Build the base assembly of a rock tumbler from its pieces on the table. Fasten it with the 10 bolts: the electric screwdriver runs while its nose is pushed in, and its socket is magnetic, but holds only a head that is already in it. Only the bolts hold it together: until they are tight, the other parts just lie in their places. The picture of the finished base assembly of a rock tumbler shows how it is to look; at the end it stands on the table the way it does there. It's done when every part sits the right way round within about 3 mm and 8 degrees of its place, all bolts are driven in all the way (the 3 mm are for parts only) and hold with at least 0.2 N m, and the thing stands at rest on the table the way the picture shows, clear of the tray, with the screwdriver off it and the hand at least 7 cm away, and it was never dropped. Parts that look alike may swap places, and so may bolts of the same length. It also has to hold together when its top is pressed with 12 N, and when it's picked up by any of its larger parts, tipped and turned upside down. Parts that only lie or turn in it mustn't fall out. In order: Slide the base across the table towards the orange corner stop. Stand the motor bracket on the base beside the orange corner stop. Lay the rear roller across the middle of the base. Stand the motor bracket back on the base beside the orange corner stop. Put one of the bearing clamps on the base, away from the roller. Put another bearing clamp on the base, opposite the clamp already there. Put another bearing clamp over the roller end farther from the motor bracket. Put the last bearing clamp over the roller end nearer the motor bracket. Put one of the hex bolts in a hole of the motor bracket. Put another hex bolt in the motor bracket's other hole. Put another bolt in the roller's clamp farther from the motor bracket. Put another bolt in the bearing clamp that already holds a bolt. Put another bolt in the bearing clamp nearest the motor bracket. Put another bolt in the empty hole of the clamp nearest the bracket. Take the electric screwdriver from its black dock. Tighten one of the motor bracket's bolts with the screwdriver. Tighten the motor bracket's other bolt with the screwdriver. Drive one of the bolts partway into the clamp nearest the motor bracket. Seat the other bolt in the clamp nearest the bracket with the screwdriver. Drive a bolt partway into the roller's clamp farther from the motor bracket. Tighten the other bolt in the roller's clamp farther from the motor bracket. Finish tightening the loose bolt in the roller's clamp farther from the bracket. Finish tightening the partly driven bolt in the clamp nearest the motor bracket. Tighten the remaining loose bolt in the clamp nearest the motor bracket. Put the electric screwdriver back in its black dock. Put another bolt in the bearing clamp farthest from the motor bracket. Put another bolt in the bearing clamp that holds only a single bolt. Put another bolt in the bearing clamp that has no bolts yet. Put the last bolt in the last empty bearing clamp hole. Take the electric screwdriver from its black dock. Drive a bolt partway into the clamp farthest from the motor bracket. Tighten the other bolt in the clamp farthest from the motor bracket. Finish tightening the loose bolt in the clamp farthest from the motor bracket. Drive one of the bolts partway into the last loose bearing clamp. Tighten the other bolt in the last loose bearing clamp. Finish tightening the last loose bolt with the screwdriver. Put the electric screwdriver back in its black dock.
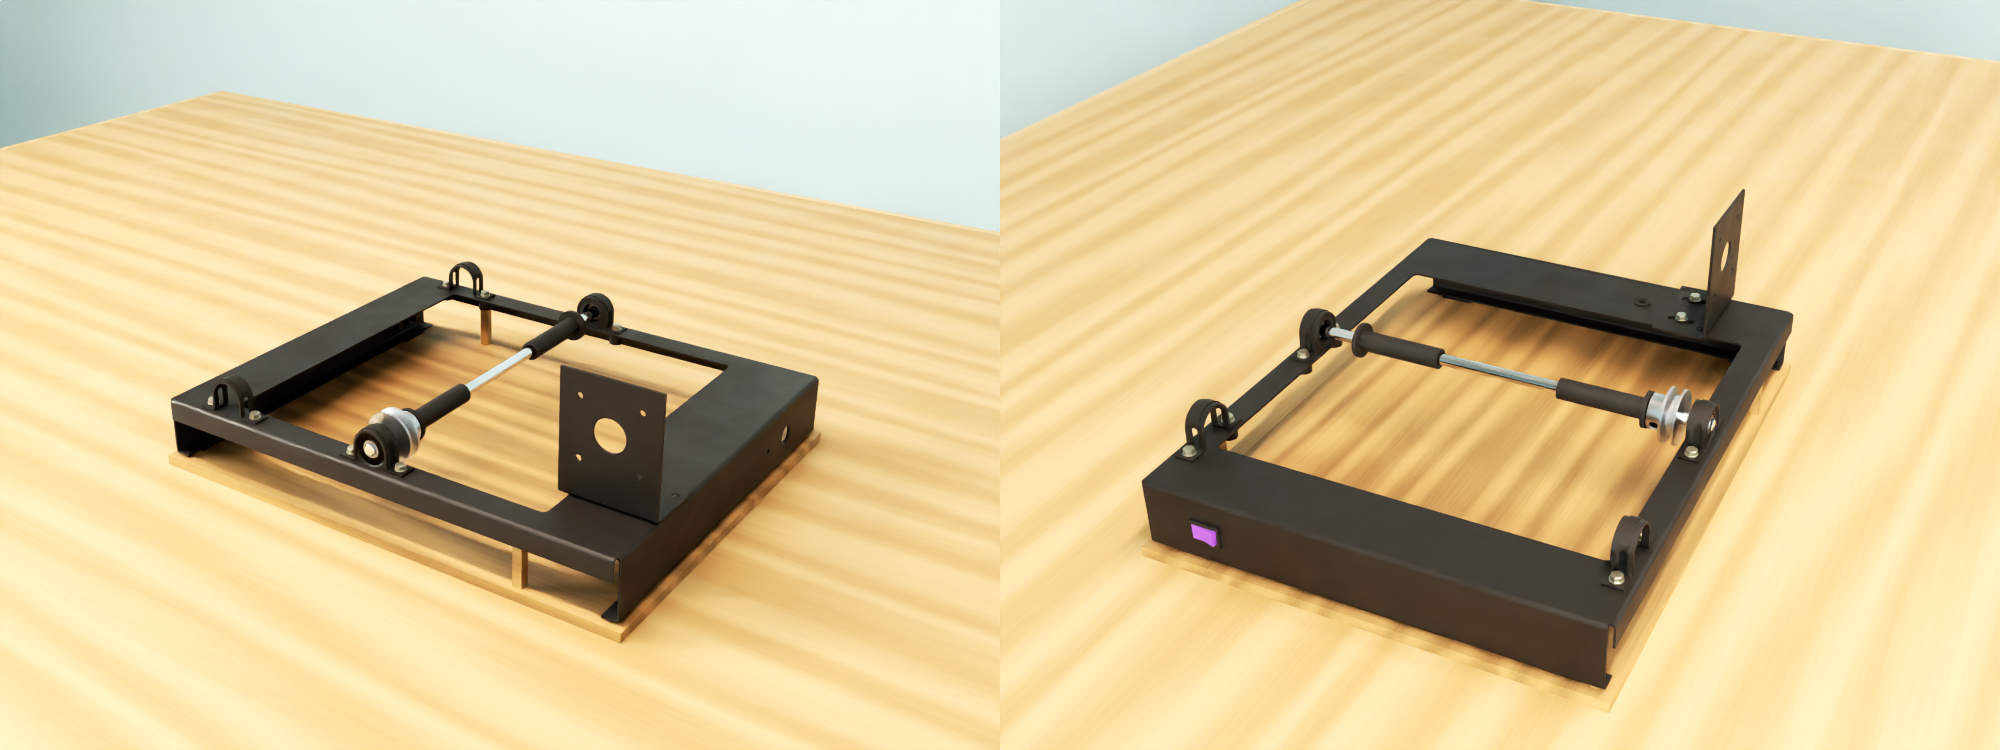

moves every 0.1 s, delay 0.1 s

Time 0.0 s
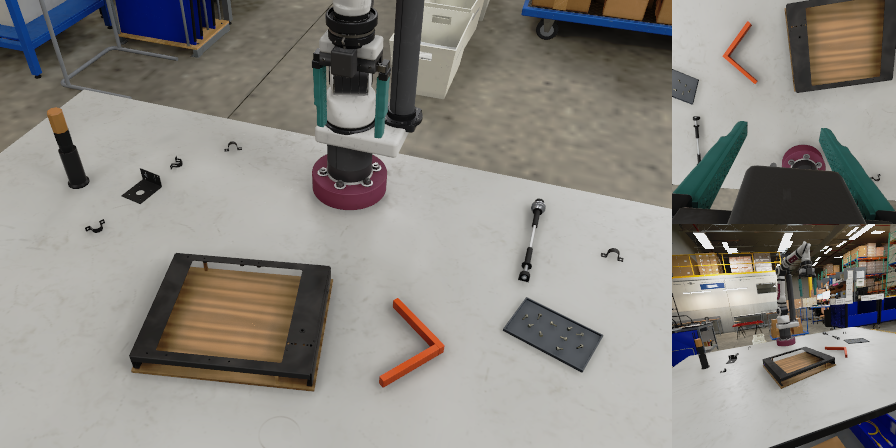C542 R503634454501600500406501534080

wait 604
R500501500500500500494
R499506500501499500500
R497514500
R495524499501498500504
R493533498502496500500
R490542497502496500500
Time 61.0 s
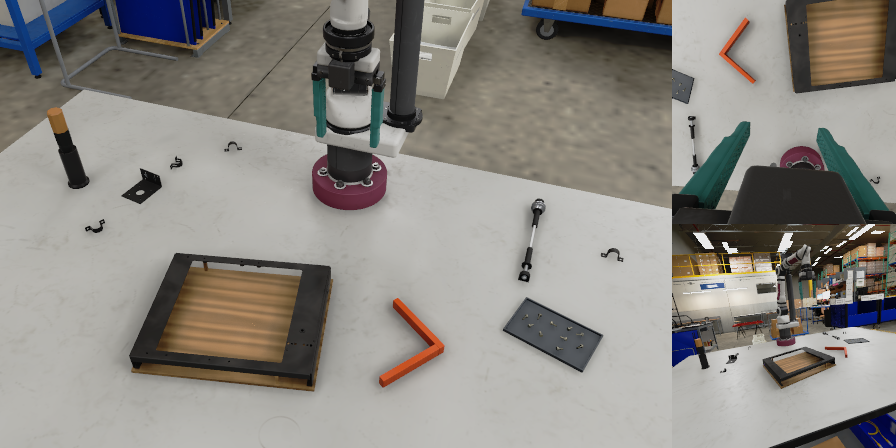C542 R501642454501600502405500532074

R488547497502496500500
R489548497501495500500
R490548497500495500500
R489549497500496500500
R488551498499496500500
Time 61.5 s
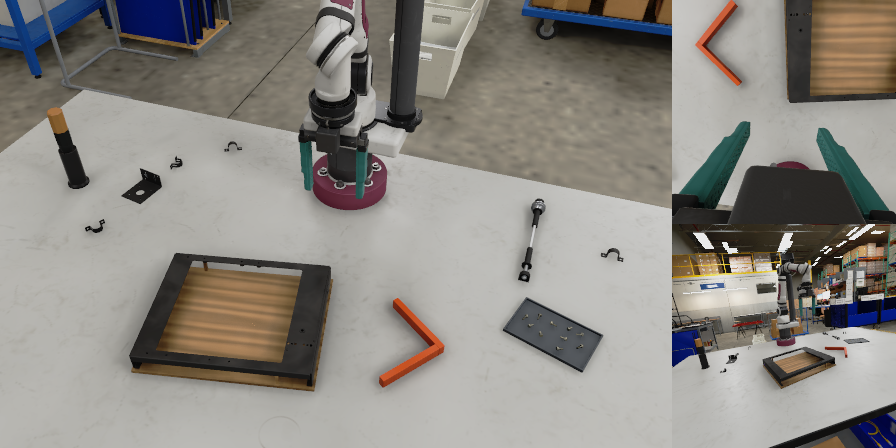C542 R496665452501600505403500524074

R488551500498495500500
R488550502498495501500
R489549501498496501500
R491546499497497500500
R493538499497497501500
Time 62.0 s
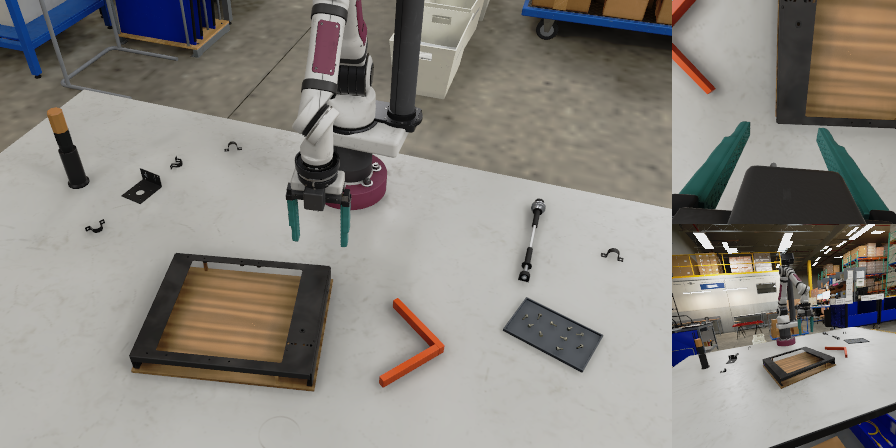C542 R490692452501600504401501516074

R495529499497497501500
R497520499
R497513500
R498508499499499501500
R498505499
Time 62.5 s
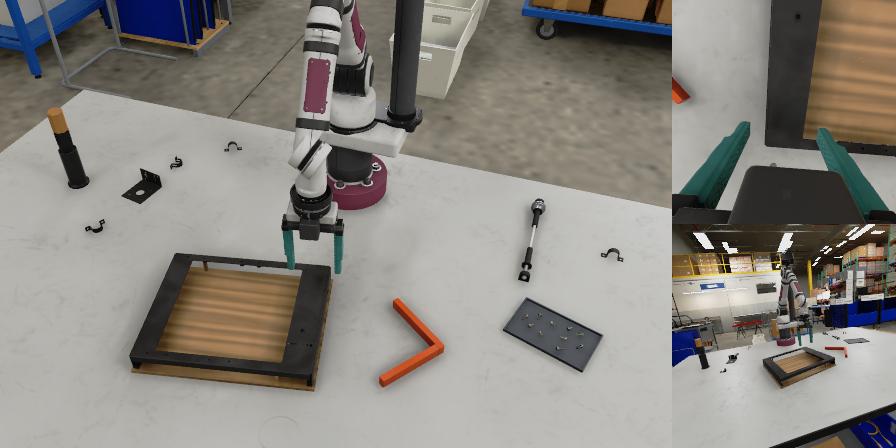C542 R487708452501600501401501513074

R499503500499500500500
hold
hold
hold
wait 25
R500503500
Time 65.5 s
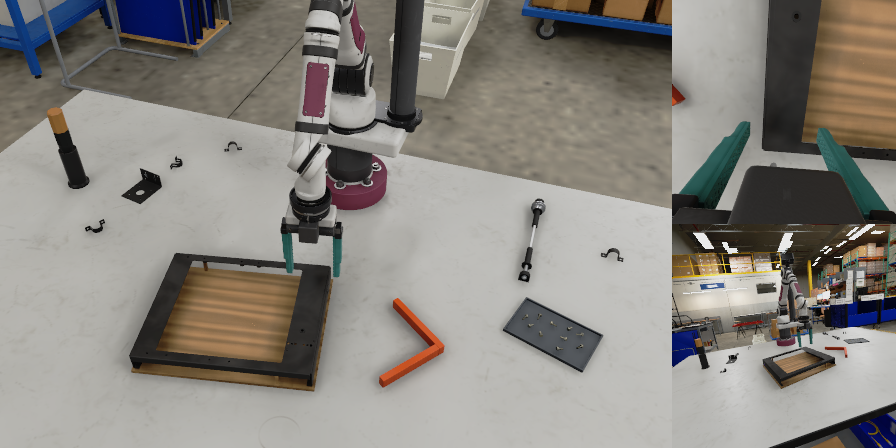C542 R487709452501600500401501512074

R500507499
R500510499
R501512499
R501512499
R501510499
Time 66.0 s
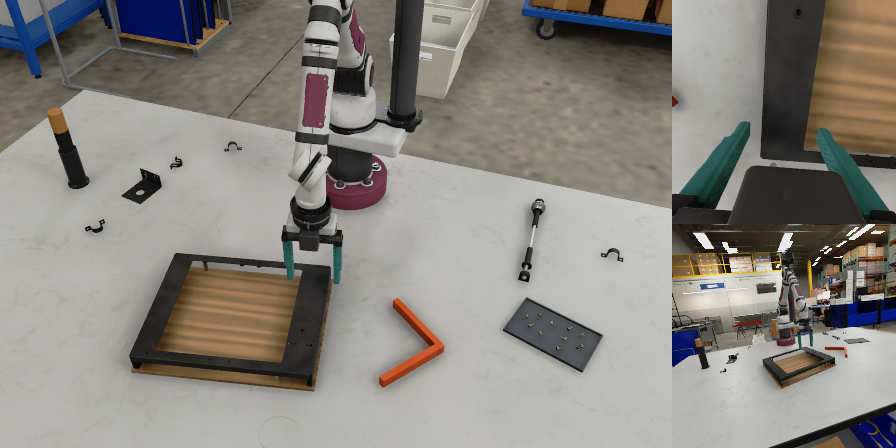C542 R487714451501600500401501512074

R500508500
R500505501
R500504501
R500503500
R500502500
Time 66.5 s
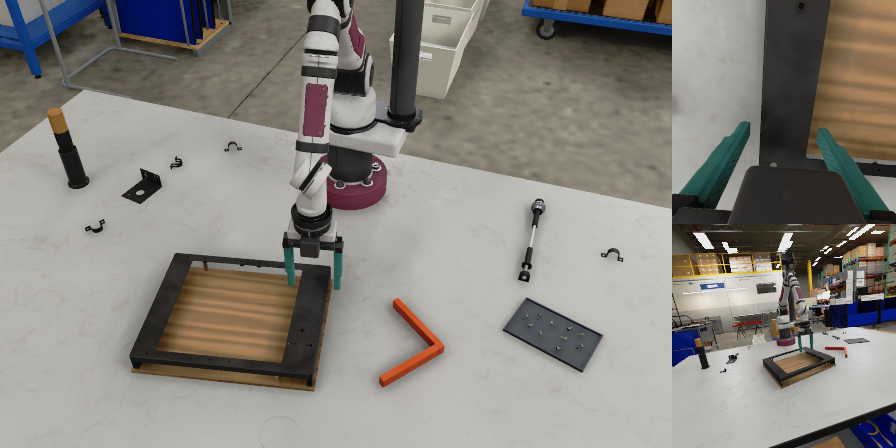C542 R487717451501600500401501512074

hold
hold
R500500500500500500460
R500500500500500500460
R500500500500500500460
R500500500500500500460
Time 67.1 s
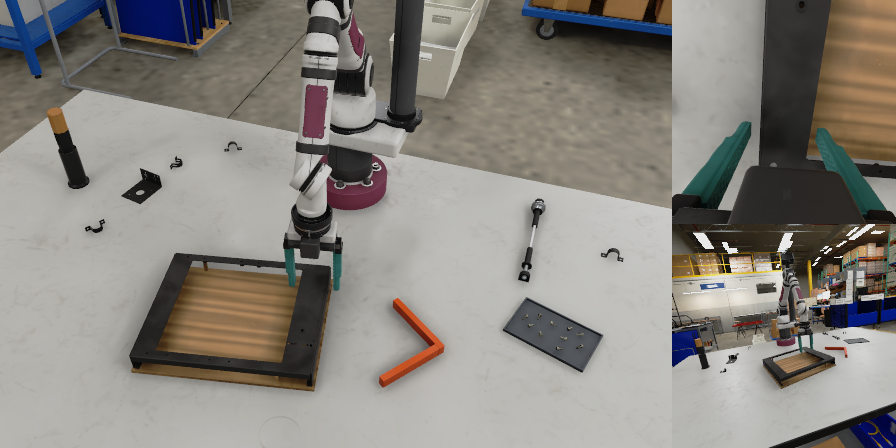C542 R487718451501600500401501512057

R500500500500500500490
R500500500500500500490
R500500500500500500490
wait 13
R502500500
R506500501
R510500503
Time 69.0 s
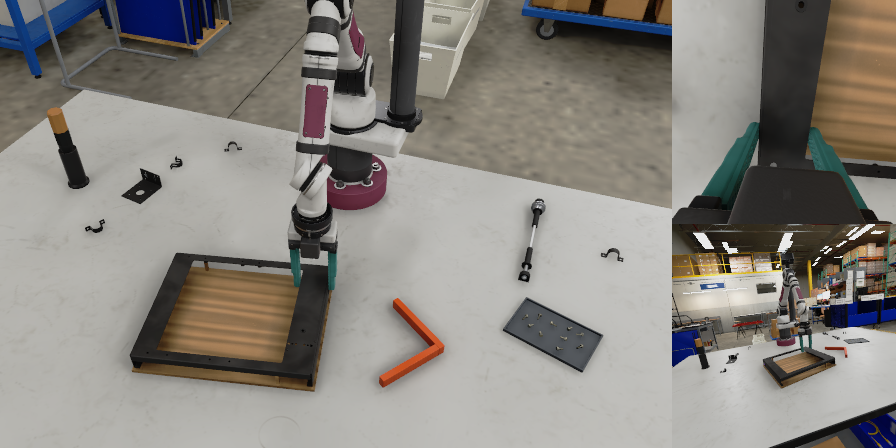C542 R488717451501600500401501512053

R514501506
R516501507
R517501508
R518501508
R520502509
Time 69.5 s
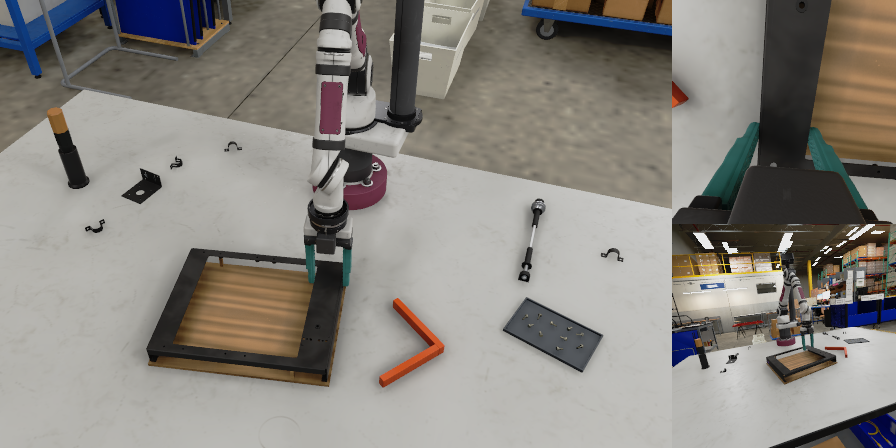C542 R496717455500600499401500513053

R519502509501500500500
R518502509
R516502507
R512502506
R508502505
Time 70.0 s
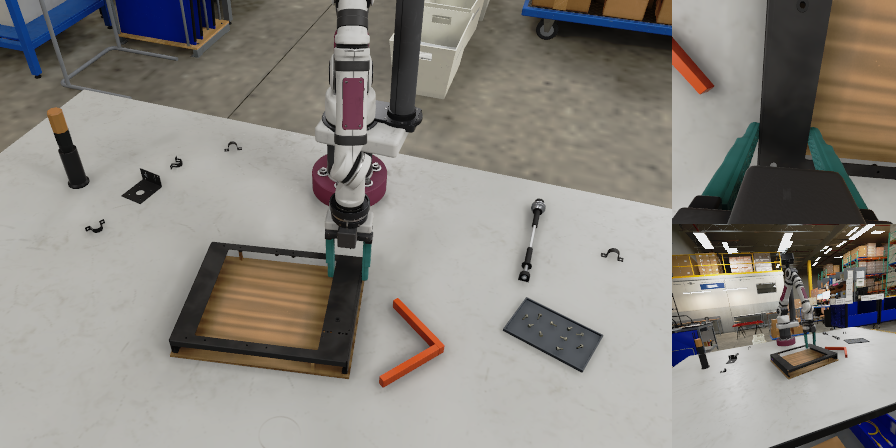C542 R503718458500600500401500513053

R506502504
R505502503
hold
hold
hold
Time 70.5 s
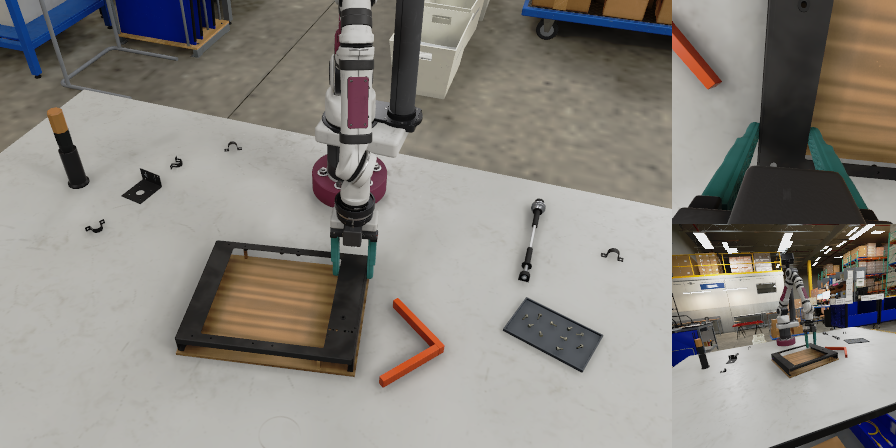C542 R505718459500600500401500513053

hold
hold
hold
R501501501501500500522
hold
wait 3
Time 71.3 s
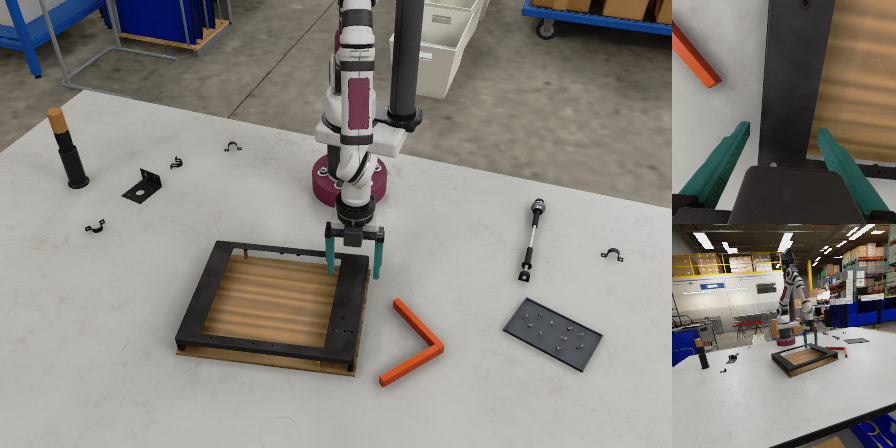C542 R506718459500600501401500513075

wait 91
R500499500
R500494501
R499488501500501500503
R495484504501505500500
R488482507502511500500
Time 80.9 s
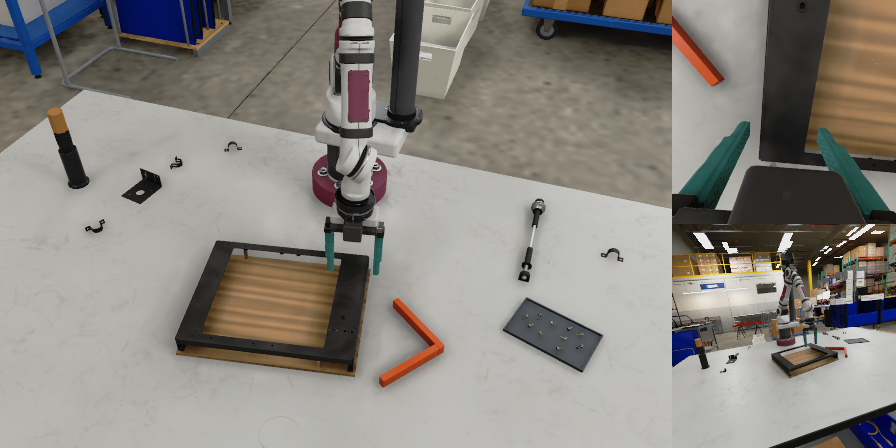C542 R505713460500600501401500516078

R476484511504519501494
R466487515507527503500
R462490519508531504500
R461493522509532504500
R460496524509532505500
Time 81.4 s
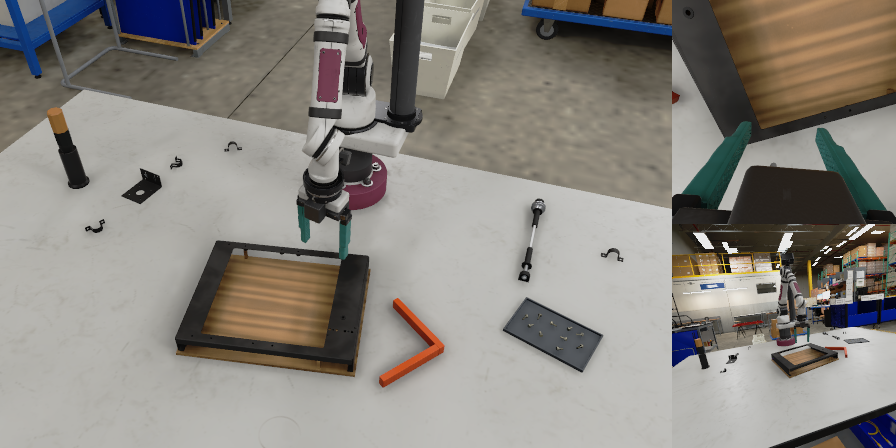C542 R488706468500599512420493560072

R459497524509532506500
R459497524509532507500
R460497525509533507500
R462498525508533507500
R463500524508532508500
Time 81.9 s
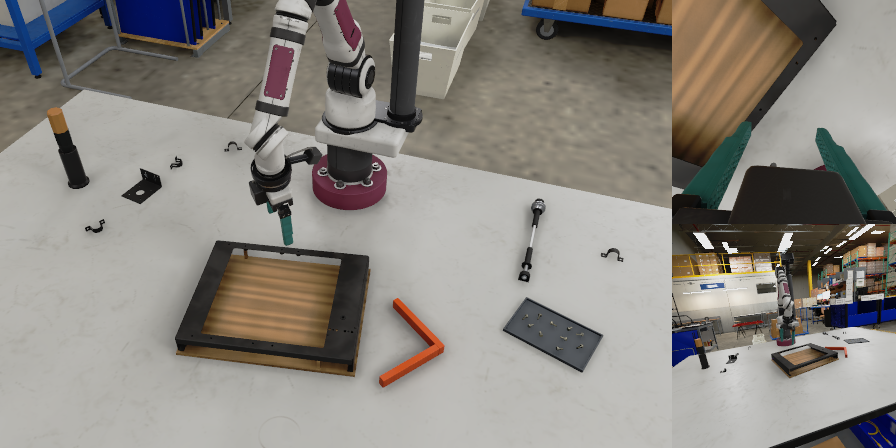C542 R467705481503597526469476592072

R462501524509532508500
R462501525509532508500
R461501526508531509500
R460501526508531509500
R460500527508531510500
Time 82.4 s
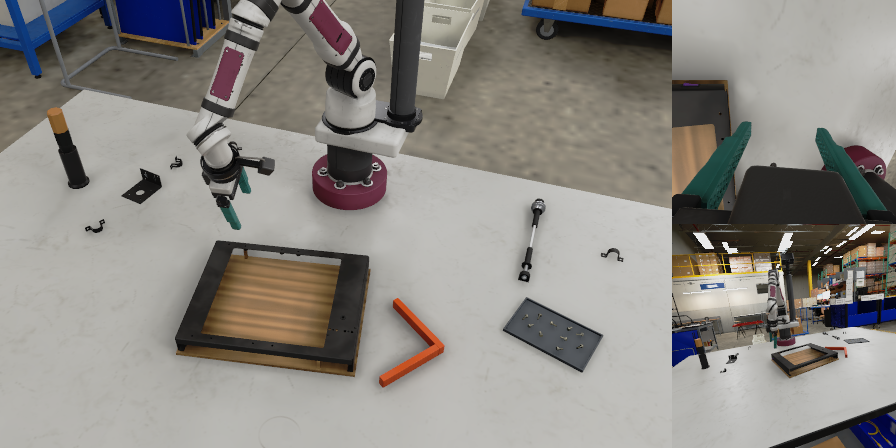C542 R446705494510593536529462588072

R461501528508531510500
R461503529508531510500
R462505529508531510500
R461507528509531511500
R460507527509531512500
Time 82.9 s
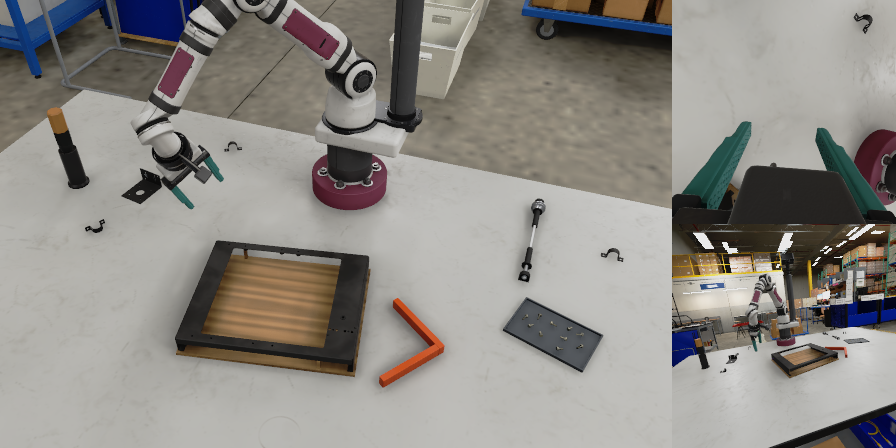C542 R425707508518589542578461549072

R460508528508531512500
R461509528507530513500
R462508529507530513500
R463507530507530513500
R464507529507528514500
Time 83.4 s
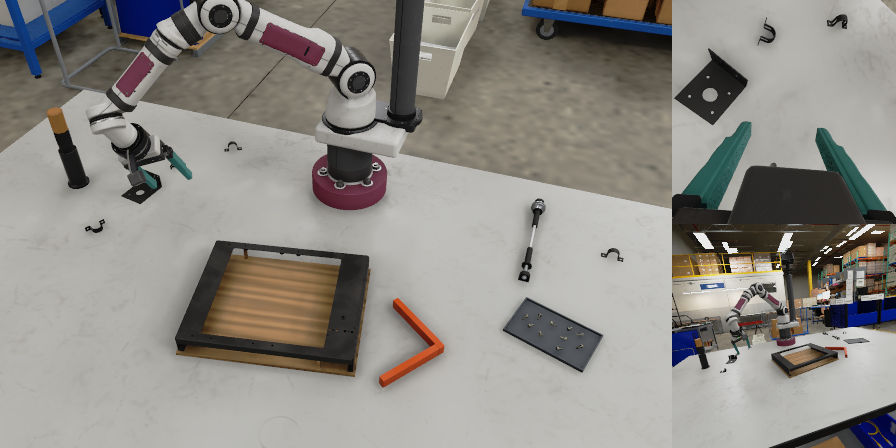C542 R404711523524588541597477492072

R466507526506526513500
R472506522505522511500
R478505518504517510500
R484504512503512508500
R489502507502508505500
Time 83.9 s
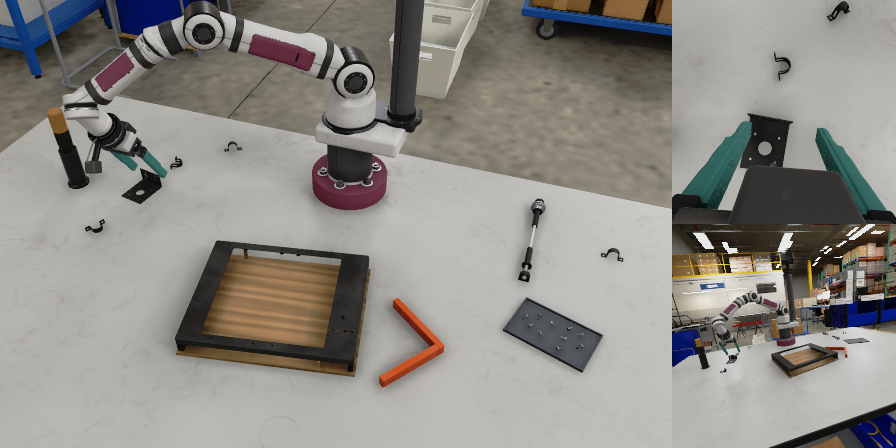C542 R391713534523589539590496457072

R492501505501505503500
R495501503501502502500
R498501501
R499500500500500501500
hold
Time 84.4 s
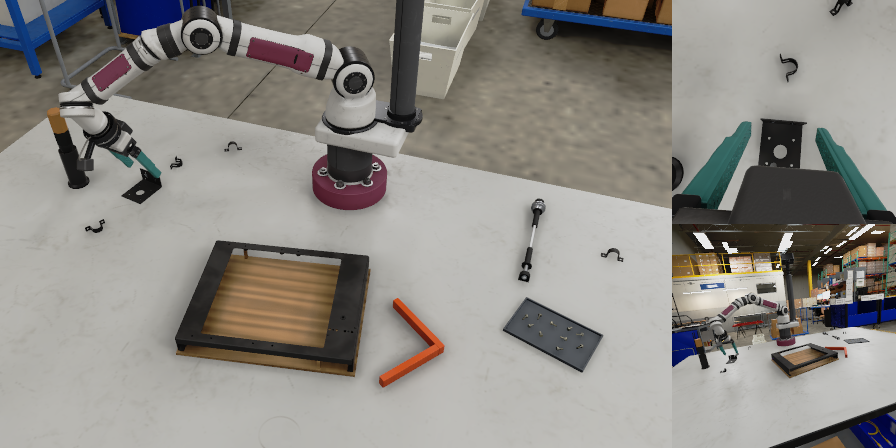C542 R388714536522589540587500451072

hold
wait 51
R500503500
R501508501
R501512503
R501515504
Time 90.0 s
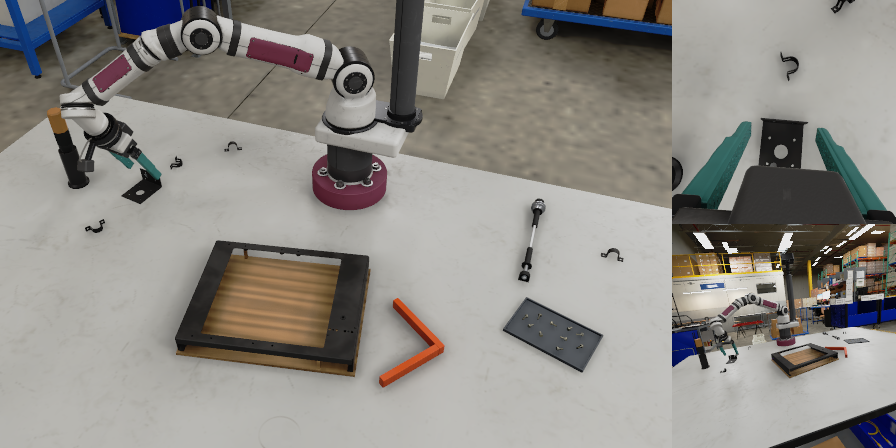C542 R388715536522589539587500451072

R502515504
R503512503
R502509502
R501507502
R501506502
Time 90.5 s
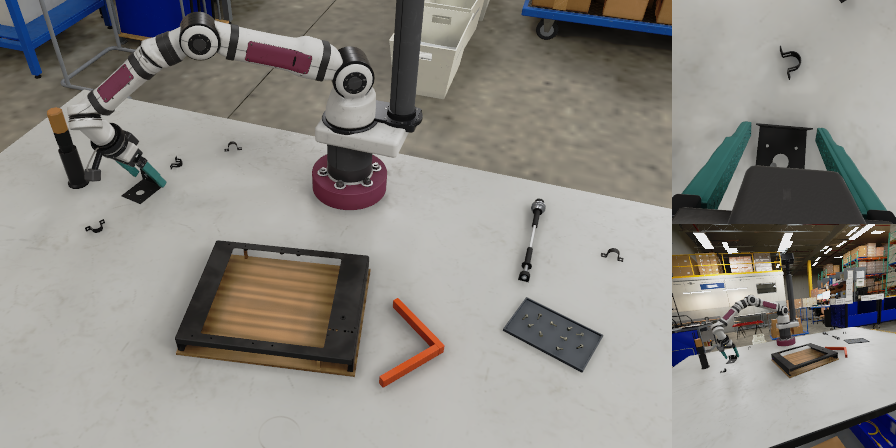C542 R389723538522589539587500451072

R500504501
hold
hold
R500500500500500500460
R500500500500500500460
R500500500500500500460
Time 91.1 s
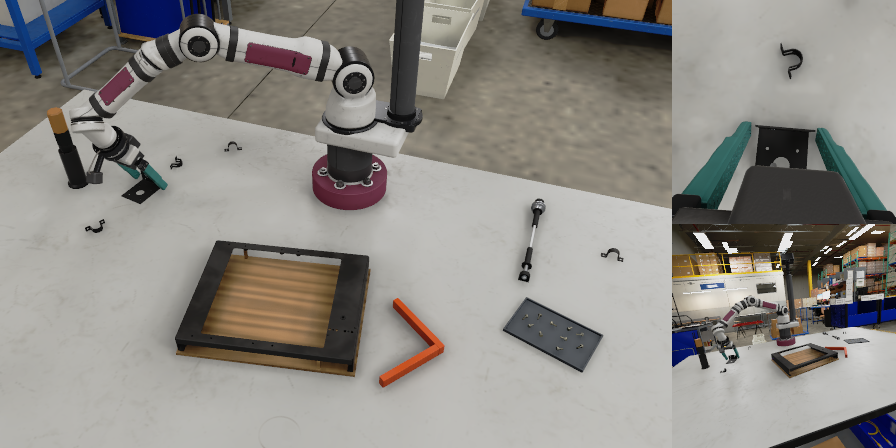C542 R390724538522589539587500451072

hold
R500500500500500500460
R500500500500500500490
R500500500500500500490
R500500500500500500490
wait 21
R500496499
R500490499
R501487495497500500500
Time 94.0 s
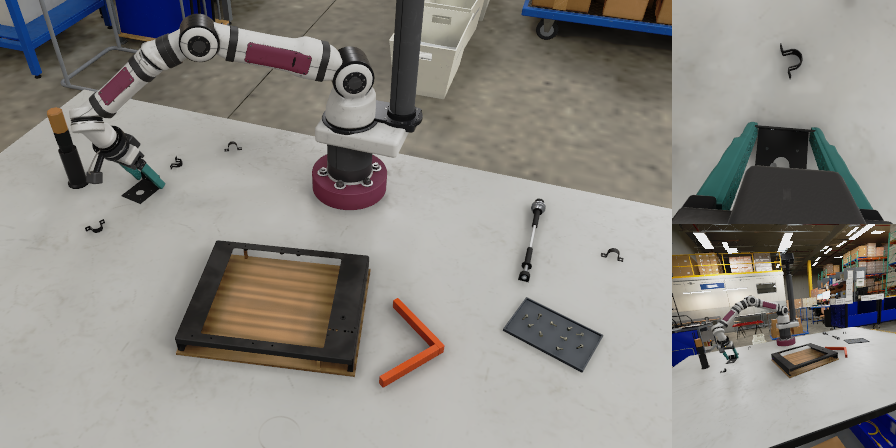C542 R389723538522589539587500451058

R504486487492499499500
R509487475484497498500
R514490462476495498500
R518492453470494498500
R520493448467494499500
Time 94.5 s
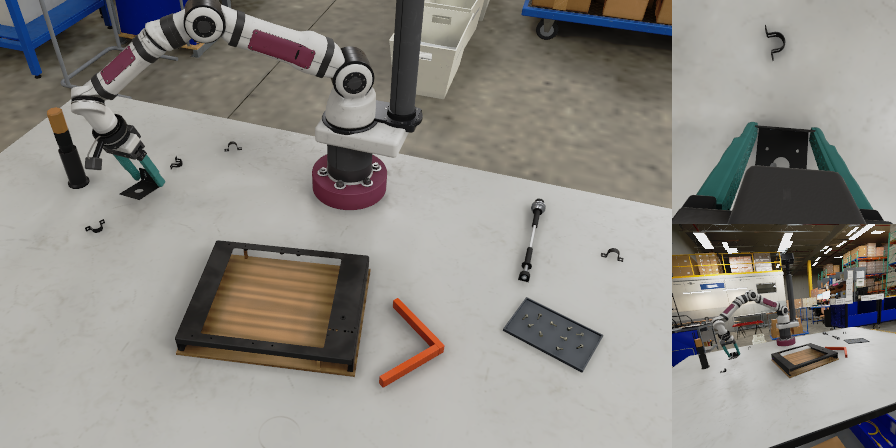C542 R393717527522595520589489456058

R520494446467495500500
R520494446468495502500
R521495446469496503500
R523496447471497504500
R523495447473498505500
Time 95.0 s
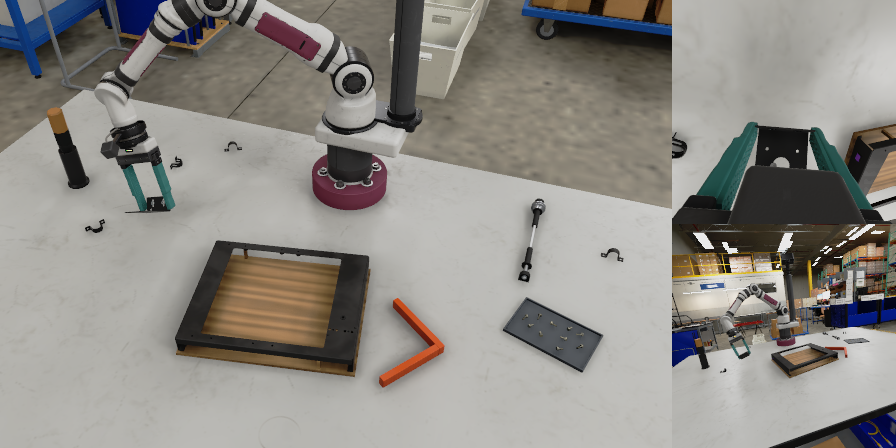C542 R404714498520592468593472478058

R523494448475499506500
R524494449477500507500
R524494450479501507500
R524493451481502507500
R523493452482502508500
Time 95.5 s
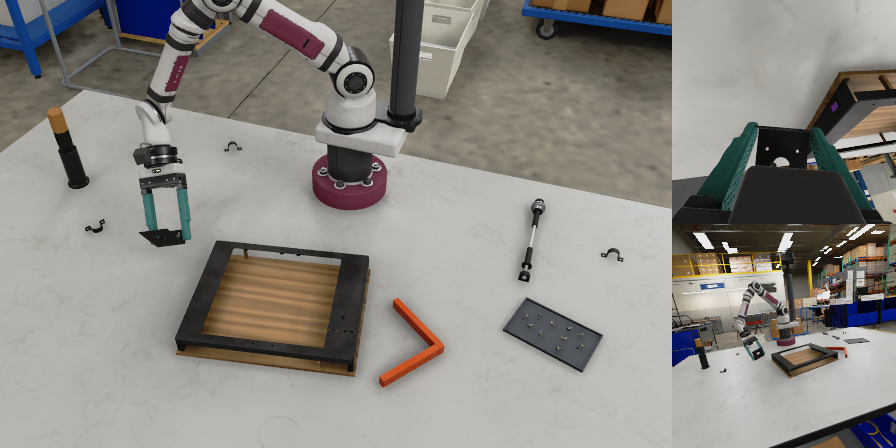C542 R419710468510570429597478492058

R522493453484503509500
R523494455486504509500
R522495458489505509500
R520497461491505509500
R515500468493504509500
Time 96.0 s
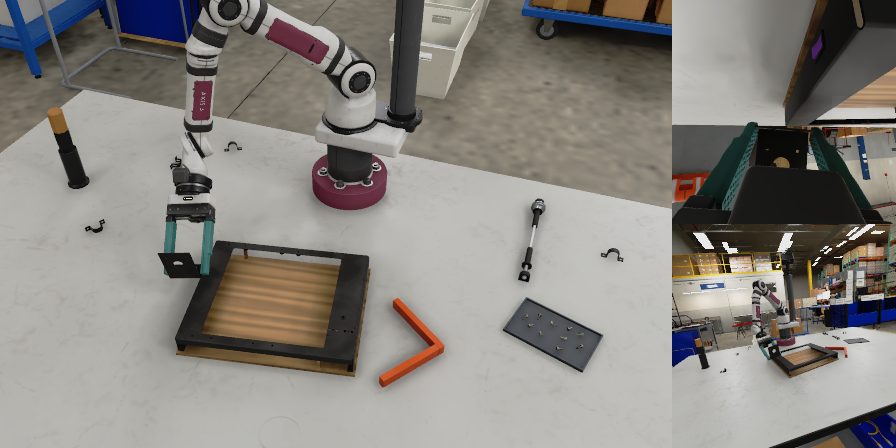C542 R429707446496553415599491489058

R511503477495503507500
R508506486497502504500
R505508492
R502508496
R501507499
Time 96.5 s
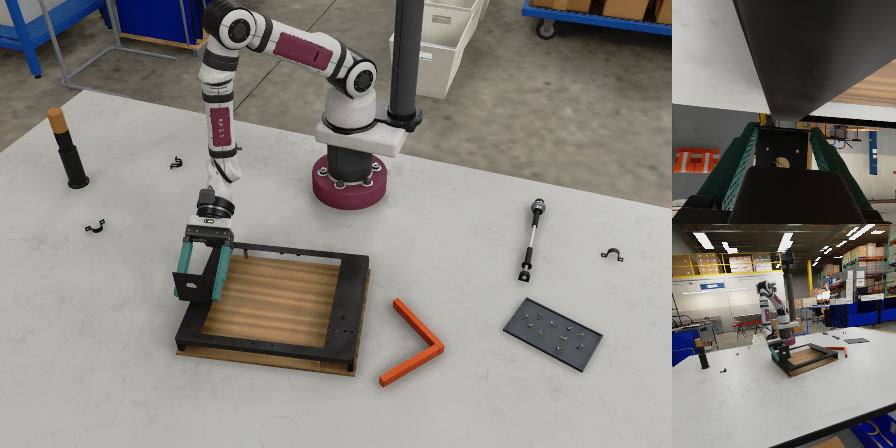C542 R435710435486545412599500485058

R501504500
R500501500500500501500
hold
hold
hold
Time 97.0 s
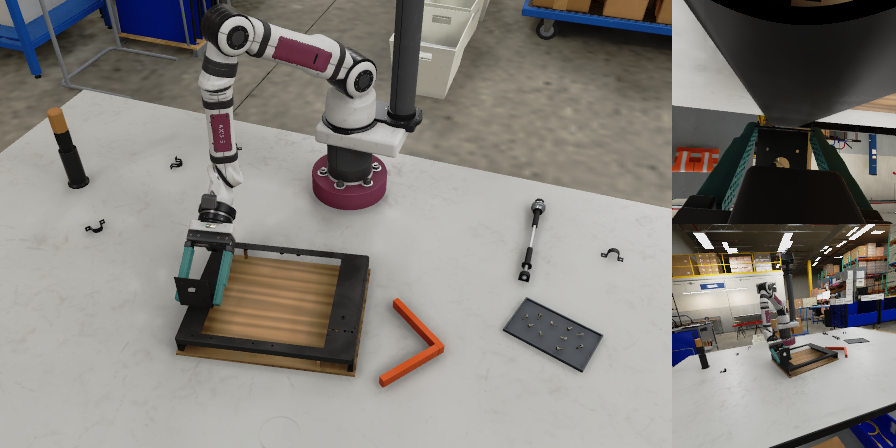C542 R435711435486545412599501485058

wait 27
R501502500
R501504500
R501504500
R501503500
hold
R500501500
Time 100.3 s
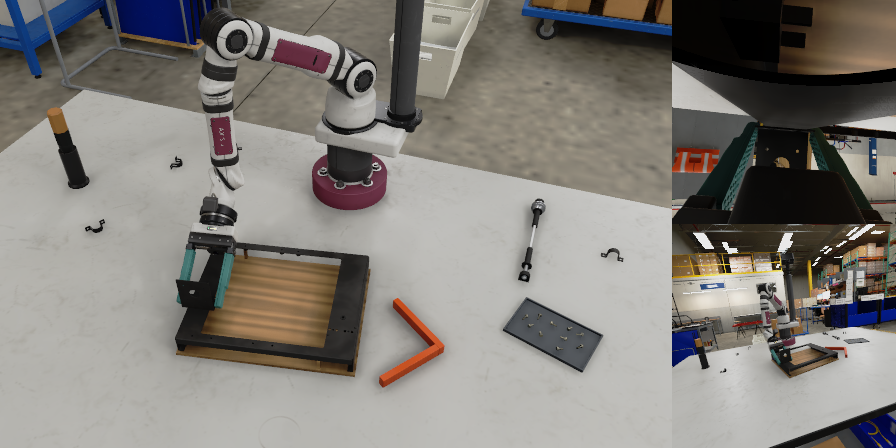C542 R436713434486545412599500485058

hold
hold
hold
hold
hold
hold
hold
R500502500500500500514
hold
hold
R500500500
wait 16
R500498501
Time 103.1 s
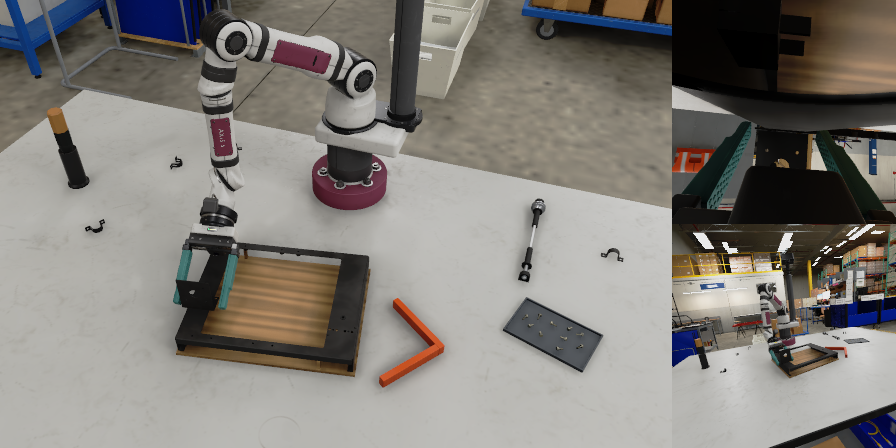C542 R436713435486545412599500485072

R500494503
R500490506500499500460
R499486507500497500460
R497485507500492501460
R493486504500484504500
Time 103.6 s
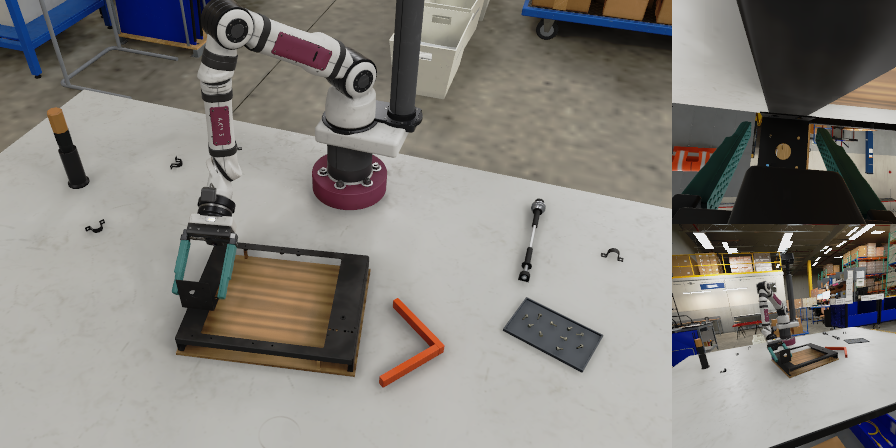C542 R435707437491545411600501490058

R490487501500477507466
R490489499502473509500
R492490497504471511500
R494491496506470512500
R497491496508469512500
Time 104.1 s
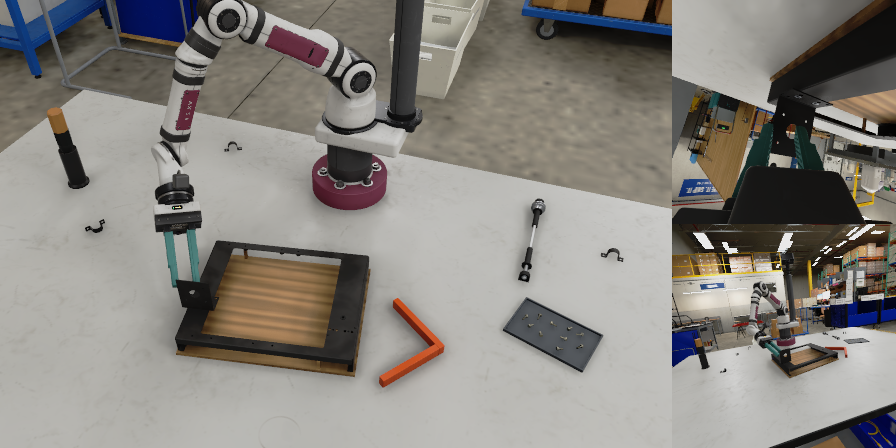C542 R431701436526551418590517539024

R499491495510469513500
R501491496512471514500
R503491496515472514500
R503490496516473514500
R504491497517475514500
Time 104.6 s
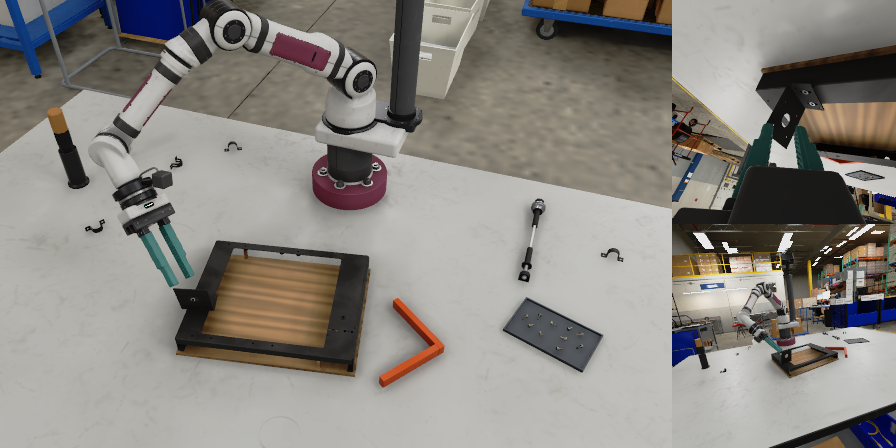C542 R432696434546577455550519584024

R504492497516478514500
R504494498514482513500
R504496499512486510500
R503497499509490507500
R502498500506494505500
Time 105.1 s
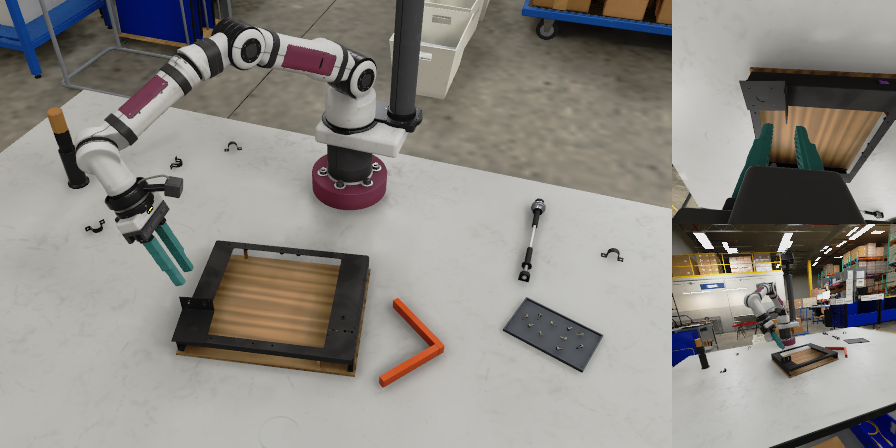C542 R434693434537592489519504598024

R502499500504496503500
R501499500502498502500
hold
hold
hold
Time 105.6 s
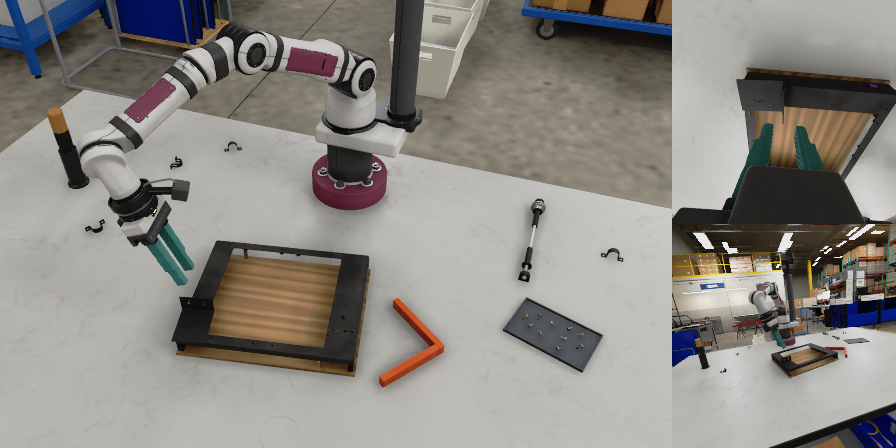C542 R435693434534594494516501599024

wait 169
R500500500500500500540
R500501500501502501540
R499501499503505501540
R499502498506510502540
R500504498509516503500
R501506498511521505500
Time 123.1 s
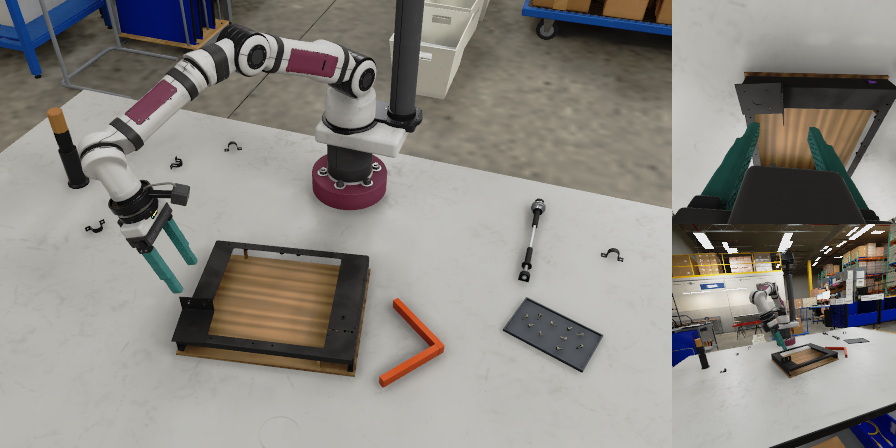C542 R435694433531595497527495596068

R501507498512525507500
R501507498513527508500
R501506496512528508500
R501506497511528509500
R502506498511528509500
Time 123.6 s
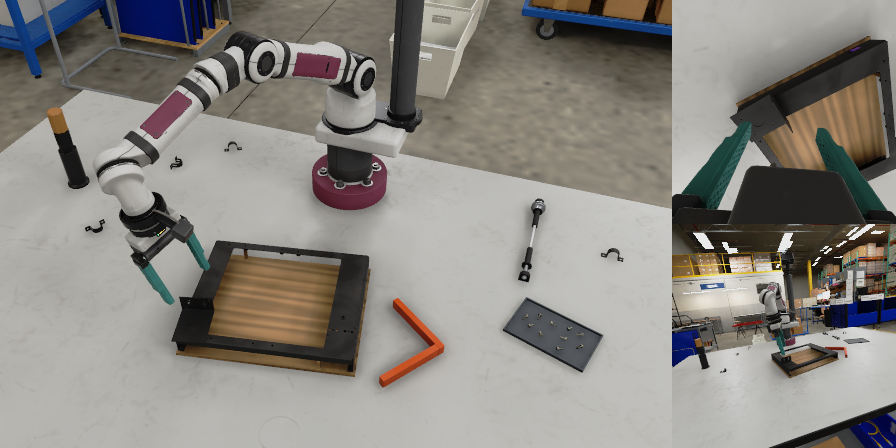C542 R435698431519598507570482569072

R502506498511529509500
R502507498510529510500
R501507499508527511500
R501506498507525511500
R501506498506522509500
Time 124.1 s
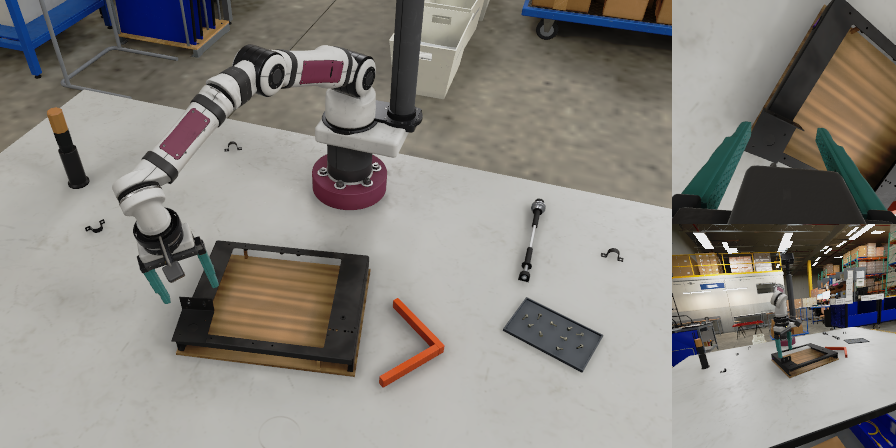C542 R435701431507598518597489521072

R501506498505517507500
R501504499503513505500
R501503500502509504500
R501502500501505503500
R501501500501503502500
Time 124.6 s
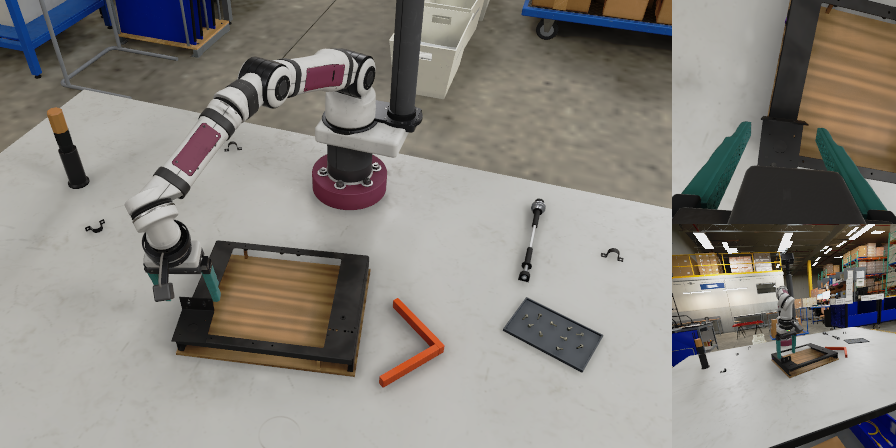C542 R435704430502597524600499494072

R500500500
hold
hold
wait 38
R500501500
R499505500
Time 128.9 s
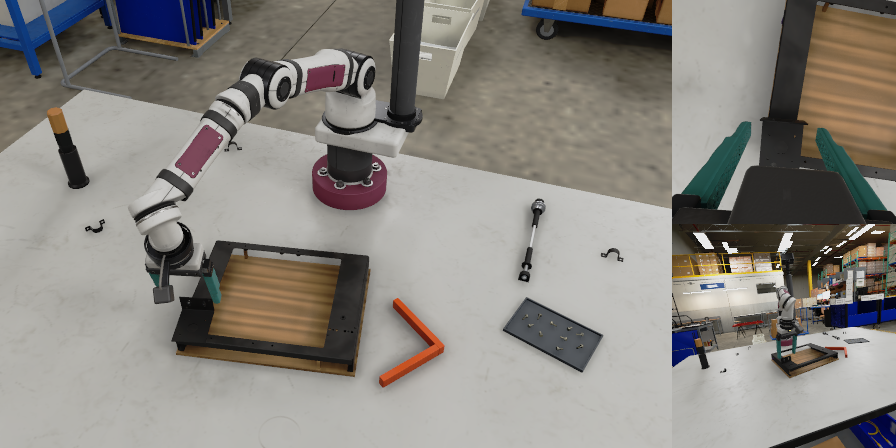C542 R436704430501597524600501492072

R499509501499501500500
R499512503
R500513503
R500511502
R501509502
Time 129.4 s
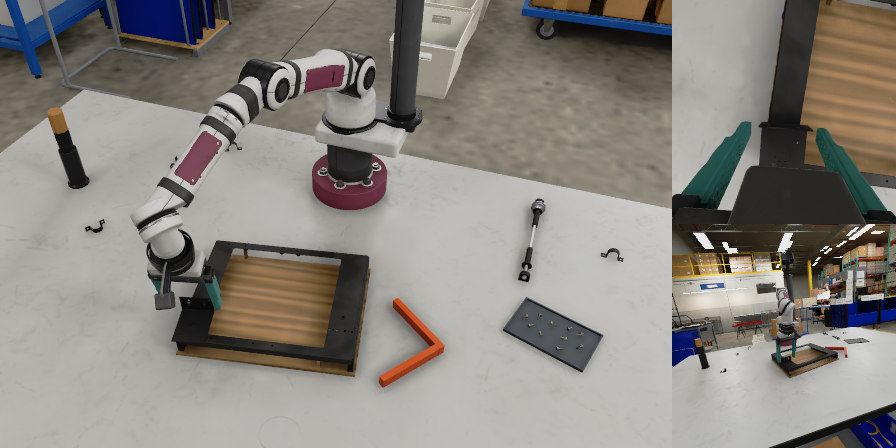C542 R435710431501597524600501491072

R500507502
R500504501
R500503500
R500502499
R500501499
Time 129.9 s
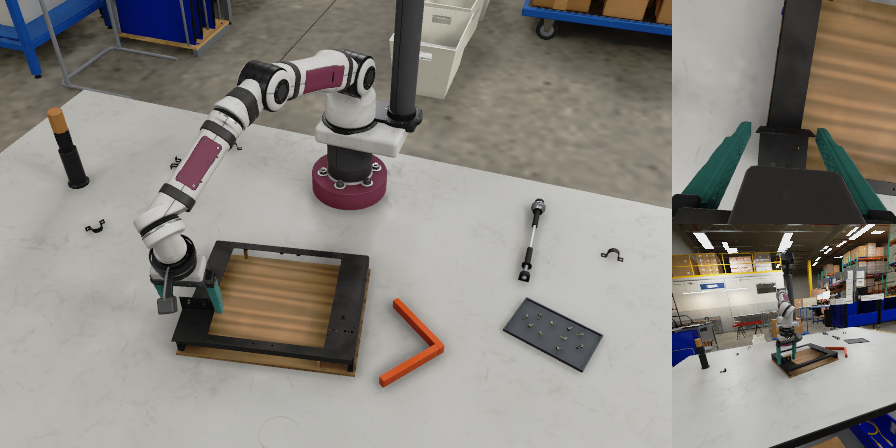C542 R435712432501597523600501492072

hold
hold
R500500500500500500460
R500500500500500500460
R500500500500500500460
R500500500500500500460
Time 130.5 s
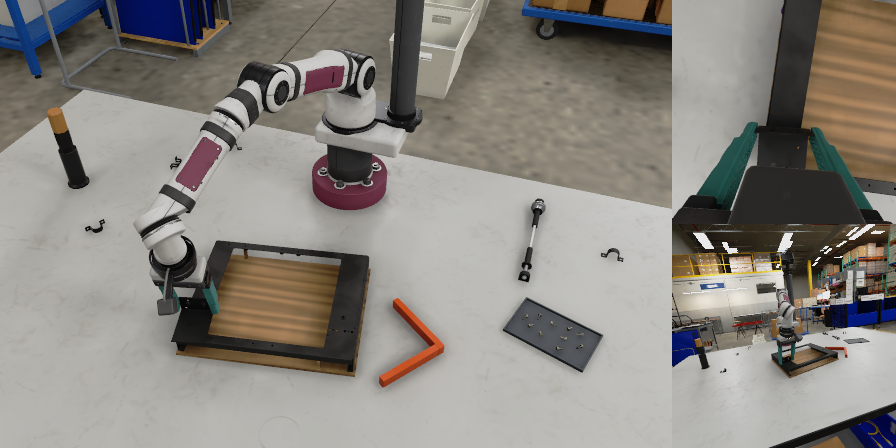C542 R435713432502597523600500492058

R500500500500500500490
R500500500500500500490
R500500500500500500490
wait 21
R500497500
R500491500
R500487501498499498500
R499487502494497494500
R497489505489495488500
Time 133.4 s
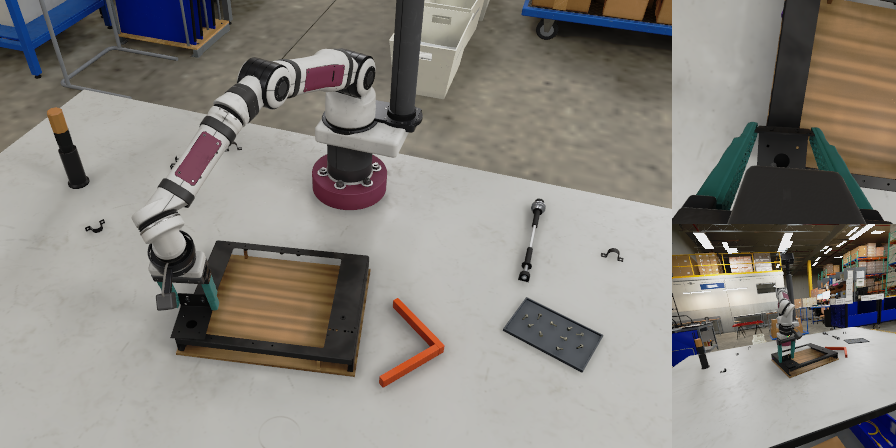C542 R435709432503598521600498493058

R496493509482494483500
R496496512476494481500
R497498512473495482500
R498498512471496485500
R498499512470498489500
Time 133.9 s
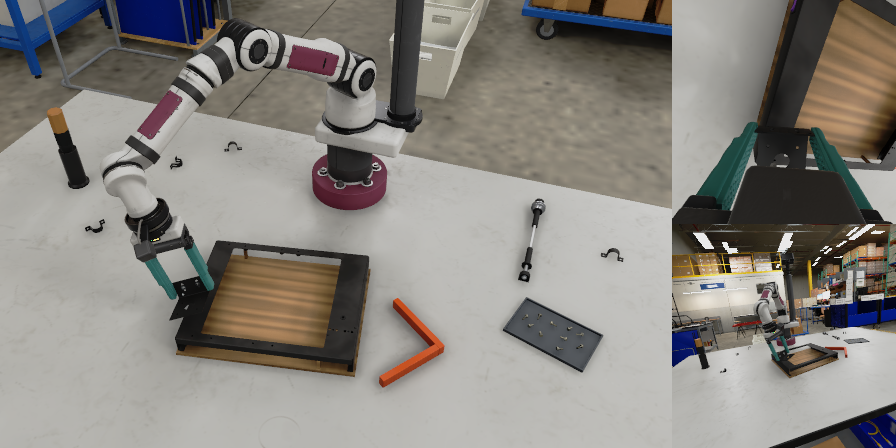C542 R434706437533593484594469511058

R499501513471501491500
R501501513473503494500
R502501512474504497500
R503501511475506499500
R504502511477508500500
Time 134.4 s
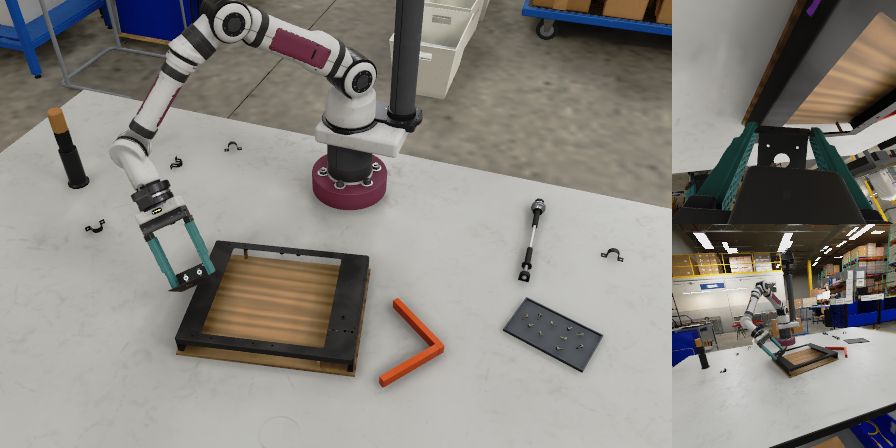C542 R434706443541571442591467524058

R504502511479509502500
R504502510480511504500
R504502509482512505500
R504501509484513506500
R505501509486515507500
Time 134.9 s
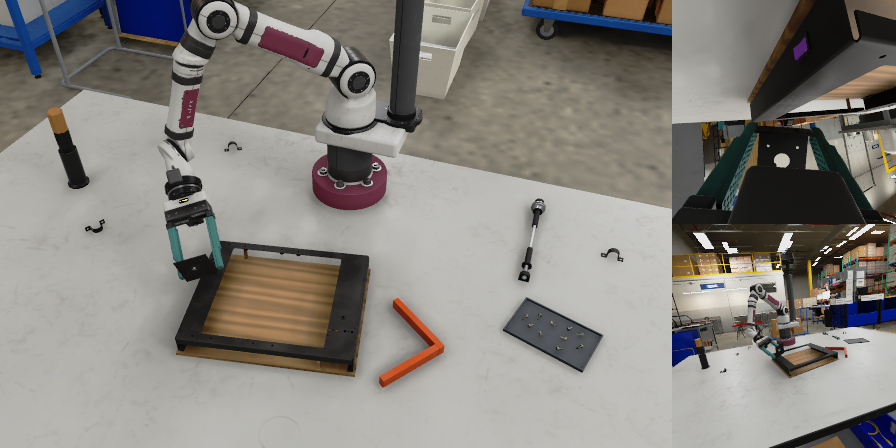C542 R436706449520541411597482514058

R505502509488516507500
R505501509491515508500
R505501508495513508500
R504503506497510506500
R503506503499506504500
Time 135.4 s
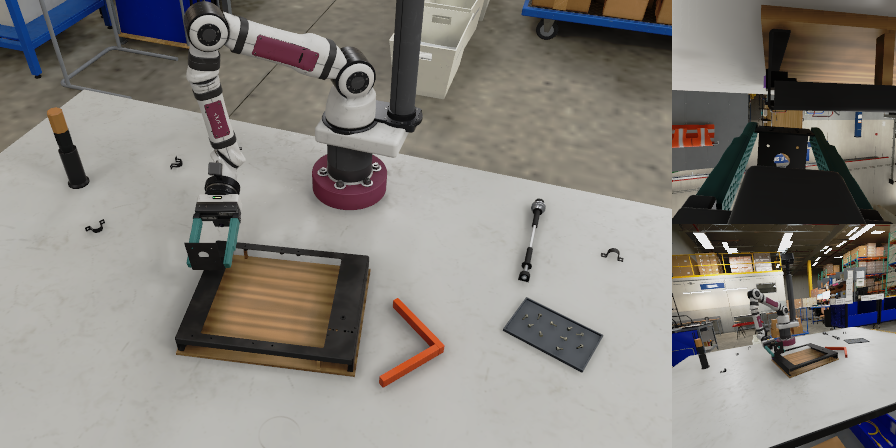C542 R438707454489526404599496488058

R501508501
R500508501
R499506501500500500500
R500504500
hold
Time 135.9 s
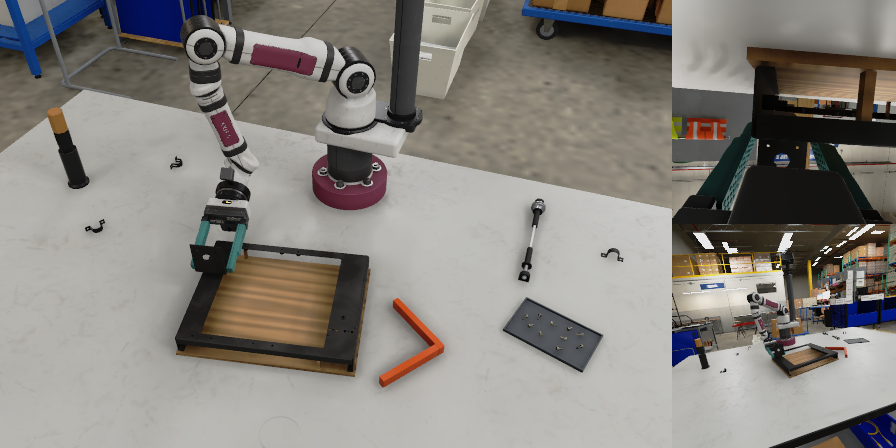C542 R438710455485525404599499484058

hold
hold
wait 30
R500501500
R500503500
R500503500499501500500
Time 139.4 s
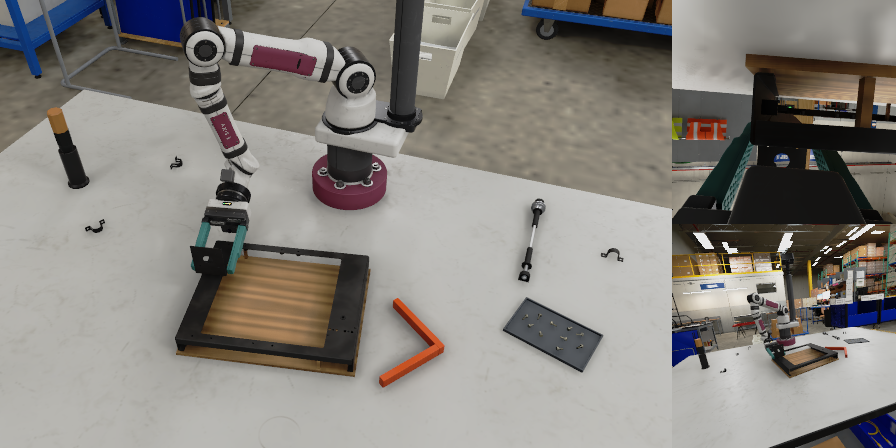C542 R439711455485525404599499484058

R500503500
R500502499500500500500
hold
hold
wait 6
R500501500500500500514
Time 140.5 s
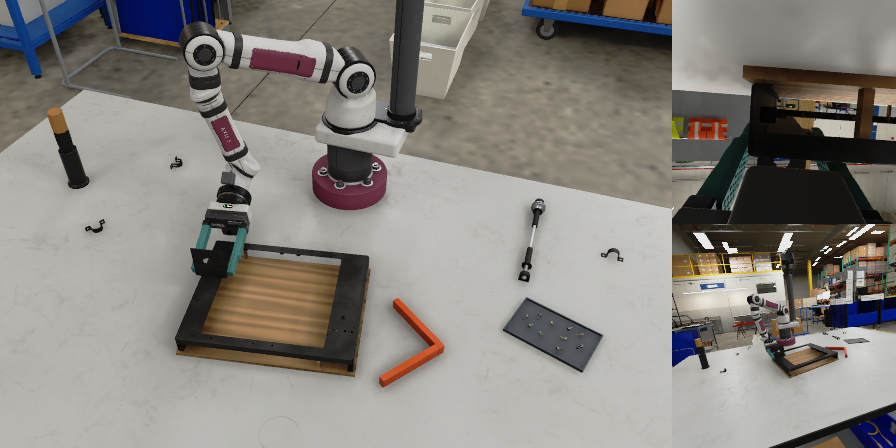C542 R439712455485525404599499484058

hold
hold
R500500500
hold
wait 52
R501496503
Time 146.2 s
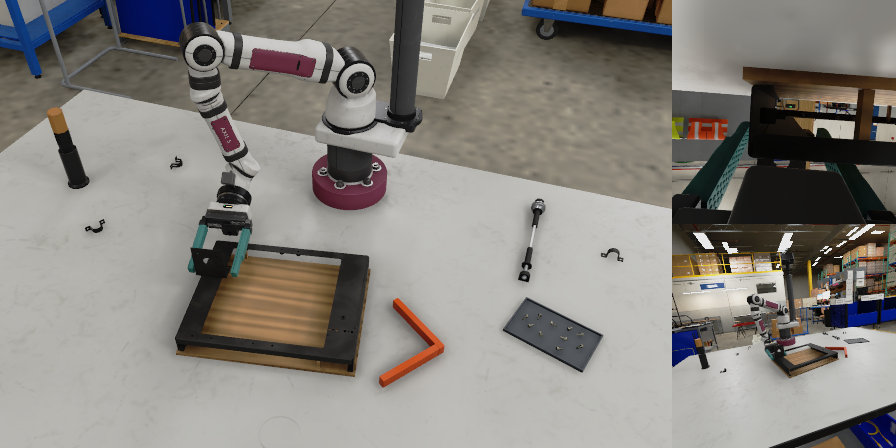C542 R439712455485525404599499484072

R502491506500500500460
R502487509500497502460
R501484510500493504460
R498477509501485507460
R496471508503477512472
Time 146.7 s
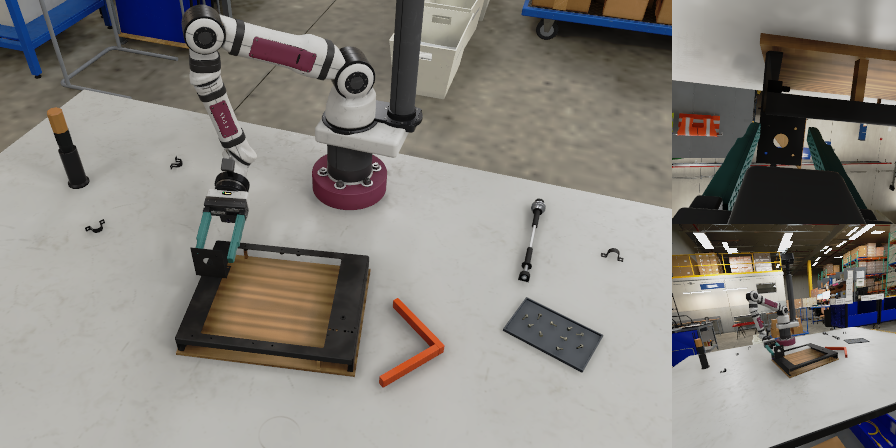C542 R439704459494525403600505495038

R495472507506472514500
R495476506508470515500
R495482502511471515500
R495486498513472515500
R496489494515472514500
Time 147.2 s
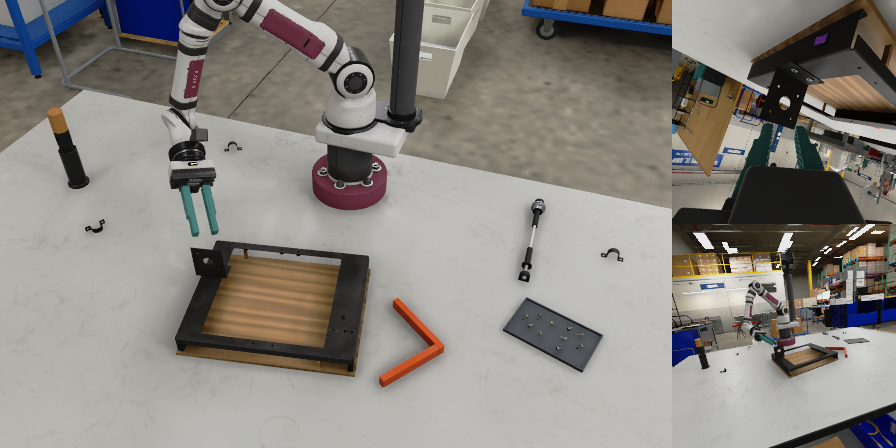C542 R437692461534545418583526549024

R498490492516473514500
R499493491518475515500
R499496491519476516500
R499499490519477515500
R500501490519479515500
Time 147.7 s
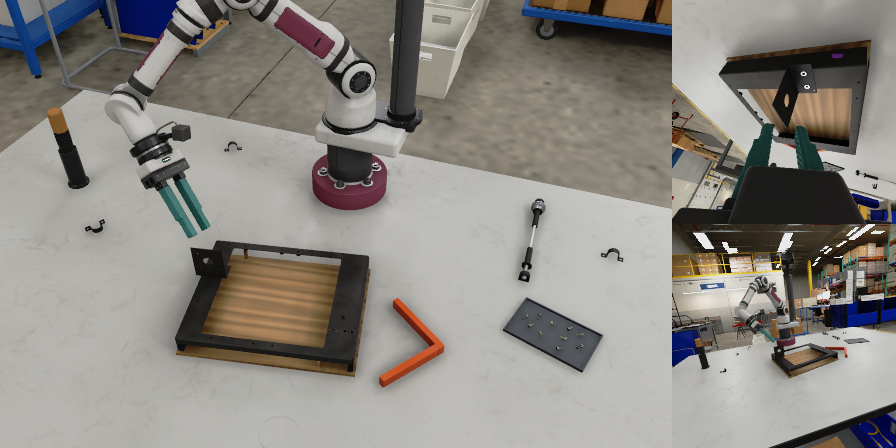C542 R437690456547579460542519588024

R501503491516483514500
R501505493513486512500
R500505496510490509500
R500504498507494506500
R501503499505496504500
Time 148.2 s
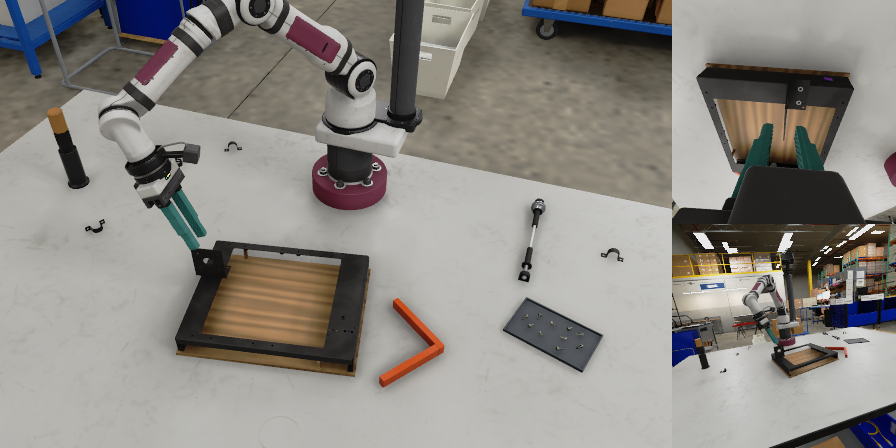C542 R437692453536593491518503598024

R501502500503497502500
R501501500
hold
hold
hold
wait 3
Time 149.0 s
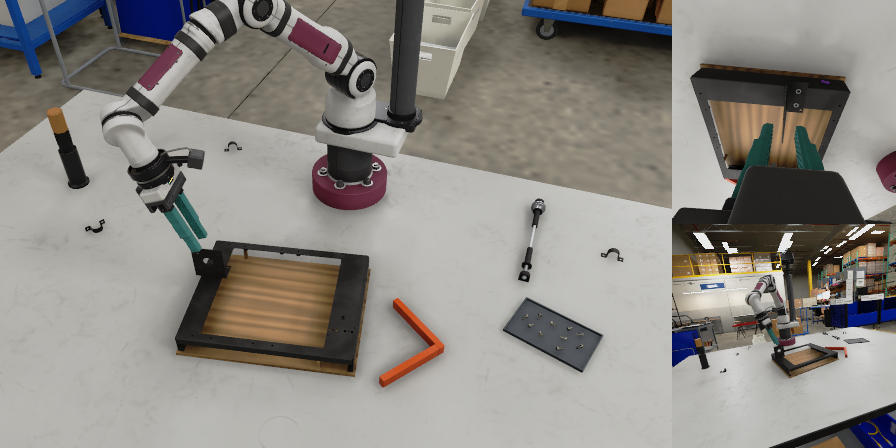C542 R438693453534594494515501599024

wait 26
R500501500500500500496
R501505500500500501500
R502510500
R503514500
R503516500
R502514499
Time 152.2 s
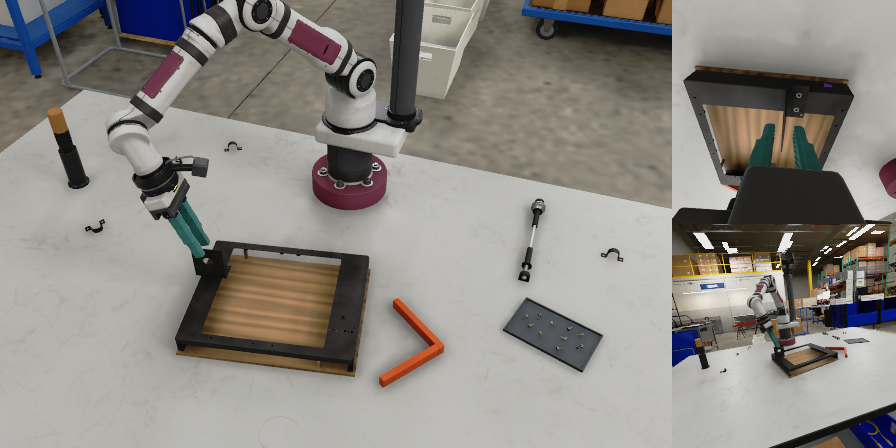C542 R439698453533594494515501599020

R502510500
R502508500
R501506500
R500504500
R500502500
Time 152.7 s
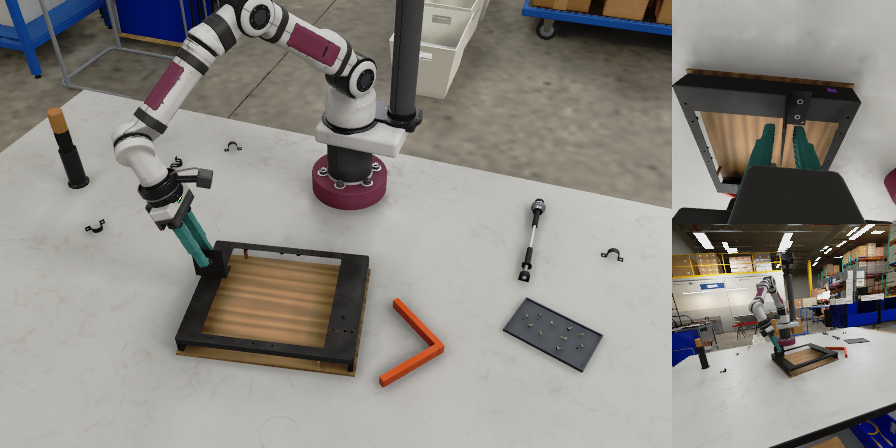C542 R439702453533594494515501599020

hold
hold
R500500500500500500480
hold
hold
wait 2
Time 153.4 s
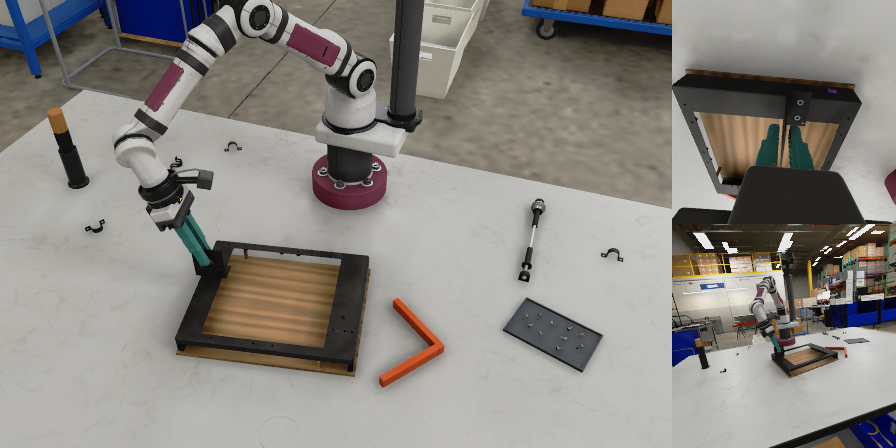C542 R439703453533594494515501599003

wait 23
R500499500
R500494500
R501488499
R506485495
R513485490501500500500
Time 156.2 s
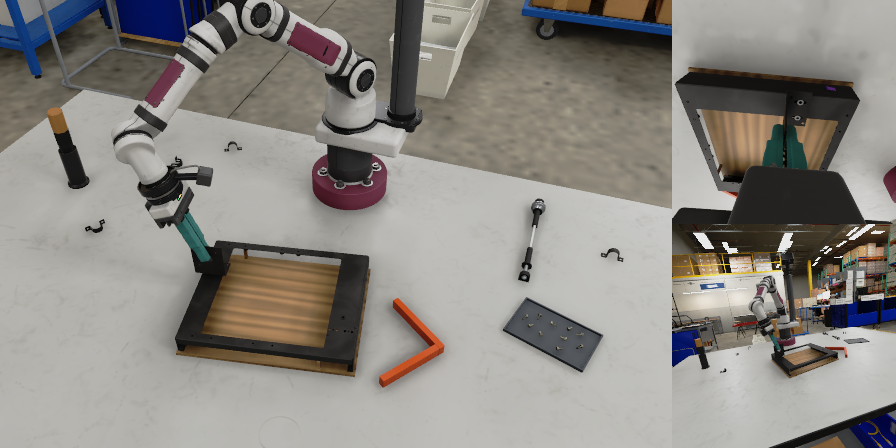C542 R440700453533594494515501599001

R525490483502500499500
R535495477
R540499474501500499500
R542500473
R542500472
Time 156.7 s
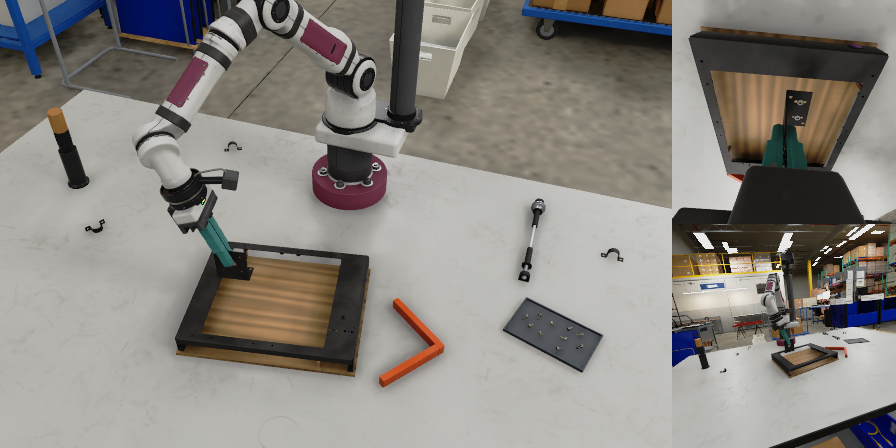C542 R456696442534594497515498599001

R543500472500500499500
R543500472
R544499473
R545500475499500499500
R544502476498500499500
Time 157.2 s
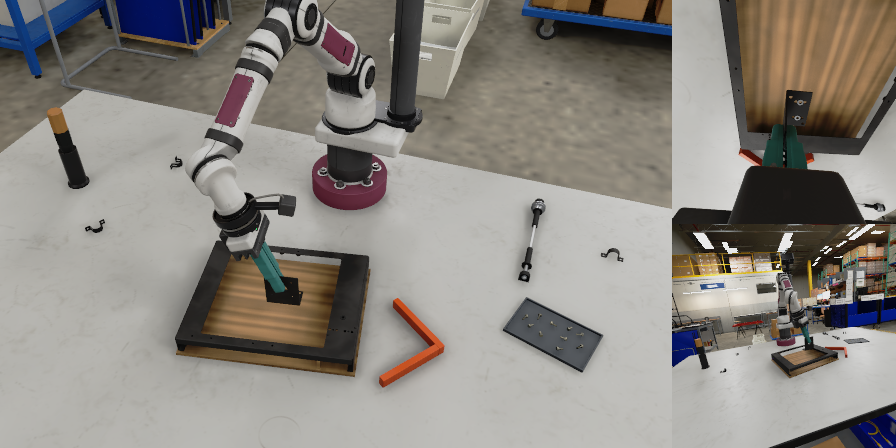C542 R480696427534594497515497599001

R540503477
R534503480498501500500
R525505486
R515506491498500500500
R508508495
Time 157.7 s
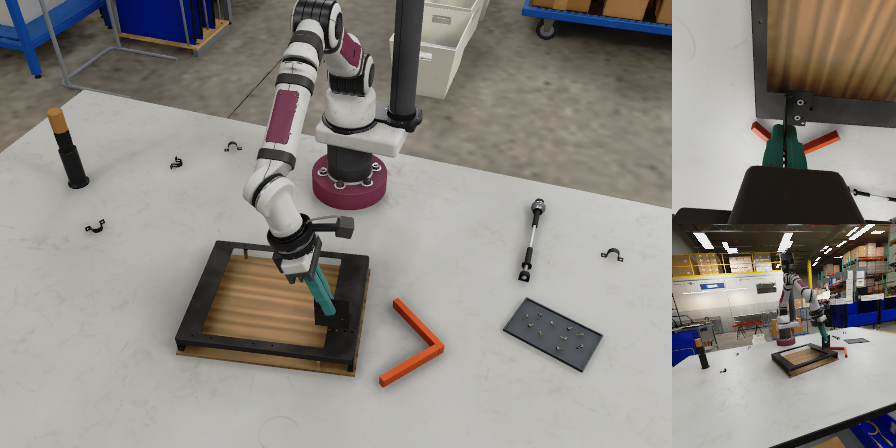C542 R498698417533594495515499599001

R503509497499500499500
R500508499
R499505500
hold
R500500500
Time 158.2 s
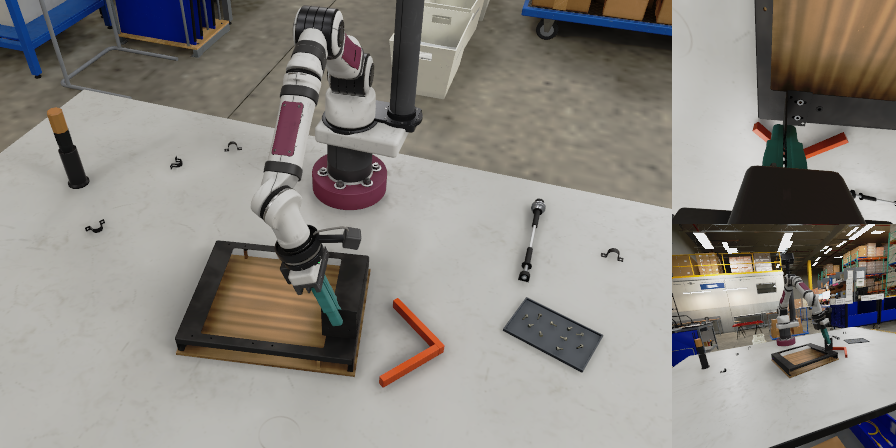C542 R499702416534594494515500599001

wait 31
R500501500
R500503500
R500503500
R500502500
hold
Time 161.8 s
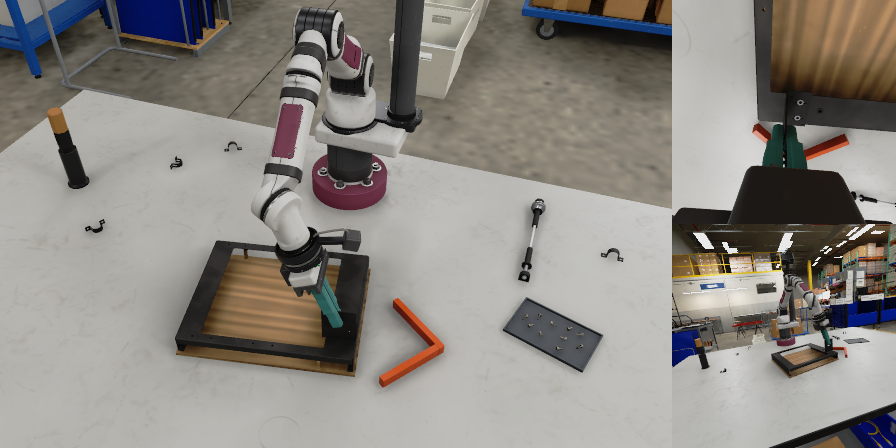C542 R499703416534594494515500599001

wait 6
R500502500499500500519
hold
hold
R500501500
hold
hold
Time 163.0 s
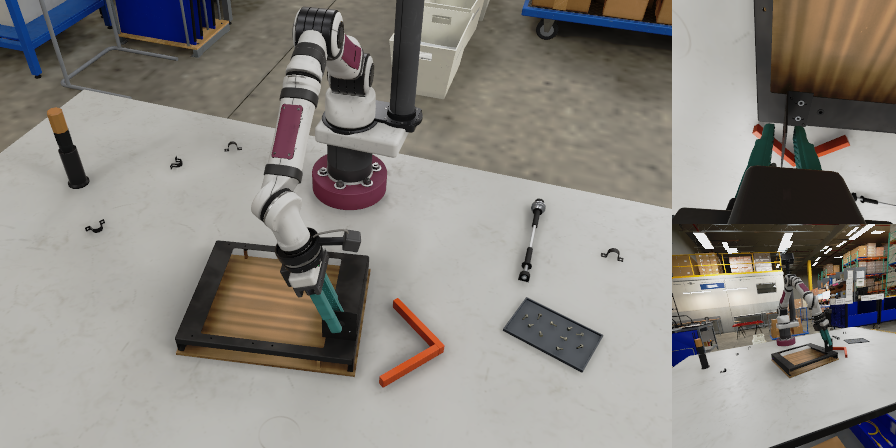C542 R499703416534594493515501599020

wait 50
R500495500
R499490500
R497483500
R497477501501499500504
R506478505500497501500
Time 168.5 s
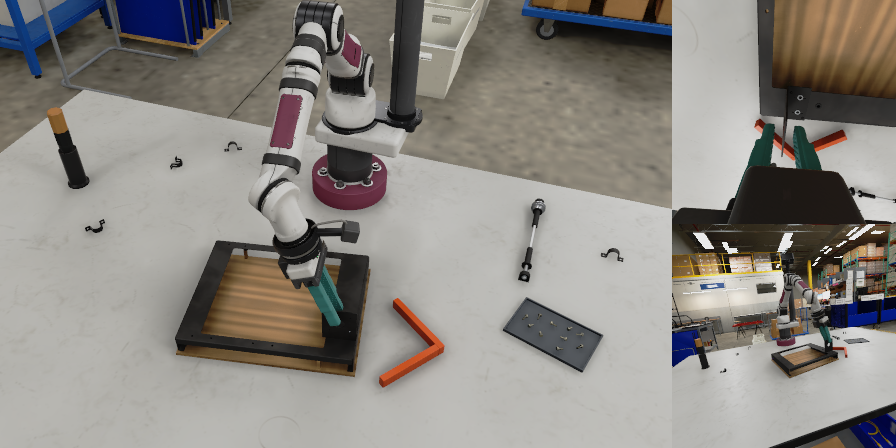C542 R498696417534594494515501599024

R517482510500493503500
R530489515501489504500
R540495519501485505500
R545500523502483505500
R545504526503483505500
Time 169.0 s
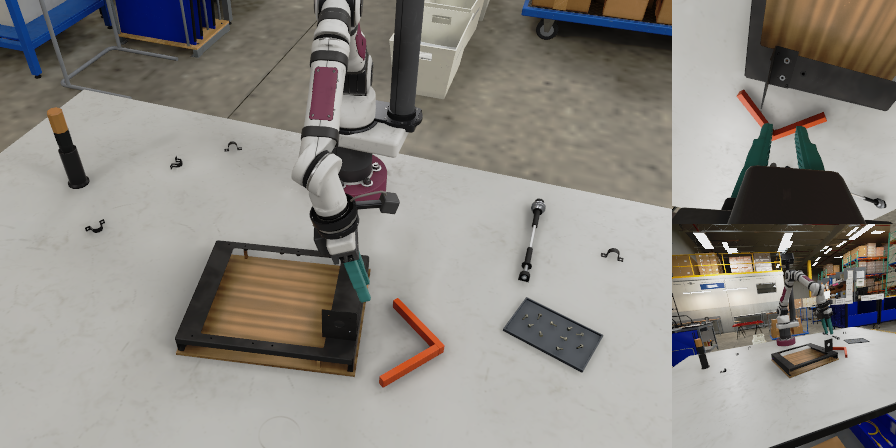C542 R512691424528596500496501600024

R545508528503484505500
R546510528503484504500
R546511529502483504500
R545511530502483503500
R544510531502484503500
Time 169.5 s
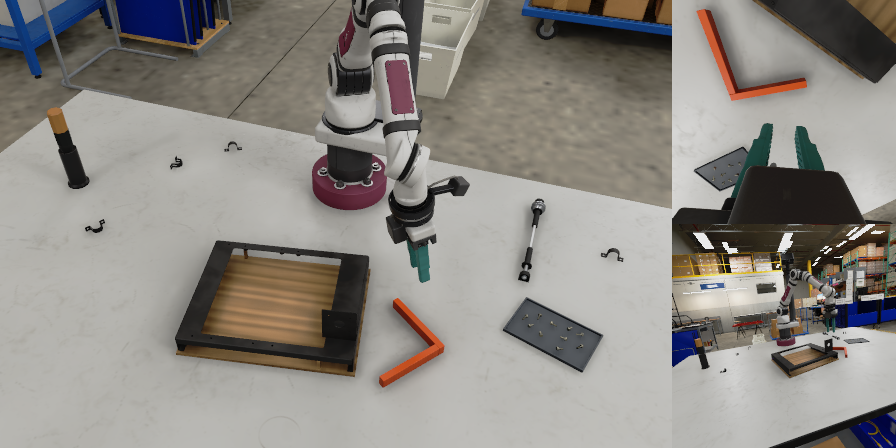C542 R536696439516598510466496594024

R544510530501484503500
R544510530500484502500
R542511531500484502500
R541511531499484502500
R541511531499484501500
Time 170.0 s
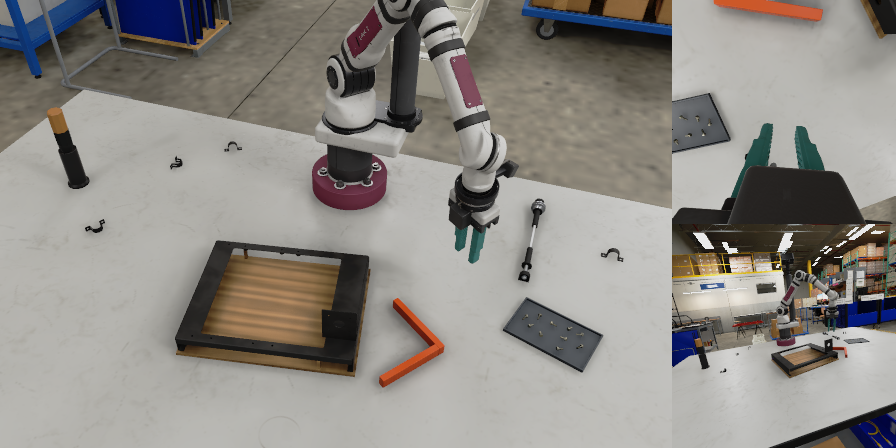C542 R559701456506599513440493580024

R541511532499484501500
R541511533498484500500
R541512533497484500500
R541512532497484499500
R540513531497484499500
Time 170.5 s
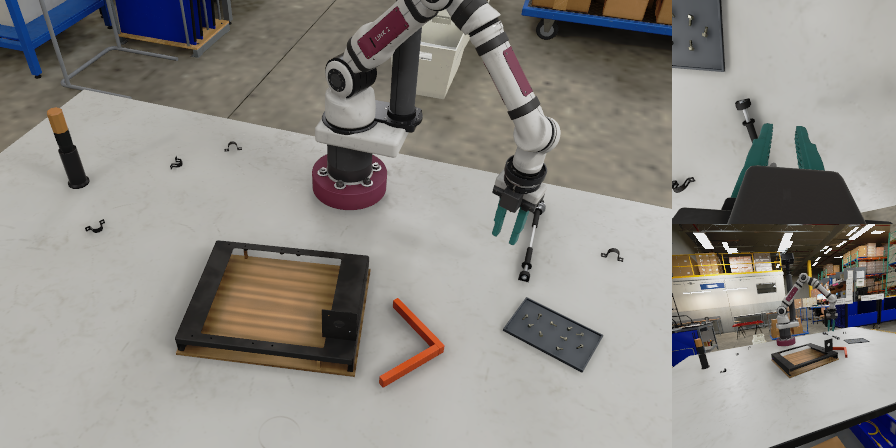C542 R581707474499600509420494559024

R538513530497485498500
R532512527497488498500
R525510522498490498500
R518508517499493498500
R512507513499495498500
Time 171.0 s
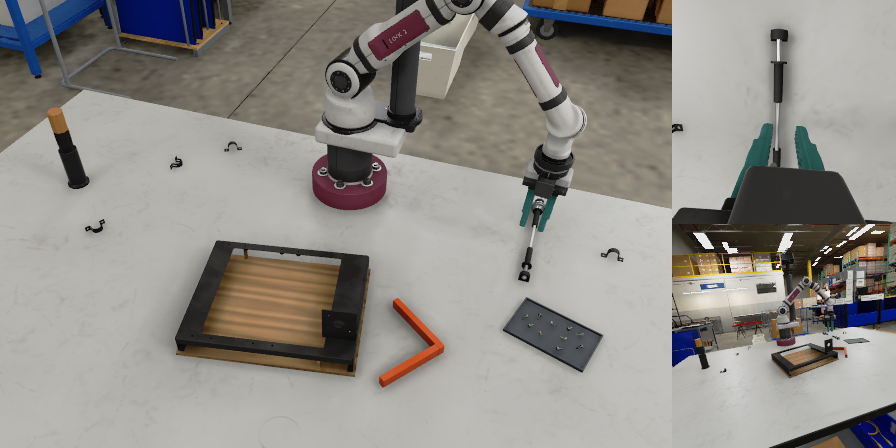C542 R598714488499600503408498538024

R508505508
R505503505500498499500
hold
R501500501
hold
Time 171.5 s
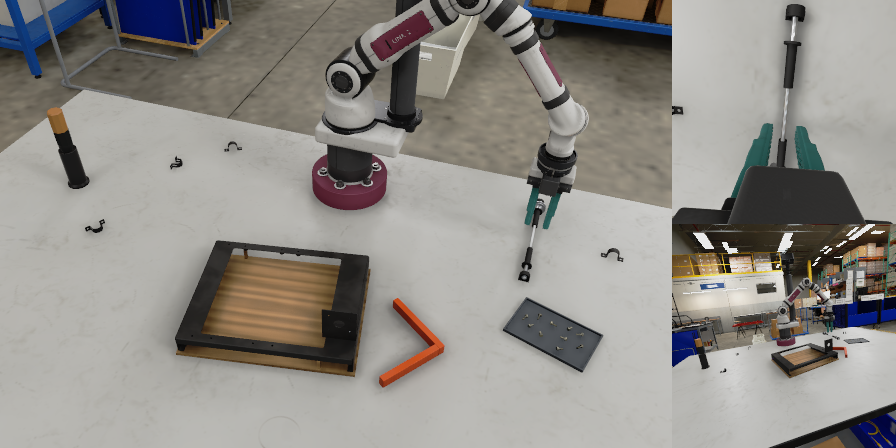C542 R600715491500600502406499535024

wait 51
R500501500
R500505500
R499509501500500499500
R499511501
R500512501
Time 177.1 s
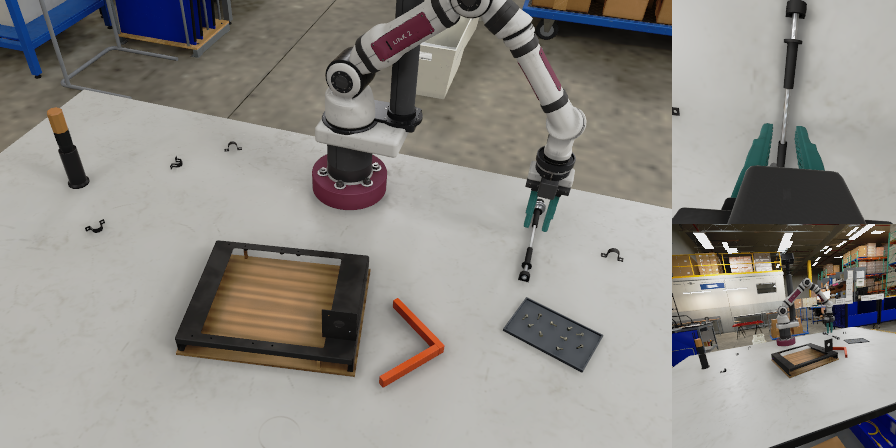C542 R600718491501600502406500535024

R500511501
R500510501
R500507500
R500505500
R500504500
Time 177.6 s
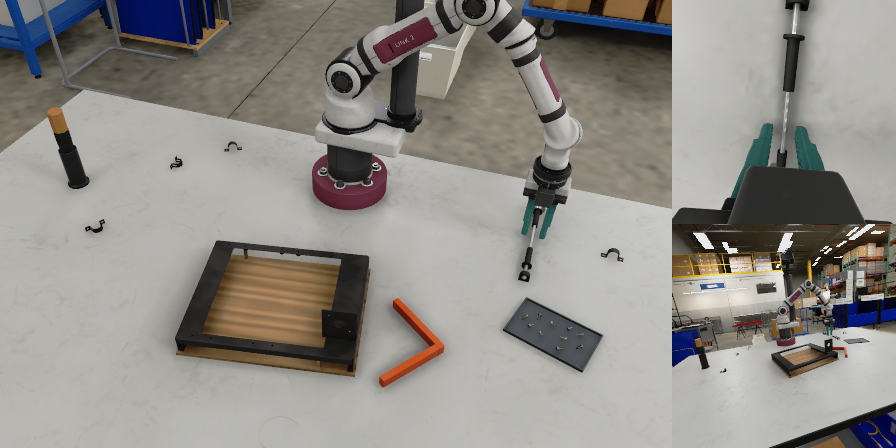C542 R600723491501600502406500535024

R500503499
hold
hold
R500500500499500500476
hold
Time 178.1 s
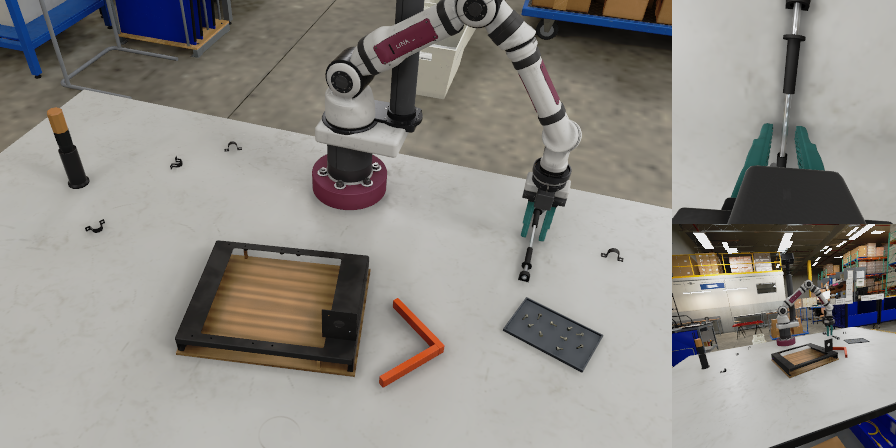C542 R600724491501600502406500535024

hold
hold
hold
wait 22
R500499500
R500494500
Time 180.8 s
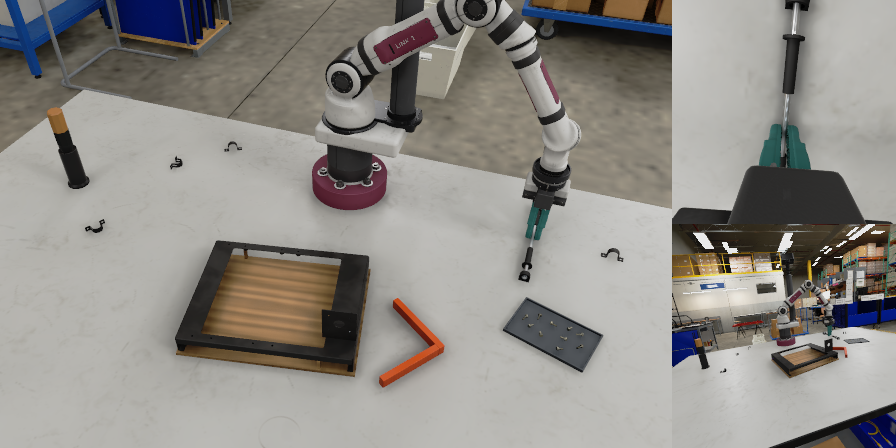C542 R600724491501600502406501535006

R499488500500501500500
R492485495501505501500
R484486488501511502500
R473490478501520503500
R464493470501527504500
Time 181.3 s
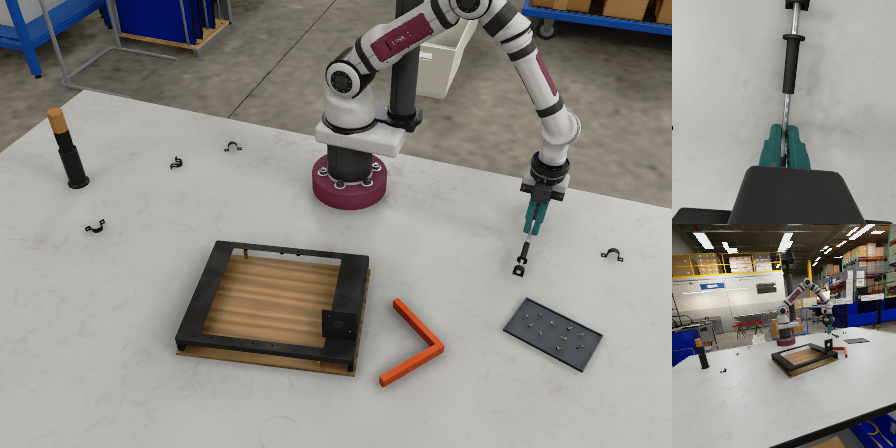C542 R595718488500600502411499546006

R460493466501531504500
R459493466501532505500
R457493466500532505500
R456493466499532504500
R455493468499532504500
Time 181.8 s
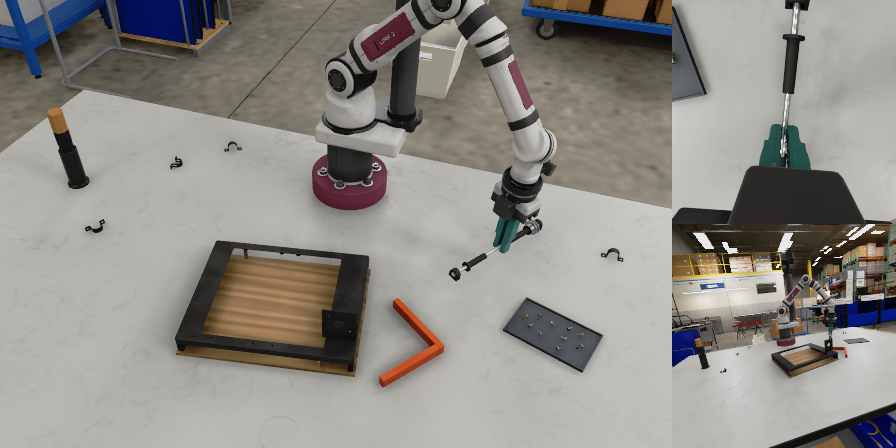C542 R576714471497600506446493584006

R454493469499531504500
R453494470498531503500
R454495469497532503500
R456495467497532503500
R457494465497532502500
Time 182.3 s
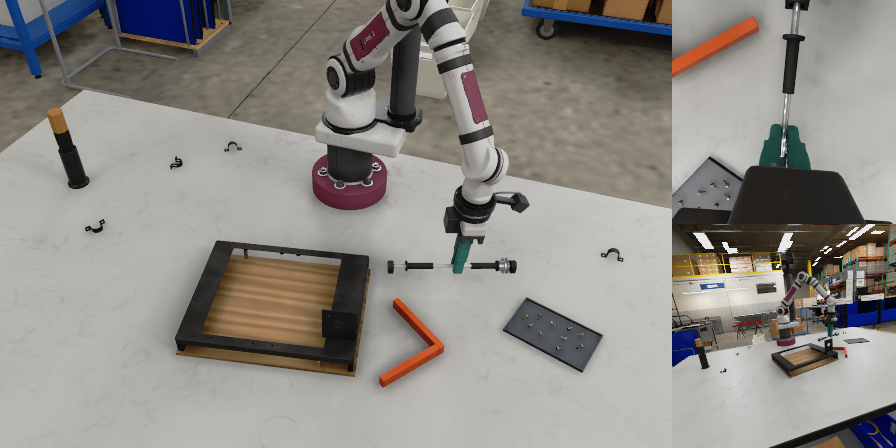C542 R552711454496600507503493600006

R455495465496532501500
R452498468496533501500
R451498471495533501500
R450497474495533500500
R448496478496533500500
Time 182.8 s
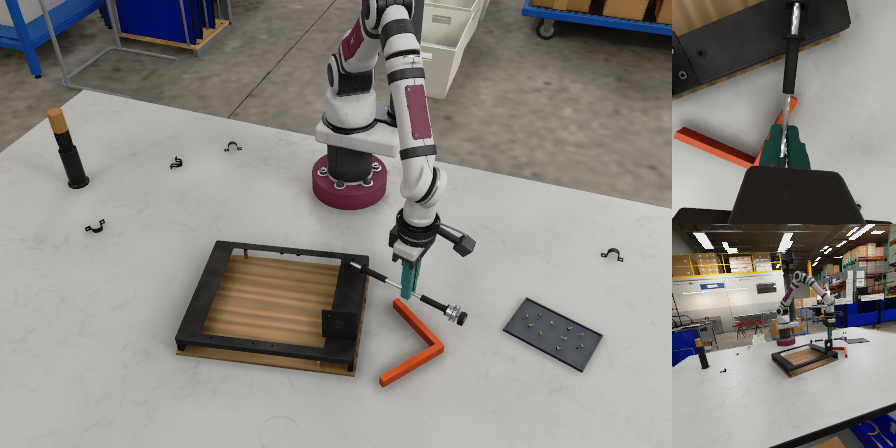C542 R524709434499600502565499576006

R446497483497532500500
R446497489497531500500
R446498496498531500500
R446499504499529501500
R447501511501527501500
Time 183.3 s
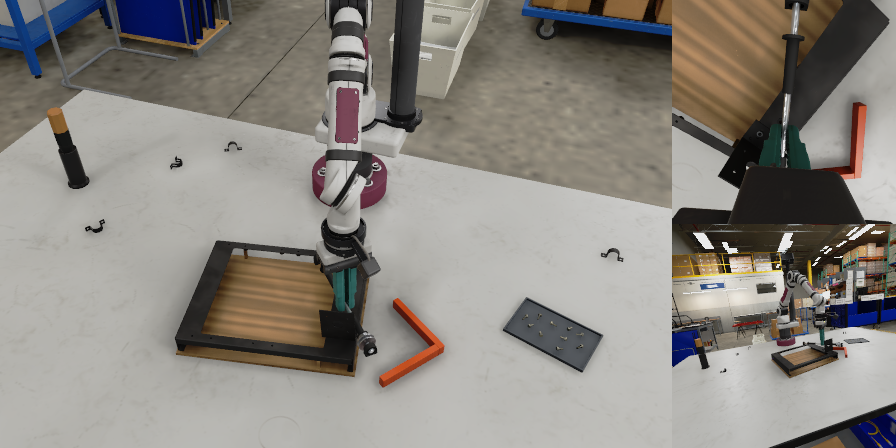C542 R495707428502600498596499527006

R451502516501524501500
R457502519502520502500
R467502519502515502500
R477504516502511501500
R486508510501506501500
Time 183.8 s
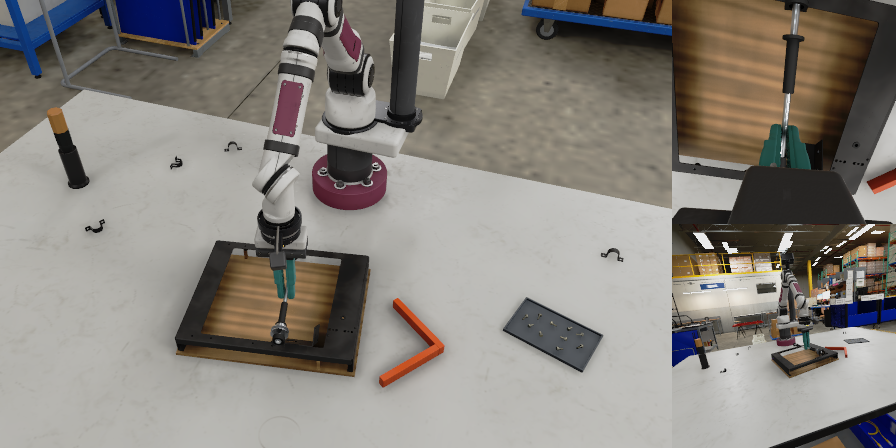C542 R472709437500600499599500489006

R494510506501503501500
R498509503
R499506501
hold
hold
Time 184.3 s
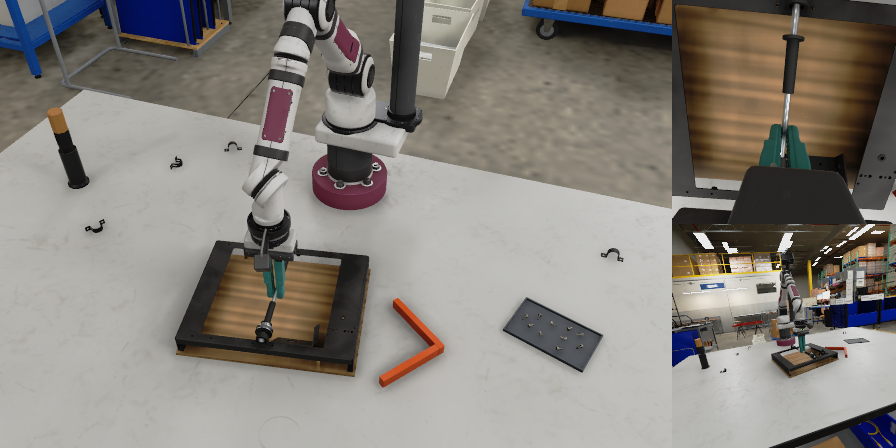C542 R470713440499600501599501485006

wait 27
R500500500
R500502500499500500500
hold
R499502500
hold
hold
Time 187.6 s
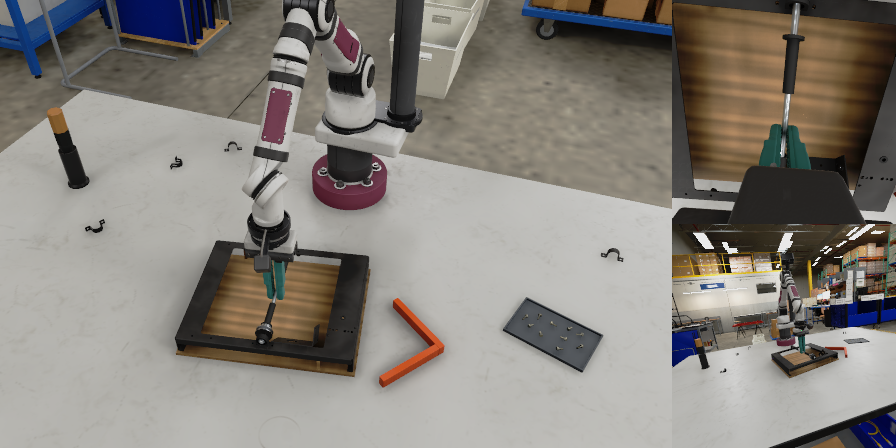C542 R469714440499600500599501485006

hold
hold
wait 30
R500501500500500500518
hold
hold
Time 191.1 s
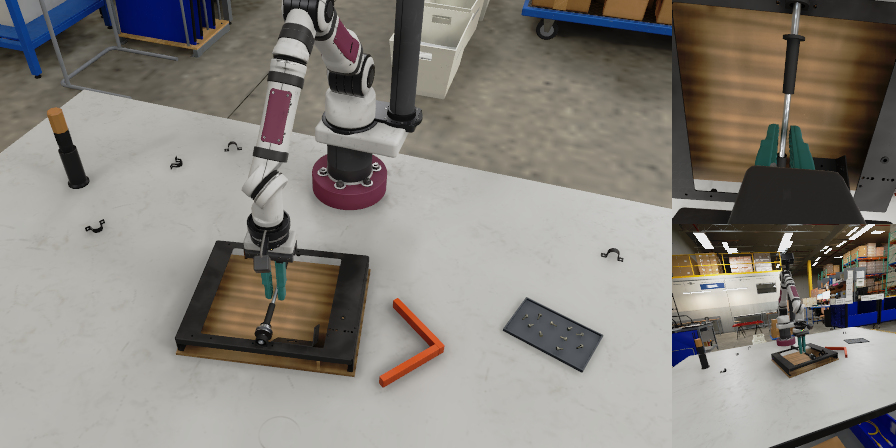C542 R469714440499600500599501485024

hold
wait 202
R500498500
R500494499
R500489498
R502484496
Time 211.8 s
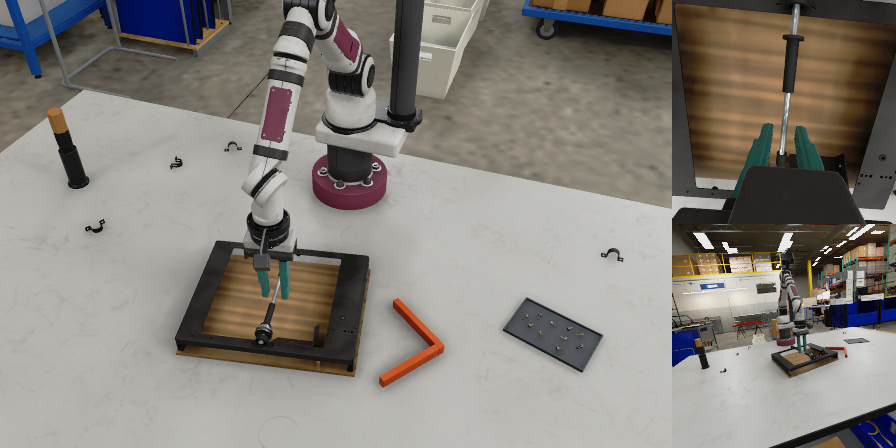C542 R469711439499600500599501485024

R508481492
R517482482
R524484473
R528489470499499499500
R528495470
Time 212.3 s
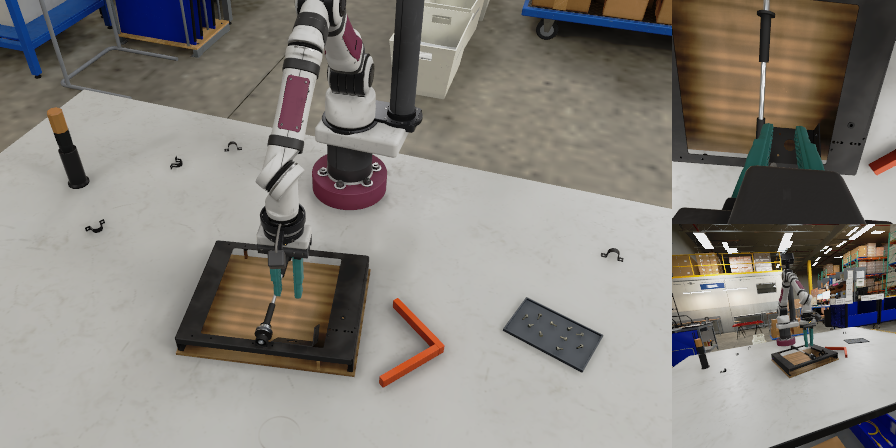C542 R479702429499600500599501485024

R523502474
R517505479500501499500
R510506486
R505506491499500500500
R502505494
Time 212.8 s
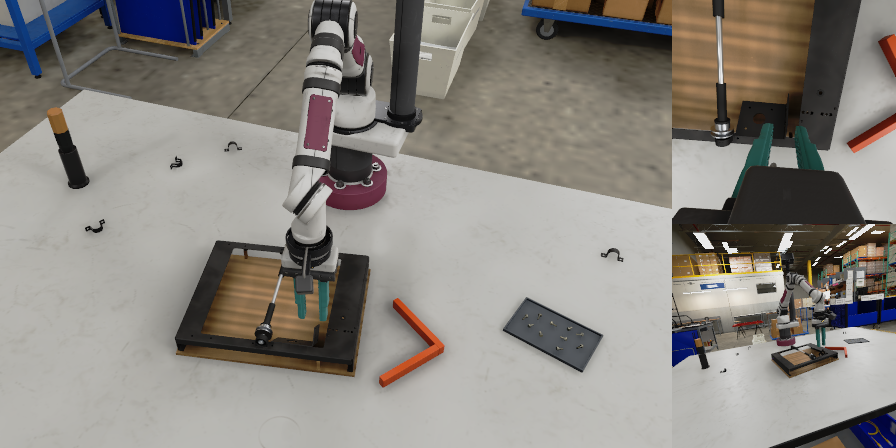C542 R487704419500600500599500485024

R501503496
R501501498500500500500
hold
hold
hold
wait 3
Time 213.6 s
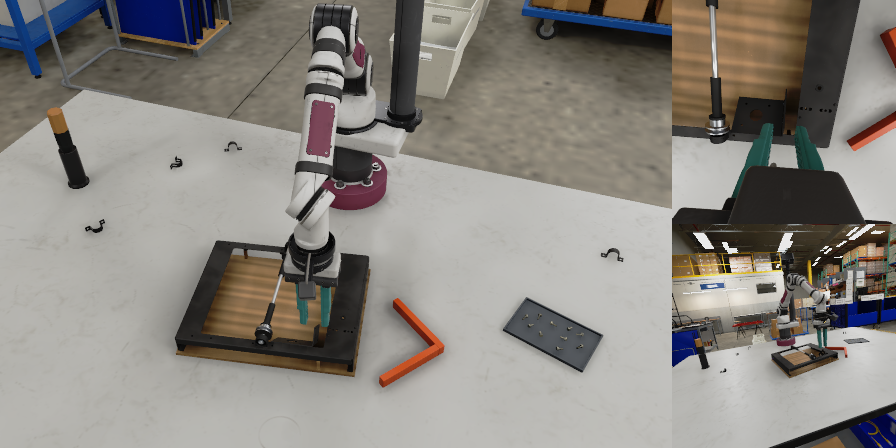C542 R488705418499600500599501485024

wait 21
R500501500500500500492
R499505500
R499509500
R500512500
R500513499
R500511499
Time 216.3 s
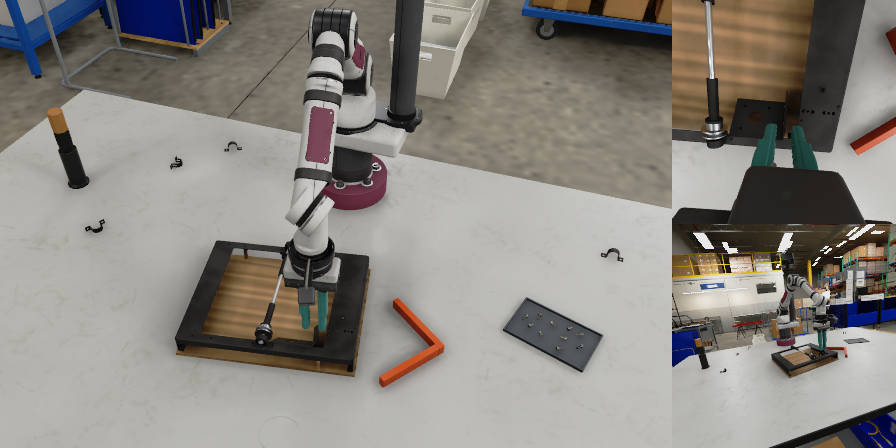C542 R487709418500600500599500485016

R500509500
R500506500
R500505500
R499504500
R499503500
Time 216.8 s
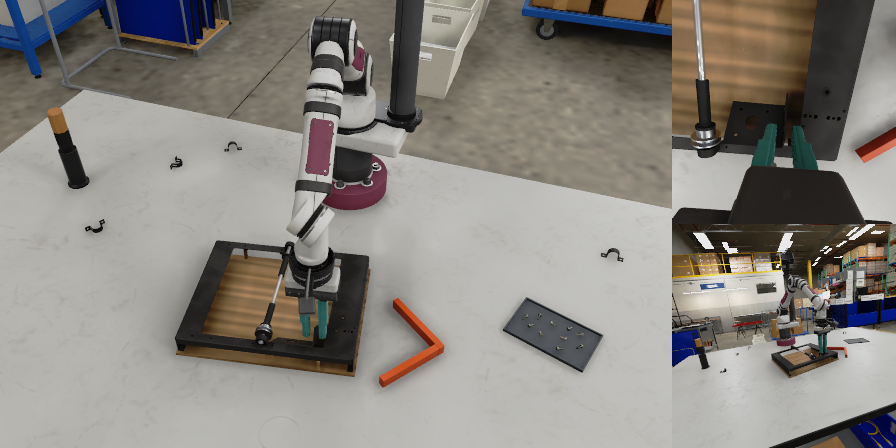C542 R487713418499600500599501485016

hold
hold
R500500500500500500484
hold
hold
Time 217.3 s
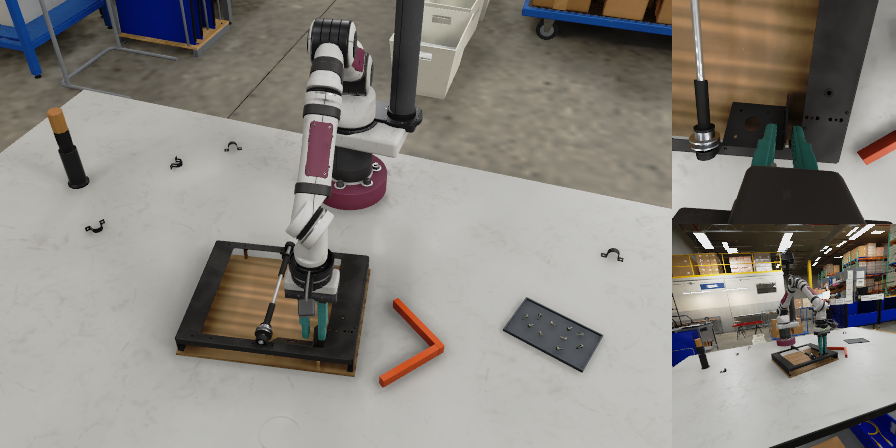C542 R487714418499600500599501485005

hold
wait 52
R501499499
R503499499
R504498500
R504496500
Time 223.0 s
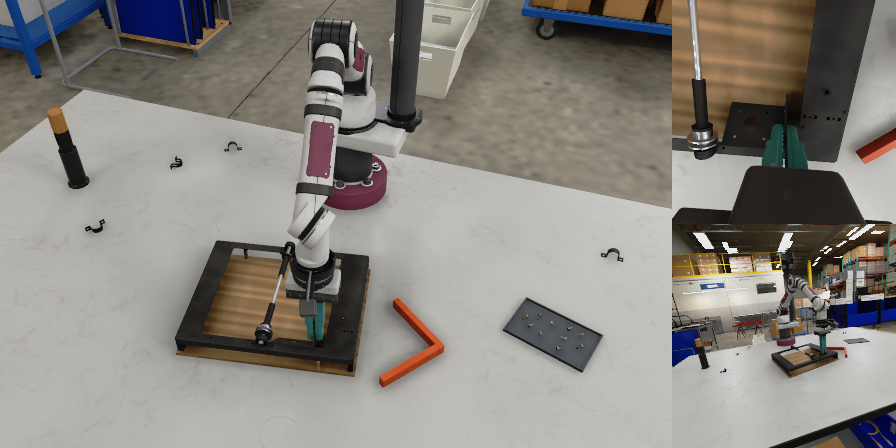C542 R488714417499600500599501485002

R504493500
R503488501
R502481501
R502473500
R500469502501499500500
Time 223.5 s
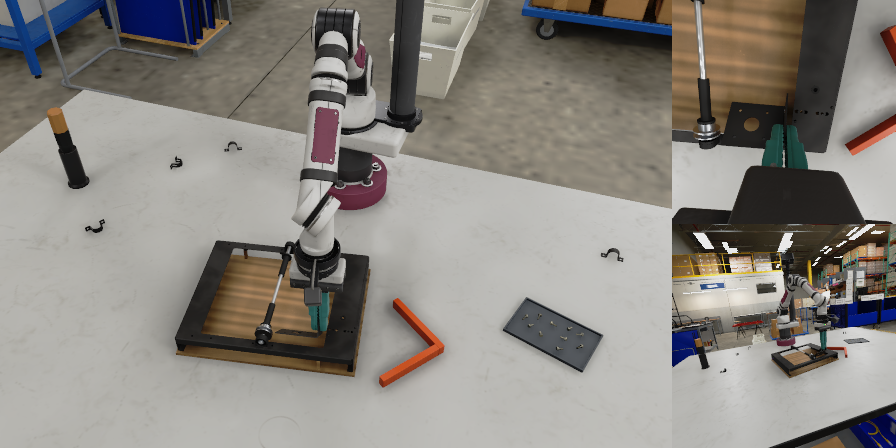C542 R490705418499600499599501485002

R496469505501497500500
R487472513500493498500
R476475524500489496500
R467481532500487494500
R463488536499487492500
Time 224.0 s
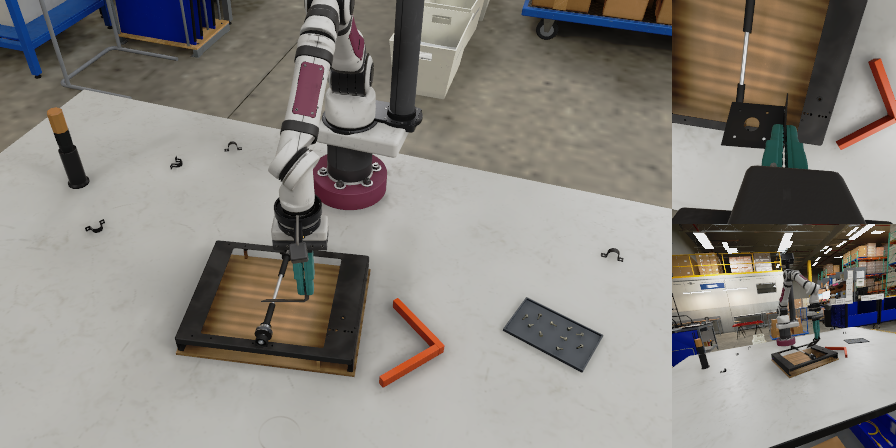C542 R480691427505600499600495500002

R463494538498488491500
R464498540497488491500
R465501541495488491500
R466503541494489492500
R467506540493489494500
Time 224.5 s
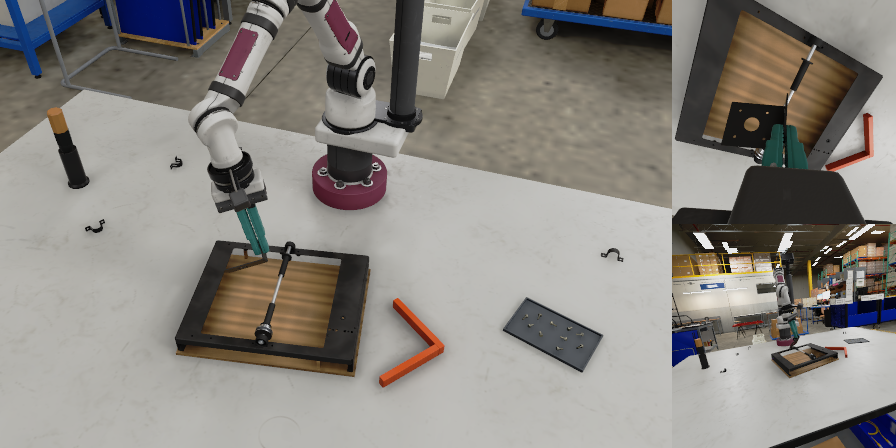C542 R462689448523597492595479523002

R467508540491490495500
R466508541489491496500
R466508542488491497500
R469509543487491498500
R473511542486492499500
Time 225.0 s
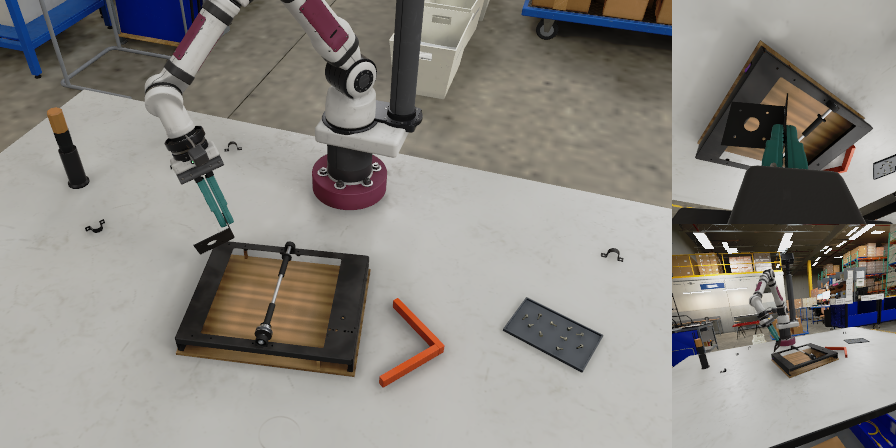C542 R446693467533592477588479542002

R477515540484492499500
R482520537483492498500
R488524533483492498500
R495526529484493498500
R500524523485494499500
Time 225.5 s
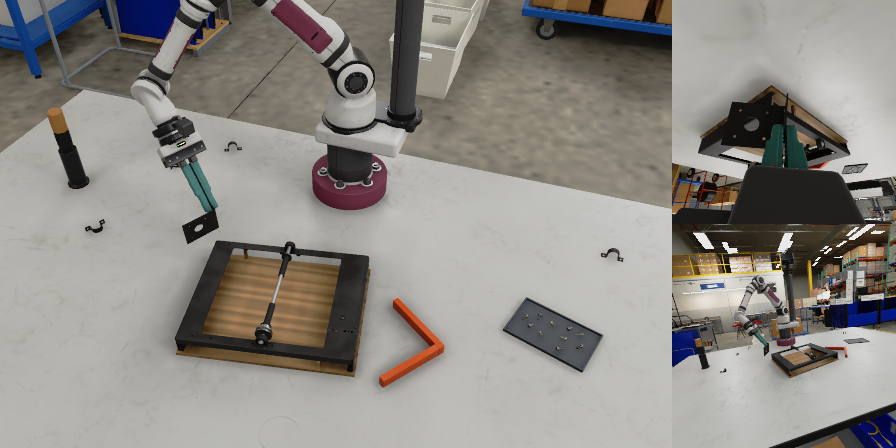C542 R436702487541579455580492559002

R503520517488496499500
R504517511493498499500
R502515505497499500500
R501512502
R501508501
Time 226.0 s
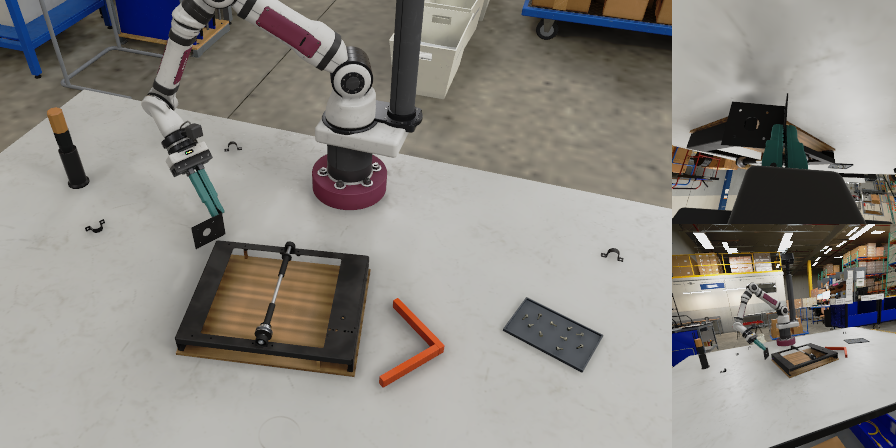C542 R437712493545570445577501564002

R500504501
R500502500
hold
hold
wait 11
R499501501499500500500
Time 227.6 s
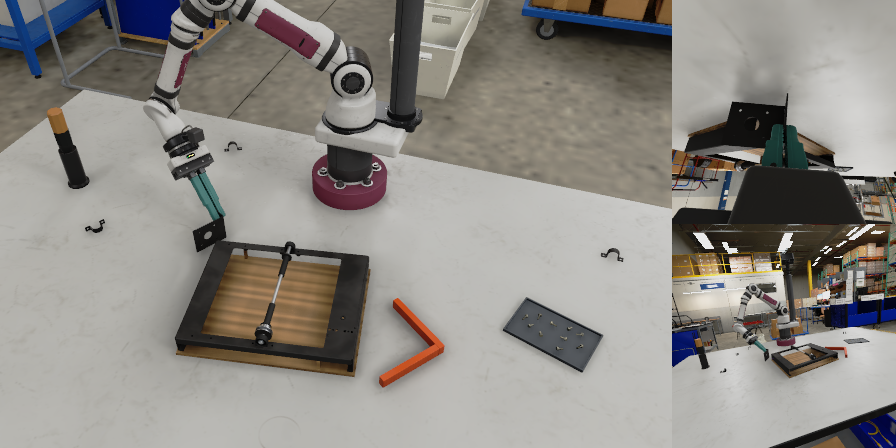C542 R438713494545571445577501564002

R500503501
R500504500
R500503500
hold
R500501500
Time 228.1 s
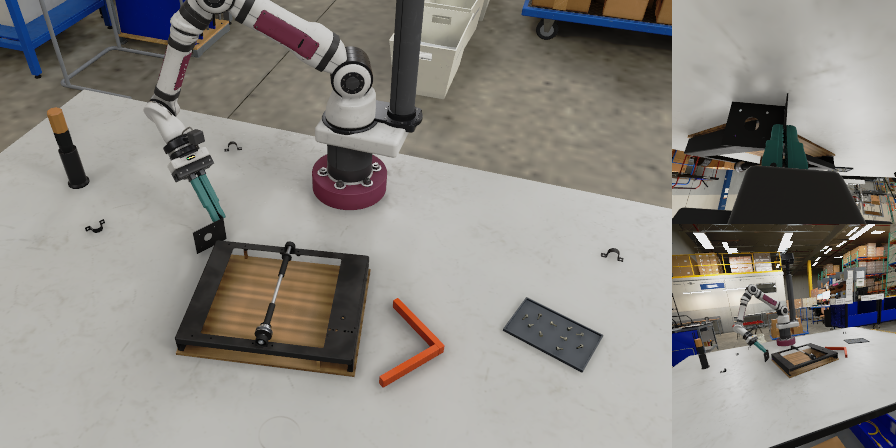C542 R437715494545570445577501564002

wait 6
R500501500500500500514
hold
hold
hold
hold
hold
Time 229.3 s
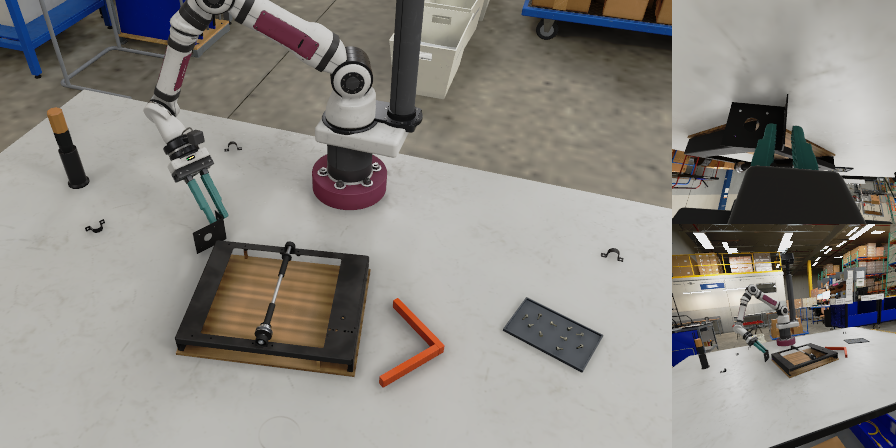C542 R437715494545570445577501564016

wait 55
R500499500
R499494502
R498488503
R496483504
R496481504500496500508
R496483501499488500500
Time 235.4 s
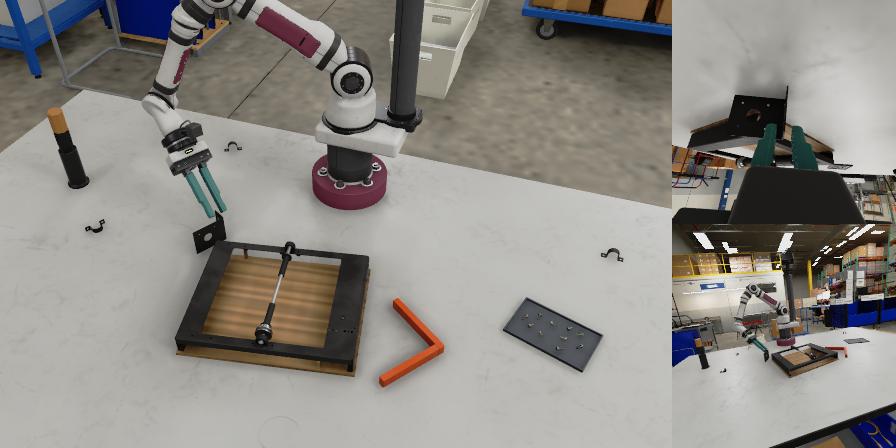C542 R436709495545570445577501564016

R497487498498480500500
R498490494498473500500
R498493491498469501500
R496497490499468501500
R495500489499468501500
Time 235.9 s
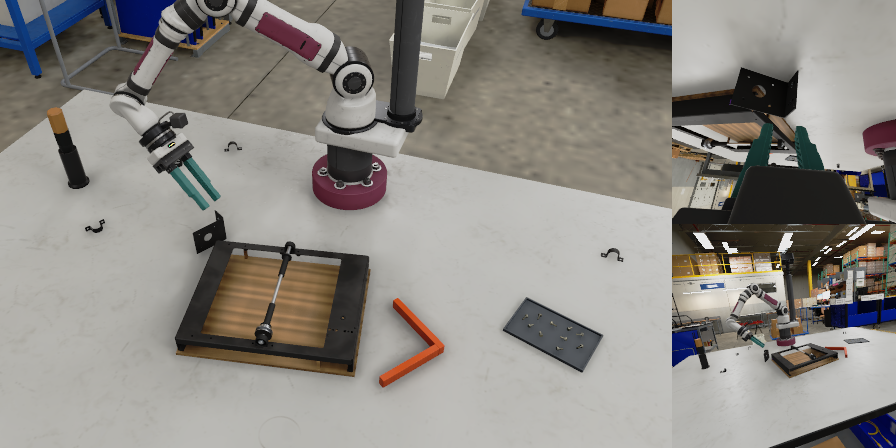C542 R435703493564570468541504591024

R495502488499468501500
R495503488500467501500
R494503488500467501500
R493502487501468501500
R493502487501470501500
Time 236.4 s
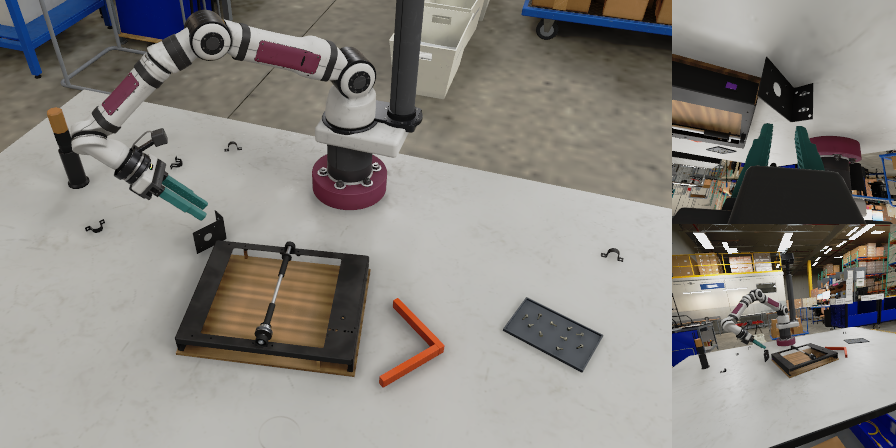C542 R432704487570571511480504598024

R493503488501473501500
R495503490501478501500
R496503493502483501500
R497503495502488500500
R497502497501492500500
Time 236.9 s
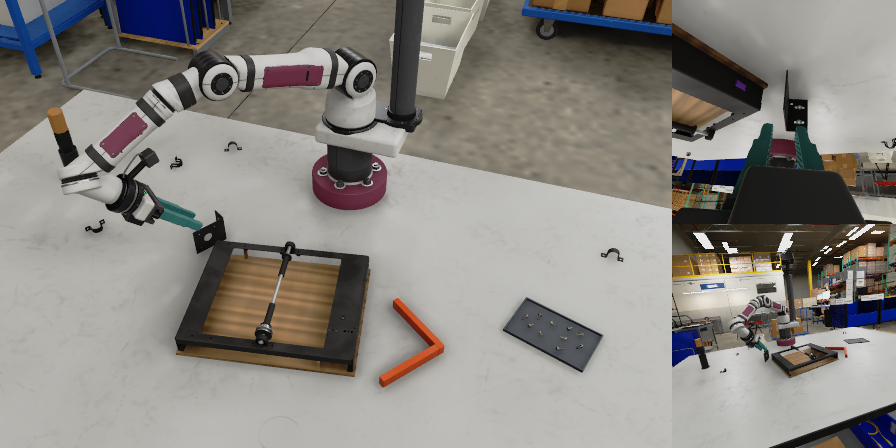C542 R429705483559571539444501583024

R498501499500495500500
R499501500500497500500
hold
hold
hold
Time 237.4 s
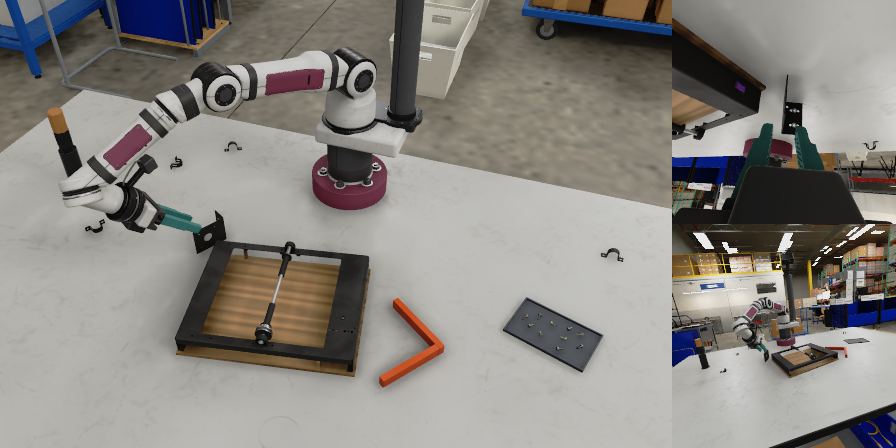C542 R428706482555570545436501577024

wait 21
R500500500500500500496
R501504501
R503509502500500501500
R505512503
R506514504
R505513504
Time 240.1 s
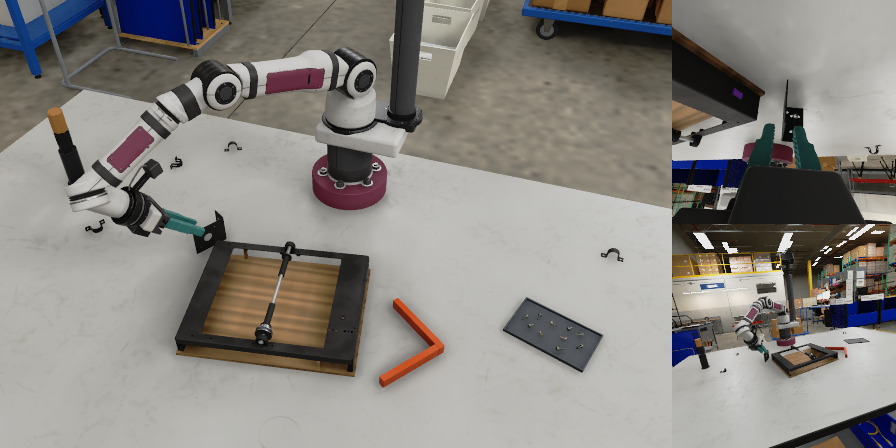C542 R430711483554571545436500577020

R504511503
R502509502
R501507501
R501505501
R501503501
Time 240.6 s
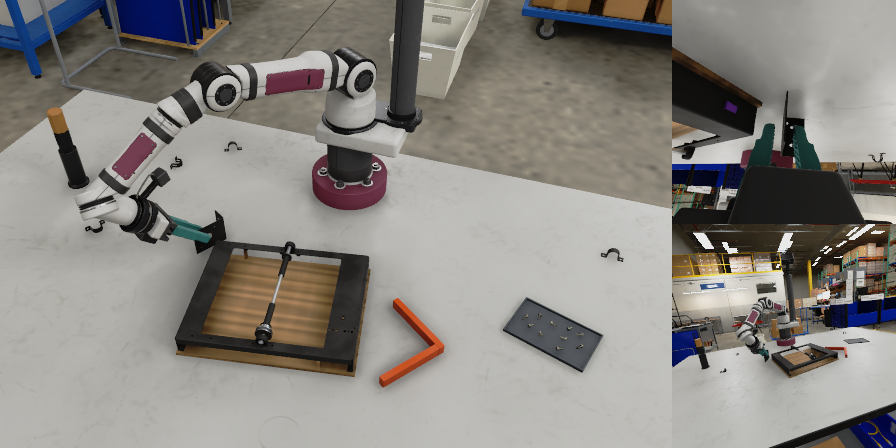C542 R431715484554571545436500577020

R500502500
hold
hold
R500500500500500500480
hold
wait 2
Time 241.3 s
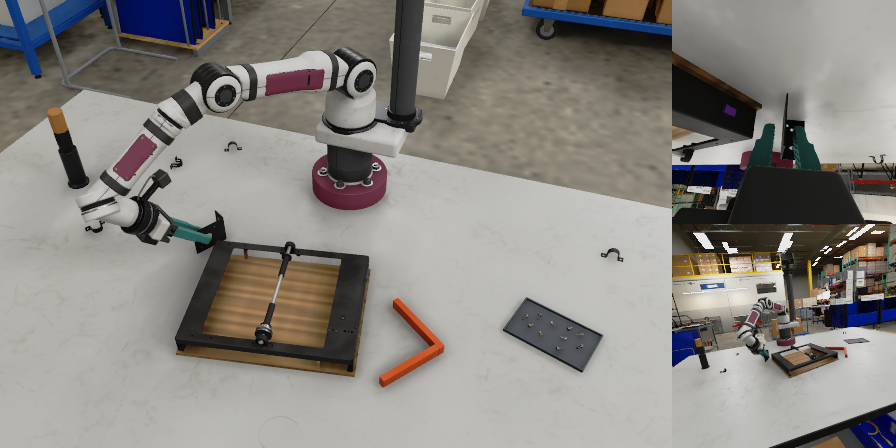C542 R432716484554571545436500577013

hold
hold
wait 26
R500495500
R500489500
R501483499502500502500
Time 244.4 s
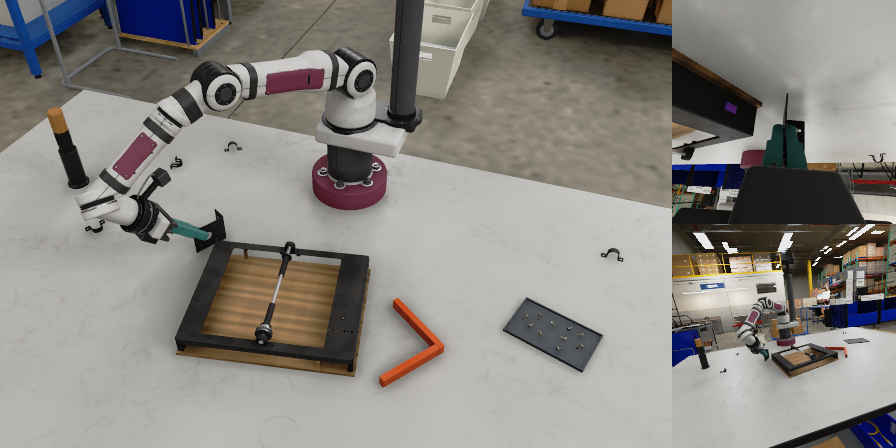C542 R432714484554571545436500577001

R503478495506501506500
R508474488510502513500
R514471481513503520500
R520471474513504524500
R525473469510504526500
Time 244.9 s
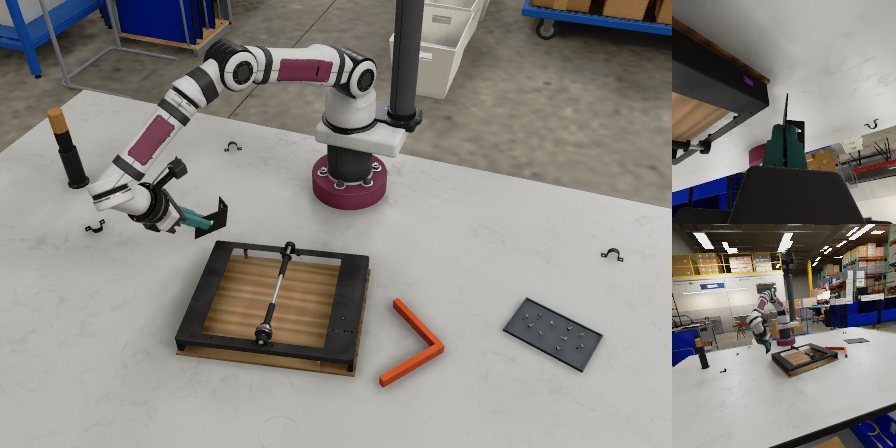C542 R437700476535575556444469577001

R529478466506504525500
R533484464503504524500
R535489463501504523500
R535491463498504523500
R535492464496504523500
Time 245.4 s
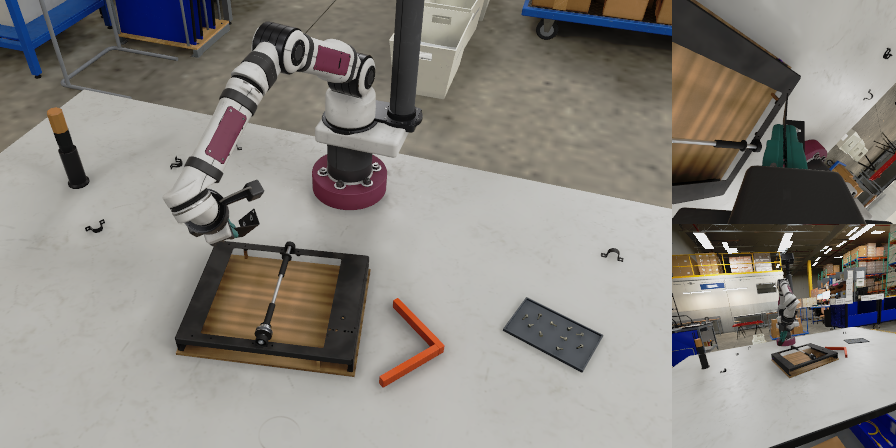C542 R453692459505580559468445577001

R537493465494504523500
R537495466492503523500
R536498467490503524500
R536500467487503524500
R537502464485502523500
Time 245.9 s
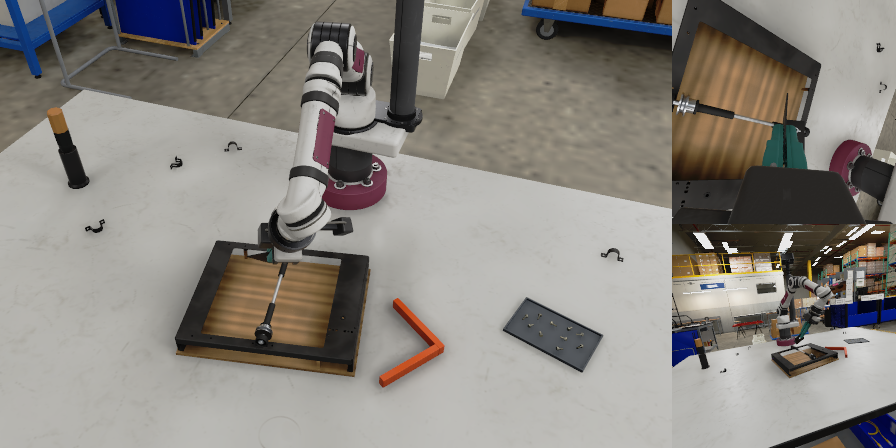C542 R472690441470582548498449586001

R537505464483501522500
R538509465481501522500
R537512468480500519500
R533513473481499516500
R527512479484499512500
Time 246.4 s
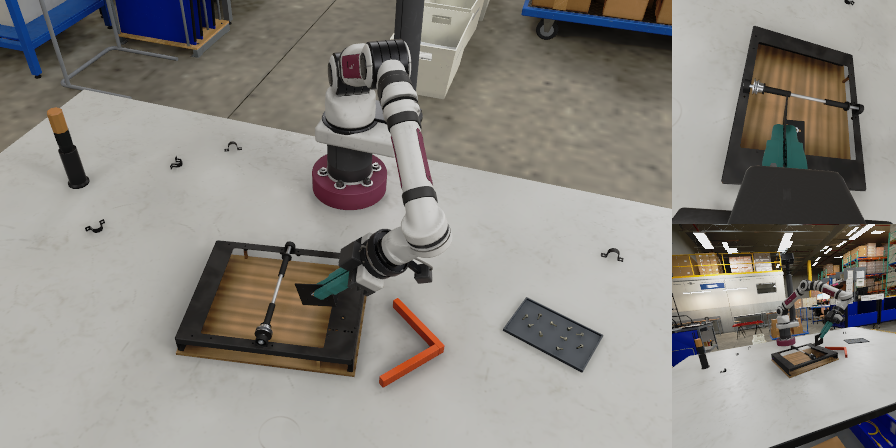C542 R492694423439576523514482597001

R521512485488499508500
R513512490492499505500
R506512495
R502510498498500500500
R500507499
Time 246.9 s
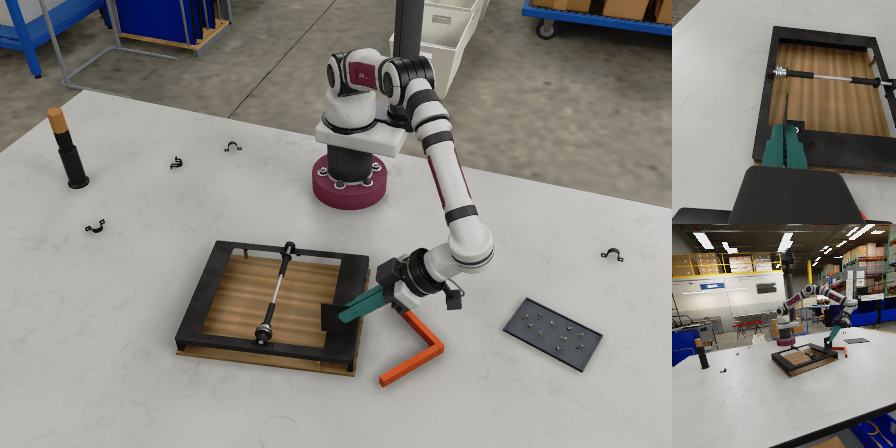C542 R500700417430570510514500599001

R500504500
R500502500
hold
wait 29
R500500500
R500501500
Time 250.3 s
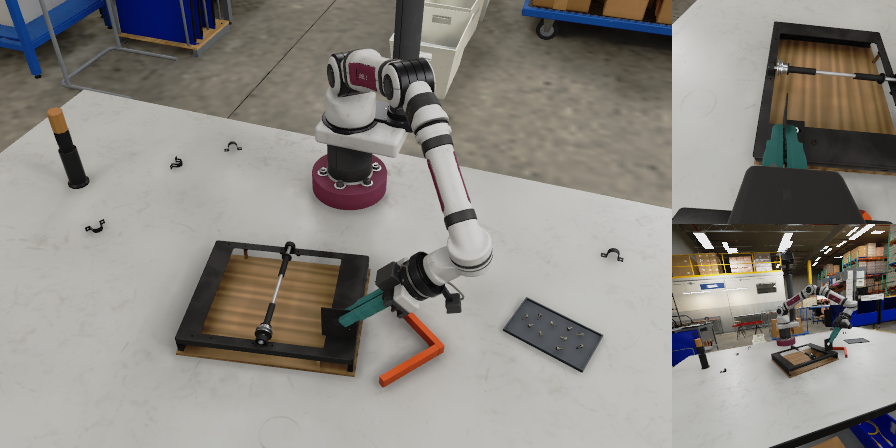C542 R500702416430571510514501599001

R500503500
R500503500
R500502500
R501502500
hold
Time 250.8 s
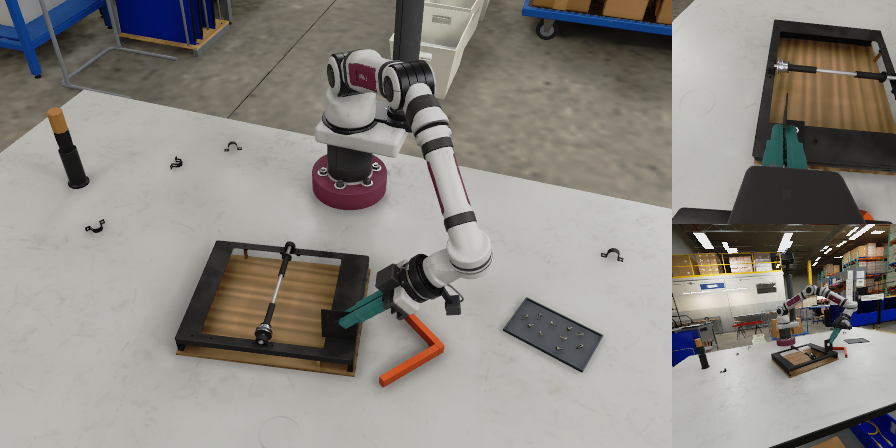C542 R500703416430571510514500599001

hold
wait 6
R500501500500500500519
hold
hold
hold
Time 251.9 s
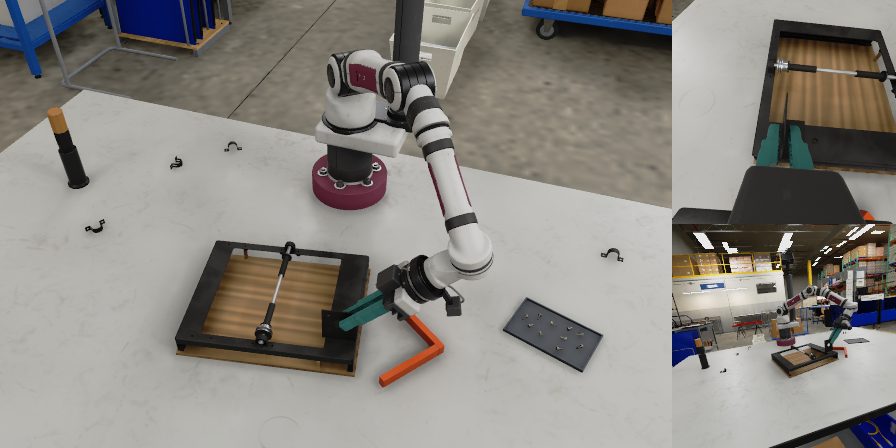C542 R500703416430570510514501599017

hold
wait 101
R501497500
R503492500
R506486499
R508481499501500500514
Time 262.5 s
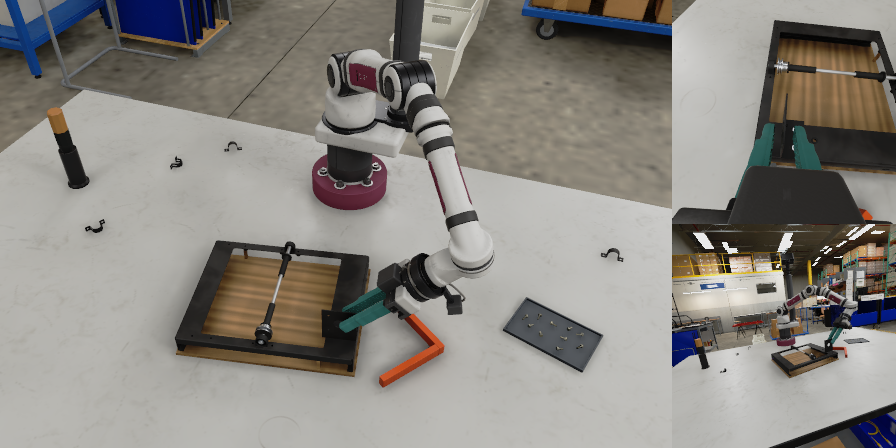C542 R501702416430570510514501599020

R501481499503499499500
R490485501506498498500
R474490505511497497500
R458494509516495495500
R451498514520493494500
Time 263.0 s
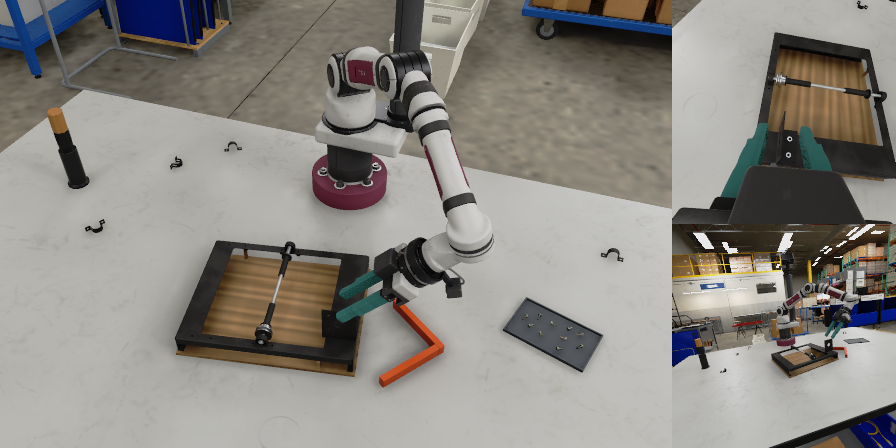C542 R495693417432572516510487599034

R453501517521492493500
R454503519522491492500
R455503521523490491500
R455505523523490491500
R455507524522490491500
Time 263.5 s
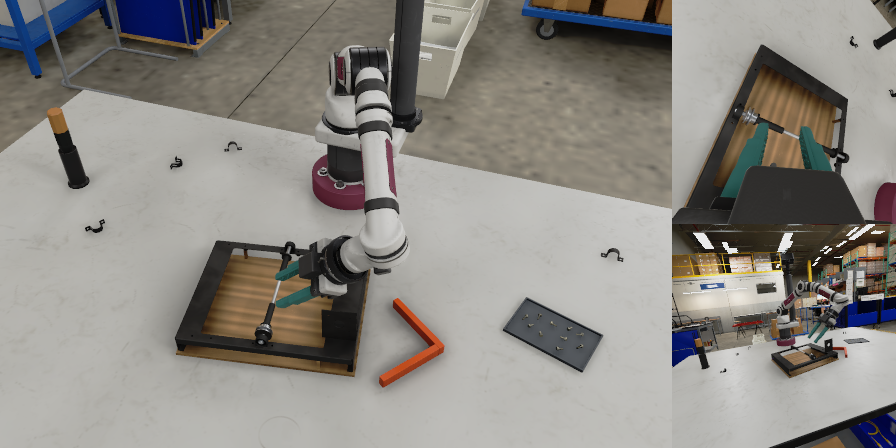C542 R469694428440572534489450586034

R455508526522490490500
R457509528522489489500
R457510529522489489500
R457511529522488489500
R458512530521488488500
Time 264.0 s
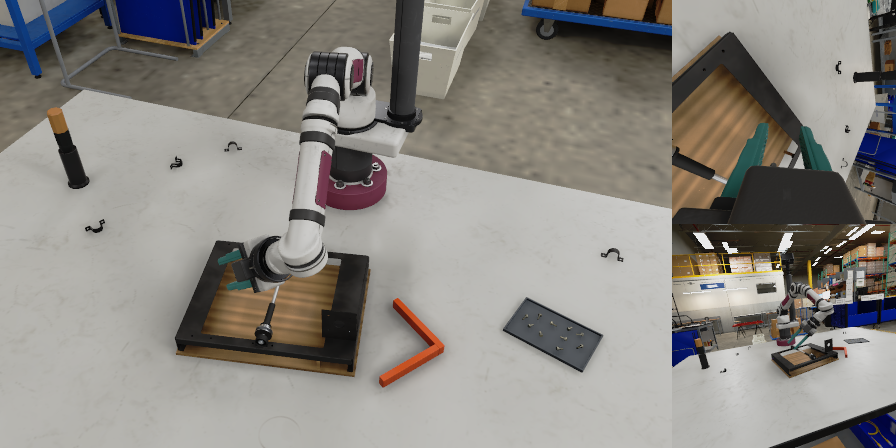C542 R448698441445567550464427559034

R458513531520488488500
R458513531520488488500
R457513531520488487500
R457511531519488487500
R458510531519488487500
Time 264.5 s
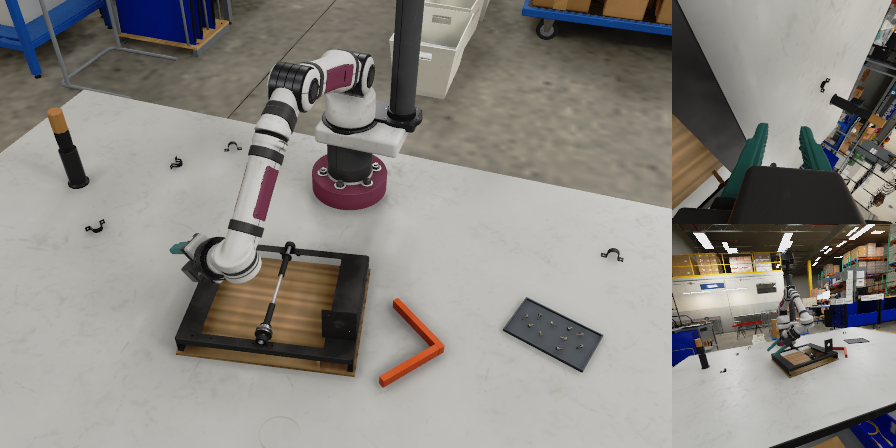C542 R425704458448559562437424519034

R457510531519487486500
R454509531518487486500
R455509532518486486500
R458509532518486486500
R461509531519486486500
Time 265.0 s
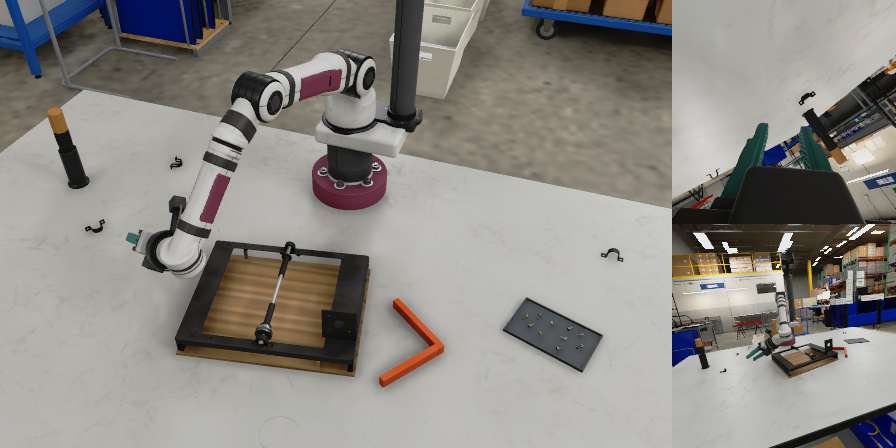C542 R398709477447549569418448475034

R462508530519486486500
R463508530518486486500
R464509531517487486500
R469508528514489488500
R475505522511491491500
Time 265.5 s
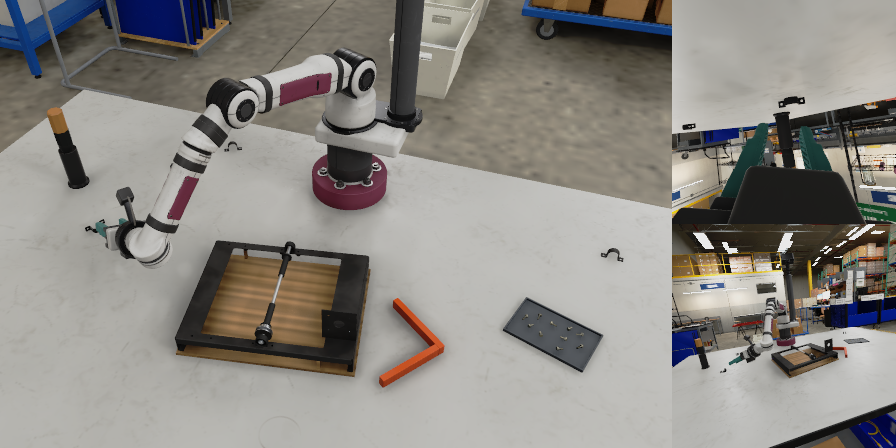C542 R378713494443541571418484444034

R482504515509493494500
R487503509507494496500
R491502505504496497500
R494502503502498498500
R496501502501499499500
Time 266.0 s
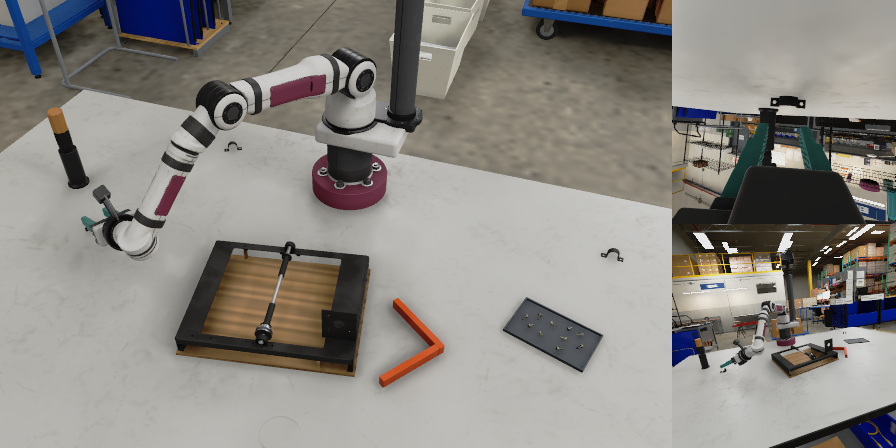C542 R370715500440538571423499436034

hold
hold
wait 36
R500501500
R500505499
R500510499
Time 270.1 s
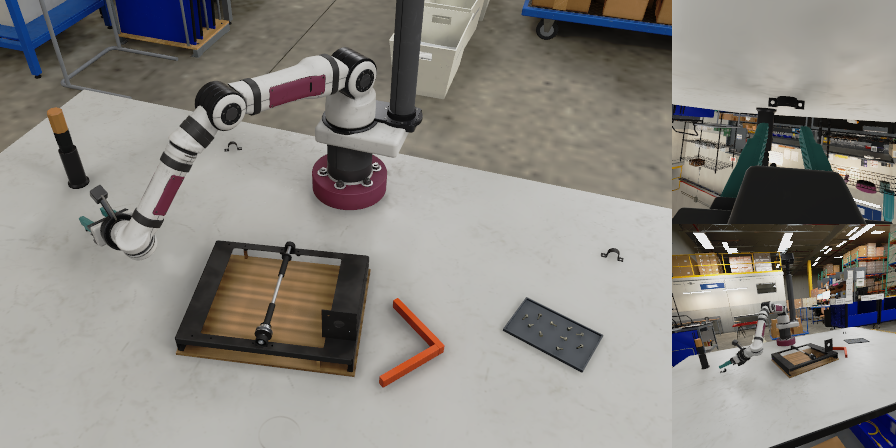C542 R369715500440538571424500435034

R500512499
R500512499500499500500
R499509499
R500507500
R500504500
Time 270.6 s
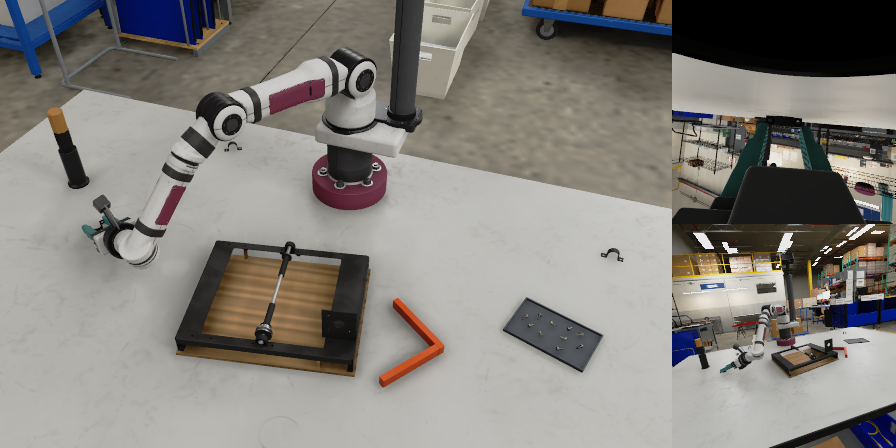C542 R369721500440537570424501435034

R500503500
hold
hold
R500500500500500500466
hold
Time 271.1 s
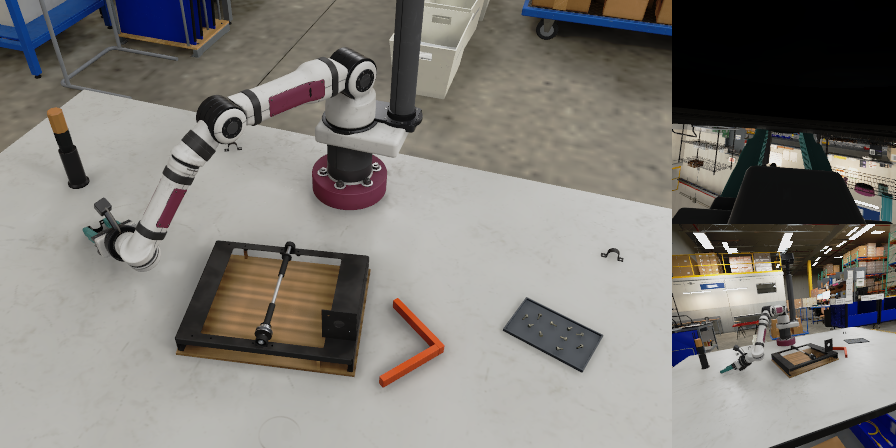C542 R369722500439537570424500435034

hold
hold
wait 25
R500499500
R500494500
R501488499
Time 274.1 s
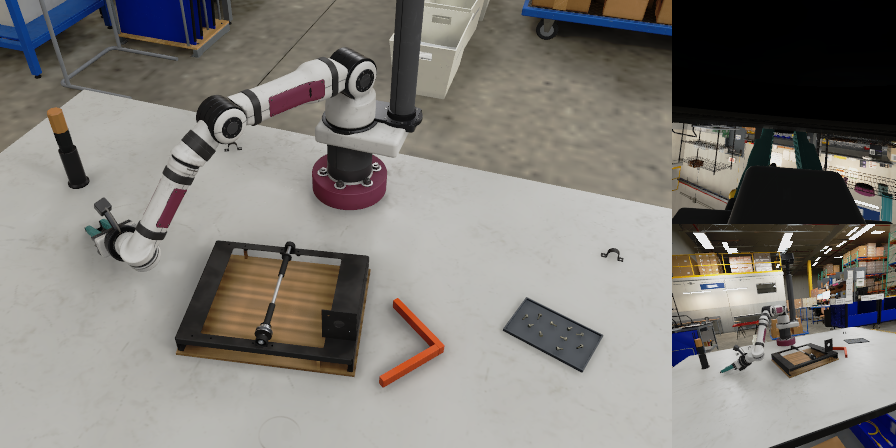C542 R369722500439537570424500435021

R506486493496502499500
R512487486491503498500
R519490476485506495500
R527493466479508493500
R533495459474509492500
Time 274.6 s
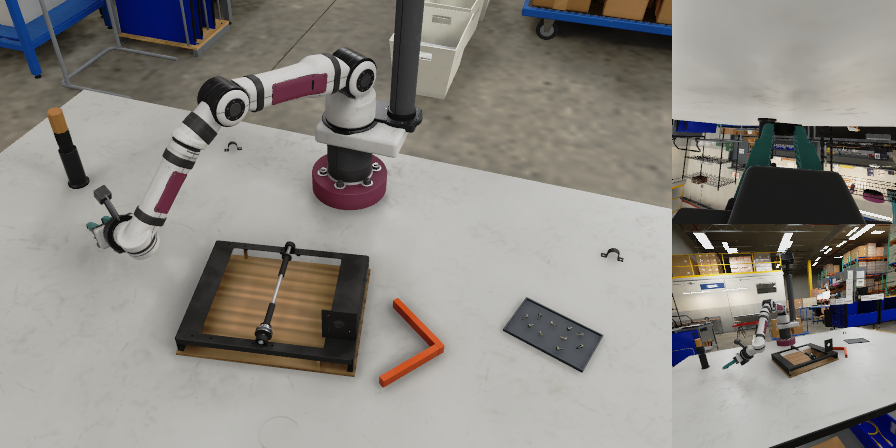C542 R376715492445552566421493440021

R536496456473510492500
R538495455473510491500
R539492455472510491500
R539490456472510491500
R538489457473510490500
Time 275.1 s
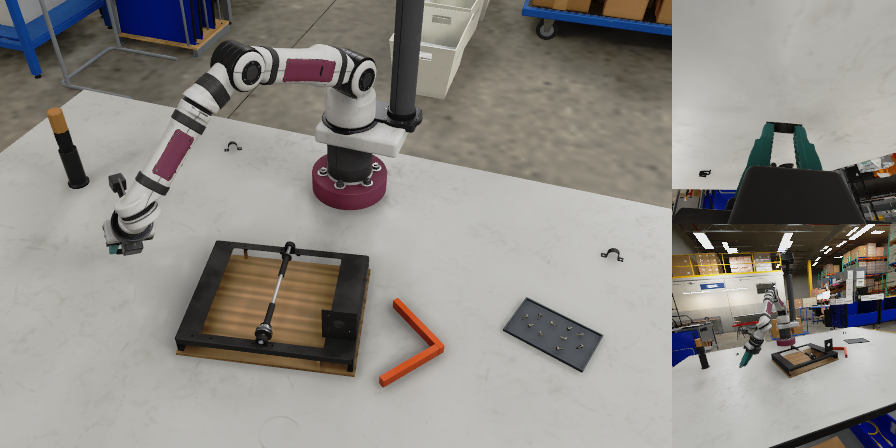C542 R396712469464584539410480461021

R538489456474510490500
R538489454474511490500
R539488454474511490500
R539488456474511490500
R539491457476511490500
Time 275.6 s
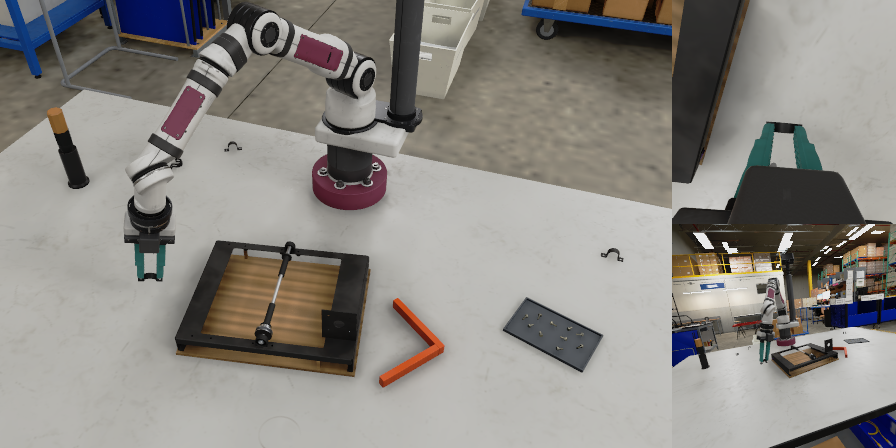C542 R417707445483599501402483488021

R539494457478511490500
R537499459480510491500
R533502463483509492500
R525505472488507494500
R517508481492505496500
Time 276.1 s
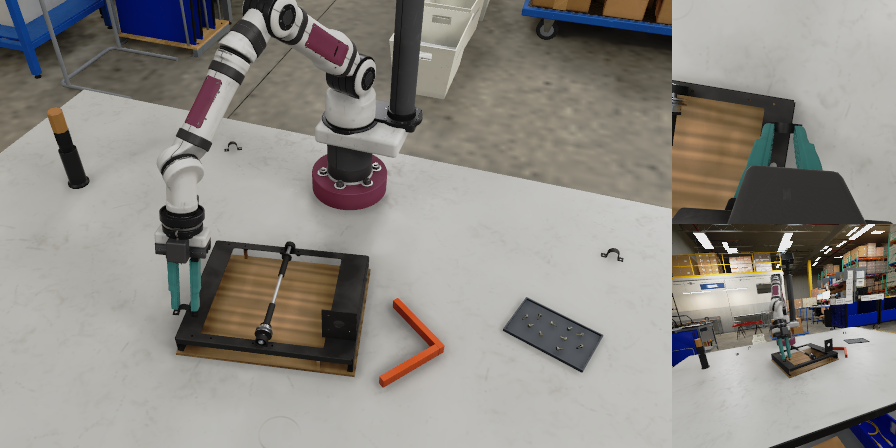C542 R436706424494595469401497511021

R510510489495503498500
R505510495497501499500
R501508499
R500506500
R500503500
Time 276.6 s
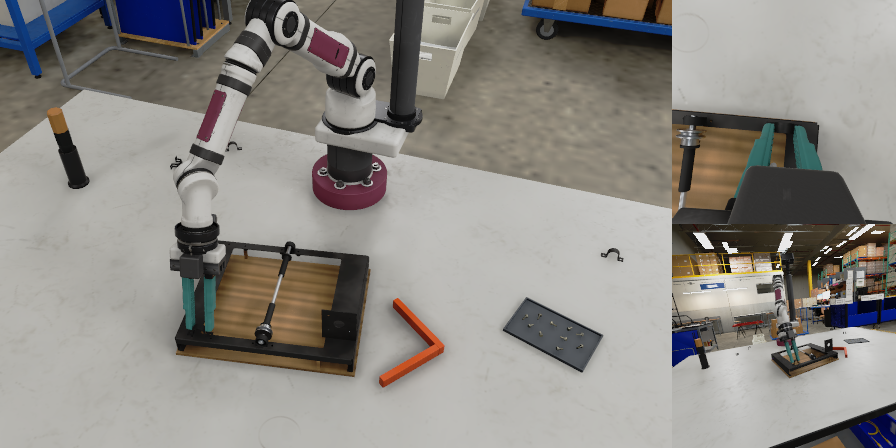C542 R440711420496593463401501514021

hold
hold
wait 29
R500501500
R500502499
R500502499500501499500
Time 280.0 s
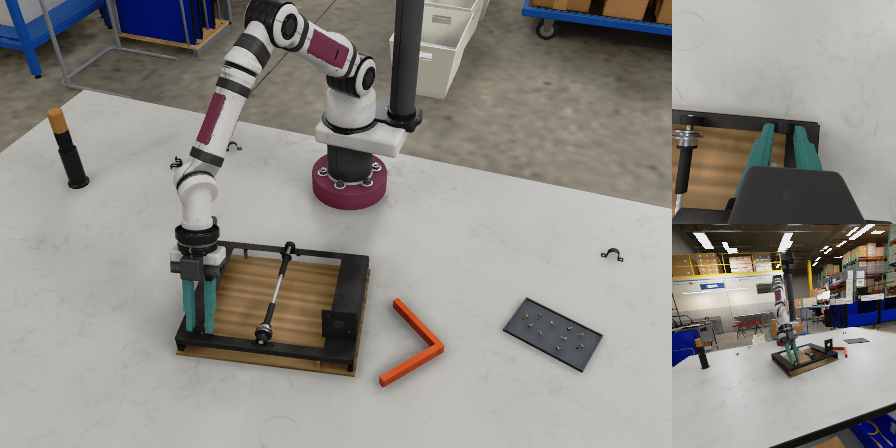C542 R440712420496593463401501514021

R501502500
R501502500500500500500
R500501500
hold
hold
hold
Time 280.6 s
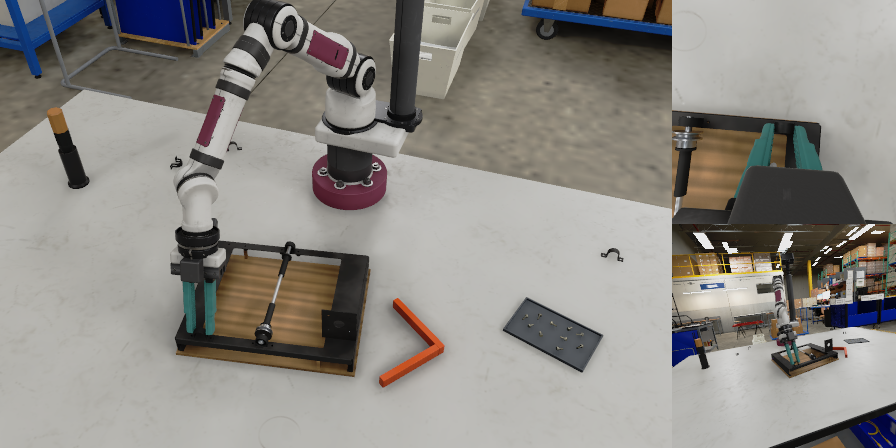C542 R440712420496593463401502515021

hold
hold
hold
hold
hold
R500500501
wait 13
R500501500
hold
hold
hold
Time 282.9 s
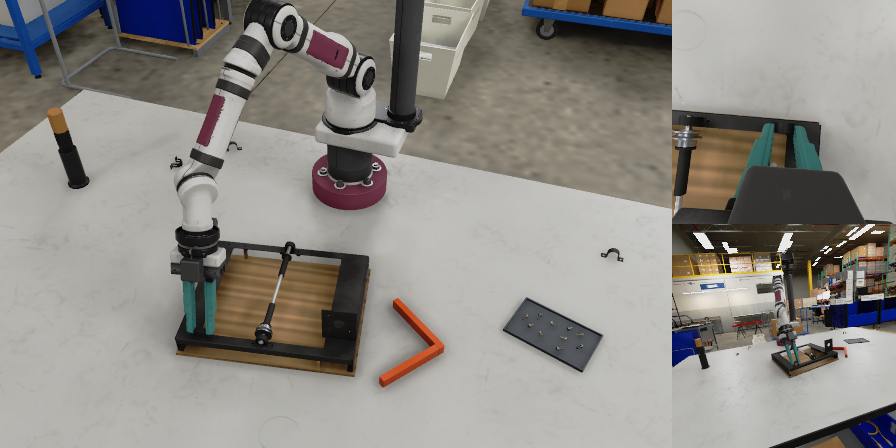C542 R440712420496593463401502515021

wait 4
R500500499
R501500499
hold
R500501500
hold
hold
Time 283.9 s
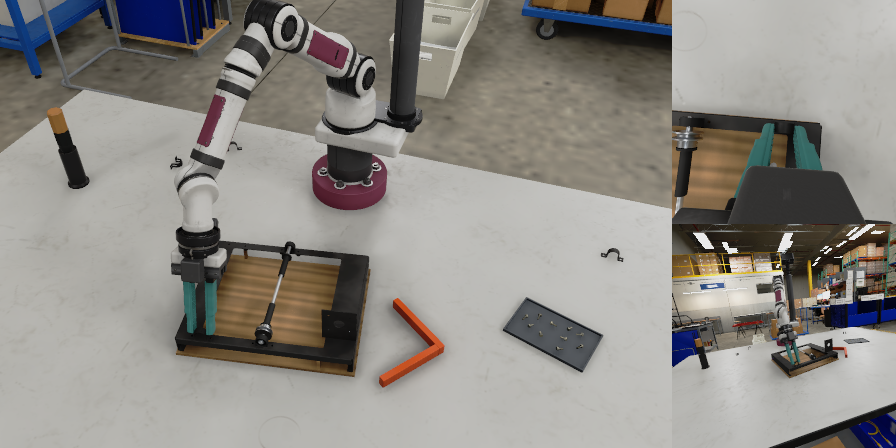C542 R440712420496593463401502515021

hold
hold
hold
hold
hold
R500500500
hold
hold
R499500500
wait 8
R500500500500500500515
R500500500500500500511
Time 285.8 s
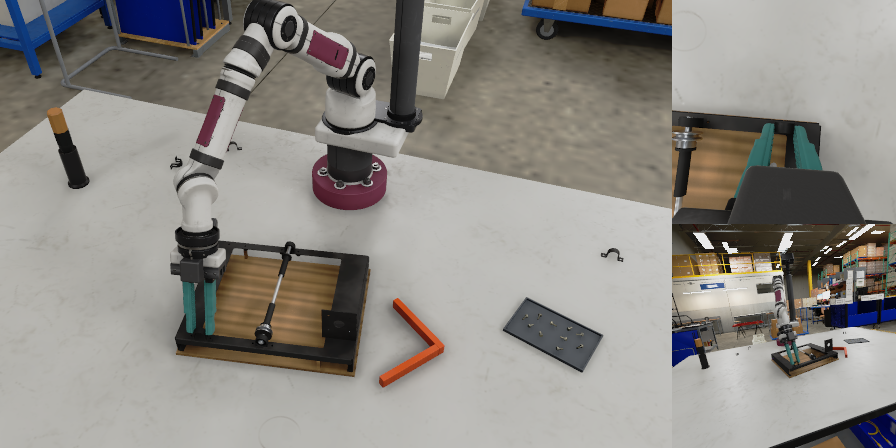C542 R440712420496593463401502515021

hold
hold
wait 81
R500500500500500500505
R500501499499500500500
R499502498498500501500
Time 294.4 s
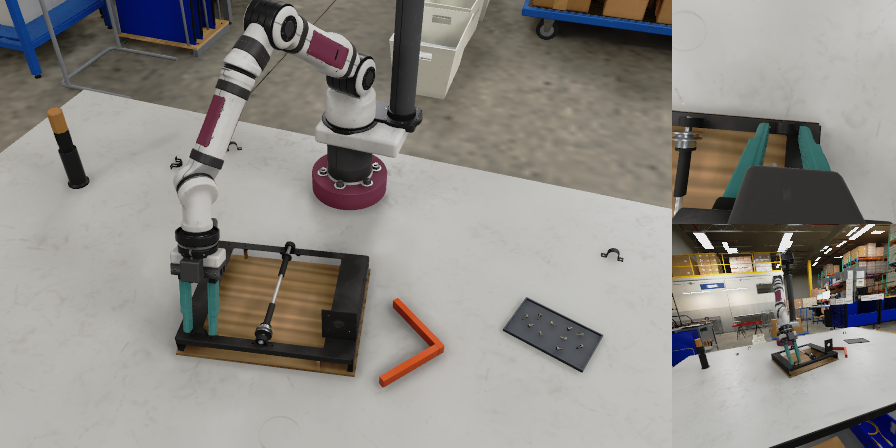C542 R440712420496593463401502515032

R499502497498500501497
R499501497498500501500
R499501498498500501500
hold
R501500500
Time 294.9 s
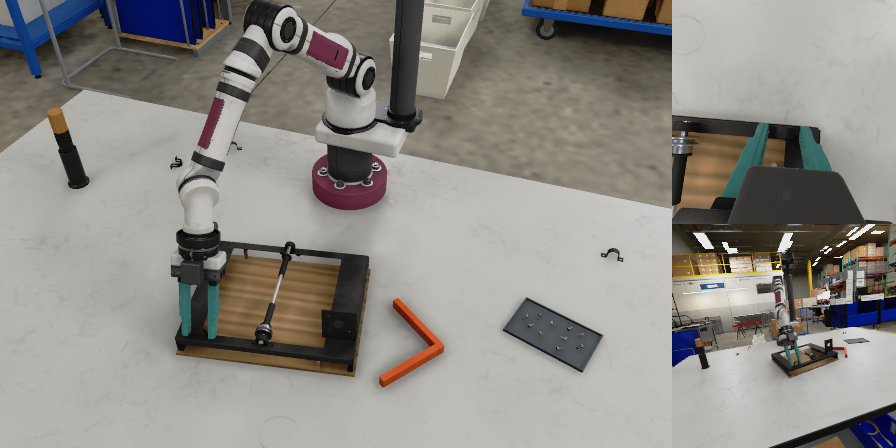C542 R440713418494591459401501515034

hold
R500500500
R500500500500500500466
hold
R500500500
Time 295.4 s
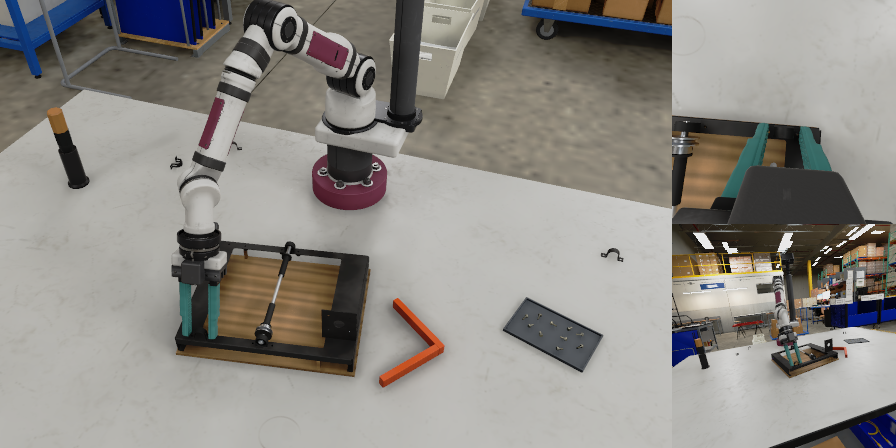C542 R440713418494591459401501515031

hold
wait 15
R500499500
R501498501
R501498501
hold
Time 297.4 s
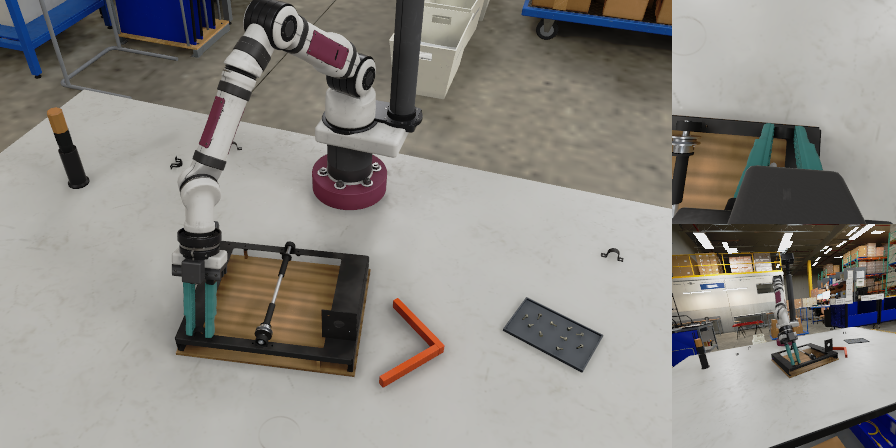C542 R440713419494591459401501515022

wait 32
R500501500
R500502500501500499500
R499502500
R499501500500500500500
hold
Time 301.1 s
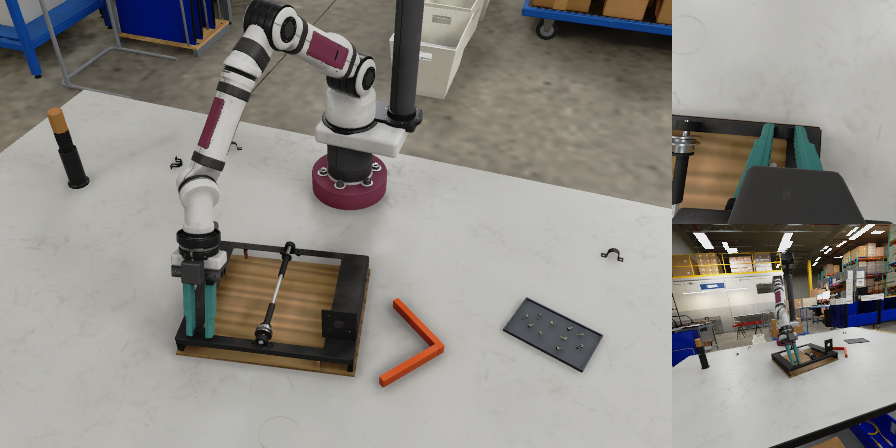C542 R440713419495592460401501515022

hold
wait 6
R500500501
hold
hold
hold
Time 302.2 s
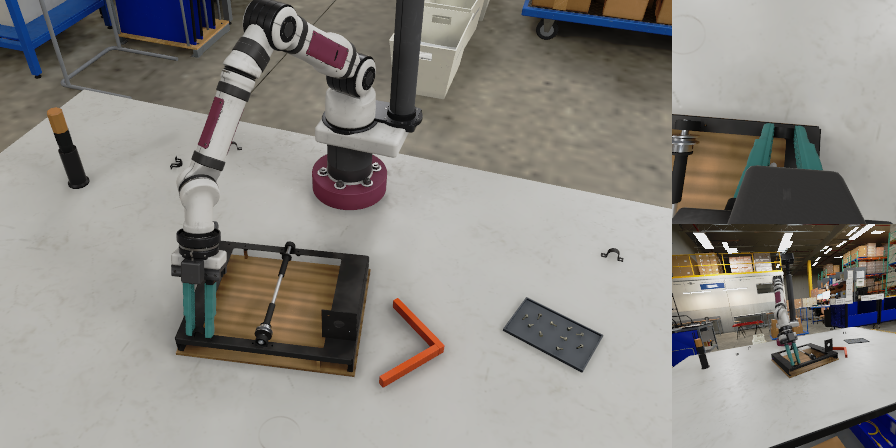C542 R440713419495591460401501515022

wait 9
R501500499
hold
R500500500
hold
hold
hold
hold
hold
hold
hold
R500500500500500500514
R500500500500500500510
hold
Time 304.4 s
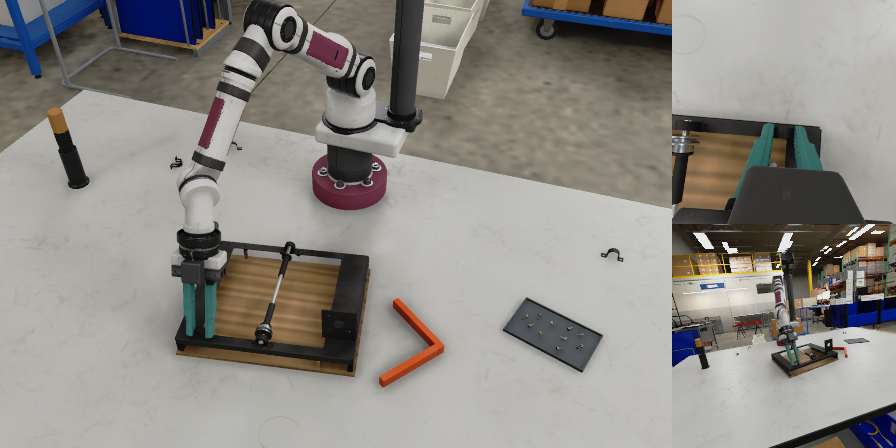C542 R440713419495591460401501515022

hold
hold
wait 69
R500499500
R500493500
R499488502500500499505
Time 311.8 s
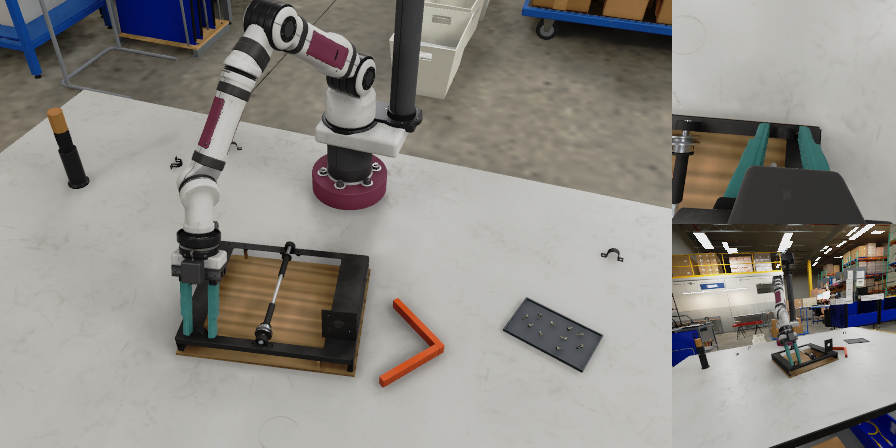C542 R440712419495591460401501515032

R496488510501503498500
R493492521503506497500
R490497536505510495497
R487501547506513493500
R485502552507515493500
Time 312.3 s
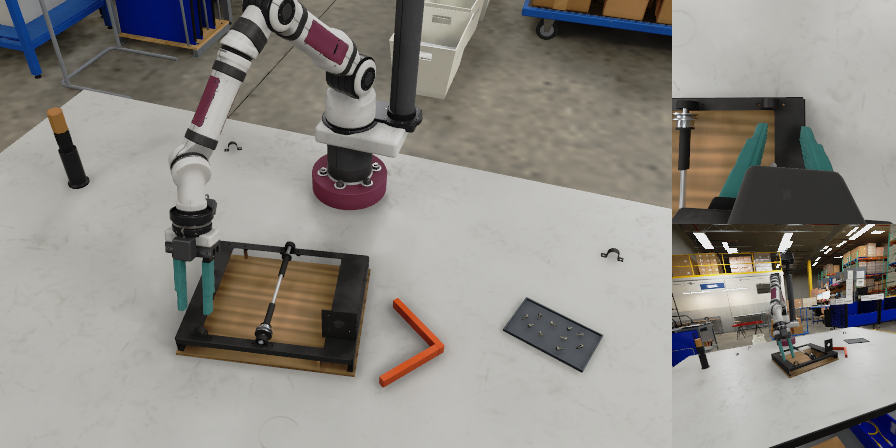C542 R436708433497594465404507529034

R482503553507516493500
R481504552507516493500
R481504552507517494500
R482504552507517494500
R484505552506517494500
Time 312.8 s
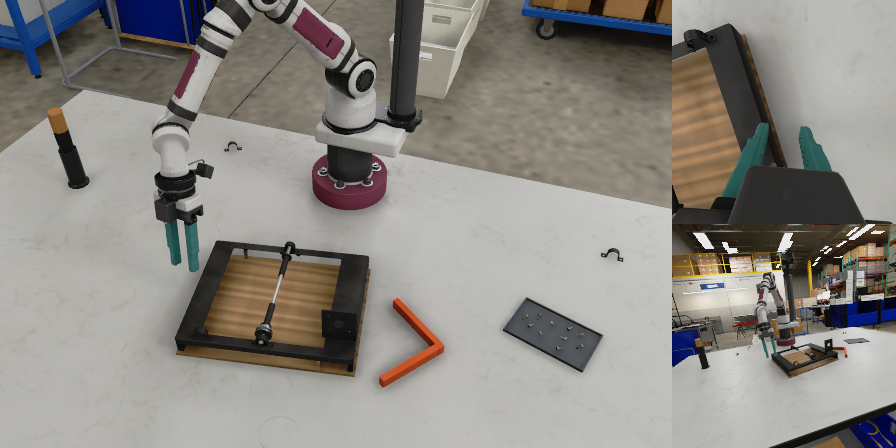C542 R427710458499597475417513554034

R485506553506517495500
R486505553506517496500
R488504553506517496500
R488503554506517496500
R488503555506517497500
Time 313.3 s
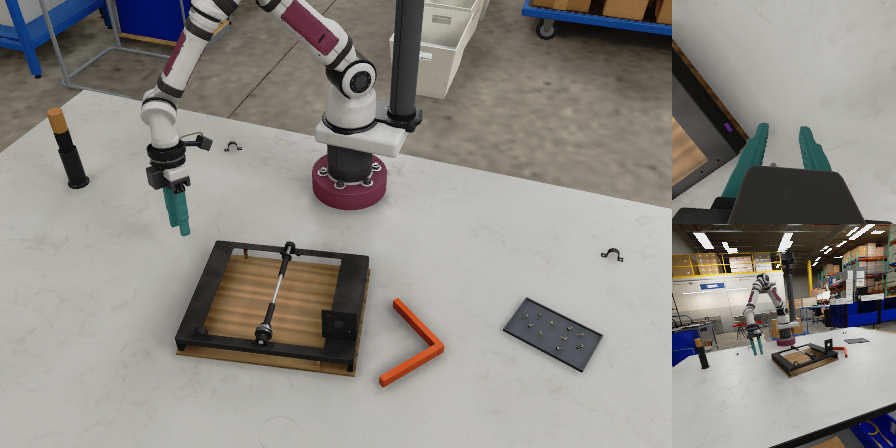C542 R419712489502599484442514580034

R487505556506518497500
R486506555506518498500
R485506554505518498500
R487506555505517499500
R489505556505517499500
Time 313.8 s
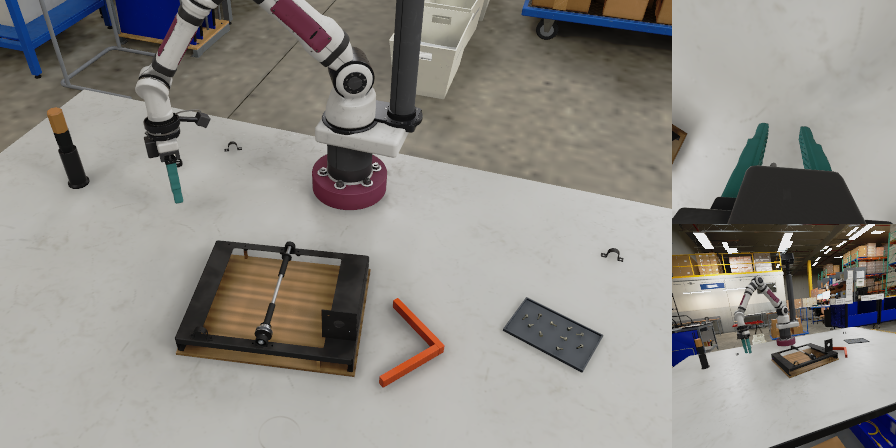C542 R412714515503599490469511594034

R489504555505517499500
R489504552505517500500
R489505549505517501500
R491506545504515501500
R492506539504512501500
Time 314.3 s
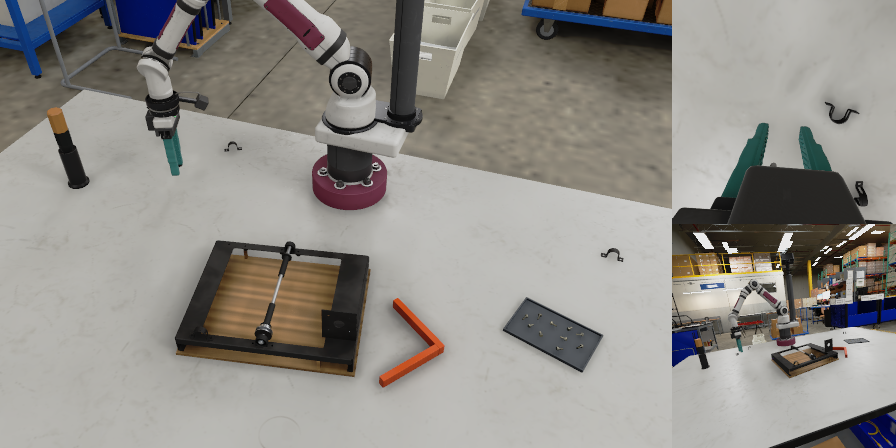C542 R406717545501600496502504600034

R494505532503510501500
R495504524503507501500
R496503517502505501500
R497502511
R499501506501502500500
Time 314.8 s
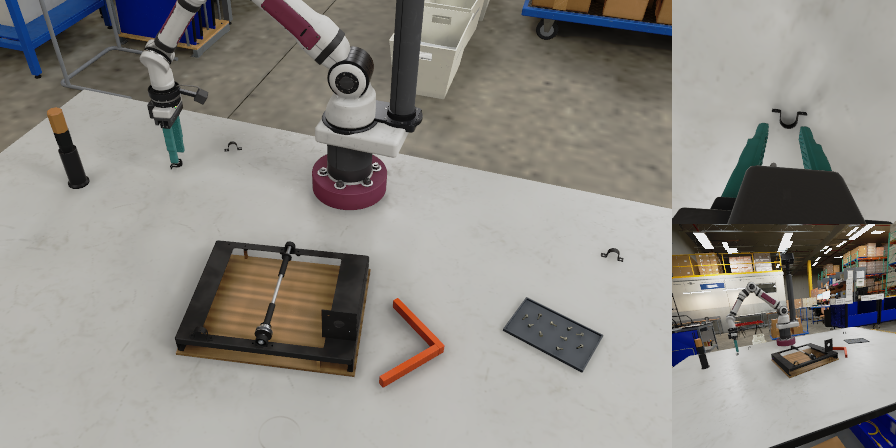C542 R404719556500600498514502599034

hold
hold
R499499500
hold
R500500500
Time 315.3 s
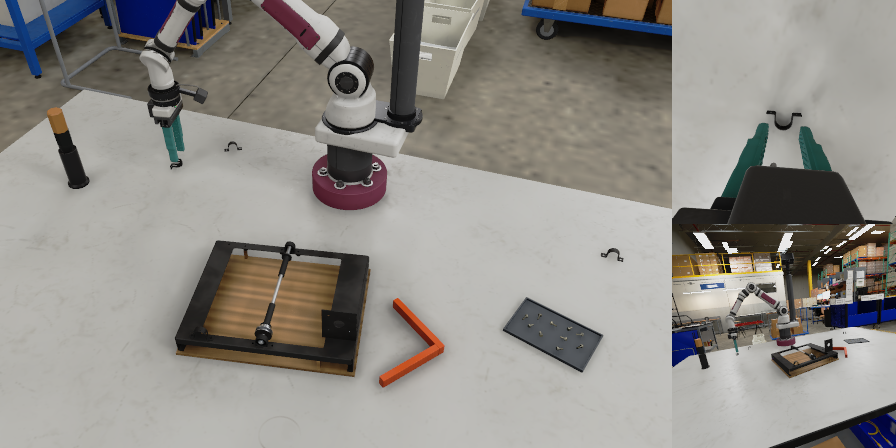C542 R404719557500600499515501599034

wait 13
R500504500
R499509499
R499511499
R500510499
R499508500
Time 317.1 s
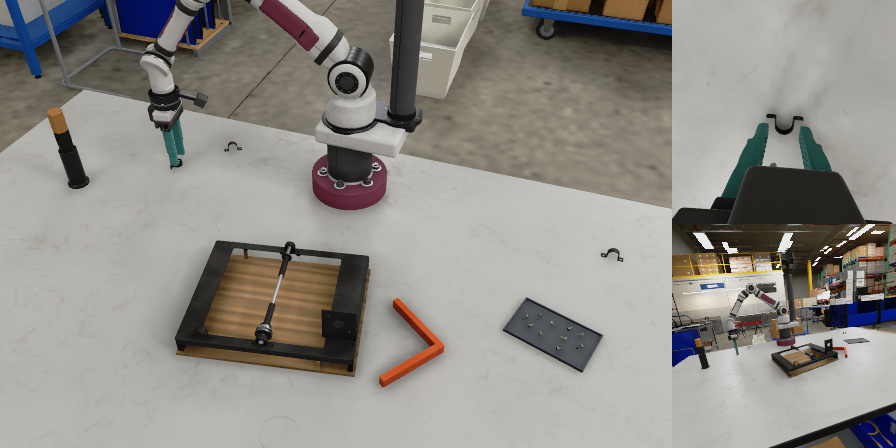C542 R404722557500600499515501599034

R499507500
R500505500
R500503500
hold
hold
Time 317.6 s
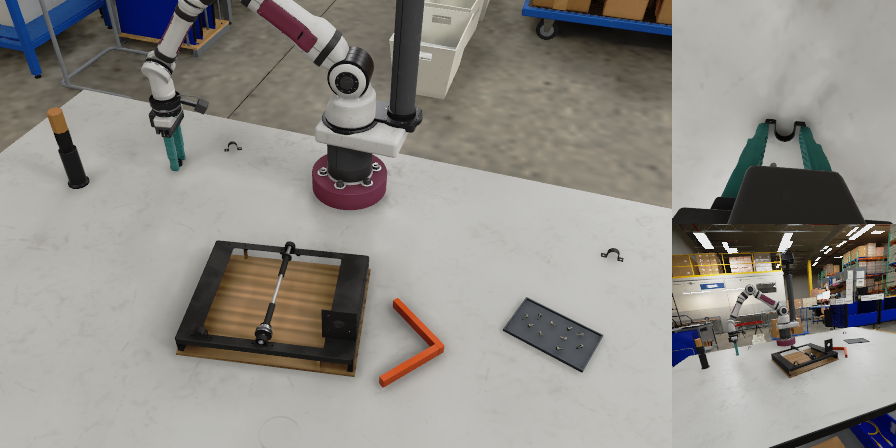C542 R403725556500600499515501599034

R500500500500500500466
hold
hold
hold
hold
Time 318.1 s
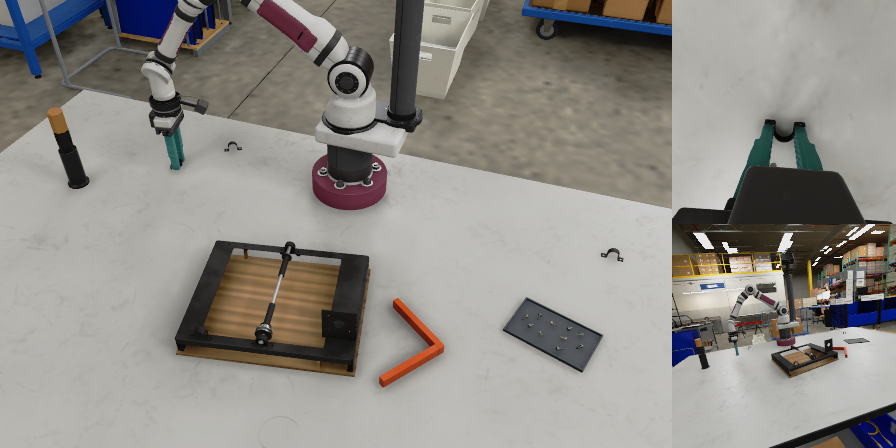C542 R403725556500600499515501599022

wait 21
R500499500
R500494500
R500488499
R500486492500505500500
R499488482500510499500
R496492468500517499500
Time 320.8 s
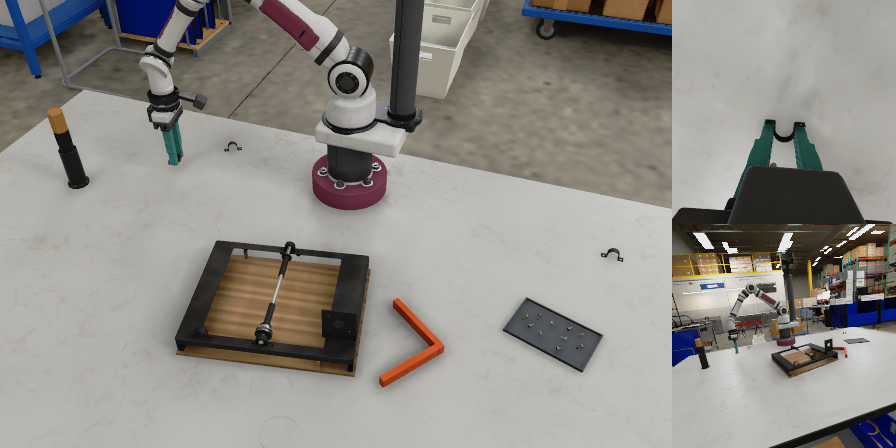C542 R403720553500600500522500597022

R494495456500524499500
R493498449499527499500
R494500447499528500500
R495501446499529500500
R496502447499529501500
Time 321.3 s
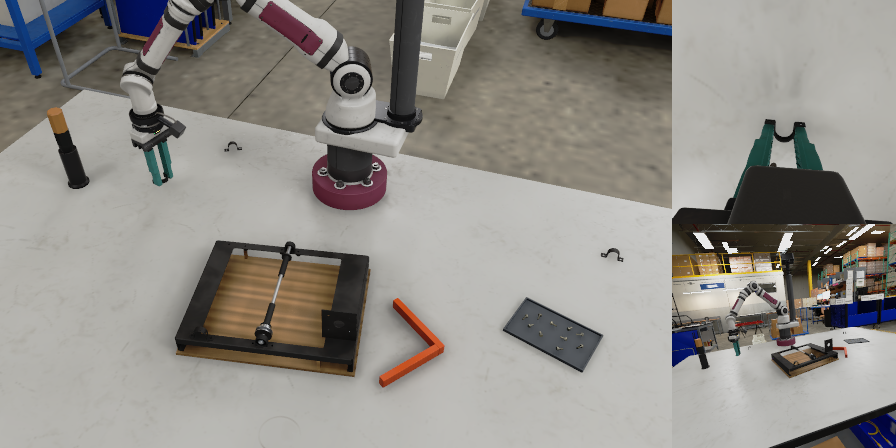C542 R400719529501600501562498579022

R497502452499526501500
R497501458499523501500
R499503467498518501500
R500505477498513501500
R501508488499507501500
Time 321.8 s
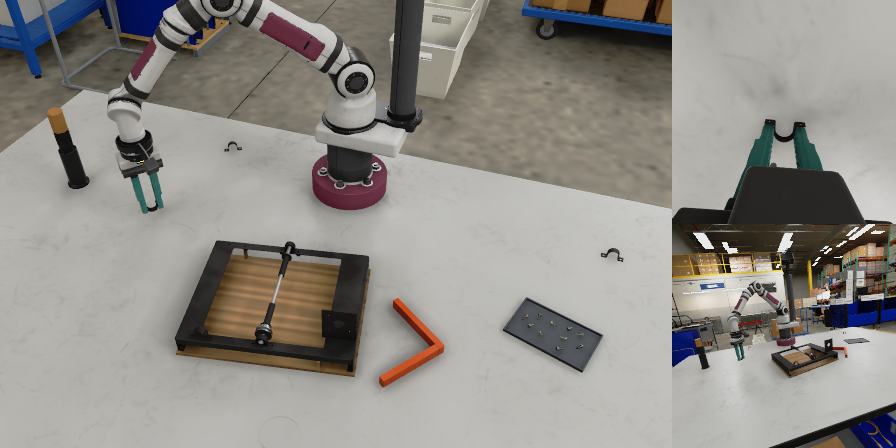C542 R399720506500600500590500545022

R501509495500503501500
R501508499
R500506500
hold
hold
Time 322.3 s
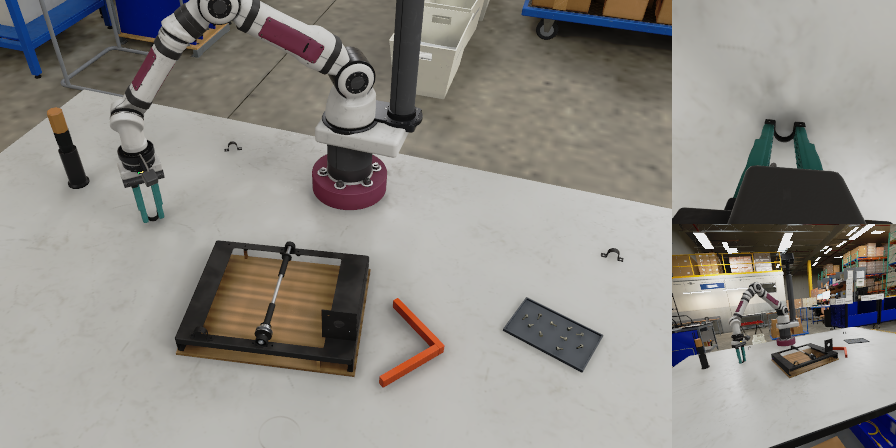C542 R399724505499600500591501542022

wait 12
R501502500
R501504500
R500504499
hold
R500502500
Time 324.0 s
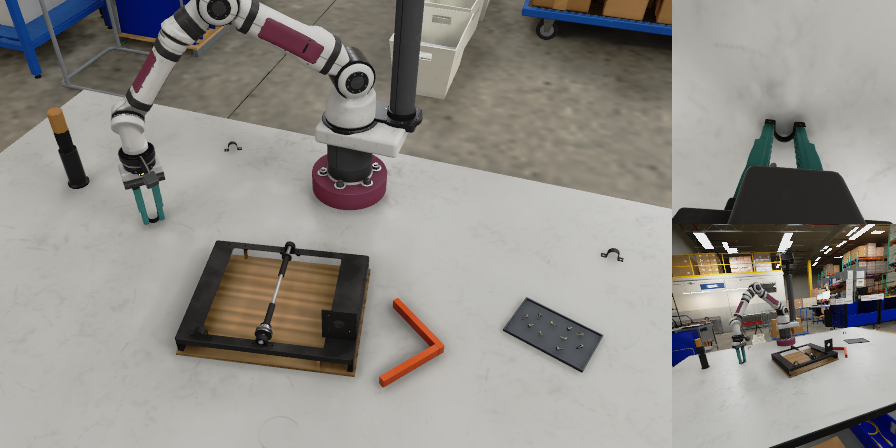C542 R399725504499600500591501542022

hold
hold
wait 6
R500500500500500500515
R500500500500500500512
hold
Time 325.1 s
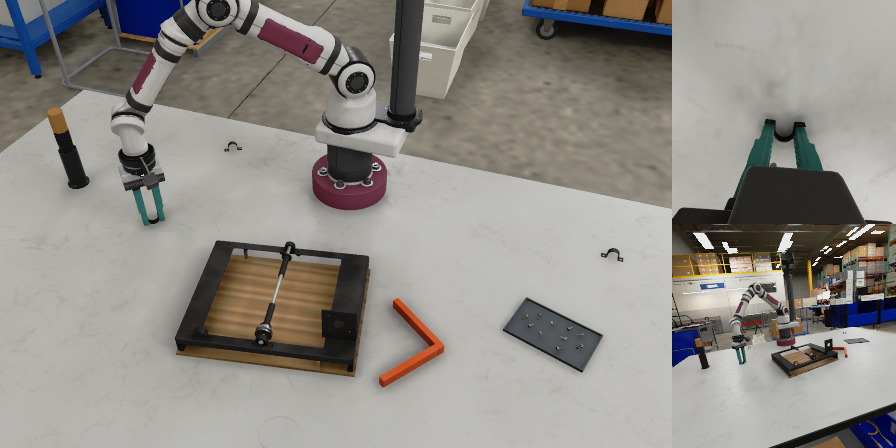C542 R399725505499600500591501542030

hold
hold
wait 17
R500498500
R500493500
R500488500501500500500
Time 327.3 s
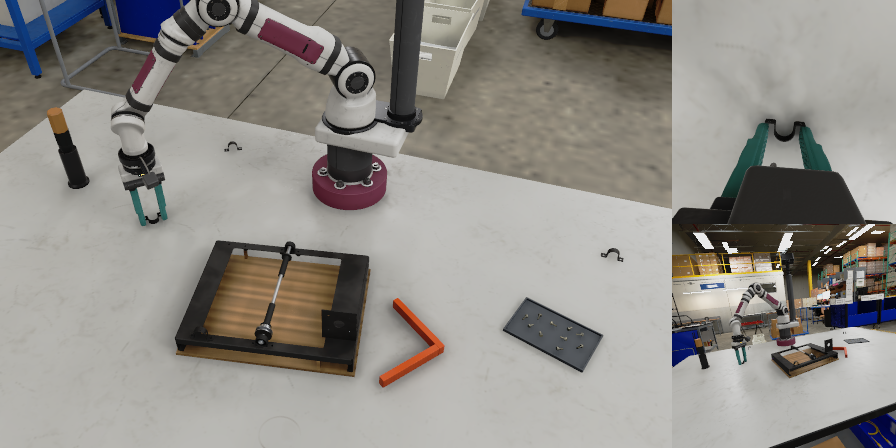C542 R399725505499600500591501542034

R500484500504500500500
R500484500510500501500
R499488500518499503500
R498492500525499505500
R499496500530500509500
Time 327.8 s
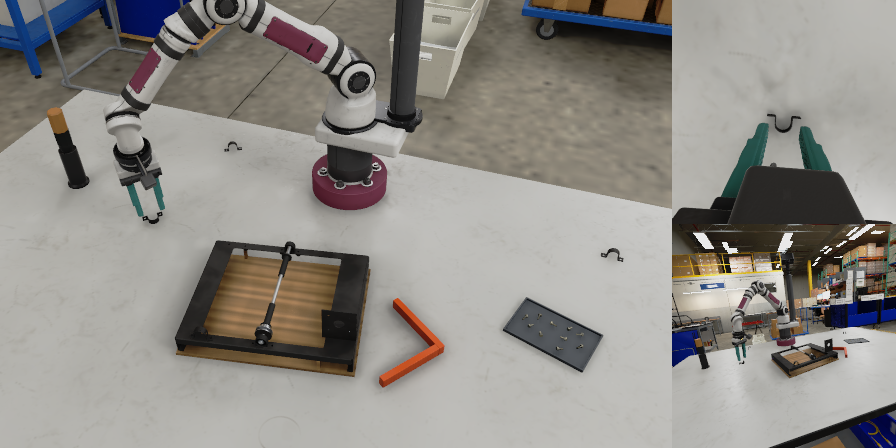C542 R399717505495597525590494542034

R500498500531500512500
R500499500530499515500
R501499500526498515500
R501500500521498514500
R501500501516498512500
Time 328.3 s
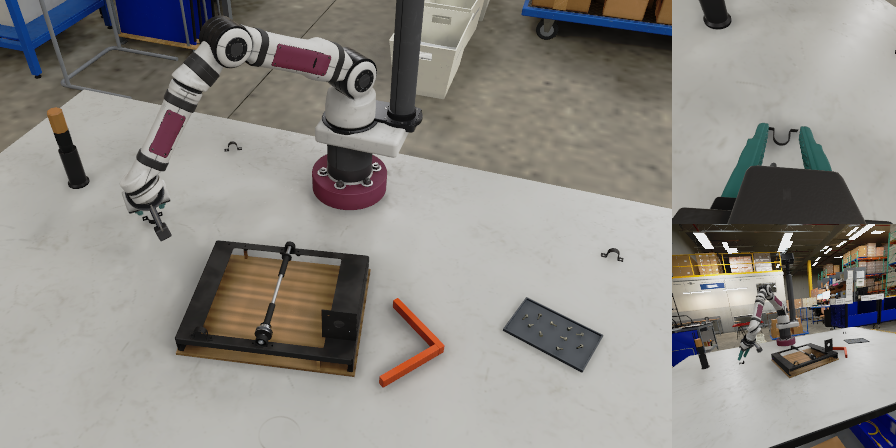C542 R398717505475572565591495541034

R500501501511498508500
R500501501507499505500
R500501501505499504500
R500500501
hold
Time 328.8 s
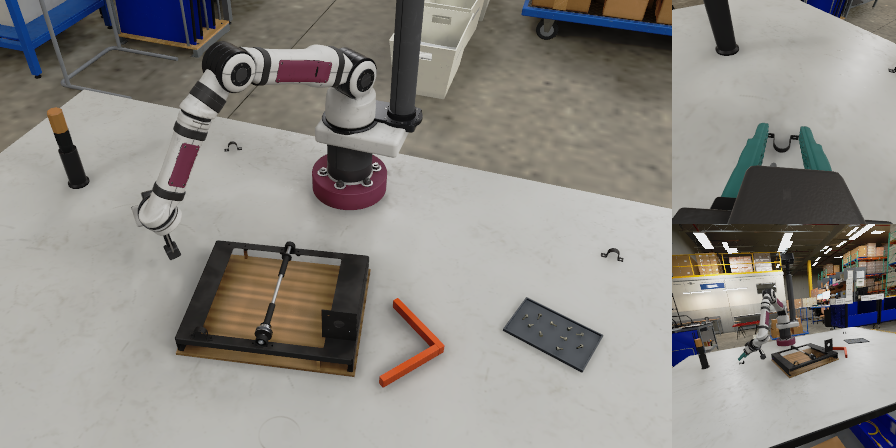C542 R398717506465556575590500543034

hold
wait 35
R500505500
R500510501
R500512501
R500512500
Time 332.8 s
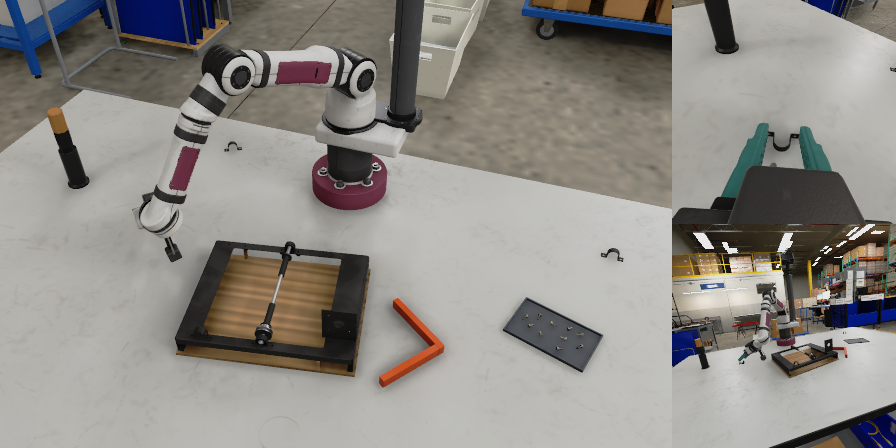C542 R398719506465556575591500543034

R500509500
R500507500500500500500
R500505500
R500503500
hold
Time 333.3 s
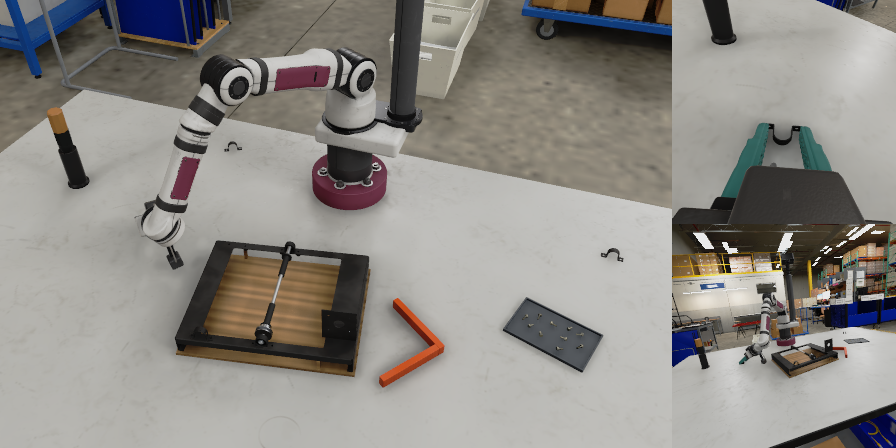C542 R398724506465556575591500542034

hold
R500500500500500500466
hold
hold
hold
hold
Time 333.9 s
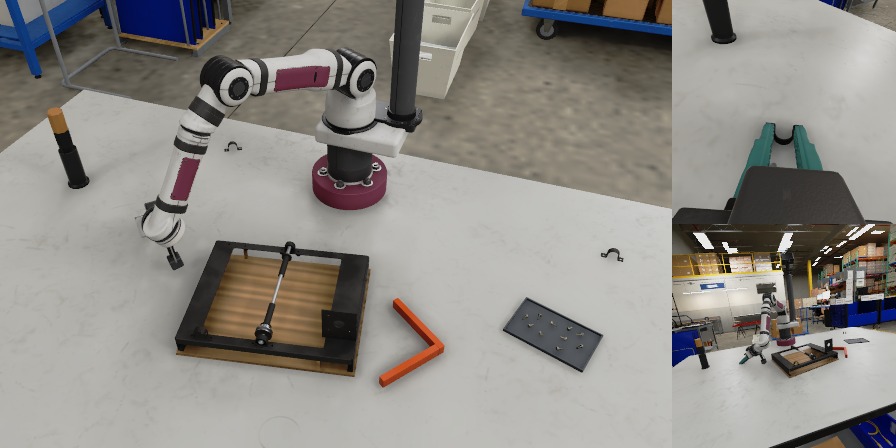C542 R398724506465556575591500542022

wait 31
R500498500
R500492500
R501486499500499498500
R503484496502497494500
R507486493503493487500
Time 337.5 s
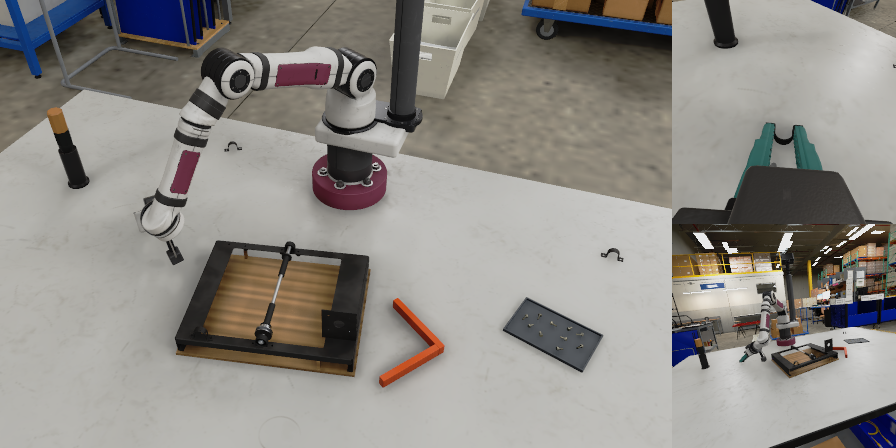C542 R399720506465557574590498544022

R513488490504488480500
R517490488505484475500
R519491486505482473500
R521491485504481472500
R522492485504481472500
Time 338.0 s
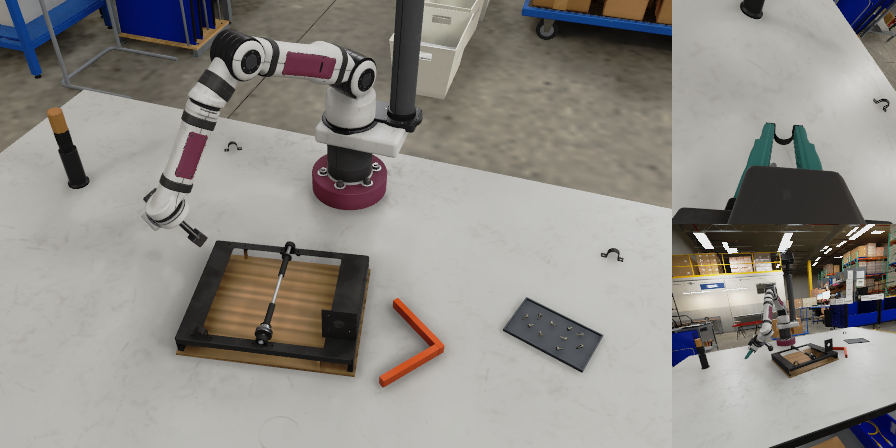C542 R409713499471566570561457566022

R522492486504480472500
R522492487504479472500
R521492487503479473500
R521492486502479473500
R522493486502479473500
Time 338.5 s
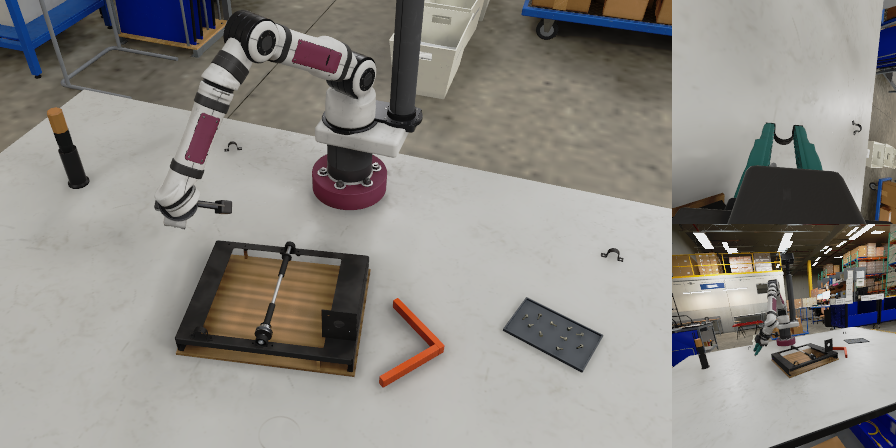C542 R419709492478573564510436576022

R522493486501478473500
R522493487501478474500
R522494487500478474500
R523496487500477474500
R522497487499477475500
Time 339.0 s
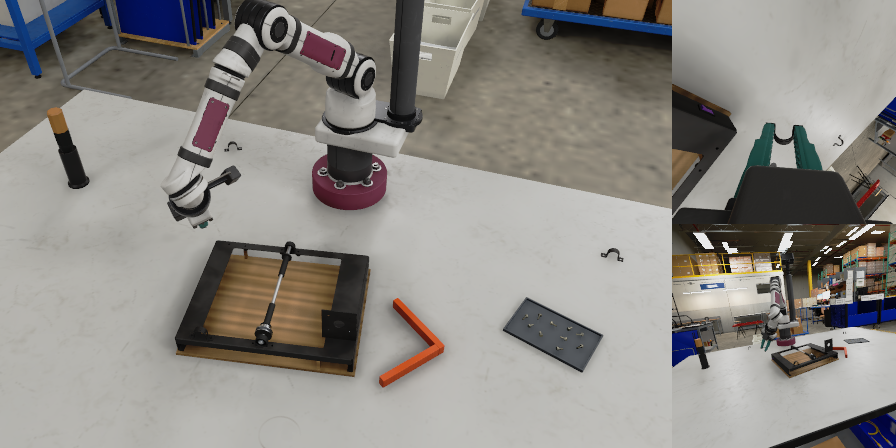C542 R433705485491581559443448563022

R521498487498477475500
R521499486498477475500
R521501487498477476500
R520504488497478478500
R518506489497481481500
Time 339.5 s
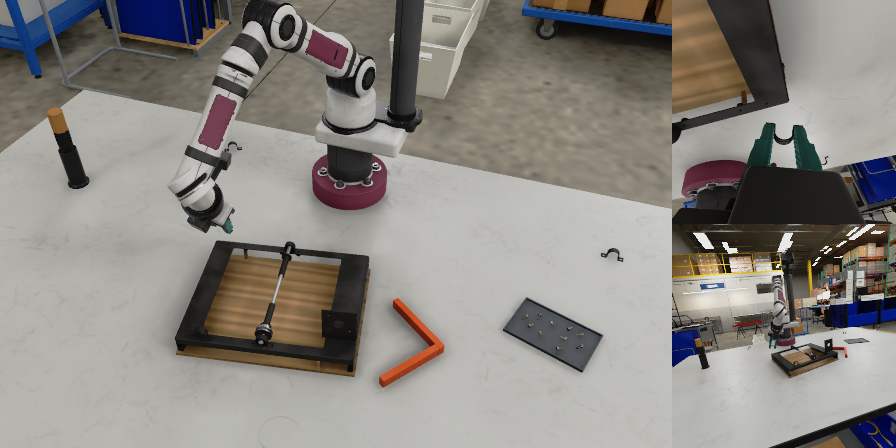C542 R444705478503584554406484531022

R514507492498486486500
R509508495498491490500
R504510497499495495500
R502510499499498498500
R501507500
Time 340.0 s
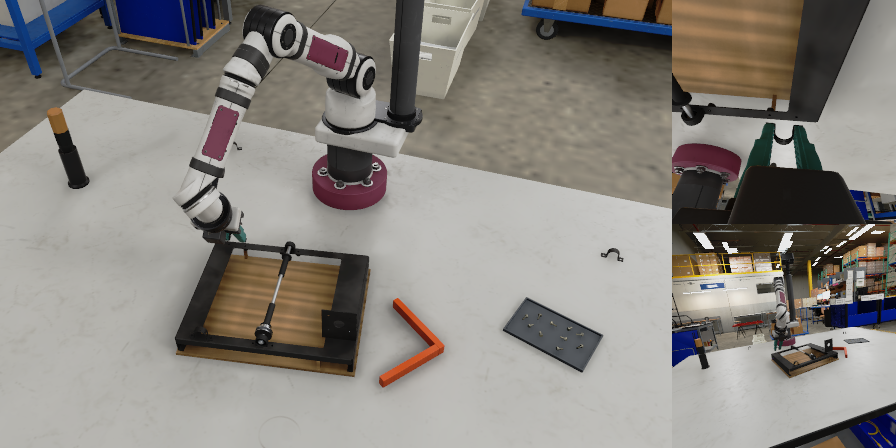C542 R448709475508584554401500515022

R500504500500500500500
hold
hold
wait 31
R500502500
R500503499
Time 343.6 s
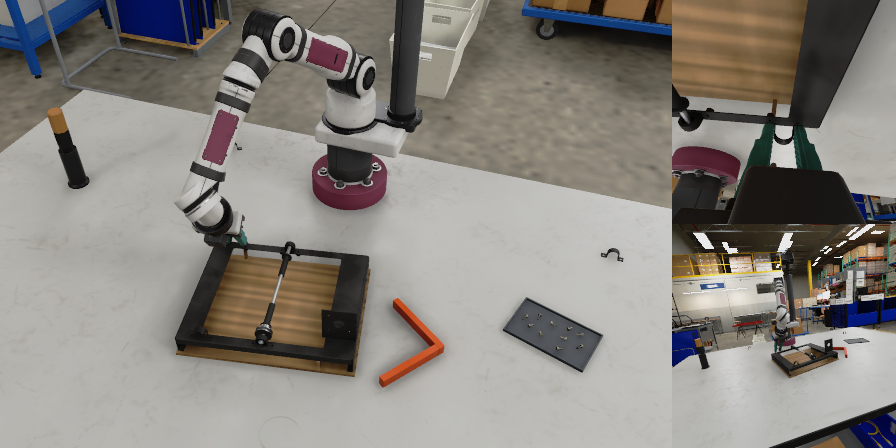C542 R448710475508584553401500515022

R500503499
R500502499
hold
hold
hold
hold
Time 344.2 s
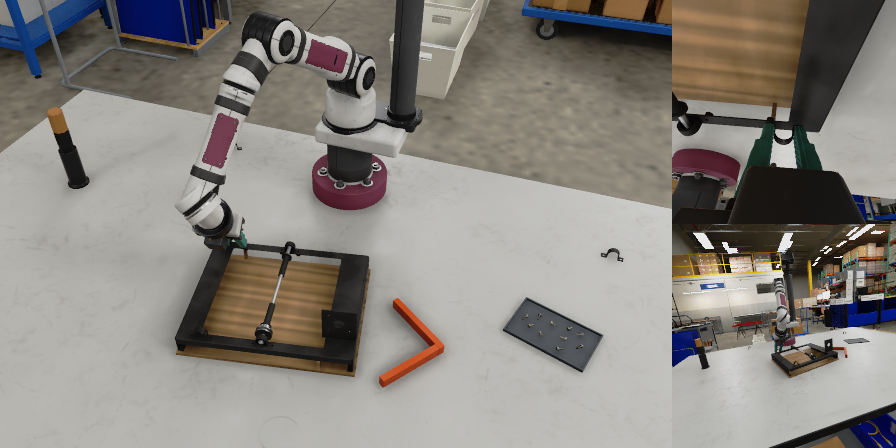C542 R448711475508584553401500515022

hold
hold
hold
hold
R500500500500500500514
R500500500500500500511
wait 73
R500499500
R500494500
R500488502500500500505
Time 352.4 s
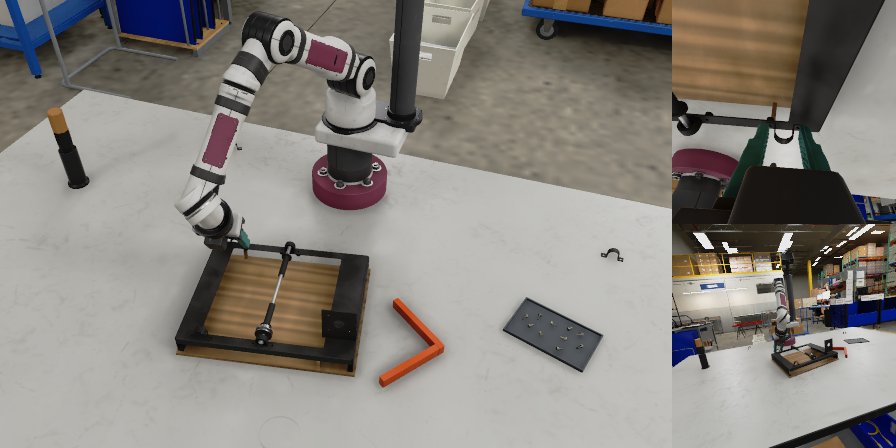C542 R448711475508584553401500515033

R498484509
R496484518500499499500
R492489530501498499497
R489495541502497499500
R488501548502496499500
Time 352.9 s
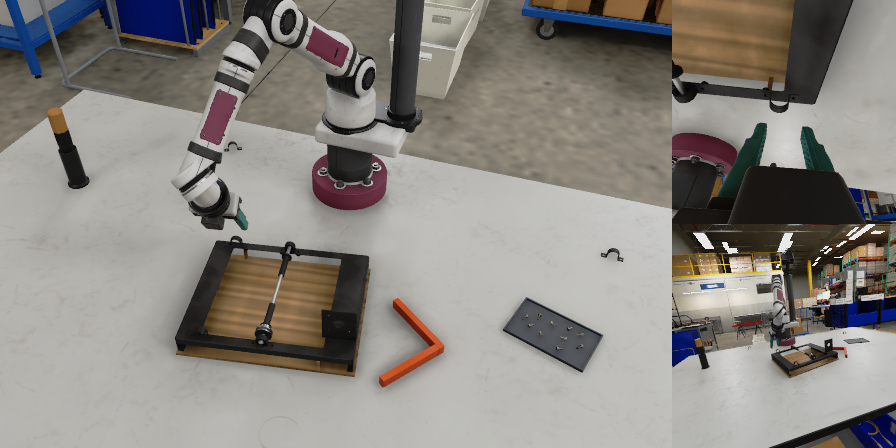C542 R446704485508584553401501513035

R487505551501495500500
R490506551501495500500
R492505550501495499500
R493506551500495499500
R494507551500495500500
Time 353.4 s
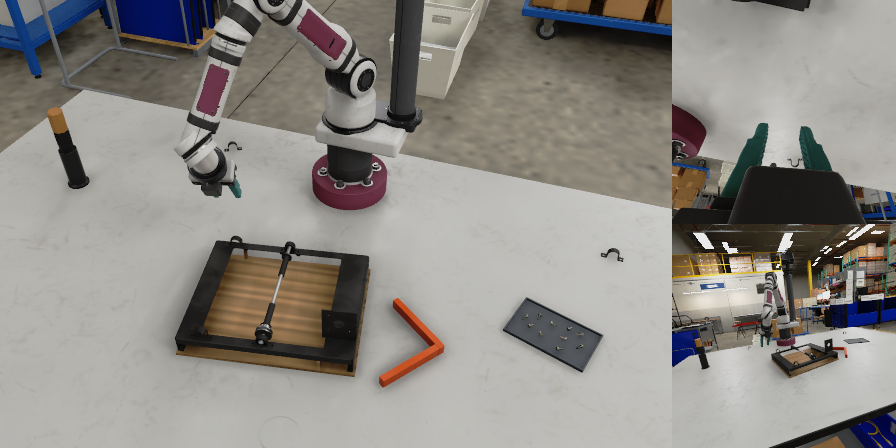C542 R440707512505584554400503505035

R495507551499495500500
R496506550499494500500
R495506551498494500500
R493506551498495500500
R493506550497494500500
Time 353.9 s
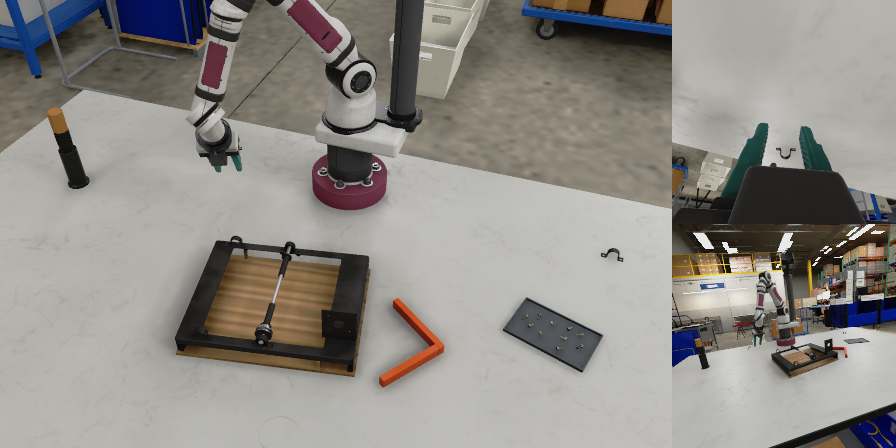C542 R437711540501586550400504495035

R495506549497494501500
R496507547497495501500
R495507544497495501500
R496505538497495501500
R498504530498496502500
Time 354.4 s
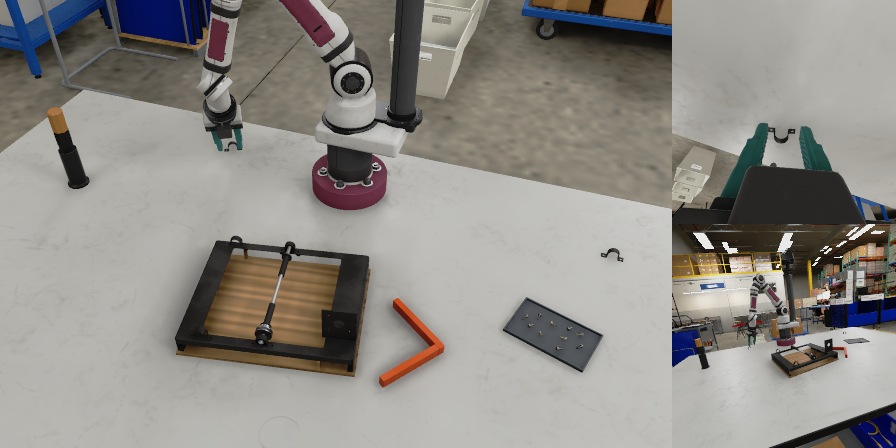C542 R434715565496590543401503485035

R498503522499498501500
R498502515499499501500
R499501509500499501500
R499501505
R499500502500499500500
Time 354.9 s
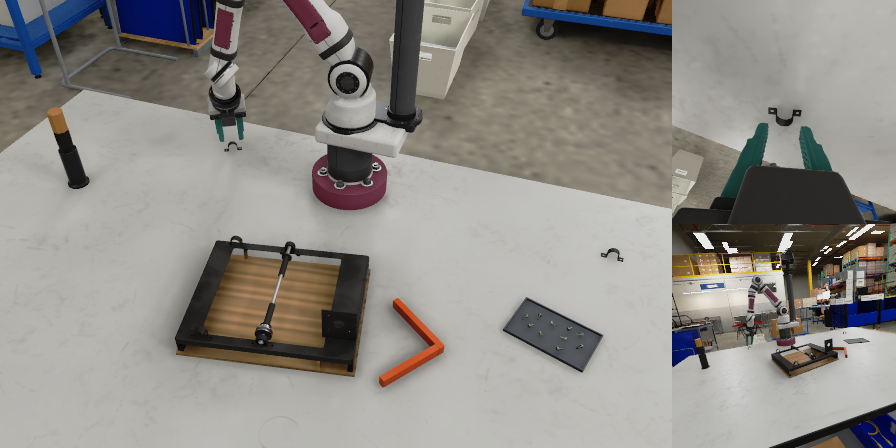C542 R433716574493591540402501482035

hold
R500500500
hold
hold
hold
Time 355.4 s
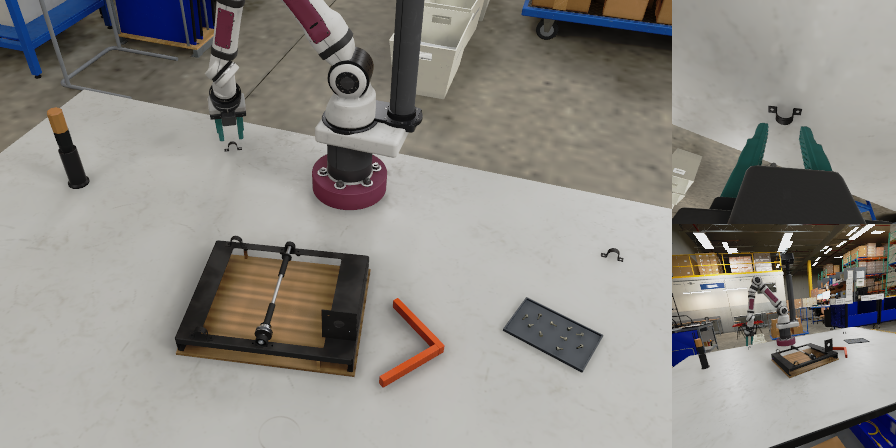C542 R433716574493591540402501481035

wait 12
R500501500
R499504500
R499508500
R500511500
R501511500
R501509500
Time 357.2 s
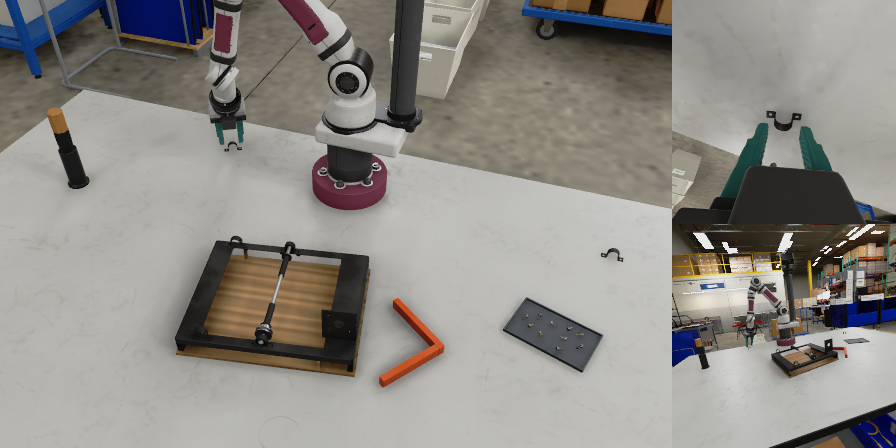C542 R433720574493591540402501481035

R500506500
R500505500
R500504500
R500502500
R500501500
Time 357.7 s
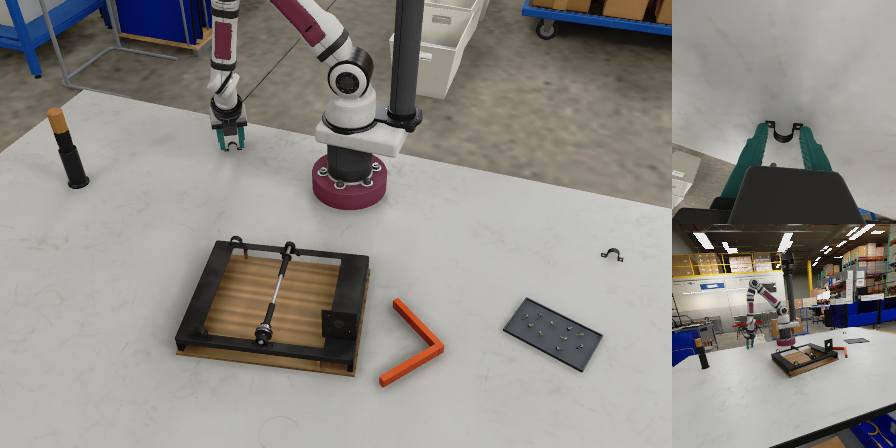C542 R433723574493591540402501481035

hold
hold
R500500500500501500466
hold
hold
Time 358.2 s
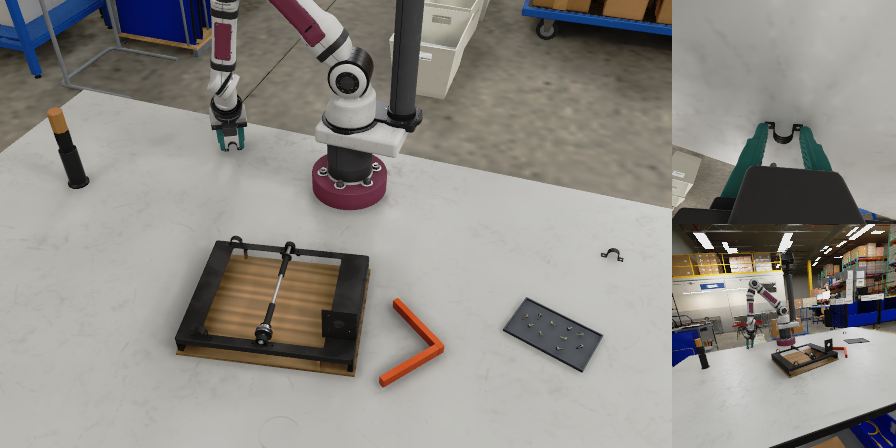C542 R433723574493591540402501482023

hold
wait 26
R500500500
R500496500
R501491499
R503487495
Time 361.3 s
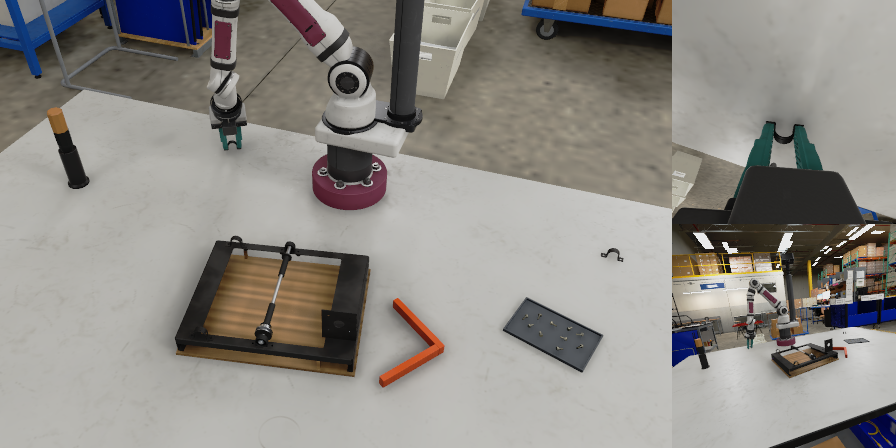C542 R433722574493591540402501482022

R505486489501501499500
R508487477502503499500
R512489464503505499500
R515491455503506499500
R517492452503506498500
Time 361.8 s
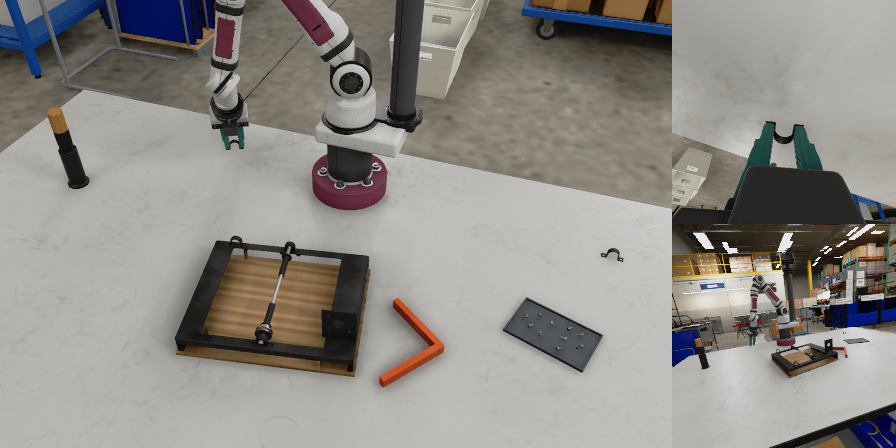C542 R438714559496589545401502488022

R518492451502506499500
R519493451501506500500
R519493450500506500500
R519492449500505500500
R519492449499505500500
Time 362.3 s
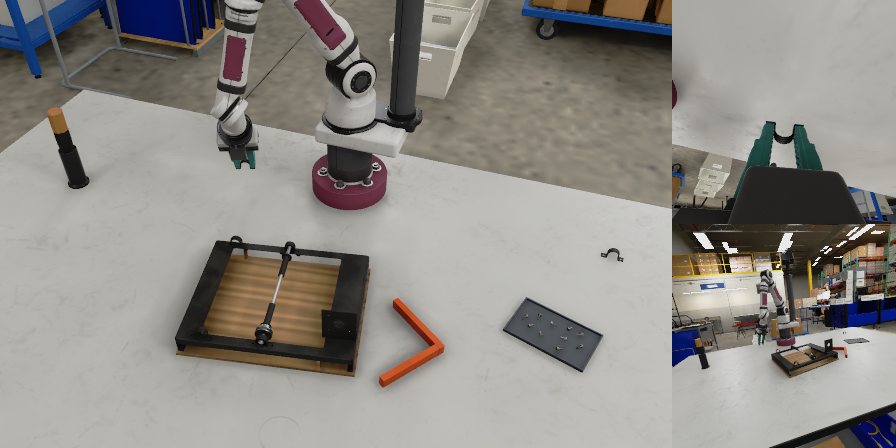C542 R447710535499587549400500497022

R519492450498505500500
R520491451498506500500
R521489450497506500500
R522490449497505500500
R522492449497504500500
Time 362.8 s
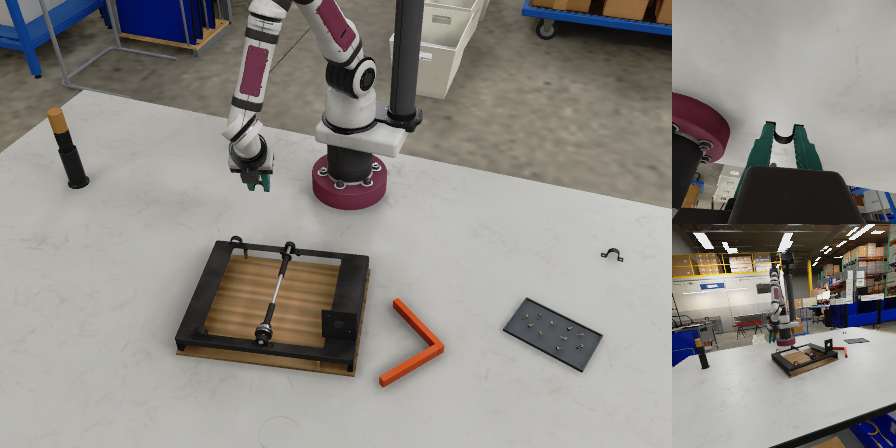C542 R460704505501588548400498506022

R523494448496505500500
R524496449495505500500
R521500452496504499500
R517503457496503499500
R514505466496502499500
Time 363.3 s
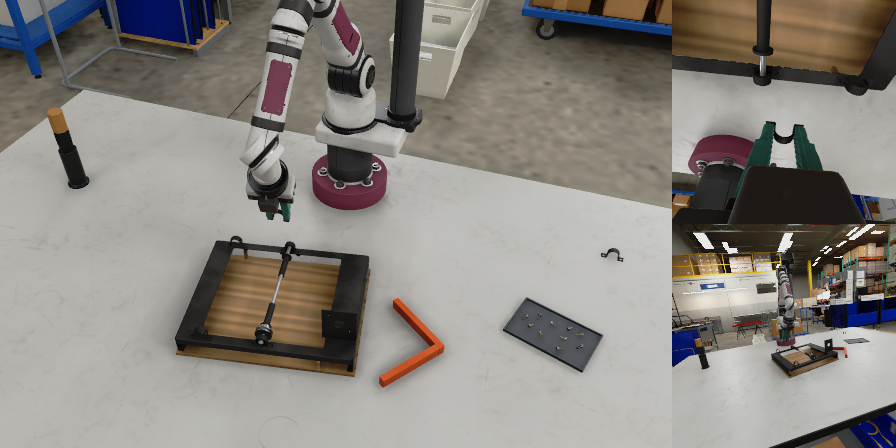C542 R471702479503590543401497513022

R511507475497502500500
R507509485
R504511493
R502509498
R500506499
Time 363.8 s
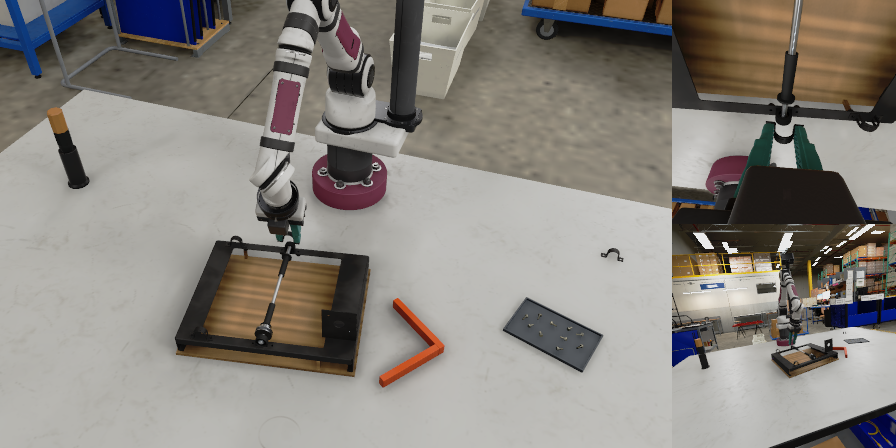C542 R475707472504591541401498515022

hold
R500501500
hold
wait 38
R500501500
R500503500499500499500
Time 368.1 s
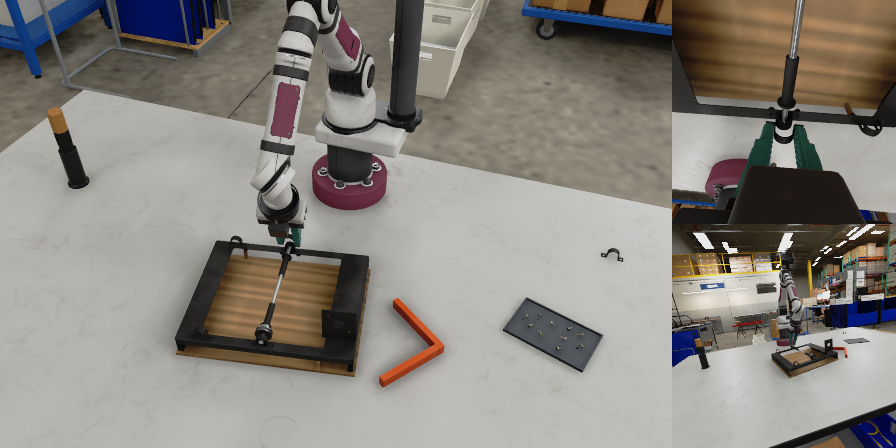C542 R475708472504591541401498515022

R500505499
R500505499500500499500
R500504500
R500504500
R500504500
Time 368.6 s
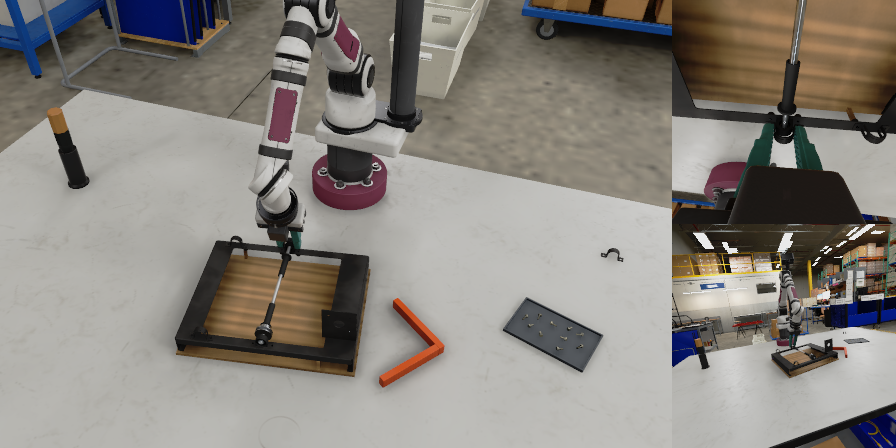C542 R475710472505591541401499515022

R500504500
R500505500
R500506499
R500506500
R500505500
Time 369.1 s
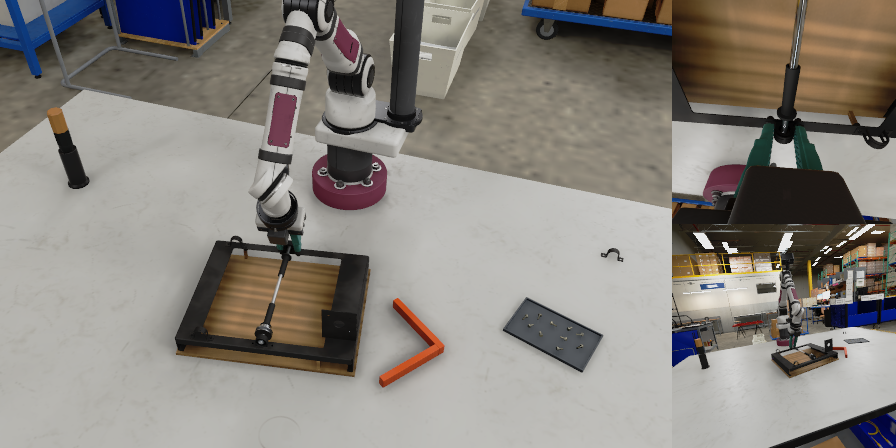C542 R475712472505591541401499515022

R500505501499500500500
hold
R500503501
R500502501
R500501501
hold
R500500501
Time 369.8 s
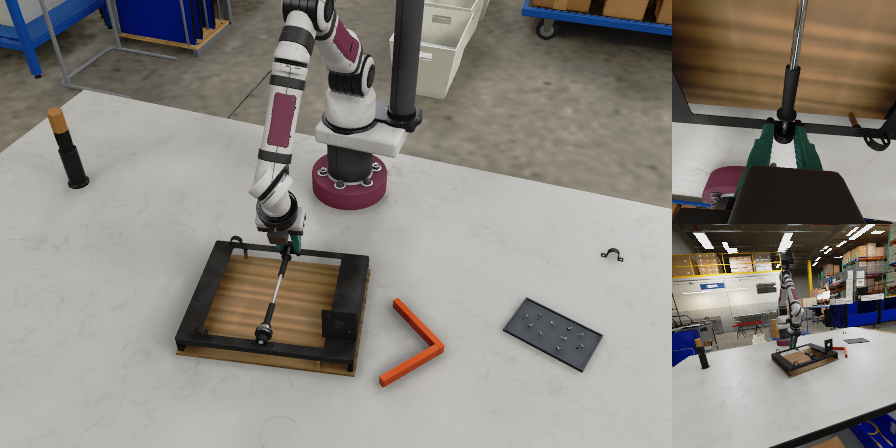C542 R475712472506591540401500515022

hold
R500500500
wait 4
R500500500500500500514
R500500500500500500510
hold
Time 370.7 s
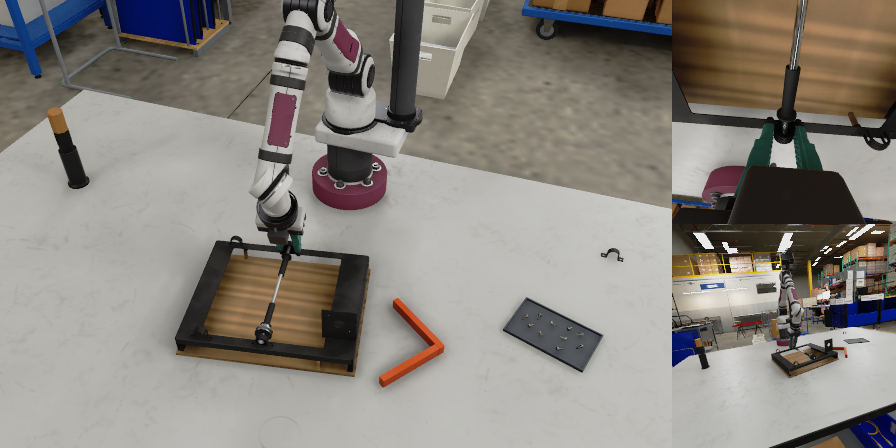C542 R475712472506591540401500515033

hold
hold
hold
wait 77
R500496500
R501490500500500500505
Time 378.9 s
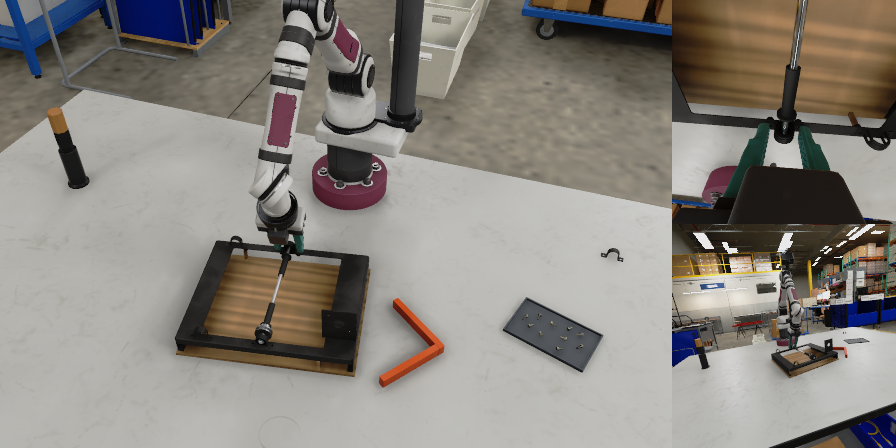C542 R475712472506591540401500515032

R507486499501500501500
R515485498502500502500
R527486497503501503497
R540489497504501503500
R548492497504501503500
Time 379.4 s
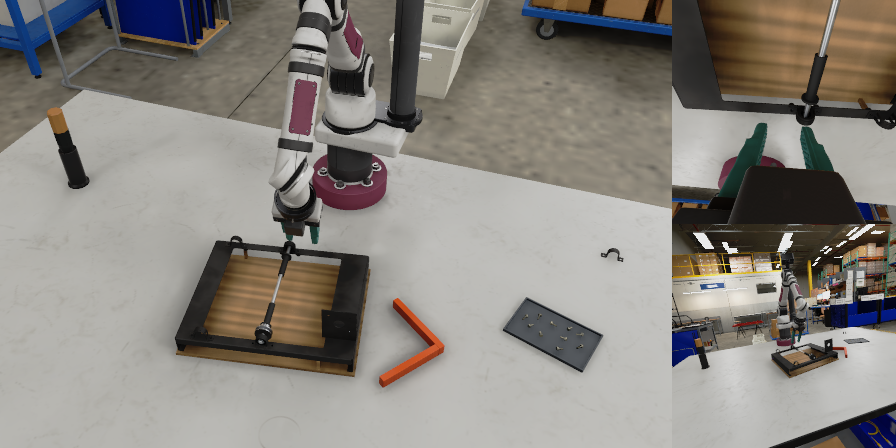C542 R484705471502590543401495515037

R552495498503501503500
R553498498503501503500
R553500498502501504500
R554502497501502503500
R555503496501502503500
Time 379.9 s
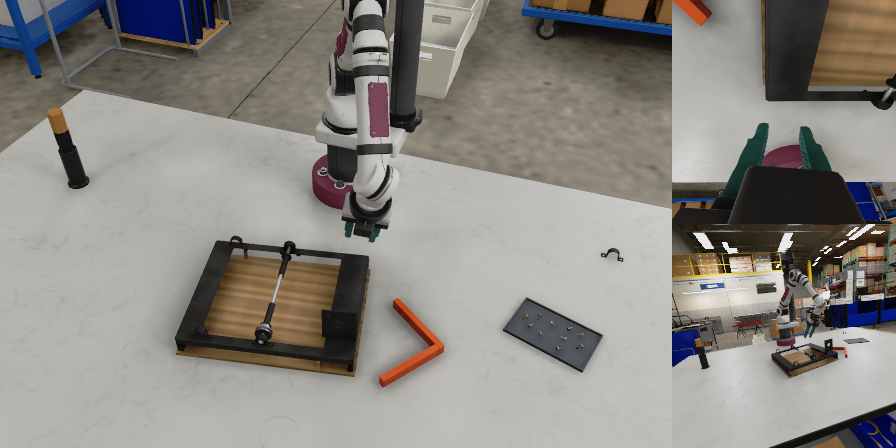C542 R515703470494588547402485515034

R555504496500502503500
R554504496499502503500
R554505497498501502500
R555506499498501502500
R553505500497502502500
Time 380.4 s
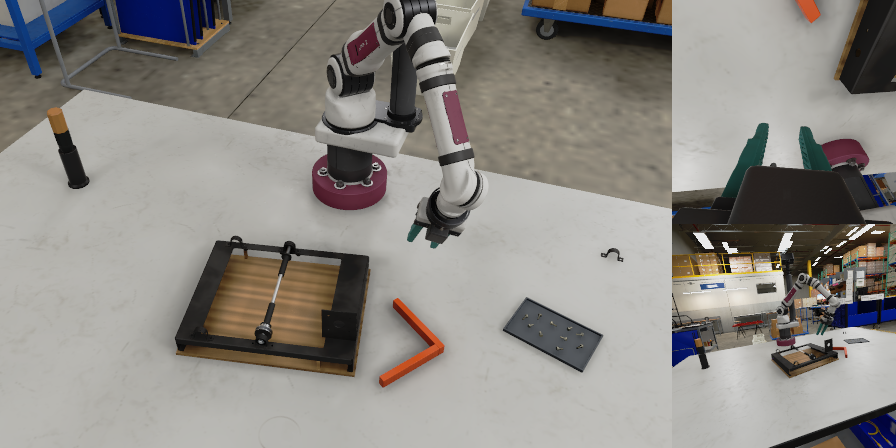C542 R541705468488588546404478516034

R552502501496502502500
R552502501495502501500
R553504501494502501500
R554504502494502500500
R555503502493502500500
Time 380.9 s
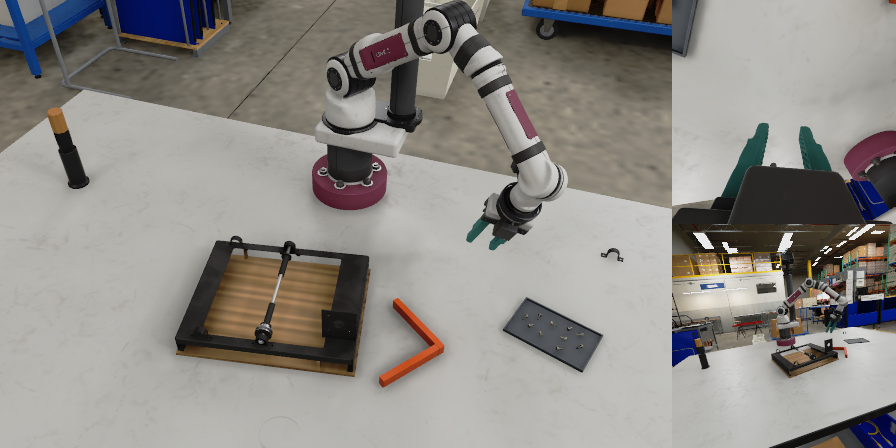C542 R572707469484591539406474521034

R556503503492502499500
R557504504492502498500
R556506504492503498500
R556508504491503497500
R556508505490503496500
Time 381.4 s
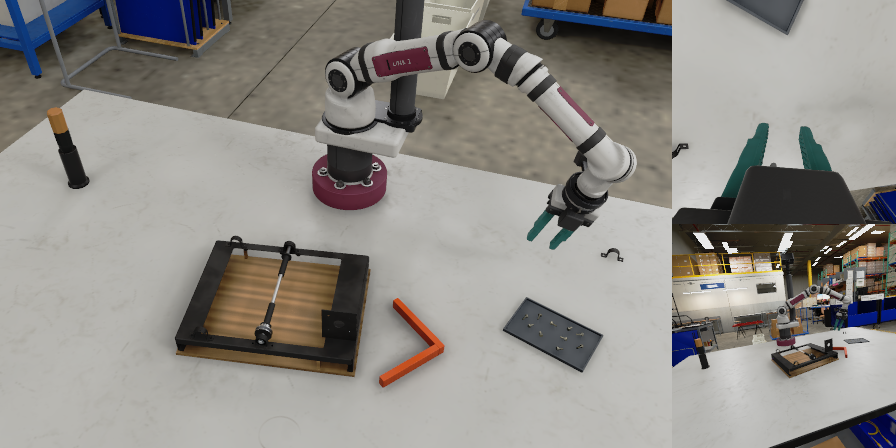C542 R602709472485596525407478528034

R554508505489504495500
R552509505489503494500
R551509506489503493500
R545509506490502493500
R537509506492501493500
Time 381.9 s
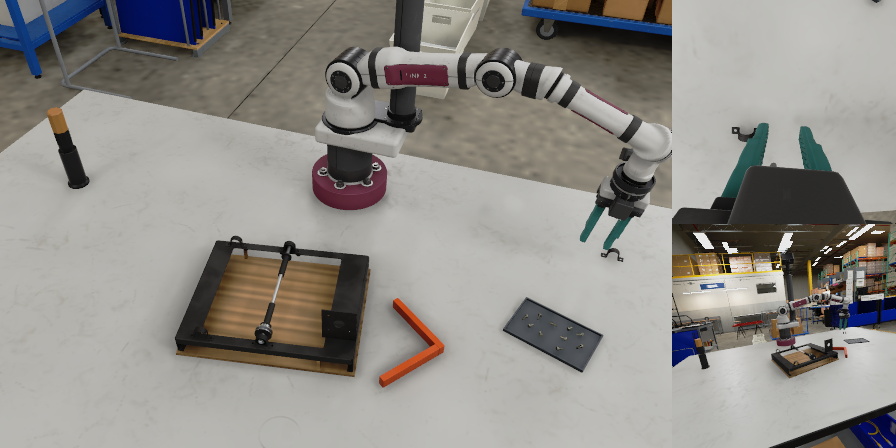C542 R628714475493600507407491536034

R527508505494501494500
R519506503496501495500
R512505501497501497500
R507504500498500498500
R504502500
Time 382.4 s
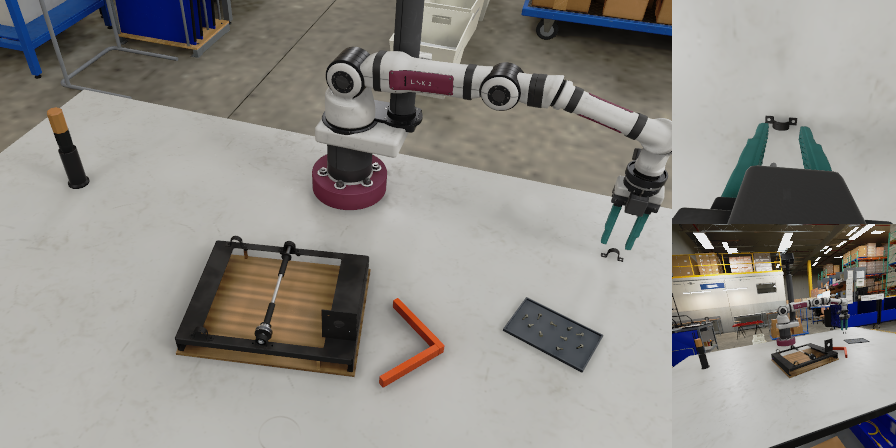C542 R637717477500600500407500537034

hold
R501500500
hold
hold
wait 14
R500504500
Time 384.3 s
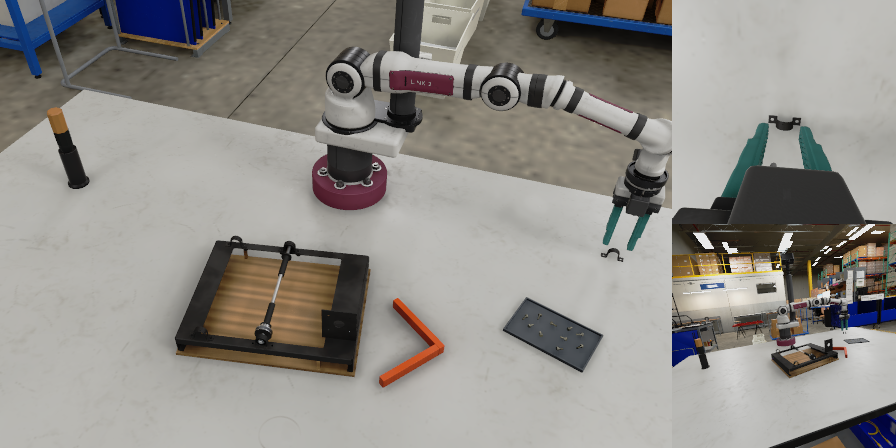C542 R638717477500600500407500537034

R499510501
R499513501
R500513501
R500512500
R500509500
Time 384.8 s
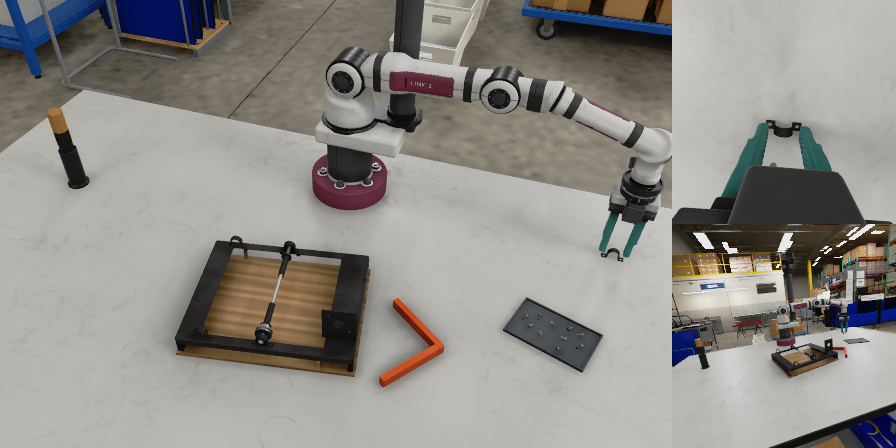C542 R637723478500600500407500537034

R500505500
R500503500
hold
hold
R500500500500501500466
hold
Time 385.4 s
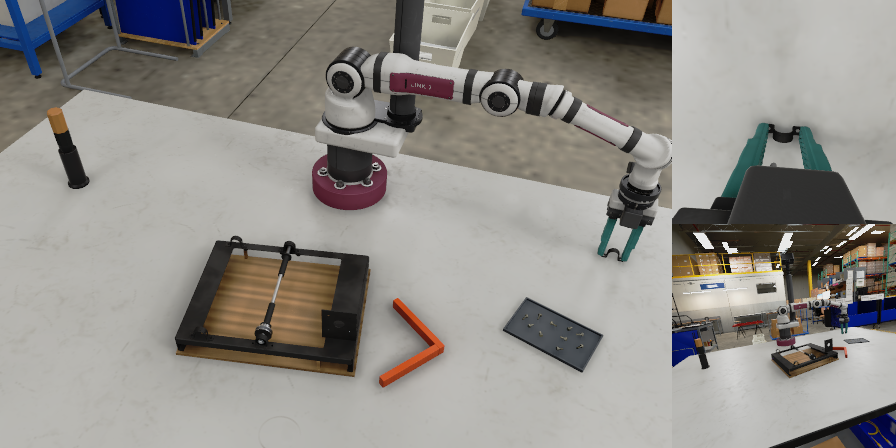C542 R637725478500600500407500537034

R500500500500500500500
hold
hold
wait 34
R500497500
R500491500
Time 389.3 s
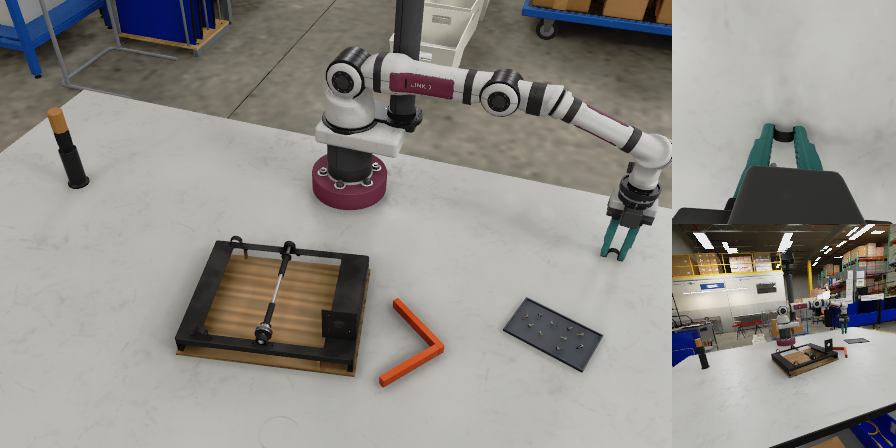C542 R637724478501600500407501538022

R496486498
R490485493501499502500
R480488486503499504500
R468491478504498505500
R460492472504497505500
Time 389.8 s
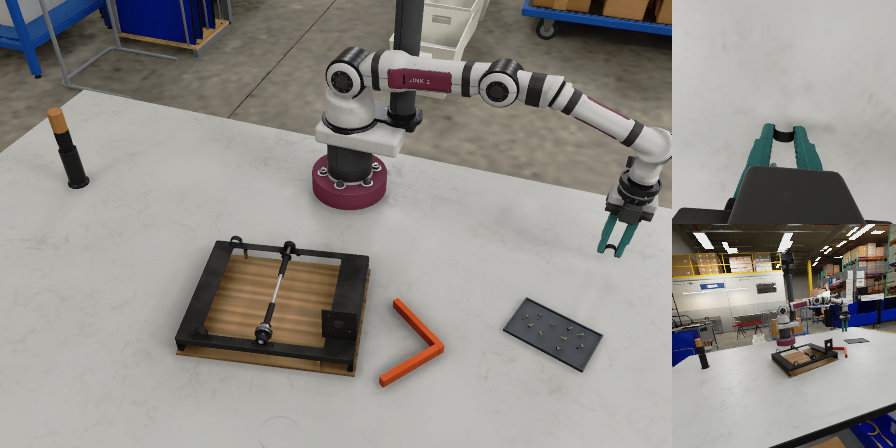C542 R629718472497600503407496536022

R456493468504497505500
R455494467504498505500
R455494469504498505500
R455493472503497504500
R455493473503497503500
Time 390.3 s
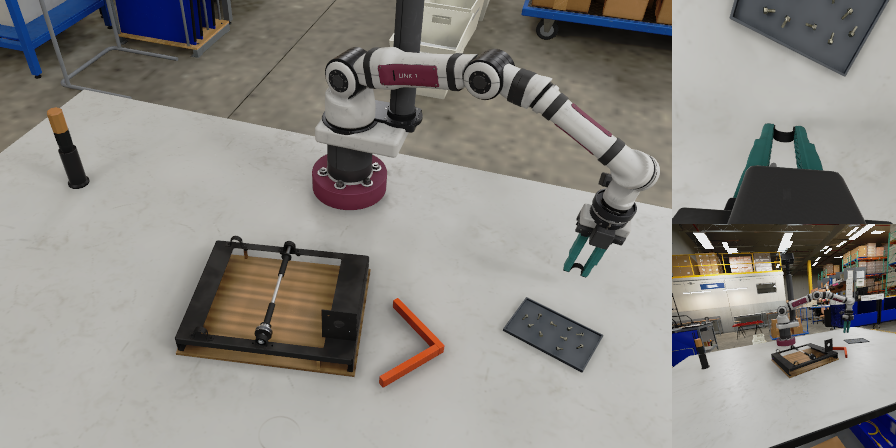C542 R608715456490599510406488531022

R455493473503497502500
R455493472502497502500
R455493472501497501500
R453493473501497501500
R452493473500497501500
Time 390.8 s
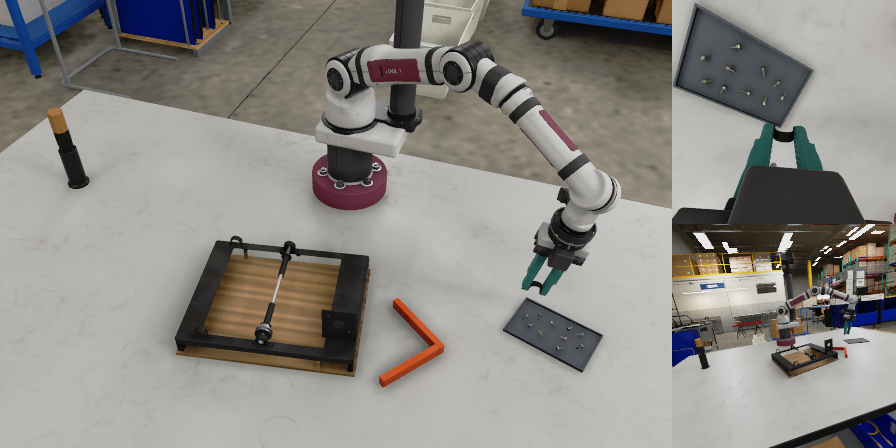C542 R581710440489598513404486525022

R453493474500497500500
R454493474499497499500
R453493474498497499500
R452494474498496500500
R452493474498496500500
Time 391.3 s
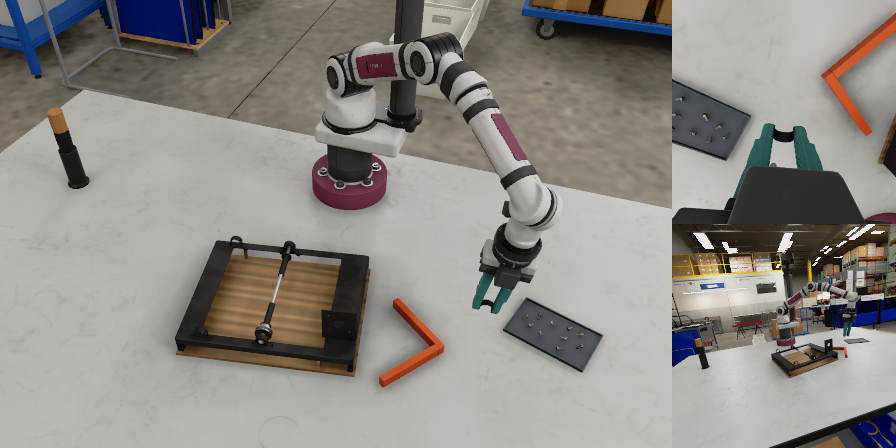C542 R559707428491599512403488520022

R452493474497497499500
R452492476496497499500
R451492478496497499500
R449493481497497499500
R448493483497497499500
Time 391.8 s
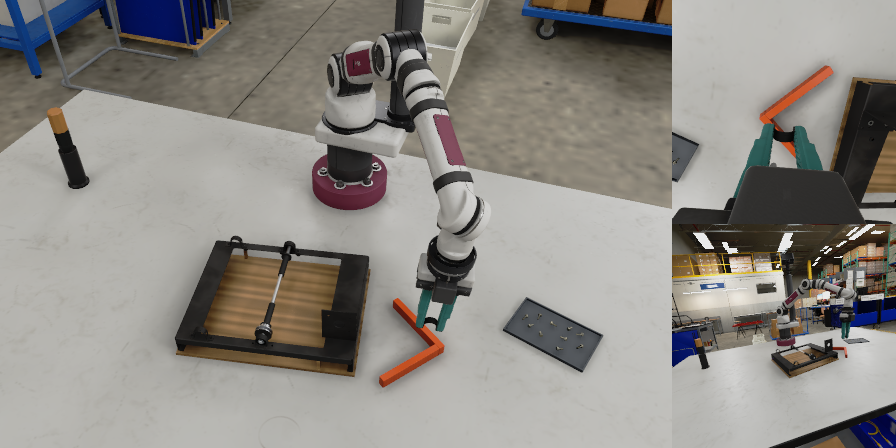C542 R530703414494600506401493514022

R448493485496497500500
R448495489496498500500
R448496494497499500500
R447497498498499500500
R448498502499500500500
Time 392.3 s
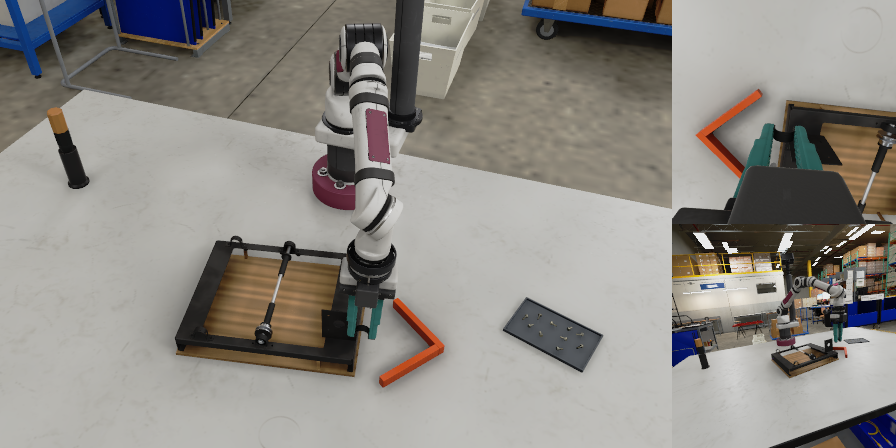C542 R502700409496600500401496511022

R448500504499501499500
R448504507499501499500
R450507509499501499500
R454509510499501500500
R461510509499502500500
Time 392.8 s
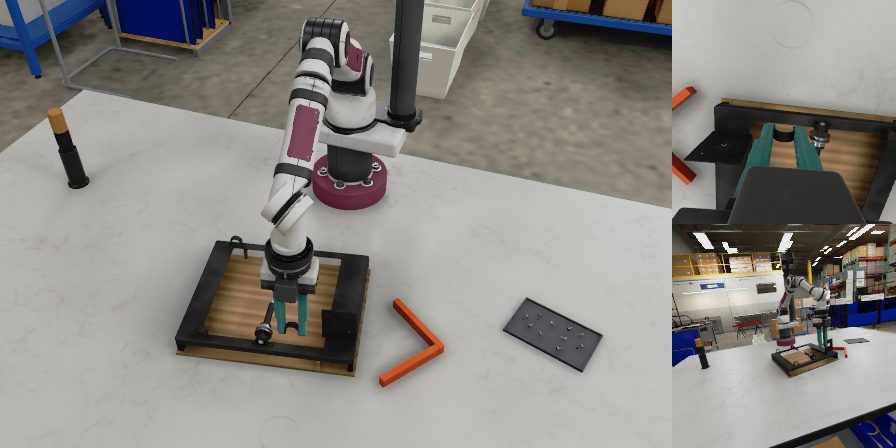C542 R475702413499600498401499513022

R472510507
R482510504499501500500
R492510502
R498509501
R499507501
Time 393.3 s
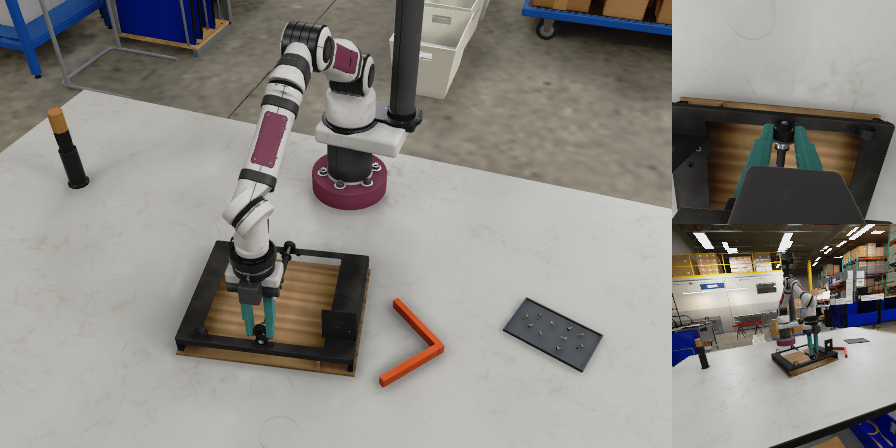C542 R466707415499600497401500514022

R500505501
hold
hold
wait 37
R500501500
R501503500
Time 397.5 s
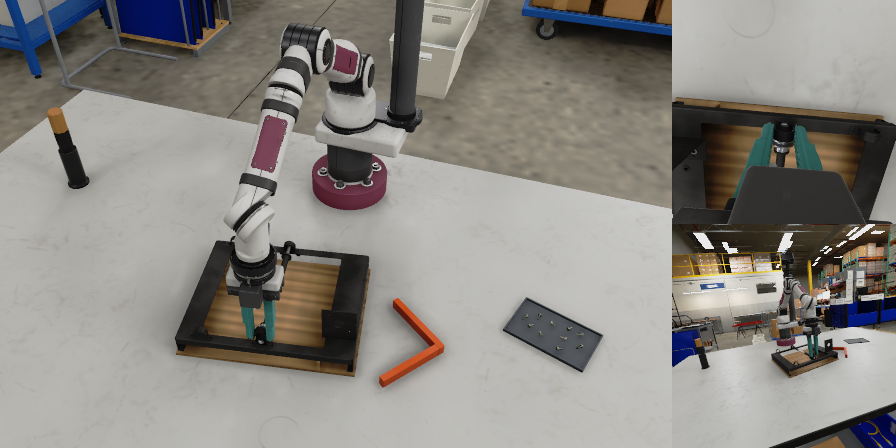C542 R466709415499600497401500514022

R501504500500499500500
R501504500
R500504500
R500505500
R500505500
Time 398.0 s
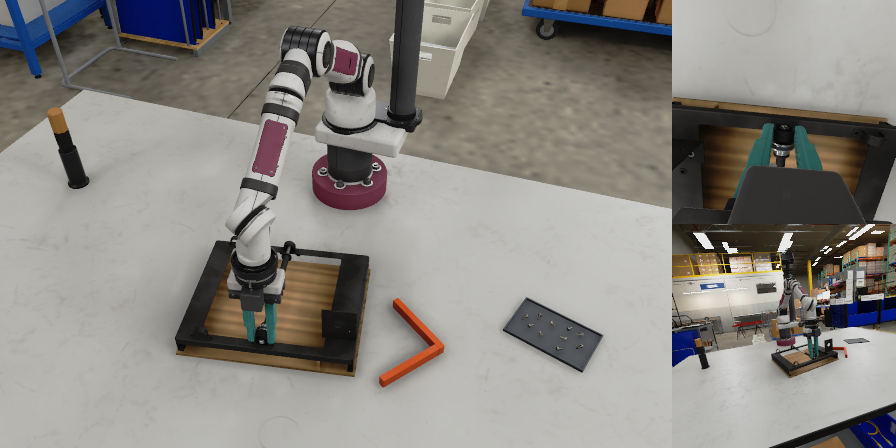C542 R466712415499600497401500514022

R500504500
R500505500
R500506501
R500506501
R500506501
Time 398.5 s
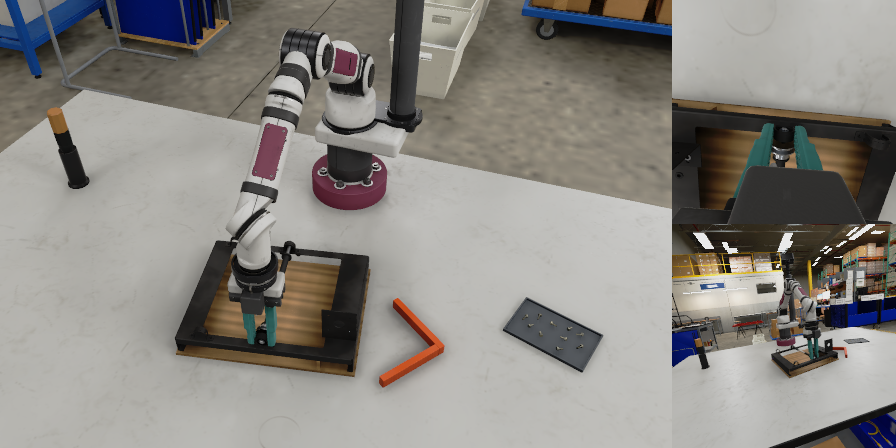C542 R466713415499600496401500514022

hold
R500504500
hold
R500503501
R500502501
R499501501
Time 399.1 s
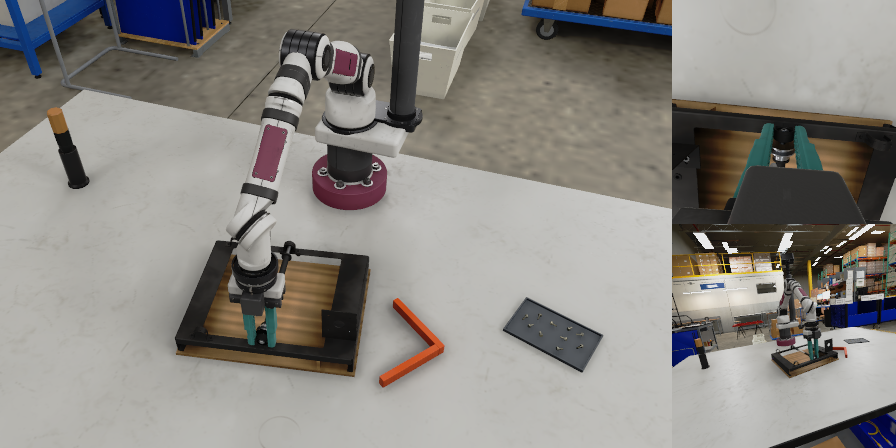C542 R466713415499600496401500514022

R499500501
hold
R500500500
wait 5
R500500500500500500515
R500500500500500500510
hold
hold
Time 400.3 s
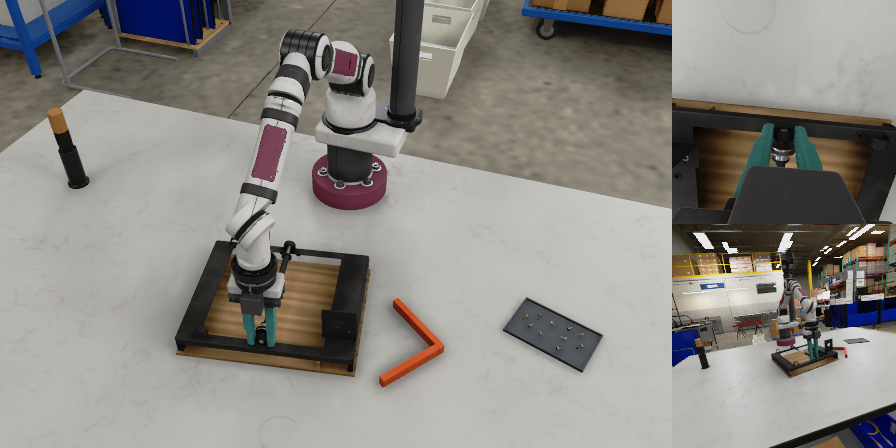C542 R466713416499600497401500514033

hold
hold
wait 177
R500496500
R501489499500500499492
R505483500500503497500
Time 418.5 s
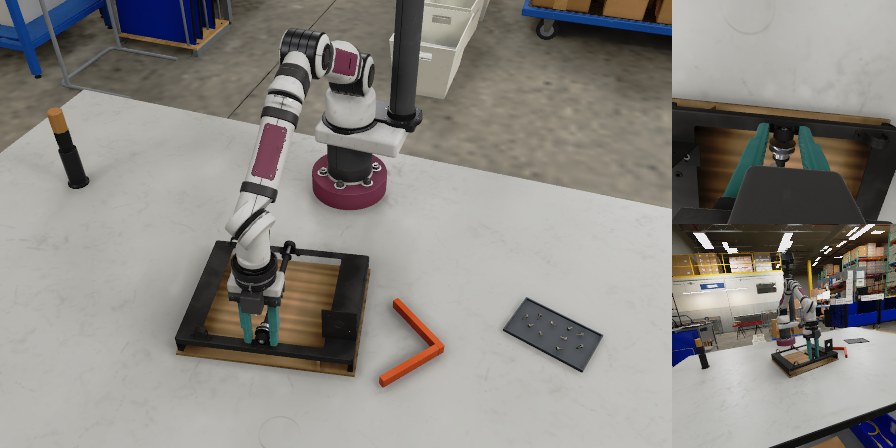C542 R466711416500600497401500514028

R511478503499507495500
R520473506498512489500
R530468508498518483500
R539470510499521479500
R546476511501522476500
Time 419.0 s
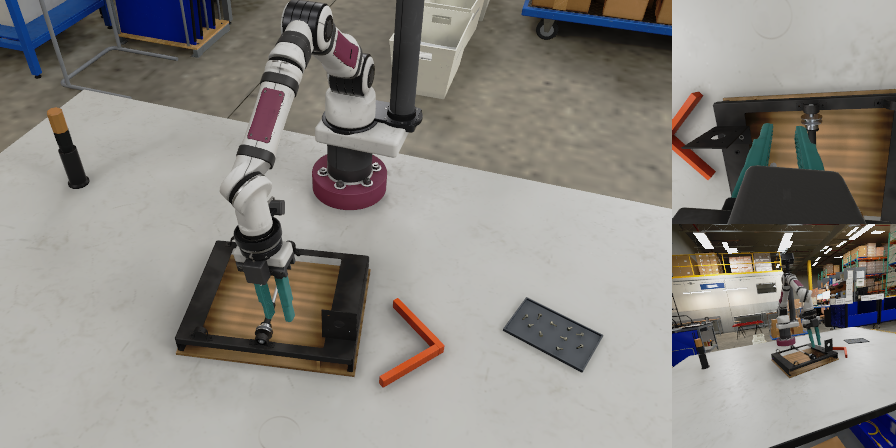C542 R479696419521597491410523538024

R551486510503521474500
R555494508504520473500
R556502507506518474500
R556507506507516475500
R555511506508516476500
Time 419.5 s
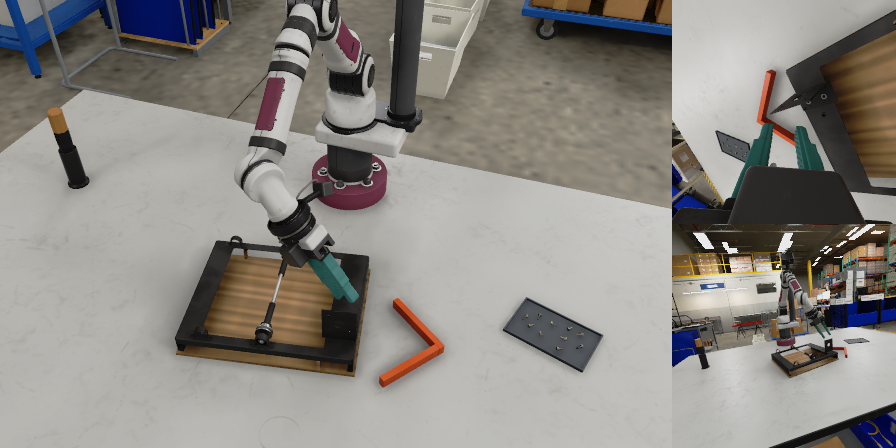C542 R509694423557581484447551568024

R553512506508516478500
R552513504509516480500
R551514503509515481500
R551514504510515481500
R551512506511516483500
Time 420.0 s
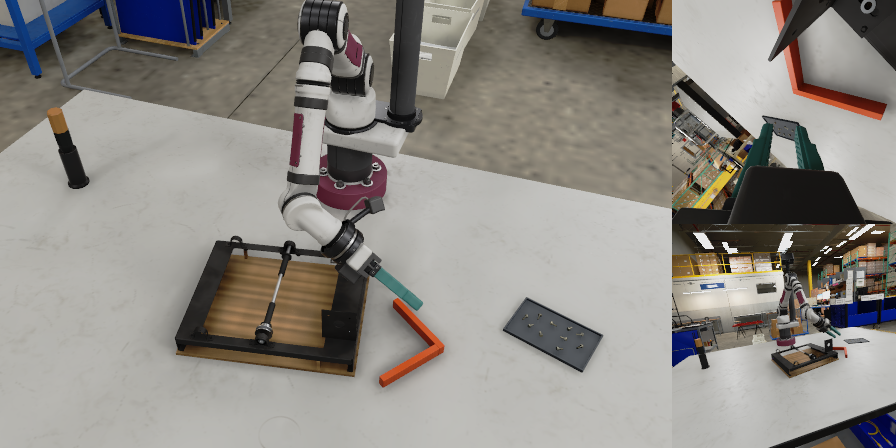C542 R537700424577559476489549586024

R551512506511516484500
R551513506511516485500
R550513506511517487500
R550512506511517488500
R550512506511516488500
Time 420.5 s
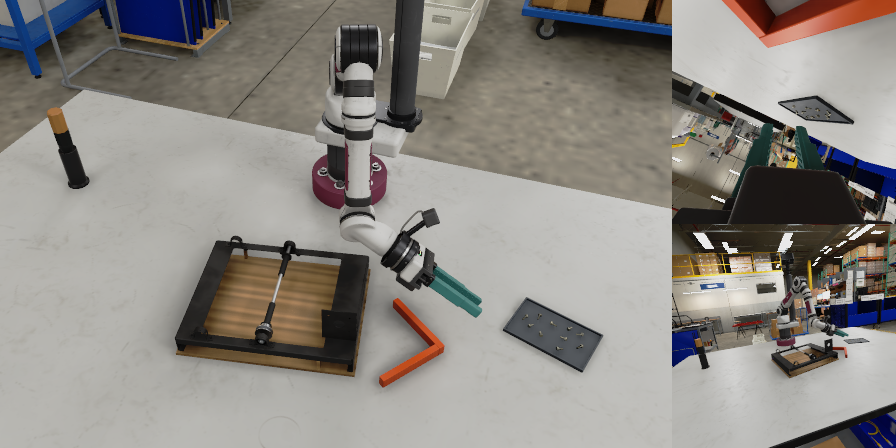C542 R564706427581545462527529592024

R549513506511517488500
R546514506509517489500
R543514507507516491500
R537513507506514492500
R529511506504511493500
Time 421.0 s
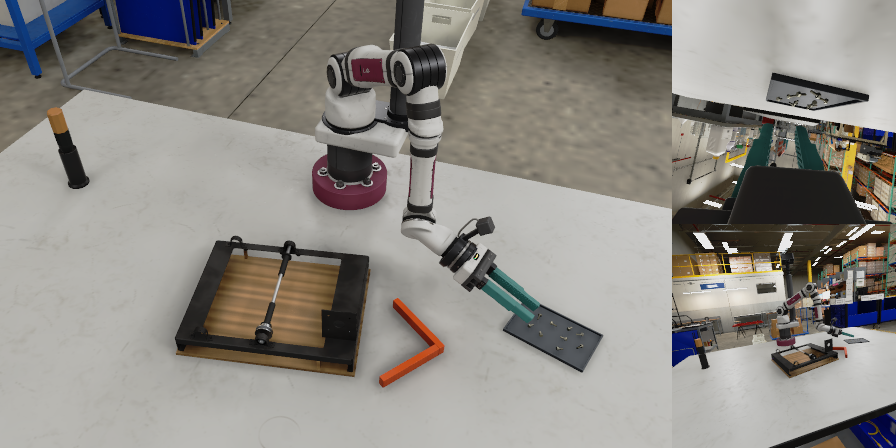C542 R588713429575537446556507583024

R522508506502508495500
R516506505501506496500
R510504504501504498500
R506502503501503499500
R504501502
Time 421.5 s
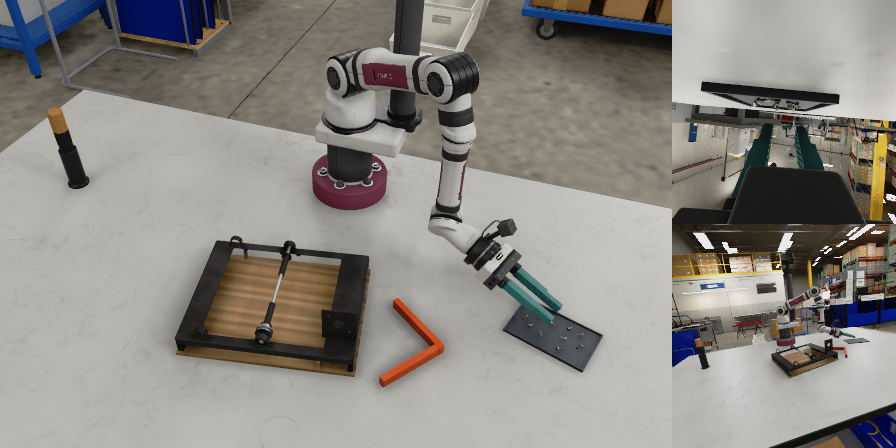C542 R595716431571534439565501576024

hold
hold
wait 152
R500500500500500500488
R500501500500499500500
R500502499500496500500
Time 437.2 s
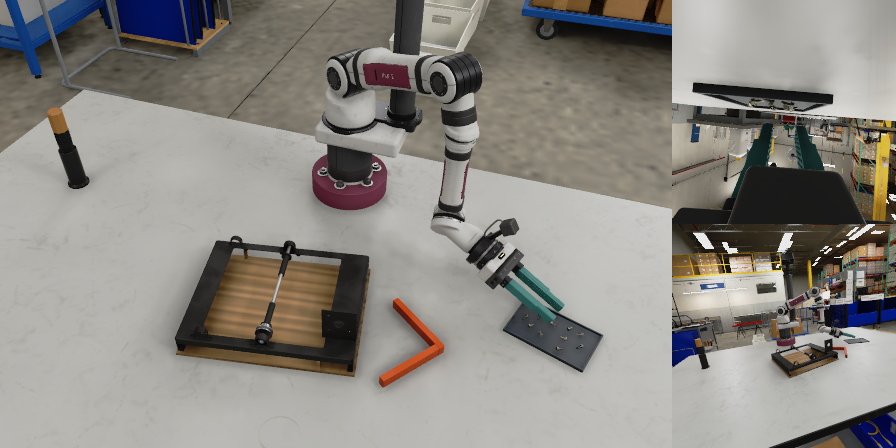C542 R596716432571534439565501576016

R500504499500494500500
R500505499500493499500
R500505500500493499500
R500505501500493500500
R500505501500494500500
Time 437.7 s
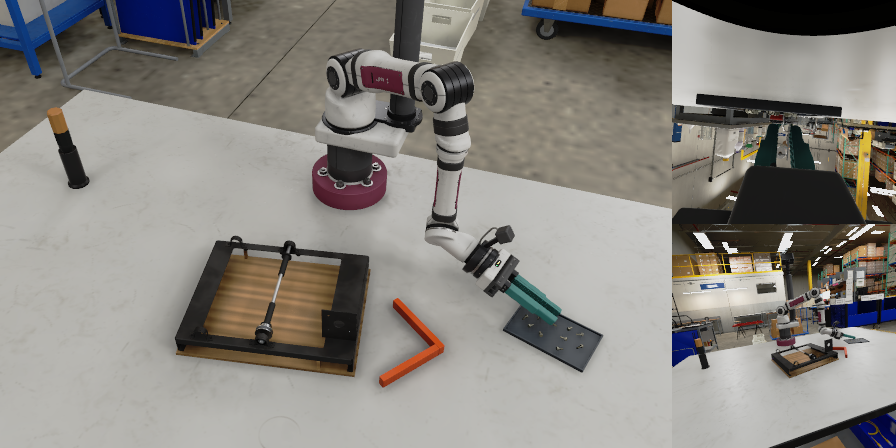C542 R596718431577534447557500582012

R500506500500496500500
R499506500
R499505500500499500500
R500503500
R500502500
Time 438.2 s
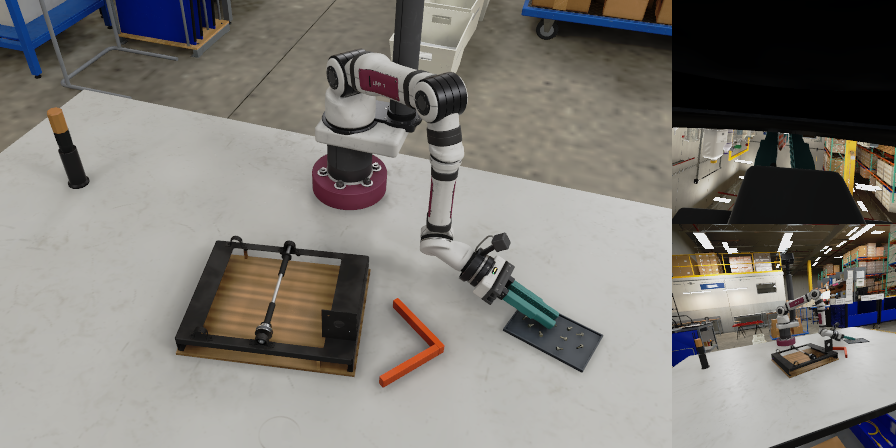C542 R596721431581534452551500586012

R500502500
R500501500
hold
R500500500500500500488
hold
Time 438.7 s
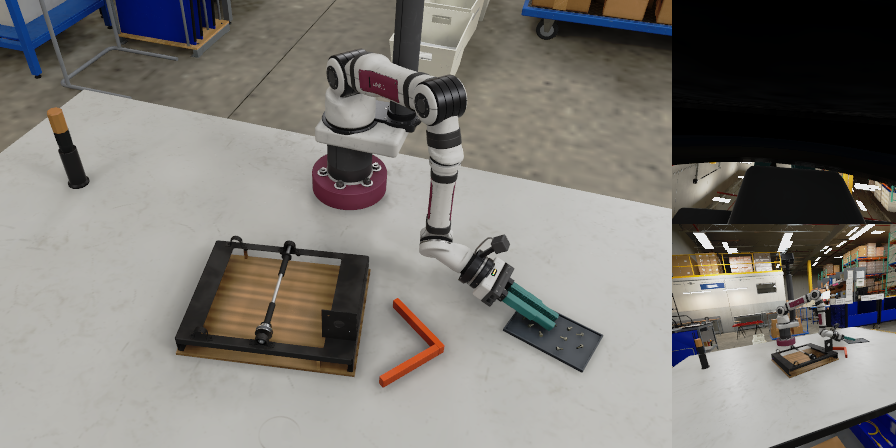C542 R596722431581534452551500586012

hold
hold
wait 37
R500497500
R500491501
R496486500500498501500
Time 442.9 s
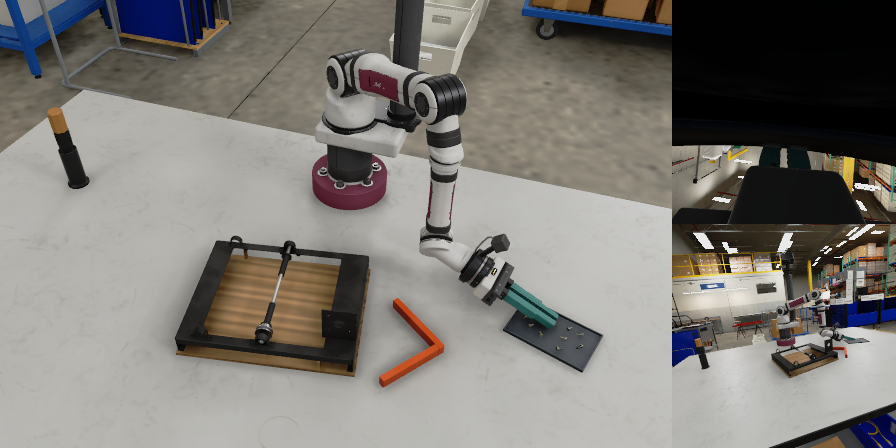C542 R596720432581534452551500586006

R490484498500495503500
R480485497500492506500
R466488497500487509500
R455491497499484513500
R450491497497482515500
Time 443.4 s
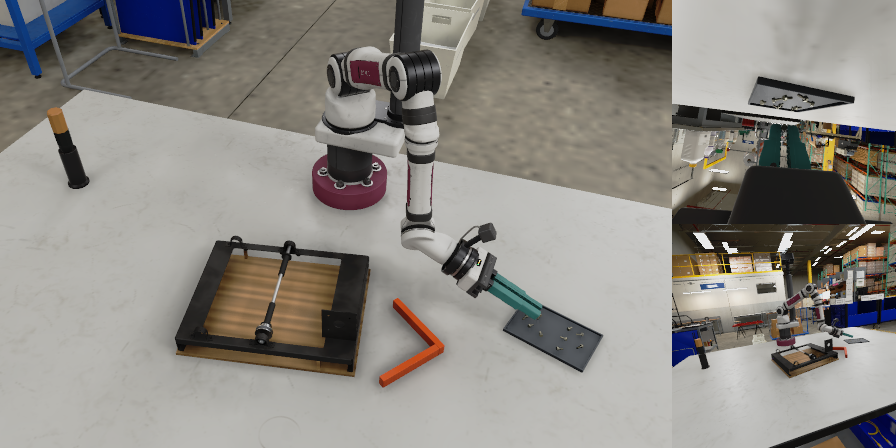C542 R584713431583542464537506593006

R449492496496482517500
R448493496495483519500
R447494496495483521500
R446494497495484522500
R445493498494484524500
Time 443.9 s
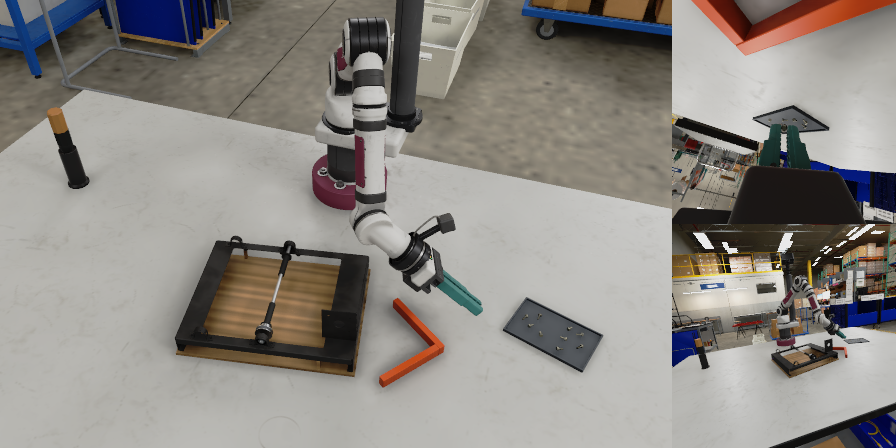C542 R557709430573567485502521598006

R443494498494485525500
R442494497495485526500
R442493496495485527500
R442494494495485528500
R442496492496485529500
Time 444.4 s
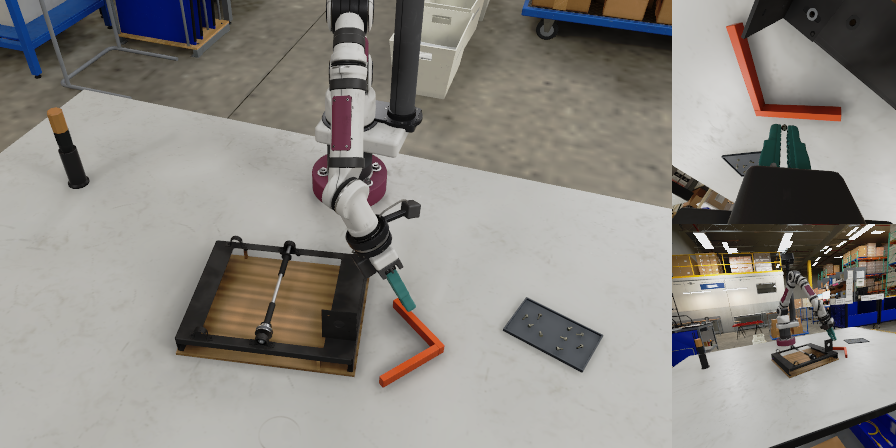C542 R523706428535593492461522589006

R444499491496486528500
R450503491497488525500
R460505491498490521500
R472505493498493515500
R483506495499496510500
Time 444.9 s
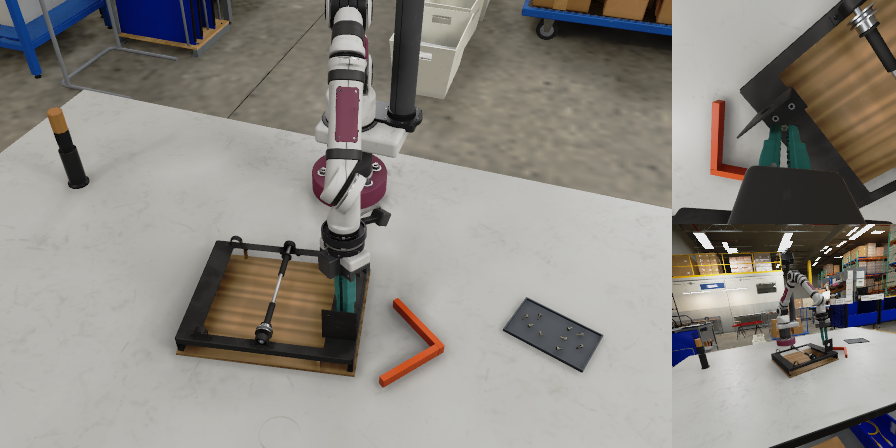C542 R500707424500600491438507578006

R492509497
R497510498
R499508499
R500505500
hold
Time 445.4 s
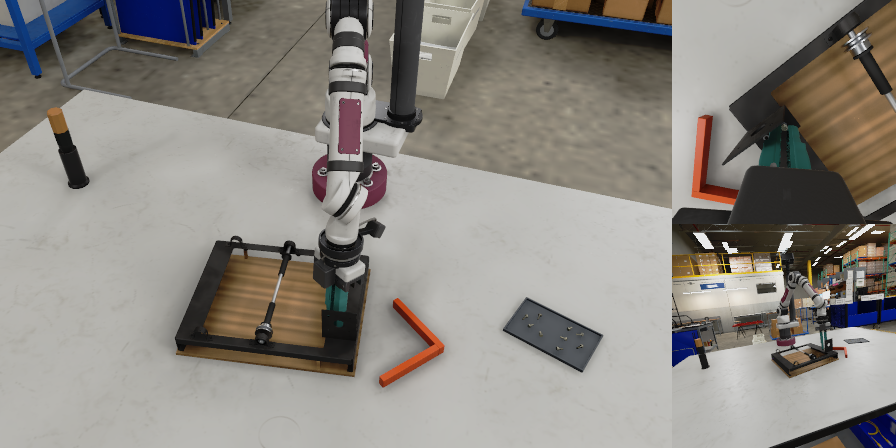C542 R497711423494599490436504577006

hold
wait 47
R500501500500500501500
R501502500500499501500
R502502500
hold
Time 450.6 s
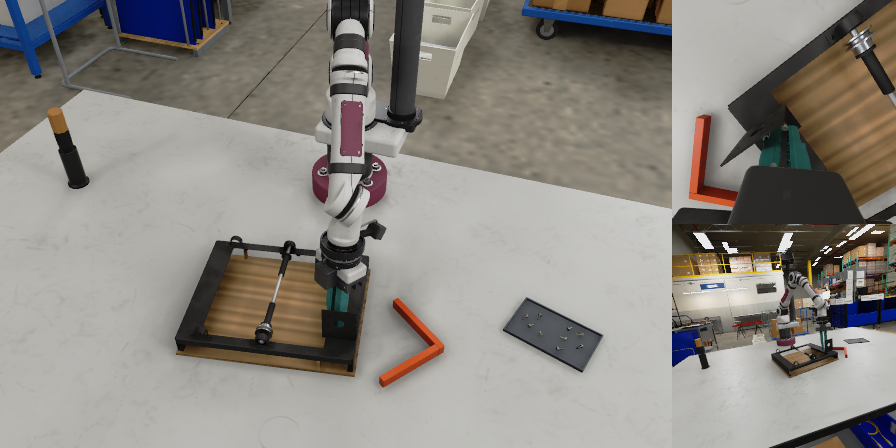C542 R497712423493599490436503576006

R500501500
R500502500
R500502500
R500502499
R499501499
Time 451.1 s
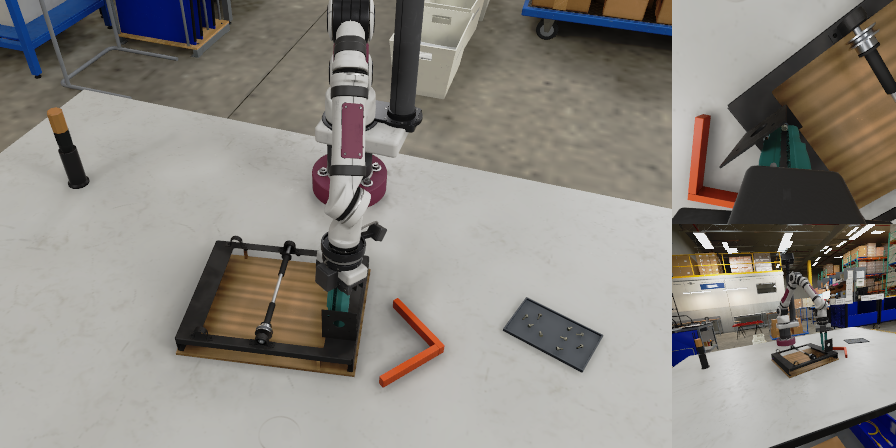C542 R497713423493599490436503576006

hold
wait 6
R500500500
R500500500499499498500
R500500500499498498500
hold
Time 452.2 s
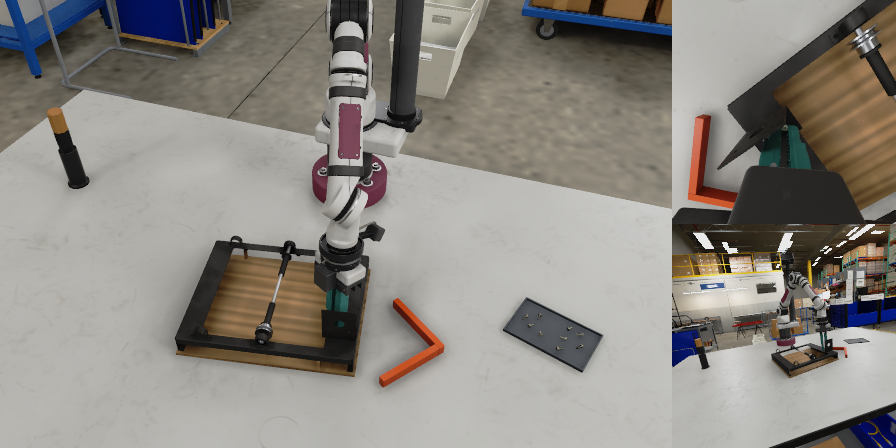C542 R497713423495599489435505576006

hold
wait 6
R501500501499499500500
hold
hold
hold
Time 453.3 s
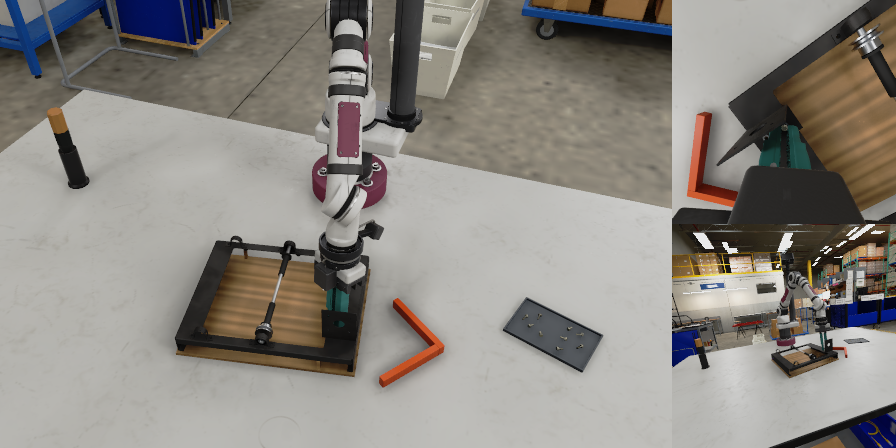C542 R497713423495599488434506575006

R500500500
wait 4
R500500500500501501500
R500500500500503504500
R501500500501504505500
R501501500
hold
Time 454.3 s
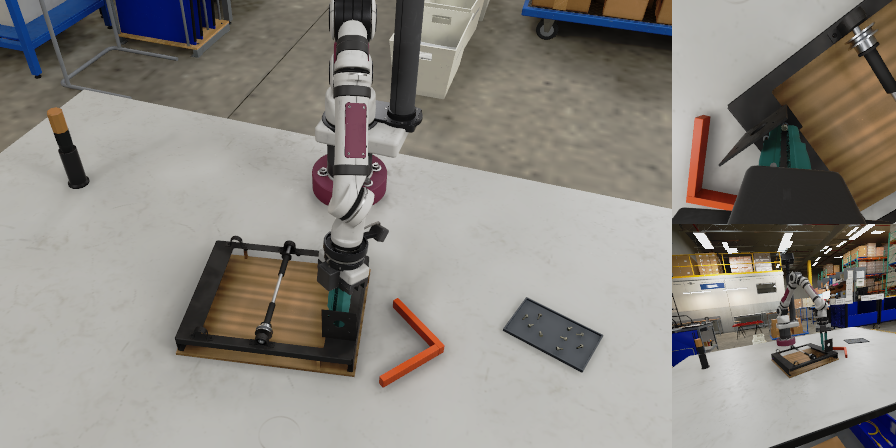C542 R498713423490599490437502577006

R500501499
R500501499
hold
R500502500
hold
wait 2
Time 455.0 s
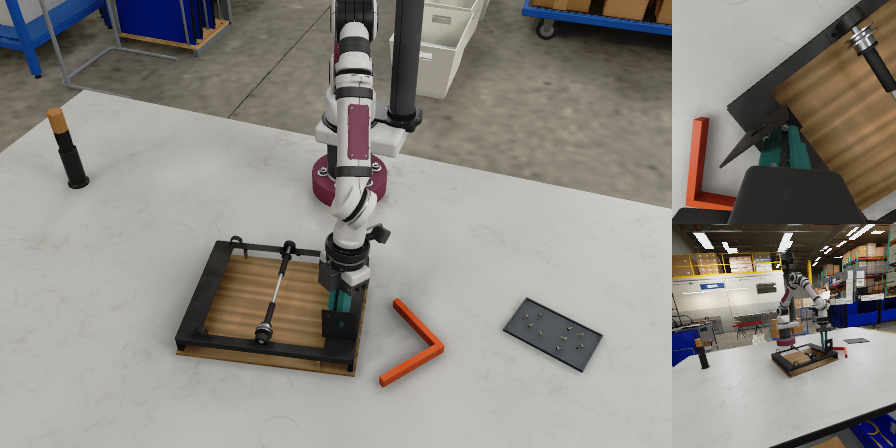C542 R498713423490599489437502577006

hold
hold
R500501500
R500499500502500498500
R500498500502500497500
R500498500501500498500
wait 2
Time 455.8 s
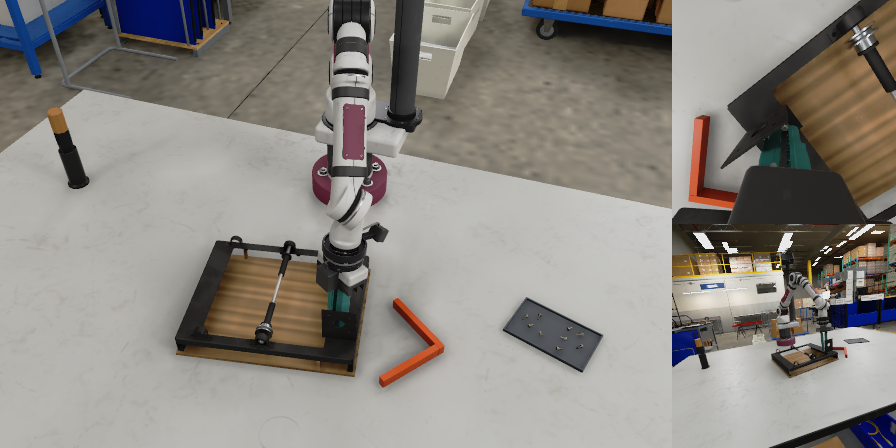C542 R498713423493599491437502577006

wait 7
R500500500501501499500
R500501500502501499500
hold
hold
hold
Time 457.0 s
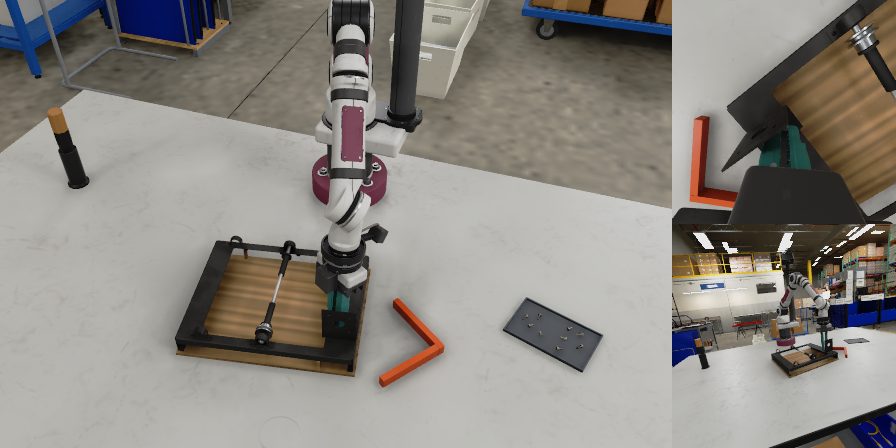C542 R498713423494600493437501578006

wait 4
R500500500499499500500
R500500501496498501500
R500500501495497501500
hold
hold
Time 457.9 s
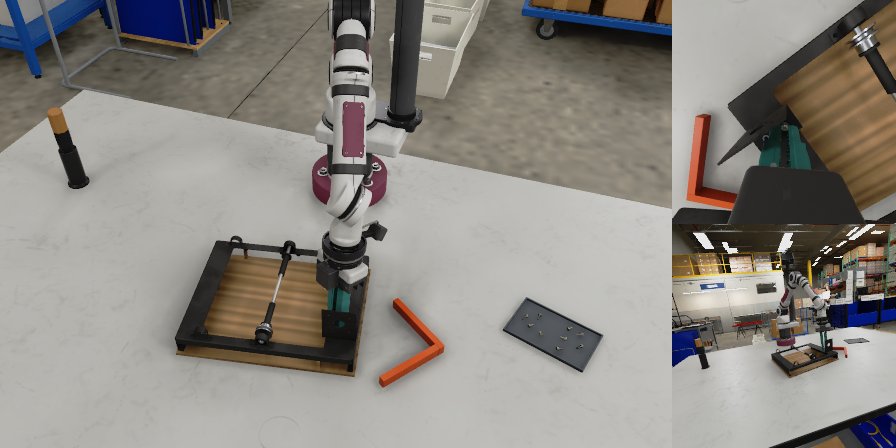C542 R498713423493599488435505576006

hold
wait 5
R500500499502501499500
R500500499503502498500
R500500500502501499500
hold
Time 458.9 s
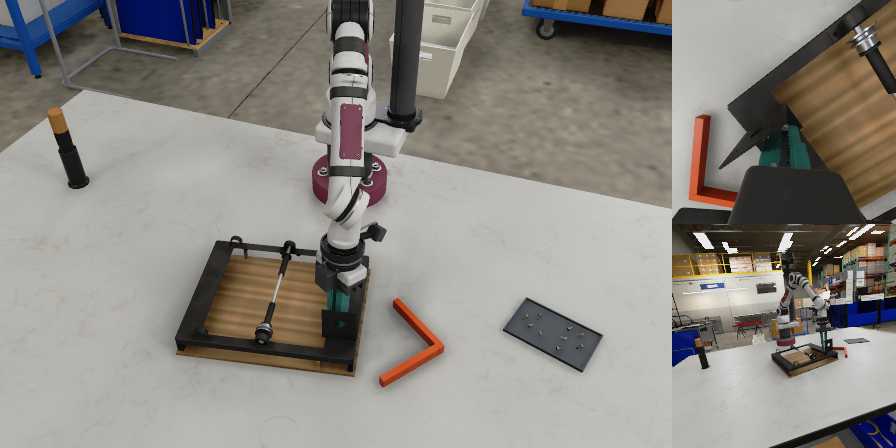C542 R498713423494599491436503577006

hold
hold
hold
hold
hold
hold
hold
R499500500
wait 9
R501501500
R501501500500500499500
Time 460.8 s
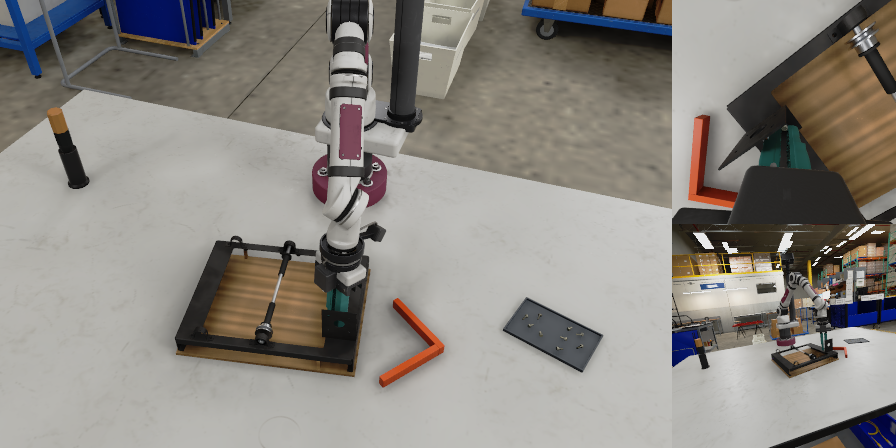C542 R497713423494599491436503577006

R501502500
R500502500
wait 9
R500501501
R500499501501500500500
hold
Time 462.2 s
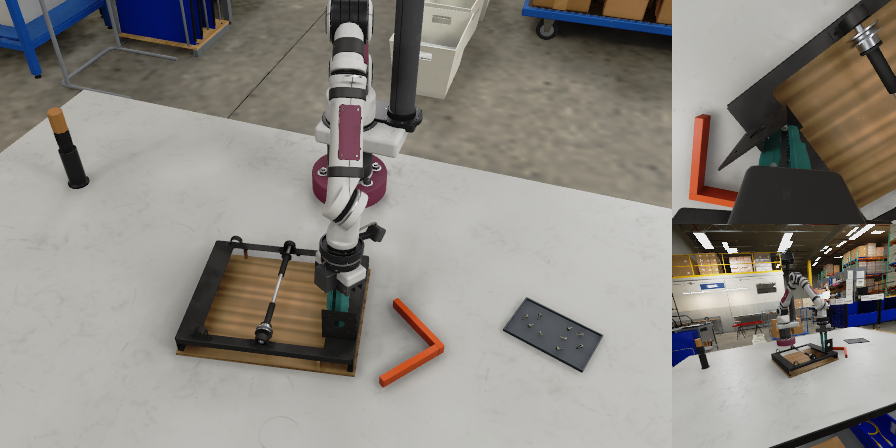C542 R498713423495599491436504577006

R500499500
hold
hold
hold
hold
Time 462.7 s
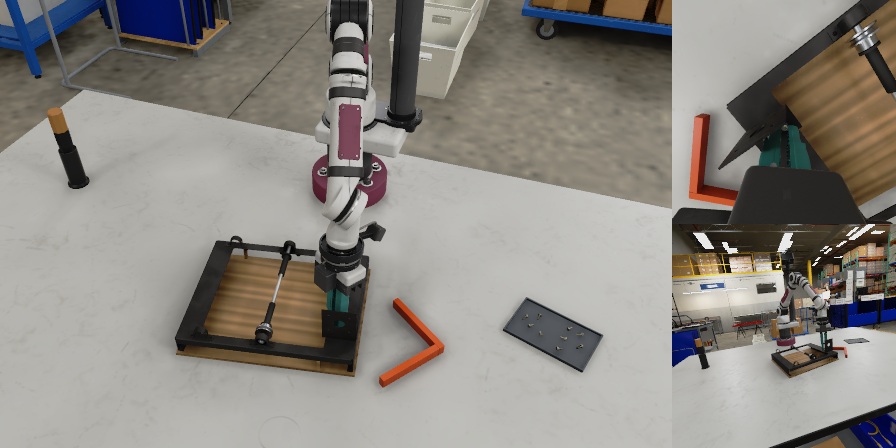C542 R498713423495600492436503577006

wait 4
R500500500498499499500
R499500500496497499500
R499499500497496500500
R500499500499498500500
hold
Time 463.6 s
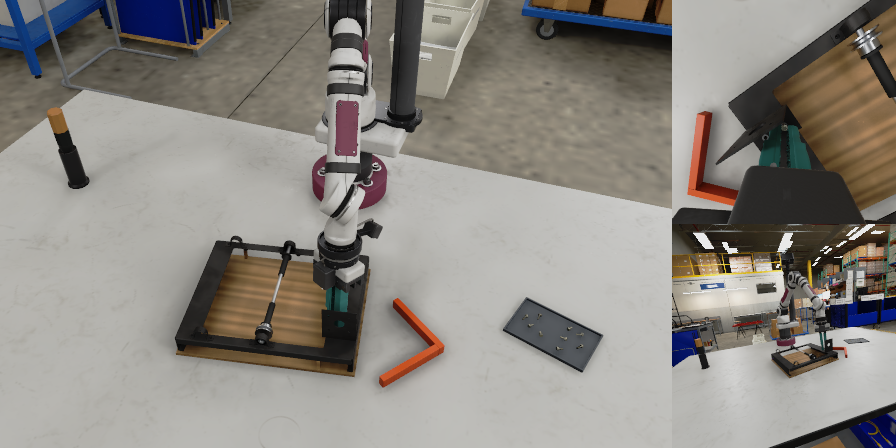C542 R497713423496599488433507574006

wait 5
R500500500501501501500
R500501499503504502500
R500501499503505502500
hold
hold
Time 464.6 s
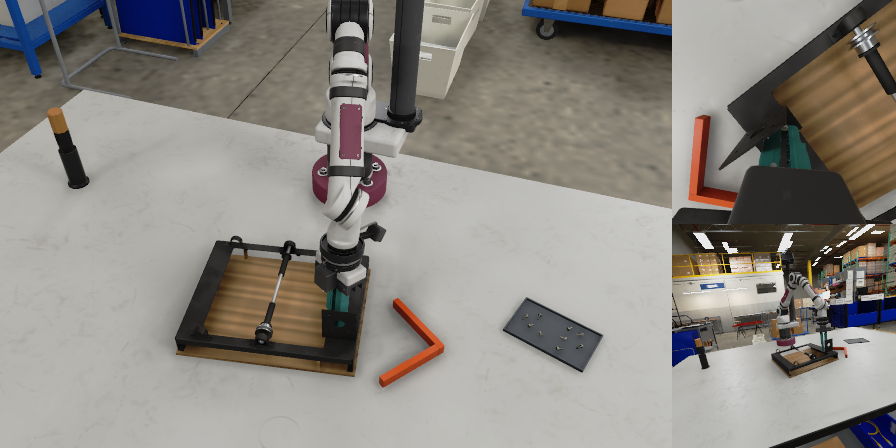C542 R497713423493599491437503578006

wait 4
R500500500500500500515
R500500500500500500510
hold
hold
hold
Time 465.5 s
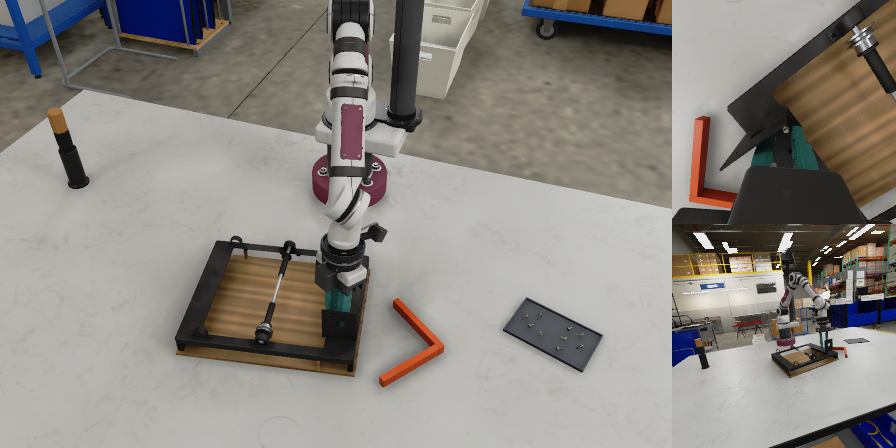C542 R497713423493599491437503578016

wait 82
R500499500
R501496500
R501493500
R500488500
R499483500
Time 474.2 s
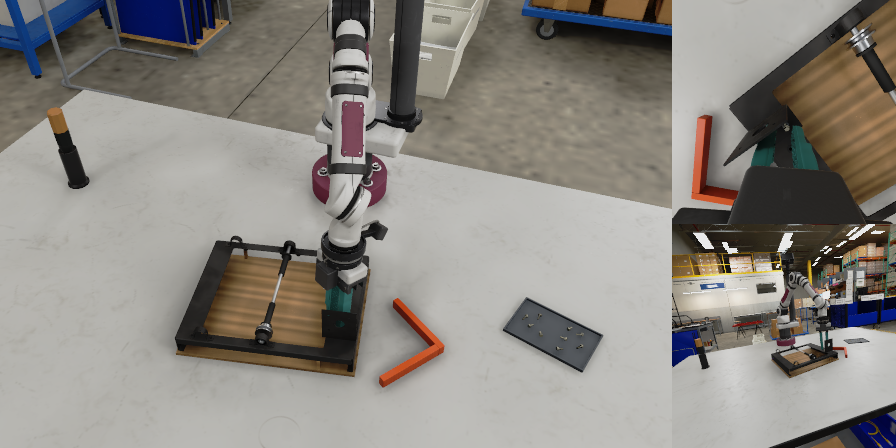C542 R498711423493599491437503577016

R500477500
R501475500501500500508
R503478501502497501500
R508484502503492503500
R517492505506484506500
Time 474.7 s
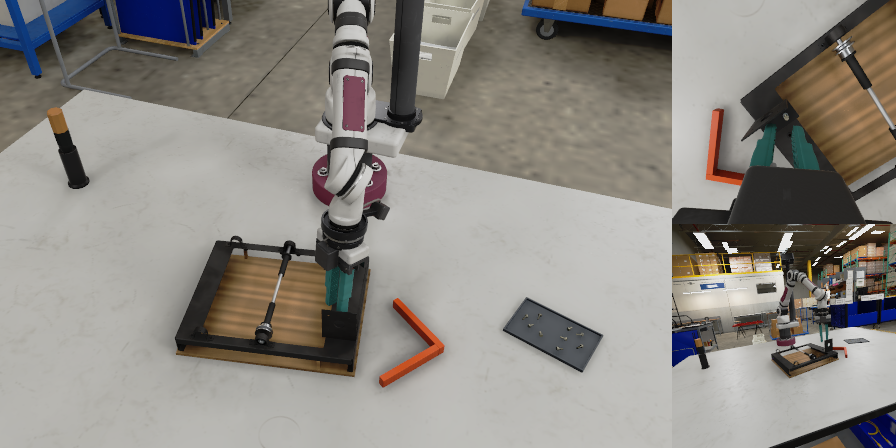C542 R498699423493599492434501575024

R525498507509476509500
R530502508511471511500
R530504507512470511500
R530505506512470512500
R531506505511470512500
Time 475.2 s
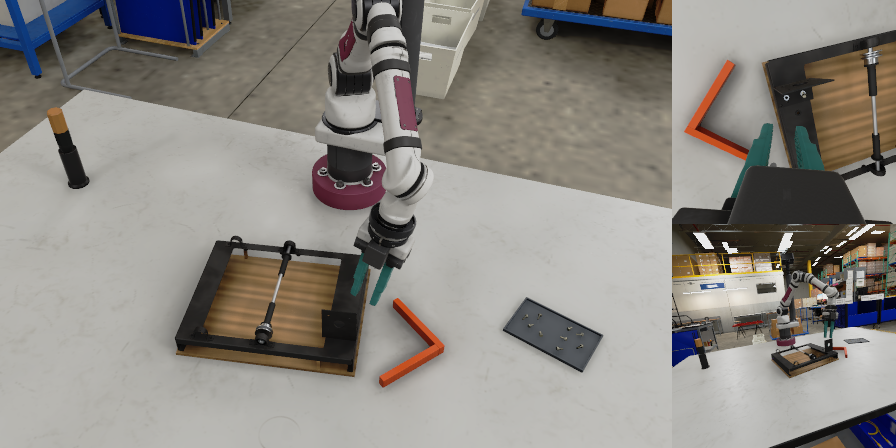C542 R512699427475597503409476534024

R531507504511470512500
R531508504511470513500
R532508504511470513500
R532507505511471513500
R532507504510471514500
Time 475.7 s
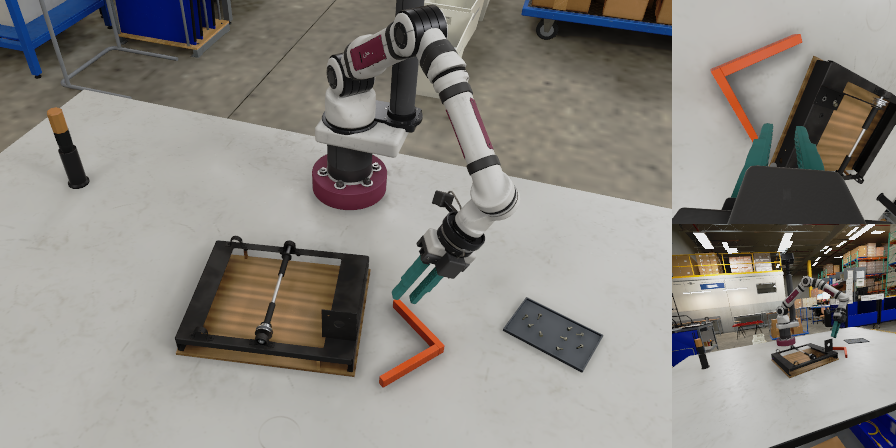C542 R529702430450587501416452475024

R531507503510471514500
R531507503511470514500
R531508504511471515500
R532509505510471516500
R532509504509471516500
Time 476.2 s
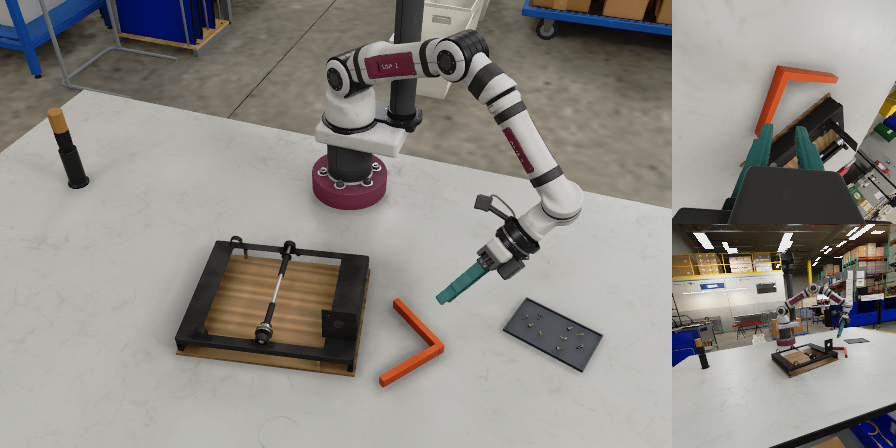C542 R545706432431571484459444428024

R533509504509471517500
R534509503510472517500
R534509503510473518500
R534508504509473518500
R535509505509472519500
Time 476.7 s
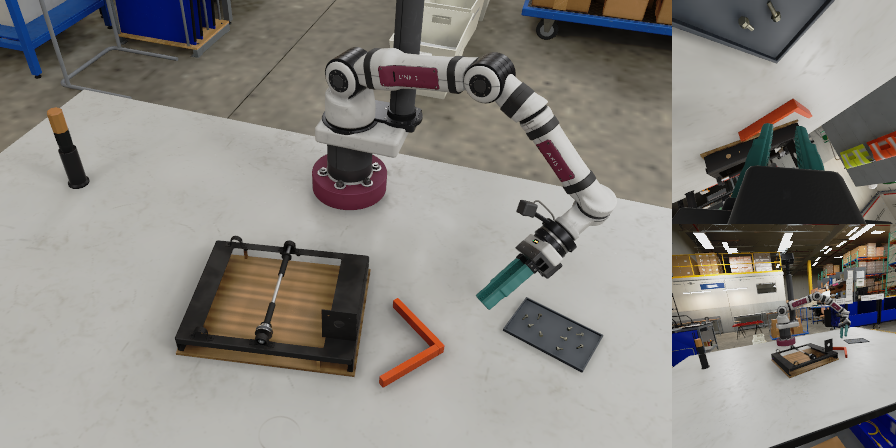C542 R563710434426552457520456412024

R535510505509473520500
R536510504508474520500
R534509504507476519500
R529507504505480516500
R523506503504484513500
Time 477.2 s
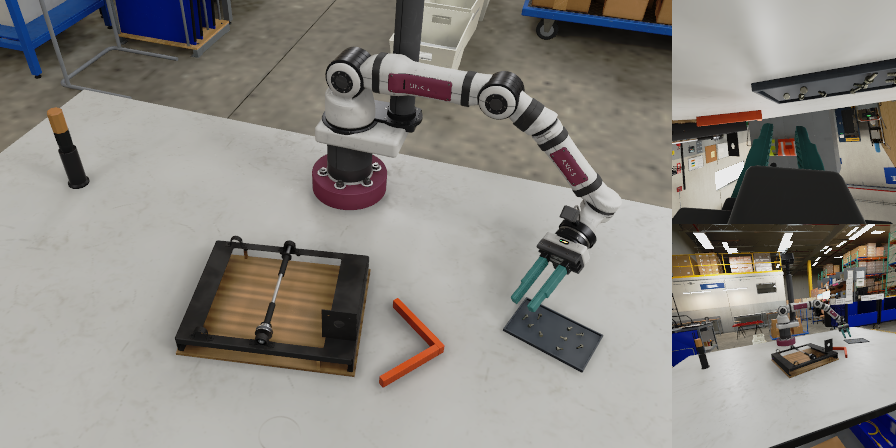C542 R582714436437535431569486429024

R516504502503488510500
R510503501502492507500
R506503501501495504500
R504502500501497502500
hold
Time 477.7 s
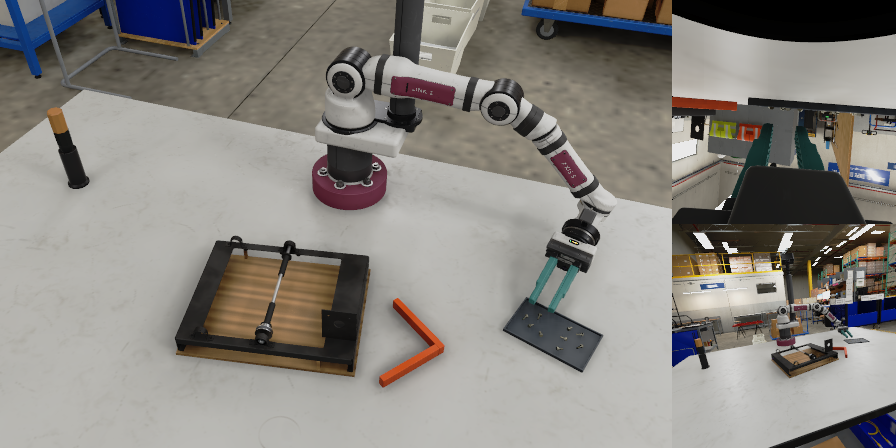C542 R589716437444529422581500442024

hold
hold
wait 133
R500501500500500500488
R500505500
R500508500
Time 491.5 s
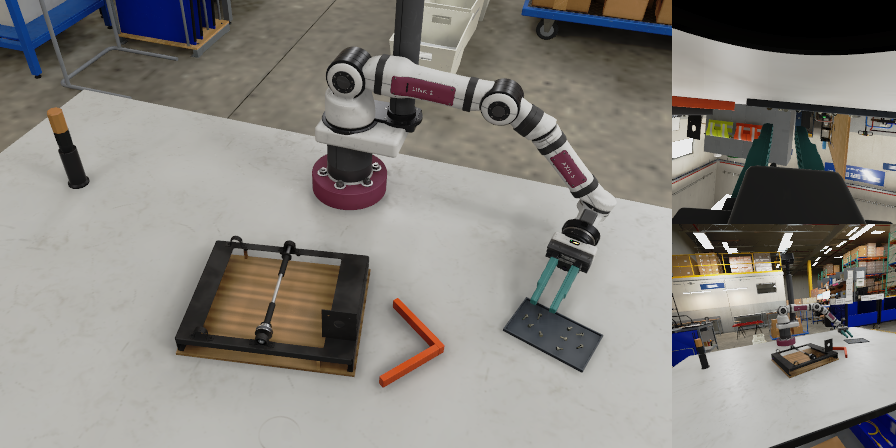C542 R589716437445529422582500442022

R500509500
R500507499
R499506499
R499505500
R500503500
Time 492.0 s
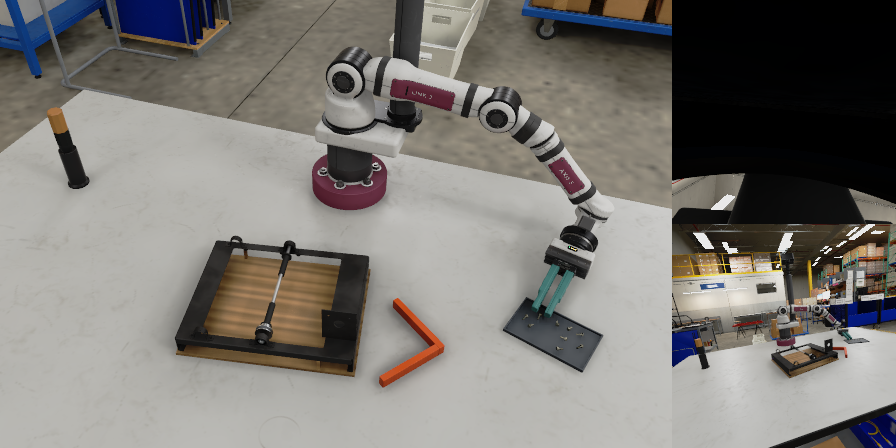C542 R589720437445529422582500442012

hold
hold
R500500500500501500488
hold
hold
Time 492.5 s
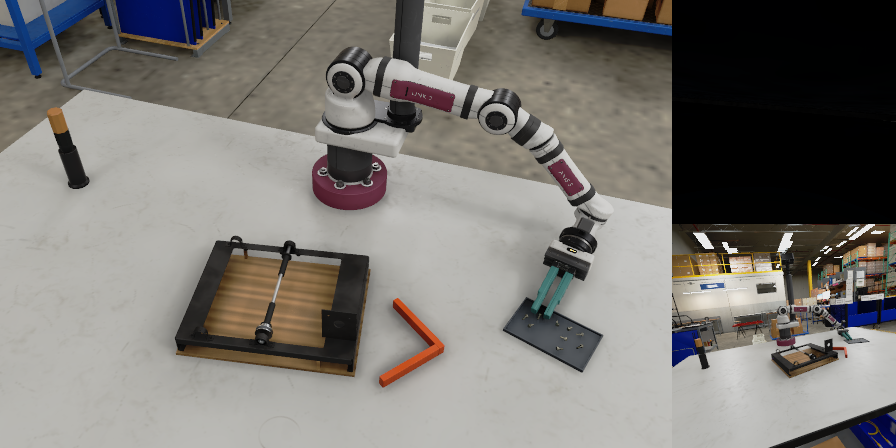C542 R589721437444529422581500442010

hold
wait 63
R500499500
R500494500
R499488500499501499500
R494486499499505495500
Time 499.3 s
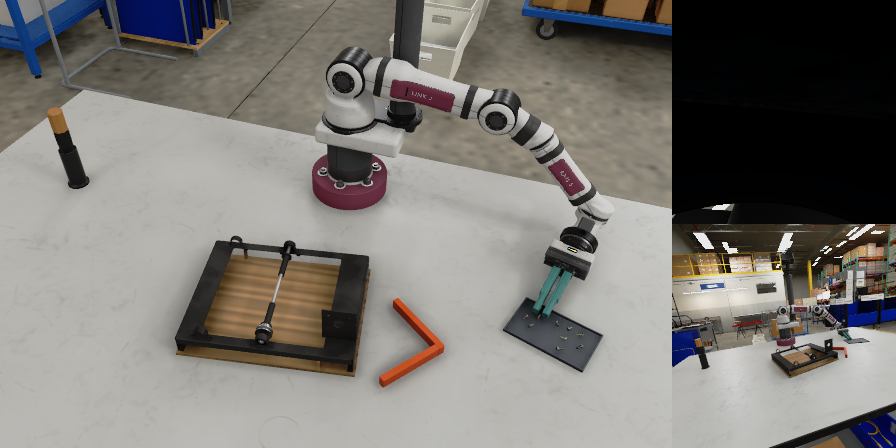C542 R589720437444529422581500442006

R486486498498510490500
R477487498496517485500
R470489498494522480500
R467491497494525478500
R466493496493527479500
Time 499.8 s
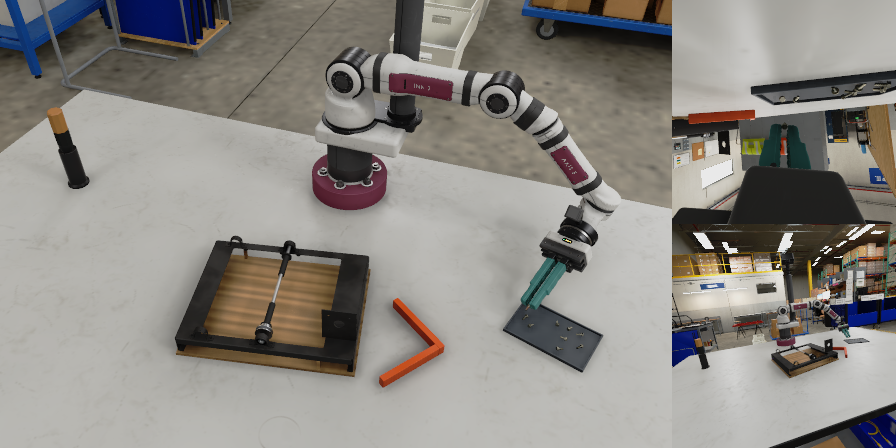C542 R578713436435541436560476423006

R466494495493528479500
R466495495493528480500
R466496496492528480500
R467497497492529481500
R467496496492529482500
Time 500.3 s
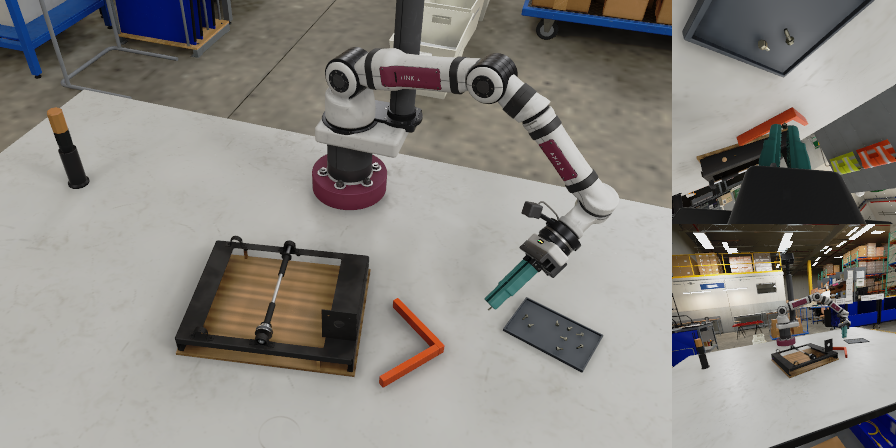C542 R560711434429561465502451413006

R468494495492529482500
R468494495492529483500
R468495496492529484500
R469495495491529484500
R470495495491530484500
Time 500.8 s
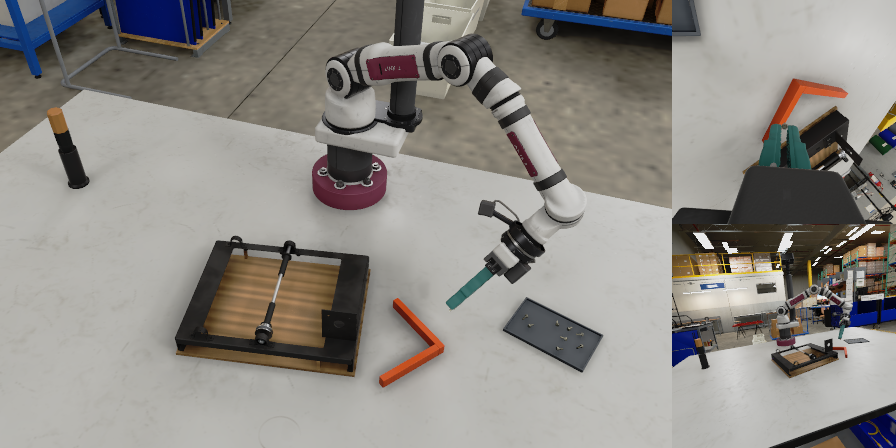C542 R543709432440580490442449437006

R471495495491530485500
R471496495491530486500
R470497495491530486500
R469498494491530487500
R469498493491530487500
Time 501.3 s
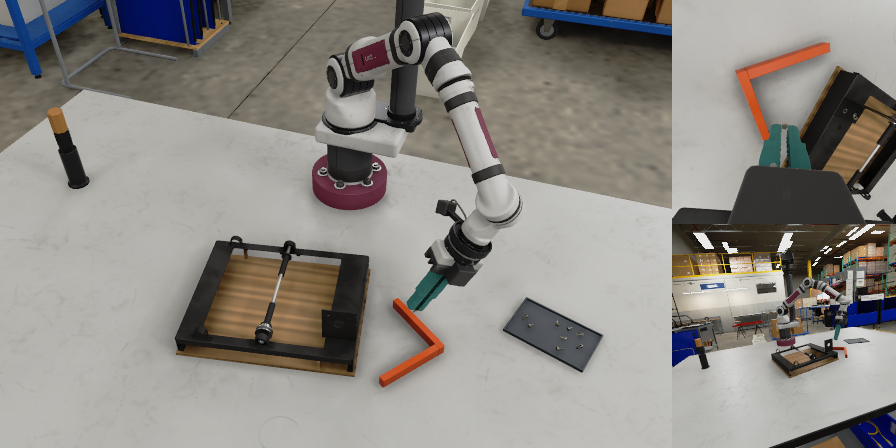C542 R529707429461592503409462483006

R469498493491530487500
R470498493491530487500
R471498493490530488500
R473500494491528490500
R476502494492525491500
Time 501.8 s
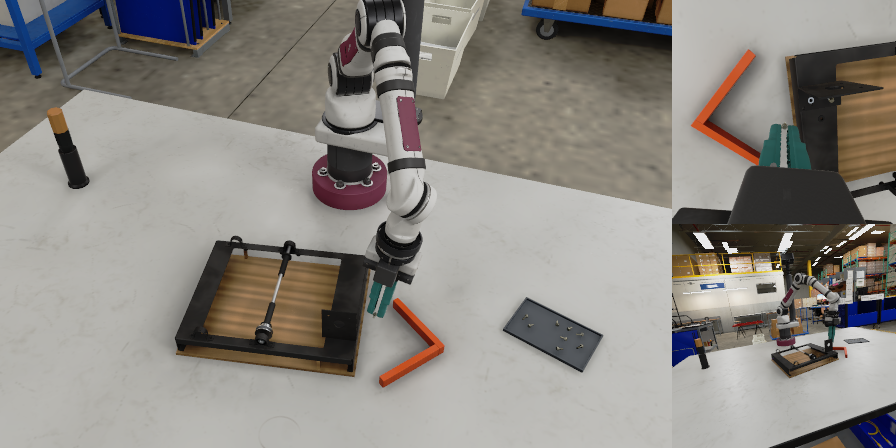C542 R513706425487599500410488542006

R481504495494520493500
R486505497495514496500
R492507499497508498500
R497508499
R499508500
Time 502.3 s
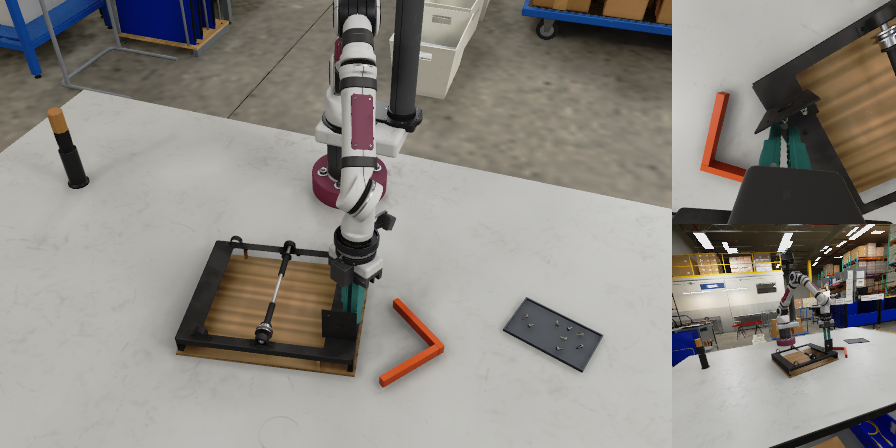C542 R504709423498600492428504570006

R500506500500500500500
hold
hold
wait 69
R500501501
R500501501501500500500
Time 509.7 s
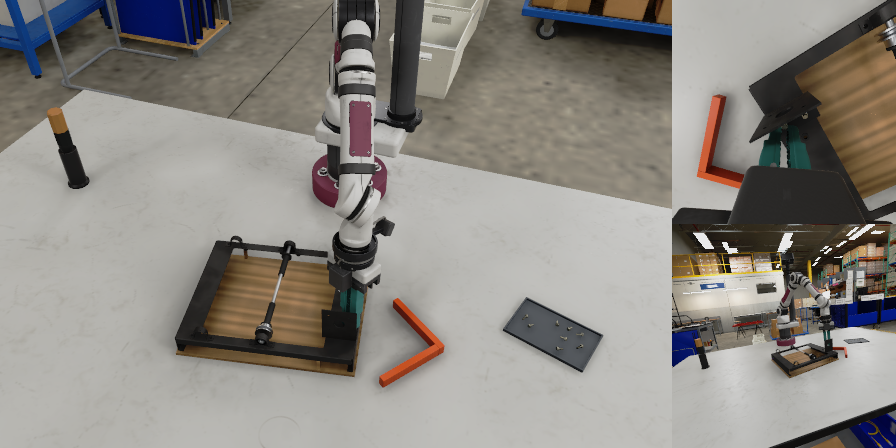C542 R504711423498600492429504570006

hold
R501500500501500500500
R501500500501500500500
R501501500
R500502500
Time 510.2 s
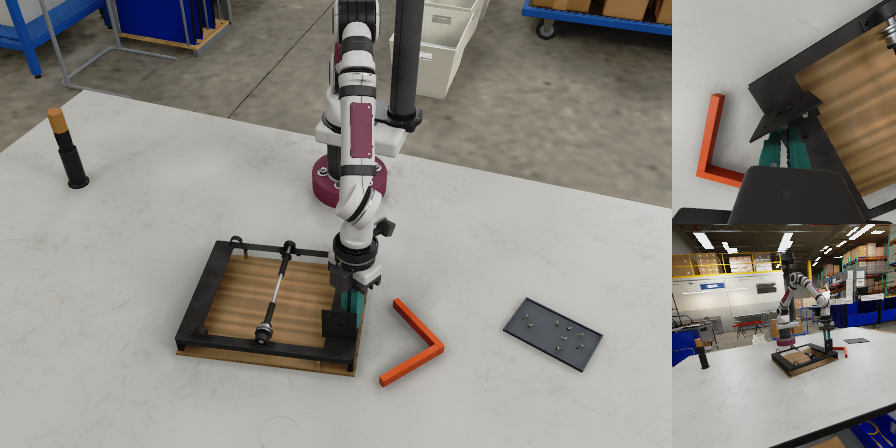C542 R504711423498600494429502570006

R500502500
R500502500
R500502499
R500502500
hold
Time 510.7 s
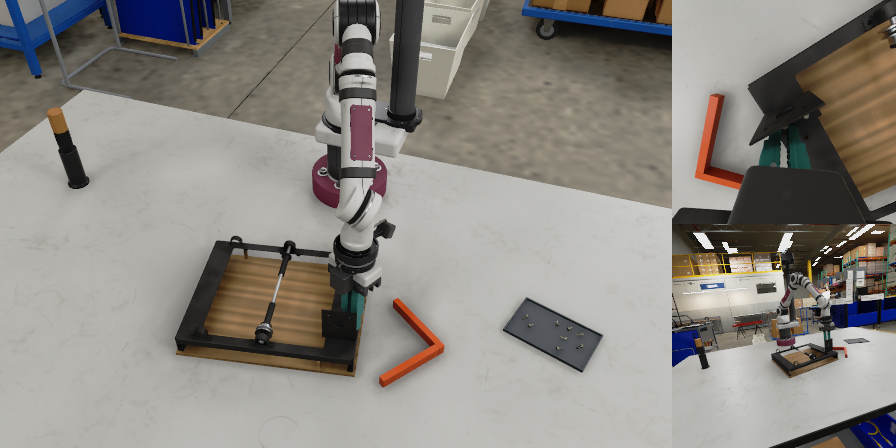C542 R504712423498600494429502570006

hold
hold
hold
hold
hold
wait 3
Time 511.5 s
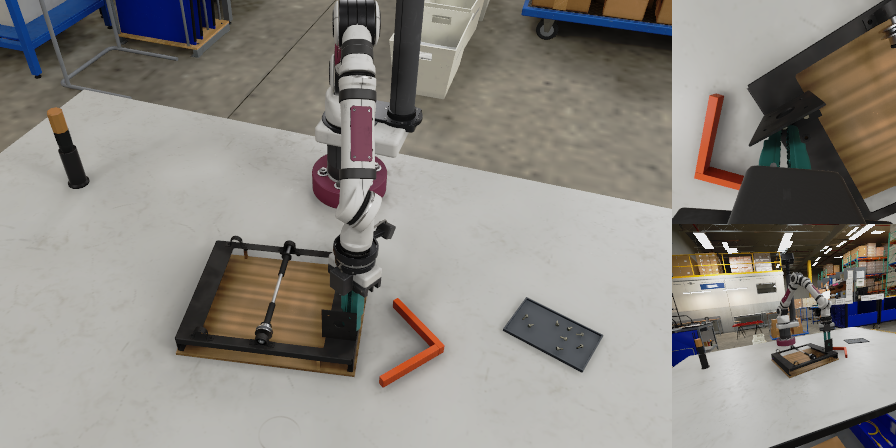C542 R504713423498600494429502570006

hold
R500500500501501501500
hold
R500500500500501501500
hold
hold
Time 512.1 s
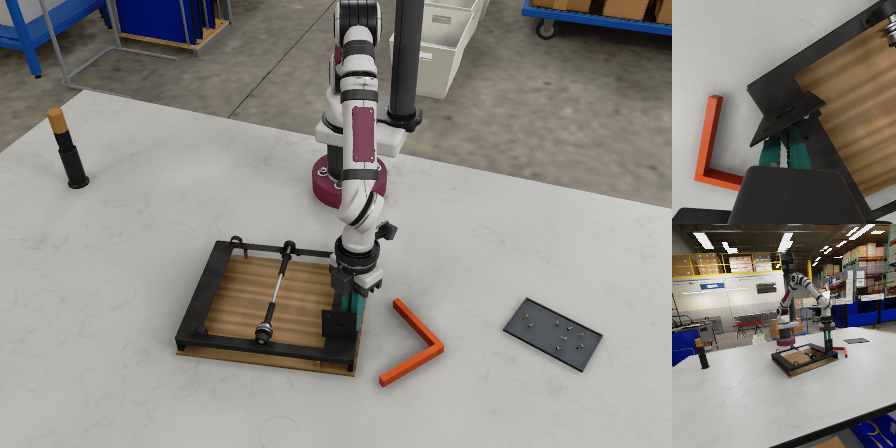C542 R504713423496600495430501571006

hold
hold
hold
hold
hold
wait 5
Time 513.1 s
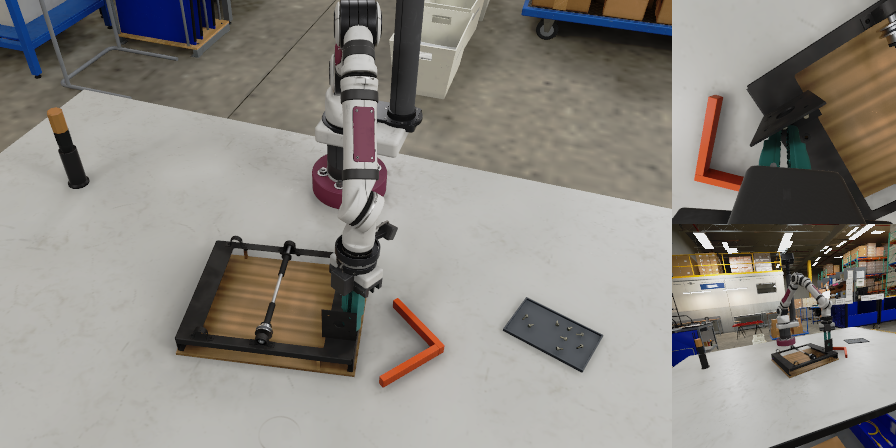C542 R504713423496600495430501571006

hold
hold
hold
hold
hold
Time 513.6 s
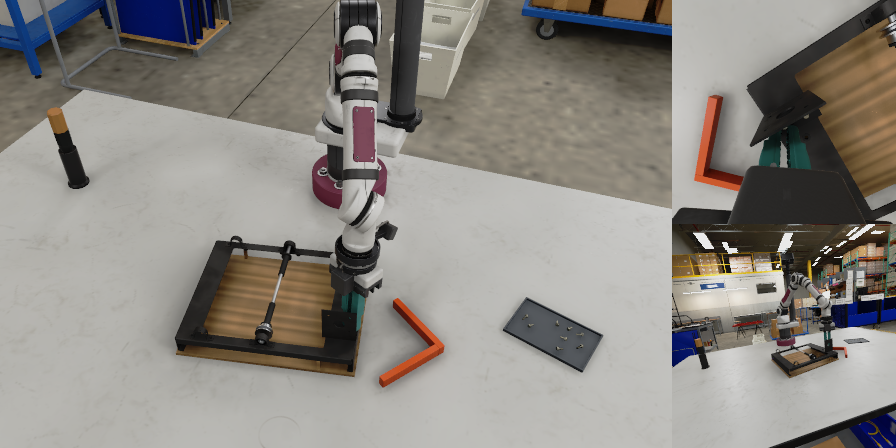C542 R504713423496600495430501571006

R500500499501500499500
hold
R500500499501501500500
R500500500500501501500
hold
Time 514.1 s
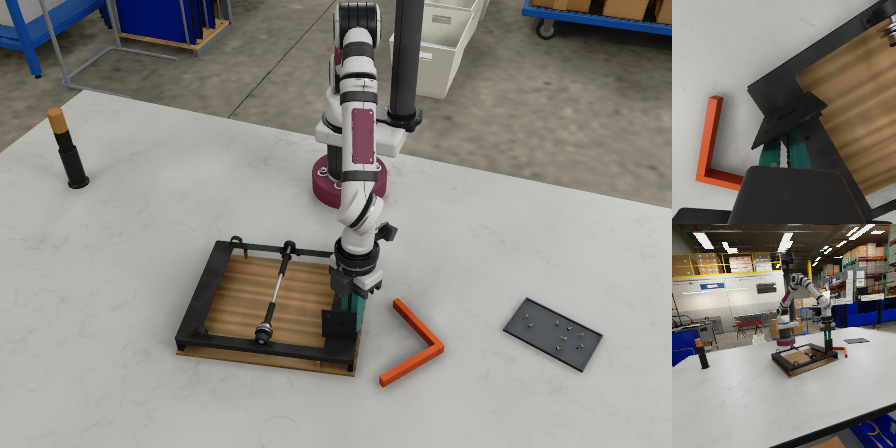C542 R504713423496600496430500572006

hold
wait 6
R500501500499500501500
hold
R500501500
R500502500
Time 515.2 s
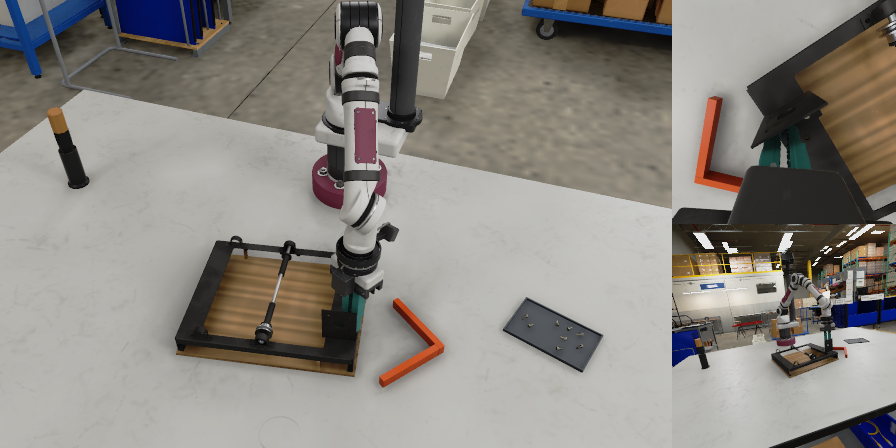C542 R504713423495600495430500572006

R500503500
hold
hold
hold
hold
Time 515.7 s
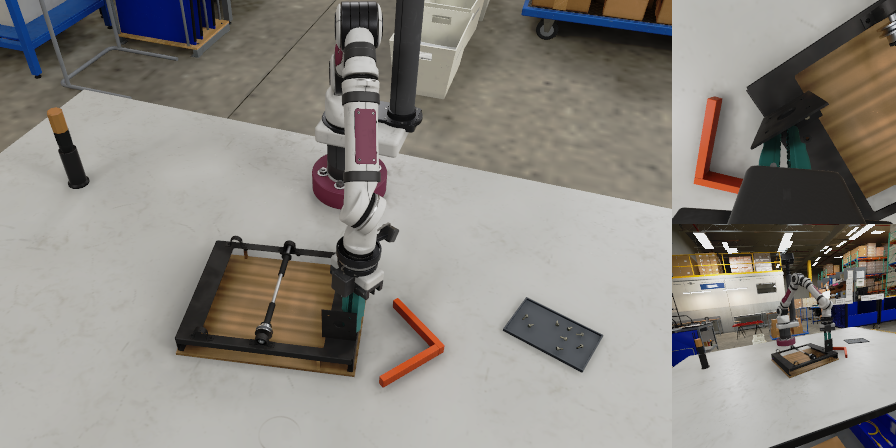C542 R504713423495600495430500572006

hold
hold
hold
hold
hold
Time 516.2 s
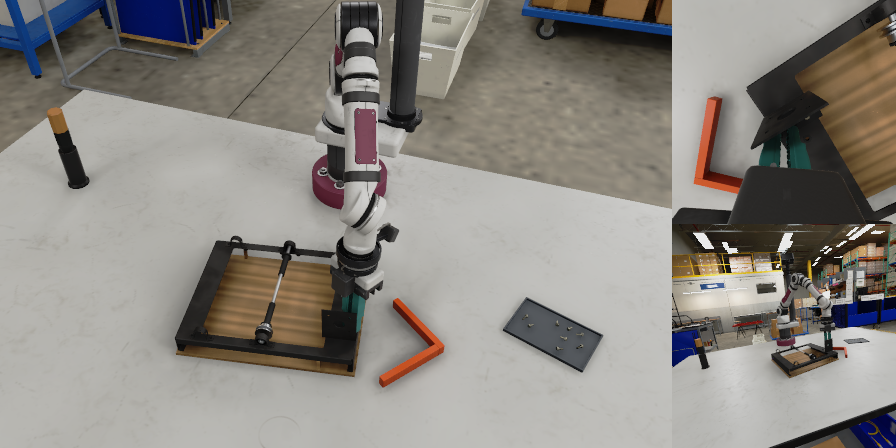C542 R504713423495600495430500572006

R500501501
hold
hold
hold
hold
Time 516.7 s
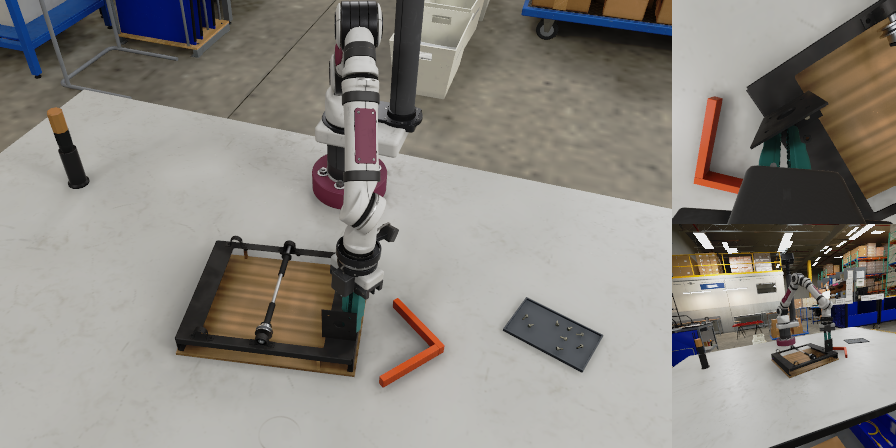C542 R504713423495600494430501572006

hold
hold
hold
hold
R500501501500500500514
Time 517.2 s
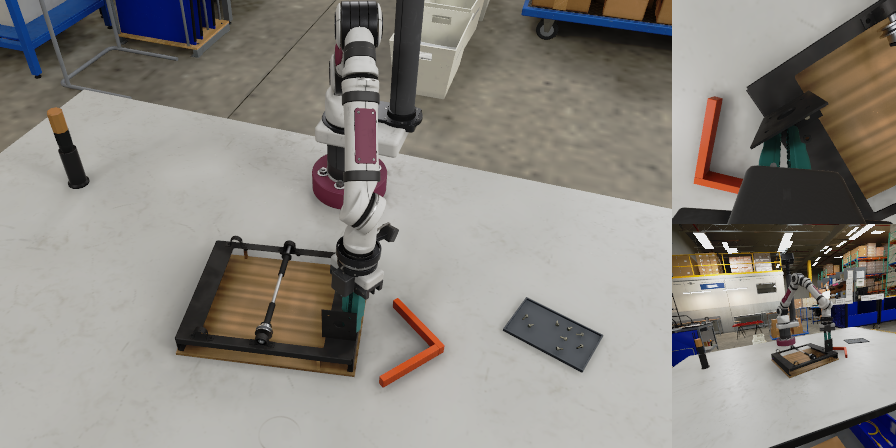C542 R504713423495600494430501572006

R500501501500500500510
hold
hold
hold
hold
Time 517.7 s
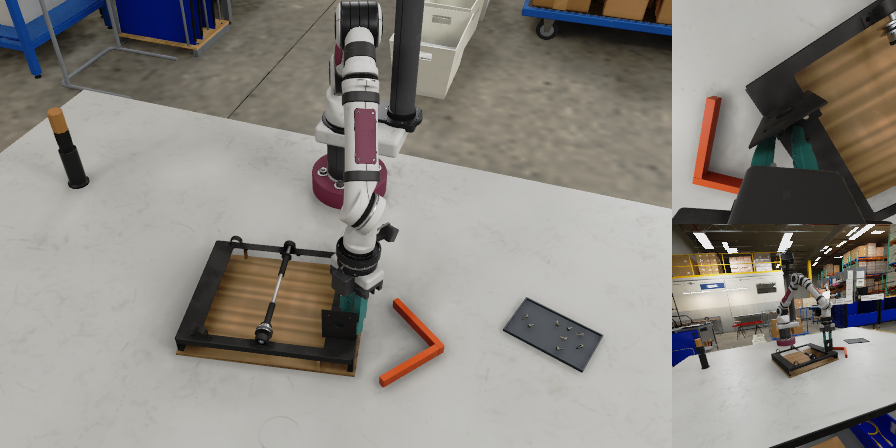C542 R504714423495600494430501572016

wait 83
R500498500
R500496500
R501492500
R502488500
R509489500501498500508
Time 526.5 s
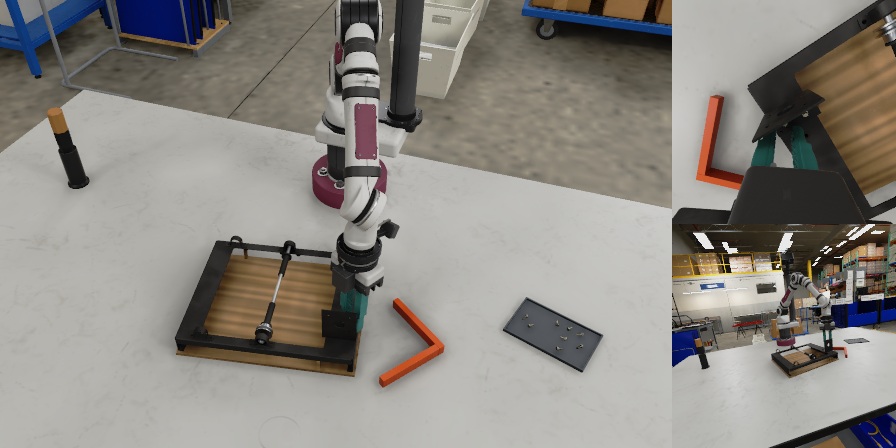C542 R504711423495600494430501572016

R522493500502495501500
R535498501502493501500
R544502502501491500500
R549504501501489500500
R552506500501488501500
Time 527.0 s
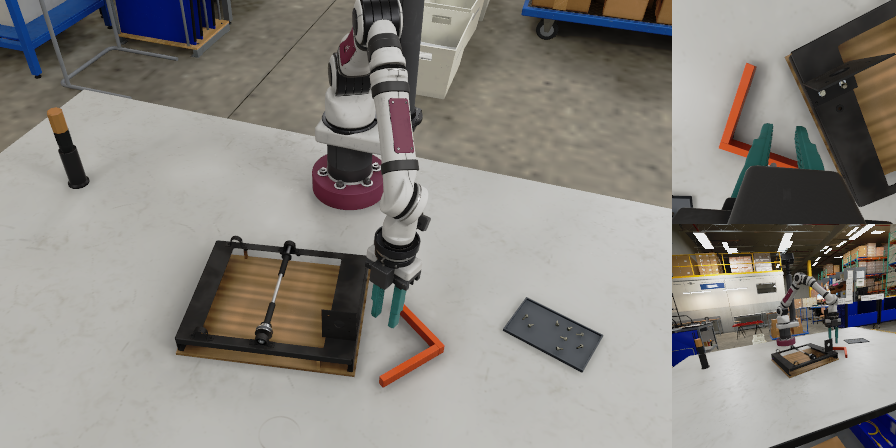C542 R521709423494600496422498562024

R552507500500488500500
R550507502499489499500
R549507502498489499500
R550507501498488500500
R551506501498488500500
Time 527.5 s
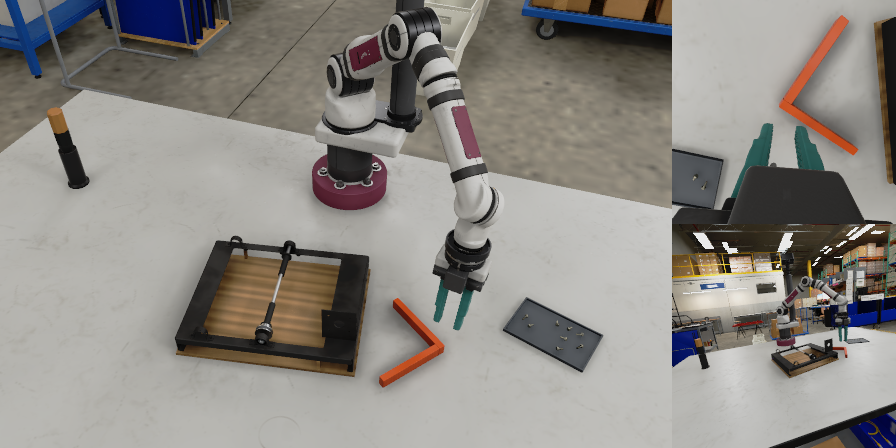C542 R548712424493600494410497544024

R552507502497488499500
R553508502496488499500
R551509502496489498500
R545508502496491498500
R537507501497492498500
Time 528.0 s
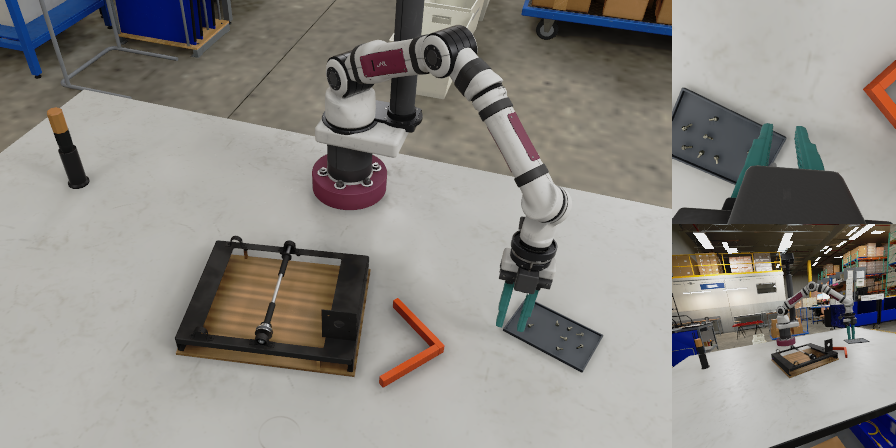C542 R577717426495599487403498523024

R528505501497494499500
R520504501498496499500
R513503500499497499500
R508502499499498499500
R505501499
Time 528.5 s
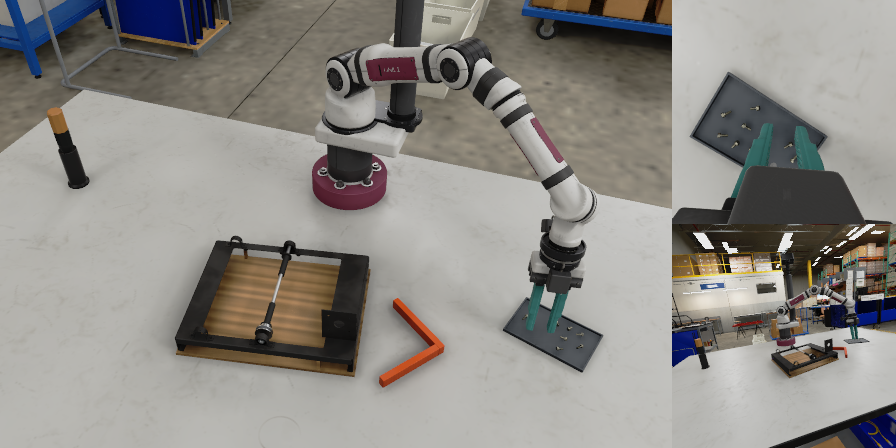C542 R587719426497599483401500516024

hold
hold
hold
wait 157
R501499500500497500500
R503498500500493500500
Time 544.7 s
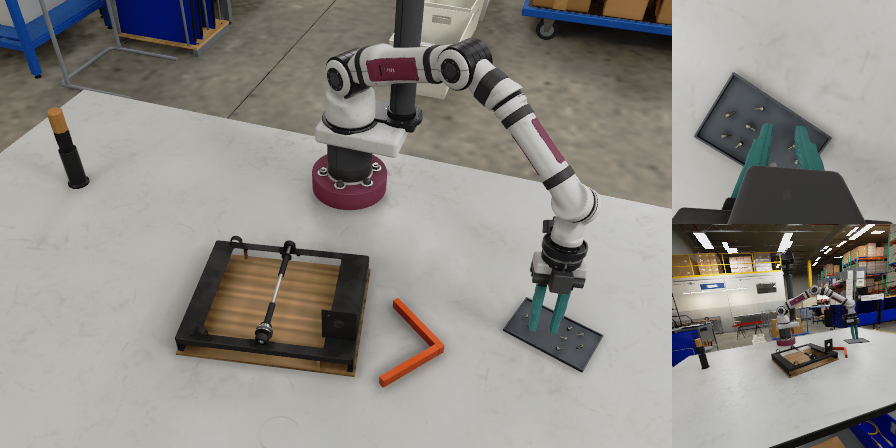C542 R588719426498598483401500514024

R506497499501488500500
R508496498501481500500
R510497498501474500500
R513498497501469500500
R514500496500467500500
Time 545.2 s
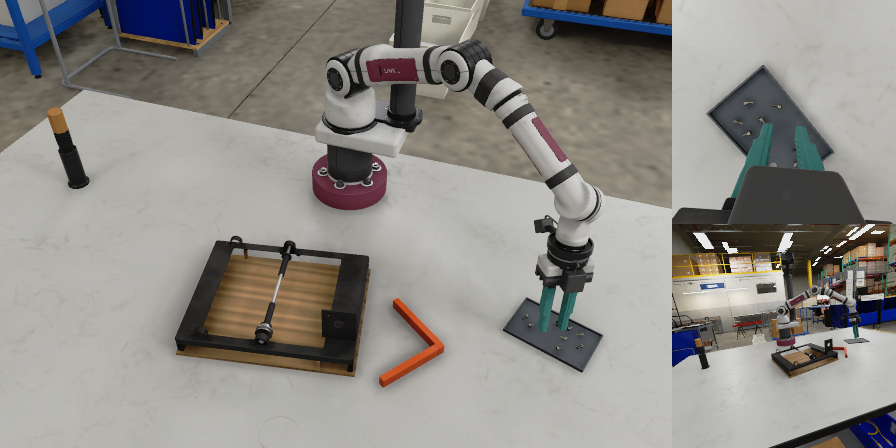C542 R592717425503599485402500481024

R514500496500467499500
R513500498500471499500
R510501499499476499500
R508502498499481499500
R505503499499487499500
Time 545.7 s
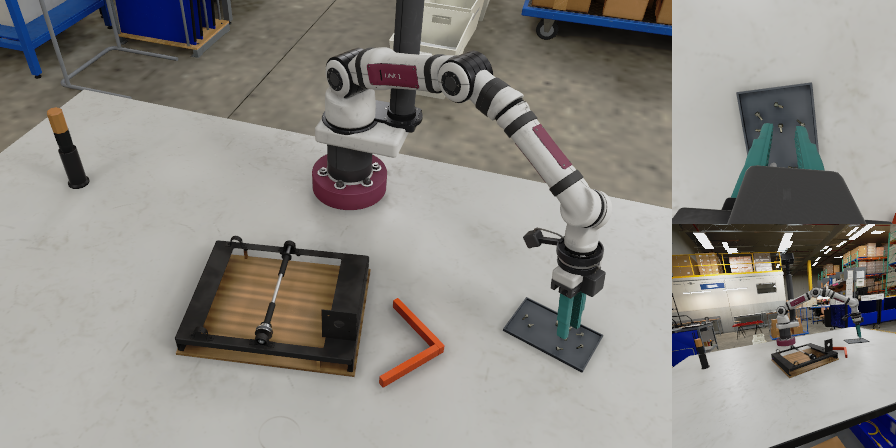C542 R598718424512599489427501431024

R504502500499492500500
R503501500500495500500
hold
hold
hold
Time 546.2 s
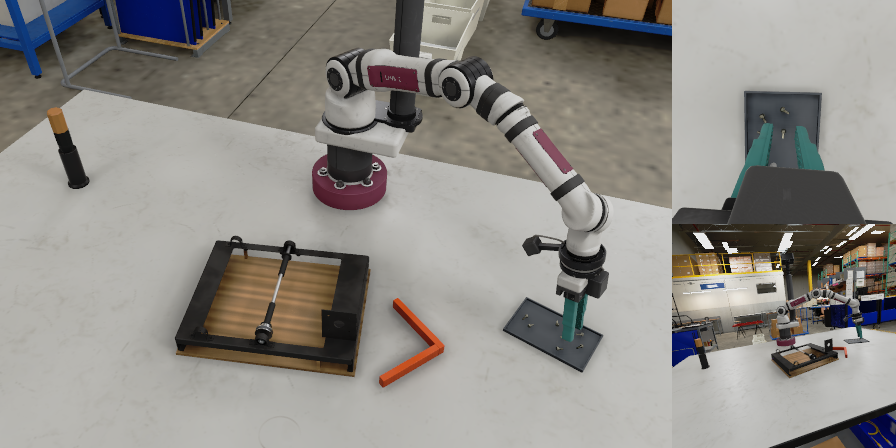C542 R599718424513599489434501425024

hold
hold
hold
hold
hold
hold
hold
R500500500500499500500
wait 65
R500501500500500500488
R500505501
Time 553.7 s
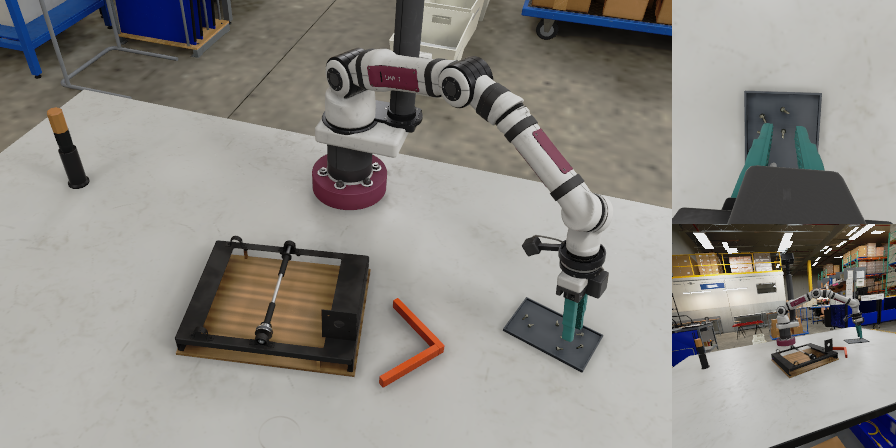C542 R599718424513599489434501425024

R500509501
R500510501
R500509501
R500507500499500499500
R500505499
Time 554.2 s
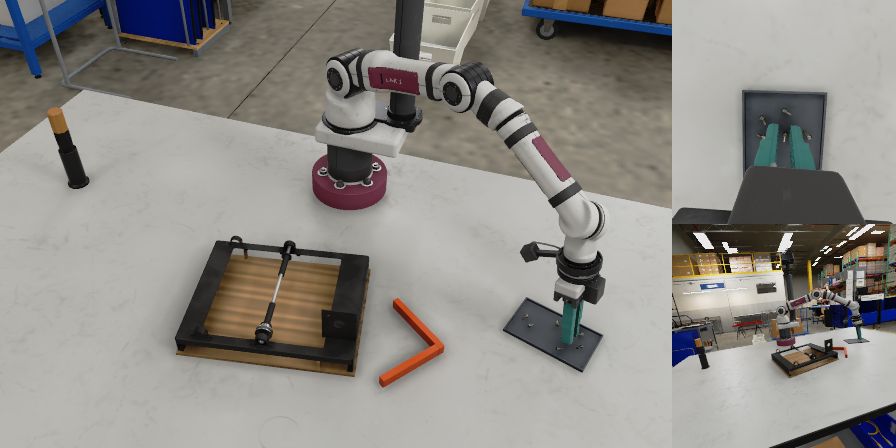C542 R599723424513599489434501425012

R500504500500500500500
hold
R500501500
R500501499500500500488
hold
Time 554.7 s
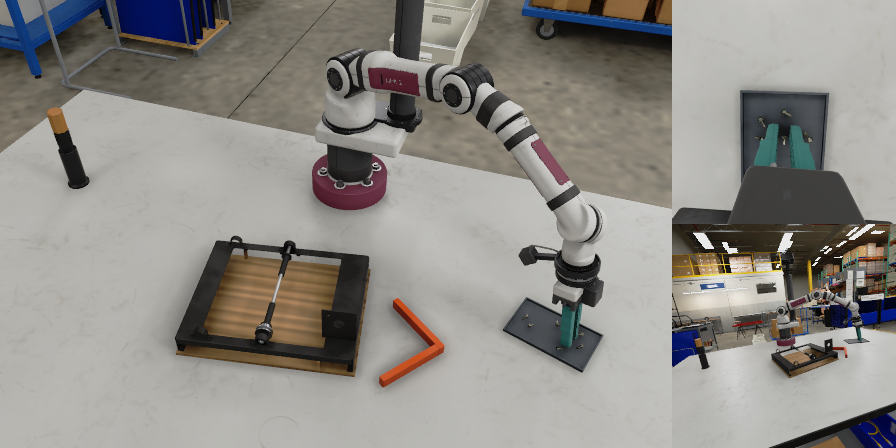C542 R599724424514598489434501425012

R500500500
hold
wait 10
R500497500
R500493500500502500500
R500494501500507500500
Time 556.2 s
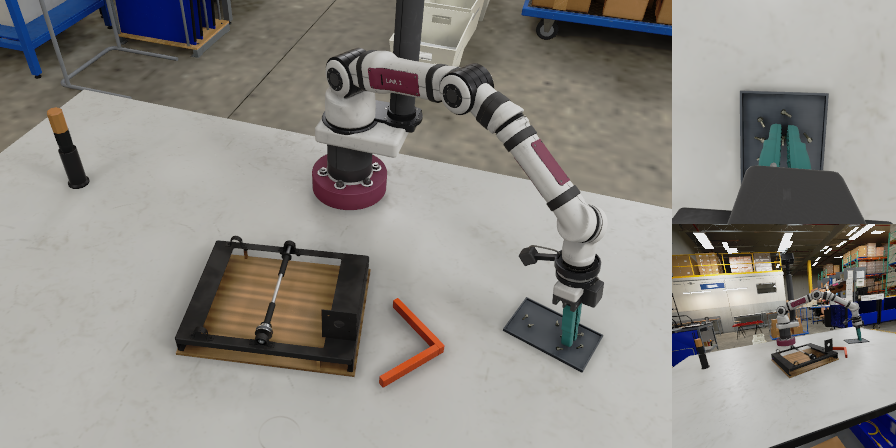C542 R599724424514598489434501425006

R499497501500513500500
R498499501500520500500
R497500501500527500500
R496500501500530500500
R496499502500532500500
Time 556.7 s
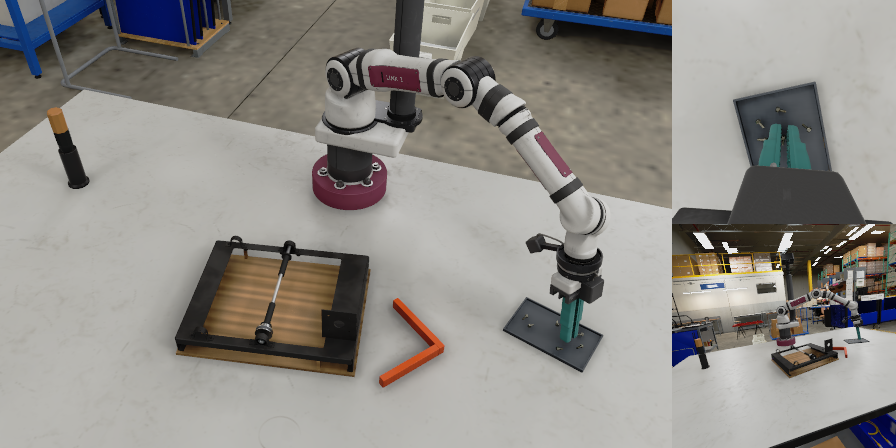C542 R599722425510598485415501448006

R496499502500533500500
R496500502500533500500
R496500503500533500500
R495500503500532500500
R495500503500532500500
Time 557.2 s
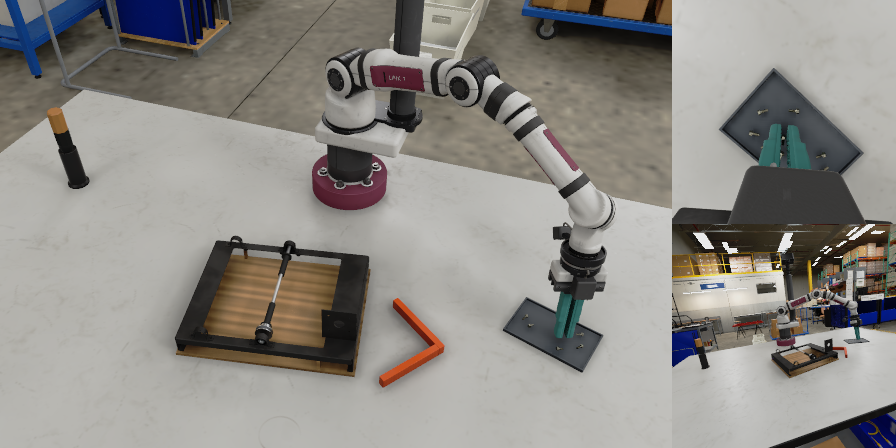C542 R597722426499598482401501513006

R496500503501533500500
R496500504501533500500
R496501504500533500500
R497500504500532500500
R497500504500531500500
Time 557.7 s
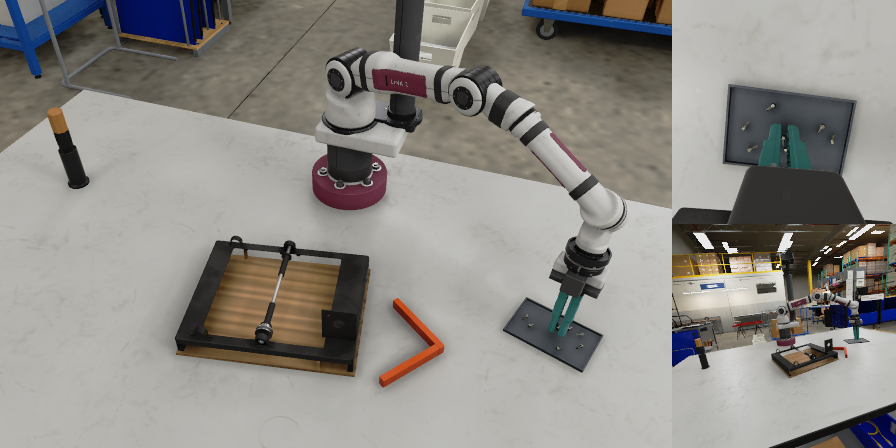C542 R595722427489598487427500568006

R497500504500527500500
R498501503500523500500
R498501502500518500500
R498501501500512500500
R499501500500507500500
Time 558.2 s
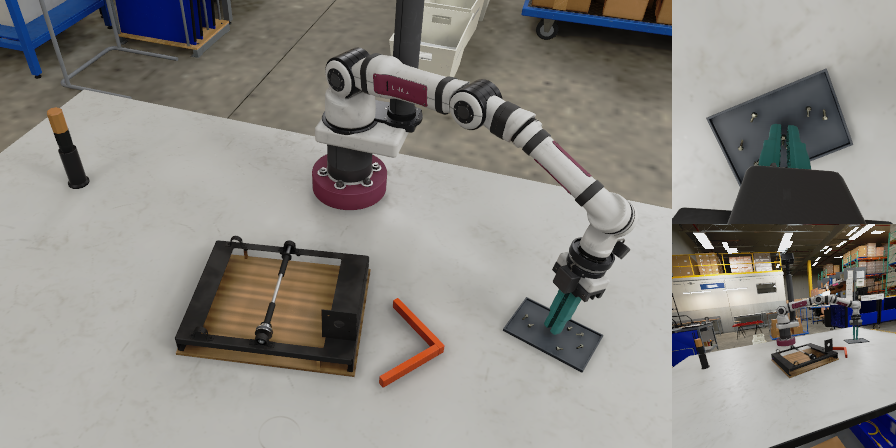C542 R594722429484598493460501592006

R499502500500504500500
R500504500
R500504500
R500503500
R500502500
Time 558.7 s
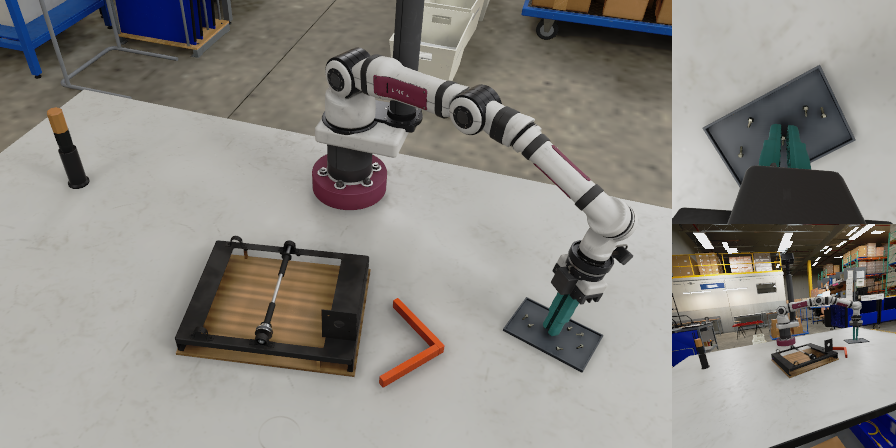C542 R593724429484598494467500594006

hold
R500501501500501500500
hold
hold
hold
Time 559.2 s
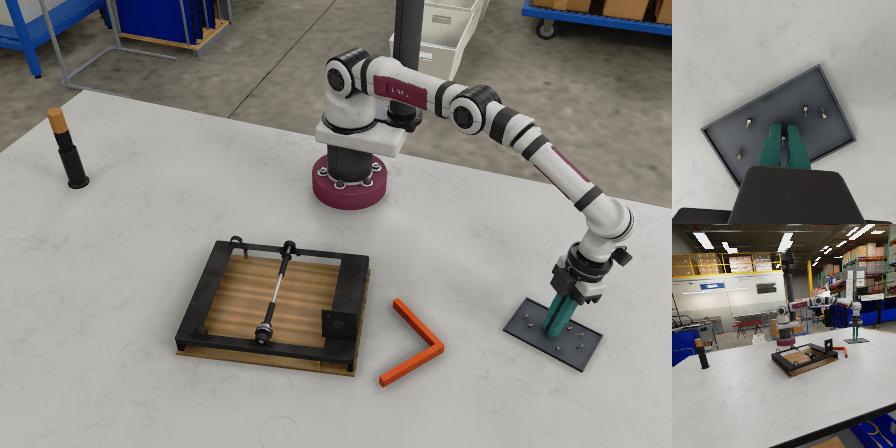C542 R593724429484598494468501595006

hold
hold
R500500500500500500514
R500500500500500500506
hold
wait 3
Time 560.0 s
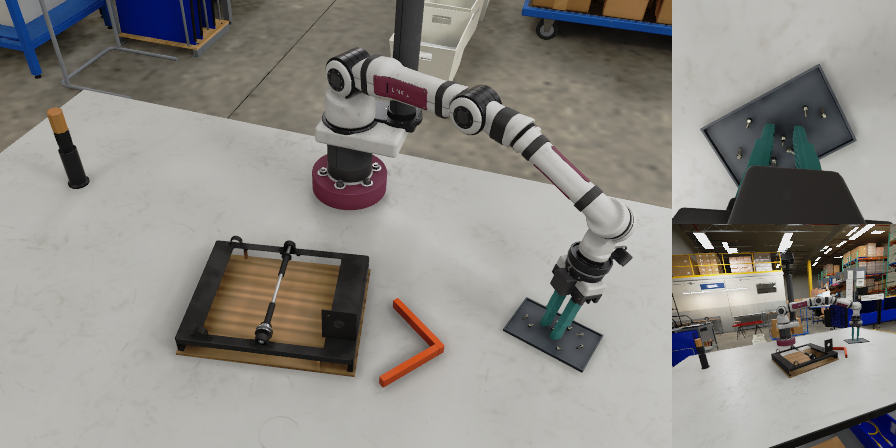C542 R593724429484598494468501595016

hold
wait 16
R500499500
R500495500
R500491500501499498512
R501491500505499495500
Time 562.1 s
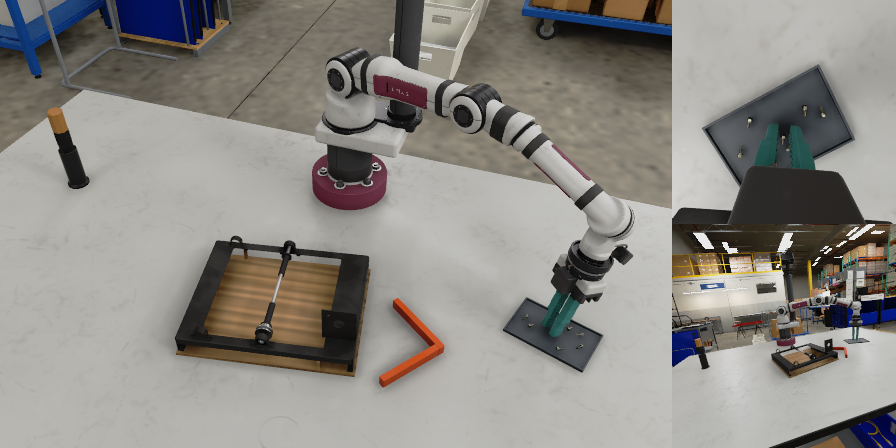C542 R593722429485599494467500595012

R501492500508499490500
R501492500512498484500
R500491500516498479500
R501492500517498474500
R501493500516498472500
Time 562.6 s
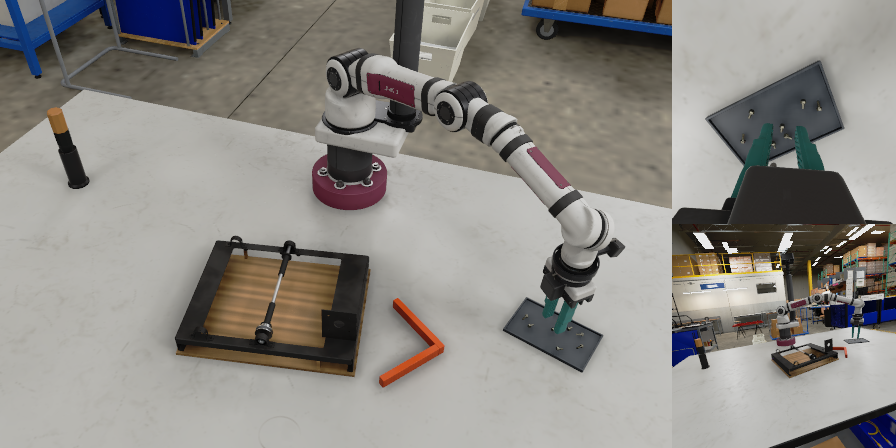C542 R594718429511598515463490593024

R501496500514500470500
R502498500513501469500
R502499500511502469500
R502500500509503469500
R502500501507505470500
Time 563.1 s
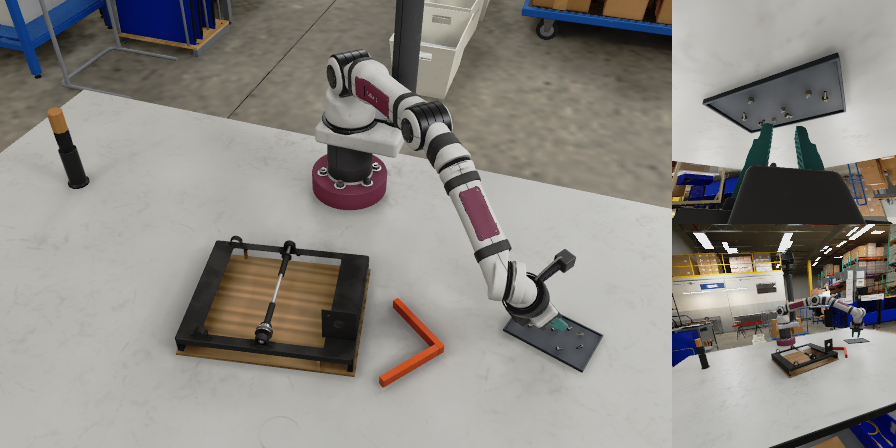C542 R595716429564568536458492591024

R502500501506506472500
R502501502505506477500
R501502502504506482500
R500501501503505487500
R500500500501503492500
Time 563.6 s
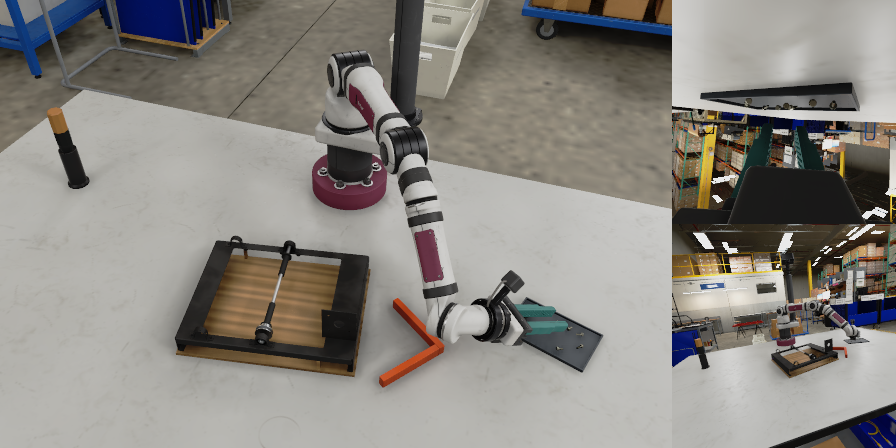C542 R596716430588535532467499594024

R500500500501502495500
R500500500501501496500
R500501500
hold
hold
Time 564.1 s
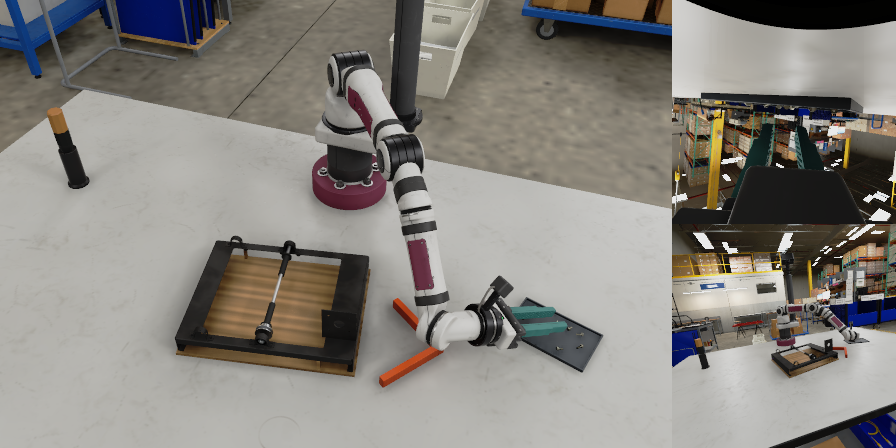C542 R596716429591529530468501595024

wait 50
R500501500500500500488
R499505500
R499509500500499500500
R500509500
R501508501
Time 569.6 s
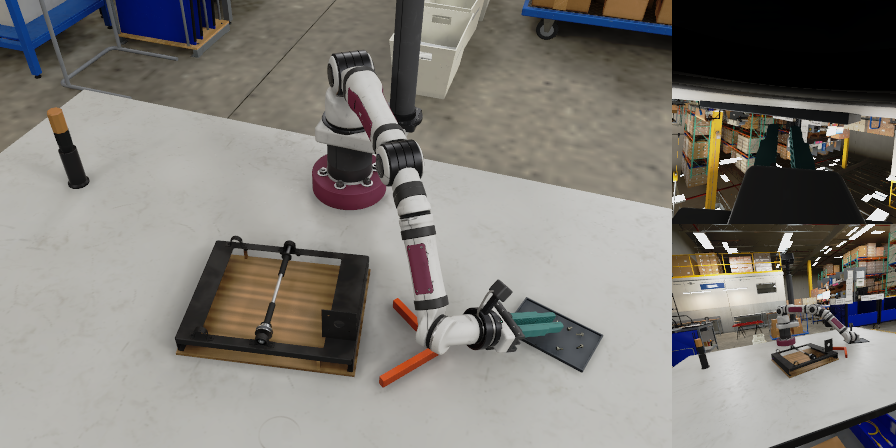C542 R595718430590529531467500594012

R500507500
R500505499
R501503499
R501502500
hold
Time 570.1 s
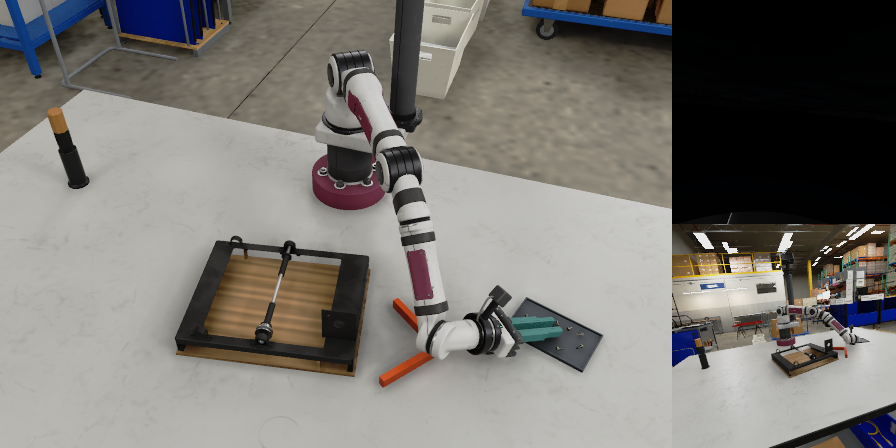C542 R596721430590529531467501594012

hold
R500500500500500500488
hold
hold
hold
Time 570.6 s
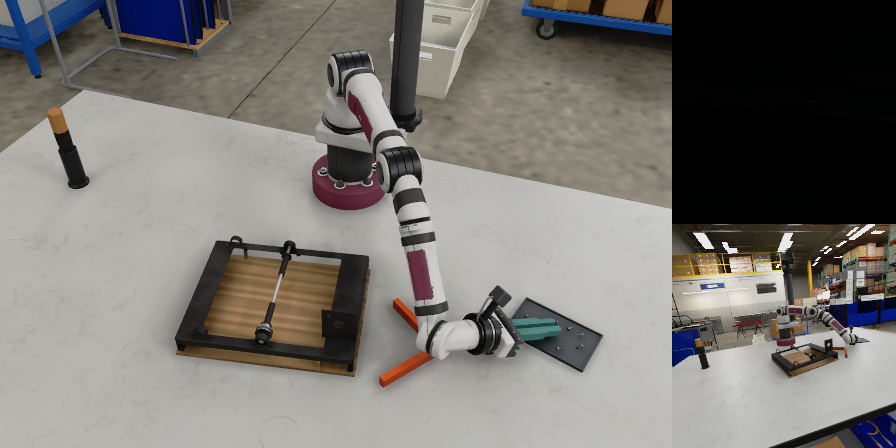C542 R596721430590529531467501595006

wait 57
R500499500
R501494500
R500489500499499500500
R492486503496497501500
R482486506491493502500
R469487510484488503500
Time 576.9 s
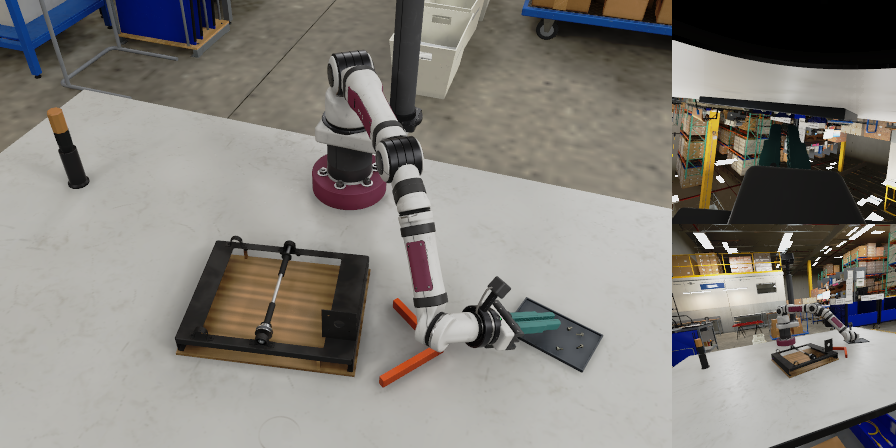C542 R592716431589533532464507593006

R458488513477483503500
R452489515474480503500
R450490516474479503500
R449492517474478503500
R449493518475477502500
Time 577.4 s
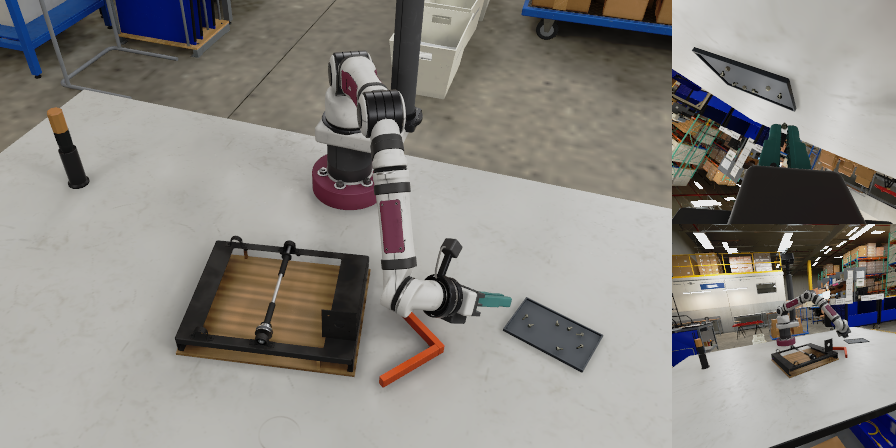C542 R570711438577551538440540569006

R449493518475476502500
R448493518476475502500
R447494518476475502500
R447494518477475502500
R448493517478474503500
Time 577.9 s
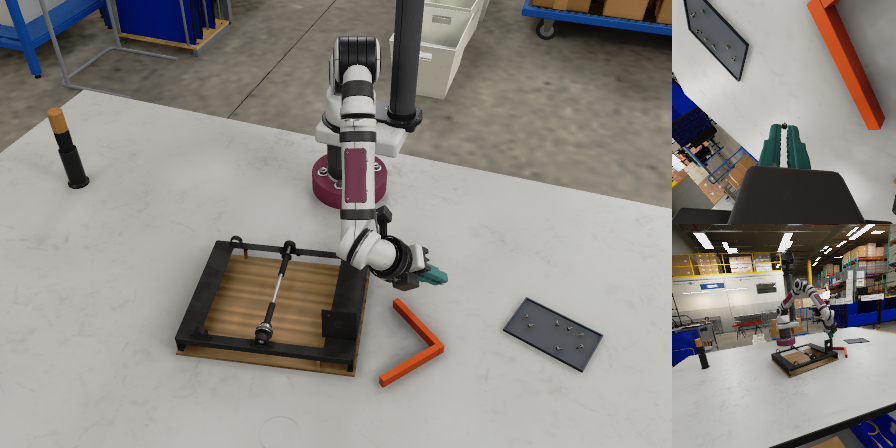C542 R539707449558573537420559509006

R449492516478474503500
R451491516478474502500
R452491517479473503500
R451492517479473504500
R449493517479473505500
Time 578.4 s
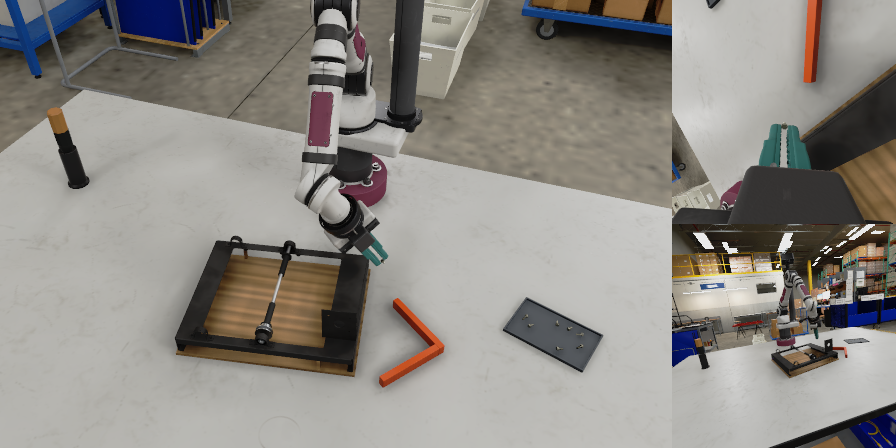C542 R515703456541587527426549454006

R448493516481473506500
R447495516482473507500
R446499518482473508500
R447502519484474509500
R452507518487476510500
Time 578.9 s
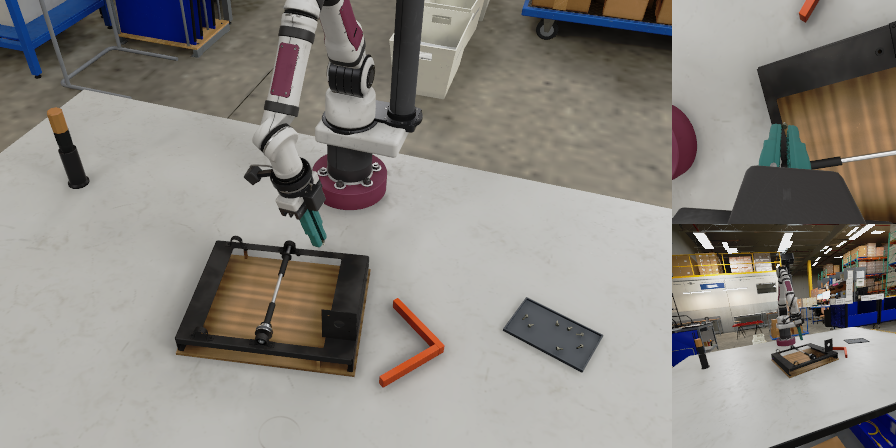C542 R486702465524597508457518412006

R459511515490479509500
R469513512494484508500
R479514509497489506500
R488514505498493504500
R494513503
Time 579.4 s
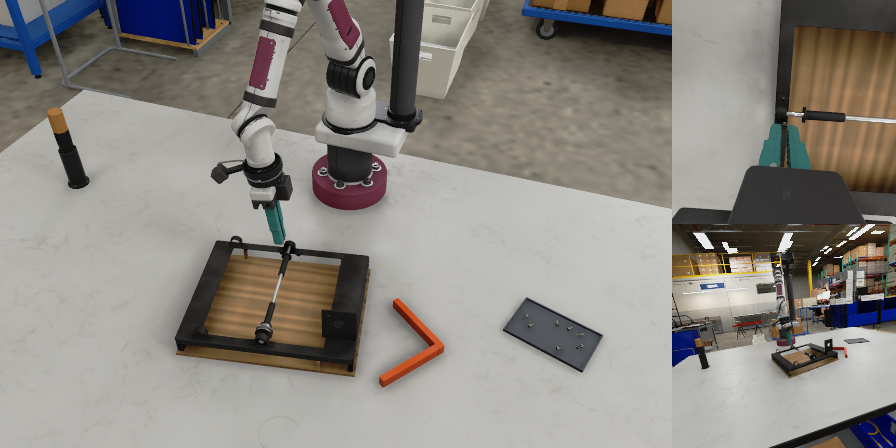C542 R469709472510599500485501401006

R497509501
R499506499
hold
hold
hold
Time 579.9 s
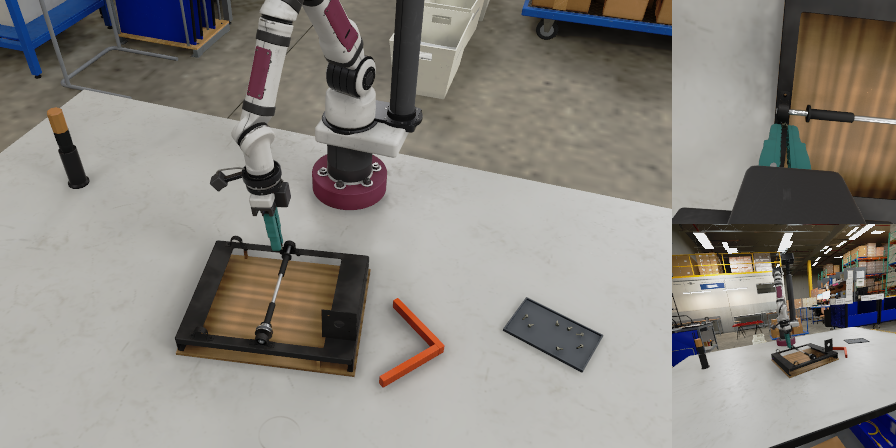C542 R468711472510600500486501401006

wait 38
R500501501
R499501502
R499501502
R500500502500500501500
R500501502
R500502501
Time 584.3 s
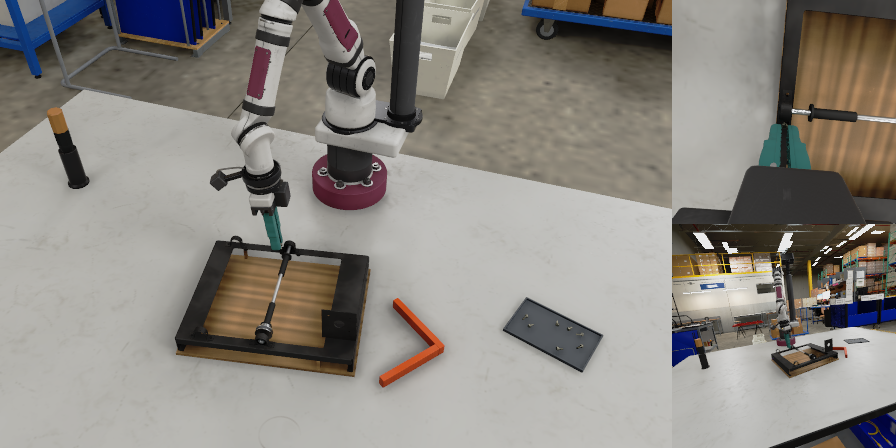C542 R468712472509600499486501401006

R501503500501500500500
R501503501
R500503501
hold
R500501500
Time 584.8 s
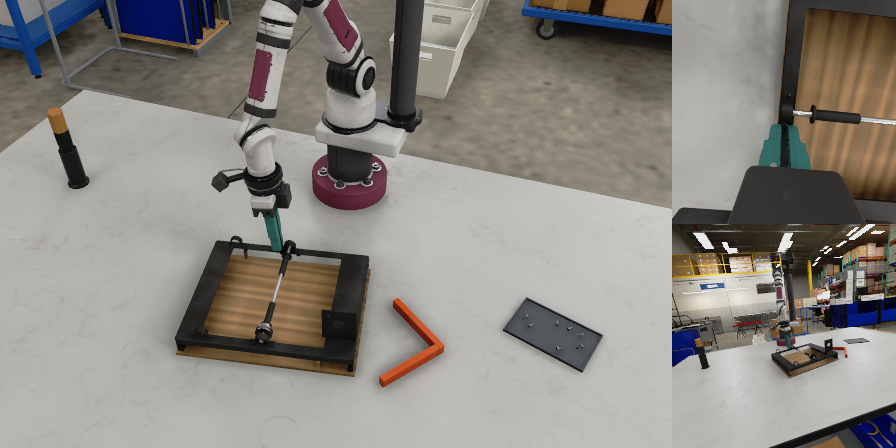C542 R468713473509600500486501401006

hold
hold
hold
hold
hold
hold
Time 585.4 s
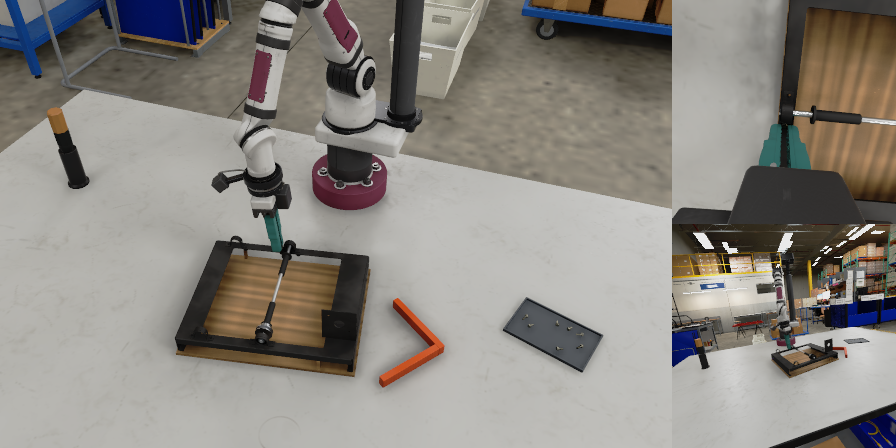C542 R468713473509600500486502401006

hold
hold
R501500499500499501500
R501499499501499502500
hold
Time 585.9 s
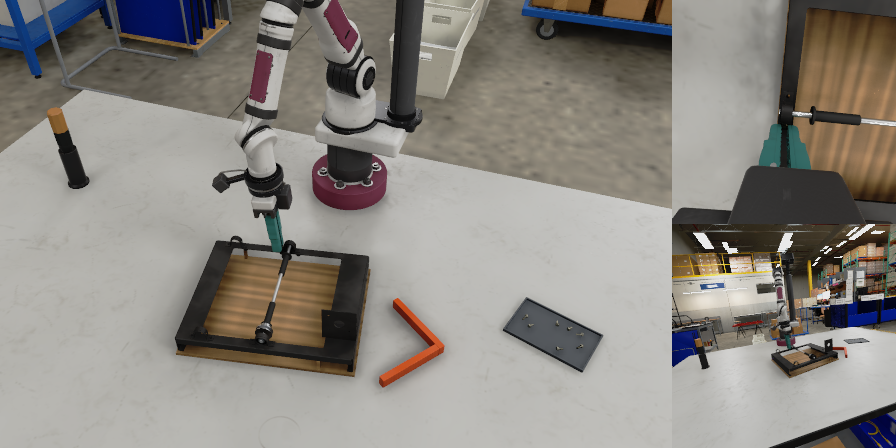C542 R468713473507600501487502401006

hold
hold
hold
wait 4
R500500499500499500500
R499500499
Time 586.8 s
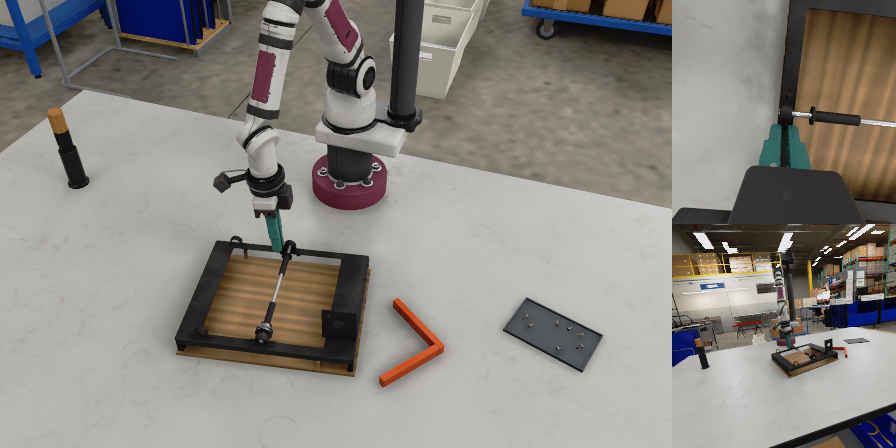C542 R468713473507600501487502401006

R499500499501499500500
hold
hold
hold
hold
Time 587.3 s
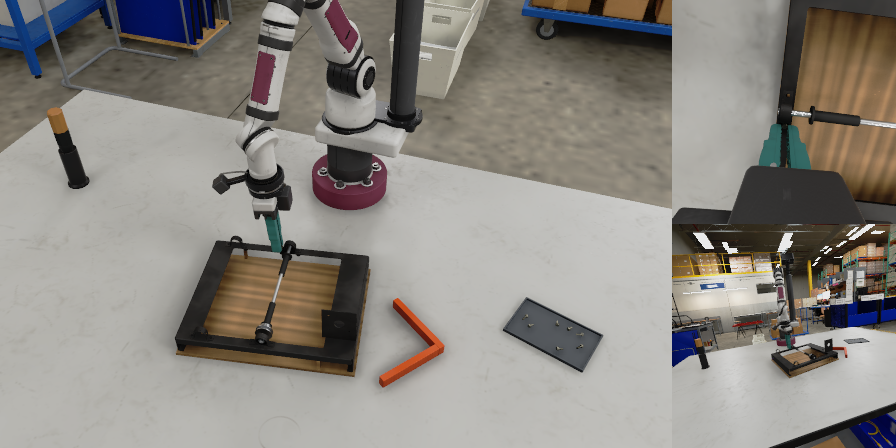C542 R468713472507600502488503401006

hold
hold
hold
R500500500499501500500
R500501500498502500500
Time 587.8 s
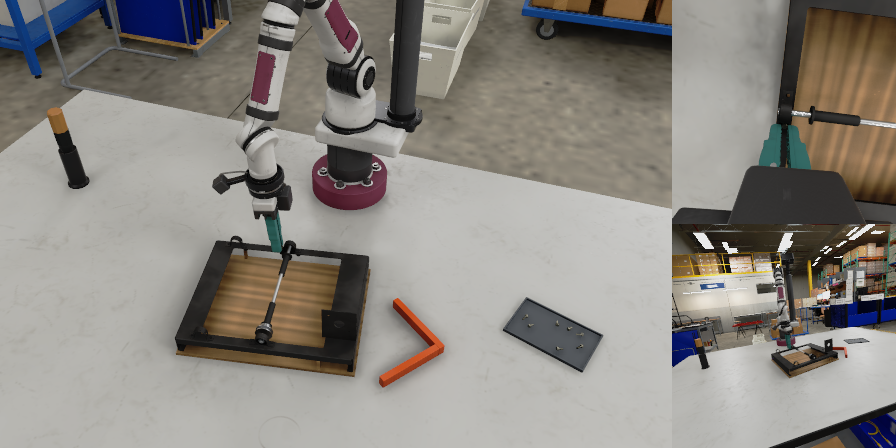C542 R468713472507600502488503401006

R500501500498502499500
R500501500
R500501500
R500502500
hold
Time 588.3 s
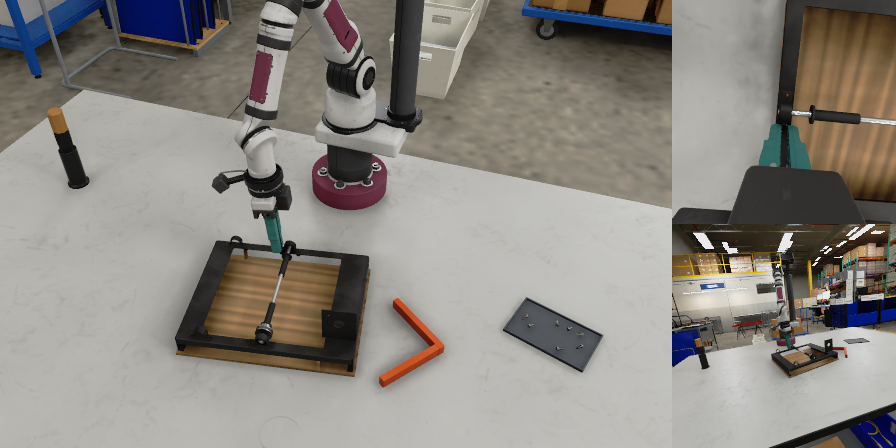C542 R468714472508600500486501401006

hold
hold
hold
hold
hold
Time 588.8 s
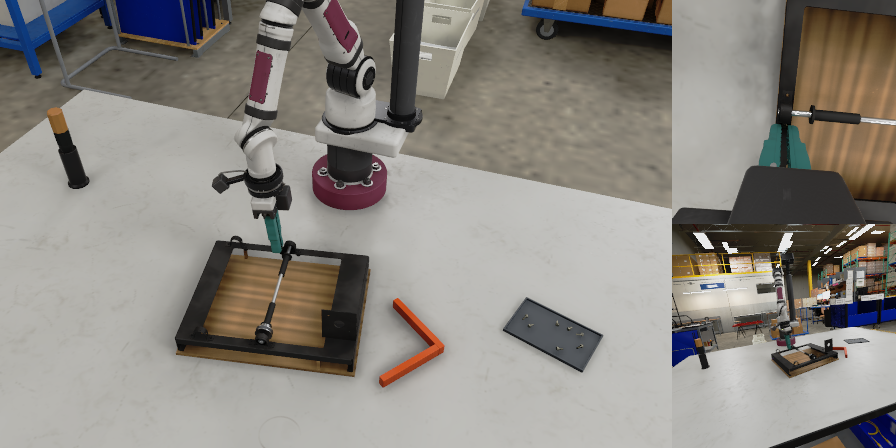C542 R468714472508600500486501401006

hold
hold
hold
R499501500
R499500500
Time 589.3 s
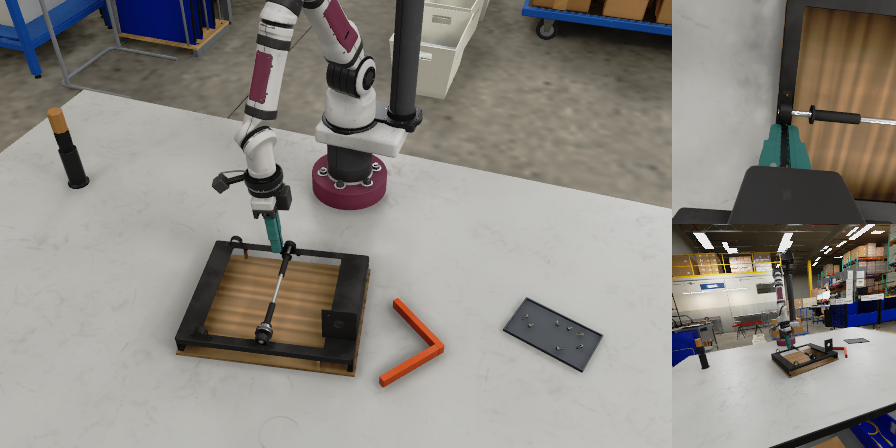C542 R468714472508600500486501401006

hold
hold
hold
hold
hold
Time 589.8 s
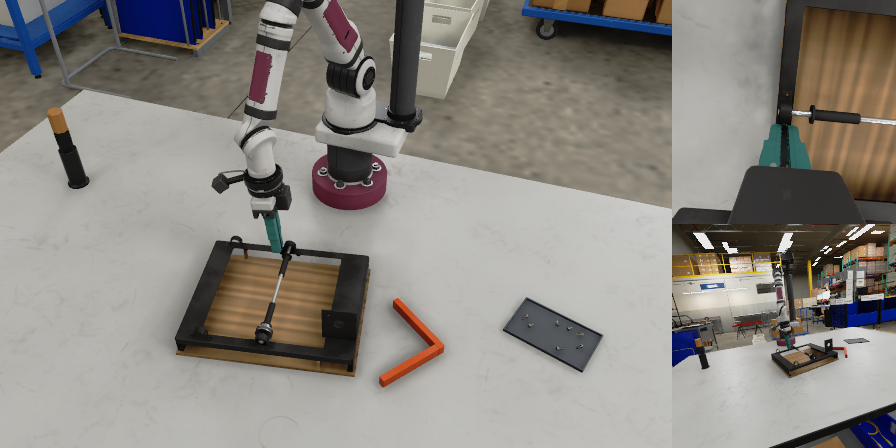C542 R468714472508600500486501401006

hold
hold
R499500499500500500515
R499500499500500500510
hold
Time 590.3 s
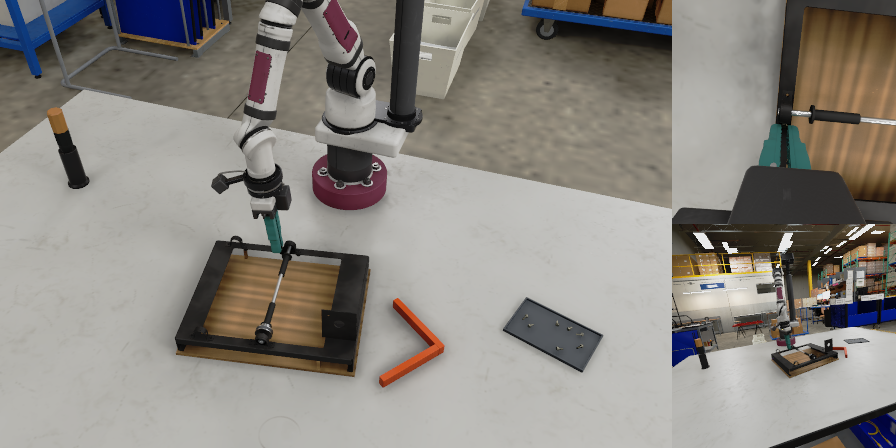C542 R468714472509600500486501401007

hold
hold
hold
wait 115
R500499500
R500497500
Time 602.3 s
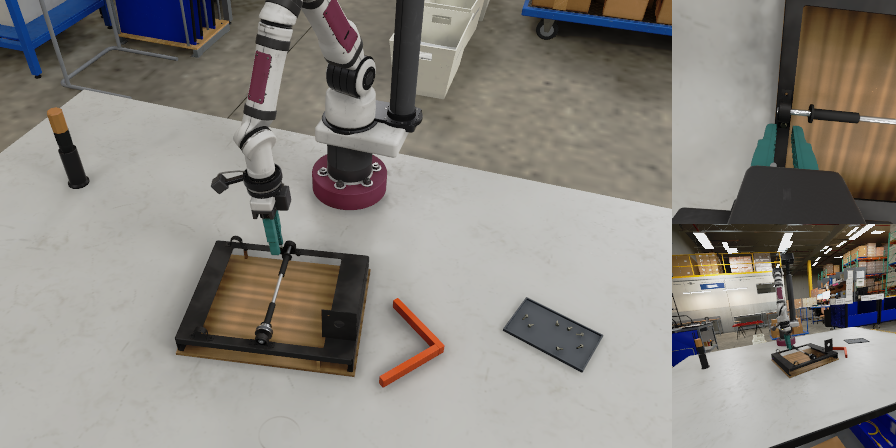C542 R467714472508600500486501401016

R500493500
R501488500500501500500
R506483498501503499508
R517481494504509497500
R530482490508515495500
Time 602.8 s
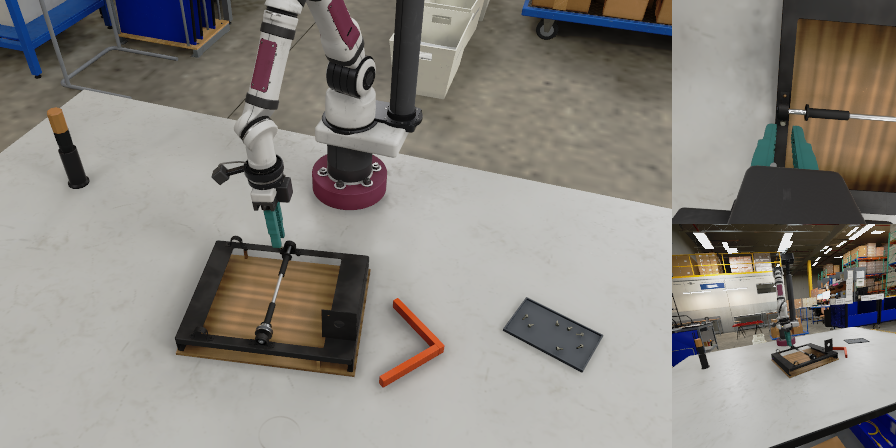C542 R471706471510600502479504402024

R541486486512521494500
R548490483515525493500
R552496480518526493500
R553501480520527494500
R553504481521527496500
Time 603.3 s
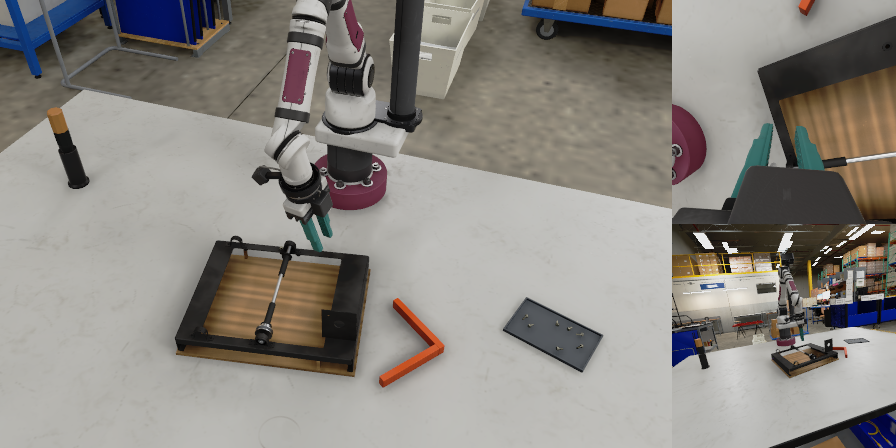C542 R496702462524594523442533426024

R552506482521527498500
R550509483521527499500
R550511483522527500500
R550511481522527500500
R552511480522527501500
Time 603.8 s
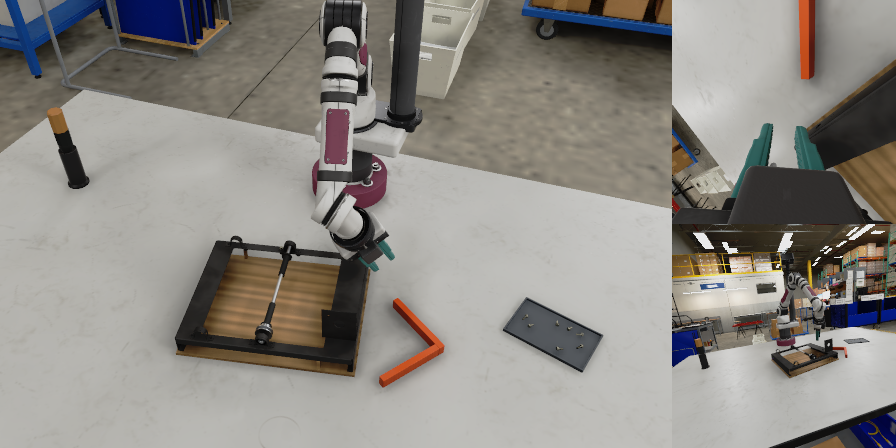C542 R524706453539581544417552480024

R553512480522526502500
R554512481522526502500
R554511482523526502500
R553510482524525502500
R552509482524525502500
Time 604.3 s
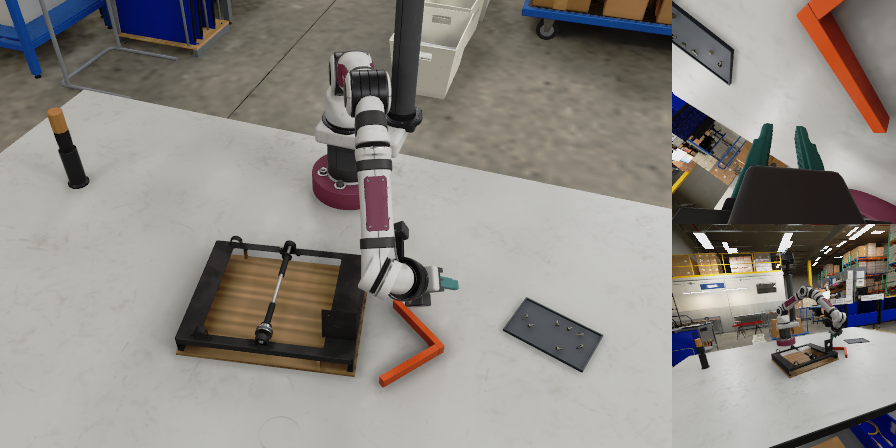C542 R553711443557562554418541540024

R550509482524524502500
R548510482524523501500
R546510484523521501500
R539509487519518500500
R531507490515514499500
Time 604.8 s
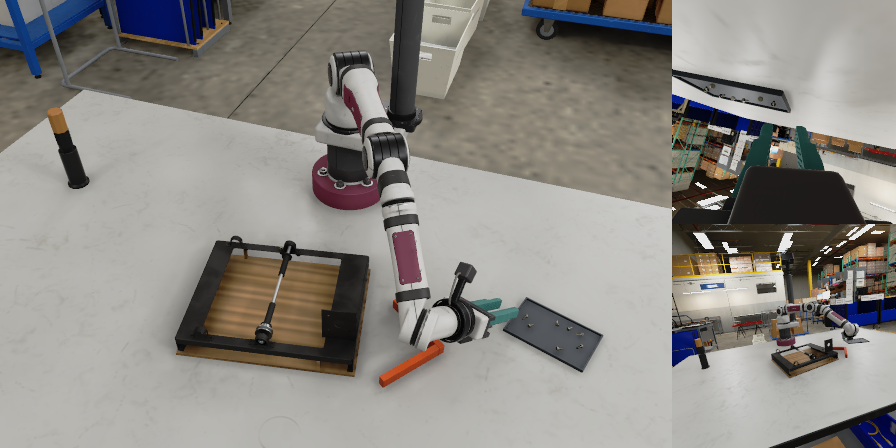C542 R578715434574542552439511578024

R522505493511511499500
R514504495507508499500
R509502496505505499500
R506502498503503499500
hold
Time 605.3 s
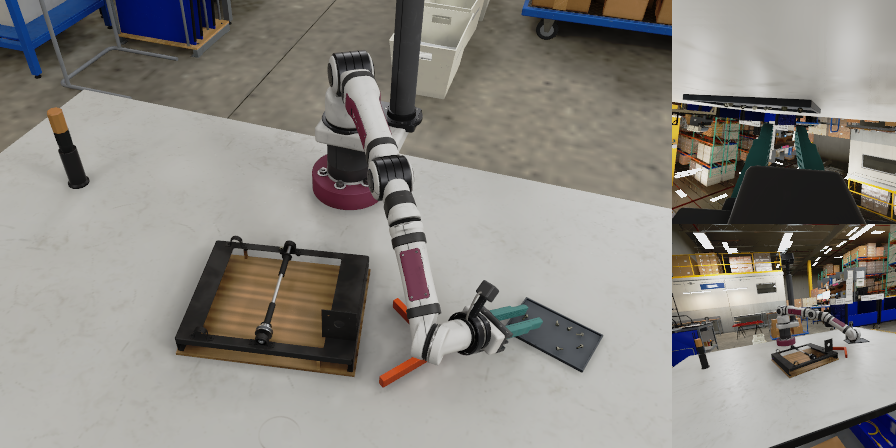C542 R585716432580534549448500586024

hold
hold
hold
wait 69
R500499500499500502500
R501499500498500503500
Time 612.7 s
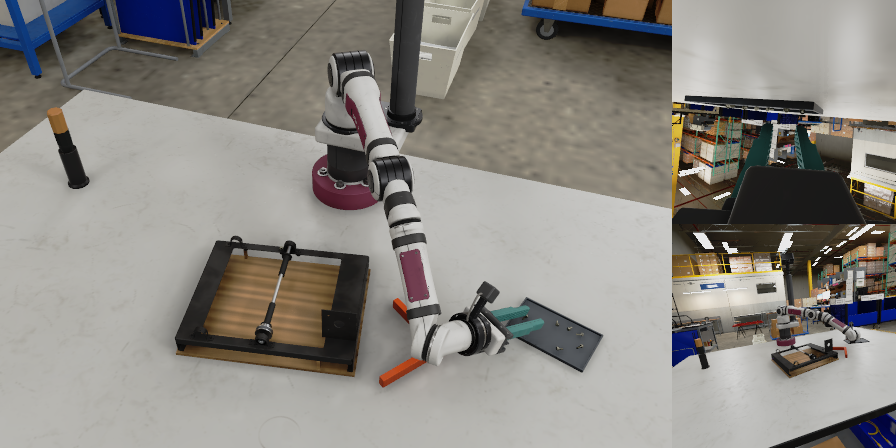C542 R585717432581534548449500586024

R501499500498499503500
R501500500499499503500
R500501500
hold
hold
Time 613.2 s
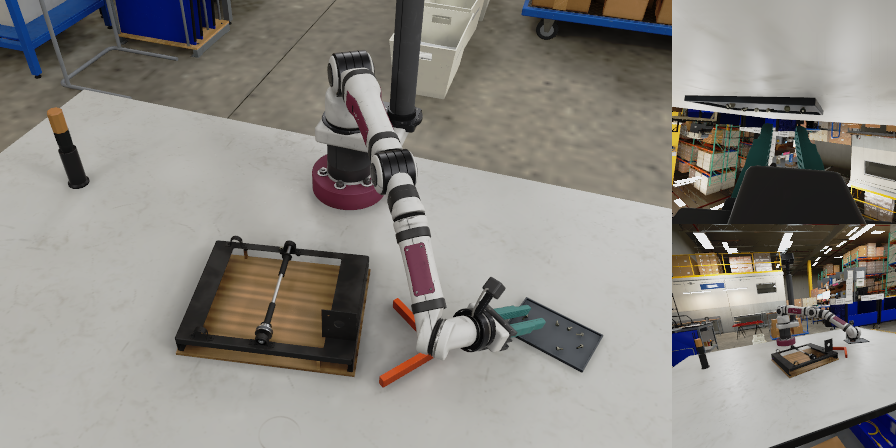C542 R586717432579539548448500586024

hold
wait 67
R500502500500500500488
R500505501
R500508501
R500509500
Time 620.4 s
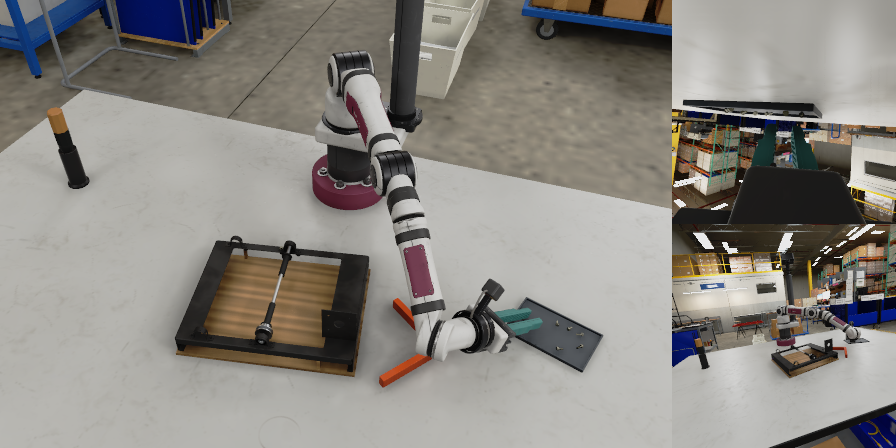C542 R586718432579539548448500586012

R500508500
R501506500
R501504500
R500502500
hold
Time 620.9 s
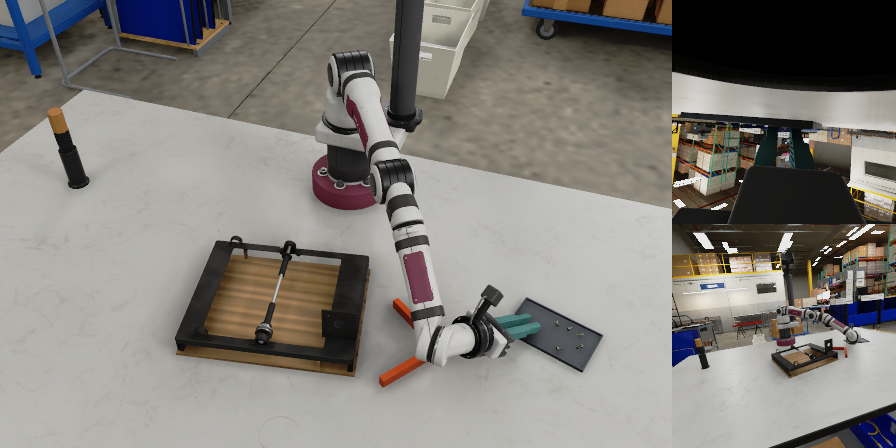C542 R586721432579539548448500586012

hold
hold
R500500500499500500488
hold
R500500500500500500500
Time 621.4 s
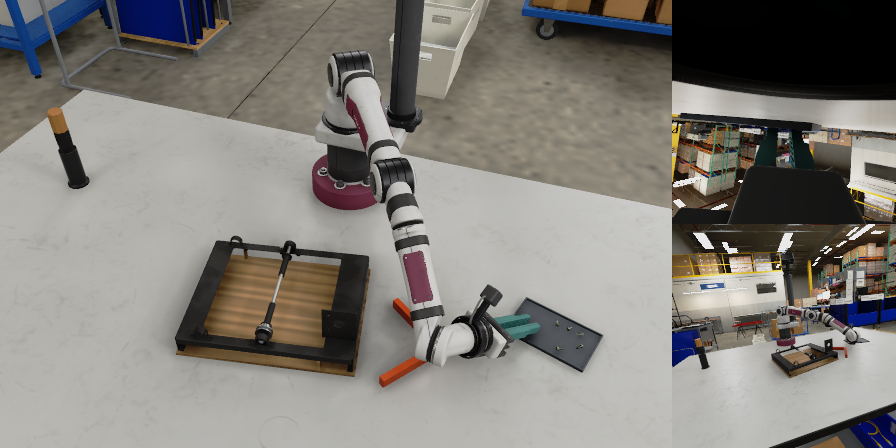C542 R586722432579539547448501586012

hold
hold
hold
hold
hold
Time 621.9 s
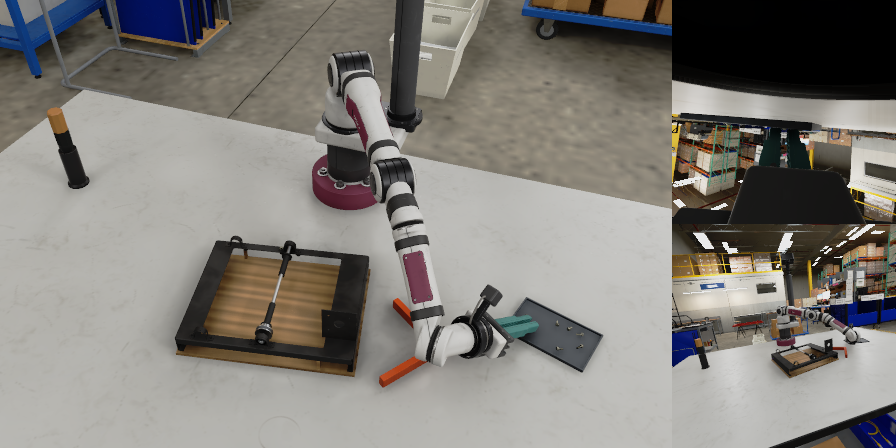C542 R586722432579539547448500586006

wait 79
R500496500
R500489500
R494485501501500503500
R486484503502500507500
R473485508503501513500
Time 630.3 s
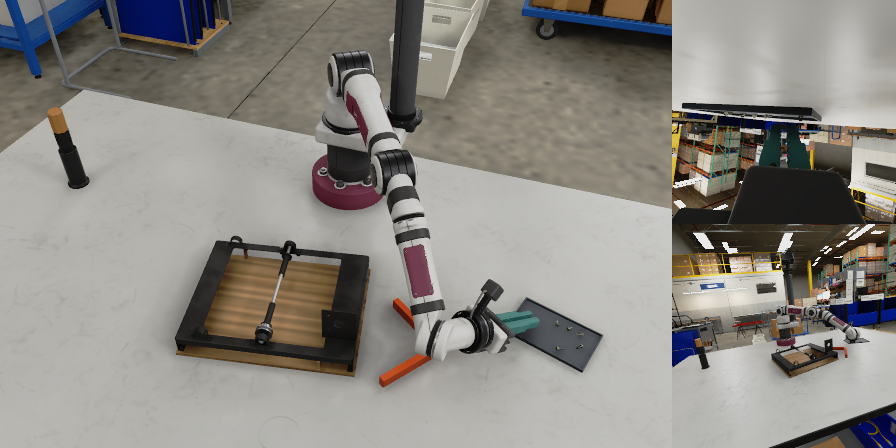C542 R584717432578541547449498586006

R460487513503501518500
R452489515503502522500
R449490515502502523500
R447492516500503523500
R446494518498504523500
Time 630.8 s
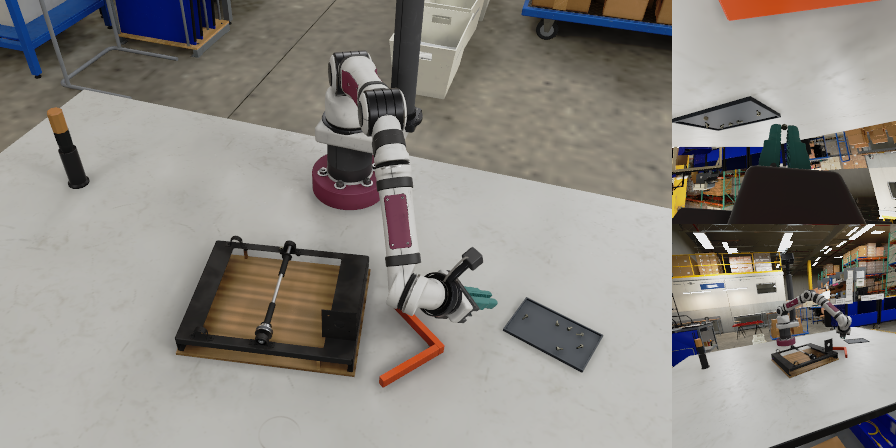C542 R564711438565562544458481589006

R446494518498505523500
R447493518497505523500
R449493519496505522500
R449494521495506521500
R449495522495507521500
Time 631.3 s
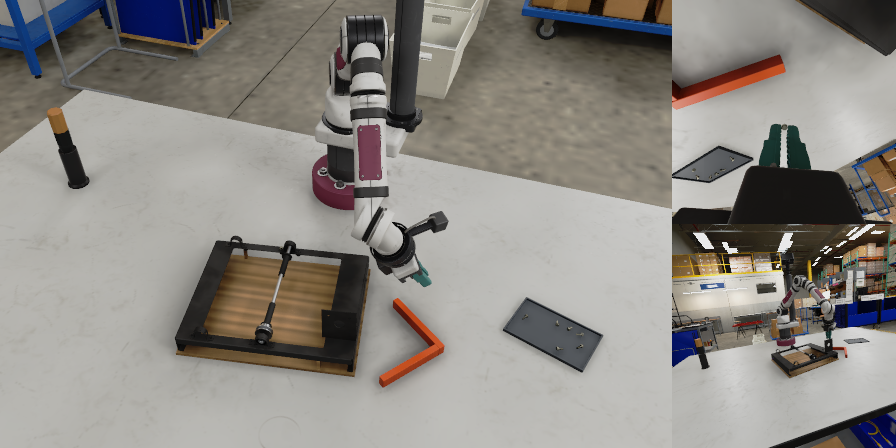C542 R533708449537587532479474594006

R449496522494507520500
R448497521493507520500
R447497520493507519500
R448499519492507518500
R450502520492507517500
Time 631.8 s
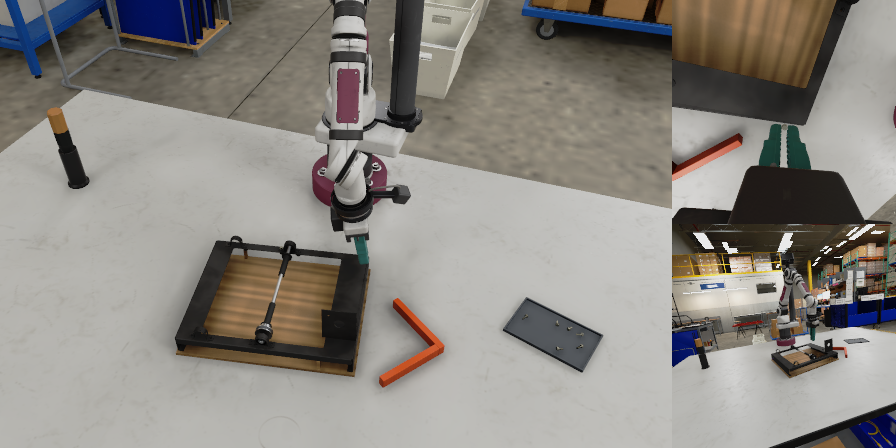C542 R505707460509598516501484599006

R454502520492506515500
R458501519492506512500
R466502515494505509500
R475503511496503507500
R485505506497502504500
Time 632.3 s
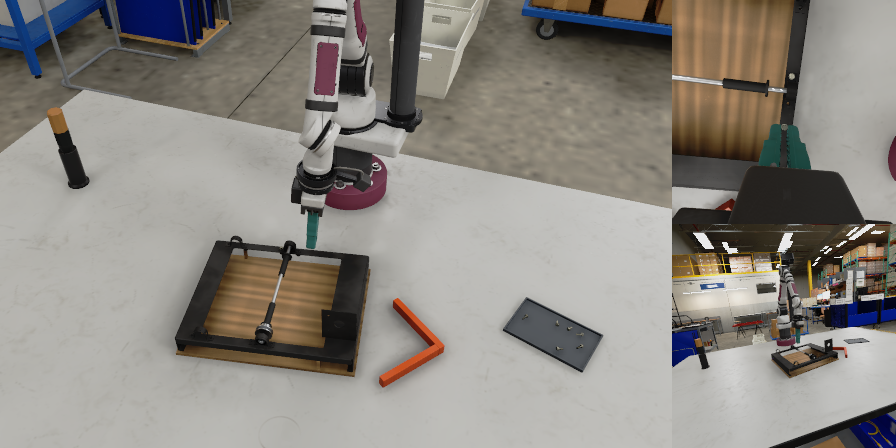C542 R485708469491600502513499599006

R494508502
R498508500500500501500
R500506499
R500504499
hold
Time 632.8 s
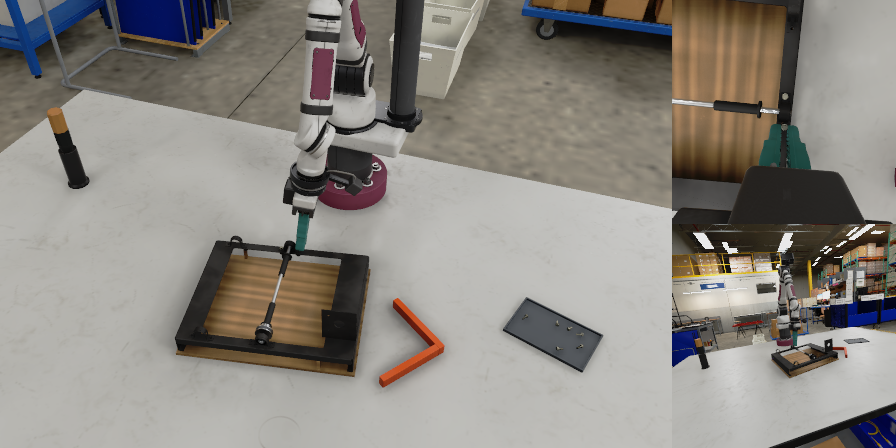C542 R481711470487599500514502599006

hold
hold
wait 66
R500499500501500500500
R500500499
R500501499502500500500
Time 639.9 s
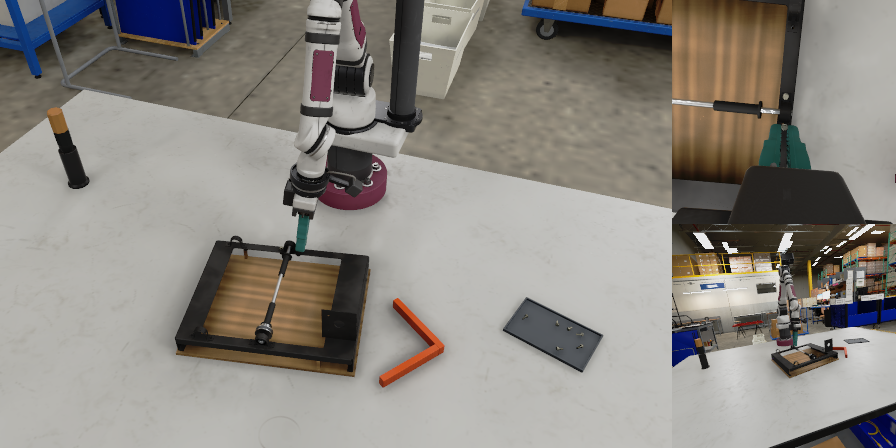C542 R481712470487599501514501599006

hold
hold
R500501500
R500502500501500500500
R500503500
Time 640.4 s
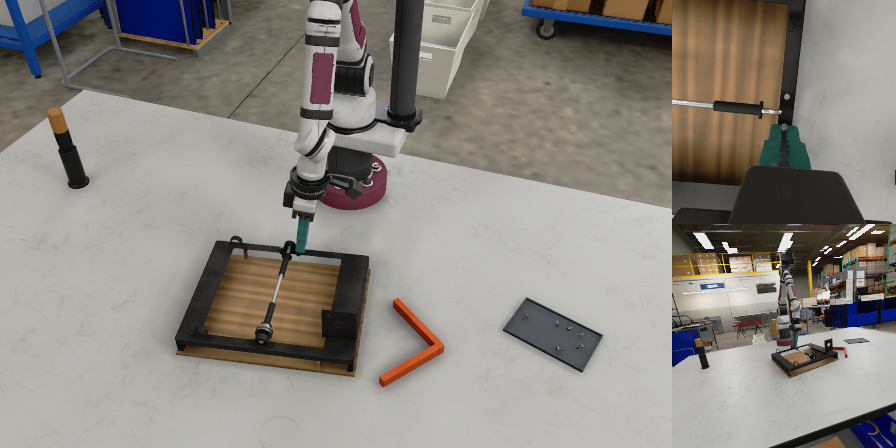C542 R481712470487599503514499599006

R500503500
R500502500
R500501500
hold
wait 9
R500501500499499499500
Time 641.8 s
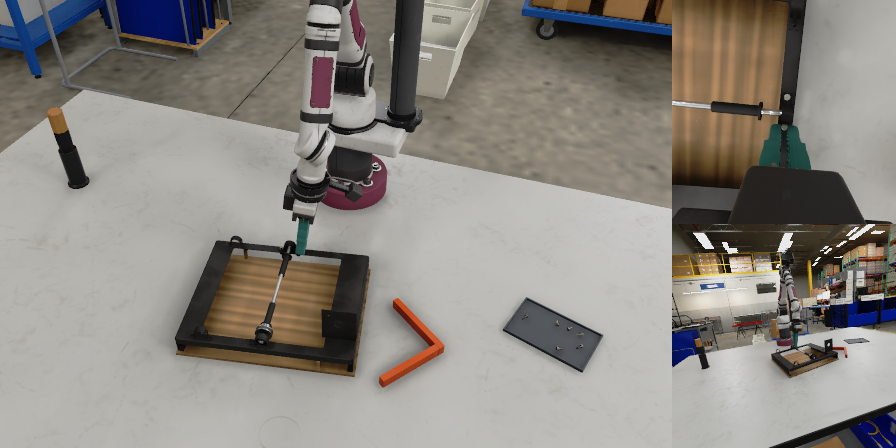C542 R481713470487599503514499599006

hold
hold
R500501500
R500502500
hold
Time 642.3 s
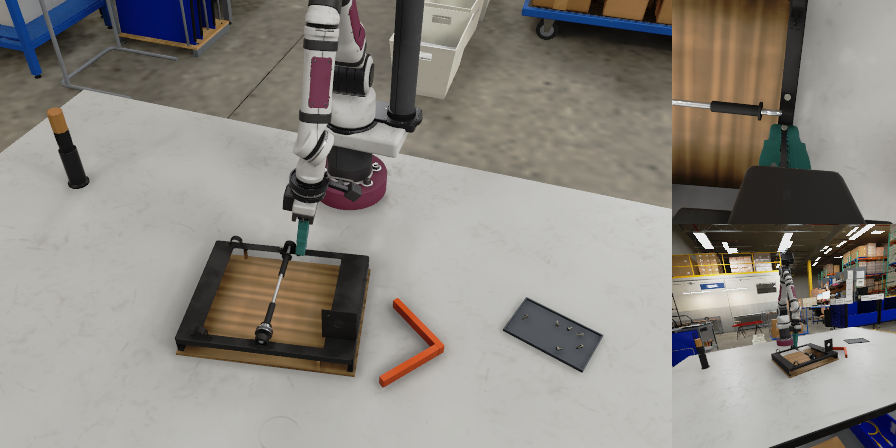C542 R481714470488599502513500599006

hold
hold
hold
hold
hold
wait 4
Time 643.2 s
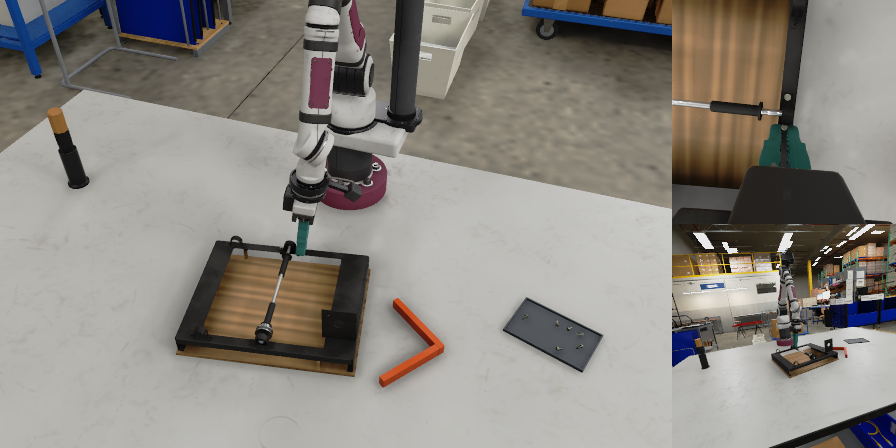C542 R481714470488599502513500599006

hold
R500500500
R500499501
R500498501
hold
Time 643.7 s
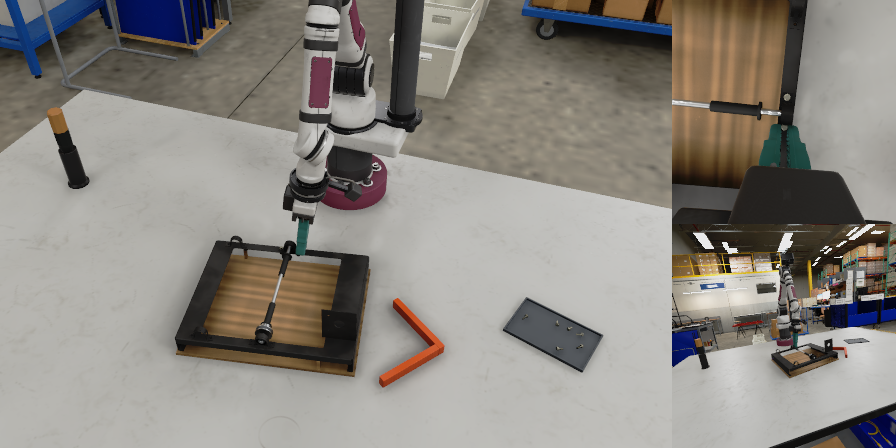C542 R481714470488599502513500599006

hold
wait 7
R500500499
R500499499499499501500
hold
hold
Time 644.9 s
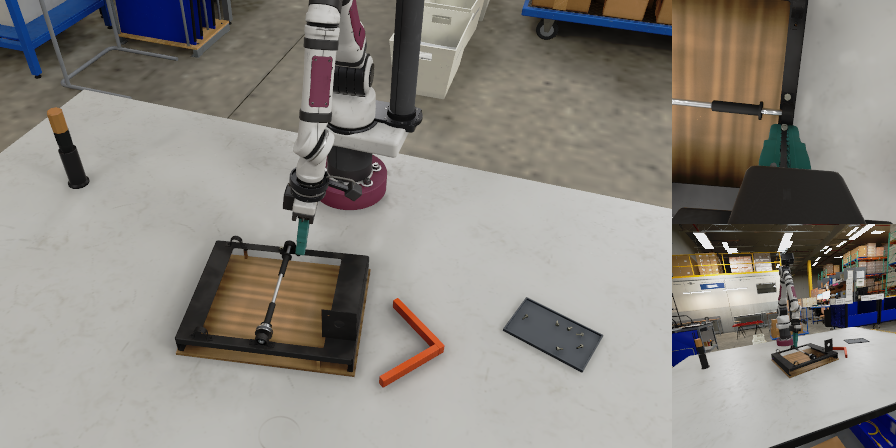C542 R481713470487599501512501599006

hold
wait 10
R500500500499499499500
R500501501
R500502501
R500503500
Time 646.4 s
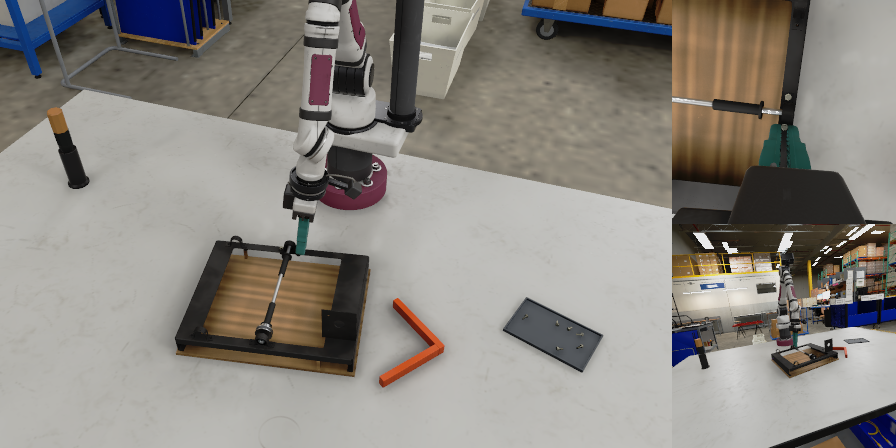C542 R481713470488599500512502599006

hold
R500502500
hold
hold
hold
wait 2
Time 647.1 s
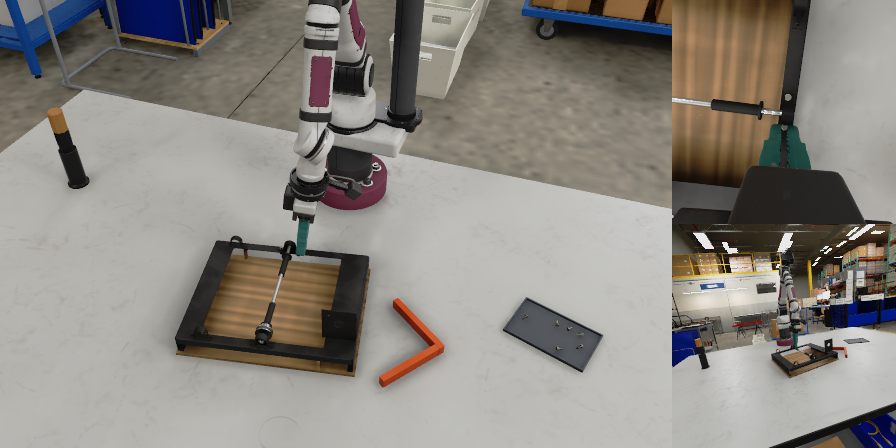C542 R481714470488599500511502599006

hold
hold
hold
hold
R500501500
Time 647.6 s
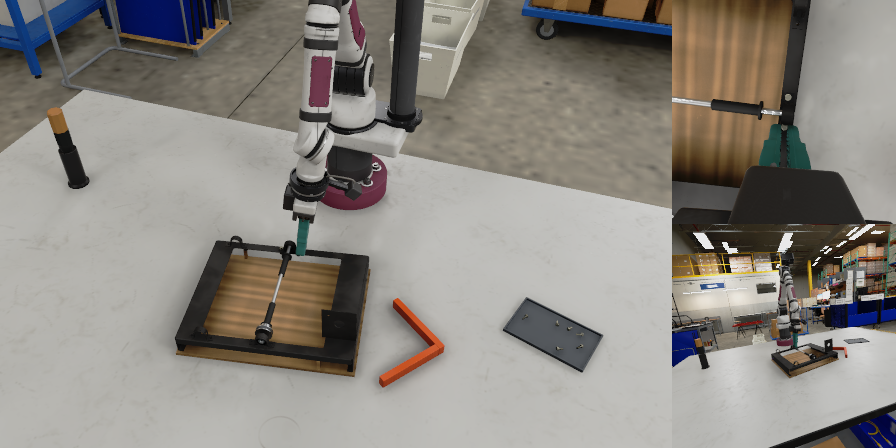C542 R481714470488599500511502599006

hold
R500500500
hold
hold
hold
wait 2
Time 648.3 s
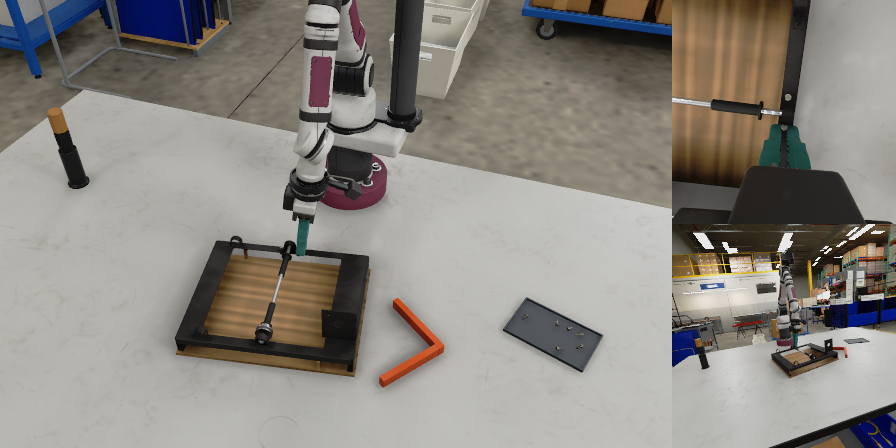C542 R481714470488599500512501599006

hold
hold
hold
hold
R500500500500500500514
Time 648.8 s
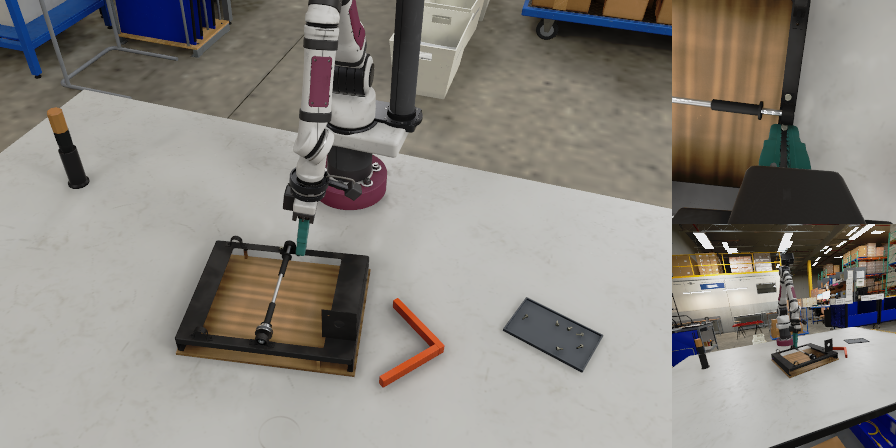C542 R481714470488599500512501599006

R500500500500500500510
hold
hold
hold
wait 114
R500498500
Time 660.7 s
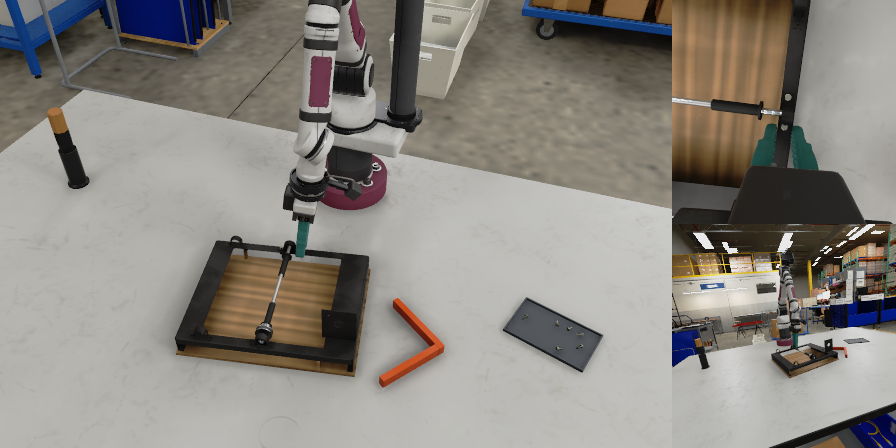C542 R481714470488599500512501599016

R501495499
R501490499
R502487499500500500508
R512490494500499498500
R526495488501499497500
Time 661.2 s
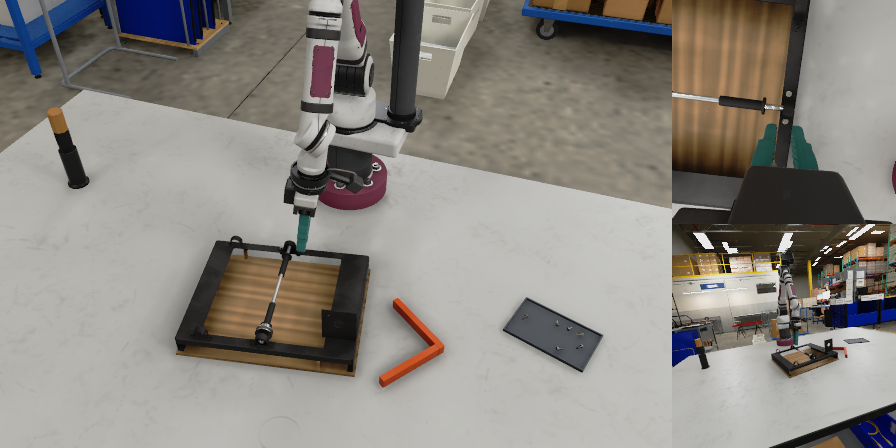C542 R483709468489599500511501599017

R538498482502499495500
R546499478502498493500
R550500476501498492500
R550501476501498492500
R550502477501498491500
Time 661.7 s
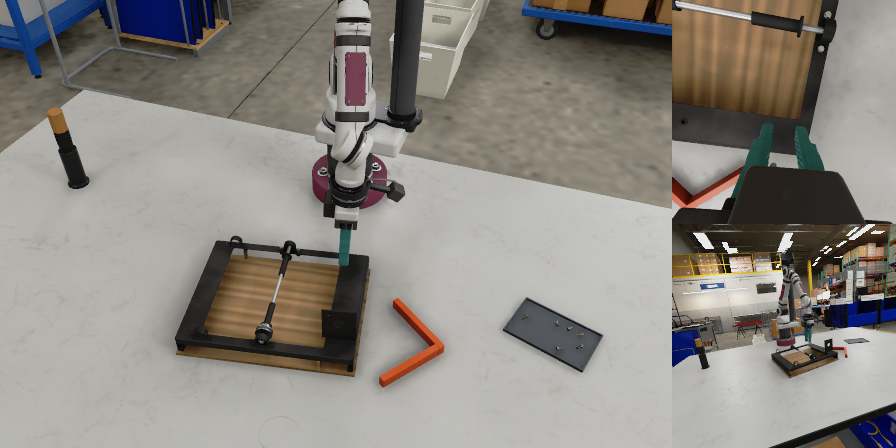C542 R507708457498600503508497600024

R550503477500498491500
R550504477500499491500
R551505477500498491500
R552505477500498490500
R553506477500498490500
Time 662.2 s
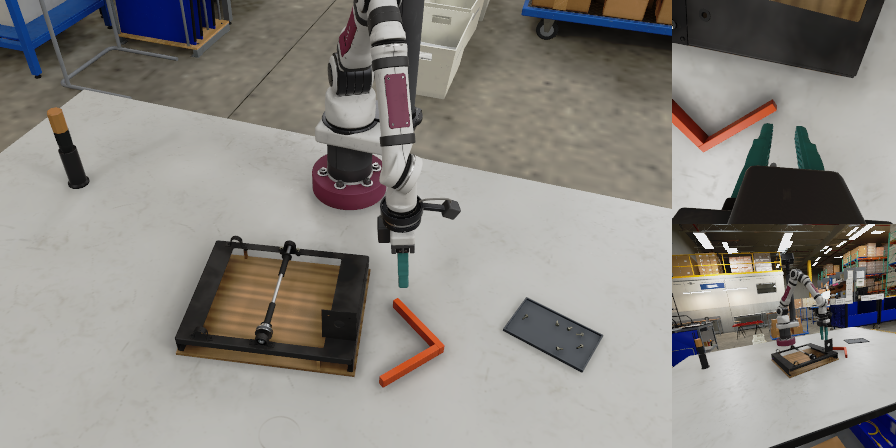C542 R531710446510599505504495600024

R552507477500499490500
R551508477499499490500
R551508476498498490500
R550508475498498490500
R551507474498499489500
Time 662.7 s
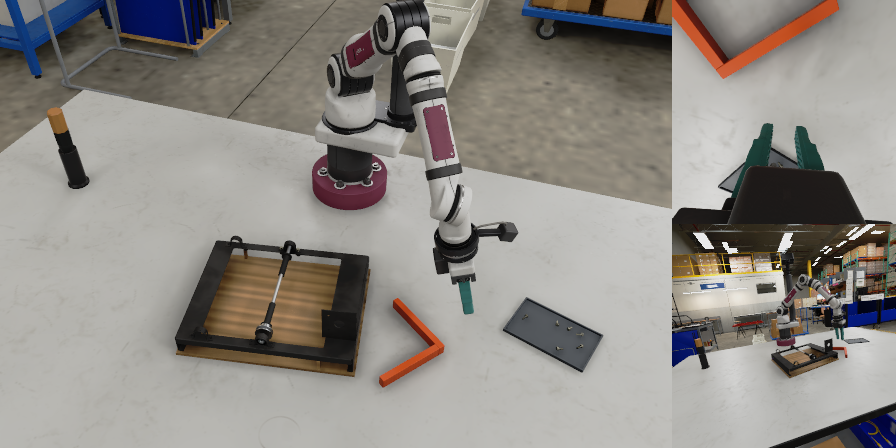C542 R561714433527596506500494600024

R551505474498499489500
R550505477497499489500
R548506479497499489500
R542505483497499490500
R533504487497500492500
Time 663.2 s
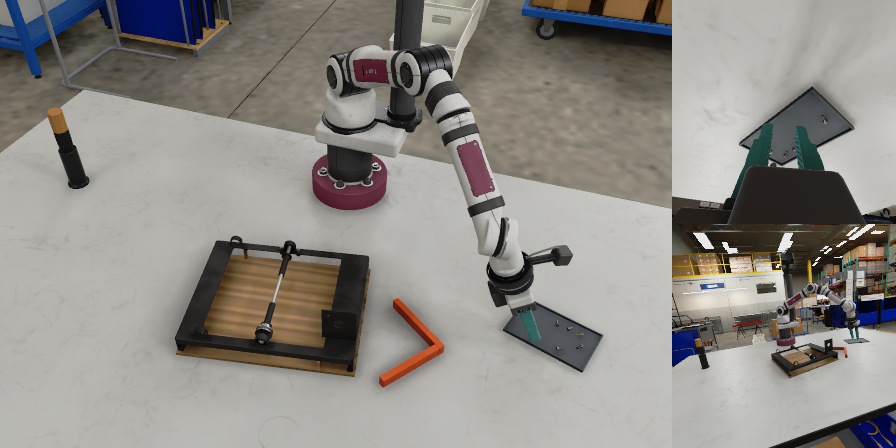C542 R585716422542591505496497600024

R525503491497500494500
R518502494498500495500
R512502496
R508501497499501498500
hold
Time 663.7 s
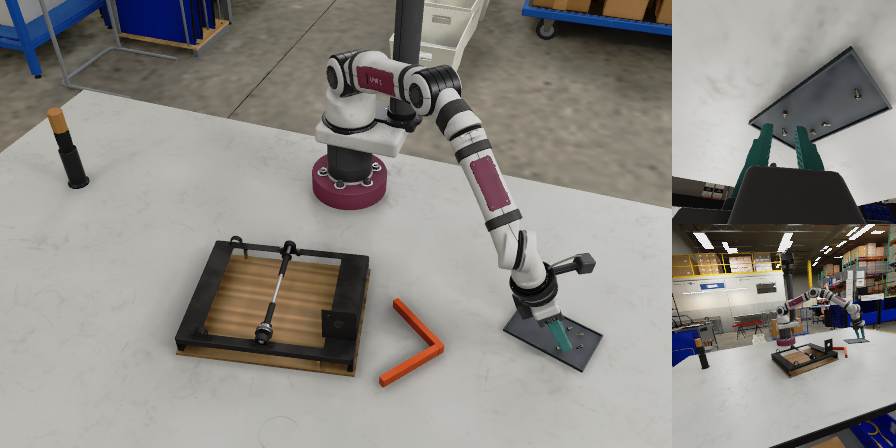C542 R596717418549587502496500600024

R501500499499500499500
hold
hold
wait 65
R500500500500500500488
R500503500
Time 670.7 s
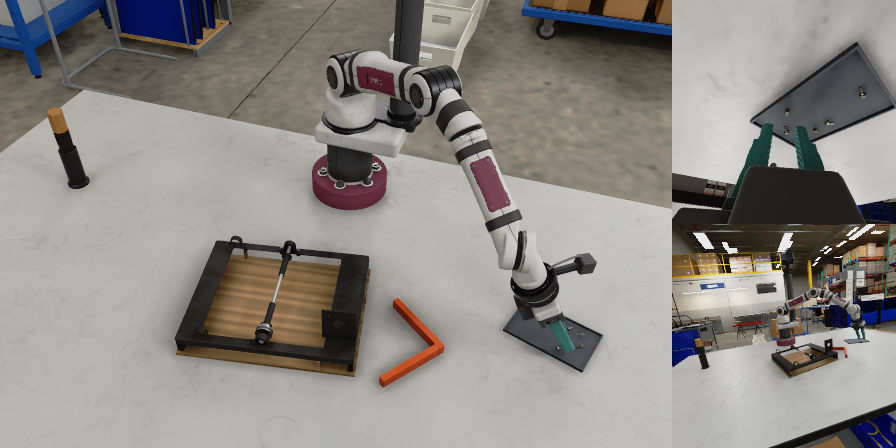C542 R596717418550587501496501600024

R500507501
R500509501
R500509501
R500508500
R500506500
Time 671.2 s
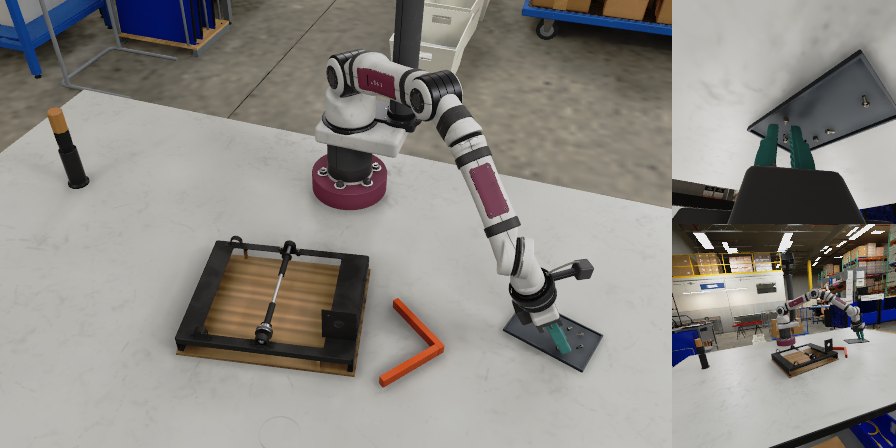C542 R596722418550587501496501600012

R500504500
R499503500
hold
hold
R500500500500500500488
hold
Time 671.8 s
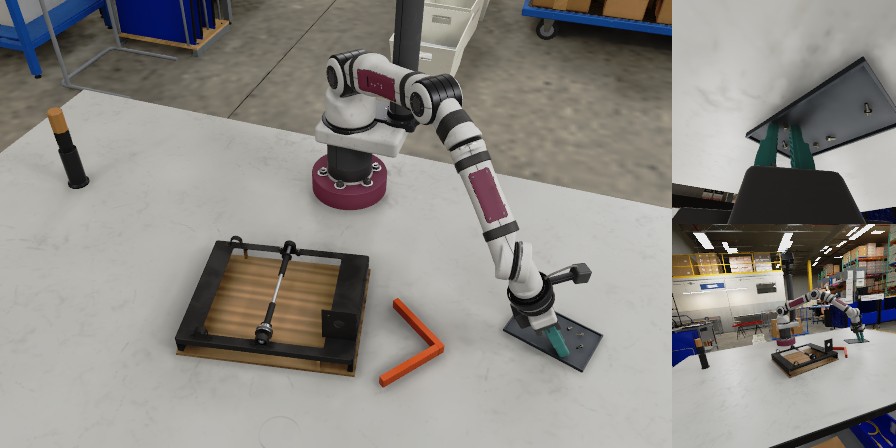C542 R596723418550587501496501600012

hold
hold
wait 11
R500499500
R501496500
R501493501
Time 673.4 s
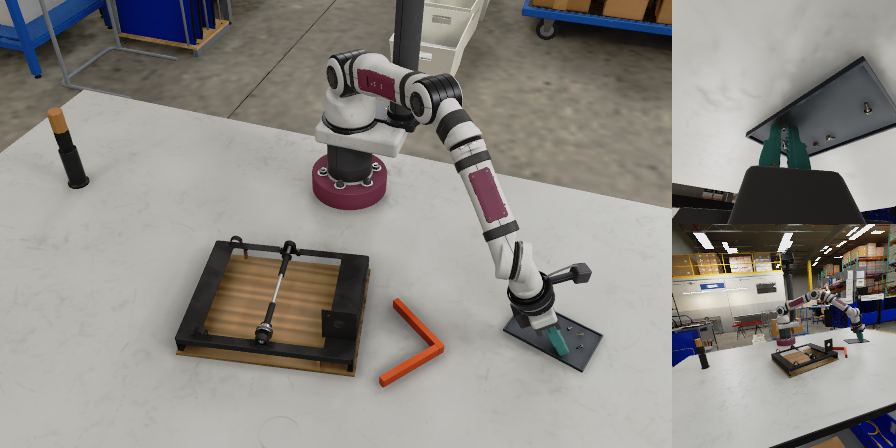C542 R596723418550587501496501600006

R502495504
R502498507
R501501506
R501503504
R501504503
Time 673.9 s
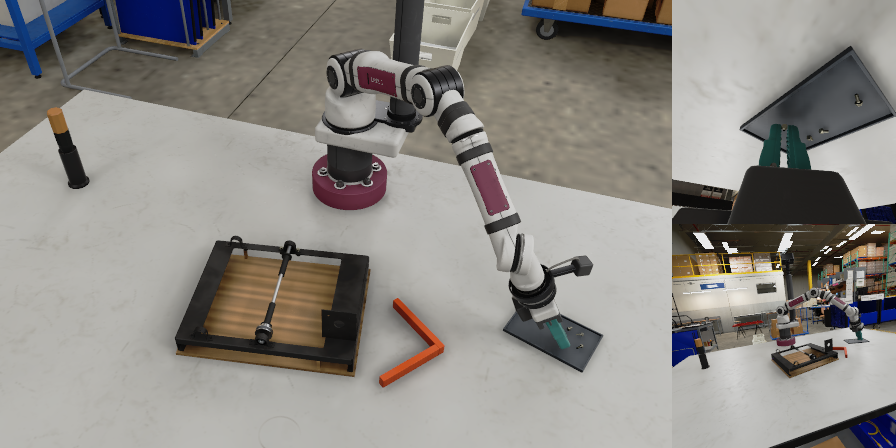C542 R597722421550587501496501600006

R500503501
R500503500
hold
R500501500
hold
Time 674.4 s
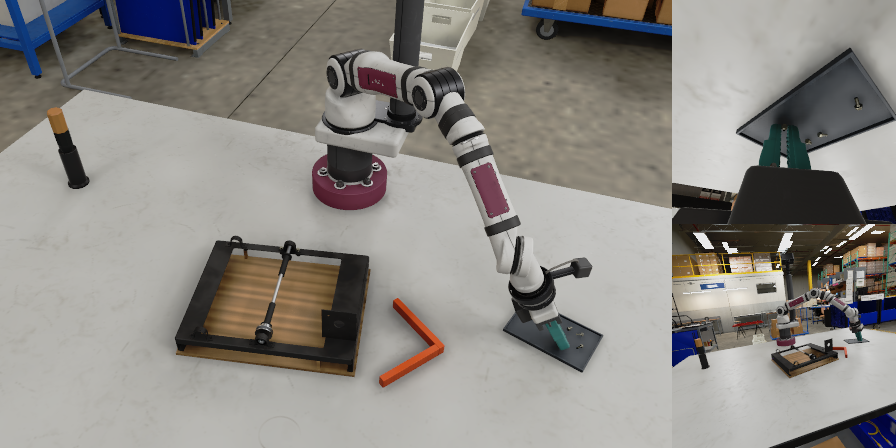C542 R597723421550587501496501600006

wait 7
R500500500500500500514
R500500500500500500506
hold
hold
hold
hold
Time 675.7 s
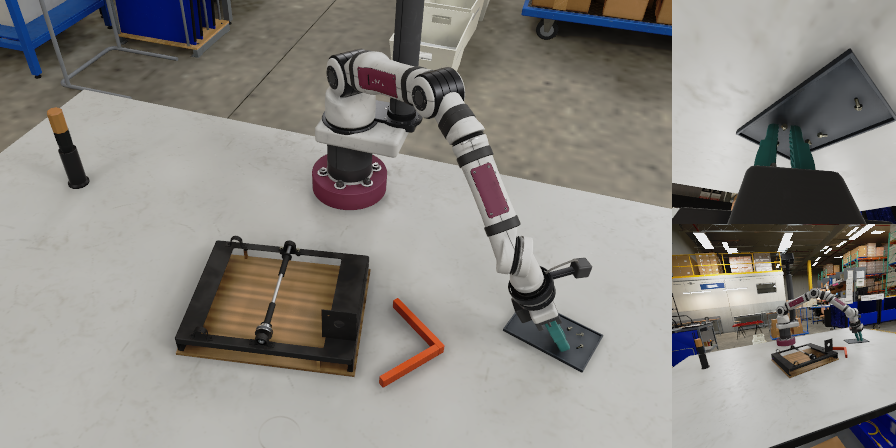C542 R597723421550587501496501600012

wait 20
R500498500
R500494500500500499500
R500491500501499496512
R500490499502498492500
R500490498503498486500
R500490498504498480500
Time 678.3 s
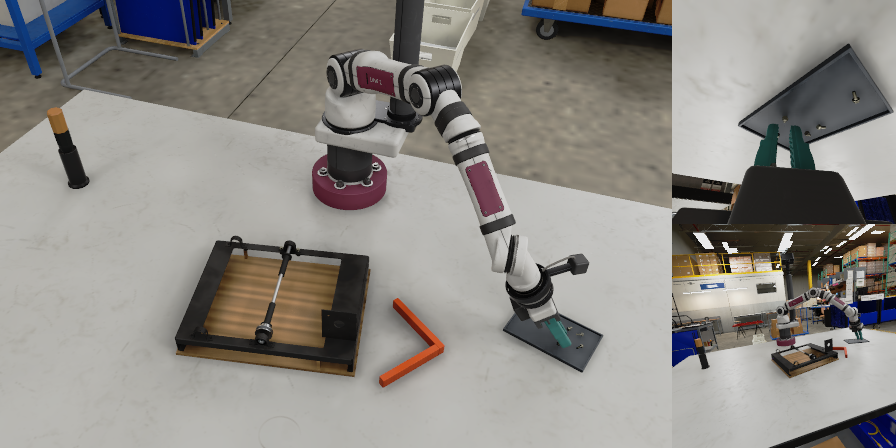C542 R597719421557582504494499600024

R500492499503498476500
R499496501502500473500
R499498501501501475500
R499499501500502479500
R499500501500503484500
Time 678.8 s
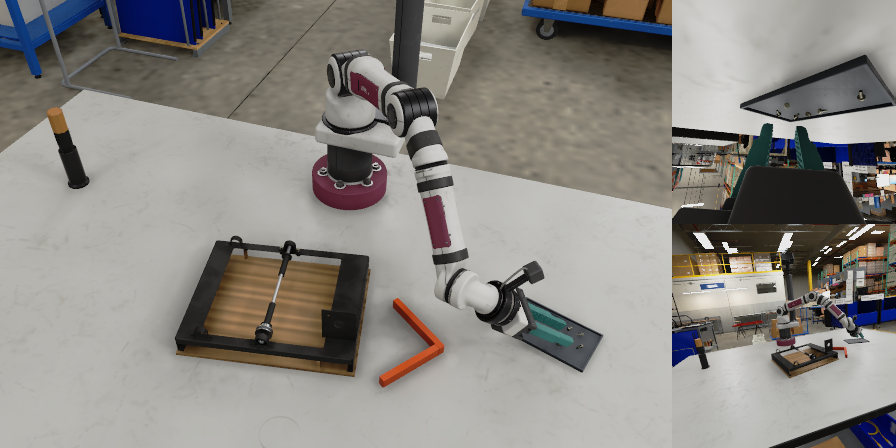C542 R597716421584553507493498600024

R499501500499502488500
R499501501499501492500
R500501501500501495500
R500501500500501497500
hold
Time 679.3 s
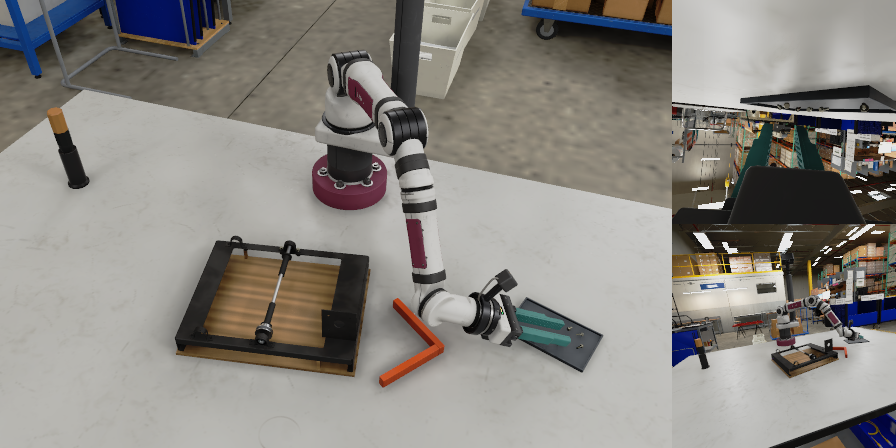C542 R596716421594535504496500600024

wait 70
R500500500500500500488
R499505500
R499509501500499500500
R499510500
R500510500500499500500
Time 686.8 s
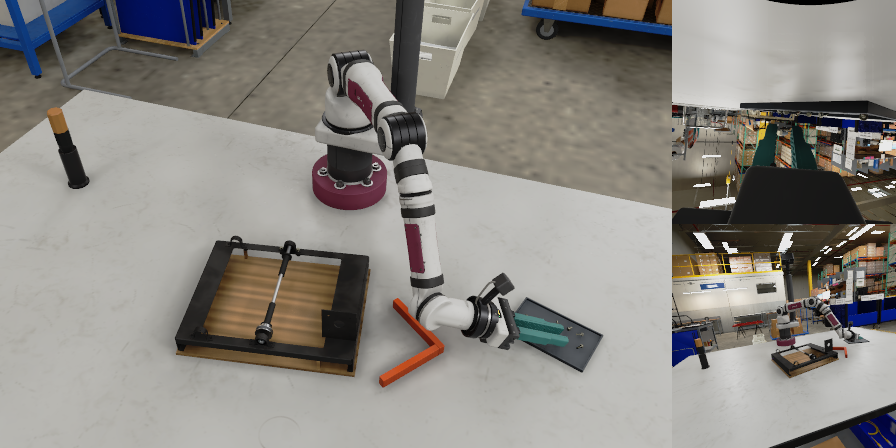C542 R596718421594534504496500600012

R500508500
R500505501
R500503500
R500502500
hold
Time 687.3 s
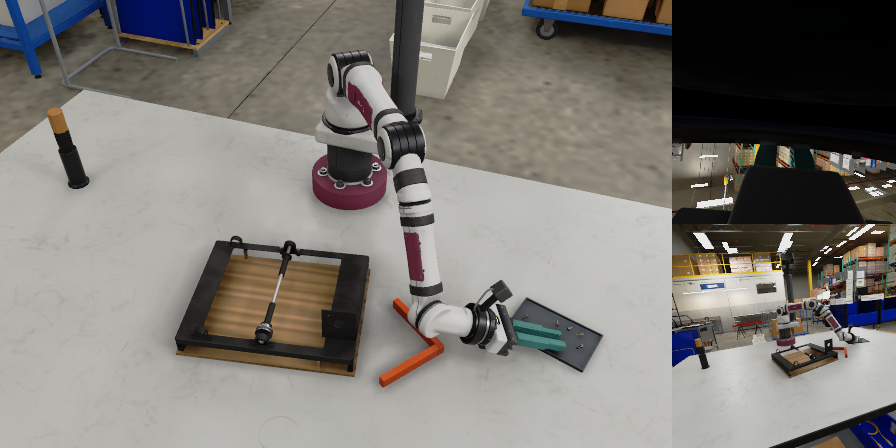C542 R596721421594534505495500600012

R500500500500500500488
hold
hold
hold
hold
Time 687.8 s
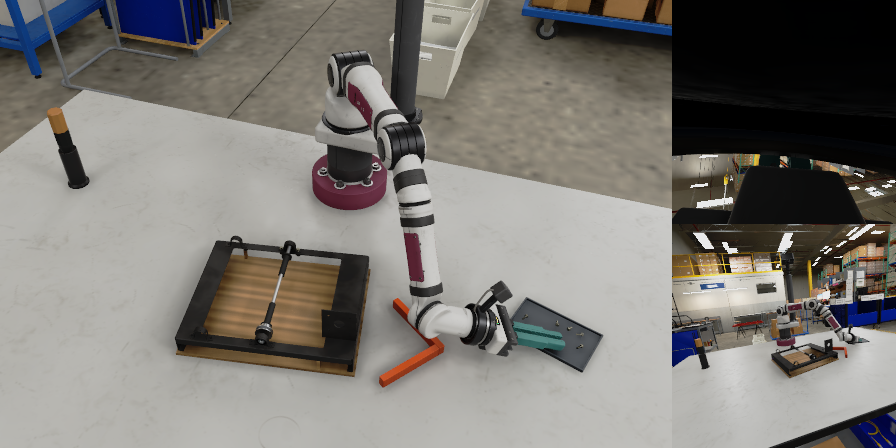C542 R596721421594534505495500600006

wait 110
R500498500
R500493500
R498488500
R494484499497498501500
R487485498492495502500
R476490495484490503500
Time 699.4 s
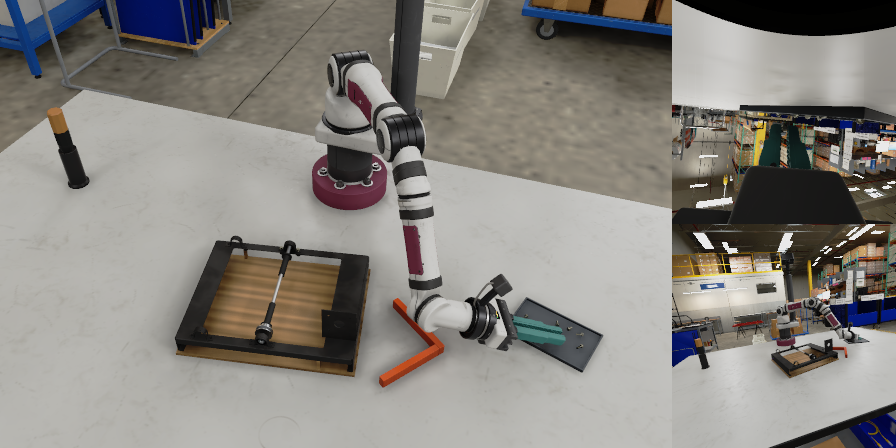C542 R595717421594535505494502600006

R467494493478486504500
R461495494474483506500
R459494495473482506500
R458494494473482506500
R457494492473481507500
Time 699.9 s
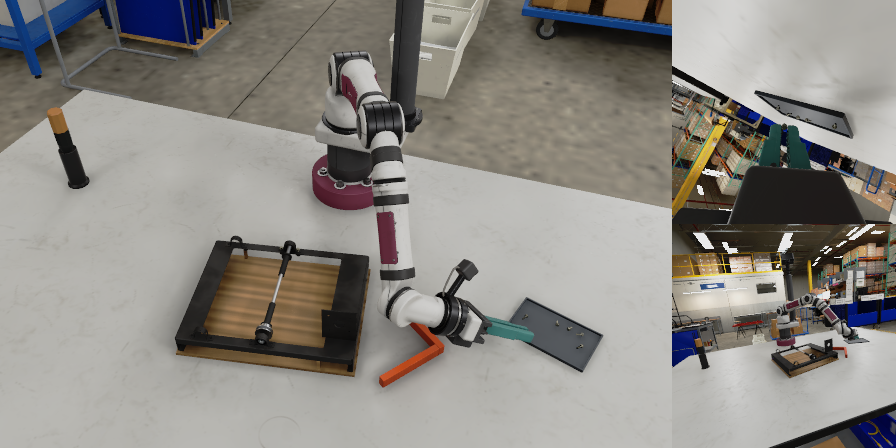C542 R575712418588546512466544583006

R456495491473480508500
R455495491474480508500
R456494490475480507500
R457493489475479508500
R455495490475479508500
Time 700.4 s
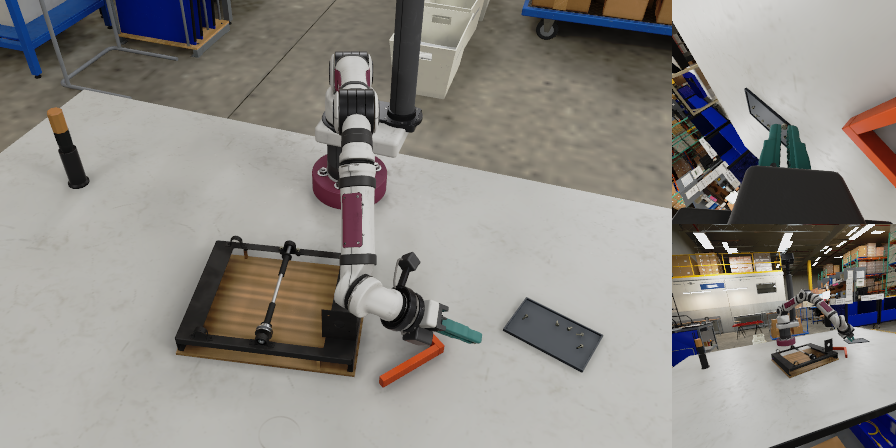C542 R551709414576563514437568537006

R454495492476478508500
R454494493477478509500
R454493493477477510500
R453493493478476510500
R453494493480475510500
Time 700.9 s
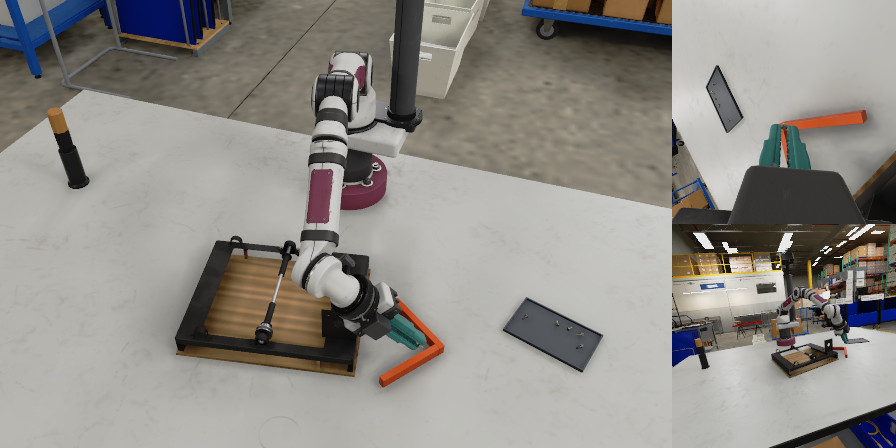C542 R526706410560579510424561477006

R453494494481474510500
R452493496481474510500
R451493499483473510500
R450494501485472510500
R449496504486471510500
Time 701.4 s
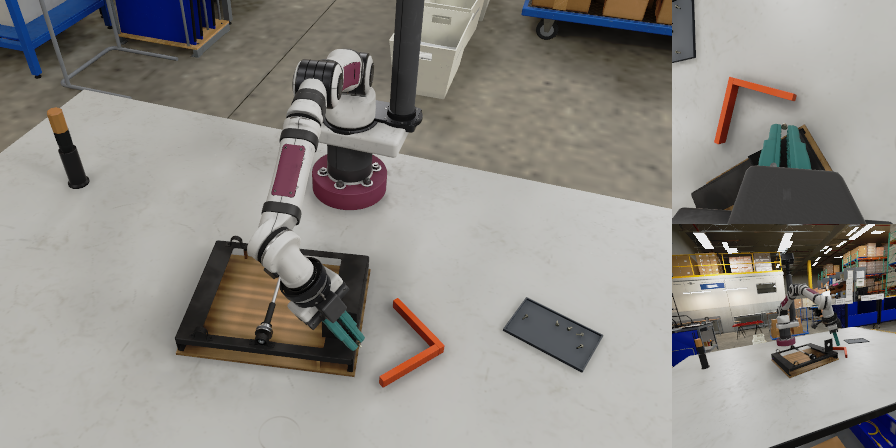C542 R499703408542591505440532427006

R448497506487470510500
R448499508489470511500
R449502509491470511500
R453505511493472510500
R460507512495476508500
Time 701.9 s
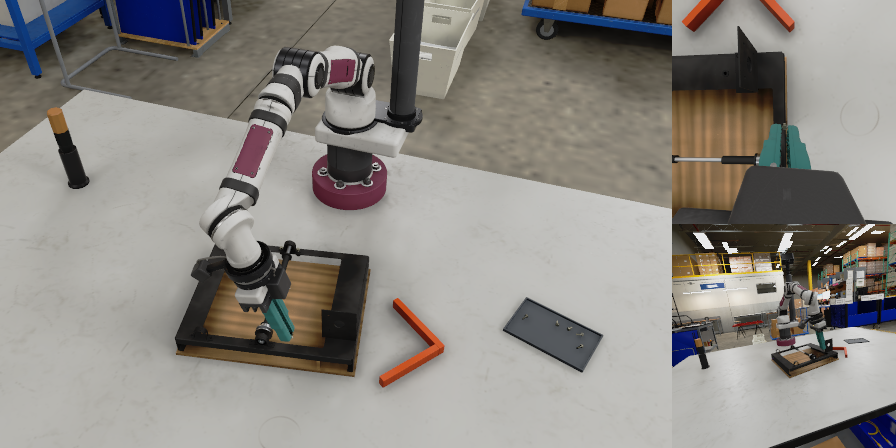C542 R472703411523597503485506401006

R470507510497481507500
R479508507498486505500
R488511504499492503500
R495512501
R499511500500499501500
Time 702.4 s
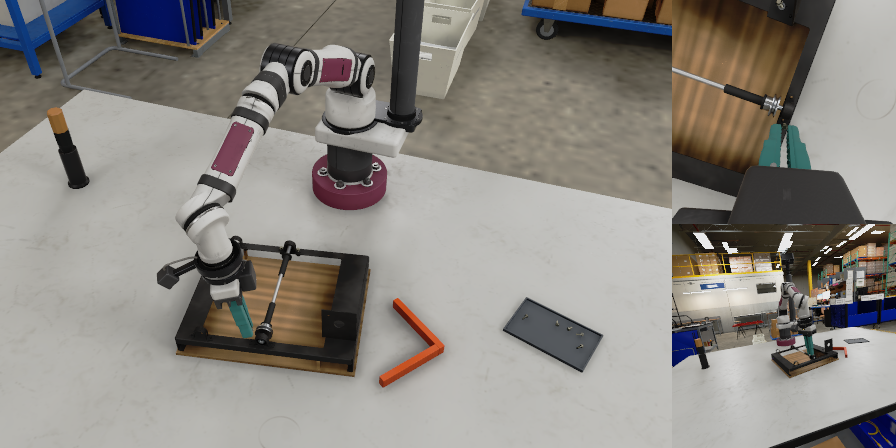C542 R459707415514599503511502401006

R501510500
R501508500
R501505500
hold
R500500500
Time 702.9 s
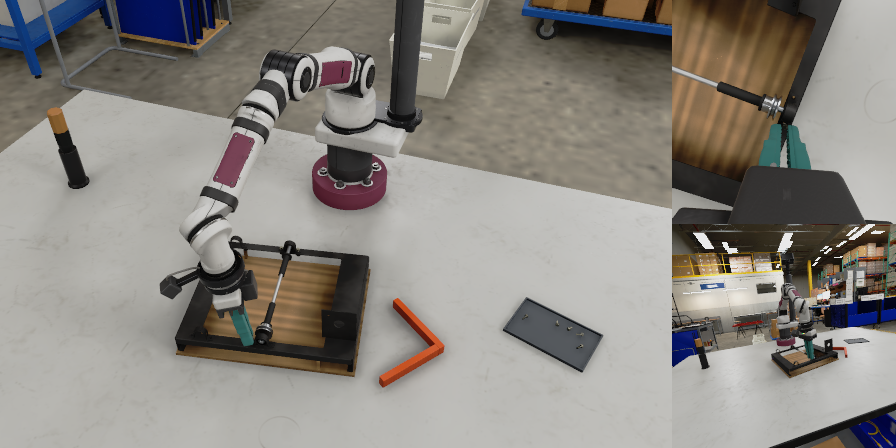C542 R460711415513599503512502401006

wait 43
R500500501
R500501501
hold
R500501500
R500503500
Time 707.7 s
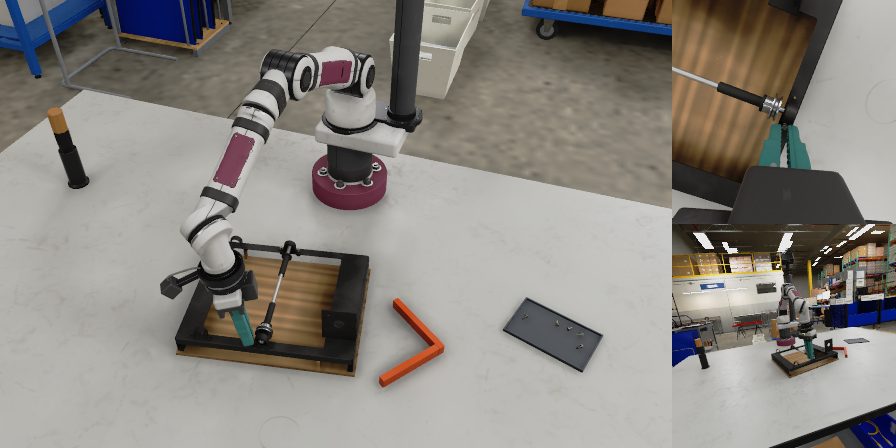C542 R459712415513599503512502401006

R499504500
R499503500
R500502500
hold
hold
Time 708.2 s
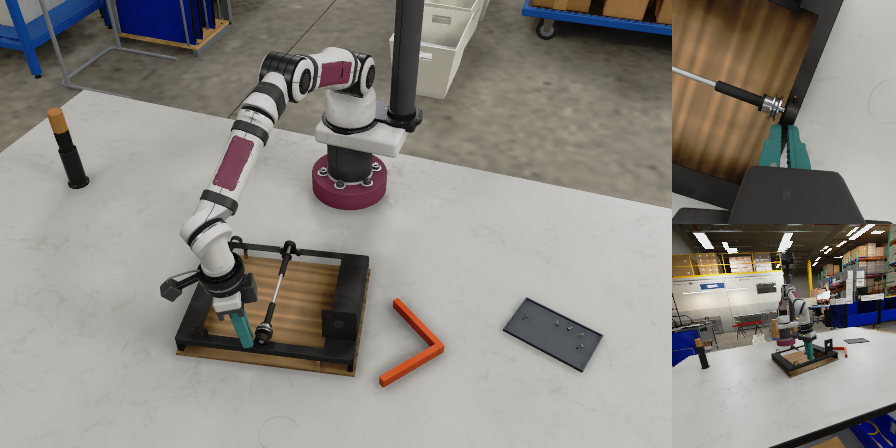C542 R459713415513599503512502401006

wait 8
R500500499
R500499499500500499500
hold
hold
hold
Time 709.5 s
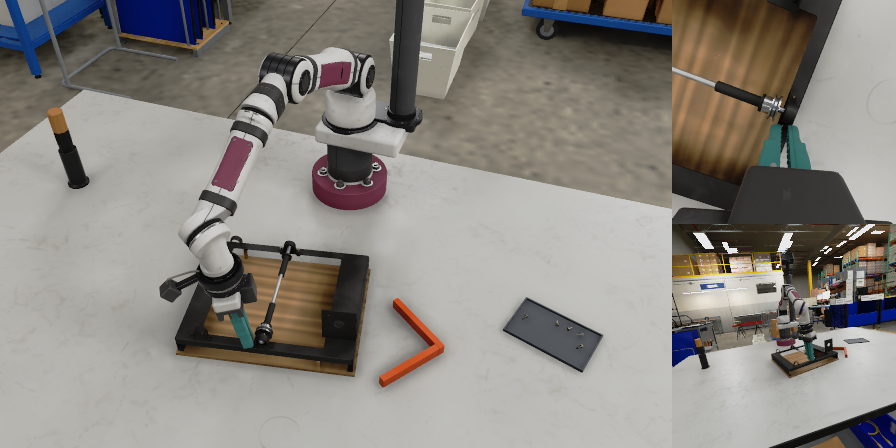C542 R459713415514599503512502401006

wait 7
R500501500501499499500
R500501500502498498500
R500501500
R500501501
R500502501
hold
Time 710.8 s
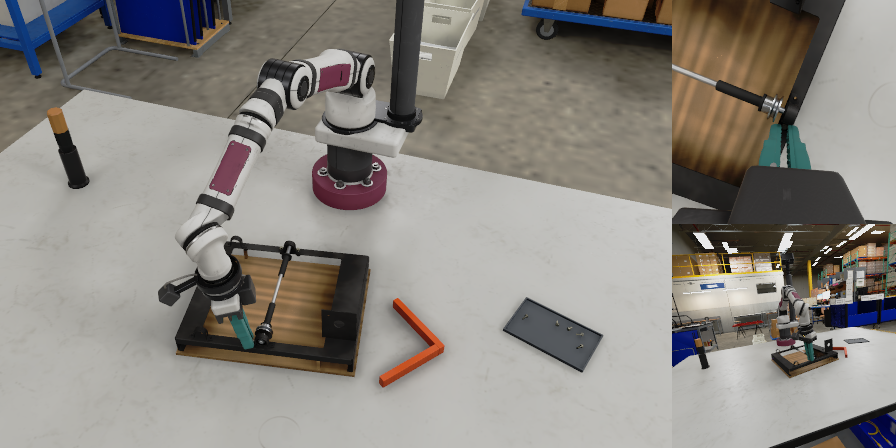C542 R459713415516599505514503401006

R500502500
hold
hold
R500501501
hold
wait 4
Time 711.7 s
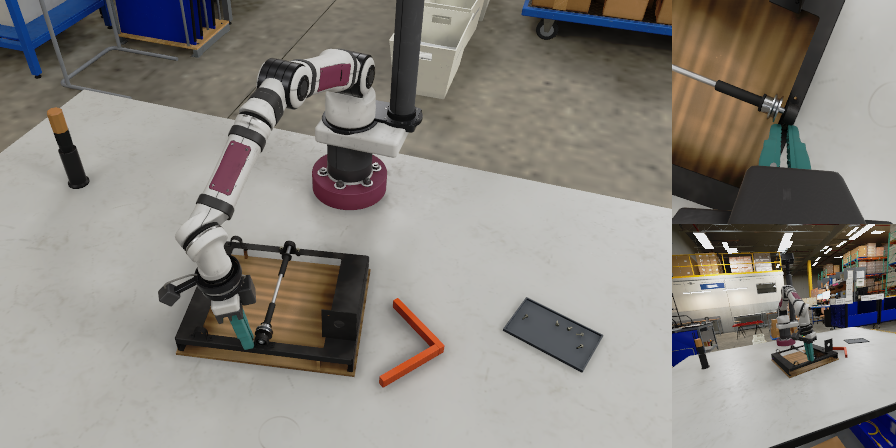C542 R459714415516599505514503401006

hold
hold
R500500501500500500500
hold
hold
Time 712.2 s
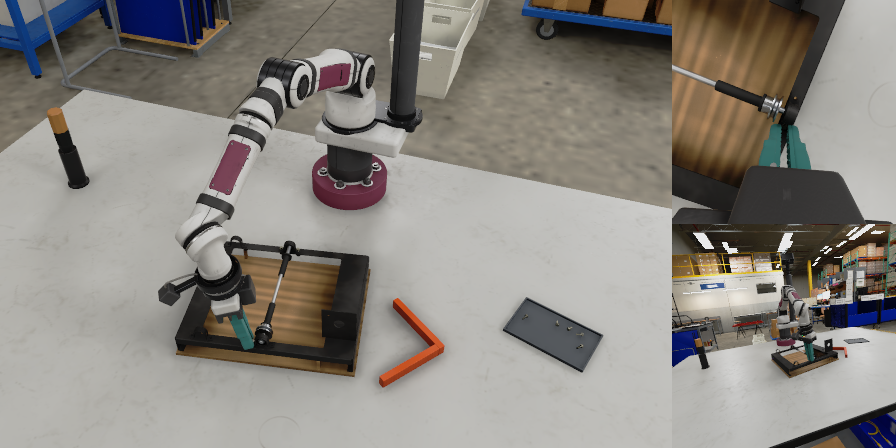C542 R459714415516599504514502401006

hold
hold
hold
hold
hold
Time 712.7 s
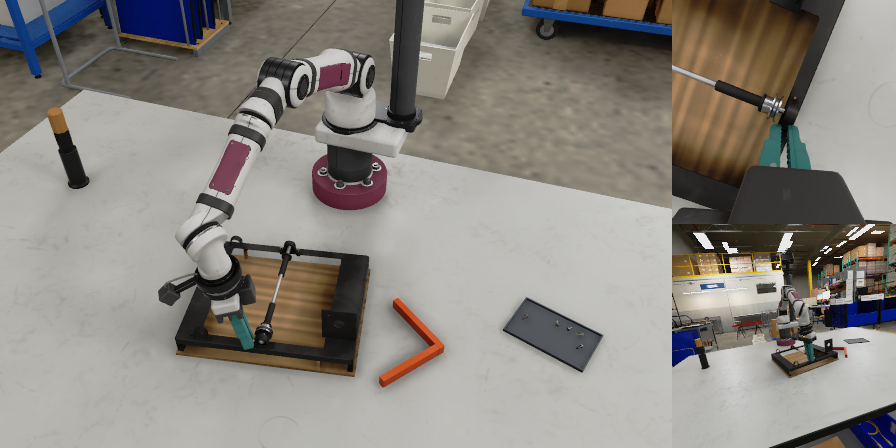C542 R459714415516599504514502401006

hold
hold
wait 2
R501501500
hold
hold
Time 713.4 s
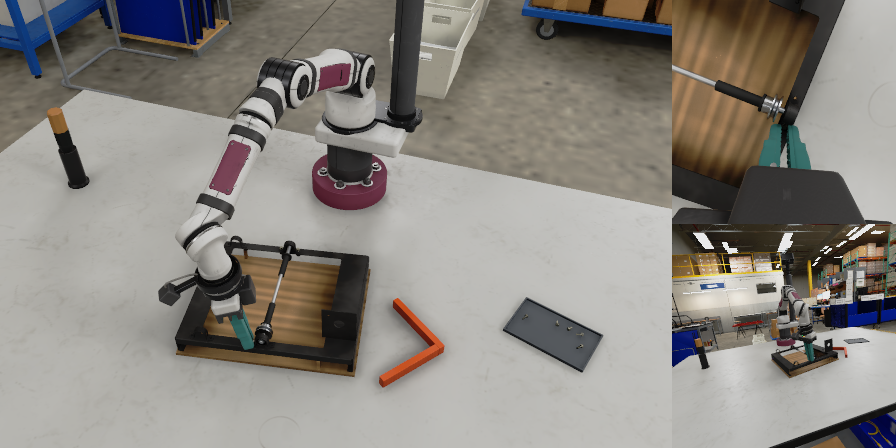C542 R459714415516599505514503401006

hold
hold
hold
hold
hold
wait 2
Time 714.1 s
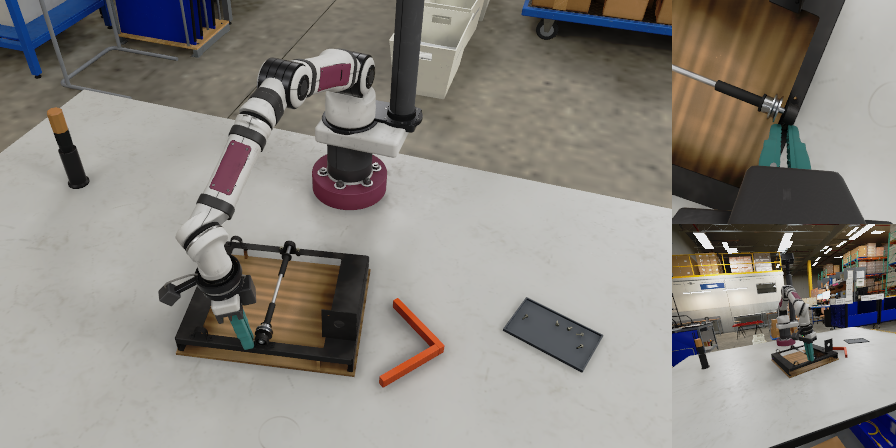C542 R459714415516599505514503401006

R501501500500500500514
R501501500500500500510
hold
R500500500
hold
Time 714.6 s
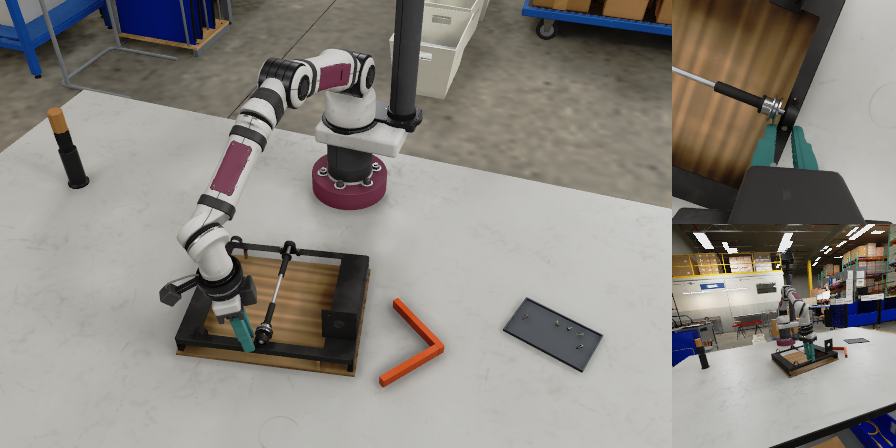C542 R460714415516599505514503401016

hold
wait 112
R500497500
R500493500
R500489500
R502485500500500500508
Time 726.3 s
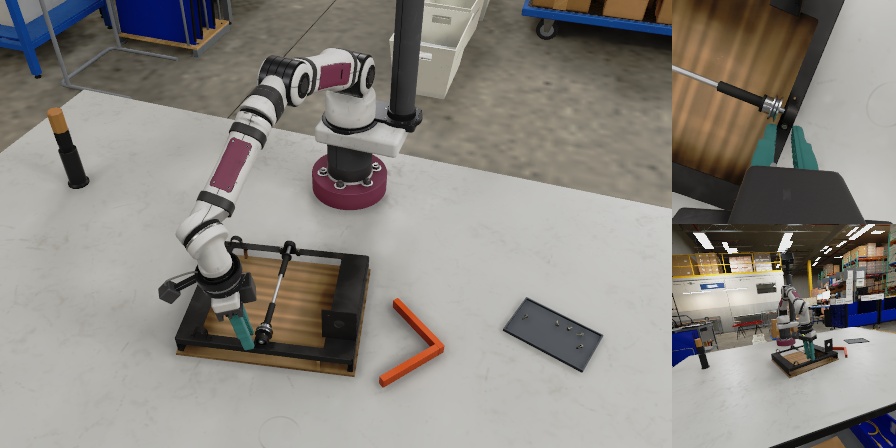C542 R460712415516599505514503401016

R514482496500499501500
R528481491500498502500
R539483486500498502500
R545484482499497503500
R548490483499496503500
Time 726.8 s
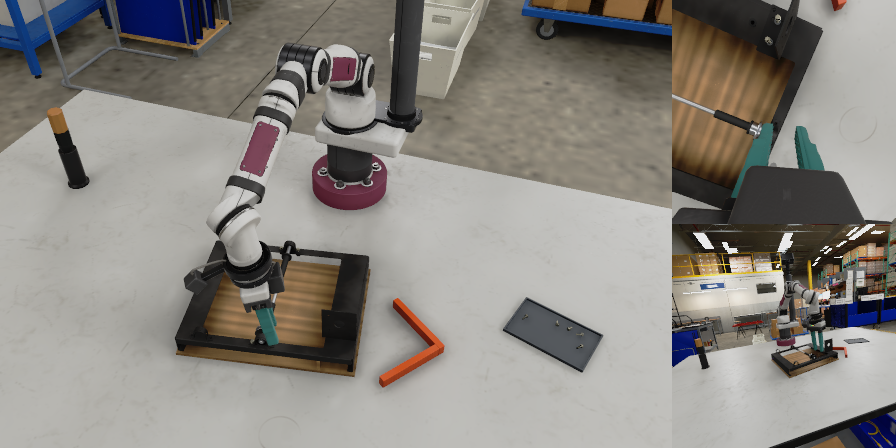C542 R475702409511599504517502401024

R550497486498496502500
R552502489498496502500
R553504492499496502500
R554505497500496502500
R554507502500496502500
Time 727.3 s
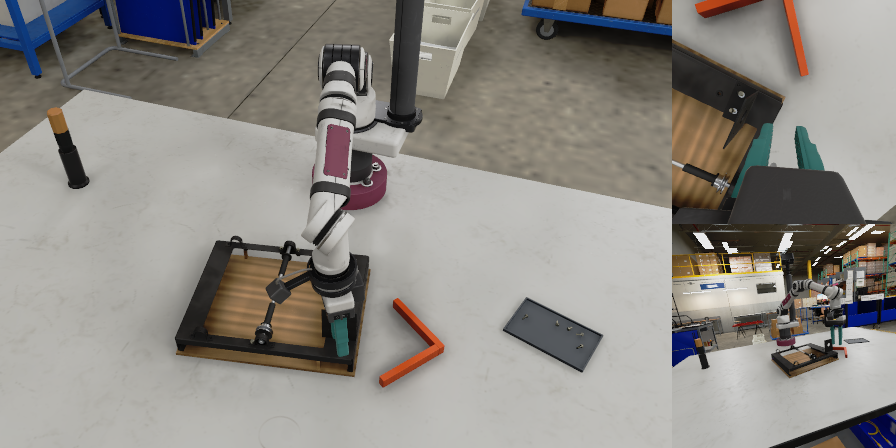C542 R503702404505600503524502403024

R554509507500497501500
R554510511501497501500
R553511515501497501500
R551512518501497501500
R550512521501497500500
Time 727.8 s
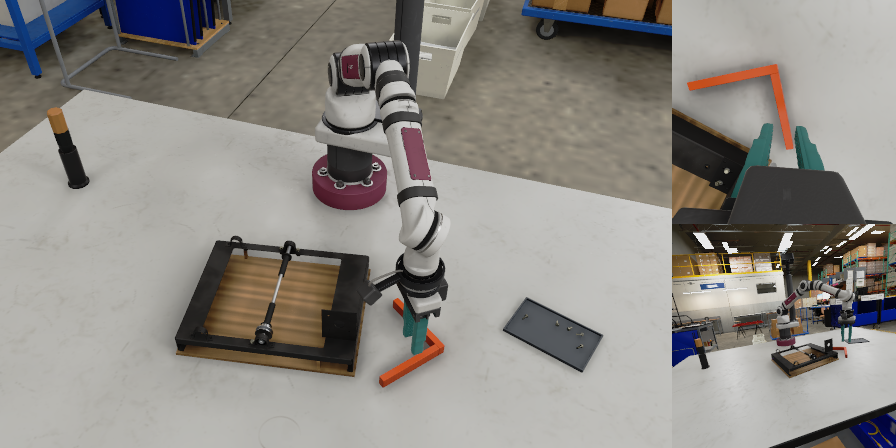C542 R532708411501600505530504405024

R550511523501497500500
R549510523501497501500
R547509522501497501500
R546508524500497500500
R545508526499497499500
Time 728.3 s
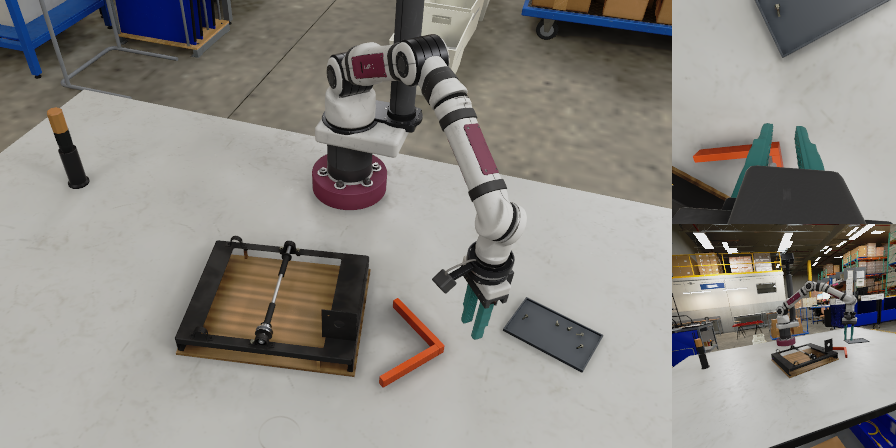C542 R556712422498600505535506406024

R545509525499497499500
R544510522498497499500
R537509519498497499500
R529507517499497499500
R521505513499498498500
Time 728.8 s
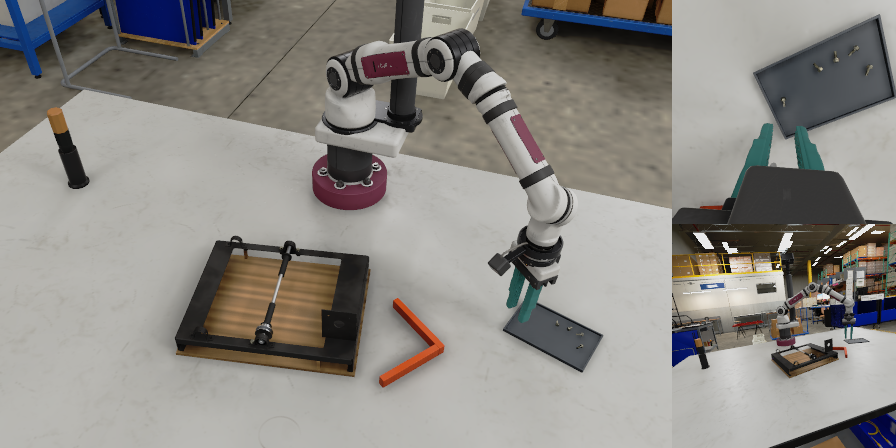C542 R579718435498600502541502409024

R514504509
R509503505499500499500
R506502503
R503501502500499500500
hold
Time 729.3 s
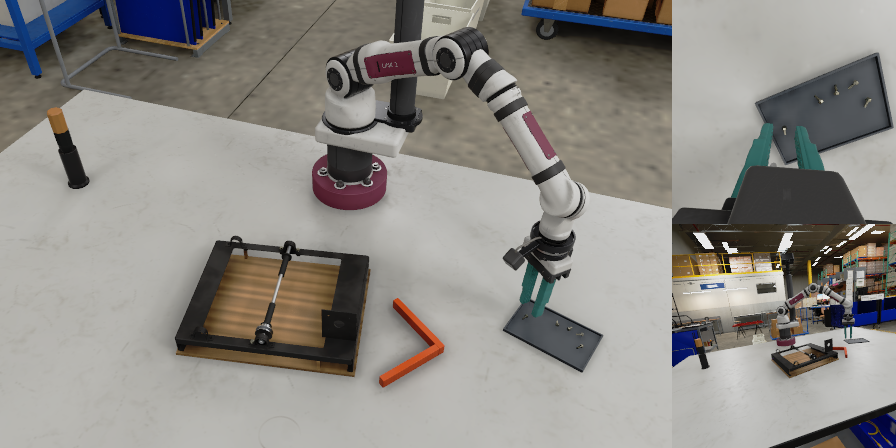C542 R584719438499600500542501409024

hold
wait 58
R500501500500500500486
R500504500
R500508499
R501509499
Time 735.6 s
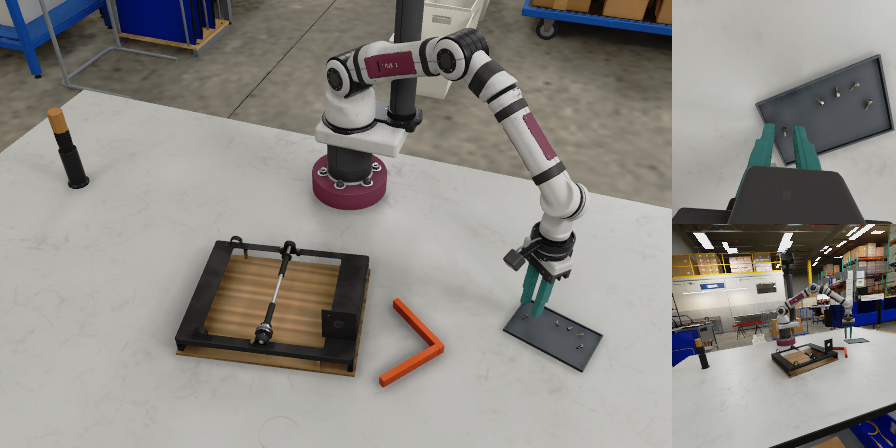C542 R584720438500600501542501409010

R501508499500499499500
R500507499
R500505499500500500500
R500503500
R500502500
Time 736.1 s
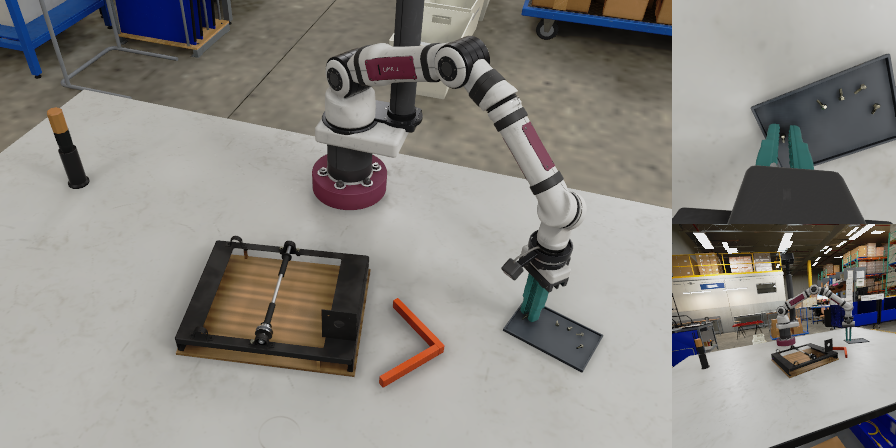C542 R584724437500600501543501409010

R500501500
hold
R500500500500500500490
hold
hold
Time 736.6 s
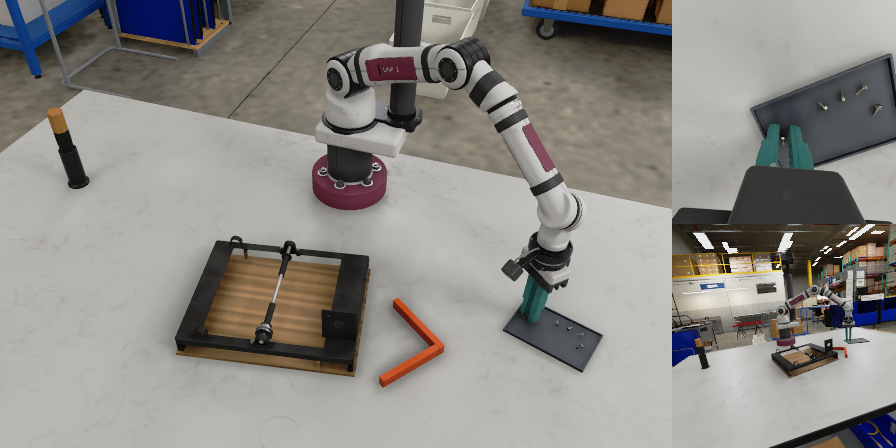C542 R584725438500600501542501409009

hold
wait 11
R500497500
R500494500500499500500
R502494500500494500500
R505497501500488500500
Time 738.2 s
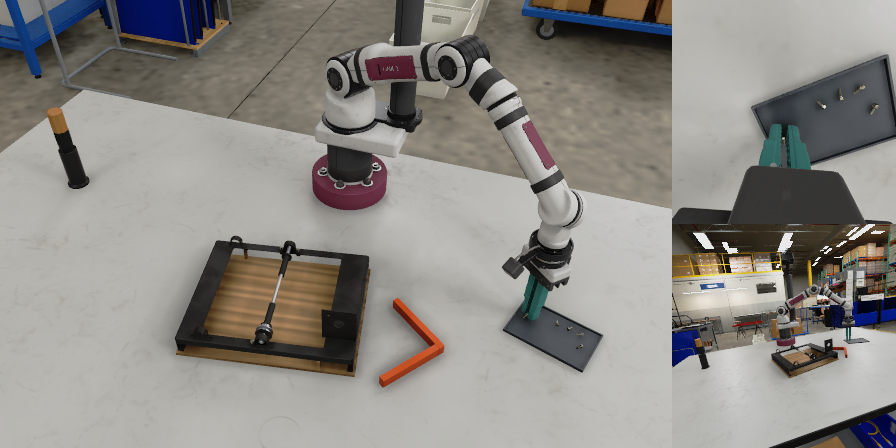C542 R585723437500600501546501411006

R506499502500486500500
R505500502500486500500
R504500501500489500500
R502501501500494500500
R501502501500497500500
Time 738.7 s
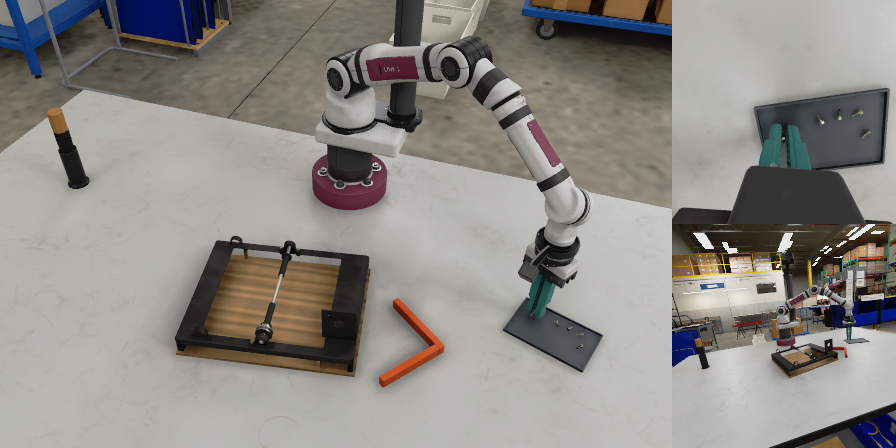C542 R587723438500600501564501423006

R501504501
R501504500
R500503500
R500502500
hold
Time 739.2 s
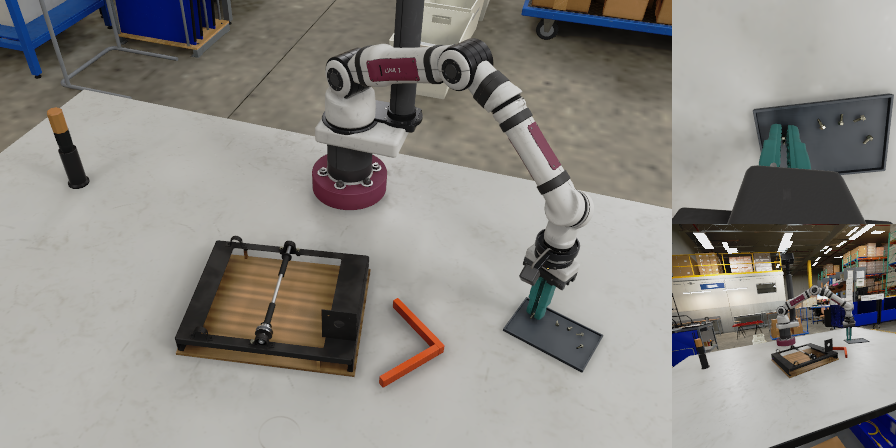C542 R587724438500600501564501423006

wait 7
R500500500500500500515
R500500500500500500504
hold
hold
hold
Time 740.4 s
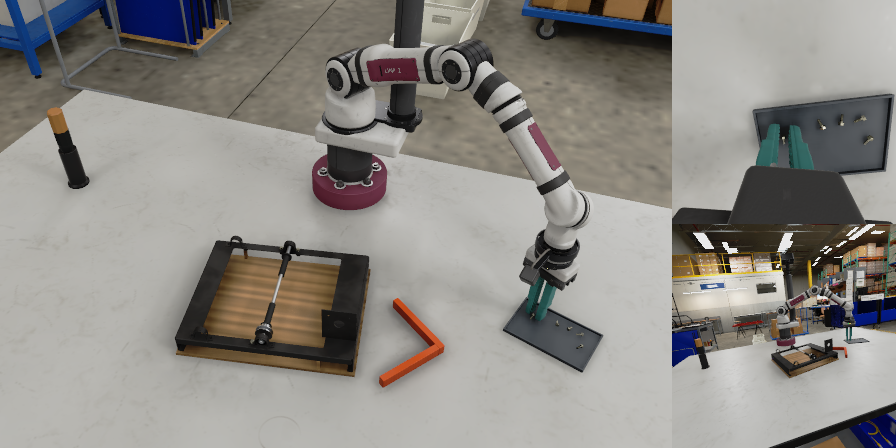C542 R587724438500600501564501423010

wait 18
R500496499
R500492499499499501514
R500491499497498505500
R500491499494497511500
R500491498489496517500
R500491498484495522500
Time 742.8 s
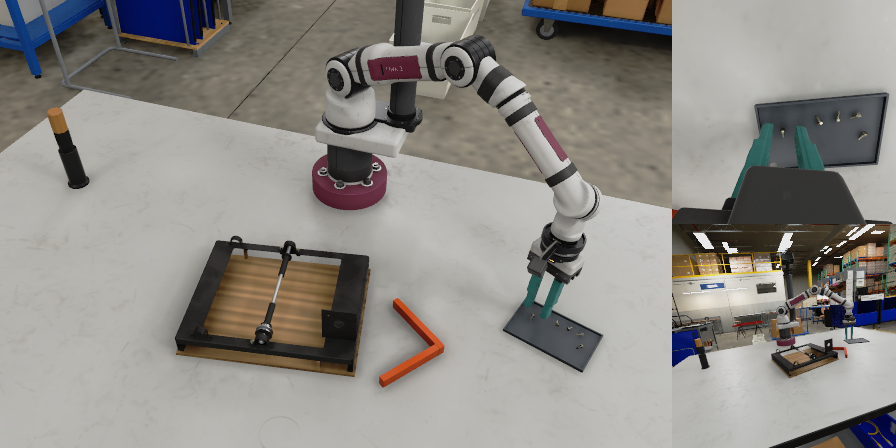C542 R587720438488599494567503426024

R499493498481495524500
R499494498478495525500
R498496499476495524500
R498498499475495523500
R498499500475494521500
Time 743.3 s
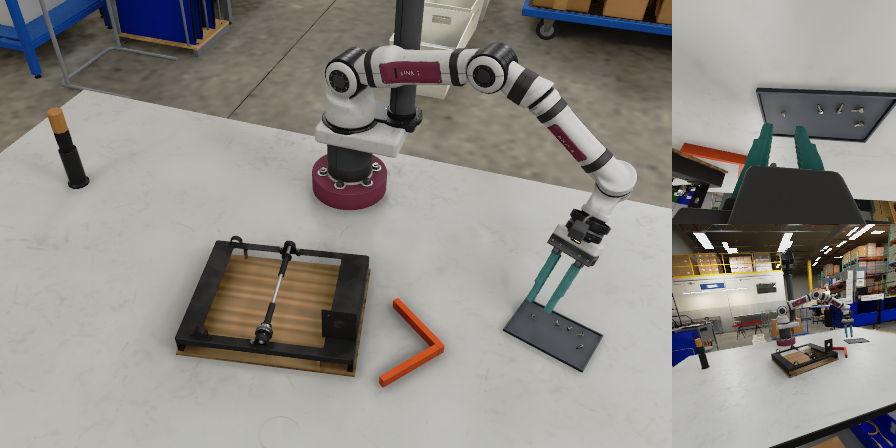C542 R586716437452576457571505430024

R498500501476493519500
R498500501479494516500
R498500501483495512500
R499501501487496508500
R499501501491497506500
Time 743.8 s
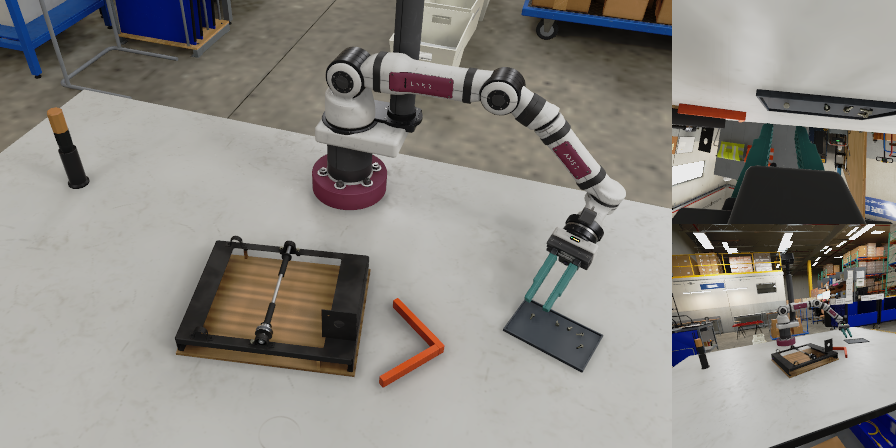C542 R586715437441538429577501436024

R499501500495498504500
R499501499497499502500
R500500499498500501500
hold
hold
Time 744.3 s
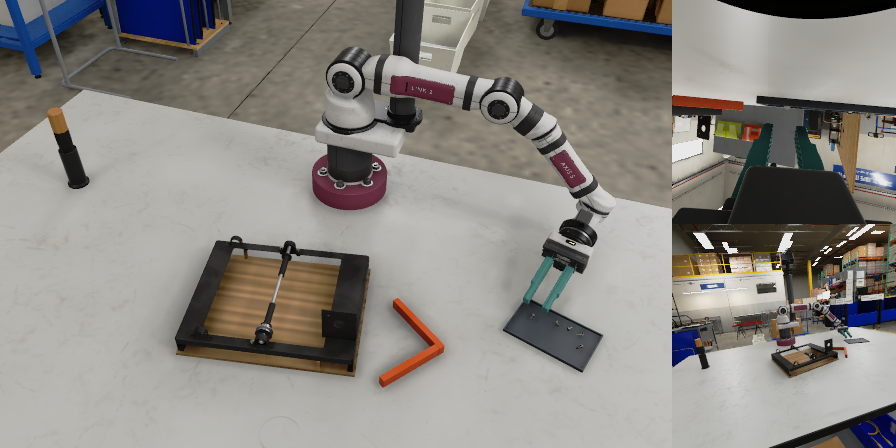C542 R586716437441529425578500438024

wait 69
R500500500500500500488
R500504500
R500508500500499500500
R500509500
R500509500
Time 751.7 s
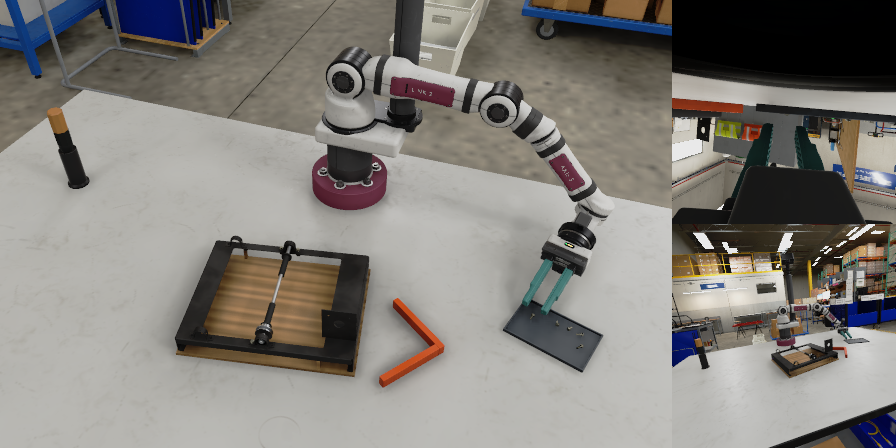C542 R586718437441529425579500439017

R500508500
R500506500
R501504500
R501502499
hold
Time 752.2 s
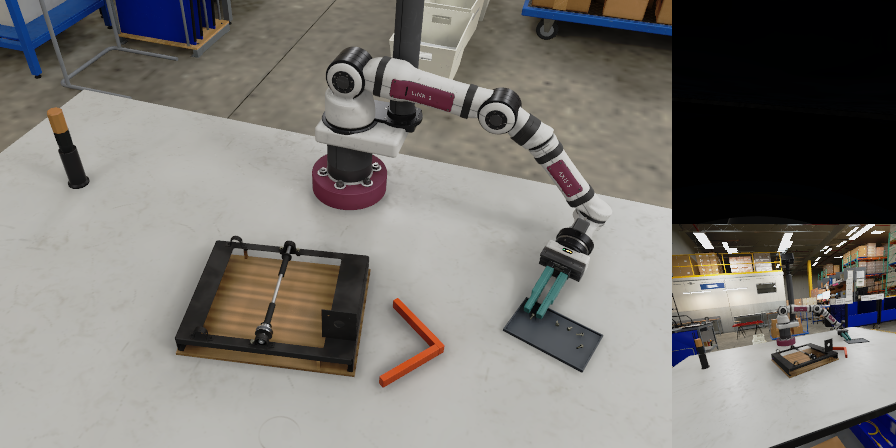C542 R586721437441529425579500439012

R500500500
R500500500500500500488
hold
hold
hold
hold
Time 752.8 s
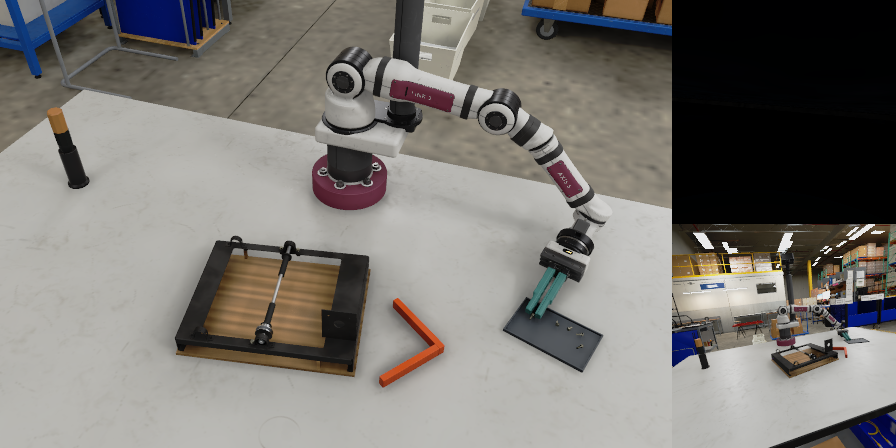C542 R586721437441529425579500439006

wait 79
R500499500
R499493500
R498488500500501499500
R493486497498504496500
R486487494495509492500
R477489490491516487500
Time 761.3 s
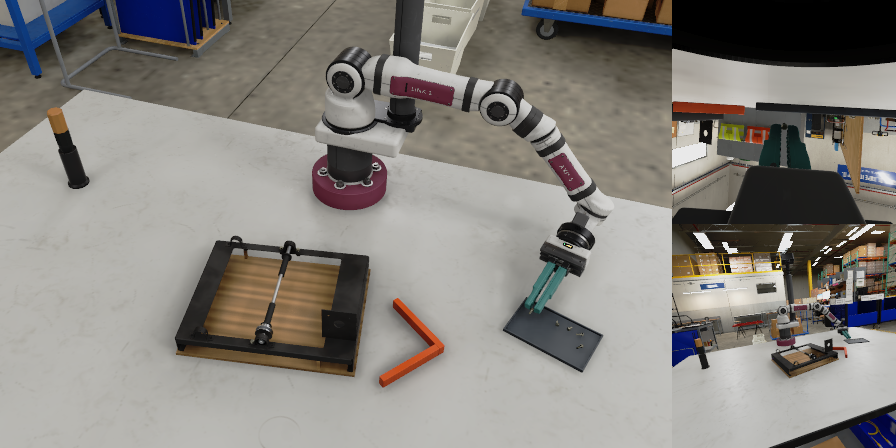C542 R584716436440531426576495436006

R470491487488520484500
R465494486486523482500
R463497487486524481500
R464497488485524482500
R465496487485524483500
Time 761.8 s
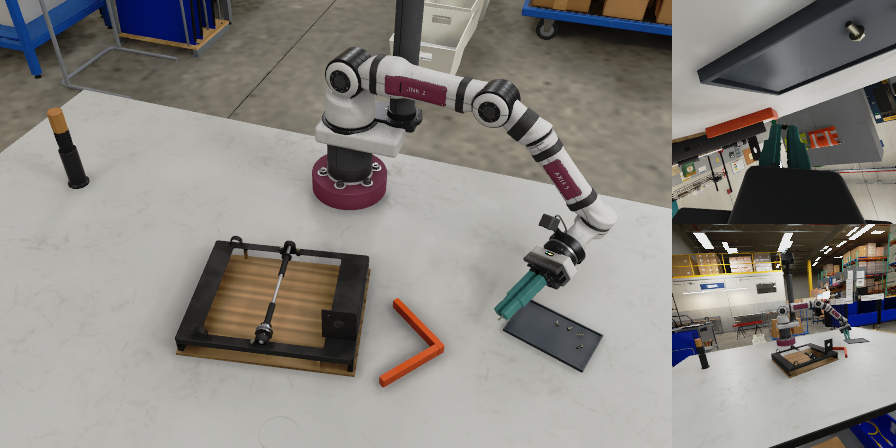C542 R566713429425538445539458418006

R465495485485524483500
R465496484484525483500
R466496485484525484500
R467496486484525485500
R467496487484525485500
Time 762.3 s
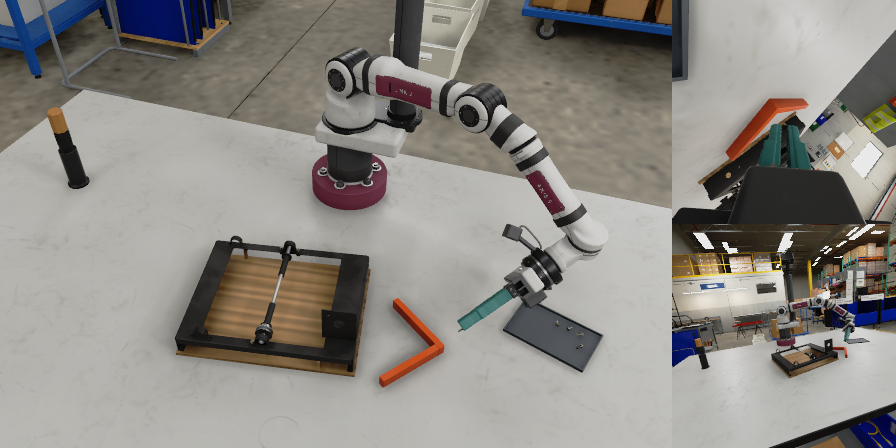C542 R545711421419552472478429433006

R467496486484525486500
R468497486484525486500
R468497486483525486500
R467496487484526487500
R466496488484526488500
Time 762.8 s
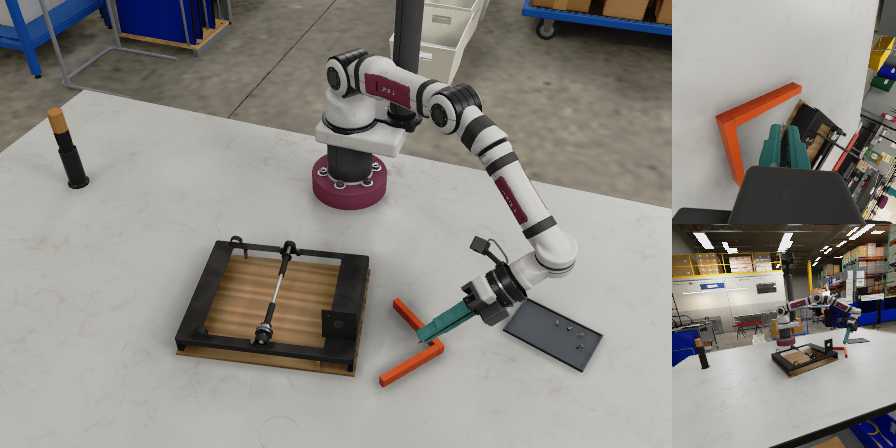C542 R530710415425566490439426472006

R467495489484526488500
R467495490484527488500
R468495491484528489500
R469496492485527490500
R470497495486528490500
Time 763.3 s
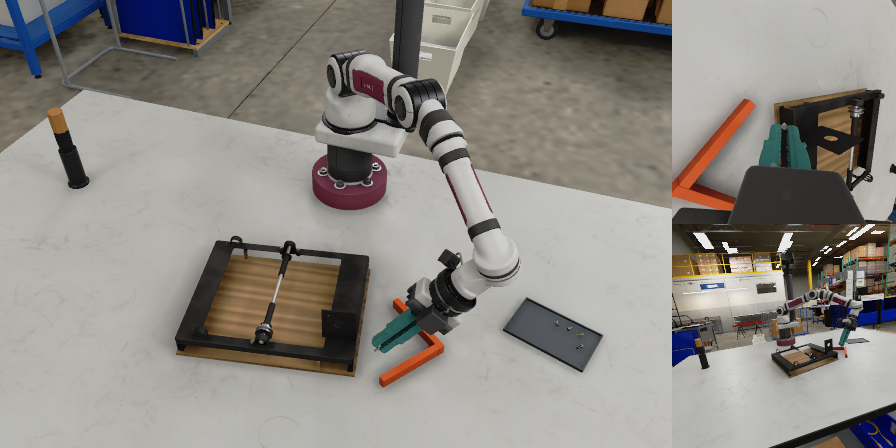C542 R511708409442581504425444534006

R471498497486528490500
R471498499486529491500
R471498500487530491500
R471499502489530491500
R471500504489530492500
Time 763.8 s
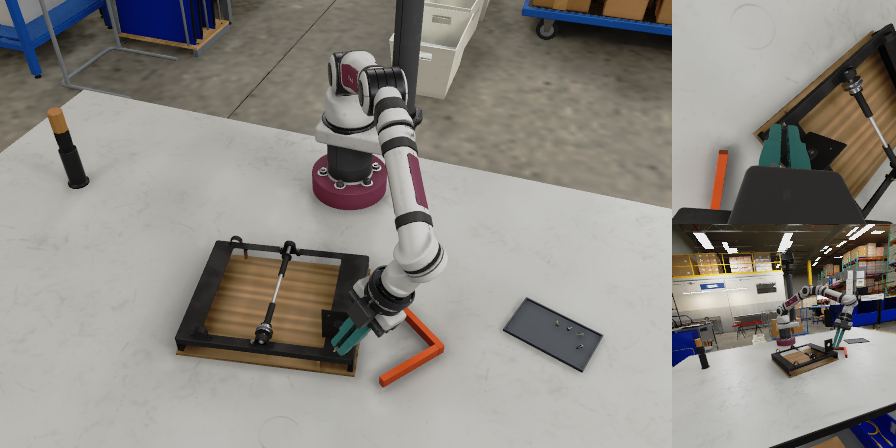C542 R495707408462592510450470582006

R473499505490530492500
R474499506491530492500
R473500507491531492500
R473501507492531493500
R475500508494529493500
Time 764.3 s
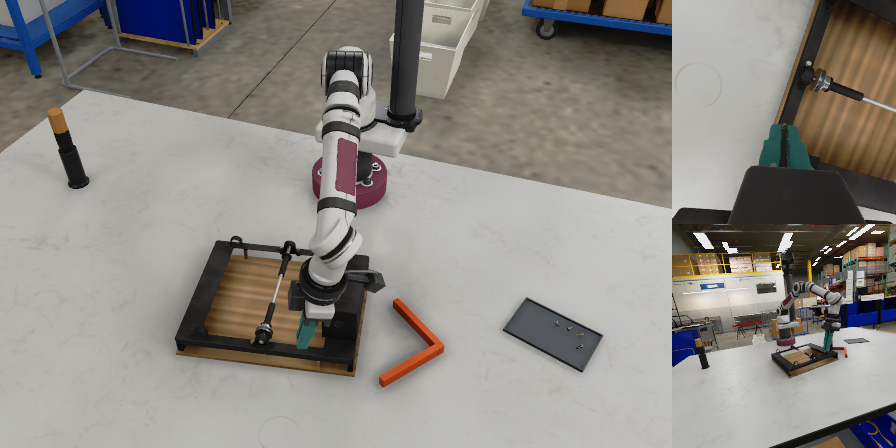C542 R481707410482598509502491600006

R477499508495525494500
R482500505495519496500
R488503503497513498500
R494507502499507499500
R497509501499503500500
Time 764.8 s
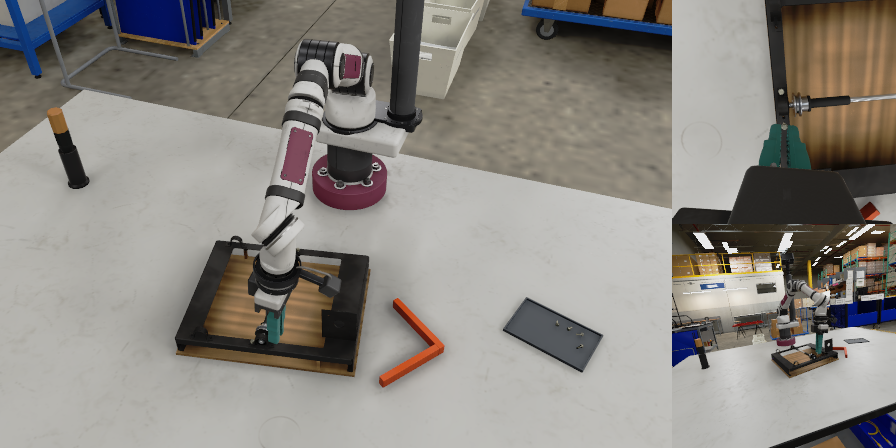C542 R472708413492599507533496594006

R499508500
R500506500500500500500
hold
hold
hold
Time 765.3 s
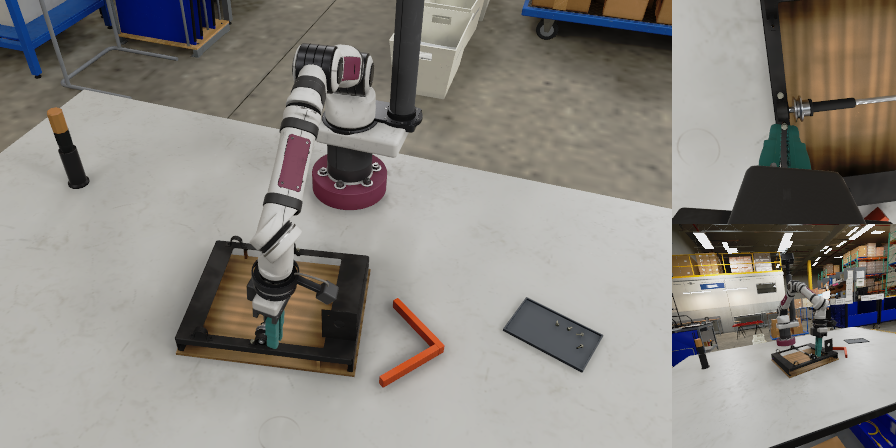C542 R472711413492599507534497594006

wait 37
R500501500500500499500
R500501499500500498500
hold
R500501500499500498500
hold
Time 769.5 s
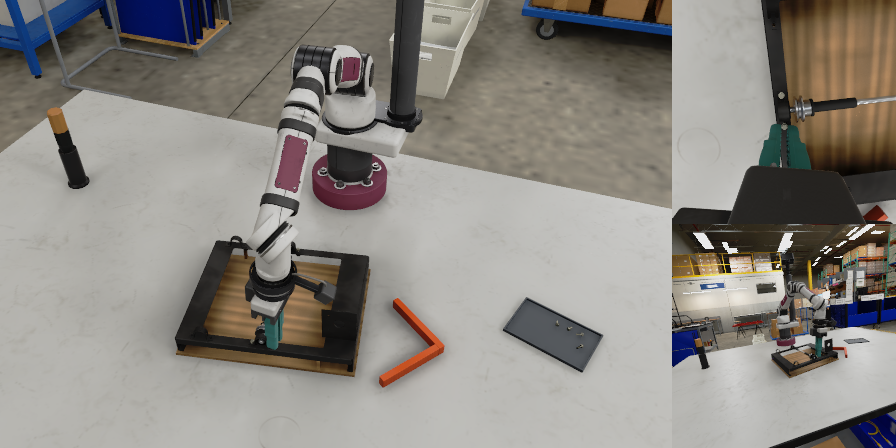C542 R472711413495600506534496594006

R500501500500500500500
R500503500
R500504500
hold
R500502500
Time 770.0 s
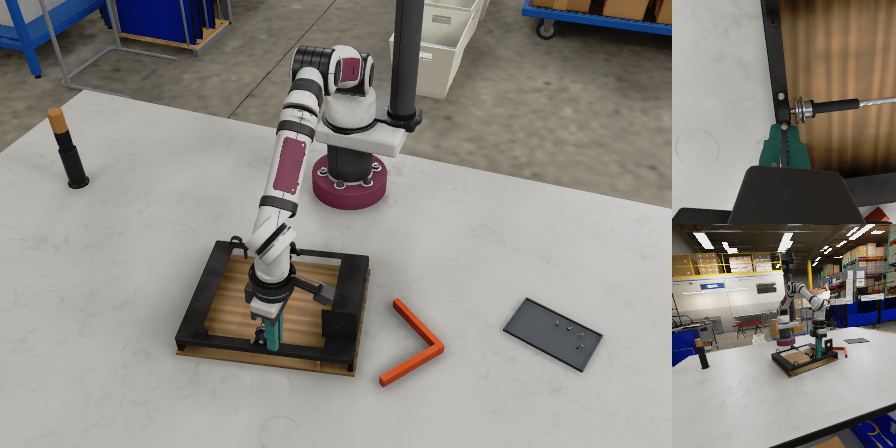C542 R472713413495600506534496594006

hold
hold
hold
hold
hold
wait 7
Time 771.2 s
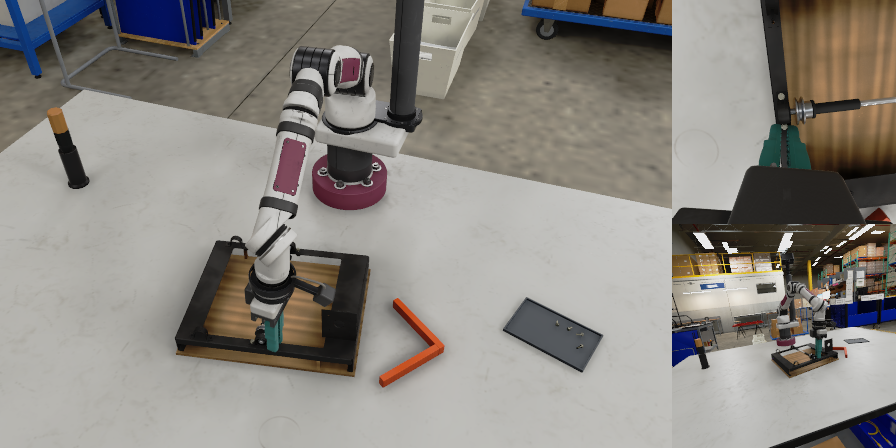C542 R472713413495600506534496594006

R500500500501501499500
R500500500502502498500
R500501501501502498500
R500502501
R500502500
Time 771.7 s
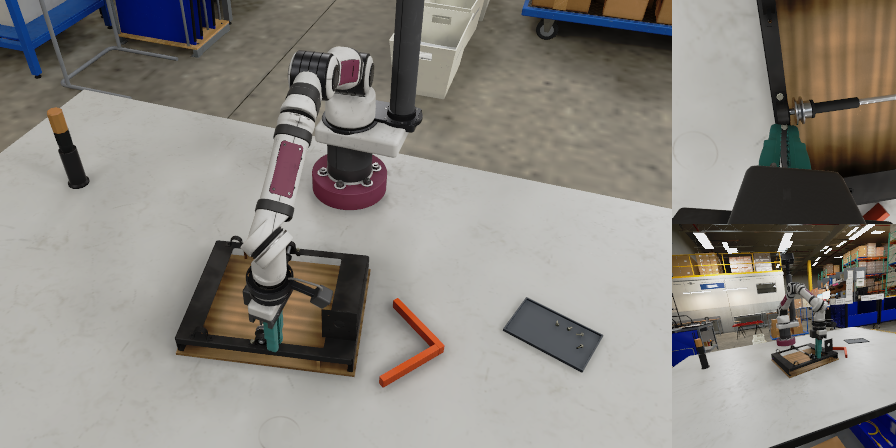C542 R472713413497600508536494593006

R500502500
R500502500
hold
hold
hold
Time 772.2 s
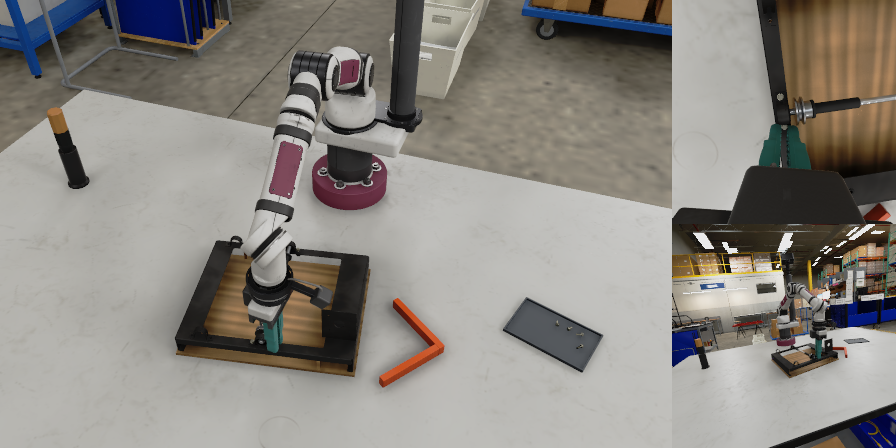C542 R472713413497600508536494593006

hold
hold
hold
hold
hold
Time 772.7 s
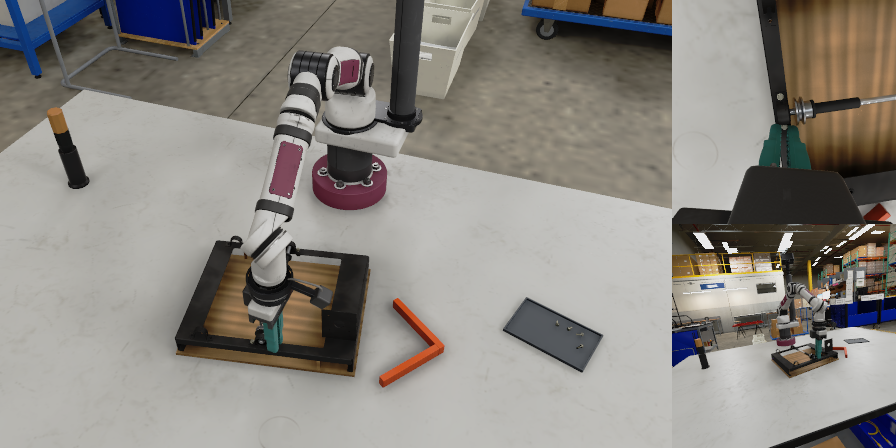C542 R472713413497600508536494593006

hold
hold
R500501500
hold
hold
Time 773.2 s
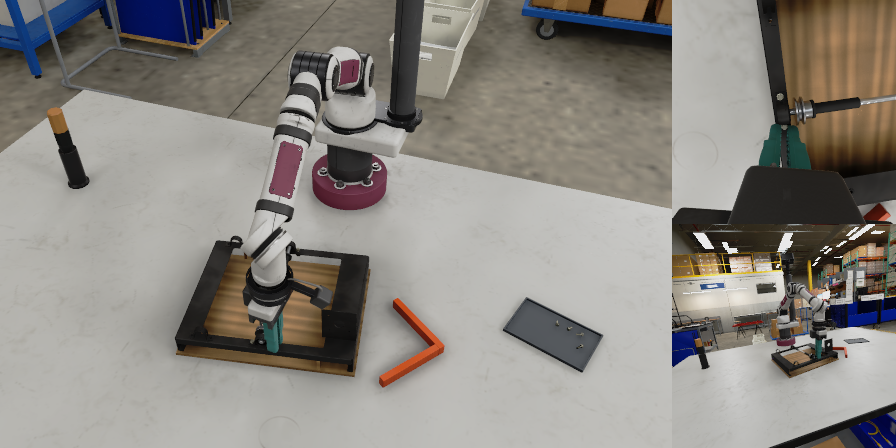C542 R472713413497600508536494593006

hold
hold
hold
hold
hold
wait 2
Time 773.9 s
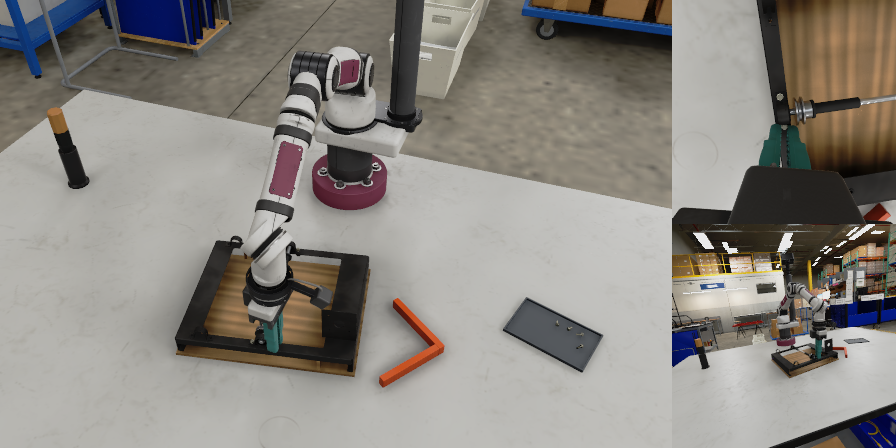C542 R472713413497600508536494593006

R500500500500500500514
R500500500500500500510
hold
hold
hold
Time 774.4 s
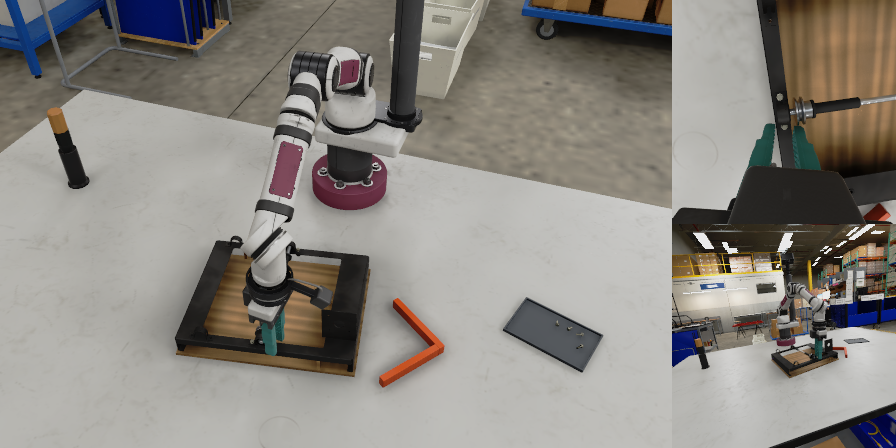C542 R472713413497600508536494593016

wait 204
R500499500
R500496501
R500492501
R498488501
R494484504500500500539
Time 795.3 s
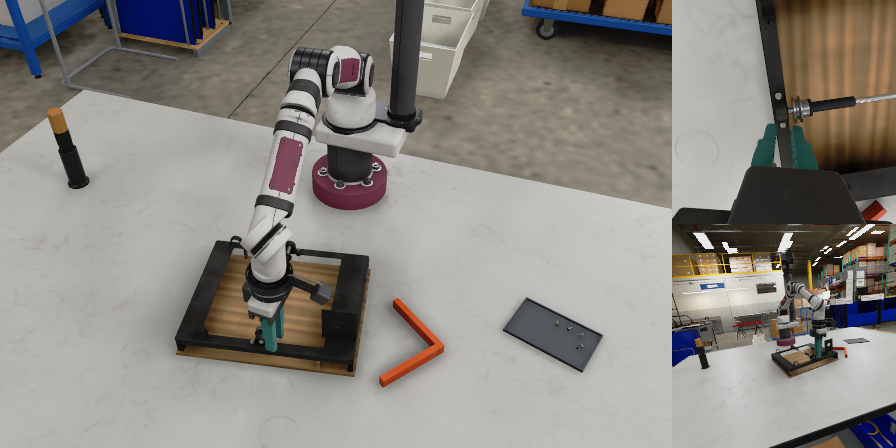C542 R472710413497600507536494593016

R484481511501501500500
R474481519502501500500
R465483527503501500500
R461486533503501500500
R460488536503501500500
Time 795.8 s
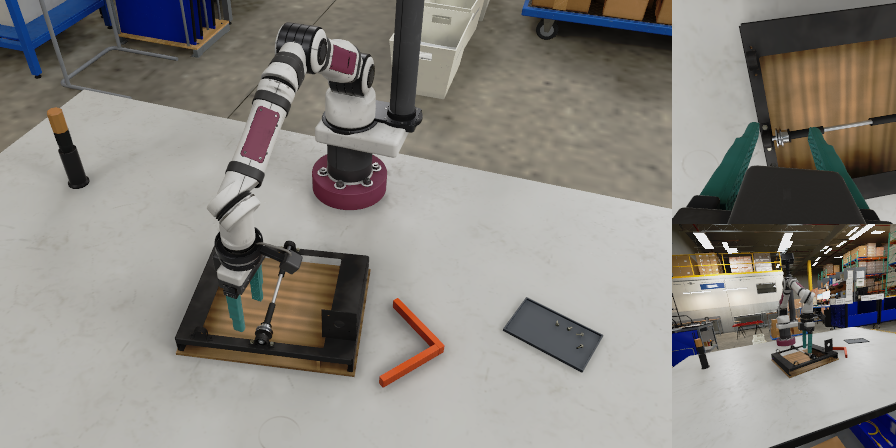C542 R457701424498599510538492592055

R460491537504501500500
R461493537504501500500
R461494537503501501500
R461496539503501501500
R461498541503501501500
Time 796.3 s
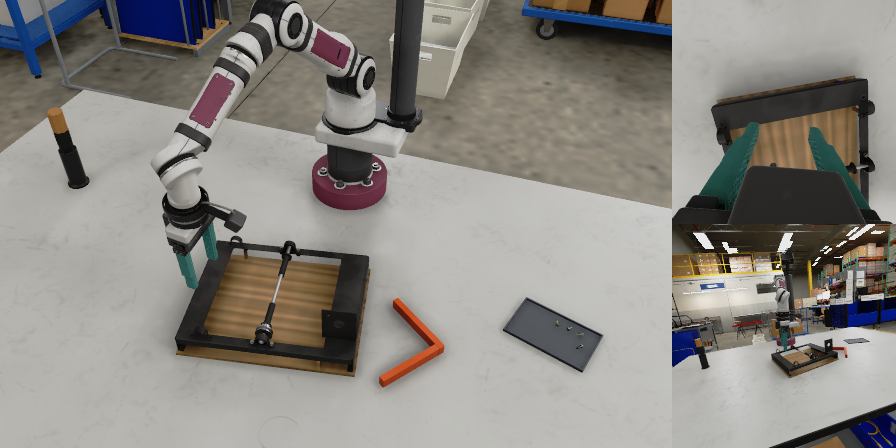C542 R438697442498599514539488591055

R461498542
R461497541502500502500
R462497540502501502500
R463498538502501502500
R463498539501500503500
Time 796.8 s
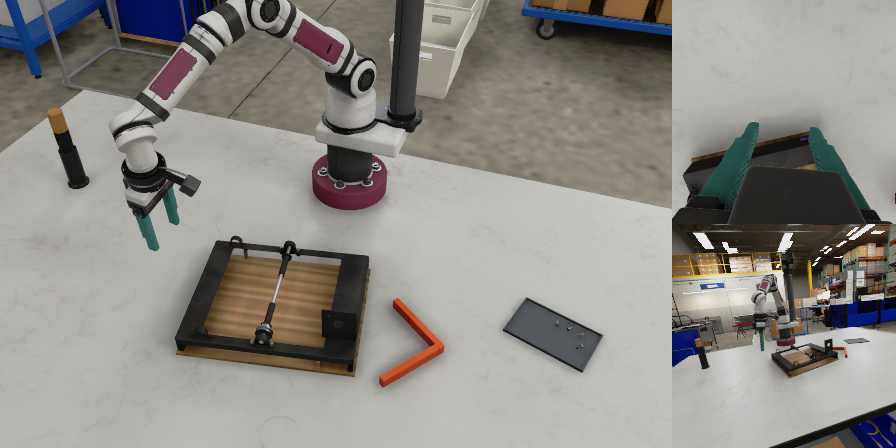C542 R415696466497599516541487590055

R463498540501500503500
R463498540501500503500
R463499540501500504500
R462499541500500505500
R462499542500500505500
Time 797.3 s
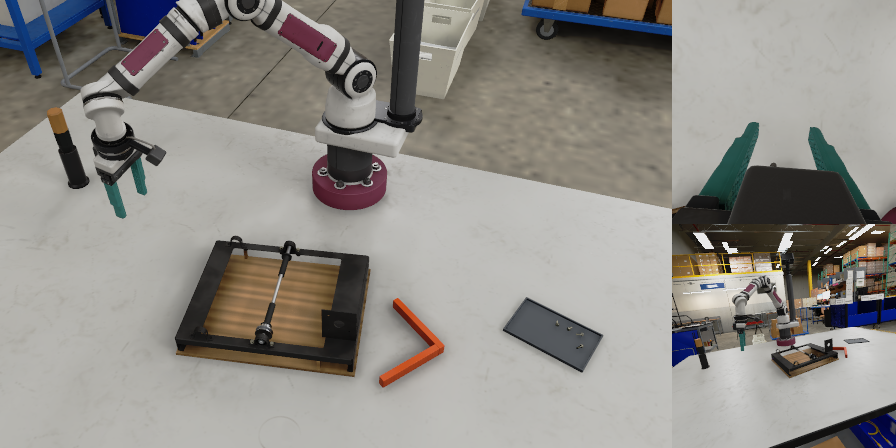C542 R395695487491598516542489590055

R462499543500500505500
R462499543500500506500
R464499543501500507500
R464499542501500507500
R463501543500500507500
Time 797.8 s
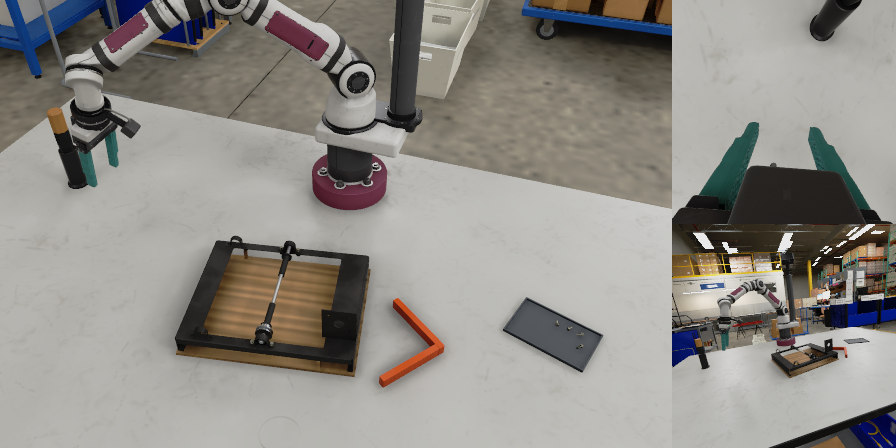C542 R376694510482597515543494590055

R463501543500499507500
R466500541501499508500
R469498537501499508500
R474498531501500507500
R479498525501500506500
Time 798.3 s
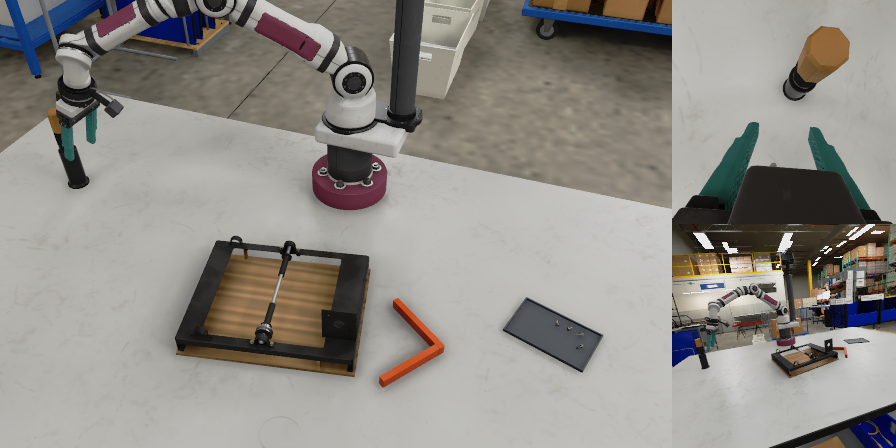C542 R360694529472595514542499591055

R486499518501499505500
R491500512
R494500507501500502500
R497500504
R499500502500500501500
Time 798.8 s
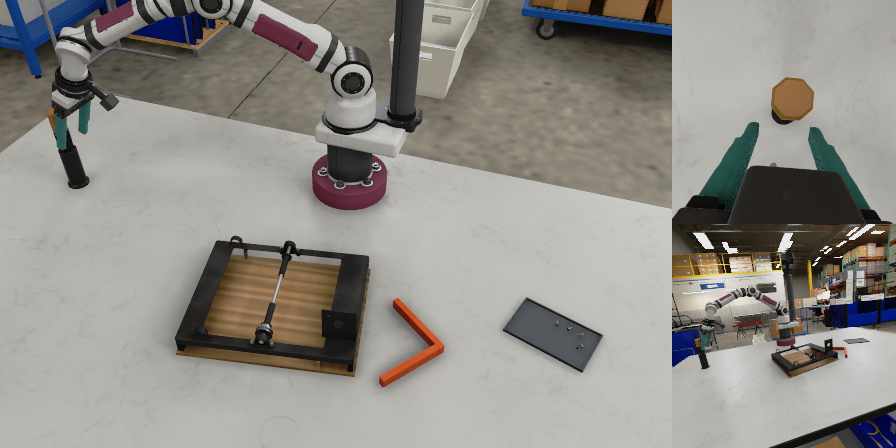C542 R354694536466593515542500591055

hold
hold
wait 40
R499501500
R496503502
R493506504
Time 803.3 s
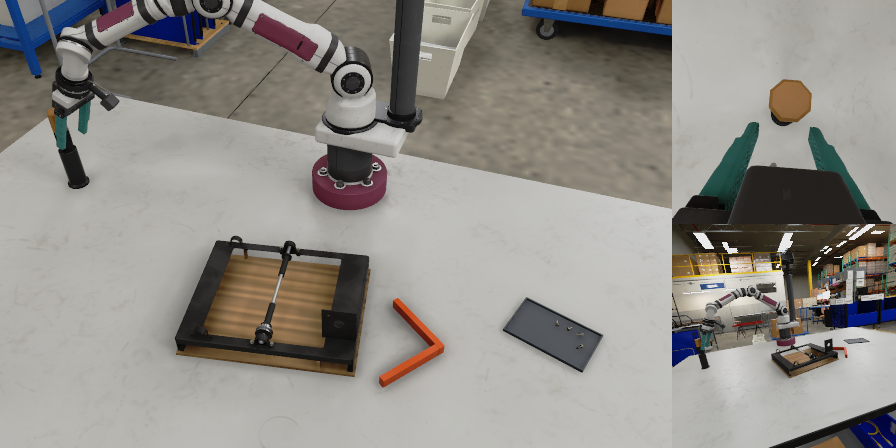C542 R354694537466593515542500591055

R489509506
R488510506
R489508505
R490506504
R492505503
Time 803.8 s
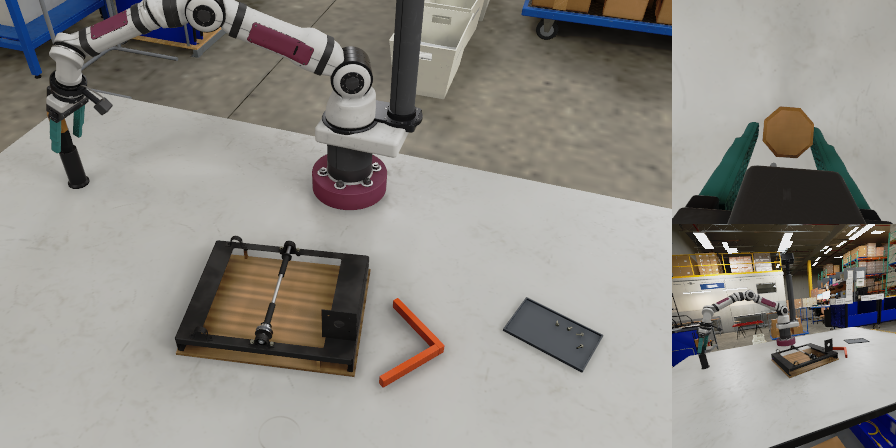C542 R349698539466593515542500591055

R494504502
R496503502
R497501502
hold
hold
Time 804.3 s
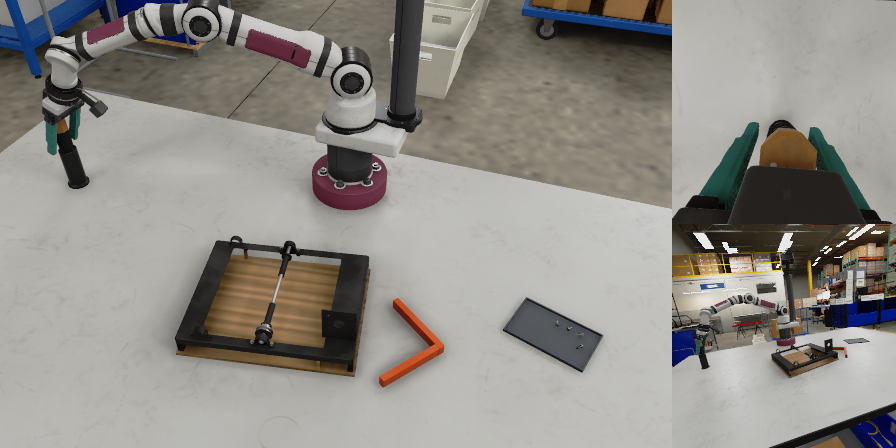C542 R346700541466593515542500591055

R500500500500500500460
R500500500500500500460
R500500500500500500460
R500500500500500500460
R500500500500500500470
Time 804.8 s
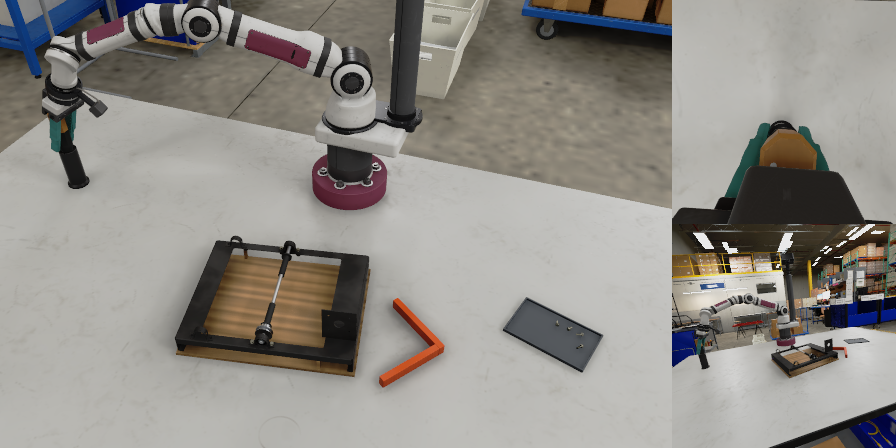C542 R346700540466593515542501591030

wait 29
R500498500
R500494500
R500487501
R499480501
R499473500
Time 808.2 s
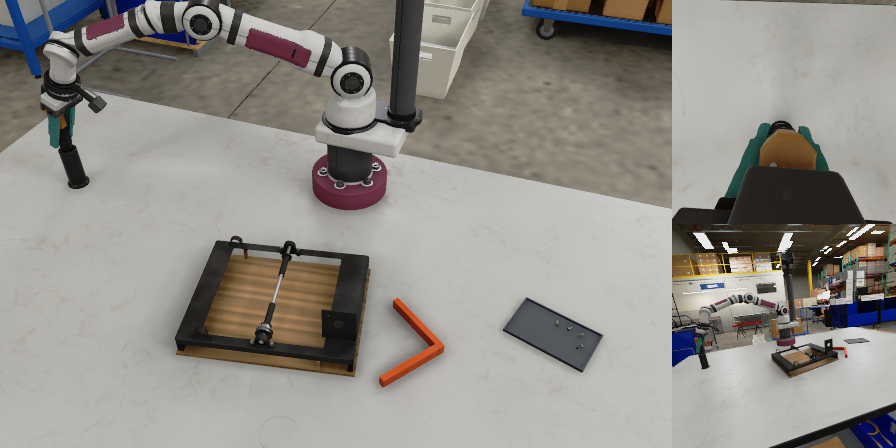C542 R345695541466593515542501591030

R499467500
R499462500
R499460500
R506466493500497498500
R519480481501493494500
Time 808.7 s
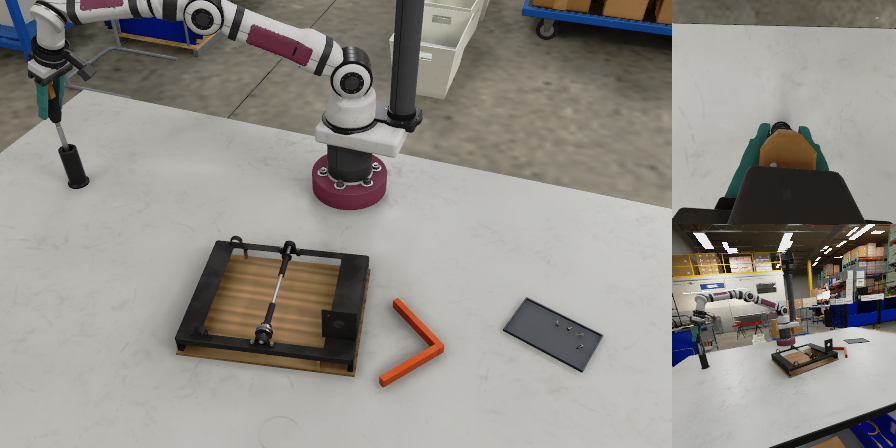C542 R346676540466593514540500592030

R530492470501489491500
R536499465501486490500
R540501462501484490500
R542501460501484490500
R544501459501484491500
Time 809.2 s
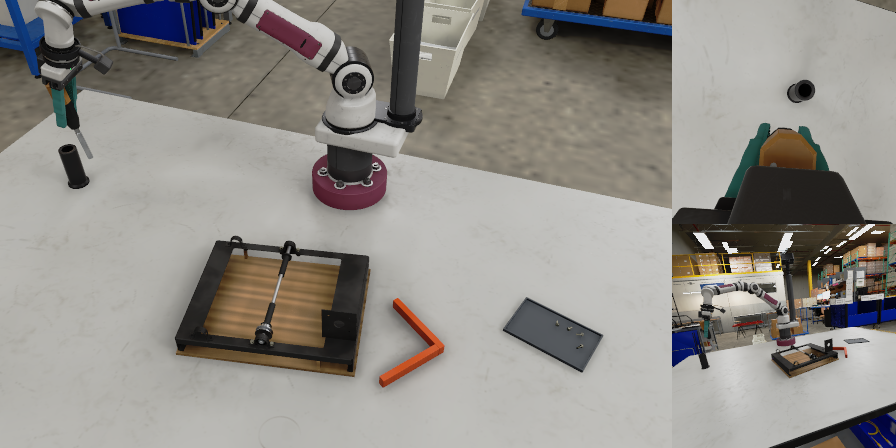C542 R363675523477597510518494598030

R544502460501483492500
R544504462500483493500
R544506463500483493500
R544506463500483494500
R544504464500483495500
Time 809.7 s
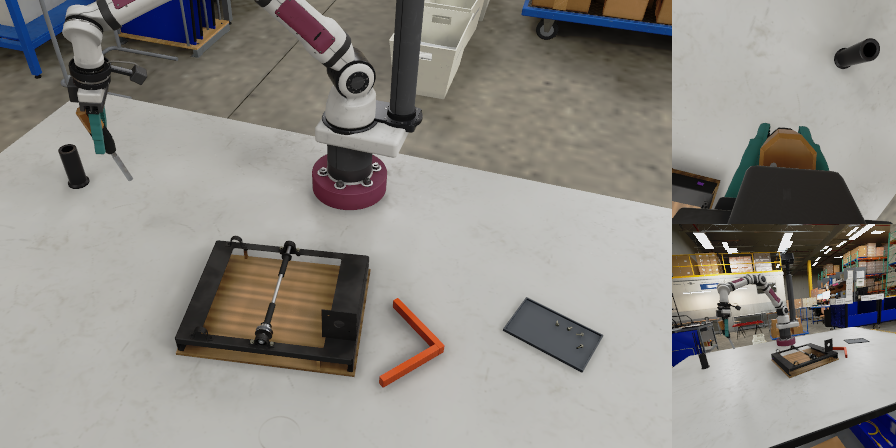C542 R388677501486599506483492598030

R544502465499483495500
R542502465498483495500
R541502465498483496500
R542502466499483497500
R543502466498482497500
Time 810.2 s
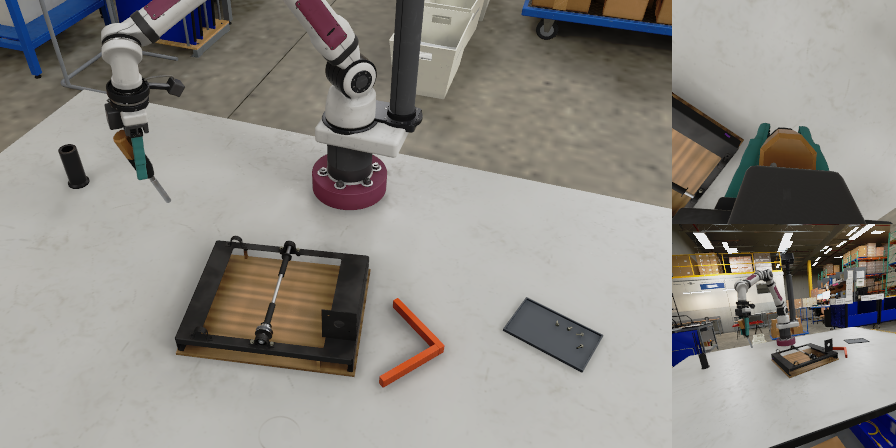C542 R411678483491600501453494588030

R544502465497482497500
R545502466497483498500
R545503467497482498500
R546503467497482498500
R547501467496482499500
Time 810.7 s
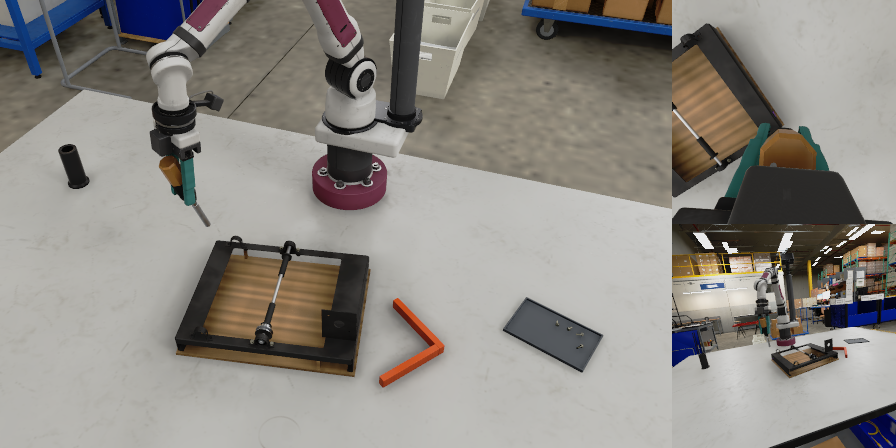C542 R435679465494600494427499568030

R547501467495482499500
R548502467495482499500
R548503468495482499500
R547503468495481499500
R546503468494481500500
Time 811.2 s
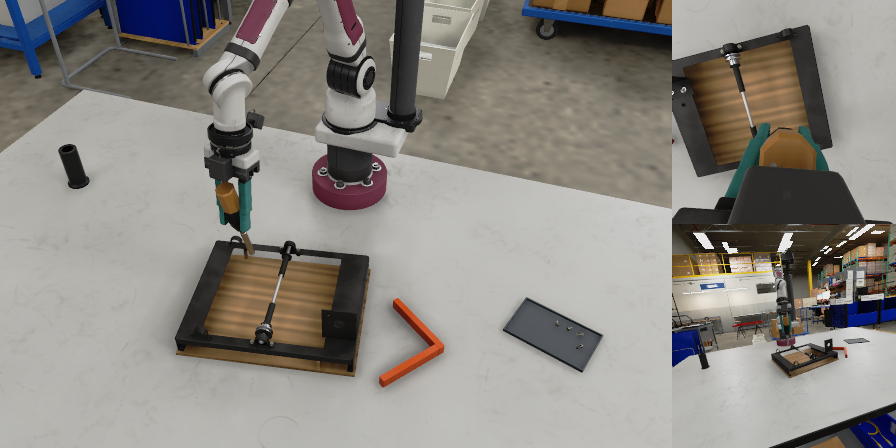C542 R460681448497599485408503540030

R546503467493482500500
R547502467493482500500
R548502469493482500500
R547502471493482501500
R545501472492483501500
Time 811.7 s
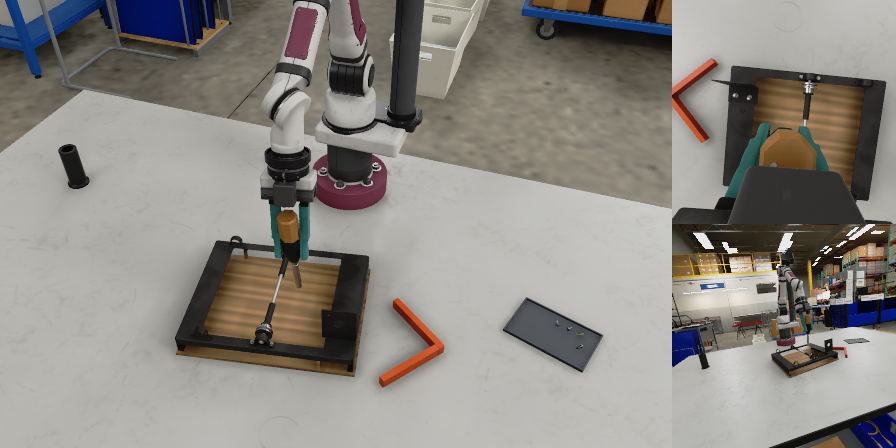C542 R482682433501597475401504510030

R540500474492485501500
R533499478494487501500
R526499483495490500500
R519500488496493500500
R513500492497496500500
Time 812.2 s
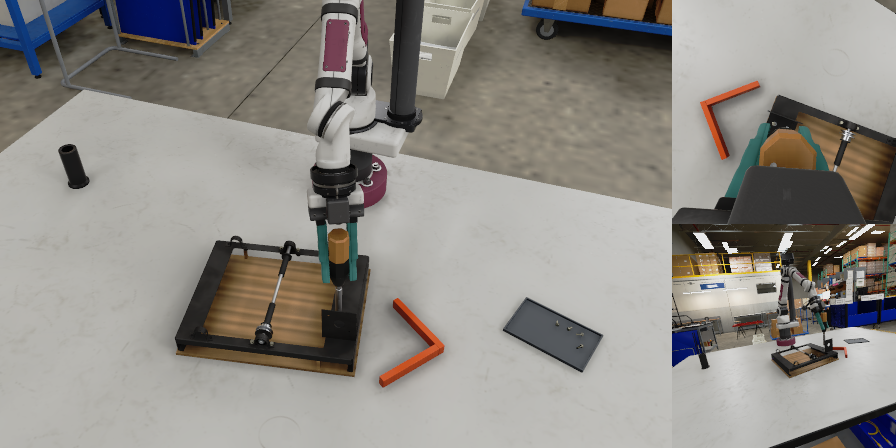C542 R500683421506593465401501485030

R509500495498497500500
R505500497
R502499499
hold
hold
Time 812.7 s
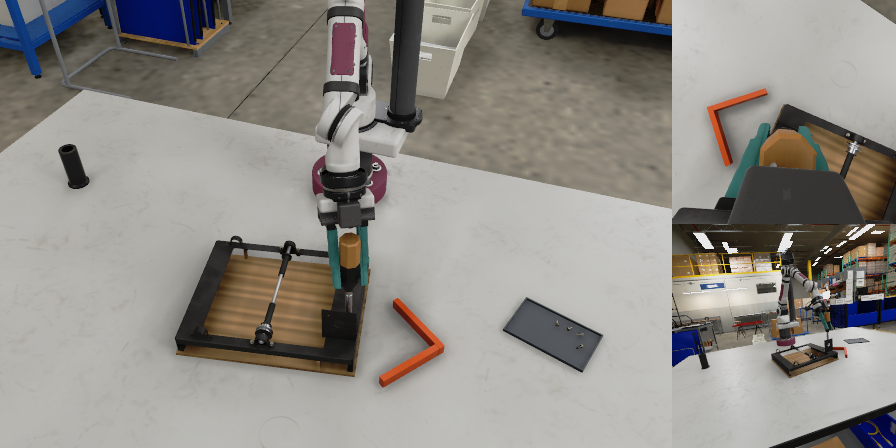C542 R503683419507593463401500483030

R500500500
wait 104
R500500501500498500500
R500501501500495500500
R501501501500494500500
R501501500500494500500
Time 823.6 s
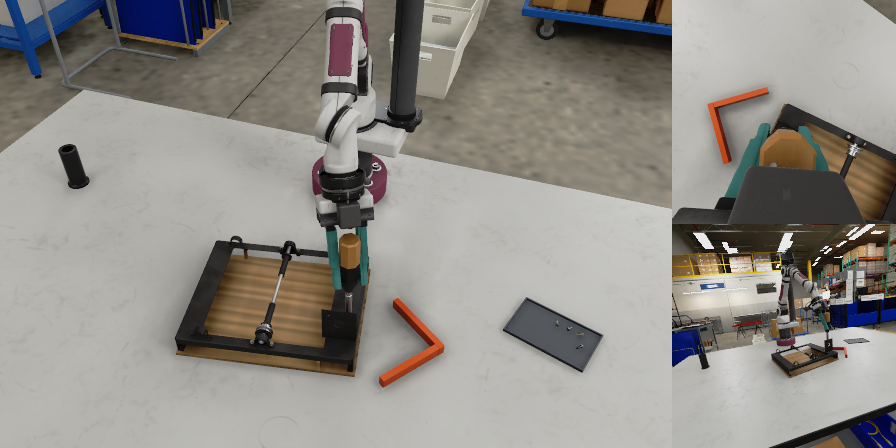C542 R503683419508593464402500478030

R501501500500494500500
R501501500500493500500
R501501500500493500500
R501501500500493500500
R501501500500493500500
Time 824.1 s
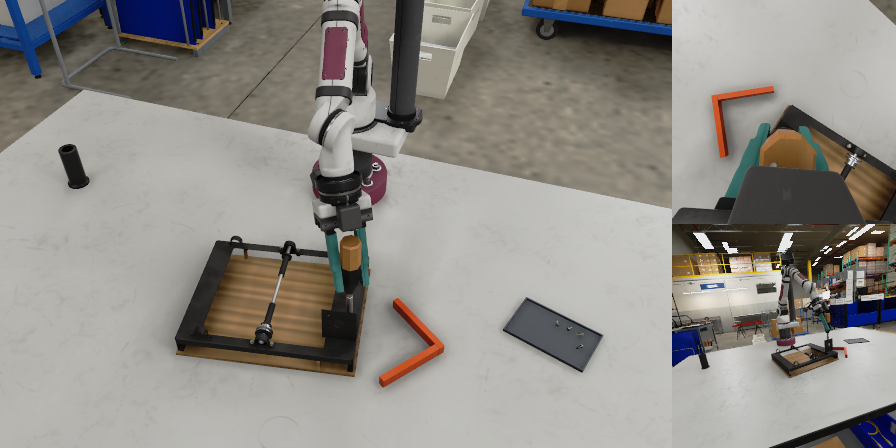C542 R503684419513593465406500466030

R501502501500493500500
R502502501500493500500
R501501500500493500500
R500501500500493500500
R500502500500494500500
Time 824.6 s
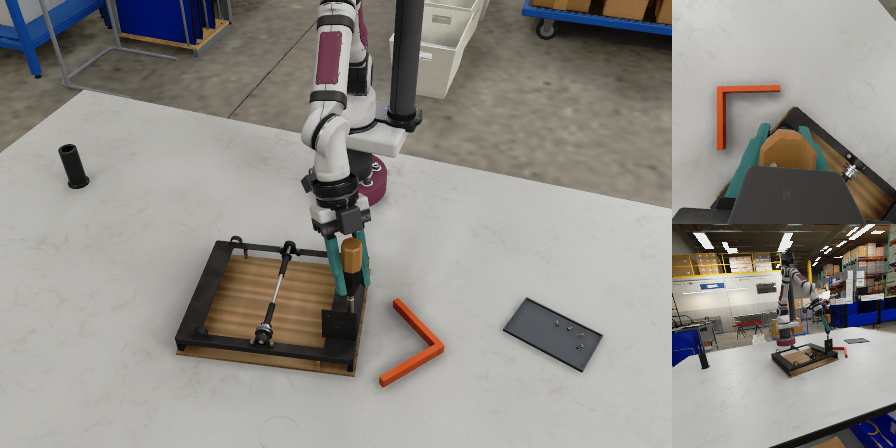C542 R504686419518593467412500453030

R500502500
R501502500
hold
R500500500
hold
hold
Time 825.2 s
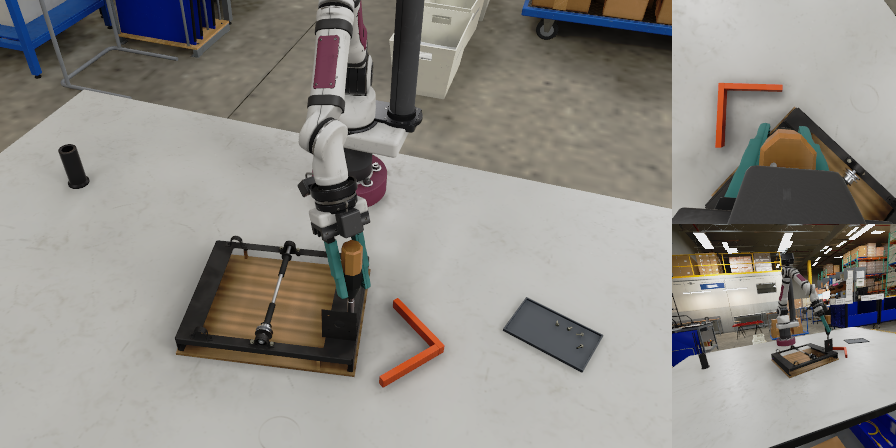C542 R504687419519593468413500450030

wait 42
R500501500
R501503500
R501503500
R500502500
R499501500
R499501500
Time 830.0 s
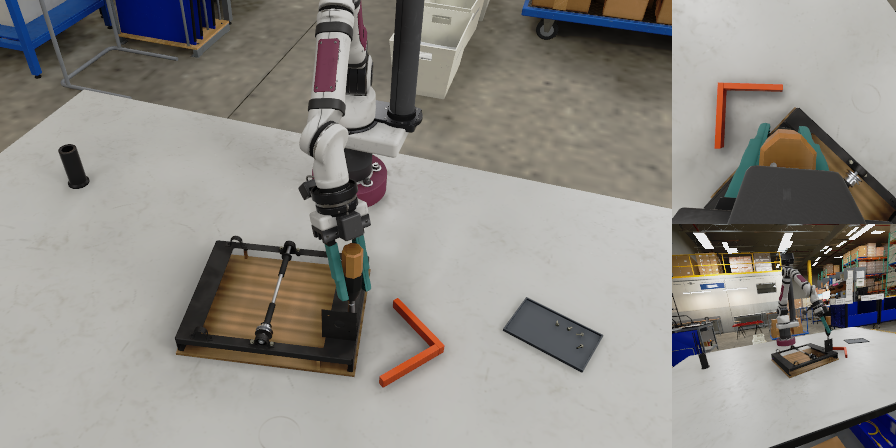C542 R504688419519593468413500450030

hold
hold
hold
R500501500
R499501501
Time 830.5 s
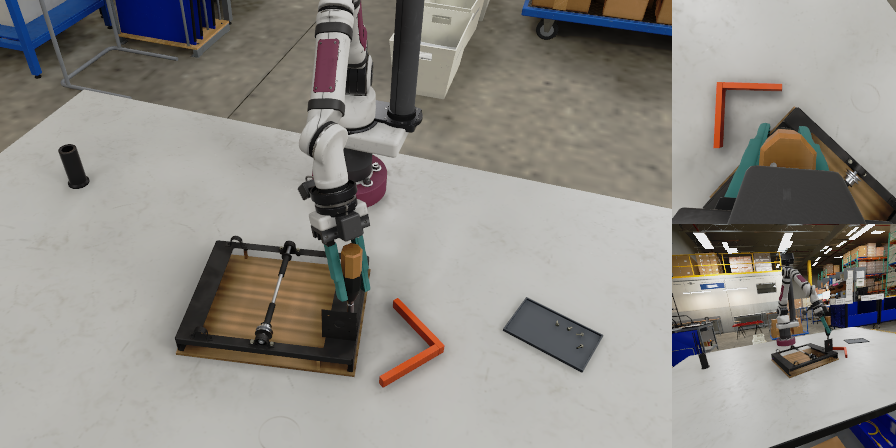C542 R504688419519593468413500450030

hold
R499502500
hold
hold
hold
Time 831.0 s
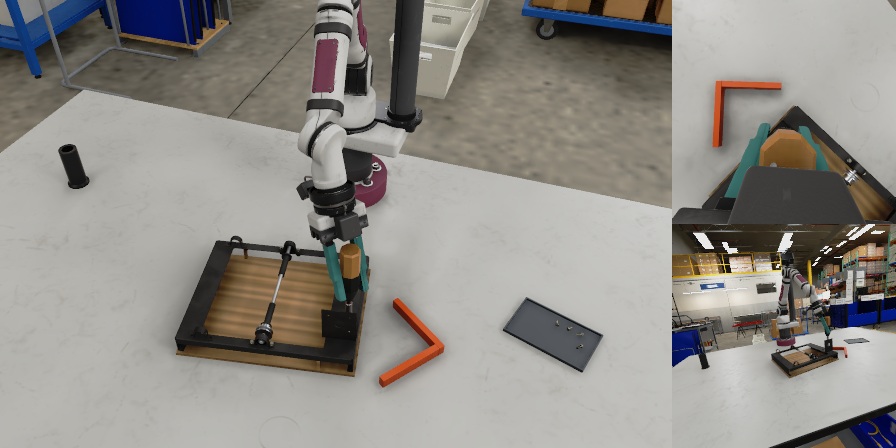C542 R503688419518593468413500450030

hold
hold
hold
hold
hold
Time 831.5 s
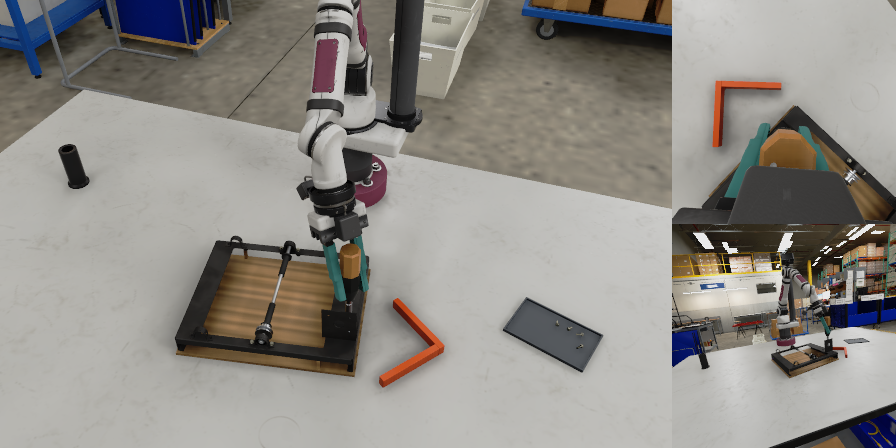C542 R503688419518593468413500450030

hold
hold
hold
hold
hold
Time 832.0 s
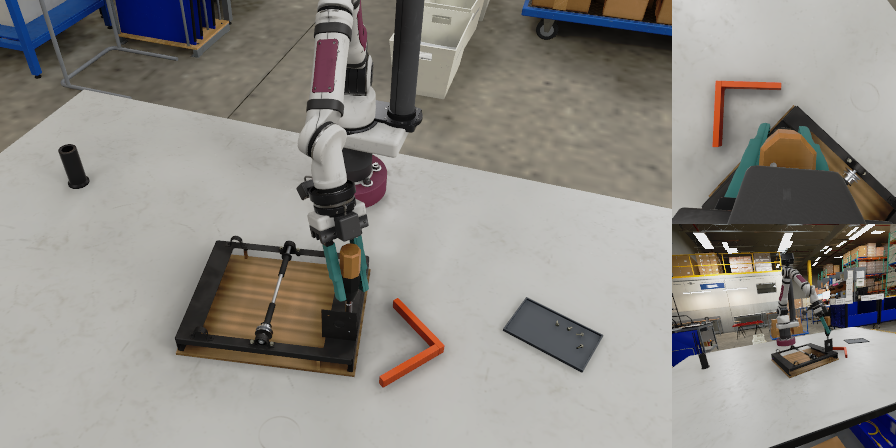C542 R503688419518593468413500450030

R500498499
R500495500
R500493500
R500491501
R501490501
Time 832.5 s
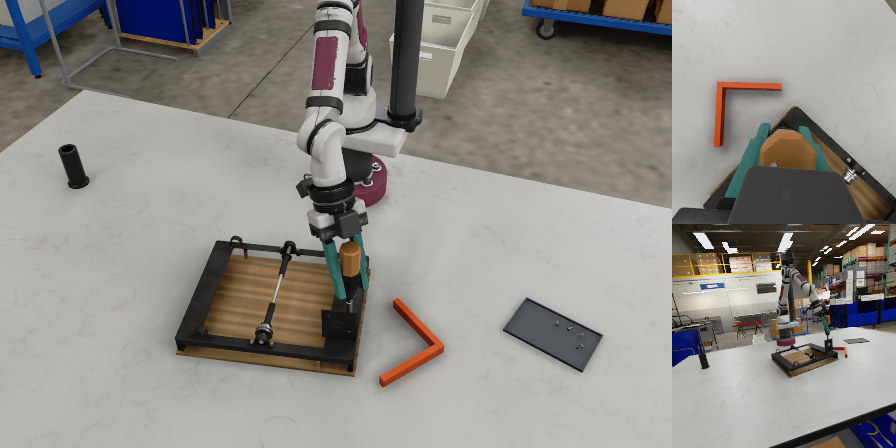C542 R503686419519593468413500450030

R501490500
R501492500
R500495500
hold
hold
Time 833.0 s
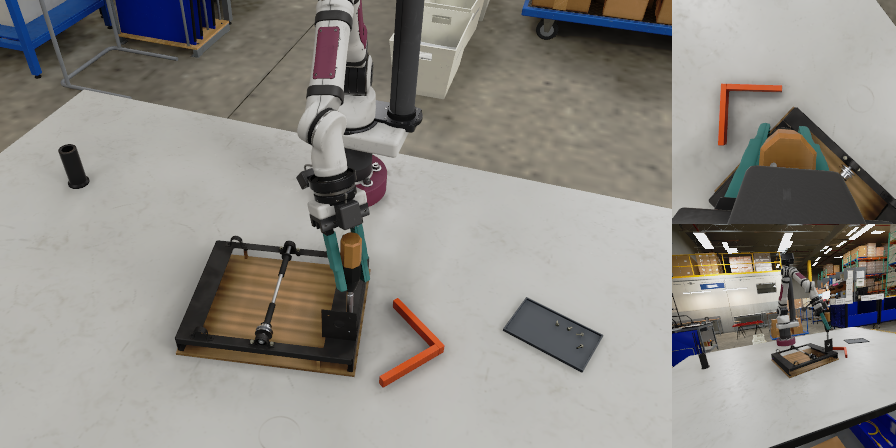C542 R504683420519593468413500450030

R500499500
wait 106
R499499500500501499500
R497500499500504498500
R495501500499507497500
R495501501499509496500
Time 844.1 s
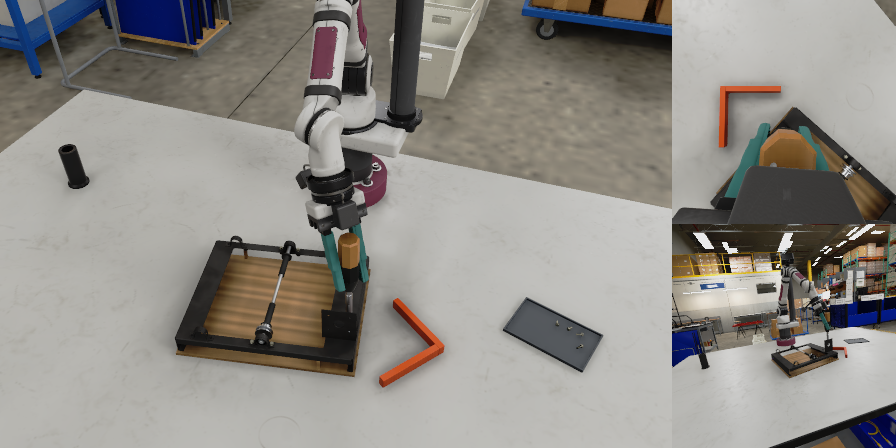C542 R503683419520592466411503455030

R495500501500509496500
R495501501500509496500
R495502502499509496500
R496501502500509496500
R495501501500509496500
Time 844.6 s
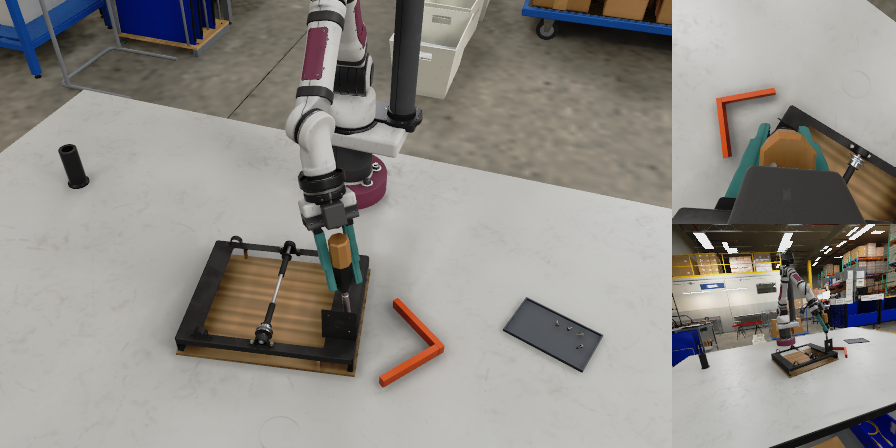C542 R500684420521590462405509470030

R495501501500509496500
R495501501500509497500
R495501502499509497500
R495502502499509496500
R495502502500509496500
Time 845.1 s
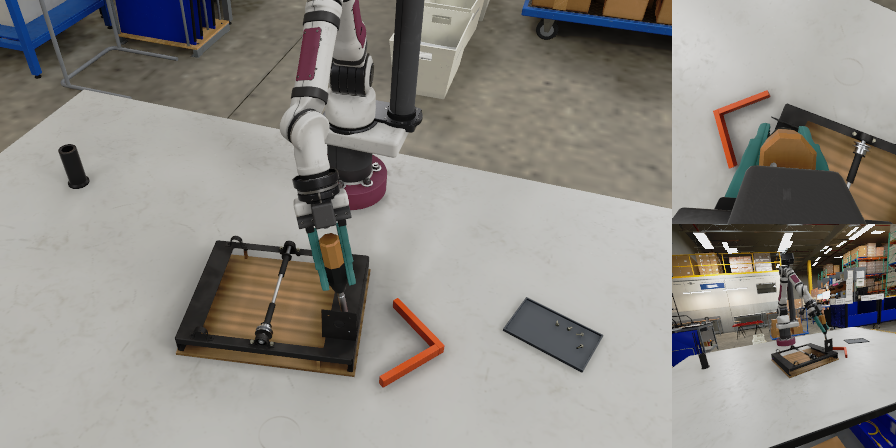C542 R498685421520588458402517488030

R495502502500508496500
R496502501500507497500
R498502500500505498500
R499503500500503499500
R500502500
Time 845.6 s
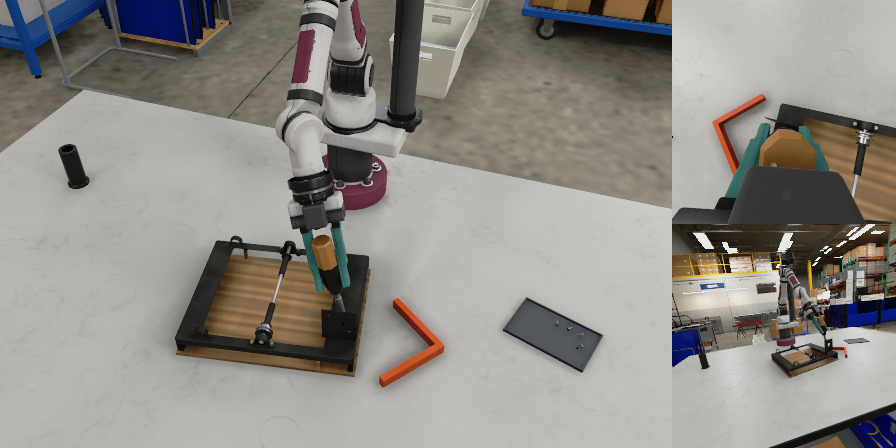C542 R496687421520587455402522499030

R500501501
hold
R500499500
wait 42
R500500500
R501501500
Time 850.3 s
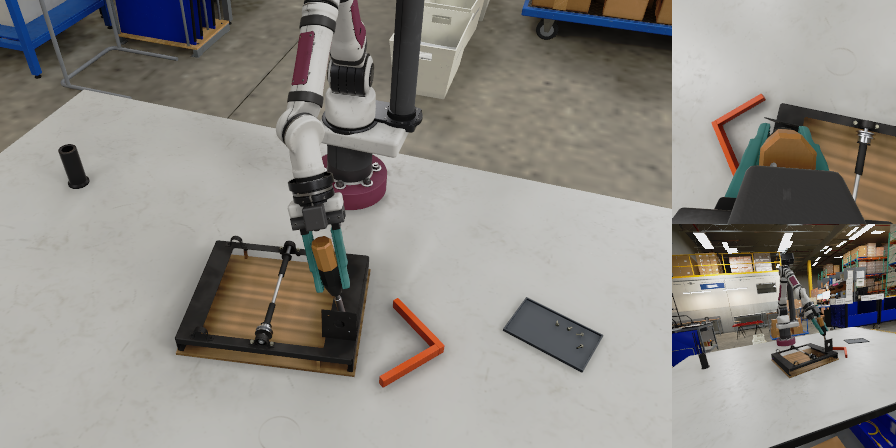C542 R496687421520587455402522499030

R501502500
R501502500
R501502500
R500502500
R500501500
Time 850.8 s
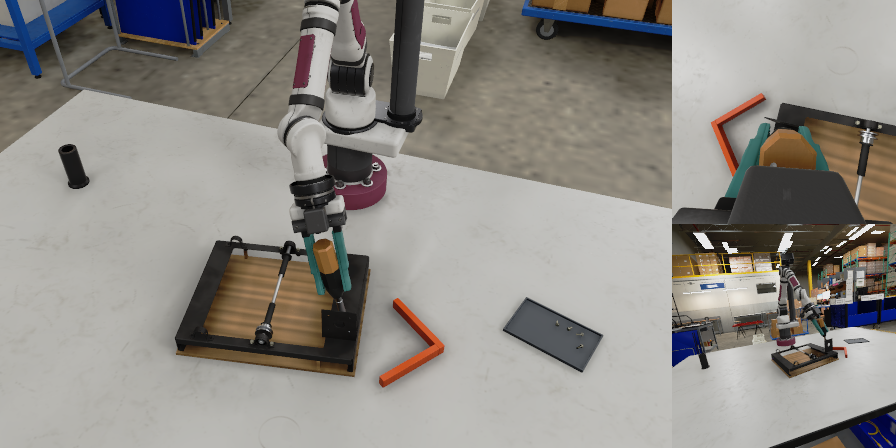C542 R497688421520587455402522499030

hold
hold
R501500500500500501500
R502500499500500502500
R503500499501500502500
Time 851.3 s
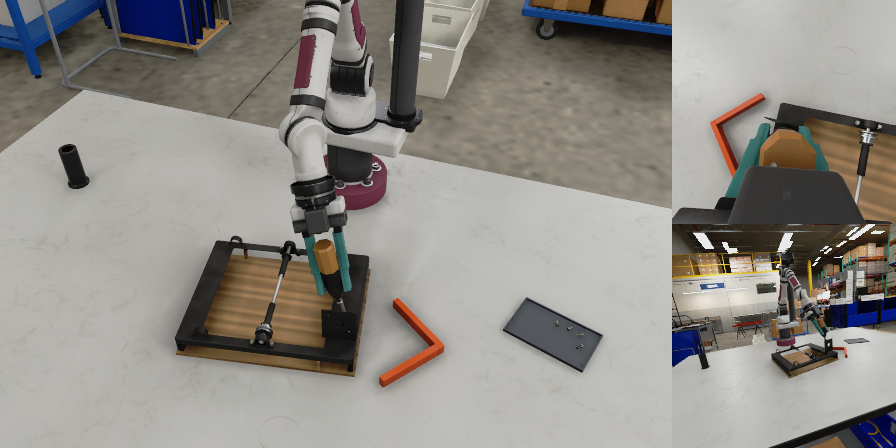C542 R497689421519588456402520499030

R503500499501500502500
R502500500500500502500
R502501500500500502500
R502501499501500502500
R502500498501500502500
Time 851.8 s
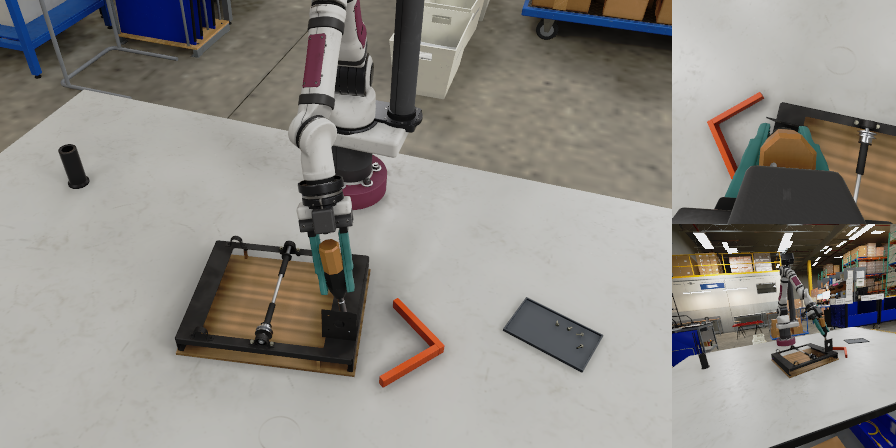C542 R498689421515589456401516500030

R503501498501500502500
R503500498501500502500
R502499499501500502500
R502499499500500502500
R502498499500500502500
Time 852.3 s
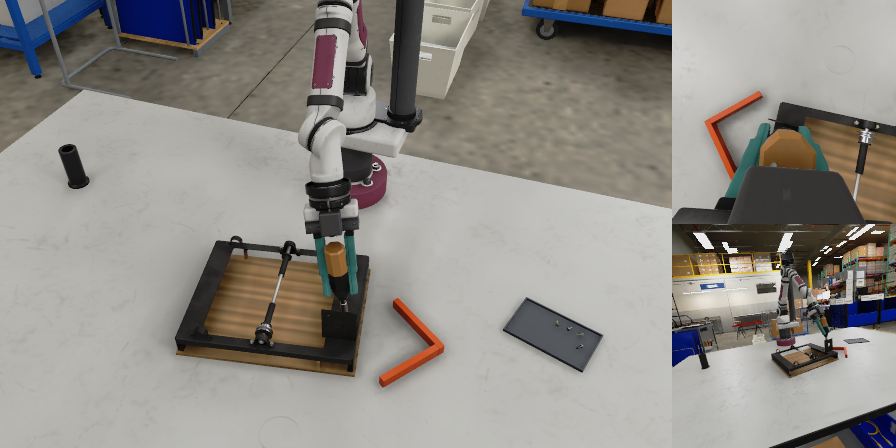C542 R499689420511590459401512500030

R502498499500500502500
R502499500501500502500
R502499500501500502500
R502499499501500502500
R502499499501500503500
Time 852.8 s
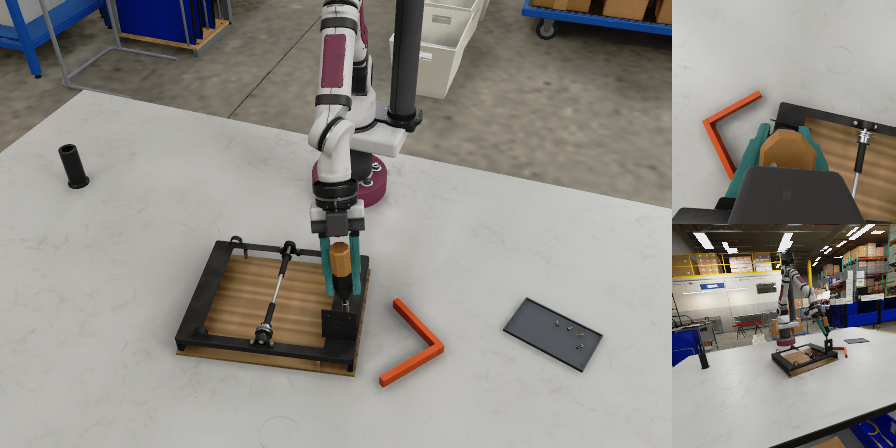C542 R500689420507591460400508500030

R502499499501500503500
R502499499
R502499499500500502500
R502499500501500503500
R502499500
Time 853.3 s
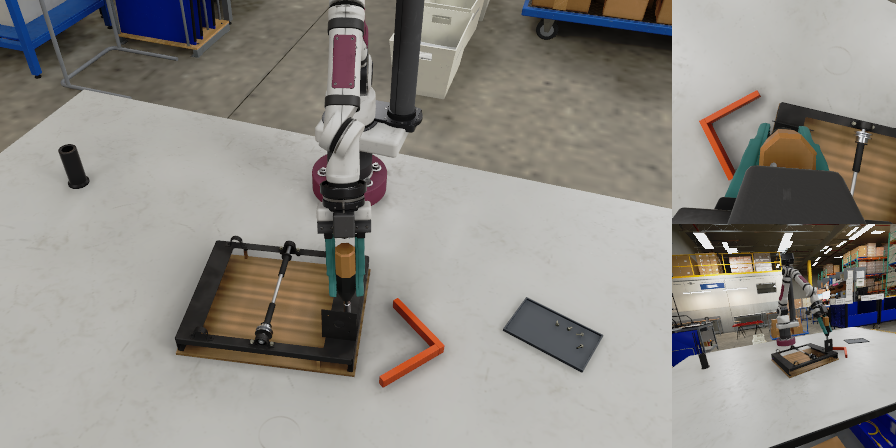C542 R502688419502592462400503500030

R502500499501500502500
hold
R501500500
hold
hold
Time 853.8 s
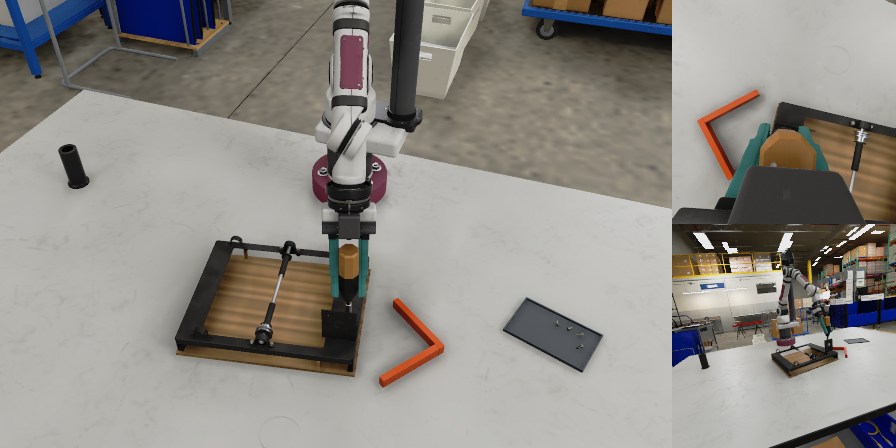C542 R502689419501593462400501500030

hold
hold
hold
hold
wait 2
R500500500500500501500
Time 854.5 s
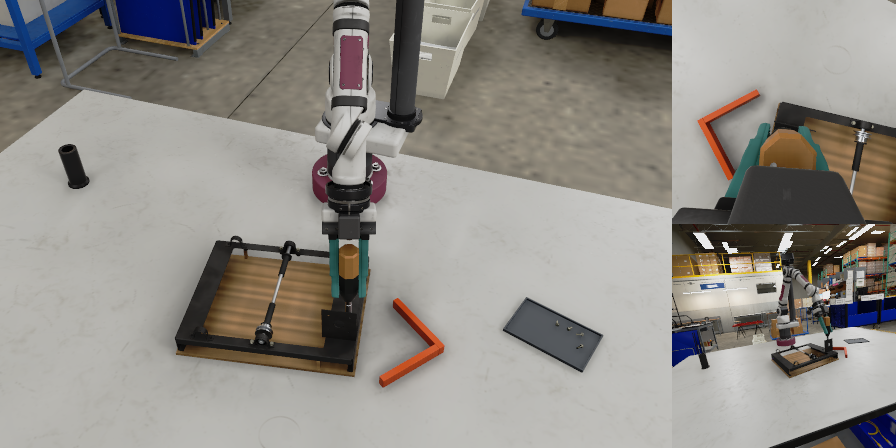C542 R502689419501593462400501500030

hold
hold
hold
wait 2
R499501500
R499502500
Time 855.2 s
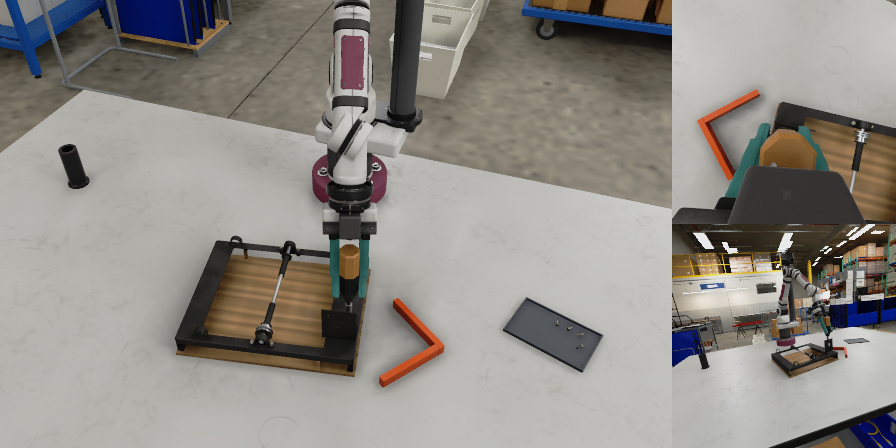C542 R502689419500593462400501500030

R499503500
R499503500
R500504500
hold
hold
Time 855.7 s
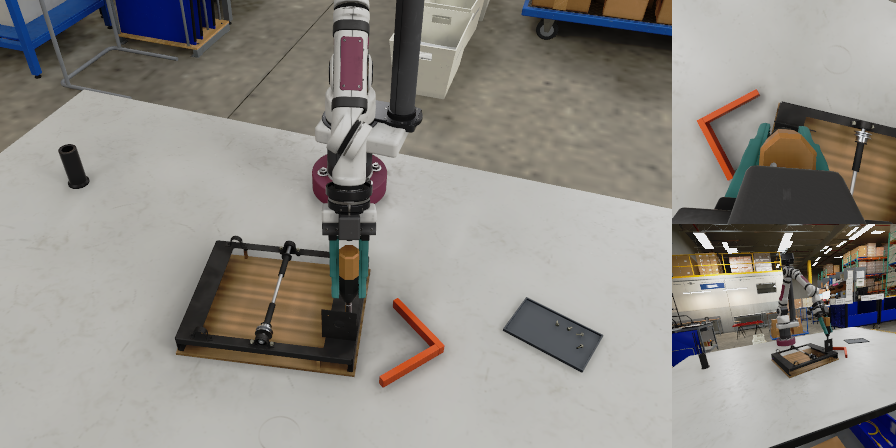C542 R502689419501593462400501500030

R499503500
hold
R500503500
hold
R500503500
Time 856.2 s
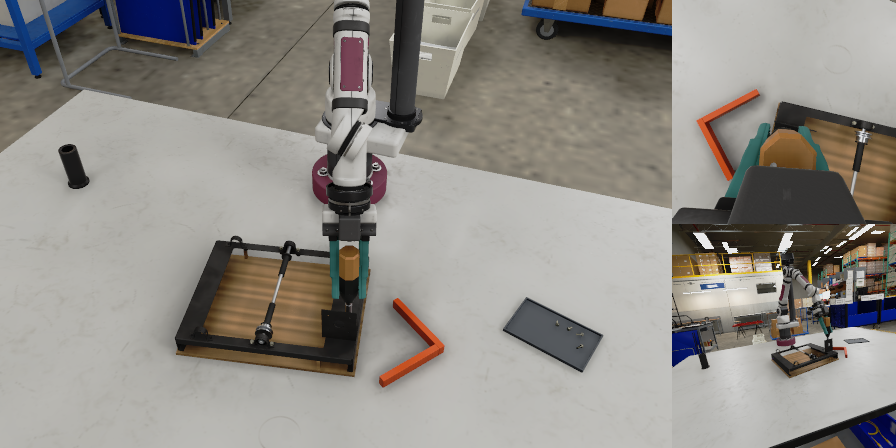C542 R502689419500593462400500500030

R500504500
hold
R500504500
R500504500
R499505500
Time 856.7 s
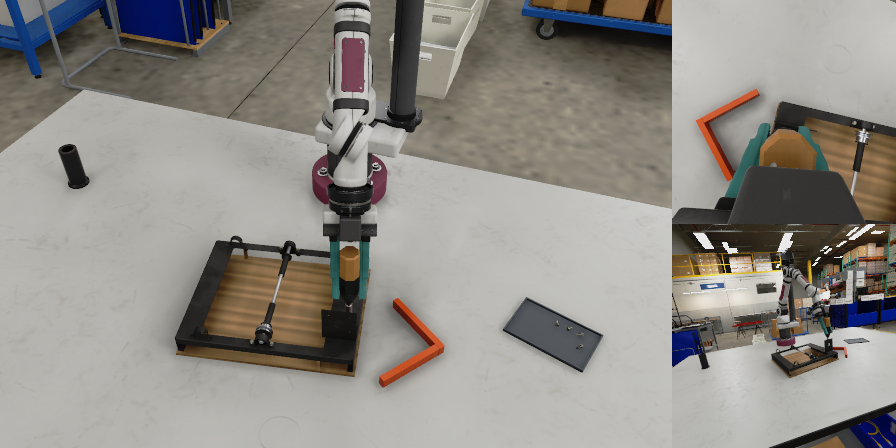C542 R502690419500593462400500500030

hold
hold
hold
hold
hold
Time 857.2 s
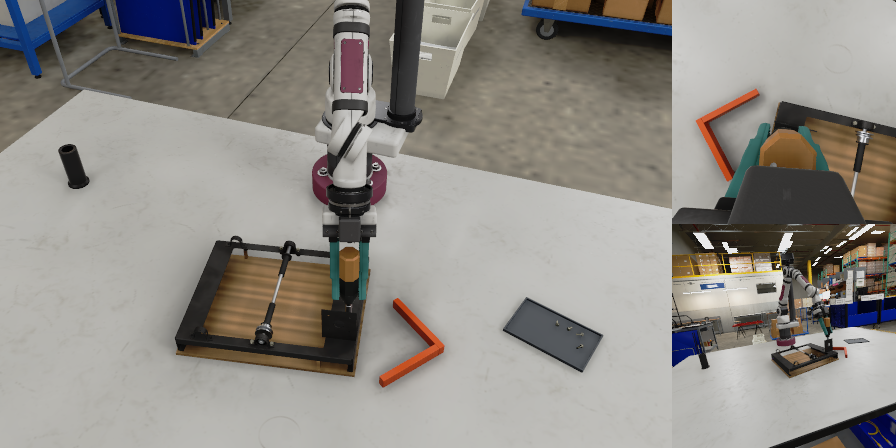C542 R502690419501593462400501500030

hold
hold
hold
hold
hold
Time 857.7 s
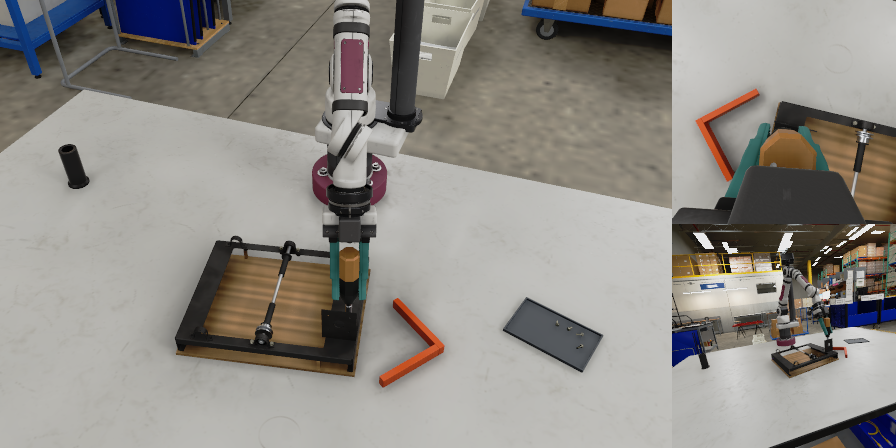C542 R502690419501593462400501500030

hold
hold
hold
hold
hold
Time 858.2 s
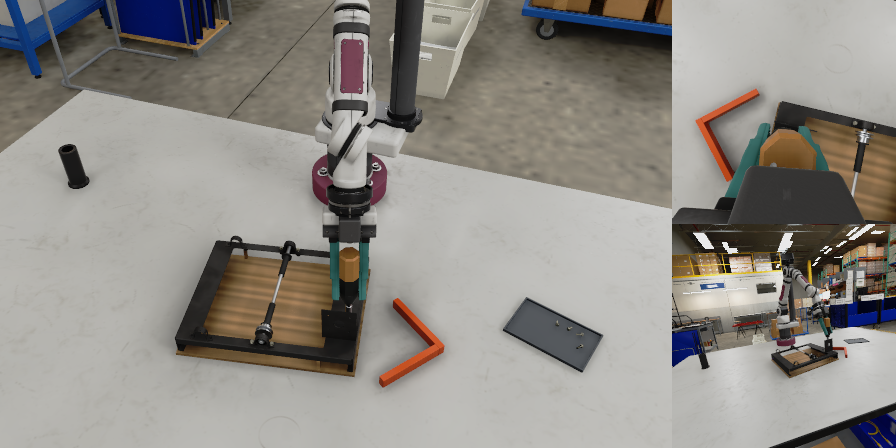C542 R502690419501593462400501500030

hold
R499502500
R499500500
R499499500500498500500
R499498500500496500500
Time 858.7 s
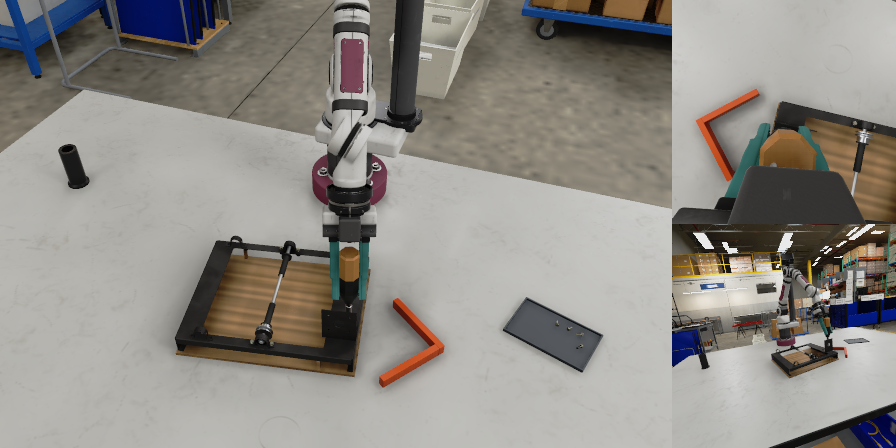C542 R502690419501593462400501500031

R500498500500496501500
R500497500500495501500
R500496500500495501500
R500496500500496501500
R500498500500496501500
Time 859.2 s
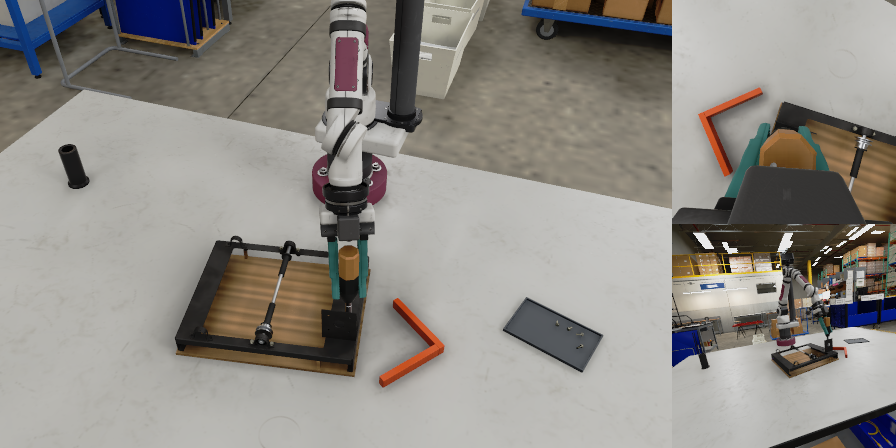C542 R502689419504593463400501491031

R500499500500495500500
hold
hold
hold
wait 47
R501496500
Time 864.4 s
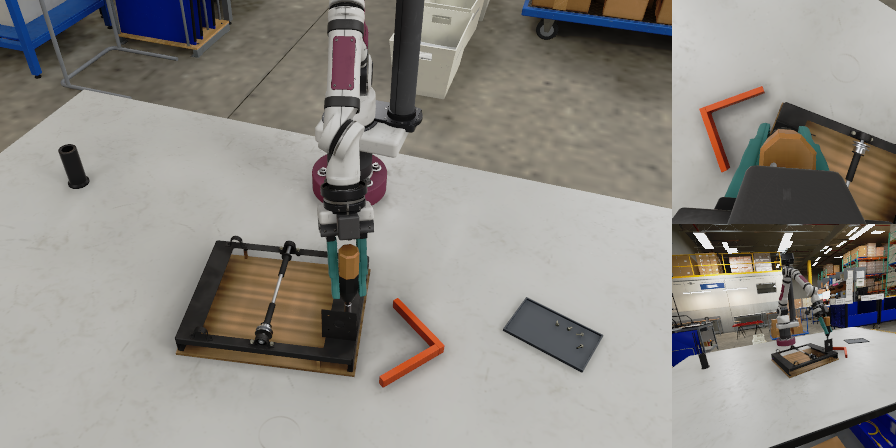C542 R502689419505593463401500486030

R501491501
R500487501500501500500
R499486500500503500500
R497489500501509500500
R493494501501516499500
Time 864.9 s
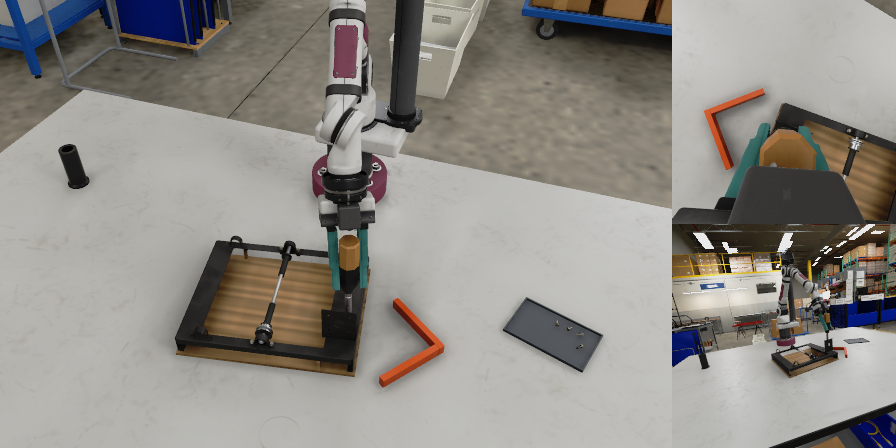C542 R502683419503593463400500493030

R491498502501520499500
R491499503501522500500
R491498503501522501500
R491498502500521501500
R493499501499518500500
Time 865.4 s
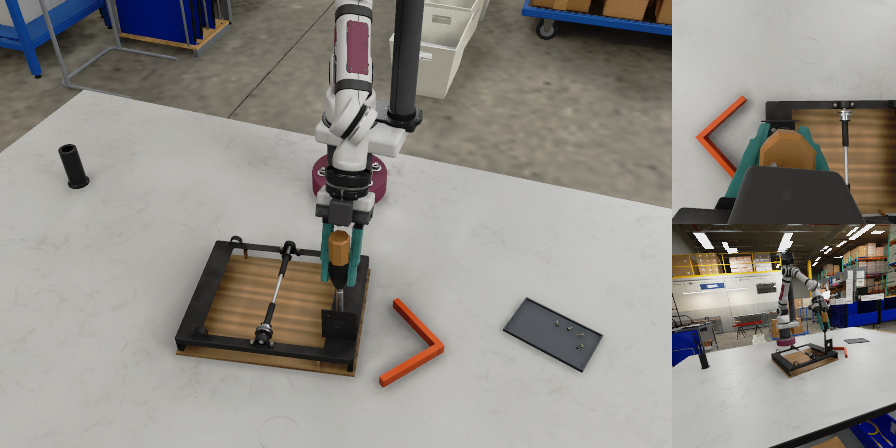C542 R497682420489593466405500532030

R495499501499514500500
R496499501499510501500
R497499501499507501500
R498500501500505500500
R499499501500503500500
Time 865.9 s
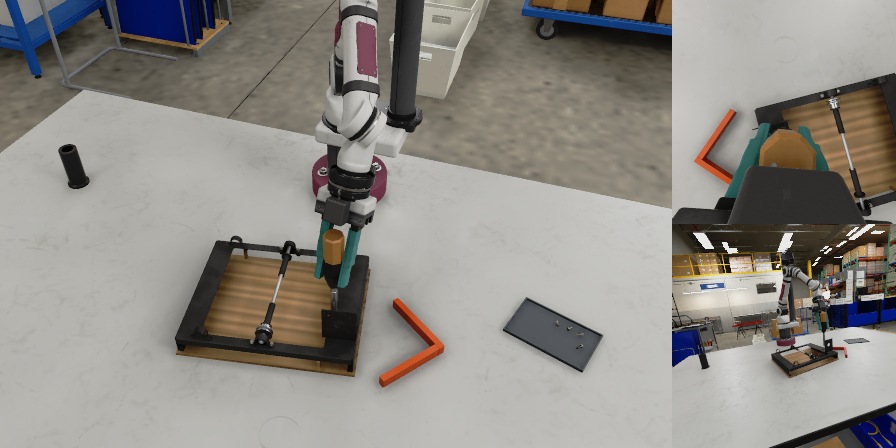C542 R495682421482593467413500549030

hold
hold
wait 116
R500500501499501500500
R500500502498501500500
R500500503497501501500
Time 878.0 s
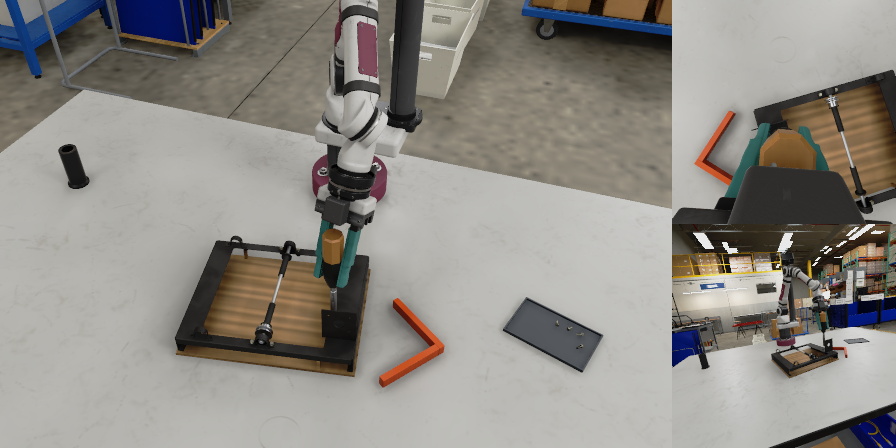C542 R495682421481592467413501550030

R501500503496501501500
R501500504496501501500
R501500504497501501500
R501501504497501501500
R502501503497500501500
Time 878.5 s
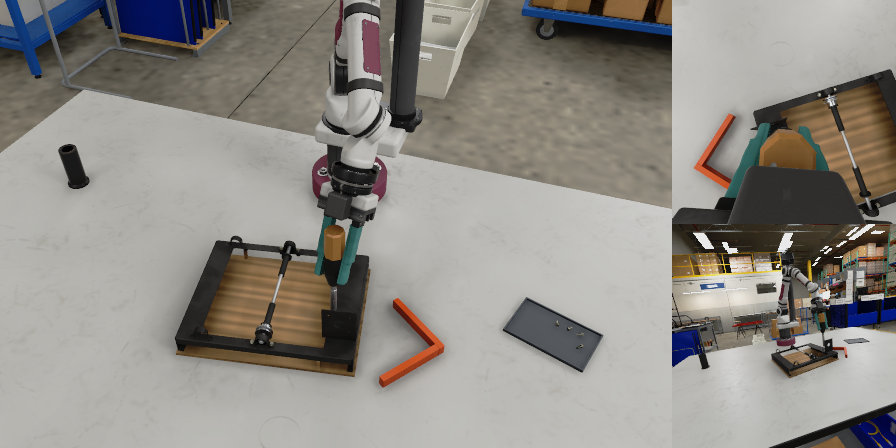C542 R495683423479590461414503551030

R502501503497500501500
R501500503
R501500502498501500500
R501501503497501500500
R501501504497500501500
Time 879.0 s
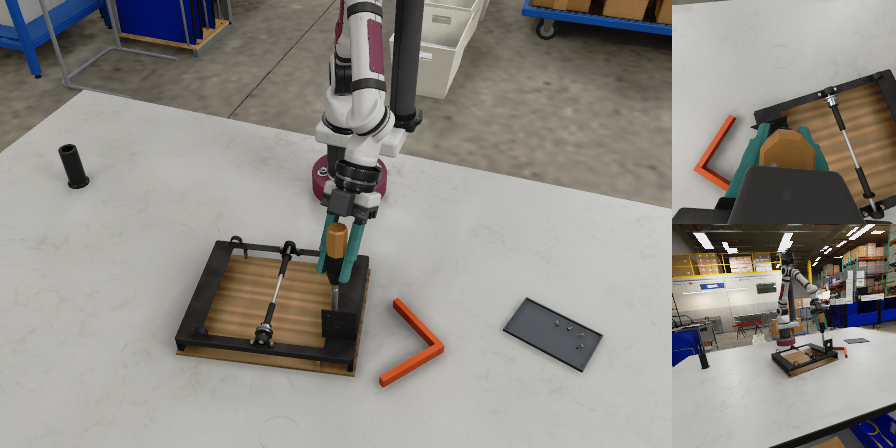C542 R496684424478587456415504552030

R501500503498500501500
R501499502498501500500
R500500503498501500500
R500500503498500501500
R500500502498500501500
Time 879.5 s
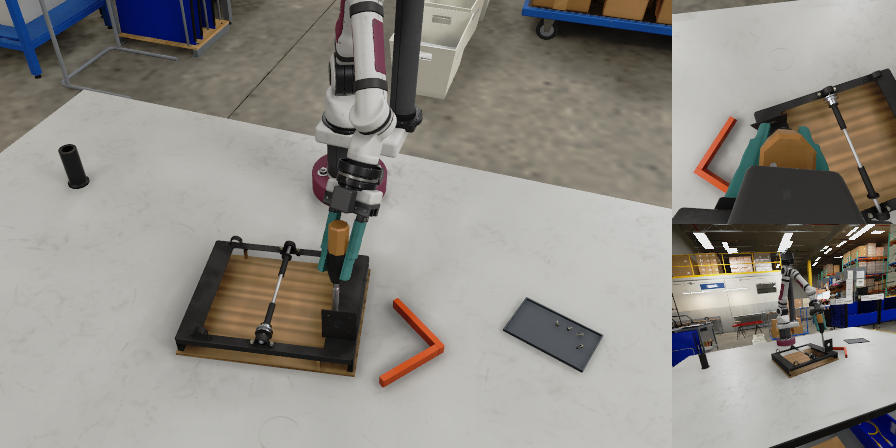C542 R496684426476585452415506553030

R501501502498501500500
R501501503498501500500
R501500503498500501500
R500500502498500501500
R500500502498501500500
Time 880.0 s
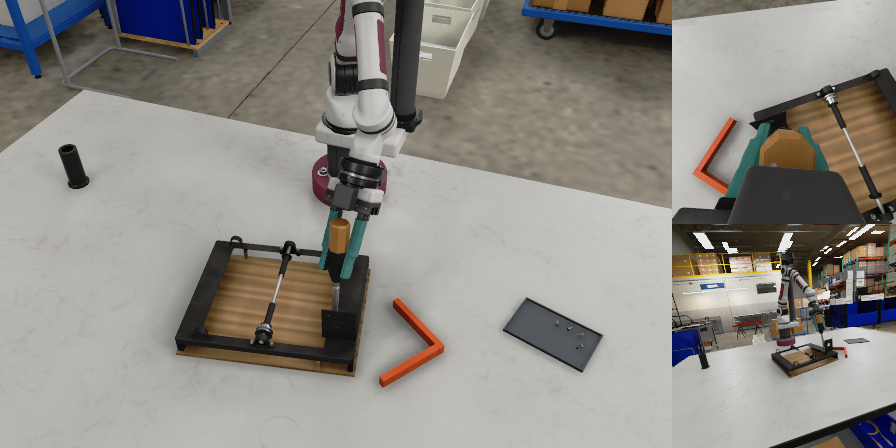C542 R497684427475582449415507553030

R501500502498501500500
R501500502498500501500
R501500502498500501500
R501501502
R501501502498501500500
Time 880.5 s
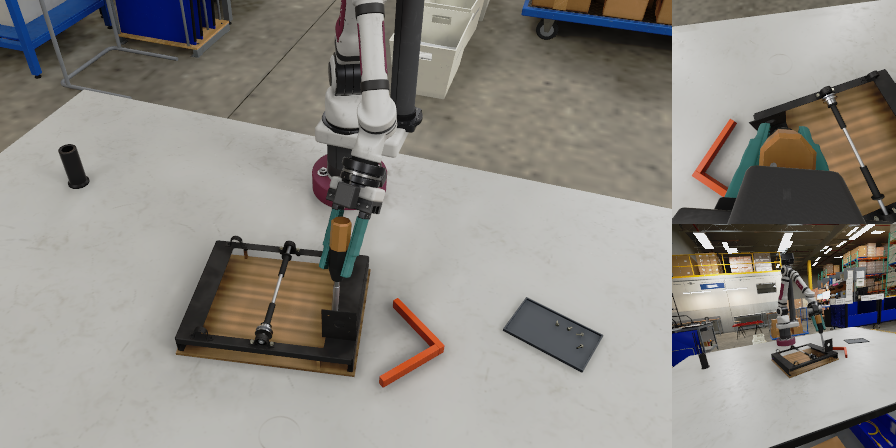C542 R497685427474580446416508553030

R501501502
R501501502498500501500
R501501503498500501500
R501501503498501501500
R501500502498501500500
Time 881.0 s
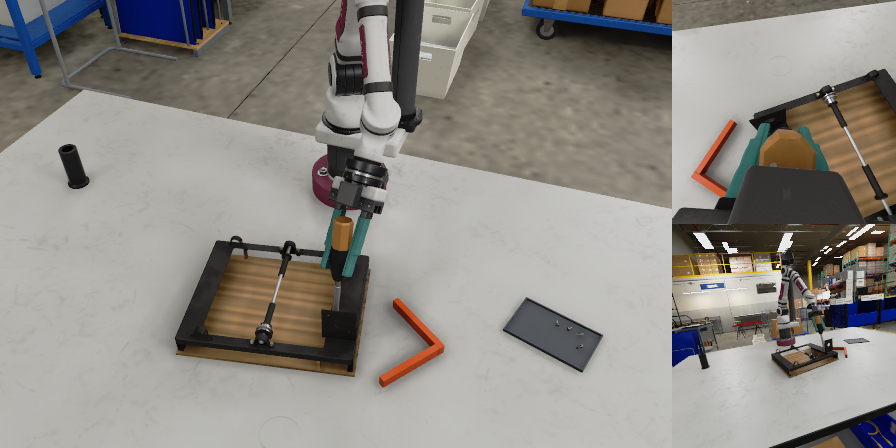C542 R497686429472578443416509554030

R501500502498500500500
R500500502498500501500
R500501502498501501500
R500501503497501501500
R501500503
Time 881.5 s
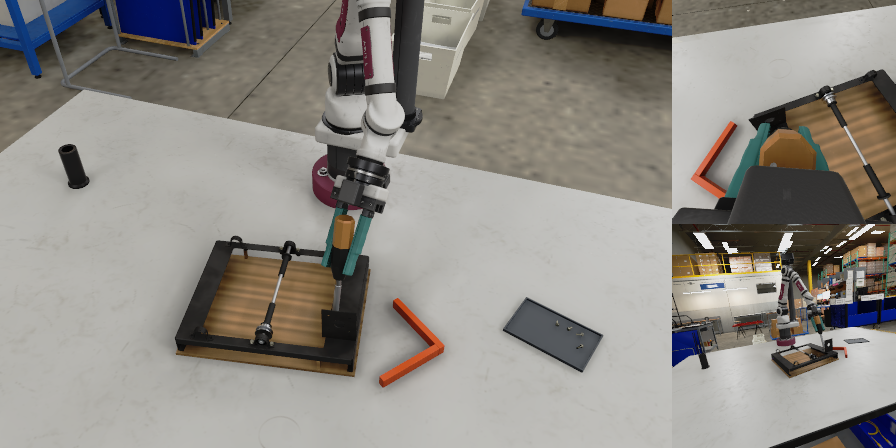C542 R498686429471575441417510554030

R501500502497500500500
R501501503497501501500
R501502504497501501500
R500503503
R500503501498500500500
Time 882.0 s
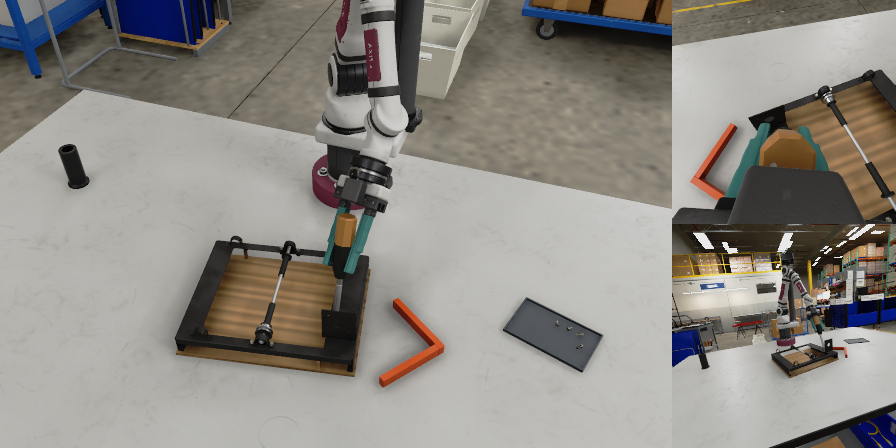C542 R498687431469571437417512555030

R500503500
R500503499
hold
hold
hold
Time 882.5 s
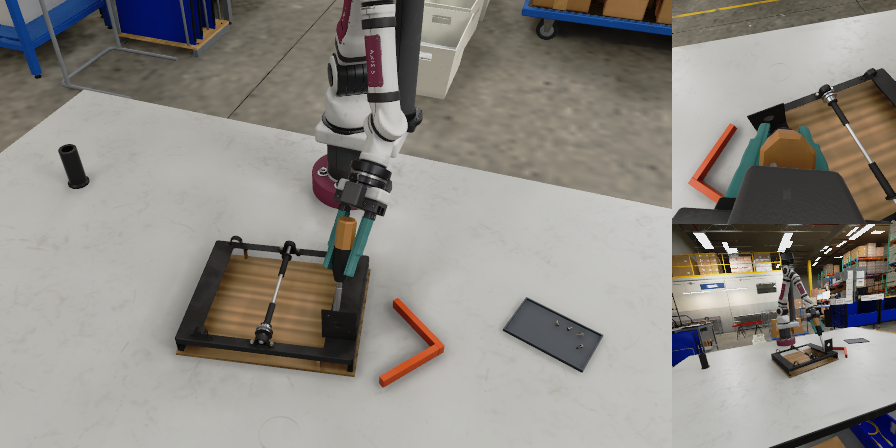C542 R498688431469570436417513554030

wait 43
R500501500
R500502500
R499502500
R499502500
R500502500
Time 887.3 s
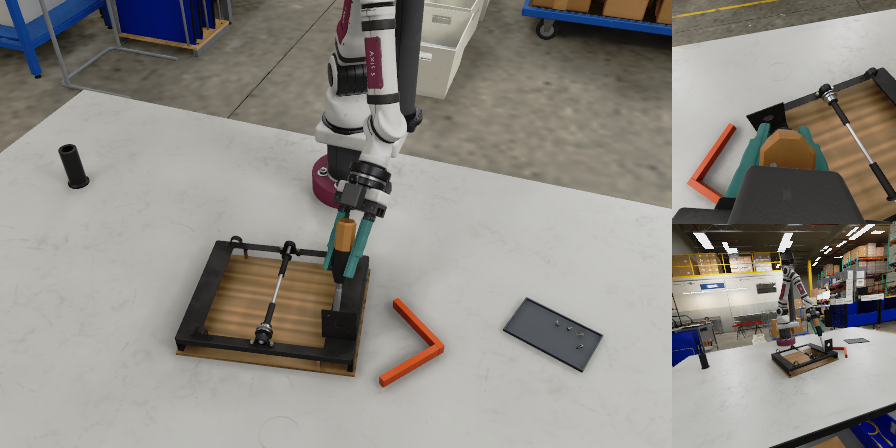C542 R498689431469570436417513554030

hold
R500501500
hold
R500500499501500500500
R500500498502500499500
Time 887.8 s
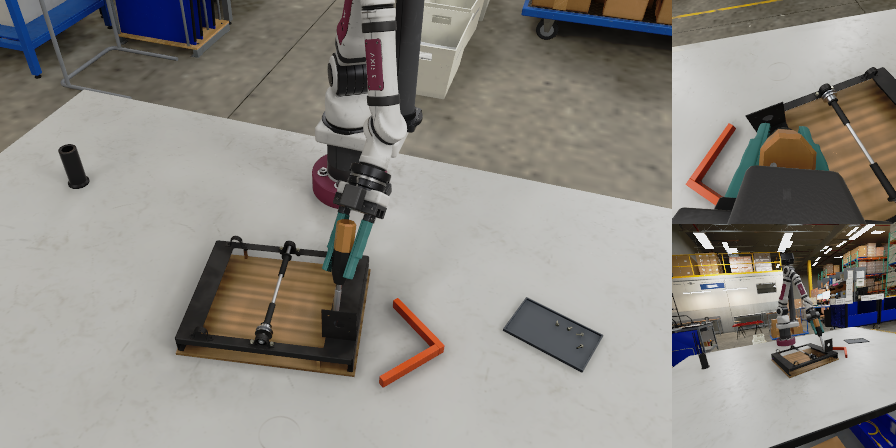C542 R498690430469570436417513555030

R500500497502500499500
R500500497502500499500
R500500498502500499500
R500500498502499499500
R499500497502499499500
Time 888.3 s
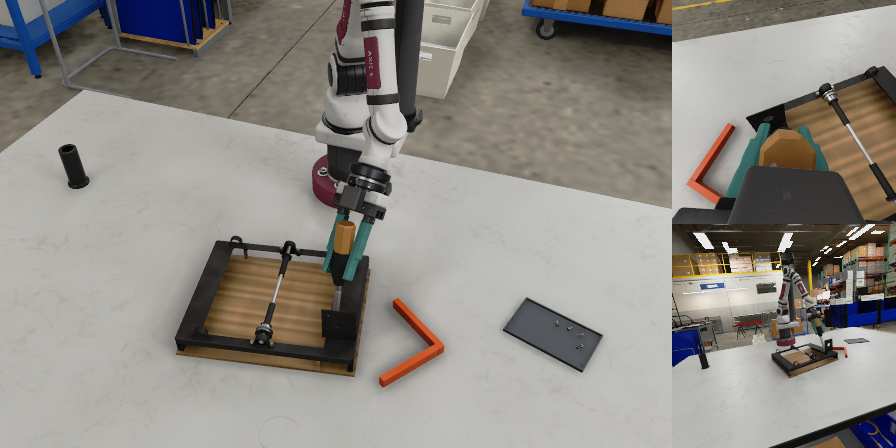C542 R498689429470573439417512555030

R499499497502500499500
R499499498502500499500
R499499498502500499500
R499500499502500500500
R499500499502500500500
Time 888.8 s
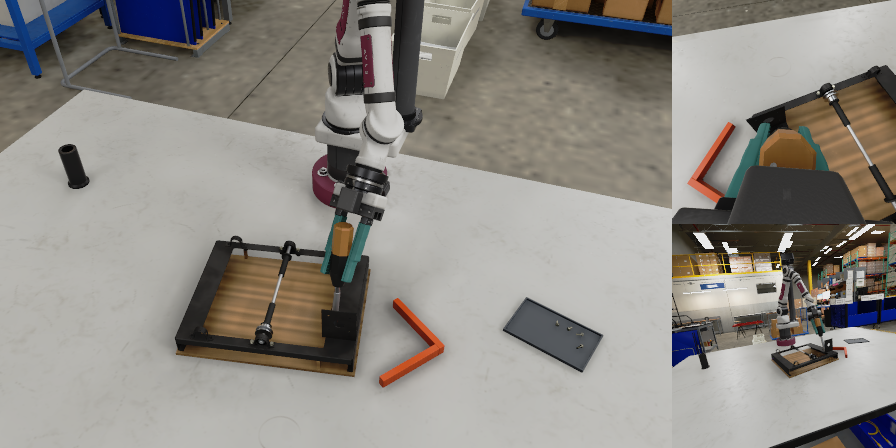C542 R497689428471576442417511555030

R499500498502500500500
R499500498502500500500
R499500499502500500500
R499500499
R499500499501501500500
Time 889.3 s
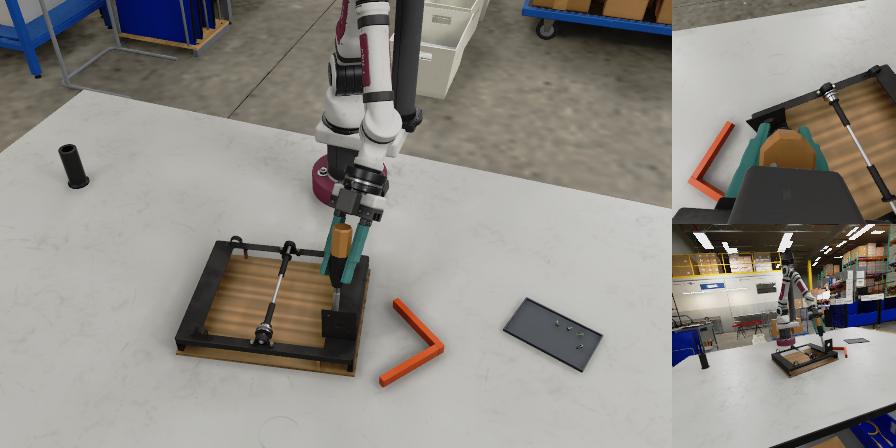C542 R497689428472578444417510555030

R499501498502501500500
R500501498502500500500
R500500499502500500500
R500500499
R499500499501500499500
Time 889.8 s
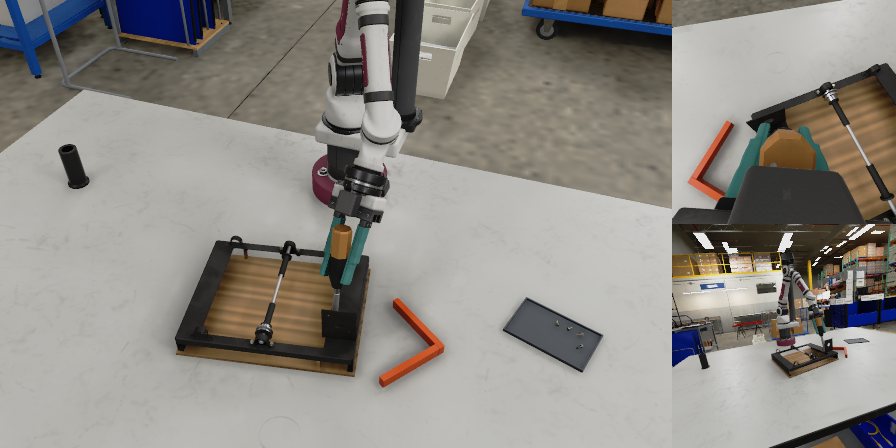C542 R497689427472580447418509556030

R499500499502500499500
R500500498
R500499498501500500500
R500499498501499500500
R500500498502499499500
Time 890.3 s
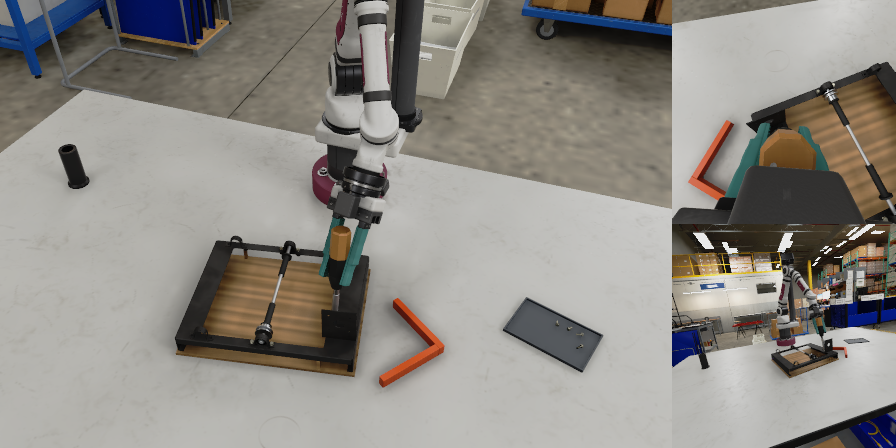C542 R496688426473581449418508556030

hold
R500500499501500500500
R499501499501500500500
R499501499502500499500
R499500499
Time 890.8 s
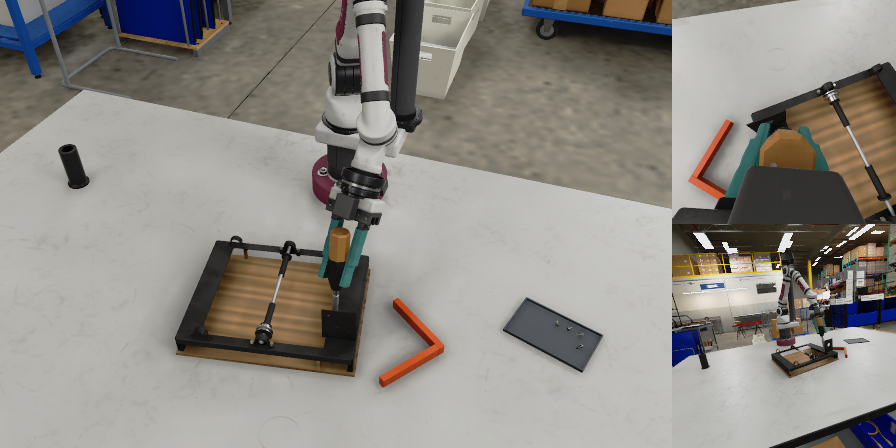C542 R496688426473583450418507556030

R500500499502500499500
R500500498
R499500498501500500500
R499500498502500500500
hold
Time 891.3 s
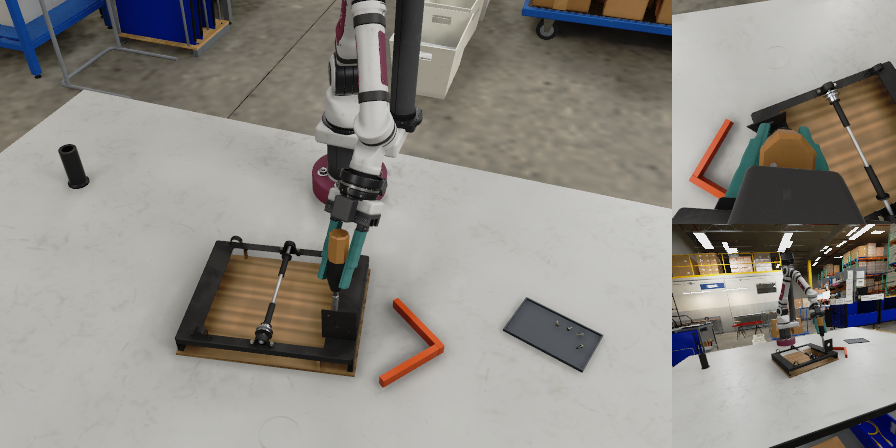C542 R496688425474585454418506556030

R499500499502500500500
R499500499502500499500
R499500499
R499500498501500500500
R500500497502500500500
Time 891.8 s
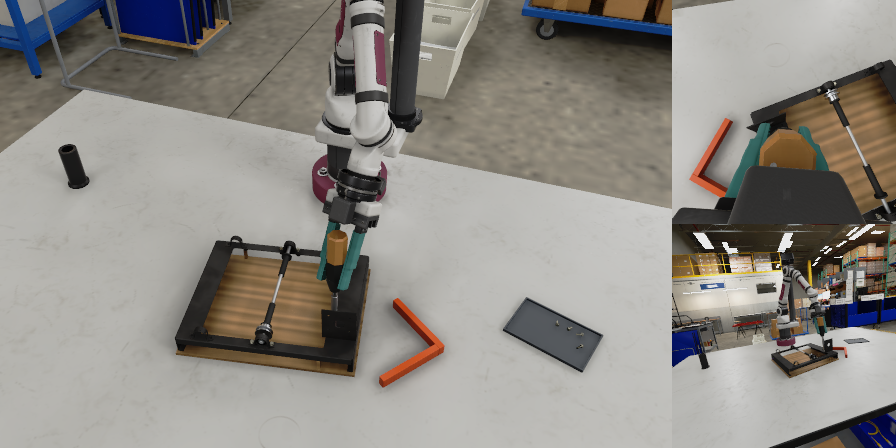C542 R496688424475586456418506557030

R500500498502500500500
R500501498502500499500
R499501498502500499500
R499501498502500499500
R499500498502500499500
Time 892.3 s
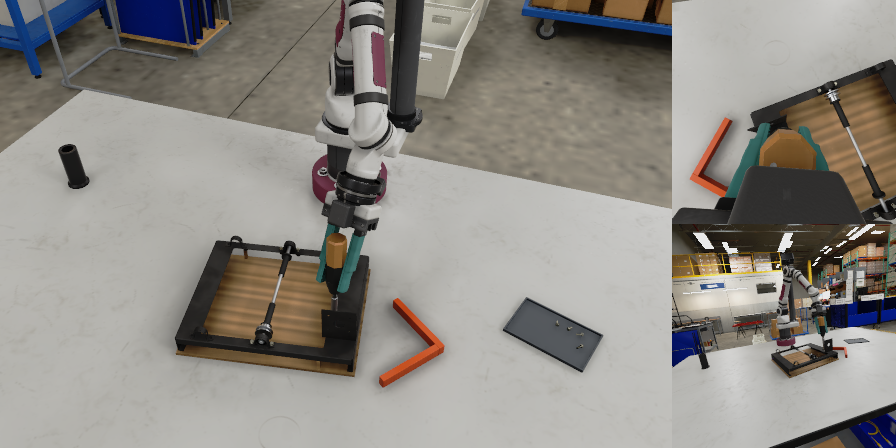C542 R495688423476588459418504557030

R499500498502500499500
R500501498502500499500
R500501498502500500500
R500501498503500499500
R499501498503500499500
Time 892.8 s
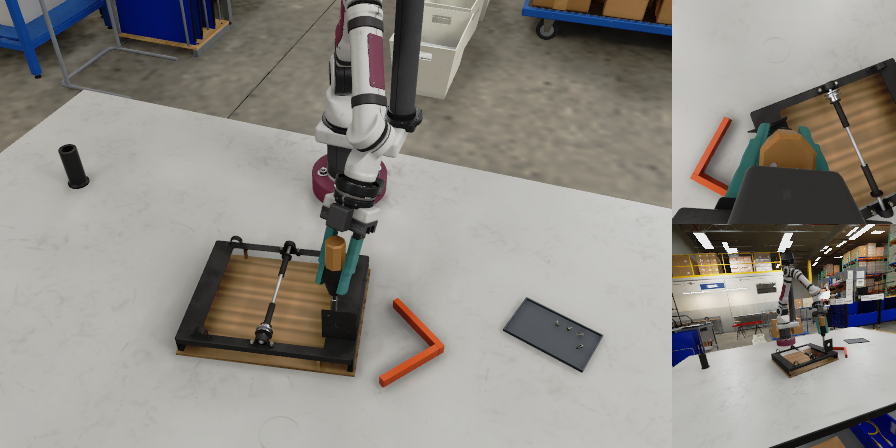C542 R495688422477590464418502557030

R499501497502500499500
R500501497502500499500
R500501498503500499500
R500500498503500499500
R499500498
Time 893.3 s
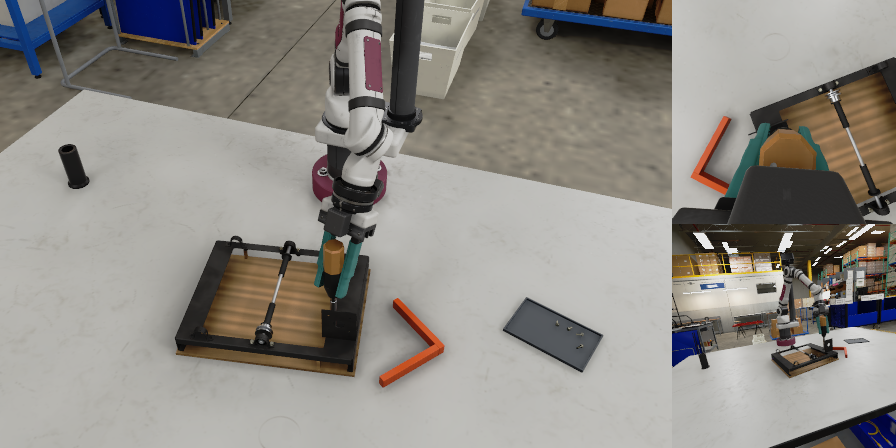C542 R495688421478592468418501557030

hold
hold
hold
R500500500501500500500
hold
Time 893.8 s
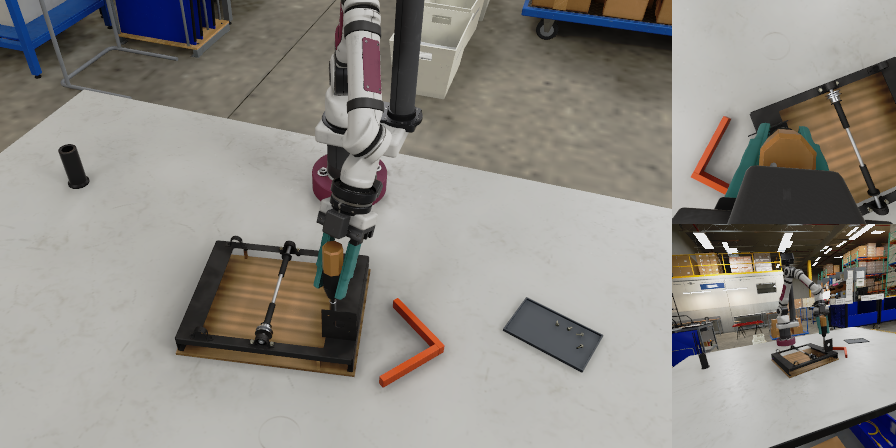C542 R495688420479593469418500557030

hold
hold
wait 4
R500500500
hold
hold
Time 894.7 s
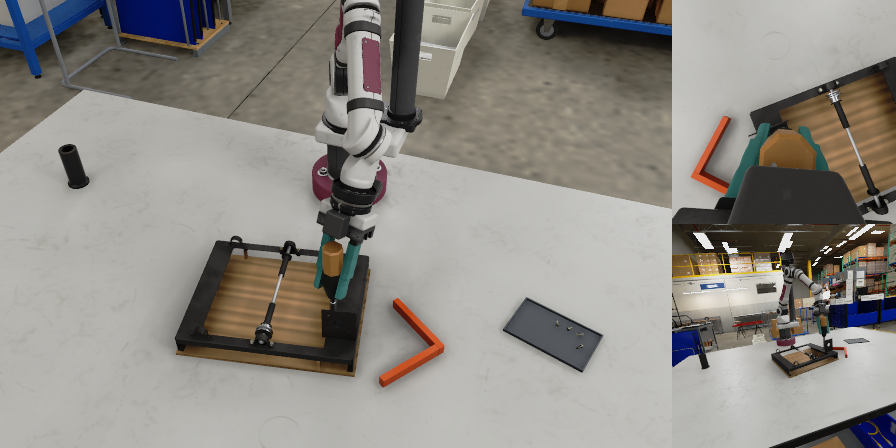C542 R495688420479593469418500557030

R500501501
R500502501
hold
hold
hold
hold
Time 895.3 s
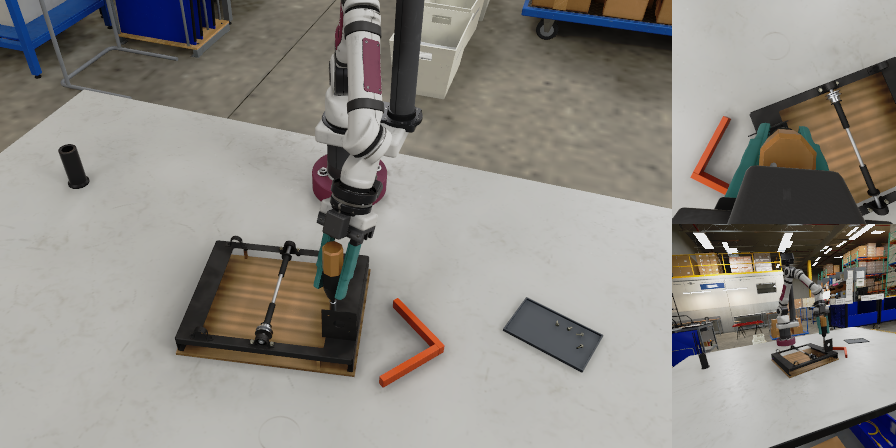C542 R495688420478592468418500557030

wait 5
R500500500
R500498500
R500496500
R500492501
R500490501
R500490501
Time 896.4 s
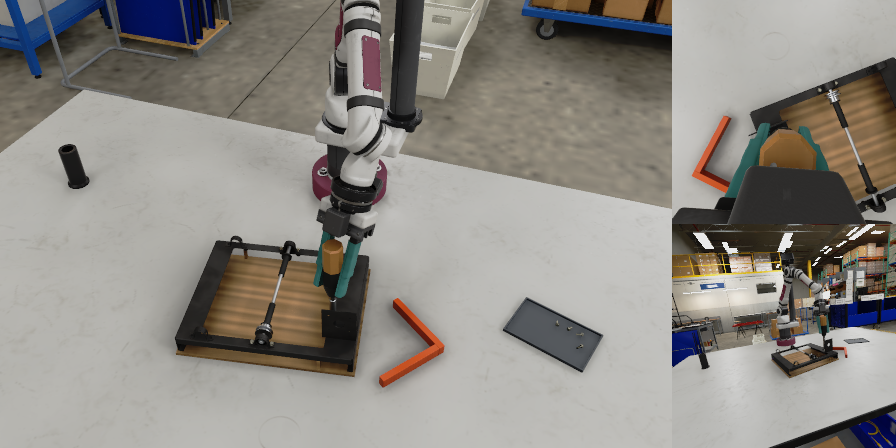C542 R495686421479593469418500557030

R500490500
R500492500
R500495500
hold
hold
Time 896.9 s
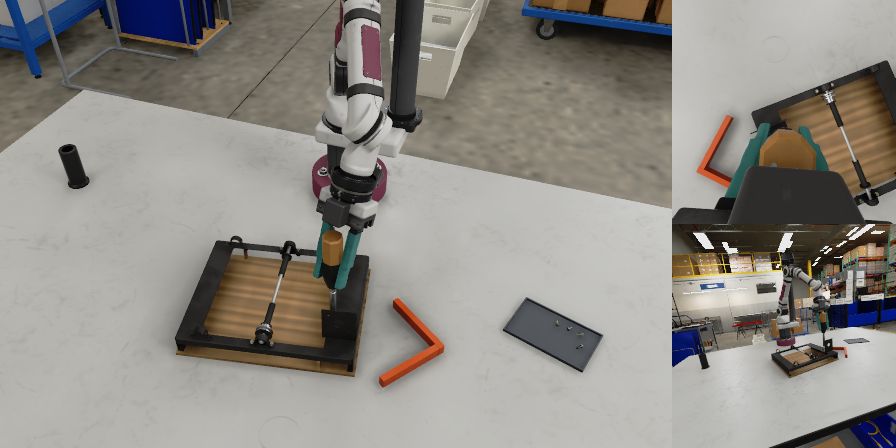C542 R495683421479593469418500557030

hold
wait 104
R500500500500501499500
R498501501499504498500
R496501502499507497500
R496501502498508496500
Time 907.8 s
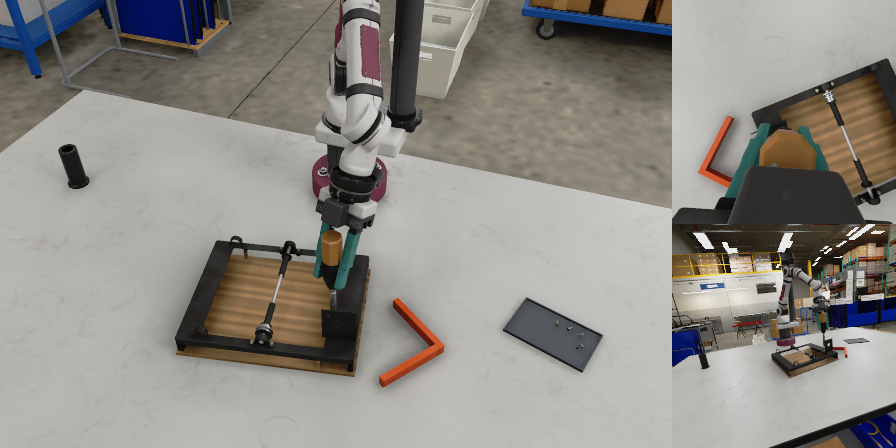C542 R494683421479593469420502560030

R496502502498508496500
R496502502499508496500
R496502502499508496500
R495502503498509496500
R495502503498508496500
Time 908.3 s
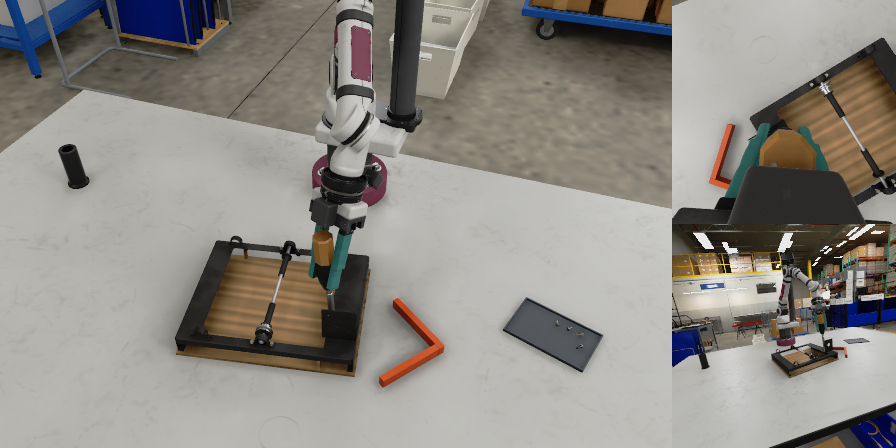C542 R492684422482594470430509571030

R496502503499508496500
R496503502499508497500
R497503502499507497500
R498503502499505498500
R499503501
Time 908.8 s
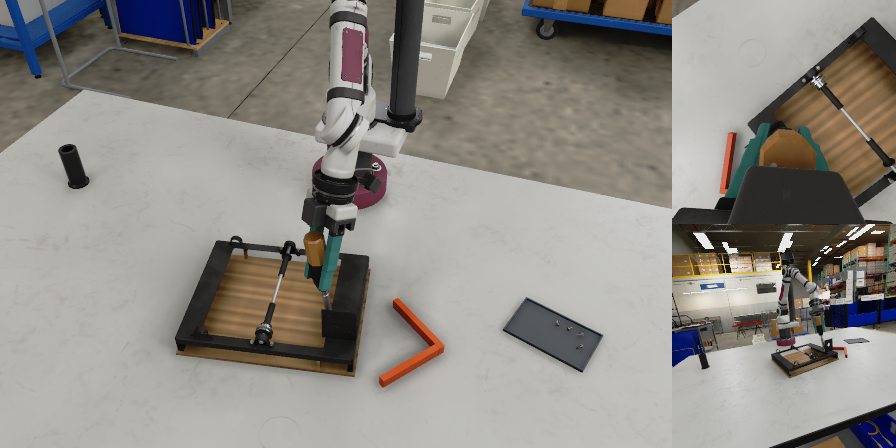C542 R490686423484594470442516580030

R500503500
hold
hold
hold
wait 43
R501501500
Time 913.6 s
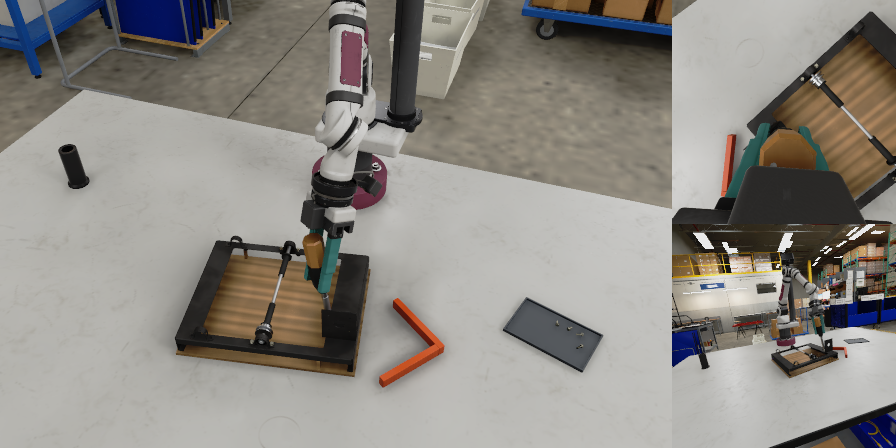C542 R490687423483594470444516581030

R501502500
R500502500
R500502500
R500502500
hold
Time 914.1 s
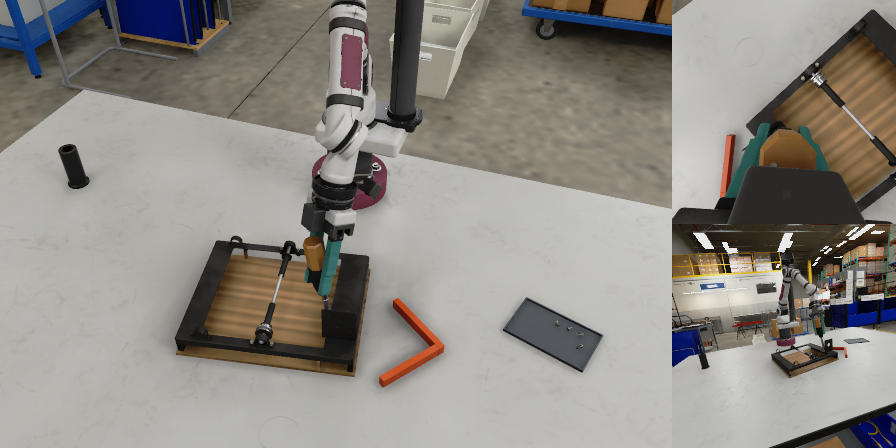C542 R490689423483594470444516581030

R500500500
hold
R500499500
R501499500501500502500
R503499499502500504500
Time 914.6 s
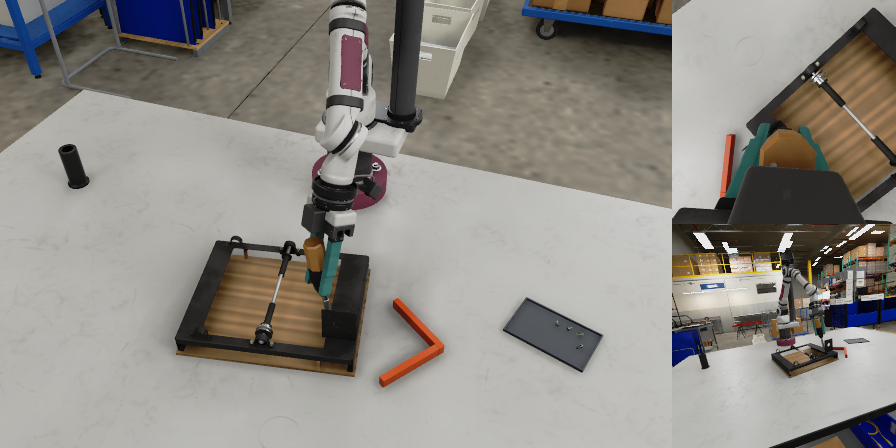C542 R490689423483594470444515581030

R503498498502500504500
R503498498502500504500
R504499497502500504500
R504499497503500505500
R504498498503500505500
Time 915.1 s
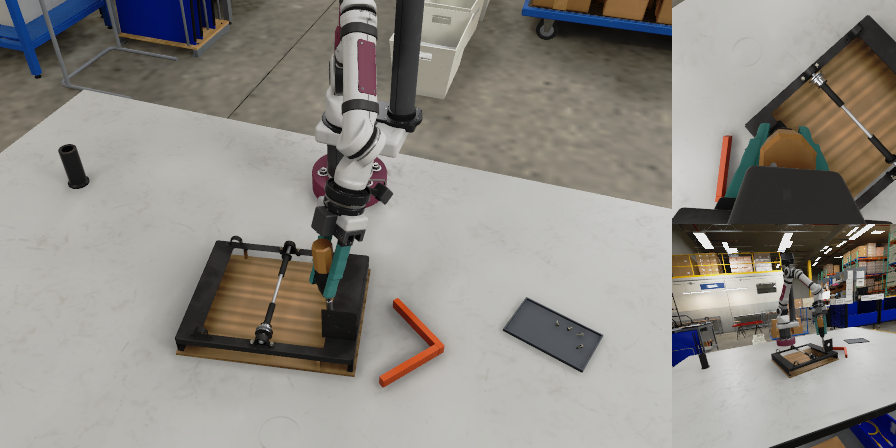C542 R492689422475594475443507582030

R505499498502500504500
R504499498502500503500
R503499499501500502500
R502499499501500502500
R501500500
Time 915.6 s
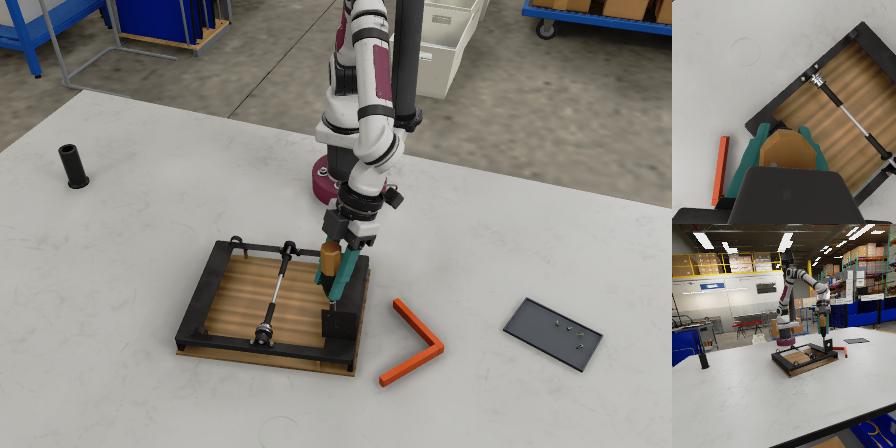C542 R494688421470593478443501582030

R501501500
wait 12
R500500500
hold
R500502500
R500503500
R500504500
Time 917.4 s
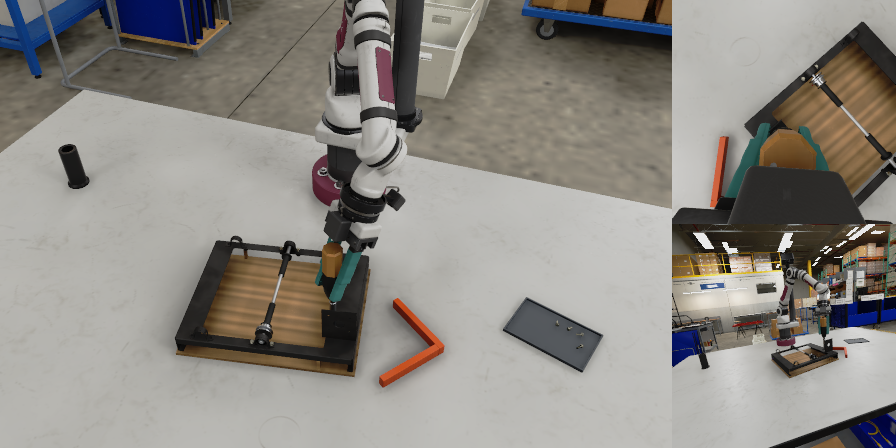C542 R494689421469593478443500582030

hold
R500503500
R500503501
hold
R500503500
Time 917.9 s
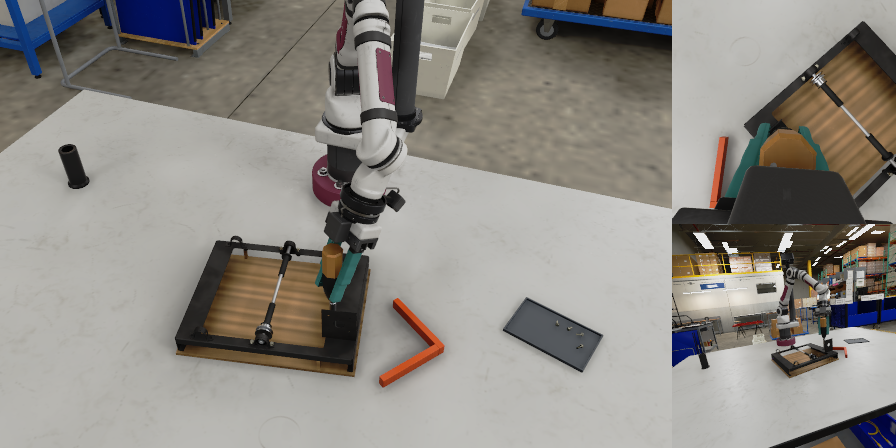C542 R494689421469592478443501582030

R500504500
hold
R500504501
hold
R500504500
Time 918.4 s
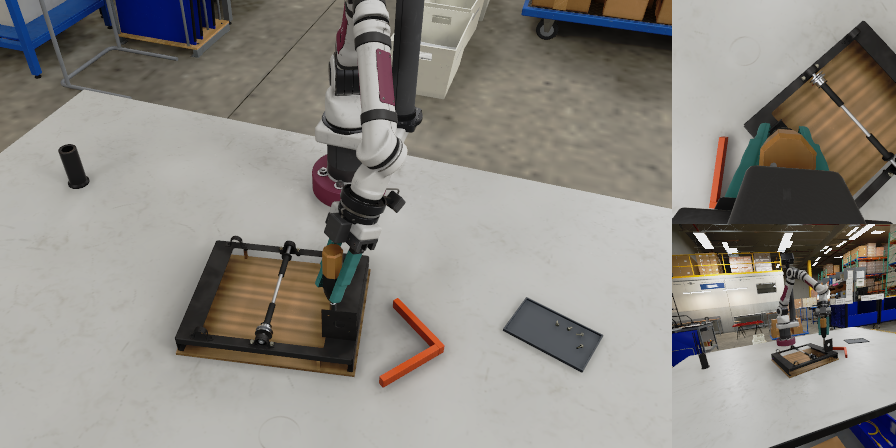C542 R494690421469592478443501582030

hold
hold
hold
R500504501
R499505501
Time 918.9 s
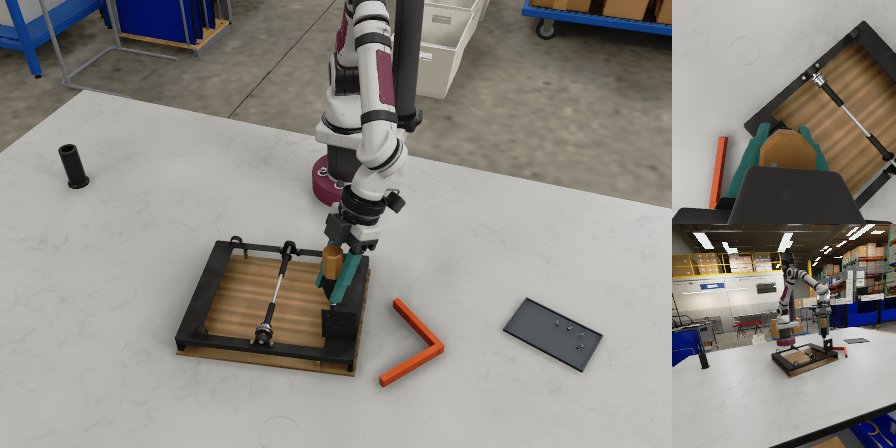C542 R494690421469593478443500582030

hold
hold
hold
hold
hold
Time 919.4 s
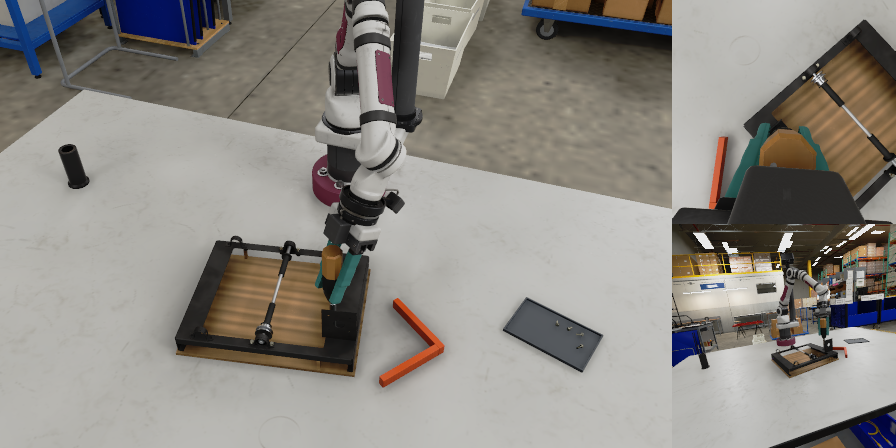C542 R494690421470593478443501582030

hold
hold
hold
hold
hold
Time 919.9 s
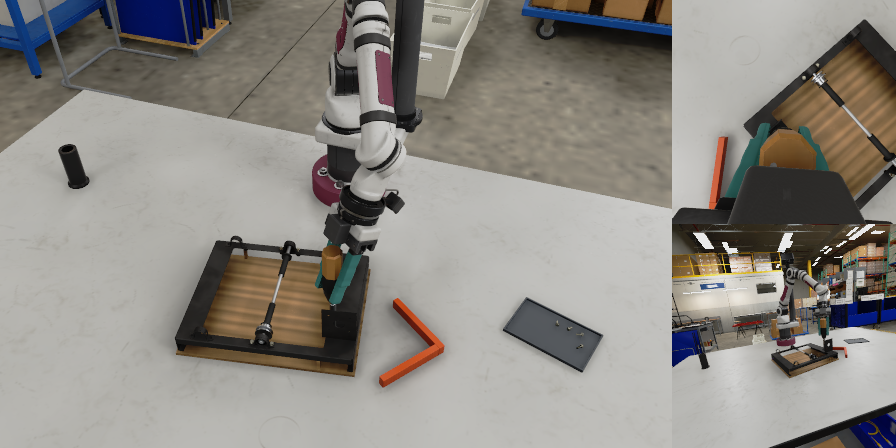C542 R494690421470593478443501582030

hold
hold
R500503501
hold
R500501500
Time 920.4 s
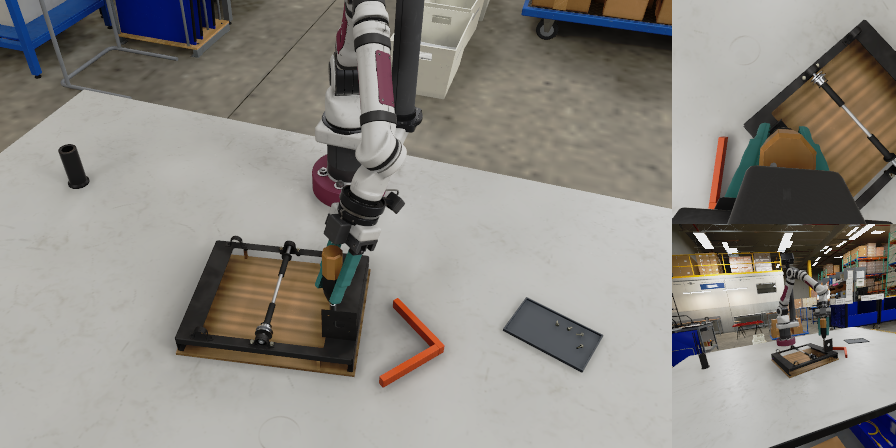C542 R494690421469593478443501582031

R500500500
R500499499500498499500
R500498499500496499500
R500498500500496500500
R500497500500496500500
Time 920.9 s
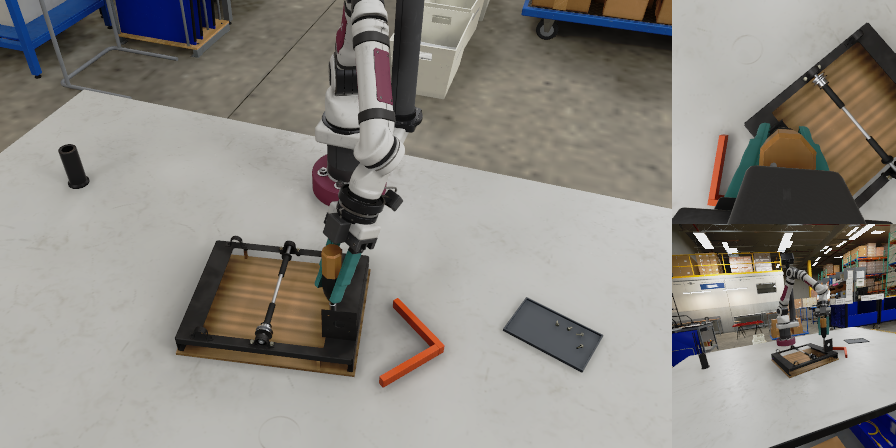C542 R494690421471593477440501580031

R500497500500495500500
R501497500500495500500
R501499500500495500500
R501499499500496500500
hold
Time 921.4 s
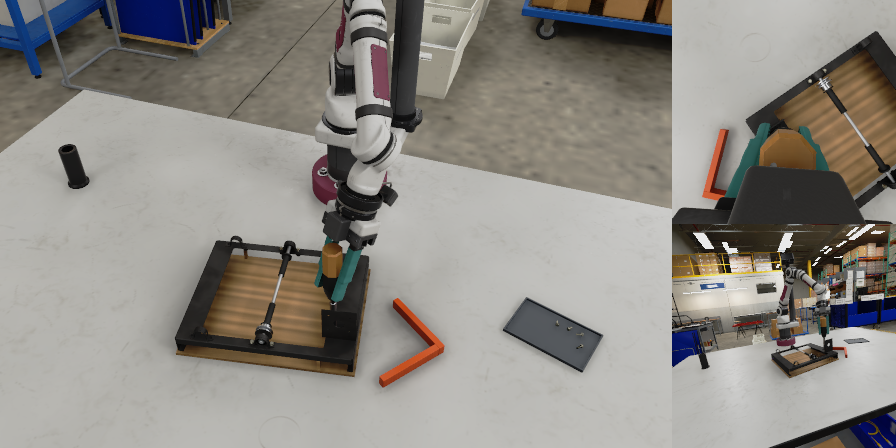C542 R494689420473593474432501574031

R500499500
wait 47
R500498500
R500494500
R500490500
R500489501
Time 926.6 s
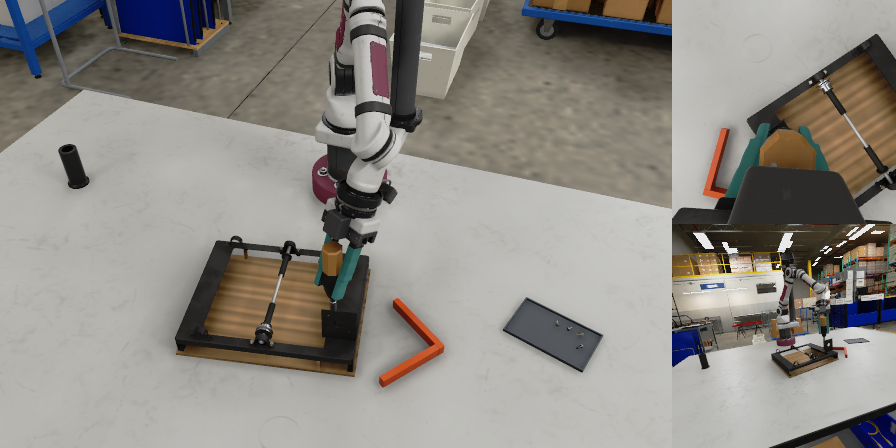C542 R494687420473593474432501573031

R500490501
R500493500
R500495500
hold
hold
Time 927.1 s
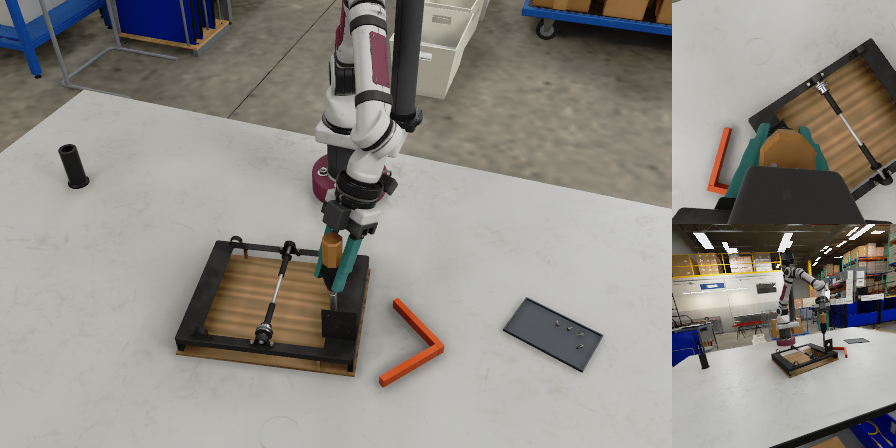C542 R494684421473593474432501573031

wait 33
R497499500501498500500
R492498500501497501500
R484498498502495501500
R476497496502492501500
R470497491501489501500
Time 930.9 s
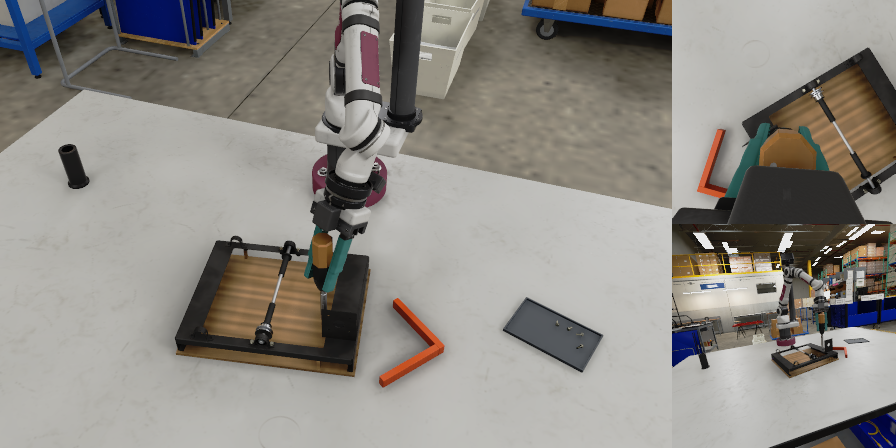C542 R489683420474593475427499569031

R467497485499488502500
R469498483499489502500
R474499486499491502500
R481500491499494502500
R487500494499496502500
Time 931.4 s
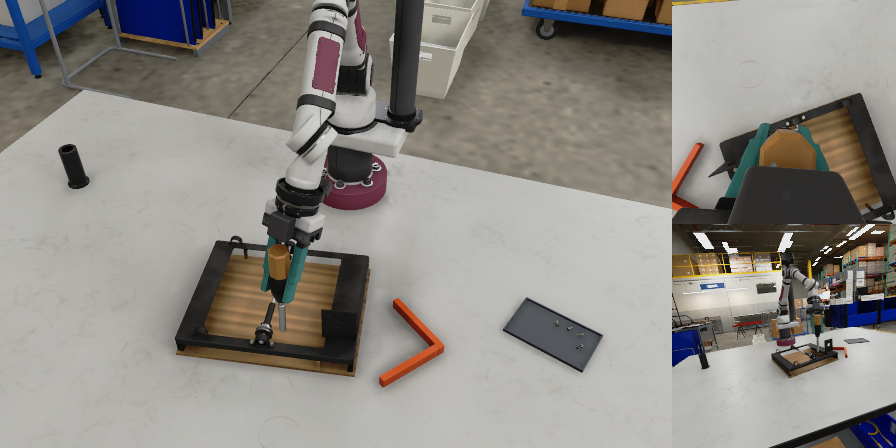C542 R473683413478593470415497553030

R492499496499497501500
R495499498500498500500
R497499499500499500500
hold
hold
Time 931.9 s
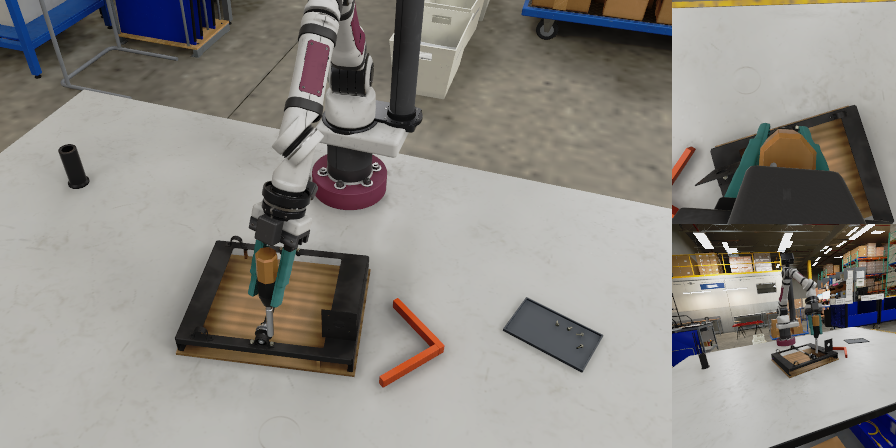C542 R470683412478592468414497550030

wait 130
R500502500
R499506500
R499509500
R500508501
R501506500
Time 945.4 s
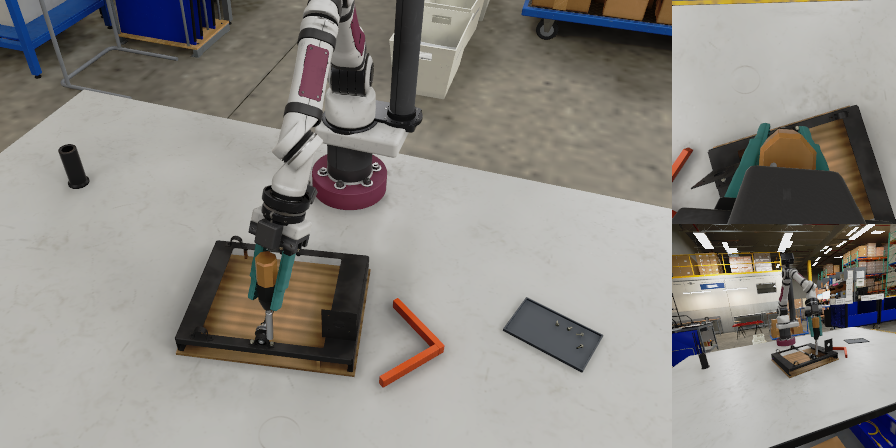C542 R470686412478592468414497550030

R501504500
R501503500
R500502500
R500501500
R500501500
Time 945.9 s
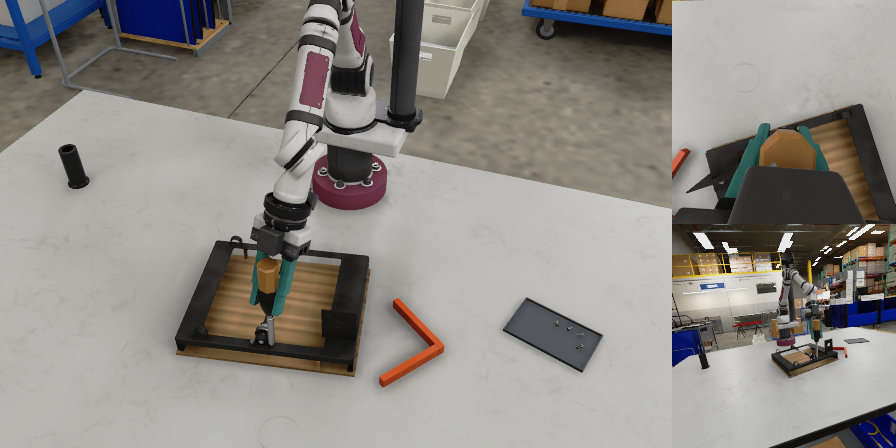C542 R470688412478592468414497550030

hold
hold
hold
hold
R501500501
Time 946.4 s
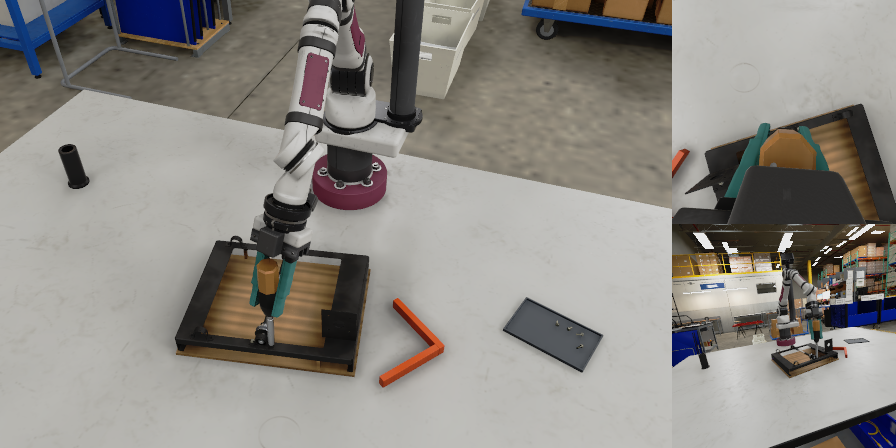C542 R470689412478592468414496550030

hold
hold
R500500500
hold
hold
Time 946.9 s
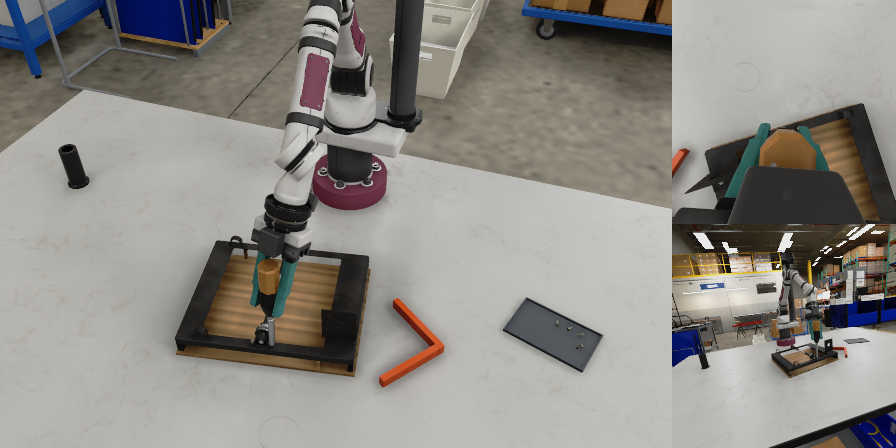C542 R470689412478592468414497550030

hold
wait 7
R501500500
R501501500
R500502500
R500503500
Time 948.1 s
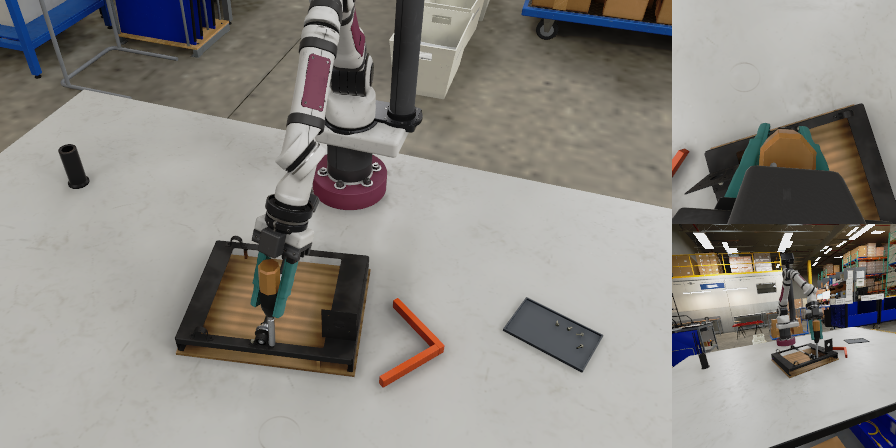C542 R470689412477592468414496550030

hold
R500503500
R500504500
hold
hold
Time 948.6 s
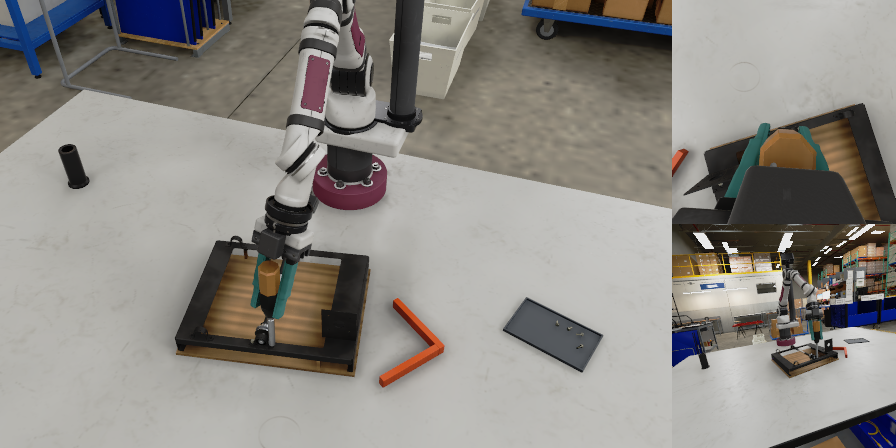C542 R470690412477592468414496550030

hold
hold
hold
hold
hold
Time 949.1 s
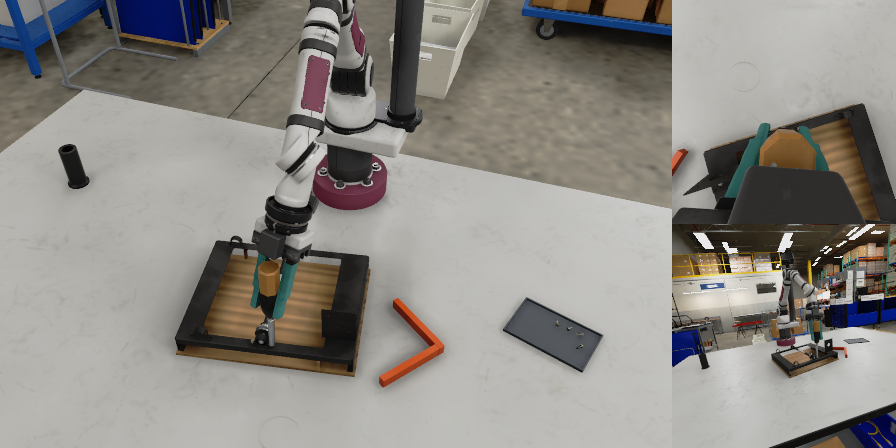C542 R470690412477592468414496550030

hold
hold
hold
hold
R500500500
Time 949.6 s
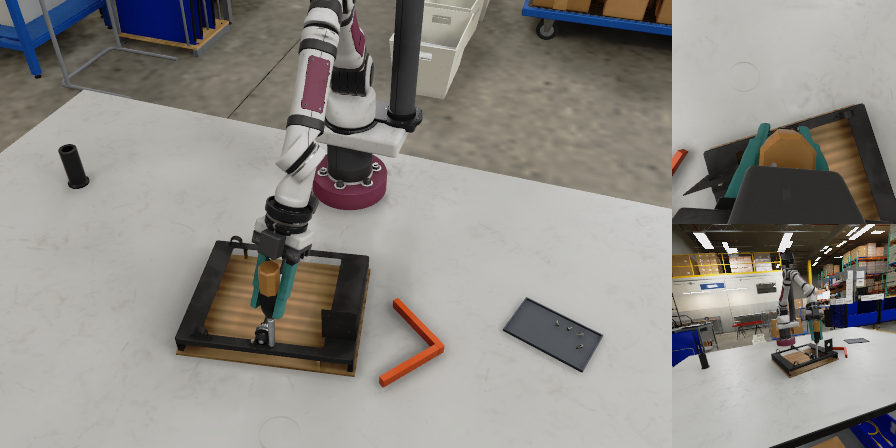C542 R470690412477592468414496550030

R500498500
R500498500
R501497500
R501496500
R500494500
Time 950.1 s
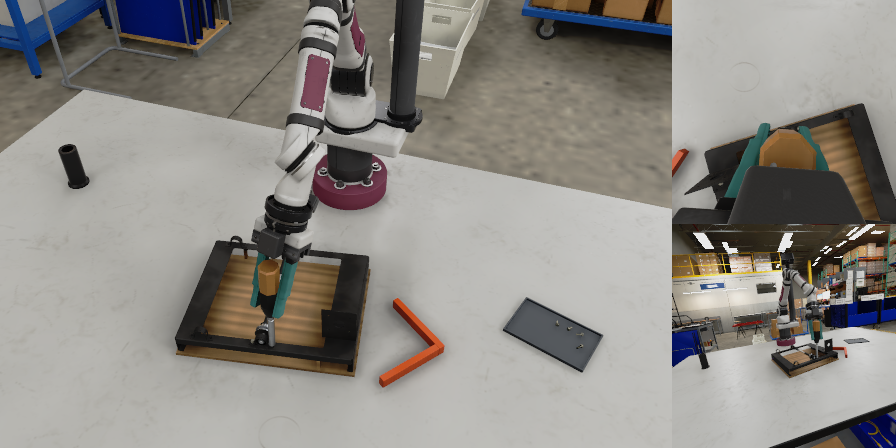C542 R470689412477592468414496550030

R500492501
R500490501
R500489501
R500490501
R500492500
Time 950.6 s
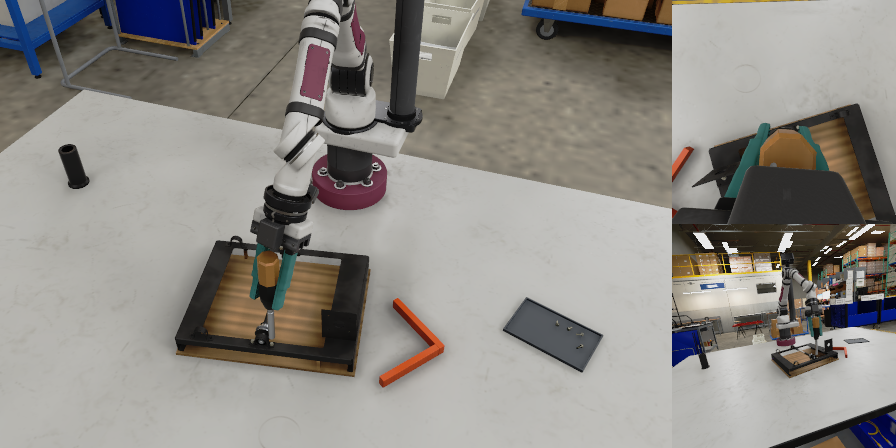C542 R470684412478592468414497550030

R500494499
hold
hold
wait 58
R499498500500502500500
R497496500499505499500
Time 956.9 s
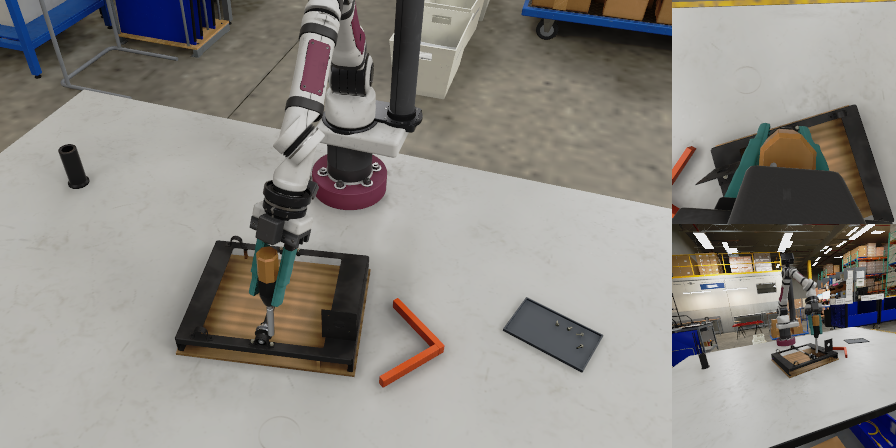C542 R470683412478592468414497551030

R493496500499511498500
R489495501499517497500
R485496502499521497500
R483499505499524497500
R484501505500523497500
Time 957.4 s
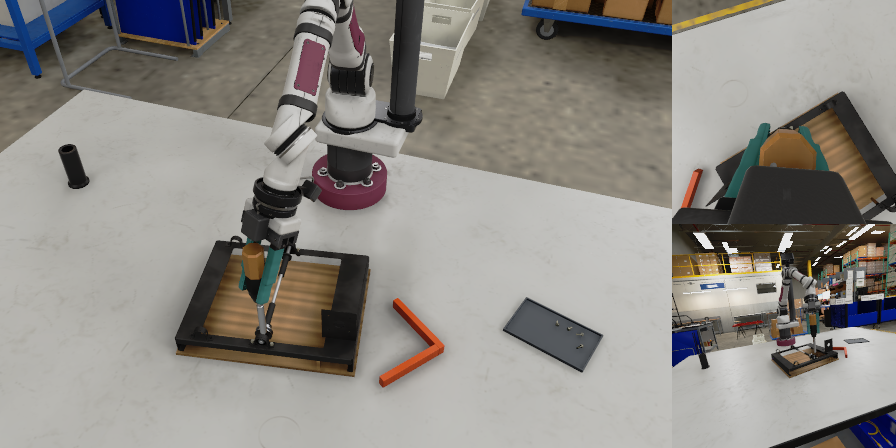C542 R465681412474593474431501573030

R487502504500519498500
R490503503500514499500
R493502502500509499500
R496501501500506500500
R498501501500504500500
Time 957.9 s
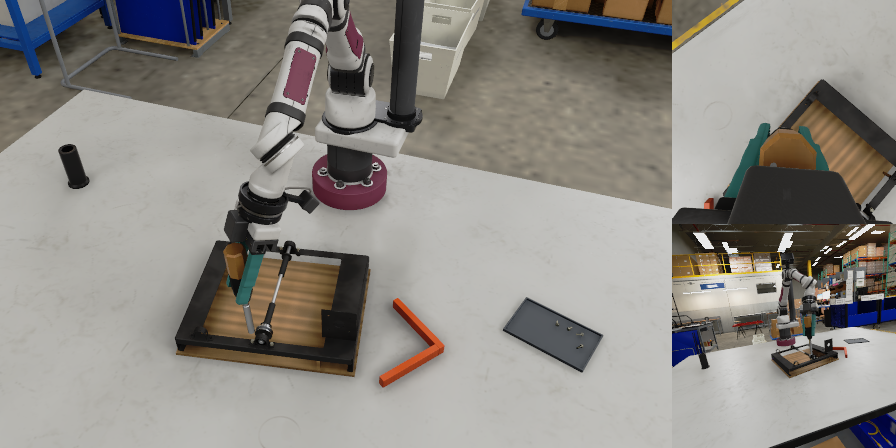C542 R459682414470594482456503590030

hold
R499499500500501500500
hold
hold
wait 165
R500502500
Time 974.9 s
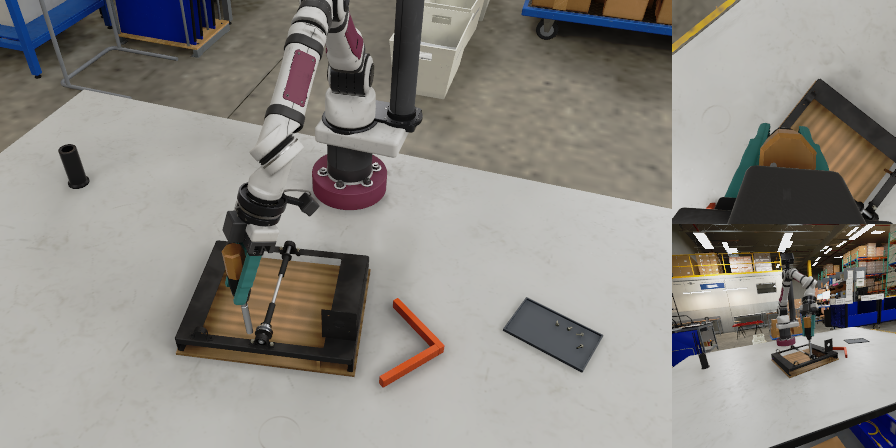C542 R459683414470594483458503591030

R501507501
R502510501
R502509501
R501507501
R499505500
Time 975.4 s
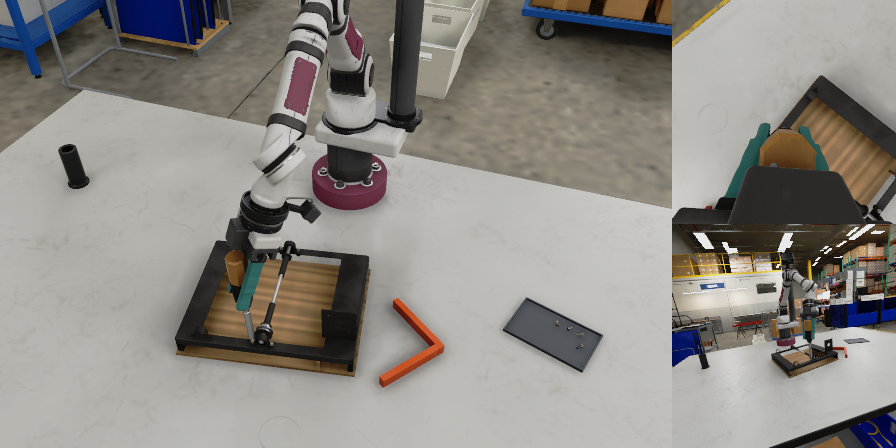C542 R459687414470594483458503591030

R499504500
R500503500
R500502500
R500502501
hold
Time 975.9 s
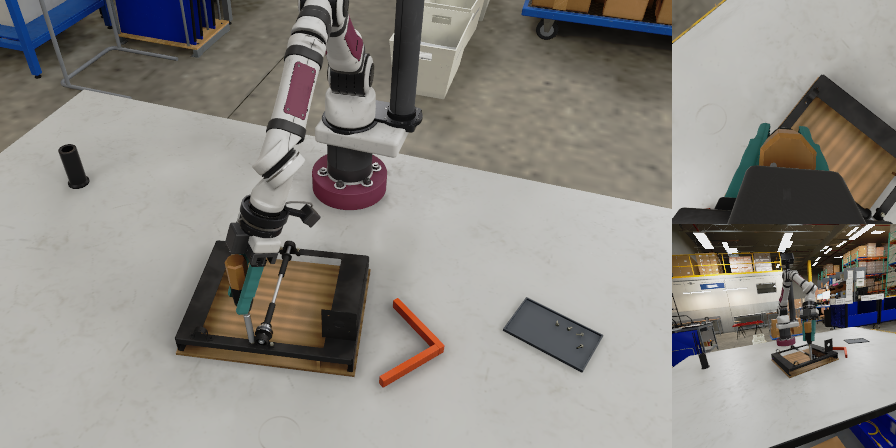C542 R459689414470594482458503591030

hold
hold
R499501500
hold
R500502500
R500502500
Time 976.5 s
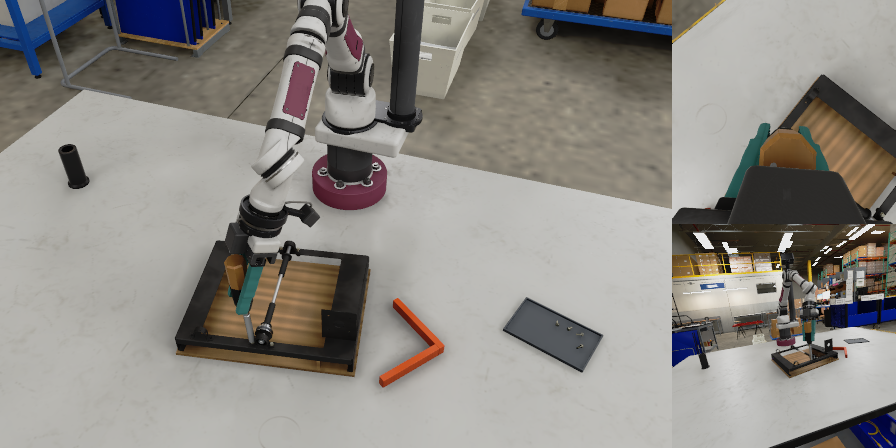C542 R459689414470594483458503591030

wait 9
R500500500
R500498500
R500495500
R500492500
R500490500
R500490500
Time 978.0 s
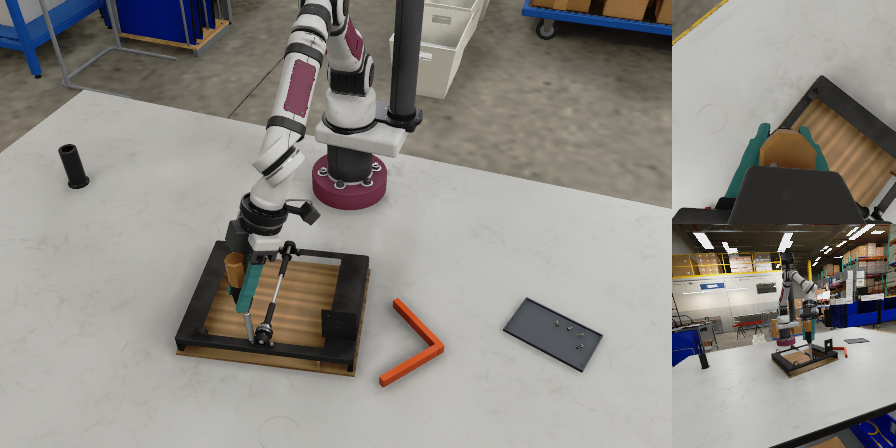C542 R459687414470594483458503590030

R500491500
R500494500
R500496500
hold
hold
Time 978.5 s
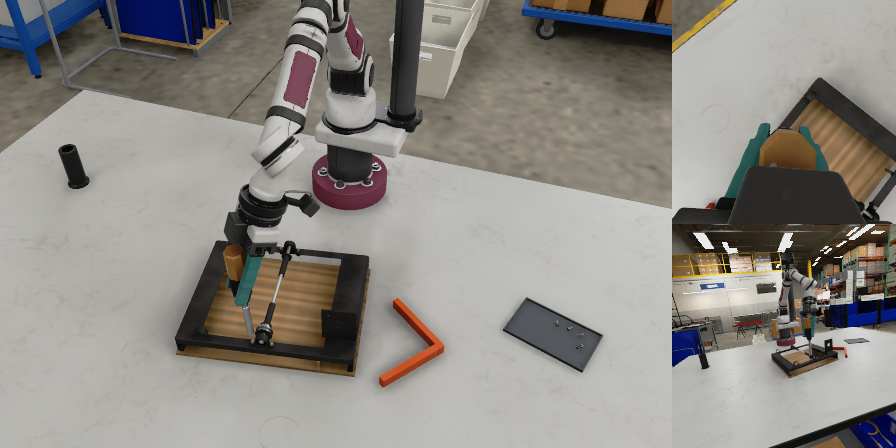C542 R459683414470594483458503591030

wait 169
R500502499
R500505499
R499506499
R499507500
R499506500
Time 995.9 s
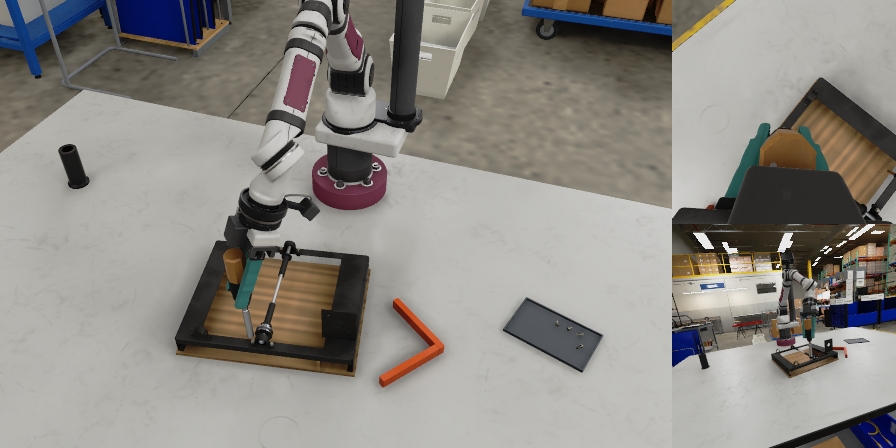C542 R459686414470594483458503591030

R499505499
R500503500
R500502500
R500501500
R499502500
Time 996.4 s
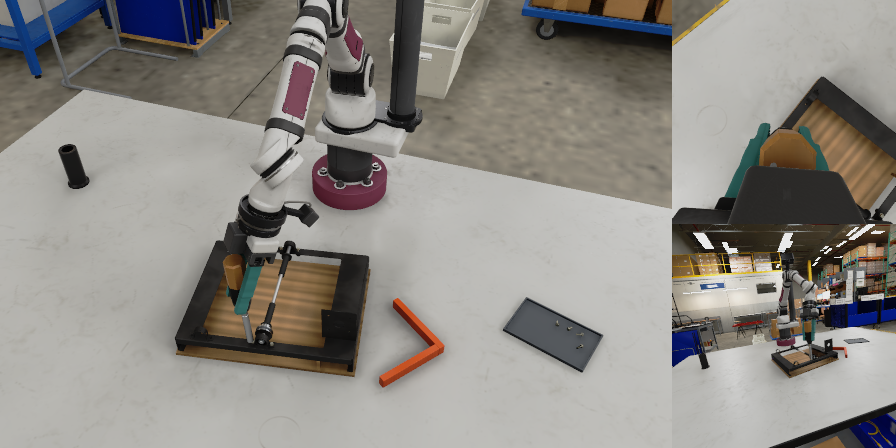C542 R458688414470594483458503591030

hold
hold
hold
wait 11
R500498501
R500495501
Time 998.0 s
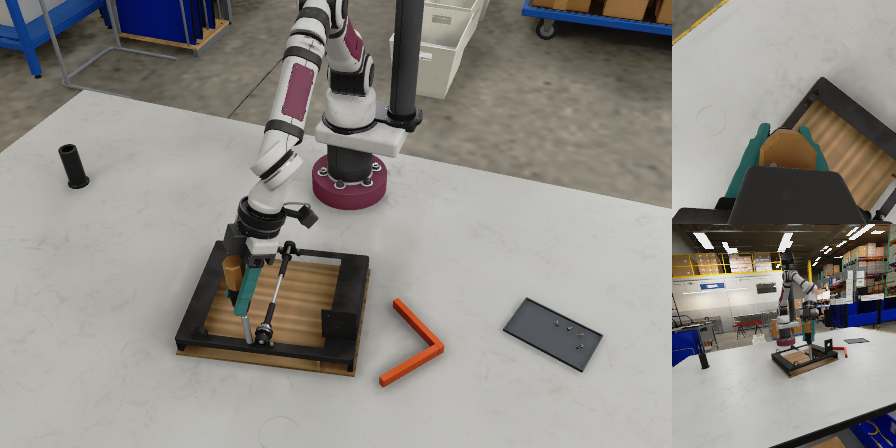C542 R458688414470594483458503591030

R500491501
R501489501
R501490500
R501492500
R501494500
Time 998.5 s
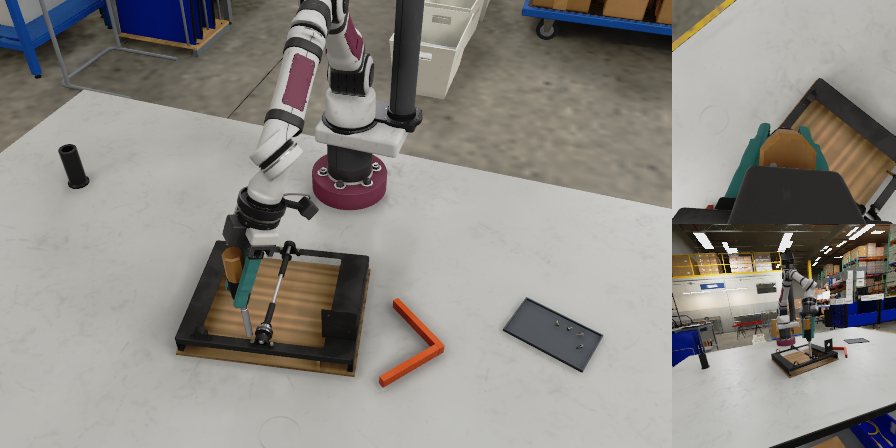C542 R458684414470594483458503591030

R501495500
R501497500
hold
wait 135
R500504500
R500508500
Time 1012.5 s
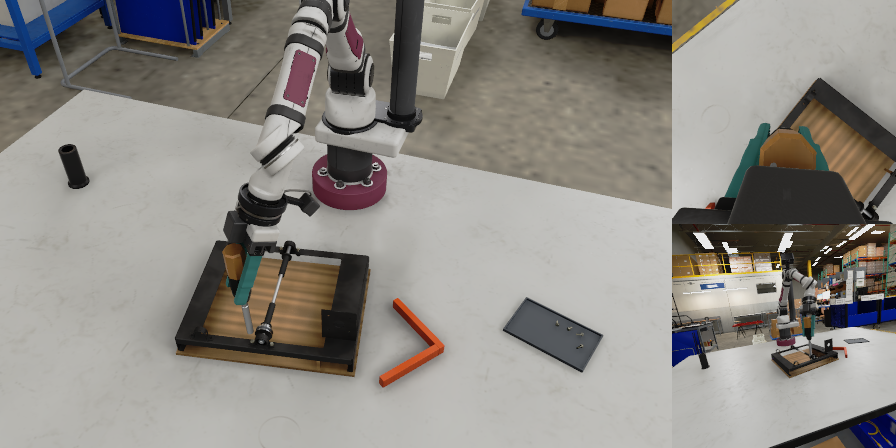C542 R459683414470594483458503591030

R501509500
R501508500
R500506500
R500503500
R500502500
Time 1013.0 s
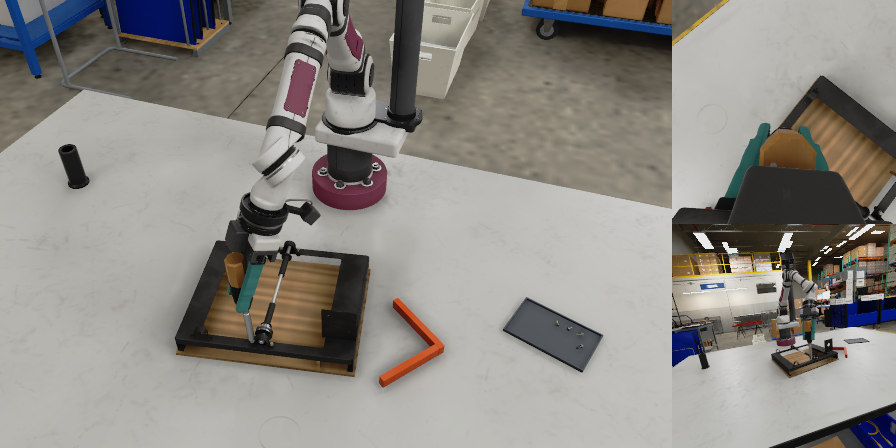C542 R459688414470594483458503591030

R500502499
R500502500
R500501500
hold
hold
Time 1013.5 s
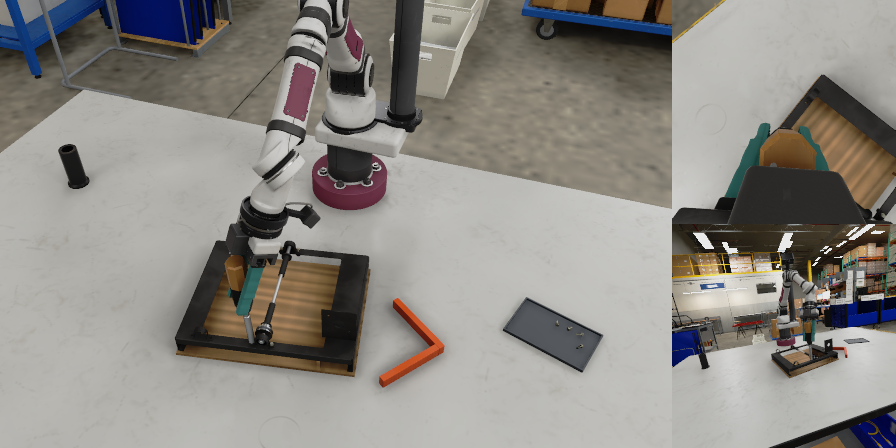C542 R459689414470594483458503591030

hold
R501500500
hold
hold
hold
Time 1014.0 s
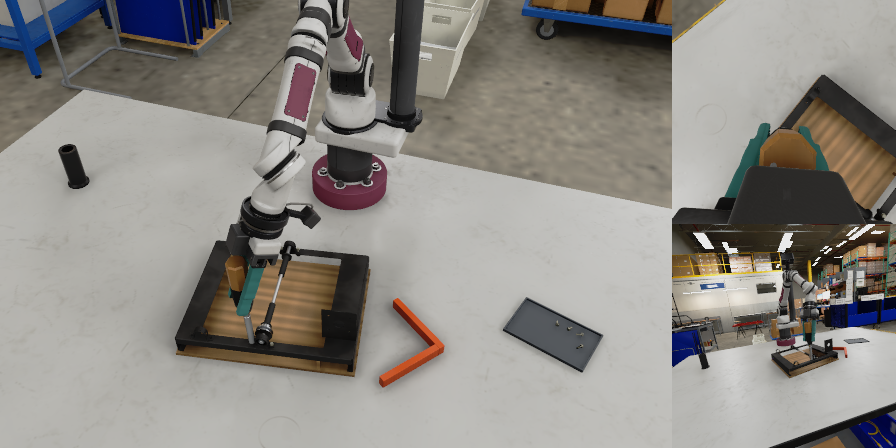C542 R459689414470594483458503591030

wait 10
R500501500
R500502501
R500503501
R500503500
R500504500
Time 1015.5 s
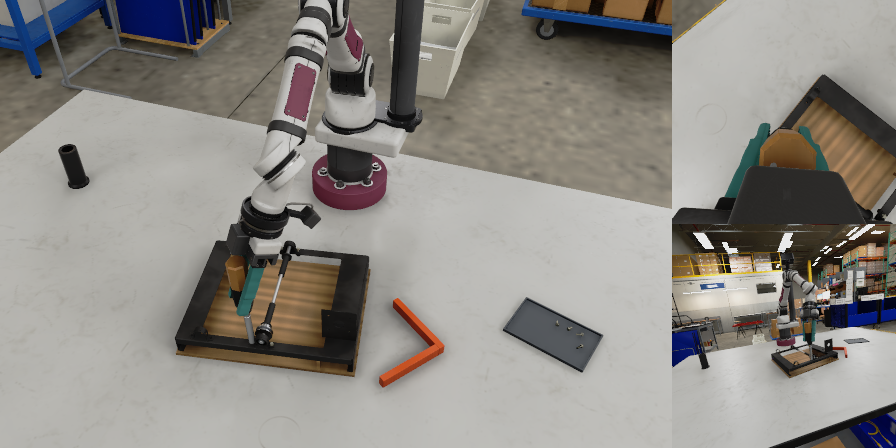C542 R459689414470594482458503590030

hold
hold
R500503501501500500500
hold
hold
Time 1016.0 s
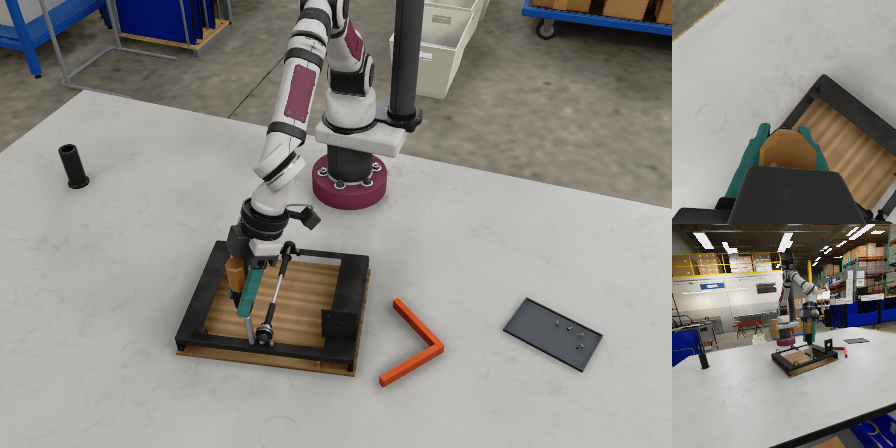C542 R459690414470594483458503590030

hold
R500503500
hold
hold
hold
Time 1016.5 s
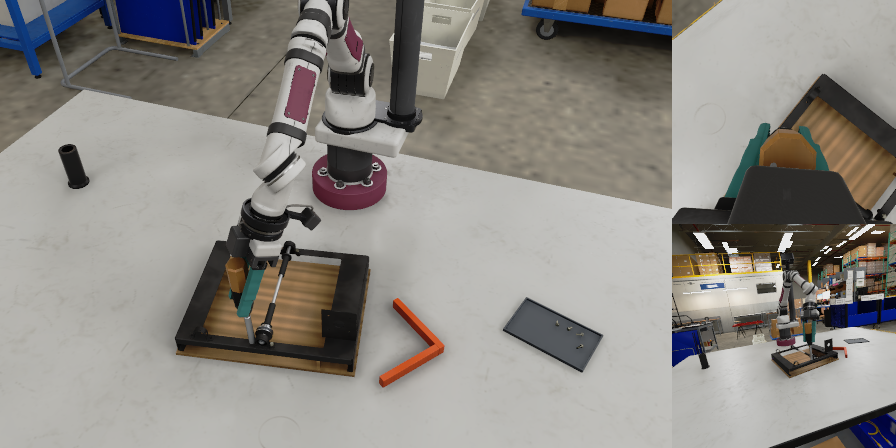C542 R459690414470594483457503590030

hold
hold
hold
R500501500
R500499500
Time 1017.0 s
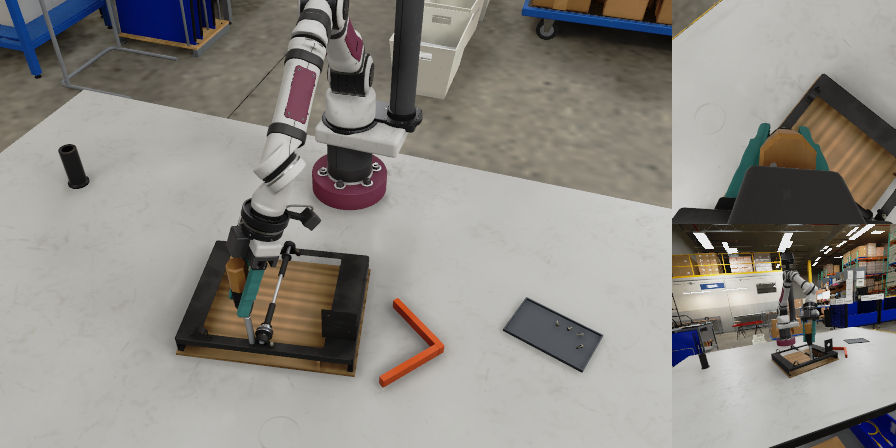C542 R459690414470594483457503590030

R500498500
R500498501
R500497501
R500495500
R500493500
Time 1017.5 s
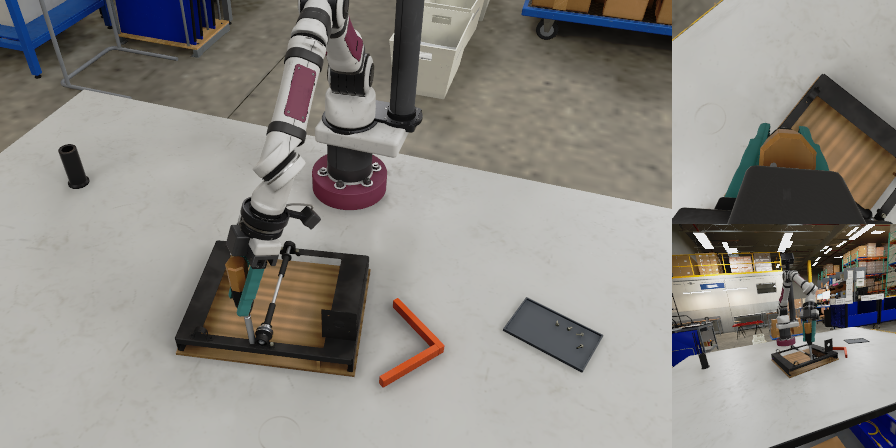C542 R459689414470594483458503590030

R499492500
R499490500
R499488500
R499490501
R500494501
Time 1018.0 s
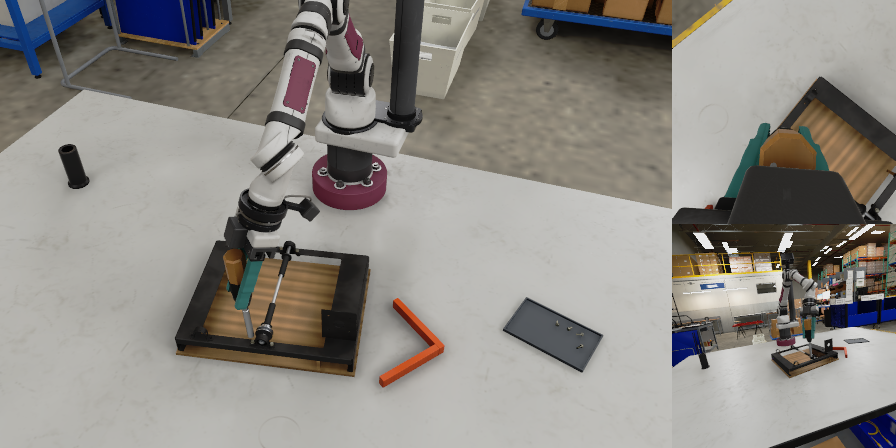C542 R459685414470594483457503590030

R500497500
hold
hold
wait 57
R501498504500502500500
R502496510500504499500
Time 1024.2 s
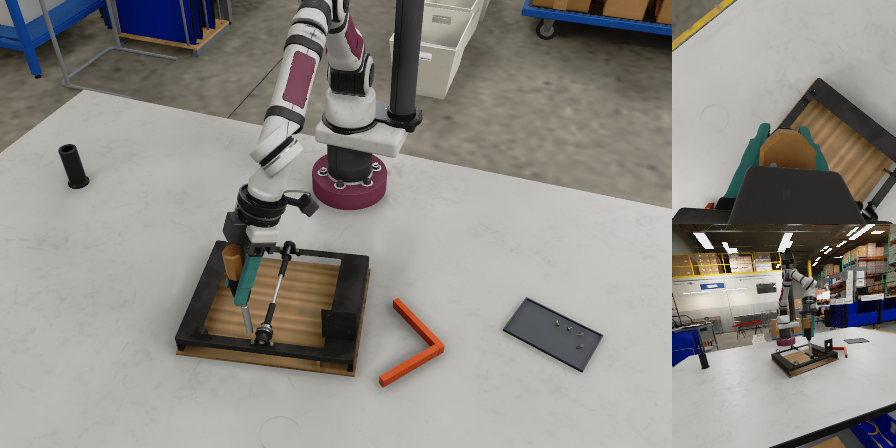C542 R459683414470594483458503590030

R502494521500507499500
R503494533501512499500
R506495542502517499500
R509497550503520499500
R509498554503521499500
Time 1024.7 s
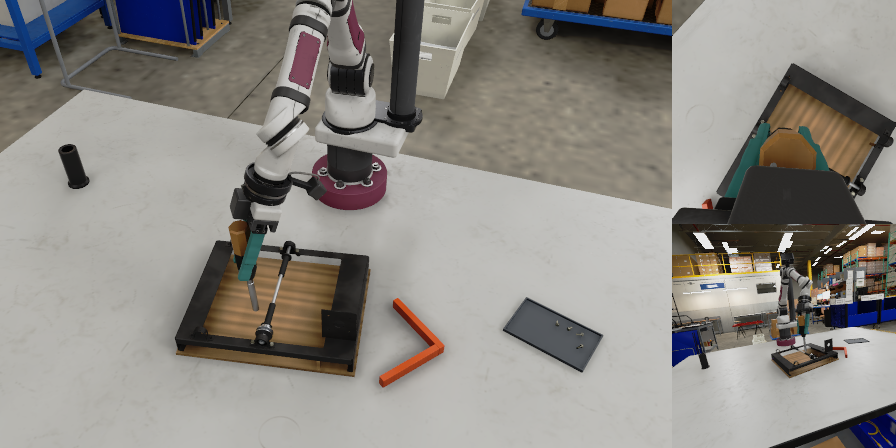C542 R461681430469594490478503597030

R509500556502522499500
R508500555502522500500
R508499552502521500500
R508499546502519500500
R507501539502516500500
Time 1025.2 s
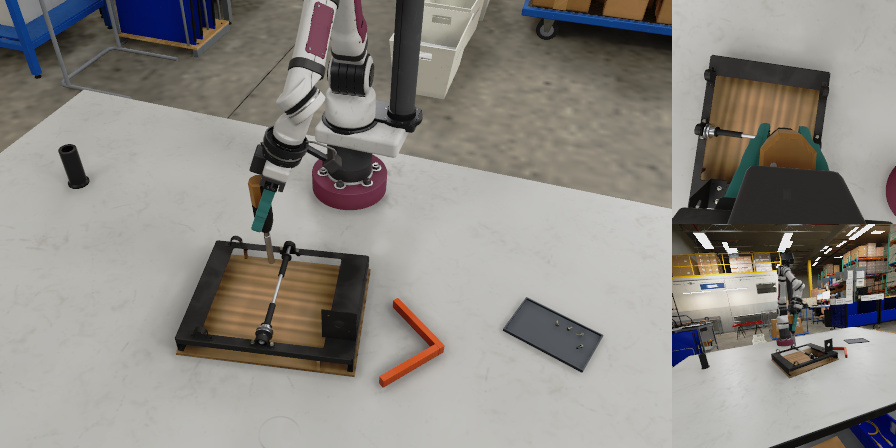C542 R465681456468595502513502599030

R505503530502512500500
R504503521502509500500
R503503514501506500500
R502502509501503500500
R501501505
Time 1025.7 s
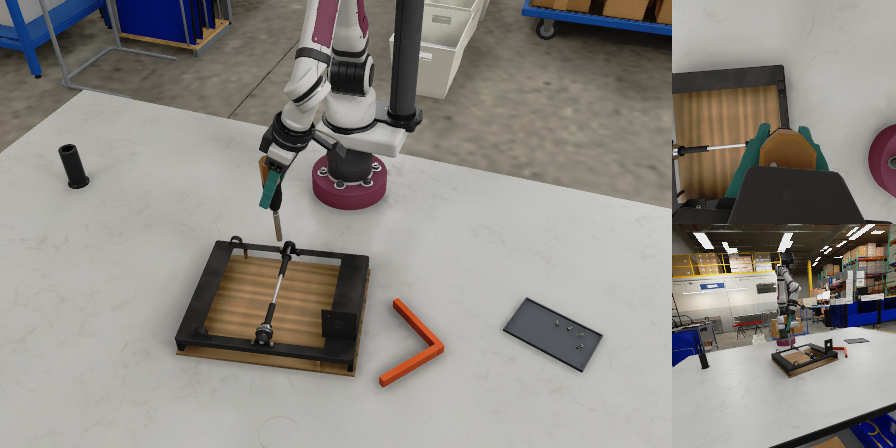C542 R467683471469594511533500594030

R501500502500501500500
hold
hold
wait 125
R500500500
R500504499
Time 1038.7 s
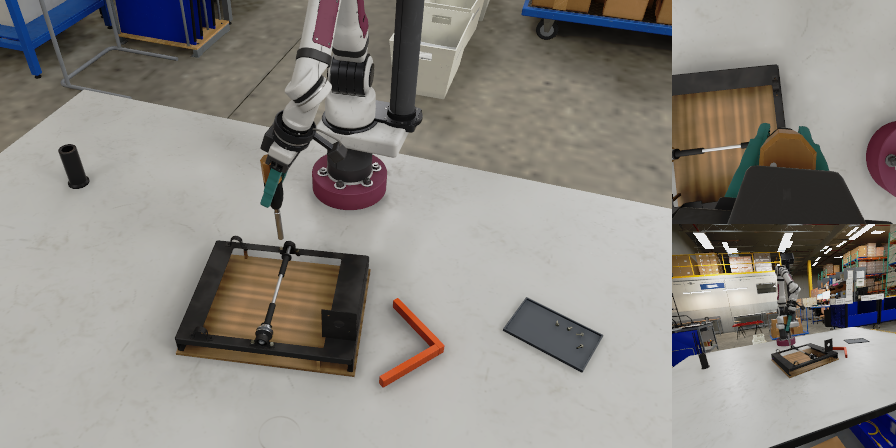C542 R467683472469594512534500594030

R500508499
R500509499
R500508499
R500506499
R500504500
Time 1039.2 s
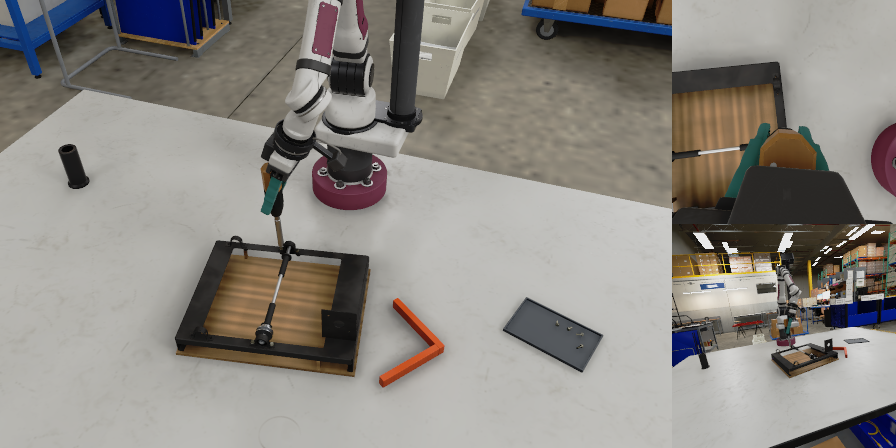C542 R467687472469594512534500594030

R500502500
R500502500
hold
R500501501
hold
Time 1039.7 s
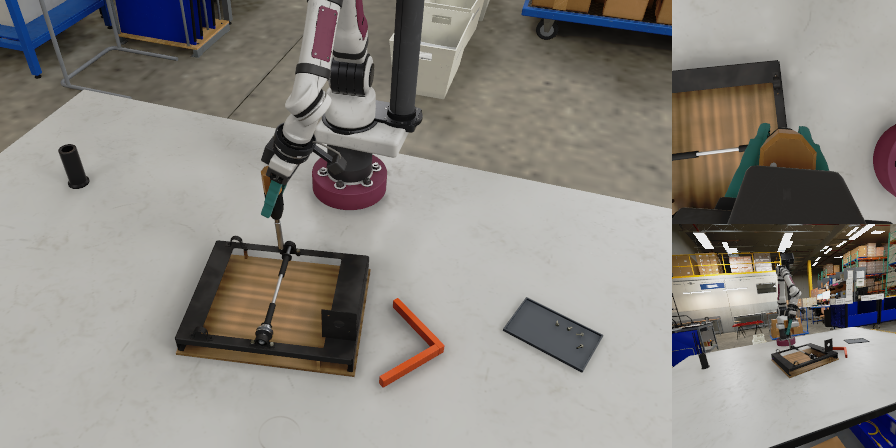C542 R467689472469594512534500594030

hold
hold
hold
hold
R500501501
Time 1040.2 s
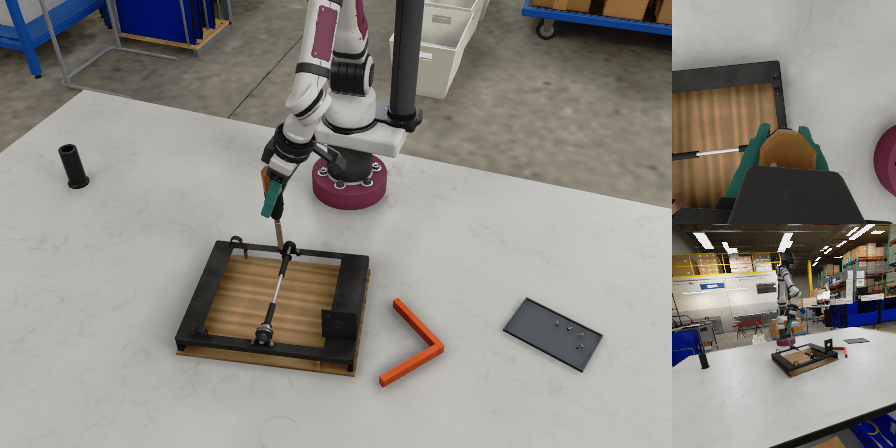C542 R467689472469594511534500594030

hold
R500502501
hold
hold
hold
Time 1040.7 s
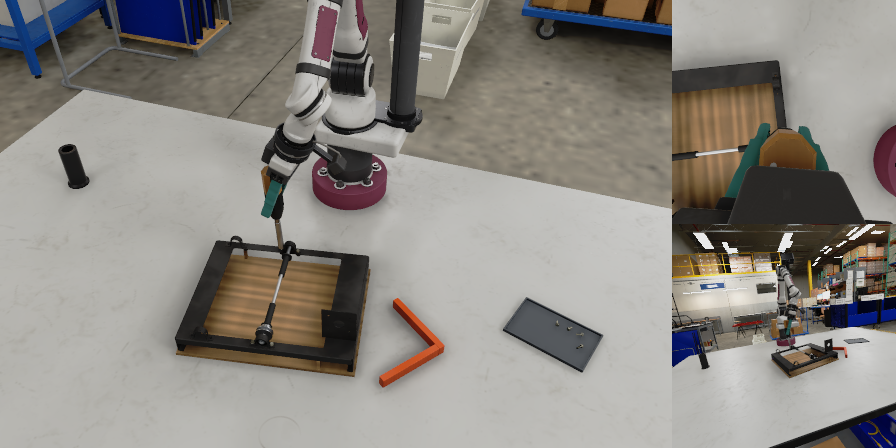C542 R467689472469594511534500594030

hold
hold
hold
hold
hold
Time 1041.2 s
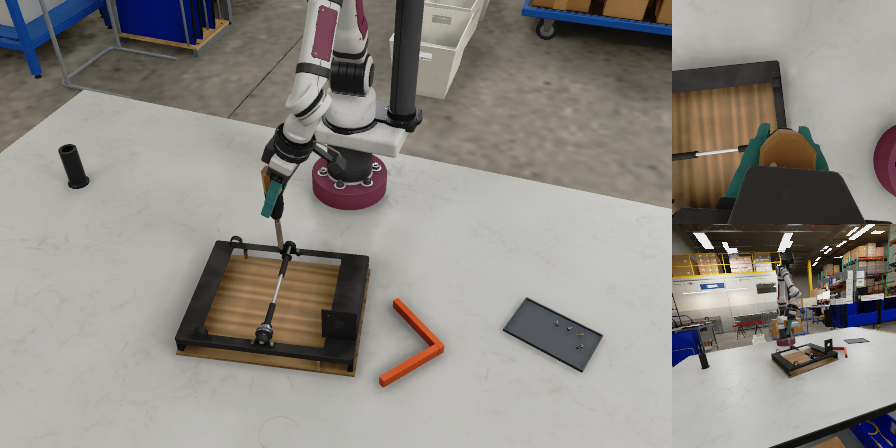C542 R467689472469594511534500594030

hold
hold
R500499501
R501496501
R500493500
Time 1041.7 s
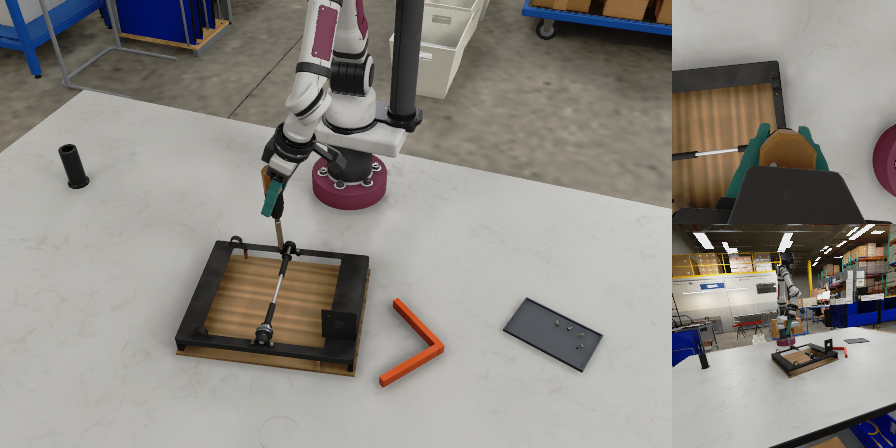C542 R467688472469594512534500594030

R500491500
R500490500
R500490500
R500492500
R499494499
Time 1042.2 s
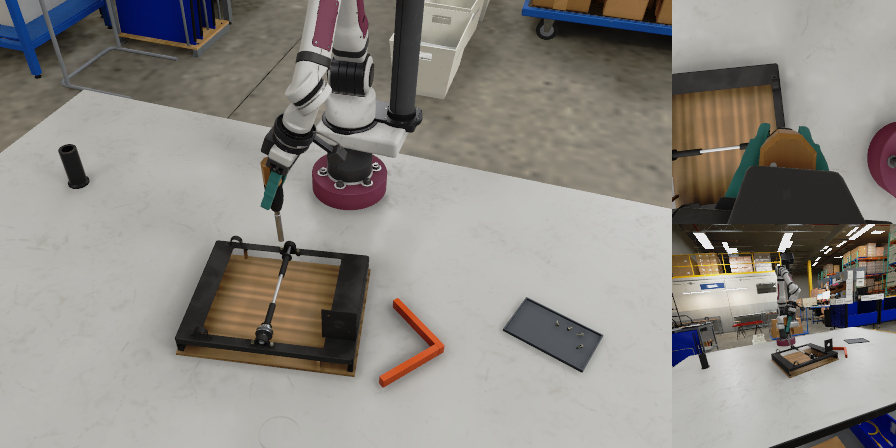C542 R467684472469594512534500594030

hold
hold
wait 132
R501501500500502500500
R501504500500504500500
R501506500500505500500
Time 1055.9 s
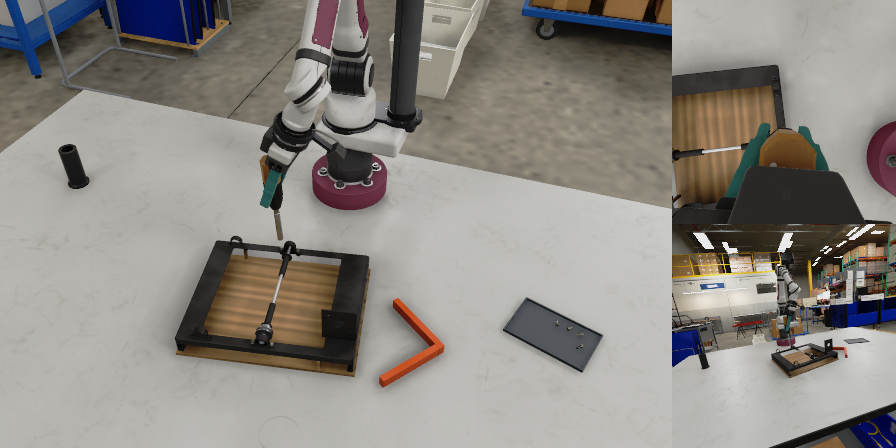C542 R467684472469594512536500593030

R501507500500505500500
R501506499500504500500
R501504499
R501502500
hold
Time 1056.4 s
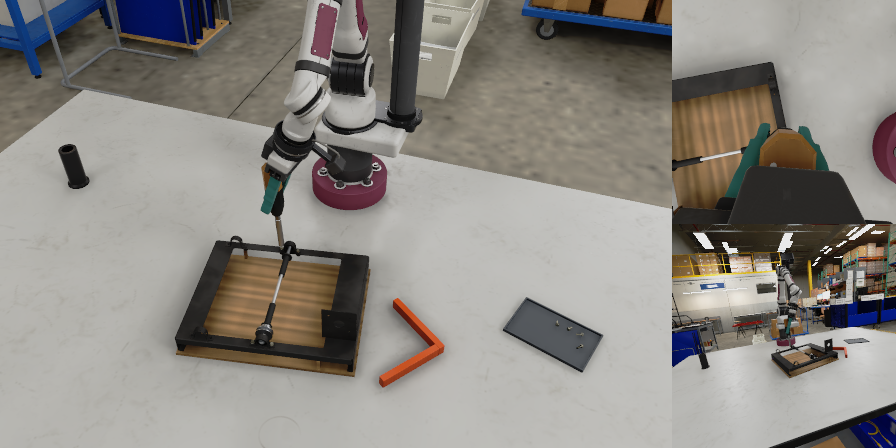C542 R468687472470594515542500591030

hold
hold
hold
hold
hold
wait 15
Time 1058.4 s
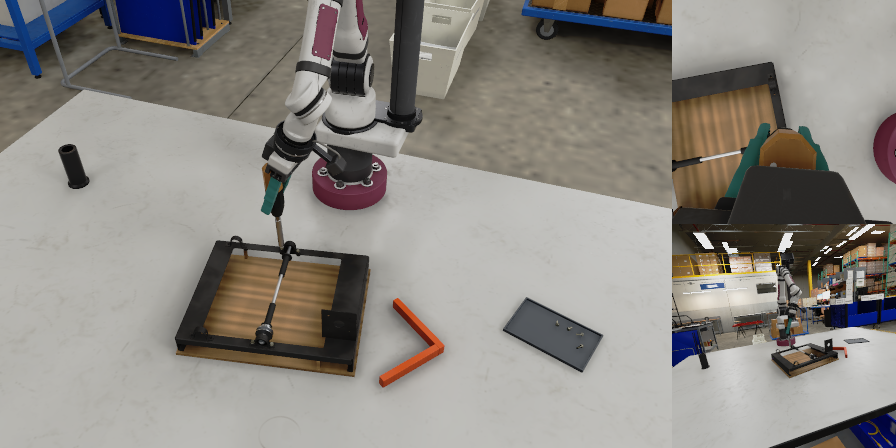C542 R468687472470594514542500591030

hold
hold
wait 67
R500501500
R499502500
R500502500
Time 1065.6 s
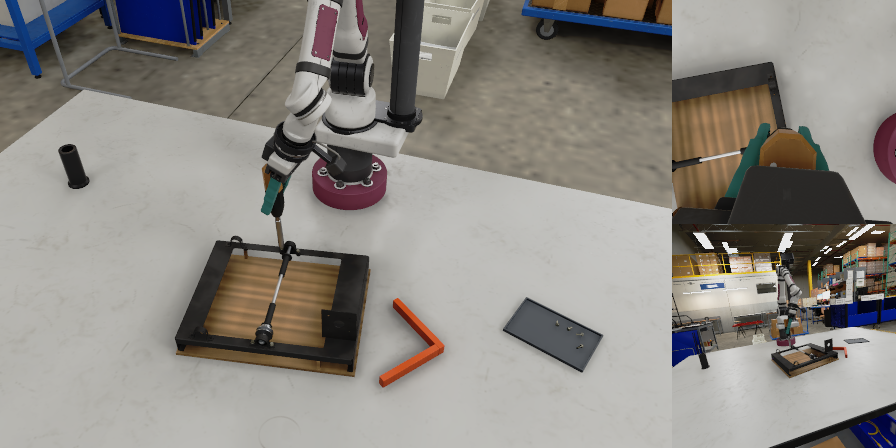C542 R468688472470594515542499591030

R500502499
R500502499
R500501500
hold
hold
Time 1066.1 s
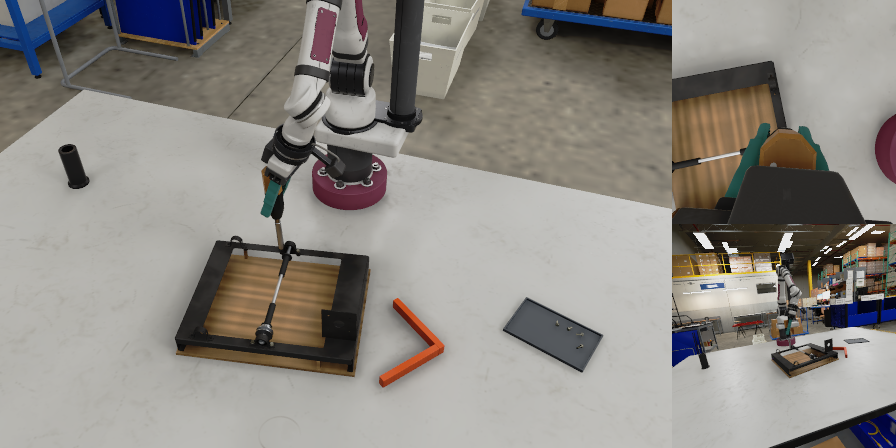C542 R467688472470594514542499591030

R500501500
R500501501
hold
hold
R500502500
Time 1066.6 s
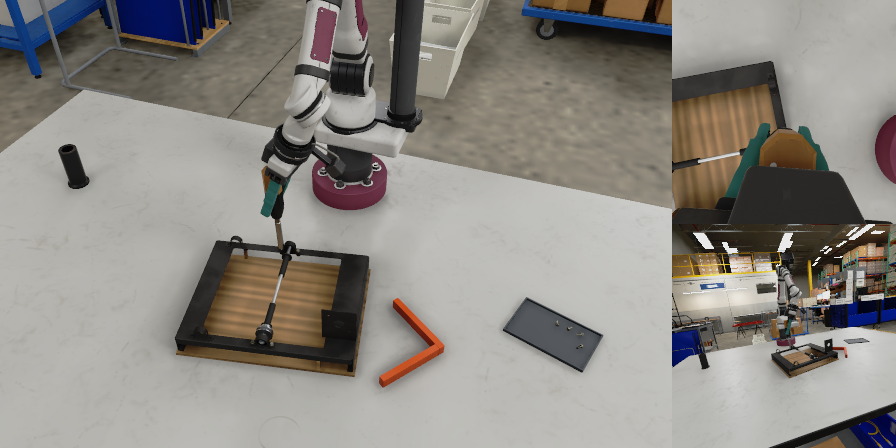C542 R467689472470594514542500591030

hold
hold
R500501501
hold
hold
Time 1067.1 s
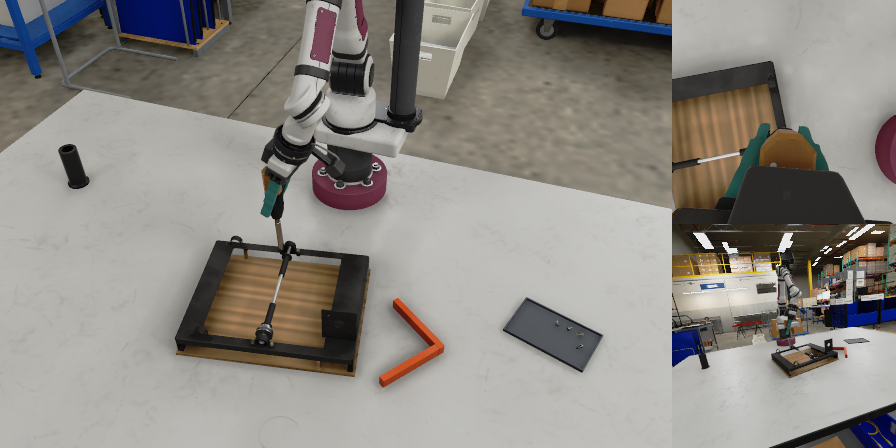C542 R467689472470594514542500591030

hold
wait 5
R500499501
R500496501
R500493500
R500491499
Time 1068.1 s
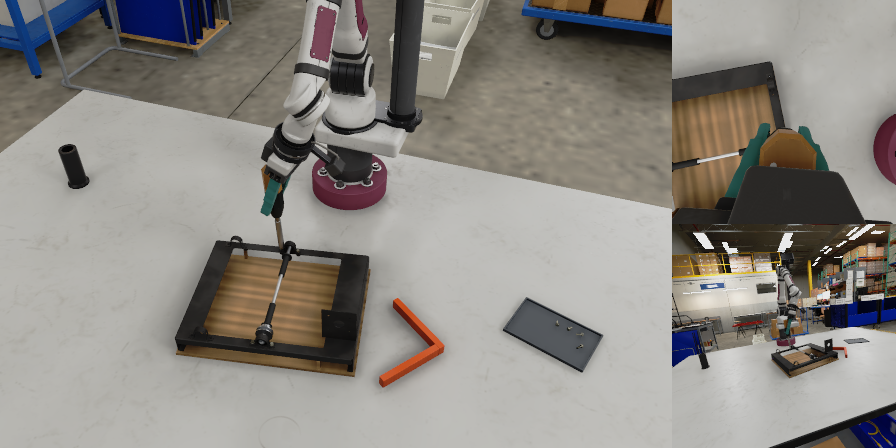C542 R467687473470594514542499591030

R500490499
R500490500
R500492499
R500494500
hold
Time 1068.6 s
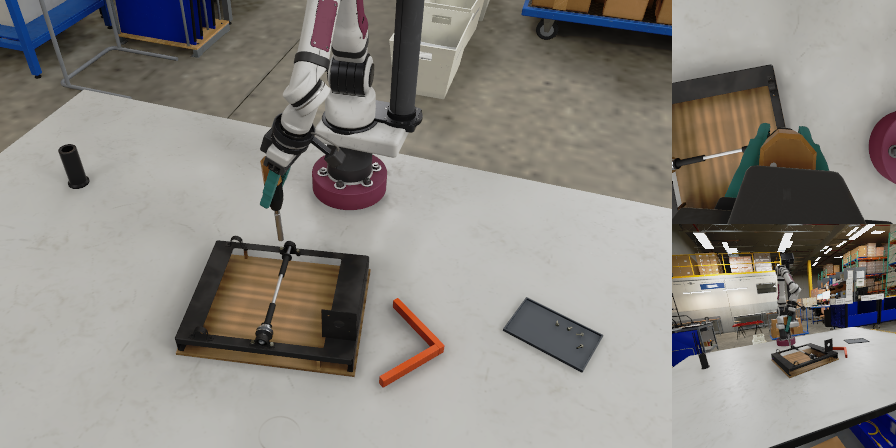C542 R467683472470594514542499591030

R500498500
hold
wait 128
R500501500501501500500
R500505500501504500500
R501508499500506500500
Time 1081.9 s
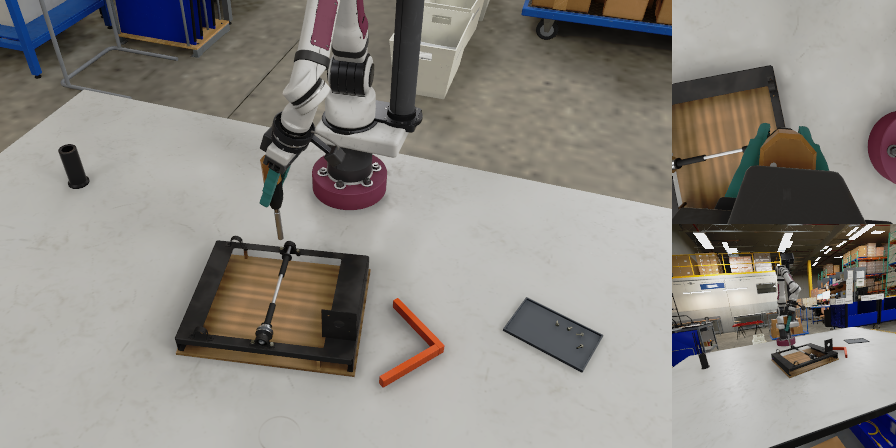C542 R467683472470594516543499590030

R501507499500506500500
R501506500500504500500
R500505500
R500503500
hold
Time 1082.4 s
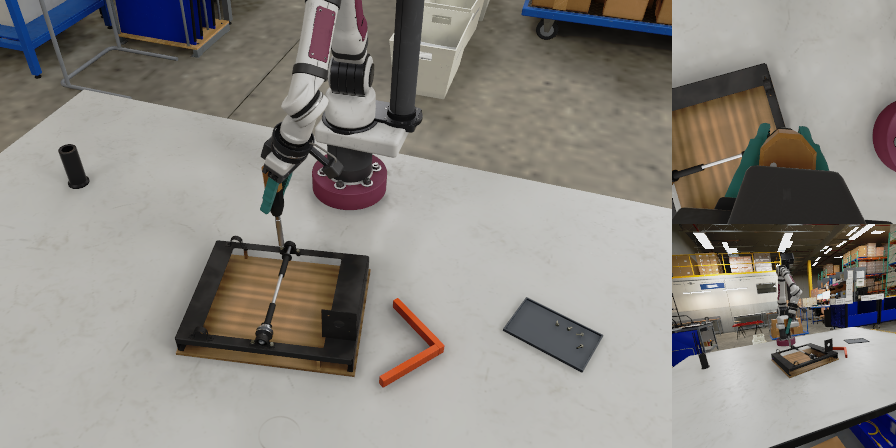C542 R468687472471594518550499587030

hold
hold
hold
hold
hold
hold
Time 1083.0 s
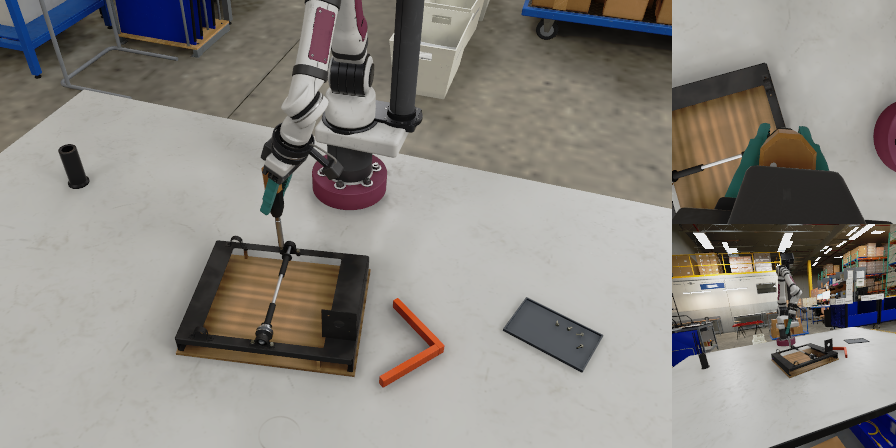C542 R468687472471594518550499587030

hold
hold
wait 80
R500500500
R499501500
R499501500
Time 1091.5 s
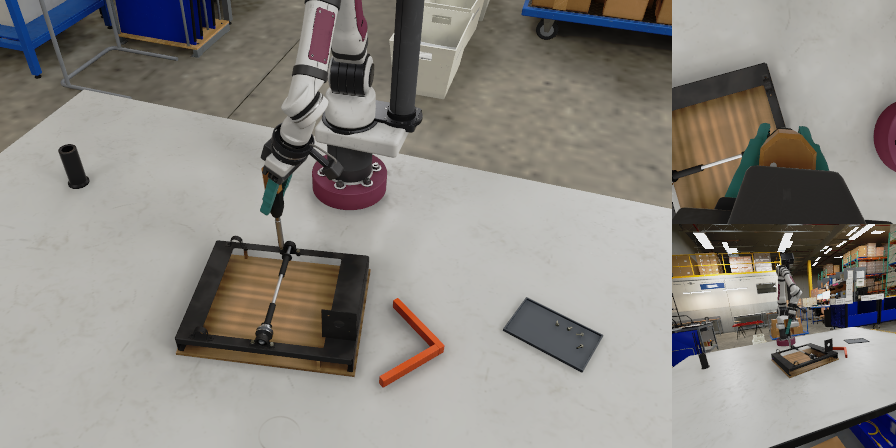C542 R467688472472594518550499587030

R500501499
R501501499
R500501500
R500501500
hold
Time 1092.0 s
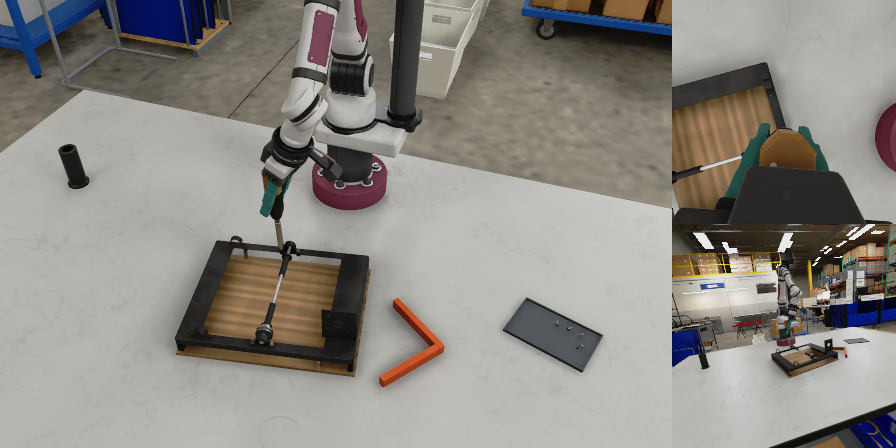C542 R467689472472594518550498587030

hold
R500500500
R500500501
R500500501
R499500501
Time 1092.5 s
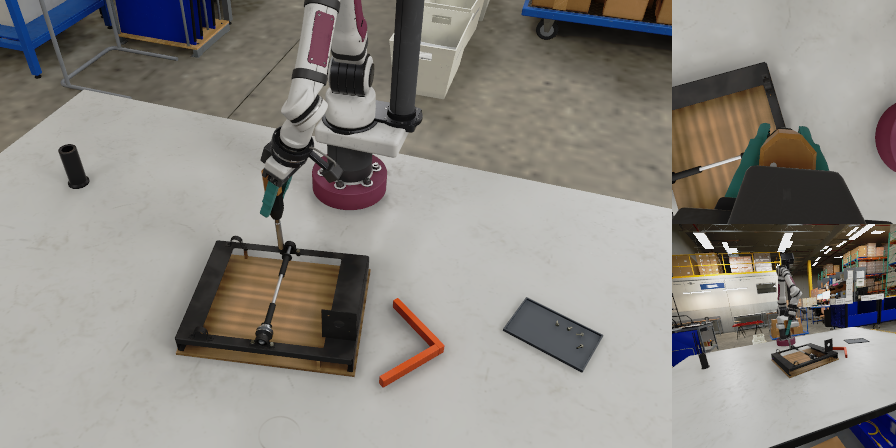C542 R467689472472594518550499587030

hold
R500500500
R500500500
hold
hold
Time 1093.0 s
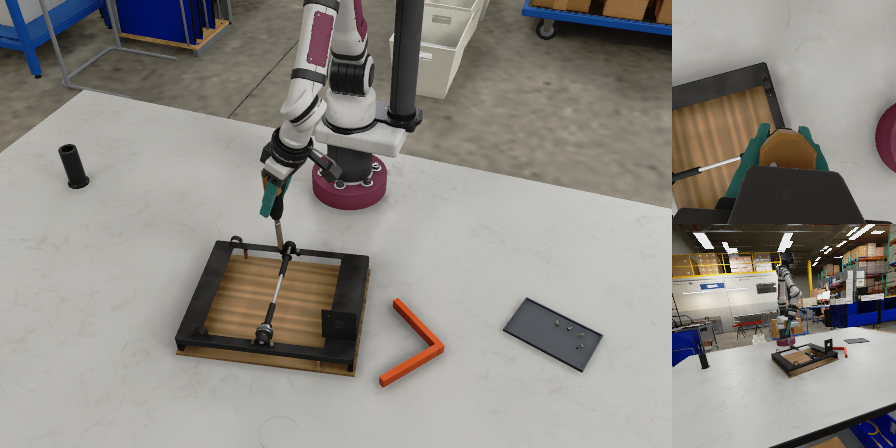C542 R467689472472594518550499587030

hold
hold
hold
hold
hold
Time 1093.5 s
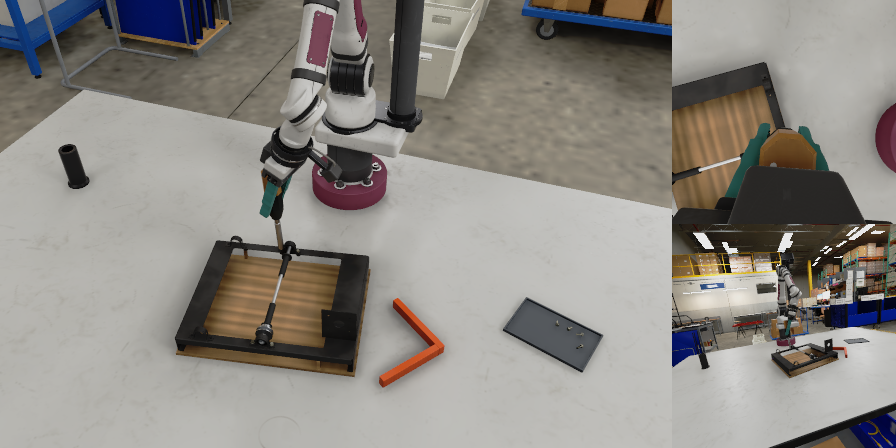C542 R467689472472594518550499587030

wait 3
R500500500
R500501500
R500502500
R500503500
R500503500
R500503500
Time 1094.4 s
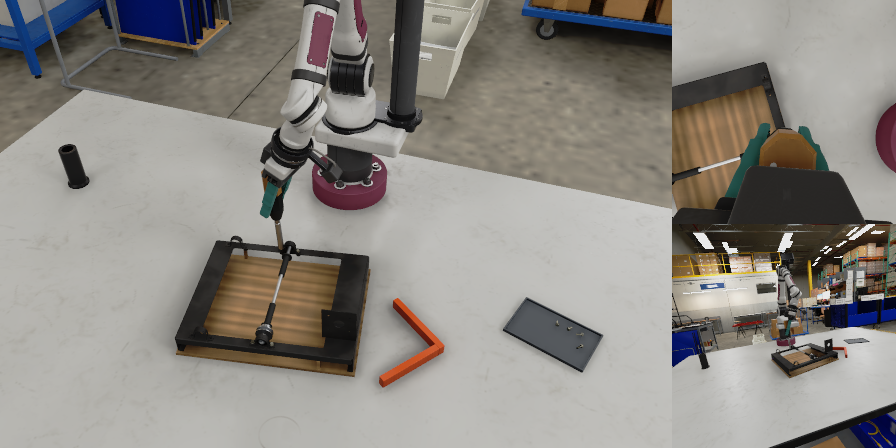C542 R467690472472594518550499587030

R500504500
hold
hold
hold
R499503500
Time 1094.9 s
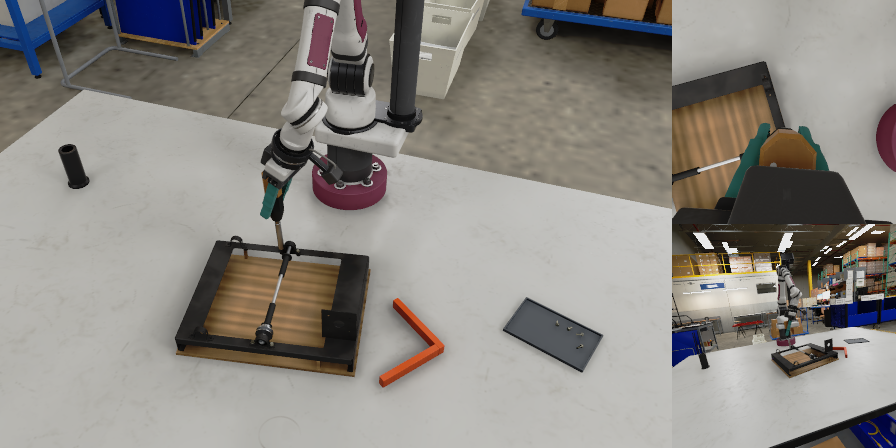C542 R467690472472594518550498587030

hold
hold
hold
hold
hold
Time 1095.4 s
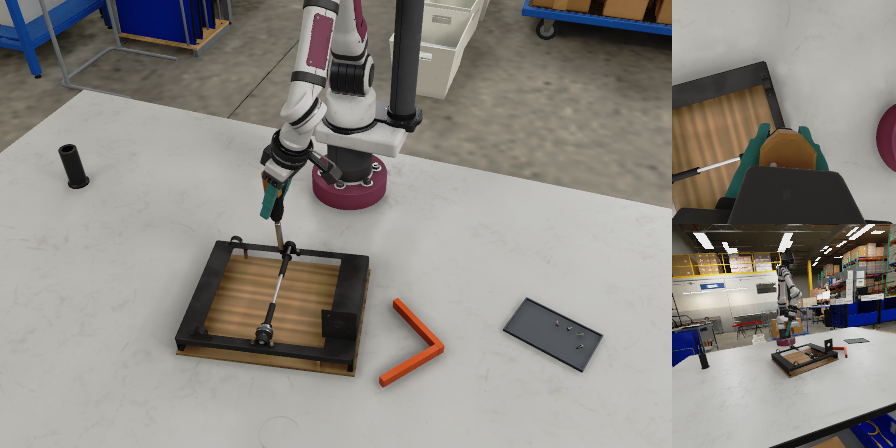C542 R467690472472594518550498587030

hold
hold
R499501500
R499499500
R500498499
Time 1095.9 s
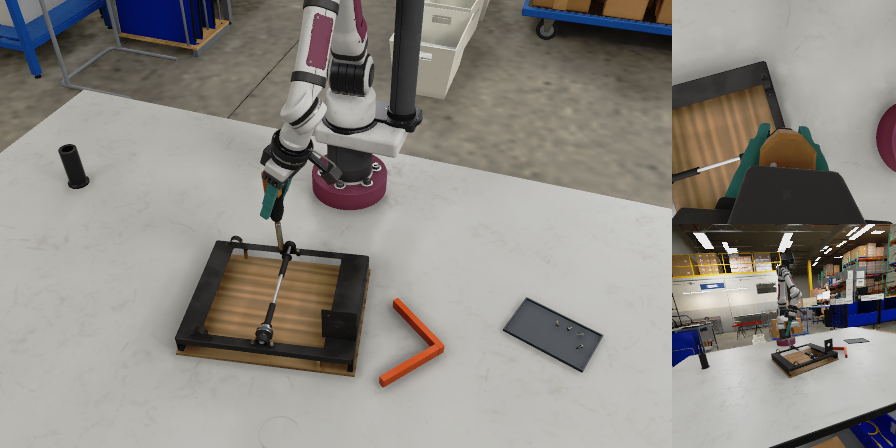C542 R467690472472594518550498587030

R500498499
R500497500
R500495500
R500493500
R500491500
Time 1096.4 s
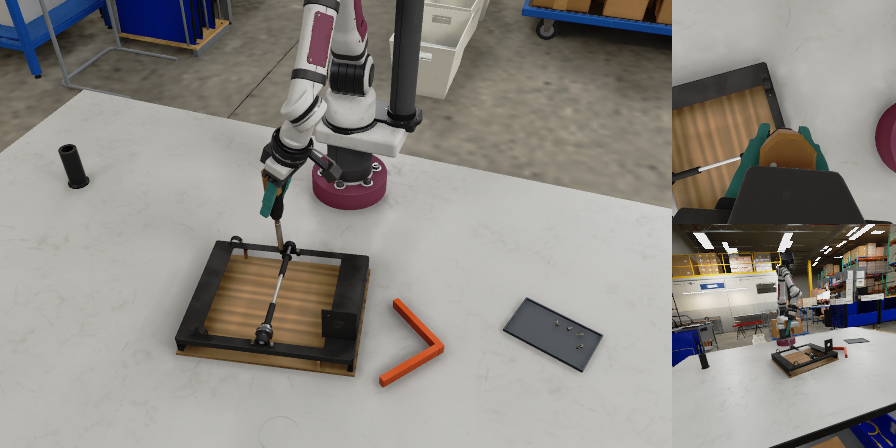C542 R467689472472594518550499587030

R499489500
R498489501
R499491500
R500493500
hold
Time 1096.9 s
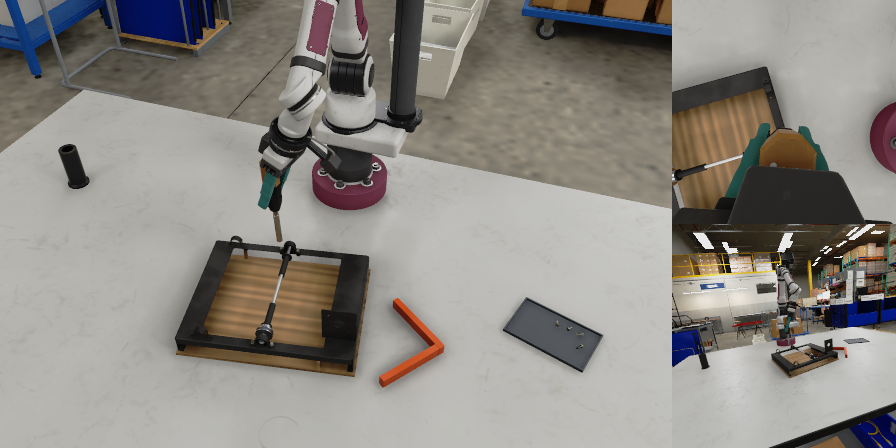C542 R467684472472594518550499587030

hold
hold
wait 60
R505497500500503501500
R510494500500507502500
R516494498500512504500
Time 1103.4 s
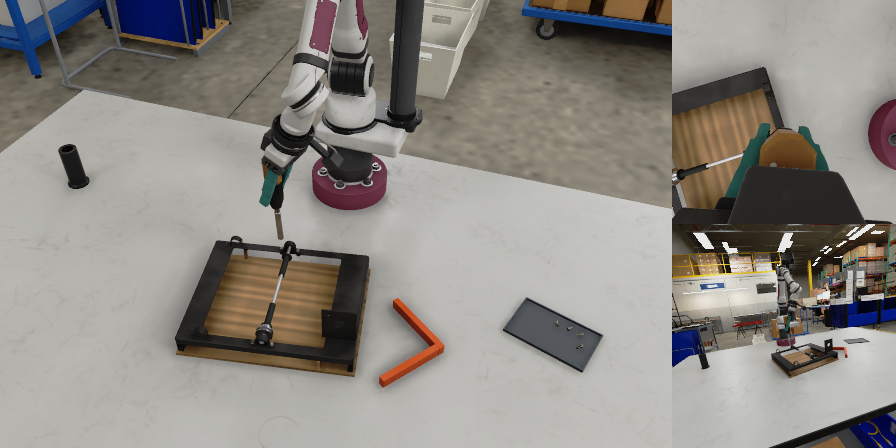C542 R469682472471594519554500584030

R521497498500515504500
R519501498500512504500
R514503499501509502500
R509503500501506501500
R505502500501504501500
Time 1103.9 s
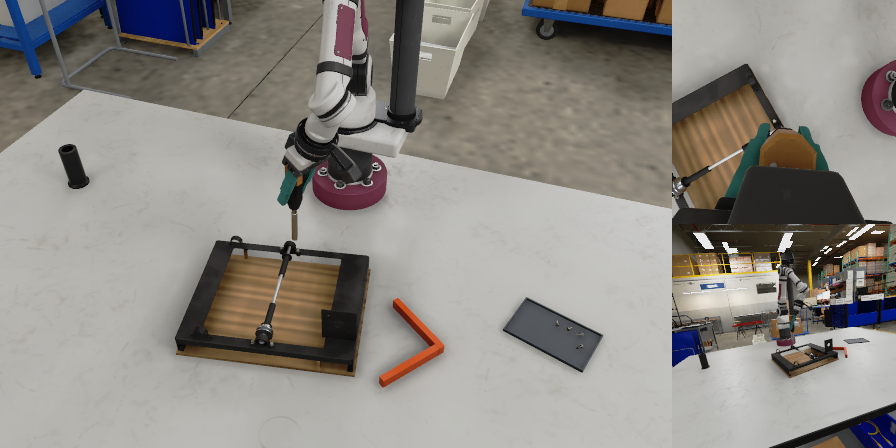C542 R477683472469591526570503572030

R502501499
R501500499
hold
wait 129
R500500499500499500500
R499500497502496499500
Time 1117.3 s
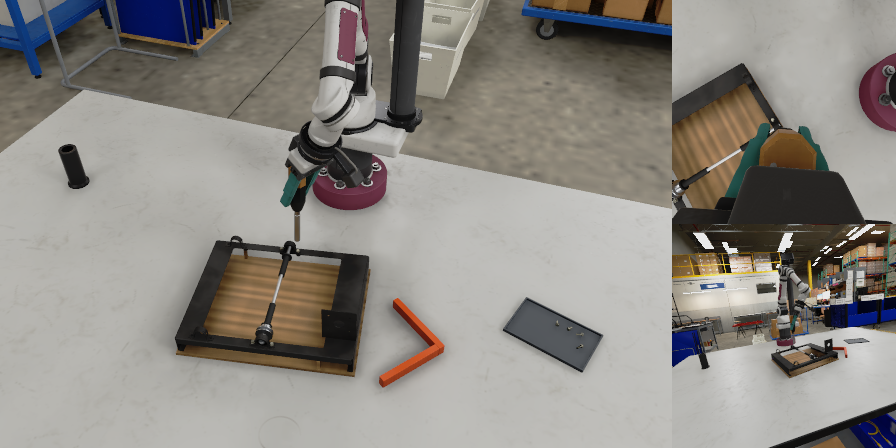C542 R478683472469591527571503571030

R498500496503493499500
R498501496503492499500
R499501495503492498500
R499500495504492498500
R499500495504492499500
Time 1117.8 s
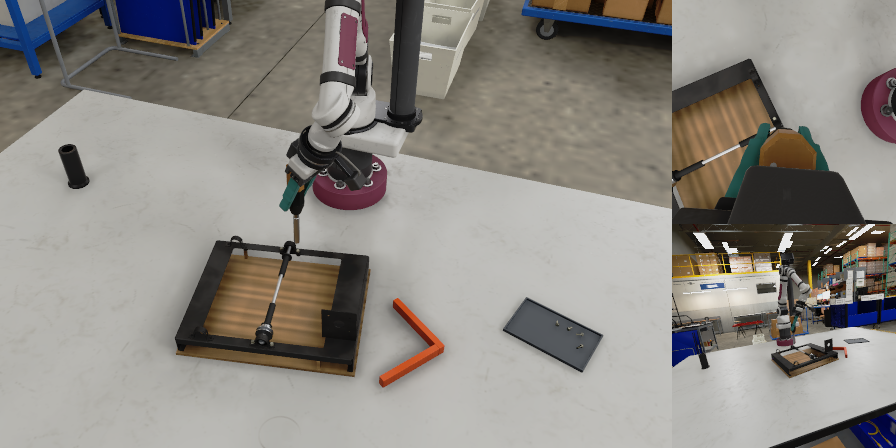C542 R477684469468590528561497579030

R499501495503491499500
R499501495503491498500
R500501495504492498500
R500501495504492499500
R499501495504492499500
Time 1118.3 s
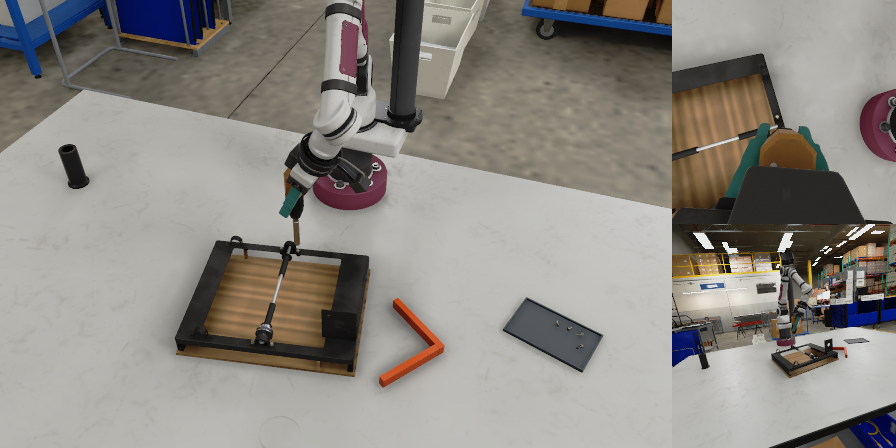C542 R477684467466589529549490587030

R499501495504492498500
R500502495504491498500
R500502495503491499500
R501502495503492499500
R501502495504492498500
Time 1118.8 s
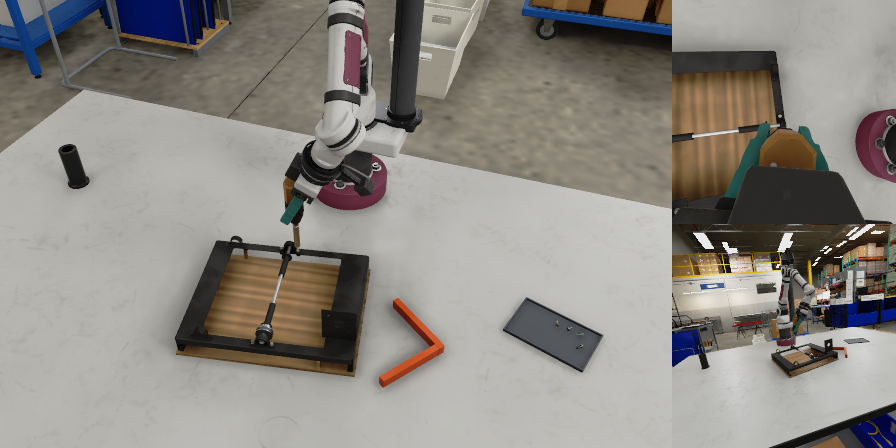C542 R477686465463588530534482592030

R500502495504492498500
R500501496503492499500
R501501497503493499500
R501502499502496499500
R500503500501498500500
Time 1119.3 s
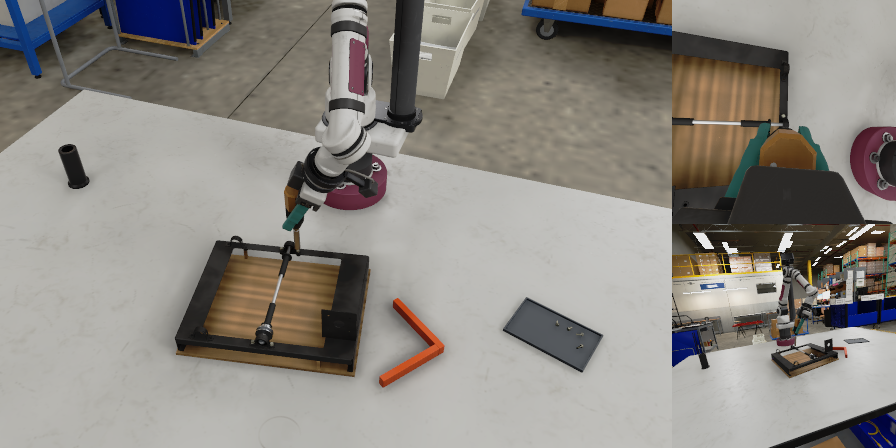C542 R477687462461587531519474595030

R500502501
hold
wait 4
R500500500
hold
hold
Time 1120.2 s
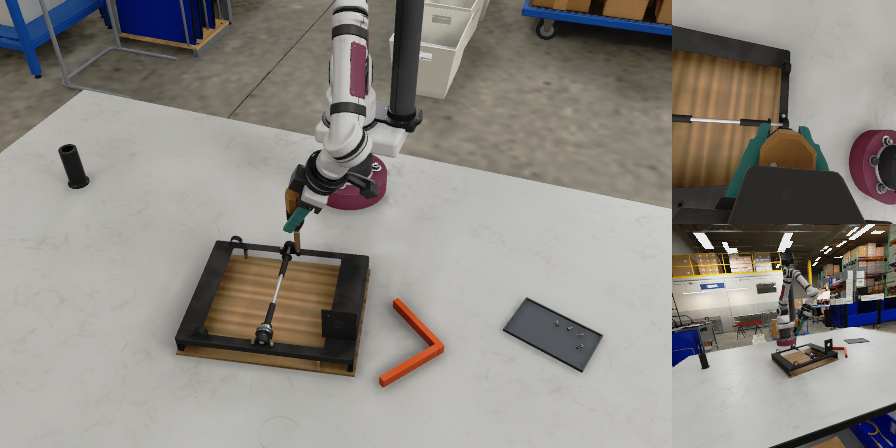C542 R477688463461587531518474595030

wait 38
R500500500
R501501500
R501502500
R500502500
R500502500
R500501501
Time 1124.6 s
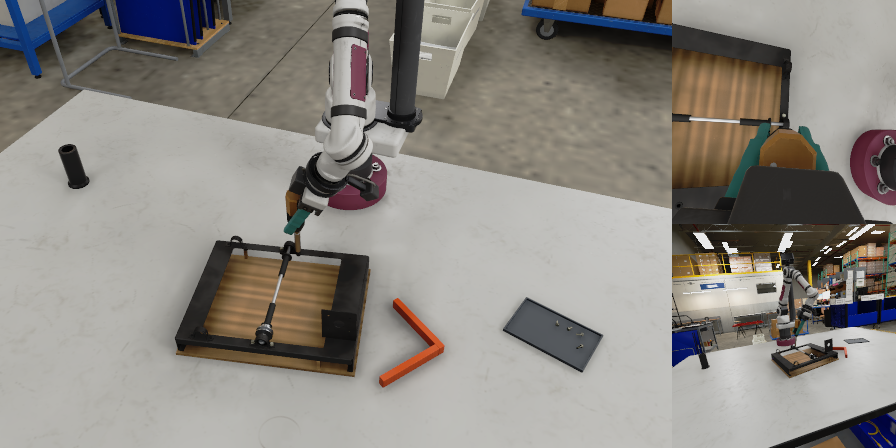C542 R477689463461587531518474595030

hold
hold
R500500501499500500500
R500499503497500500500
R501499505495500500500
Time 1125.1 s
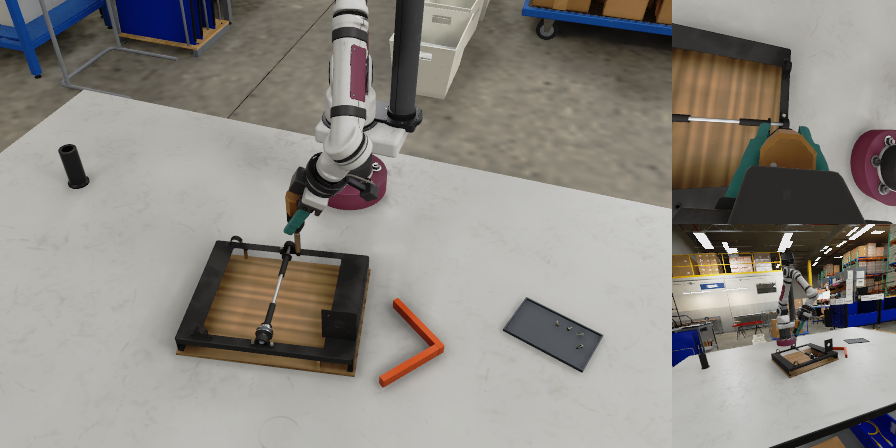C542 R477689463461587530518475595030

R501499506495500500500
R501500506495500500500
R501500506494500500500
R501500506494500500500
R500500507494500500500
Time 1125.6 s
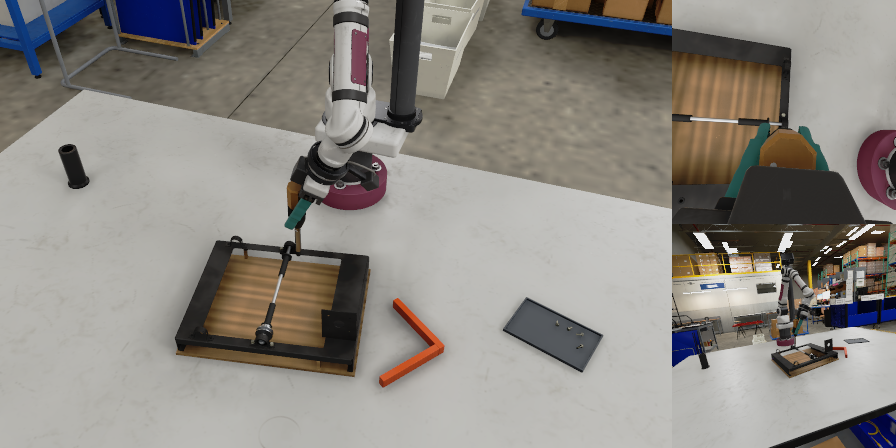C542 R477689466460590520517486598030

R500500507494500500500
R500500507494500501500
R500501506495500501500
R500501505495500500500
R500501503496501500500
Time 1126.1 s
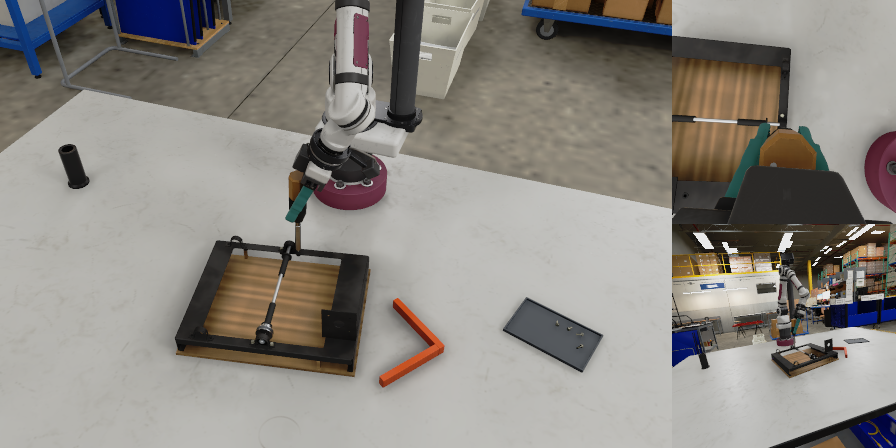C542 R477689470459591510517497599030

R500500501497501500500
hold
R500501499
hold
hold
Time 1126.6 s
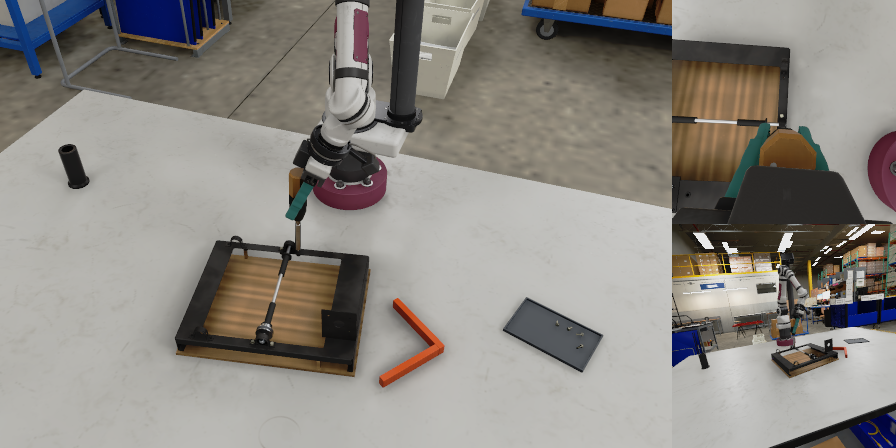C542 R478689470459591508518500598030

hold
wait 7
R500499499
R500497500
R500494500
R500490500
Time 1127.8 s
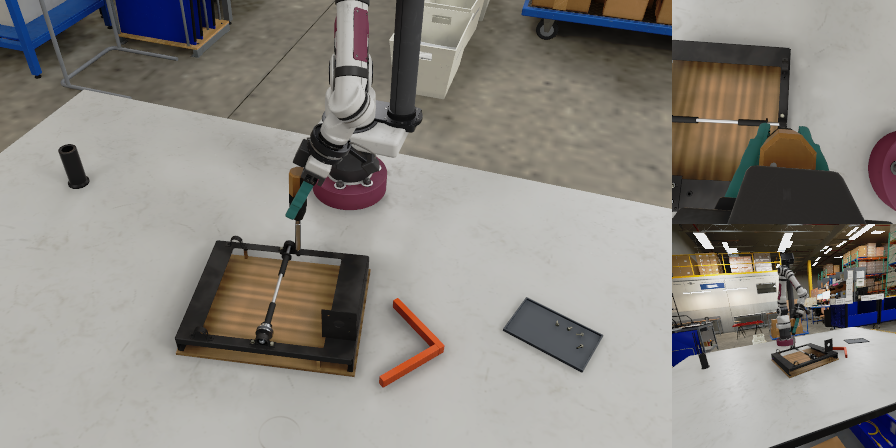C542 R478687470459591507518501598030

R500489499
R500490499
R500492499500500500500
R500494499
R500496500
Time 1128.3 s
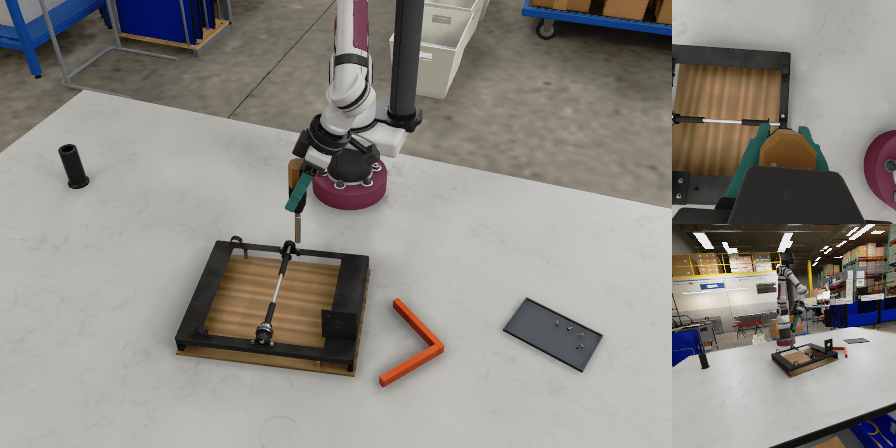C542 R478683470459591507518501598030

hold
hold
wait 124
R500502500
R500507501
R500509501
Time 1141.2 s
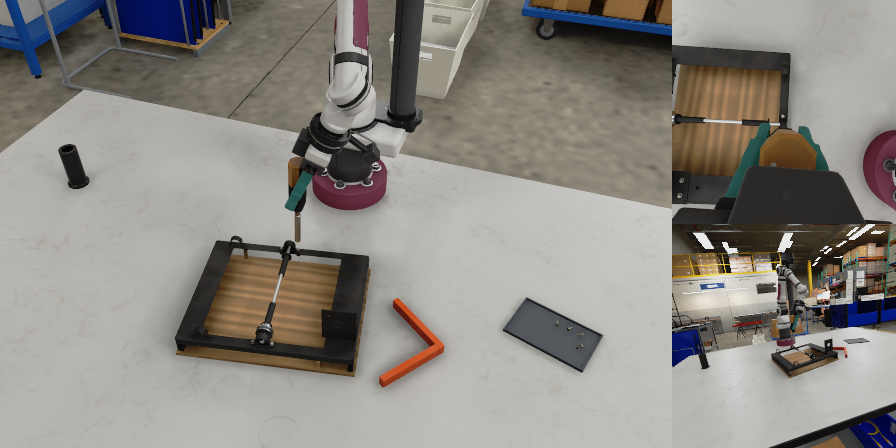C542 R478683470459591507518501598030

R499508500
R499506500
R500505500
R500504500
hold
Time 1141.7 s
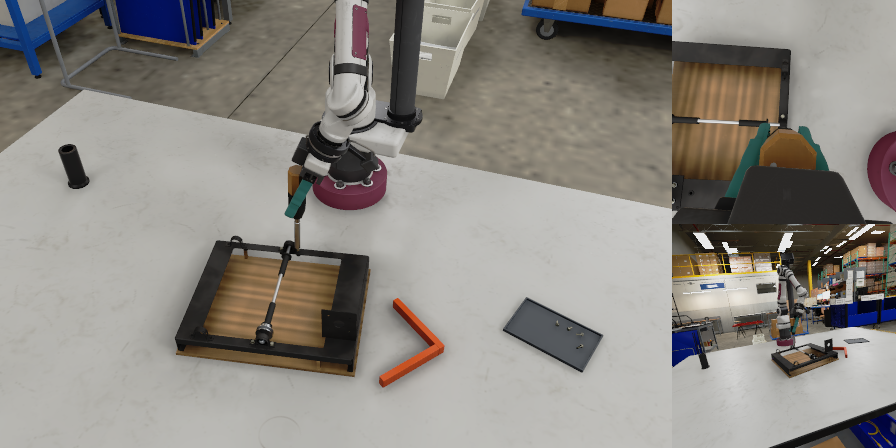C542 R477688470459591507518500598030

R500501500
R500502499
hold
hold
R500501500
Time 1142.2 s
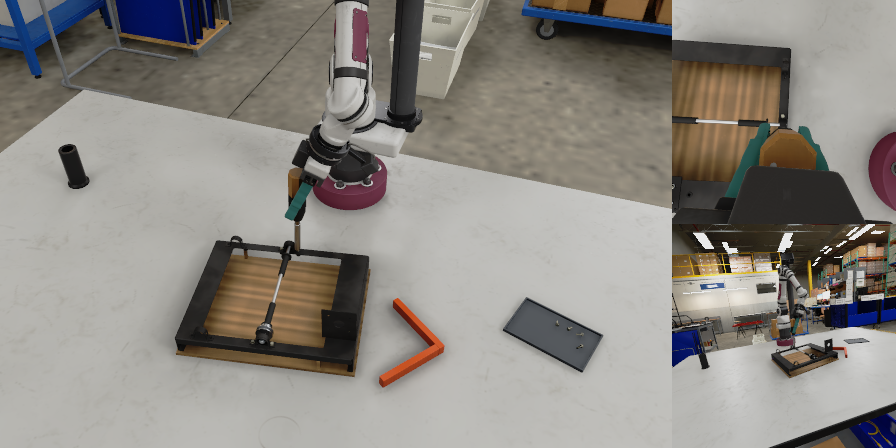C542 R477688470459591507518500598030

hold
hold
R501501500
R501502500
hold
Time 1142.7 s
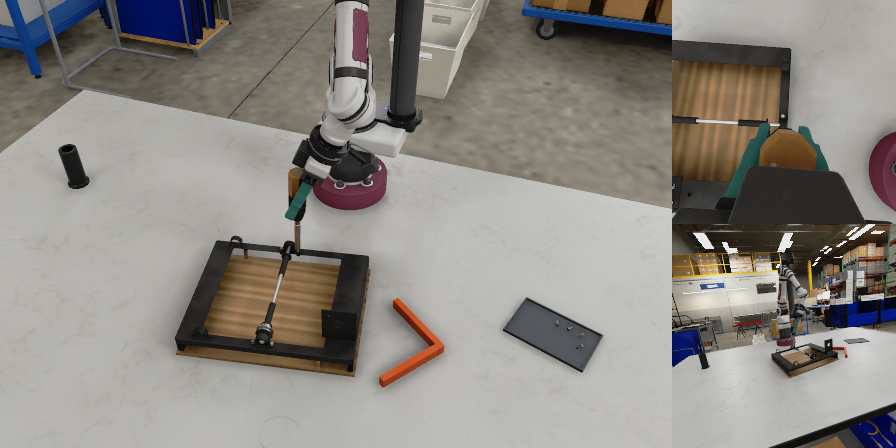C542 R477688470459591507518500598030

hold
hold
R500500500
hold
hold
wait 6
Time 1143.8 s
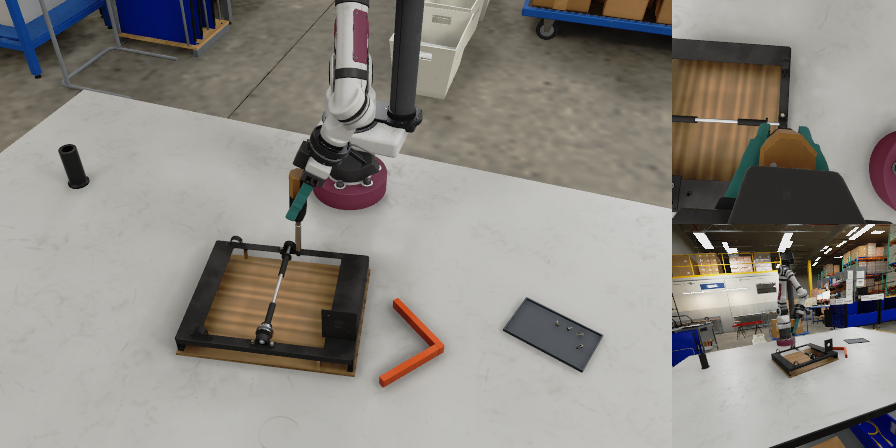C542 R478689470459591507518500598030

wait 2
R499501500
R499502500
R500503500
R500503500
R500503500
hold
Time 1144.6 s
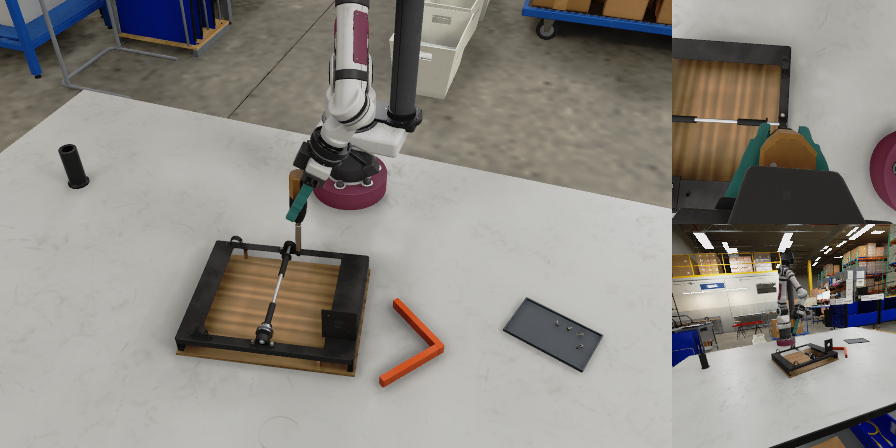C542 R478690470459591507518500598030

R500503500
hold
R500503499
hold
R500503499
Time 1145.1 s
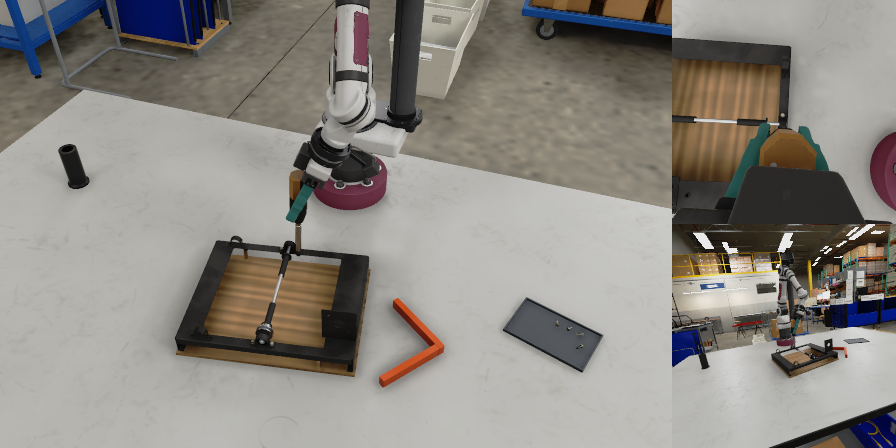C542 R478690470459591507518500598030

R500504500
hold
hold
hold
R500503500
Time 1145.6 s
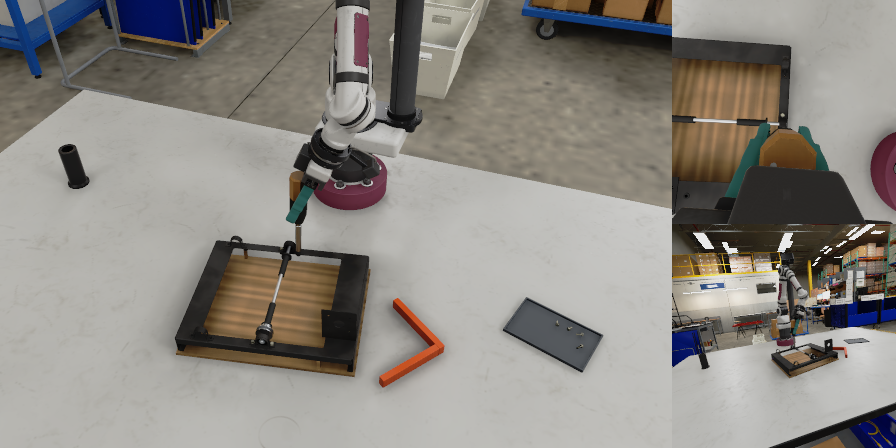C542 R478690470459591507518500598030

hold
R500504500
hold
R500504500
hold
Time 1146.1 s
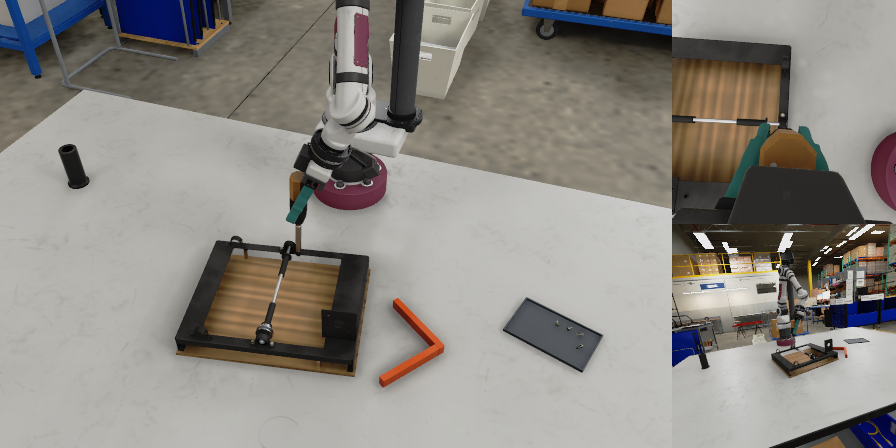C542 R478690470459591507518500598030

hold
hold
hold
hold
hold
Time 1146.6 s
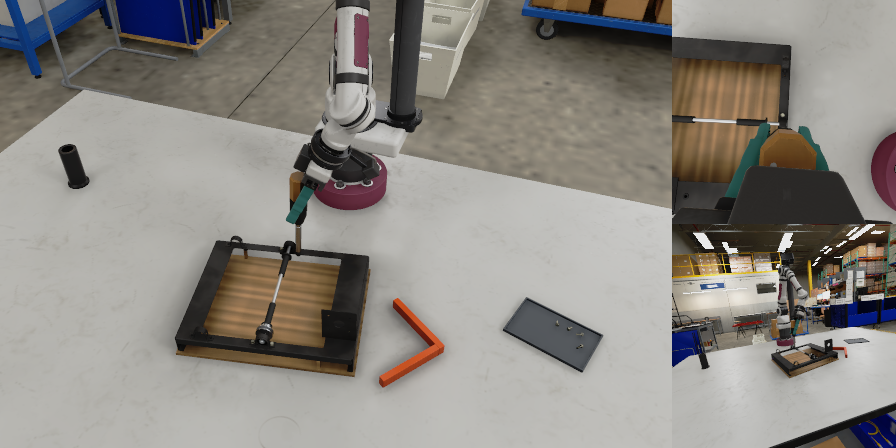C542 R478691470459591507518500598030

hold
hold
hold
hold
hold
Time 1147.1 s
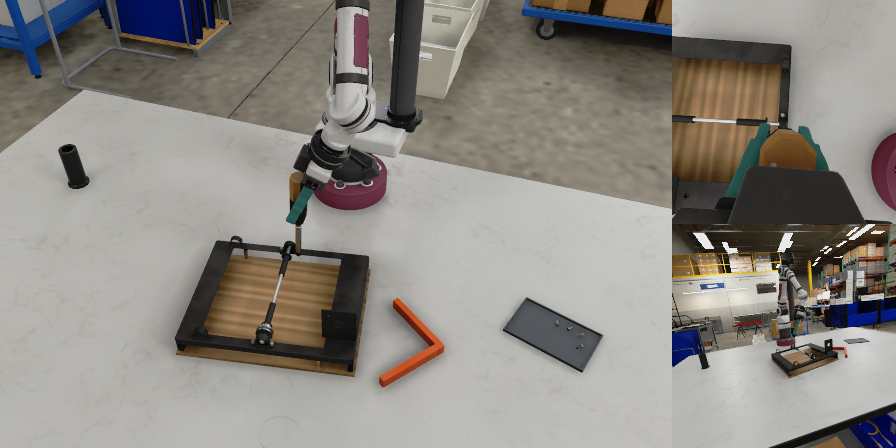C542 R478691470459591507518500598030

hold
hold
R500501500
R499499500
R499498500500498499500
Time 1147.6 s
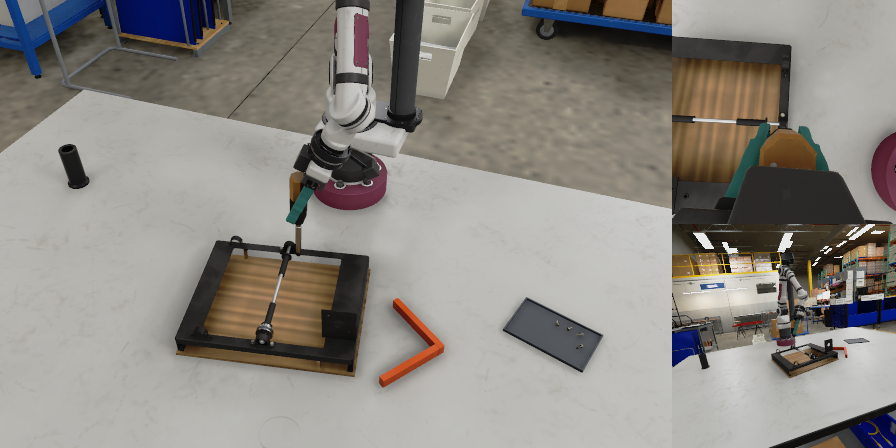C542 R478690470459591507518500598030

R499498500500496500500
R499499500500495500500
R500498500500495500500
R500497499500496501500
R501497499501496501500
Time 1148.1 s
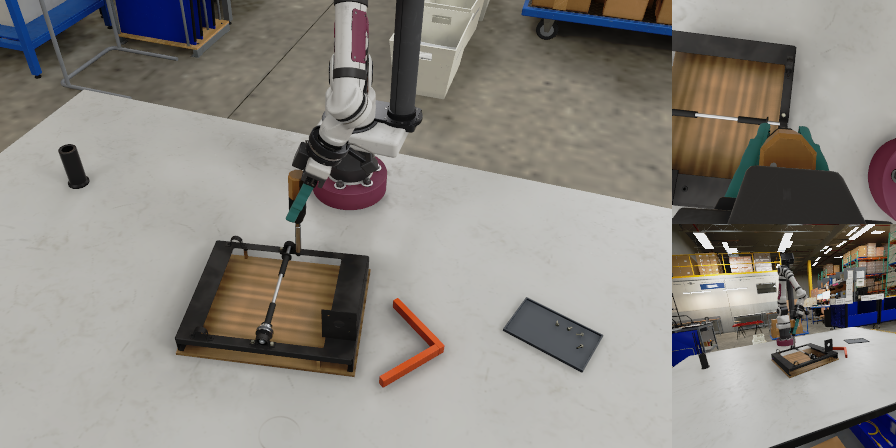C542 R477690470459591503510501599030

R500497499500495501500
R500497499500495500500
R500497499500497500500
hold
hold
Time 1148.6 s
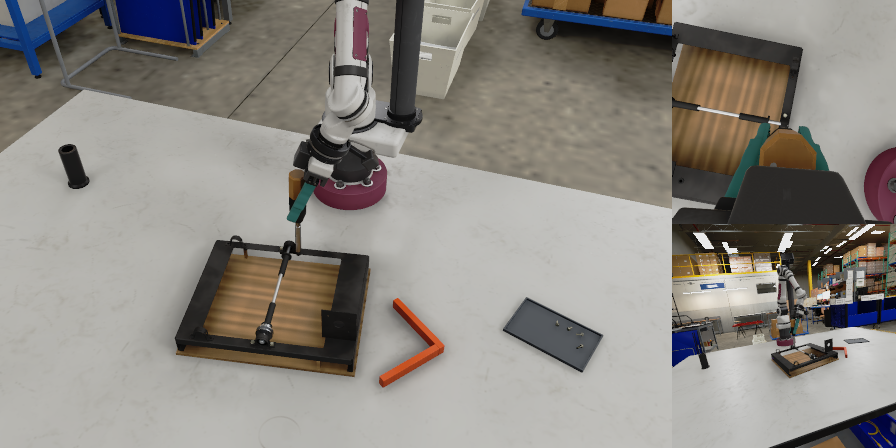C542 R477690470459591501504500600030

hold
hold
hold
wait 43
R501498500
R501493500
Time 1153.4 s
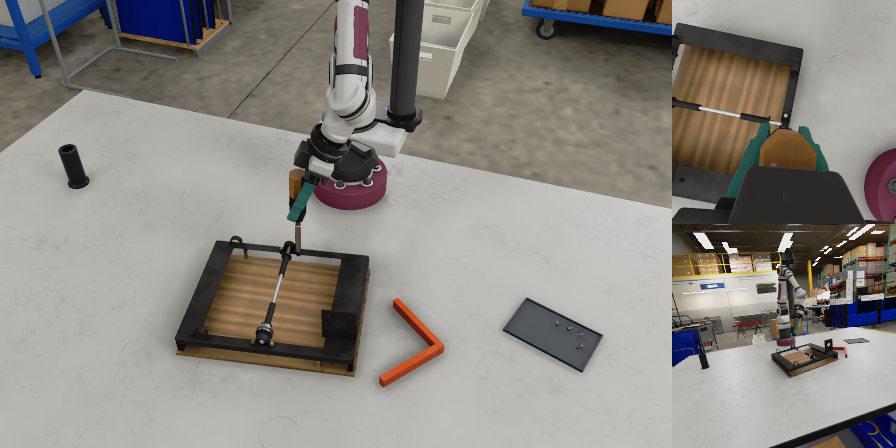C542 R478689470459591501503500600030

R500488500
R496482500
R490481500500499498500
R482488502499499496500
R478496503499499496500
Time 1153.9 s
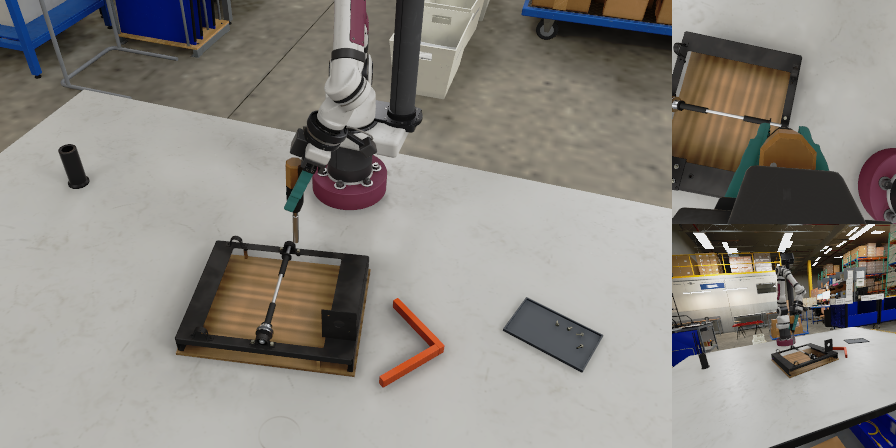C542 R475682470462592500502501600030

R481502504500498497500
R487504503500498498500
R492503502
R496501501
R498500500501500500500
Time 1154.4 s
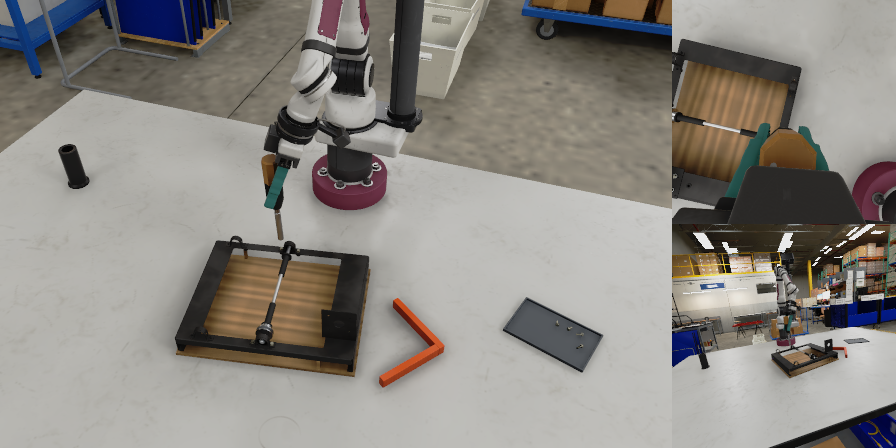C542 R467683471466594499500502600030

hold
hold
hold
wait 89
R501501500
R501506501
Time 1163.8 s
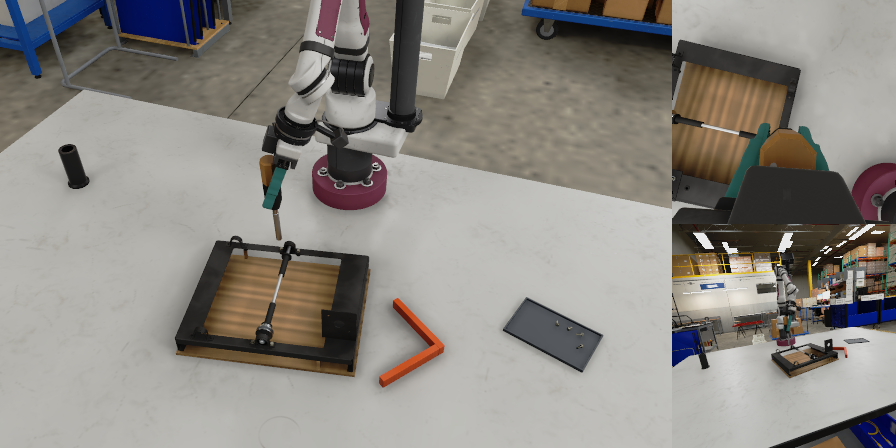C542 R467683471466594499500501600030

R501509501
R501509501
R501507501
R501505500
R500504500
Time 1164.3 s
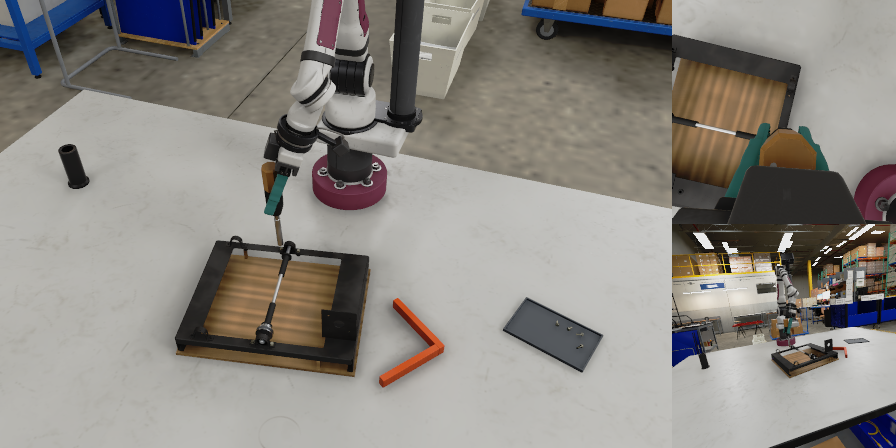C542 R467688472466594500500501600030

R500503499
R501503499
R501502499
R501503500
R500504500
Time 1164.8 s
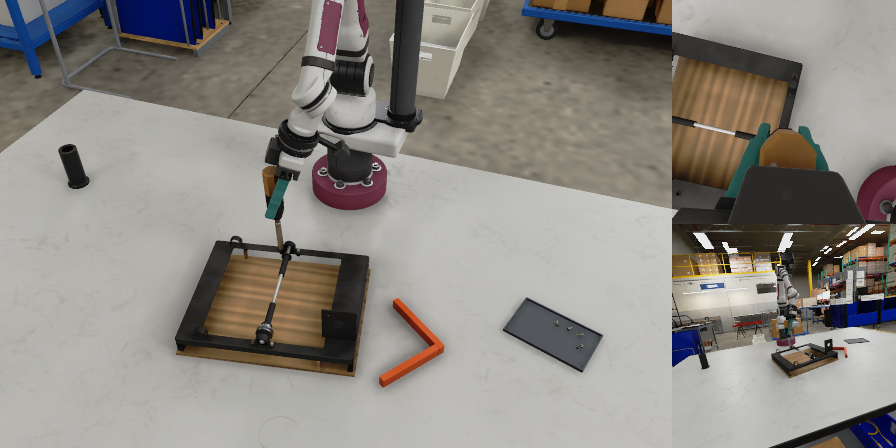C542 R467689471466594499500501600030

R500504500
R500504500
hold
R500504501
hold
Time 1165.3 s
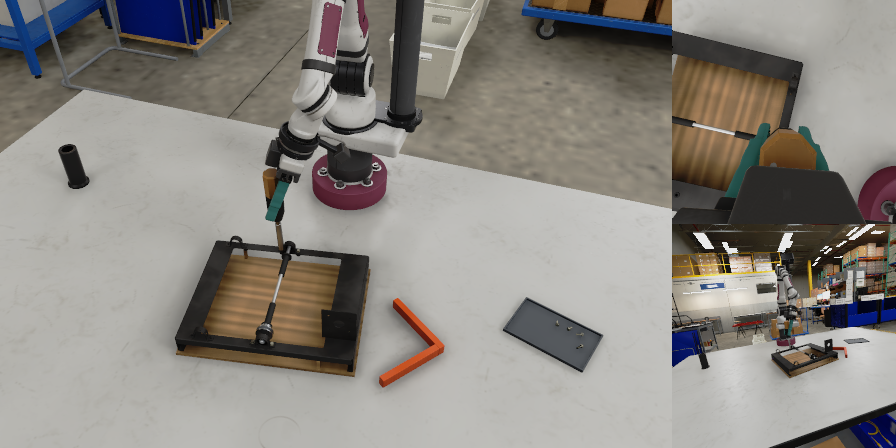C542 R467690471466594500500501600030

R500504501500500499500
hold
R500504500
hold
hold
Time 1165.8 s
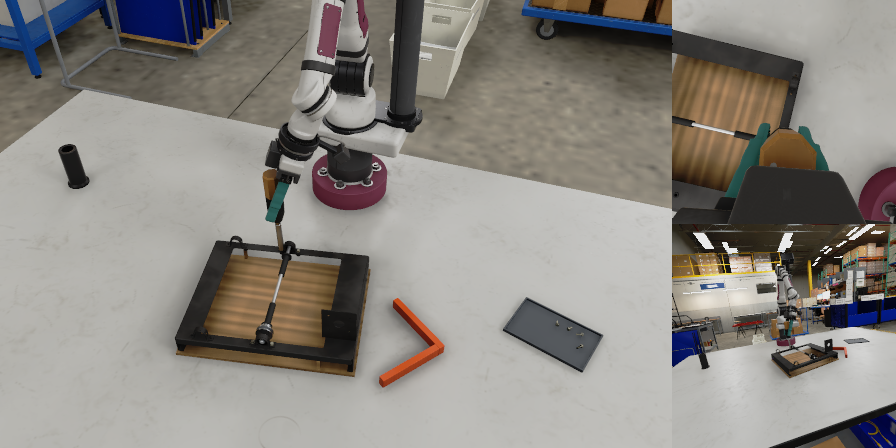C542 R467691471466594500500501600030

hold
R500503501
hold
hold
hold
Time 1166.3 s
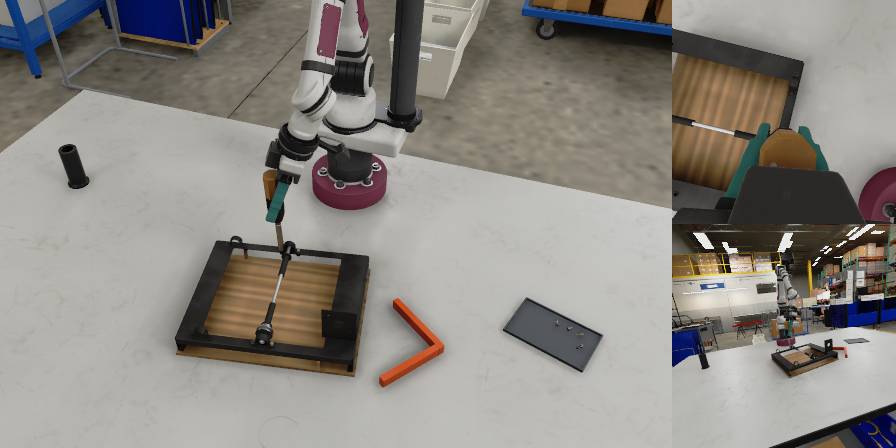C542 R468691471466594499499501600030

hold
hold
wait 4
R500501500
R501499500500499500500
R501498500499498500500
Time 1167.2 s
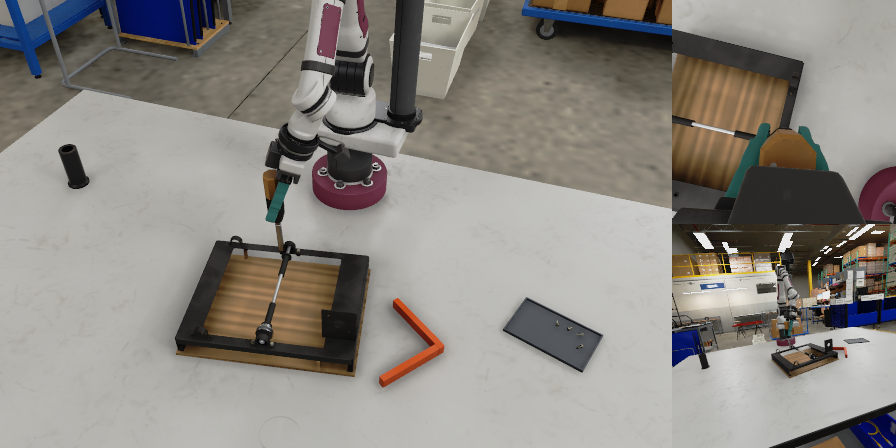C542 R468691471466594499500501600030

R500498500499496499500
R500499500500495499500
R500498500500496500500
R500497500500496500500
R500497499500495499500
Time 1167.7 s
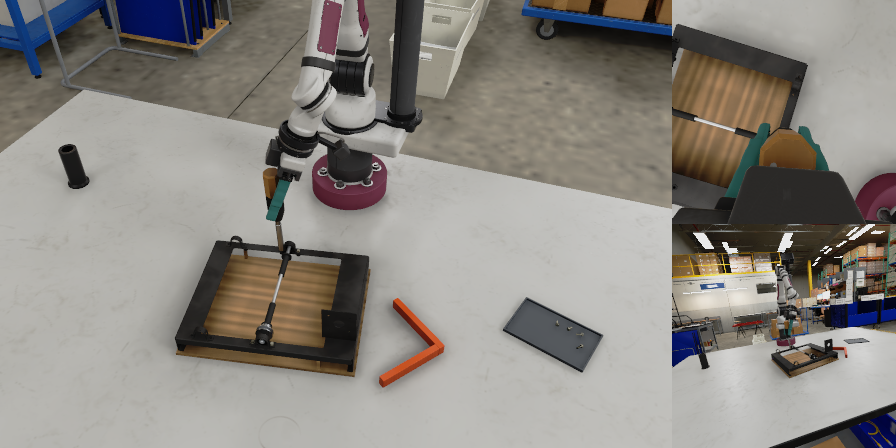C542 R468690471466594496493501600030

R501497500500495500500
R501497500500496500500
hold
hold
hold
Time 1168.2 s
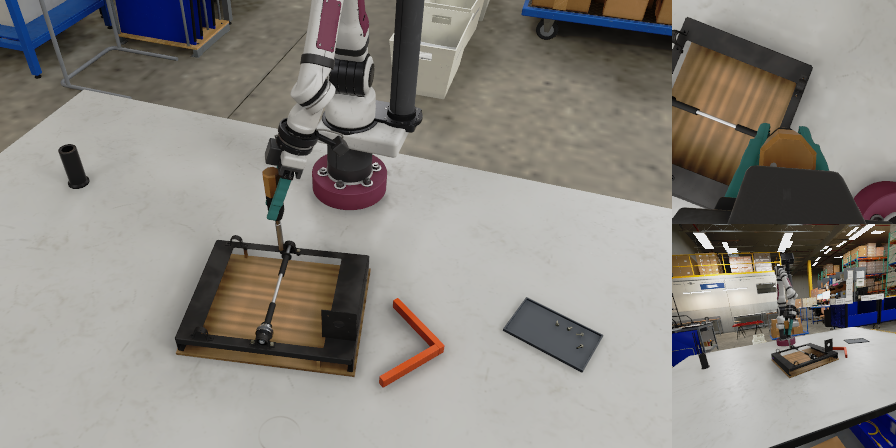C542 R468690471467594494486502599030

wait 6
R500498500500499500500
R500498500500496500500
R500498500500495500500
R500498500500496500500
R500498500500497500500
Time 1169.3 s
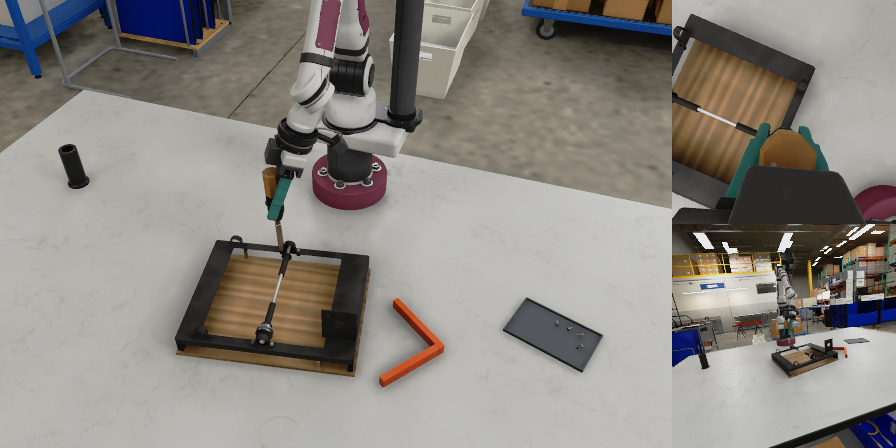C542 R467690471468594492481502598030

hold
hold
hold
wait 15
R500498500501502499500
R498498501501505497500
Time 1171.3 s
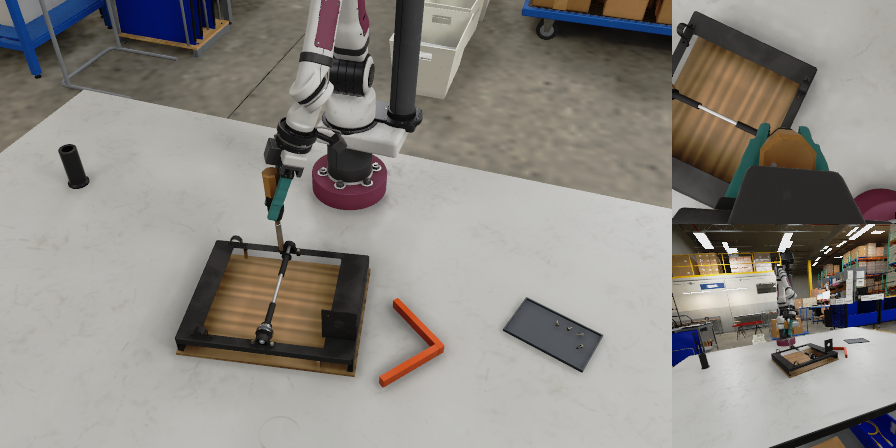C542 R467690471468594491480502598030

R497498502500508496500
R496499502500510495500
R496499501500509496500
R496498501500508497500
R497497501500506498500
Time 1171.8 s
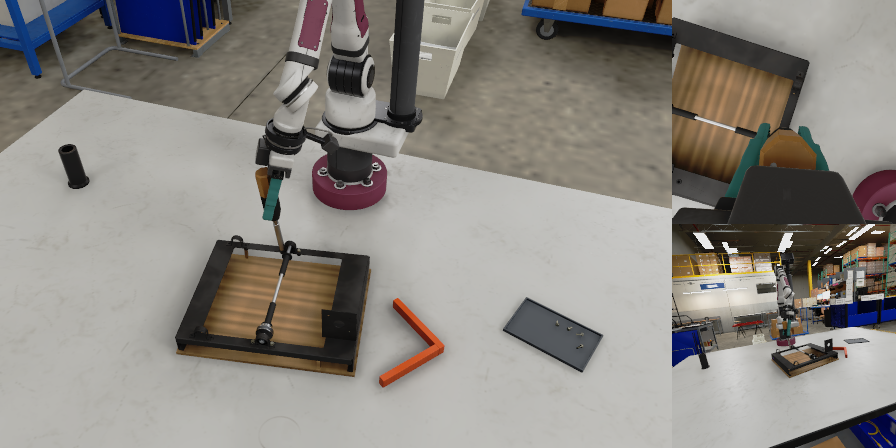C542 R466690472476597497496503600030

R497497500500504499500
hold
hold
hold
hold
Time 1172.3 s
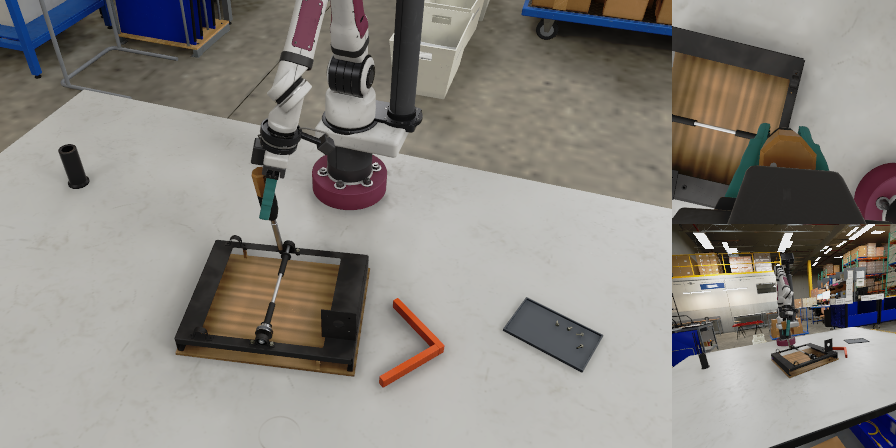C542 R465690472477597498500503600030

R500498500
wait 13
R499498500500500499500
R498498500499500497500
R497498500499500497500
R497497500499500497500
R497498500499501496500
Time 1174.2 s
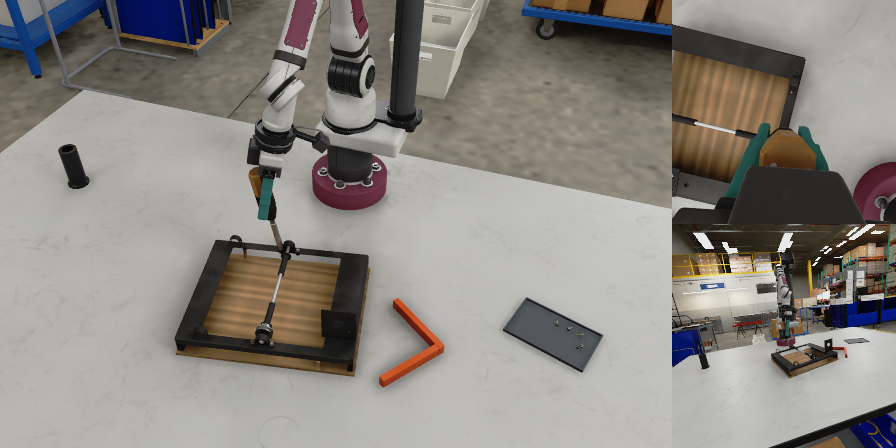C542 R464690472482598497500503600030

R496499500499501496500
R496499500499500496500
R497499500499500497500
R497499501
R498498501499500499500
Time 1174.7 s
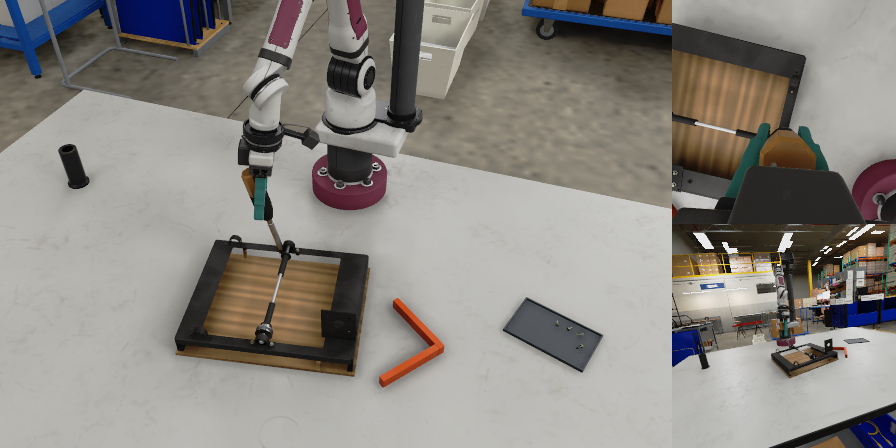C542 R462691472489599496500504600030

R499498500
hold
hold
hold
hold
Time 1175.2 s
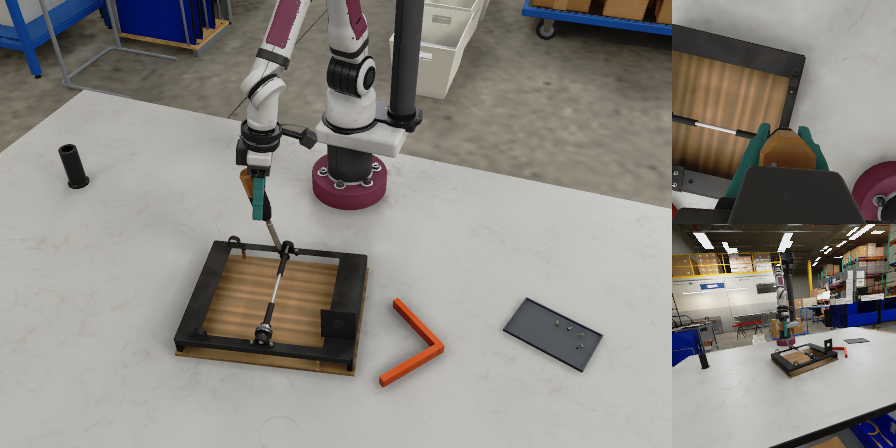C542 R462691472489599496500504600030

hold
hold
hold
hold
hold
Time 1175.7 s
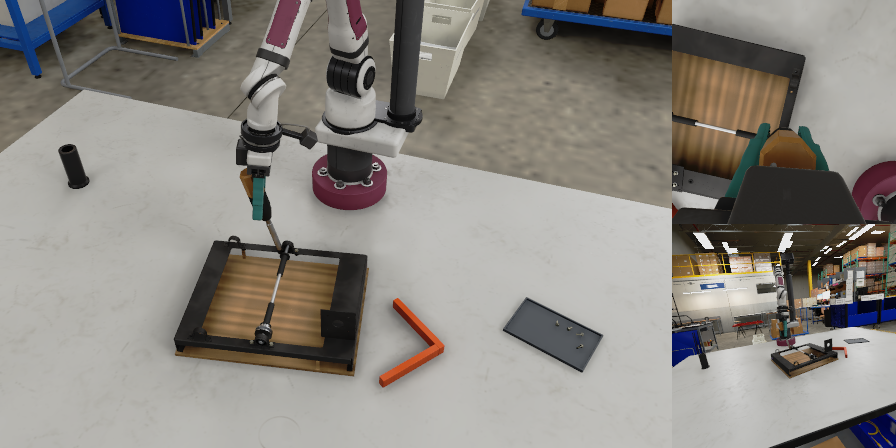C542 R462691472489599496500504600030

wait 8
R500498500500500498500
R498498500499500497500
R497499501499501495500
R496499501499501495500
R496500501499500495500
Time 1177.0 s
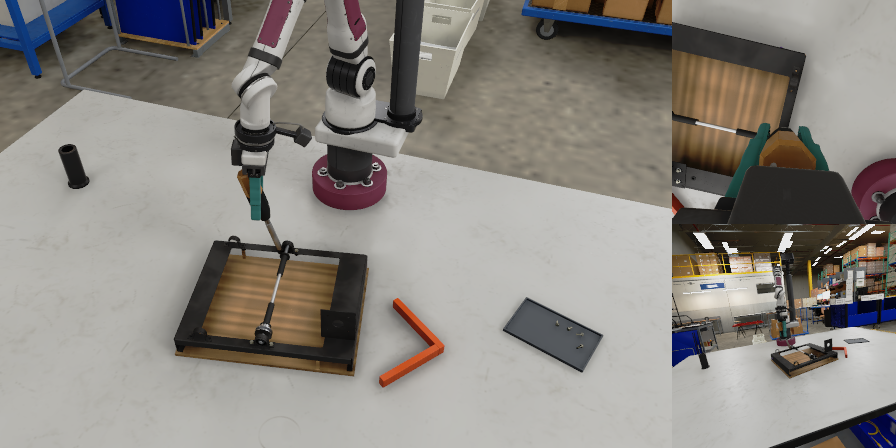C542 R461691472495600495501505600030

R497501501499500495500
R497501501
R498501501500500498500
R499500500
hold
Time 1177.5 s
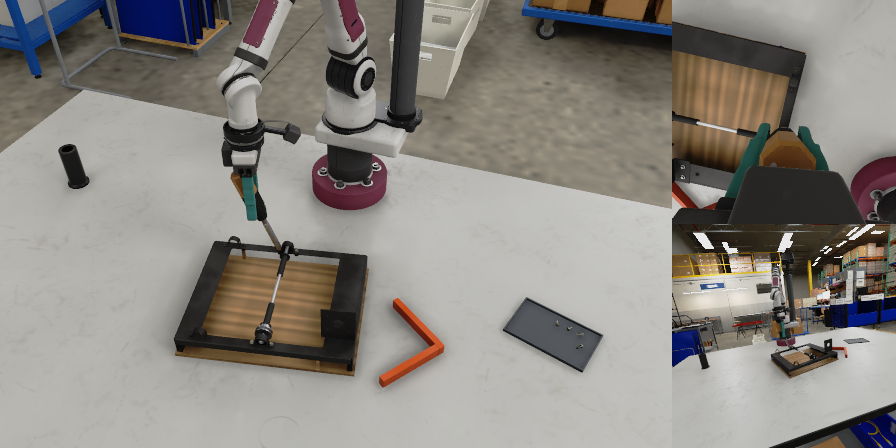C542 R460691472501600494501506600030

hold
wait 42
R499498501
R499494501
R499489500
R501484499501500501500
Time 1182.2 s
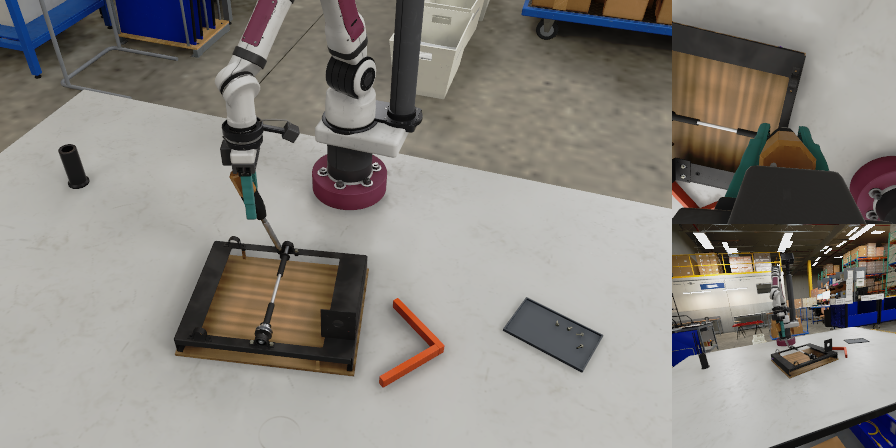C542 R459690473501600494501506600030

R506482499502500504500
R513484497503501509500
R519487496504501512500
R522491495503500513500
R524494496503500514500
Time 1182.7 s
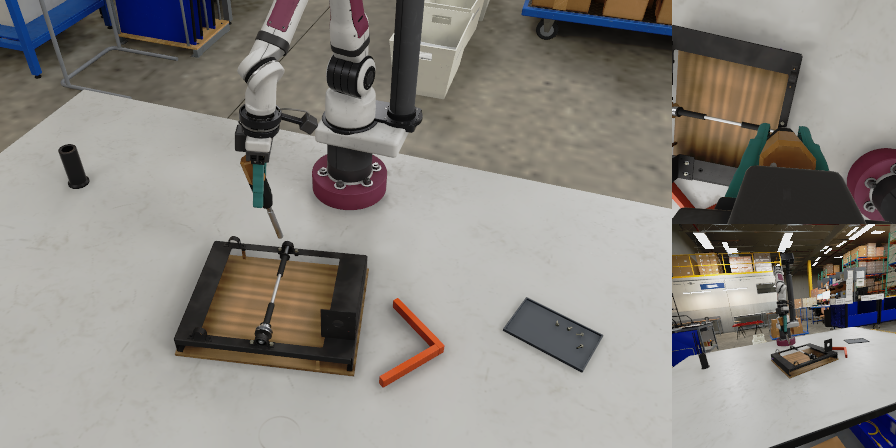C542 R465682471485599499502501600030

R523496498502500513500
R520499499501499511500
R516502498500499509500
R512504498500500507500
R508504499500500504500
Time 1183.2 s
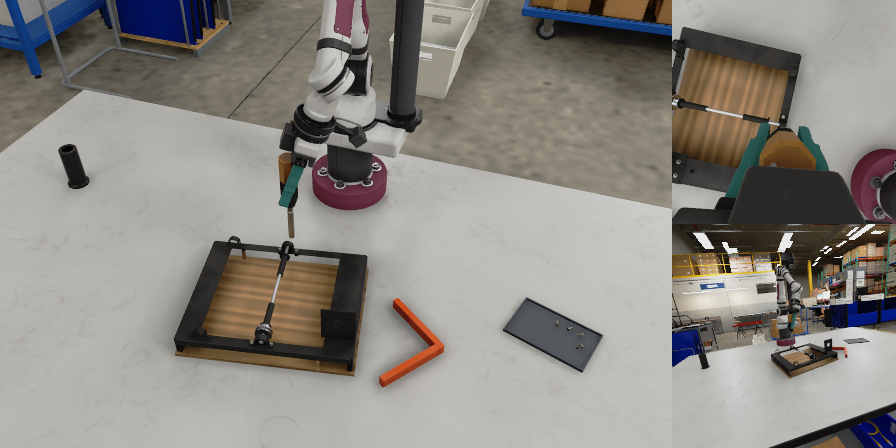C542 R475681470464593501501500600030

R505503500500499502500
R504502500500499502500
R503501499
hold
hold
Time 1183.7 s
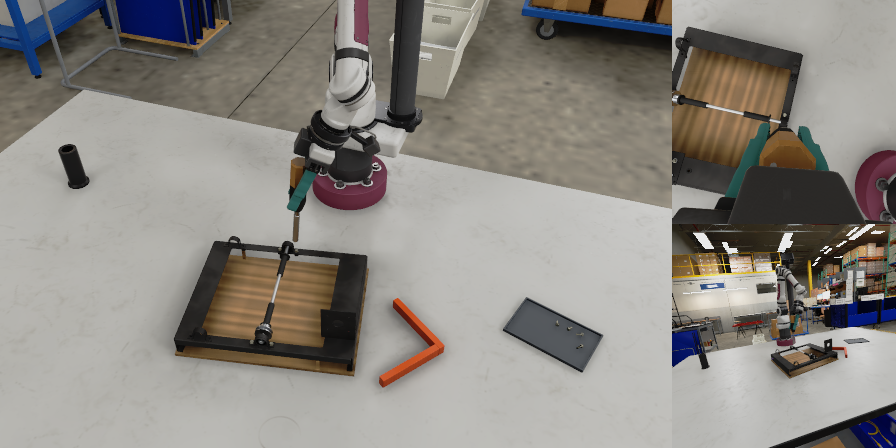C542 R478683470459591500500500600030

hold
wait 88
R500502501
R499507501500500498500
R498510501500500496500
R499509500
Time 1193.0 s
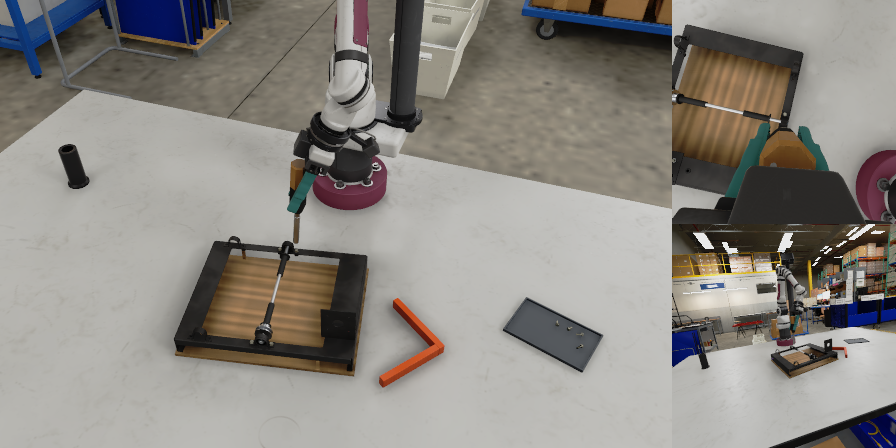C542 R477685470461592500500500600030

R500507499
R500505499500500499500
R500503500500500500500
R502502500500500503500
R503502499500500504500
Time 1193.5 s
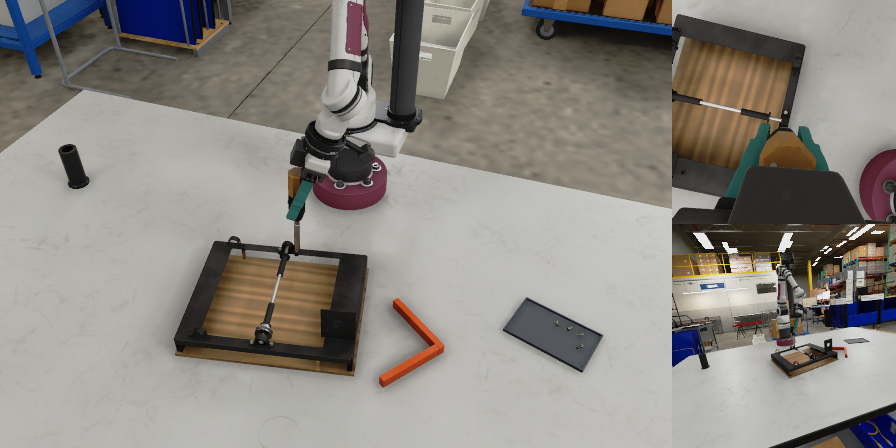C542 R477689470463593500500499600030

R502503499
R500503500
R500504501
R500505502
R500505501
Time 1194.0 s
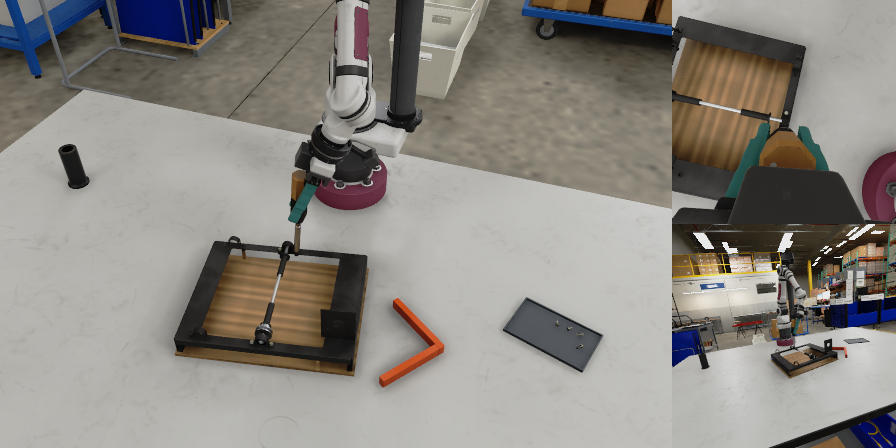C542 R478690470459591500500500600030

hold
R501504501
hold
hold
R500503500500500499500
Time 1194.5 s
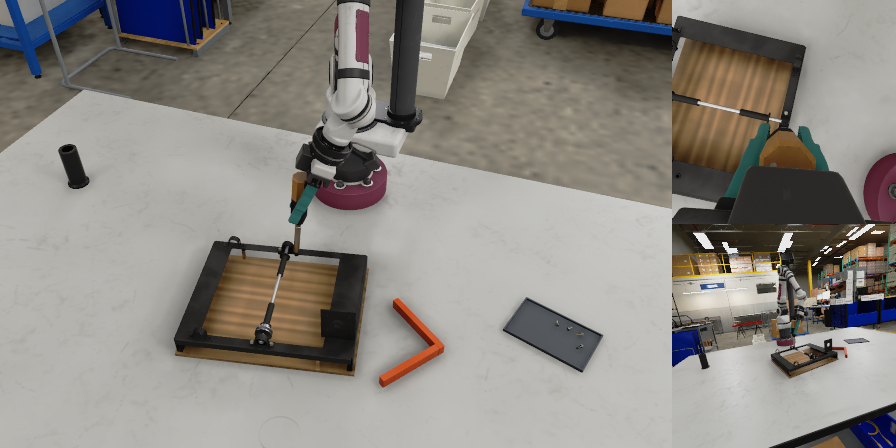C542 R478691470458591500500500600030

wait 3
R500502500
R500500500
R500499500500499499500
R500499500500498499500
R500498500500496499500
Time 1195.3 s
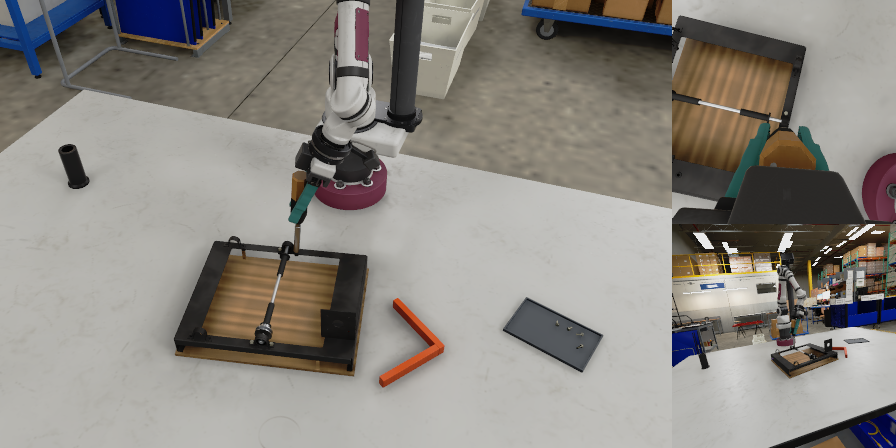C542 R478690470459591500498499600030

R500498500500495500500
R501498499500495500500
R501497499501496500500
R501497499500496500500
R501498500500495499500
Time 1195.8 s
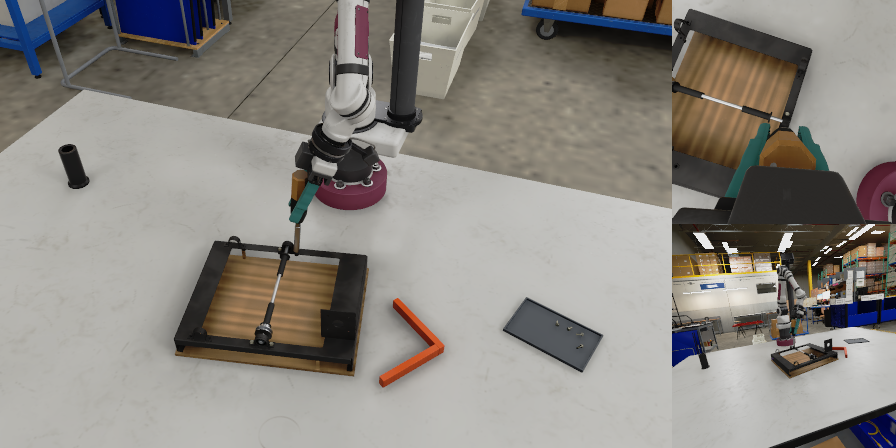C542 R478690470459591497490499599030

R501498500500496499500
R501498500500498500500
hold
hold
hold
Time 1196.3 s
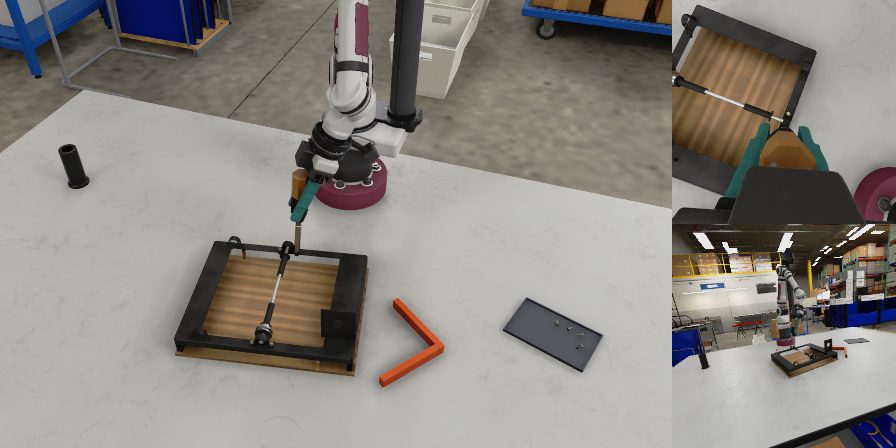C542 R478689470459591495486499599030

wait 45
R500498500
R500493500
R501487499
R501482496500499499500
R499482488501495499500
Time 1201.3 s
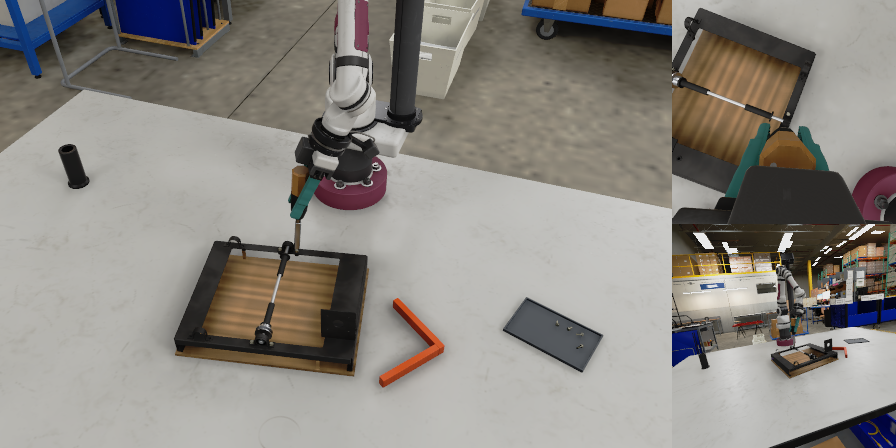C542 R478686469460591495486499599030

R497487471502488498500
R495493456502482498500
R493496449502478498500
R492497446501476498500
R493498445500475498500
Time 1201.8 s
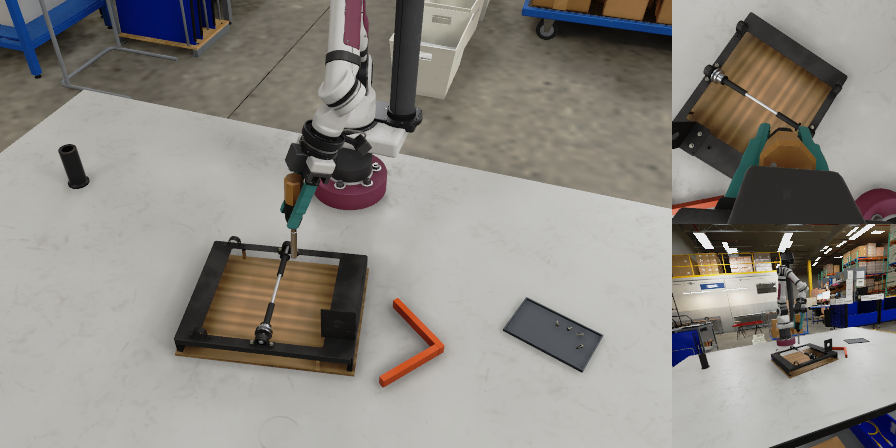C542 R476681450466593489458495591030

R494500445500474498500
R494502446499475499500
R493503450498477500500
R493503458498480500500
R493503467498484501500
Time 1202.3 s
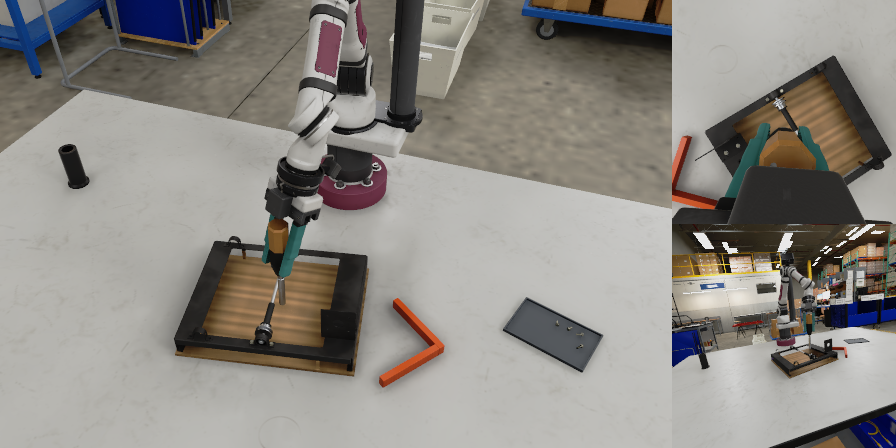C542 R472682422476594477423496564030

R494502477498489501500
R496502484498493501500
R498501490499495501500
R499501494
R499500497500499500500
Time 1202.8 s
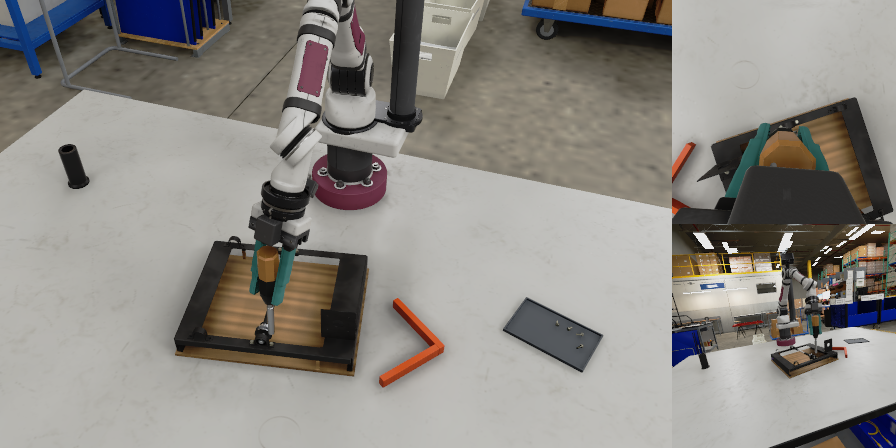C542 R470683412479594472414496550030

hold
hold
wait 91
R500504500
R501508500
R501509499
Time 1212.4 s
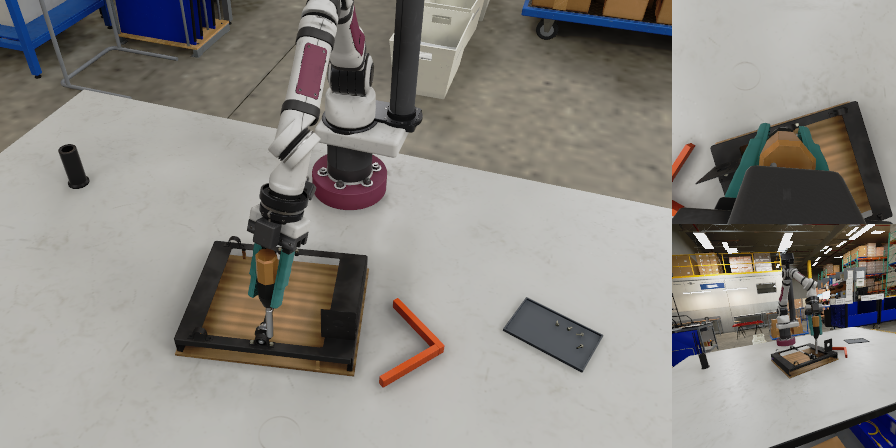C542 R470685412480594472413496550030

R500508499
R499506500
R499504500
R499503500
R499503500
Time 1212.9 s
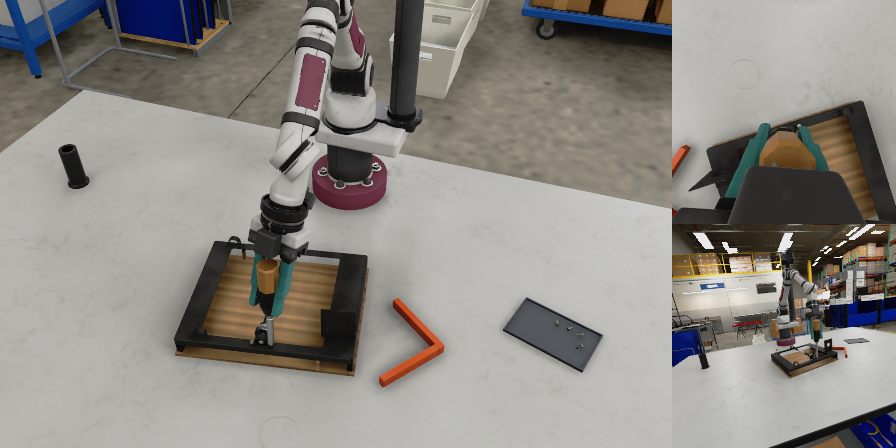C542 R470689411480594472413496550030

R499502500
R500503501
R500504501
R499505501
R500505500
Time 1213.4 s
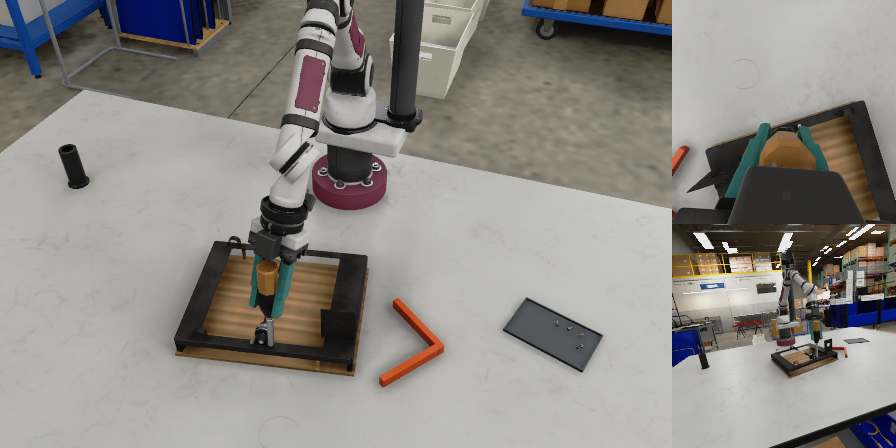C542 R470689412480594472413497550030

R500505500
R500504500
R500504500
R500504499
R500505499
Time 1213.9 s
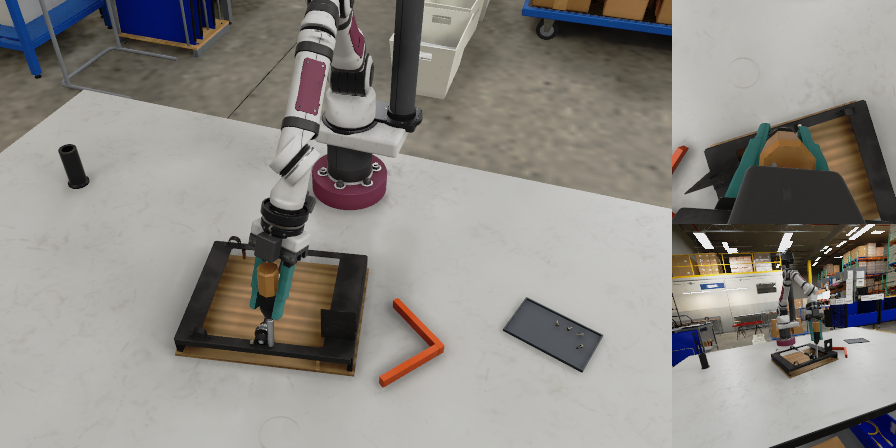C542 R470690412480594472413496550030

hold
R500504500
hold
hold
hold
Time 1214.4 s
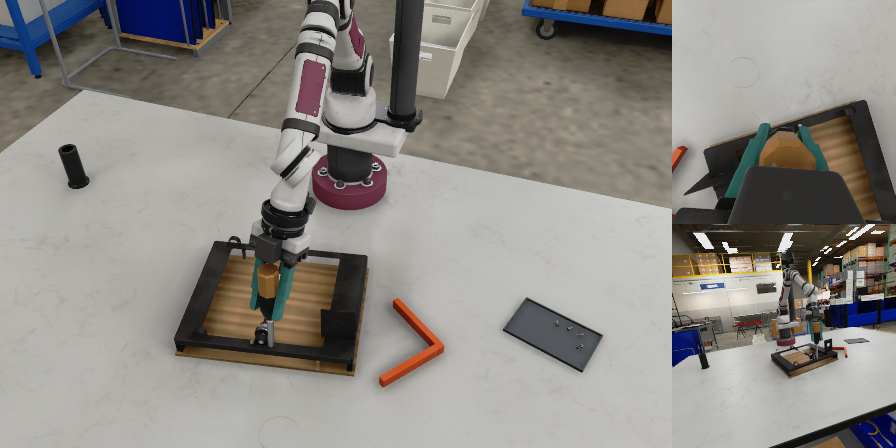C542 R470691412480594472413496550030

hold
hold
hold
hold
hold
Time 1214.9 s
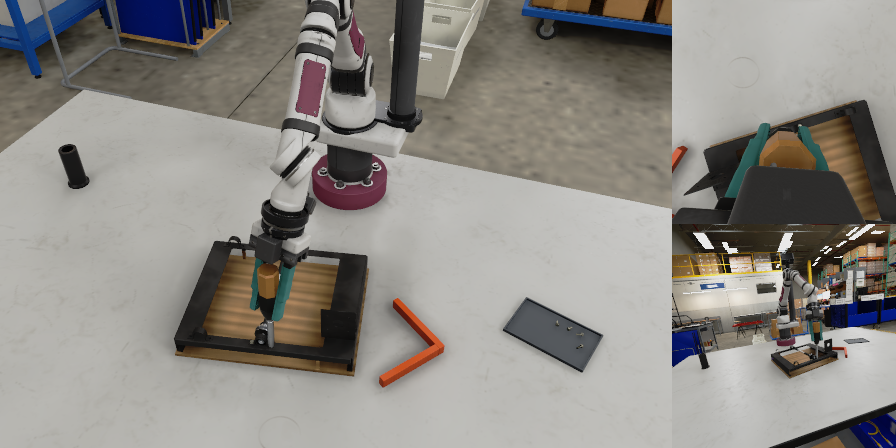C542 R470691412480594472413496550030

hold
hold
hold
hold
R500502500
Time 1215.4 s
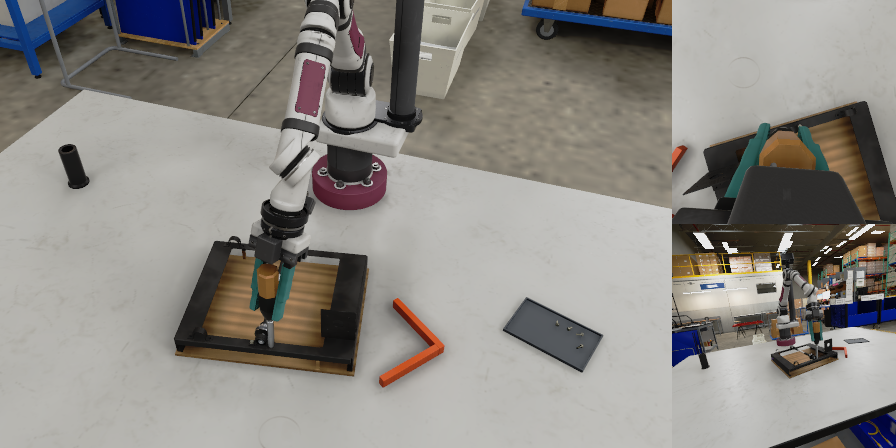C542 R470691411480594472413496549031

R500500500
R500498501500498500500
R500498501500496500500
R500498500500496500500
R500497500501496500500
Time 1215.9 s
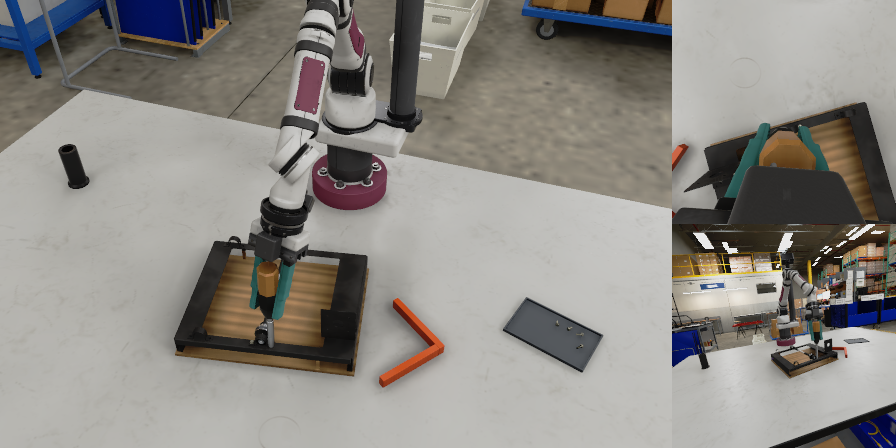C542 R470690412481594471412497547031

R500496500501496500500
R500497500500495500500
R501498500500495500500
R501499500500496500500
R501499499
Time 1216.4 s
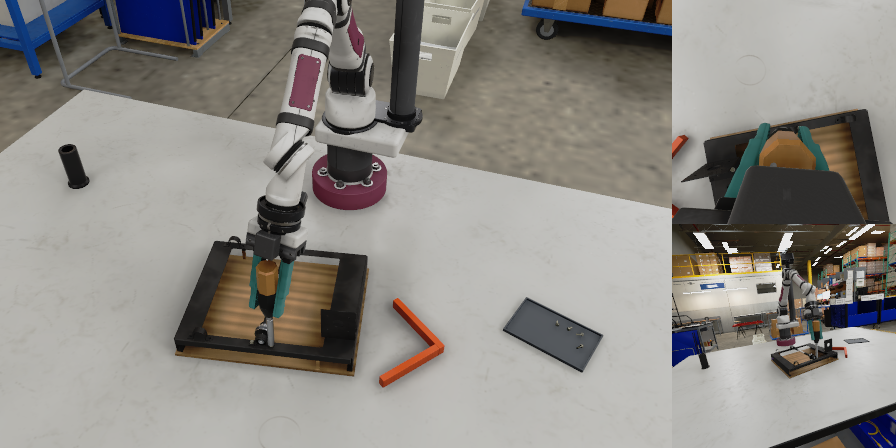C542 R470689412483594470408496540031

R501499500500499500500
hold
R500499500
hold
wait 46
R500496500
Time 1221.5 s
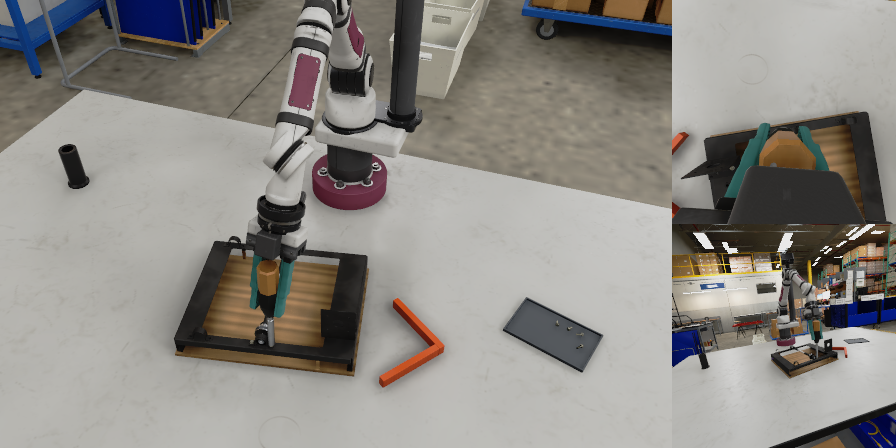C542 R470689411484594470407496538031

R501492500
R498487500
R494482501500501499500
R488484502499502497500
R481491503499503495500
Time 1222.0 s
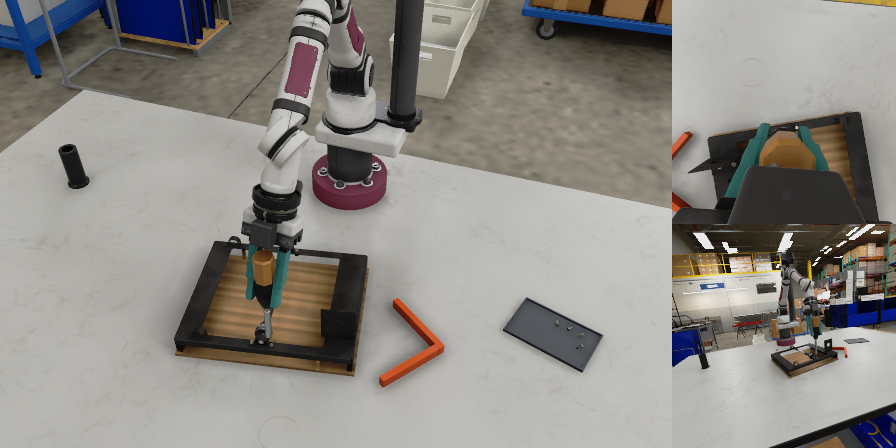C542 R469683412485594470408498538031

R479497503499503495500
R484501502
R490502501500501499500
R493503500500501499500
R496502500500501499500
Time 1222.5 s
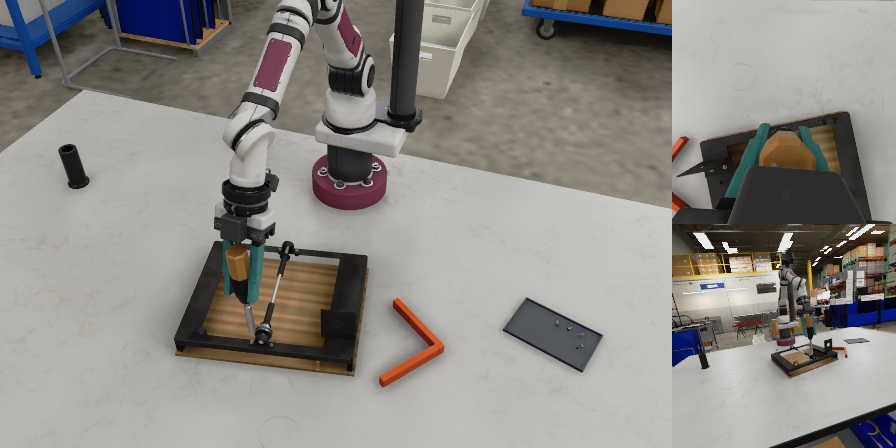C542 R460683413490595469409504542031

hold
hold
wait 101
R499503501
R499508501
R500510501
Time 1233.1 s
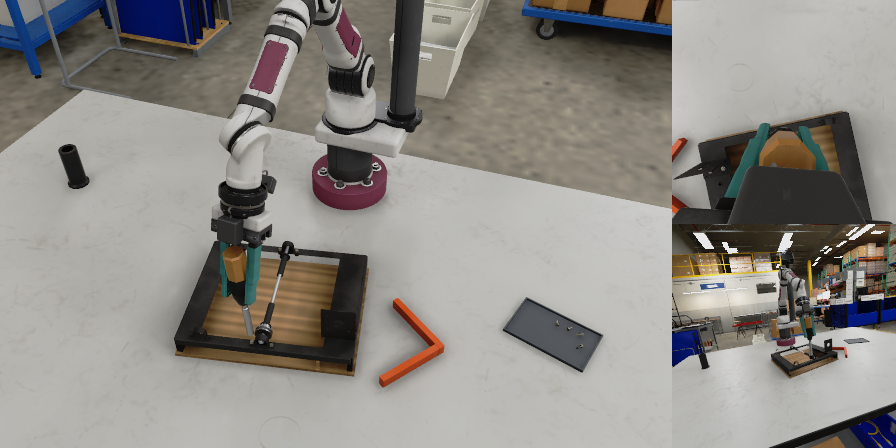C542 R460684413490595469410504542031

R500508501
R500506500
R500504500
R500504500
R500503501
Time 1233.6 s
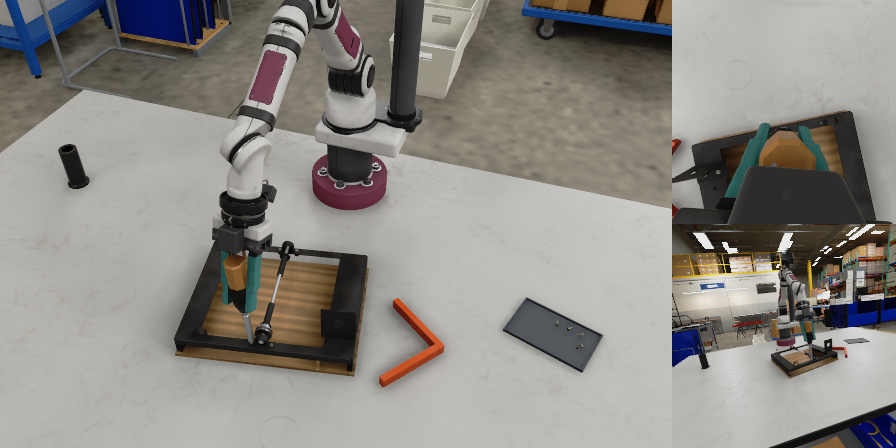C542 R460688413490595469410504542031

R500502501
R500502501
R500503501
R499502501
R499503501
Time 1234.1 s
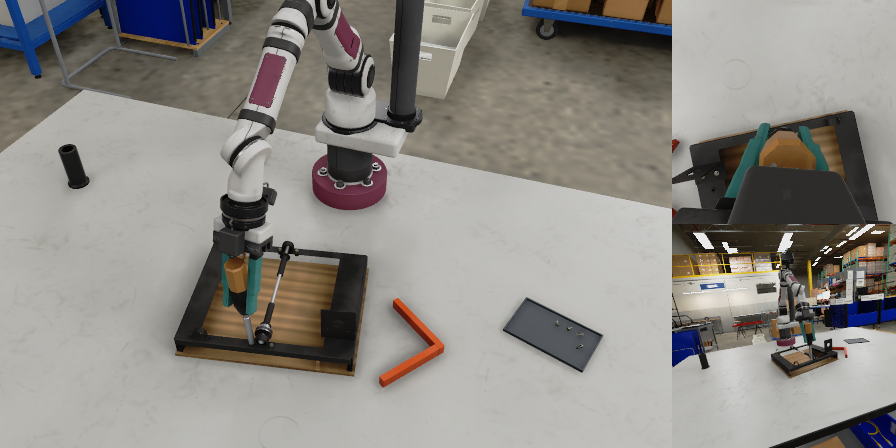C542 R460690413490595469410505542031

R499504500
R499505500
R499504501
R499504501
R499504501
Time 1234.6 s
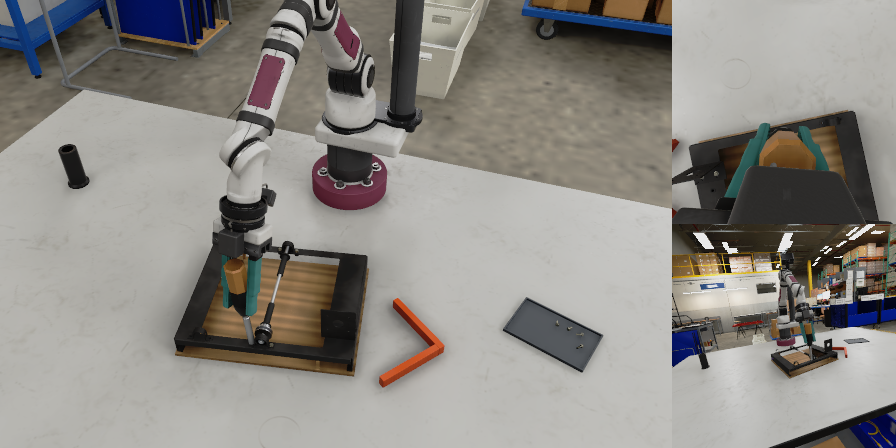C542 R460690413491595469410505542031

R499505501
R498505501
hold
hold
hold
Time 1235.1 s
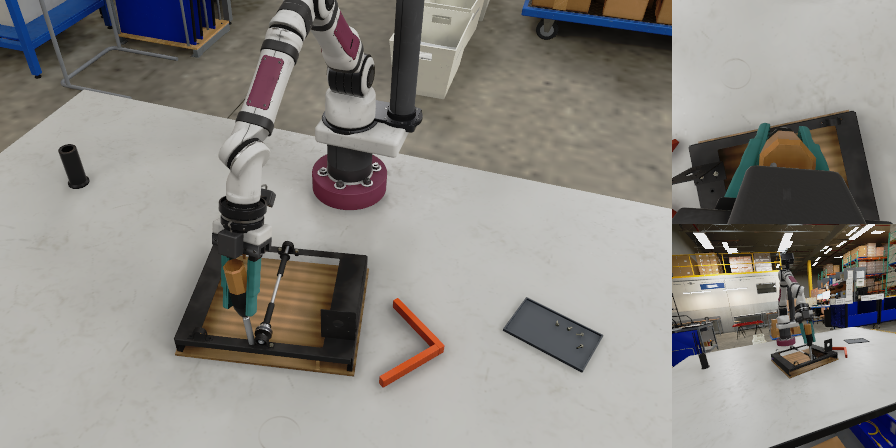C542 R460691413492595469410506542031

hold
hold
hold
hold
hold
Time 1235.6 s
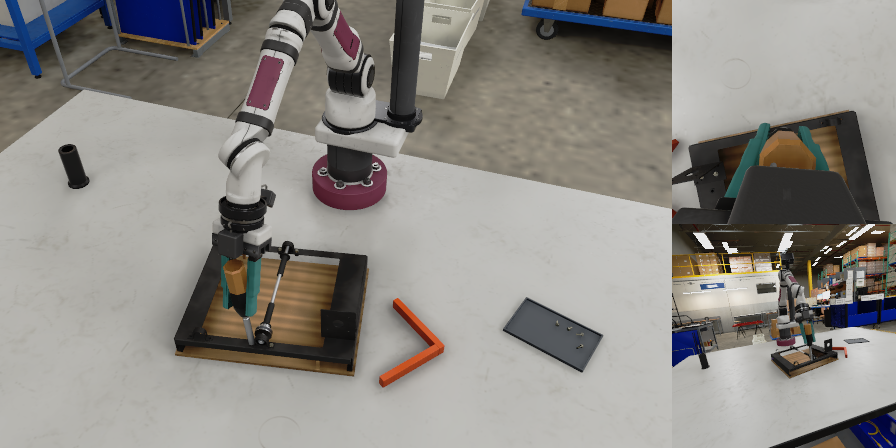C542 R460691413491595468410506542031

hold
hold
hold
hold
R499502501
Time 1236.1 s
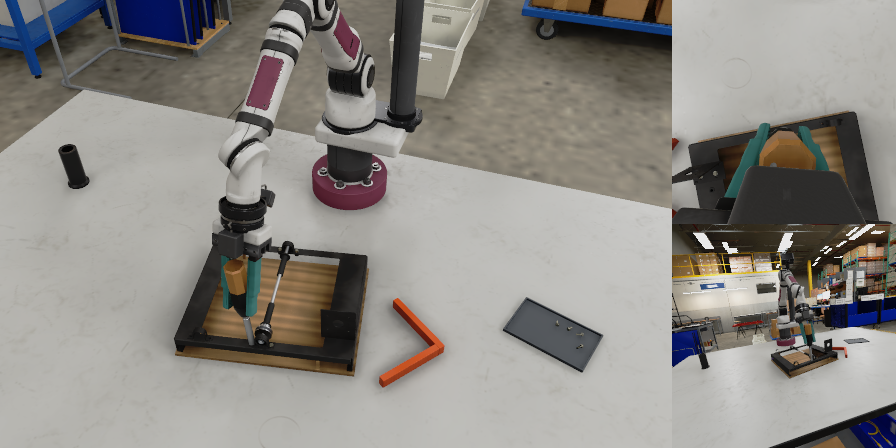C542 R460691413492595468409506542031

R499500501
R499499501501498501500
R499498501501496501500
R500498501500496501500
R500497501501496501500
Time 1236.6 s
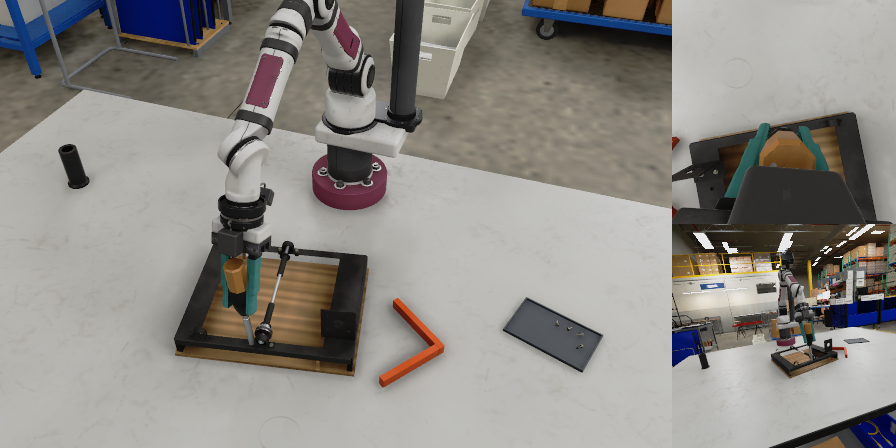C542 R460690413492594468408506539031

R500496501501495501500
R500496500501495500500
R500496500500495500500
R500498500500495500500
R501499500
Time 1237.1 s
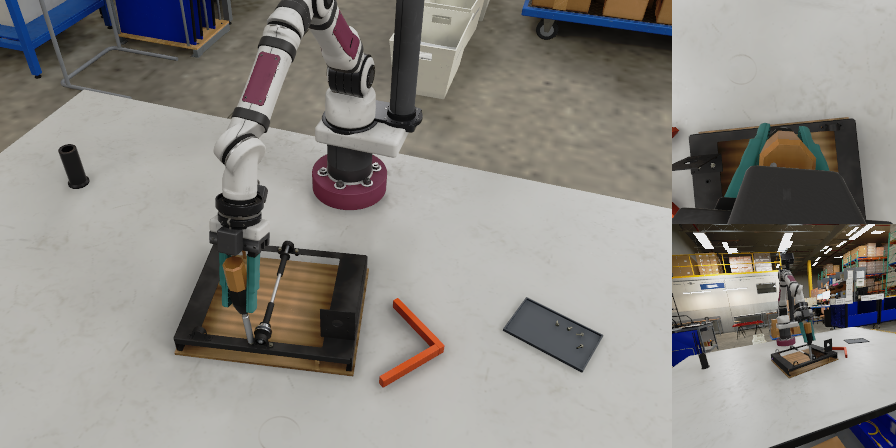C542 R460689413494594468405505531031

hold
hold
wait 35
R500496500
R500491500
R503485500500500501500
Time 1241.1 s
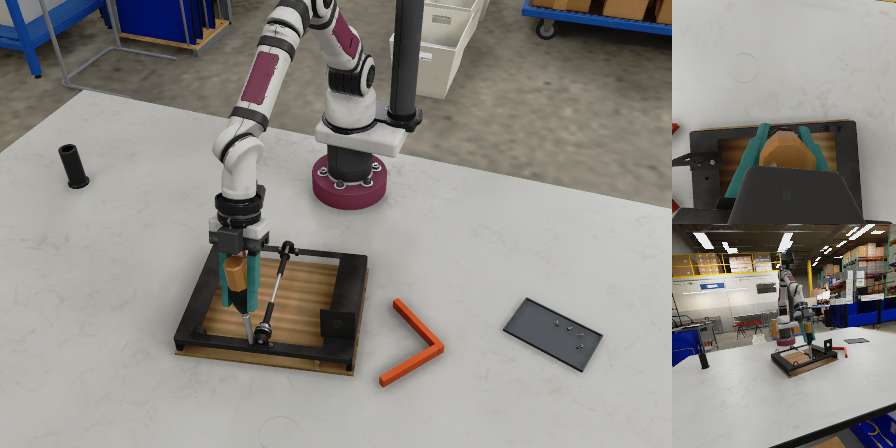C542 R460688413495595468405505529031

R507481500500499502500
R515485498500499503500
R522492495500498505500
R521499496500498505500
R515503498500498503500
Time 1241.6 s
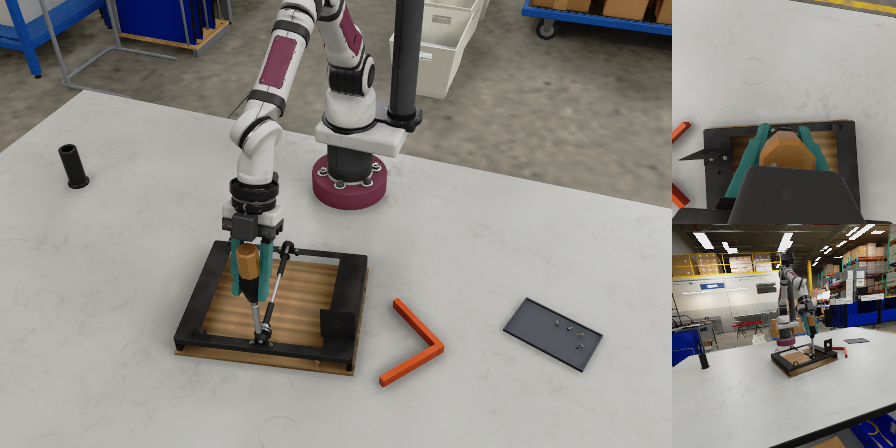C542 R467682412490594468404499527031

R510504500
R506502500500499501500
hold
R500500500
hold
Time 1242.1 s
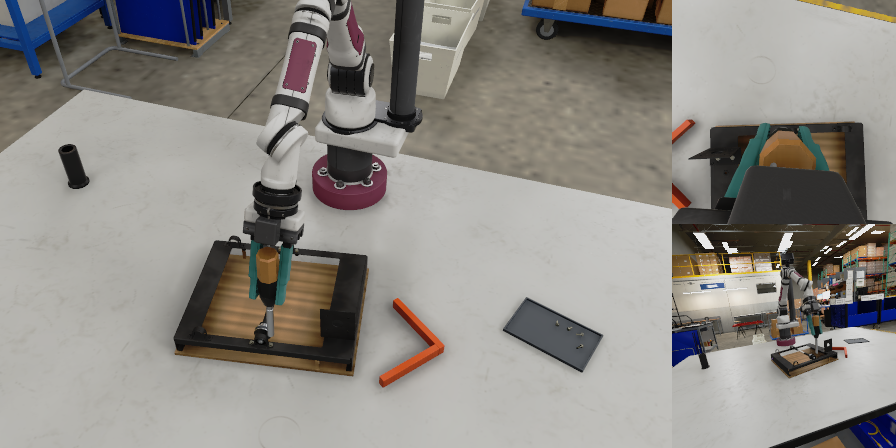C542 R471683412488594467403496525031

hold
hold
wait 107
R500501501
R500506501
R500509501
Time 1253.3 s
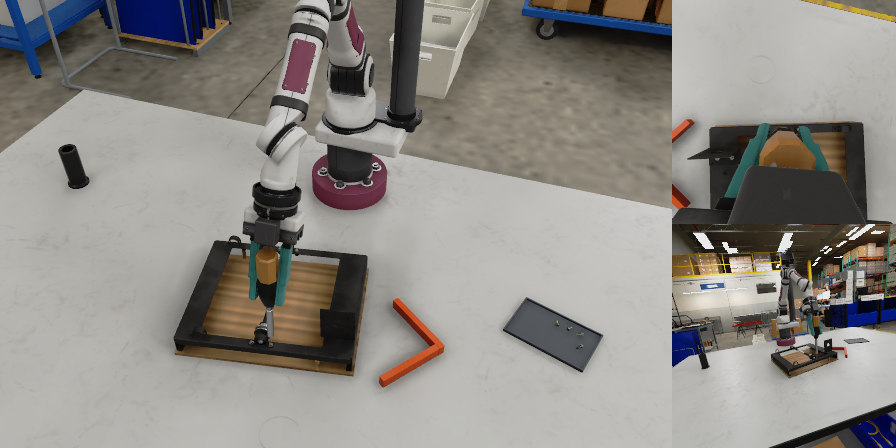C542 R471685412488594467403496526031

R500509501
R499506501
R499505501
R500504500
R500503500
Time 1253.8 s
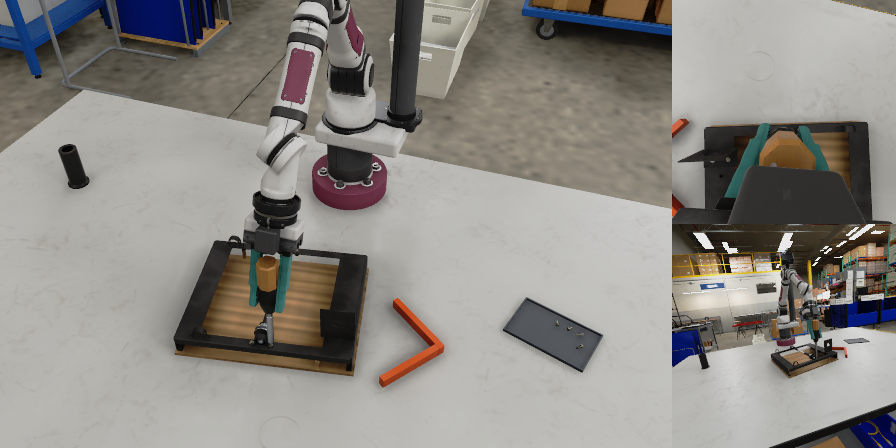C542 R470689412488594467403496526030

R499503500
R499503500
R499502500
R500504500
R500505500
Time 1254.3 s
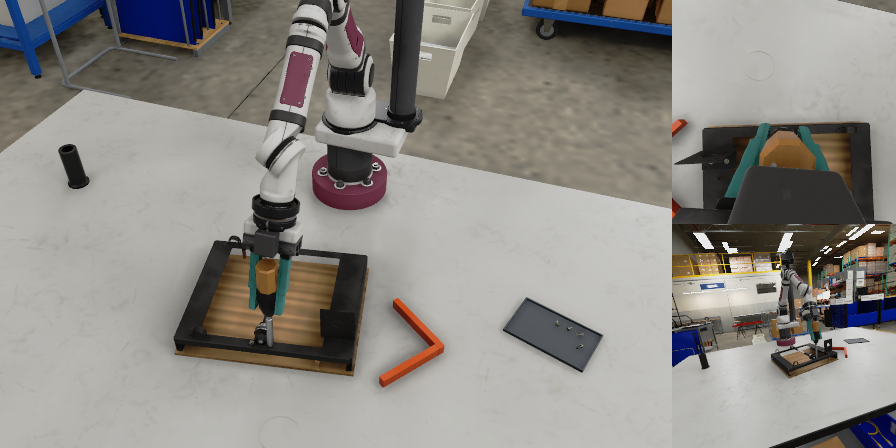C542 R470690412488594467403497526030

R500505500
R500505500
R499504500
hold
hold
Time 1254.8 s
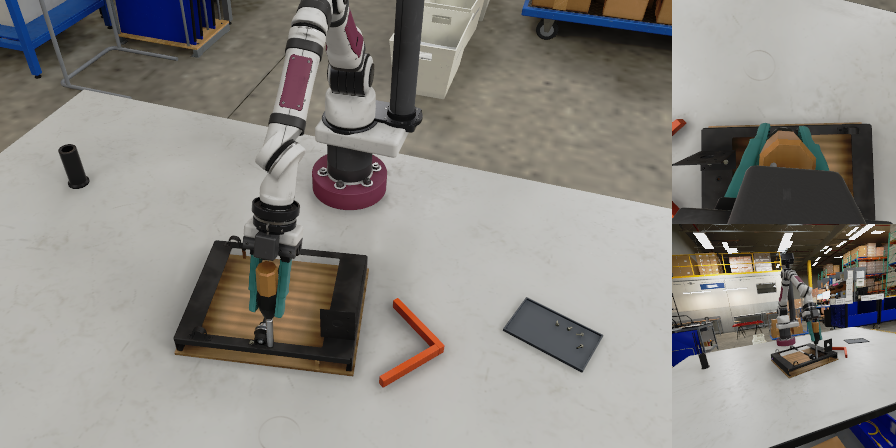C542 R470691412489594467403497524030

hold
hold
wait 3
R500501500
R500499500
R500499500501498501500
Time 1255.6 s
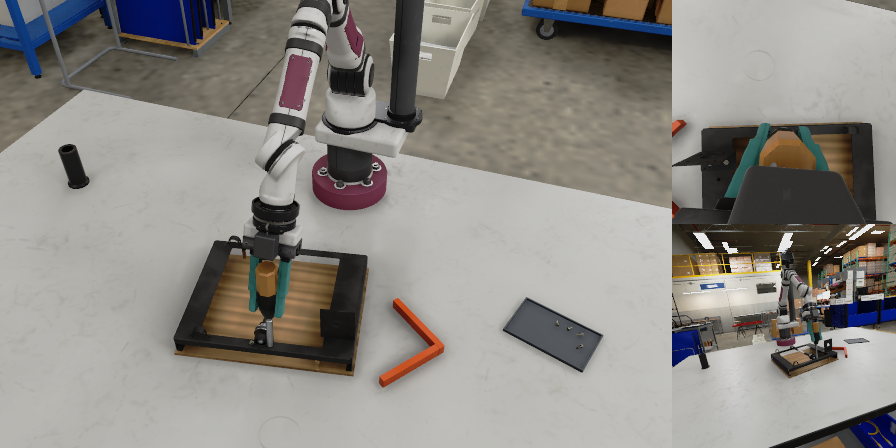C542 R470690412488594467403497526030

R500499500501496501500
R500498500500495501500
R500497500500495500500
R500496500501495500500
R500496500500495501500
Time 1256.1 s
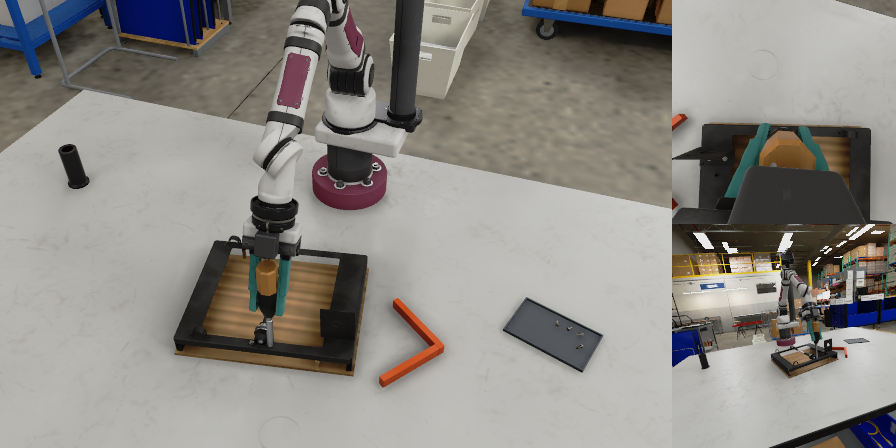C542 R470690412491594467402497518030

R500496500500496501500
R500496500500497500500
R500499500500498500500
hold
hold
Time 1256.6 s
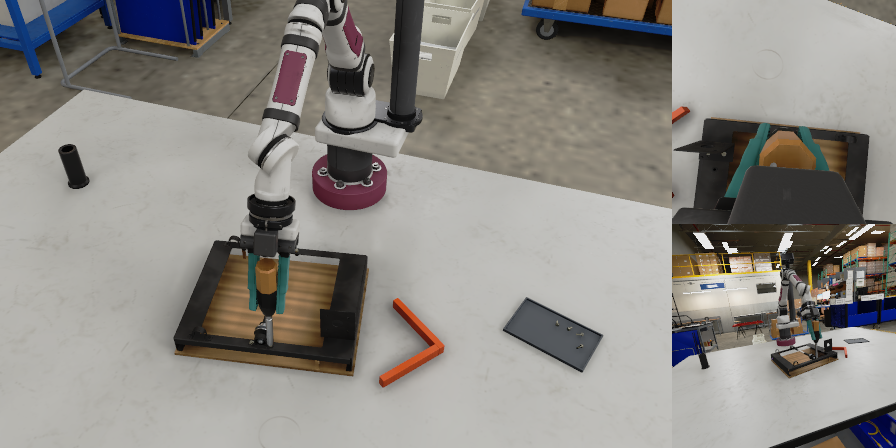C542 R470689412493594467401496512030

hold
hold
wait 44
R500498500
R500495500
R500492501
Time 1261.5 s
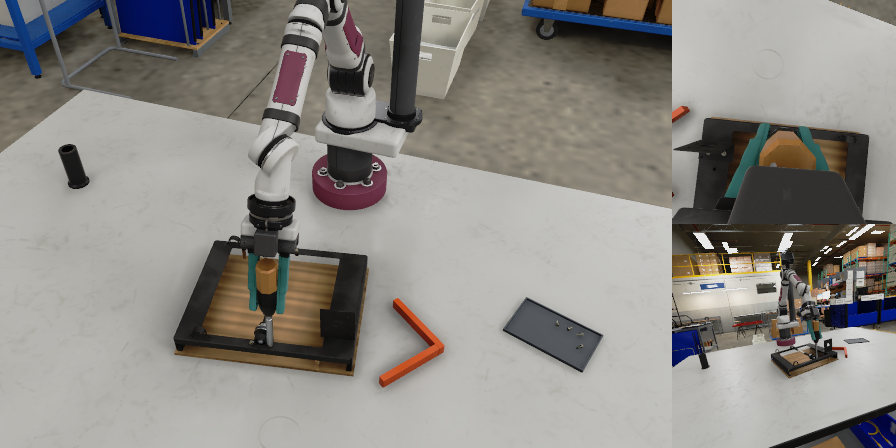C542 R470688412493594467401496512030

R500490501
R500489500
R500491500
R501494500
hold
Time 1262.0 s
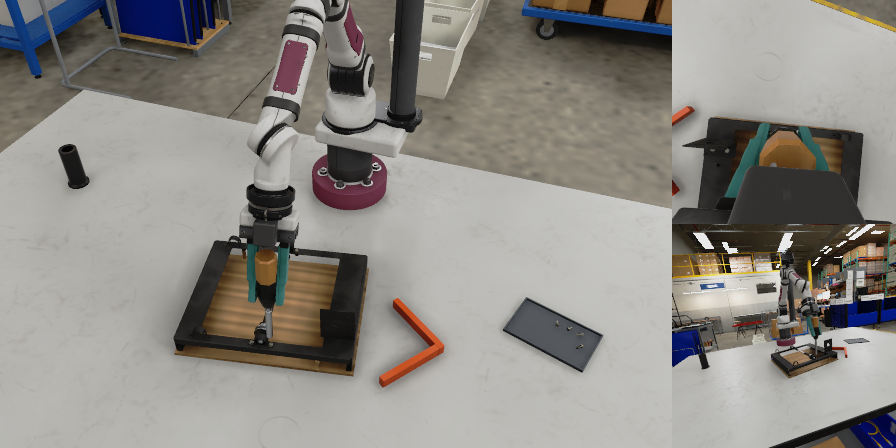C542 R470684412492594467401496512030

hold
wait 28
R498498501
R494496505501502500500
R488494510502505500500
R480492517503508499500
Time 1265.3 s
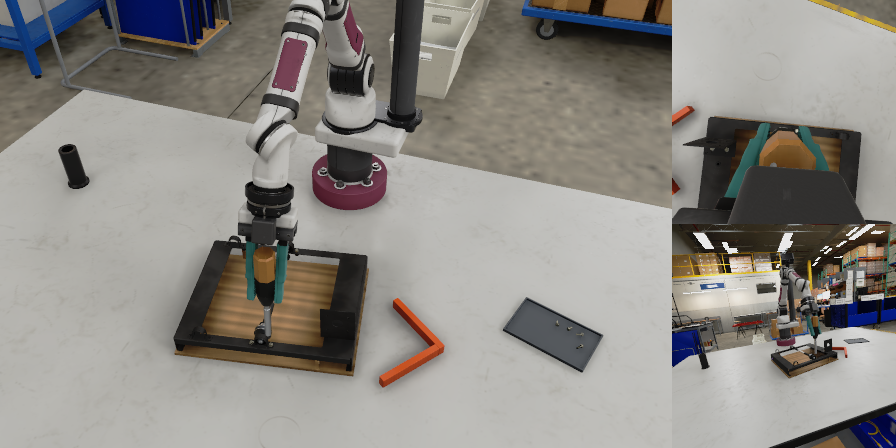C542 R469683413492594468401496514030

R473491523504511498500
R464489530505513498500
R458489535505515498500
R457489538505517498500
R457492538506517498500
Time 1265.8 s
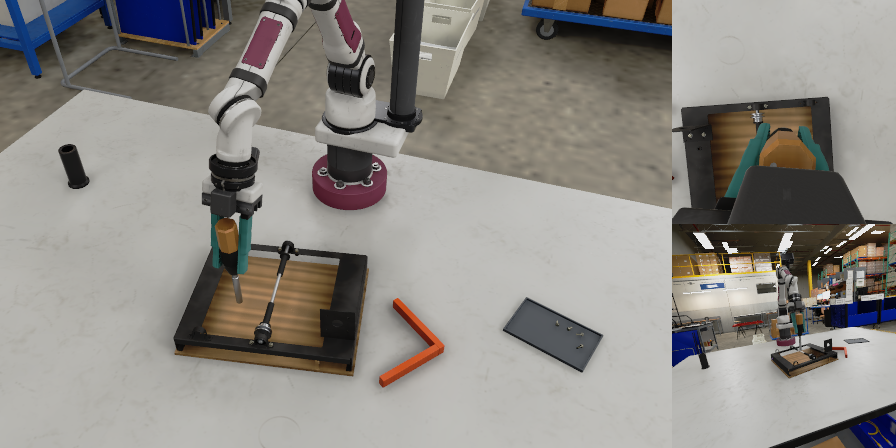C542 R451678428490597476407499536030

R459494537506517499500
R460495536505518499500
R461496537504518499500
R461497538505517499500
R460496539504517499500
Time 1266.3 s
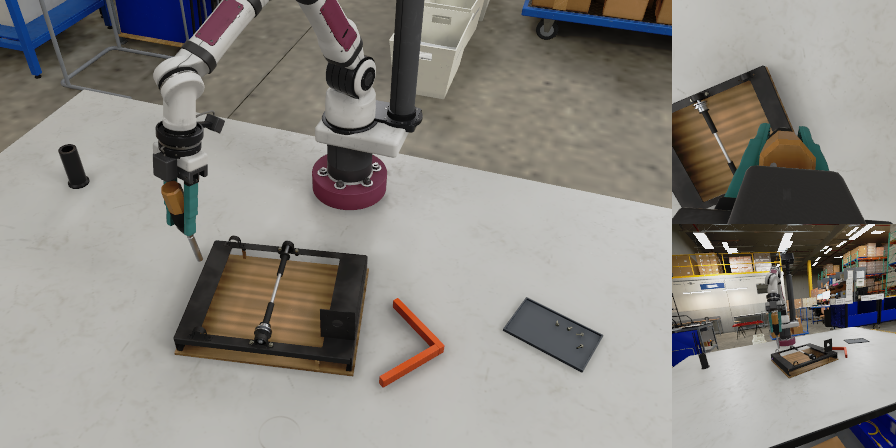C542 R432675446488598487421498561030

R460497539504518499500
R462498538504518500500
R464498538503517500500
R462497540502517501500
R460497541502517501500
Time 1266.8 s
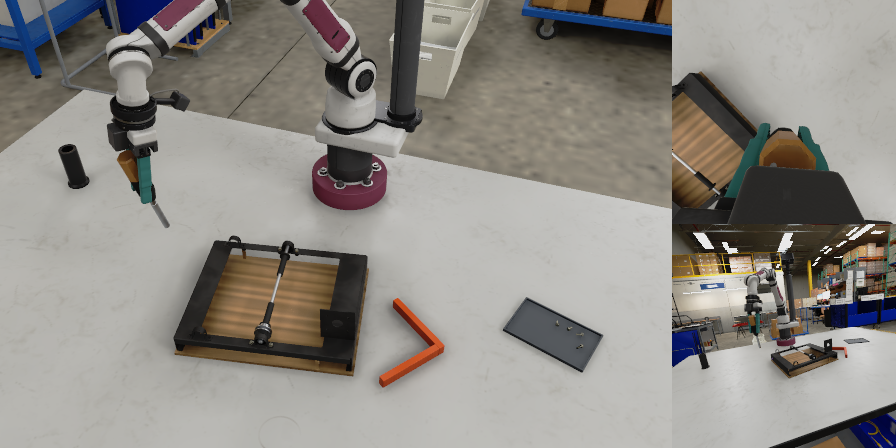C542 R409674469488599498447495585030

R460497540502517501500
R460497539502517502500
R461497540502517503500
R462497540501516503500
R463497540501516503500
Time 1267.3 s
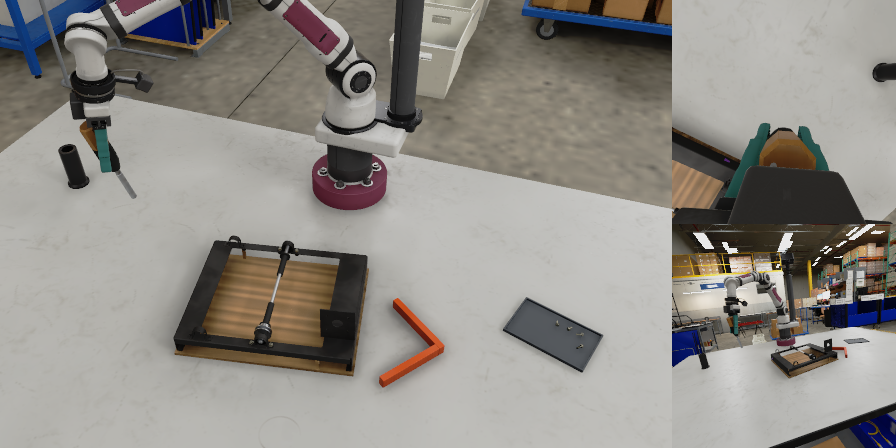C542 R388672490486599504476493597030

R463497540500516504500
R463497540500516505500
R463497541500516505500
R463498542500516506500
R464498542499516507500
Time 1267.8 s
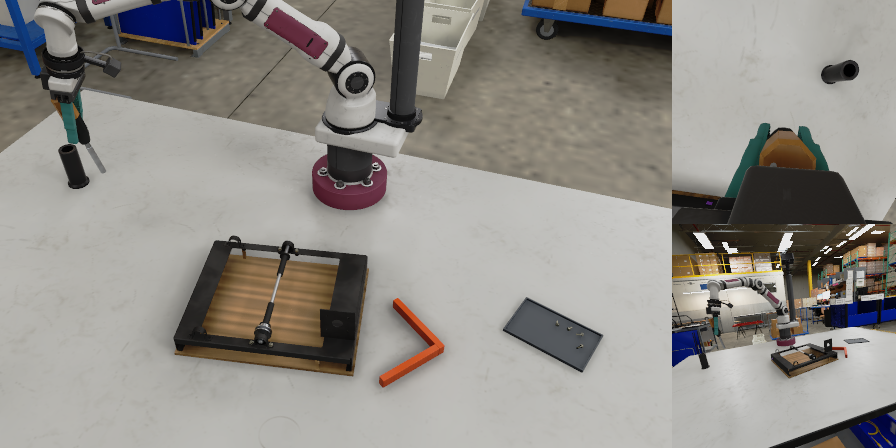C542 R368671511482598508506493600030

R466497544499516508500
R468496545500516509500
R469496543500515509500
R471497538499512509500
R477500530500509508500
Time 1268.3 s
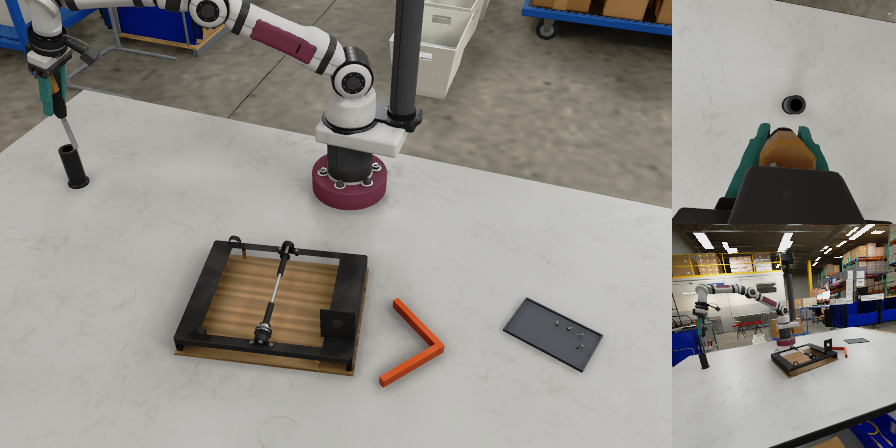C542 R353670532473595513532497595030

R484503520500506506500
R491507510500503504500
R496510503
R499507500
R500503499
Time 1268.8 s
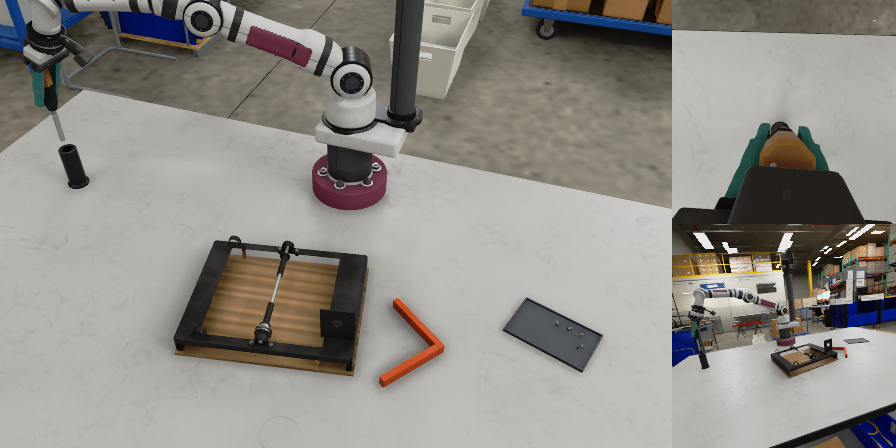C542 R345674541466593515541501591030

R501501499
hold
hold
hold
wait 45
R500501500
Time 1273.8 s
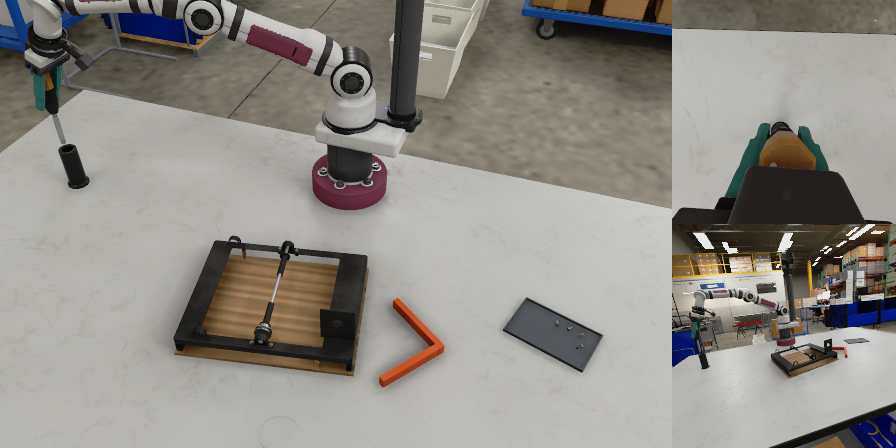C542 R345674541466593515541501591030

R500505500500501499500
R501508500499501497500
R501509499
R501512499499500498500
R501517499
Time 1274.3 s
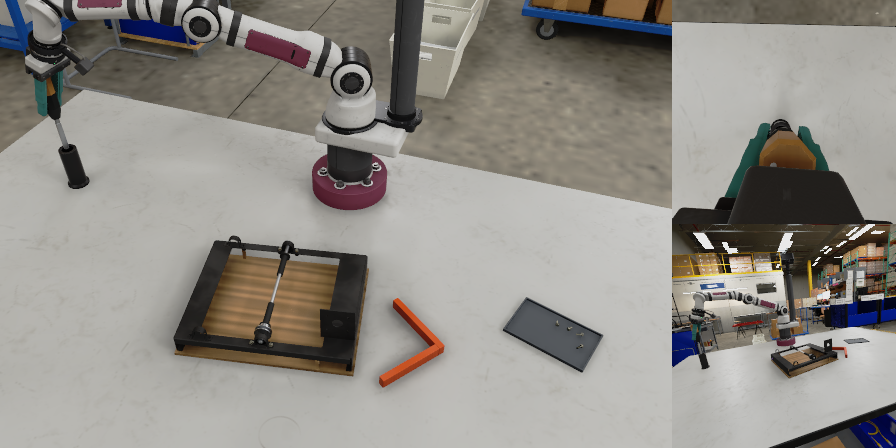C542 R345679541469594514542500591030

R500522500
R499524500
R499524499
R500522499
R501519500
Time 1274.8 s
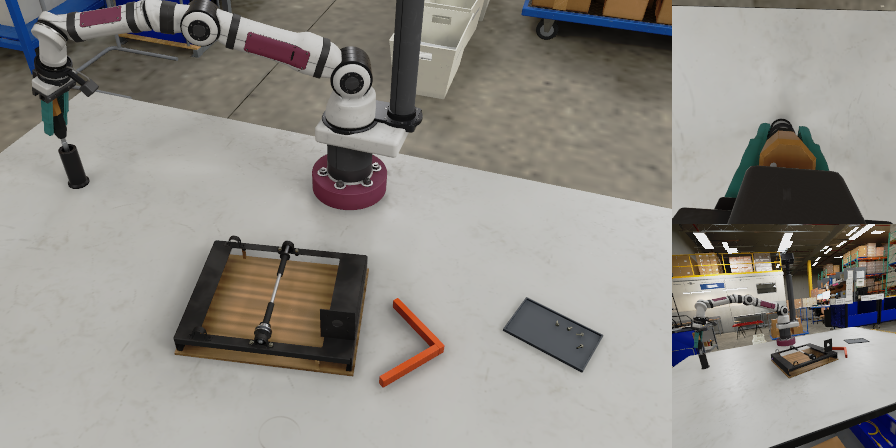C542 R345692540469594514542500591030

R501514500
R500510500
R500507500
R500505500
R500505500
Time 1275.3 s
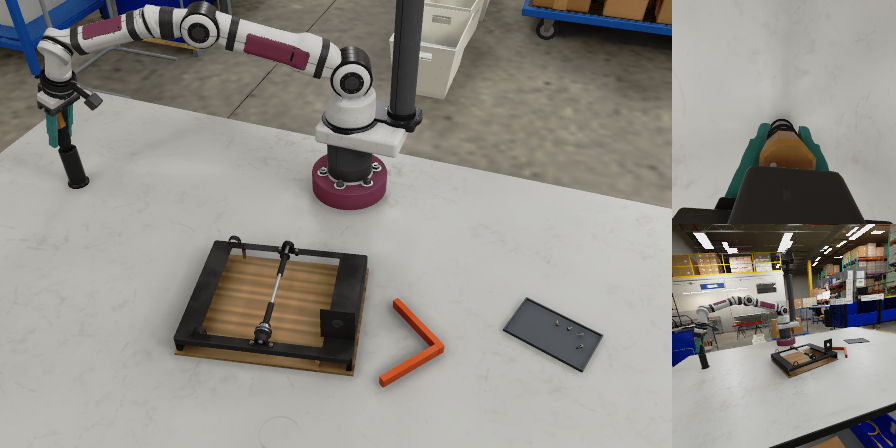C542 R345698541469594514542500591030

R500505500
R501503500
R500501500
hold
hold
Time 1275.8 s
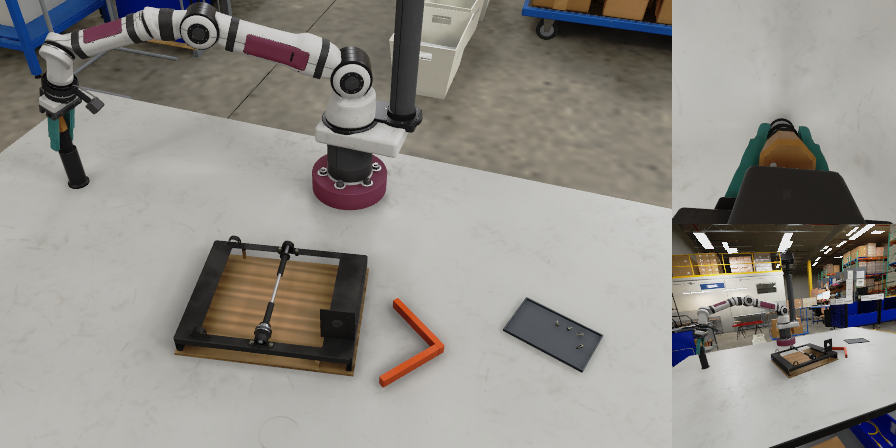C542 R345700541470594514542500591030

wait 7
R500500500500500501530
hold
hold
R500501500
hold
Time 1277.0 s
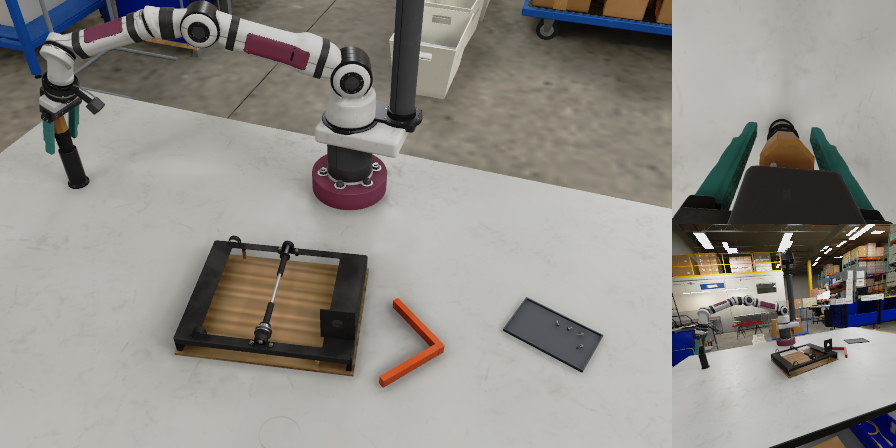C542 R345700541469594514542500591060

hold
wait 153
R503498498
R508495496
R515490492
R521487487500500499464
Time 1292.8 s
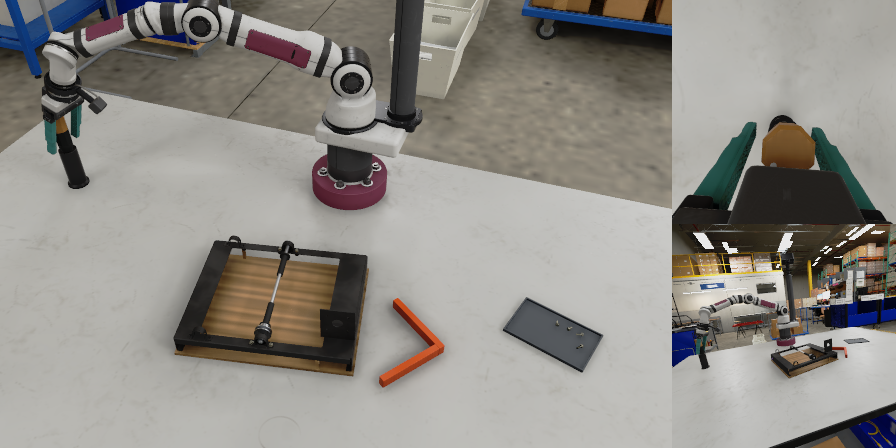C542 R349698539468594514542501591060

R524489481499499497500
R526493475499498494500
R530498468499497491500
R534503461498496489500
R537505458498496488500
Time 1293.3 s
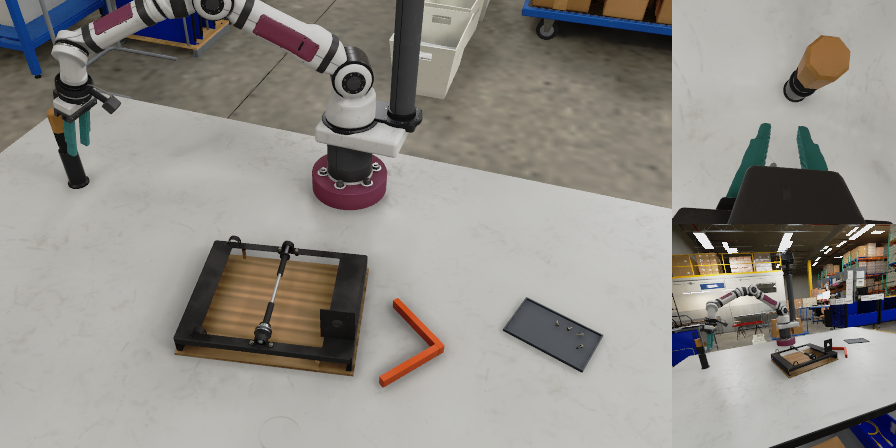C542 R364695524478597511538498593024

R538504457498495487500
R538504456498495488500
R537504456498495489500
R537504456498495489500
R537503455498495489500
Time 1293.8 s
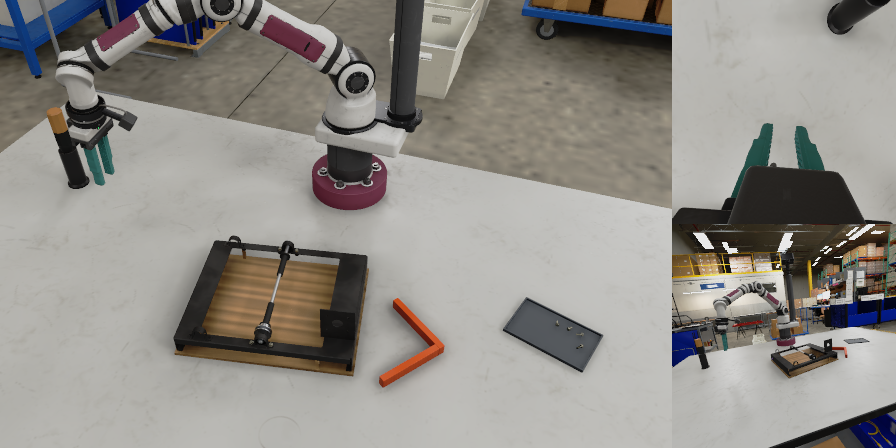C542 R384697501497600508528494596024

R537503455499495490500
R537502457499494490500
R538502457498494490500
R539503457497495490500
R539503457497495491500
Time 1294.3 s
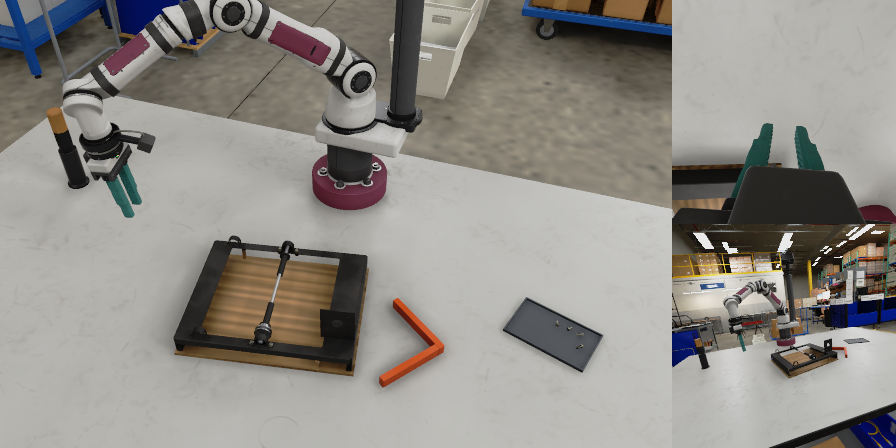C542 R404698477513599506517492598024

R538502457498494492500
R538502456498494492500
R538502455497494492500
R538503456496494493500
R539505458496494493500
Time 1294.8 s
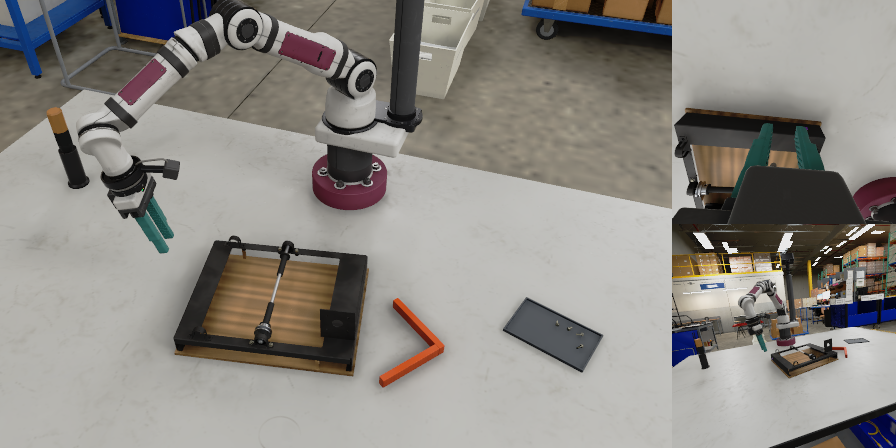C542 R425699454525597505505494600024

R539505458496494493500
R539504458496495494500
R538502459495495494500
R539501461495494494500
R541501462495494494500
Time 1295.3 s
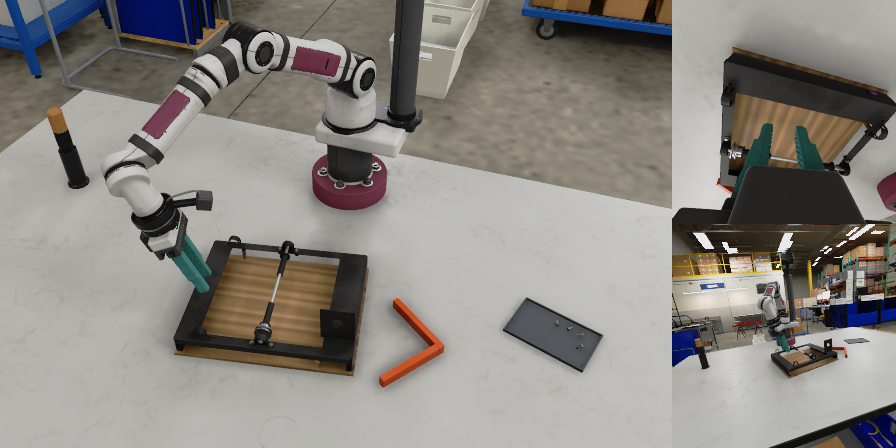C542 R446700433534594502494500600024

R543502463495494494500
R543502464495494494500
R543502465495494494500
R544502466495495494500
R546501467495495494500
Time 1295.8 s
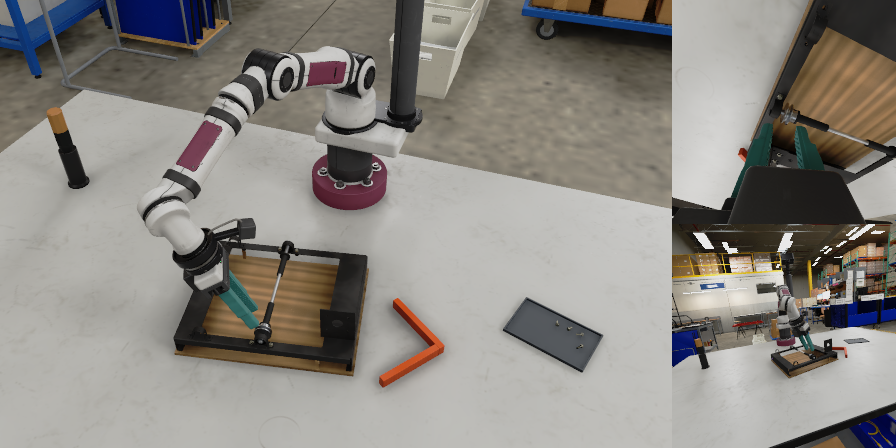C542 R469701414543590500483508598024

R549501470495494494500
R551504473496494493500
R552507478497495492500
R552509482497495491500
R554508488498495491500
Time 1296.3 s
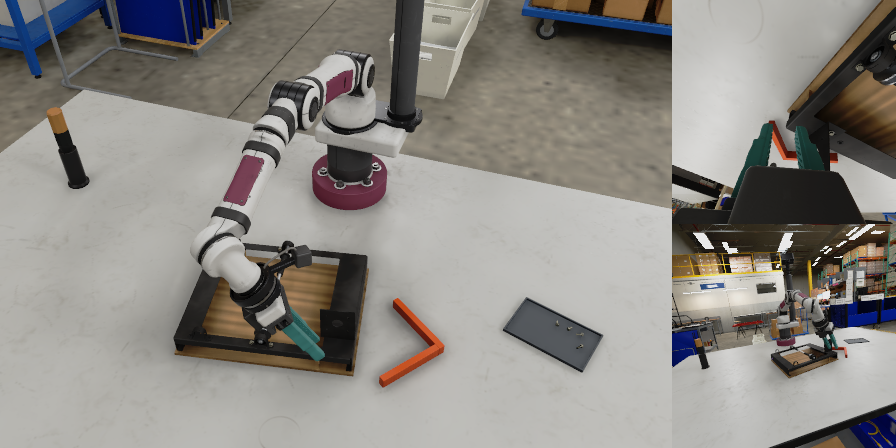C542 R493703403552585500475515596024

R556506494500495490500
R556505499502495489500
R556505503503495489500
R556507508504495489500
R555510511505496488500
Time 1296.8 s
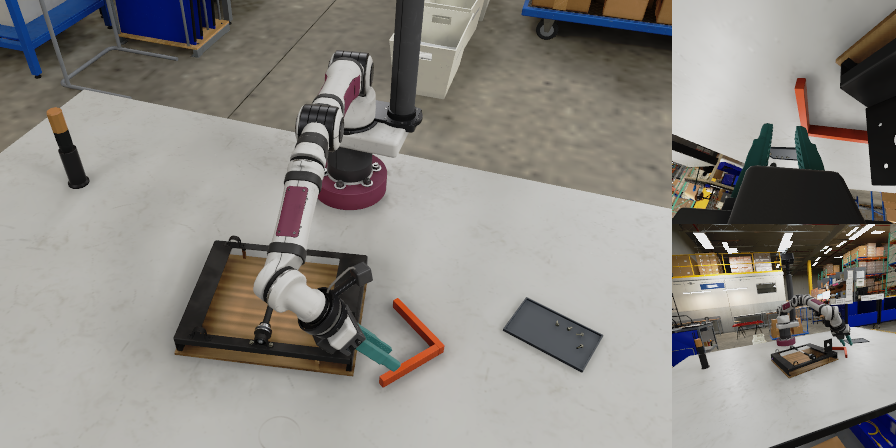C542 R526707402567573510468517593024

R554510514507496488500
R554510517508496488500
R553509520509496487500
R550507523510497487500
R548506526510497488500
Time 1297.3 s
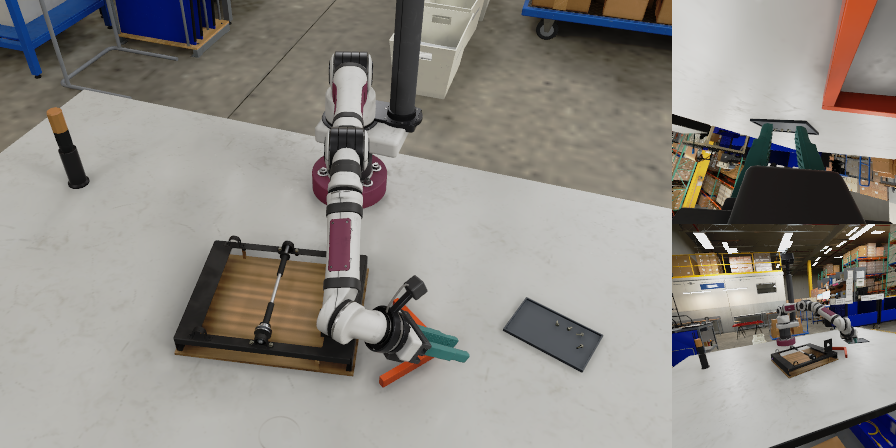C542 R554712412580554525464510593024

R547506528510497489500
R546507529509497489500
R545508529509497490500
R538507525507498492500
R530505519505498494500
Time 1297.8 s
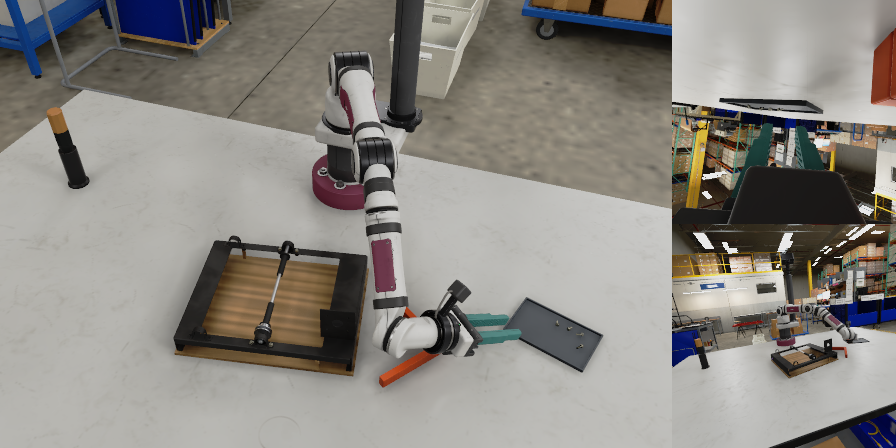C542 R578715427586535537460501592024

R522503514503498496500
R515502510502499497500
R510500505
R506500503500500499500
R503499501
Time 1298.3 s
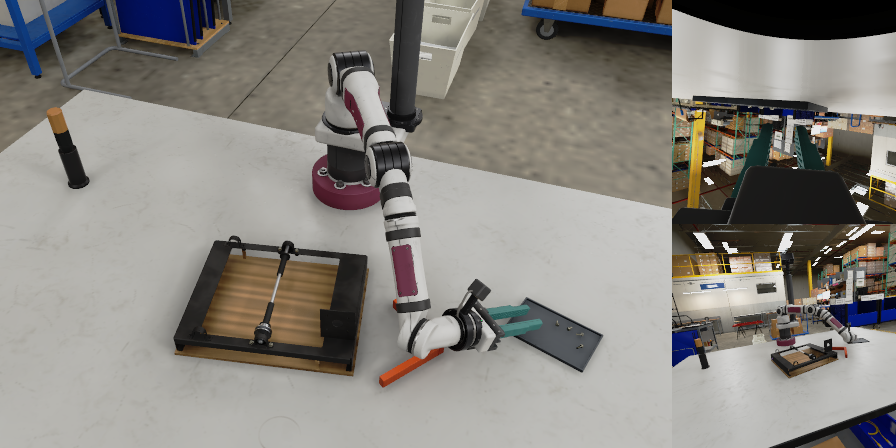C542 R585716432587530539459500591024

hold
R500500500
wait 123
R500500500500499500500
R501500500498497502500
R502499501495495504500
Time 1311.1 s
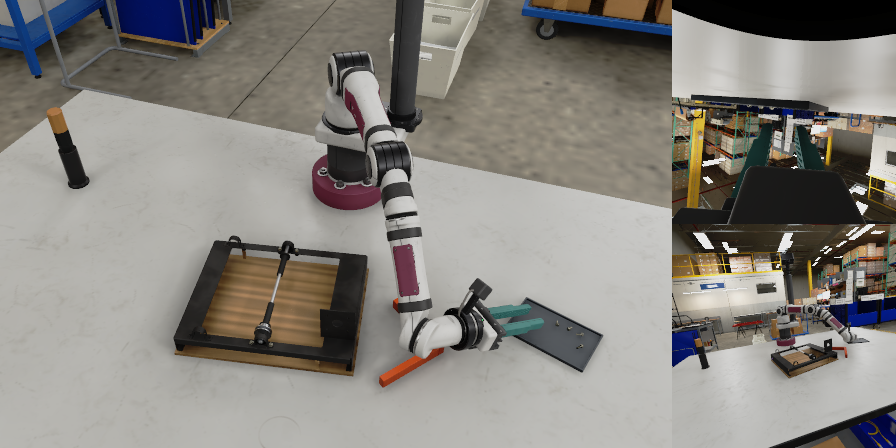C542 R586716432586530540458500591024

R504499501490492508500
R506498502486488511500
R508498502483485514500
R509499502480483516500
R509500502479482517500
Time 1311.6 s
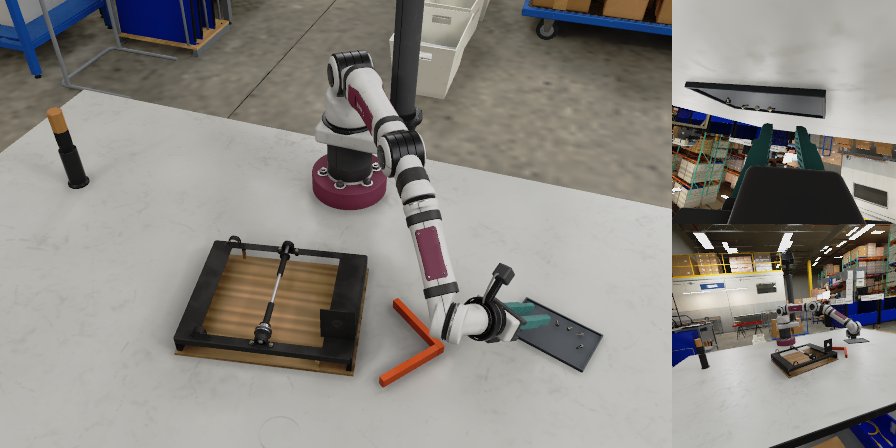C542 R589716433569556546439511578024

R509501502479481517500
R509501501479481517500
R509501501479481517500
R508501501480482517500
R508501502481483516500
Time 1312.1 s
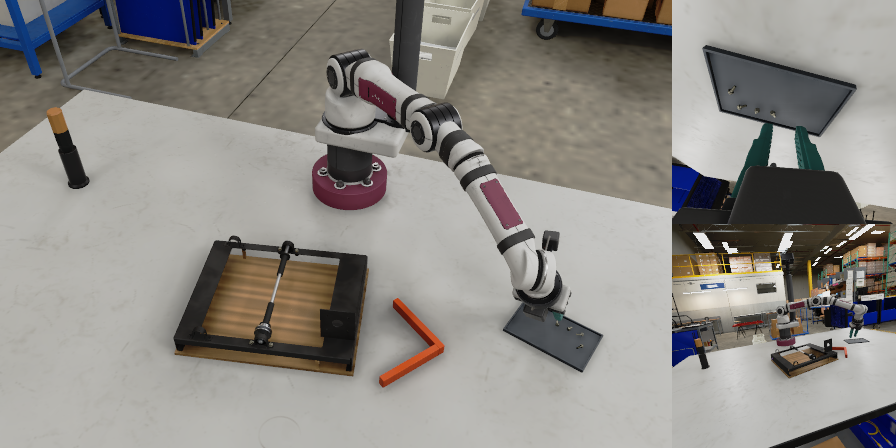C542 R594717434531588535412512546024

R508501501484485513500
R507501500488488510500
R504501500492492507500
R502501500494495505500
R502501500496497503500
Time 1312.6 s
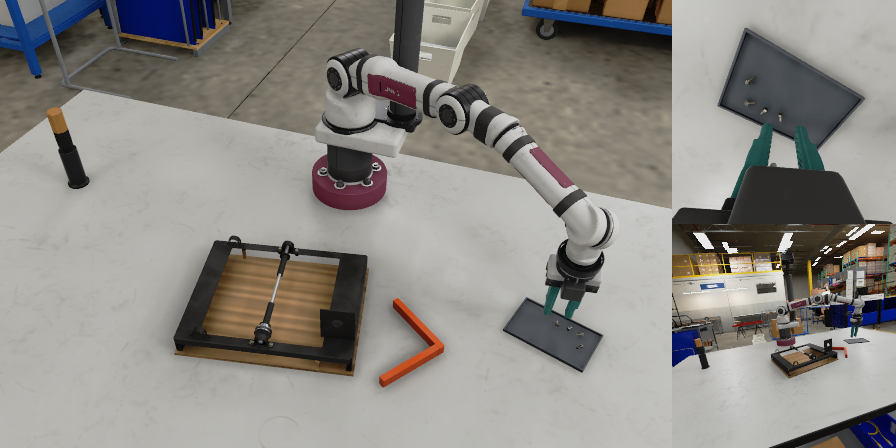C542 R596718435507598518403503524024

R502502501498498502500
R501501501499499501500
R500500500
hold
hold
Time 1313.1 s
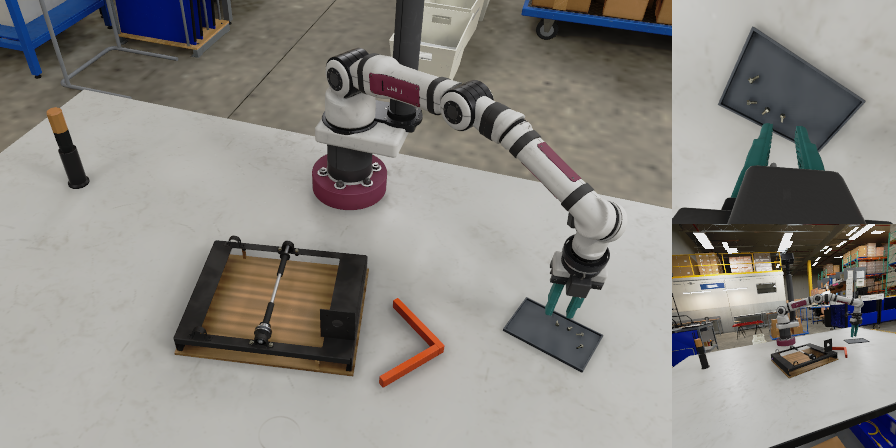C542 R597718435503599514402500521024

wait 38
R500500500500500500488
R501504500
R501509500500501500500
R501511500
R501509500499501500500
R501507499
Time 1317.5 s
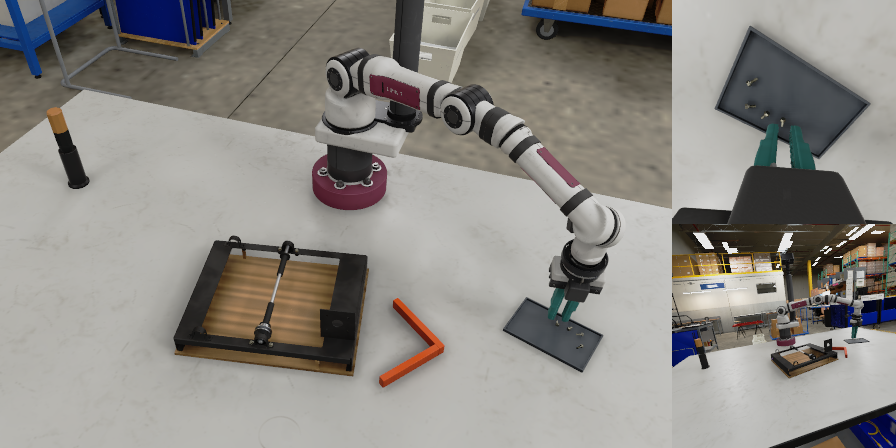C542 R597722435503599514402500522012

R500506499
R500504499
R500502500
R500501500
hold
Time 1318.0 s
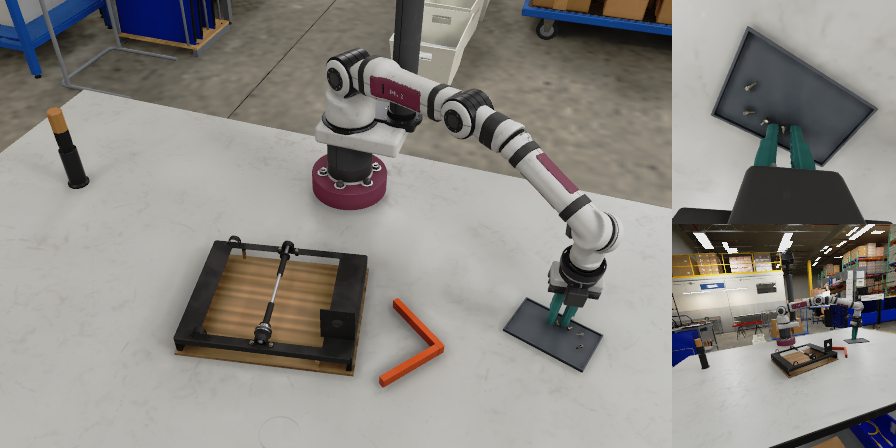C542 R597724435503599513403500522012

hold
R500500500500500500488
hold
hold
hold
hold
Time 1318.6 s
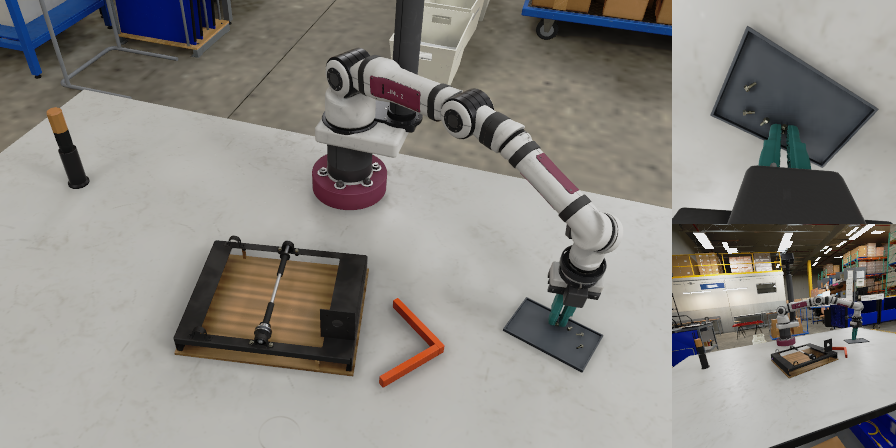C542 R597724435503599513403500522006

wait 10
R500498500
R500494500500501500500
R500493499500504500500
R499496498500510500500
R499499496500517500500
R500499495500523500500
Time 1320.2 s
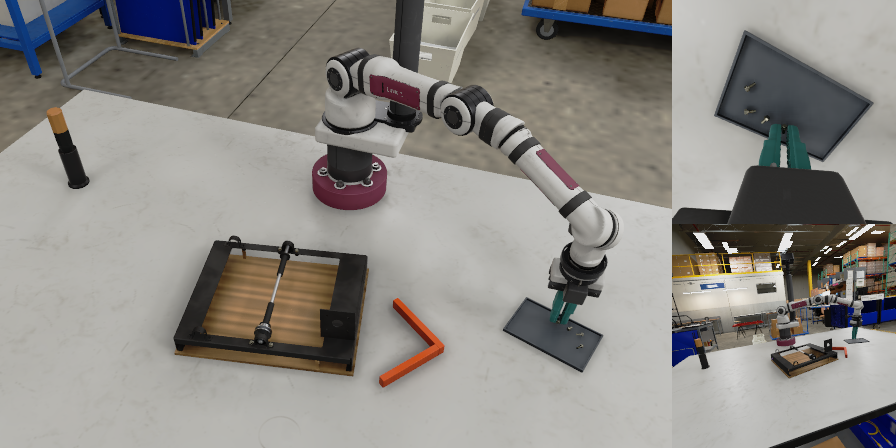C542 R597722434505599513406500533006

R500499495500528500500
R499500494500531500500
R499500493500531499500
R499500493500530499500
R498501493500528500500
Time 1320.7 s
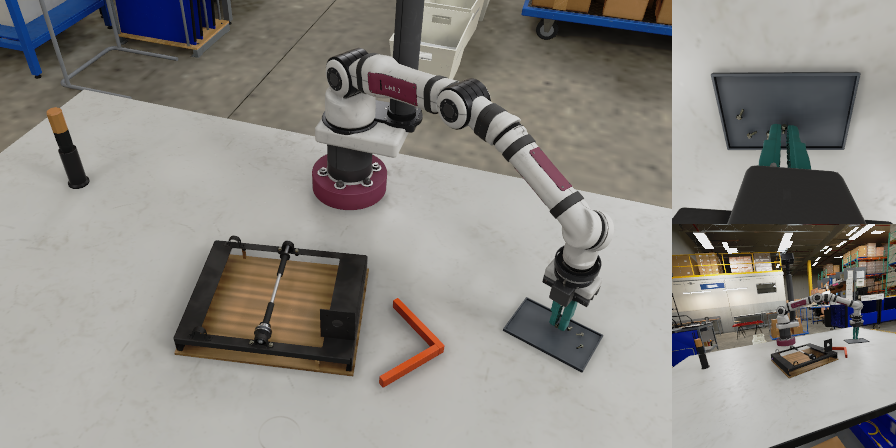C542 R597722431510599509432500573006

R499500494500524500500
R499500495499518500500
R499500496500513500500
R499501497500509500500
R500503498500505500500
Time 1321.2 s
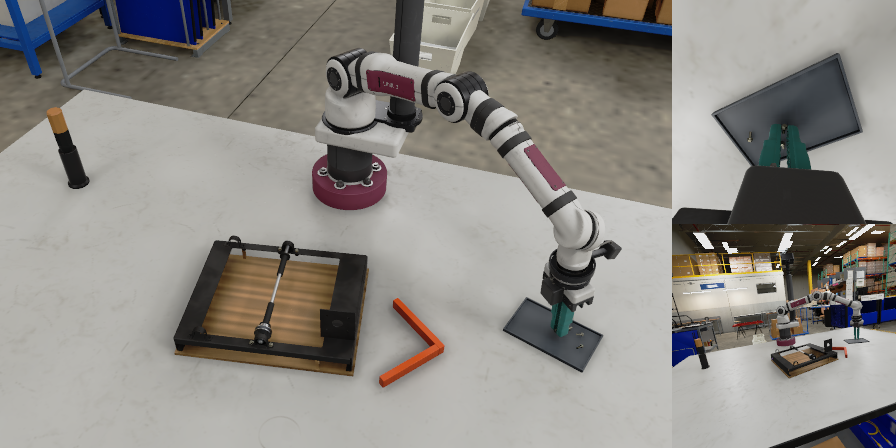C542 R597722427513599504468500595006

R500503499
R500504499
R500504499
R500503500
hold
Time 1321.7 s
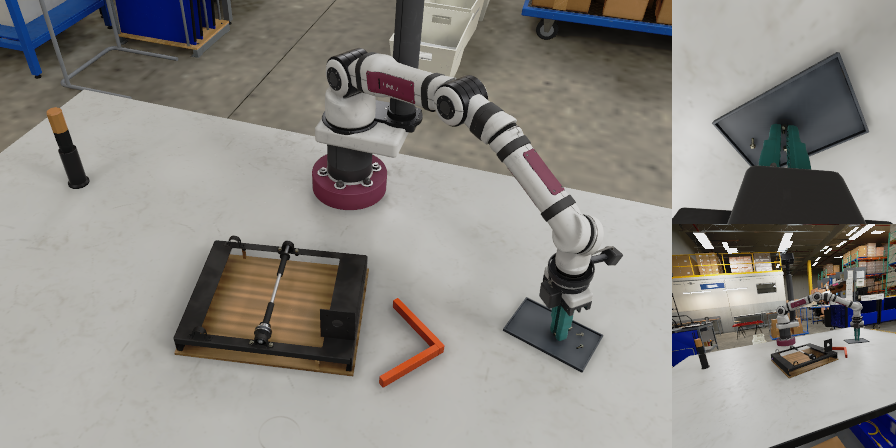C542 R597724427513599504470500595006

R500501500
hold
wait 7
R500501500500501500514
R500501500500501500506
hold
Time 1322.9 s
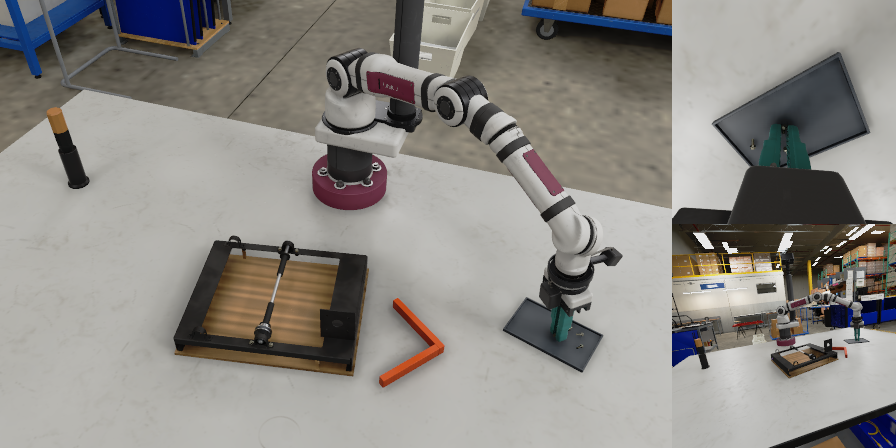C542 R597724427514599504471501596010

R500500500
hold
hold
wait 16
R500498500
R500494500
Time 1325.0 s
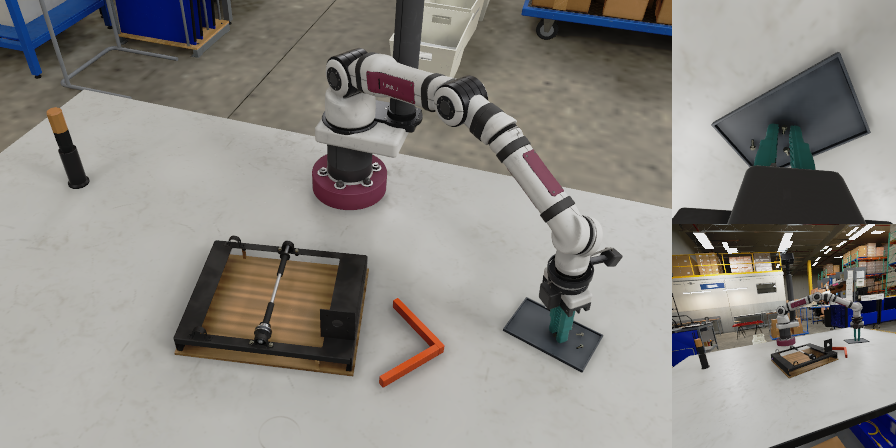C542 R597724427514599504471501596012

R500491500502499497512
R500491500505499492500
R499491500508498486500
R499491500512498479500
R500491499513498473500
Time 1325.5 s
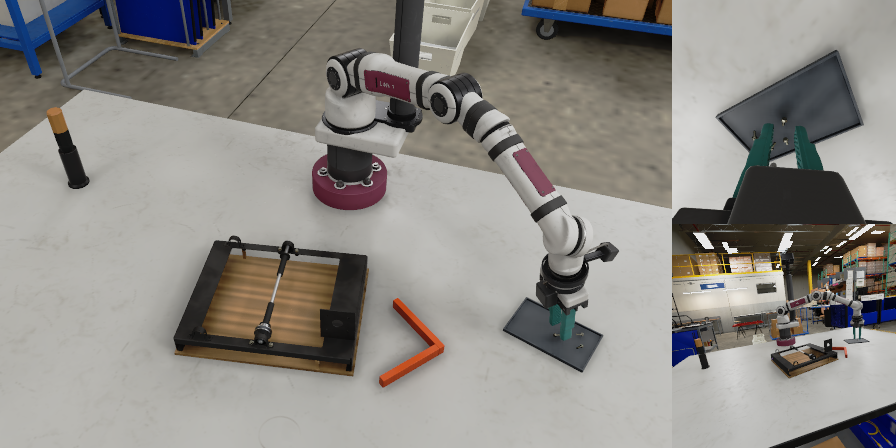C542 R597720427525596510469498595024

R500494499513499470500
R499497499512500468500
R499498500510501468500
R499499500507503470500
R499500500505504475500
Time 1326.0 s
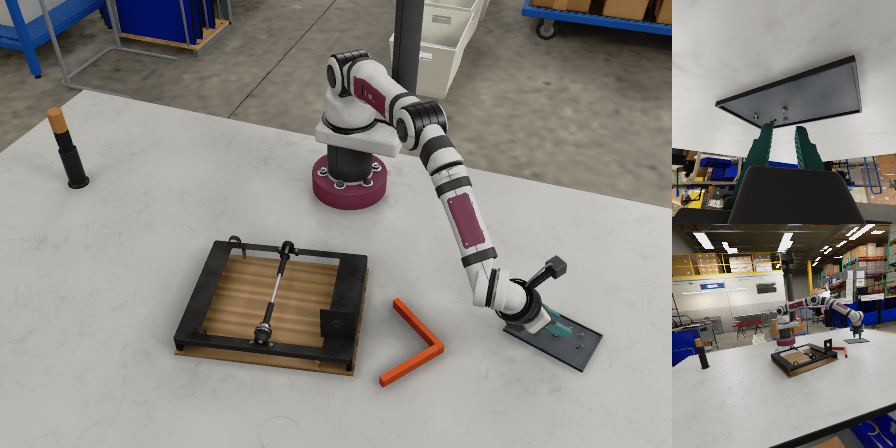C542 R596716426569566530465495594024

R499500501504504480500
R500500501503503486500
R500500501502502490500
R500500500501501494500
R499501500500501497500
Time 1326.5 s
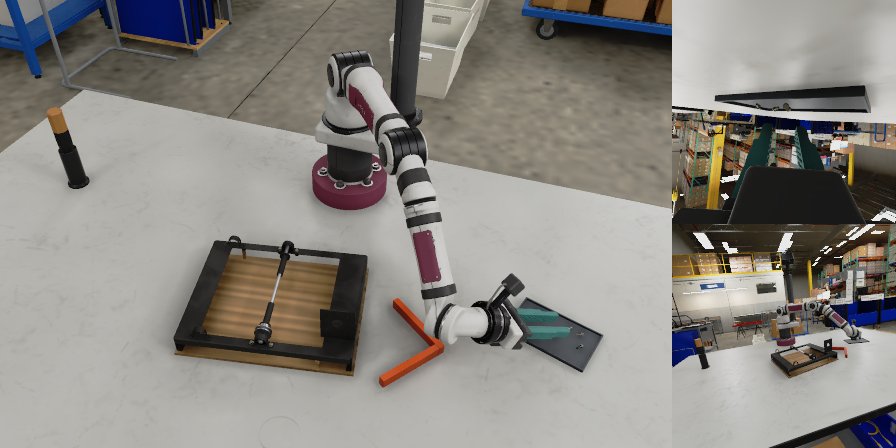C542 R596716427589536528470500595024

hold
R500500500500500499500
hold
hold
hold
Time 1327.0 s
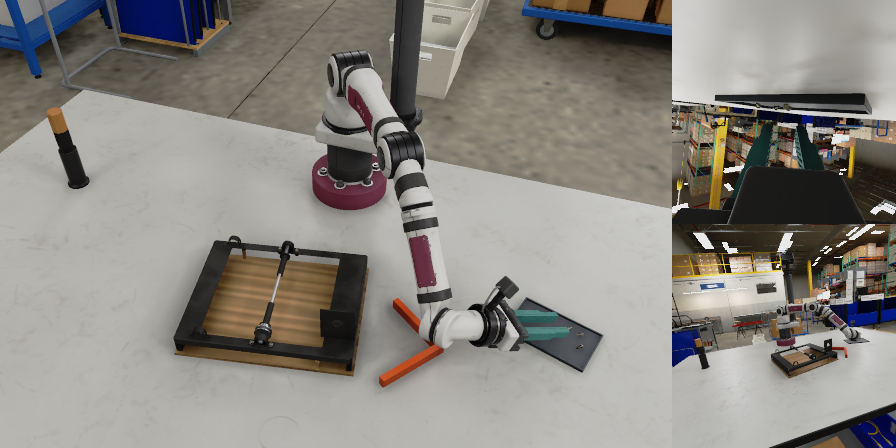C542 R596716426590534528471500596024

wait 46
R500501500500500500488
R500504500500502500500
R500508500500503500500
R501509499500503500500
R501509500500502500500
R501507500
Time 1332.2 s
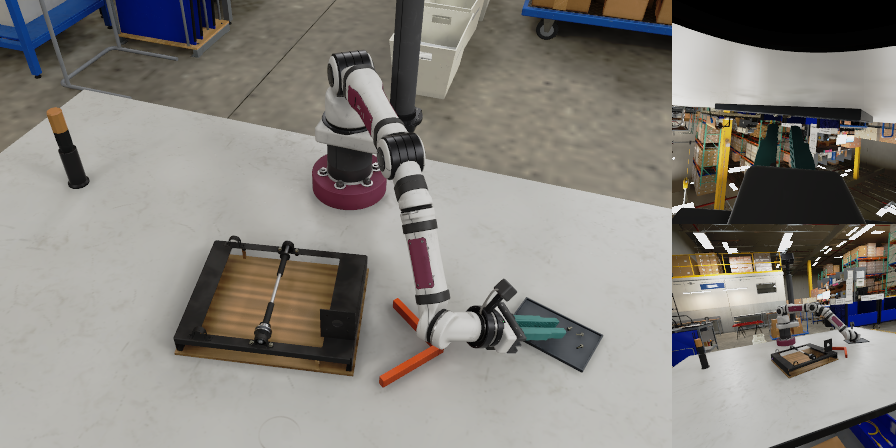C542 R596719426591534524474500597012

R500505500
R500504500
R500503500
hold
hold
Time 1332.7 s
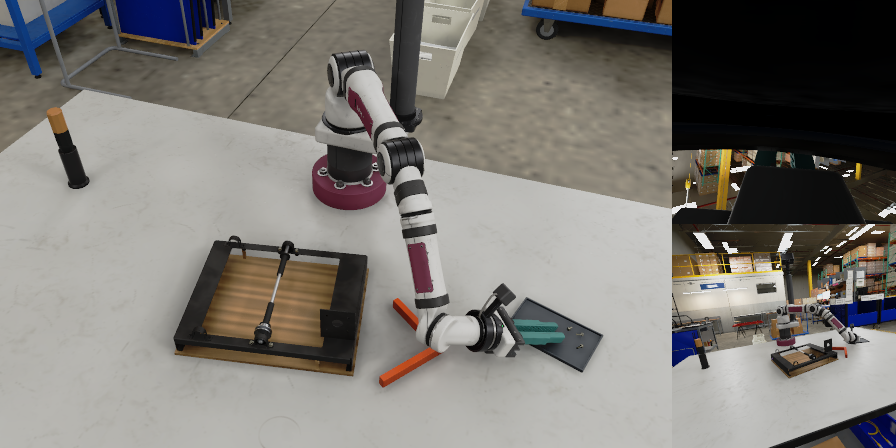C542 R596721426591534524474500597012

R500500500500500500488
hold
hold
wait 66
R500498500
R500492500
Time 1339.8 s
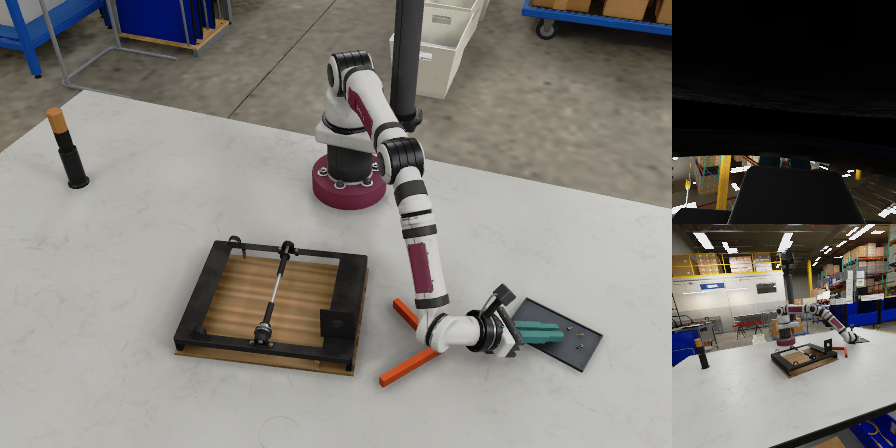C542 R596721426591534524474500597006

R499487501
R493484502497498501500
R483484505493494502500
R469489511487489503500
R458493515481485503500
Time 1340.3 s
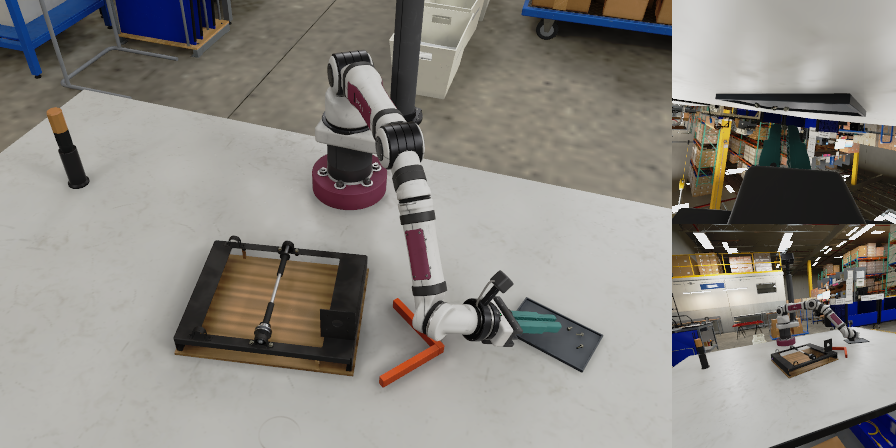C542 R591714428589538525470508595006

R452495516478482503500
R448495517478480504500
R446494518478479504500
R445494518478479503500
R446494518479479503500
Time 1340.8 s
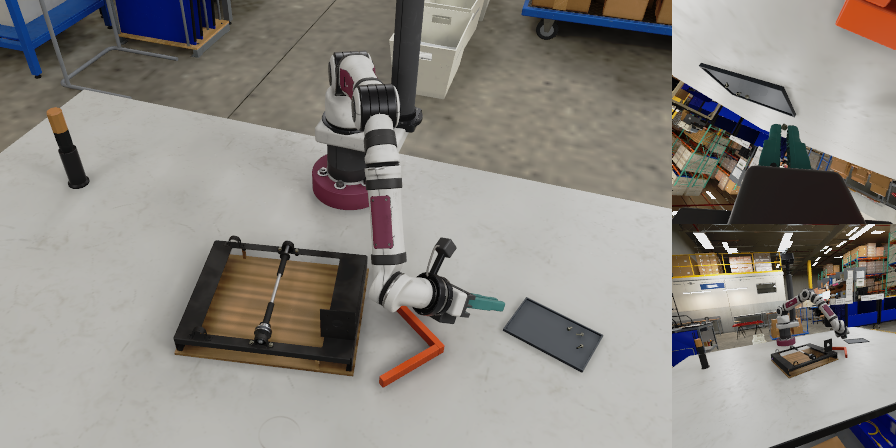C542 R564711437577554532442541571006

R447493517480479503500
R447492516480478503500
R447491515480478503500
R448491514480478503500
R448492514481477503500
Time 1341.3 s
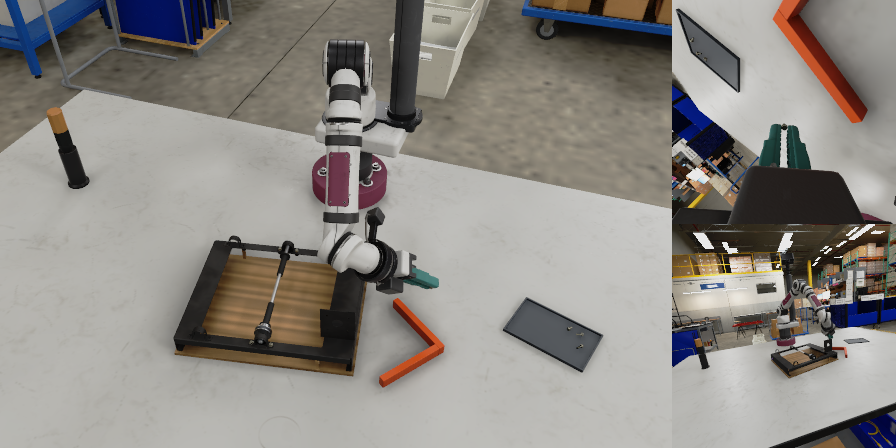C542 R538708445564569534423557530006

R448493515482477503500
R448493516482477503500
R447494517482477503500
R446494517483477504500
R446493517483477504500
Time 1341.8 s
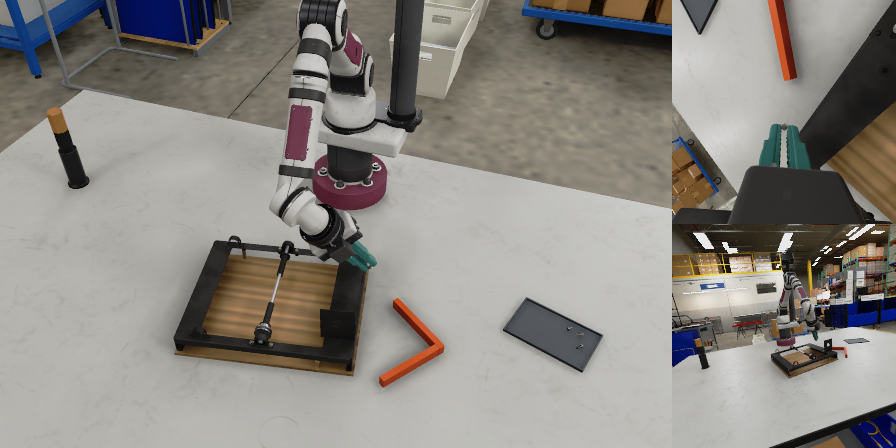C542 R510704454549583529420555477006

R446492517483476505500
R447494518484476506500
R448497519485477506500
R448499519485477507500
R448499518486476508500
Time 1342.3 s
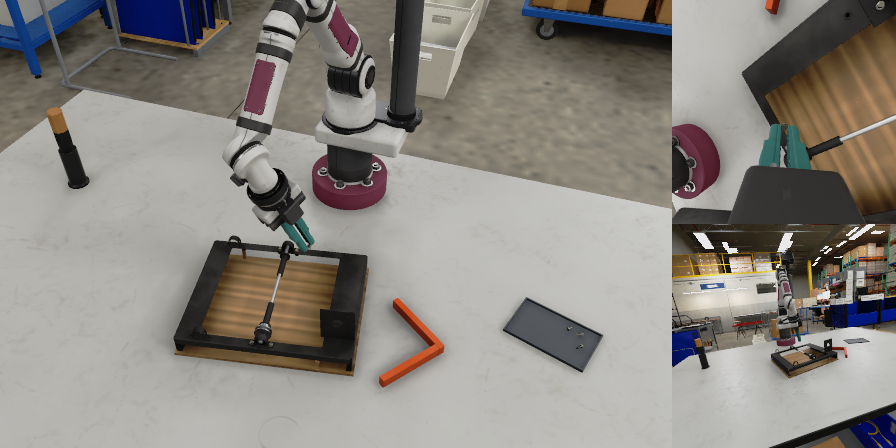C542 R481701463532593517436535431006

R446500518487476509500
R445501517488477510500
R448504517490478510500
R454506516492480509500
R465508513494485508500
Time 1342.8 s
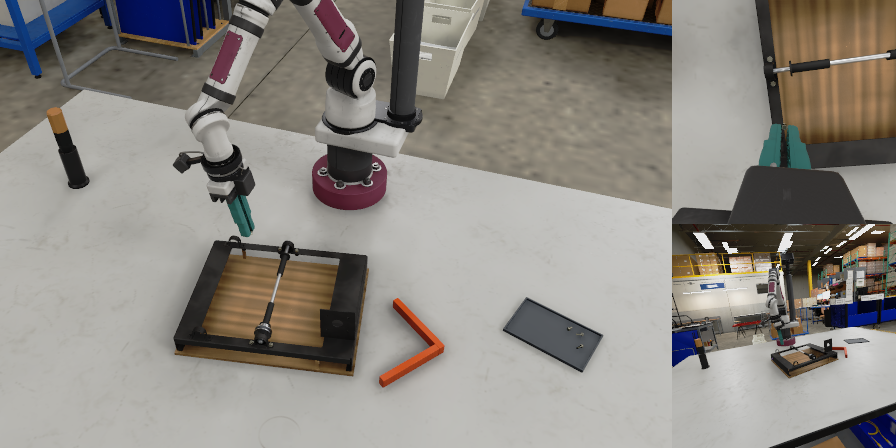C542 R450702473513599502472506404006

R476510509497489507500
R487512505499494504500
R494513502499497502500
R498513501
R500511500
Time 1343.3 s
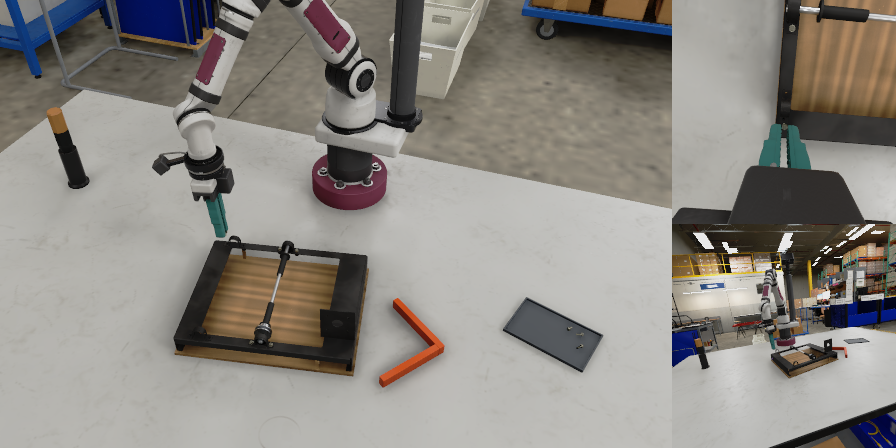C542 R441709476506600499486500401006

R501509500
R501506500
hold
hold
hold
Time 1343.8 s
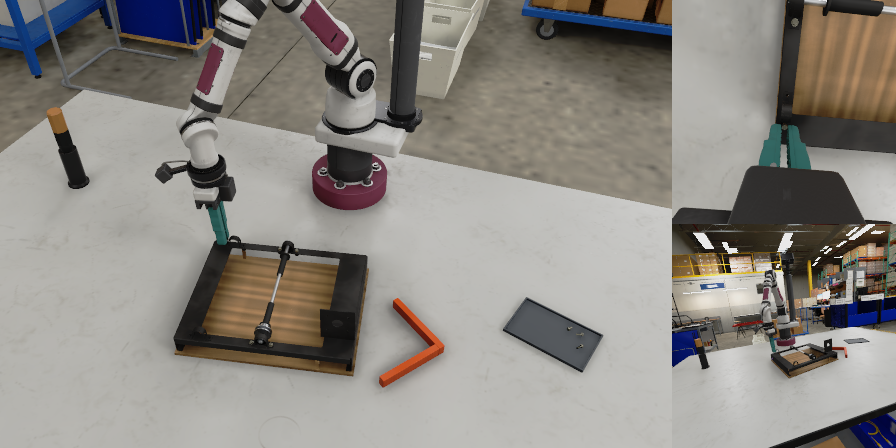C542 R441712476505600499486499401006

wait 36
R500501500
R500501500500500501500
R500501500
R499501500501500501500
R500502500
R500502500
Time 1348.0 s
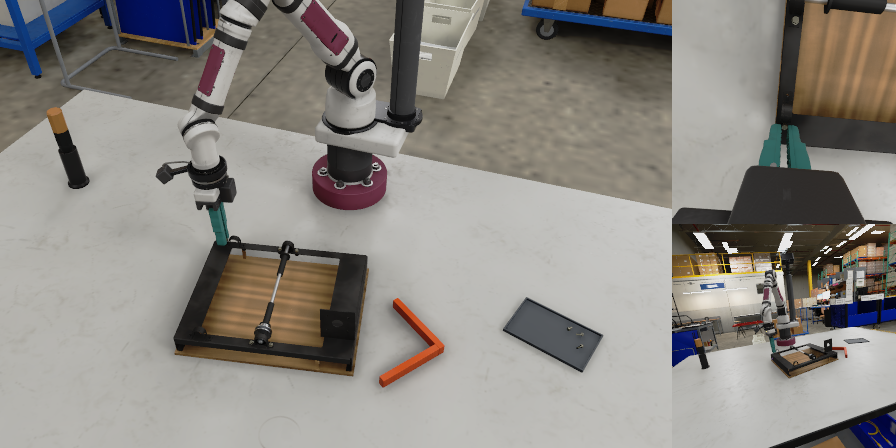C542 R441712476504600499486500401006

R500502500
R500502500
R500502500
R500502501
hold
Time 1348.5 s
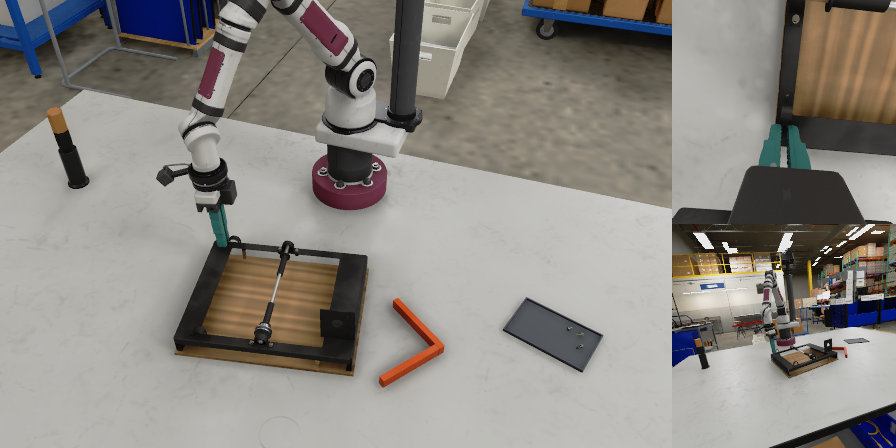C542 R441714476504600500486500401006

hold
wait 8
R500500500500501500500
R500500500499501501500
R500499500499501501500
hold
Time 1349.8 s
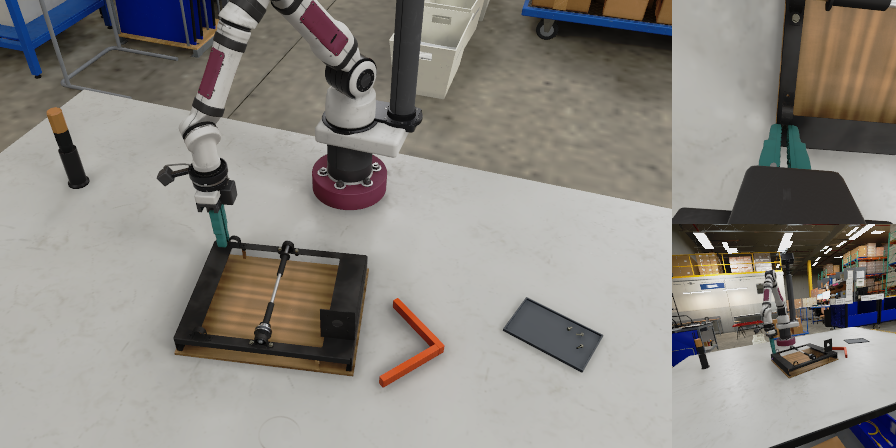C542 R441714476503600499485499401006

hold
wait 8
R500500499501499501500
hold
hold
hold
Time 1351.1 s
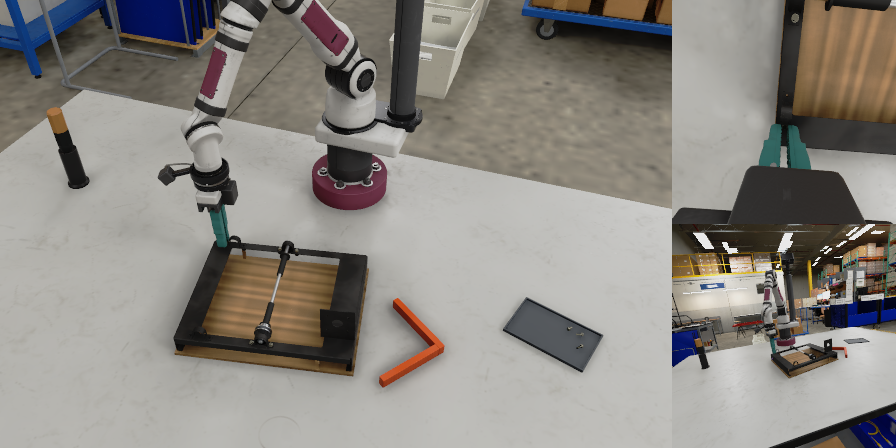C542 R441713476502600499486500401006

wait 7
R501500500500500499500
R501499500499501498500
hold
hold
hold
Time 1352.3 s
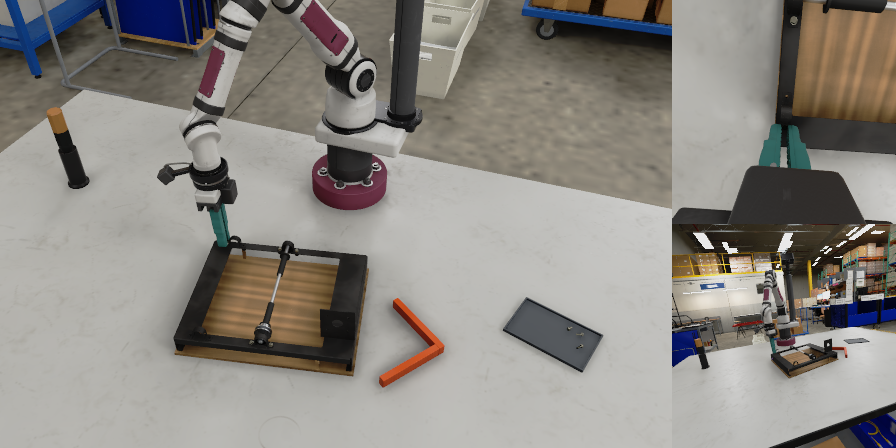C542 R441713476504600499485499401006

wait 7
R500501500
R499501500
R499501500
R500502500
hold
R501502500
hold
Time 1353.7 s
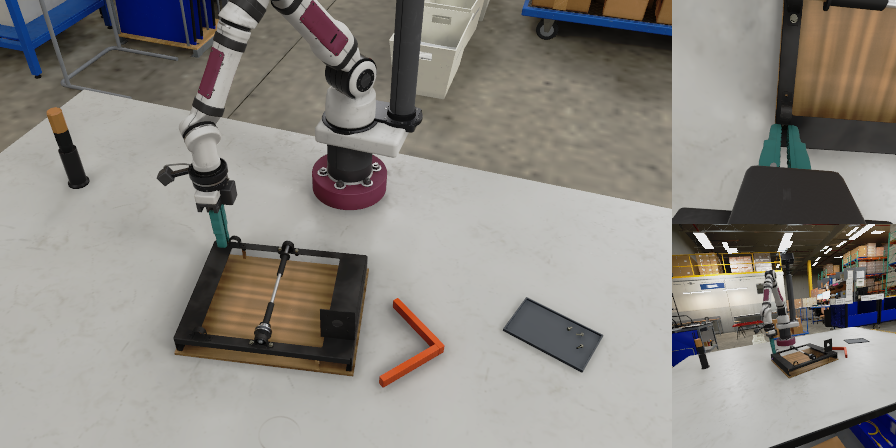C542 R441714476504600499485499401006

hold
R500502500
hold
hold
hold
hold
hold
hold
hold
R500500500
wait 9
R500500500500500500514
R500500500500500500510
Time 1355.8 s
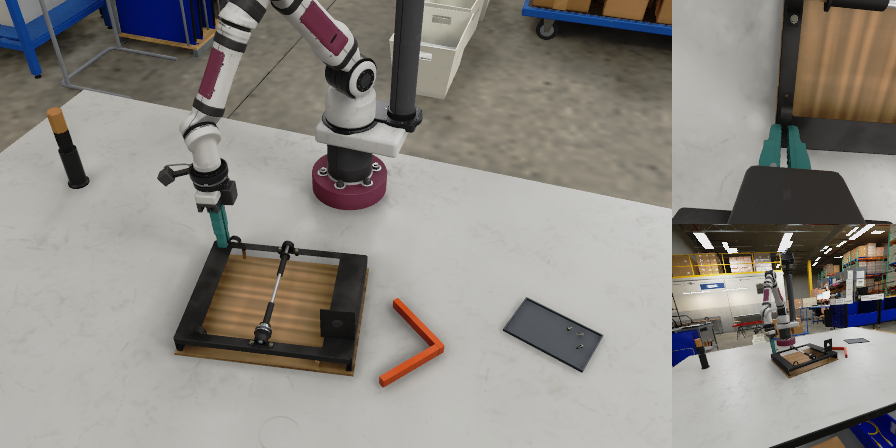C542 R441714476504600499485499401006

hold
hold
hold
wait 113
R501499499
R501496499
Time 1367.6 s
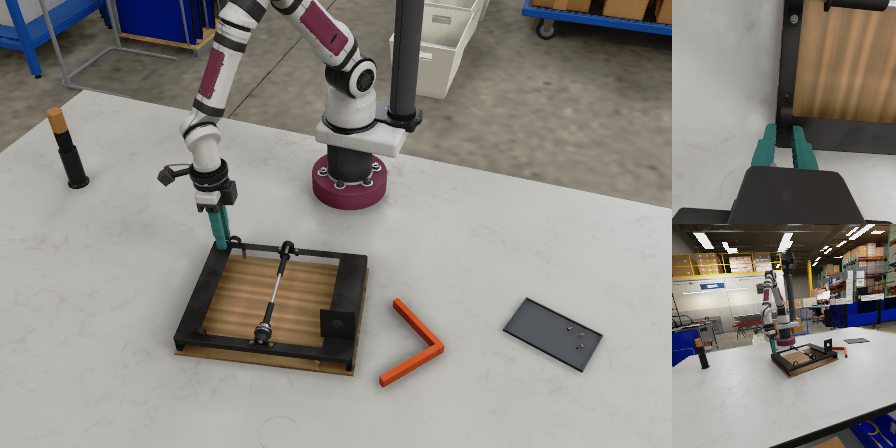C542 R441714476504600499485499401016

R501493499
R501490499
R502487494500502500508
R505487483500507500500
R508488471499512499500
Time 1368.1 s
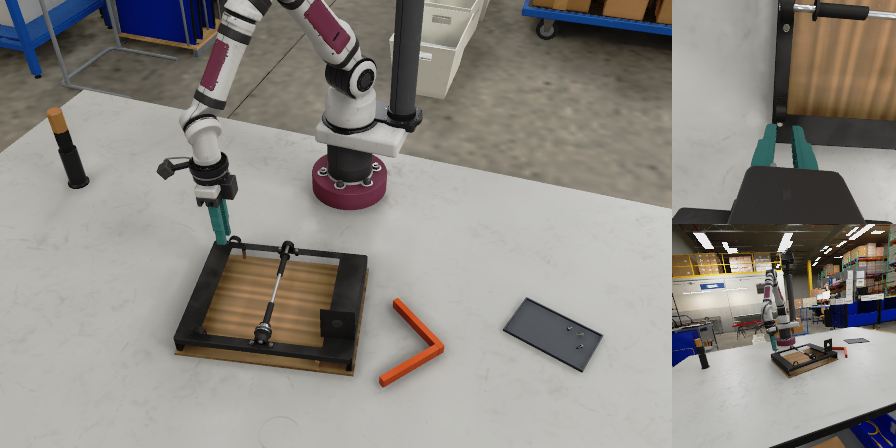C542 R443708472504600498480499402024

R512490461498516499500
R516491454498519499500
R518492450498521499500
R519494449498522498500
R521496449498523498500
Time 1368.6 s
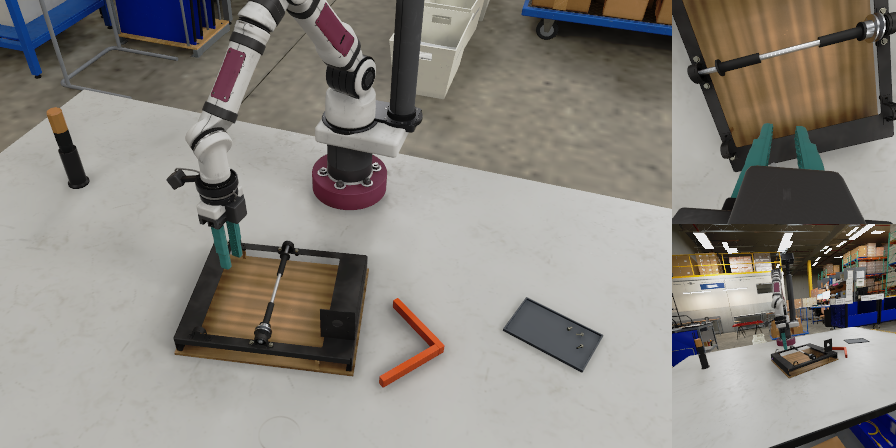C542 R451703448504600495447498415024

R523497450497524498500
R527498452497524498500
R531499455498524498500
R534500459498525498500
R537501462498525498500
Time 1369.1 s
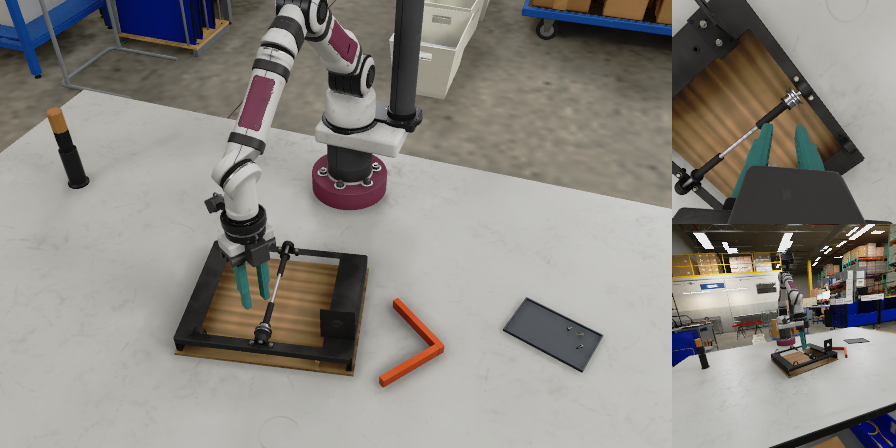C542 R467702424503600492415498447024

R539500465499525497500
R542500469500524496500
R546502475501523497500
R550503481502523497500
R551504487503522497500
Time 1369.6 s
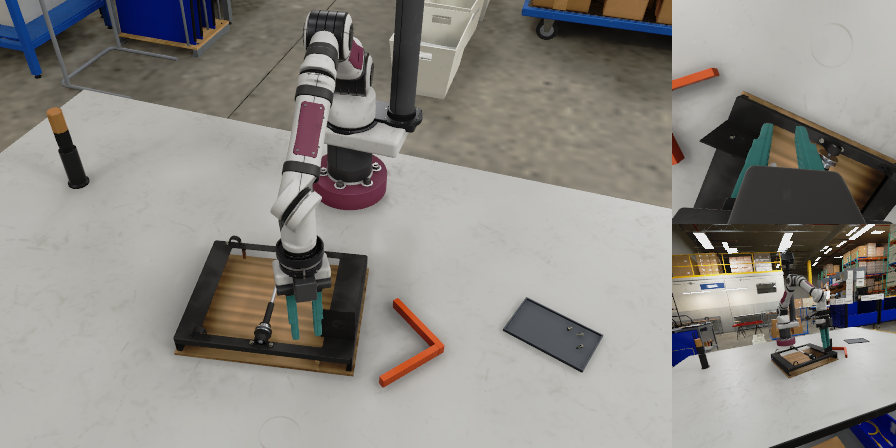C542 R491703409503600493401502489024

R551505492503521497500
R551507496504521498500
R552508499504520499500
R554509502504519499500
R554510506505519500500
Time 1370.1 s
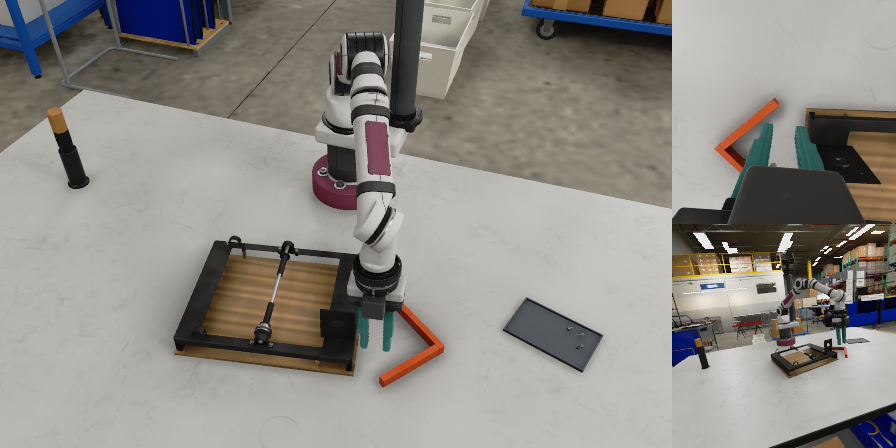C542 R516706407503600499403503524024

R553511508504519500500
R553511509503518501500
R552510512503517501500
R551509514503517501500
R551509515502517502500
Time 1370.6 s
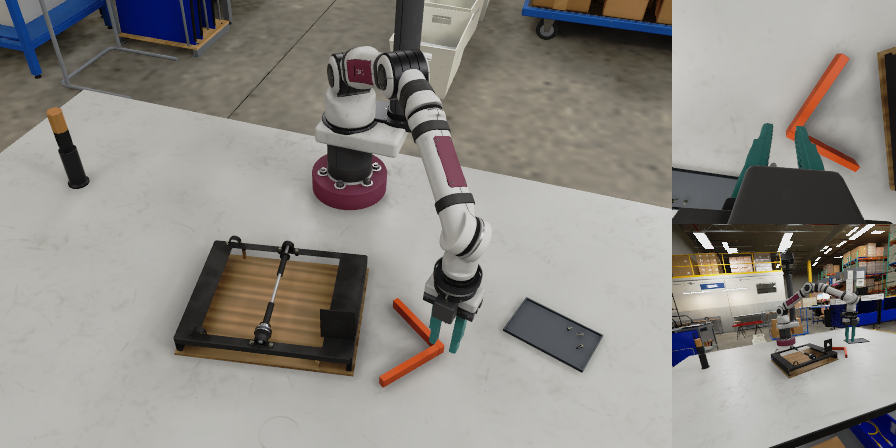C542 R547711413500600505418497558024

R552508515501517502500
R552507515500517501500
R551507514500517501500
R551508514499517501500
R550509514498517500500
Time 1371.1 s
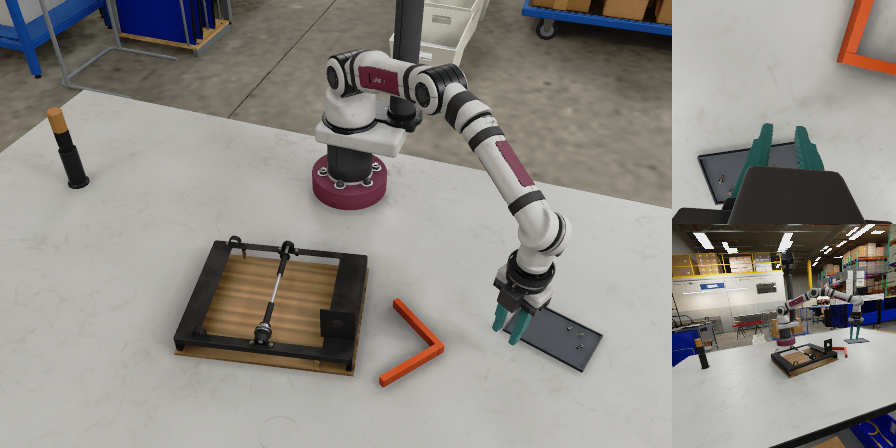C542 R575715421497600506441494581024

R548508514497517499500
R544507513496515499500
R537505512497512499500
R529504510497510498500
R520503506498507498500
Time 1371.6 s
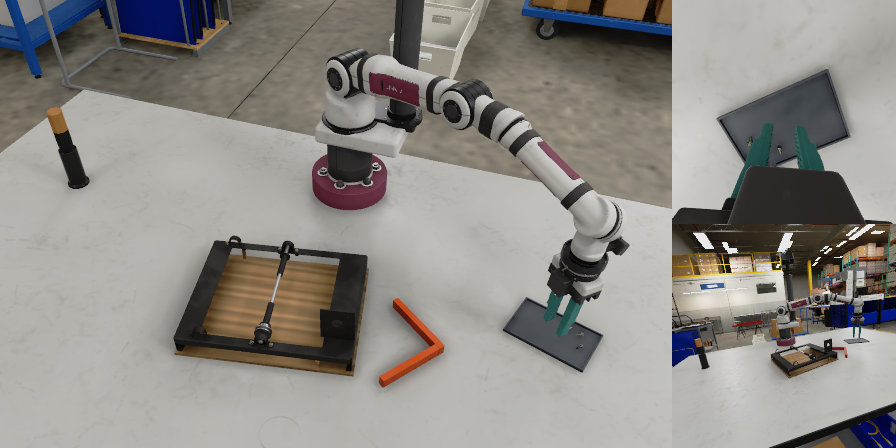C542 R596718428499600501464499593024

R513502504499505498500
R509501503499503499500
R506500501
hold
hold
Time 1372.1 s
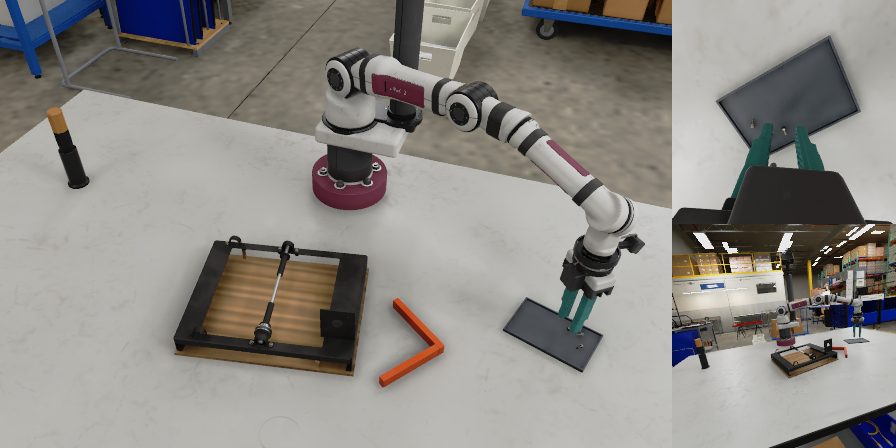C542 R601719429500600500469500595024

hold
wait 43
R500500500500501500486
R500503501
R499508501
R499510501
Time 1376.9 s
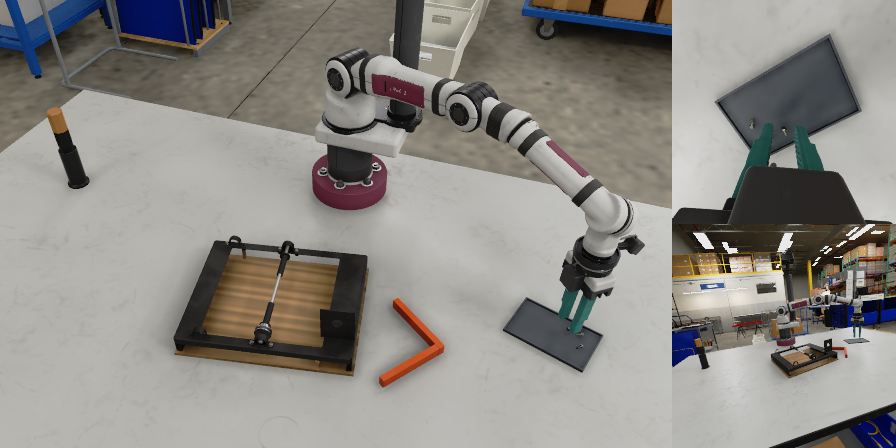C542 R601720429500600500470500595016

R500509500
R501508500
R501505500
R501503500
R500503500
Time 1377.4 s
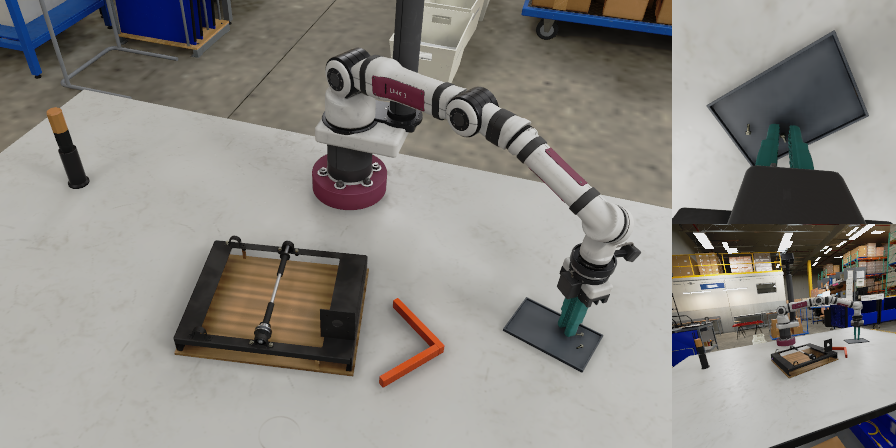C542 R601724429500600500469500595010

hold
hold
R500500499500500500490
hold
hold
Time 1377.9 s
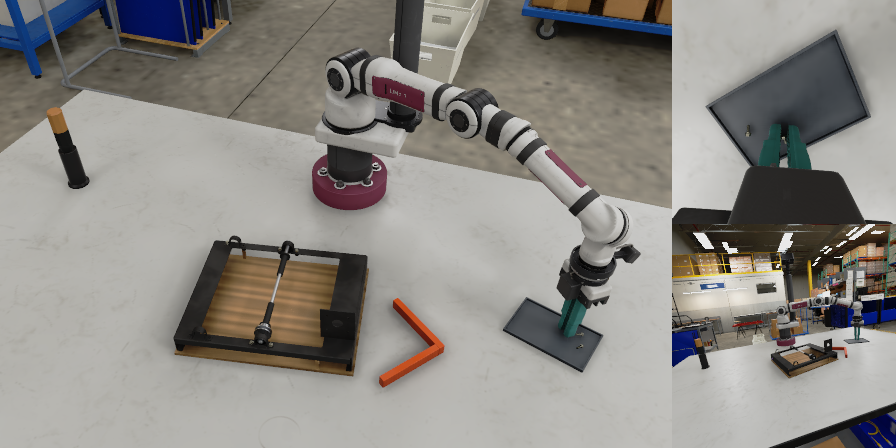C542 R601725429500600500469500595006

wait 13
R500496501500501500500
R500493501500502500500
R499495503500508500500
R497498504500514500500
R496499505500515500500
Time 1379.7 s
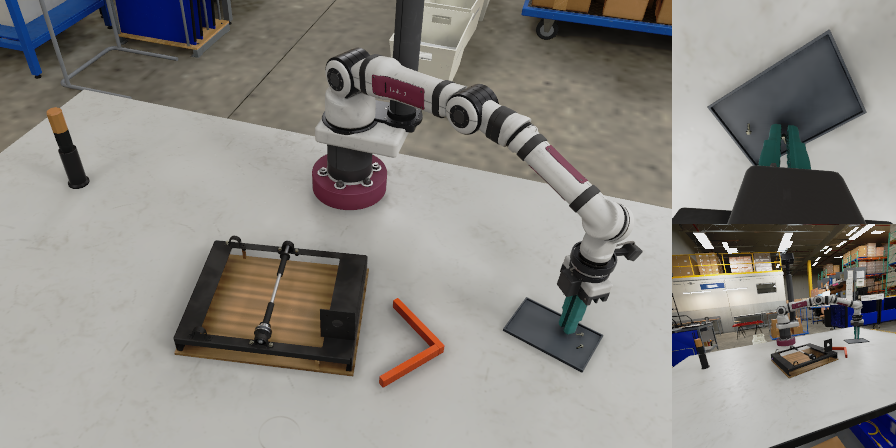C542 R600723430500600499478501597006

R496499505500513500500
R498501503500508500500
R499503501500504500500
R499504500500502500500
R499504500
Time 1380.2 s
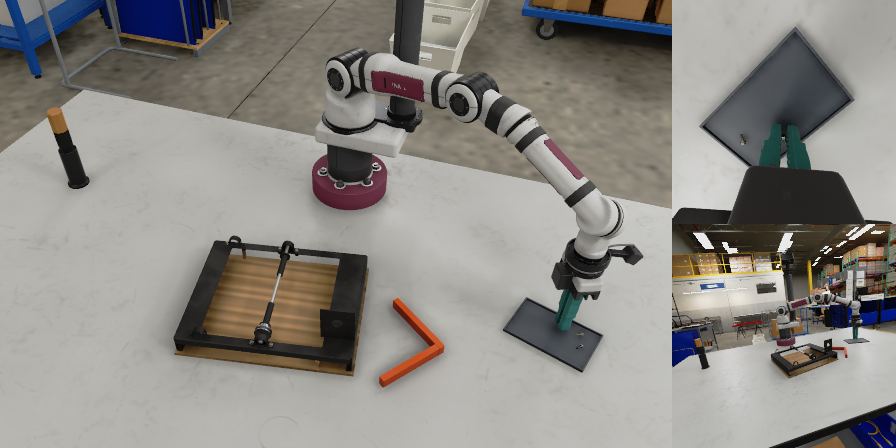C542 R599723431500600499494501600006

R499503500
R500502501
R500501501
hold
hold
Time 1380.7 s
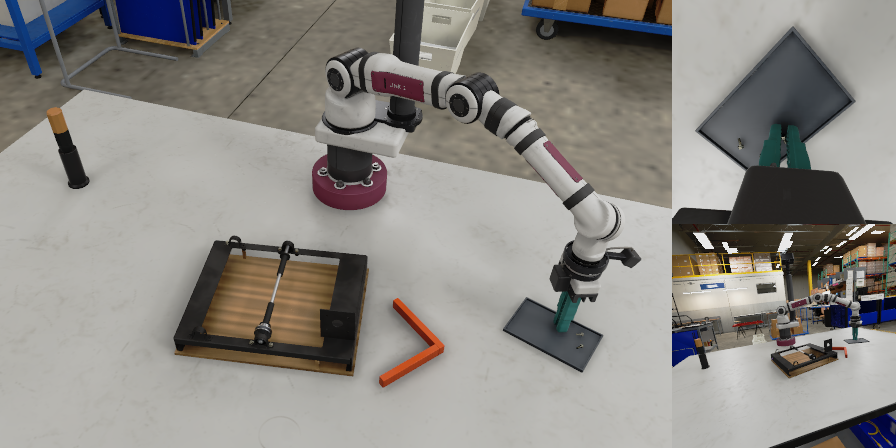C542 R599725431500600499495501600006

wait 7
R500500500500501500514
R500500500500501500504
hold
hold
hold
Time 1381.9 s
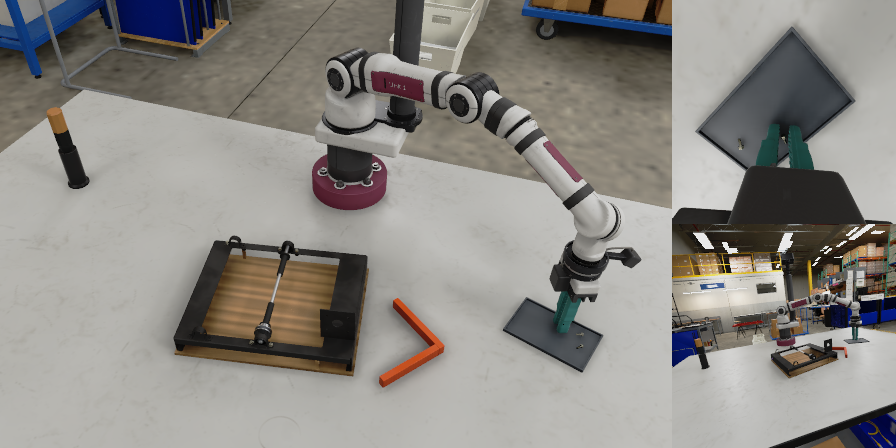C542 R599725431500600499496501600010

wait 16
R500498500
R500494500501499500500
R500491500503498497514
R501490499506496493500
R503490498509494487500
R504489498512492481500
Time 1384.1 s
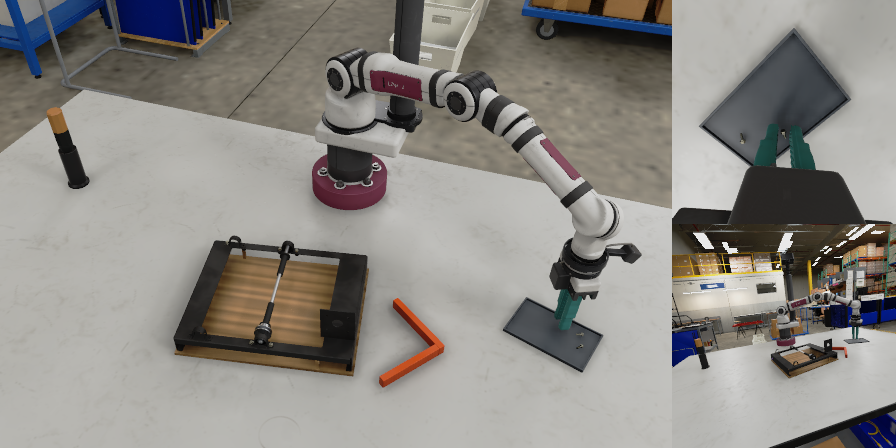C542 R599721431507600506491495599024

R503489498514490475500
R502492498513490472500
R501496499512491470500
R502498500510492468500
R502500501508494467500
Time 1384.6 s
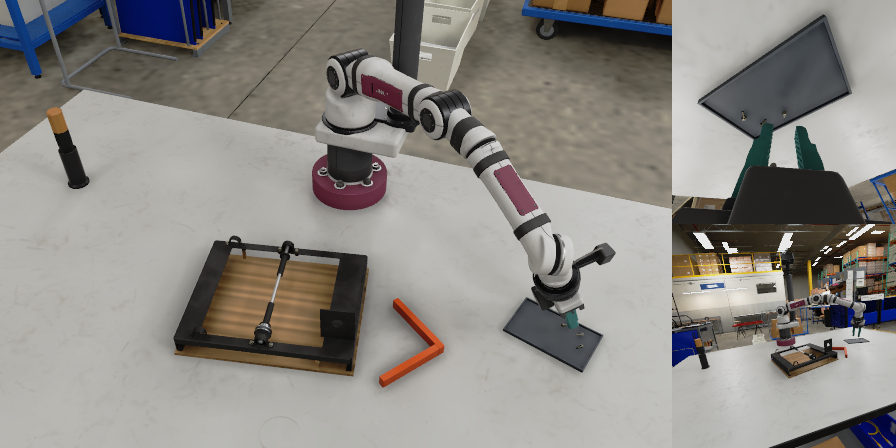C542 R601716431549582532468483593024

R501500502506496468500
R501500502504497471500
R500501501503499476500
R500501501502500482500
R499501501501500487500
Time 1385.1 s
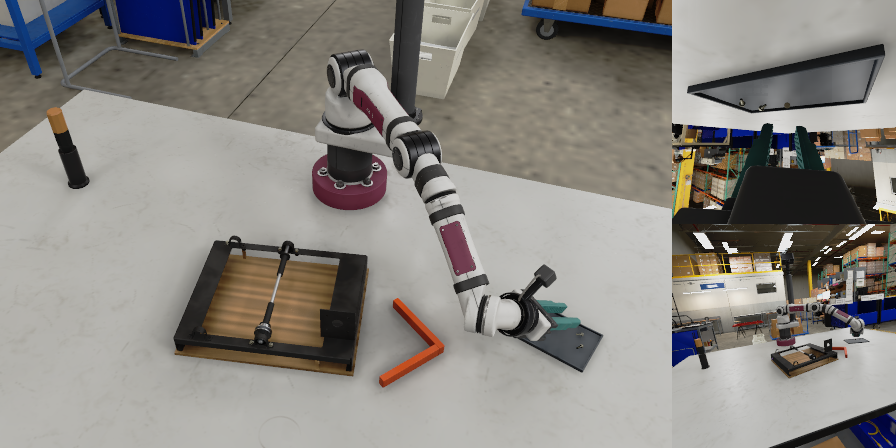C542 R601716431578547541456494590024

R500500501500501491500
R500500501501501495500
R500500501501500497500
hold
hold
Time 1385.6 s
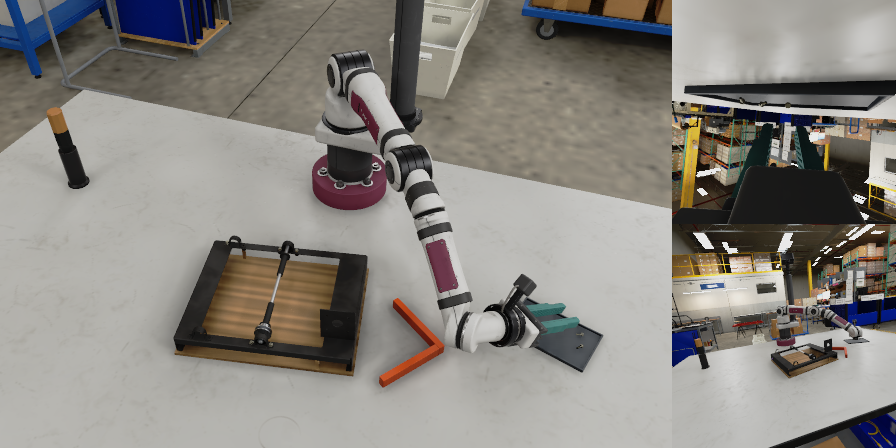C542 R601716432585534541457500590024

hold
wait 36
R500501500500500500488
R499504500
R499507501
R500509501
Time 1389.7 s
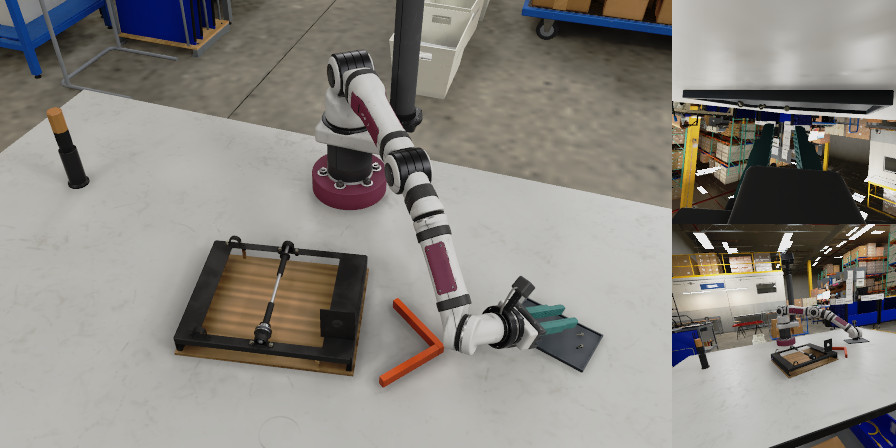C542 R601717432585534541457500590015

R501510501
R501508500499501500500
R500506500
R500504500
R500503500
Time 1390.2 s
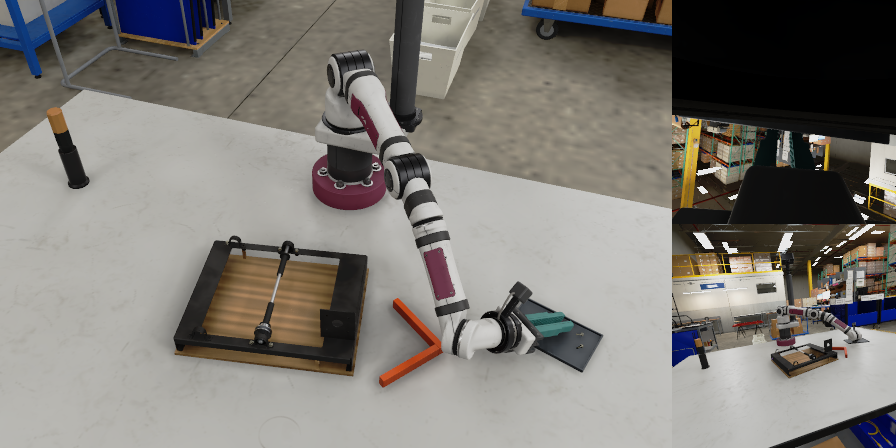C542 R601721432585534540457501590012

hold
hold
R500500499500500500488
hold
hold
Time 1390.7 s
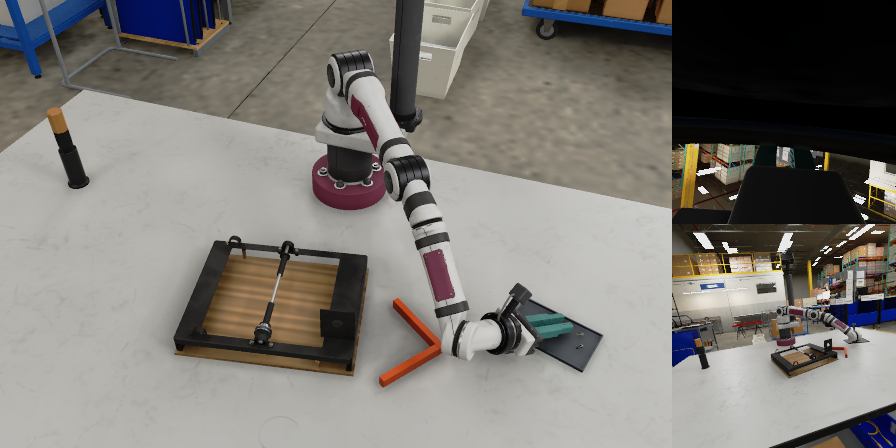C542 R601721432585534540457501590006

hold
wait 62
R500494500
R499488500
R492485501501499503500
R482485503503499506500
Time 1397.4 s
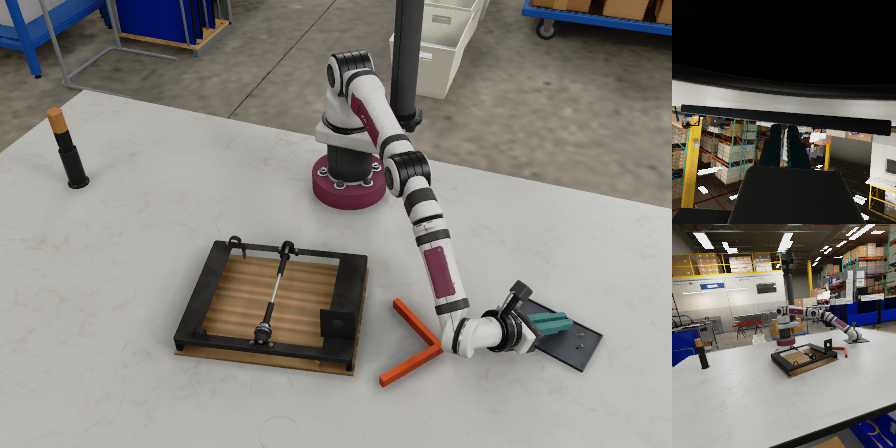C542 R600718432585535540457501591006

R468488506504499511500
R454491509504499515500
R447491511503499516500
R445489512502499517500
R445490512502499517500
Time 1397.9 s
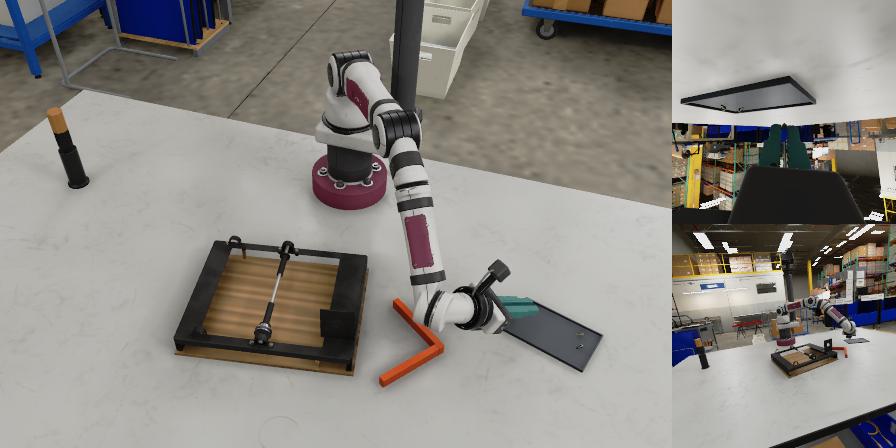C542 R582713435577549541460488591006

R445491512502500517500
R445491513501501516500
R444490514500502516500
R444491515499502516500
R444491517499503515500
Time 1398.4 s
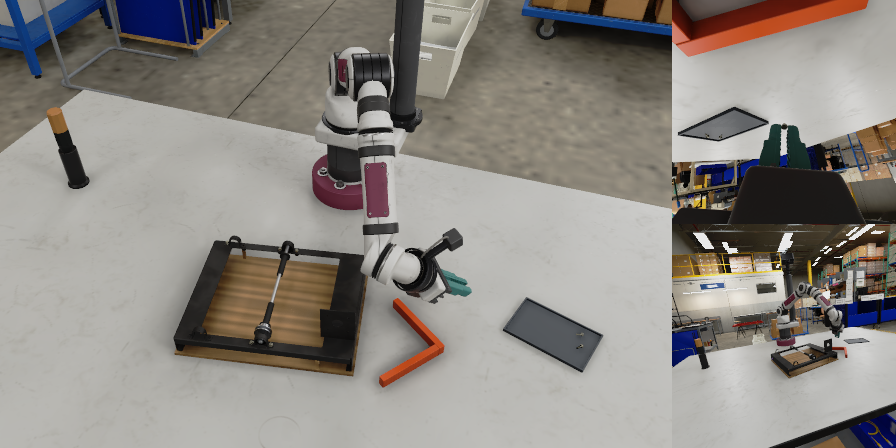C542 R550707442560571537470477593006

R445492517499503515500
R447494515498503516500
R447494515498504516500
R446492516497504516500
R445492517496504516500
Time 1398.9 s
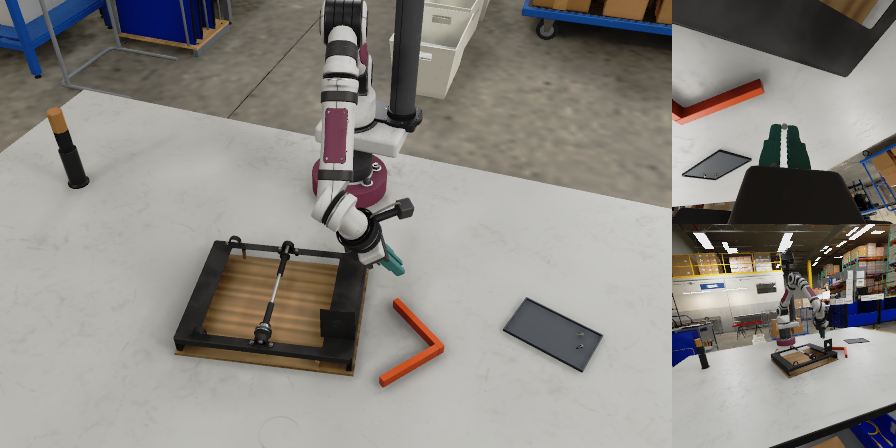C542 R521703451542586529484475596006

R445494518496504516500
R444495519496504517500
R442495519495504517500
R443497517495505517500
R445500516496505517500
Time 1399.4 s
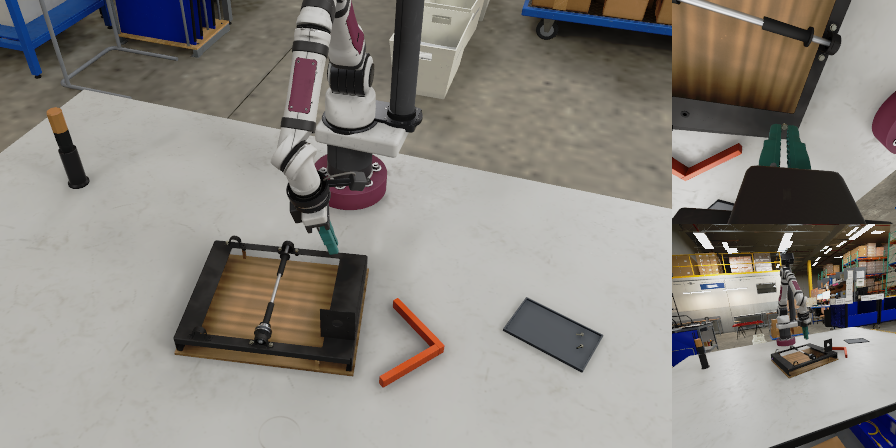C542 R494701460521596518497482598006

R445503516496505517500
R446507517495505516500
R452511517495504514500
R459513516496504512500
R468513513497503509500
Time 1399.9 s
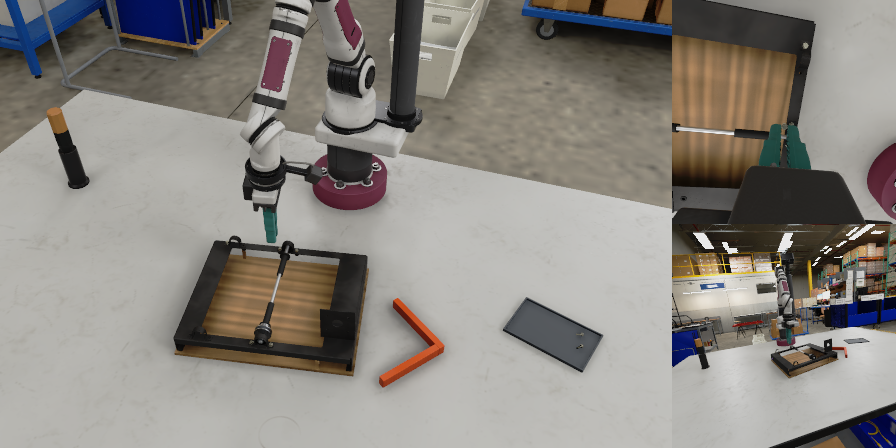C542 R466704468496600508510493599006

R476512511497502507500
R485511507
R493511503
R497509501500500501500
R499506501
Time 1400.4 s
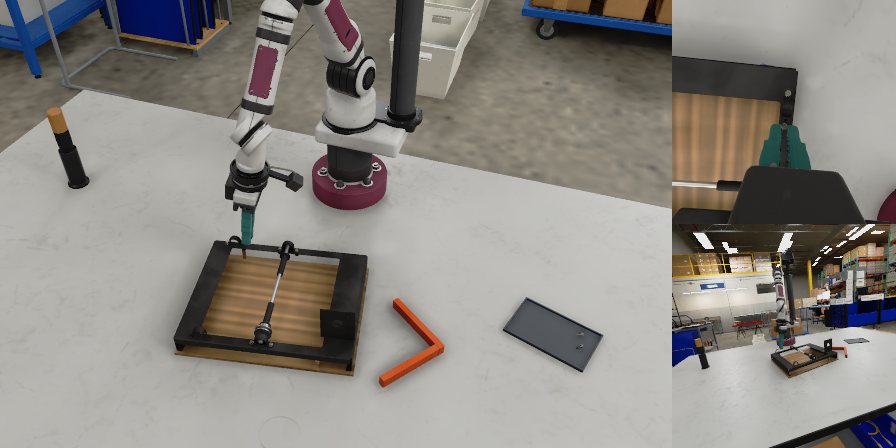C542 R454710473487599504514498599006

R500503501
hold
hold
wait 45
R499500500500500499500
hold
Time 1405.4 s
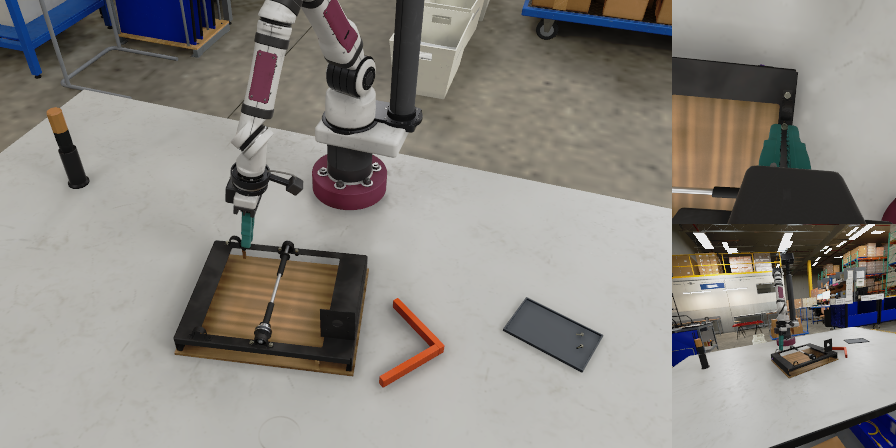C542 R454712474487599504514498599006

R499500501
R499500501499500499500
hold
hold
hold
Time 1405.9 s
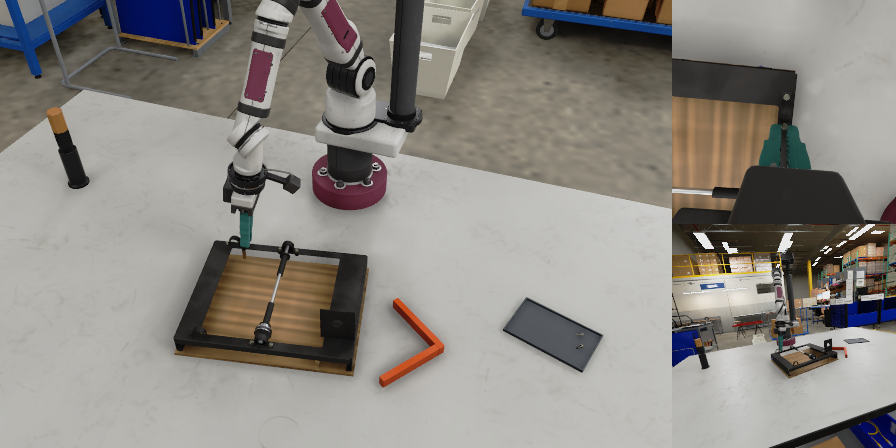C542 R454712474488599503514499599006

R499500499500500499500
hold
R500501500
R500502500
R500502500
R501501500
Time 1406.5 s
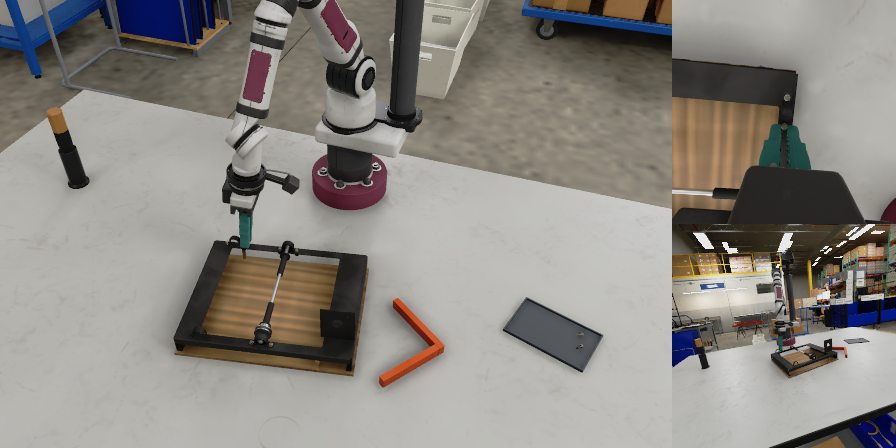C542 R454713474489599503514498599006

R501501501
R500501501
hold
hold
hold
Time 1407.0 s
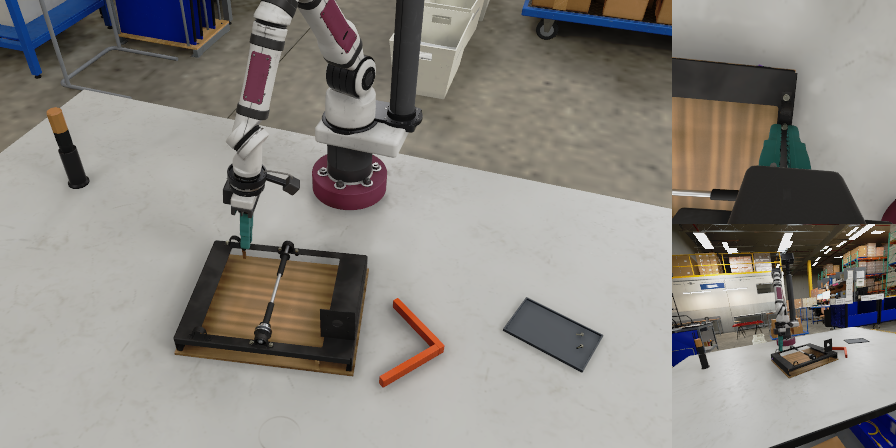C542 R454713474489599503514498599006

hold
hold
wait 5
R500500500500500499500
R500500499500500498500
hold
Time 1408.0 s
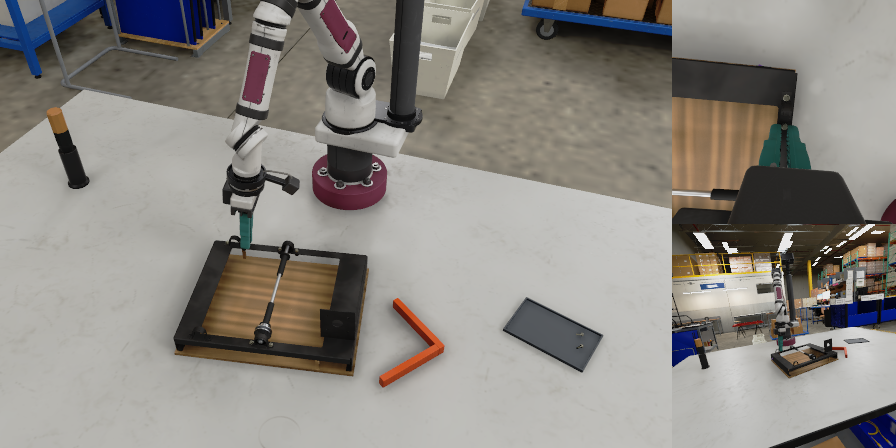C542 R454713474491600503514498599006

R500500500
hold
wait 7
R500500500499499500500
R500500500498498500500
R500501500
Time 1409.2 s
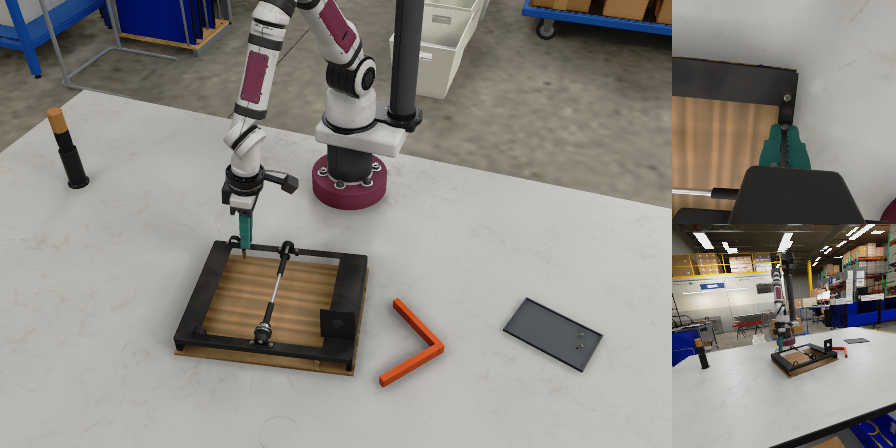C542 R454713474491600501513500599006

R500502499
R500502500
hold
R500502500
hold
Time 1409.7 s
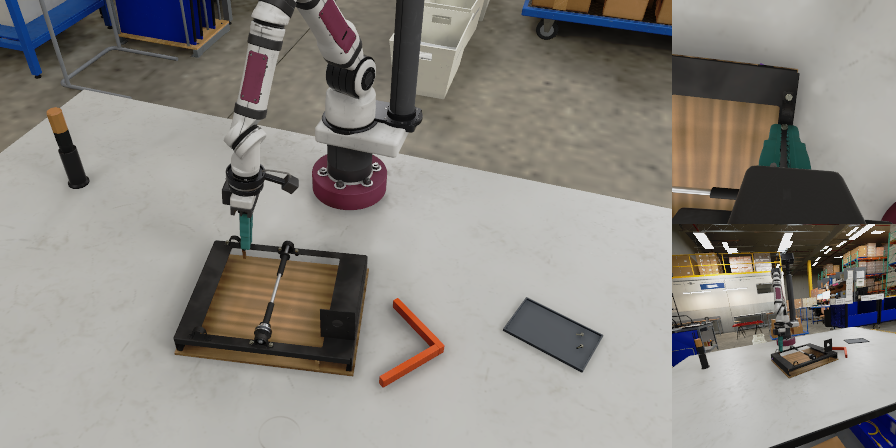C542 R454714474491600501512500599006

hold
hold
hold
hold
hold
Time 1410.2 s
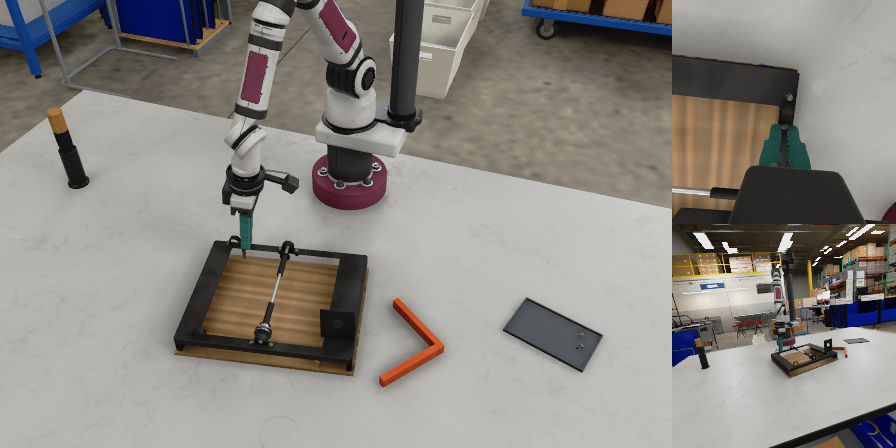C542 R454714474491600501512500599006

hold
hold
hold
R500501500
hold
R500500500
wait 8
R500500500500500500515
R500500500500500500510
hold
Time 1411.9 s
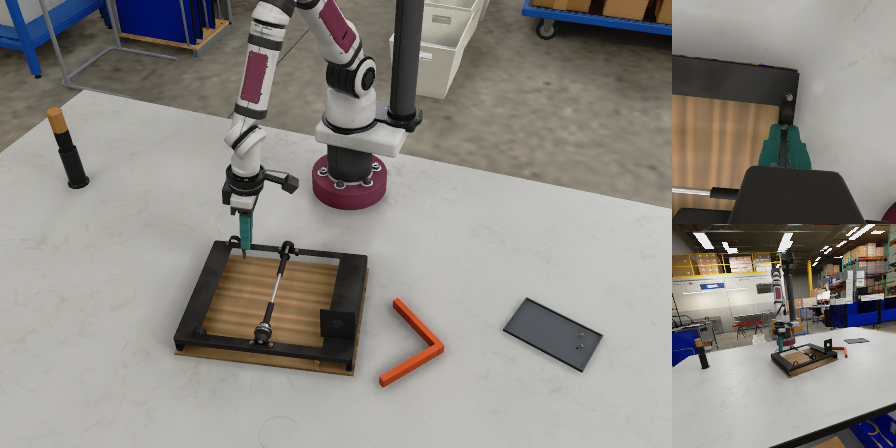C542 R454714474491600501512500599021

hold
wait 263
R501499500
R501497500
R501493500
R502488500500499500500
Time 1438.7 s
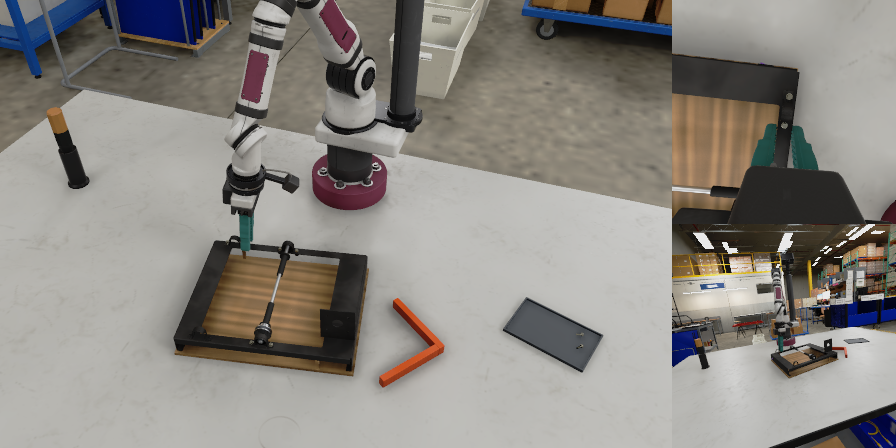C542 R454713474491600501512500599016

R507485498500496499508
R519484493500489498500
R532485487499481497500
R542489480498475496500
R548492477498471494500
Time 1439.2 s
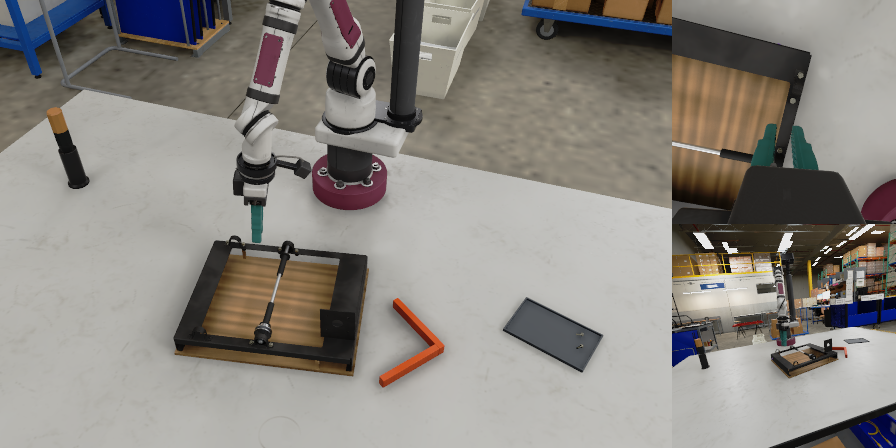C542 R465705470493600498491501600024

R551493478498469493500
R552494479498468493500
R553497480497468493500
R554499481497468493500
R554502480496469493500
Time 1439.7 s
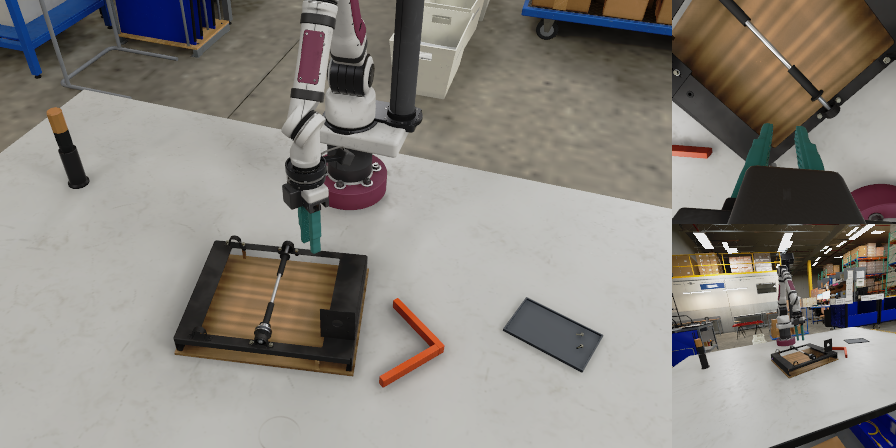C542 R489702460504600495443506582024

R554505481496469493500
R555506482496470494500
R554507483495470494500
R552509483494470493500
R551510482493470494500
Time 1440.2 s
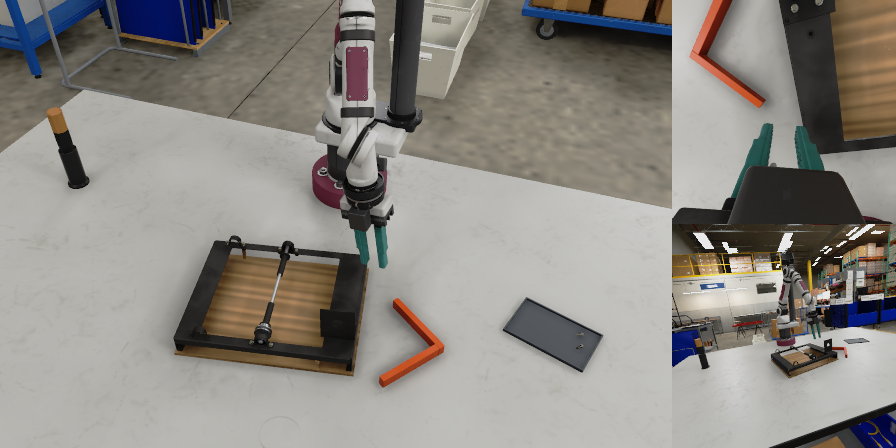C542 R518704451516599495409516538024

R553509481493471494500
R556508481492471494500
R555508483491471494500
R555508485490471495500
R555508485489472495500
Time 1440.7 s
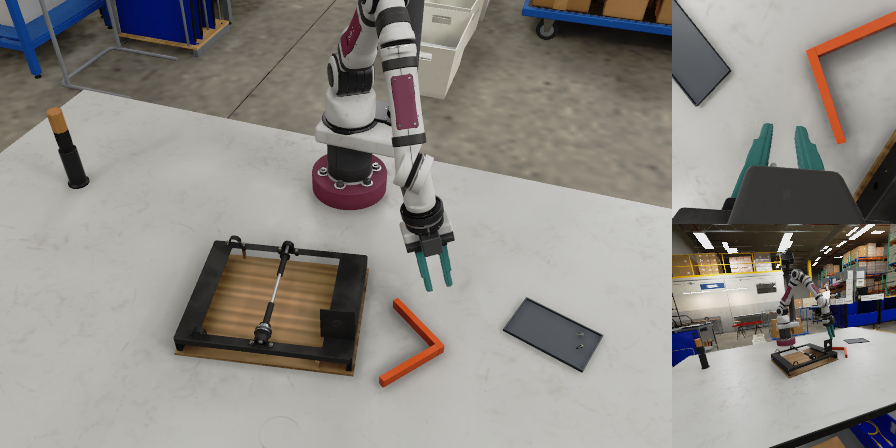C542 R549710441528596494406526477024

R554508485489472494500
R552508484488472494500
R552509484487472494500
R553509485486473494500
R553508486486474494500
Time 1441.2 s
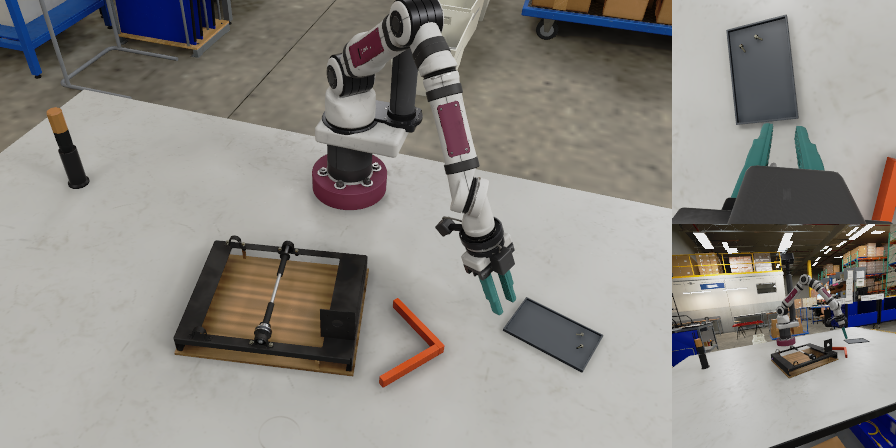C542 R577715433539592493434523429024

R552506486485475494500
R548505487486478495500
R540505490488482495500
R531504493490486496500
R522502495492490497500
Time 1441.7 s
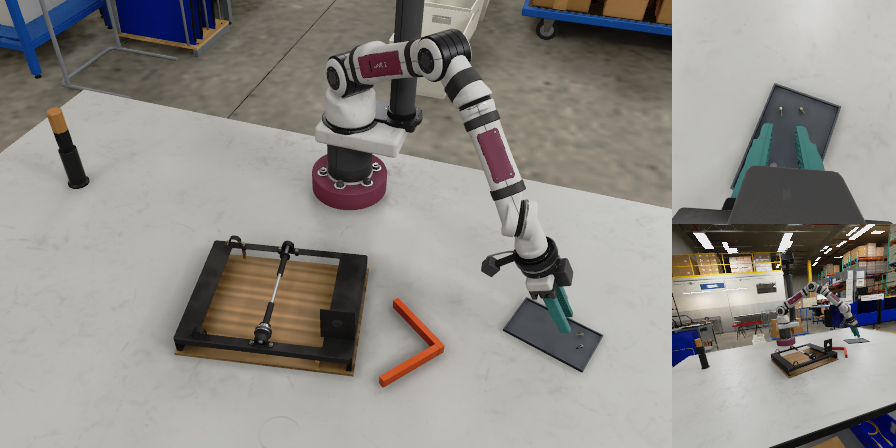C542 R601718427550586491470507405024

R514501497494493497500
R509500498496496498500
R506500499498498499500
hold
hold
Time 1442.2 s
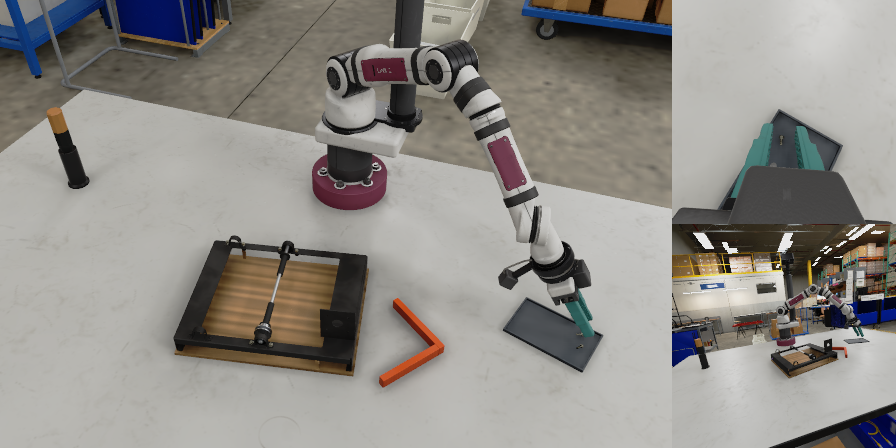C542 R607718426553584489479501402024

hold
hold
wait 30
R500501500500500500488
R500504500
R499508500
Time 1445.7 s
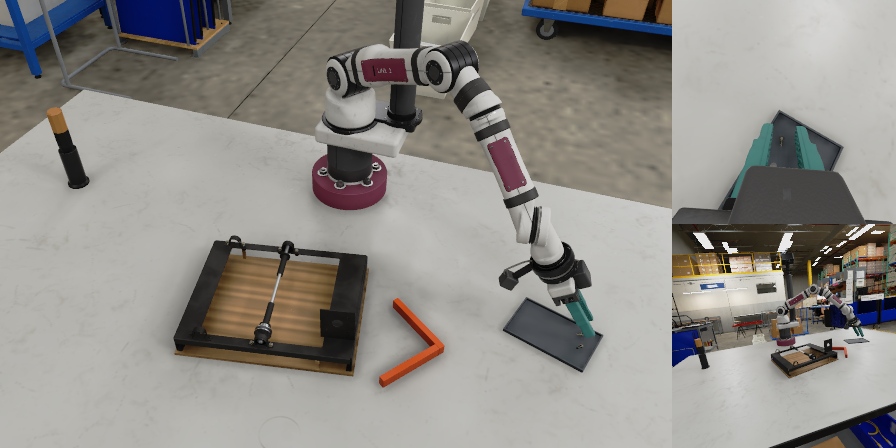C542 R607719426553584489479501402015

R499510500
R500509500
R500507500
R499505501
hold
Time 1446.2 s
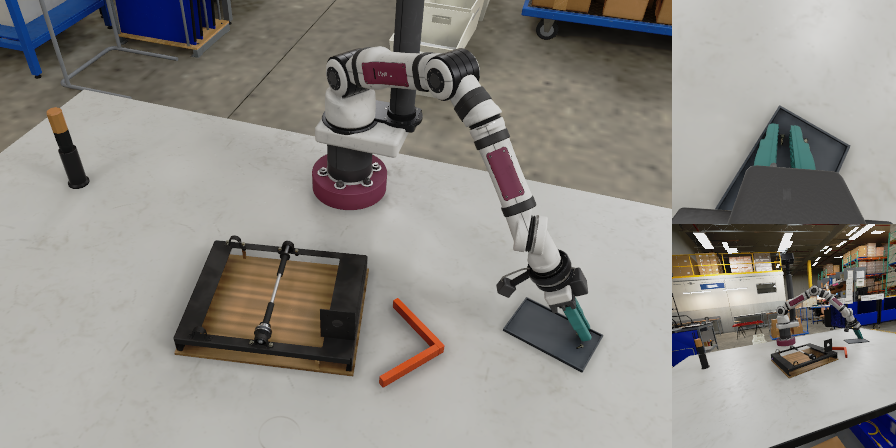C542 R607723426553584489479501402012

R500502501
hold
R500500500500500500488
hold
hold
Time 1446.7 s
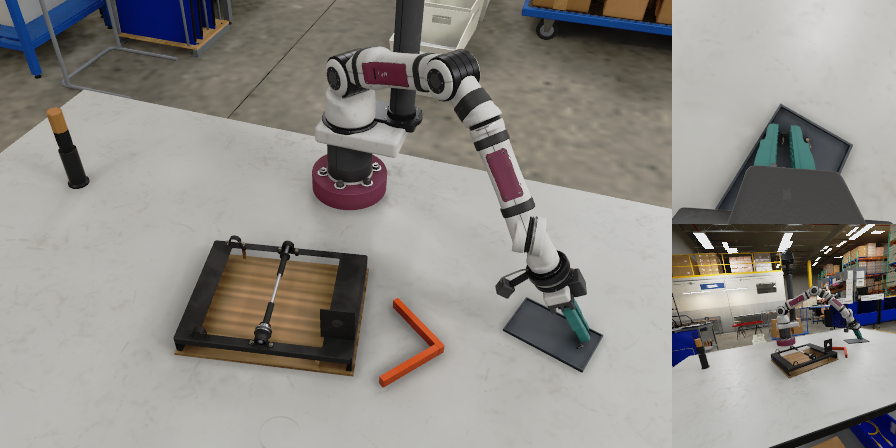C542 R607724427553584489479501402012

hold
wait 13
R500497500
R499494500500499500500
R495493501500495500500
R491496503500489500500
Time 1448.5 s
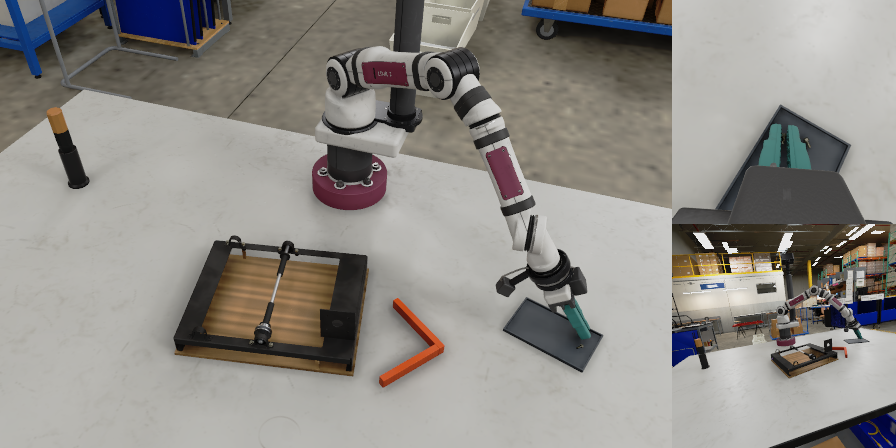C542 R606722427553584490481500402006

R486499505500481500500
R480500505500475500500
R476500505500471500500
R474500505501469501500
R474500505501469501500
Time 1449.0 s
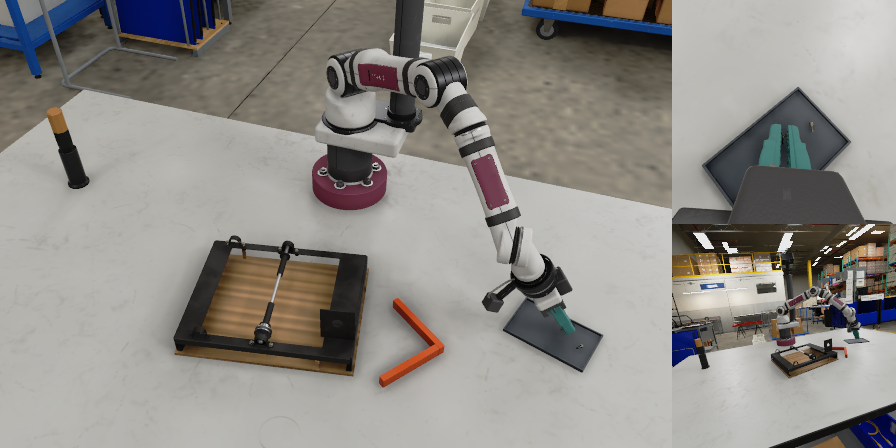C542 R598721429554584509517500401006

R474501504500469500500
R477501504500472500500
R482501505501477500500
R486500504500483500500
R490500503500488500500
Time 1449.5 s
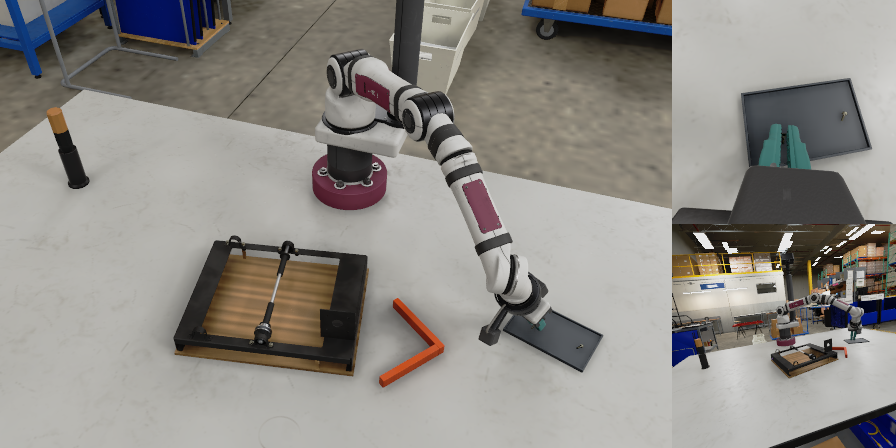C542 R584721431540584537567500426006

R494502502500492500500
R496504501500496500500
R498505501500498500500
R500504501
R500503500
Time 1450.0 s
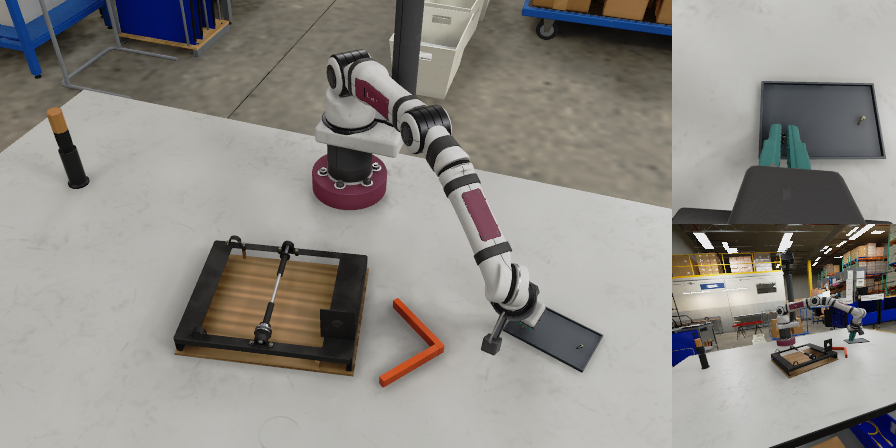C542 R582723432536584541574500433006

R500503500
R500502500
hold
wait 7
R500500500500500500514
R500500500500500500506
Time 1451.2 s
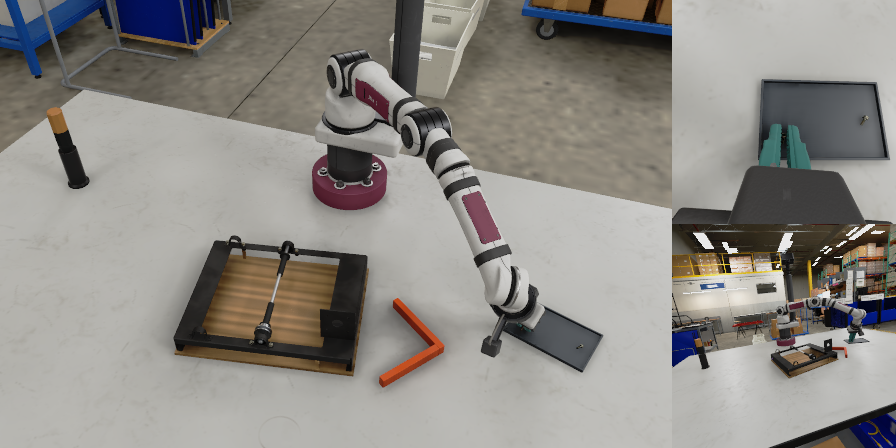C542 R582724432536584541574500433006

hold
hold
hold
hold
hold
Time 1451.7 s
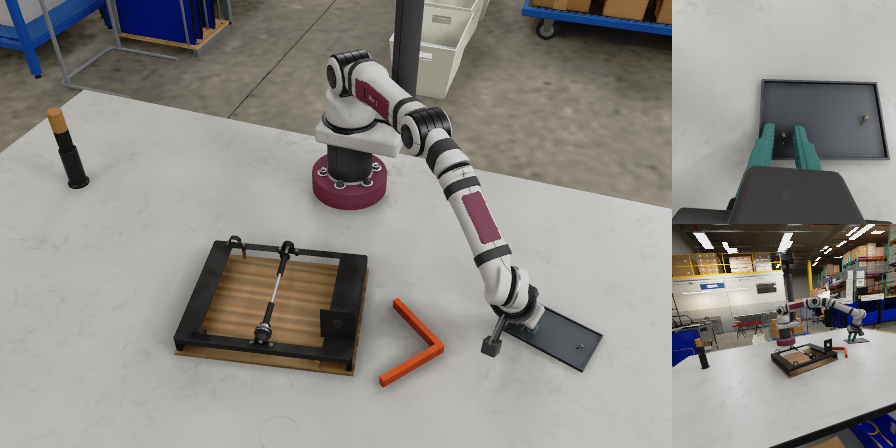C542 R582724432536584541574500433012

hold
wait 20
R500497500500500501500
R500493500500500502512
R500491499498499505500
R500491498494498510500
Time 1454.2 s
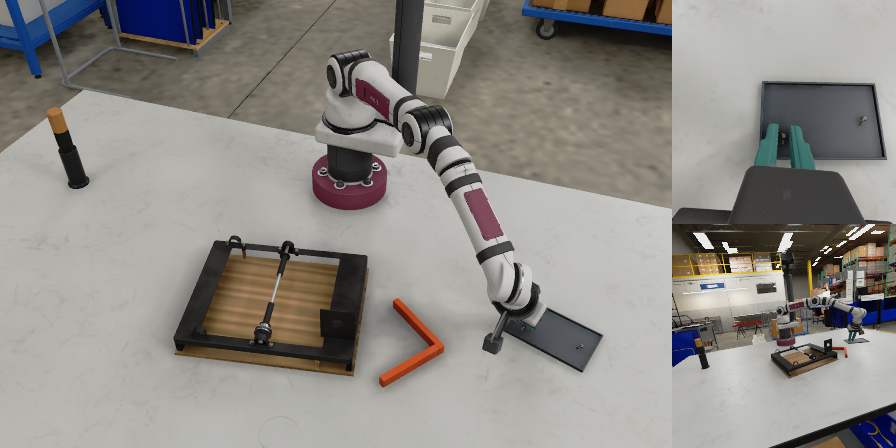C542 R581722432534585540574502433016

R501491497490498517500
R501492497487497524500
R500493497483497527500
R499495497481498528500
R500497498479498528500
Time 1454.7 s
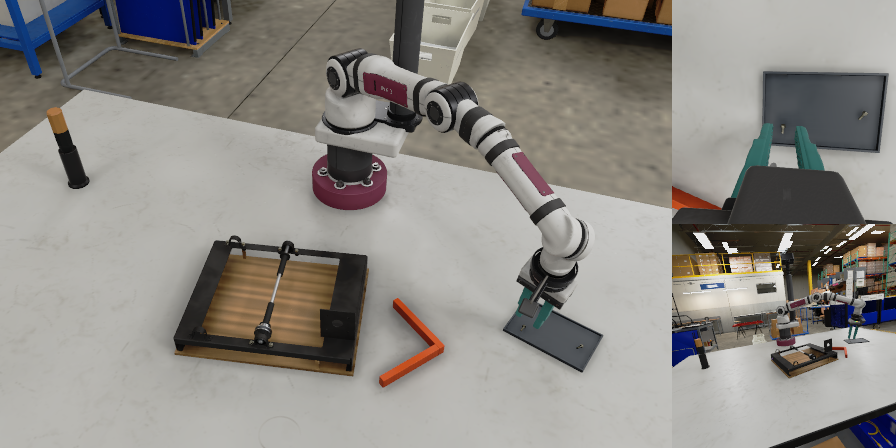C542 R581717430492598516573516434024

R501498498477498527500
R501499499476498526500
R500500500475498525500
R499500501473497523500
R498500501472496522500
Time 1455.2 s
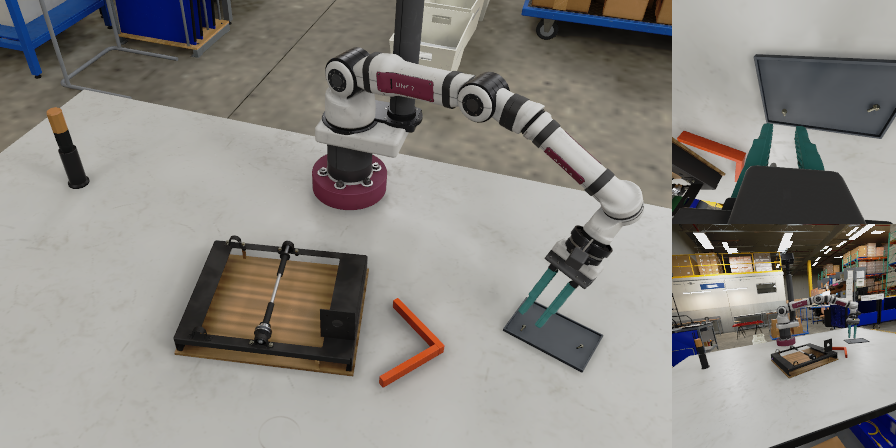C542 R581716429452585477568519429024

R498500501472495520500
R498501502473495518500
R498501501475494515500
R497501501479494512500
R498501501485495508500
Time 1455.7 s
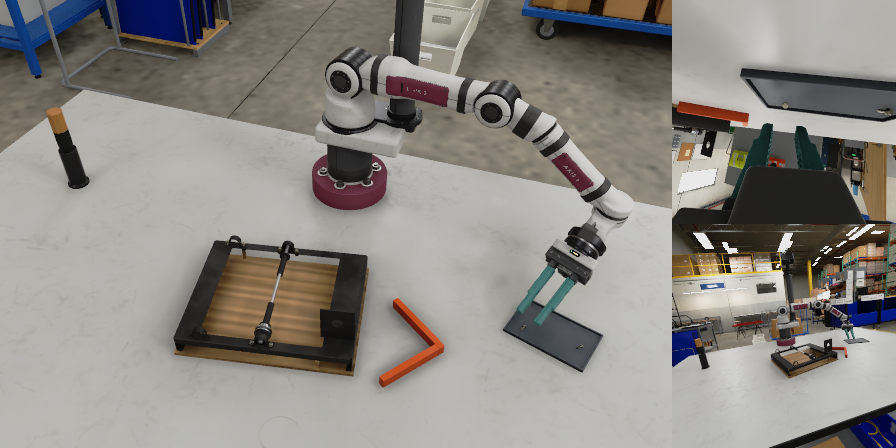C542 R580716430435545439570505429024

R499501501489497506500
R499501500493498504500
R499501500496498502500
R499501500498499501500
R500500500
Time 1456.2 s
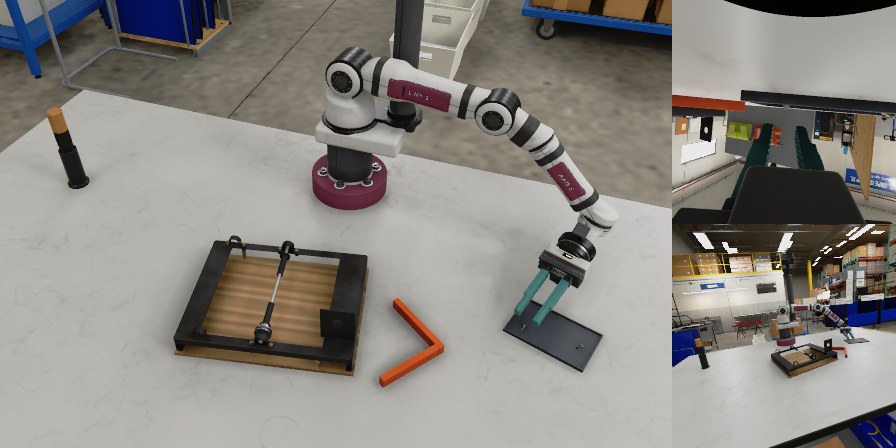C542 R580716430436530429574500433024

hold
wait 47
R500501500500500500488
R500505500
R500509500
R500509500
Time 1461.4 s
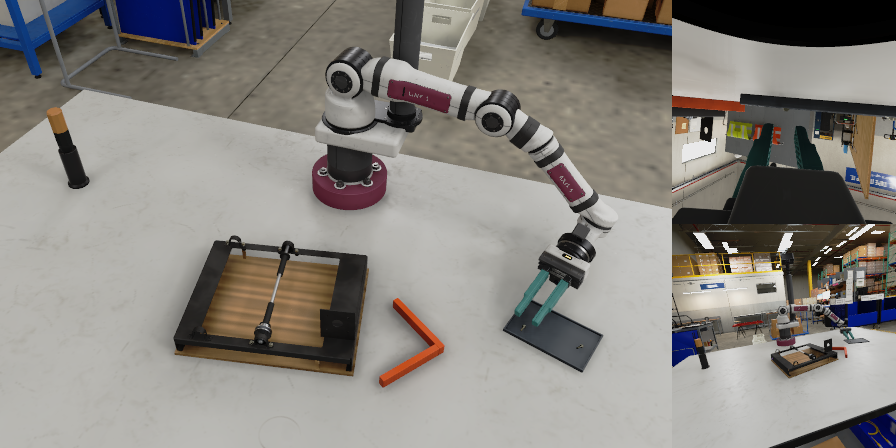C542 R580717430435529430574500432016

R501508500
R501507500
R500506500
R500503500
R500502500
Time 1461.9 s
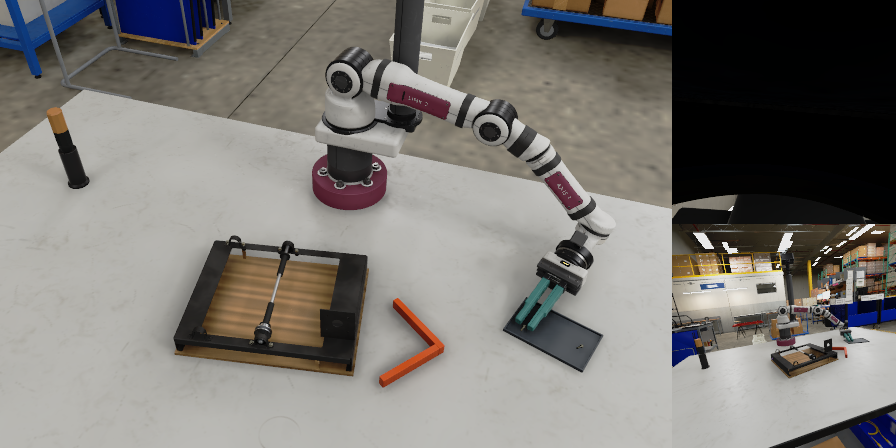C542 R580721430435529430574500432012

R500501500500500500488
hold
hold
hold
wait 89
R500497501
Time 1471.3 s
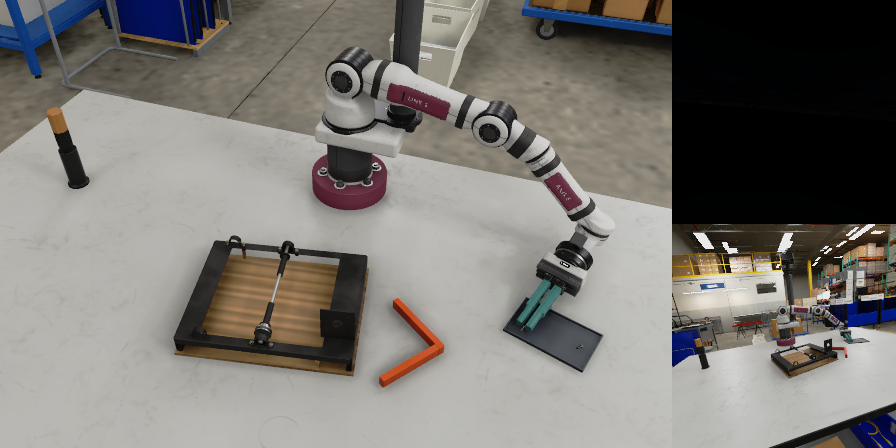C542 R580721430435529430574500432006

R500491501
R496486499501501500500
R489484496502504499500
R478485490505508498500
R464489484508514496500
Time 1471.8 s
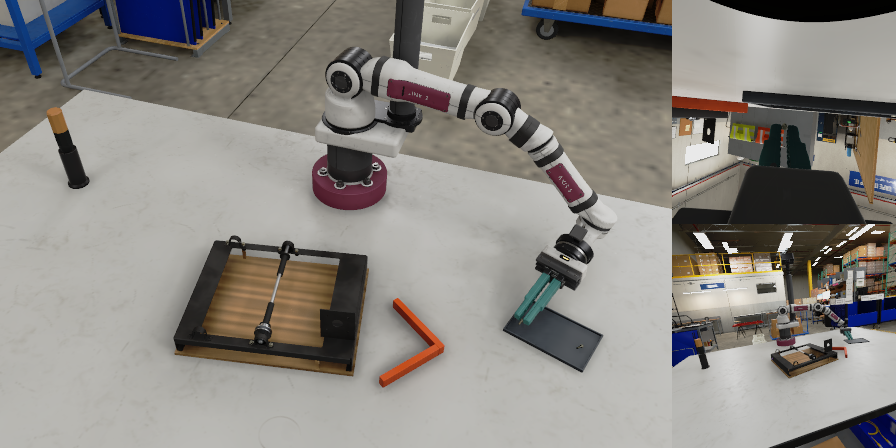C542 R575715428432533434570502429006

R454493482511517494500
R450493483511518493500
R449493484511517492500
R450494485511516491500
R450495485510515490500
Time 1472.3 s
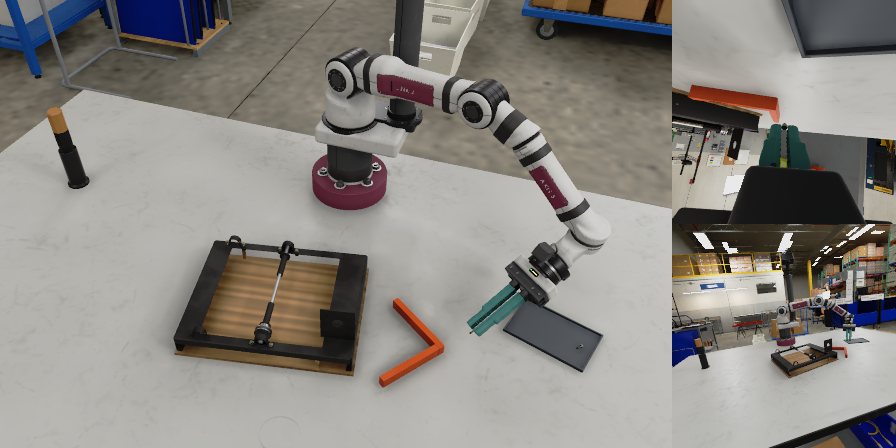C542 R549711419423554466546510412006

R450495484509514490500
R451495483508513490500
R453495483507512489500
R454494485506511488500
R453494488505511488500
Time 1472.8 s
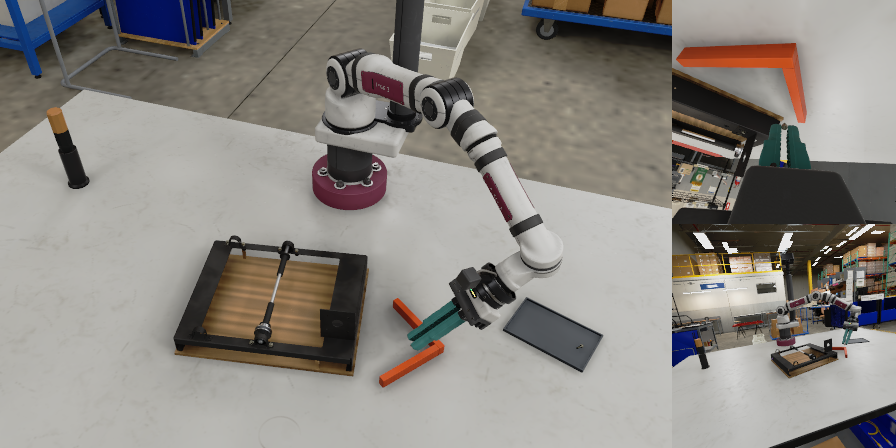C542 R522709410432573494526517405006

R452493490504510488500
R451492492503510487500
R450491493502509487500
R449492495501509487500
R448493498500509487500
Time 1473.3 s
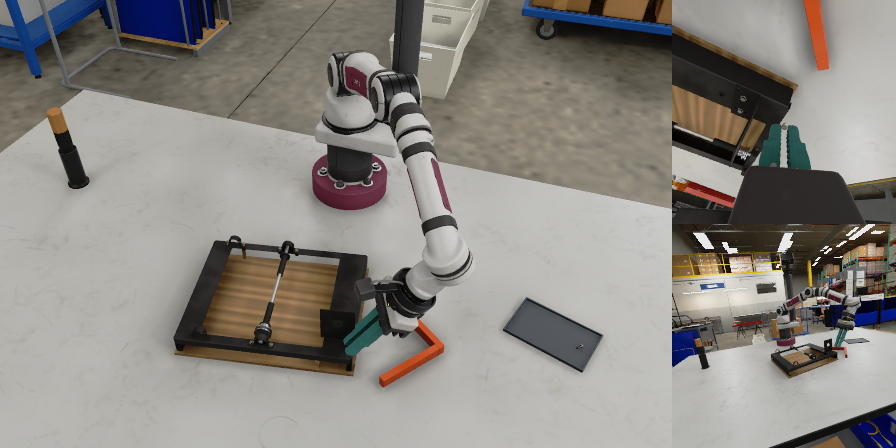C542 R498705406450586508514517402006

R449494502500508487500
R449495504499508487500
R449495505498508487500
R450495508497508487500
R451495512497508487500
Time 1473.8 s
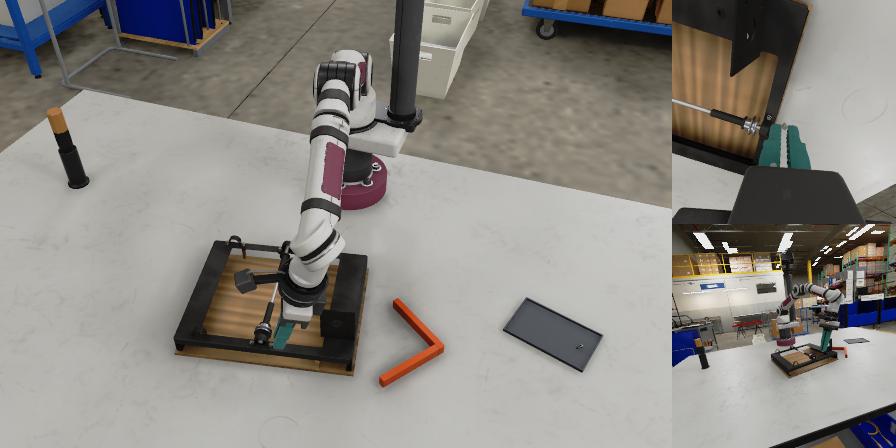C542 R467703409478597512501513401006

R452496513496507488500
R454498513495507488500
R455500514494507489500
R455503516494506490500
R461506515494505492500
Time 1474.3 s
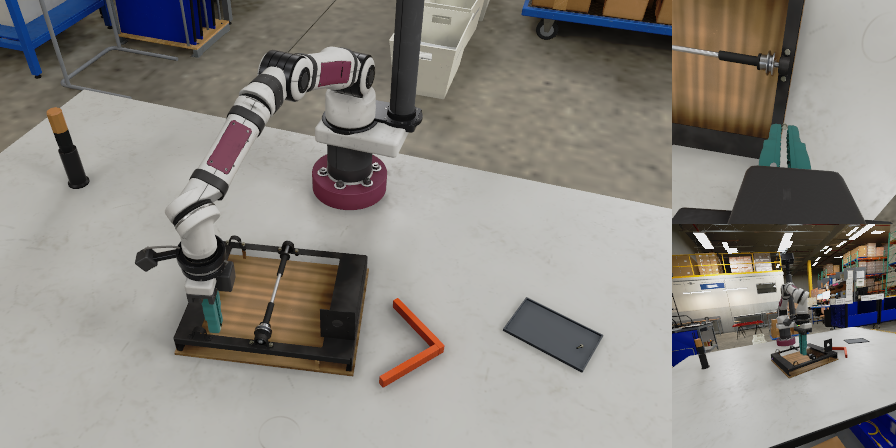C542 R442702416502600504490505401006

R470508511495504495500
R481510506497503497500
R490511502
R495512500
R497513501
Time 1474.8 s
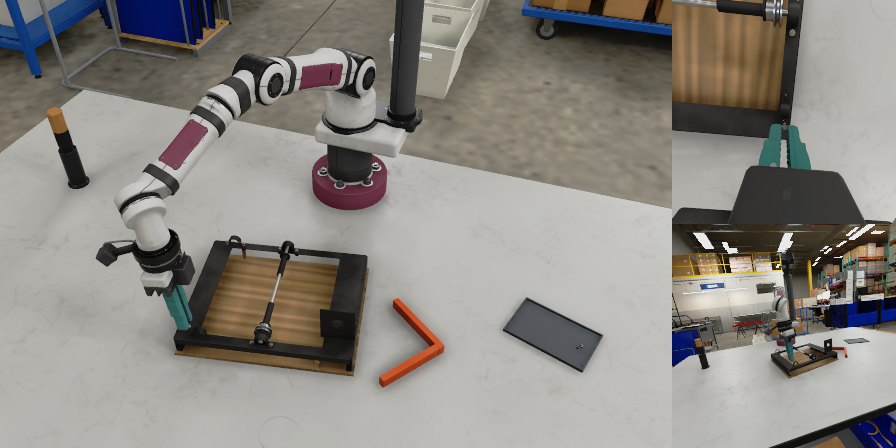C542 R433708419509600499486500401006

R498511501499500500500
R499509501
hold
R500502500
hold
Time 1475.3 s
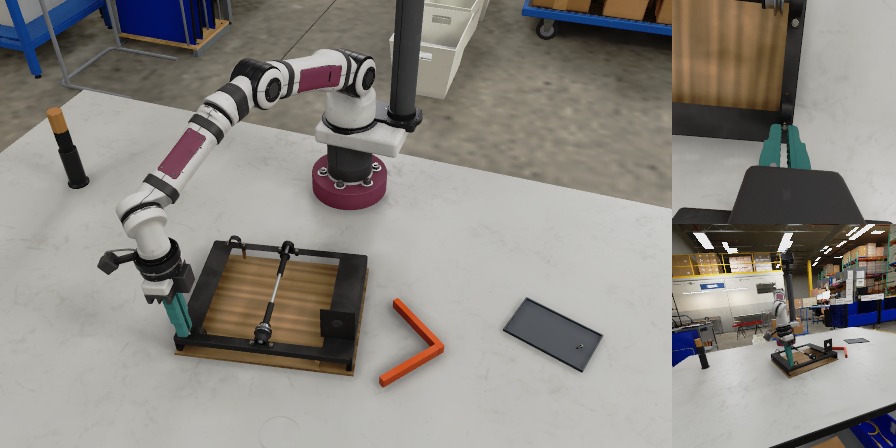C542 R432712420509600498486500401006

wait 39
R500501500
R500501500501500499500
R500502500
R500502500
R500502499
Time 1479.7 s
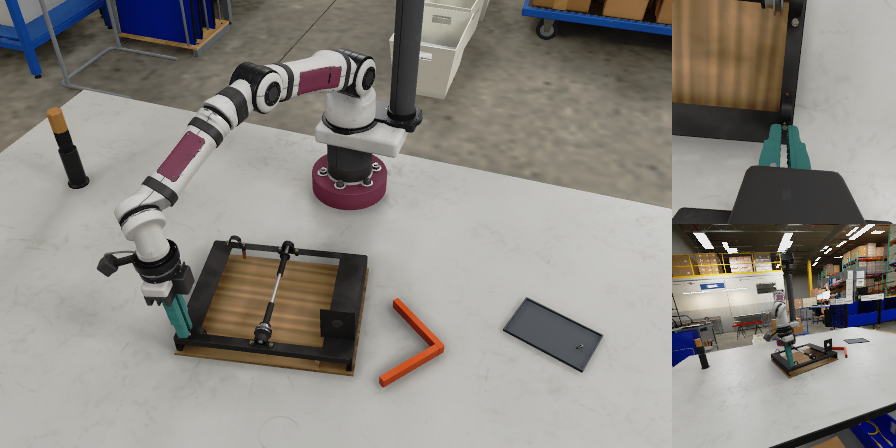C542 R432712420509600499486501401006

R500502499
R500502500
hold
hold
hold
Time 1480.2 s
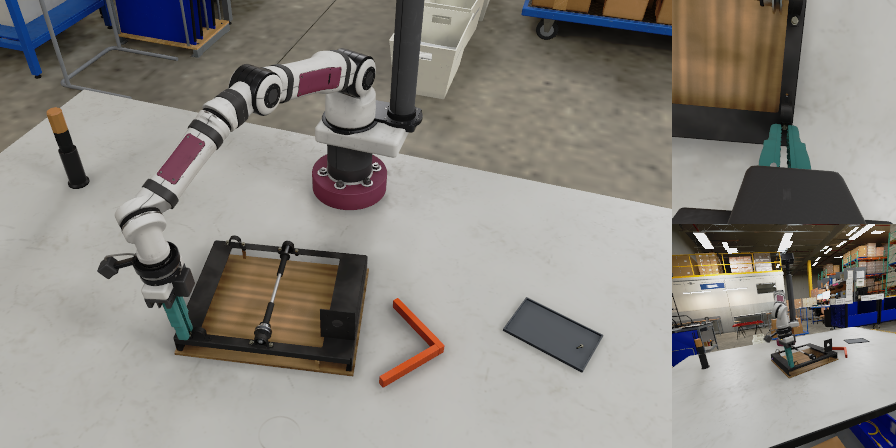C542 R432713420509600499486501401006

hold
hold
hold
hold
hold
hold
hold
hold
R501500500
R501500500500499499500
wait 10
R500500499
hold
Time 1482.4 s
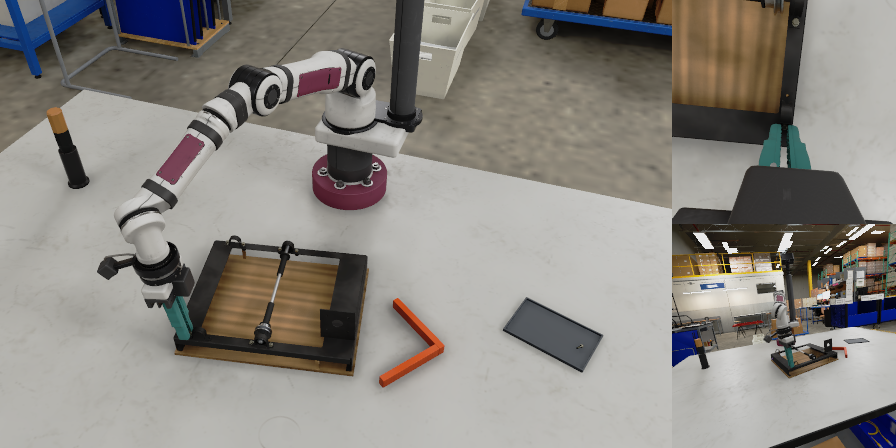C542 R432713420510599499487501401006

R500501499
R500502500
R500502500
R500502500
hold
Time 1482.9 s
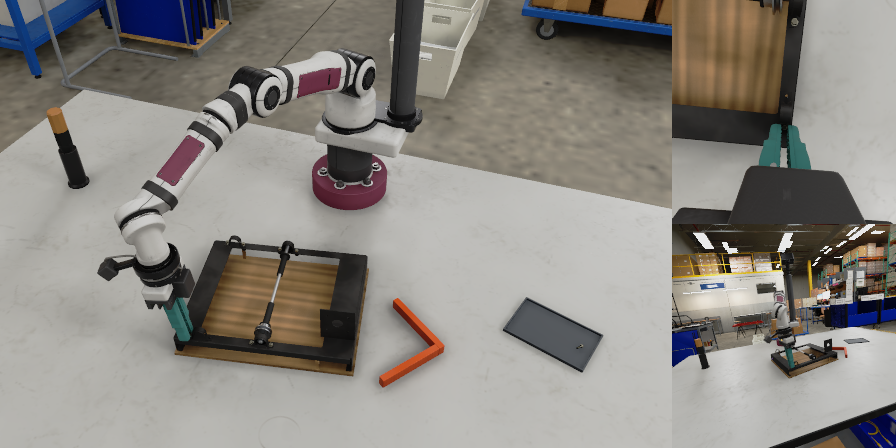C542 R433714419510599499487501401006

hold
hold
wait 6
R500501500
R499499500501499500500
R499498501
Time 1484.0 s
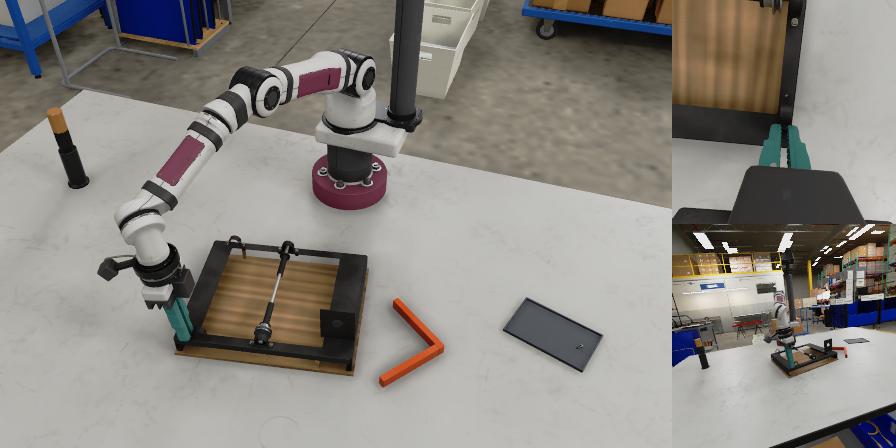C542 R433714419510599499487501401006

R500498501
R500499500500500501500
hold
hold
hold
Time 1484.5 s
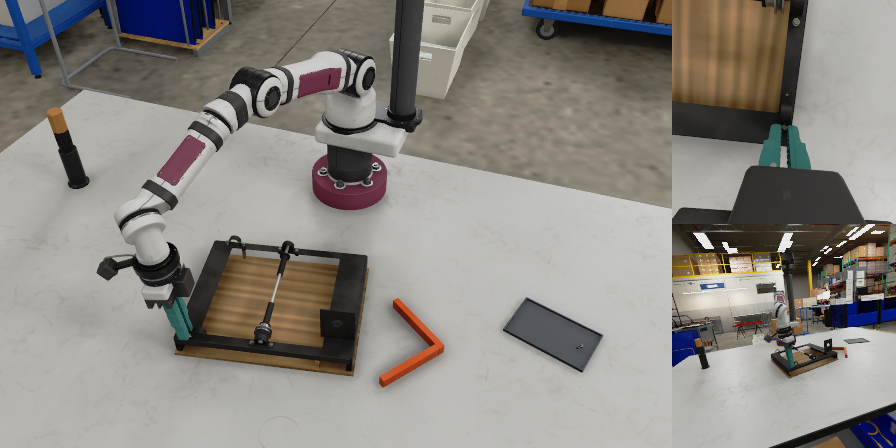C542 R432713419510600500488501401006

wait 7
R500501500499502502500
R500501500498503503500
hold
hold
hold
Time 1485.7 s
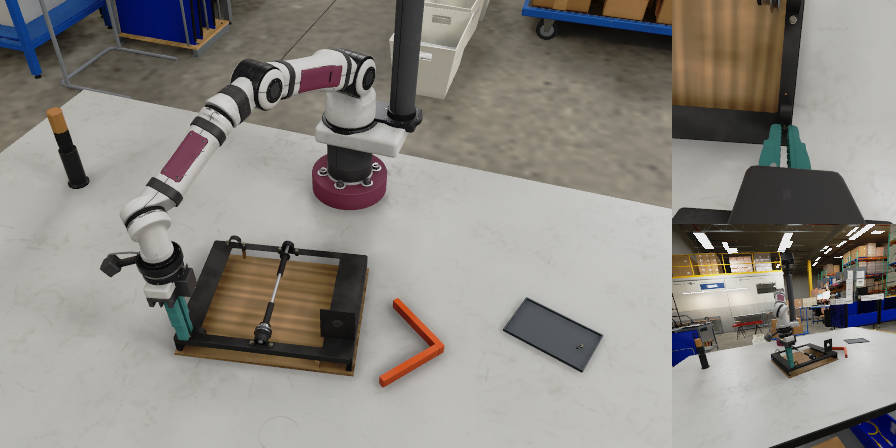C542 R432713419507600498485499401006

hold
hold
hold
hold
hold
hold
hold
R501500501
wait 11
R500500500499501501500
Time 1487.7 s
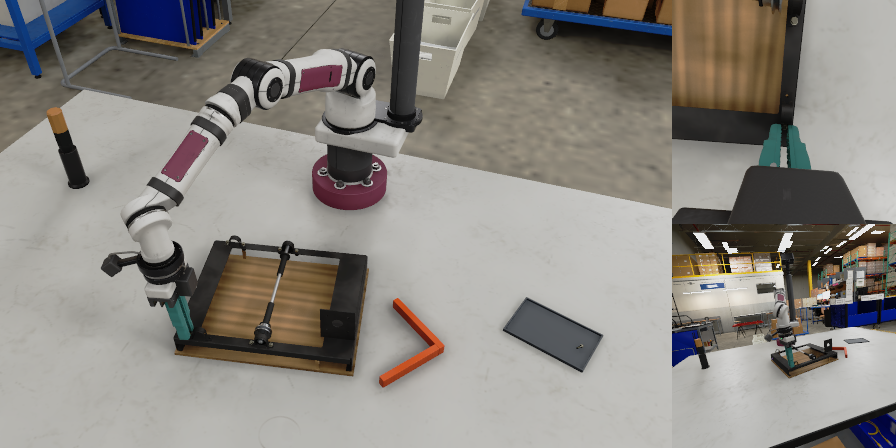C542 R433713420507600498485499401006

hold
R500501500
R500501500500501500500
R500502500
hold
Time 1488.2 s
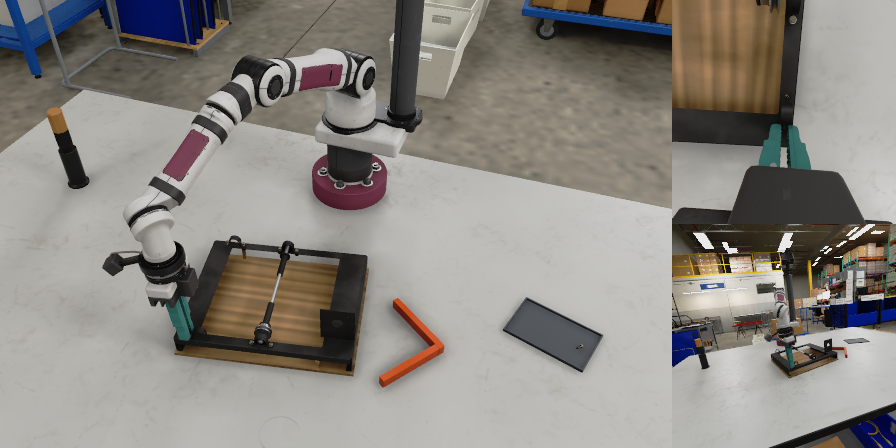C542 R433714420506600497483498401006

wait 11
R500500500
hold
hold
hold
hold
hold
hold
hold
hold
hold
R500500500500500500514
R500500500500500500510
hold
hold
hold
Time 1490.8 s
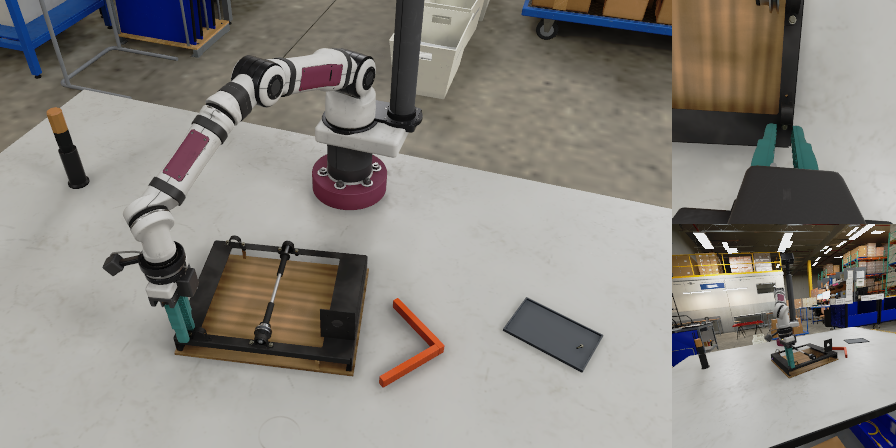C542 R433714420506600497483498401016

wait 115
R500498500
R500496500
R501491500
R503487499500500500508
R512485497501499499500
R525485494502498497500
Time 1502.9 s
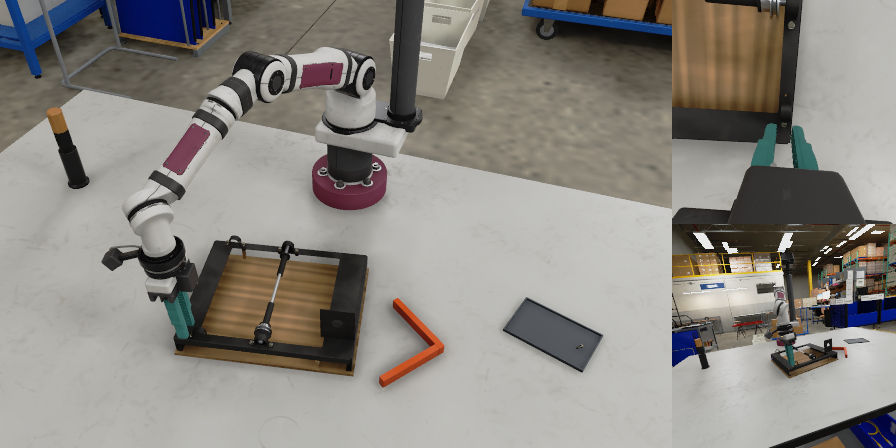C542 R434709419506600497484498401024

R539487490502498495500
R549489487502497493500
R554492487502496493500
R555497488502495493500
R555500488501495493500
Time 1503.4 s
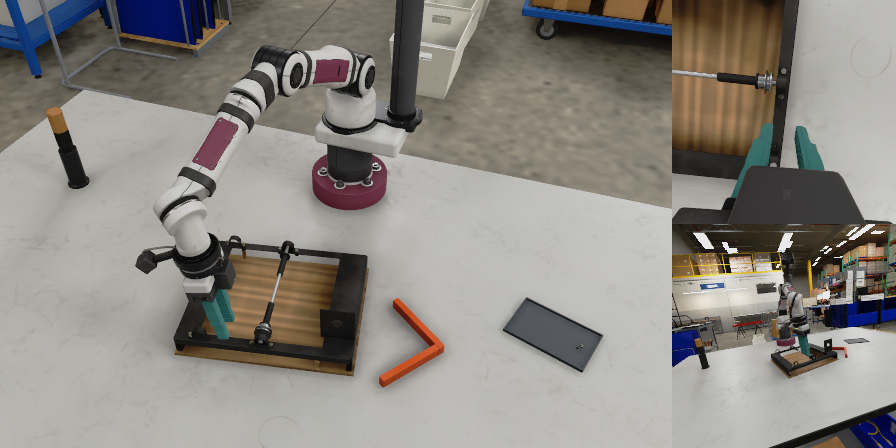C542 R457703413515599501490503401024

R554501488501495493500
R553503488501495494500
R553505487501495494500
R554505489501495493500
R555504493501495493500
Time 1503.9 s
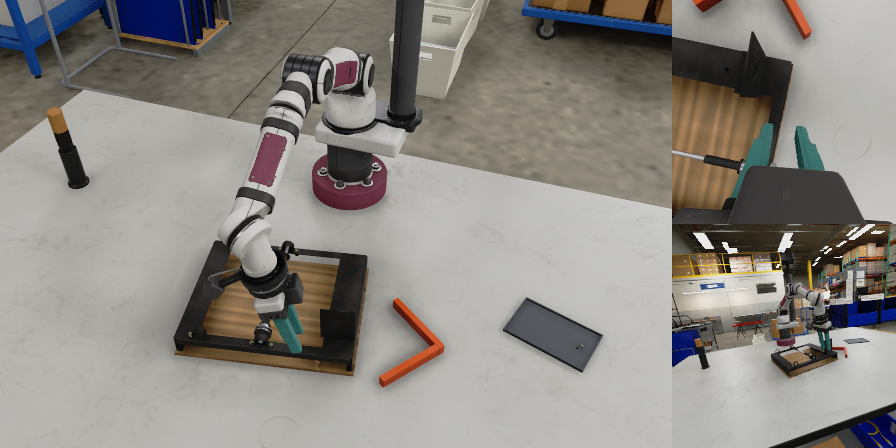C542 R486705407525597506500506400024

R555503496501495494500
R554503497501495494500
R555504498501496493500
R557506499501496493500
R557507500501495493500
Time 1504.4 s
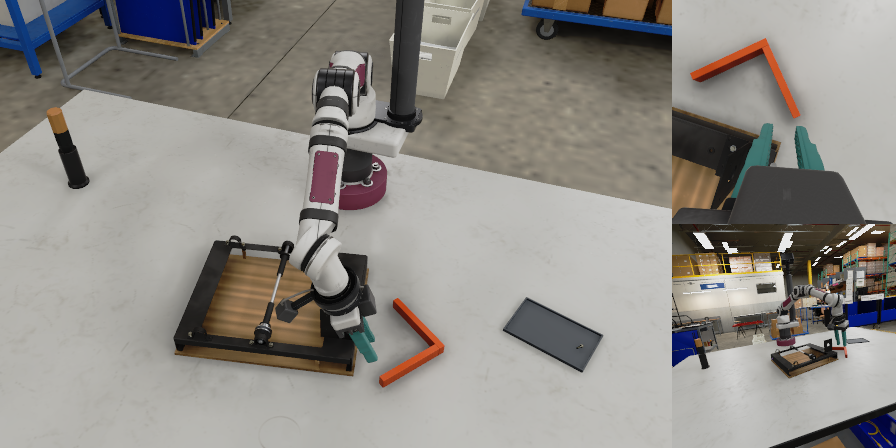C542 R513707405534594511508508401024

R557508502502495493500
R557508505502495493500
R557507506501495493500
R555507507501496493500
R553507509501496493500
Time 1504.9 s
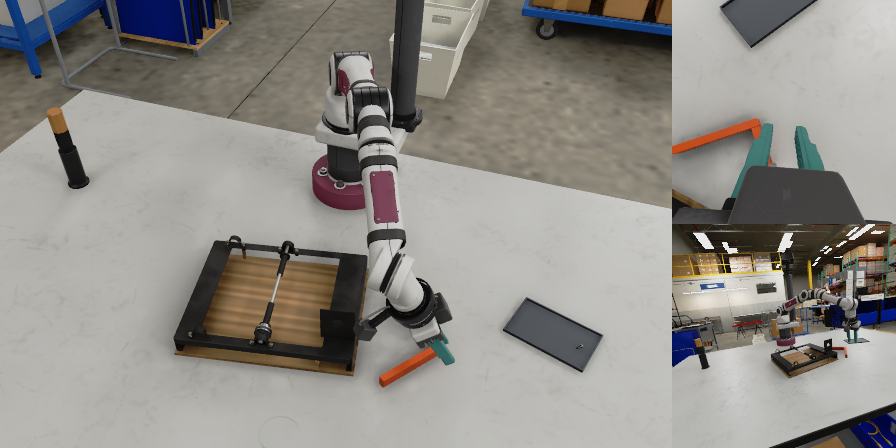C542 R547711408543588518520510403024

R553507510501496493500
R555506511500496493500
R555506512500496493500
R555507511499496493500
R553507511498497493500
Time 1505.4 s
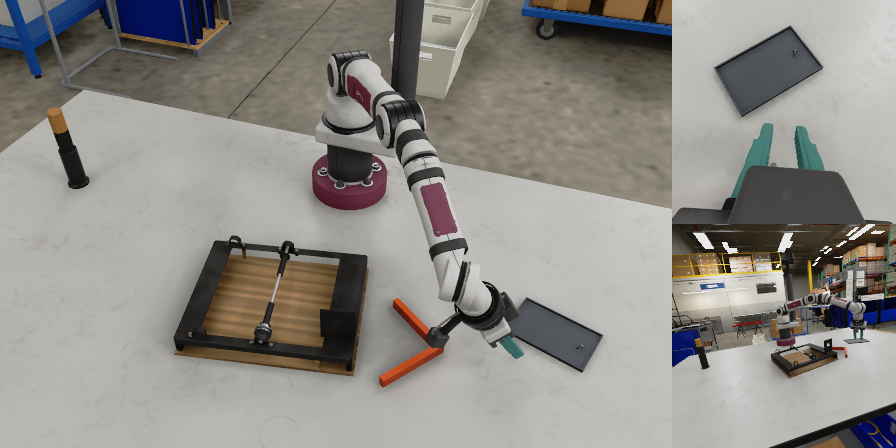C542 R576714414551583523529509405024

R549506511498497493500
R543506510498498494500
R536506507498499494500
R528504504498499495500
R520502504
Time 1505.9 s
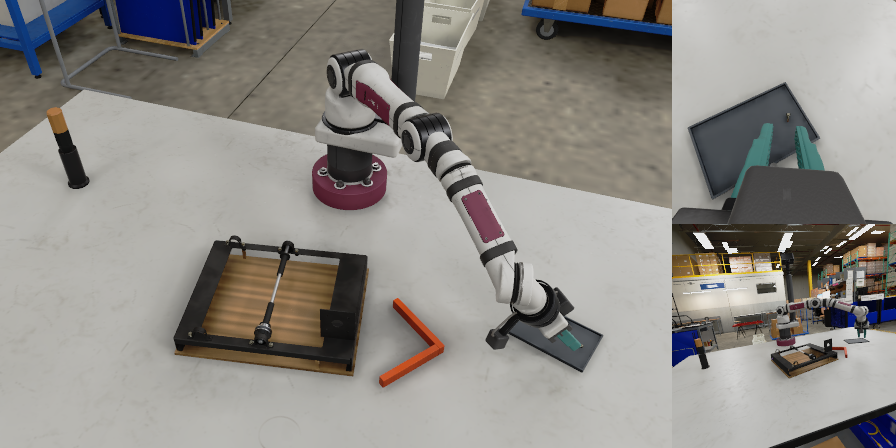C542 R599718419558578523534503406024

R513501503499500498500
R508501501499500498500
R504501500
hold
hold
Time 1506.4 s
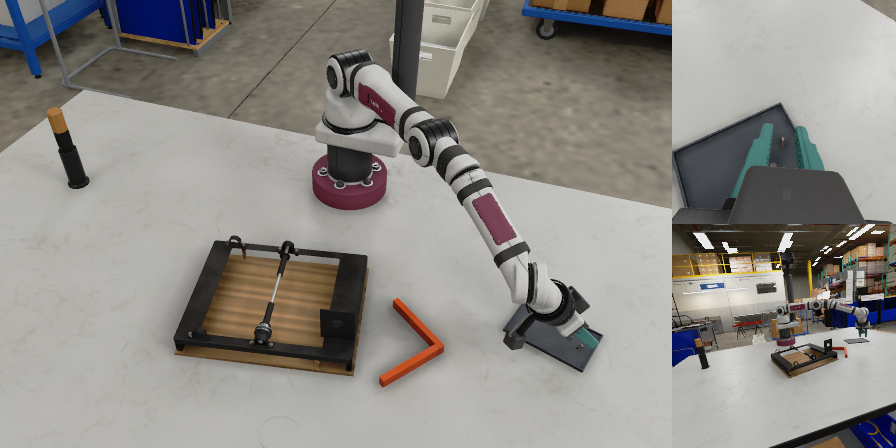C542 R605718421560577523535501406024

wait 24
R500501500500500500488
R500505500
R500509500
R500510501
R500508501
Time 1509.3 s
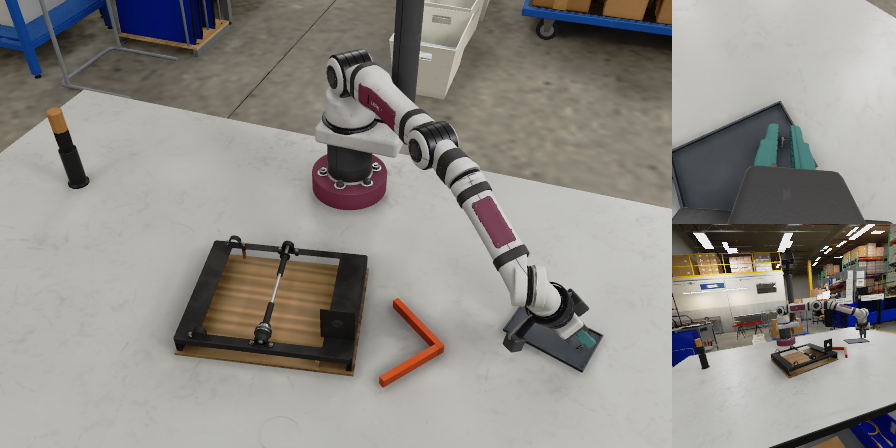C542 R605720421560577523535501406012

R500507500
R500505499
R500503500
R500502500
hold
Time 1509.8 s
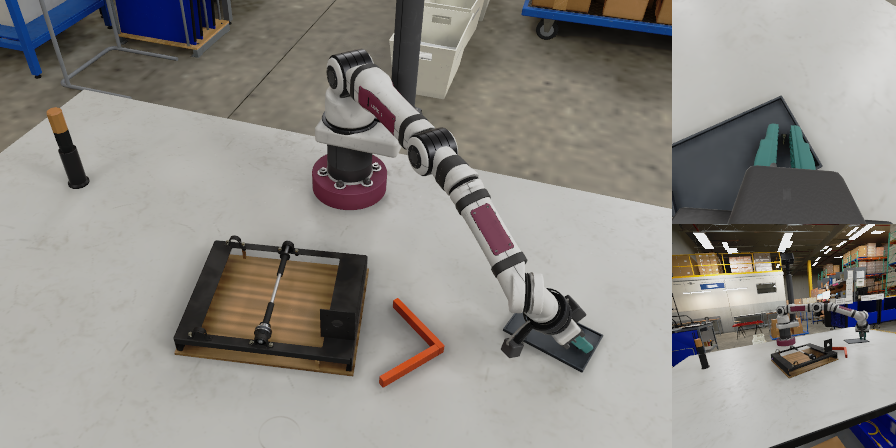C542 R605723421560577523535501406012

hold
R500500500500500500488
hold
hold
hold
hold
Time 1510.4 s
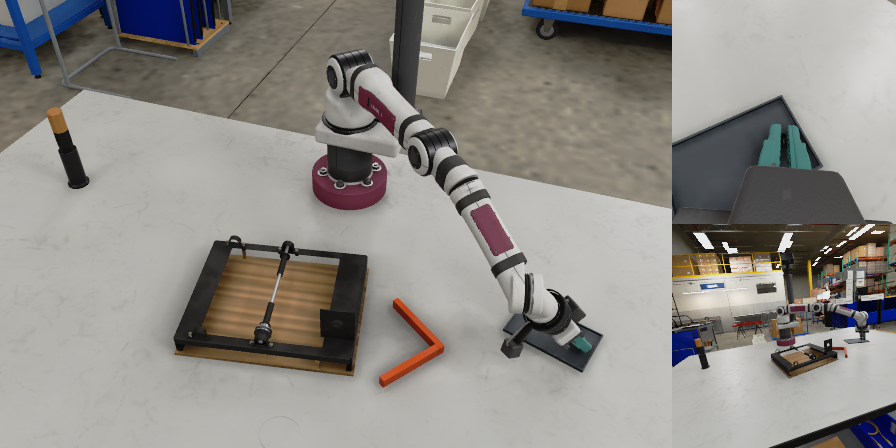C542 R605724421560577523535501406006

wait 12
R500498500
R500494501500499500500
R496494506500496500500
R491497513500491500500
R484498521500484500500
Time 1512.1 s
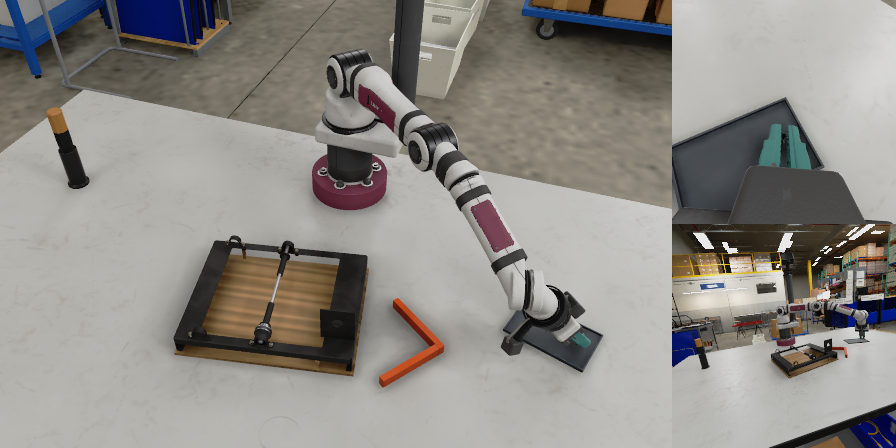C542 R603722422559577525538500408006

R477499529501478501500
R475499532501477501500
R476499530501478500500
R480499525501482500500
R485501518501487501500
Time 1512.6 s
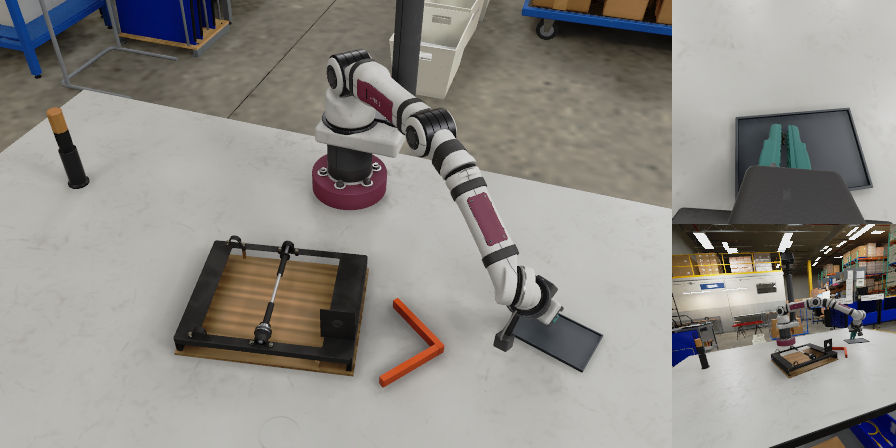C542 R591721437546577545571499429006

R490502512501491501500
R495503507501494501500
R498504503500497500500
R499504501
R499503500
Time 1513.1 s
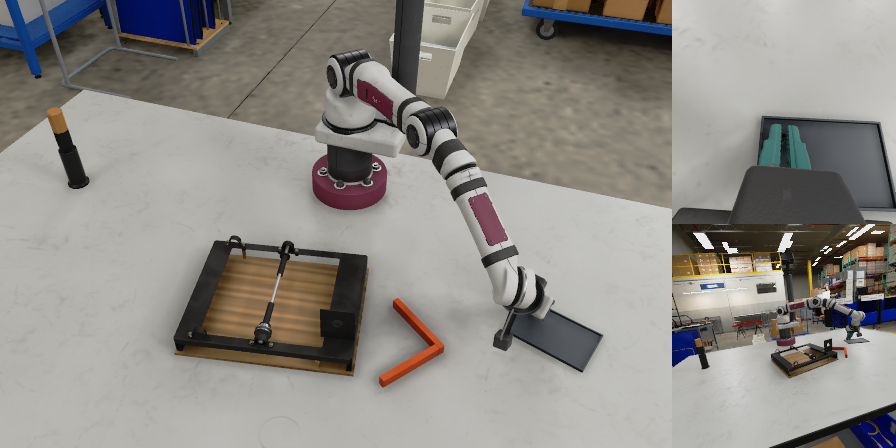C542 R588723441541577550577500436006

R500502500
hold
R501501500
hold
R500500500
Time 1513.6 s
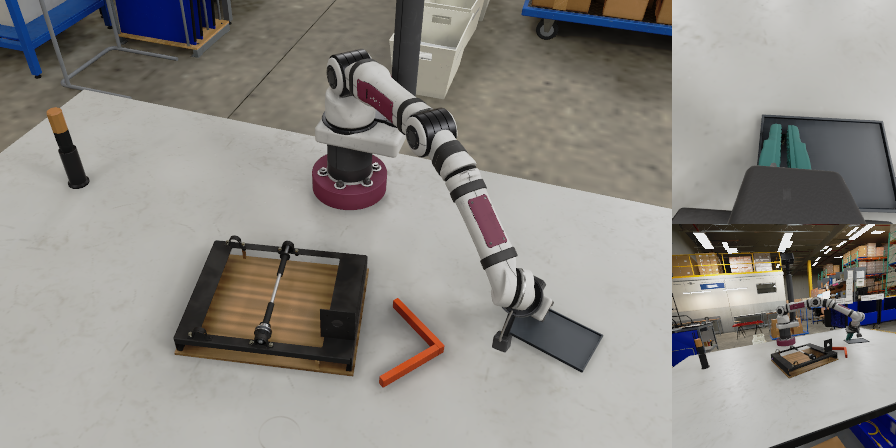C542 R588724441541577550577500436006

hold
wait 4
R500500500500500500514
R500500500500500500506
hold
hold
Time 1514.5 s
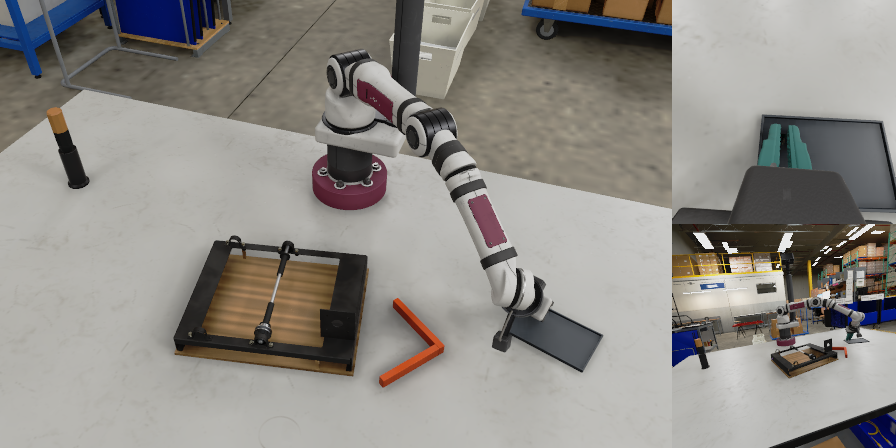C542 R588724441541577550577500436015

hold
hold
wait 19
R500497500500500501500
R501493500
R501491500498499504512
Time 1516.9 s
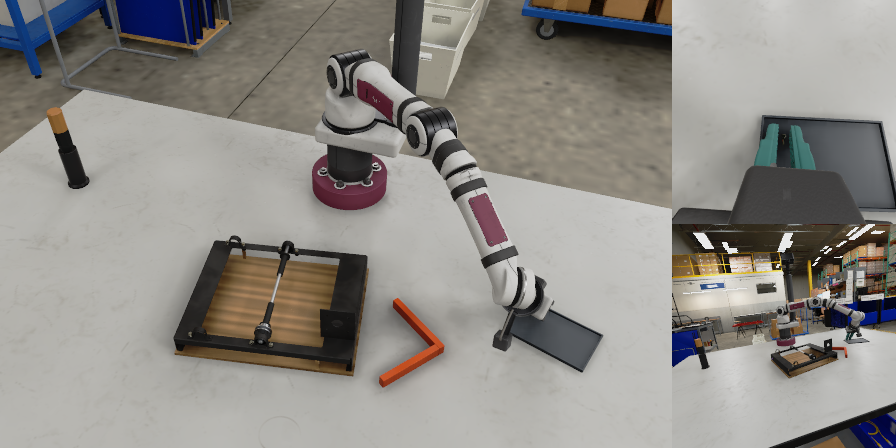C542 R588723441540577549577501436012

R501491499495498509500
R501492497491497515500
R501493497488496520500
R500493497484496524500
R500495497482497527500
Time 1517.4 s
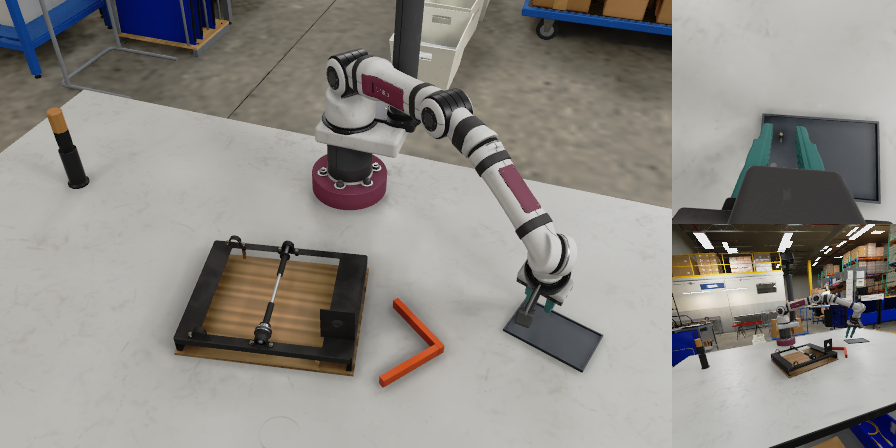C542 R588718439512593535578513439024

R501497497480497527500
R501499498479497526500
R500500499477497524500
R500501499476497524500
R500501500475497523500
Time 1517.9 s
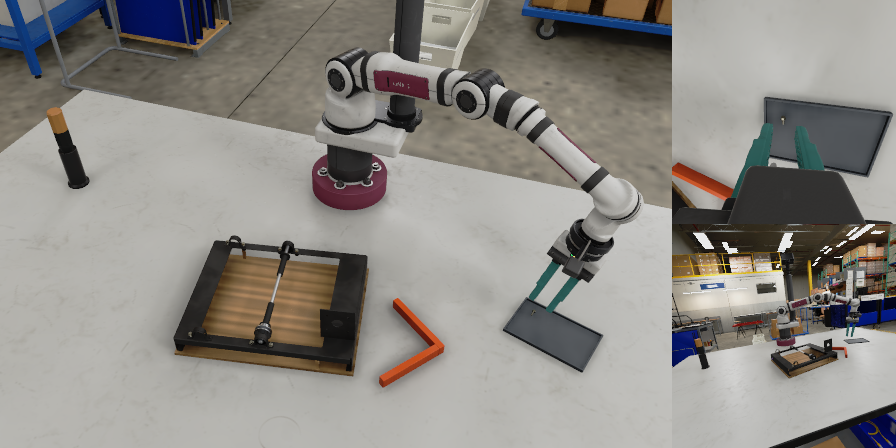C542 R588716438467594496573523435024

R499500500474497521500
R497500501473497520500
R497499501472496518500
R497500502472495517500
R498500503473494515500
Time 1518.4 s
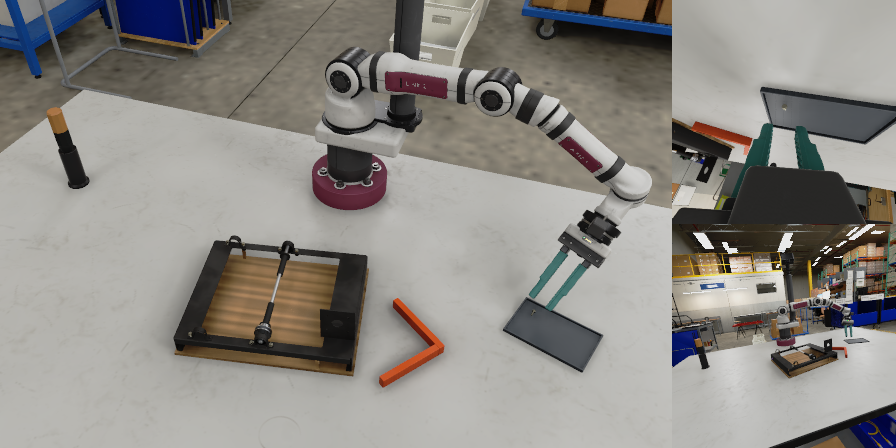C542 R588715438442568455570514430024

R498501502476494512500
R498501501480495510500
R499501501485496507500
R499501501490496504500
R498501500494497503500
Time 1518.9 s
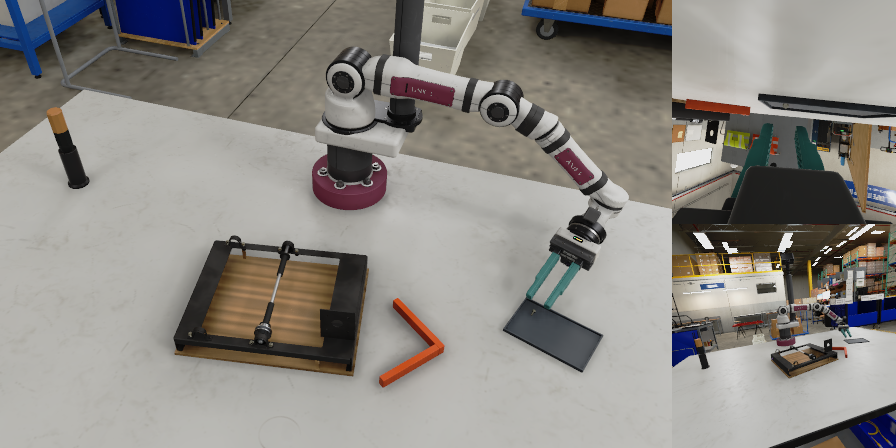C542 R587716439438534429575501434024

R499500500496499502500
R500500500497500501500
hold
hold
hold
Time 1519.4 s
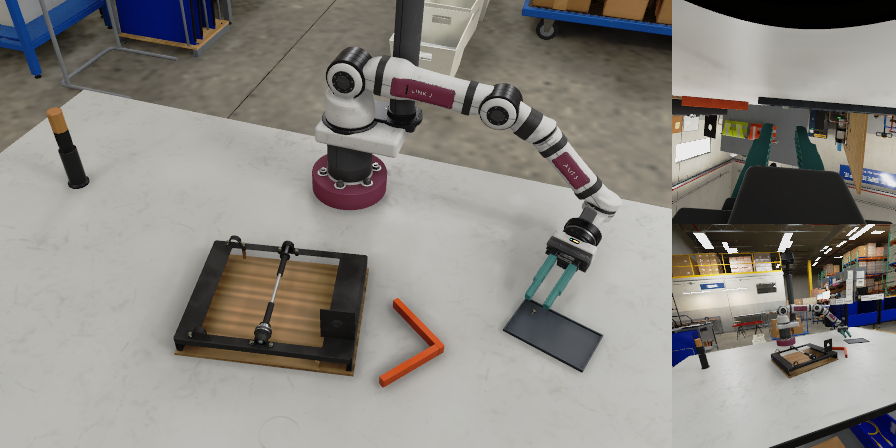C542 R587716439438529427576500435024

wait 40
R500500500500500500488
R500504500500498500500
R500509500500497500500
R500510500500496500500
R500509500
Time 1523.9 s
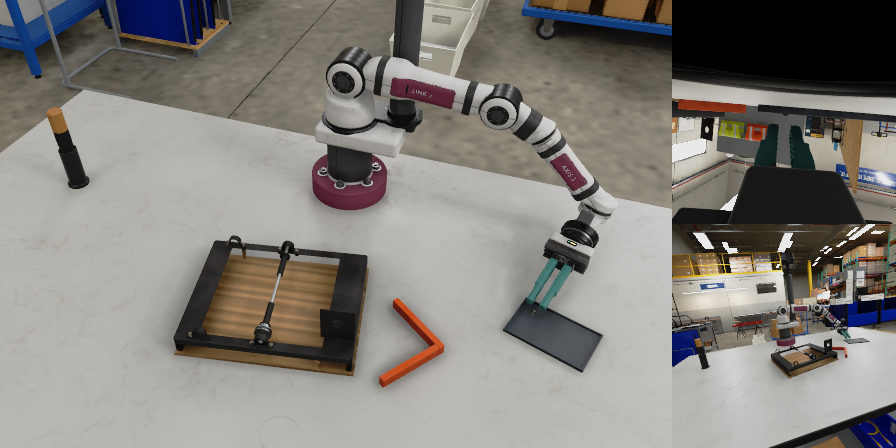C542 R587718439441529425579500438012

R500507500501498500500
R500506499
R499504500500500500500
R499503500
hold
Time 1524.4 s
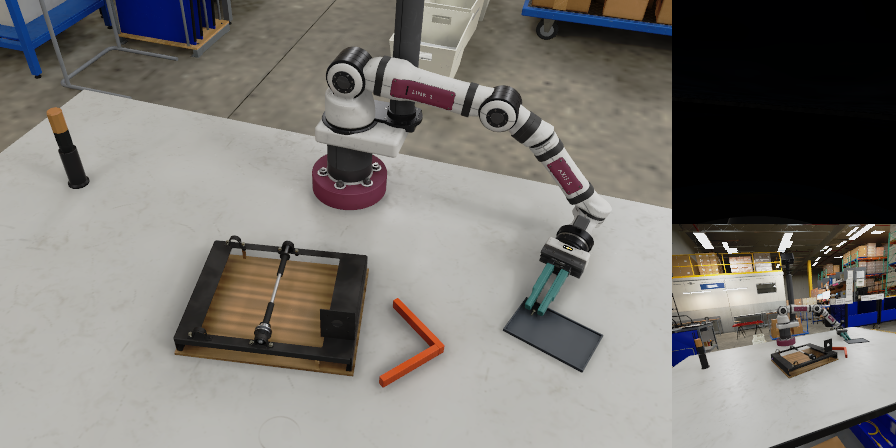C542 R587721439442529424579500439012

hold
R500500500500500500488
hold
hold
hold
hold
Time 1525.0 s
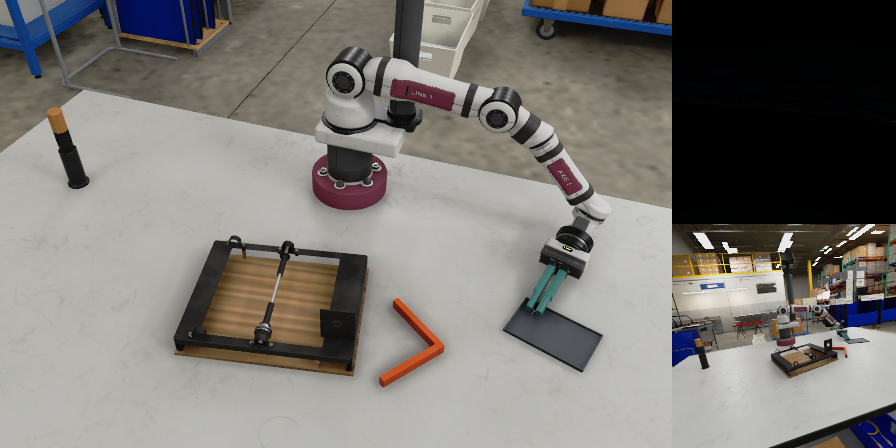C542 R587721439442529424579500439006

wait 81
R500495501
R499489502
R494486499499503498500
R487486494497508494500
R477489489493514489500
R467492486490520485500
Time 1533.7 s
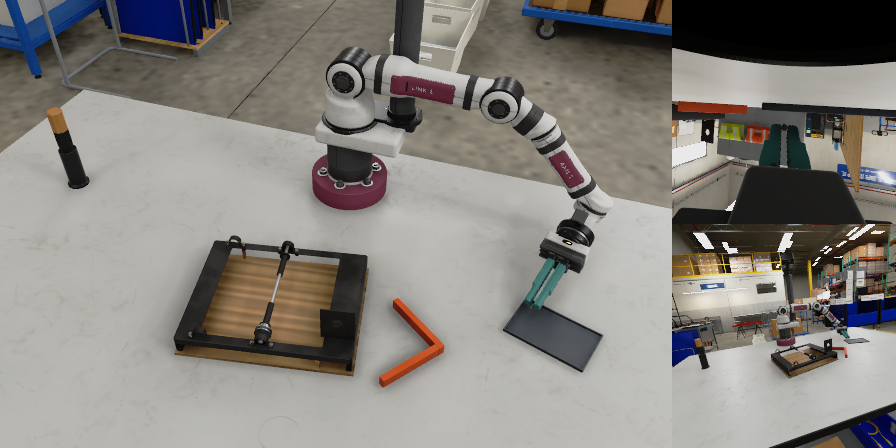C542 R583716437438531428574493434006

R461493483488524483500
R459494481487525482500
R458496480486525483500
R457497481486526483500
R458497481485526484500
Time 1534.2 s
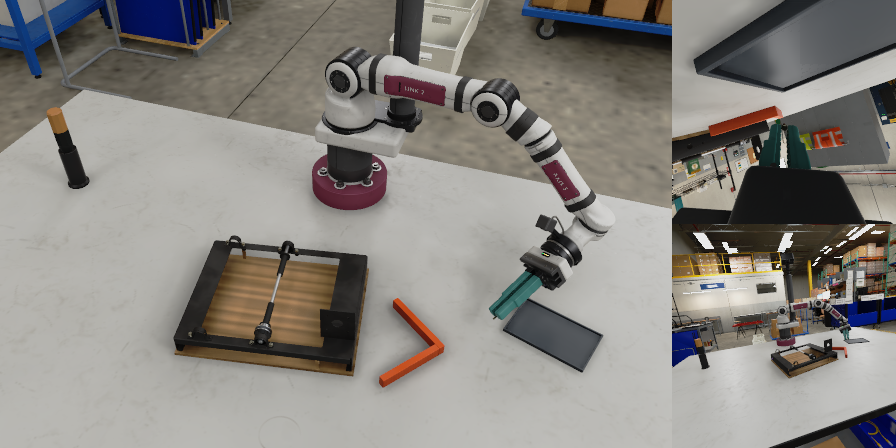C542 R561713428422539451531457415006

R460497481485525485500
R459496482484525485500
R457495483483526485500
R456496484484526486500
R457496485484526486500
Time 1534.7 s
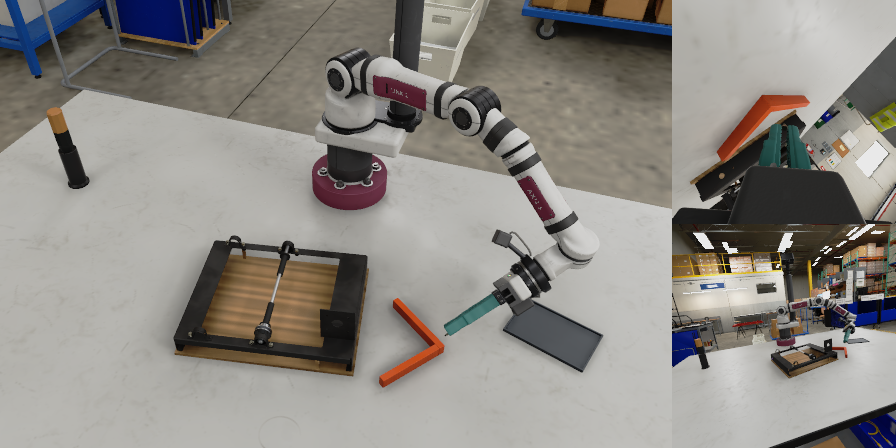C542 R538712419418553477475432431006

R457495487484526487500
R455493488484526488500
R455492490484526488500
R455492491484527488500
R456492491484527488500
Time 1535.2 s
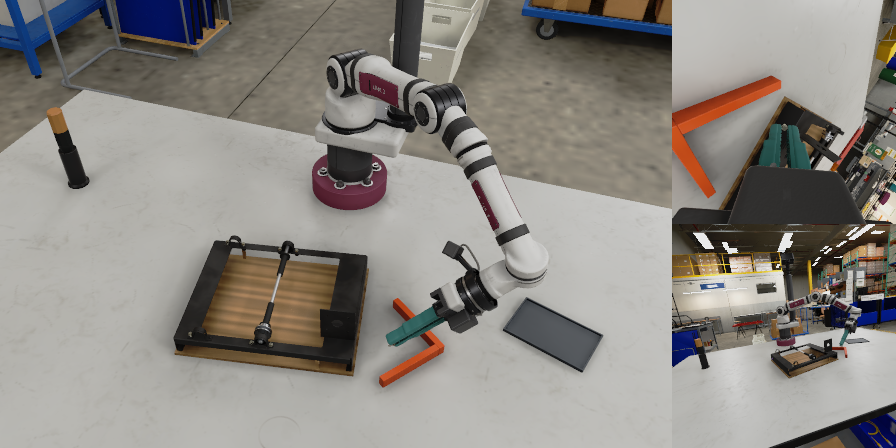C542 R517709413426567497436428471006

R458492490484527489500
R458491492485527490500
R457490495485528490500
R456491497485528490500
R455494499485528490500
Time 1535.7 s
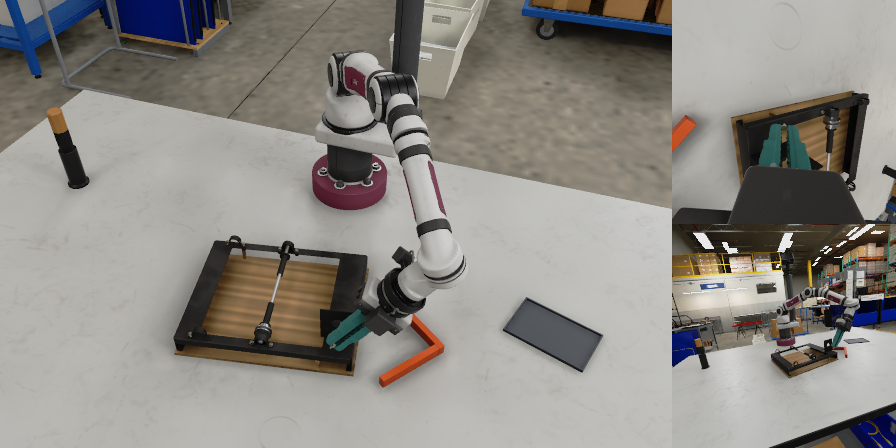C542 R494705408444582509422444529006

R457495502486529491500
R459496504487529491500
R460499506487529491500
R460501508487530492500
R460504510488530492500
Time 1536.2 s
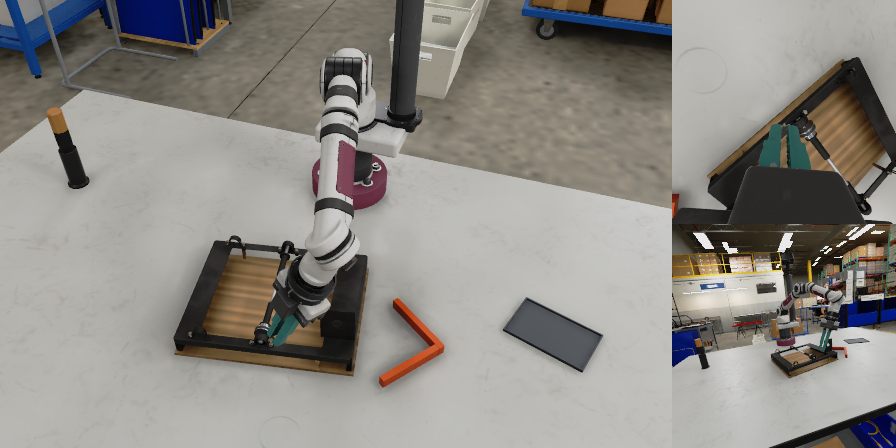C542 R469703409468594510449474582006

R461506513489530492500
R464508515491529492500
R468510515492526492500
R475510512493521494500
R483508508495515496500
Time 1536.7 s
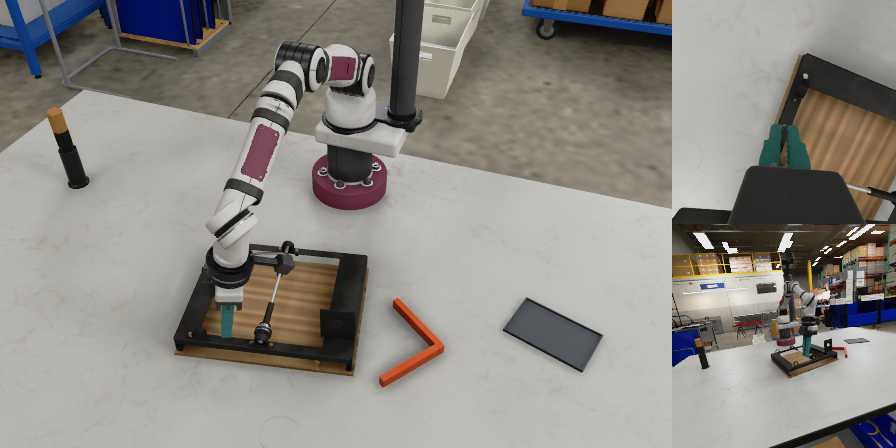C542 R450707416488599505497495600006

R491508505498509498500
R496509503499504499500
R498508501
R499506499
R500504499
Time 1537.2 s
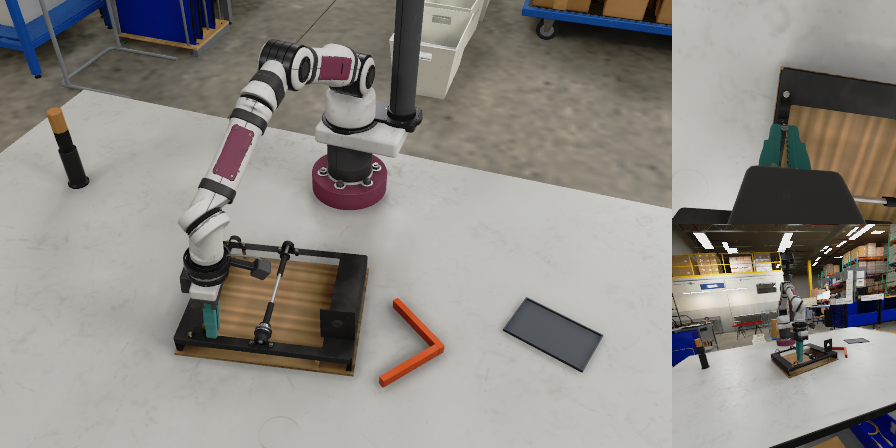C542 R446711418491600502509498600006

hold
hold
hold
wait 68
R500501500500500499500
hold
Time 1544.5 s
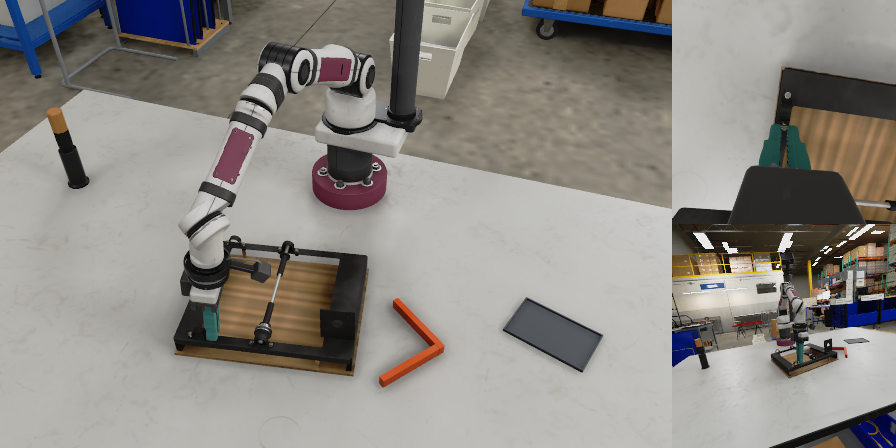C542 R446712418492600502508498600006

R499500500499501499500
R499500499
R499502499500500499500
hold
R500502500
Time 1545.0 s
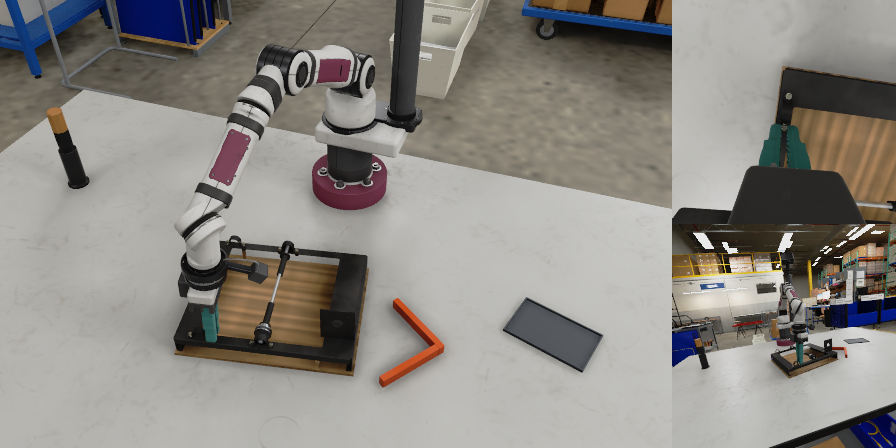C542 R446713417493600502509499600006

R500502500
R500502500
hold
hold
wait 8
R500500500500500501500
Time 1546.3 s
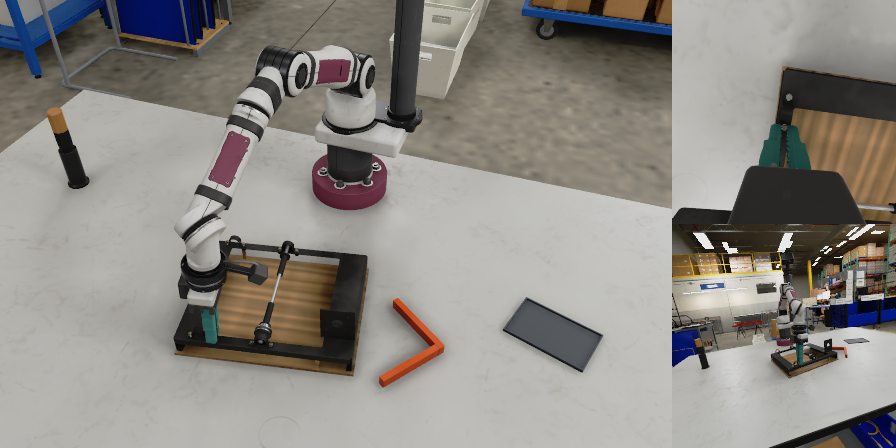C542 R446714417493600502509499600006

R500500500500500502500
R500500500500500502500
R500501499
R500502499
hold
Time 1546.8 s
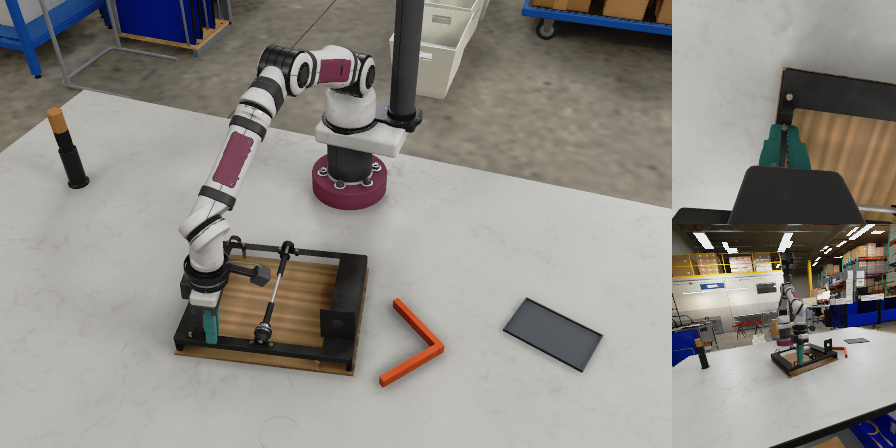C542 R446714417491600502509499600006

R500502500
hold
hold
hold
hold
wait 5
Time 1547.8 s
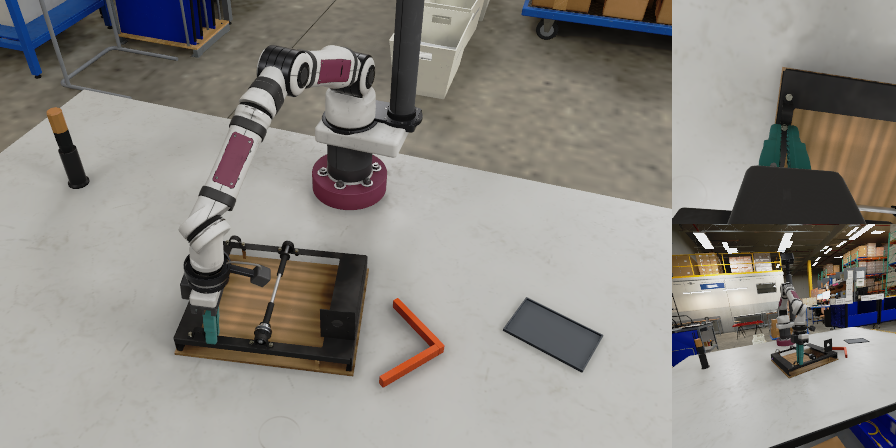C542 R446714417491600502509499600006

hold
R500501500
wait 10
R500501500500500500515
R500501500500500500510
hold
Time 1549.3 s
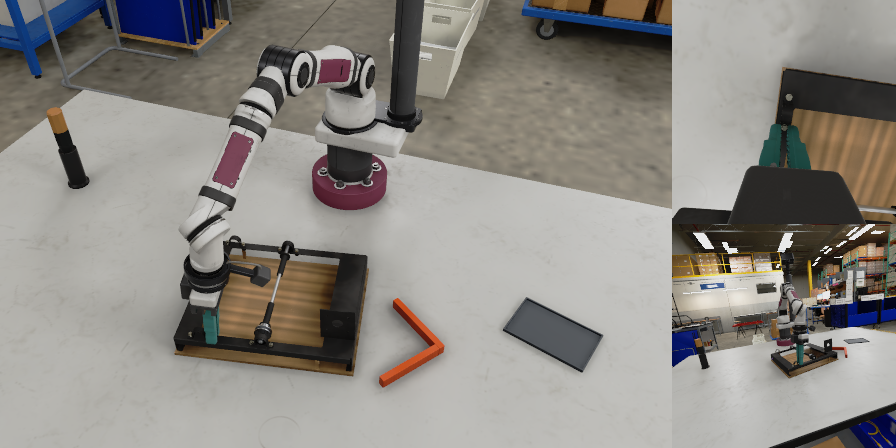C542 R446714417491600502509499600006

hold
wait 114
R500497500
R500494500
R500490500
R499486502500500500539
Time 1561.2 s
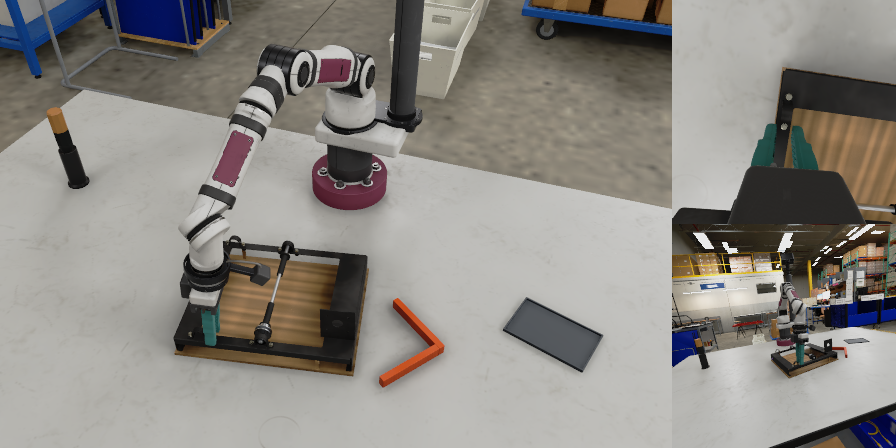C542 R446712417491600502509499600016

R492483509500499499500
R483482517
R475483526500498498500
R471485533500497497500
R468488538501496497500
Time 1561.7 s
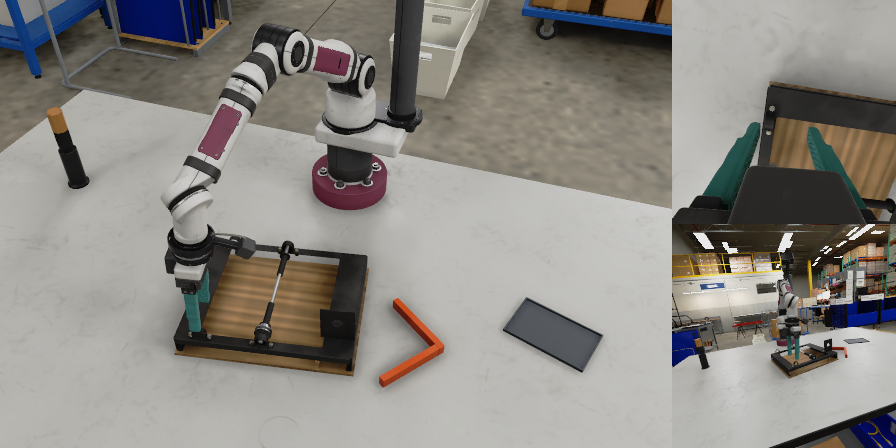C542 R437703426493600501506500600055

R467491542501496497500
R467493543501496498500
R467494543501496498500
R467495544501497498500
R468495545501497499500
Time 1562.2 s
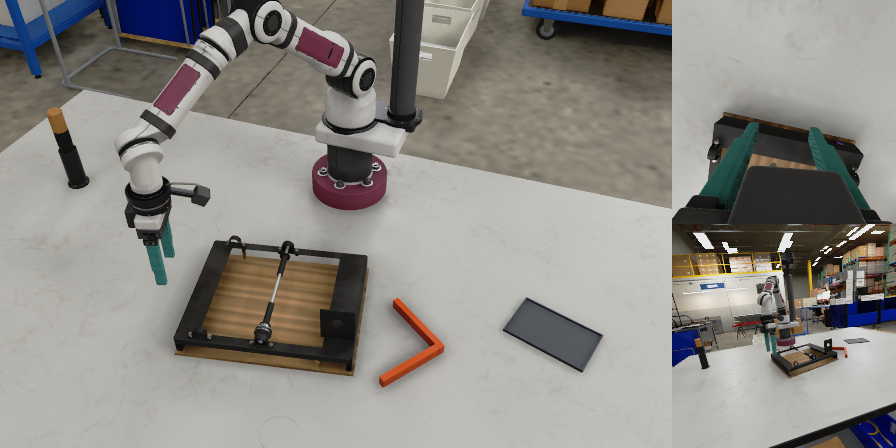C542 R421699446498600500499500600055

R471496546501497500500
R473496546500497500500
R474497545500496501500
R473498545500496501500
R474499545499497502500
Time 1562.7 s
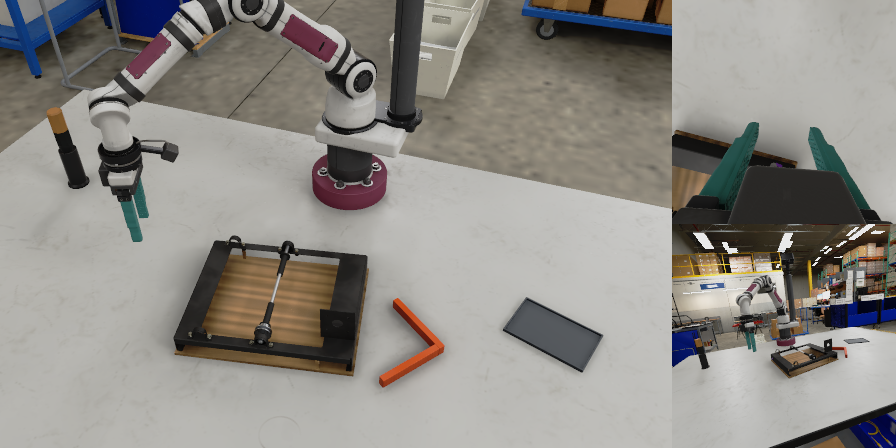C542 R406697470499600499493501600055

R475499545499497502500
R474499546499496503500
R471499546499496504500
R471499547499496505500
R471499548499497505500
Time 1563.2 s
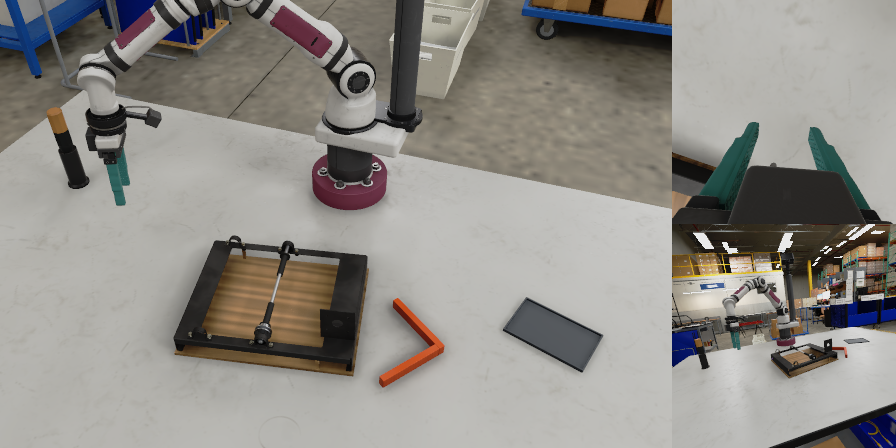C542 R390696497494600494486505599055

R472499548499497505500
R473500548499497506500
R473499547499497508500
R473499546499497508500
R471498544499497509500
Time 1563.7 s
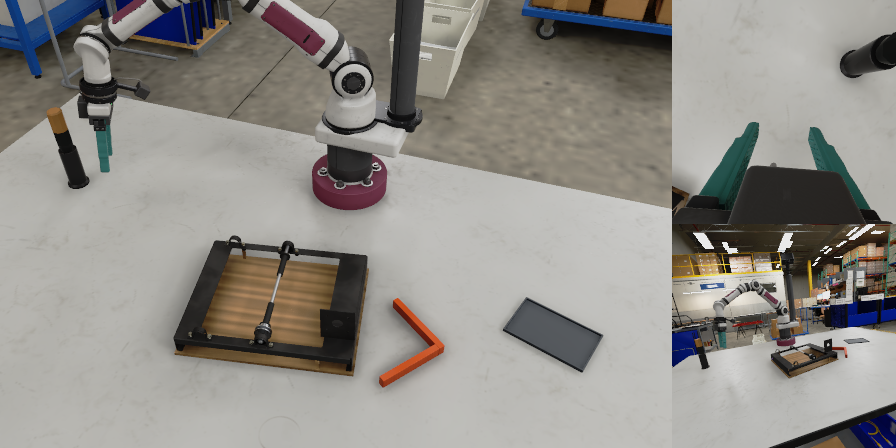C542 R375695523484598490479507598055

R468497541499496510500
R470497533500495510500
R472497523501495510500
R477498515502495509500
R482499509502496506500
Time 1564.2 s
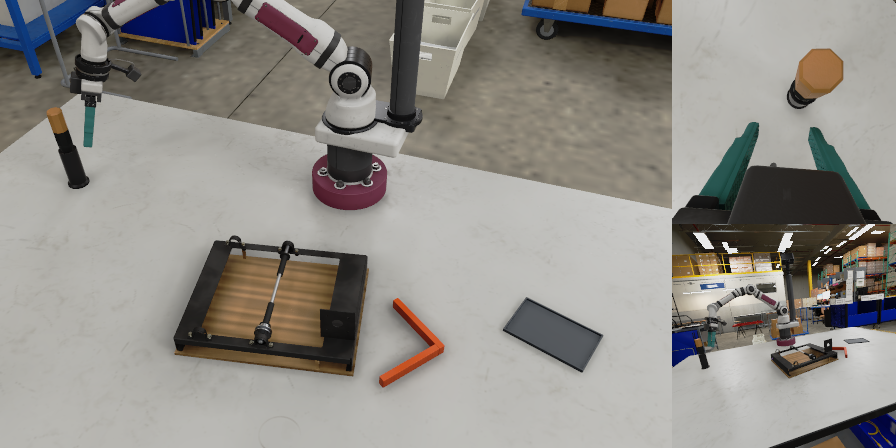C542 R361694539471595486471505595055

R487499505501497505500
R492500503501498503500
R496500501500499502500
hold
hold
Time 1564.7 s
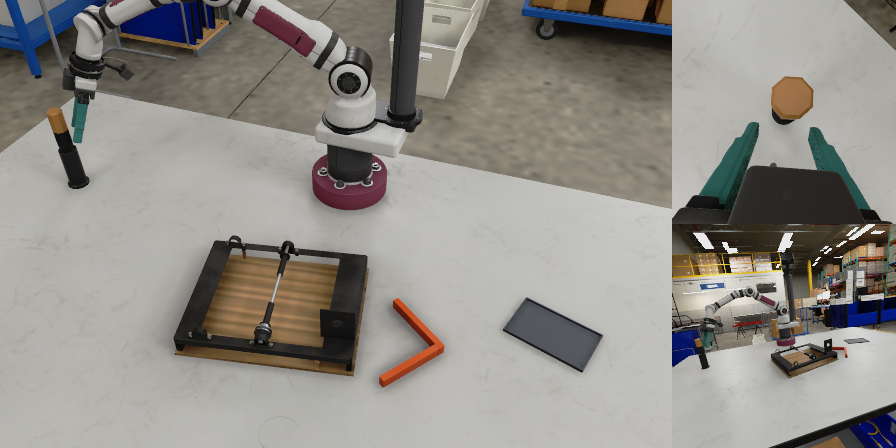C542 R355694542465593486465501594055

hold
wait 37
R499500500
R495503498501499500500
R490507497501498500500
R487509496500498500500
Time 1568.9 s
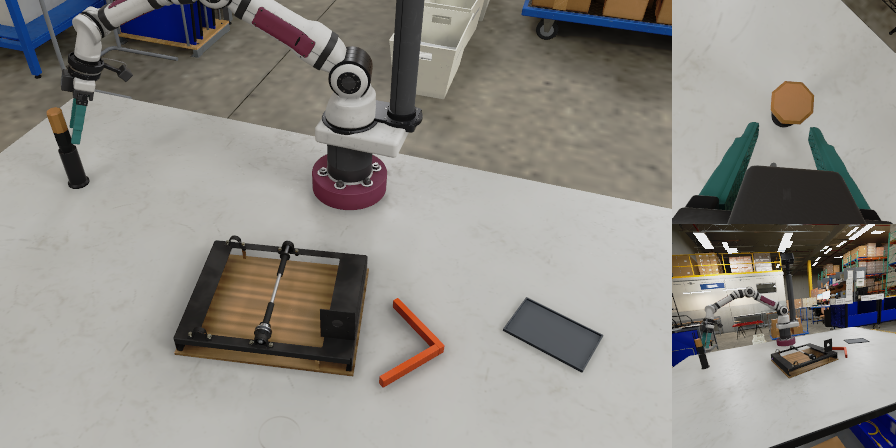C542 R353695541465593486464500593055

R486509496
R487509496
R489508496
R492506497
R494503498
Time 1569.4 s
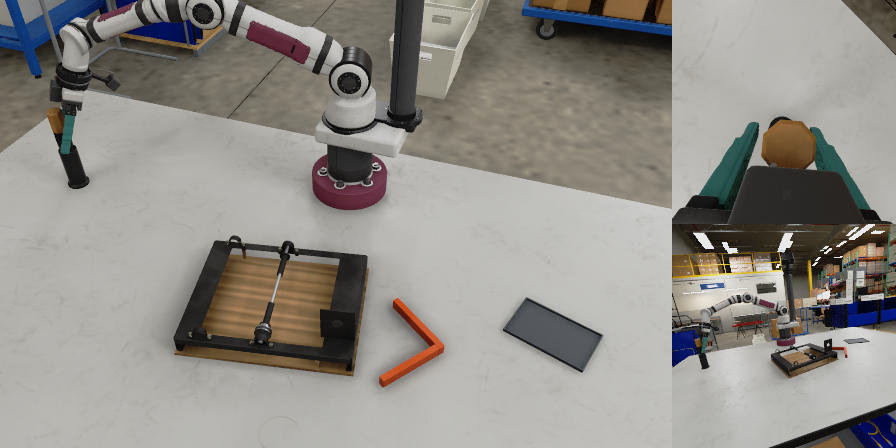C542 R347700539466593486463500593055

R496502499500500500500
R497501500
R498501500
hold
hold
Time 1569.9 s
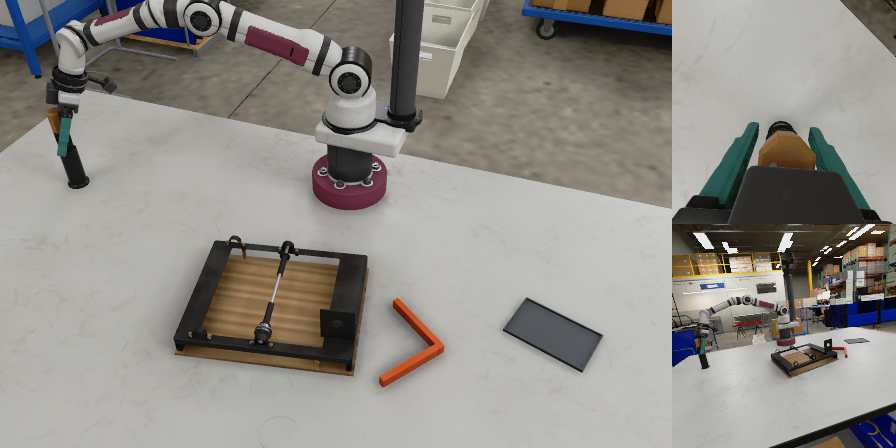C542 R345700539466593486463501593055

R500499500500500500460
R500499500500500500460
R500500500500500500460
R500500500500500500460
hold
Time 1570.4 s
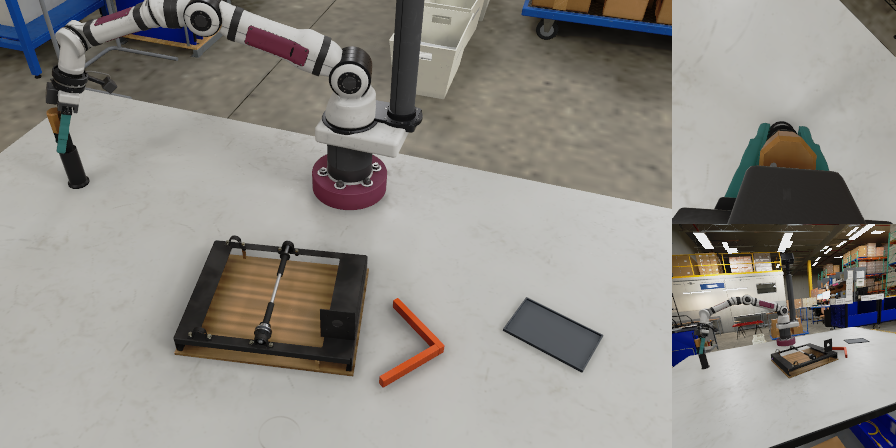C542 R345700539466593486463501593030

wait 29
R500496501
R500490501
R500483500
R499477499
R499470499
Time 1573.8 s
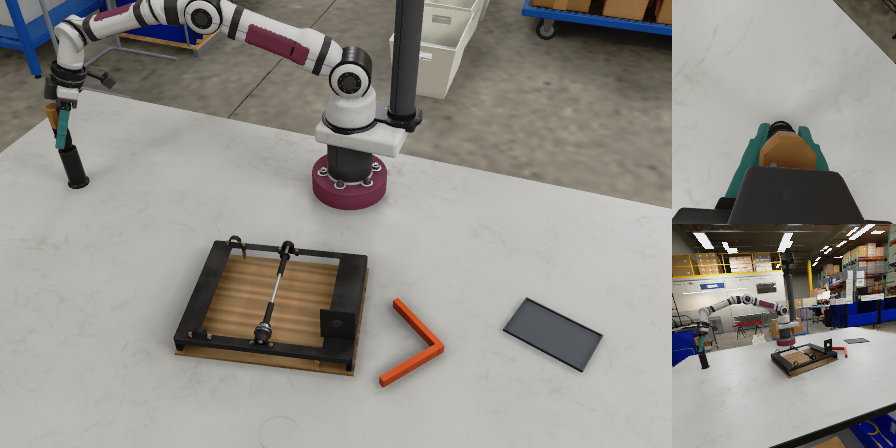C542 R345695539466593486463500593030

R499463498
R499460497
R503461496500500499500
R515475487502503496500
R528490477504507493500
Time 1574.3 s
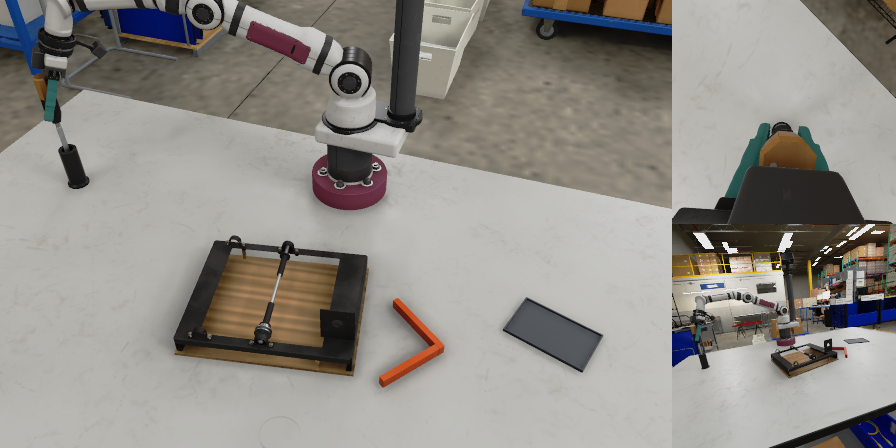C542 R345678538466593486463500593030

R537499471505509492500
R542502469506510492500
R545503468506509493500
R546503468505508495500
R547503469505508497500
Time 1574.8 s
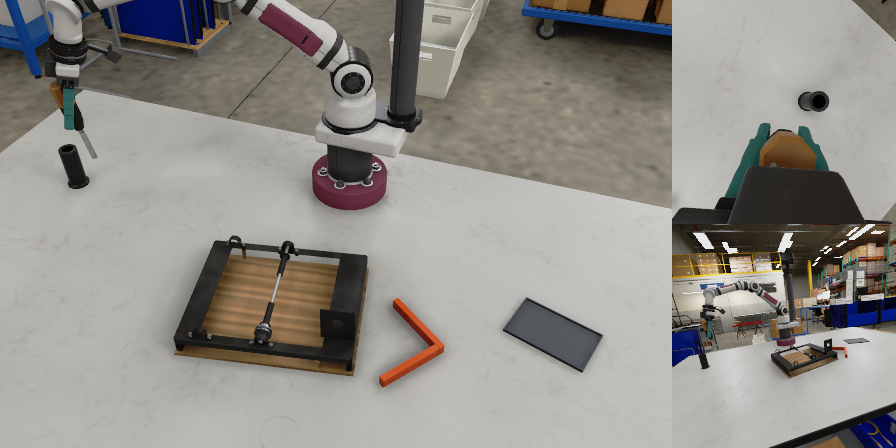C542 R367676522476597501480494598030

R547502470505508498500
R547503469504507499500
R547504469503507500500
R547504471502506501500
R547503472501506501500
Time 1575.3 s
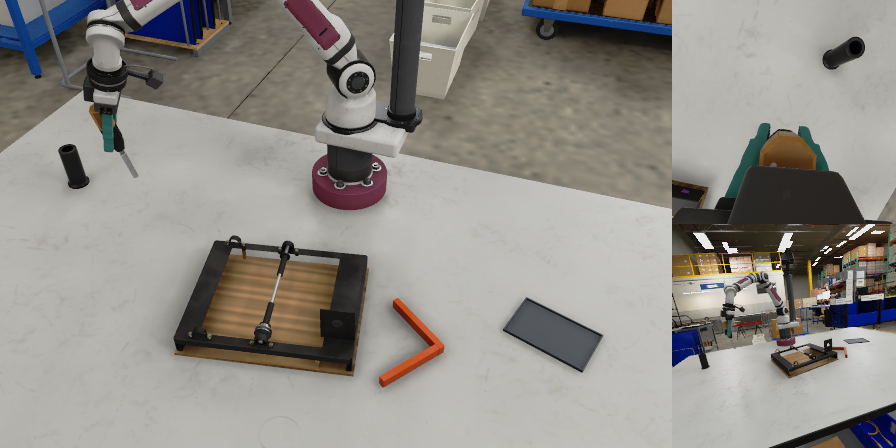C542 R389677507476596512492486599030

R548503472500505502500
R549503472500505503500
R549502473499504504500
R548502475498503504500
R547503476497503503500
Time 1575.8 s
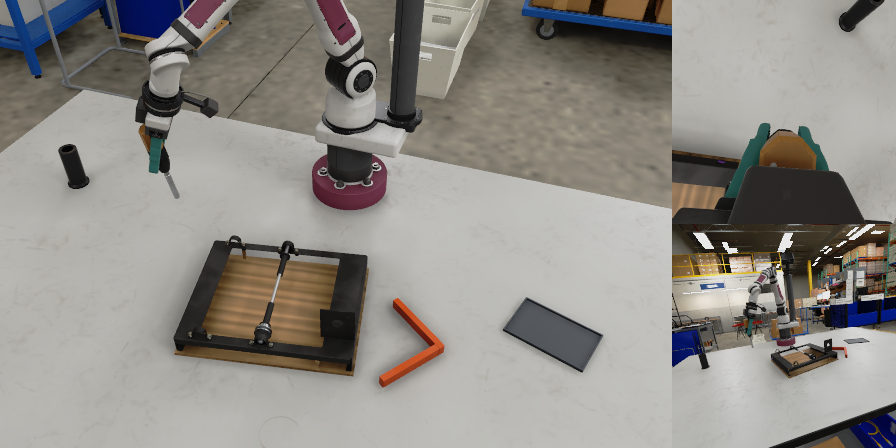C542 R417679491469594515504485599030

R545503476496503504500
R545504476495502504500
R544505476494501503500
R539505481494501502500
R533504486495500502500
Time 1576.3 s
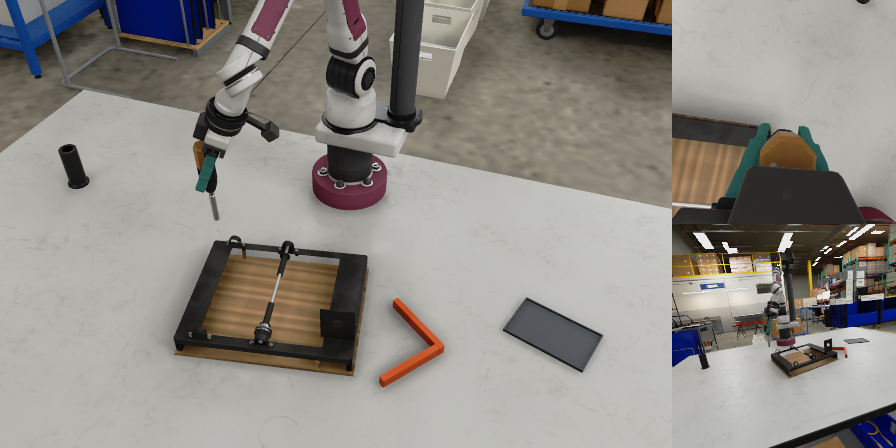C542 R438681480462592510508493599030

R524503490496500501500
R516503494497500500500
R511503497
R507502498499500500500
hold
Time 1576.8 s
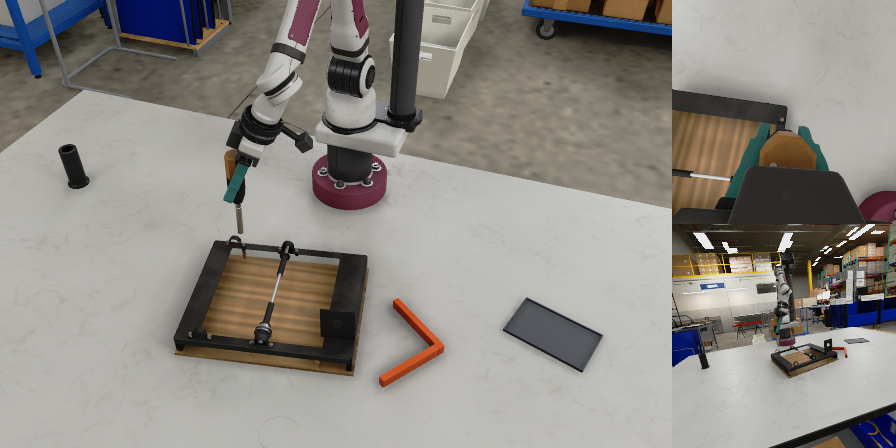C542 R450682475459591504509499600030

hold
hold
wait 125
R500502499
R499507499
R499510499
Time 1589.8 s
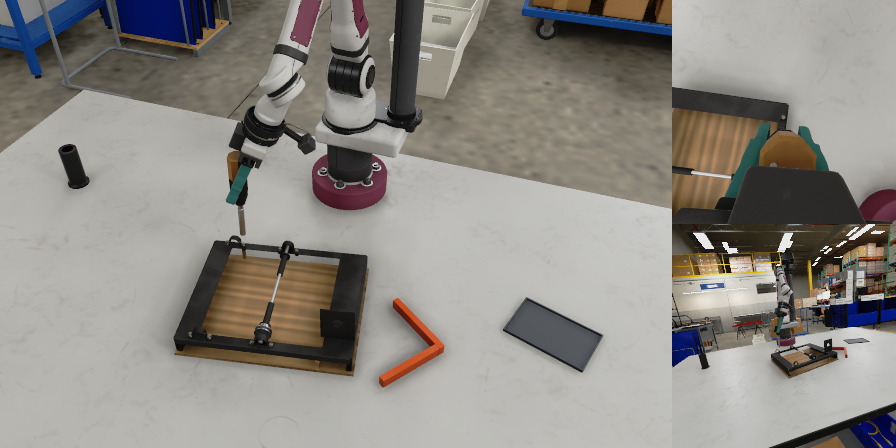C542 R450684474459591504509500600030

R499509500
R500507500
R500505500
R500503500
R500502500
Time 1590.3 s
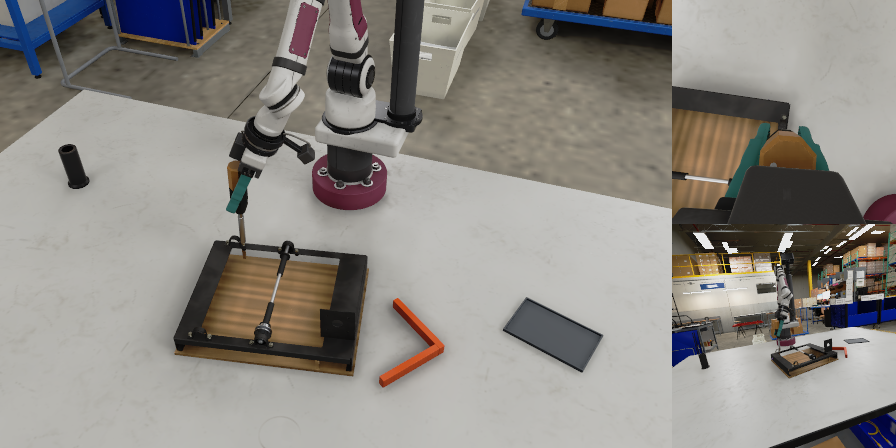C542 R450688474459591504509500600030

R500501500
R500501500
hold
hold
hold
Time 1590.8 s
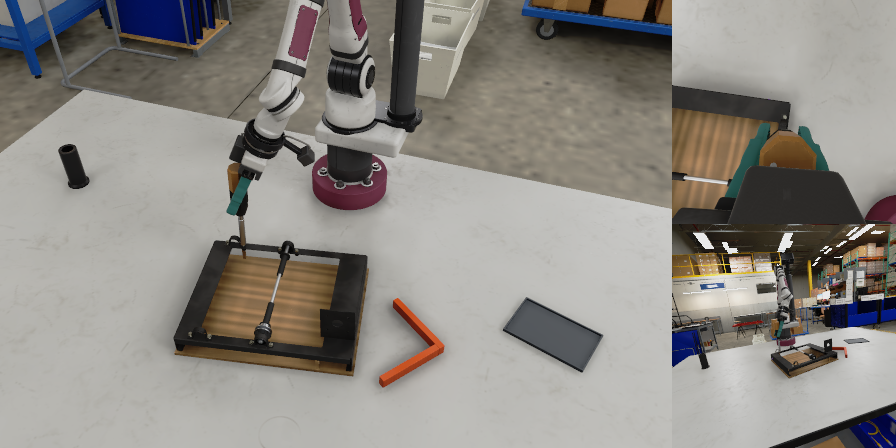C542 R450689474459591504509500600030

R501500500
hold
hold
R500500499
hold
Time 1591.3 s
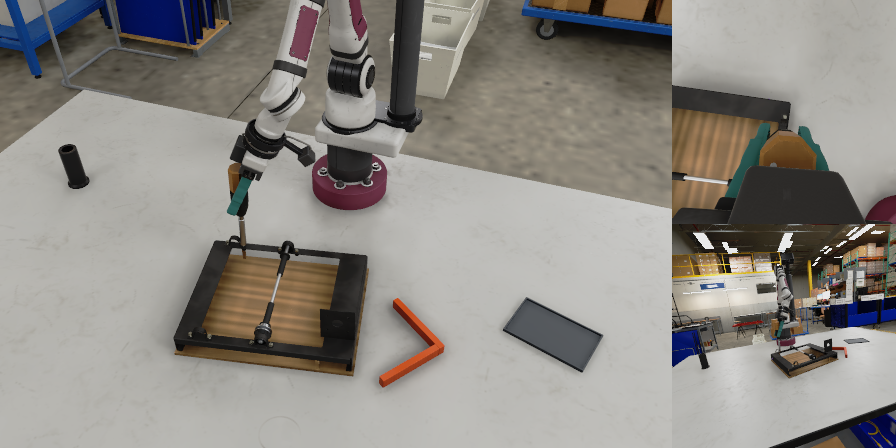C542 R450689474459591504509500600030

hold
R500500500
hold
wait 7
R500501500
R500502500
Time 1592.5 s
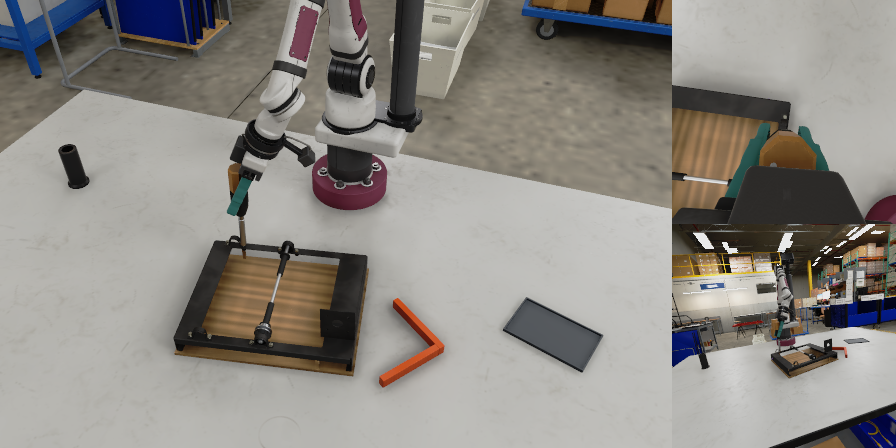C542 R450689474459591504509500600030

R500503500
R500503500
R500504500
hold
R499503501
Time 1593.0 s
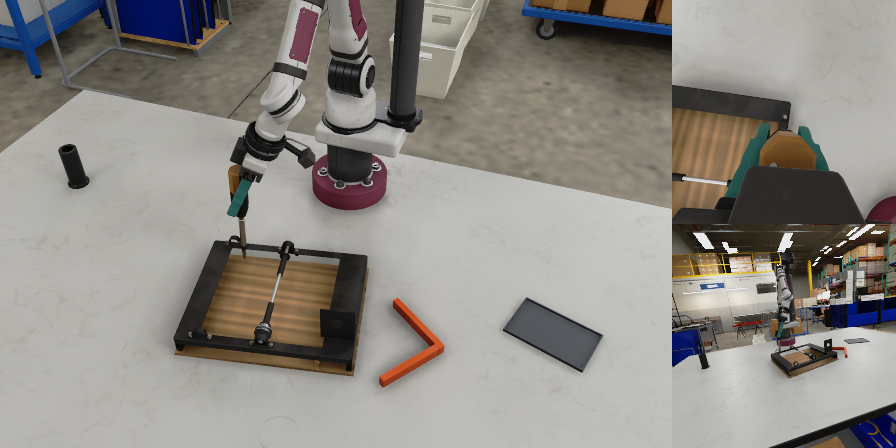C542 R450690474459591504509500600030

R499503501
hold
R500503500
hold
hold
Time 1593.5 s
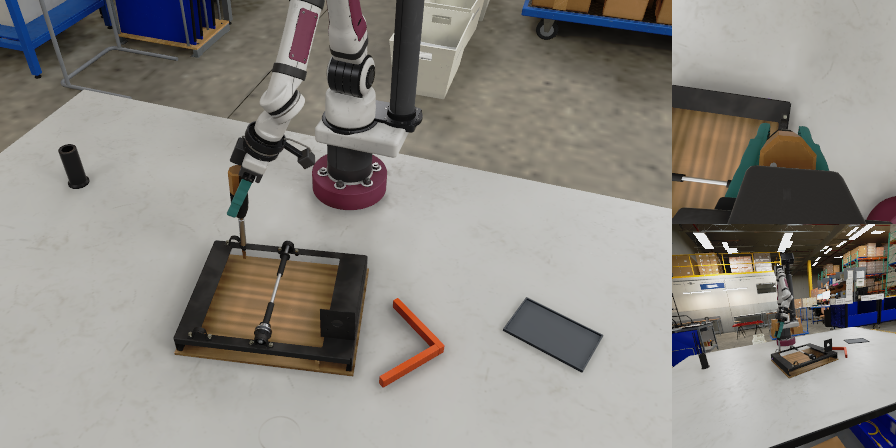C542 R450690474459591504509500600030

hold
hold
hold
hold
hold
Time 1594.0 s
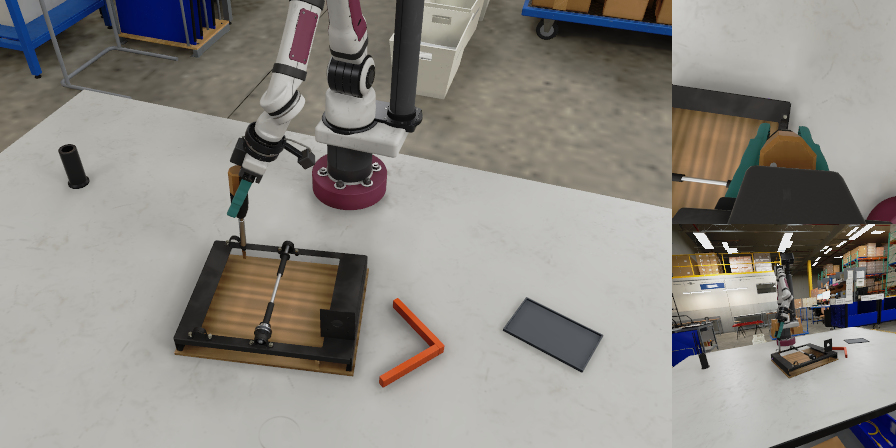C542 R450690474459591504509500600030

hold
R500500501
R500498501
R500498501
R500497500
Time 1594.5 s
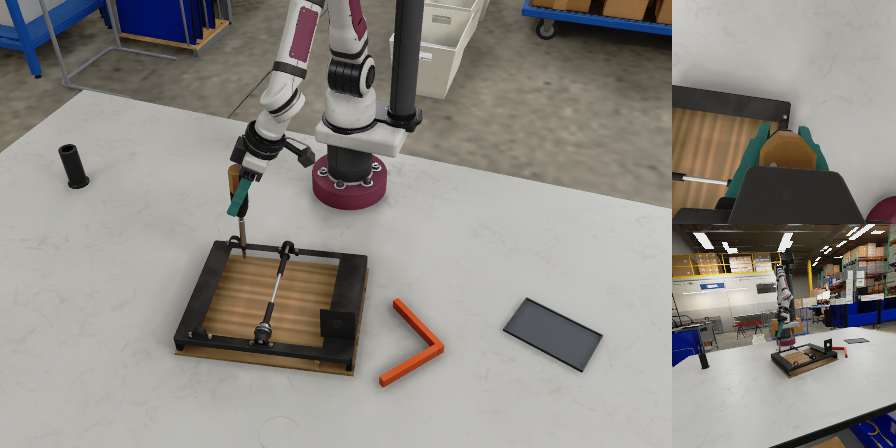C542 R450690474459591504509500600030

R500496500
R501495500
R501494499
R500491499
R500489499
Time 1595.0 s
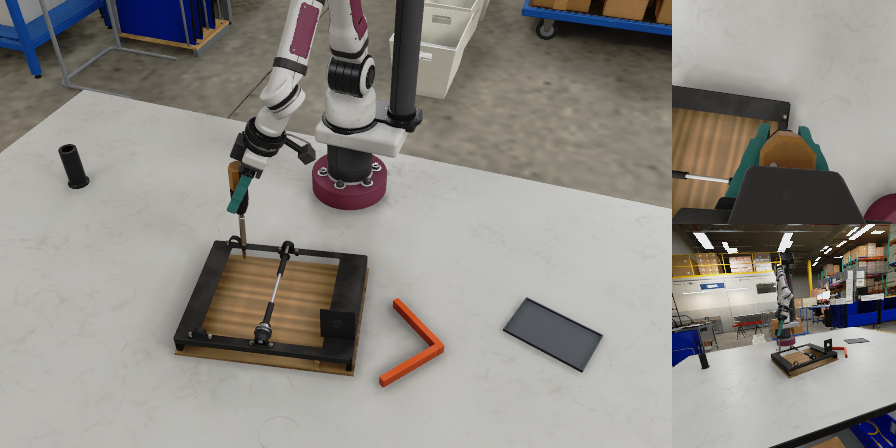C542 R450687474459591504509500600030

R501489499
R501492500
R500495500
R500497500
hold
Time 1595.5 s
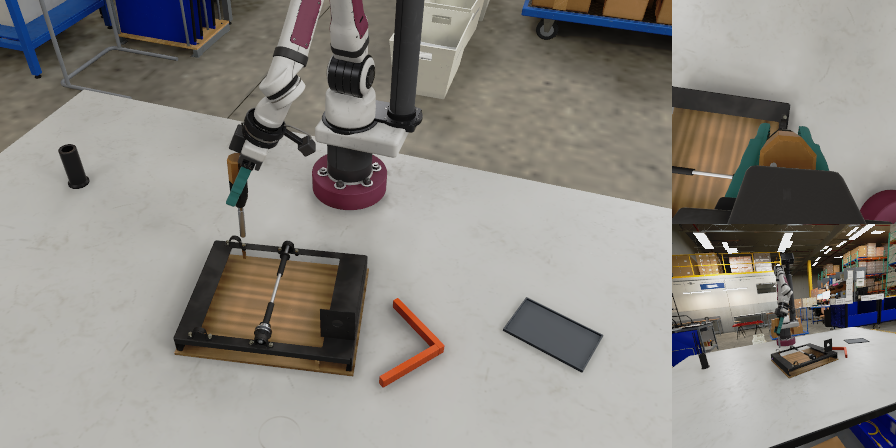C542 R450683474459591504509500600030

hold
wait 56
R497499500
R492497502499500499500
R486497503499500497500
R481498504499500496500
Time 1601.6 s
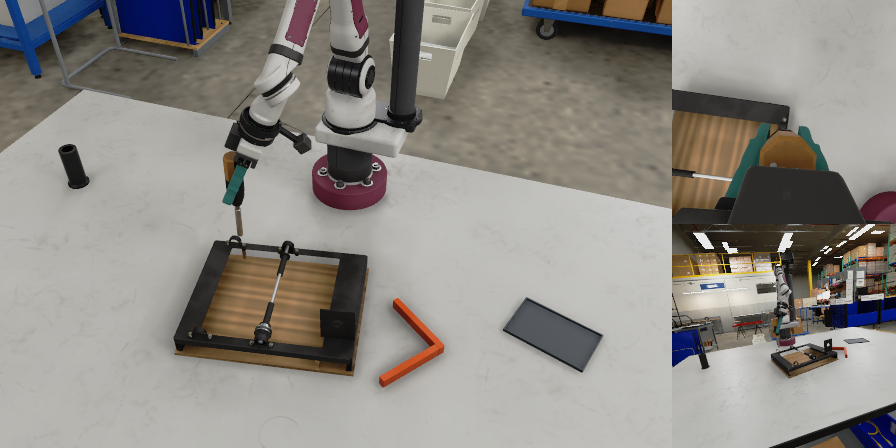C542 R447683474461592503509501600030

R480500504499500496500
R484500503
R490500502500500499500
R494500501500499499500
R497499501
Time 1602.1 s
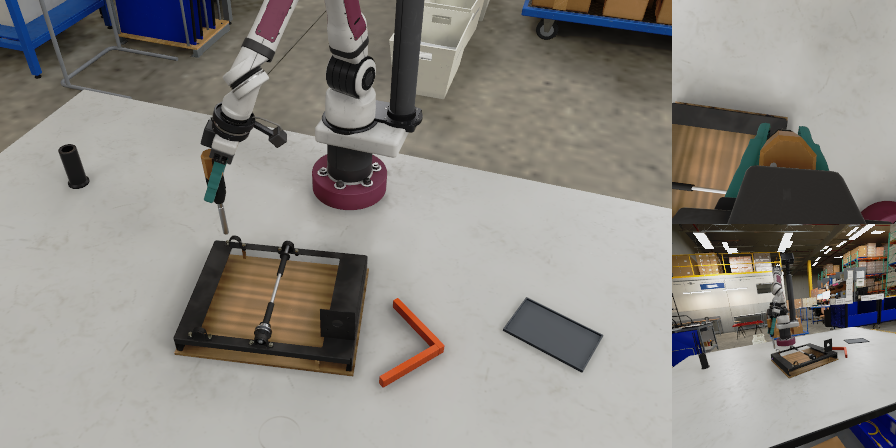C542 R440683476466594502508501600030

hold
R500499500
hold
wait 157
R500499500500498500500
R500499500500495500500
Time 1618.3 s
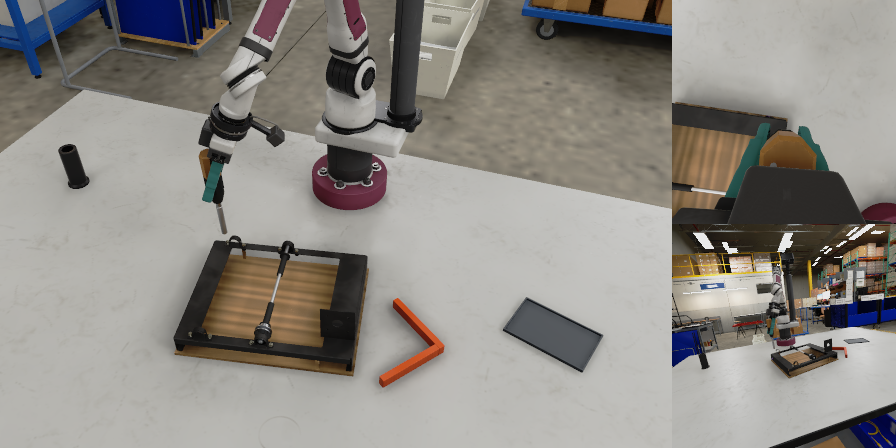C542 R439683476466594501507501600030

R500499499500491500500
R501500499500487500500
R501500499499487500500
R500499499499490500500
R500499499500493500500
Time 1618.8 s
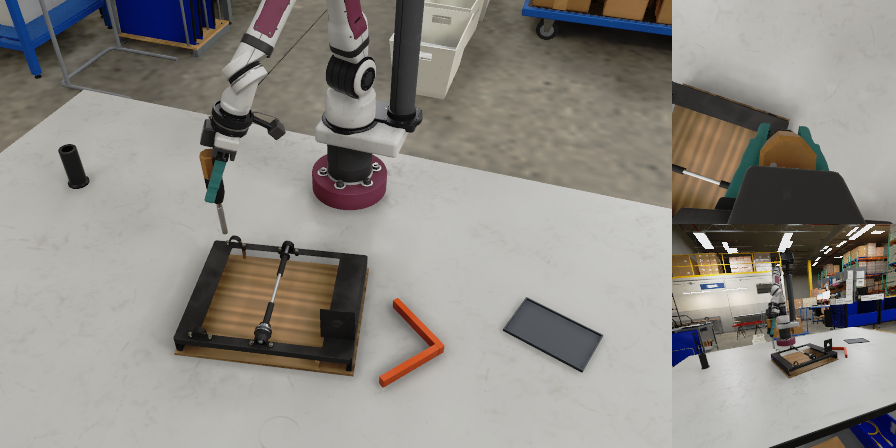C542 R440683476466594494489502599030

R500499499501495500500
hold
hold
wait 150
R501500501499500500500
R501502503497500500500
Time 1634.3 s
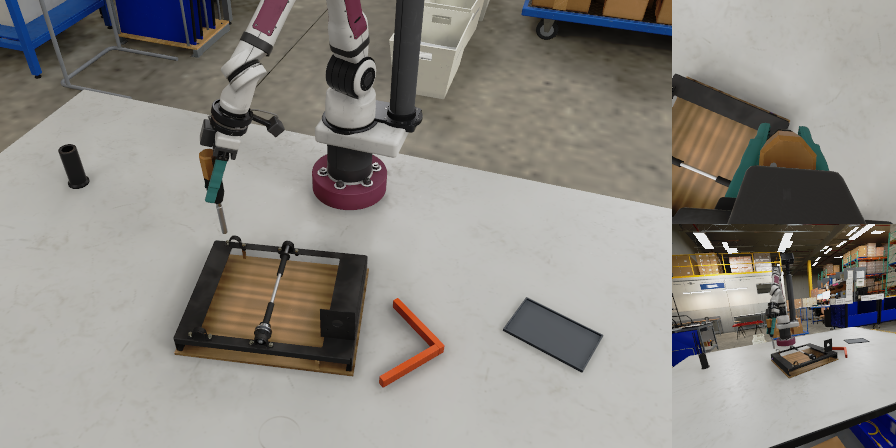C542 R440683475467594493483501599030

R501503504495500500500
R502502505494500501500
R502502505494500501500
R501503506495500501500
R500503505496500501500
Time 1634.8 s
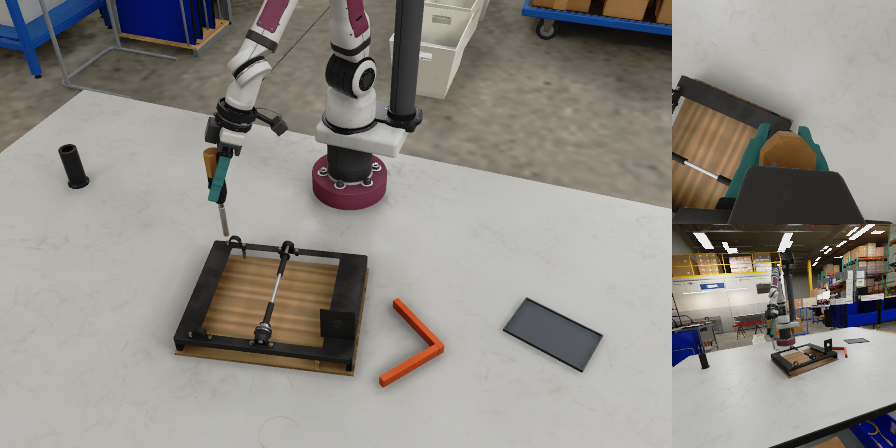C542 R440685478465592483482512598030

R501504504496500500500
R501504503
R500504502
R500503500
hold
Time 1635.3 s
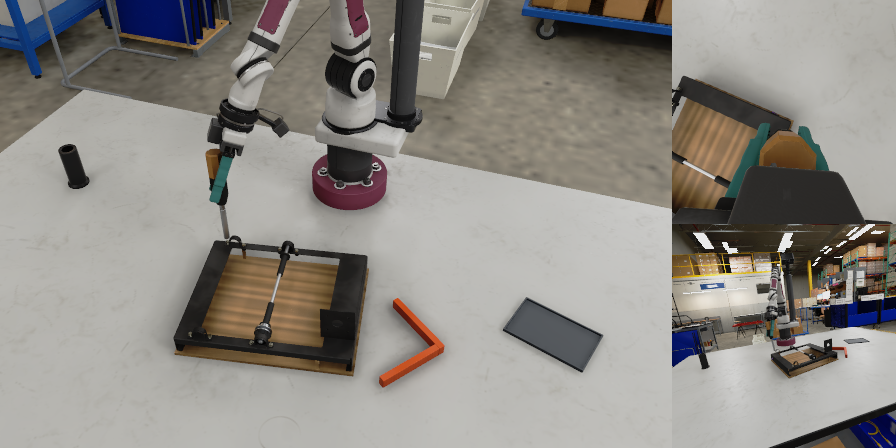C542 R440687479465592479483515597030

hold
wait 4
R500500500499500500500
hold
hold
R501499501
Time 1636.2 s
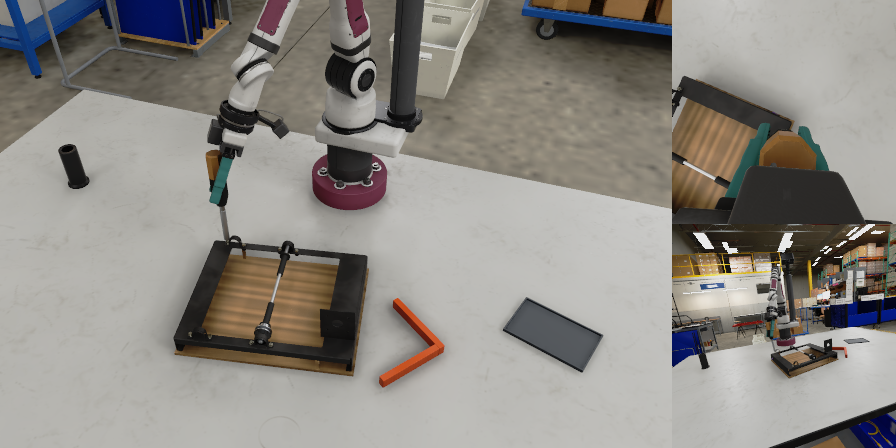C542 R440688479465591479482516597030

hold
hold
hold
hold
hold
hold
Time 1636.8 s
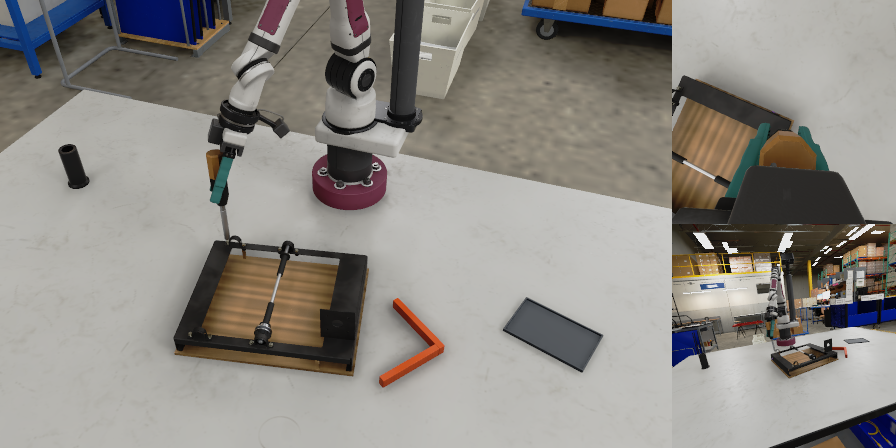C542 R441688479465591479482516597030

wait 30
R500500499
R500502499
hold
R501502500
R500502500
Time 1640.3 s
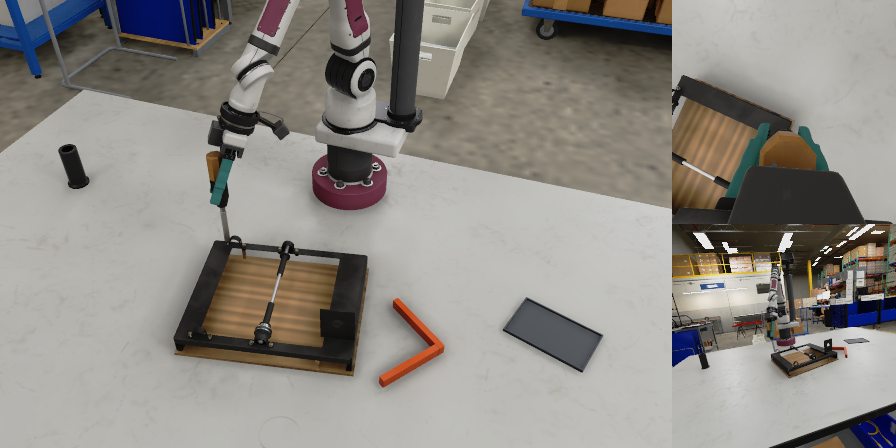C542 R441688479465591479483516597030

hold
hold
hold
R500500498501500500500
R500499497503500500500
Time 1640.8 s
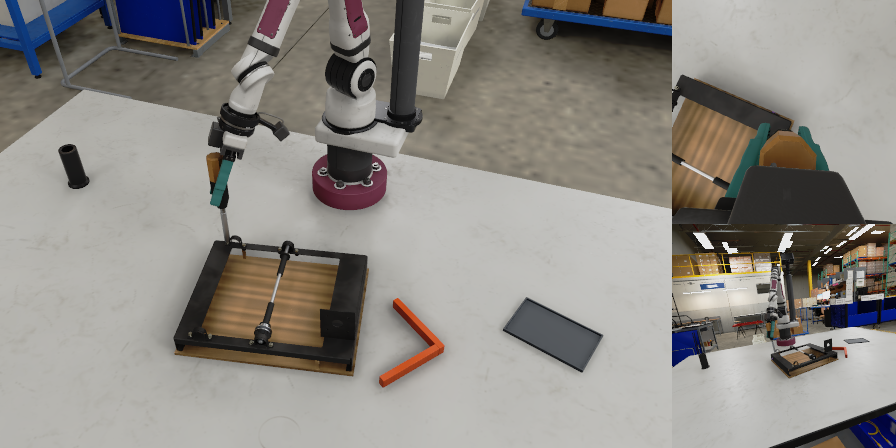C542 R441689479465591479482516597030

R500499496504500500500
R500500495504500500500
R500500495504500499500
R500499496505500499500
R500500496504500499500
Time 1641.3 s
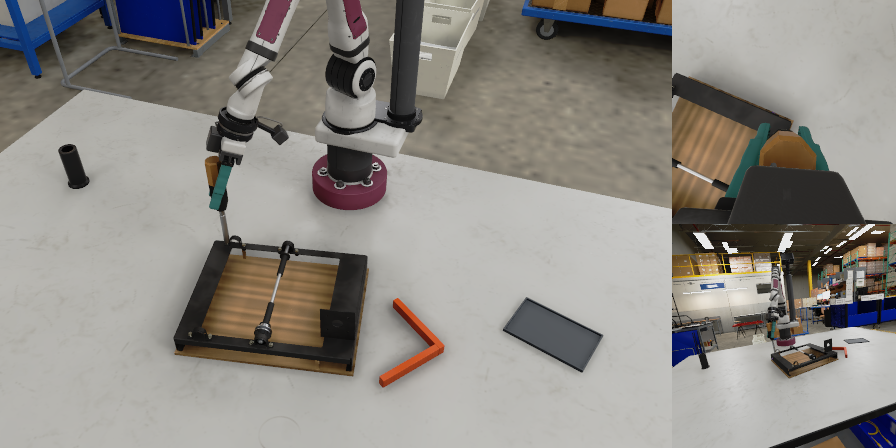C542 R440689477466593486483508598030

R499500495504500500500
R499500496503499500500
R499501498502499500500
hold
hold
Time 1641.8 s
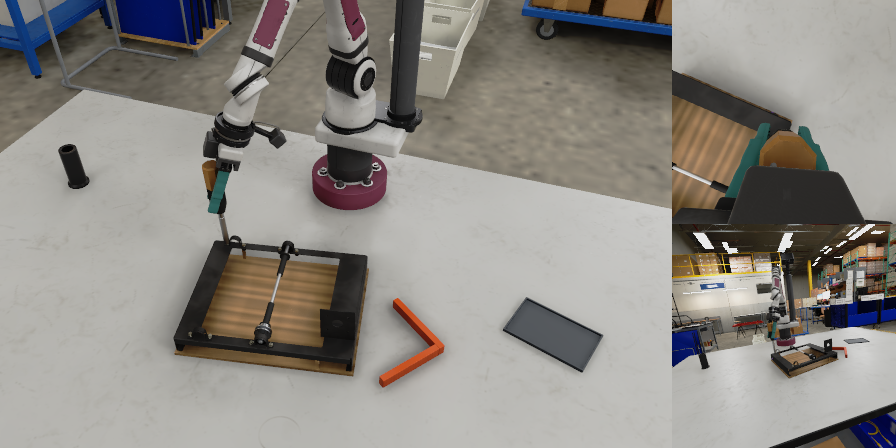C542 R440689475467594492482502598030

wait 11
R500501500
R500502500
R499503500
R499503500
R499503500
R500503500
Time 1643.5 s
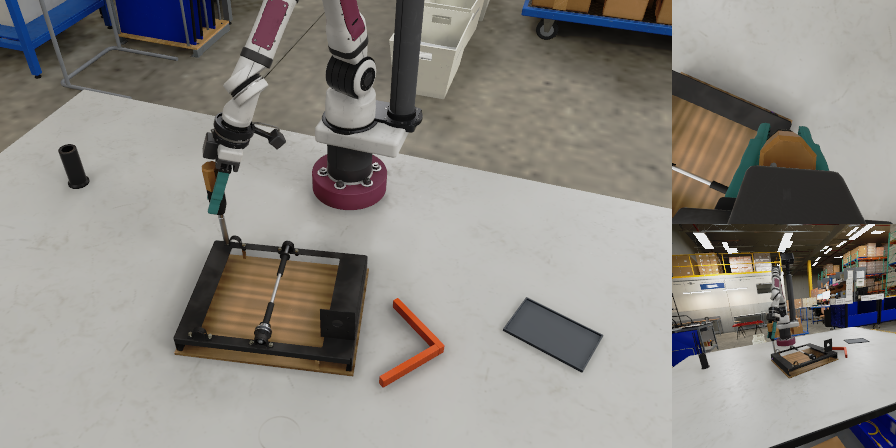C542 R440690475467594492482502598030

R500503500
R499503500
hold
R499503500
hold
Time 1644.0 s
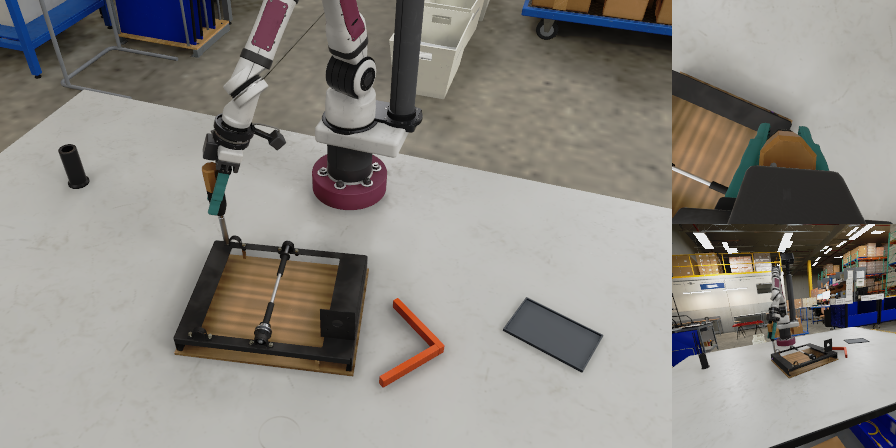C542 R440690475467594492482502598030

R499503501
R500503500
R500503500
R500503500
hold
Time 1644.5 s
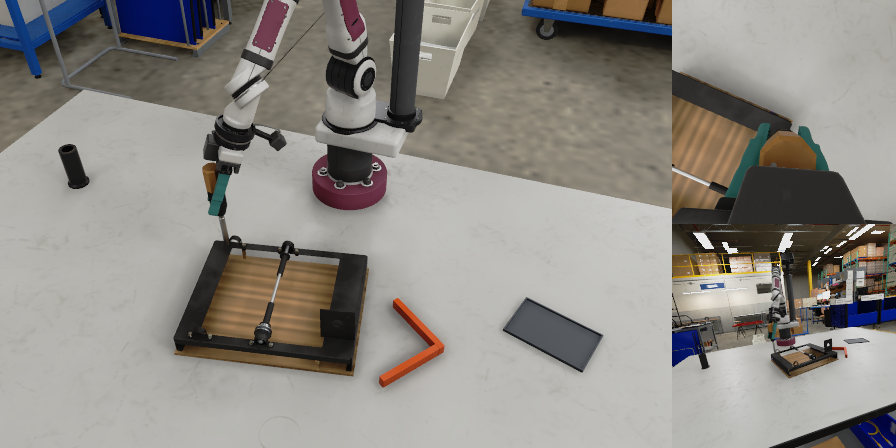C542 R440690475467594492482502598030

R500504500
hold
hold
hold
hold
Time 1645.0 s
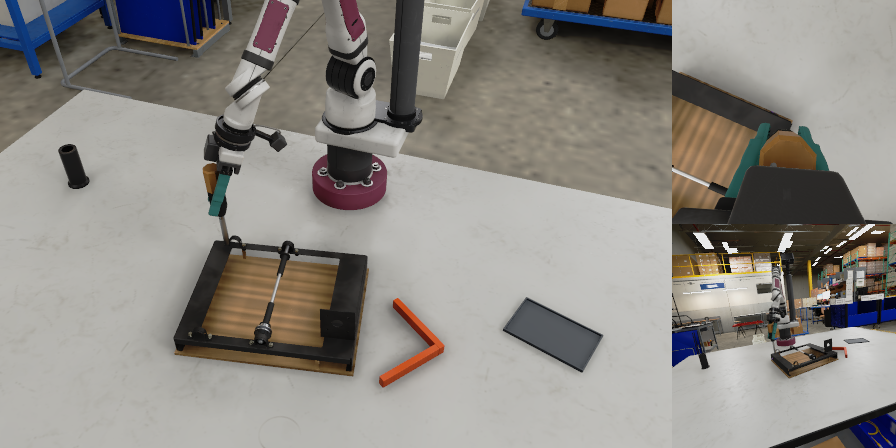C542 R440691475466594492482502598030

hold
hold
hold
R500503500
hold
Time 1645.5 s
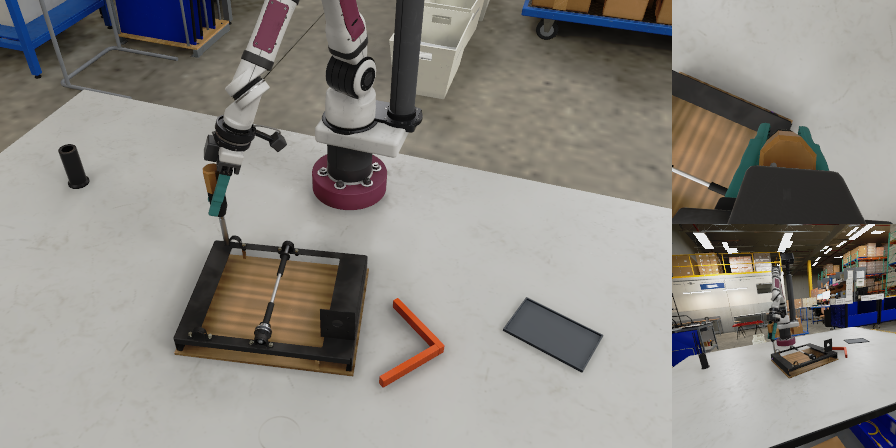C542 R440691475466594492482502598030

hold
hold
hold
hold
hold
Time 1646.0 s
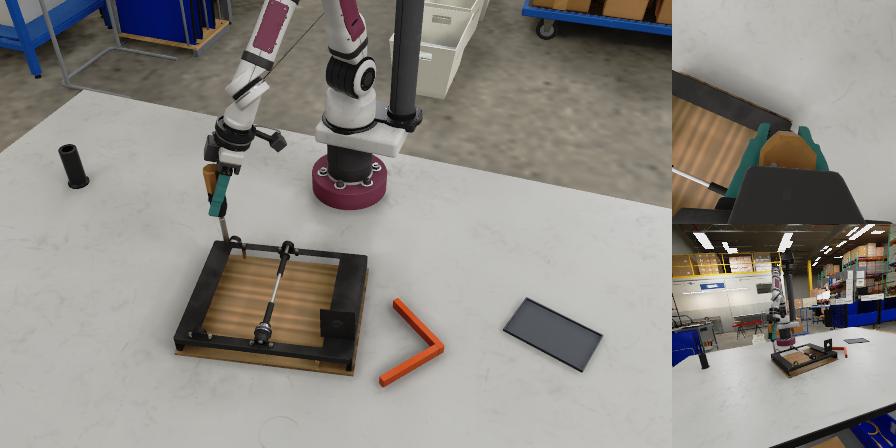C542 R440691475466594492482502598030

hold
hold
hold
hold
R499501500
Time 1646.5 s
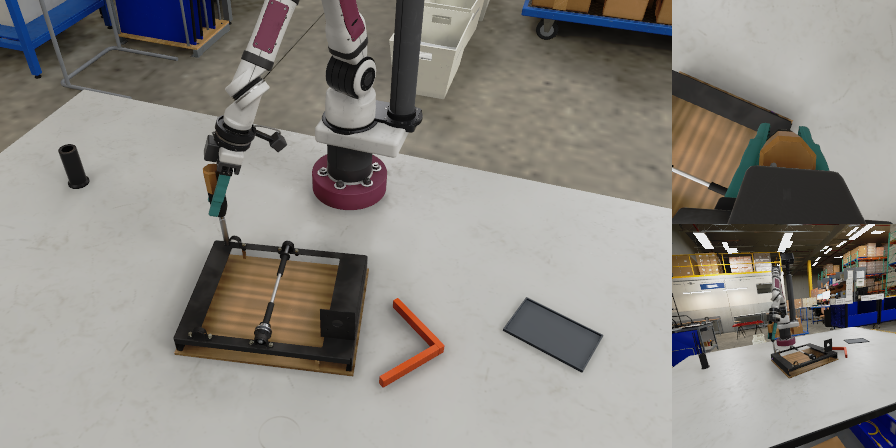C542 R440691475467594492482502598030

R499499500
R499498500500498500500
R500498500500496500500
R500499500499495500500
R499498499500495500500
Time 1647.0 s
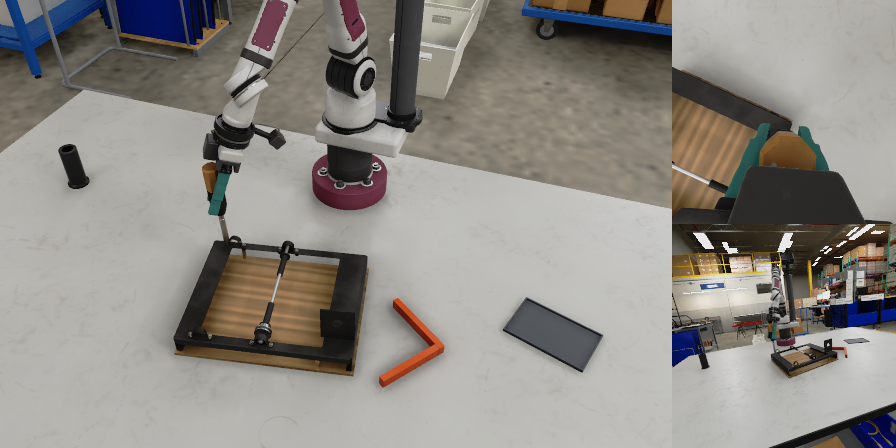C542 R440690475467594490478503598030

R499497499500496500500
R500497499500496501500
R500497500500495501500
R500497500500496500500
hold
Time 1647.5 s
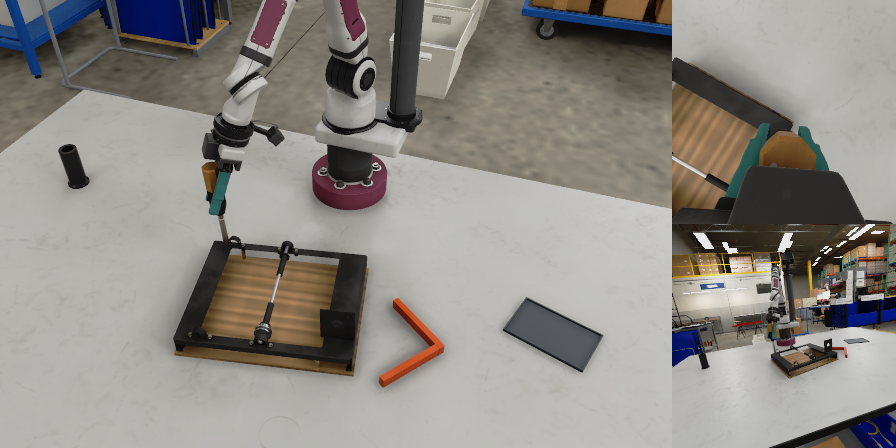C542 R440690475468594487471503596030

hold
hold
hold
hold
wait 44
R501496500
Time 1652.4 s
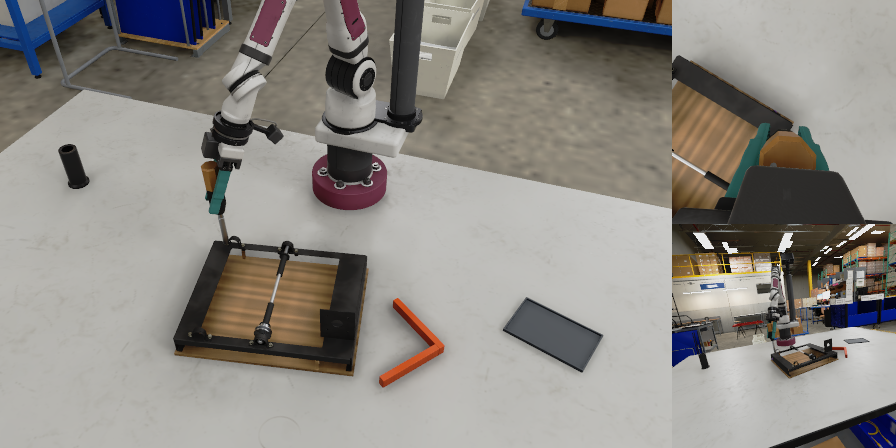C542 R440689475468594487469503595030

R501491500
R503485500
R505483499501502501500
R511487497501505502500
R516494497501506504500
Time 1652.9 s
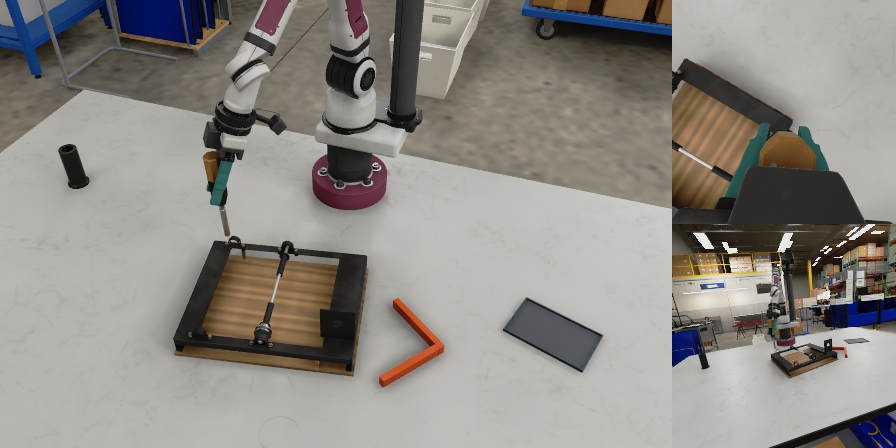C542 R443683474466593489473502596030

R517498498501506504500
R514499499500506503500
R510500499500504502500
R508501499500503501500
R506502500500502501500
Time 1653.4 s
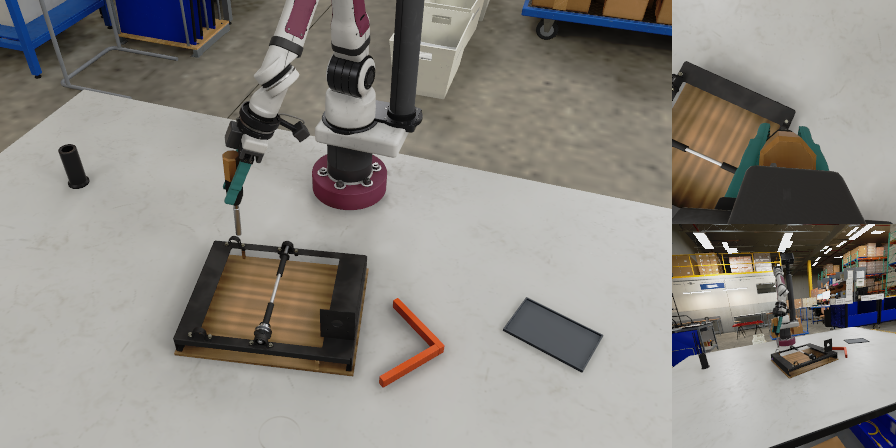C542 R449683473460591493481499598030

R504501500
R502500500
hold
hold
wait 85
R500501500
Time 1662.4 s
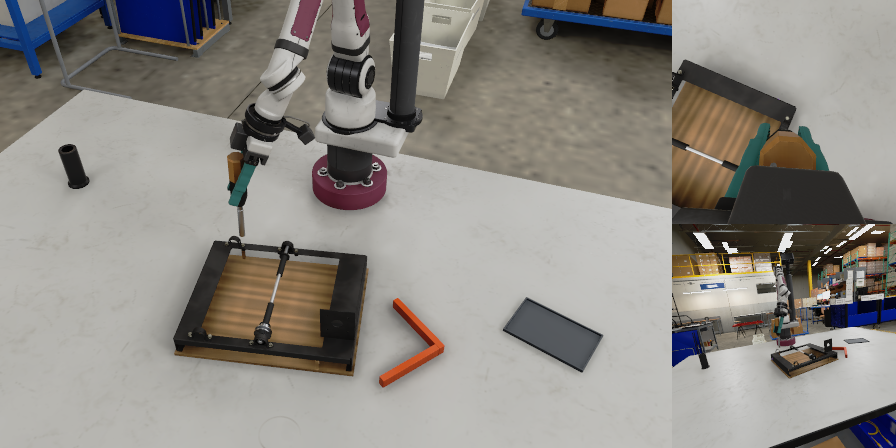C542 R450683473459591493482499598030

R500507499
R500510499
R501509500
R500507500
R500505500
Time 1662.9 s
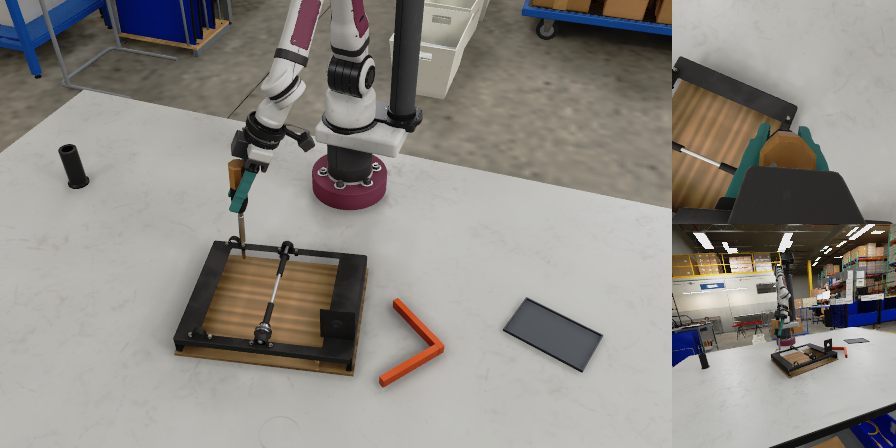C542 R450688473459591493482499598030

R500504501
R500503500
R499502499
R500501500
R500502500
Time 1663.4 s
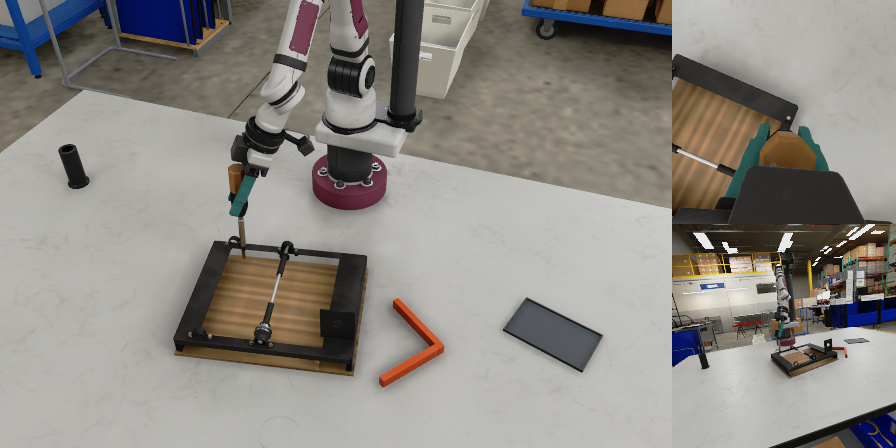C542 R450689473459591494482499598030

R500503500
R500504500
R500504500
R500504500
R500504500
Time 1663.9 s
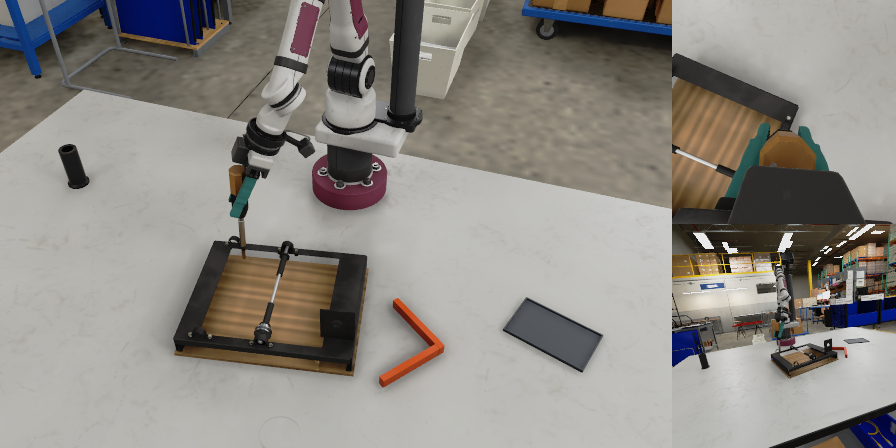C542 R450690473459591494482499598030

R500504500
hold
R500504500
R500504500
R500504500
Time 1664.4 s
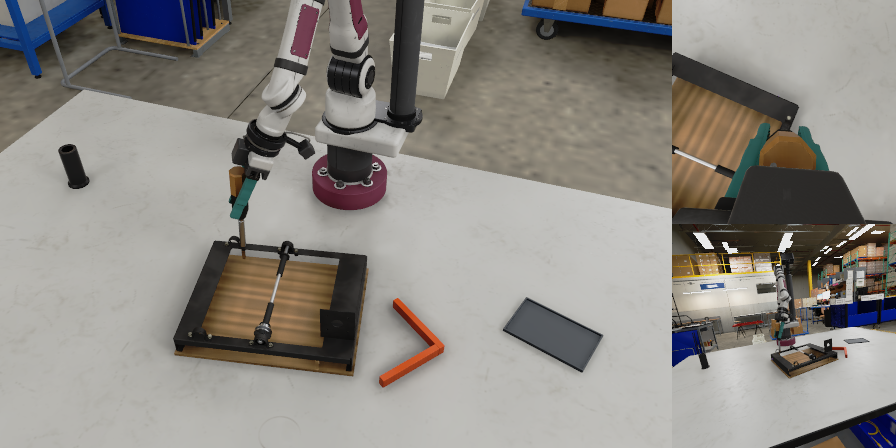C542 R450691473459591494482499598030

hold
hold
hold
hold
hold
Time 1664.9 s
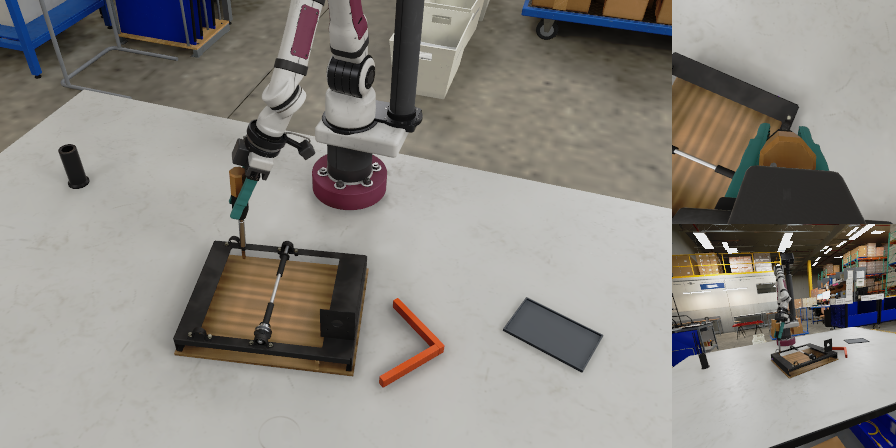C542 R450691473459591493482499598030

hold
hold
hold
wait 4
R500501500
R500500500
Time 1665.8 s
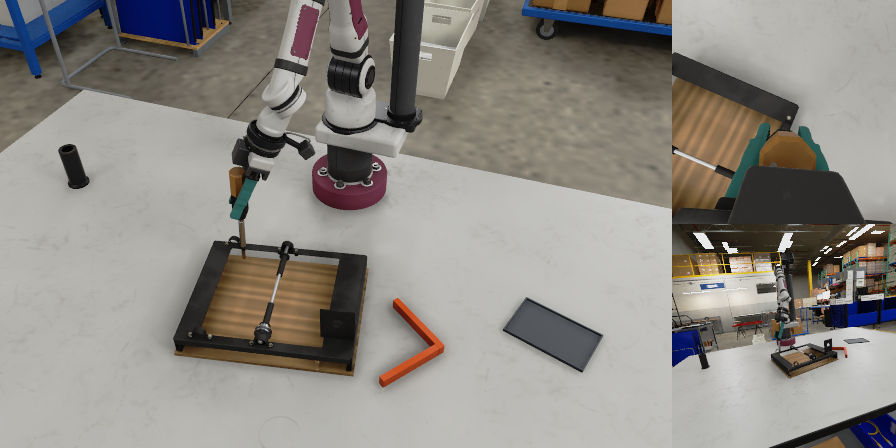C542 R450691473459591494482499598031

R500499500500498499500
R500498500500496500500
R500499500500495500500
R500499500500495500500
R500498500500496500500
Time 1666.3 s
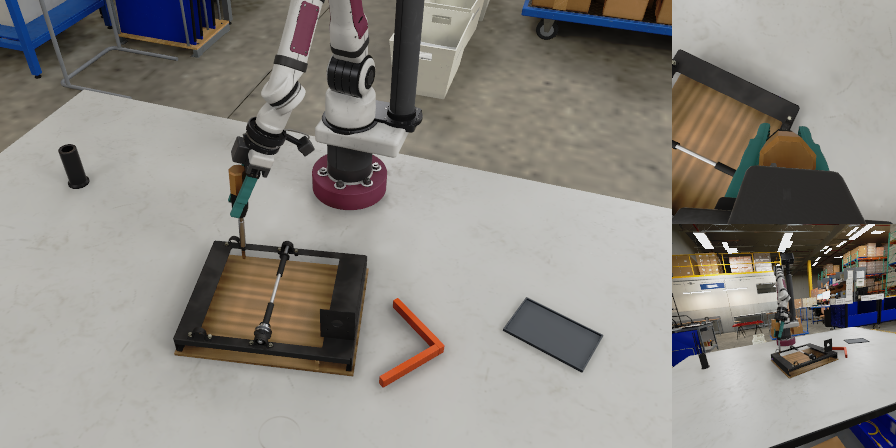C542 R450690473460591491477499597031

R501497500501496500500
R501497500501495500500
R500497500501496500500
R500498500
R500498500500499501500
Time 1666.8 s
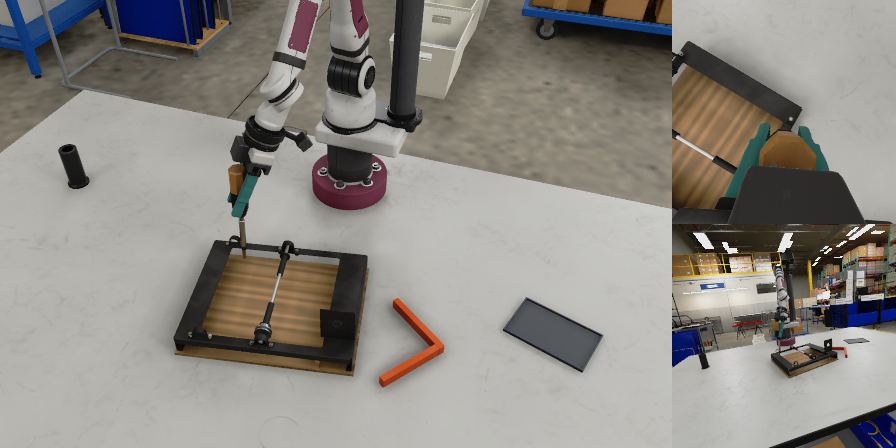C542 R450690473461591489470499595031

hold
hold
hold
hold
hold
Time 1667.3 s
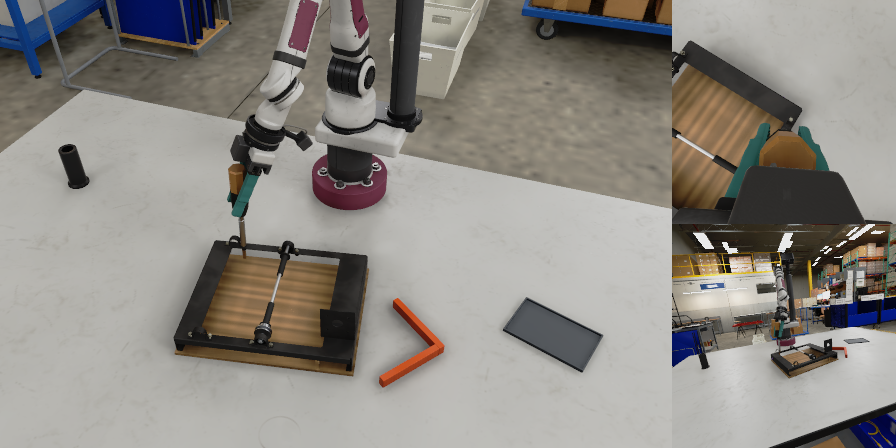C542 R450689473461591488469499595031

hold
hold
hold
hold
hold
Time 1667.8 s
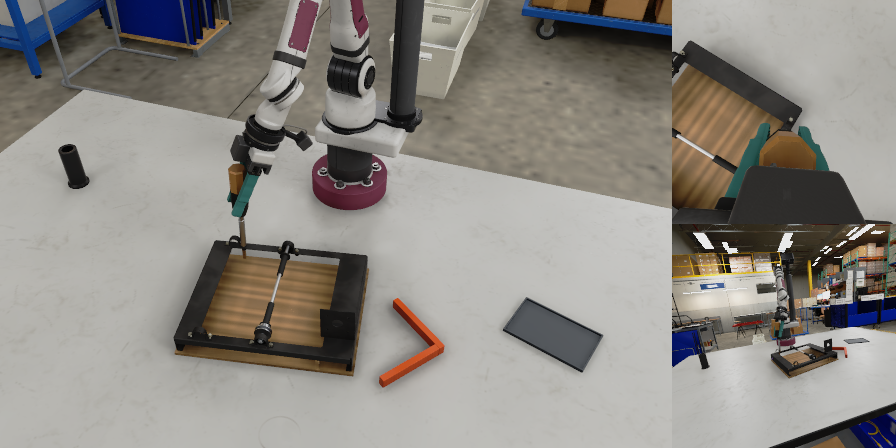C542 R450689473461591488469499595031

hold
hold
hold
hold
hold
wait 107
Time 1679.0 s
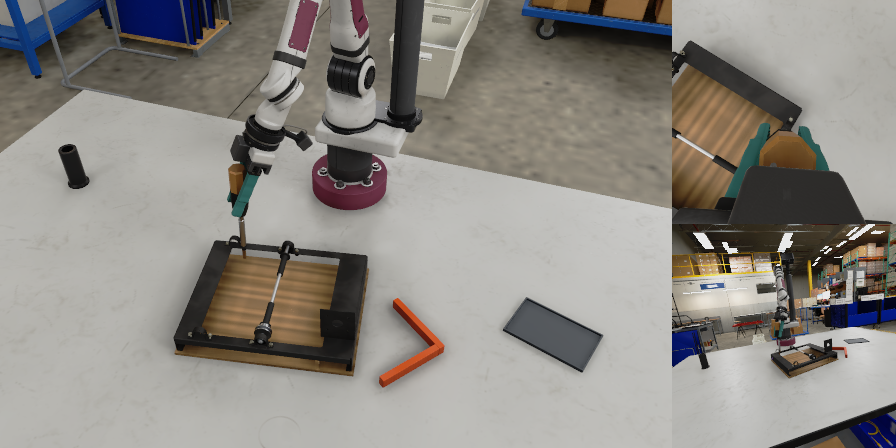C542 R450689473460591488469499595031

hold
hold
hold
hold
hold
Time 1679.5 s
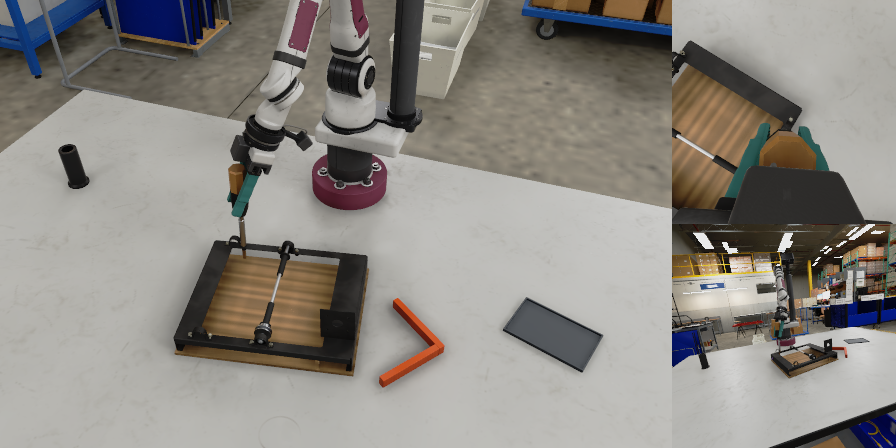C542 R450689473460591488469499595031

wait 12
R500499500
R500495500
R500491500
R500488500
R501488501
R501491501
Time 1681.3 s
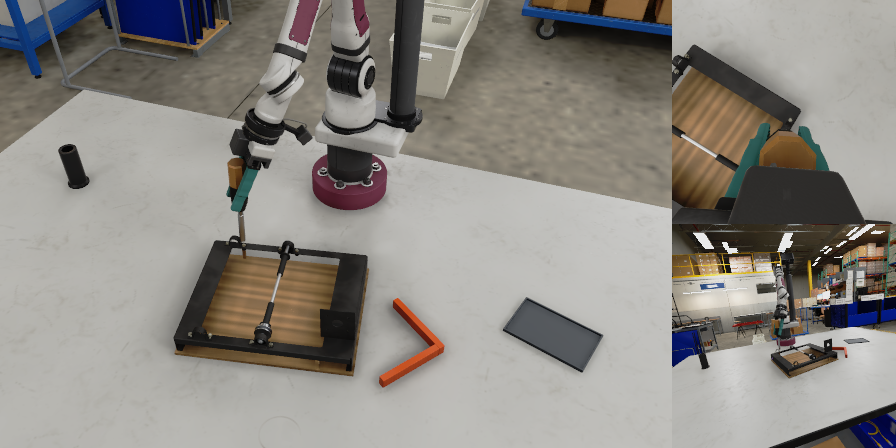C542 R450685473460591488469499595031

R501495500
hold
hold
R500499500
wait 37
R499499498
R498498492
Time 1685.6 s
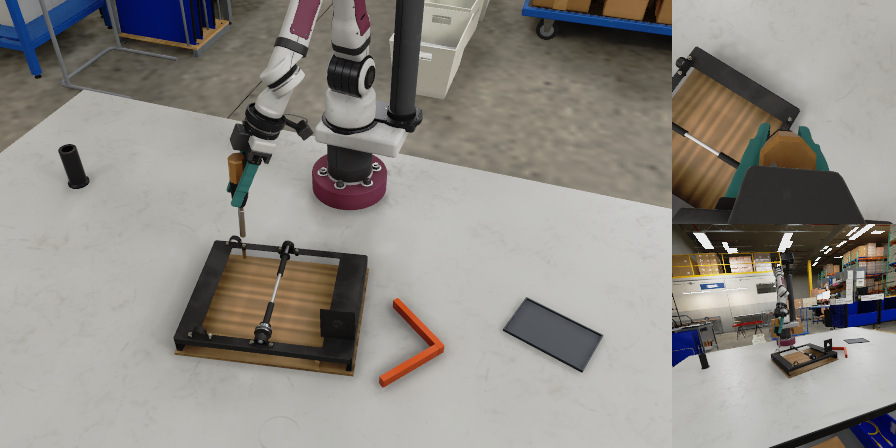C542 R451684473460591488469499595031

R498497483
R498496473
R496495463500499500500
R493497454501499499500
R491500449
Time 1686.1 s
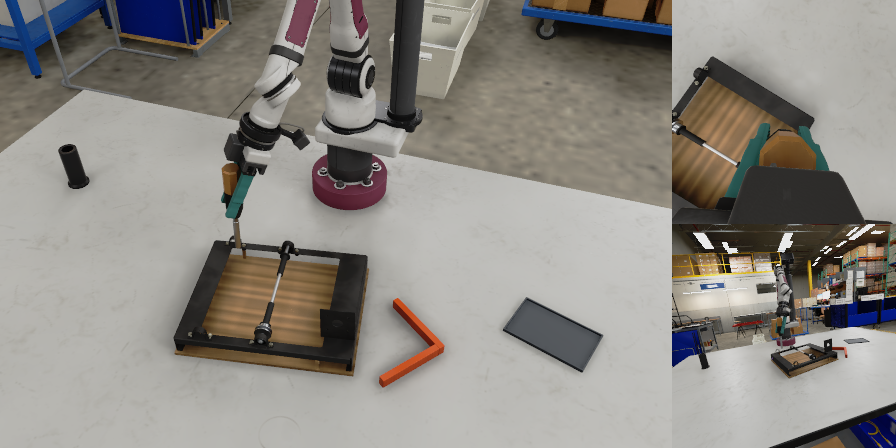C542 R449682459461591490469497595030

R489500447
R489499447499498501500
R492498448
R495499451
R495500459498499500500
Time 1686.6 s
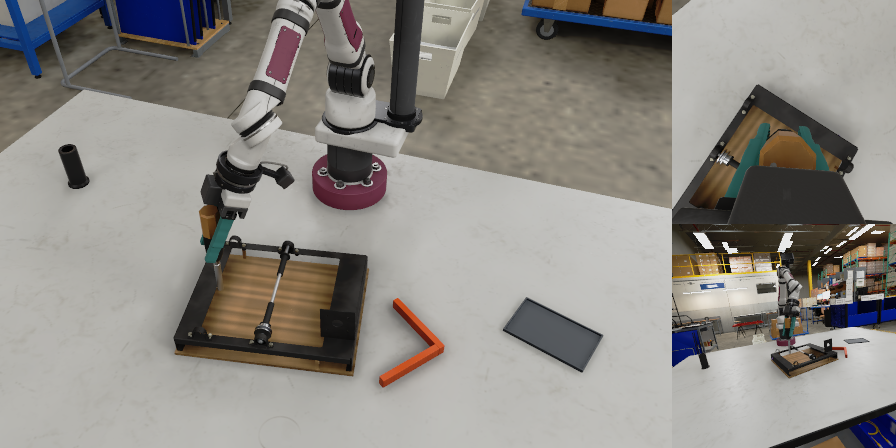C542 R444682431461592491468496594030

R495501467497498501500
R496501477
R498500485
R499499490
R500499493
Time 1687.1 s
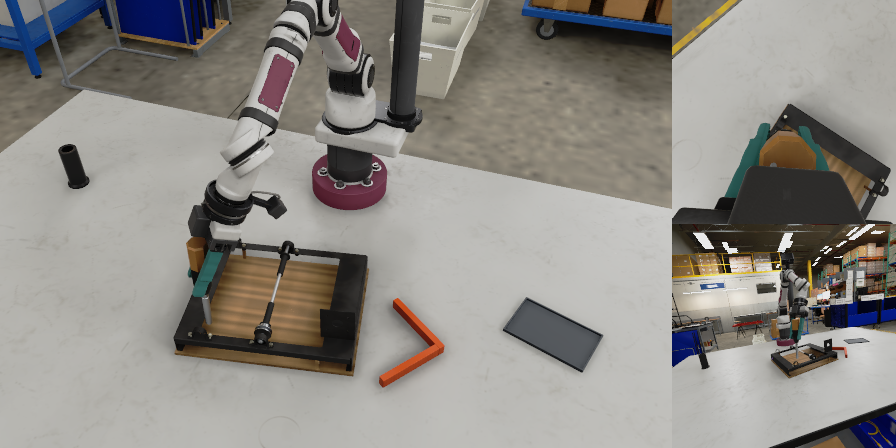C542 R442683418461591488466498594030

hold
hold
hold
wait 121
R500502500
R500507501
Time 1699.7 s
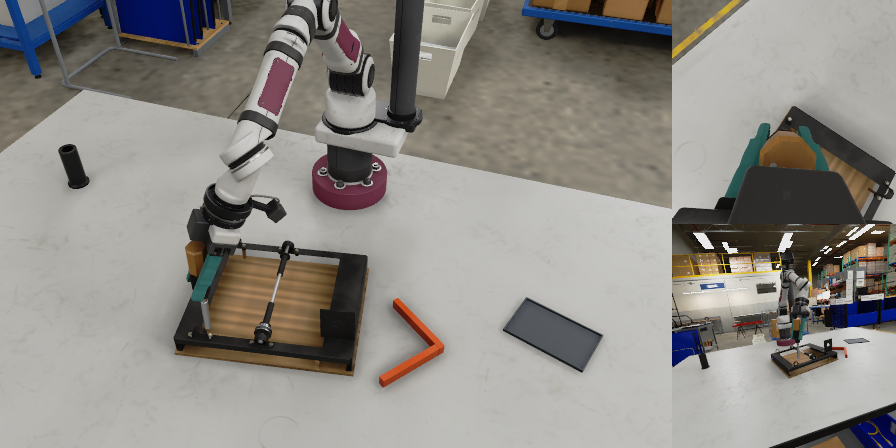C542 R442683417461591488466498594030

R500509501
R500508501
R500506501
R500504501
R500503500
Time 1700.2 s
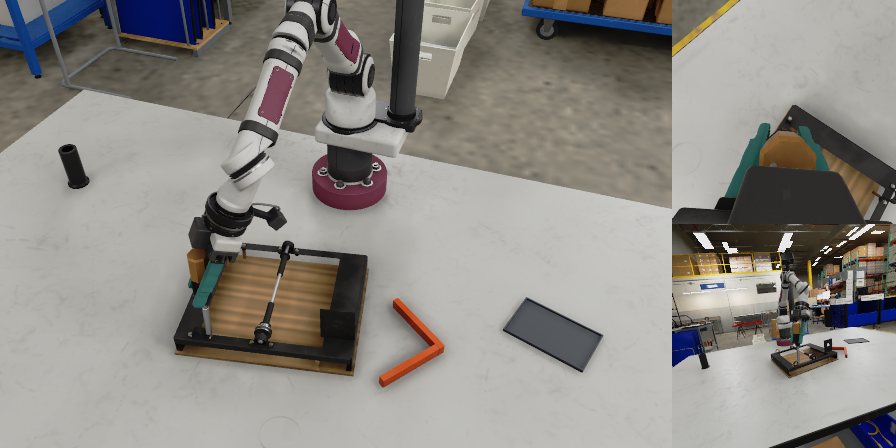C542 R442688417461591488466498594030

R500502500
R500501500
R500501500
hold
hold
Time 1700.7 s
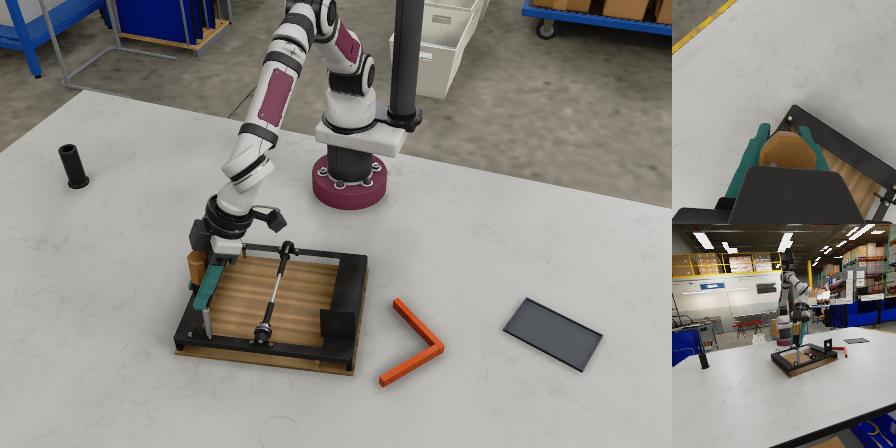C542 R442688417461591488466498594030

hold
R499501499
hold
R499502498
hold
hold
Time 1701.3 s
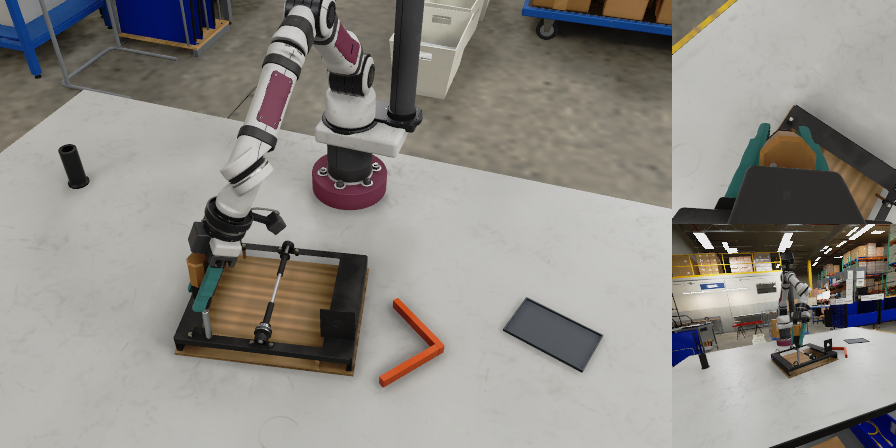C542 R442689416461591488466498594030

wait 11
R500500500
R500501500
R500502500
R499503500
R499504500
hold
R500504500
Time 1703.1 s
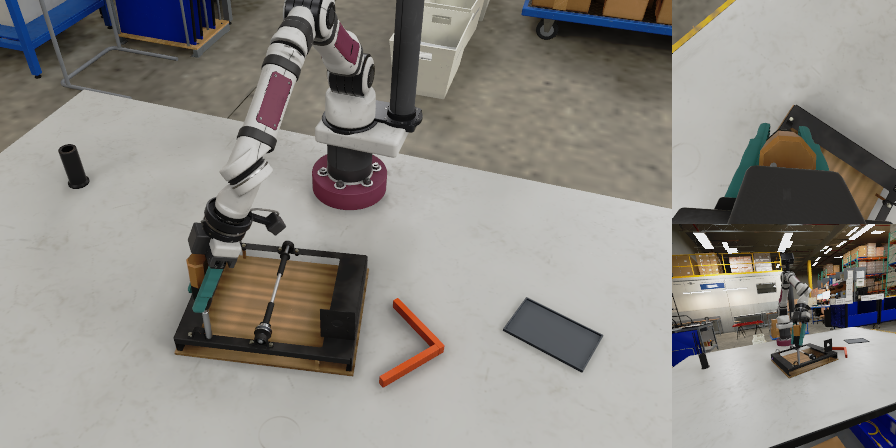C542 R442689416461591488466498594030

hold
hold
hold
hold
hold
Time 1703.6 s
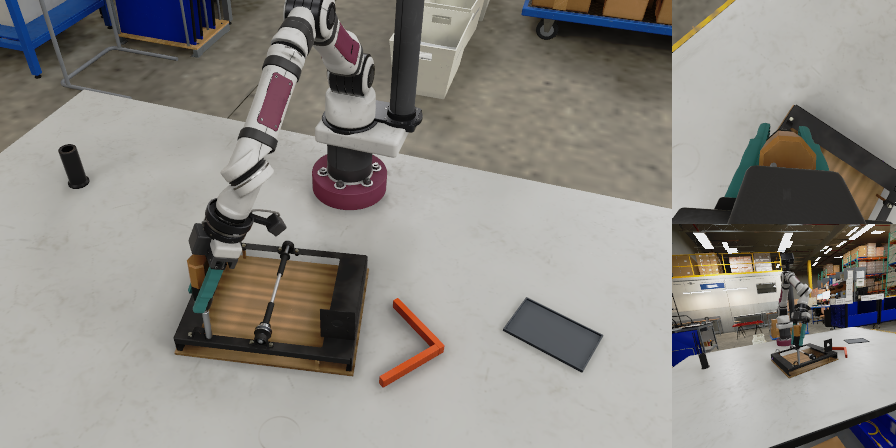C542 R442690416461591488466498594030

hold
hold
hold
hold
hold
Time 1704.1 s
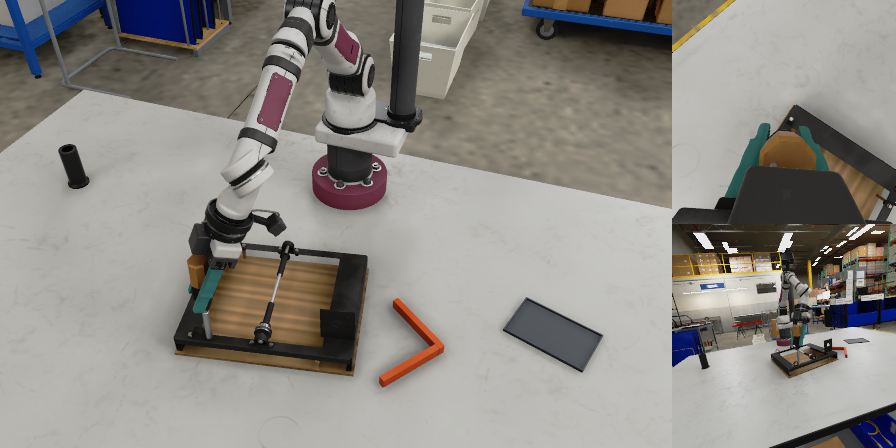C542 R442690416461591488466498594030

hold
R499502500
R500500500
R500498500
R500498499
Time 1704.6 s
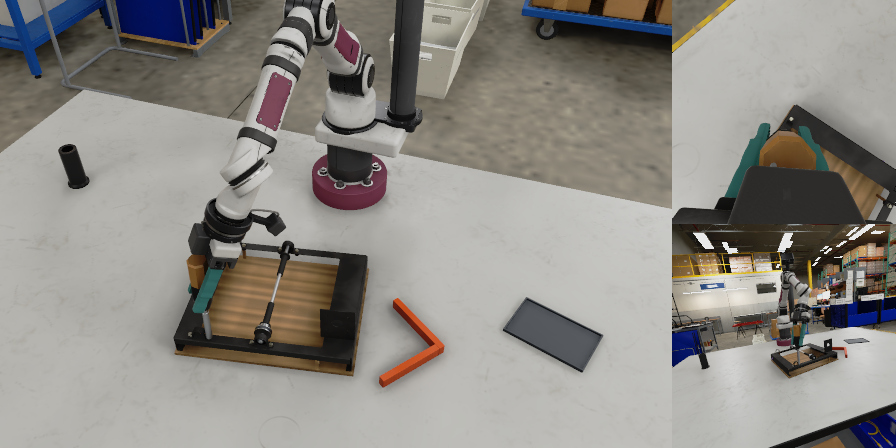C542 R442689416461591488466498594030

R499497499
R499496500
R500493500499500500500
R500492500
R501490500
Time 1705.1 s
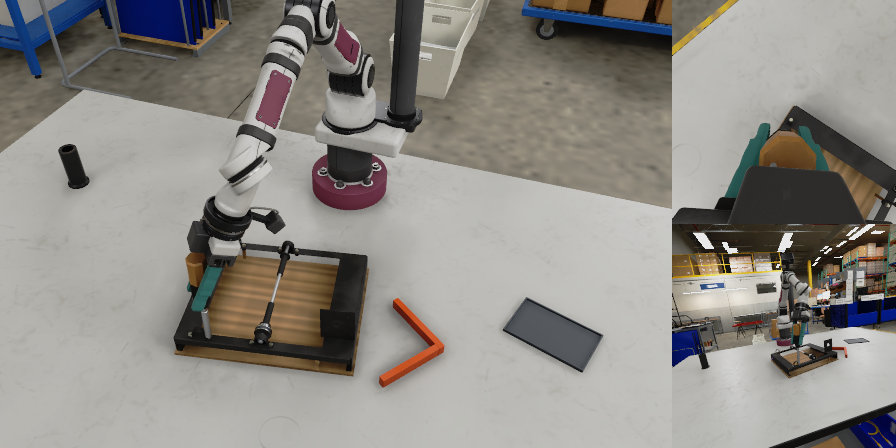C542 R442688416461591487466498594030

R501488500
R501489500
R501493500
R500496500
hold
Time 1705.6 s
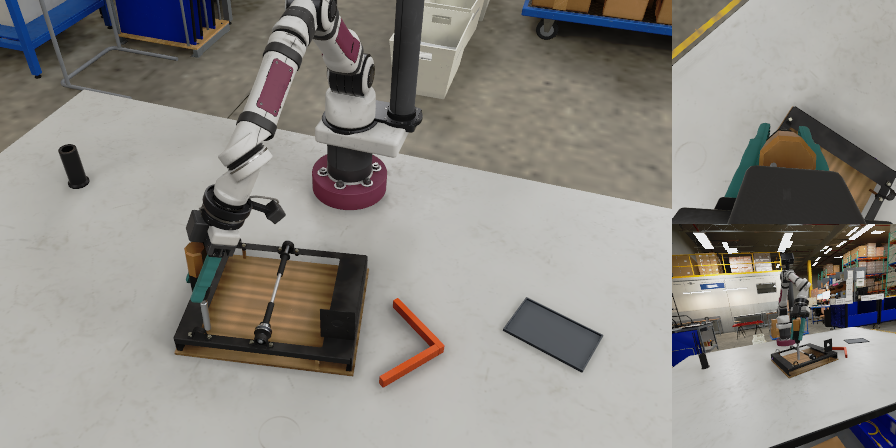C542 R442683416461591487466498594030

hold
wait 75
R499498500500501500500
R497497501500504499500
R493497503500508498500
R486497503499512497500
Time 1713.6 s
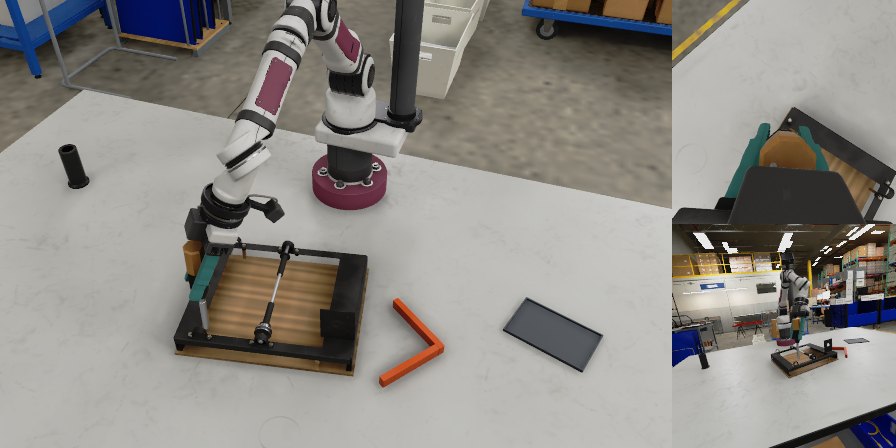C542 R441683417461591488468499595030

R482498504499515497500
R483499503499514497500
R486501503499512497500
R490502502500509498500
R493501501500507499500
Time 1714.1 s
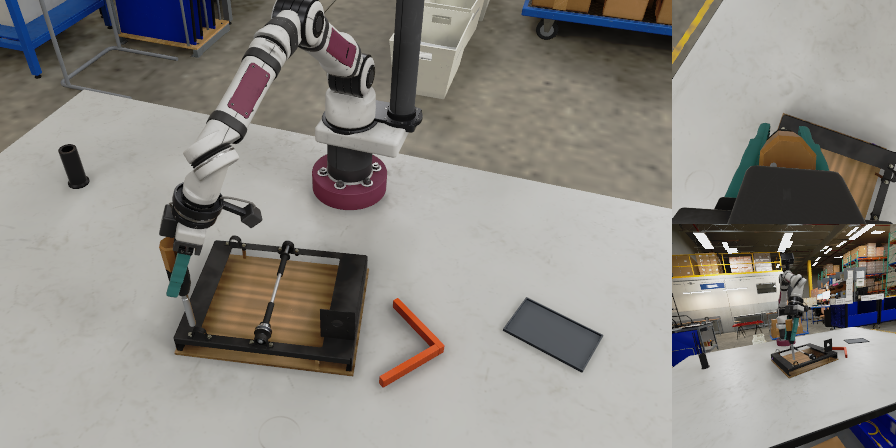C542 R433682418466594497494501600030

R495501501500505500500
R497501501
R499500500500501500500
hold
hold
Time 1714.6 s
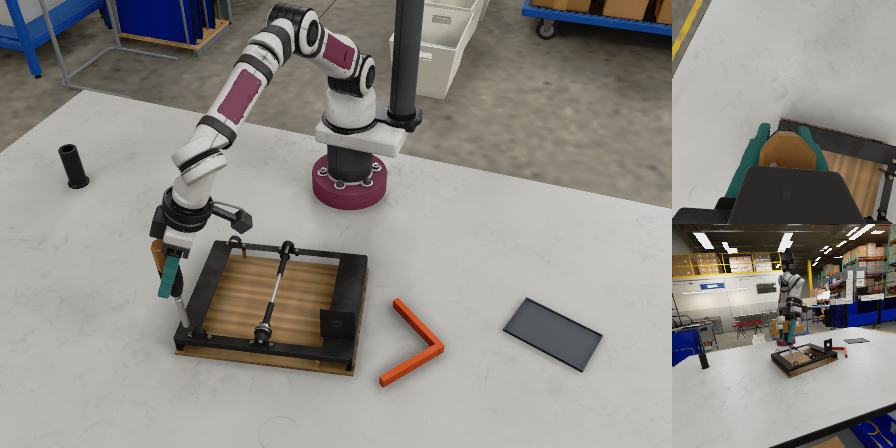C542 R431683418466594499500501600030

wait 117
R500500500
R500503500
R501508500
R501509500
R501507500
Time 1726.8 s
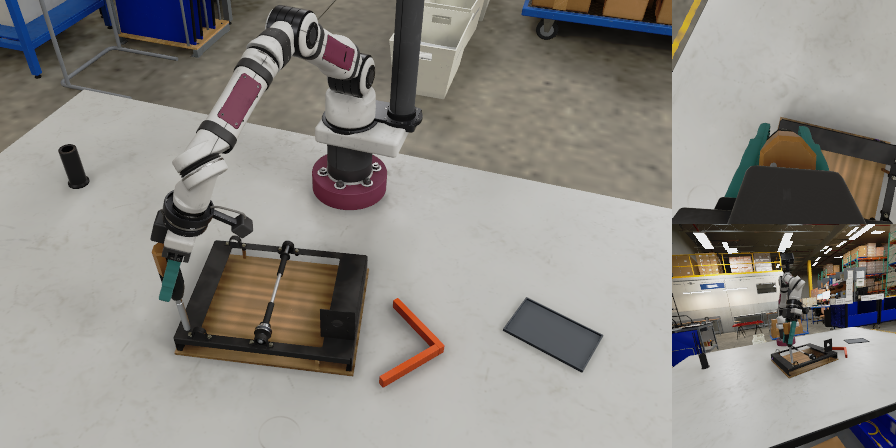C542 R431686418466594499500501600030

R500505501
R500504501
R500502500
R500501500
R501501500
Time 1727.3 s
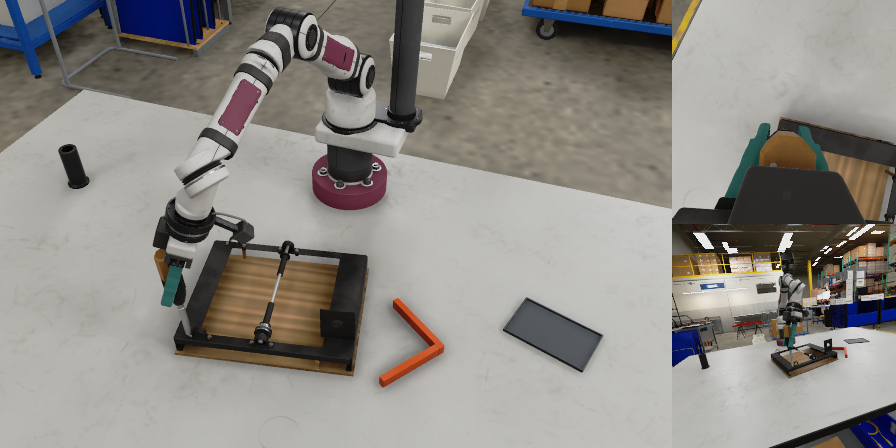C542 R431688419466594499500501600030

hold
hold
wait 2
R500500500
hold
hold
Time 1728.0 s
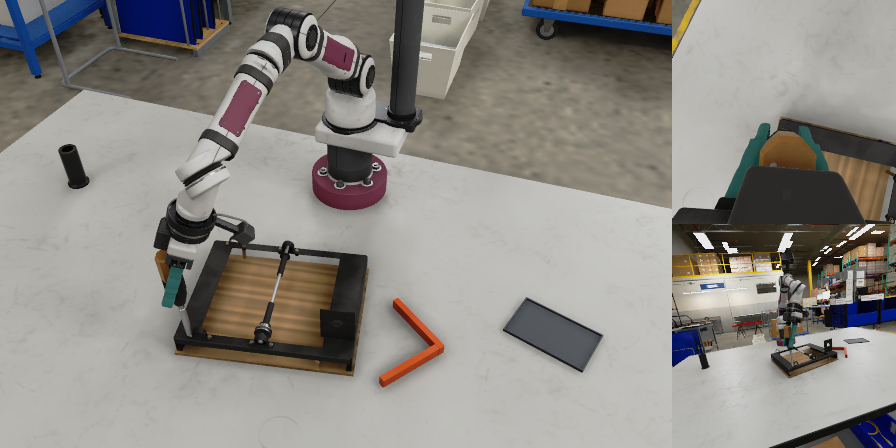C542 R431689419466594499500501600030

R500500501
hold
hold
hold
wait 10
R500500501
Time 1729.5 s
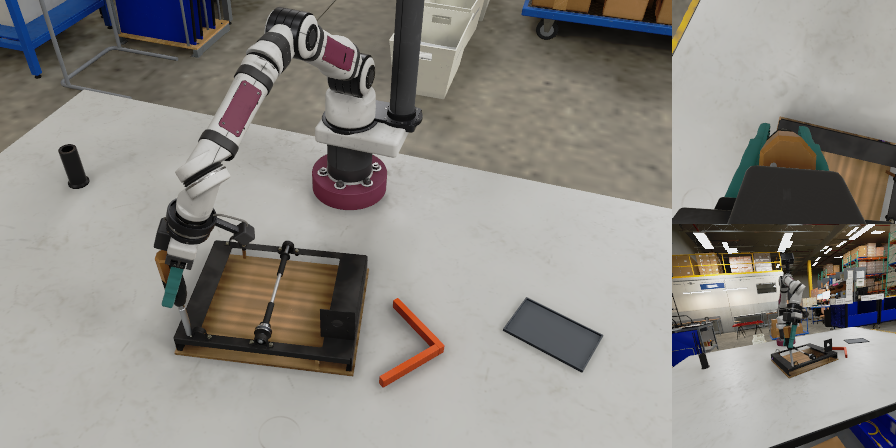C542 R431689419466594499500501600030

R500501501
R500502500
R500503500
R500503500500500500500
R500503500
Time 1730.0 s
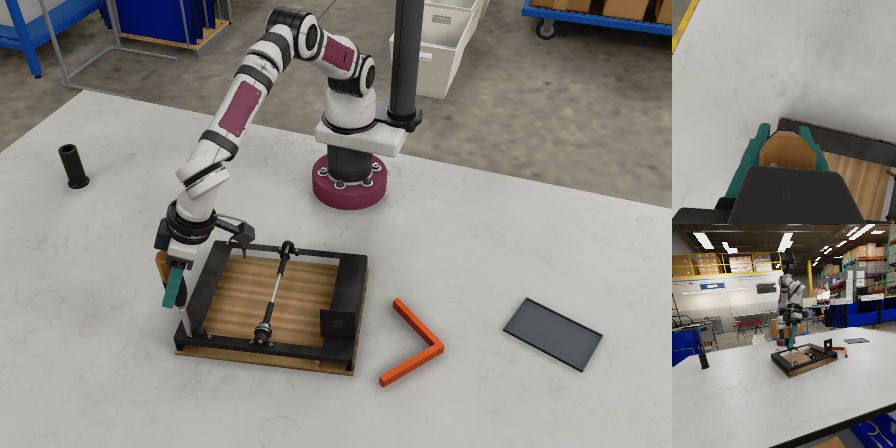C542 R431689419466594499500501600030

R500503500
hold
R500504500
hold
hold
R500504500
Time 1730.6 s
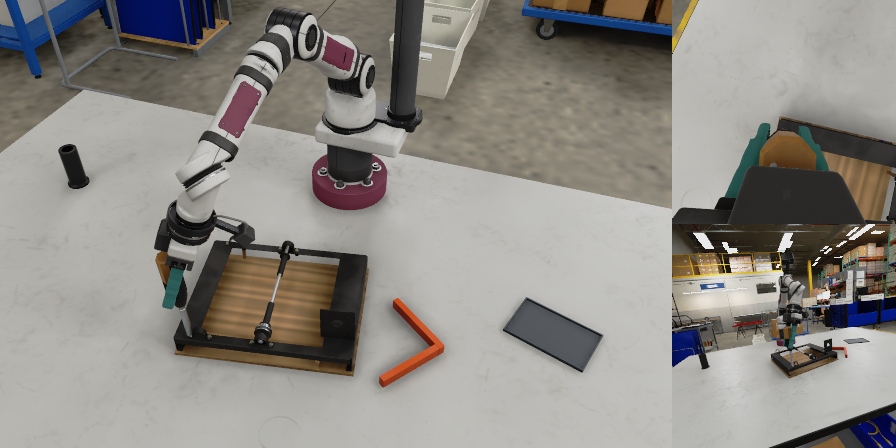C542 R431690419466594499500501600030

hold
R500504500
R500504499
R500504499
hold
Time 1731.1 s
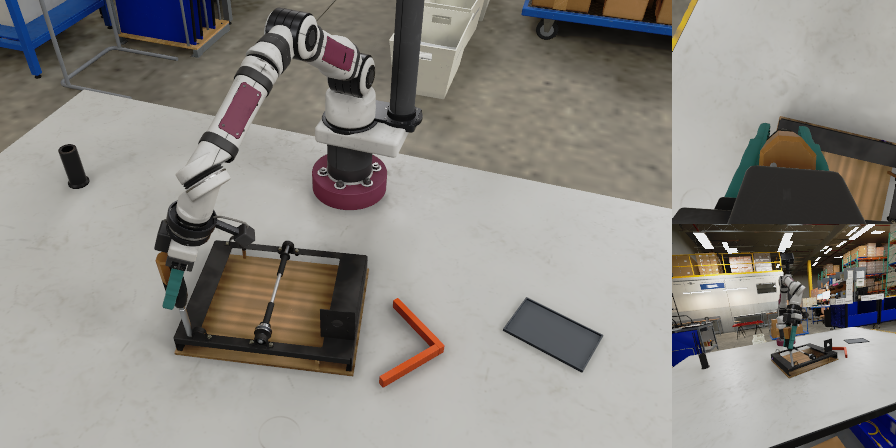C542 R432690419466594499500501600030

R500505500
hold
hold
hold
hold
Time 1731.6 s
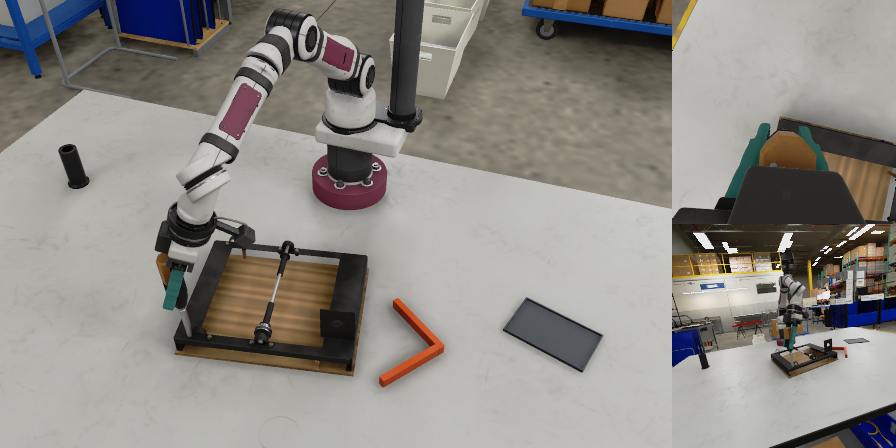C542 R432690419466594499500501600030

hold
hold
hold
hold
hold
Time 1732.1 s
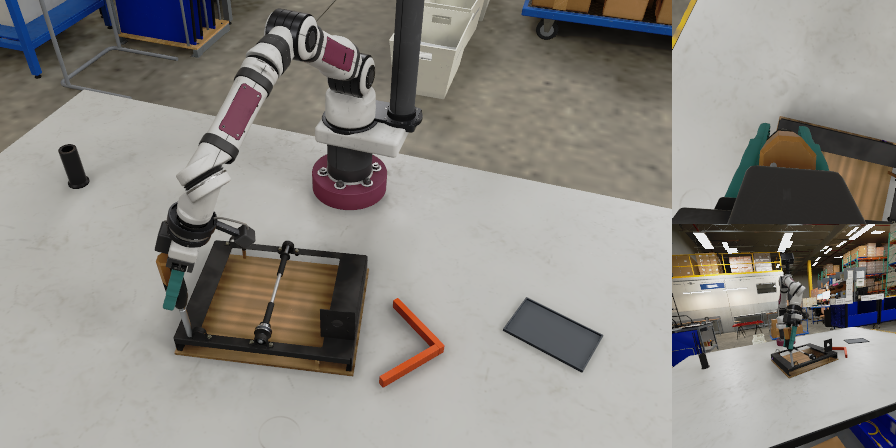C542 R432691419466594499500501600030

hold
hold
hold
hold
hold
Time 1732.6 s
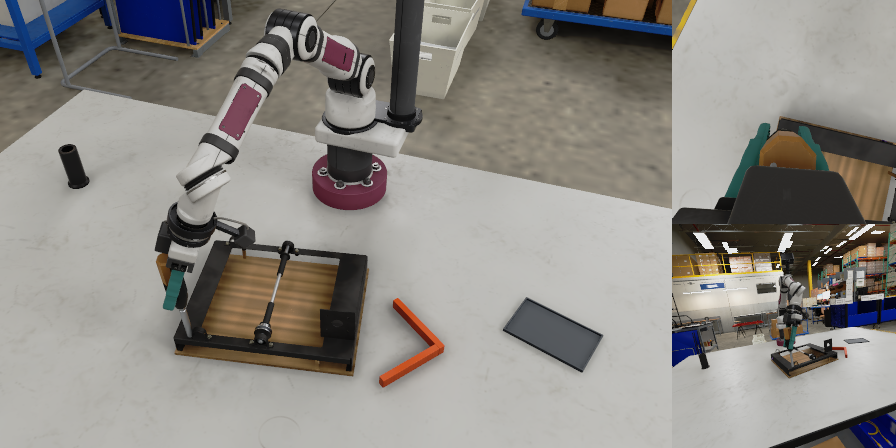C542 R432691419466594499500501600030

hold
hold
R499501500
R500500500500500500500
R500499500500498500500
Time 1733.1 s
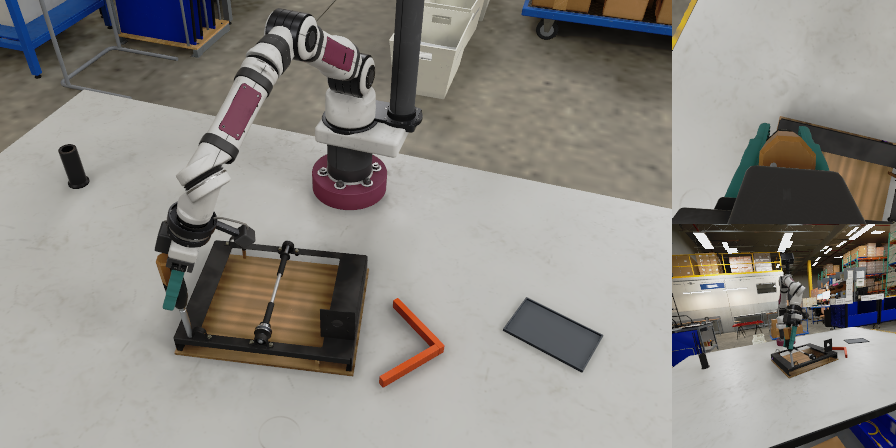C542 R431690419466594499500501600031

R499499500500496500500
R499498500500495500500
R500497500500495500500
R500497499500495500500
R500497499500495500500
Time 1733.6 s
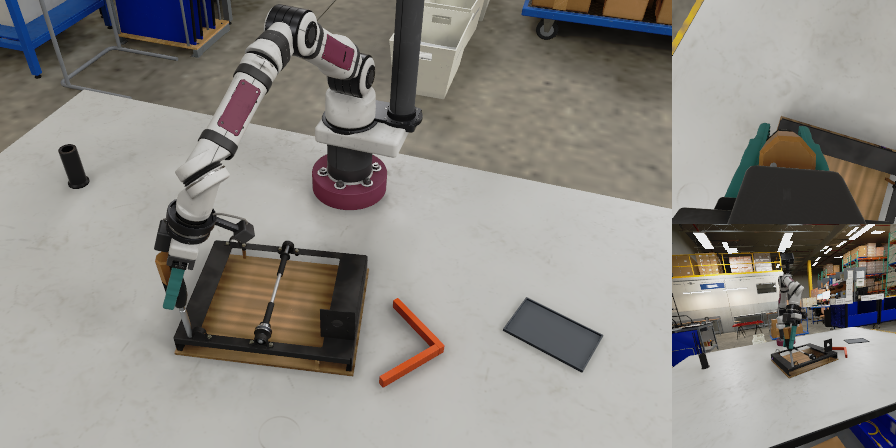C542 R431690419467594496492502600031

R500497499500496500500
R500496499500497500500
hold
R501499500499499501500
R501500500
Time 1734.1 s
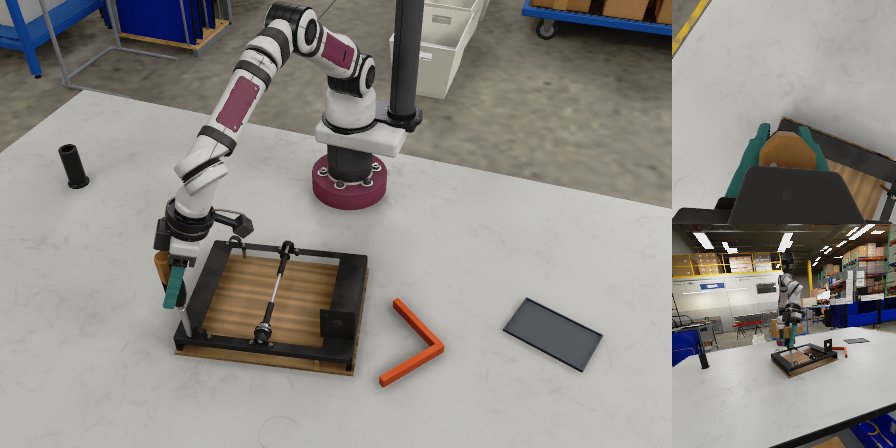C542 R431689418467594494487502599031

hold
hold
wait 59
R500497501
R501492501
R503486500500499500500
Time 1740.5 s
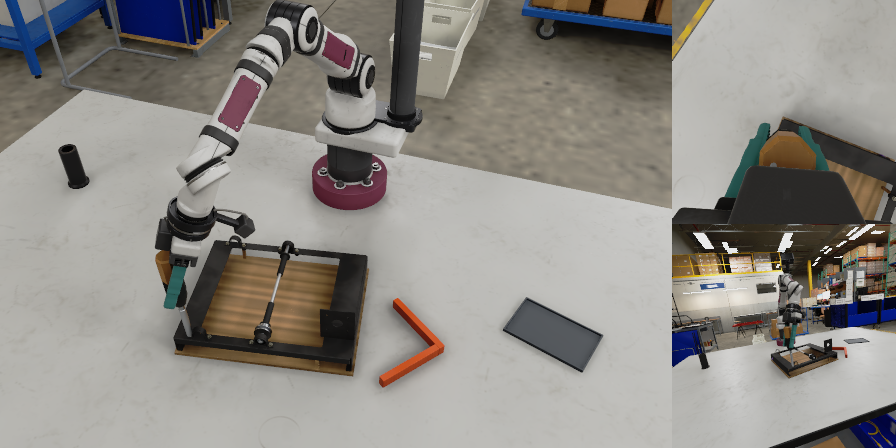C542 R432689419467594494486502599031

R507482499500497501500
R512484498501493502500
R518491497501489504500
R519497497501489505500
R516500497501492503500
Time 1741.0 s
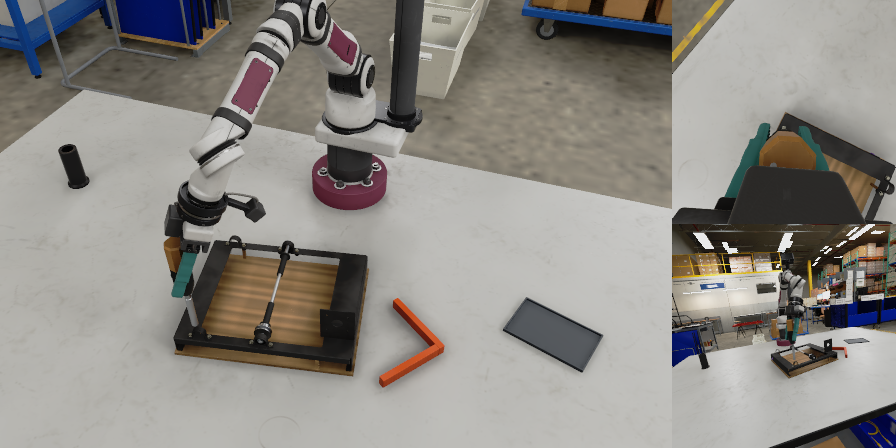C542 R438682418463592490474500597031

R511501497501494502500
R507501497500496501500
R504500499500498500500
hold
hold
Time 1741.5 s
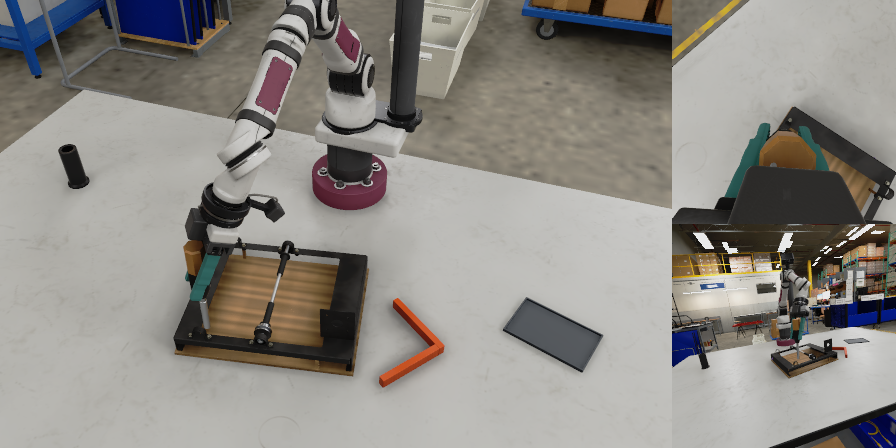C542 R442683417461591487466499594031

hold
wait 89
R500502499
R500507499
R500510500
R500509500
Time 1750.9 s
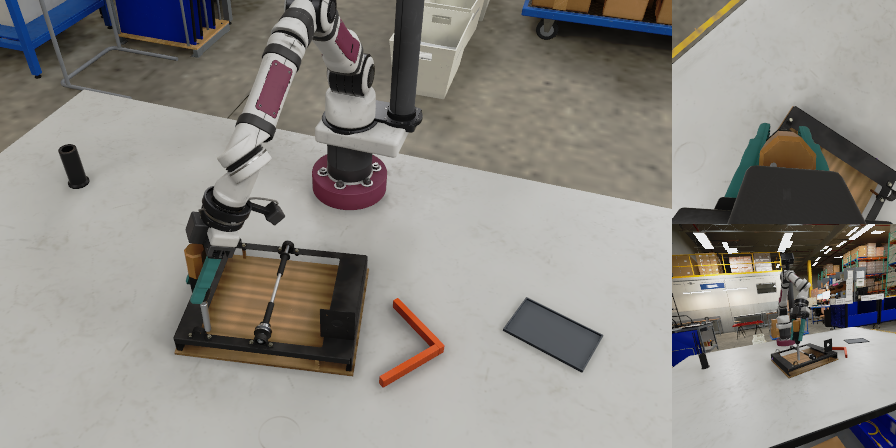C542 R442685416461591487466499594031

R500507500
R500505500
R500504500
R500503501
R500503501
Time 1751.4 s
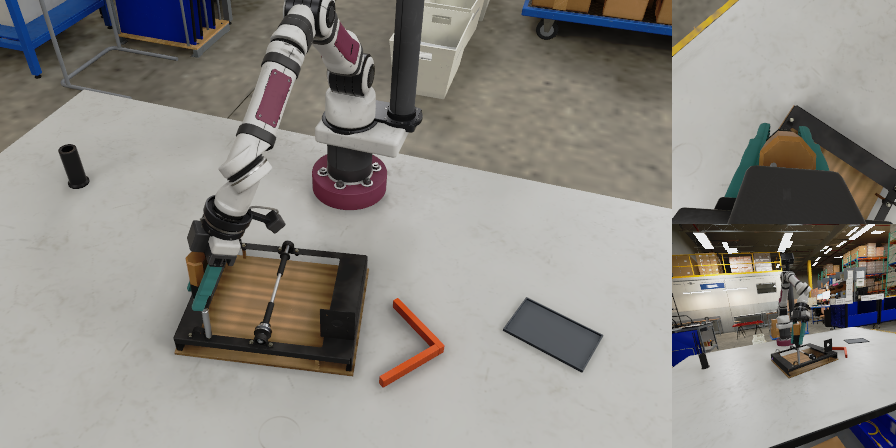C542 R442689416461591487466499594031

R500503500
R500503499
R501504499
R501505499
hold
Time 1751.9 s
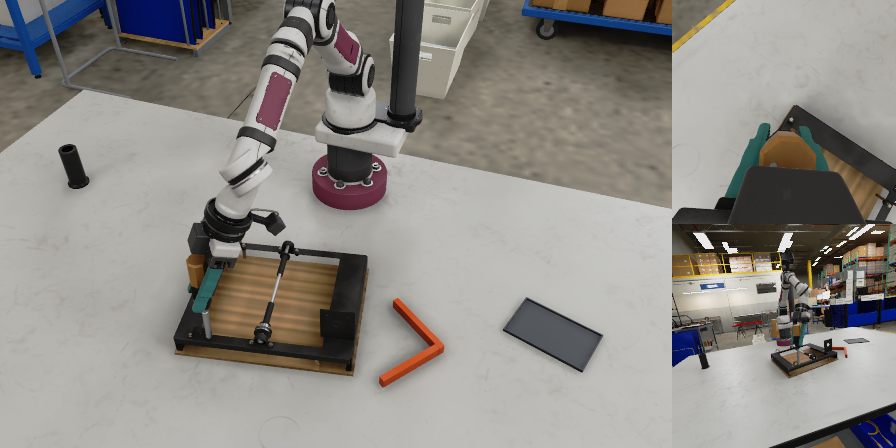C542 R442690416461591488466498594031

R500504500
R500504499
R500504499
R500505499
hold
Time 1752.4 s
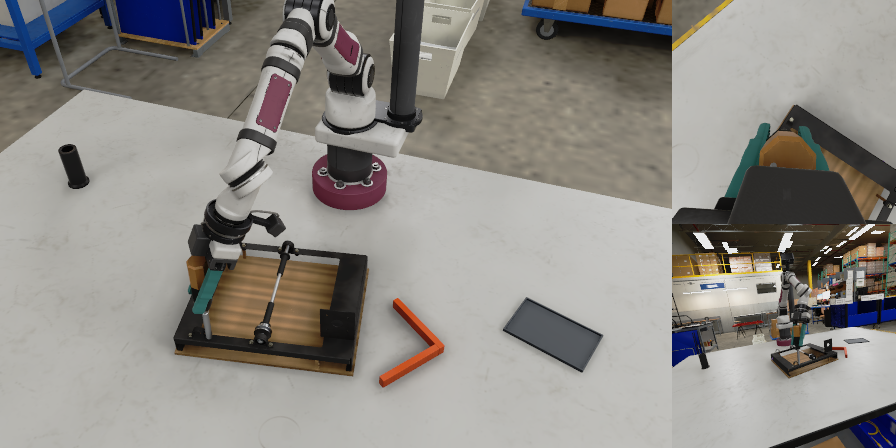C542 R442690416461591488466498594031

R500504500
R500504500
hold
hold
hold
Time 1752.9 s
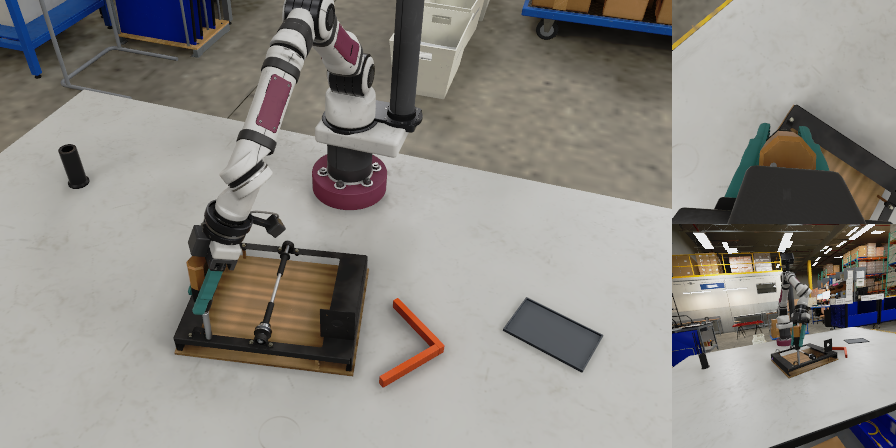C542 R442691416461591488466498594031

hold
hold
hold
hold
hold
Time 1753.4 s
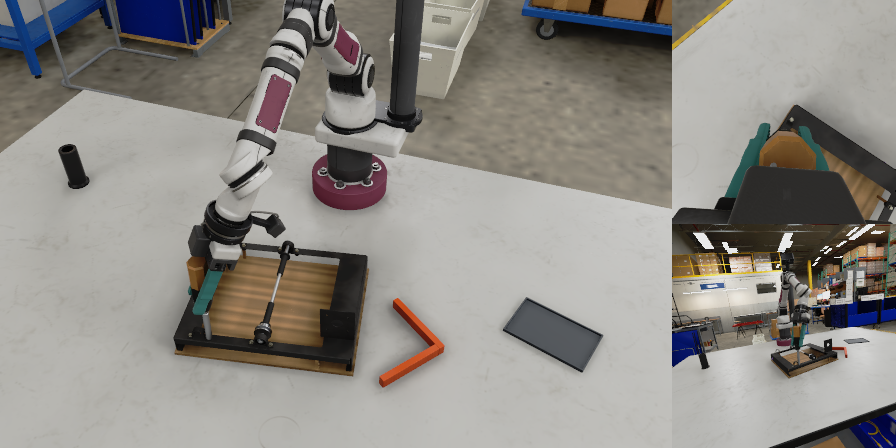C542 R442691416461591488465498594031

hold
hold
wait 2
R500501499
R500499499499499500500
R501498499499497500500
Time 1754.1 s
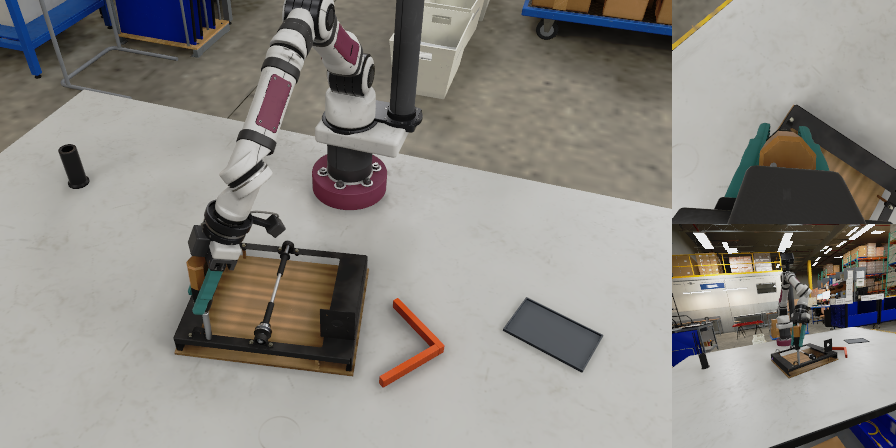C542 R442690416461591488466498594031

R501498499499496500500
R501498499500495500500
R500497499500495499500
R500497500499495499500
R500497500499496500500
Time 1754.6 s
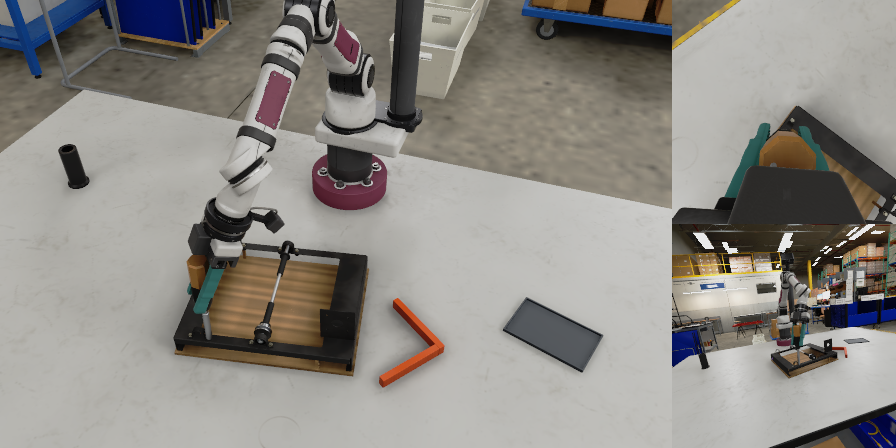C542 R442690416462591485459498591031

R501497500501496501500
R501497500501496500500
R500499500500498500500
hold
hold
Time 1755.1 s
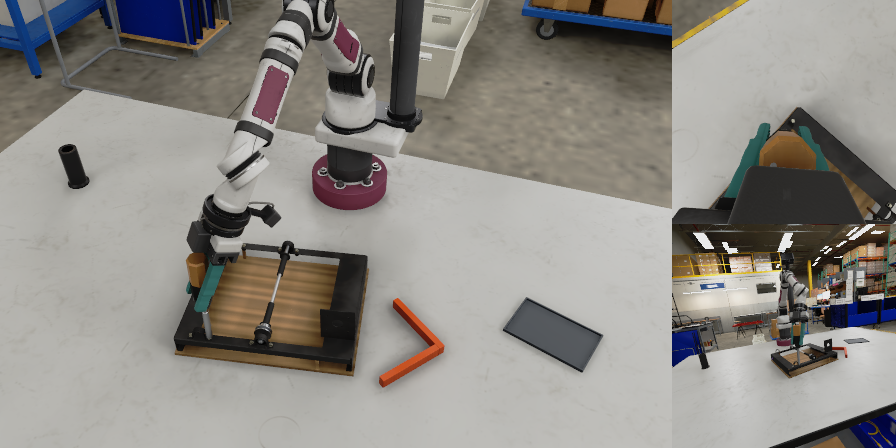C542 R442689416463591482453498588031

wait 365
R501498500
R501494500
R500489501
R497486505501500500500
R491485511502501499500
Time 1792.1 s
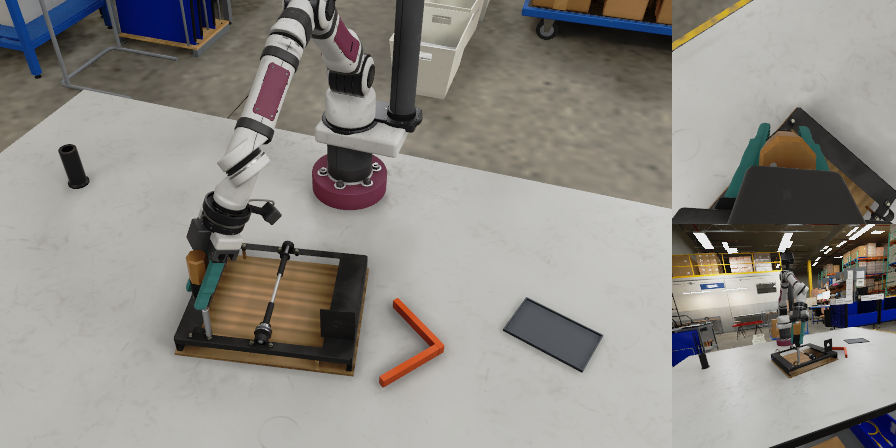C542 R442686417463591483453498588031

R480488522504502497500
R470491532506504496500
R464492536507504496500
R461491537506504496500
R462492538505504496500
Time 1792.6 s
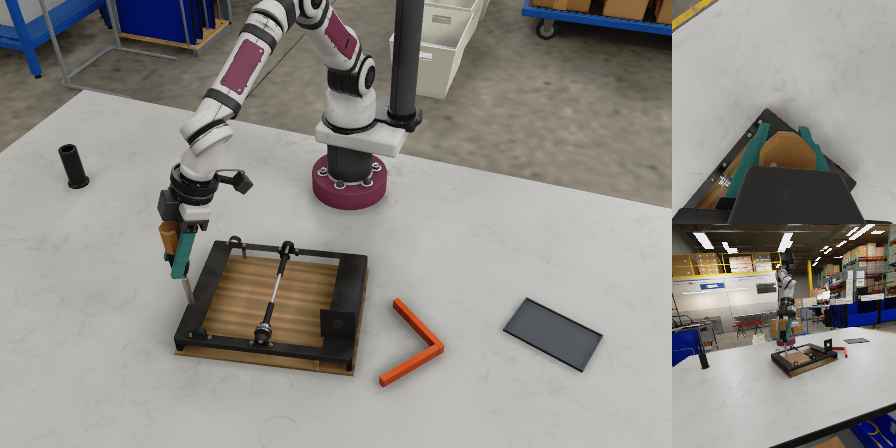C542 R428681431469595492457493590031

R464493539505503496500
R464495539504503496500
R464496539503503496500
R463496540502503496500
R463496541502502496500
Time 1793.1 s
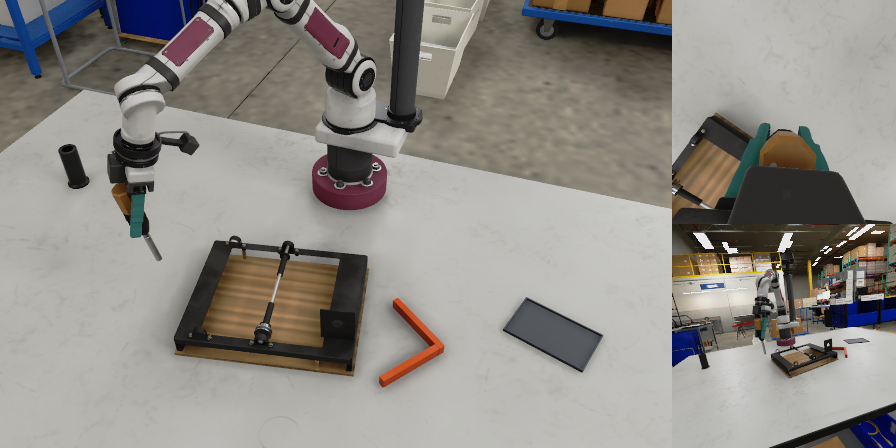C542 R410678450476597499461491592031

R463495542502502497500
R464494541501502498500
R465494541500502498500
R466494542499501498500
R466495543499501499500
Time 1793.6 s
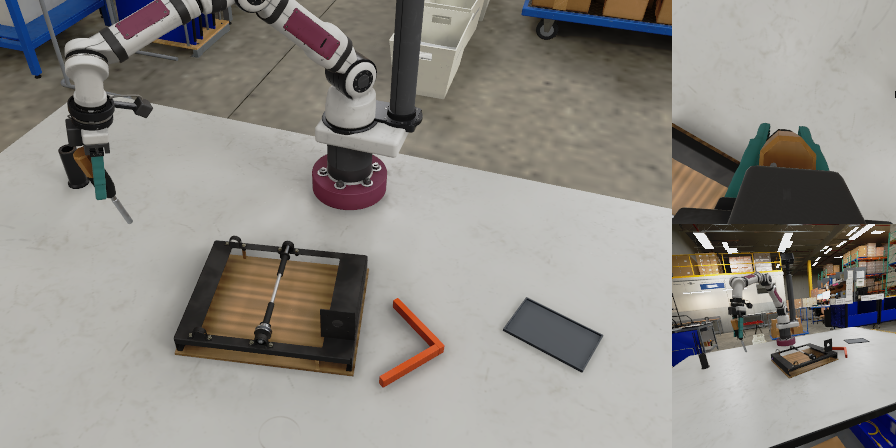C542 R389675474484599500464494593030

R466496543499501500500
R466498544499501501500
R466497545498501501500
R468495546497500502500
R469494546497500503500
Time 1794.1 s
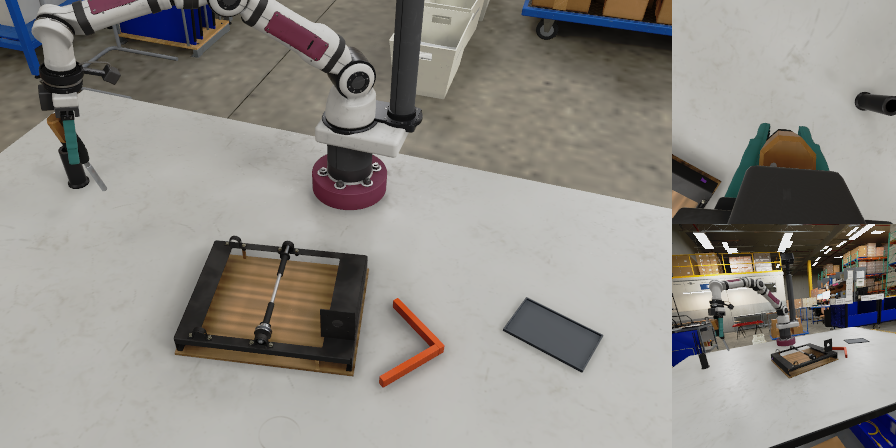C542 R371673498485599496465498594030

R470494544497500504500
R471495543497500505500
R472495543497500506500
R473495543497500507500
R474494543497500508500
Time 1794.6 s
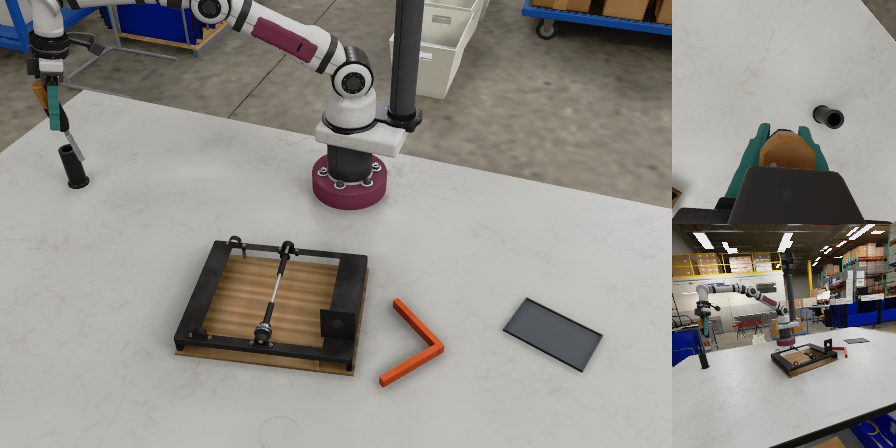C542 R357671519478597490464501593030

R475495540497500508500
R481499531498499507500
R487504519500499506500
R493507509500500503500
R498508503
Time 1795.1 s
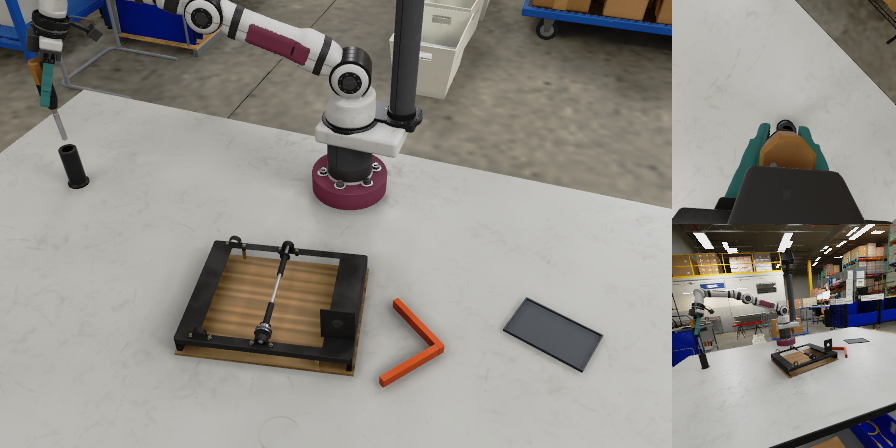C542 R346670537467593486463501593030

R500508500
R499505500
R499503500
hold
hold
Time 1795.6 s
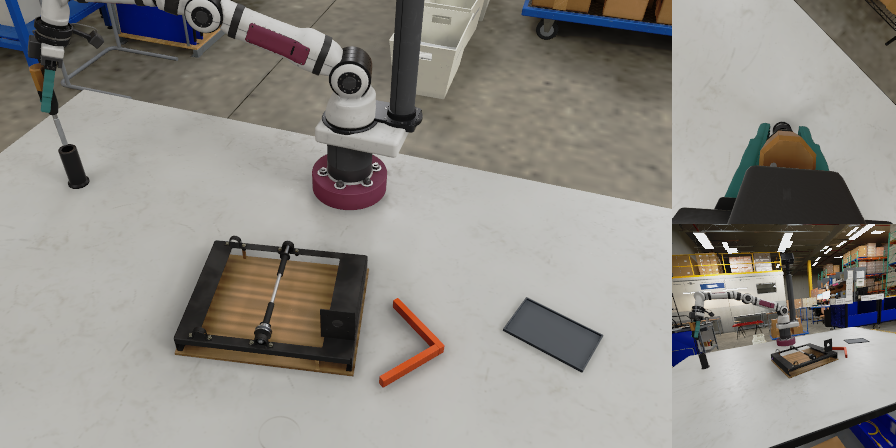C542 R345674538466593485463501593030

hold
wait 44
R501501500
R500504500
R500507501500500501500
R500509502
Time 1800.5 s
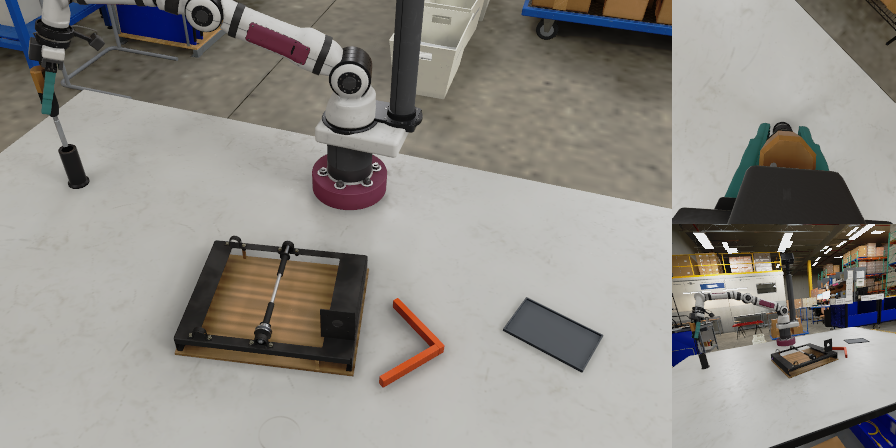C542 R345676538466593485463501593030

R501512502
R501516501
R501521499
R501525499
R501526499
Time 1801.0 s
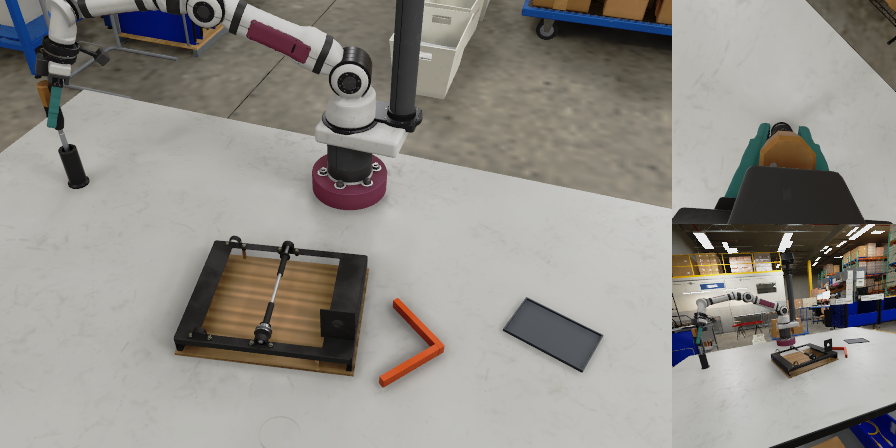C542 R345685538465593485463501593030

R500523500
R500518500
R500514501
R500511501
R500507501
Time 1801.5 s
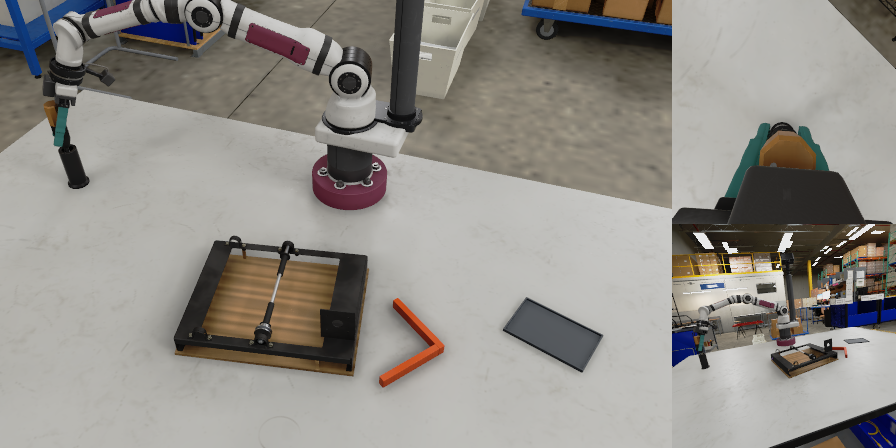C542 R345697538465593485463501593030

R500505501
R500505500
R500504500
R500503500
hold
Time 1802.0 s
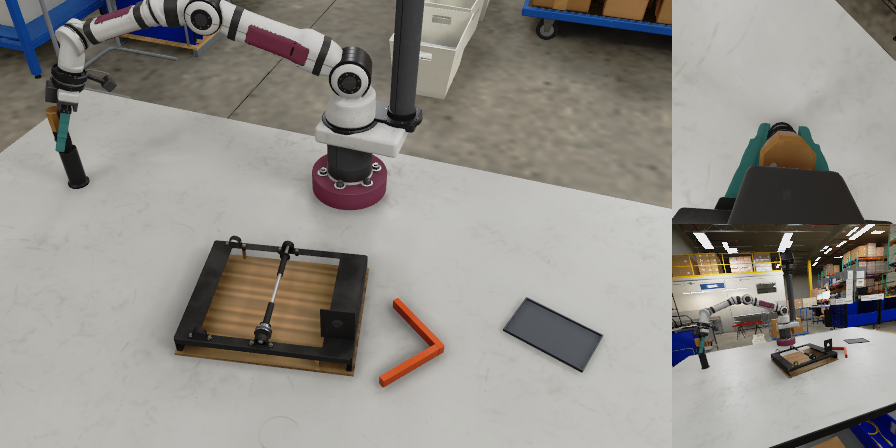C542 R345699539465593485463501593030

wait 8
R500500500500500500530
hold
hold
hold
hold
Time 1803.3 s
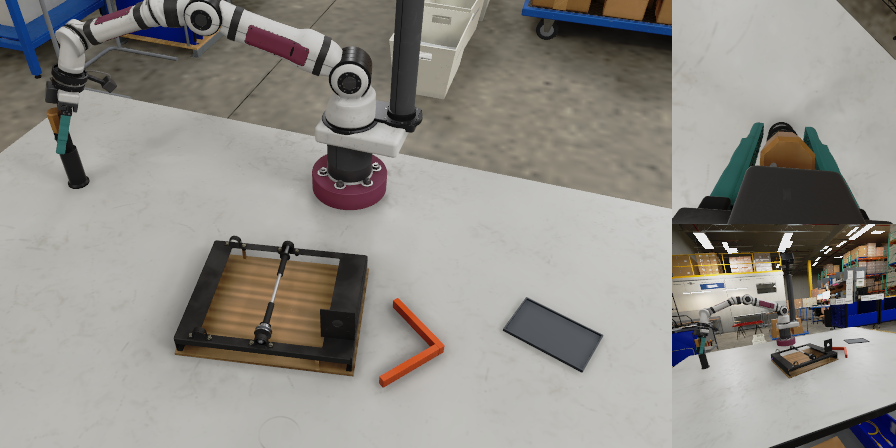C542 R345699539465593486463500593052

hold
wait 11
R503499501
R508496502
R515491505
R520485509
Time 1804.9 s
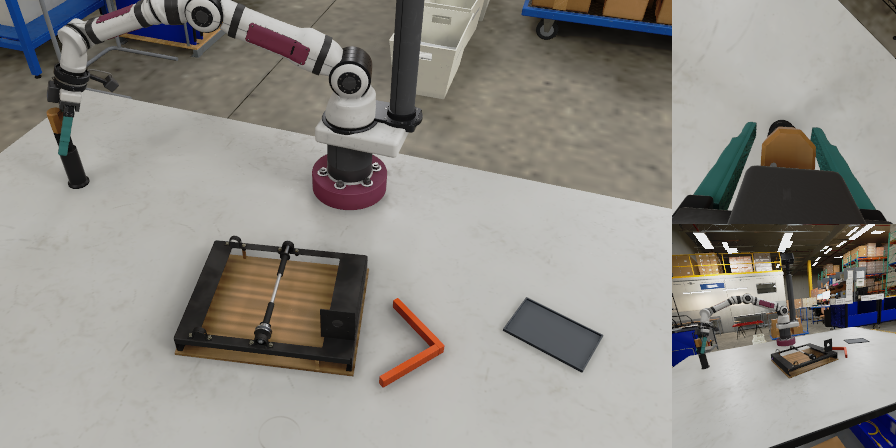C542 R348698539465593486463501593060

R519481509
R514479506
R507482503
R502486501
R500491499
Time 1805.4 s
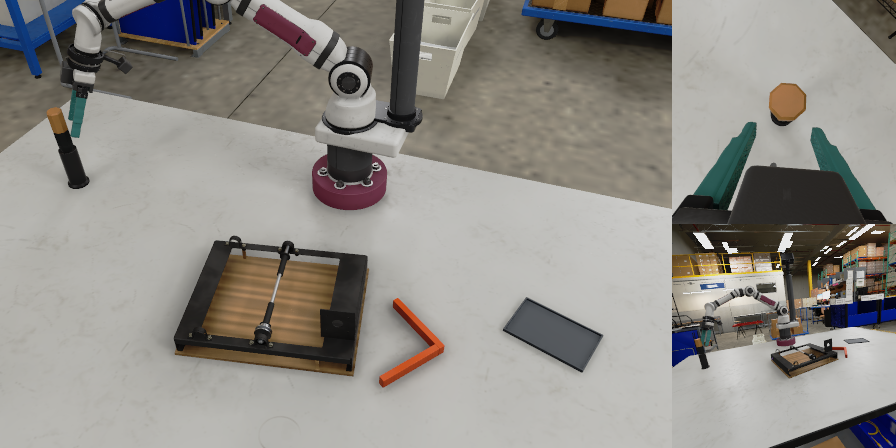C542 R354689543465592486463500593060

R500494499
R500496500
hold
hold
hold
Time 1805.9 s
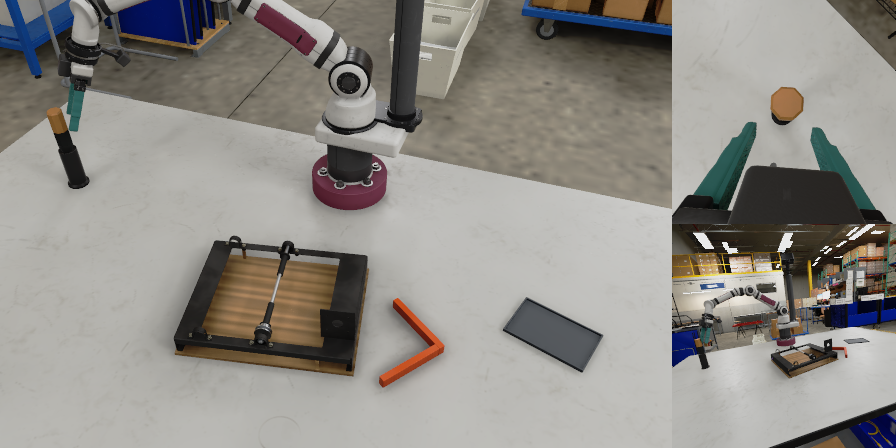C542 R355686543465593486463500593060

hold
hold
hold
hold
hold
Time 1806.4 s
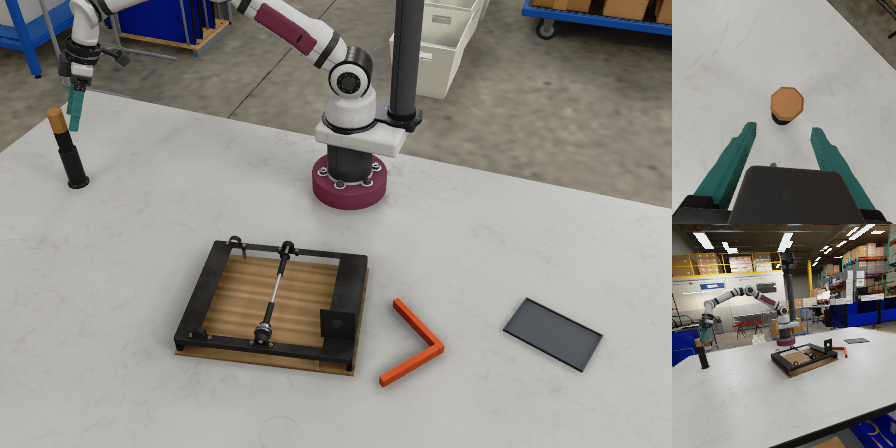C542 R355686543465593486463501593060

hold
hold
hold
hold
hold
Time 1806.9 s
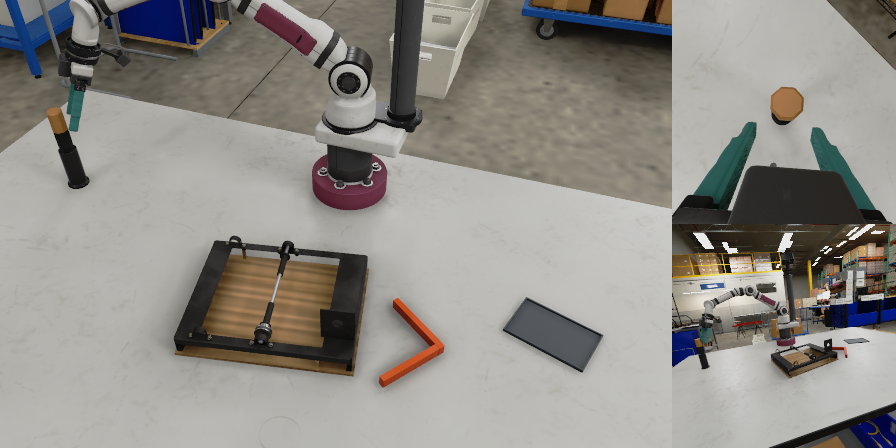C542 R355686543465593486463501593060

done
